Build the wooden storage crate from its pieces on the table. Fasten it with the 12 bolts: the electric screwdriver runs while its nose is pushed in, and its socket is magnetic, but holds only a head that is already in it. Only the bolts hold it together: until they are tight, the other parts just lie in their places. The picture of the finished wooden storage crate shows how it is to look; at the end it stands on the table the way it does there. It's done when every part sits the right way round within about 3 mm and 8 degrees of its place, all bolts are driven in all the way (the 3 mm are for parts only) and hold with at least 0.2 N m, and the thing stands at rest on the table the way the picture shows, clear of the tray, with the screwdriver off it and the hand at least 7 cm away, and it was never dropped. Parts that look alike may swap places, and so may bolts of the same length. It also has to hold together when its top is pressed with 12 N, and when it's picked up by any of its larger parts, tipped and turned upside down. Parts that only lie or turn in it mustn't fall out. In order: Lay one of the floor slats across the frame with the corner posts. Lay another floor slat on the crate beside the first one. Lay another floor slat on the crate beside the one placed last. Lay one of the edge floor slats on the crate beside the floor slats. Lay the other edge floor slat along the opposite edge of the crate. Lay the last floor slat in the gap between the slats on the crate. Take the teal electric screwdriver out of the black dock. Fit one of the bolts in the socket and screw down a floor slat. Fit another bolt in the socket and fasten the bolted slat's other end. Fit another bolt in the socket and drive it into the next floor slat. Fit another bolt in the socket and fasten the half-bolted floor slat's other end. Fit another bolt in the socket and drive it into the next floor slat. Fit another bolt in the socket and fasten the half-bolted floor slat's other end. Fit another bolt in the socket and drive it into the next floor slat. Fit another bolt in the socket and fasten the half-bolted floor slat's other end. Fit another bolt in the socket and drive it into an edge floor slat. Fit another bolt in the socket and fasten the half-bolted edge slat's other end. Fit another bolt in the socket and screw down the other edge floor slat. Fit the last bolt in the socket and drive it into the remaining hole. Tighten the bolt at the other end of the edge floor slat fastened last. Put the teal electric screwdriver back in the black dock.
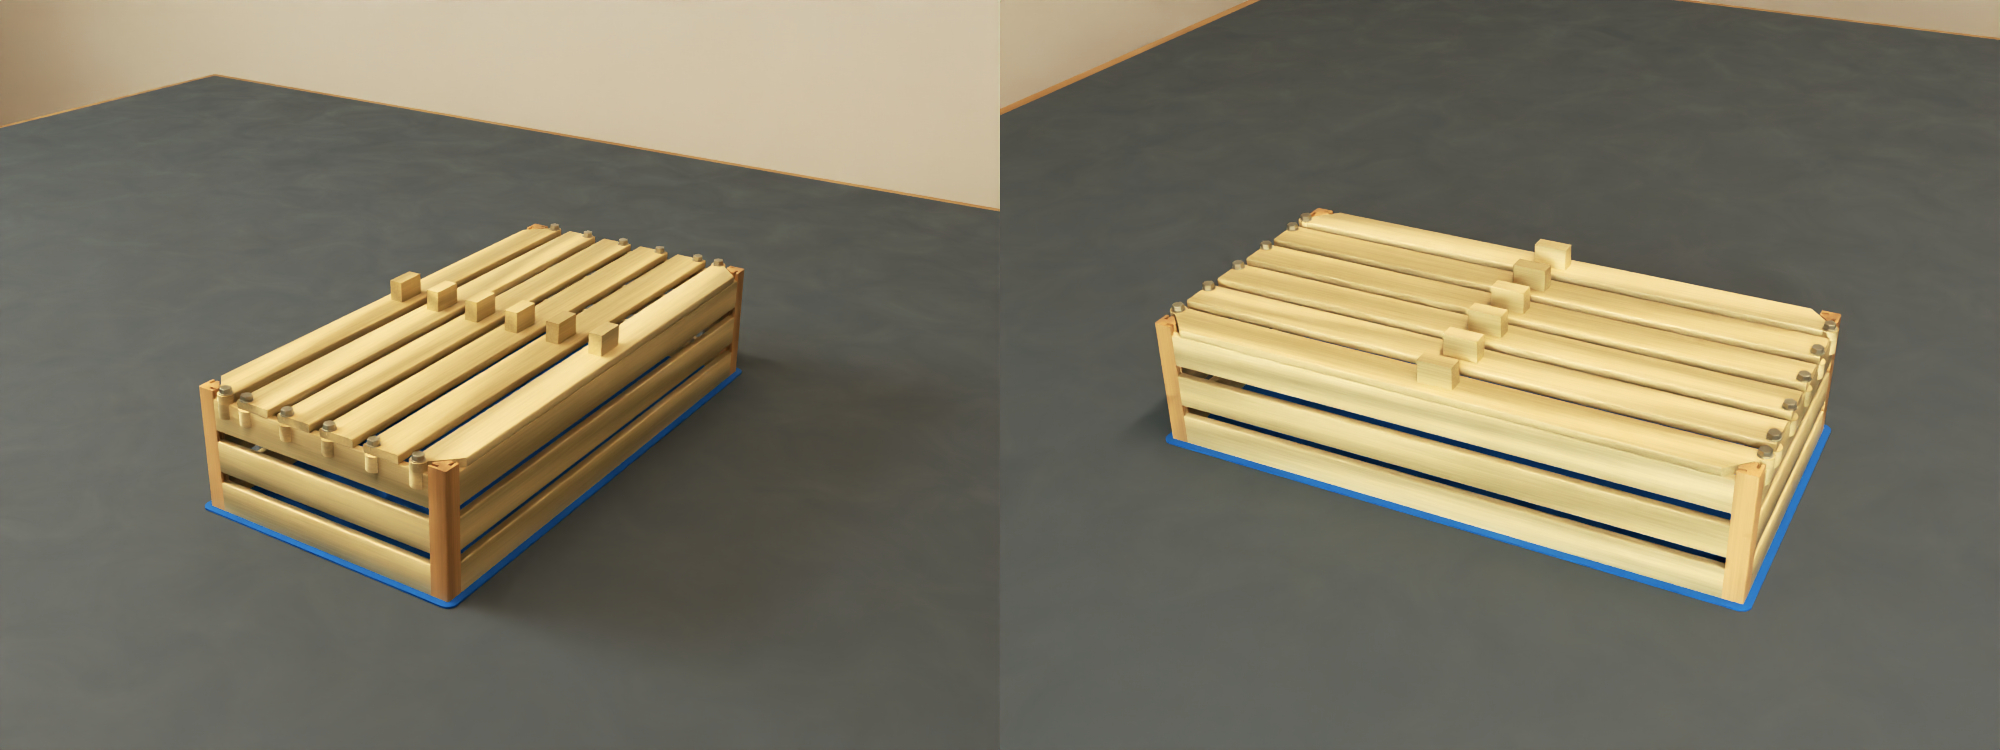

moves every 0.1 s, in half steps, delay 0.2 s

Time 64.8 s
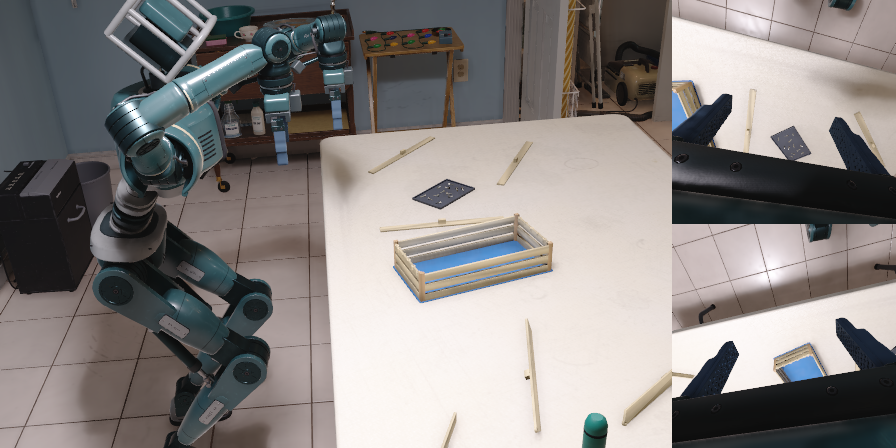C527 R462651617500600500498500600110e400619583 L490664693500600500498500600110e461634757

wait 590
R500490500 L500490500
R500476500e500476500 L500476500e500476500
R500462500e501460497 L500462500e501460502
R500460500e501456497 L500460500e502456503
R500470500 L500470500
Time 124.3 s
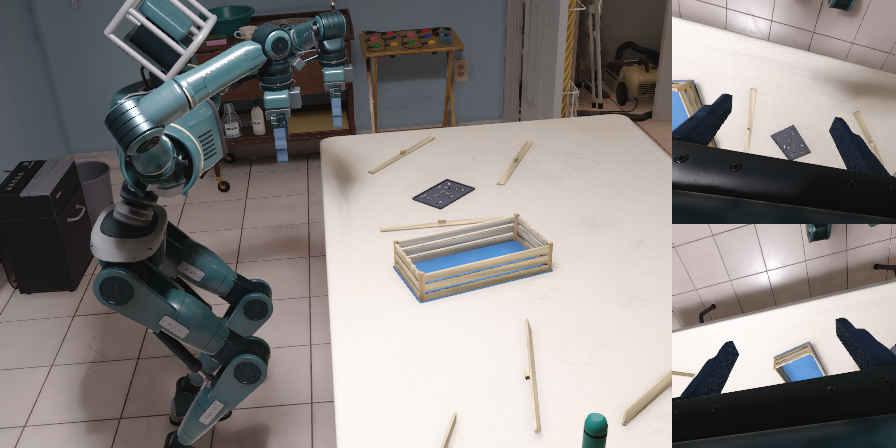C527 R463648617500600500498500600110e400617583 L490662693500600500498500600110e460632757

R500484500e499482498 L500484500e501482502
hold
R500500500
hold
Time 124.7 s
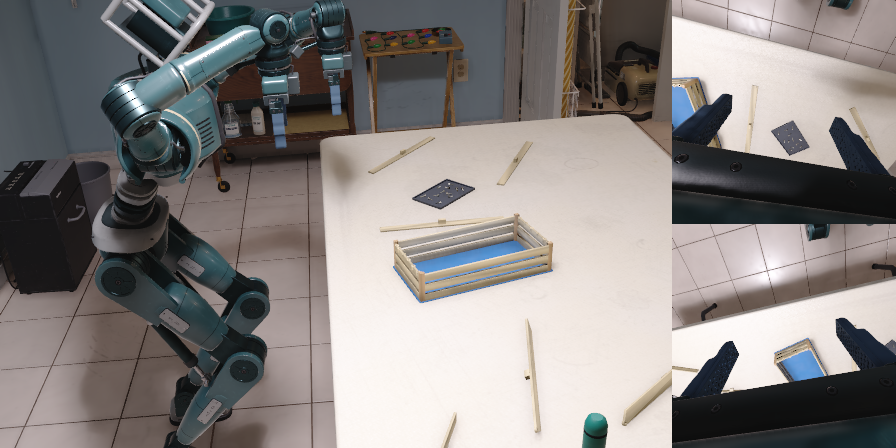C527 R463641617500600500498500600110e400610583 L490655693500600500498500600110e461625757

hold
hold
hold
hold
hold
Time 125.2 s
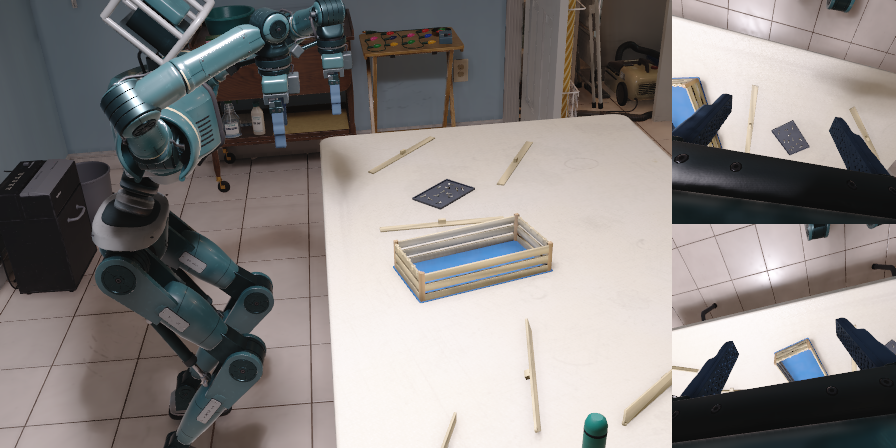C527 R463641617500600500498500600110e400610583 L490655693500600500498500600110e461625758

hold
B501500499
B504500493
B509499482
B516499469
B522498458
B528498448
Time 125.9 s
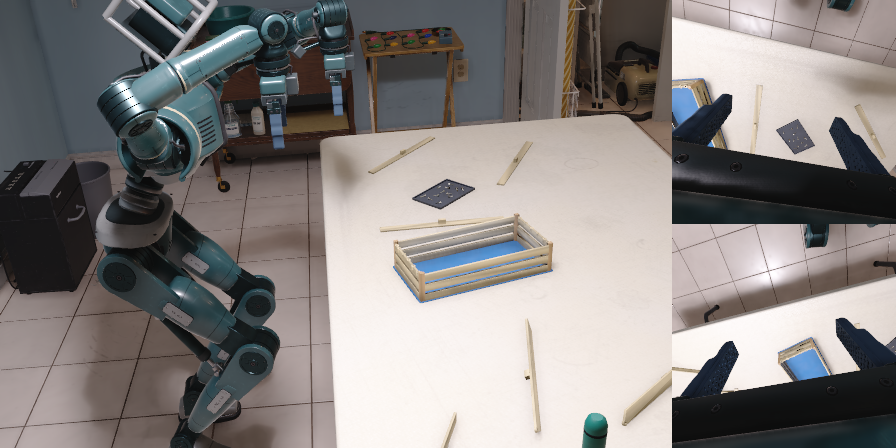C527 R462641614500600500502500600110e399610582 L492655689500600500502500600110e464625755

B533497439
B536496432
B538495427
B539495426
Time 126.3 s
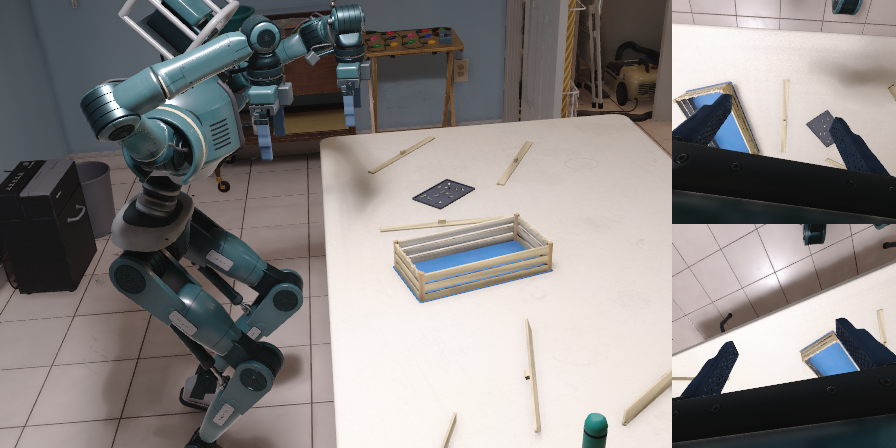C527 R459641602500600500516500599110e392610579 L500655672500600500516500599110e483625741

B540496424
B539496426
B537496428
B534496434
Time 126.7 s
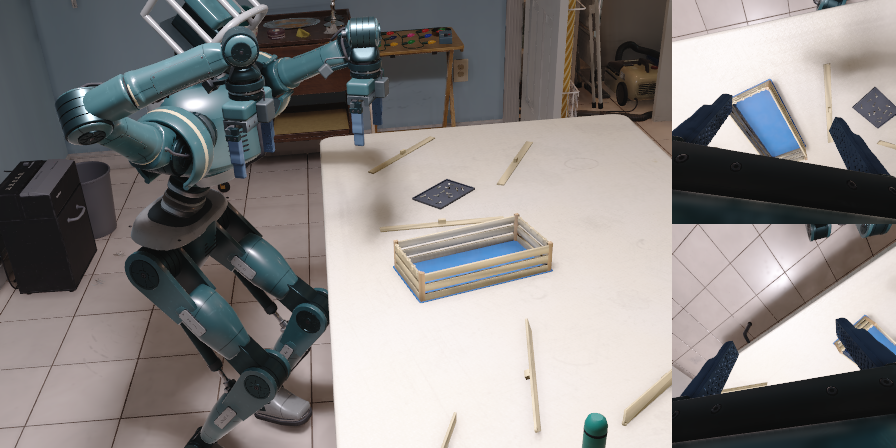C527 R450641581500600500541500591110e380610577 L507655639500600500540500592110e506625713

B531496441
B526497451
B520498461
B514499472
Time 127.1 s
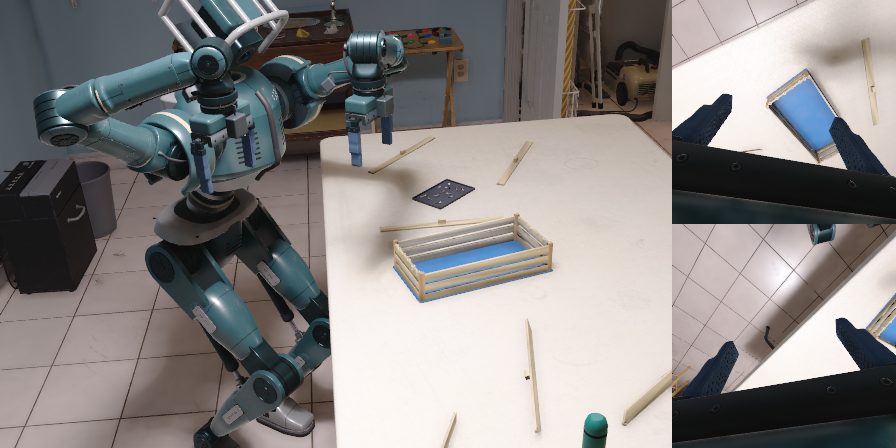C527 R440641568500600500557500582110e370610577 L507655613500600500557500582110e520625685

B508500484
hold
hold
hold
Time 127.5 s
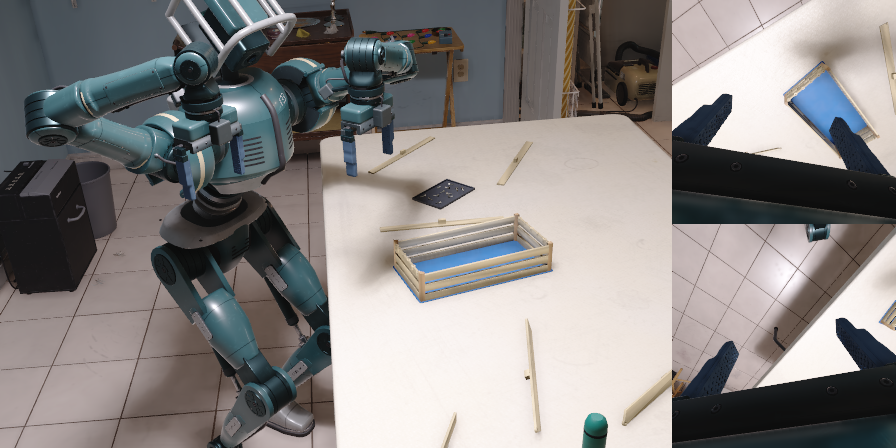C527 R435642563500600500563500577110e365610578 L505655604500600500563500578110e525625672

hold
hold
hold
hold
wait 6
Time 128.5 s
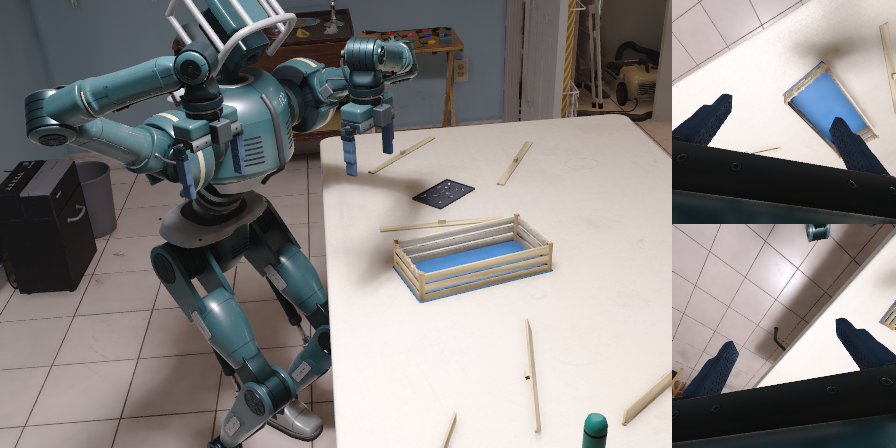C527 R435641563500600500563500577110e366610578 L505655604500600500563500578110e525625672

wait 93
L508504512500494500460
L524512532500480500460e528486541
L540522555500464500460e538472571
L550528573500454500460
L554534582500452500460e552504588
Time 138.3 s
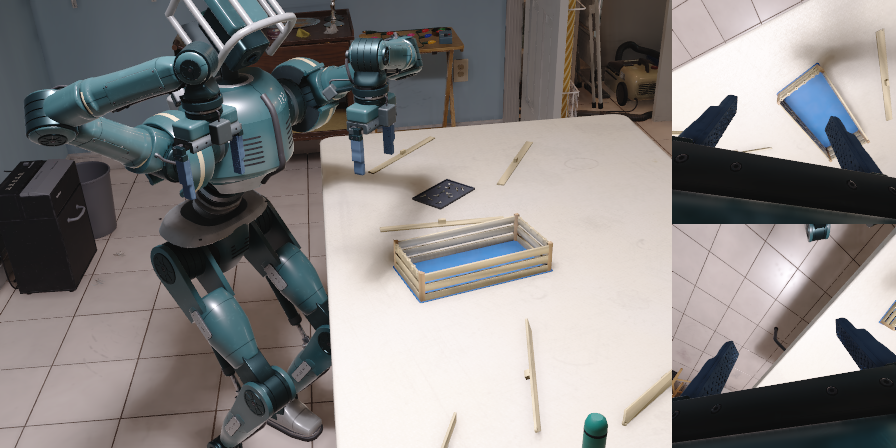C527 R435641563500600500563500577110e365610578 L509657609500600500555500584095e528624676

L557536584501450502463
L557534584501448502500
L558534582500450500500
L558532582500450500500
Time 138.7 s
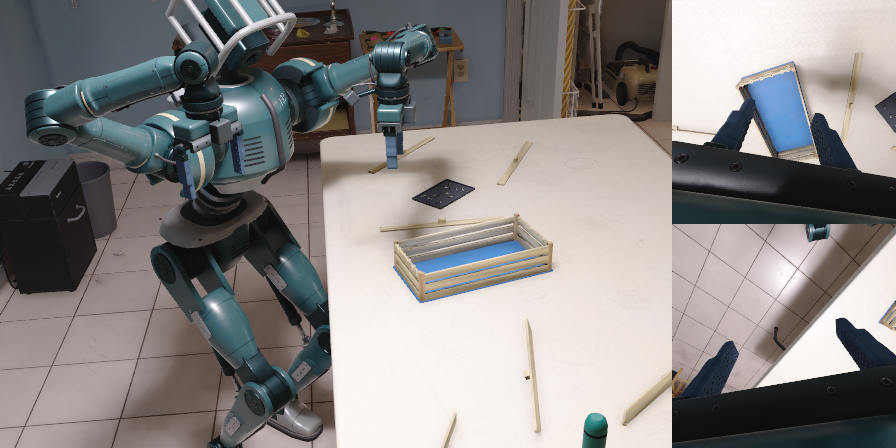C527 R435641563500600500563500577110e365610578 L521664627500600500520500598059e539623695

L556528583503450501500e518514590
L555528581503450501500
L554528579500450500500
L555532581500450500500
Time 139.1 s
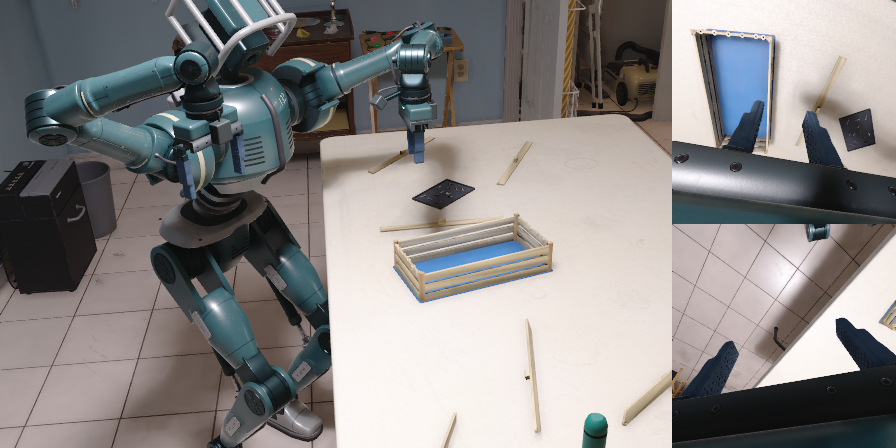C527 R435641563500600500563500577110e365610578 L532670642500600500486500599044e545627716

L558532582502450499500
L558534582502450499500e490524582
L558532582500450500500
L558532582500450500500
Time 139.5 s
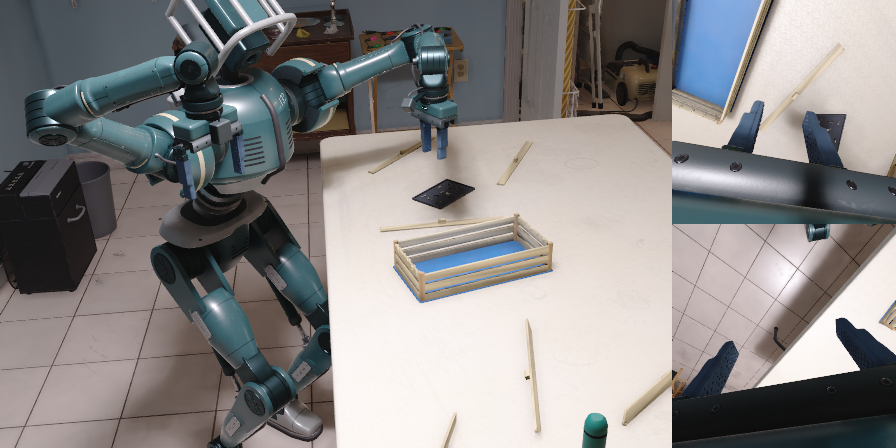C527 R435641563500600500563500577110e365610578 L544677660500600500449500586044e545633735

L558534582500452500500
L559534583502450499500
L558530582502450499500
L558530582500450500500
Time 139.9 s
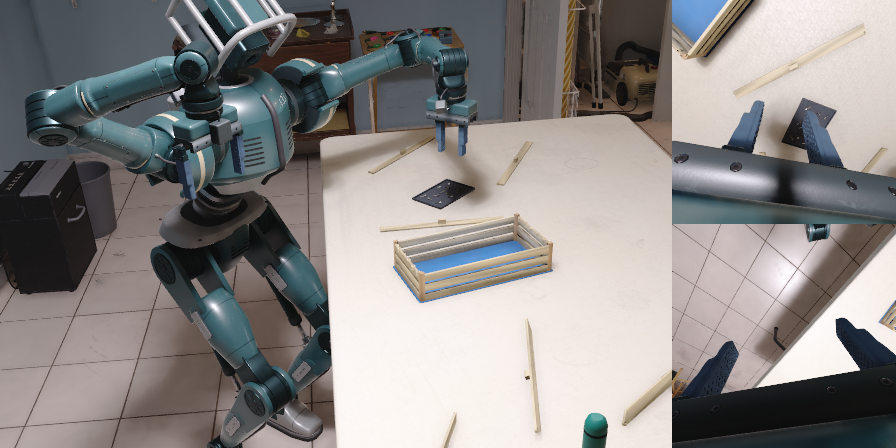C527 R435641563500600500563500577110e366610578 L557685679500600499421501561044e542640752

L558530582500450500500
L557532580502450499500
L558534579502448499500
L556534575500450500500
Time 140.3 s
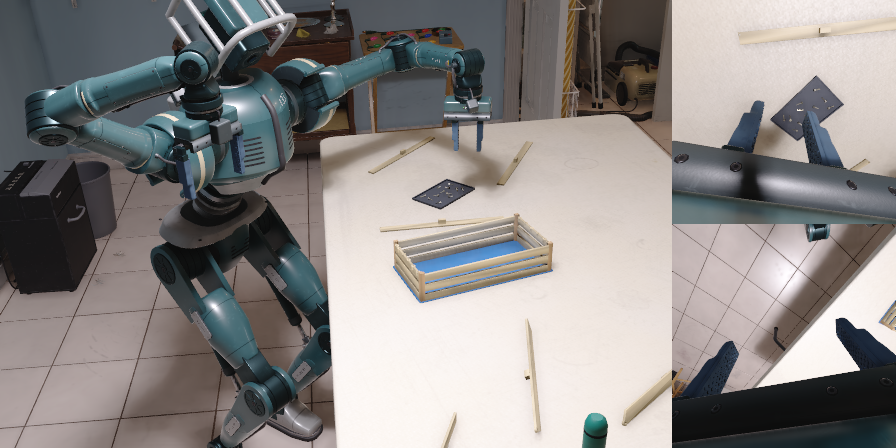C527 R435641563500600500563500577110e366610578 L571692699500600499402500522044e536647764

L556532578500450500500
L557532580502450499500
L555532581502450499500
L555530581500450500500
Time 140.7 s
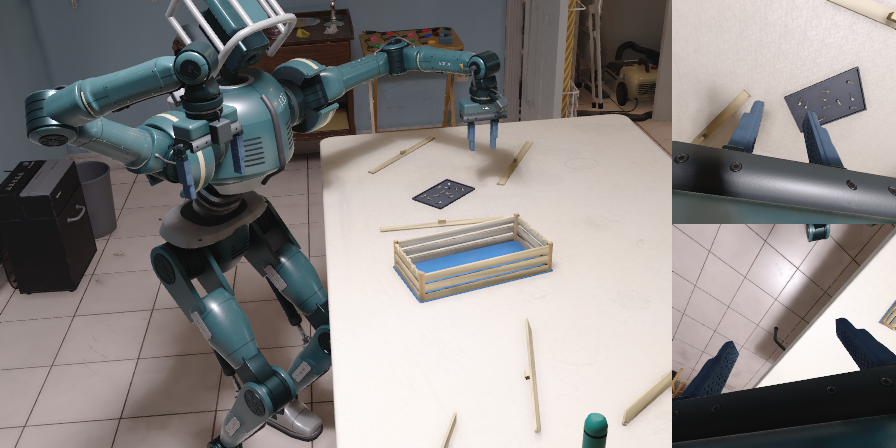C527 R435641563500600500563500577110e366610578 L582699714500600500401500488044e532651770

L558530582500450500500
L558532582502450499500
L560534580502450499500e509494489
L558534579501450497500
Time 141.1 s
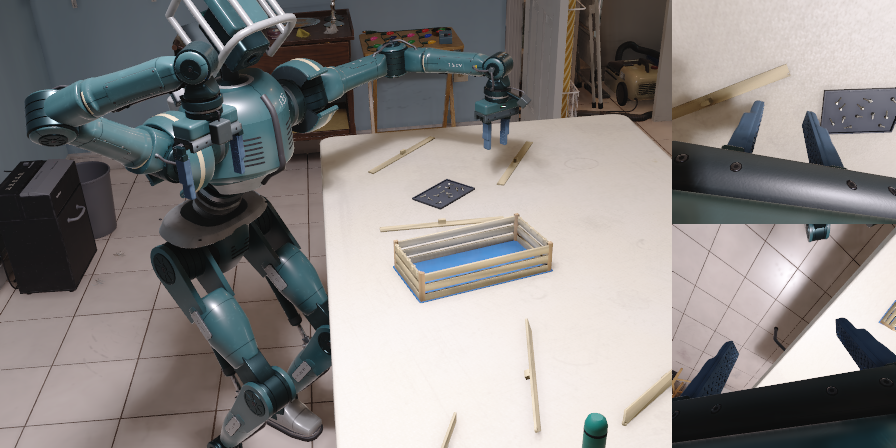C527 R435641563500600500563500577110e366610578 L595707735500600500415500448044e530653772

L555534577501450497500
L552532573500452500500
L547528562500460500500
L536524546501470497500
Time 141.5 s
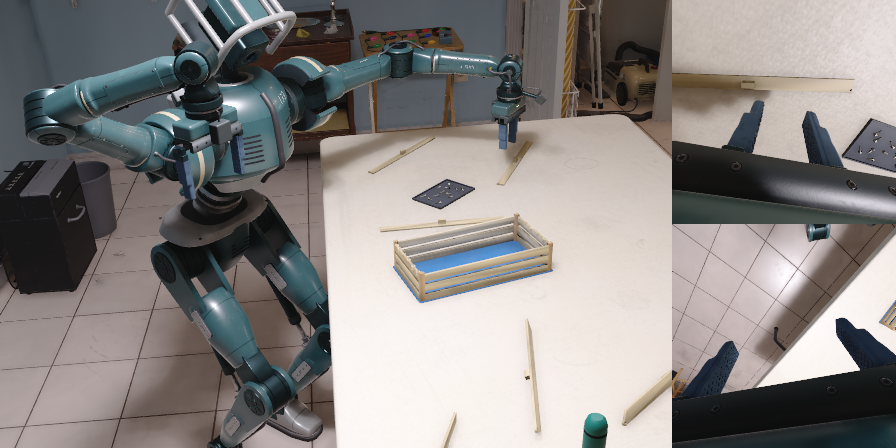C527 R435641563500600500563500577110e365609578 L606713751500600500437500422044e533652768

L519518521501486497500
L508510504
L503504501
L500502500500500500500
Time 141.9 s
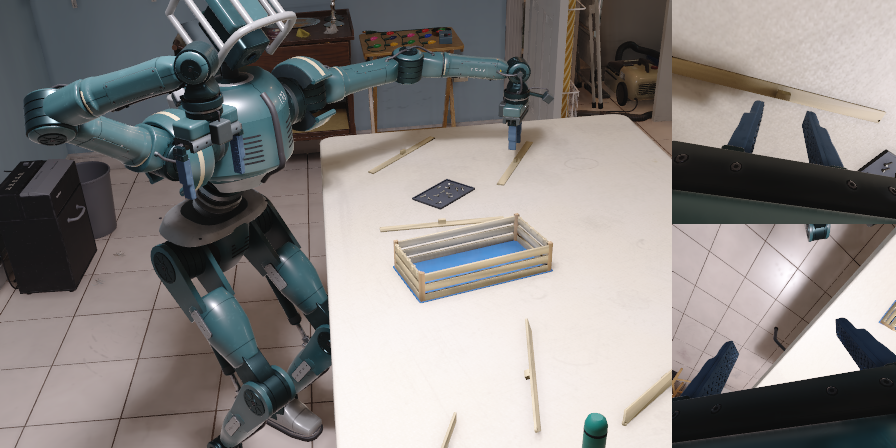C527 R435641563500600500563500577110e365609578 L613719761500600500456500410044e538654761

hold
hold
hold
hold
hold
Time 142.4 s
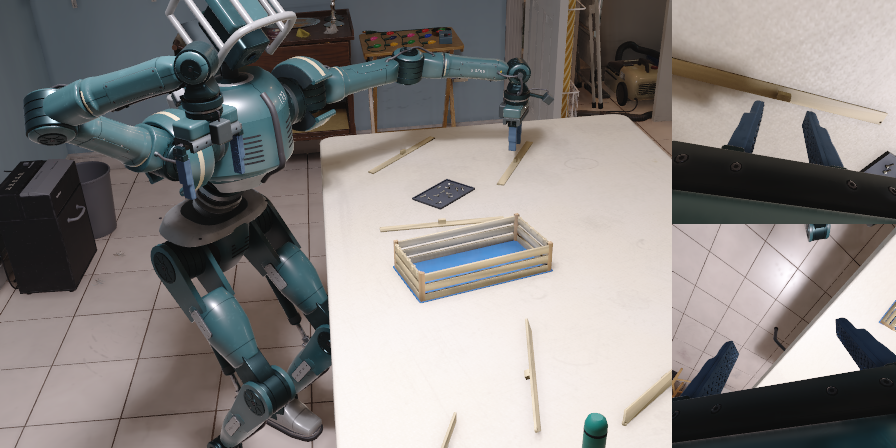C527 R435641563500600500563500577110e365609578 L613719761500600500456500410044e539654760

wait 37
L503508498500502500494
L507522495500504500500
L507532495500504500500
L504534499
L503530501500502500500
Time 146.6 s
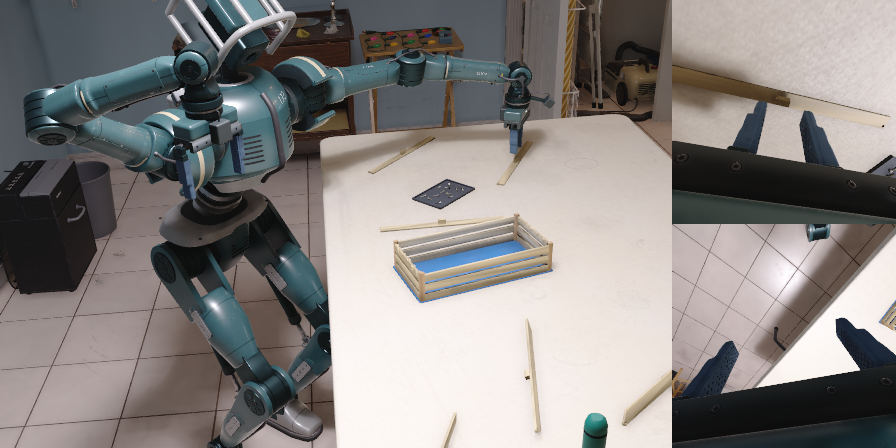C527 R435641563500600500563500577110e365609578 L614722760500600500455500411038e540655759

L501522502
L498516501
L498510501
L500506500
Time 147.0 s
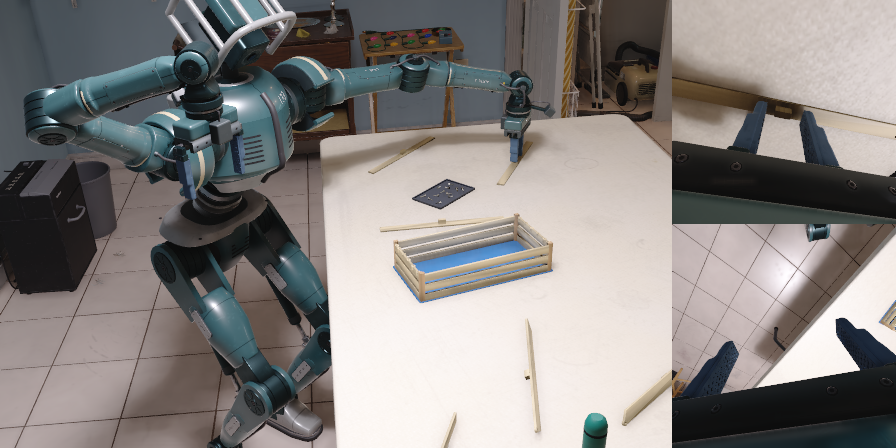C527 R435641563500600500563500577110e365609578 L615728760500600500454500411038e541658756

hold
hold
L498500501500500500471
hold
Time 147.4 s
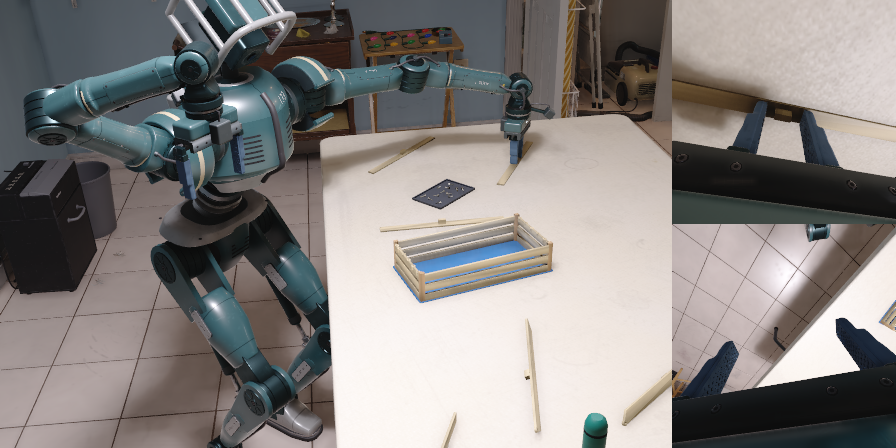C527 R435641563500600500563500577110e365609578 L615729760500600500454500411038e541659756

hold
hold
hold
hold
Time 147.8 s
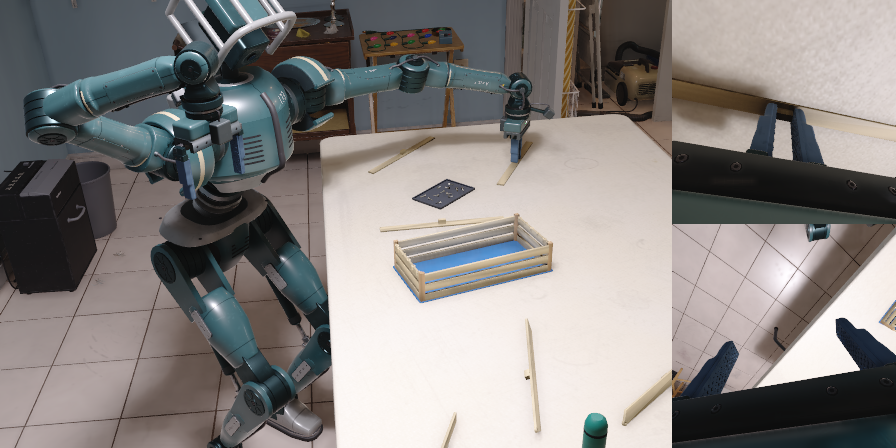C527 R435641563500600500563500577110e365609578 L614730761500600500454500411017e541659756

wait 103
L500494500
L500482500
L494470495500502500500
L476466475500506500500
L455470456500508500500
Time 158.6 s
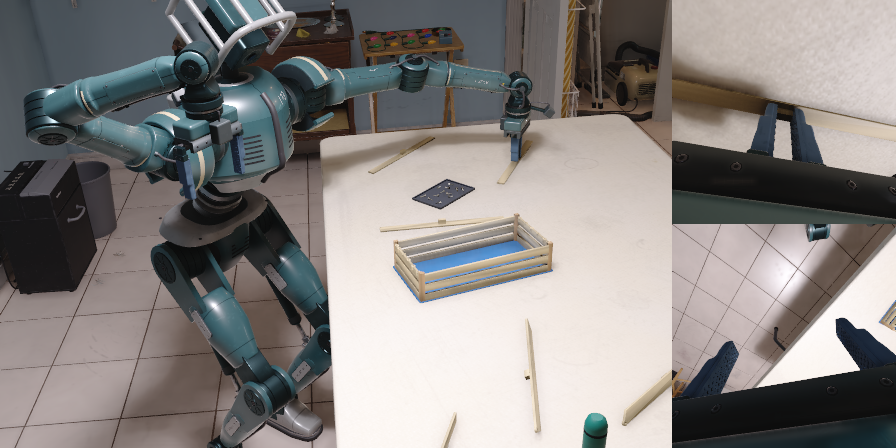C527 R435641563500600500563500577110e365609578 L614728761500600500454500411017e541658757

L441478441500512500500
L434484431500514500500
L430488426498516501500
L430490426499516503500
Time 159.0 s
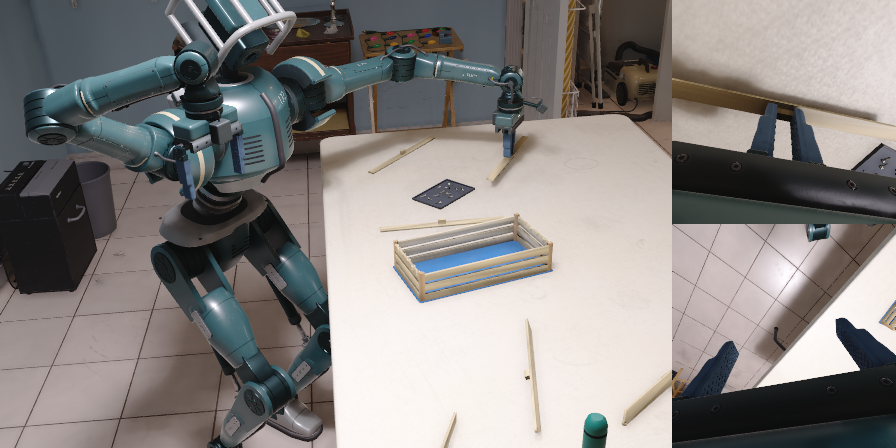C527 R435641563500600500563500577110e365609578 L606721752501600501448501415017e533654768

L429486427499514503500
L429482427498514501500
L430482426498516501500
L431484424499516503500
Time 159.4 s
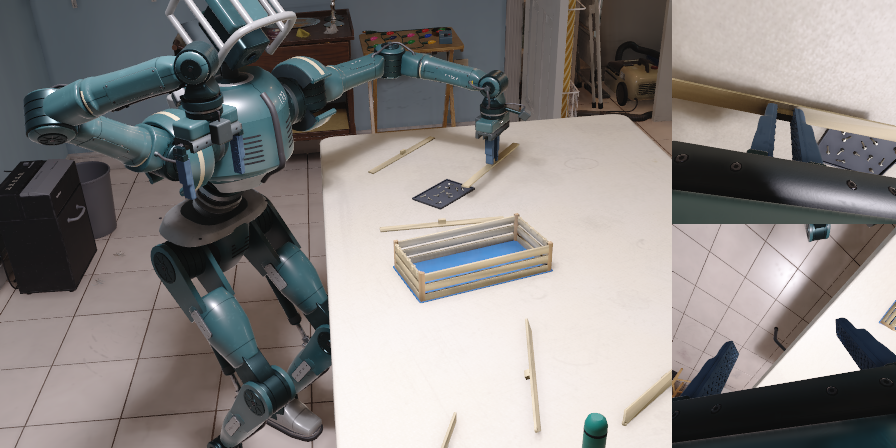C527 R435641563500600500563500577110e365609578 L591719736501600501439501421017e527654775

L430486422499514503500
L434488421498514501500
L438488416500516500500
L446486413501516502500
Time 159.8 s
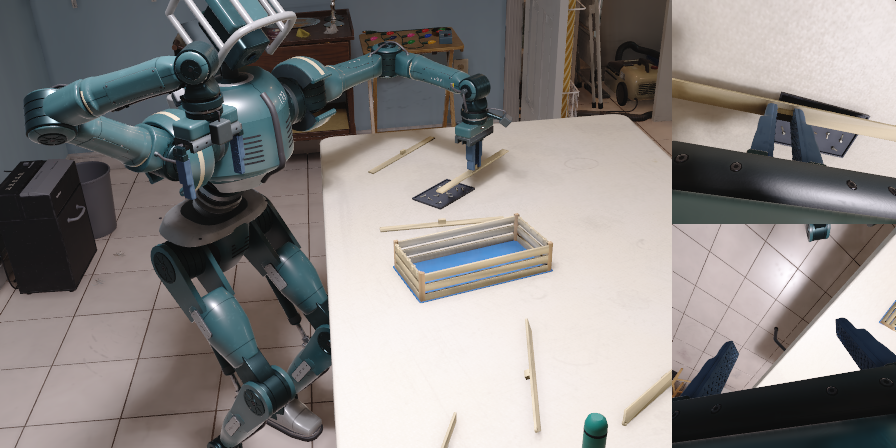C527 R435641563500600500563500577110e365609578 L576715719501600500430501428017e526654776

L458486410499516503500e539486451
L466486404498516501500
L478488404500516500500e546484430
Re502508503 L487488402500516500500
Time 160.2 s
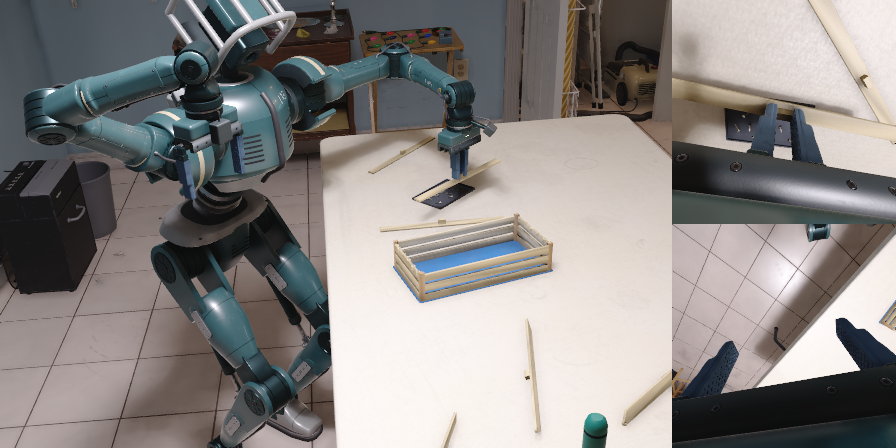C527 R435641563500600500563500577110e365609578 L565712703501600501423501436017e533653768

L495484400498514501500e541484414
L495484397500514500500
L495480397499516498500
L495488400500516500500
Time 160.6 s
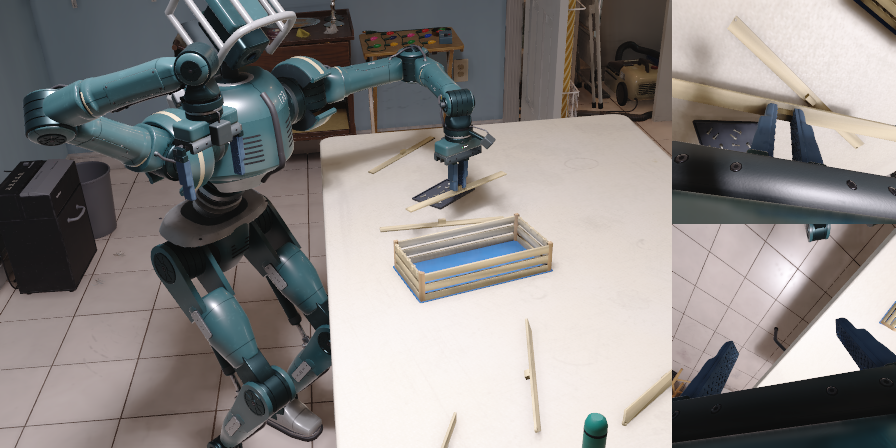C527 R435642563500600500563500577110e365610578 L561710681500600500416500446017e543650751

L496488401498514501500
L496488401497514499500
L495486404499514498500
L494486402499516498500
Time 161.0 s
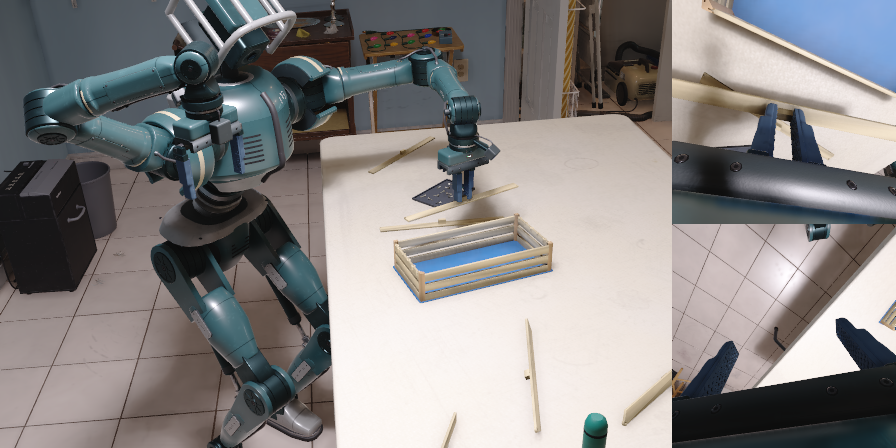C527 R435641563500600500563500577110e365609578 L560705656500600501410500457017e549647730

L494488402500516500500e490488403
L495494411500514500500
L499510445499508498500
L501526480
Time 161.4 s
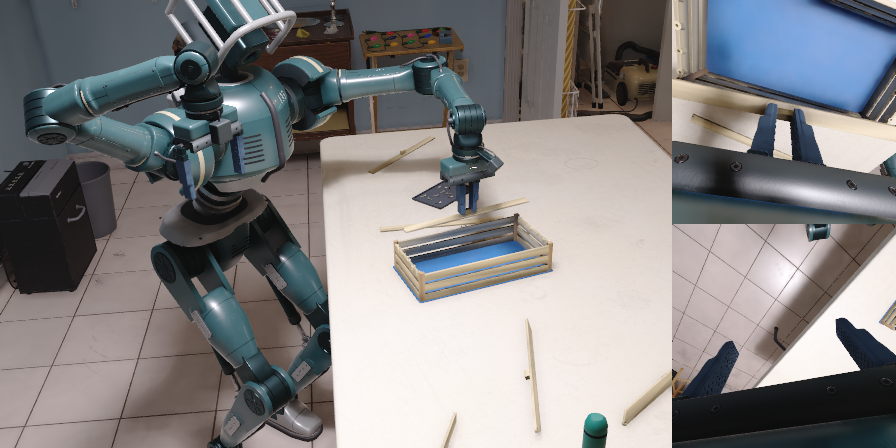C527 R435641563500600500563500577110e365609578 L559703634500600501405500468017e549646708

L503524498
L500516500
hold
hold
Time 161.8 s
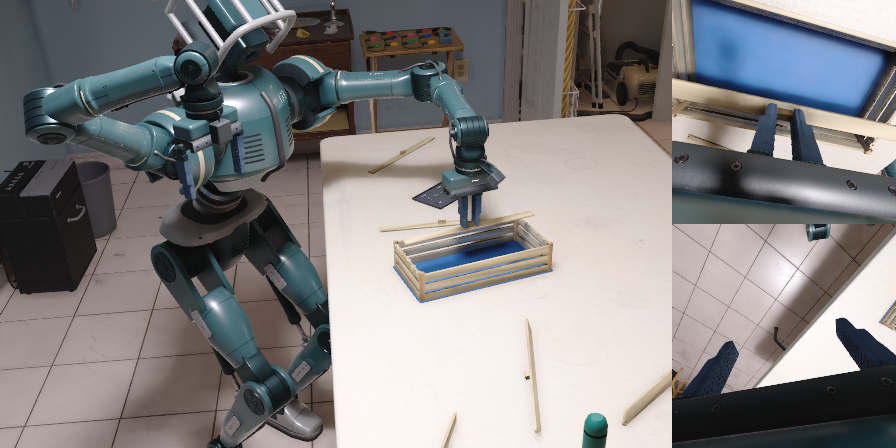C527 R436641563500600500563500577110e365609578 L559706627501600500404501471017e547647701

hold
hold
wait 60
L501508497
L498516494500502500500
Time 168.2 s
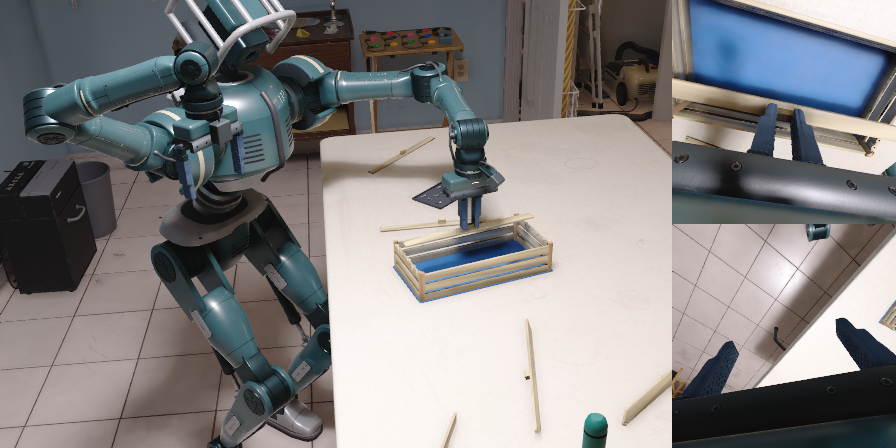C527 R435641563500600500563500577110e365609578 L559707627501600500404501471017e547648701

L498518494
L499512498
L500506500
L500504500
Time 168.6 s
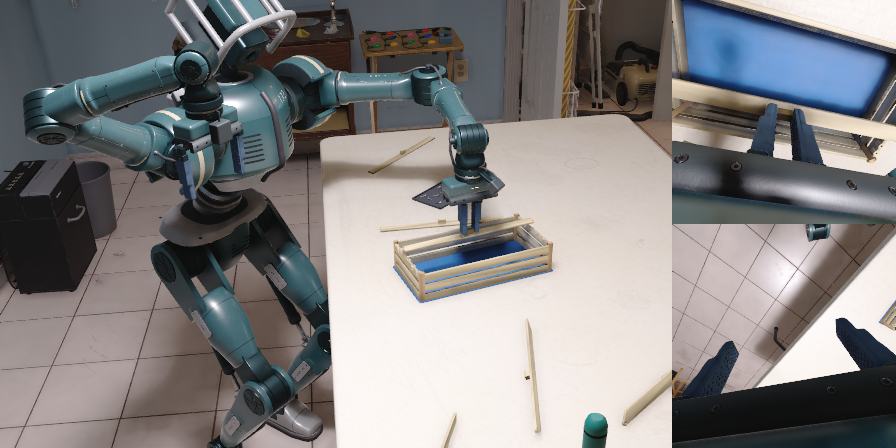C527 R435641563500600500563500577110e365609578 L559710626501600500404501472017e547649700

hold
hold
hold
hold
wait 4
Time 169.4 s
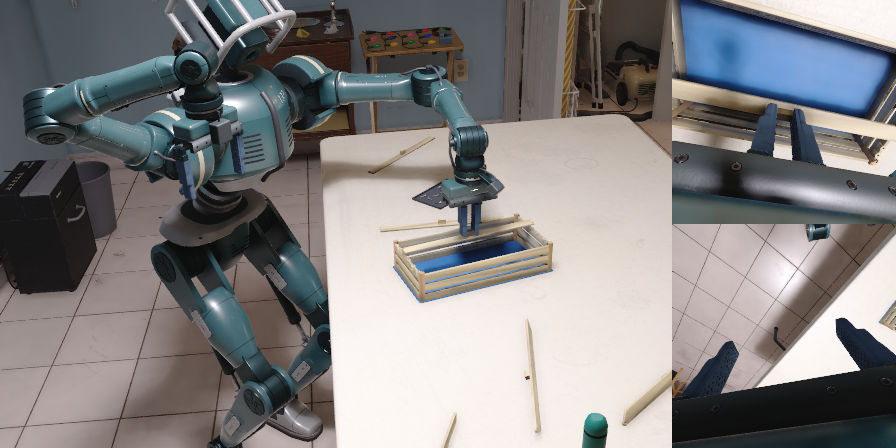C527 R435641563500600500563500577110e365609578 L559711626501600500404501472017e547649700

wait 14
L500504500
L500508500
L500508500
L500506500
L500506500
L500506500
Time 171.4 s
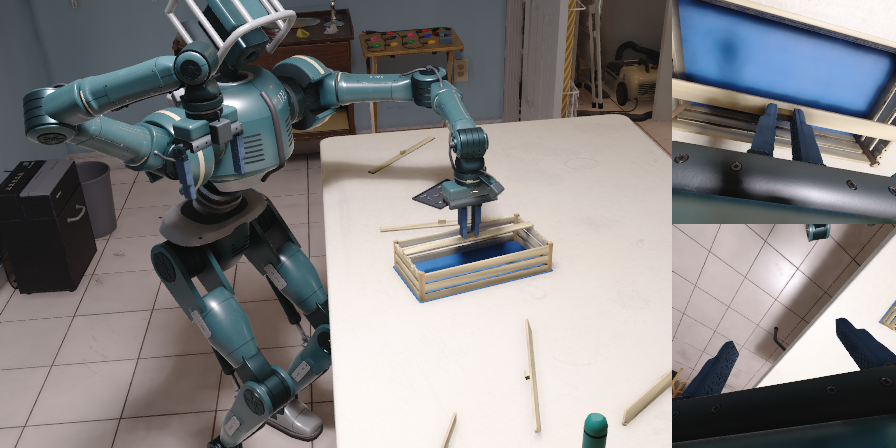C527 R435641563500600500563500577110e365609578 L559712626501600500404501472017e547650700

hold
hold
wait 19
L500500500500500500515
L500500500500500500510
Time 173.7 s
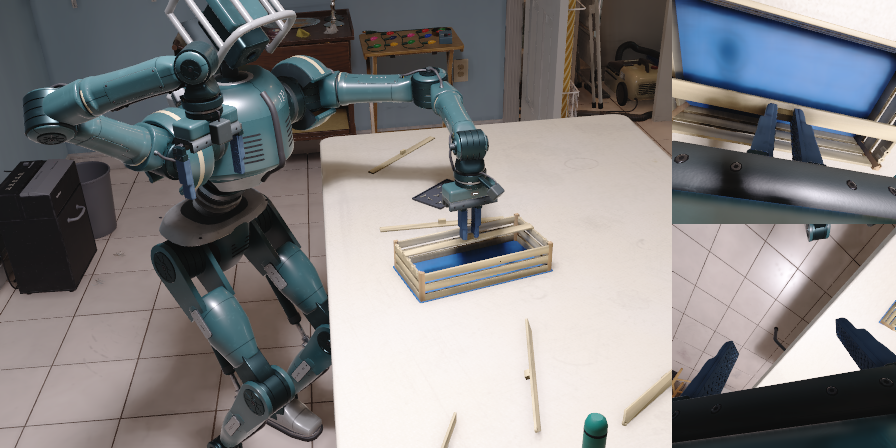C527 R435641563500600500563500577110e365609578 L559713626500600500404500472017e547650700

hold
hold
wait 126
L500496500
L500476500
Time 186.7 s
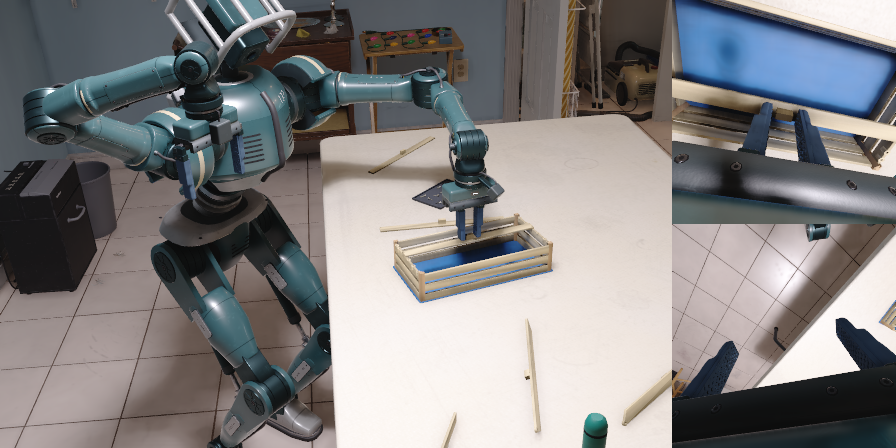C527 R435641563500600500563500577110e365609578 L559713626500600500404500472027e547650700

L501452502
L500434500
L498426501
L499422506
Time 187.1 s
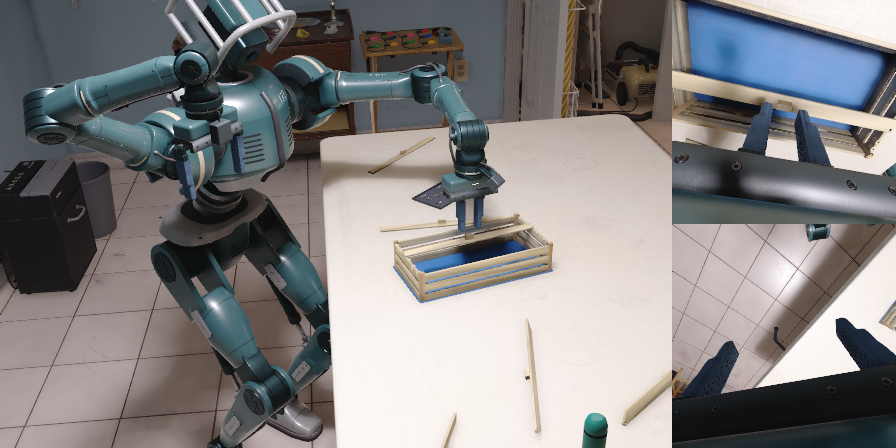C527 R435641563500600500563500577110e365609578 L559706626501600500404501472027e547648700

L500424517
L499426534
L500428553
L498436572
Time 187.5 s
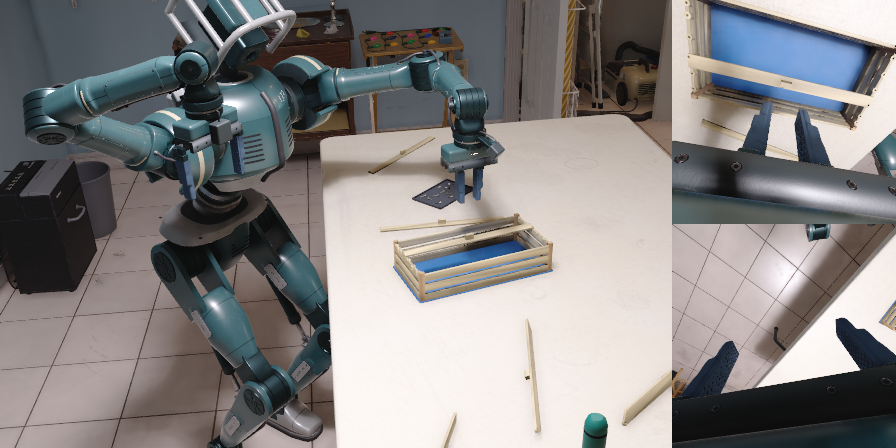C527 R435641563500600500563500577110e365609578 L558689629501600500404501472027e547641702

L497444584
L498454593
L499460598
L500472599
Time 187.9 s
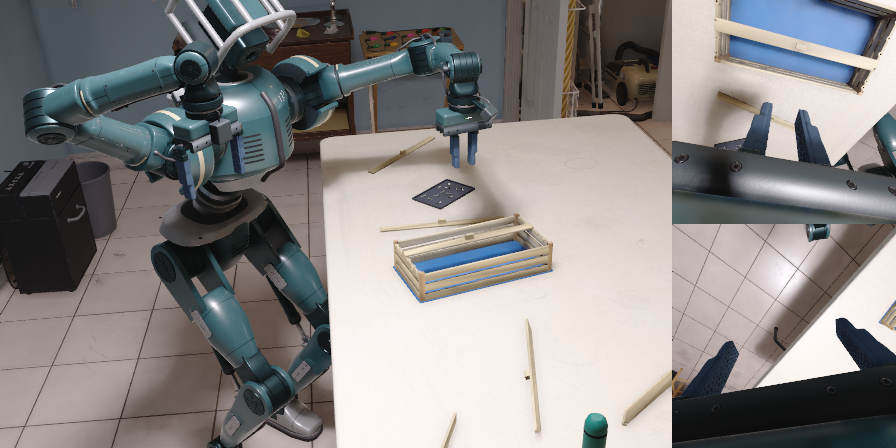C527 R435641563500600500563500577110e365609578 L558675645501600500404501472027e548635716

L501482601e487502591
L503490604
L503496604
L503500593
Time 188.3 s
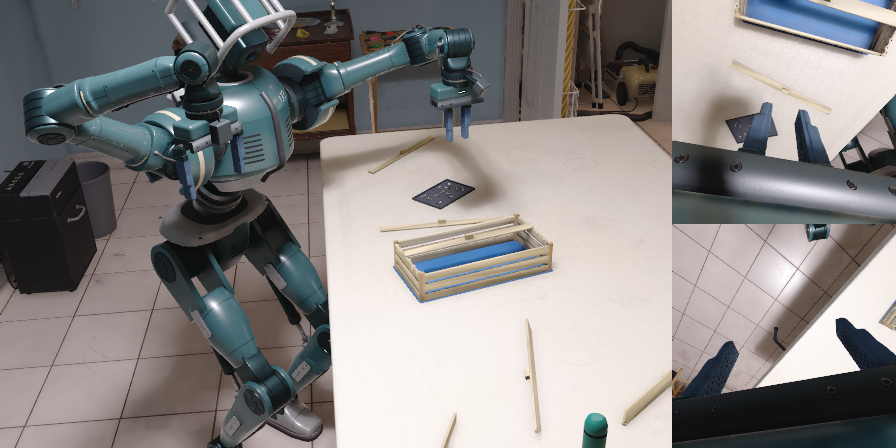C527 R435641563500600500563500577110e365609578 L558670667501600500404501472027e546635736

L500502575
L500506543
L500510517
L501508504
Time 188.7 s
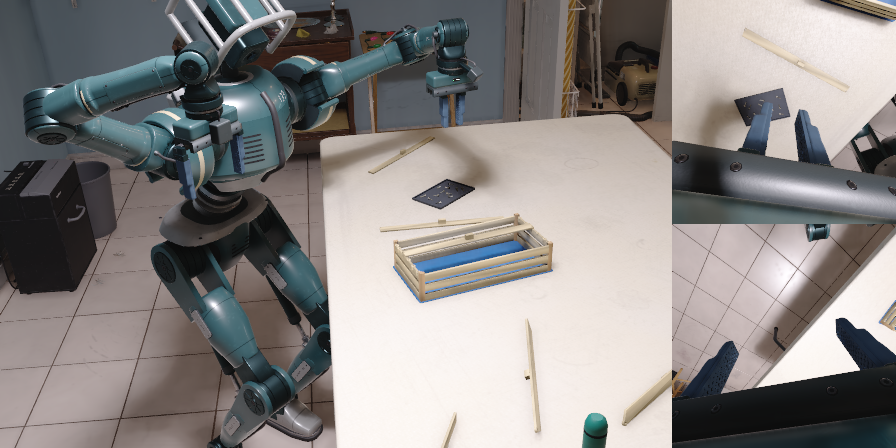C527 R435641563500600500563500577110e365609578 L558670686501600500404501472027e541639754

hold
hold
hold
hold
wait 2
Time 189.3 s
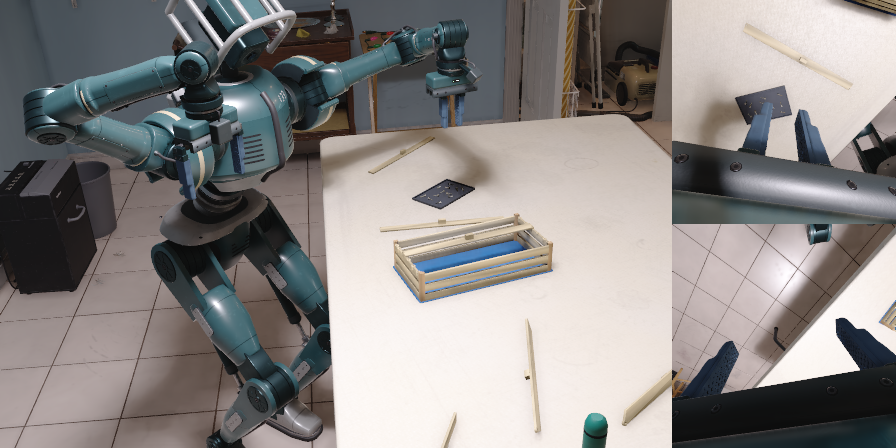C527 R435641563500600500563500577110e365609578 L558671687500600500404500472027e540640756

hold
B501498503
B505494509
B510489518
B514484527
B518479535
B522474542
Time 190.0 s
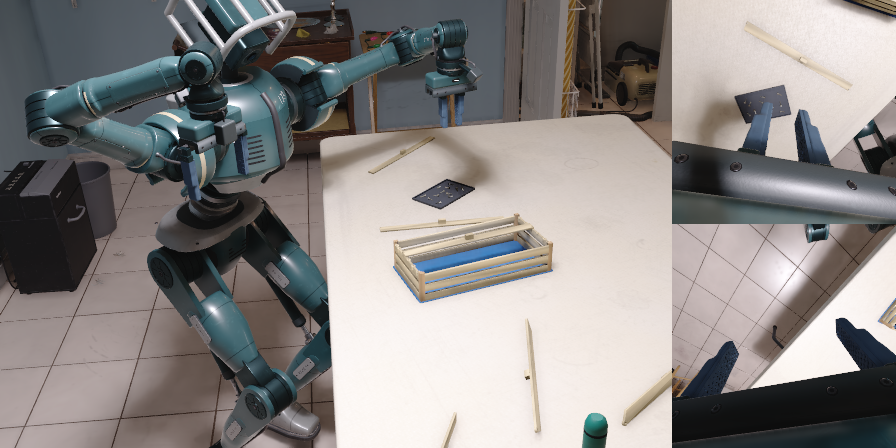C527 R438641562500600500562500579110e368609573 L558671687500600500405500470027e538640755

B526471548
B528469552
B529467555
B530466557
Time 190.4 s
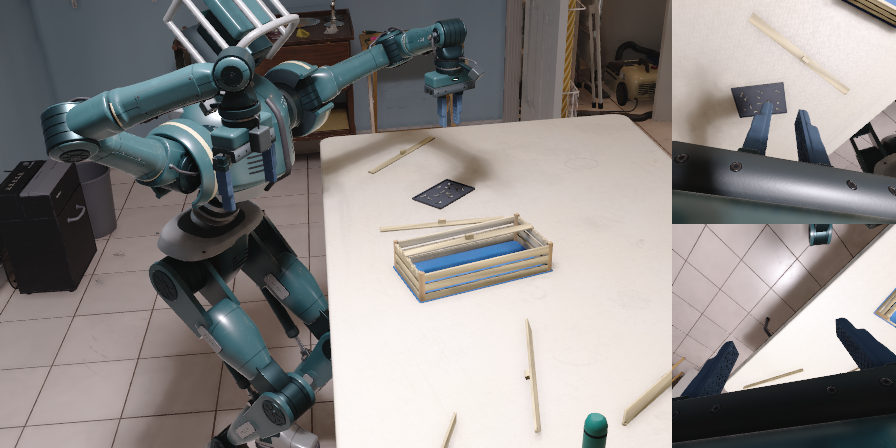C527 R452641551500600500552500585110e383609552 L557671689501600500409500459027e529640755

B530467556
B529468554
B527469551
B525472547
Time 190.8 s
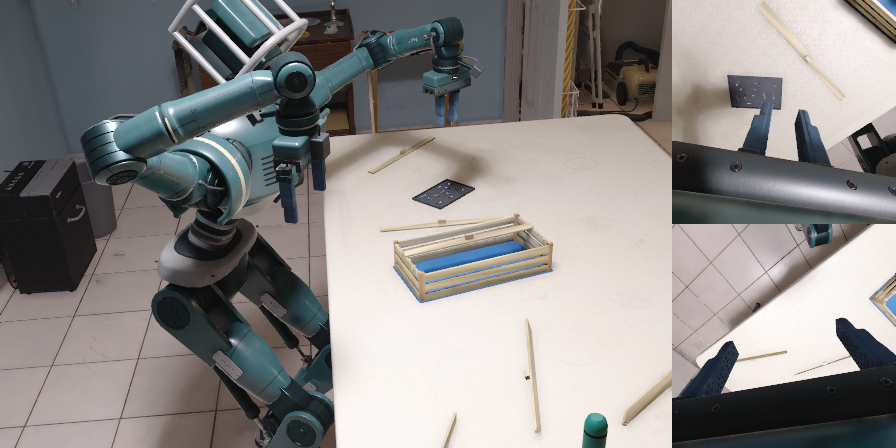C527 R479641536500600500535500594110e408609527 L556671692501600500418501443027e517640751

B522475541
B518480534
B513485526
B509489518
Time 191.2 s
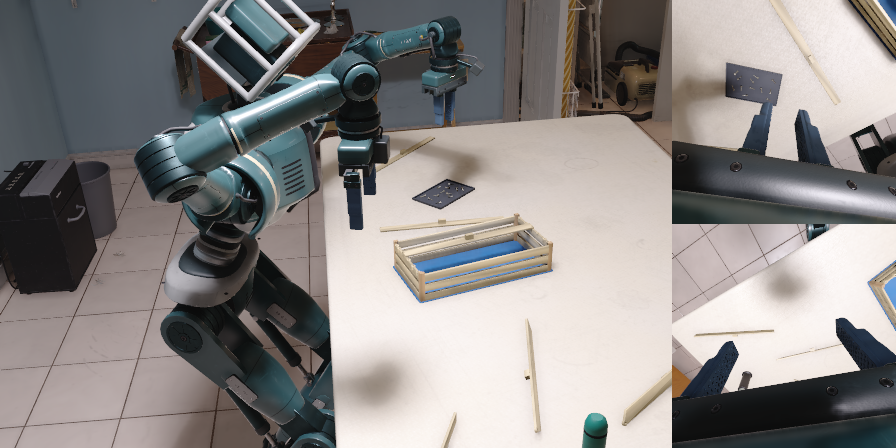C527 R502641528500600500521500598110e433609509 L555671694500600500427500431027e508640747

B504494508
hold
hold
hold
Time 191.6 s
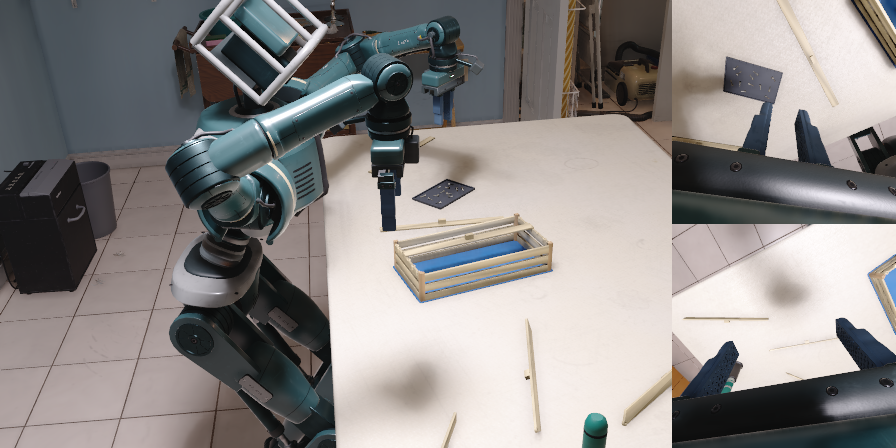C527 R511642526500600500515500599110e443609503 L554671694500600500431500427027e504640745

hold
hold
hold
hold
hold
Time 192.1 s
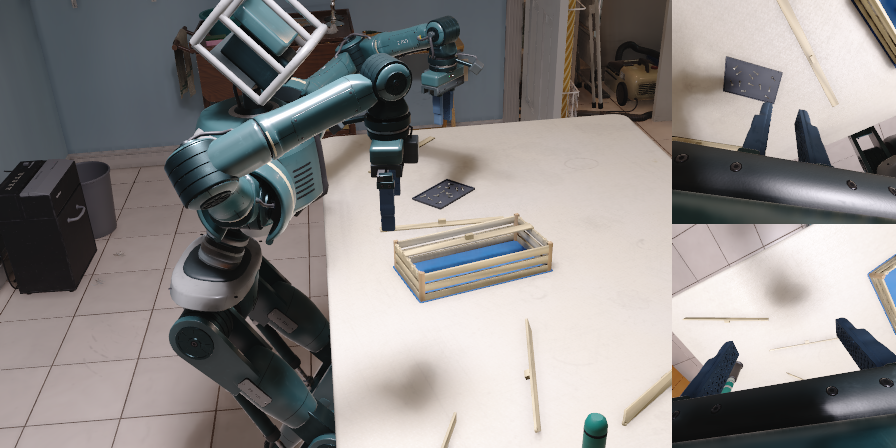C527 R510641526500600500516500599110e442609503 L554671695500600500431500427027e504640745

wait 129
R499500498
R498500494500504500500
R498500489502508499500
R494500485502510496500e486504497
R492500481502512496500
R491500477503516498500e482508498
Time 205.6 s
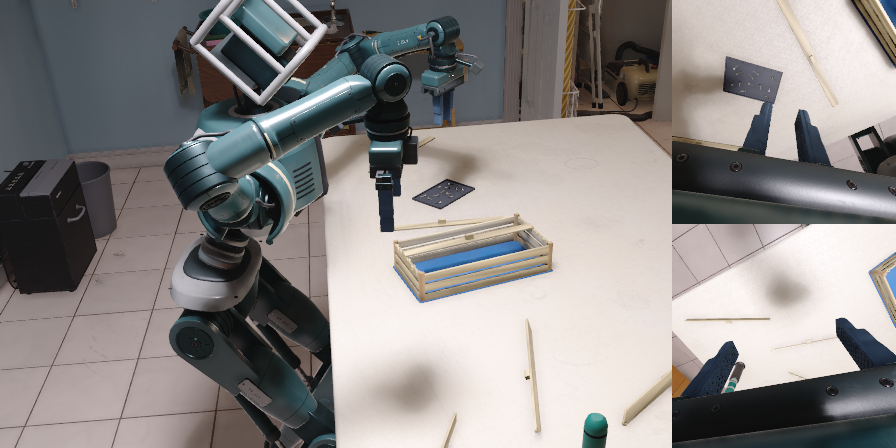C527 R510641525500600500518500598110e442610503 L554671695500600500431500427027e504640745

R490500471503520498500
R487502467505522497500e475514495
R485504464505522497500
R484506462507526495500e471518493
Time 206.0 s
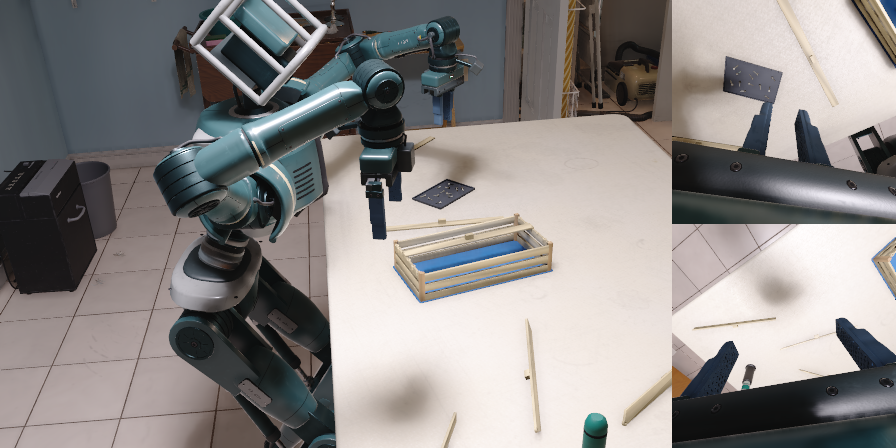C527 R508641520503600502530497595110e438612502 L554671695500600500431500427027e504640745

R483510461507528495500
R483512461509528496500e471526493
R482516459511530498500e471526493
R482518459511532498500e473530492
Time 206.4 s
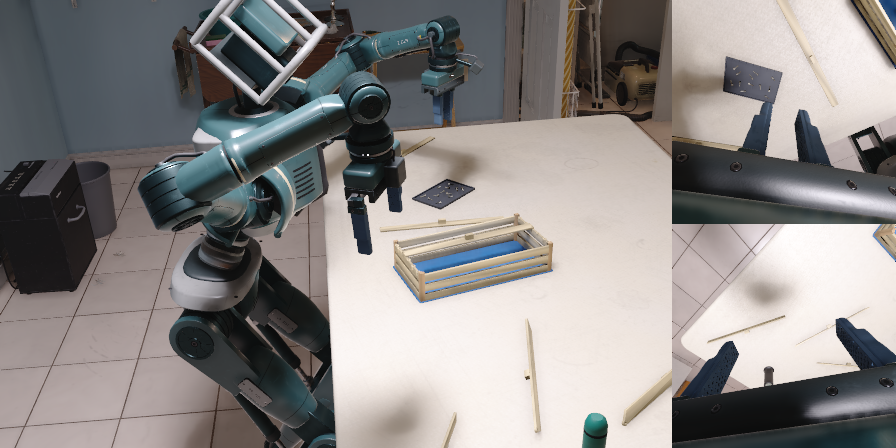C527 R505643512507600507548491587110e432617500 L554671695500600500431500427027e504640745

R483524461512530497500
R484530462513530498500e479540490
R488532465514530500500
R491534470516530502500e487540492
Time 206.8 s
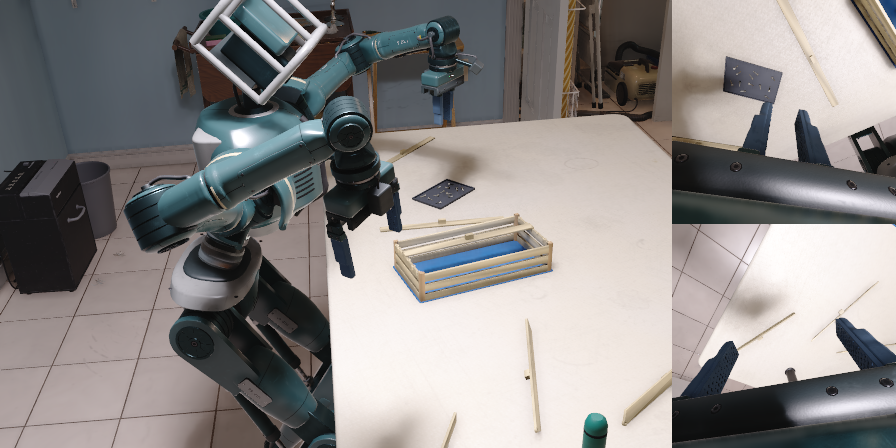C527 R501646504512599513564483575110e426625497 L554671695500600500431500427027e504640745

R496538473516530502500e494546487
R500542476517528503500e498548487
R505542482517526503500e504546488
R510544486516524506500e509546489
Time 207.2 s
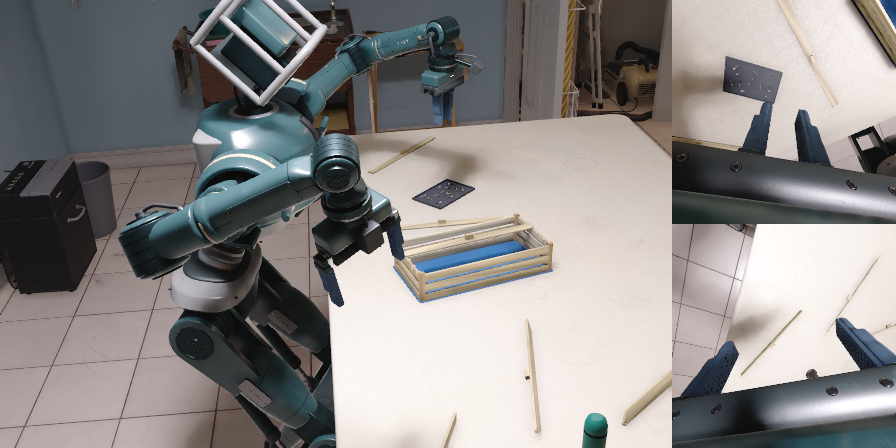C527 R499655496516596522581474553110e423634495 L554671695500600500431500427027e504640745

R516542492514522507500e515542490
R519542496514520507500e519538489
R523540499513520508500e524536489
R528536502510518510500
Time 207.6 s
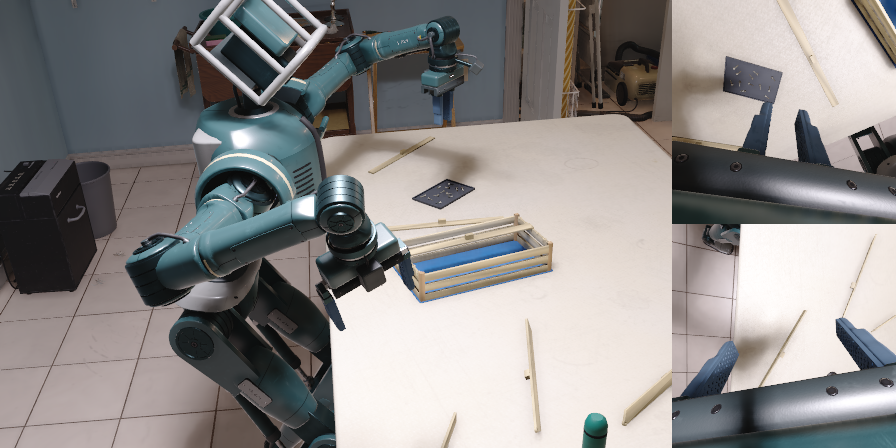C527 R500663493518594530589472536110e425643493 L554671695500600500431500427027e504641745

R531532506508516512500e532524490
R532528507505516511500
R532522507502514511500
R532518507501514512500
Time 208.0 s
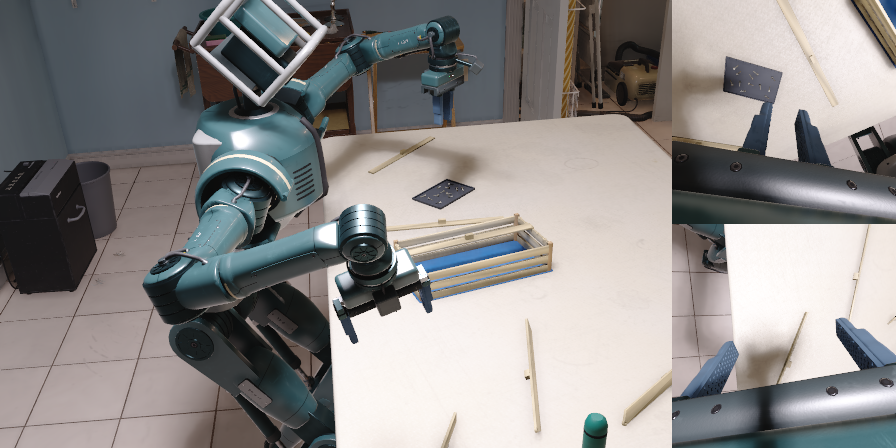C527 R506672493516592536595476520110e431650491 L554671695500600500431500427027e504641745

R532514507499514513500e535500495
R531510506496514512500e534490496
R528506502493514512500e530486499 Le500500500
R526502502491514511500e529486500
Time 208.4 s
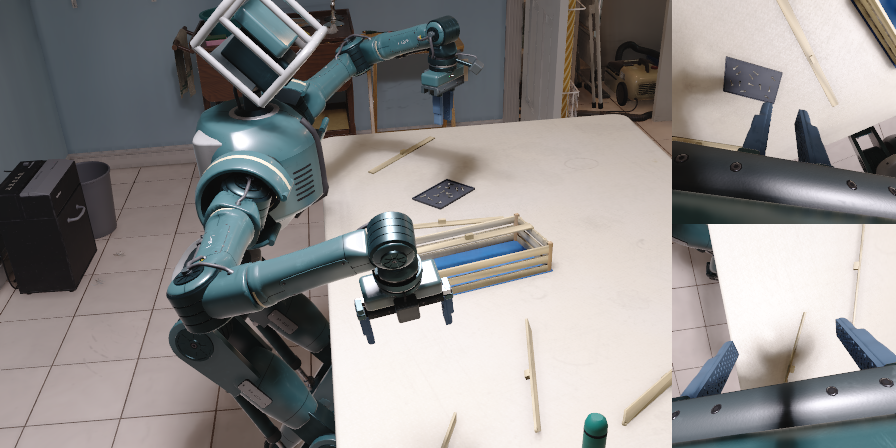C527 R514676495511593536599486507110e439652490 L554671695500600500431500427027e504640745

R523496499490514510500e527482501
R518494495490516510500e523478501 Le498504497
R518492490487516509500e519476504
R517480486484520508500e521468505
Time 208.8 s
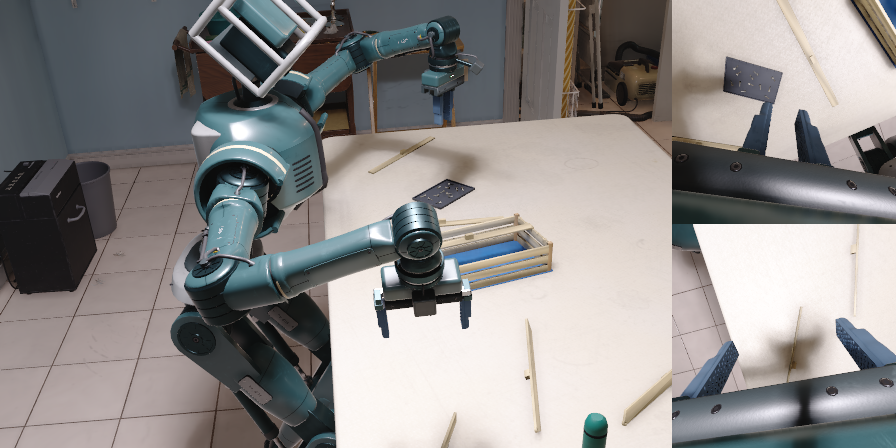C527 R520677496506595529600494497110e446648489 L554671695500600500431500427027e504639745

R513476484484520508500e516462506
R508480483484520508500 Le498500497
R505476479485520506500e510464508
R502480482486516505500
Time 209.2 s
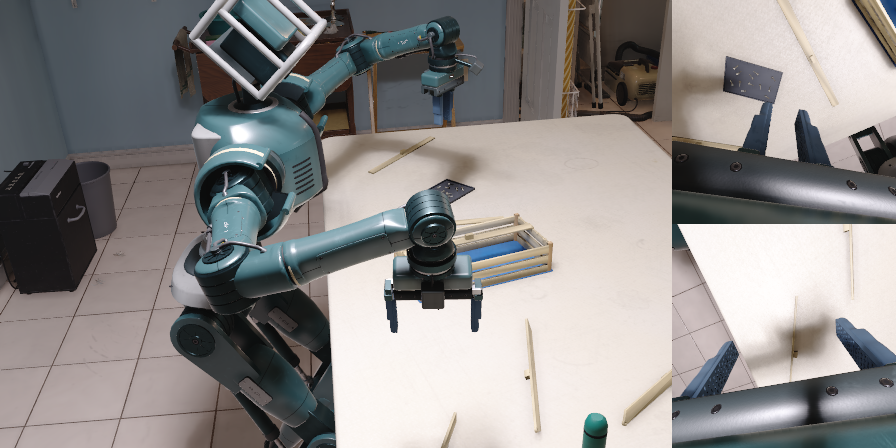C527 R523675494504598520599499487110e450644490 L554671695500600500431500427027e505641745

R499482481488514503500e501470504
R498486482489514505500
R498484482489512502500e501478504
R497488485491510501500
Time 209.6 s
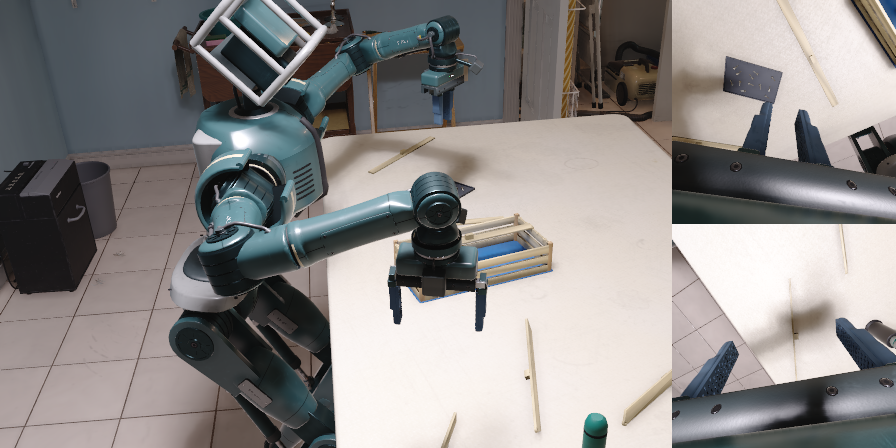C527 R523671490502600510596501474110e451638491 L554671695500600500431500427027e504640745

R497488488493510500500e498486504
R498490489494510502500
R497490492496506501500
R498494494497504502500
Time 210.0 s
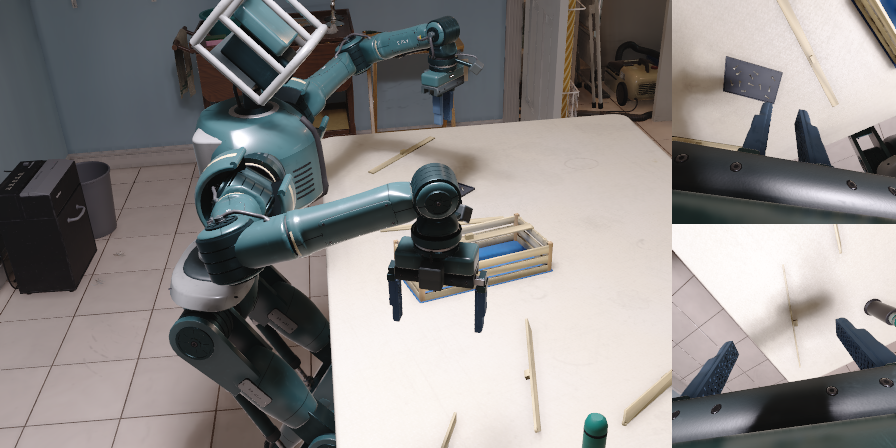C527 R523668486501600503594500465110e451634492 L554671695500600500431500427027e504640745

R499498496498502501500
hold
hold
hold
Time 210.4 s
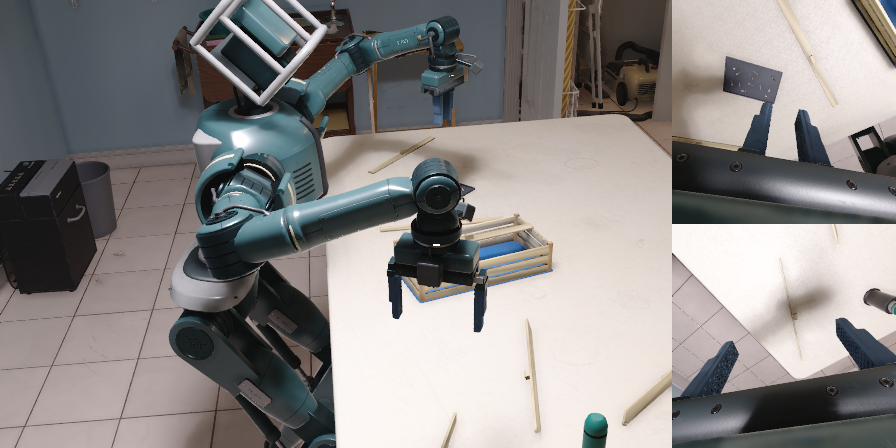C527 R523666485500600500592500462110e451633492 L554671695500600500431500427027e504640745

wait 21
R499504498500500500460
R494526487500500500460
R490552475500500500460
R489570466500500500460e485548489
R486578461500500500460
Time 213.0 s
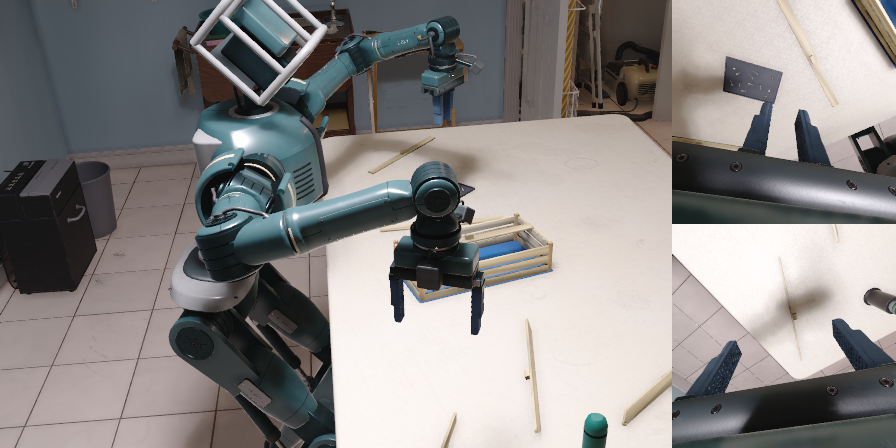C527 R522669484500600500592500462098e450634492 L554671695500600500431500427027e504640745

R483582458500500500464
R483580458
R483580458
R483580458
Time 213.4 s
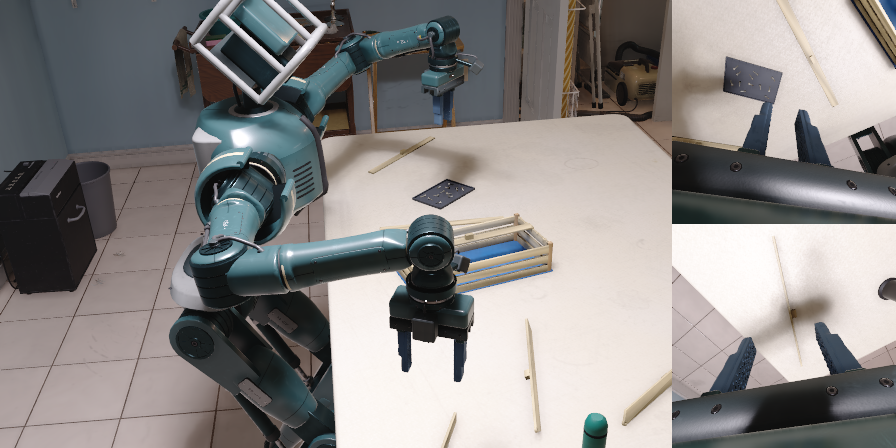C527 R519683477500600500592500462067e447643490 L554671695500600500431500427027e504640745

R483582458e492528498
R485582460
R485572464
R488556472
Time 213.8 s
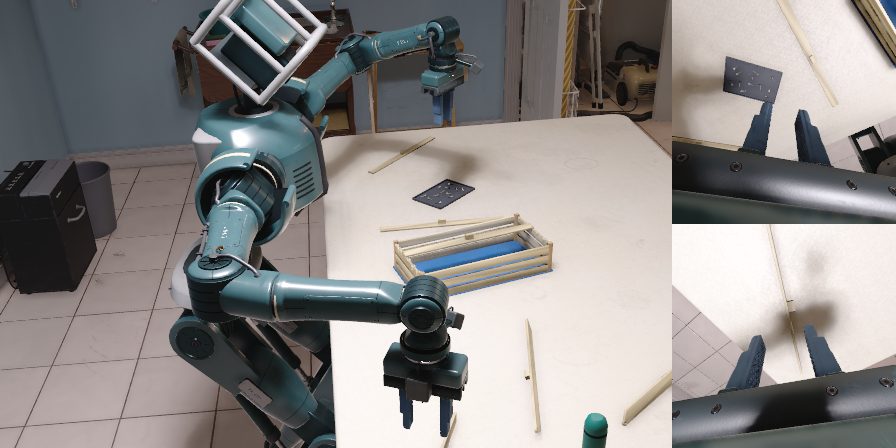C527 R515703466500600500592500462044e445649489 L554671695500600500431500427027e504641745

R493538483
R498520494
R500506500
hold
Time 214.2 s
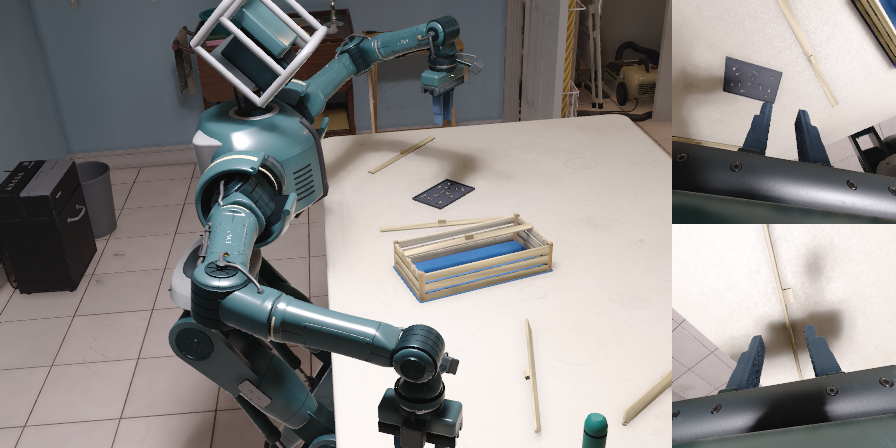C527 R513716460500600500592500462044e445651489 L554671695500600500431500427027e504641745

hold
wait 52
R500502500500500500488
R503514501
R504528502
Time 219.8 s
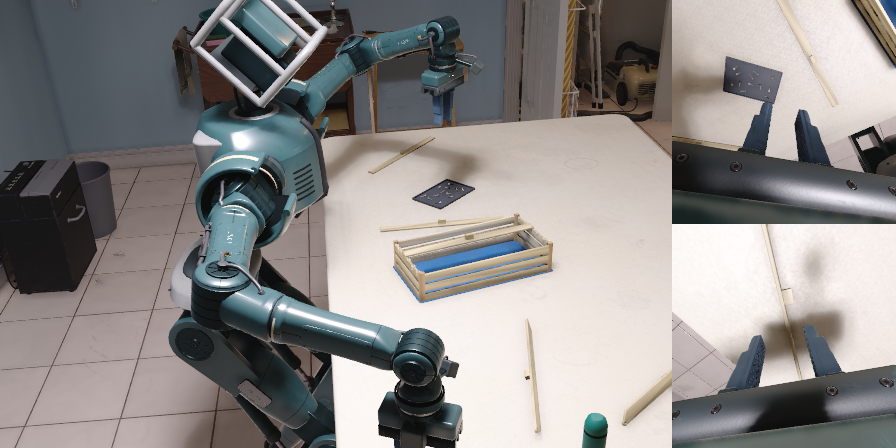C527 R513717460500600500592500462044e445651489 L554671695500600500431500427027e504641745

R507536503
R506536501e510510500
R503530501
R500524500
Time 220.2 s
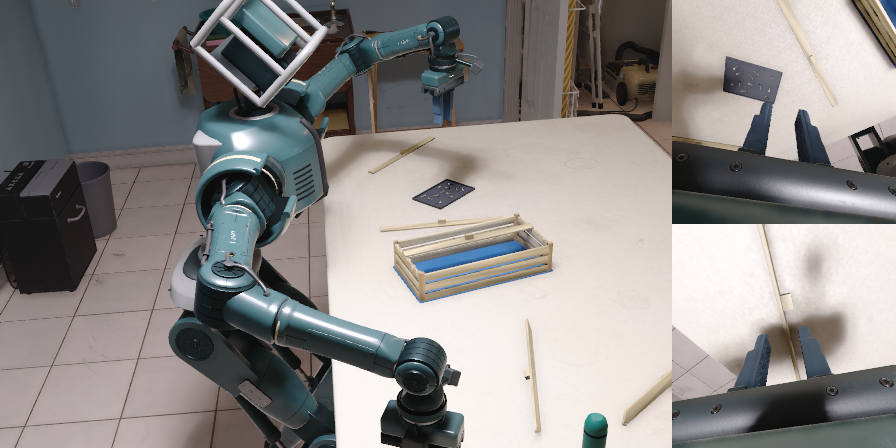C527 R514722460500600500592500462032e447651489 L554671695500600500431500427027e504641745

R500516500
R499512498
hold
R500502500
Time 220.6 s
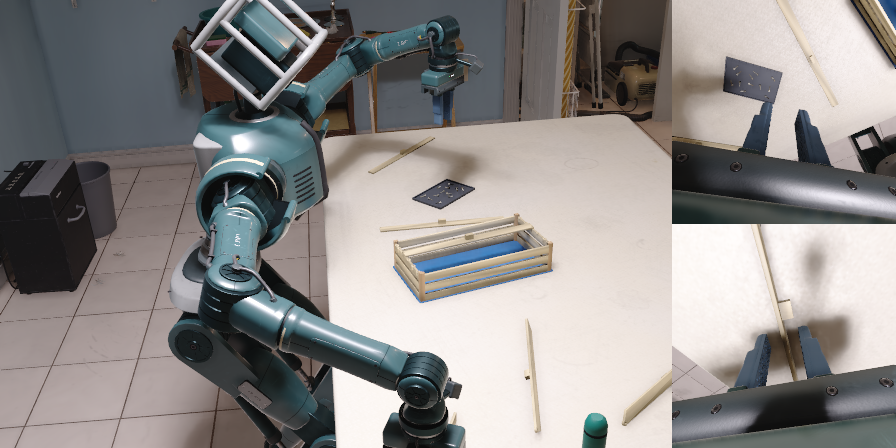C527 R514728460500600500592500462032e448653489 L554671695500600500431500427027e504642744

R500500500500500500468
hold
hold
hold
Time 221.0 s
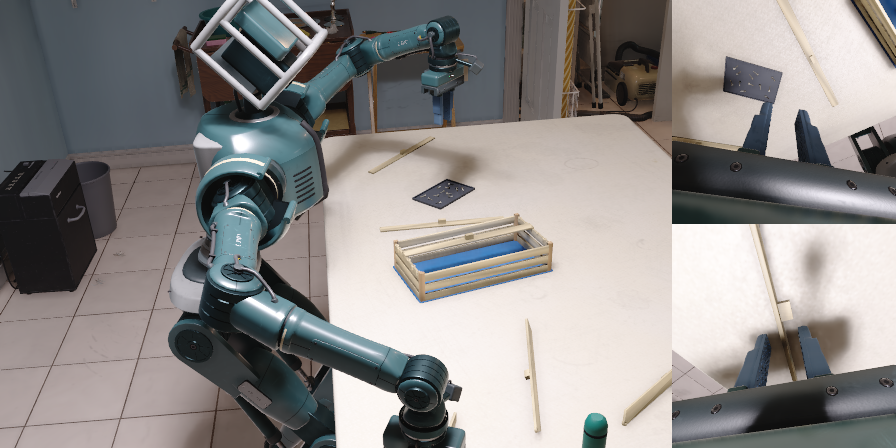C527 R514729460500600500592500462028e449653489 L554671695500600500431500427027e504642744

hold
hold
R498500501499500498500
R498500501497500492500
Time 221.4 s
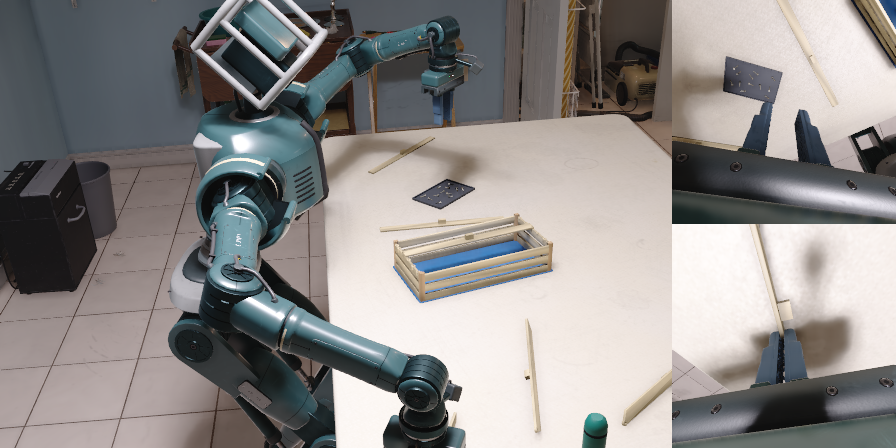C527 R514729460500600500592500462003e449653489 L554671695500600500431500427027e504642745

R498500501495500486500
R498500501491500480500e448514502
R497502502489500473500e436514505
R496502501489500469500
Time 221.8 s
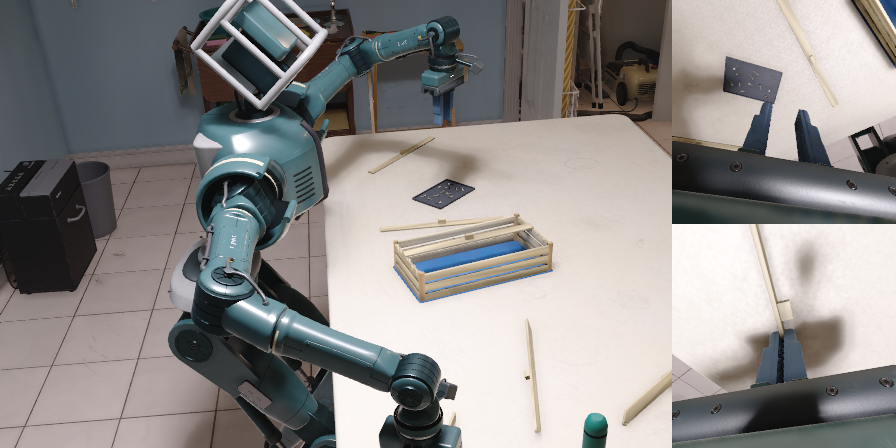C527 R514729460505600498592494462003e444654489 L554671695500600500431500427027e504642745

R497500502487500467500e429520512
R497500502488500472500
R497500502491500477500
R500500500495500486500
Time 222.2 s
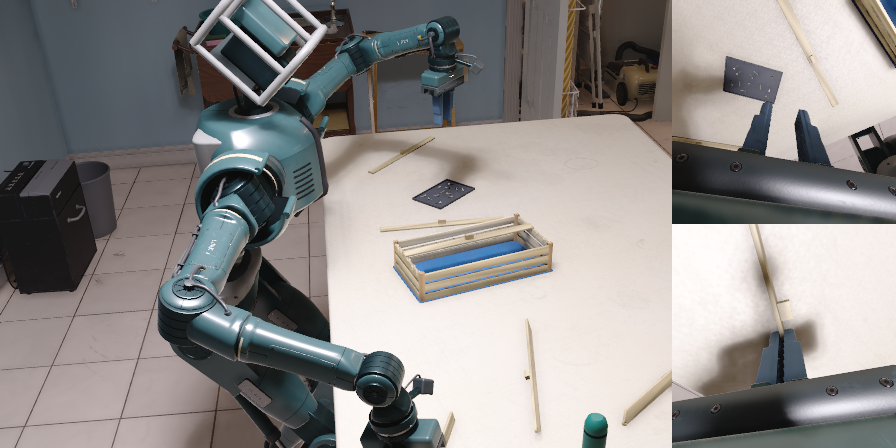C527 R513729461527596489588471464003e430658491 L554671695500600500431500427027e504640745

hold
hold
hold
hold
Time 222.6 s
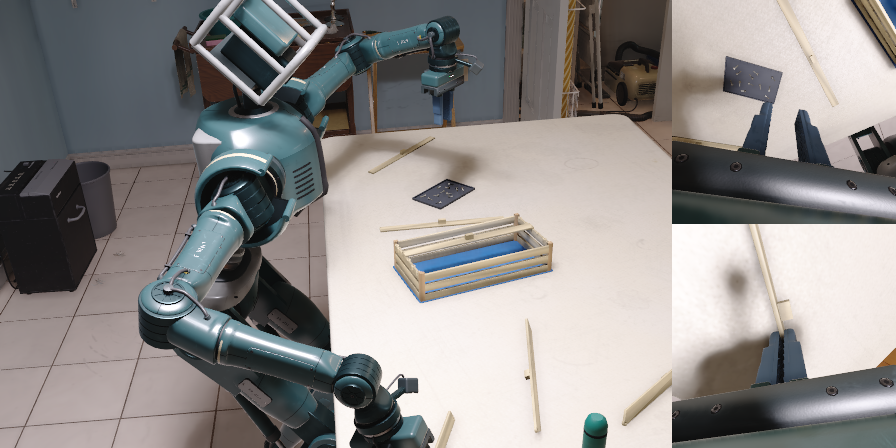C527 R513729461538591485584459465003e423660493 L554671695500600500431500427027e504640745

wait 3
R500500500500500500514
R500500500500500500513
hold
hold
R500500500500500500503
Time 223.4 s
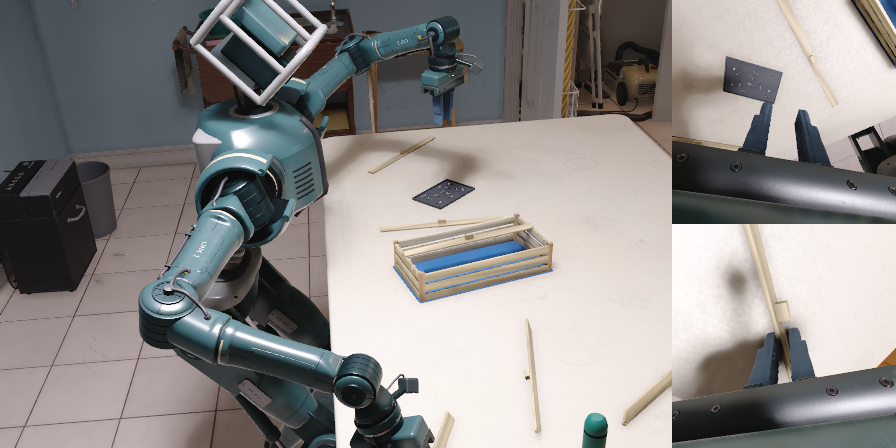C527 R513729461537591485585460465016e424660493 L554671695500600500431500427027e504640745

R500504500505500511500
R500506500511500527504
R500508500514500534500
R500506500514500534506
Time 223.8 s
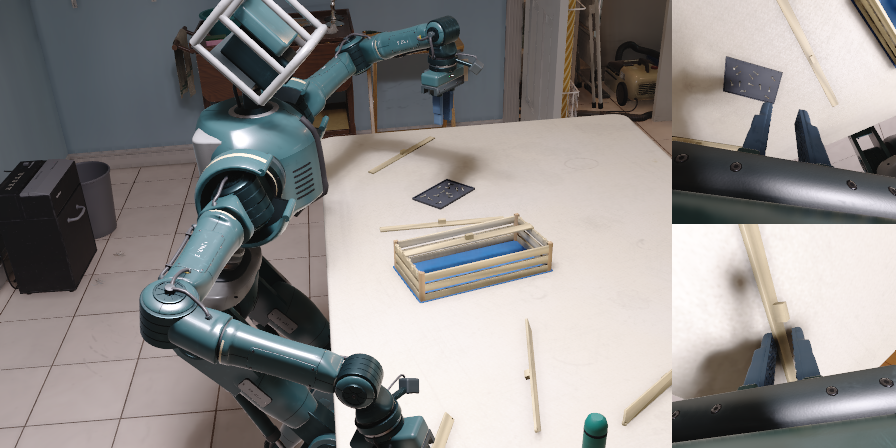C527 R513729461535593486586463465019e425660492 L554671695500600500431500427027e504640745

R499506498514500534500e574484491
R498504501513500533515
R498502501509500520500
hold
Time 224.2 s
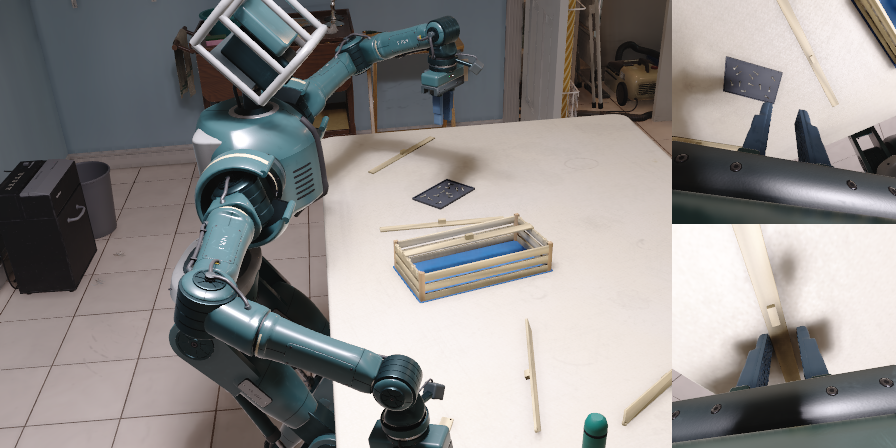C527 R513730461510599496592490462029e441655489 L554671695500600500431501427027e504641745

R500500500501500502500
R500500500
hold
hold
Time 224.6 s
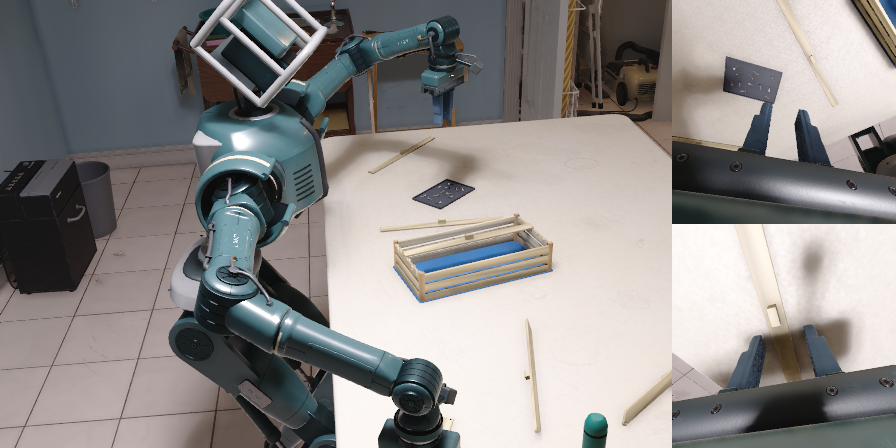C527 R513731461500600500592500462044e447653489 L554671695500600500431501427027e504641745

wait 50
R500498500
R500484500
R501470502500502500500
R501466504500514500500
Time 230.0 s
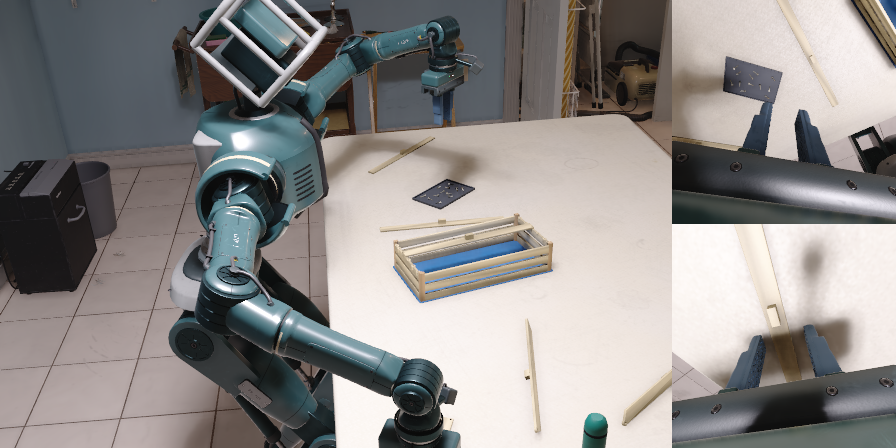C527 R513731461500600500593500462044e447653489 L554671695500600500431500427027e504641745

R502468506500528500500
R503478508500544500500
R503488508500556500500
R503494508500562500500
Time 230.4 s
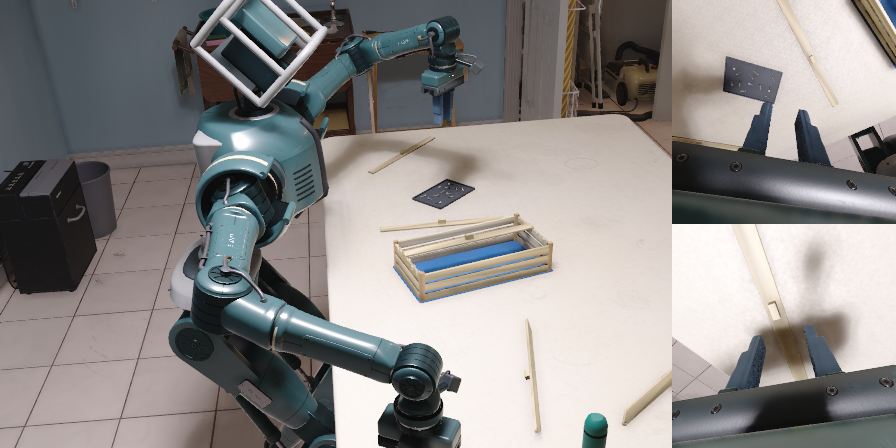C527 R513724461500600500589500455044e445653489 L554671695500600500431500427027e504641745

R501494509500564500500
R502492511500564500500
R504492509500564500500
R504494509500564500500
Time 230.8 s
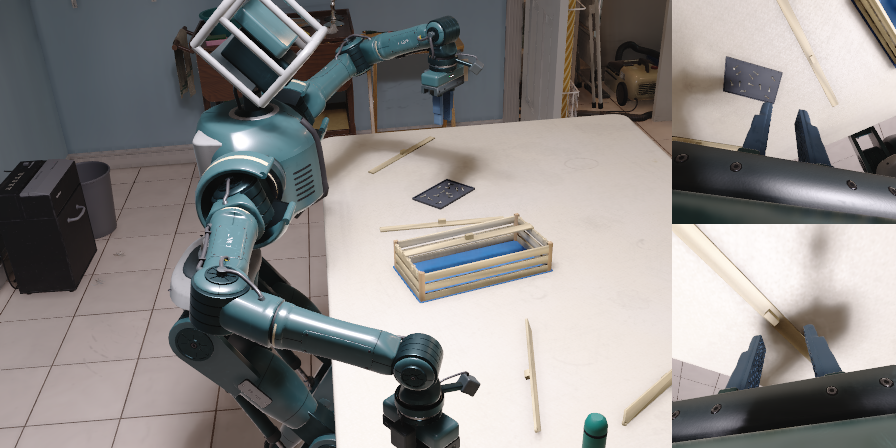C527 R513721464500600500558500419044e444653489 L554671695500600500431500427027e504641745

R502494511500562500500
R502494511501564502500
R502496511501562502500
R504494509500556500500
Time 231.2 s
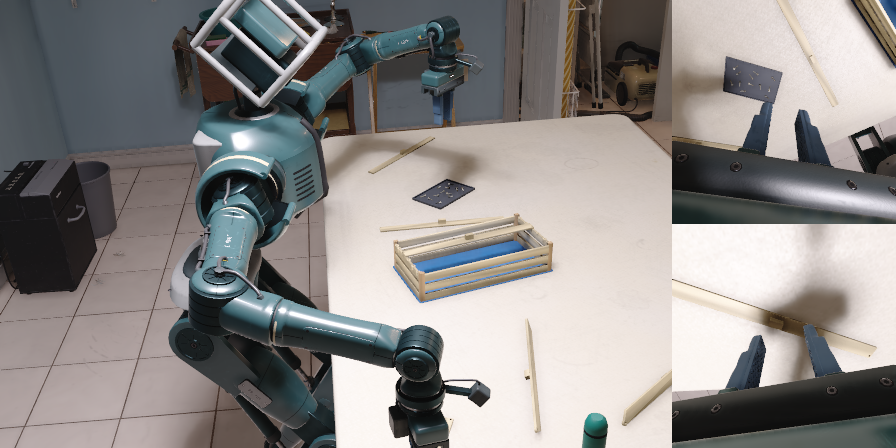C527 R514720466501600500519500402044e444653489 L554671695500600500431500427027e504641745

R503494508500546500500
R502496506500534500500
R501498504500522500500
R498498501500510500500
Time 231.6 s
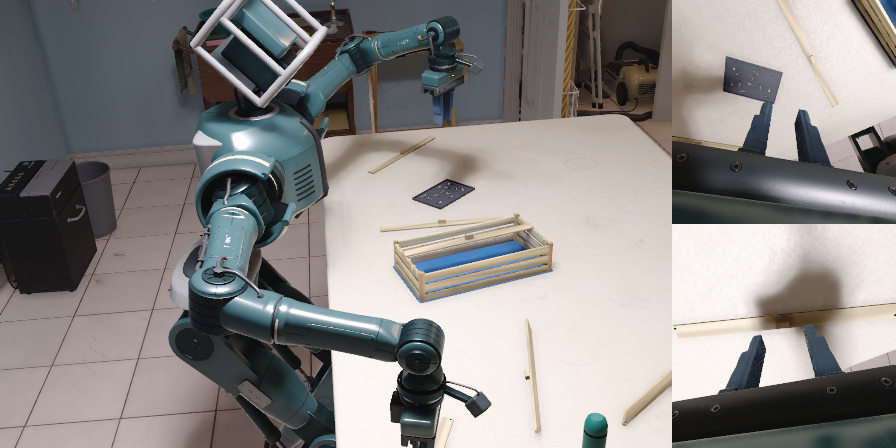C527 R515719468500600500475500403044e444653489 L554671695500600500431500427027e504641745

hold
hold
hold
hold
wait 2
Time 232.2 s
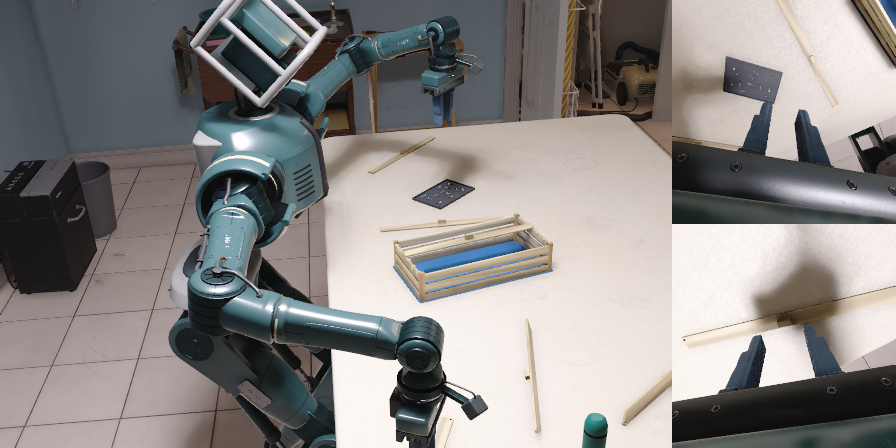C527 R515718468500600500462500407044e443654489 L554671695500600500431500427027e504641745

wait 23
R500504500500500500494
R502520499
R501534497500498500500
R501538497
R499534498
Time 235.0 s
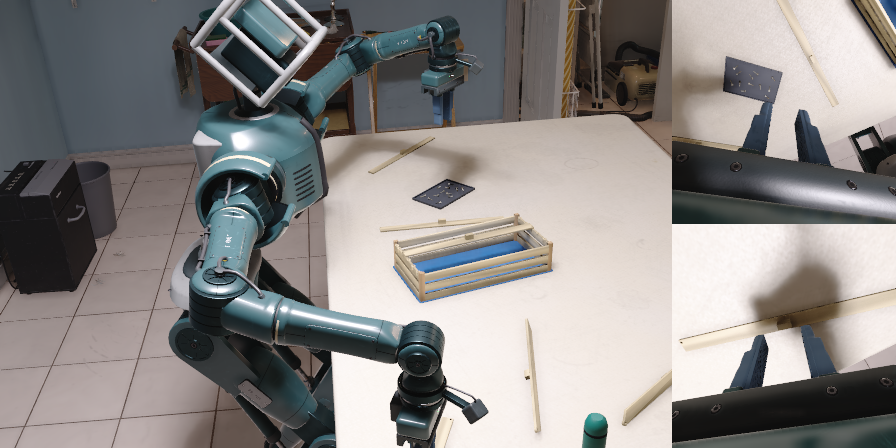C527 R515720468500600500462500407038e444654489 L554671695500600500431500427027e504641745

R500528500
R500520500
R500512500
R500508500
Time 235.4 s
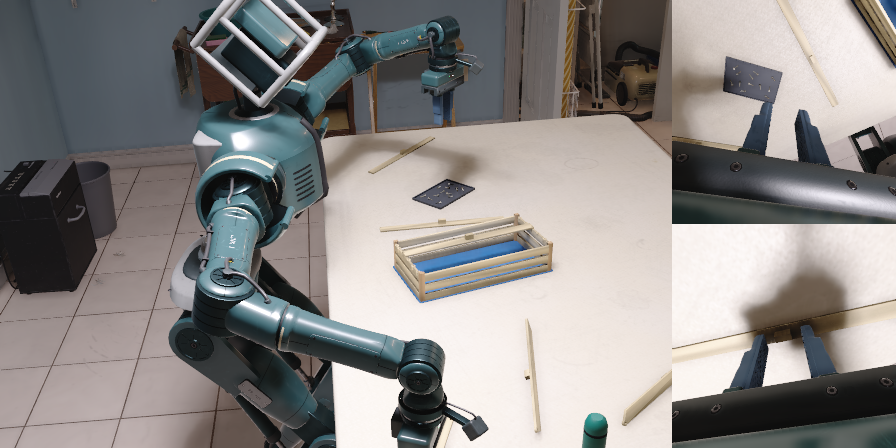C527 R515728468500600500463500407038e445654489 L554671695500600500431500427027e504641745

hold
hold
R500500500500500500471
hold
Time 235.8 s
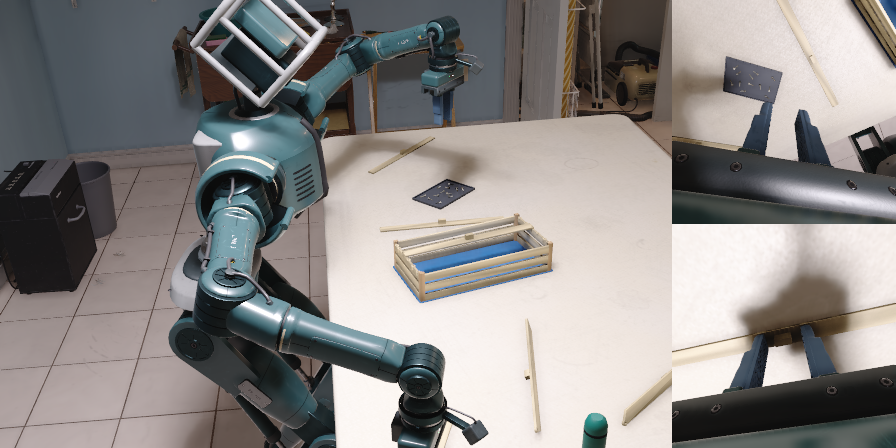C527 R515729468500600500463500407038e446654489 L554671695500600500431500427027e504641745

hold
hold
hold
hold
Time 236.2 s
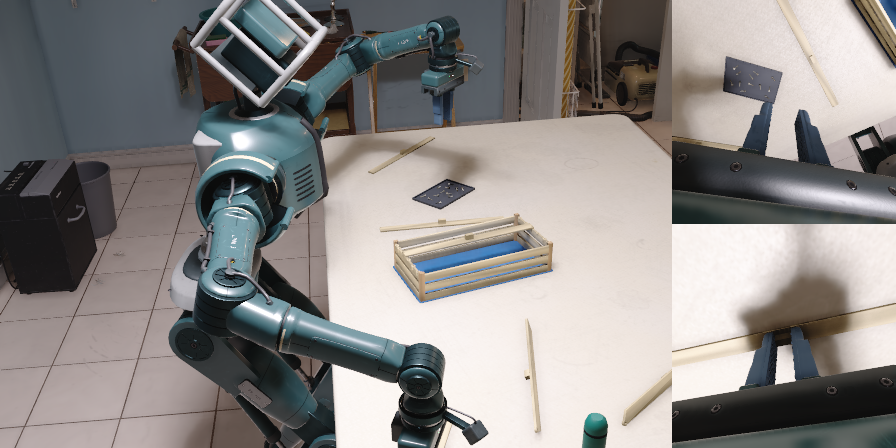C527 R515729468500600500463500407017e446654489 L554671695500600500431500427027e504641745

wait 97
R500494500
R501480502
R505468514500502500500
R512464543500506500500
R522468572500512500500
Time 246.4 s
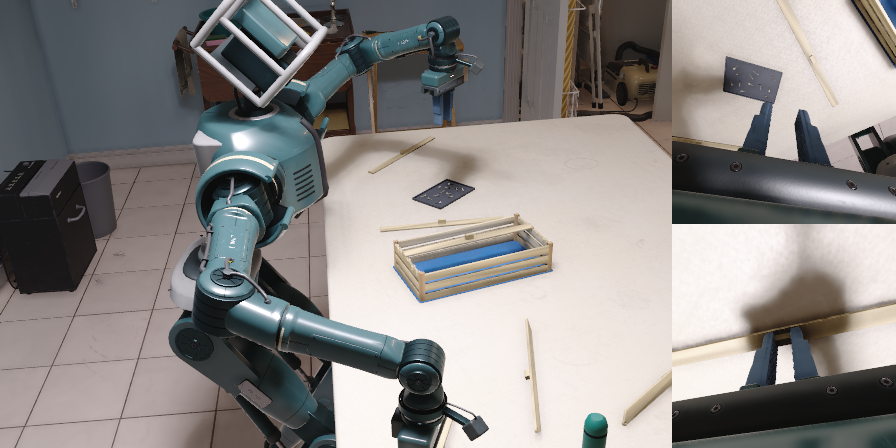C527 R515727468500600500463500407017e445654489 L554671695500600500431500427027e504641745

R529478589500516500500
R531484595500516500500e522486500
R530484598500518500500
R530484598500518500500
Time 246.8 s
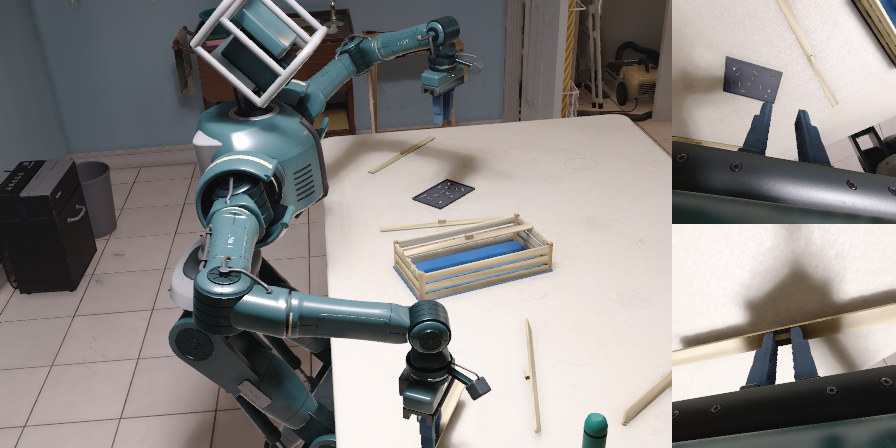C527 R520721485500600500454500411017e445654489 L554671695500600500431500427027e504641745

R529486599501518502500e541486503
R529486599503518501500
R530484598502518499500e554478509
R532484600500516500500
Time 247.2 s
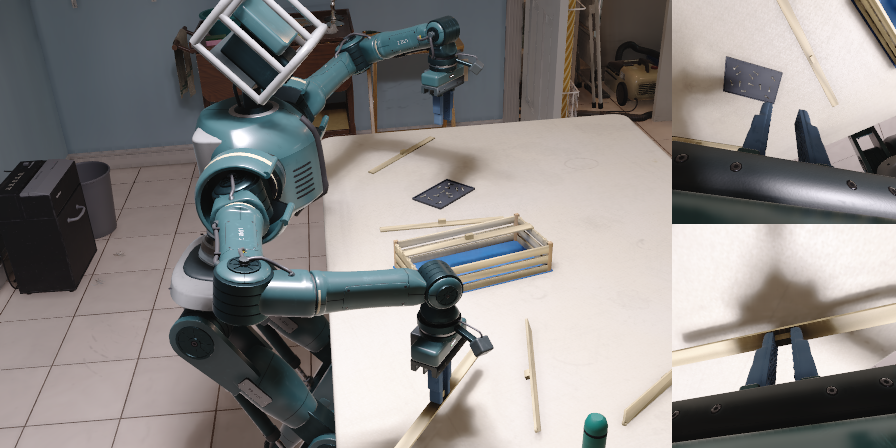C527 R527717506500600499443499418017e453650490 L554671695500600500431500427027e504640745

R530484598500516500500
R528486597500518500500e566478523
R530486598502518499500
R534484600502518499500
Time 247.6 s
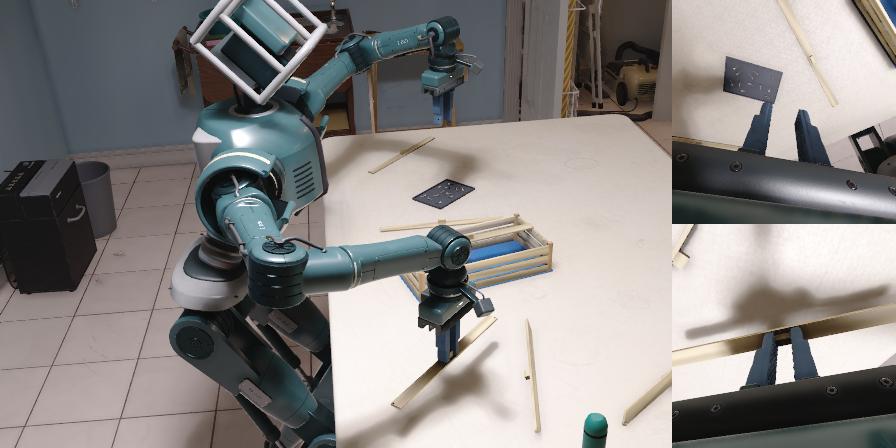C527 R533714528500600499432499426017e466646492 L554671695500600500431500427027e504640745

R533484598501518502500
R532486597501518502500
R530486598502518499500
R530486598501516497500e570478556
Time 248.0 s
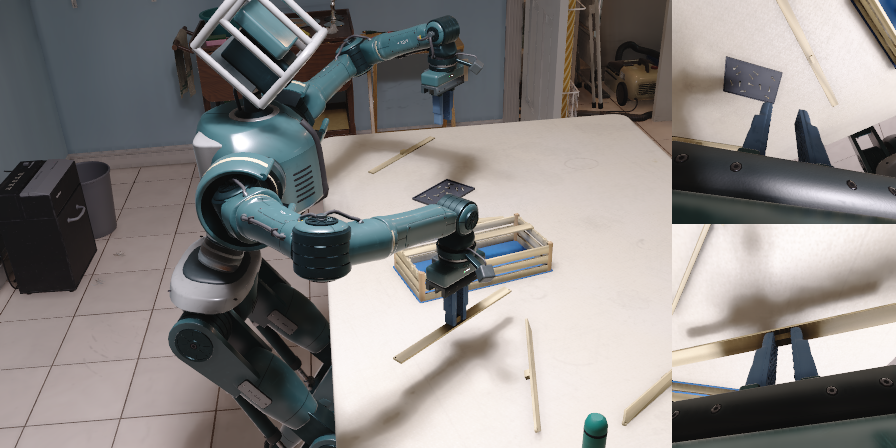C527 R540711550499600499423499436017e483641500 L554671694500600500431501427027e504641745

R532484597500516500500
R535482597500518500500
R531486595500518500500
R529486596502516499500
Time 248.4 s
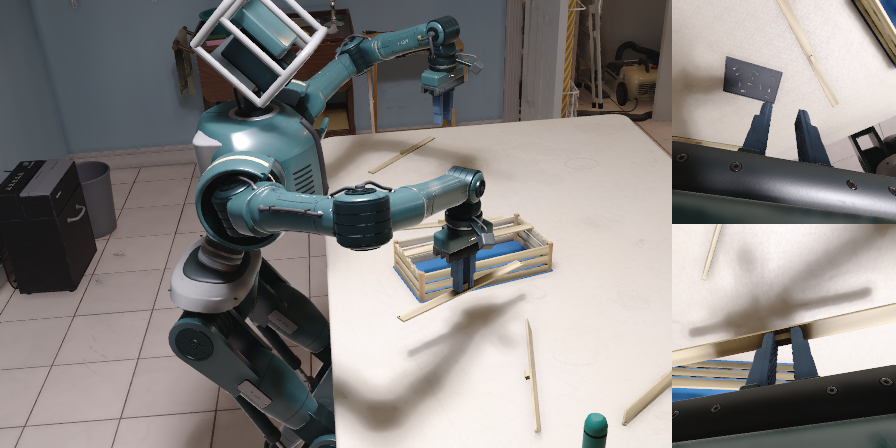C527 R547707571500600499415499447017e499637513 L554671695500600500431501427027e504641745

R529484599502516499500
R530484598500518500500
R532486600500518500500
R530490598501518497500
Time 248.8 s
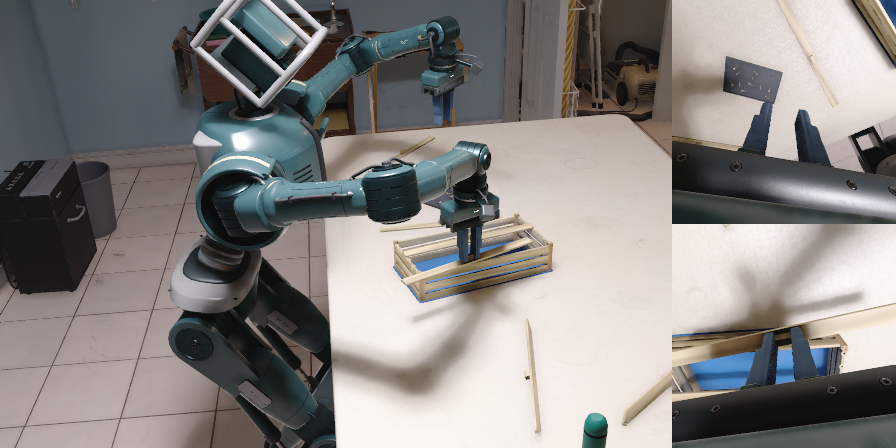C527 R553704593500600499409499459017e511635529 L554671695500600500431501427027e504641745

R530492601501518497500
R524498585502514499500
R514514549500508500500
R505526514
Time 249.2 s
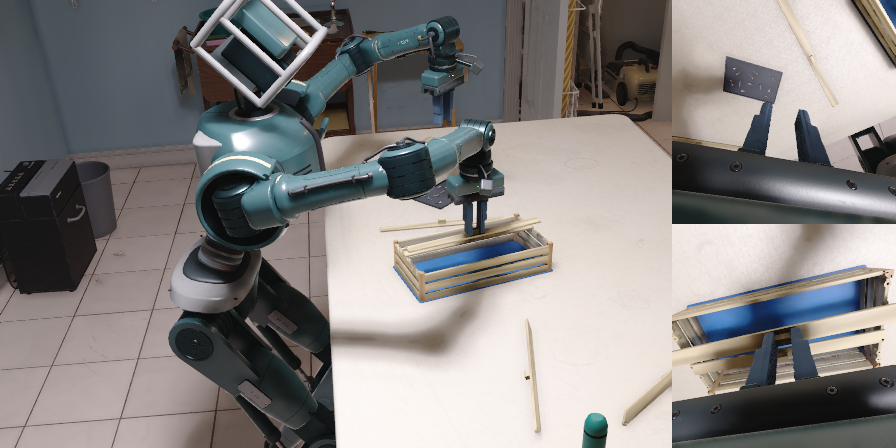C527 R560702615500600499404500471017e519635550 L554671695500600500431501427027e504641745

R500522500
R500512500
hold
hold
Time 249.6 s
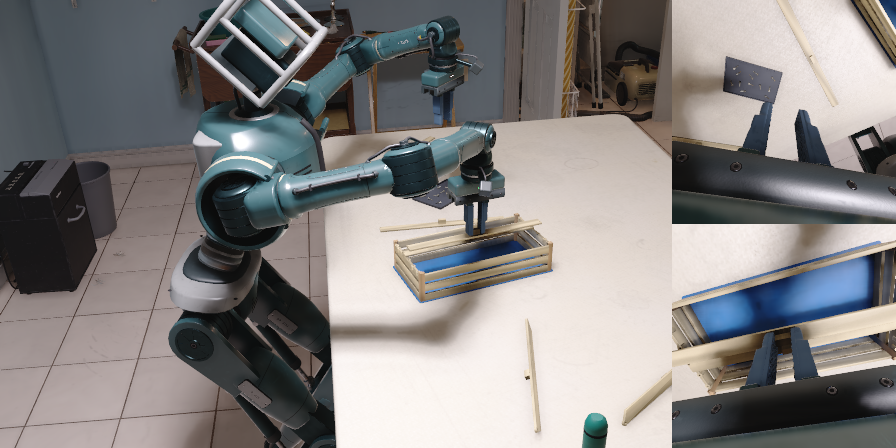C527 R561706619500600499403499474017e521638557 L554671695500600500431500427027e504641745

hold
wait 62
R500506500
R501516504500498500500
R499520506
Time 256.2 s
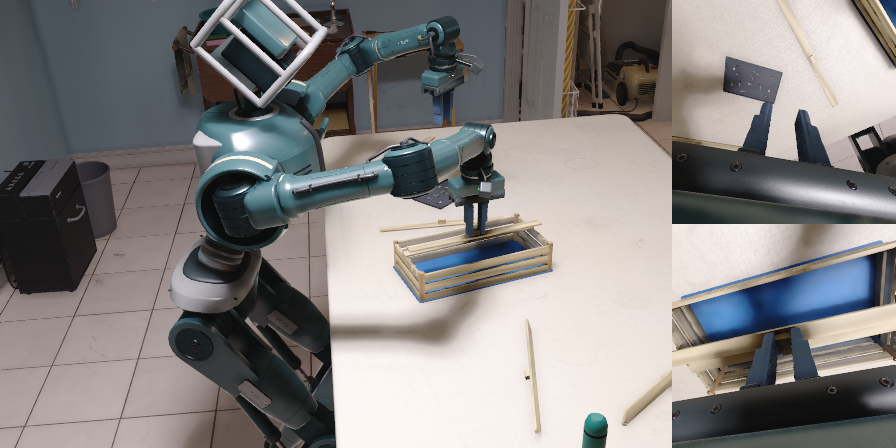C527 R561706619500600499404500474017e521638557 L554671695500600500431500427027e504641745

R498516504
R498510501
R498506501
R500504500
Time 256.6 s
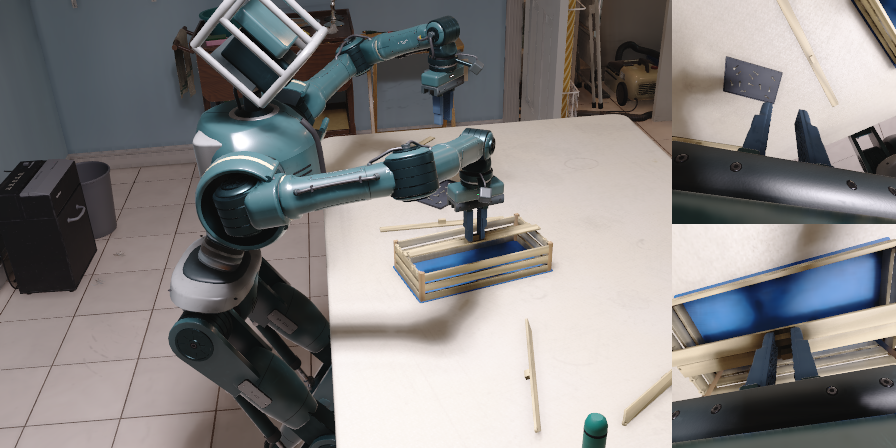C527 R561710620500600499404499473017e521640557 L554671695500600500431500427027e504641745

hold
R500500500
hold
hold
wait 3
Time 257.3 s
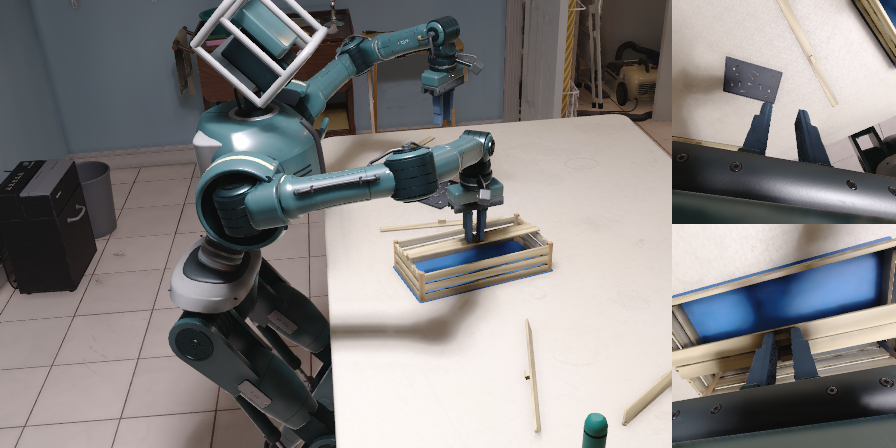C527 R560711620500600499404500473017e521640557 L554671695500600500431500427027e504641745

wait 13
R500502500
R500506500
R500510500
R500510500
R500506500
R500504500
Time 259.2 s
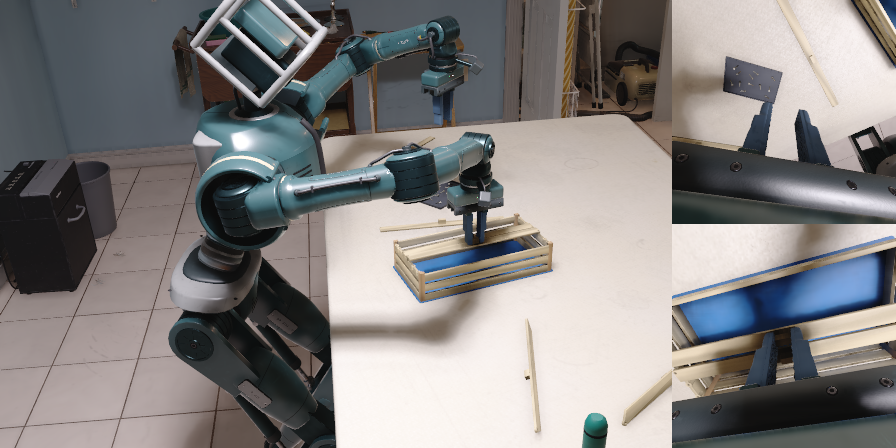C527 R561712620500600499404500473017e522641558 L554671695500600500431500427027e504641745

hold
R500502500500498500500
hold
hold
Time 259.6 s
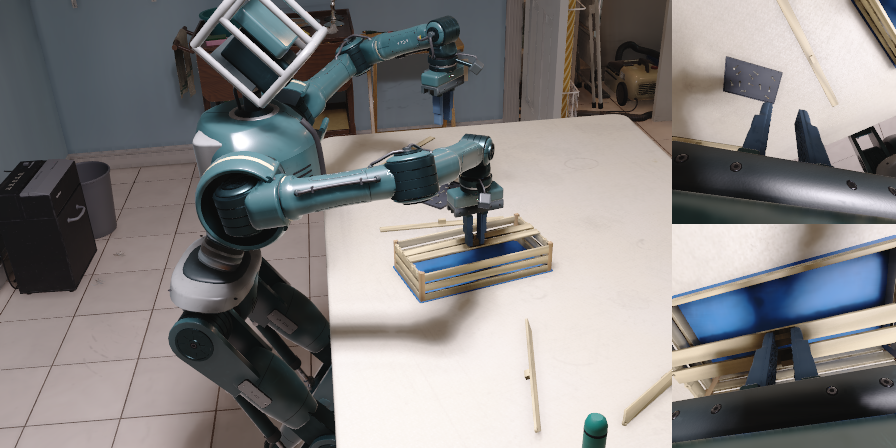C527 R561713620500600499404500473017e522641558 L554671695500600500431500427027e504641745

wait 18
R500500500500500500515
R500500500500500500510
hold
hold
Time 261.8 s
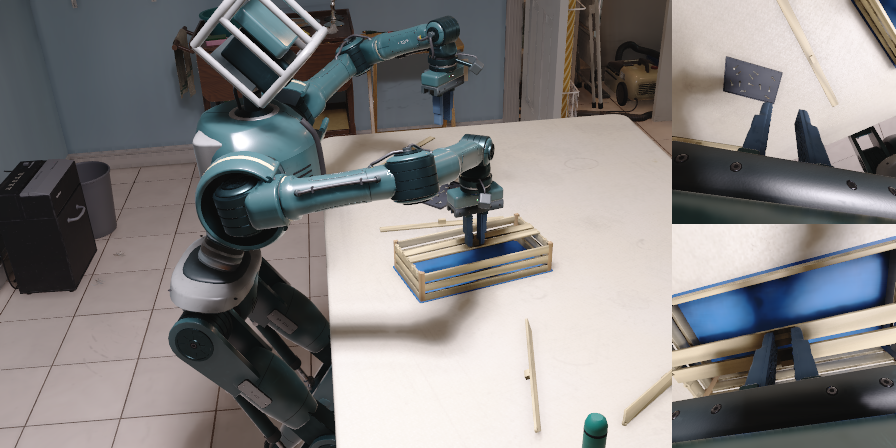C527 R561713620500600499404500472022e522641557 L554671695500600500431500427027e504641745

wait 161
R500498500 L499502503500500500517
R498480501 L497512521
R497460499e494472499 L493524543
R493448483 L488532564
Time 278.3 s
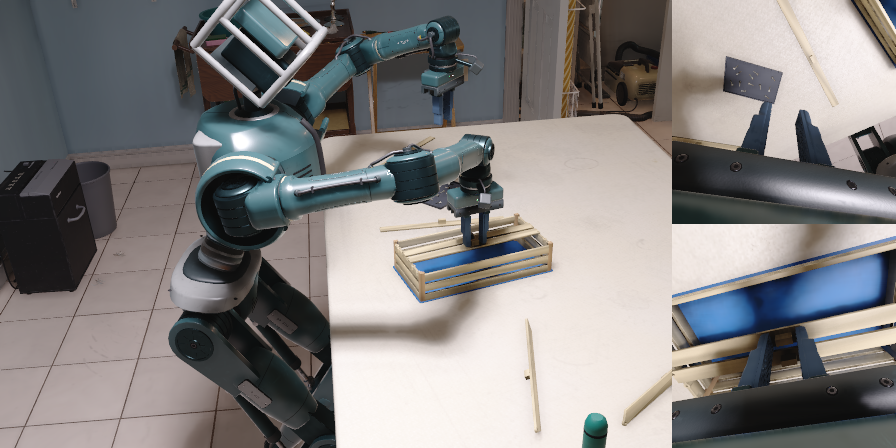C527 R561713620500600499404500472027e522641557 L554671695500600500431500427033e504641745

R485444460 L487538577500498500500
R477452434 L487540581
R471464418 L487538584
R471470411 L487540584
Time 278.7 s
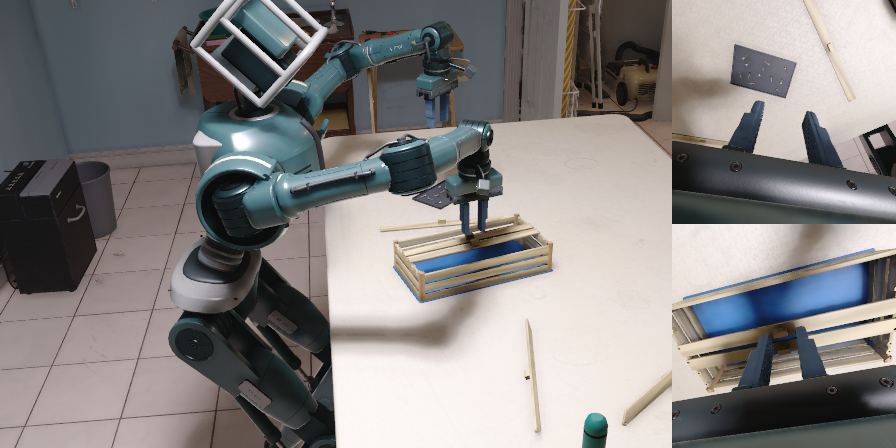C527 R559702616501600499404500472027e519635553 L552678708500600500432500427044e495647751

R471472411 L487540584
R469472412 L485540585500498500500
R466470412 L484538586
R467466409 L485538585
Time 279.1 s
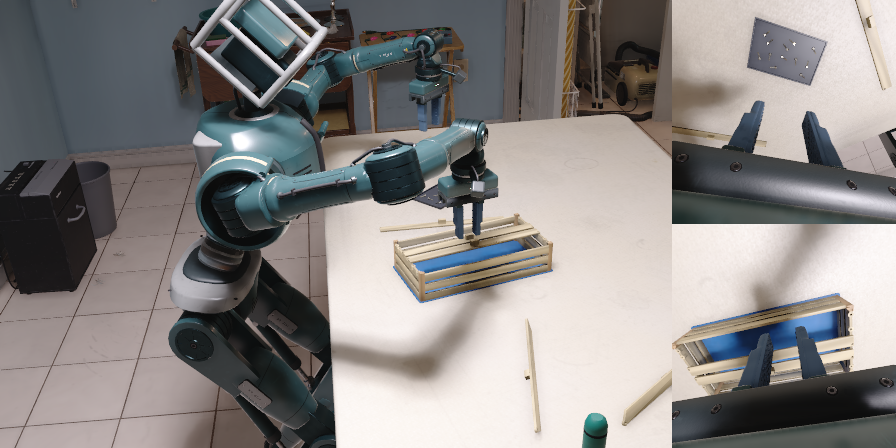C527 R553695597501600500404501472027e512630534 L549686726500600500432500427044e483652755

R469466408 L485540585
R468468410 L487542584502498499500
R469468412 L487542581
R469470412e434500446 L486540582
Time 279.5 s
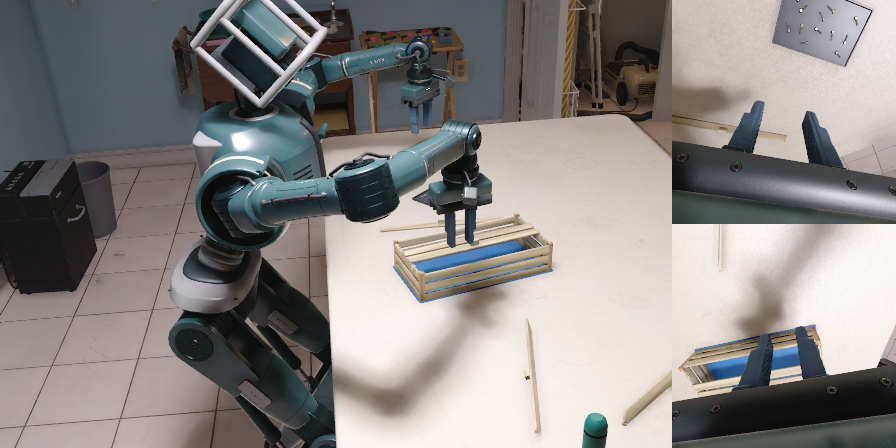C527 R546688577501600500404501472027e499628517 L545695745500600500433500426044e473655757

R468470410 L484542583e481508501
R468470410 L483542584
R469472412e434512460 L485538581500498500500
R470468409 L484538583e500502500
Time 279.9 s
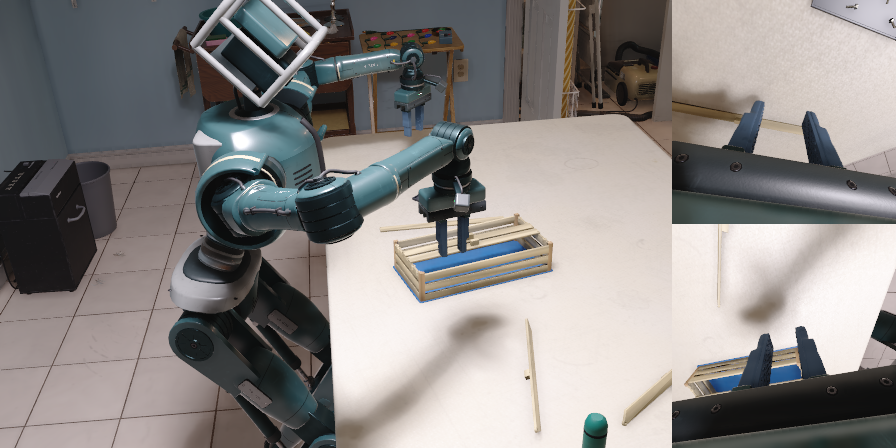C527 R539681557501600500404501472027e484629505 L542705763500600500433500426044e467656758

R469468412500500500500 L486538582
R471474423e447514476 L490536574
R478478435 L494530559e516496499
R486486454 L498524536
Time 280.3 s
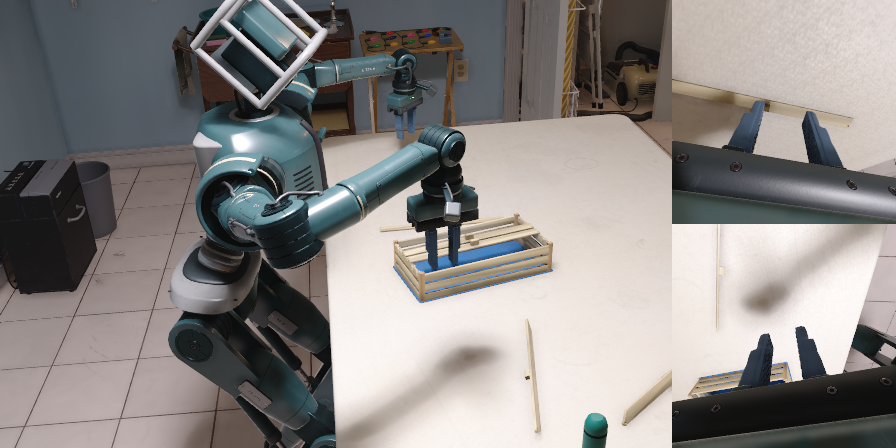C527 R532674537501600500404501472027e469633496 L538713782500600499434499425044e467657758

R492490474 L499514513
R497492488 L503506501
hold
hold
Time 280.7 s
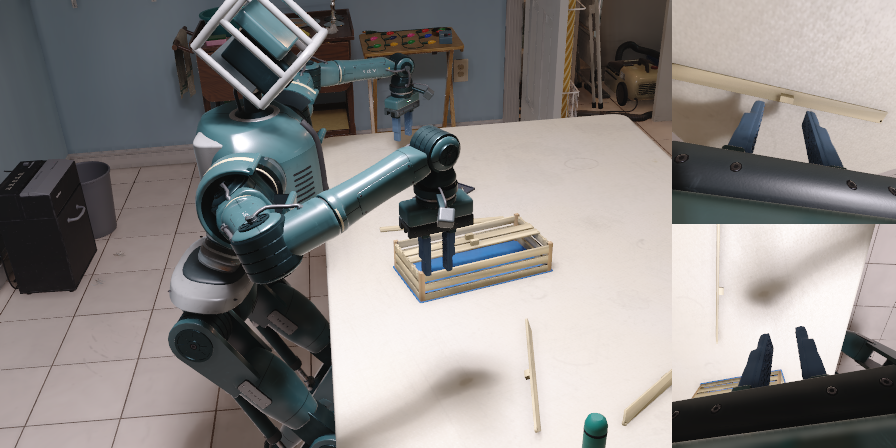C527 R529671527501600500404501472027e463636494 L537718790500600499434500425044e470657758

hold
hold
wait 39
L500500500500498500494
L497510499500500500500
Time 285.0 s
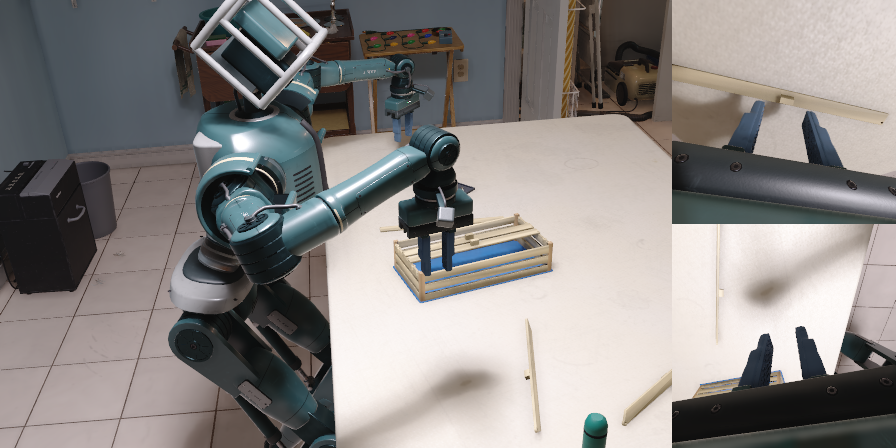C527 R528670526501600500404501472027e463636494 L537719790500600500434500425044e470657758

L496526498
L498536497
L499534496
L499528498
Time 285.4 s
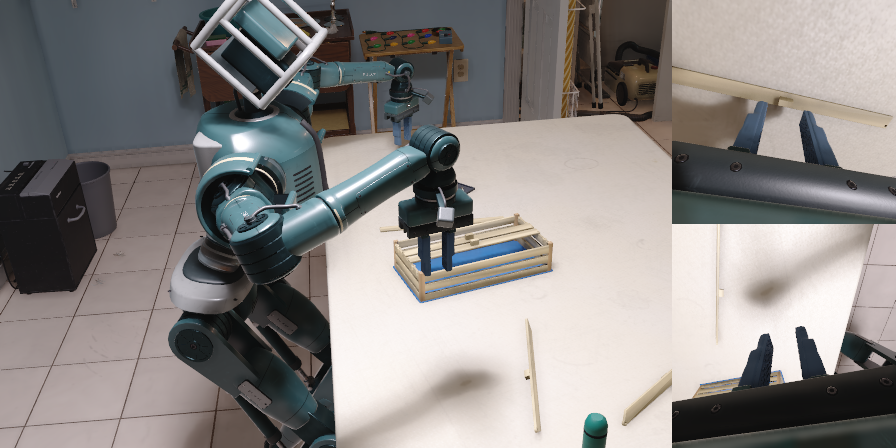C527 R528670526501600500404501472027e463636494 L537723790500600500434500425038e470657758

L500522500
L500518500
L500512500
hold
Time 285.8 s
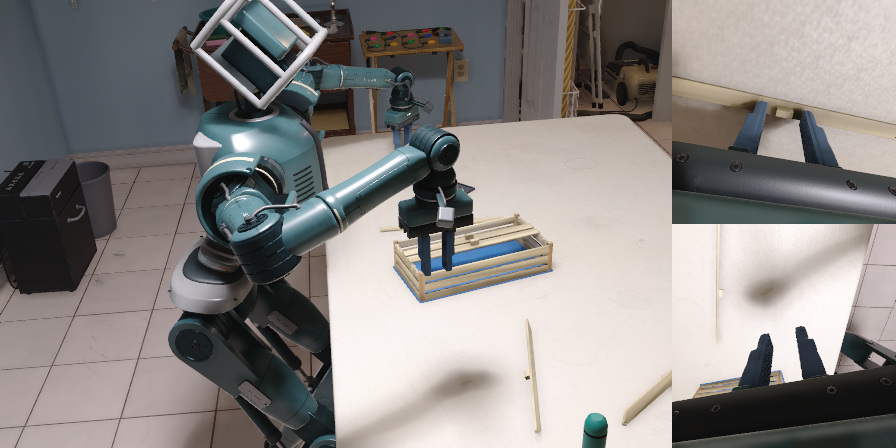C527 R528670526501600500404501472027e463636494 L537728789500600500434500425038e471657757

hold
L500500500500502500471
hold
hold
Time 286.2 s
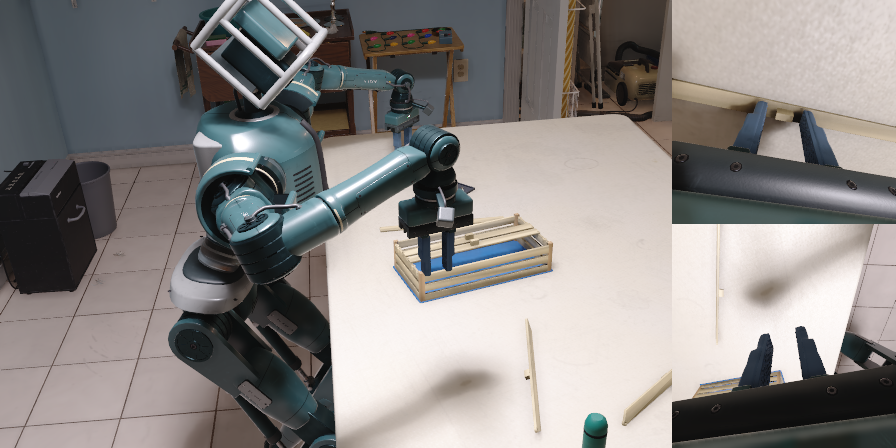C527 R528670526501600500404501472027e463636494 L537730789500600500434500425038e471657757

hold
hold
hold
hold
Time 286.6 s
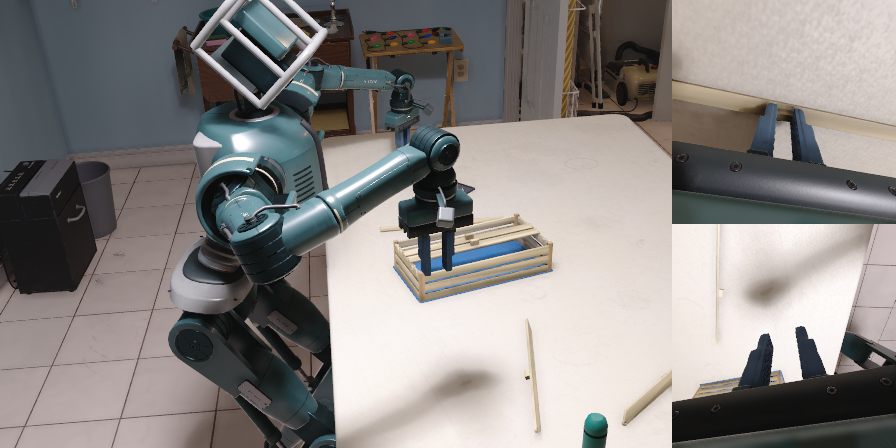C527 R528670526501600500404501472027e463636494 L537730789500600500433500426017e471657757

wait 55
L500498500
L500486500
L501474497
L506468469500504500500
L510470437500508500500
L514476413500512500500
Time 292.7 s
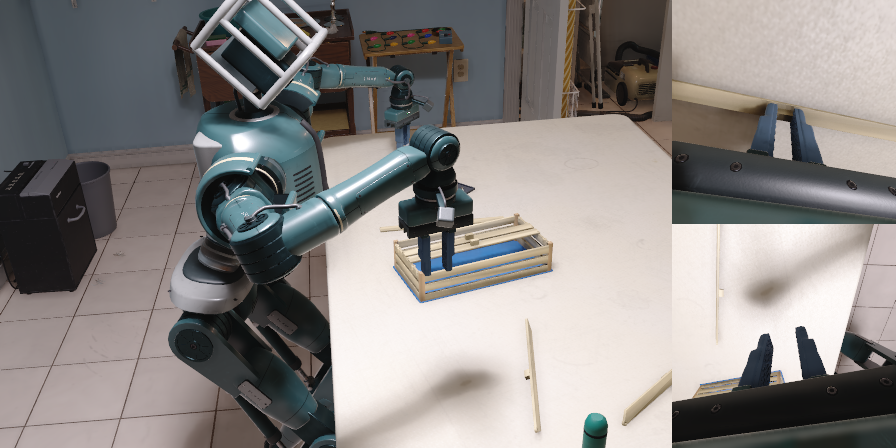C527 R528670526501600500404501472027e463636494 L537726788500600500433500426017e470656757

L511482403500512500500e486506500
Re497492499 L511486398500514500500
L508486398498514501500e500504500
L510488397498514501500
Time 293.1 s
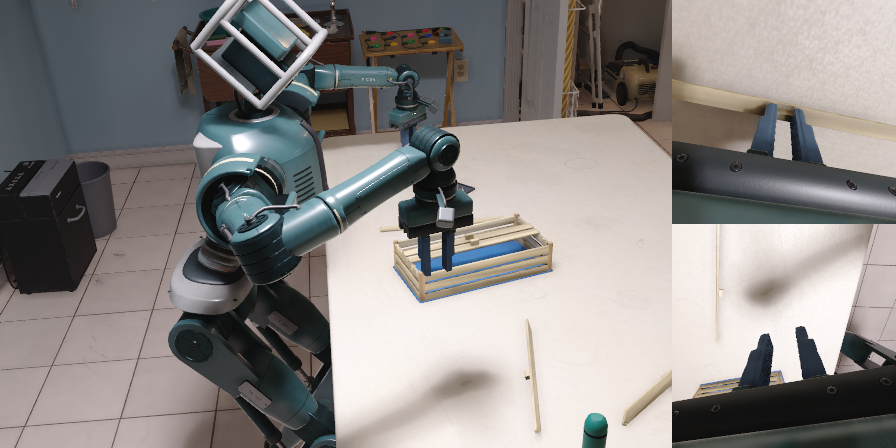C527 R528671526501600500404500472027e463636494 L540721772501600501428501431017e466657758

L512488397498514501500
L513484394498514501500
L511484396498514501500
L511484396498514501500
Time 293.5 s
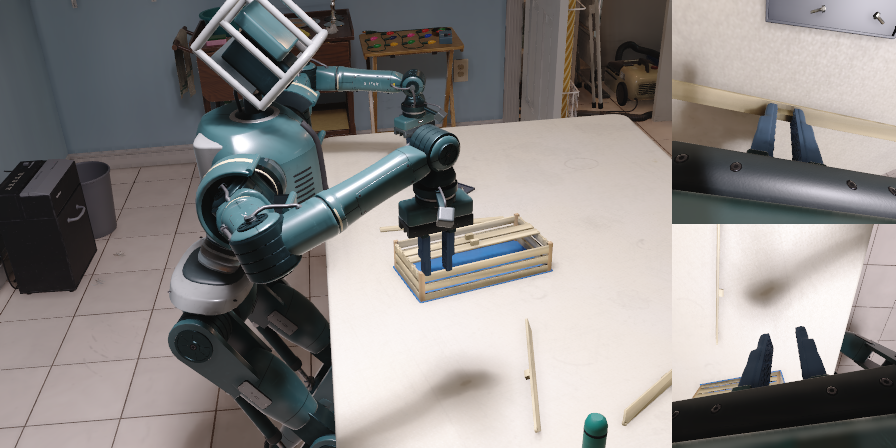C527 R528670526501600500404501472027e463636494 L542718747500600501420501440017e467657758

L511484396498514501500
L511484396500514500500e555484489
L512486397500514500500
L511488396498514501500e567482481
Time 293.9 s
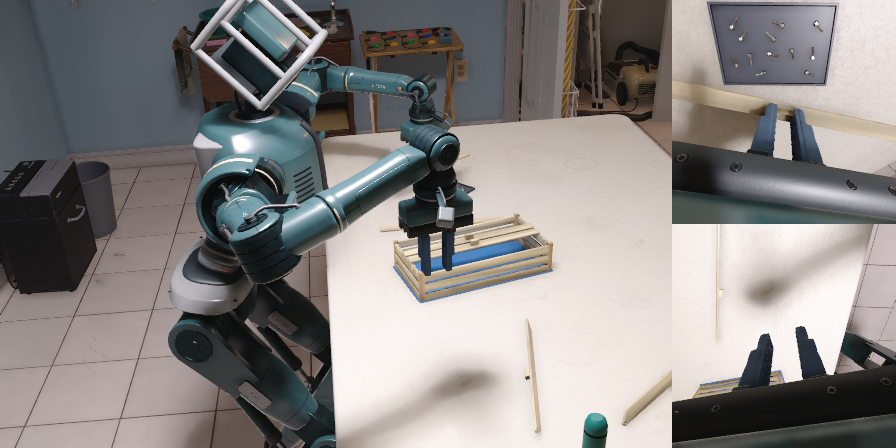C527 R528670526501600500404501472027e463636494 L545715726500600500415500448017e476656757

Re500504500 L510490397498514501500
L511486396499514498500e573480469
Re500504500 L512486400499514498500
L513482399500514500500e576474455
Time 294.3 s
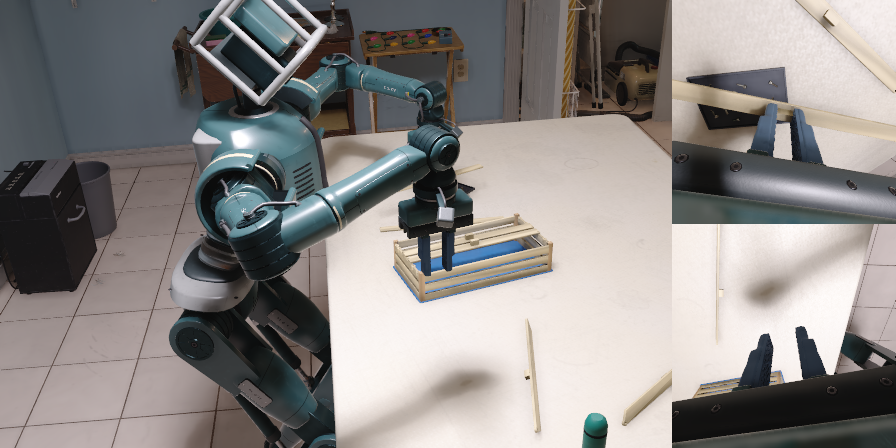C527 R528671526501600500404500472027e463634494 L547712701499600500409500459017e491653753

R499502498501500502500e501508502 L512484397498514501500
L517478401500514500500e574474442
L515486401498514501500
L513490399498514501500
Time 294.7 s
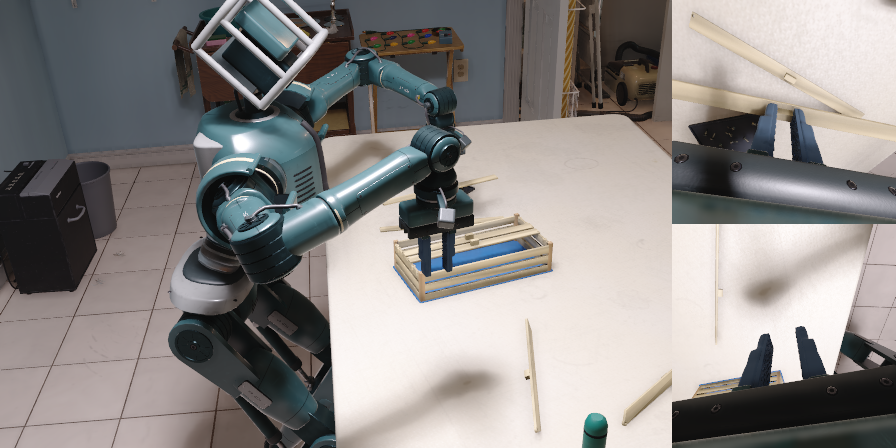C527 R528670526500600500404500472027e463636494 L551707678500600500405500469017e508647743

L511486398499514498500
L510488397499514498500
L511488396498514501500
L514486396498514501500e548484411
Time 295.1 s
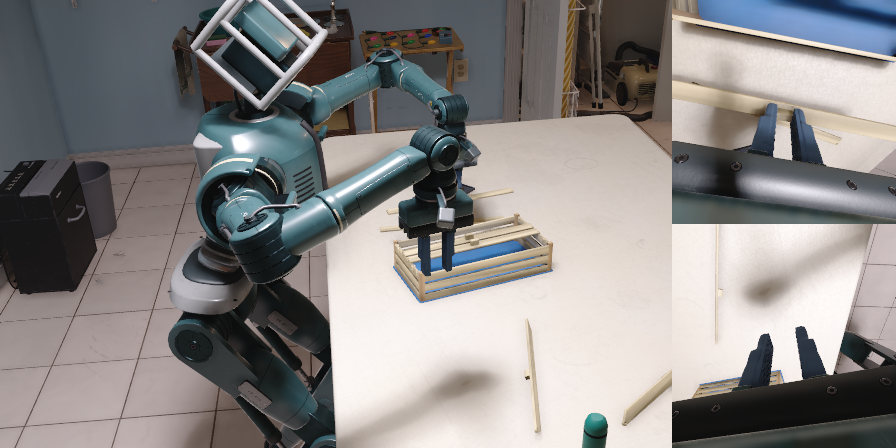C527 R528670526500600500404500472027e463636494 L553705656500600500402500479017e524645728

L512484397499514498500
L512486400499514498500
L513488402499514498500
R501498502 L513486402499514498500
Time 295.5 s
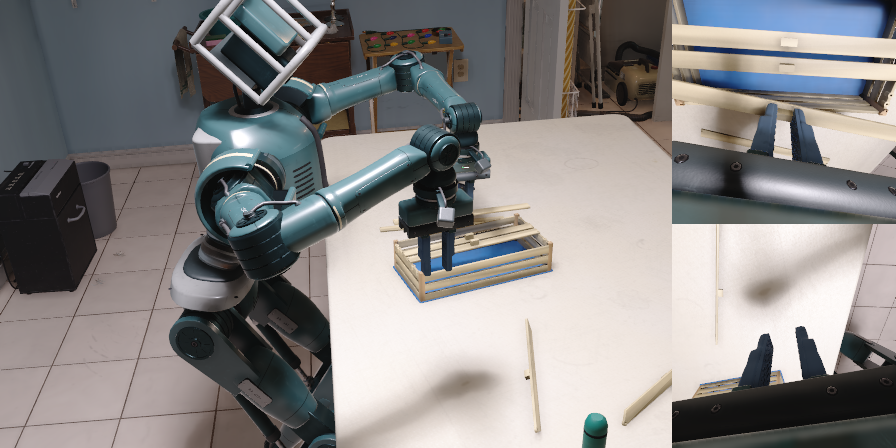C527 R528670526500600500404500472027e463634494 L556702636499600500401499488017e535642708

L511486398499514498500
L512488407498514501500
L510488423498512501500
L507492447499506498500
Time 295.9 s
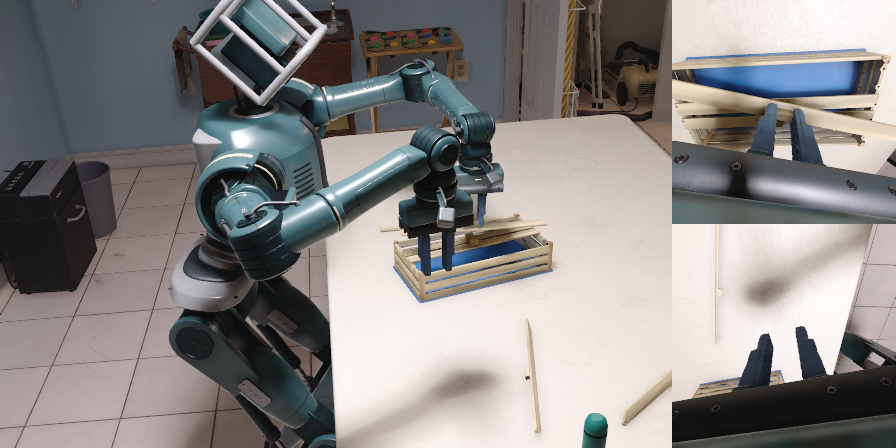C527 R528670526500600500404500472027e463634494 L559699611499600500400499500017e540641686

L505494465499504498500
L504496485
hold
L500500500
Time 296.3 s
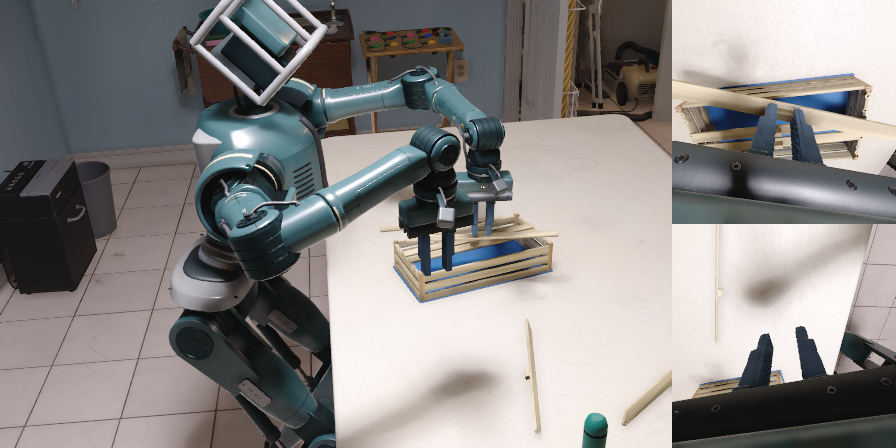C527 R528670526500600500404500472027e463634494 L561697601499600500400499505017e539641673

hold
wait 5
B500497506
B500490517
B500482530
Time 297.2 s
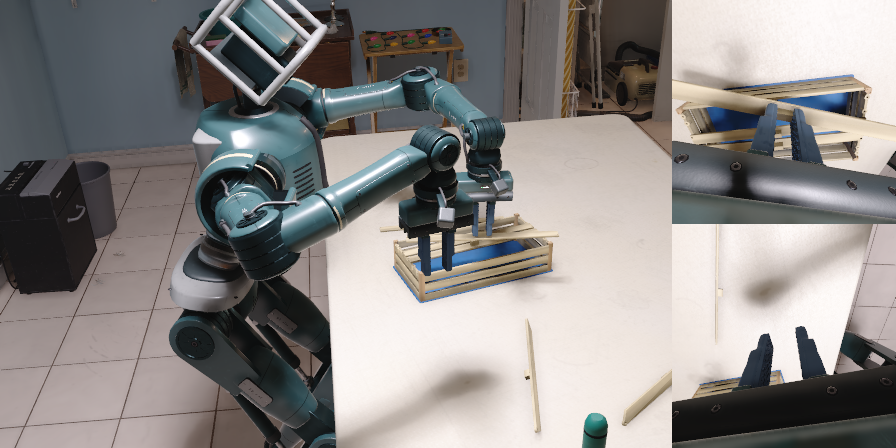C527 R528670526500600500404500472027e463634494 L561697600499600500400499505017e539641673

B501476540
B501472548
B501469553
B501467555
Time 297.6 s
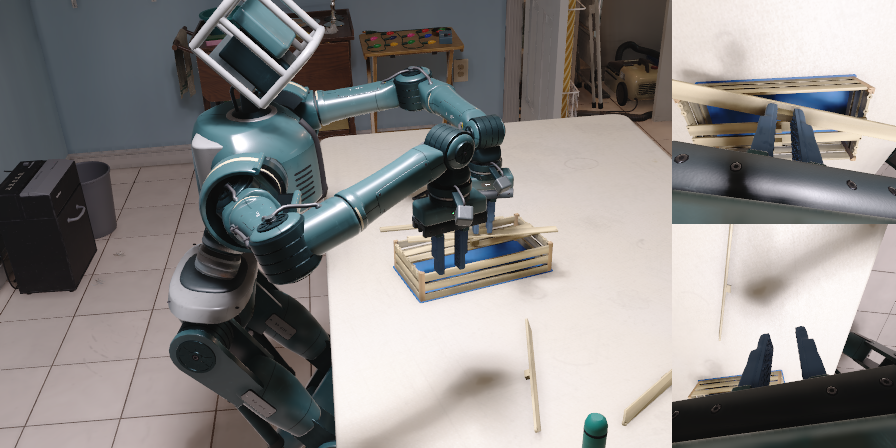C527 R535670527500600500407500464027e473634489 L561697604499600499400499497017e534641674

B501469552
B501472547
B501477538
B501484528
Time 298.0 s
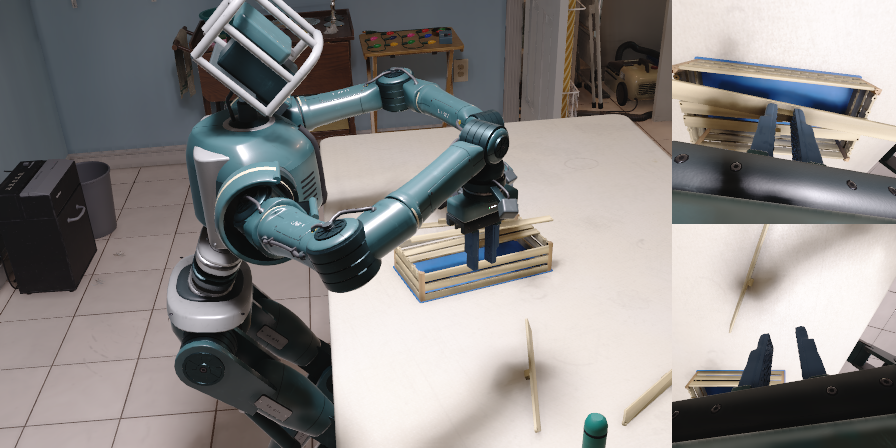C527 R549670529500600500414500449027e493634482 L562697609499600499402499481017e524641674

B500491516
hold
hold
hold
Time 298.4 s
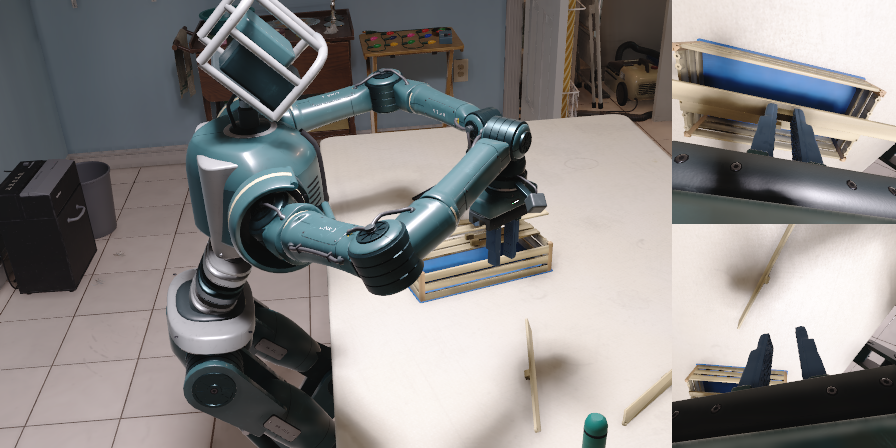C527 R556671532500600500419500442027e505634480 L563697613499600499404499472017e519641674

hold
hold
hold
hold
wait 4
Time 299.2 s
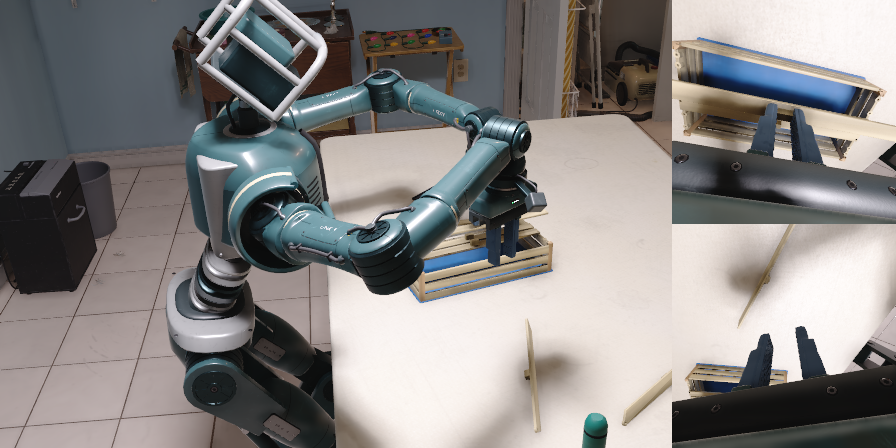C527 R556670532500600500419500442027e505634479 L562697613499600499404499472017e519641674

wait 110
L500494500
L500480500
L502486499
L502524499500498500500
L503556501
L503556501
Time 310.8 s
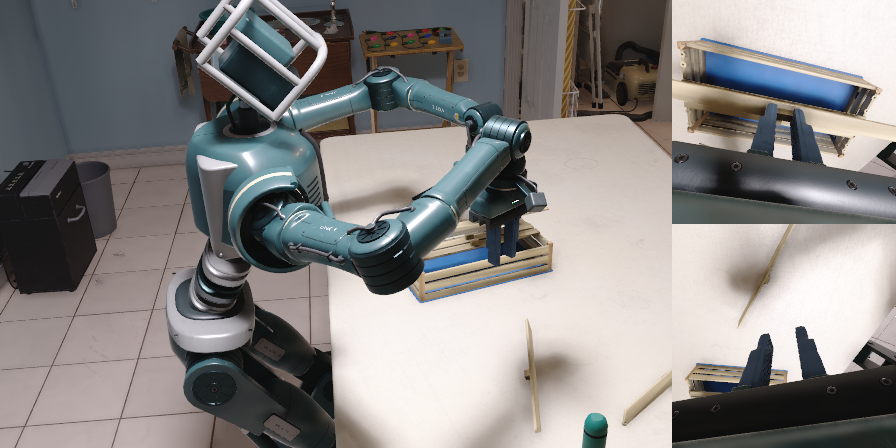C527 R556670532500600500419500442027e505634479 L563695613499600499404499472017e518640674

L502538499
L500524500
L501512502
hold
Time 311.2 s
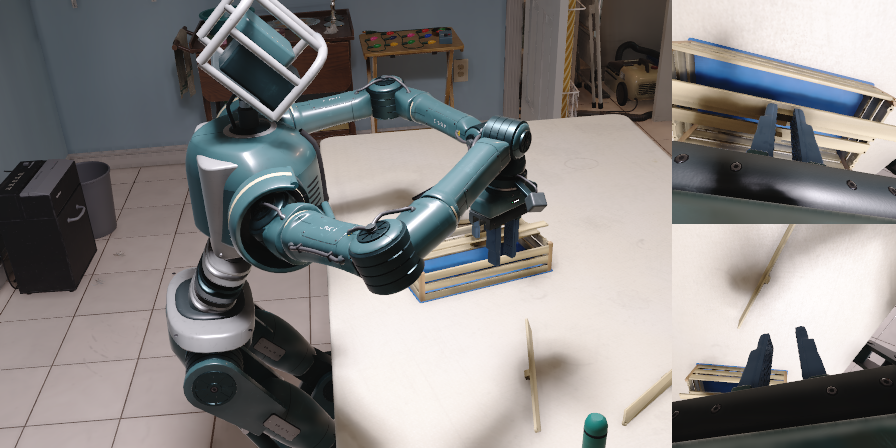C527 R556670532500600500419500442027e505634479 L563705612499600499404499471017e519646673

L500502500
hold
hold
hold
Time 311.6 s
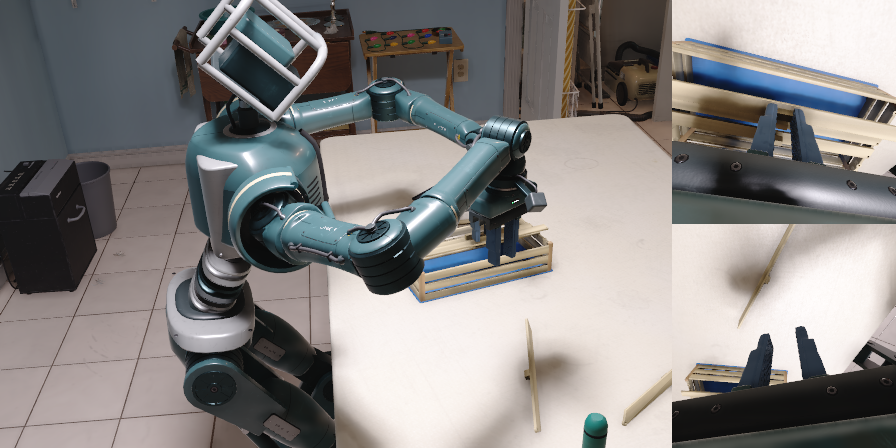C527 R556670532500600500419500442027e505634479 L563707613499600499404499471017e519646674

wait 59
L498506501
L497516502
L497520502
L498514501
L500508500
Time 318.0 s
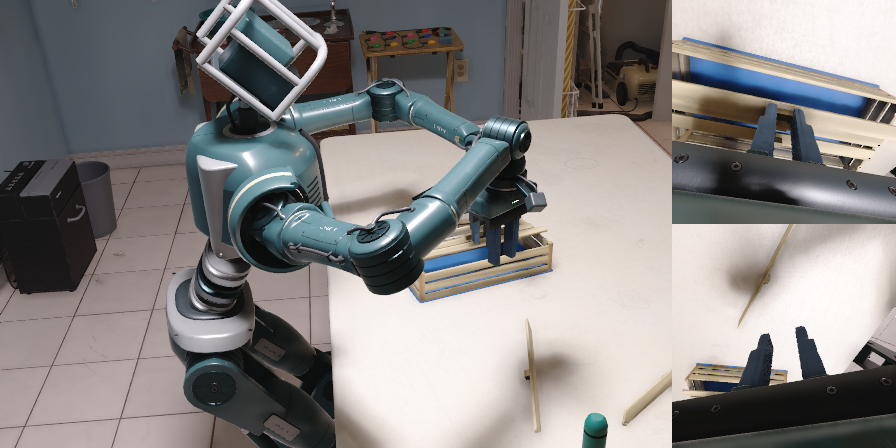C527 R556670532500600500419500442027e505634479 L563709613499600499404499471017e519647674

hold
L500502500
hold
hold
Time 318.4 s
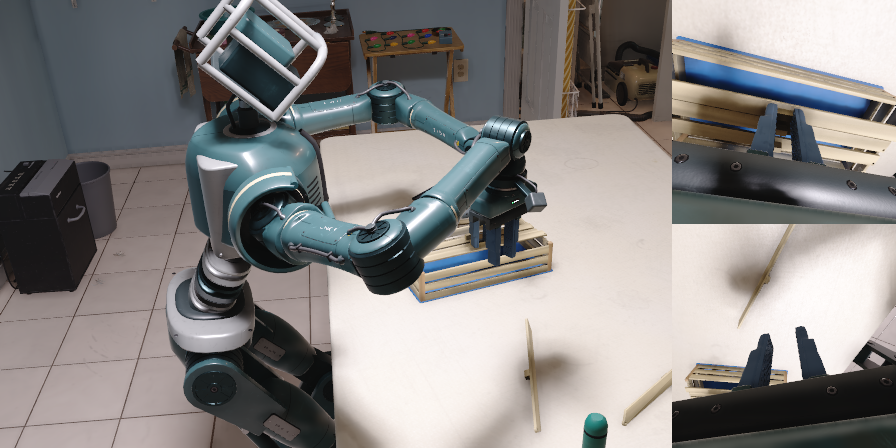C527 R556670532500600500419500442027e505634479 L563711613499600499404499471017e519648674

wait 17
L500502500
L500506500
L500510500
L500510500
L500506500
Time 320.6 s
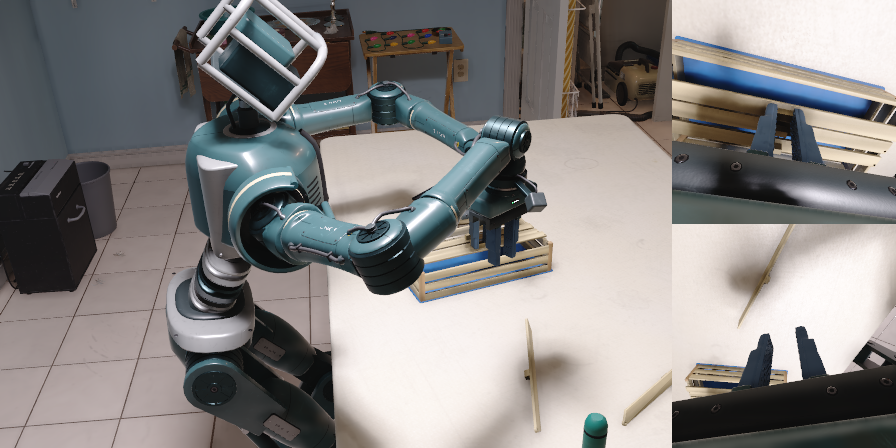C527 R556670532500600500419500442027e505634479 L563712613499600499404499471017e519649674

L500504500
L499504498
hold
hold
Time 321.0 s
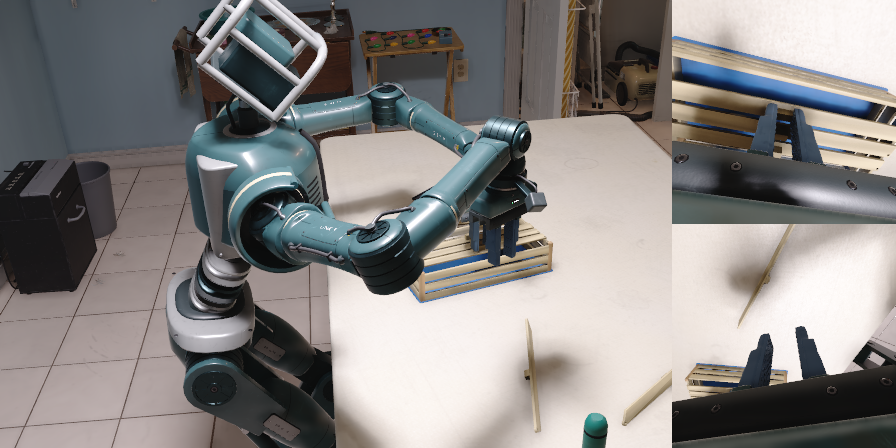C527 R556670532500600500419500442027e505634479 L563713613500600499404500471017e519649674

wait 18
L500502500500502500515
L500502500500502500510
hold
L500500500498500501500
hold
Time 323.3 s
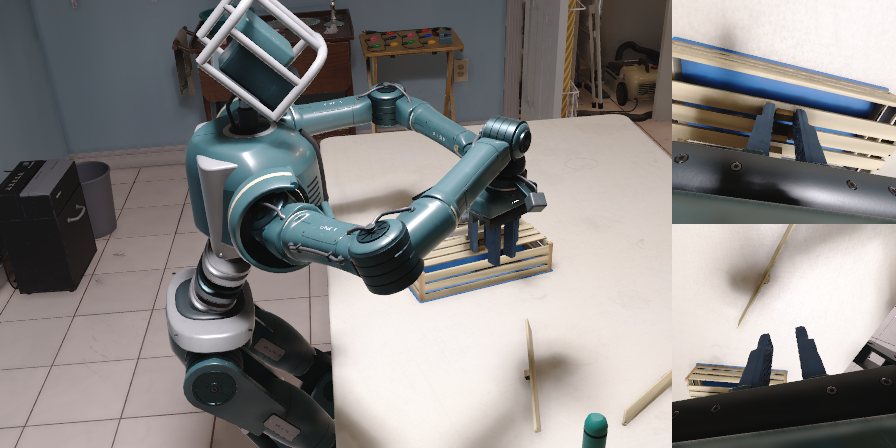C527 R556670532500600500419500442027e505634479 L563713613500600500404500472026e519649674

L500500500
hold
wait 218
R500500500500500500517 L500498500
R510508493502508499500 L500484500
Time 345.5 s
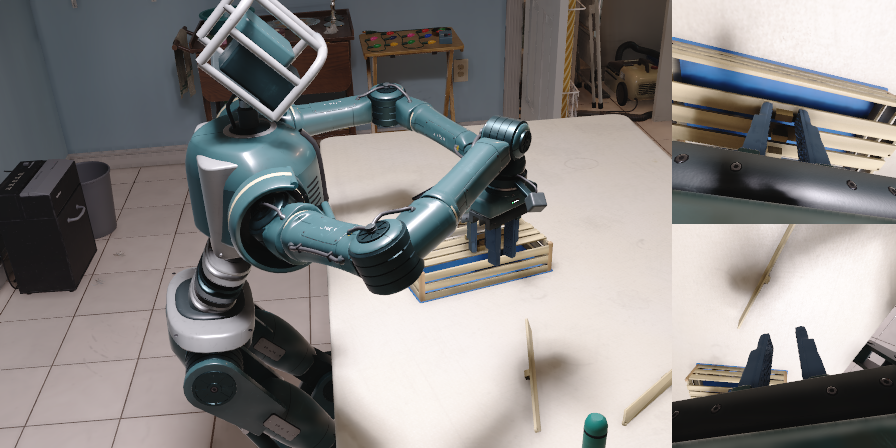C527 R556670532500600500419500442027e505634479 L563713613499600499404499472027e519650674

R521520488503518498500 L500466500
R533530485503528498500 L495452511
R544534482505532497500 L488448525
R545534481505534497500 L480456545
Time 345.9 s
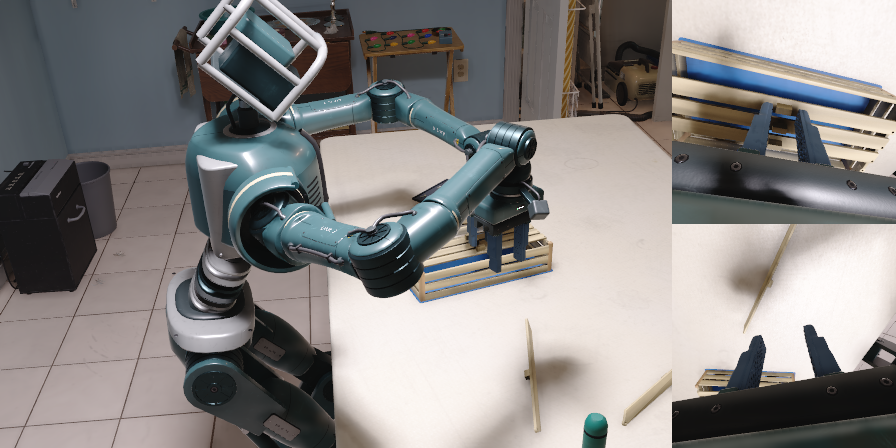C527 R558672531501600501415502447044e505635479 L563710613500600499404499472027e519648674

R546536478505534497500 L473466564
R546536478505534497500 L470472574
R546534478505534497500 L470472576
R545534477505534497500 L468470577
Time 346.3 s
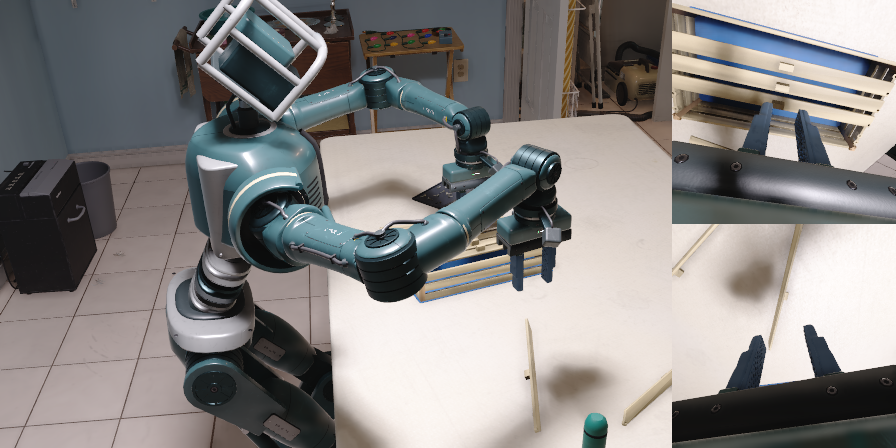C527 R570681526504600505404505474044e507637479 L558699624500600499404500472027e515643684

R546536476505534497500 L466470579
R546536476507534495500 L466472579
R546534478507534495500 L468474577503500501500e450484558
R544532480505534497500 L469472575
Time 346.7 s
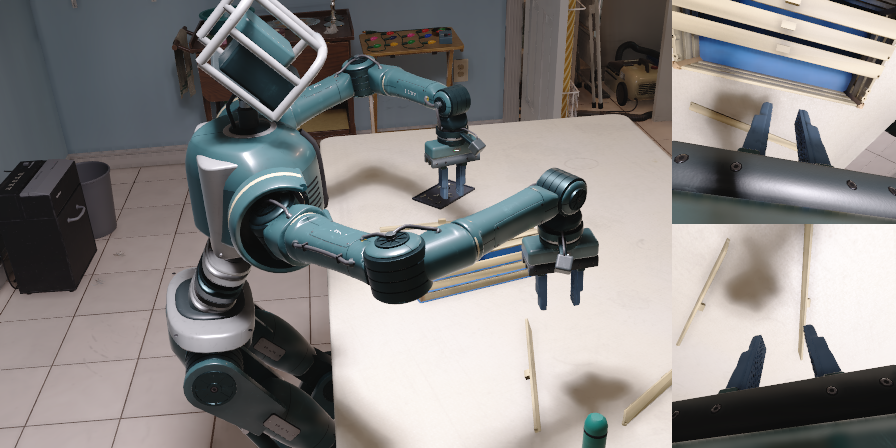C527 R578688521507600507400507497044e509639481 L551694639500600499404500472027e506640700

R543534478506534498500 L469470575
R543536478509534499500 L468472577
R543536478509532499500 L467472576
R543536478509532499500 L469470575
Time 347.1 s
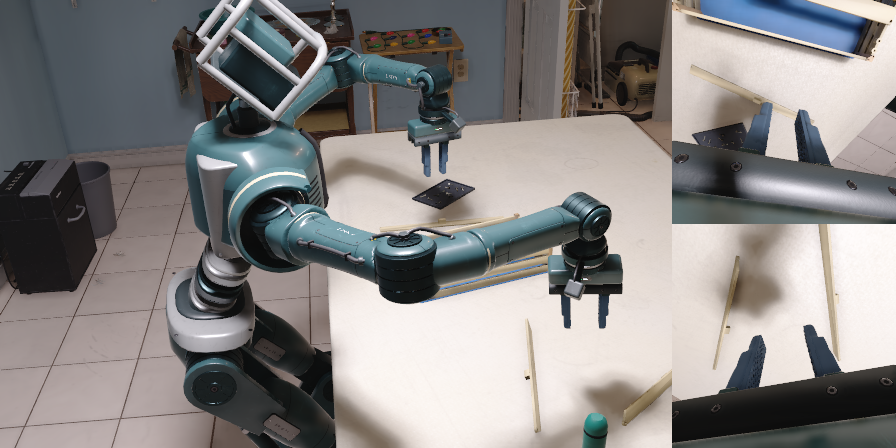C527 R590697516511599510404508526044e513641483 L543686658500600500404500472027e494638713

R543534478509534499500e524506520 L469470575
R545534477509534499500 L467472573e440498533
R546534478509534499500 L467470573
R546538478507534500500 L467470573
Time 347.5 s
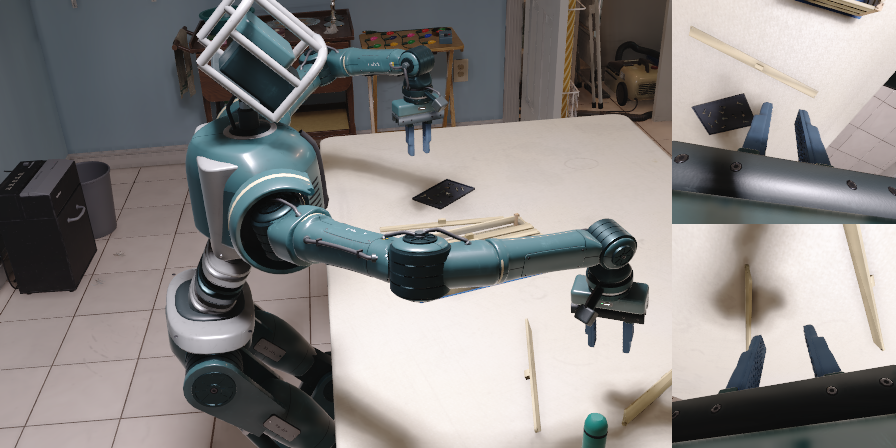C527 R598704511514598514412506547044e517644487 L537681673500600500404500472027e481639722

R543538478507534500500 L466474574
R540530480508530497500 L470476566
R534526482506524498500 L473478557
R522522490504514499500 L483484543
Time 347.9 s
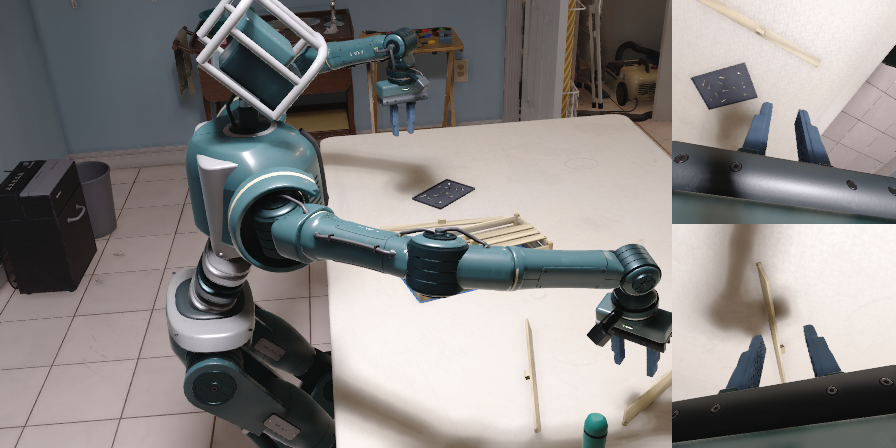C527 R608712507517597516427502569044e524647493 L529674689500600499404500472027e468639728

R509514499502506499500 L490490528
R502508499 L495494513
hold
hold
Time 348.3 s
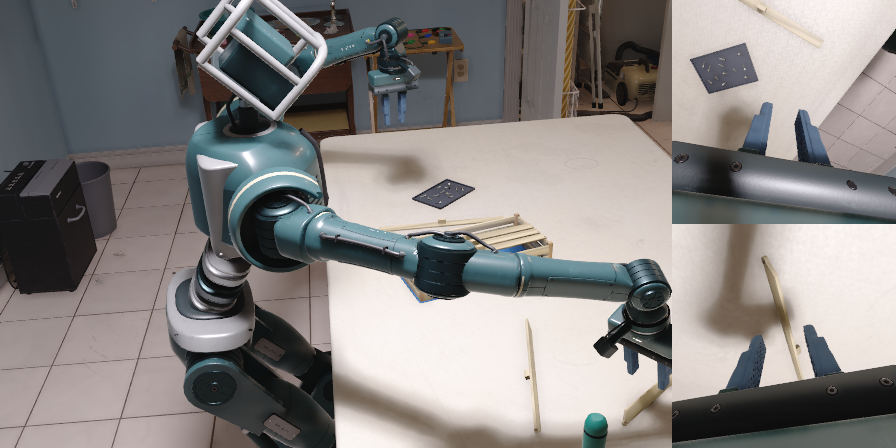C527 R613716504520596517436500577044e528651497 L525671699500600500404500472027e461640730

hold
hold
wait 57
R501506497500500500488
R499522496
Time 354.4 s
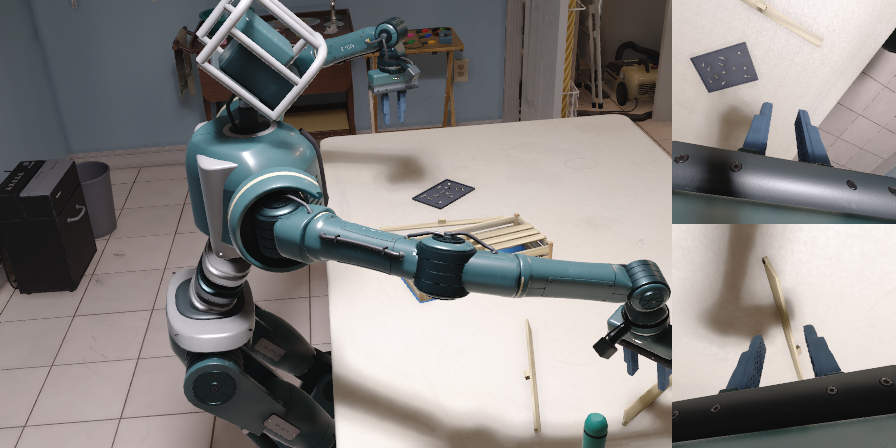C527 R613717504520596517436500577044e527651497 L525671699500600500404500472027e461640730

R498534494
R497538495
R498536497
R499528498
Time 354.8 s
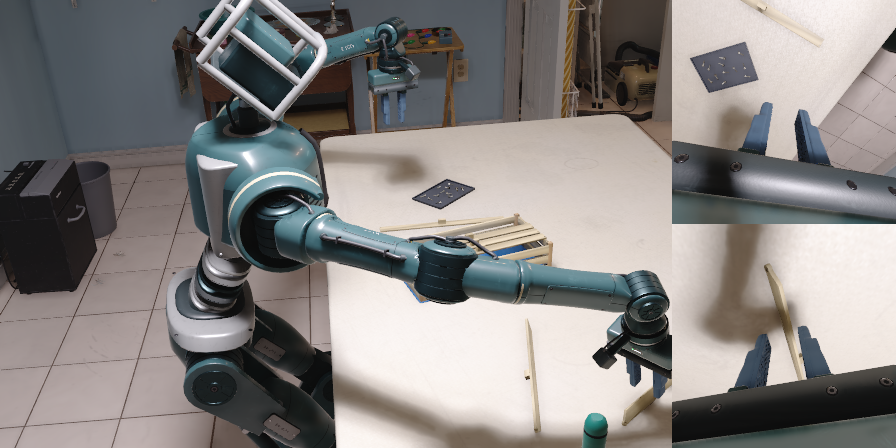C527 R613722503520596517436500577032e528653497 L525671699500600500404500472027e461640730

R502518499
R502512499
R500508500
hold
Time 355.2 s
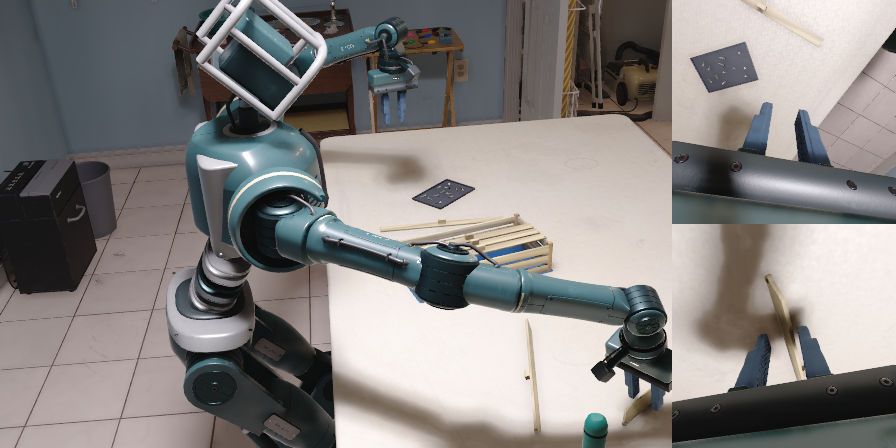C527 R613727503520596517436500577032e528656498 L525671699500600500404500472027e461640730

hold
R499500498498500501468
hold
hold
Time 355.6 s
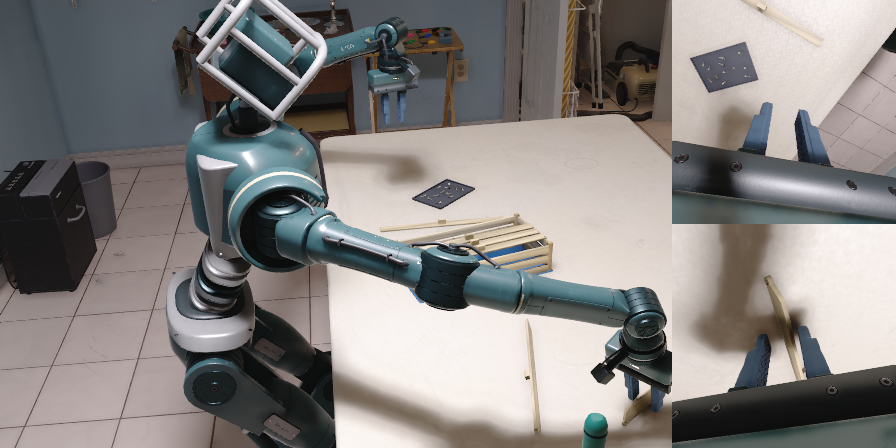C527 R613728503520596517436500577030e528656498 L525671699500600500404500472027e461640730

hold
hold
hold
hold
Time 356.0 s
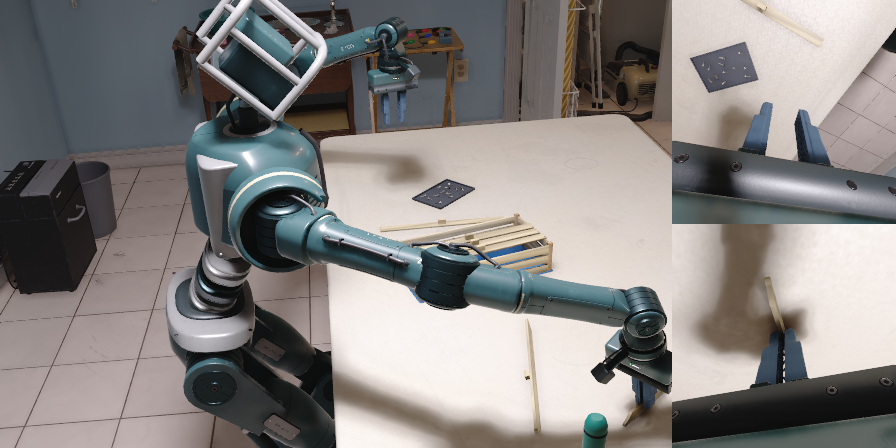C527 R612728503520597516436500577004e529656499 L525671699500600500404500472027e461640730

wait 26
R500496500
R500482500
R498468501
R490464514505496504500
R479468529510490510500
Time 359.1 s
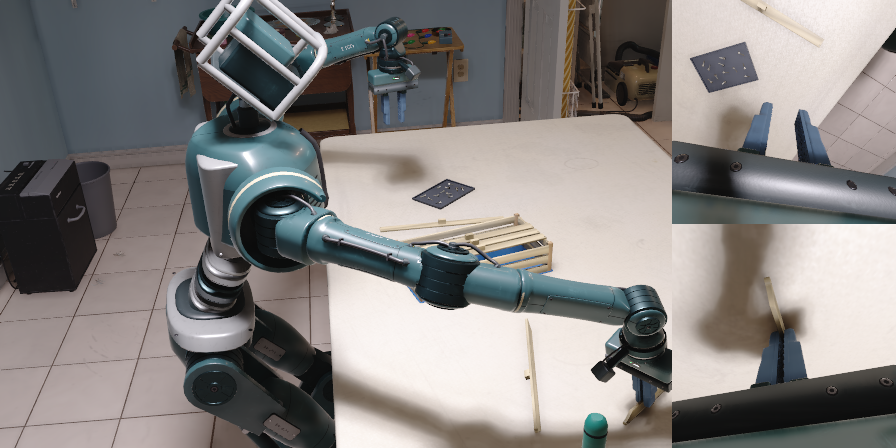C527 R612727503520597516436500577003e528656498 L525671699500600500404500472027e461640730

R472482544514482517500
R464496554515478521500
R462502555516480520500
R462500555518480519500
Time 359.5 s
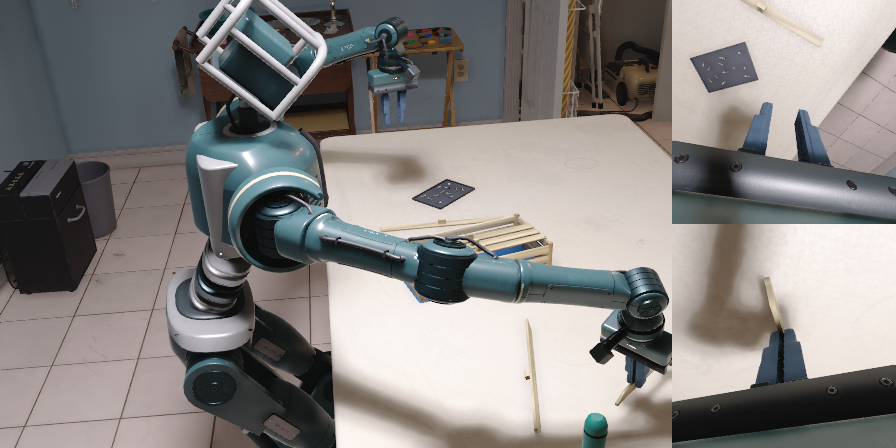C527 R609720507514597521433493574003e528653498 L525671699500600500404500472027e461640730

R462498555518478519500
R461498553518478519500
R467506544516482516500
R476514533513488513500
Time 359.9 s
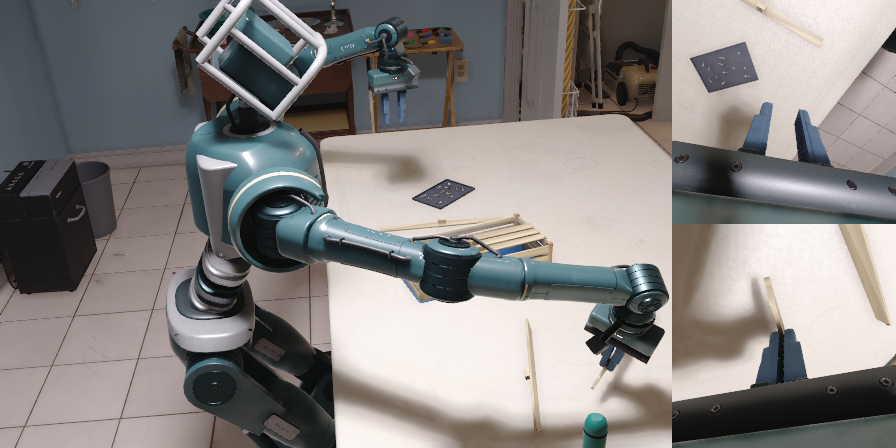C527 R600720520492593535423472558003e530655501 L525671699500600500404500472027e461640730

R486522519507494507500
R494526509
R497524499
R499520498500500500500
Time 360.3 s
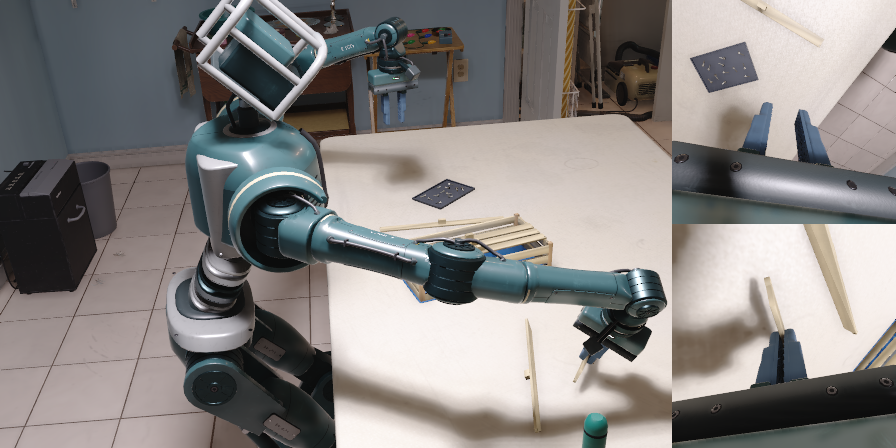C527 R595723528480588542421460547003e532658504 L525671699500600500404500472027e461640730

R500514500
R501510502
hold
hold
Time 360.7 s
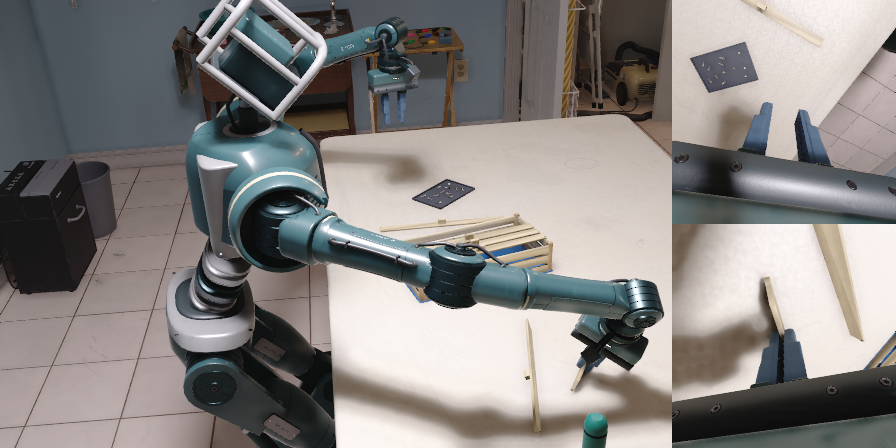C527 R594727528480588542421459547003e532660505 L525671699500600500404500472027e461640730

R500500500
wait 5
R500500500500500500515
R500500500500500500513
hold
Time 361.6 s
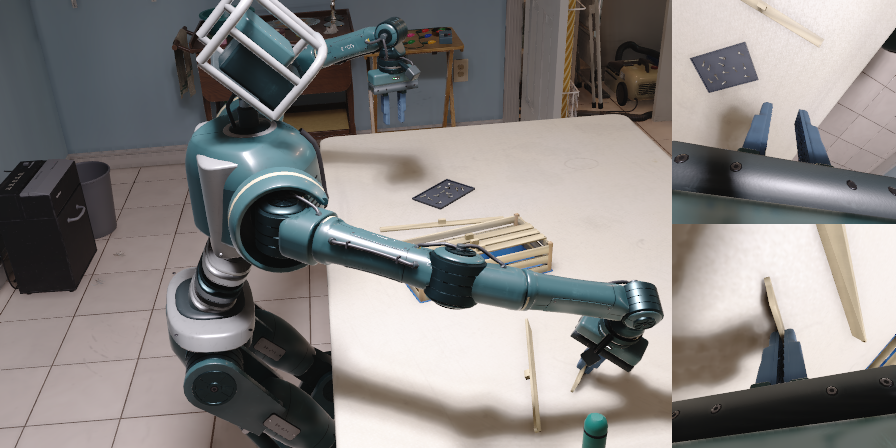C527 R594728528480588542421459547005e532661505 L525671699500600500404500472027e461640730

hold
R502502499497500495503
R501506497489500483500
R499506498484500472504
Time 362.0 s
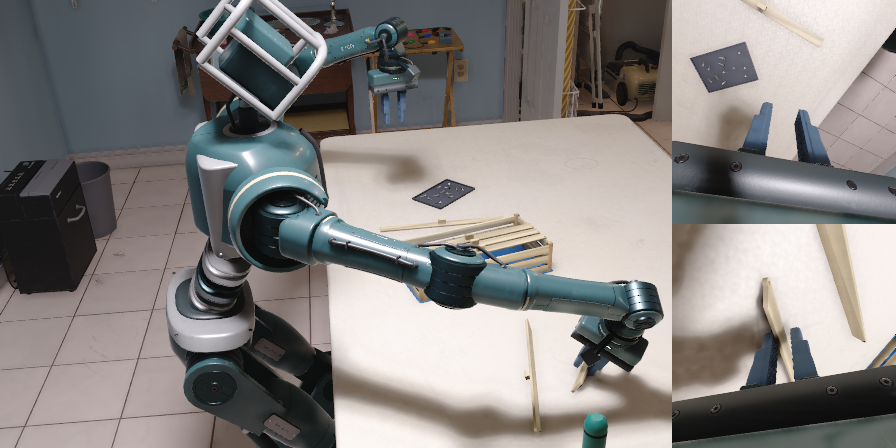C527 R594728528480588542421460547016e532661505 L525671699500600500404500472027e461640730

R497506499481500469500
R498506501481500469506
R500506500481500469500
R500502500485500474515
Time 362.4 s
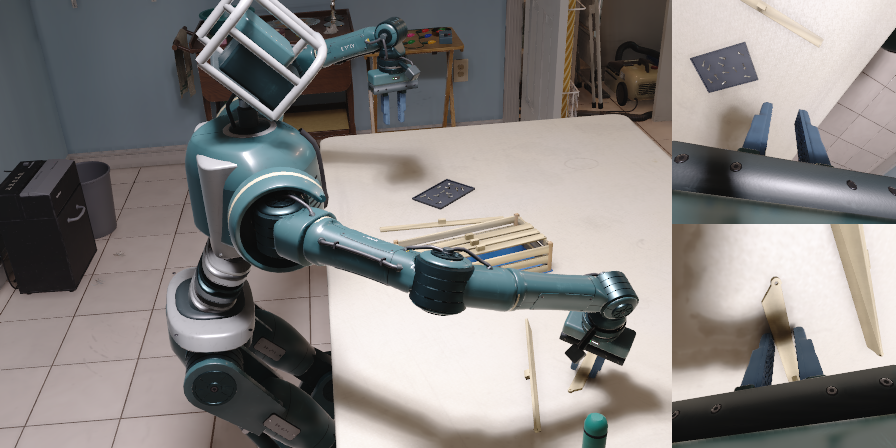C527 R594730528499595531415483550027e526656495 L525671699500600500404500472027e461640730

R498500501493500486500
hold
hold
R500500500500500500500
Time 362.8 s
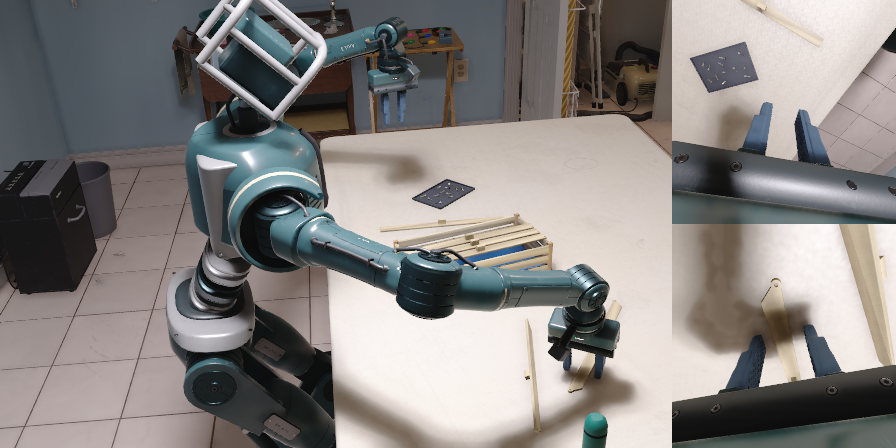C527 R594730528513597522414500551044e521653489 L525671699500600500404500472027e461640730

hold
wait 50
R500490500
R501472502
R503464505497490499500
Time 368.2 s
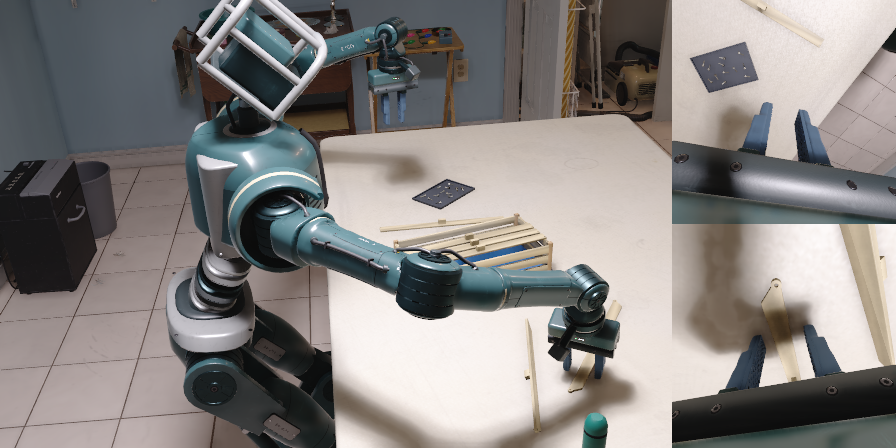C527 R594730528513597522414500551044e520653489 L525671699500600500404500472027e461640730

R508468512493474497500
R512476518491458497500
R515484521488446496500
R514492524485440496500
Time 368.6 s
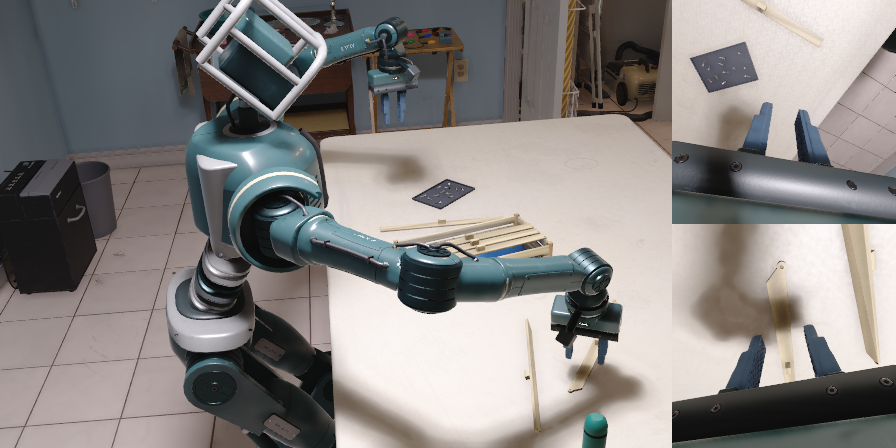C527 R595724529513597521410502543044e521651489 L525671699500600500404500472027e461640730

R515494526484438494500
R517494525486438493500
R517494525487438495500e526492538
R517494525487440499500 Le496498501
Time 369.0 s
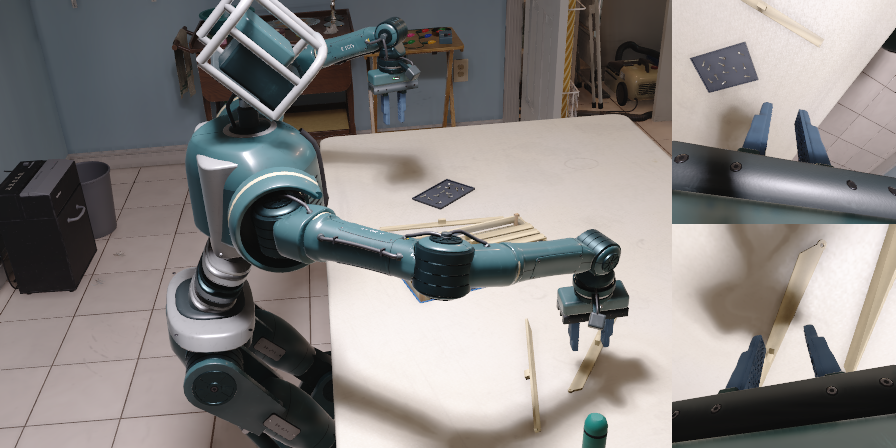C527 R598721535508599515400508500044e527650496 L525671699500600500404500472027e461640730

R518492526488438501500e528498544
R518492526490438500500
R514500524489438502500
R514494524489442502500
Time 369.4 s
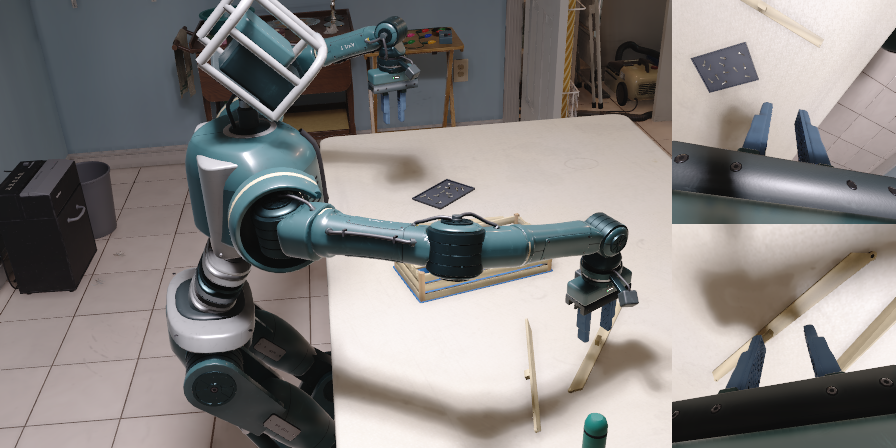C527 R602719541503600508415507449044e533648505 L525670699500600500404500472027e461640730

R514496520491450501500
R512496514494462499500 L500500500
R508498509497476499500
R503498505497488499500
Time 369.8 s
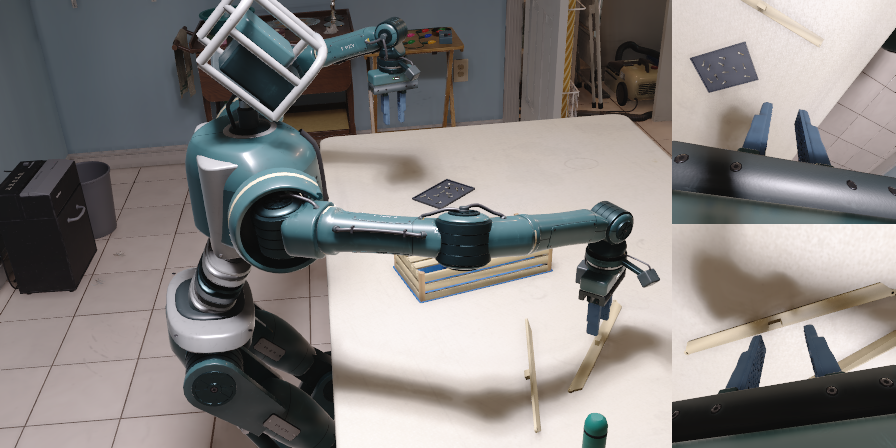C527 R605718546500600502442501418044e537650514 L525671699500600500404500472027e461640730

hold
hold
hold
hold
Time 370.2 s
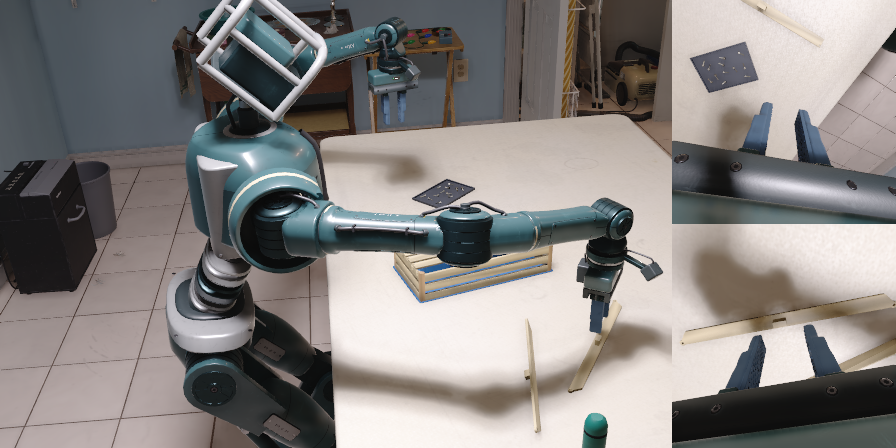C527 R606718547500600500449500414044e538650517 L525671699500600500404500472027e461640730

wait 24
R501506502500500500494
R504520502500502500500
R505532504500504500500
R502538503500504500500
R501536502
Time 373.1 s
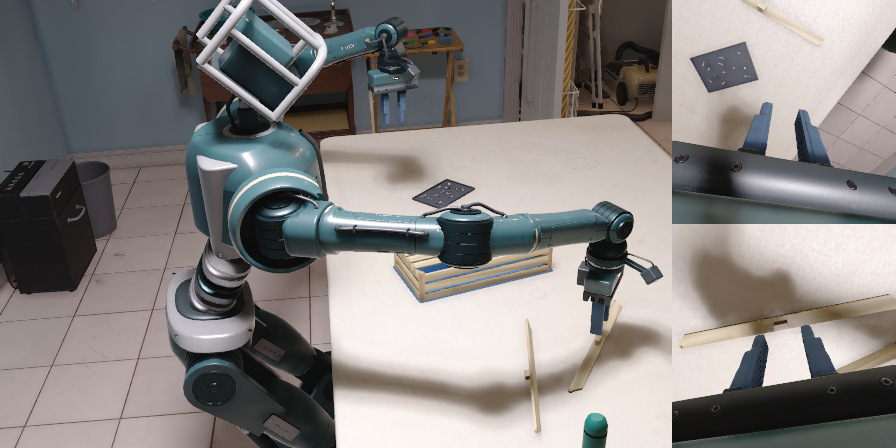C527 R606721547500600500448500415038e538651517 L525671699500600500404500472027e461640730

R500528500500502500500
R501520502
R500514500
R500508500
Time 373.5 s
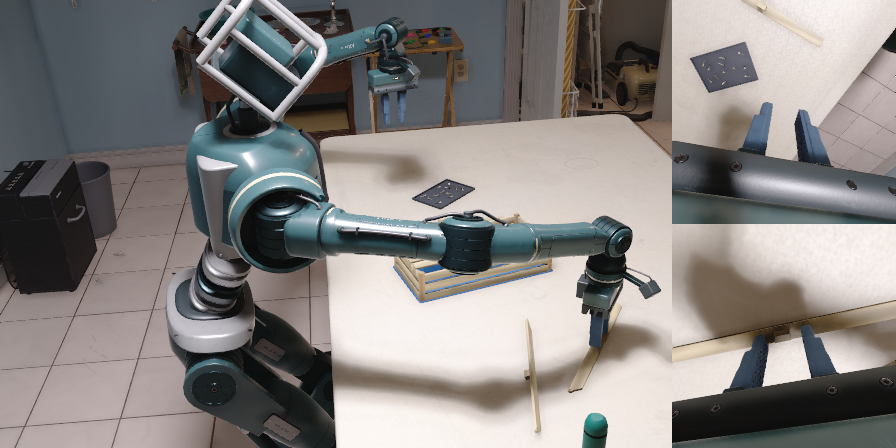C527 R606727548500600500447500415038e539655519 L525671699500600500404500472027e461640730

hold
R500500500
R500500500500500500471
hold
hold
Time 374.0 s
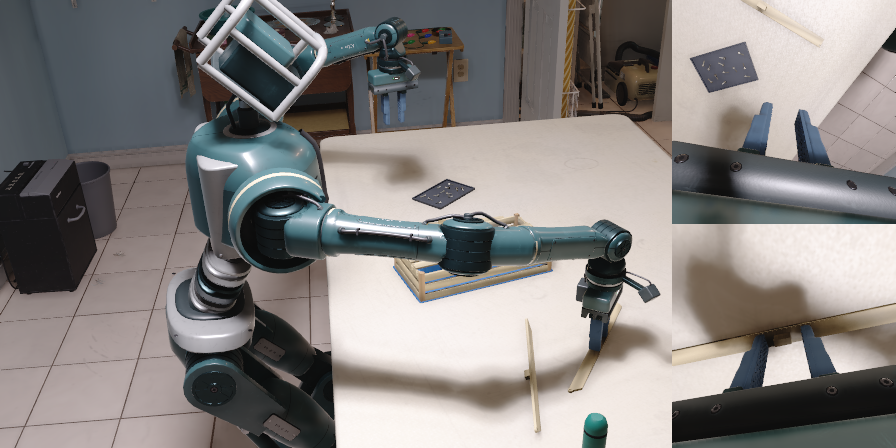C527 R606729548500600500446500416038e539656520 L525671699500600500404500472027e461640730

hold
hold
hold
hold
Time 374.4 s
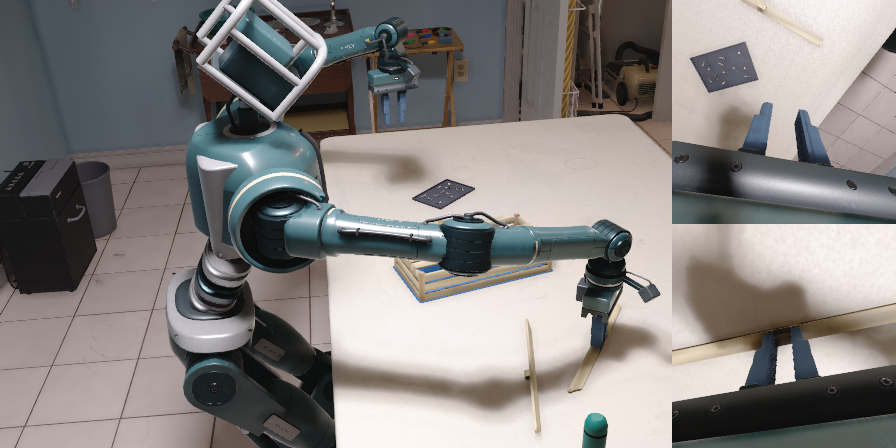C527 R607729548500600500446500416017e539656520 L525671699500600500404500472027e461640730

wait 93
R500498500
R500486500
R499472503
R485464520500508500500
R469464543500516500500
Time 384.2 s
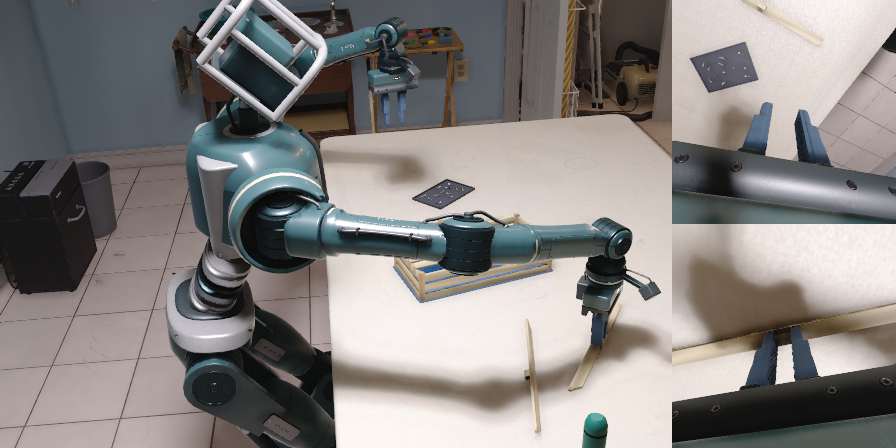C527 R607727548500600500446500416017e539655519 L525671699500600500404500472027e461640730

R453466563500522500500
R446472573500526500500
R442474578499526503500
R441474581499528503500
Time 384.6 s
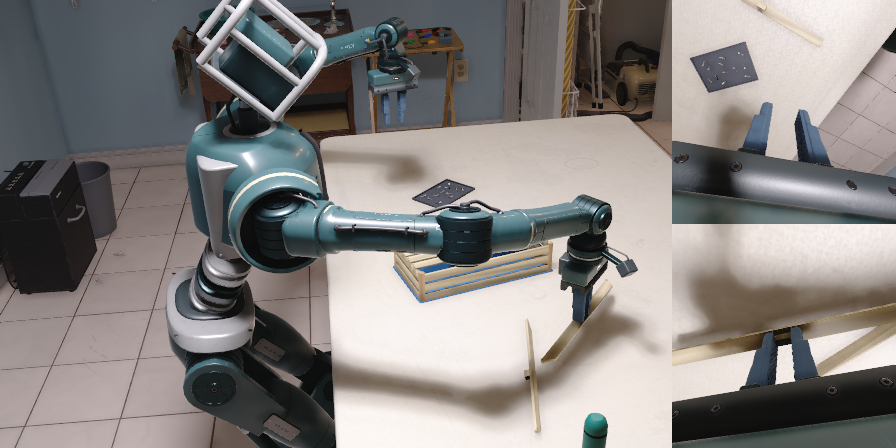C527 R599720558501600500436501423017e538649517 L525671699500600500404500472027e461640730

R443474583500528500500e505470521
R444474582500528500500
R443474580501528502500
R443474580501528502500
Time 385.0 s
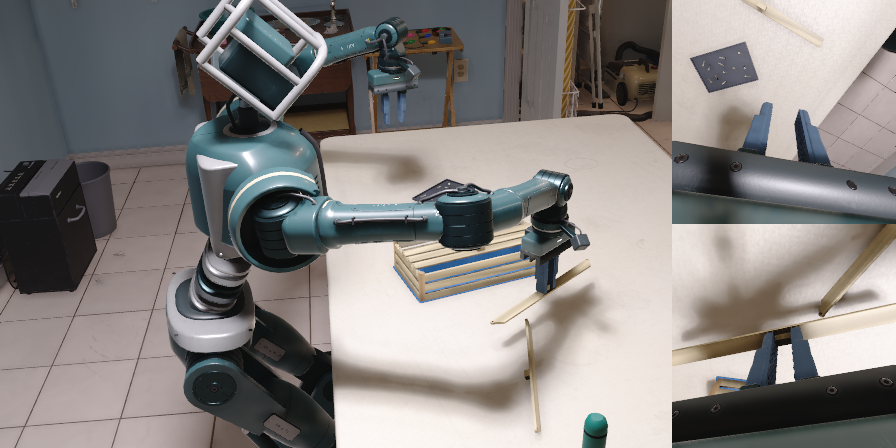C527 R586714576501600499421500438017e538644519 L525670699500600500404500472027e461640730

R446472578500528500500
R448472579500528500500
R448478579500528500500
R450486575500526500500
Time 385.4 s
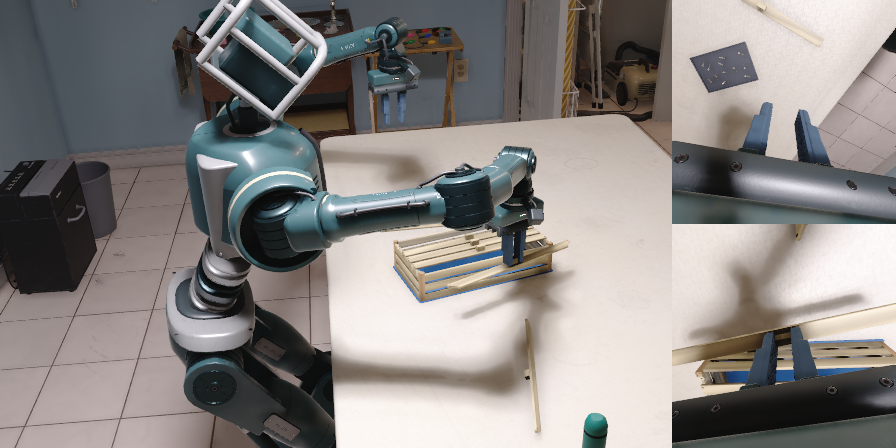C527 R574708593501600499410500457017e539639527 L525671699500600500404500472027e461640730

R466502550501518502500
R485522520e501502516
R497528502
R500518500
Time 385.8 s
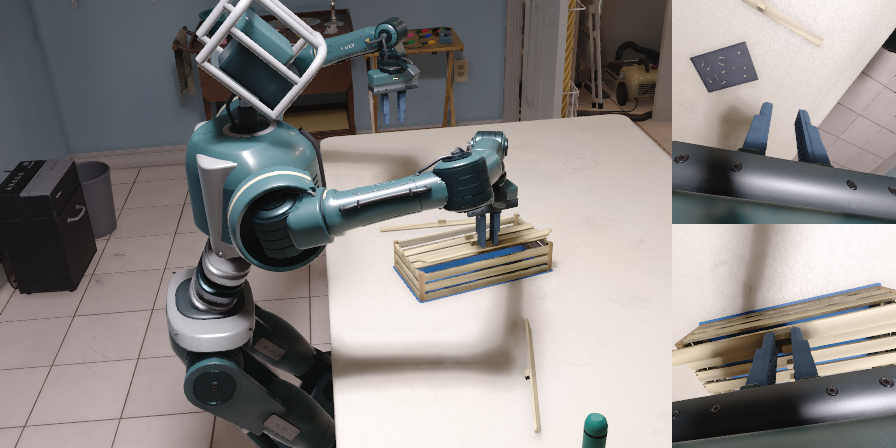C527 R565707606500600499404500472017e540636537 L525671699500600500404500472027e461640730

hold
R500502500
hold
hold
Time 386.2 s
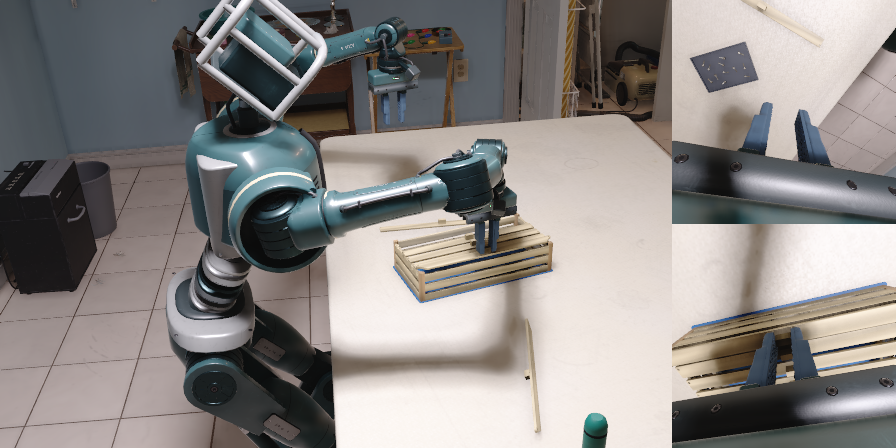C527 R564710607500600500404500471017e541637538 L525671699500600500404500472027e461640730

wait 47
R501502502
R498506504501502497500
R498510504
R498510501
R500508500
R500506500
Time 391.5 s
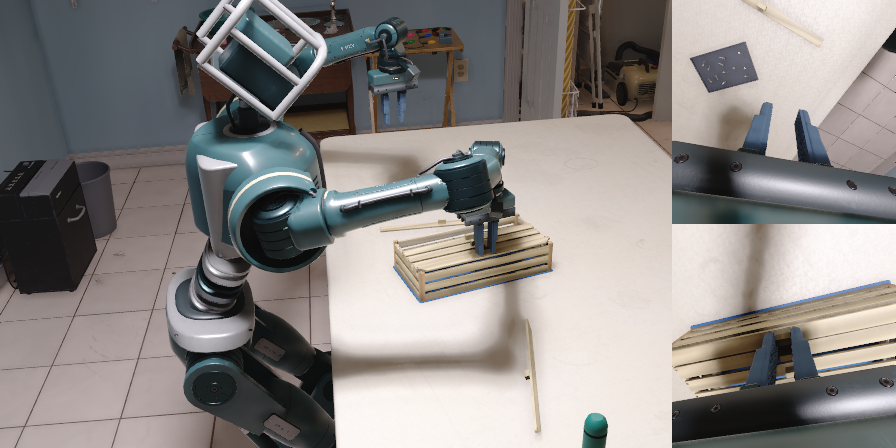C527 R564712607501600500404501472017e541637538 L525671699500600500404500472027e461640730

R502504499
R502504499
hold
R501502497
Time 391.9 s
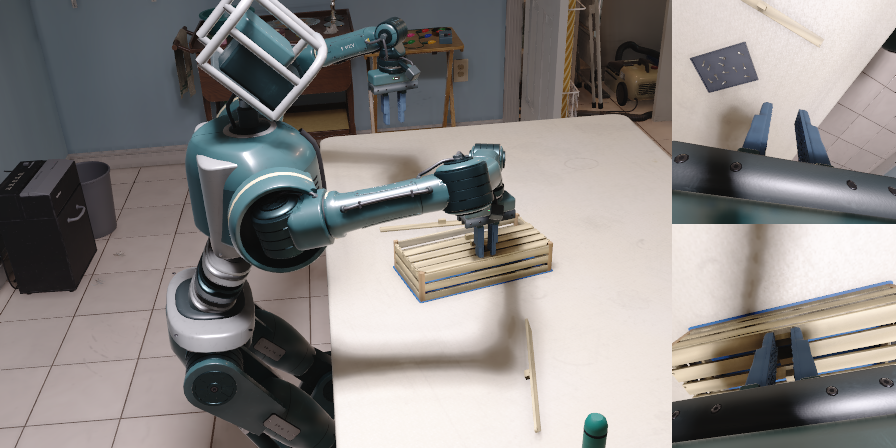C527 R564713607501600500404500472017e541638538 L525671699500600500404500472027e461640730

hold
hold
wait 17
R500502500500500500514
R500502500500500500510
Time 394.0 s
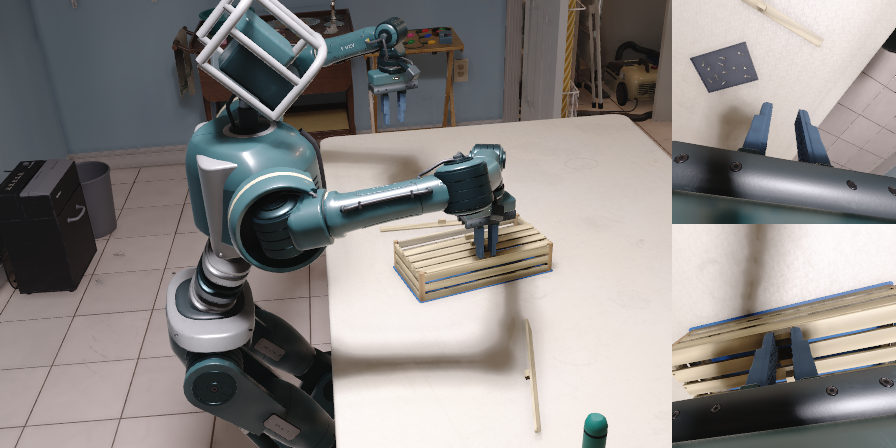C527 R564713607501600500404501472017e541638538 L525671699500600500404500472027e461640730

hold
hold
hold
hold
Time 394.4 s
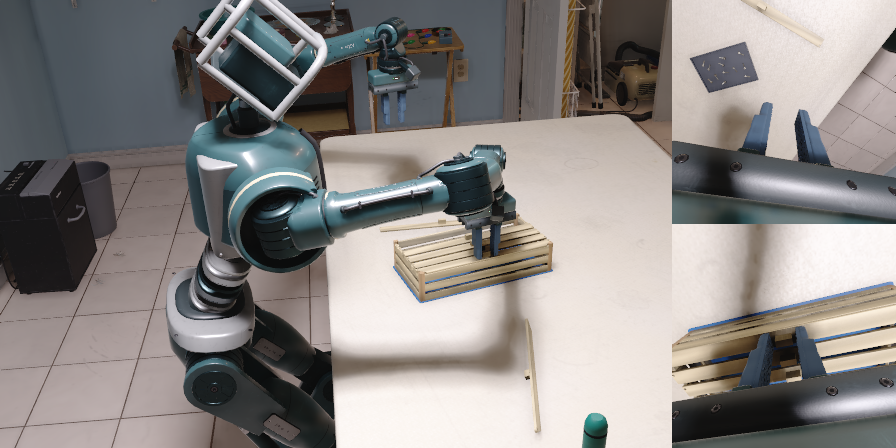C527 R564713607501600500404501472027e541638538 L525671699500600500404500472027e461640730

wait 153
R500484500
R502462499500500500517
R501456477500504500500
R504466446500510500500
R510488423500514500500
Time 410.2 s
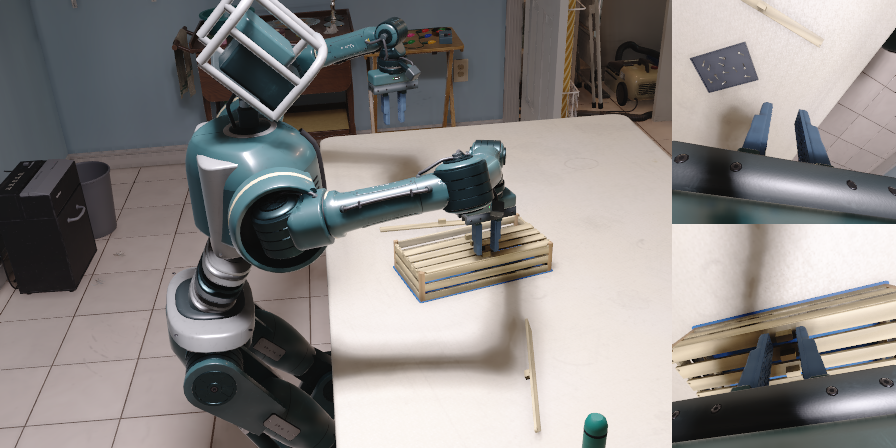C527 R564709607501600500404501472032e541636537 L525671699500600500404500472027e461640730

R513506409500516500500
R513518402500518500500
R513520399500520500500
R515520401498518501500
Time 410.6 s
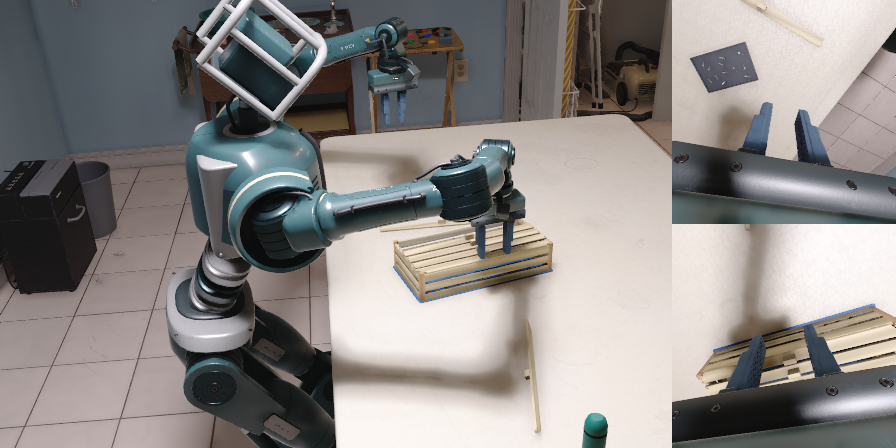C527 R566706591501600500402501482044e538634523 L525671699500600500404500472027e461640730

R513520402499518503500
R510520401498518501500
R511518398500520500500e462508437
R511516398500518500500
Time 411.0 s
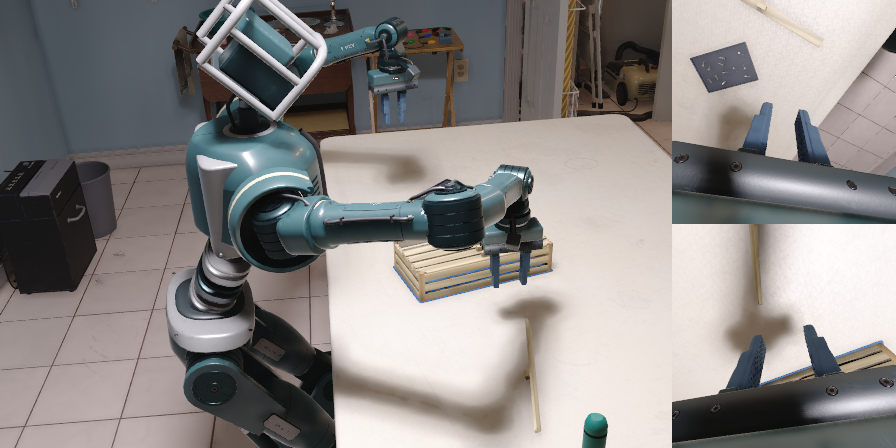C527 R570710569500600500400500496044e532637506 L525671699500600500404500472027e461640730

R510516397500518500500
R509516409500516500500
R510514423500514500500
R507514449498510501500
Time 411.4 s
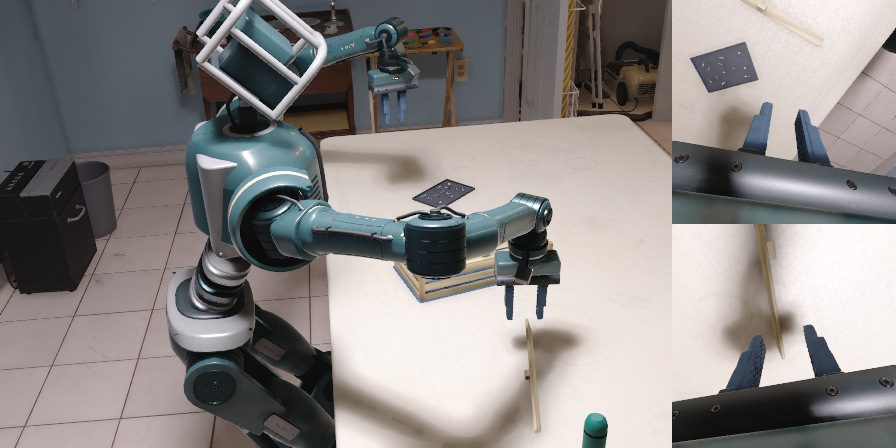C527 R572713549500600500400500508044e522640493 L525671699500600500404500472027e461640730

R503514479
R499508496
hold
R500500500
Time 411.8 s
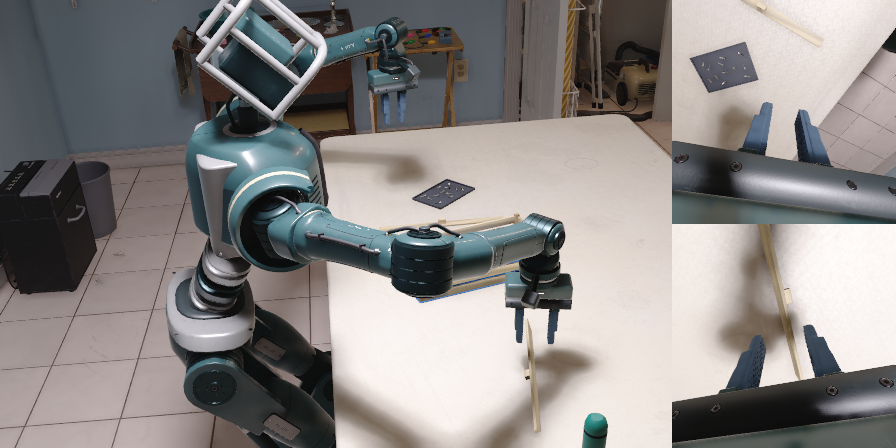C527 R573717535500600500402500517044e518643488 L525671699500600500404500472027e461640730

hold
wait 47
R500500500500500500488
R500512500
R502528499
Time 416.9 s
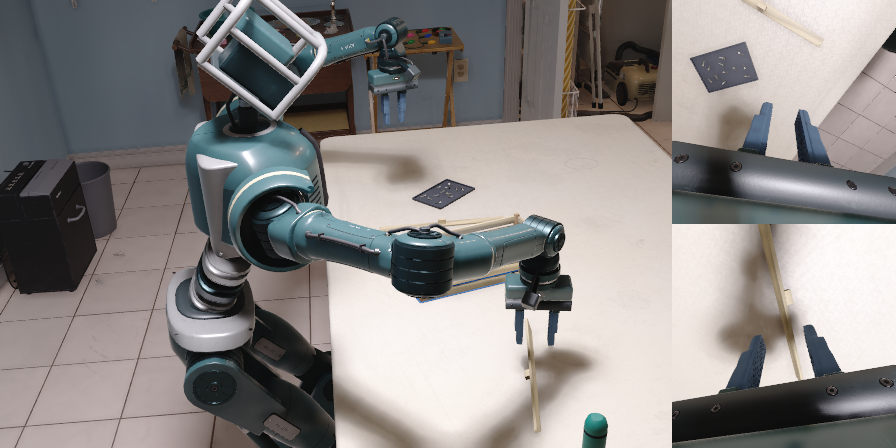C527 R573717535500600500402500517044e518643488 L525671699500600500404500472027e461640730

R503536498
R503536498
R502532499
R500524500
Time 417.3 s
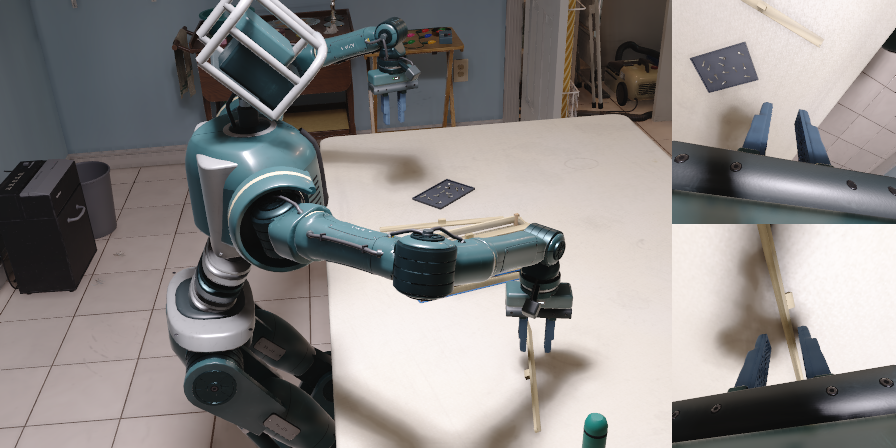C527 R574721535500600500402500517032e519645488 L525671699500600500404500472027e461640730

R498518501
R498510501
R500504500
R500502500
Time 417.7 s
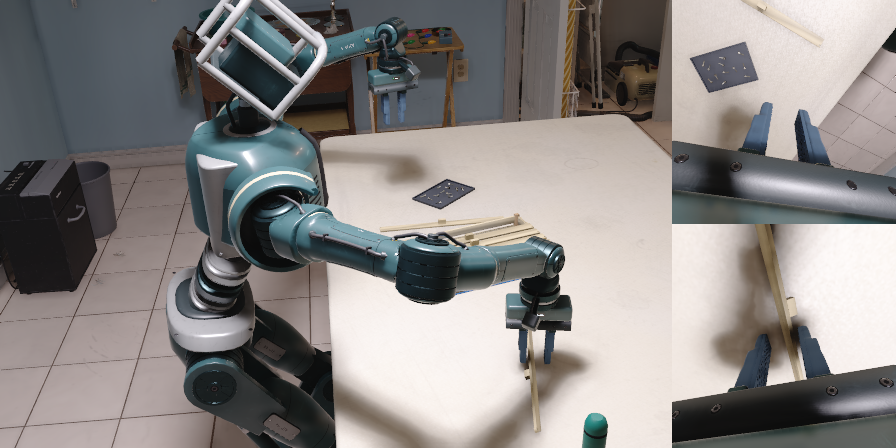C527 R574728535500600500402500517032e520647489 L525671699500600500404500472027e461640730

R500500500500500500468
hold
hold
hold
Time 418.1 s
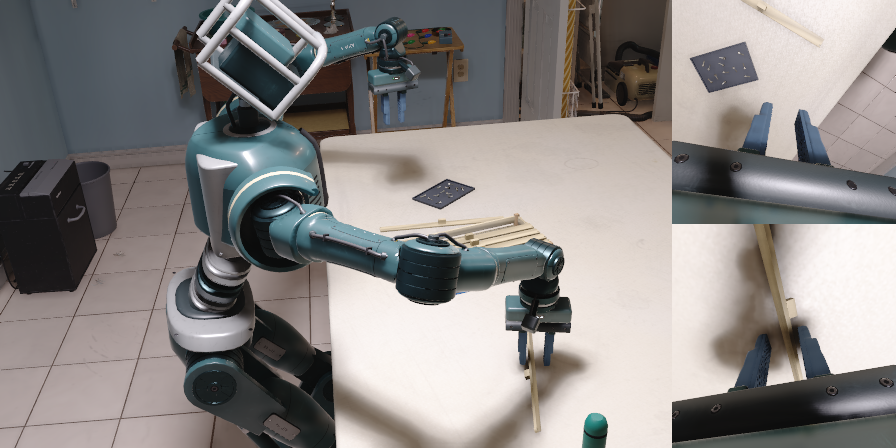C527 R574729535500600500402500517032e520647489 L525671699500600500404500472027e461640730

hold
hold
hold
R502500499501500509500
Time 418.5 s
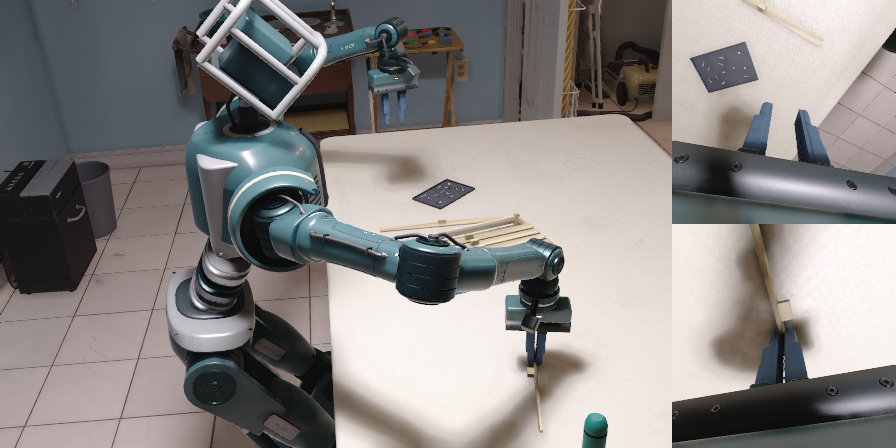C527 R574729535500600500402500517004e520647489 L525671699500600500404500472027e461640730

R502500499502500518500
R503500501505500525500e524500528
R503500498506502530500
R505500497505500533500
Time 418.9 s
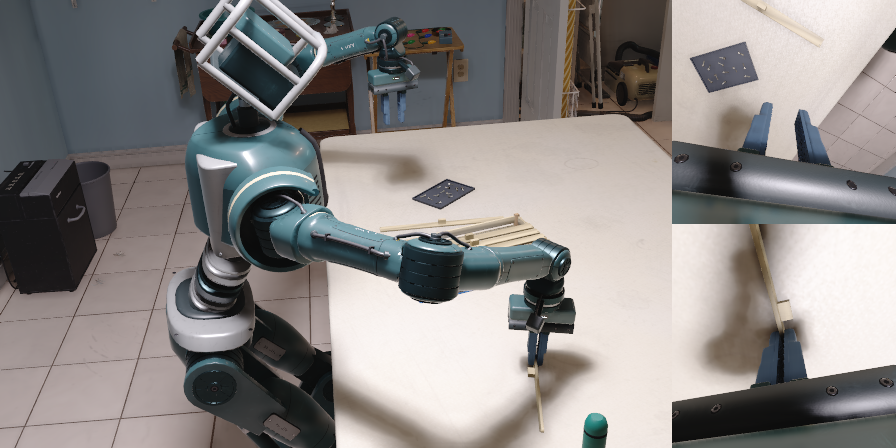C527 R574729535493600501402493517003e522647491 L525671699500600500404500472027e461640730

R503500498505500533500
R503500501505500528500
R502500503505500521500
hold
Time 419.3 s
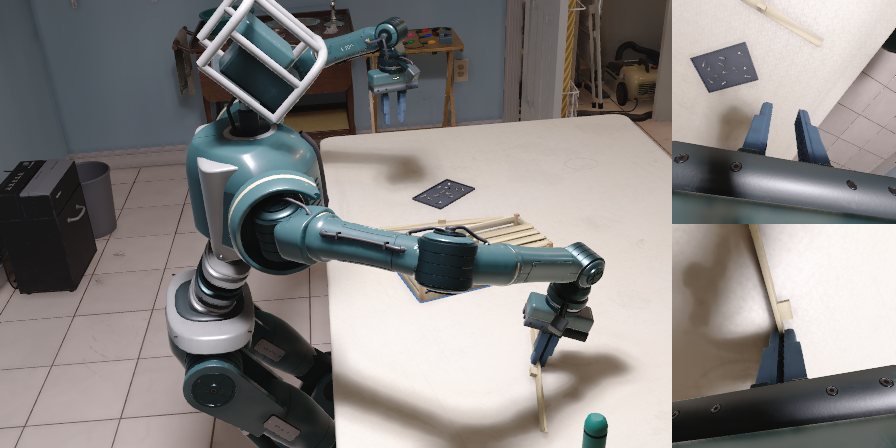C527 R575729534469595505406469517003e529650499 L525671699500600500404500472027e461641730

hold
R499500498500500500500
hold
R500500500
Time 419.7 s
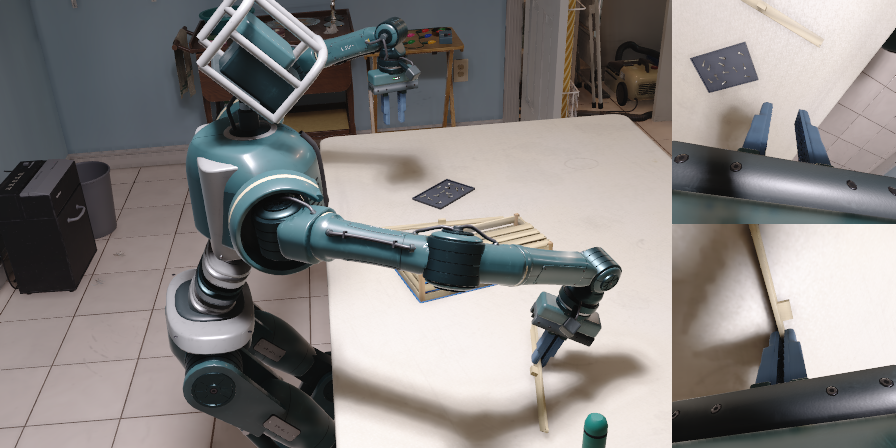C527 R575729535461592507410460516003e532652503 L525671699500600500404500472027e461641730

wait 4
R500500500500500500515
R500500500500500500513
hold
hold
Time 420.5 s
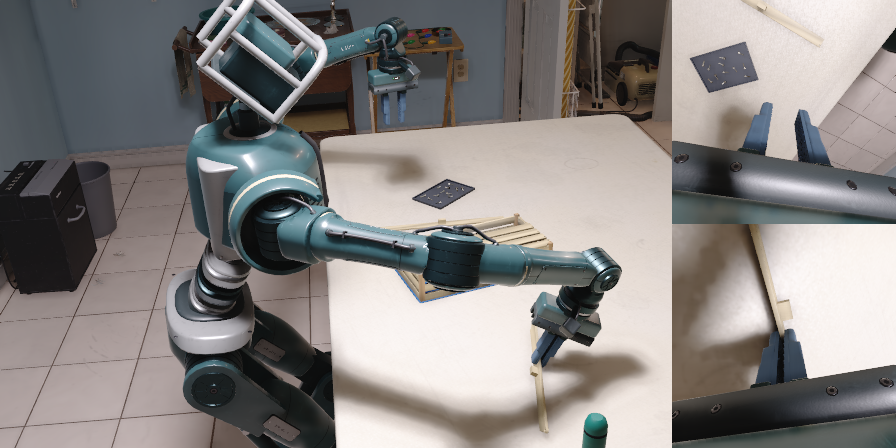C527 R575729535460592507410460516006e531652503 L525671699500600500404500472027e461641730

R500502500498500494503
R501504497495500479500
R501506497493500468504
R499506498492500464500
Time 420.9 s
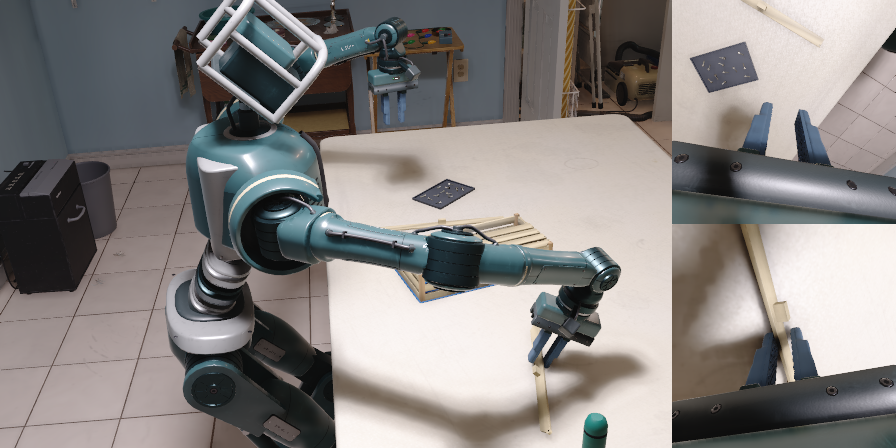C527 R575729535461592507410460516017e531652503 L525671699500600500404500472027e461641730

R500506500494500463506
R500506500494500463500
R501504502495500472515
R501500502498500487500
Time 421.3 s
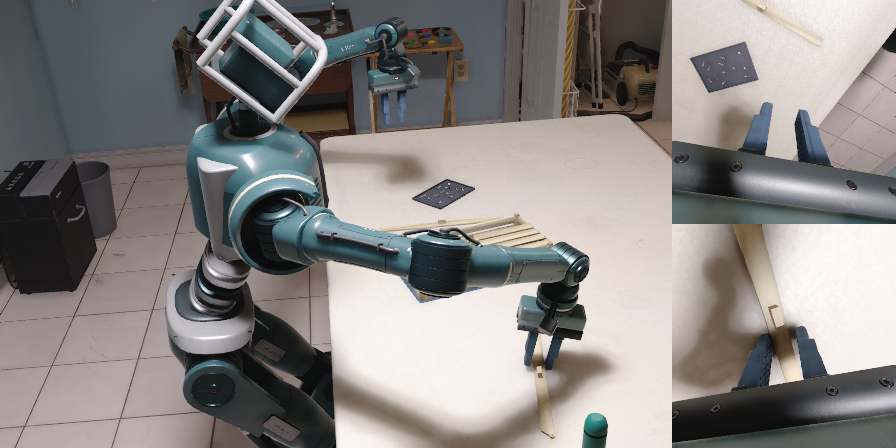C527 R575730534487599502402487518029e524648493 L525671699500600500404500472027e461641730

hold
hold
hold
hold
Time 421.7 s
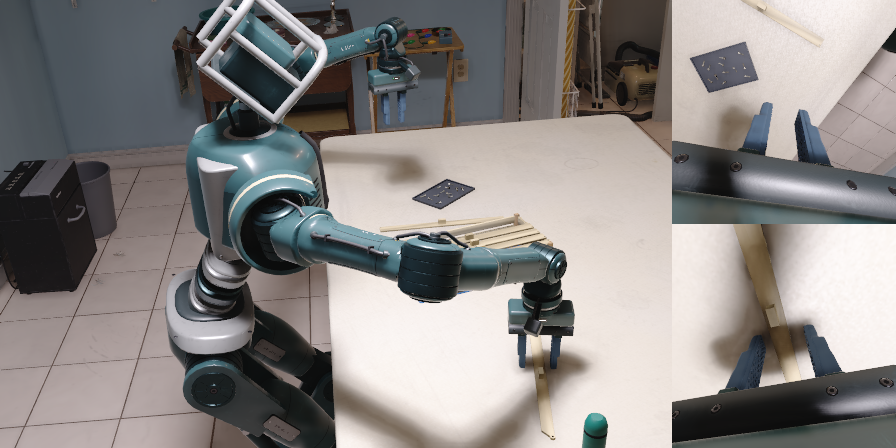C527 R575730535500600500402500518044e521647490 L525671699500600500404500472027e461641730

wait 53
R499484498
R499468498500498500500
R501464497500486500500
R501468494500472500500
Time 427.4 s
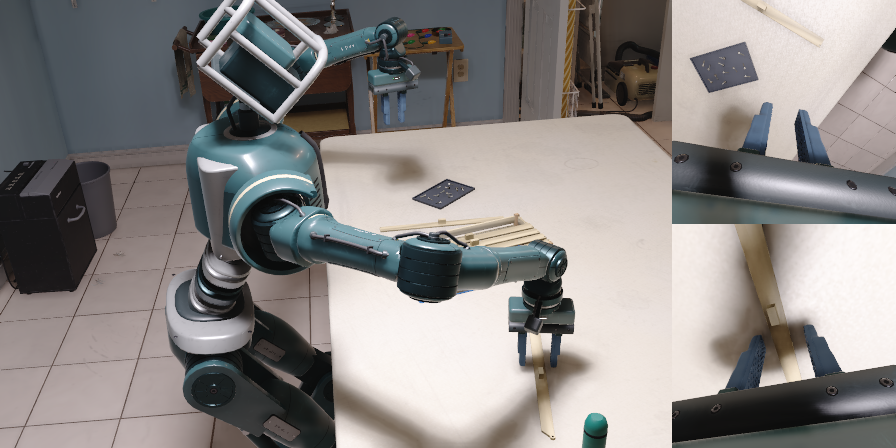C527 R575729534500600500402500518044e521646490 L525671699500600500404500472027e461641730

R500478493500456500500
R500488493500444500500
R499492491500438500500e495494496
R498492489500436500500
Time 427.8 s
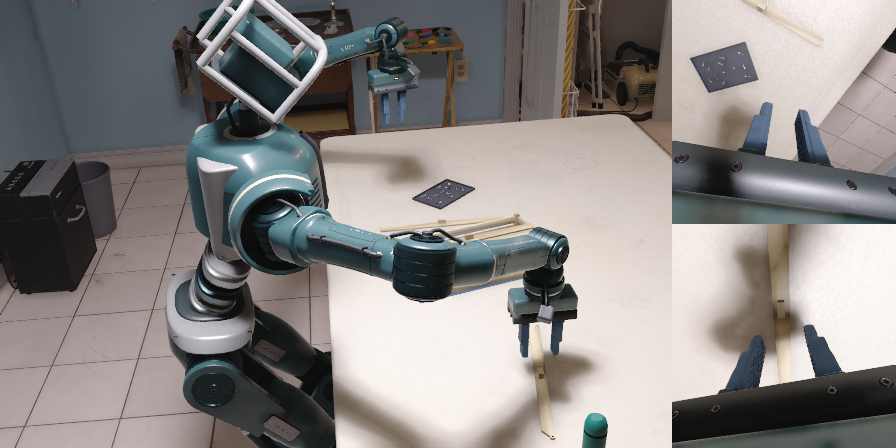C527 R575722533500600500400500492044e519645488 L525671699500600500404500472027e461641730

R499492491500436500500
R500494490500436500500
R499496488500438500500
R499494488500438500500
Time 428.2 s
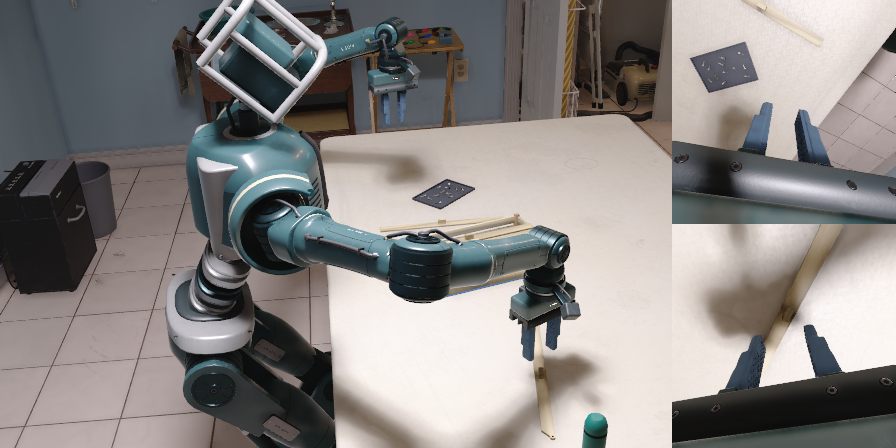C527 R575720531500600500416500446044e517644487 L525671699500600500404500472027e461641730

R499494491500436500500
R499494491500438500500
R499496491500446500500e495496496
R499496491500454500500
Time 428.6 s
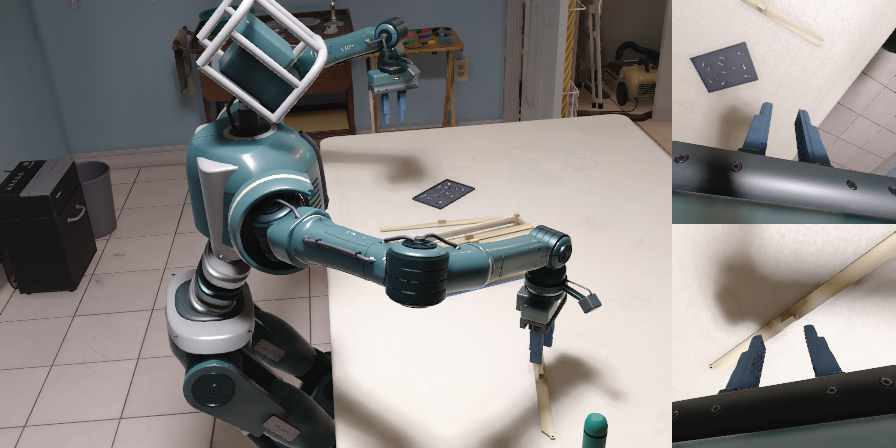C527 R574719529500600500450500413044e516645485 L525671699500600500404500472027e461641730

R499496496500466500500
R501498497500478500500
R499500498500490500500
R499500498
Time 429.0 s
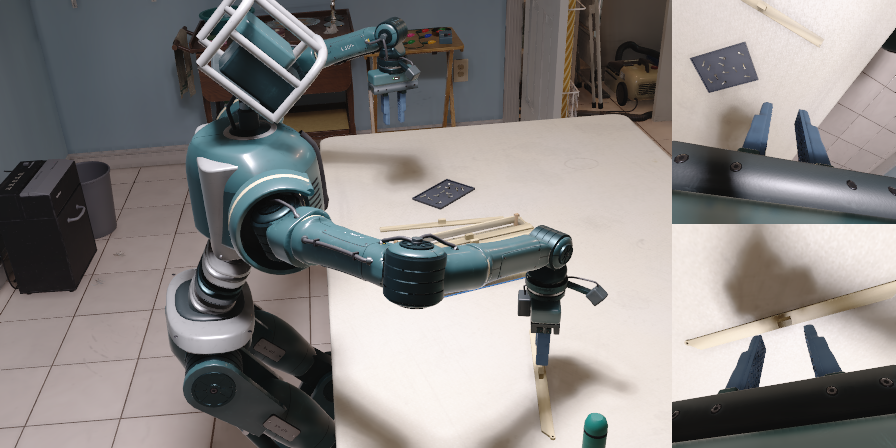C527 R574718528500600501480501402044e515645484 L525671699500600500404500472027e461641730

hold
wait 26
R502506499500498500494
R503522498
R503536498500498500500
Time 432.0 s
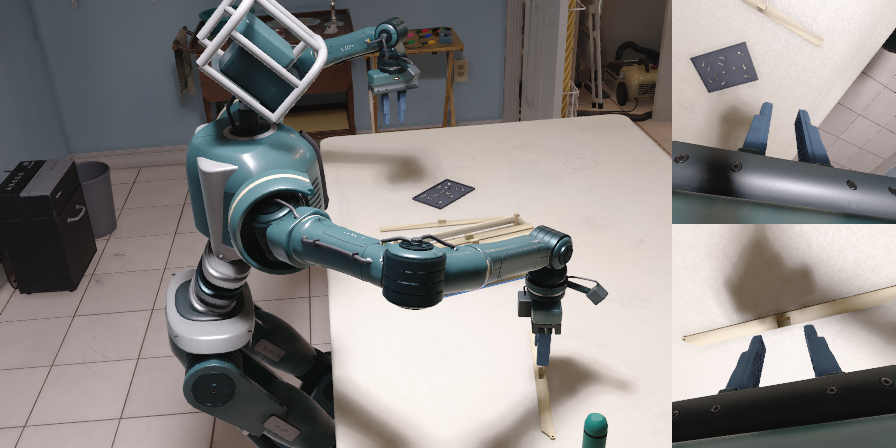C527 R574718527500600501482501402044e515645484 L525671699500600500404500472027e461641730

R503538501
R503532501499498498500
R502526499
R499520498500500500500
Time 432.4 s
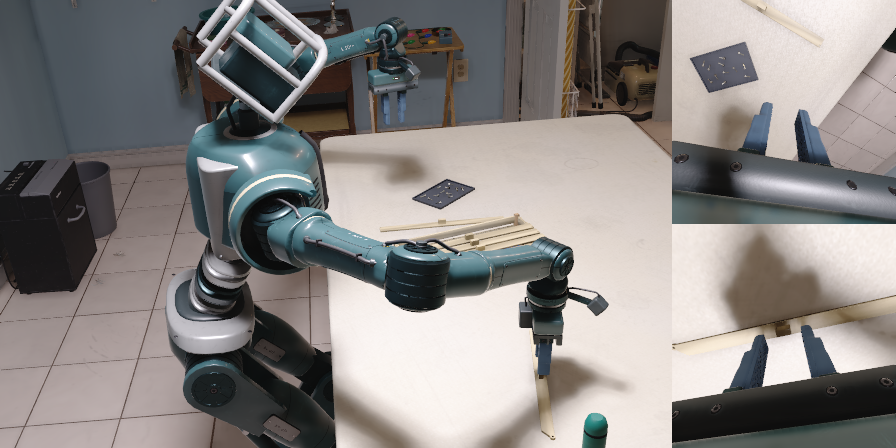C527 R575725527500600501483501401038e516647485 L525671699500600500404500472027e461641730

R500512500
R501506502
hold
hold
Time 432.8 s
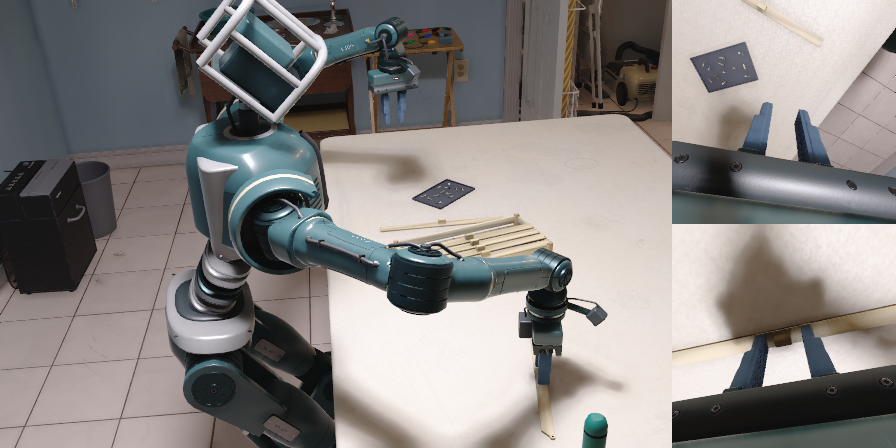C527 R575729527500600500484500401038e517649486 L525671699500600500404500472027e461641730

R500500500500500500471
hold
hold
hold
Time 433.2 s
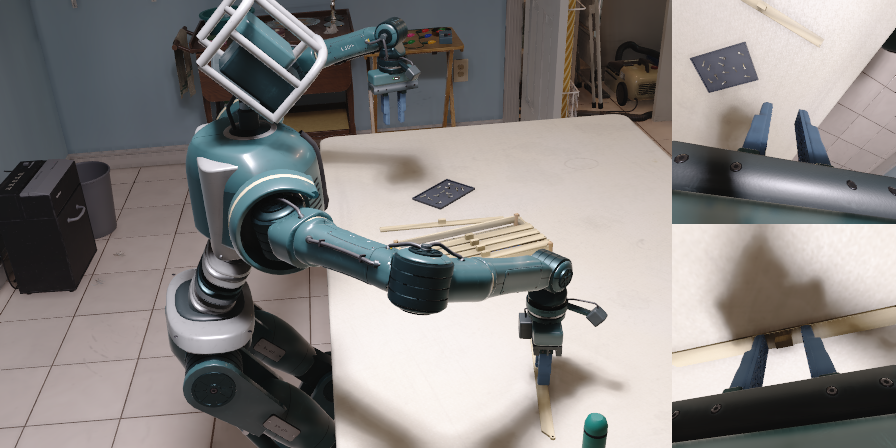C527 R575729527500600500484500401035e517649486 L525671699500600500404500472027e461641730

hold
hold
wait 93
R500488500
R499458498500504500500
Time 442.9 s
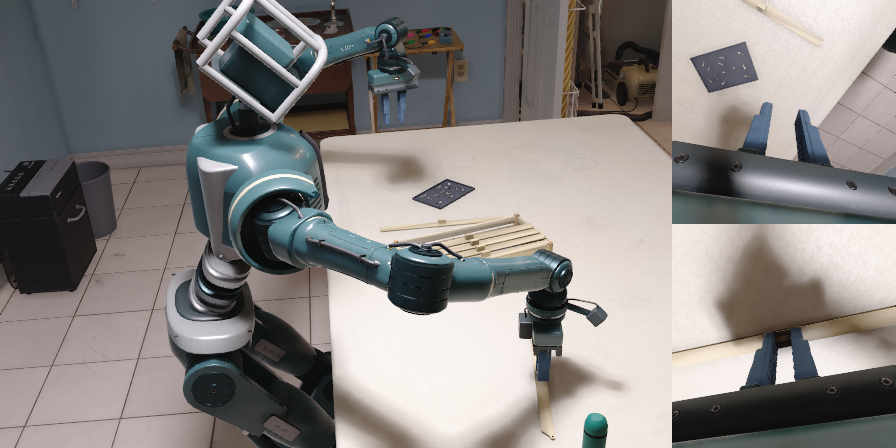C527 R575730527500600500484500401017e517649486 L525671699500600500404500472027e461641730

R498428501500508500500e488472493
R497410509500512500500
R494410526500514500500
R489430556501520502500
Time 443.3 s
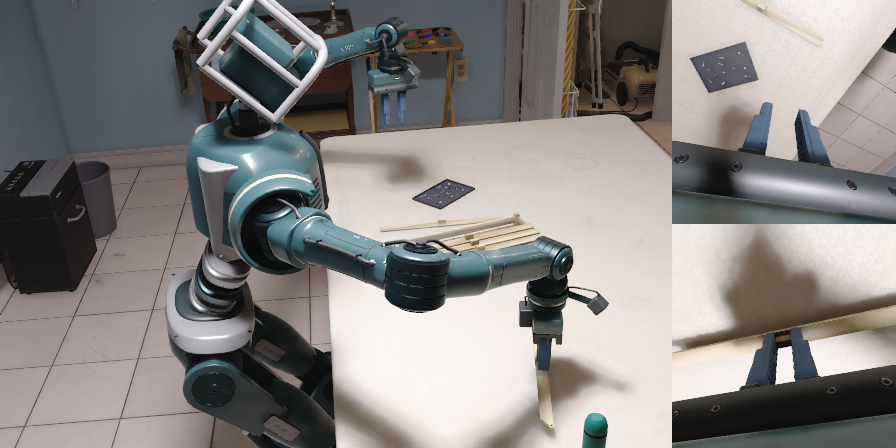C527 R575721527501600500481500402017e515646485 L525671699500600500404500472027e461641730

R486456582499526503500
R486480597498526501500
R485494602500524500500e541476550
R483496603502526499500
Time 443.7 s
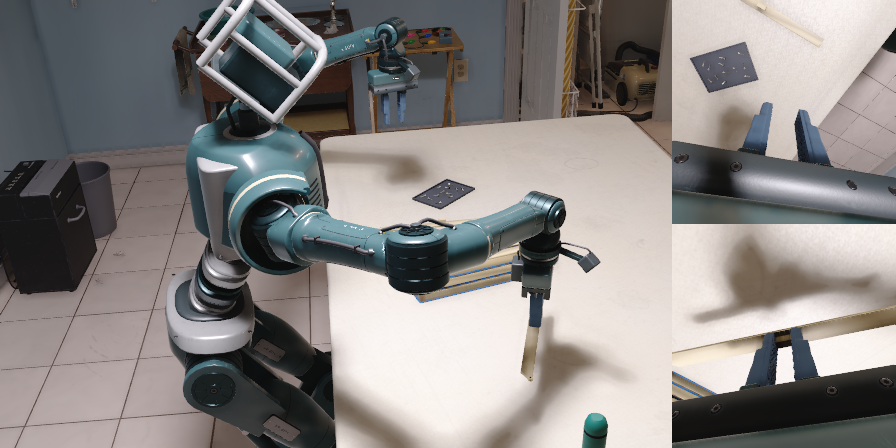C527 R573706539500600500466500406017e518640488 L525671699500600500404500472027e461641730

R483494603500526500500
R483494603500526500500
R483494603502526499500
R482496602503524501500e533482574
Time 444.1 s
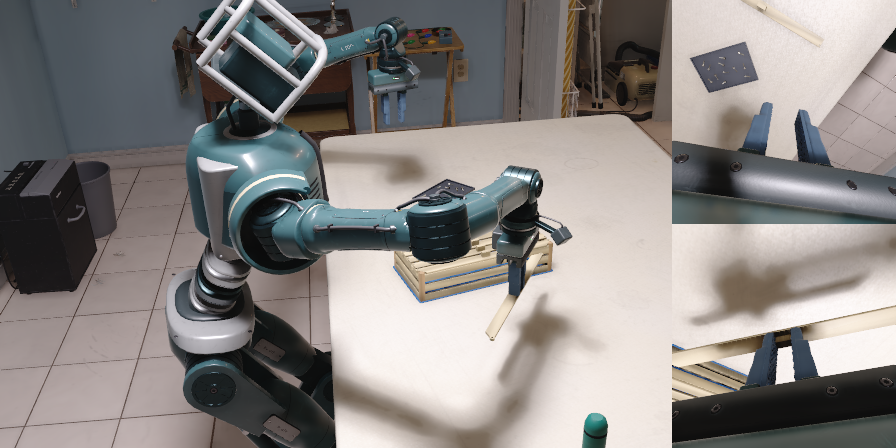C527 R569704561500600500449500414017e527635500 L525671699500600500404500472027e461640730

R482496602501526502500
R483498603500528500500
R484500605502528499500
R483500606502530499500
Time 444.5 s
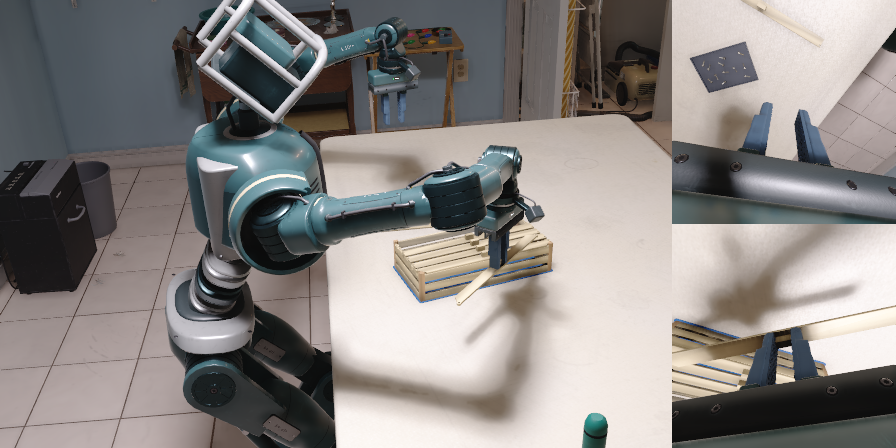C527 R565703584500600500433500426017e534632517 L525671699500600500404500472027e461641730

R483500603500530500500
R483500599500530500500
R484498601502530499500
R484498601502530499500
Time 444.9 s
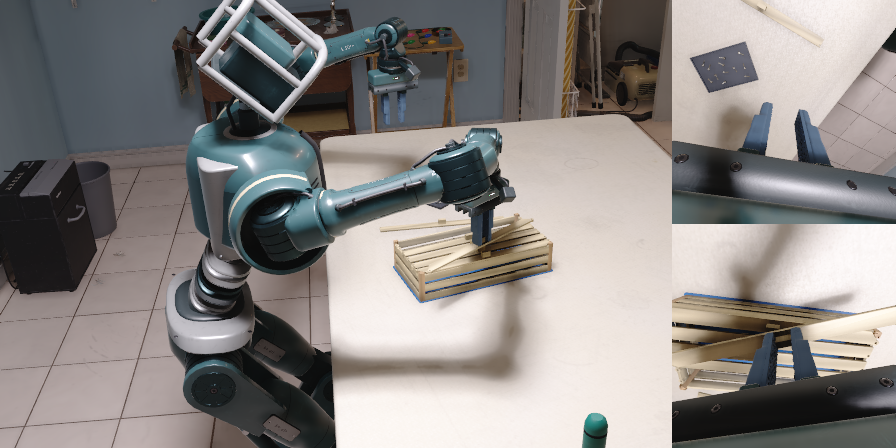C527 R561703607500600500418500443017e539631537 L525671699500600500404500472027e461641730

R486502597502528499500
R485510592502526499500
R486520575500522500500
R493530539
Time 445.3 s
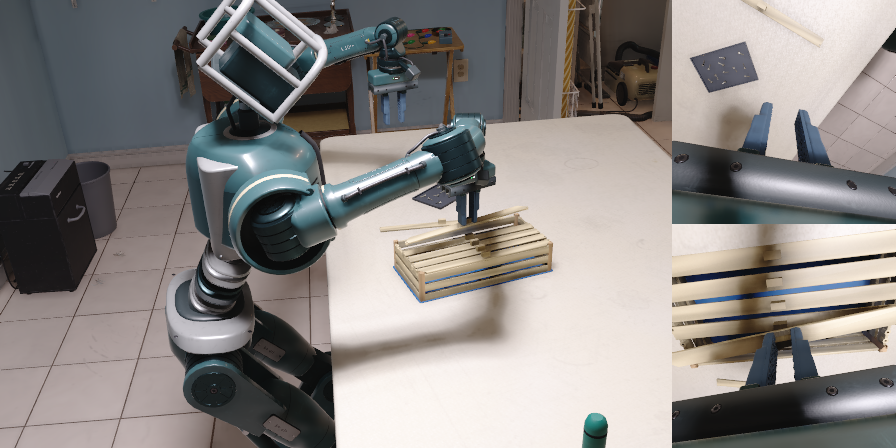C527 R558703626500600500408500460017e538632557 L525671699500600500404500472027e461641730

R498534511
R500524500502500499500
R499514498
hold
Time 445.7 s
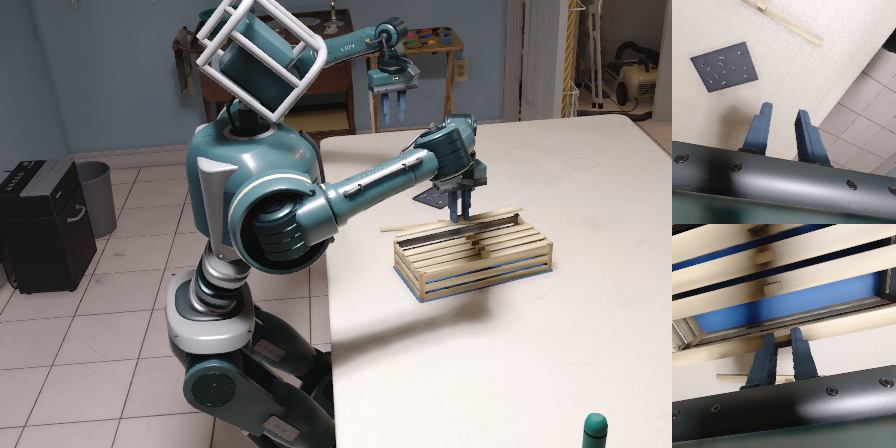C527 R555709639500600500404500472017e536637568 L525671699500600500404500472027e461641730

hold
hold
hold
R500500500
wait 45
R501504497
R499506496
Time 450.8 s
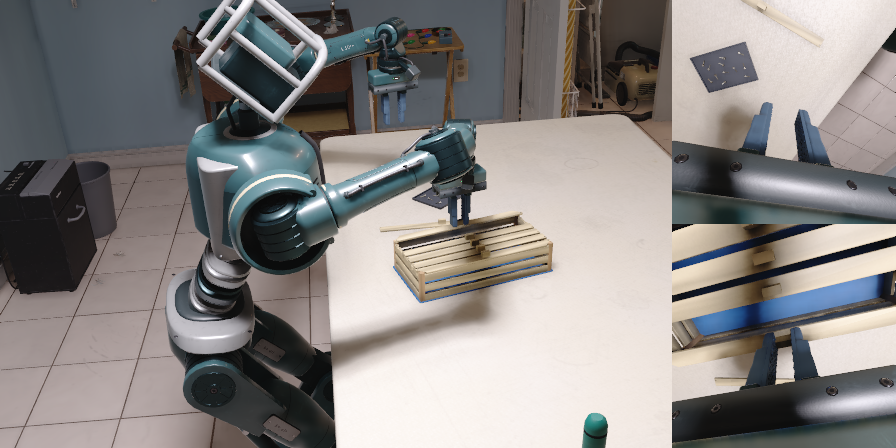C527 R555711639500600500404500472017e537637568 L525671699500600500404500472027e461641730

R501508497
R500508500
R500506500
R500504500
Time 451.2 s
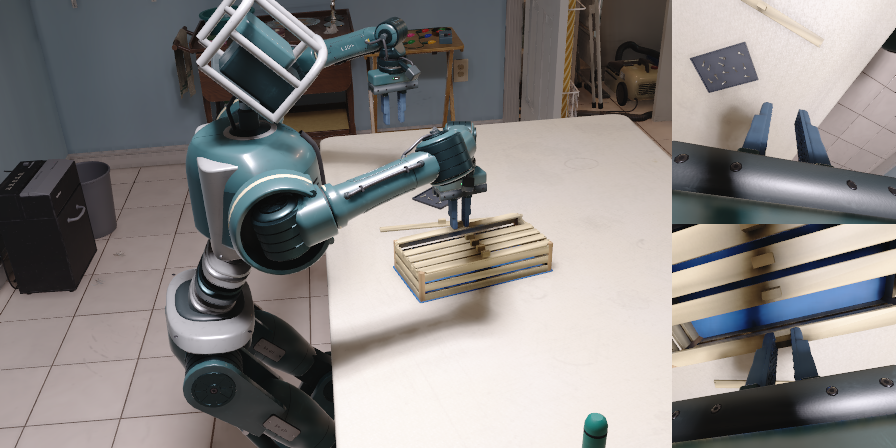C527 R555712638500600500404500472017e537638567 L525671699500600500404500472027e461641730

R498504501
hold
hold
hold
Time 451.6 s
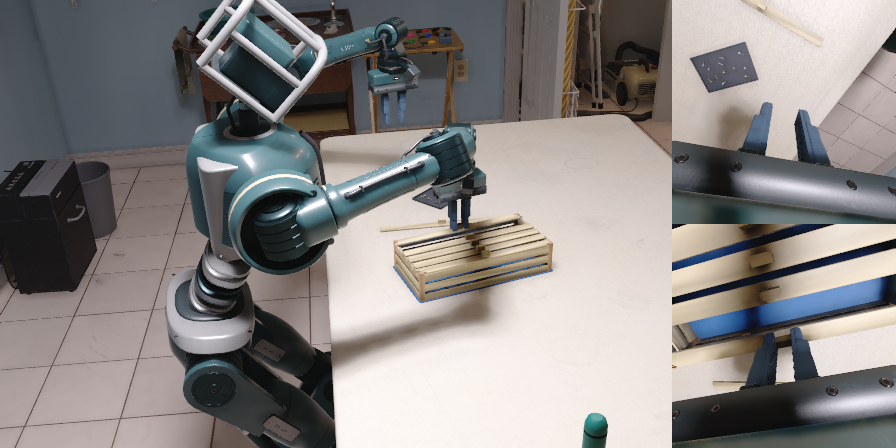C527 R555713638500600500404500472017e537638568 L525671699500600500404500472027e461641730

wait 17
R500500500500500500515
R500500500500500500510
hold
hold
hold
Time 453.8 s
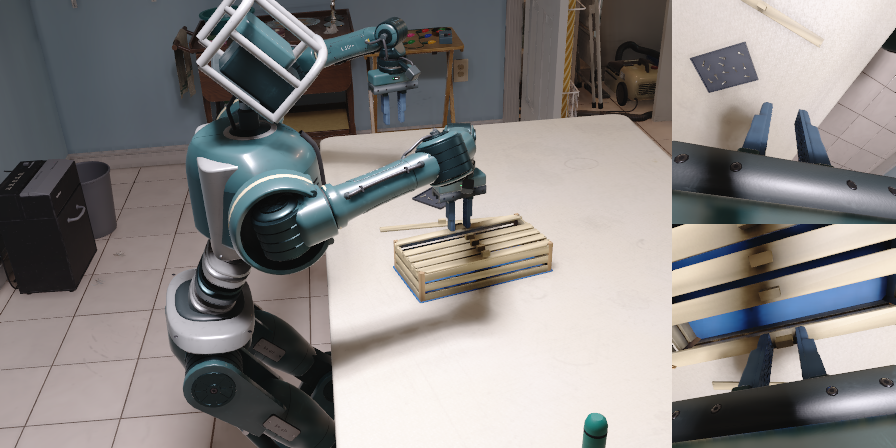C527 R555713638500600500404500472027e537638568 L525671699500600500404500472027e461641730

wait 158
L500500500500500500517
R500484500 L505508497
R502462499 L512522489500502500500
R502448482 L518534483500506500500
R498446455 L521538481500506500500
R499452428 L524540479502506499500
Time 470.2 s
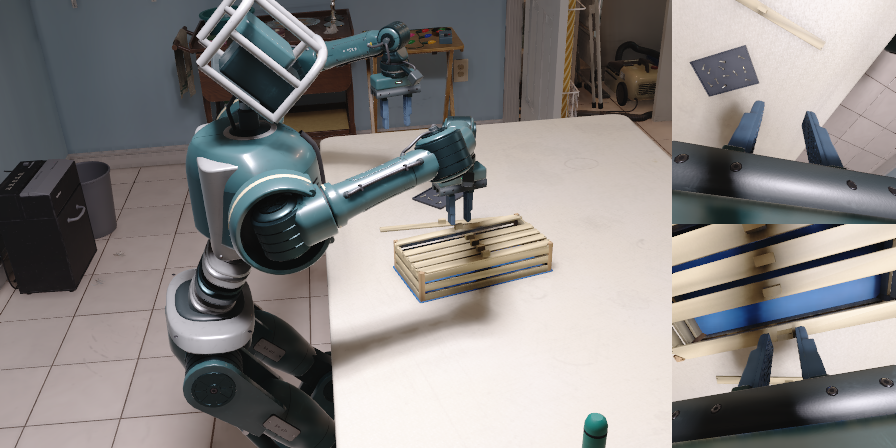C527 R555708638501600500404501472027e537636567 L526674697500600500404500473044e462641730

R500460408 L525542480501506497500
R499466399 L523542480499506498500
R497468400e490468403 L521540481500506500500
R499470399 L521540481500506500500
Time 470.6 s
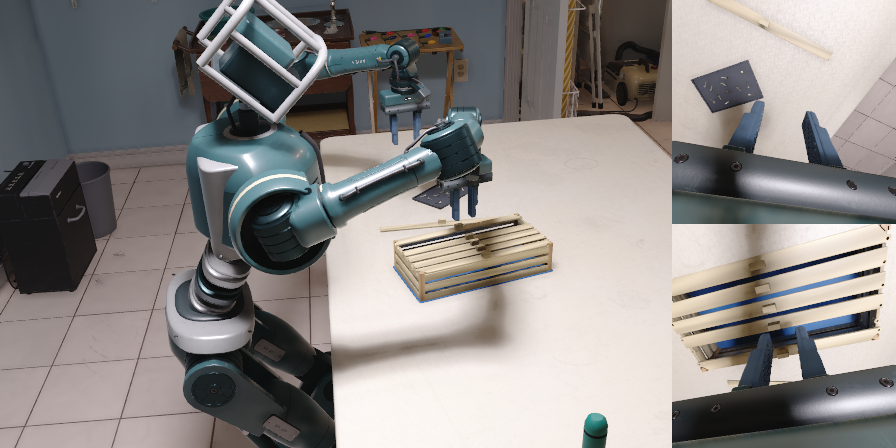C527 R555698624501600500404501472027e538628552 L531682694500600500403500477044e467643729

R499472399 L521542481500508500500
R501472398 L523542480500508500500
R503468398 L523542480500506500500
R503468398 L521540481500504500500
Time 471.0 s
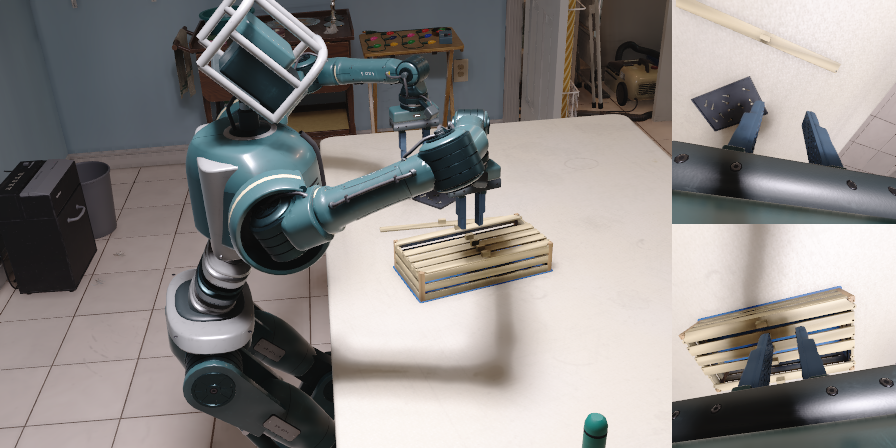C527 R555691599501600501404501472027e535623530 L536692689500600500401500483044e472645728

R502470400 L523540480499506498500
R502470400 L525540480499506498500e525504488
R502468400 L524542479500506500500
R500468401 L523540480500506500500
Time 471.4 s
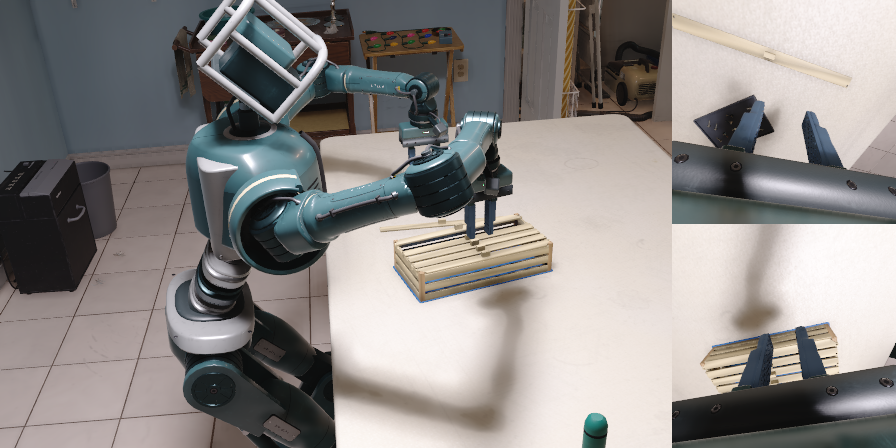C527 R556685579501600501404501472027e527622509 L541700685500600500401500487044e477647725

R499470399e447512432 L521540478500506500500
R499470399 L521540478500506500500
R502470400 L523540480499506498500
R503472408 L519536485501506497500
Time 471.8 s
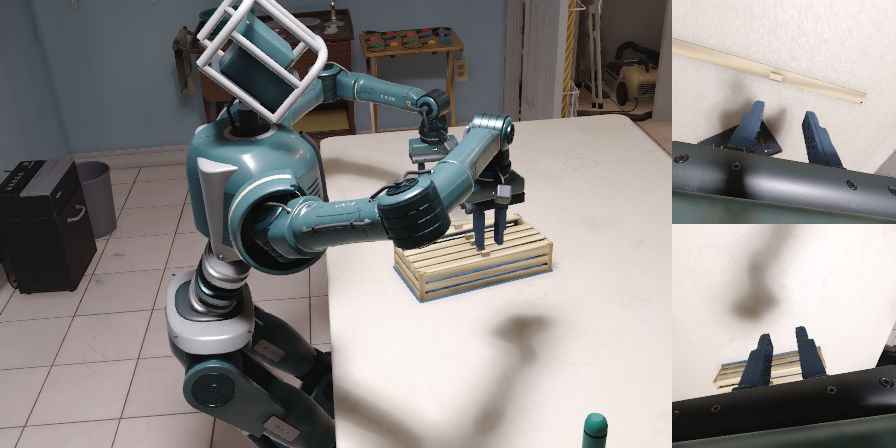C527 R556677554501600501404501472027e516625493 L547710680499600500400499492044e484649722

R502476421 L514530488502504499500
R501482441 L507520493500502500500
R501488463 L503510498
R501494480 L501506502
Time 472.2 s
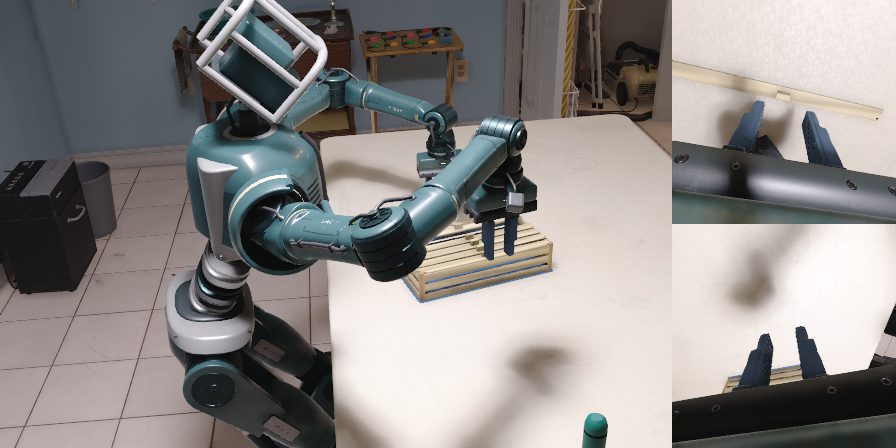C527 R556671536500600501404501472027e506631482 L550718676500600500400500496044e489652719

hold
hold
hold
hold
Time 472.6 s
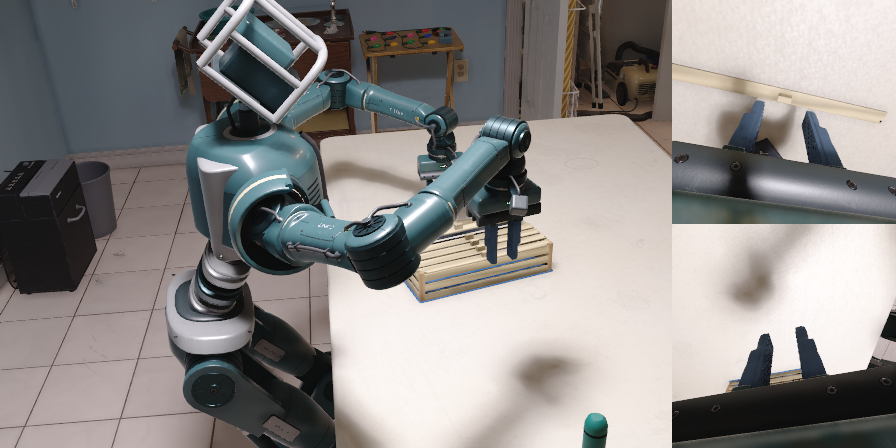C527 R556670532500600500404500472027e504632480 L550719677500600500400500496044e489653719

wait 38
L499506498500500500494
L499522498
L499534498
L501536497
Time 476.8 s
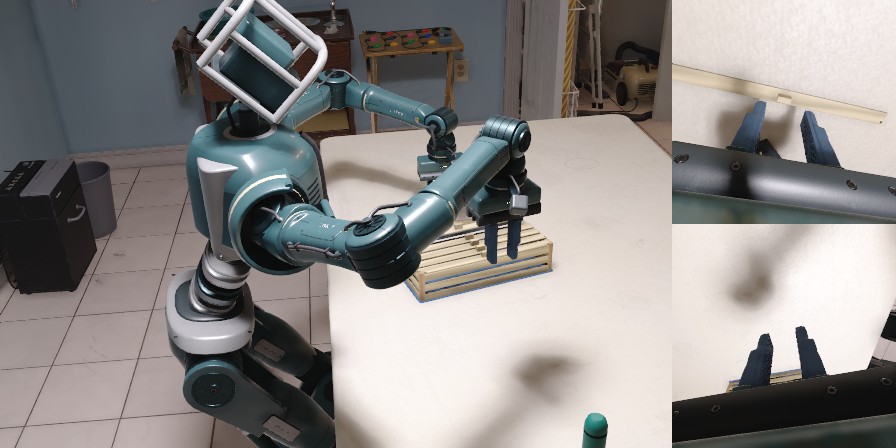C527 R556670532500600500404500472027e504632480 L550720676500600500400500496038e489653719

L501532497
L502526499
L500518500
L500512500
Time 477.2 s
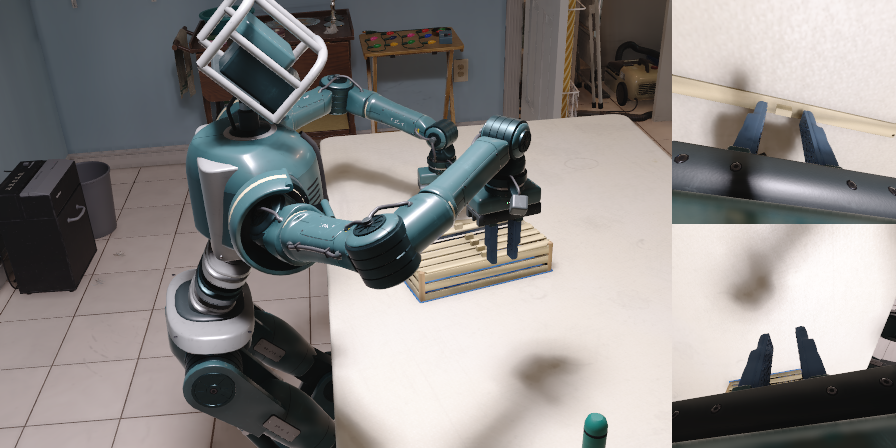C527 R556670532500600500404500472027e504632480 L550727676500600500400500496038e490656718

L500508500
hold
hold
L500498500500500500471
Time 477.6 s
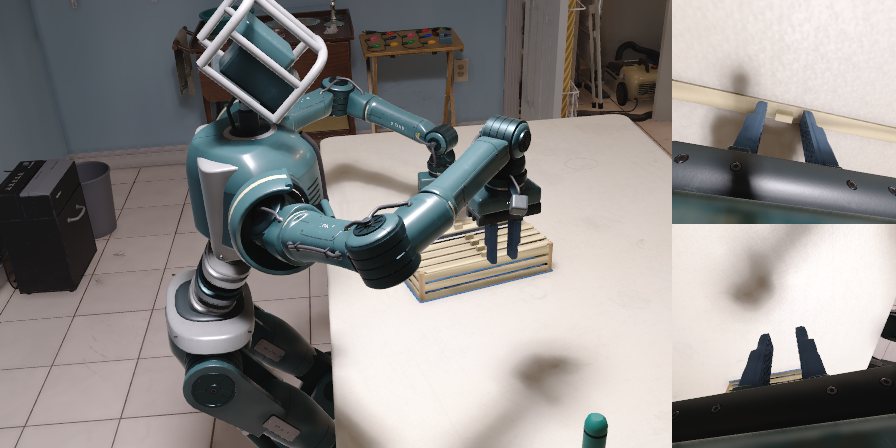C527 R556670532500600500404500472027e504632480 L550730676500600500400500496038e490658718

hold
hold
hold
hold
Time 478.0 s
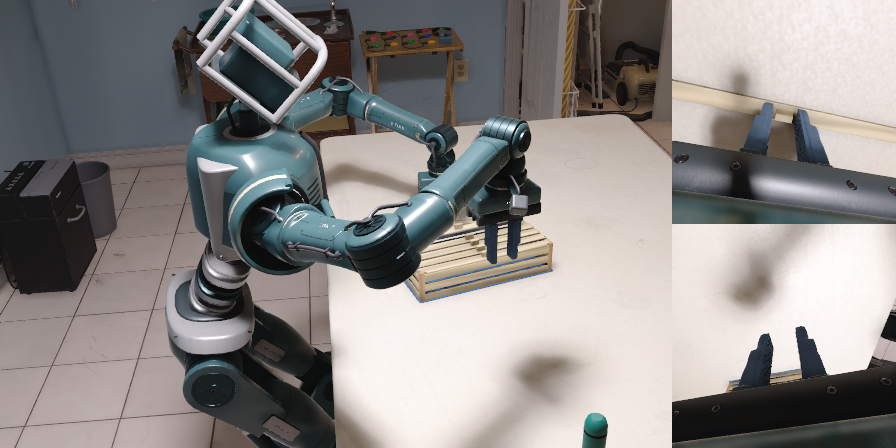C527 R556670532500600500404500472027e504632480 L550730676500600500400500496021e490658718

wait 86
L500498500
L501476502
L503444501
L502418496500498500500
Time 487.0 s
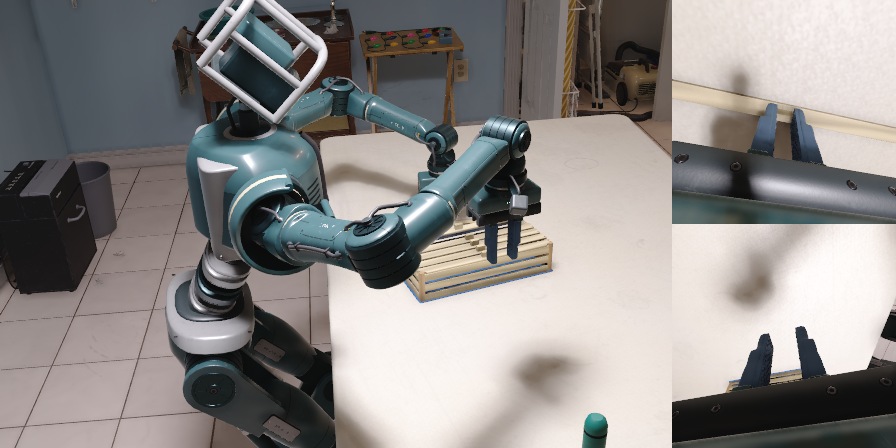C527 R556670532500600500404500472027e504632480 L550729676500600500400500496017e490658718

L501404487e502456499
L506414462500494500500
L510438433500488500500
L513464409499486503500
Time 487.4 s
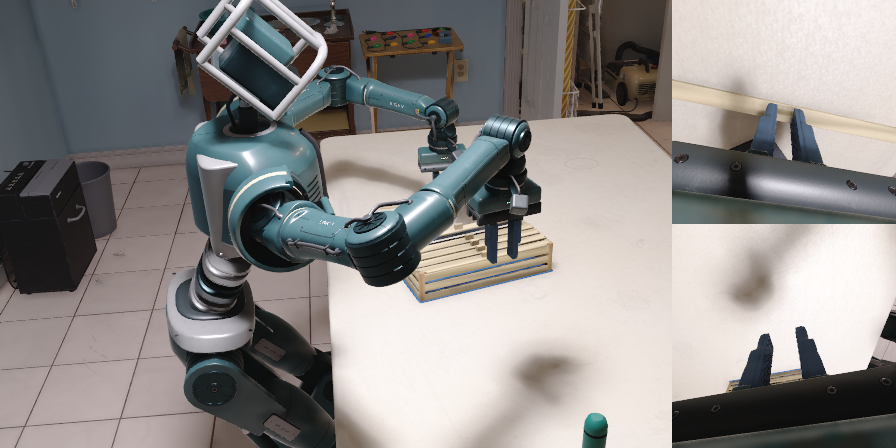C527 R556670532500600500404500472027e504631480 L551713675500600500400500495017e490651718

L516482395498486501500
R500498500 L514492393500484500500e555488436
L514494396500484500500
L513498402500484500500
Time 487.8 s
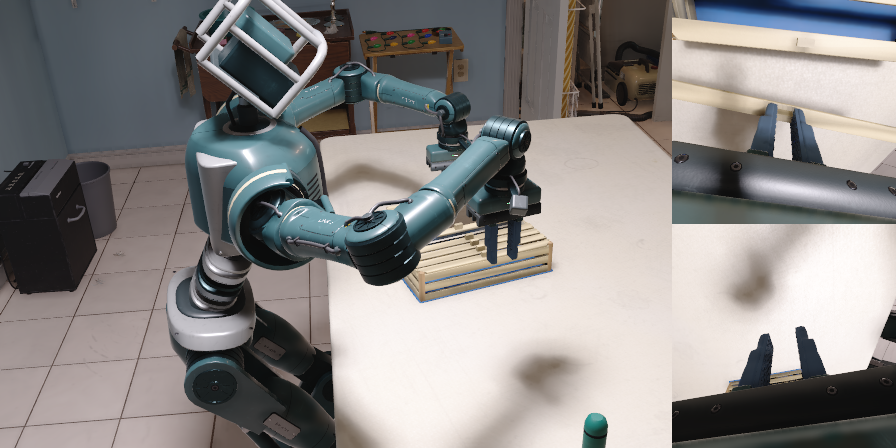C527 R556670532500600500404500472027e504630480 L554704654500600500401500484017e500647709

L510508411499484498500
L504526442
L500534476
L501530497
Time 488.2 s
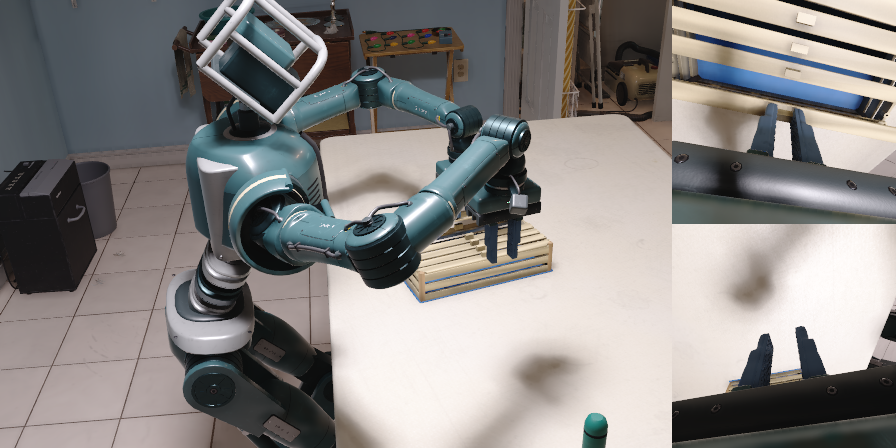C527 R556670532500600500404500472027e504632480 L557704633500600500404500472017e511646694

L499520503
L500510500500498500500
L500504500
hold
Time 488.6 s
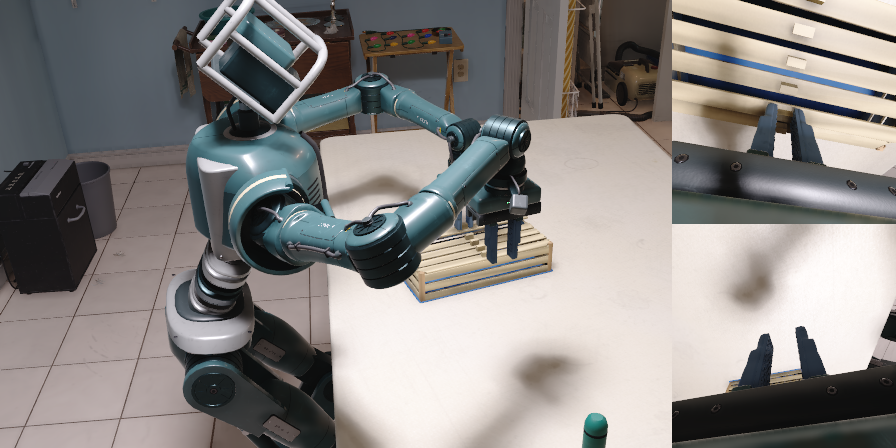C527 R556670532500600500404500472027e504632480 L557710632500600500404500472017e512649693

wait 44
L500502500
L502508499
L502512499
L500510500
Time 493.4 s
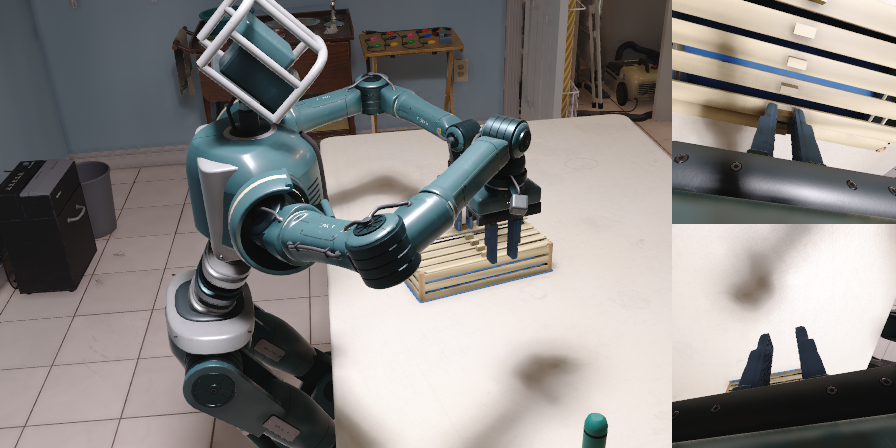C527 R556670532500600500404500472027e504632480 L557710632500600500404500471017e512649693

L500508500
L500506500
L500504500
hold
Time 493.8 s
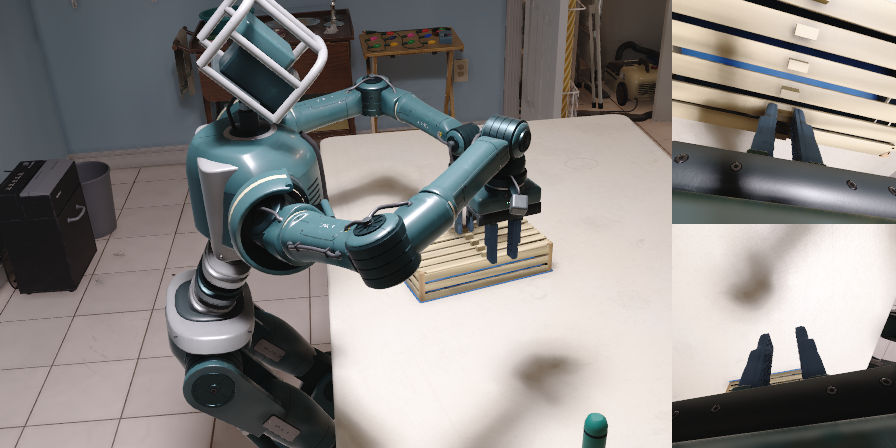C527 R556670532500600500404500472027e504632480 L557713632500600500404500471017e512650692

hold
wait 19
L500502500500500500515
L500502500500500500510
hold
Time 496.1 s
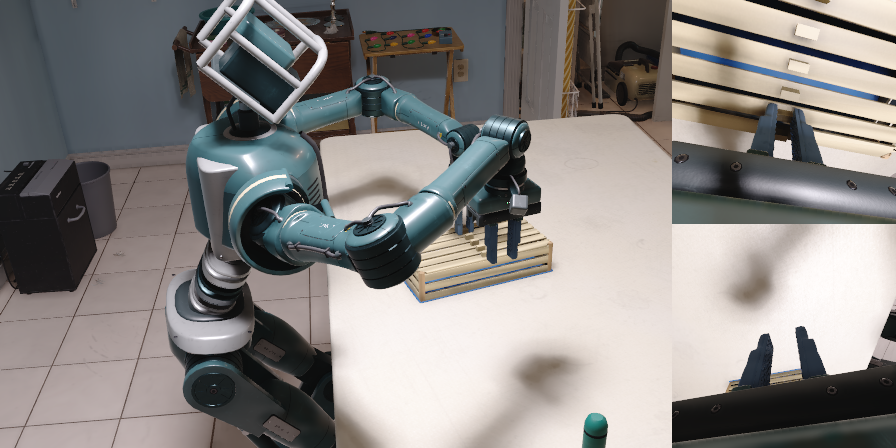C527 R556670532500600500404500472027e504632480 L557713632500600500404500471017e512650692

hold
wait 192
R500500500500500500523
R503500483500512500500 L500486500
R508500456500528500500 L500464500
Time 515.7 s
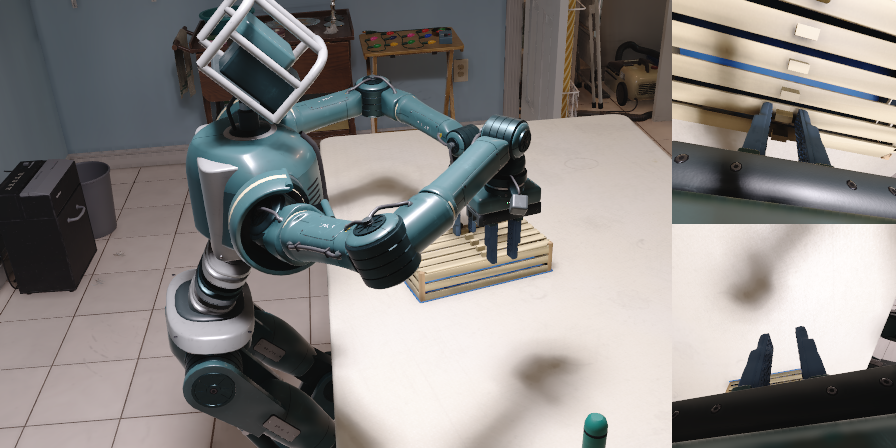C527 R556670532500600500404500472027e504632480 L557713632500600500404500471027e512650692

R512500429500542500500e474514479 L493448512
R512502412500552500500 L487440531
R513502409500558500500 L476442553
R513502409500558500500 L467452569
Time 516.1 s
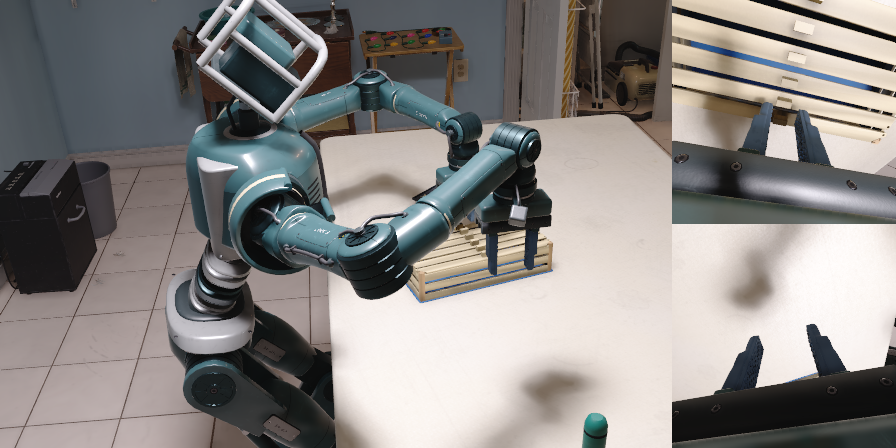C527 R558670523500600500400500490050e501634477 L556707633500600500404500471027e511647693

R516500409500558500500 L464460578
R515500408498558501500 L463464581
R513502406498558501500 L464464582
R512502404500558500500 L463462581
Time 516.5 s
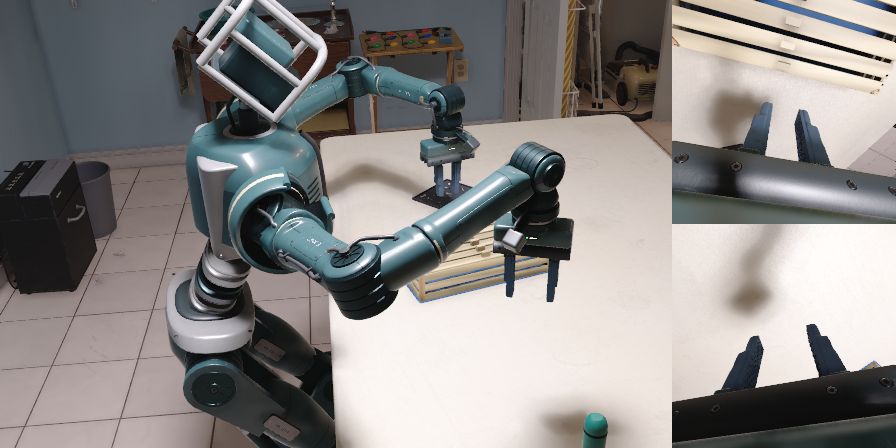C527 R562670500500600501408500539050e496639473 L549695649501600500404501471027e502642706

R512502404499558498500 L463462581e436488548
R511502403497558499500e498496501 L463460581
R512500404498558501500 L463460584
R515496405500558500500 L463460584
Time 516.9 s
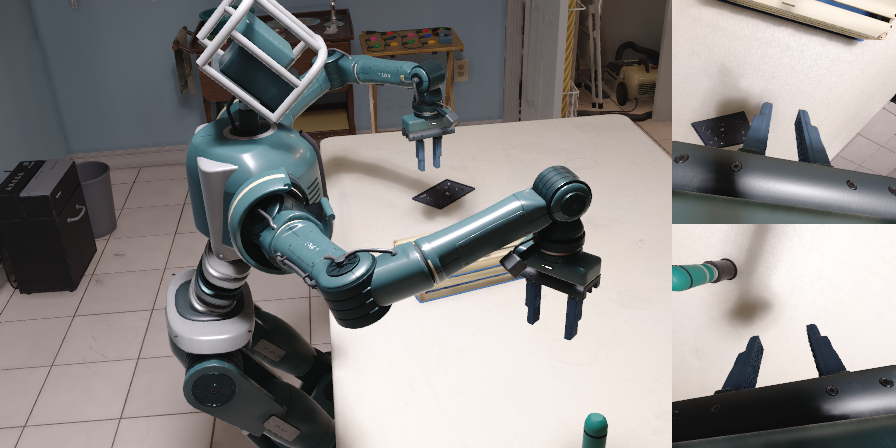C527 R564671482500600501430500571050e494642472 L542687665501600499404501471027e488640718

R516500407497556499500 L463460581
R515500408497556499500 L461460582
R514502418497552499500 L464464575e443498522
R514506432497542499500 L469470565
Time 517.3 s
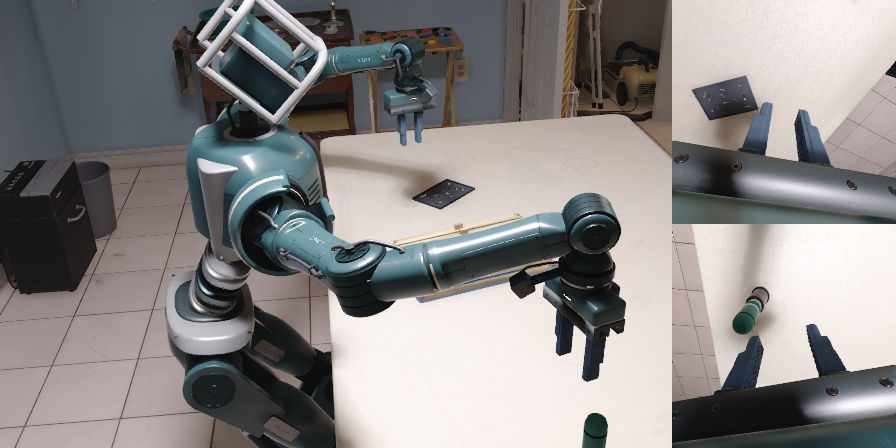C527 R567671461500600501467499594050e497639474 L533678683501600499404500471027e474641726

R511508456497526499500 L477478547
R506508481499512498500 L485486532
R503504498 L491492516
hold
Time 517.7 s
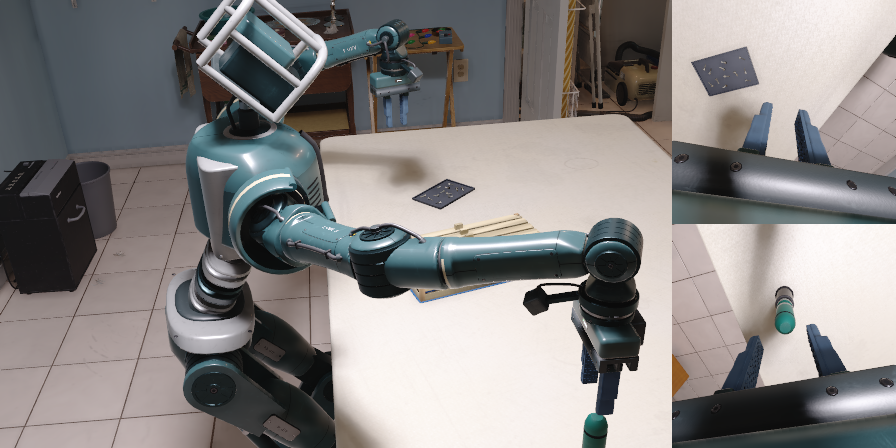C527 R569672445500600500499500600050e504636479 L526671698500600499404500471027e463641730

L501500502
hold
hold
hold
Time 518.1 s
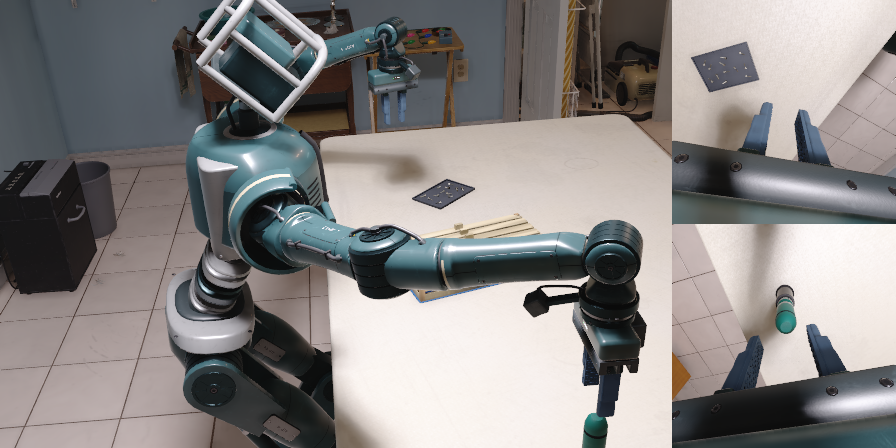C527 R570673445500600500500500600050e504636479 L525671699500600500404500471027e461641730

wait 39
R500510500
R501530502
R502550503
R502568503
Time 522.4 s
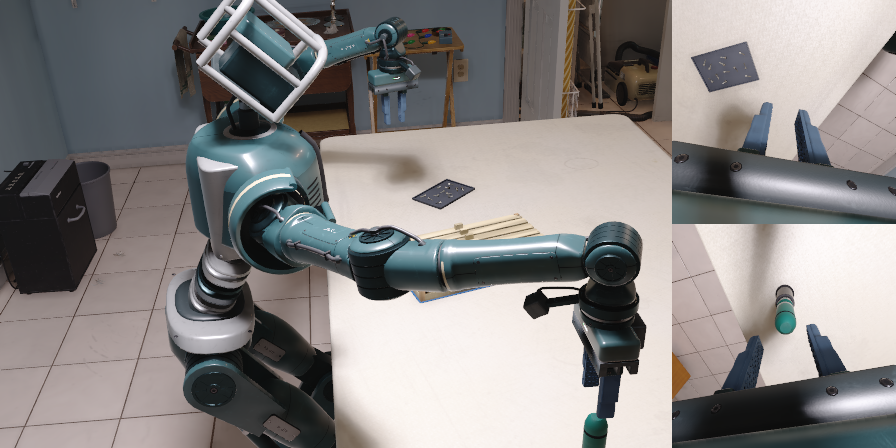C527 R570674446500600500500500600050e504636478 L525671699500600500404500471027e462641730

R502580503
R503588501
R502578499
R502548499
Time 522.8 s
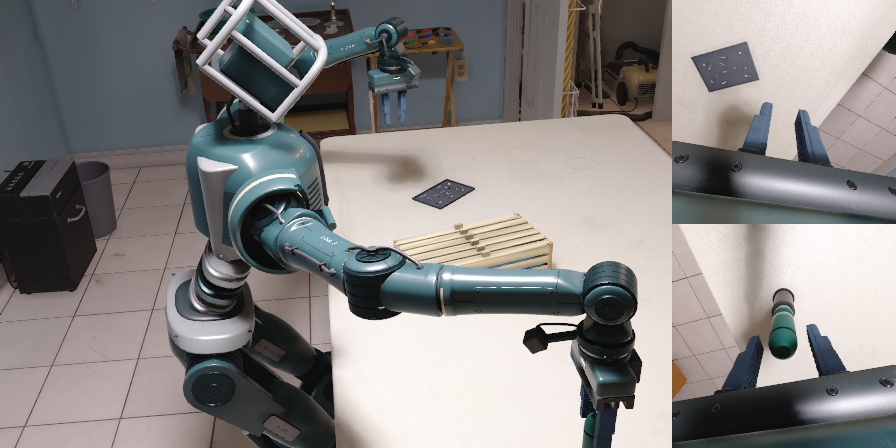C527 R570690446500600500500500600050e501642476 L525671699500600500404500471027e462641730

R500522500
R500512500
R500506500
hold
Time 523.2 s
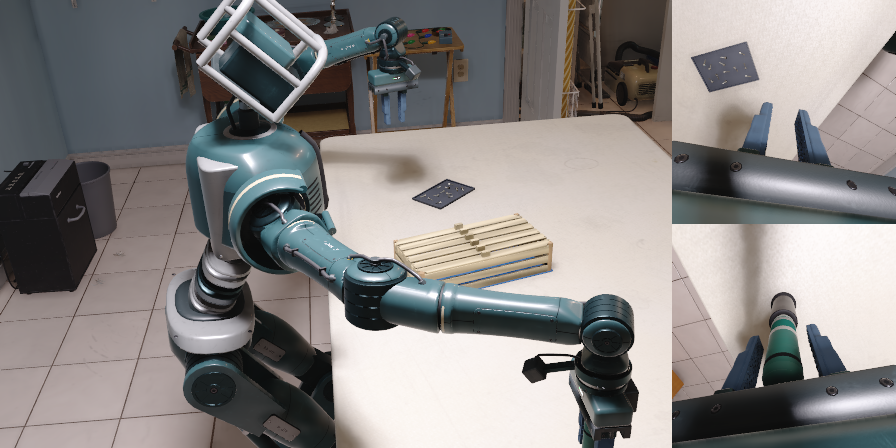C527 R570700446500600500500500600050e501646475 L525671699500600500404500471027e462641730

hold
R500500500500500500460
R500500500500500500460
R500500500500500500460
R500500500500500500462
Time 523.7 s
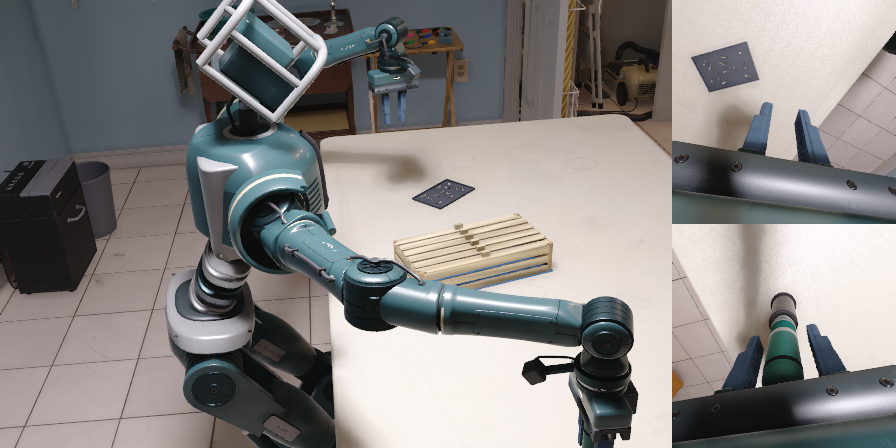C527 R570700446500600500500500600047e501646475 L525671699500600500404500471027e462641730

hold
hold
hold
hold
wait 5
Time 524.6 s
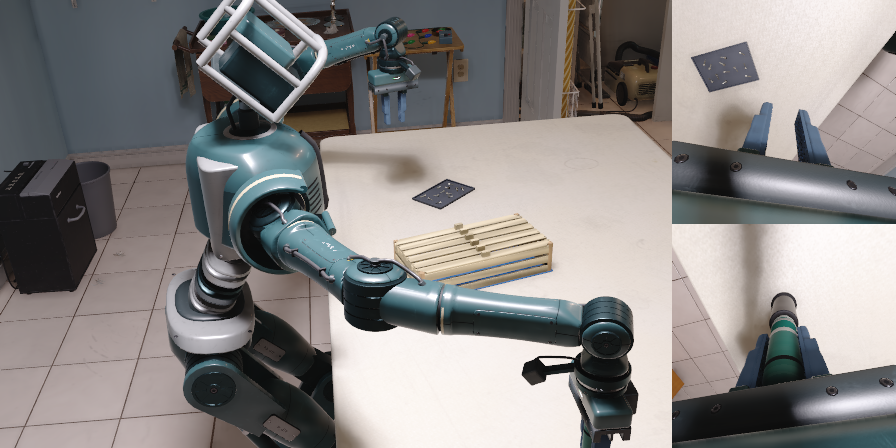C527 R570700446500600500500500600030e500646475 L525671699500600500404500471027e462641730

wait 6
R500498500
R498482501
R498458501
R498434501
R500424500
R500420500
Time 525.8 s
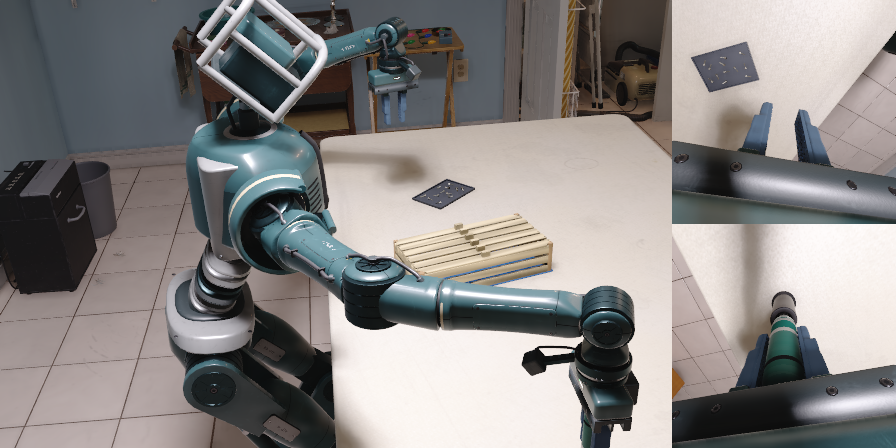C527 R570696446500600500500500600030e500645475 L525671699500600500404500471027e462641730

R500422500e516464516
R500430500
R500438500
R500454500
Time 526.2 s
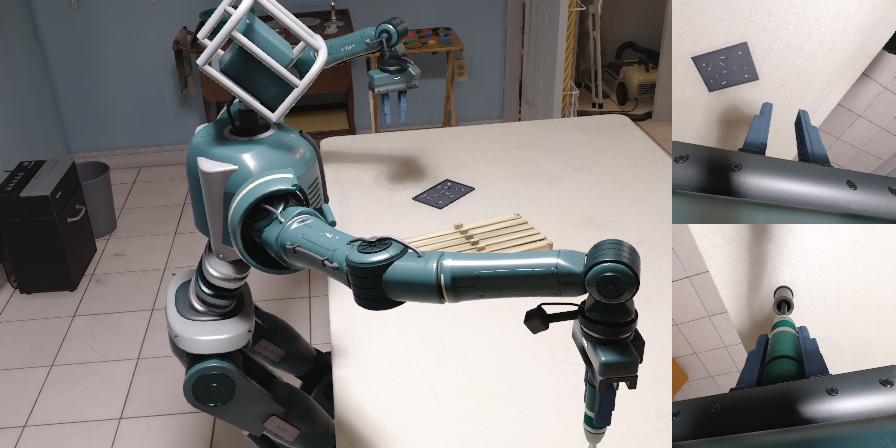C527 R570678446500600500500500600030e503639477 L525671699500600500404500471027e462641730

R500470500
R500486500
hold
hold
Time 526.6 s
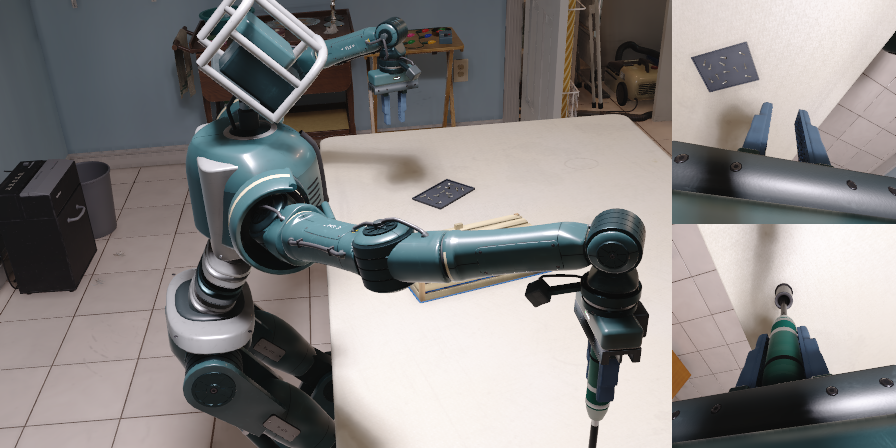C527 R570669446500600500500500600030e506634480 L525671699500600500404500471027e462641730

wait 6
B500501500
B501506500
B502512500
B504518501
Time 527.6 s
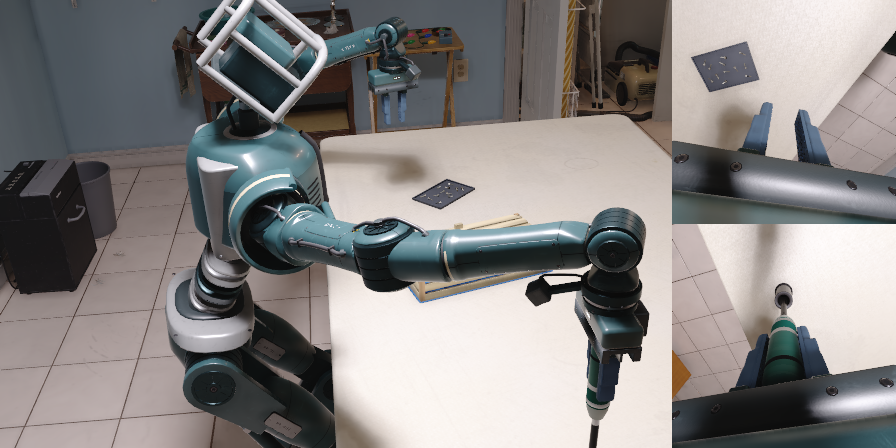C527 R570669446500600500500500600030e506634480 L525671699500600500404500471027e462641730

B504523501
B505527501
L498500501 B506531501
B507533501
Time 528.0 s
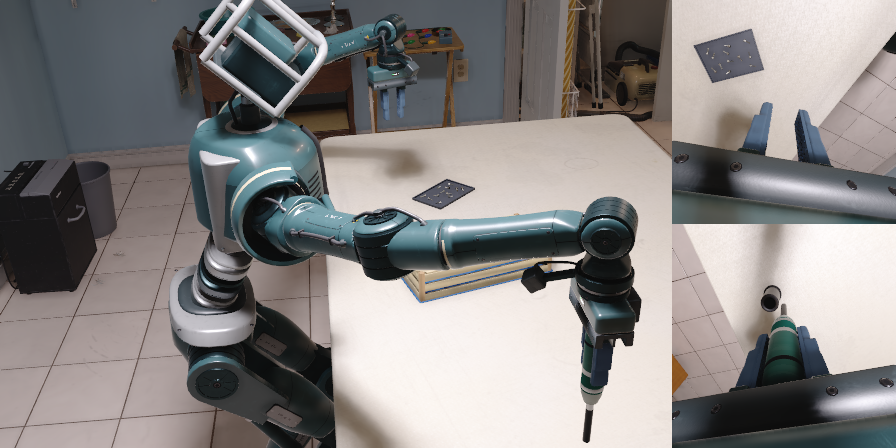C527 R571669455500600500499500600030e506634488 L525671708500600500404500471027e461641738

B506535501
B506535501
B506534501
B506531501
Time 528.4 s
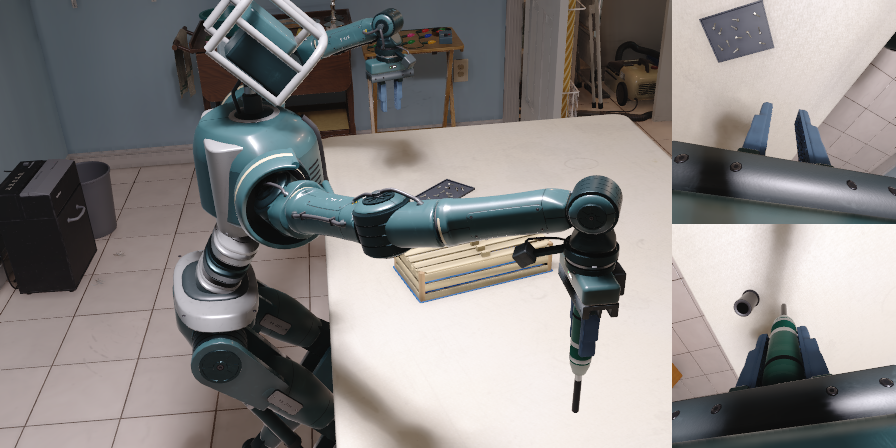C527 R571669471500600500499500600030e506634503 L524671724500600500404500471027e461641752

B506529501
B505524500
R500498500 B504520500
B502514501
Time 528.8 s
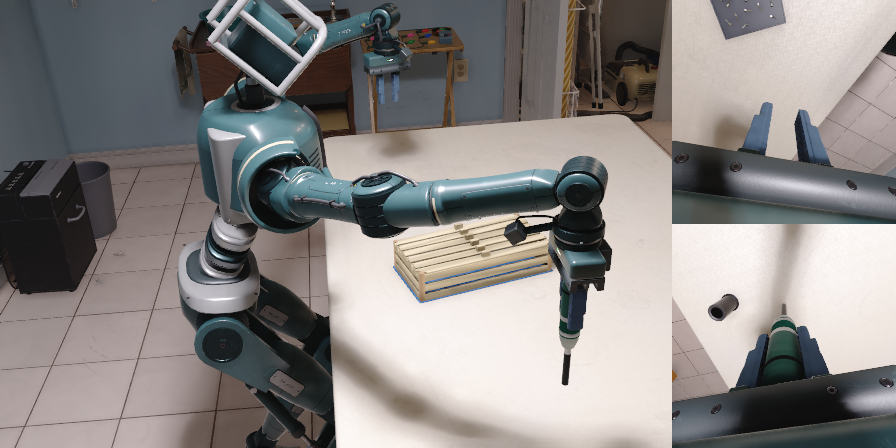C527 R571669485500600500499500600030e507634517 L524671738500600500405500470027e460641767

B501508501
hold
hold
hold
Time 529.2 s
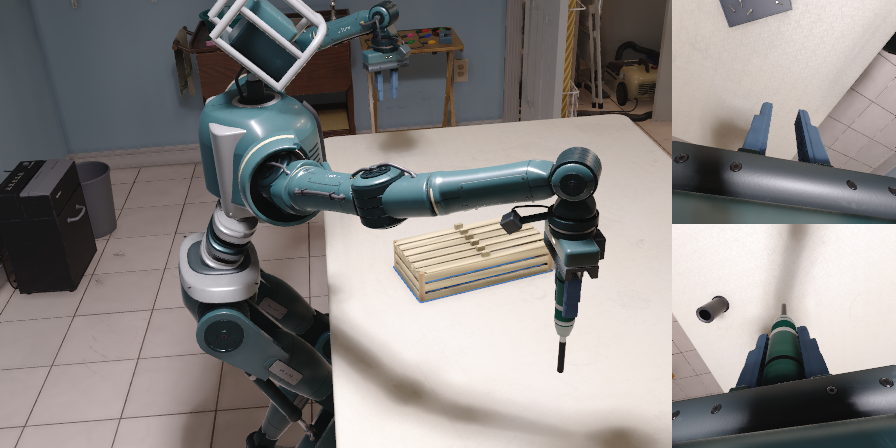C527 R572669491500600500499500600030e507634524 L524671743500600500405500470027e460641774

hold
hold
hold
hold
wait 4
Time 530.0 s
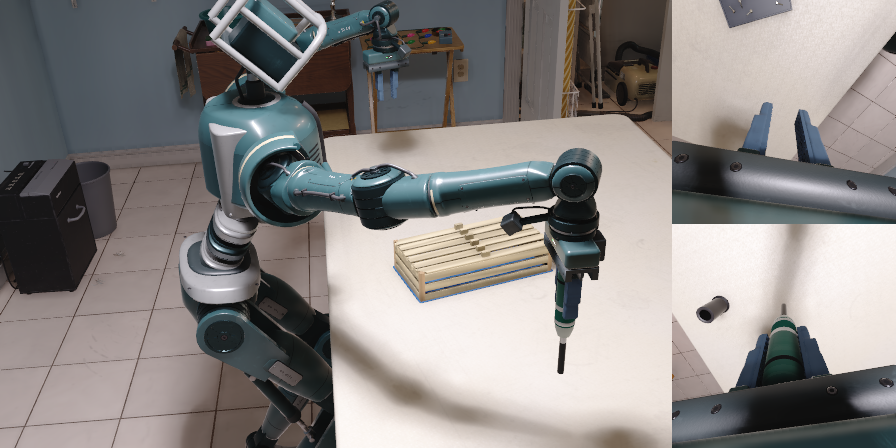C527 R572669490500600500499500600030e507634524 L524671743500600500405500470027e460641774

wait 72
L508508494500496500484
L524526481500490500500
L541544467500482500500
L556556457500476500500
L564562452500474500500
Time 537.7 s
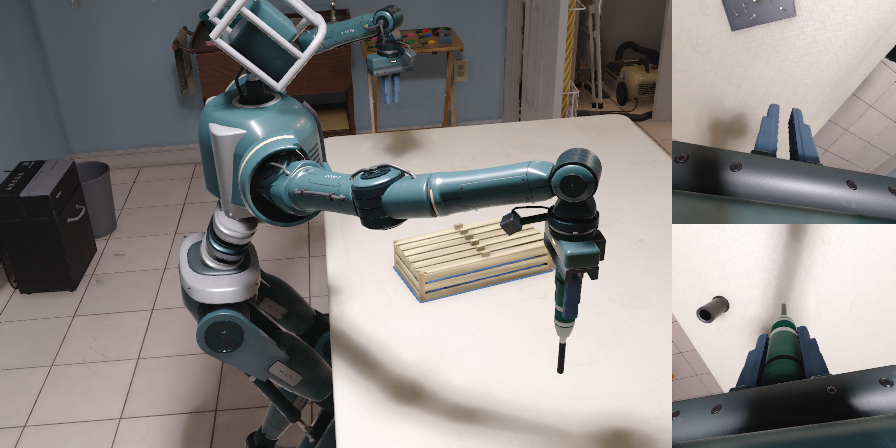C527 R572669490500600500499500600030e507634524 L526673741500600500406500467013e462641773

L563564450500474500500
L561560451499474498500
L563558450499474498500
L559554455501476497500
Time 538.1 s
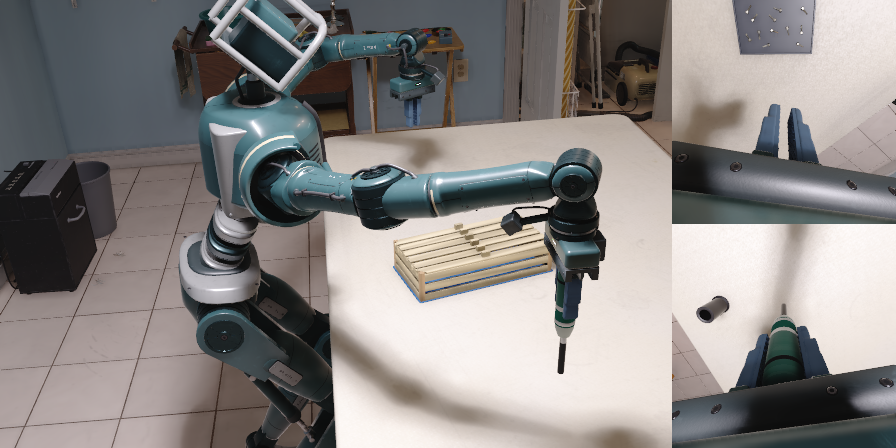C527 R572669490500600500499500600030e507634524 L541688730499600500415499447011e475643769

L551550461501478497500
L539538469500482500500e540506473
L527526479500488500500
L517514489
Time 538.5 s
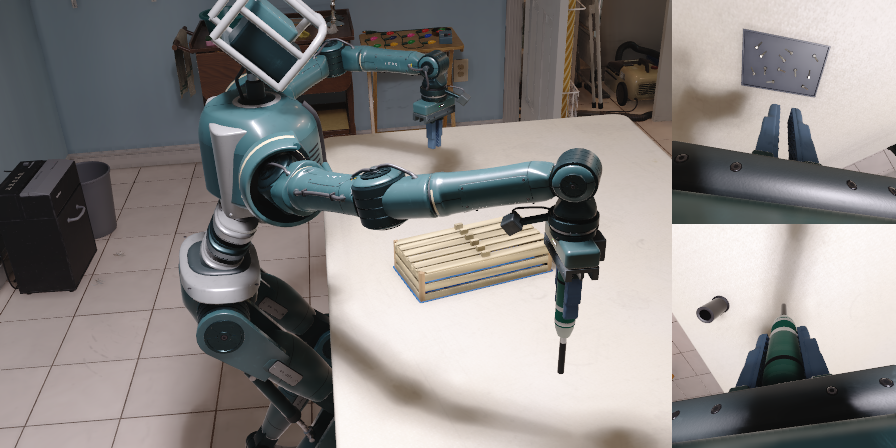C527 R572669490500600500499500600030e507634524 L553699721500600500425500433011e488646762

L507506495499498498500
hold
hold
hold
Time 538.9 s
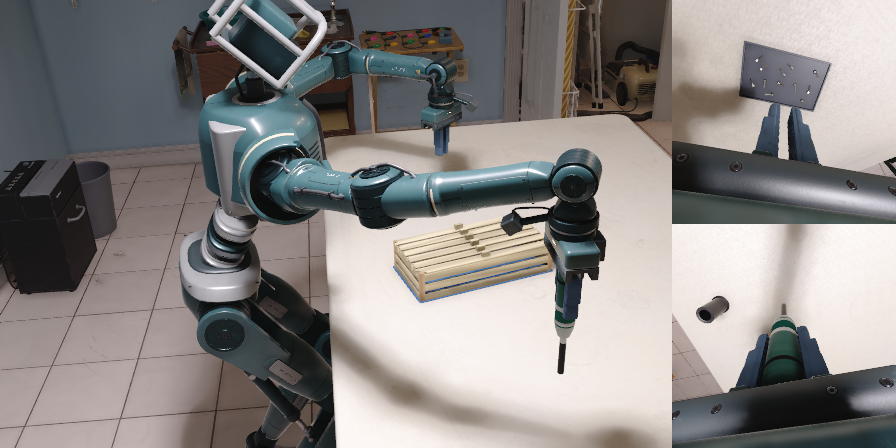C527 R572669490500600500499500600030e506633524 L556702718500600500428500430011e493647759

hold
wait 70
L497512499500496500500
L491538497500488500500
L485564496500478500500
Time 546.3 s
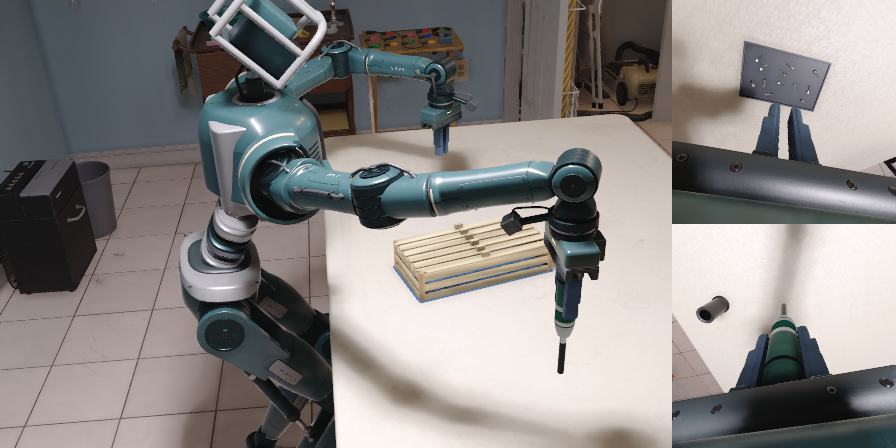C527 R572669490500600500499500600030e506633524 L556702718500600500429500430011e492647759

L478584493500472500500
L477588494500472500500
L482574495500476500500
L489554495500484500500
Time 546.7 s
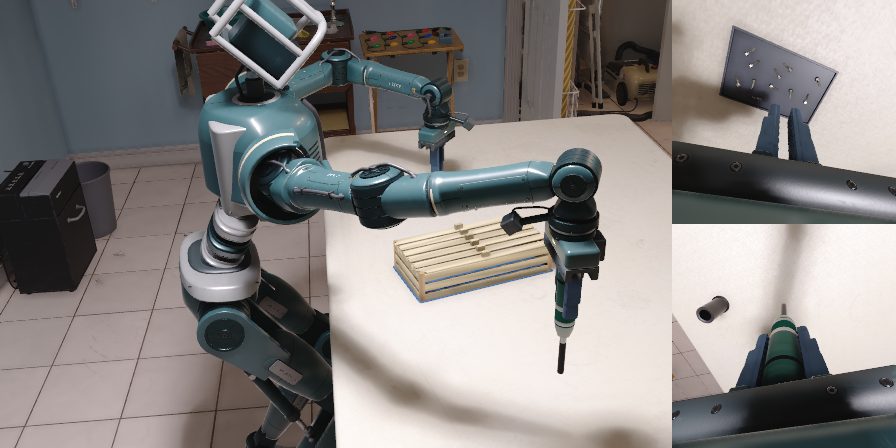C527 R572669490500600500499500600030e506633524 L552717717500600500441500419011e491652760

L495532496500492500500
L499514498
hold
hold
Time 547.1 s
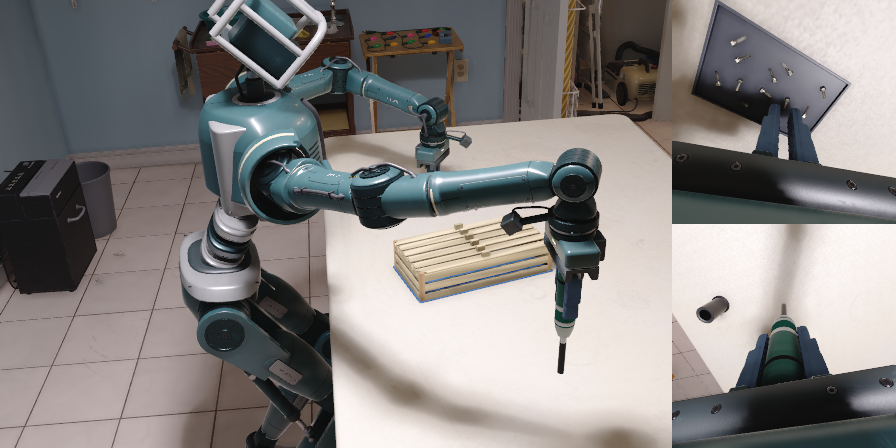C527 R572669490500600500499500600030e506633524 L550727716500600500450500413011e491657760

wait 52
L500504500
L500508500
L498510501
L498510501
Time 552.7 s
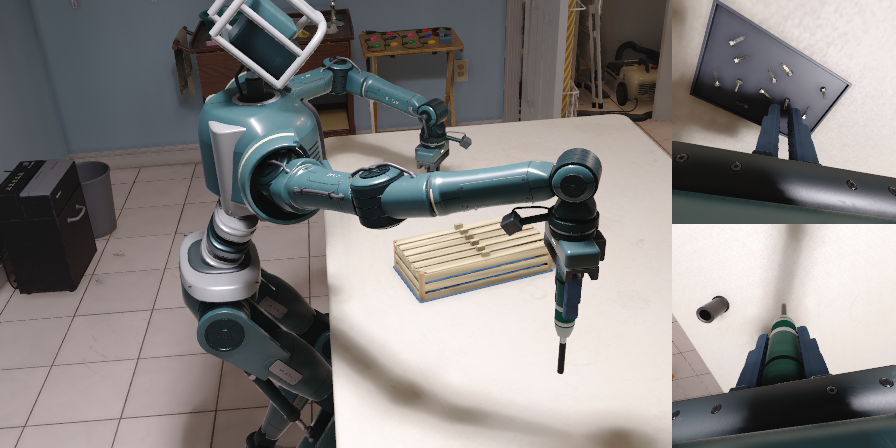C527 R572669490500600500499500600030e506633524 L550728716500600500450500413011e491657760

L498510501
L500508500
L500508500
hold
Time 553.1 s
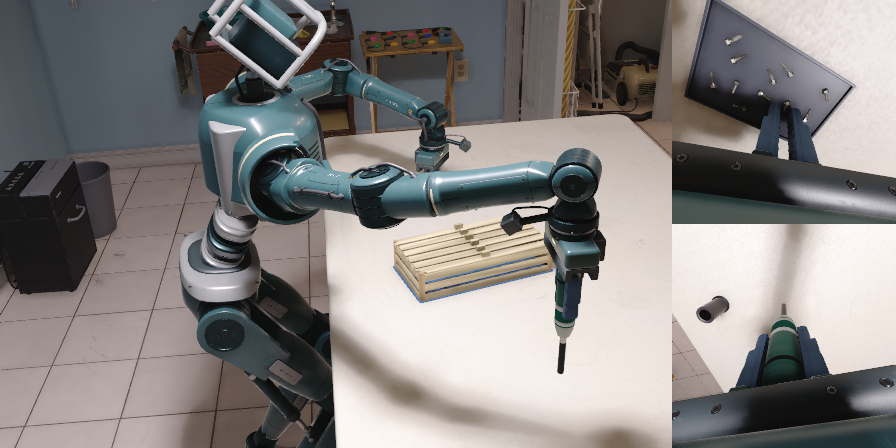C527 R572669490500600500499500600030e506633524 L550730716500600500450500413011e491658760

hold
L500502500
hold
hold
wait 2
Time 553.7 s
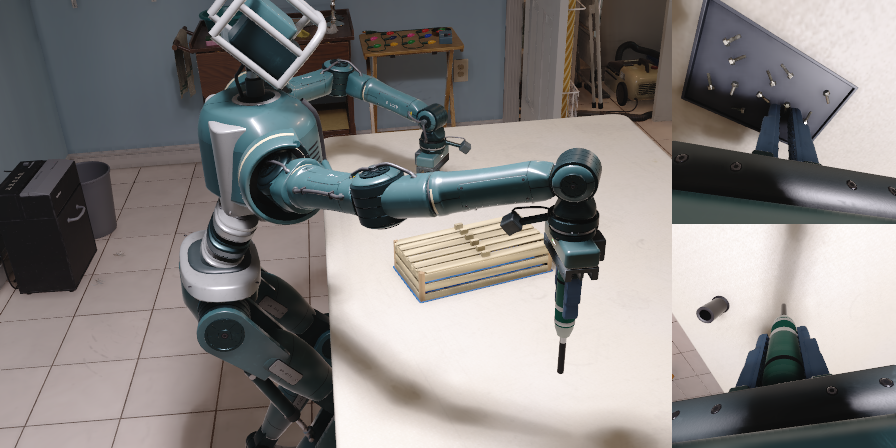C527 R572669490500600500499500600030e506633524 L550731716500600500450500413011e491659760

hold
hold
L500502500500500500489
hold
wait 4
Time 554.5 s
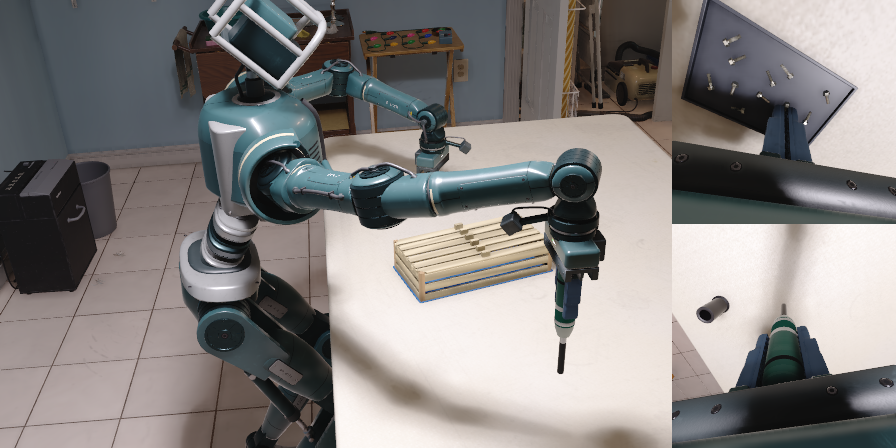C527 R572669490500600500499500600030e506633524 L550731716500600500450500413002e491659760

hold
hold
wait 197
R500498510500490500500 L498494501
R495500525501470497500 L498478501
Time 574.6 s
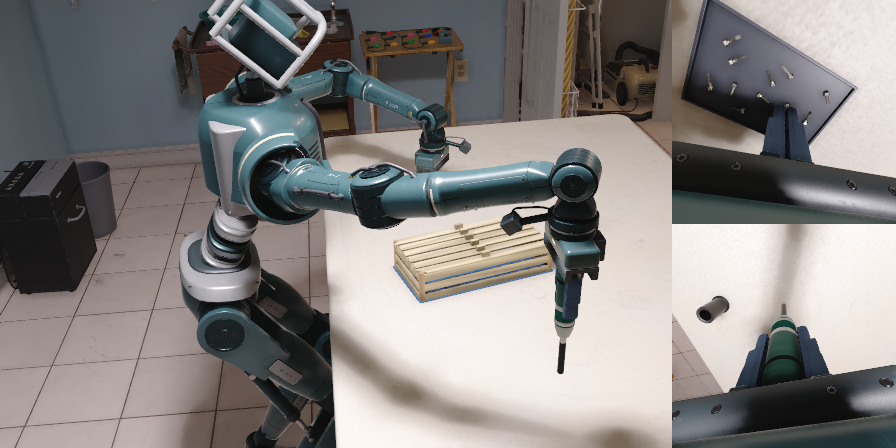C527 R572669490500600500499500600030e506633524 L550731716500600500450500413002e491659760

R493502539502452496500 L502466489494508499500
R492504552504440495500 L505466465486524500500
R495504557504434495500 L511474444476538500500
R493502558504432495500 L515484429468548500500
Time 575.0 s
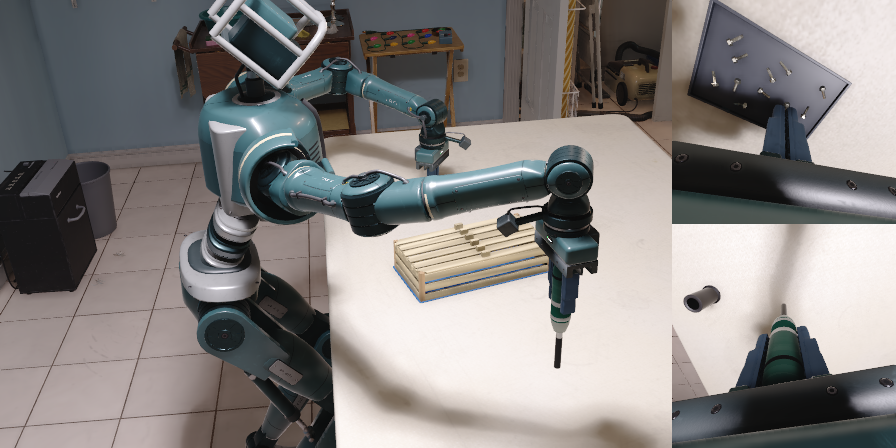C527 R571669495502600501478500598030e502635520 L550727715501600498448499415002e491658760

R492500556504432495500 L516486424466552499500e524510479
R494502555503432493500 L515484422464554500500
R497502556504434495500 L511482424464552498500
R498500557504434495500e492500496 L509484424462552494500
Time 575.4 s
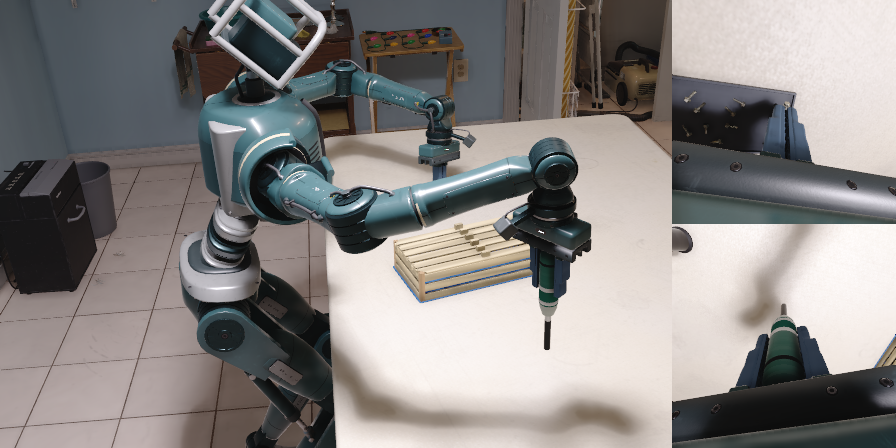C527 R569670508505600504433500574030e496640517 L553723701496597478423483439002e495659757

R495500557504434495500 L511484427462548490500
R493500558503432493500 L514484428460546484500
R492502556503432493500 L515484427458544480500
R492500556502434492500 L514482425457544479500
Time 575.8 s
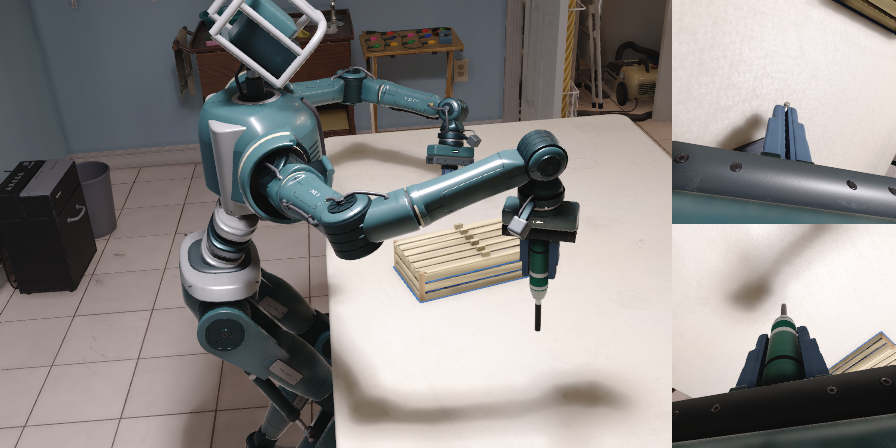C527 R569671520505599509405502532030e494641515 L556719684487588455406475479002e500664750

R491500554500434490500 L510482430462540480500
R494500555501434487500 L508484441466534482500
R495502557501434487500 L507488457474526486500
R495502557501434487500 L502494472483518492500
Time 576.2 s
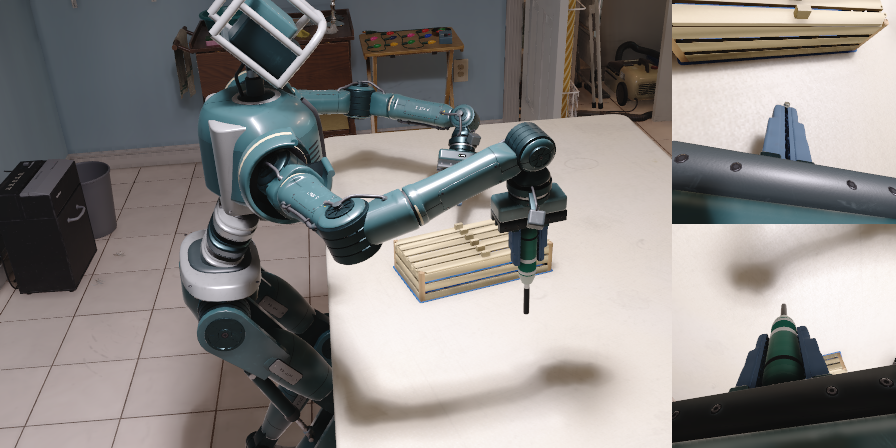C527 R567671533506599513402508481030e493643515 L559715668480573435402489517002e505671742

R493502558500434486500 L502498484489510495500
R493502558500434486500
R492500556500436486500e501492502 L500498500
R492502556501434487500
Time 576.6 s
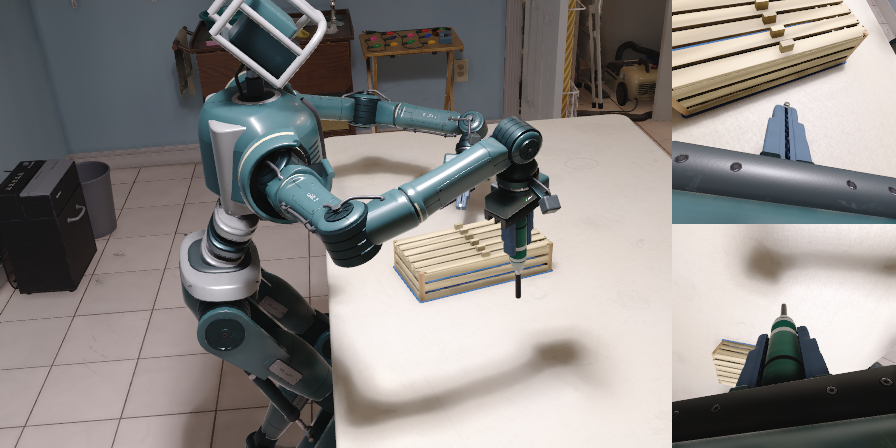C527 R565672546508598517425517436030e493644514 L559713661475564428405500533002e507675737

R494502555500434486500
R494504555500434486500
R494500555500434486500
R492500556500436486500
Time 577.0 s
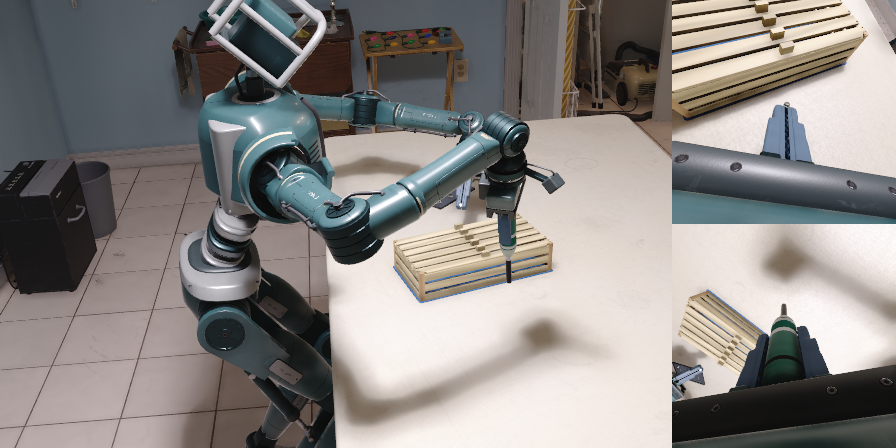C527 R564673558509597521468523408030e494642515 L560713661475564428405500533002e507675737

R493500558498436482500
R495500557498436479500
R497500556497436478500e509488506
R496502554497436478500
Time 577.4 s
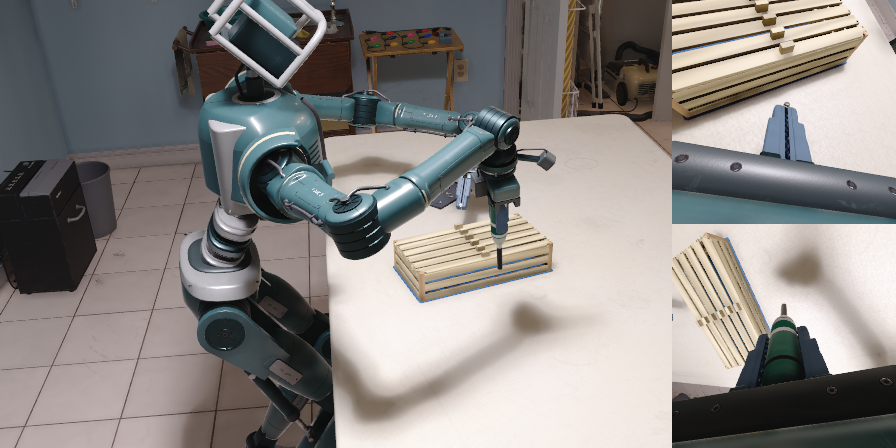C527 R562674571509596525518523404030e497641516 L560713661475564428405500533002e507675737

R494500555497436478500
R494502555498436479500
R493502553498436479500
R491502554497436478500e515488511
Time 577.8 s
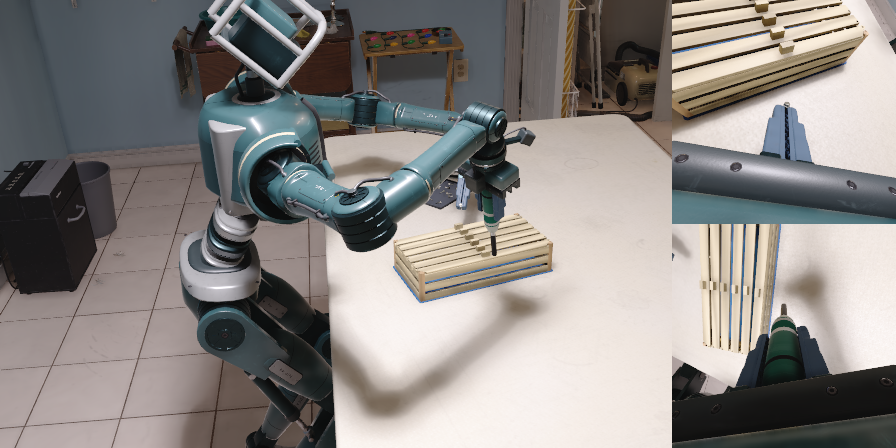C527 R561674581512595527560515421030e500639518 L560713661475564428405500533002e507675737

R492502556497438478500
R493500558497436478500
R493500558497436478500 L500500500
R493500558499436477500
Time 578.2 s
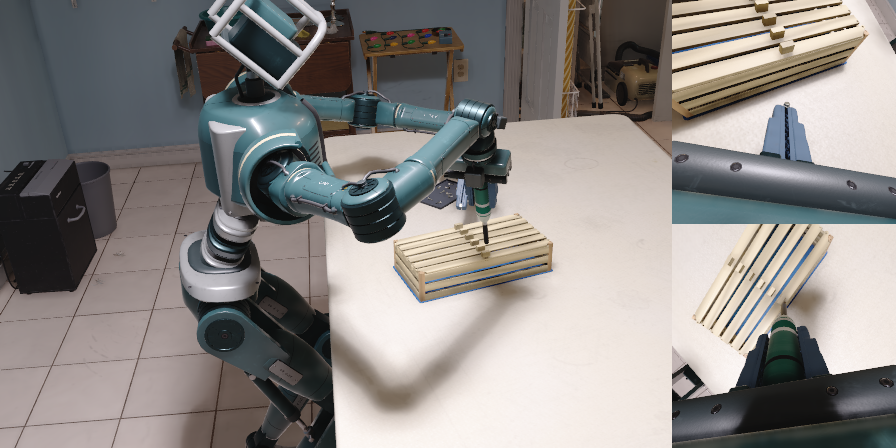C527 R559675595514594532593499464030e504637521 L559713661475564428405500533002e507675737

R494502555498438475500e522486519
R494500555495440472500
R494498555494438470500
R494502555494438470500
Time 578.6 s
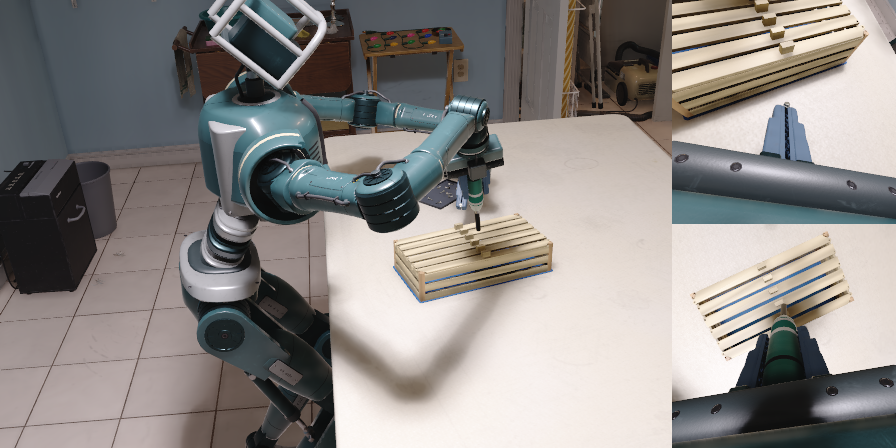C527 R557676607513592536598481512030e509635525 L560713661475564428405500533002e507675737

R493502553495440472500
R493502553494440470500
R492502556494440470500e525490526
R491502557494440470500
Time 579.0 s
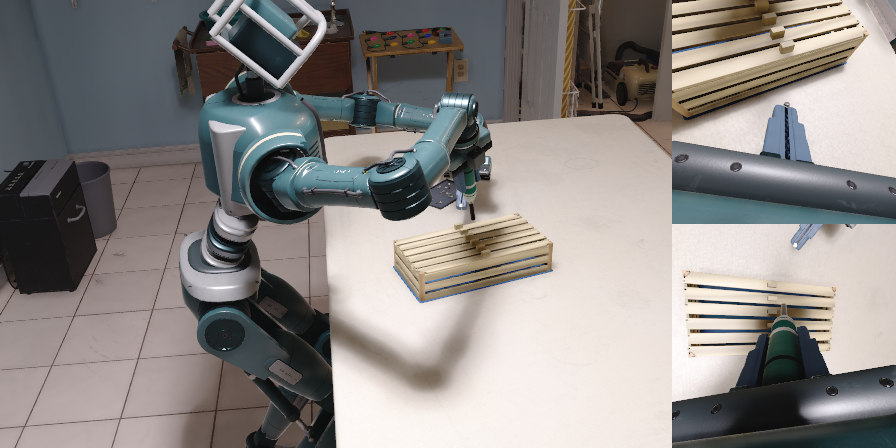C527 R556677619516590539575463554030e515633530 L560713661475564428405500532002e507675737

R492502556494440470500
R494502555495440472500
R494498552496444473500
R496498544496450476500e519494528
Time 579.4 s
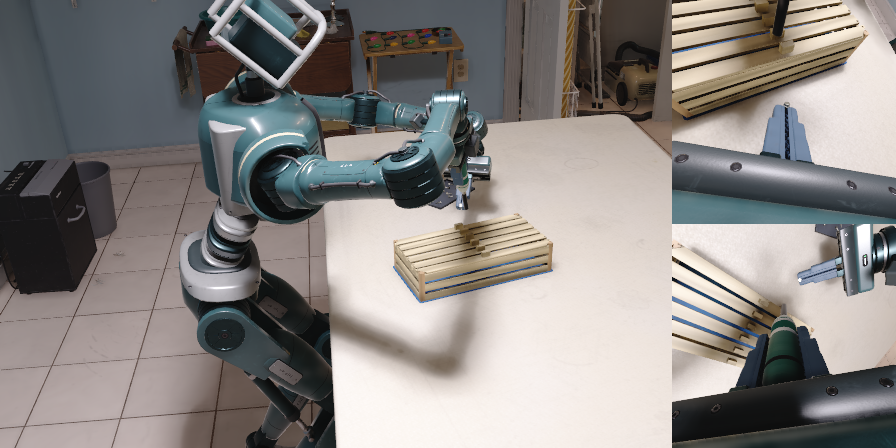C527 R554678632518588543533453582030e521632537 L559713661475564428405500533002e507675737

R498500533498464482500
R497504517499482491500
R497506507499492496500
hold
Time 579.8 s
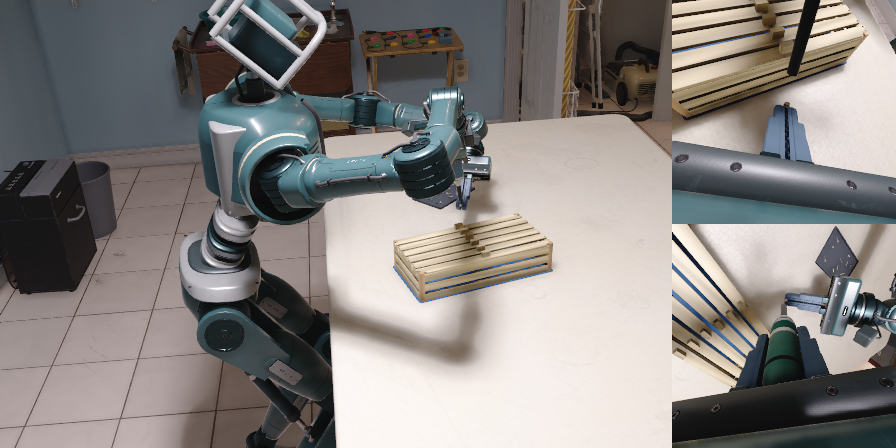C527 R554678641516587547496453588030e526631543 L559713661475564428405500533002e507675737

hold
hold
hold
hold
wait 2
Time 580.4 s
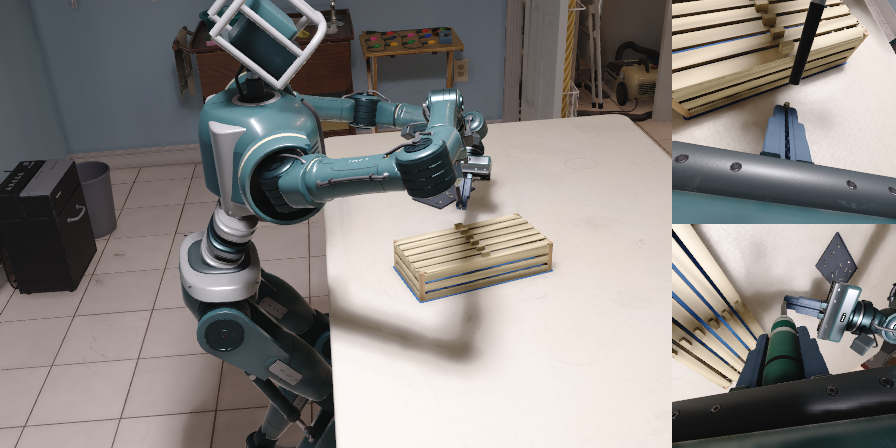C527 R553679642516587547489454588030e526631544 L559713661475564428405500532002e507675737

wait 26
R503506505
R506518513
R505520514
R502514511
R501508504 L500498500
R501504502
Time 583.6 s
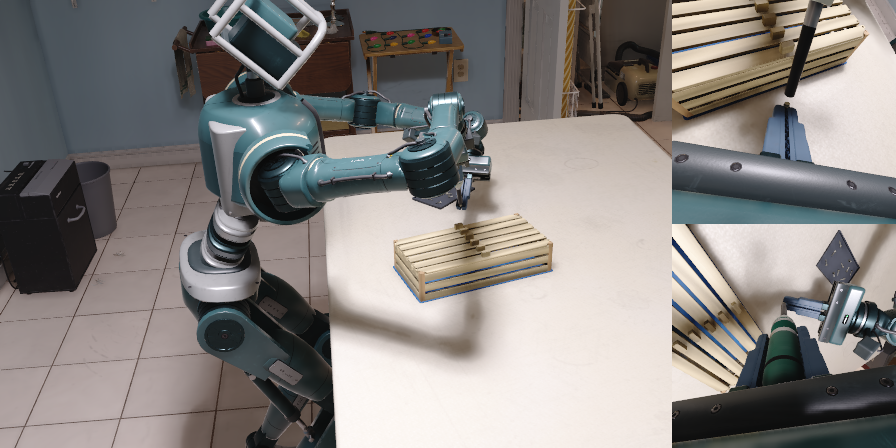C527 R554682644516587547489454588030e528632546 L560713661475564428405500532002e507675737

R501504502
R500502500
R502500499
hold
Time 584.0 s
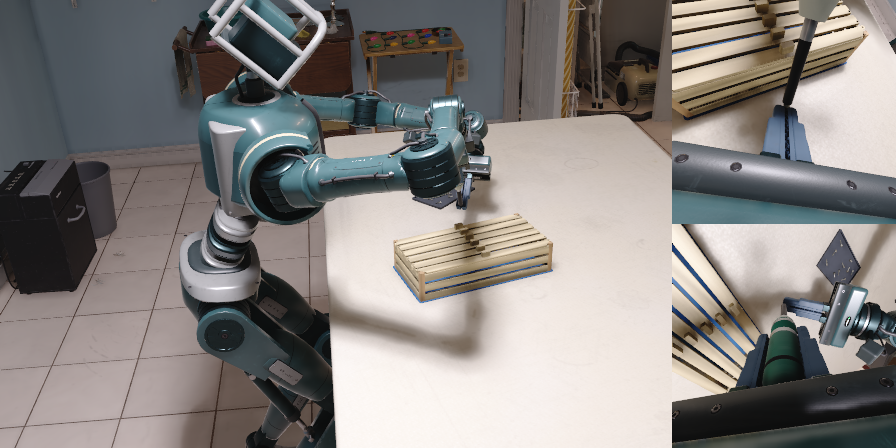C527 R555684645516587547489454588030e529633546 L560713661475564428405500532002e507675737

R503498501
R502498503
R499498503
hold
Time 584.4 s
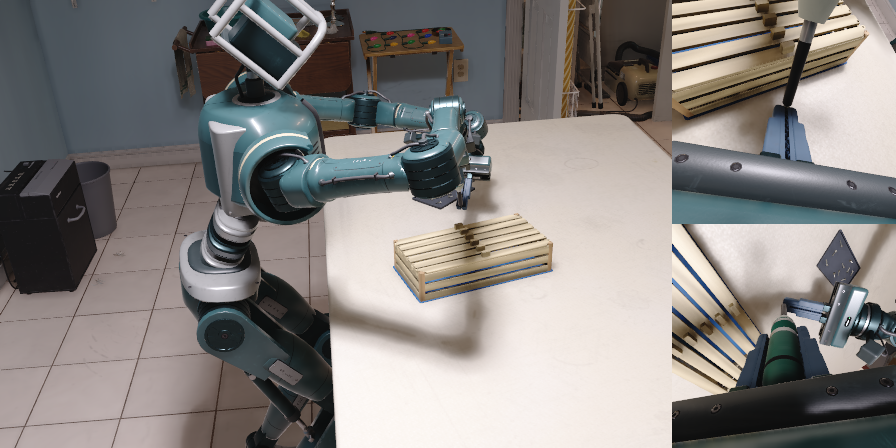C527 R555684645516587547489454588030e529633546 L560713661475564428405500532002e507675737

R498498501
R497500499
R499500498
R501500497
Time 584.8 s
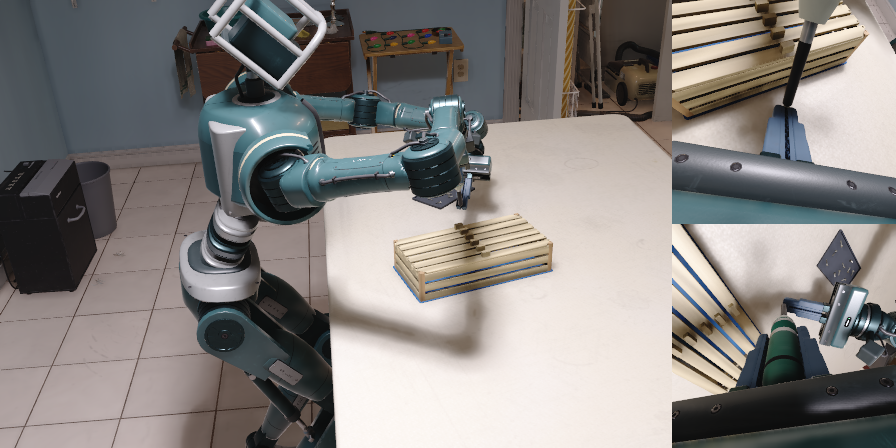C527 R555684645516587547490454588030e529633547 L560713661475564428405500532002e507675737

hold
R503500501500502500500
R503498501502514506500
R500498500505528514500
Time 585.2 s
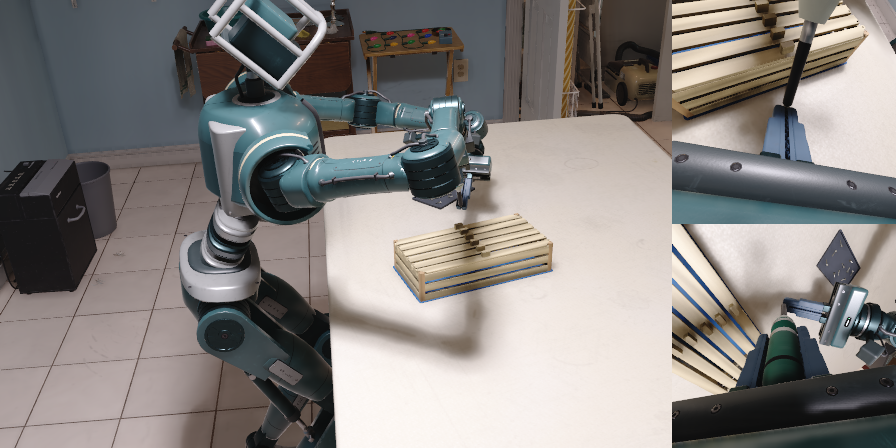C527 R555684645516587547489454588030e529633546 L560713661475564428405500532002e507675737

R499500498508538519500
R499500498510544522500e497492499
R500500500510548525500
R500500500508548526500
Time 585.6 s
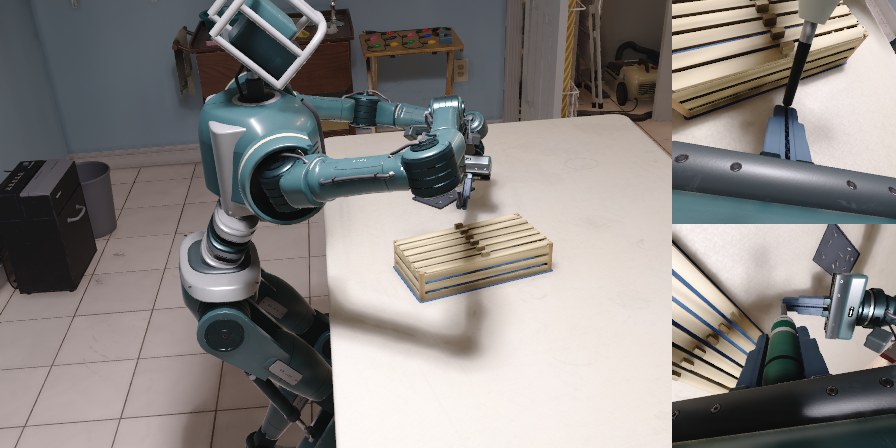C527 R555684645516587547510451587030e529633546 L560713661475564428405500532002e507675737

R500500500508548526500
R501500497510548525500
R499498498509546523500e496492501
R499498498509546523500
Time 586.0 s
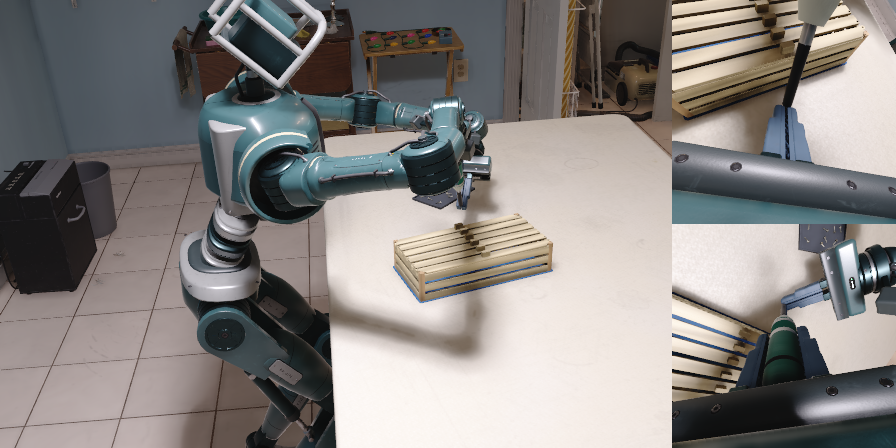C527 R554684645516587547545451575030e528632546 L560713661475564428405500532001e507675737

R500498500509544523500
R500498500507540522500
R500500500503524512500
R500500500501508504500
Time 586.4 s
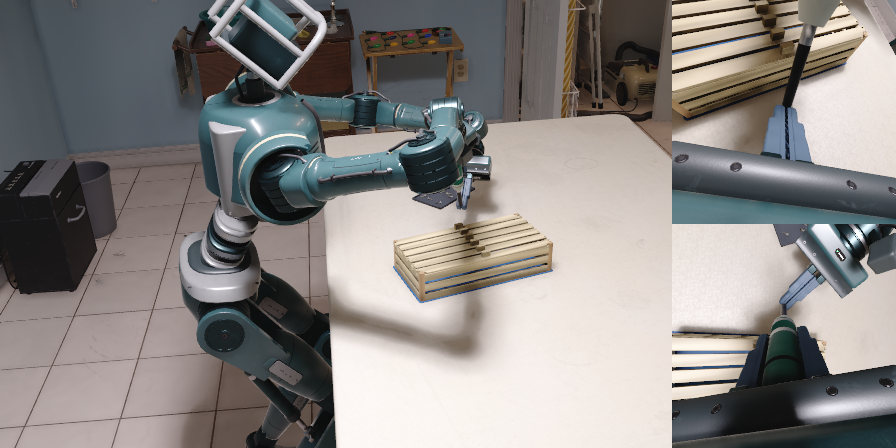C527 R554684645516586548578459547030e528631546 L560713661475564427405500532001e507675737

R499498498500502500500
hold
hold
hold
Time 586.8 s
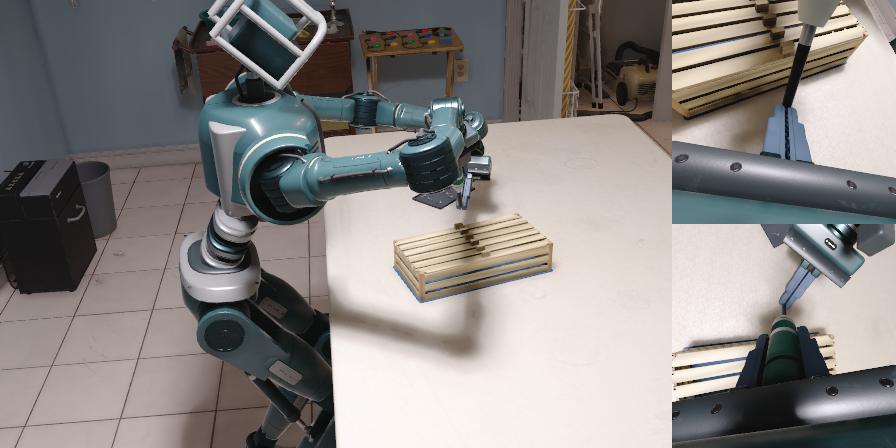C527 R554684645516586547585463537030e528631546 L560713661475564428405500533002e507675737

hold
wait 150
L500502500500500500514
L500502500500500500509
R500498500
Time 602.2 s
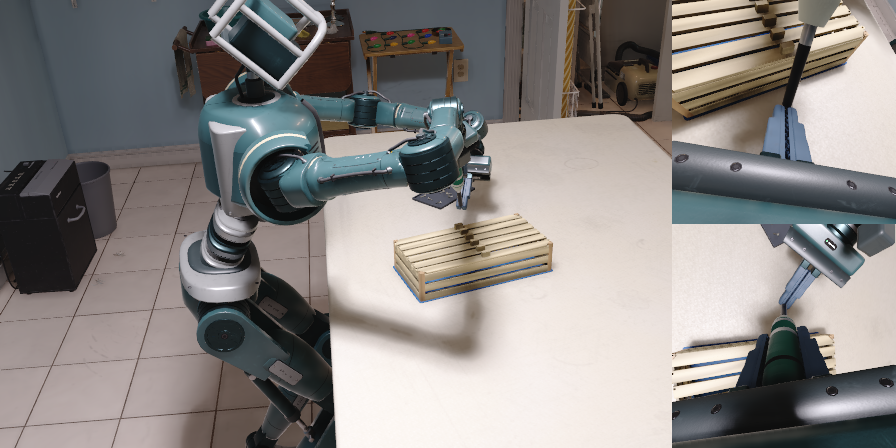C527 R554684645517586547585463537030e528631546 L560713661475564427405500532002e507675737

hold
hold
hold
R499494498 L501494504
R496480491 L504484519501500502500
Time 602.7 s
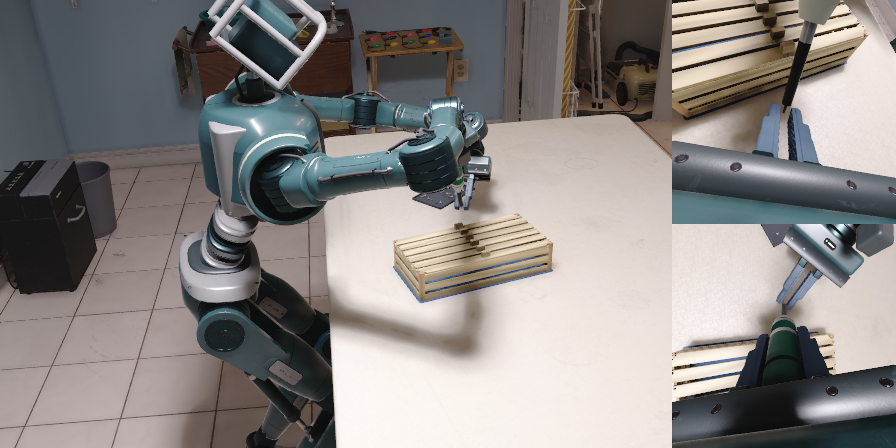C527 R554684645517587547585463537030e528631546 L560713661475564427405500532011e507675737

R493464483 L506482530505490507500
R492450484e483480485 L502492528512472518500
R483446482495500503500 L499502523519456528500
R458458470483502507500 L496506522521448534500
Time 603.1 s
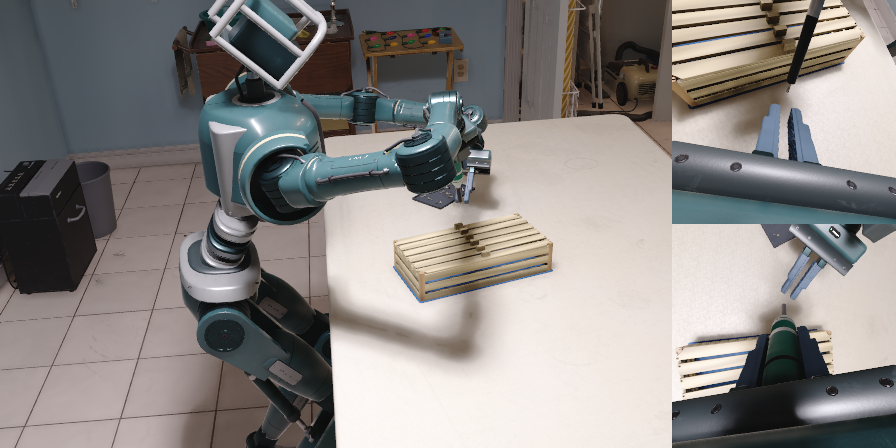C527 R553679643517587547585463537030e526630545 L560710665477565428404496527011e507674739

R435478457472504512500 L494506523521448534500
R416492448466506514500e482462502 L494508523521448534500
R407502442461506517500 L496510522521448534500
R406506440458506517500 L496508522521450534500
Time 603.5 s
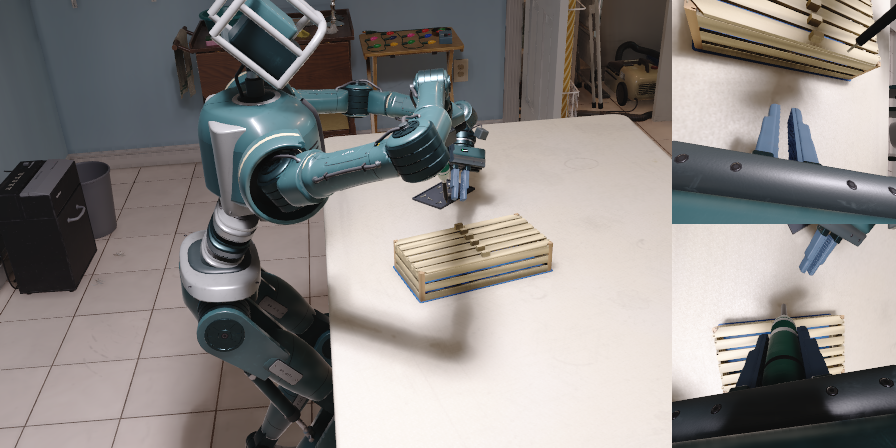C527 R543672635512594533588475540030e523623543 L560712670487572432406470487011e503670746

R414508445461506514500e489468512 L494508523524450535500
R436512459473504511500 L492508524523450533500
R461516475483502507500 L492508524521448534500
R483516490 L492508524521448534500
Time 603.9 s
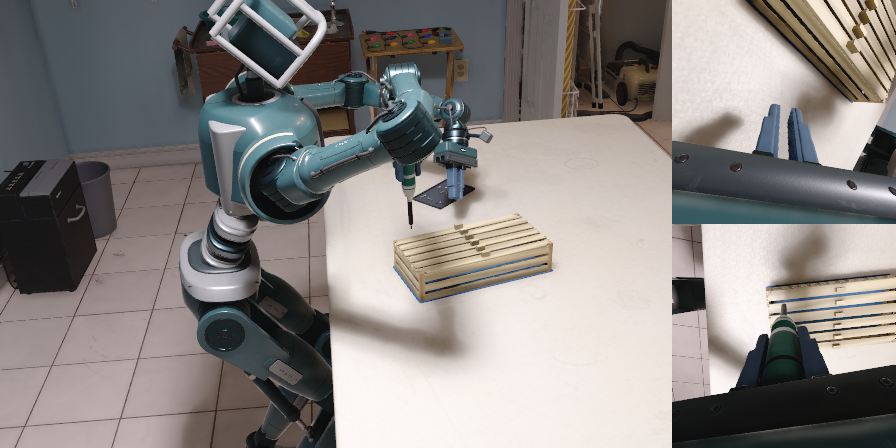C527 R524673623503600505591495541030e520616545 L558714675492580440429454448011e501665750

R495512496 L492508524523448533500e502470503
L492510524523450533500
L491508526521450534500
L491508526521450534500
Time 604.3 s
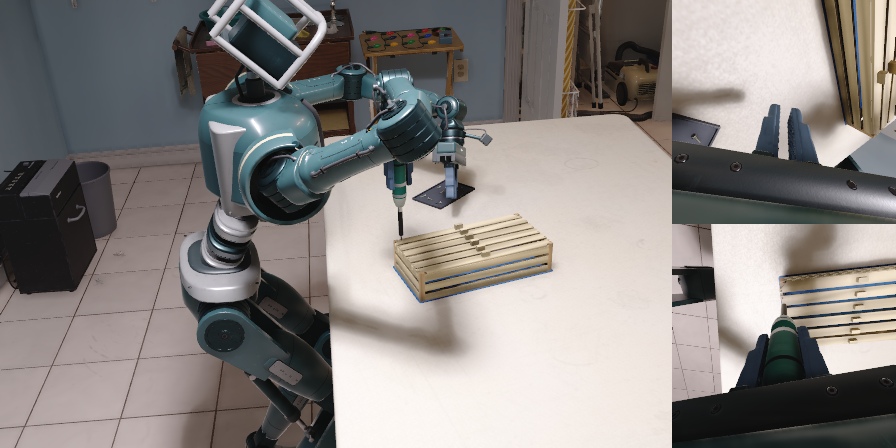C527 R520676621501600500592499540030e520616546 L557716680493586449462451422011e500660751

L491508526519448531500
L492506524516442523500
L494506523516440516500
L496506522513440513500
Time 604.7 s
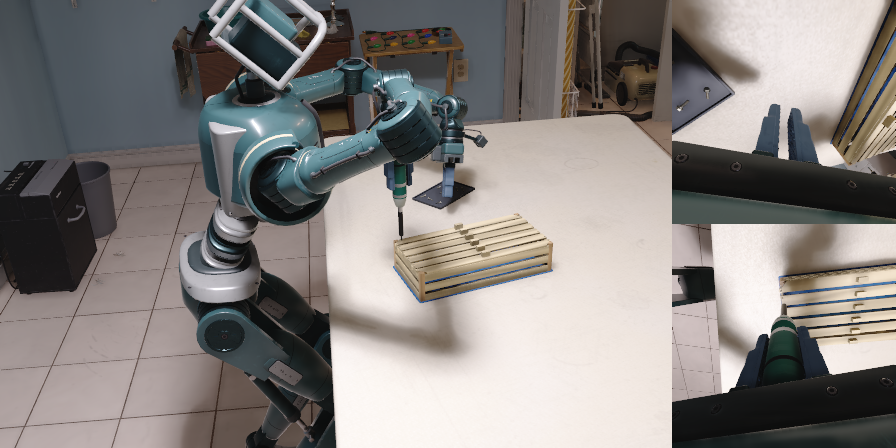C527 R520676621500600500592499540030e520616546 L555717686488590459508460409011e501656751

L499506523512438511500
L497506524514436510500e486476515
Re498494501 L494506523514438510500
L492508524512438511500e488478508
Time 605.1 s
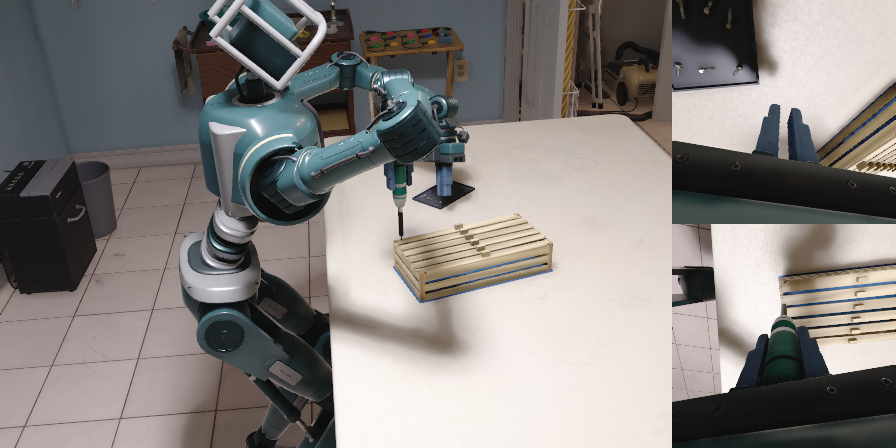C527 R520676621500600500592499540030e520616546 L554719692498594466558474423011e497653755

Re498504501 L492508524512436511500
L495502525514436510500e495478503
L494508526514436510500
L492512524512438511500
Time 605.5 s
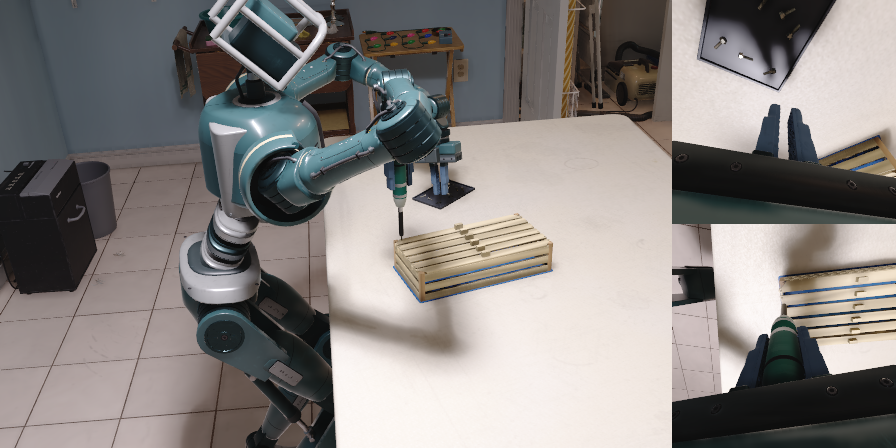C527 R520676621501600500592499540030e520616546 L552720697505597476589485457011e495647757

L494506526512438511500
L491504526514436510500
L491506526514438510500
L490508524512438511500e508486490
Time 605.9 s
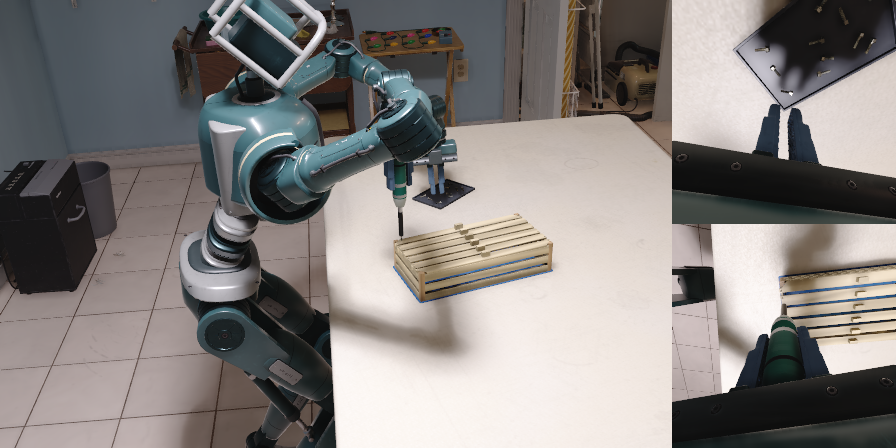C527 R520676621500600500592500540030e520615546 L551722703505599488600495502011e494645757

L492510520511444509500
L493516514509460506500
L497518509505476504500
L498518504
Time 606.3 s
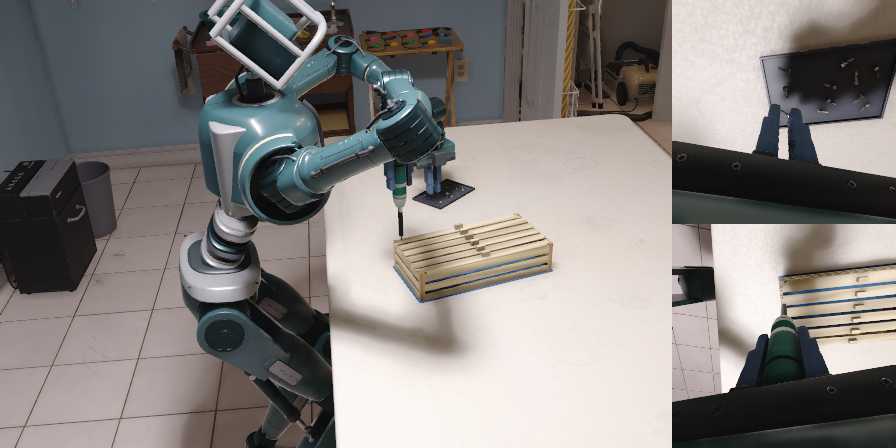C527 R520676621500600500592500540030e520615546 L549724707501600498592500540011e495642755

L500512500
L500506500
hold
hold
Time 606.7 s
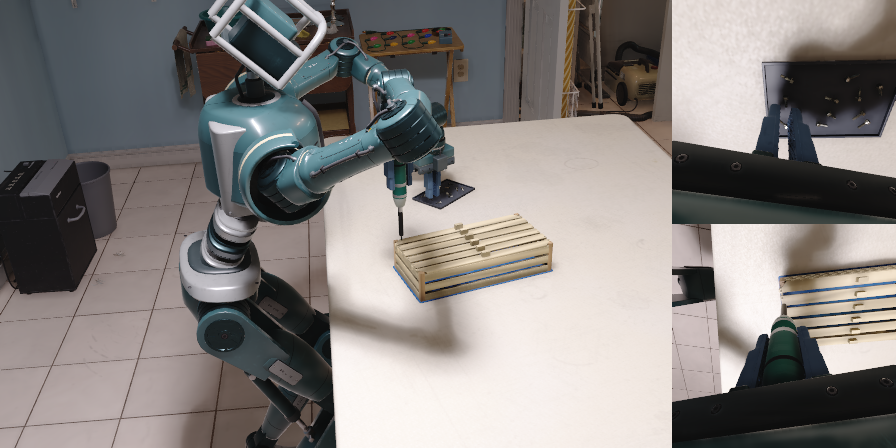C527 R520676621501600500592499540030e520615546 L548727708500600500587500550011e496644755

hold
hold
hold
hold
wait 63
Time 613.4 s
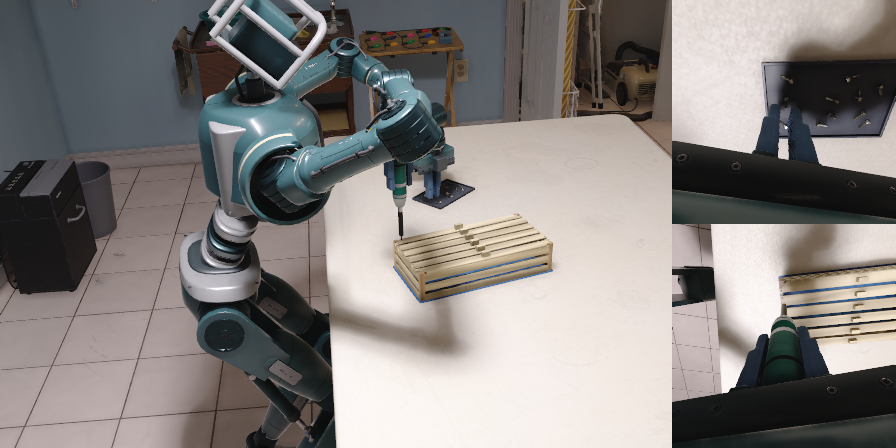C527 R520676621501600500592499540030e520615546 L548727708500600500587500550011e496644755

hold
hold
hold
hold
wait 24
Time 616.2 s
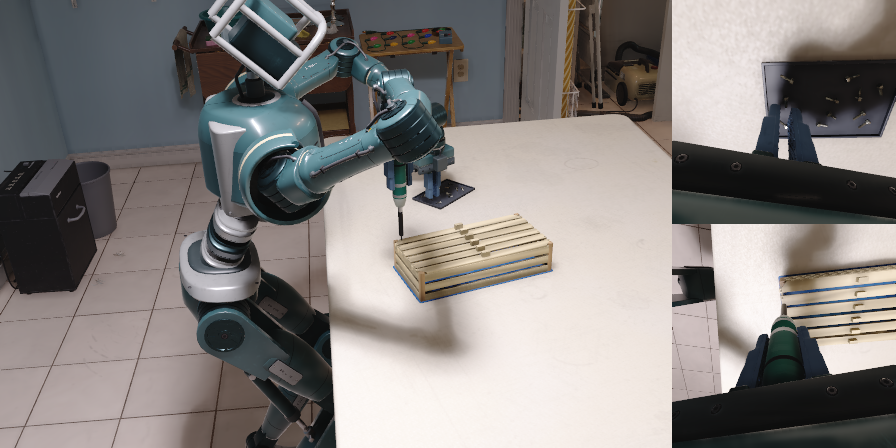C527 R520676621501600500592499540030e520615546 L548727708500600500587500550011e496644755

hold
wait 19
R496504505 L502504499
R492512510 L504508499
R494514509 L504510499
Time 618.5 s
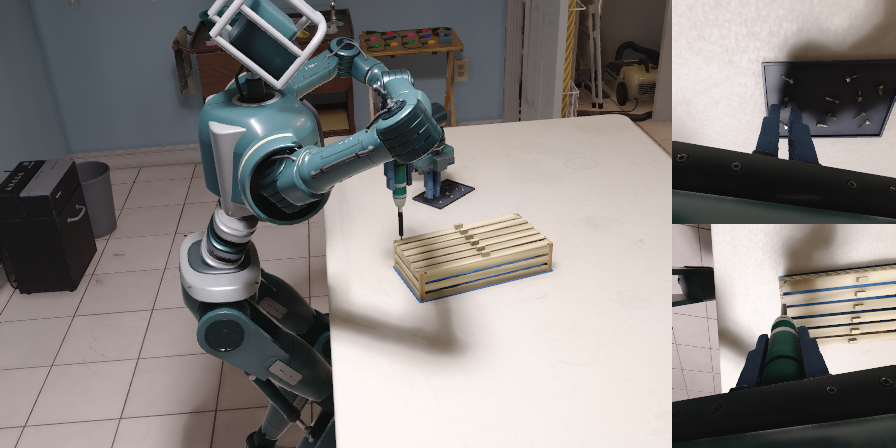C527 R520676621501600500592499540030e520615546 L548727708500600500587500550011e496644755

R498510501 L503510501
R499508498 L500510500
R500508500 L498508501
R500506500 L498506501
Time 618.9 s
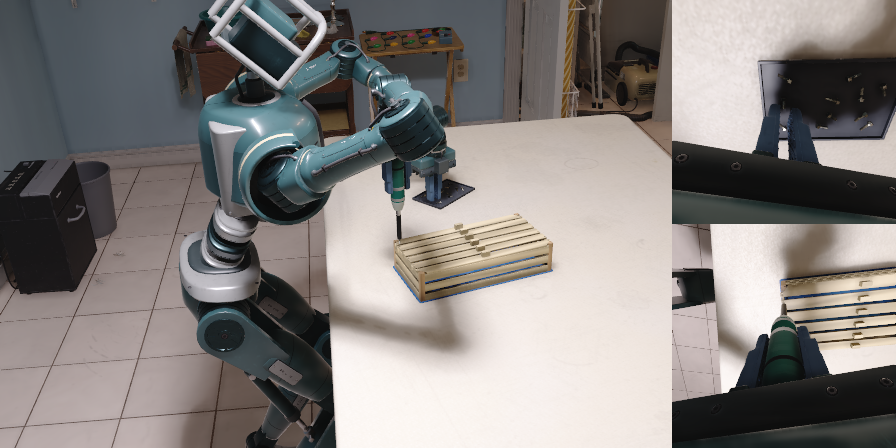C527 R519679622501600500592499540030e521616548 L549730708500600500587500550011e497645754

R500504500 L498504501
R500504500
R500504500 L500502500
hold
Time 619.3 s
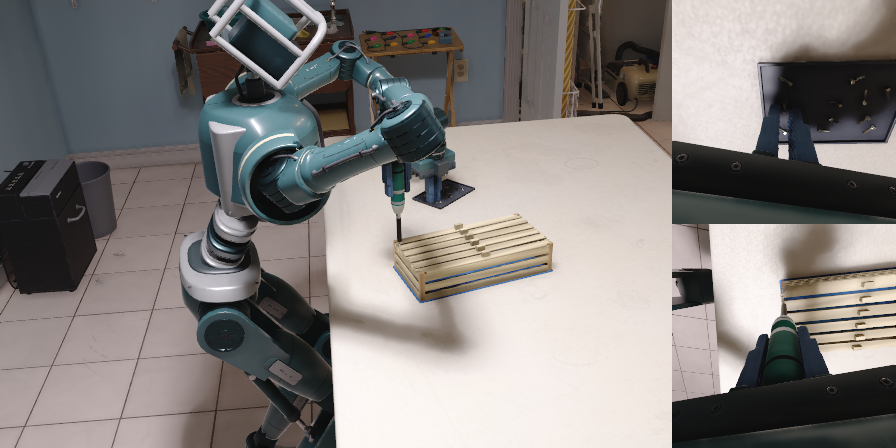C527 R519681622501600500592499540030e522616548 L549731708500600500587500550011e497645754

R500500500
L500500500500500500489
hold
hold
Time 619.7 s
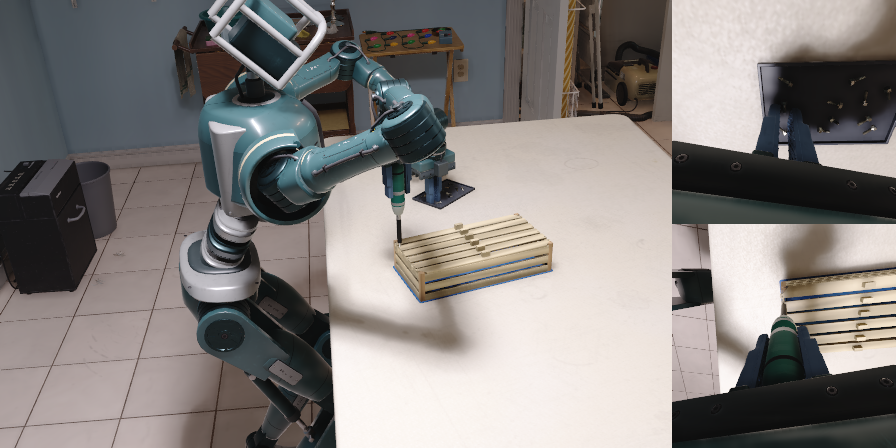C527 R519681622501600500592499540030e522617548 L549731708500600500587500550010e497646754

hold
hold
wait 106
R499500498 L500492500
L500476500
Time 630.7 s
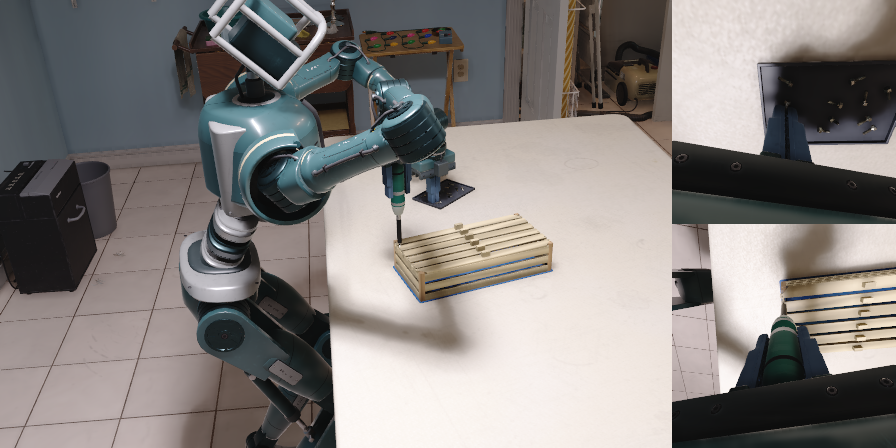C527 R519681622501600500592499540030e522617548 L549731708500600500587500550002e497646754

R498502501 L501470497499506498500
R498504501 L502476492498516497500
R500502500 L504484488495524496500
R504500499 L505490487492532496500
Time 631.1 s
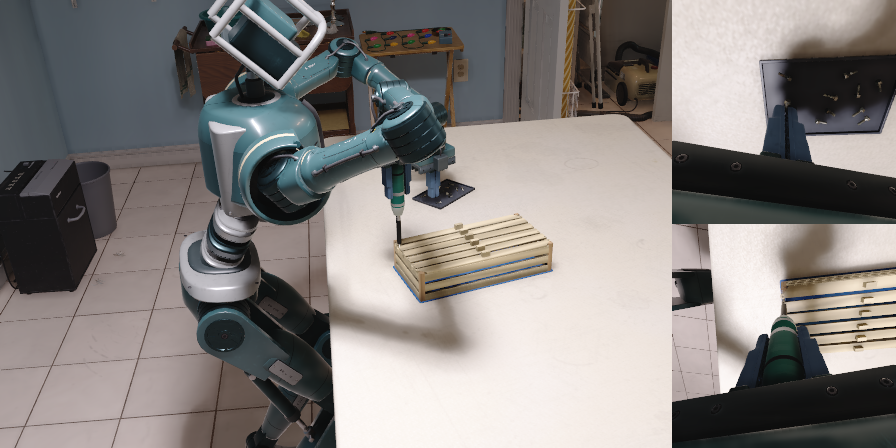C527 R519682622501600500592499540030e522617548 L549726708501600500589500547002e497644755

R504500502 L503494486492536496500
R499498503 L504496485494536495500
R497498502 L504496485493534493500
R496498501 L504498485491536494500
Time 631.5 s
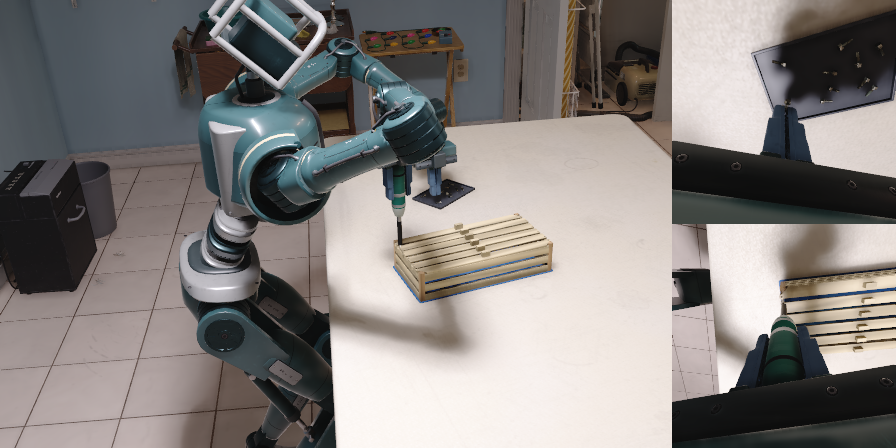C527 R520683622500600500592500540030e522617548 L550724705503600494597498524002e495644756

R494498499 L506498484492536496500
R498498497 L506498484494534495500e502500499
R501498494 L503496483493536493500
R504500495 L503494483491536494500
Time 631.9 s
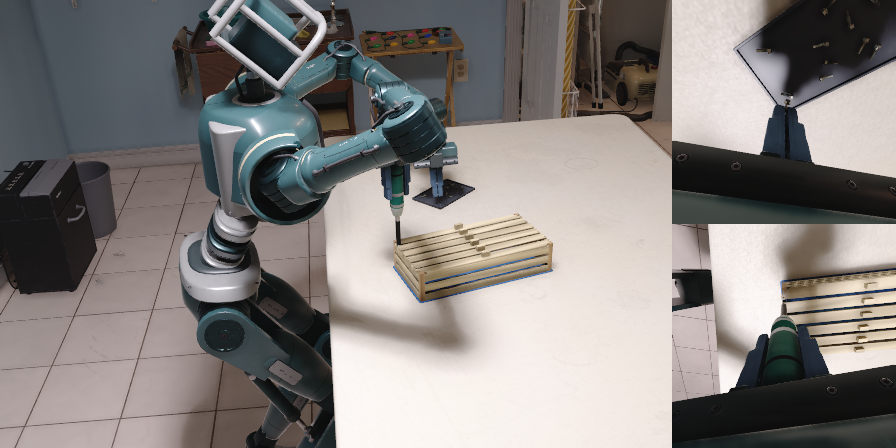C527 R519682622501600500592499540030e522617548 L551724701505599487600495497002e495646756

R504500499 L504496485492536496500
R505500504 L504496485494534495500
R503502505 L504498485493534493500
R500500507500500500500 L504496485491536494500
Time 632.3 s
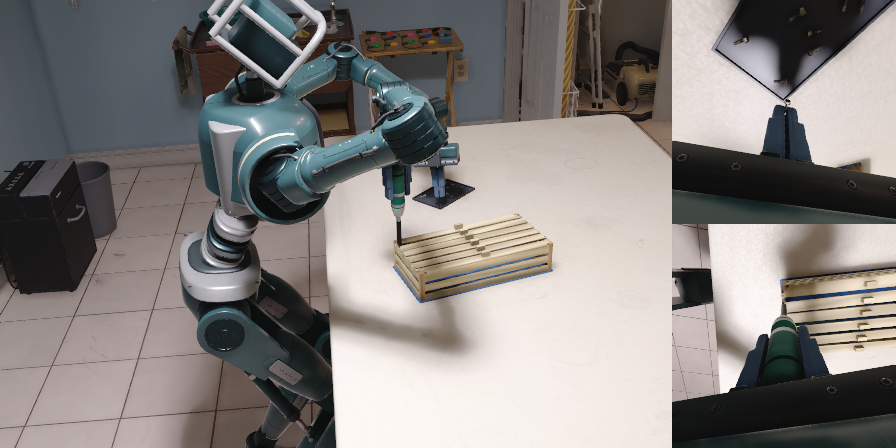C527 R519682622500600500592500540030e522617547 L552723698505598481596490473002e495647756

R495498506 L503496486491536494500
R492498503 L502496484494536495500
R493498497 L502496484494534495500
R497500492 L503496483491536494500
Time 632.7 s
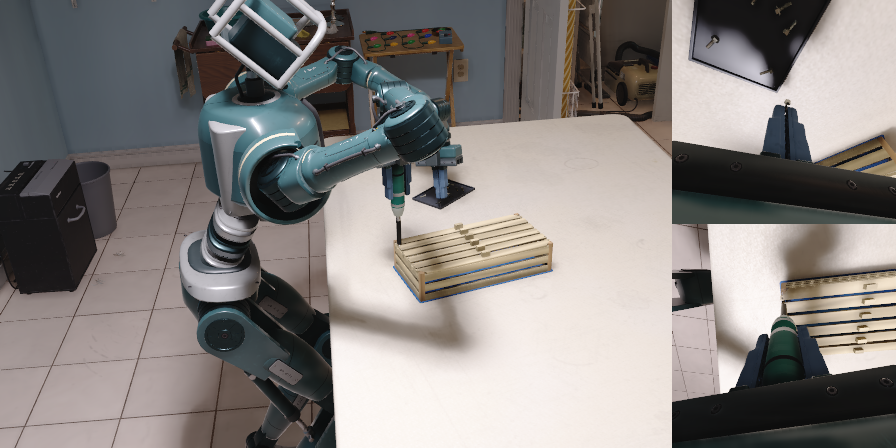C527 R519683623500600500592500540030e523617549 L553722695503596474583483447002e495649756

R500500490 L503498486491536494500
R504500492e494498495 L502496484494536495500
R505504497 L500496483494536495500
R504506502 L502498484494534495500
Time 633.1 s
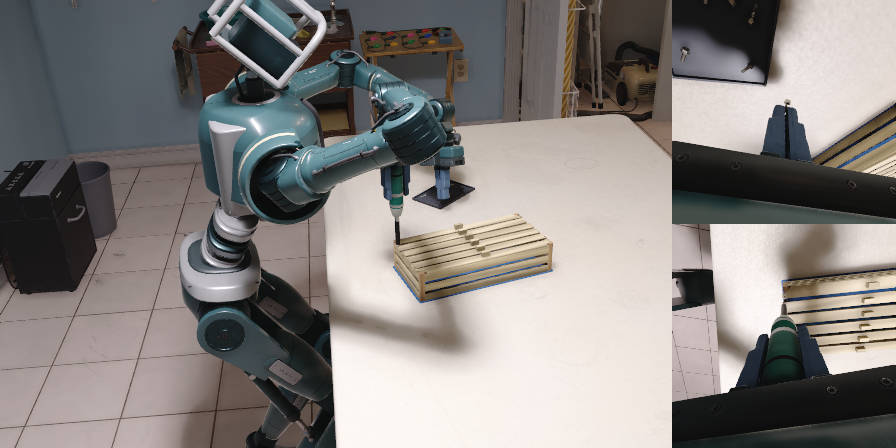C527 R519682622500600501592500540030e522617547 L553721692500595468567477430002e497652755

R501508504 L504496485491534494500
R501510504 L503496486491536494500
R501510502 L503498486494536495500
L503498486494534495500
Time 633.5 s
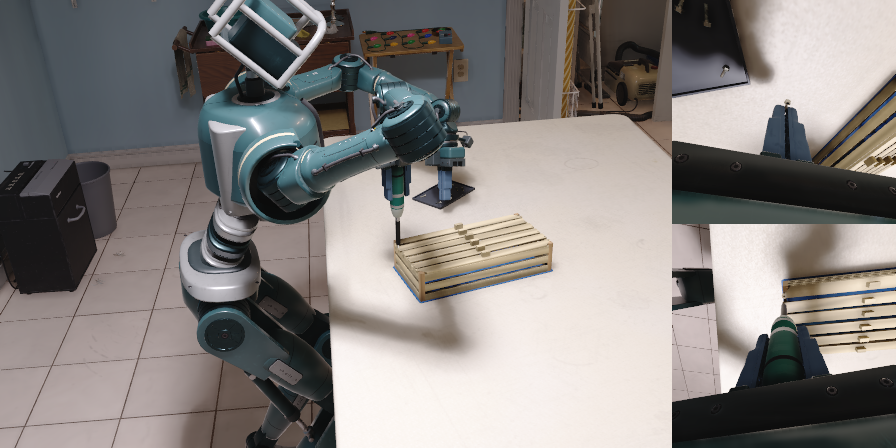C527 R519683622499600500592501540030e522617548 L554720688495593464545470416002e499654753

R502508499 L503496486493534493500
L503496486492534491500
L504496485489532488500
R498508501 L504496485489530483500
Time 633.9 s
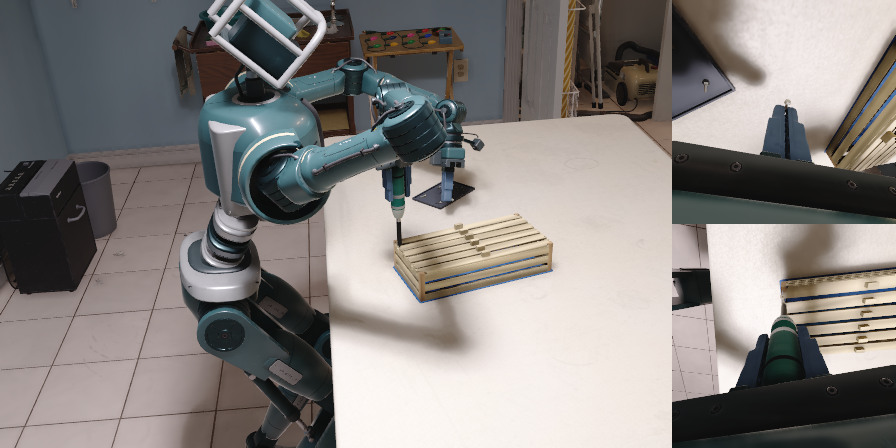C527 R519683622501600500592500540030e522617548 L554720685488591461516463409002e501656751

L505496487488530482500
L505496487486530480500e497504502
L504496485486528480500
L504498485489528481500
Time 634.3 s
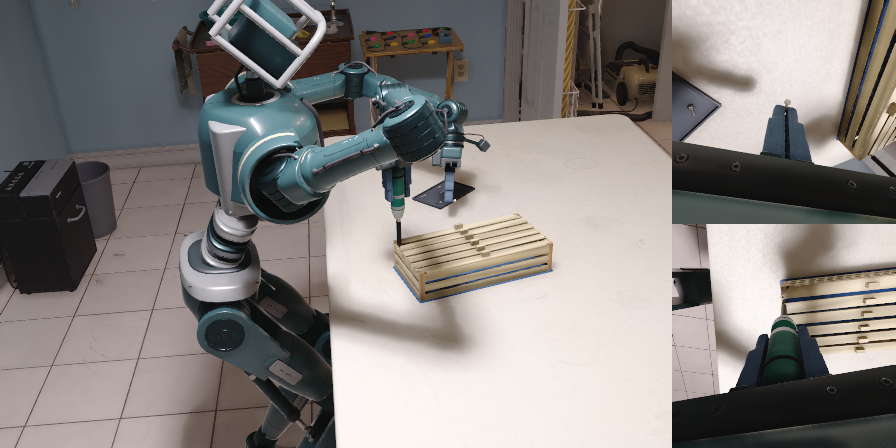C527 R519683622500600500592500540030e523617548 L555719681490589456489455412002e501658750

R500508500 L506498484489528481500
L505496482488530482500
L505496482488530482500
L506496484488528482500
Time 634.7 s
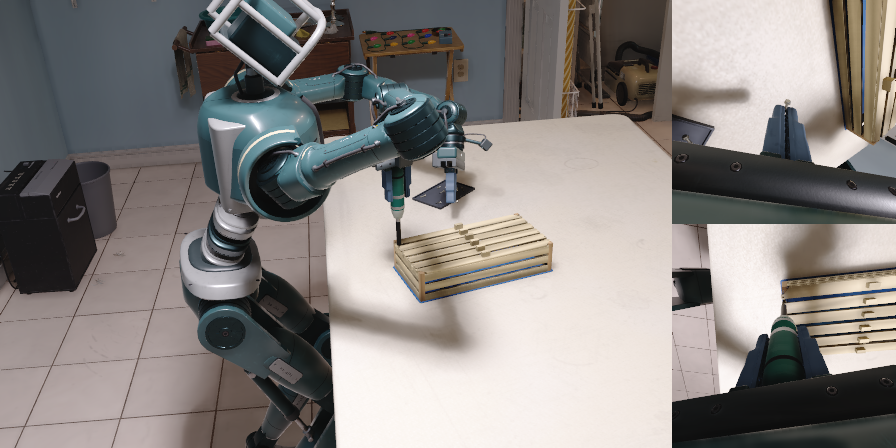C527 R519684622500600500592500540030e523616549 L556718678492587451467451419002e501660750

R500508500 L504496485486528480500
R500508500 L504496485486528480500
L504496485488528482500
L504496485488528482500
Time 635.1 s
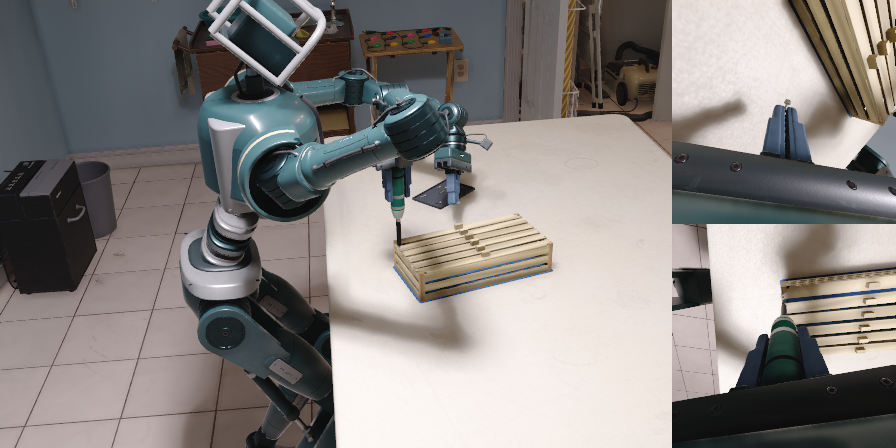C527 R519684622500600500592500540030e523616549 L557717674493582443440451437002e501663749

L503494486489528481500
R498510501 L503496486489528481500
R500510500 L504496485488530482500
L504496485488530482500
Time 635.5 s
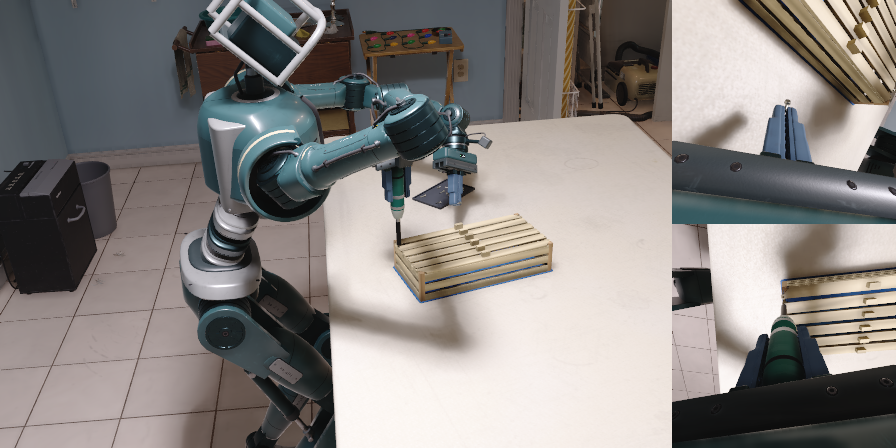C527 R519684622500600499592500540030e523616549 L558716671492578439424455453002e501666748

L503496486486528480500
R501512502 L504496485486528480500
R500510500 L504498485488530482500
L503498486489530481500
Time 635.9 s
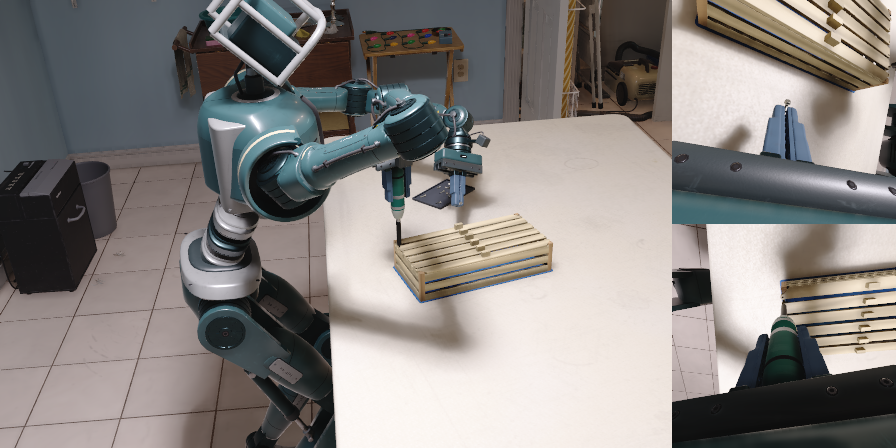C527 R519684622501600500592500540030e523616548 L559715668488573433408466479002e502669746

L502496484489528481500
L503496486488528482500
L503496486488528482500
R499510498 L503496486486530480500
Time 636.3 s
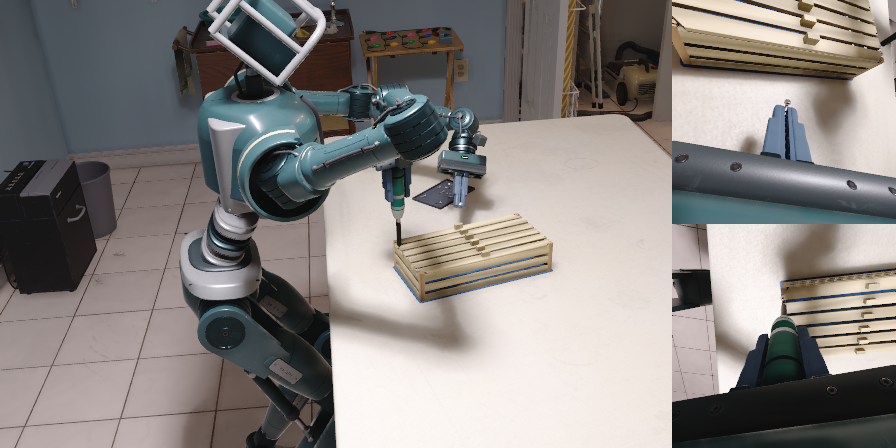C527 R519684622500600501592500540030e523616548 L559714664483569430402479503002e504672743

L503496486488528482500
L502496489490522485500
L502498492494518487500
L499500496497512492500
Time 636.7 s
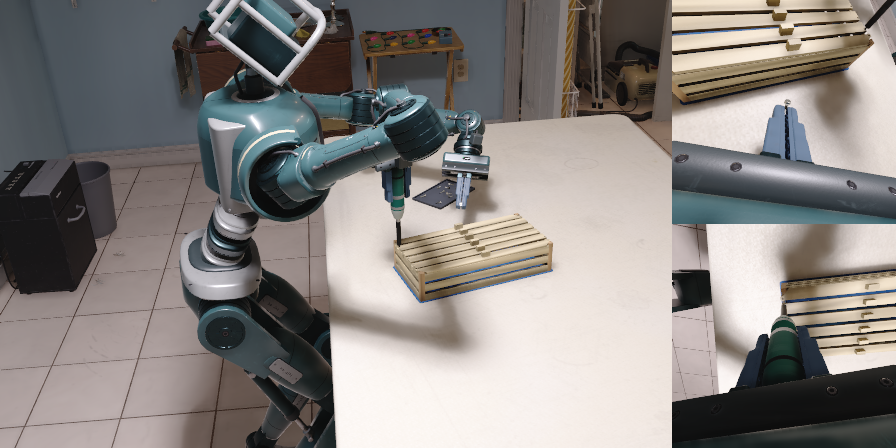C527 R519684622500600501592499540030e523616548 L560713661477565428403494525002e506674738

L501500497498506497500
hold
hold
hold
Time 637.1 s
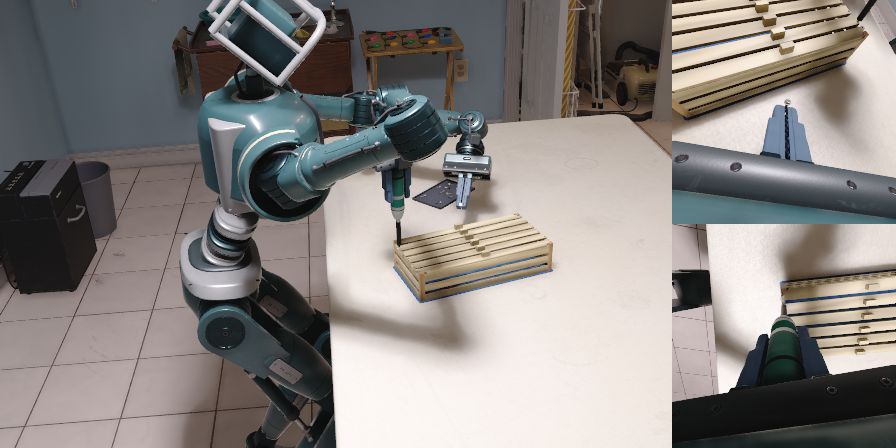C527 R519684622500600501592499540030e523616548 L560713661475564428405500533002e507675736

hold
hold
hold
hold
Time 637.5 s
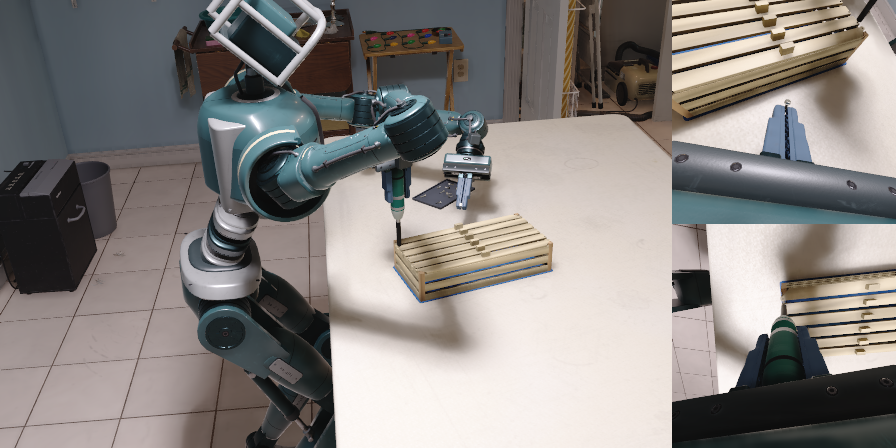C527 R519684622500600501592499540030e523616548 L560713660475564428405500533002e507675736

hold
hold
R501502497
R499496498
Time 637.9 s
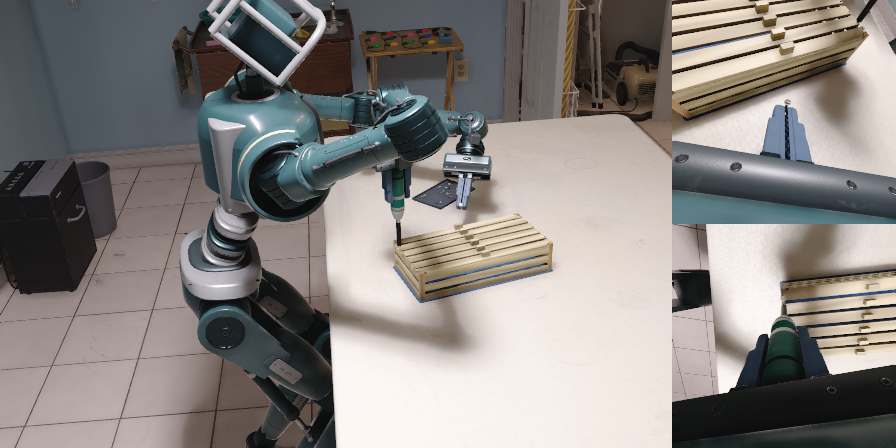C527 R519684622500600501592499540030e523616548 L560713660475564428405500532002e507675736

R499498498
R499500498
hold
hold
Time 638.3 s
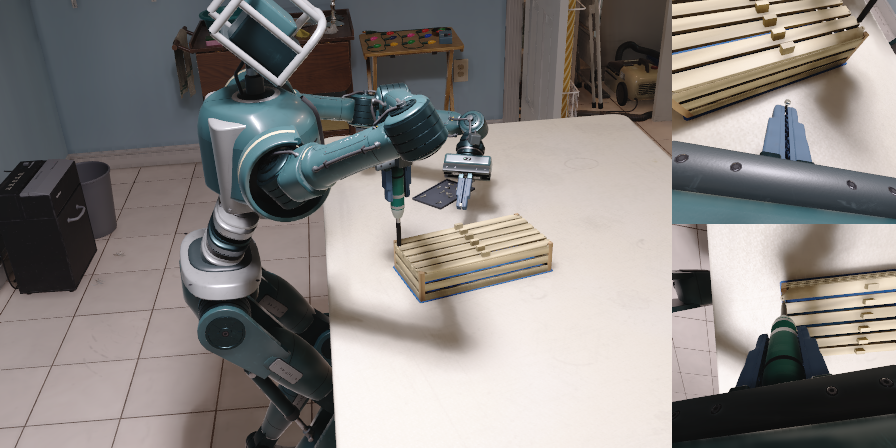C527 R519684622500600501592499540030e523616548 L560713660475564428405500532002e507675736

hold
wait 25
R499502498
R500506500
R500508500
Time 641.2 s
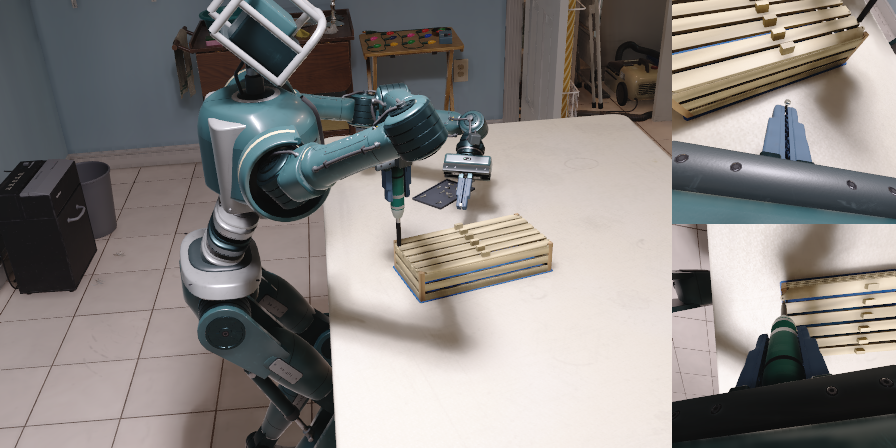C527 R519683622500600501592499540030e523616548 L560713660475564428405500532002e507675736

R501508497
R501508497
hold
hold
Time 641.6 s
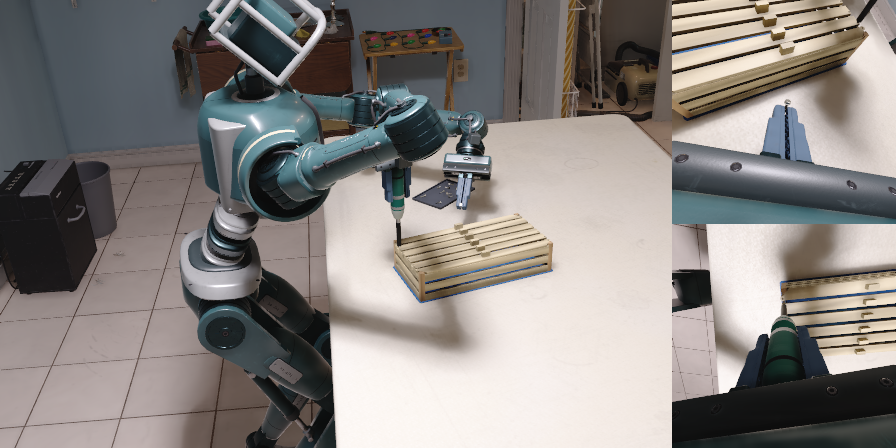C527 R519684622500600501592499540030e523616548 L560713660475564428405500532002e507675736

hold
hold
L500500500
hold
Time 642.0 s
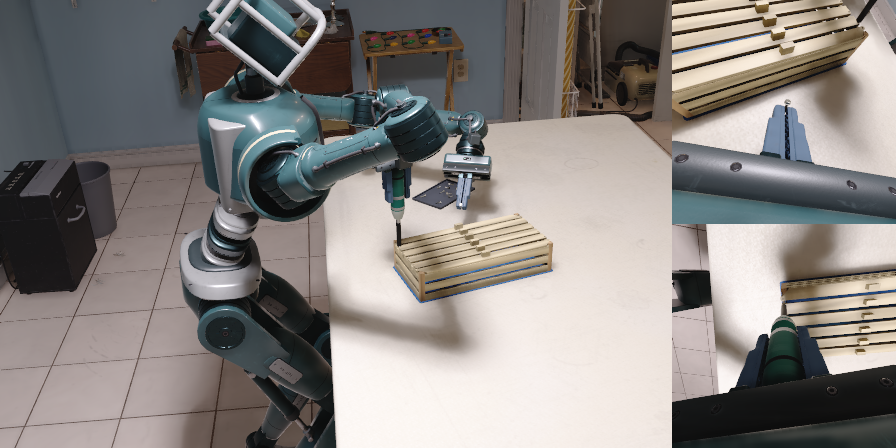C527 R519684622500600501592499540030e523617548 L560713660475564428405500532002e507675736

hold
hold
hold
hold
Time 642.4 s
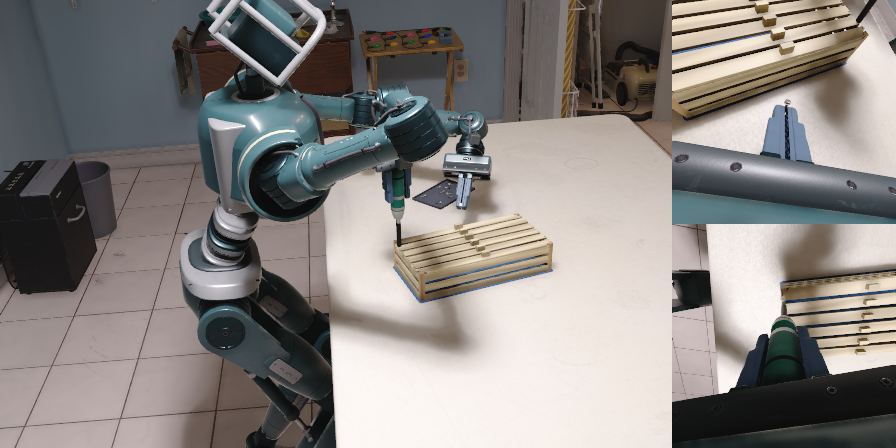C527 R519684622500600501592499540030e523617548 L560713660475564428405500532002e507675736

hold
hold
hold
hold
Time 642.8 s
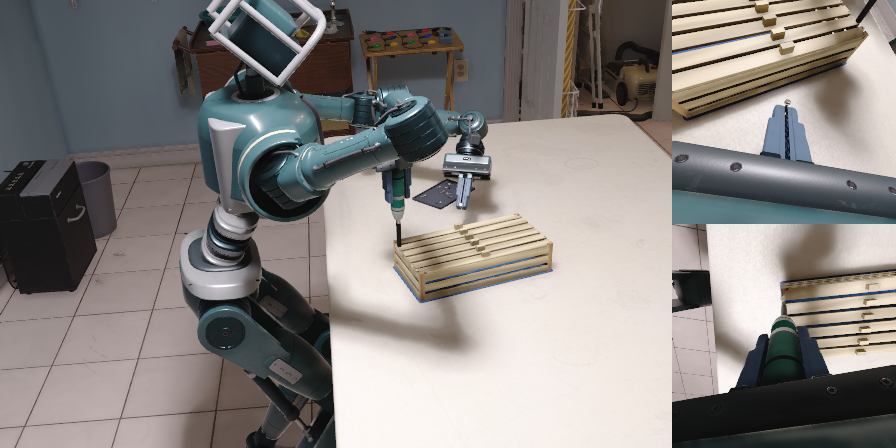C527 R519684622500600501592499540030e523617548 L560713661475564428405500532002e507675736

hold
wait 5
R502500499
hold
hold
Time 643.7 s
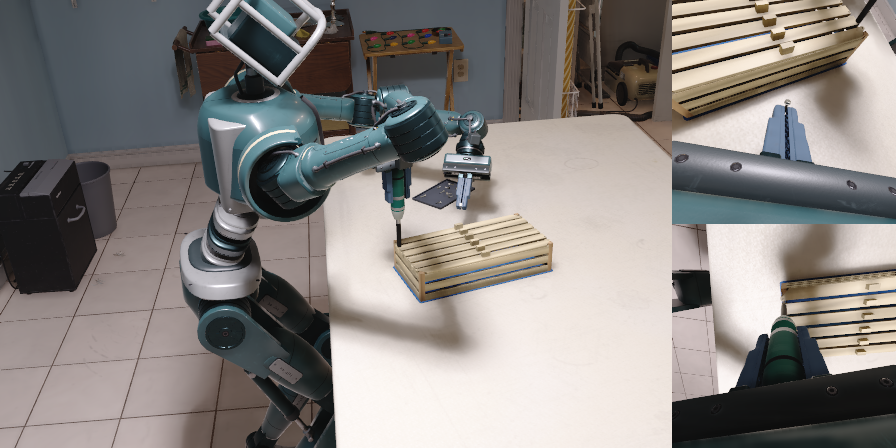C527 R519684622500600501592499540030e523617548 L560713661475564428405500532002e507675736

R501502497
hold
hold
hold
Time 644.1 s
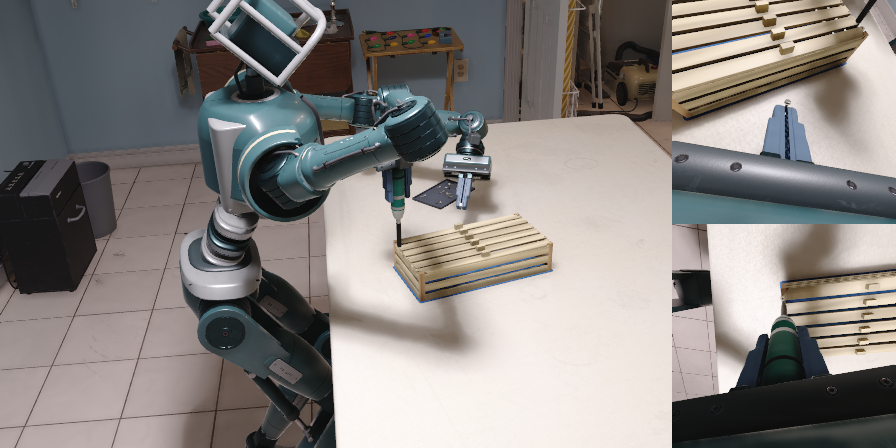C527 R519684622500600501592500540030e523617548 L560713661475564428405500532002e507675736

hold
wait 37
R500502500497496499500
R500504500497492499500
R499500498497492499500
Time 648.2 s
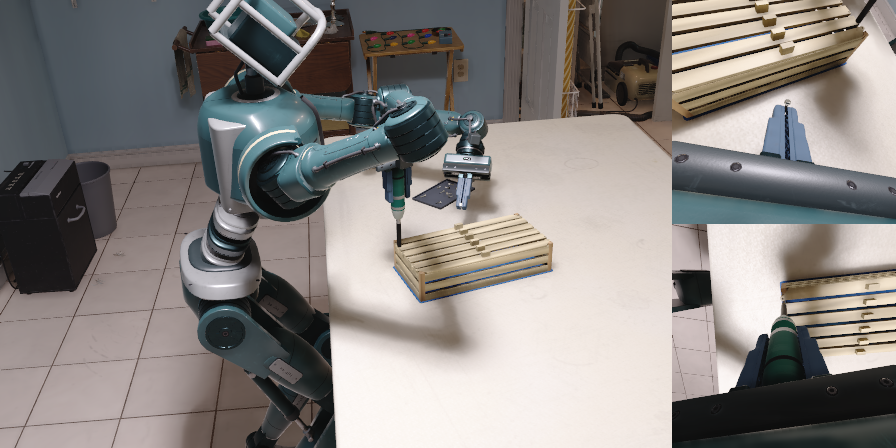C527 R519684622500600501592500540030e523617548 L560713661475564428405500532002e507675736

R501496497
R501494497
R502490499
R500486500
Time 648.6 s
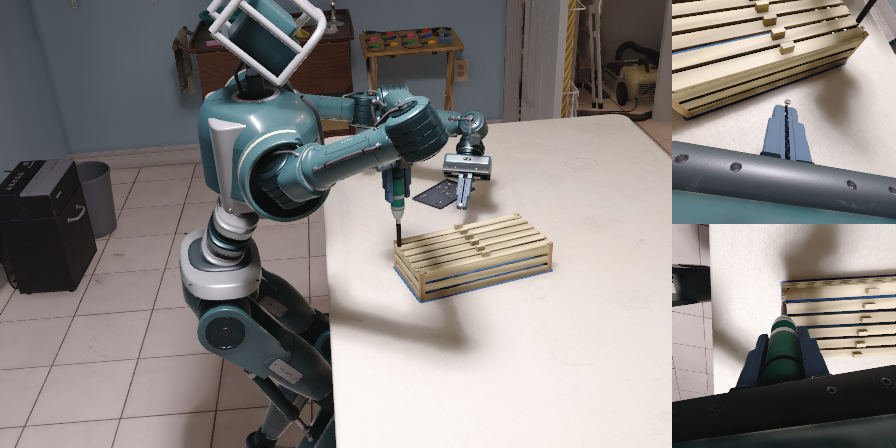C527 R519684622500600501590499545030e523617548 L560713661475564428405500532002e507675736

R500486500
R500492500
R500496500
hold
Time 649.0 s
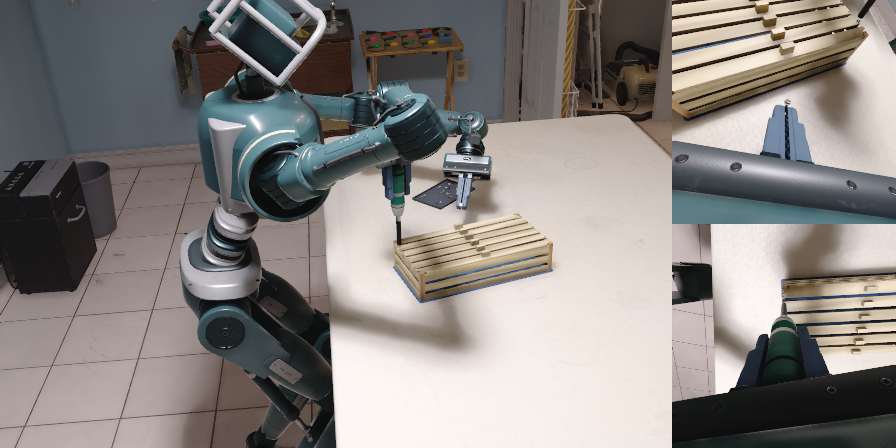C527 R519682622500600499590500545030e523616548 L560713660475564428405500532002e507675736

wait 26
R500498500
R500492500
R500486500
R500480500
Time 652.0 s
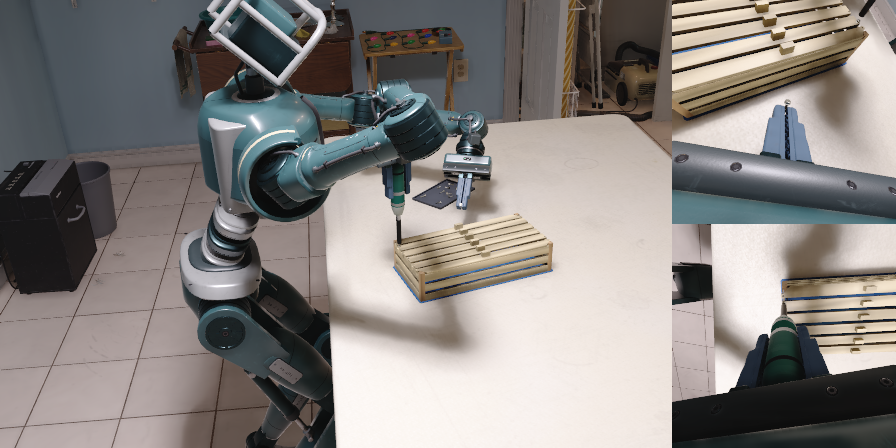C527 R519682622500600500590500545030e523616548 L560713660475564428405500532002e507675736

R500476500
R502478499
R503482498
R504490495
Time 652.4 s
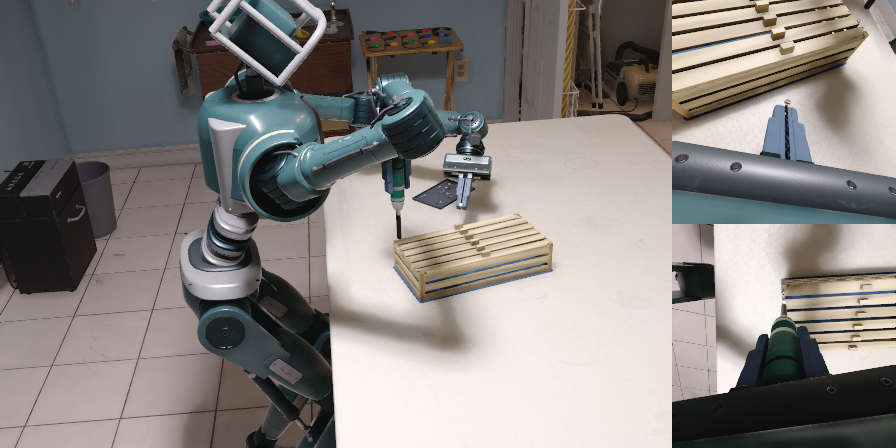C527 R519678622500600500590500544030e522615548 L560713660475564428405500532002e507675736

R504496495
hold
hold
hold
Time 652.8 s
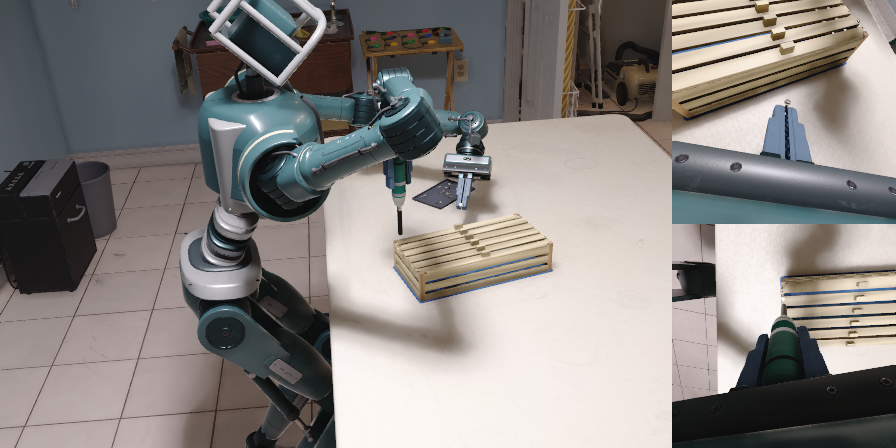C527 R520676621500600500590500545030e521615547 L560713660475564428405500532002e507675736

hold
hold
hold
hold
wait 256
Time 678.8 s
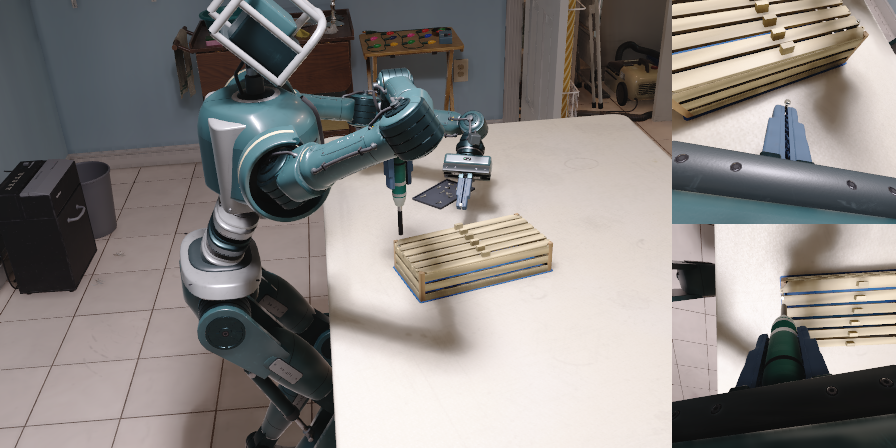C527 R520676621500600500590500545030e521615547 L560713660475564428405500532002e507675736

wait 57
R499500503
hold
R499500503
hold
hold
hold
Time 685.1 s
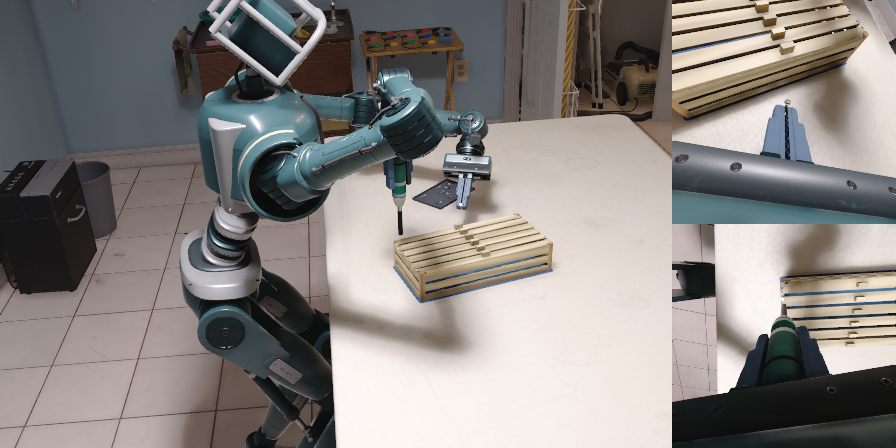C527 R520676622500600500590500545030e521615547 L560713660475564428405500532002e507675736

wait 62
R498502501
R495516503e502498503
R495532506
R496528505
R499516503
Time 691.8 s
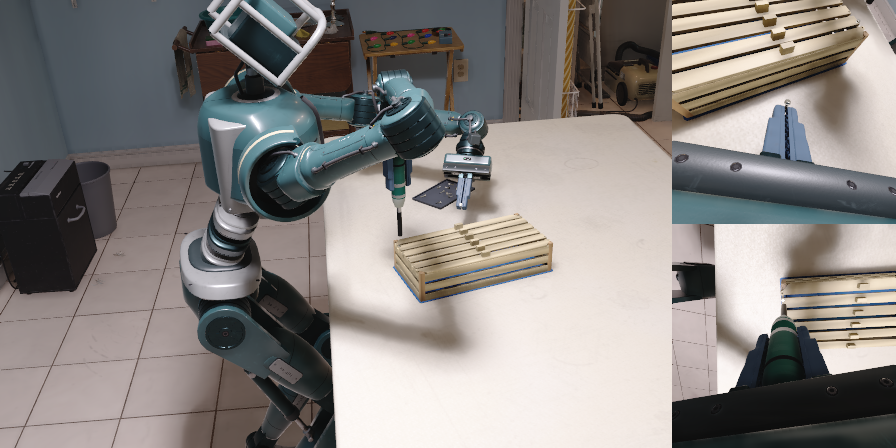C527 R520678622500600500590500544030e522615548 L560713660475564428405500532002e507675736

R500508500
R500506500
hold
R501500502
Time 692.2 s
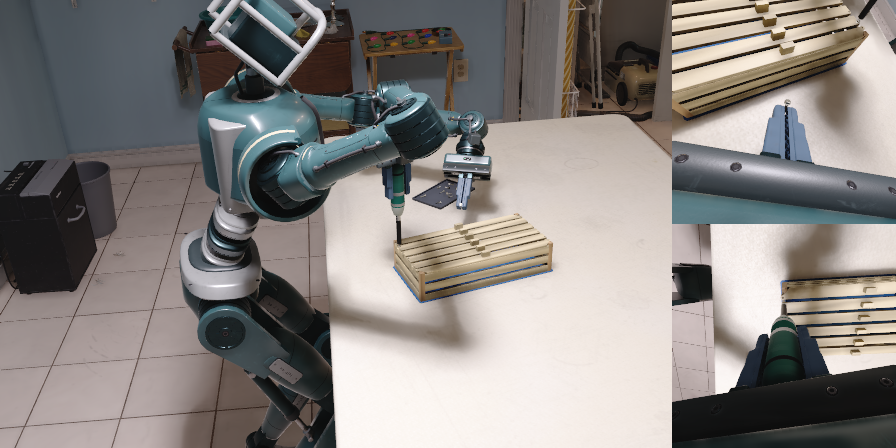C527 R519682623500600500590500545030e523616549 L560713660475564428405500532002e507675736

hold
R498500501
hold
R497498499
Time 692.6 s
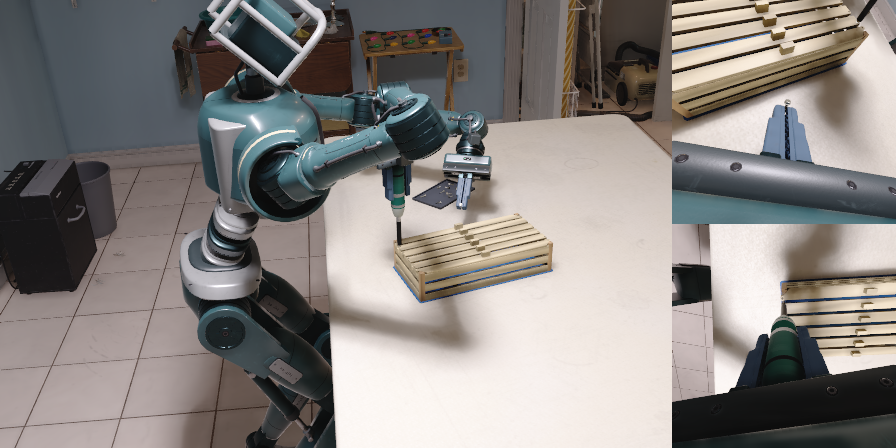C527 R519683623500600500590500545030e524616549 L560713660475564428405500532002e507675736

R499498498
R501500497
hold
R503500501
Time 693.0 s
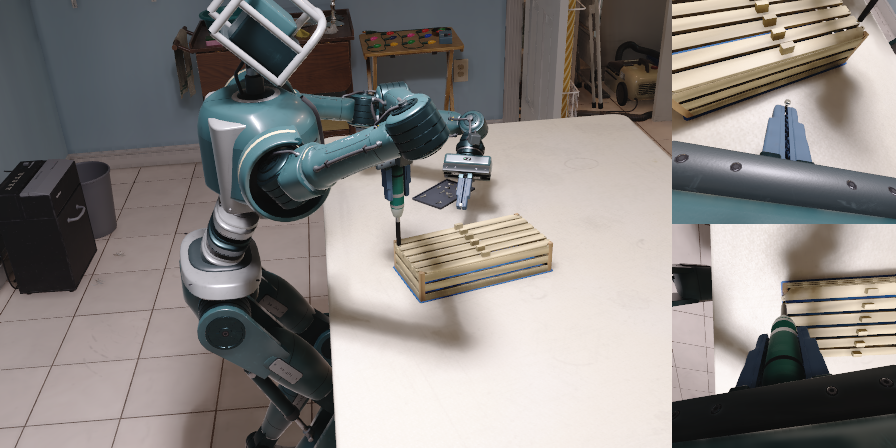C527 R519683623500600500590500545030e524616549 L560713660475564428405500532002e507675736

hold
R499500503
hold
R497498502
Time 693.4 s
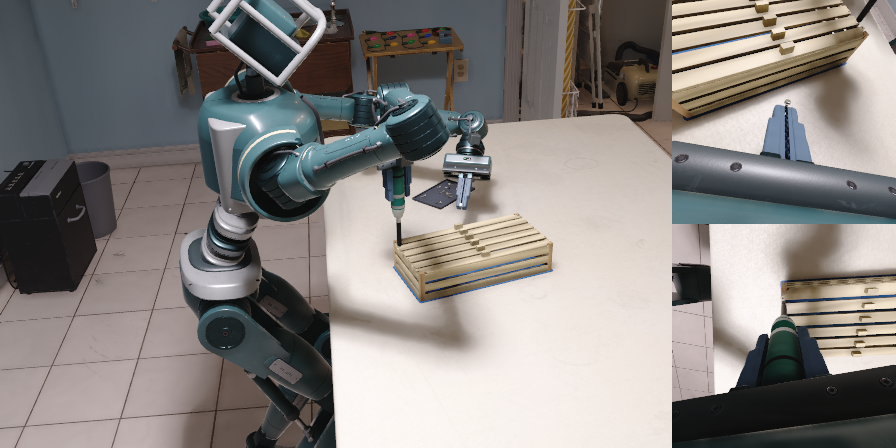C527 R519683623500600500590500545030e524616549 L560713660475564428405500532002e507675736

R498498501
R500498500
R502500499
R500502500
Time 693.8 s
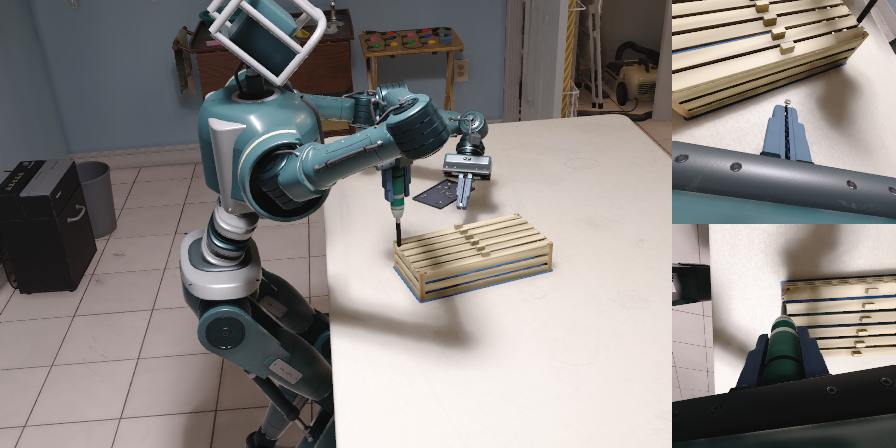C527 R519684623501600499590500545030e524616550 L560713660475564428405500532002e507675736

R500504500
R500506500
R500508500
R499508498
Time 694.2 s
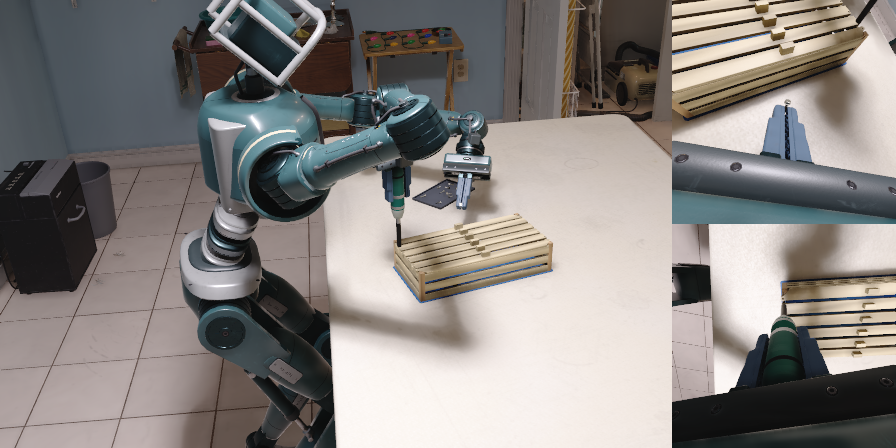C527 R519684623500600499590500544030e524617549 L560713660475564428405500532002e507675736

R500508500
R500510500
hold
hold
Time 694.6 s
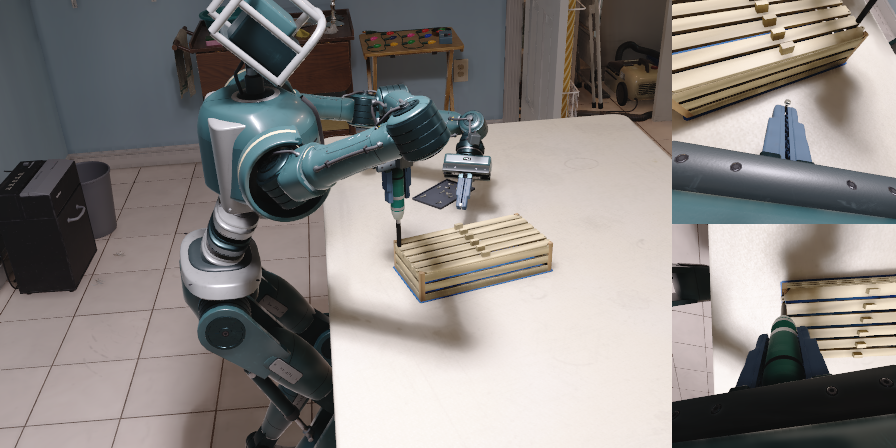C527 R519685623500600499590500545030e524617549 L560713660475564428405500532002e507675736

hold
hold
hold
hold
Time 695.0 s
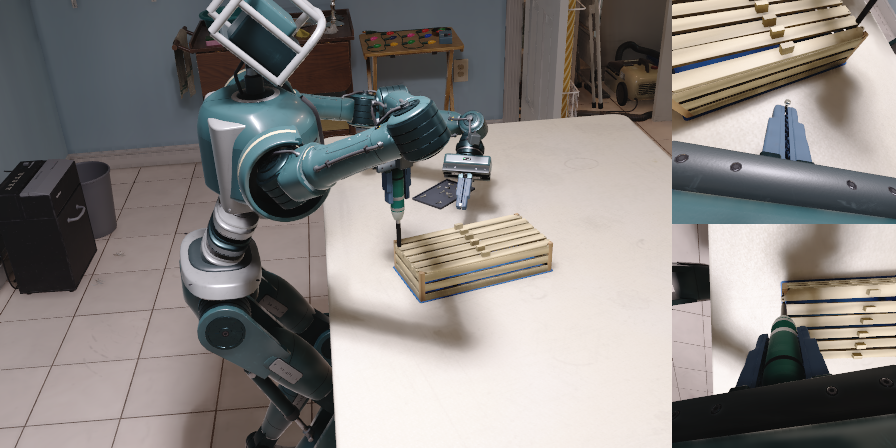C527 R519685623500600499589500545030e524617550 L559713660475564428405500532002e507675736

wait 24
R500506500
R500500500503494501500
R500498500503490501500
R500498500
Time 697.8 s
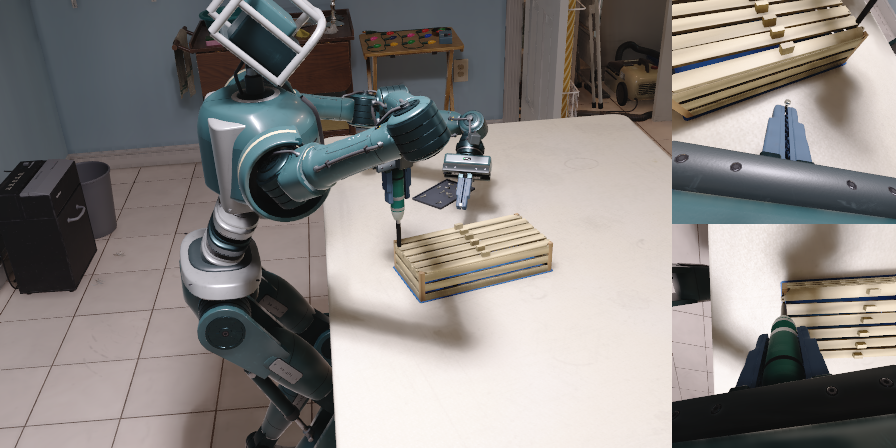C527 R519685623500600499589500545030e524617549 L560713660475564428405500532002e507675736

R500496500
R500494500
R500490500500500500500
R500488500
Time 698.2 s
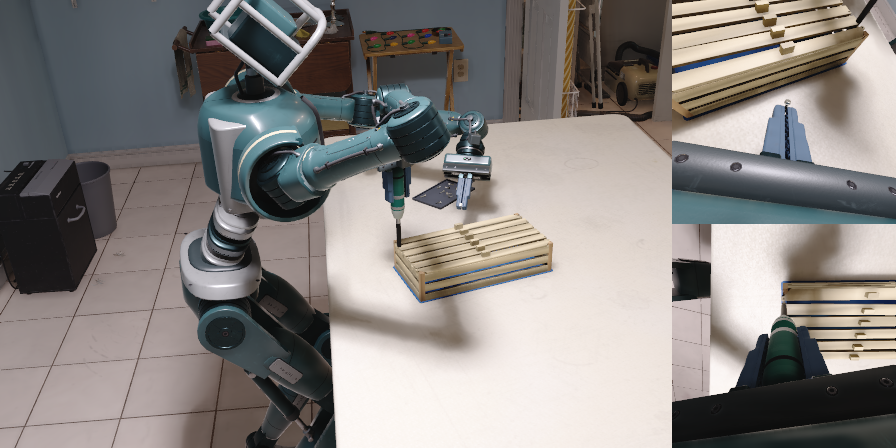C527 R519684623500600500587500548030e524617549 L560713660475564428405500532002e507675736

R500490500
Re496492501
hold
hold
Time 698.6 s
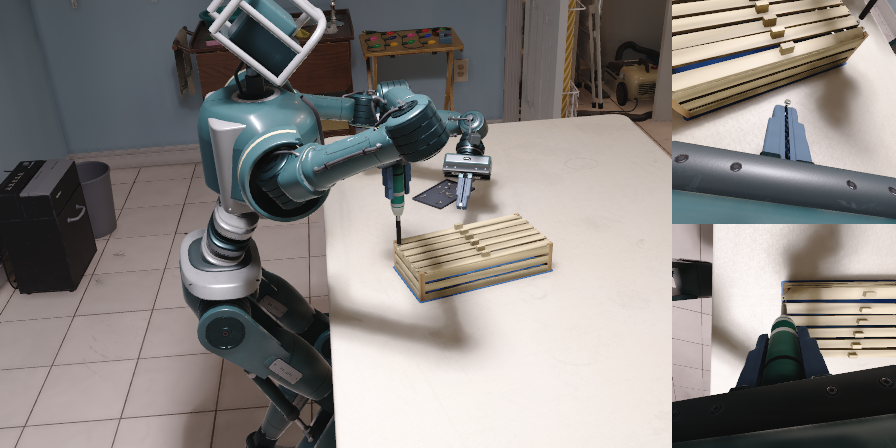C527 R519682623500600500587500548030e523617548 L560713660475564428405500532002e507675736

hold
hold
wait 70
R500488500
R500476500
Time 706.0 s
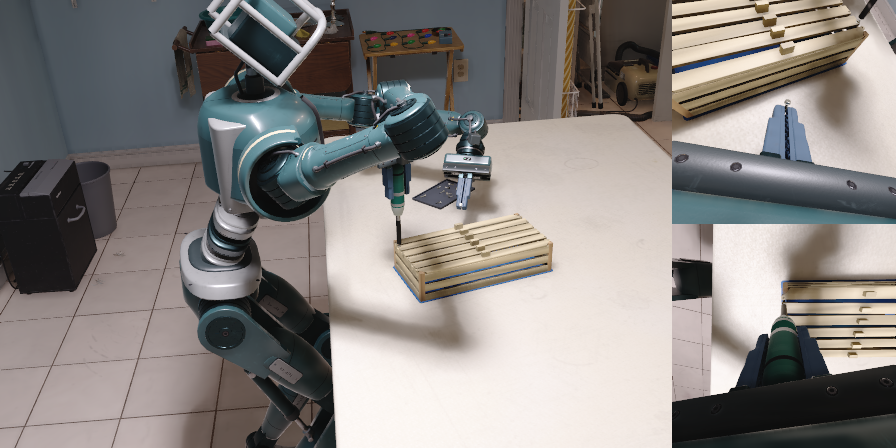C527 R519682623500600500587500548030e523616549 L560713660475564428405500532002e507675736

R514472507506500498500
R534474518514500495500
R552486530522502493500
R565498538525502490500
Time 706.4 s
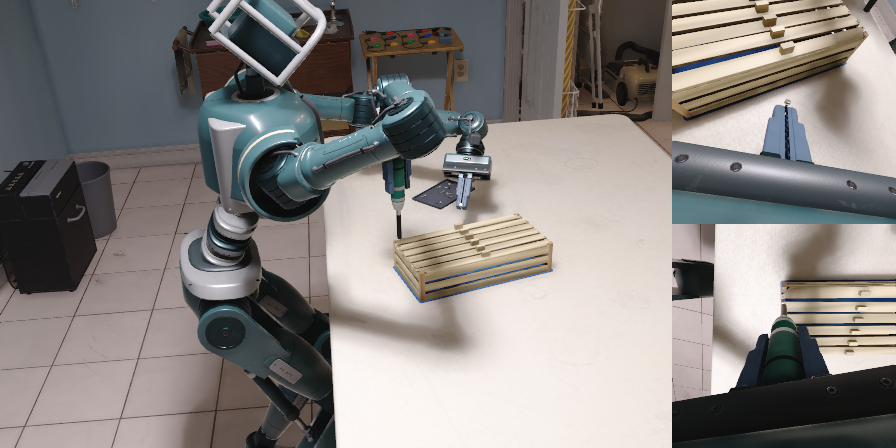C527 R520678623501600502587499549030e522615548 L560713661475564428405500532002e507675736

R569502540529502490500e505522489
R569502540531502489500
R569502540531500489500
R570502539529500490500
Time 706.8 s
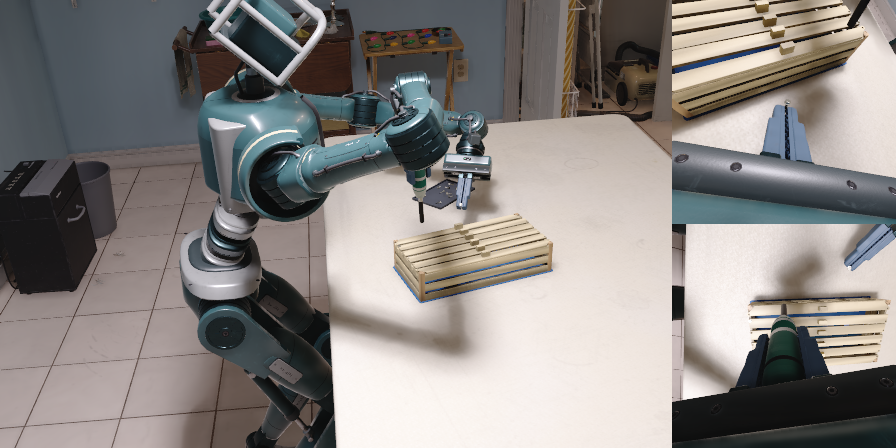C527 R534677631507598520588485546030e523620545 L560713661475564428405500532002e507675736

R562500535528502491500
R553500532523502491500
R535502522515500494500e503510501
R514506510508500497500
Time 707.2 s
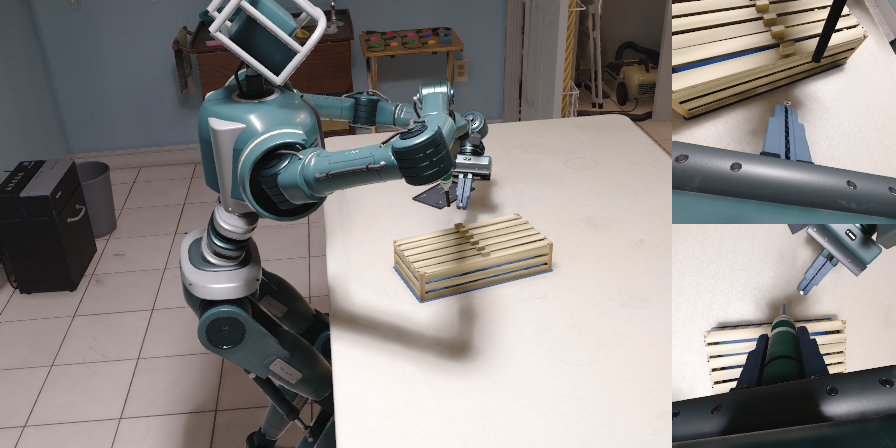C527 R547678639513591538586471541030e525626544 L560713661475564428405500532002e507675736

R504504502
hold
hold
hold
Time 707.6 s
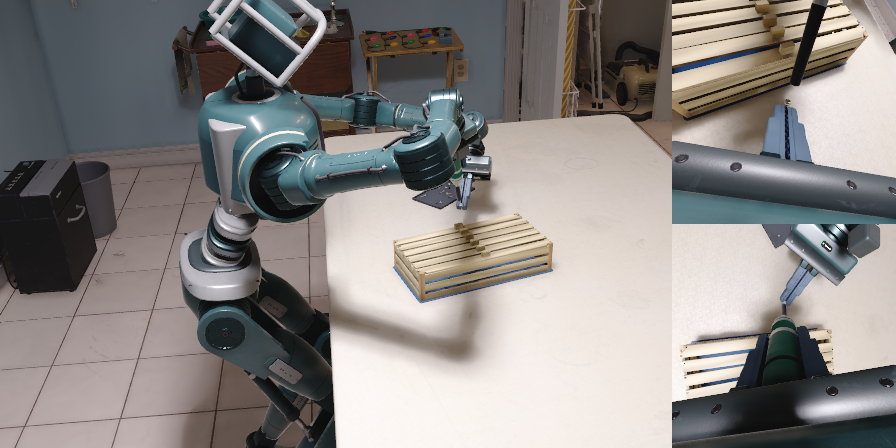C527 R553679642516587547585464537030e526628544 L560713660475564428405500532002e507675736

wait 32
R501504504
R504514509
R505518511
R503514508
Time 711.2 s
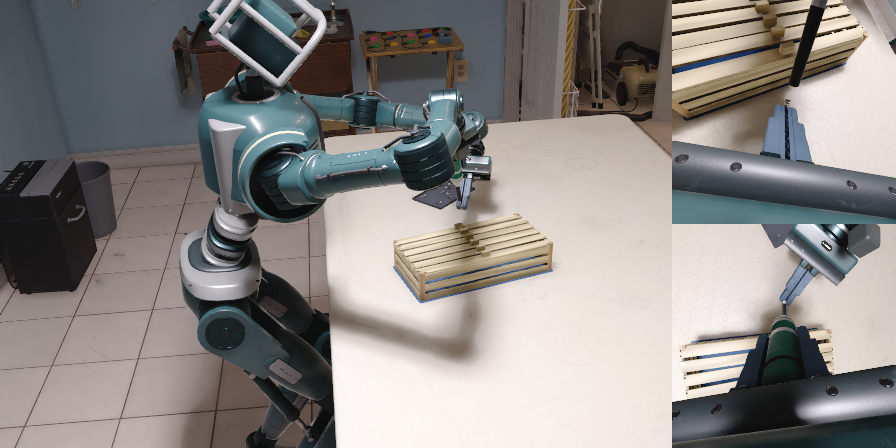C527 R553679643516587547585464537030e526628544 L560713660475564428405500532002e507675736

R502508503
R501504502
R501502502
R500502500
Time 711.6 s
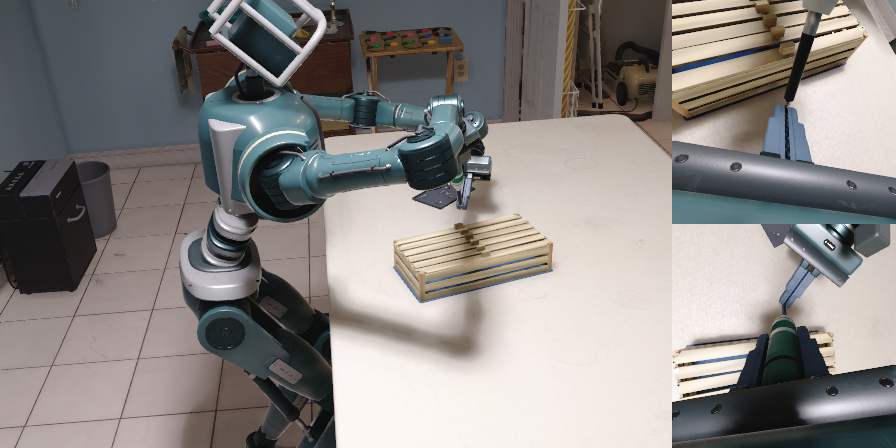C527 R554683645516587547586464537030e528629546 L560713660475564428405500532002e507675736

hold
R502500499
R503500501
R502498503
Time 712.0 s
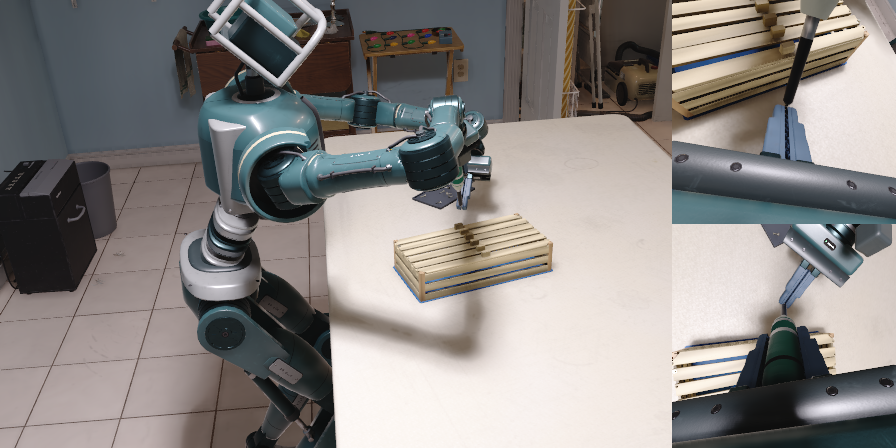C527 R554683645516587547585464537030e528630546 L560713661475565428405500532002e507675736

hold
R499498503
R498498501
R496500498
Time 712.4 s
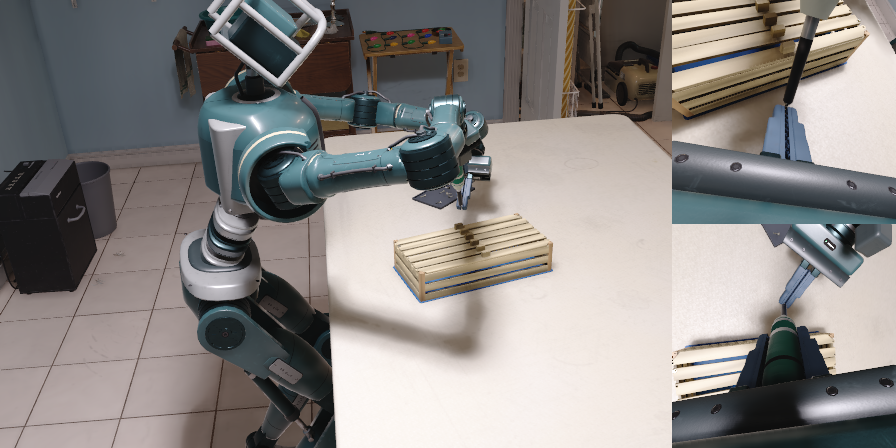C527 R554683645516587547586464538030e528629547 L560713661475565428405500532002e507675736

R498500497
R501502497
R502500499500500500500
R503498501
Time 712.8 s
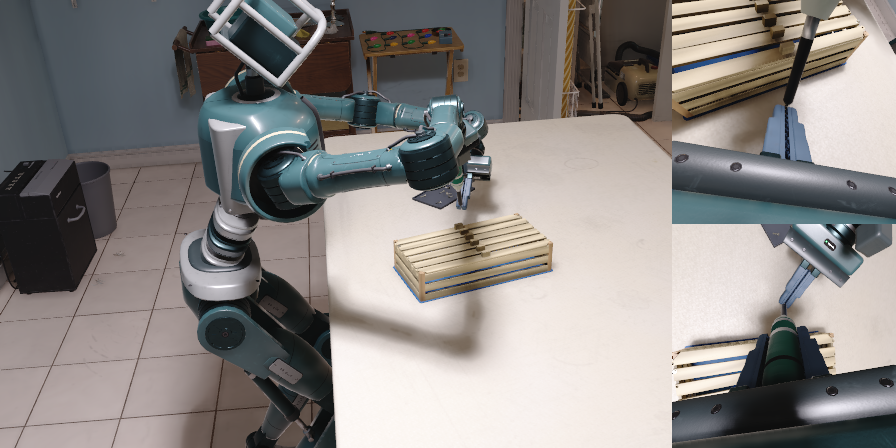C527 R554683645516587547585464537030e528629546 L560713661475564428405500533002e507675736

R501498502497490492500
R501498502494474485500
R500498500493462478500
R502498499493456476500
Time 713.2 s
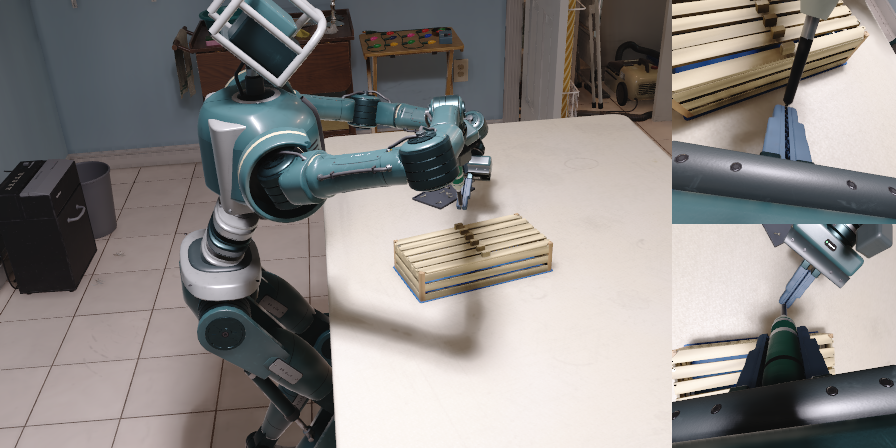C527 R554683645516587547584463540030e528630546 L560713660475565428405500532002e507675736

R500500500492454474500e501500497
R501498502492454474500
R501498502491454472500
R500500500492454474500
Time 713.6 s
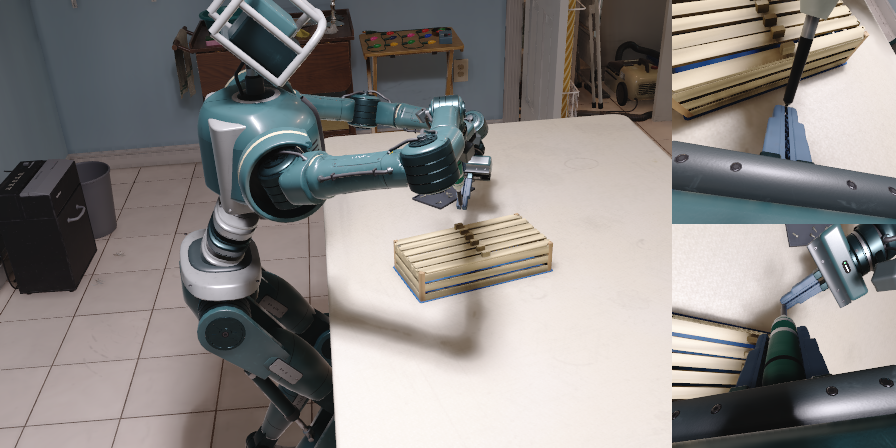C527 R554683645516587547559453566030e528631546 L560713661475565428405500532002e507675736

R500500500492454474500
R501498502492454474500
R501498502492456474500
R501498502493462478500e498498501
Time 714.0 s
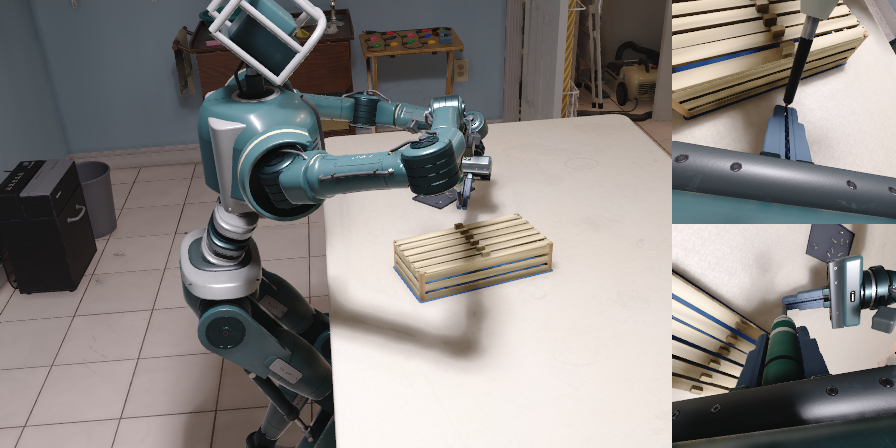C527 R554683645516587547522450584030e529632546 L560713661475564428405500532002e507675736

R500498500495474486500
hold
R500496500501498497500
hold
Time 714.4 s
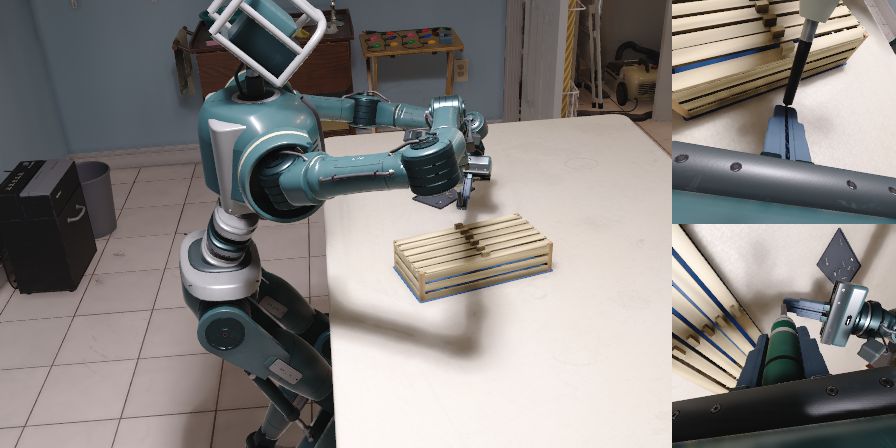C527 R555684645516587547490454588030e529632546 L560713660475564428405500532001e507675736

R500498500
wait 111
L500500500500500500514
L500500500500500500509
hold
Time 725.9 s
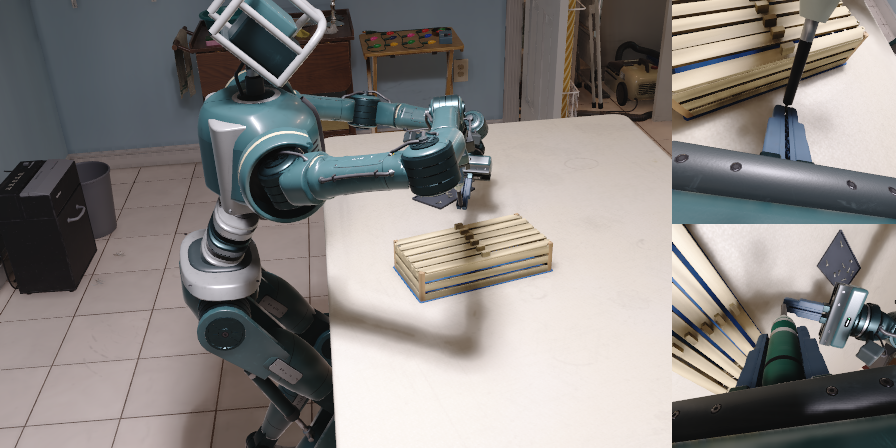C527 R555683645516587547489454588030e529632546 L560713660475564428405500532002e507675736

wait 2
L500500500
R499498498
R498492497 L502490513
R497484492 L505480528503498501500
R498480489 L504488541514482510500
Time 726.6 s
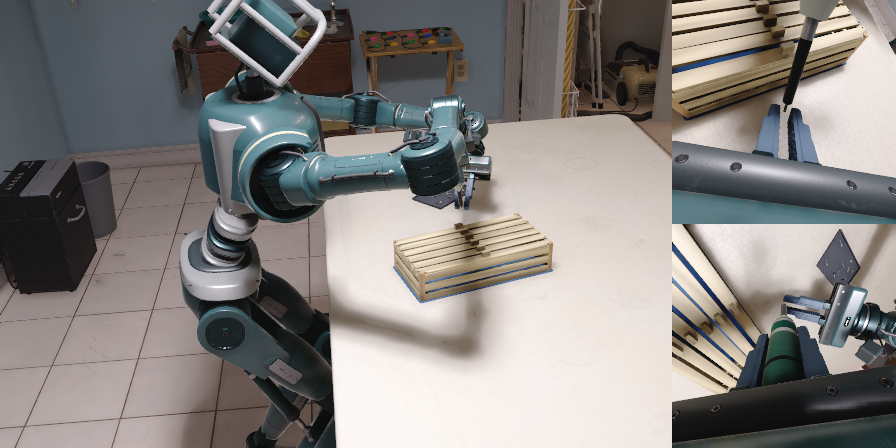C527 R555683645516587547489454588030e528632546 L560713661475564428405500532011e507675736

R498478487 L501502548526462521500
R512478489496500501500 L497510553531452527500
R527482494488500503500 L494514552532452529500
R539488497486498505500 L493516553534450528500
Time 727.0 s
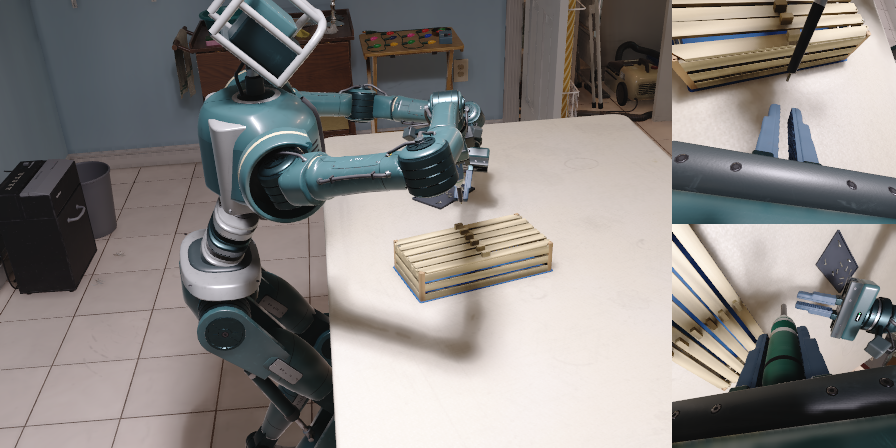C527 R554680643516587547489454588030e527631544 L560711669480570431402489518011e505671742

R543494500486498505500 L493516553534452528500
R546496500485498506500 L493516553534452528500
R546496500483498504500e519484545 L493514551532452526500
R548494499483500504500 L493514553531450525500
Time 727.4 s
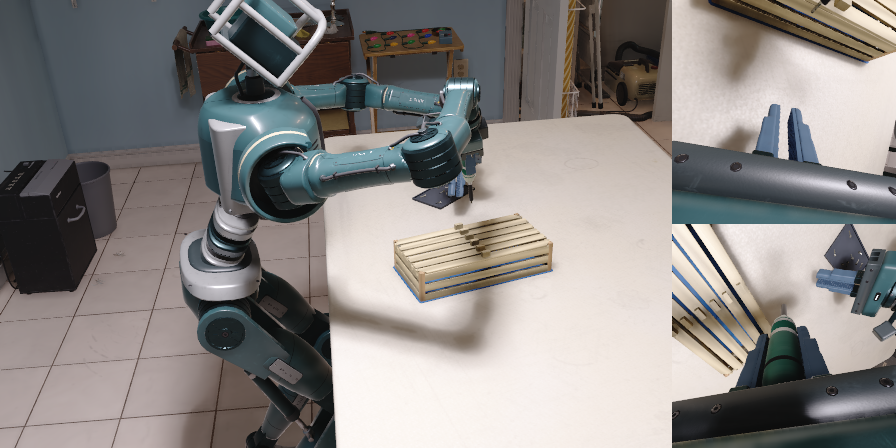C527 R562677642513591539490462592030e530629550 L559714680487582444408469476011e501666749

R549492498485500503500 L493512553529448521500
R549496498483498504500 L496512554527444515500
R548496499483498504500 L494514552527442511500
R546494500483498504500 L494514552526440506500
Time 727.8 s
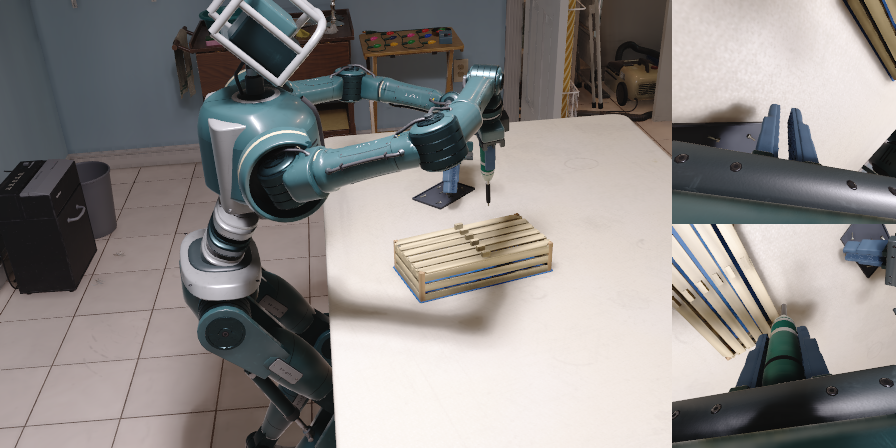C527 R572676642509596527490474596030e534627560 L557717692489591460431464437011e499661752

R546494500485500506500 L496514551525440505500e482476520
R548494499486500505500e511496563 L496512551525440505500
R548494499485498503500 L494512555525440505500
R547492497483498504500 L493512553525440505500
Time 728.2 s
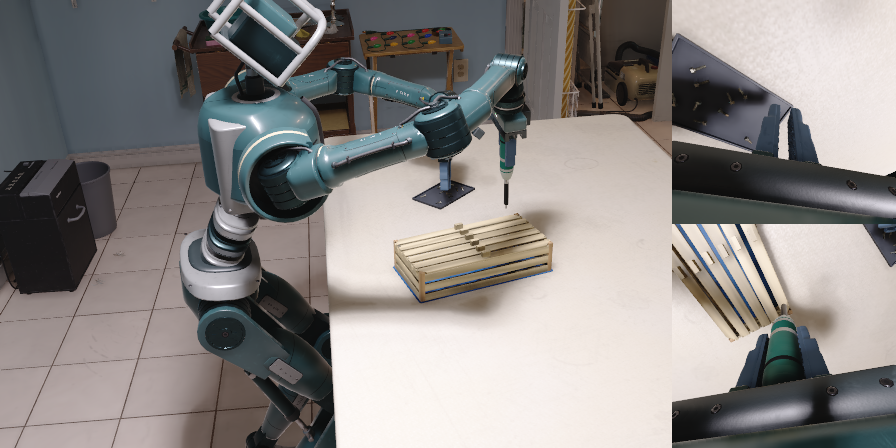C527 R583675642505599515490486598030e537626572 L556721704498597476469476408011e494657757

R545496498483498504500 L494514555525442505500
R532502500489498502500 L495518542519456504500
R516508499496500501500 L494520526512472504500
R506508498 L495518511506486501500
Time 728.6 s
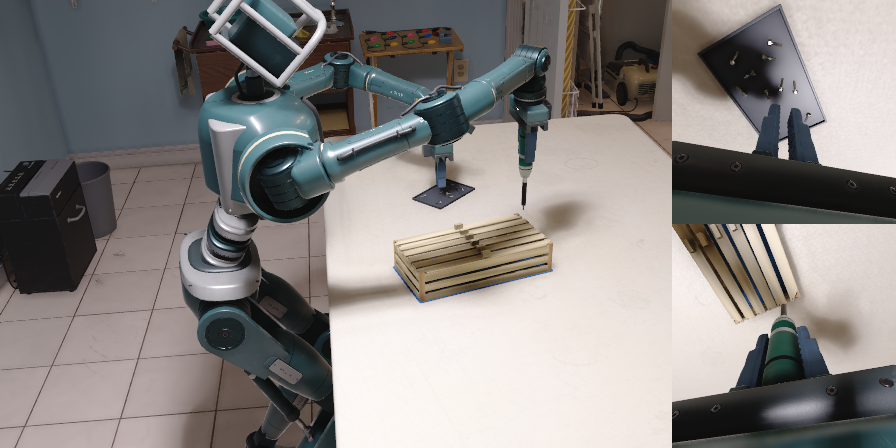C527 R593674641501600503488497599030e539627588 L555723716501600495513495401011e492653759

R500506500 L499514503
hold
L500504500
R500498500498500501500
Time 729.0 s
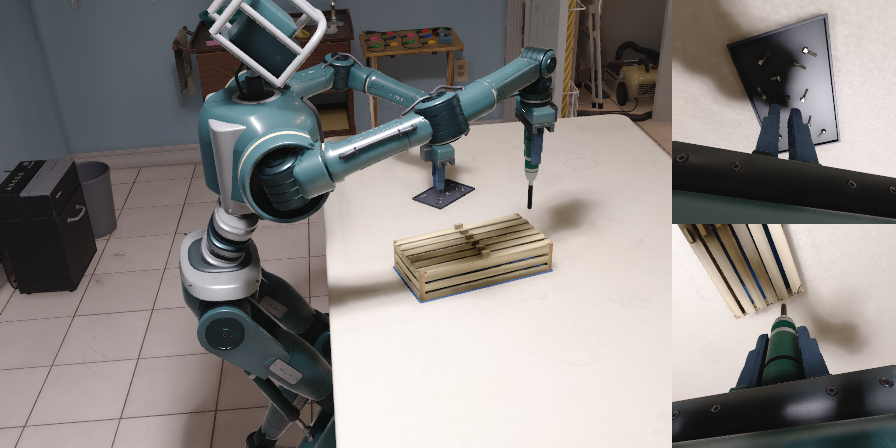C527 R595676641500600501488499599030e539629591 L554727719501600500527500404011e492654759

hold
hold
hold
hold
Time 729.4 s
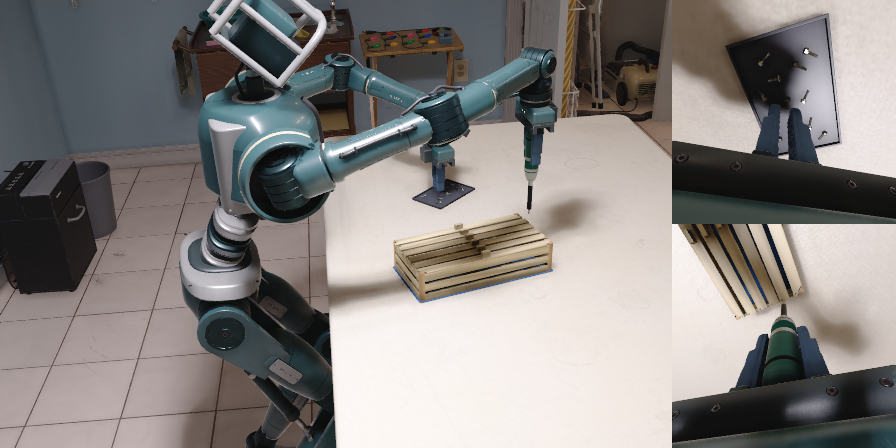C527 R595676641500600500488500599030e539629592 L554728720501600500527500404011e492655759

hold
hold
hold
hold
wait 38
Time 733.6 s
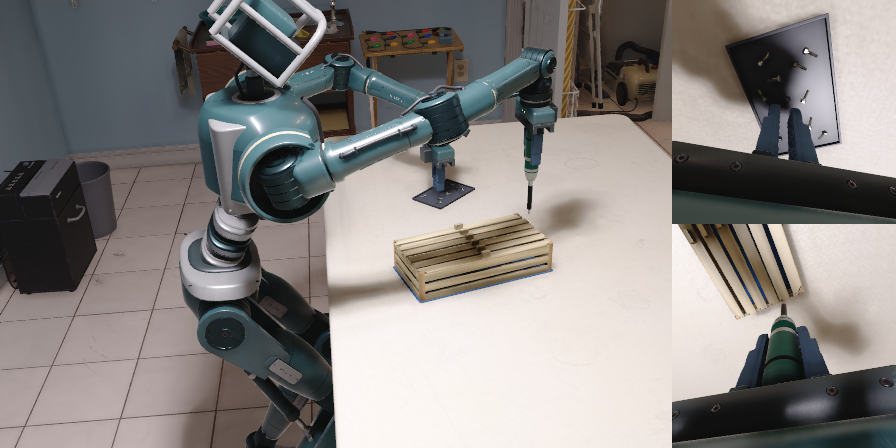C527 R595676641500600500488500599030e539629592 L554728720501600500527500404011e492655759

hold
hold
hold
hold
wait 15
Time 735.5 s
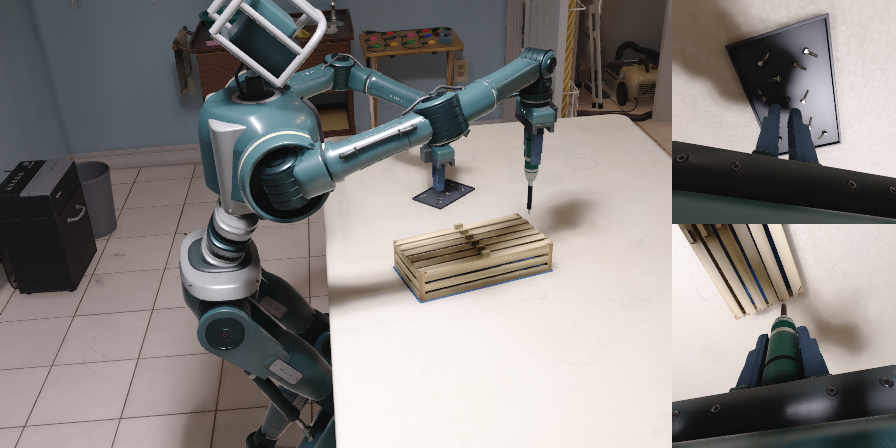C527 R595676641500600500488500599030e539629592 L554728720501600500527500404011e492655759

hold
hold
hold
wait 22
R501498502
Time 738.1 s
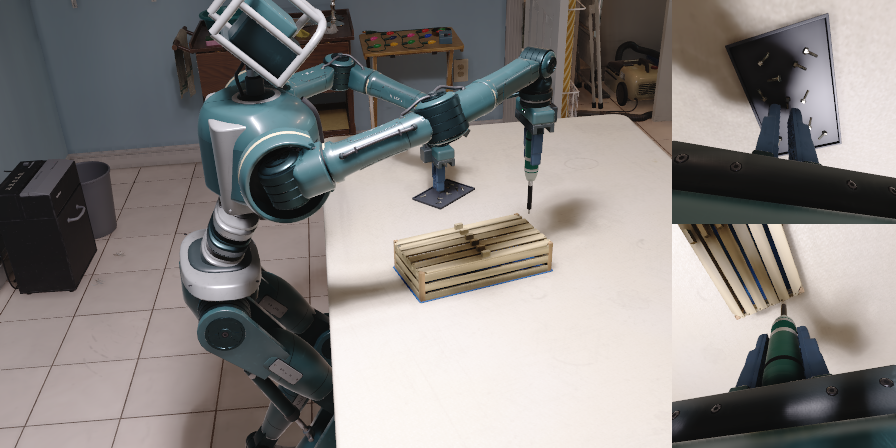C527 R595676641500600500488500599030e539629592 L554728720501600500527500404011e492655759

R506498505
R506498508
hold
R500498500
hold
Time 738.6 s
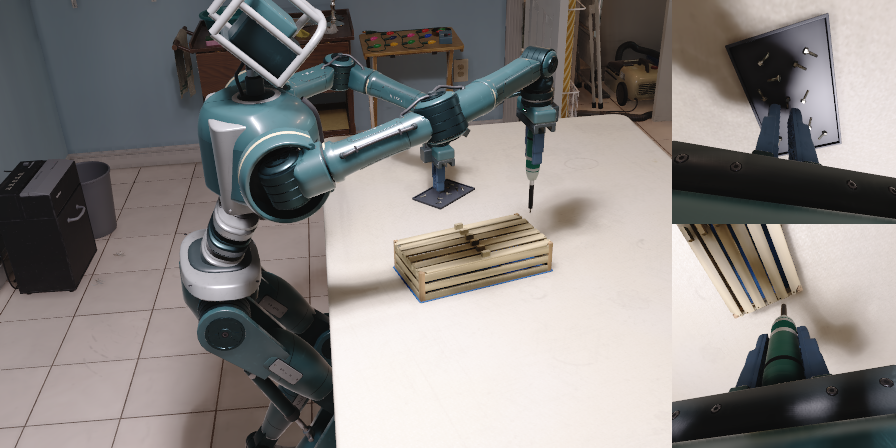C527 R596676642500600500488500599030e539629594 L554728720501600500527500404011e492655759

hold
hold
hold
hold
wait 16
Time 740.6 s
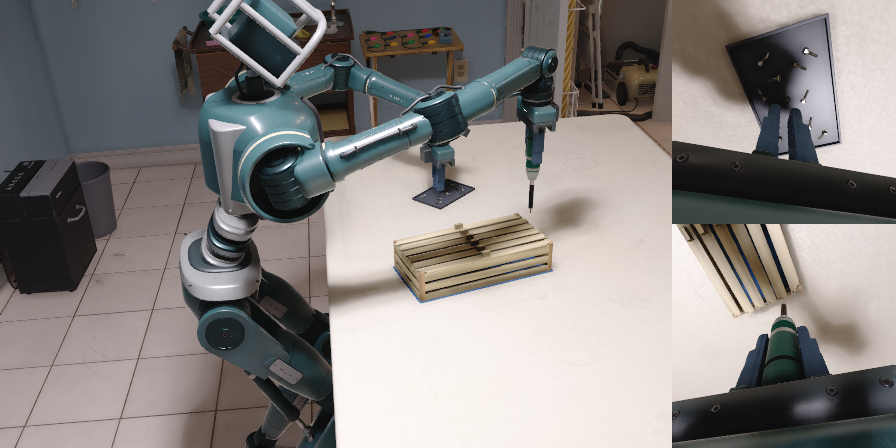C527 R596676642500600500488500599030e539629594 L554728720501600500527500404011e492655759

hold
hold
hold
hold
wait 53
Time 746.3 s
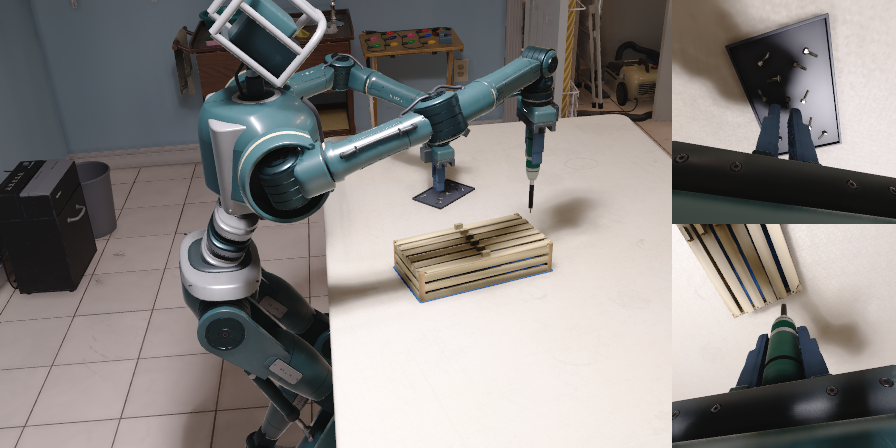C527 R596676642500600500488500599030e539629594 L554728720501600500527500404011e492655759

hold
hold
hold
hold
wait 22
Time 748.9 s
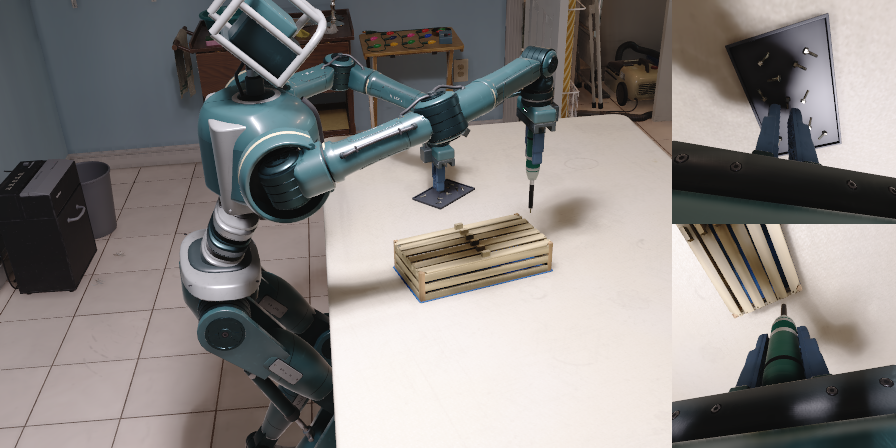C527 R596676642500600500488500599030e539629594 L554728720501600500527500404011e492655759

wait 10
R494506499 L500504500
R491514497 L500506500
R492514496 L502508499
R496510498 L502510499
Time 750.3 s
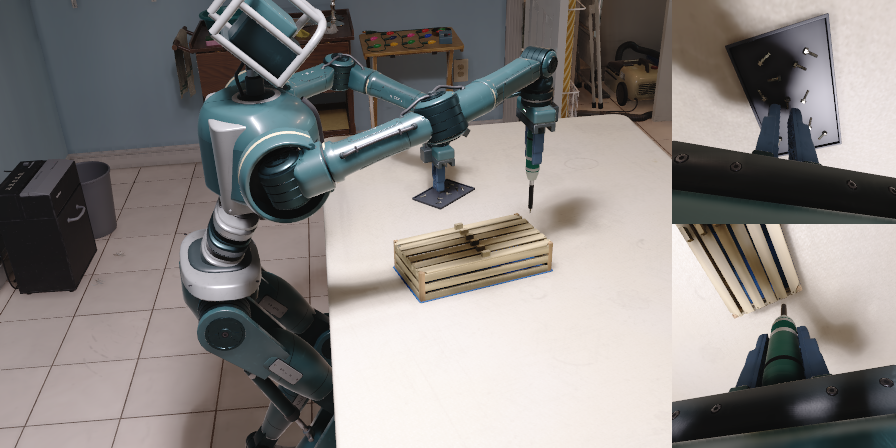C527 R596676642500600500488500599030e539629594 L554728720501600500527500404011e492655759

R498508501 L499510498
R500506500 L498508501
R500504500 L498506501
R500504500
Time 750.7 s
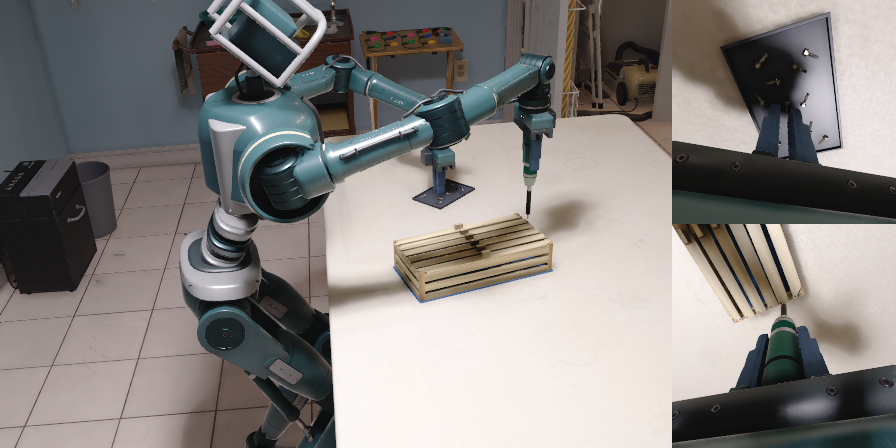C527 R595680642500600500488500599030e540630591 L554730719501600500527500404011e493656759

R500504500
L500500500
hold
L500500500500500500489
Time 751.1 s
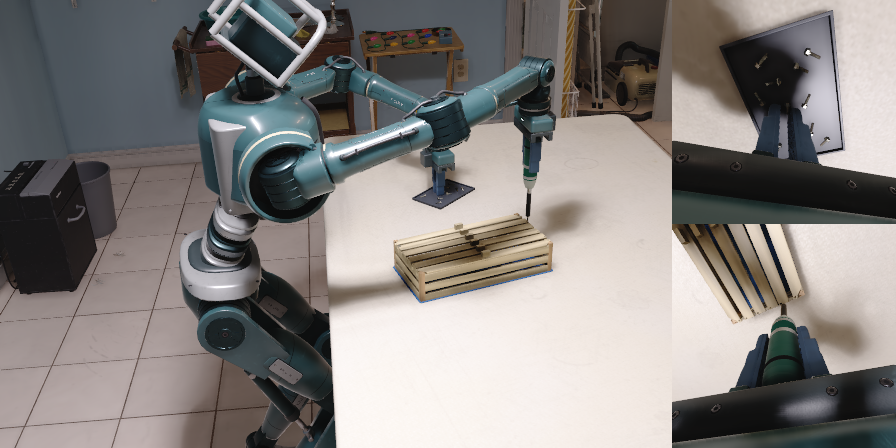C527 R595681642500600500488500599030e540631591 L554731719501600500527500404011e493656759

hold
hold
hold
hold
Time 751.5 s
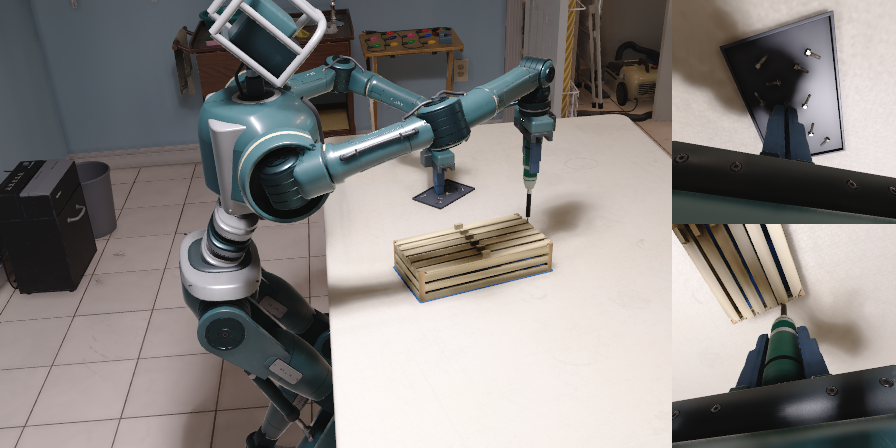C527 R595681642500600500488500599030e540631591 L554731720501600500527500404002e493656759

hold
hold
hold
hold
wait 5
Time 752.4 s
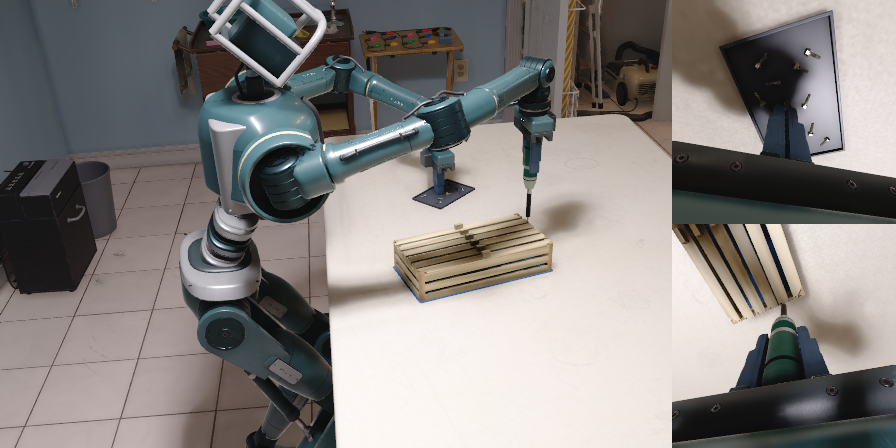C527 R595681642500600500488500599030e540631591 L554731719501600500527500404002e493656759

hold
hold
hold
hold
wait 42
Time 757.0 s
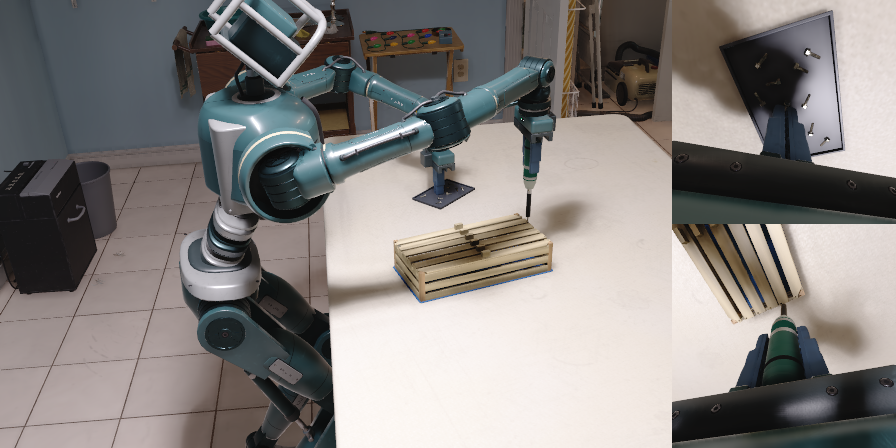C527 R595681642500600500488500599030e540631591 L554731719501600500527500404002e493656759

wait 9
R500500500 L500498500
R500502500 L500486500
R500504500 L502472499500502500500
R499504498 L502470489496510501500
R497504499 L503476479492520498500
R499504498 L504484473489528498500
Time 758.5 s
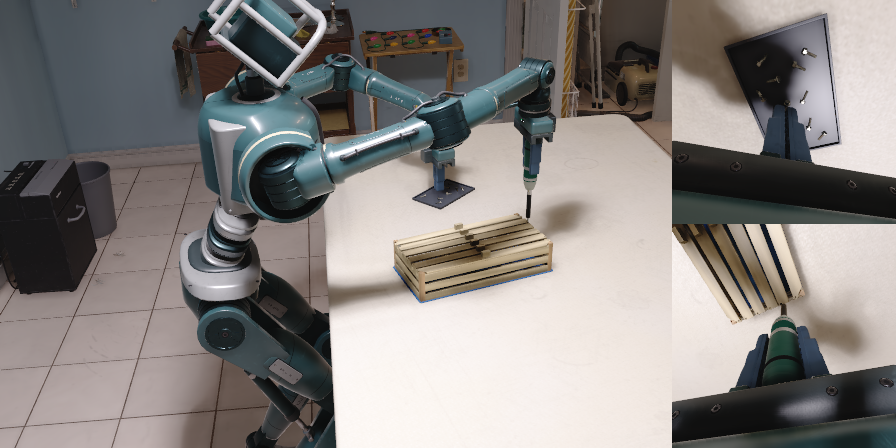C527 R595682642500600500488500599030e540631591 L554727719501600500525500403002e492655759

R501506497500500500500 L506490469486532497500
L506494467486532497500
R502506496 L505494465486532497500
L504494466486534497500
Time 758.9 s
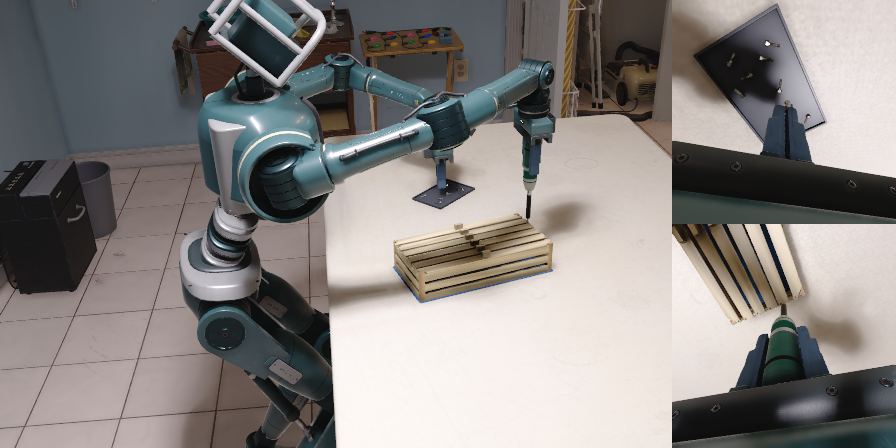C527 R595682642500600500488500599030e540631590 L555724714501600492507492401002e493655759

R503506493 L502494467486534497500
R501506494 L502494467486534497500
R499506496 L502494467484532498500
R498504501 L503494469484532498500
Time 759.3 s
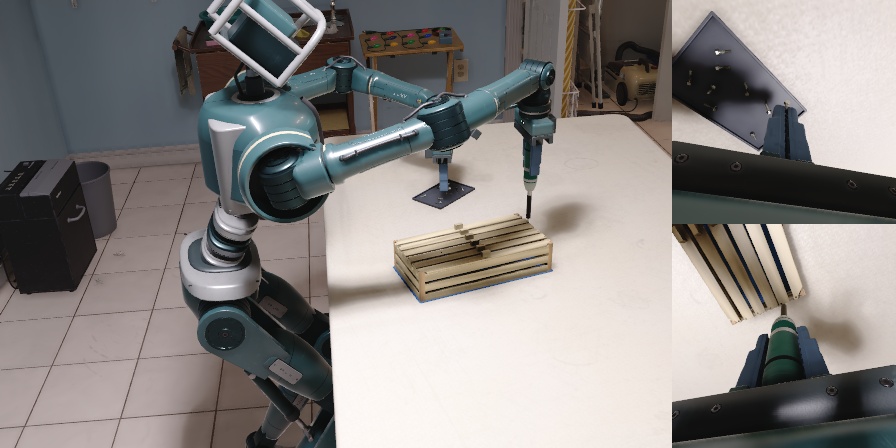C527 R595682641500600501488499599030e540631590 L556723705500598480478481404002e494656757

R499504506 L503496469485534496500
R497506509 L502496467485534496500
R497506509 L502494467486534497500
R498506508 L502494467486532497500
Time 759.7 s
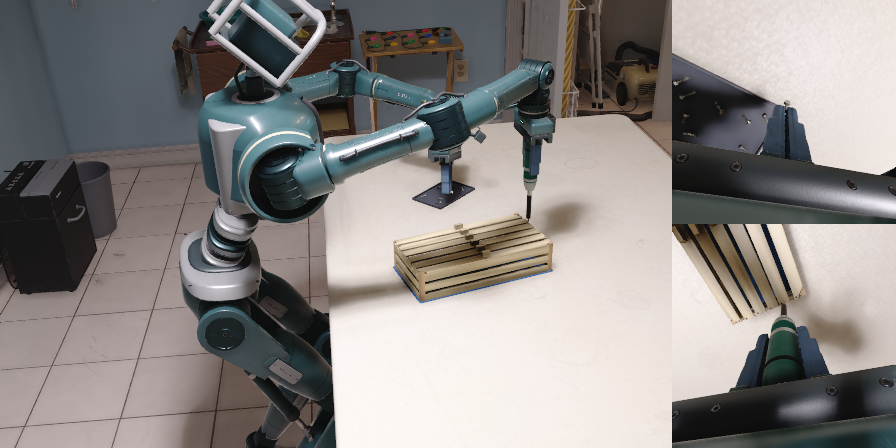C527 R595682642501600500488500599030e540631590 L556721698495595470454471416002e496659755

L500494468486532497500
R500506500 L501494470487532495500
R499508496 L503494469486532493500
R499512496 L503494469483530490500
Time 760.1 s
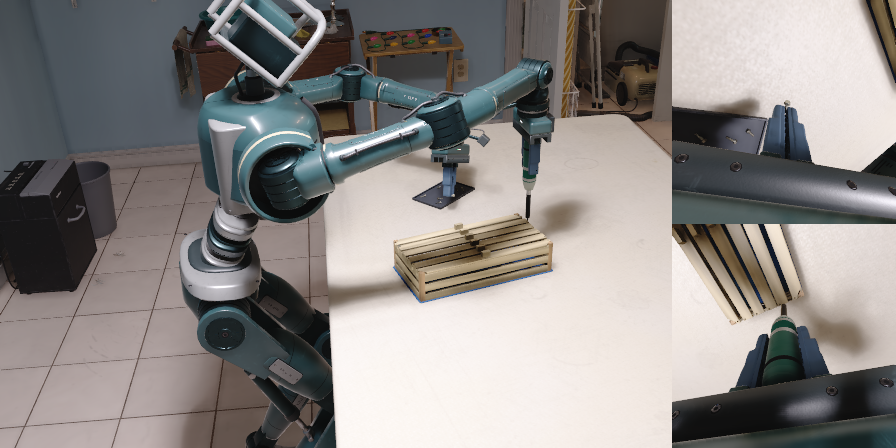C527 R595682642501600499488501599030e540631591 L557720691489592462434465433002e499661752

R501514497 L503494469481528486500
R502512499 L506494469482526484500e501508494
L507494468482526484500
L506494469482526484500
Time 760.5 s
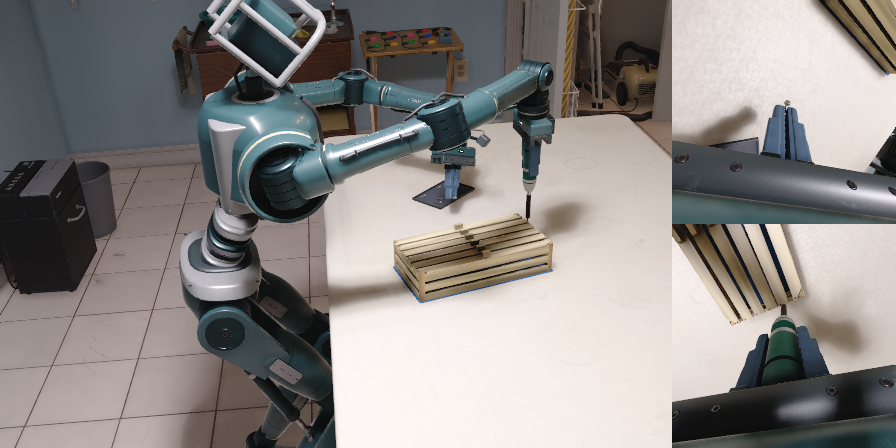C527 R595683642501600500488500599030e540632590 L557718684488587453418464455002e501664750

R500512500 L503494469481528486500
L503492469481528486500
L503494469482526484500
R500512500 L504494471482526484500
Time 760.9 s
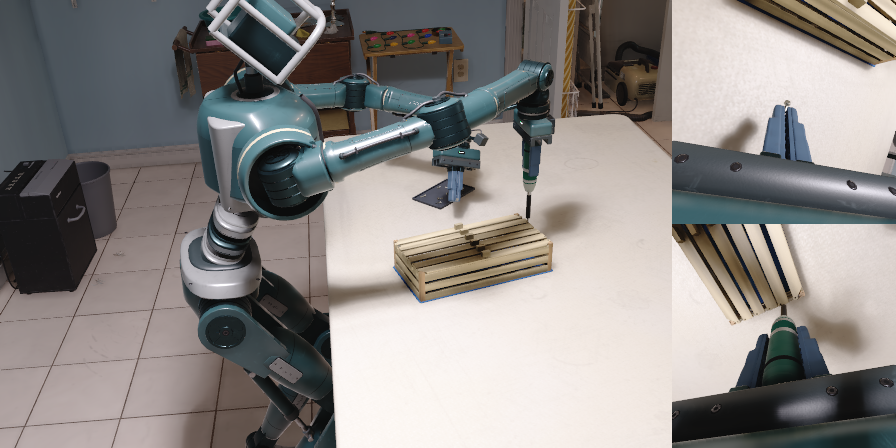C527 R595683642501600500488500599030e540631590 L558717677487582444407470478002e501666748

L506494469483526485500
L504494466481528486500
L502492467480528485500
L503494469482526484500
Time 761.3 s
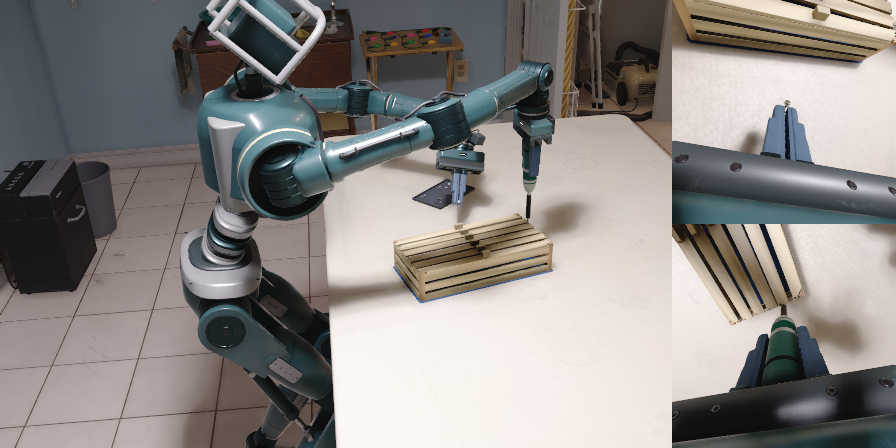C527 R595683642501600500488500599030e540631590 L559715670484575436402480501002e503670744

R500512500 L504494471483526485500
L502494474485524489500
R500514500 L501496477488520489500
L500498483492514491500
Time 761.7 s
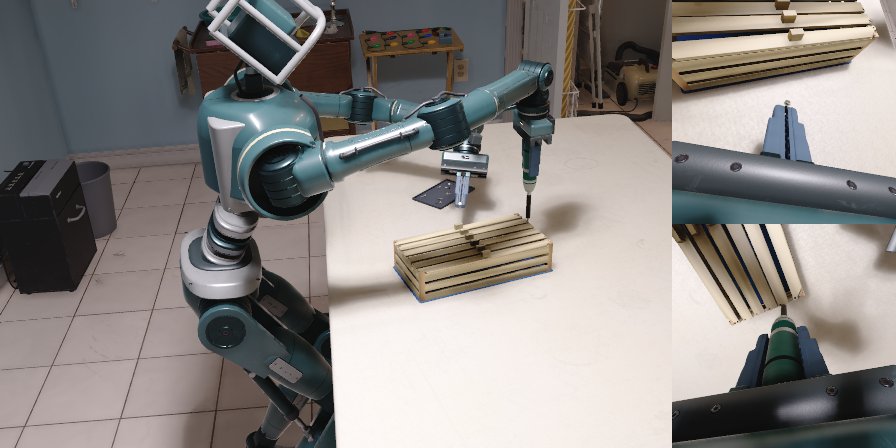C527 R595683642501600500488500599030e540631590 L559713664478568430403493523002e505673739

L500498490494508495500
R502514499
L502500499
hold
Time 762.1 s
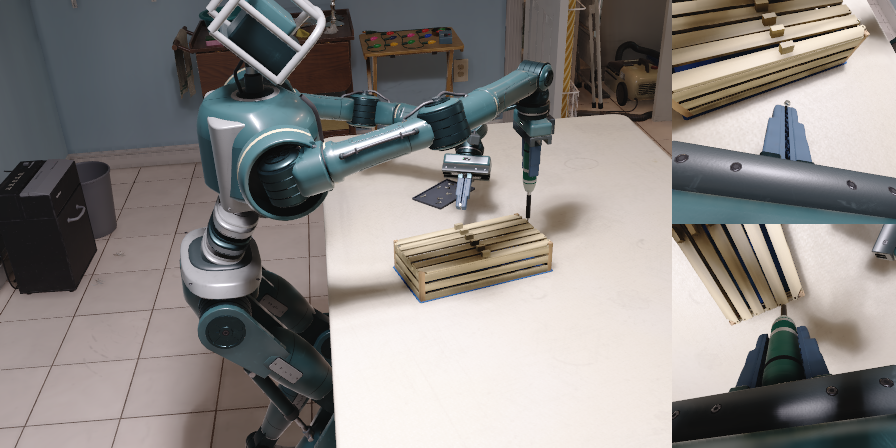C527 R595683642501600500488500599030e540631590 L559713660475565428405500532002e507675736

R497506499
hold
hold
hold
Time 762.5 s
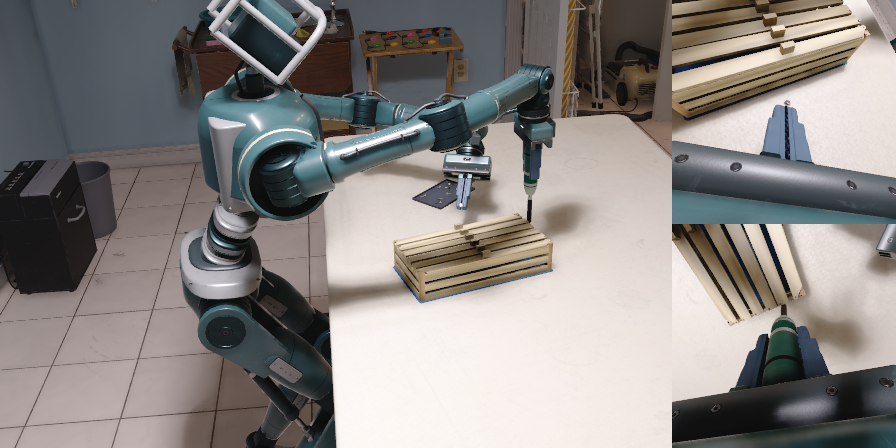C527 R595685642501600500488500599030e541632589 L560713660475565428405500532002e507675736

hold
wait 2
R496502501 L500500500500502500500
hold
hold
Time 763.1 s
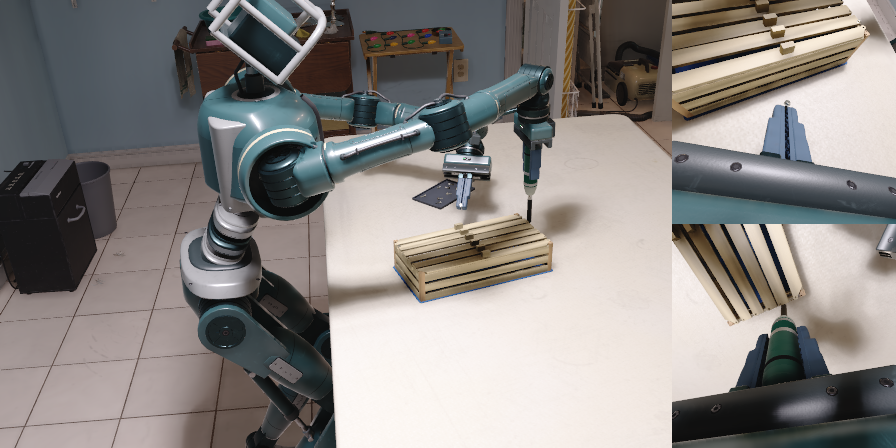C527 R595685642501600501488500599030e540632589 L560713660475565428405500532002e507675736

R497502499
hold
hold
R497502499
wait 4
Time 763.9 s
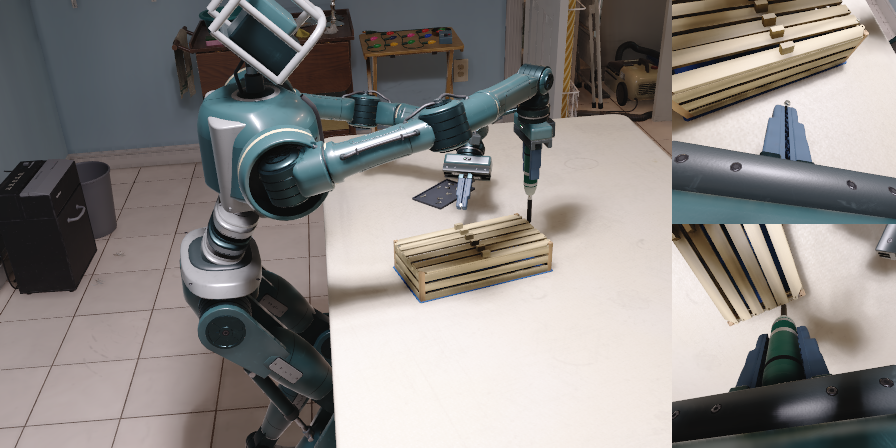C527 R595685642501600501488500599030e540632589 L560713660475565428406500533002e507675736

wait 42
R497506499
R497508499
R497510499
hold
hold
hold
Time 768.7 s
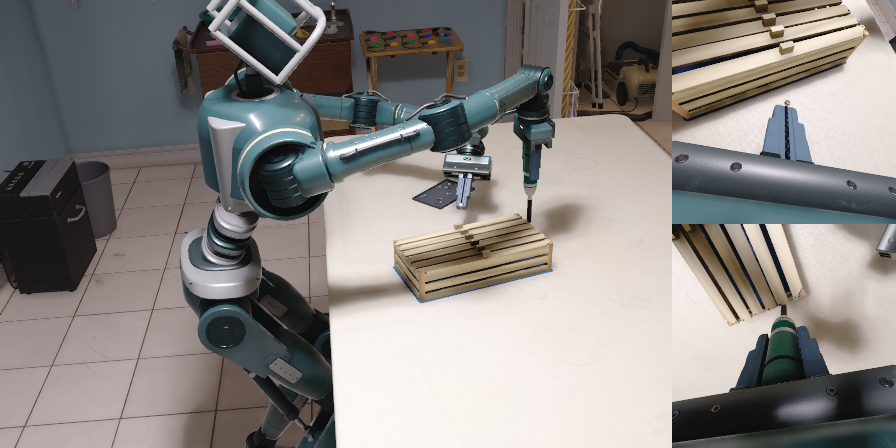C527 R595686642502600501488500599030e541632589 L560713660475565428406500533002e507675736

hold
hold
hold
hold
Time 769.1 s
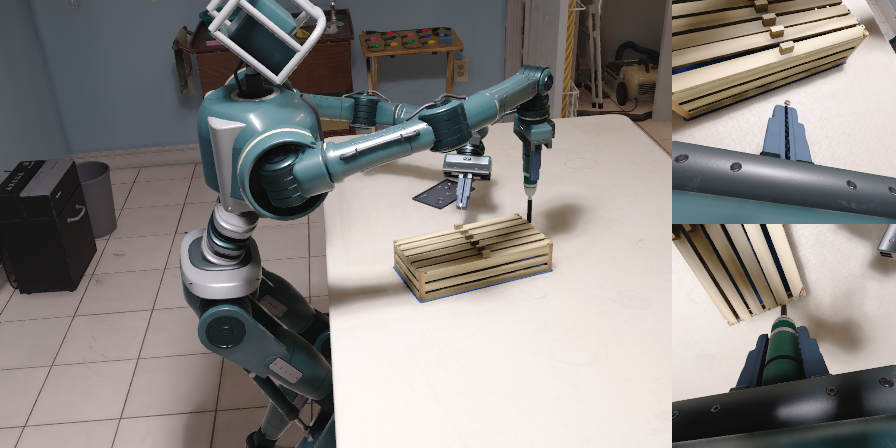C527 R595686642502600500488500599030e541632589 L560713660475565428406500533002e507675736

hold
L500500500
hold
hold
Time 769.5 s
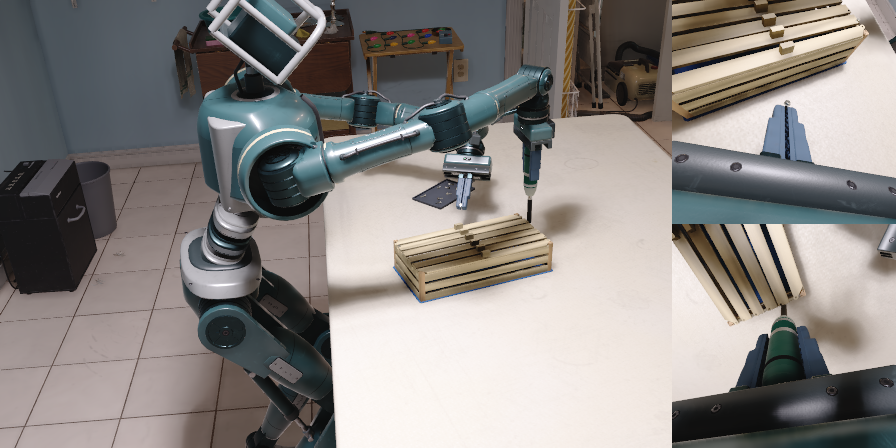C527 R595686642502600500488500599030e541632589 L560713660475565428406500533002e507675736

hold
hold
hold
hold
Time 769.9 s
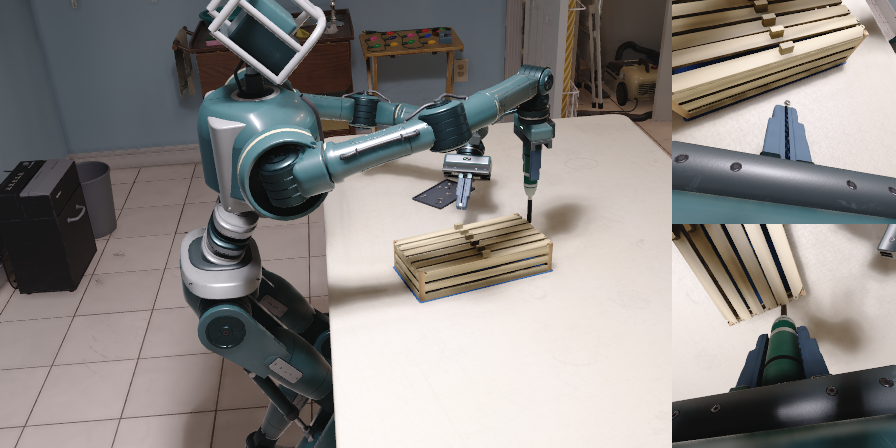C527 R595686642502600500488500599030e541632589 L559713660475565428406500533002e507675736

hold
hold
hold
R497504499
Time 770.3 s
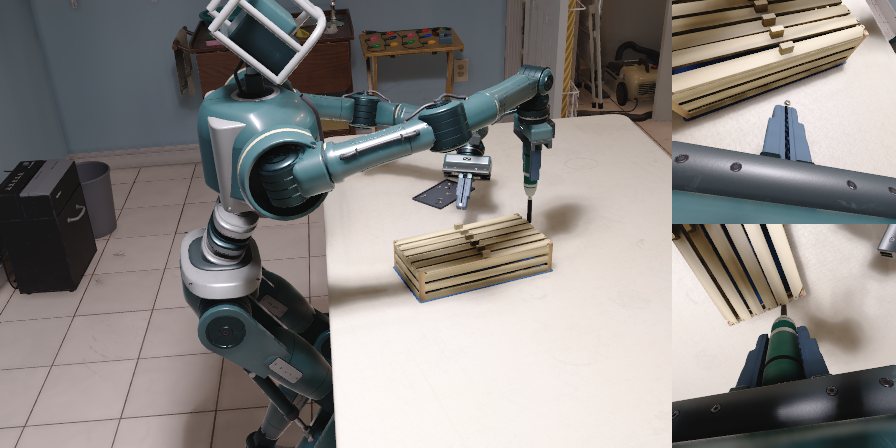C527 R595686642502600500488500599030e541632589 L559713660475565428406500533002e507675736

R497502499
R497502502
hold
hold
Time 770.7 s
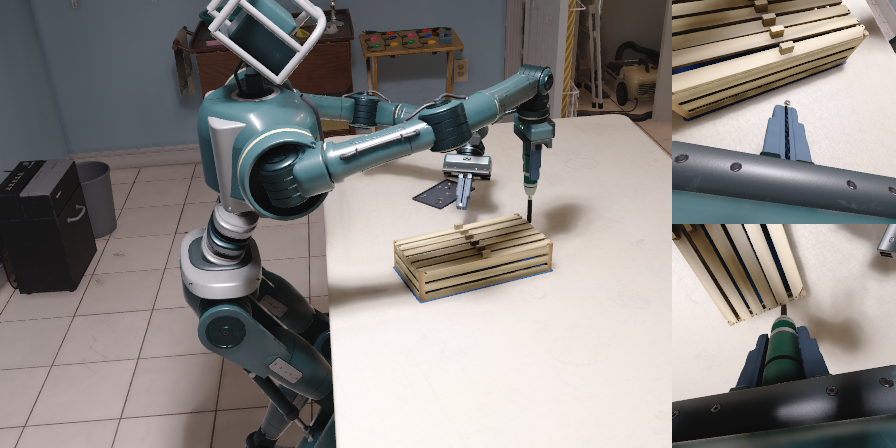C527 R595685642502600500488500599030e541632589 L559713660475565428406500533002e507675736

R497502499
hold
hold
hold
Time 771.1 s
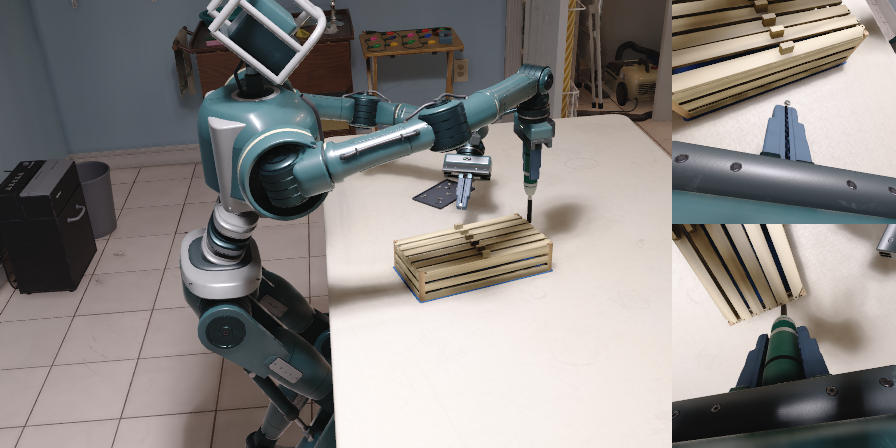C527 R595685642502600500488500599030e540632589 L560713660475565428406500533002e507675736

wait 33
R497504499499498503500
R496504501499494503500
R496504501499492503500
R497502499499494503500
R497498499
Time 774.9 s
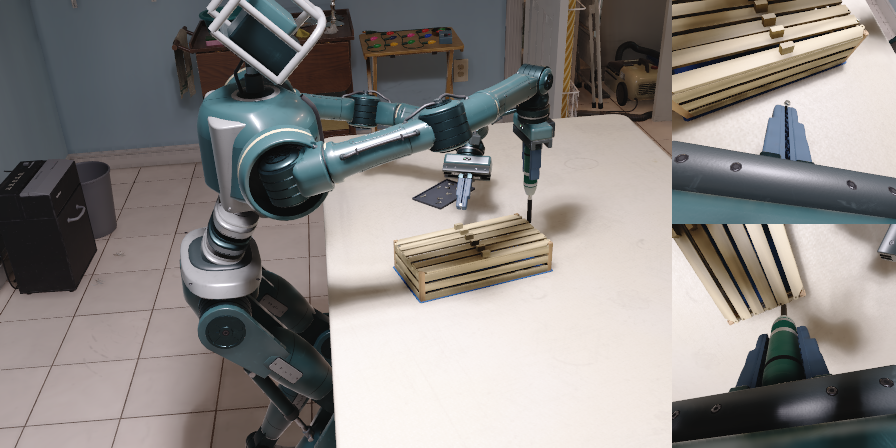C527 R595685642502600500486500599030e541632589 L559713660475565428406500533002e507675736

R497496499
R497492499
R498490501
R498488501
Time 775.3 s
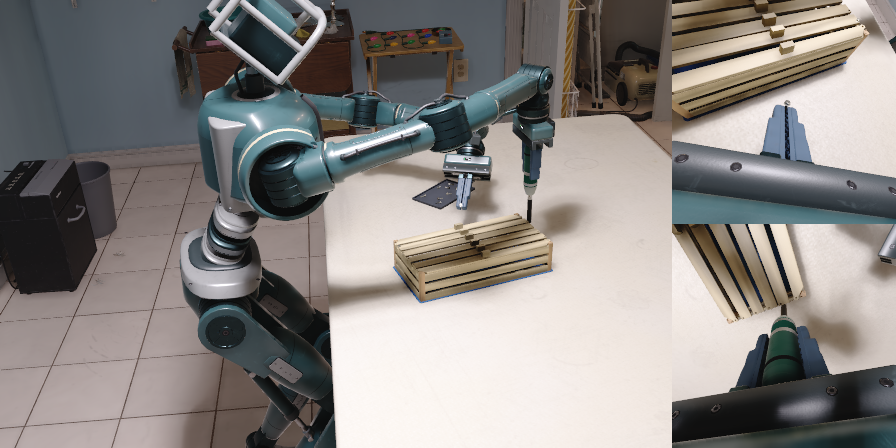C527 R595685642502600500484500599030e541632589 L560713660475565428406500533002e507675736

hold
R497494499
hold
hold
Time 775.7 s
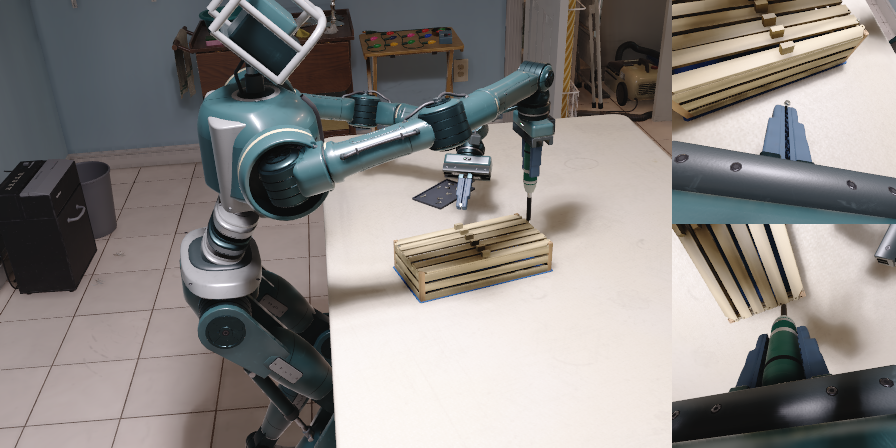C527 R595684642501600500484500599030e540631590 L560713660475565428406500533002e507675736

hold
hold
hold
hold
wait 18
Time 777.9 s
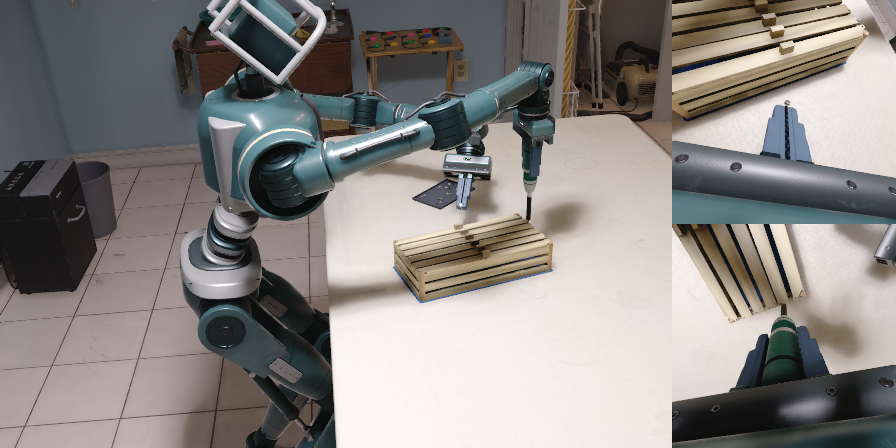C527 R595683642501600500484500599030e540631590 L560713660475565428406500533002e507675736

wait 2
R500492500
R500486500
R498478501
R497476499
R500476500
R503480501
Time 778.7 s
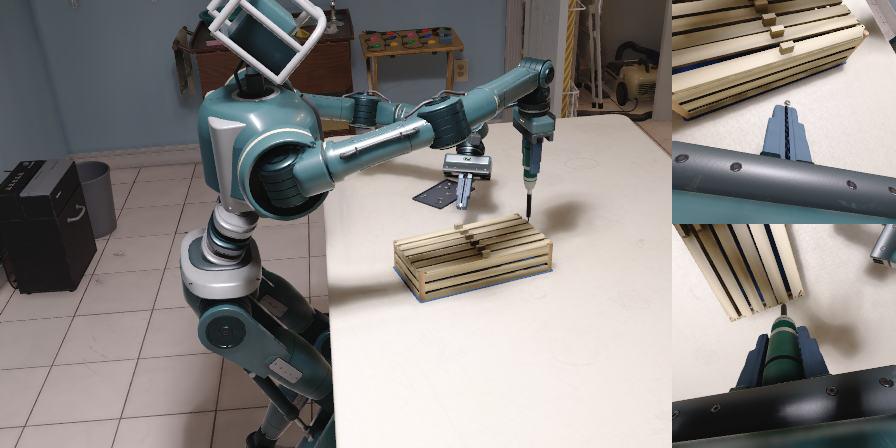C527 R595682642501600500484500599030e540630590 L560713660475565428406500533002e507675736

R504484502
R504488502
R503492501
hold
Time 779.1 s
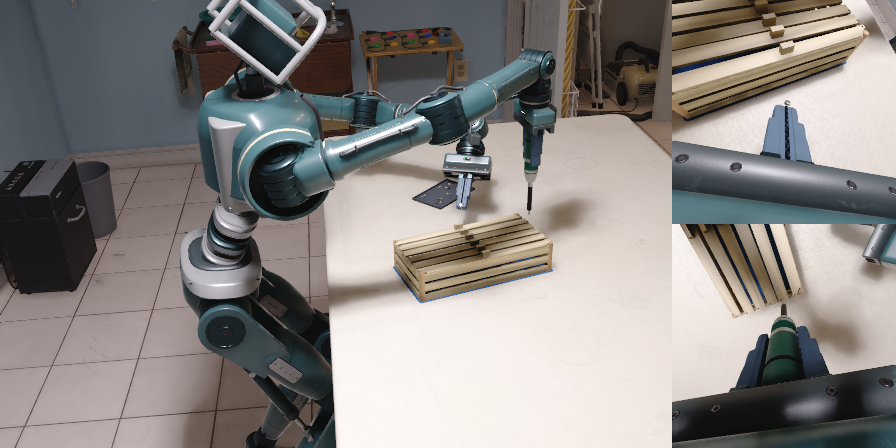C527 R595677642500600500484500599030e540629592 L560713660475565428406500533002e507675736

hold
hold
hold
hold
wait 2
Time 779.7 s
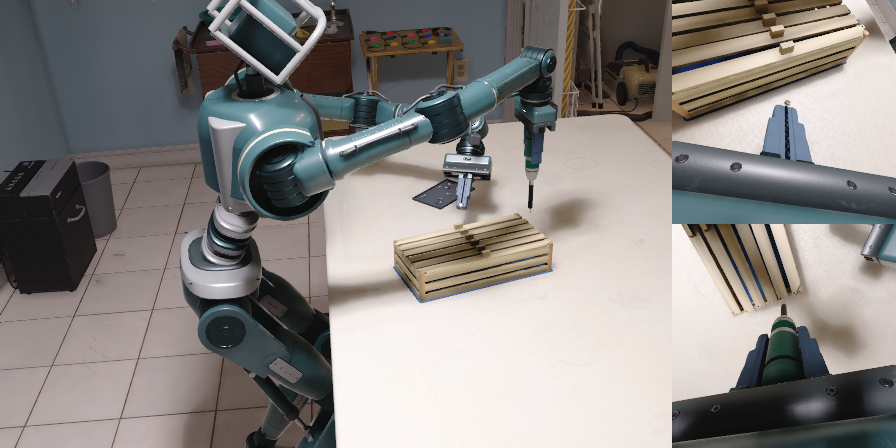C527 R596676642501600500484500599030e539629592 L560713660475565428406500533002e507675736

hold
hold
hold
hold
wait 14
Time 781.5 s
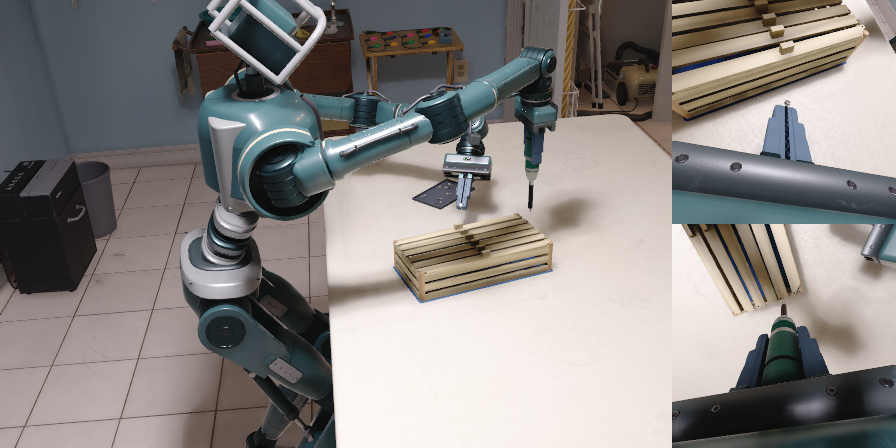C527 R596676642500600500484500599030e539629592 L560713660475565428406500533002e507675736

hold
hold
hold
hold
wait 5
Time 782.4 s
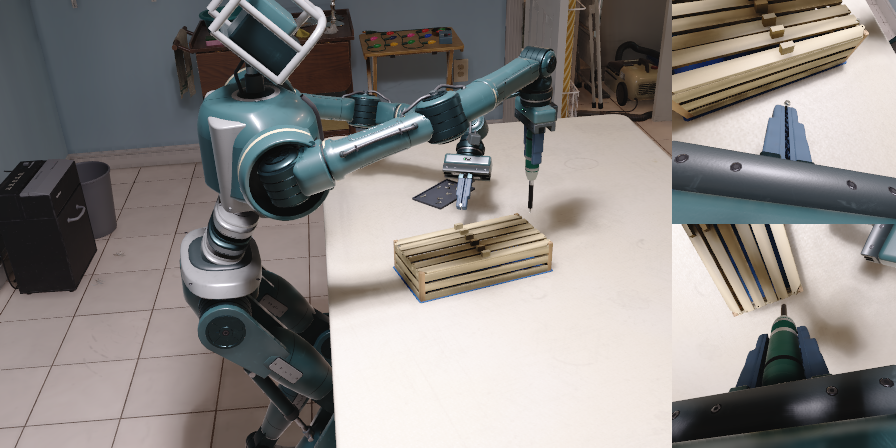C527 R596676642500600500484500599030e539629592 L560713660475565428406500533002e507675736

hold
hold
hold
hold
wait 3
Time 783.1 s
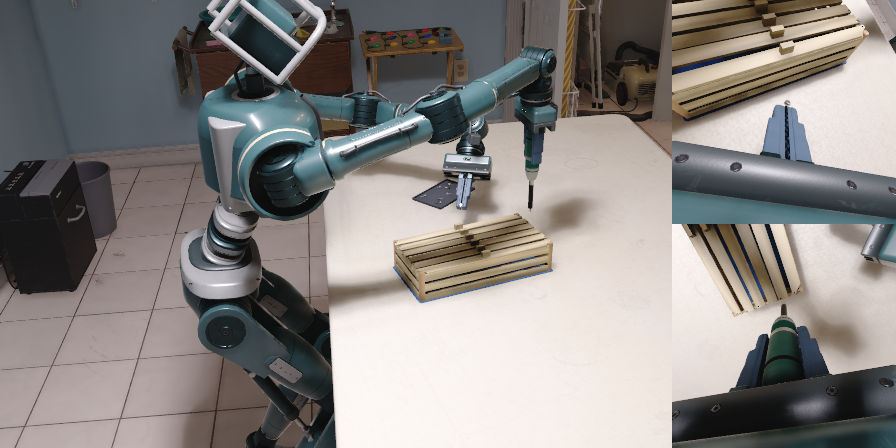C527 R596676642500600500484500599030e539629592 L560713660475565428406500533002e507675736

hold
hold
hold
hold
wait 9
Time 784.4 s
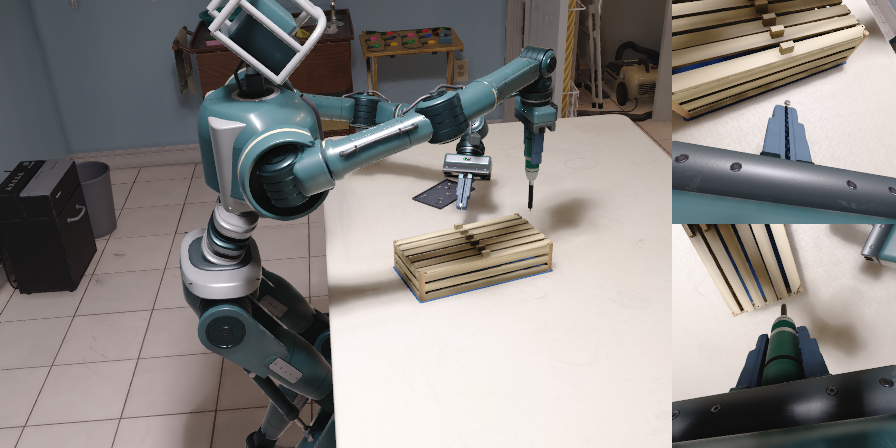C527 R596676642500600500484500599030e539629592 L560713660475565428406500533002e507675736

hold
hold
hold
hold
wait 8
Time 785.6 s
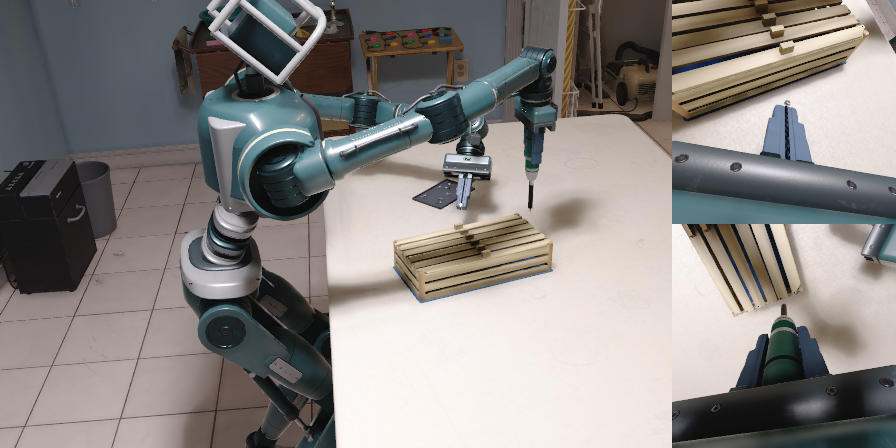C527 R596676642500600500484500599030e539629592 L560713660475565428406500533002e507675736

hold
hold
hold
hold
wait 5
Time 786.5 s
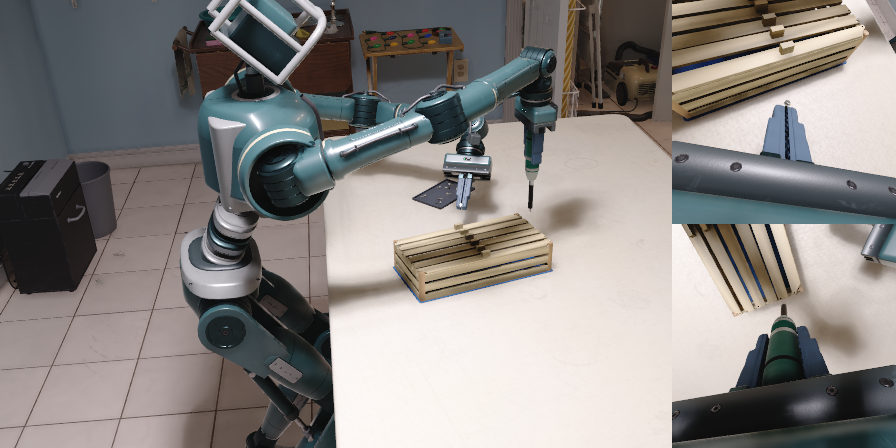C527 R596676642500600500484500599030e539629592 L560713660475565428406500533002e507675736

hold
hold
hold
hold
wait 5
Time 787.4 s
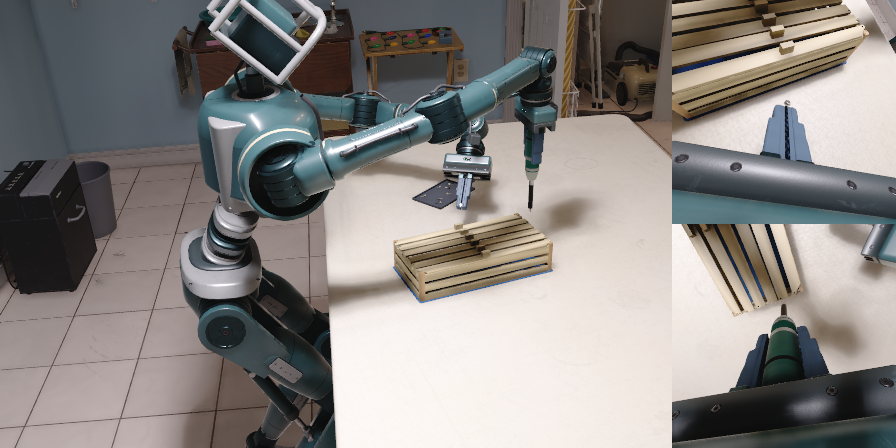C527 R596676642500600500484500599030e539629592 L560713660475565428406500533002e507675736

hold
hold
hold
hold
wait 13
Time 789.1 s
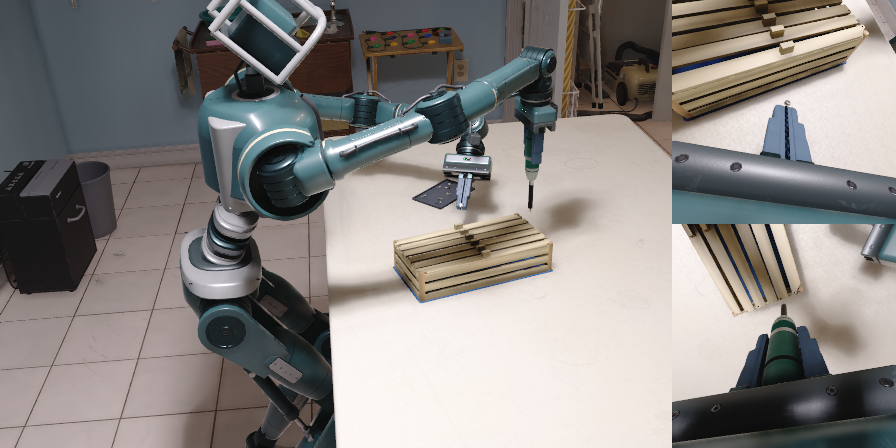C527 R596676642500600500484500599030e539629592 L560713660475565428406500533002e507675736

hold
hold
hold
hold
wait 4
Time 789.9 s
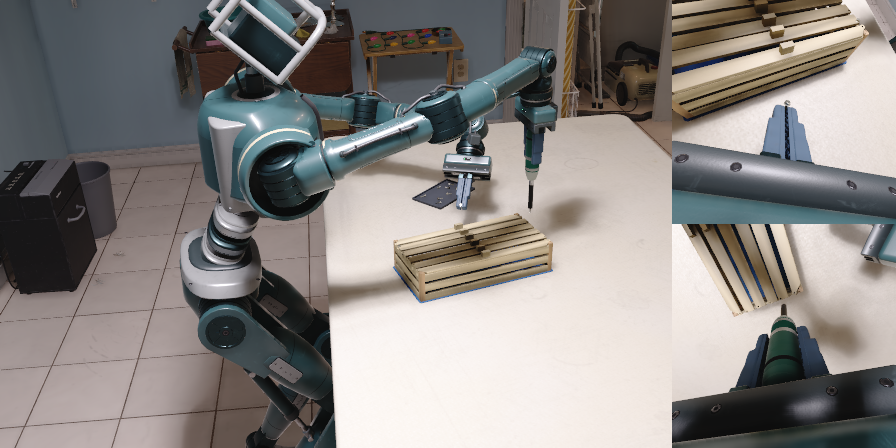C527 R596676642500600500484500599030e539629592 L560713660475565428406500533002e507675736

hold
hold
hold
hold
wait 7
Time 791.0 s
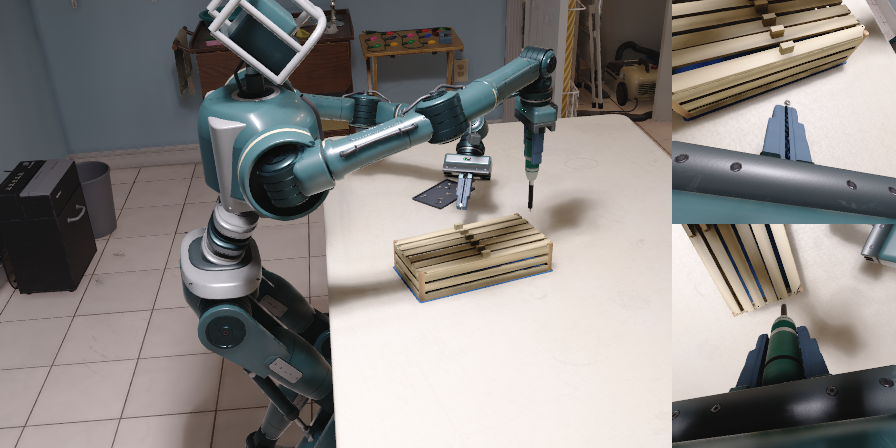C527 R596676642500600500484500599030e539629592 L560713660475565428406500533002e507675736

hold
hold
hold
hold
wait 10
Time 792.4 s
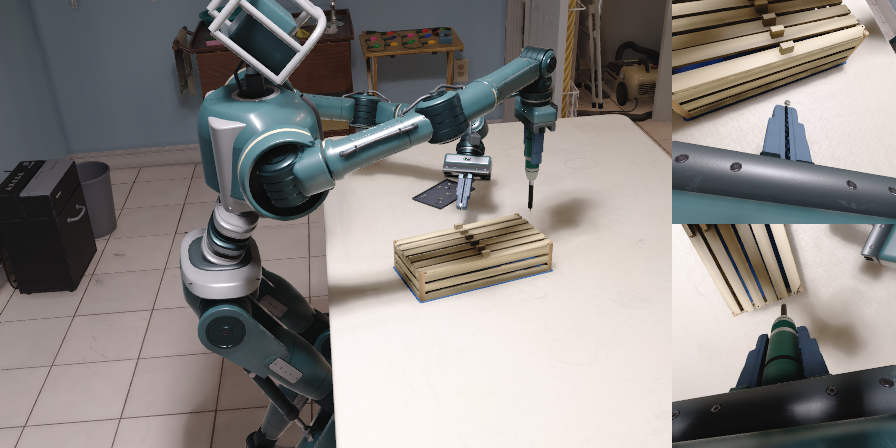C527 R596676642500600500484500599030e539629592 L560713660475565428406500533002e507675736

hold
hold
hold
hold
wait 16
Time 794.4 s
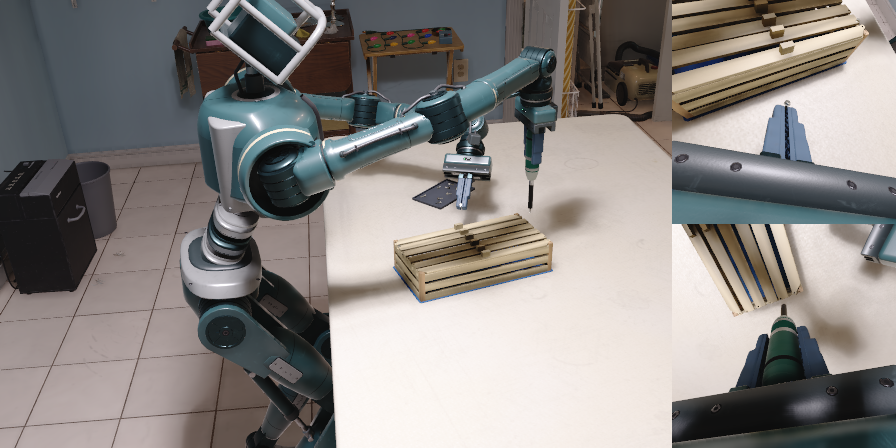C527 R596676642500600500484500599030e539629592 L560713660475565428406500533002e507675736

hold
hold
hold
hold
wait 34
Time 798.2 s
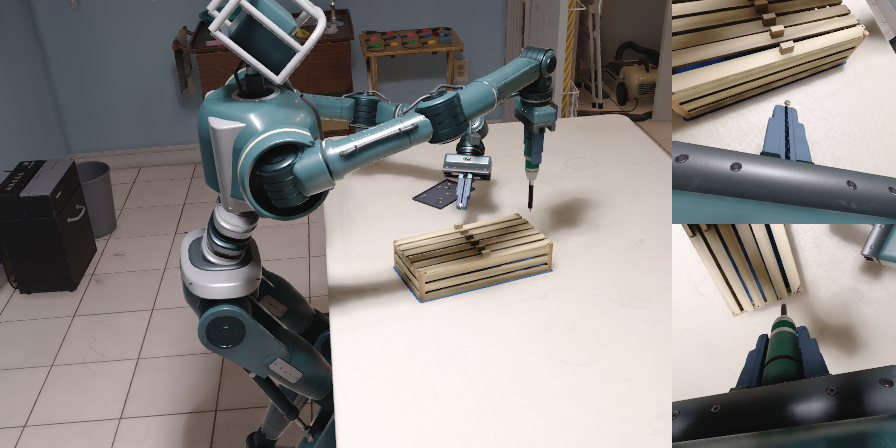C527 R596676642500600500484500599030e539629592 L560713660475565428406500533002e507675736

hold
hold
hold
hold
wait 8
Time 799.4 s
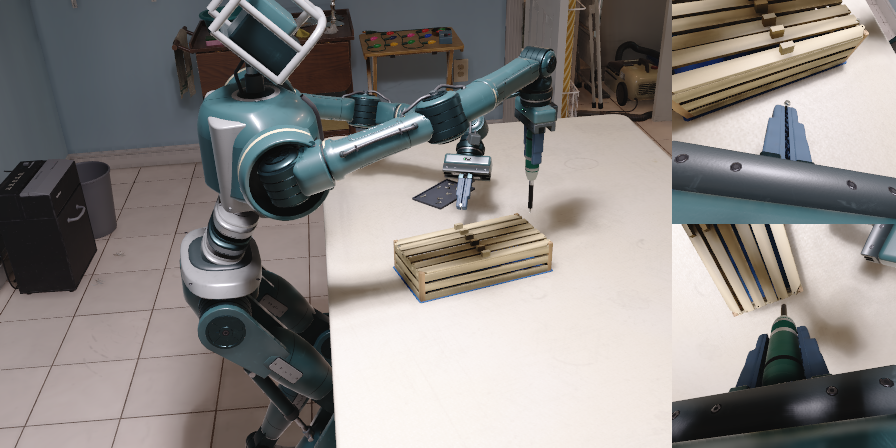C527 R596676642500600500484500599030e539629592 L560713660475565428406500533002e507675736

hold
hold
hold
hold
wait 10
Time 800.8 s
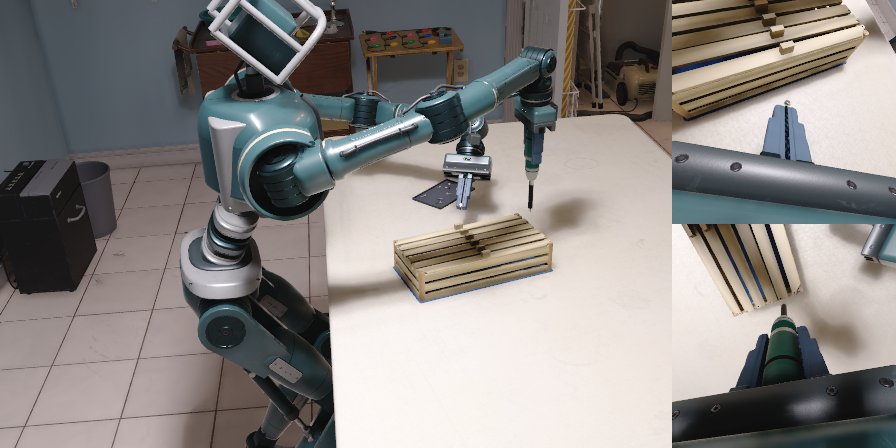C527 R596676642500600500484500599030e539629592 L560713660475565428406500533002e507675736

hold
hold
hold
hold
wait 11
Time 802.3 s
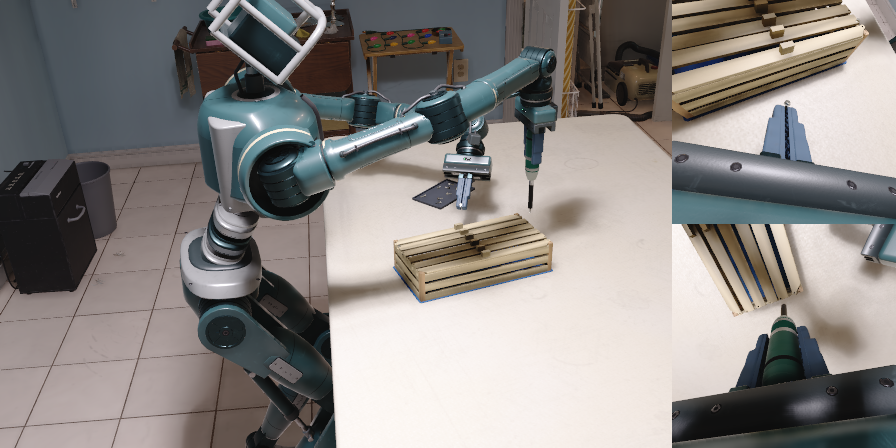C527 R596676642500600500484500599030e539629592 L560713660475565428406500533002e507675736

hold
hold
hold
hold
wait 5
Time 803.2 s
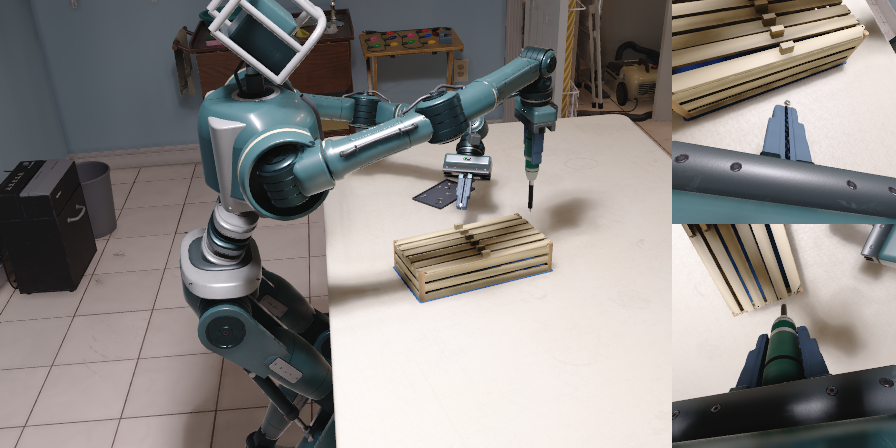C527 R596676642500600500484500599030e539629592 L560713660475565428406500533002e507675736

hold
hold
hold
hold
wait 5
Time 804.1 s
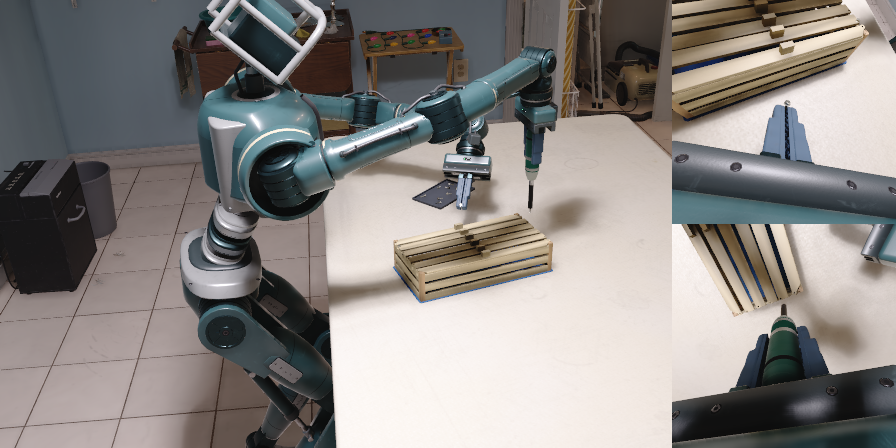C527 R596676642500600500484500599030e539629592 L560713660475565428406500533002e507675736

hold
hold
hold
hold
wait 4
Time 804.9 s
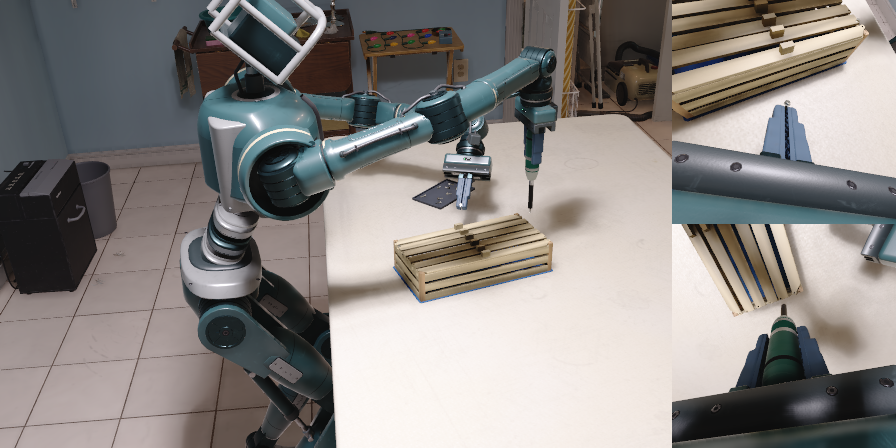C527 R596676642500600500484500599030e539629592 L560713660475565428406500533002e507675736

hold
hold
hold
hold
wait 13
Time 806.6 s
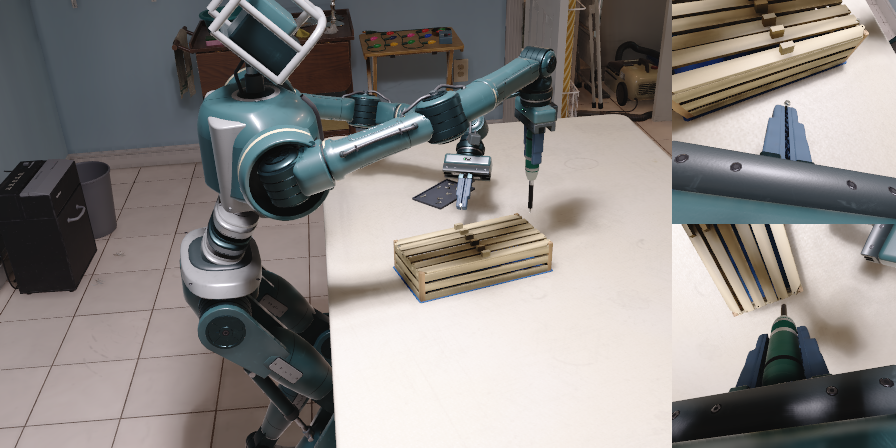C527 R596676642500600500484500599030e539629592 L560713660475565428406500533002e507675736

hold
hold
hold
hold
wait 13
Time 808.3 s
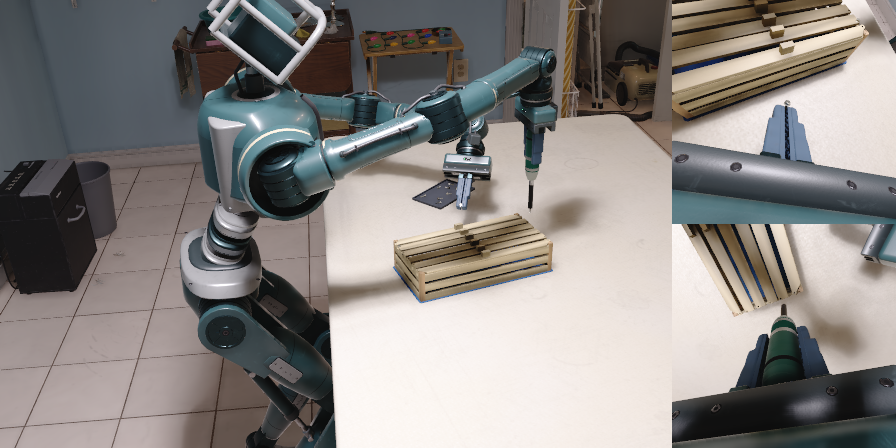C527 R596676642500600500484500599030e539629592 L560713660475565428406500533002e507675736

hold
hold
hold
hold
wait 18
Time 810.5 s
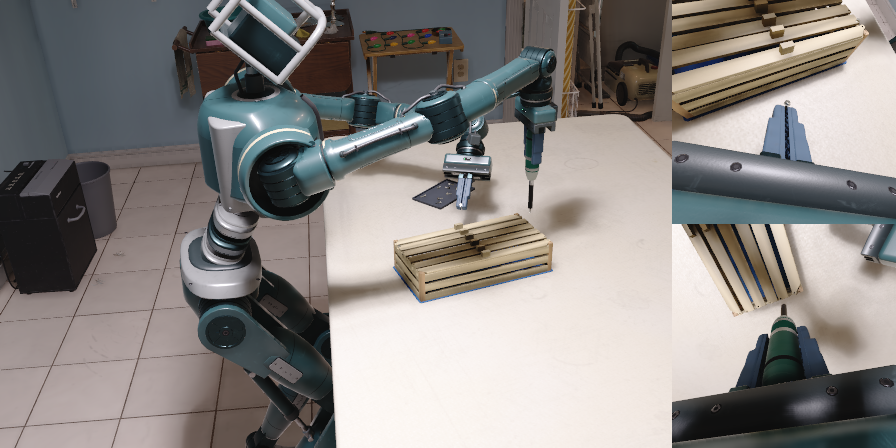C527 R596676642500600500484500599030e539629592 L560713660475565428406500533002e507675736

hold
hold
hold
hold
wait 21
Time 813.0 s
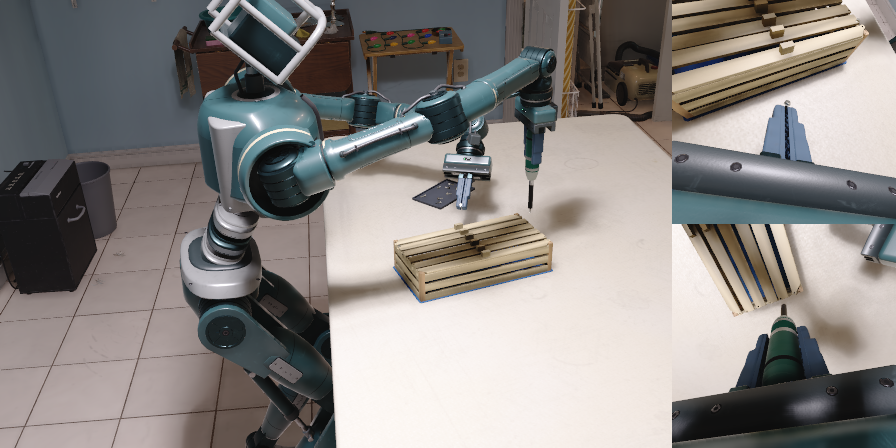C527 R596676642500600500484500599030e539629592 L560713660475565428406500533002e507675736

hold
hold
hold
hold
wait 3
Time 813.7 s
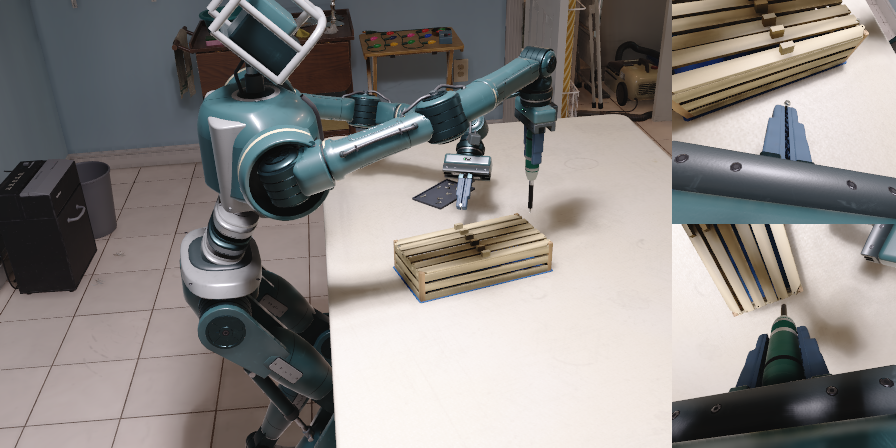C527 R596676642500600500484500599030e539629592 L560713660475565428406500533002e507675736

hold
hold
hold
hold
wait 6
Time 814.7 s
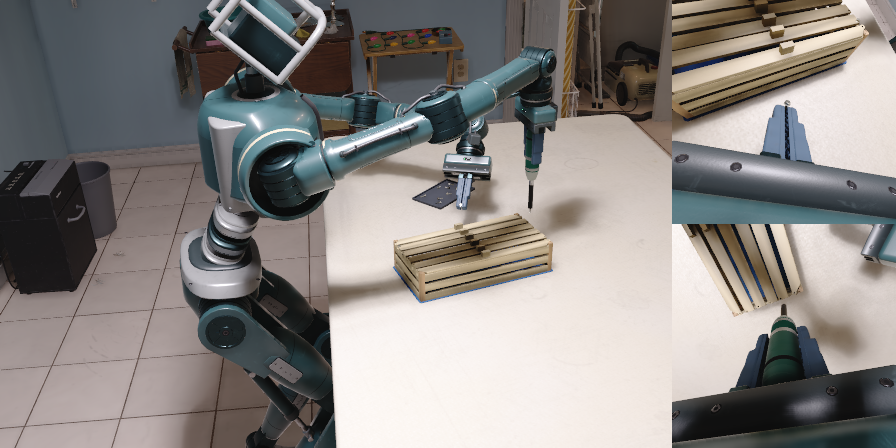C527 R596676642500600500484500599030e539629592 L560713660475565428406500533002e507675736

hold
hold
hold
hold
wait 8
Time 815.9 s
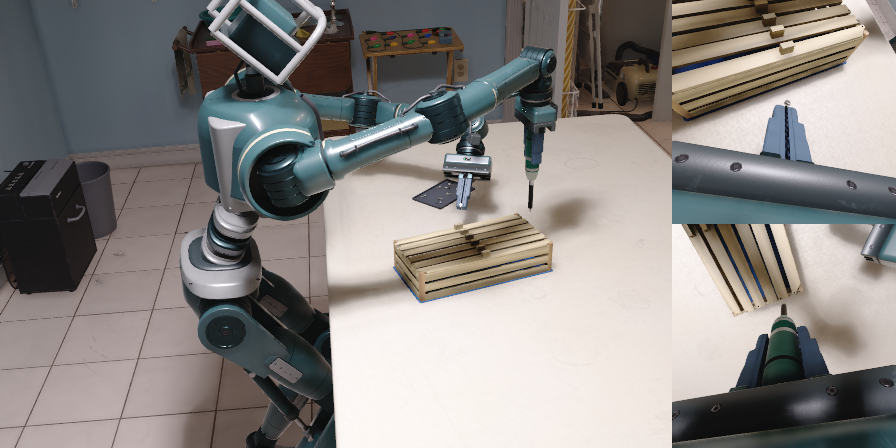C527 R596676642500600500484500599030e539629592 L560713660475565428406500533002e507675736

hold
hold
hold
hold
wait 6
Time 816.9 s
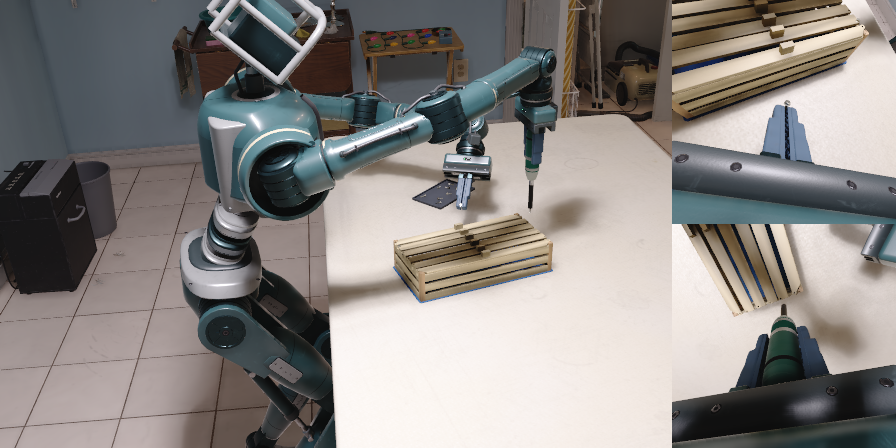C527 R596676642500600500484500599030e539629592 L560713660475565428406500533002e507675736

hold
hold
hold
hold
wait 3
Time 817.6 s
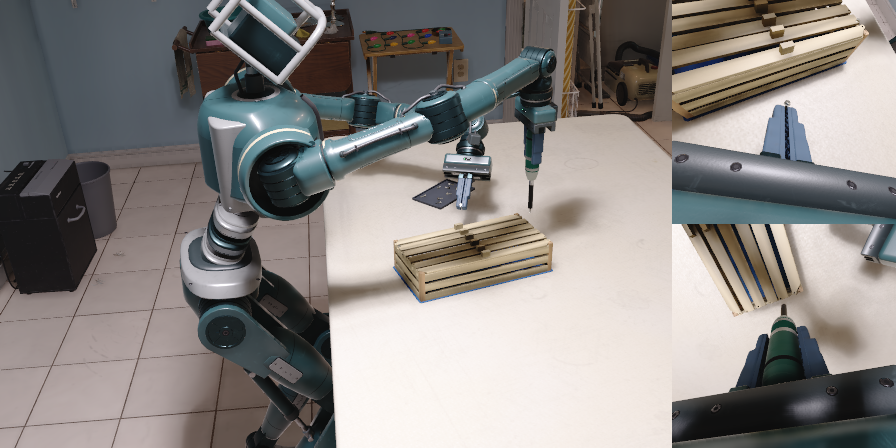C527 R596676642500600500484500599030e539629592 L560713660475565428406500533002e507675736

hold
hold
hold
hold
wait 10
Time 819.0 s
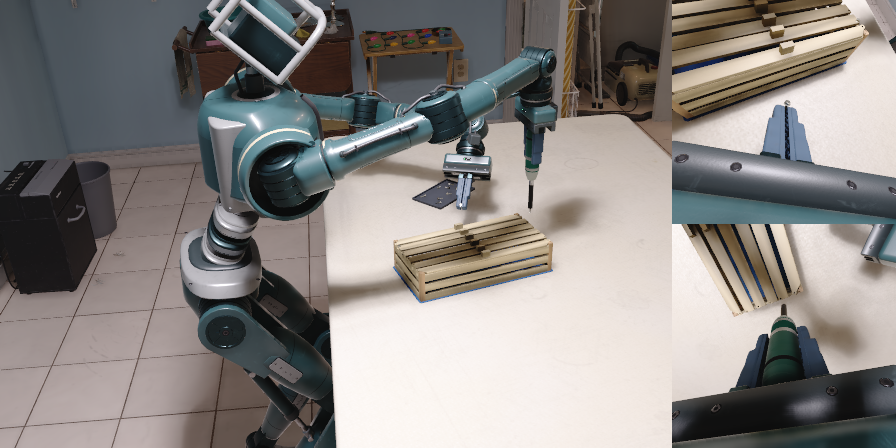C527 R596676642500600500484500599030e539629592 L560713660475565428406500533002e507675736

hold
hold
hold
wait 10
R496504498
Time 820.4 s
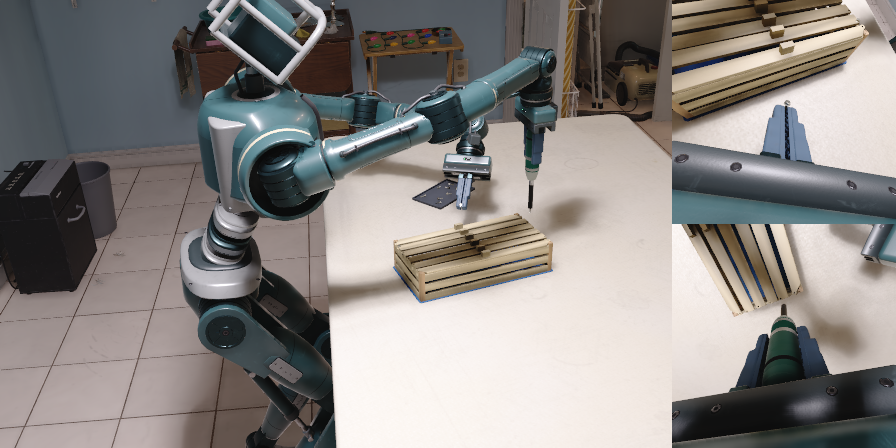C527 R596676642500600500484500599030e539629592 L560713660475565428406500533002e507675736

R489512491
R489516488
R493512493
R497508499
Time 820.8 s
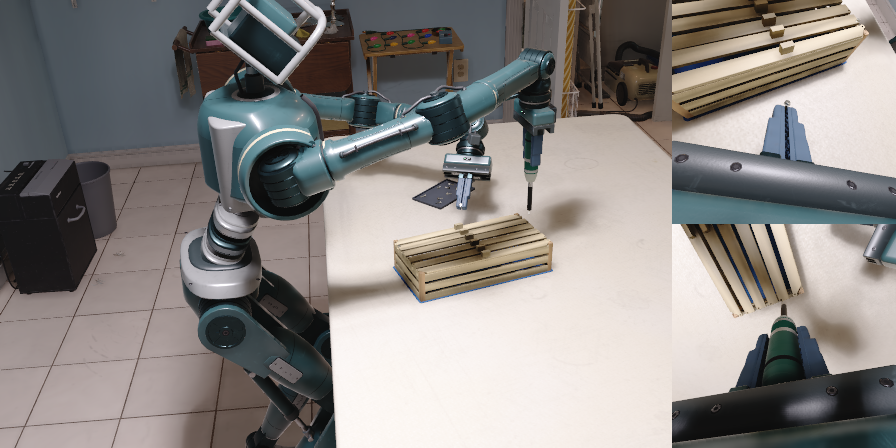C527 R595678641501600500484500599030e540629590 L560713660475565428406500533002e507675736

R500504500
R500504500
R500504500
R500506500
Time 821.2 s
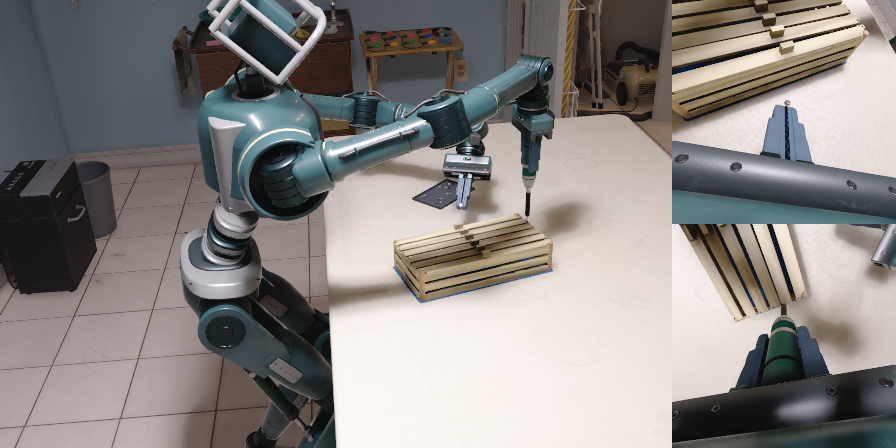C527 R594680640501600500484500599030e540629588 L560713660475565428406500533002e507675736

R500506500
hold
hold
hold
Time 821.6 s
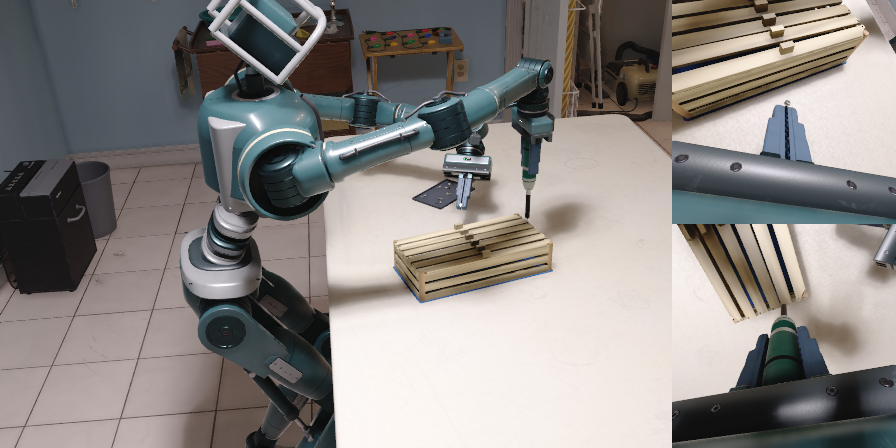C527 R594682641500600500484500599030e540630588 L560713660475565428406500533002e507675736

hold
hold
hold
hold
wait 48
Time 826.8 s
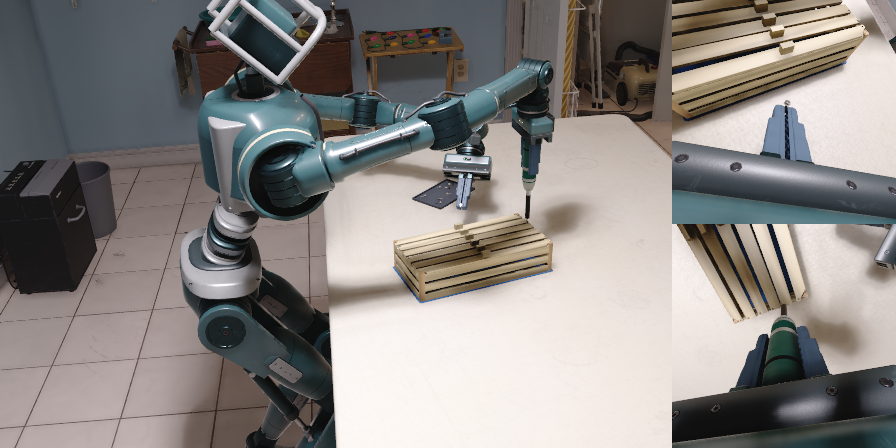C527 R594682641500600500484500599030e540630588 L560713660475565428406500533002e507675736

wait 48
R500500500
hold
R500502500
R500504500
R500506500
R498506501
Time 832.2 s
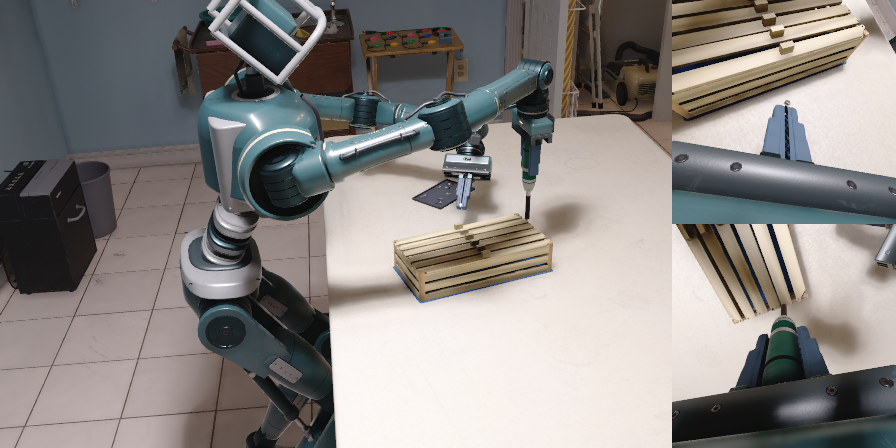C527 R594682641500600500484500599030e540630588 L560713660475565428406500533002e507675736

R499506503
R498506508
R498506511
R498506511 L500500500
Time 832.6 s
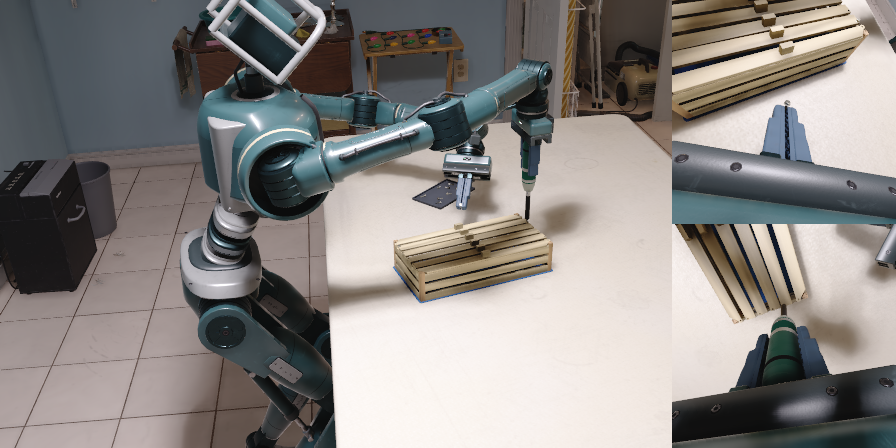C527 R594682641501600500484500599030e540630588 L559713660475565428406500533002e507675736

R498504508
hold
R498502504
R499502498
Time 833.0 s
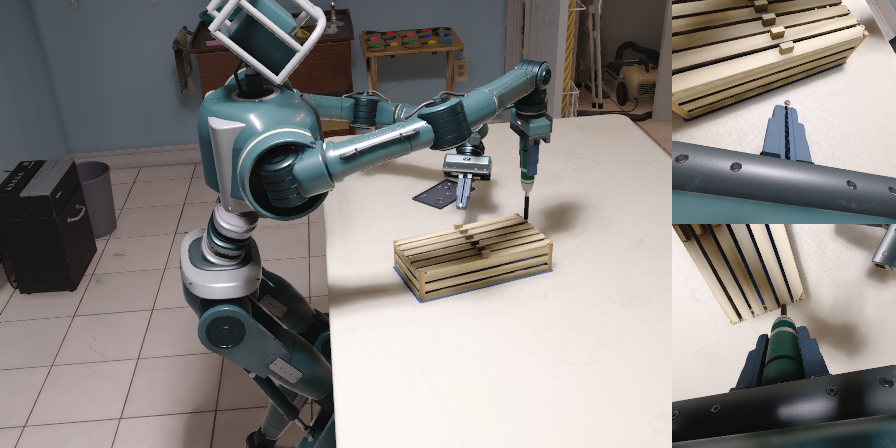C527 R593683642501600499484501599030e540631589 L559713660475565428406500533002e507675736

R501504494
R502502492
R503502491
hold
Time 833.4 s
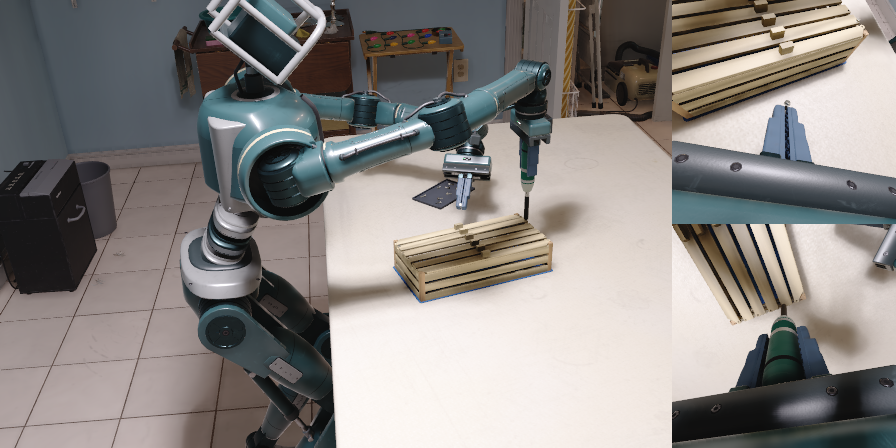C527 R593683642501600500484500599030e540631588 L559713660475565428406500533002e507675736

R504504495
R503504501
R501506504
R499510503
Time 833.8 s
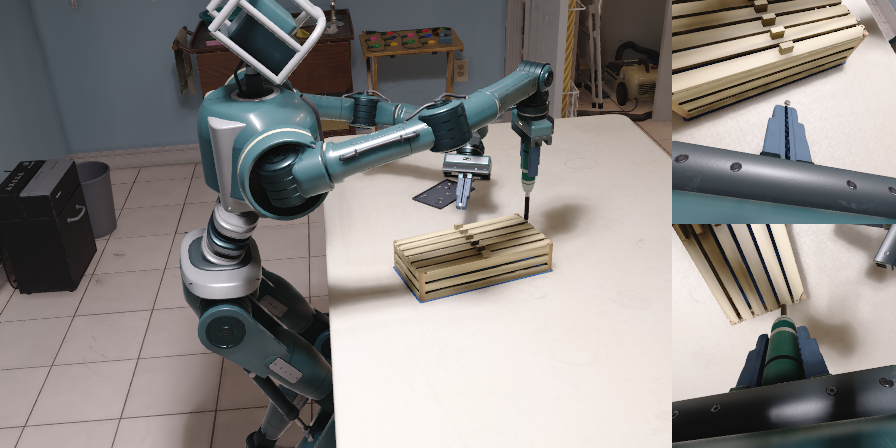C527 R594683641500600502484498599030e540631587 L559713660475565428406500533002e507675736

R498512501
R500510500
R502510499
hold
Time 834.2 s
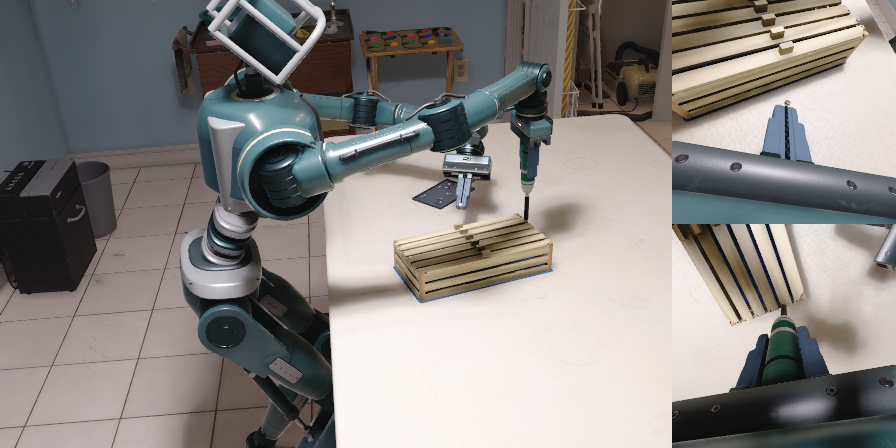C527 R593683641501600500484500599030e540631588 L559713660475565428406500533002e507675736

hold
R500508500
hold
hold
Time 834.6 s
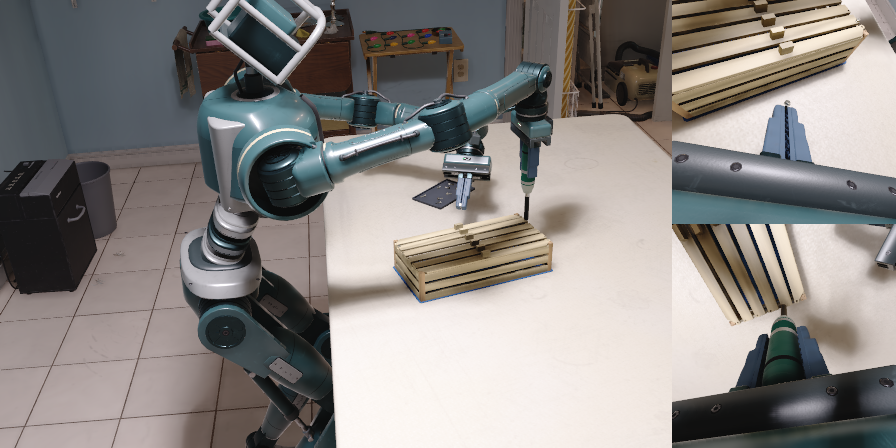C527 R594684641501600500484500599030e540631588 L559713660475565428406500533002e507675736

hold
hold
hold
hold
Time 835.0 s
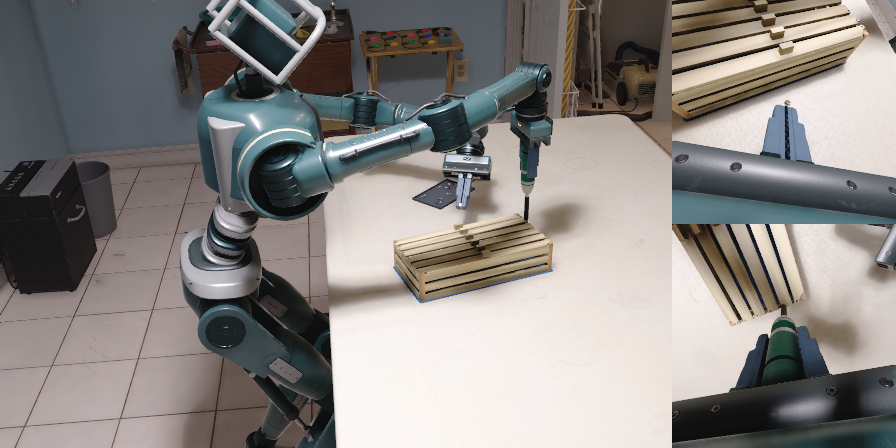C527 R594684641501600500484500599030e540631588 L559713660475565428406500533002e507675736

R500510500
hold
hold
hold
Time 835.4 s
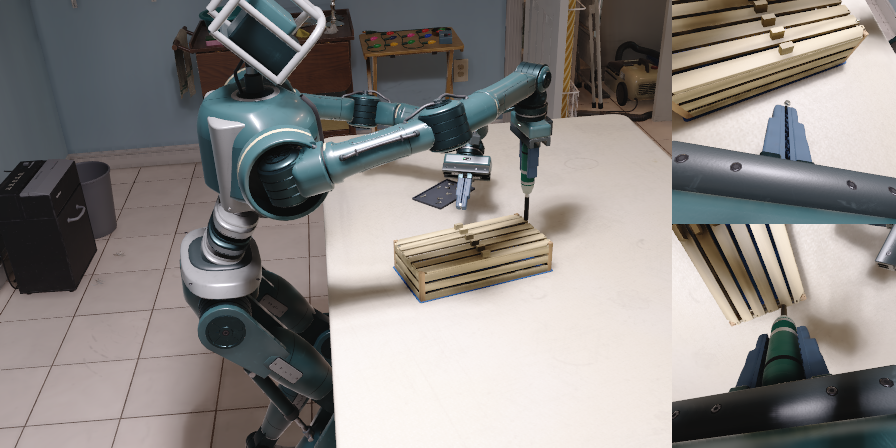C527 R593684642501600500484500599030e540631588 L559713660475565428406500533002e507675736

hold
hold
R502508499
hold
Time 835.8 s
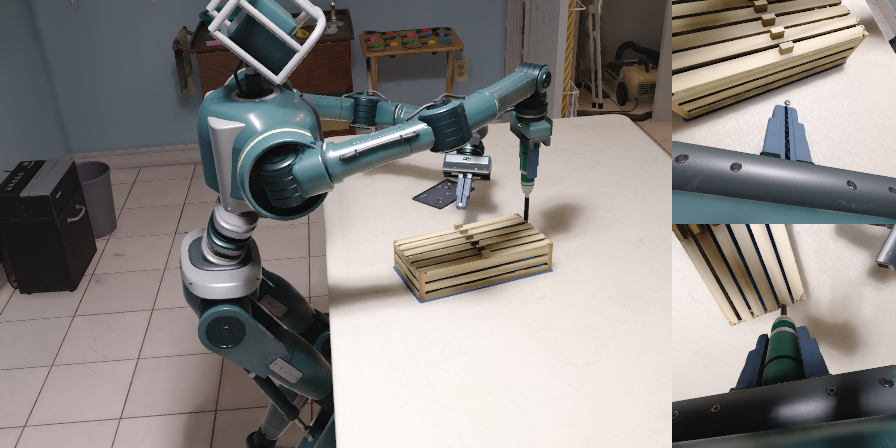C527 R593684642501600500484500599030e540631588 L559713660475565428406500533002e507675736

hold
hold
R500508500
hold
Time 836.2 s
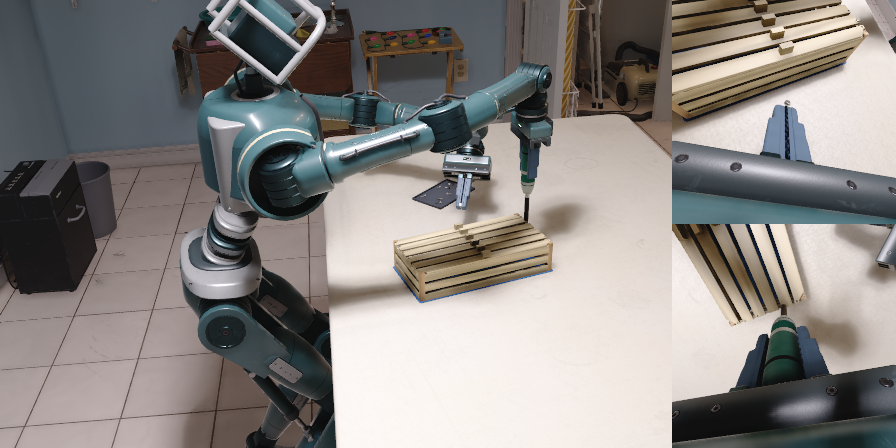C527 R594684641501600500484500599030e541632588 L559713660475565428406500533002e507675736

R502508499
R502508499
hold
R500508500
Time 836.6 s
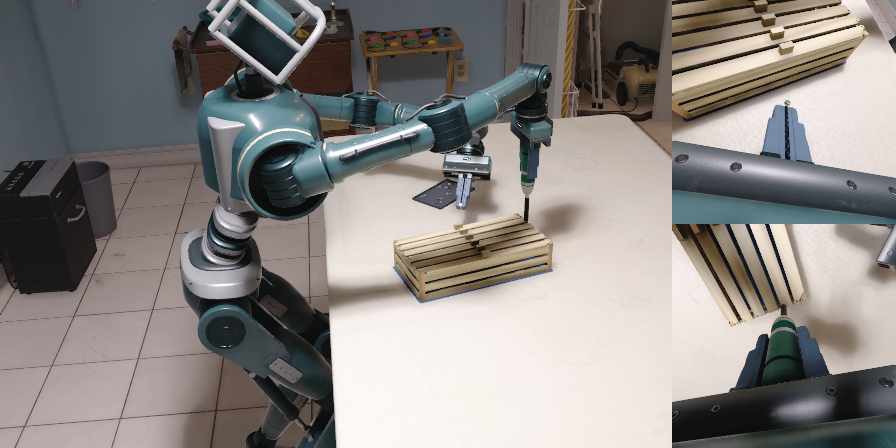C527 R594684641500600501484500599030e541632588 L559713660475565428406500533002e507675736

hold
R500508500
hold
hold
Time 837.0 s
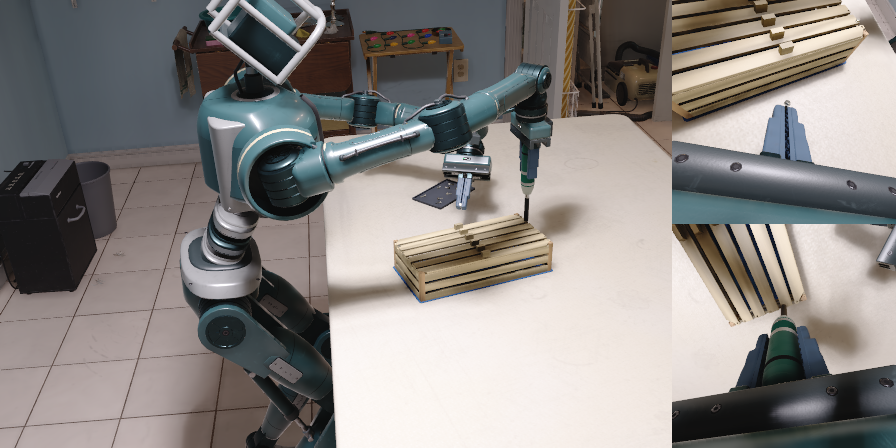C527 R594684641501600500484500599030e541632588 L559713660475565428406500533002e507675736

hold
R502508499
hold
hold
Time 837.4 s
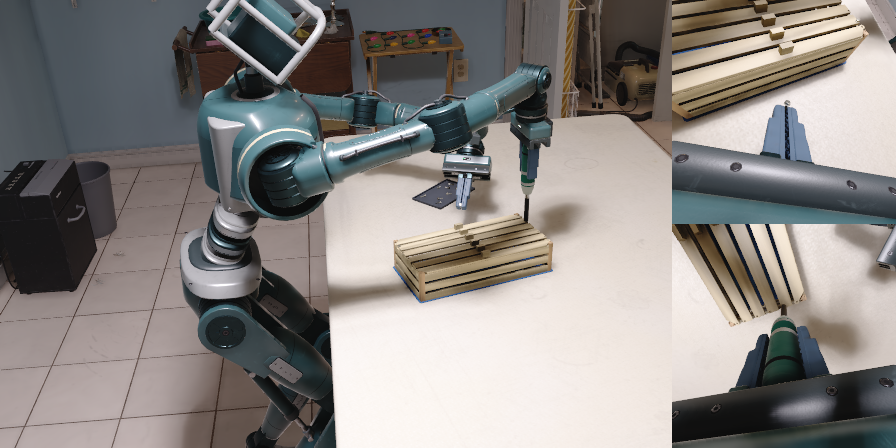C527 R594685642501600500483500599030e541632588 L559713660475565428406500533002e507675736

hold
hold
hold
hold
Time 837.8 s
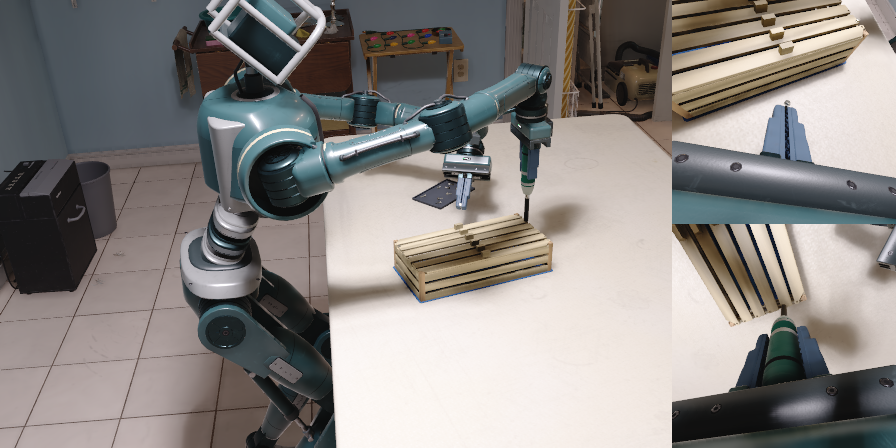C527 R594685641501600500484500599030e541632588 L559713660475565428406500533002e507675736

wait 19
R500508500500498500500
R500504500500494500500
R500502500498490501500
R500500500
R500498500
R500496500500500500500
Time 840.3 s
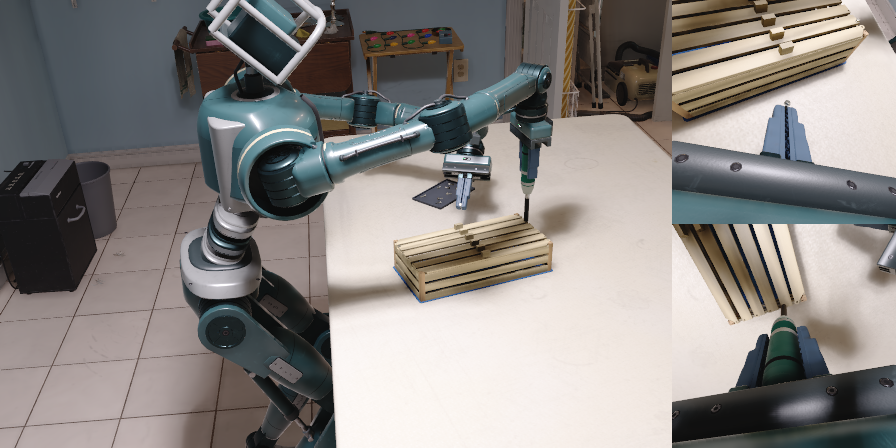C527 R594684641501600500481500598030e541632588 L559713660475565428406500533002e507675736

R500492500
R500488500
R502486499
R500490500
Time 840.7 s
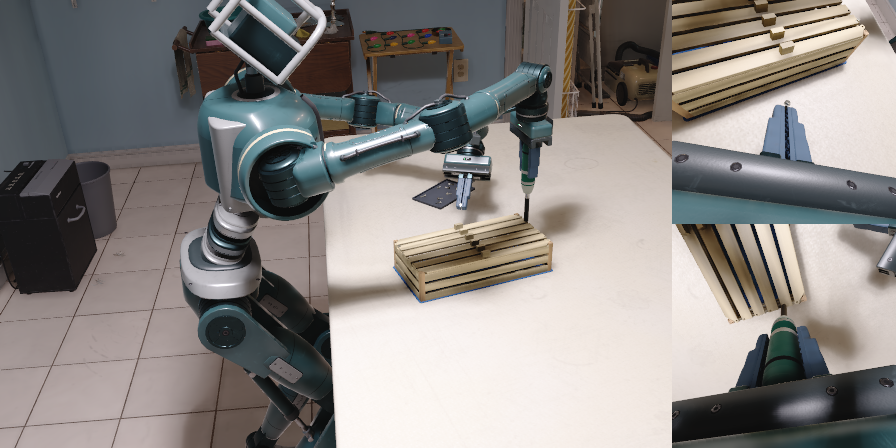C527 R594684642500600500479500598030e541632588 L560713660475565428406500533002e507675736

hold
hold
hold
hold
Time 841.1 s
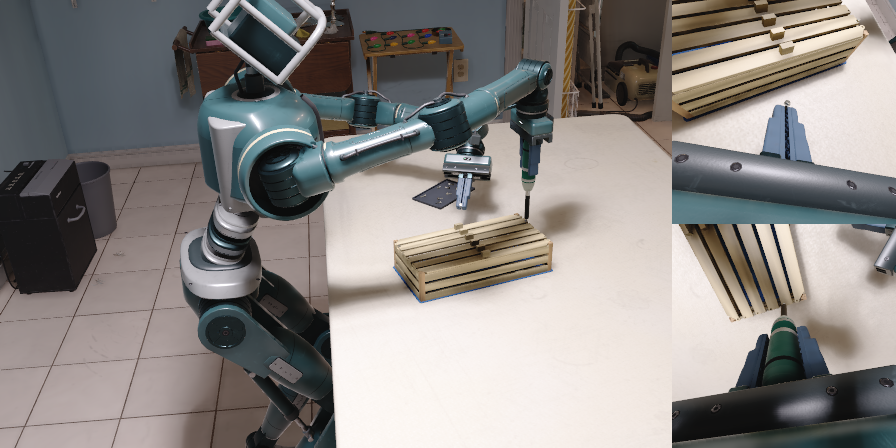C527 R594682641500600500479500598030e540631588 L560713660475565428406500533002e507675736

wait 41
R500492500
R500474500
R489458498
R457460490
R429470481e483466432
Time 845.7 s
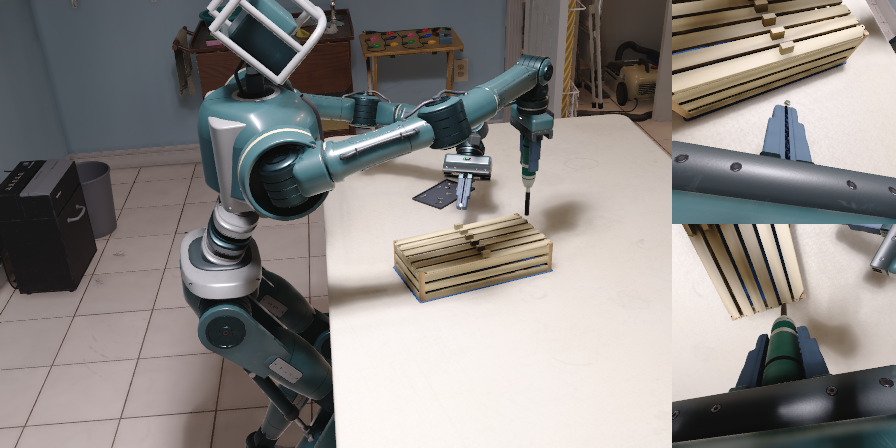C527 R594679641500600500479500598030e540630589 L560713660475565428406500533002e507675736

R409486473
R397496473
R392496477
R393496478e476480439
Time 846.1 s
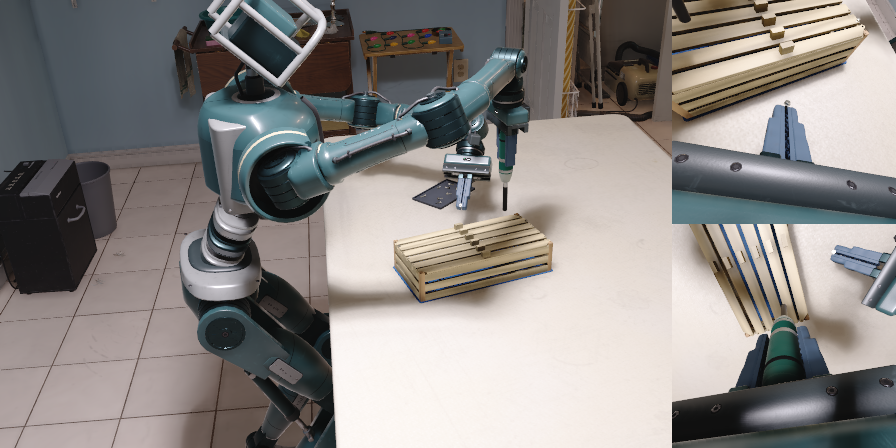C527 R577674637501600500479500598030e537624576 L560713660475565428406500533002e507675736

R395498477
R395498474
R397500476e474488455
R395500477
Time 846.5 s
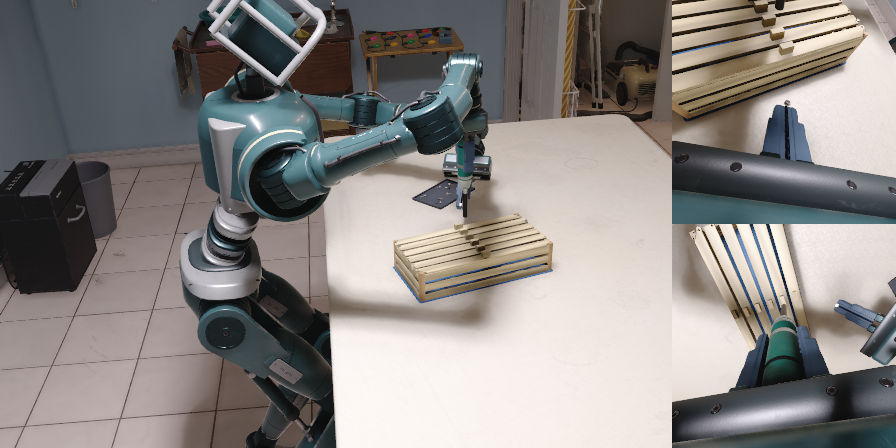C527 R554674632501600500479500598030e532620562 L559713660475565428406500533002e507675736

R394500473
R399500472e474490465
R414502476
R435504483
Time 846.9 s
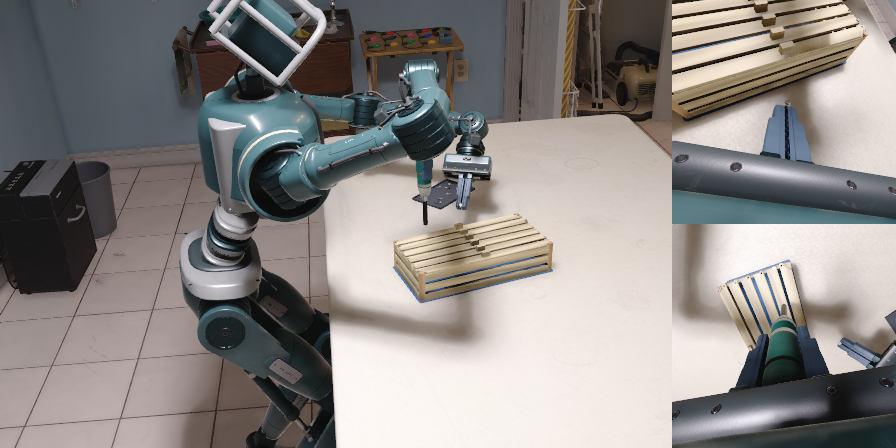C527 R532674626501600500479500598030e526618552 L559713660475565428406500533002e507675736

R467510491
R491510497
R500506500
hold
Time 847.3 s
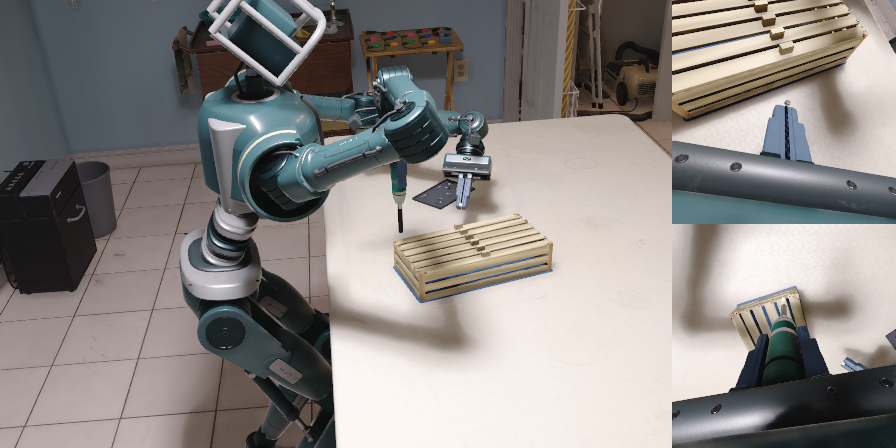C527 R521676623501600500479500598030e523617548 L559713660475565428406500533002e507675736

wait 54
R500500500
R497514499
R493534500e506506501
R494534499
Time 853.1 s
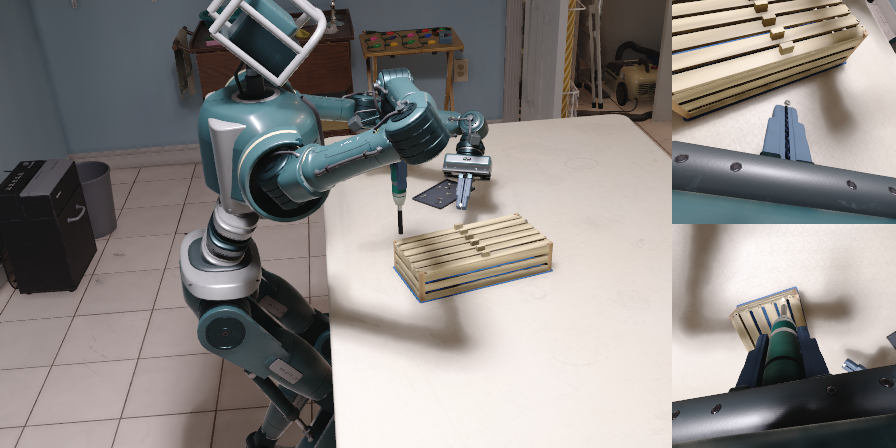C527 R521676623500600500479500598030e523617548 L559713660475565428406500533002e507675736

R496520498
R499510498
R500506500
hold
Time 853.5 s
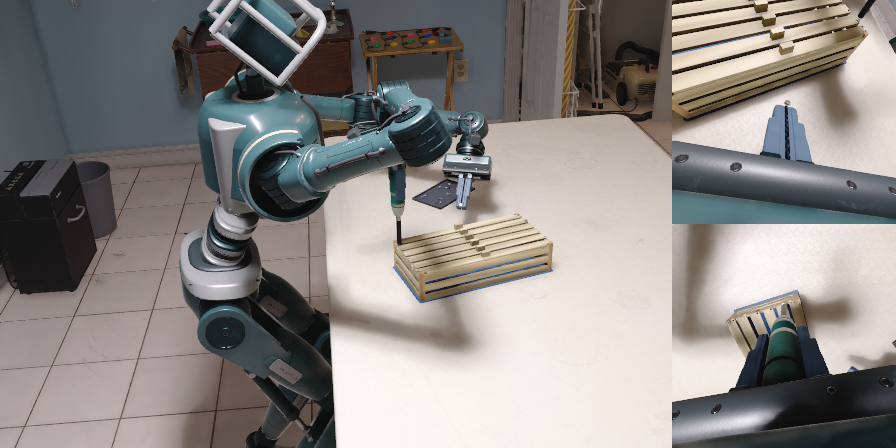C527 R520683622500600500479500598030e525619548 L560713660475565428406500533002e507675736

hold
R501500502
R499500503
hold
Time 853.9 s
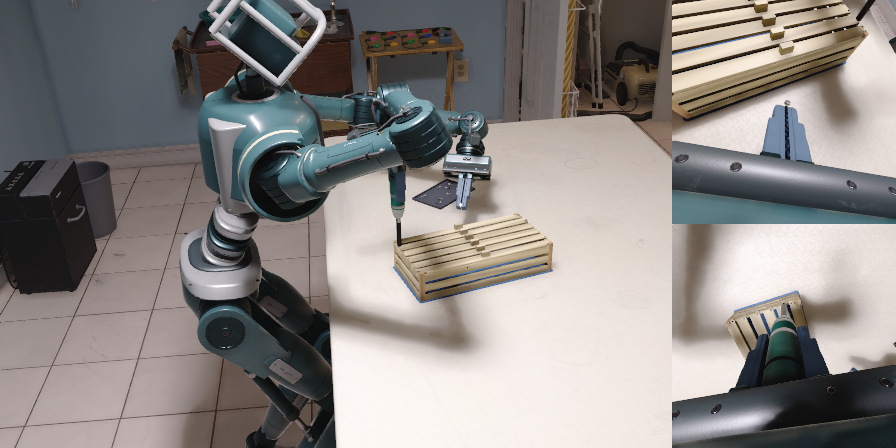C527 R520683622500600500479500598030e525619548 L559713660475565428406500533002e507675736

R497500499
hold
R499500498
R501500497
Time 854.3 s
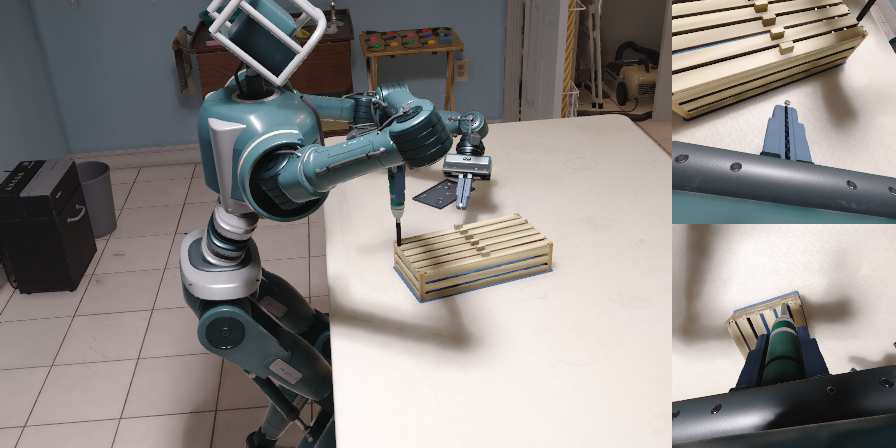C527 R520684623501600500479500598030e525619549 L559713660475565428406500533002e507675736

R503500498
R503502501
hold
R499502503
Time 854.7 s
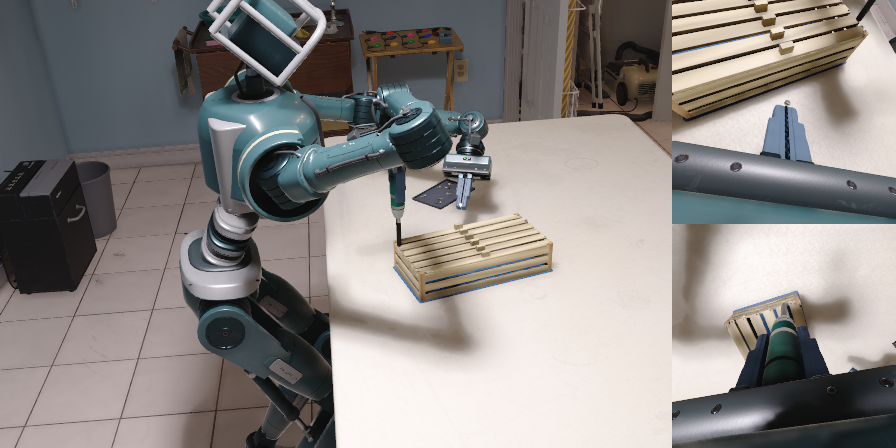C527 R520684622500600501479499598030e525620548 L559713660475565428406500533002e507675736

R497502502
hold
R500502500
R500504500
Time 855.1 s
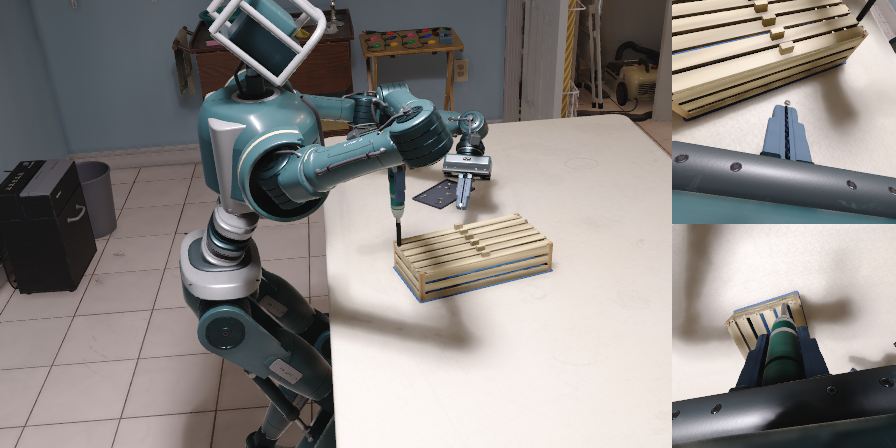C527 R520684623500600500479500598030e525619549 L559713660475565428406500533002e507675736

R500506500
R500508500
R500508500
R500510500
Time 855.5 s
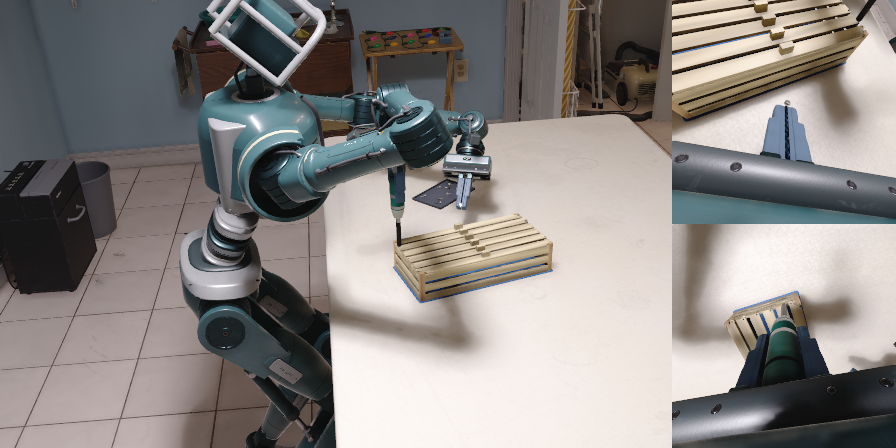C527 R520684623500600500479500598030e525620549 L559713660475565428406500533002e507675736

R500510500
R500508500
R500508500
R500508500
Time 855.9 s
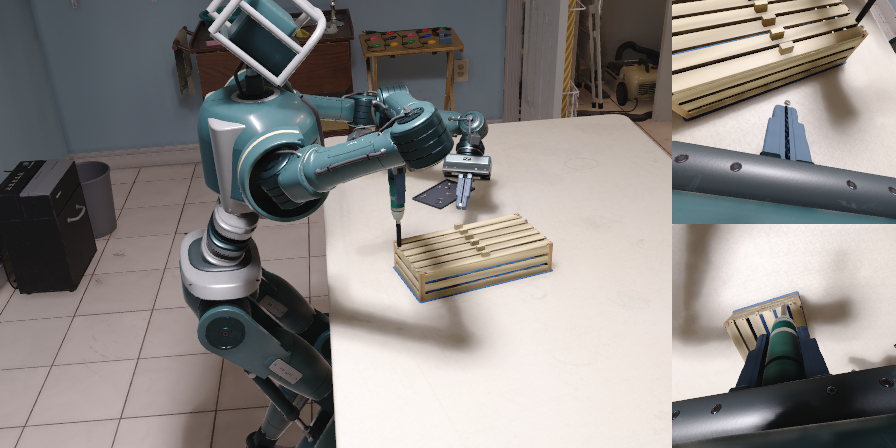C527 R520685623500600500478500598030e525620549 L559713660475565428406500533002e507675736

hold
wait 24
R500504500500496500500
R500500500500492500500
R500498500501492502500
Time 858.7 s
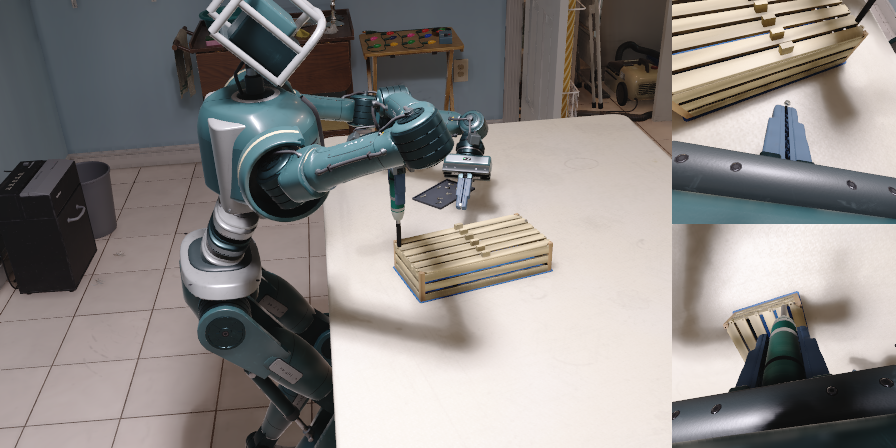C527 R520685623500600500479500598030e526620549 L559713660475565428406500533002e507675736

R500496500
R500496500
R500492500
R500490500
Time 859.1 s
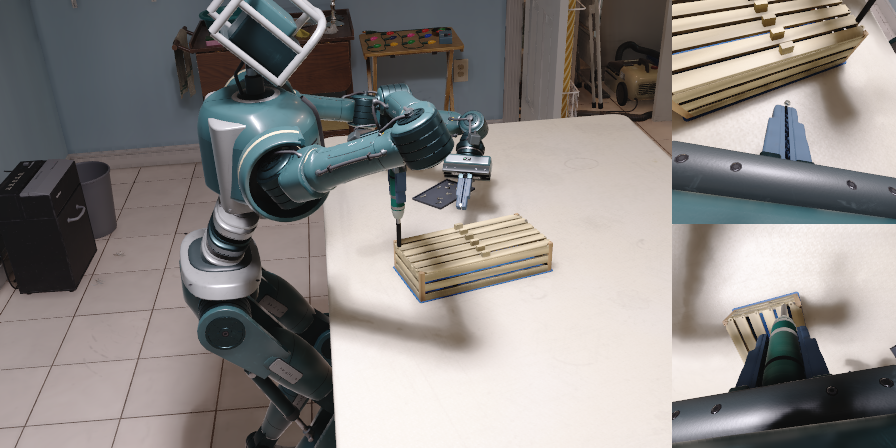C527 R520684623500600500475500597030e525620549 L559713660475565428406500533002e507675736

R498488501
R498492501
hold
hold
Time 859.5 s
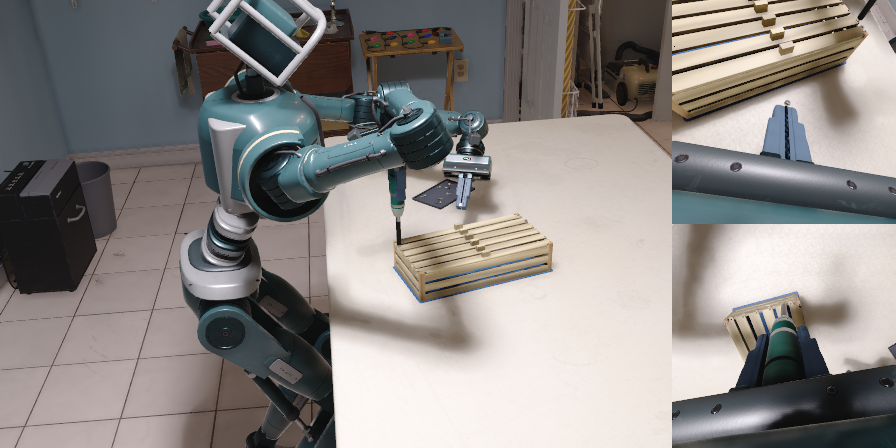C527 R520682623500600500474500597030e525620548 L559713660475565428406500533002e507675736

hold
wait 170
R500494500
R500480500
R507470503503500498500e489486495
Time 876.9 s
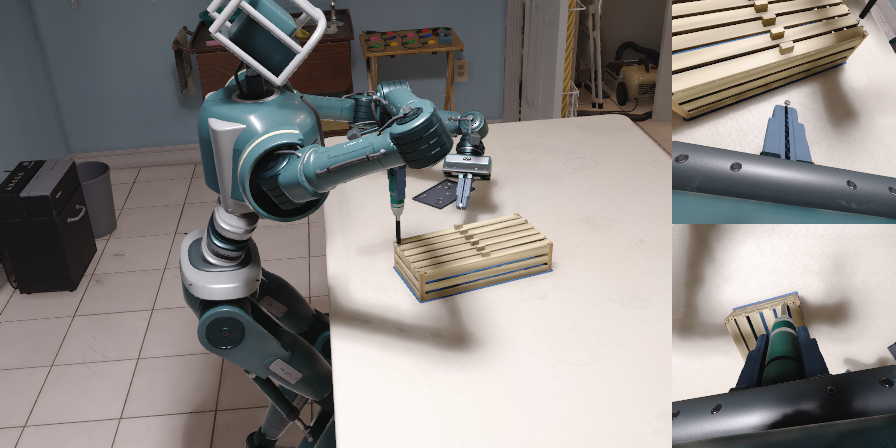C527 R520682623500600500474500597030e525620548 L559713660475565428406500533002e507675736

R525472512511504495500
R543482524518508495500
R557494534524510493500
R568500539528510491500e501520487
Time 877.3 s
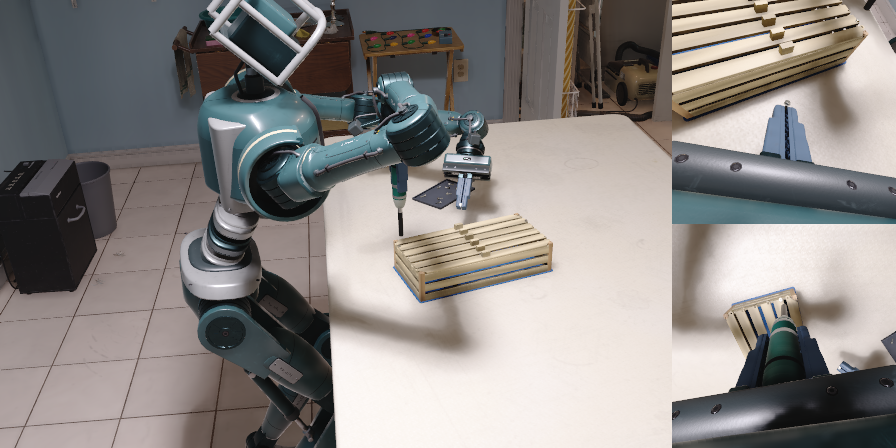C527 R522677624502600504476497597030e523618547 L559713660475565428406500533002e507675736

R570502539530510491500
R571500541530512491500
R571500541530512491500
R566502540529510493500
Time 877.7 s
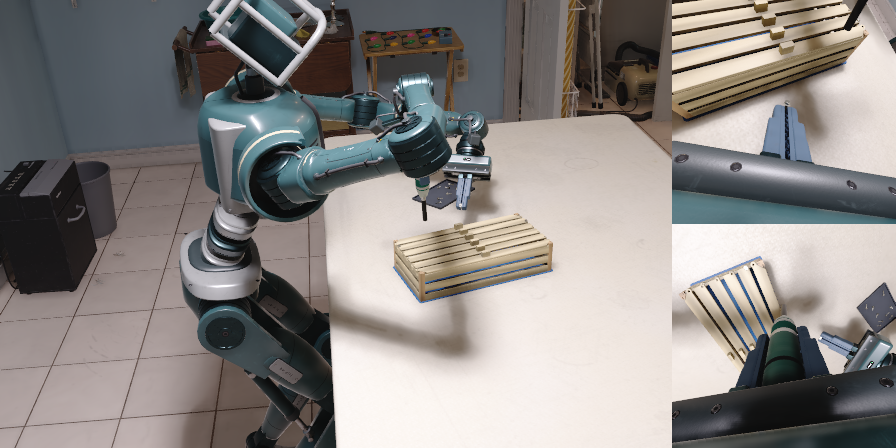C527 R536677632507597523482478596030e524623545 L559713660475565428406500533002e507675736

R561500536527510494500e506520498
R547500526521508495500
R527502515512504497500
R509504506506500498500
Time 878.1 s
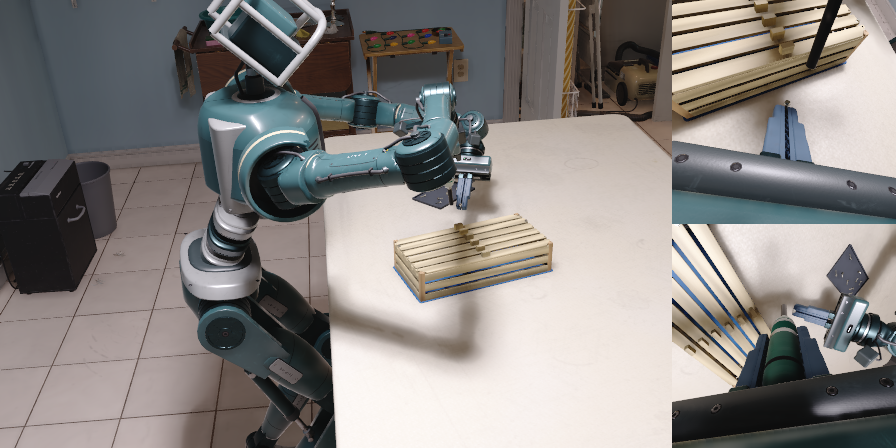C527 R550678640515589542489459591030e526629544 L560713660475565428406500533002e507675736

hold
hold
hold
hold
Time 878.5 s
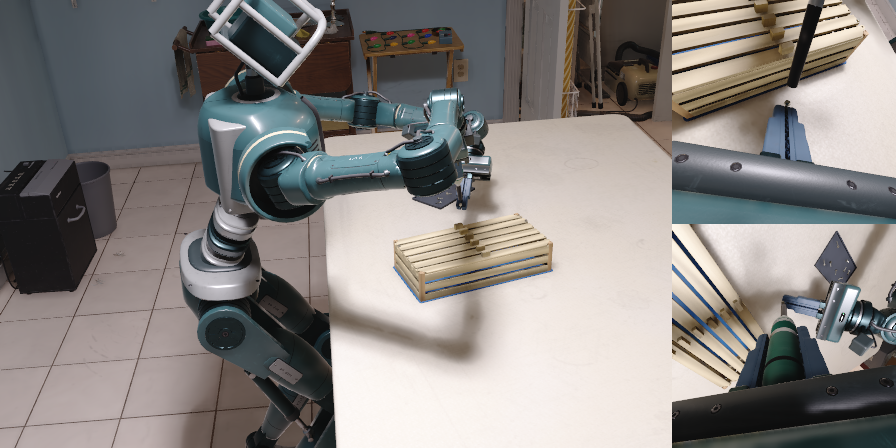C527 R554679643516586548489454588030e527631544 L559713660475565428406500533002e507675736

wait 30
R501504502
R499514506
R500518507
R500514507
R502510506 L500498500
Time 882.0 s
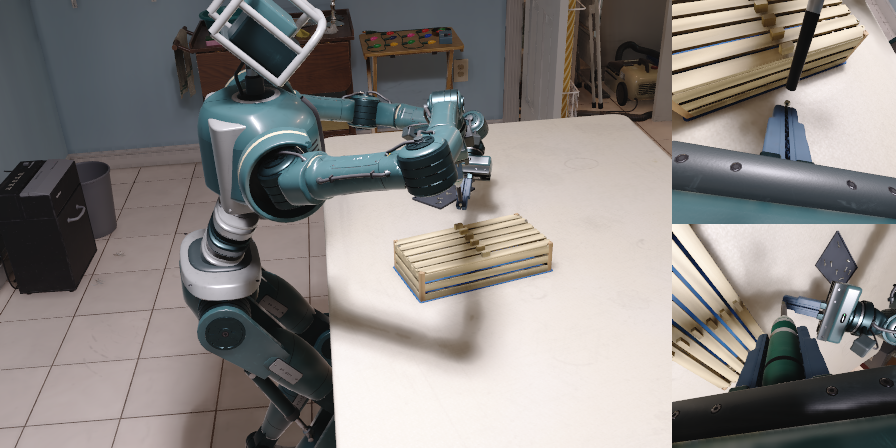C527 R554680643516587547489454588030e527631544 L559713660475565428406500533002e507675736

R502508503
R501504502
R500502500
R500502500
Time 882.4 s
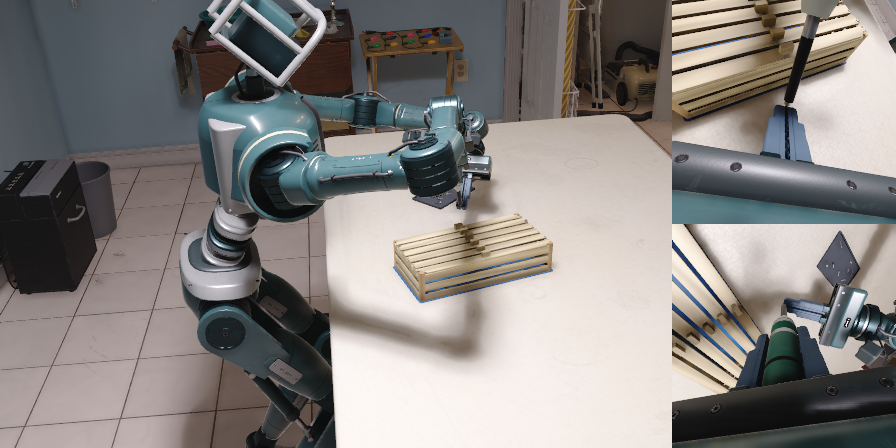C527 R554683644516587547489454588030e528632545 L560713660475565428406500533002e507675736

hold
R503500501
R502498503
hold
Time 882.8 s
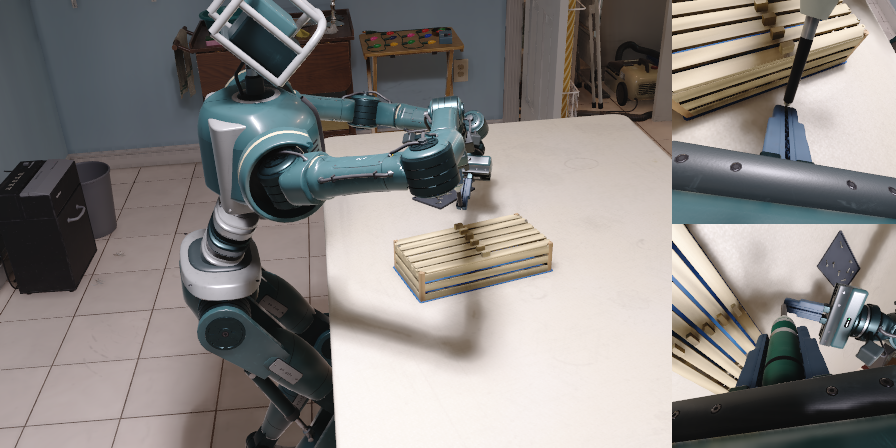C527 R554684644516586548489454588030e528632545 L560713660475565428406500533002e507675736

R498500504
hold
R497502499
hold
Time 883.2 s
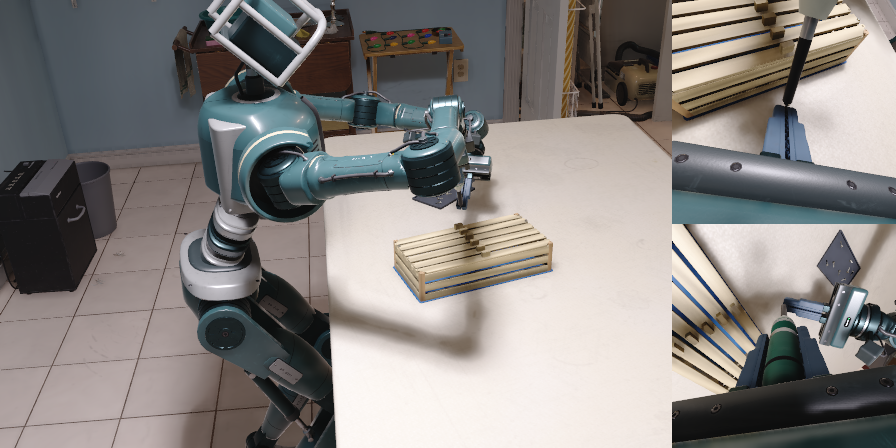C527 R554683645516587547489454588030e528632546 L560713661475565428406500533002e507675736

R501502497
hold
R501500502
R499500503501508504500
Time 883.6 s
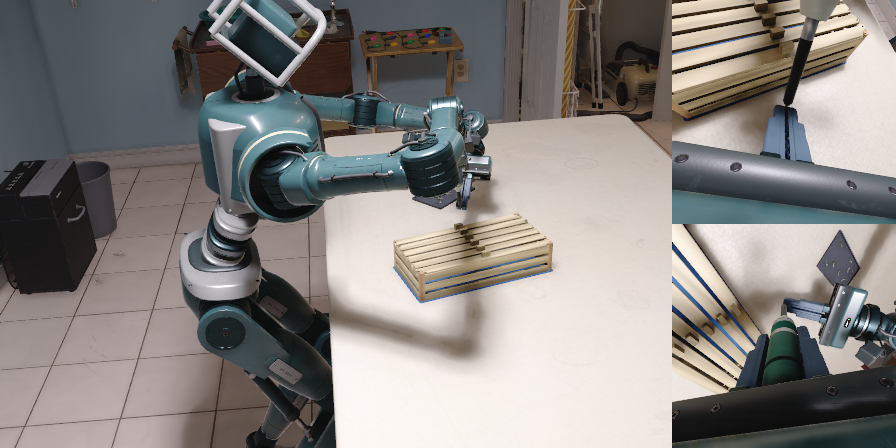C527 R554684645517586548489453588030e528632545 L560713660475565428406500533002e507675736

R499500503503522512500
R500502500507534517500e499490503
R500502500509542523500
R500502500508546526500
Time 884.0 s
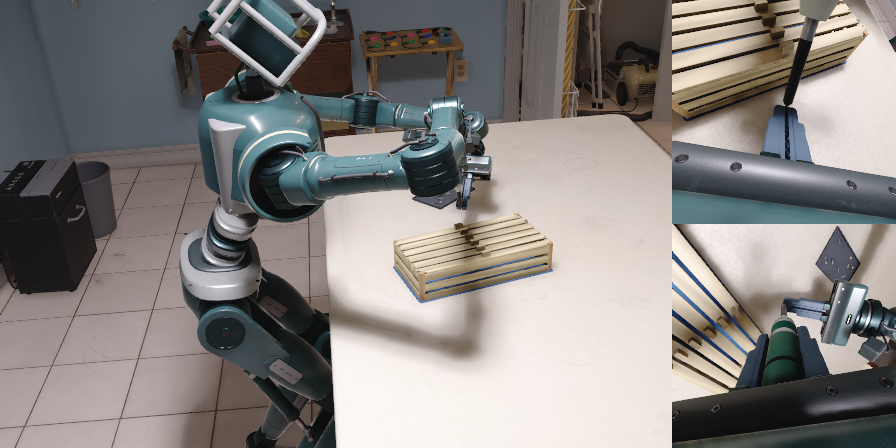C527 R554684645516586547498452588030e528632546 L560713660475565428406500533002e507675736

R500500500508546526500
R499500498508546526500
R497500499508548526500
R497500499510548525500
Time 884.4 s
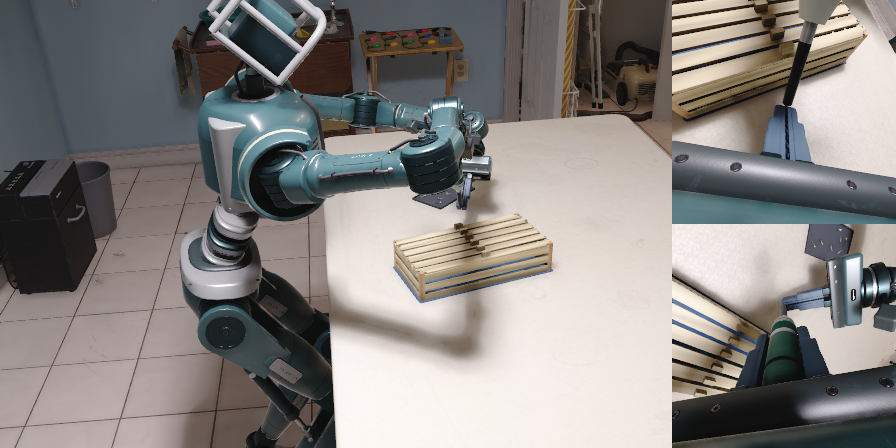C527 R554684645516586547535450579030e528631546 L560713660475565428406500533001e507675736

R500500500508546526500e498490504
R500498500508544526500
R500498500507540522500
R498498501507532517500
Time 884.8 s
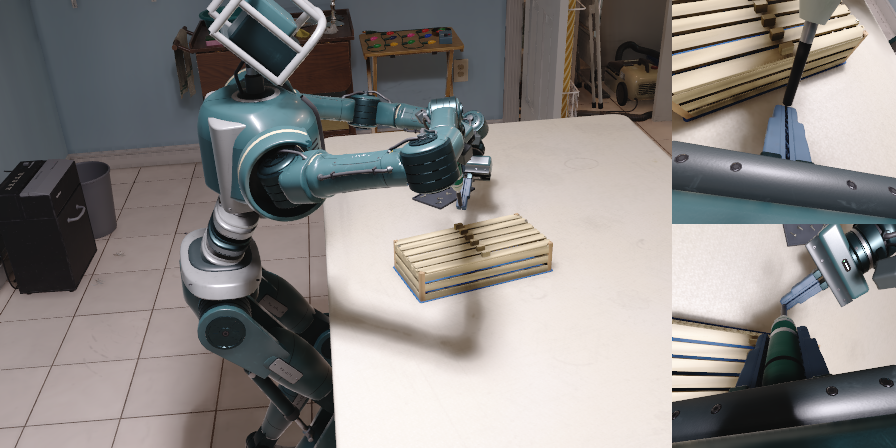C527 R554684645517586548570456556030e528630546 L559713660475565428406500533001e507675736

hold
hold
hold
hold
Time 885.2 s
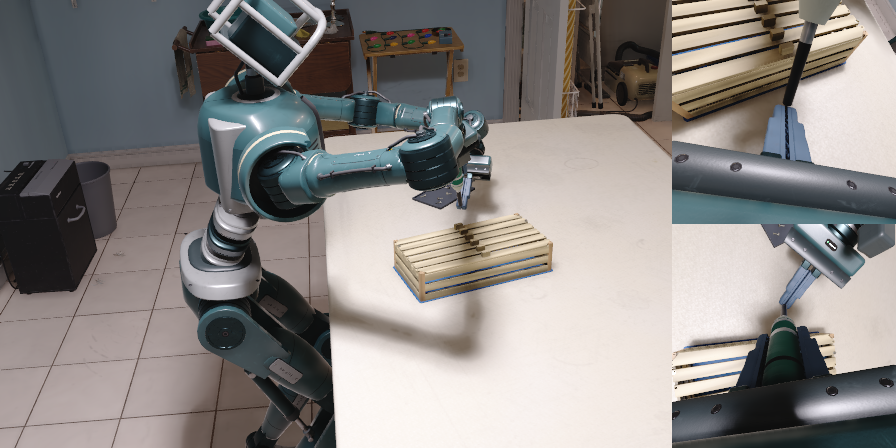C527 R554684645517586548585463537030e528629546 L560713660475565428406500533001e507675736

hold
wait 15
R500498500501500502500
hold
hold
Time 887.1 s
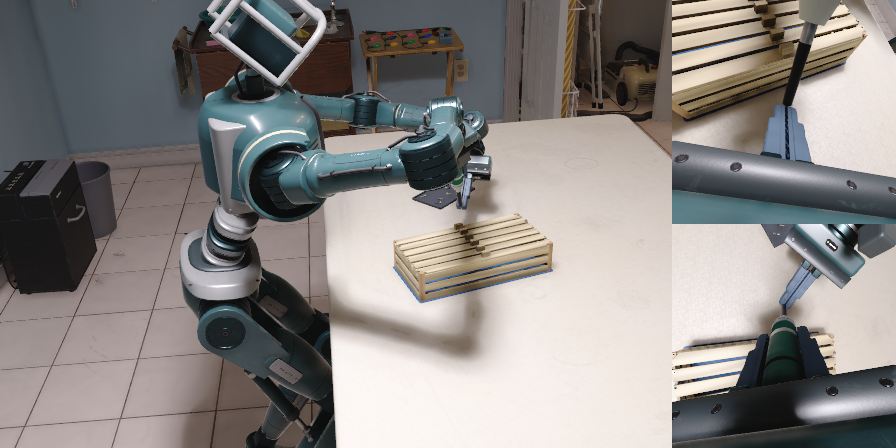C527 R554684645517586547585463537030e528629546 L559713660475565428406500533001e507675736

hold
hold
hold
hold
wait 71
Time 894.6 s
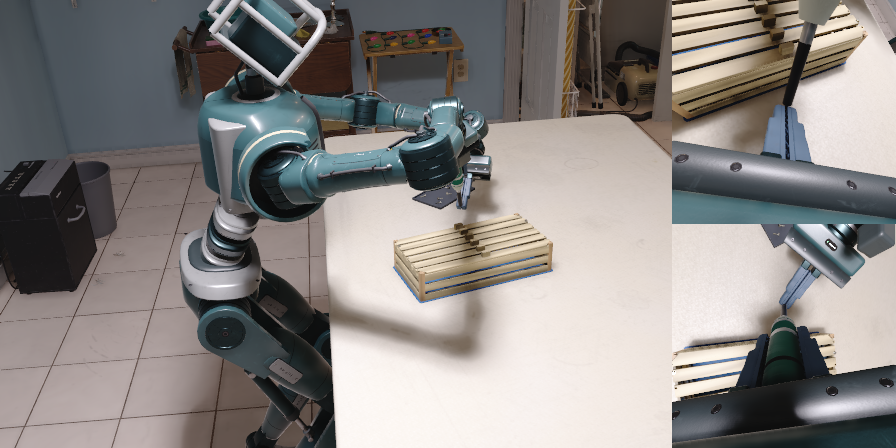C527 R554684645516586547585463537030e528629546 L559713660475565428406500533001e507675736

hold
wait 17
L500502500500500500515
L500502500500500500510
hold
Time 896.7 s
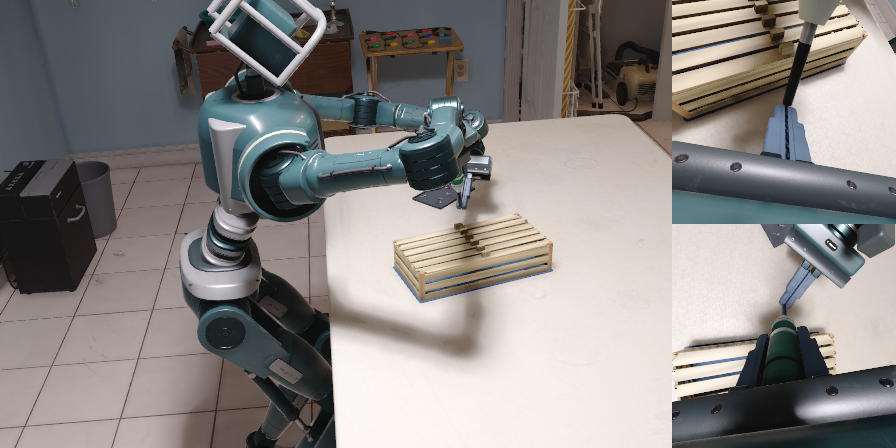C527 R554684645516586547585463537030e528629546 L560713660475565428406500533002e507675736

hold
hold
hold
R499496498 L501496504
R497486492 L504486517
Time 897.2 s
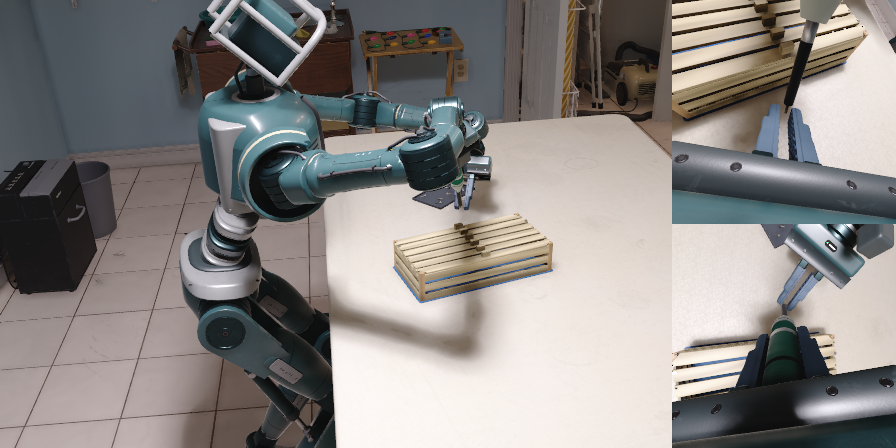C527 R554684645516586548585464537030e528630546 L560713660475565428406500533011e507675736

R495474486 L508484533502504496500
R494464485 L507496553511518480500
R494458487 L505510567519532468500
R493456490497500499500 L502518574523538460500
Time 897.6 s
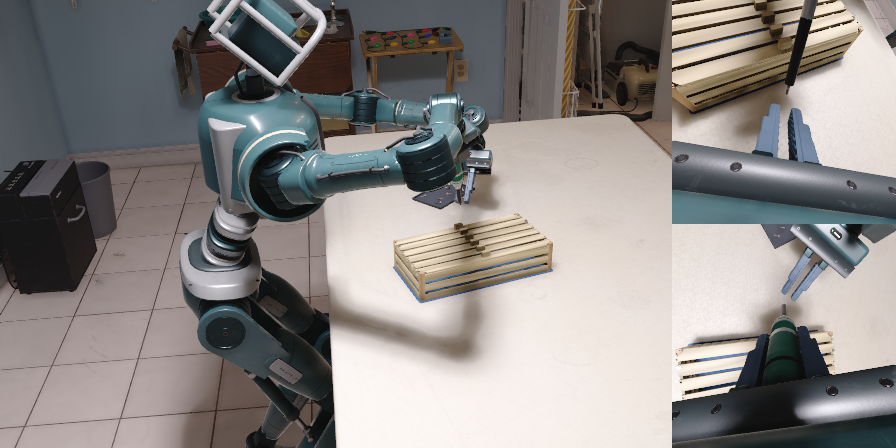C527 R553680643516586548585464537030e527629544 L561711665475567430407502536011e507674737

R485462486494502502500 L502524574523538460500e489474530
R463478470483502507500e485472496 L504522577523538460500
R441492453473504511500 L503520575524540464500
R432498447472504512500 L502520574527544469500
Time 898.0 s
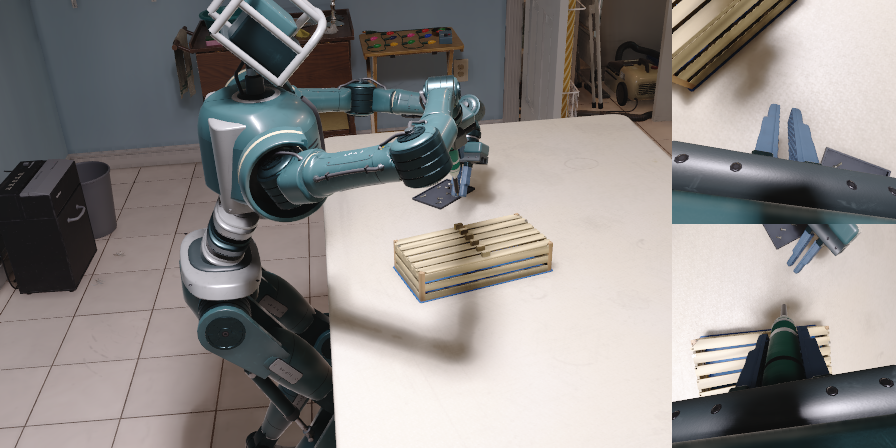C527 R551673641516588546586465538030e524626543 L561714680479582447421518559011e505669742

R432502447472504512500 L503520573528546474500
R434504446470504513500 L503518573528546476500
R433504444469504511500e484476498 L501518577529546478500
R435502443469504511500 L505516579531546479500
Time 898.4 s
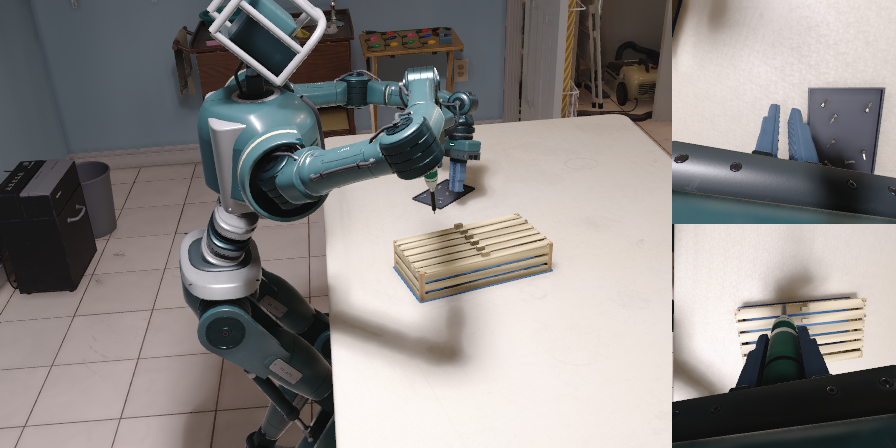C527 R536672628508597524589482541030e520621541 L562719698488596473454518587011e502665748

R442504450473504511500 L507518570528542481500
R460512467481504508500 L504522548520530486500
R480518482491502504500 L501524526512518492500
R493516493497500502500 L501520509
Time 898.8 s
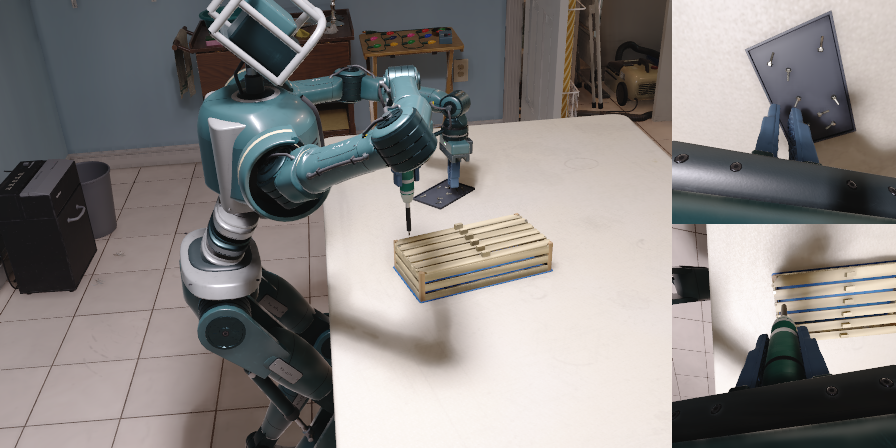C527 R523673617501600503591498540030e517617540 L562724714497600497487503599011e499662752

R498508497 L501514502
R500502500
hold
hold
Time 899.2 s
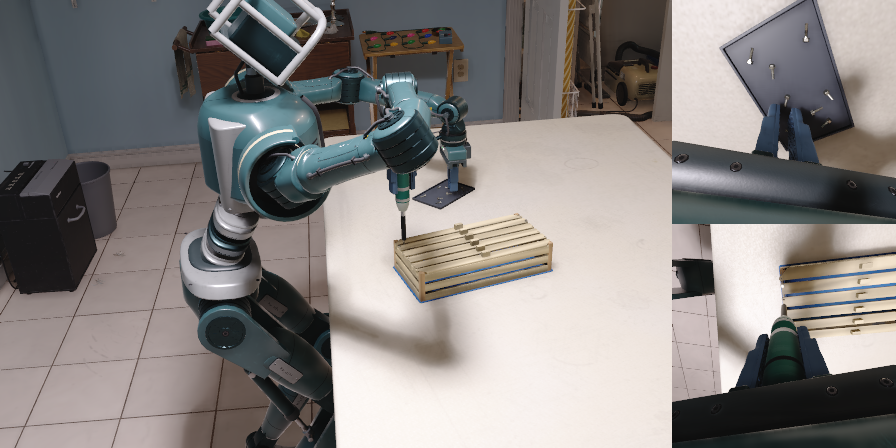C527 R521676615500600500592500540030e518617540 L563727716499600500492500600011e498663753

hold
hold
hold
hold
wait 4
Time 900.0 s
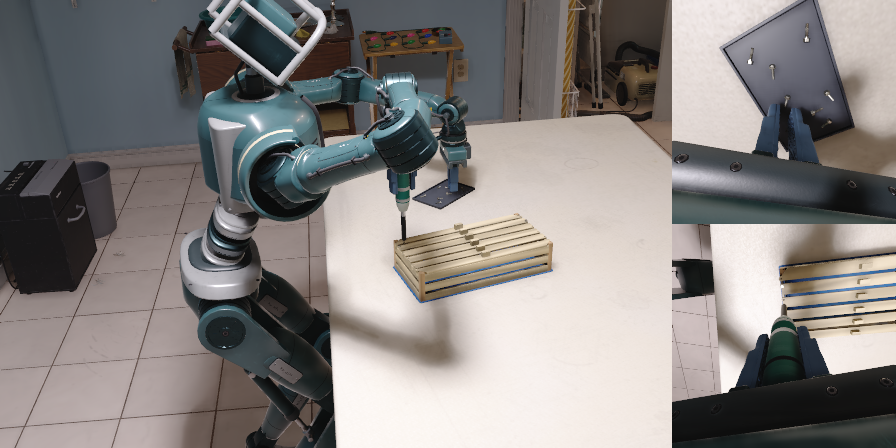C527 R521676615500600500592500540030e518618540 L563727716499600500492500600011e498663753

hold
hold
hold
hold
hold
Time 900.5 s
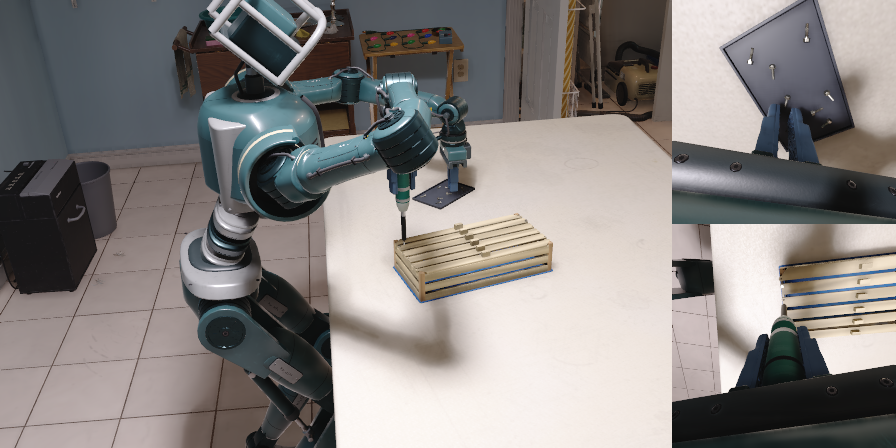C527 R521676615500600500592500540030e518618540 L563727716499600500492500600011e498663753

hold
hold
hold
hold
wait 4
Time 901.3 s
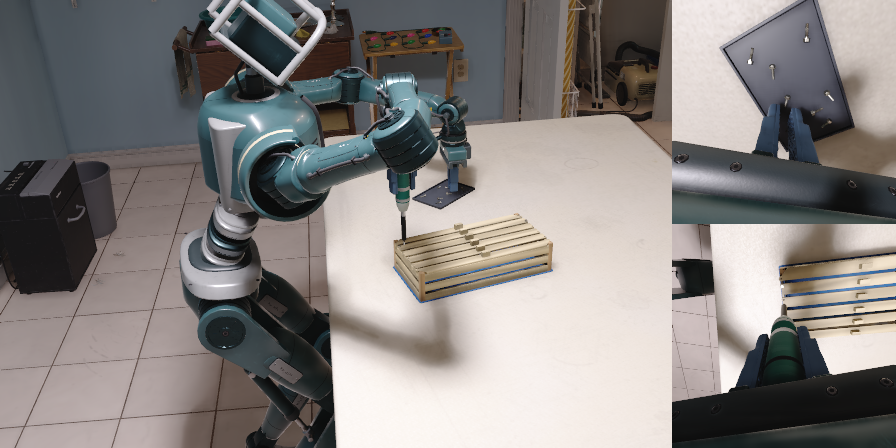C527 R521676615500600500592500540030e518618540 L563727716499600500492500600011e498663753

hold
hold
hold
hold
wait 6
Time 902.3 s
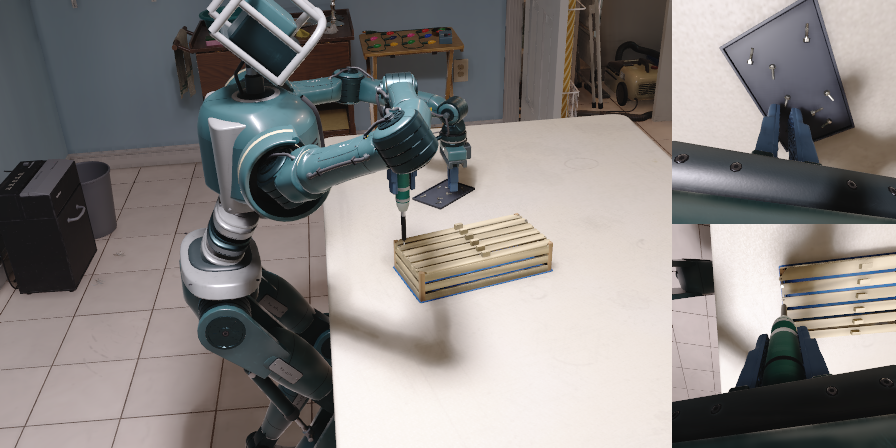C527 R521676615500600500592500540030e518618540 L563727716499600500492500600011e498663753

hold
hold
hold
hold
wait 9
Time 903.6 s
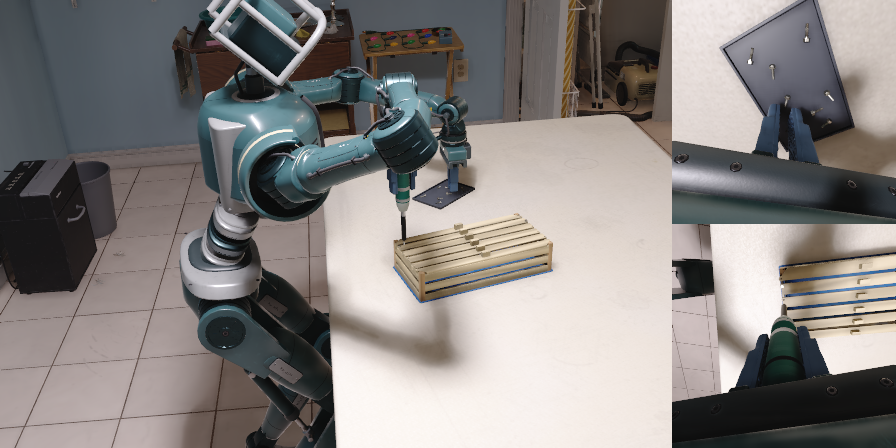C527 R521676615500600500592500540030e518618540 L563727716499600500492500600011e498663753

hold
hold
hold
hold
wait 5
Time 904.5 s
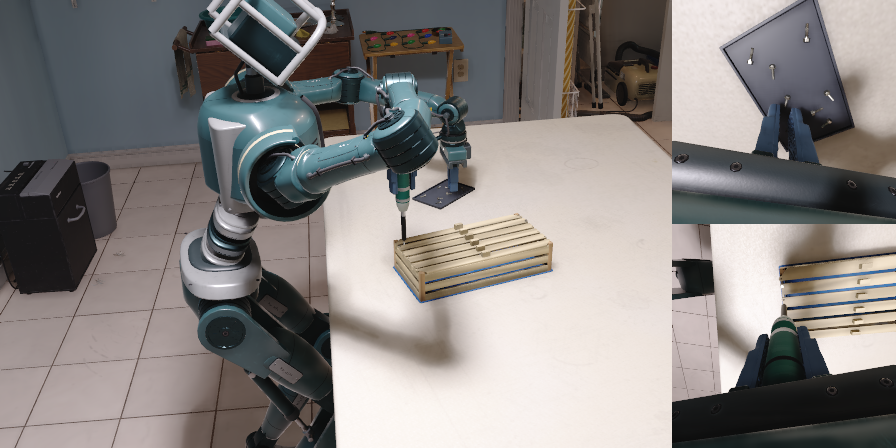C527 R521676615500600500592500540030e518618540 L563727716499600500492500600011e498663753

hold
hold
hold
hold
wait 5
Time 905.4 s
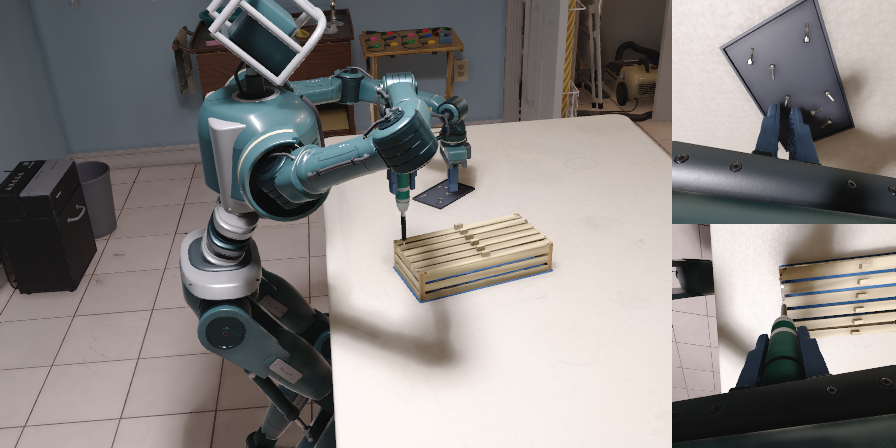C527 R521676615500600500592500540030e518618540 L563727716499600500492500600011e498663753

hold
hold
hold
hold
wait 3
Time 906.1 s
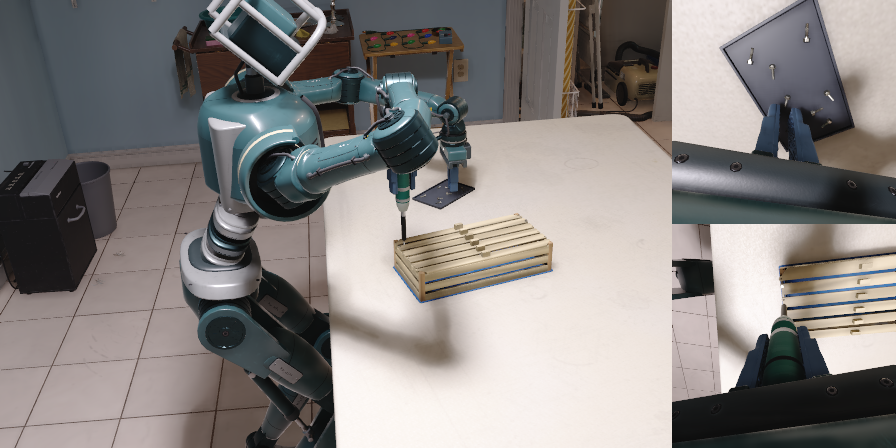C527 R521676615500600500592500540030e518618540 L563727716499600500492500600011e498663753

hold
hold
hold
hold
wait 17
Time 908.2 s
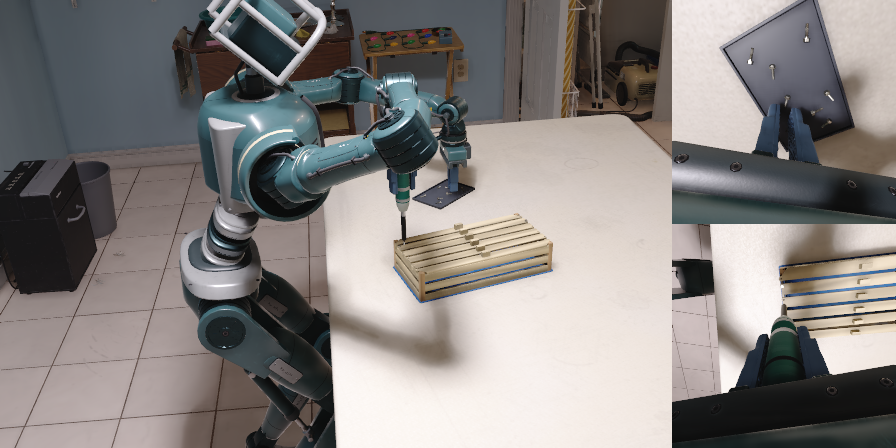C527 R521676615500600500592500540030e518618540 L563727716499600500492500600011e498663753

hold
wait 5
R498500501
R499506503 L498504501
R499516506 L497508499
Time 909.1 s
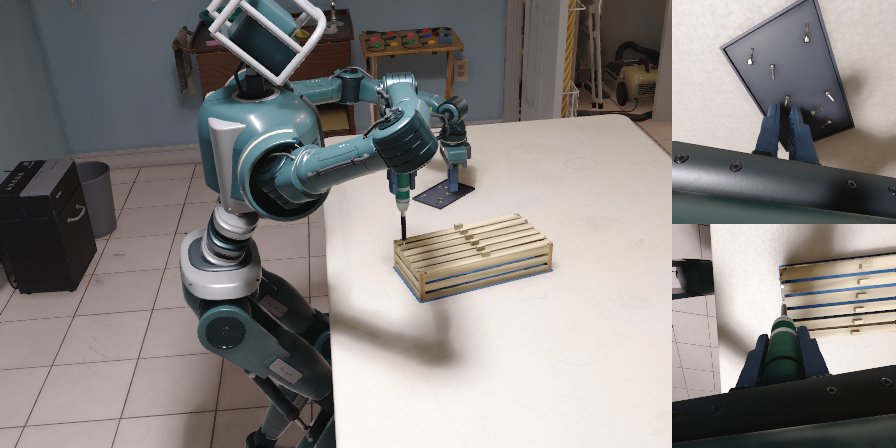C527 R521676615500600500592500540030e518618540 L563727716499600500492500600011e498663753

R498518504e505498507 L497510499
R498512501 L500510500
R499508503 L500510500
R501506502 L500508500
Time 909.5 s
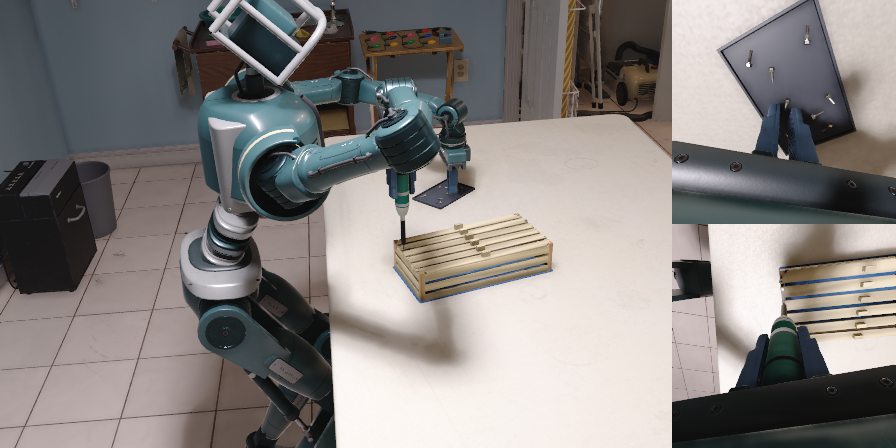C527 R521679616500600500592500540030e519618541 L562729716499600500492500600011e498664753

R500506500 L500506500
R499506498 L498504501
R499504498
R500504500 L500502500
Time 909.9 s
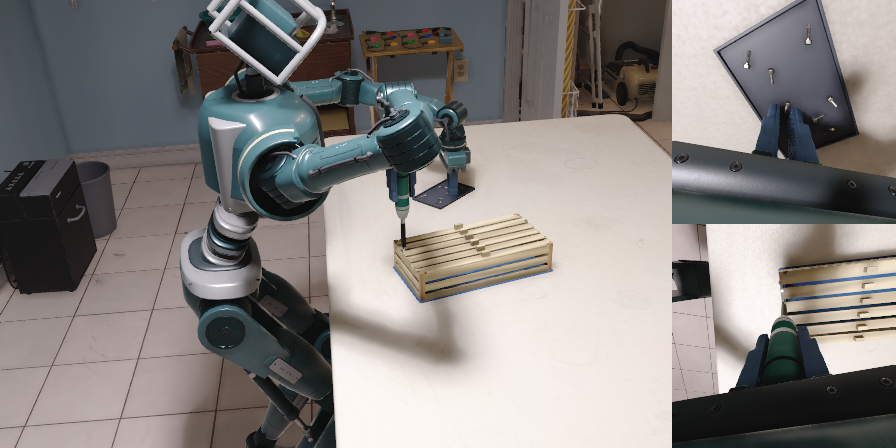C527 R521681616500600500592500540030e519618542 L562731716499600500492500600011e498664753

hold
hold
L500500500500500500489
hold
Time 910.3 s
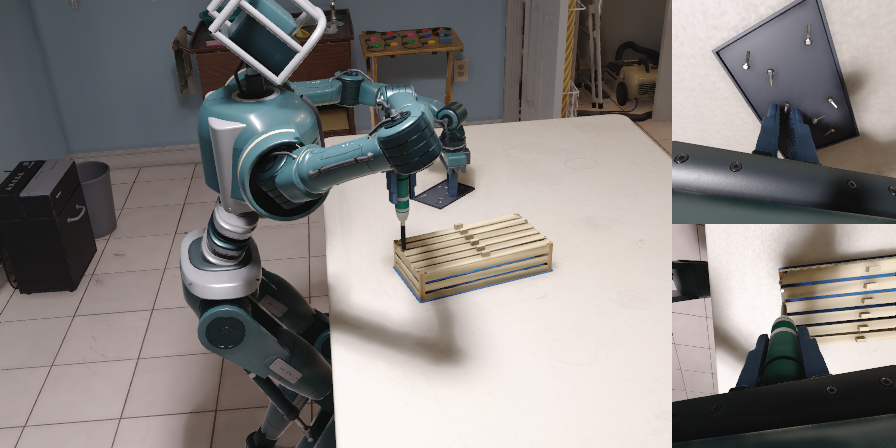C527 R521682616500600500592500540030e520619541 L562731716499600500492500600011e498664753

hold
hold
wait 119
R500500500 L500492500
R500502500 L500478500
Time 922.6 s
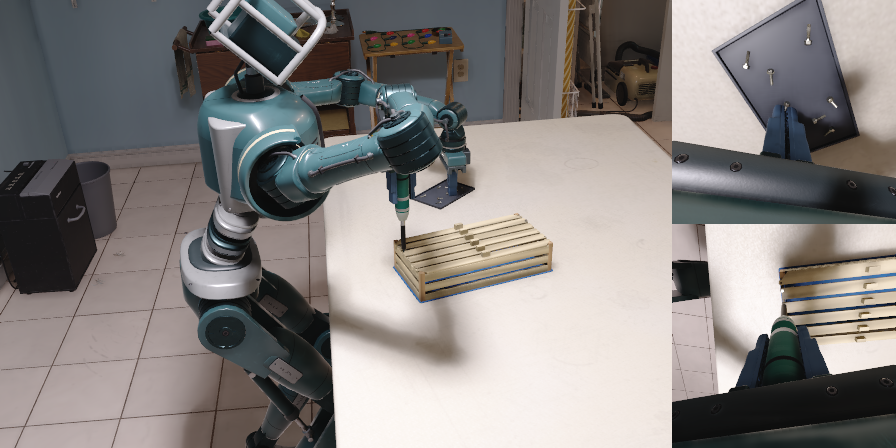C527 R521682616500600500592500540030e520619541 L562731716499600500492500600002e498664753

R499504498 L500470493498496501500
L498470479493488505500
R500502500 L499476467488482508500
R503502501 L498484458485476513500
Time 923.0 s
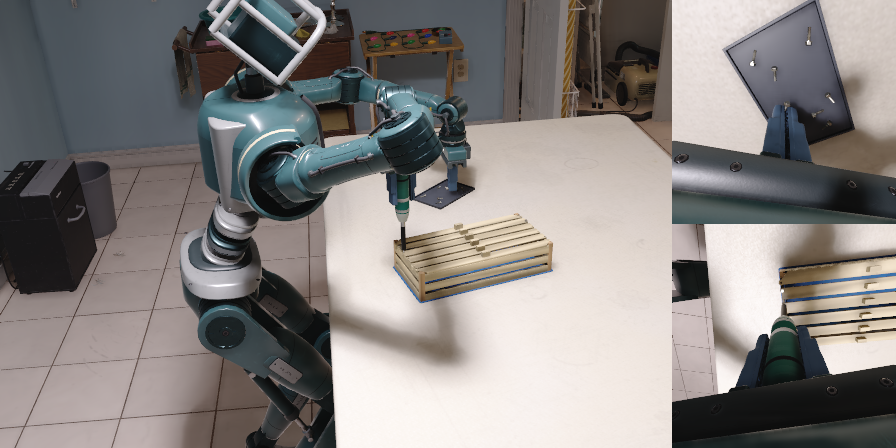C527 R521683616500600500592500540030e520619541 L562726715499600499489501599002e498663753

L496490455483474514500
R501502502 L495492453482472512500
R498502504 L496492452482472512500
R497502502 L497492453482472512500
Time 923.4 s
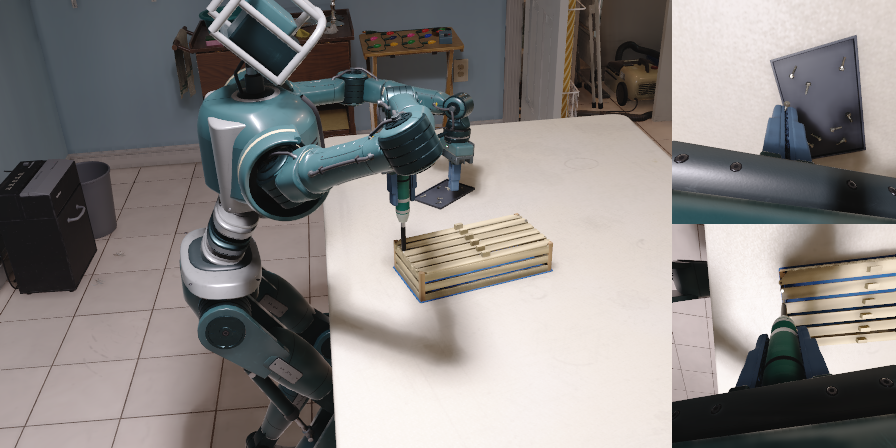C527 R521683616499600500592500540030e520619541 L562723706491599486471511595002e500663750

R496502501500500500500 L496492452482472512500
R496502498 L496492452482472512500
R498502494 L499492452483474514500
R501502494 L501490451484474516500
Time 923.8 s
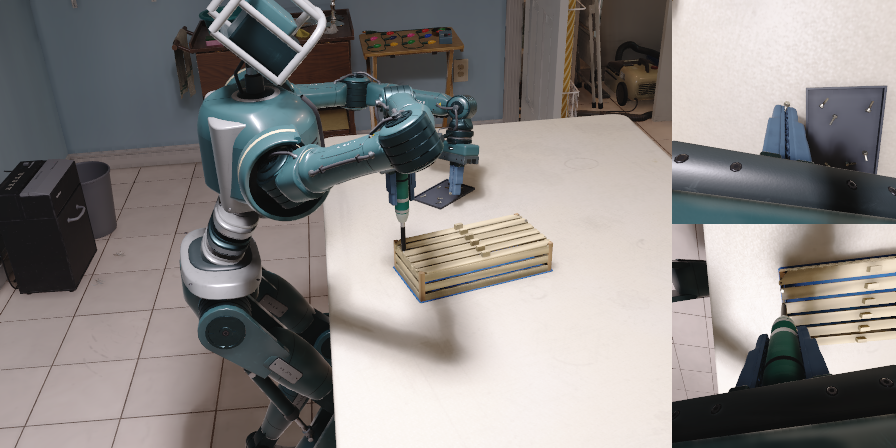C527 R521683616501600500592499540030e520619542 L561721695487595470450519584002e502666748

R503502498 L499488452484474516500
R506502501 L497490453486476519500
R503502505 L496492455486478522500
R502502506 L496490455485478525500
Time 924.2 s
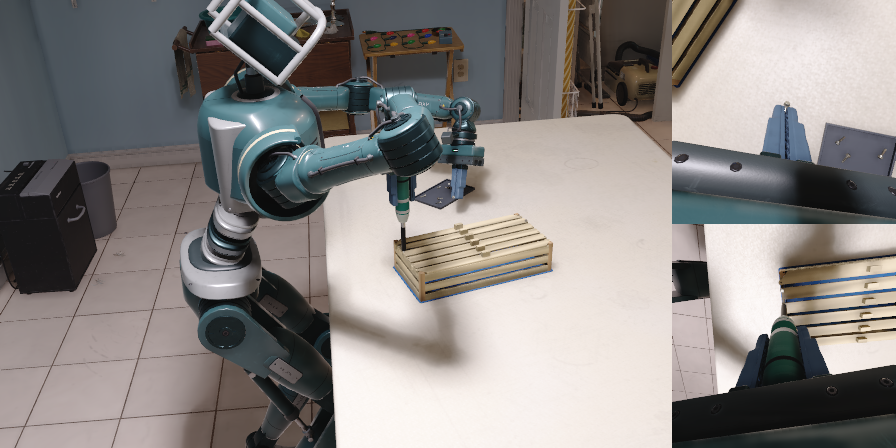C527 R521683616500600501592500540030e520619541 L561719685483588456432522570002e504668745

R499502506 L497488456487478523500
R495502503 L497488453486478522500
R494502499 L499488452486476522500
R495502496 L497490453487476523500
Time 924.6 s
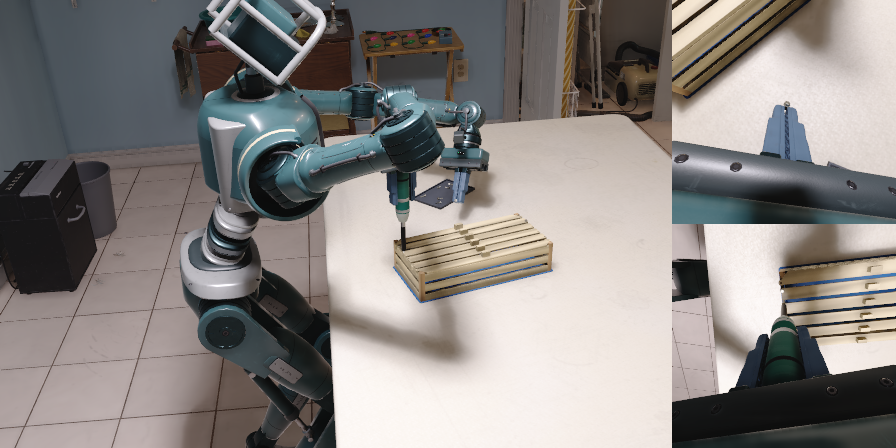C527 R521683617500600499592501540030e521619543 L560716674477580444418515555002e506671740

R498502494 L497490456486478522500
R503502493 L499490462488482518500
R504504495 L500494471491486516500
R502506499 L500496478495490511500
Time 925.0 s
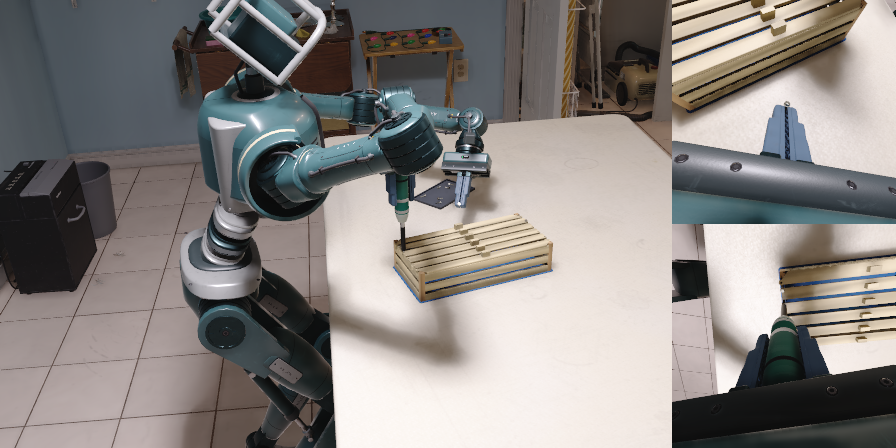C527 R521683616501600501592499540030e520619541 L560714664475569432408505539002e507674737

R499508503 L499496488496494505500
R498510501 L499498496
R500510500 L500500500
hold
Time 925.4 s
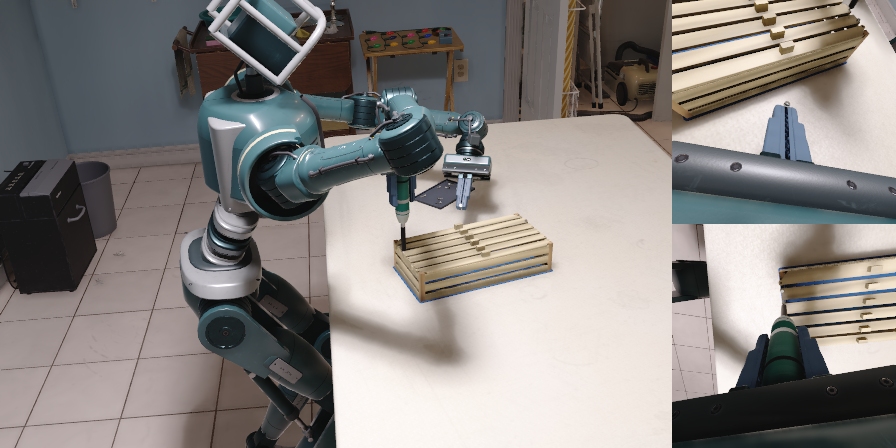C527 R521683616500600500592500540030e520620541 L559713660475565428405500533002e507676736

R499508498
hold
hold
hold
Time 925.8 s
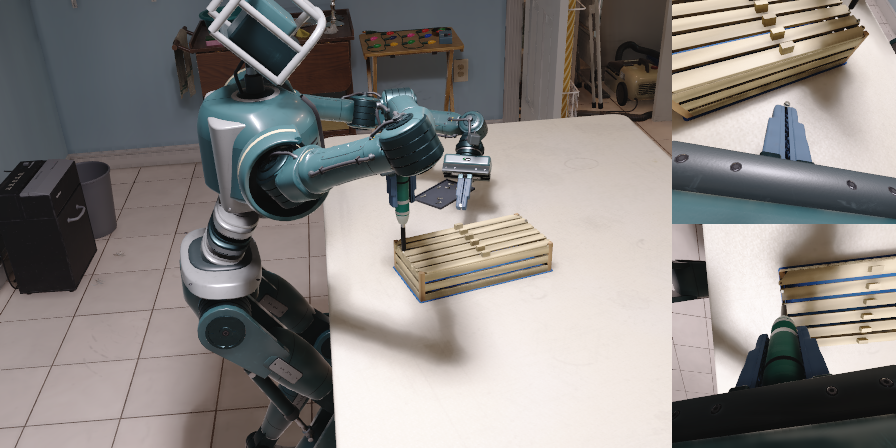C527 R521684616500600500592500540030e520620542 L559713660475564428405500533002e507676736

hold
hold
hold
R501508497
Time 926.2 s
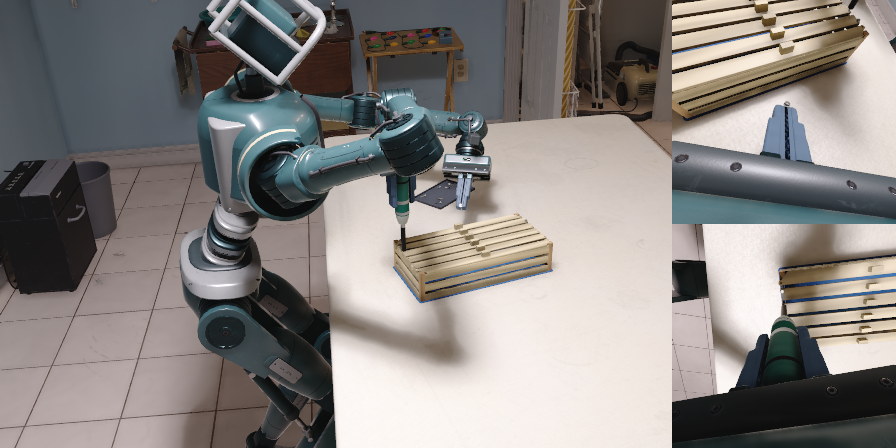C527 R521684616500600500592500540030e520620541 L559713660475565428405500533002e507676736

hold
hold
R500506500
hold
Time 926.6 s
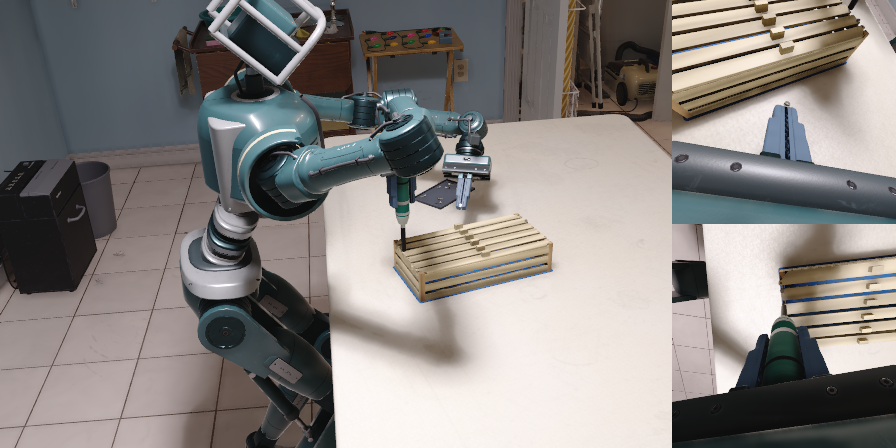C527 R521684616500600501592500540030e520620541 L559713660475565428405500533002e507676736

R500508500
hold
hold
hold
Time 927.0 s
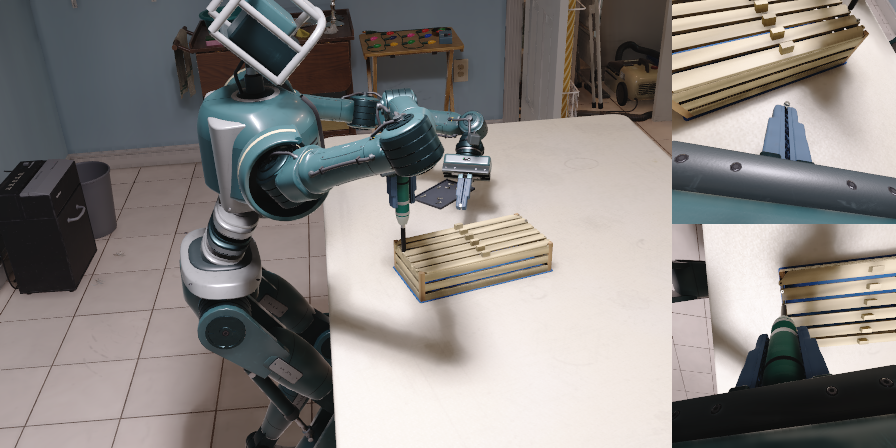C527 R521684616500600500592500540030e521620542 L559713660475565428405500533002e507676736

hold
R500508500
hold
hold
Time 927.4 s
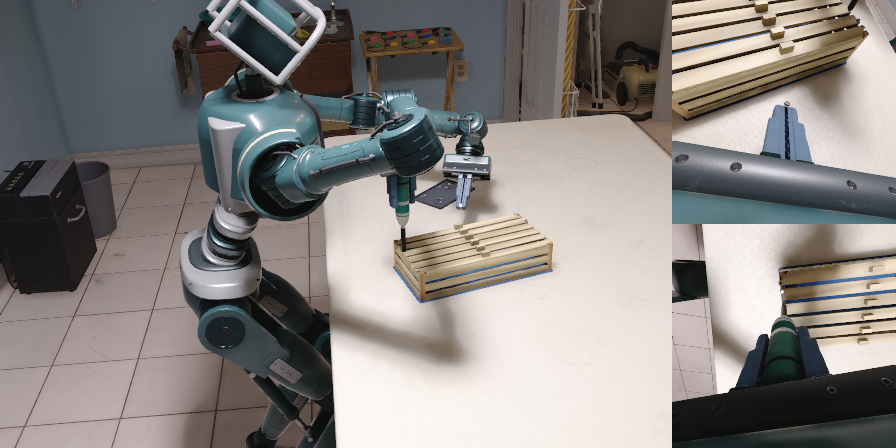C527 R521684616500600500592500540030e521620542 L559713660475565428405500533002e507676736

hold
hold
hold
R499508498
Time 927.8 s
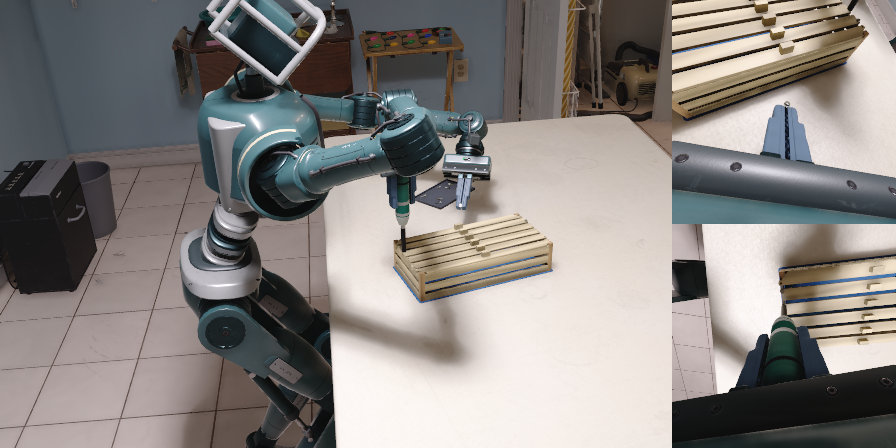C527 R521685616500600500592500540030e521620542 L559713660475565428405500533002e507676736

hold
hold
R502506499
hold
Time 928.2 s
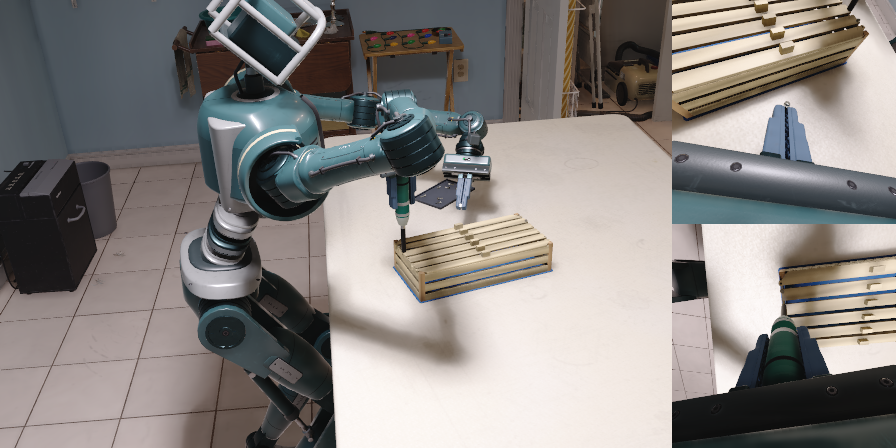C527 R521685616500600500592500540030e521620542 L559713660475565428405500533002e507676736

hold
R499508498
hold
hold
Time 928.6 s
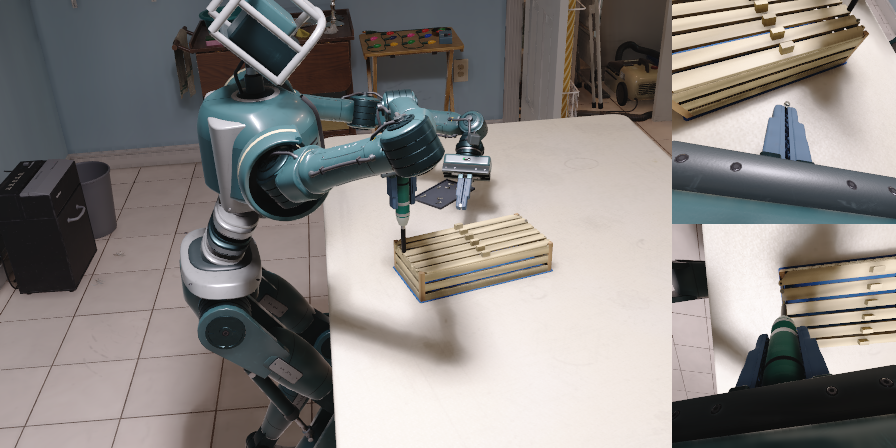C527 R521685616500600500592500540030e521620542 L559713660475565428405500533002e507676736

R500506500
hold
hold
hold
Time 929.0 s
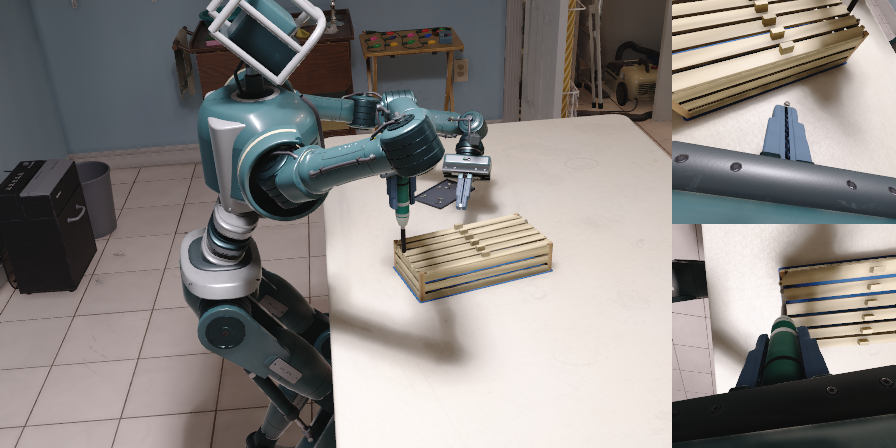C527 R521685616500600500592500540030e521620542 L559713660475565428405500533002e507676736

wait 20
R502504499500498500500
R502500499500492500500
R502496499500490500500e494496499
R500496500 Le501494502
R499496498
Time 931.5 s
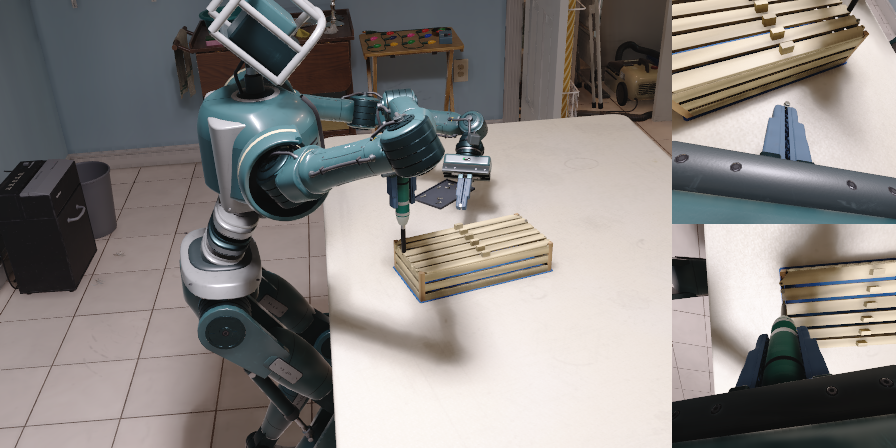C527 R521684616500600500590500543030e521620542 L559713660475565428405500533002e507676736

R499494498
R501490497
R502488499
R500490500
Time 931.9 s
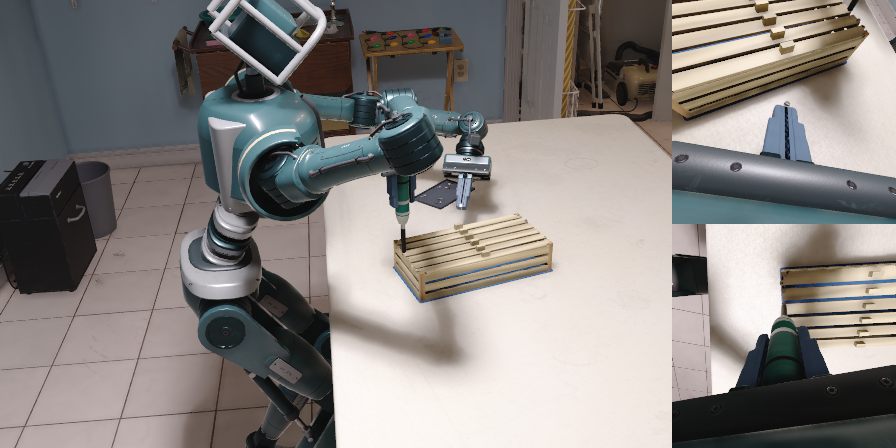C527 R521684616500600501590500545030e520619541 L560713660475565428405500533002e507675736

hold
hold
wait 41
R500492500
R501480502
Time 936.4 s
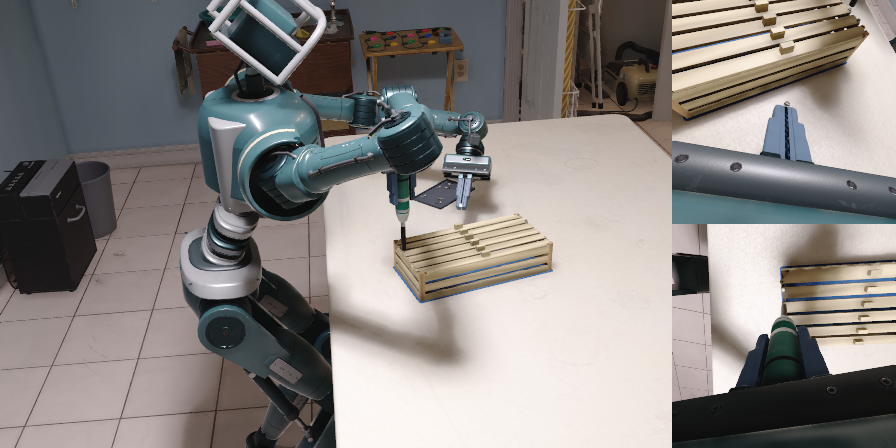C527 R521682616500600500590500545030e520619541 L559713660475565428405500533002e507675736

R510472508503500498500
R524472520509500496500
R539480532518500495500
R554492543525498490500
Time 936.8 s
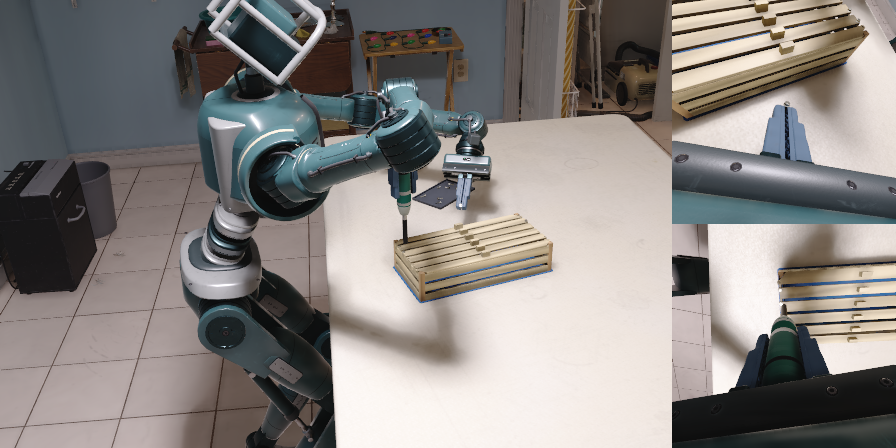C527 R523678617501600502589498545030e519618541 L559713660475565428405500533002e507675736

R561502550528498488500
R563504554529498490500e511518502
R563502554529500490500
R565502553530500487500
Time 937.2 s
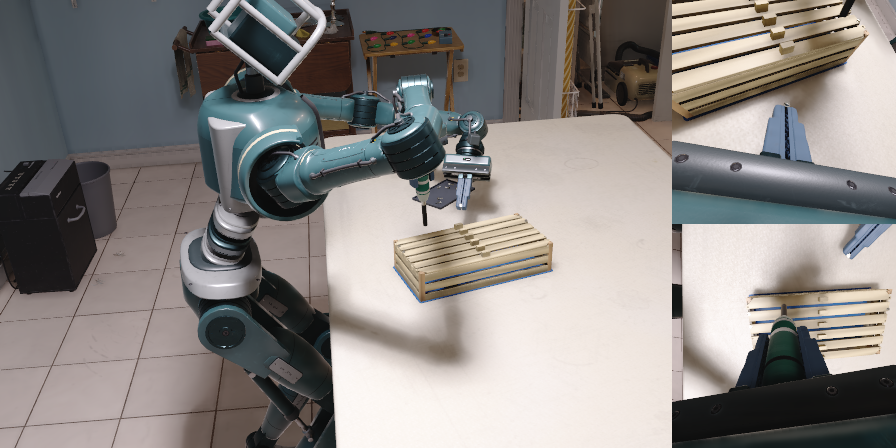C527 R535677627507598521588484544030e521621541 L559713660475565428405500533002e507675736

R561502550528498488500
R555500545527498489500
R542500534519500492500
R522504519511500495500
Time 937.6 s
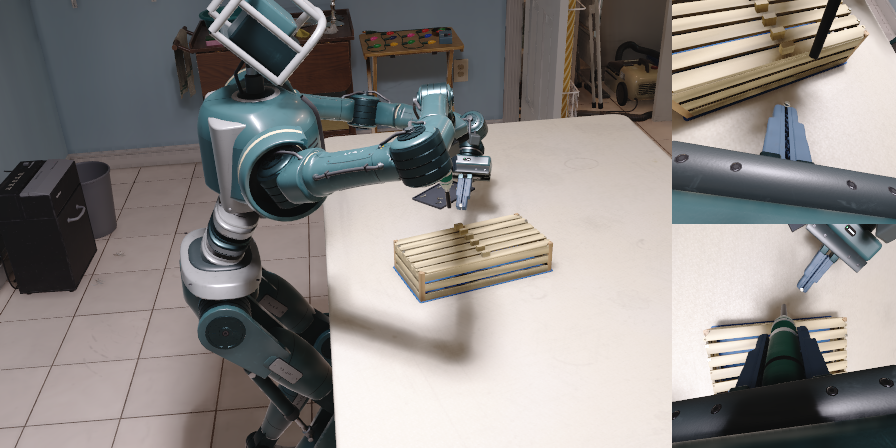C527 R548678638514590541586469540030e524626543 L560713660475565428405500533002e507675736

R507504507
R501502502
hold
hold
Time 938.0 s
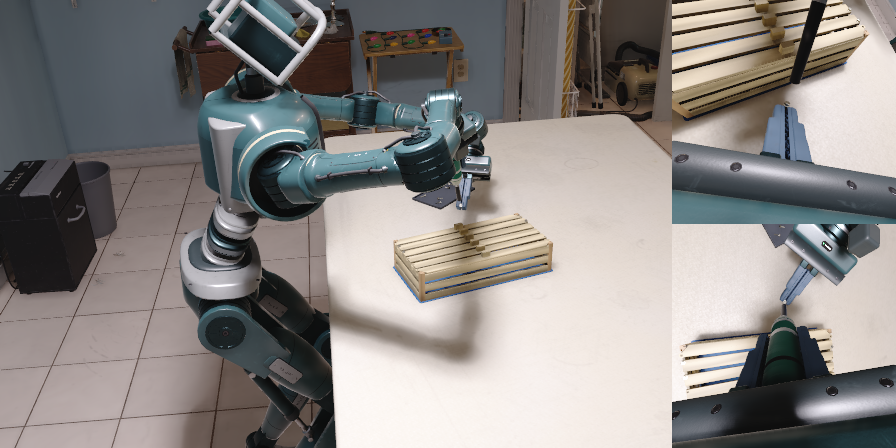C527 R553679642517587547585463537030e526629543 L559713660475565428405500533002e507675736

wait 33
R501506504
R503518512e508500512
R505522514
R504514509
R503508505 L500498500
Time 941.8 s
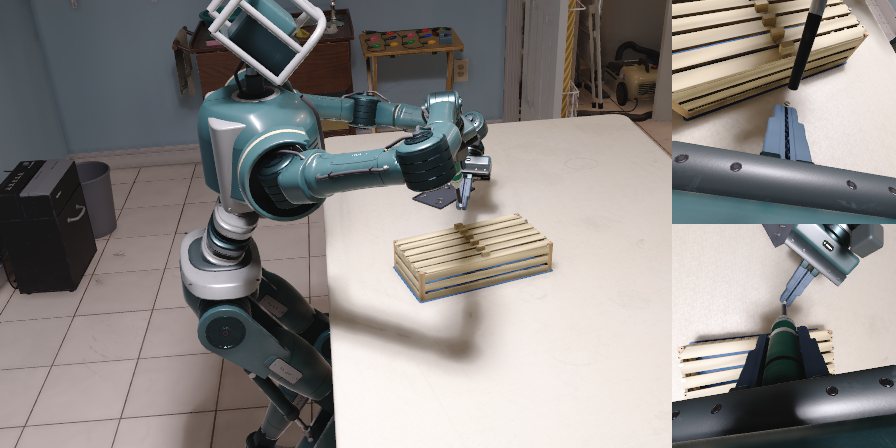C527 R553681643517587547585463537030e527629545 L559713660475565428405500533002e507675736

R502506503
R501504502
R500504500
R502502499
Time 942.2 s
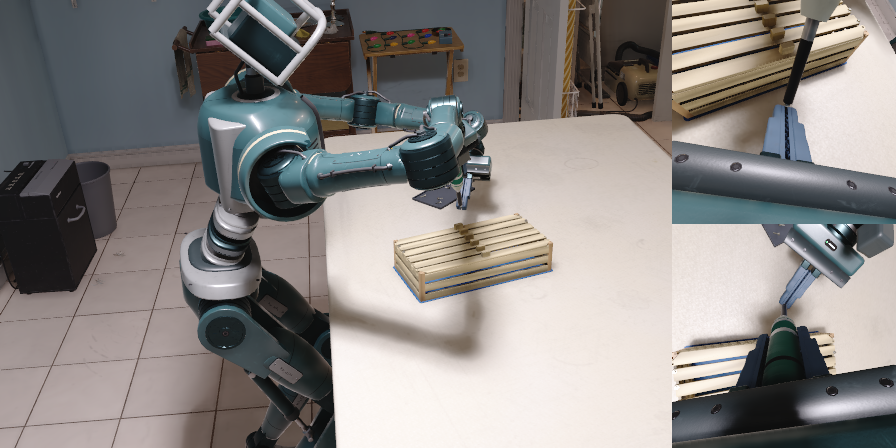C527 R554684645517587547585463537030e528629546 L560713660475565428405500533002e507675736

R503500501
R502500503
R501500504
R501498504
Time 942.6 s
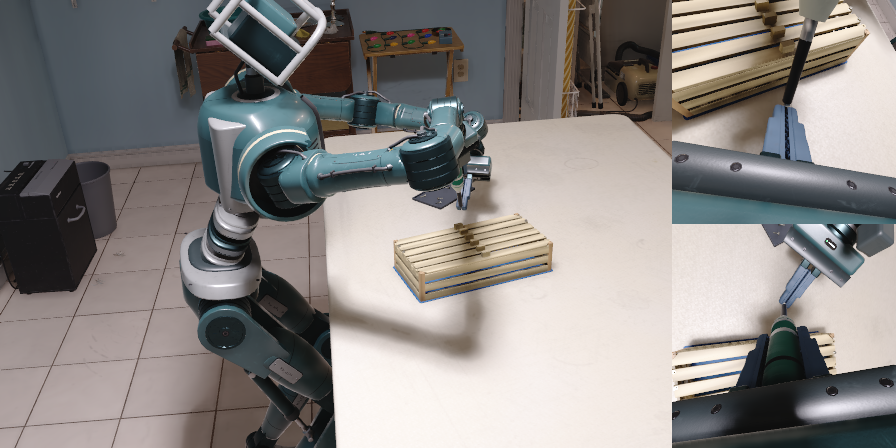C527 R554684645517587547585463537030e528630546 L560713661475565428405500533002e507675736

R498500504
R497500502
R496502501
R499502498
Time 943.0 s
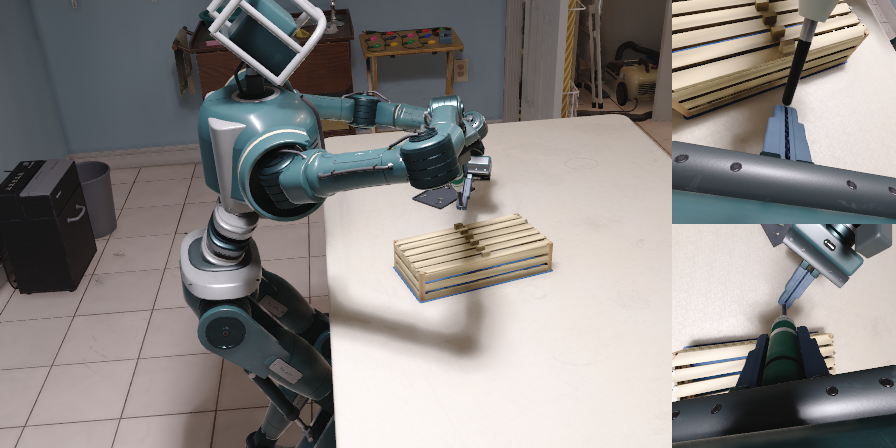C527 R554684645517587547585463537030e528629547 L560713661475565428405500533002e507675736

R501502497
hold
R501500502
R501500502498490497500
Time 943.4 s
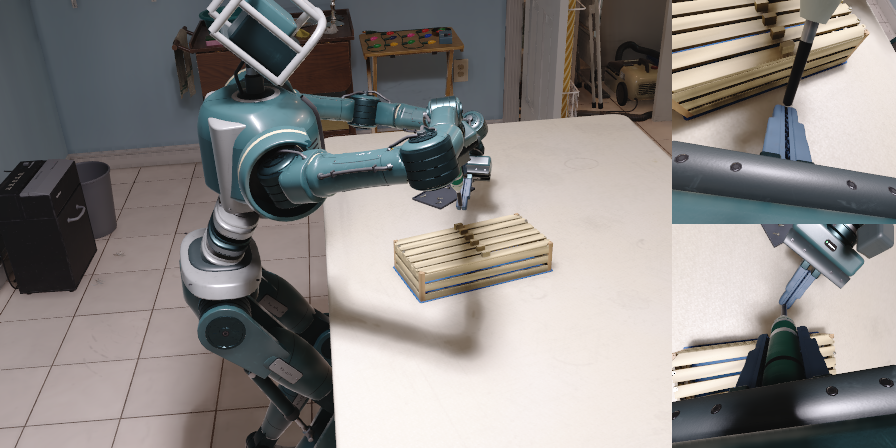C527 R554684645517586547585463537030e528630546 L560713661475565428405500533002e507675736

R501500502495476486500
R500500500494464480500
R498498501491456477500e501498502
R500500500490452475500
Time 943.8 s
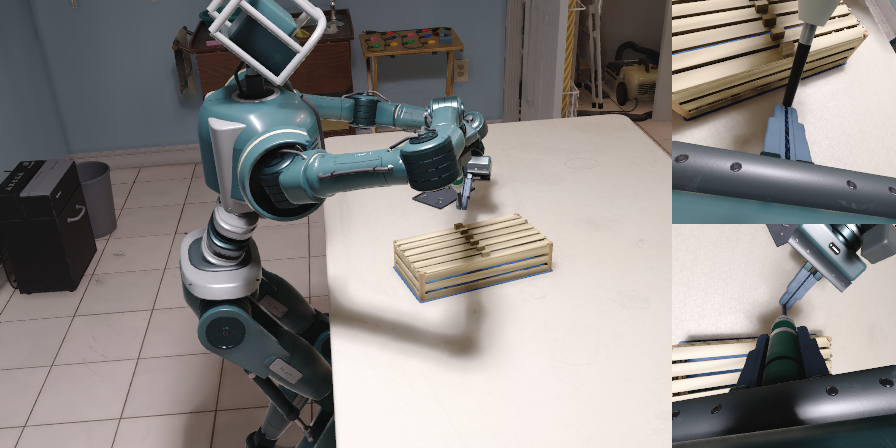C527 R554684645517587547580460545030e528630546 L560713660475565428405500533001e507675736

R500500500492454474500
R500500500492454474500
R500498500490454475500
R500498500490452475500
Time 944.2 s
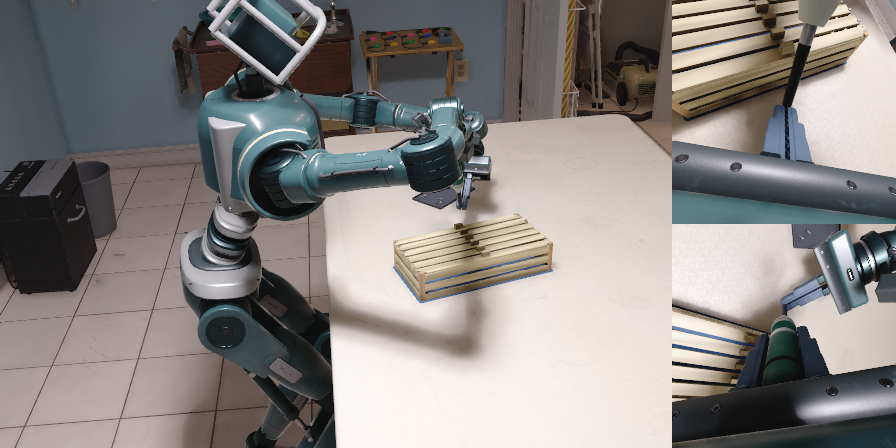C527 R554684645517586548551451571030e528631546 L560713660475565428405500533002e507675736

R500498500490452475500
R500498500491456477500e498498501
R500498500493460478500
R500498500494472485500
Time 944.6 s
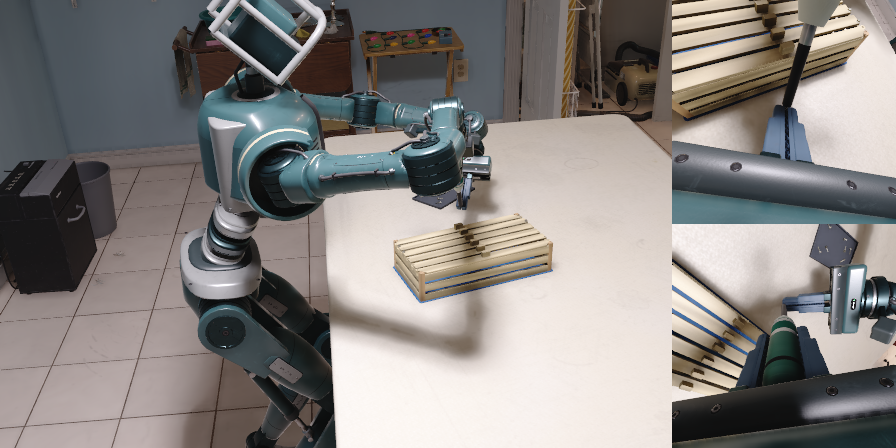C527 R554684645516587547513451586030e529632546 L560713660475565428405500533002e507675736

hold
hold
hold
hold
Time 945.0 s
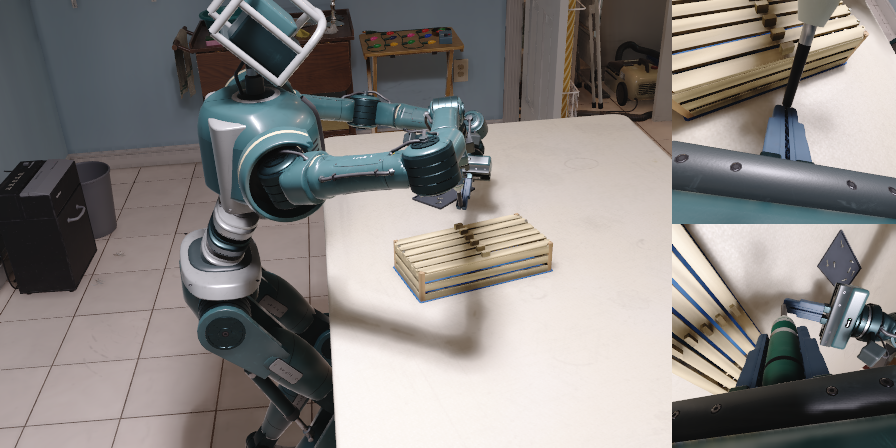C527 R554684645516587547489454588030e529632546 L560713660475565428405500533002e507675736

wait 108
L500500500500500500514
L500500500500500500509
hold
hold
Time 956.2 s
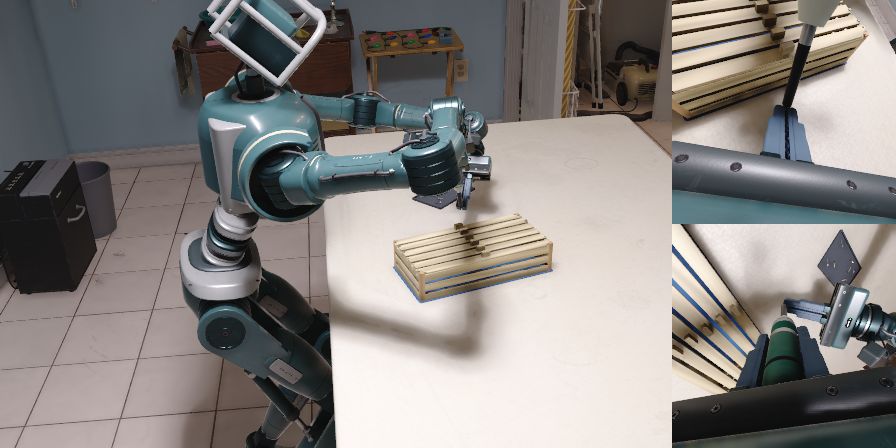C527 R554684645516587547490454588030e529632546 L560713660475565428405500533006e507675736

hold
R500498500502500499500
R499494498 L501498504
R496482491 L504488517
R494468485 L505484533504504495500
R494454485 L498498554516516482500
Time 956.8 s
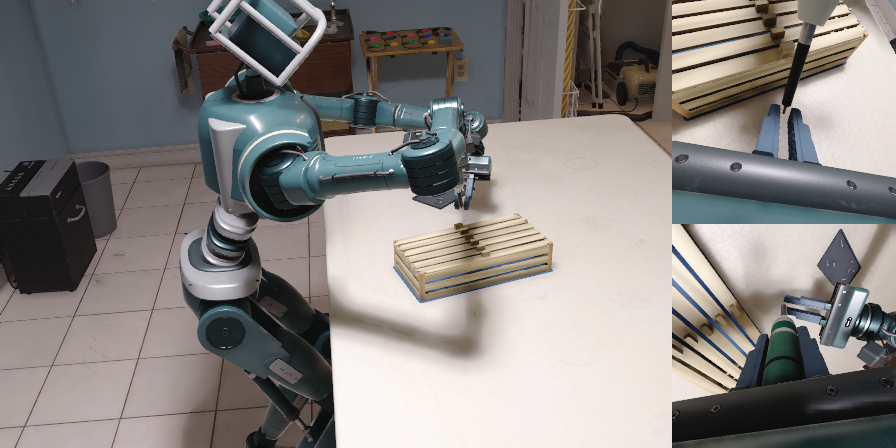C527 R554684645517586547490454588030e529632546 L560713661475565428405500533011e507675736

R504450488497500502500 L492514571527528469500
R534456489488498503500 L491522579531532464500
R561472490480498506500e519474543 L492526581531534464500
R583486490474498508500 L493526582532536466500
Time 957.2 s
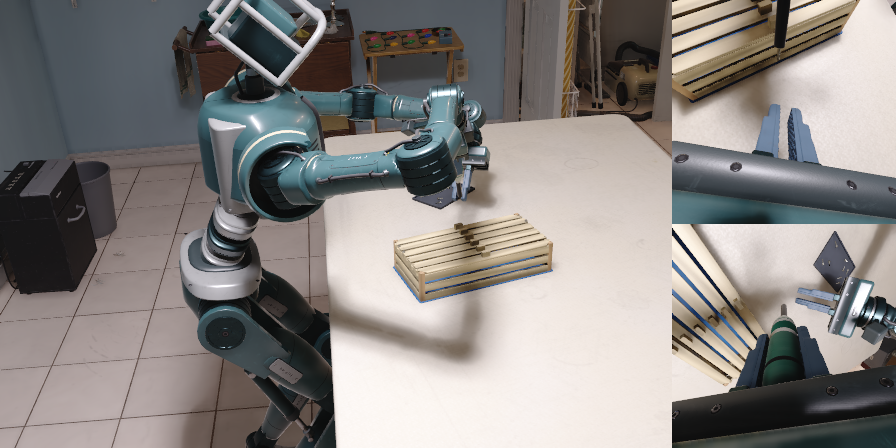C527 R554675642516587547490455588030e526629544 L559712672477575438410508544011e506671741

R593498487470496509500 L493524582534536467500
R597504482468496510500 L491522583536538471500
R597504482470498509500 L490520582536540475500
R591502484471498507500 L490516574534538479500
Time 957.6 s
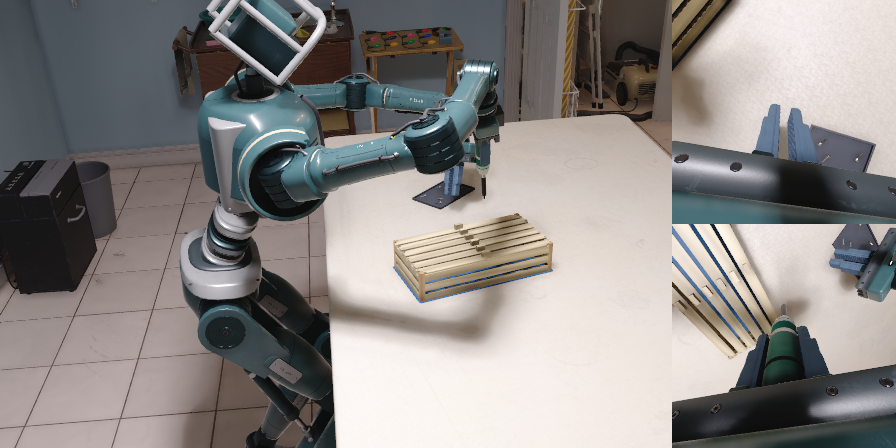C527 R571672639509595529490471595030e532625556 L557718690486592464429516568011e501666749

R586502487471498507500 L494516569534534482500
R566510491477498506500 L496520551524524486500
R546516493485498503500 L497524531514516493500
R524518493490498500500 L498522516508508497500
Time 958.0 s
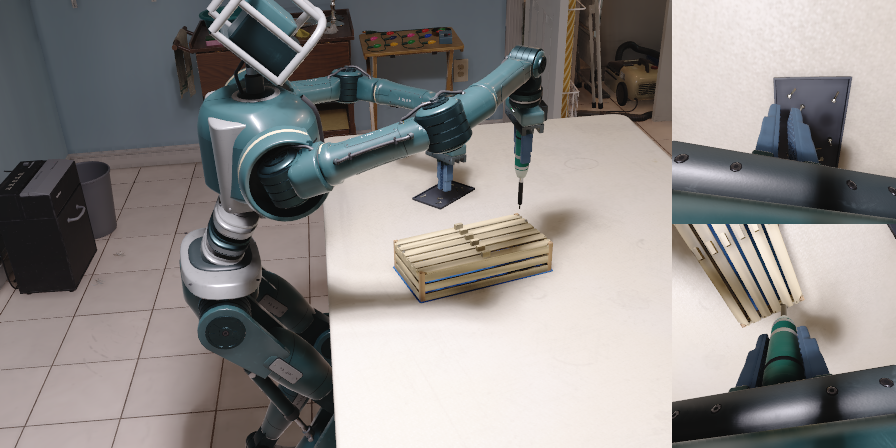C527 R588672636502599510489490599030e538626578 L556722705495599489451507587011e497662754

R508512497 L499516503
R502506499 L498510501
hold
R500500500 L500500500
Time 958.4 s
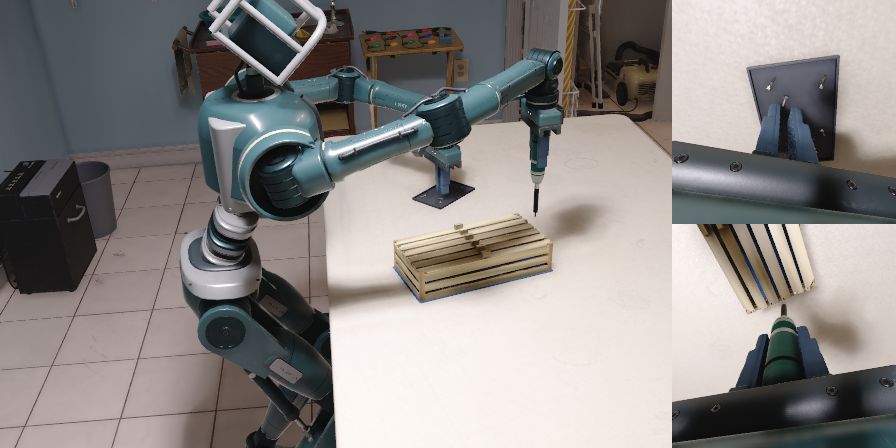C527 R597676635500600500488500599030e540628587 L555727711500600500460500592011e495663755

hold
hold
hold
hold
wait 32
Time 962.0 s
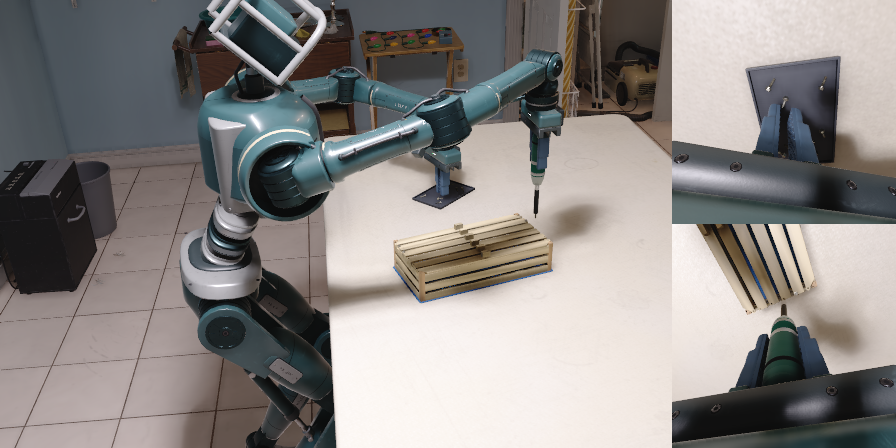C527 R597676635500600500488500599030e540629587 L555727711499600500460500592011e495663755

hold
hold
hold
hold
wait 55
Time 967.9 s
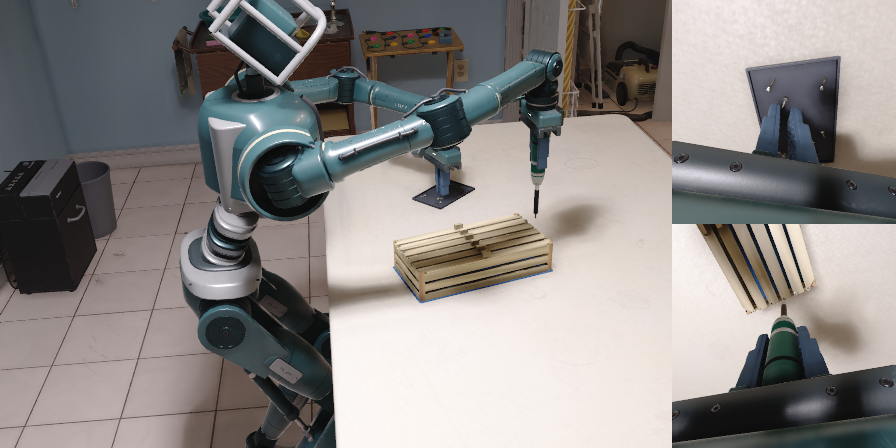C527 R597676635500600500488500599030e540629587 L555727711499600500460500592011e495663755

hold
hold
hold
hold
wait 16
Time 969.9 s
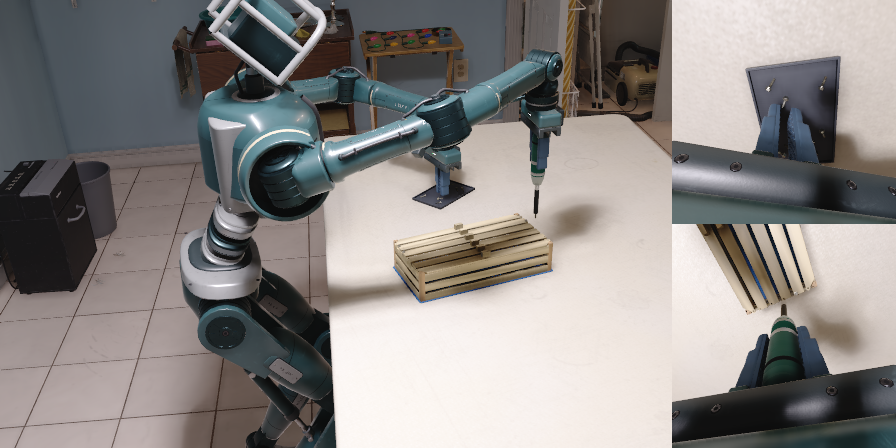C527 R597676635500600500488500599030e540629587 L555727711499600500460500592011e495663755

hold
hold
hold
hold
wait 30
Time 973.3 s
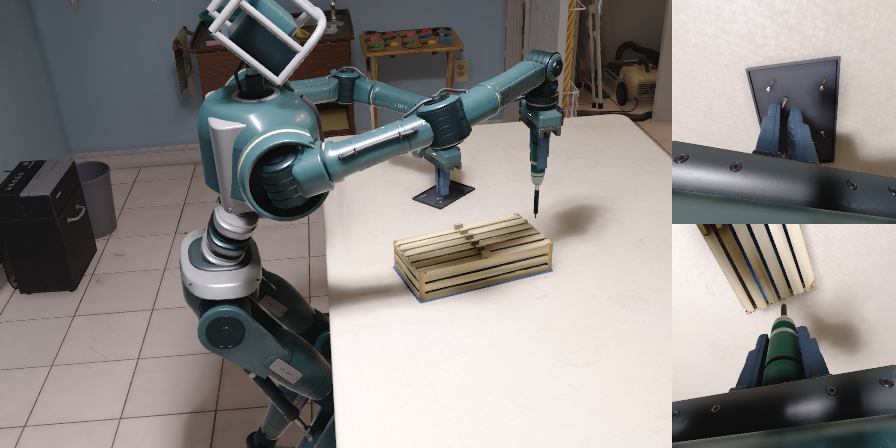C527 R597676635500600500488500599030e540629587 L555727711499600500460500592011e495663755

hold
hold
hold
hold
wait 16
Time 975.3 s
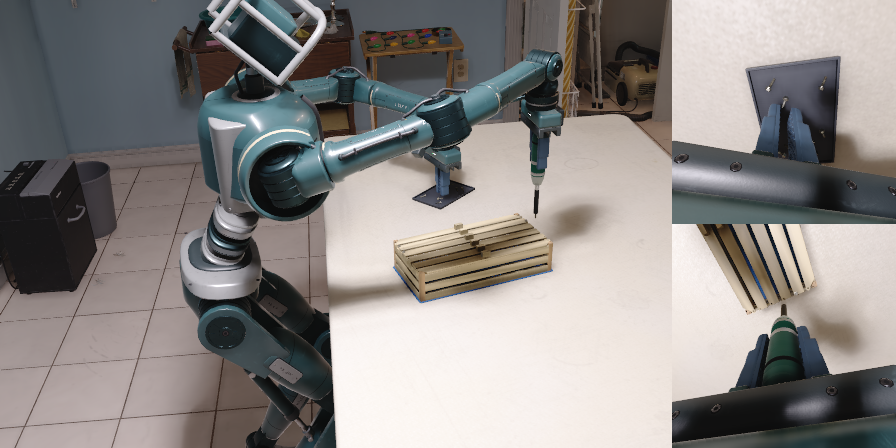C527 R597676635500600500488500599030e540629587 L555727711499600500460500592011e495663755

hold
hold
hold
hold
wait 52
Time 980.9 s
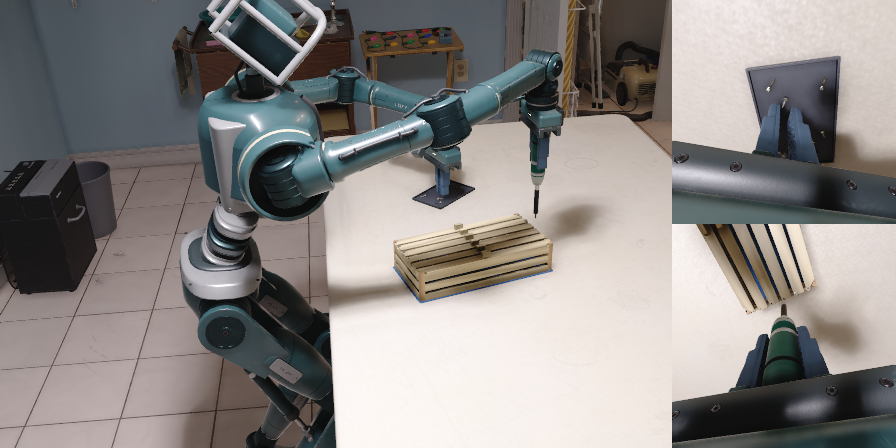C527 R597676635500600500488500599030e540629587 L555727711499600500460500592011e495663755

hold
hold
hold
hold
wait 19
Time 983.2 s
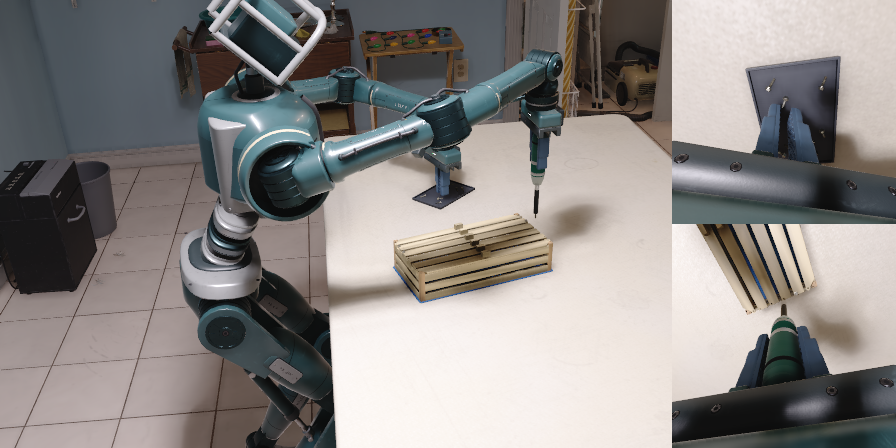C527 R597676635500600500488500599030e540629587 L555727711499600500460500592011e495663755

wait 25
R498500501
R494508502 L499504498
R490516500 L501508497
R492516498 L501512497
R497510499 L500512500
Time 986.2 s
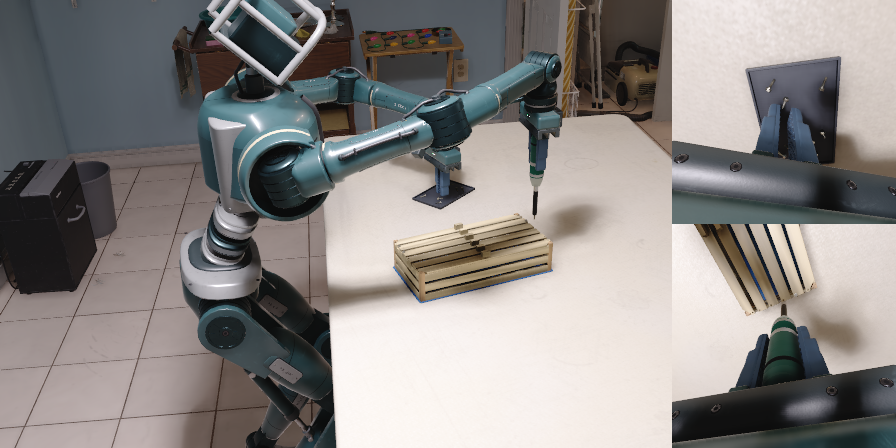C527 R596677635500600500488500599030e540629586 L555727711500600500460500592011e495663755

R500506500 L501510502
R498504501 L501510502
R500504500 L500508500
R500504500 L500504500
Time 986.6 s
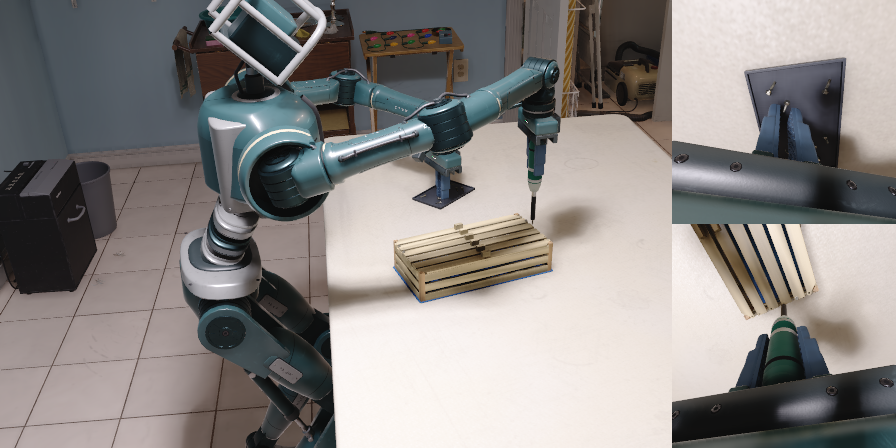C527 R596680635500600500488500599030e540630585 L555730711499600500460500592011e495665755

R500504500
R499504498
hold
R500500500 L500500500500500500489
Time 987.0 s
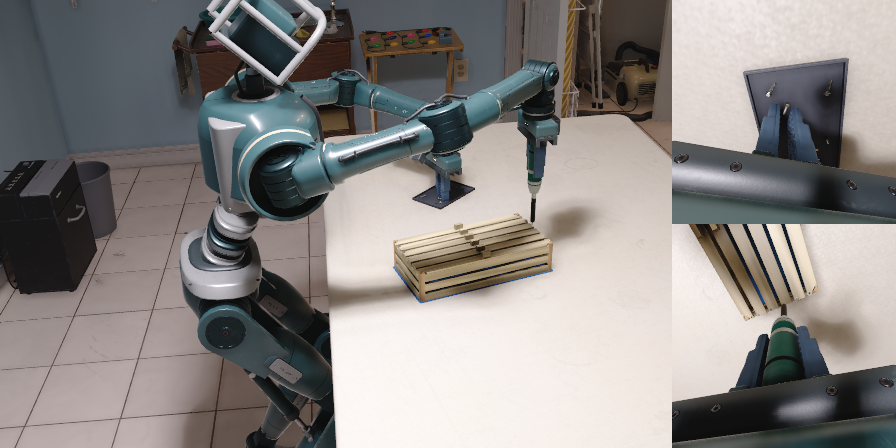C527 R596681635500600500488500599030e540630585 L555731711499600500460500592011e495665755

hold
hold
hold
hold
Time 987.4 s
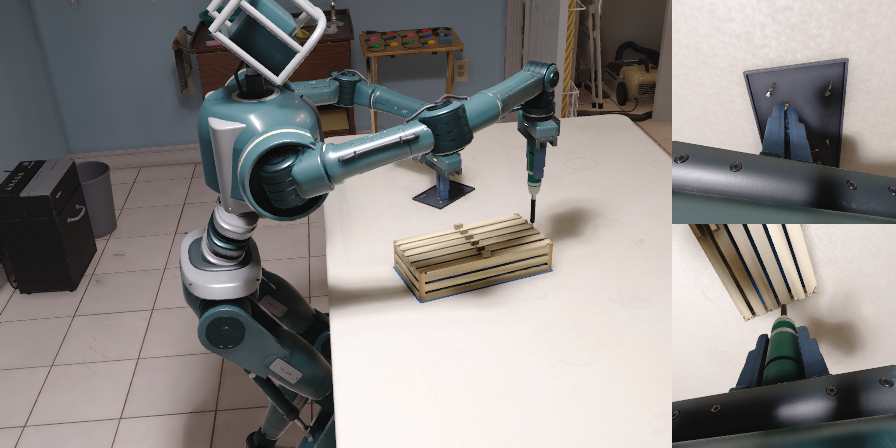C527 R596682635500600500488500599030e540631584 L555731711499600500460500592002e495665755

hold
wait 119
L500490500
R500500500 L500476500
R498502501 L500468490495494503500
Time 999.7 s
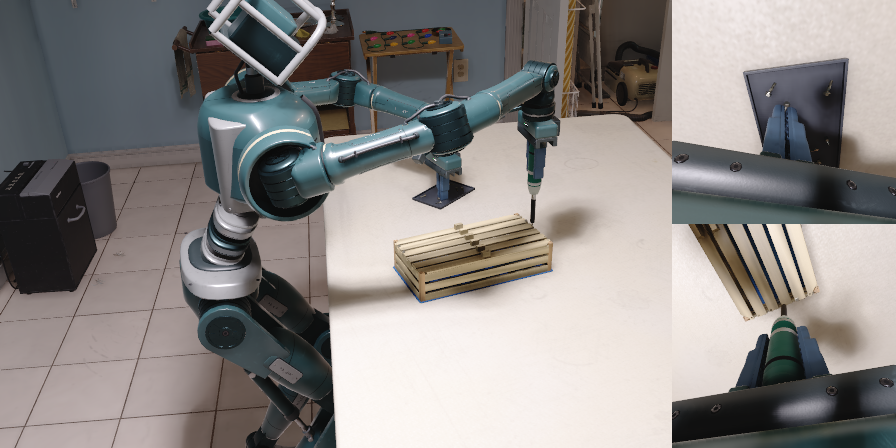C527 R596682635500600500488500599030e540631584 L555731711499600500460500592002e495665755

R498506501 L502470474488488508500
R499506498 L503478459482482510500
R501502497 L504484449479478512500
R501500497 L503490447479476515500
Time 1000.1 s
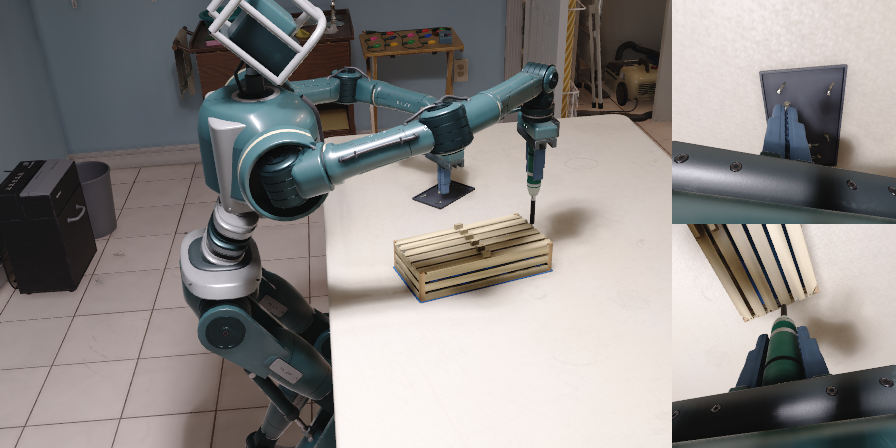C527 R595683635501600500488500599030e540631584 L556724707496600494454504589002e496663754

R502500496 L503490447477474513500
L503490447477476513500
R504500495 L504490449477476513500
R503500493 L504490446479476515500e511508485
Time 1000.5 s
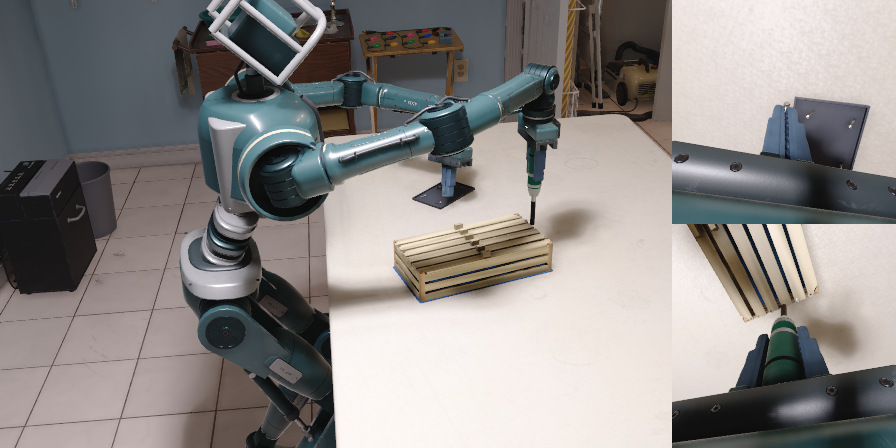C527 R596683635500600501488499599030e540631584 L557722696489597476438512577002e500665750

R501500494e497492499 L504488446478476517500
R499500498 L504486446479478519500
R499502506 L502486446480480521500
R498502508 L500488447480480521500
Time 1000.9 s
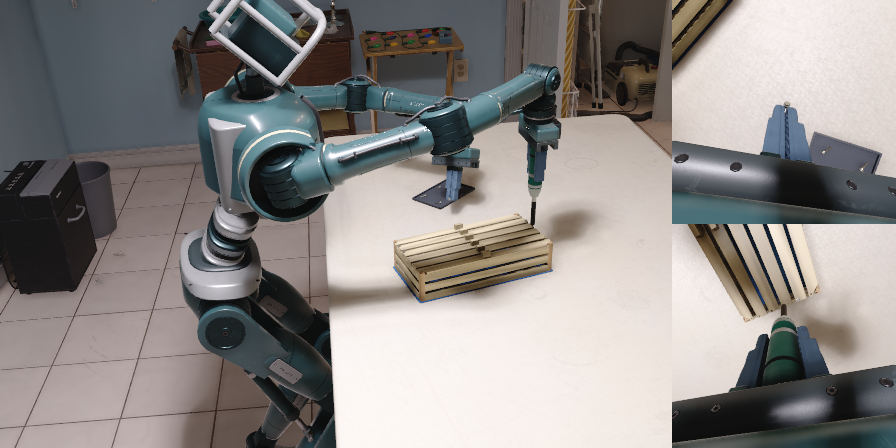C527 R596683634500600501488499599030e540631583 L558719684484589458423515562002e502668747

R498502511 L501488448480480521500
R497502509 L502486450481480522500
R498500508503500501500 L504486449481480522500
R499502503 L505488453482482520500
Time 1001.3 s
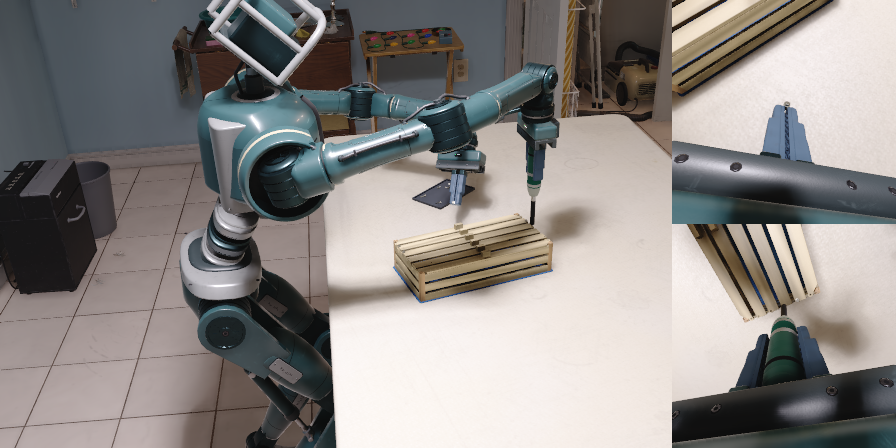C527 R595683636501600498488502599030e540630585 L558716672478579442413510548002e505671742

R502504499 L506488459484484518500
R501506497 L506490469487488513500
R499510498 L502494482493492507500
R500510500 L500498490496496505500
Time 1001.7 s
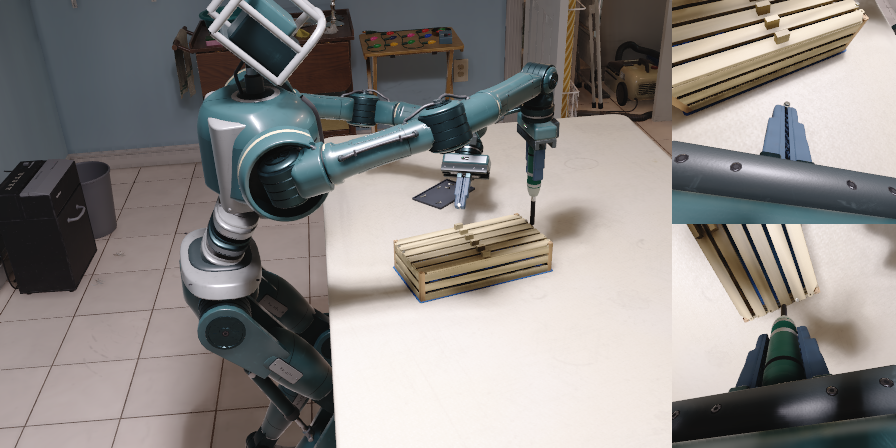C527 R595683635500600499488501599030e540630585 L559713662475567430406502535002e507675737

L501500497
R500510500
hold
hold
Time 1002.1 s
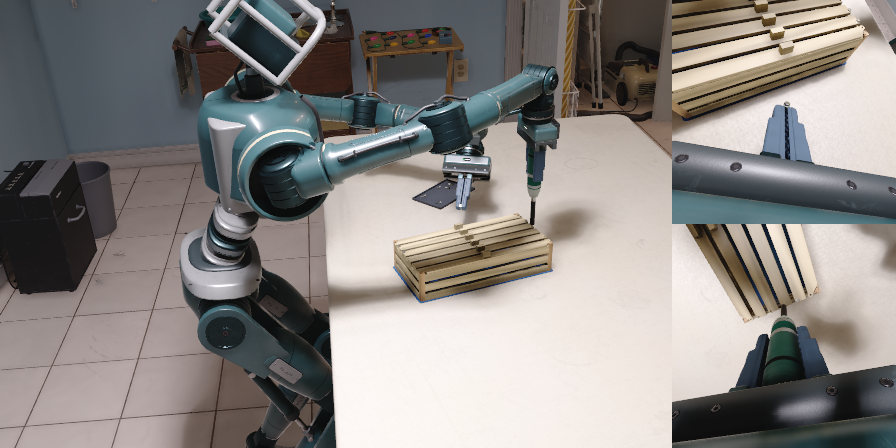C527 R595683635501600500488500599030e540631584 L559713660475564428405500533002e507676736

hold
hold
R501508502
R501510502
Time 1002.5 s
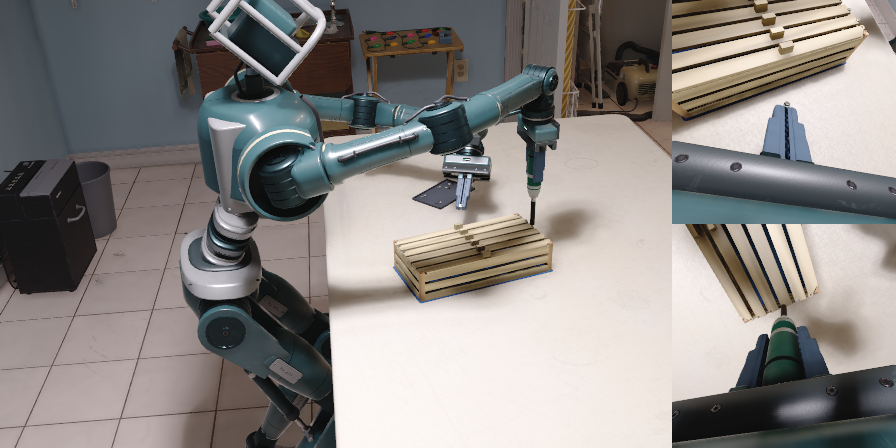C527 R595684635501600500488500599030e540631584 L559713660475564428406500533002e507676736

hold
hold
hold
hold
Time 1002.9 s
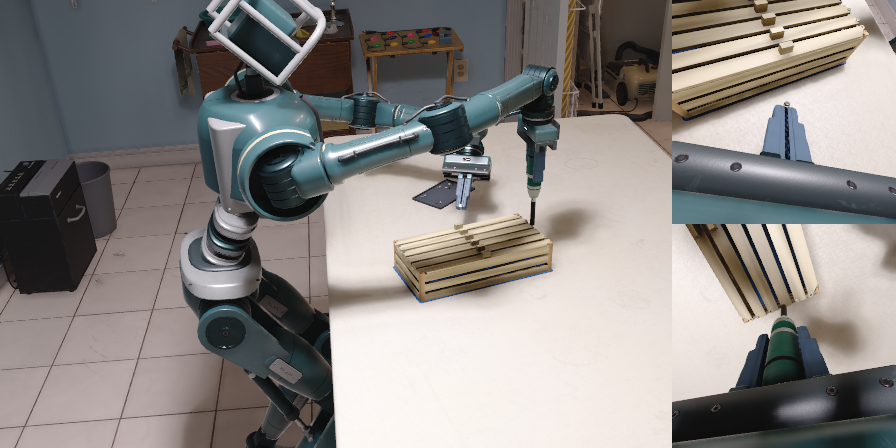C527 R595684635500600500488500599030e540631584 L559713660475564428406500533002e507676736

hold
hold
R500510500
hold
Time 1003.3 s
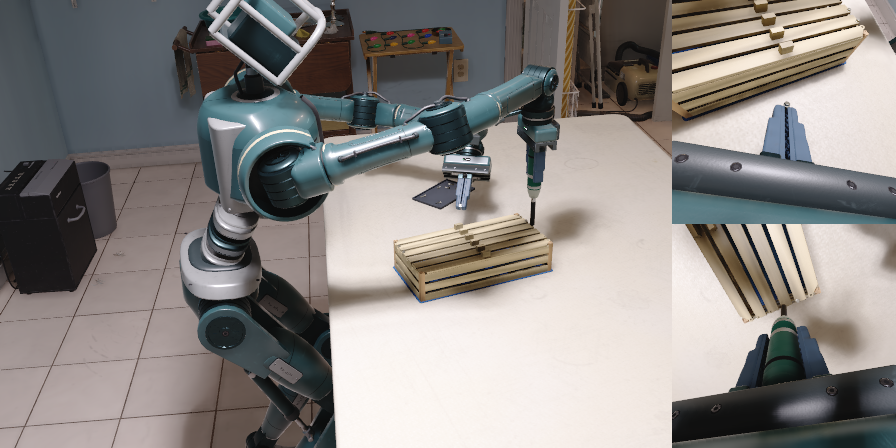C527 R595684635500600500488500599030e540631584 L559713660475564428406500533002e507676736

R501508502
R501508502
hold
hold
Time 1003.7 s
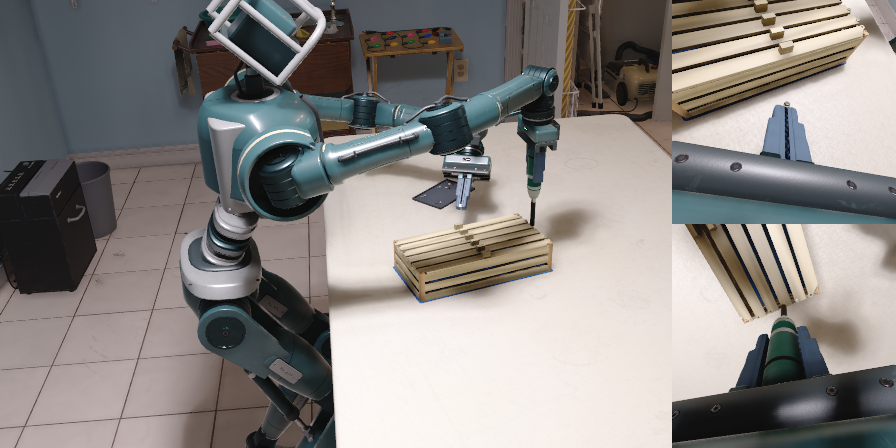C527 R595684635500600500488500599030e540631584 L559713660475564428406500533002e507676736

hold
hold
R500510500
hold
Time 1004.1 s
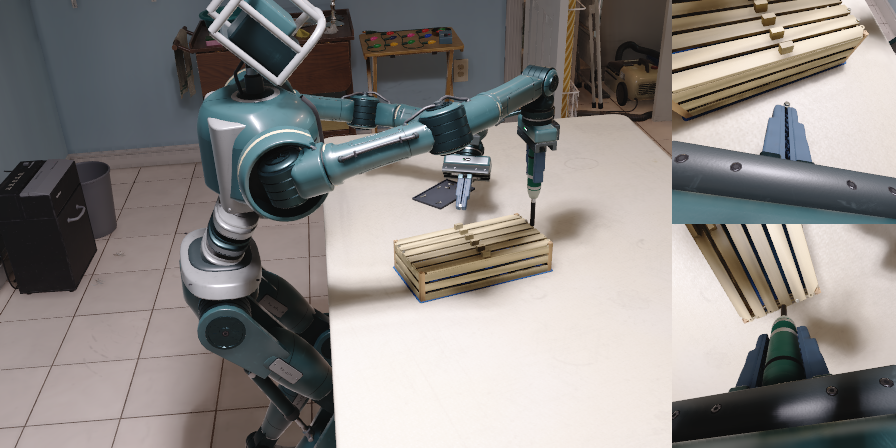C527 R595684635500600500488500599030e540631584 L559713660475564428406500533002e507676736

hold
hold
R501508502
hold
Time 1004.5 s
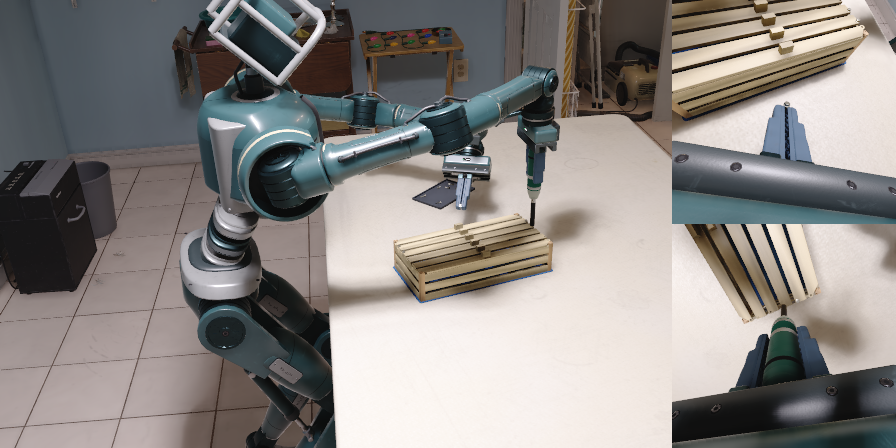C527 R595684635501600500488500599030e540631584 L559713660475564428406500533002e507676736

hold
hold
hold
hold
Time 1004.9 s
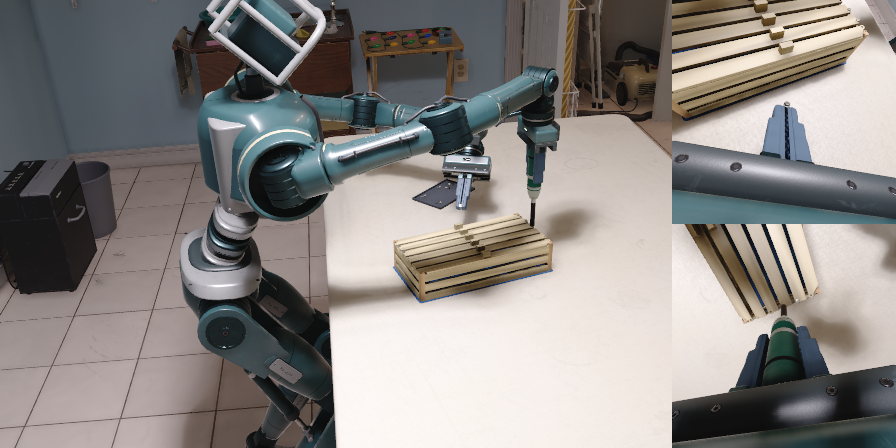C527 R595684635500600500488500599030e540631584 L559713660475564428406500533002e507676736

R500508500
hold
hold
hold
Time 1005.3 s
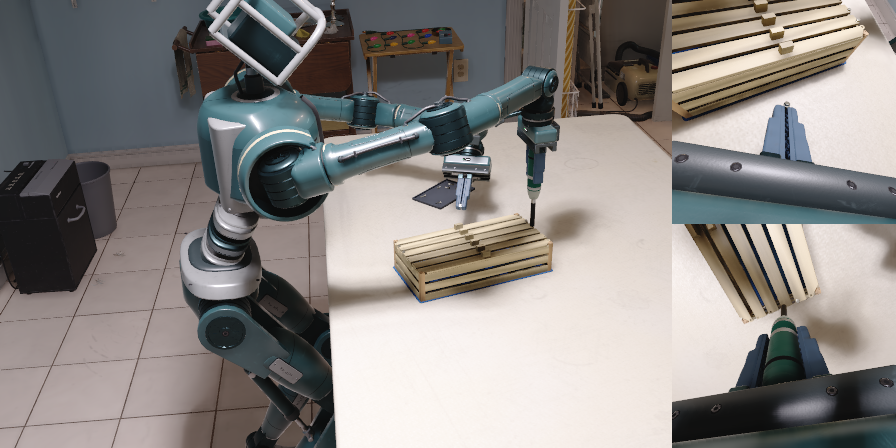C527 R595684635500600500488500599030e540631584 L559713660475564428406500533002e507676736

hold
hold
hold
hold
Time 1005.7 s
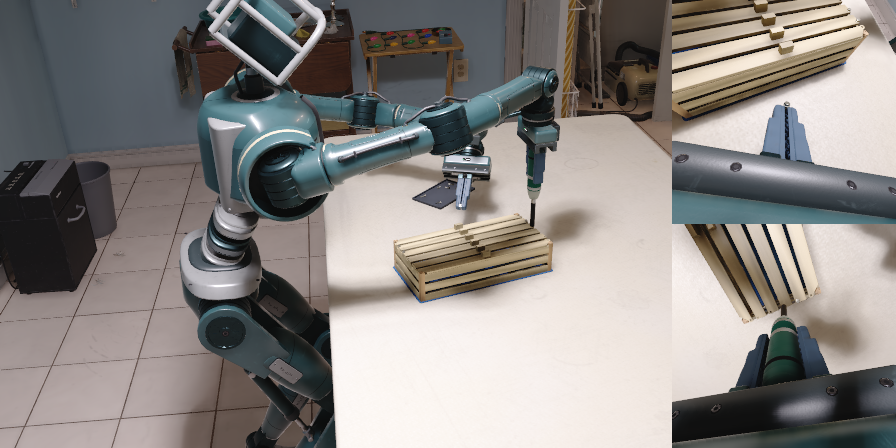C527 R595684635500600500488500599030e540631584 L559713660475564428406500533002e507676736

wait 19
R501506502500494500500
R499504503500490500500
R498502501
R500498500
R500496500
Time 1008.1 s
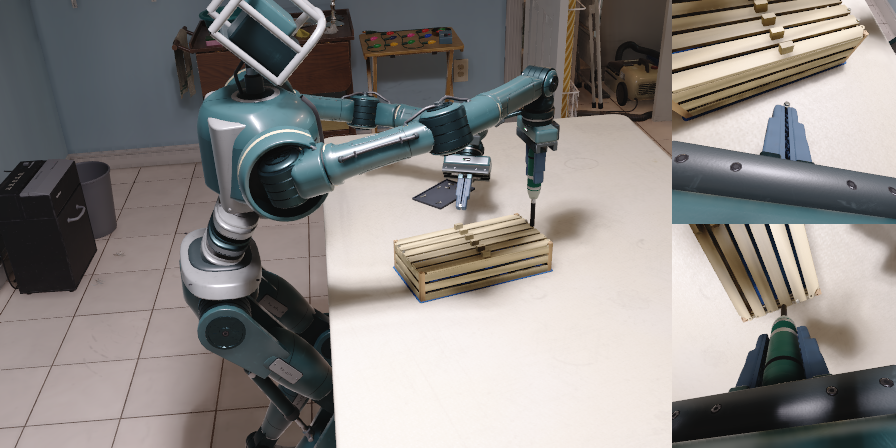C527 R595684635501600499484501599030e540631584 L559713660475564428406500533002e507676736

R500494500
R500490500
R501488502
hold
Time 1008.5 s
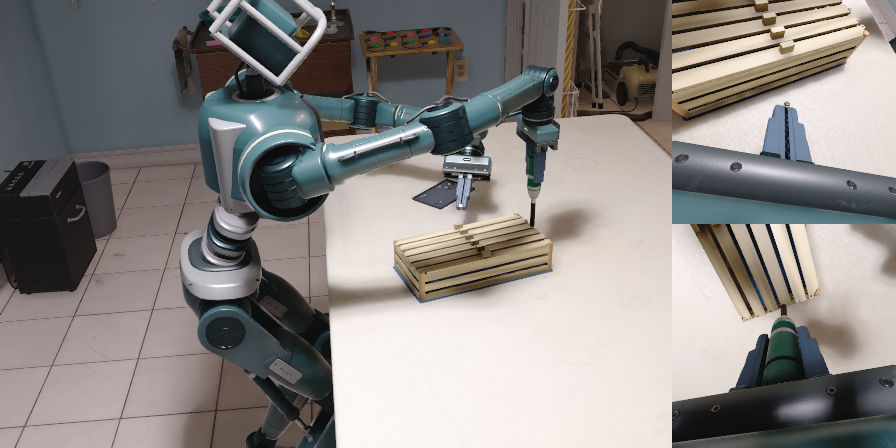C527 R595684635500600500484500599030e540631584 L559713660475564428406500533002e507676736

R500496500
hold
hold
hold
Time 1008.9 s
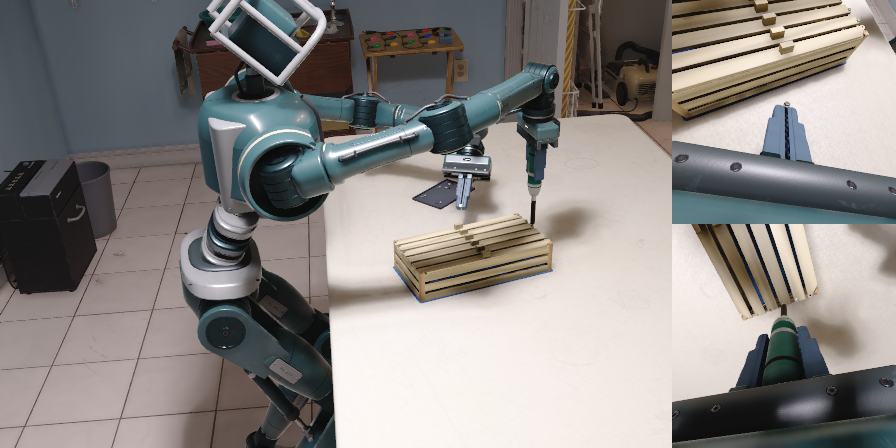C527 R596683635500600500484500599030e540631585 L559713660475564428406500533002e507676736

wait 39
R498488501
R498474501
R481470504506500498500
R460474508514502495500
R441486509522504493500
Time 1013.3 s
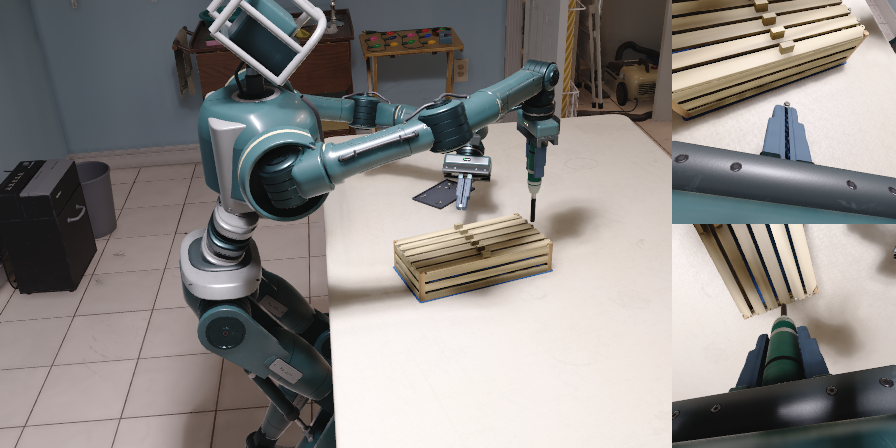C527 R596681635500600500484500599030e540630585 L559713660475564428406500533002e507676736

R427498513527506494500
R415502514529506493500e473498407
R411498515530506491500
R409496516532506493500
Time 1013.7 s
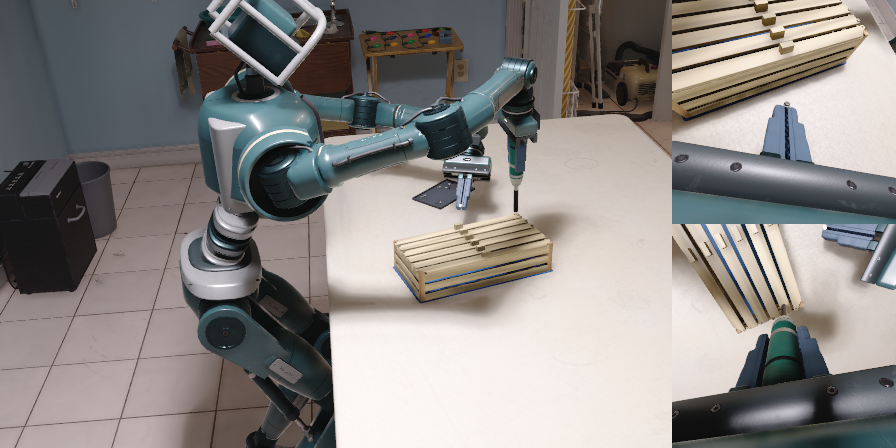C527 R586677637505599512485489598030e537627568 L559713660475564428406500533002e507676736

R414498515532504493500
R421500512527504494500e469508441
R432500510523504494500
R457502508515502497500
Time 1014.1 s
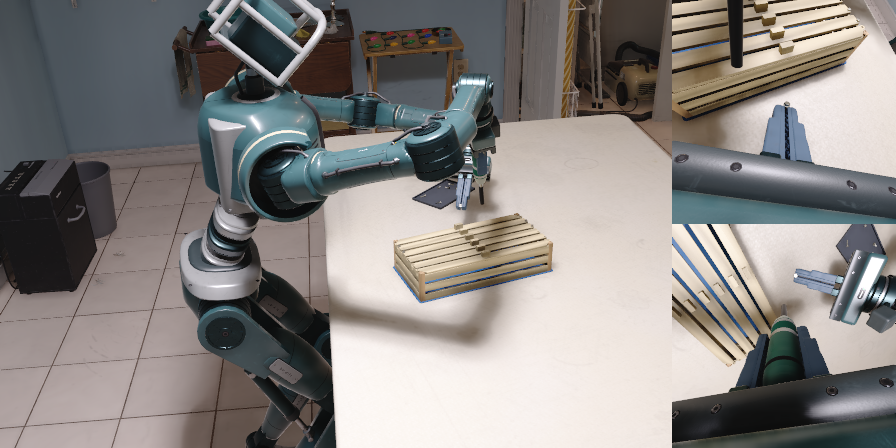C527 R564677641513592537489465593030e530629551 L559713660475564428406500533002e507676736

R481506504507500500500
R494504502503500501500
R498502501
hold
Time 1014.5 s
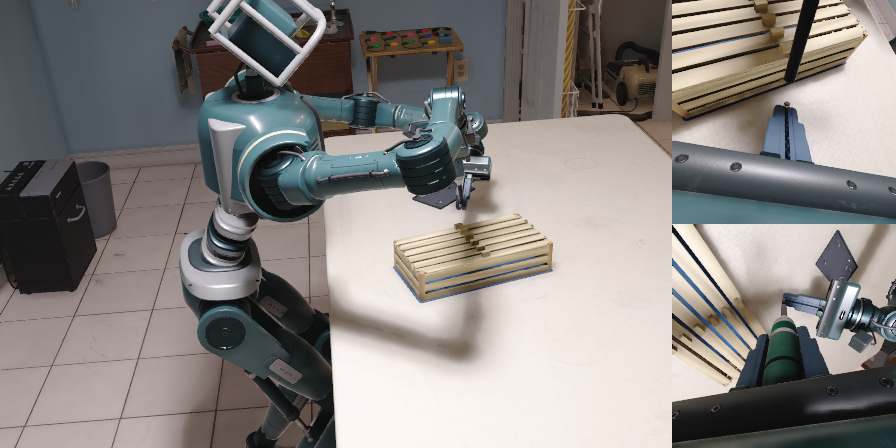C527 R554678642516587547489454588030e526630544 L559713660475564428406500533002e507676736

hold
R502498499
hold
hold
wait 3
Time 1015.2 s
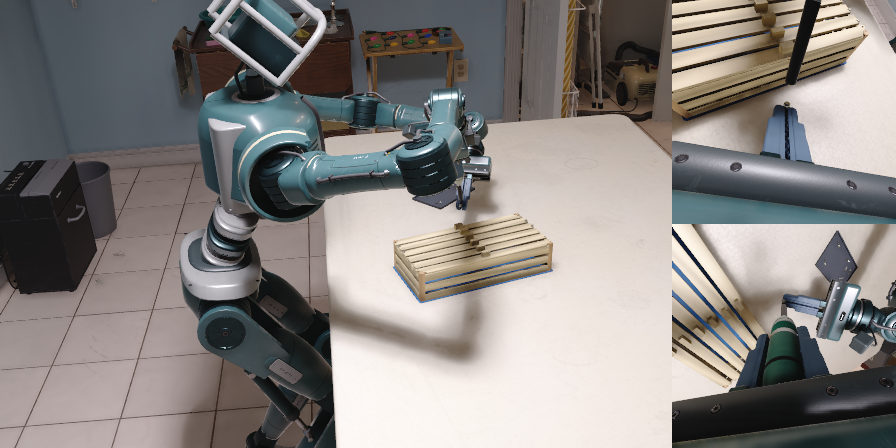C527 R554679642516587547489454588030e527630544 L559713660475564428406500533002e507676736

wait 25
R499506503
R500520510
R501524512
R502516511
R502508506 L500498500
R501504504
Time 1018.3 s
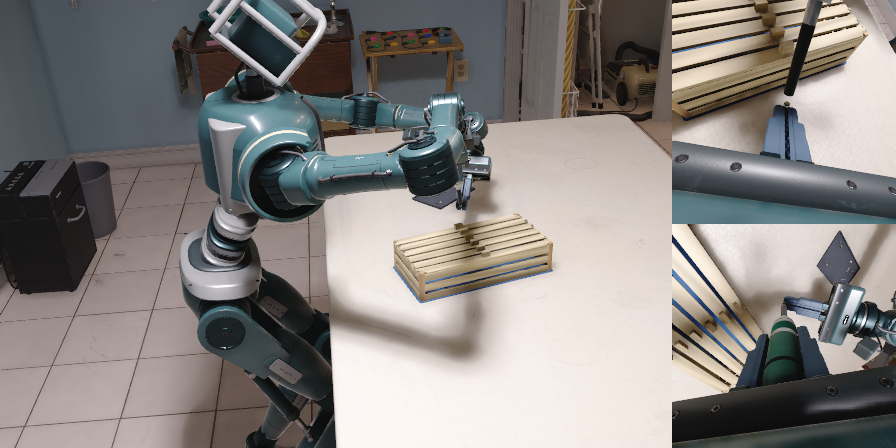C527 R554682644516587547489454588030e528631545 L559713660475564428406500533002e507676736

R498504501
R499504498
hold
R502500499
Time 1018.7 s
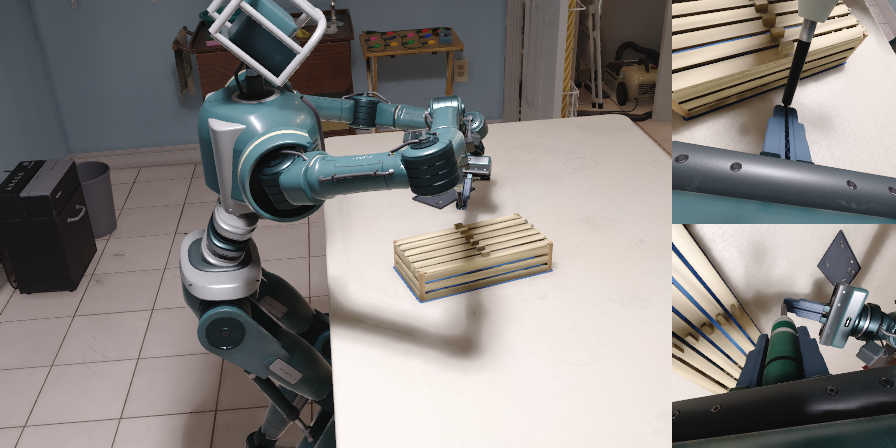C527 R554684645516587547489454588030e529632546 L559713661475565428406500533002e507676736

R501500502
R501498504
hold
R497498502
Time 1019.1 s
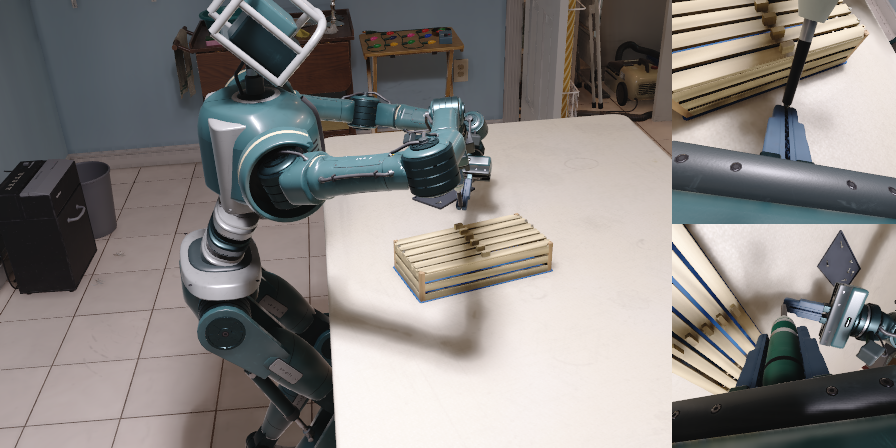C527 R554684645516587547489454588030e529632546 L559713661475565428405500533002e507676736

hold
R497500499
R499502498
hold
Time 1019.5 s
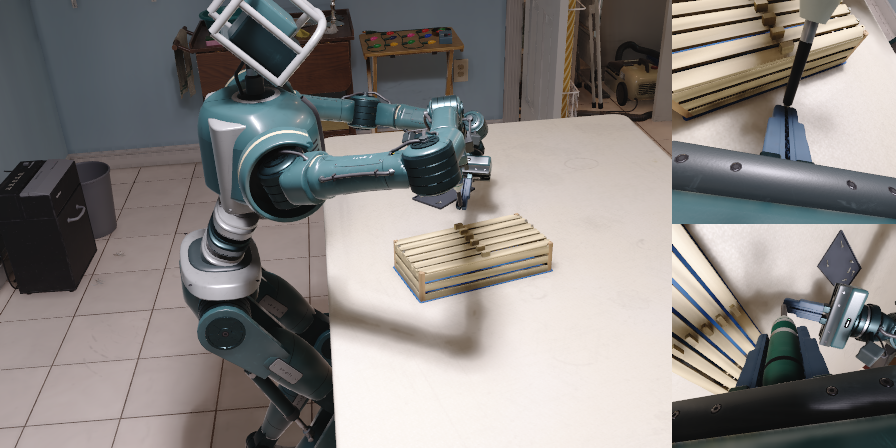C527 R554684645517587547489454588030e529632546 L559713661475565428406500533002e507676736

hold
R500500500
R501498502502510506500
R501498502505524514500
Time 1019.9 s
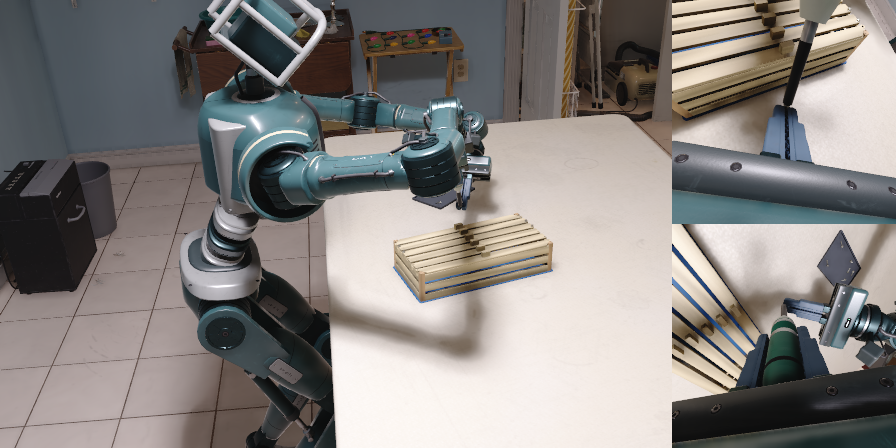C527 R554684645517586547489454588030e529632546 L559713660475565428406500533002e507676736

R501500502508536519500e499490503
R500500500509544523500
R500500500510546525500
R500502500510546525500
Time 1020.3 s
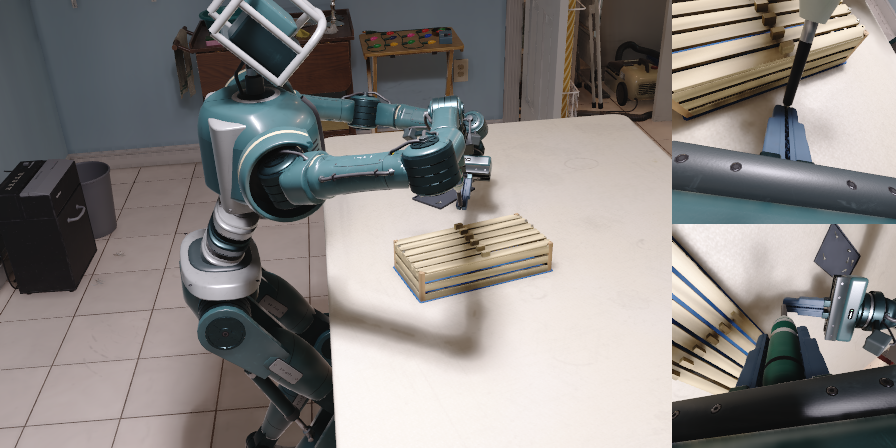C527 R554684645516587547508451587030e529631546 L560713661475565428405500533002e507675736

R500500500510548525500
R500500500510546525500
R500498500510546525500e497492502
R500500500508546526500
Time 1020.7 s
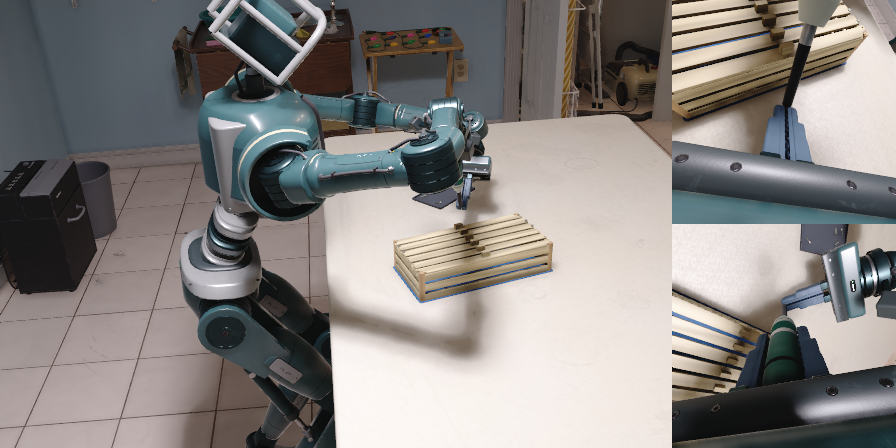C527 R554684645517586547547451573030e528631546 L559713660475564428406500533002e507675736

R500498500509544523500
R499498498507540522500
R499500498506528515500
R500500500502512506500
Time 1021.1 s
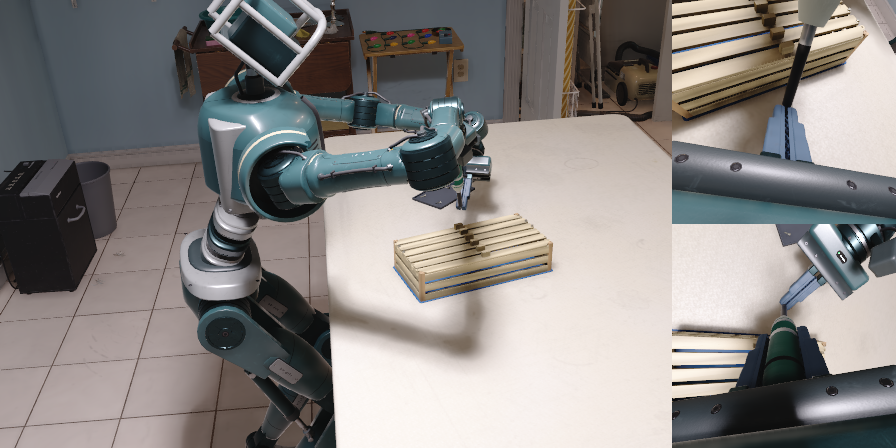C527 R554684645516587547574458552030e528630546 L559713660475564428406500533002e507676736

hold
hold
hold
hold
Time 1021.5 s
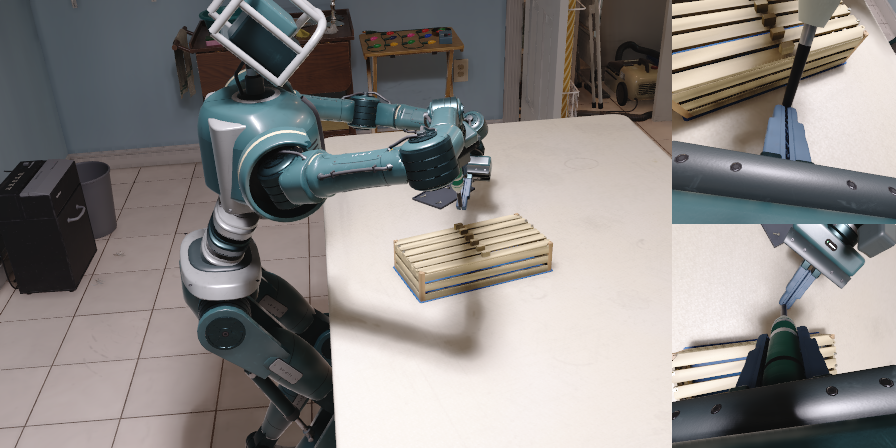C527 R554684645516586548585463537030e528630546 L559713660475564428406500533001e507676736

hold
hold
hold
hold
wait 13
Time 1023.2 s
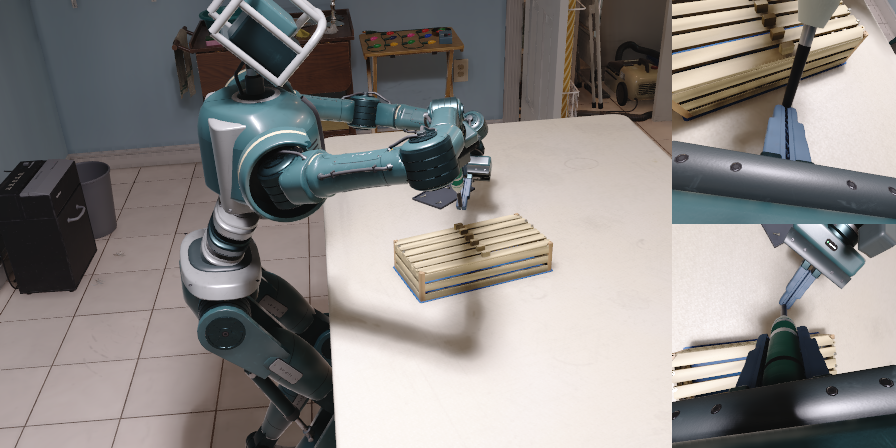C527 R554684645516586548585463537030e528630546 L559713660475564428406500533001e507676736

hold
hold
hold
hold
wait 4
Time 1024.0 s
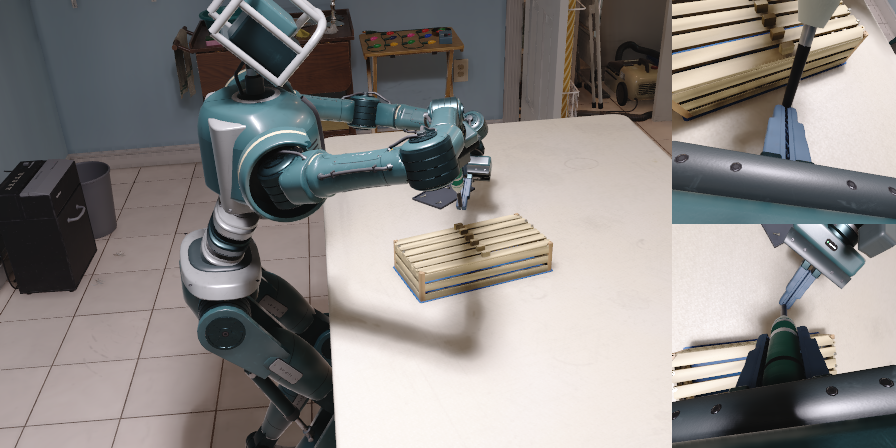C527 R554684645516586548585463537030e528630546 L559713660475564428406500533001e507676736

hold
hold
hold
hold
hold
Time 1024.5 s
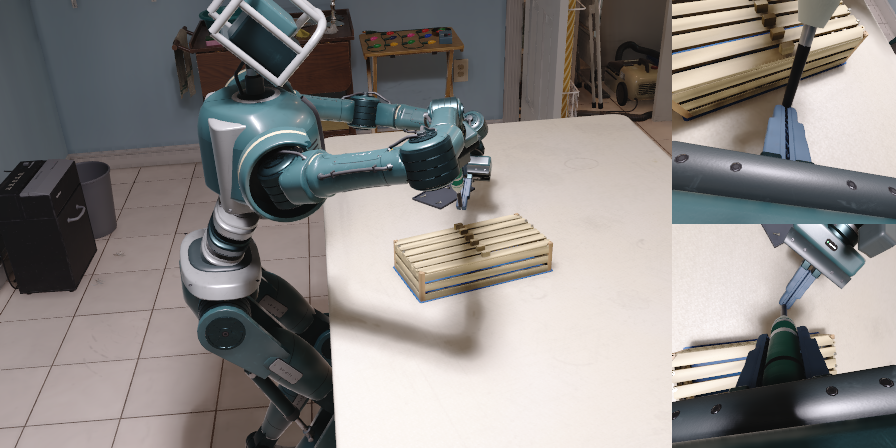C527 R554684645516586548585463537030e528630546 L559713660475564428406500533001e507676736

hold
hold
hold
hold
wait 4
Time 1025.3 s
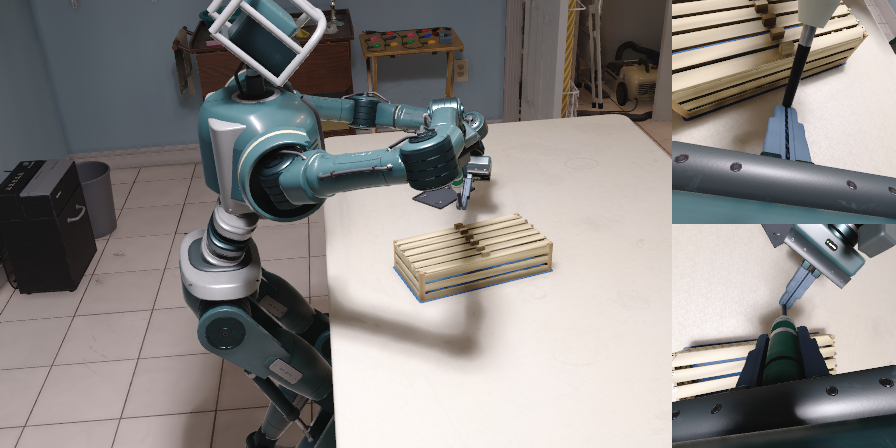C527 R554684645516586548585463537030e528630546 L559713660475564428406500533001e507676736

hold
hold
hold
hold
hold
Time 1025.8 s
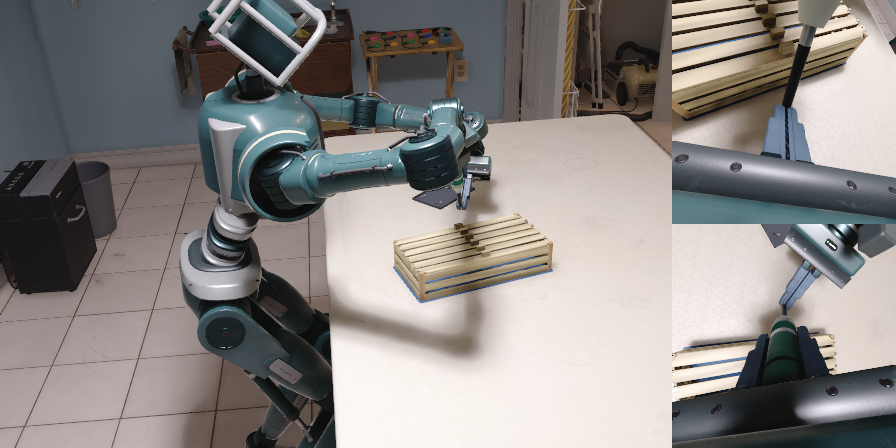C527 R554684645516586548585463537030e528630546 L559713660475564428406500533001e507676736

hold
hold
hold
hold
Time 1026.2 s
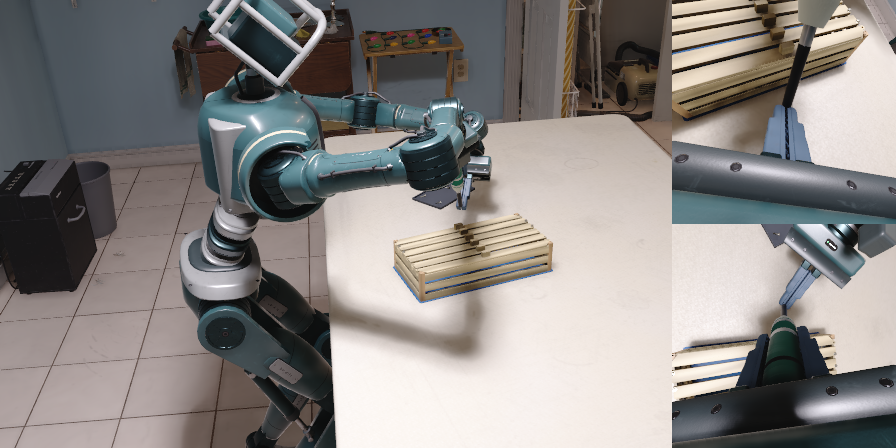C527 R554684645516586548585463537030e528630546 L559713660475564428406500533001e507676736

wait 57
L500500500500500500514
L500500500500500500510
hold
hold
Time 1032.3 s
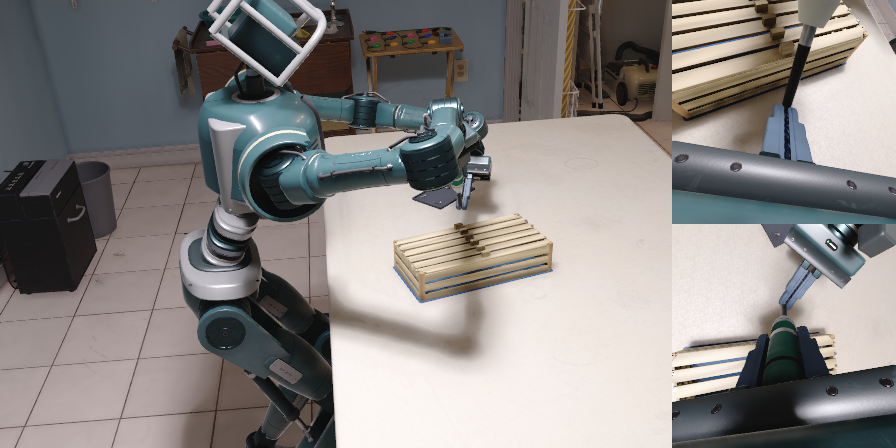C527 R554685645516587547585463537030e528630546 L559713660475564428405500533007e507676736

hold
R498490497 L502494511
R495478489 L505482525502500499500
R493466486 L505486550508502494500
R495458486 L501502572521504488500
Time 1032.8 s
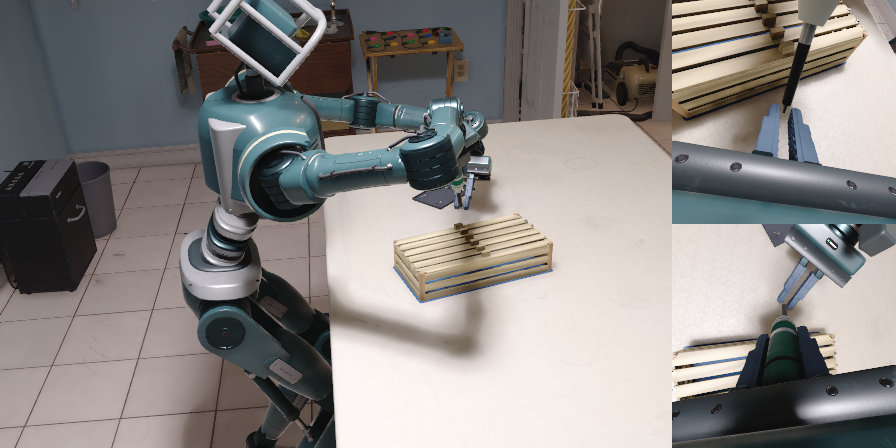C527 R554684645516587547585464538030e528629546 L560712661475564428406500533011e507676736

R493456486498500501500 L496516587531506486500
R486456483495502503500e486476493 L495518593533506485500
R473470470487502506500 L494520591532506483500
R455488451478502507500 L494520591532506483500
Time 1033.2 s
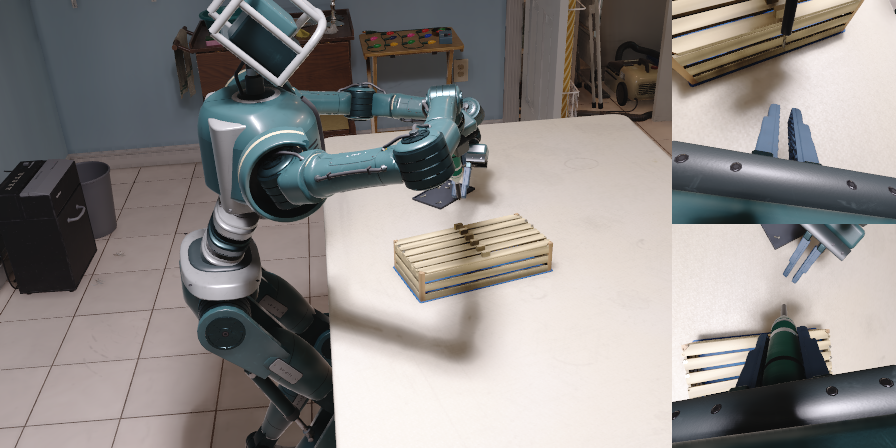C527 R553677642516587547585464538030e525627543 L560712673478573436406502535011e504671743

R444498436473504511500 L494520591533506485500
R441500434472504512500 L494518591533506487500
R439502432472504512500 L491518591533506487500
R439502432472504512500e473486482 L491516591533508487500
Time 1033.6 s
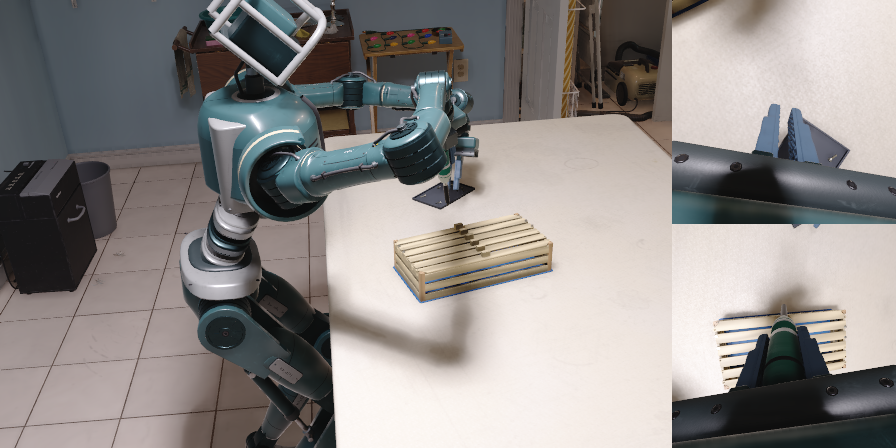C527 R544672632512594533588475540030e521623540 L558717696486591460409504540011e499666751

R439502432472504512500 L491518591534508486500e473478528
R439502432471504510500 L494518594534506486500
R452506448477504509500 L495520578527506489500
R470516467485502506500 L496526551517504493500
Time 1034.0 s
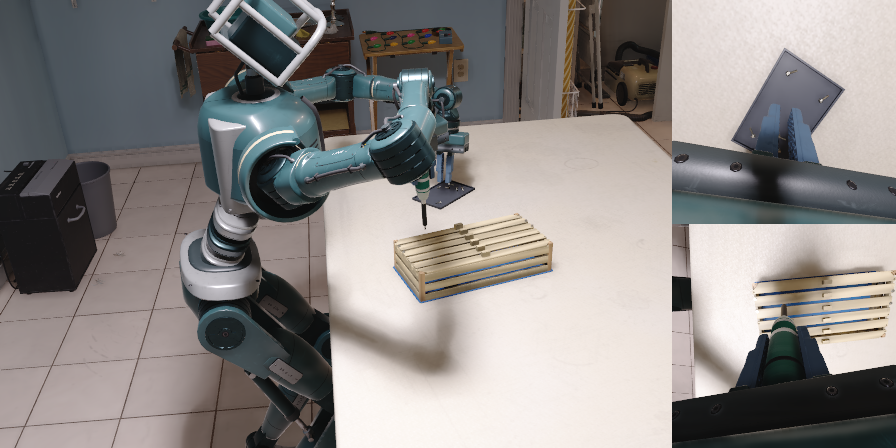C527 R530672617504599513591491541030e515620536 L557721716494599484411502546011e492662758

R487518485 L498526526509502496500
R495514493 L500520510
R499508498 L501510502
L500504500
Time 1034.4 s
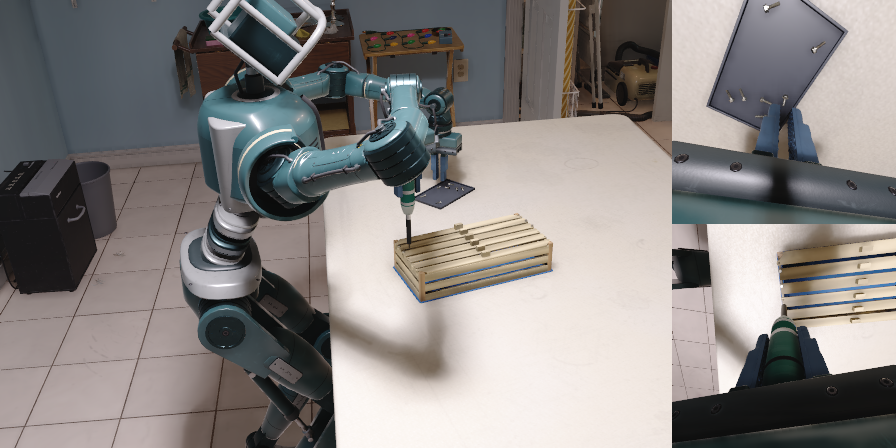C527 R523675609500600500592499540030e514620534 L556726729500600499413500549011e488661761

hold
hold
hold
hold
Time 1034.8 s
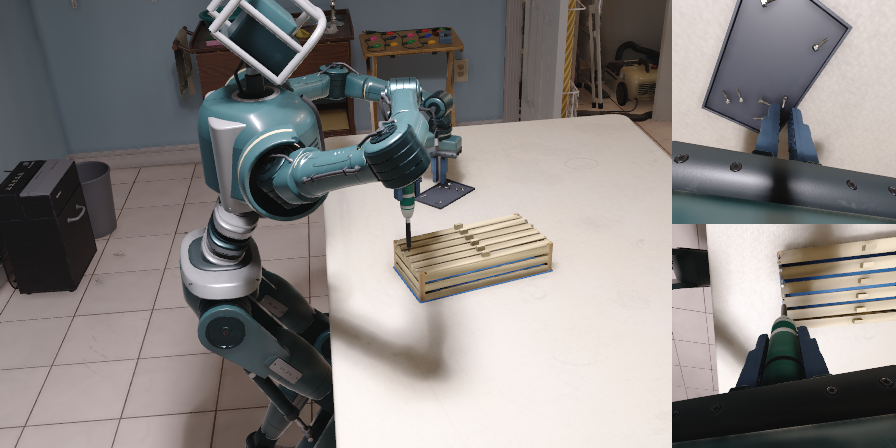C527 R523676609500600500592499540030e514621534 L556727729500600499413500549011e488662761

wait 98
L499500498503500501500
R499504503 L494502487509500506500
R499512506 L486506473516500516500
R499516506 L489508473515500514500
R499512503 L495510489
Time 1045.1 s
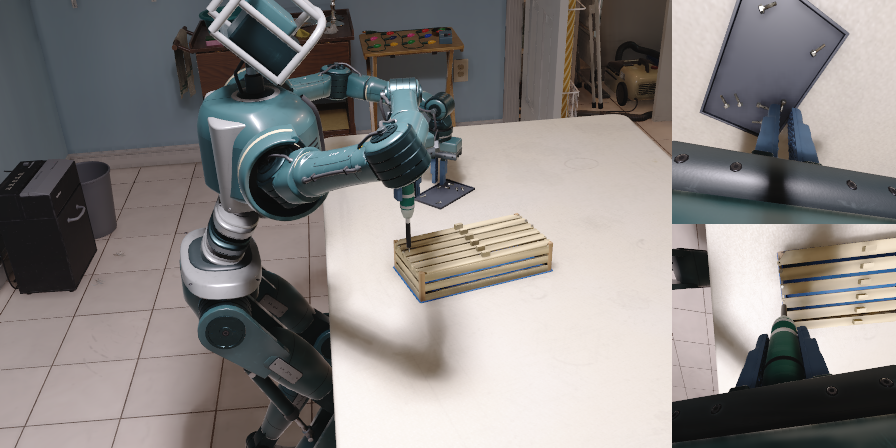C527 R523677609500600500592499540030e514621534 L555728727497600504413495549011e490662760

R500508500 L499510498
R500506500 L500512500
R500506500 L502508499
R500506500 L500502500500500500495
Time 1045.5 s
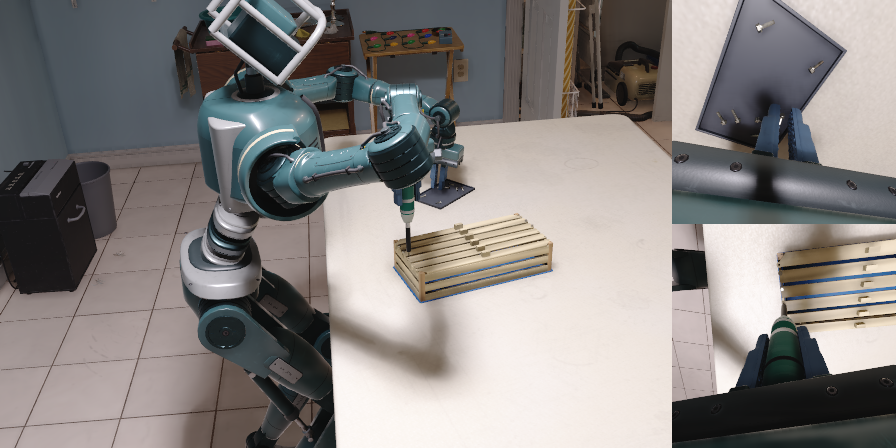C527 R523680610500600500592499540030e515622535 L554730725492599509413489548011e494662757

R500504500 L500500500
R500504500
hold
hold
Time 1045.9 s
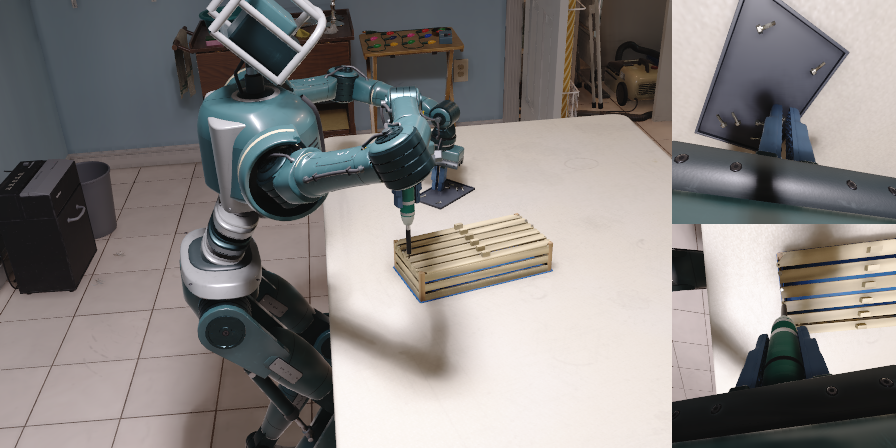C527 R523681610500600500592499540030e516622535 L554730725492599509413489548006e494663756

L501498497500500500497
L499492496
L496492483
L493498468
L494504470
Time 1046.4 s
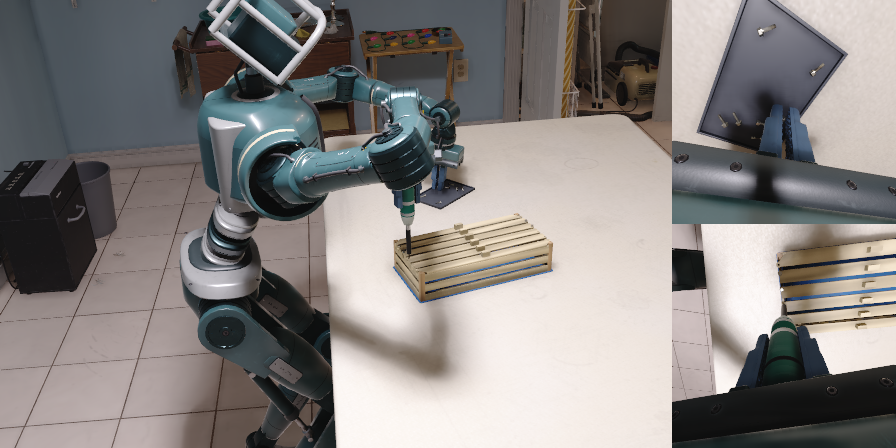C527 R523681610500600500592500540030e516622535 L554730724492599509413489548006e494662756

L497506488
L499506498
L500502500500500500505
hold
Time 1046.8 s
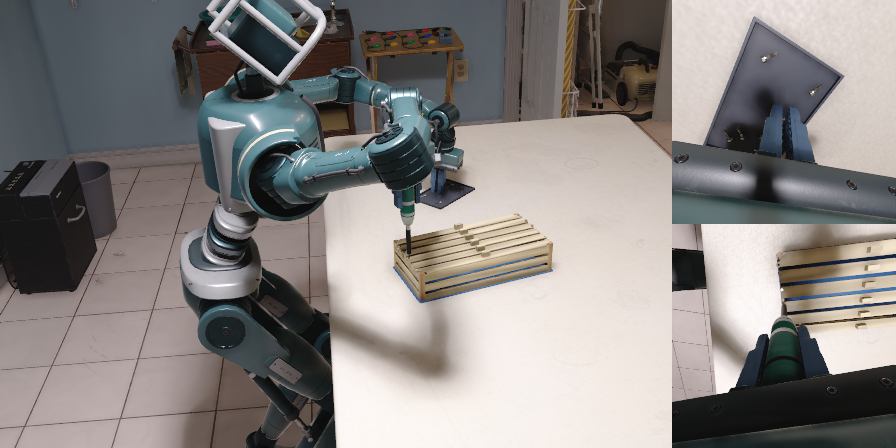C527 R523681610500600500592499540030e516622535 L553730719492599509413489548006e495663755

hold
hold
L501500502
L507500510495500496500
L514502520488500489500
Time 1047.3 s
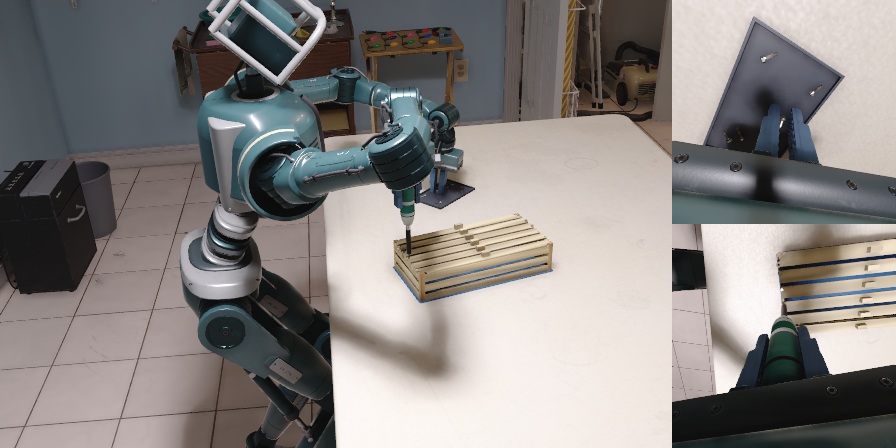C527 R523681610500600500592499540030e516622535 L553730719492599509413489548011e495663755

L513504523487500487500
L508504516492500491500
L505502507495500496500
hold
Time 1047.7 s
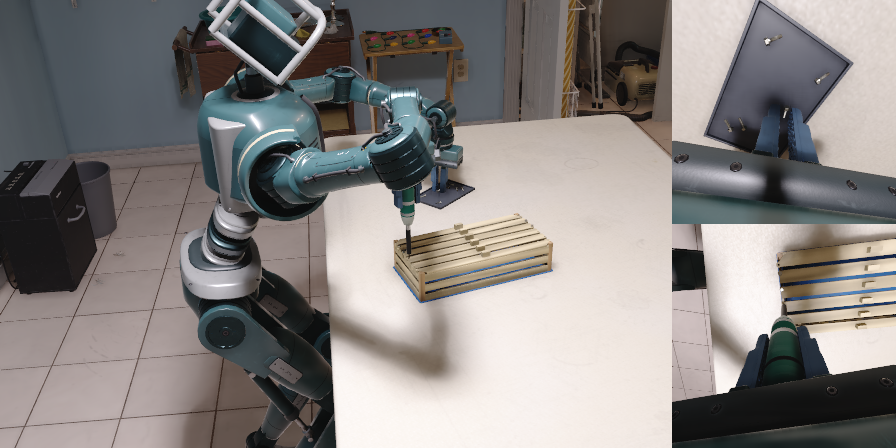C527 R523681610500600500592499540030e516622535 L555731723498600502413497549011e492664758

L500500500499500498500
L500500500499500498489
L500500500500500500500
hold
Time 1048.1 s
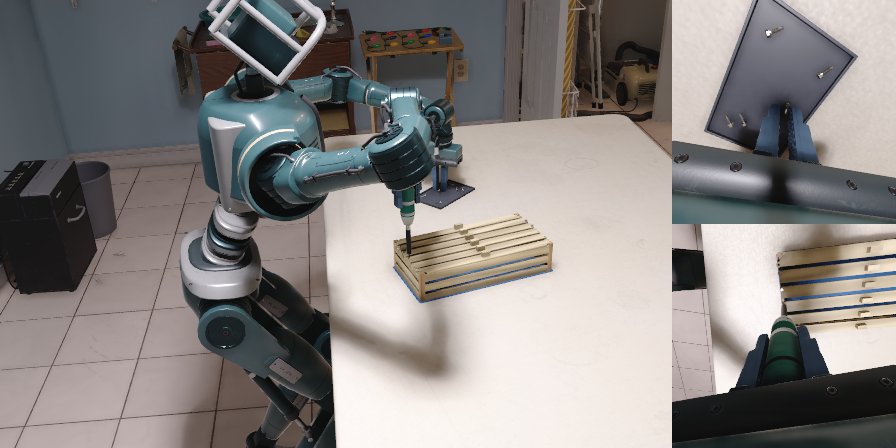C527 R523681610500600500592499540030e516622535 L555731723500600500413500549011e490664759

hold
hold
hold
hold
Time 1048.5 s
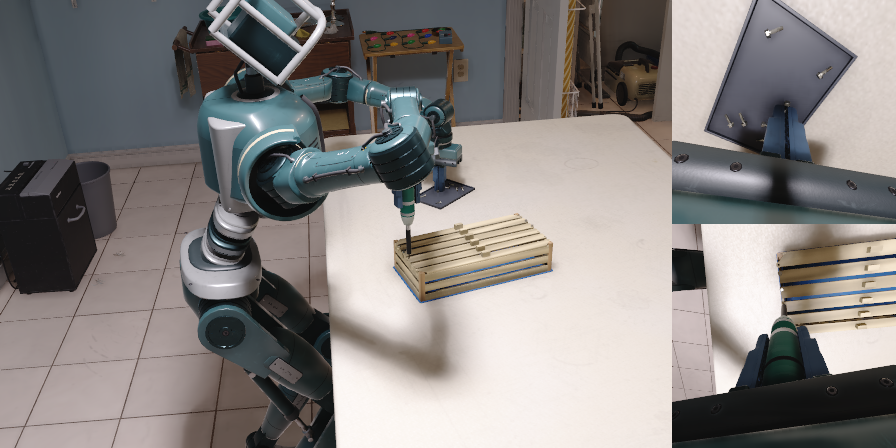C527 R523681610500600500592499540030e516622535 L555731723500600500413500549002e490664759

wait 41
R500500500
R500496500
R498496501
R498496501
hold
R499500498
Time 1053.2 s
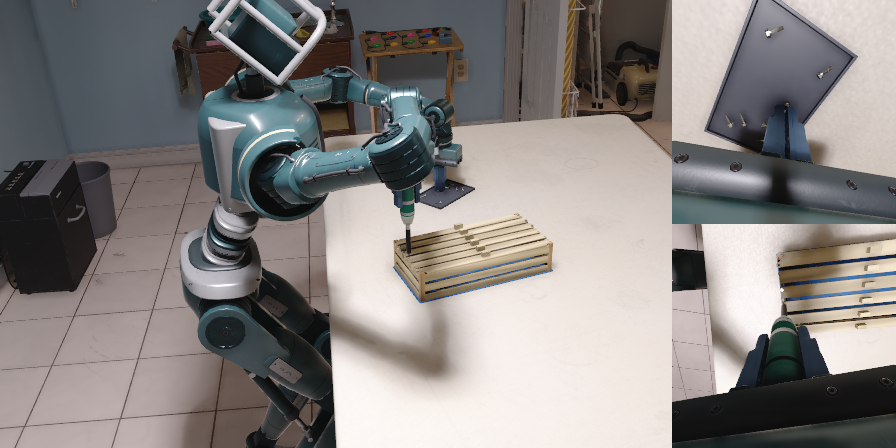C527 R523681610500600500592499540030e516622535 L555731723500600500413500549002e490664759

R500504500
R500506500
hold
R500504500
hold
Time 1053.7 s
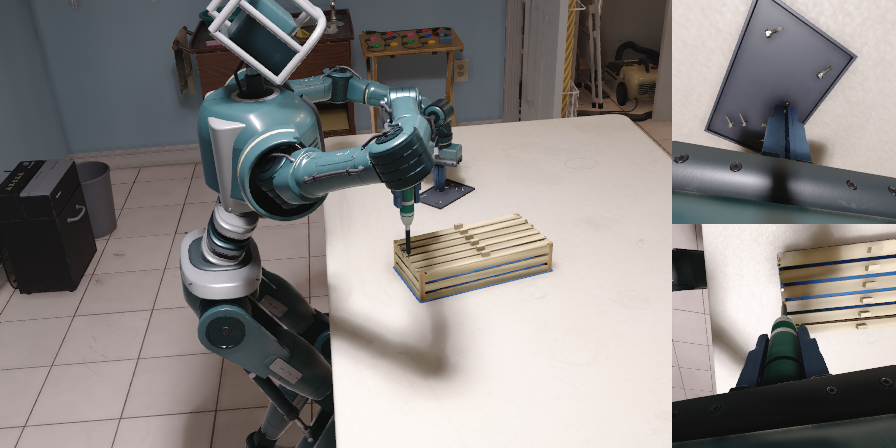C527 R523681610500600500592499540030e516622535 L555731723500600500413500549002e490664759

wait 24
R500502500
R500498500
R500494500
R501494502
hold
R498500501498500501500
R498502501
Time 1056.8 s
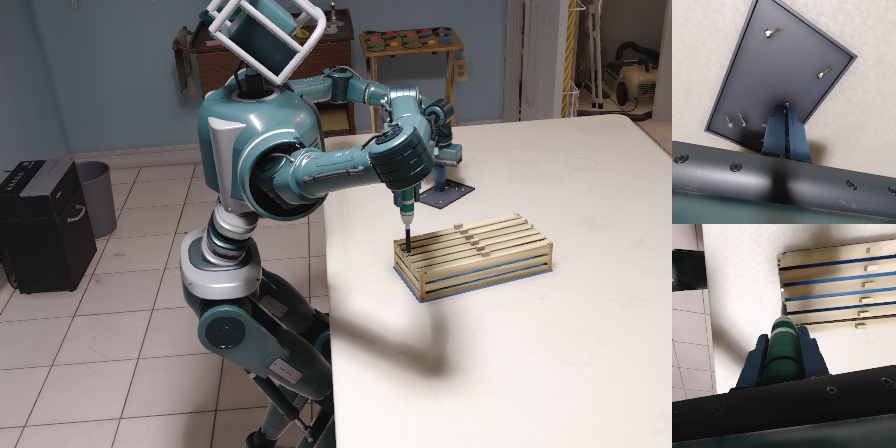C527 R523680610500600500592499540030e516622535 L555731723500600500413500549002e490664759

R500504500
R500506500
hold
hold
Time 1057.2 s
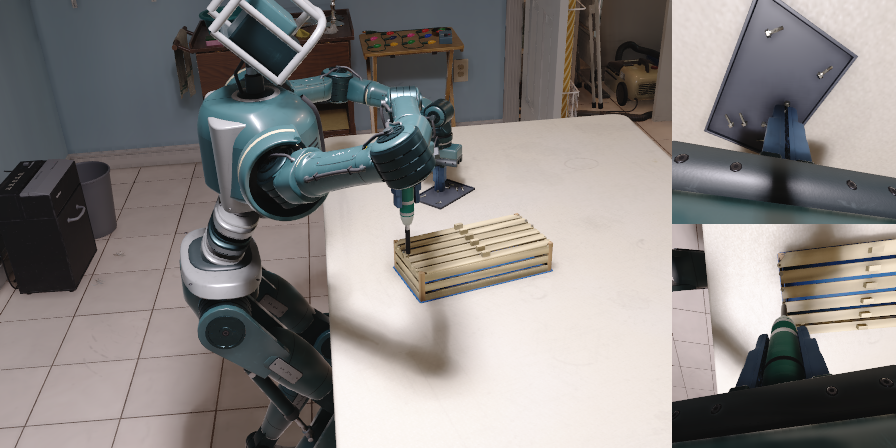C527 R523681610500600500592500540030e516622535 L555731723500600500413500549002e490664759

hold
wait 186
R500500500 L500490500
R500502500 L500476500
R500502500 L500468483494498502500
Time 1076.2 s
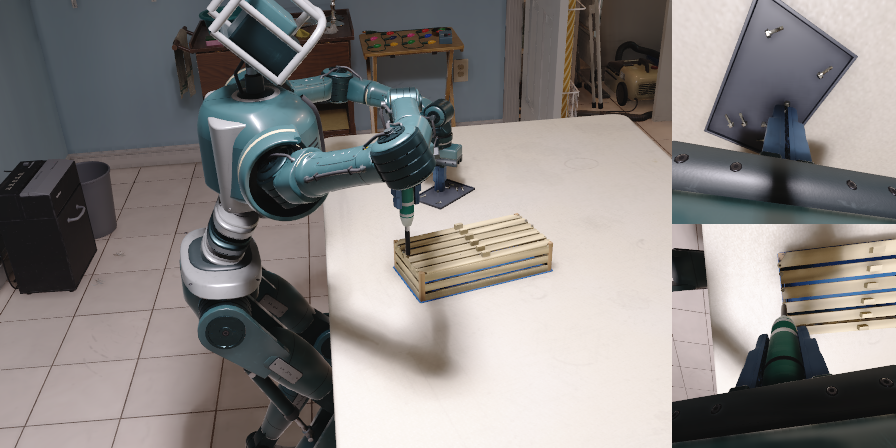C527 R523682610500600500592500540030e516622535 L555731723500600500413500549002e490664759

R500502500 L502470457485496506500
R500502500 L505476436476496511500
R503502501 L509480424472494512500
R502502503 L507484415469494511500
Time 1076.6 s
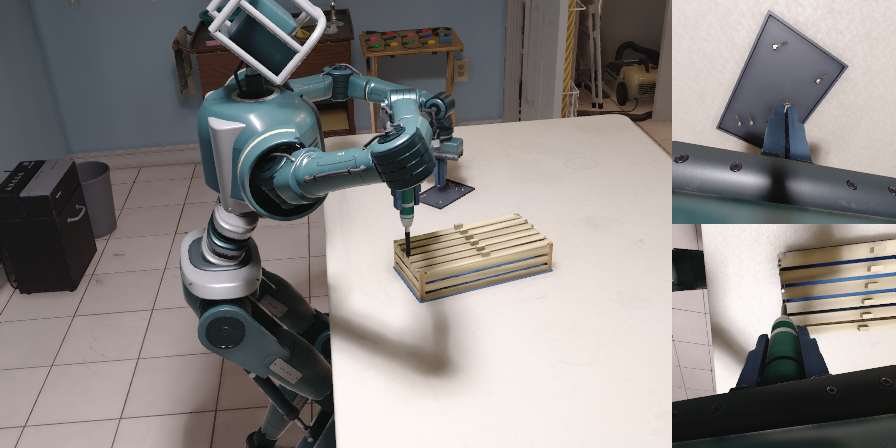C527 R523682610500600500592500540030e516623535 L555725719498600494412501547002e491662759

L505486412467494513500
R497500502 L504486413469494514500
R496500501 L504484410469494514500
R496502498 L502484411469494514500
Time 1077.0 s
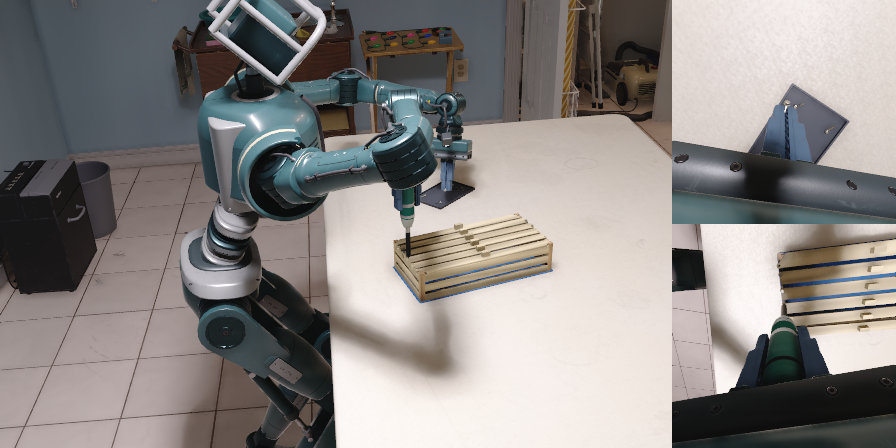C527 R523683610500600499592501540030e517623536 L557721701490595472410503543002e497665753

R497502495 L504482413467492515500
R499502496501500502500 L505482415469494514500
R502502496 L506482416469494514500e520518465
R505502497 L504484425473494514500
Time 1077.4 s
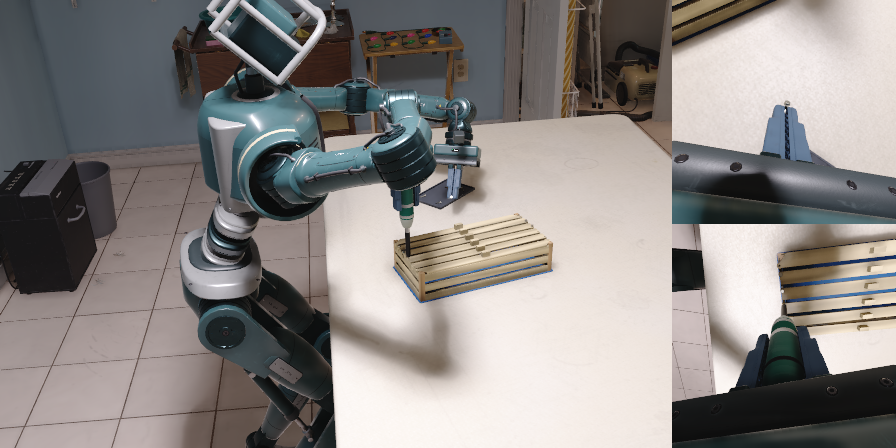C527 R523683610501600500592499540030e516623535 L558717681482584449407502538002e502670746

R506502501e499494506 L505486436476496511500
R502502503 L503488452481496508500
R499502506 L502492472487498506500
R496502505 L502496484
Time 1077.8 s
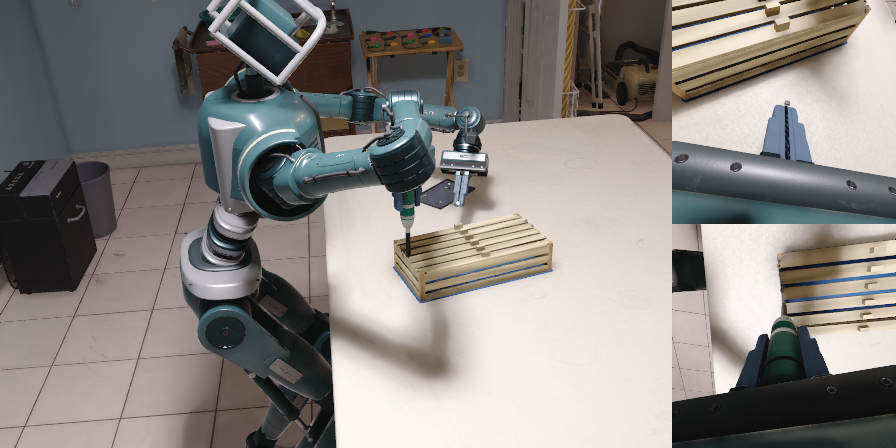C527 R523683610500600501592500540030e516623535 L559714666476571434406501534002e506674738

R494502502 L501500494498500501500
R494502499
R497502495
R500502493
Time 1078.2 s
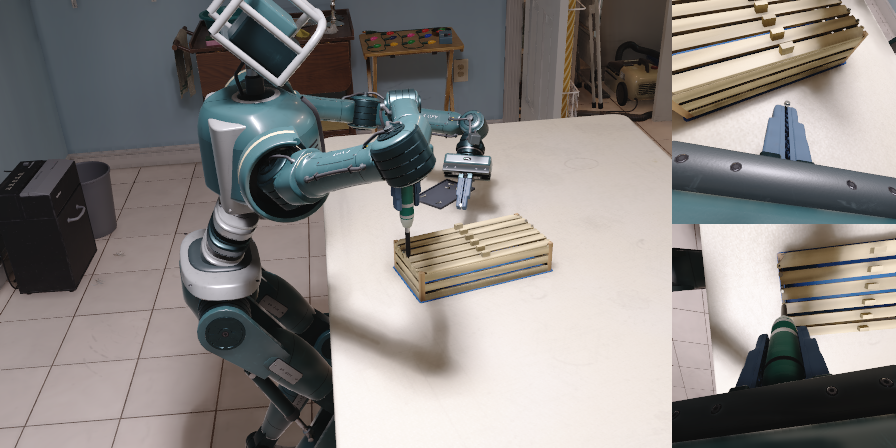C527 R523683610501600499592500540030e516622536 L560713660475565428406500533002e507676736

R505502494
R505504497
R501506502
R499510503
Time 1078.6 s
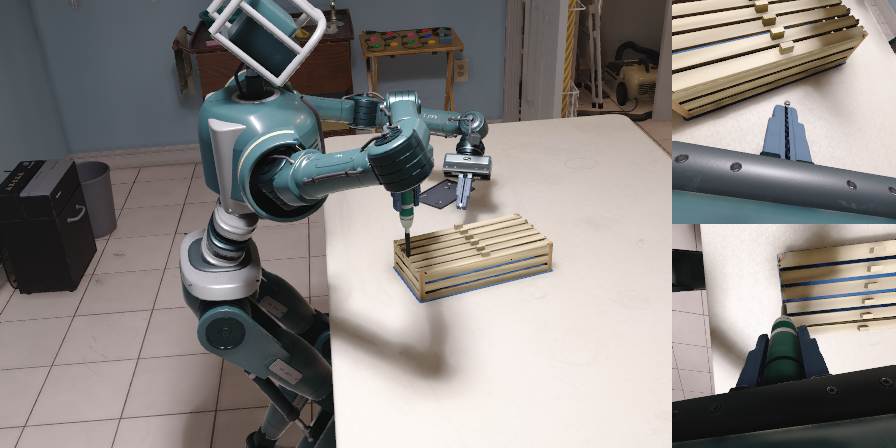C527 R523683609500600501592499540030e515623534 L559713661475564428406500533002e507676736

R498510501
R500510500
hold
hold
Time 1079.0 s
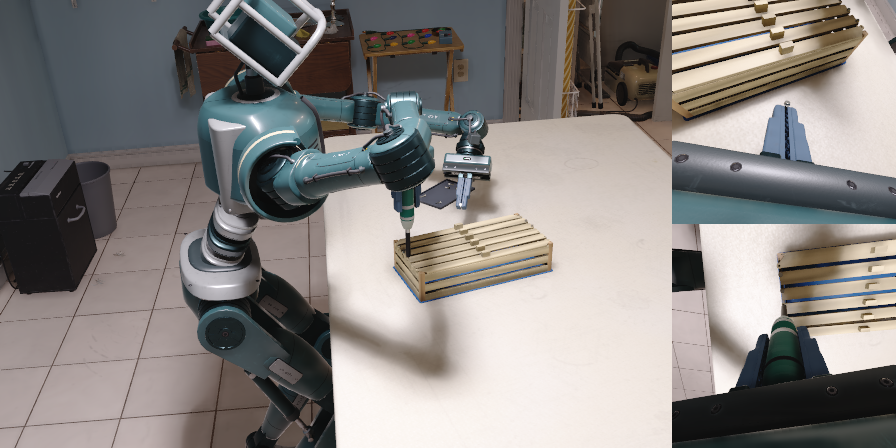C527 R523684610500600500592500540030e516623535 L559713661475565428406500533002e507676736

hold
hold
hold
hold
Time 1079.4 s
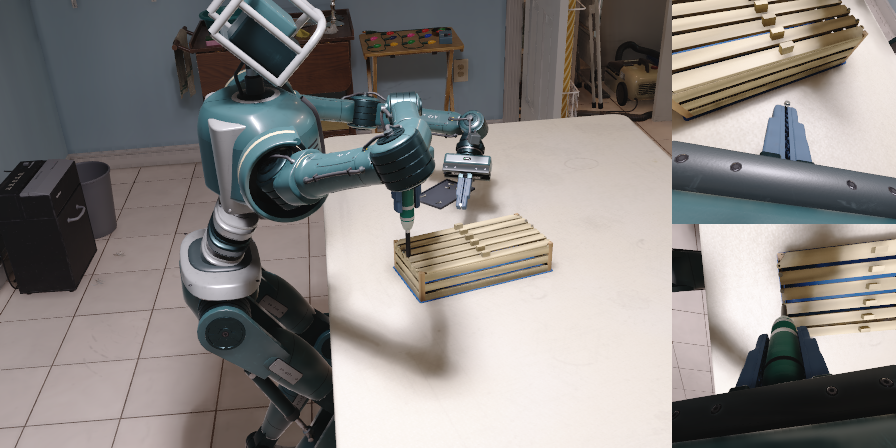C527 R523684610500600500592500540030e516623535 L559713661475565428406500533002e507676736

R499508498
hold
hold
hold
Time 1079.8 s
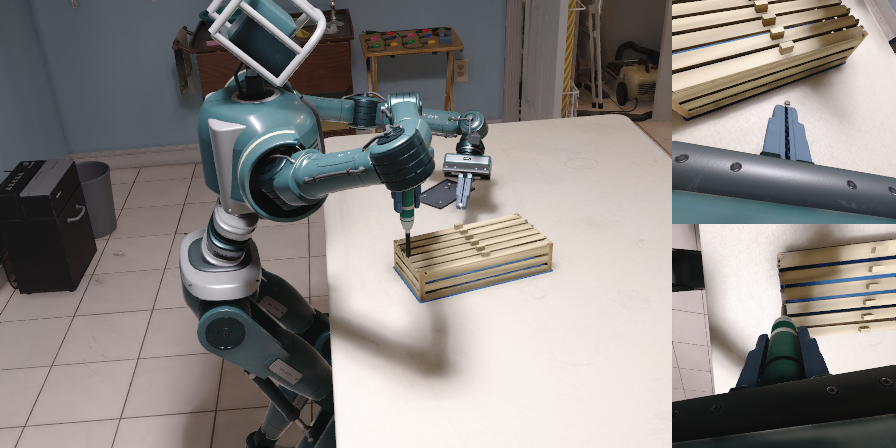C527 R523684610500600500592500540030e516623535 L559713661475565428406500533002e507676736

hold
hold
hold
R500508500
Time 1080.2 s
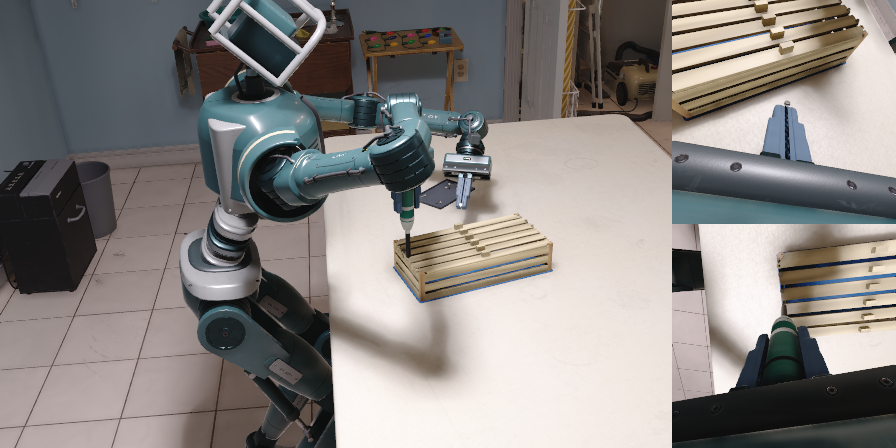C527 R523684610500600500592499540030e516623535 L559713661475565428406500533002e507676736

hold
hold
hold
hold
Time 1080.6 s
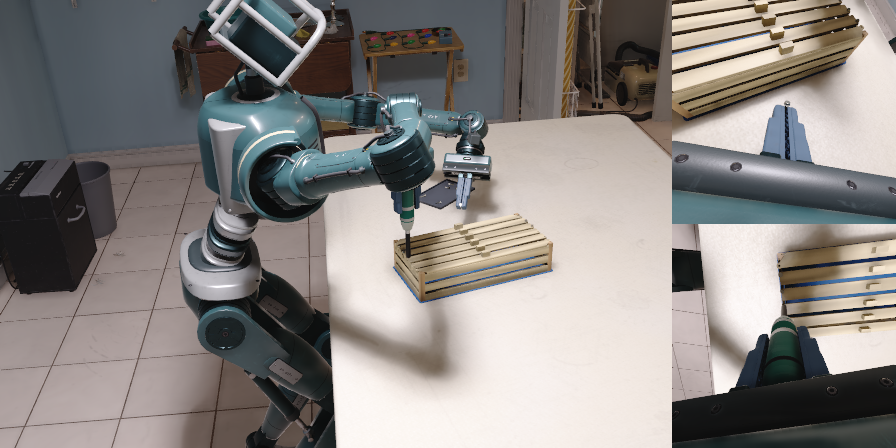C527 R523684610500600500592500540030e516623535 L559713661475565428406500533002e507676736

hold
hold
R500508500
hold
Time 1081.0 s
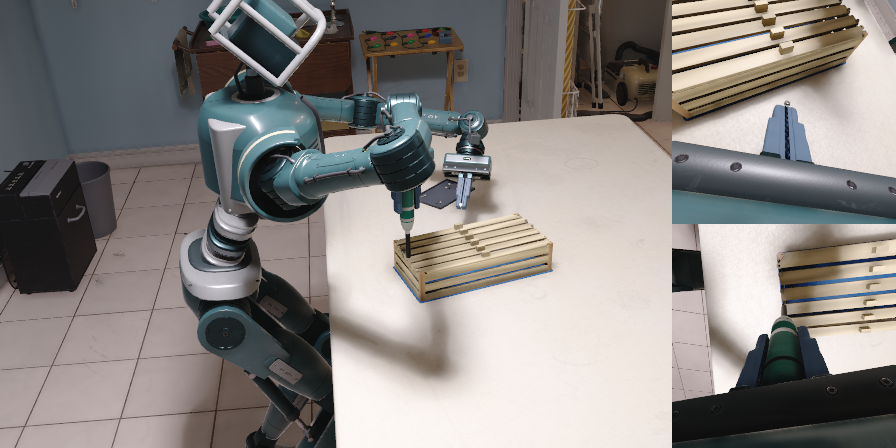C527 R523684610500600500592500540030e516623535 L559713661475565428406500533002e507676736

hold
hold
hold
hold
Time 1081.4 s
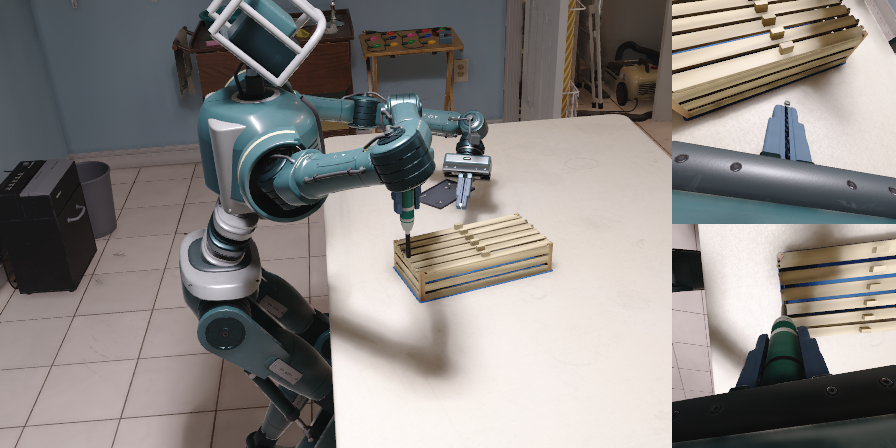C527 R523685610500600500592500540030e516623535 L559713661475565428406500533002e507676736

hold
hold
hold
hold
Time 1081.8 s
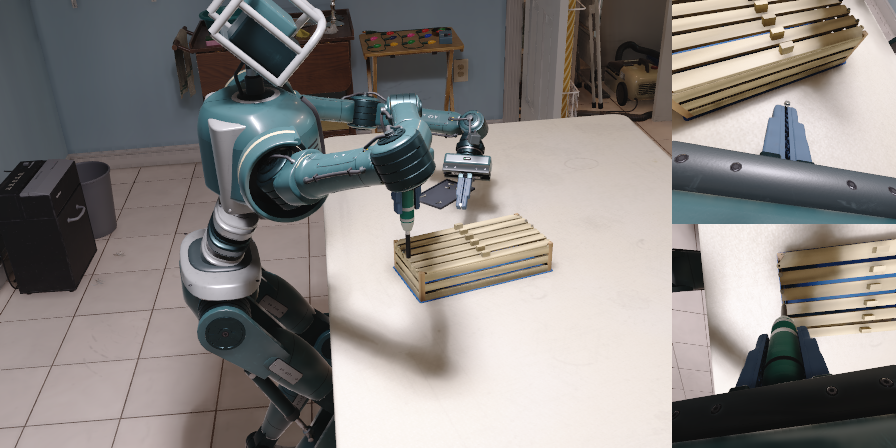C527 R523685610500600500592500540030e516623535 L559713661475565428406500533002e507676736

hold
R500508500
hold
hold
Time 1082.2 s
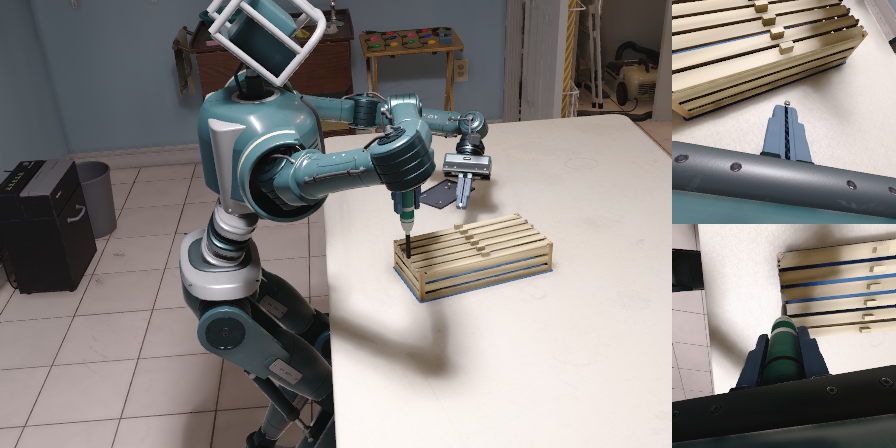C527 R523685610500600500592500540030e516623535 L559713661475565428406500533002e507676736

hold
hold
hold
hold
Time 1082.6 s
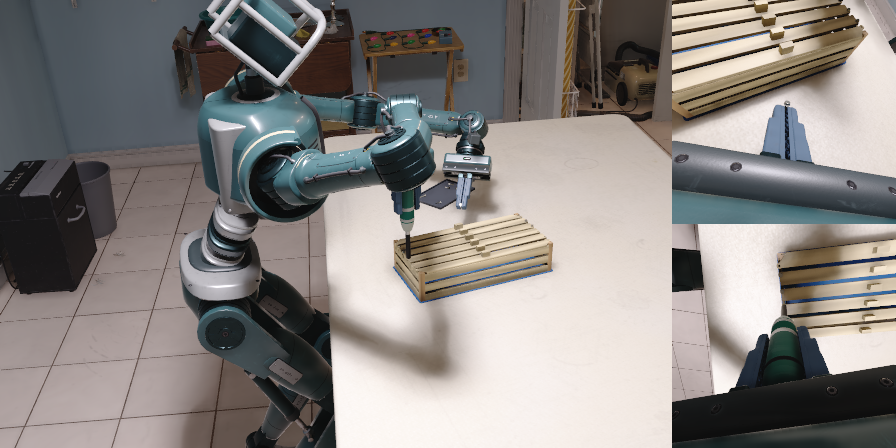C527 R523685610500600500592500540030e516623535 L559713661475565428406500533002e507676736

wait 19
R500504500500498500500
R500500500500492500500
R500496500500492500500
R500496500
R500494500
R500492500
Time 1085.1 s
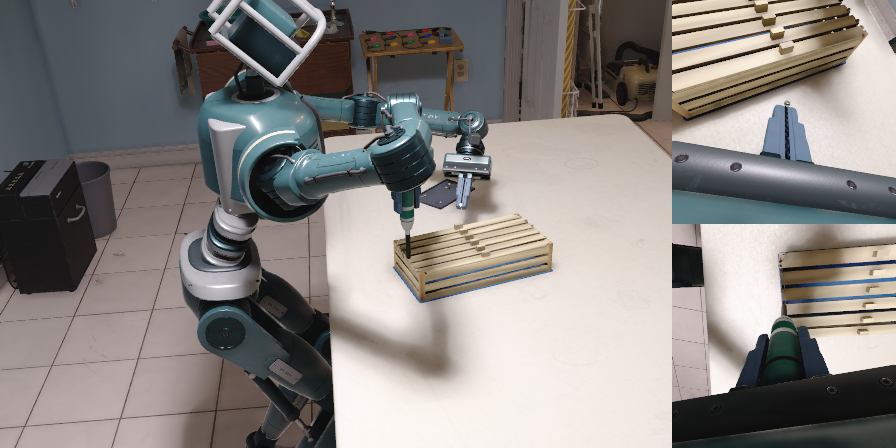C527 R523684610500600500590500544030e516623535 L559713661475565428406500533002e507676736

R500488500
R500488500
R500492500 L500500500
hold
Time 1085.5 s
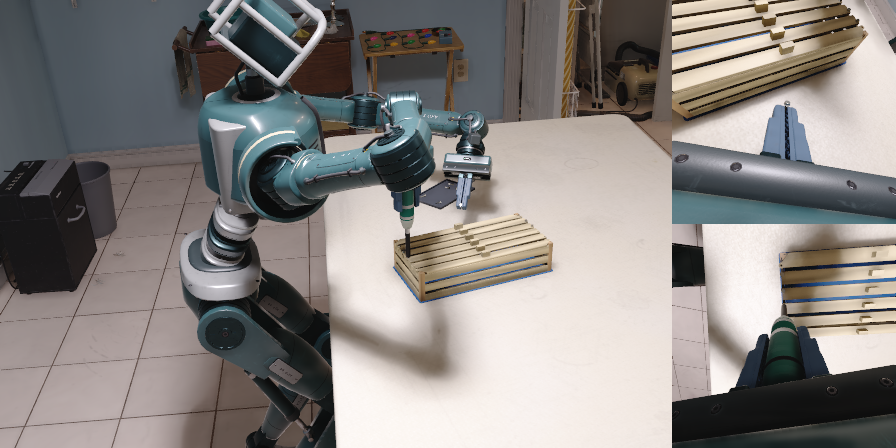C527 R523683610500600500590500544030e516623535 L560713661475565428406500533002e507676736

hold
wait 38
R500496500
R500486500
R501474502
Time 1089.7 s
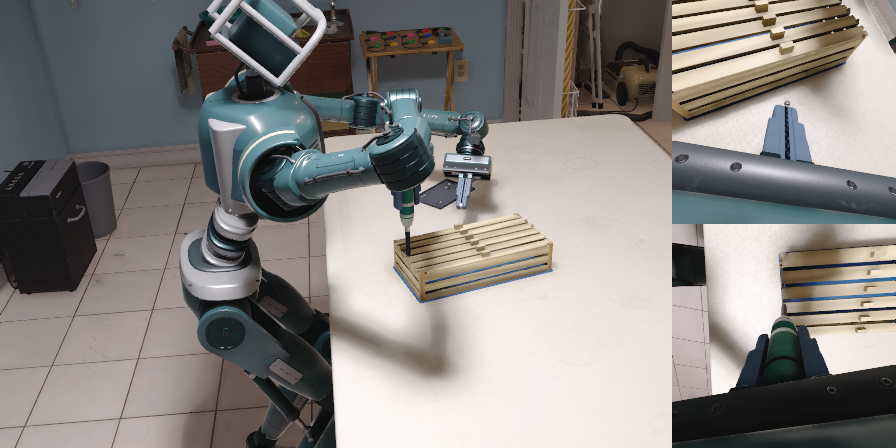C527 R523682610500600500590500544030e516623535 L560713661475565428406500533002e507676736

R513472515506498498500
R530476533514498495500e503490508
R545488549522500493500
R558498560527500489500
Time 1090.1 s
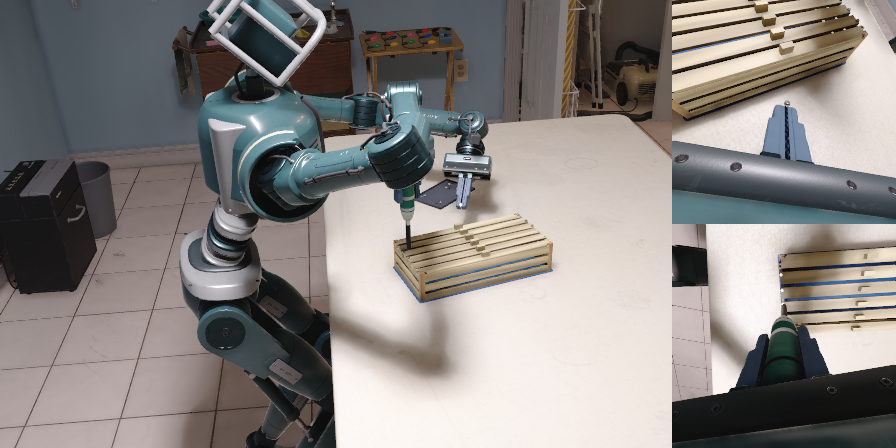C527 R523679610500600501590499544030e516622535 L560713661475565428406500533002e507676736

R565504567531498489500
R564504570531498489500
R564504570531498489500e522512519
R563502568530498487500
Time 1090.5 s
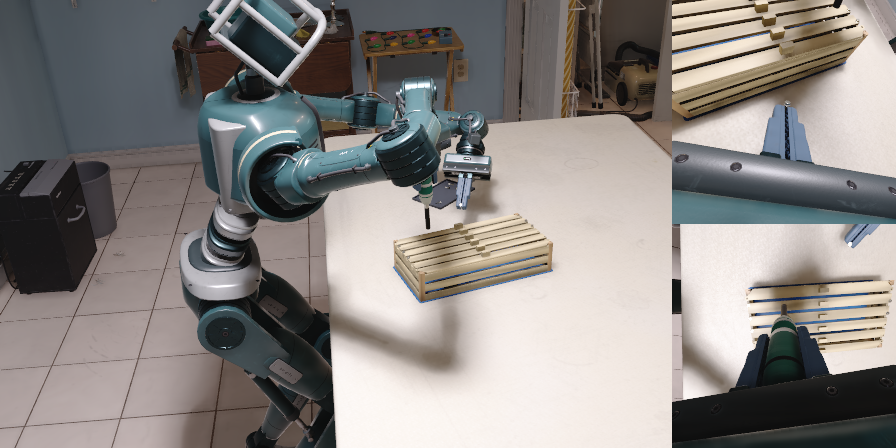C527 R534677622506598518589486544030e519623538 L560713661475565428406500533002e507676736

R555500559527500489500
R545500549523500491500
R530502530515500494500
R513506513
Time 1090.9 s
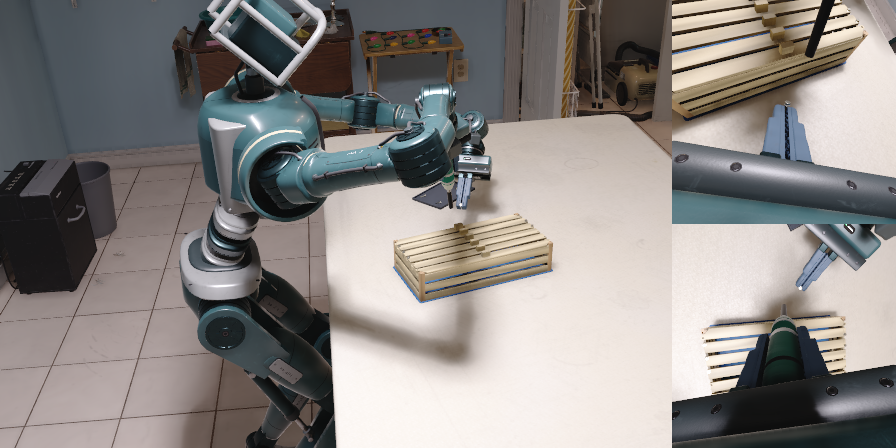C527 R549678638514590541586469539030e524626543 L560713661475565428406500533002e507676736

R502504503503500498500
hold
R500498500
hold
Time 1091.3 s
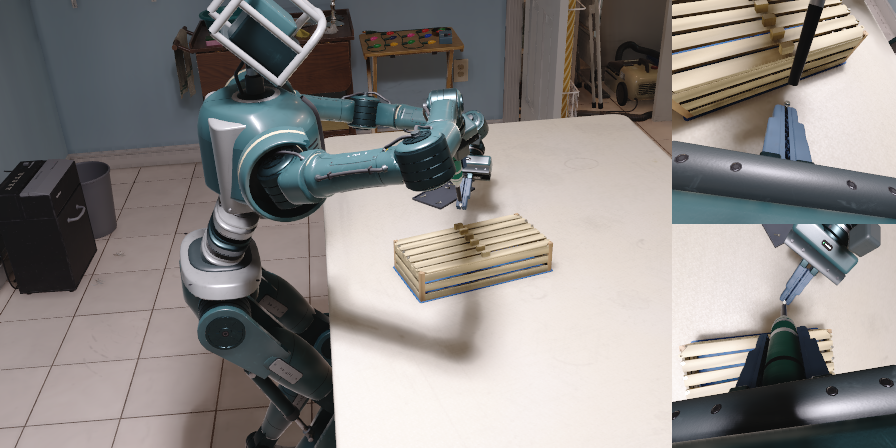C527 R553679642516587547586464537030e526628544 L560713661475565428406500533002e507676736

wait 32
R500500500
R502508506
R505518511
R505518511
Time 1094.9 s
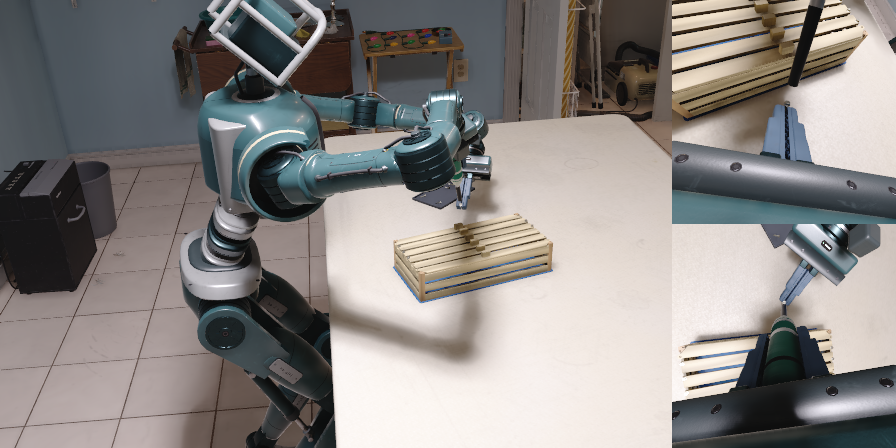C527 R553679643516586547585463537030e526628544 L560713661475565428406500533002e507676736

R503512508 L500498500
R501506504
R501504502
R500504500
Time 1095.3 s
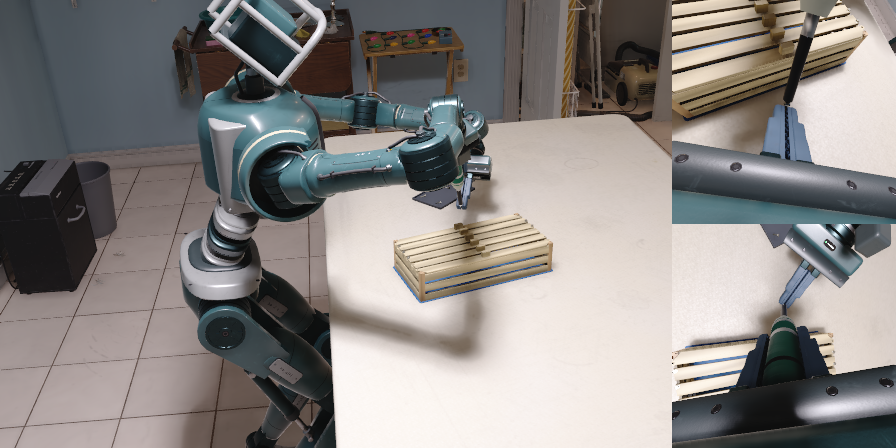C527 R554683645516586547585463537030e528629546 L560712661475565428406500533002e507676736

hold
hold
R502500499
R503500501
R502500503
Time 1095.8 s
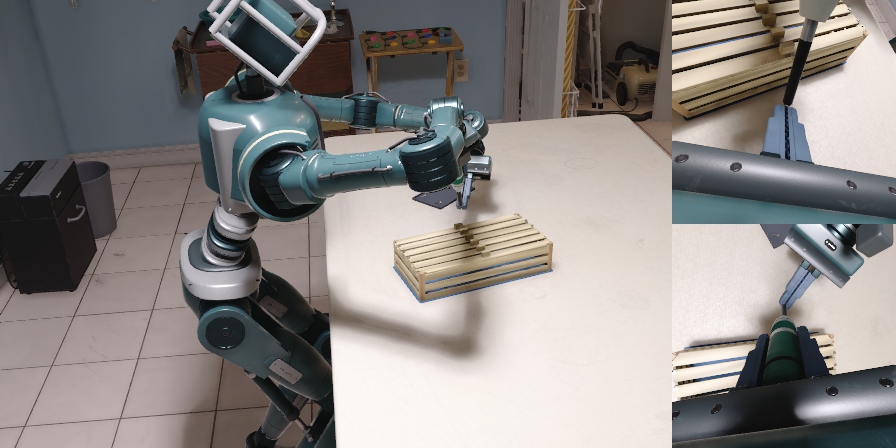C527 R554684645516586548585463537030e528630546 L560713661475565428406500533002e507676736

R498500504
hold
hold
R497502499
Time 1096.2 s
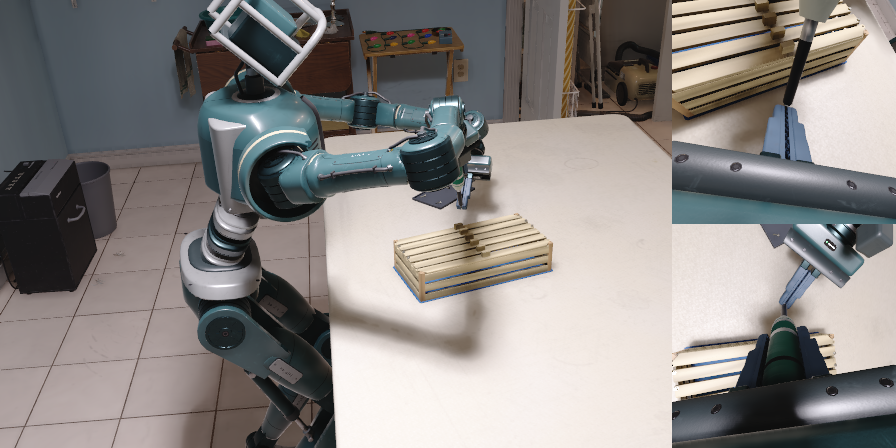C527 R554684645516587547586464537030e528630546 L560713661475565428406500533002e507676736

R499502498
hold
hold
R501500502499498498500
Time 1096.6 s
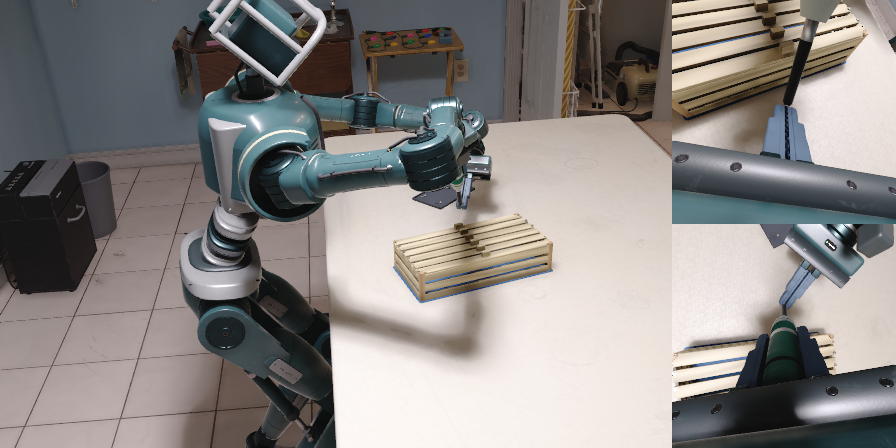C527 R554684645517586548585463537030e528630546 L560713661475565428406500533002e507676736

R501500502494484492500
R503500501493470483500e501496504
R502502499493460478500
R502500499490456475500
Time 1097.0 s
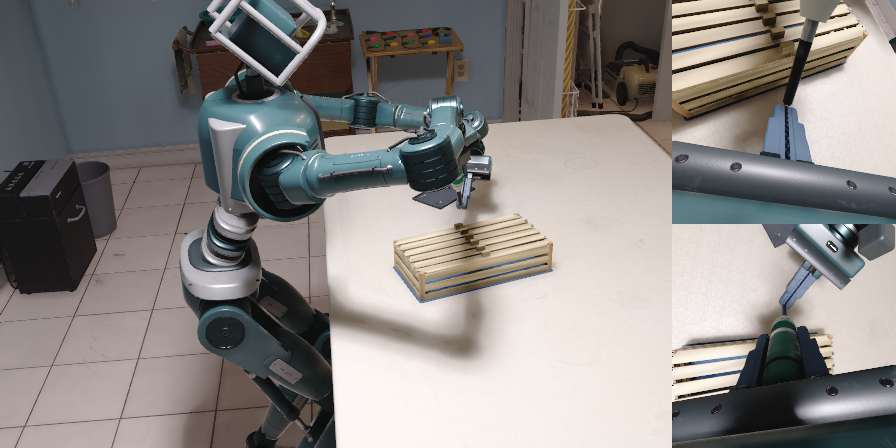C527 R554684645517587547582462542030e528630546 L560713661475565428406500533002e507676736

R501500502490454475500
R501500502489452473500
R500500500491454472500
R500500500492454474500
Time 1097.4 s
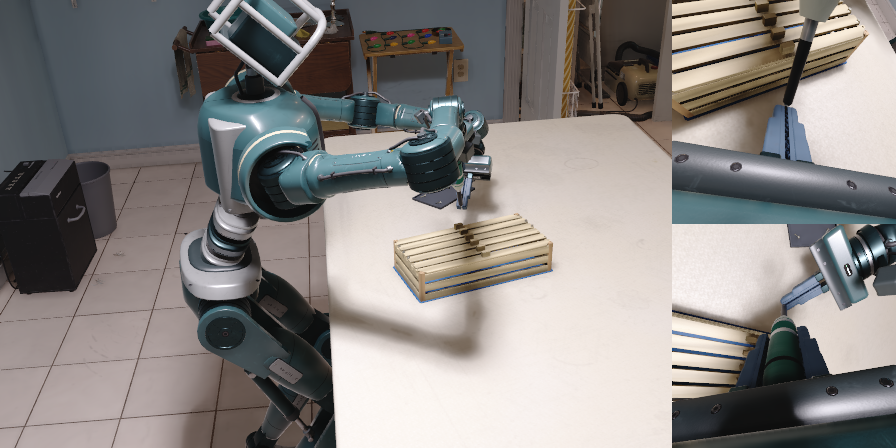C527 R554684645516587547556453568030e528631546 L560713661475565428406500533002e507676736

R503500501490454475500e501498502
R503502501490454475500
R501500502490458475500
R500498500493464478500
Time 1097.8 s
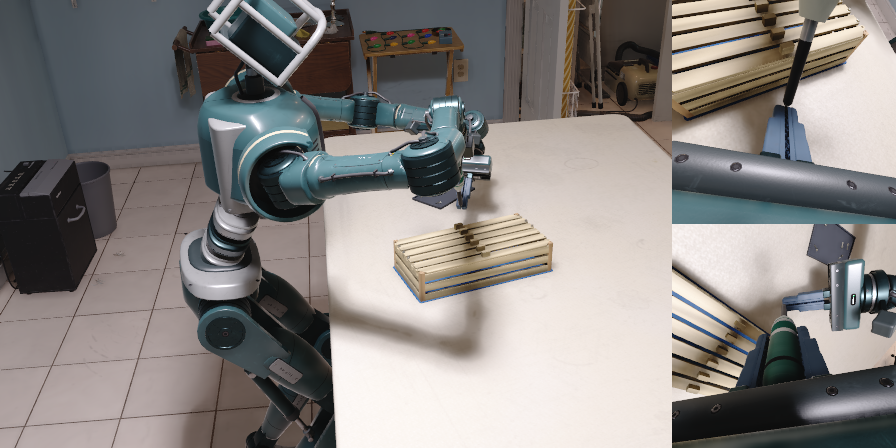C527 R554684645516586548524450583030e528632546 L560713661475565428406500533002e507676736

R501498502497480488500
R501498502499494496500
hold
R500498500
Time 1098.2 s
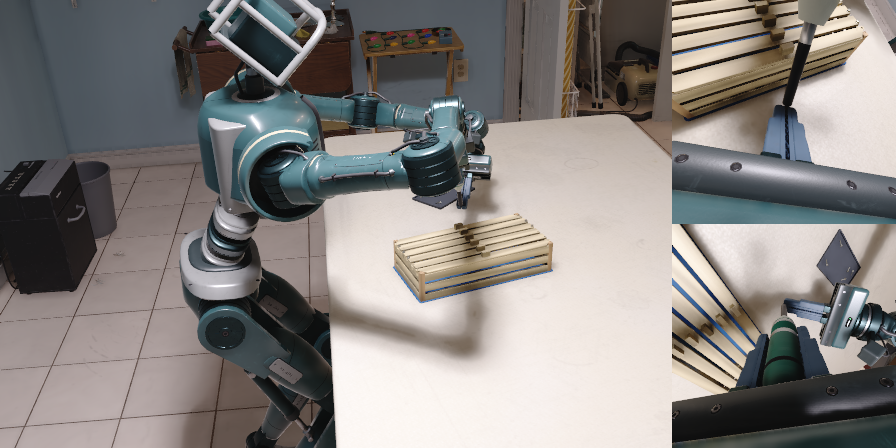C527 R555684645516587547490454588030e529632546 L560712661475565428406500533001e507676736

hold
hold
hold
hold
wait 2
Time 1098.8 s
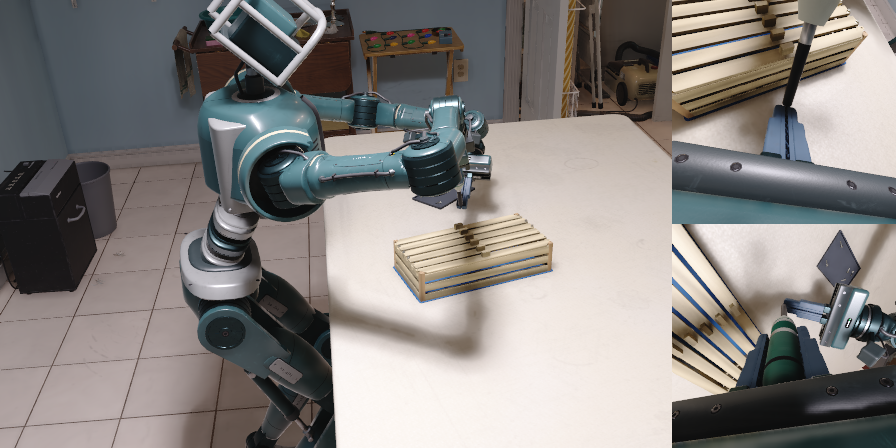C527 R554684645516587547489454588030e529632546 L560712661475565428406500533001e507676736

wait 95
L500502500500500500514
L500502500500500500510
hold
hold
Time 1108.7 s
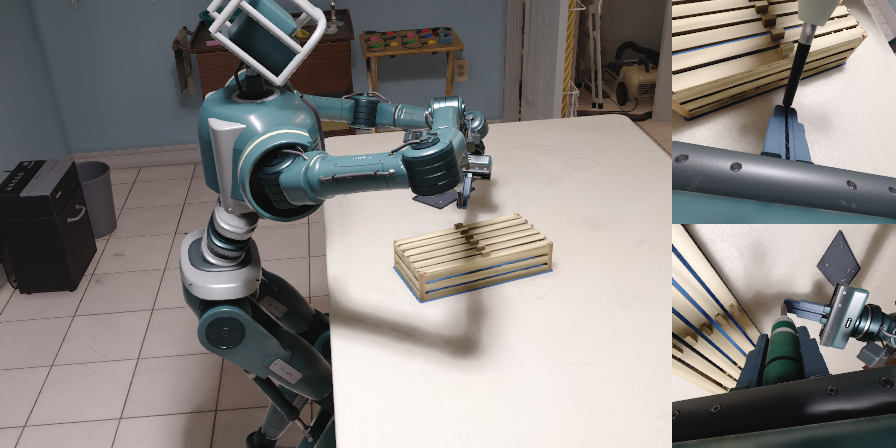C527 R555684645516587547489454588030e529632546 L560712661475565428406500533005e507676736

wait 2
R499496498 L499496503
R497482492 L505488518502498499500
R495466486 L510484539507494503500
R494452485 L506498569524478508500
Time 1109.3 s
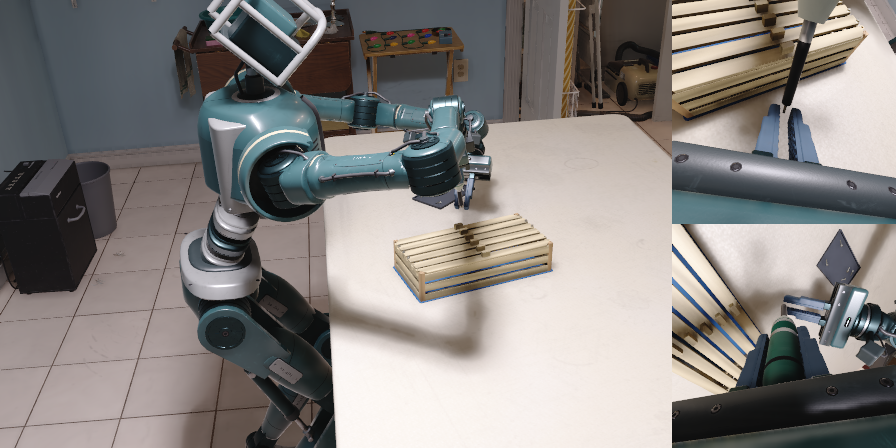C527 R555684645516587547489454588030e529632546 L560712661475565428406500533011e507676736

R504446488498500501500 L500518592542464515500
R533460485489498502500e501476516 L498524603548458518500
R566480479480498506500 L496526604550456517500
R586494478472498509500 L497528606549454515500
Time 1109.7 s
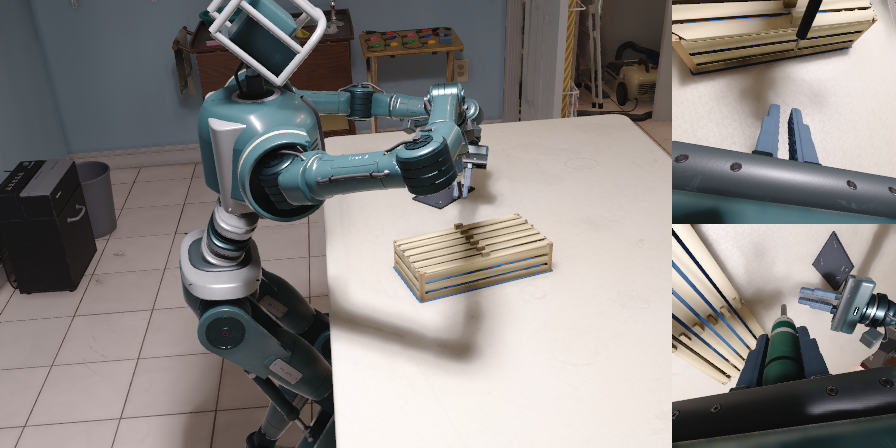C527 R554674642516587547490454588030e526630544 L561712675481575437402490517011e504671743

R595500476470498509500 L497528606547454512500
R598502474470496509500 L500524607544450504500
R599502471470496509500 L500520604543448500500
R593502473471498507500 L500516597539452497500e478474525
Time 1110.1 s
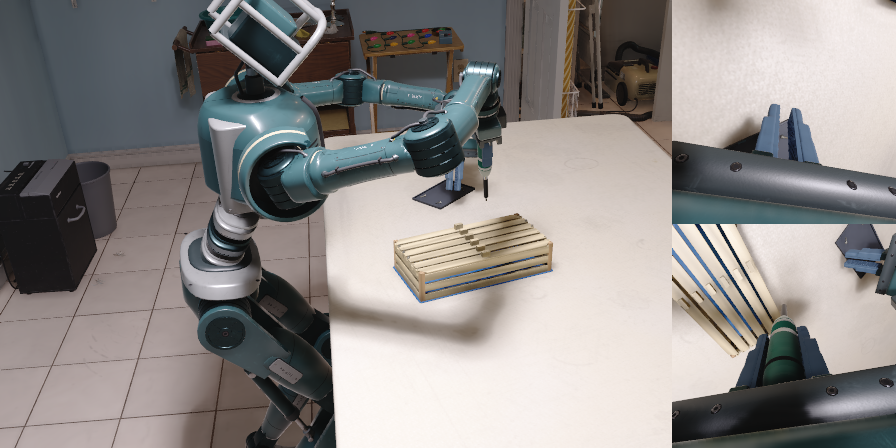C527 R571672637510595530490471595030e531626555 L560718698489592463405480477011e499664752

R587500472471498507500 L503516593538454499500
R569506477477498506500 L500520575530462499500
R549514483482498502500 L498524550521474498500
R528518488 L496520527512486499500
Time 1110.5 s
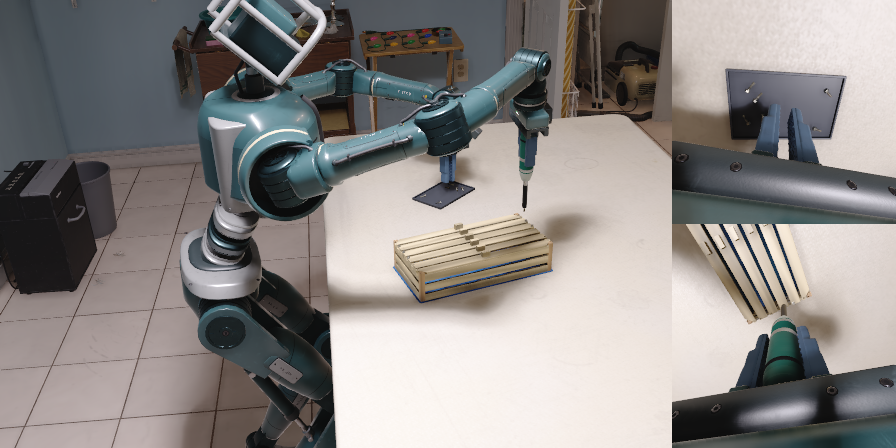C527 R592672631502600508489492599030e538626575 L560722720499600490421493439011e493659758

R511516498 L496516508
R502510499 L499510498
L499504498
hold
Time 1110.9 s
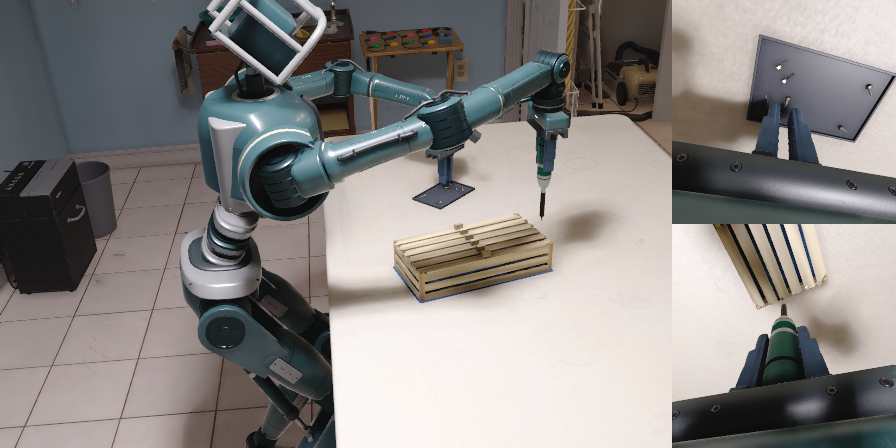C527 R599675629500600500488500599030e539628583 L560727727500600500430500429011e492659759

R500498500498500501500
hold
hold
hold
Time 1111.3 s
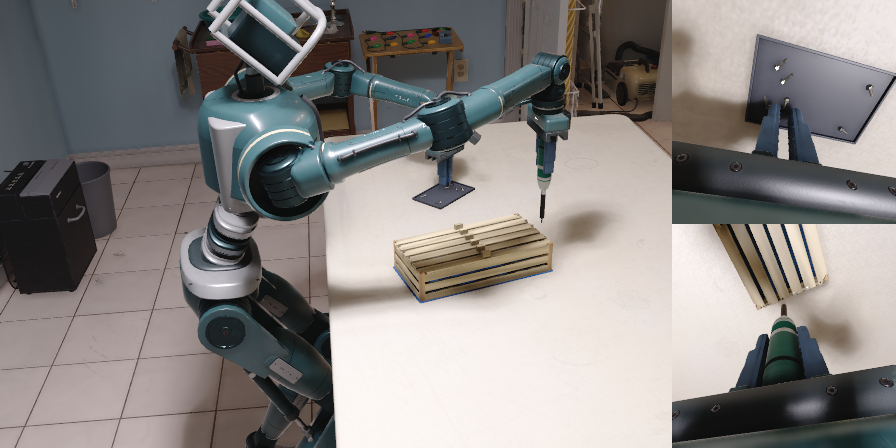C527 R599676629500600500488500599030e540629583 L559728727500600500429500429011e492659758

hold
hold
hold
hold
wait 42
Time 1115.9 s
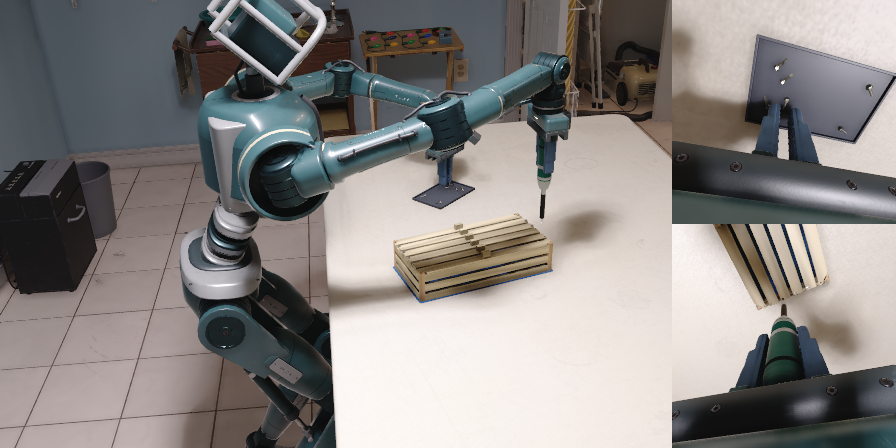C527 R599676629500600500488500599030e540629584 L559727727500600500429500429011e492659758

hold
hold
hold
hold
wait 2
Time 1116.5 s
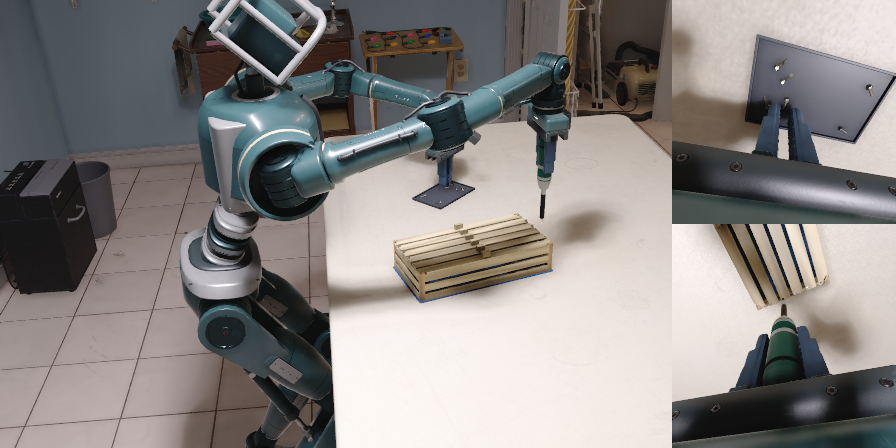C527 R599676629500600500488500599030e540629584 L559727727500600500429500429011e492659758

hold
hold
hold
hold
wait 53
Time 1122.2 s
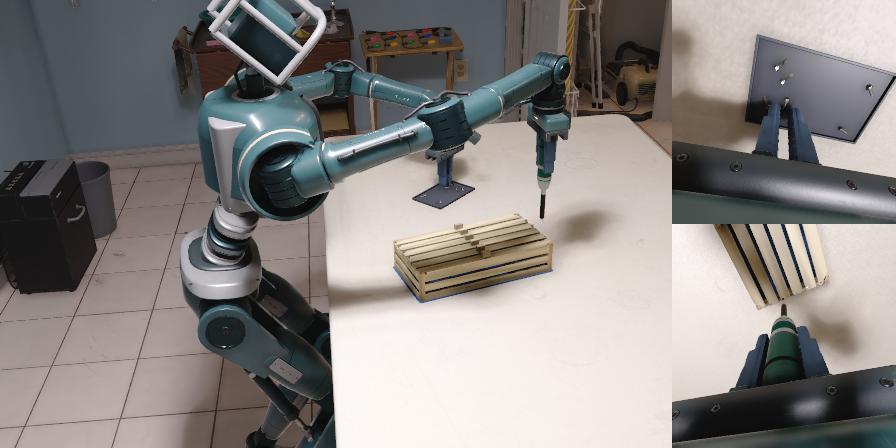C527 R599676629500600500488500599030e540629584 L559727727500600500429500429011e492659758

hold
hold
hold
hold
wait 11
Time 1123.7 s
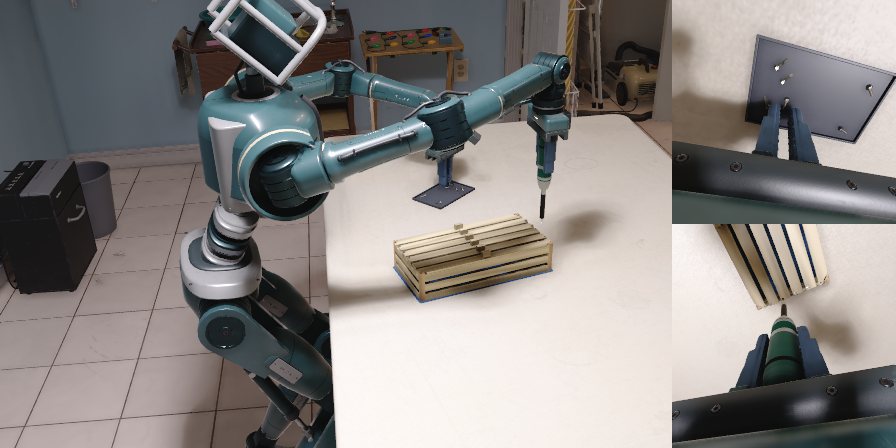C527 R599676629500600500488500599030e540629584 L559727727500600500429500429011e492659758

hold
hold
hold
hold
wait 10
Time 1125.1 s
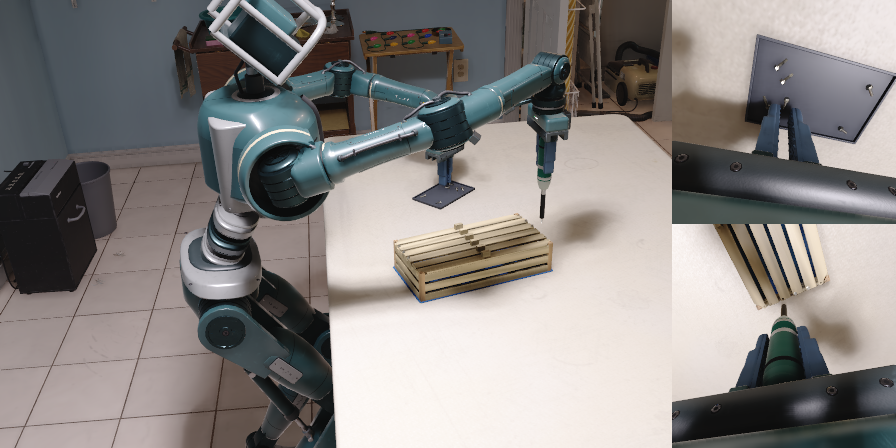C527 R599676629500600500488500599030e540629584 L559727727500600500429500429011e492659758

hold
hold
hold
hold
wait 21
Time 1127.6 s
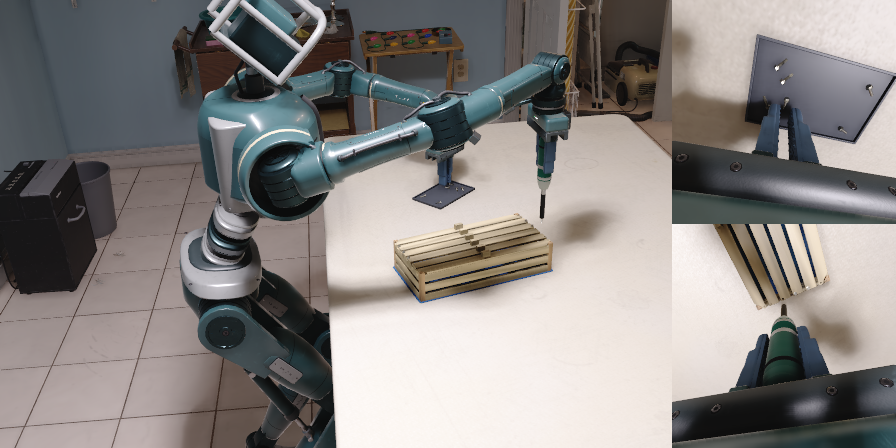C527 R599676629500600500488500599030e540629584 L559727727500600500429500429011e492659758

hold
hold
hold
hold
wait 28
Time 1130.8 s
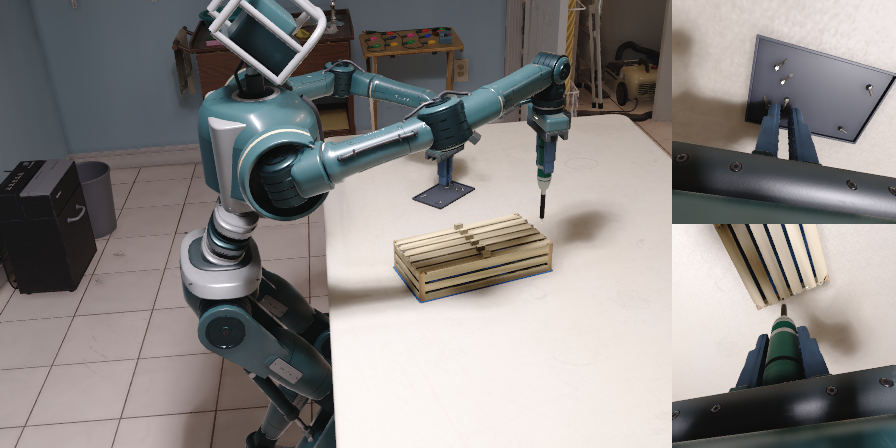C527 R599676629500600500488500599030e540629584 L559727727500600500429500429011e492659758

hold
hold
hold
hold
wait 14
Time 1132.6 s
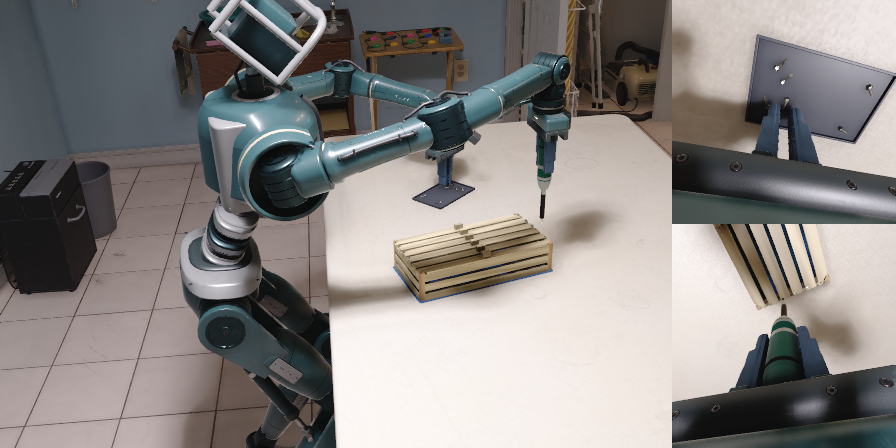C527 R599676629500600500488500599030e540629584 L559727727500600500429500429011e492659758

hold
hold
hold
hold
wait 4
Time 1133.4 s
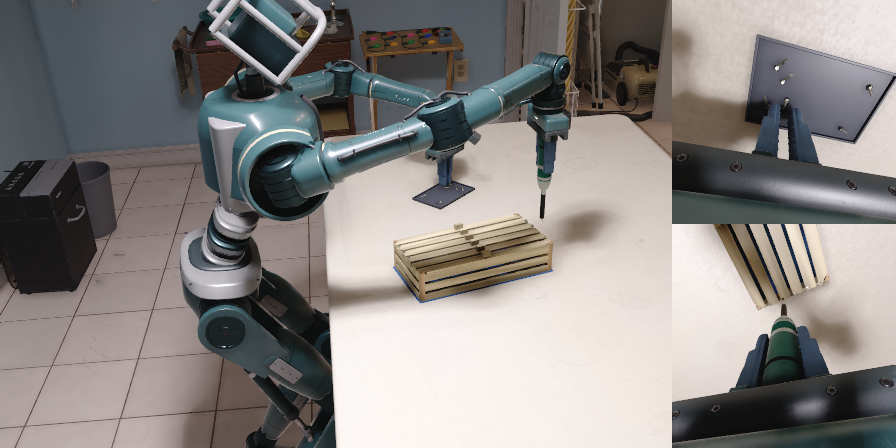C527 R599676629500600500488500599030e540629584 L559727727500600500429500429011e492659758

hold
hold
hold
hold
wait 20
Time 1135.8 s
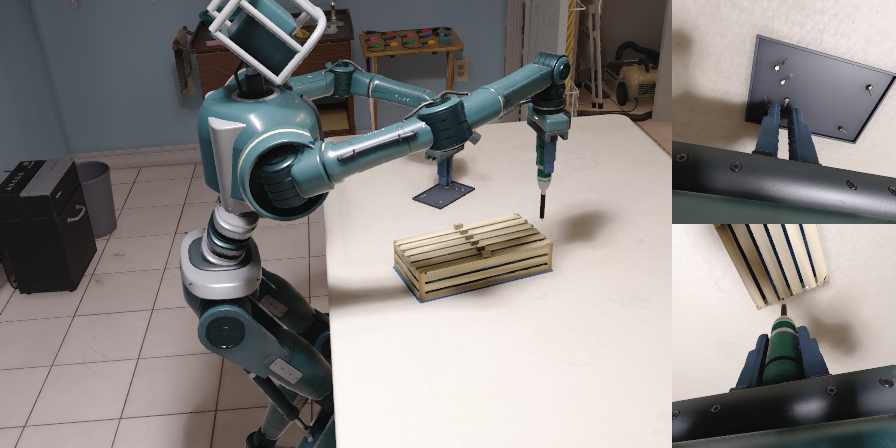C527 R599676629500600500488500599030e540629584 L559727727500600500429500429011e492659758

hold
hold
hold
hold
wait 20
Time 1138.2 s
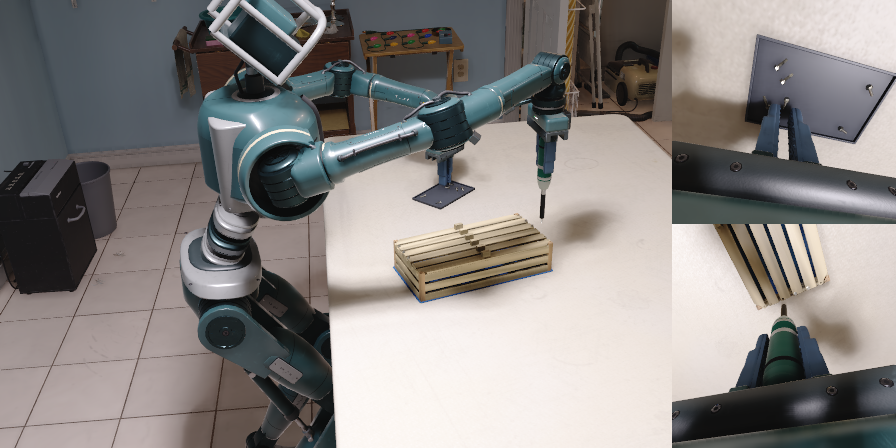C527 R599676629500600500488500599030e540629584 L559727727500600500429500429011e492659758

hold
hold
hold
hold
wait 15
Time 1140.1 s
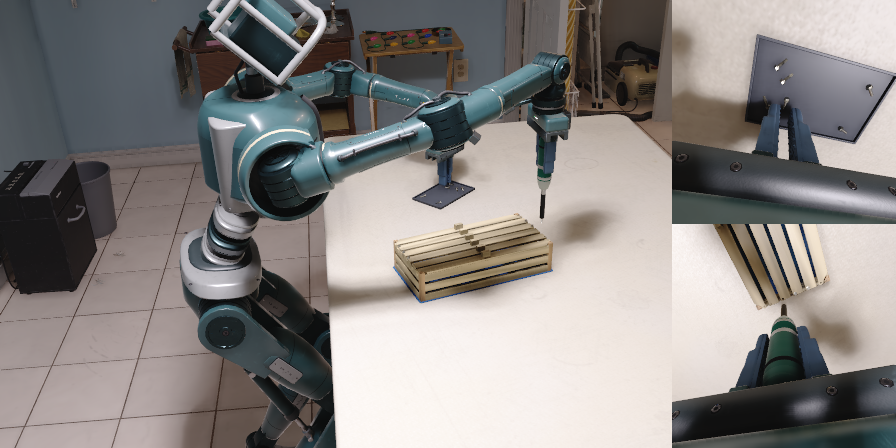C527 R599676629500600500488500599030e540629584 L559727727500600500429500429011e492659758

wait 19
R496504501 L499502498
R491516497 L497508499
R491518497 L497510499
R495512496 L497510499
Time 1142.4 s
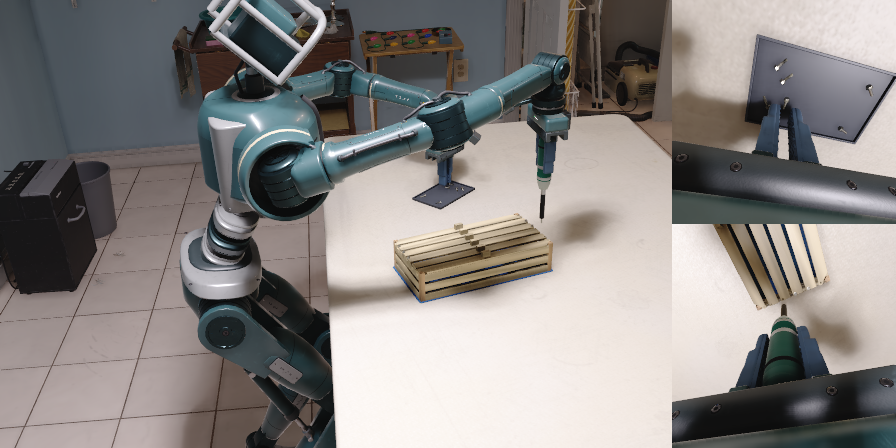C527 R599676629500600500488500599030e540629583 L559728727500600500429500429011e492659758

R497508499 L499510498
R500508500 L500512500
R500506500 L500508500
R500504500 L500504500
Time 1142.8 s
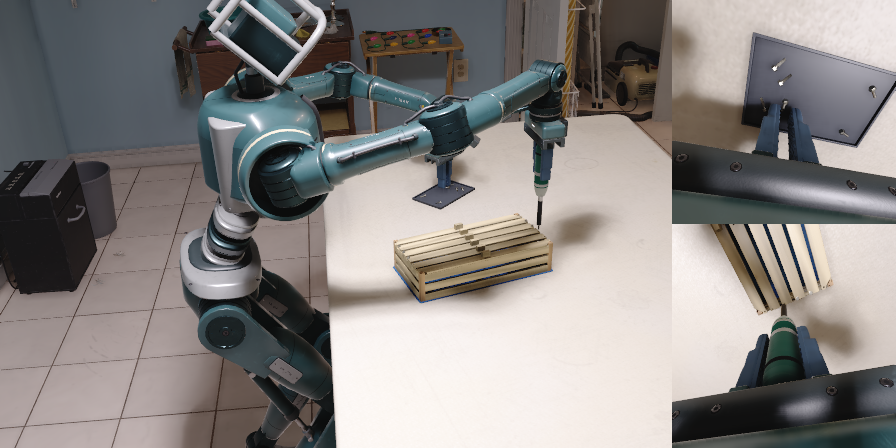C527 R597680629500600500488500599030e540630581 L559730727500600500429500429011e492660758

R500504500 L500502500
R500504500
hold
R498500501
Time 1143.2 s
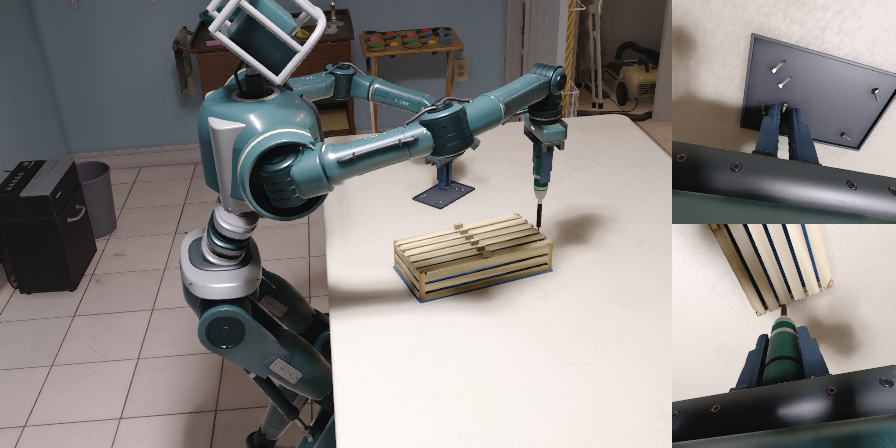C527 R597681629500600500488500599030e540631580 L559731727500600500429500429011e492661758

L500502500500500500489
hold
hold
hold
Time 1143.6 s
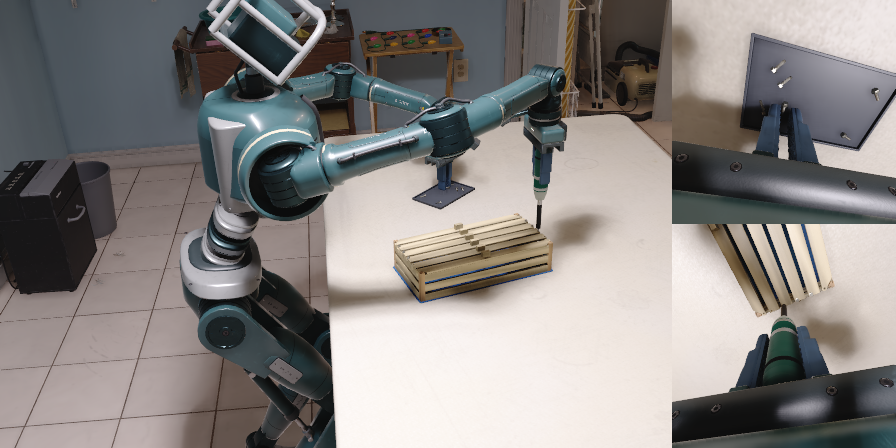C527 R597682629500600500488500599030e540631580 L559731727500600500429500429006e492661758

hold
hold
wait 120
R500500500 L499494503
R501502497 L499480503
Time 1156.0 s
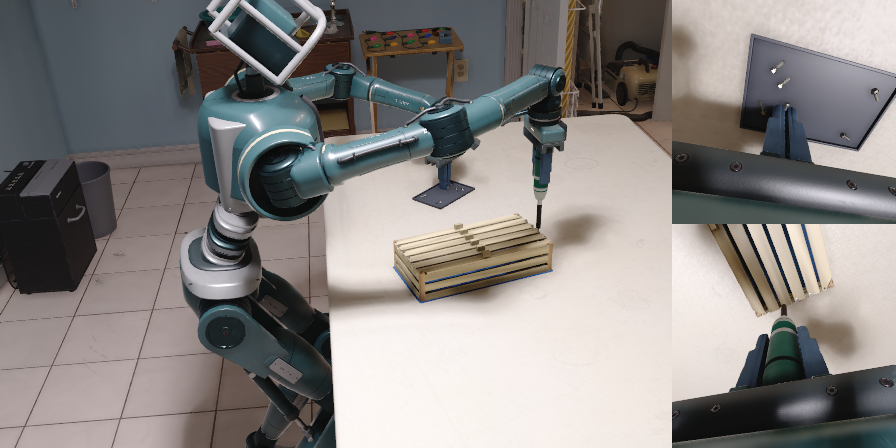C527 R597682629500600500488500599030e540631580 L559731727500600500429500429002e492661758

R501504497 L500470493497504499500
R499504498 L500470476491512501500
R500504500 L502478460484518501500
R501504497 L501484448479524502500
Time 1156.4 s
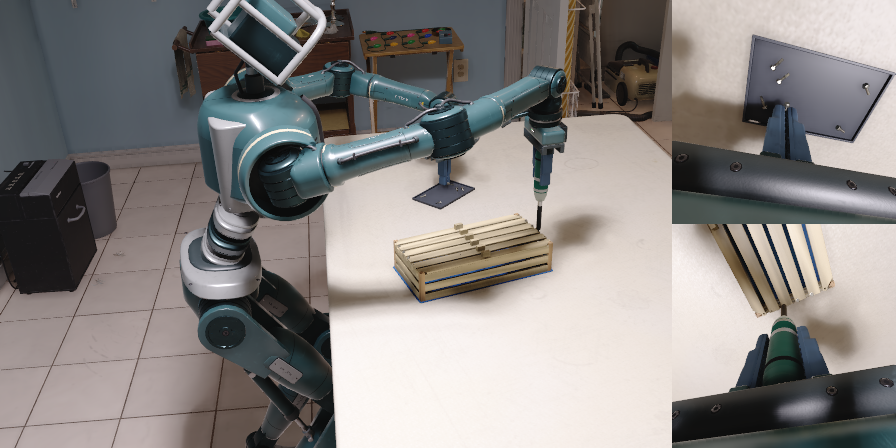C527 R597683629500600500488500599030e540631580 L559727726500600499428499431002e492660759

L501492444479526502500
R502504496 L501492441478526500500
R502504496 L500492440477528501500
R501504494 L502490443477528501500
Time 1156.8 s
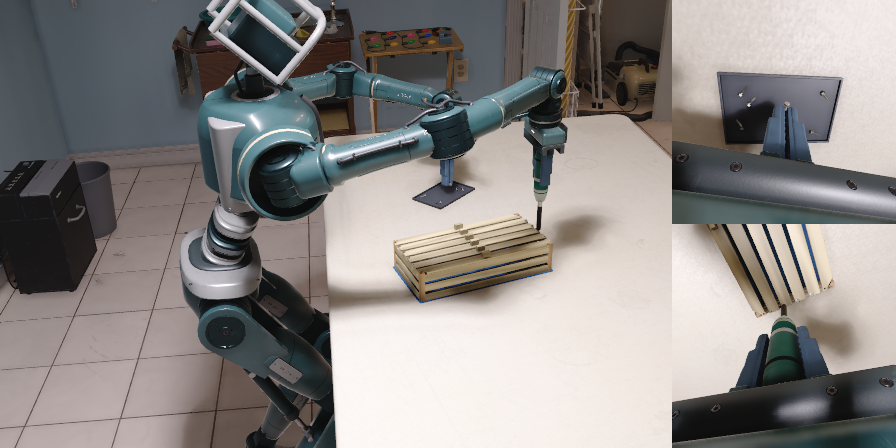C527 R597683628500600501488499599030e540631580 L559723714498599484416489446002e494660757

R500504493 L501490444479526502500
L498488443479526502500
R499504498 L498488443478526500500
R499504503 L501490444477526499500
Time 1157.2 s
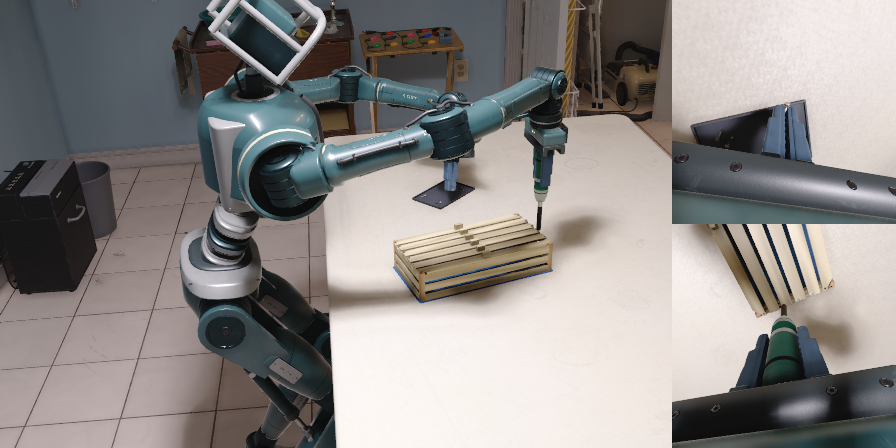C527 R597683628500600501488499599030e540631579 L559721701492595469407481467002e497663754

R497504507 L501492441476526497500
R498504508 L502490443476522492500
R498504508 L503488444474520491500
L502488443474522491500e512512482
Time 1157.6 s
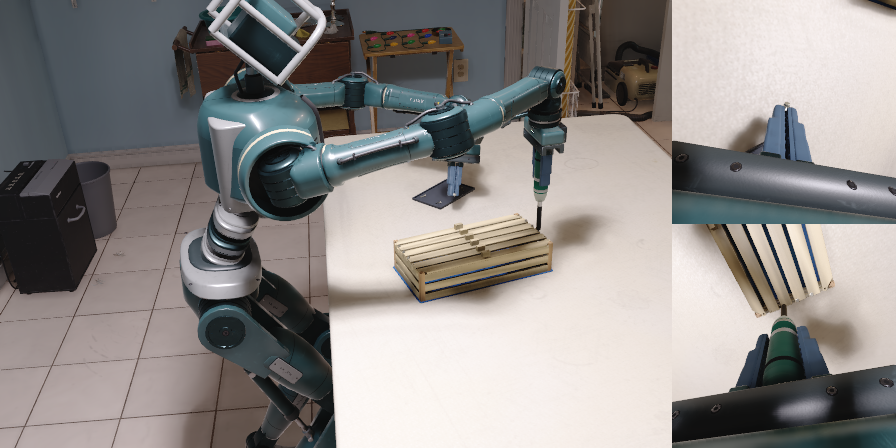C527 R597683629501600500488500599030e540631580 L559719689486588455403479490002e501666749

R499504503 L503488444474522491500
R501506497 L502488446474522491500
R499510496 L502490446474522491500
R501512497 L502488443474522491500
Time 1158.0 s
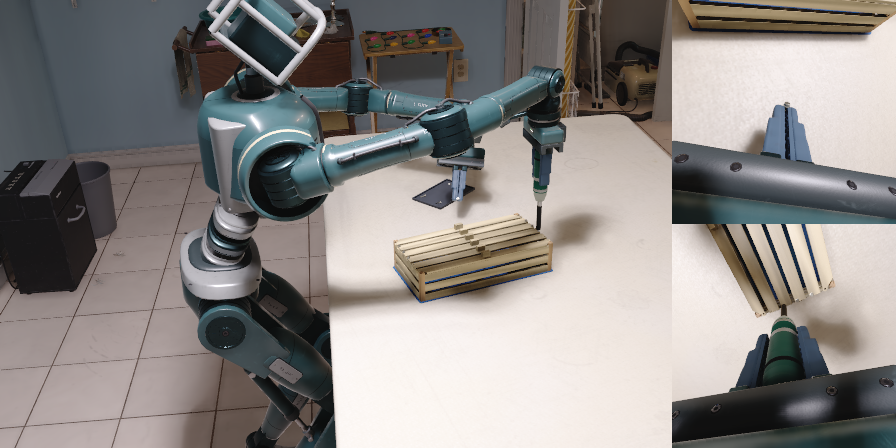C527 R597683629501600499488501599030e540631581 L560716676483579441401486509002e503669745

R500512500 L500488447476520492500
R500510500 L500490457481518494500
L499494467485514496500
L499496477491508497500
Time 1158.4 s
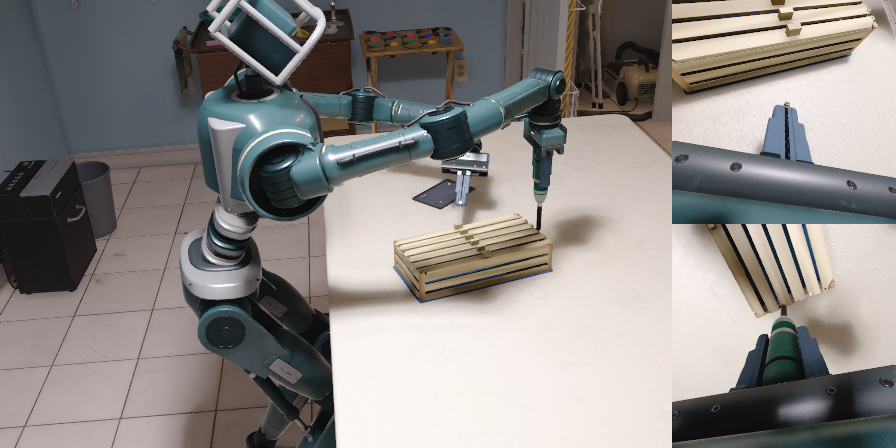C527 R597684629501600500488500599030e540632580 L560713665478569431404496527002e506674739

R500510500 L499498488493504497500
L501500494
hold
hold
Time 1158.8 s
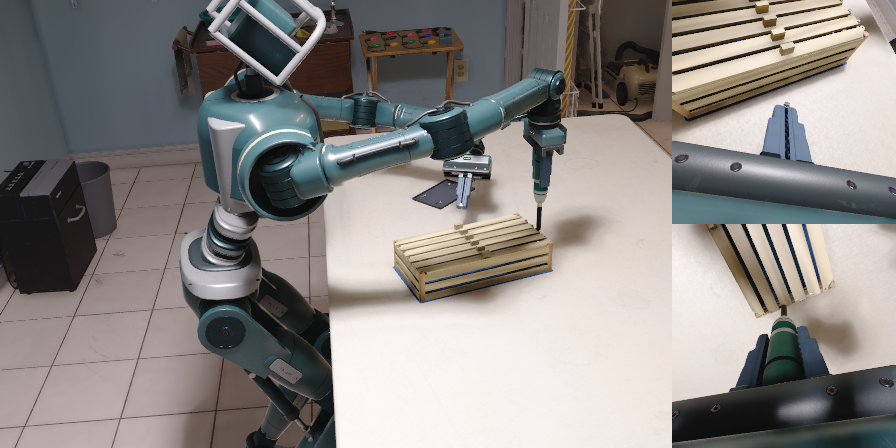C527 R597684629501600500488500599030e540632580 L560712660475564428406501533002e507675736

hold
hold
hold
R500510500
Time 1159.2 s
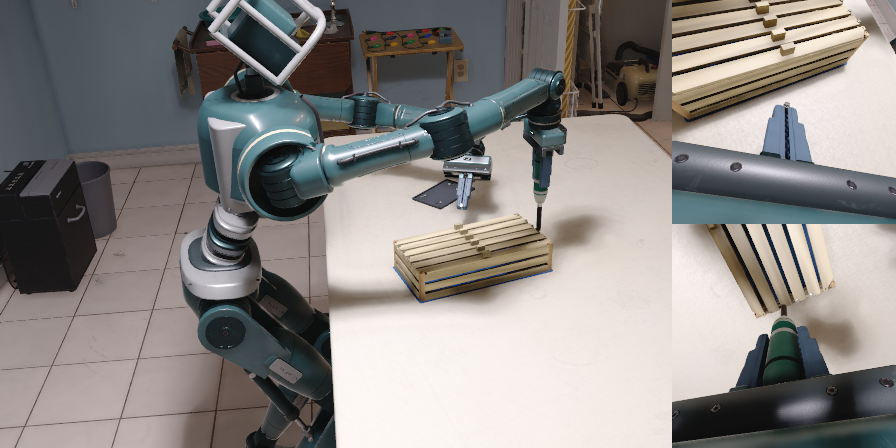C527 R597684629501600500488500599030e540632580 L560713660475564428406501533002e507676735

hold
hold
R500510500
hold
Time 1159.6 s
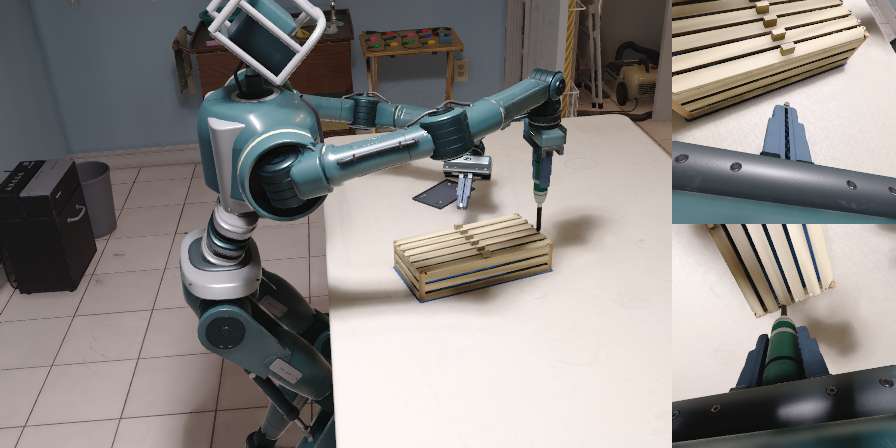C527 R597684629501600500488500599030e540632580 L560713660475564428405501533002e507676736

hold
R502510499
hold
hold
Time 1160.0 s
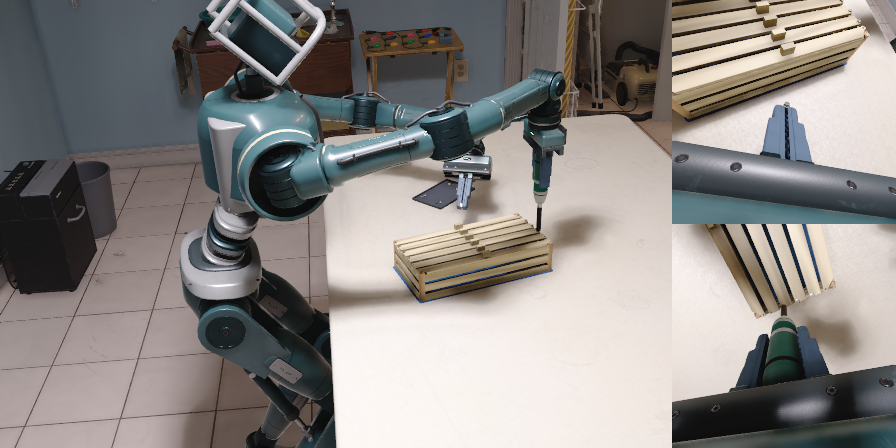C527 R597684629501600500488500599030e540632580 L560713660475564428405501533002e507676736

hold
hold
hold
hold
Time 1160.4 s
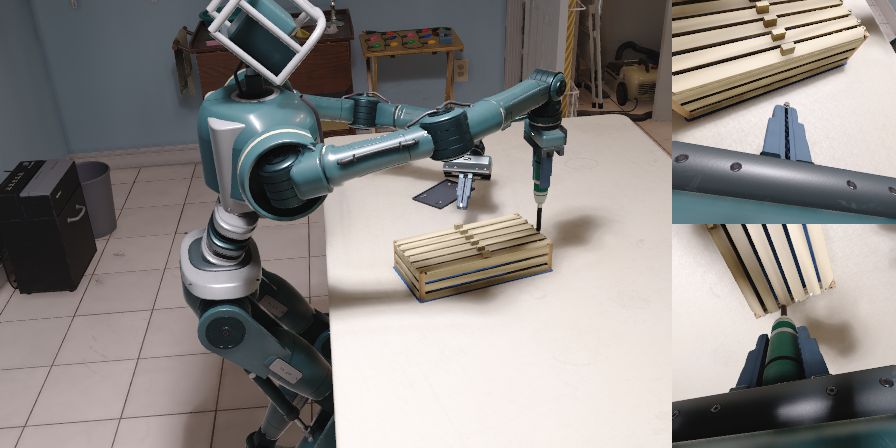C527 R597684629500600500488500599030e540632580 L560713660475564428405501533002e507676736

R500510500
R499510498
hold
hold
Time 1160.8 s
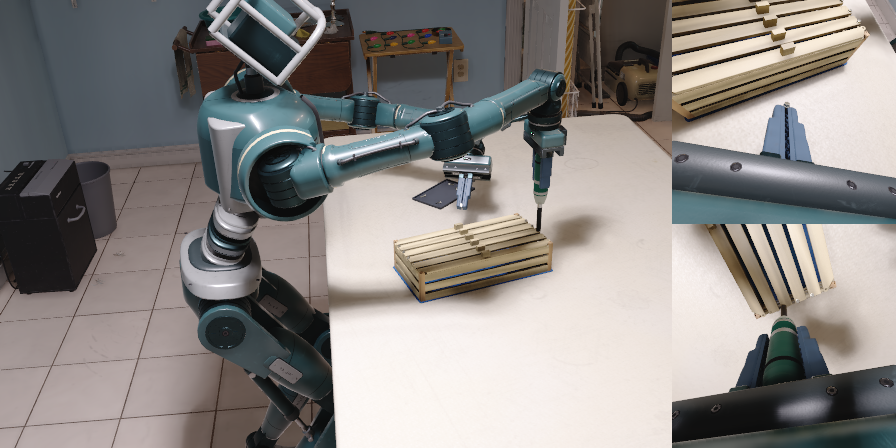C527 R597684629500600500488500599030e540632580 L560713660475564428405501533002e507676736

R502510499
hold
hold
hold
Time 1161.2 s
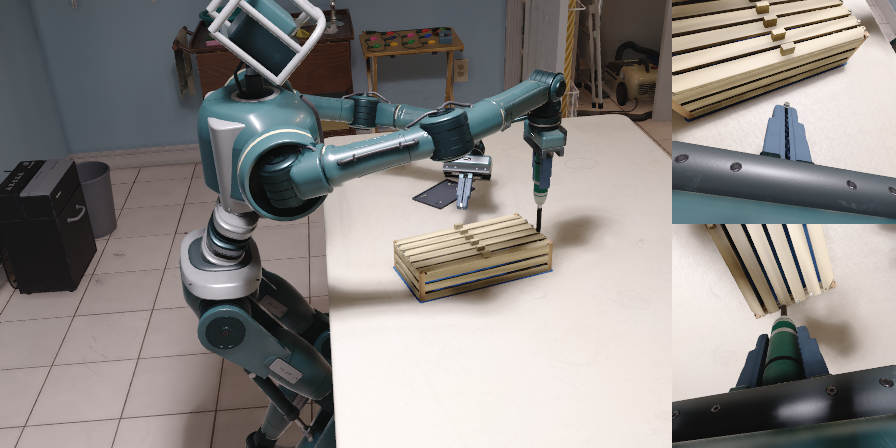C527 R597685629500600500488500599030e540632579 L560713660475564428405501533002e507676736

hold
hold
hold
hold
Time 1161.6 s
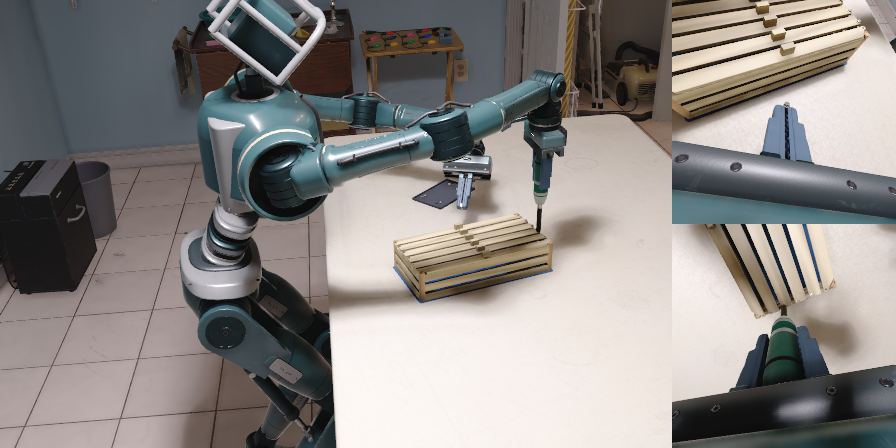C527 R597685629500600500488500599030e540632580 L560713660475564428405501533002e507676736

hold
hold
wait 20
R502506499500496500500
R501504497500492500500
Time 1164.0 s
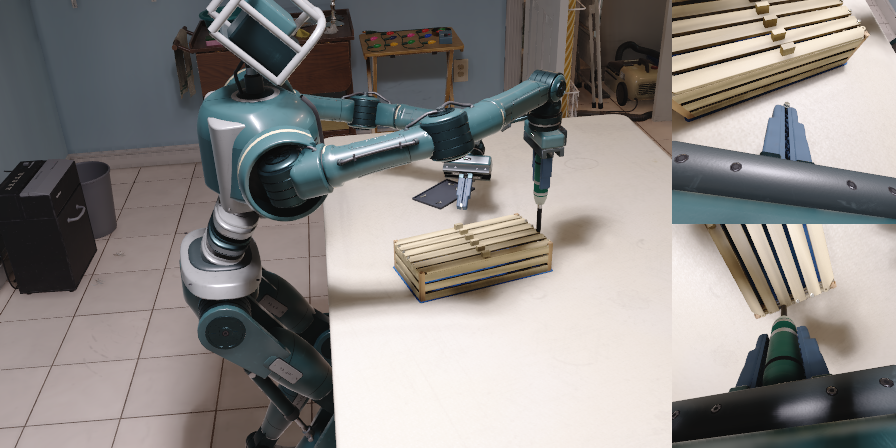C527 R597685629500600500488500599030e540632580 L560713660475564428405501533002e507676736

R502502499498492501500
R500500500
R500498500
R501496497
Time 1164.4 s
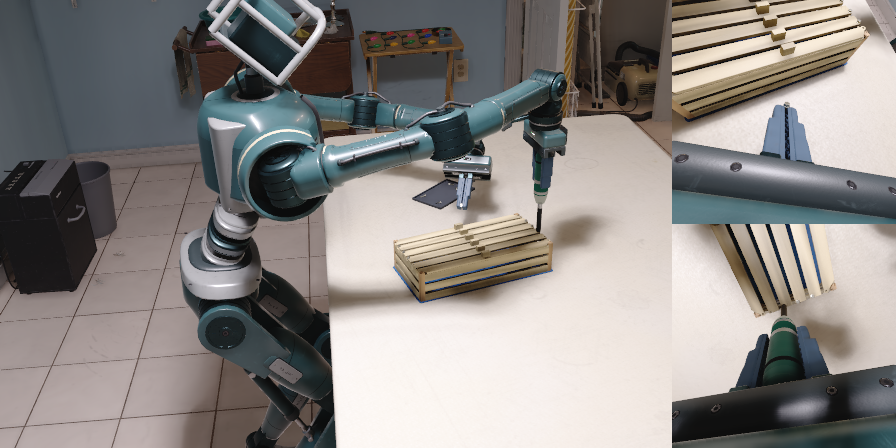C527 R598684629500600500483500599030e540632580 L560713660475564428405500533002e507676736

R501492497
R499488498e496488501
R499486498
hold
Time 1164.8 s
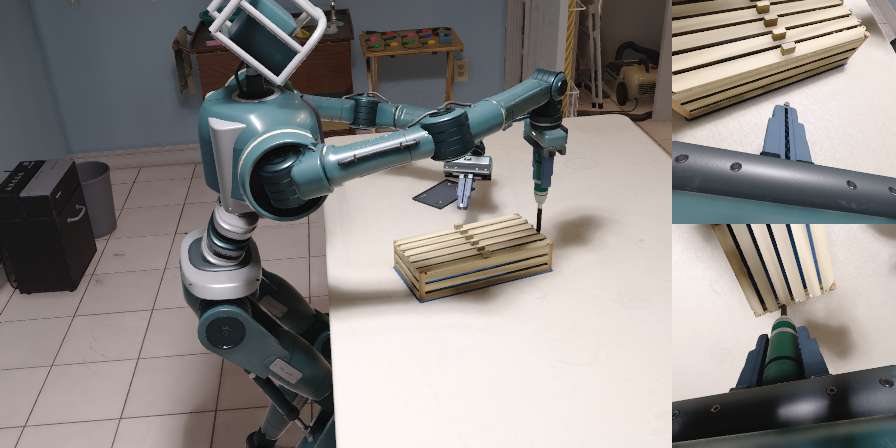C527 R598684629500600500483500599030e540632580 L560713660475564428405500533002e507676736

hold
L500500500
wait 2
R500500500502500499500
hold
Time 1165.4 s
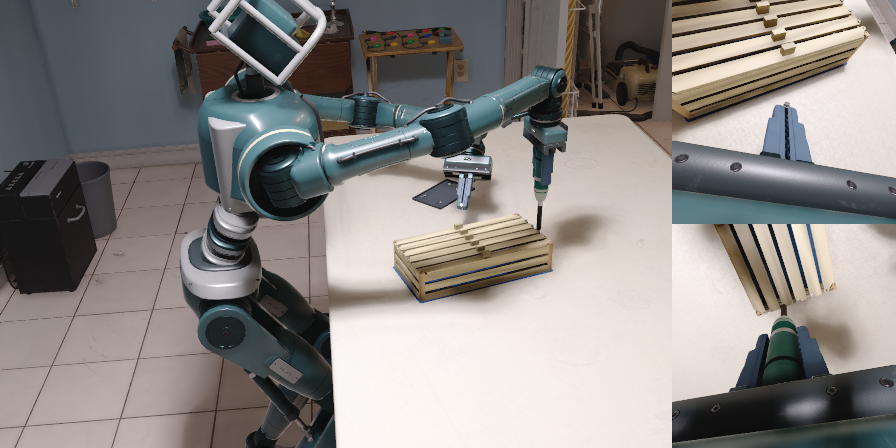C527 R597682628500600500483500599030e540631580 L560713660475564428405500533002e507676736

R500498500
hold
hold
hold
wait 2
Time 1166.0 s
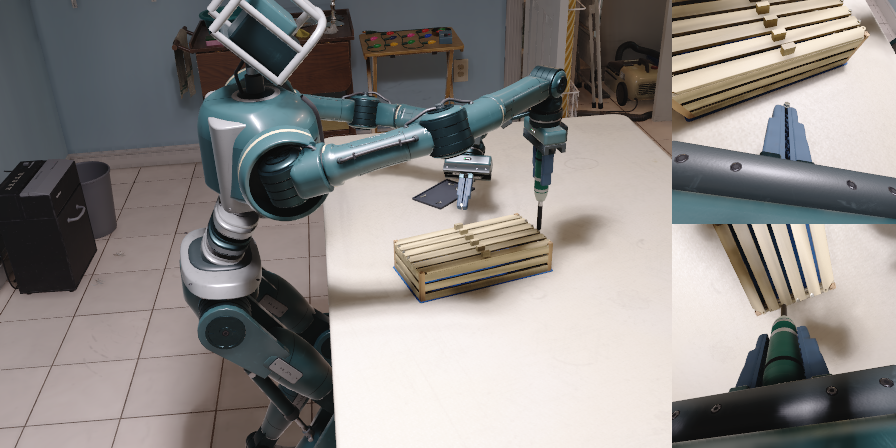C527 R598683628500600500483500599030e540631580 L560713660475564428405500533002e507675736

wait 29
R500492500
R500480500
R491470504502500499500
R467472513509502496500
R443480519520504494500
R424490523526506492500
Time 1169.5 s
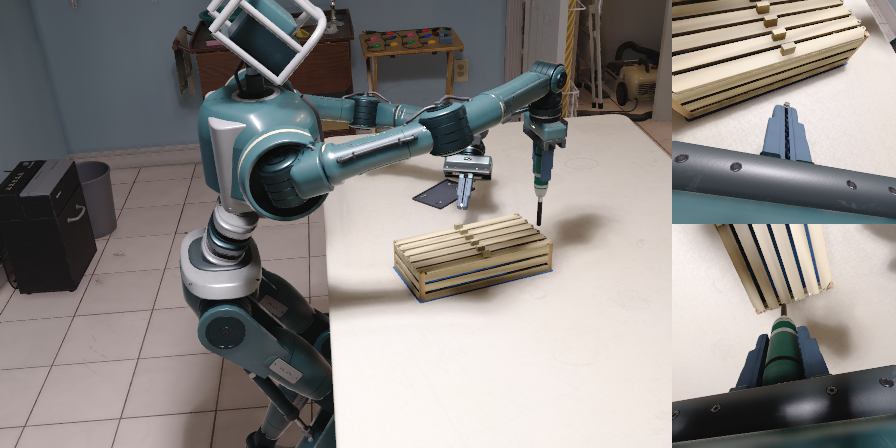C527 R597679629500600501483499599030e539629580 L560713660475564428405500533002e507676736

R413498528529506493500
R407502530529506493500e470500421
R408500531532506493500
R409500530532506493500
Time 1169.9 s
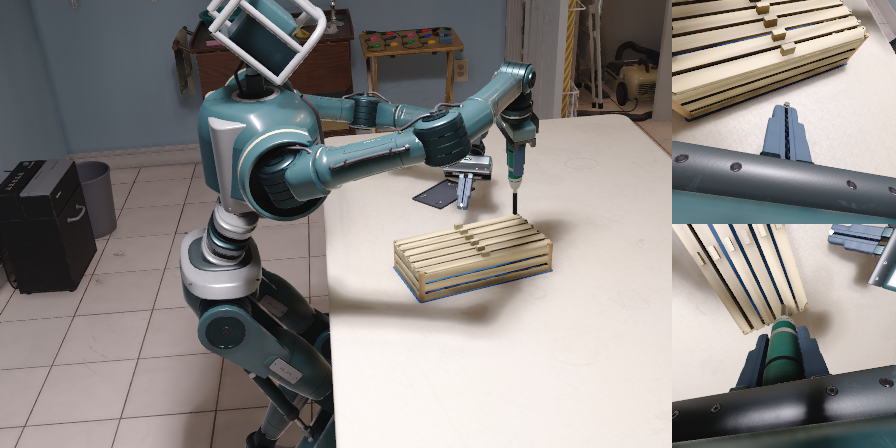C527 R582677634507598518487483598030e535628562 L560713660475564428405500533002e507676735

R415500529529504493500
R425500525525504495500
R443500519519502496500e483502471
R469504511511502498500
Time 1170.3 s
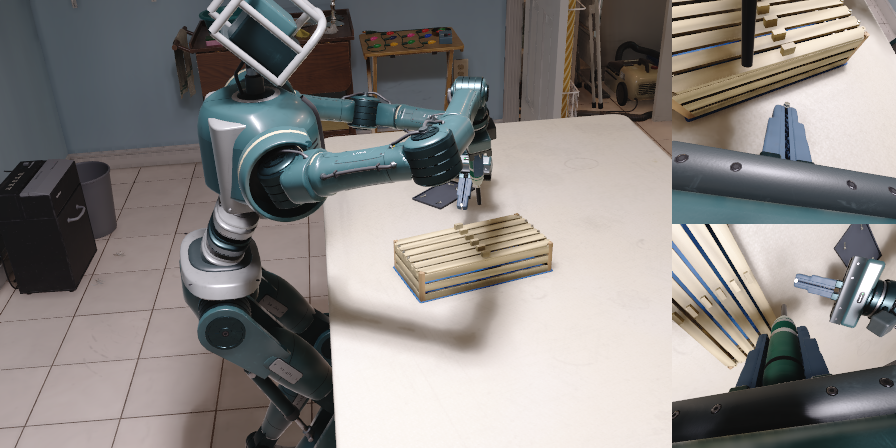C527 R562678640514591539489463592030e529629548 L560713660475564428405500533002e507676736

R486506505504500499500
hold
hold
hold
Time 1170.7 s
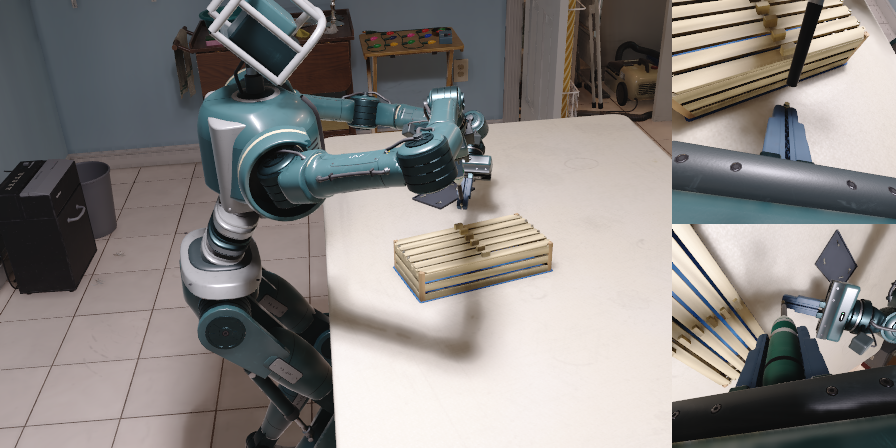C527 R554678643517587547490454588030e527630544 L560712660475564428405500533002e507676736

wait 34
R500500500
R502508506
R504518509
R504518509
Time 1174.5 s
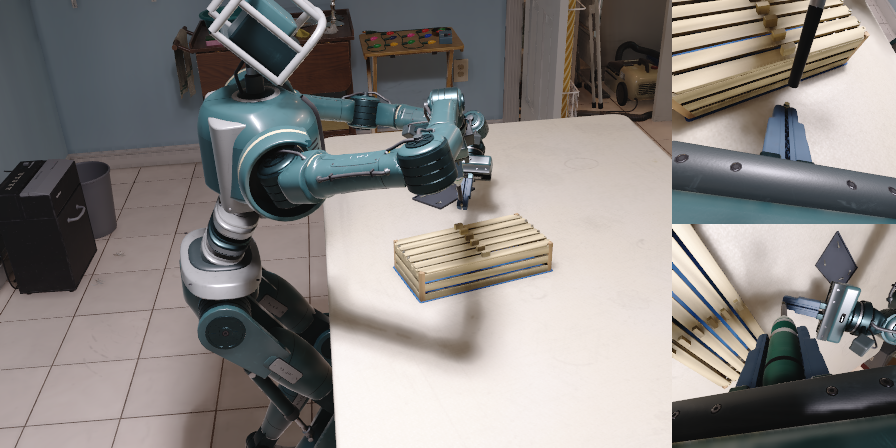C527 R554679643516587547489454588030e527630544 L560713660475564428405500533002e507676736

R502514506
R501508504 L500498500
R501504504
R500502500
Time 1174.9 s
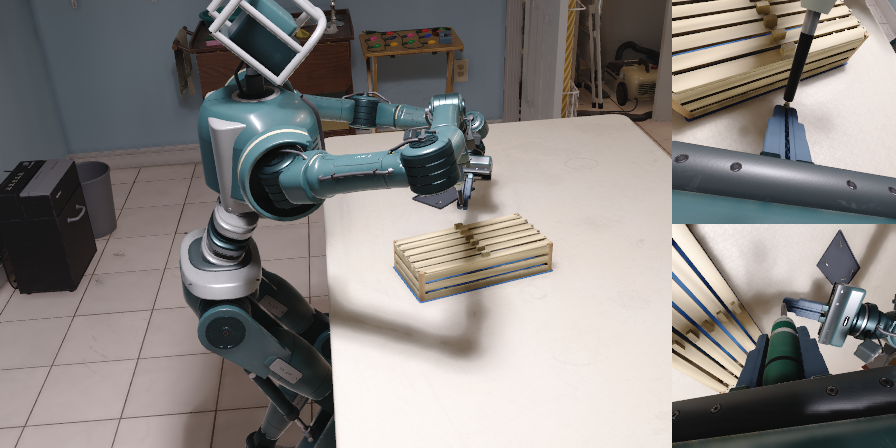C527 R555683644516587547489454588030e528631546 L560713660475564428405500533002e507676736

R499502498
hold
R502500499
R503498501
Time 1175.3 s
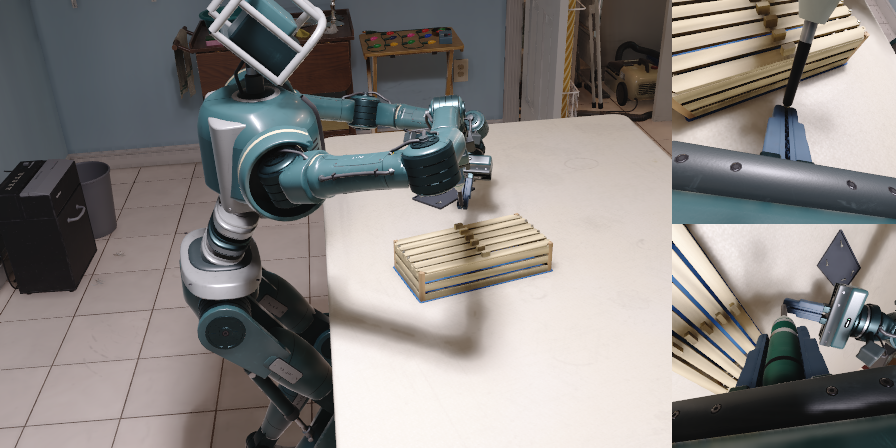C527 R555684645516587547489454588030e529632546 L560712660475564428405500533002e507675736

R501498502500502500500
R499498503
R498498504
R498500501
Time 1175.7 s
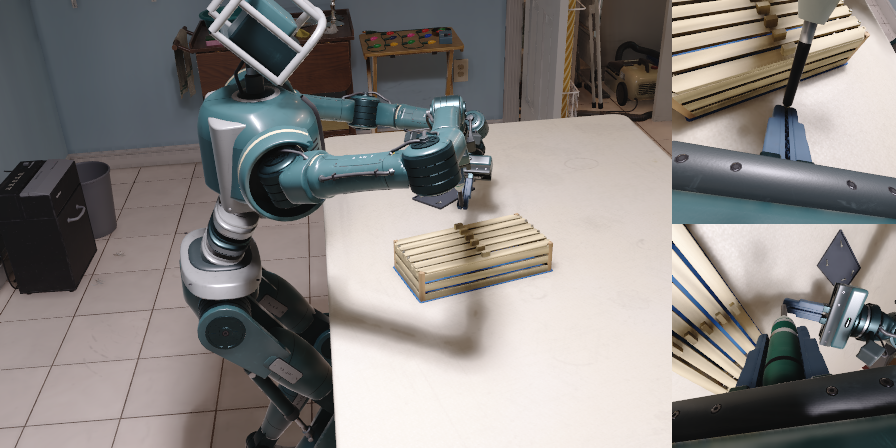C527 R555684645516587547490454588030e529632546 L560713660475565428405500533002e507675736

R499500498
R498502497
R501502497
R502500499
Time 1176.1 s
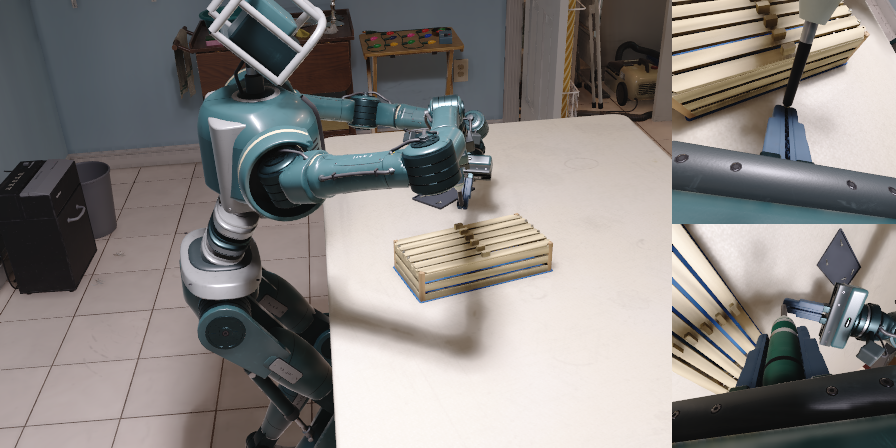C527 R555684645517587547490454588030e529632546 L560712660475565428405500533002e507675736

R501498502499502503500
R501500502503516508500
R500500500506530515500
R500500500507540522500
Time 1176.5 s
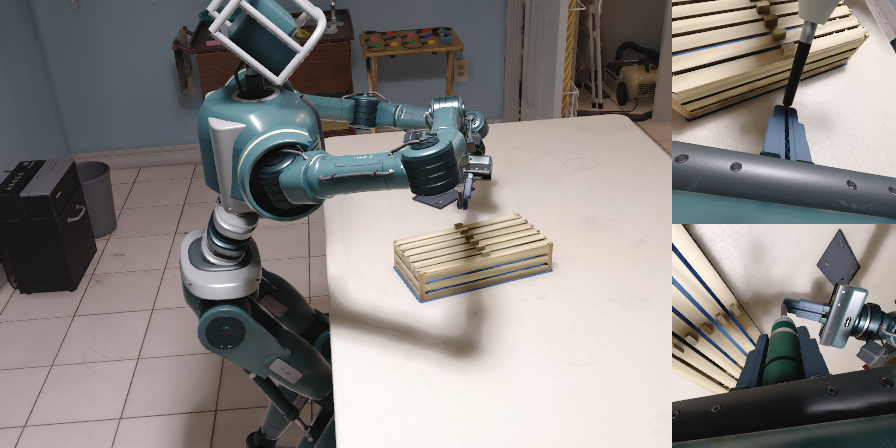C527 R555684645516586548490454588030e529632546 L560713660475565428405500533002e507675736

R500500500509544523500e498492501
R500500500510546525500
R500500500508548526500
R500502500508548526500
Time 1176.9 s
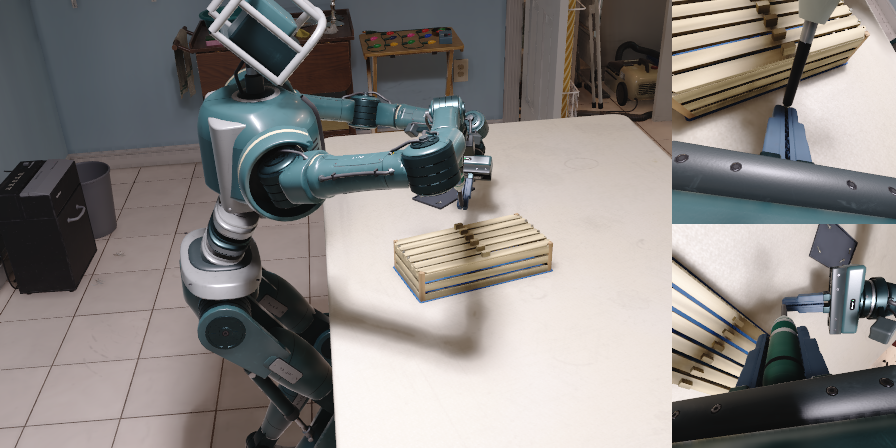C527 R555684645516586548522450584030e528631546 L560713660475565428405500533002e507675736

R500502500510546525500
R499502498510546525500e496492501
R499500498507546524500
R498500501506542523500
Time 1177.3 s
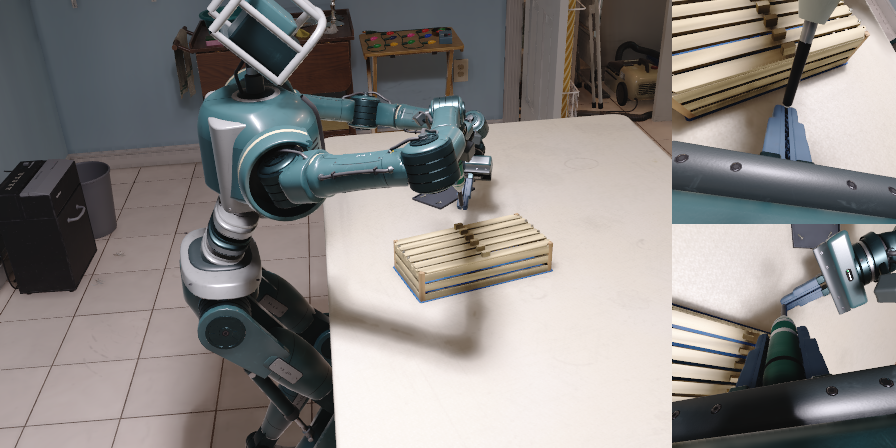C527 R554684645516586548559453565030e528631546 L560713660475565428405500533002e507675736

R500500500506536520500
R500500500503522512500
hold
hold
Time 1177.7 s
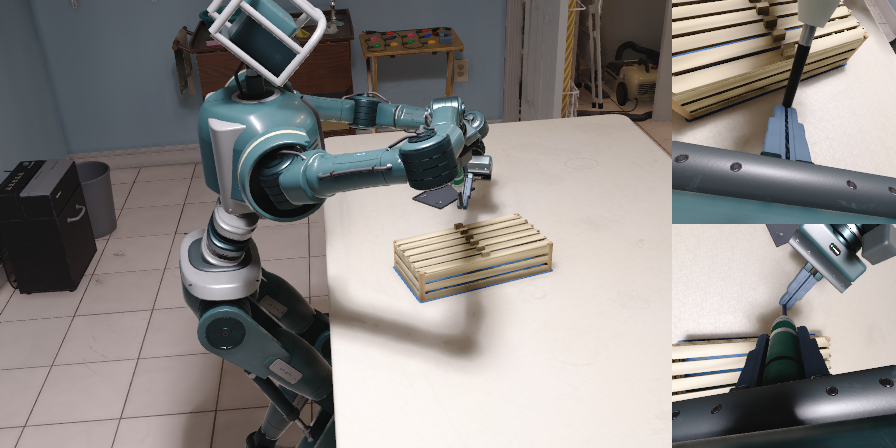C527 R554684645516586548583462540030e528629546 L560712660475564428406500533001e507676736

hold
hold
hold
hold
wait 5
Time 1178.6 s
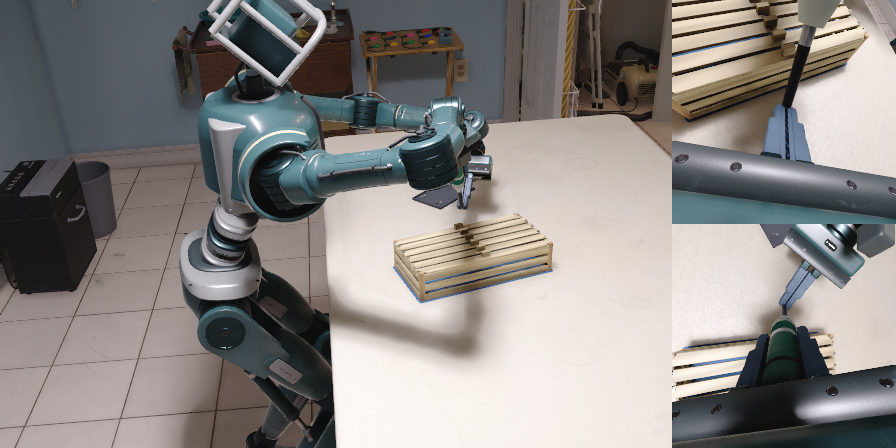C527 R554684645516586548585463537030e528629546 L560712660475564428405500533001e507676736

hold
hold
hold
hold
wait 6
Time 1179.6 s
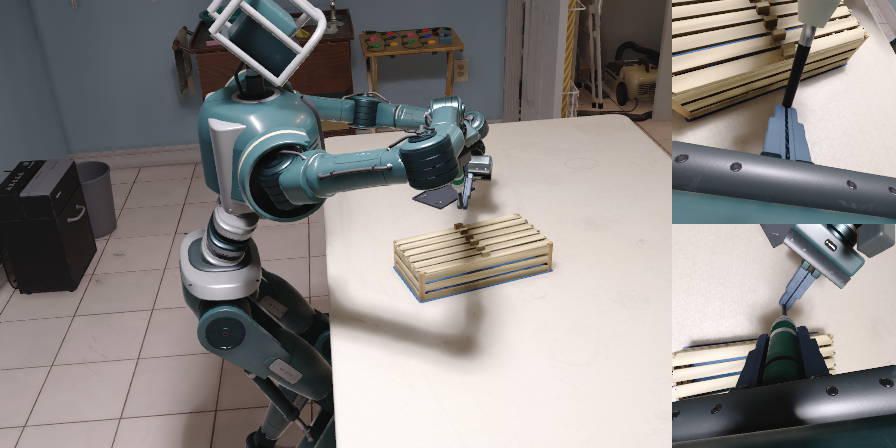C527 R554684645516586548585463537030e528629546 L560712660475564428405500533001e507676736

hold
hold
hold
hold
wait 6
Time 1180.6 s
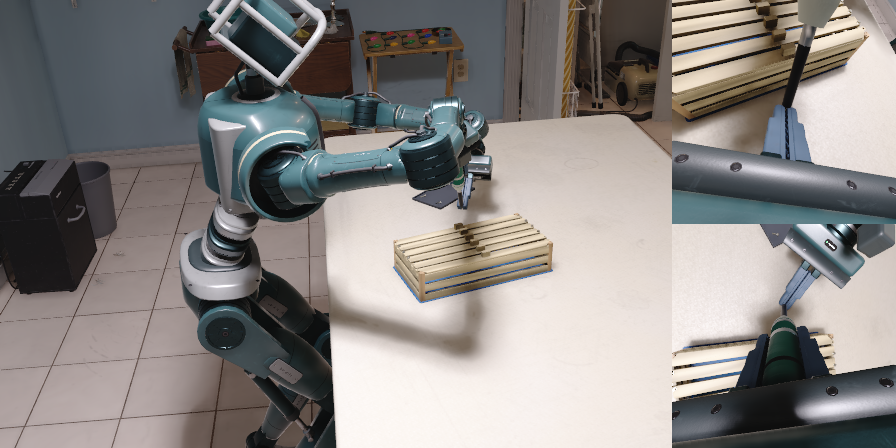C527 R554684645516586548585463537030e528629546 L560712660475564428405500533001e507676736

hold
hold
hold
hold
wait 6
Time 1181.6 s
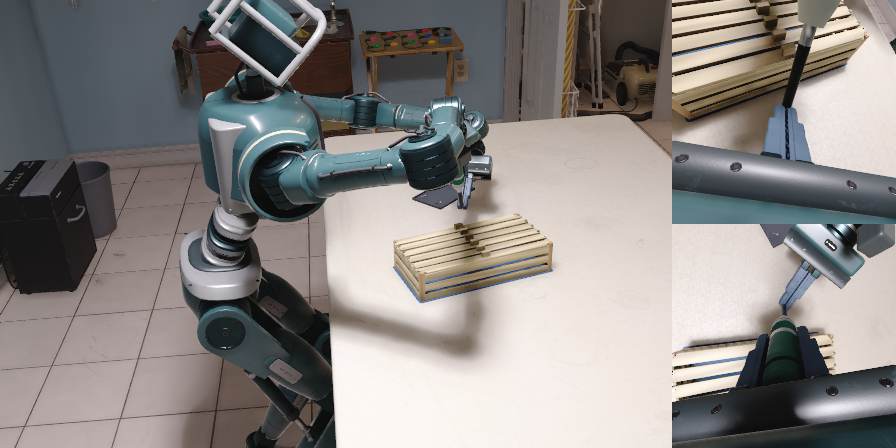C527 R554684645516586548585463537030e528629546 L560712660475564428405500533001e507676736

hold
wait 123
L500500500500500500515
L500500500500500500509
hold
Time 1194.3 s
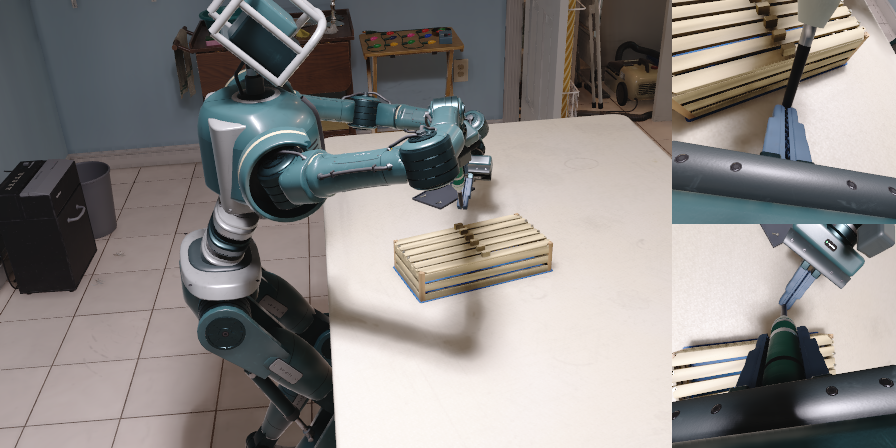C527 R554684645516586548585463537030e528629546 L560712660475564428405500533002e507676736

hold
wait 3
R497490495 L502494511
R495480489 L506484527502502499500
R495468486 L508488550507514486500
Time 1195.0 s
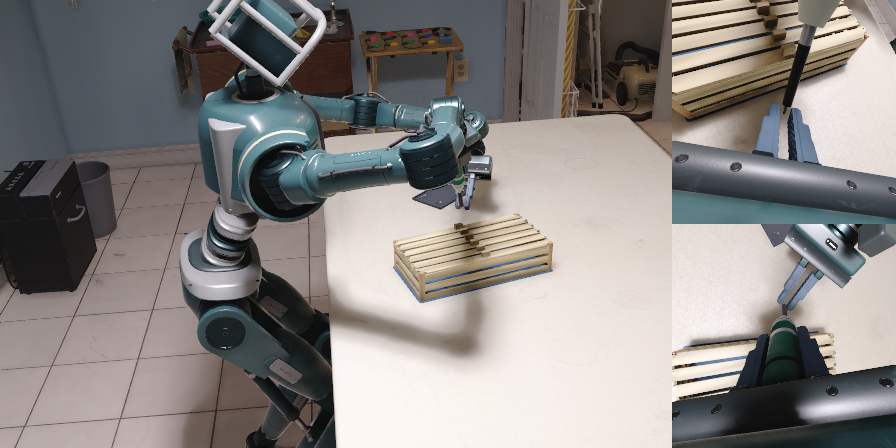C527 R554684645516587547585464537030e528629547 L560712660475564428405500533011e507676736

R495458486 L507504575513532469500
R490456482498500501500 L508518589519542460500
R484460477492502503500 L507520592521546457500
R472472459485502506500 L505522593520546455500
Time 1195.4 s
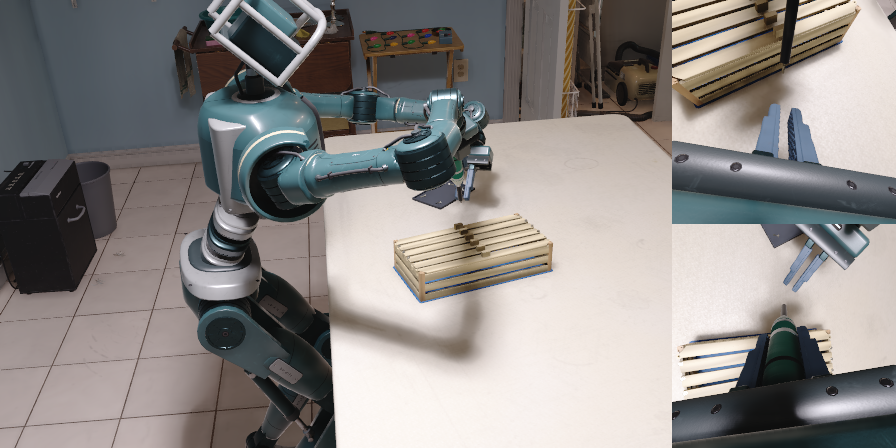C527 R553678642516587547585464537030e526628544 L561711671475571434411509544011e507672738

R456488438480502509500e471482476 L508522594520546455500
R448498427476504511500 L509522591522550461500
R446500421473504511500 L509520591526554468500
R446502421472504512500 L509520591528554474500
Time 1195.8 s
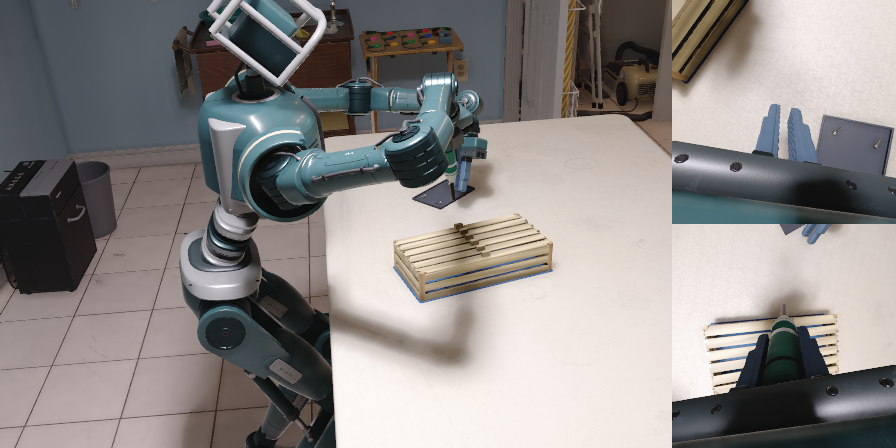C527 R547672633513592538587471540030e521624540 L563716691482587454437526573011e503668745

R446502421472504512500 L507518592528556476500
R444502422472504512500 L507518592528556476500e484480523
R445502419471504510500 L509520595529558475500
R457506437477504509500 L509520576524548481500
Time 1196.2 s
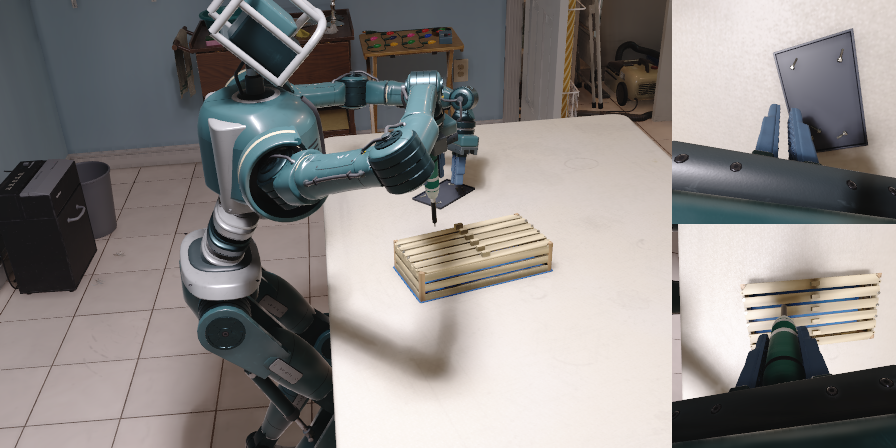C527 R537672618507598521590485541030e515624533 L564720709487596476472520594011e500665750

R470514460485502506500 L507524553517532489500
R485518481492502503500 L504524531509518492500
R493514493 L501518512
R497508499498500501500e498496501 L499510503
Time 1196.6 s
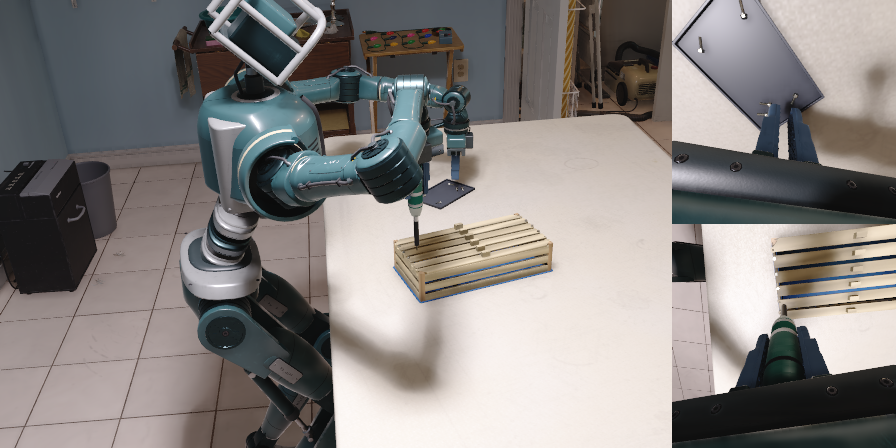C527 R527673603501600503591498540030e510625529 L566724727497600498512503599011e496663754

hold
hold
hold
hold
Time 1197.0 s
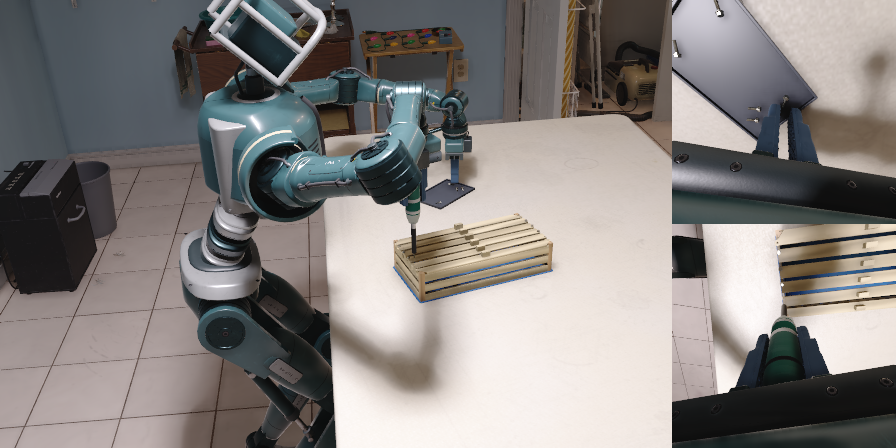C527 R525676602500600500592500540030e510625529 L566728730500600500517500598011e496664755

hold
hold
hold
hold
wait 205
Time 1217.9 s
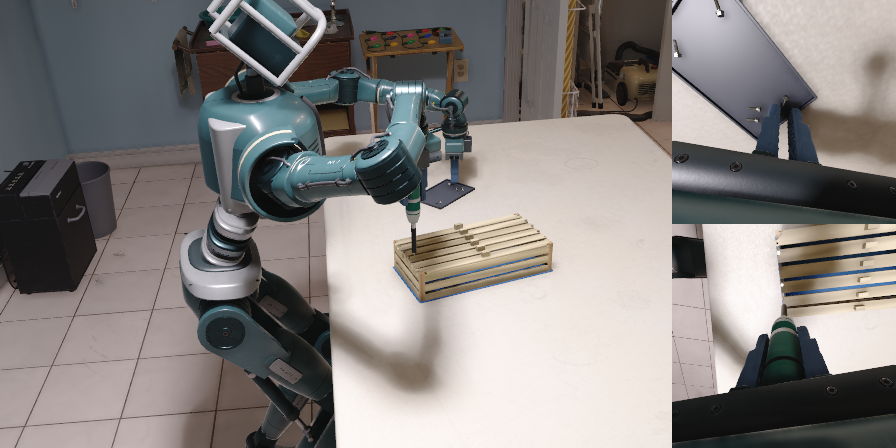C527 R525676602500600500592500540030e510625529 L566728730500600500517500599011e495664755

hold
hold
hold
hold
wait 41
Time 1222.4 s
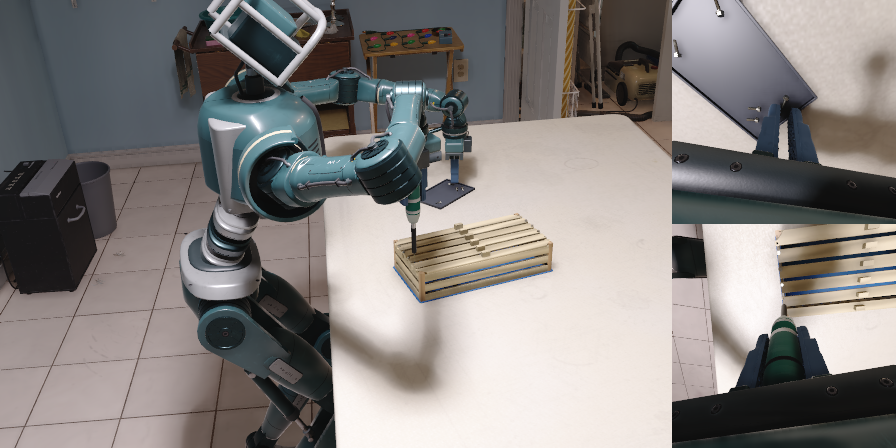C527 R525676602500600500592500540030e510625529 L566728730500600500517500599011e495664755

hold
hold
hold
hold
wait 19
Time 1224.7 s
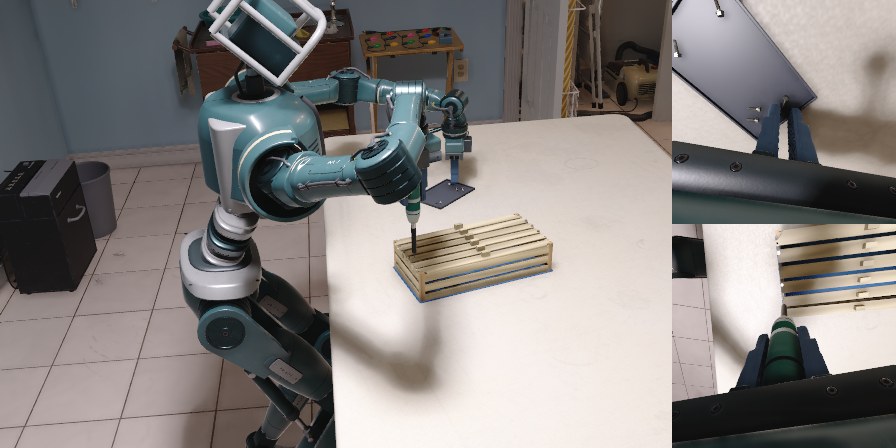C527 R525676602500600500592500540030e510625529 L566728730500600500517500599011e495664755

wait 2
R500500500
R498508504 L494502502509500492500
R497514509 L485504503518500483500
R497514507 L487506502513500487500
R499510503 L496508501504500495500
R501510502 L500510500
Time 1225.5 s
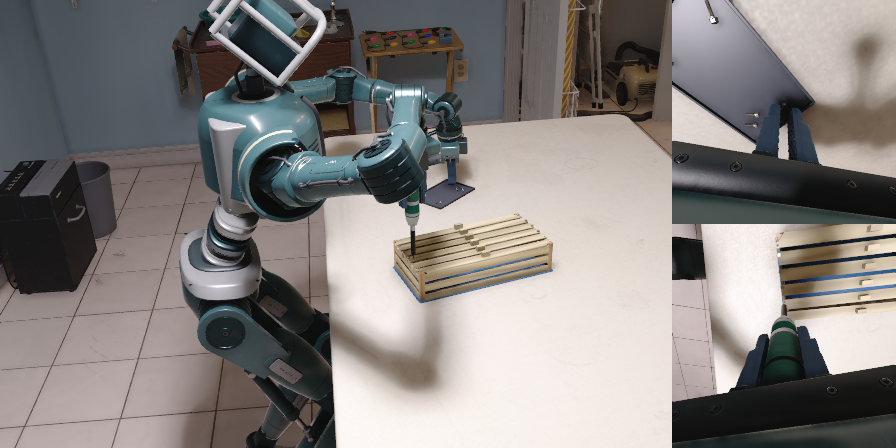C527 R525678603500600500592500540030e511625529 L565728730506600507517492598011e493664757

R501508502 L500510500
R500506500 L500508500
R500506500 L500504500500500500496
R500506500 L500500500
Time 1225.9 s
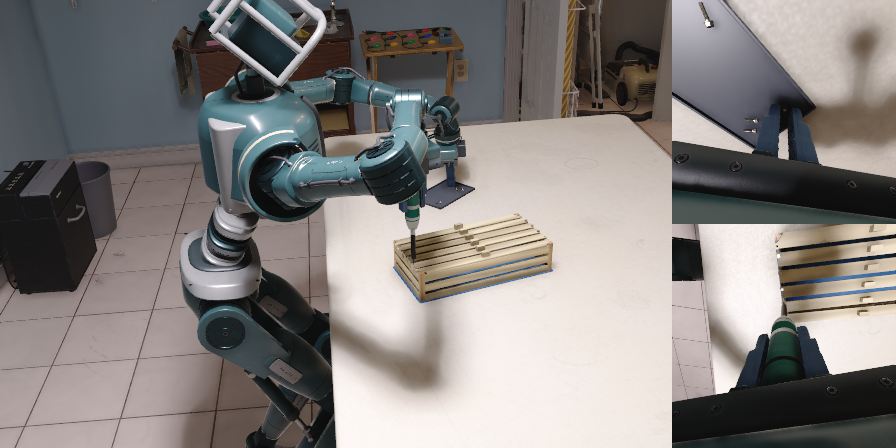C527 R525681603500600500592500540030e511626530 L564730731508599508517490598011e492665758

R498504501
R498502501 L500500500500500500497
hold
L499496498
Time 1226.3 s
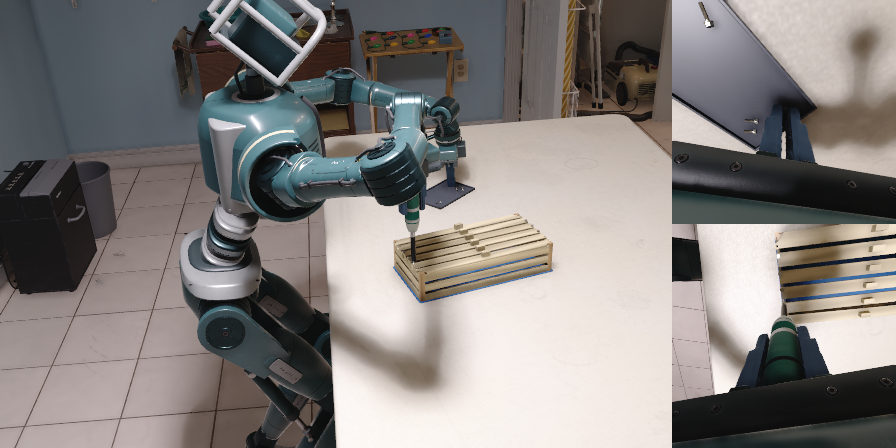C527 R525682603500600500592500540030e512626530 L564730730508599508517490598006e492665758

L496492498500500500505
L489492495
L482498491
L486504493
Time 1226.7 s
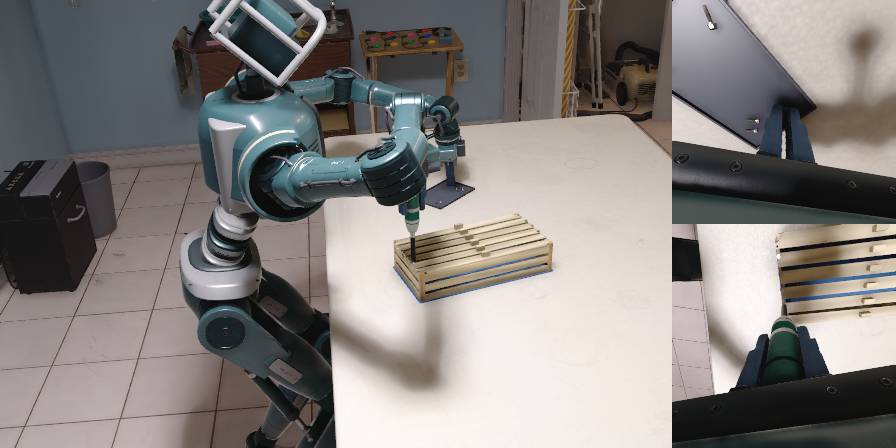C527 R525682603500600500592500540030e512626530 L564730730508599509517490598006e492664758

L496508498
L500506500
L500504500500500500514
L500500500500500500505
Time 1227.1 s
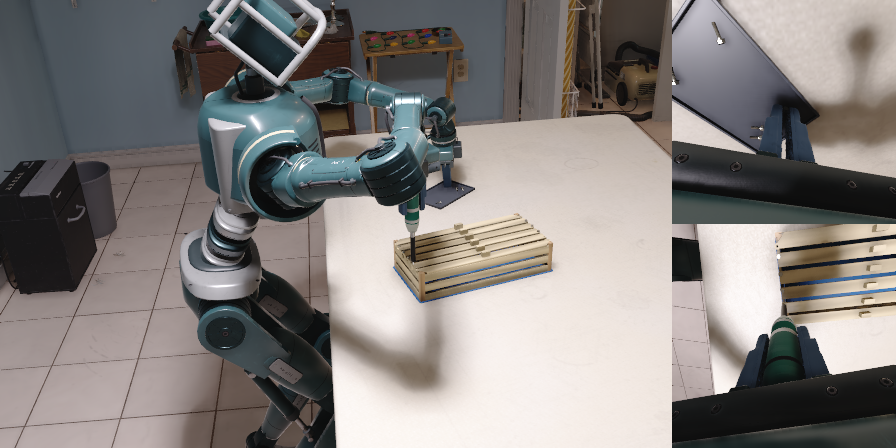C527 R525682603500600500592500540030e512626530 L561730729508599509517490598006e491665759

L500500500
hold
hold
hold
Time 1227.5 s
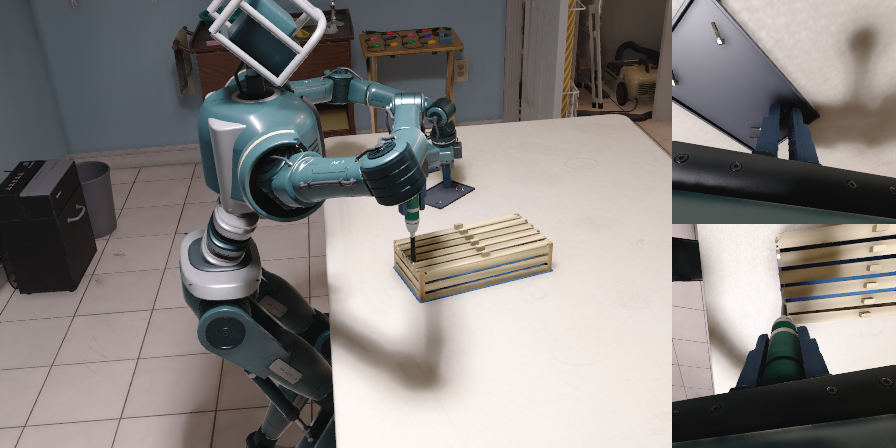C527 R525682603500600500592500540030e512626530 L561730729508599509517490598011e491665759

hold
L504500499495500506500
L509502499489500512500
L511502498488500511500
L506504498491500508500
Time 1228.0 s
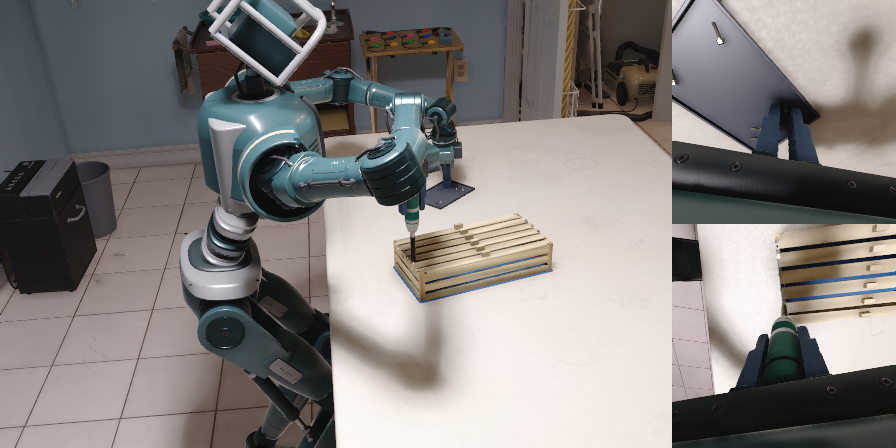C527 R525682603500600500592500540030e512626530 L561730729506600507517492598011e491665758

hold
L500502500498500501500
hold
L500502500500500500489
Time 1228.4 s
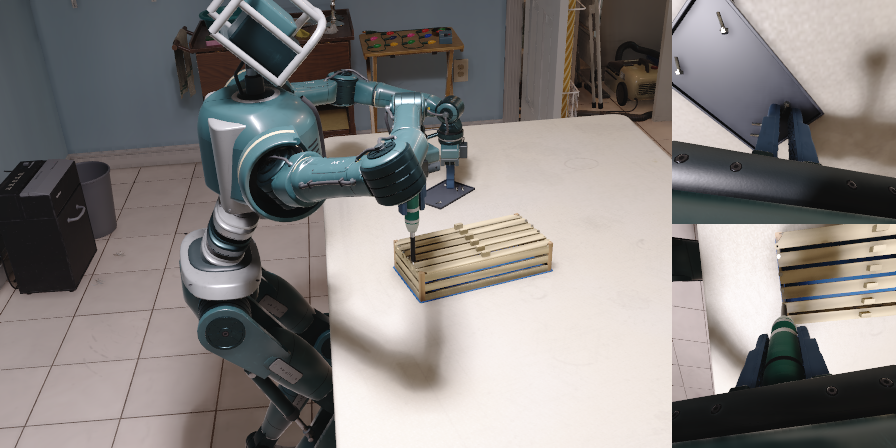C527 R525682603500600500592500540030e512626530 L563731729500600500517500598011e494665756

hold
hold
hold
hold
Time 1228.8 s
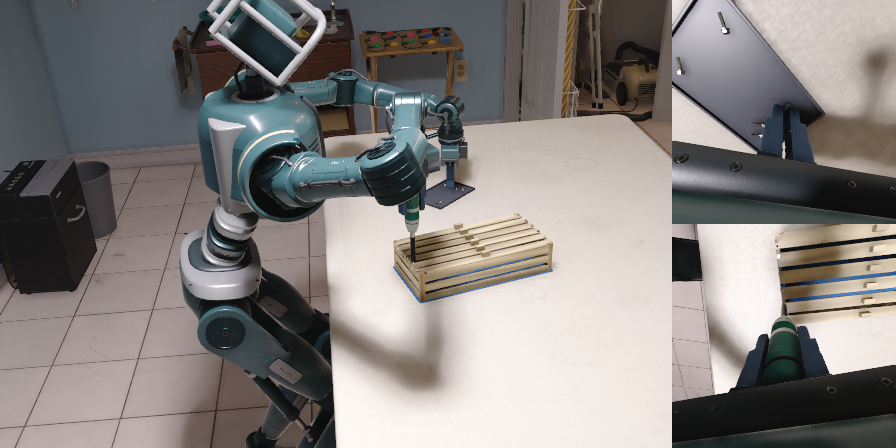C527 R525682603500600500592500540030e512626530 L563731728500600500517500598002e494666756

hold
hold
hold
hold
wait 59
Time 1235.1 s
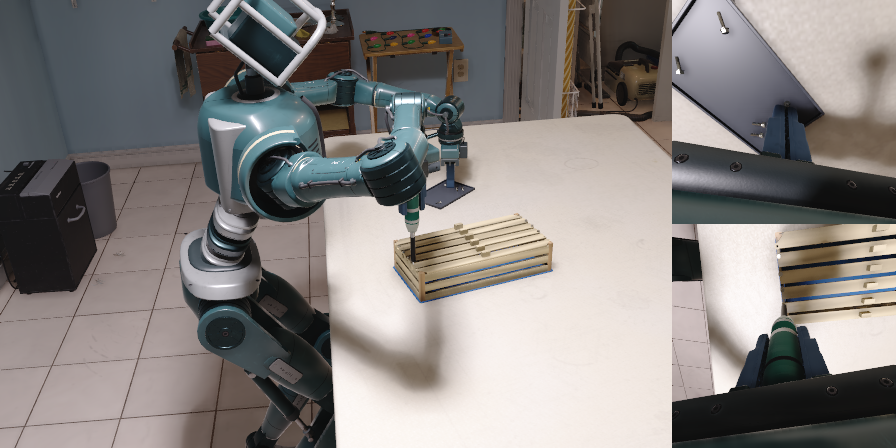C527 R525682603500600500592500540030e512626530 L563731728500600500517500598002e494666756

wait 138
L499492503
L499476503
R498500501 L500466490497494502500
L498470472493484507500
R500502500 L496480459488476511500
R501504502 L498488451486472512500
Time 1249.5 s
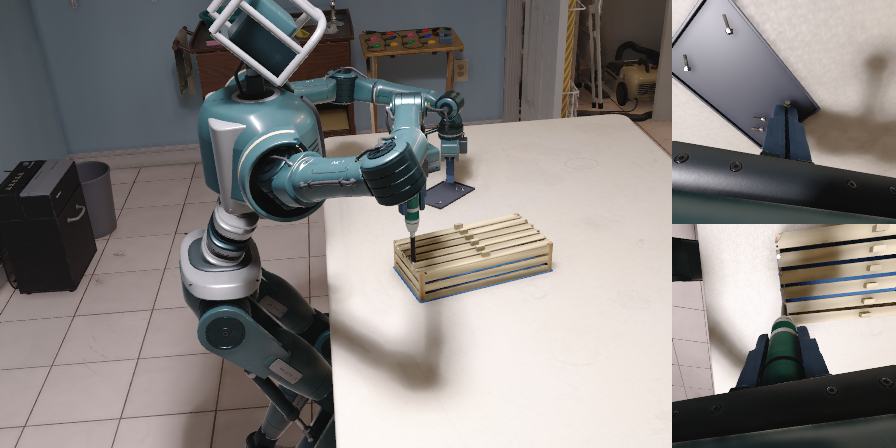C527 R525682603500600500592500540030e512626530 L563727728499600499515501599002e494664756

R503504501 L496492447485470513500
L494492446485470513500
R503502501 L496492447485470513500
R502502503 L497492446483470511500
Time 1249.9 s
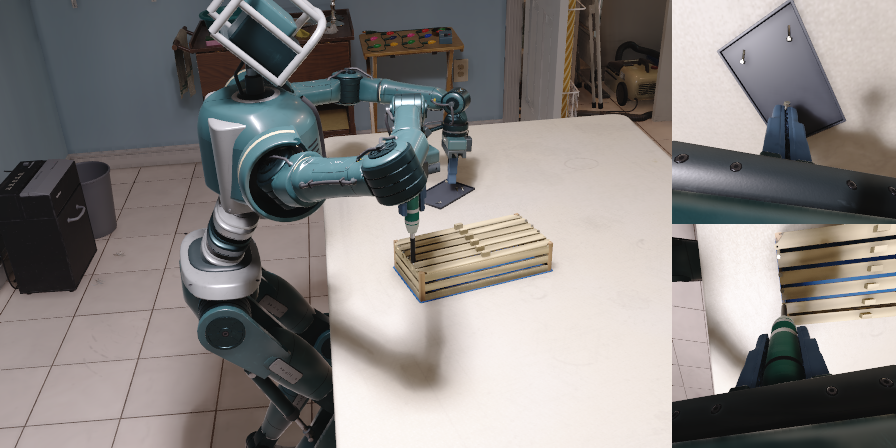C527 R525683604500600500592500540030e512626530 L562723718492599488494511599002e497664753

R499502503 L497492446483470511500
R497502502 L497490446485468513500
R497502499 L497490446485468513500
R498502497 L499492445485470513500
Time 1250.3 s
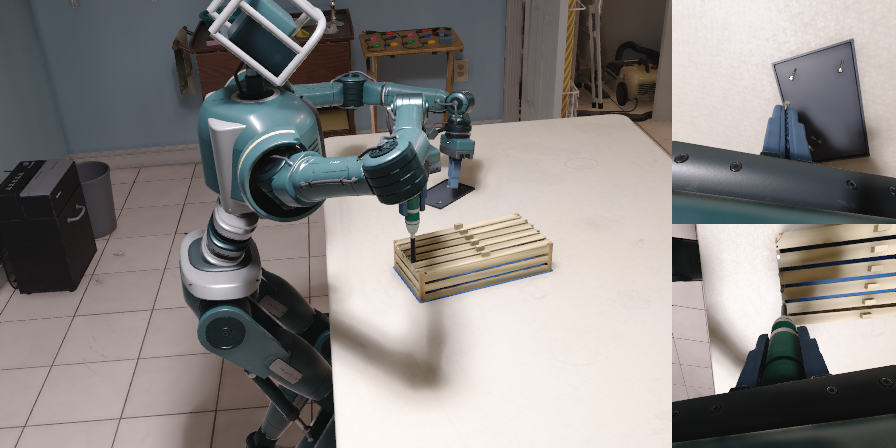C527 R525683604499600499592501540030e513626530 L561722707488596476474520594002e500666750

R499502496 L498492448486472515500
R502502496 L497490449486472519500
R503502498 L497490449489474522500
R506502501 L498490448490474524500
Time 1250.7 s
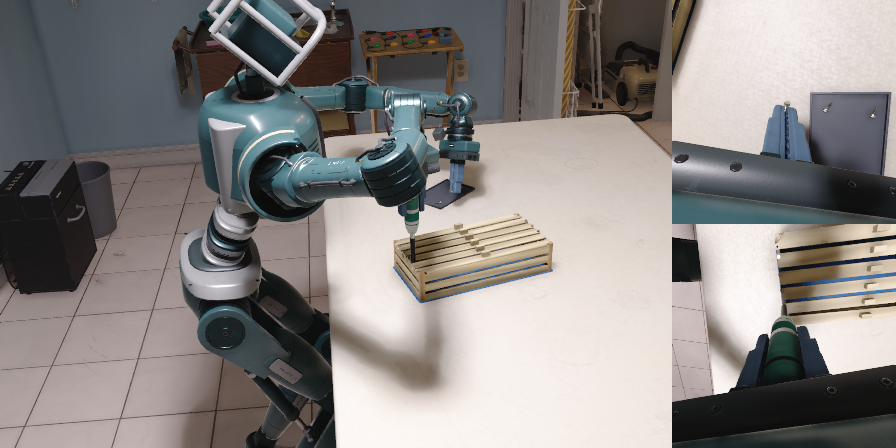C527 R525683603501600500592499540030e512627529 L561720694485591460447527581002e501669748

R503502505 L498490448490474524500
R502504506 L496490447488476525500
R498504504 L497490449487476523500
R494502502 L496490447489474522500e509506484
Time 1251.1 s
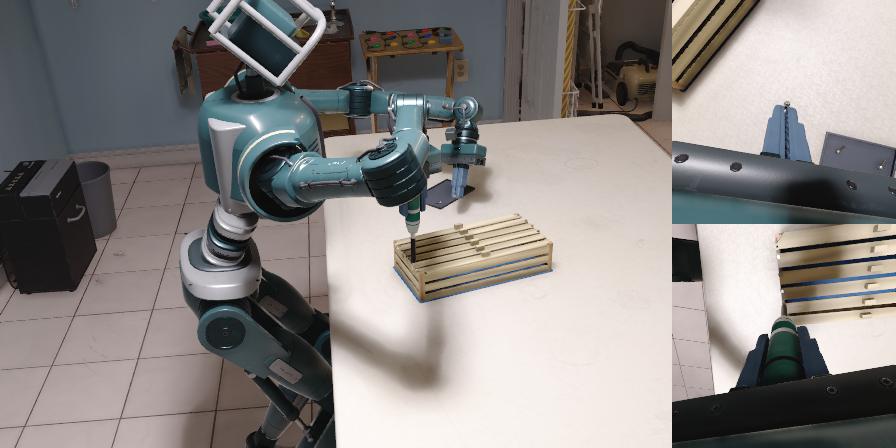C527 R525683604499600500592501540030e513627530 L560717682479584449428522566002e504671743

R494502499 L497490449490474524500
R497504495 L498490448488476525500
R500504493 L499490452489478522500
R503502493 L498490458491480518500
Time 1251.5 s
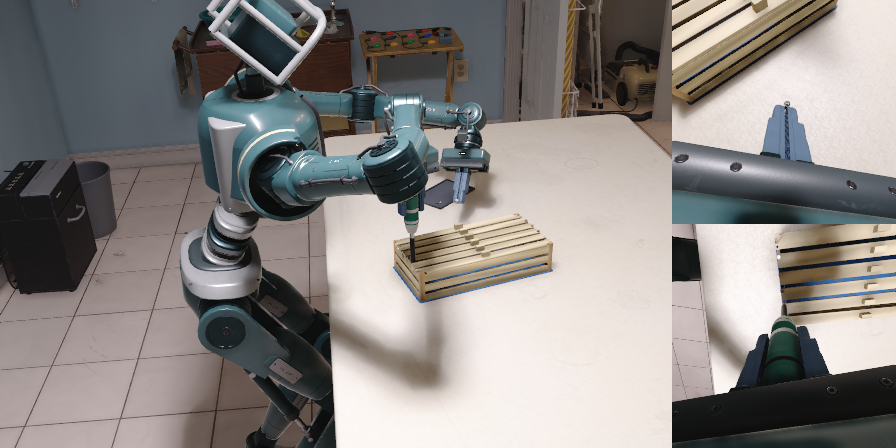C527 R525683604501600499592499540030e513626530 L560715671475574438414512549002e506672739

R503504498 L499492470493484514500
R501506502 L501496480497490509500
R501508504 L502498489498496504500
R499510503 L499500496498498501500
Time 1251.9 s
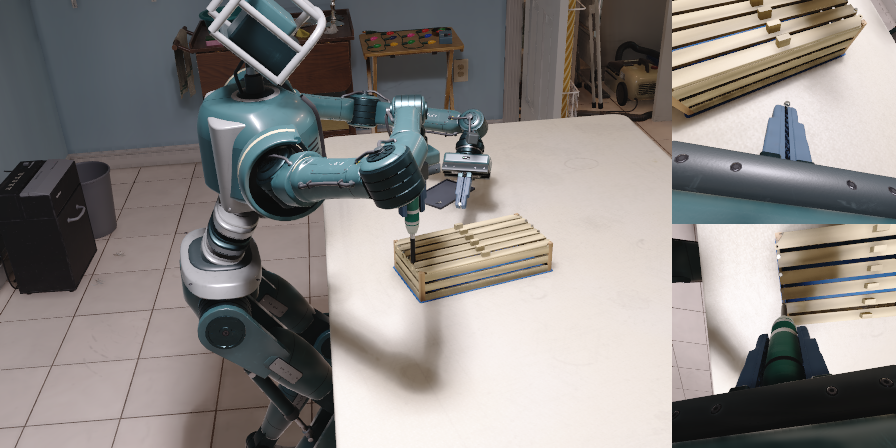C527 R525683603500600501592500540030e512627529 L559713662475566429406502535002e507675736

R501510502
R500510500
R502508499
hold
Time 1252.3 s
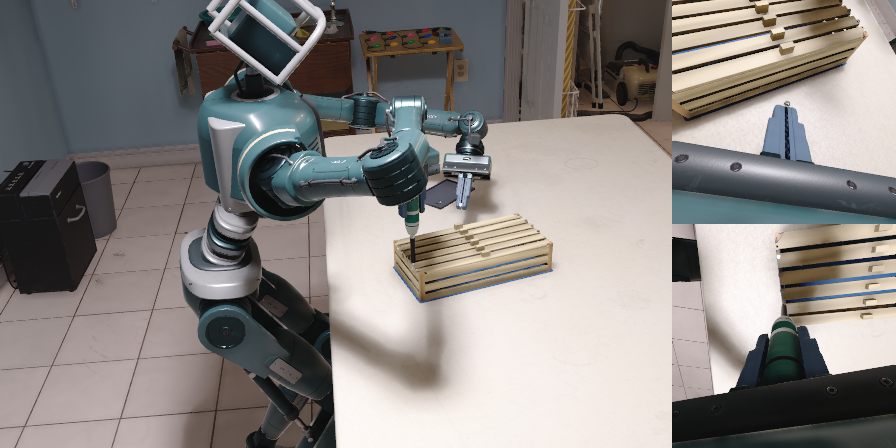C527 R525684604500600500592500540030e513627530 L560713660475564428405500533002e507676736

hold
hold
R500508500
hold
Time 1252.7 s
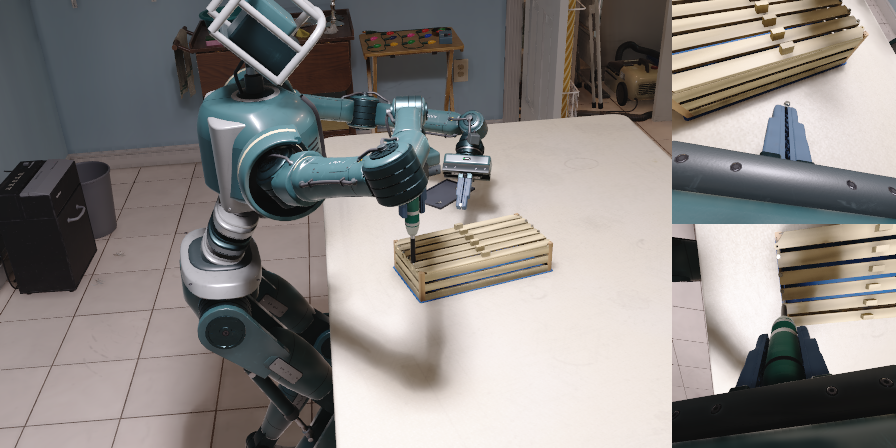C527 R525684604500600500592500540030e513627530 L559713661475564428405500533002e507676736

hold
hold
R500508500
hold
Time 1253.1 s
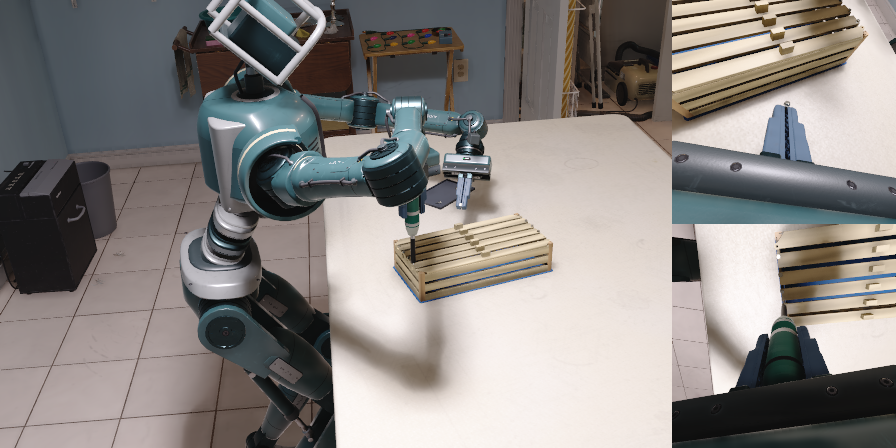C527 R525684604500600500592500540030e513627530 L559713661475564428405500533002e507676736

hold
R501508502
hold
hold
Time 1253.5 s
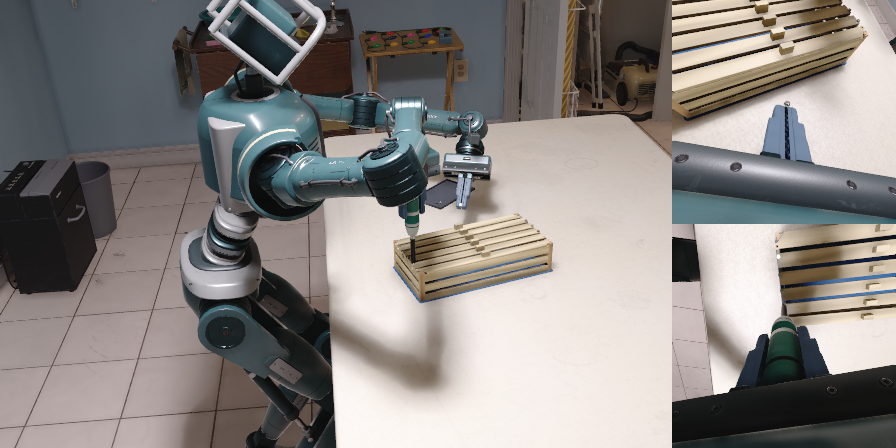C527 R525684604500600500592500540030e513627530 L560713661475564428405500533002e507676736

R500508500
hold
hold
hold
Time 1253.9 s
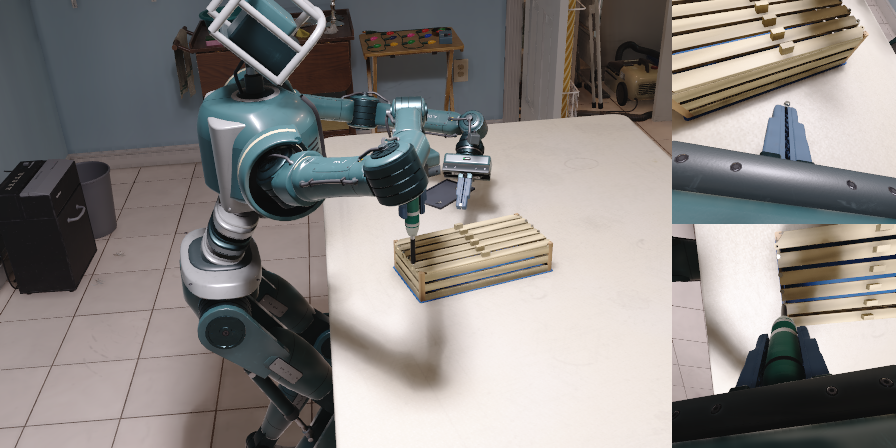C527 R525684604500600499592500540030e513627530 L560713661475564428405500533002e507676736

hold
hold
hold
hold
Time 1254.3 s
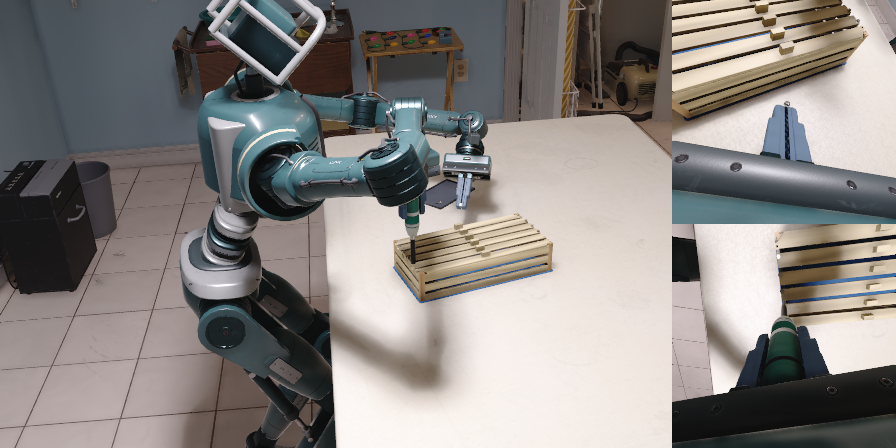C527 R525684604500600500592500540030e513627530 L560713661475564428405500533002e507676736

hold
R500508500
hold
hold
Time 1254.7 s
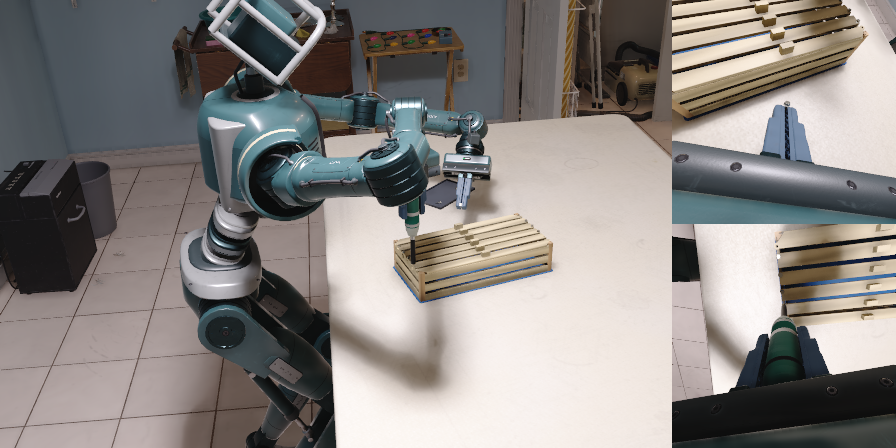C527 R525685604500600500592500540030e513627530 L560713661475564428405500533002e507676736

R500508500
hold
hold
R500508500
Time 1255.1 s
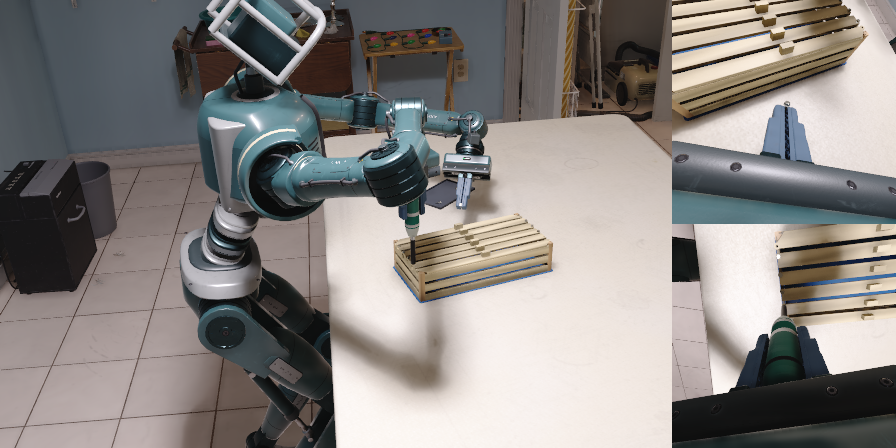C527 R525685604500600500592500540030e513627530 L560713661475564428405500533002e507676736

hold
R500508500
hold
hold
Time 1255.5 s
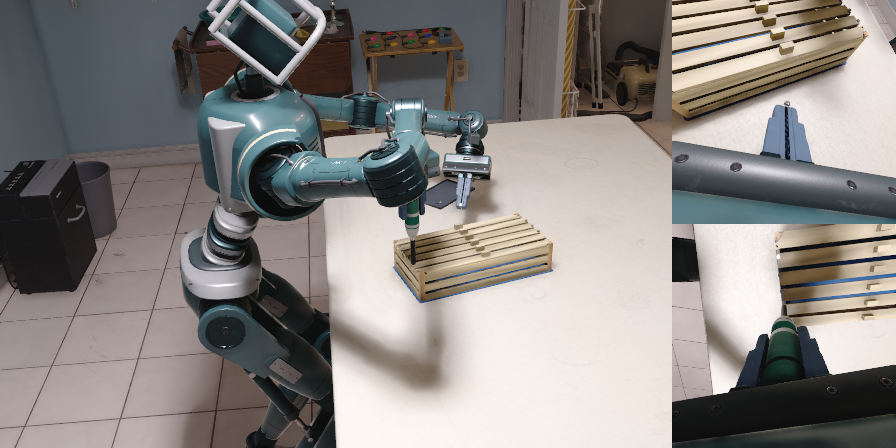C527 R525685604500600500592500540030e513627530 L560713661475564428405500533002e507676736

hold
hold
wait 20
R500506500501498502500
R500500500501492502500
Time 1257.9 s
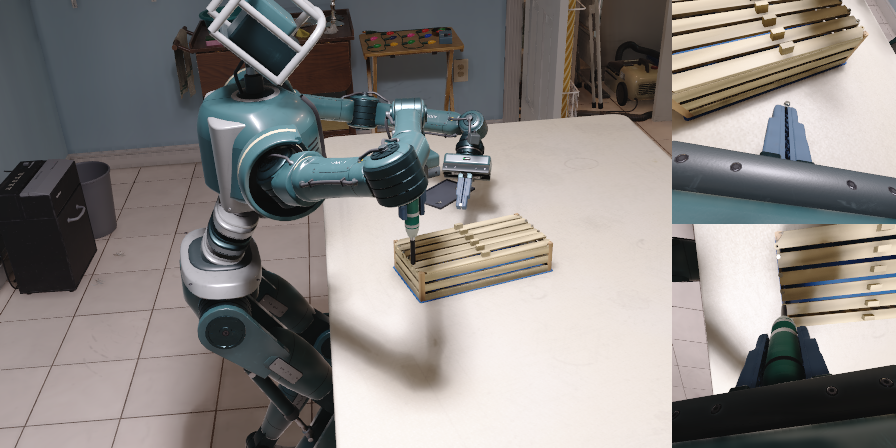C527 R525685604500600500592500540030e513627530 L559713661475564428405500533002e507676736

R500496500500490500500
R500496500
R500496500
R500492500
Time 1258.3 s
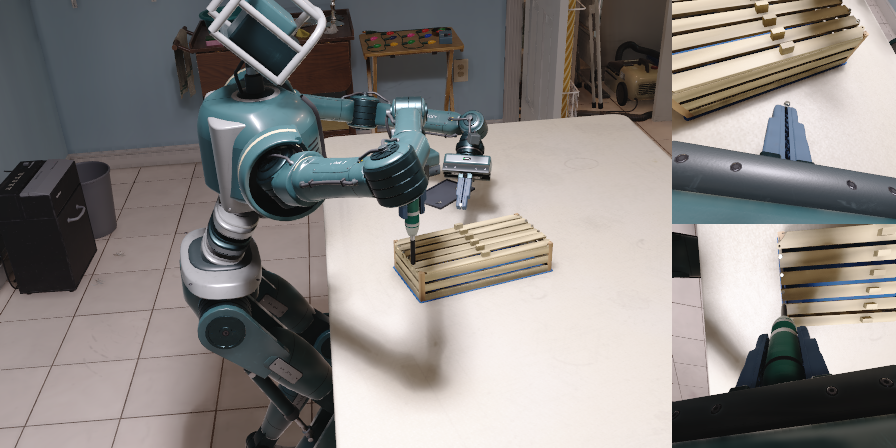C527 R525684604500600500590500544030e513627530 L560713661475564428405500533002e507676736

R500488500
R501486502
R503492501
R500496500
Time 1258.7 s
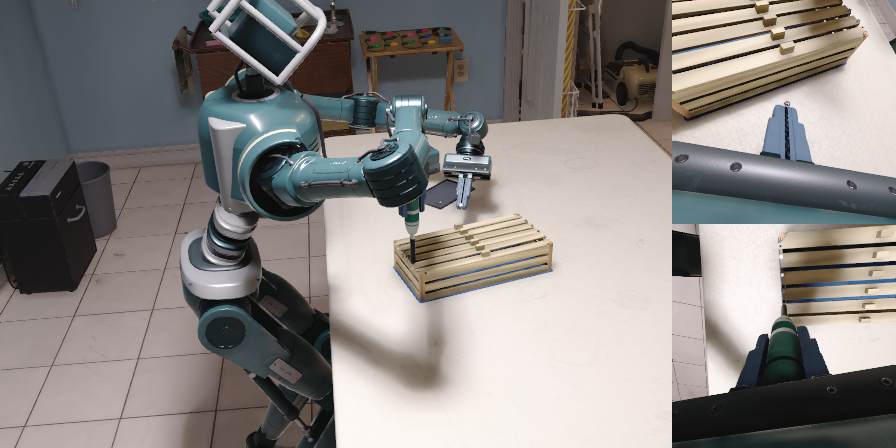C527 R525683604500600500590500544030e513627530 L560713661475564428405500533002e507676736

hold
hold
hold
hold
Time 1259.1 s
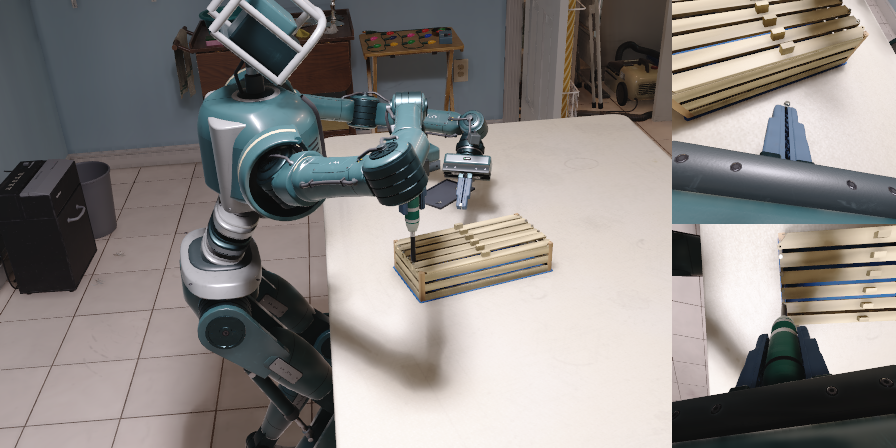C527 R525682604500600500590500544030e513626530 L560713661475564428405500533002e507676736

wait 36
R500494500
R500482500e493488500
R506472508504500499500
R519474528511500495500
R535480548517500493500
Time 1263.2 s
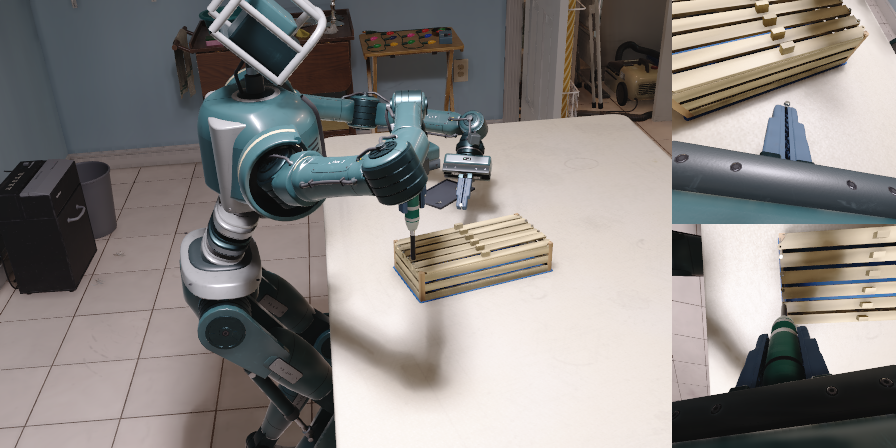C527 R525680604500600500590500544030e512625530 L560713660475564428405500533002e507676736

R548492564523498491500
R556498575529498490500
R560500580531498489500e527502525
R560500580531498489500
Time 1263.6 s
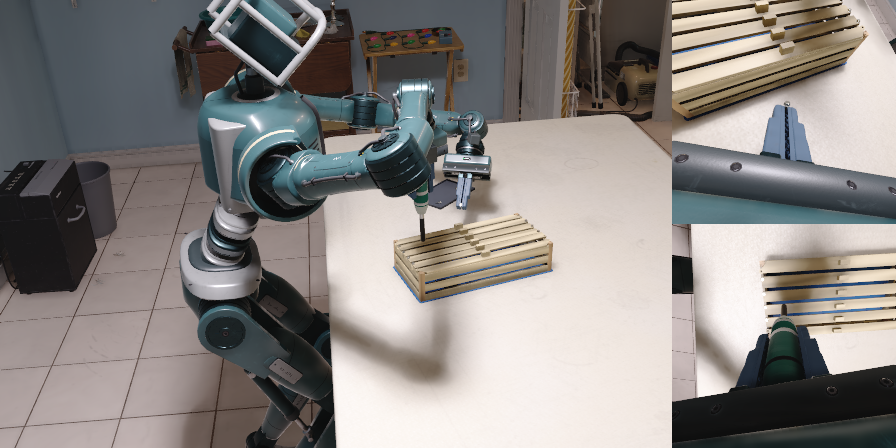C527 R532676613504599512589491544030e515624533 L560713661475564428405500533002e507676736

R560502580531500489500
R556502575528500488500
R549500566525498490500
R537500550519498492500
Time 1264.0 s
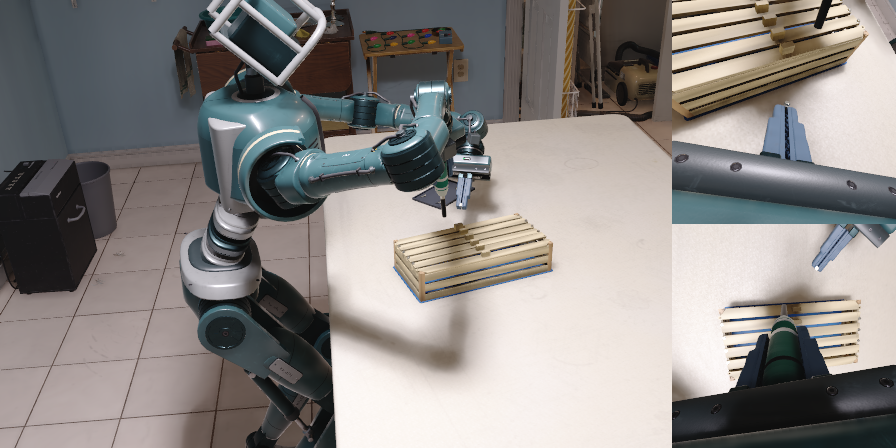C527 R545677631511593534587474541030e521626539 L560713661475565428405500533002e507676736

R522504529511500495500
R508506512
Re497496499
R497500499502500499500
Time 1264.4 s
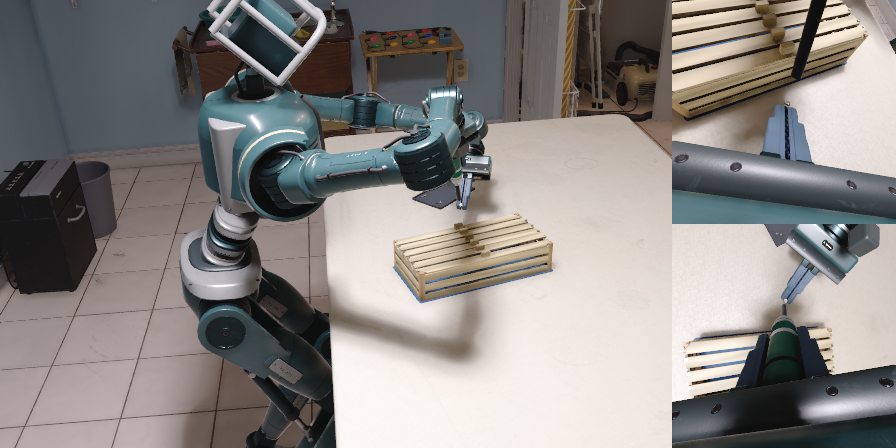C527 R553678642516587546585464538030e526628544 L560713661475564428405500533002e507676736

hold
R500498500
hold
hold
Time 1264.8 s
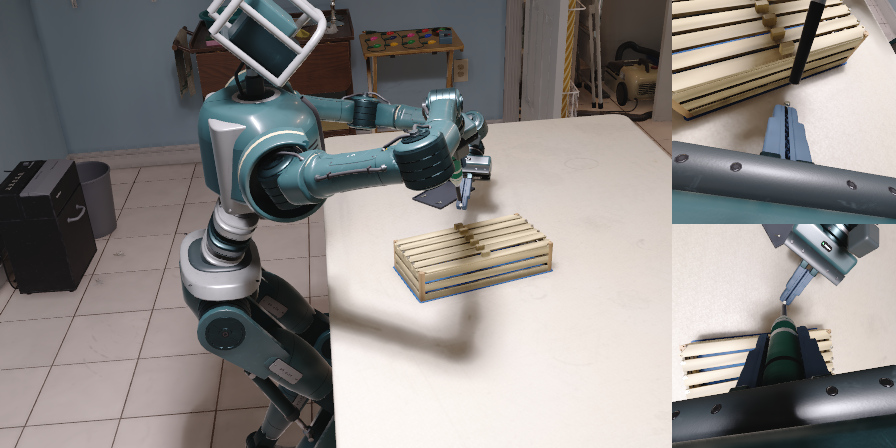C527 R553679642516587547585463538030e525628544 L560713661475564428405500533002e507676736

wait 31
R502508503
R505518511
R505518514
R502514511
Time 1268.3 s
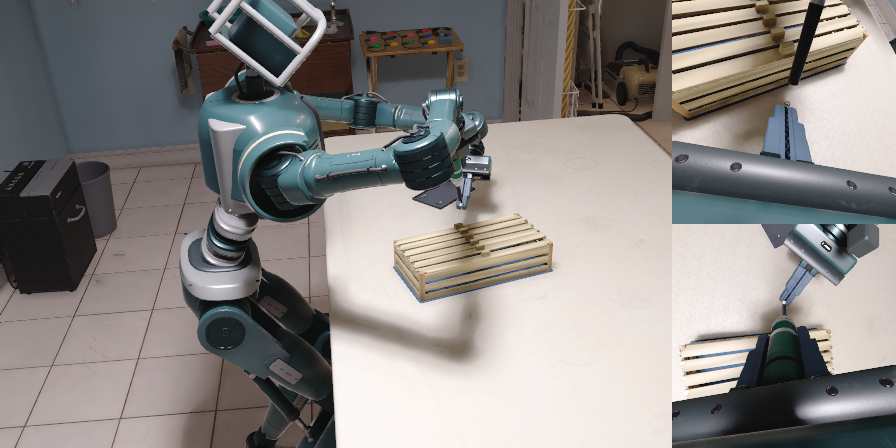C527 R553679643517587547585463538030e526628544 L560713661475564428405500533002e507676736

R501510504
R502506503
R501504502
hold
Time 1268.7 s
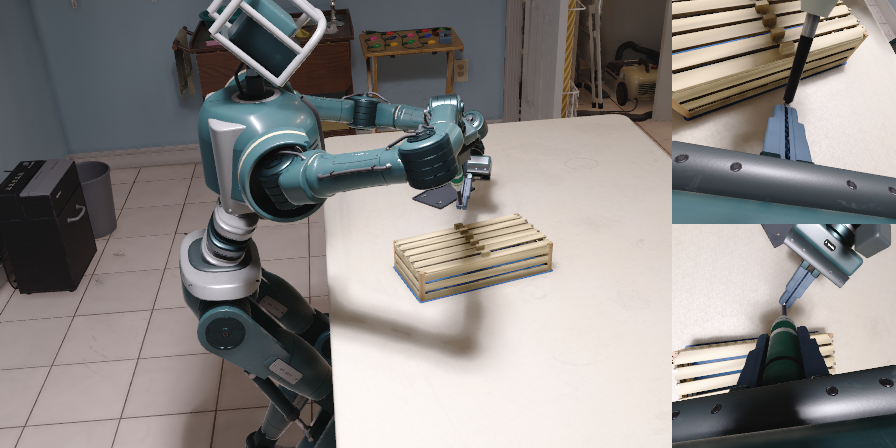C527 R554683645516587547585464537030e528629546 L560713661475564428405500533002e507676736

R499502498
R500500500
R501500502
R501500504
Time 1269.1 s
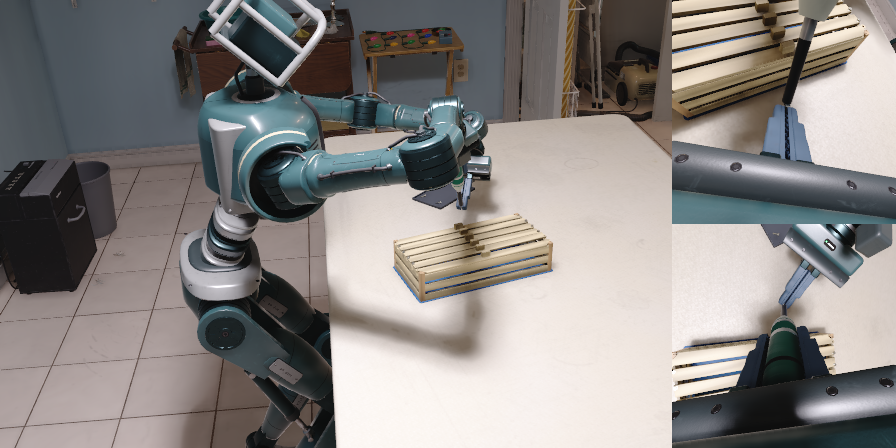C527 R554684645517587547585463537030e528629546 L560713661475565428405500533002e507676736

hold
R498498504
R498500501
R497502499
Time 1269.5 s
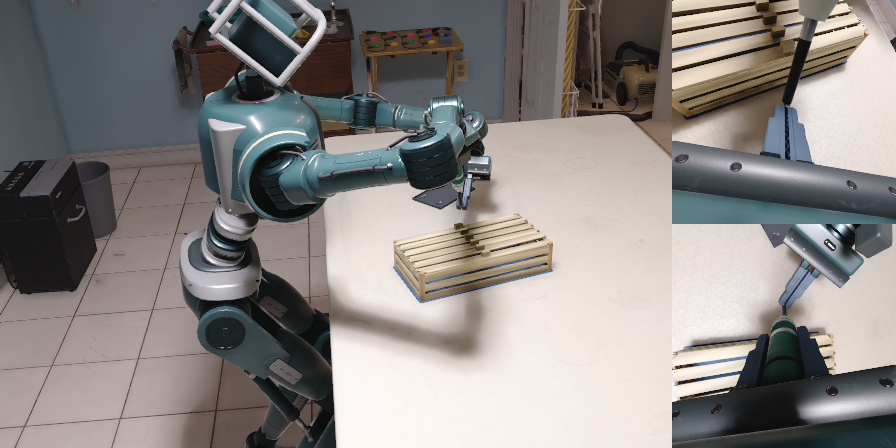C527 R554684645516587547585464538030e528629547 L560713661475565428405500533002e507676736

R499502498
R499502498
R500500500
R501500502
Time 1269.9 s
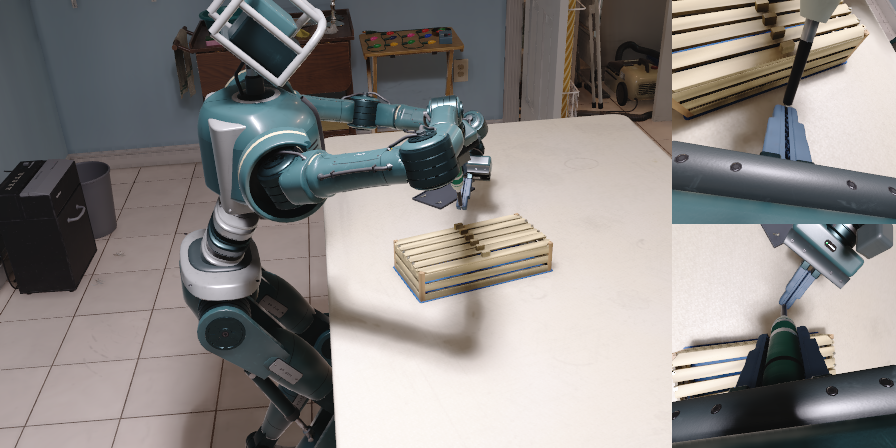C527 R554684645517587547585463537030e528629546 L560713661475565428405500533002e507676736

R501498502498488494500
R501500502494472485500
R501500502493460478500 L500498500
R500500500493456476500e500500500
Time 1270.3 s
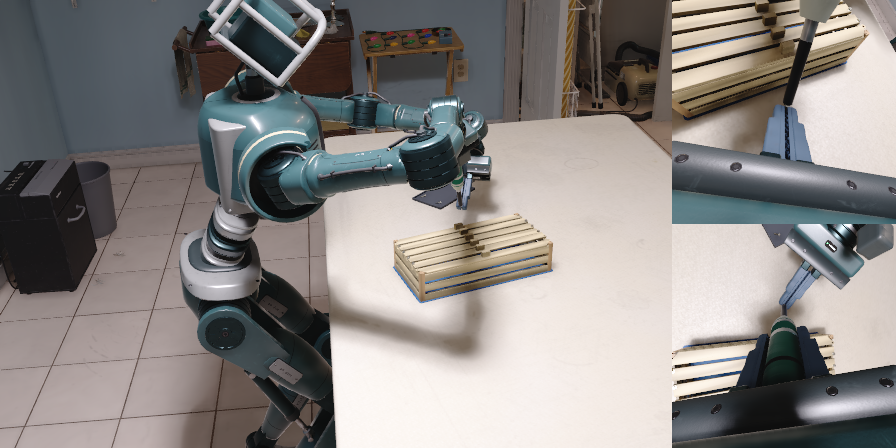C527 R554684645516587547583462541030e528630546 L560713661475565428405500533002e507676736

R500500500492454474500
R500498500490454475500
R500498500490452475500
R500498500492454474500
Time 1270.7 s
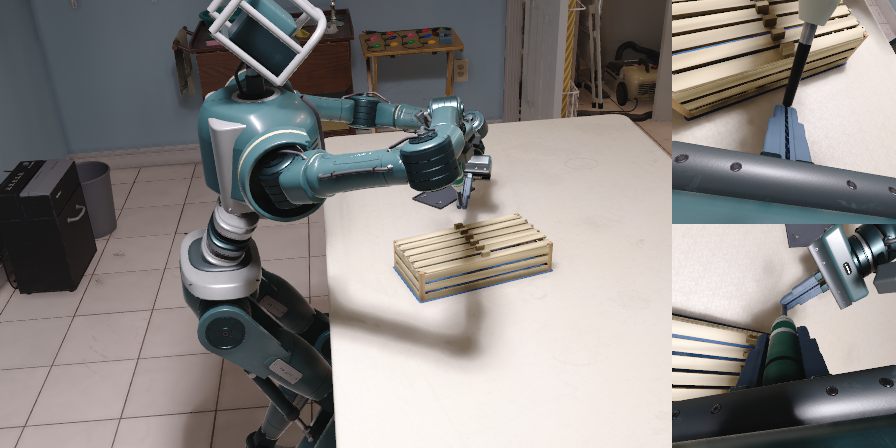C527 R554684645517586548562453563030e528630546 L560712661475564428405500533001e507676736

R499498498492454474500
R500498500490454475500
R500500500491456477500e500498500
R500498500494462480500
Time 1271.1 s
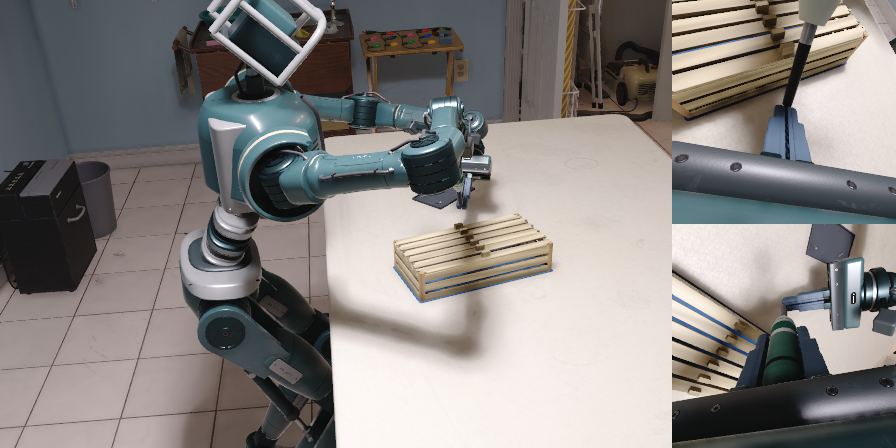C527 R554684645517586547521450584030e529632546 L560712661475564428405500533001e507676736

R500498500495476486500
hold
hold
R500498500500500500500
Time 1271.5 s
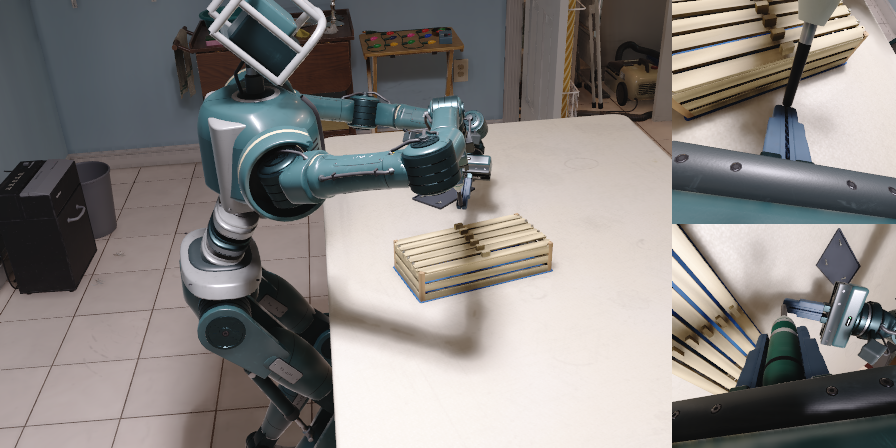C527 R554684645516587547490454588030e529632546 L560713661475564428405500533001e507676736

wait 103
L500500500500500500514
L500500500500500500510
hold
hold
hold
hold
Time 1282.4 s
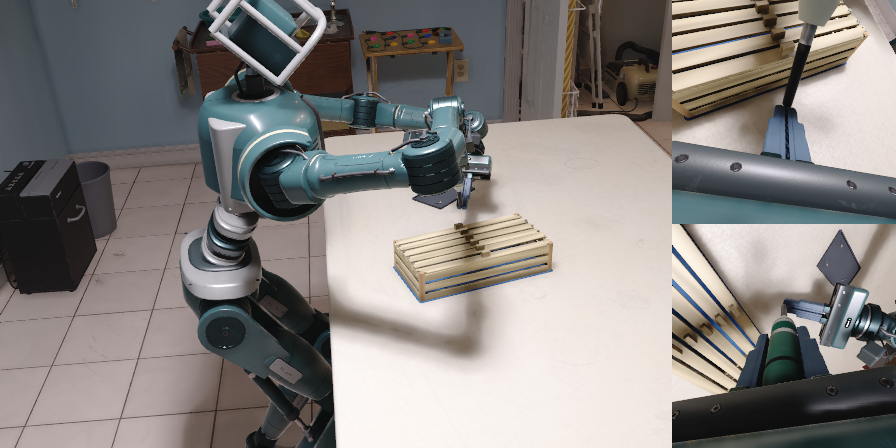C527 R554684645516587547490454588030e529632546 L560713661475564428405500533001e507676736

hold
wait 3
R499498498 L499498503
R498490494 L502490513
R499480491 L505482528504496502500
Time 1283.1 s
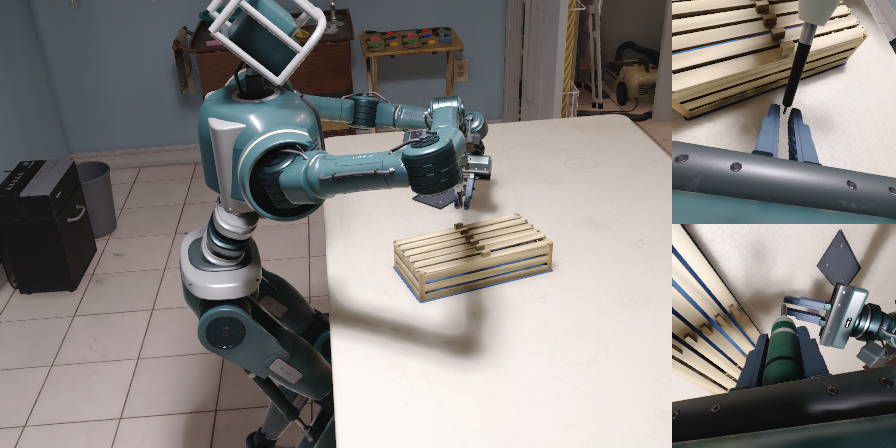C527 R554684645516587547490454588030e529632546 L560713661475564428405500533011e507676736

R507472493498500501500 L500490539516478513500
R518472498494500502500 L490504546527460522500
R537480511491498501500 L484512547531452527500
R552488523489498502500 L484514547531452527500
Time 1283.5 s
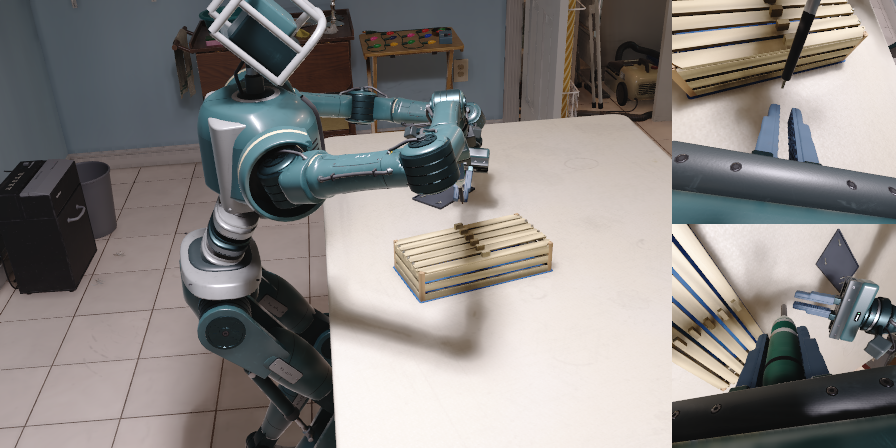C527 R555680644516587546490455589030e528631545 L560711667479569431403492521011e506673740

R561492529488500503500 L482516548534452528500
R559492530486500505500 L481516550534452528500
R557494527486498505500 L481516550534450528500
R558496521487498502500e519490567 L479514548534450528500e487468521
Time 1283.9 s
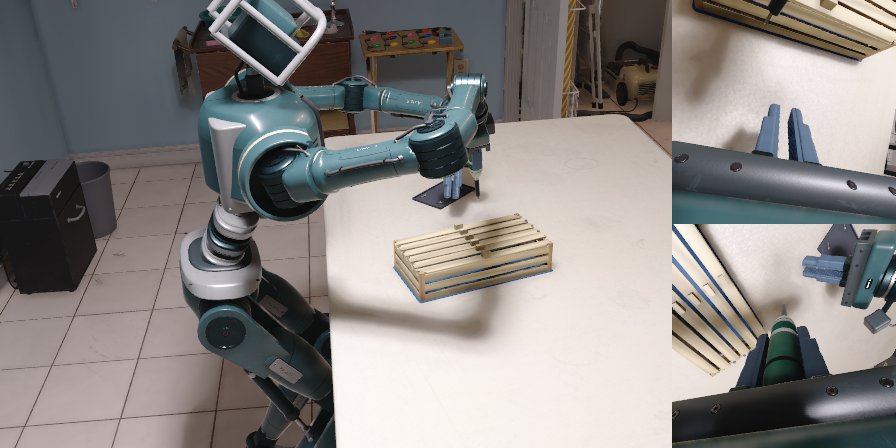C527 R567677649513592538490463592030e533629556 L556714678487581443406471480011e500668749

R563494508485500503500 L479514548531450525500
R567490495483500504500 L479514548529448521500
R562492477482498505500 L481514547527444515500
R556494457482498505500 L484512547526442509500
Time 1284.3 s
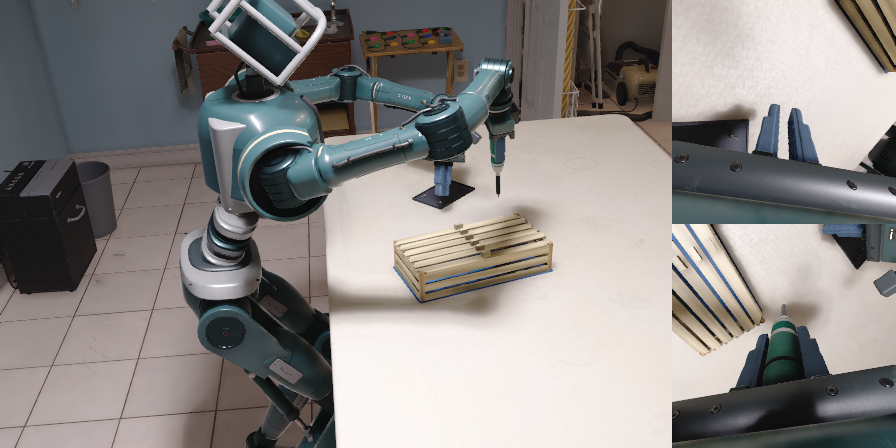C527 R580676652509596527490474596030e537627571 L551717689489591459429464440011e497662754

R545494445483498504500 L484512547525440505500
R535494442485498503500 L482514548525440505500
R529494436486500505500 L481512550525440505500
R528492435488500503500 L481512550523440506500
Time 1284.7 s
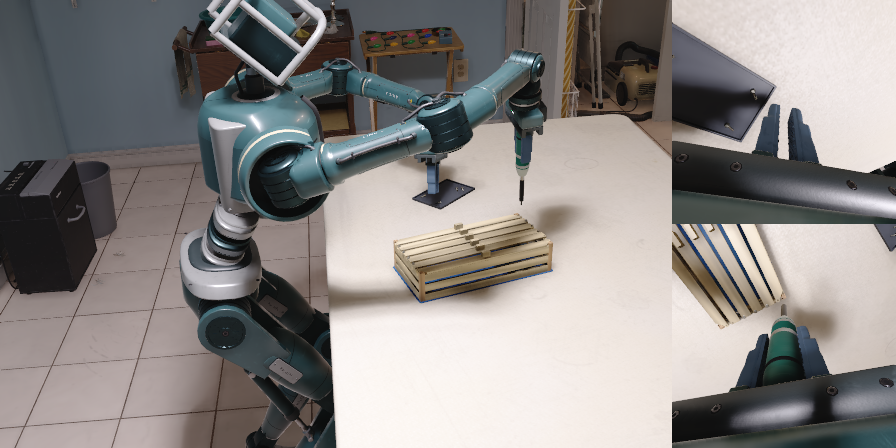C527 R591675644505599516489485598030e539628579 L548720698497596472460473412011e491659760

R529492432488498503500 L479512551526440506500e486484512
R525494437488498503500e499496506 L479512548523442506500
R519502453489500502500 L485516535518456505500
R513506469493500500500 L489520522511474502500
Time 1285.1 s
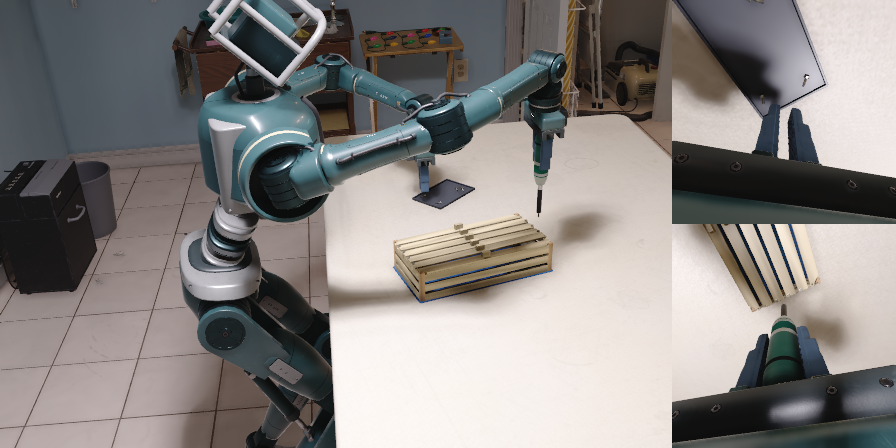C527 R597674630502600506488494599030e539628579 L543723709501600491504491401011e487656763

R508512483496500501500 L495520511506488501500
R503508493498500501500 L499514503
L502508499
R498500501
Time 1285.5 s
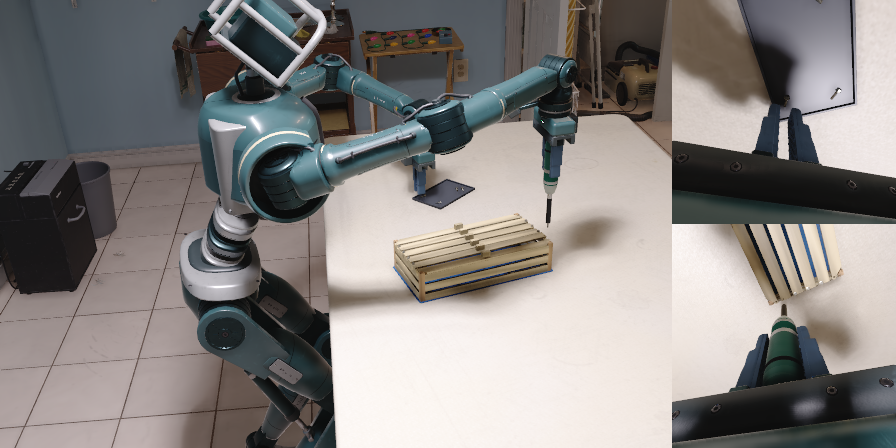C527 R601676622500600500488500599030e539628580 L541727715501600500528500404011e486656764

hold
hold
hold
hold
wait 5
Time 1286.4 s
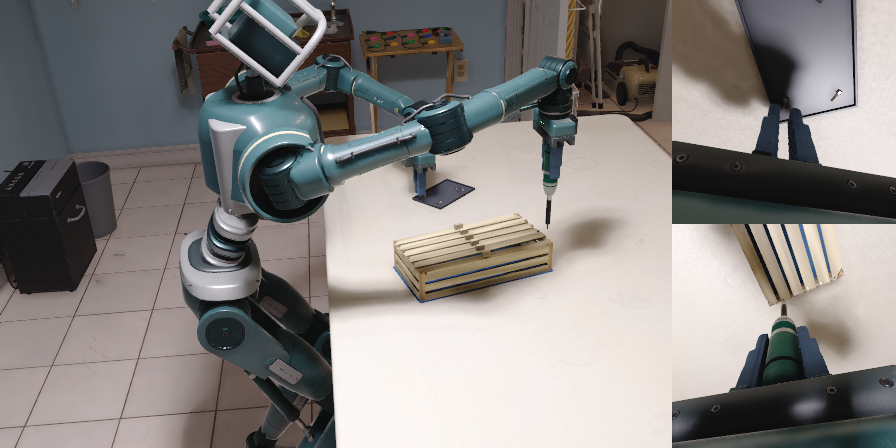C527 R600676622500600500488500599030e539629580 L541728715500600500527500404011e486656764

hold
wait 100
R497504499 L504502502507500507500
R493514497 L511506502517500515500
R495518496 L512506499515500514500
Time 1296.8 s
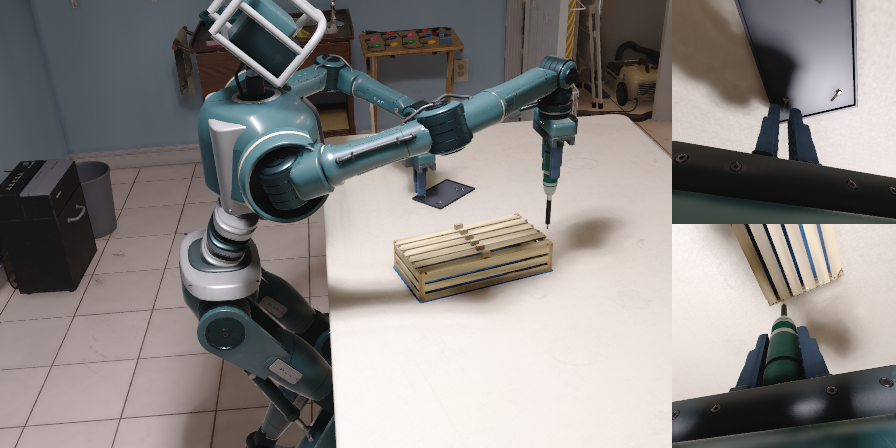C527 R600676623500600500488500599030e539629580 L541728715500600501527501404011e486656764

R497514499 L504506499507500507500
R499506503 L498508501
R499506503 L498512501
R500506500
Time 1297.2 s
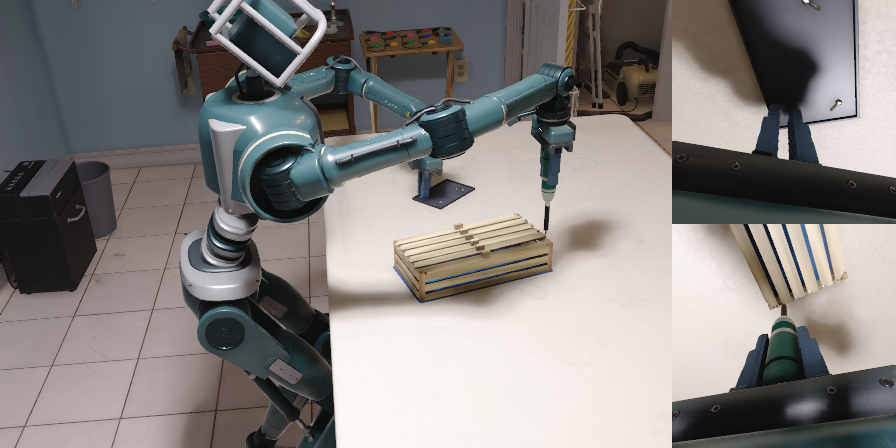C527 R600680622500600500488500599030e539630577 L543729715492599509527511404011e493656758

R499504498 L500502500500500500495
R499506498
R499508498
hold
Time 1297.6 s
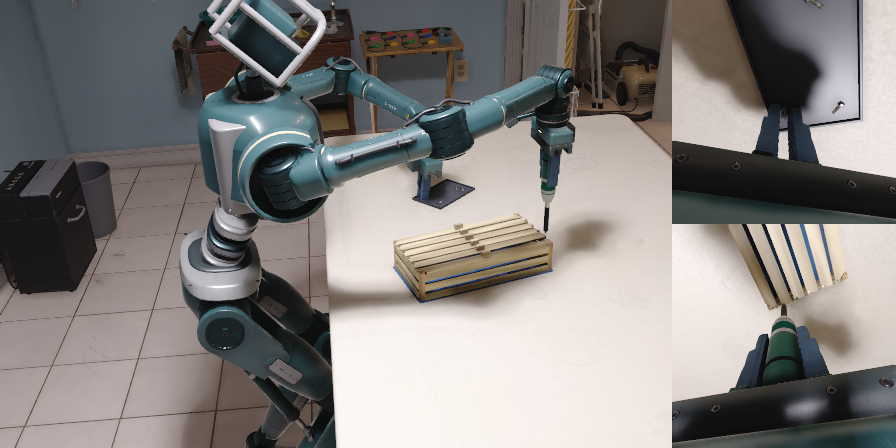C527 R600680622500600500488500599030e539630577 L543730715492599509527511404011e493657758

hold
R500506500 L502498499500500500497
L504492499
L514492495
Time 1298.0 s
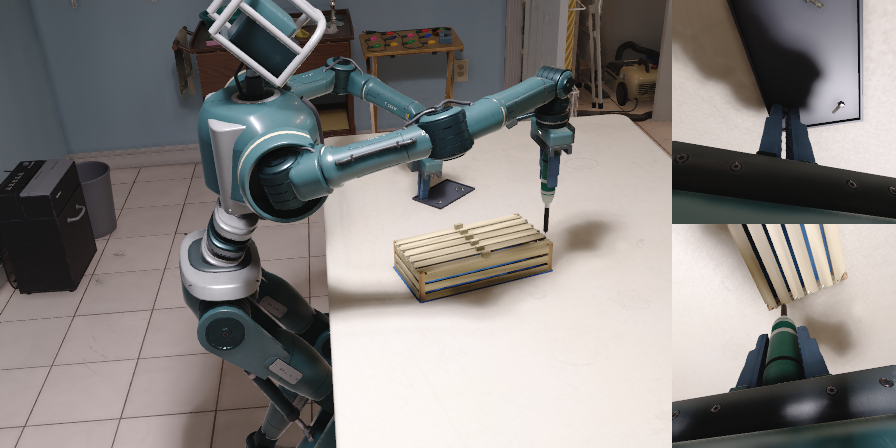C527 R599681622501600501488499599030e539630577 L543730715492599509527511404006e493657758

L522498490
L518504490
L508506497
hold
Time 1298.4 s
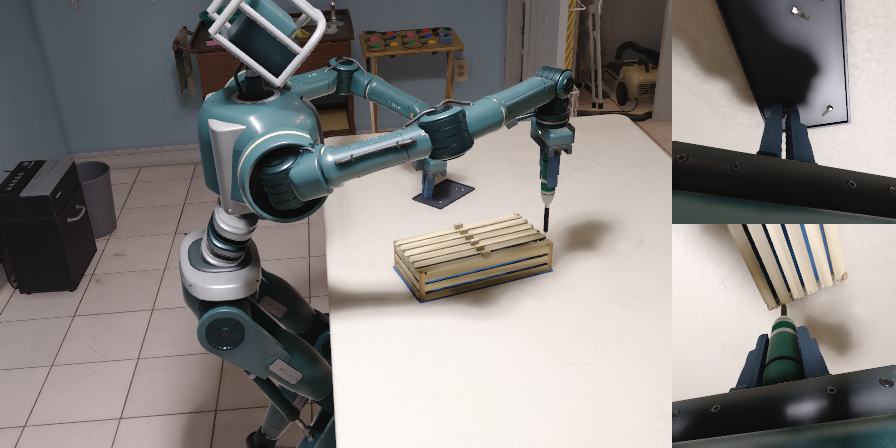C527 R599681622501600500488500599030e539630577 L545729714492599509527511404006e495657757

L500502500500500500505
hold
hold
hold
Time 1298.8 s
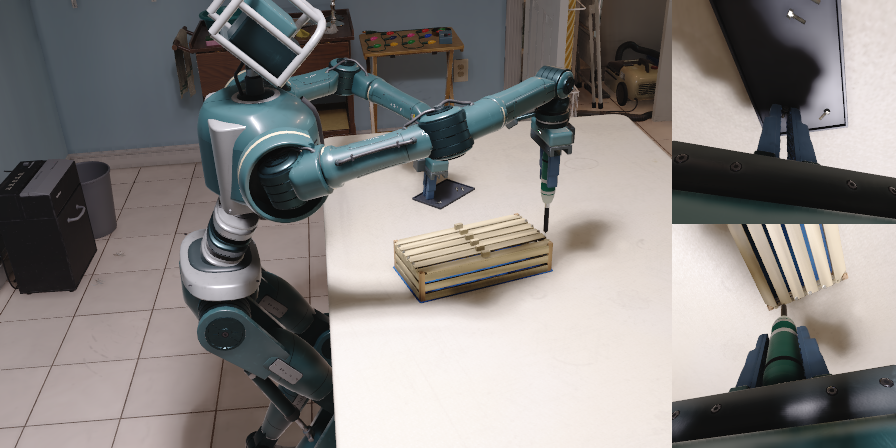C527 R599681622501600500488500599030e539630577 L546730713492599509527511404011e496657756

hold
L497500499494500495500
L492502498488500489500
L490502500488500489500
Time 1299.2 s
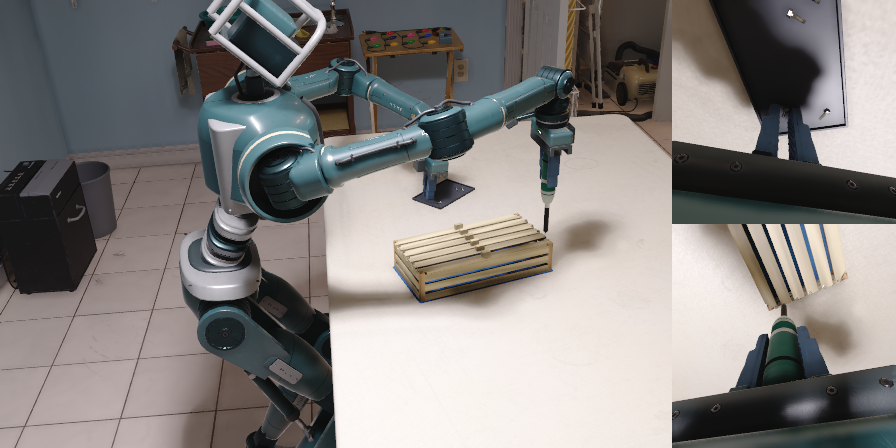C527 R600681622501600500488500599030e539630577 L546730713492599509527511404011e496657756

L494504499492500491500
L497504499494500495500
hold
hold
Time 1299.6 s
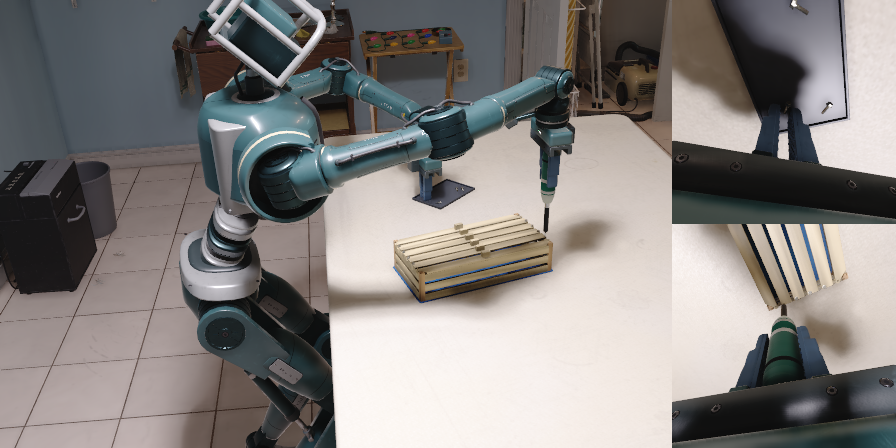C527 R599681622501600500488500599030e539630577 L545731713500600502527502404011e490658761

L500500500500500500489
hold
hold
hold
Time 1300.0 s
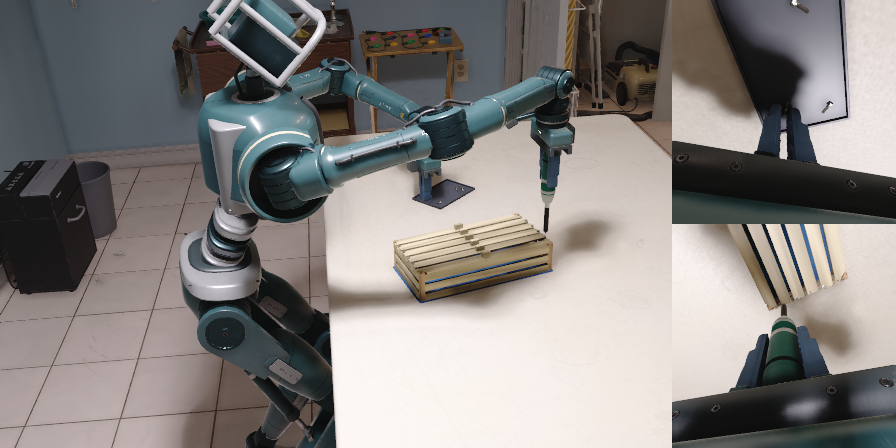C527 R599681622501600500488500599030e539630577 L544731713501600500527500404004e489658761

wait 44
R499502498
R499498498
hold
hold
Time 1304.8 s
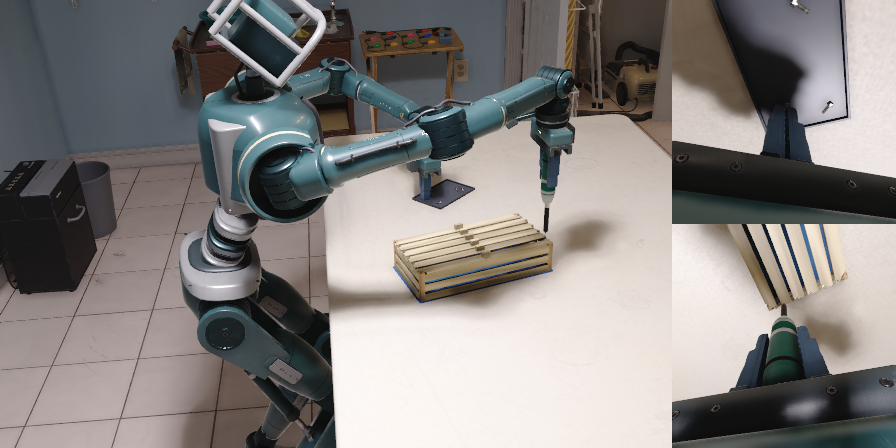C527 R599681622501600500488500599030e539630577 L544731713501600500527500404002e489658761

hold
R500502500
R500504500
R500508500
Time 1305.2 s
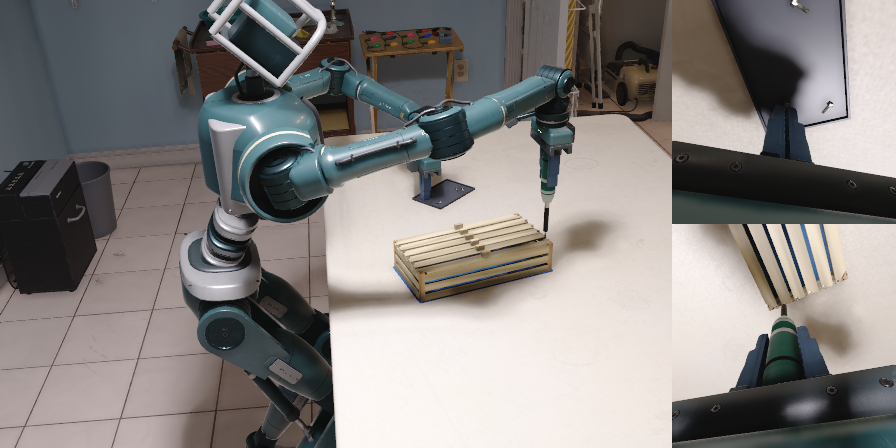C527 R599680622500600500488500599030e539630577 L544731713501600500527500404002e489658761

hold
hold
hold
hold
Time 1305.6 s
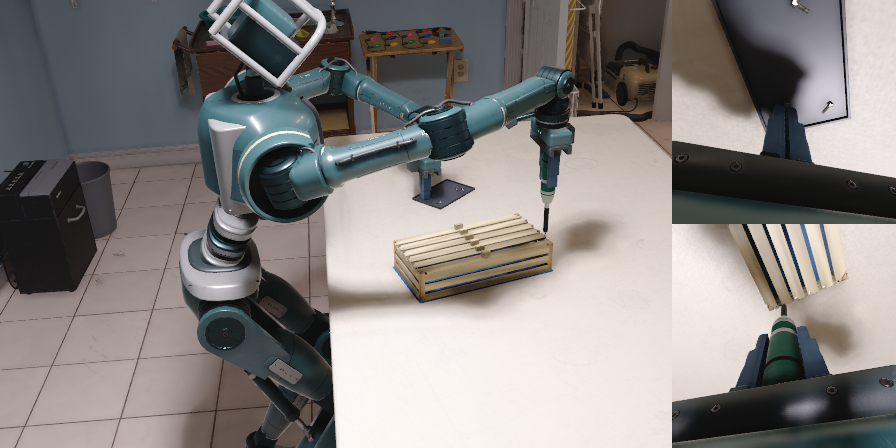C527 R599681622501600500488500599030e539630577 L544731713501600500527500404002e489658761

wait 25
R500502500
R500498500
R500498500
R500498500
hold
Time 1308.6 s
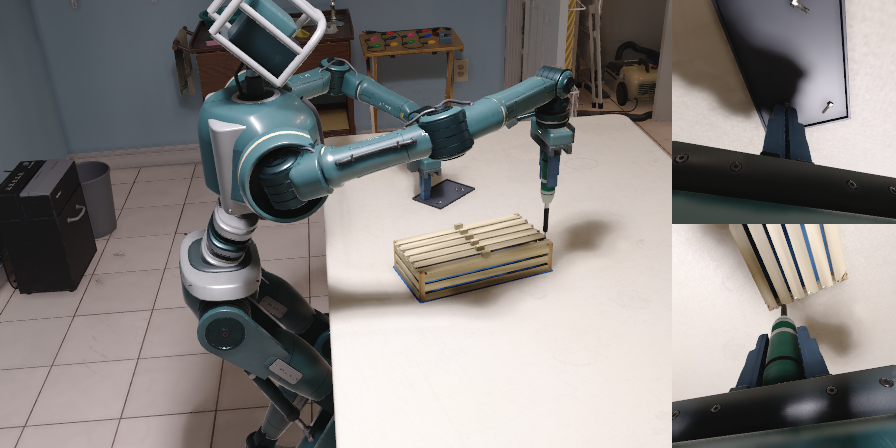C527 R599681622500600500488500599030e539630577 L544731713500600500527500404002e489658761

R499502498
R499504498
R499508498
hold
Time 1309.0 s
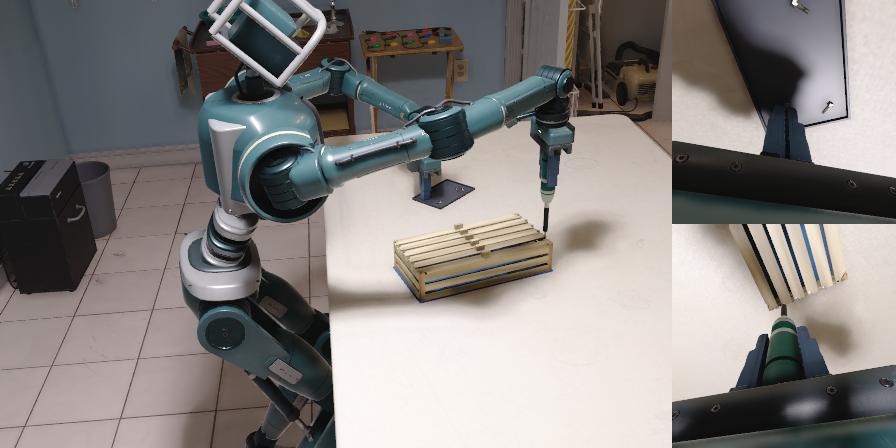C527 R599681622501600500488500599030e539630577 L544731713501600500527500404002e489658761

hold
hold
hold
hold
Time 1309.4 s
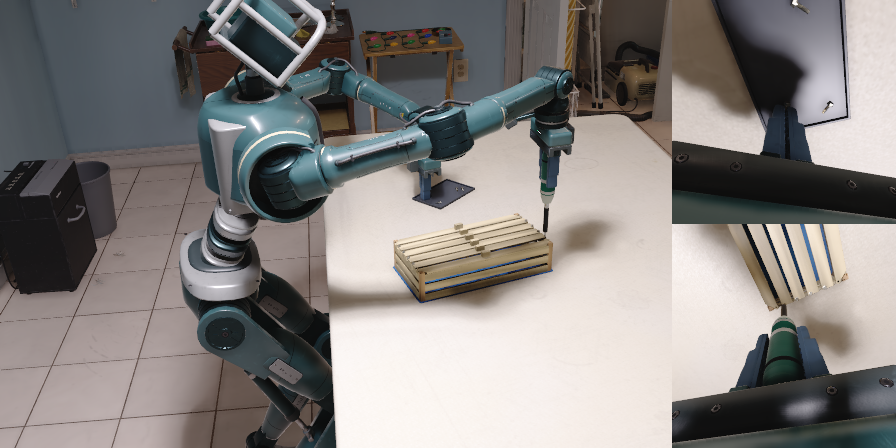C527 R599681622501600500488500599030e539630576 L544731713501600500527500404002e489658761

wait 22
R502504499
R502500499
R500496500
hold
R500498500
R500502500
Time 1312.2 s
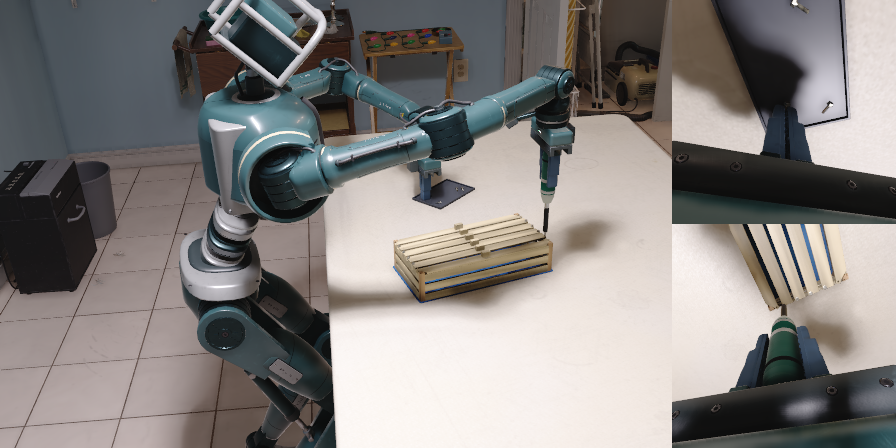C527 R599680622500600500488500599030e539630577 L544731713500600500527500404002e489658761

hold
R500506500
hold
R500506500
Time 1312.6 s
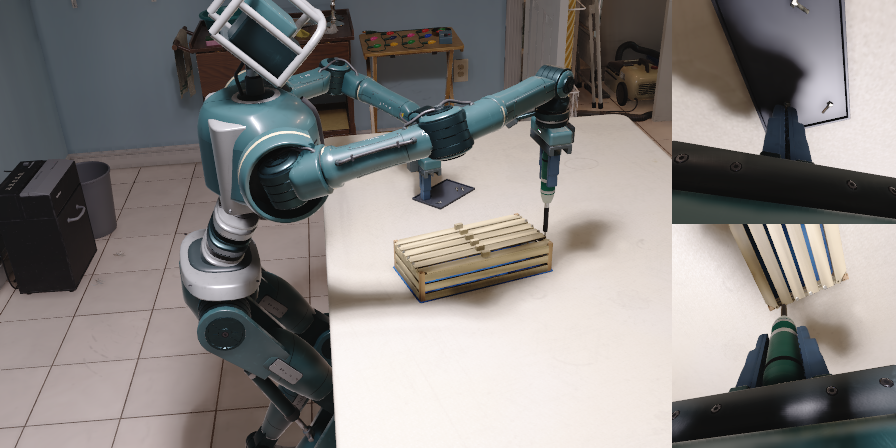C527 R599681622500600500488500599030e539630577 L544731713501600500527500404002e489658761

hold
hold
hold
hold
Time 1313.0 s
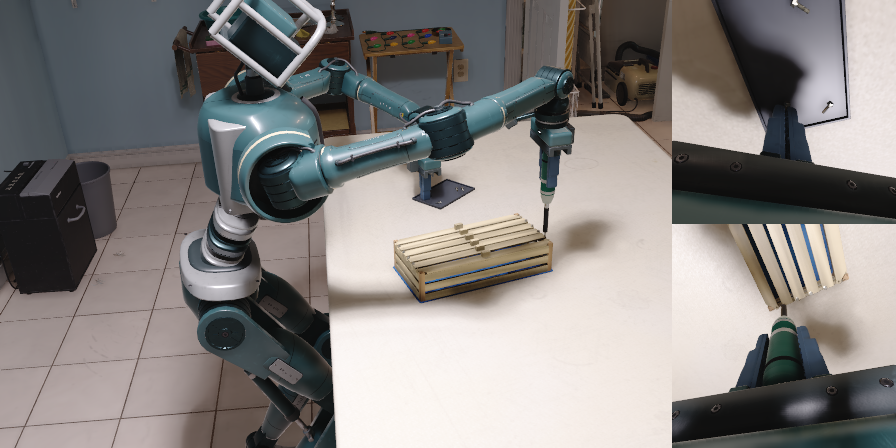C527 R599681622500600500488500599030e539630577 L544731713501600500527500404002e489658761

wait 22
R502500499
R502496499
hold
hold
hold
R500502500
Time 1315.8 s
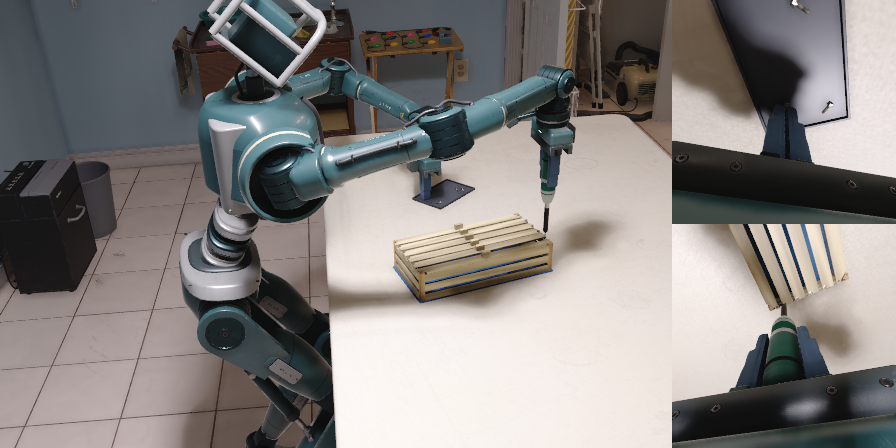C527 R599680622500600500488500599030e539630577 L544731713500600500527500404002e489658761

R500504500
R500508500
hold
hold
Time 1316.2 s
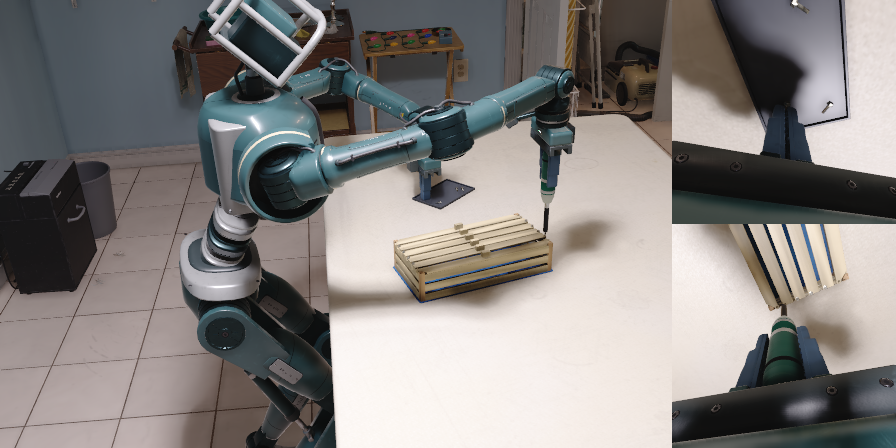C527 R599681622500600500488500599030e539630577 L544731713501600500527500404002e489658761

hold
hold
hold
hold
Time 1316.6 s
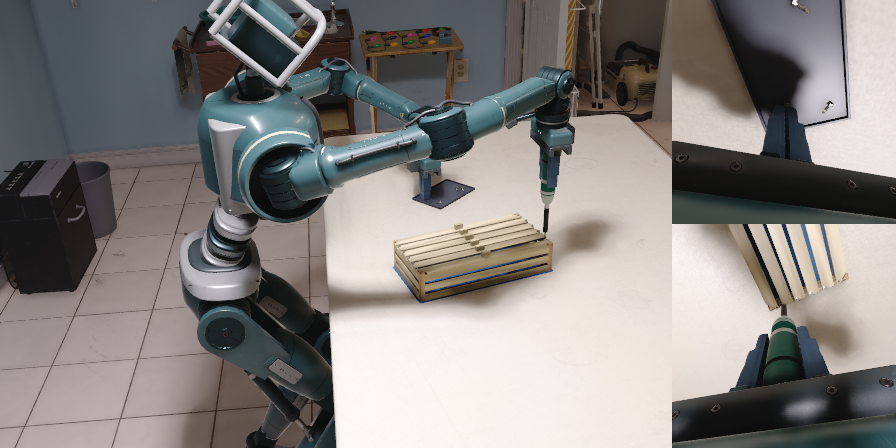C527 R599681622500600500488500599030e539631577 L544731713501600500527500404002e489658761

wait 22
R502502499
R502498499
R503496501
hold
hold
R502502499
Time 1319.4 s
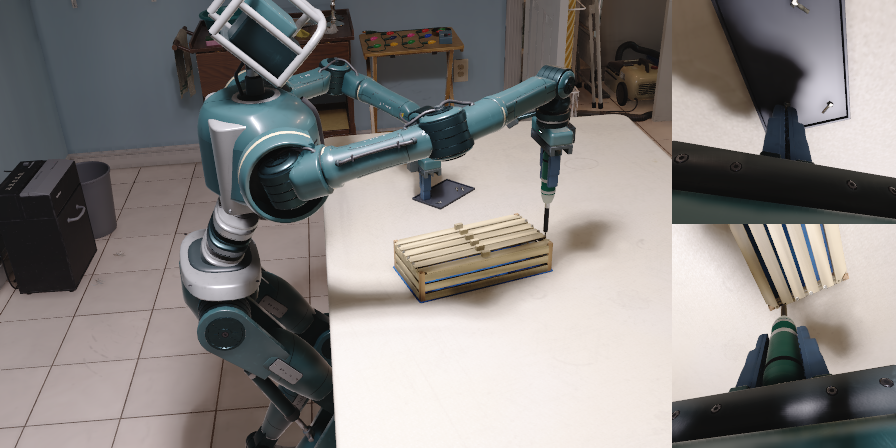C527 R599681622500600500488500599030e539630577 L544731713500600500527500404002e489658761

R502504499
R500508500
hold
hold
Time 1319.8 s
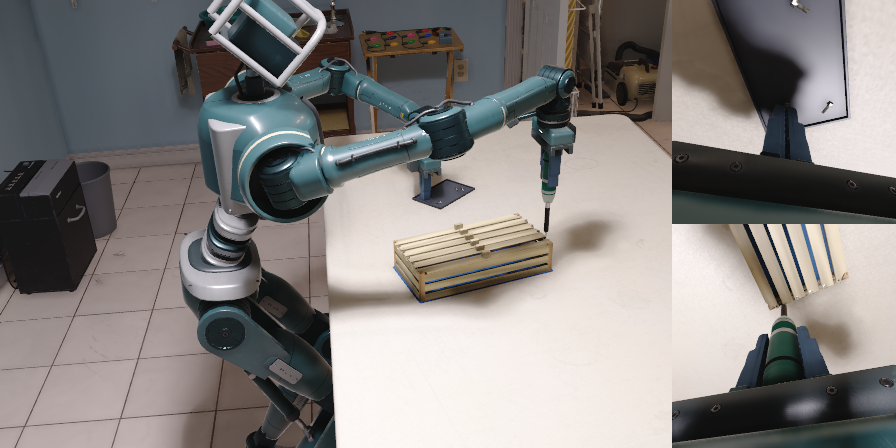C527 R600681622500600500488500599030e539631577 L544731713501600500527500404002e489658761

hold
hold
hold
hold
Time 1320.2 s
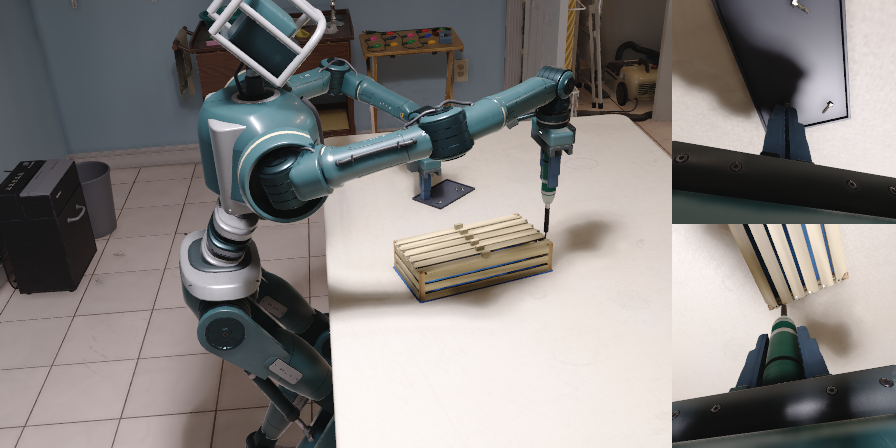C527 R600681622500600500488500599030e539631577 L544731713501600500527500404002e489658761

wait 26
R500502500
R500496500
R500488500
R500482500
R500478500
R500480500
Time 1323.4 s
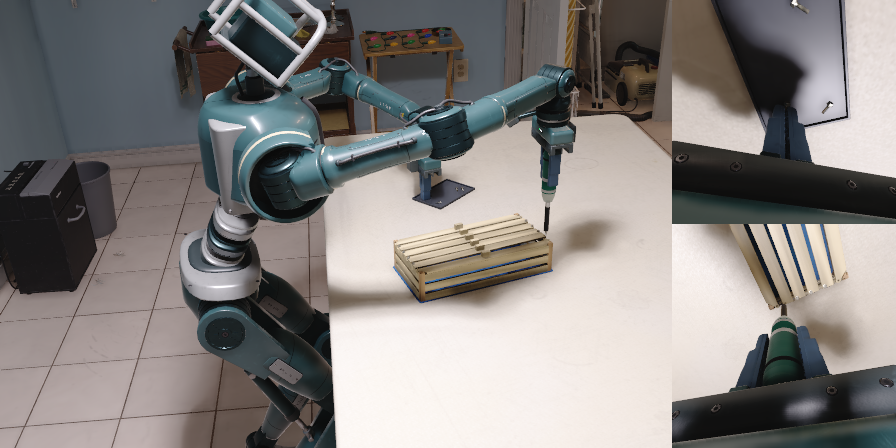C527 R600680622500600500488500599030e539630577 L544731713500600500527500404002e489658761

R501484502
R502490503
R502494503
hold
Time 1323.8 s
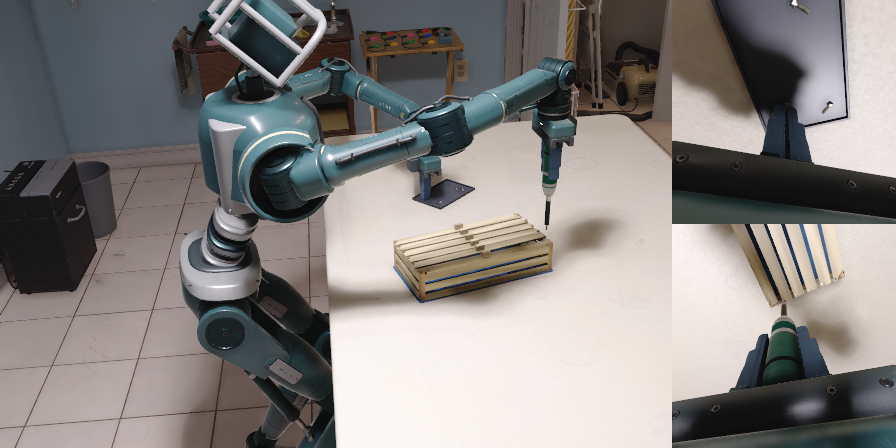C527 R600676622500600500488500599030e539629578 L545731713501600500527500404002e489658761

hold
hold
hold
hold
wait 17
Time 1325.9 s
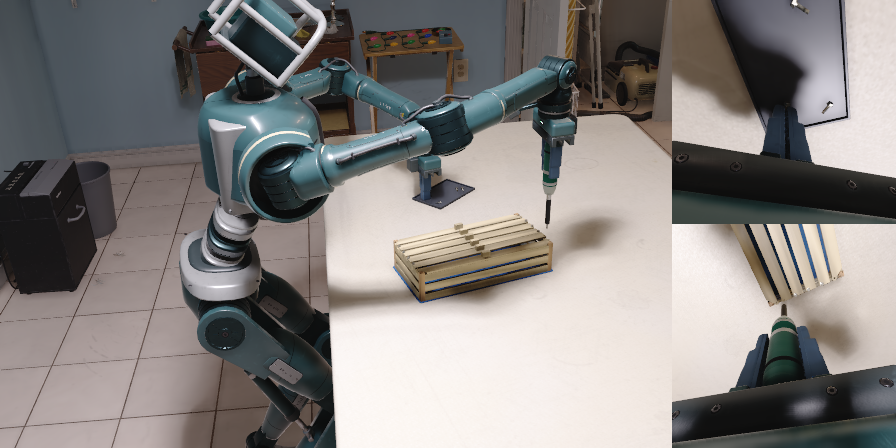C527 R600676622500600500488500599030e539629579 L544731713500600500527500404002e489658761

hold
hold
hold
hold
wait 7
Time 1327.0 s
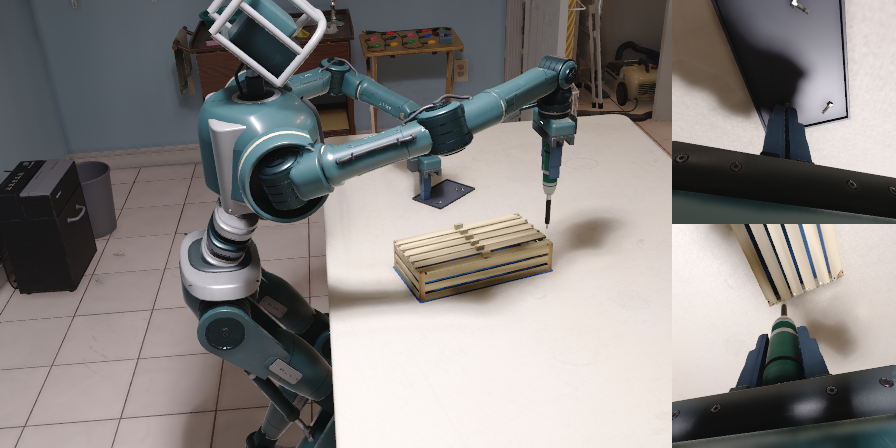C527 R600676622500600500488500599030e539629579 L544731713500600500527500404002e489658761

hold
hold
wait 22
R496506501
R492514503
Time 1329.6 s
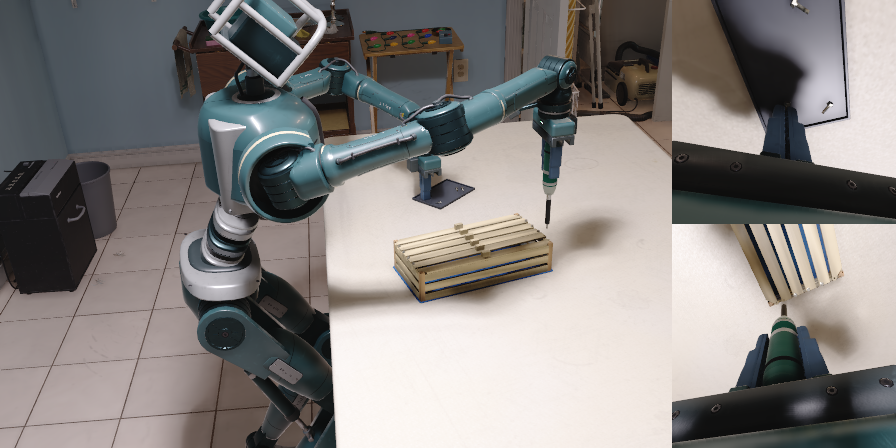C527 R600676622500600500488500599030e539629579 L544731713500600500527500404002e489658761

R494516502
R497512499
R499508498
R500508500
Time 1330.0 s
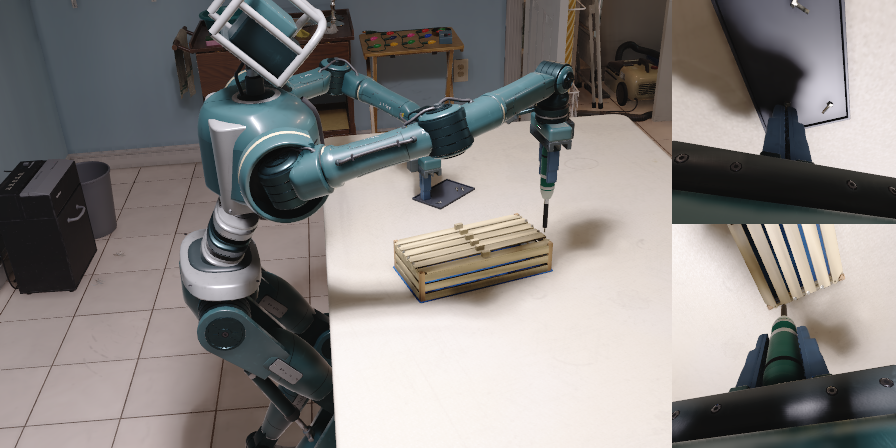C527 R599678623500600500488500599030e539630578 L544731713500600500527500404002e489658761

R500506500
R502506499
R502504499
R500504500
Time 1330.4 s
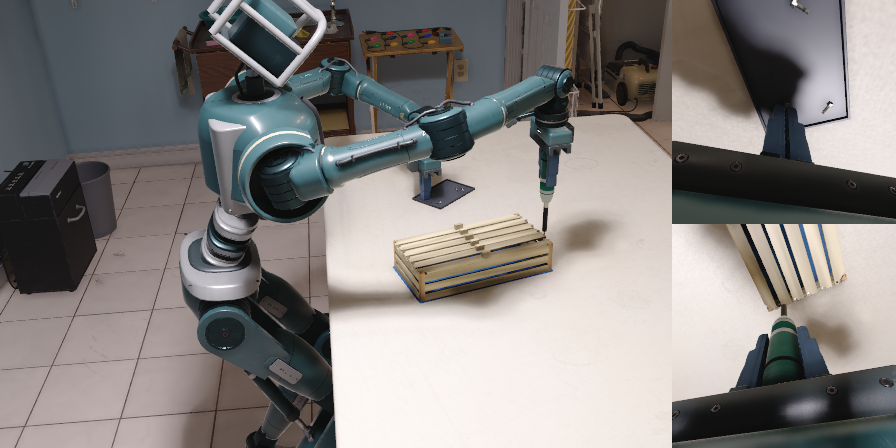C527 R599681623500600500488500599030e539631577 L544731713500600500527500404002e489658761

R500502500
hold
hold
hold
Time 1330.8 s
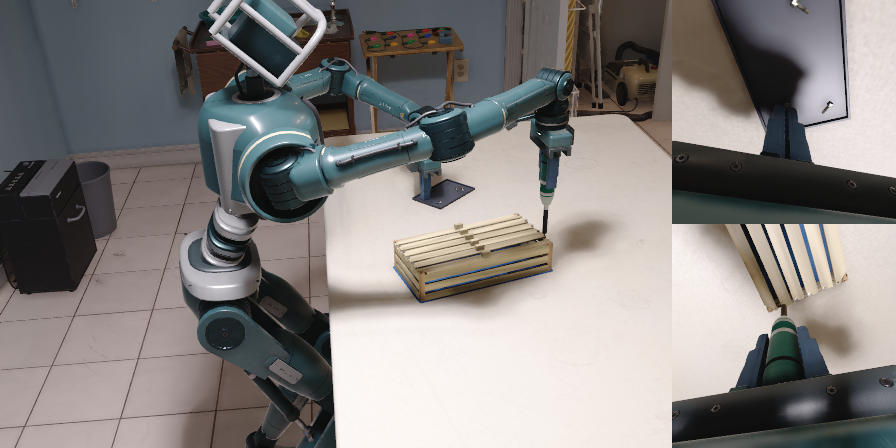C527 R599682623500600500488500599030e540631577 L544731713500600500527500404002e489658761

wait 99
R500500500 L500490500
R500502500 L500476500
R500504500 L501470494497506499500
R500506500 L503476486494516499500
L507482478490524500500
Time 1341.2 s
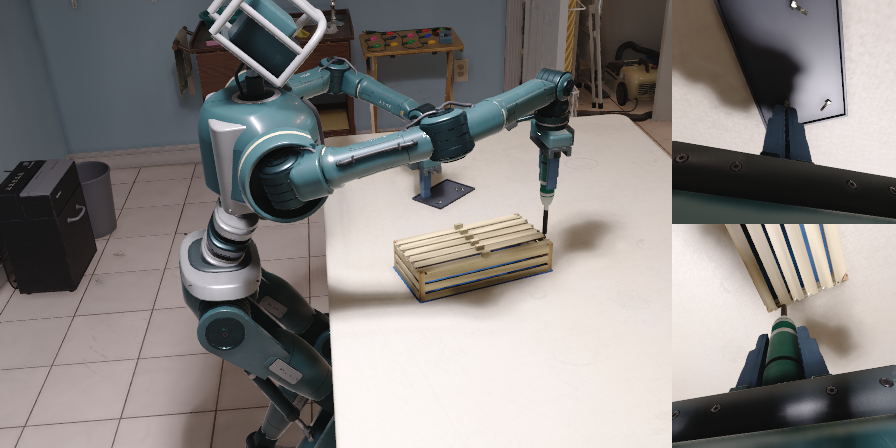C527 R599682623500600500488500599030e540631577 L545729713501600500527500404002e489657762

R501506497 L511488473486530497500
R502506496 L510494472486534497500
R503506493 L509496470486534497500
R504506492 L509494470486534497500
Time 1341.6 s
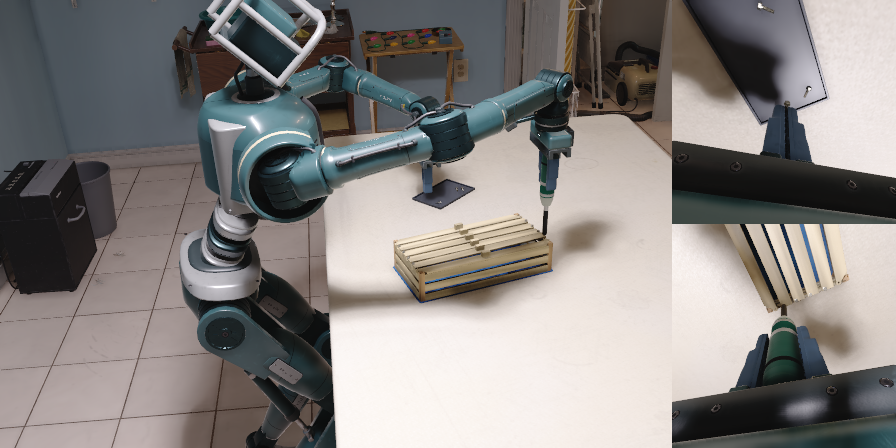C527 R599683623500600500488500599030e540632577 L546724709501600493511493401002e489657761

R504506492 L509494470485534496500e508500494
R503506493e500496500 L509494470485532496500
R501504494 L509494470486532497500
R499504498 L508494473486534497500
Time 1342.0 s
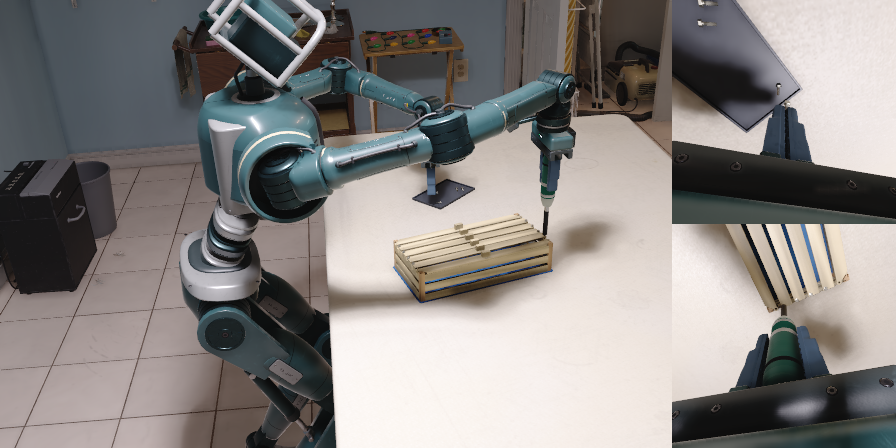C527 R599683622499600502488498599030e540632576 L548723702500598482484483403002e491657760

R499504503 L508498473486534497500
R497504507 L510496472486532497500
R497504509 L510494472486532497500
R498504508 L508494473486534497500
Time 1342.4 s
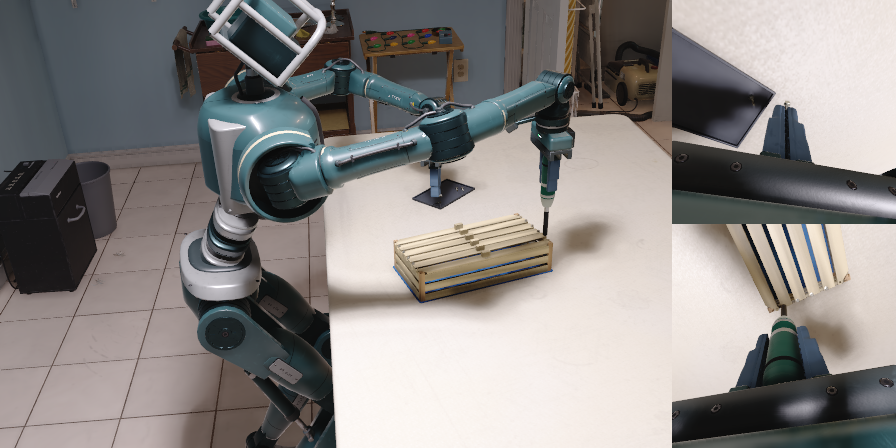C527 R599683622500600501488499599030e539631576 L549722697497596473463474411002e493658758

R500504507 L508494473486534497500
R501504504 L509494470485532496500
R502506499 L509492470486530493500
R501508497 L507494471485530489500
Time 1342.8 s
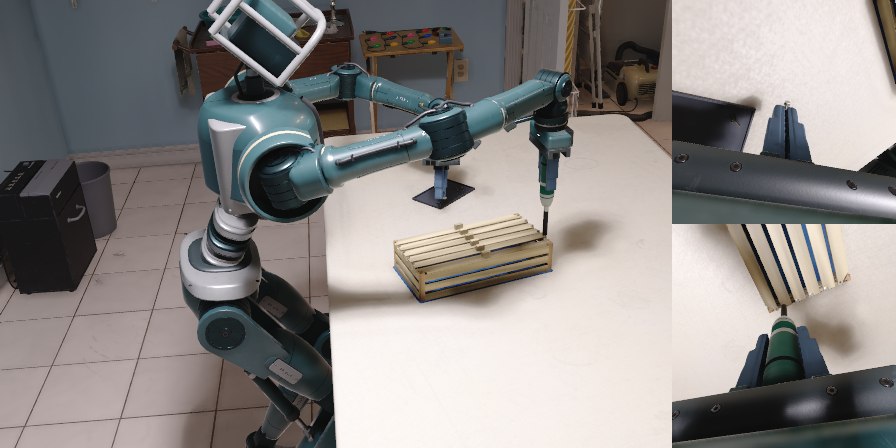C527 R599683623501600499488502599030e540631578 L551721690490593464439466429002e497661754

R499510498 L510494472484528487500
R500510500 L510494472481528486500
R501510502 L510494472480528485500
R501510502 L510494472482528484500
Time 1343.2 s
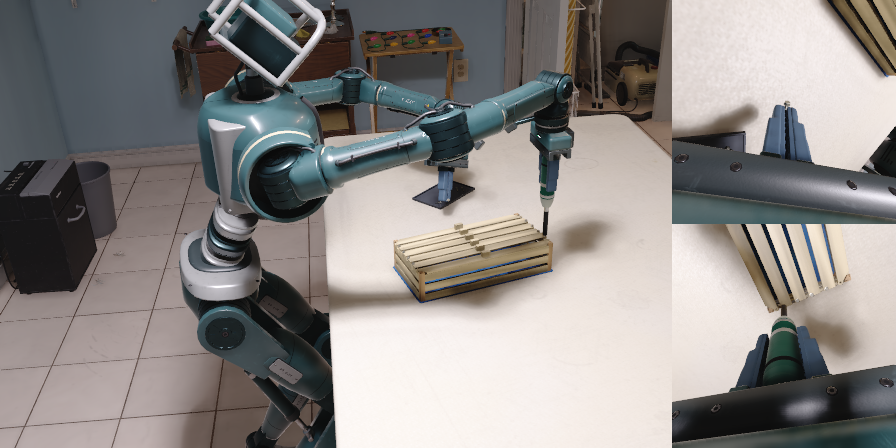C527 R599683622500600500488500599030e540631576 L553719684488589457424464447002e499663751

L510494472482526484500
L510494472480526485500
L508492473483526485500
L508492473483528485500
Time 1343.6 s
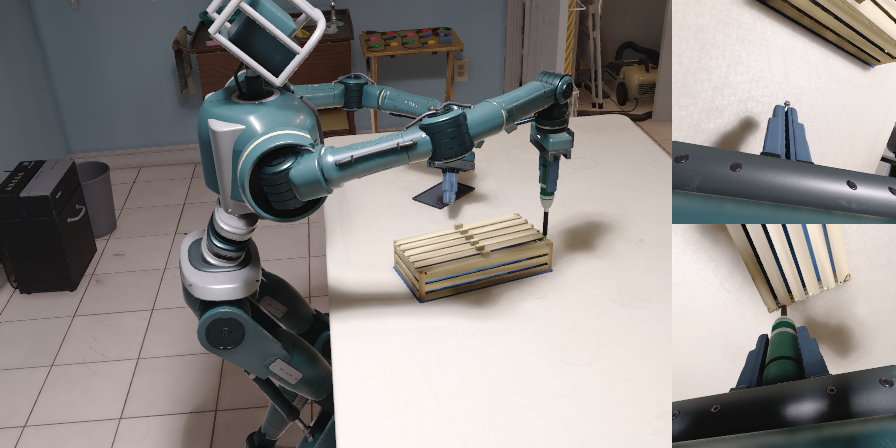C527 R599684622500600500488500599030e540631577 L555717677488583446409468472002e500667749

R500510500 L509492470482528484500
L510494472480528485500
L510494472481526486500
R501510502 L508494473483526485500
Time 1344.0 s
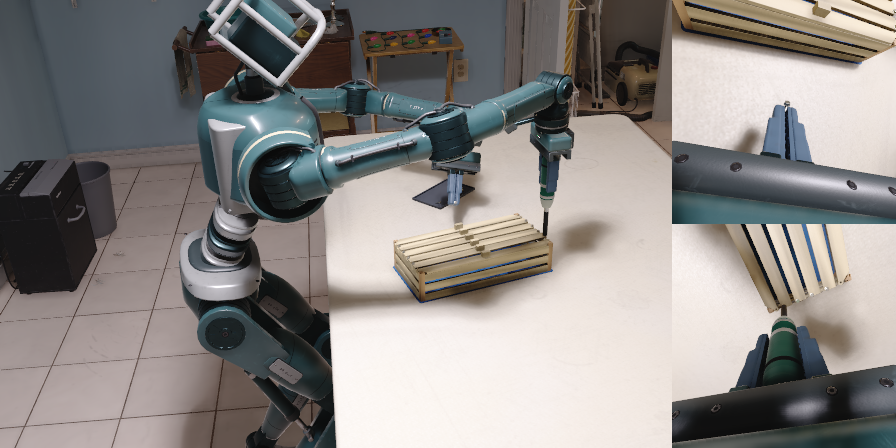C527 R599684622500600500488500599030e540632576 L557716670485577438403478496002e502671746

L508492473482526484500
L506492474483526485500
L504496478487522487500
L505498482489516491500
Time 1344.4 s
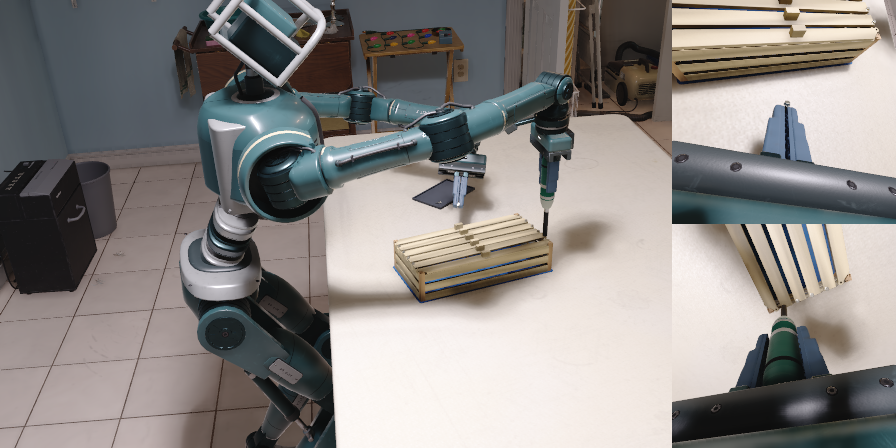C527 R599684622500600500488500599030e540632577 L559714664480569431402490519002e505674740

R500510500 L505498489491510494500
L502500496496506498500
hold
hold
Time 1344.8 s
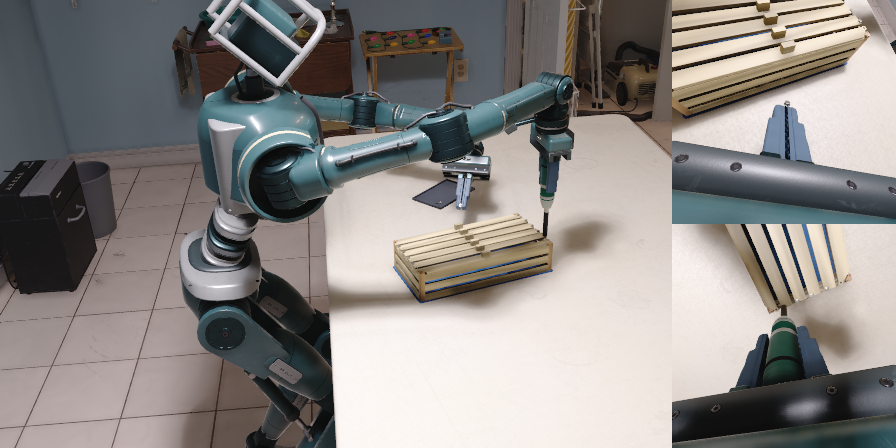C527 R599684622500600500488500599030e540632576 L560713660476565428405500532002e507676736

hold
hold
hold
hold
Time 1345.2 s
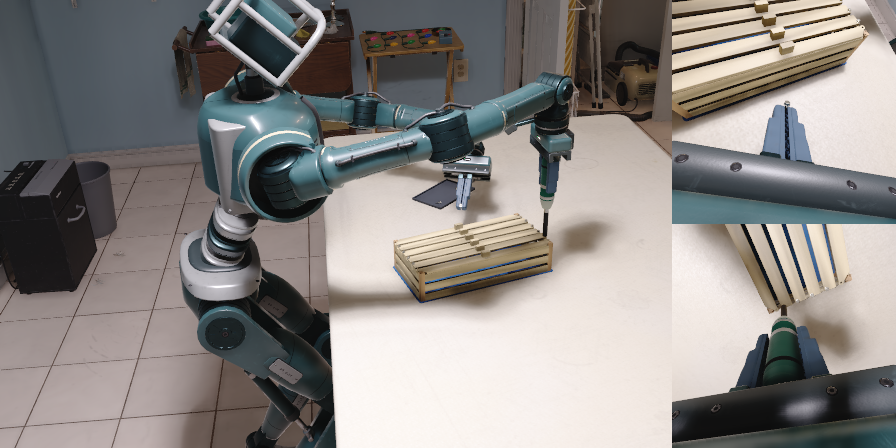C527 R599684622500600500488500599030e540632576 L559713660475564428406500533002e507676736

R502510499
hold
hold
hold
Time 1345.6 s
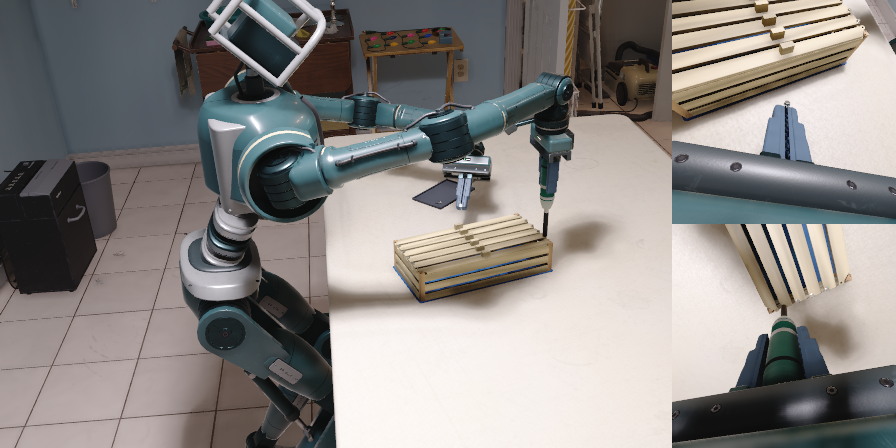C527 R599684622500600500488500599030e540632576 L559713660475564428405500533002e507676736

R500510500
hold
hold
hold
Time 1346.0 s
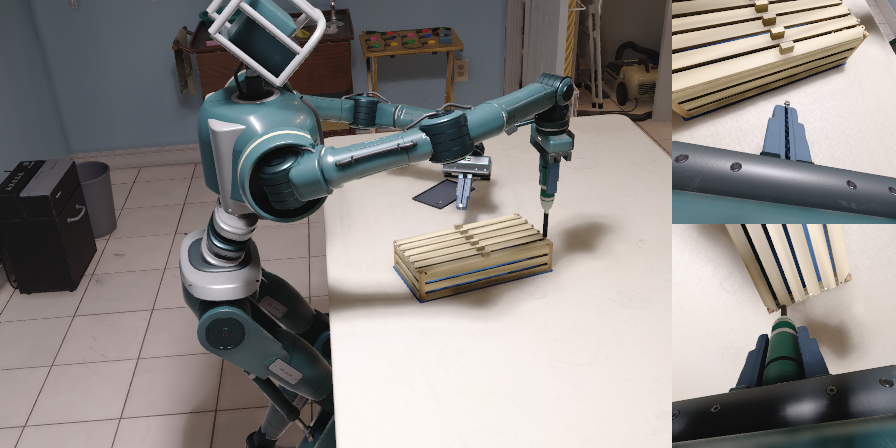C527 R599684622500600500488500599030e540632576 L559713660475564428405500533002e507676736

hold
R501510502
hold
hold
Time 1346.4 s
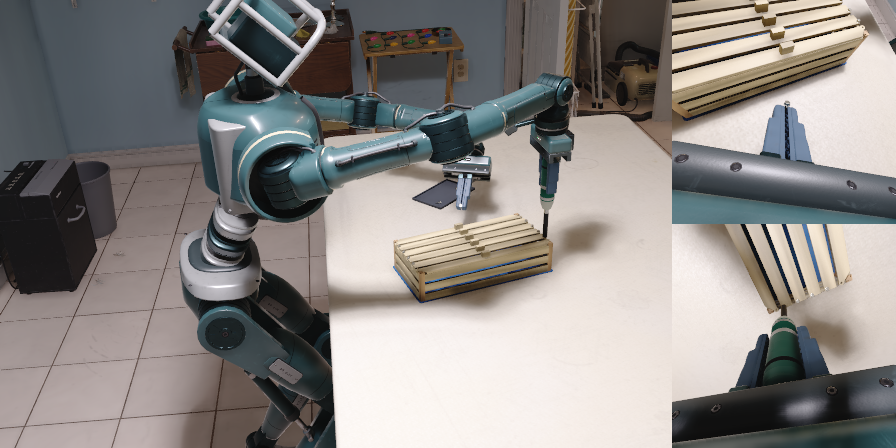C527 R599684622500600500488500599030e540632576 L559713660475564428405500533002e507676736

hold
hold
hold
hold
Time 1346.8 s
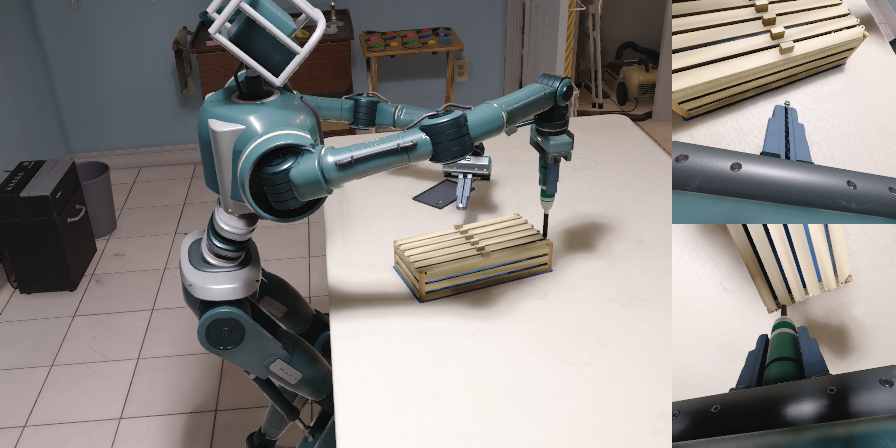C527 R599685622500600500487500599030e540632577 L559713660475564428405500533002e507676736

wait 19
R500506500500496500500
R500504500500492500500
R500500500500492500500
R500498500
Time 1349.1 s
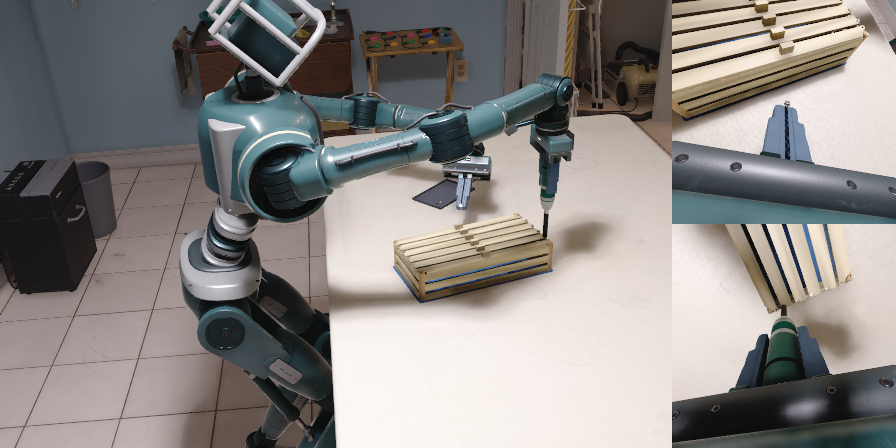C527 R599685622500600500487500599030e540632576 L559713660475564428405500533002e507676736

R500498500
R500494500
R500490500
R497486499
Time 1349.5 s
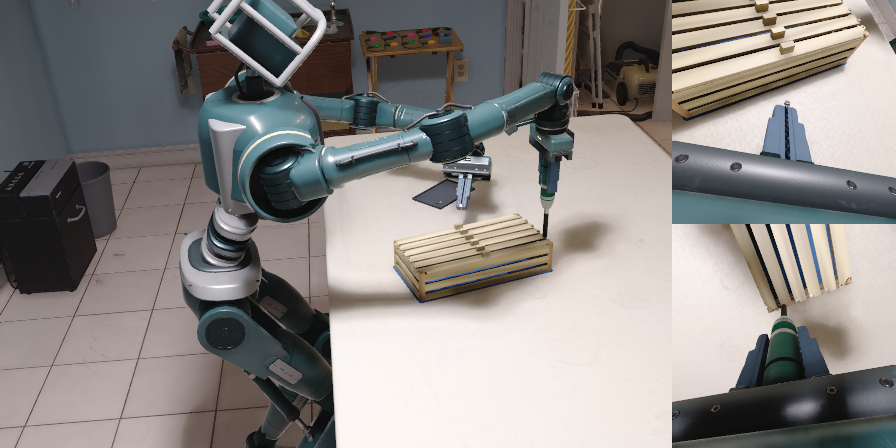C527 R599684622500600500484500599030e540632576 L560713660475564428405500533002e507676736

R497486499
hold
hold
hold
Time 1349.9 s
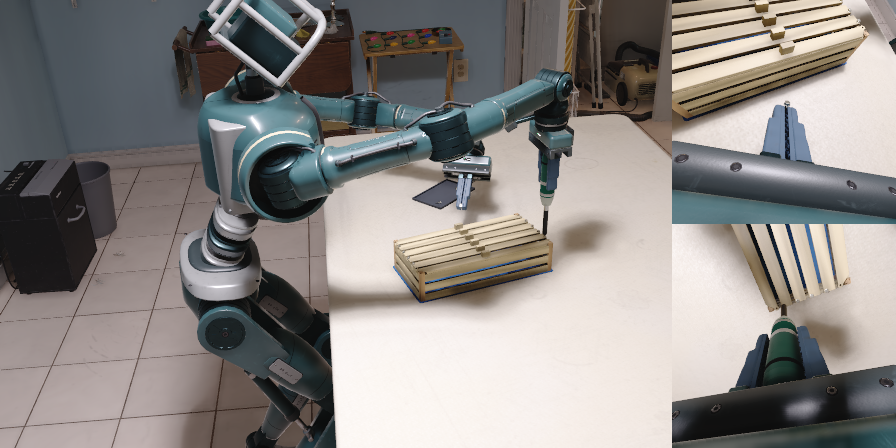C527 R599682622501600500484500599030e539631576 L560713660475564428405500533002e507676736

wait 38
R500486500
R498472501
R477470513508500497500
R451478524517502496500
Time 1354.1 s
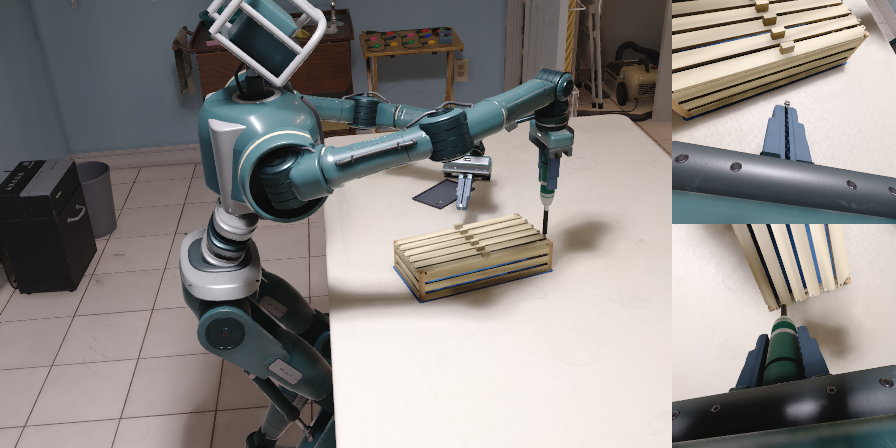C527 R599681622500600500484500599030e539631576 L560713660475564428405500533002e507676736

R428488530524504493500
R414496537528506491500
R408502543529506493500e473498424
R409502545530506494500
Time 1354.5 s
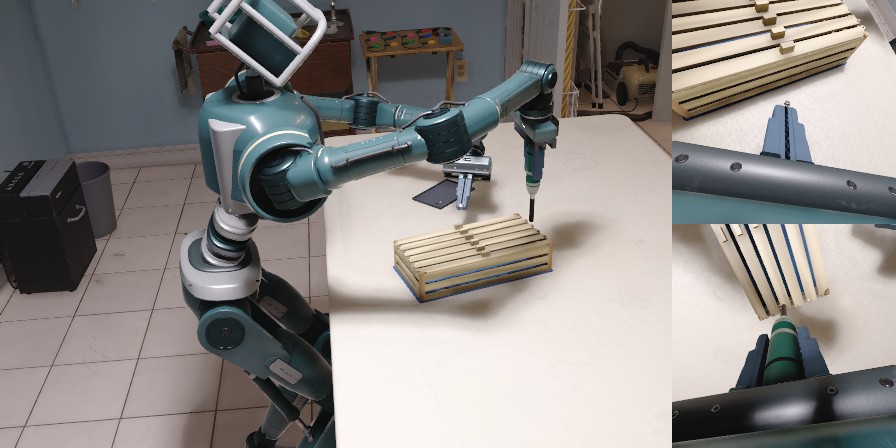C527 R592677625503600508485493599030e536628566 L560713660475564428405500533002e507676736

R408502543530506494500
R409502540529504493500
R418500536527504494500
R431500530524504496500e481504469
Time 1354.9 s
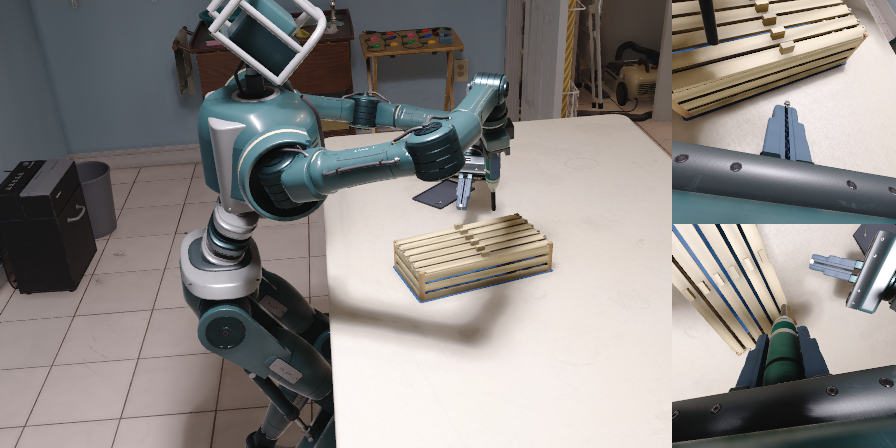C527 R570678636511594531488470595030e531629551 L560713660475564428405500533002e507675736

R454502522515502497500
R476504511508502497500
hold
hold
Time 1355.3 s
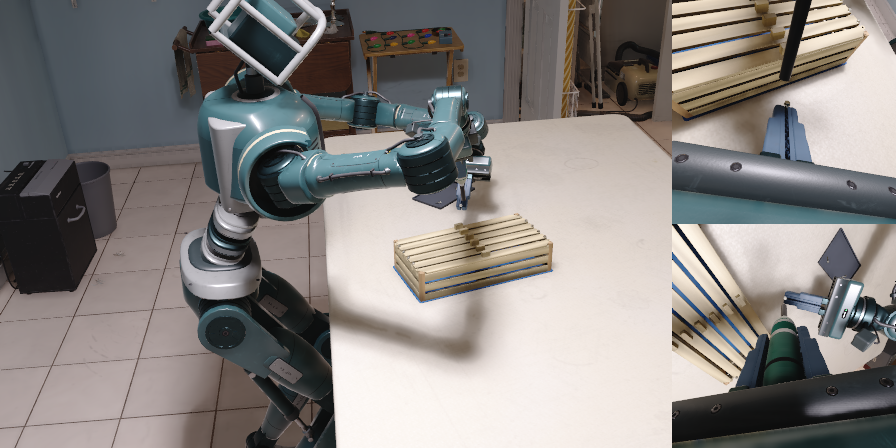C527 R555678642516587546489455589030e527630544 L560713660475564428405500533002e507675736

R500500500
hold
hold
hold
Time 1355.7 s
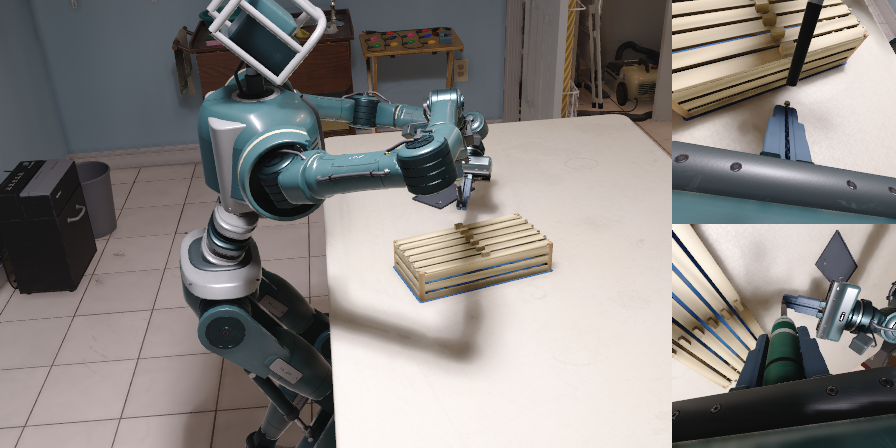C527 R554679643517587547490454588030e527630544 L560713660475564428405500533002e507675736

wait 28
R499506503
R500516507
R501520509
R501516509
R502510506 L500498500
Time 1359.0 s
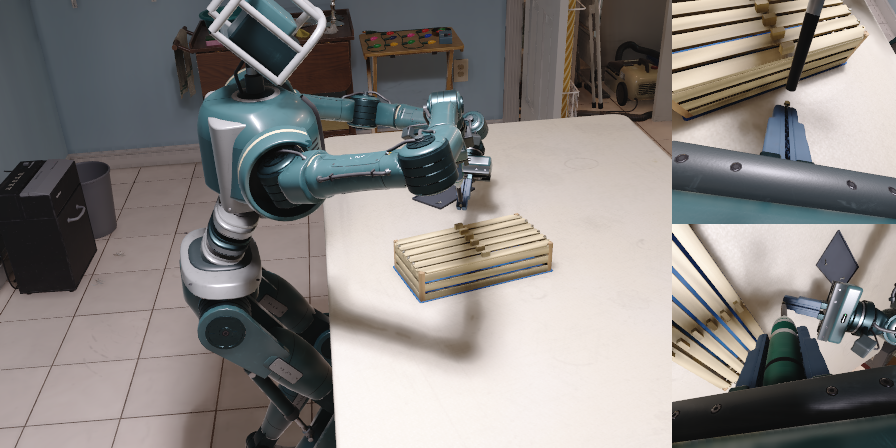C527 R554680643517587547490454588030e527631545 L560713660475564428405500533002e507675736

R502506503
hold
R499502498
R500502500500500500500
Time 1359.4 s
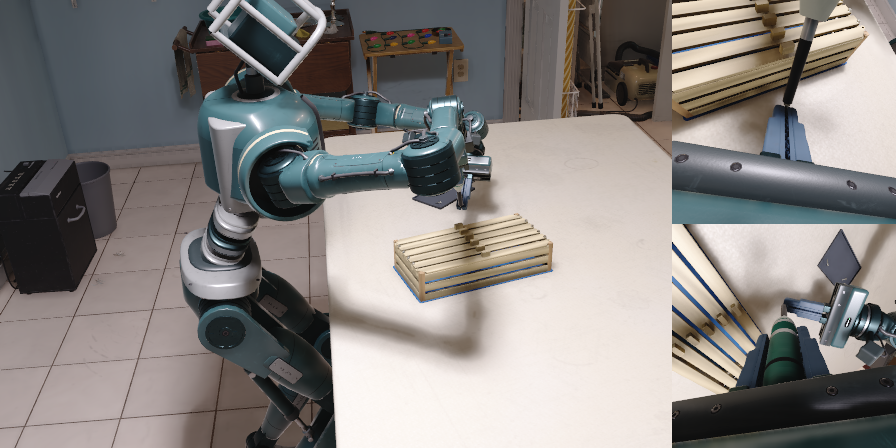C527 R554684645517587547490454588030e529632546 L560713660475564428405500533002e507675736

hold
R501500502
R501498502
R499498503
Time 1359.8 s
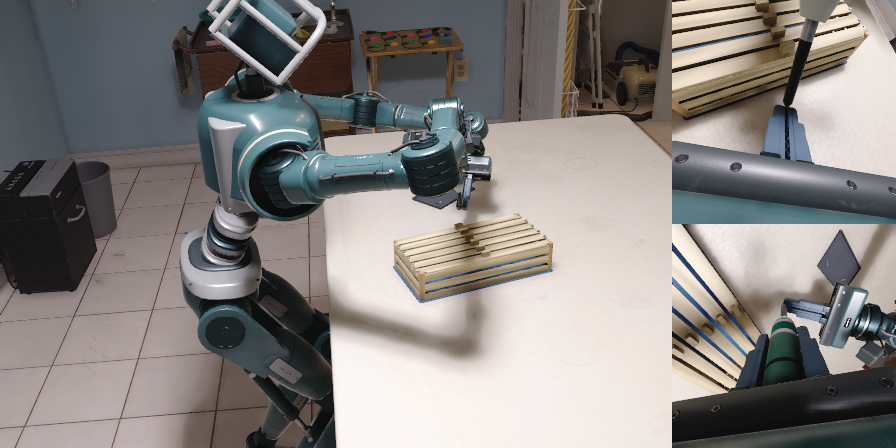C527 R554684645516586547489454588030e529632546 L560713660475565428405500533002e507675736

R498498504
R497500502
R496502501
hold
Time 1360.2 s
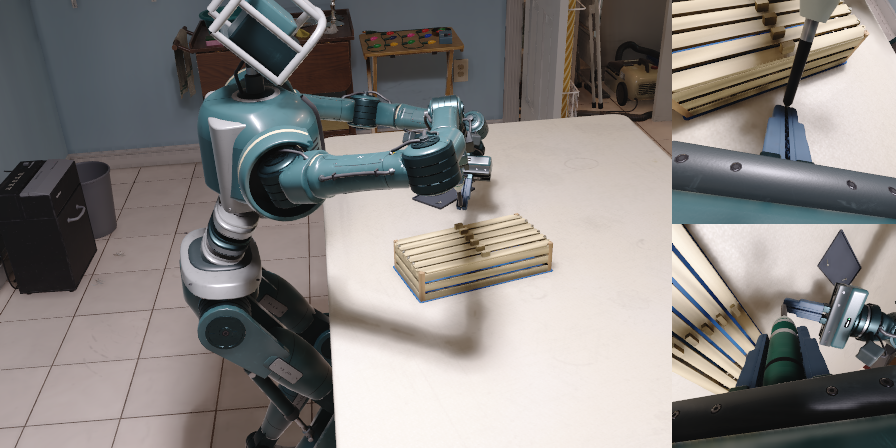C527 R554684645516587547490454588030e529632546 L560713660475565428405500533002e507675736

R499502498
hold
R500500500
R501500502502508506500
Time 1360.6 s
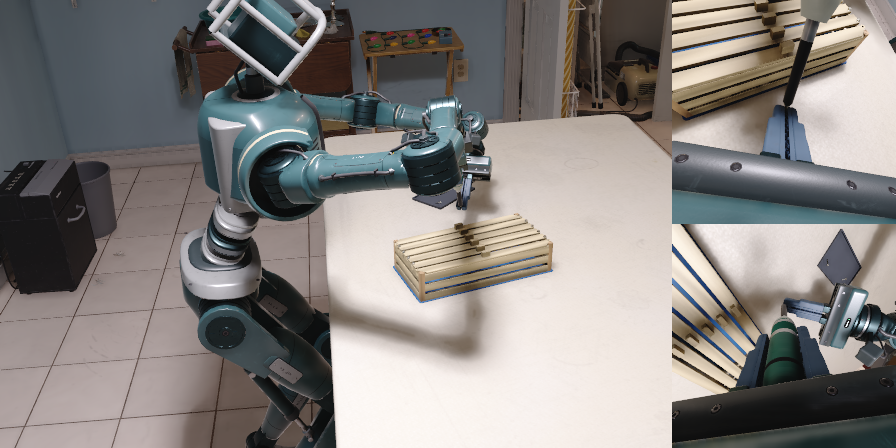C527 R554684645517586547489454588030e529632546 L560713660475565428406500533002e507675736

R501500502505524514500
R498500501507536522500
R498500501510544525500e498492501
R500502500510546525500
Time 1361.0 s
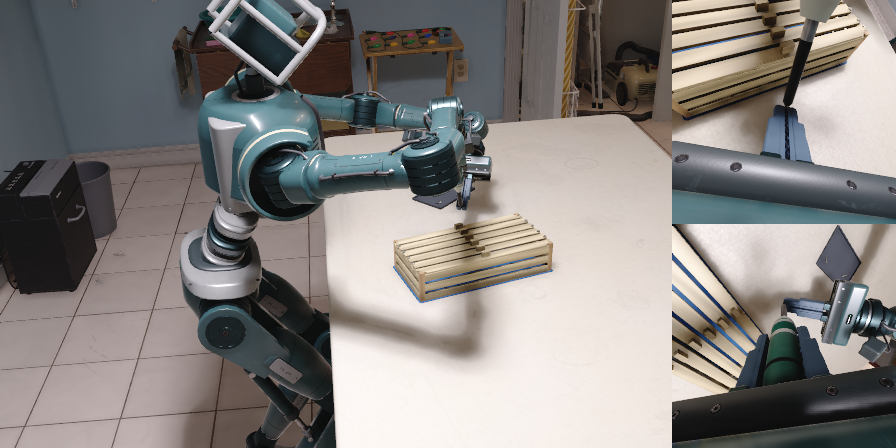C527 R554684645517587547499452588030e529632546 L560713660475565428406500533001e507675736

R500500500510546525500
R500502500509546528500
R500500500509546528500
R498500501510546525500
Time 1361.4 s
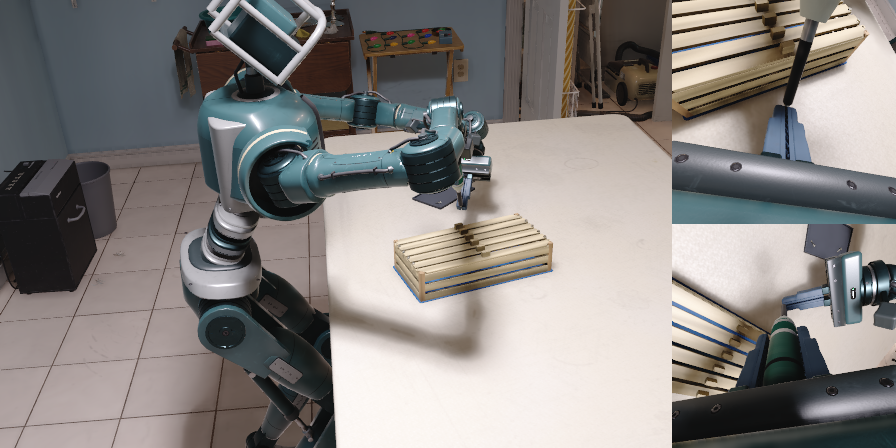C527 R554684645517586547537450578030e528631546 L560713660475565428406500533001e507675736

R498500501510548525500e498490504
R500500500510544525500
R500500500509538523500
R500500500506526515500
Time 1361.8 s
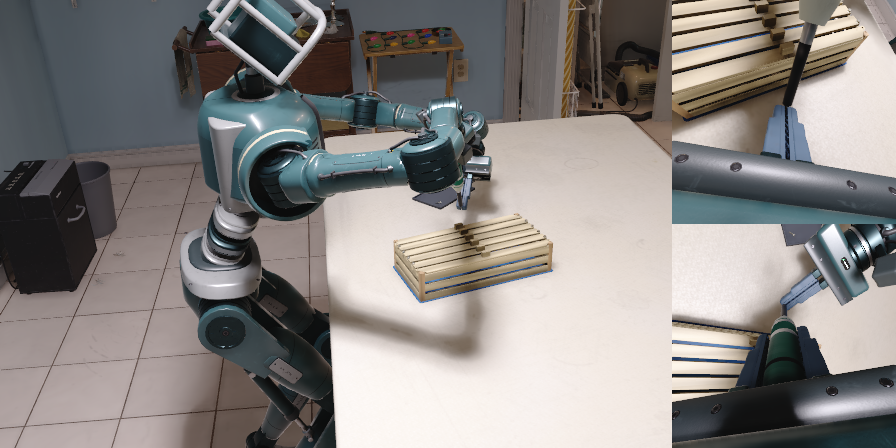C527 R554684645517586547571456555030e528630546 L560713660475565428406500533001e507675736

R498498501502512506500
L500500500
hold
hold
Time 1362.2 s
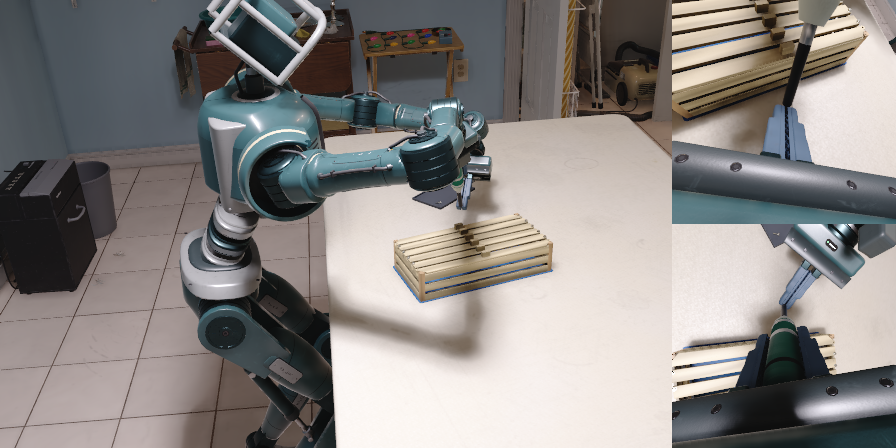C527 R554684645517586548585463537030e528630546 L560713660475565428406500533002e507675736

hold
hold
hold
R500498500501498502500
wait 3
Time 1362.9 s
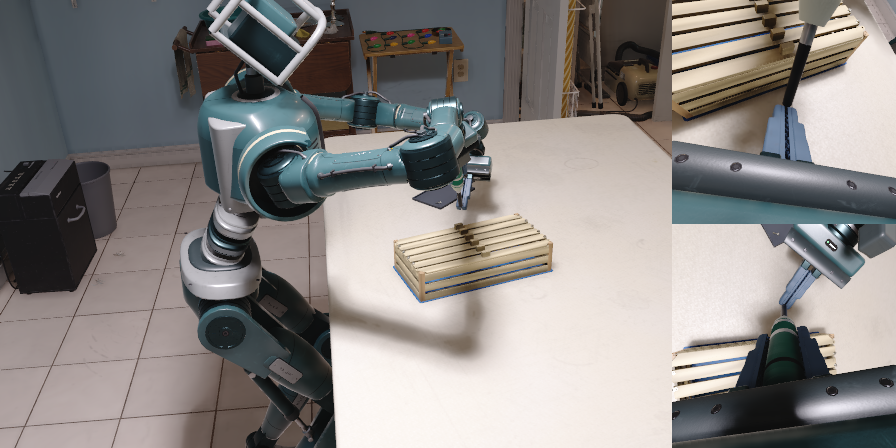C527 R554684645517586547585463537030e528629546 L560713660475564428406500533002e507675736

hold
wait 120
L500500500500500500514
L500502500500500500509
hold
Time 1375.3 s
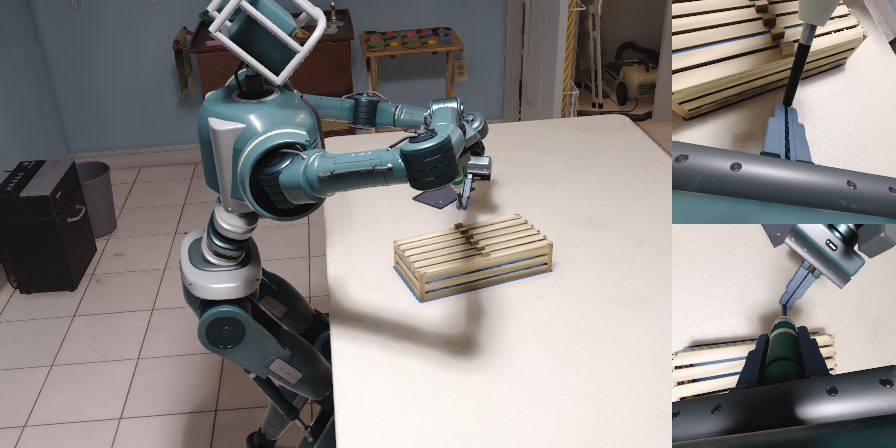C527 R554684645516586547585463537030e528630546 L560713660475564428406500533002e507675736

hold
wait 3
R498494497 L501492509
R496484491 L504482524503498501500
R499474496497502499500 L503486537512484507500
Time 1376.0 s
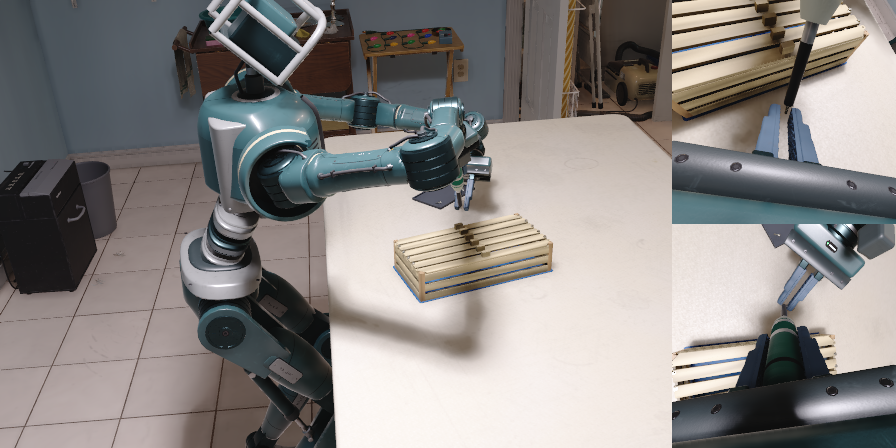C527 R554684645516586548585464538030e528630546 L560713660475564428406500533011e507675736

R505470507496502501500 L498500540525464519500
R514476527492502503500 L494512541532452526500
R523486547489502505500 L491514540536450528500
R527494557487502506500e530476583 L488518542536450528500
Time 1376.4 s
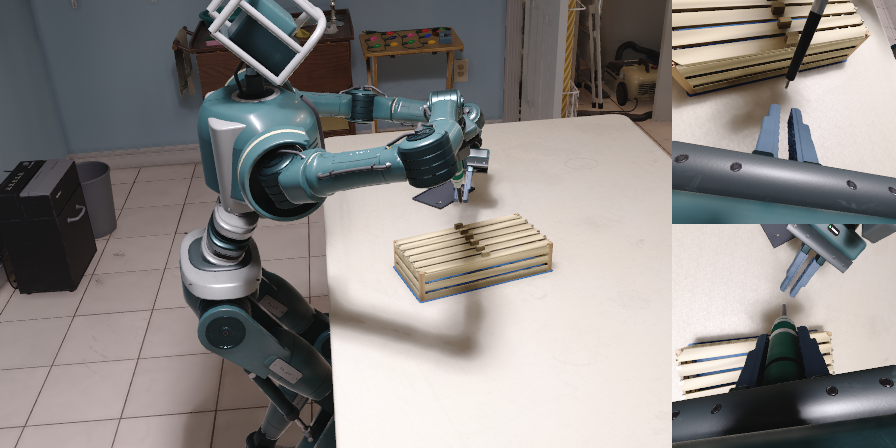C527 R554681644516587546586464537030e528628547 L560711666478568430403494524011e505672741

R529496557486502505500 L488516542536450528500
R532492553486502505500 L489514544536450528500
R538492549485502506500 L489514544535450527500
R548492535483502507500 L489516544533446524500
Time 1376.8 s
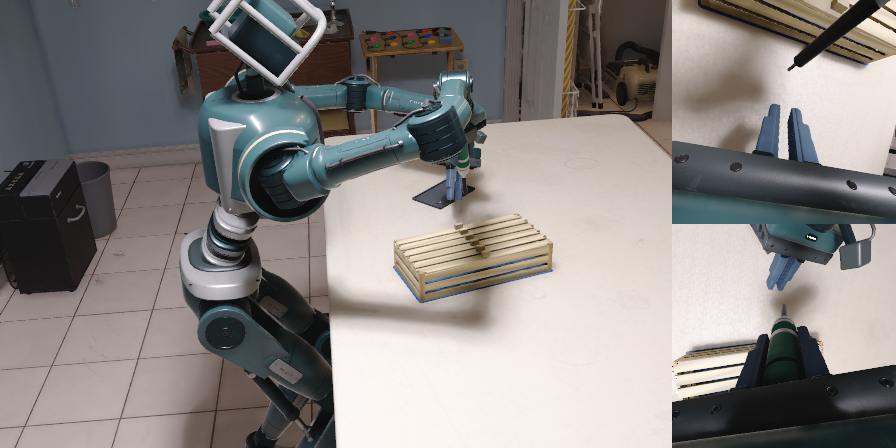C527 R559678656513592537588472540030e534623564 L557715676487583446408470476011e502666747

R556490518478502507500 L489516544530442516500
R558490492480504506500 L488516542530440509500
R557490473482504505500 L488514540529438507500
R554492458485502506500 L489512541528438505500
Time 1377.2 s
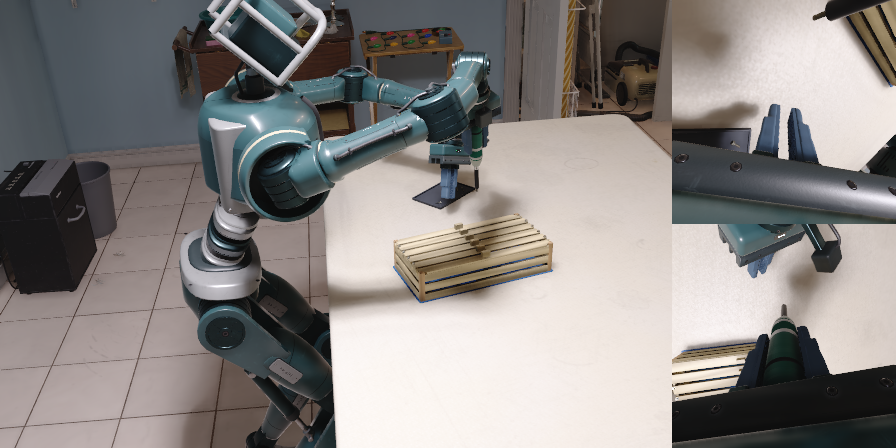C527 R569676664508597523589483542030e537622582 L555718686491593463432467435011e500661751

R551492453486502505500 L489512544528438505500e489476512
R548492450486502505500 L486512543528438505500
R548494450486502505500 L485514542528438505500
R541500457488502503500 L488518535524448503500
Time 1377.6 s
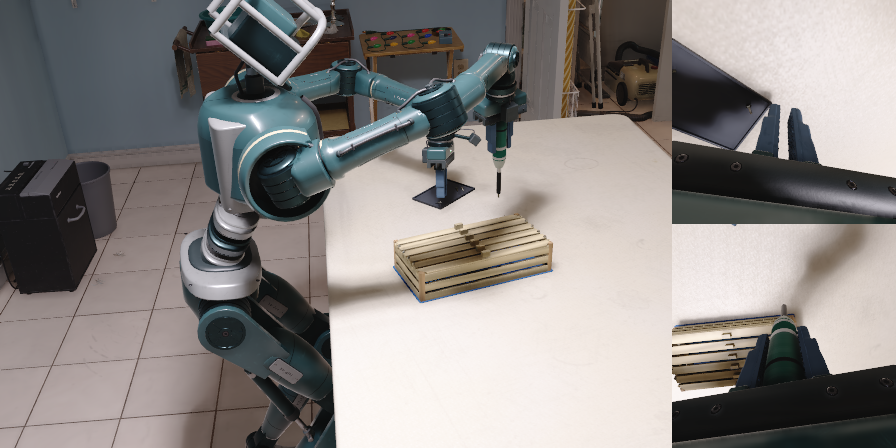C527 R581675656503599510591493541030e538623588 L553721696500598482472483406011e497657755

R530504470491502501500 L492520524516464502500
R516508484494502502500 L496520512508480502500
R507508493 L498516504
R502506499 L500510500
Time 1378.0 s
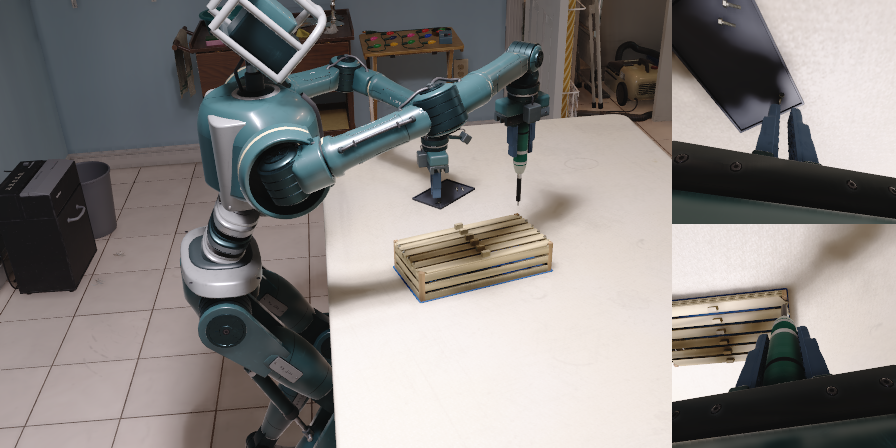C527 R590675647500600502591499540030e539625592 L550725703501600499509499400011e496655755

hold
hold
hold
hold
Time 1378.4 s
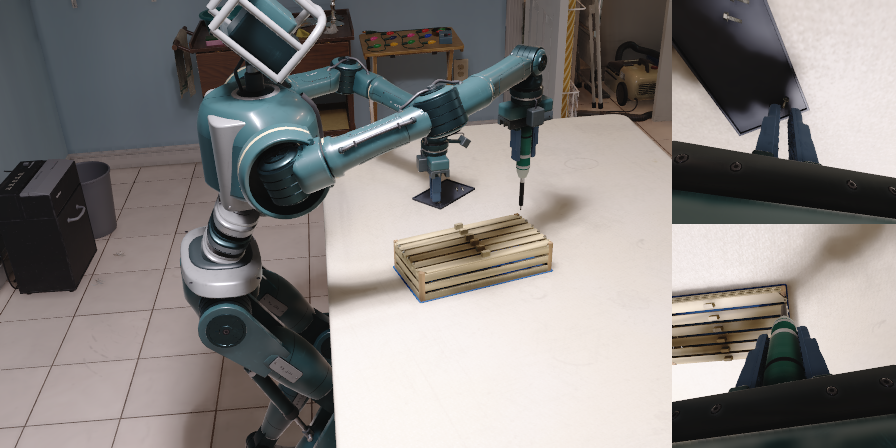C527 R591676646500600500592500540030e539626593 L550727704500600500513500401011e497656755

hold
hold
hold
hold
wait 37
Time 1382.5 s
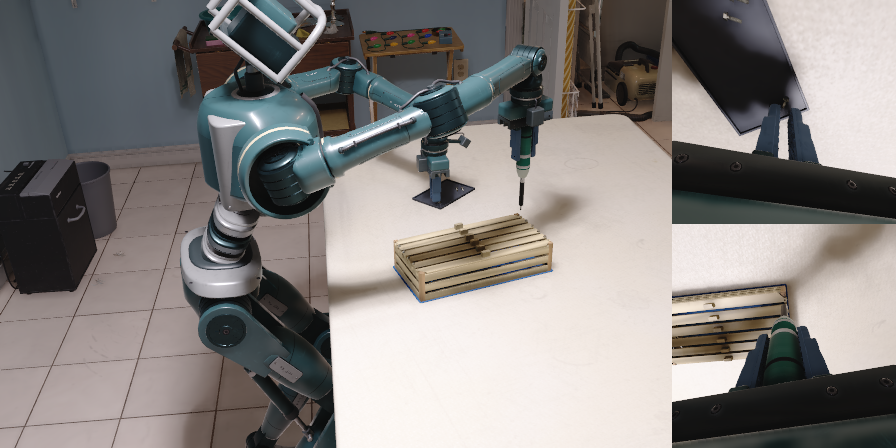C527 R591676646500600500592500540030e539626593 L550727704500600500512500401011e497656755

hold
hold
hold
hold
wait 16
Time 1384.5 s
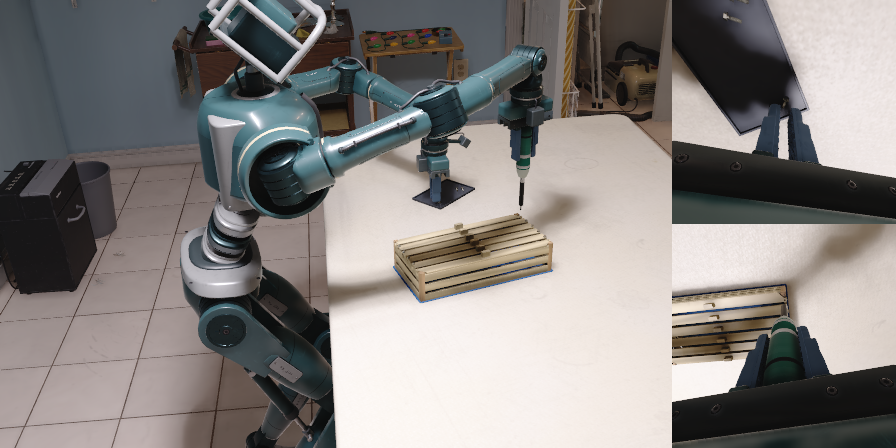C527 R591676646500600500592500540030e539626593 L550727704500600500512500401011e497656755

hold
hold
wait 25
R499502503 L503502501496500505500
R502510506 L508506502487500513500
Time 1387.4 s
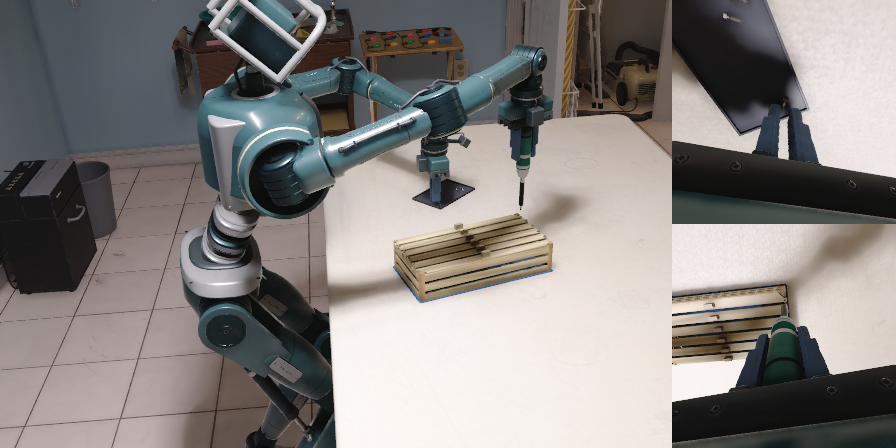C527 R591676646500600500592500540030e539626593 L550727704500600500512500401011e497656755

R503516508 L510508500484500516500
R501514504 L507506500
R500510500 L502506499
R501506497 L498510501
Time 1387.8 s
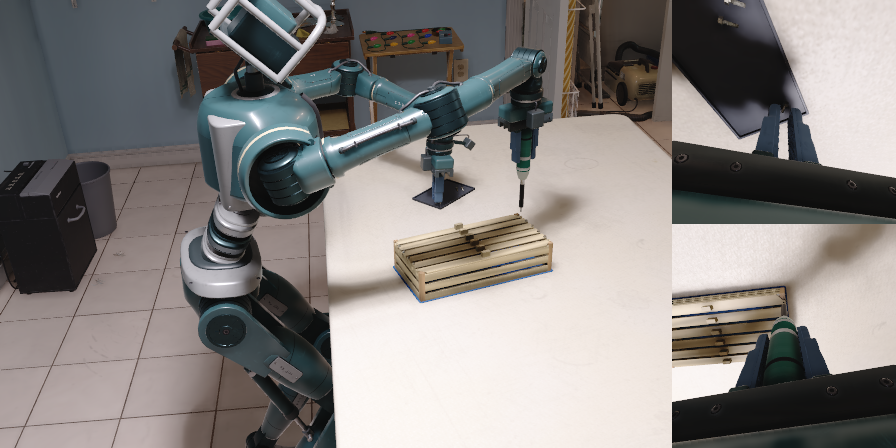C527 R591678647500600500592500540030e539627594 L551728704494600494513495401011e498658754

R501506497 L498510501
R500506500
R500504500 L500500500500500500496
R498502501
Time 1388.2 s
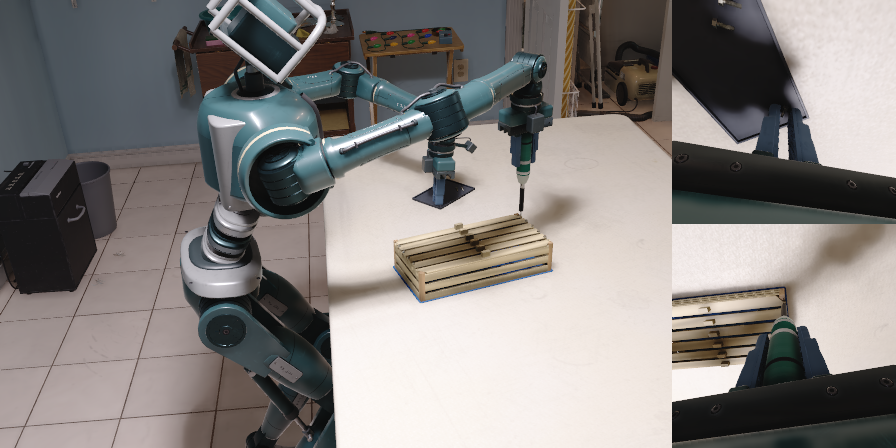C527 R592681647500600500592500540030e539628593 L551730704492599492513493401011e498659753

R498504501
L502500499500500500497
L502498499
R500504500 L501492502
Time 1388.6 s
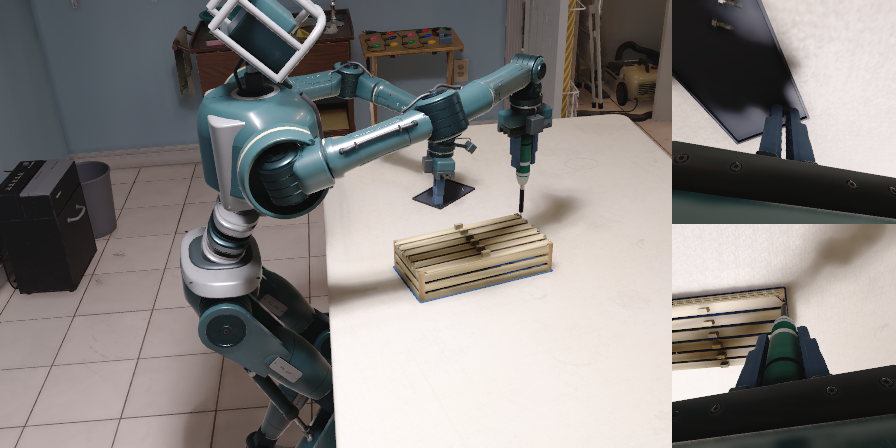C527 R591681647500600500592500540030e540628593 L551730704492599492513493401006e498659753

L505492507500500500505
L510496515
L510502515
L506506508
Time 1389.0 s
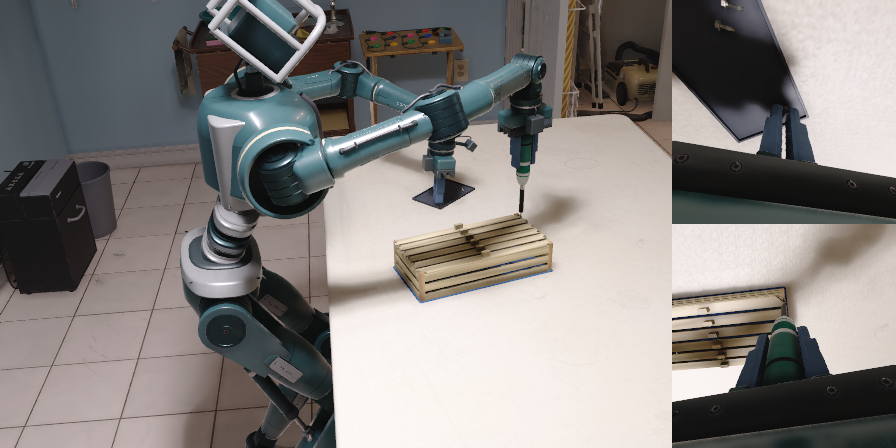C527 R591681647500600500592500540030e540628593 L552729704492599492513493401006e498658753

L501506502
hold
L500500500500500500514
L500500500500500500505
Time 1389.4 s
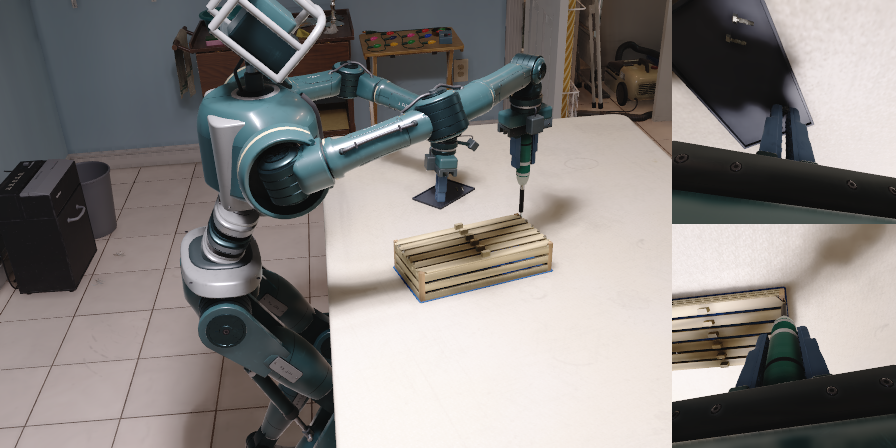C527 R591681647500600500592500540030e540628593 L553730707492599492513493401006e498659753

hold
hold
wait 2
L497500499503500498500
L492502498509500492500
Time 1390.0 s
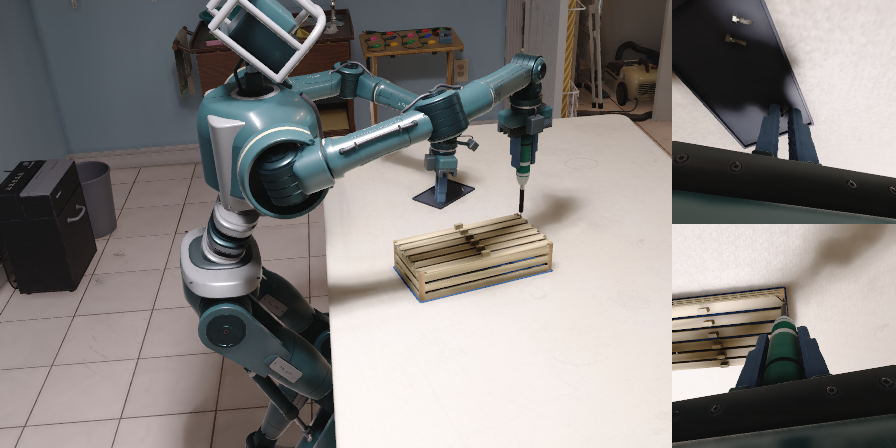C527 R591681647500600500592500540030e540628593 L553730707492599492513493401011e498659753

L489502498511500488500
L492504498509500489500
L497506499507500493500
hold
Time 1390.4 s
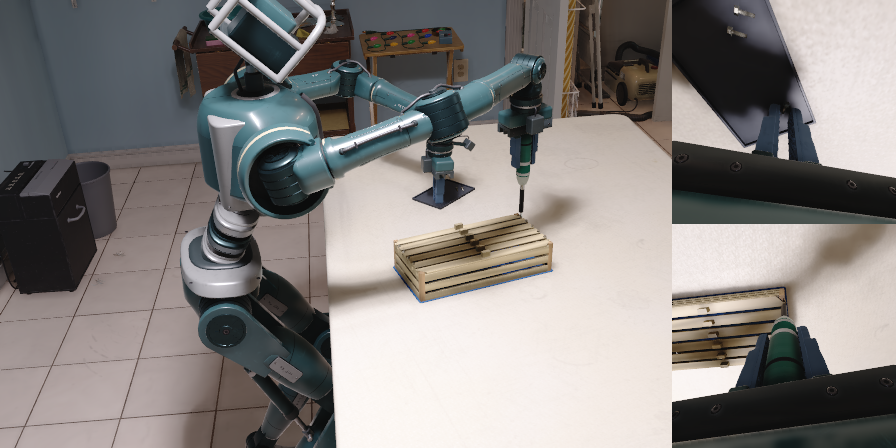C527 R591681647500600500592500540030e540628593 L552730706497600497513498401011e497658755

hold
L500500500500500500489
hold
hold
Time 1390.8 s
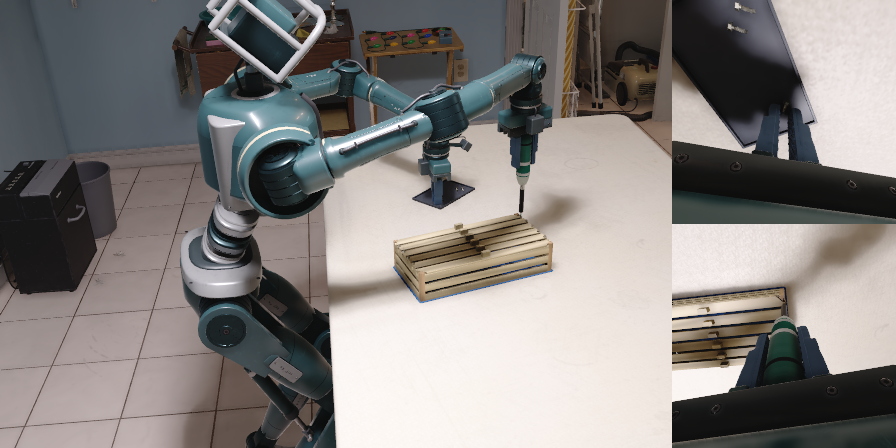C527 R591681647500600500592500540030e540628593 L551731706500600500513500401011e497658755

hold
hold
hold
hold
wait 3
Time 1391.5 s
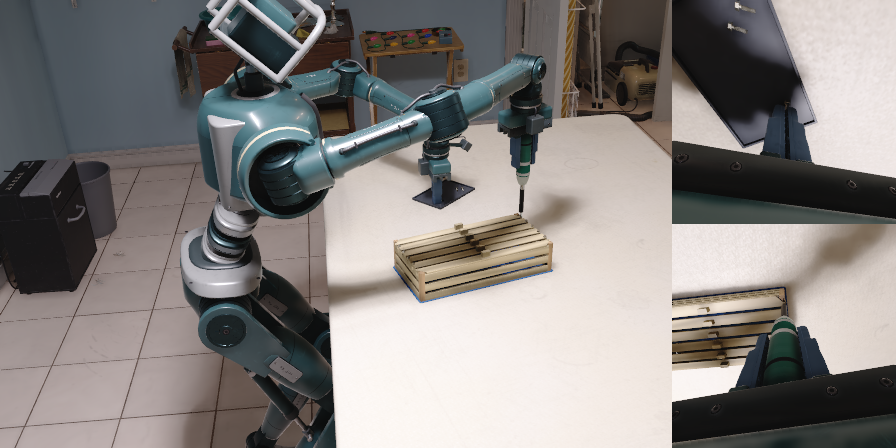C527 R592681647500600500592500540030e540628593 L551731706500600500513500401002e497658755

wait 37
R500500500
R498496501
R498494501
hold
R500498500
R500500500
R500502500
R500504500
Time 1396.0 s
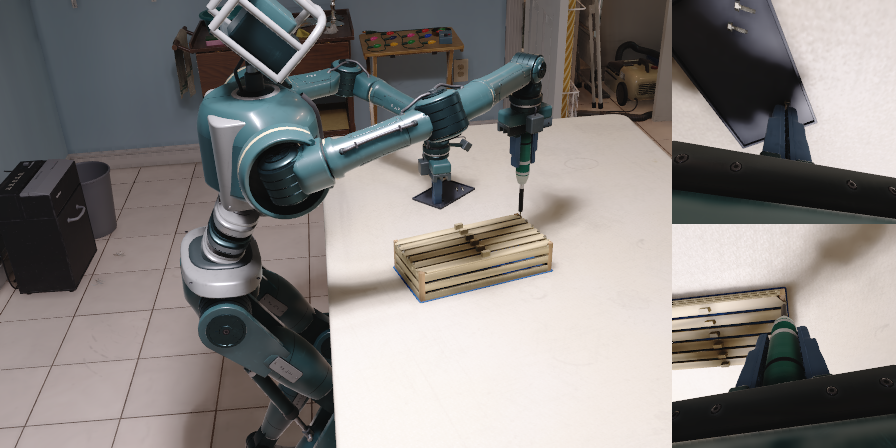C527 R591681648500600500592500540030e539628593 L551731706500600500512500401002e497658755

hold
hold
hold
hold
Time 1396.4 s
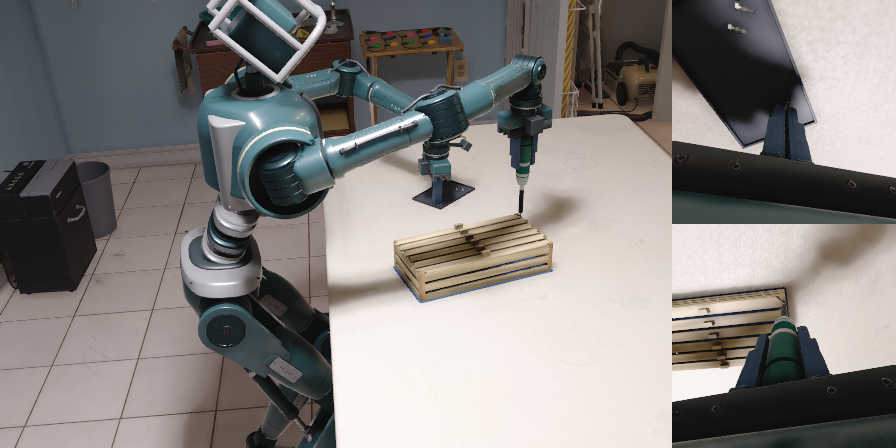C527 R591682648500600500592500540030e540628593 L551731706500600500513500401002e497658755

hold
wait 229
R498502501 L500488500
R499504503 L500474500
R501504502 L501470494497508499500
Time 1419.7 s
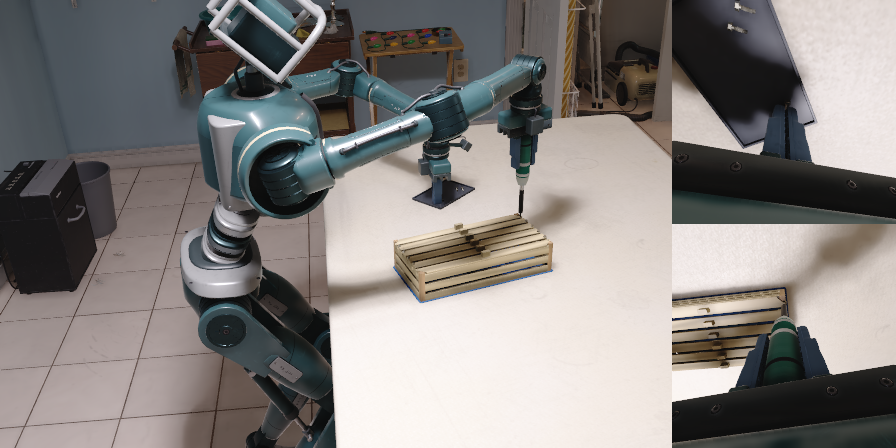C527 R591682648500600500592500540030e540628593 L551731706500600500512500401002e497658755

R500504500 L504474485493518500500
R502504499 L504482478489524498500
R504502499 L505490475486530497500
L505496475484532498500
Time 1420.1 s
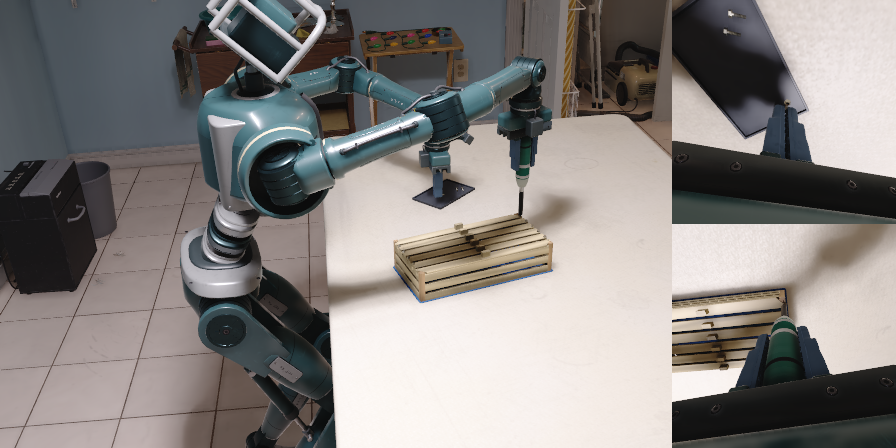C527 R591683648500600500592500540030e540629594 L552725704501600497504497400002e496656755

R501502504 L506494474484532498500
R498502504 L505494472485534496500
R496502501 L505494472485534496500
R496502498 L506494474484534498500
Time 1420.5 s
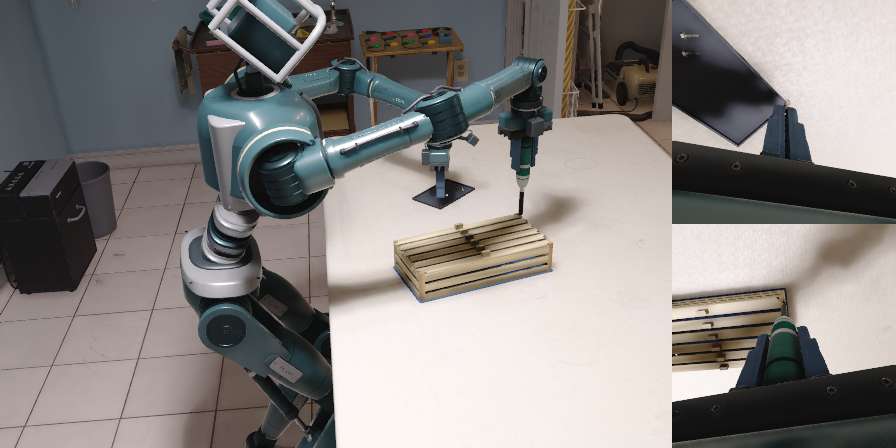C527 R592683648499600500592501540030e540629594 L553724699500599487482487402002e497657755

R497502495 L504496473484532498500
R499502496 L504494473484532498500
R504502495 L504494473486532497500
R506502498 L504494473485534496500
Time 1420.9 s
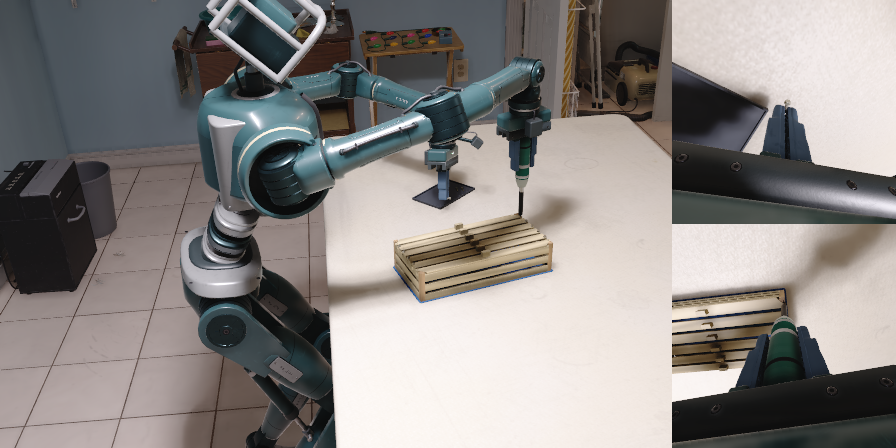C527 R591683648501600501592499540030e540629592 L554722692497597474455476414002e497659754

R506502501 L506492474483534497500
R503502505 L505492475484532498500
R499502506 L503492476486532497500
R496504505 L504494473486532493500
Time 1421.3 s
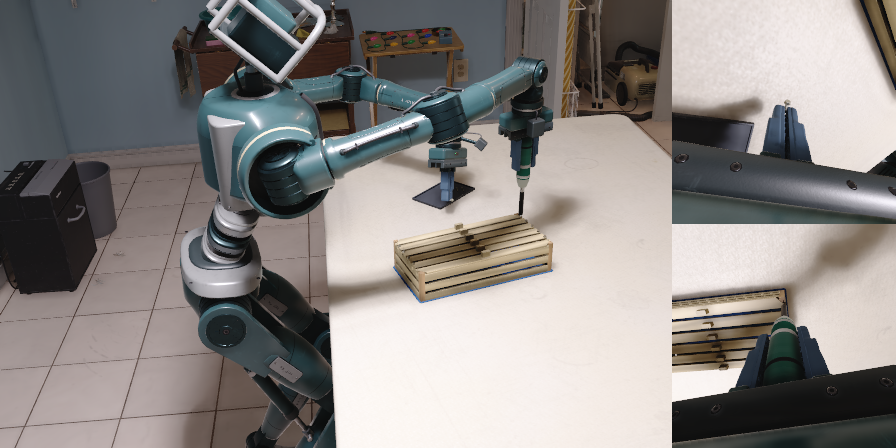C527 R592683648499600501592501540030e540630594 L555720686491593464435468432002e500661751

R494504502 L505494472483530490500
R496502498 L506494474481526486500
R498502494 L506494474480526485500
R500504493 L506494474480528485500
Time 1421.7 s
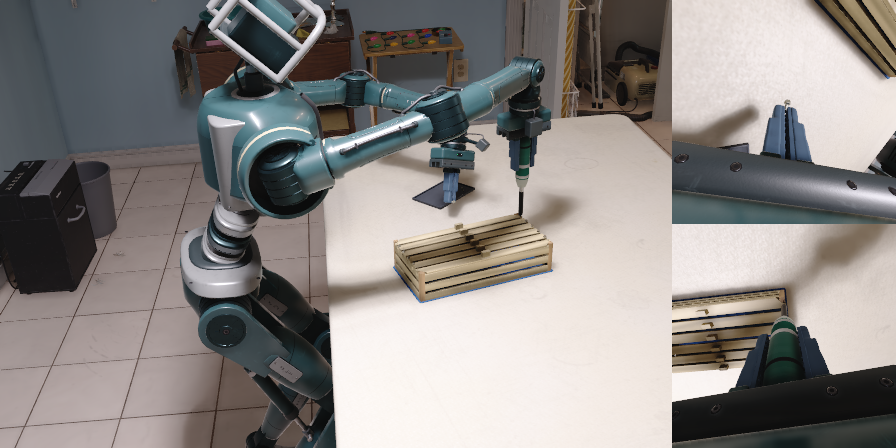C527 R591683648501600500592500540030e540629594 L556719681487590458420465450002e502664748

R505504494 L505494475481528486500
R505504497 L505494475481526486500
R501506502 L505492472480526485500
R499510503 L505492472480526485500
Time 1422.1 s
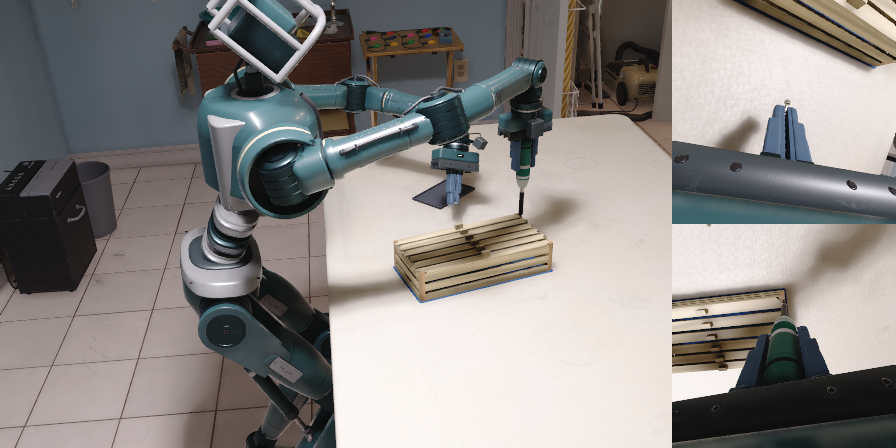C527 R592683647499600502592500540030e540629592 L557718675487583446408470476002e502667747

R501512502 L506492474483526485500
R502512499 L506492474483528485500
L505492475480526485500
R502510499 L505492475480526485500
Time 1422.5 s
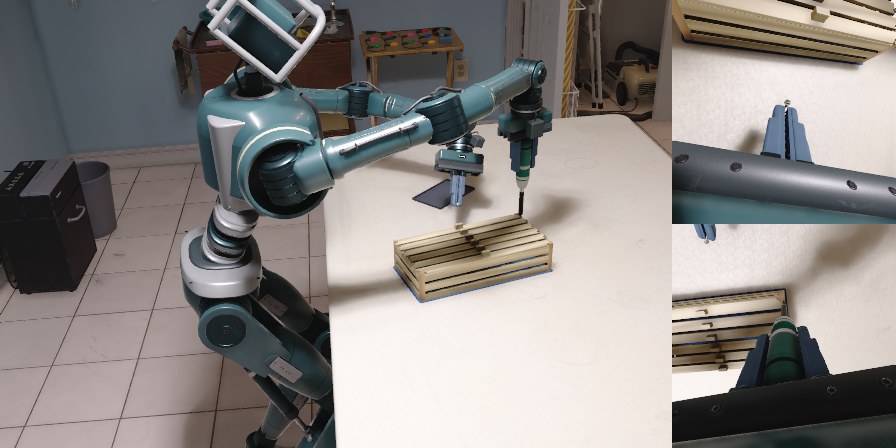C527 R592684648500600501592500540030e540630593 L558716669484577438402479500002e503671744

L505492475481526486500
L503494476482524488500
L504494481485522489500
L502496484489516491500
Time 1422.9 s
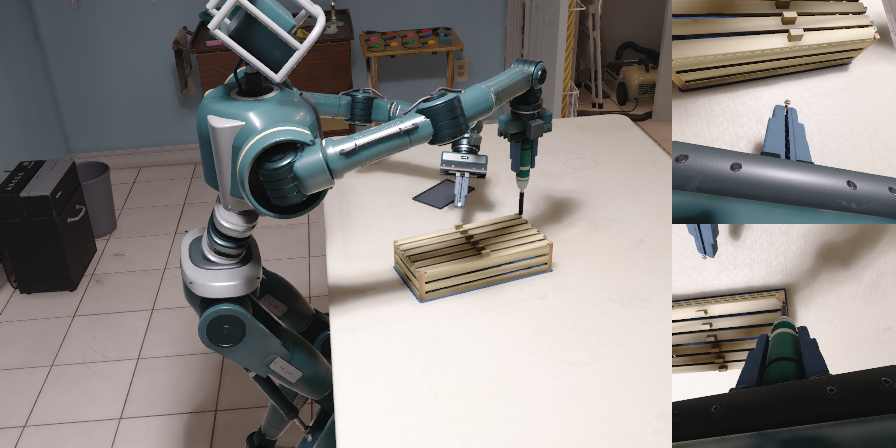C527 R592684648500600501592500540030e540630593 L559714663479569430403492522002e505674739

L500498490494510495500
L501500494496506498500
hold
hold
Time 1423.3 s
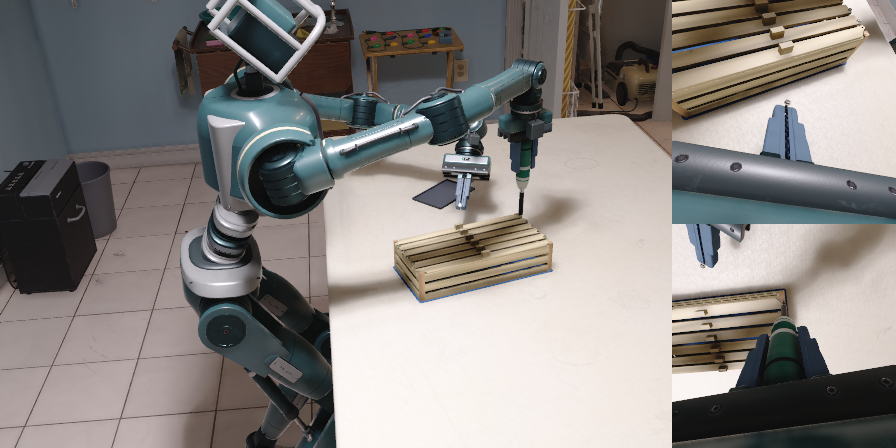C527 R592684648500600501592500540030e540630593 L559713660475565428405500533002e507676736

L501500502
hold
hold
hold
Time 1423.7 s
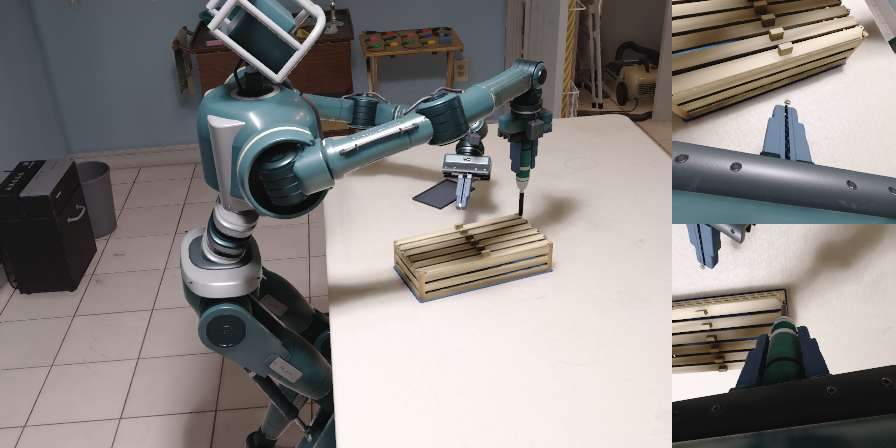C527 R592684648500600501592500540030e540630593 L559713660475564428406500533002e507676735

hold
hold
hold
hold
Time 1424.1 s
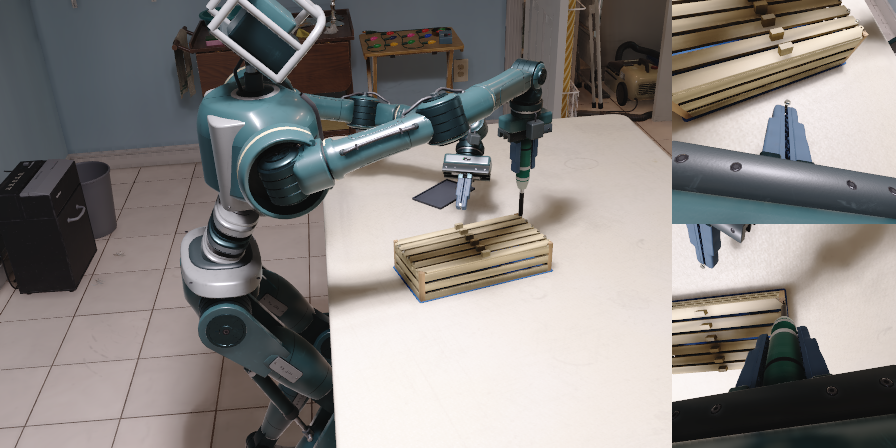C527 R592684648500600501592500540030e540630593 L559713660475564428406500533002e507676735

hold
hold
hold
hold
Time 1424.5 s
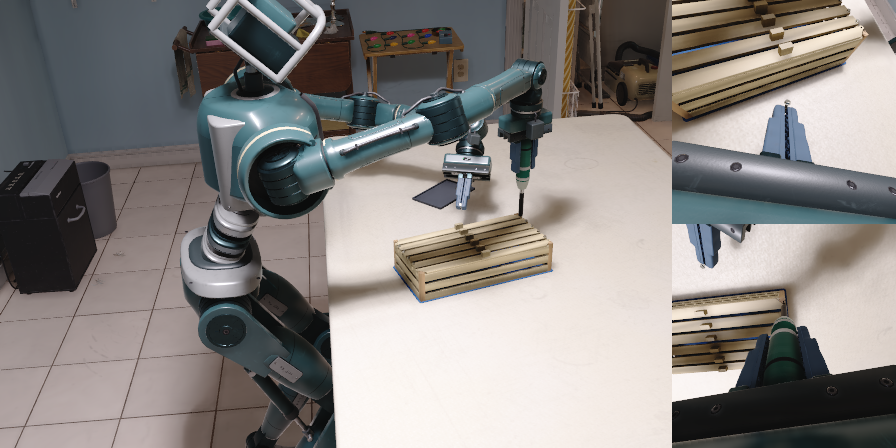C527 R592684648500600501592500540030e540630593 L559713660475564428406500533002e507676735

hold
hold
hold
hold
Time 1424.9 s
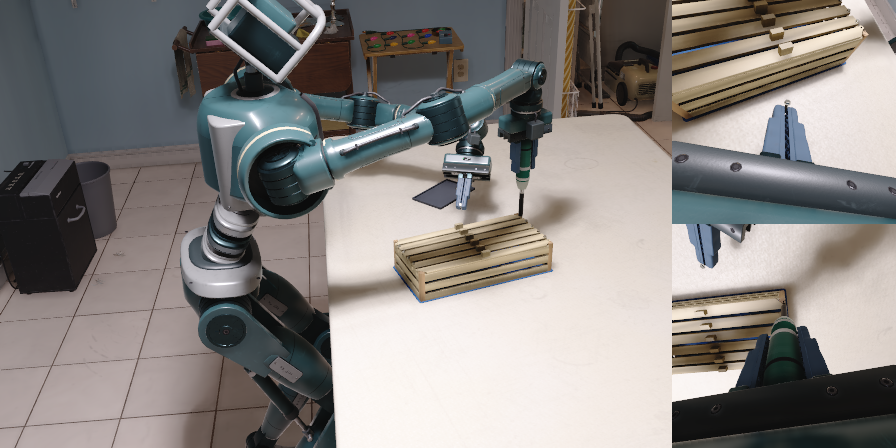C527 R592684648500600501592500540030e540630593 L559713660475564428406500533002e507676735

hold
hold
hold
hold
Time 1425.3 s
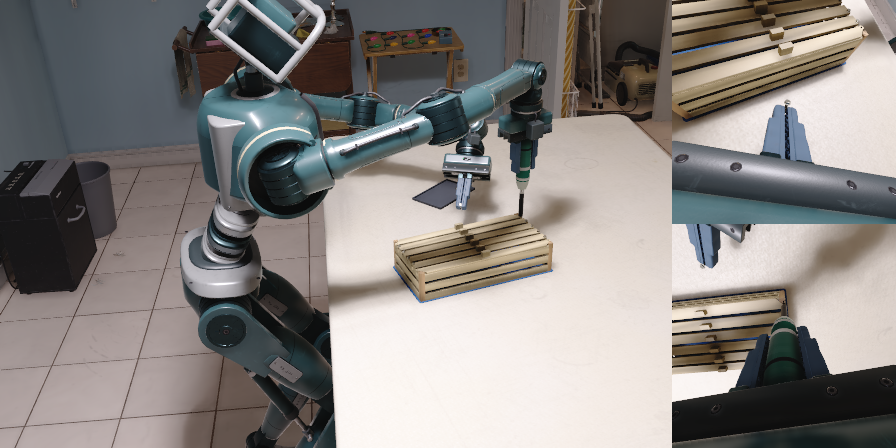C527 R592684648500600501592500540030e540630593 L559713660475564428406500533002e507676735

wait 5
R502504499499496498500
R502502499499490498500
R500498500
R500498500499496498500
R500496500
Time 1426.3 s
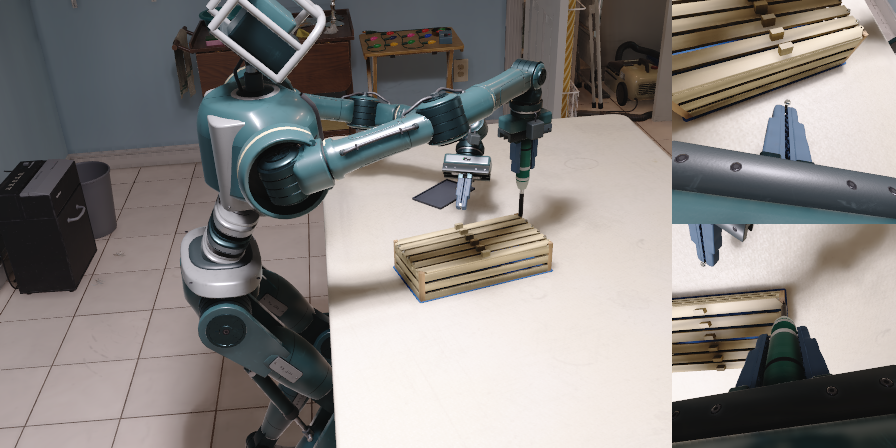C527 R592684648500600501590500543030e540630593 L559713660475564428406500533002e507676735

R502492499
R502490499
R500486500
hold
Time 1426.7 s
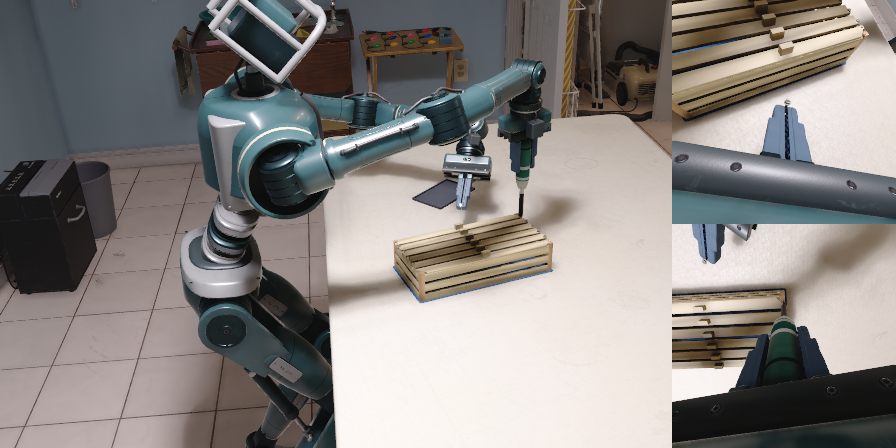C527 R592684648500600500589500545030e540630593 L559713660475564428406500533002e507676735

hold
R500498500
hold
hold
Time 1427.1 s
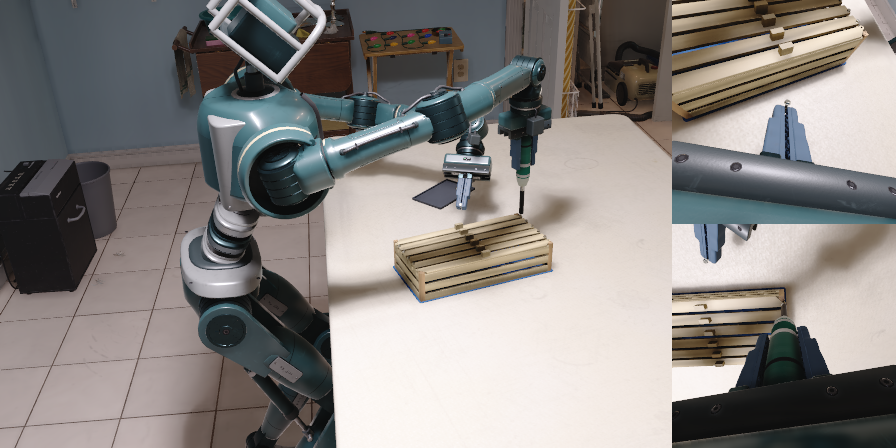C527 R592682648500600500590499545030e540629593 L559713660475564428406500533002e507676735

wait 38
R500490500
R498476501
R486470500504500499500
R466474496512500497500
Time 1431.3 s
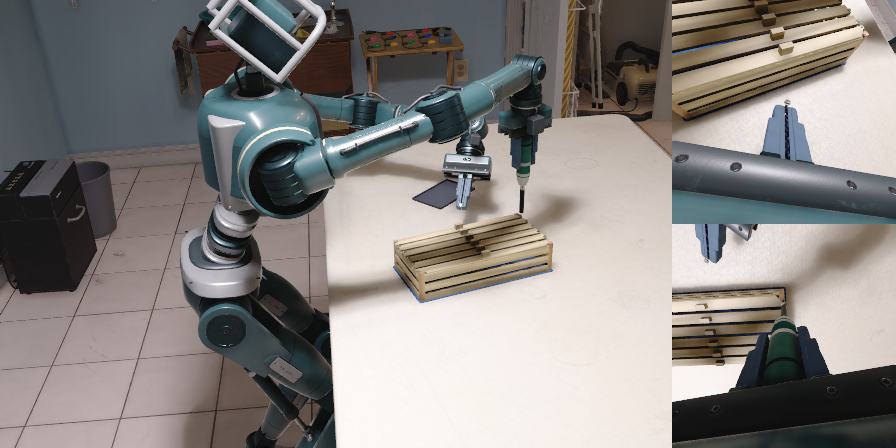C527 R592682648500600500590500545030e540629593 L559713660475564428406500533002e507676735

R447486493520500494500
R430496490525500490500
R422502488529498490500e478490386
R419502487530498491500
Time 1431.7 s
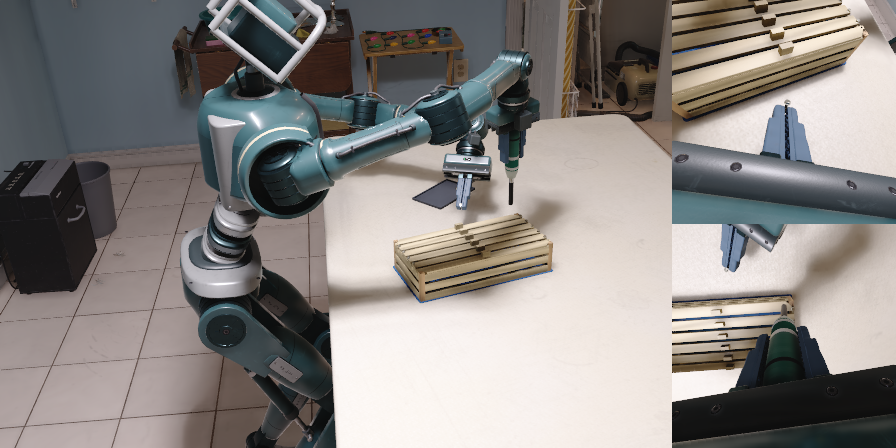C527 R583677647504599511589491544030e539625582 L559713660475564428406500533002e507676735

R417502489530498491500
R417502489529498490500
R424502489528498491500
R433502490524498493500
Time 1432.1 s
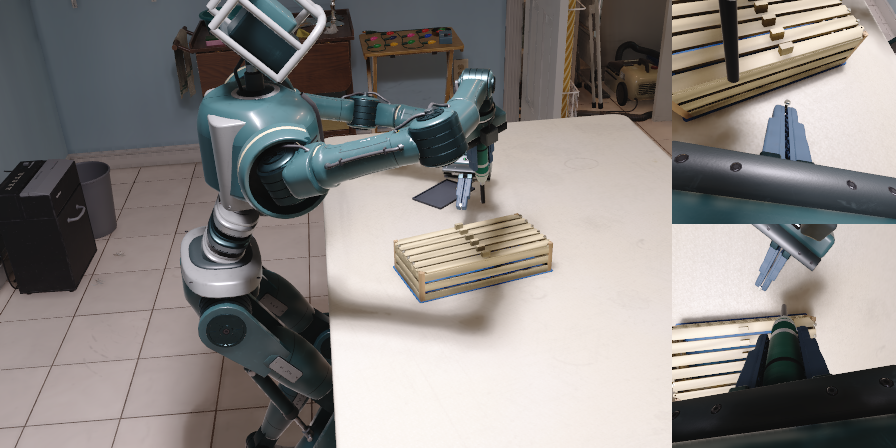C527 R565678644512594533587474542030e533625558 L559713660475564428406500533002e507676735

R455504494517500496500
R477506499508500497500
hold
R500502500
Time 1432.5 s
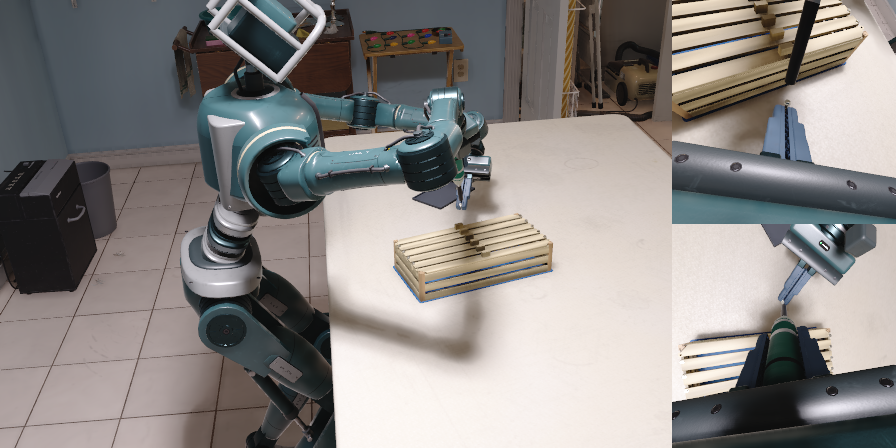C527 R553679642516587547585464537030e527628544 L559713660475564428406500533002e507676735

hold
hold
hold
hold
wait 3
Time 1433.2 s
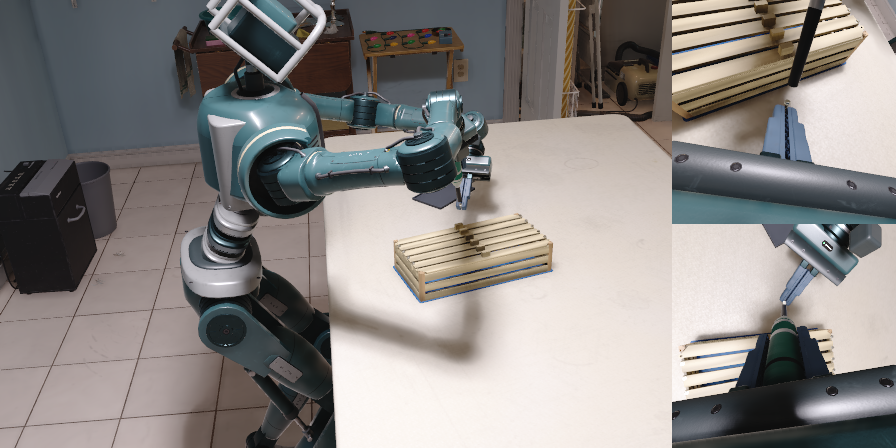C527 R553680642516587547585464537030e527629543 L559713660475564428406500533002e507676735

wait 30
R501504504
R501512509e504498509
R504514509 Le501494504
R503510508
R501508504 L500498500
R501508502
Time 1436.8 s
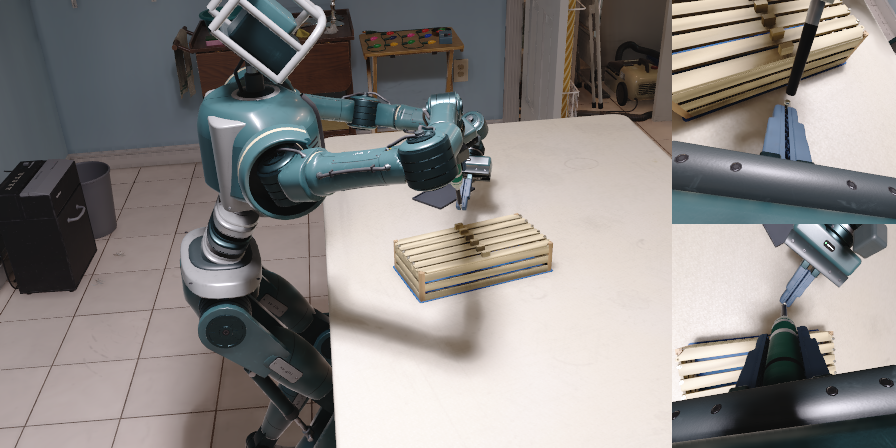C527 R553682644516587547585463537030e527629545 L559713660475564428406500533002e507675736

R501504502
R500502500
hold
R502500499
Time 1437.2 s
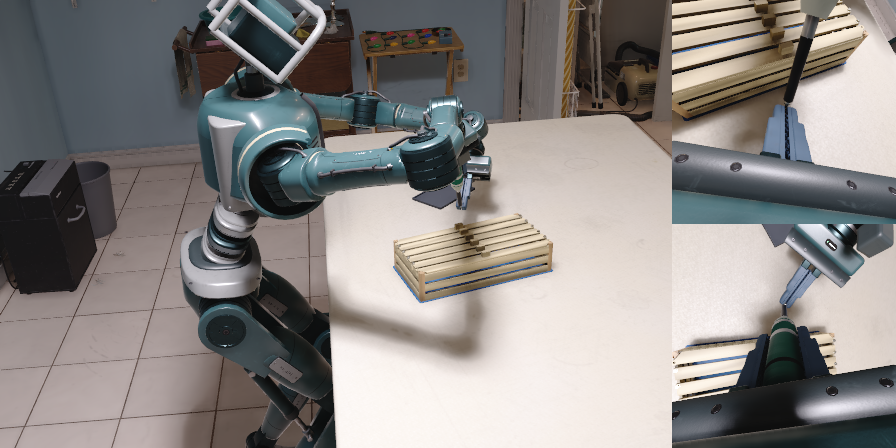C527 R554683645516587547585464537030e528629546 L559713660475565428406500533002e507675736

R501500502
R501498504
hold
R499500503
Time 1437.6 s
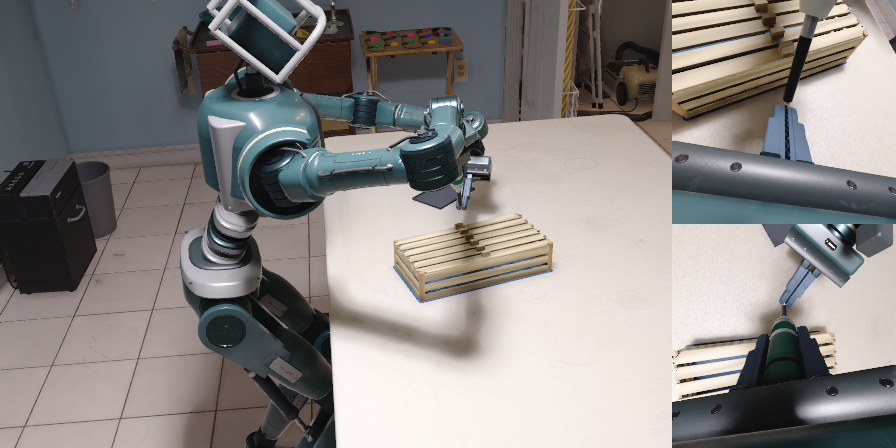C527 R554683645516587547585464537030e528630546 L559713660475565428406500533002e507675736

R498500501
R497500499
R496502498
R498502497
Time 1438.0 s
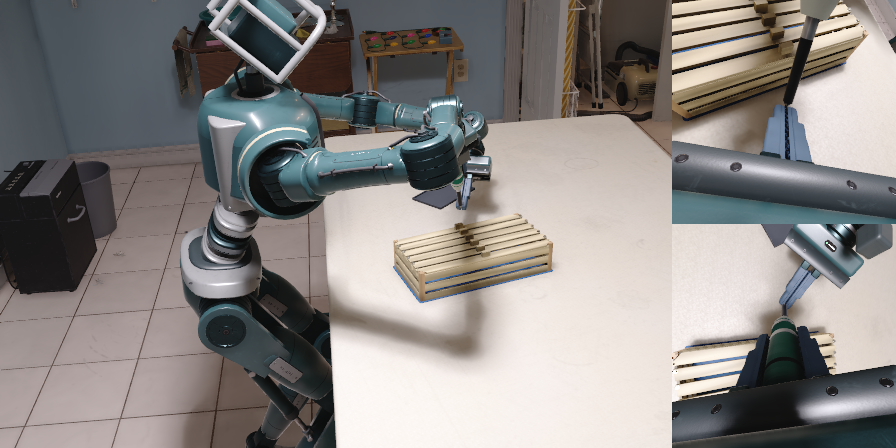C527 R554683645517587547585463537030e528629546 L559713660475565428406500533002e507675736

R501500497
R501500502
R501500502498490497500
R499500503495476486500
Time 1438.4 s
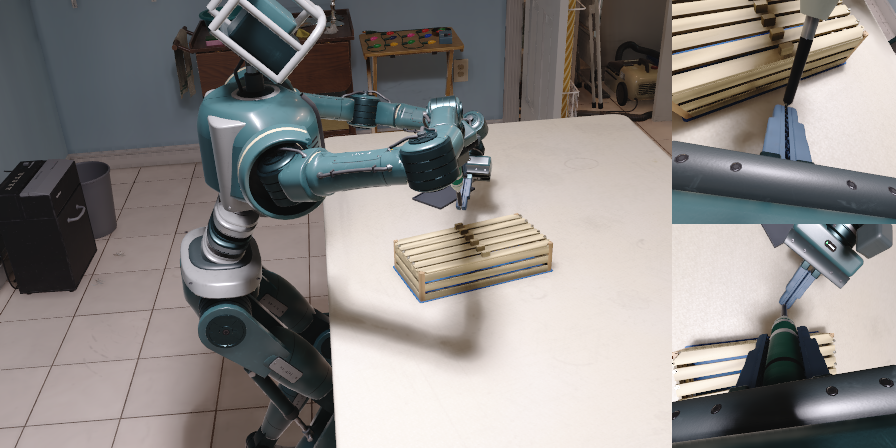C527 R553683645517586548585463537030e528630545 L559713660475565428406500533002e507675736

R500500500494464480500
R500498500491456477500
R500498500490452475500e501498502
R500498500490452475500
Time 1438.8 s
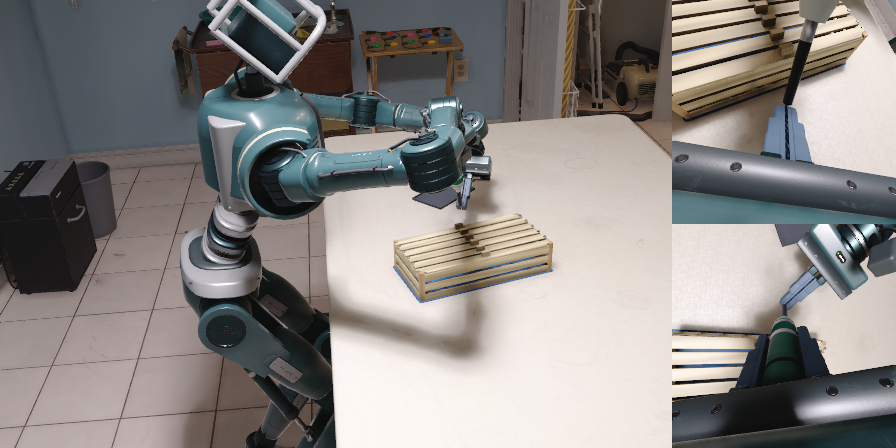C527 R554684645517586548571456555030e528630546 L559713660475564428406500533001e507675736

R500498500490454475500
R500500500490454475500
R500498500490452475500
R500498500492452474500
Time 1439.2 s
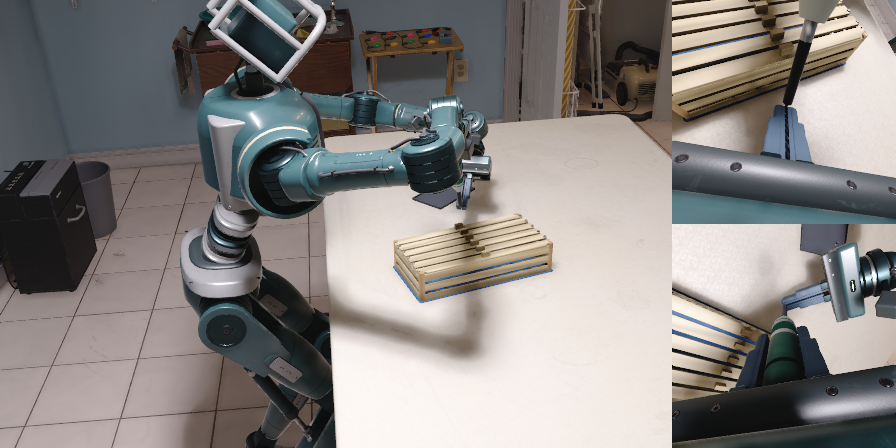C527 R554684645517587547538450578030e529631546 L559713660475564428406500533001e507674736

R500498500493456476500
R500498500493460478500e500498500
R500498500495472486500
R500498500498488494500
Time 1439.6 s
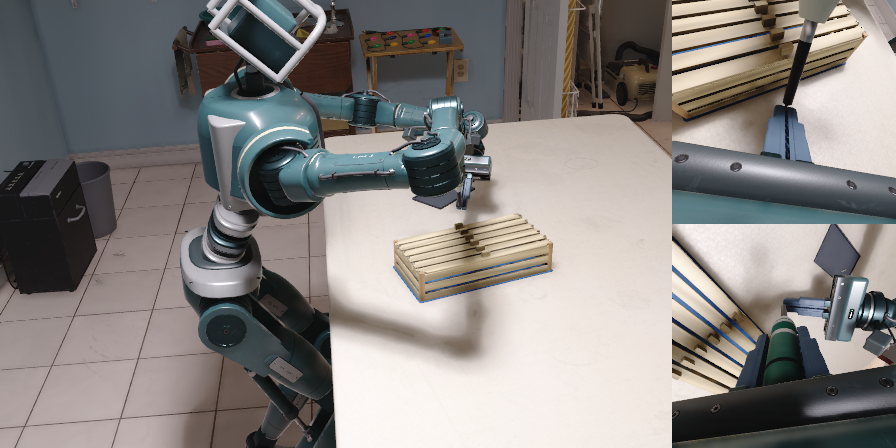C527 R554684645516587547499452588030e529632546 L559713660475564428406500533001e507675736

hold
hold
hold
hold
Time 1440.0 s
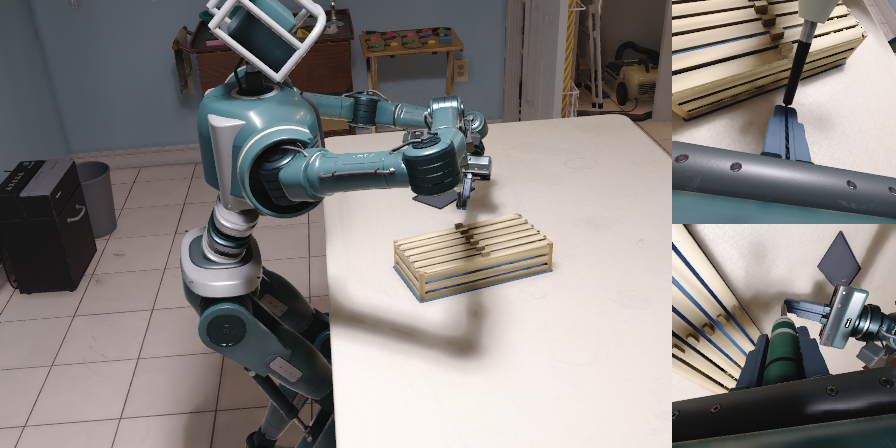C527 R554684645516587547489454588030e529632546 L559713660475564428406500533001e507674735

hold
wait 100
L500500500500500500515
L500500500500500500509
hold
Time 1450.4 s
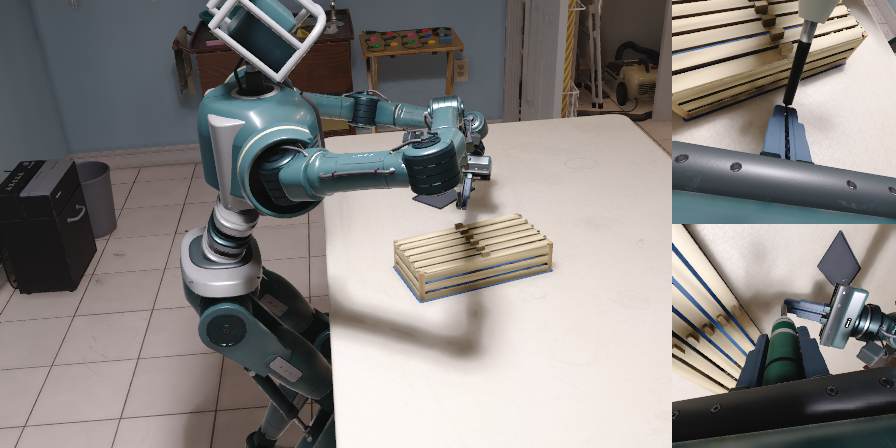C527 R554684645516587547490454588030e529632546 L559713660475564428406500533002e507674735

hold
hold
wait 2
R498488494 L502492511
R494474485 L508482526501496502500
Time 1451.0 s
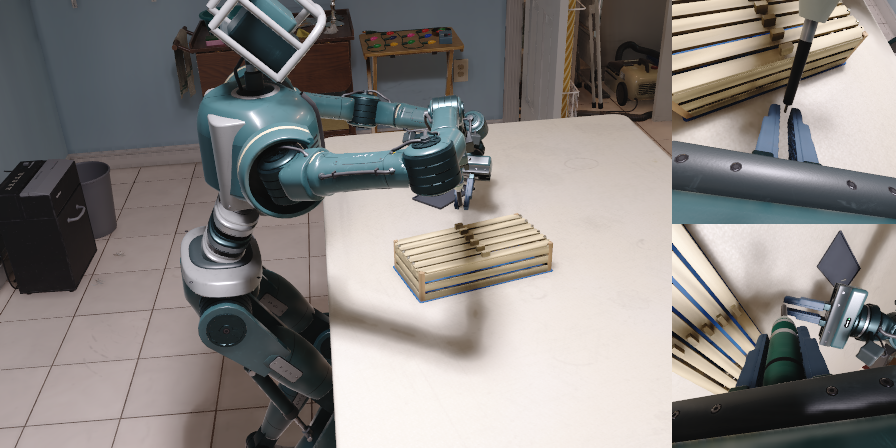C527 R554684645516587547490454588030e529632546 L559713660475564428406500533011e507674735

R473468475491498501500 L509486535510480510500
R446472467479498505500 L508498533519462524500
R424480462468498510500e488458508 L506506534524452532500
R411486459463496513500 L508510536525448534500
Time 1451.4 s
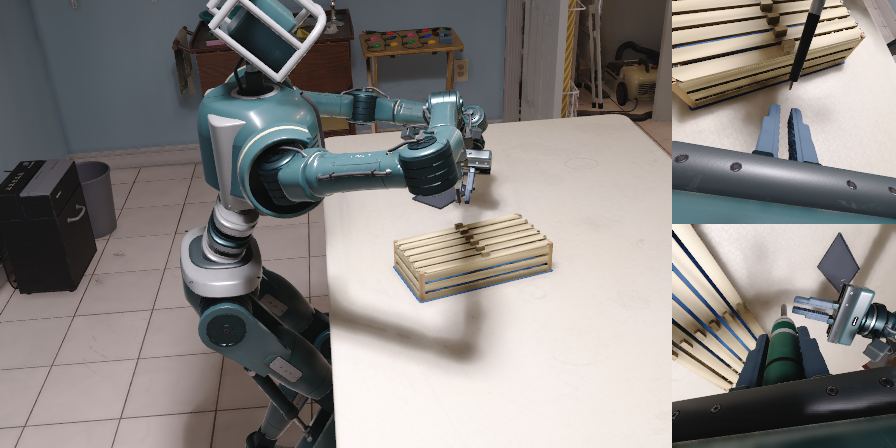C527 R552680642515588545489456589030e527630544 L561710665477566428404496527011e506673738

R406488458460496513500 L506510537527448532500
R406486458460496513500e498452528 L503508537527448532500
R419492463465496512500 L504510538524448532500
R438498470473496511500 L503512539524448532500
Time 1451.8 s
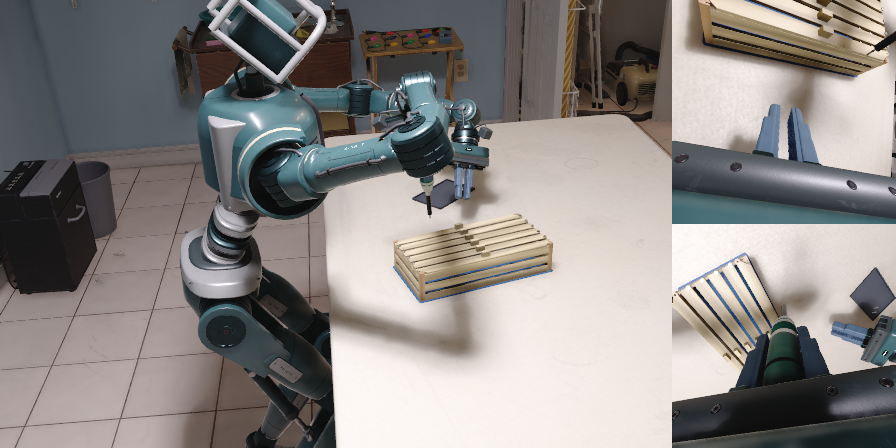C527 R534676633508597521490480597030e525621546 L562712673486574435405470486011e504669744

R463506482483498507500 L504512538525450534500
R484508494 L504510538525448534500
R496506501498500501500 L504510538527448532500
L501510538527448532500
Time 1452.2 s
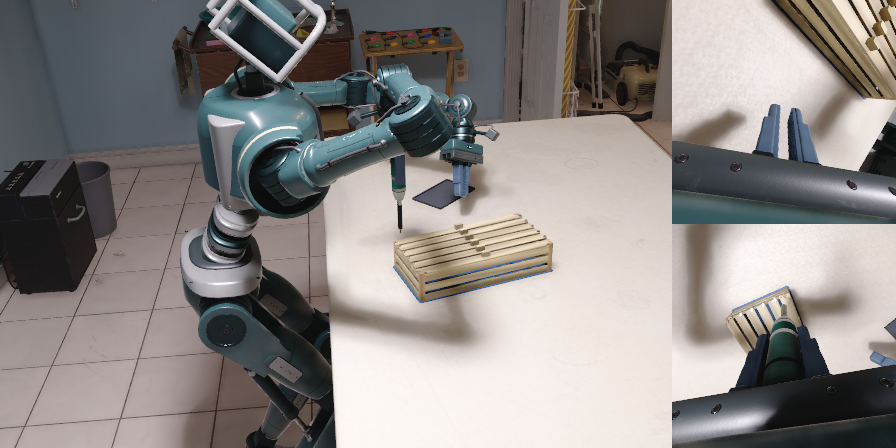C527 R520675626501600501488499599030e525615551 L563715681490583445429456446011e502664747

L501510538523448530500
L501510538522446526500
L503510537521442520500
L505508535518438512500
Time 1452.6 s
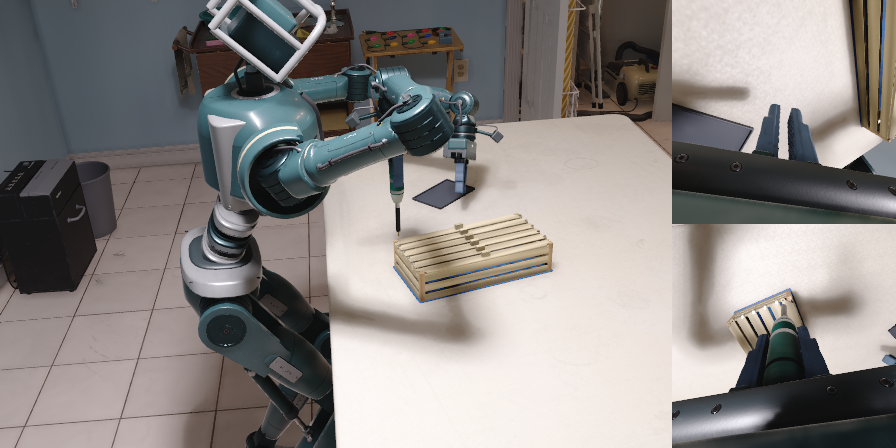C527 R520676626500600500488500599030e526615552 L564717689489589456462456419011e503660747

L506508537516438509500
L503510537516438509500
L505510535517436510500
L506508537518436509500
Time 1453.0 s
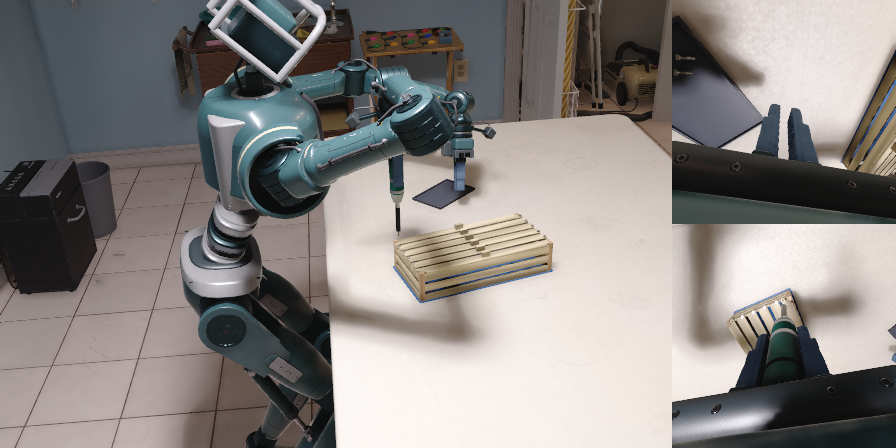C527 R520676626500600500488500599030e526616552 L564719698496594467514467406011e501657751

L503508537517436508500
L504508538516436509500e498480504
L503510539517438510500
L503508539518438509500
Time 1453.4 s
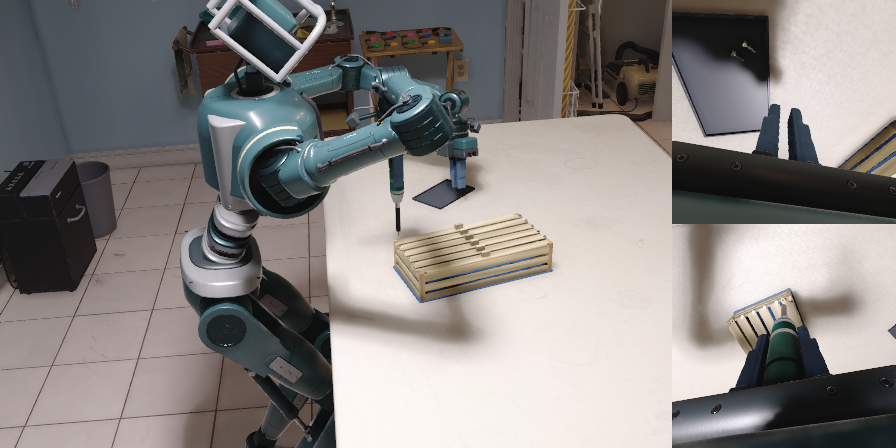C527 R520676626500600500488500599030e526616552 L565721706503598479559481421011e498654753

R500500500 L500508539518436509500
L501508538517438508500
L500514529513450505500
L501518519508468504500
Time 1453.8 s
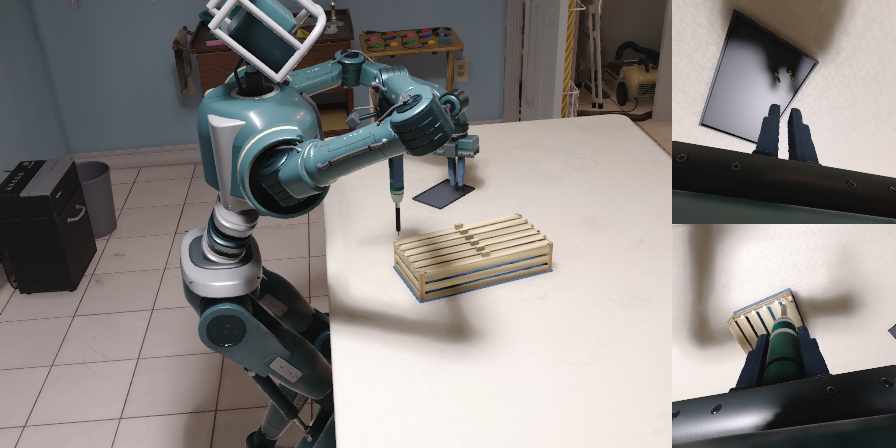C527 R520676626500600500488500599030e526615552 L566723714503600491587493451011e499651753

L500520510505484504500
L501516504
L500508500
hold
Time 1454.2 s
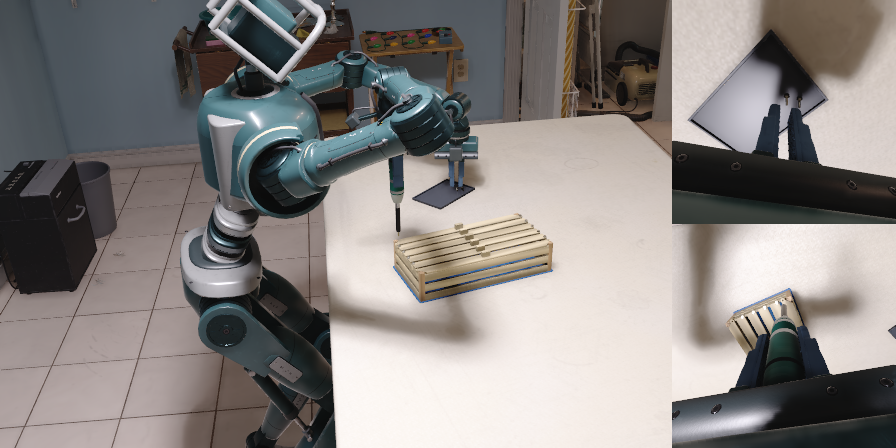C527 R520676626500600500488500599030e526616552 L566727720500600501598501481011e501651751

hold
L500500500
hold
hold
hold
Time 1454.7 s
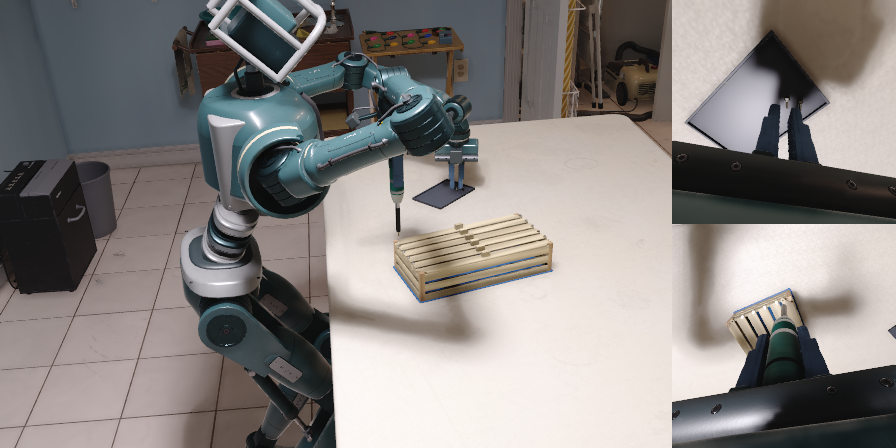C527 R520676626500600500488500599030e526616552 L566728720500600501598501481011e501652751

hold
hold
hold
hold
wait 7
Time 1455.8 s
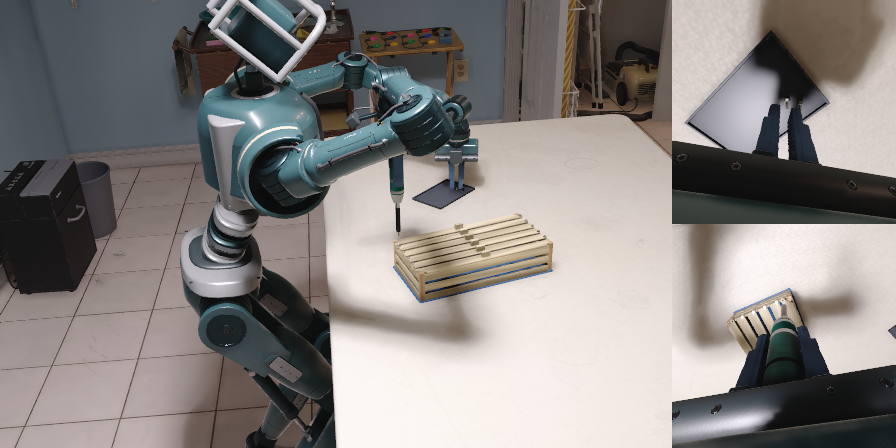C527 R520676626500600500488500599030e526616552 L566728720500600501598501481011e501652751

hold
hold
hold
hold
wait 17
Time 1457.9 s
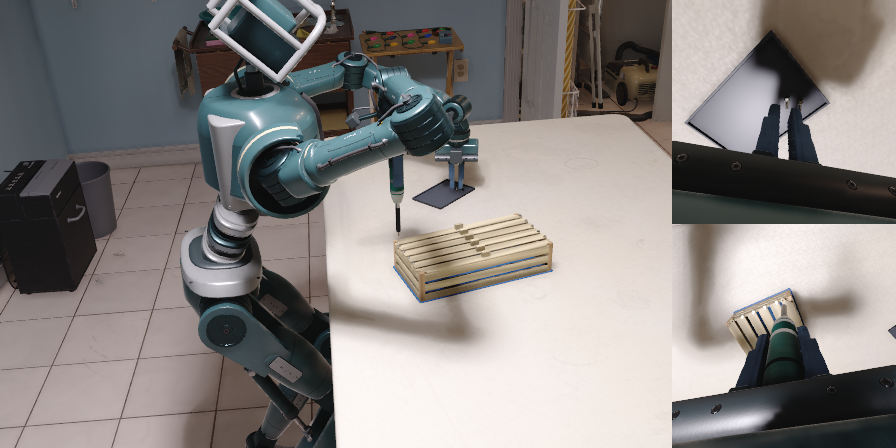C527 R520676626500600500488500599030e526616552 L566728720500600501598501481011e501652751

hold
hold
hold
hold
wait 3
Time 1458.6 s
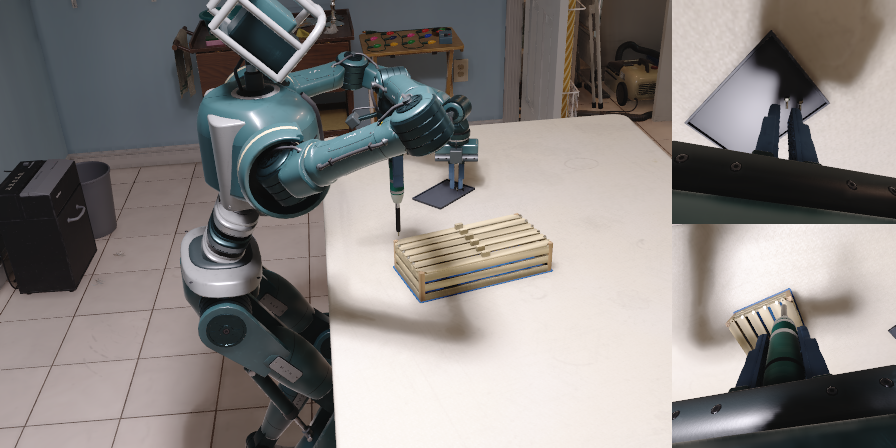C527 R520676626500600500488500599030e526616552 L566728720500600501598501481011e501652751

hold
hold
hold
hold
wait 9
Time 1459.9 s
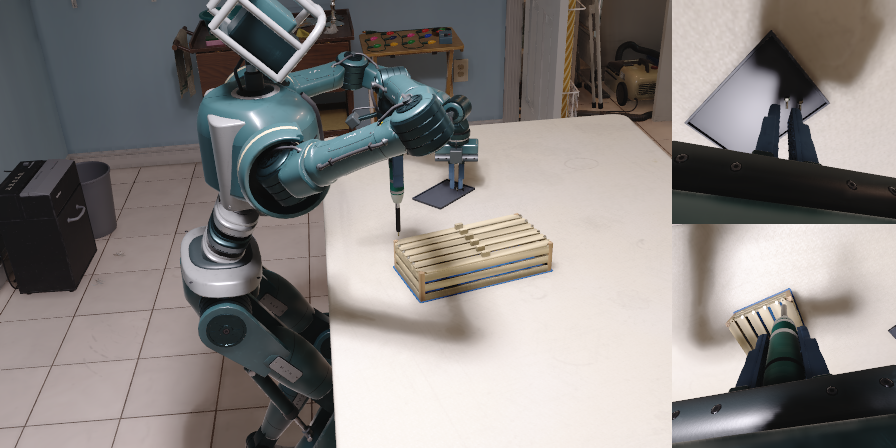C527 R520676626500600500488500599030e526616552 L566728720500600501598501481011e501652751

hold
hold
hold
hold
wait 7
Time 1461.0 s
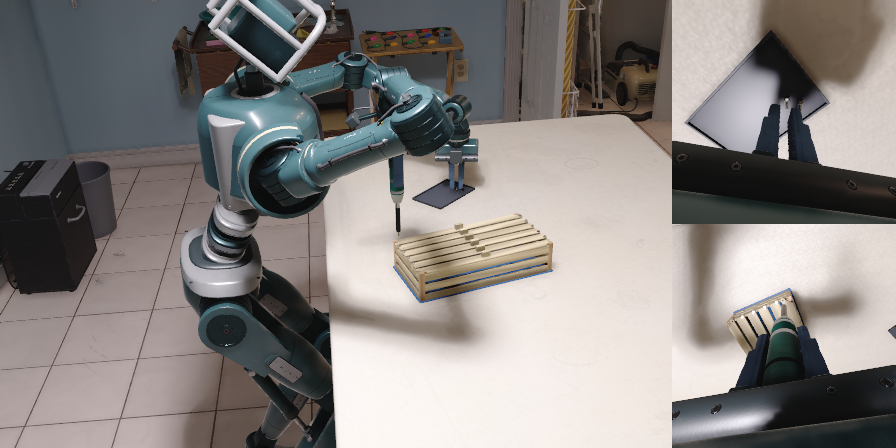C527 R520676626500600500488500599030e526616552 L566728720500600501598501481011e501652751

hold
hold
hold
hold
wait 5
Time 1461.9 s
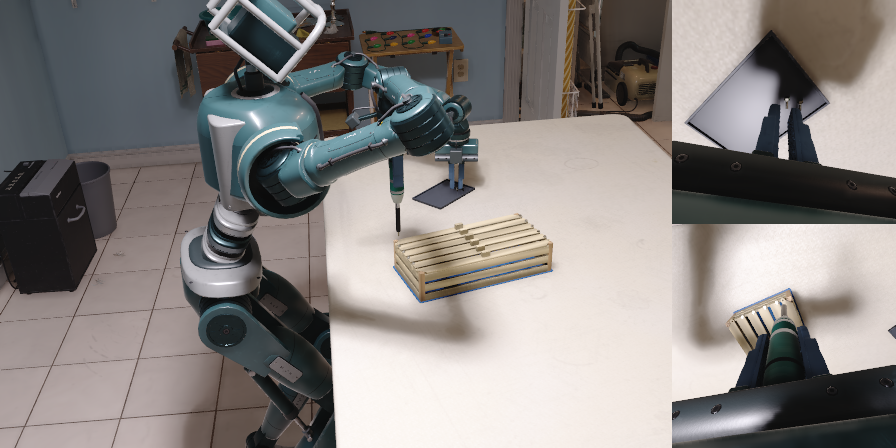C527 R520676626500600500488500599030e526616552 L566728720500600501598501481011e501652751

hold
hold
hold
hold
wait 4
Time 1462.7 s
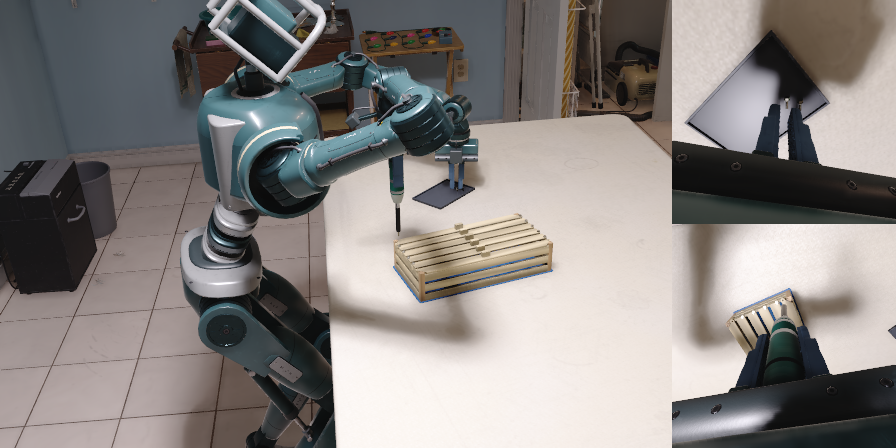C527 R520676626500600500488500599030e526616552 L566728720500600501598501481011e501652751

hold
hold
hold
hold
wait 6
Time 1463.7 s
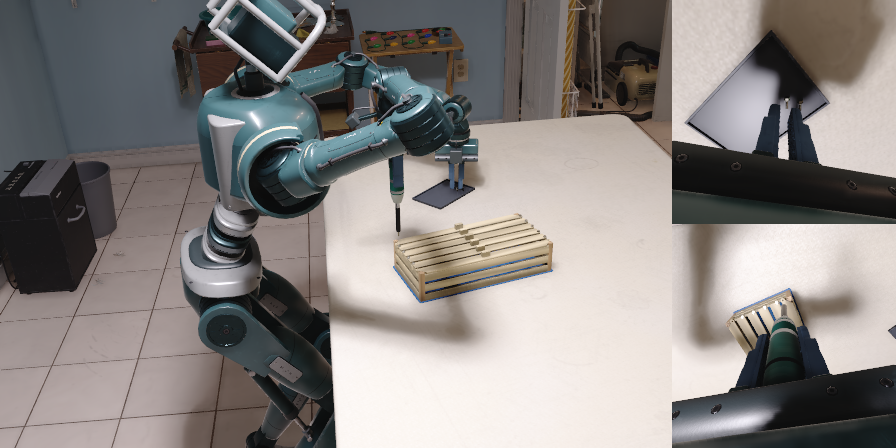C527 R520676626500600500488500599030e526616552 L566728720500600501598501481011e501652751

R497504499 L498504501500504500500
R492512496 L498508504500512500500
R492514496 L498510504500512500500
R496510498 L498510501
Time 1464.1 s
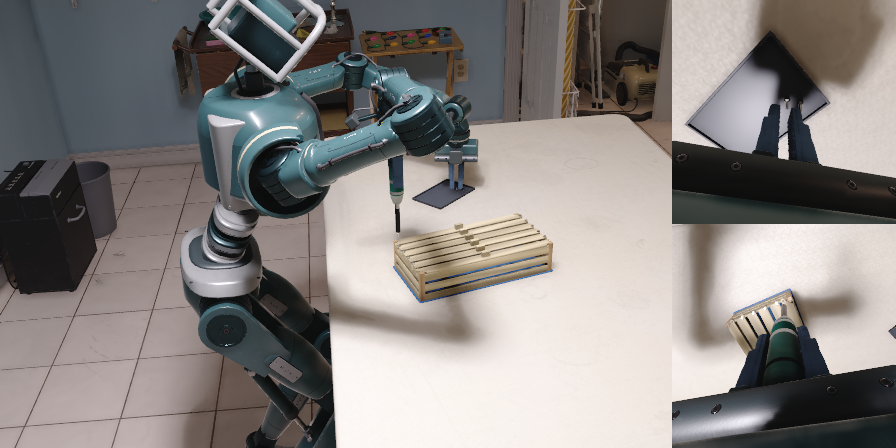C527 R519677626500600500488500599030e526616552 L565728720500600501598501479011e501652751

R498508501 L500510500
R500506500 L500510500
R500506500 L500508500
R500506500
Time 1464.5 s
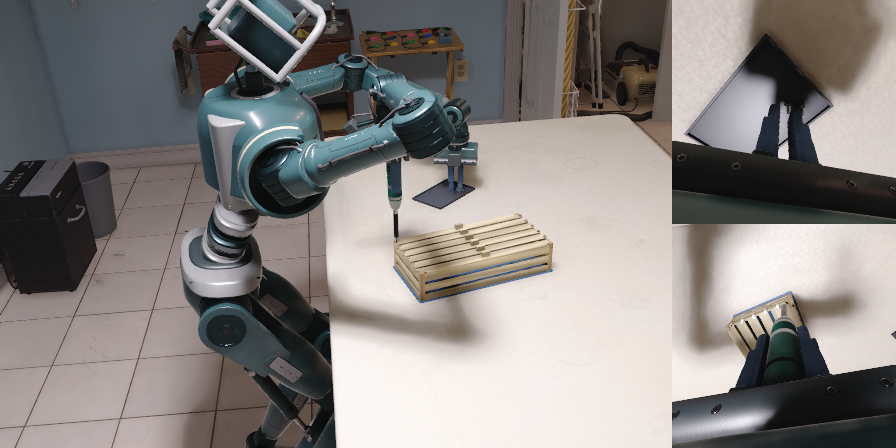C527 R518680626500600500488500599030e526617552 L565730720500600501597501475011e501653751

R500504500 L502502499
R500504500e497496499
hold
hold
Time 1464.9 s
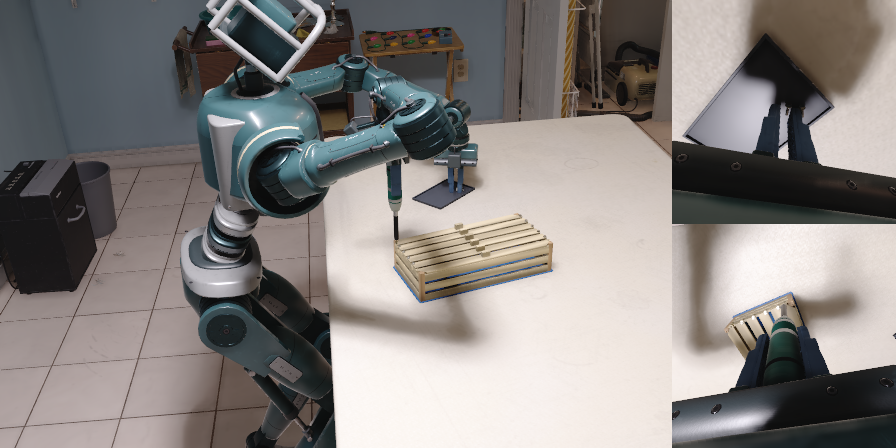C527 R518681626500600500488500599030e527617552 L565731720500600501597501475010e501654751

L500502500500500500490
hold
hold
hold
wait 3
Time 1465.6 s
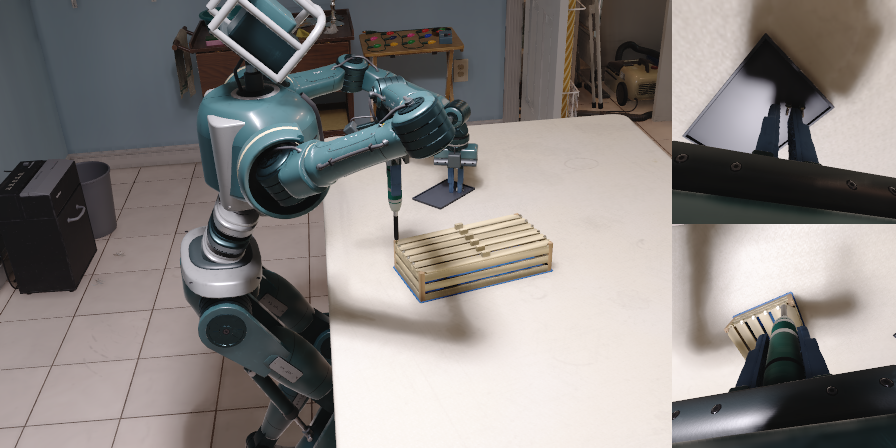C527 R518681626500600500488500599030e526617552 L565731720500600501597501475010e501654751

hold
hold
hold
hold
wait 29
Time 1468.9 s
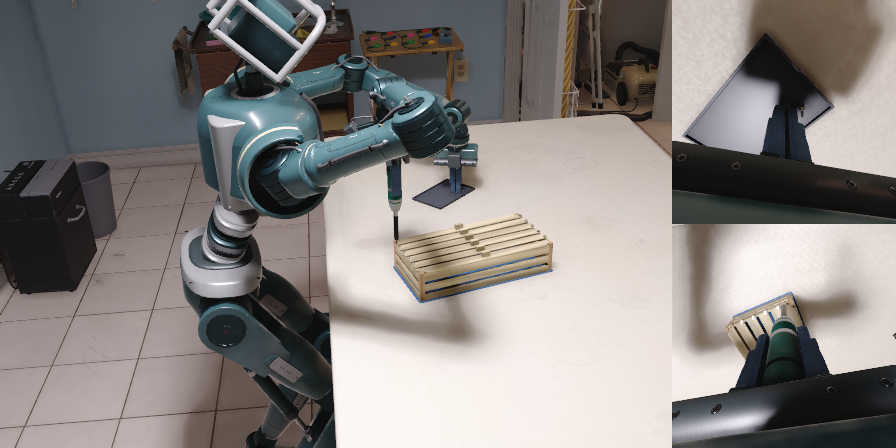C527 R518681626500600500488500599030e526617552 L565731720500600501597500475002e501654751

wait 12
R502502499
R502498499
R503496501
hold
hold
hold
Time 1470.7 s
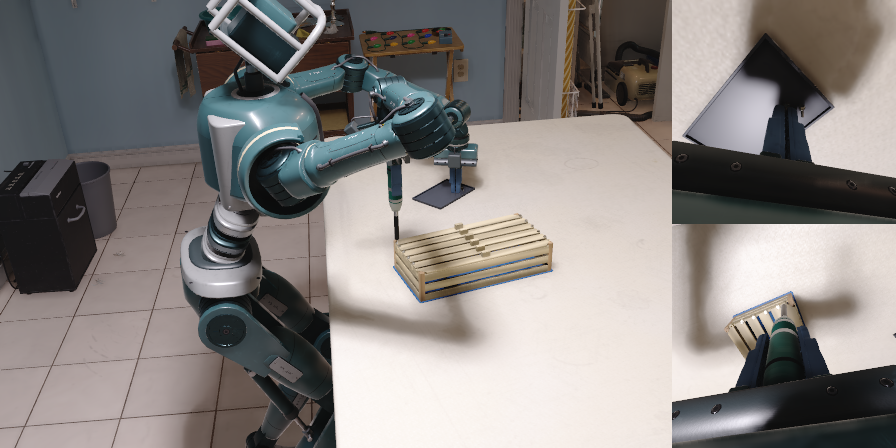C527 R519681626500600500488500599030e526617552 L565731720500600501597501475002e501654751

R500500500
R500504500
R499506503
hold
R500504500
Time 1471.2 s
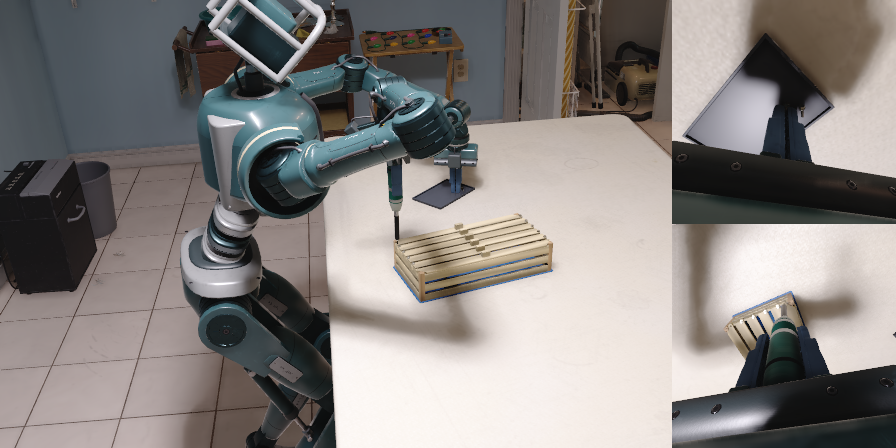C527 R519681626500600500488500599030e526617552 L565731720500600501597501475002e501654751

hold
hold
hold
hold
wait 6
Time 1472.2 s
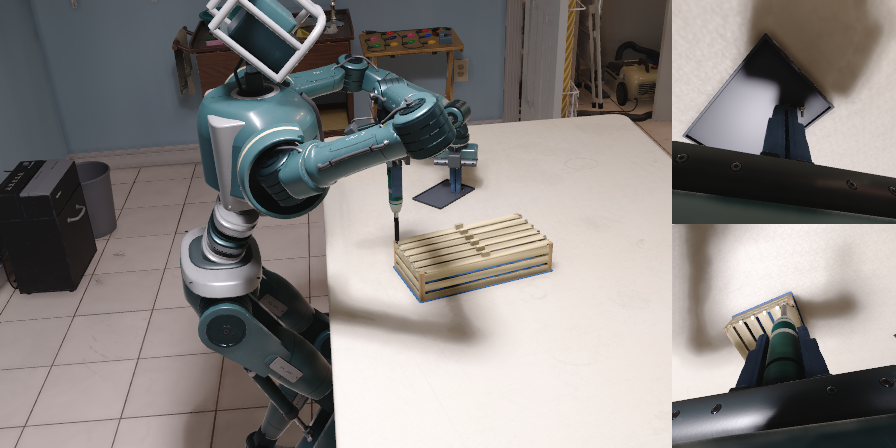C527 R519682626500600500488500599030e527617552 L565731720500600501597501475002e501654751

hold
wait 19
R500494500
R500488500
R500482500
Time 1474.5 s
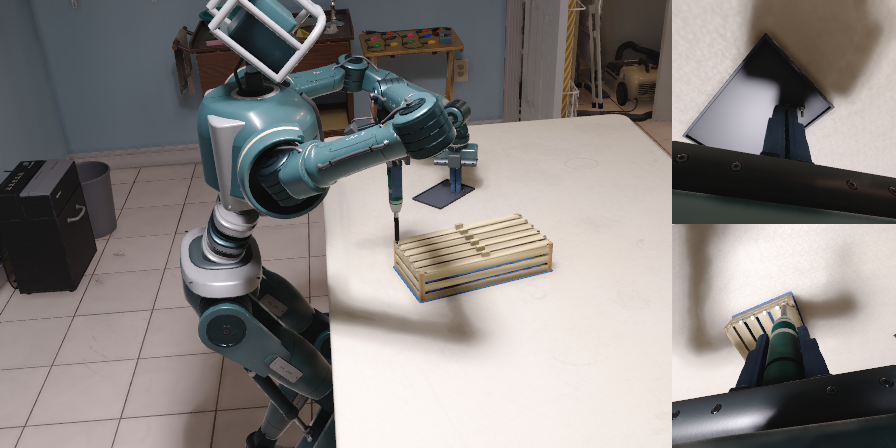C527 R519682626500600500488500599030e527617552 L565731720500600501597501475002e501654751

R498478501
R501478502
R500482500
R503488501
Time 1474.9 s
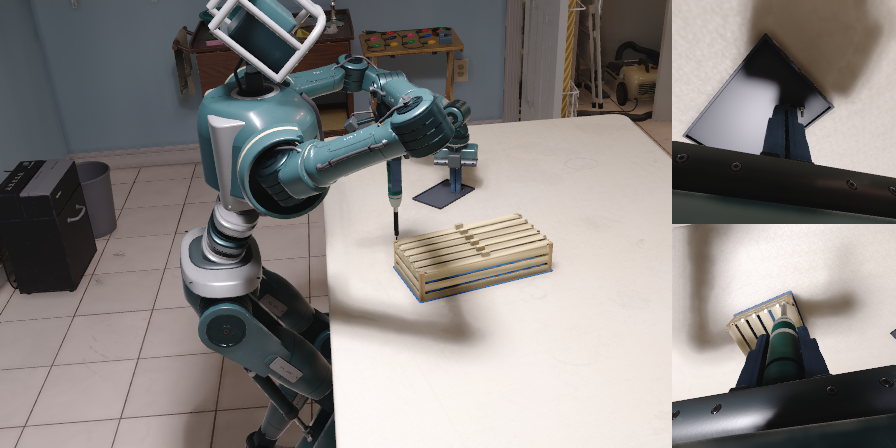C527 R519678626500600500488500599030e526616551 L565731720500600501597501475002e501654751

R507496503
hold
R503500501
hold
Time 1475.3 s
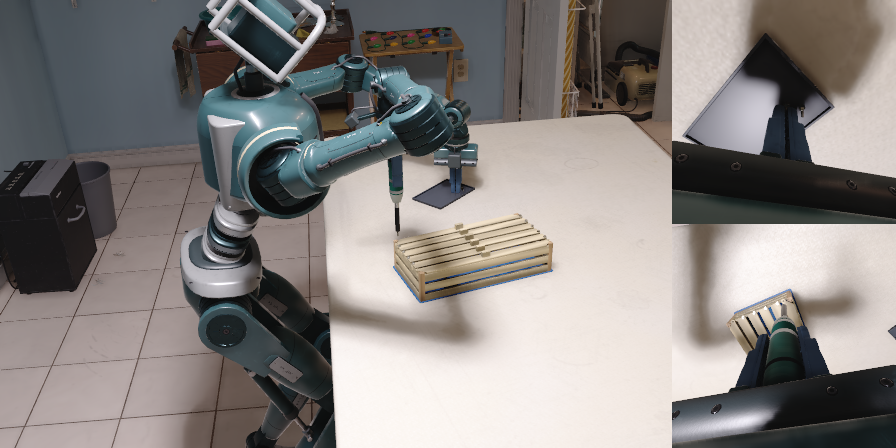C527 R519676626500600500488500599030e526615551 L565731720500600501597501475002e501654751

hold
hold
hold
hold
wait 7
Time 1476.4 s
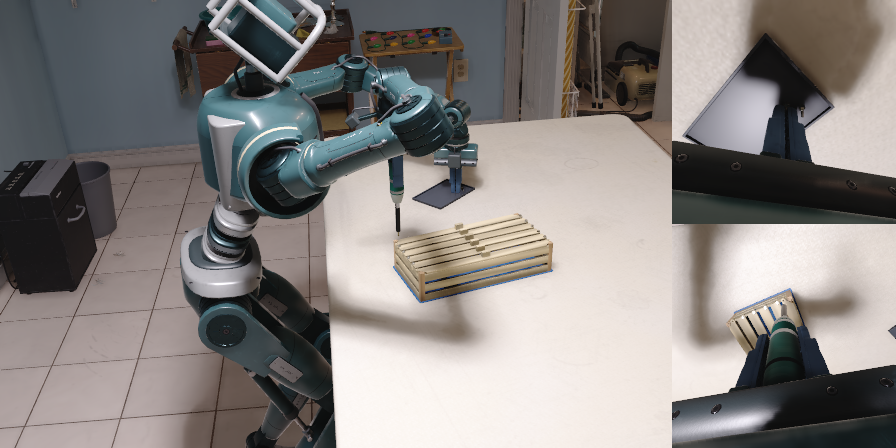C527 R520676626500600500488500599030e526616551 L565731720500600501597501475002e501654751

hold
hold
hold
hold
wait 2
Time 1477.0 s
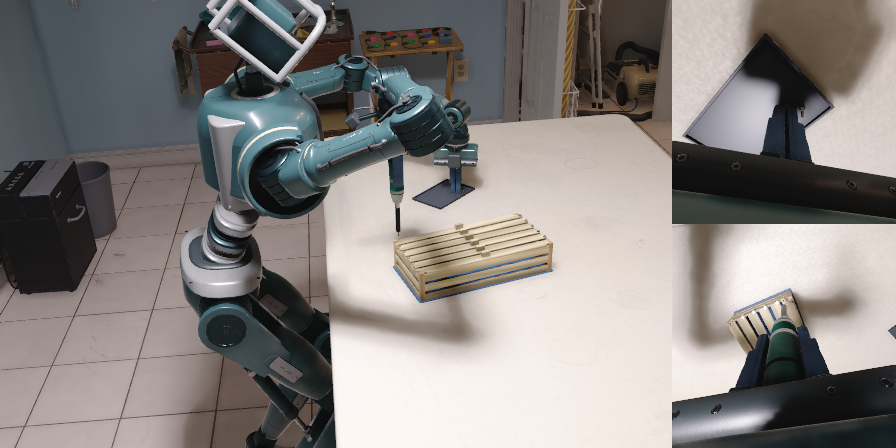C527 R520676626500600500488500599030e526616551 L565731720500600501597501475002e501654751

hold
hold
hold
hold
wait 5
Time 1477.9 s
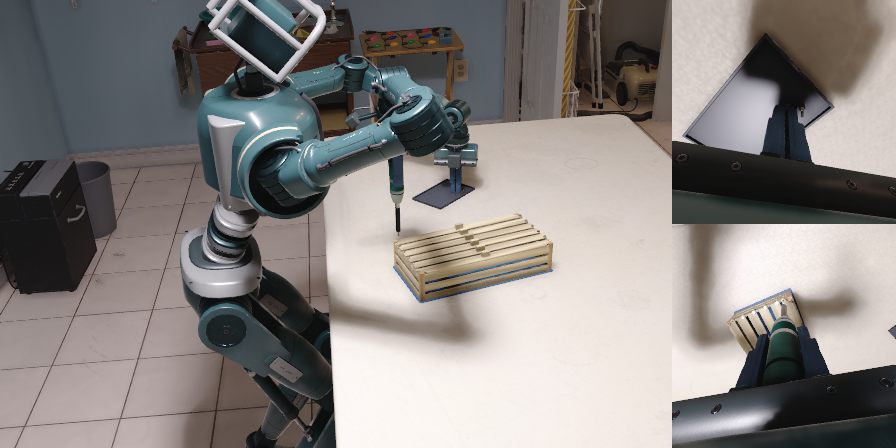C527 R520676626500600500488500599030e526616551 L565731720500600501597501475002e501654751

hold
hold
hold
hold
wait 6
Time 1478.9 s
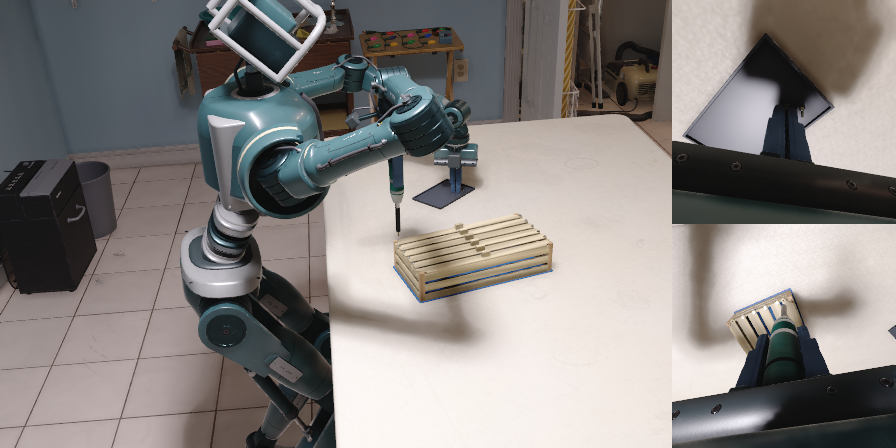C527 R520676626500600500488500599030e526616551 L565731720500600501597501475002e501654751

hold
hold
hold
hold
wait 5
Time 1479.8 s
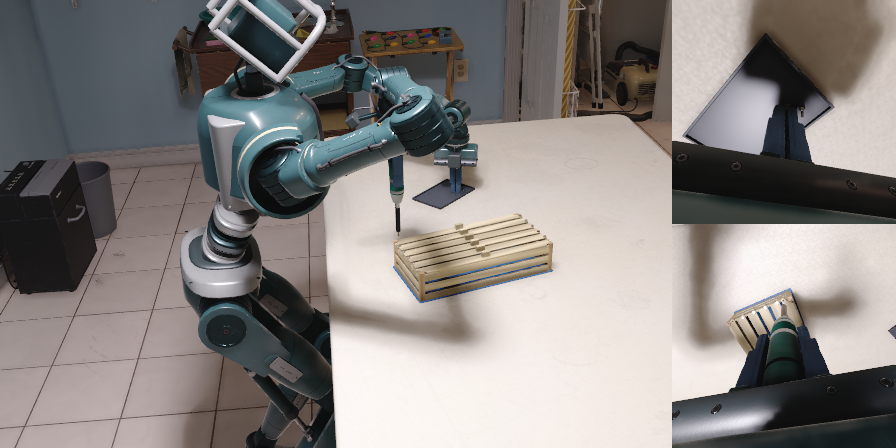C527 R520676626500600500488500599030e526616551 L565731720500600501597501475002e501654751

hold
hold
hold
hold
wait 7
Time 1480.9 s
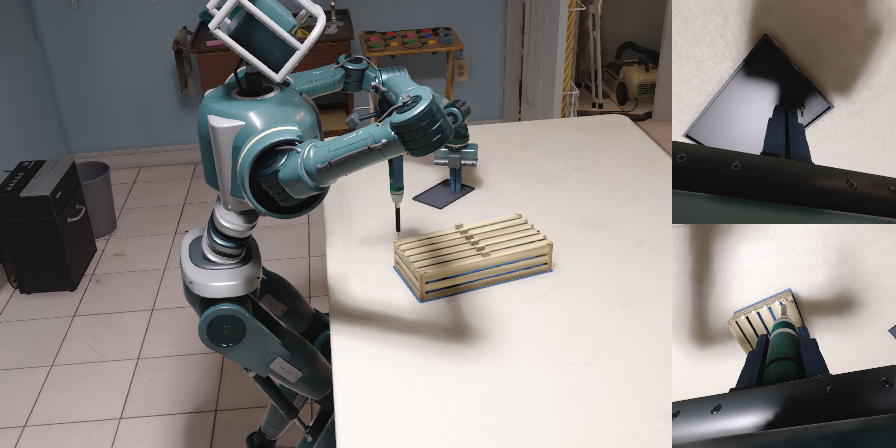C527 R520676626500600500488500599030e526616551 L565731720500600501597501475002e501654751

hold
hold
hold
hold
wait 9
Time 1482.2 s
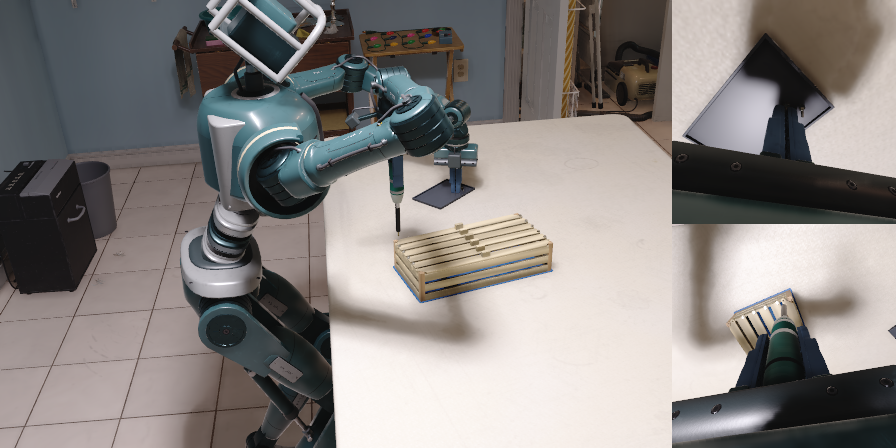C527 R520676626500600500488500599030e526616551 L565731720500600501597501475002e501654751

hold
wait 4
R497506499
R494514499
R496516498
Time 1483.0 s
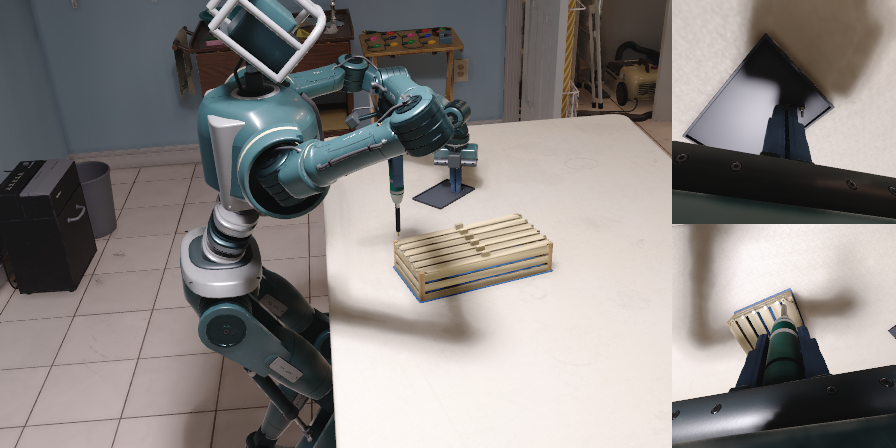C527 R520676626500600500488500599030e526616551 L565731720500600501597501475002e501654751

R499510498
R500508500
R498506501e499496503
R498506501
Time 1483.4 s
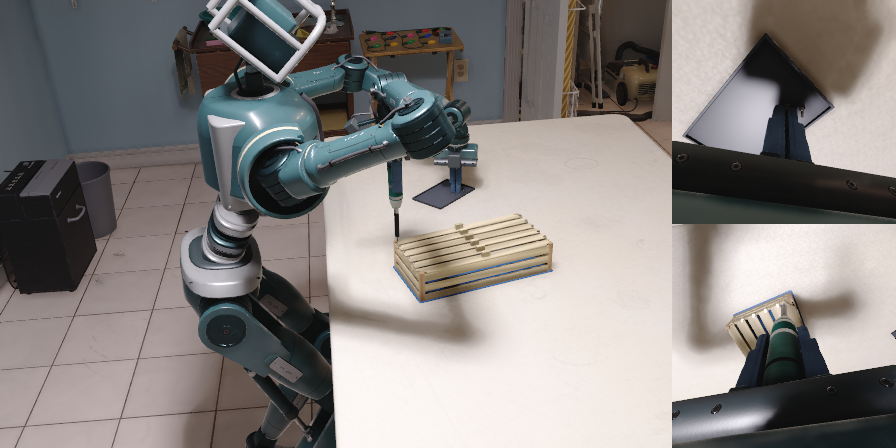C527 R519679626500600500488500599030e526617551 L565731720500600501597501475002e501654751

R500504500
R500504500
R500504500
hold
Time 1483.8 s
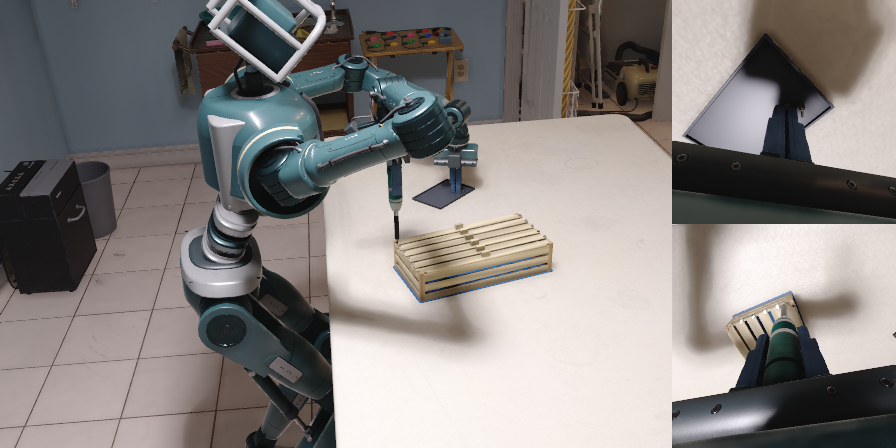C527 R519681626500600500488500599030e526617552 L565731720500600501597501475002e501654751

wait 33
R500496500
R500488500
R500482500
R500478500
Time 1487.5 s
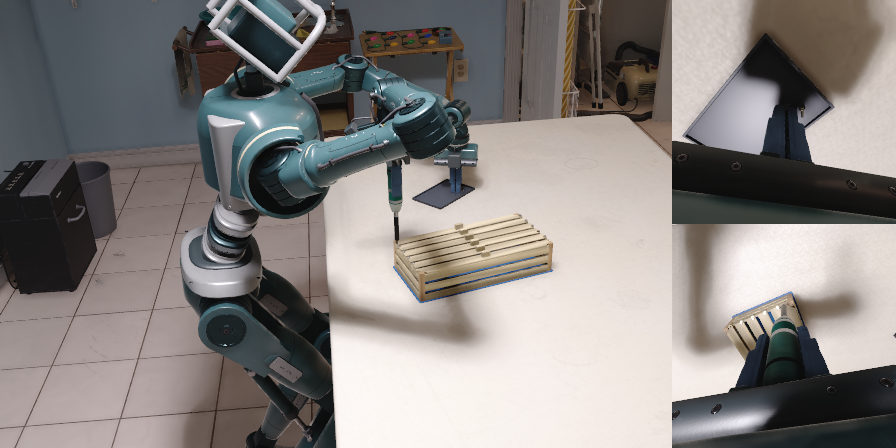C527 R519682626500600500488500599030e527617552 L565731720500600501597501475002e501654751

R500478500
R500480500
R503488501
R507496503
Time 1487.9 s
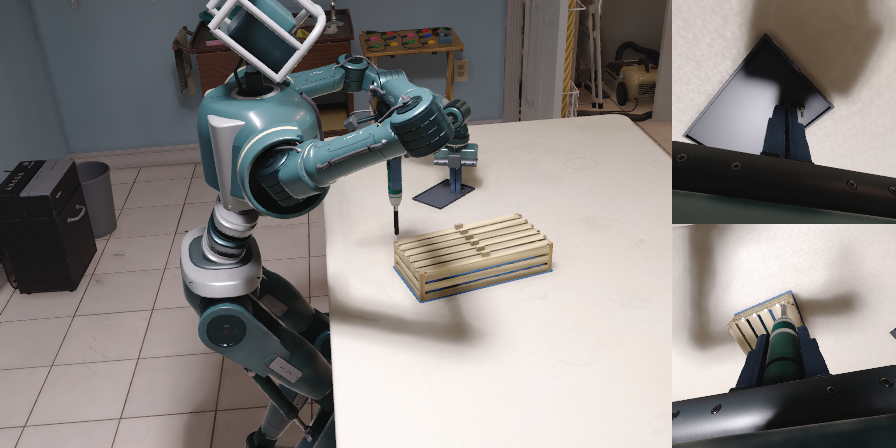C527 R519678626500600500488500599030e526616551 L565731720500600501597501475002e501654751

R507500503
hold
hold
hold
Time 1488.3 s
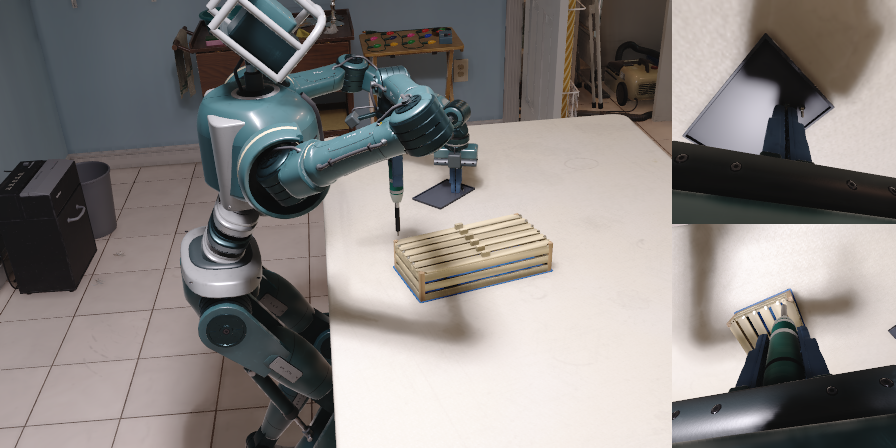C527 R519676626500600500488500599030e526616551 L565731720500600501597501475002e501654751

hold
hold
hold
hold
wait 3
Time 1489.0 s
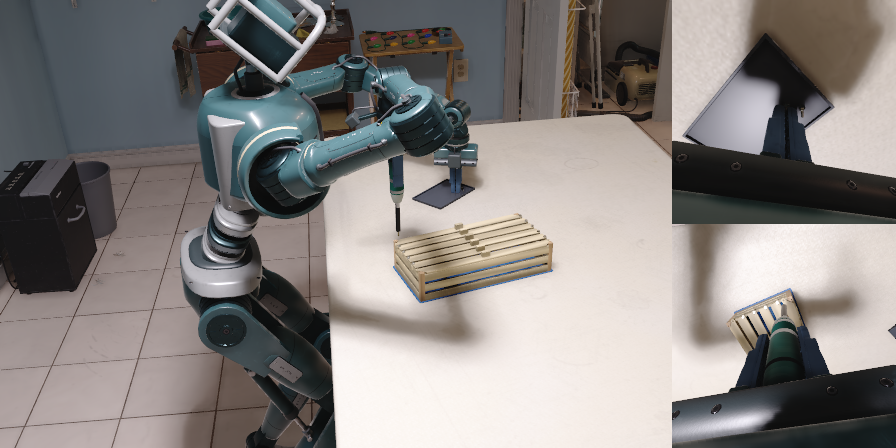C527 R520676626500600500488500599030e526616551 L565731720500600501597501475002e501654751

hold
hold
hold
hold
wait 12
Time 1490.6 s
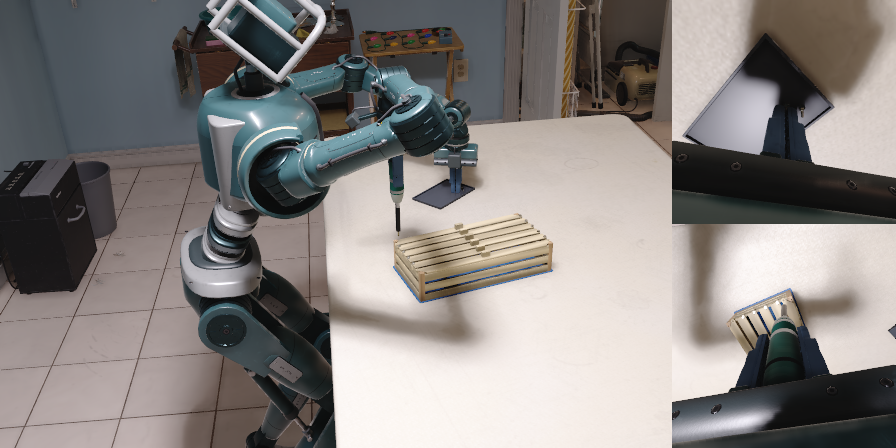C527 R520676626500600500488500599030e526616551 L565731720500600501597501475002e501654751

hold
hold
hold
hold
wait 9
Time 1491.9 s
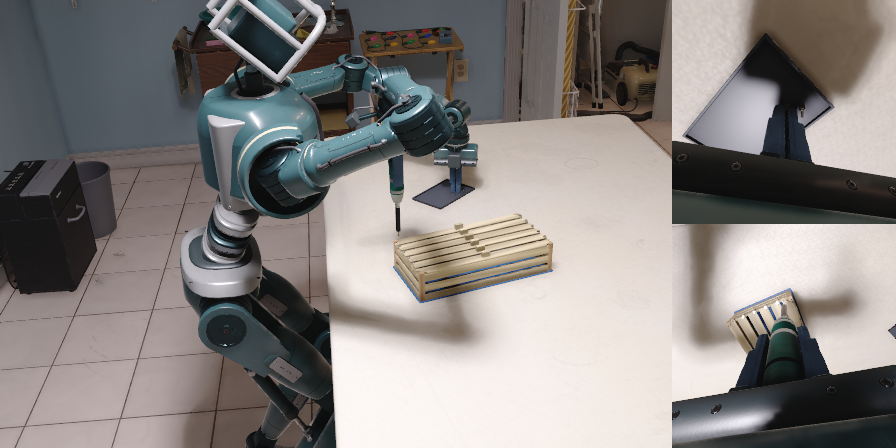C527 R520676626500600500488500599030e526616551 L565731720500600501597501475002e501654751

hold
hold
hold
hold
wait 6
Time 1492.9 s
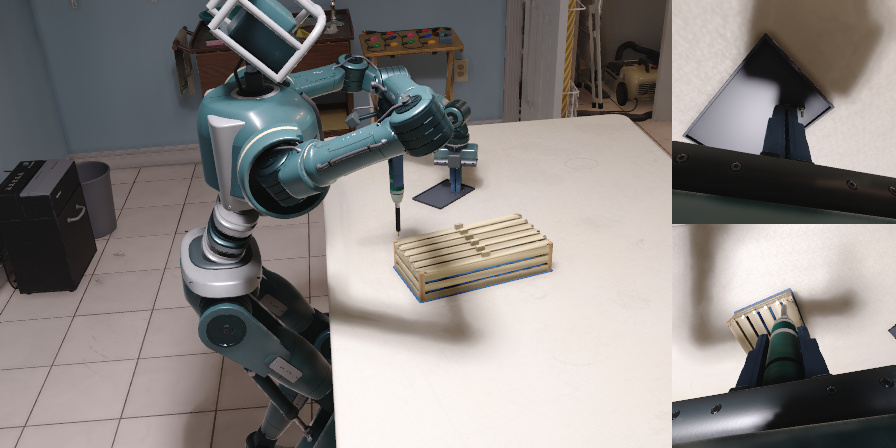C527 R520676626500600500488500599030e526616551 L565731720500600501597501475002e501654751

hold
hold
hold
hold
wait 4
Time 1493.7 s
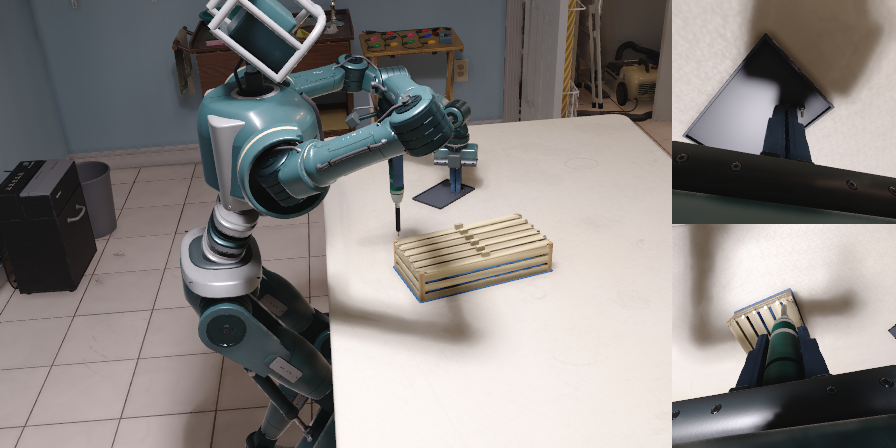C527 R520676626500600500488500599030e526616551 L565731720500600501597501475002e501654751

hold
hold
hold
hold
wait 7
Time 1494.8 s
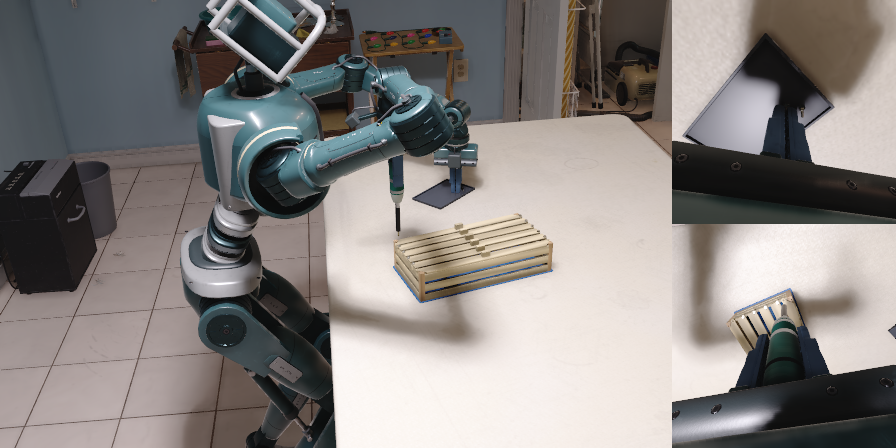C527 R520676626500600500488500599030e526616551 L565731720500600501597501475002e501654751

hold
hold
hold
hold
hold
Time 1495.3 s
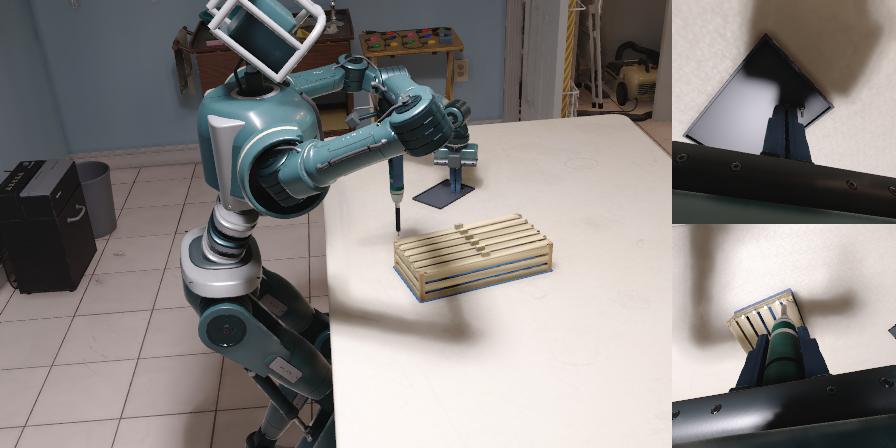C527 R520676626500600500488500599030e526616551 L565731720500600501597501475002e501654751

hold
hold
hold
hold
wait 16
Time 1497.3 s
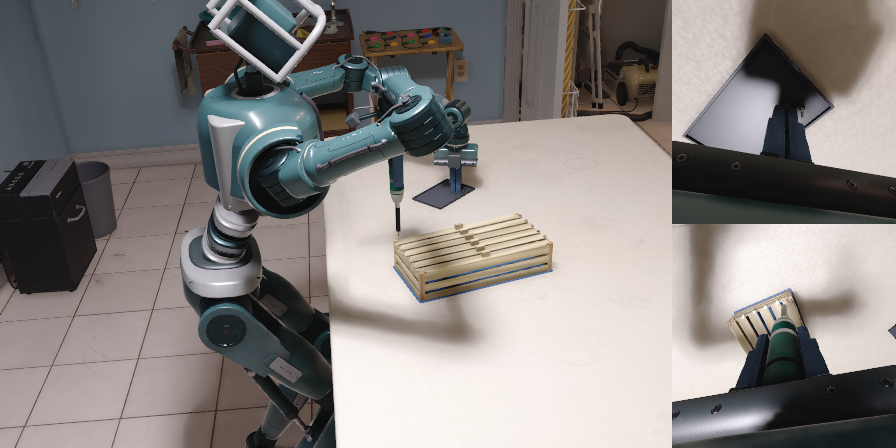C527 R520676626500600500488500599030e526616551 L565731720500600501597501475002e501654751

hold
hold
hold
hold
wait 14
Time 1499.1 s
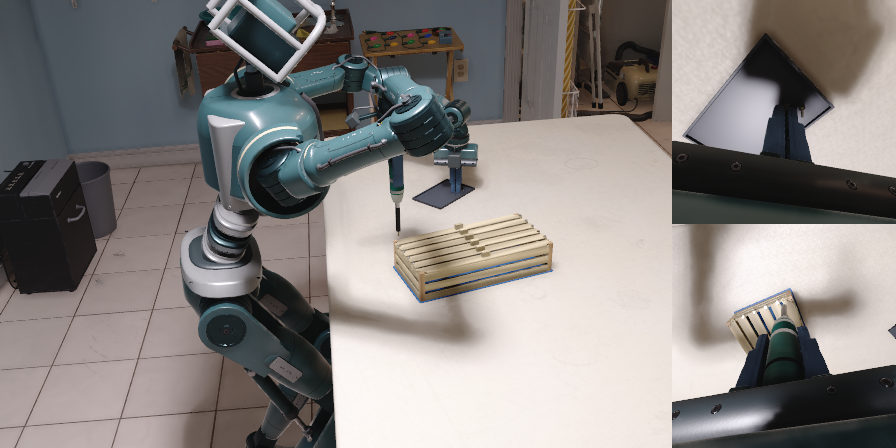C527 R520676626500600500488500599030e526616551 L565731720500600501597501475002e501654751

hold
hold
hold
hold
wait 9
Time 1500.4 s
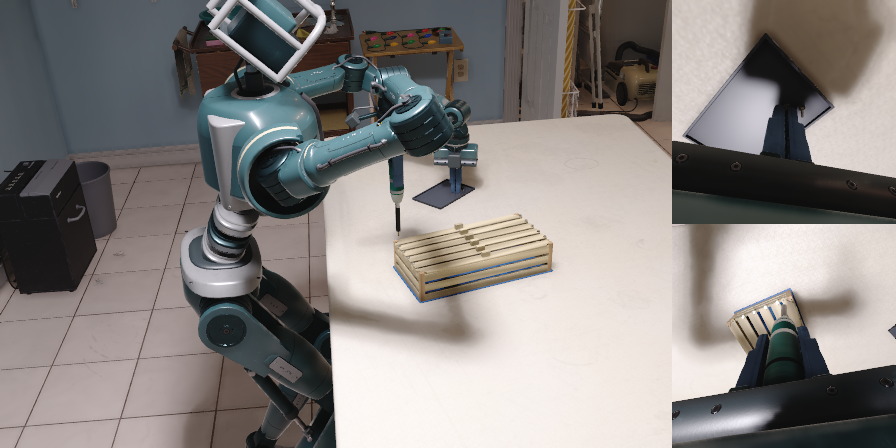C527 R520676626500600500488500599030e526616551 L565731720500600501597501475002e501654751

hold
hold
hold
hold
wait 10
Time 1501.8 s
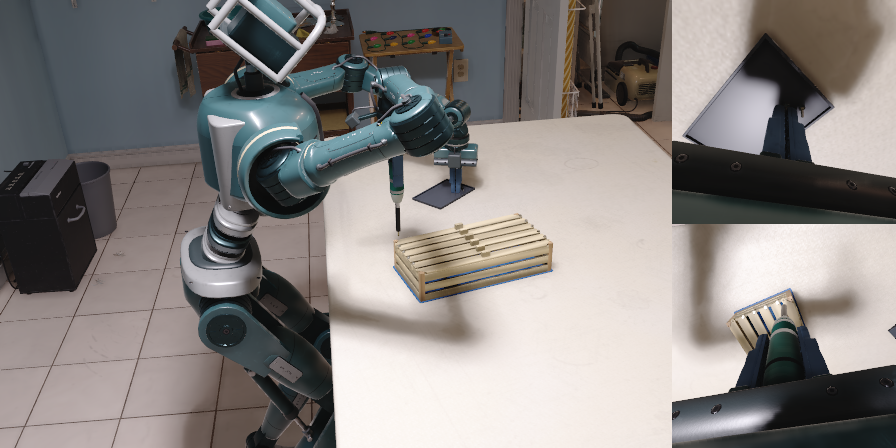C527 R520676626500600500488500599030e526616551 L565731720500600501597501475002e501654751

hold
hold
hold
hold
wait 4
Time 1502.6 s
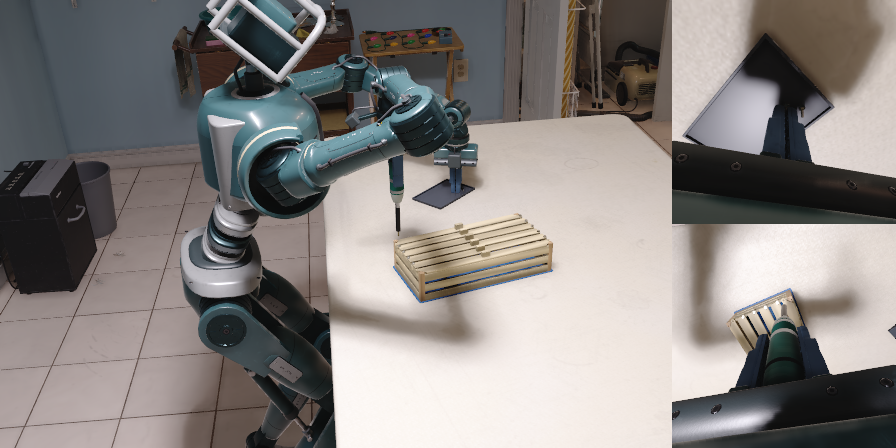C527 R520676626500600500488500599030e526616551 L565731720500600501597501475002e501654751

hold
hold
hold
hold
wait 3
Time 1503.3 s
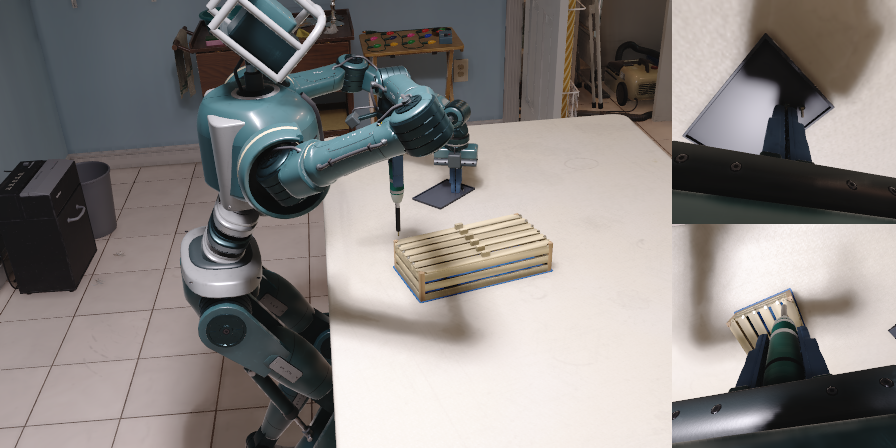C527 R520676626500600500488500599030e526616551 L565731720500600501597501475002e501654751

hold
hold
hold
hold
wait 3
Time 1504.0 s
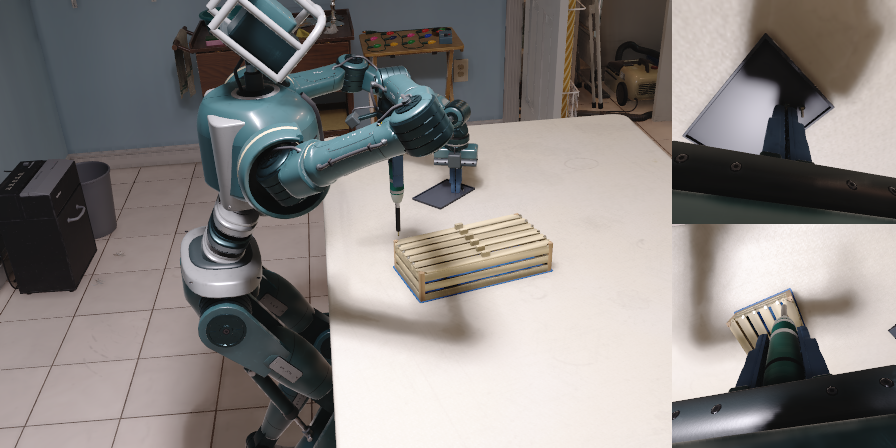C527 R520676626500600500488500599030e526616551 L565731720500600501597501475002e501654751

hold
hold
hold
hold
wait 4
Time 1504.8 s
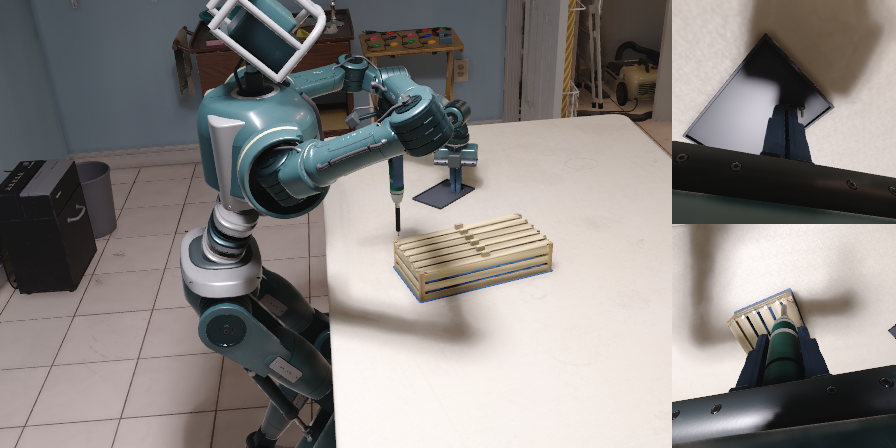C527 R520676626500600500488500599030e526616551 L565731720500600501597501475002e501654751

hold
hold
hold
hold
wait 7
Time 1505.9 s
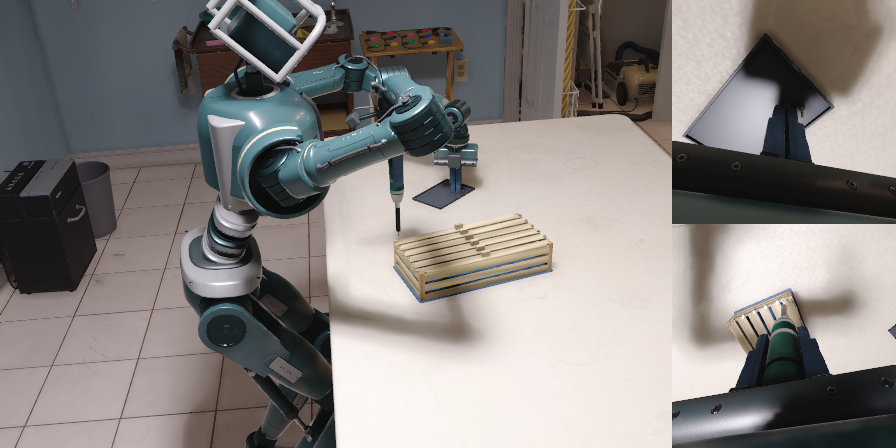C527 R520676626500600500488500599030e526616551 L565731720500600501597501475002e501654751

hold
hold
hold
hold
hold
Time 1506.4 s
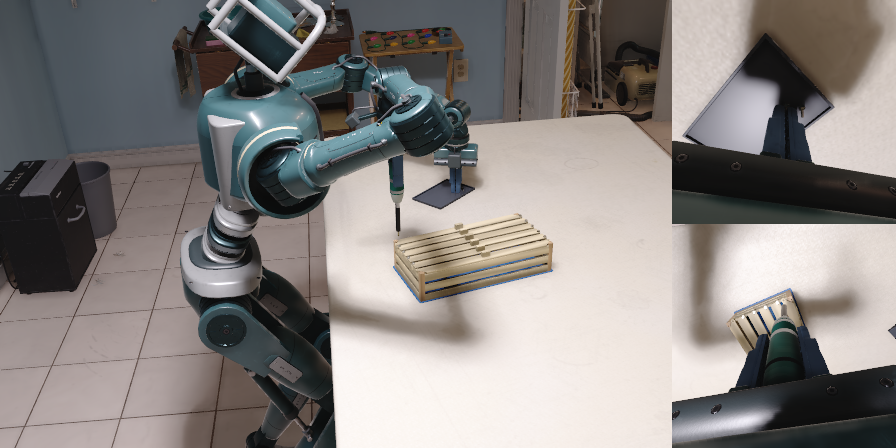C527 R520676626500600500488500599030e526616551 L565731720500600501597501475002e501654751

hold
hold
hold
hold
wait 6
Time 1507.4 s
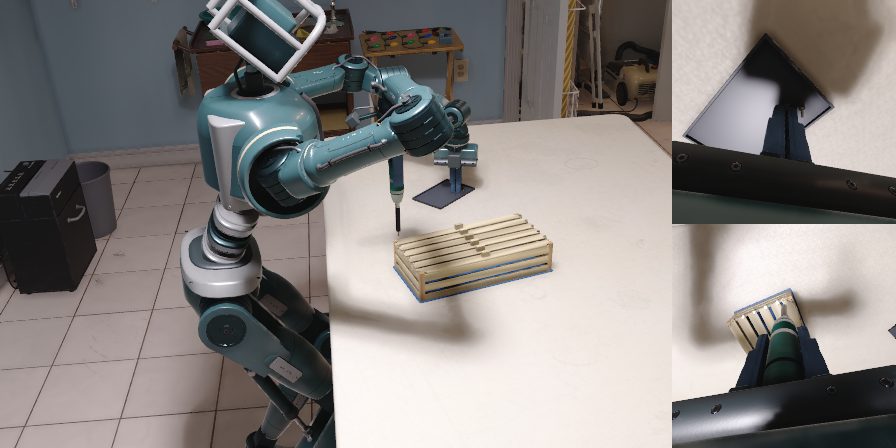C527 R520676626500600500488500599030e526616551 L565731720500600501597501475002e501654751

hold
hold
R498506501
R493514500
R494516499
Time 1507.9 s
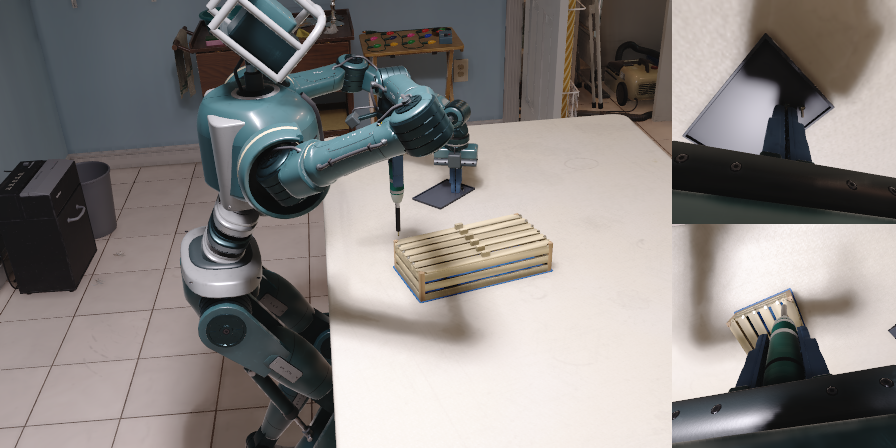C527 R520676626500600500488500599030e526616551 L565731720500600501597501475002e501654751

R497514499
R499510498
R500508500e498498501
R500506500
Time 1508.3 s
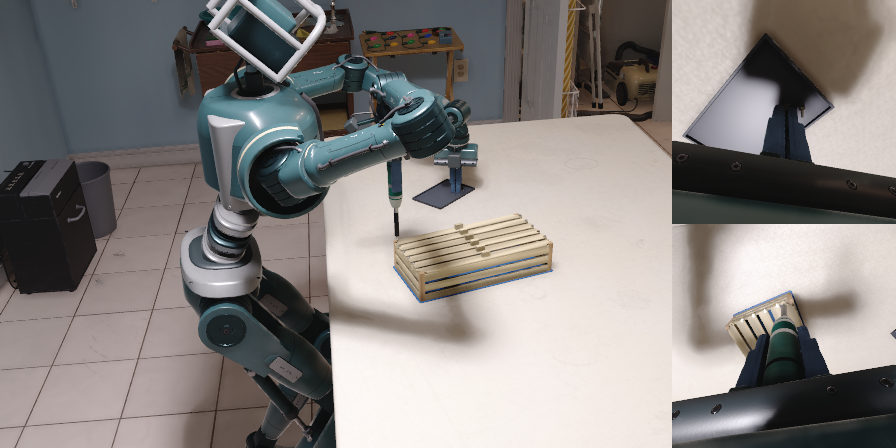C527 R519679626500600500488500599030e526617552 L565731720500600501597501475002e501654751

R500504500
R500504500
R500504500
hold
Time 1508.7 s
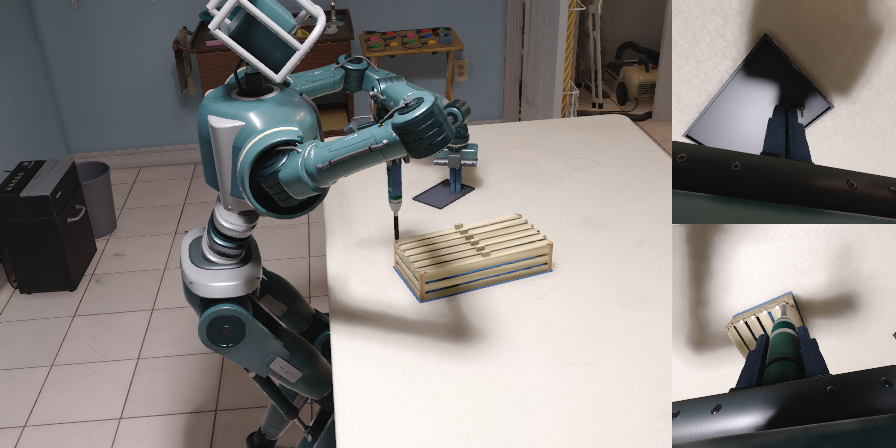C527 R519681626500600500488500599030e526617552 L565731720500600501597501475002e501654751

hold
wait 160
L500500500
L500486500
L499472498499502498500
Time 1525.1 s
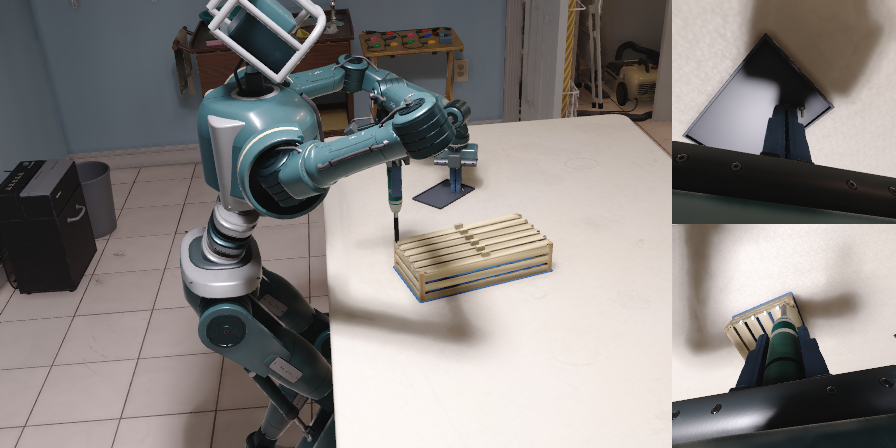C527 R519682626500600500488500599030e527617552 L565731720500600501597501475002e501654751

R498500501 L499470491496512498500
R499502503 L499478484493522497500
R501504502 L503486479491528497500
R502504499 L501490477491532497500
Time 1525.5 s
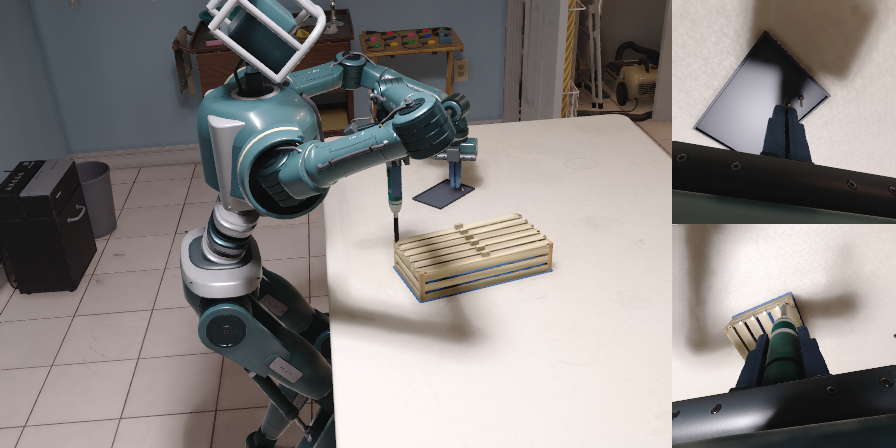C527 R518682626500600500488500599030e527617552 L565726719501600499595499469002e500652752

R502502499 L499494477492534496500
R503500501 L499496477491536494500
R501500502 L499498477489536495500
R499500503 L499498477489534495500
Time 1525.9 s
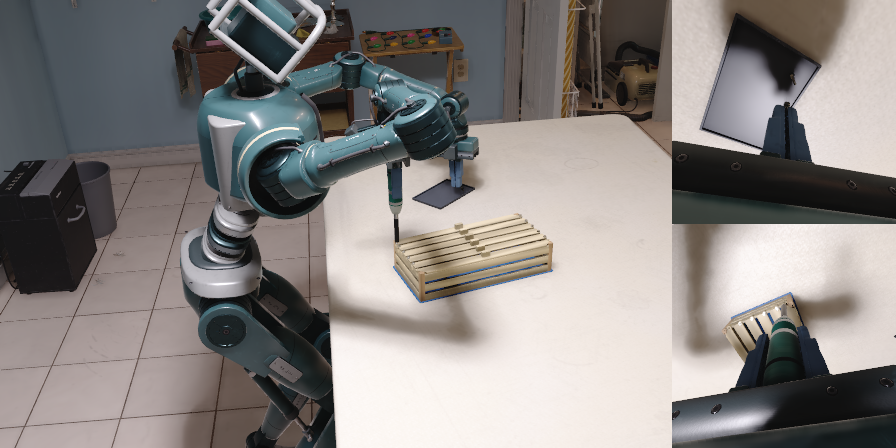C527 R519683626500600500488500599030e527618552 L565724714503600492585494447002e499652753

R497500502 L499496477489534495500
R496500501 L498496479489534495500
R496500498 L498496479489534495500e502500499
R499500496 L497496478491534497500
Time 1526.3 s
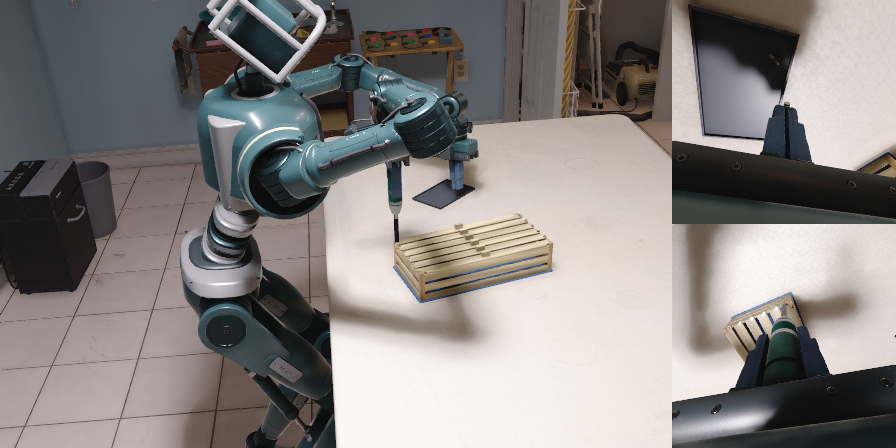C527 R518683626500600500488500599030e527617553 L565724709503599485569487429002e499654753

R501500494 L498496475492534496500
R503502498 L498496475491534494500
R506502501 L496496476489536495500
R507502503 L497494478489536495500
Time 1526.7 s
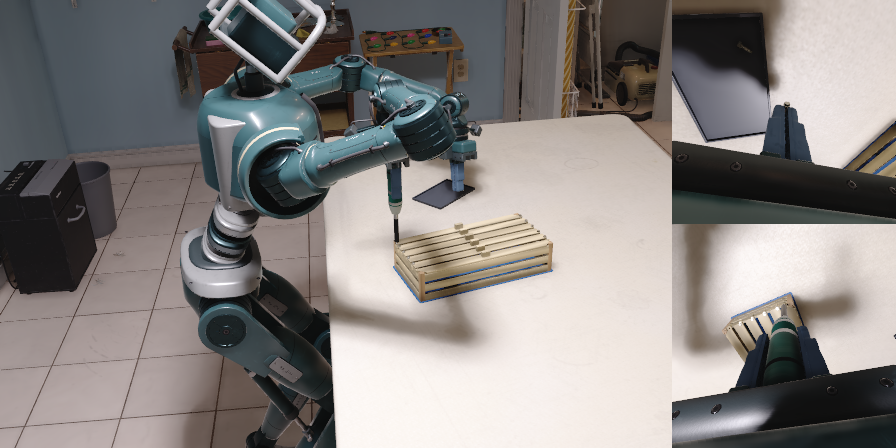C527 R518683626500600501488499599030e527618551 L565723705502597477548479415002e499654753

R503502505 L499496477489534495500
R499502506 L497498478492534496500
R496502505 L498496479492534496500
R494502502 L498494479489534495500
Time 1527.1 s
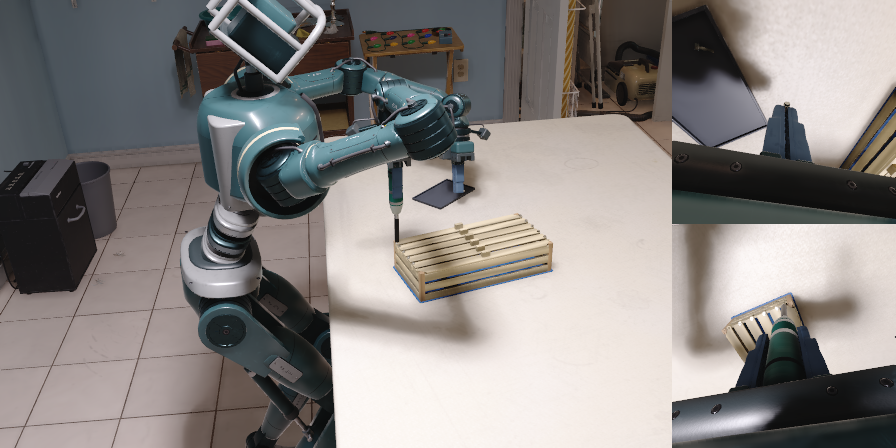C527 R519683626499600500488500599030e527618552 L564722699498595469520470407002e500656752

R495502496 L497494478489534495500
R497504492 L494496477489534495500
R501504494 L495496479492534496500
R505504497 L497496478491534494500
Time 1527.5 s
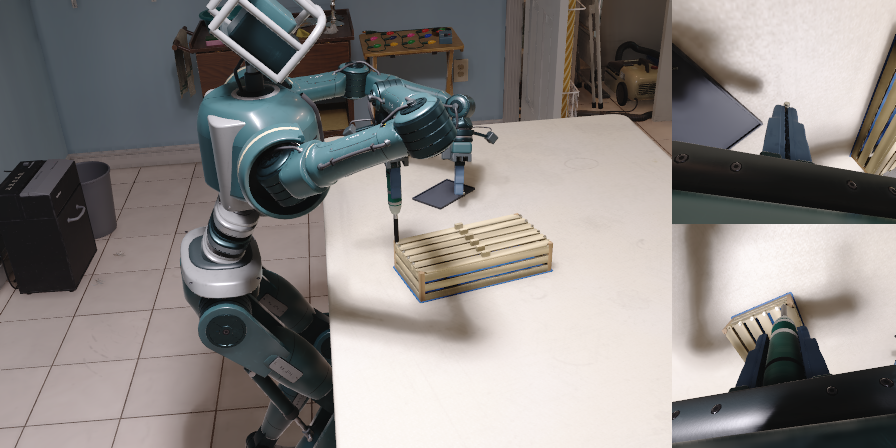C527 R518683626501600500488500599030e527617553 L563720694492593463494463407002e502658749

R503506501 L497496478489532491500
R499508503 L497496478488530486500
R499510503 L499496477486528483500
R501510502 L499496477486528483500
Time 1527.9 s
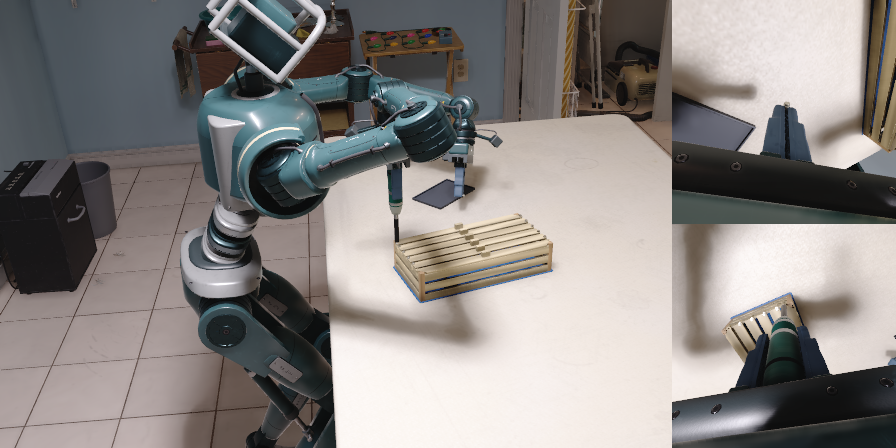C527 R519683626500600501488499599030e527618551 L563720689488590459468457415002e504660747

L499494477486528483500
R500508500 L499494477485528481500
L498496479485528481500
L500496478486528483500
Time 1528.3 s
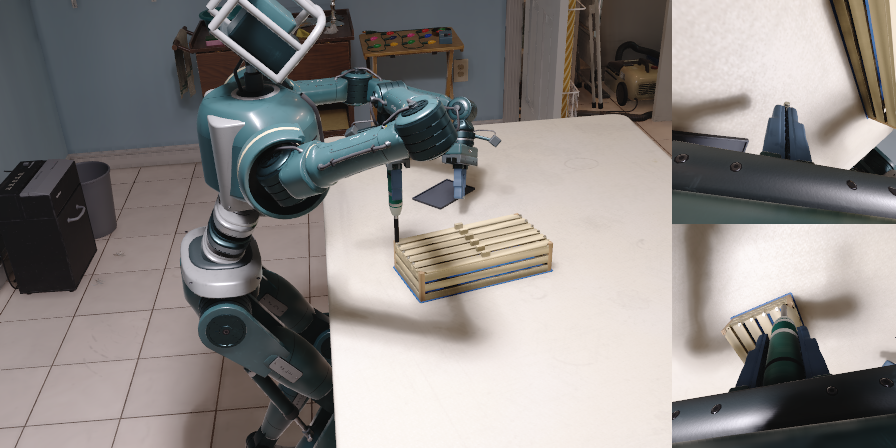C527 R519684626500600500488500599030e528618552 L562718684490587452445455430002e503662747

L499496477486528483500
L499496477486528483500
R500508500 L499496477486528483500
L498494475486528483500
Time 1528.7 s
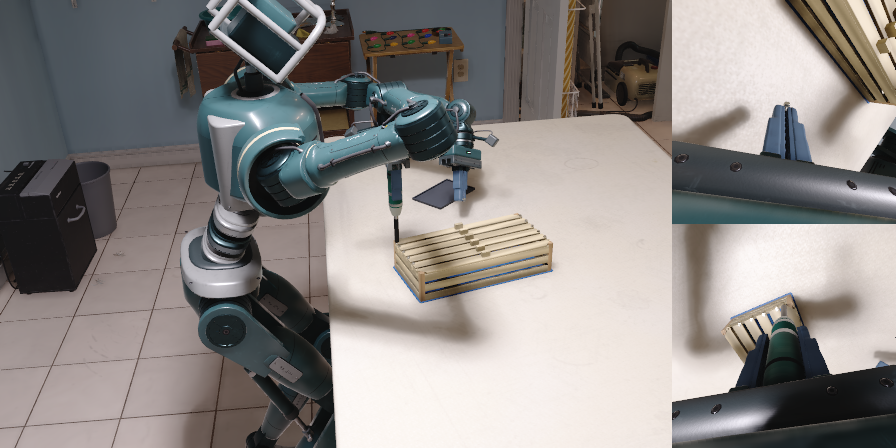C527 R519684626500600500488500599030e528618552 L562717679491583445426457448002e502665747

L496494476486528483500
L497494478485528481500
R500508500 L498496479486528483500
L497496478486528483500
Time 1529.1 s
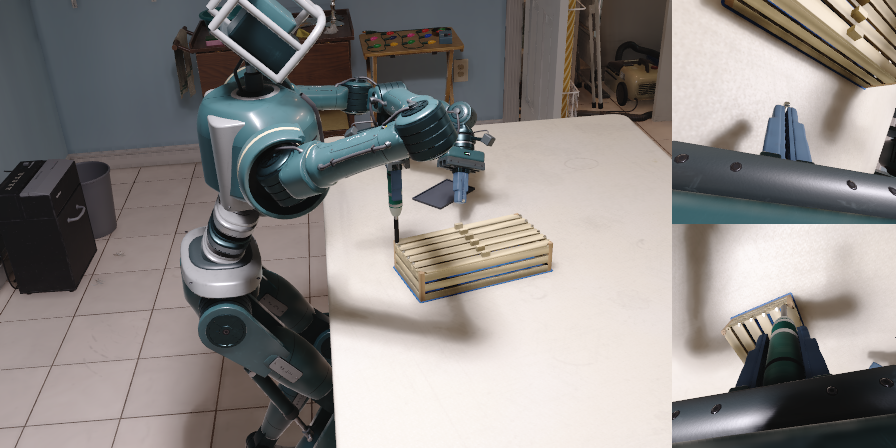C527 R519684626500600500488500599030e528618552 L561716673489578438411464471002e503668745

L499496477485528481500
L499496477485528481500
L497496478486528483500
L497496478486528483500
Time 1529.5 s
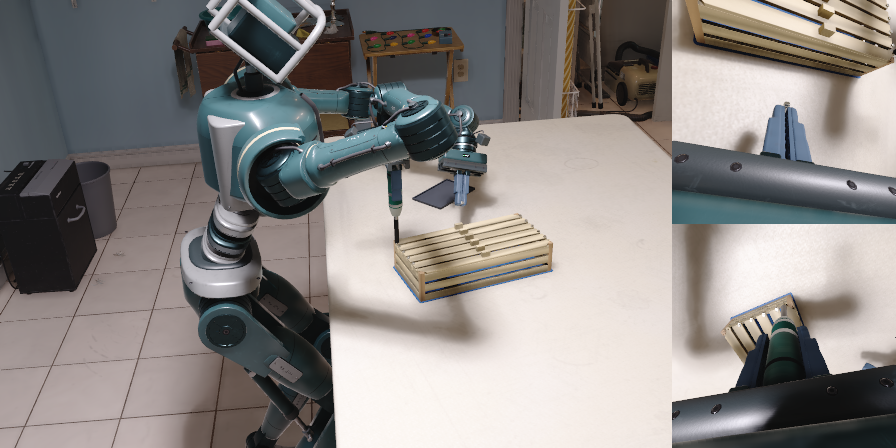C527 R519684626500600500488500599030e528619552 L561715668485573433403475494002e503671743

R500508500 L497496478486528483500
L497496478486528483500
L496496481489526483500
R500508500 L499496484491520487500
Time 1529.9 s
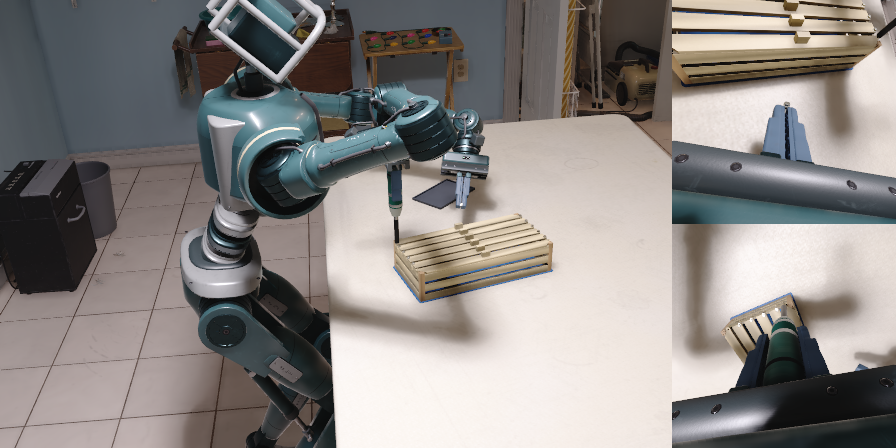C527 R519684626500600500488500599030e528619552 L560714663480568429402489518002e505674739

L499496488492514491500
L501496494495510496500
hold
R502508499
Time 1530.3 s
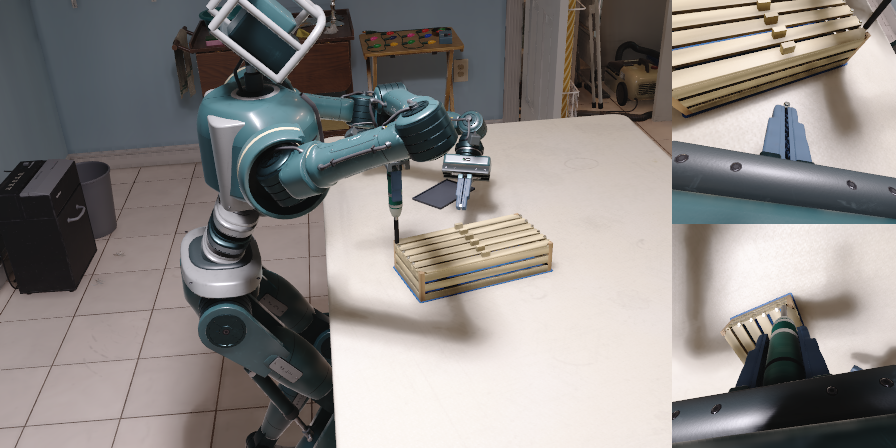C527 R519684626500600500488500599030e528619552 L559713661476565428405499531002e507675736

hold
L500502500499500498500
hold
hold
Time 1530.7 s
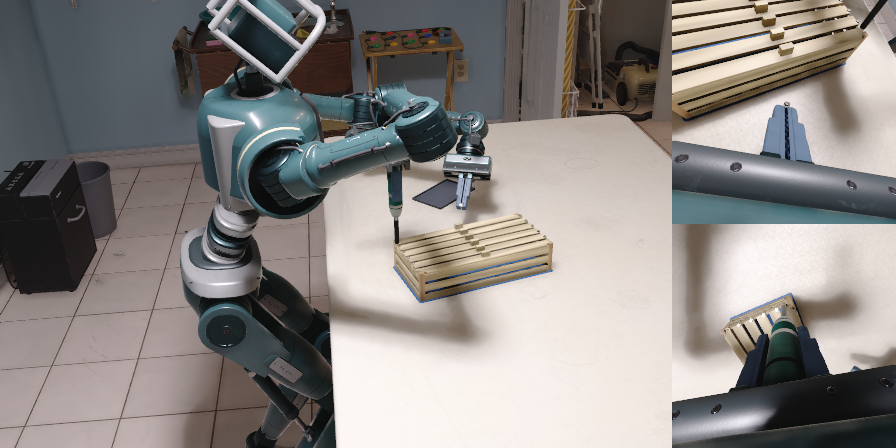C527 R519685626500600500488500599030e528619552 L559713660475564428406500533002e507675735

hold
R500508500
hold
hold
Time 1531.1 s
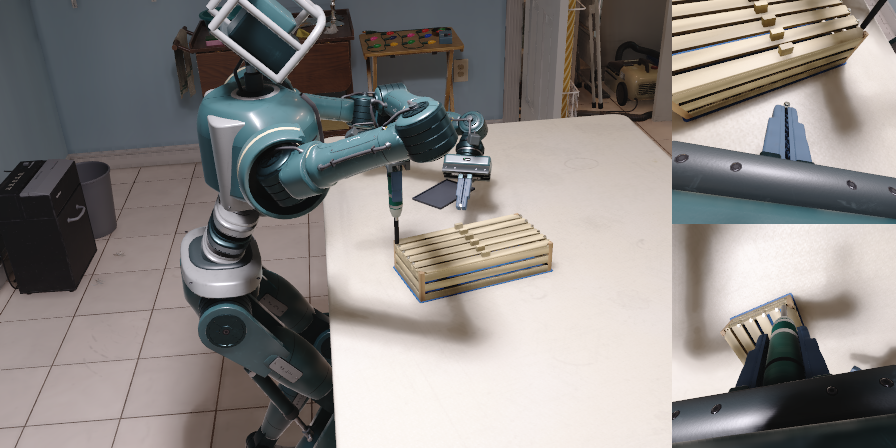C527 R519685626500600500488500599030e528619552 L559713660475564428406501533002e507675735

hold
R500508500
hold
hold
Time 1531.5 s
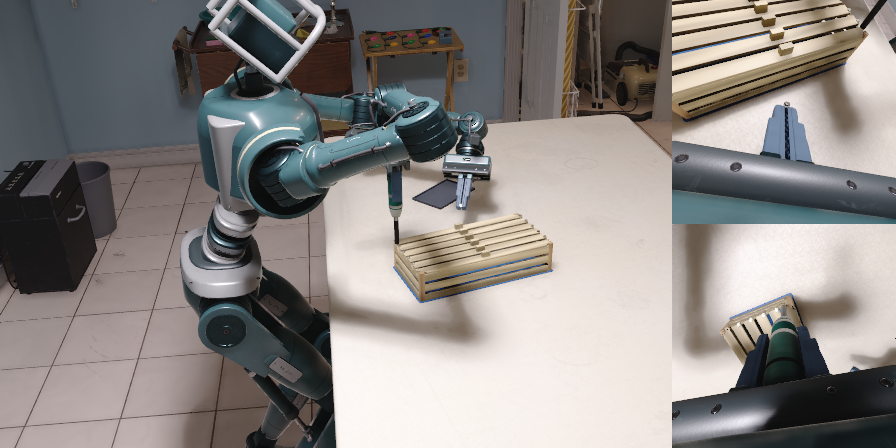C527 R519685626500600500487500599030e528619552 L559713660475564428406500533002e507675735

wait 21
R500506500500498500500
R500502500500494500500
R500498500500492500500e497494499
R499496498500494500500
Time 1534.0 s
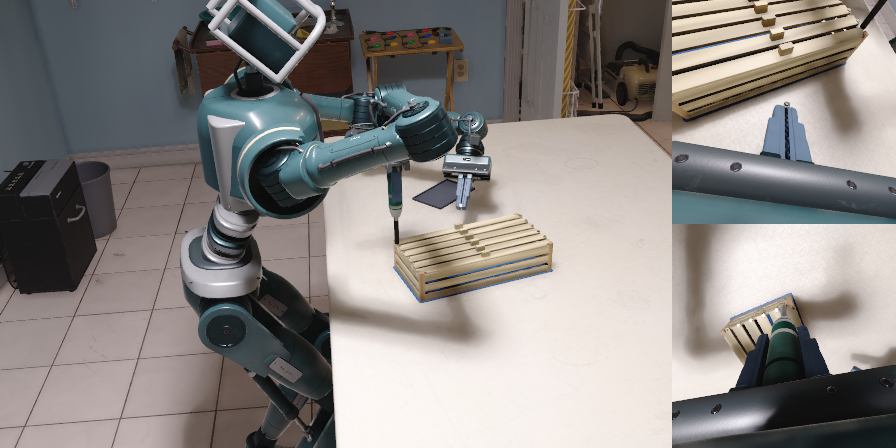C527 R519685626500600500488500599030e528619552 L559713660475564428406500533002e507675735

R499496498
R500494500
R500490500
R500488500
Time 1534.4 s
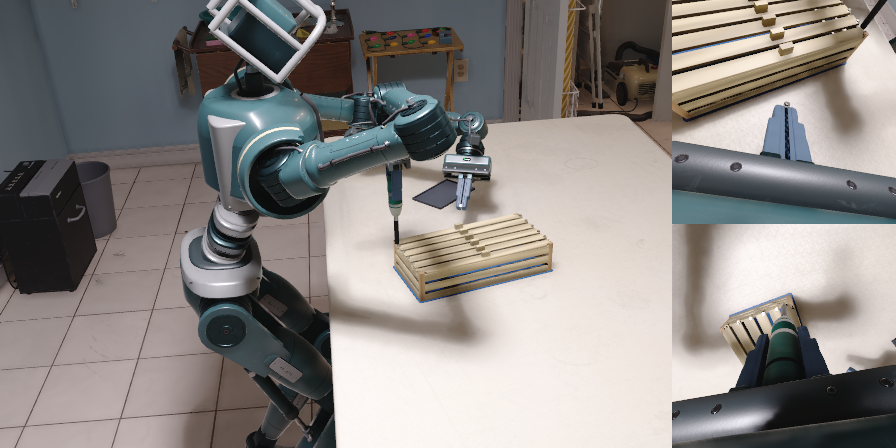C527 R518684626500600501484500599030e527618552 L559713660475564428406500533002e507676735

R500490500
R500494500
hold
hold
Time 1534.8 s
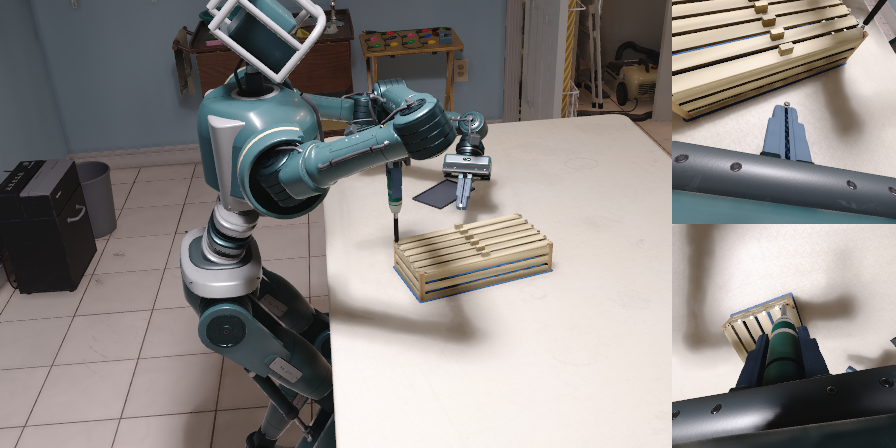C527 R518682626500600500484500599030e527617552 L559713660475564428406500533002e507675735

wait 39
R500498500
R500486500
R500468500
R519460506
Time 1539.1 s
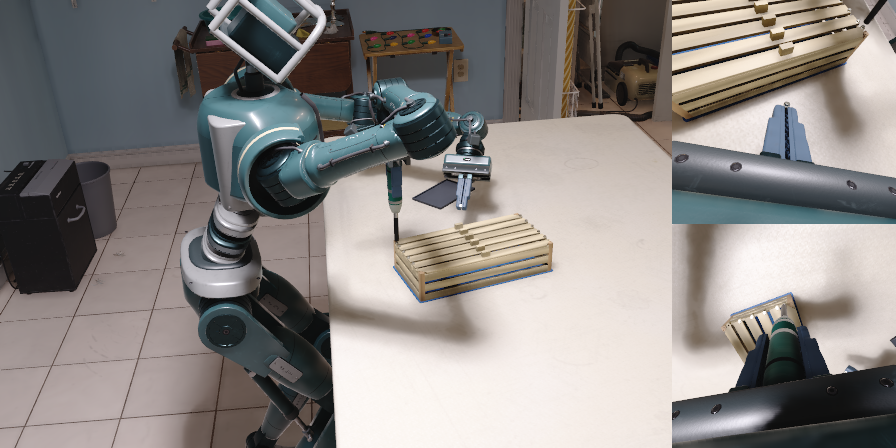C527 R518682626500600500484500599030e527617552 L559713660475564428406500533002e507675735

R546466515
R571478522e511498519
R586488526
R591496527
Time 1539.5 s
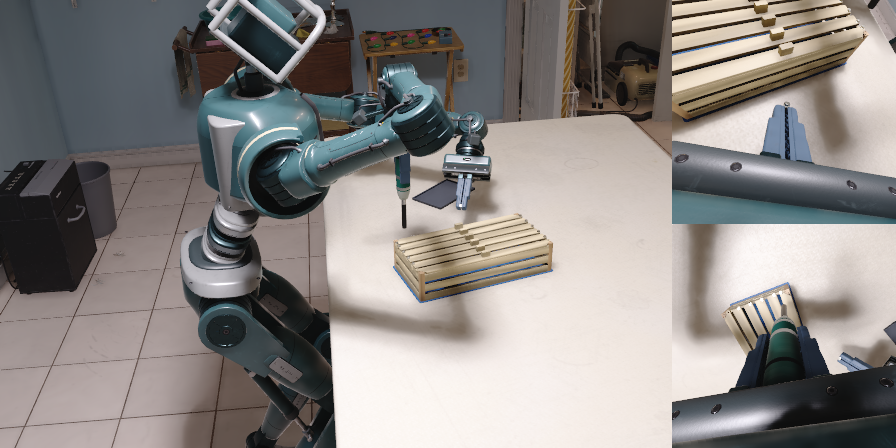C527 R525674628500600500484500599030e526616552 L559713660475564428406500533002e507675735

R593498526e519508535
R595500525
R592500522
R592500525
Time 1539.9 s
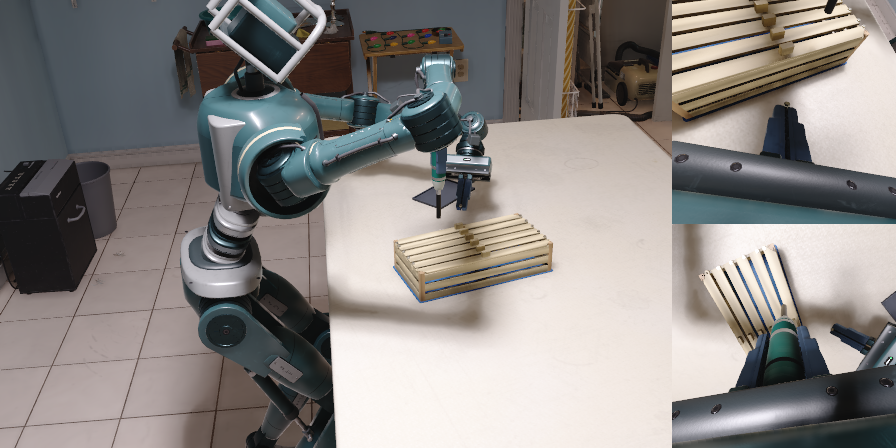C527 R543674633500600500484500599030e531618559 L559713660475564428406500533002e507675735

R592500529e520508554
R591500530
R591498527
R592498525
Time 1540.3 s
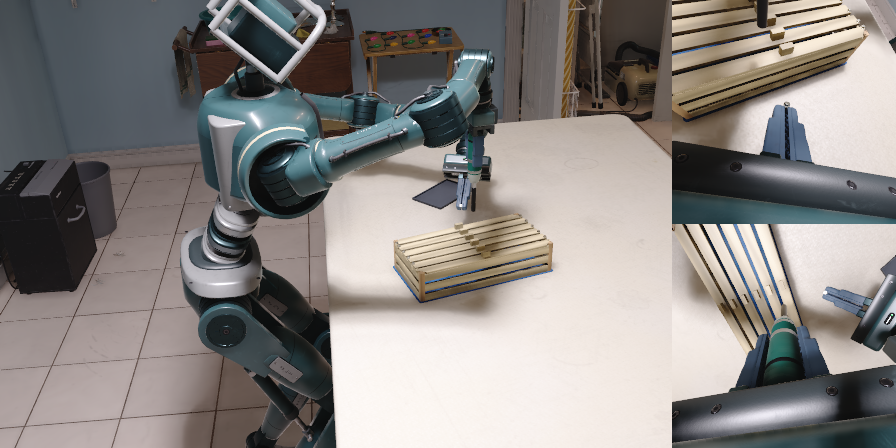C527 R563674639499600500484500599030e535620570 L559713660475564428406500533002e507675735

R590498526
R580502525
R565504521
R541506513
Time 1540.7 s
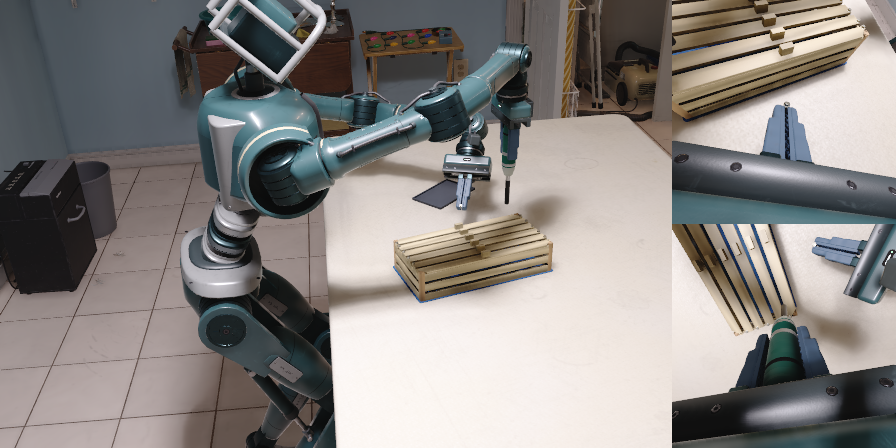C527 R583674645499600500484500599030e539624585 L559713660475564428406500533002e507675735

R516508506
R503506501
R500502500
hold
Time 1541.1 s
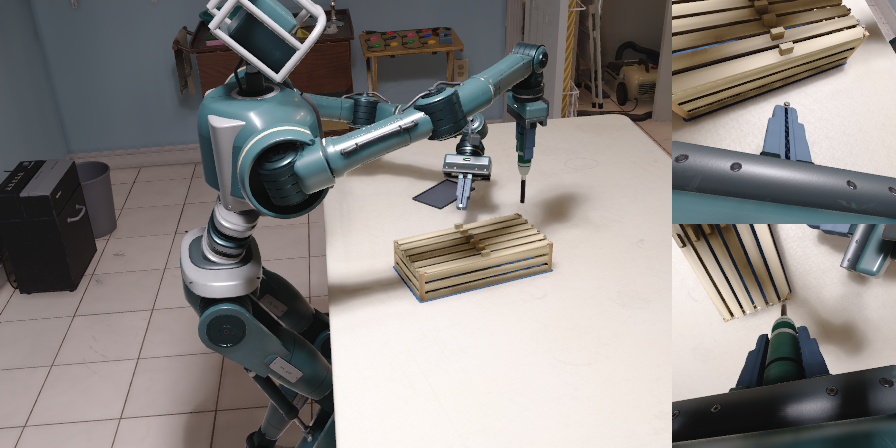C527 R593676648500600500483500599030e539628595 L559713660475564428406500533002e507675735

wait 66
R498500501
R496516498
R494532495
R495530496
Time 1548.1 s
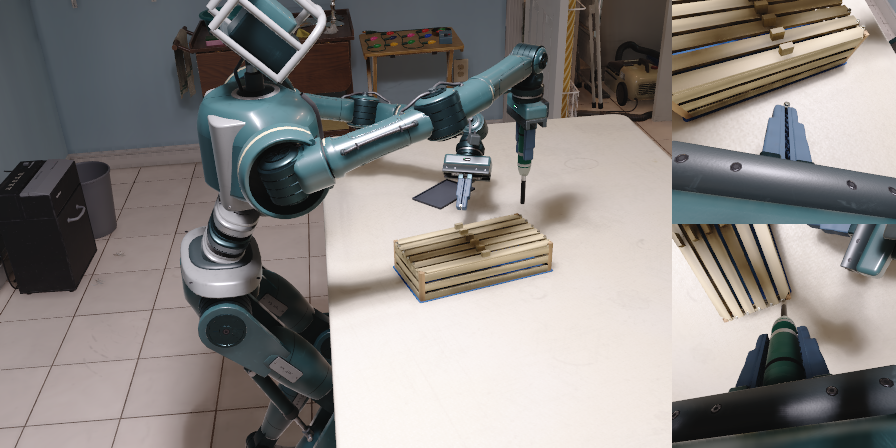C527 R593676648500600500484500599030e539628595 L559713660475564428406500533002e507675735

R498518501
R500508500
R500506500
hold
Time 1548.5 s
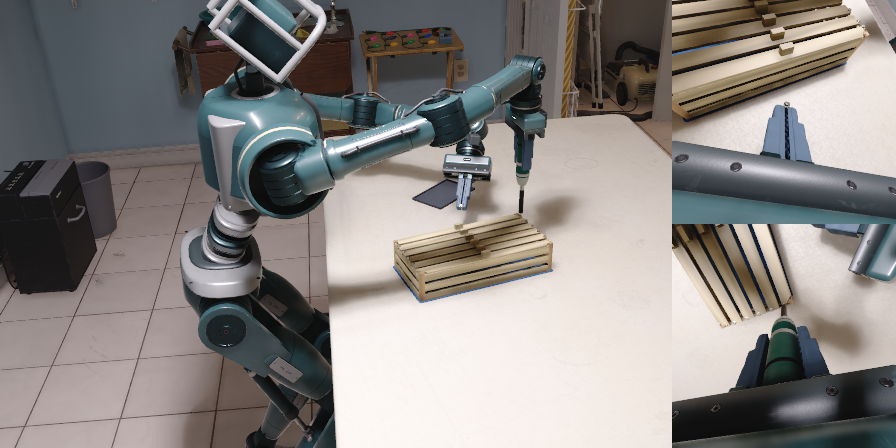C527 R592682648500600500484500599030e540631593 L560713660475564428406500533002e507675735

R500500500
hold
R498498501
hold
R497498499
R499498498
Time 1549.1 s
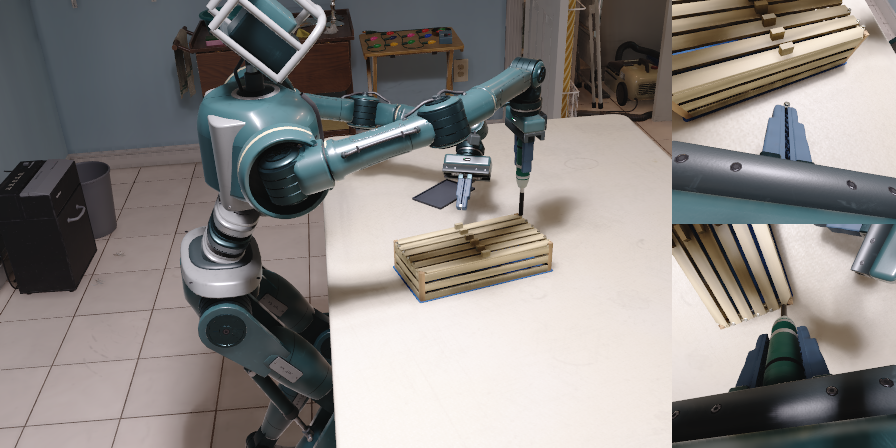C527 R592683648500600500484500599030e540631593 L559713660475564428406500533002e507675735

R501498497
hold
R502498499
R503498501
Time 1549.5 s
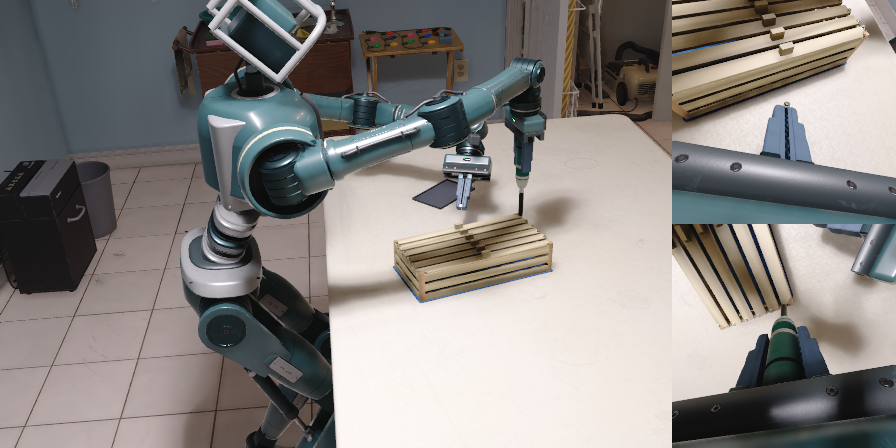C527 R592683647500600500484500599030e540631592 L559713660475564428406500533002e507675735

R501500504
R498500504
R497498502
R499498498
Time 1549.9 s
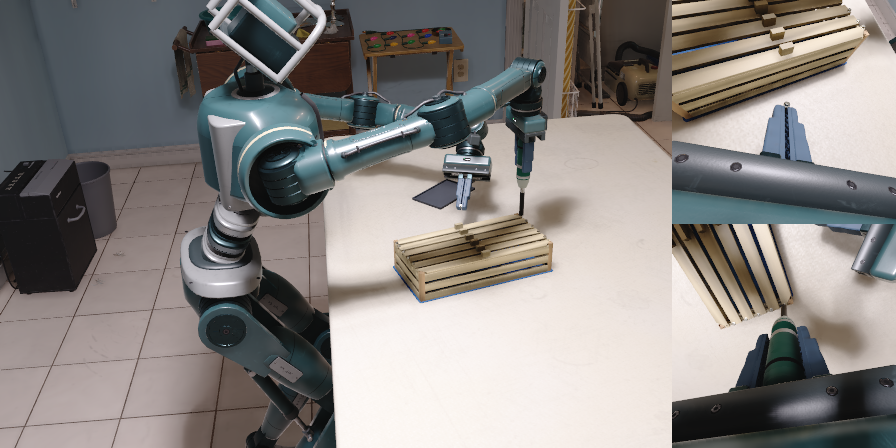C527 R592683648500600500484500599030e540631593 L559713660475564428406500533002e507675735

R501500497
R501502497
R499504498
R499506498
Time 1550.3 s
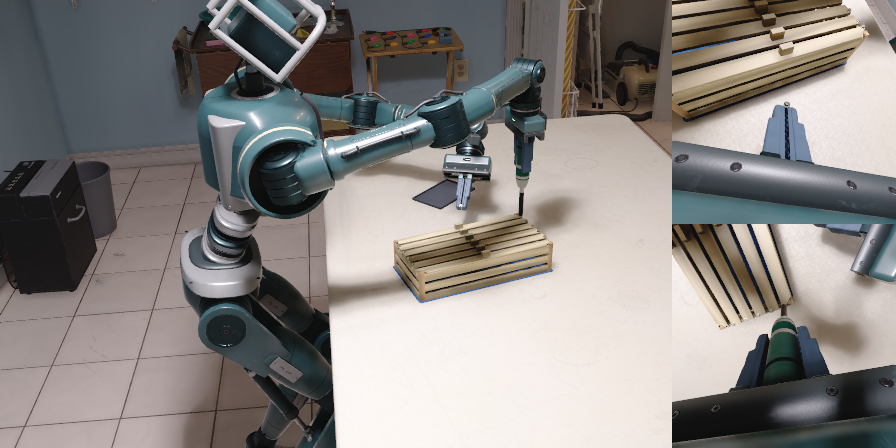C527 R592683648500600500484500599030e540631593 L559713660475564428406500533002e507675735

R499506498
R500510500
R500512500
R500512500
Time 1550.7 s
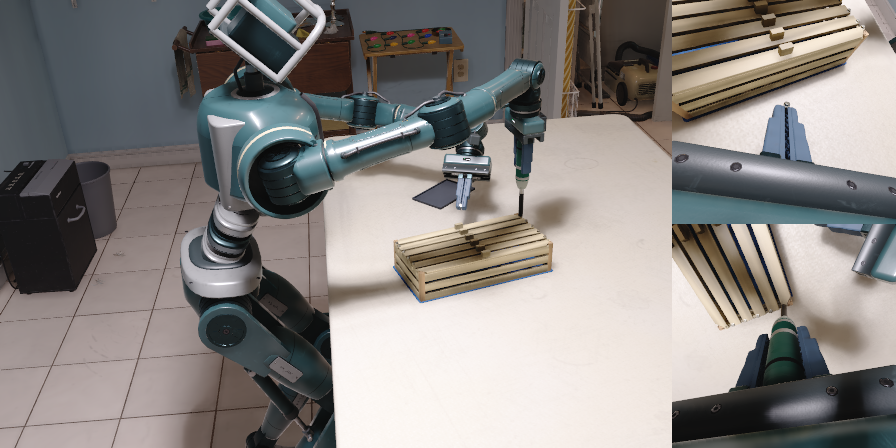C527 R592684647501600501484499599030e541631592 L559713660475564428406500533002e507675735

R500512500
hold
hold
hold
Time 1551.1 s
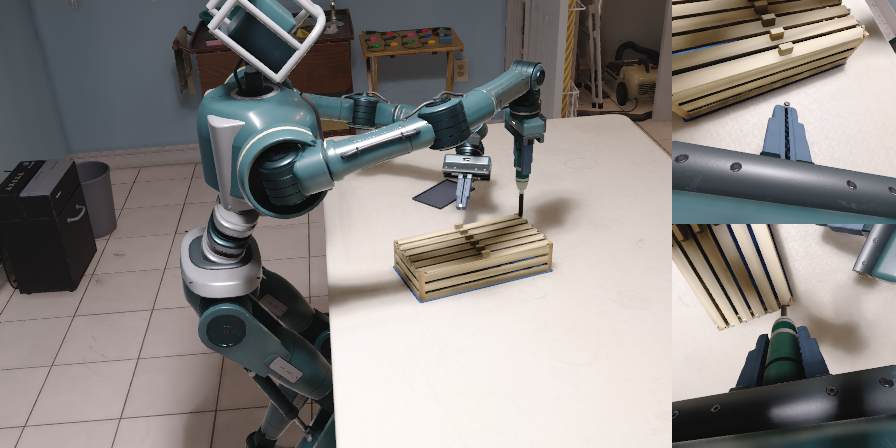C527 R592685648501600501484500599030e541632592 L559713660475564428406501533002e507675735

hold
hold
hold
hold
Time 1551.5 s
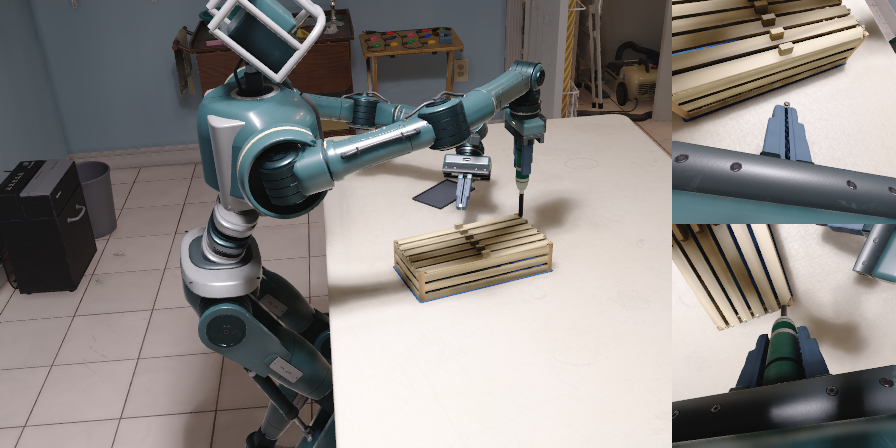C527 R592685648501600500484500599030e541632592 L559713660475564428406500533002e507675735

hold
hold
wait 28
R500508500498496501500
R499504498498492501500
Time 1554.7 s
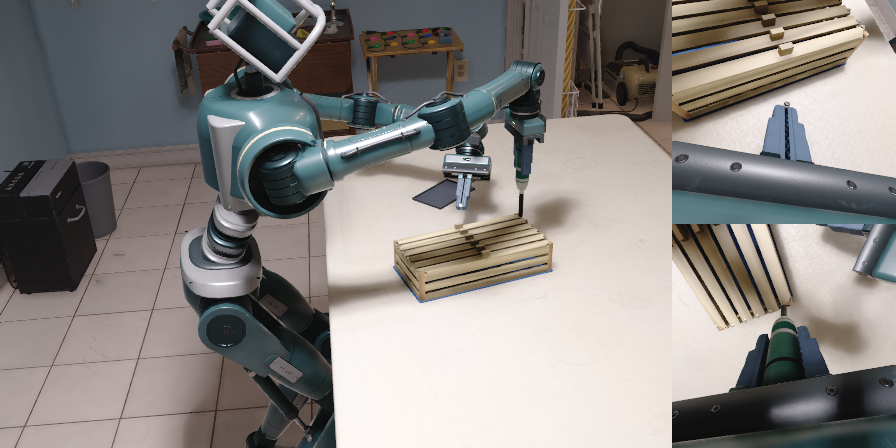C527 R592685648501600500484500599030e541632592 L559713660475564428406500533002e507675735

R501502497498492501500
R501500497
R501500497
R499498498
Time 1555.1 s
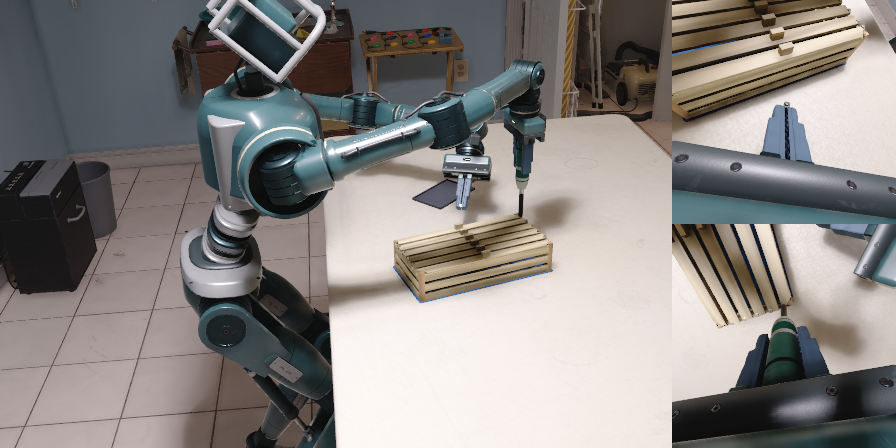C527 R592684648501600500480500598030e541632592 L559713660475564428406500533002e507675735

R499494498
R499490498
R499488498
hold
hold
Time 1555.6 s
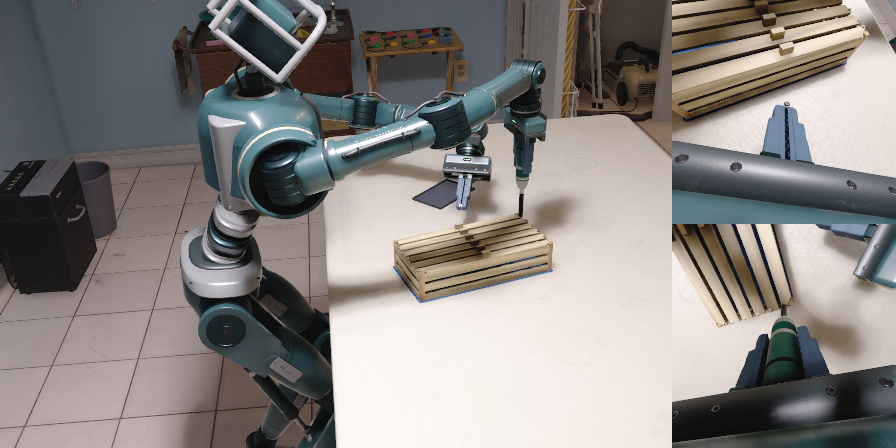C527 R592684648500600500479500598030e540631592 L560713660475564428406500533002e507675735

R501498502
hold
hold
hold
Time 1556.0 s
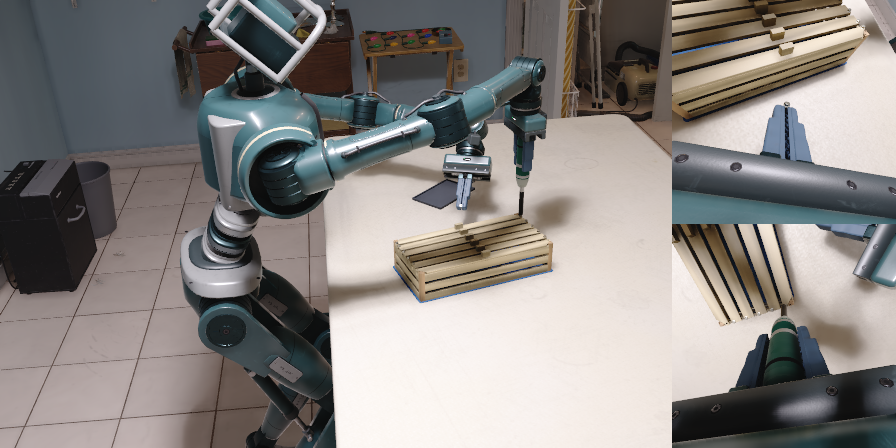C527 R592683647500600499479501598030e540631593 L560713660475564428406500533002e507675735

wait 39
R498488501
R497476499502500499500
R483472497508502497500e496476469
R465476495514504495500
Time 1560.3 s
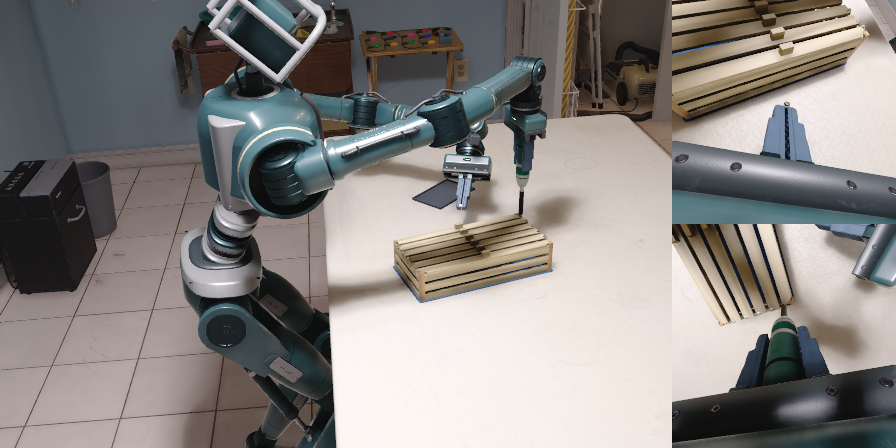C527 R592682648500600499479501598030e540631593 L560713660475564428406500533002e507675735

R444486492522506493500
R428494491527508494500
R421500491530508494500
R418500493532508493500
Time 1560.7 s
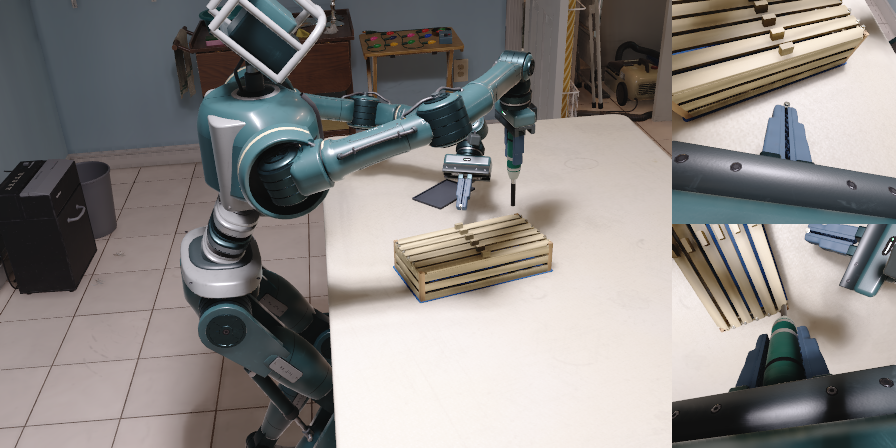C527 R585677647504599509482491598030e539626580 L559713660475564428406500533002e507675735

R418500490532508493500e467506406
R422498488530508494500
R427498489527508494500
R438498491524506496500
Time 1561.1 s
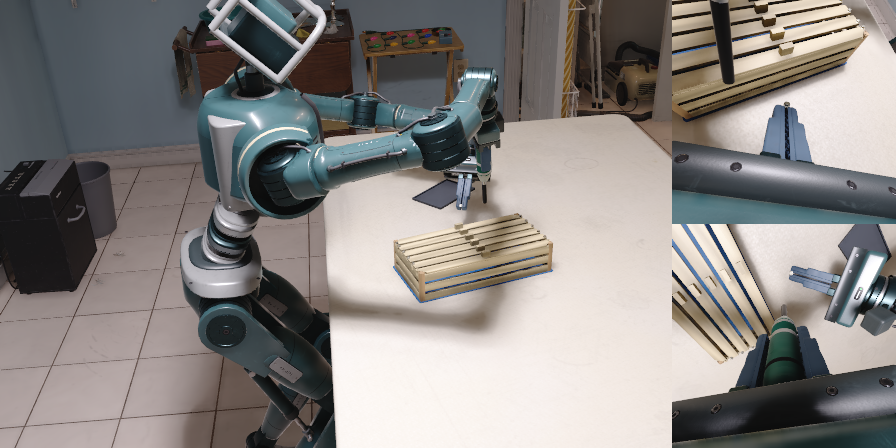C527 R567678644511594532487470594030e533627557 L559713660475564428406500533002e507676735

R459502494515502497500
R483506497506500498500
R496506501503500501500
hold
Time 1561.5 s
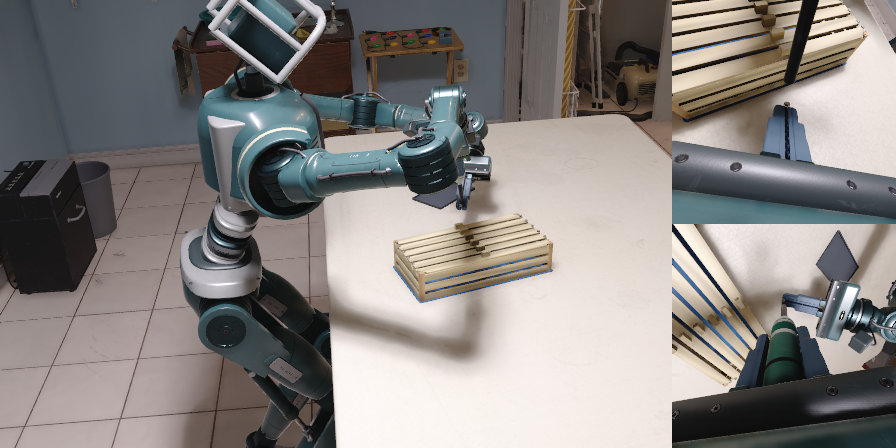C527 R554678642516587546489455589030e527630544 L559713660475564428406500533002e507676735

hold
hold
hold
hold
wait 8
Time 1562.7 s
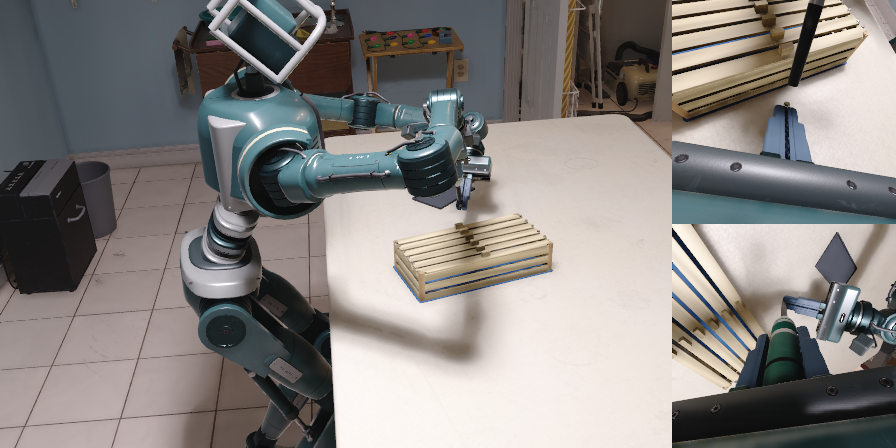C527 R553679642516587547489454588030e527631543 L559713660475564428406500533002e507676735

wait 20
R500502500
R502512506
R504520509
R504518509
R503512508
R501506504 L500498500
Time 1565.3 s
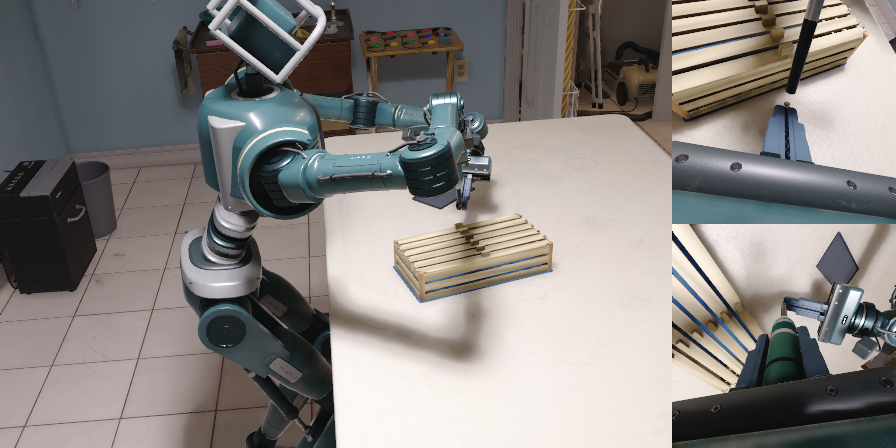C527 R554682643516587547489454588030e528632544 L559713660475564428406500533002e507676735

R499504503
R498504501
R500502500
hold
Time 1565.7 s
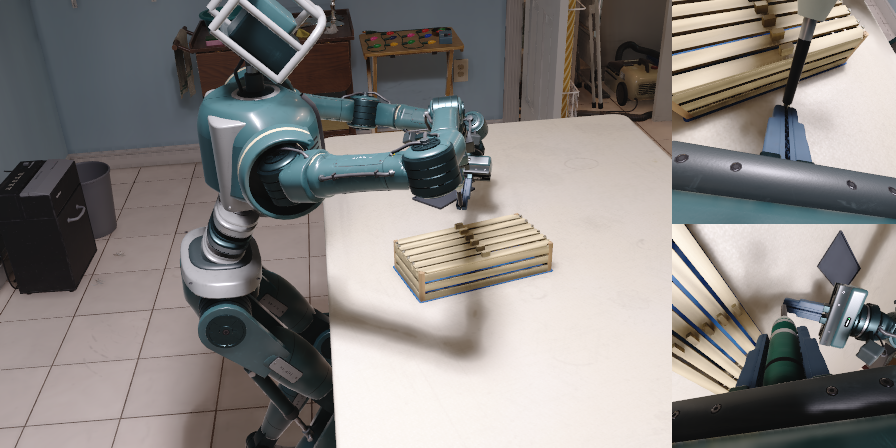C527 R554684645516587547489454588030e529633545 L560713660475564428406500533002e507676735

R502500499
R501498502
R502498503
R499498503
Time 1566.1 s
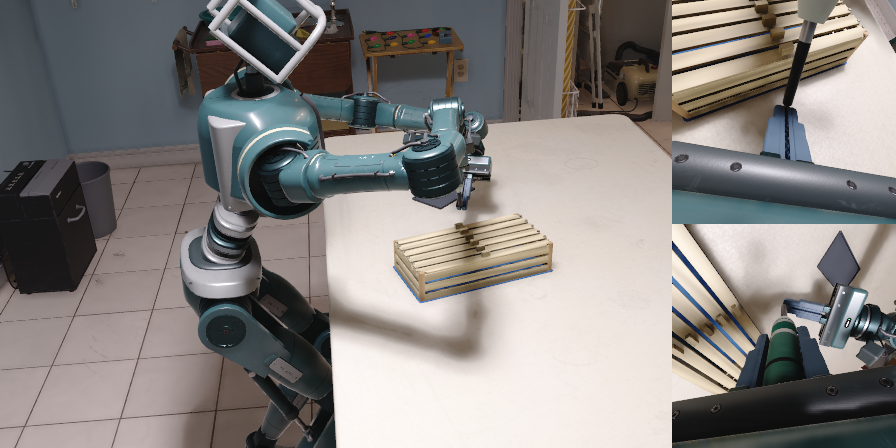C527 R554684645516586548489453588030e529633545 L560713660475564428406500533002e507676735

R498498501 L500498500500500500500
R497500499
R497500499
R499502498
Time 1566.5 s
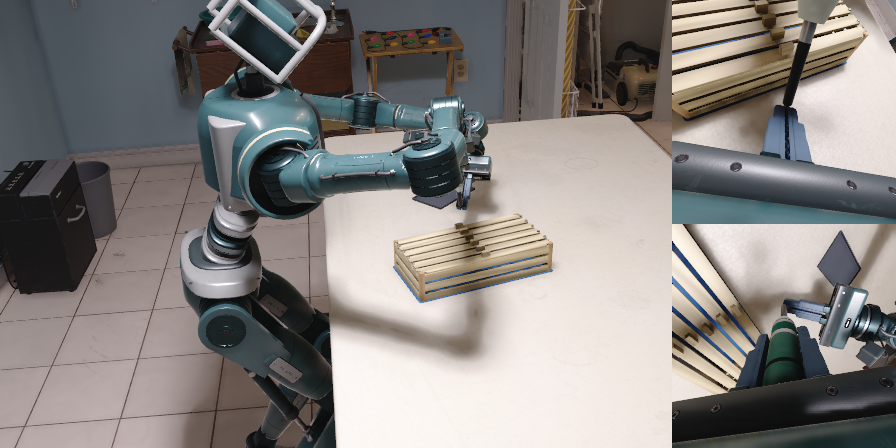C527 R554684645516587547489454588030e529632546 L560713660475564428406500533002e507675735

hold
hold
R500500500499504503500e501492504
R500498500502518511500
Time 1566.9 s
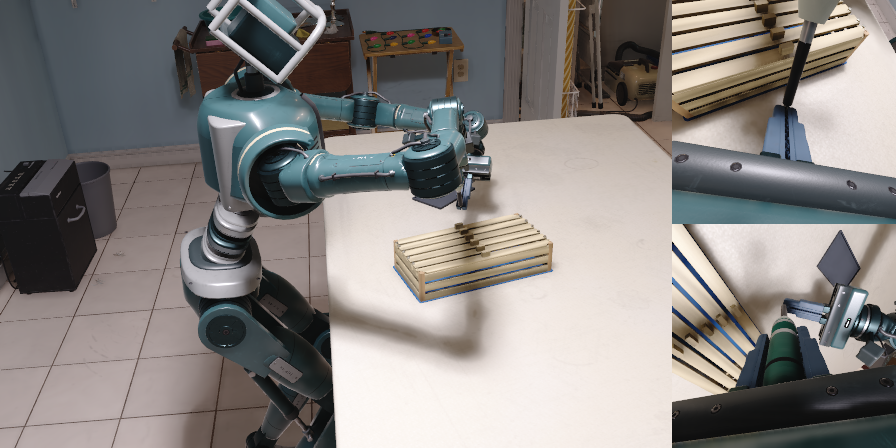C527 R554684645517586548489454588030e529633545 L560713660475565428406500533002e507675735

R500500500505532518500
R500500500507540522500
R500500500509544523500
R500500500508546526500
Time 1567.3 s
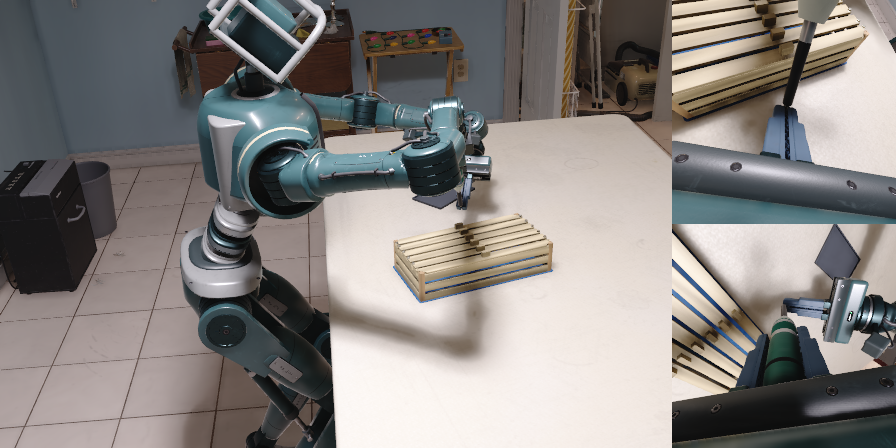C527 R554684645516586548500452588030e529632546 L560713660475565428406500533002e507675735

R500500500508548526500e499492503
R498502501508548526500
R498500501508546526500
R499500498508546526500
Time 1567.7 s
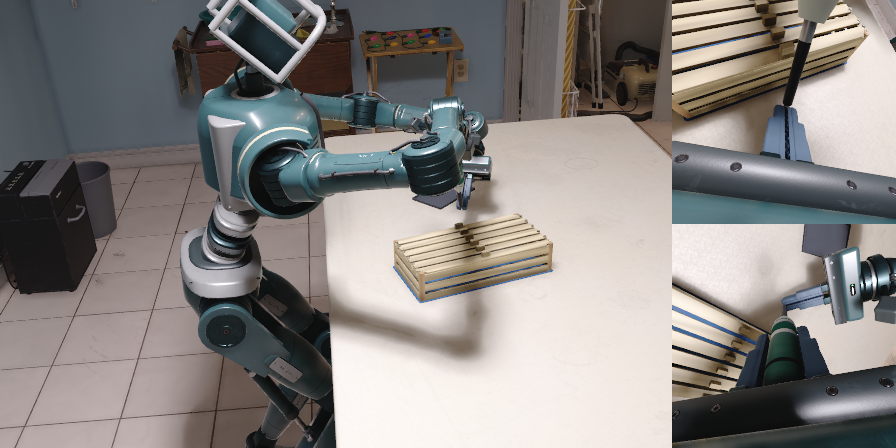C527 R554684645516586548538450578030e529631546 L560713660475565428406500533002e507675735

R499500498508546526500
R497502499509542523500e499492503
R498502501506534520500
R498500501502518511500
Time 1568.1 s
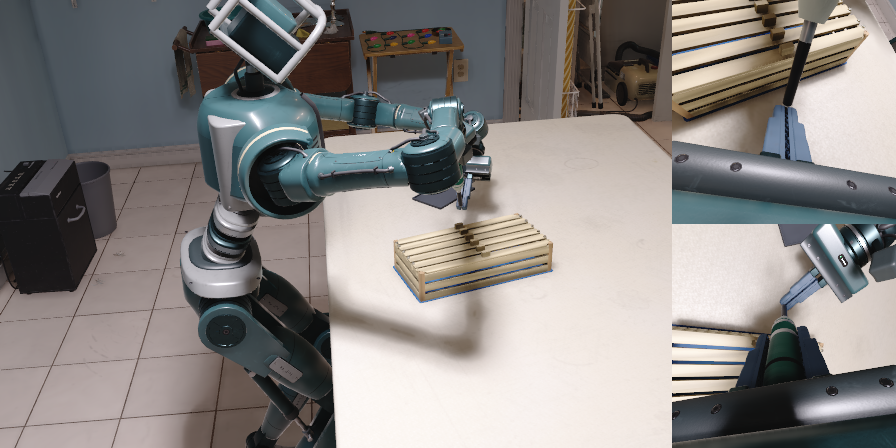C527 R554684645516586548571456555030e529631546 L560713660475565428406500533002e507675735

R499500498501506504500
hold
hold
R498498501
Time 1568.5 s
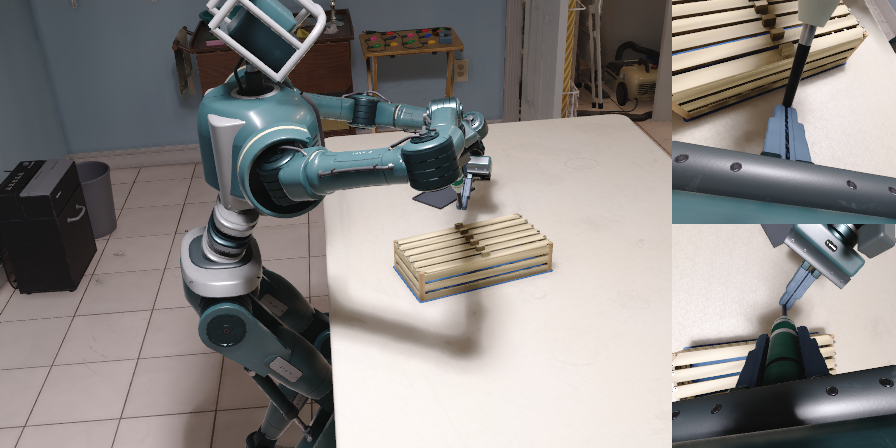C527 R554684645517586548585463537030e528630546 L560713660475564428406500533001e507675735

hold
hold
hold
hold
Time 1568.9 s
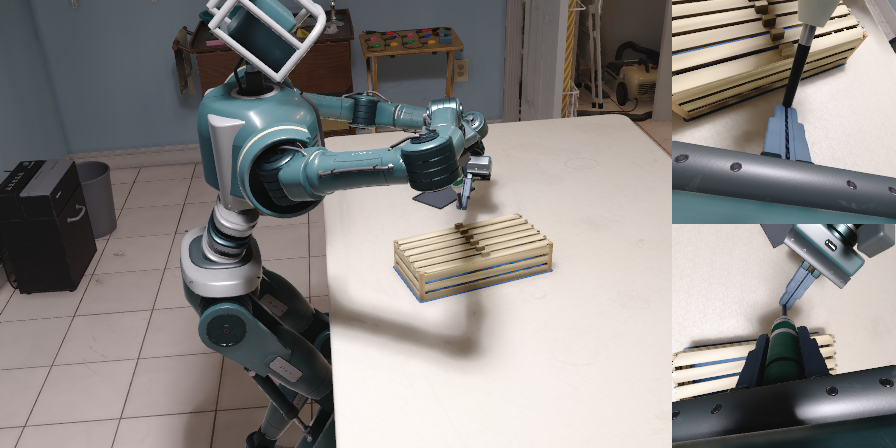C527 R554684645517586548585463537030e528630546 L560713660475564428406500533001e507675735

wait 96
L500500500500500500514
L500500500500500500510
hold
hold
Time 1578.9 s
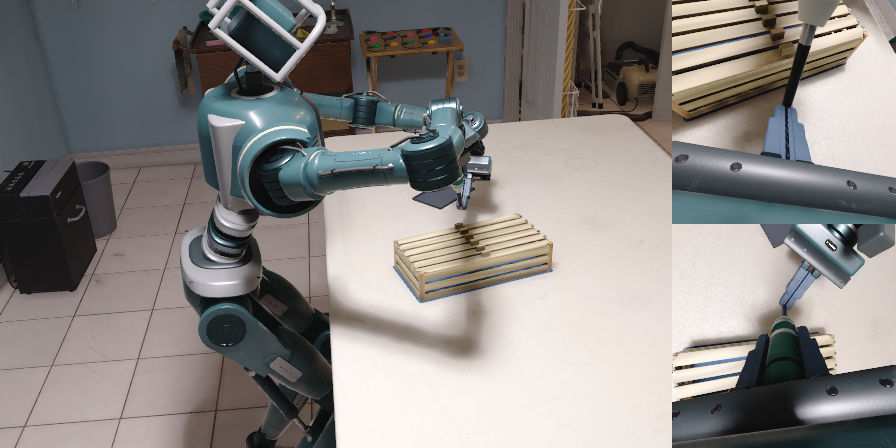C527 R554684645517586548585463537030e528630546 L560713660475565428406500533001e507675735

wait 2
R501494497 L501498504
R496480491 L505488518501498502500
R494464485 L509482530503492505500
R493450486 L510490532511474517500
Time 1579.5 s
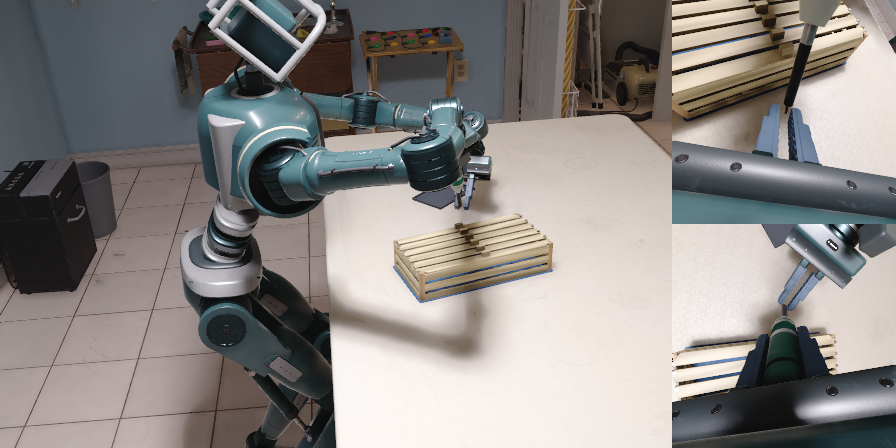C527 R554684645516586548585464537030e528630546 L560713661475565428406500533011e507675735

R488448479496500501500 L509502530522456529500
R474458455486502505500 L508508533525448534500
R460476431480502509500 L508510533524448532500
R449492414475504512500e461488464 L508510533524448532500e492474524
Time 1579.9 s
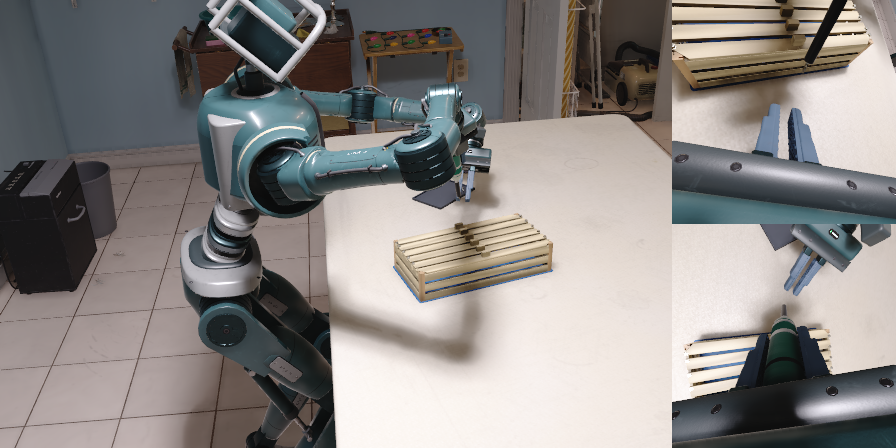C527 R552676642516587547585464537030e525627543 L561711666479567429402490519011e505672740

R443502406470504513500 L507510532524448535500
R442504404469504511500 L506508534523448533500
R444504403469504511500 L506510534524448532500
R445504402470504513500 L505512535524450532500
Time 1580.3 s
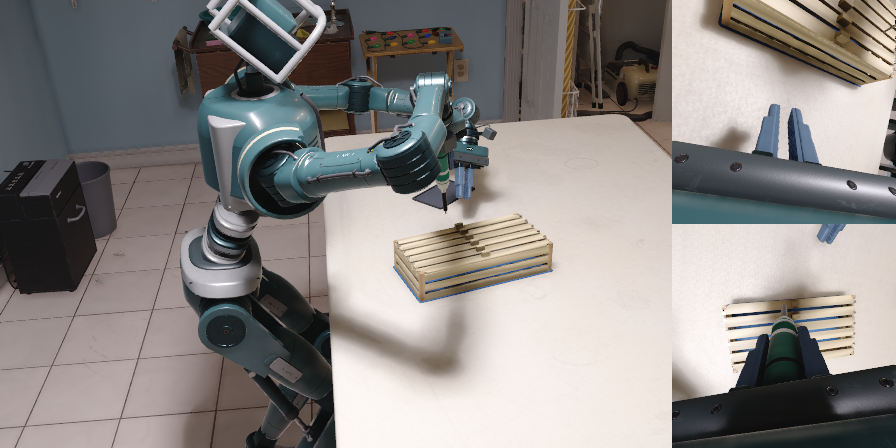C527 R542672623510595529589478541030e517625535 L563713675489577437411463471011e503667745

R449506407472504512500e463508467 L505510535524448535500
R460512428477504509500 L505510535524448535500
R476518454485504506500 L506508534525448534500
R490518478 L505510535525448534500
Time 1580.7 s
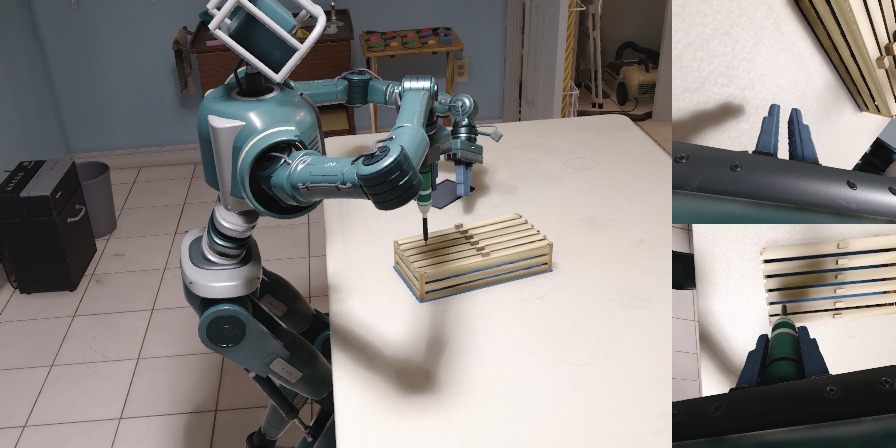C527 R530673602502600508591495541030e509627526 L565715683491585447442453434011e503662747

R498512494497500502500 L505506535523448530500
L504508534519444524500
L508508533517440515500
L509508535517438510500
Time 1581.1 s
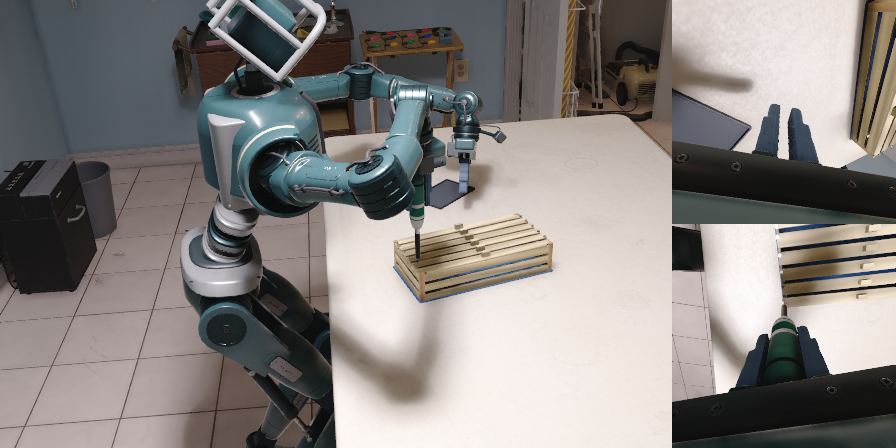C527 R527676596500600500592500540030e507629524 L566717691488590459485458411011e505658745

L508506533516436509500
L509508535514436510500
L508508533514436510500
L508508533516436509500
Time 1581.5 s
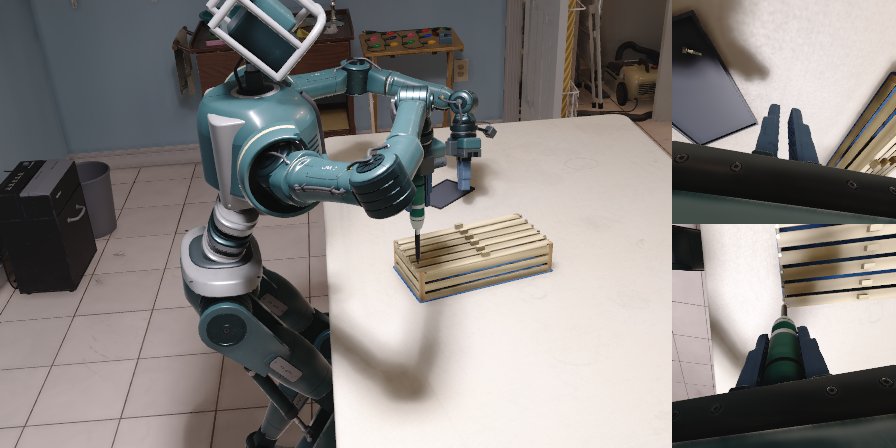C527 R527677596500600500592500540030e507629524 L567719697495594466526468409011e502655749

L508508536517436510500
L508508536517436510500
L506508534516438509500
L505508533516438509500
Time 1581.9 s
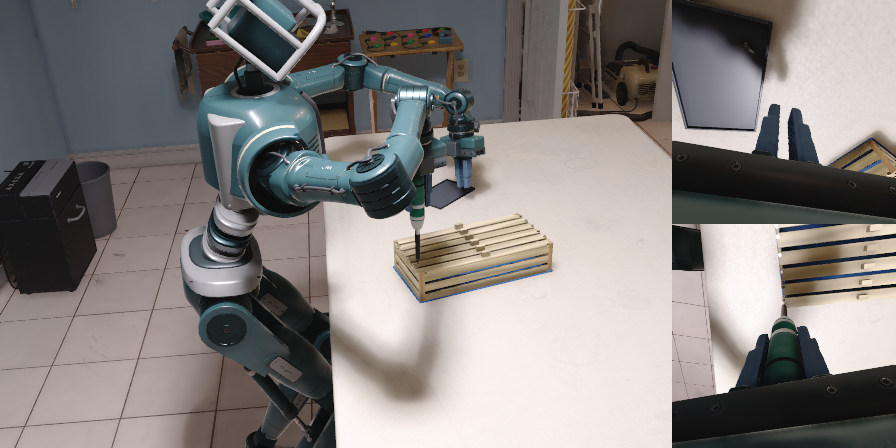C527 R527676596500600500592500540030e507629524 L569721706503598478573483433011e501653751

L504508534516436509500e508484490
Re497500499 L505508535516436509500
L503510532513442508500e511492488
Re497508502 L501518526510456508500
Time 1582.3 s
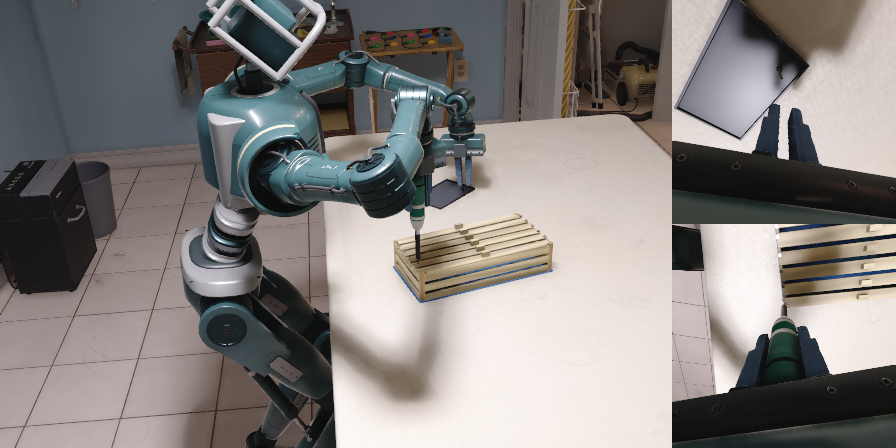C527 R527676596500600500592500540030e507628524 L570723713504600492596494474011e502650750

L503514515507474503500e508500490
Re498504501 L498520508
L501510502e504500495
Re498508501
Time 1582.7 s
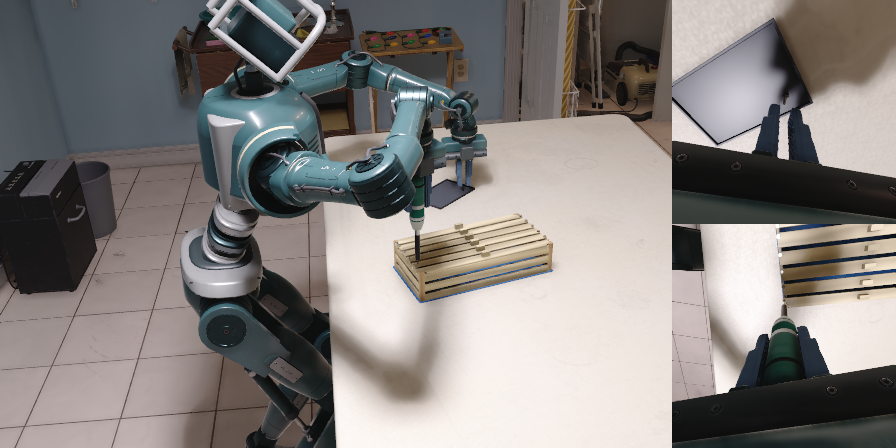C527 R527677596499600500592501540030e507628524 L570726719500600500600500507011e504650747

L502498499500500500500e503494498
hold
hold
hold
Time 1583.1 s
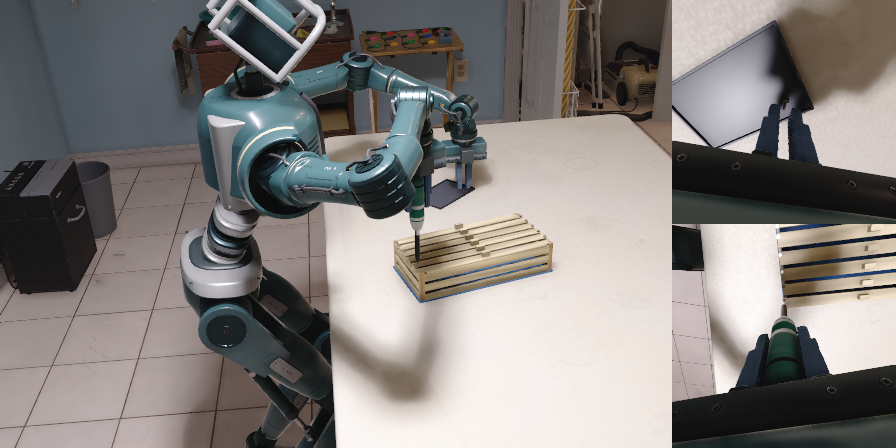C527 R527677596499600500592501540030e507629524 L570728719499600501600501508011e504651747

hold
hold
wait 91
R498504504 L501502504492500491500
R497512507 L498506508482500484500
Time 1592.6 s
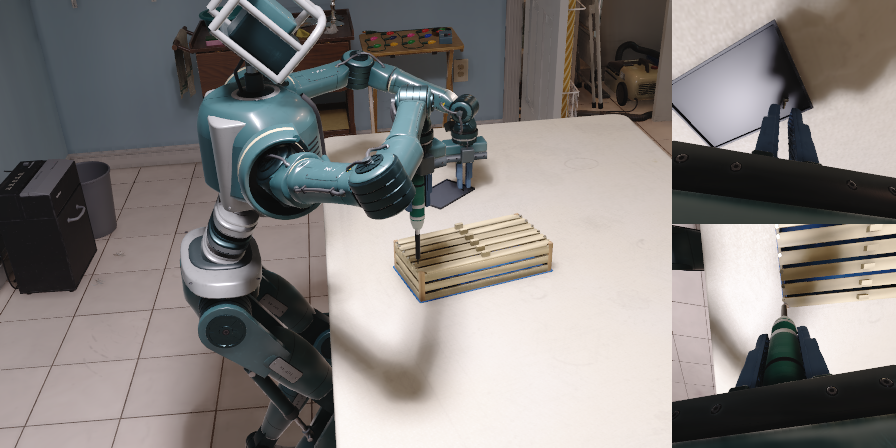C527 R527676596500600500592500540030e507629524 L570727719500600501600500508011e504650747

R497512507 L497506509485500486500
R499510503 L499506503494500495500
R502508499 L502508499
R502506499 L500512500
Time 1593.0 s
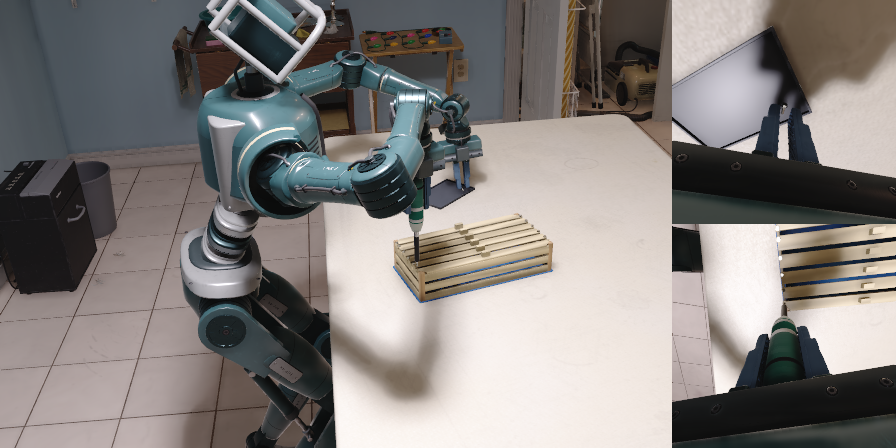C527 R526679597500600500592500540030e508629525 L570728721508599492599492508011e499652753

R501504502
R499504503 L500502500500500500495
R498504501
R500504500
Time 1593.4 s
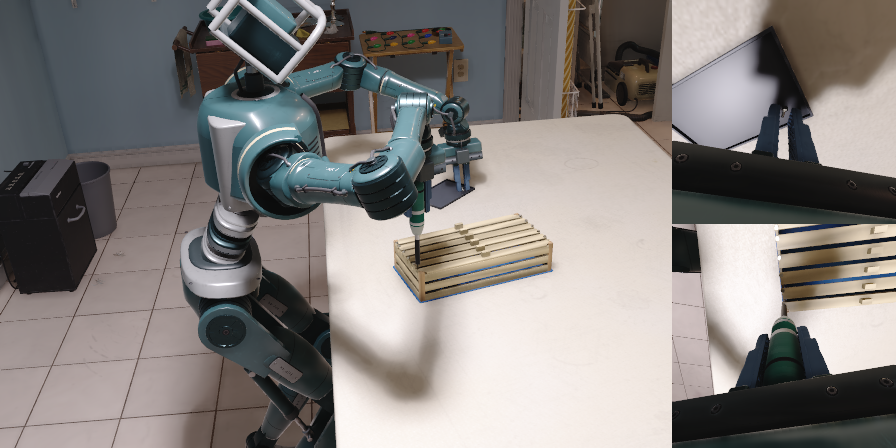C527 R527680597500600500592500540030e508630525 L570730721508599492599493508010e499653753

hold
R500500500 L500500500500500500497
L498498501
L497492502
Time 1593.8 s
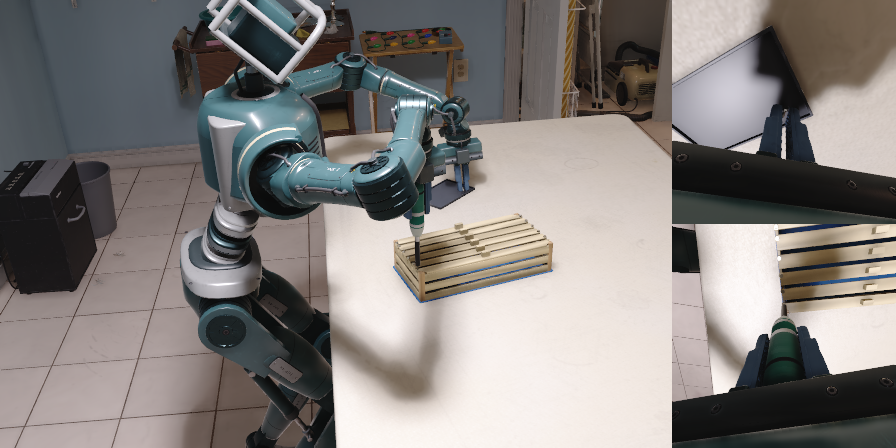C527 R527681598500600500592500540030e508630525 L570730721508599492599493508006e499653752

L491494508500500500505
L486500515
L489506512
L495508503
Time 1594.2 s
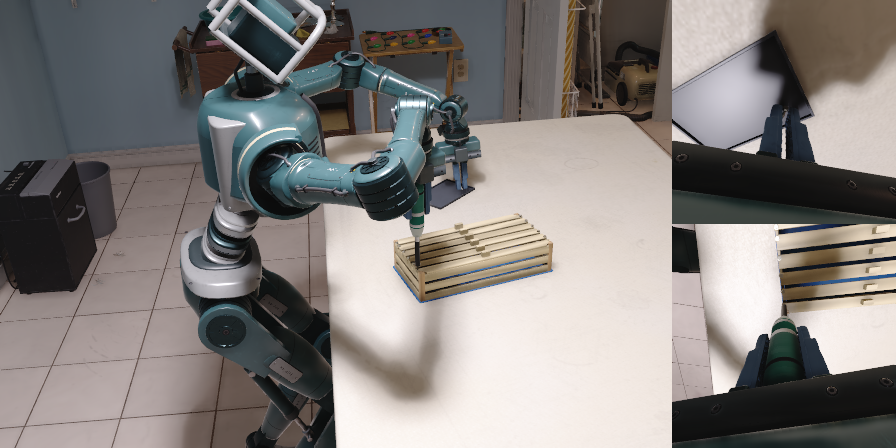C527 R527682598500600500592500540030e508630525 L569729722508599492599493508006e499652753

hold
L500502500500500500515
L500502500500500500505
hold
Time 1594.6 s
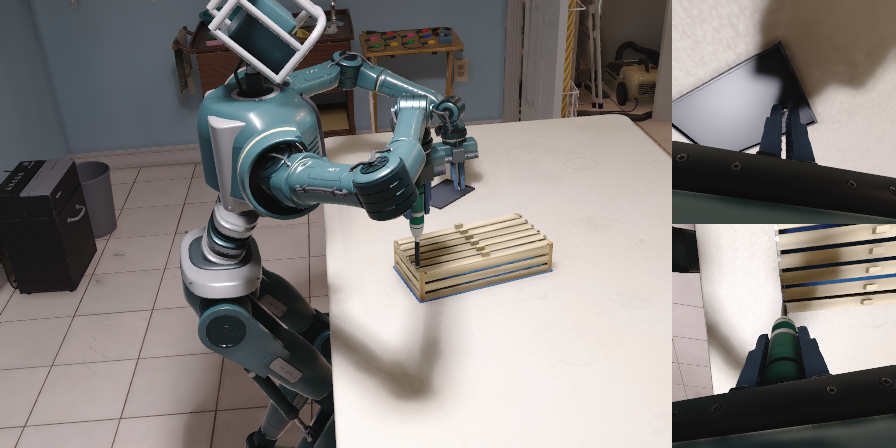C527 R527681598500600500592500540030e508630525 L568730723508599492599493508011e497652755

hold
hold
L502500496506500505500
L503502491512500511500
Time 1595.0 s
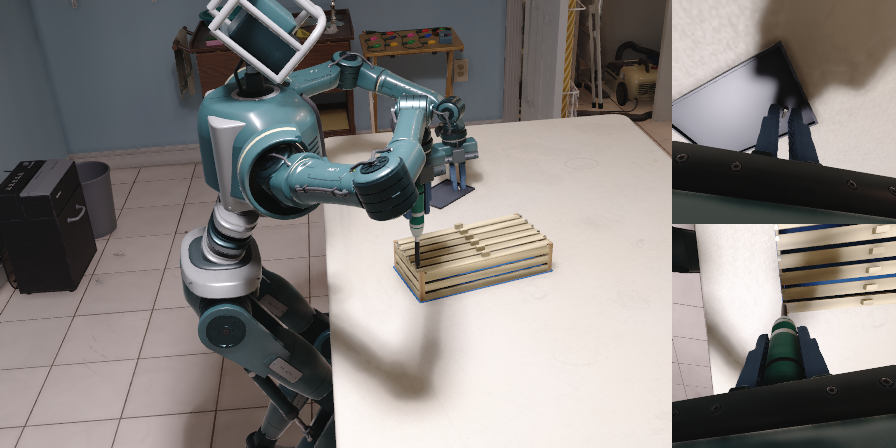C527 R527681598500600500592500540030e508630525 L568731723508599492599493508011e497652755

L502502489512500511500
L502502492508500509500
L501502497506500505500
hold
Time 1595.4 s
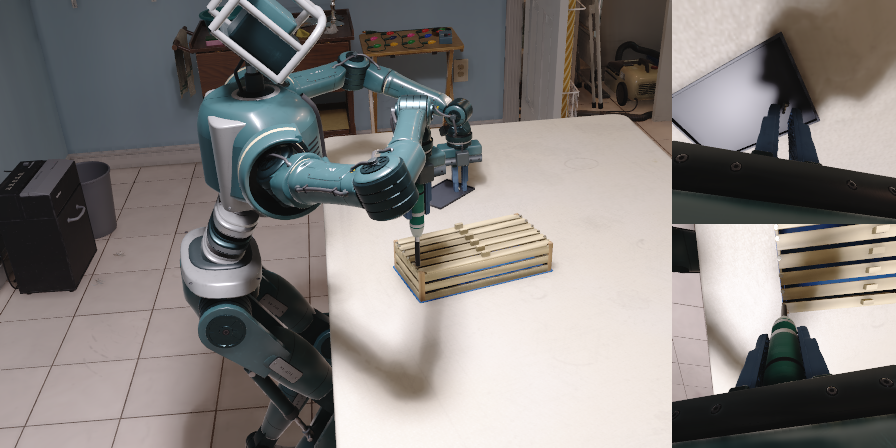C527 R527682598500600500592500540030e508630525 L568731721501600499600499508011e501652750

hold
L500502500500500500489
hold
hold
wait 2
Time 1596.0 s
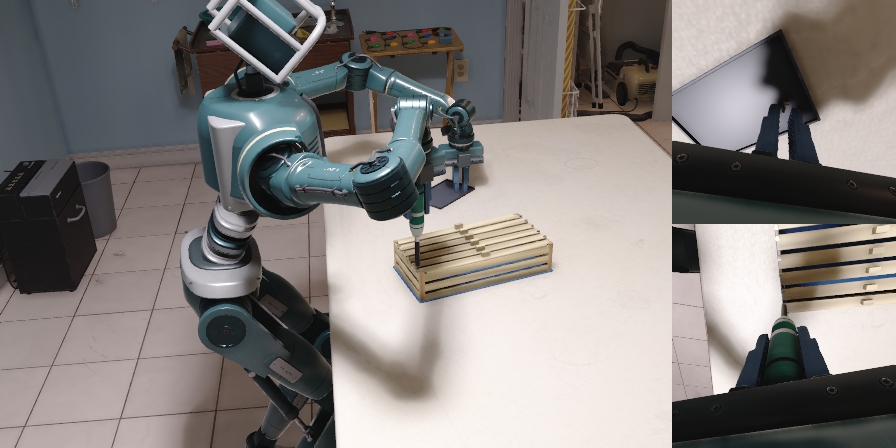C527 R527681598500600500592500540030e508630525 L568731721499600501600500508011e503652748

hold
hold
hold
hold
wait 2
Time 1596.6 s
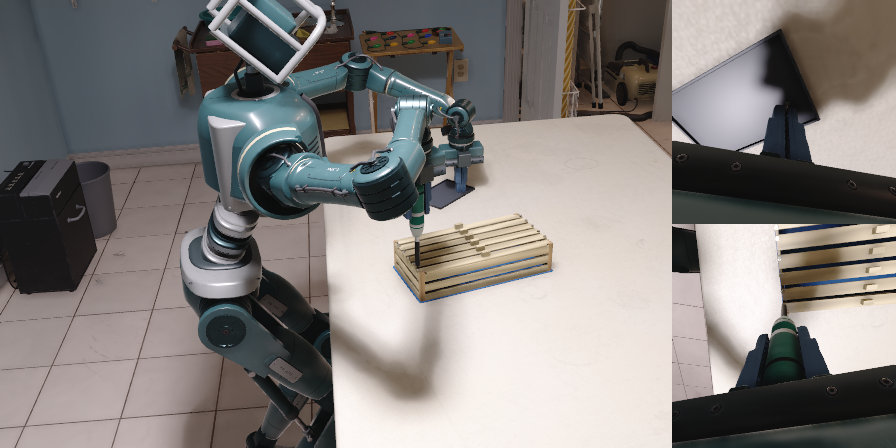C527 R527681598500600500592500540030e508630525 L569731721500600501600500508002e503652748

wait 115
R500500500
R502502499
R502502499
R500502500
R501502502
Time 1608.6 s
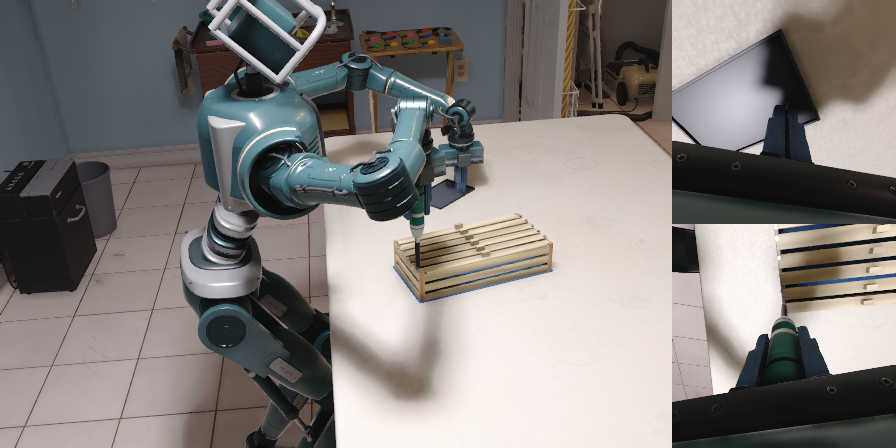C527 R527682597500600500592500540030e508630525 L569731721500600501600500508002e503652748

R503502501
hold
R501500502
R498500504
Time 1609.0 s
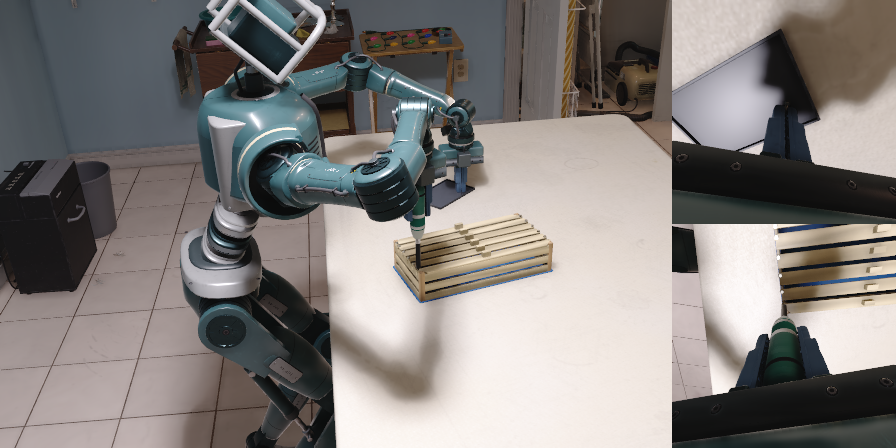C527 R527683597499600500592500540030e508631525 L569731721500600501600500508002e503652748

R497500502
R496500498
R498500494
R501500494500500500500
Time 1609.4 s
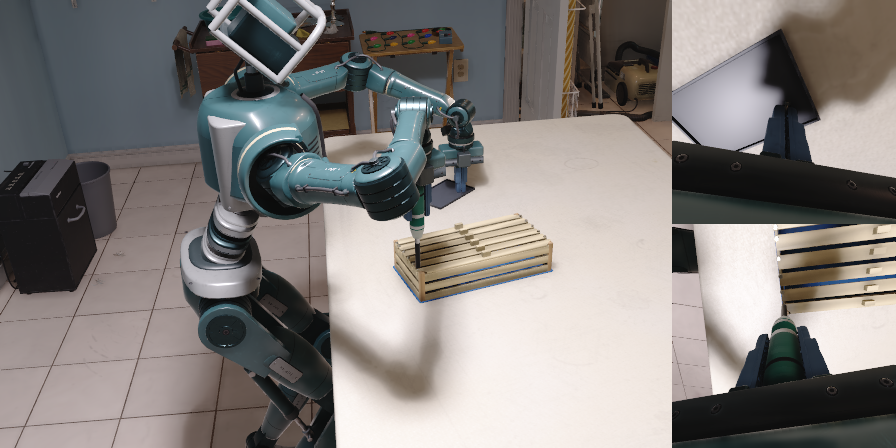C527 R527683598500600500592500540030e509630525 L568731721500600501600500508002e503652748

R504500495
R506500498
R507500503
R503500505
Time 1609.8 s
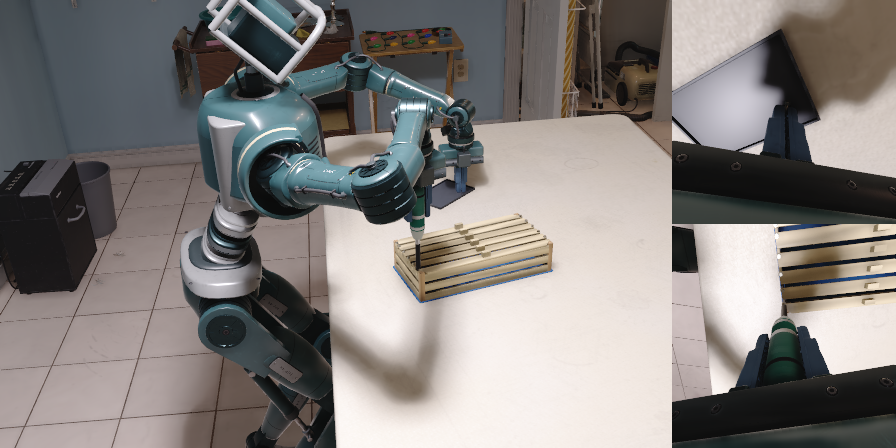C527 R527683597500600501592500540030e508631524 L568731721500600501600500508002e503652748

R500502507
R496502505
R494502502
R492502498
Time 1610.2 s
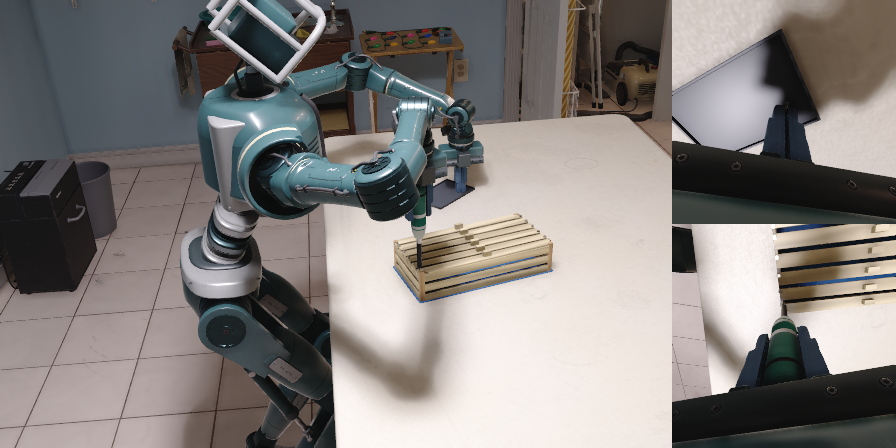C527 R528683598500600500592500540030e509631525 L568731721500600501600500508002e503652748

R497502495
R500502493
R505502494
hold
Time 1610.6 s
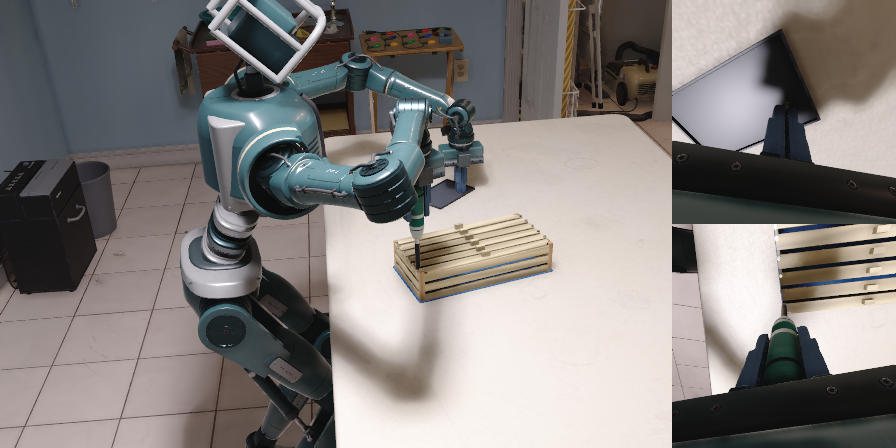C527 R527683597500600501592499540030e508631524 L568731721500600501600500508002e503652748

R504504502
R501506504
R499510503
R501510502
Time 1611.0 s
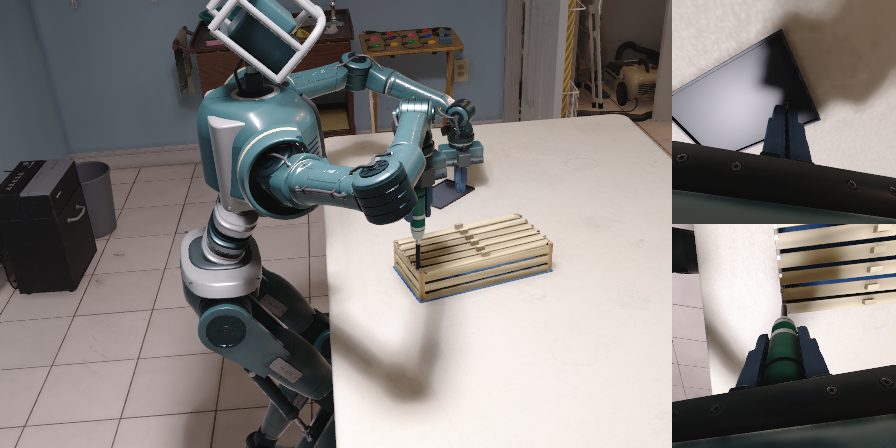C527 R527683597499600501592500540030e508632524 L568731721500600501600500508002e503652748

hold
R503508501
hold
hold
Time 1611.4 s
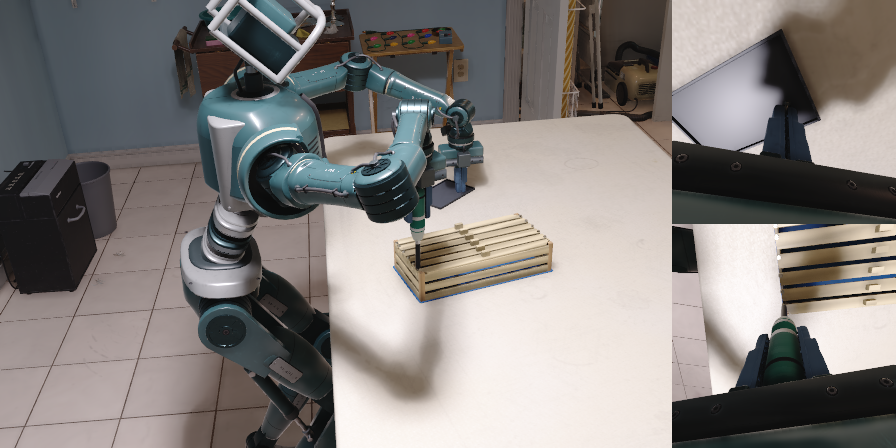C527 R527684597499600500592501540030e509631525 L568731721500600501600500508002e503652748

hold
R500506500
hold
hold
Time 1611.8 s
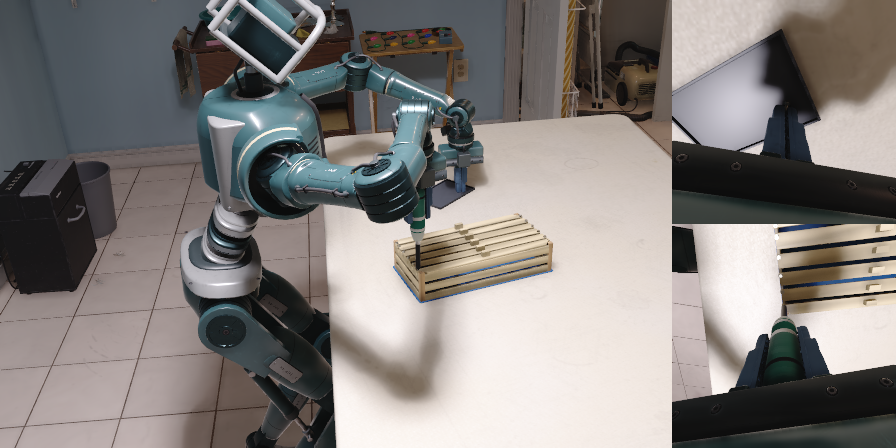C527 R527684597499600500592501540030e509631525 L568731721500600501600500508002e503652748

hold
hold
hold
hold
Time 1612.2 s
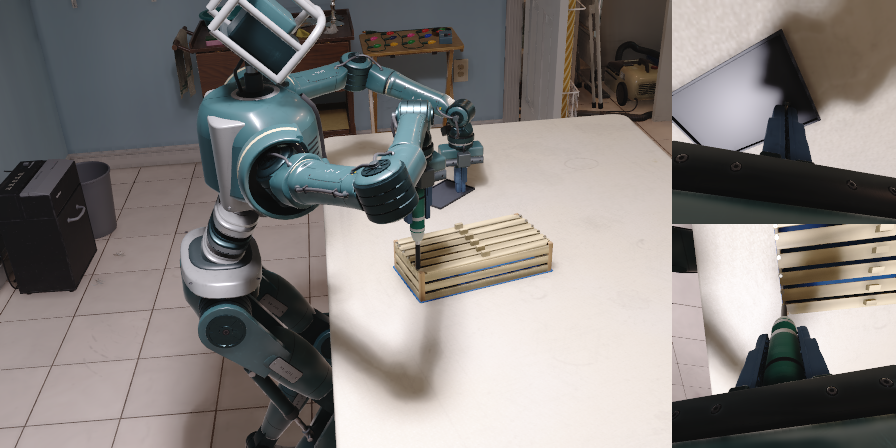C527 R527684597500600500592500540030e509631525 L568731721500600501600500508002e503652748

hold
hold
hold
hold
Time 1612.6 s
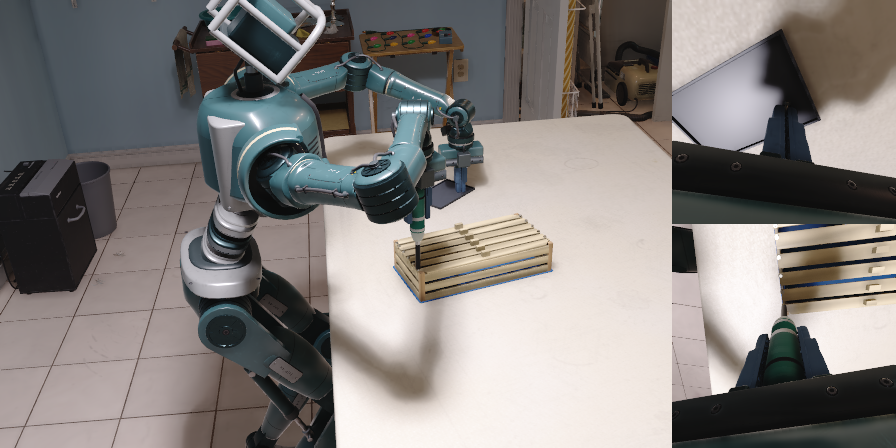C527 R527684597500600500592500540030e509631525 L568731721500600501600500508002e503652748

hold
hold
hold
hold
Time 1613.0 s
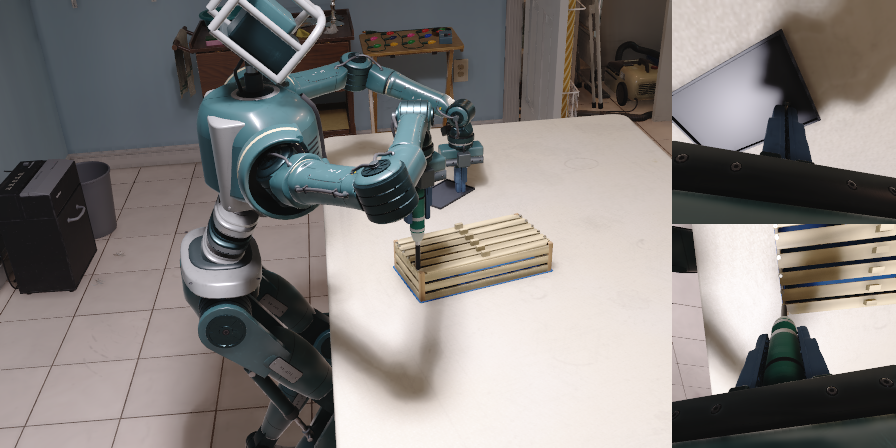C527 R527684597500600500592500540030e509632525 L568731721500600501600500508002e503652748

hold
hold
hold
hold
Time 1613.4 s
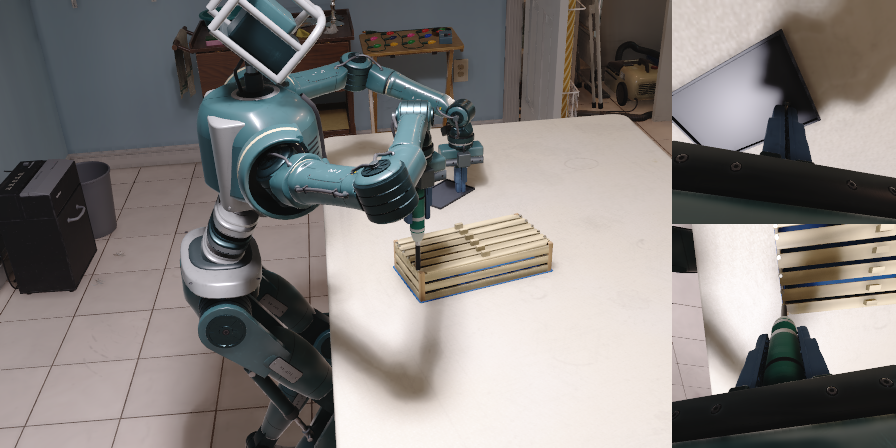C527 R527684597500600500592500540030e509632525 L568731721500600501600500508002e503652748

hold
hold
hold
hold
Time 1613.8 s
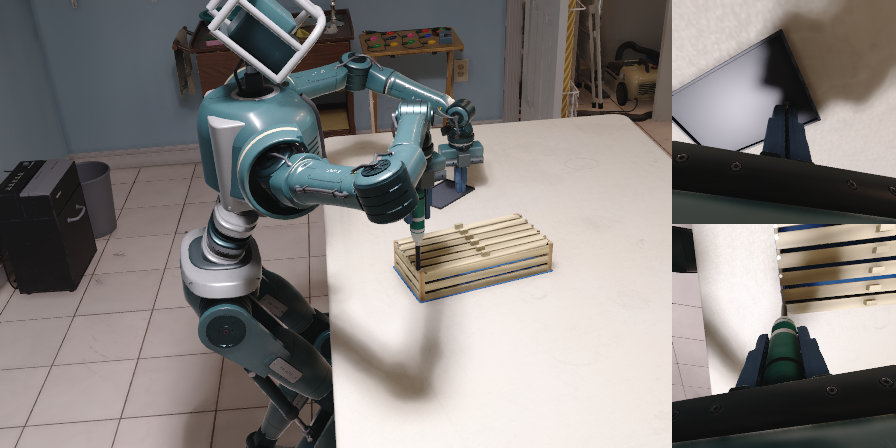C527 R527684597500600500592500540030e509632525 L568731721500600501600500508002e503652748

hold
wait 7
R503502501500498500500
R503500501500492500500e498494501
R500498500501490497500
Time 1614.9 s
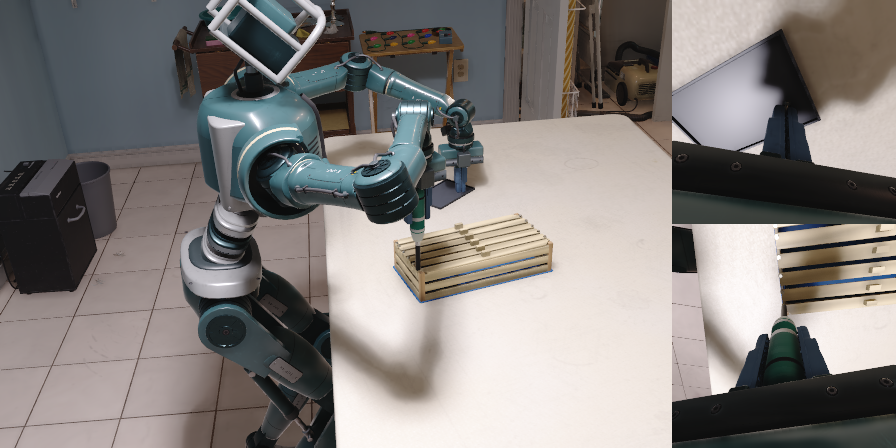C527 R527684597500600500592500540030e509632525 L568731721500600501600500508002e503652748

R500496500
R500494500
R501490502
R501486502
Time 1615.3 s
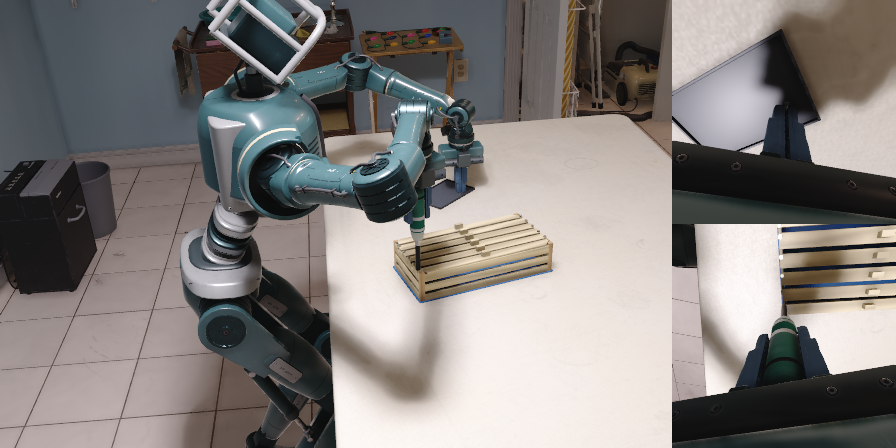C527 R527684597500600500590500545030e508631525 L568731721499600501600500508002e503652748

R501488502
R500492500
hold
hold
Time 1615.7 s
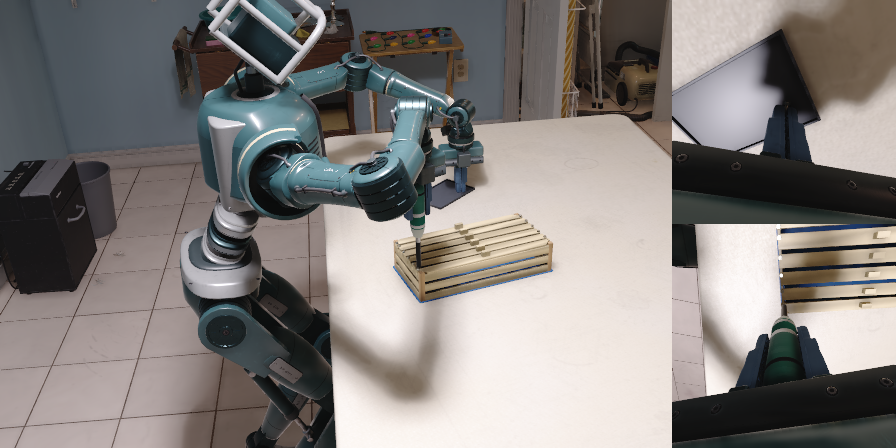C527 R527682597500600500590499544030e508630525 L568731721499600501600501508002e503652748

hold
hold
hold
hold
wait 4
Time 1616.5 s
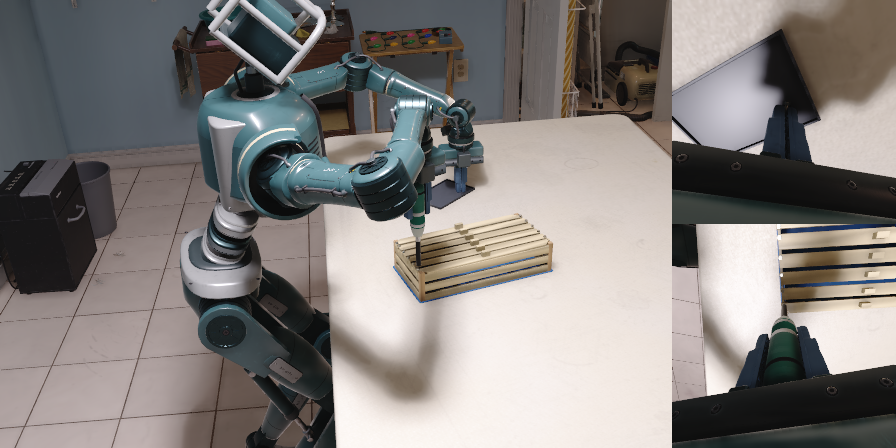C527 R527681597500600500590500545030e508630525 L568731721499600501600501508002e503652748

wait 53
R500496500 L500498500
R503484501 L500486500
R506472508503500501500 L499472498499504498500
R519472531509500496500 L499468488495520496500
R534478557517500493500 L500474478489538495500
R543492577523498491500e532482529 L499484470486550493500
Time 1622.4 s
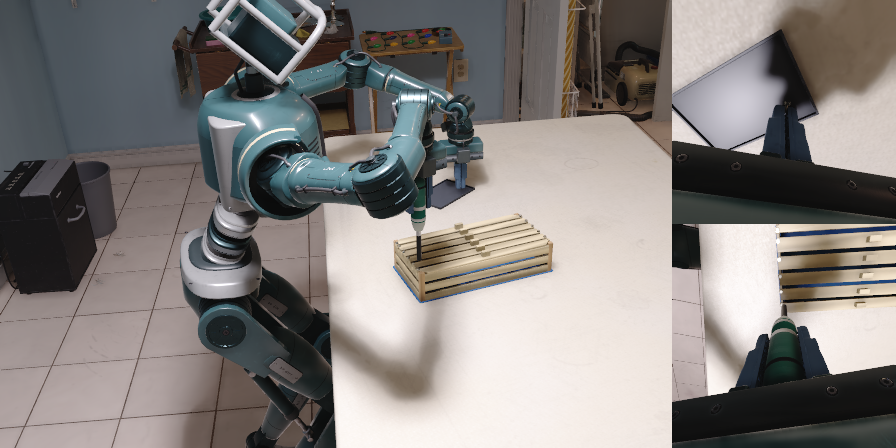C527 R528678599500600502590499545030e508629525 L568727720500600500600500504002e502651749

R548502588528498491500 L497492463484558491500
R549504590529498490500 L496494462486562490500
R551502589529500490500 L494496463486562490500
R551500589530500487500 L494494463484562491500
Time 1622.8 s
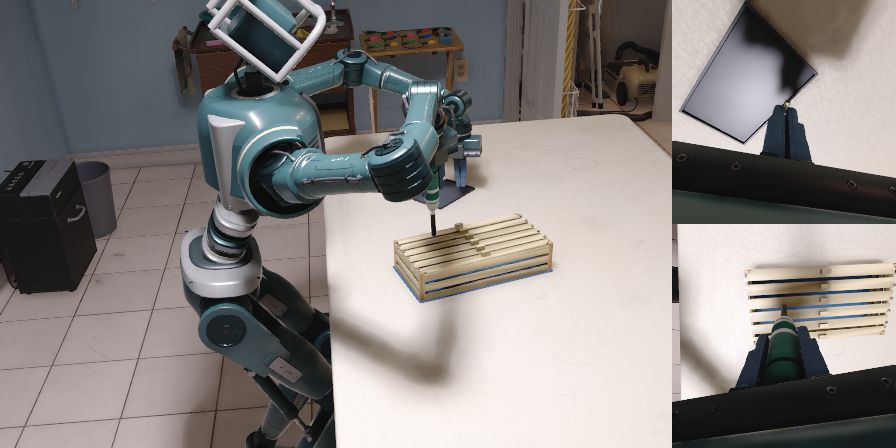C527 R538677616506598520589485544030e515626532 L568724713504599489594492465002e501650751

R551502589530498487500e532504536 L493494461484564491500
R546502578525498490500 L493494461484562491500
R537500562522500493500 L491494462484562491500
R523502537514500495500 L492492464484562491500
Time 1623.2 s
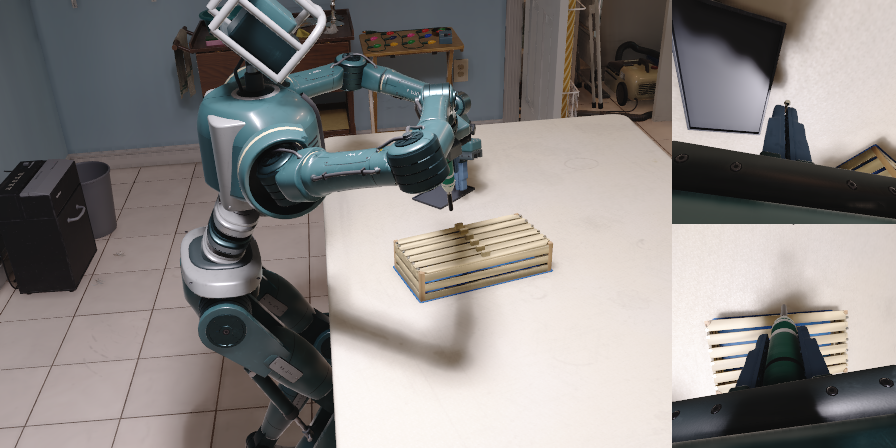C527 R548677635514591540586469540030e523627539 L567723705502597476566481428002e500653752

R510506515 L492492464484562491500
R505504504503500498500 L492492464484562491500
L491494465485562489500
L492492464483560485500
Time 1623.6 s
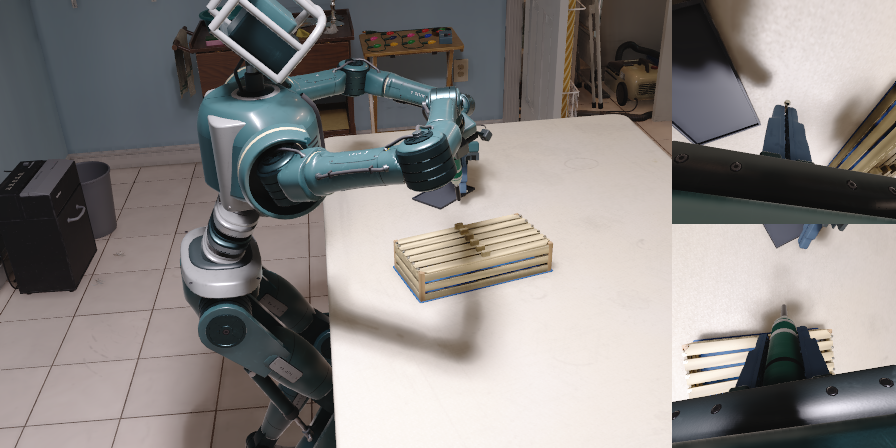C527 R553679642516587547585464538030e526628544 L565721697495594465525468409002e502656750

L494492463482558481500
L497494463480554475500
L497492463479552469500
L495492465477552467500
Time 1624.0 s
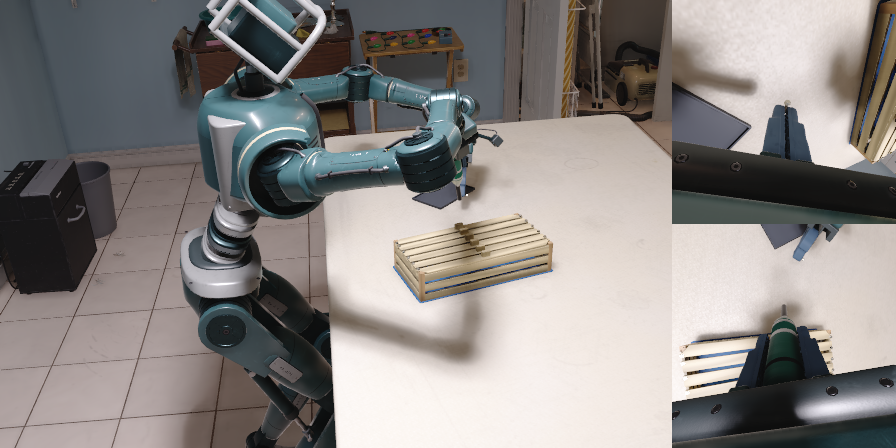C527 R553679642516586548585463537030e526629543 L564719689489590457479456413002e504660747

L495492465476550468500e496514501
L496494462476550468500
L496492462477550467500
L493492461477550467500
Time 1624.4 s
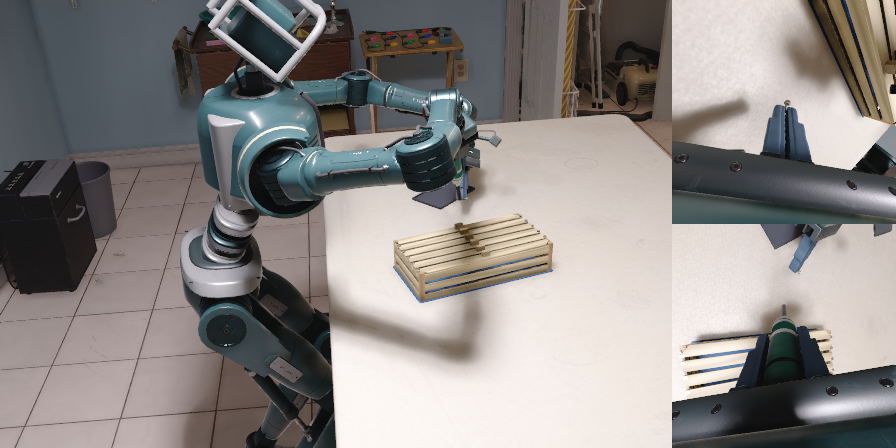C527 R553679642516586548585463537030e526628543 L563718681491585448442453434002e503663747

L493490461476552468500
L492490464476552468500
L492490464476550468500
L492490464475550466500
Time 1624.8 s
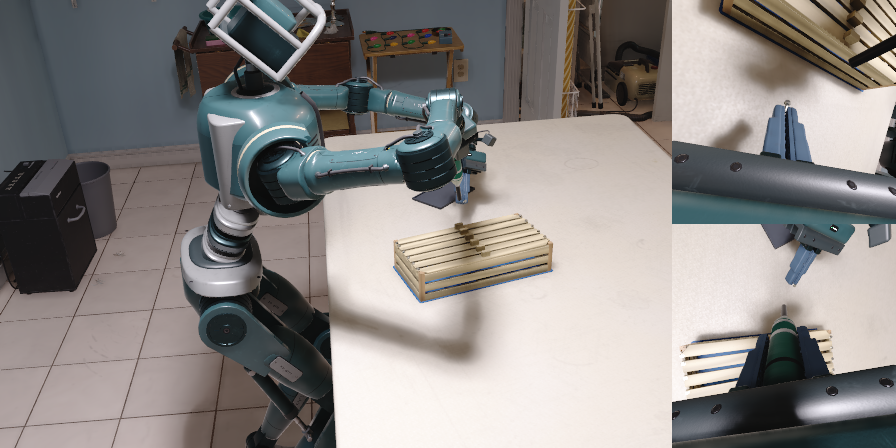C527 R553679642516586548585463537030e526628543 L562716672488576436410465475002e503668745

L494492466477550467500
L493494468481544472500
L495496475484536477500
L496498483489526483500
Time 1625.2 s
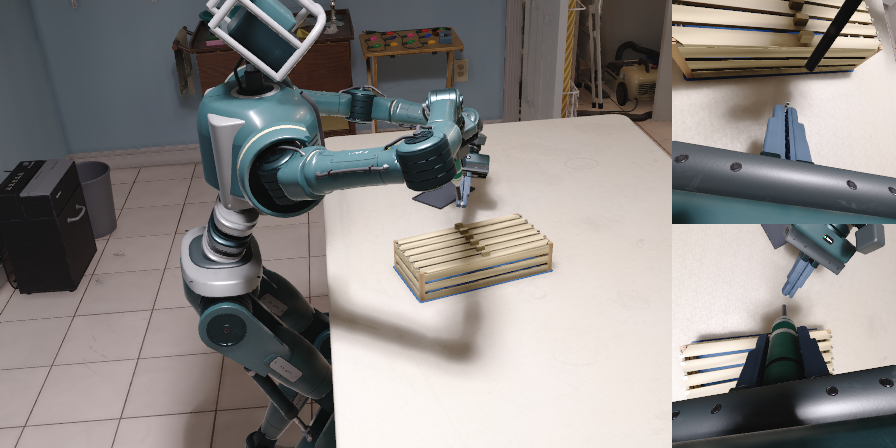C527 R553679642516586548585463537030e526628543 L560714664480568429402488516002e505673740

L498498489493516490500
L498500494497506495500
hold
L500500500
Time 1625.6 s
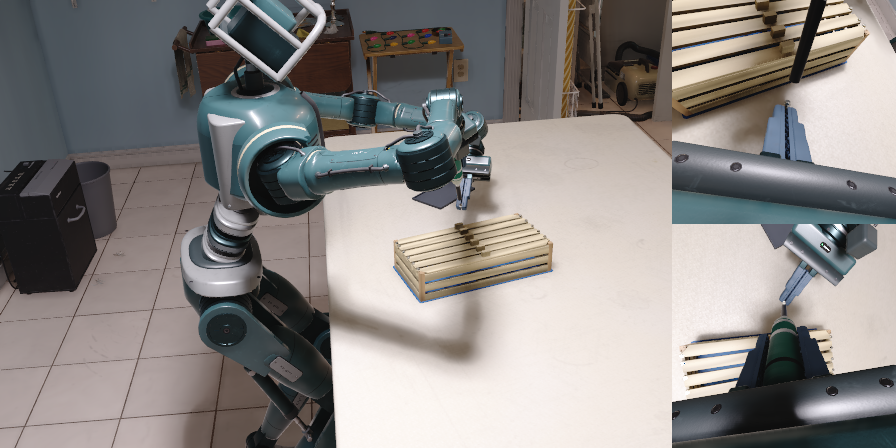C527 R553679642516586548585463537030e526628543 L560713661475565428405499532002e507674736

hold
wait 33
R499506503
R503518508
R505522511
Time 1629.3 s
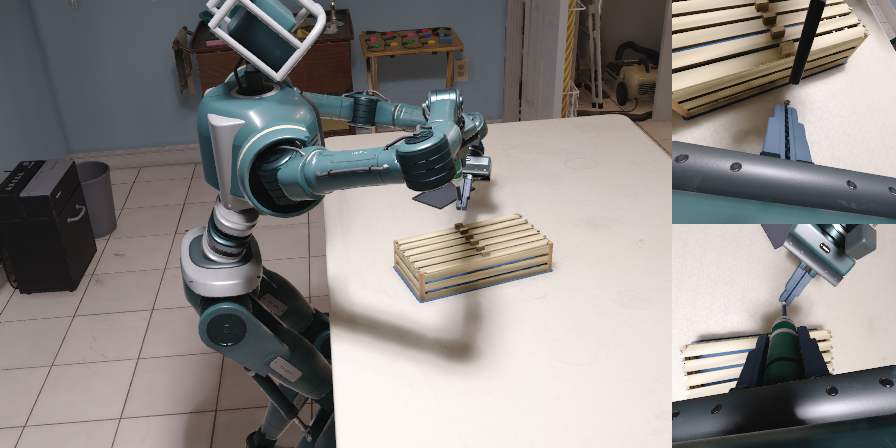C527 R553679642516586548585463537030e526628543 L559713660475565428405500532002e507675736

R504516509
R502510506 L500498500
R502506503
R501502502
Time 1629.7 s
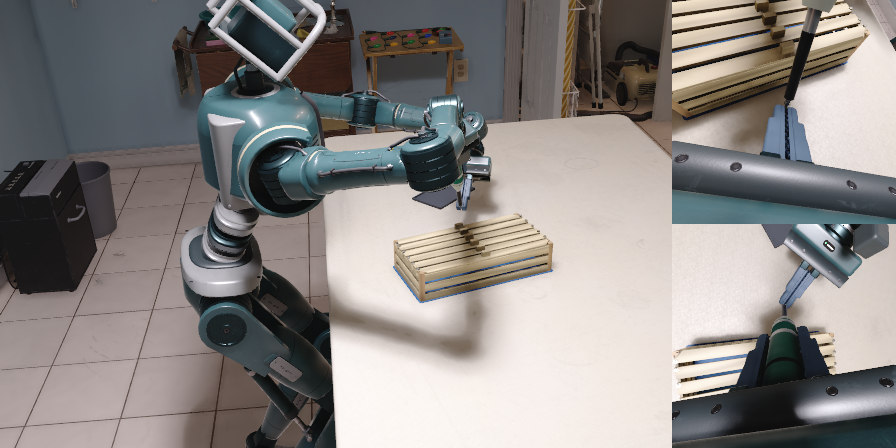C527 R554683644516587547585464537030e528630545 L559713660475565428405500532002e507674736

R500502500
hold
R502502499
R503500501
R501498502
R499498503
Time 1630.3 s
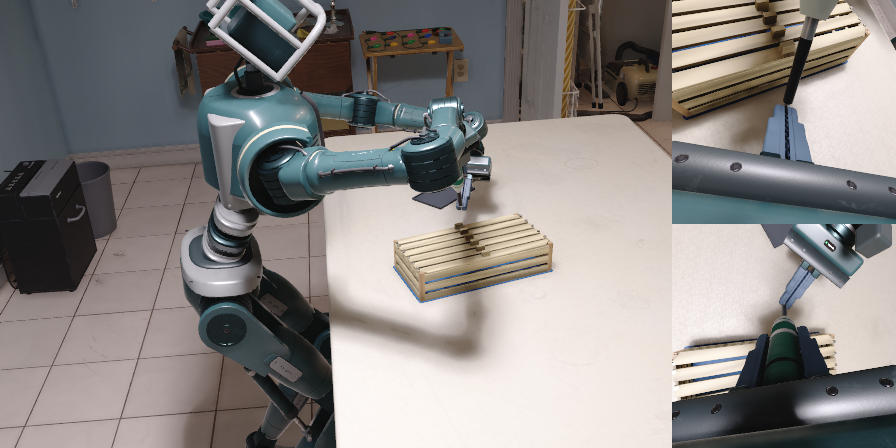C527 R554684645516586548585463537030e528630545 L560713661476565428405500532002e507674736

hold
R498500501
R497502499
hold
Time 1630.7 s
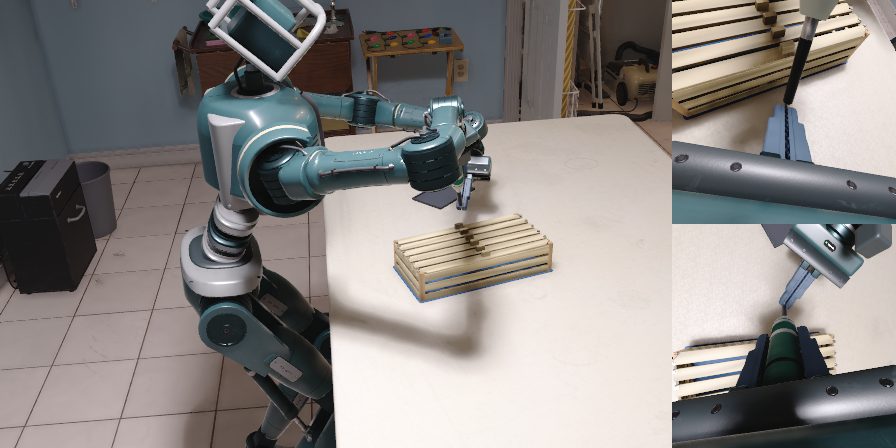C527 R554684645516587547585464537030e529630546 L560713661475565428405500532002e507674736

R501502497
L500498500
R501500502
R501500502497490495500
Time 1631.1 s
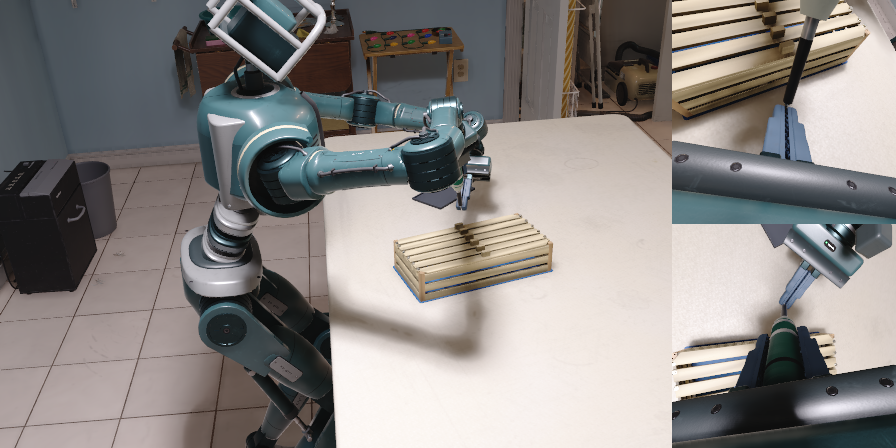C527 R554684645517586548585463537030e528630545 L560713660475565428405500532002e507674736

R501500502494476487500
R500500500491464480500
R500500500490456475500
R500502500492454474500
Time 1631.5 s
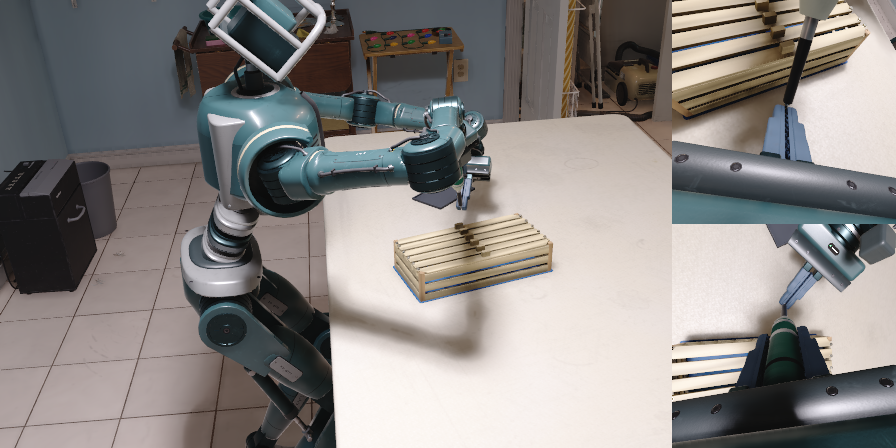C527 R554684645516586548580460545030e529630546 L560713661476565428405500532002e507674736

R500502500492454474500e498500501
R500500500489454473500
R501500502489454473500
R503500501490452475500
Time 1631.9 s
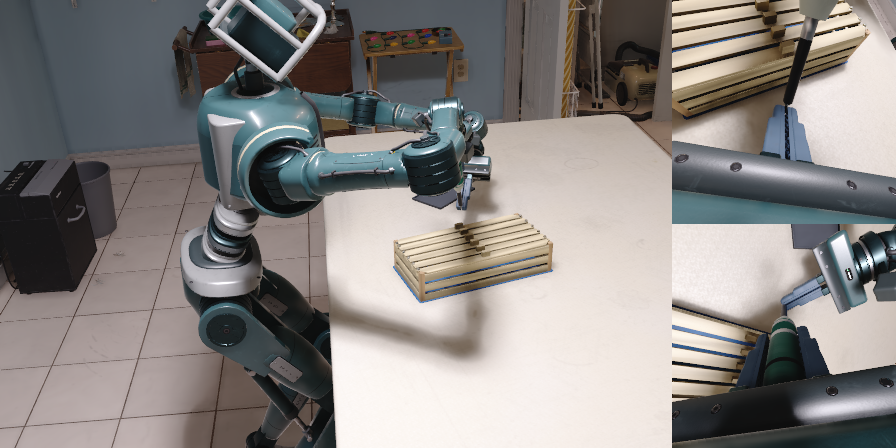C527 R554684645516586548551451571030e529631545 L560713661476565428405500532002e507675736

R502500499490454475500
R500500500490456475500
R500500500491460477500
R502500499494472485500
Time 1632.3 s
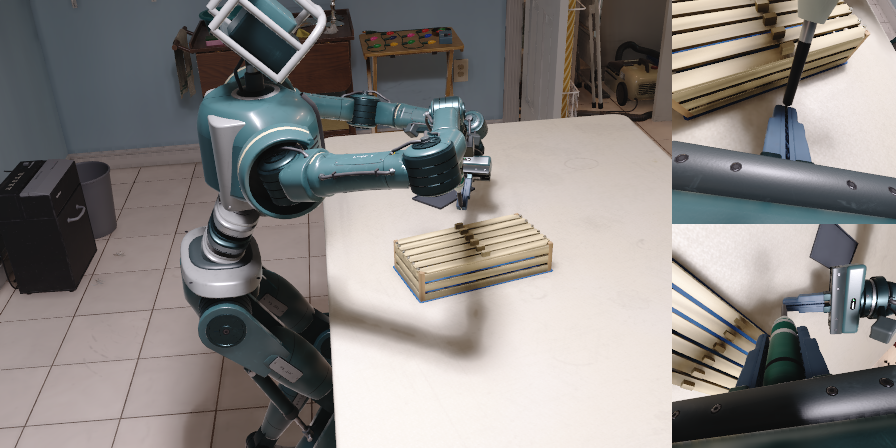C527 R554684645516587547513451586030e529632546 L560713660476565428405500532001e507675736

hold
hold
hold
hold
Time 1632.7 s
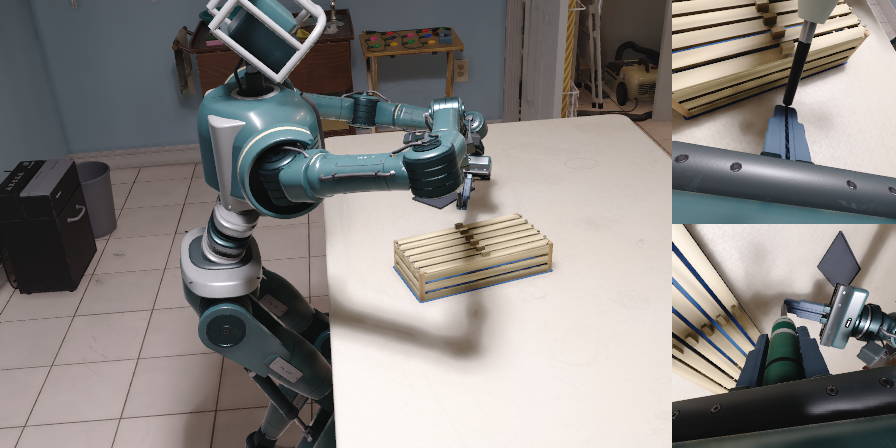C527 R554684645516587548489454588030e529633546 L560713660476565428405500532001e507675736

hold
hold
hold
hold
R500498500
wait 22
R500498500499500498500
hold
hold
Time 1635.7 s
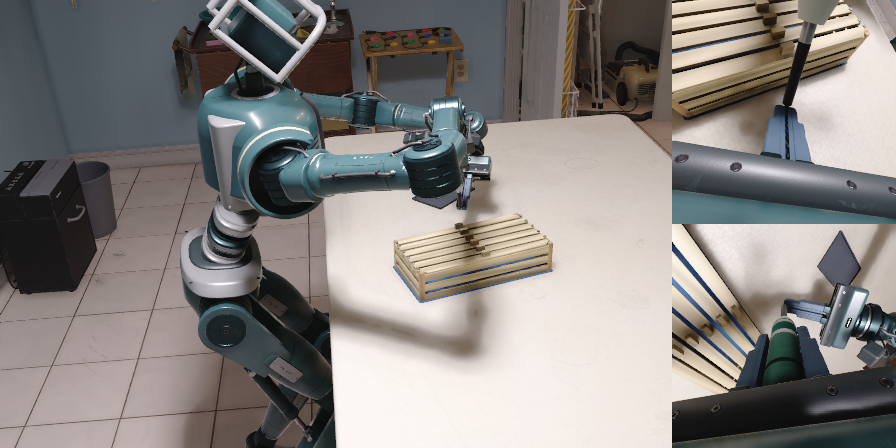C527 R554684645516587547490454588030e529633546 L560713660475565428405500532001e507675736

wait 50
L500502500500500500514
L500502500500502500510
hold
L500498500500500500500
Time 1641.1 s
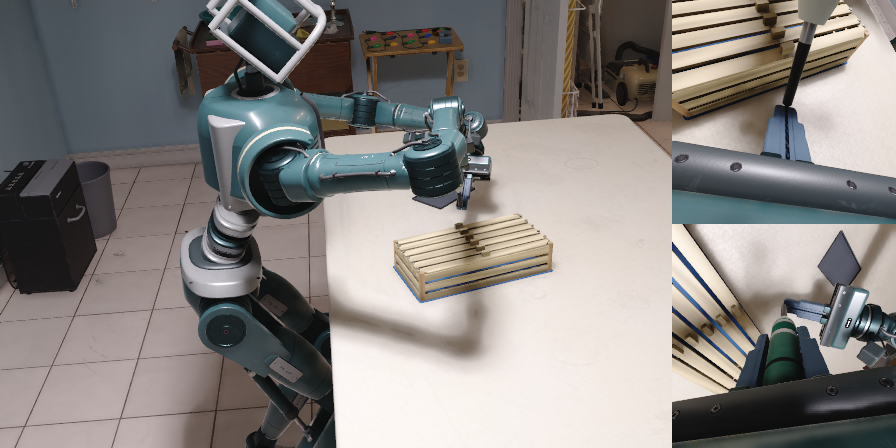C527 R554684645516587547489454588030e529633546 L560713660475565428405500532005e507675736

hold
hold
R499496498
R497484492e492490491 L502494506
R495468486 L505486514
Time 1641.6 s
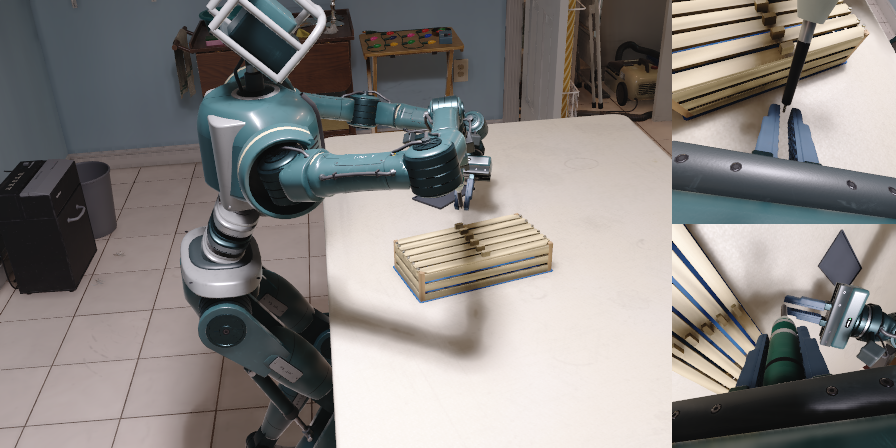C527 R554684645516587547489454588030e529633546 L560713660475565428406500533011e507675736

R494458485 L506478520
R503454486 L507474522
R525458483494500502500 L509464520
R548470475486498505500 L508458519
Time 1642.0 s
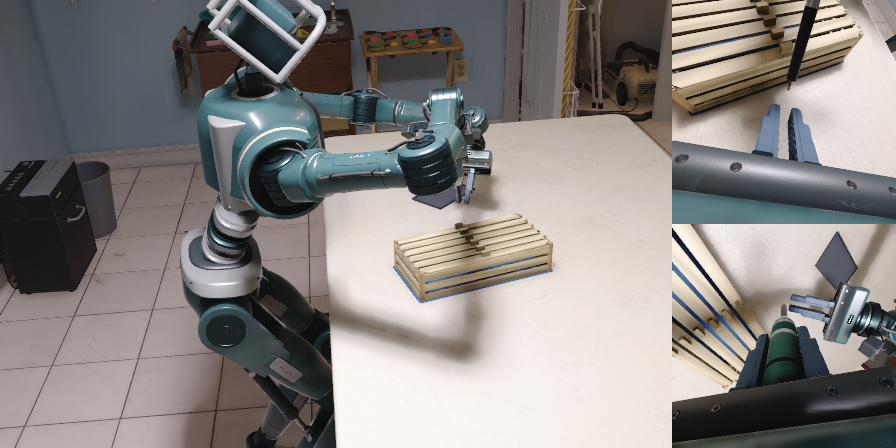C527 R553677642516587547489454588030e527630544 L561710664475565428406500533011e507674737

R568484465480498506500 L505454518
R581496459476498507500e518486536 L504456519
R587500458474498508500 L505456518
R590498458473498506500 L507456517e503472505
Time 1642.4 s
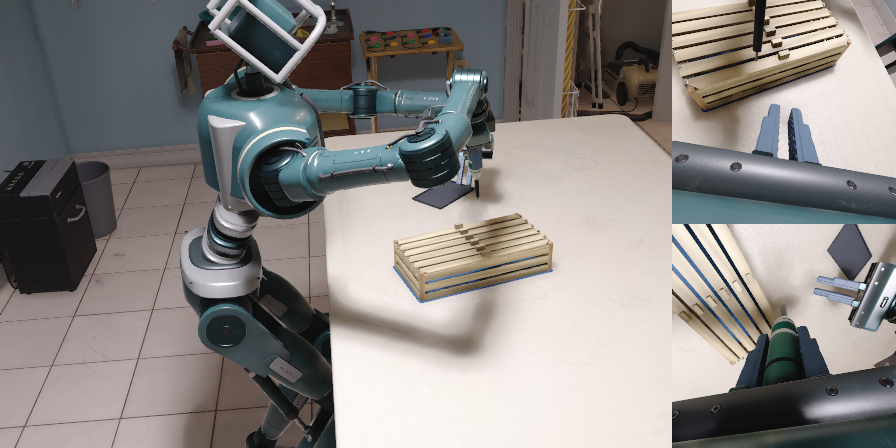C527 R565672636512592536490465593030e528628546 L562700668475565428405500533011e507669738

R587502458473498506500 L507456517
R588502459474498508500 L507456517
R588502459474496508500 L507454517
R584504460475496505500 L507456517
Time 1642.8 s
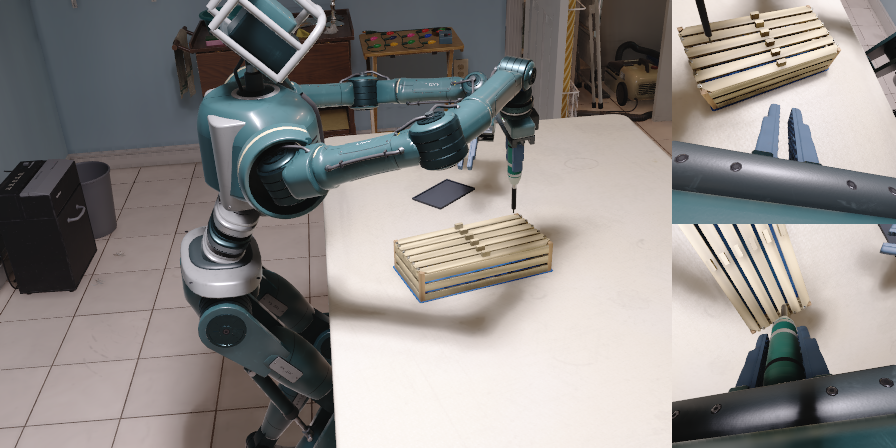C527 R582672628506598520490481598030e533626558 L563692671475565428406500533011e508664740

R562510470481498504500 L506462515
R538516481487500502500 L503470512
R520516491 L503478508
R508512497 L502488506
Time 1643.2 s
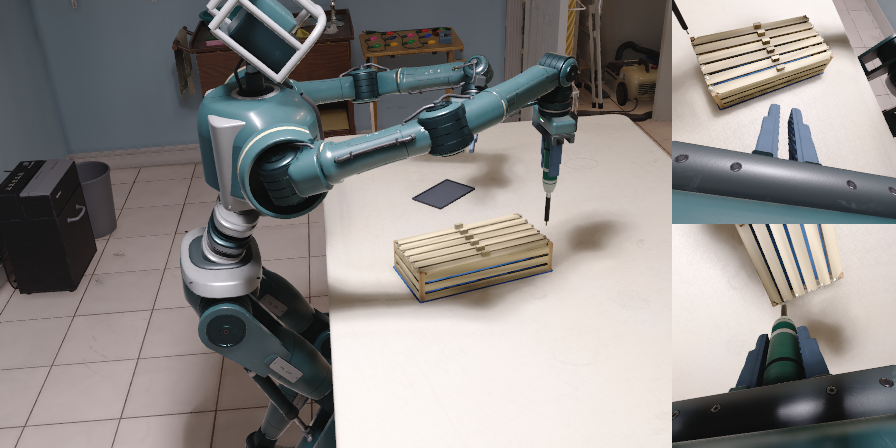C527 R600674620500600502488498599030e539627575 L565682675475565428405500533011e509659740

R502506499 L501494502
hold
hold
hold
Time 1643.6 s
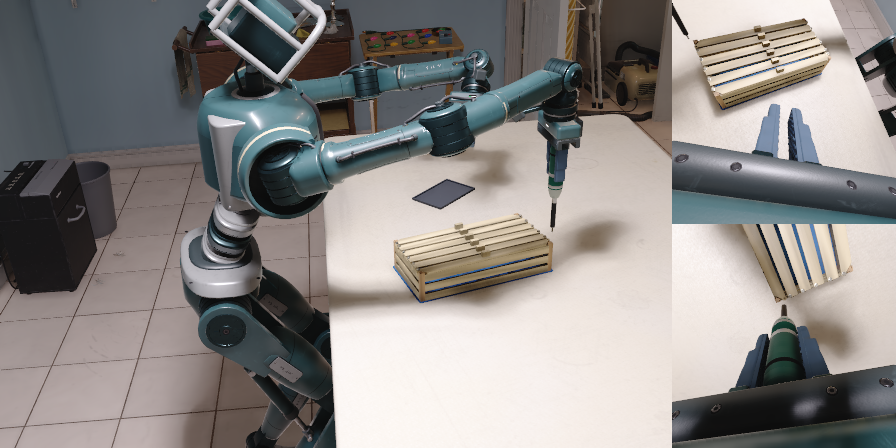C527 R602676619500600500488500599030e540629578 L565680676475565428405500533011e509657740

hold
hold
hold
hold
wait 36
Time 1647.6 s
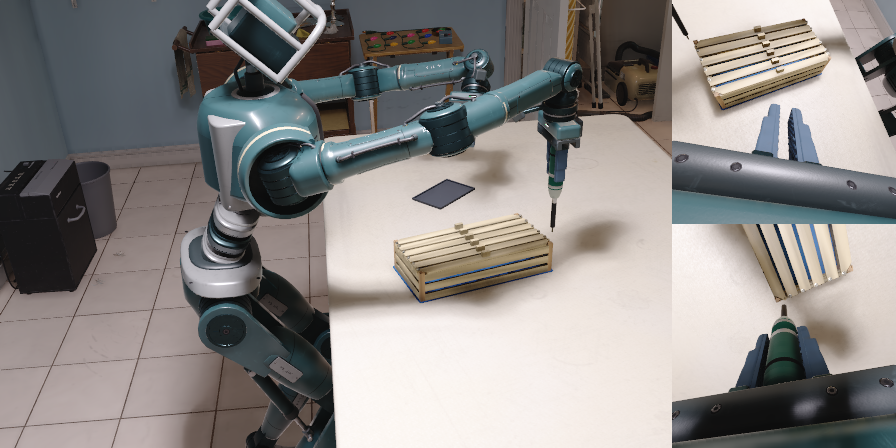C527 R602676619500600500488500599030e540629577 L565680676475565428406500533011e509657740

hold
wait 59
R496502501
R488510503
R486514505
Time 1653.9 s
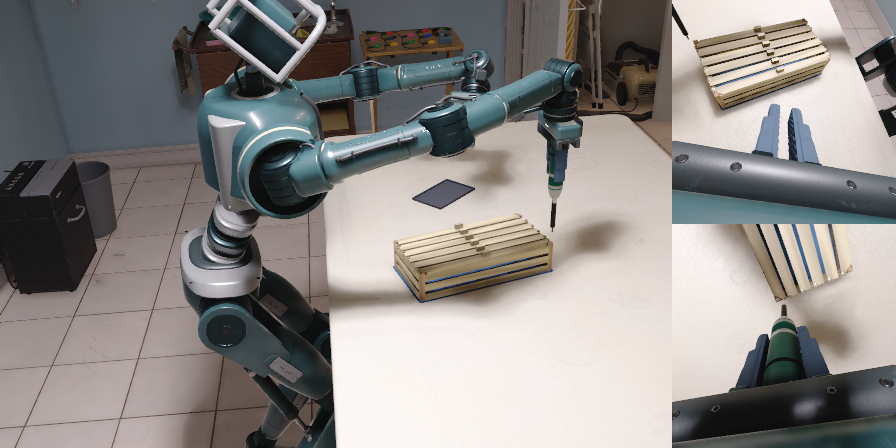C527 R602676619500600500488500599030e540629577 L565680676475565428406500533011e509657740

R492512503
R497510499
R499508498
R500506500
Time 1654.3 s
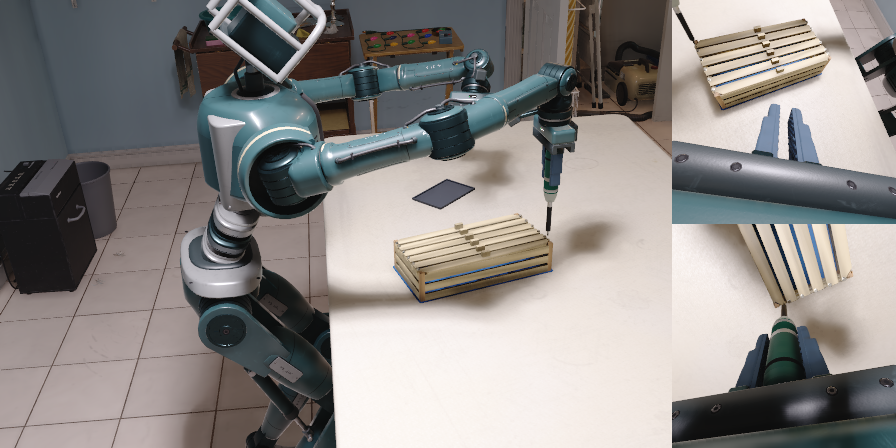C527 R600679620500600500488500599030e539629575 L565680676475565428406500533011e509657740

R500504500
R500504500
R500504500
R500504500
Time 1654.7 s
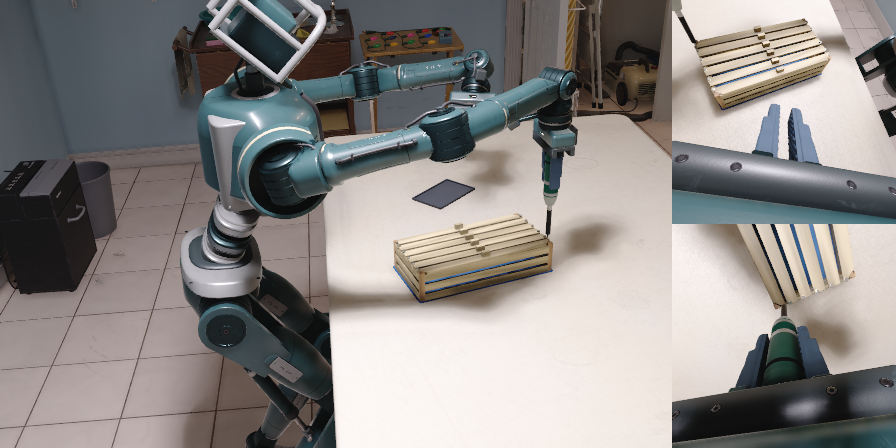C527 R600681619500600500488500599030e539630575 L565680676475565428406500533011e509657740

hold
hold
hold
hold
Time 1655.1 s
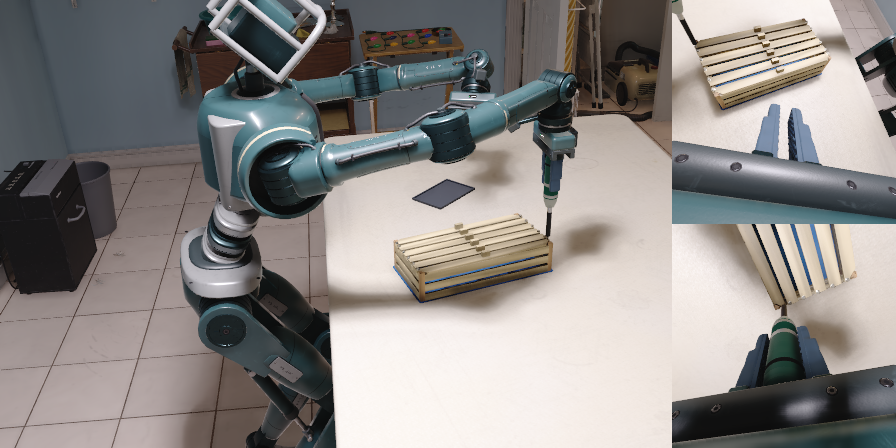C527 R600682619500600500488500599030e540631574 L565680676475565428406500533011e509657740

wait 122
R499498498
R499500498
R500502500
R500502500
R499502498
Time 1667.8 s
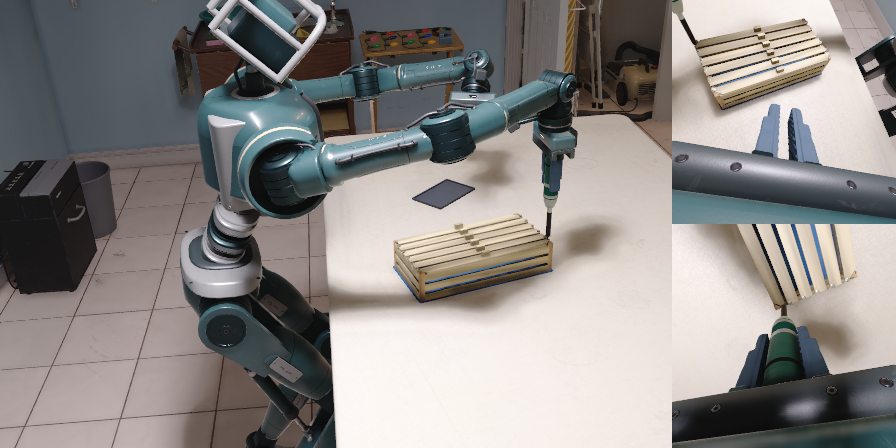C527 R600682619501600500488500599030e540631574 L565680676475565428406500533011e509657740

R501502497
R502500499
R502502503
R501500504
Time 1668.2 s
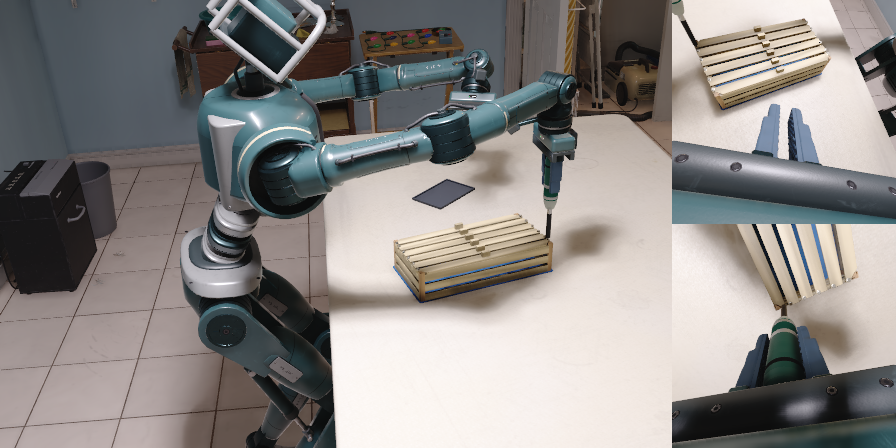C527 R600683619501600500488500599030e540631574 L565680676475565428406500533011e509657740

R498500504
R496500501
R496500498
R498502497
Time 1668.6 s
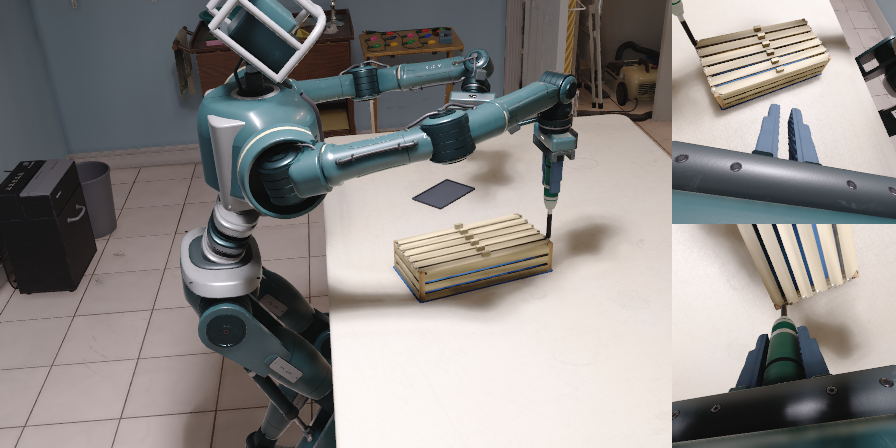C527 R600683619500600499488501599030e540631575 L565679676475565428406500533011e509657740

R499502496
R502500496
R504502499
R506502501
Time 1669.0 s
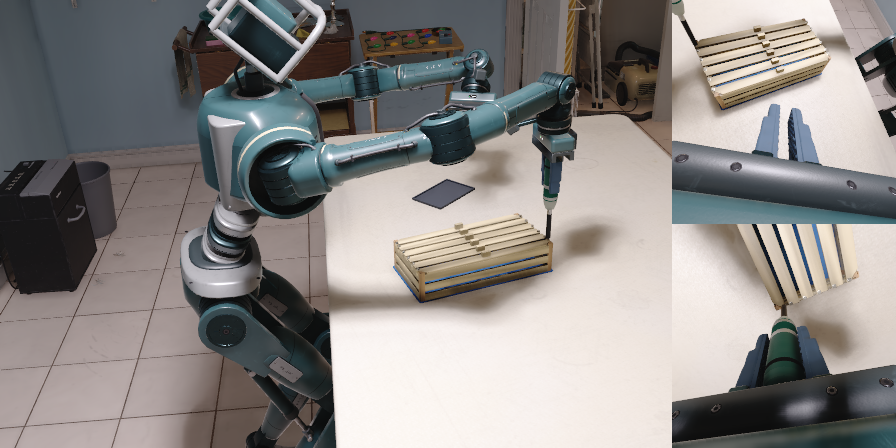C527 R600683619501600500488500599030e539631573 L565679676475565428406500533011e509657740

R503502505
R499502506
R496502505
R494502502
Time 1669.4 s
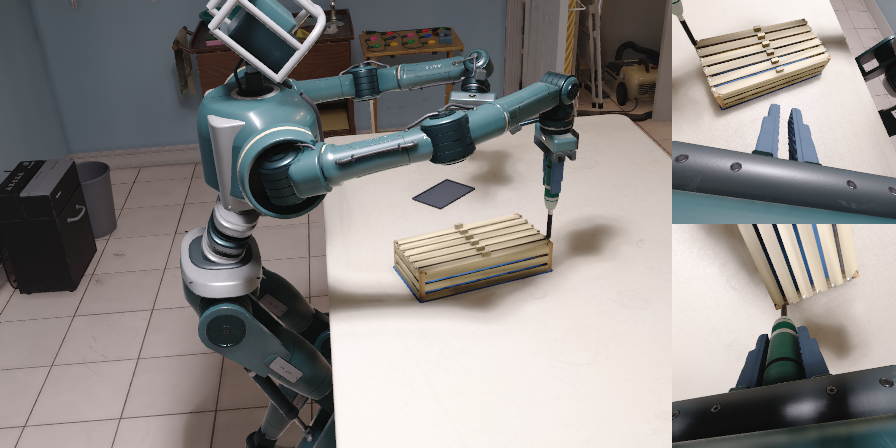C527 R600683619500600500488500599030e540631575 L565679676475565428406500533011e509657740

R493502497
R495502493
R500502493
R505502494
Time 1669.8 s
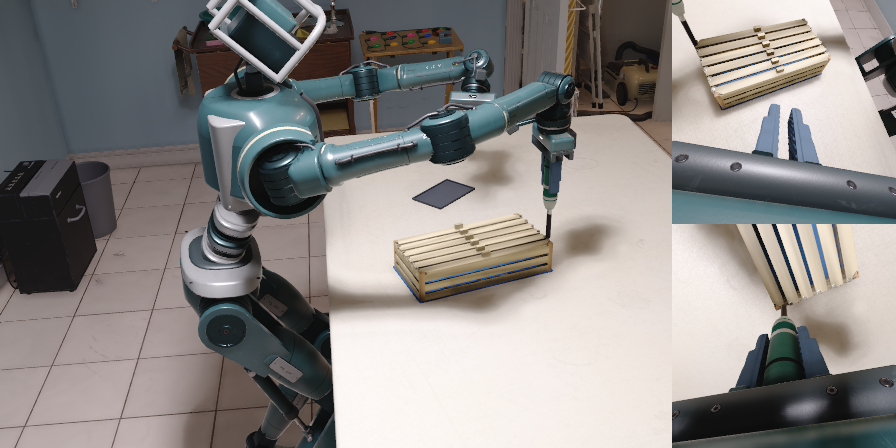C527 R600683619501600499488501599030e539631573 L565679676475565428406500533011e509657740

R504504499
R502506503
R499508503
R498510501
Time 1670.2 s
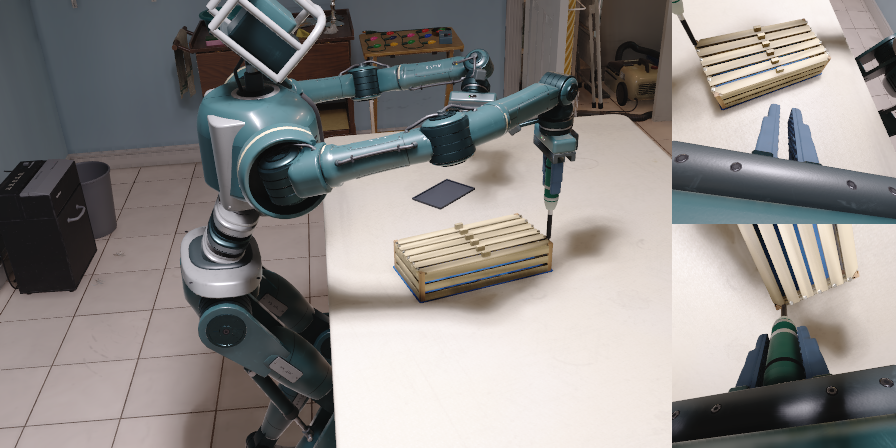C527 R600683618500600501488499599030e540631573 L565679676475565428406500533011e509657740

R500512500
hold
hold
hold
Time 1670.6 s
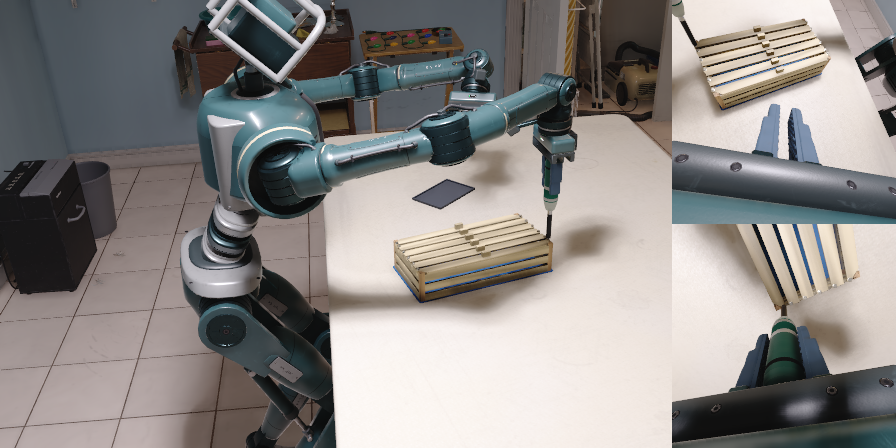C527 R600683619501600500488500599030e540632574 L565679676475565428406500533011e509657740

hold
hold
R500510500
hold
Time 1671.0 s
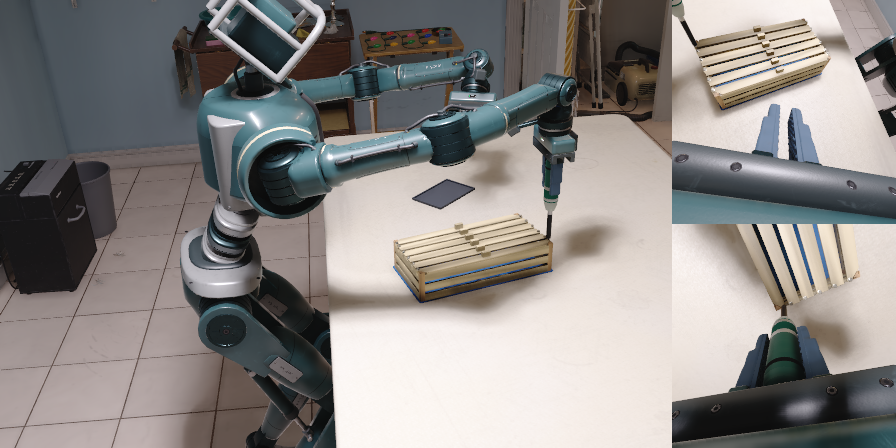C527 R600684619501600500488500599030e540632574 L565679676475565428406500533011e509657740

hold
hold
hold
hold
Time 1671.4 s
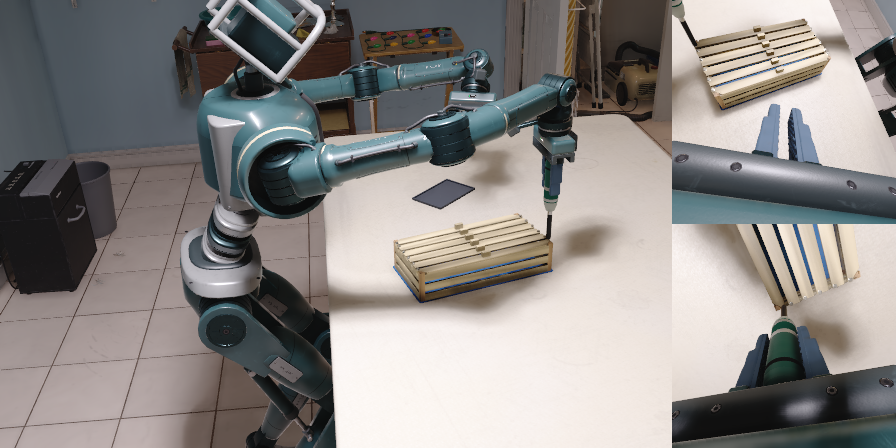C527 R600684619501600500488500599030e540632574 L565679676475565428406500533011e509657740

hold
hold
R500510500
hold
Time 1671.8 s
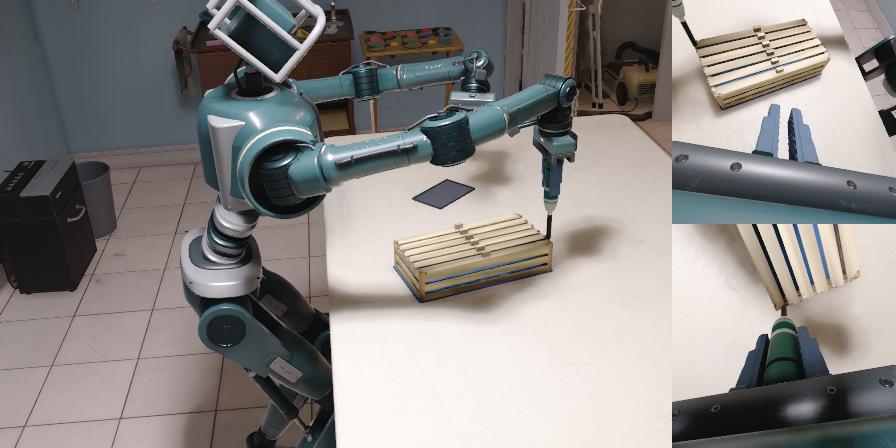C527 R600684619501600500488500599030e540632574 L565679676475565428406500533011e509657740

hold
R498508501
hold
R500508500
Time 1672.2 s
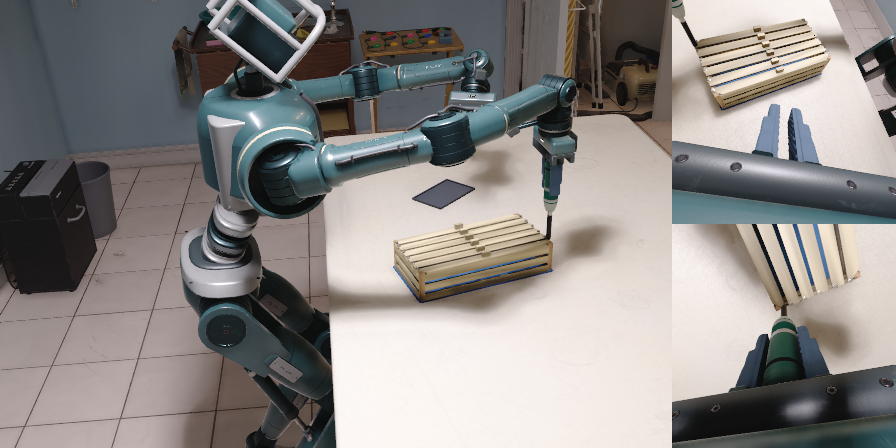C527 R600684619501600500488500599030e540632574 L565679676475565428406500533011e509657740

hold
R500510500
hold
hold
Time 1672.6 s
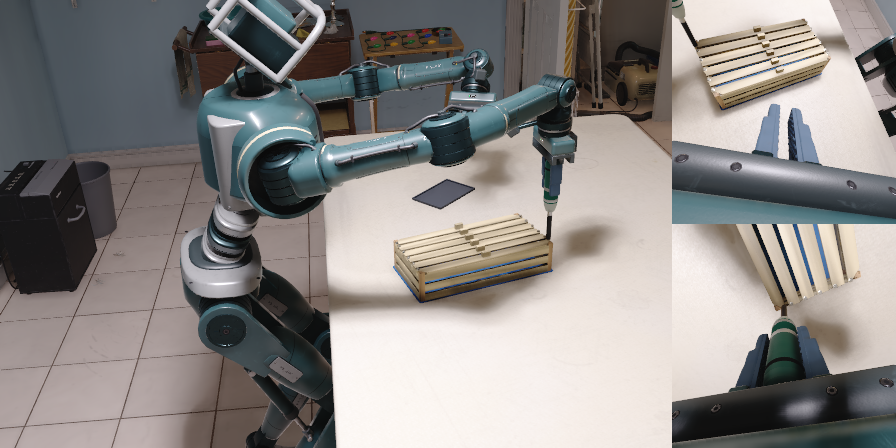C527 R600684619501600500488500599030e540632574 L565679676475565428406500533011e509657740

hold
hold
hold
hold
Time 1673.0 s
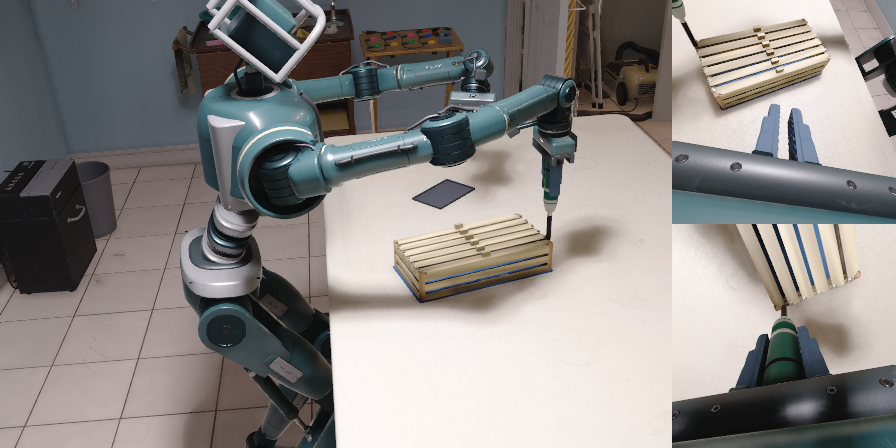C527 R600684619501600500488500599030e540632574 L565679676475565428406500533011e509657740

hold
R500510500
hold
hold
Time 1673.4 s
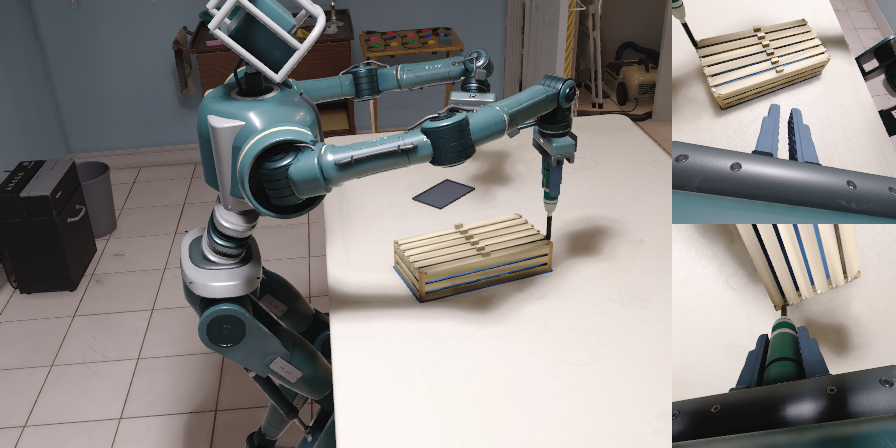C527 R600684619501600500488500599030e540632573 L565679676475565428406500533011e509657740

hold
hold
hold
hold
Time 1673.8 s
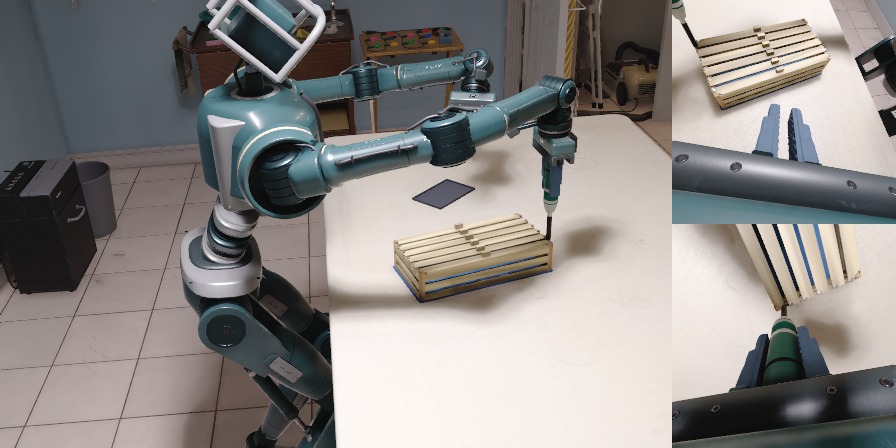C527 R600685619501600500488500599030e540632573 L565679676475565428406500533011e509657740

hold
hold
hold
hold
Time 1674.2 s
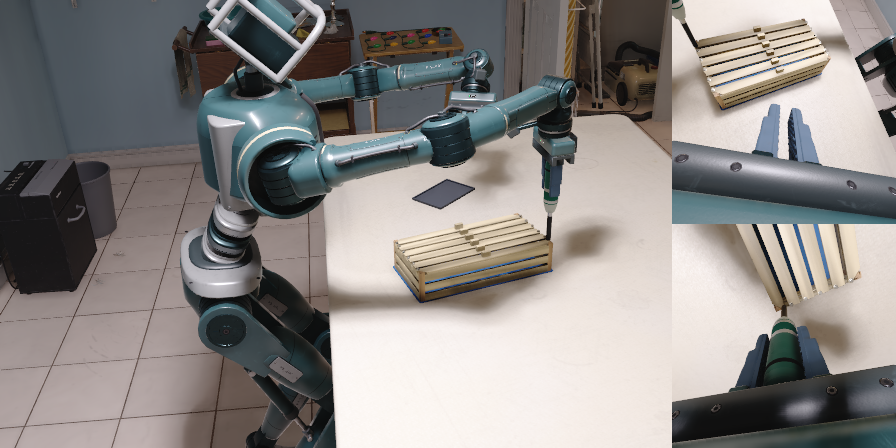C527 R600685619501600500488500599030e540632574 L565679676475565428406500533011e509657740

hold
hold
hold
hold
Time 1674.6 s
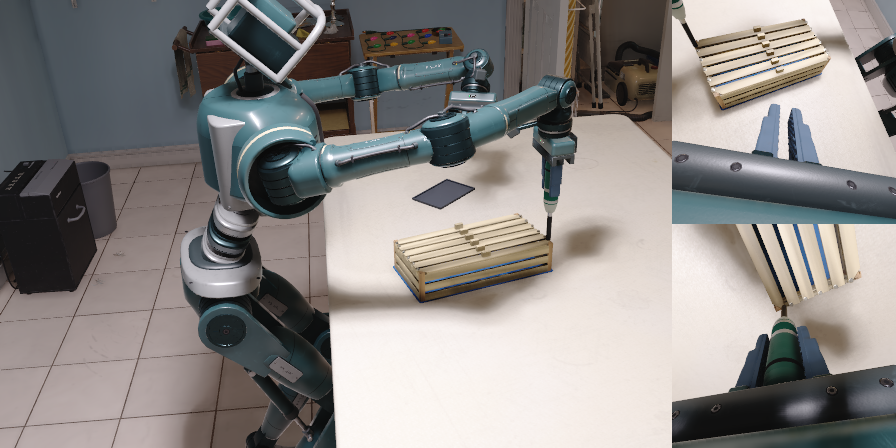C527 R600685619501600500488500599030e540632574 L565679676475565428406500533011e509657740

hold
hold
hold
hold
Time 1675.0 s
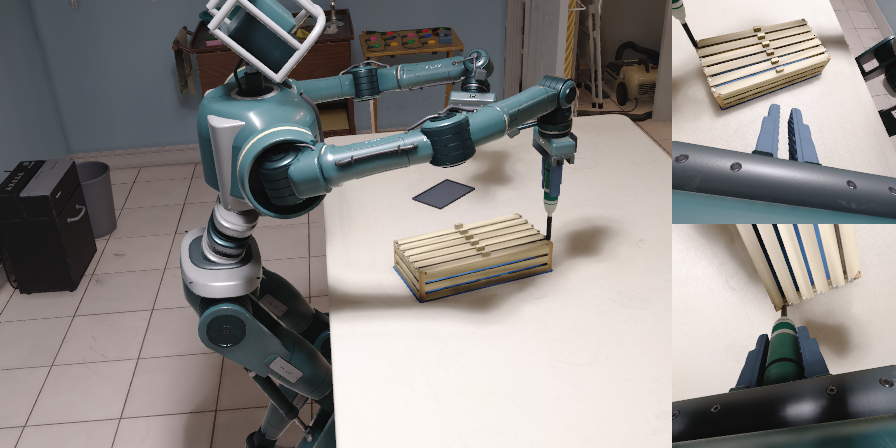C527 R600685619501600500488500599030e540632574 L565679676475565428406500533011e509657740

hold
hold
hold
hold
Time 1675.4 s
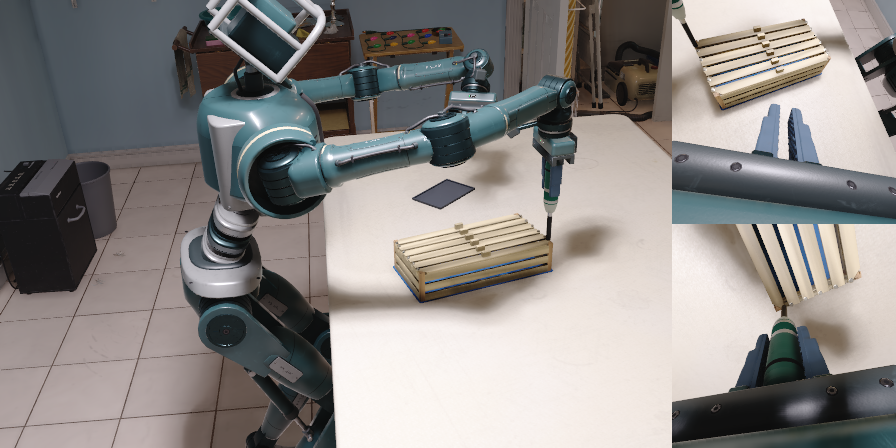C527 R600685619501600500488500599030e540632574 L565679676475565428406500533011e509657740

hold
hold
hold
hold
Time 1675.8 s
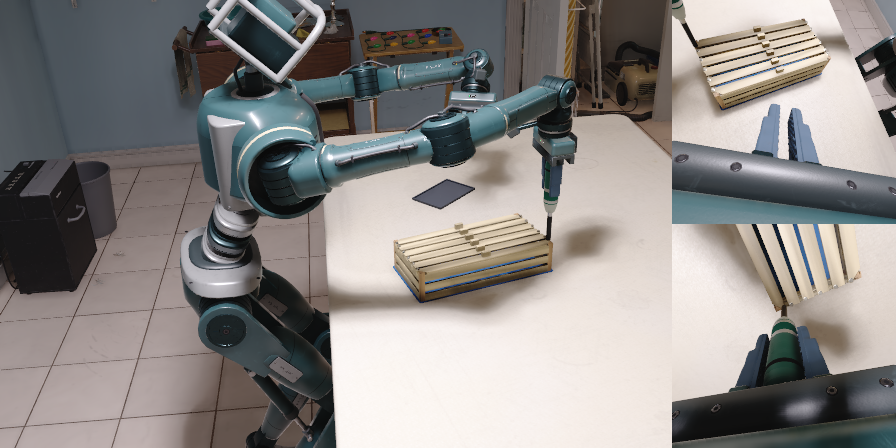C527 R600685619501600500488500599030e540632574 L565679676475565428406500533011e509657740

hold
hold
hold
hold
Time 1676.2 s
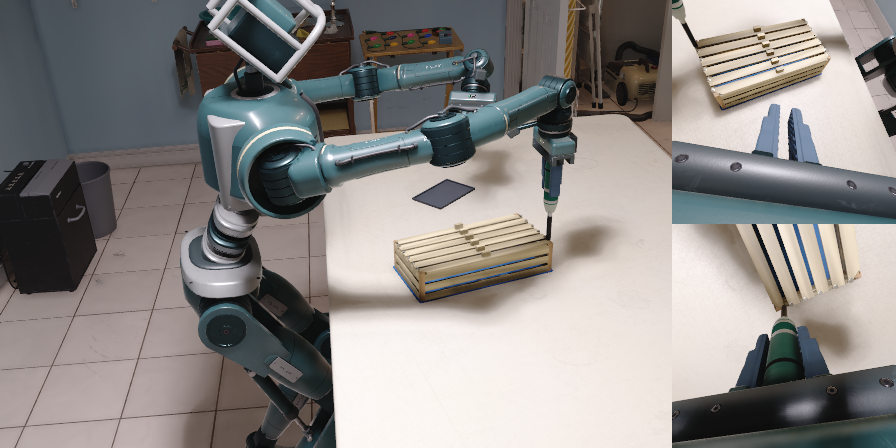C527 R600685619501600500488500599030e540632574 L565679676475565428406500533011e509657740

R500506500501496502500
R500502500501492502500
R500500500500492500500
R498498501
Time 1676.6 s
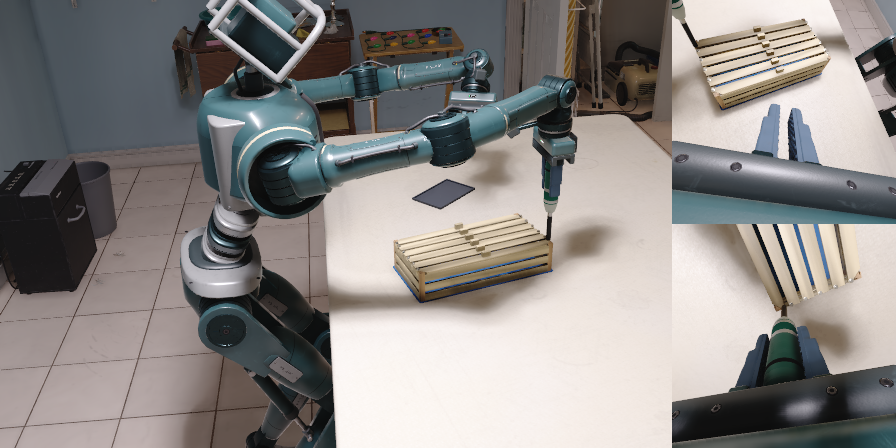C527 R600684619501600500487500599030e540632574 L565679676475565428406500533011e509657740

R500496500
R500494500
R500490500
R498486501
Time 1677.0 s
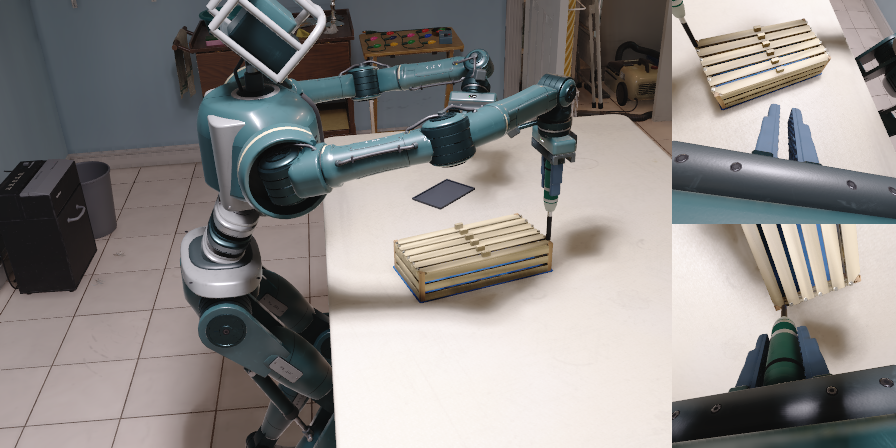C527 R600684619501600500483500599030e540632573 L565679676475565428406500533011e509657740

hold
R501494502
hold
R500498500
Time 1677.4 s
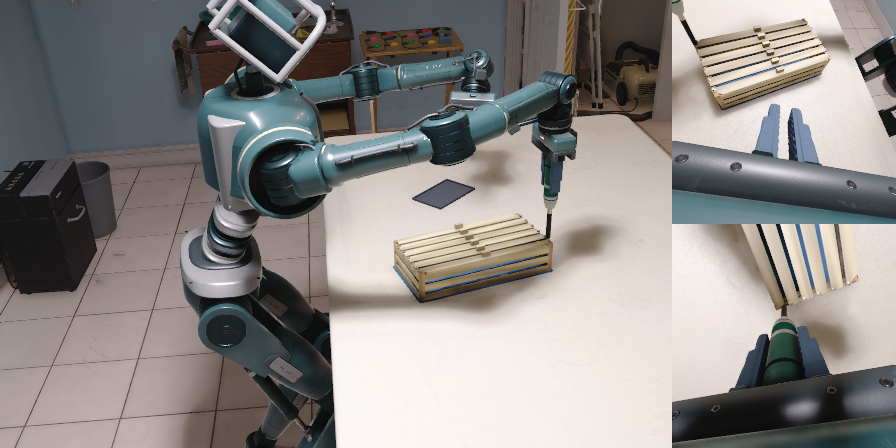C527 R600682619501600500483500599030e540631574 L565679676475565428406500533011e509657740

hold
hold
hold
hold
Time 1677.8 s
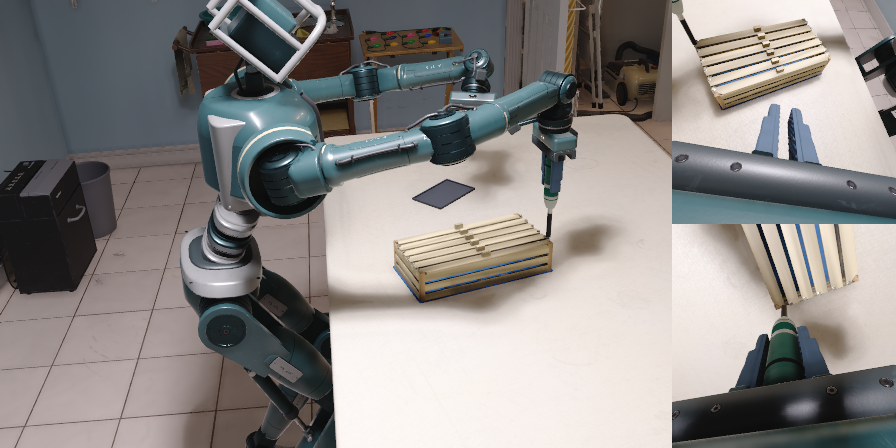C527 R600682619500600500483500599030e540631574 L565679676475565428406500533011e509657740

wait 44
R499484498
R497462499e495478506
R474454494
R442462482
R416478473
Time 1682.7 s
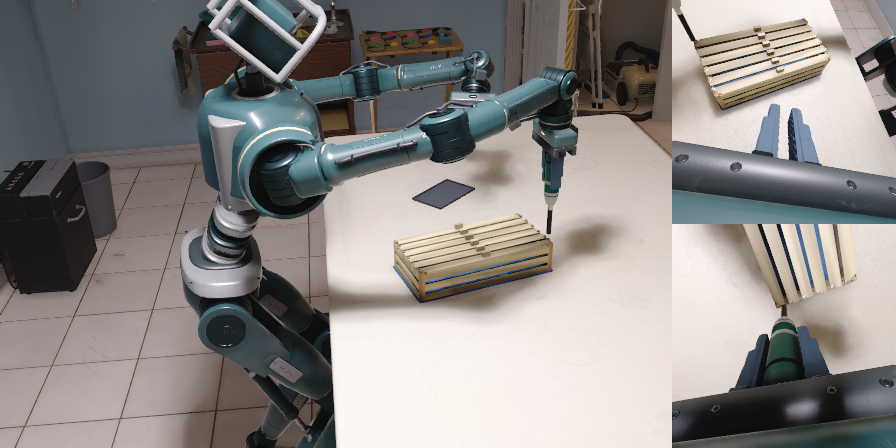C527 R600679619500600500483500599030e539629574 L565680676475565428406500533011e509658740

R402492470
R396498472499500503500e461490418
R397498473
R399500472
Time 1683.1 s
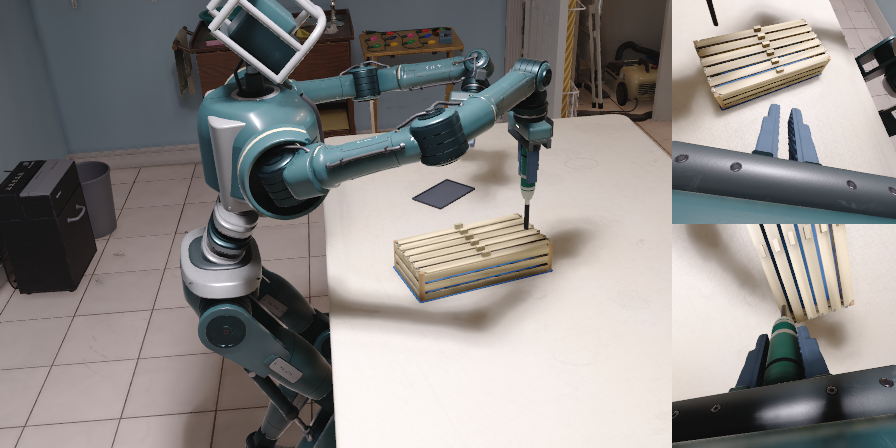C527 R584674614501600500483500599030e533625558 L565679676475565428406500533011e509658740

R400500471
R398498471e454500439
R398494471
R396496472
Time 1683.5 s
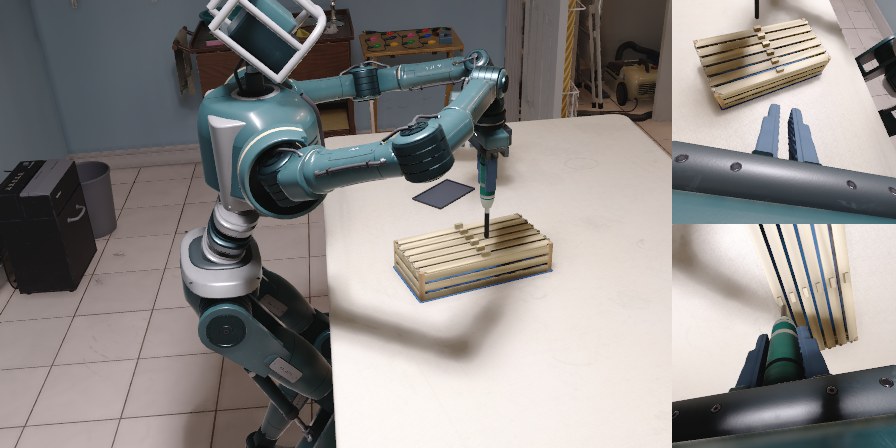C527 R562674607501600500483500599030e524625542 L565680676475565428406500533011e509658740

R397500469
R408504471e454512457
R424508477
R452510487
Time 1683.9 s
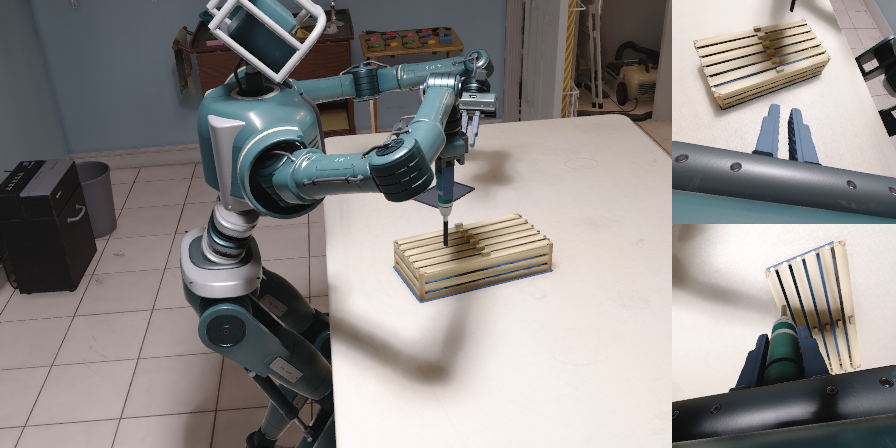C527 R539673601501600500483500599030e514627530 L565680676475565428406500533011e509657740

R481512494
R497510499
hold
hold
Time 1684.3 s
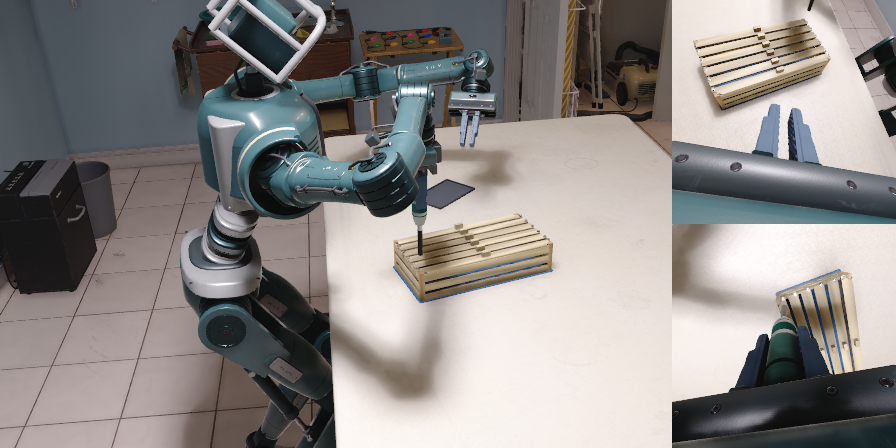C527 R528676597500600500483500599030e508629525 L565679676475565428406500533011e509658740

hold
R500498500
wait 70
R497506499
R492520498
R492528498
R496522498
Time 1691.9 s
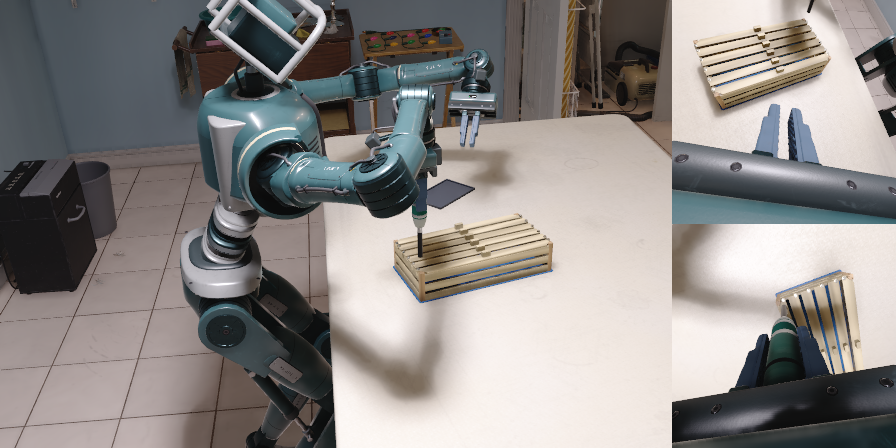C527 R528677597500600500483500599030e508629525 L565679676475565428406500533011e509658740

R500512500
R498508501
R500504500
R500502500
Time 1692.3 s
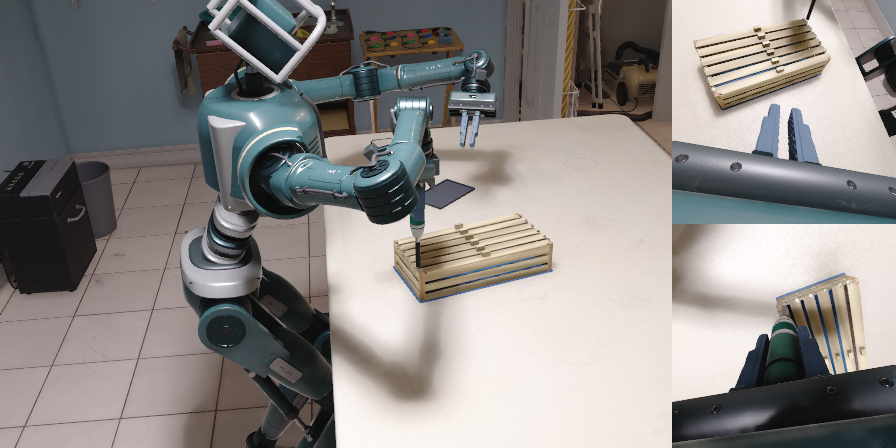C527 R527682597500600500483500599030e508631525 L565679676475565428406500533011e509658740

R501500502
R499500503
hold
R496500501
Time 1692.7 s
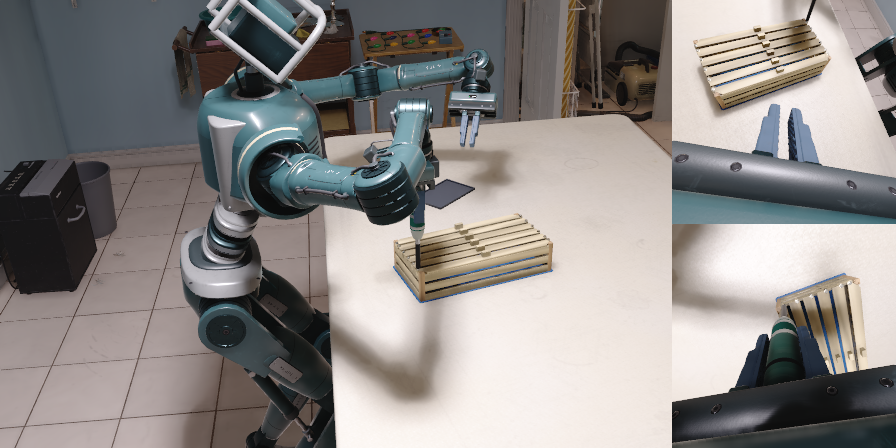C527 R527683597500600500483500599030e509632525 L565679676475565428406500533011e509658740

hold
R501498497
hold
R502498499
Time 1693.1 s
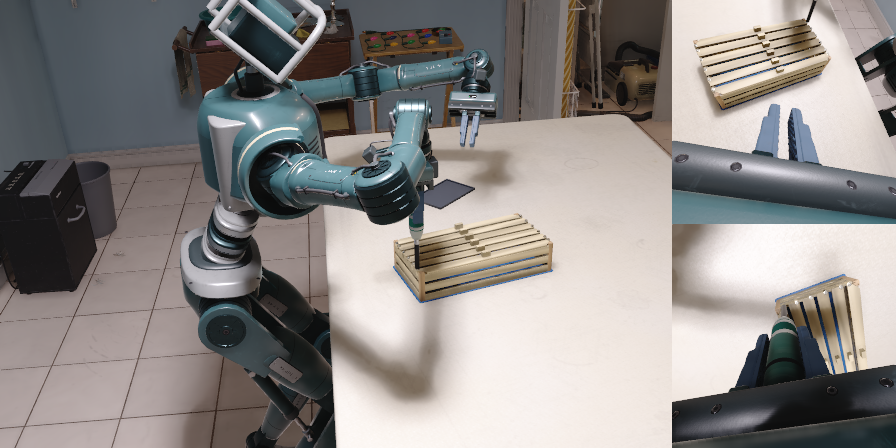C527 R526683597500600500483500599030e509632525 L565679676475565428406500533011e509658740

hold
R501498502
R499500503
R497500502
hold
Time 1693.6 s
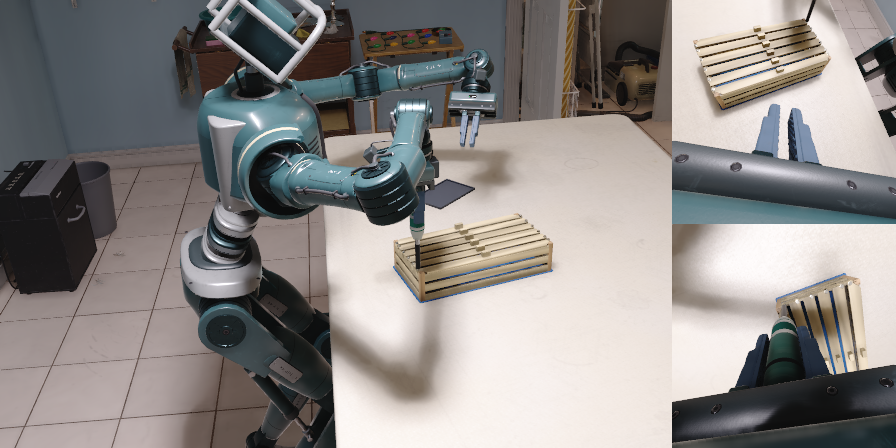C527 R527683597500600500483500599030e509632525 L565679676475565428406500533011e509658740

R499498498
R502500499
R502502499
R502506499
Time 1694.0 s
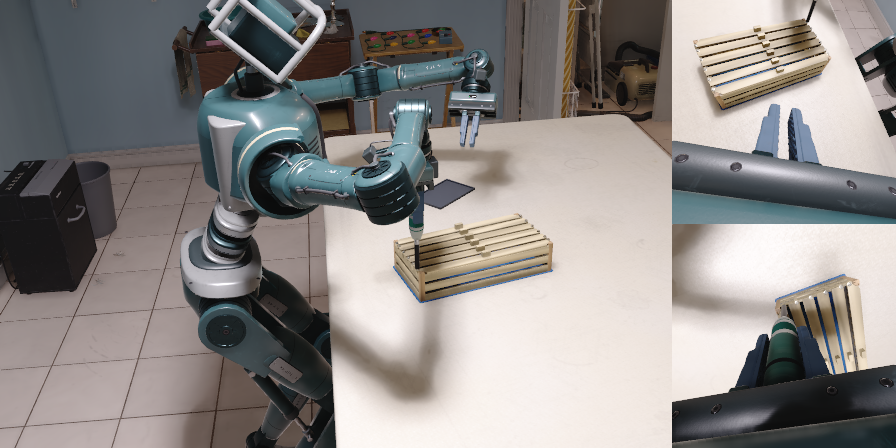C527 R527683597500600500483500599030e509632525 L565680676475565428406500533011e509658740

R502508499
R501508502
R501508502
R498510501
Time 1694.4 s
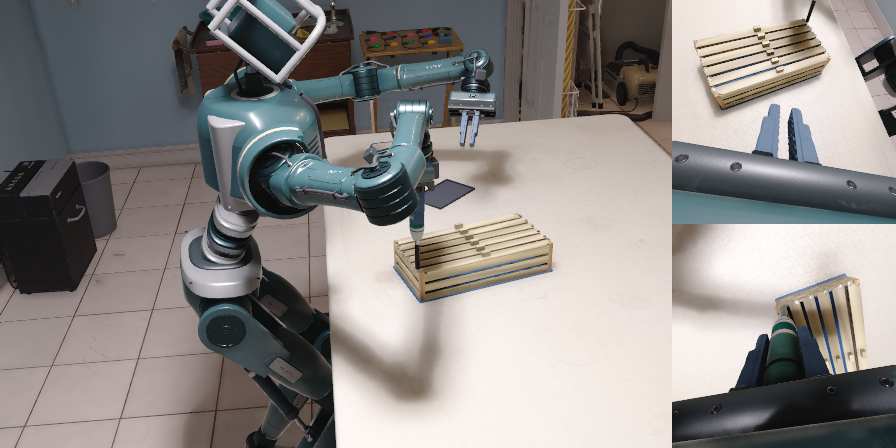C527 R527684597500600500483500599030e509632524 L565679676475565428406500533011e509658740

R500510500
R500510500 L500500500
hold
hold
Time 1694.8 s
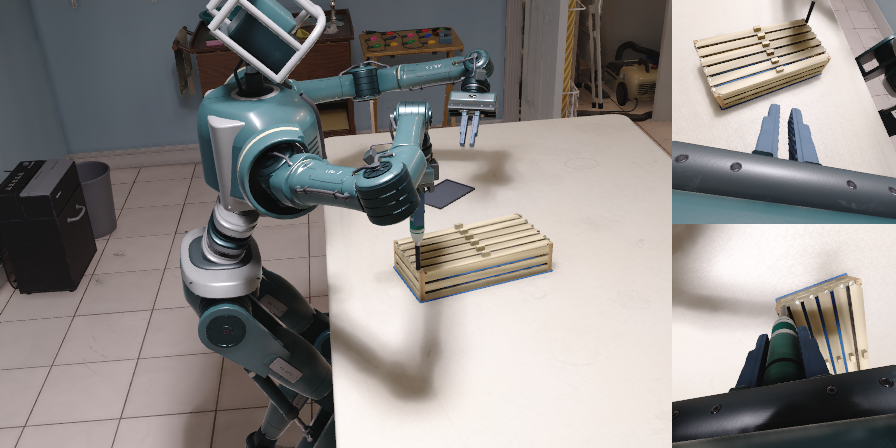C527 R527685597500600499483501599030e509632525 L565679676475565428406500533011e509658740

hold
hold
hold
hold
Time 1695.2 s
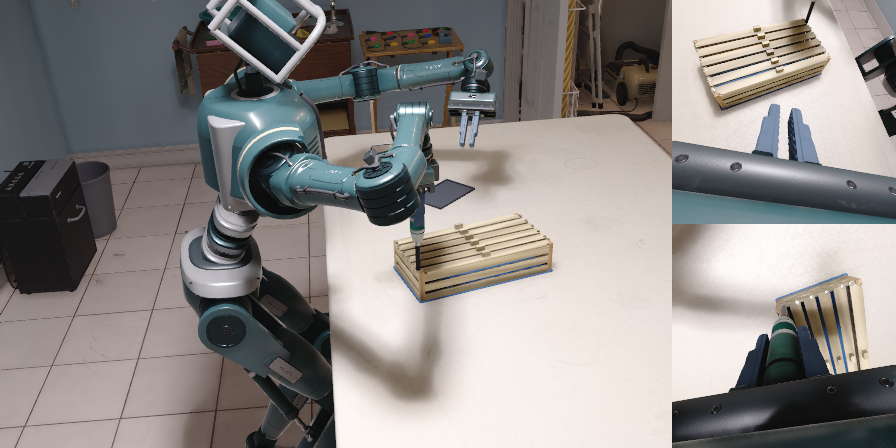C527 R527685597500600499483501599030e509632525 L565679676475565428406500533011e509658740

hold
hold
hold
hold
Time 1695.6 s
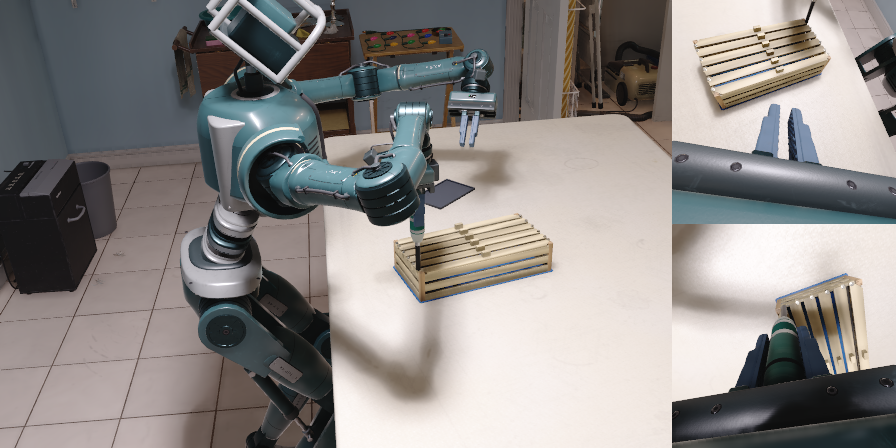C527 R527685597500600499483501599030e509633525 L565679676475565428406500533011e509658740

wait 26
R500504500501498502500
R500500500501492502500
R499498498502492499500
R497496499502496499500
R498496501500498500500
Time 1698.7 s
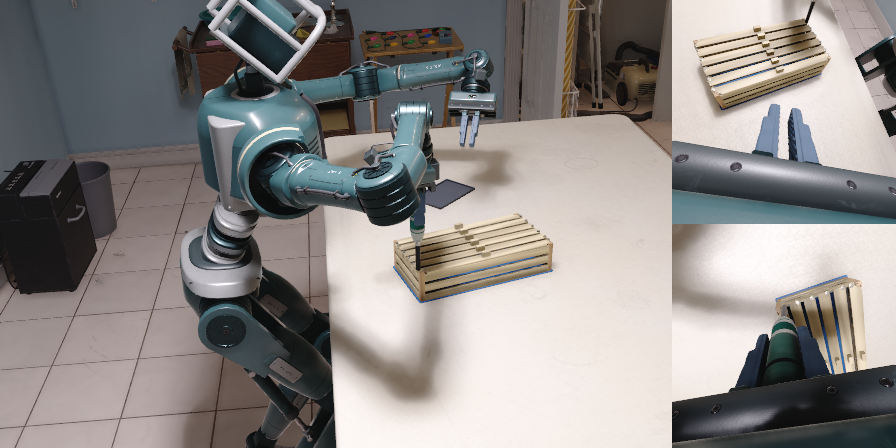C527 R527684597500600500480500598030e509632525 L565680676475565428406500533011e509658740

R501492502
R500490500
R500488500
R500492500e497490499
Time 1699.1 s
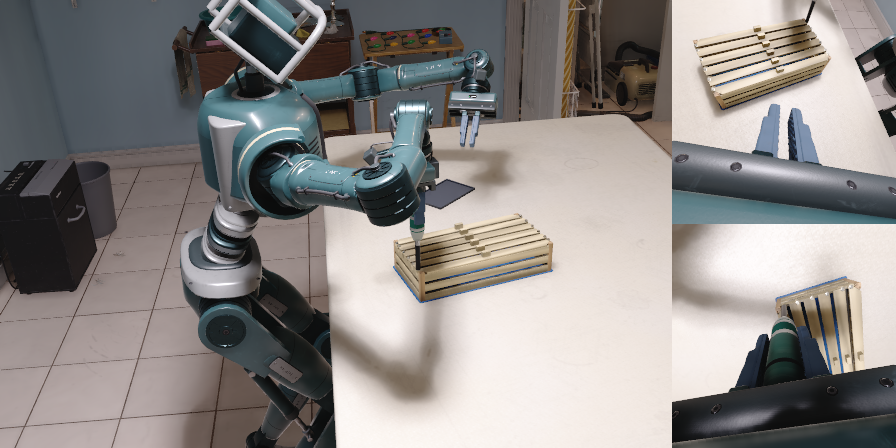C527 R527683597500600500479500598030e509632525 L565680676475565428406500533011e509658740

hold
hold
hold
R500498500
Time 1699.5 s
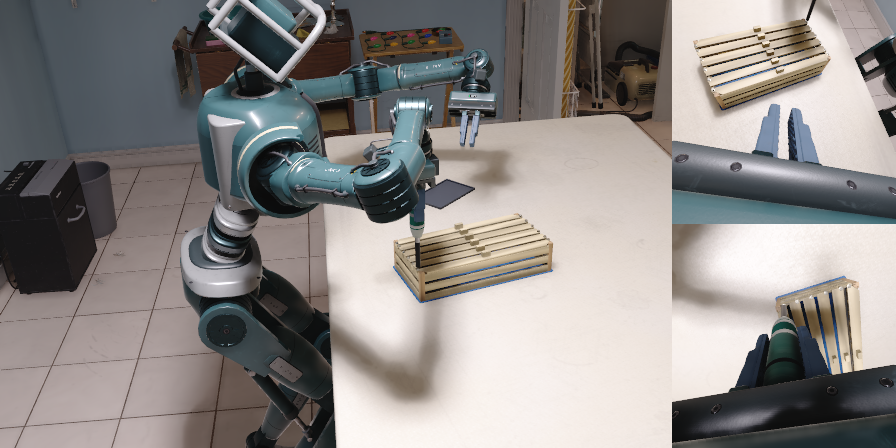C527 R527682597500600500479500598030e508631525 L565679676475565428406500533011e509657740

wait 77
R500494500
R498482501
R497470507
R497468524
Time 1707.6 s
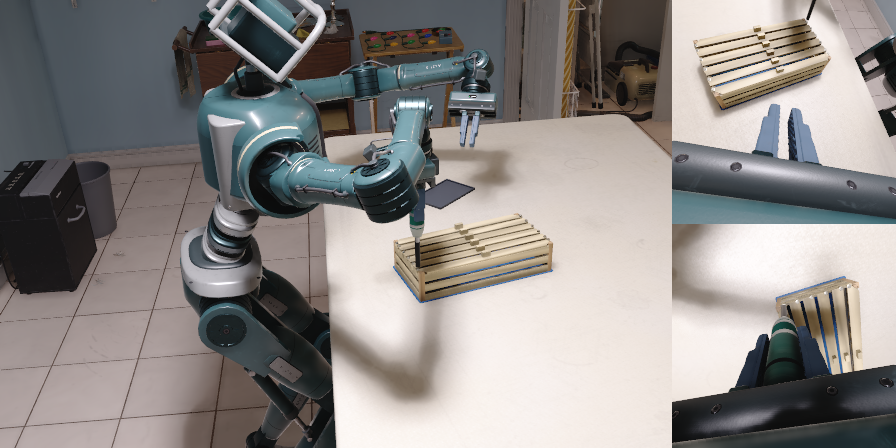C527 R527681597500600500479500598030e508631525 L565680676475565428406500533011e509657740

R496476537
R497488531
R498498516
hold
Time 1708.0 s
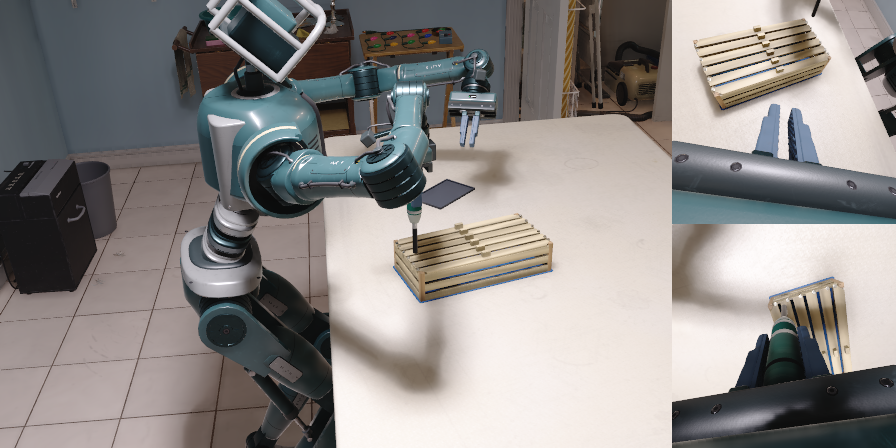C527 R526676603500600500479500598030e512627528 L565680676475565428406500533011e509657740

hold
R500498500
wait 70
R498510501
R496528501
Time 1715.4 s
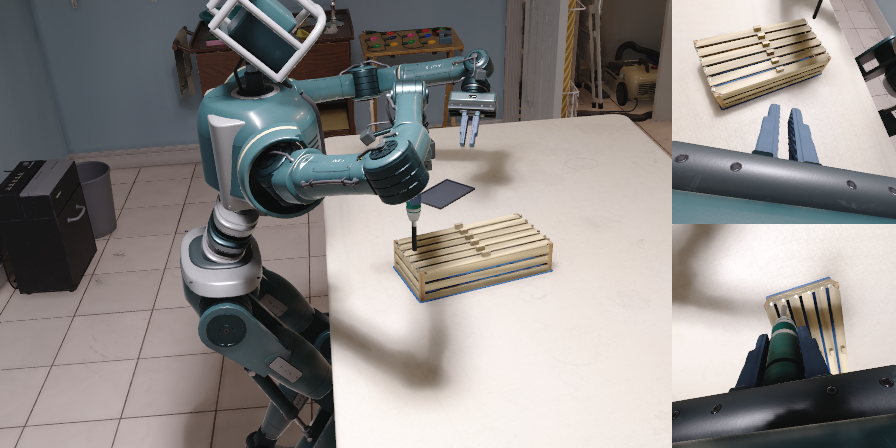C527 R526676604500600500479500598030e513626530 L565680676475565428406500533011e509657740

R494532499
R497522499
R499512498e497500499
R499506498
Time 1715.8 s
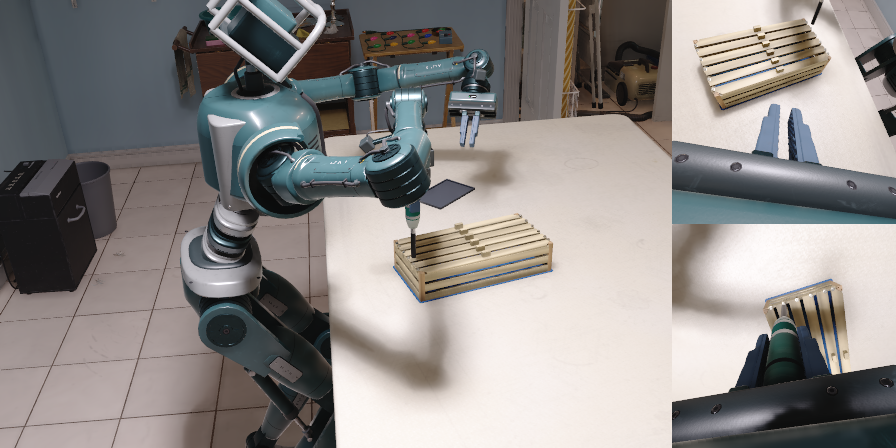C527 R525681604500600500479500598030e514628530 L565680676475565428406500533011e509657740

R500504500
hold
hold
R499500503
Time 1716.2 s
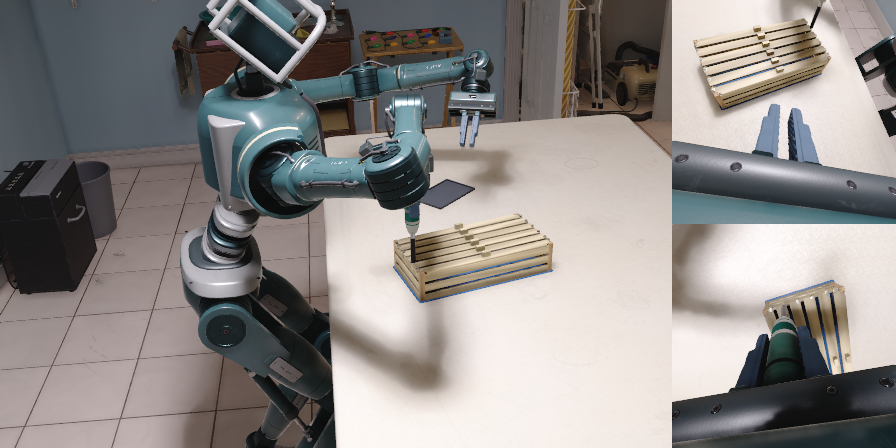C527 R525683603500600500479500598030e513628529 L565679676475565428406500533011e509657740

R498500501
R499500498
hold
R499500498
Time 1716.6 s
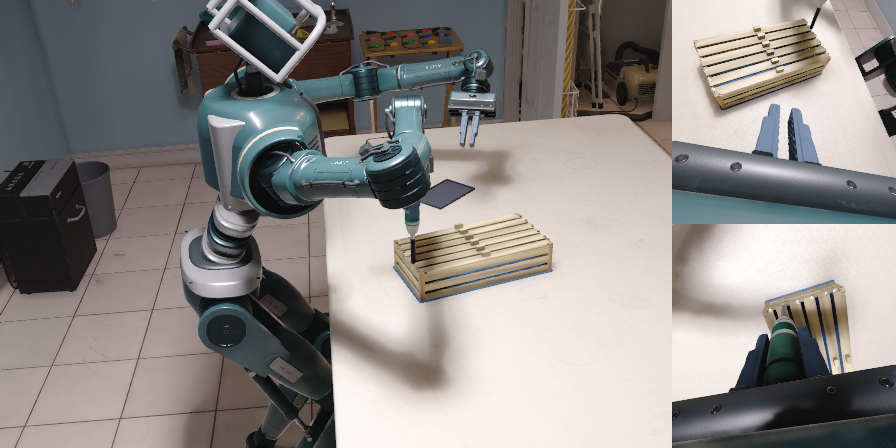C527 R525683604500600499479501598030e514628530 L565679676475565428406500533011e509657740

R501500497
R502500499
R503500501
R504500502
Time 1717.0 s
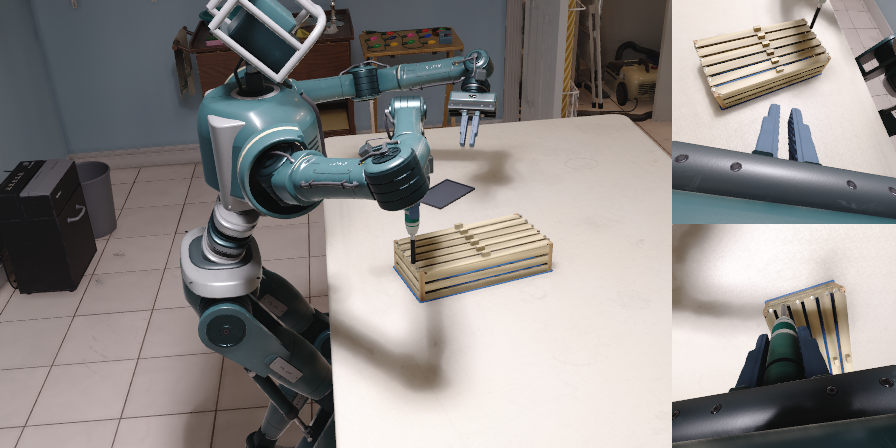C527 R525684603500600500479500598030e513629529 L565679676475565428406500533011e509657740

R502500503
R499500503
R498500501502500499500
hold
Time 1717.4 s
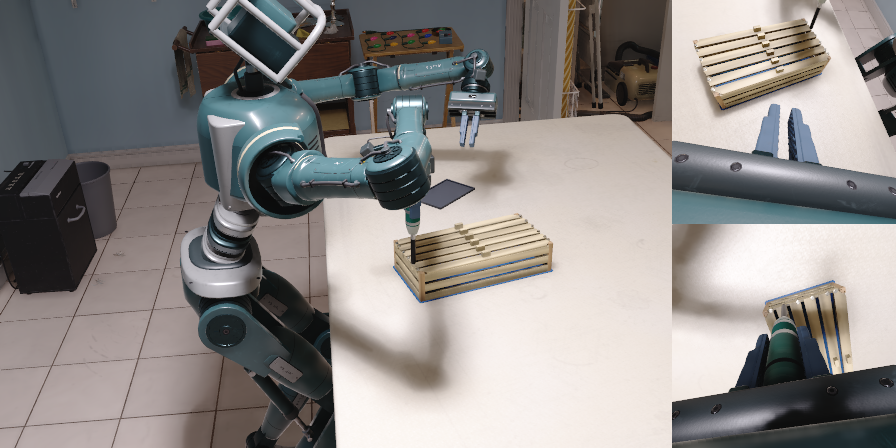C527 R525684603499600500479500598030e514628530 L565679676475565428406500533011e509657740

R500502500
R500504500
R500506500
R500508500
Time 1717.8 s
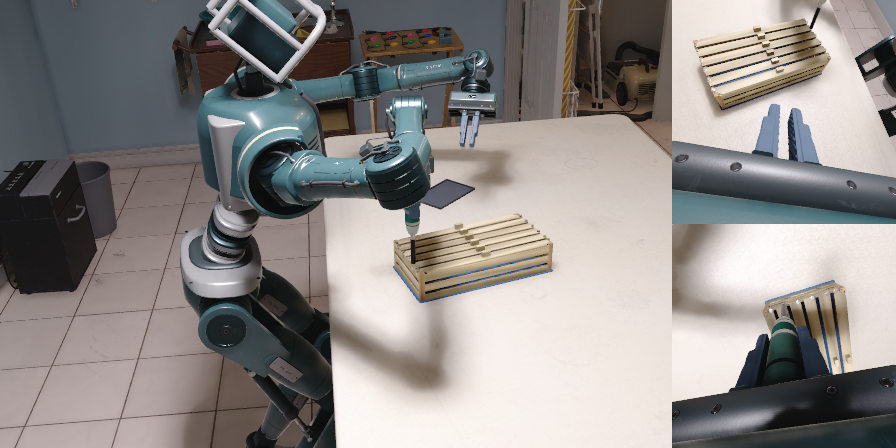C527 R525684603500600500479500598030e514628530 L565679676475565428406500533011e509657740

R500508500
R500508500
R500508500
R500510500
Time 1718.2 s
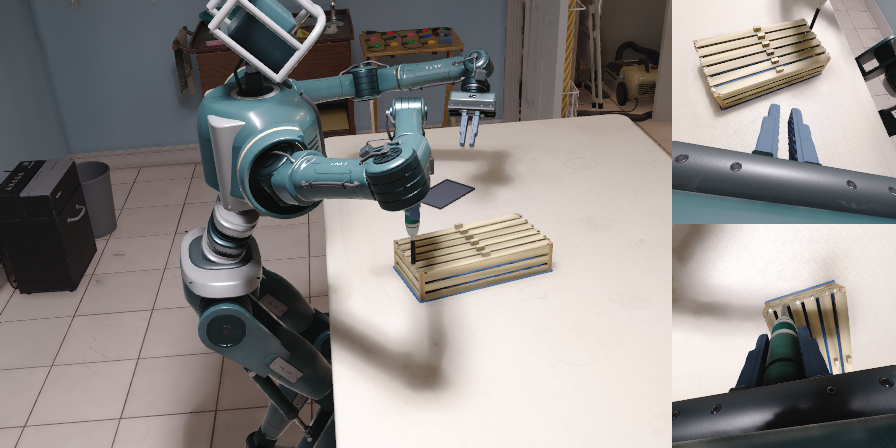C527 R525684603500600500479500598030e513629529 L565679676475565428406500533011e509657740

hold
hold
hold
hold
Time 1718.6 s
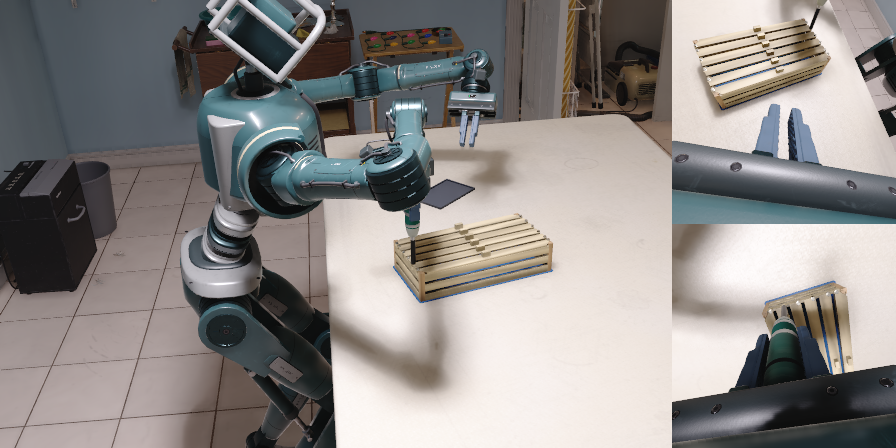C527 R525685603500600500479500598030e514629529 L565679676475565428406500533011e509657740

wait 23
R500502500500494500500
R500498500500490500500
R500496500
R500496500
R500494500
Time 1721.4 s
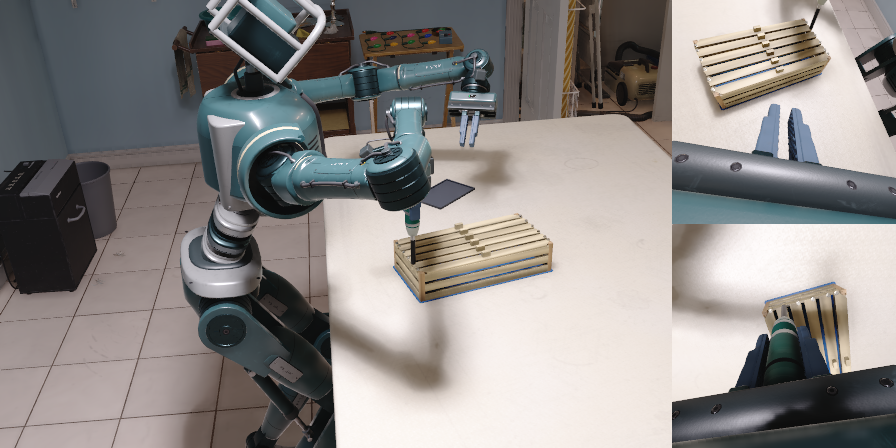C527 R525684603500600500475500597030e514629529 L565679676475565428406500533011e509657740

R500492500
R500488500
R500488500
hold
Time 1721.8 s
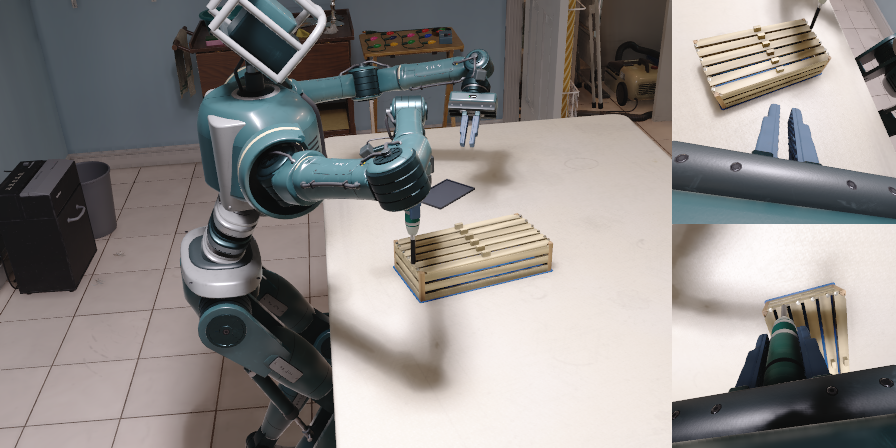C527 R525683603500600500474500597030e513629529 L565679676475565428406500533011e509657740

hold
hold
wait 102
R500482500
R498458501
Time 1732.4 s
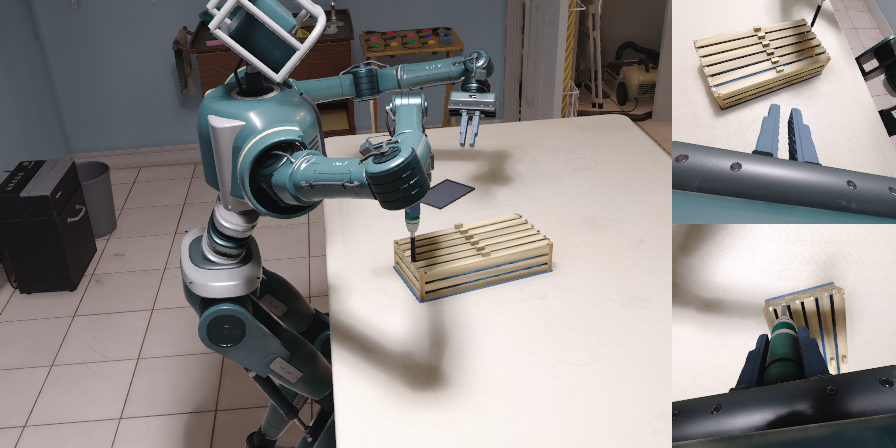C527 R525682603500600500474500597030e513628529 L565680676475565428406500533011e509657740

R498444501e491476504
R500442500
R502452499
R502466499
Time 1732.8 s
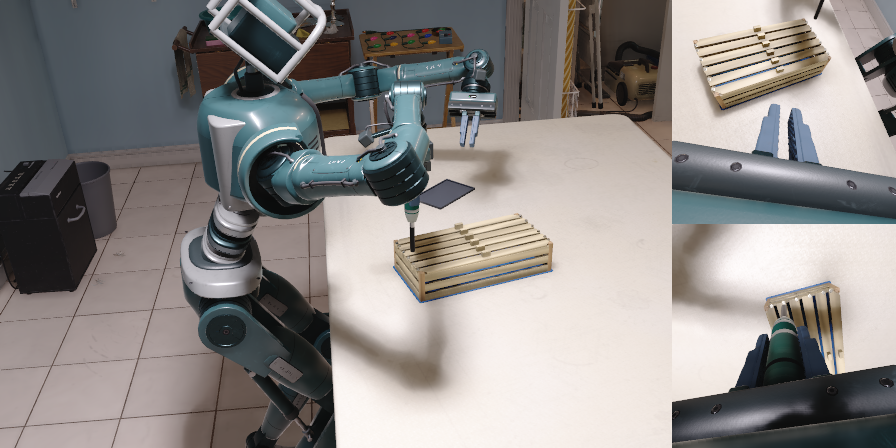C527 R525676603500600500474500597030e512625530 L565680676475565428406500533011e509658740

R500480500
hold
hold
hold
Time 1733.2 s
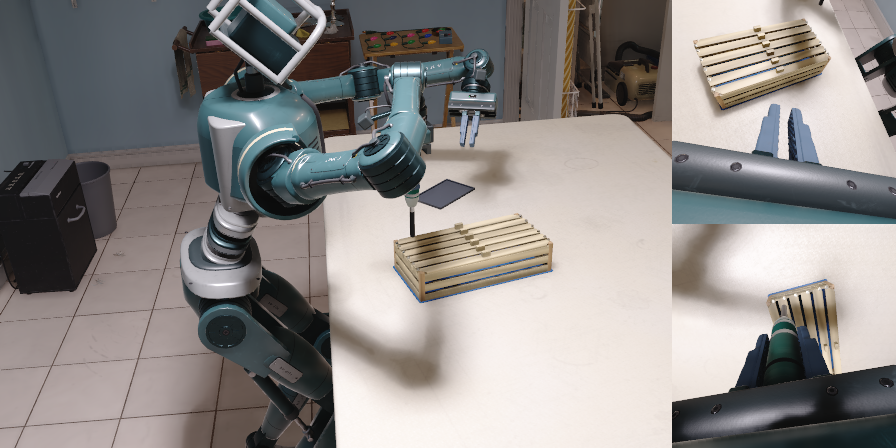C527 R525667603500600500474500597030e511623530 L565679676475565428406500533011e509658740

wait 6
B500498500
B499494500
B498488500
B497482500
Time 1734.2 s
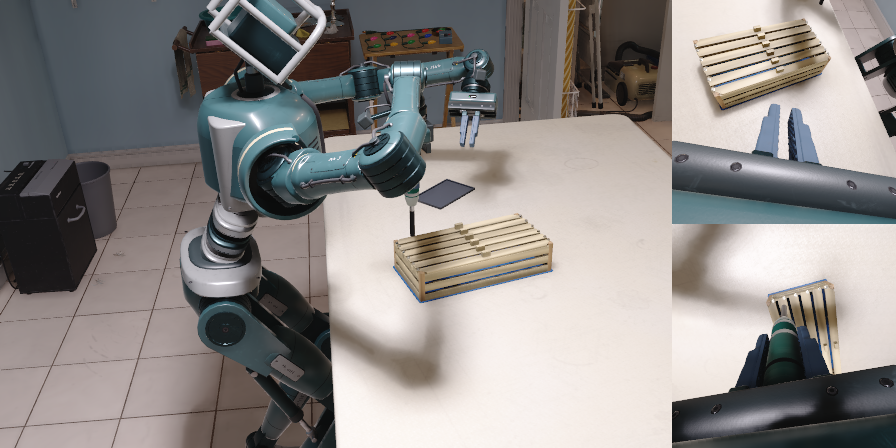C527 R525667603500600500474500597030e512623530 L565680676475565428406500533011e509658739

B496477501
B495473501
B495469501
B494467500
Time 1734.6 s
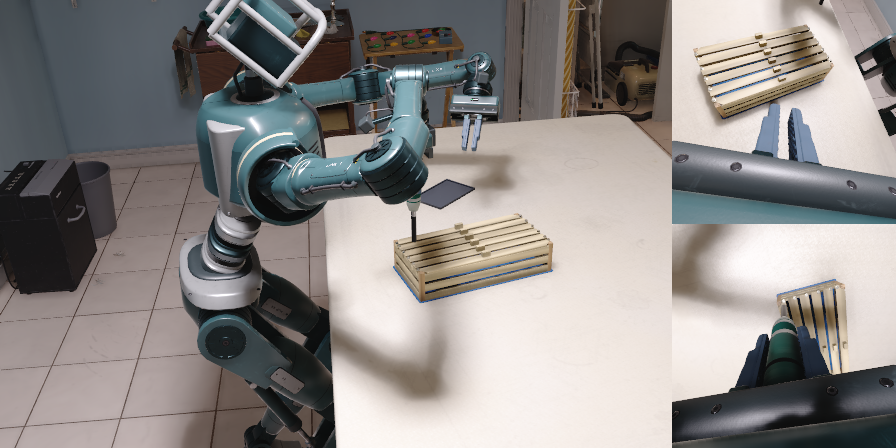C527 R525667596500600500474500597030e512623523 L565680669475565428405500533011e509658732

B494466500
B494465501
B495466501
B495467501
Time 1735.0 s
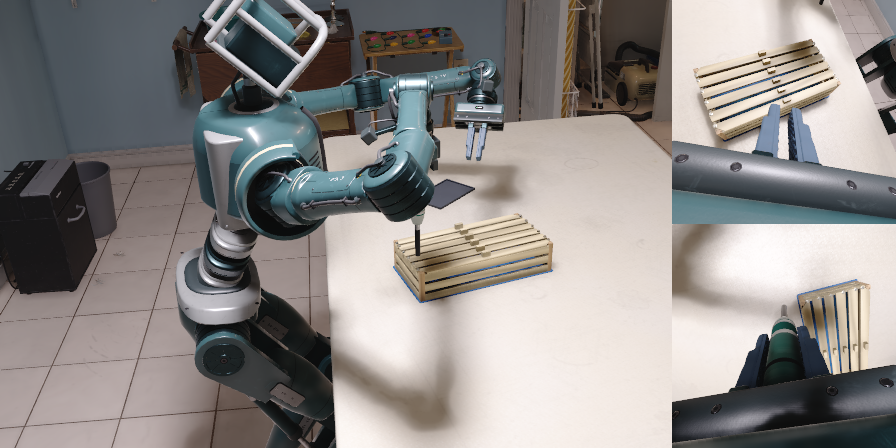C527 R526667581500600500474500597030e512623509 L566680655475565428405500533011e509658718

B495470500
B495475500
B496479501
B497484501
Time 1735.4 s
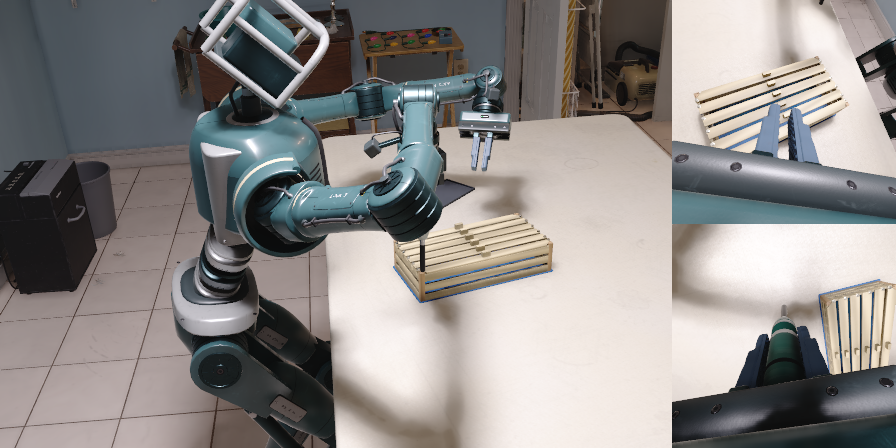C527 R526667567500600500474500597030e513623494 L566680640475565428405500532011e510658703

B498490500
hold
hold
hold
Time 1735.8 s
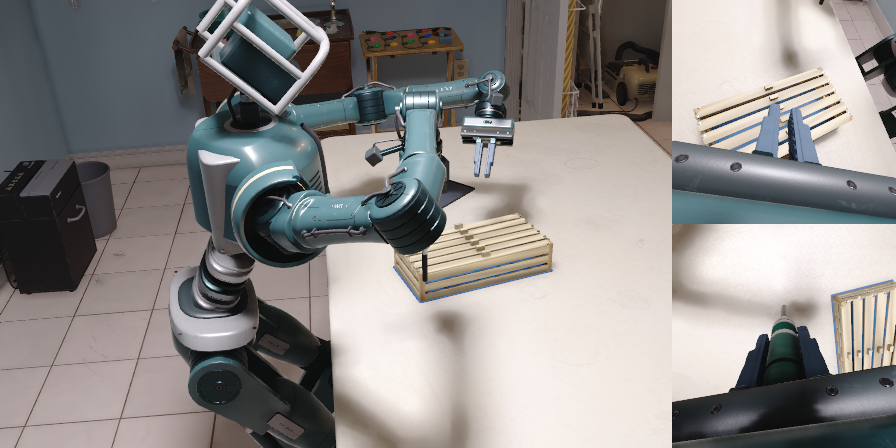C527 R527667560500600500474500597030e513623487 L566680633475565428405500532011e509658696

hold
hold
hold
hold
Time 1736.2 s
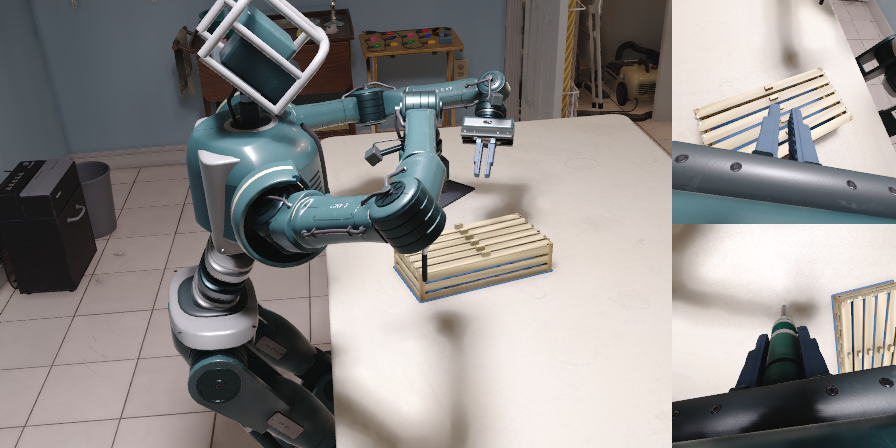C527 R526667560500600500474500597030e513623487 L566679633475565428405500532011e509658696

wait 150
R501494497500502500500
R503490493500508500500
R507492478500528500500
R513500462500552500500
R516502455500564500500
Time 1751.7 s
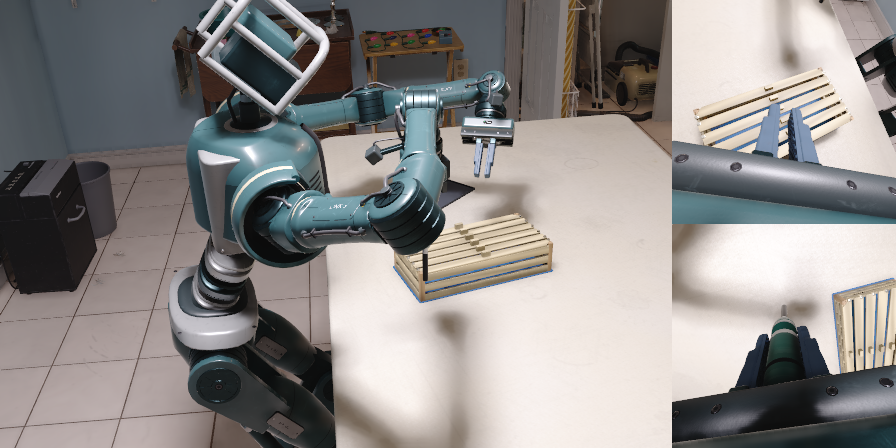C527 R527666559500600500477500597030e513623486 L566680633475565428405500532011e509658696

R516502453500566500500
R517502454500566500500e468518474
R517502454500566500500
R517500454499568498500
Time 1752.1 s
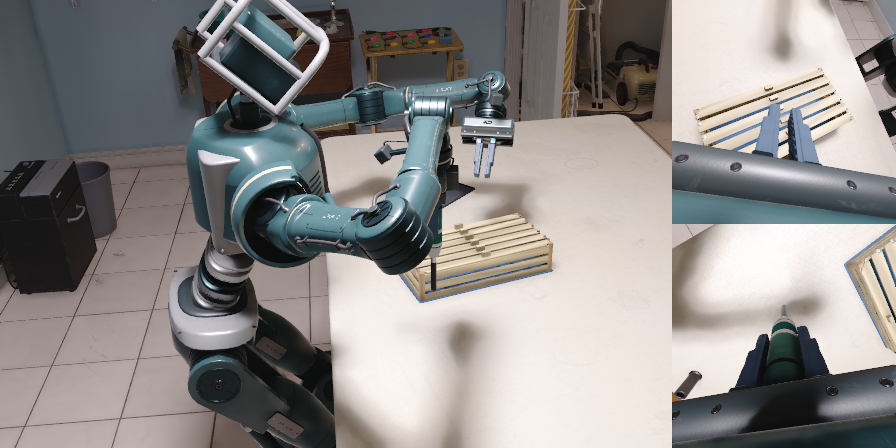C527 R530666550500600500521500598030e507628480 L566680633475565428405500532011e509658696

R517502454499566498500
R518502452500566500500
R518500452500566500500
R518500452498568501500
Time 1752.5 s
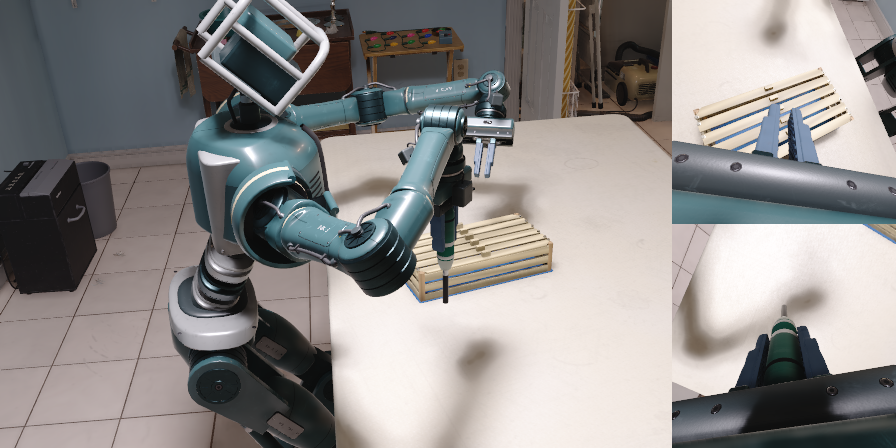C527 R533667541500600500561500579030e501633475 L566679633476565428405500532011e510658696

R516500453498566501500
R517502454500566500500
R519502453500566500500
R519500450500568500500
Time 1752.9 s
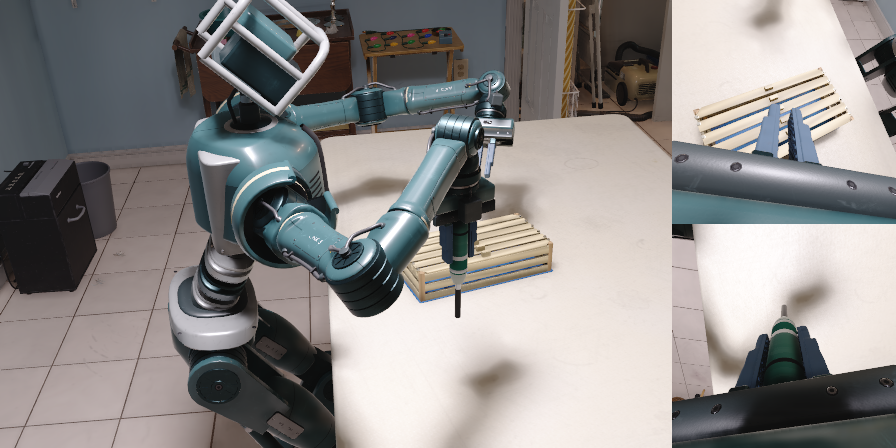C527 R538668529499600500594501533030e497638472 L566680633476565428405500532011e510658696

R519500450499566498500
R518500452499566498500
R516500453500566500500
R517500454500566500500
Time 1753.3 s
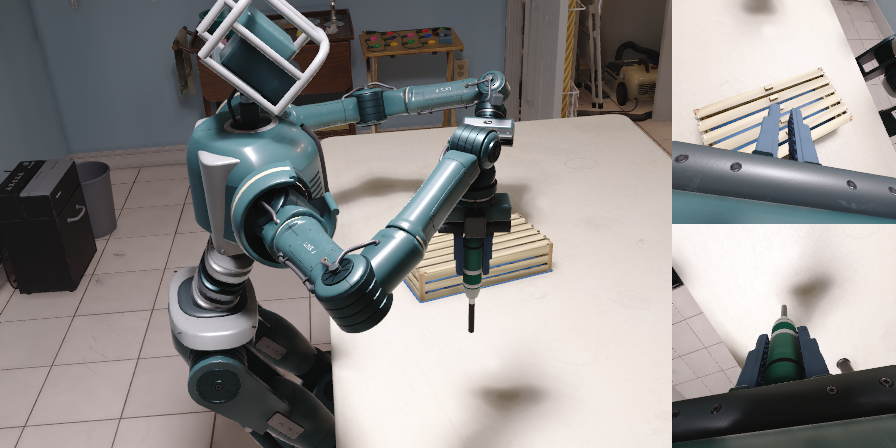C527 R541668520499600501599501489030e493642470 L566680633476565428405500532011e510658696

R519502453498566501500
R519502453498566501500
R518500452499566498500
R517500454499566498500
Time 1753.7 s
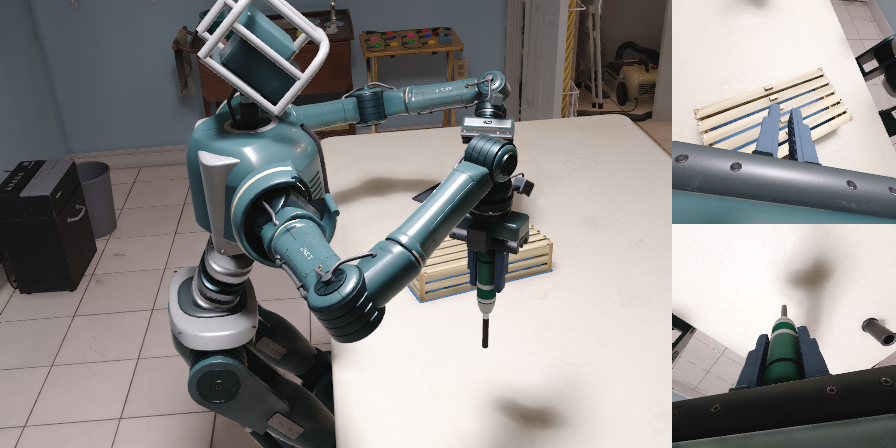C527 R546669508499600501578501437030e490645469 L566680633476565428405500532011e510658696

R517500454500566500500
R517502454500566500500
R517502454499566498500
R518500452499566498500
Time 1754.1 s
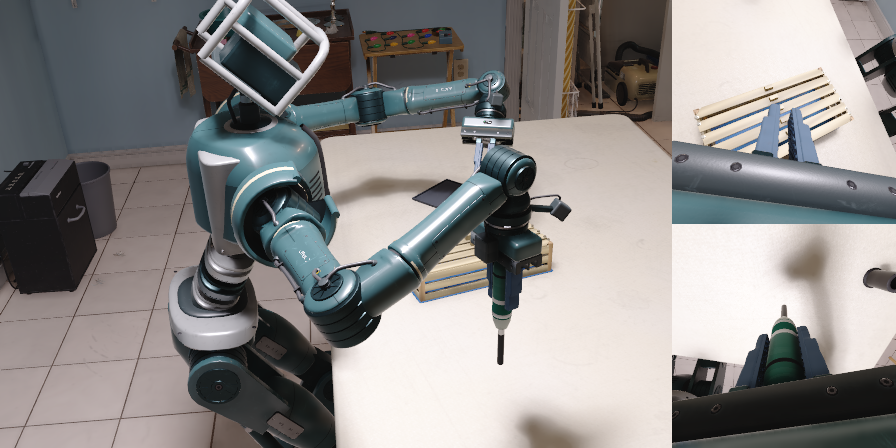C527 R550669498500600501537501407030e489646468 L566680633476565428405500532011e509658696

R517500454500566500500
R515500454500566500500
R515500454498566501500
R515500454500566500500
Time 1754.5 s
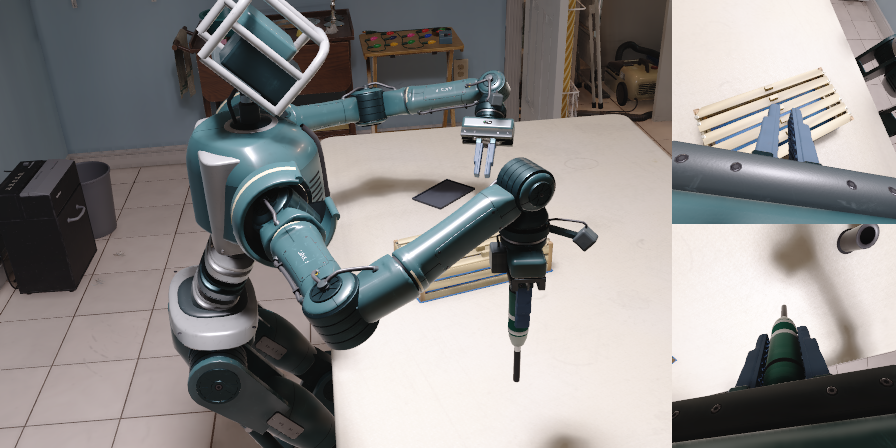C527 R554670488500600501486501401030e489647468 L566679633476565428405500532011e510658696

R516502455499564498500e503490501
R516502455500566500500
R517500454500566500500
R519500453498566501500
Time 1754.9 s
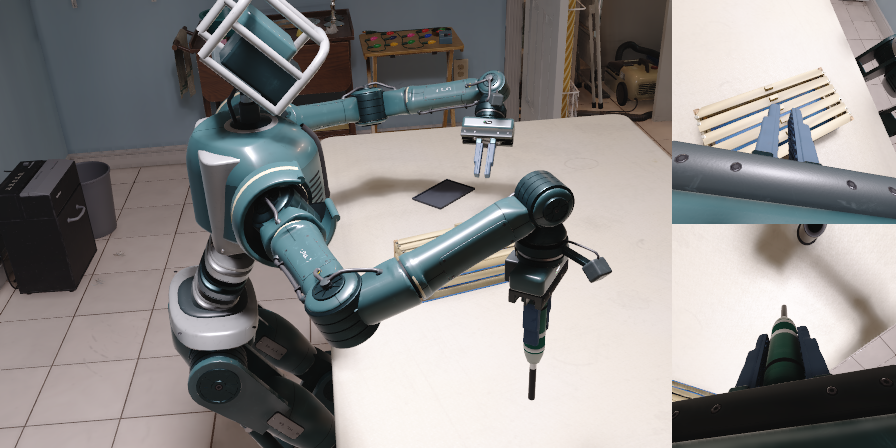C527 R558670477501600500440501420030e489646468 L566679633475565428405500532011e509657696

R519502453498566501500
R517502454499566498500e511484505
R516500453499566498500 Le500504500
R517498454499566498500e517482510
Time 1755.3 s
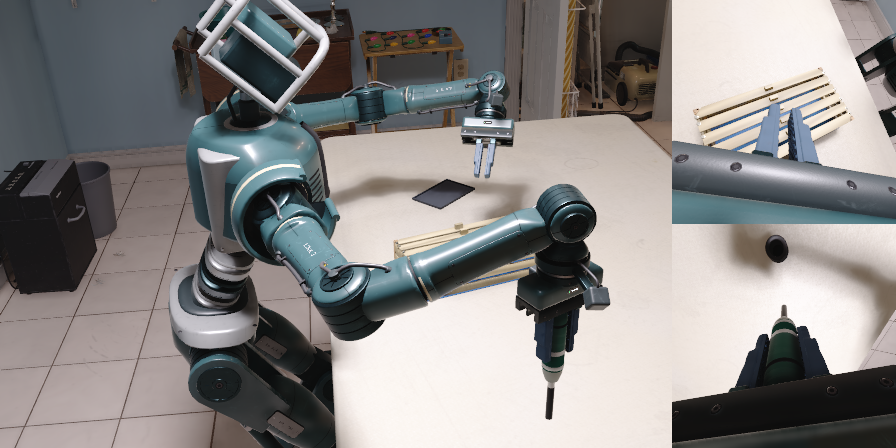C527 R562671468500600500411500454030e492644469 L566680633475565428405500532011e509657696

R519502453500566500500
R519496450499568498500
R517504450500566500500
R516504455500560500500
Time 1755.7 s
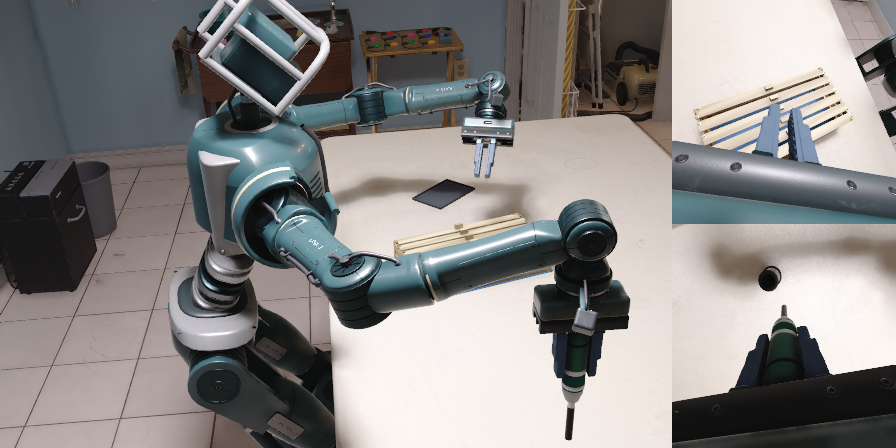C527 R566672456501600500400501509030e496640471 L566679633476565428405500532011e510658696

R515502465498550501500
R510504479498532501500
R504506492500514500500
R502504499
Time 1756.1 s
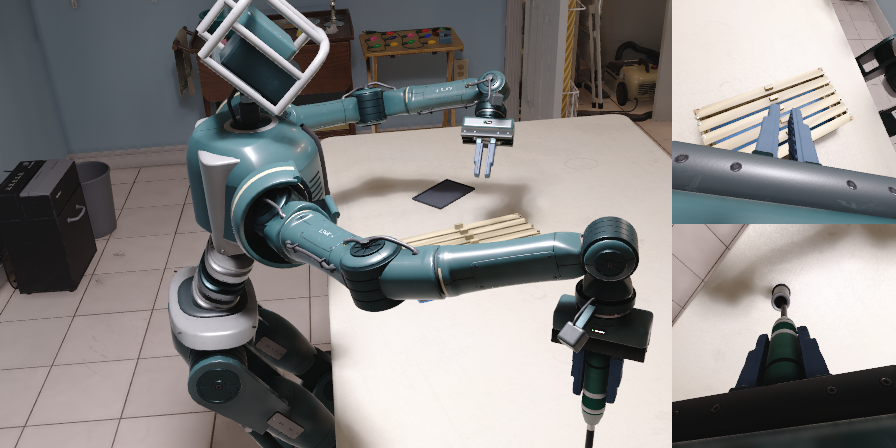C527 R569672447500600500412500548030e502637475 L566680633476565428405500532011e510658696

R500502500
hold
hold
hold
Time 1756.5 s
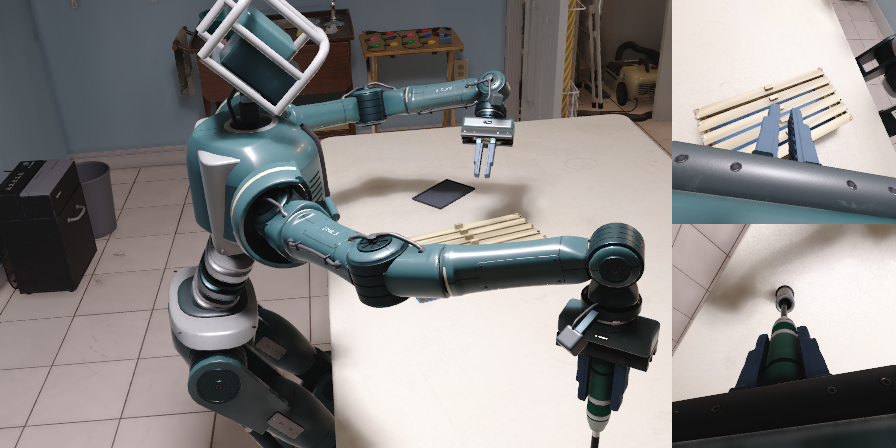C527 R570674445500600500418500557030e504637475 L566680633475565428405500532011e509658696

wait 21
R498506501
R499526503
R499548503
R501560502
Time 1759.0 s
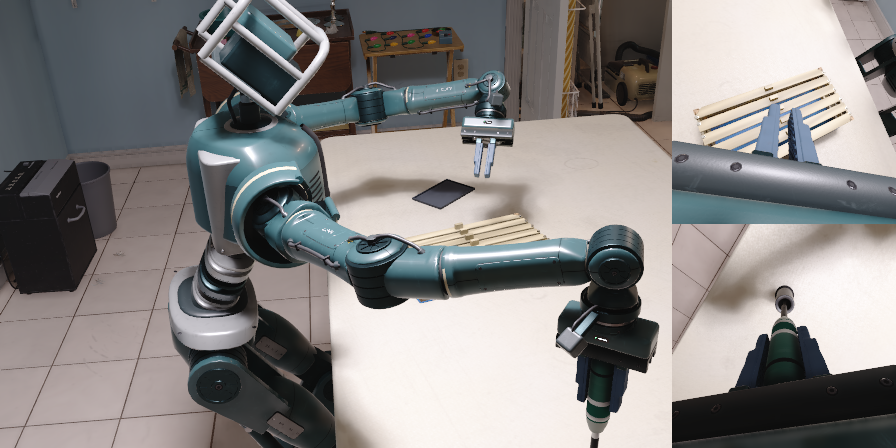C527 R570674445500600500418500557030e503637475 L566680633475565428405500532011e510658696

R501566502
R499568503
R499560503
R498542501
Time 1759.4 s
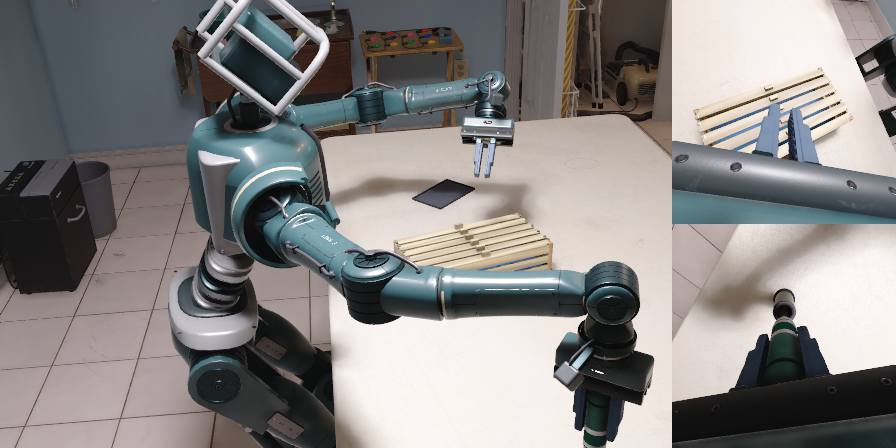C527 R571689446500600500418500557030e501642473 L566680633475565428405500532011e509658696

R499528498
R500516500
R501508502
R500506500
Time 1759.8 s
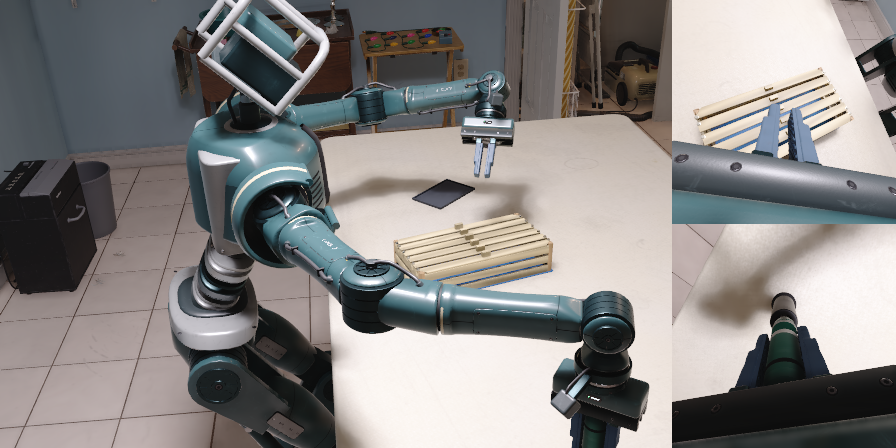C527 R570698446500600500418500557030e500645472 L566680633476565428405500532011e510658696

R500504500
hold
hold
hold
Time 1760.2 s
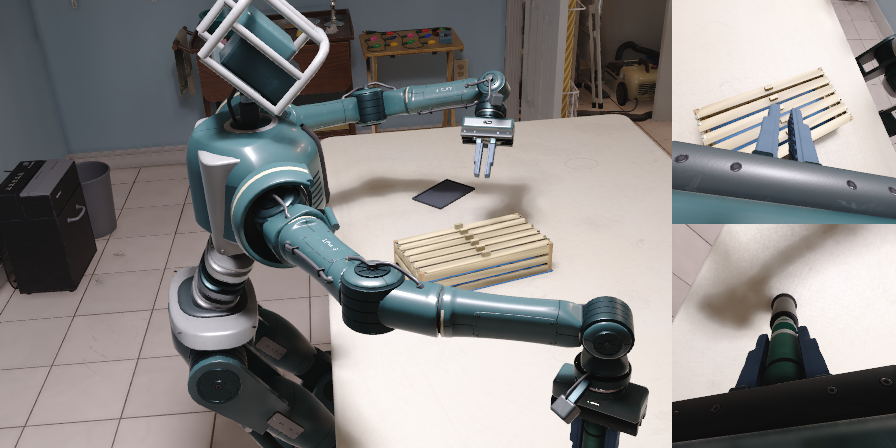C527 R570700446500600500418500557030e500645472 L566680633475565428405500532011e510658696

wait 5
R500500500500500500520
hold
R500500500
hold
R498488501
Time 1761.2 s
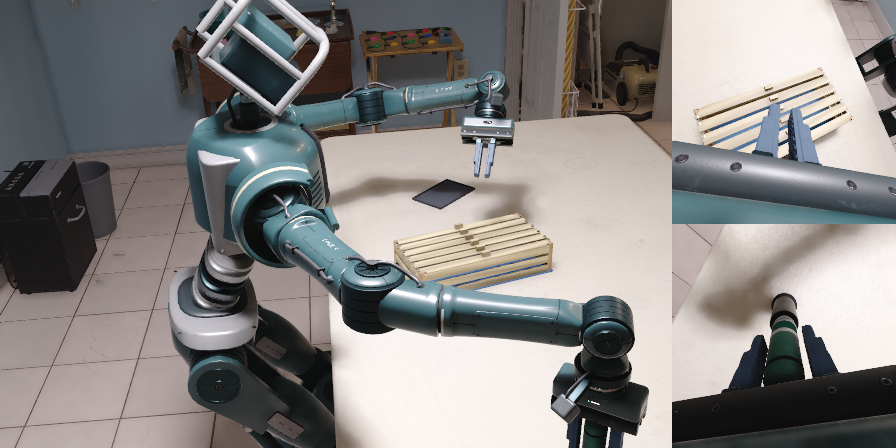C527 R571700446500600500418500557045e500645472 L566679633476565428405500532011e509658696

R498460501
R498432501e498478501
R499416503
R499412503
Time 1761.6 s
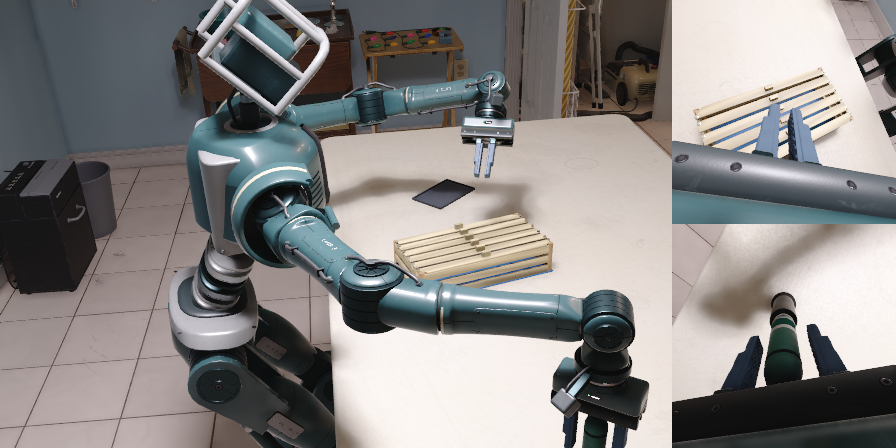C527 R570698446500600500418500557050e500644472 L566680633475565428405500532011e510658696

R499418498
R499432498
R499454498
R499474498
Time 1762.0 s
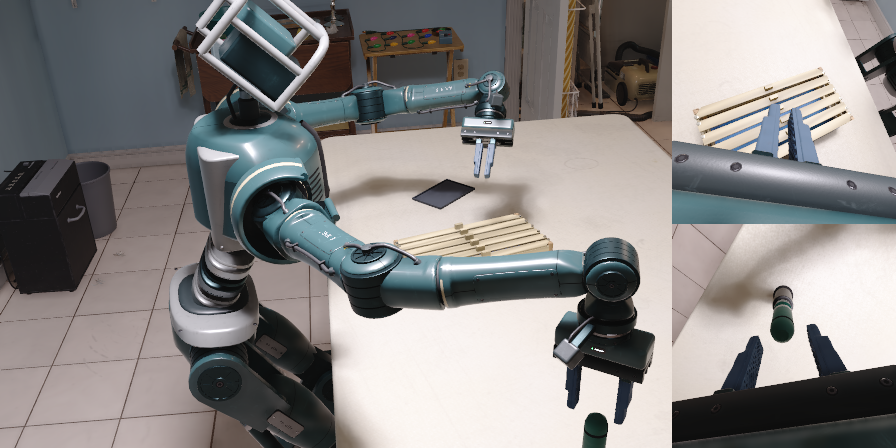C527 R570679447500600500418500557050e502639474 L566680633475565428405500532011e509657696

R499490498
hold
hold
hold
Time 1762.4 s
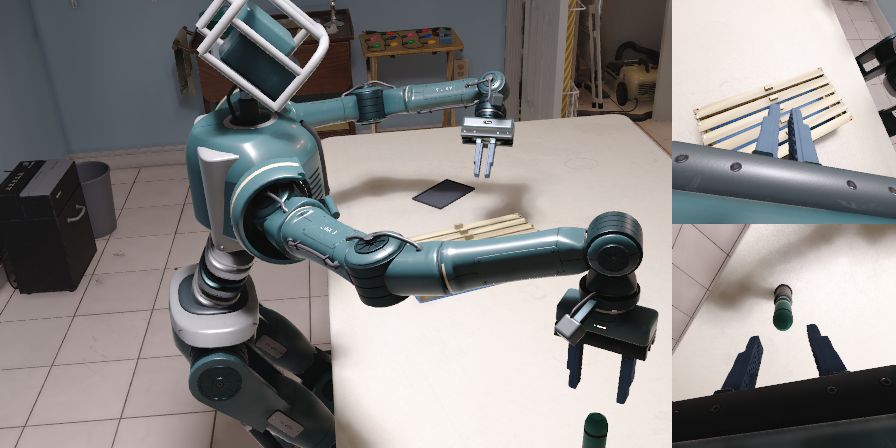C527 R570670446500600500418500557050e503636475 L566680633475565428405500532011e509657696

hold
hold
hold
hold
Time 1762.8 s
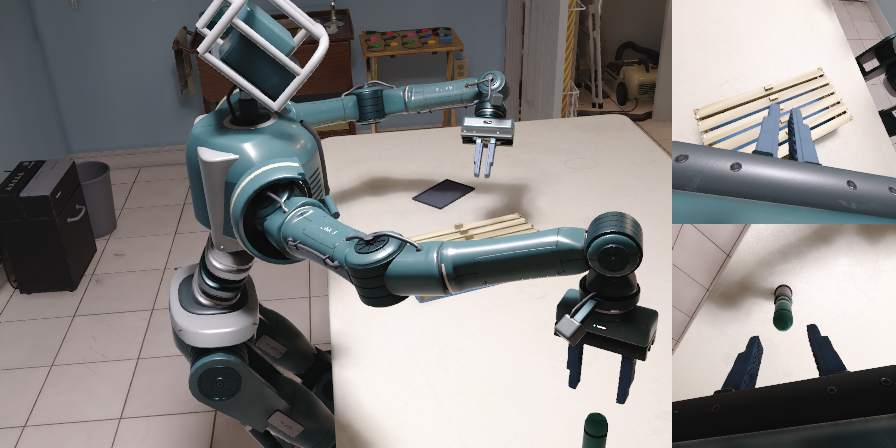C527 R570670446500600500418500557050e503636475 L566680633476565428405500532011e509657696

hold
hold
hold
hold
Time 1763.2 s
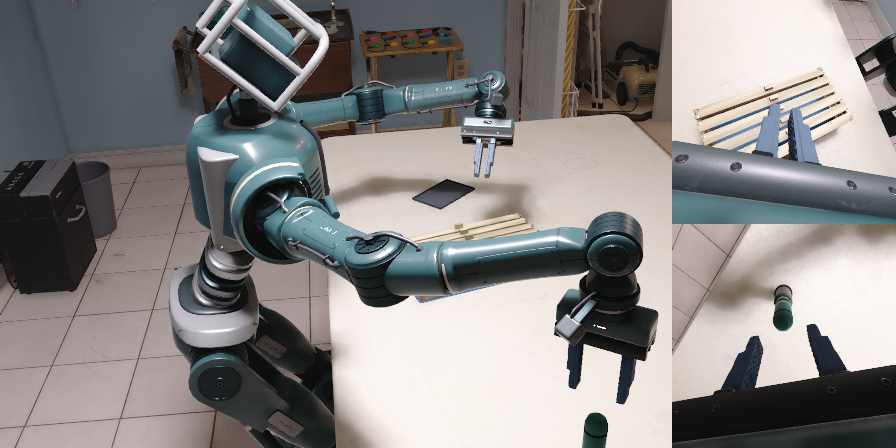C527 R570670446500600500418500557050e503636475 L566679633476565428405500532011e509657696

done
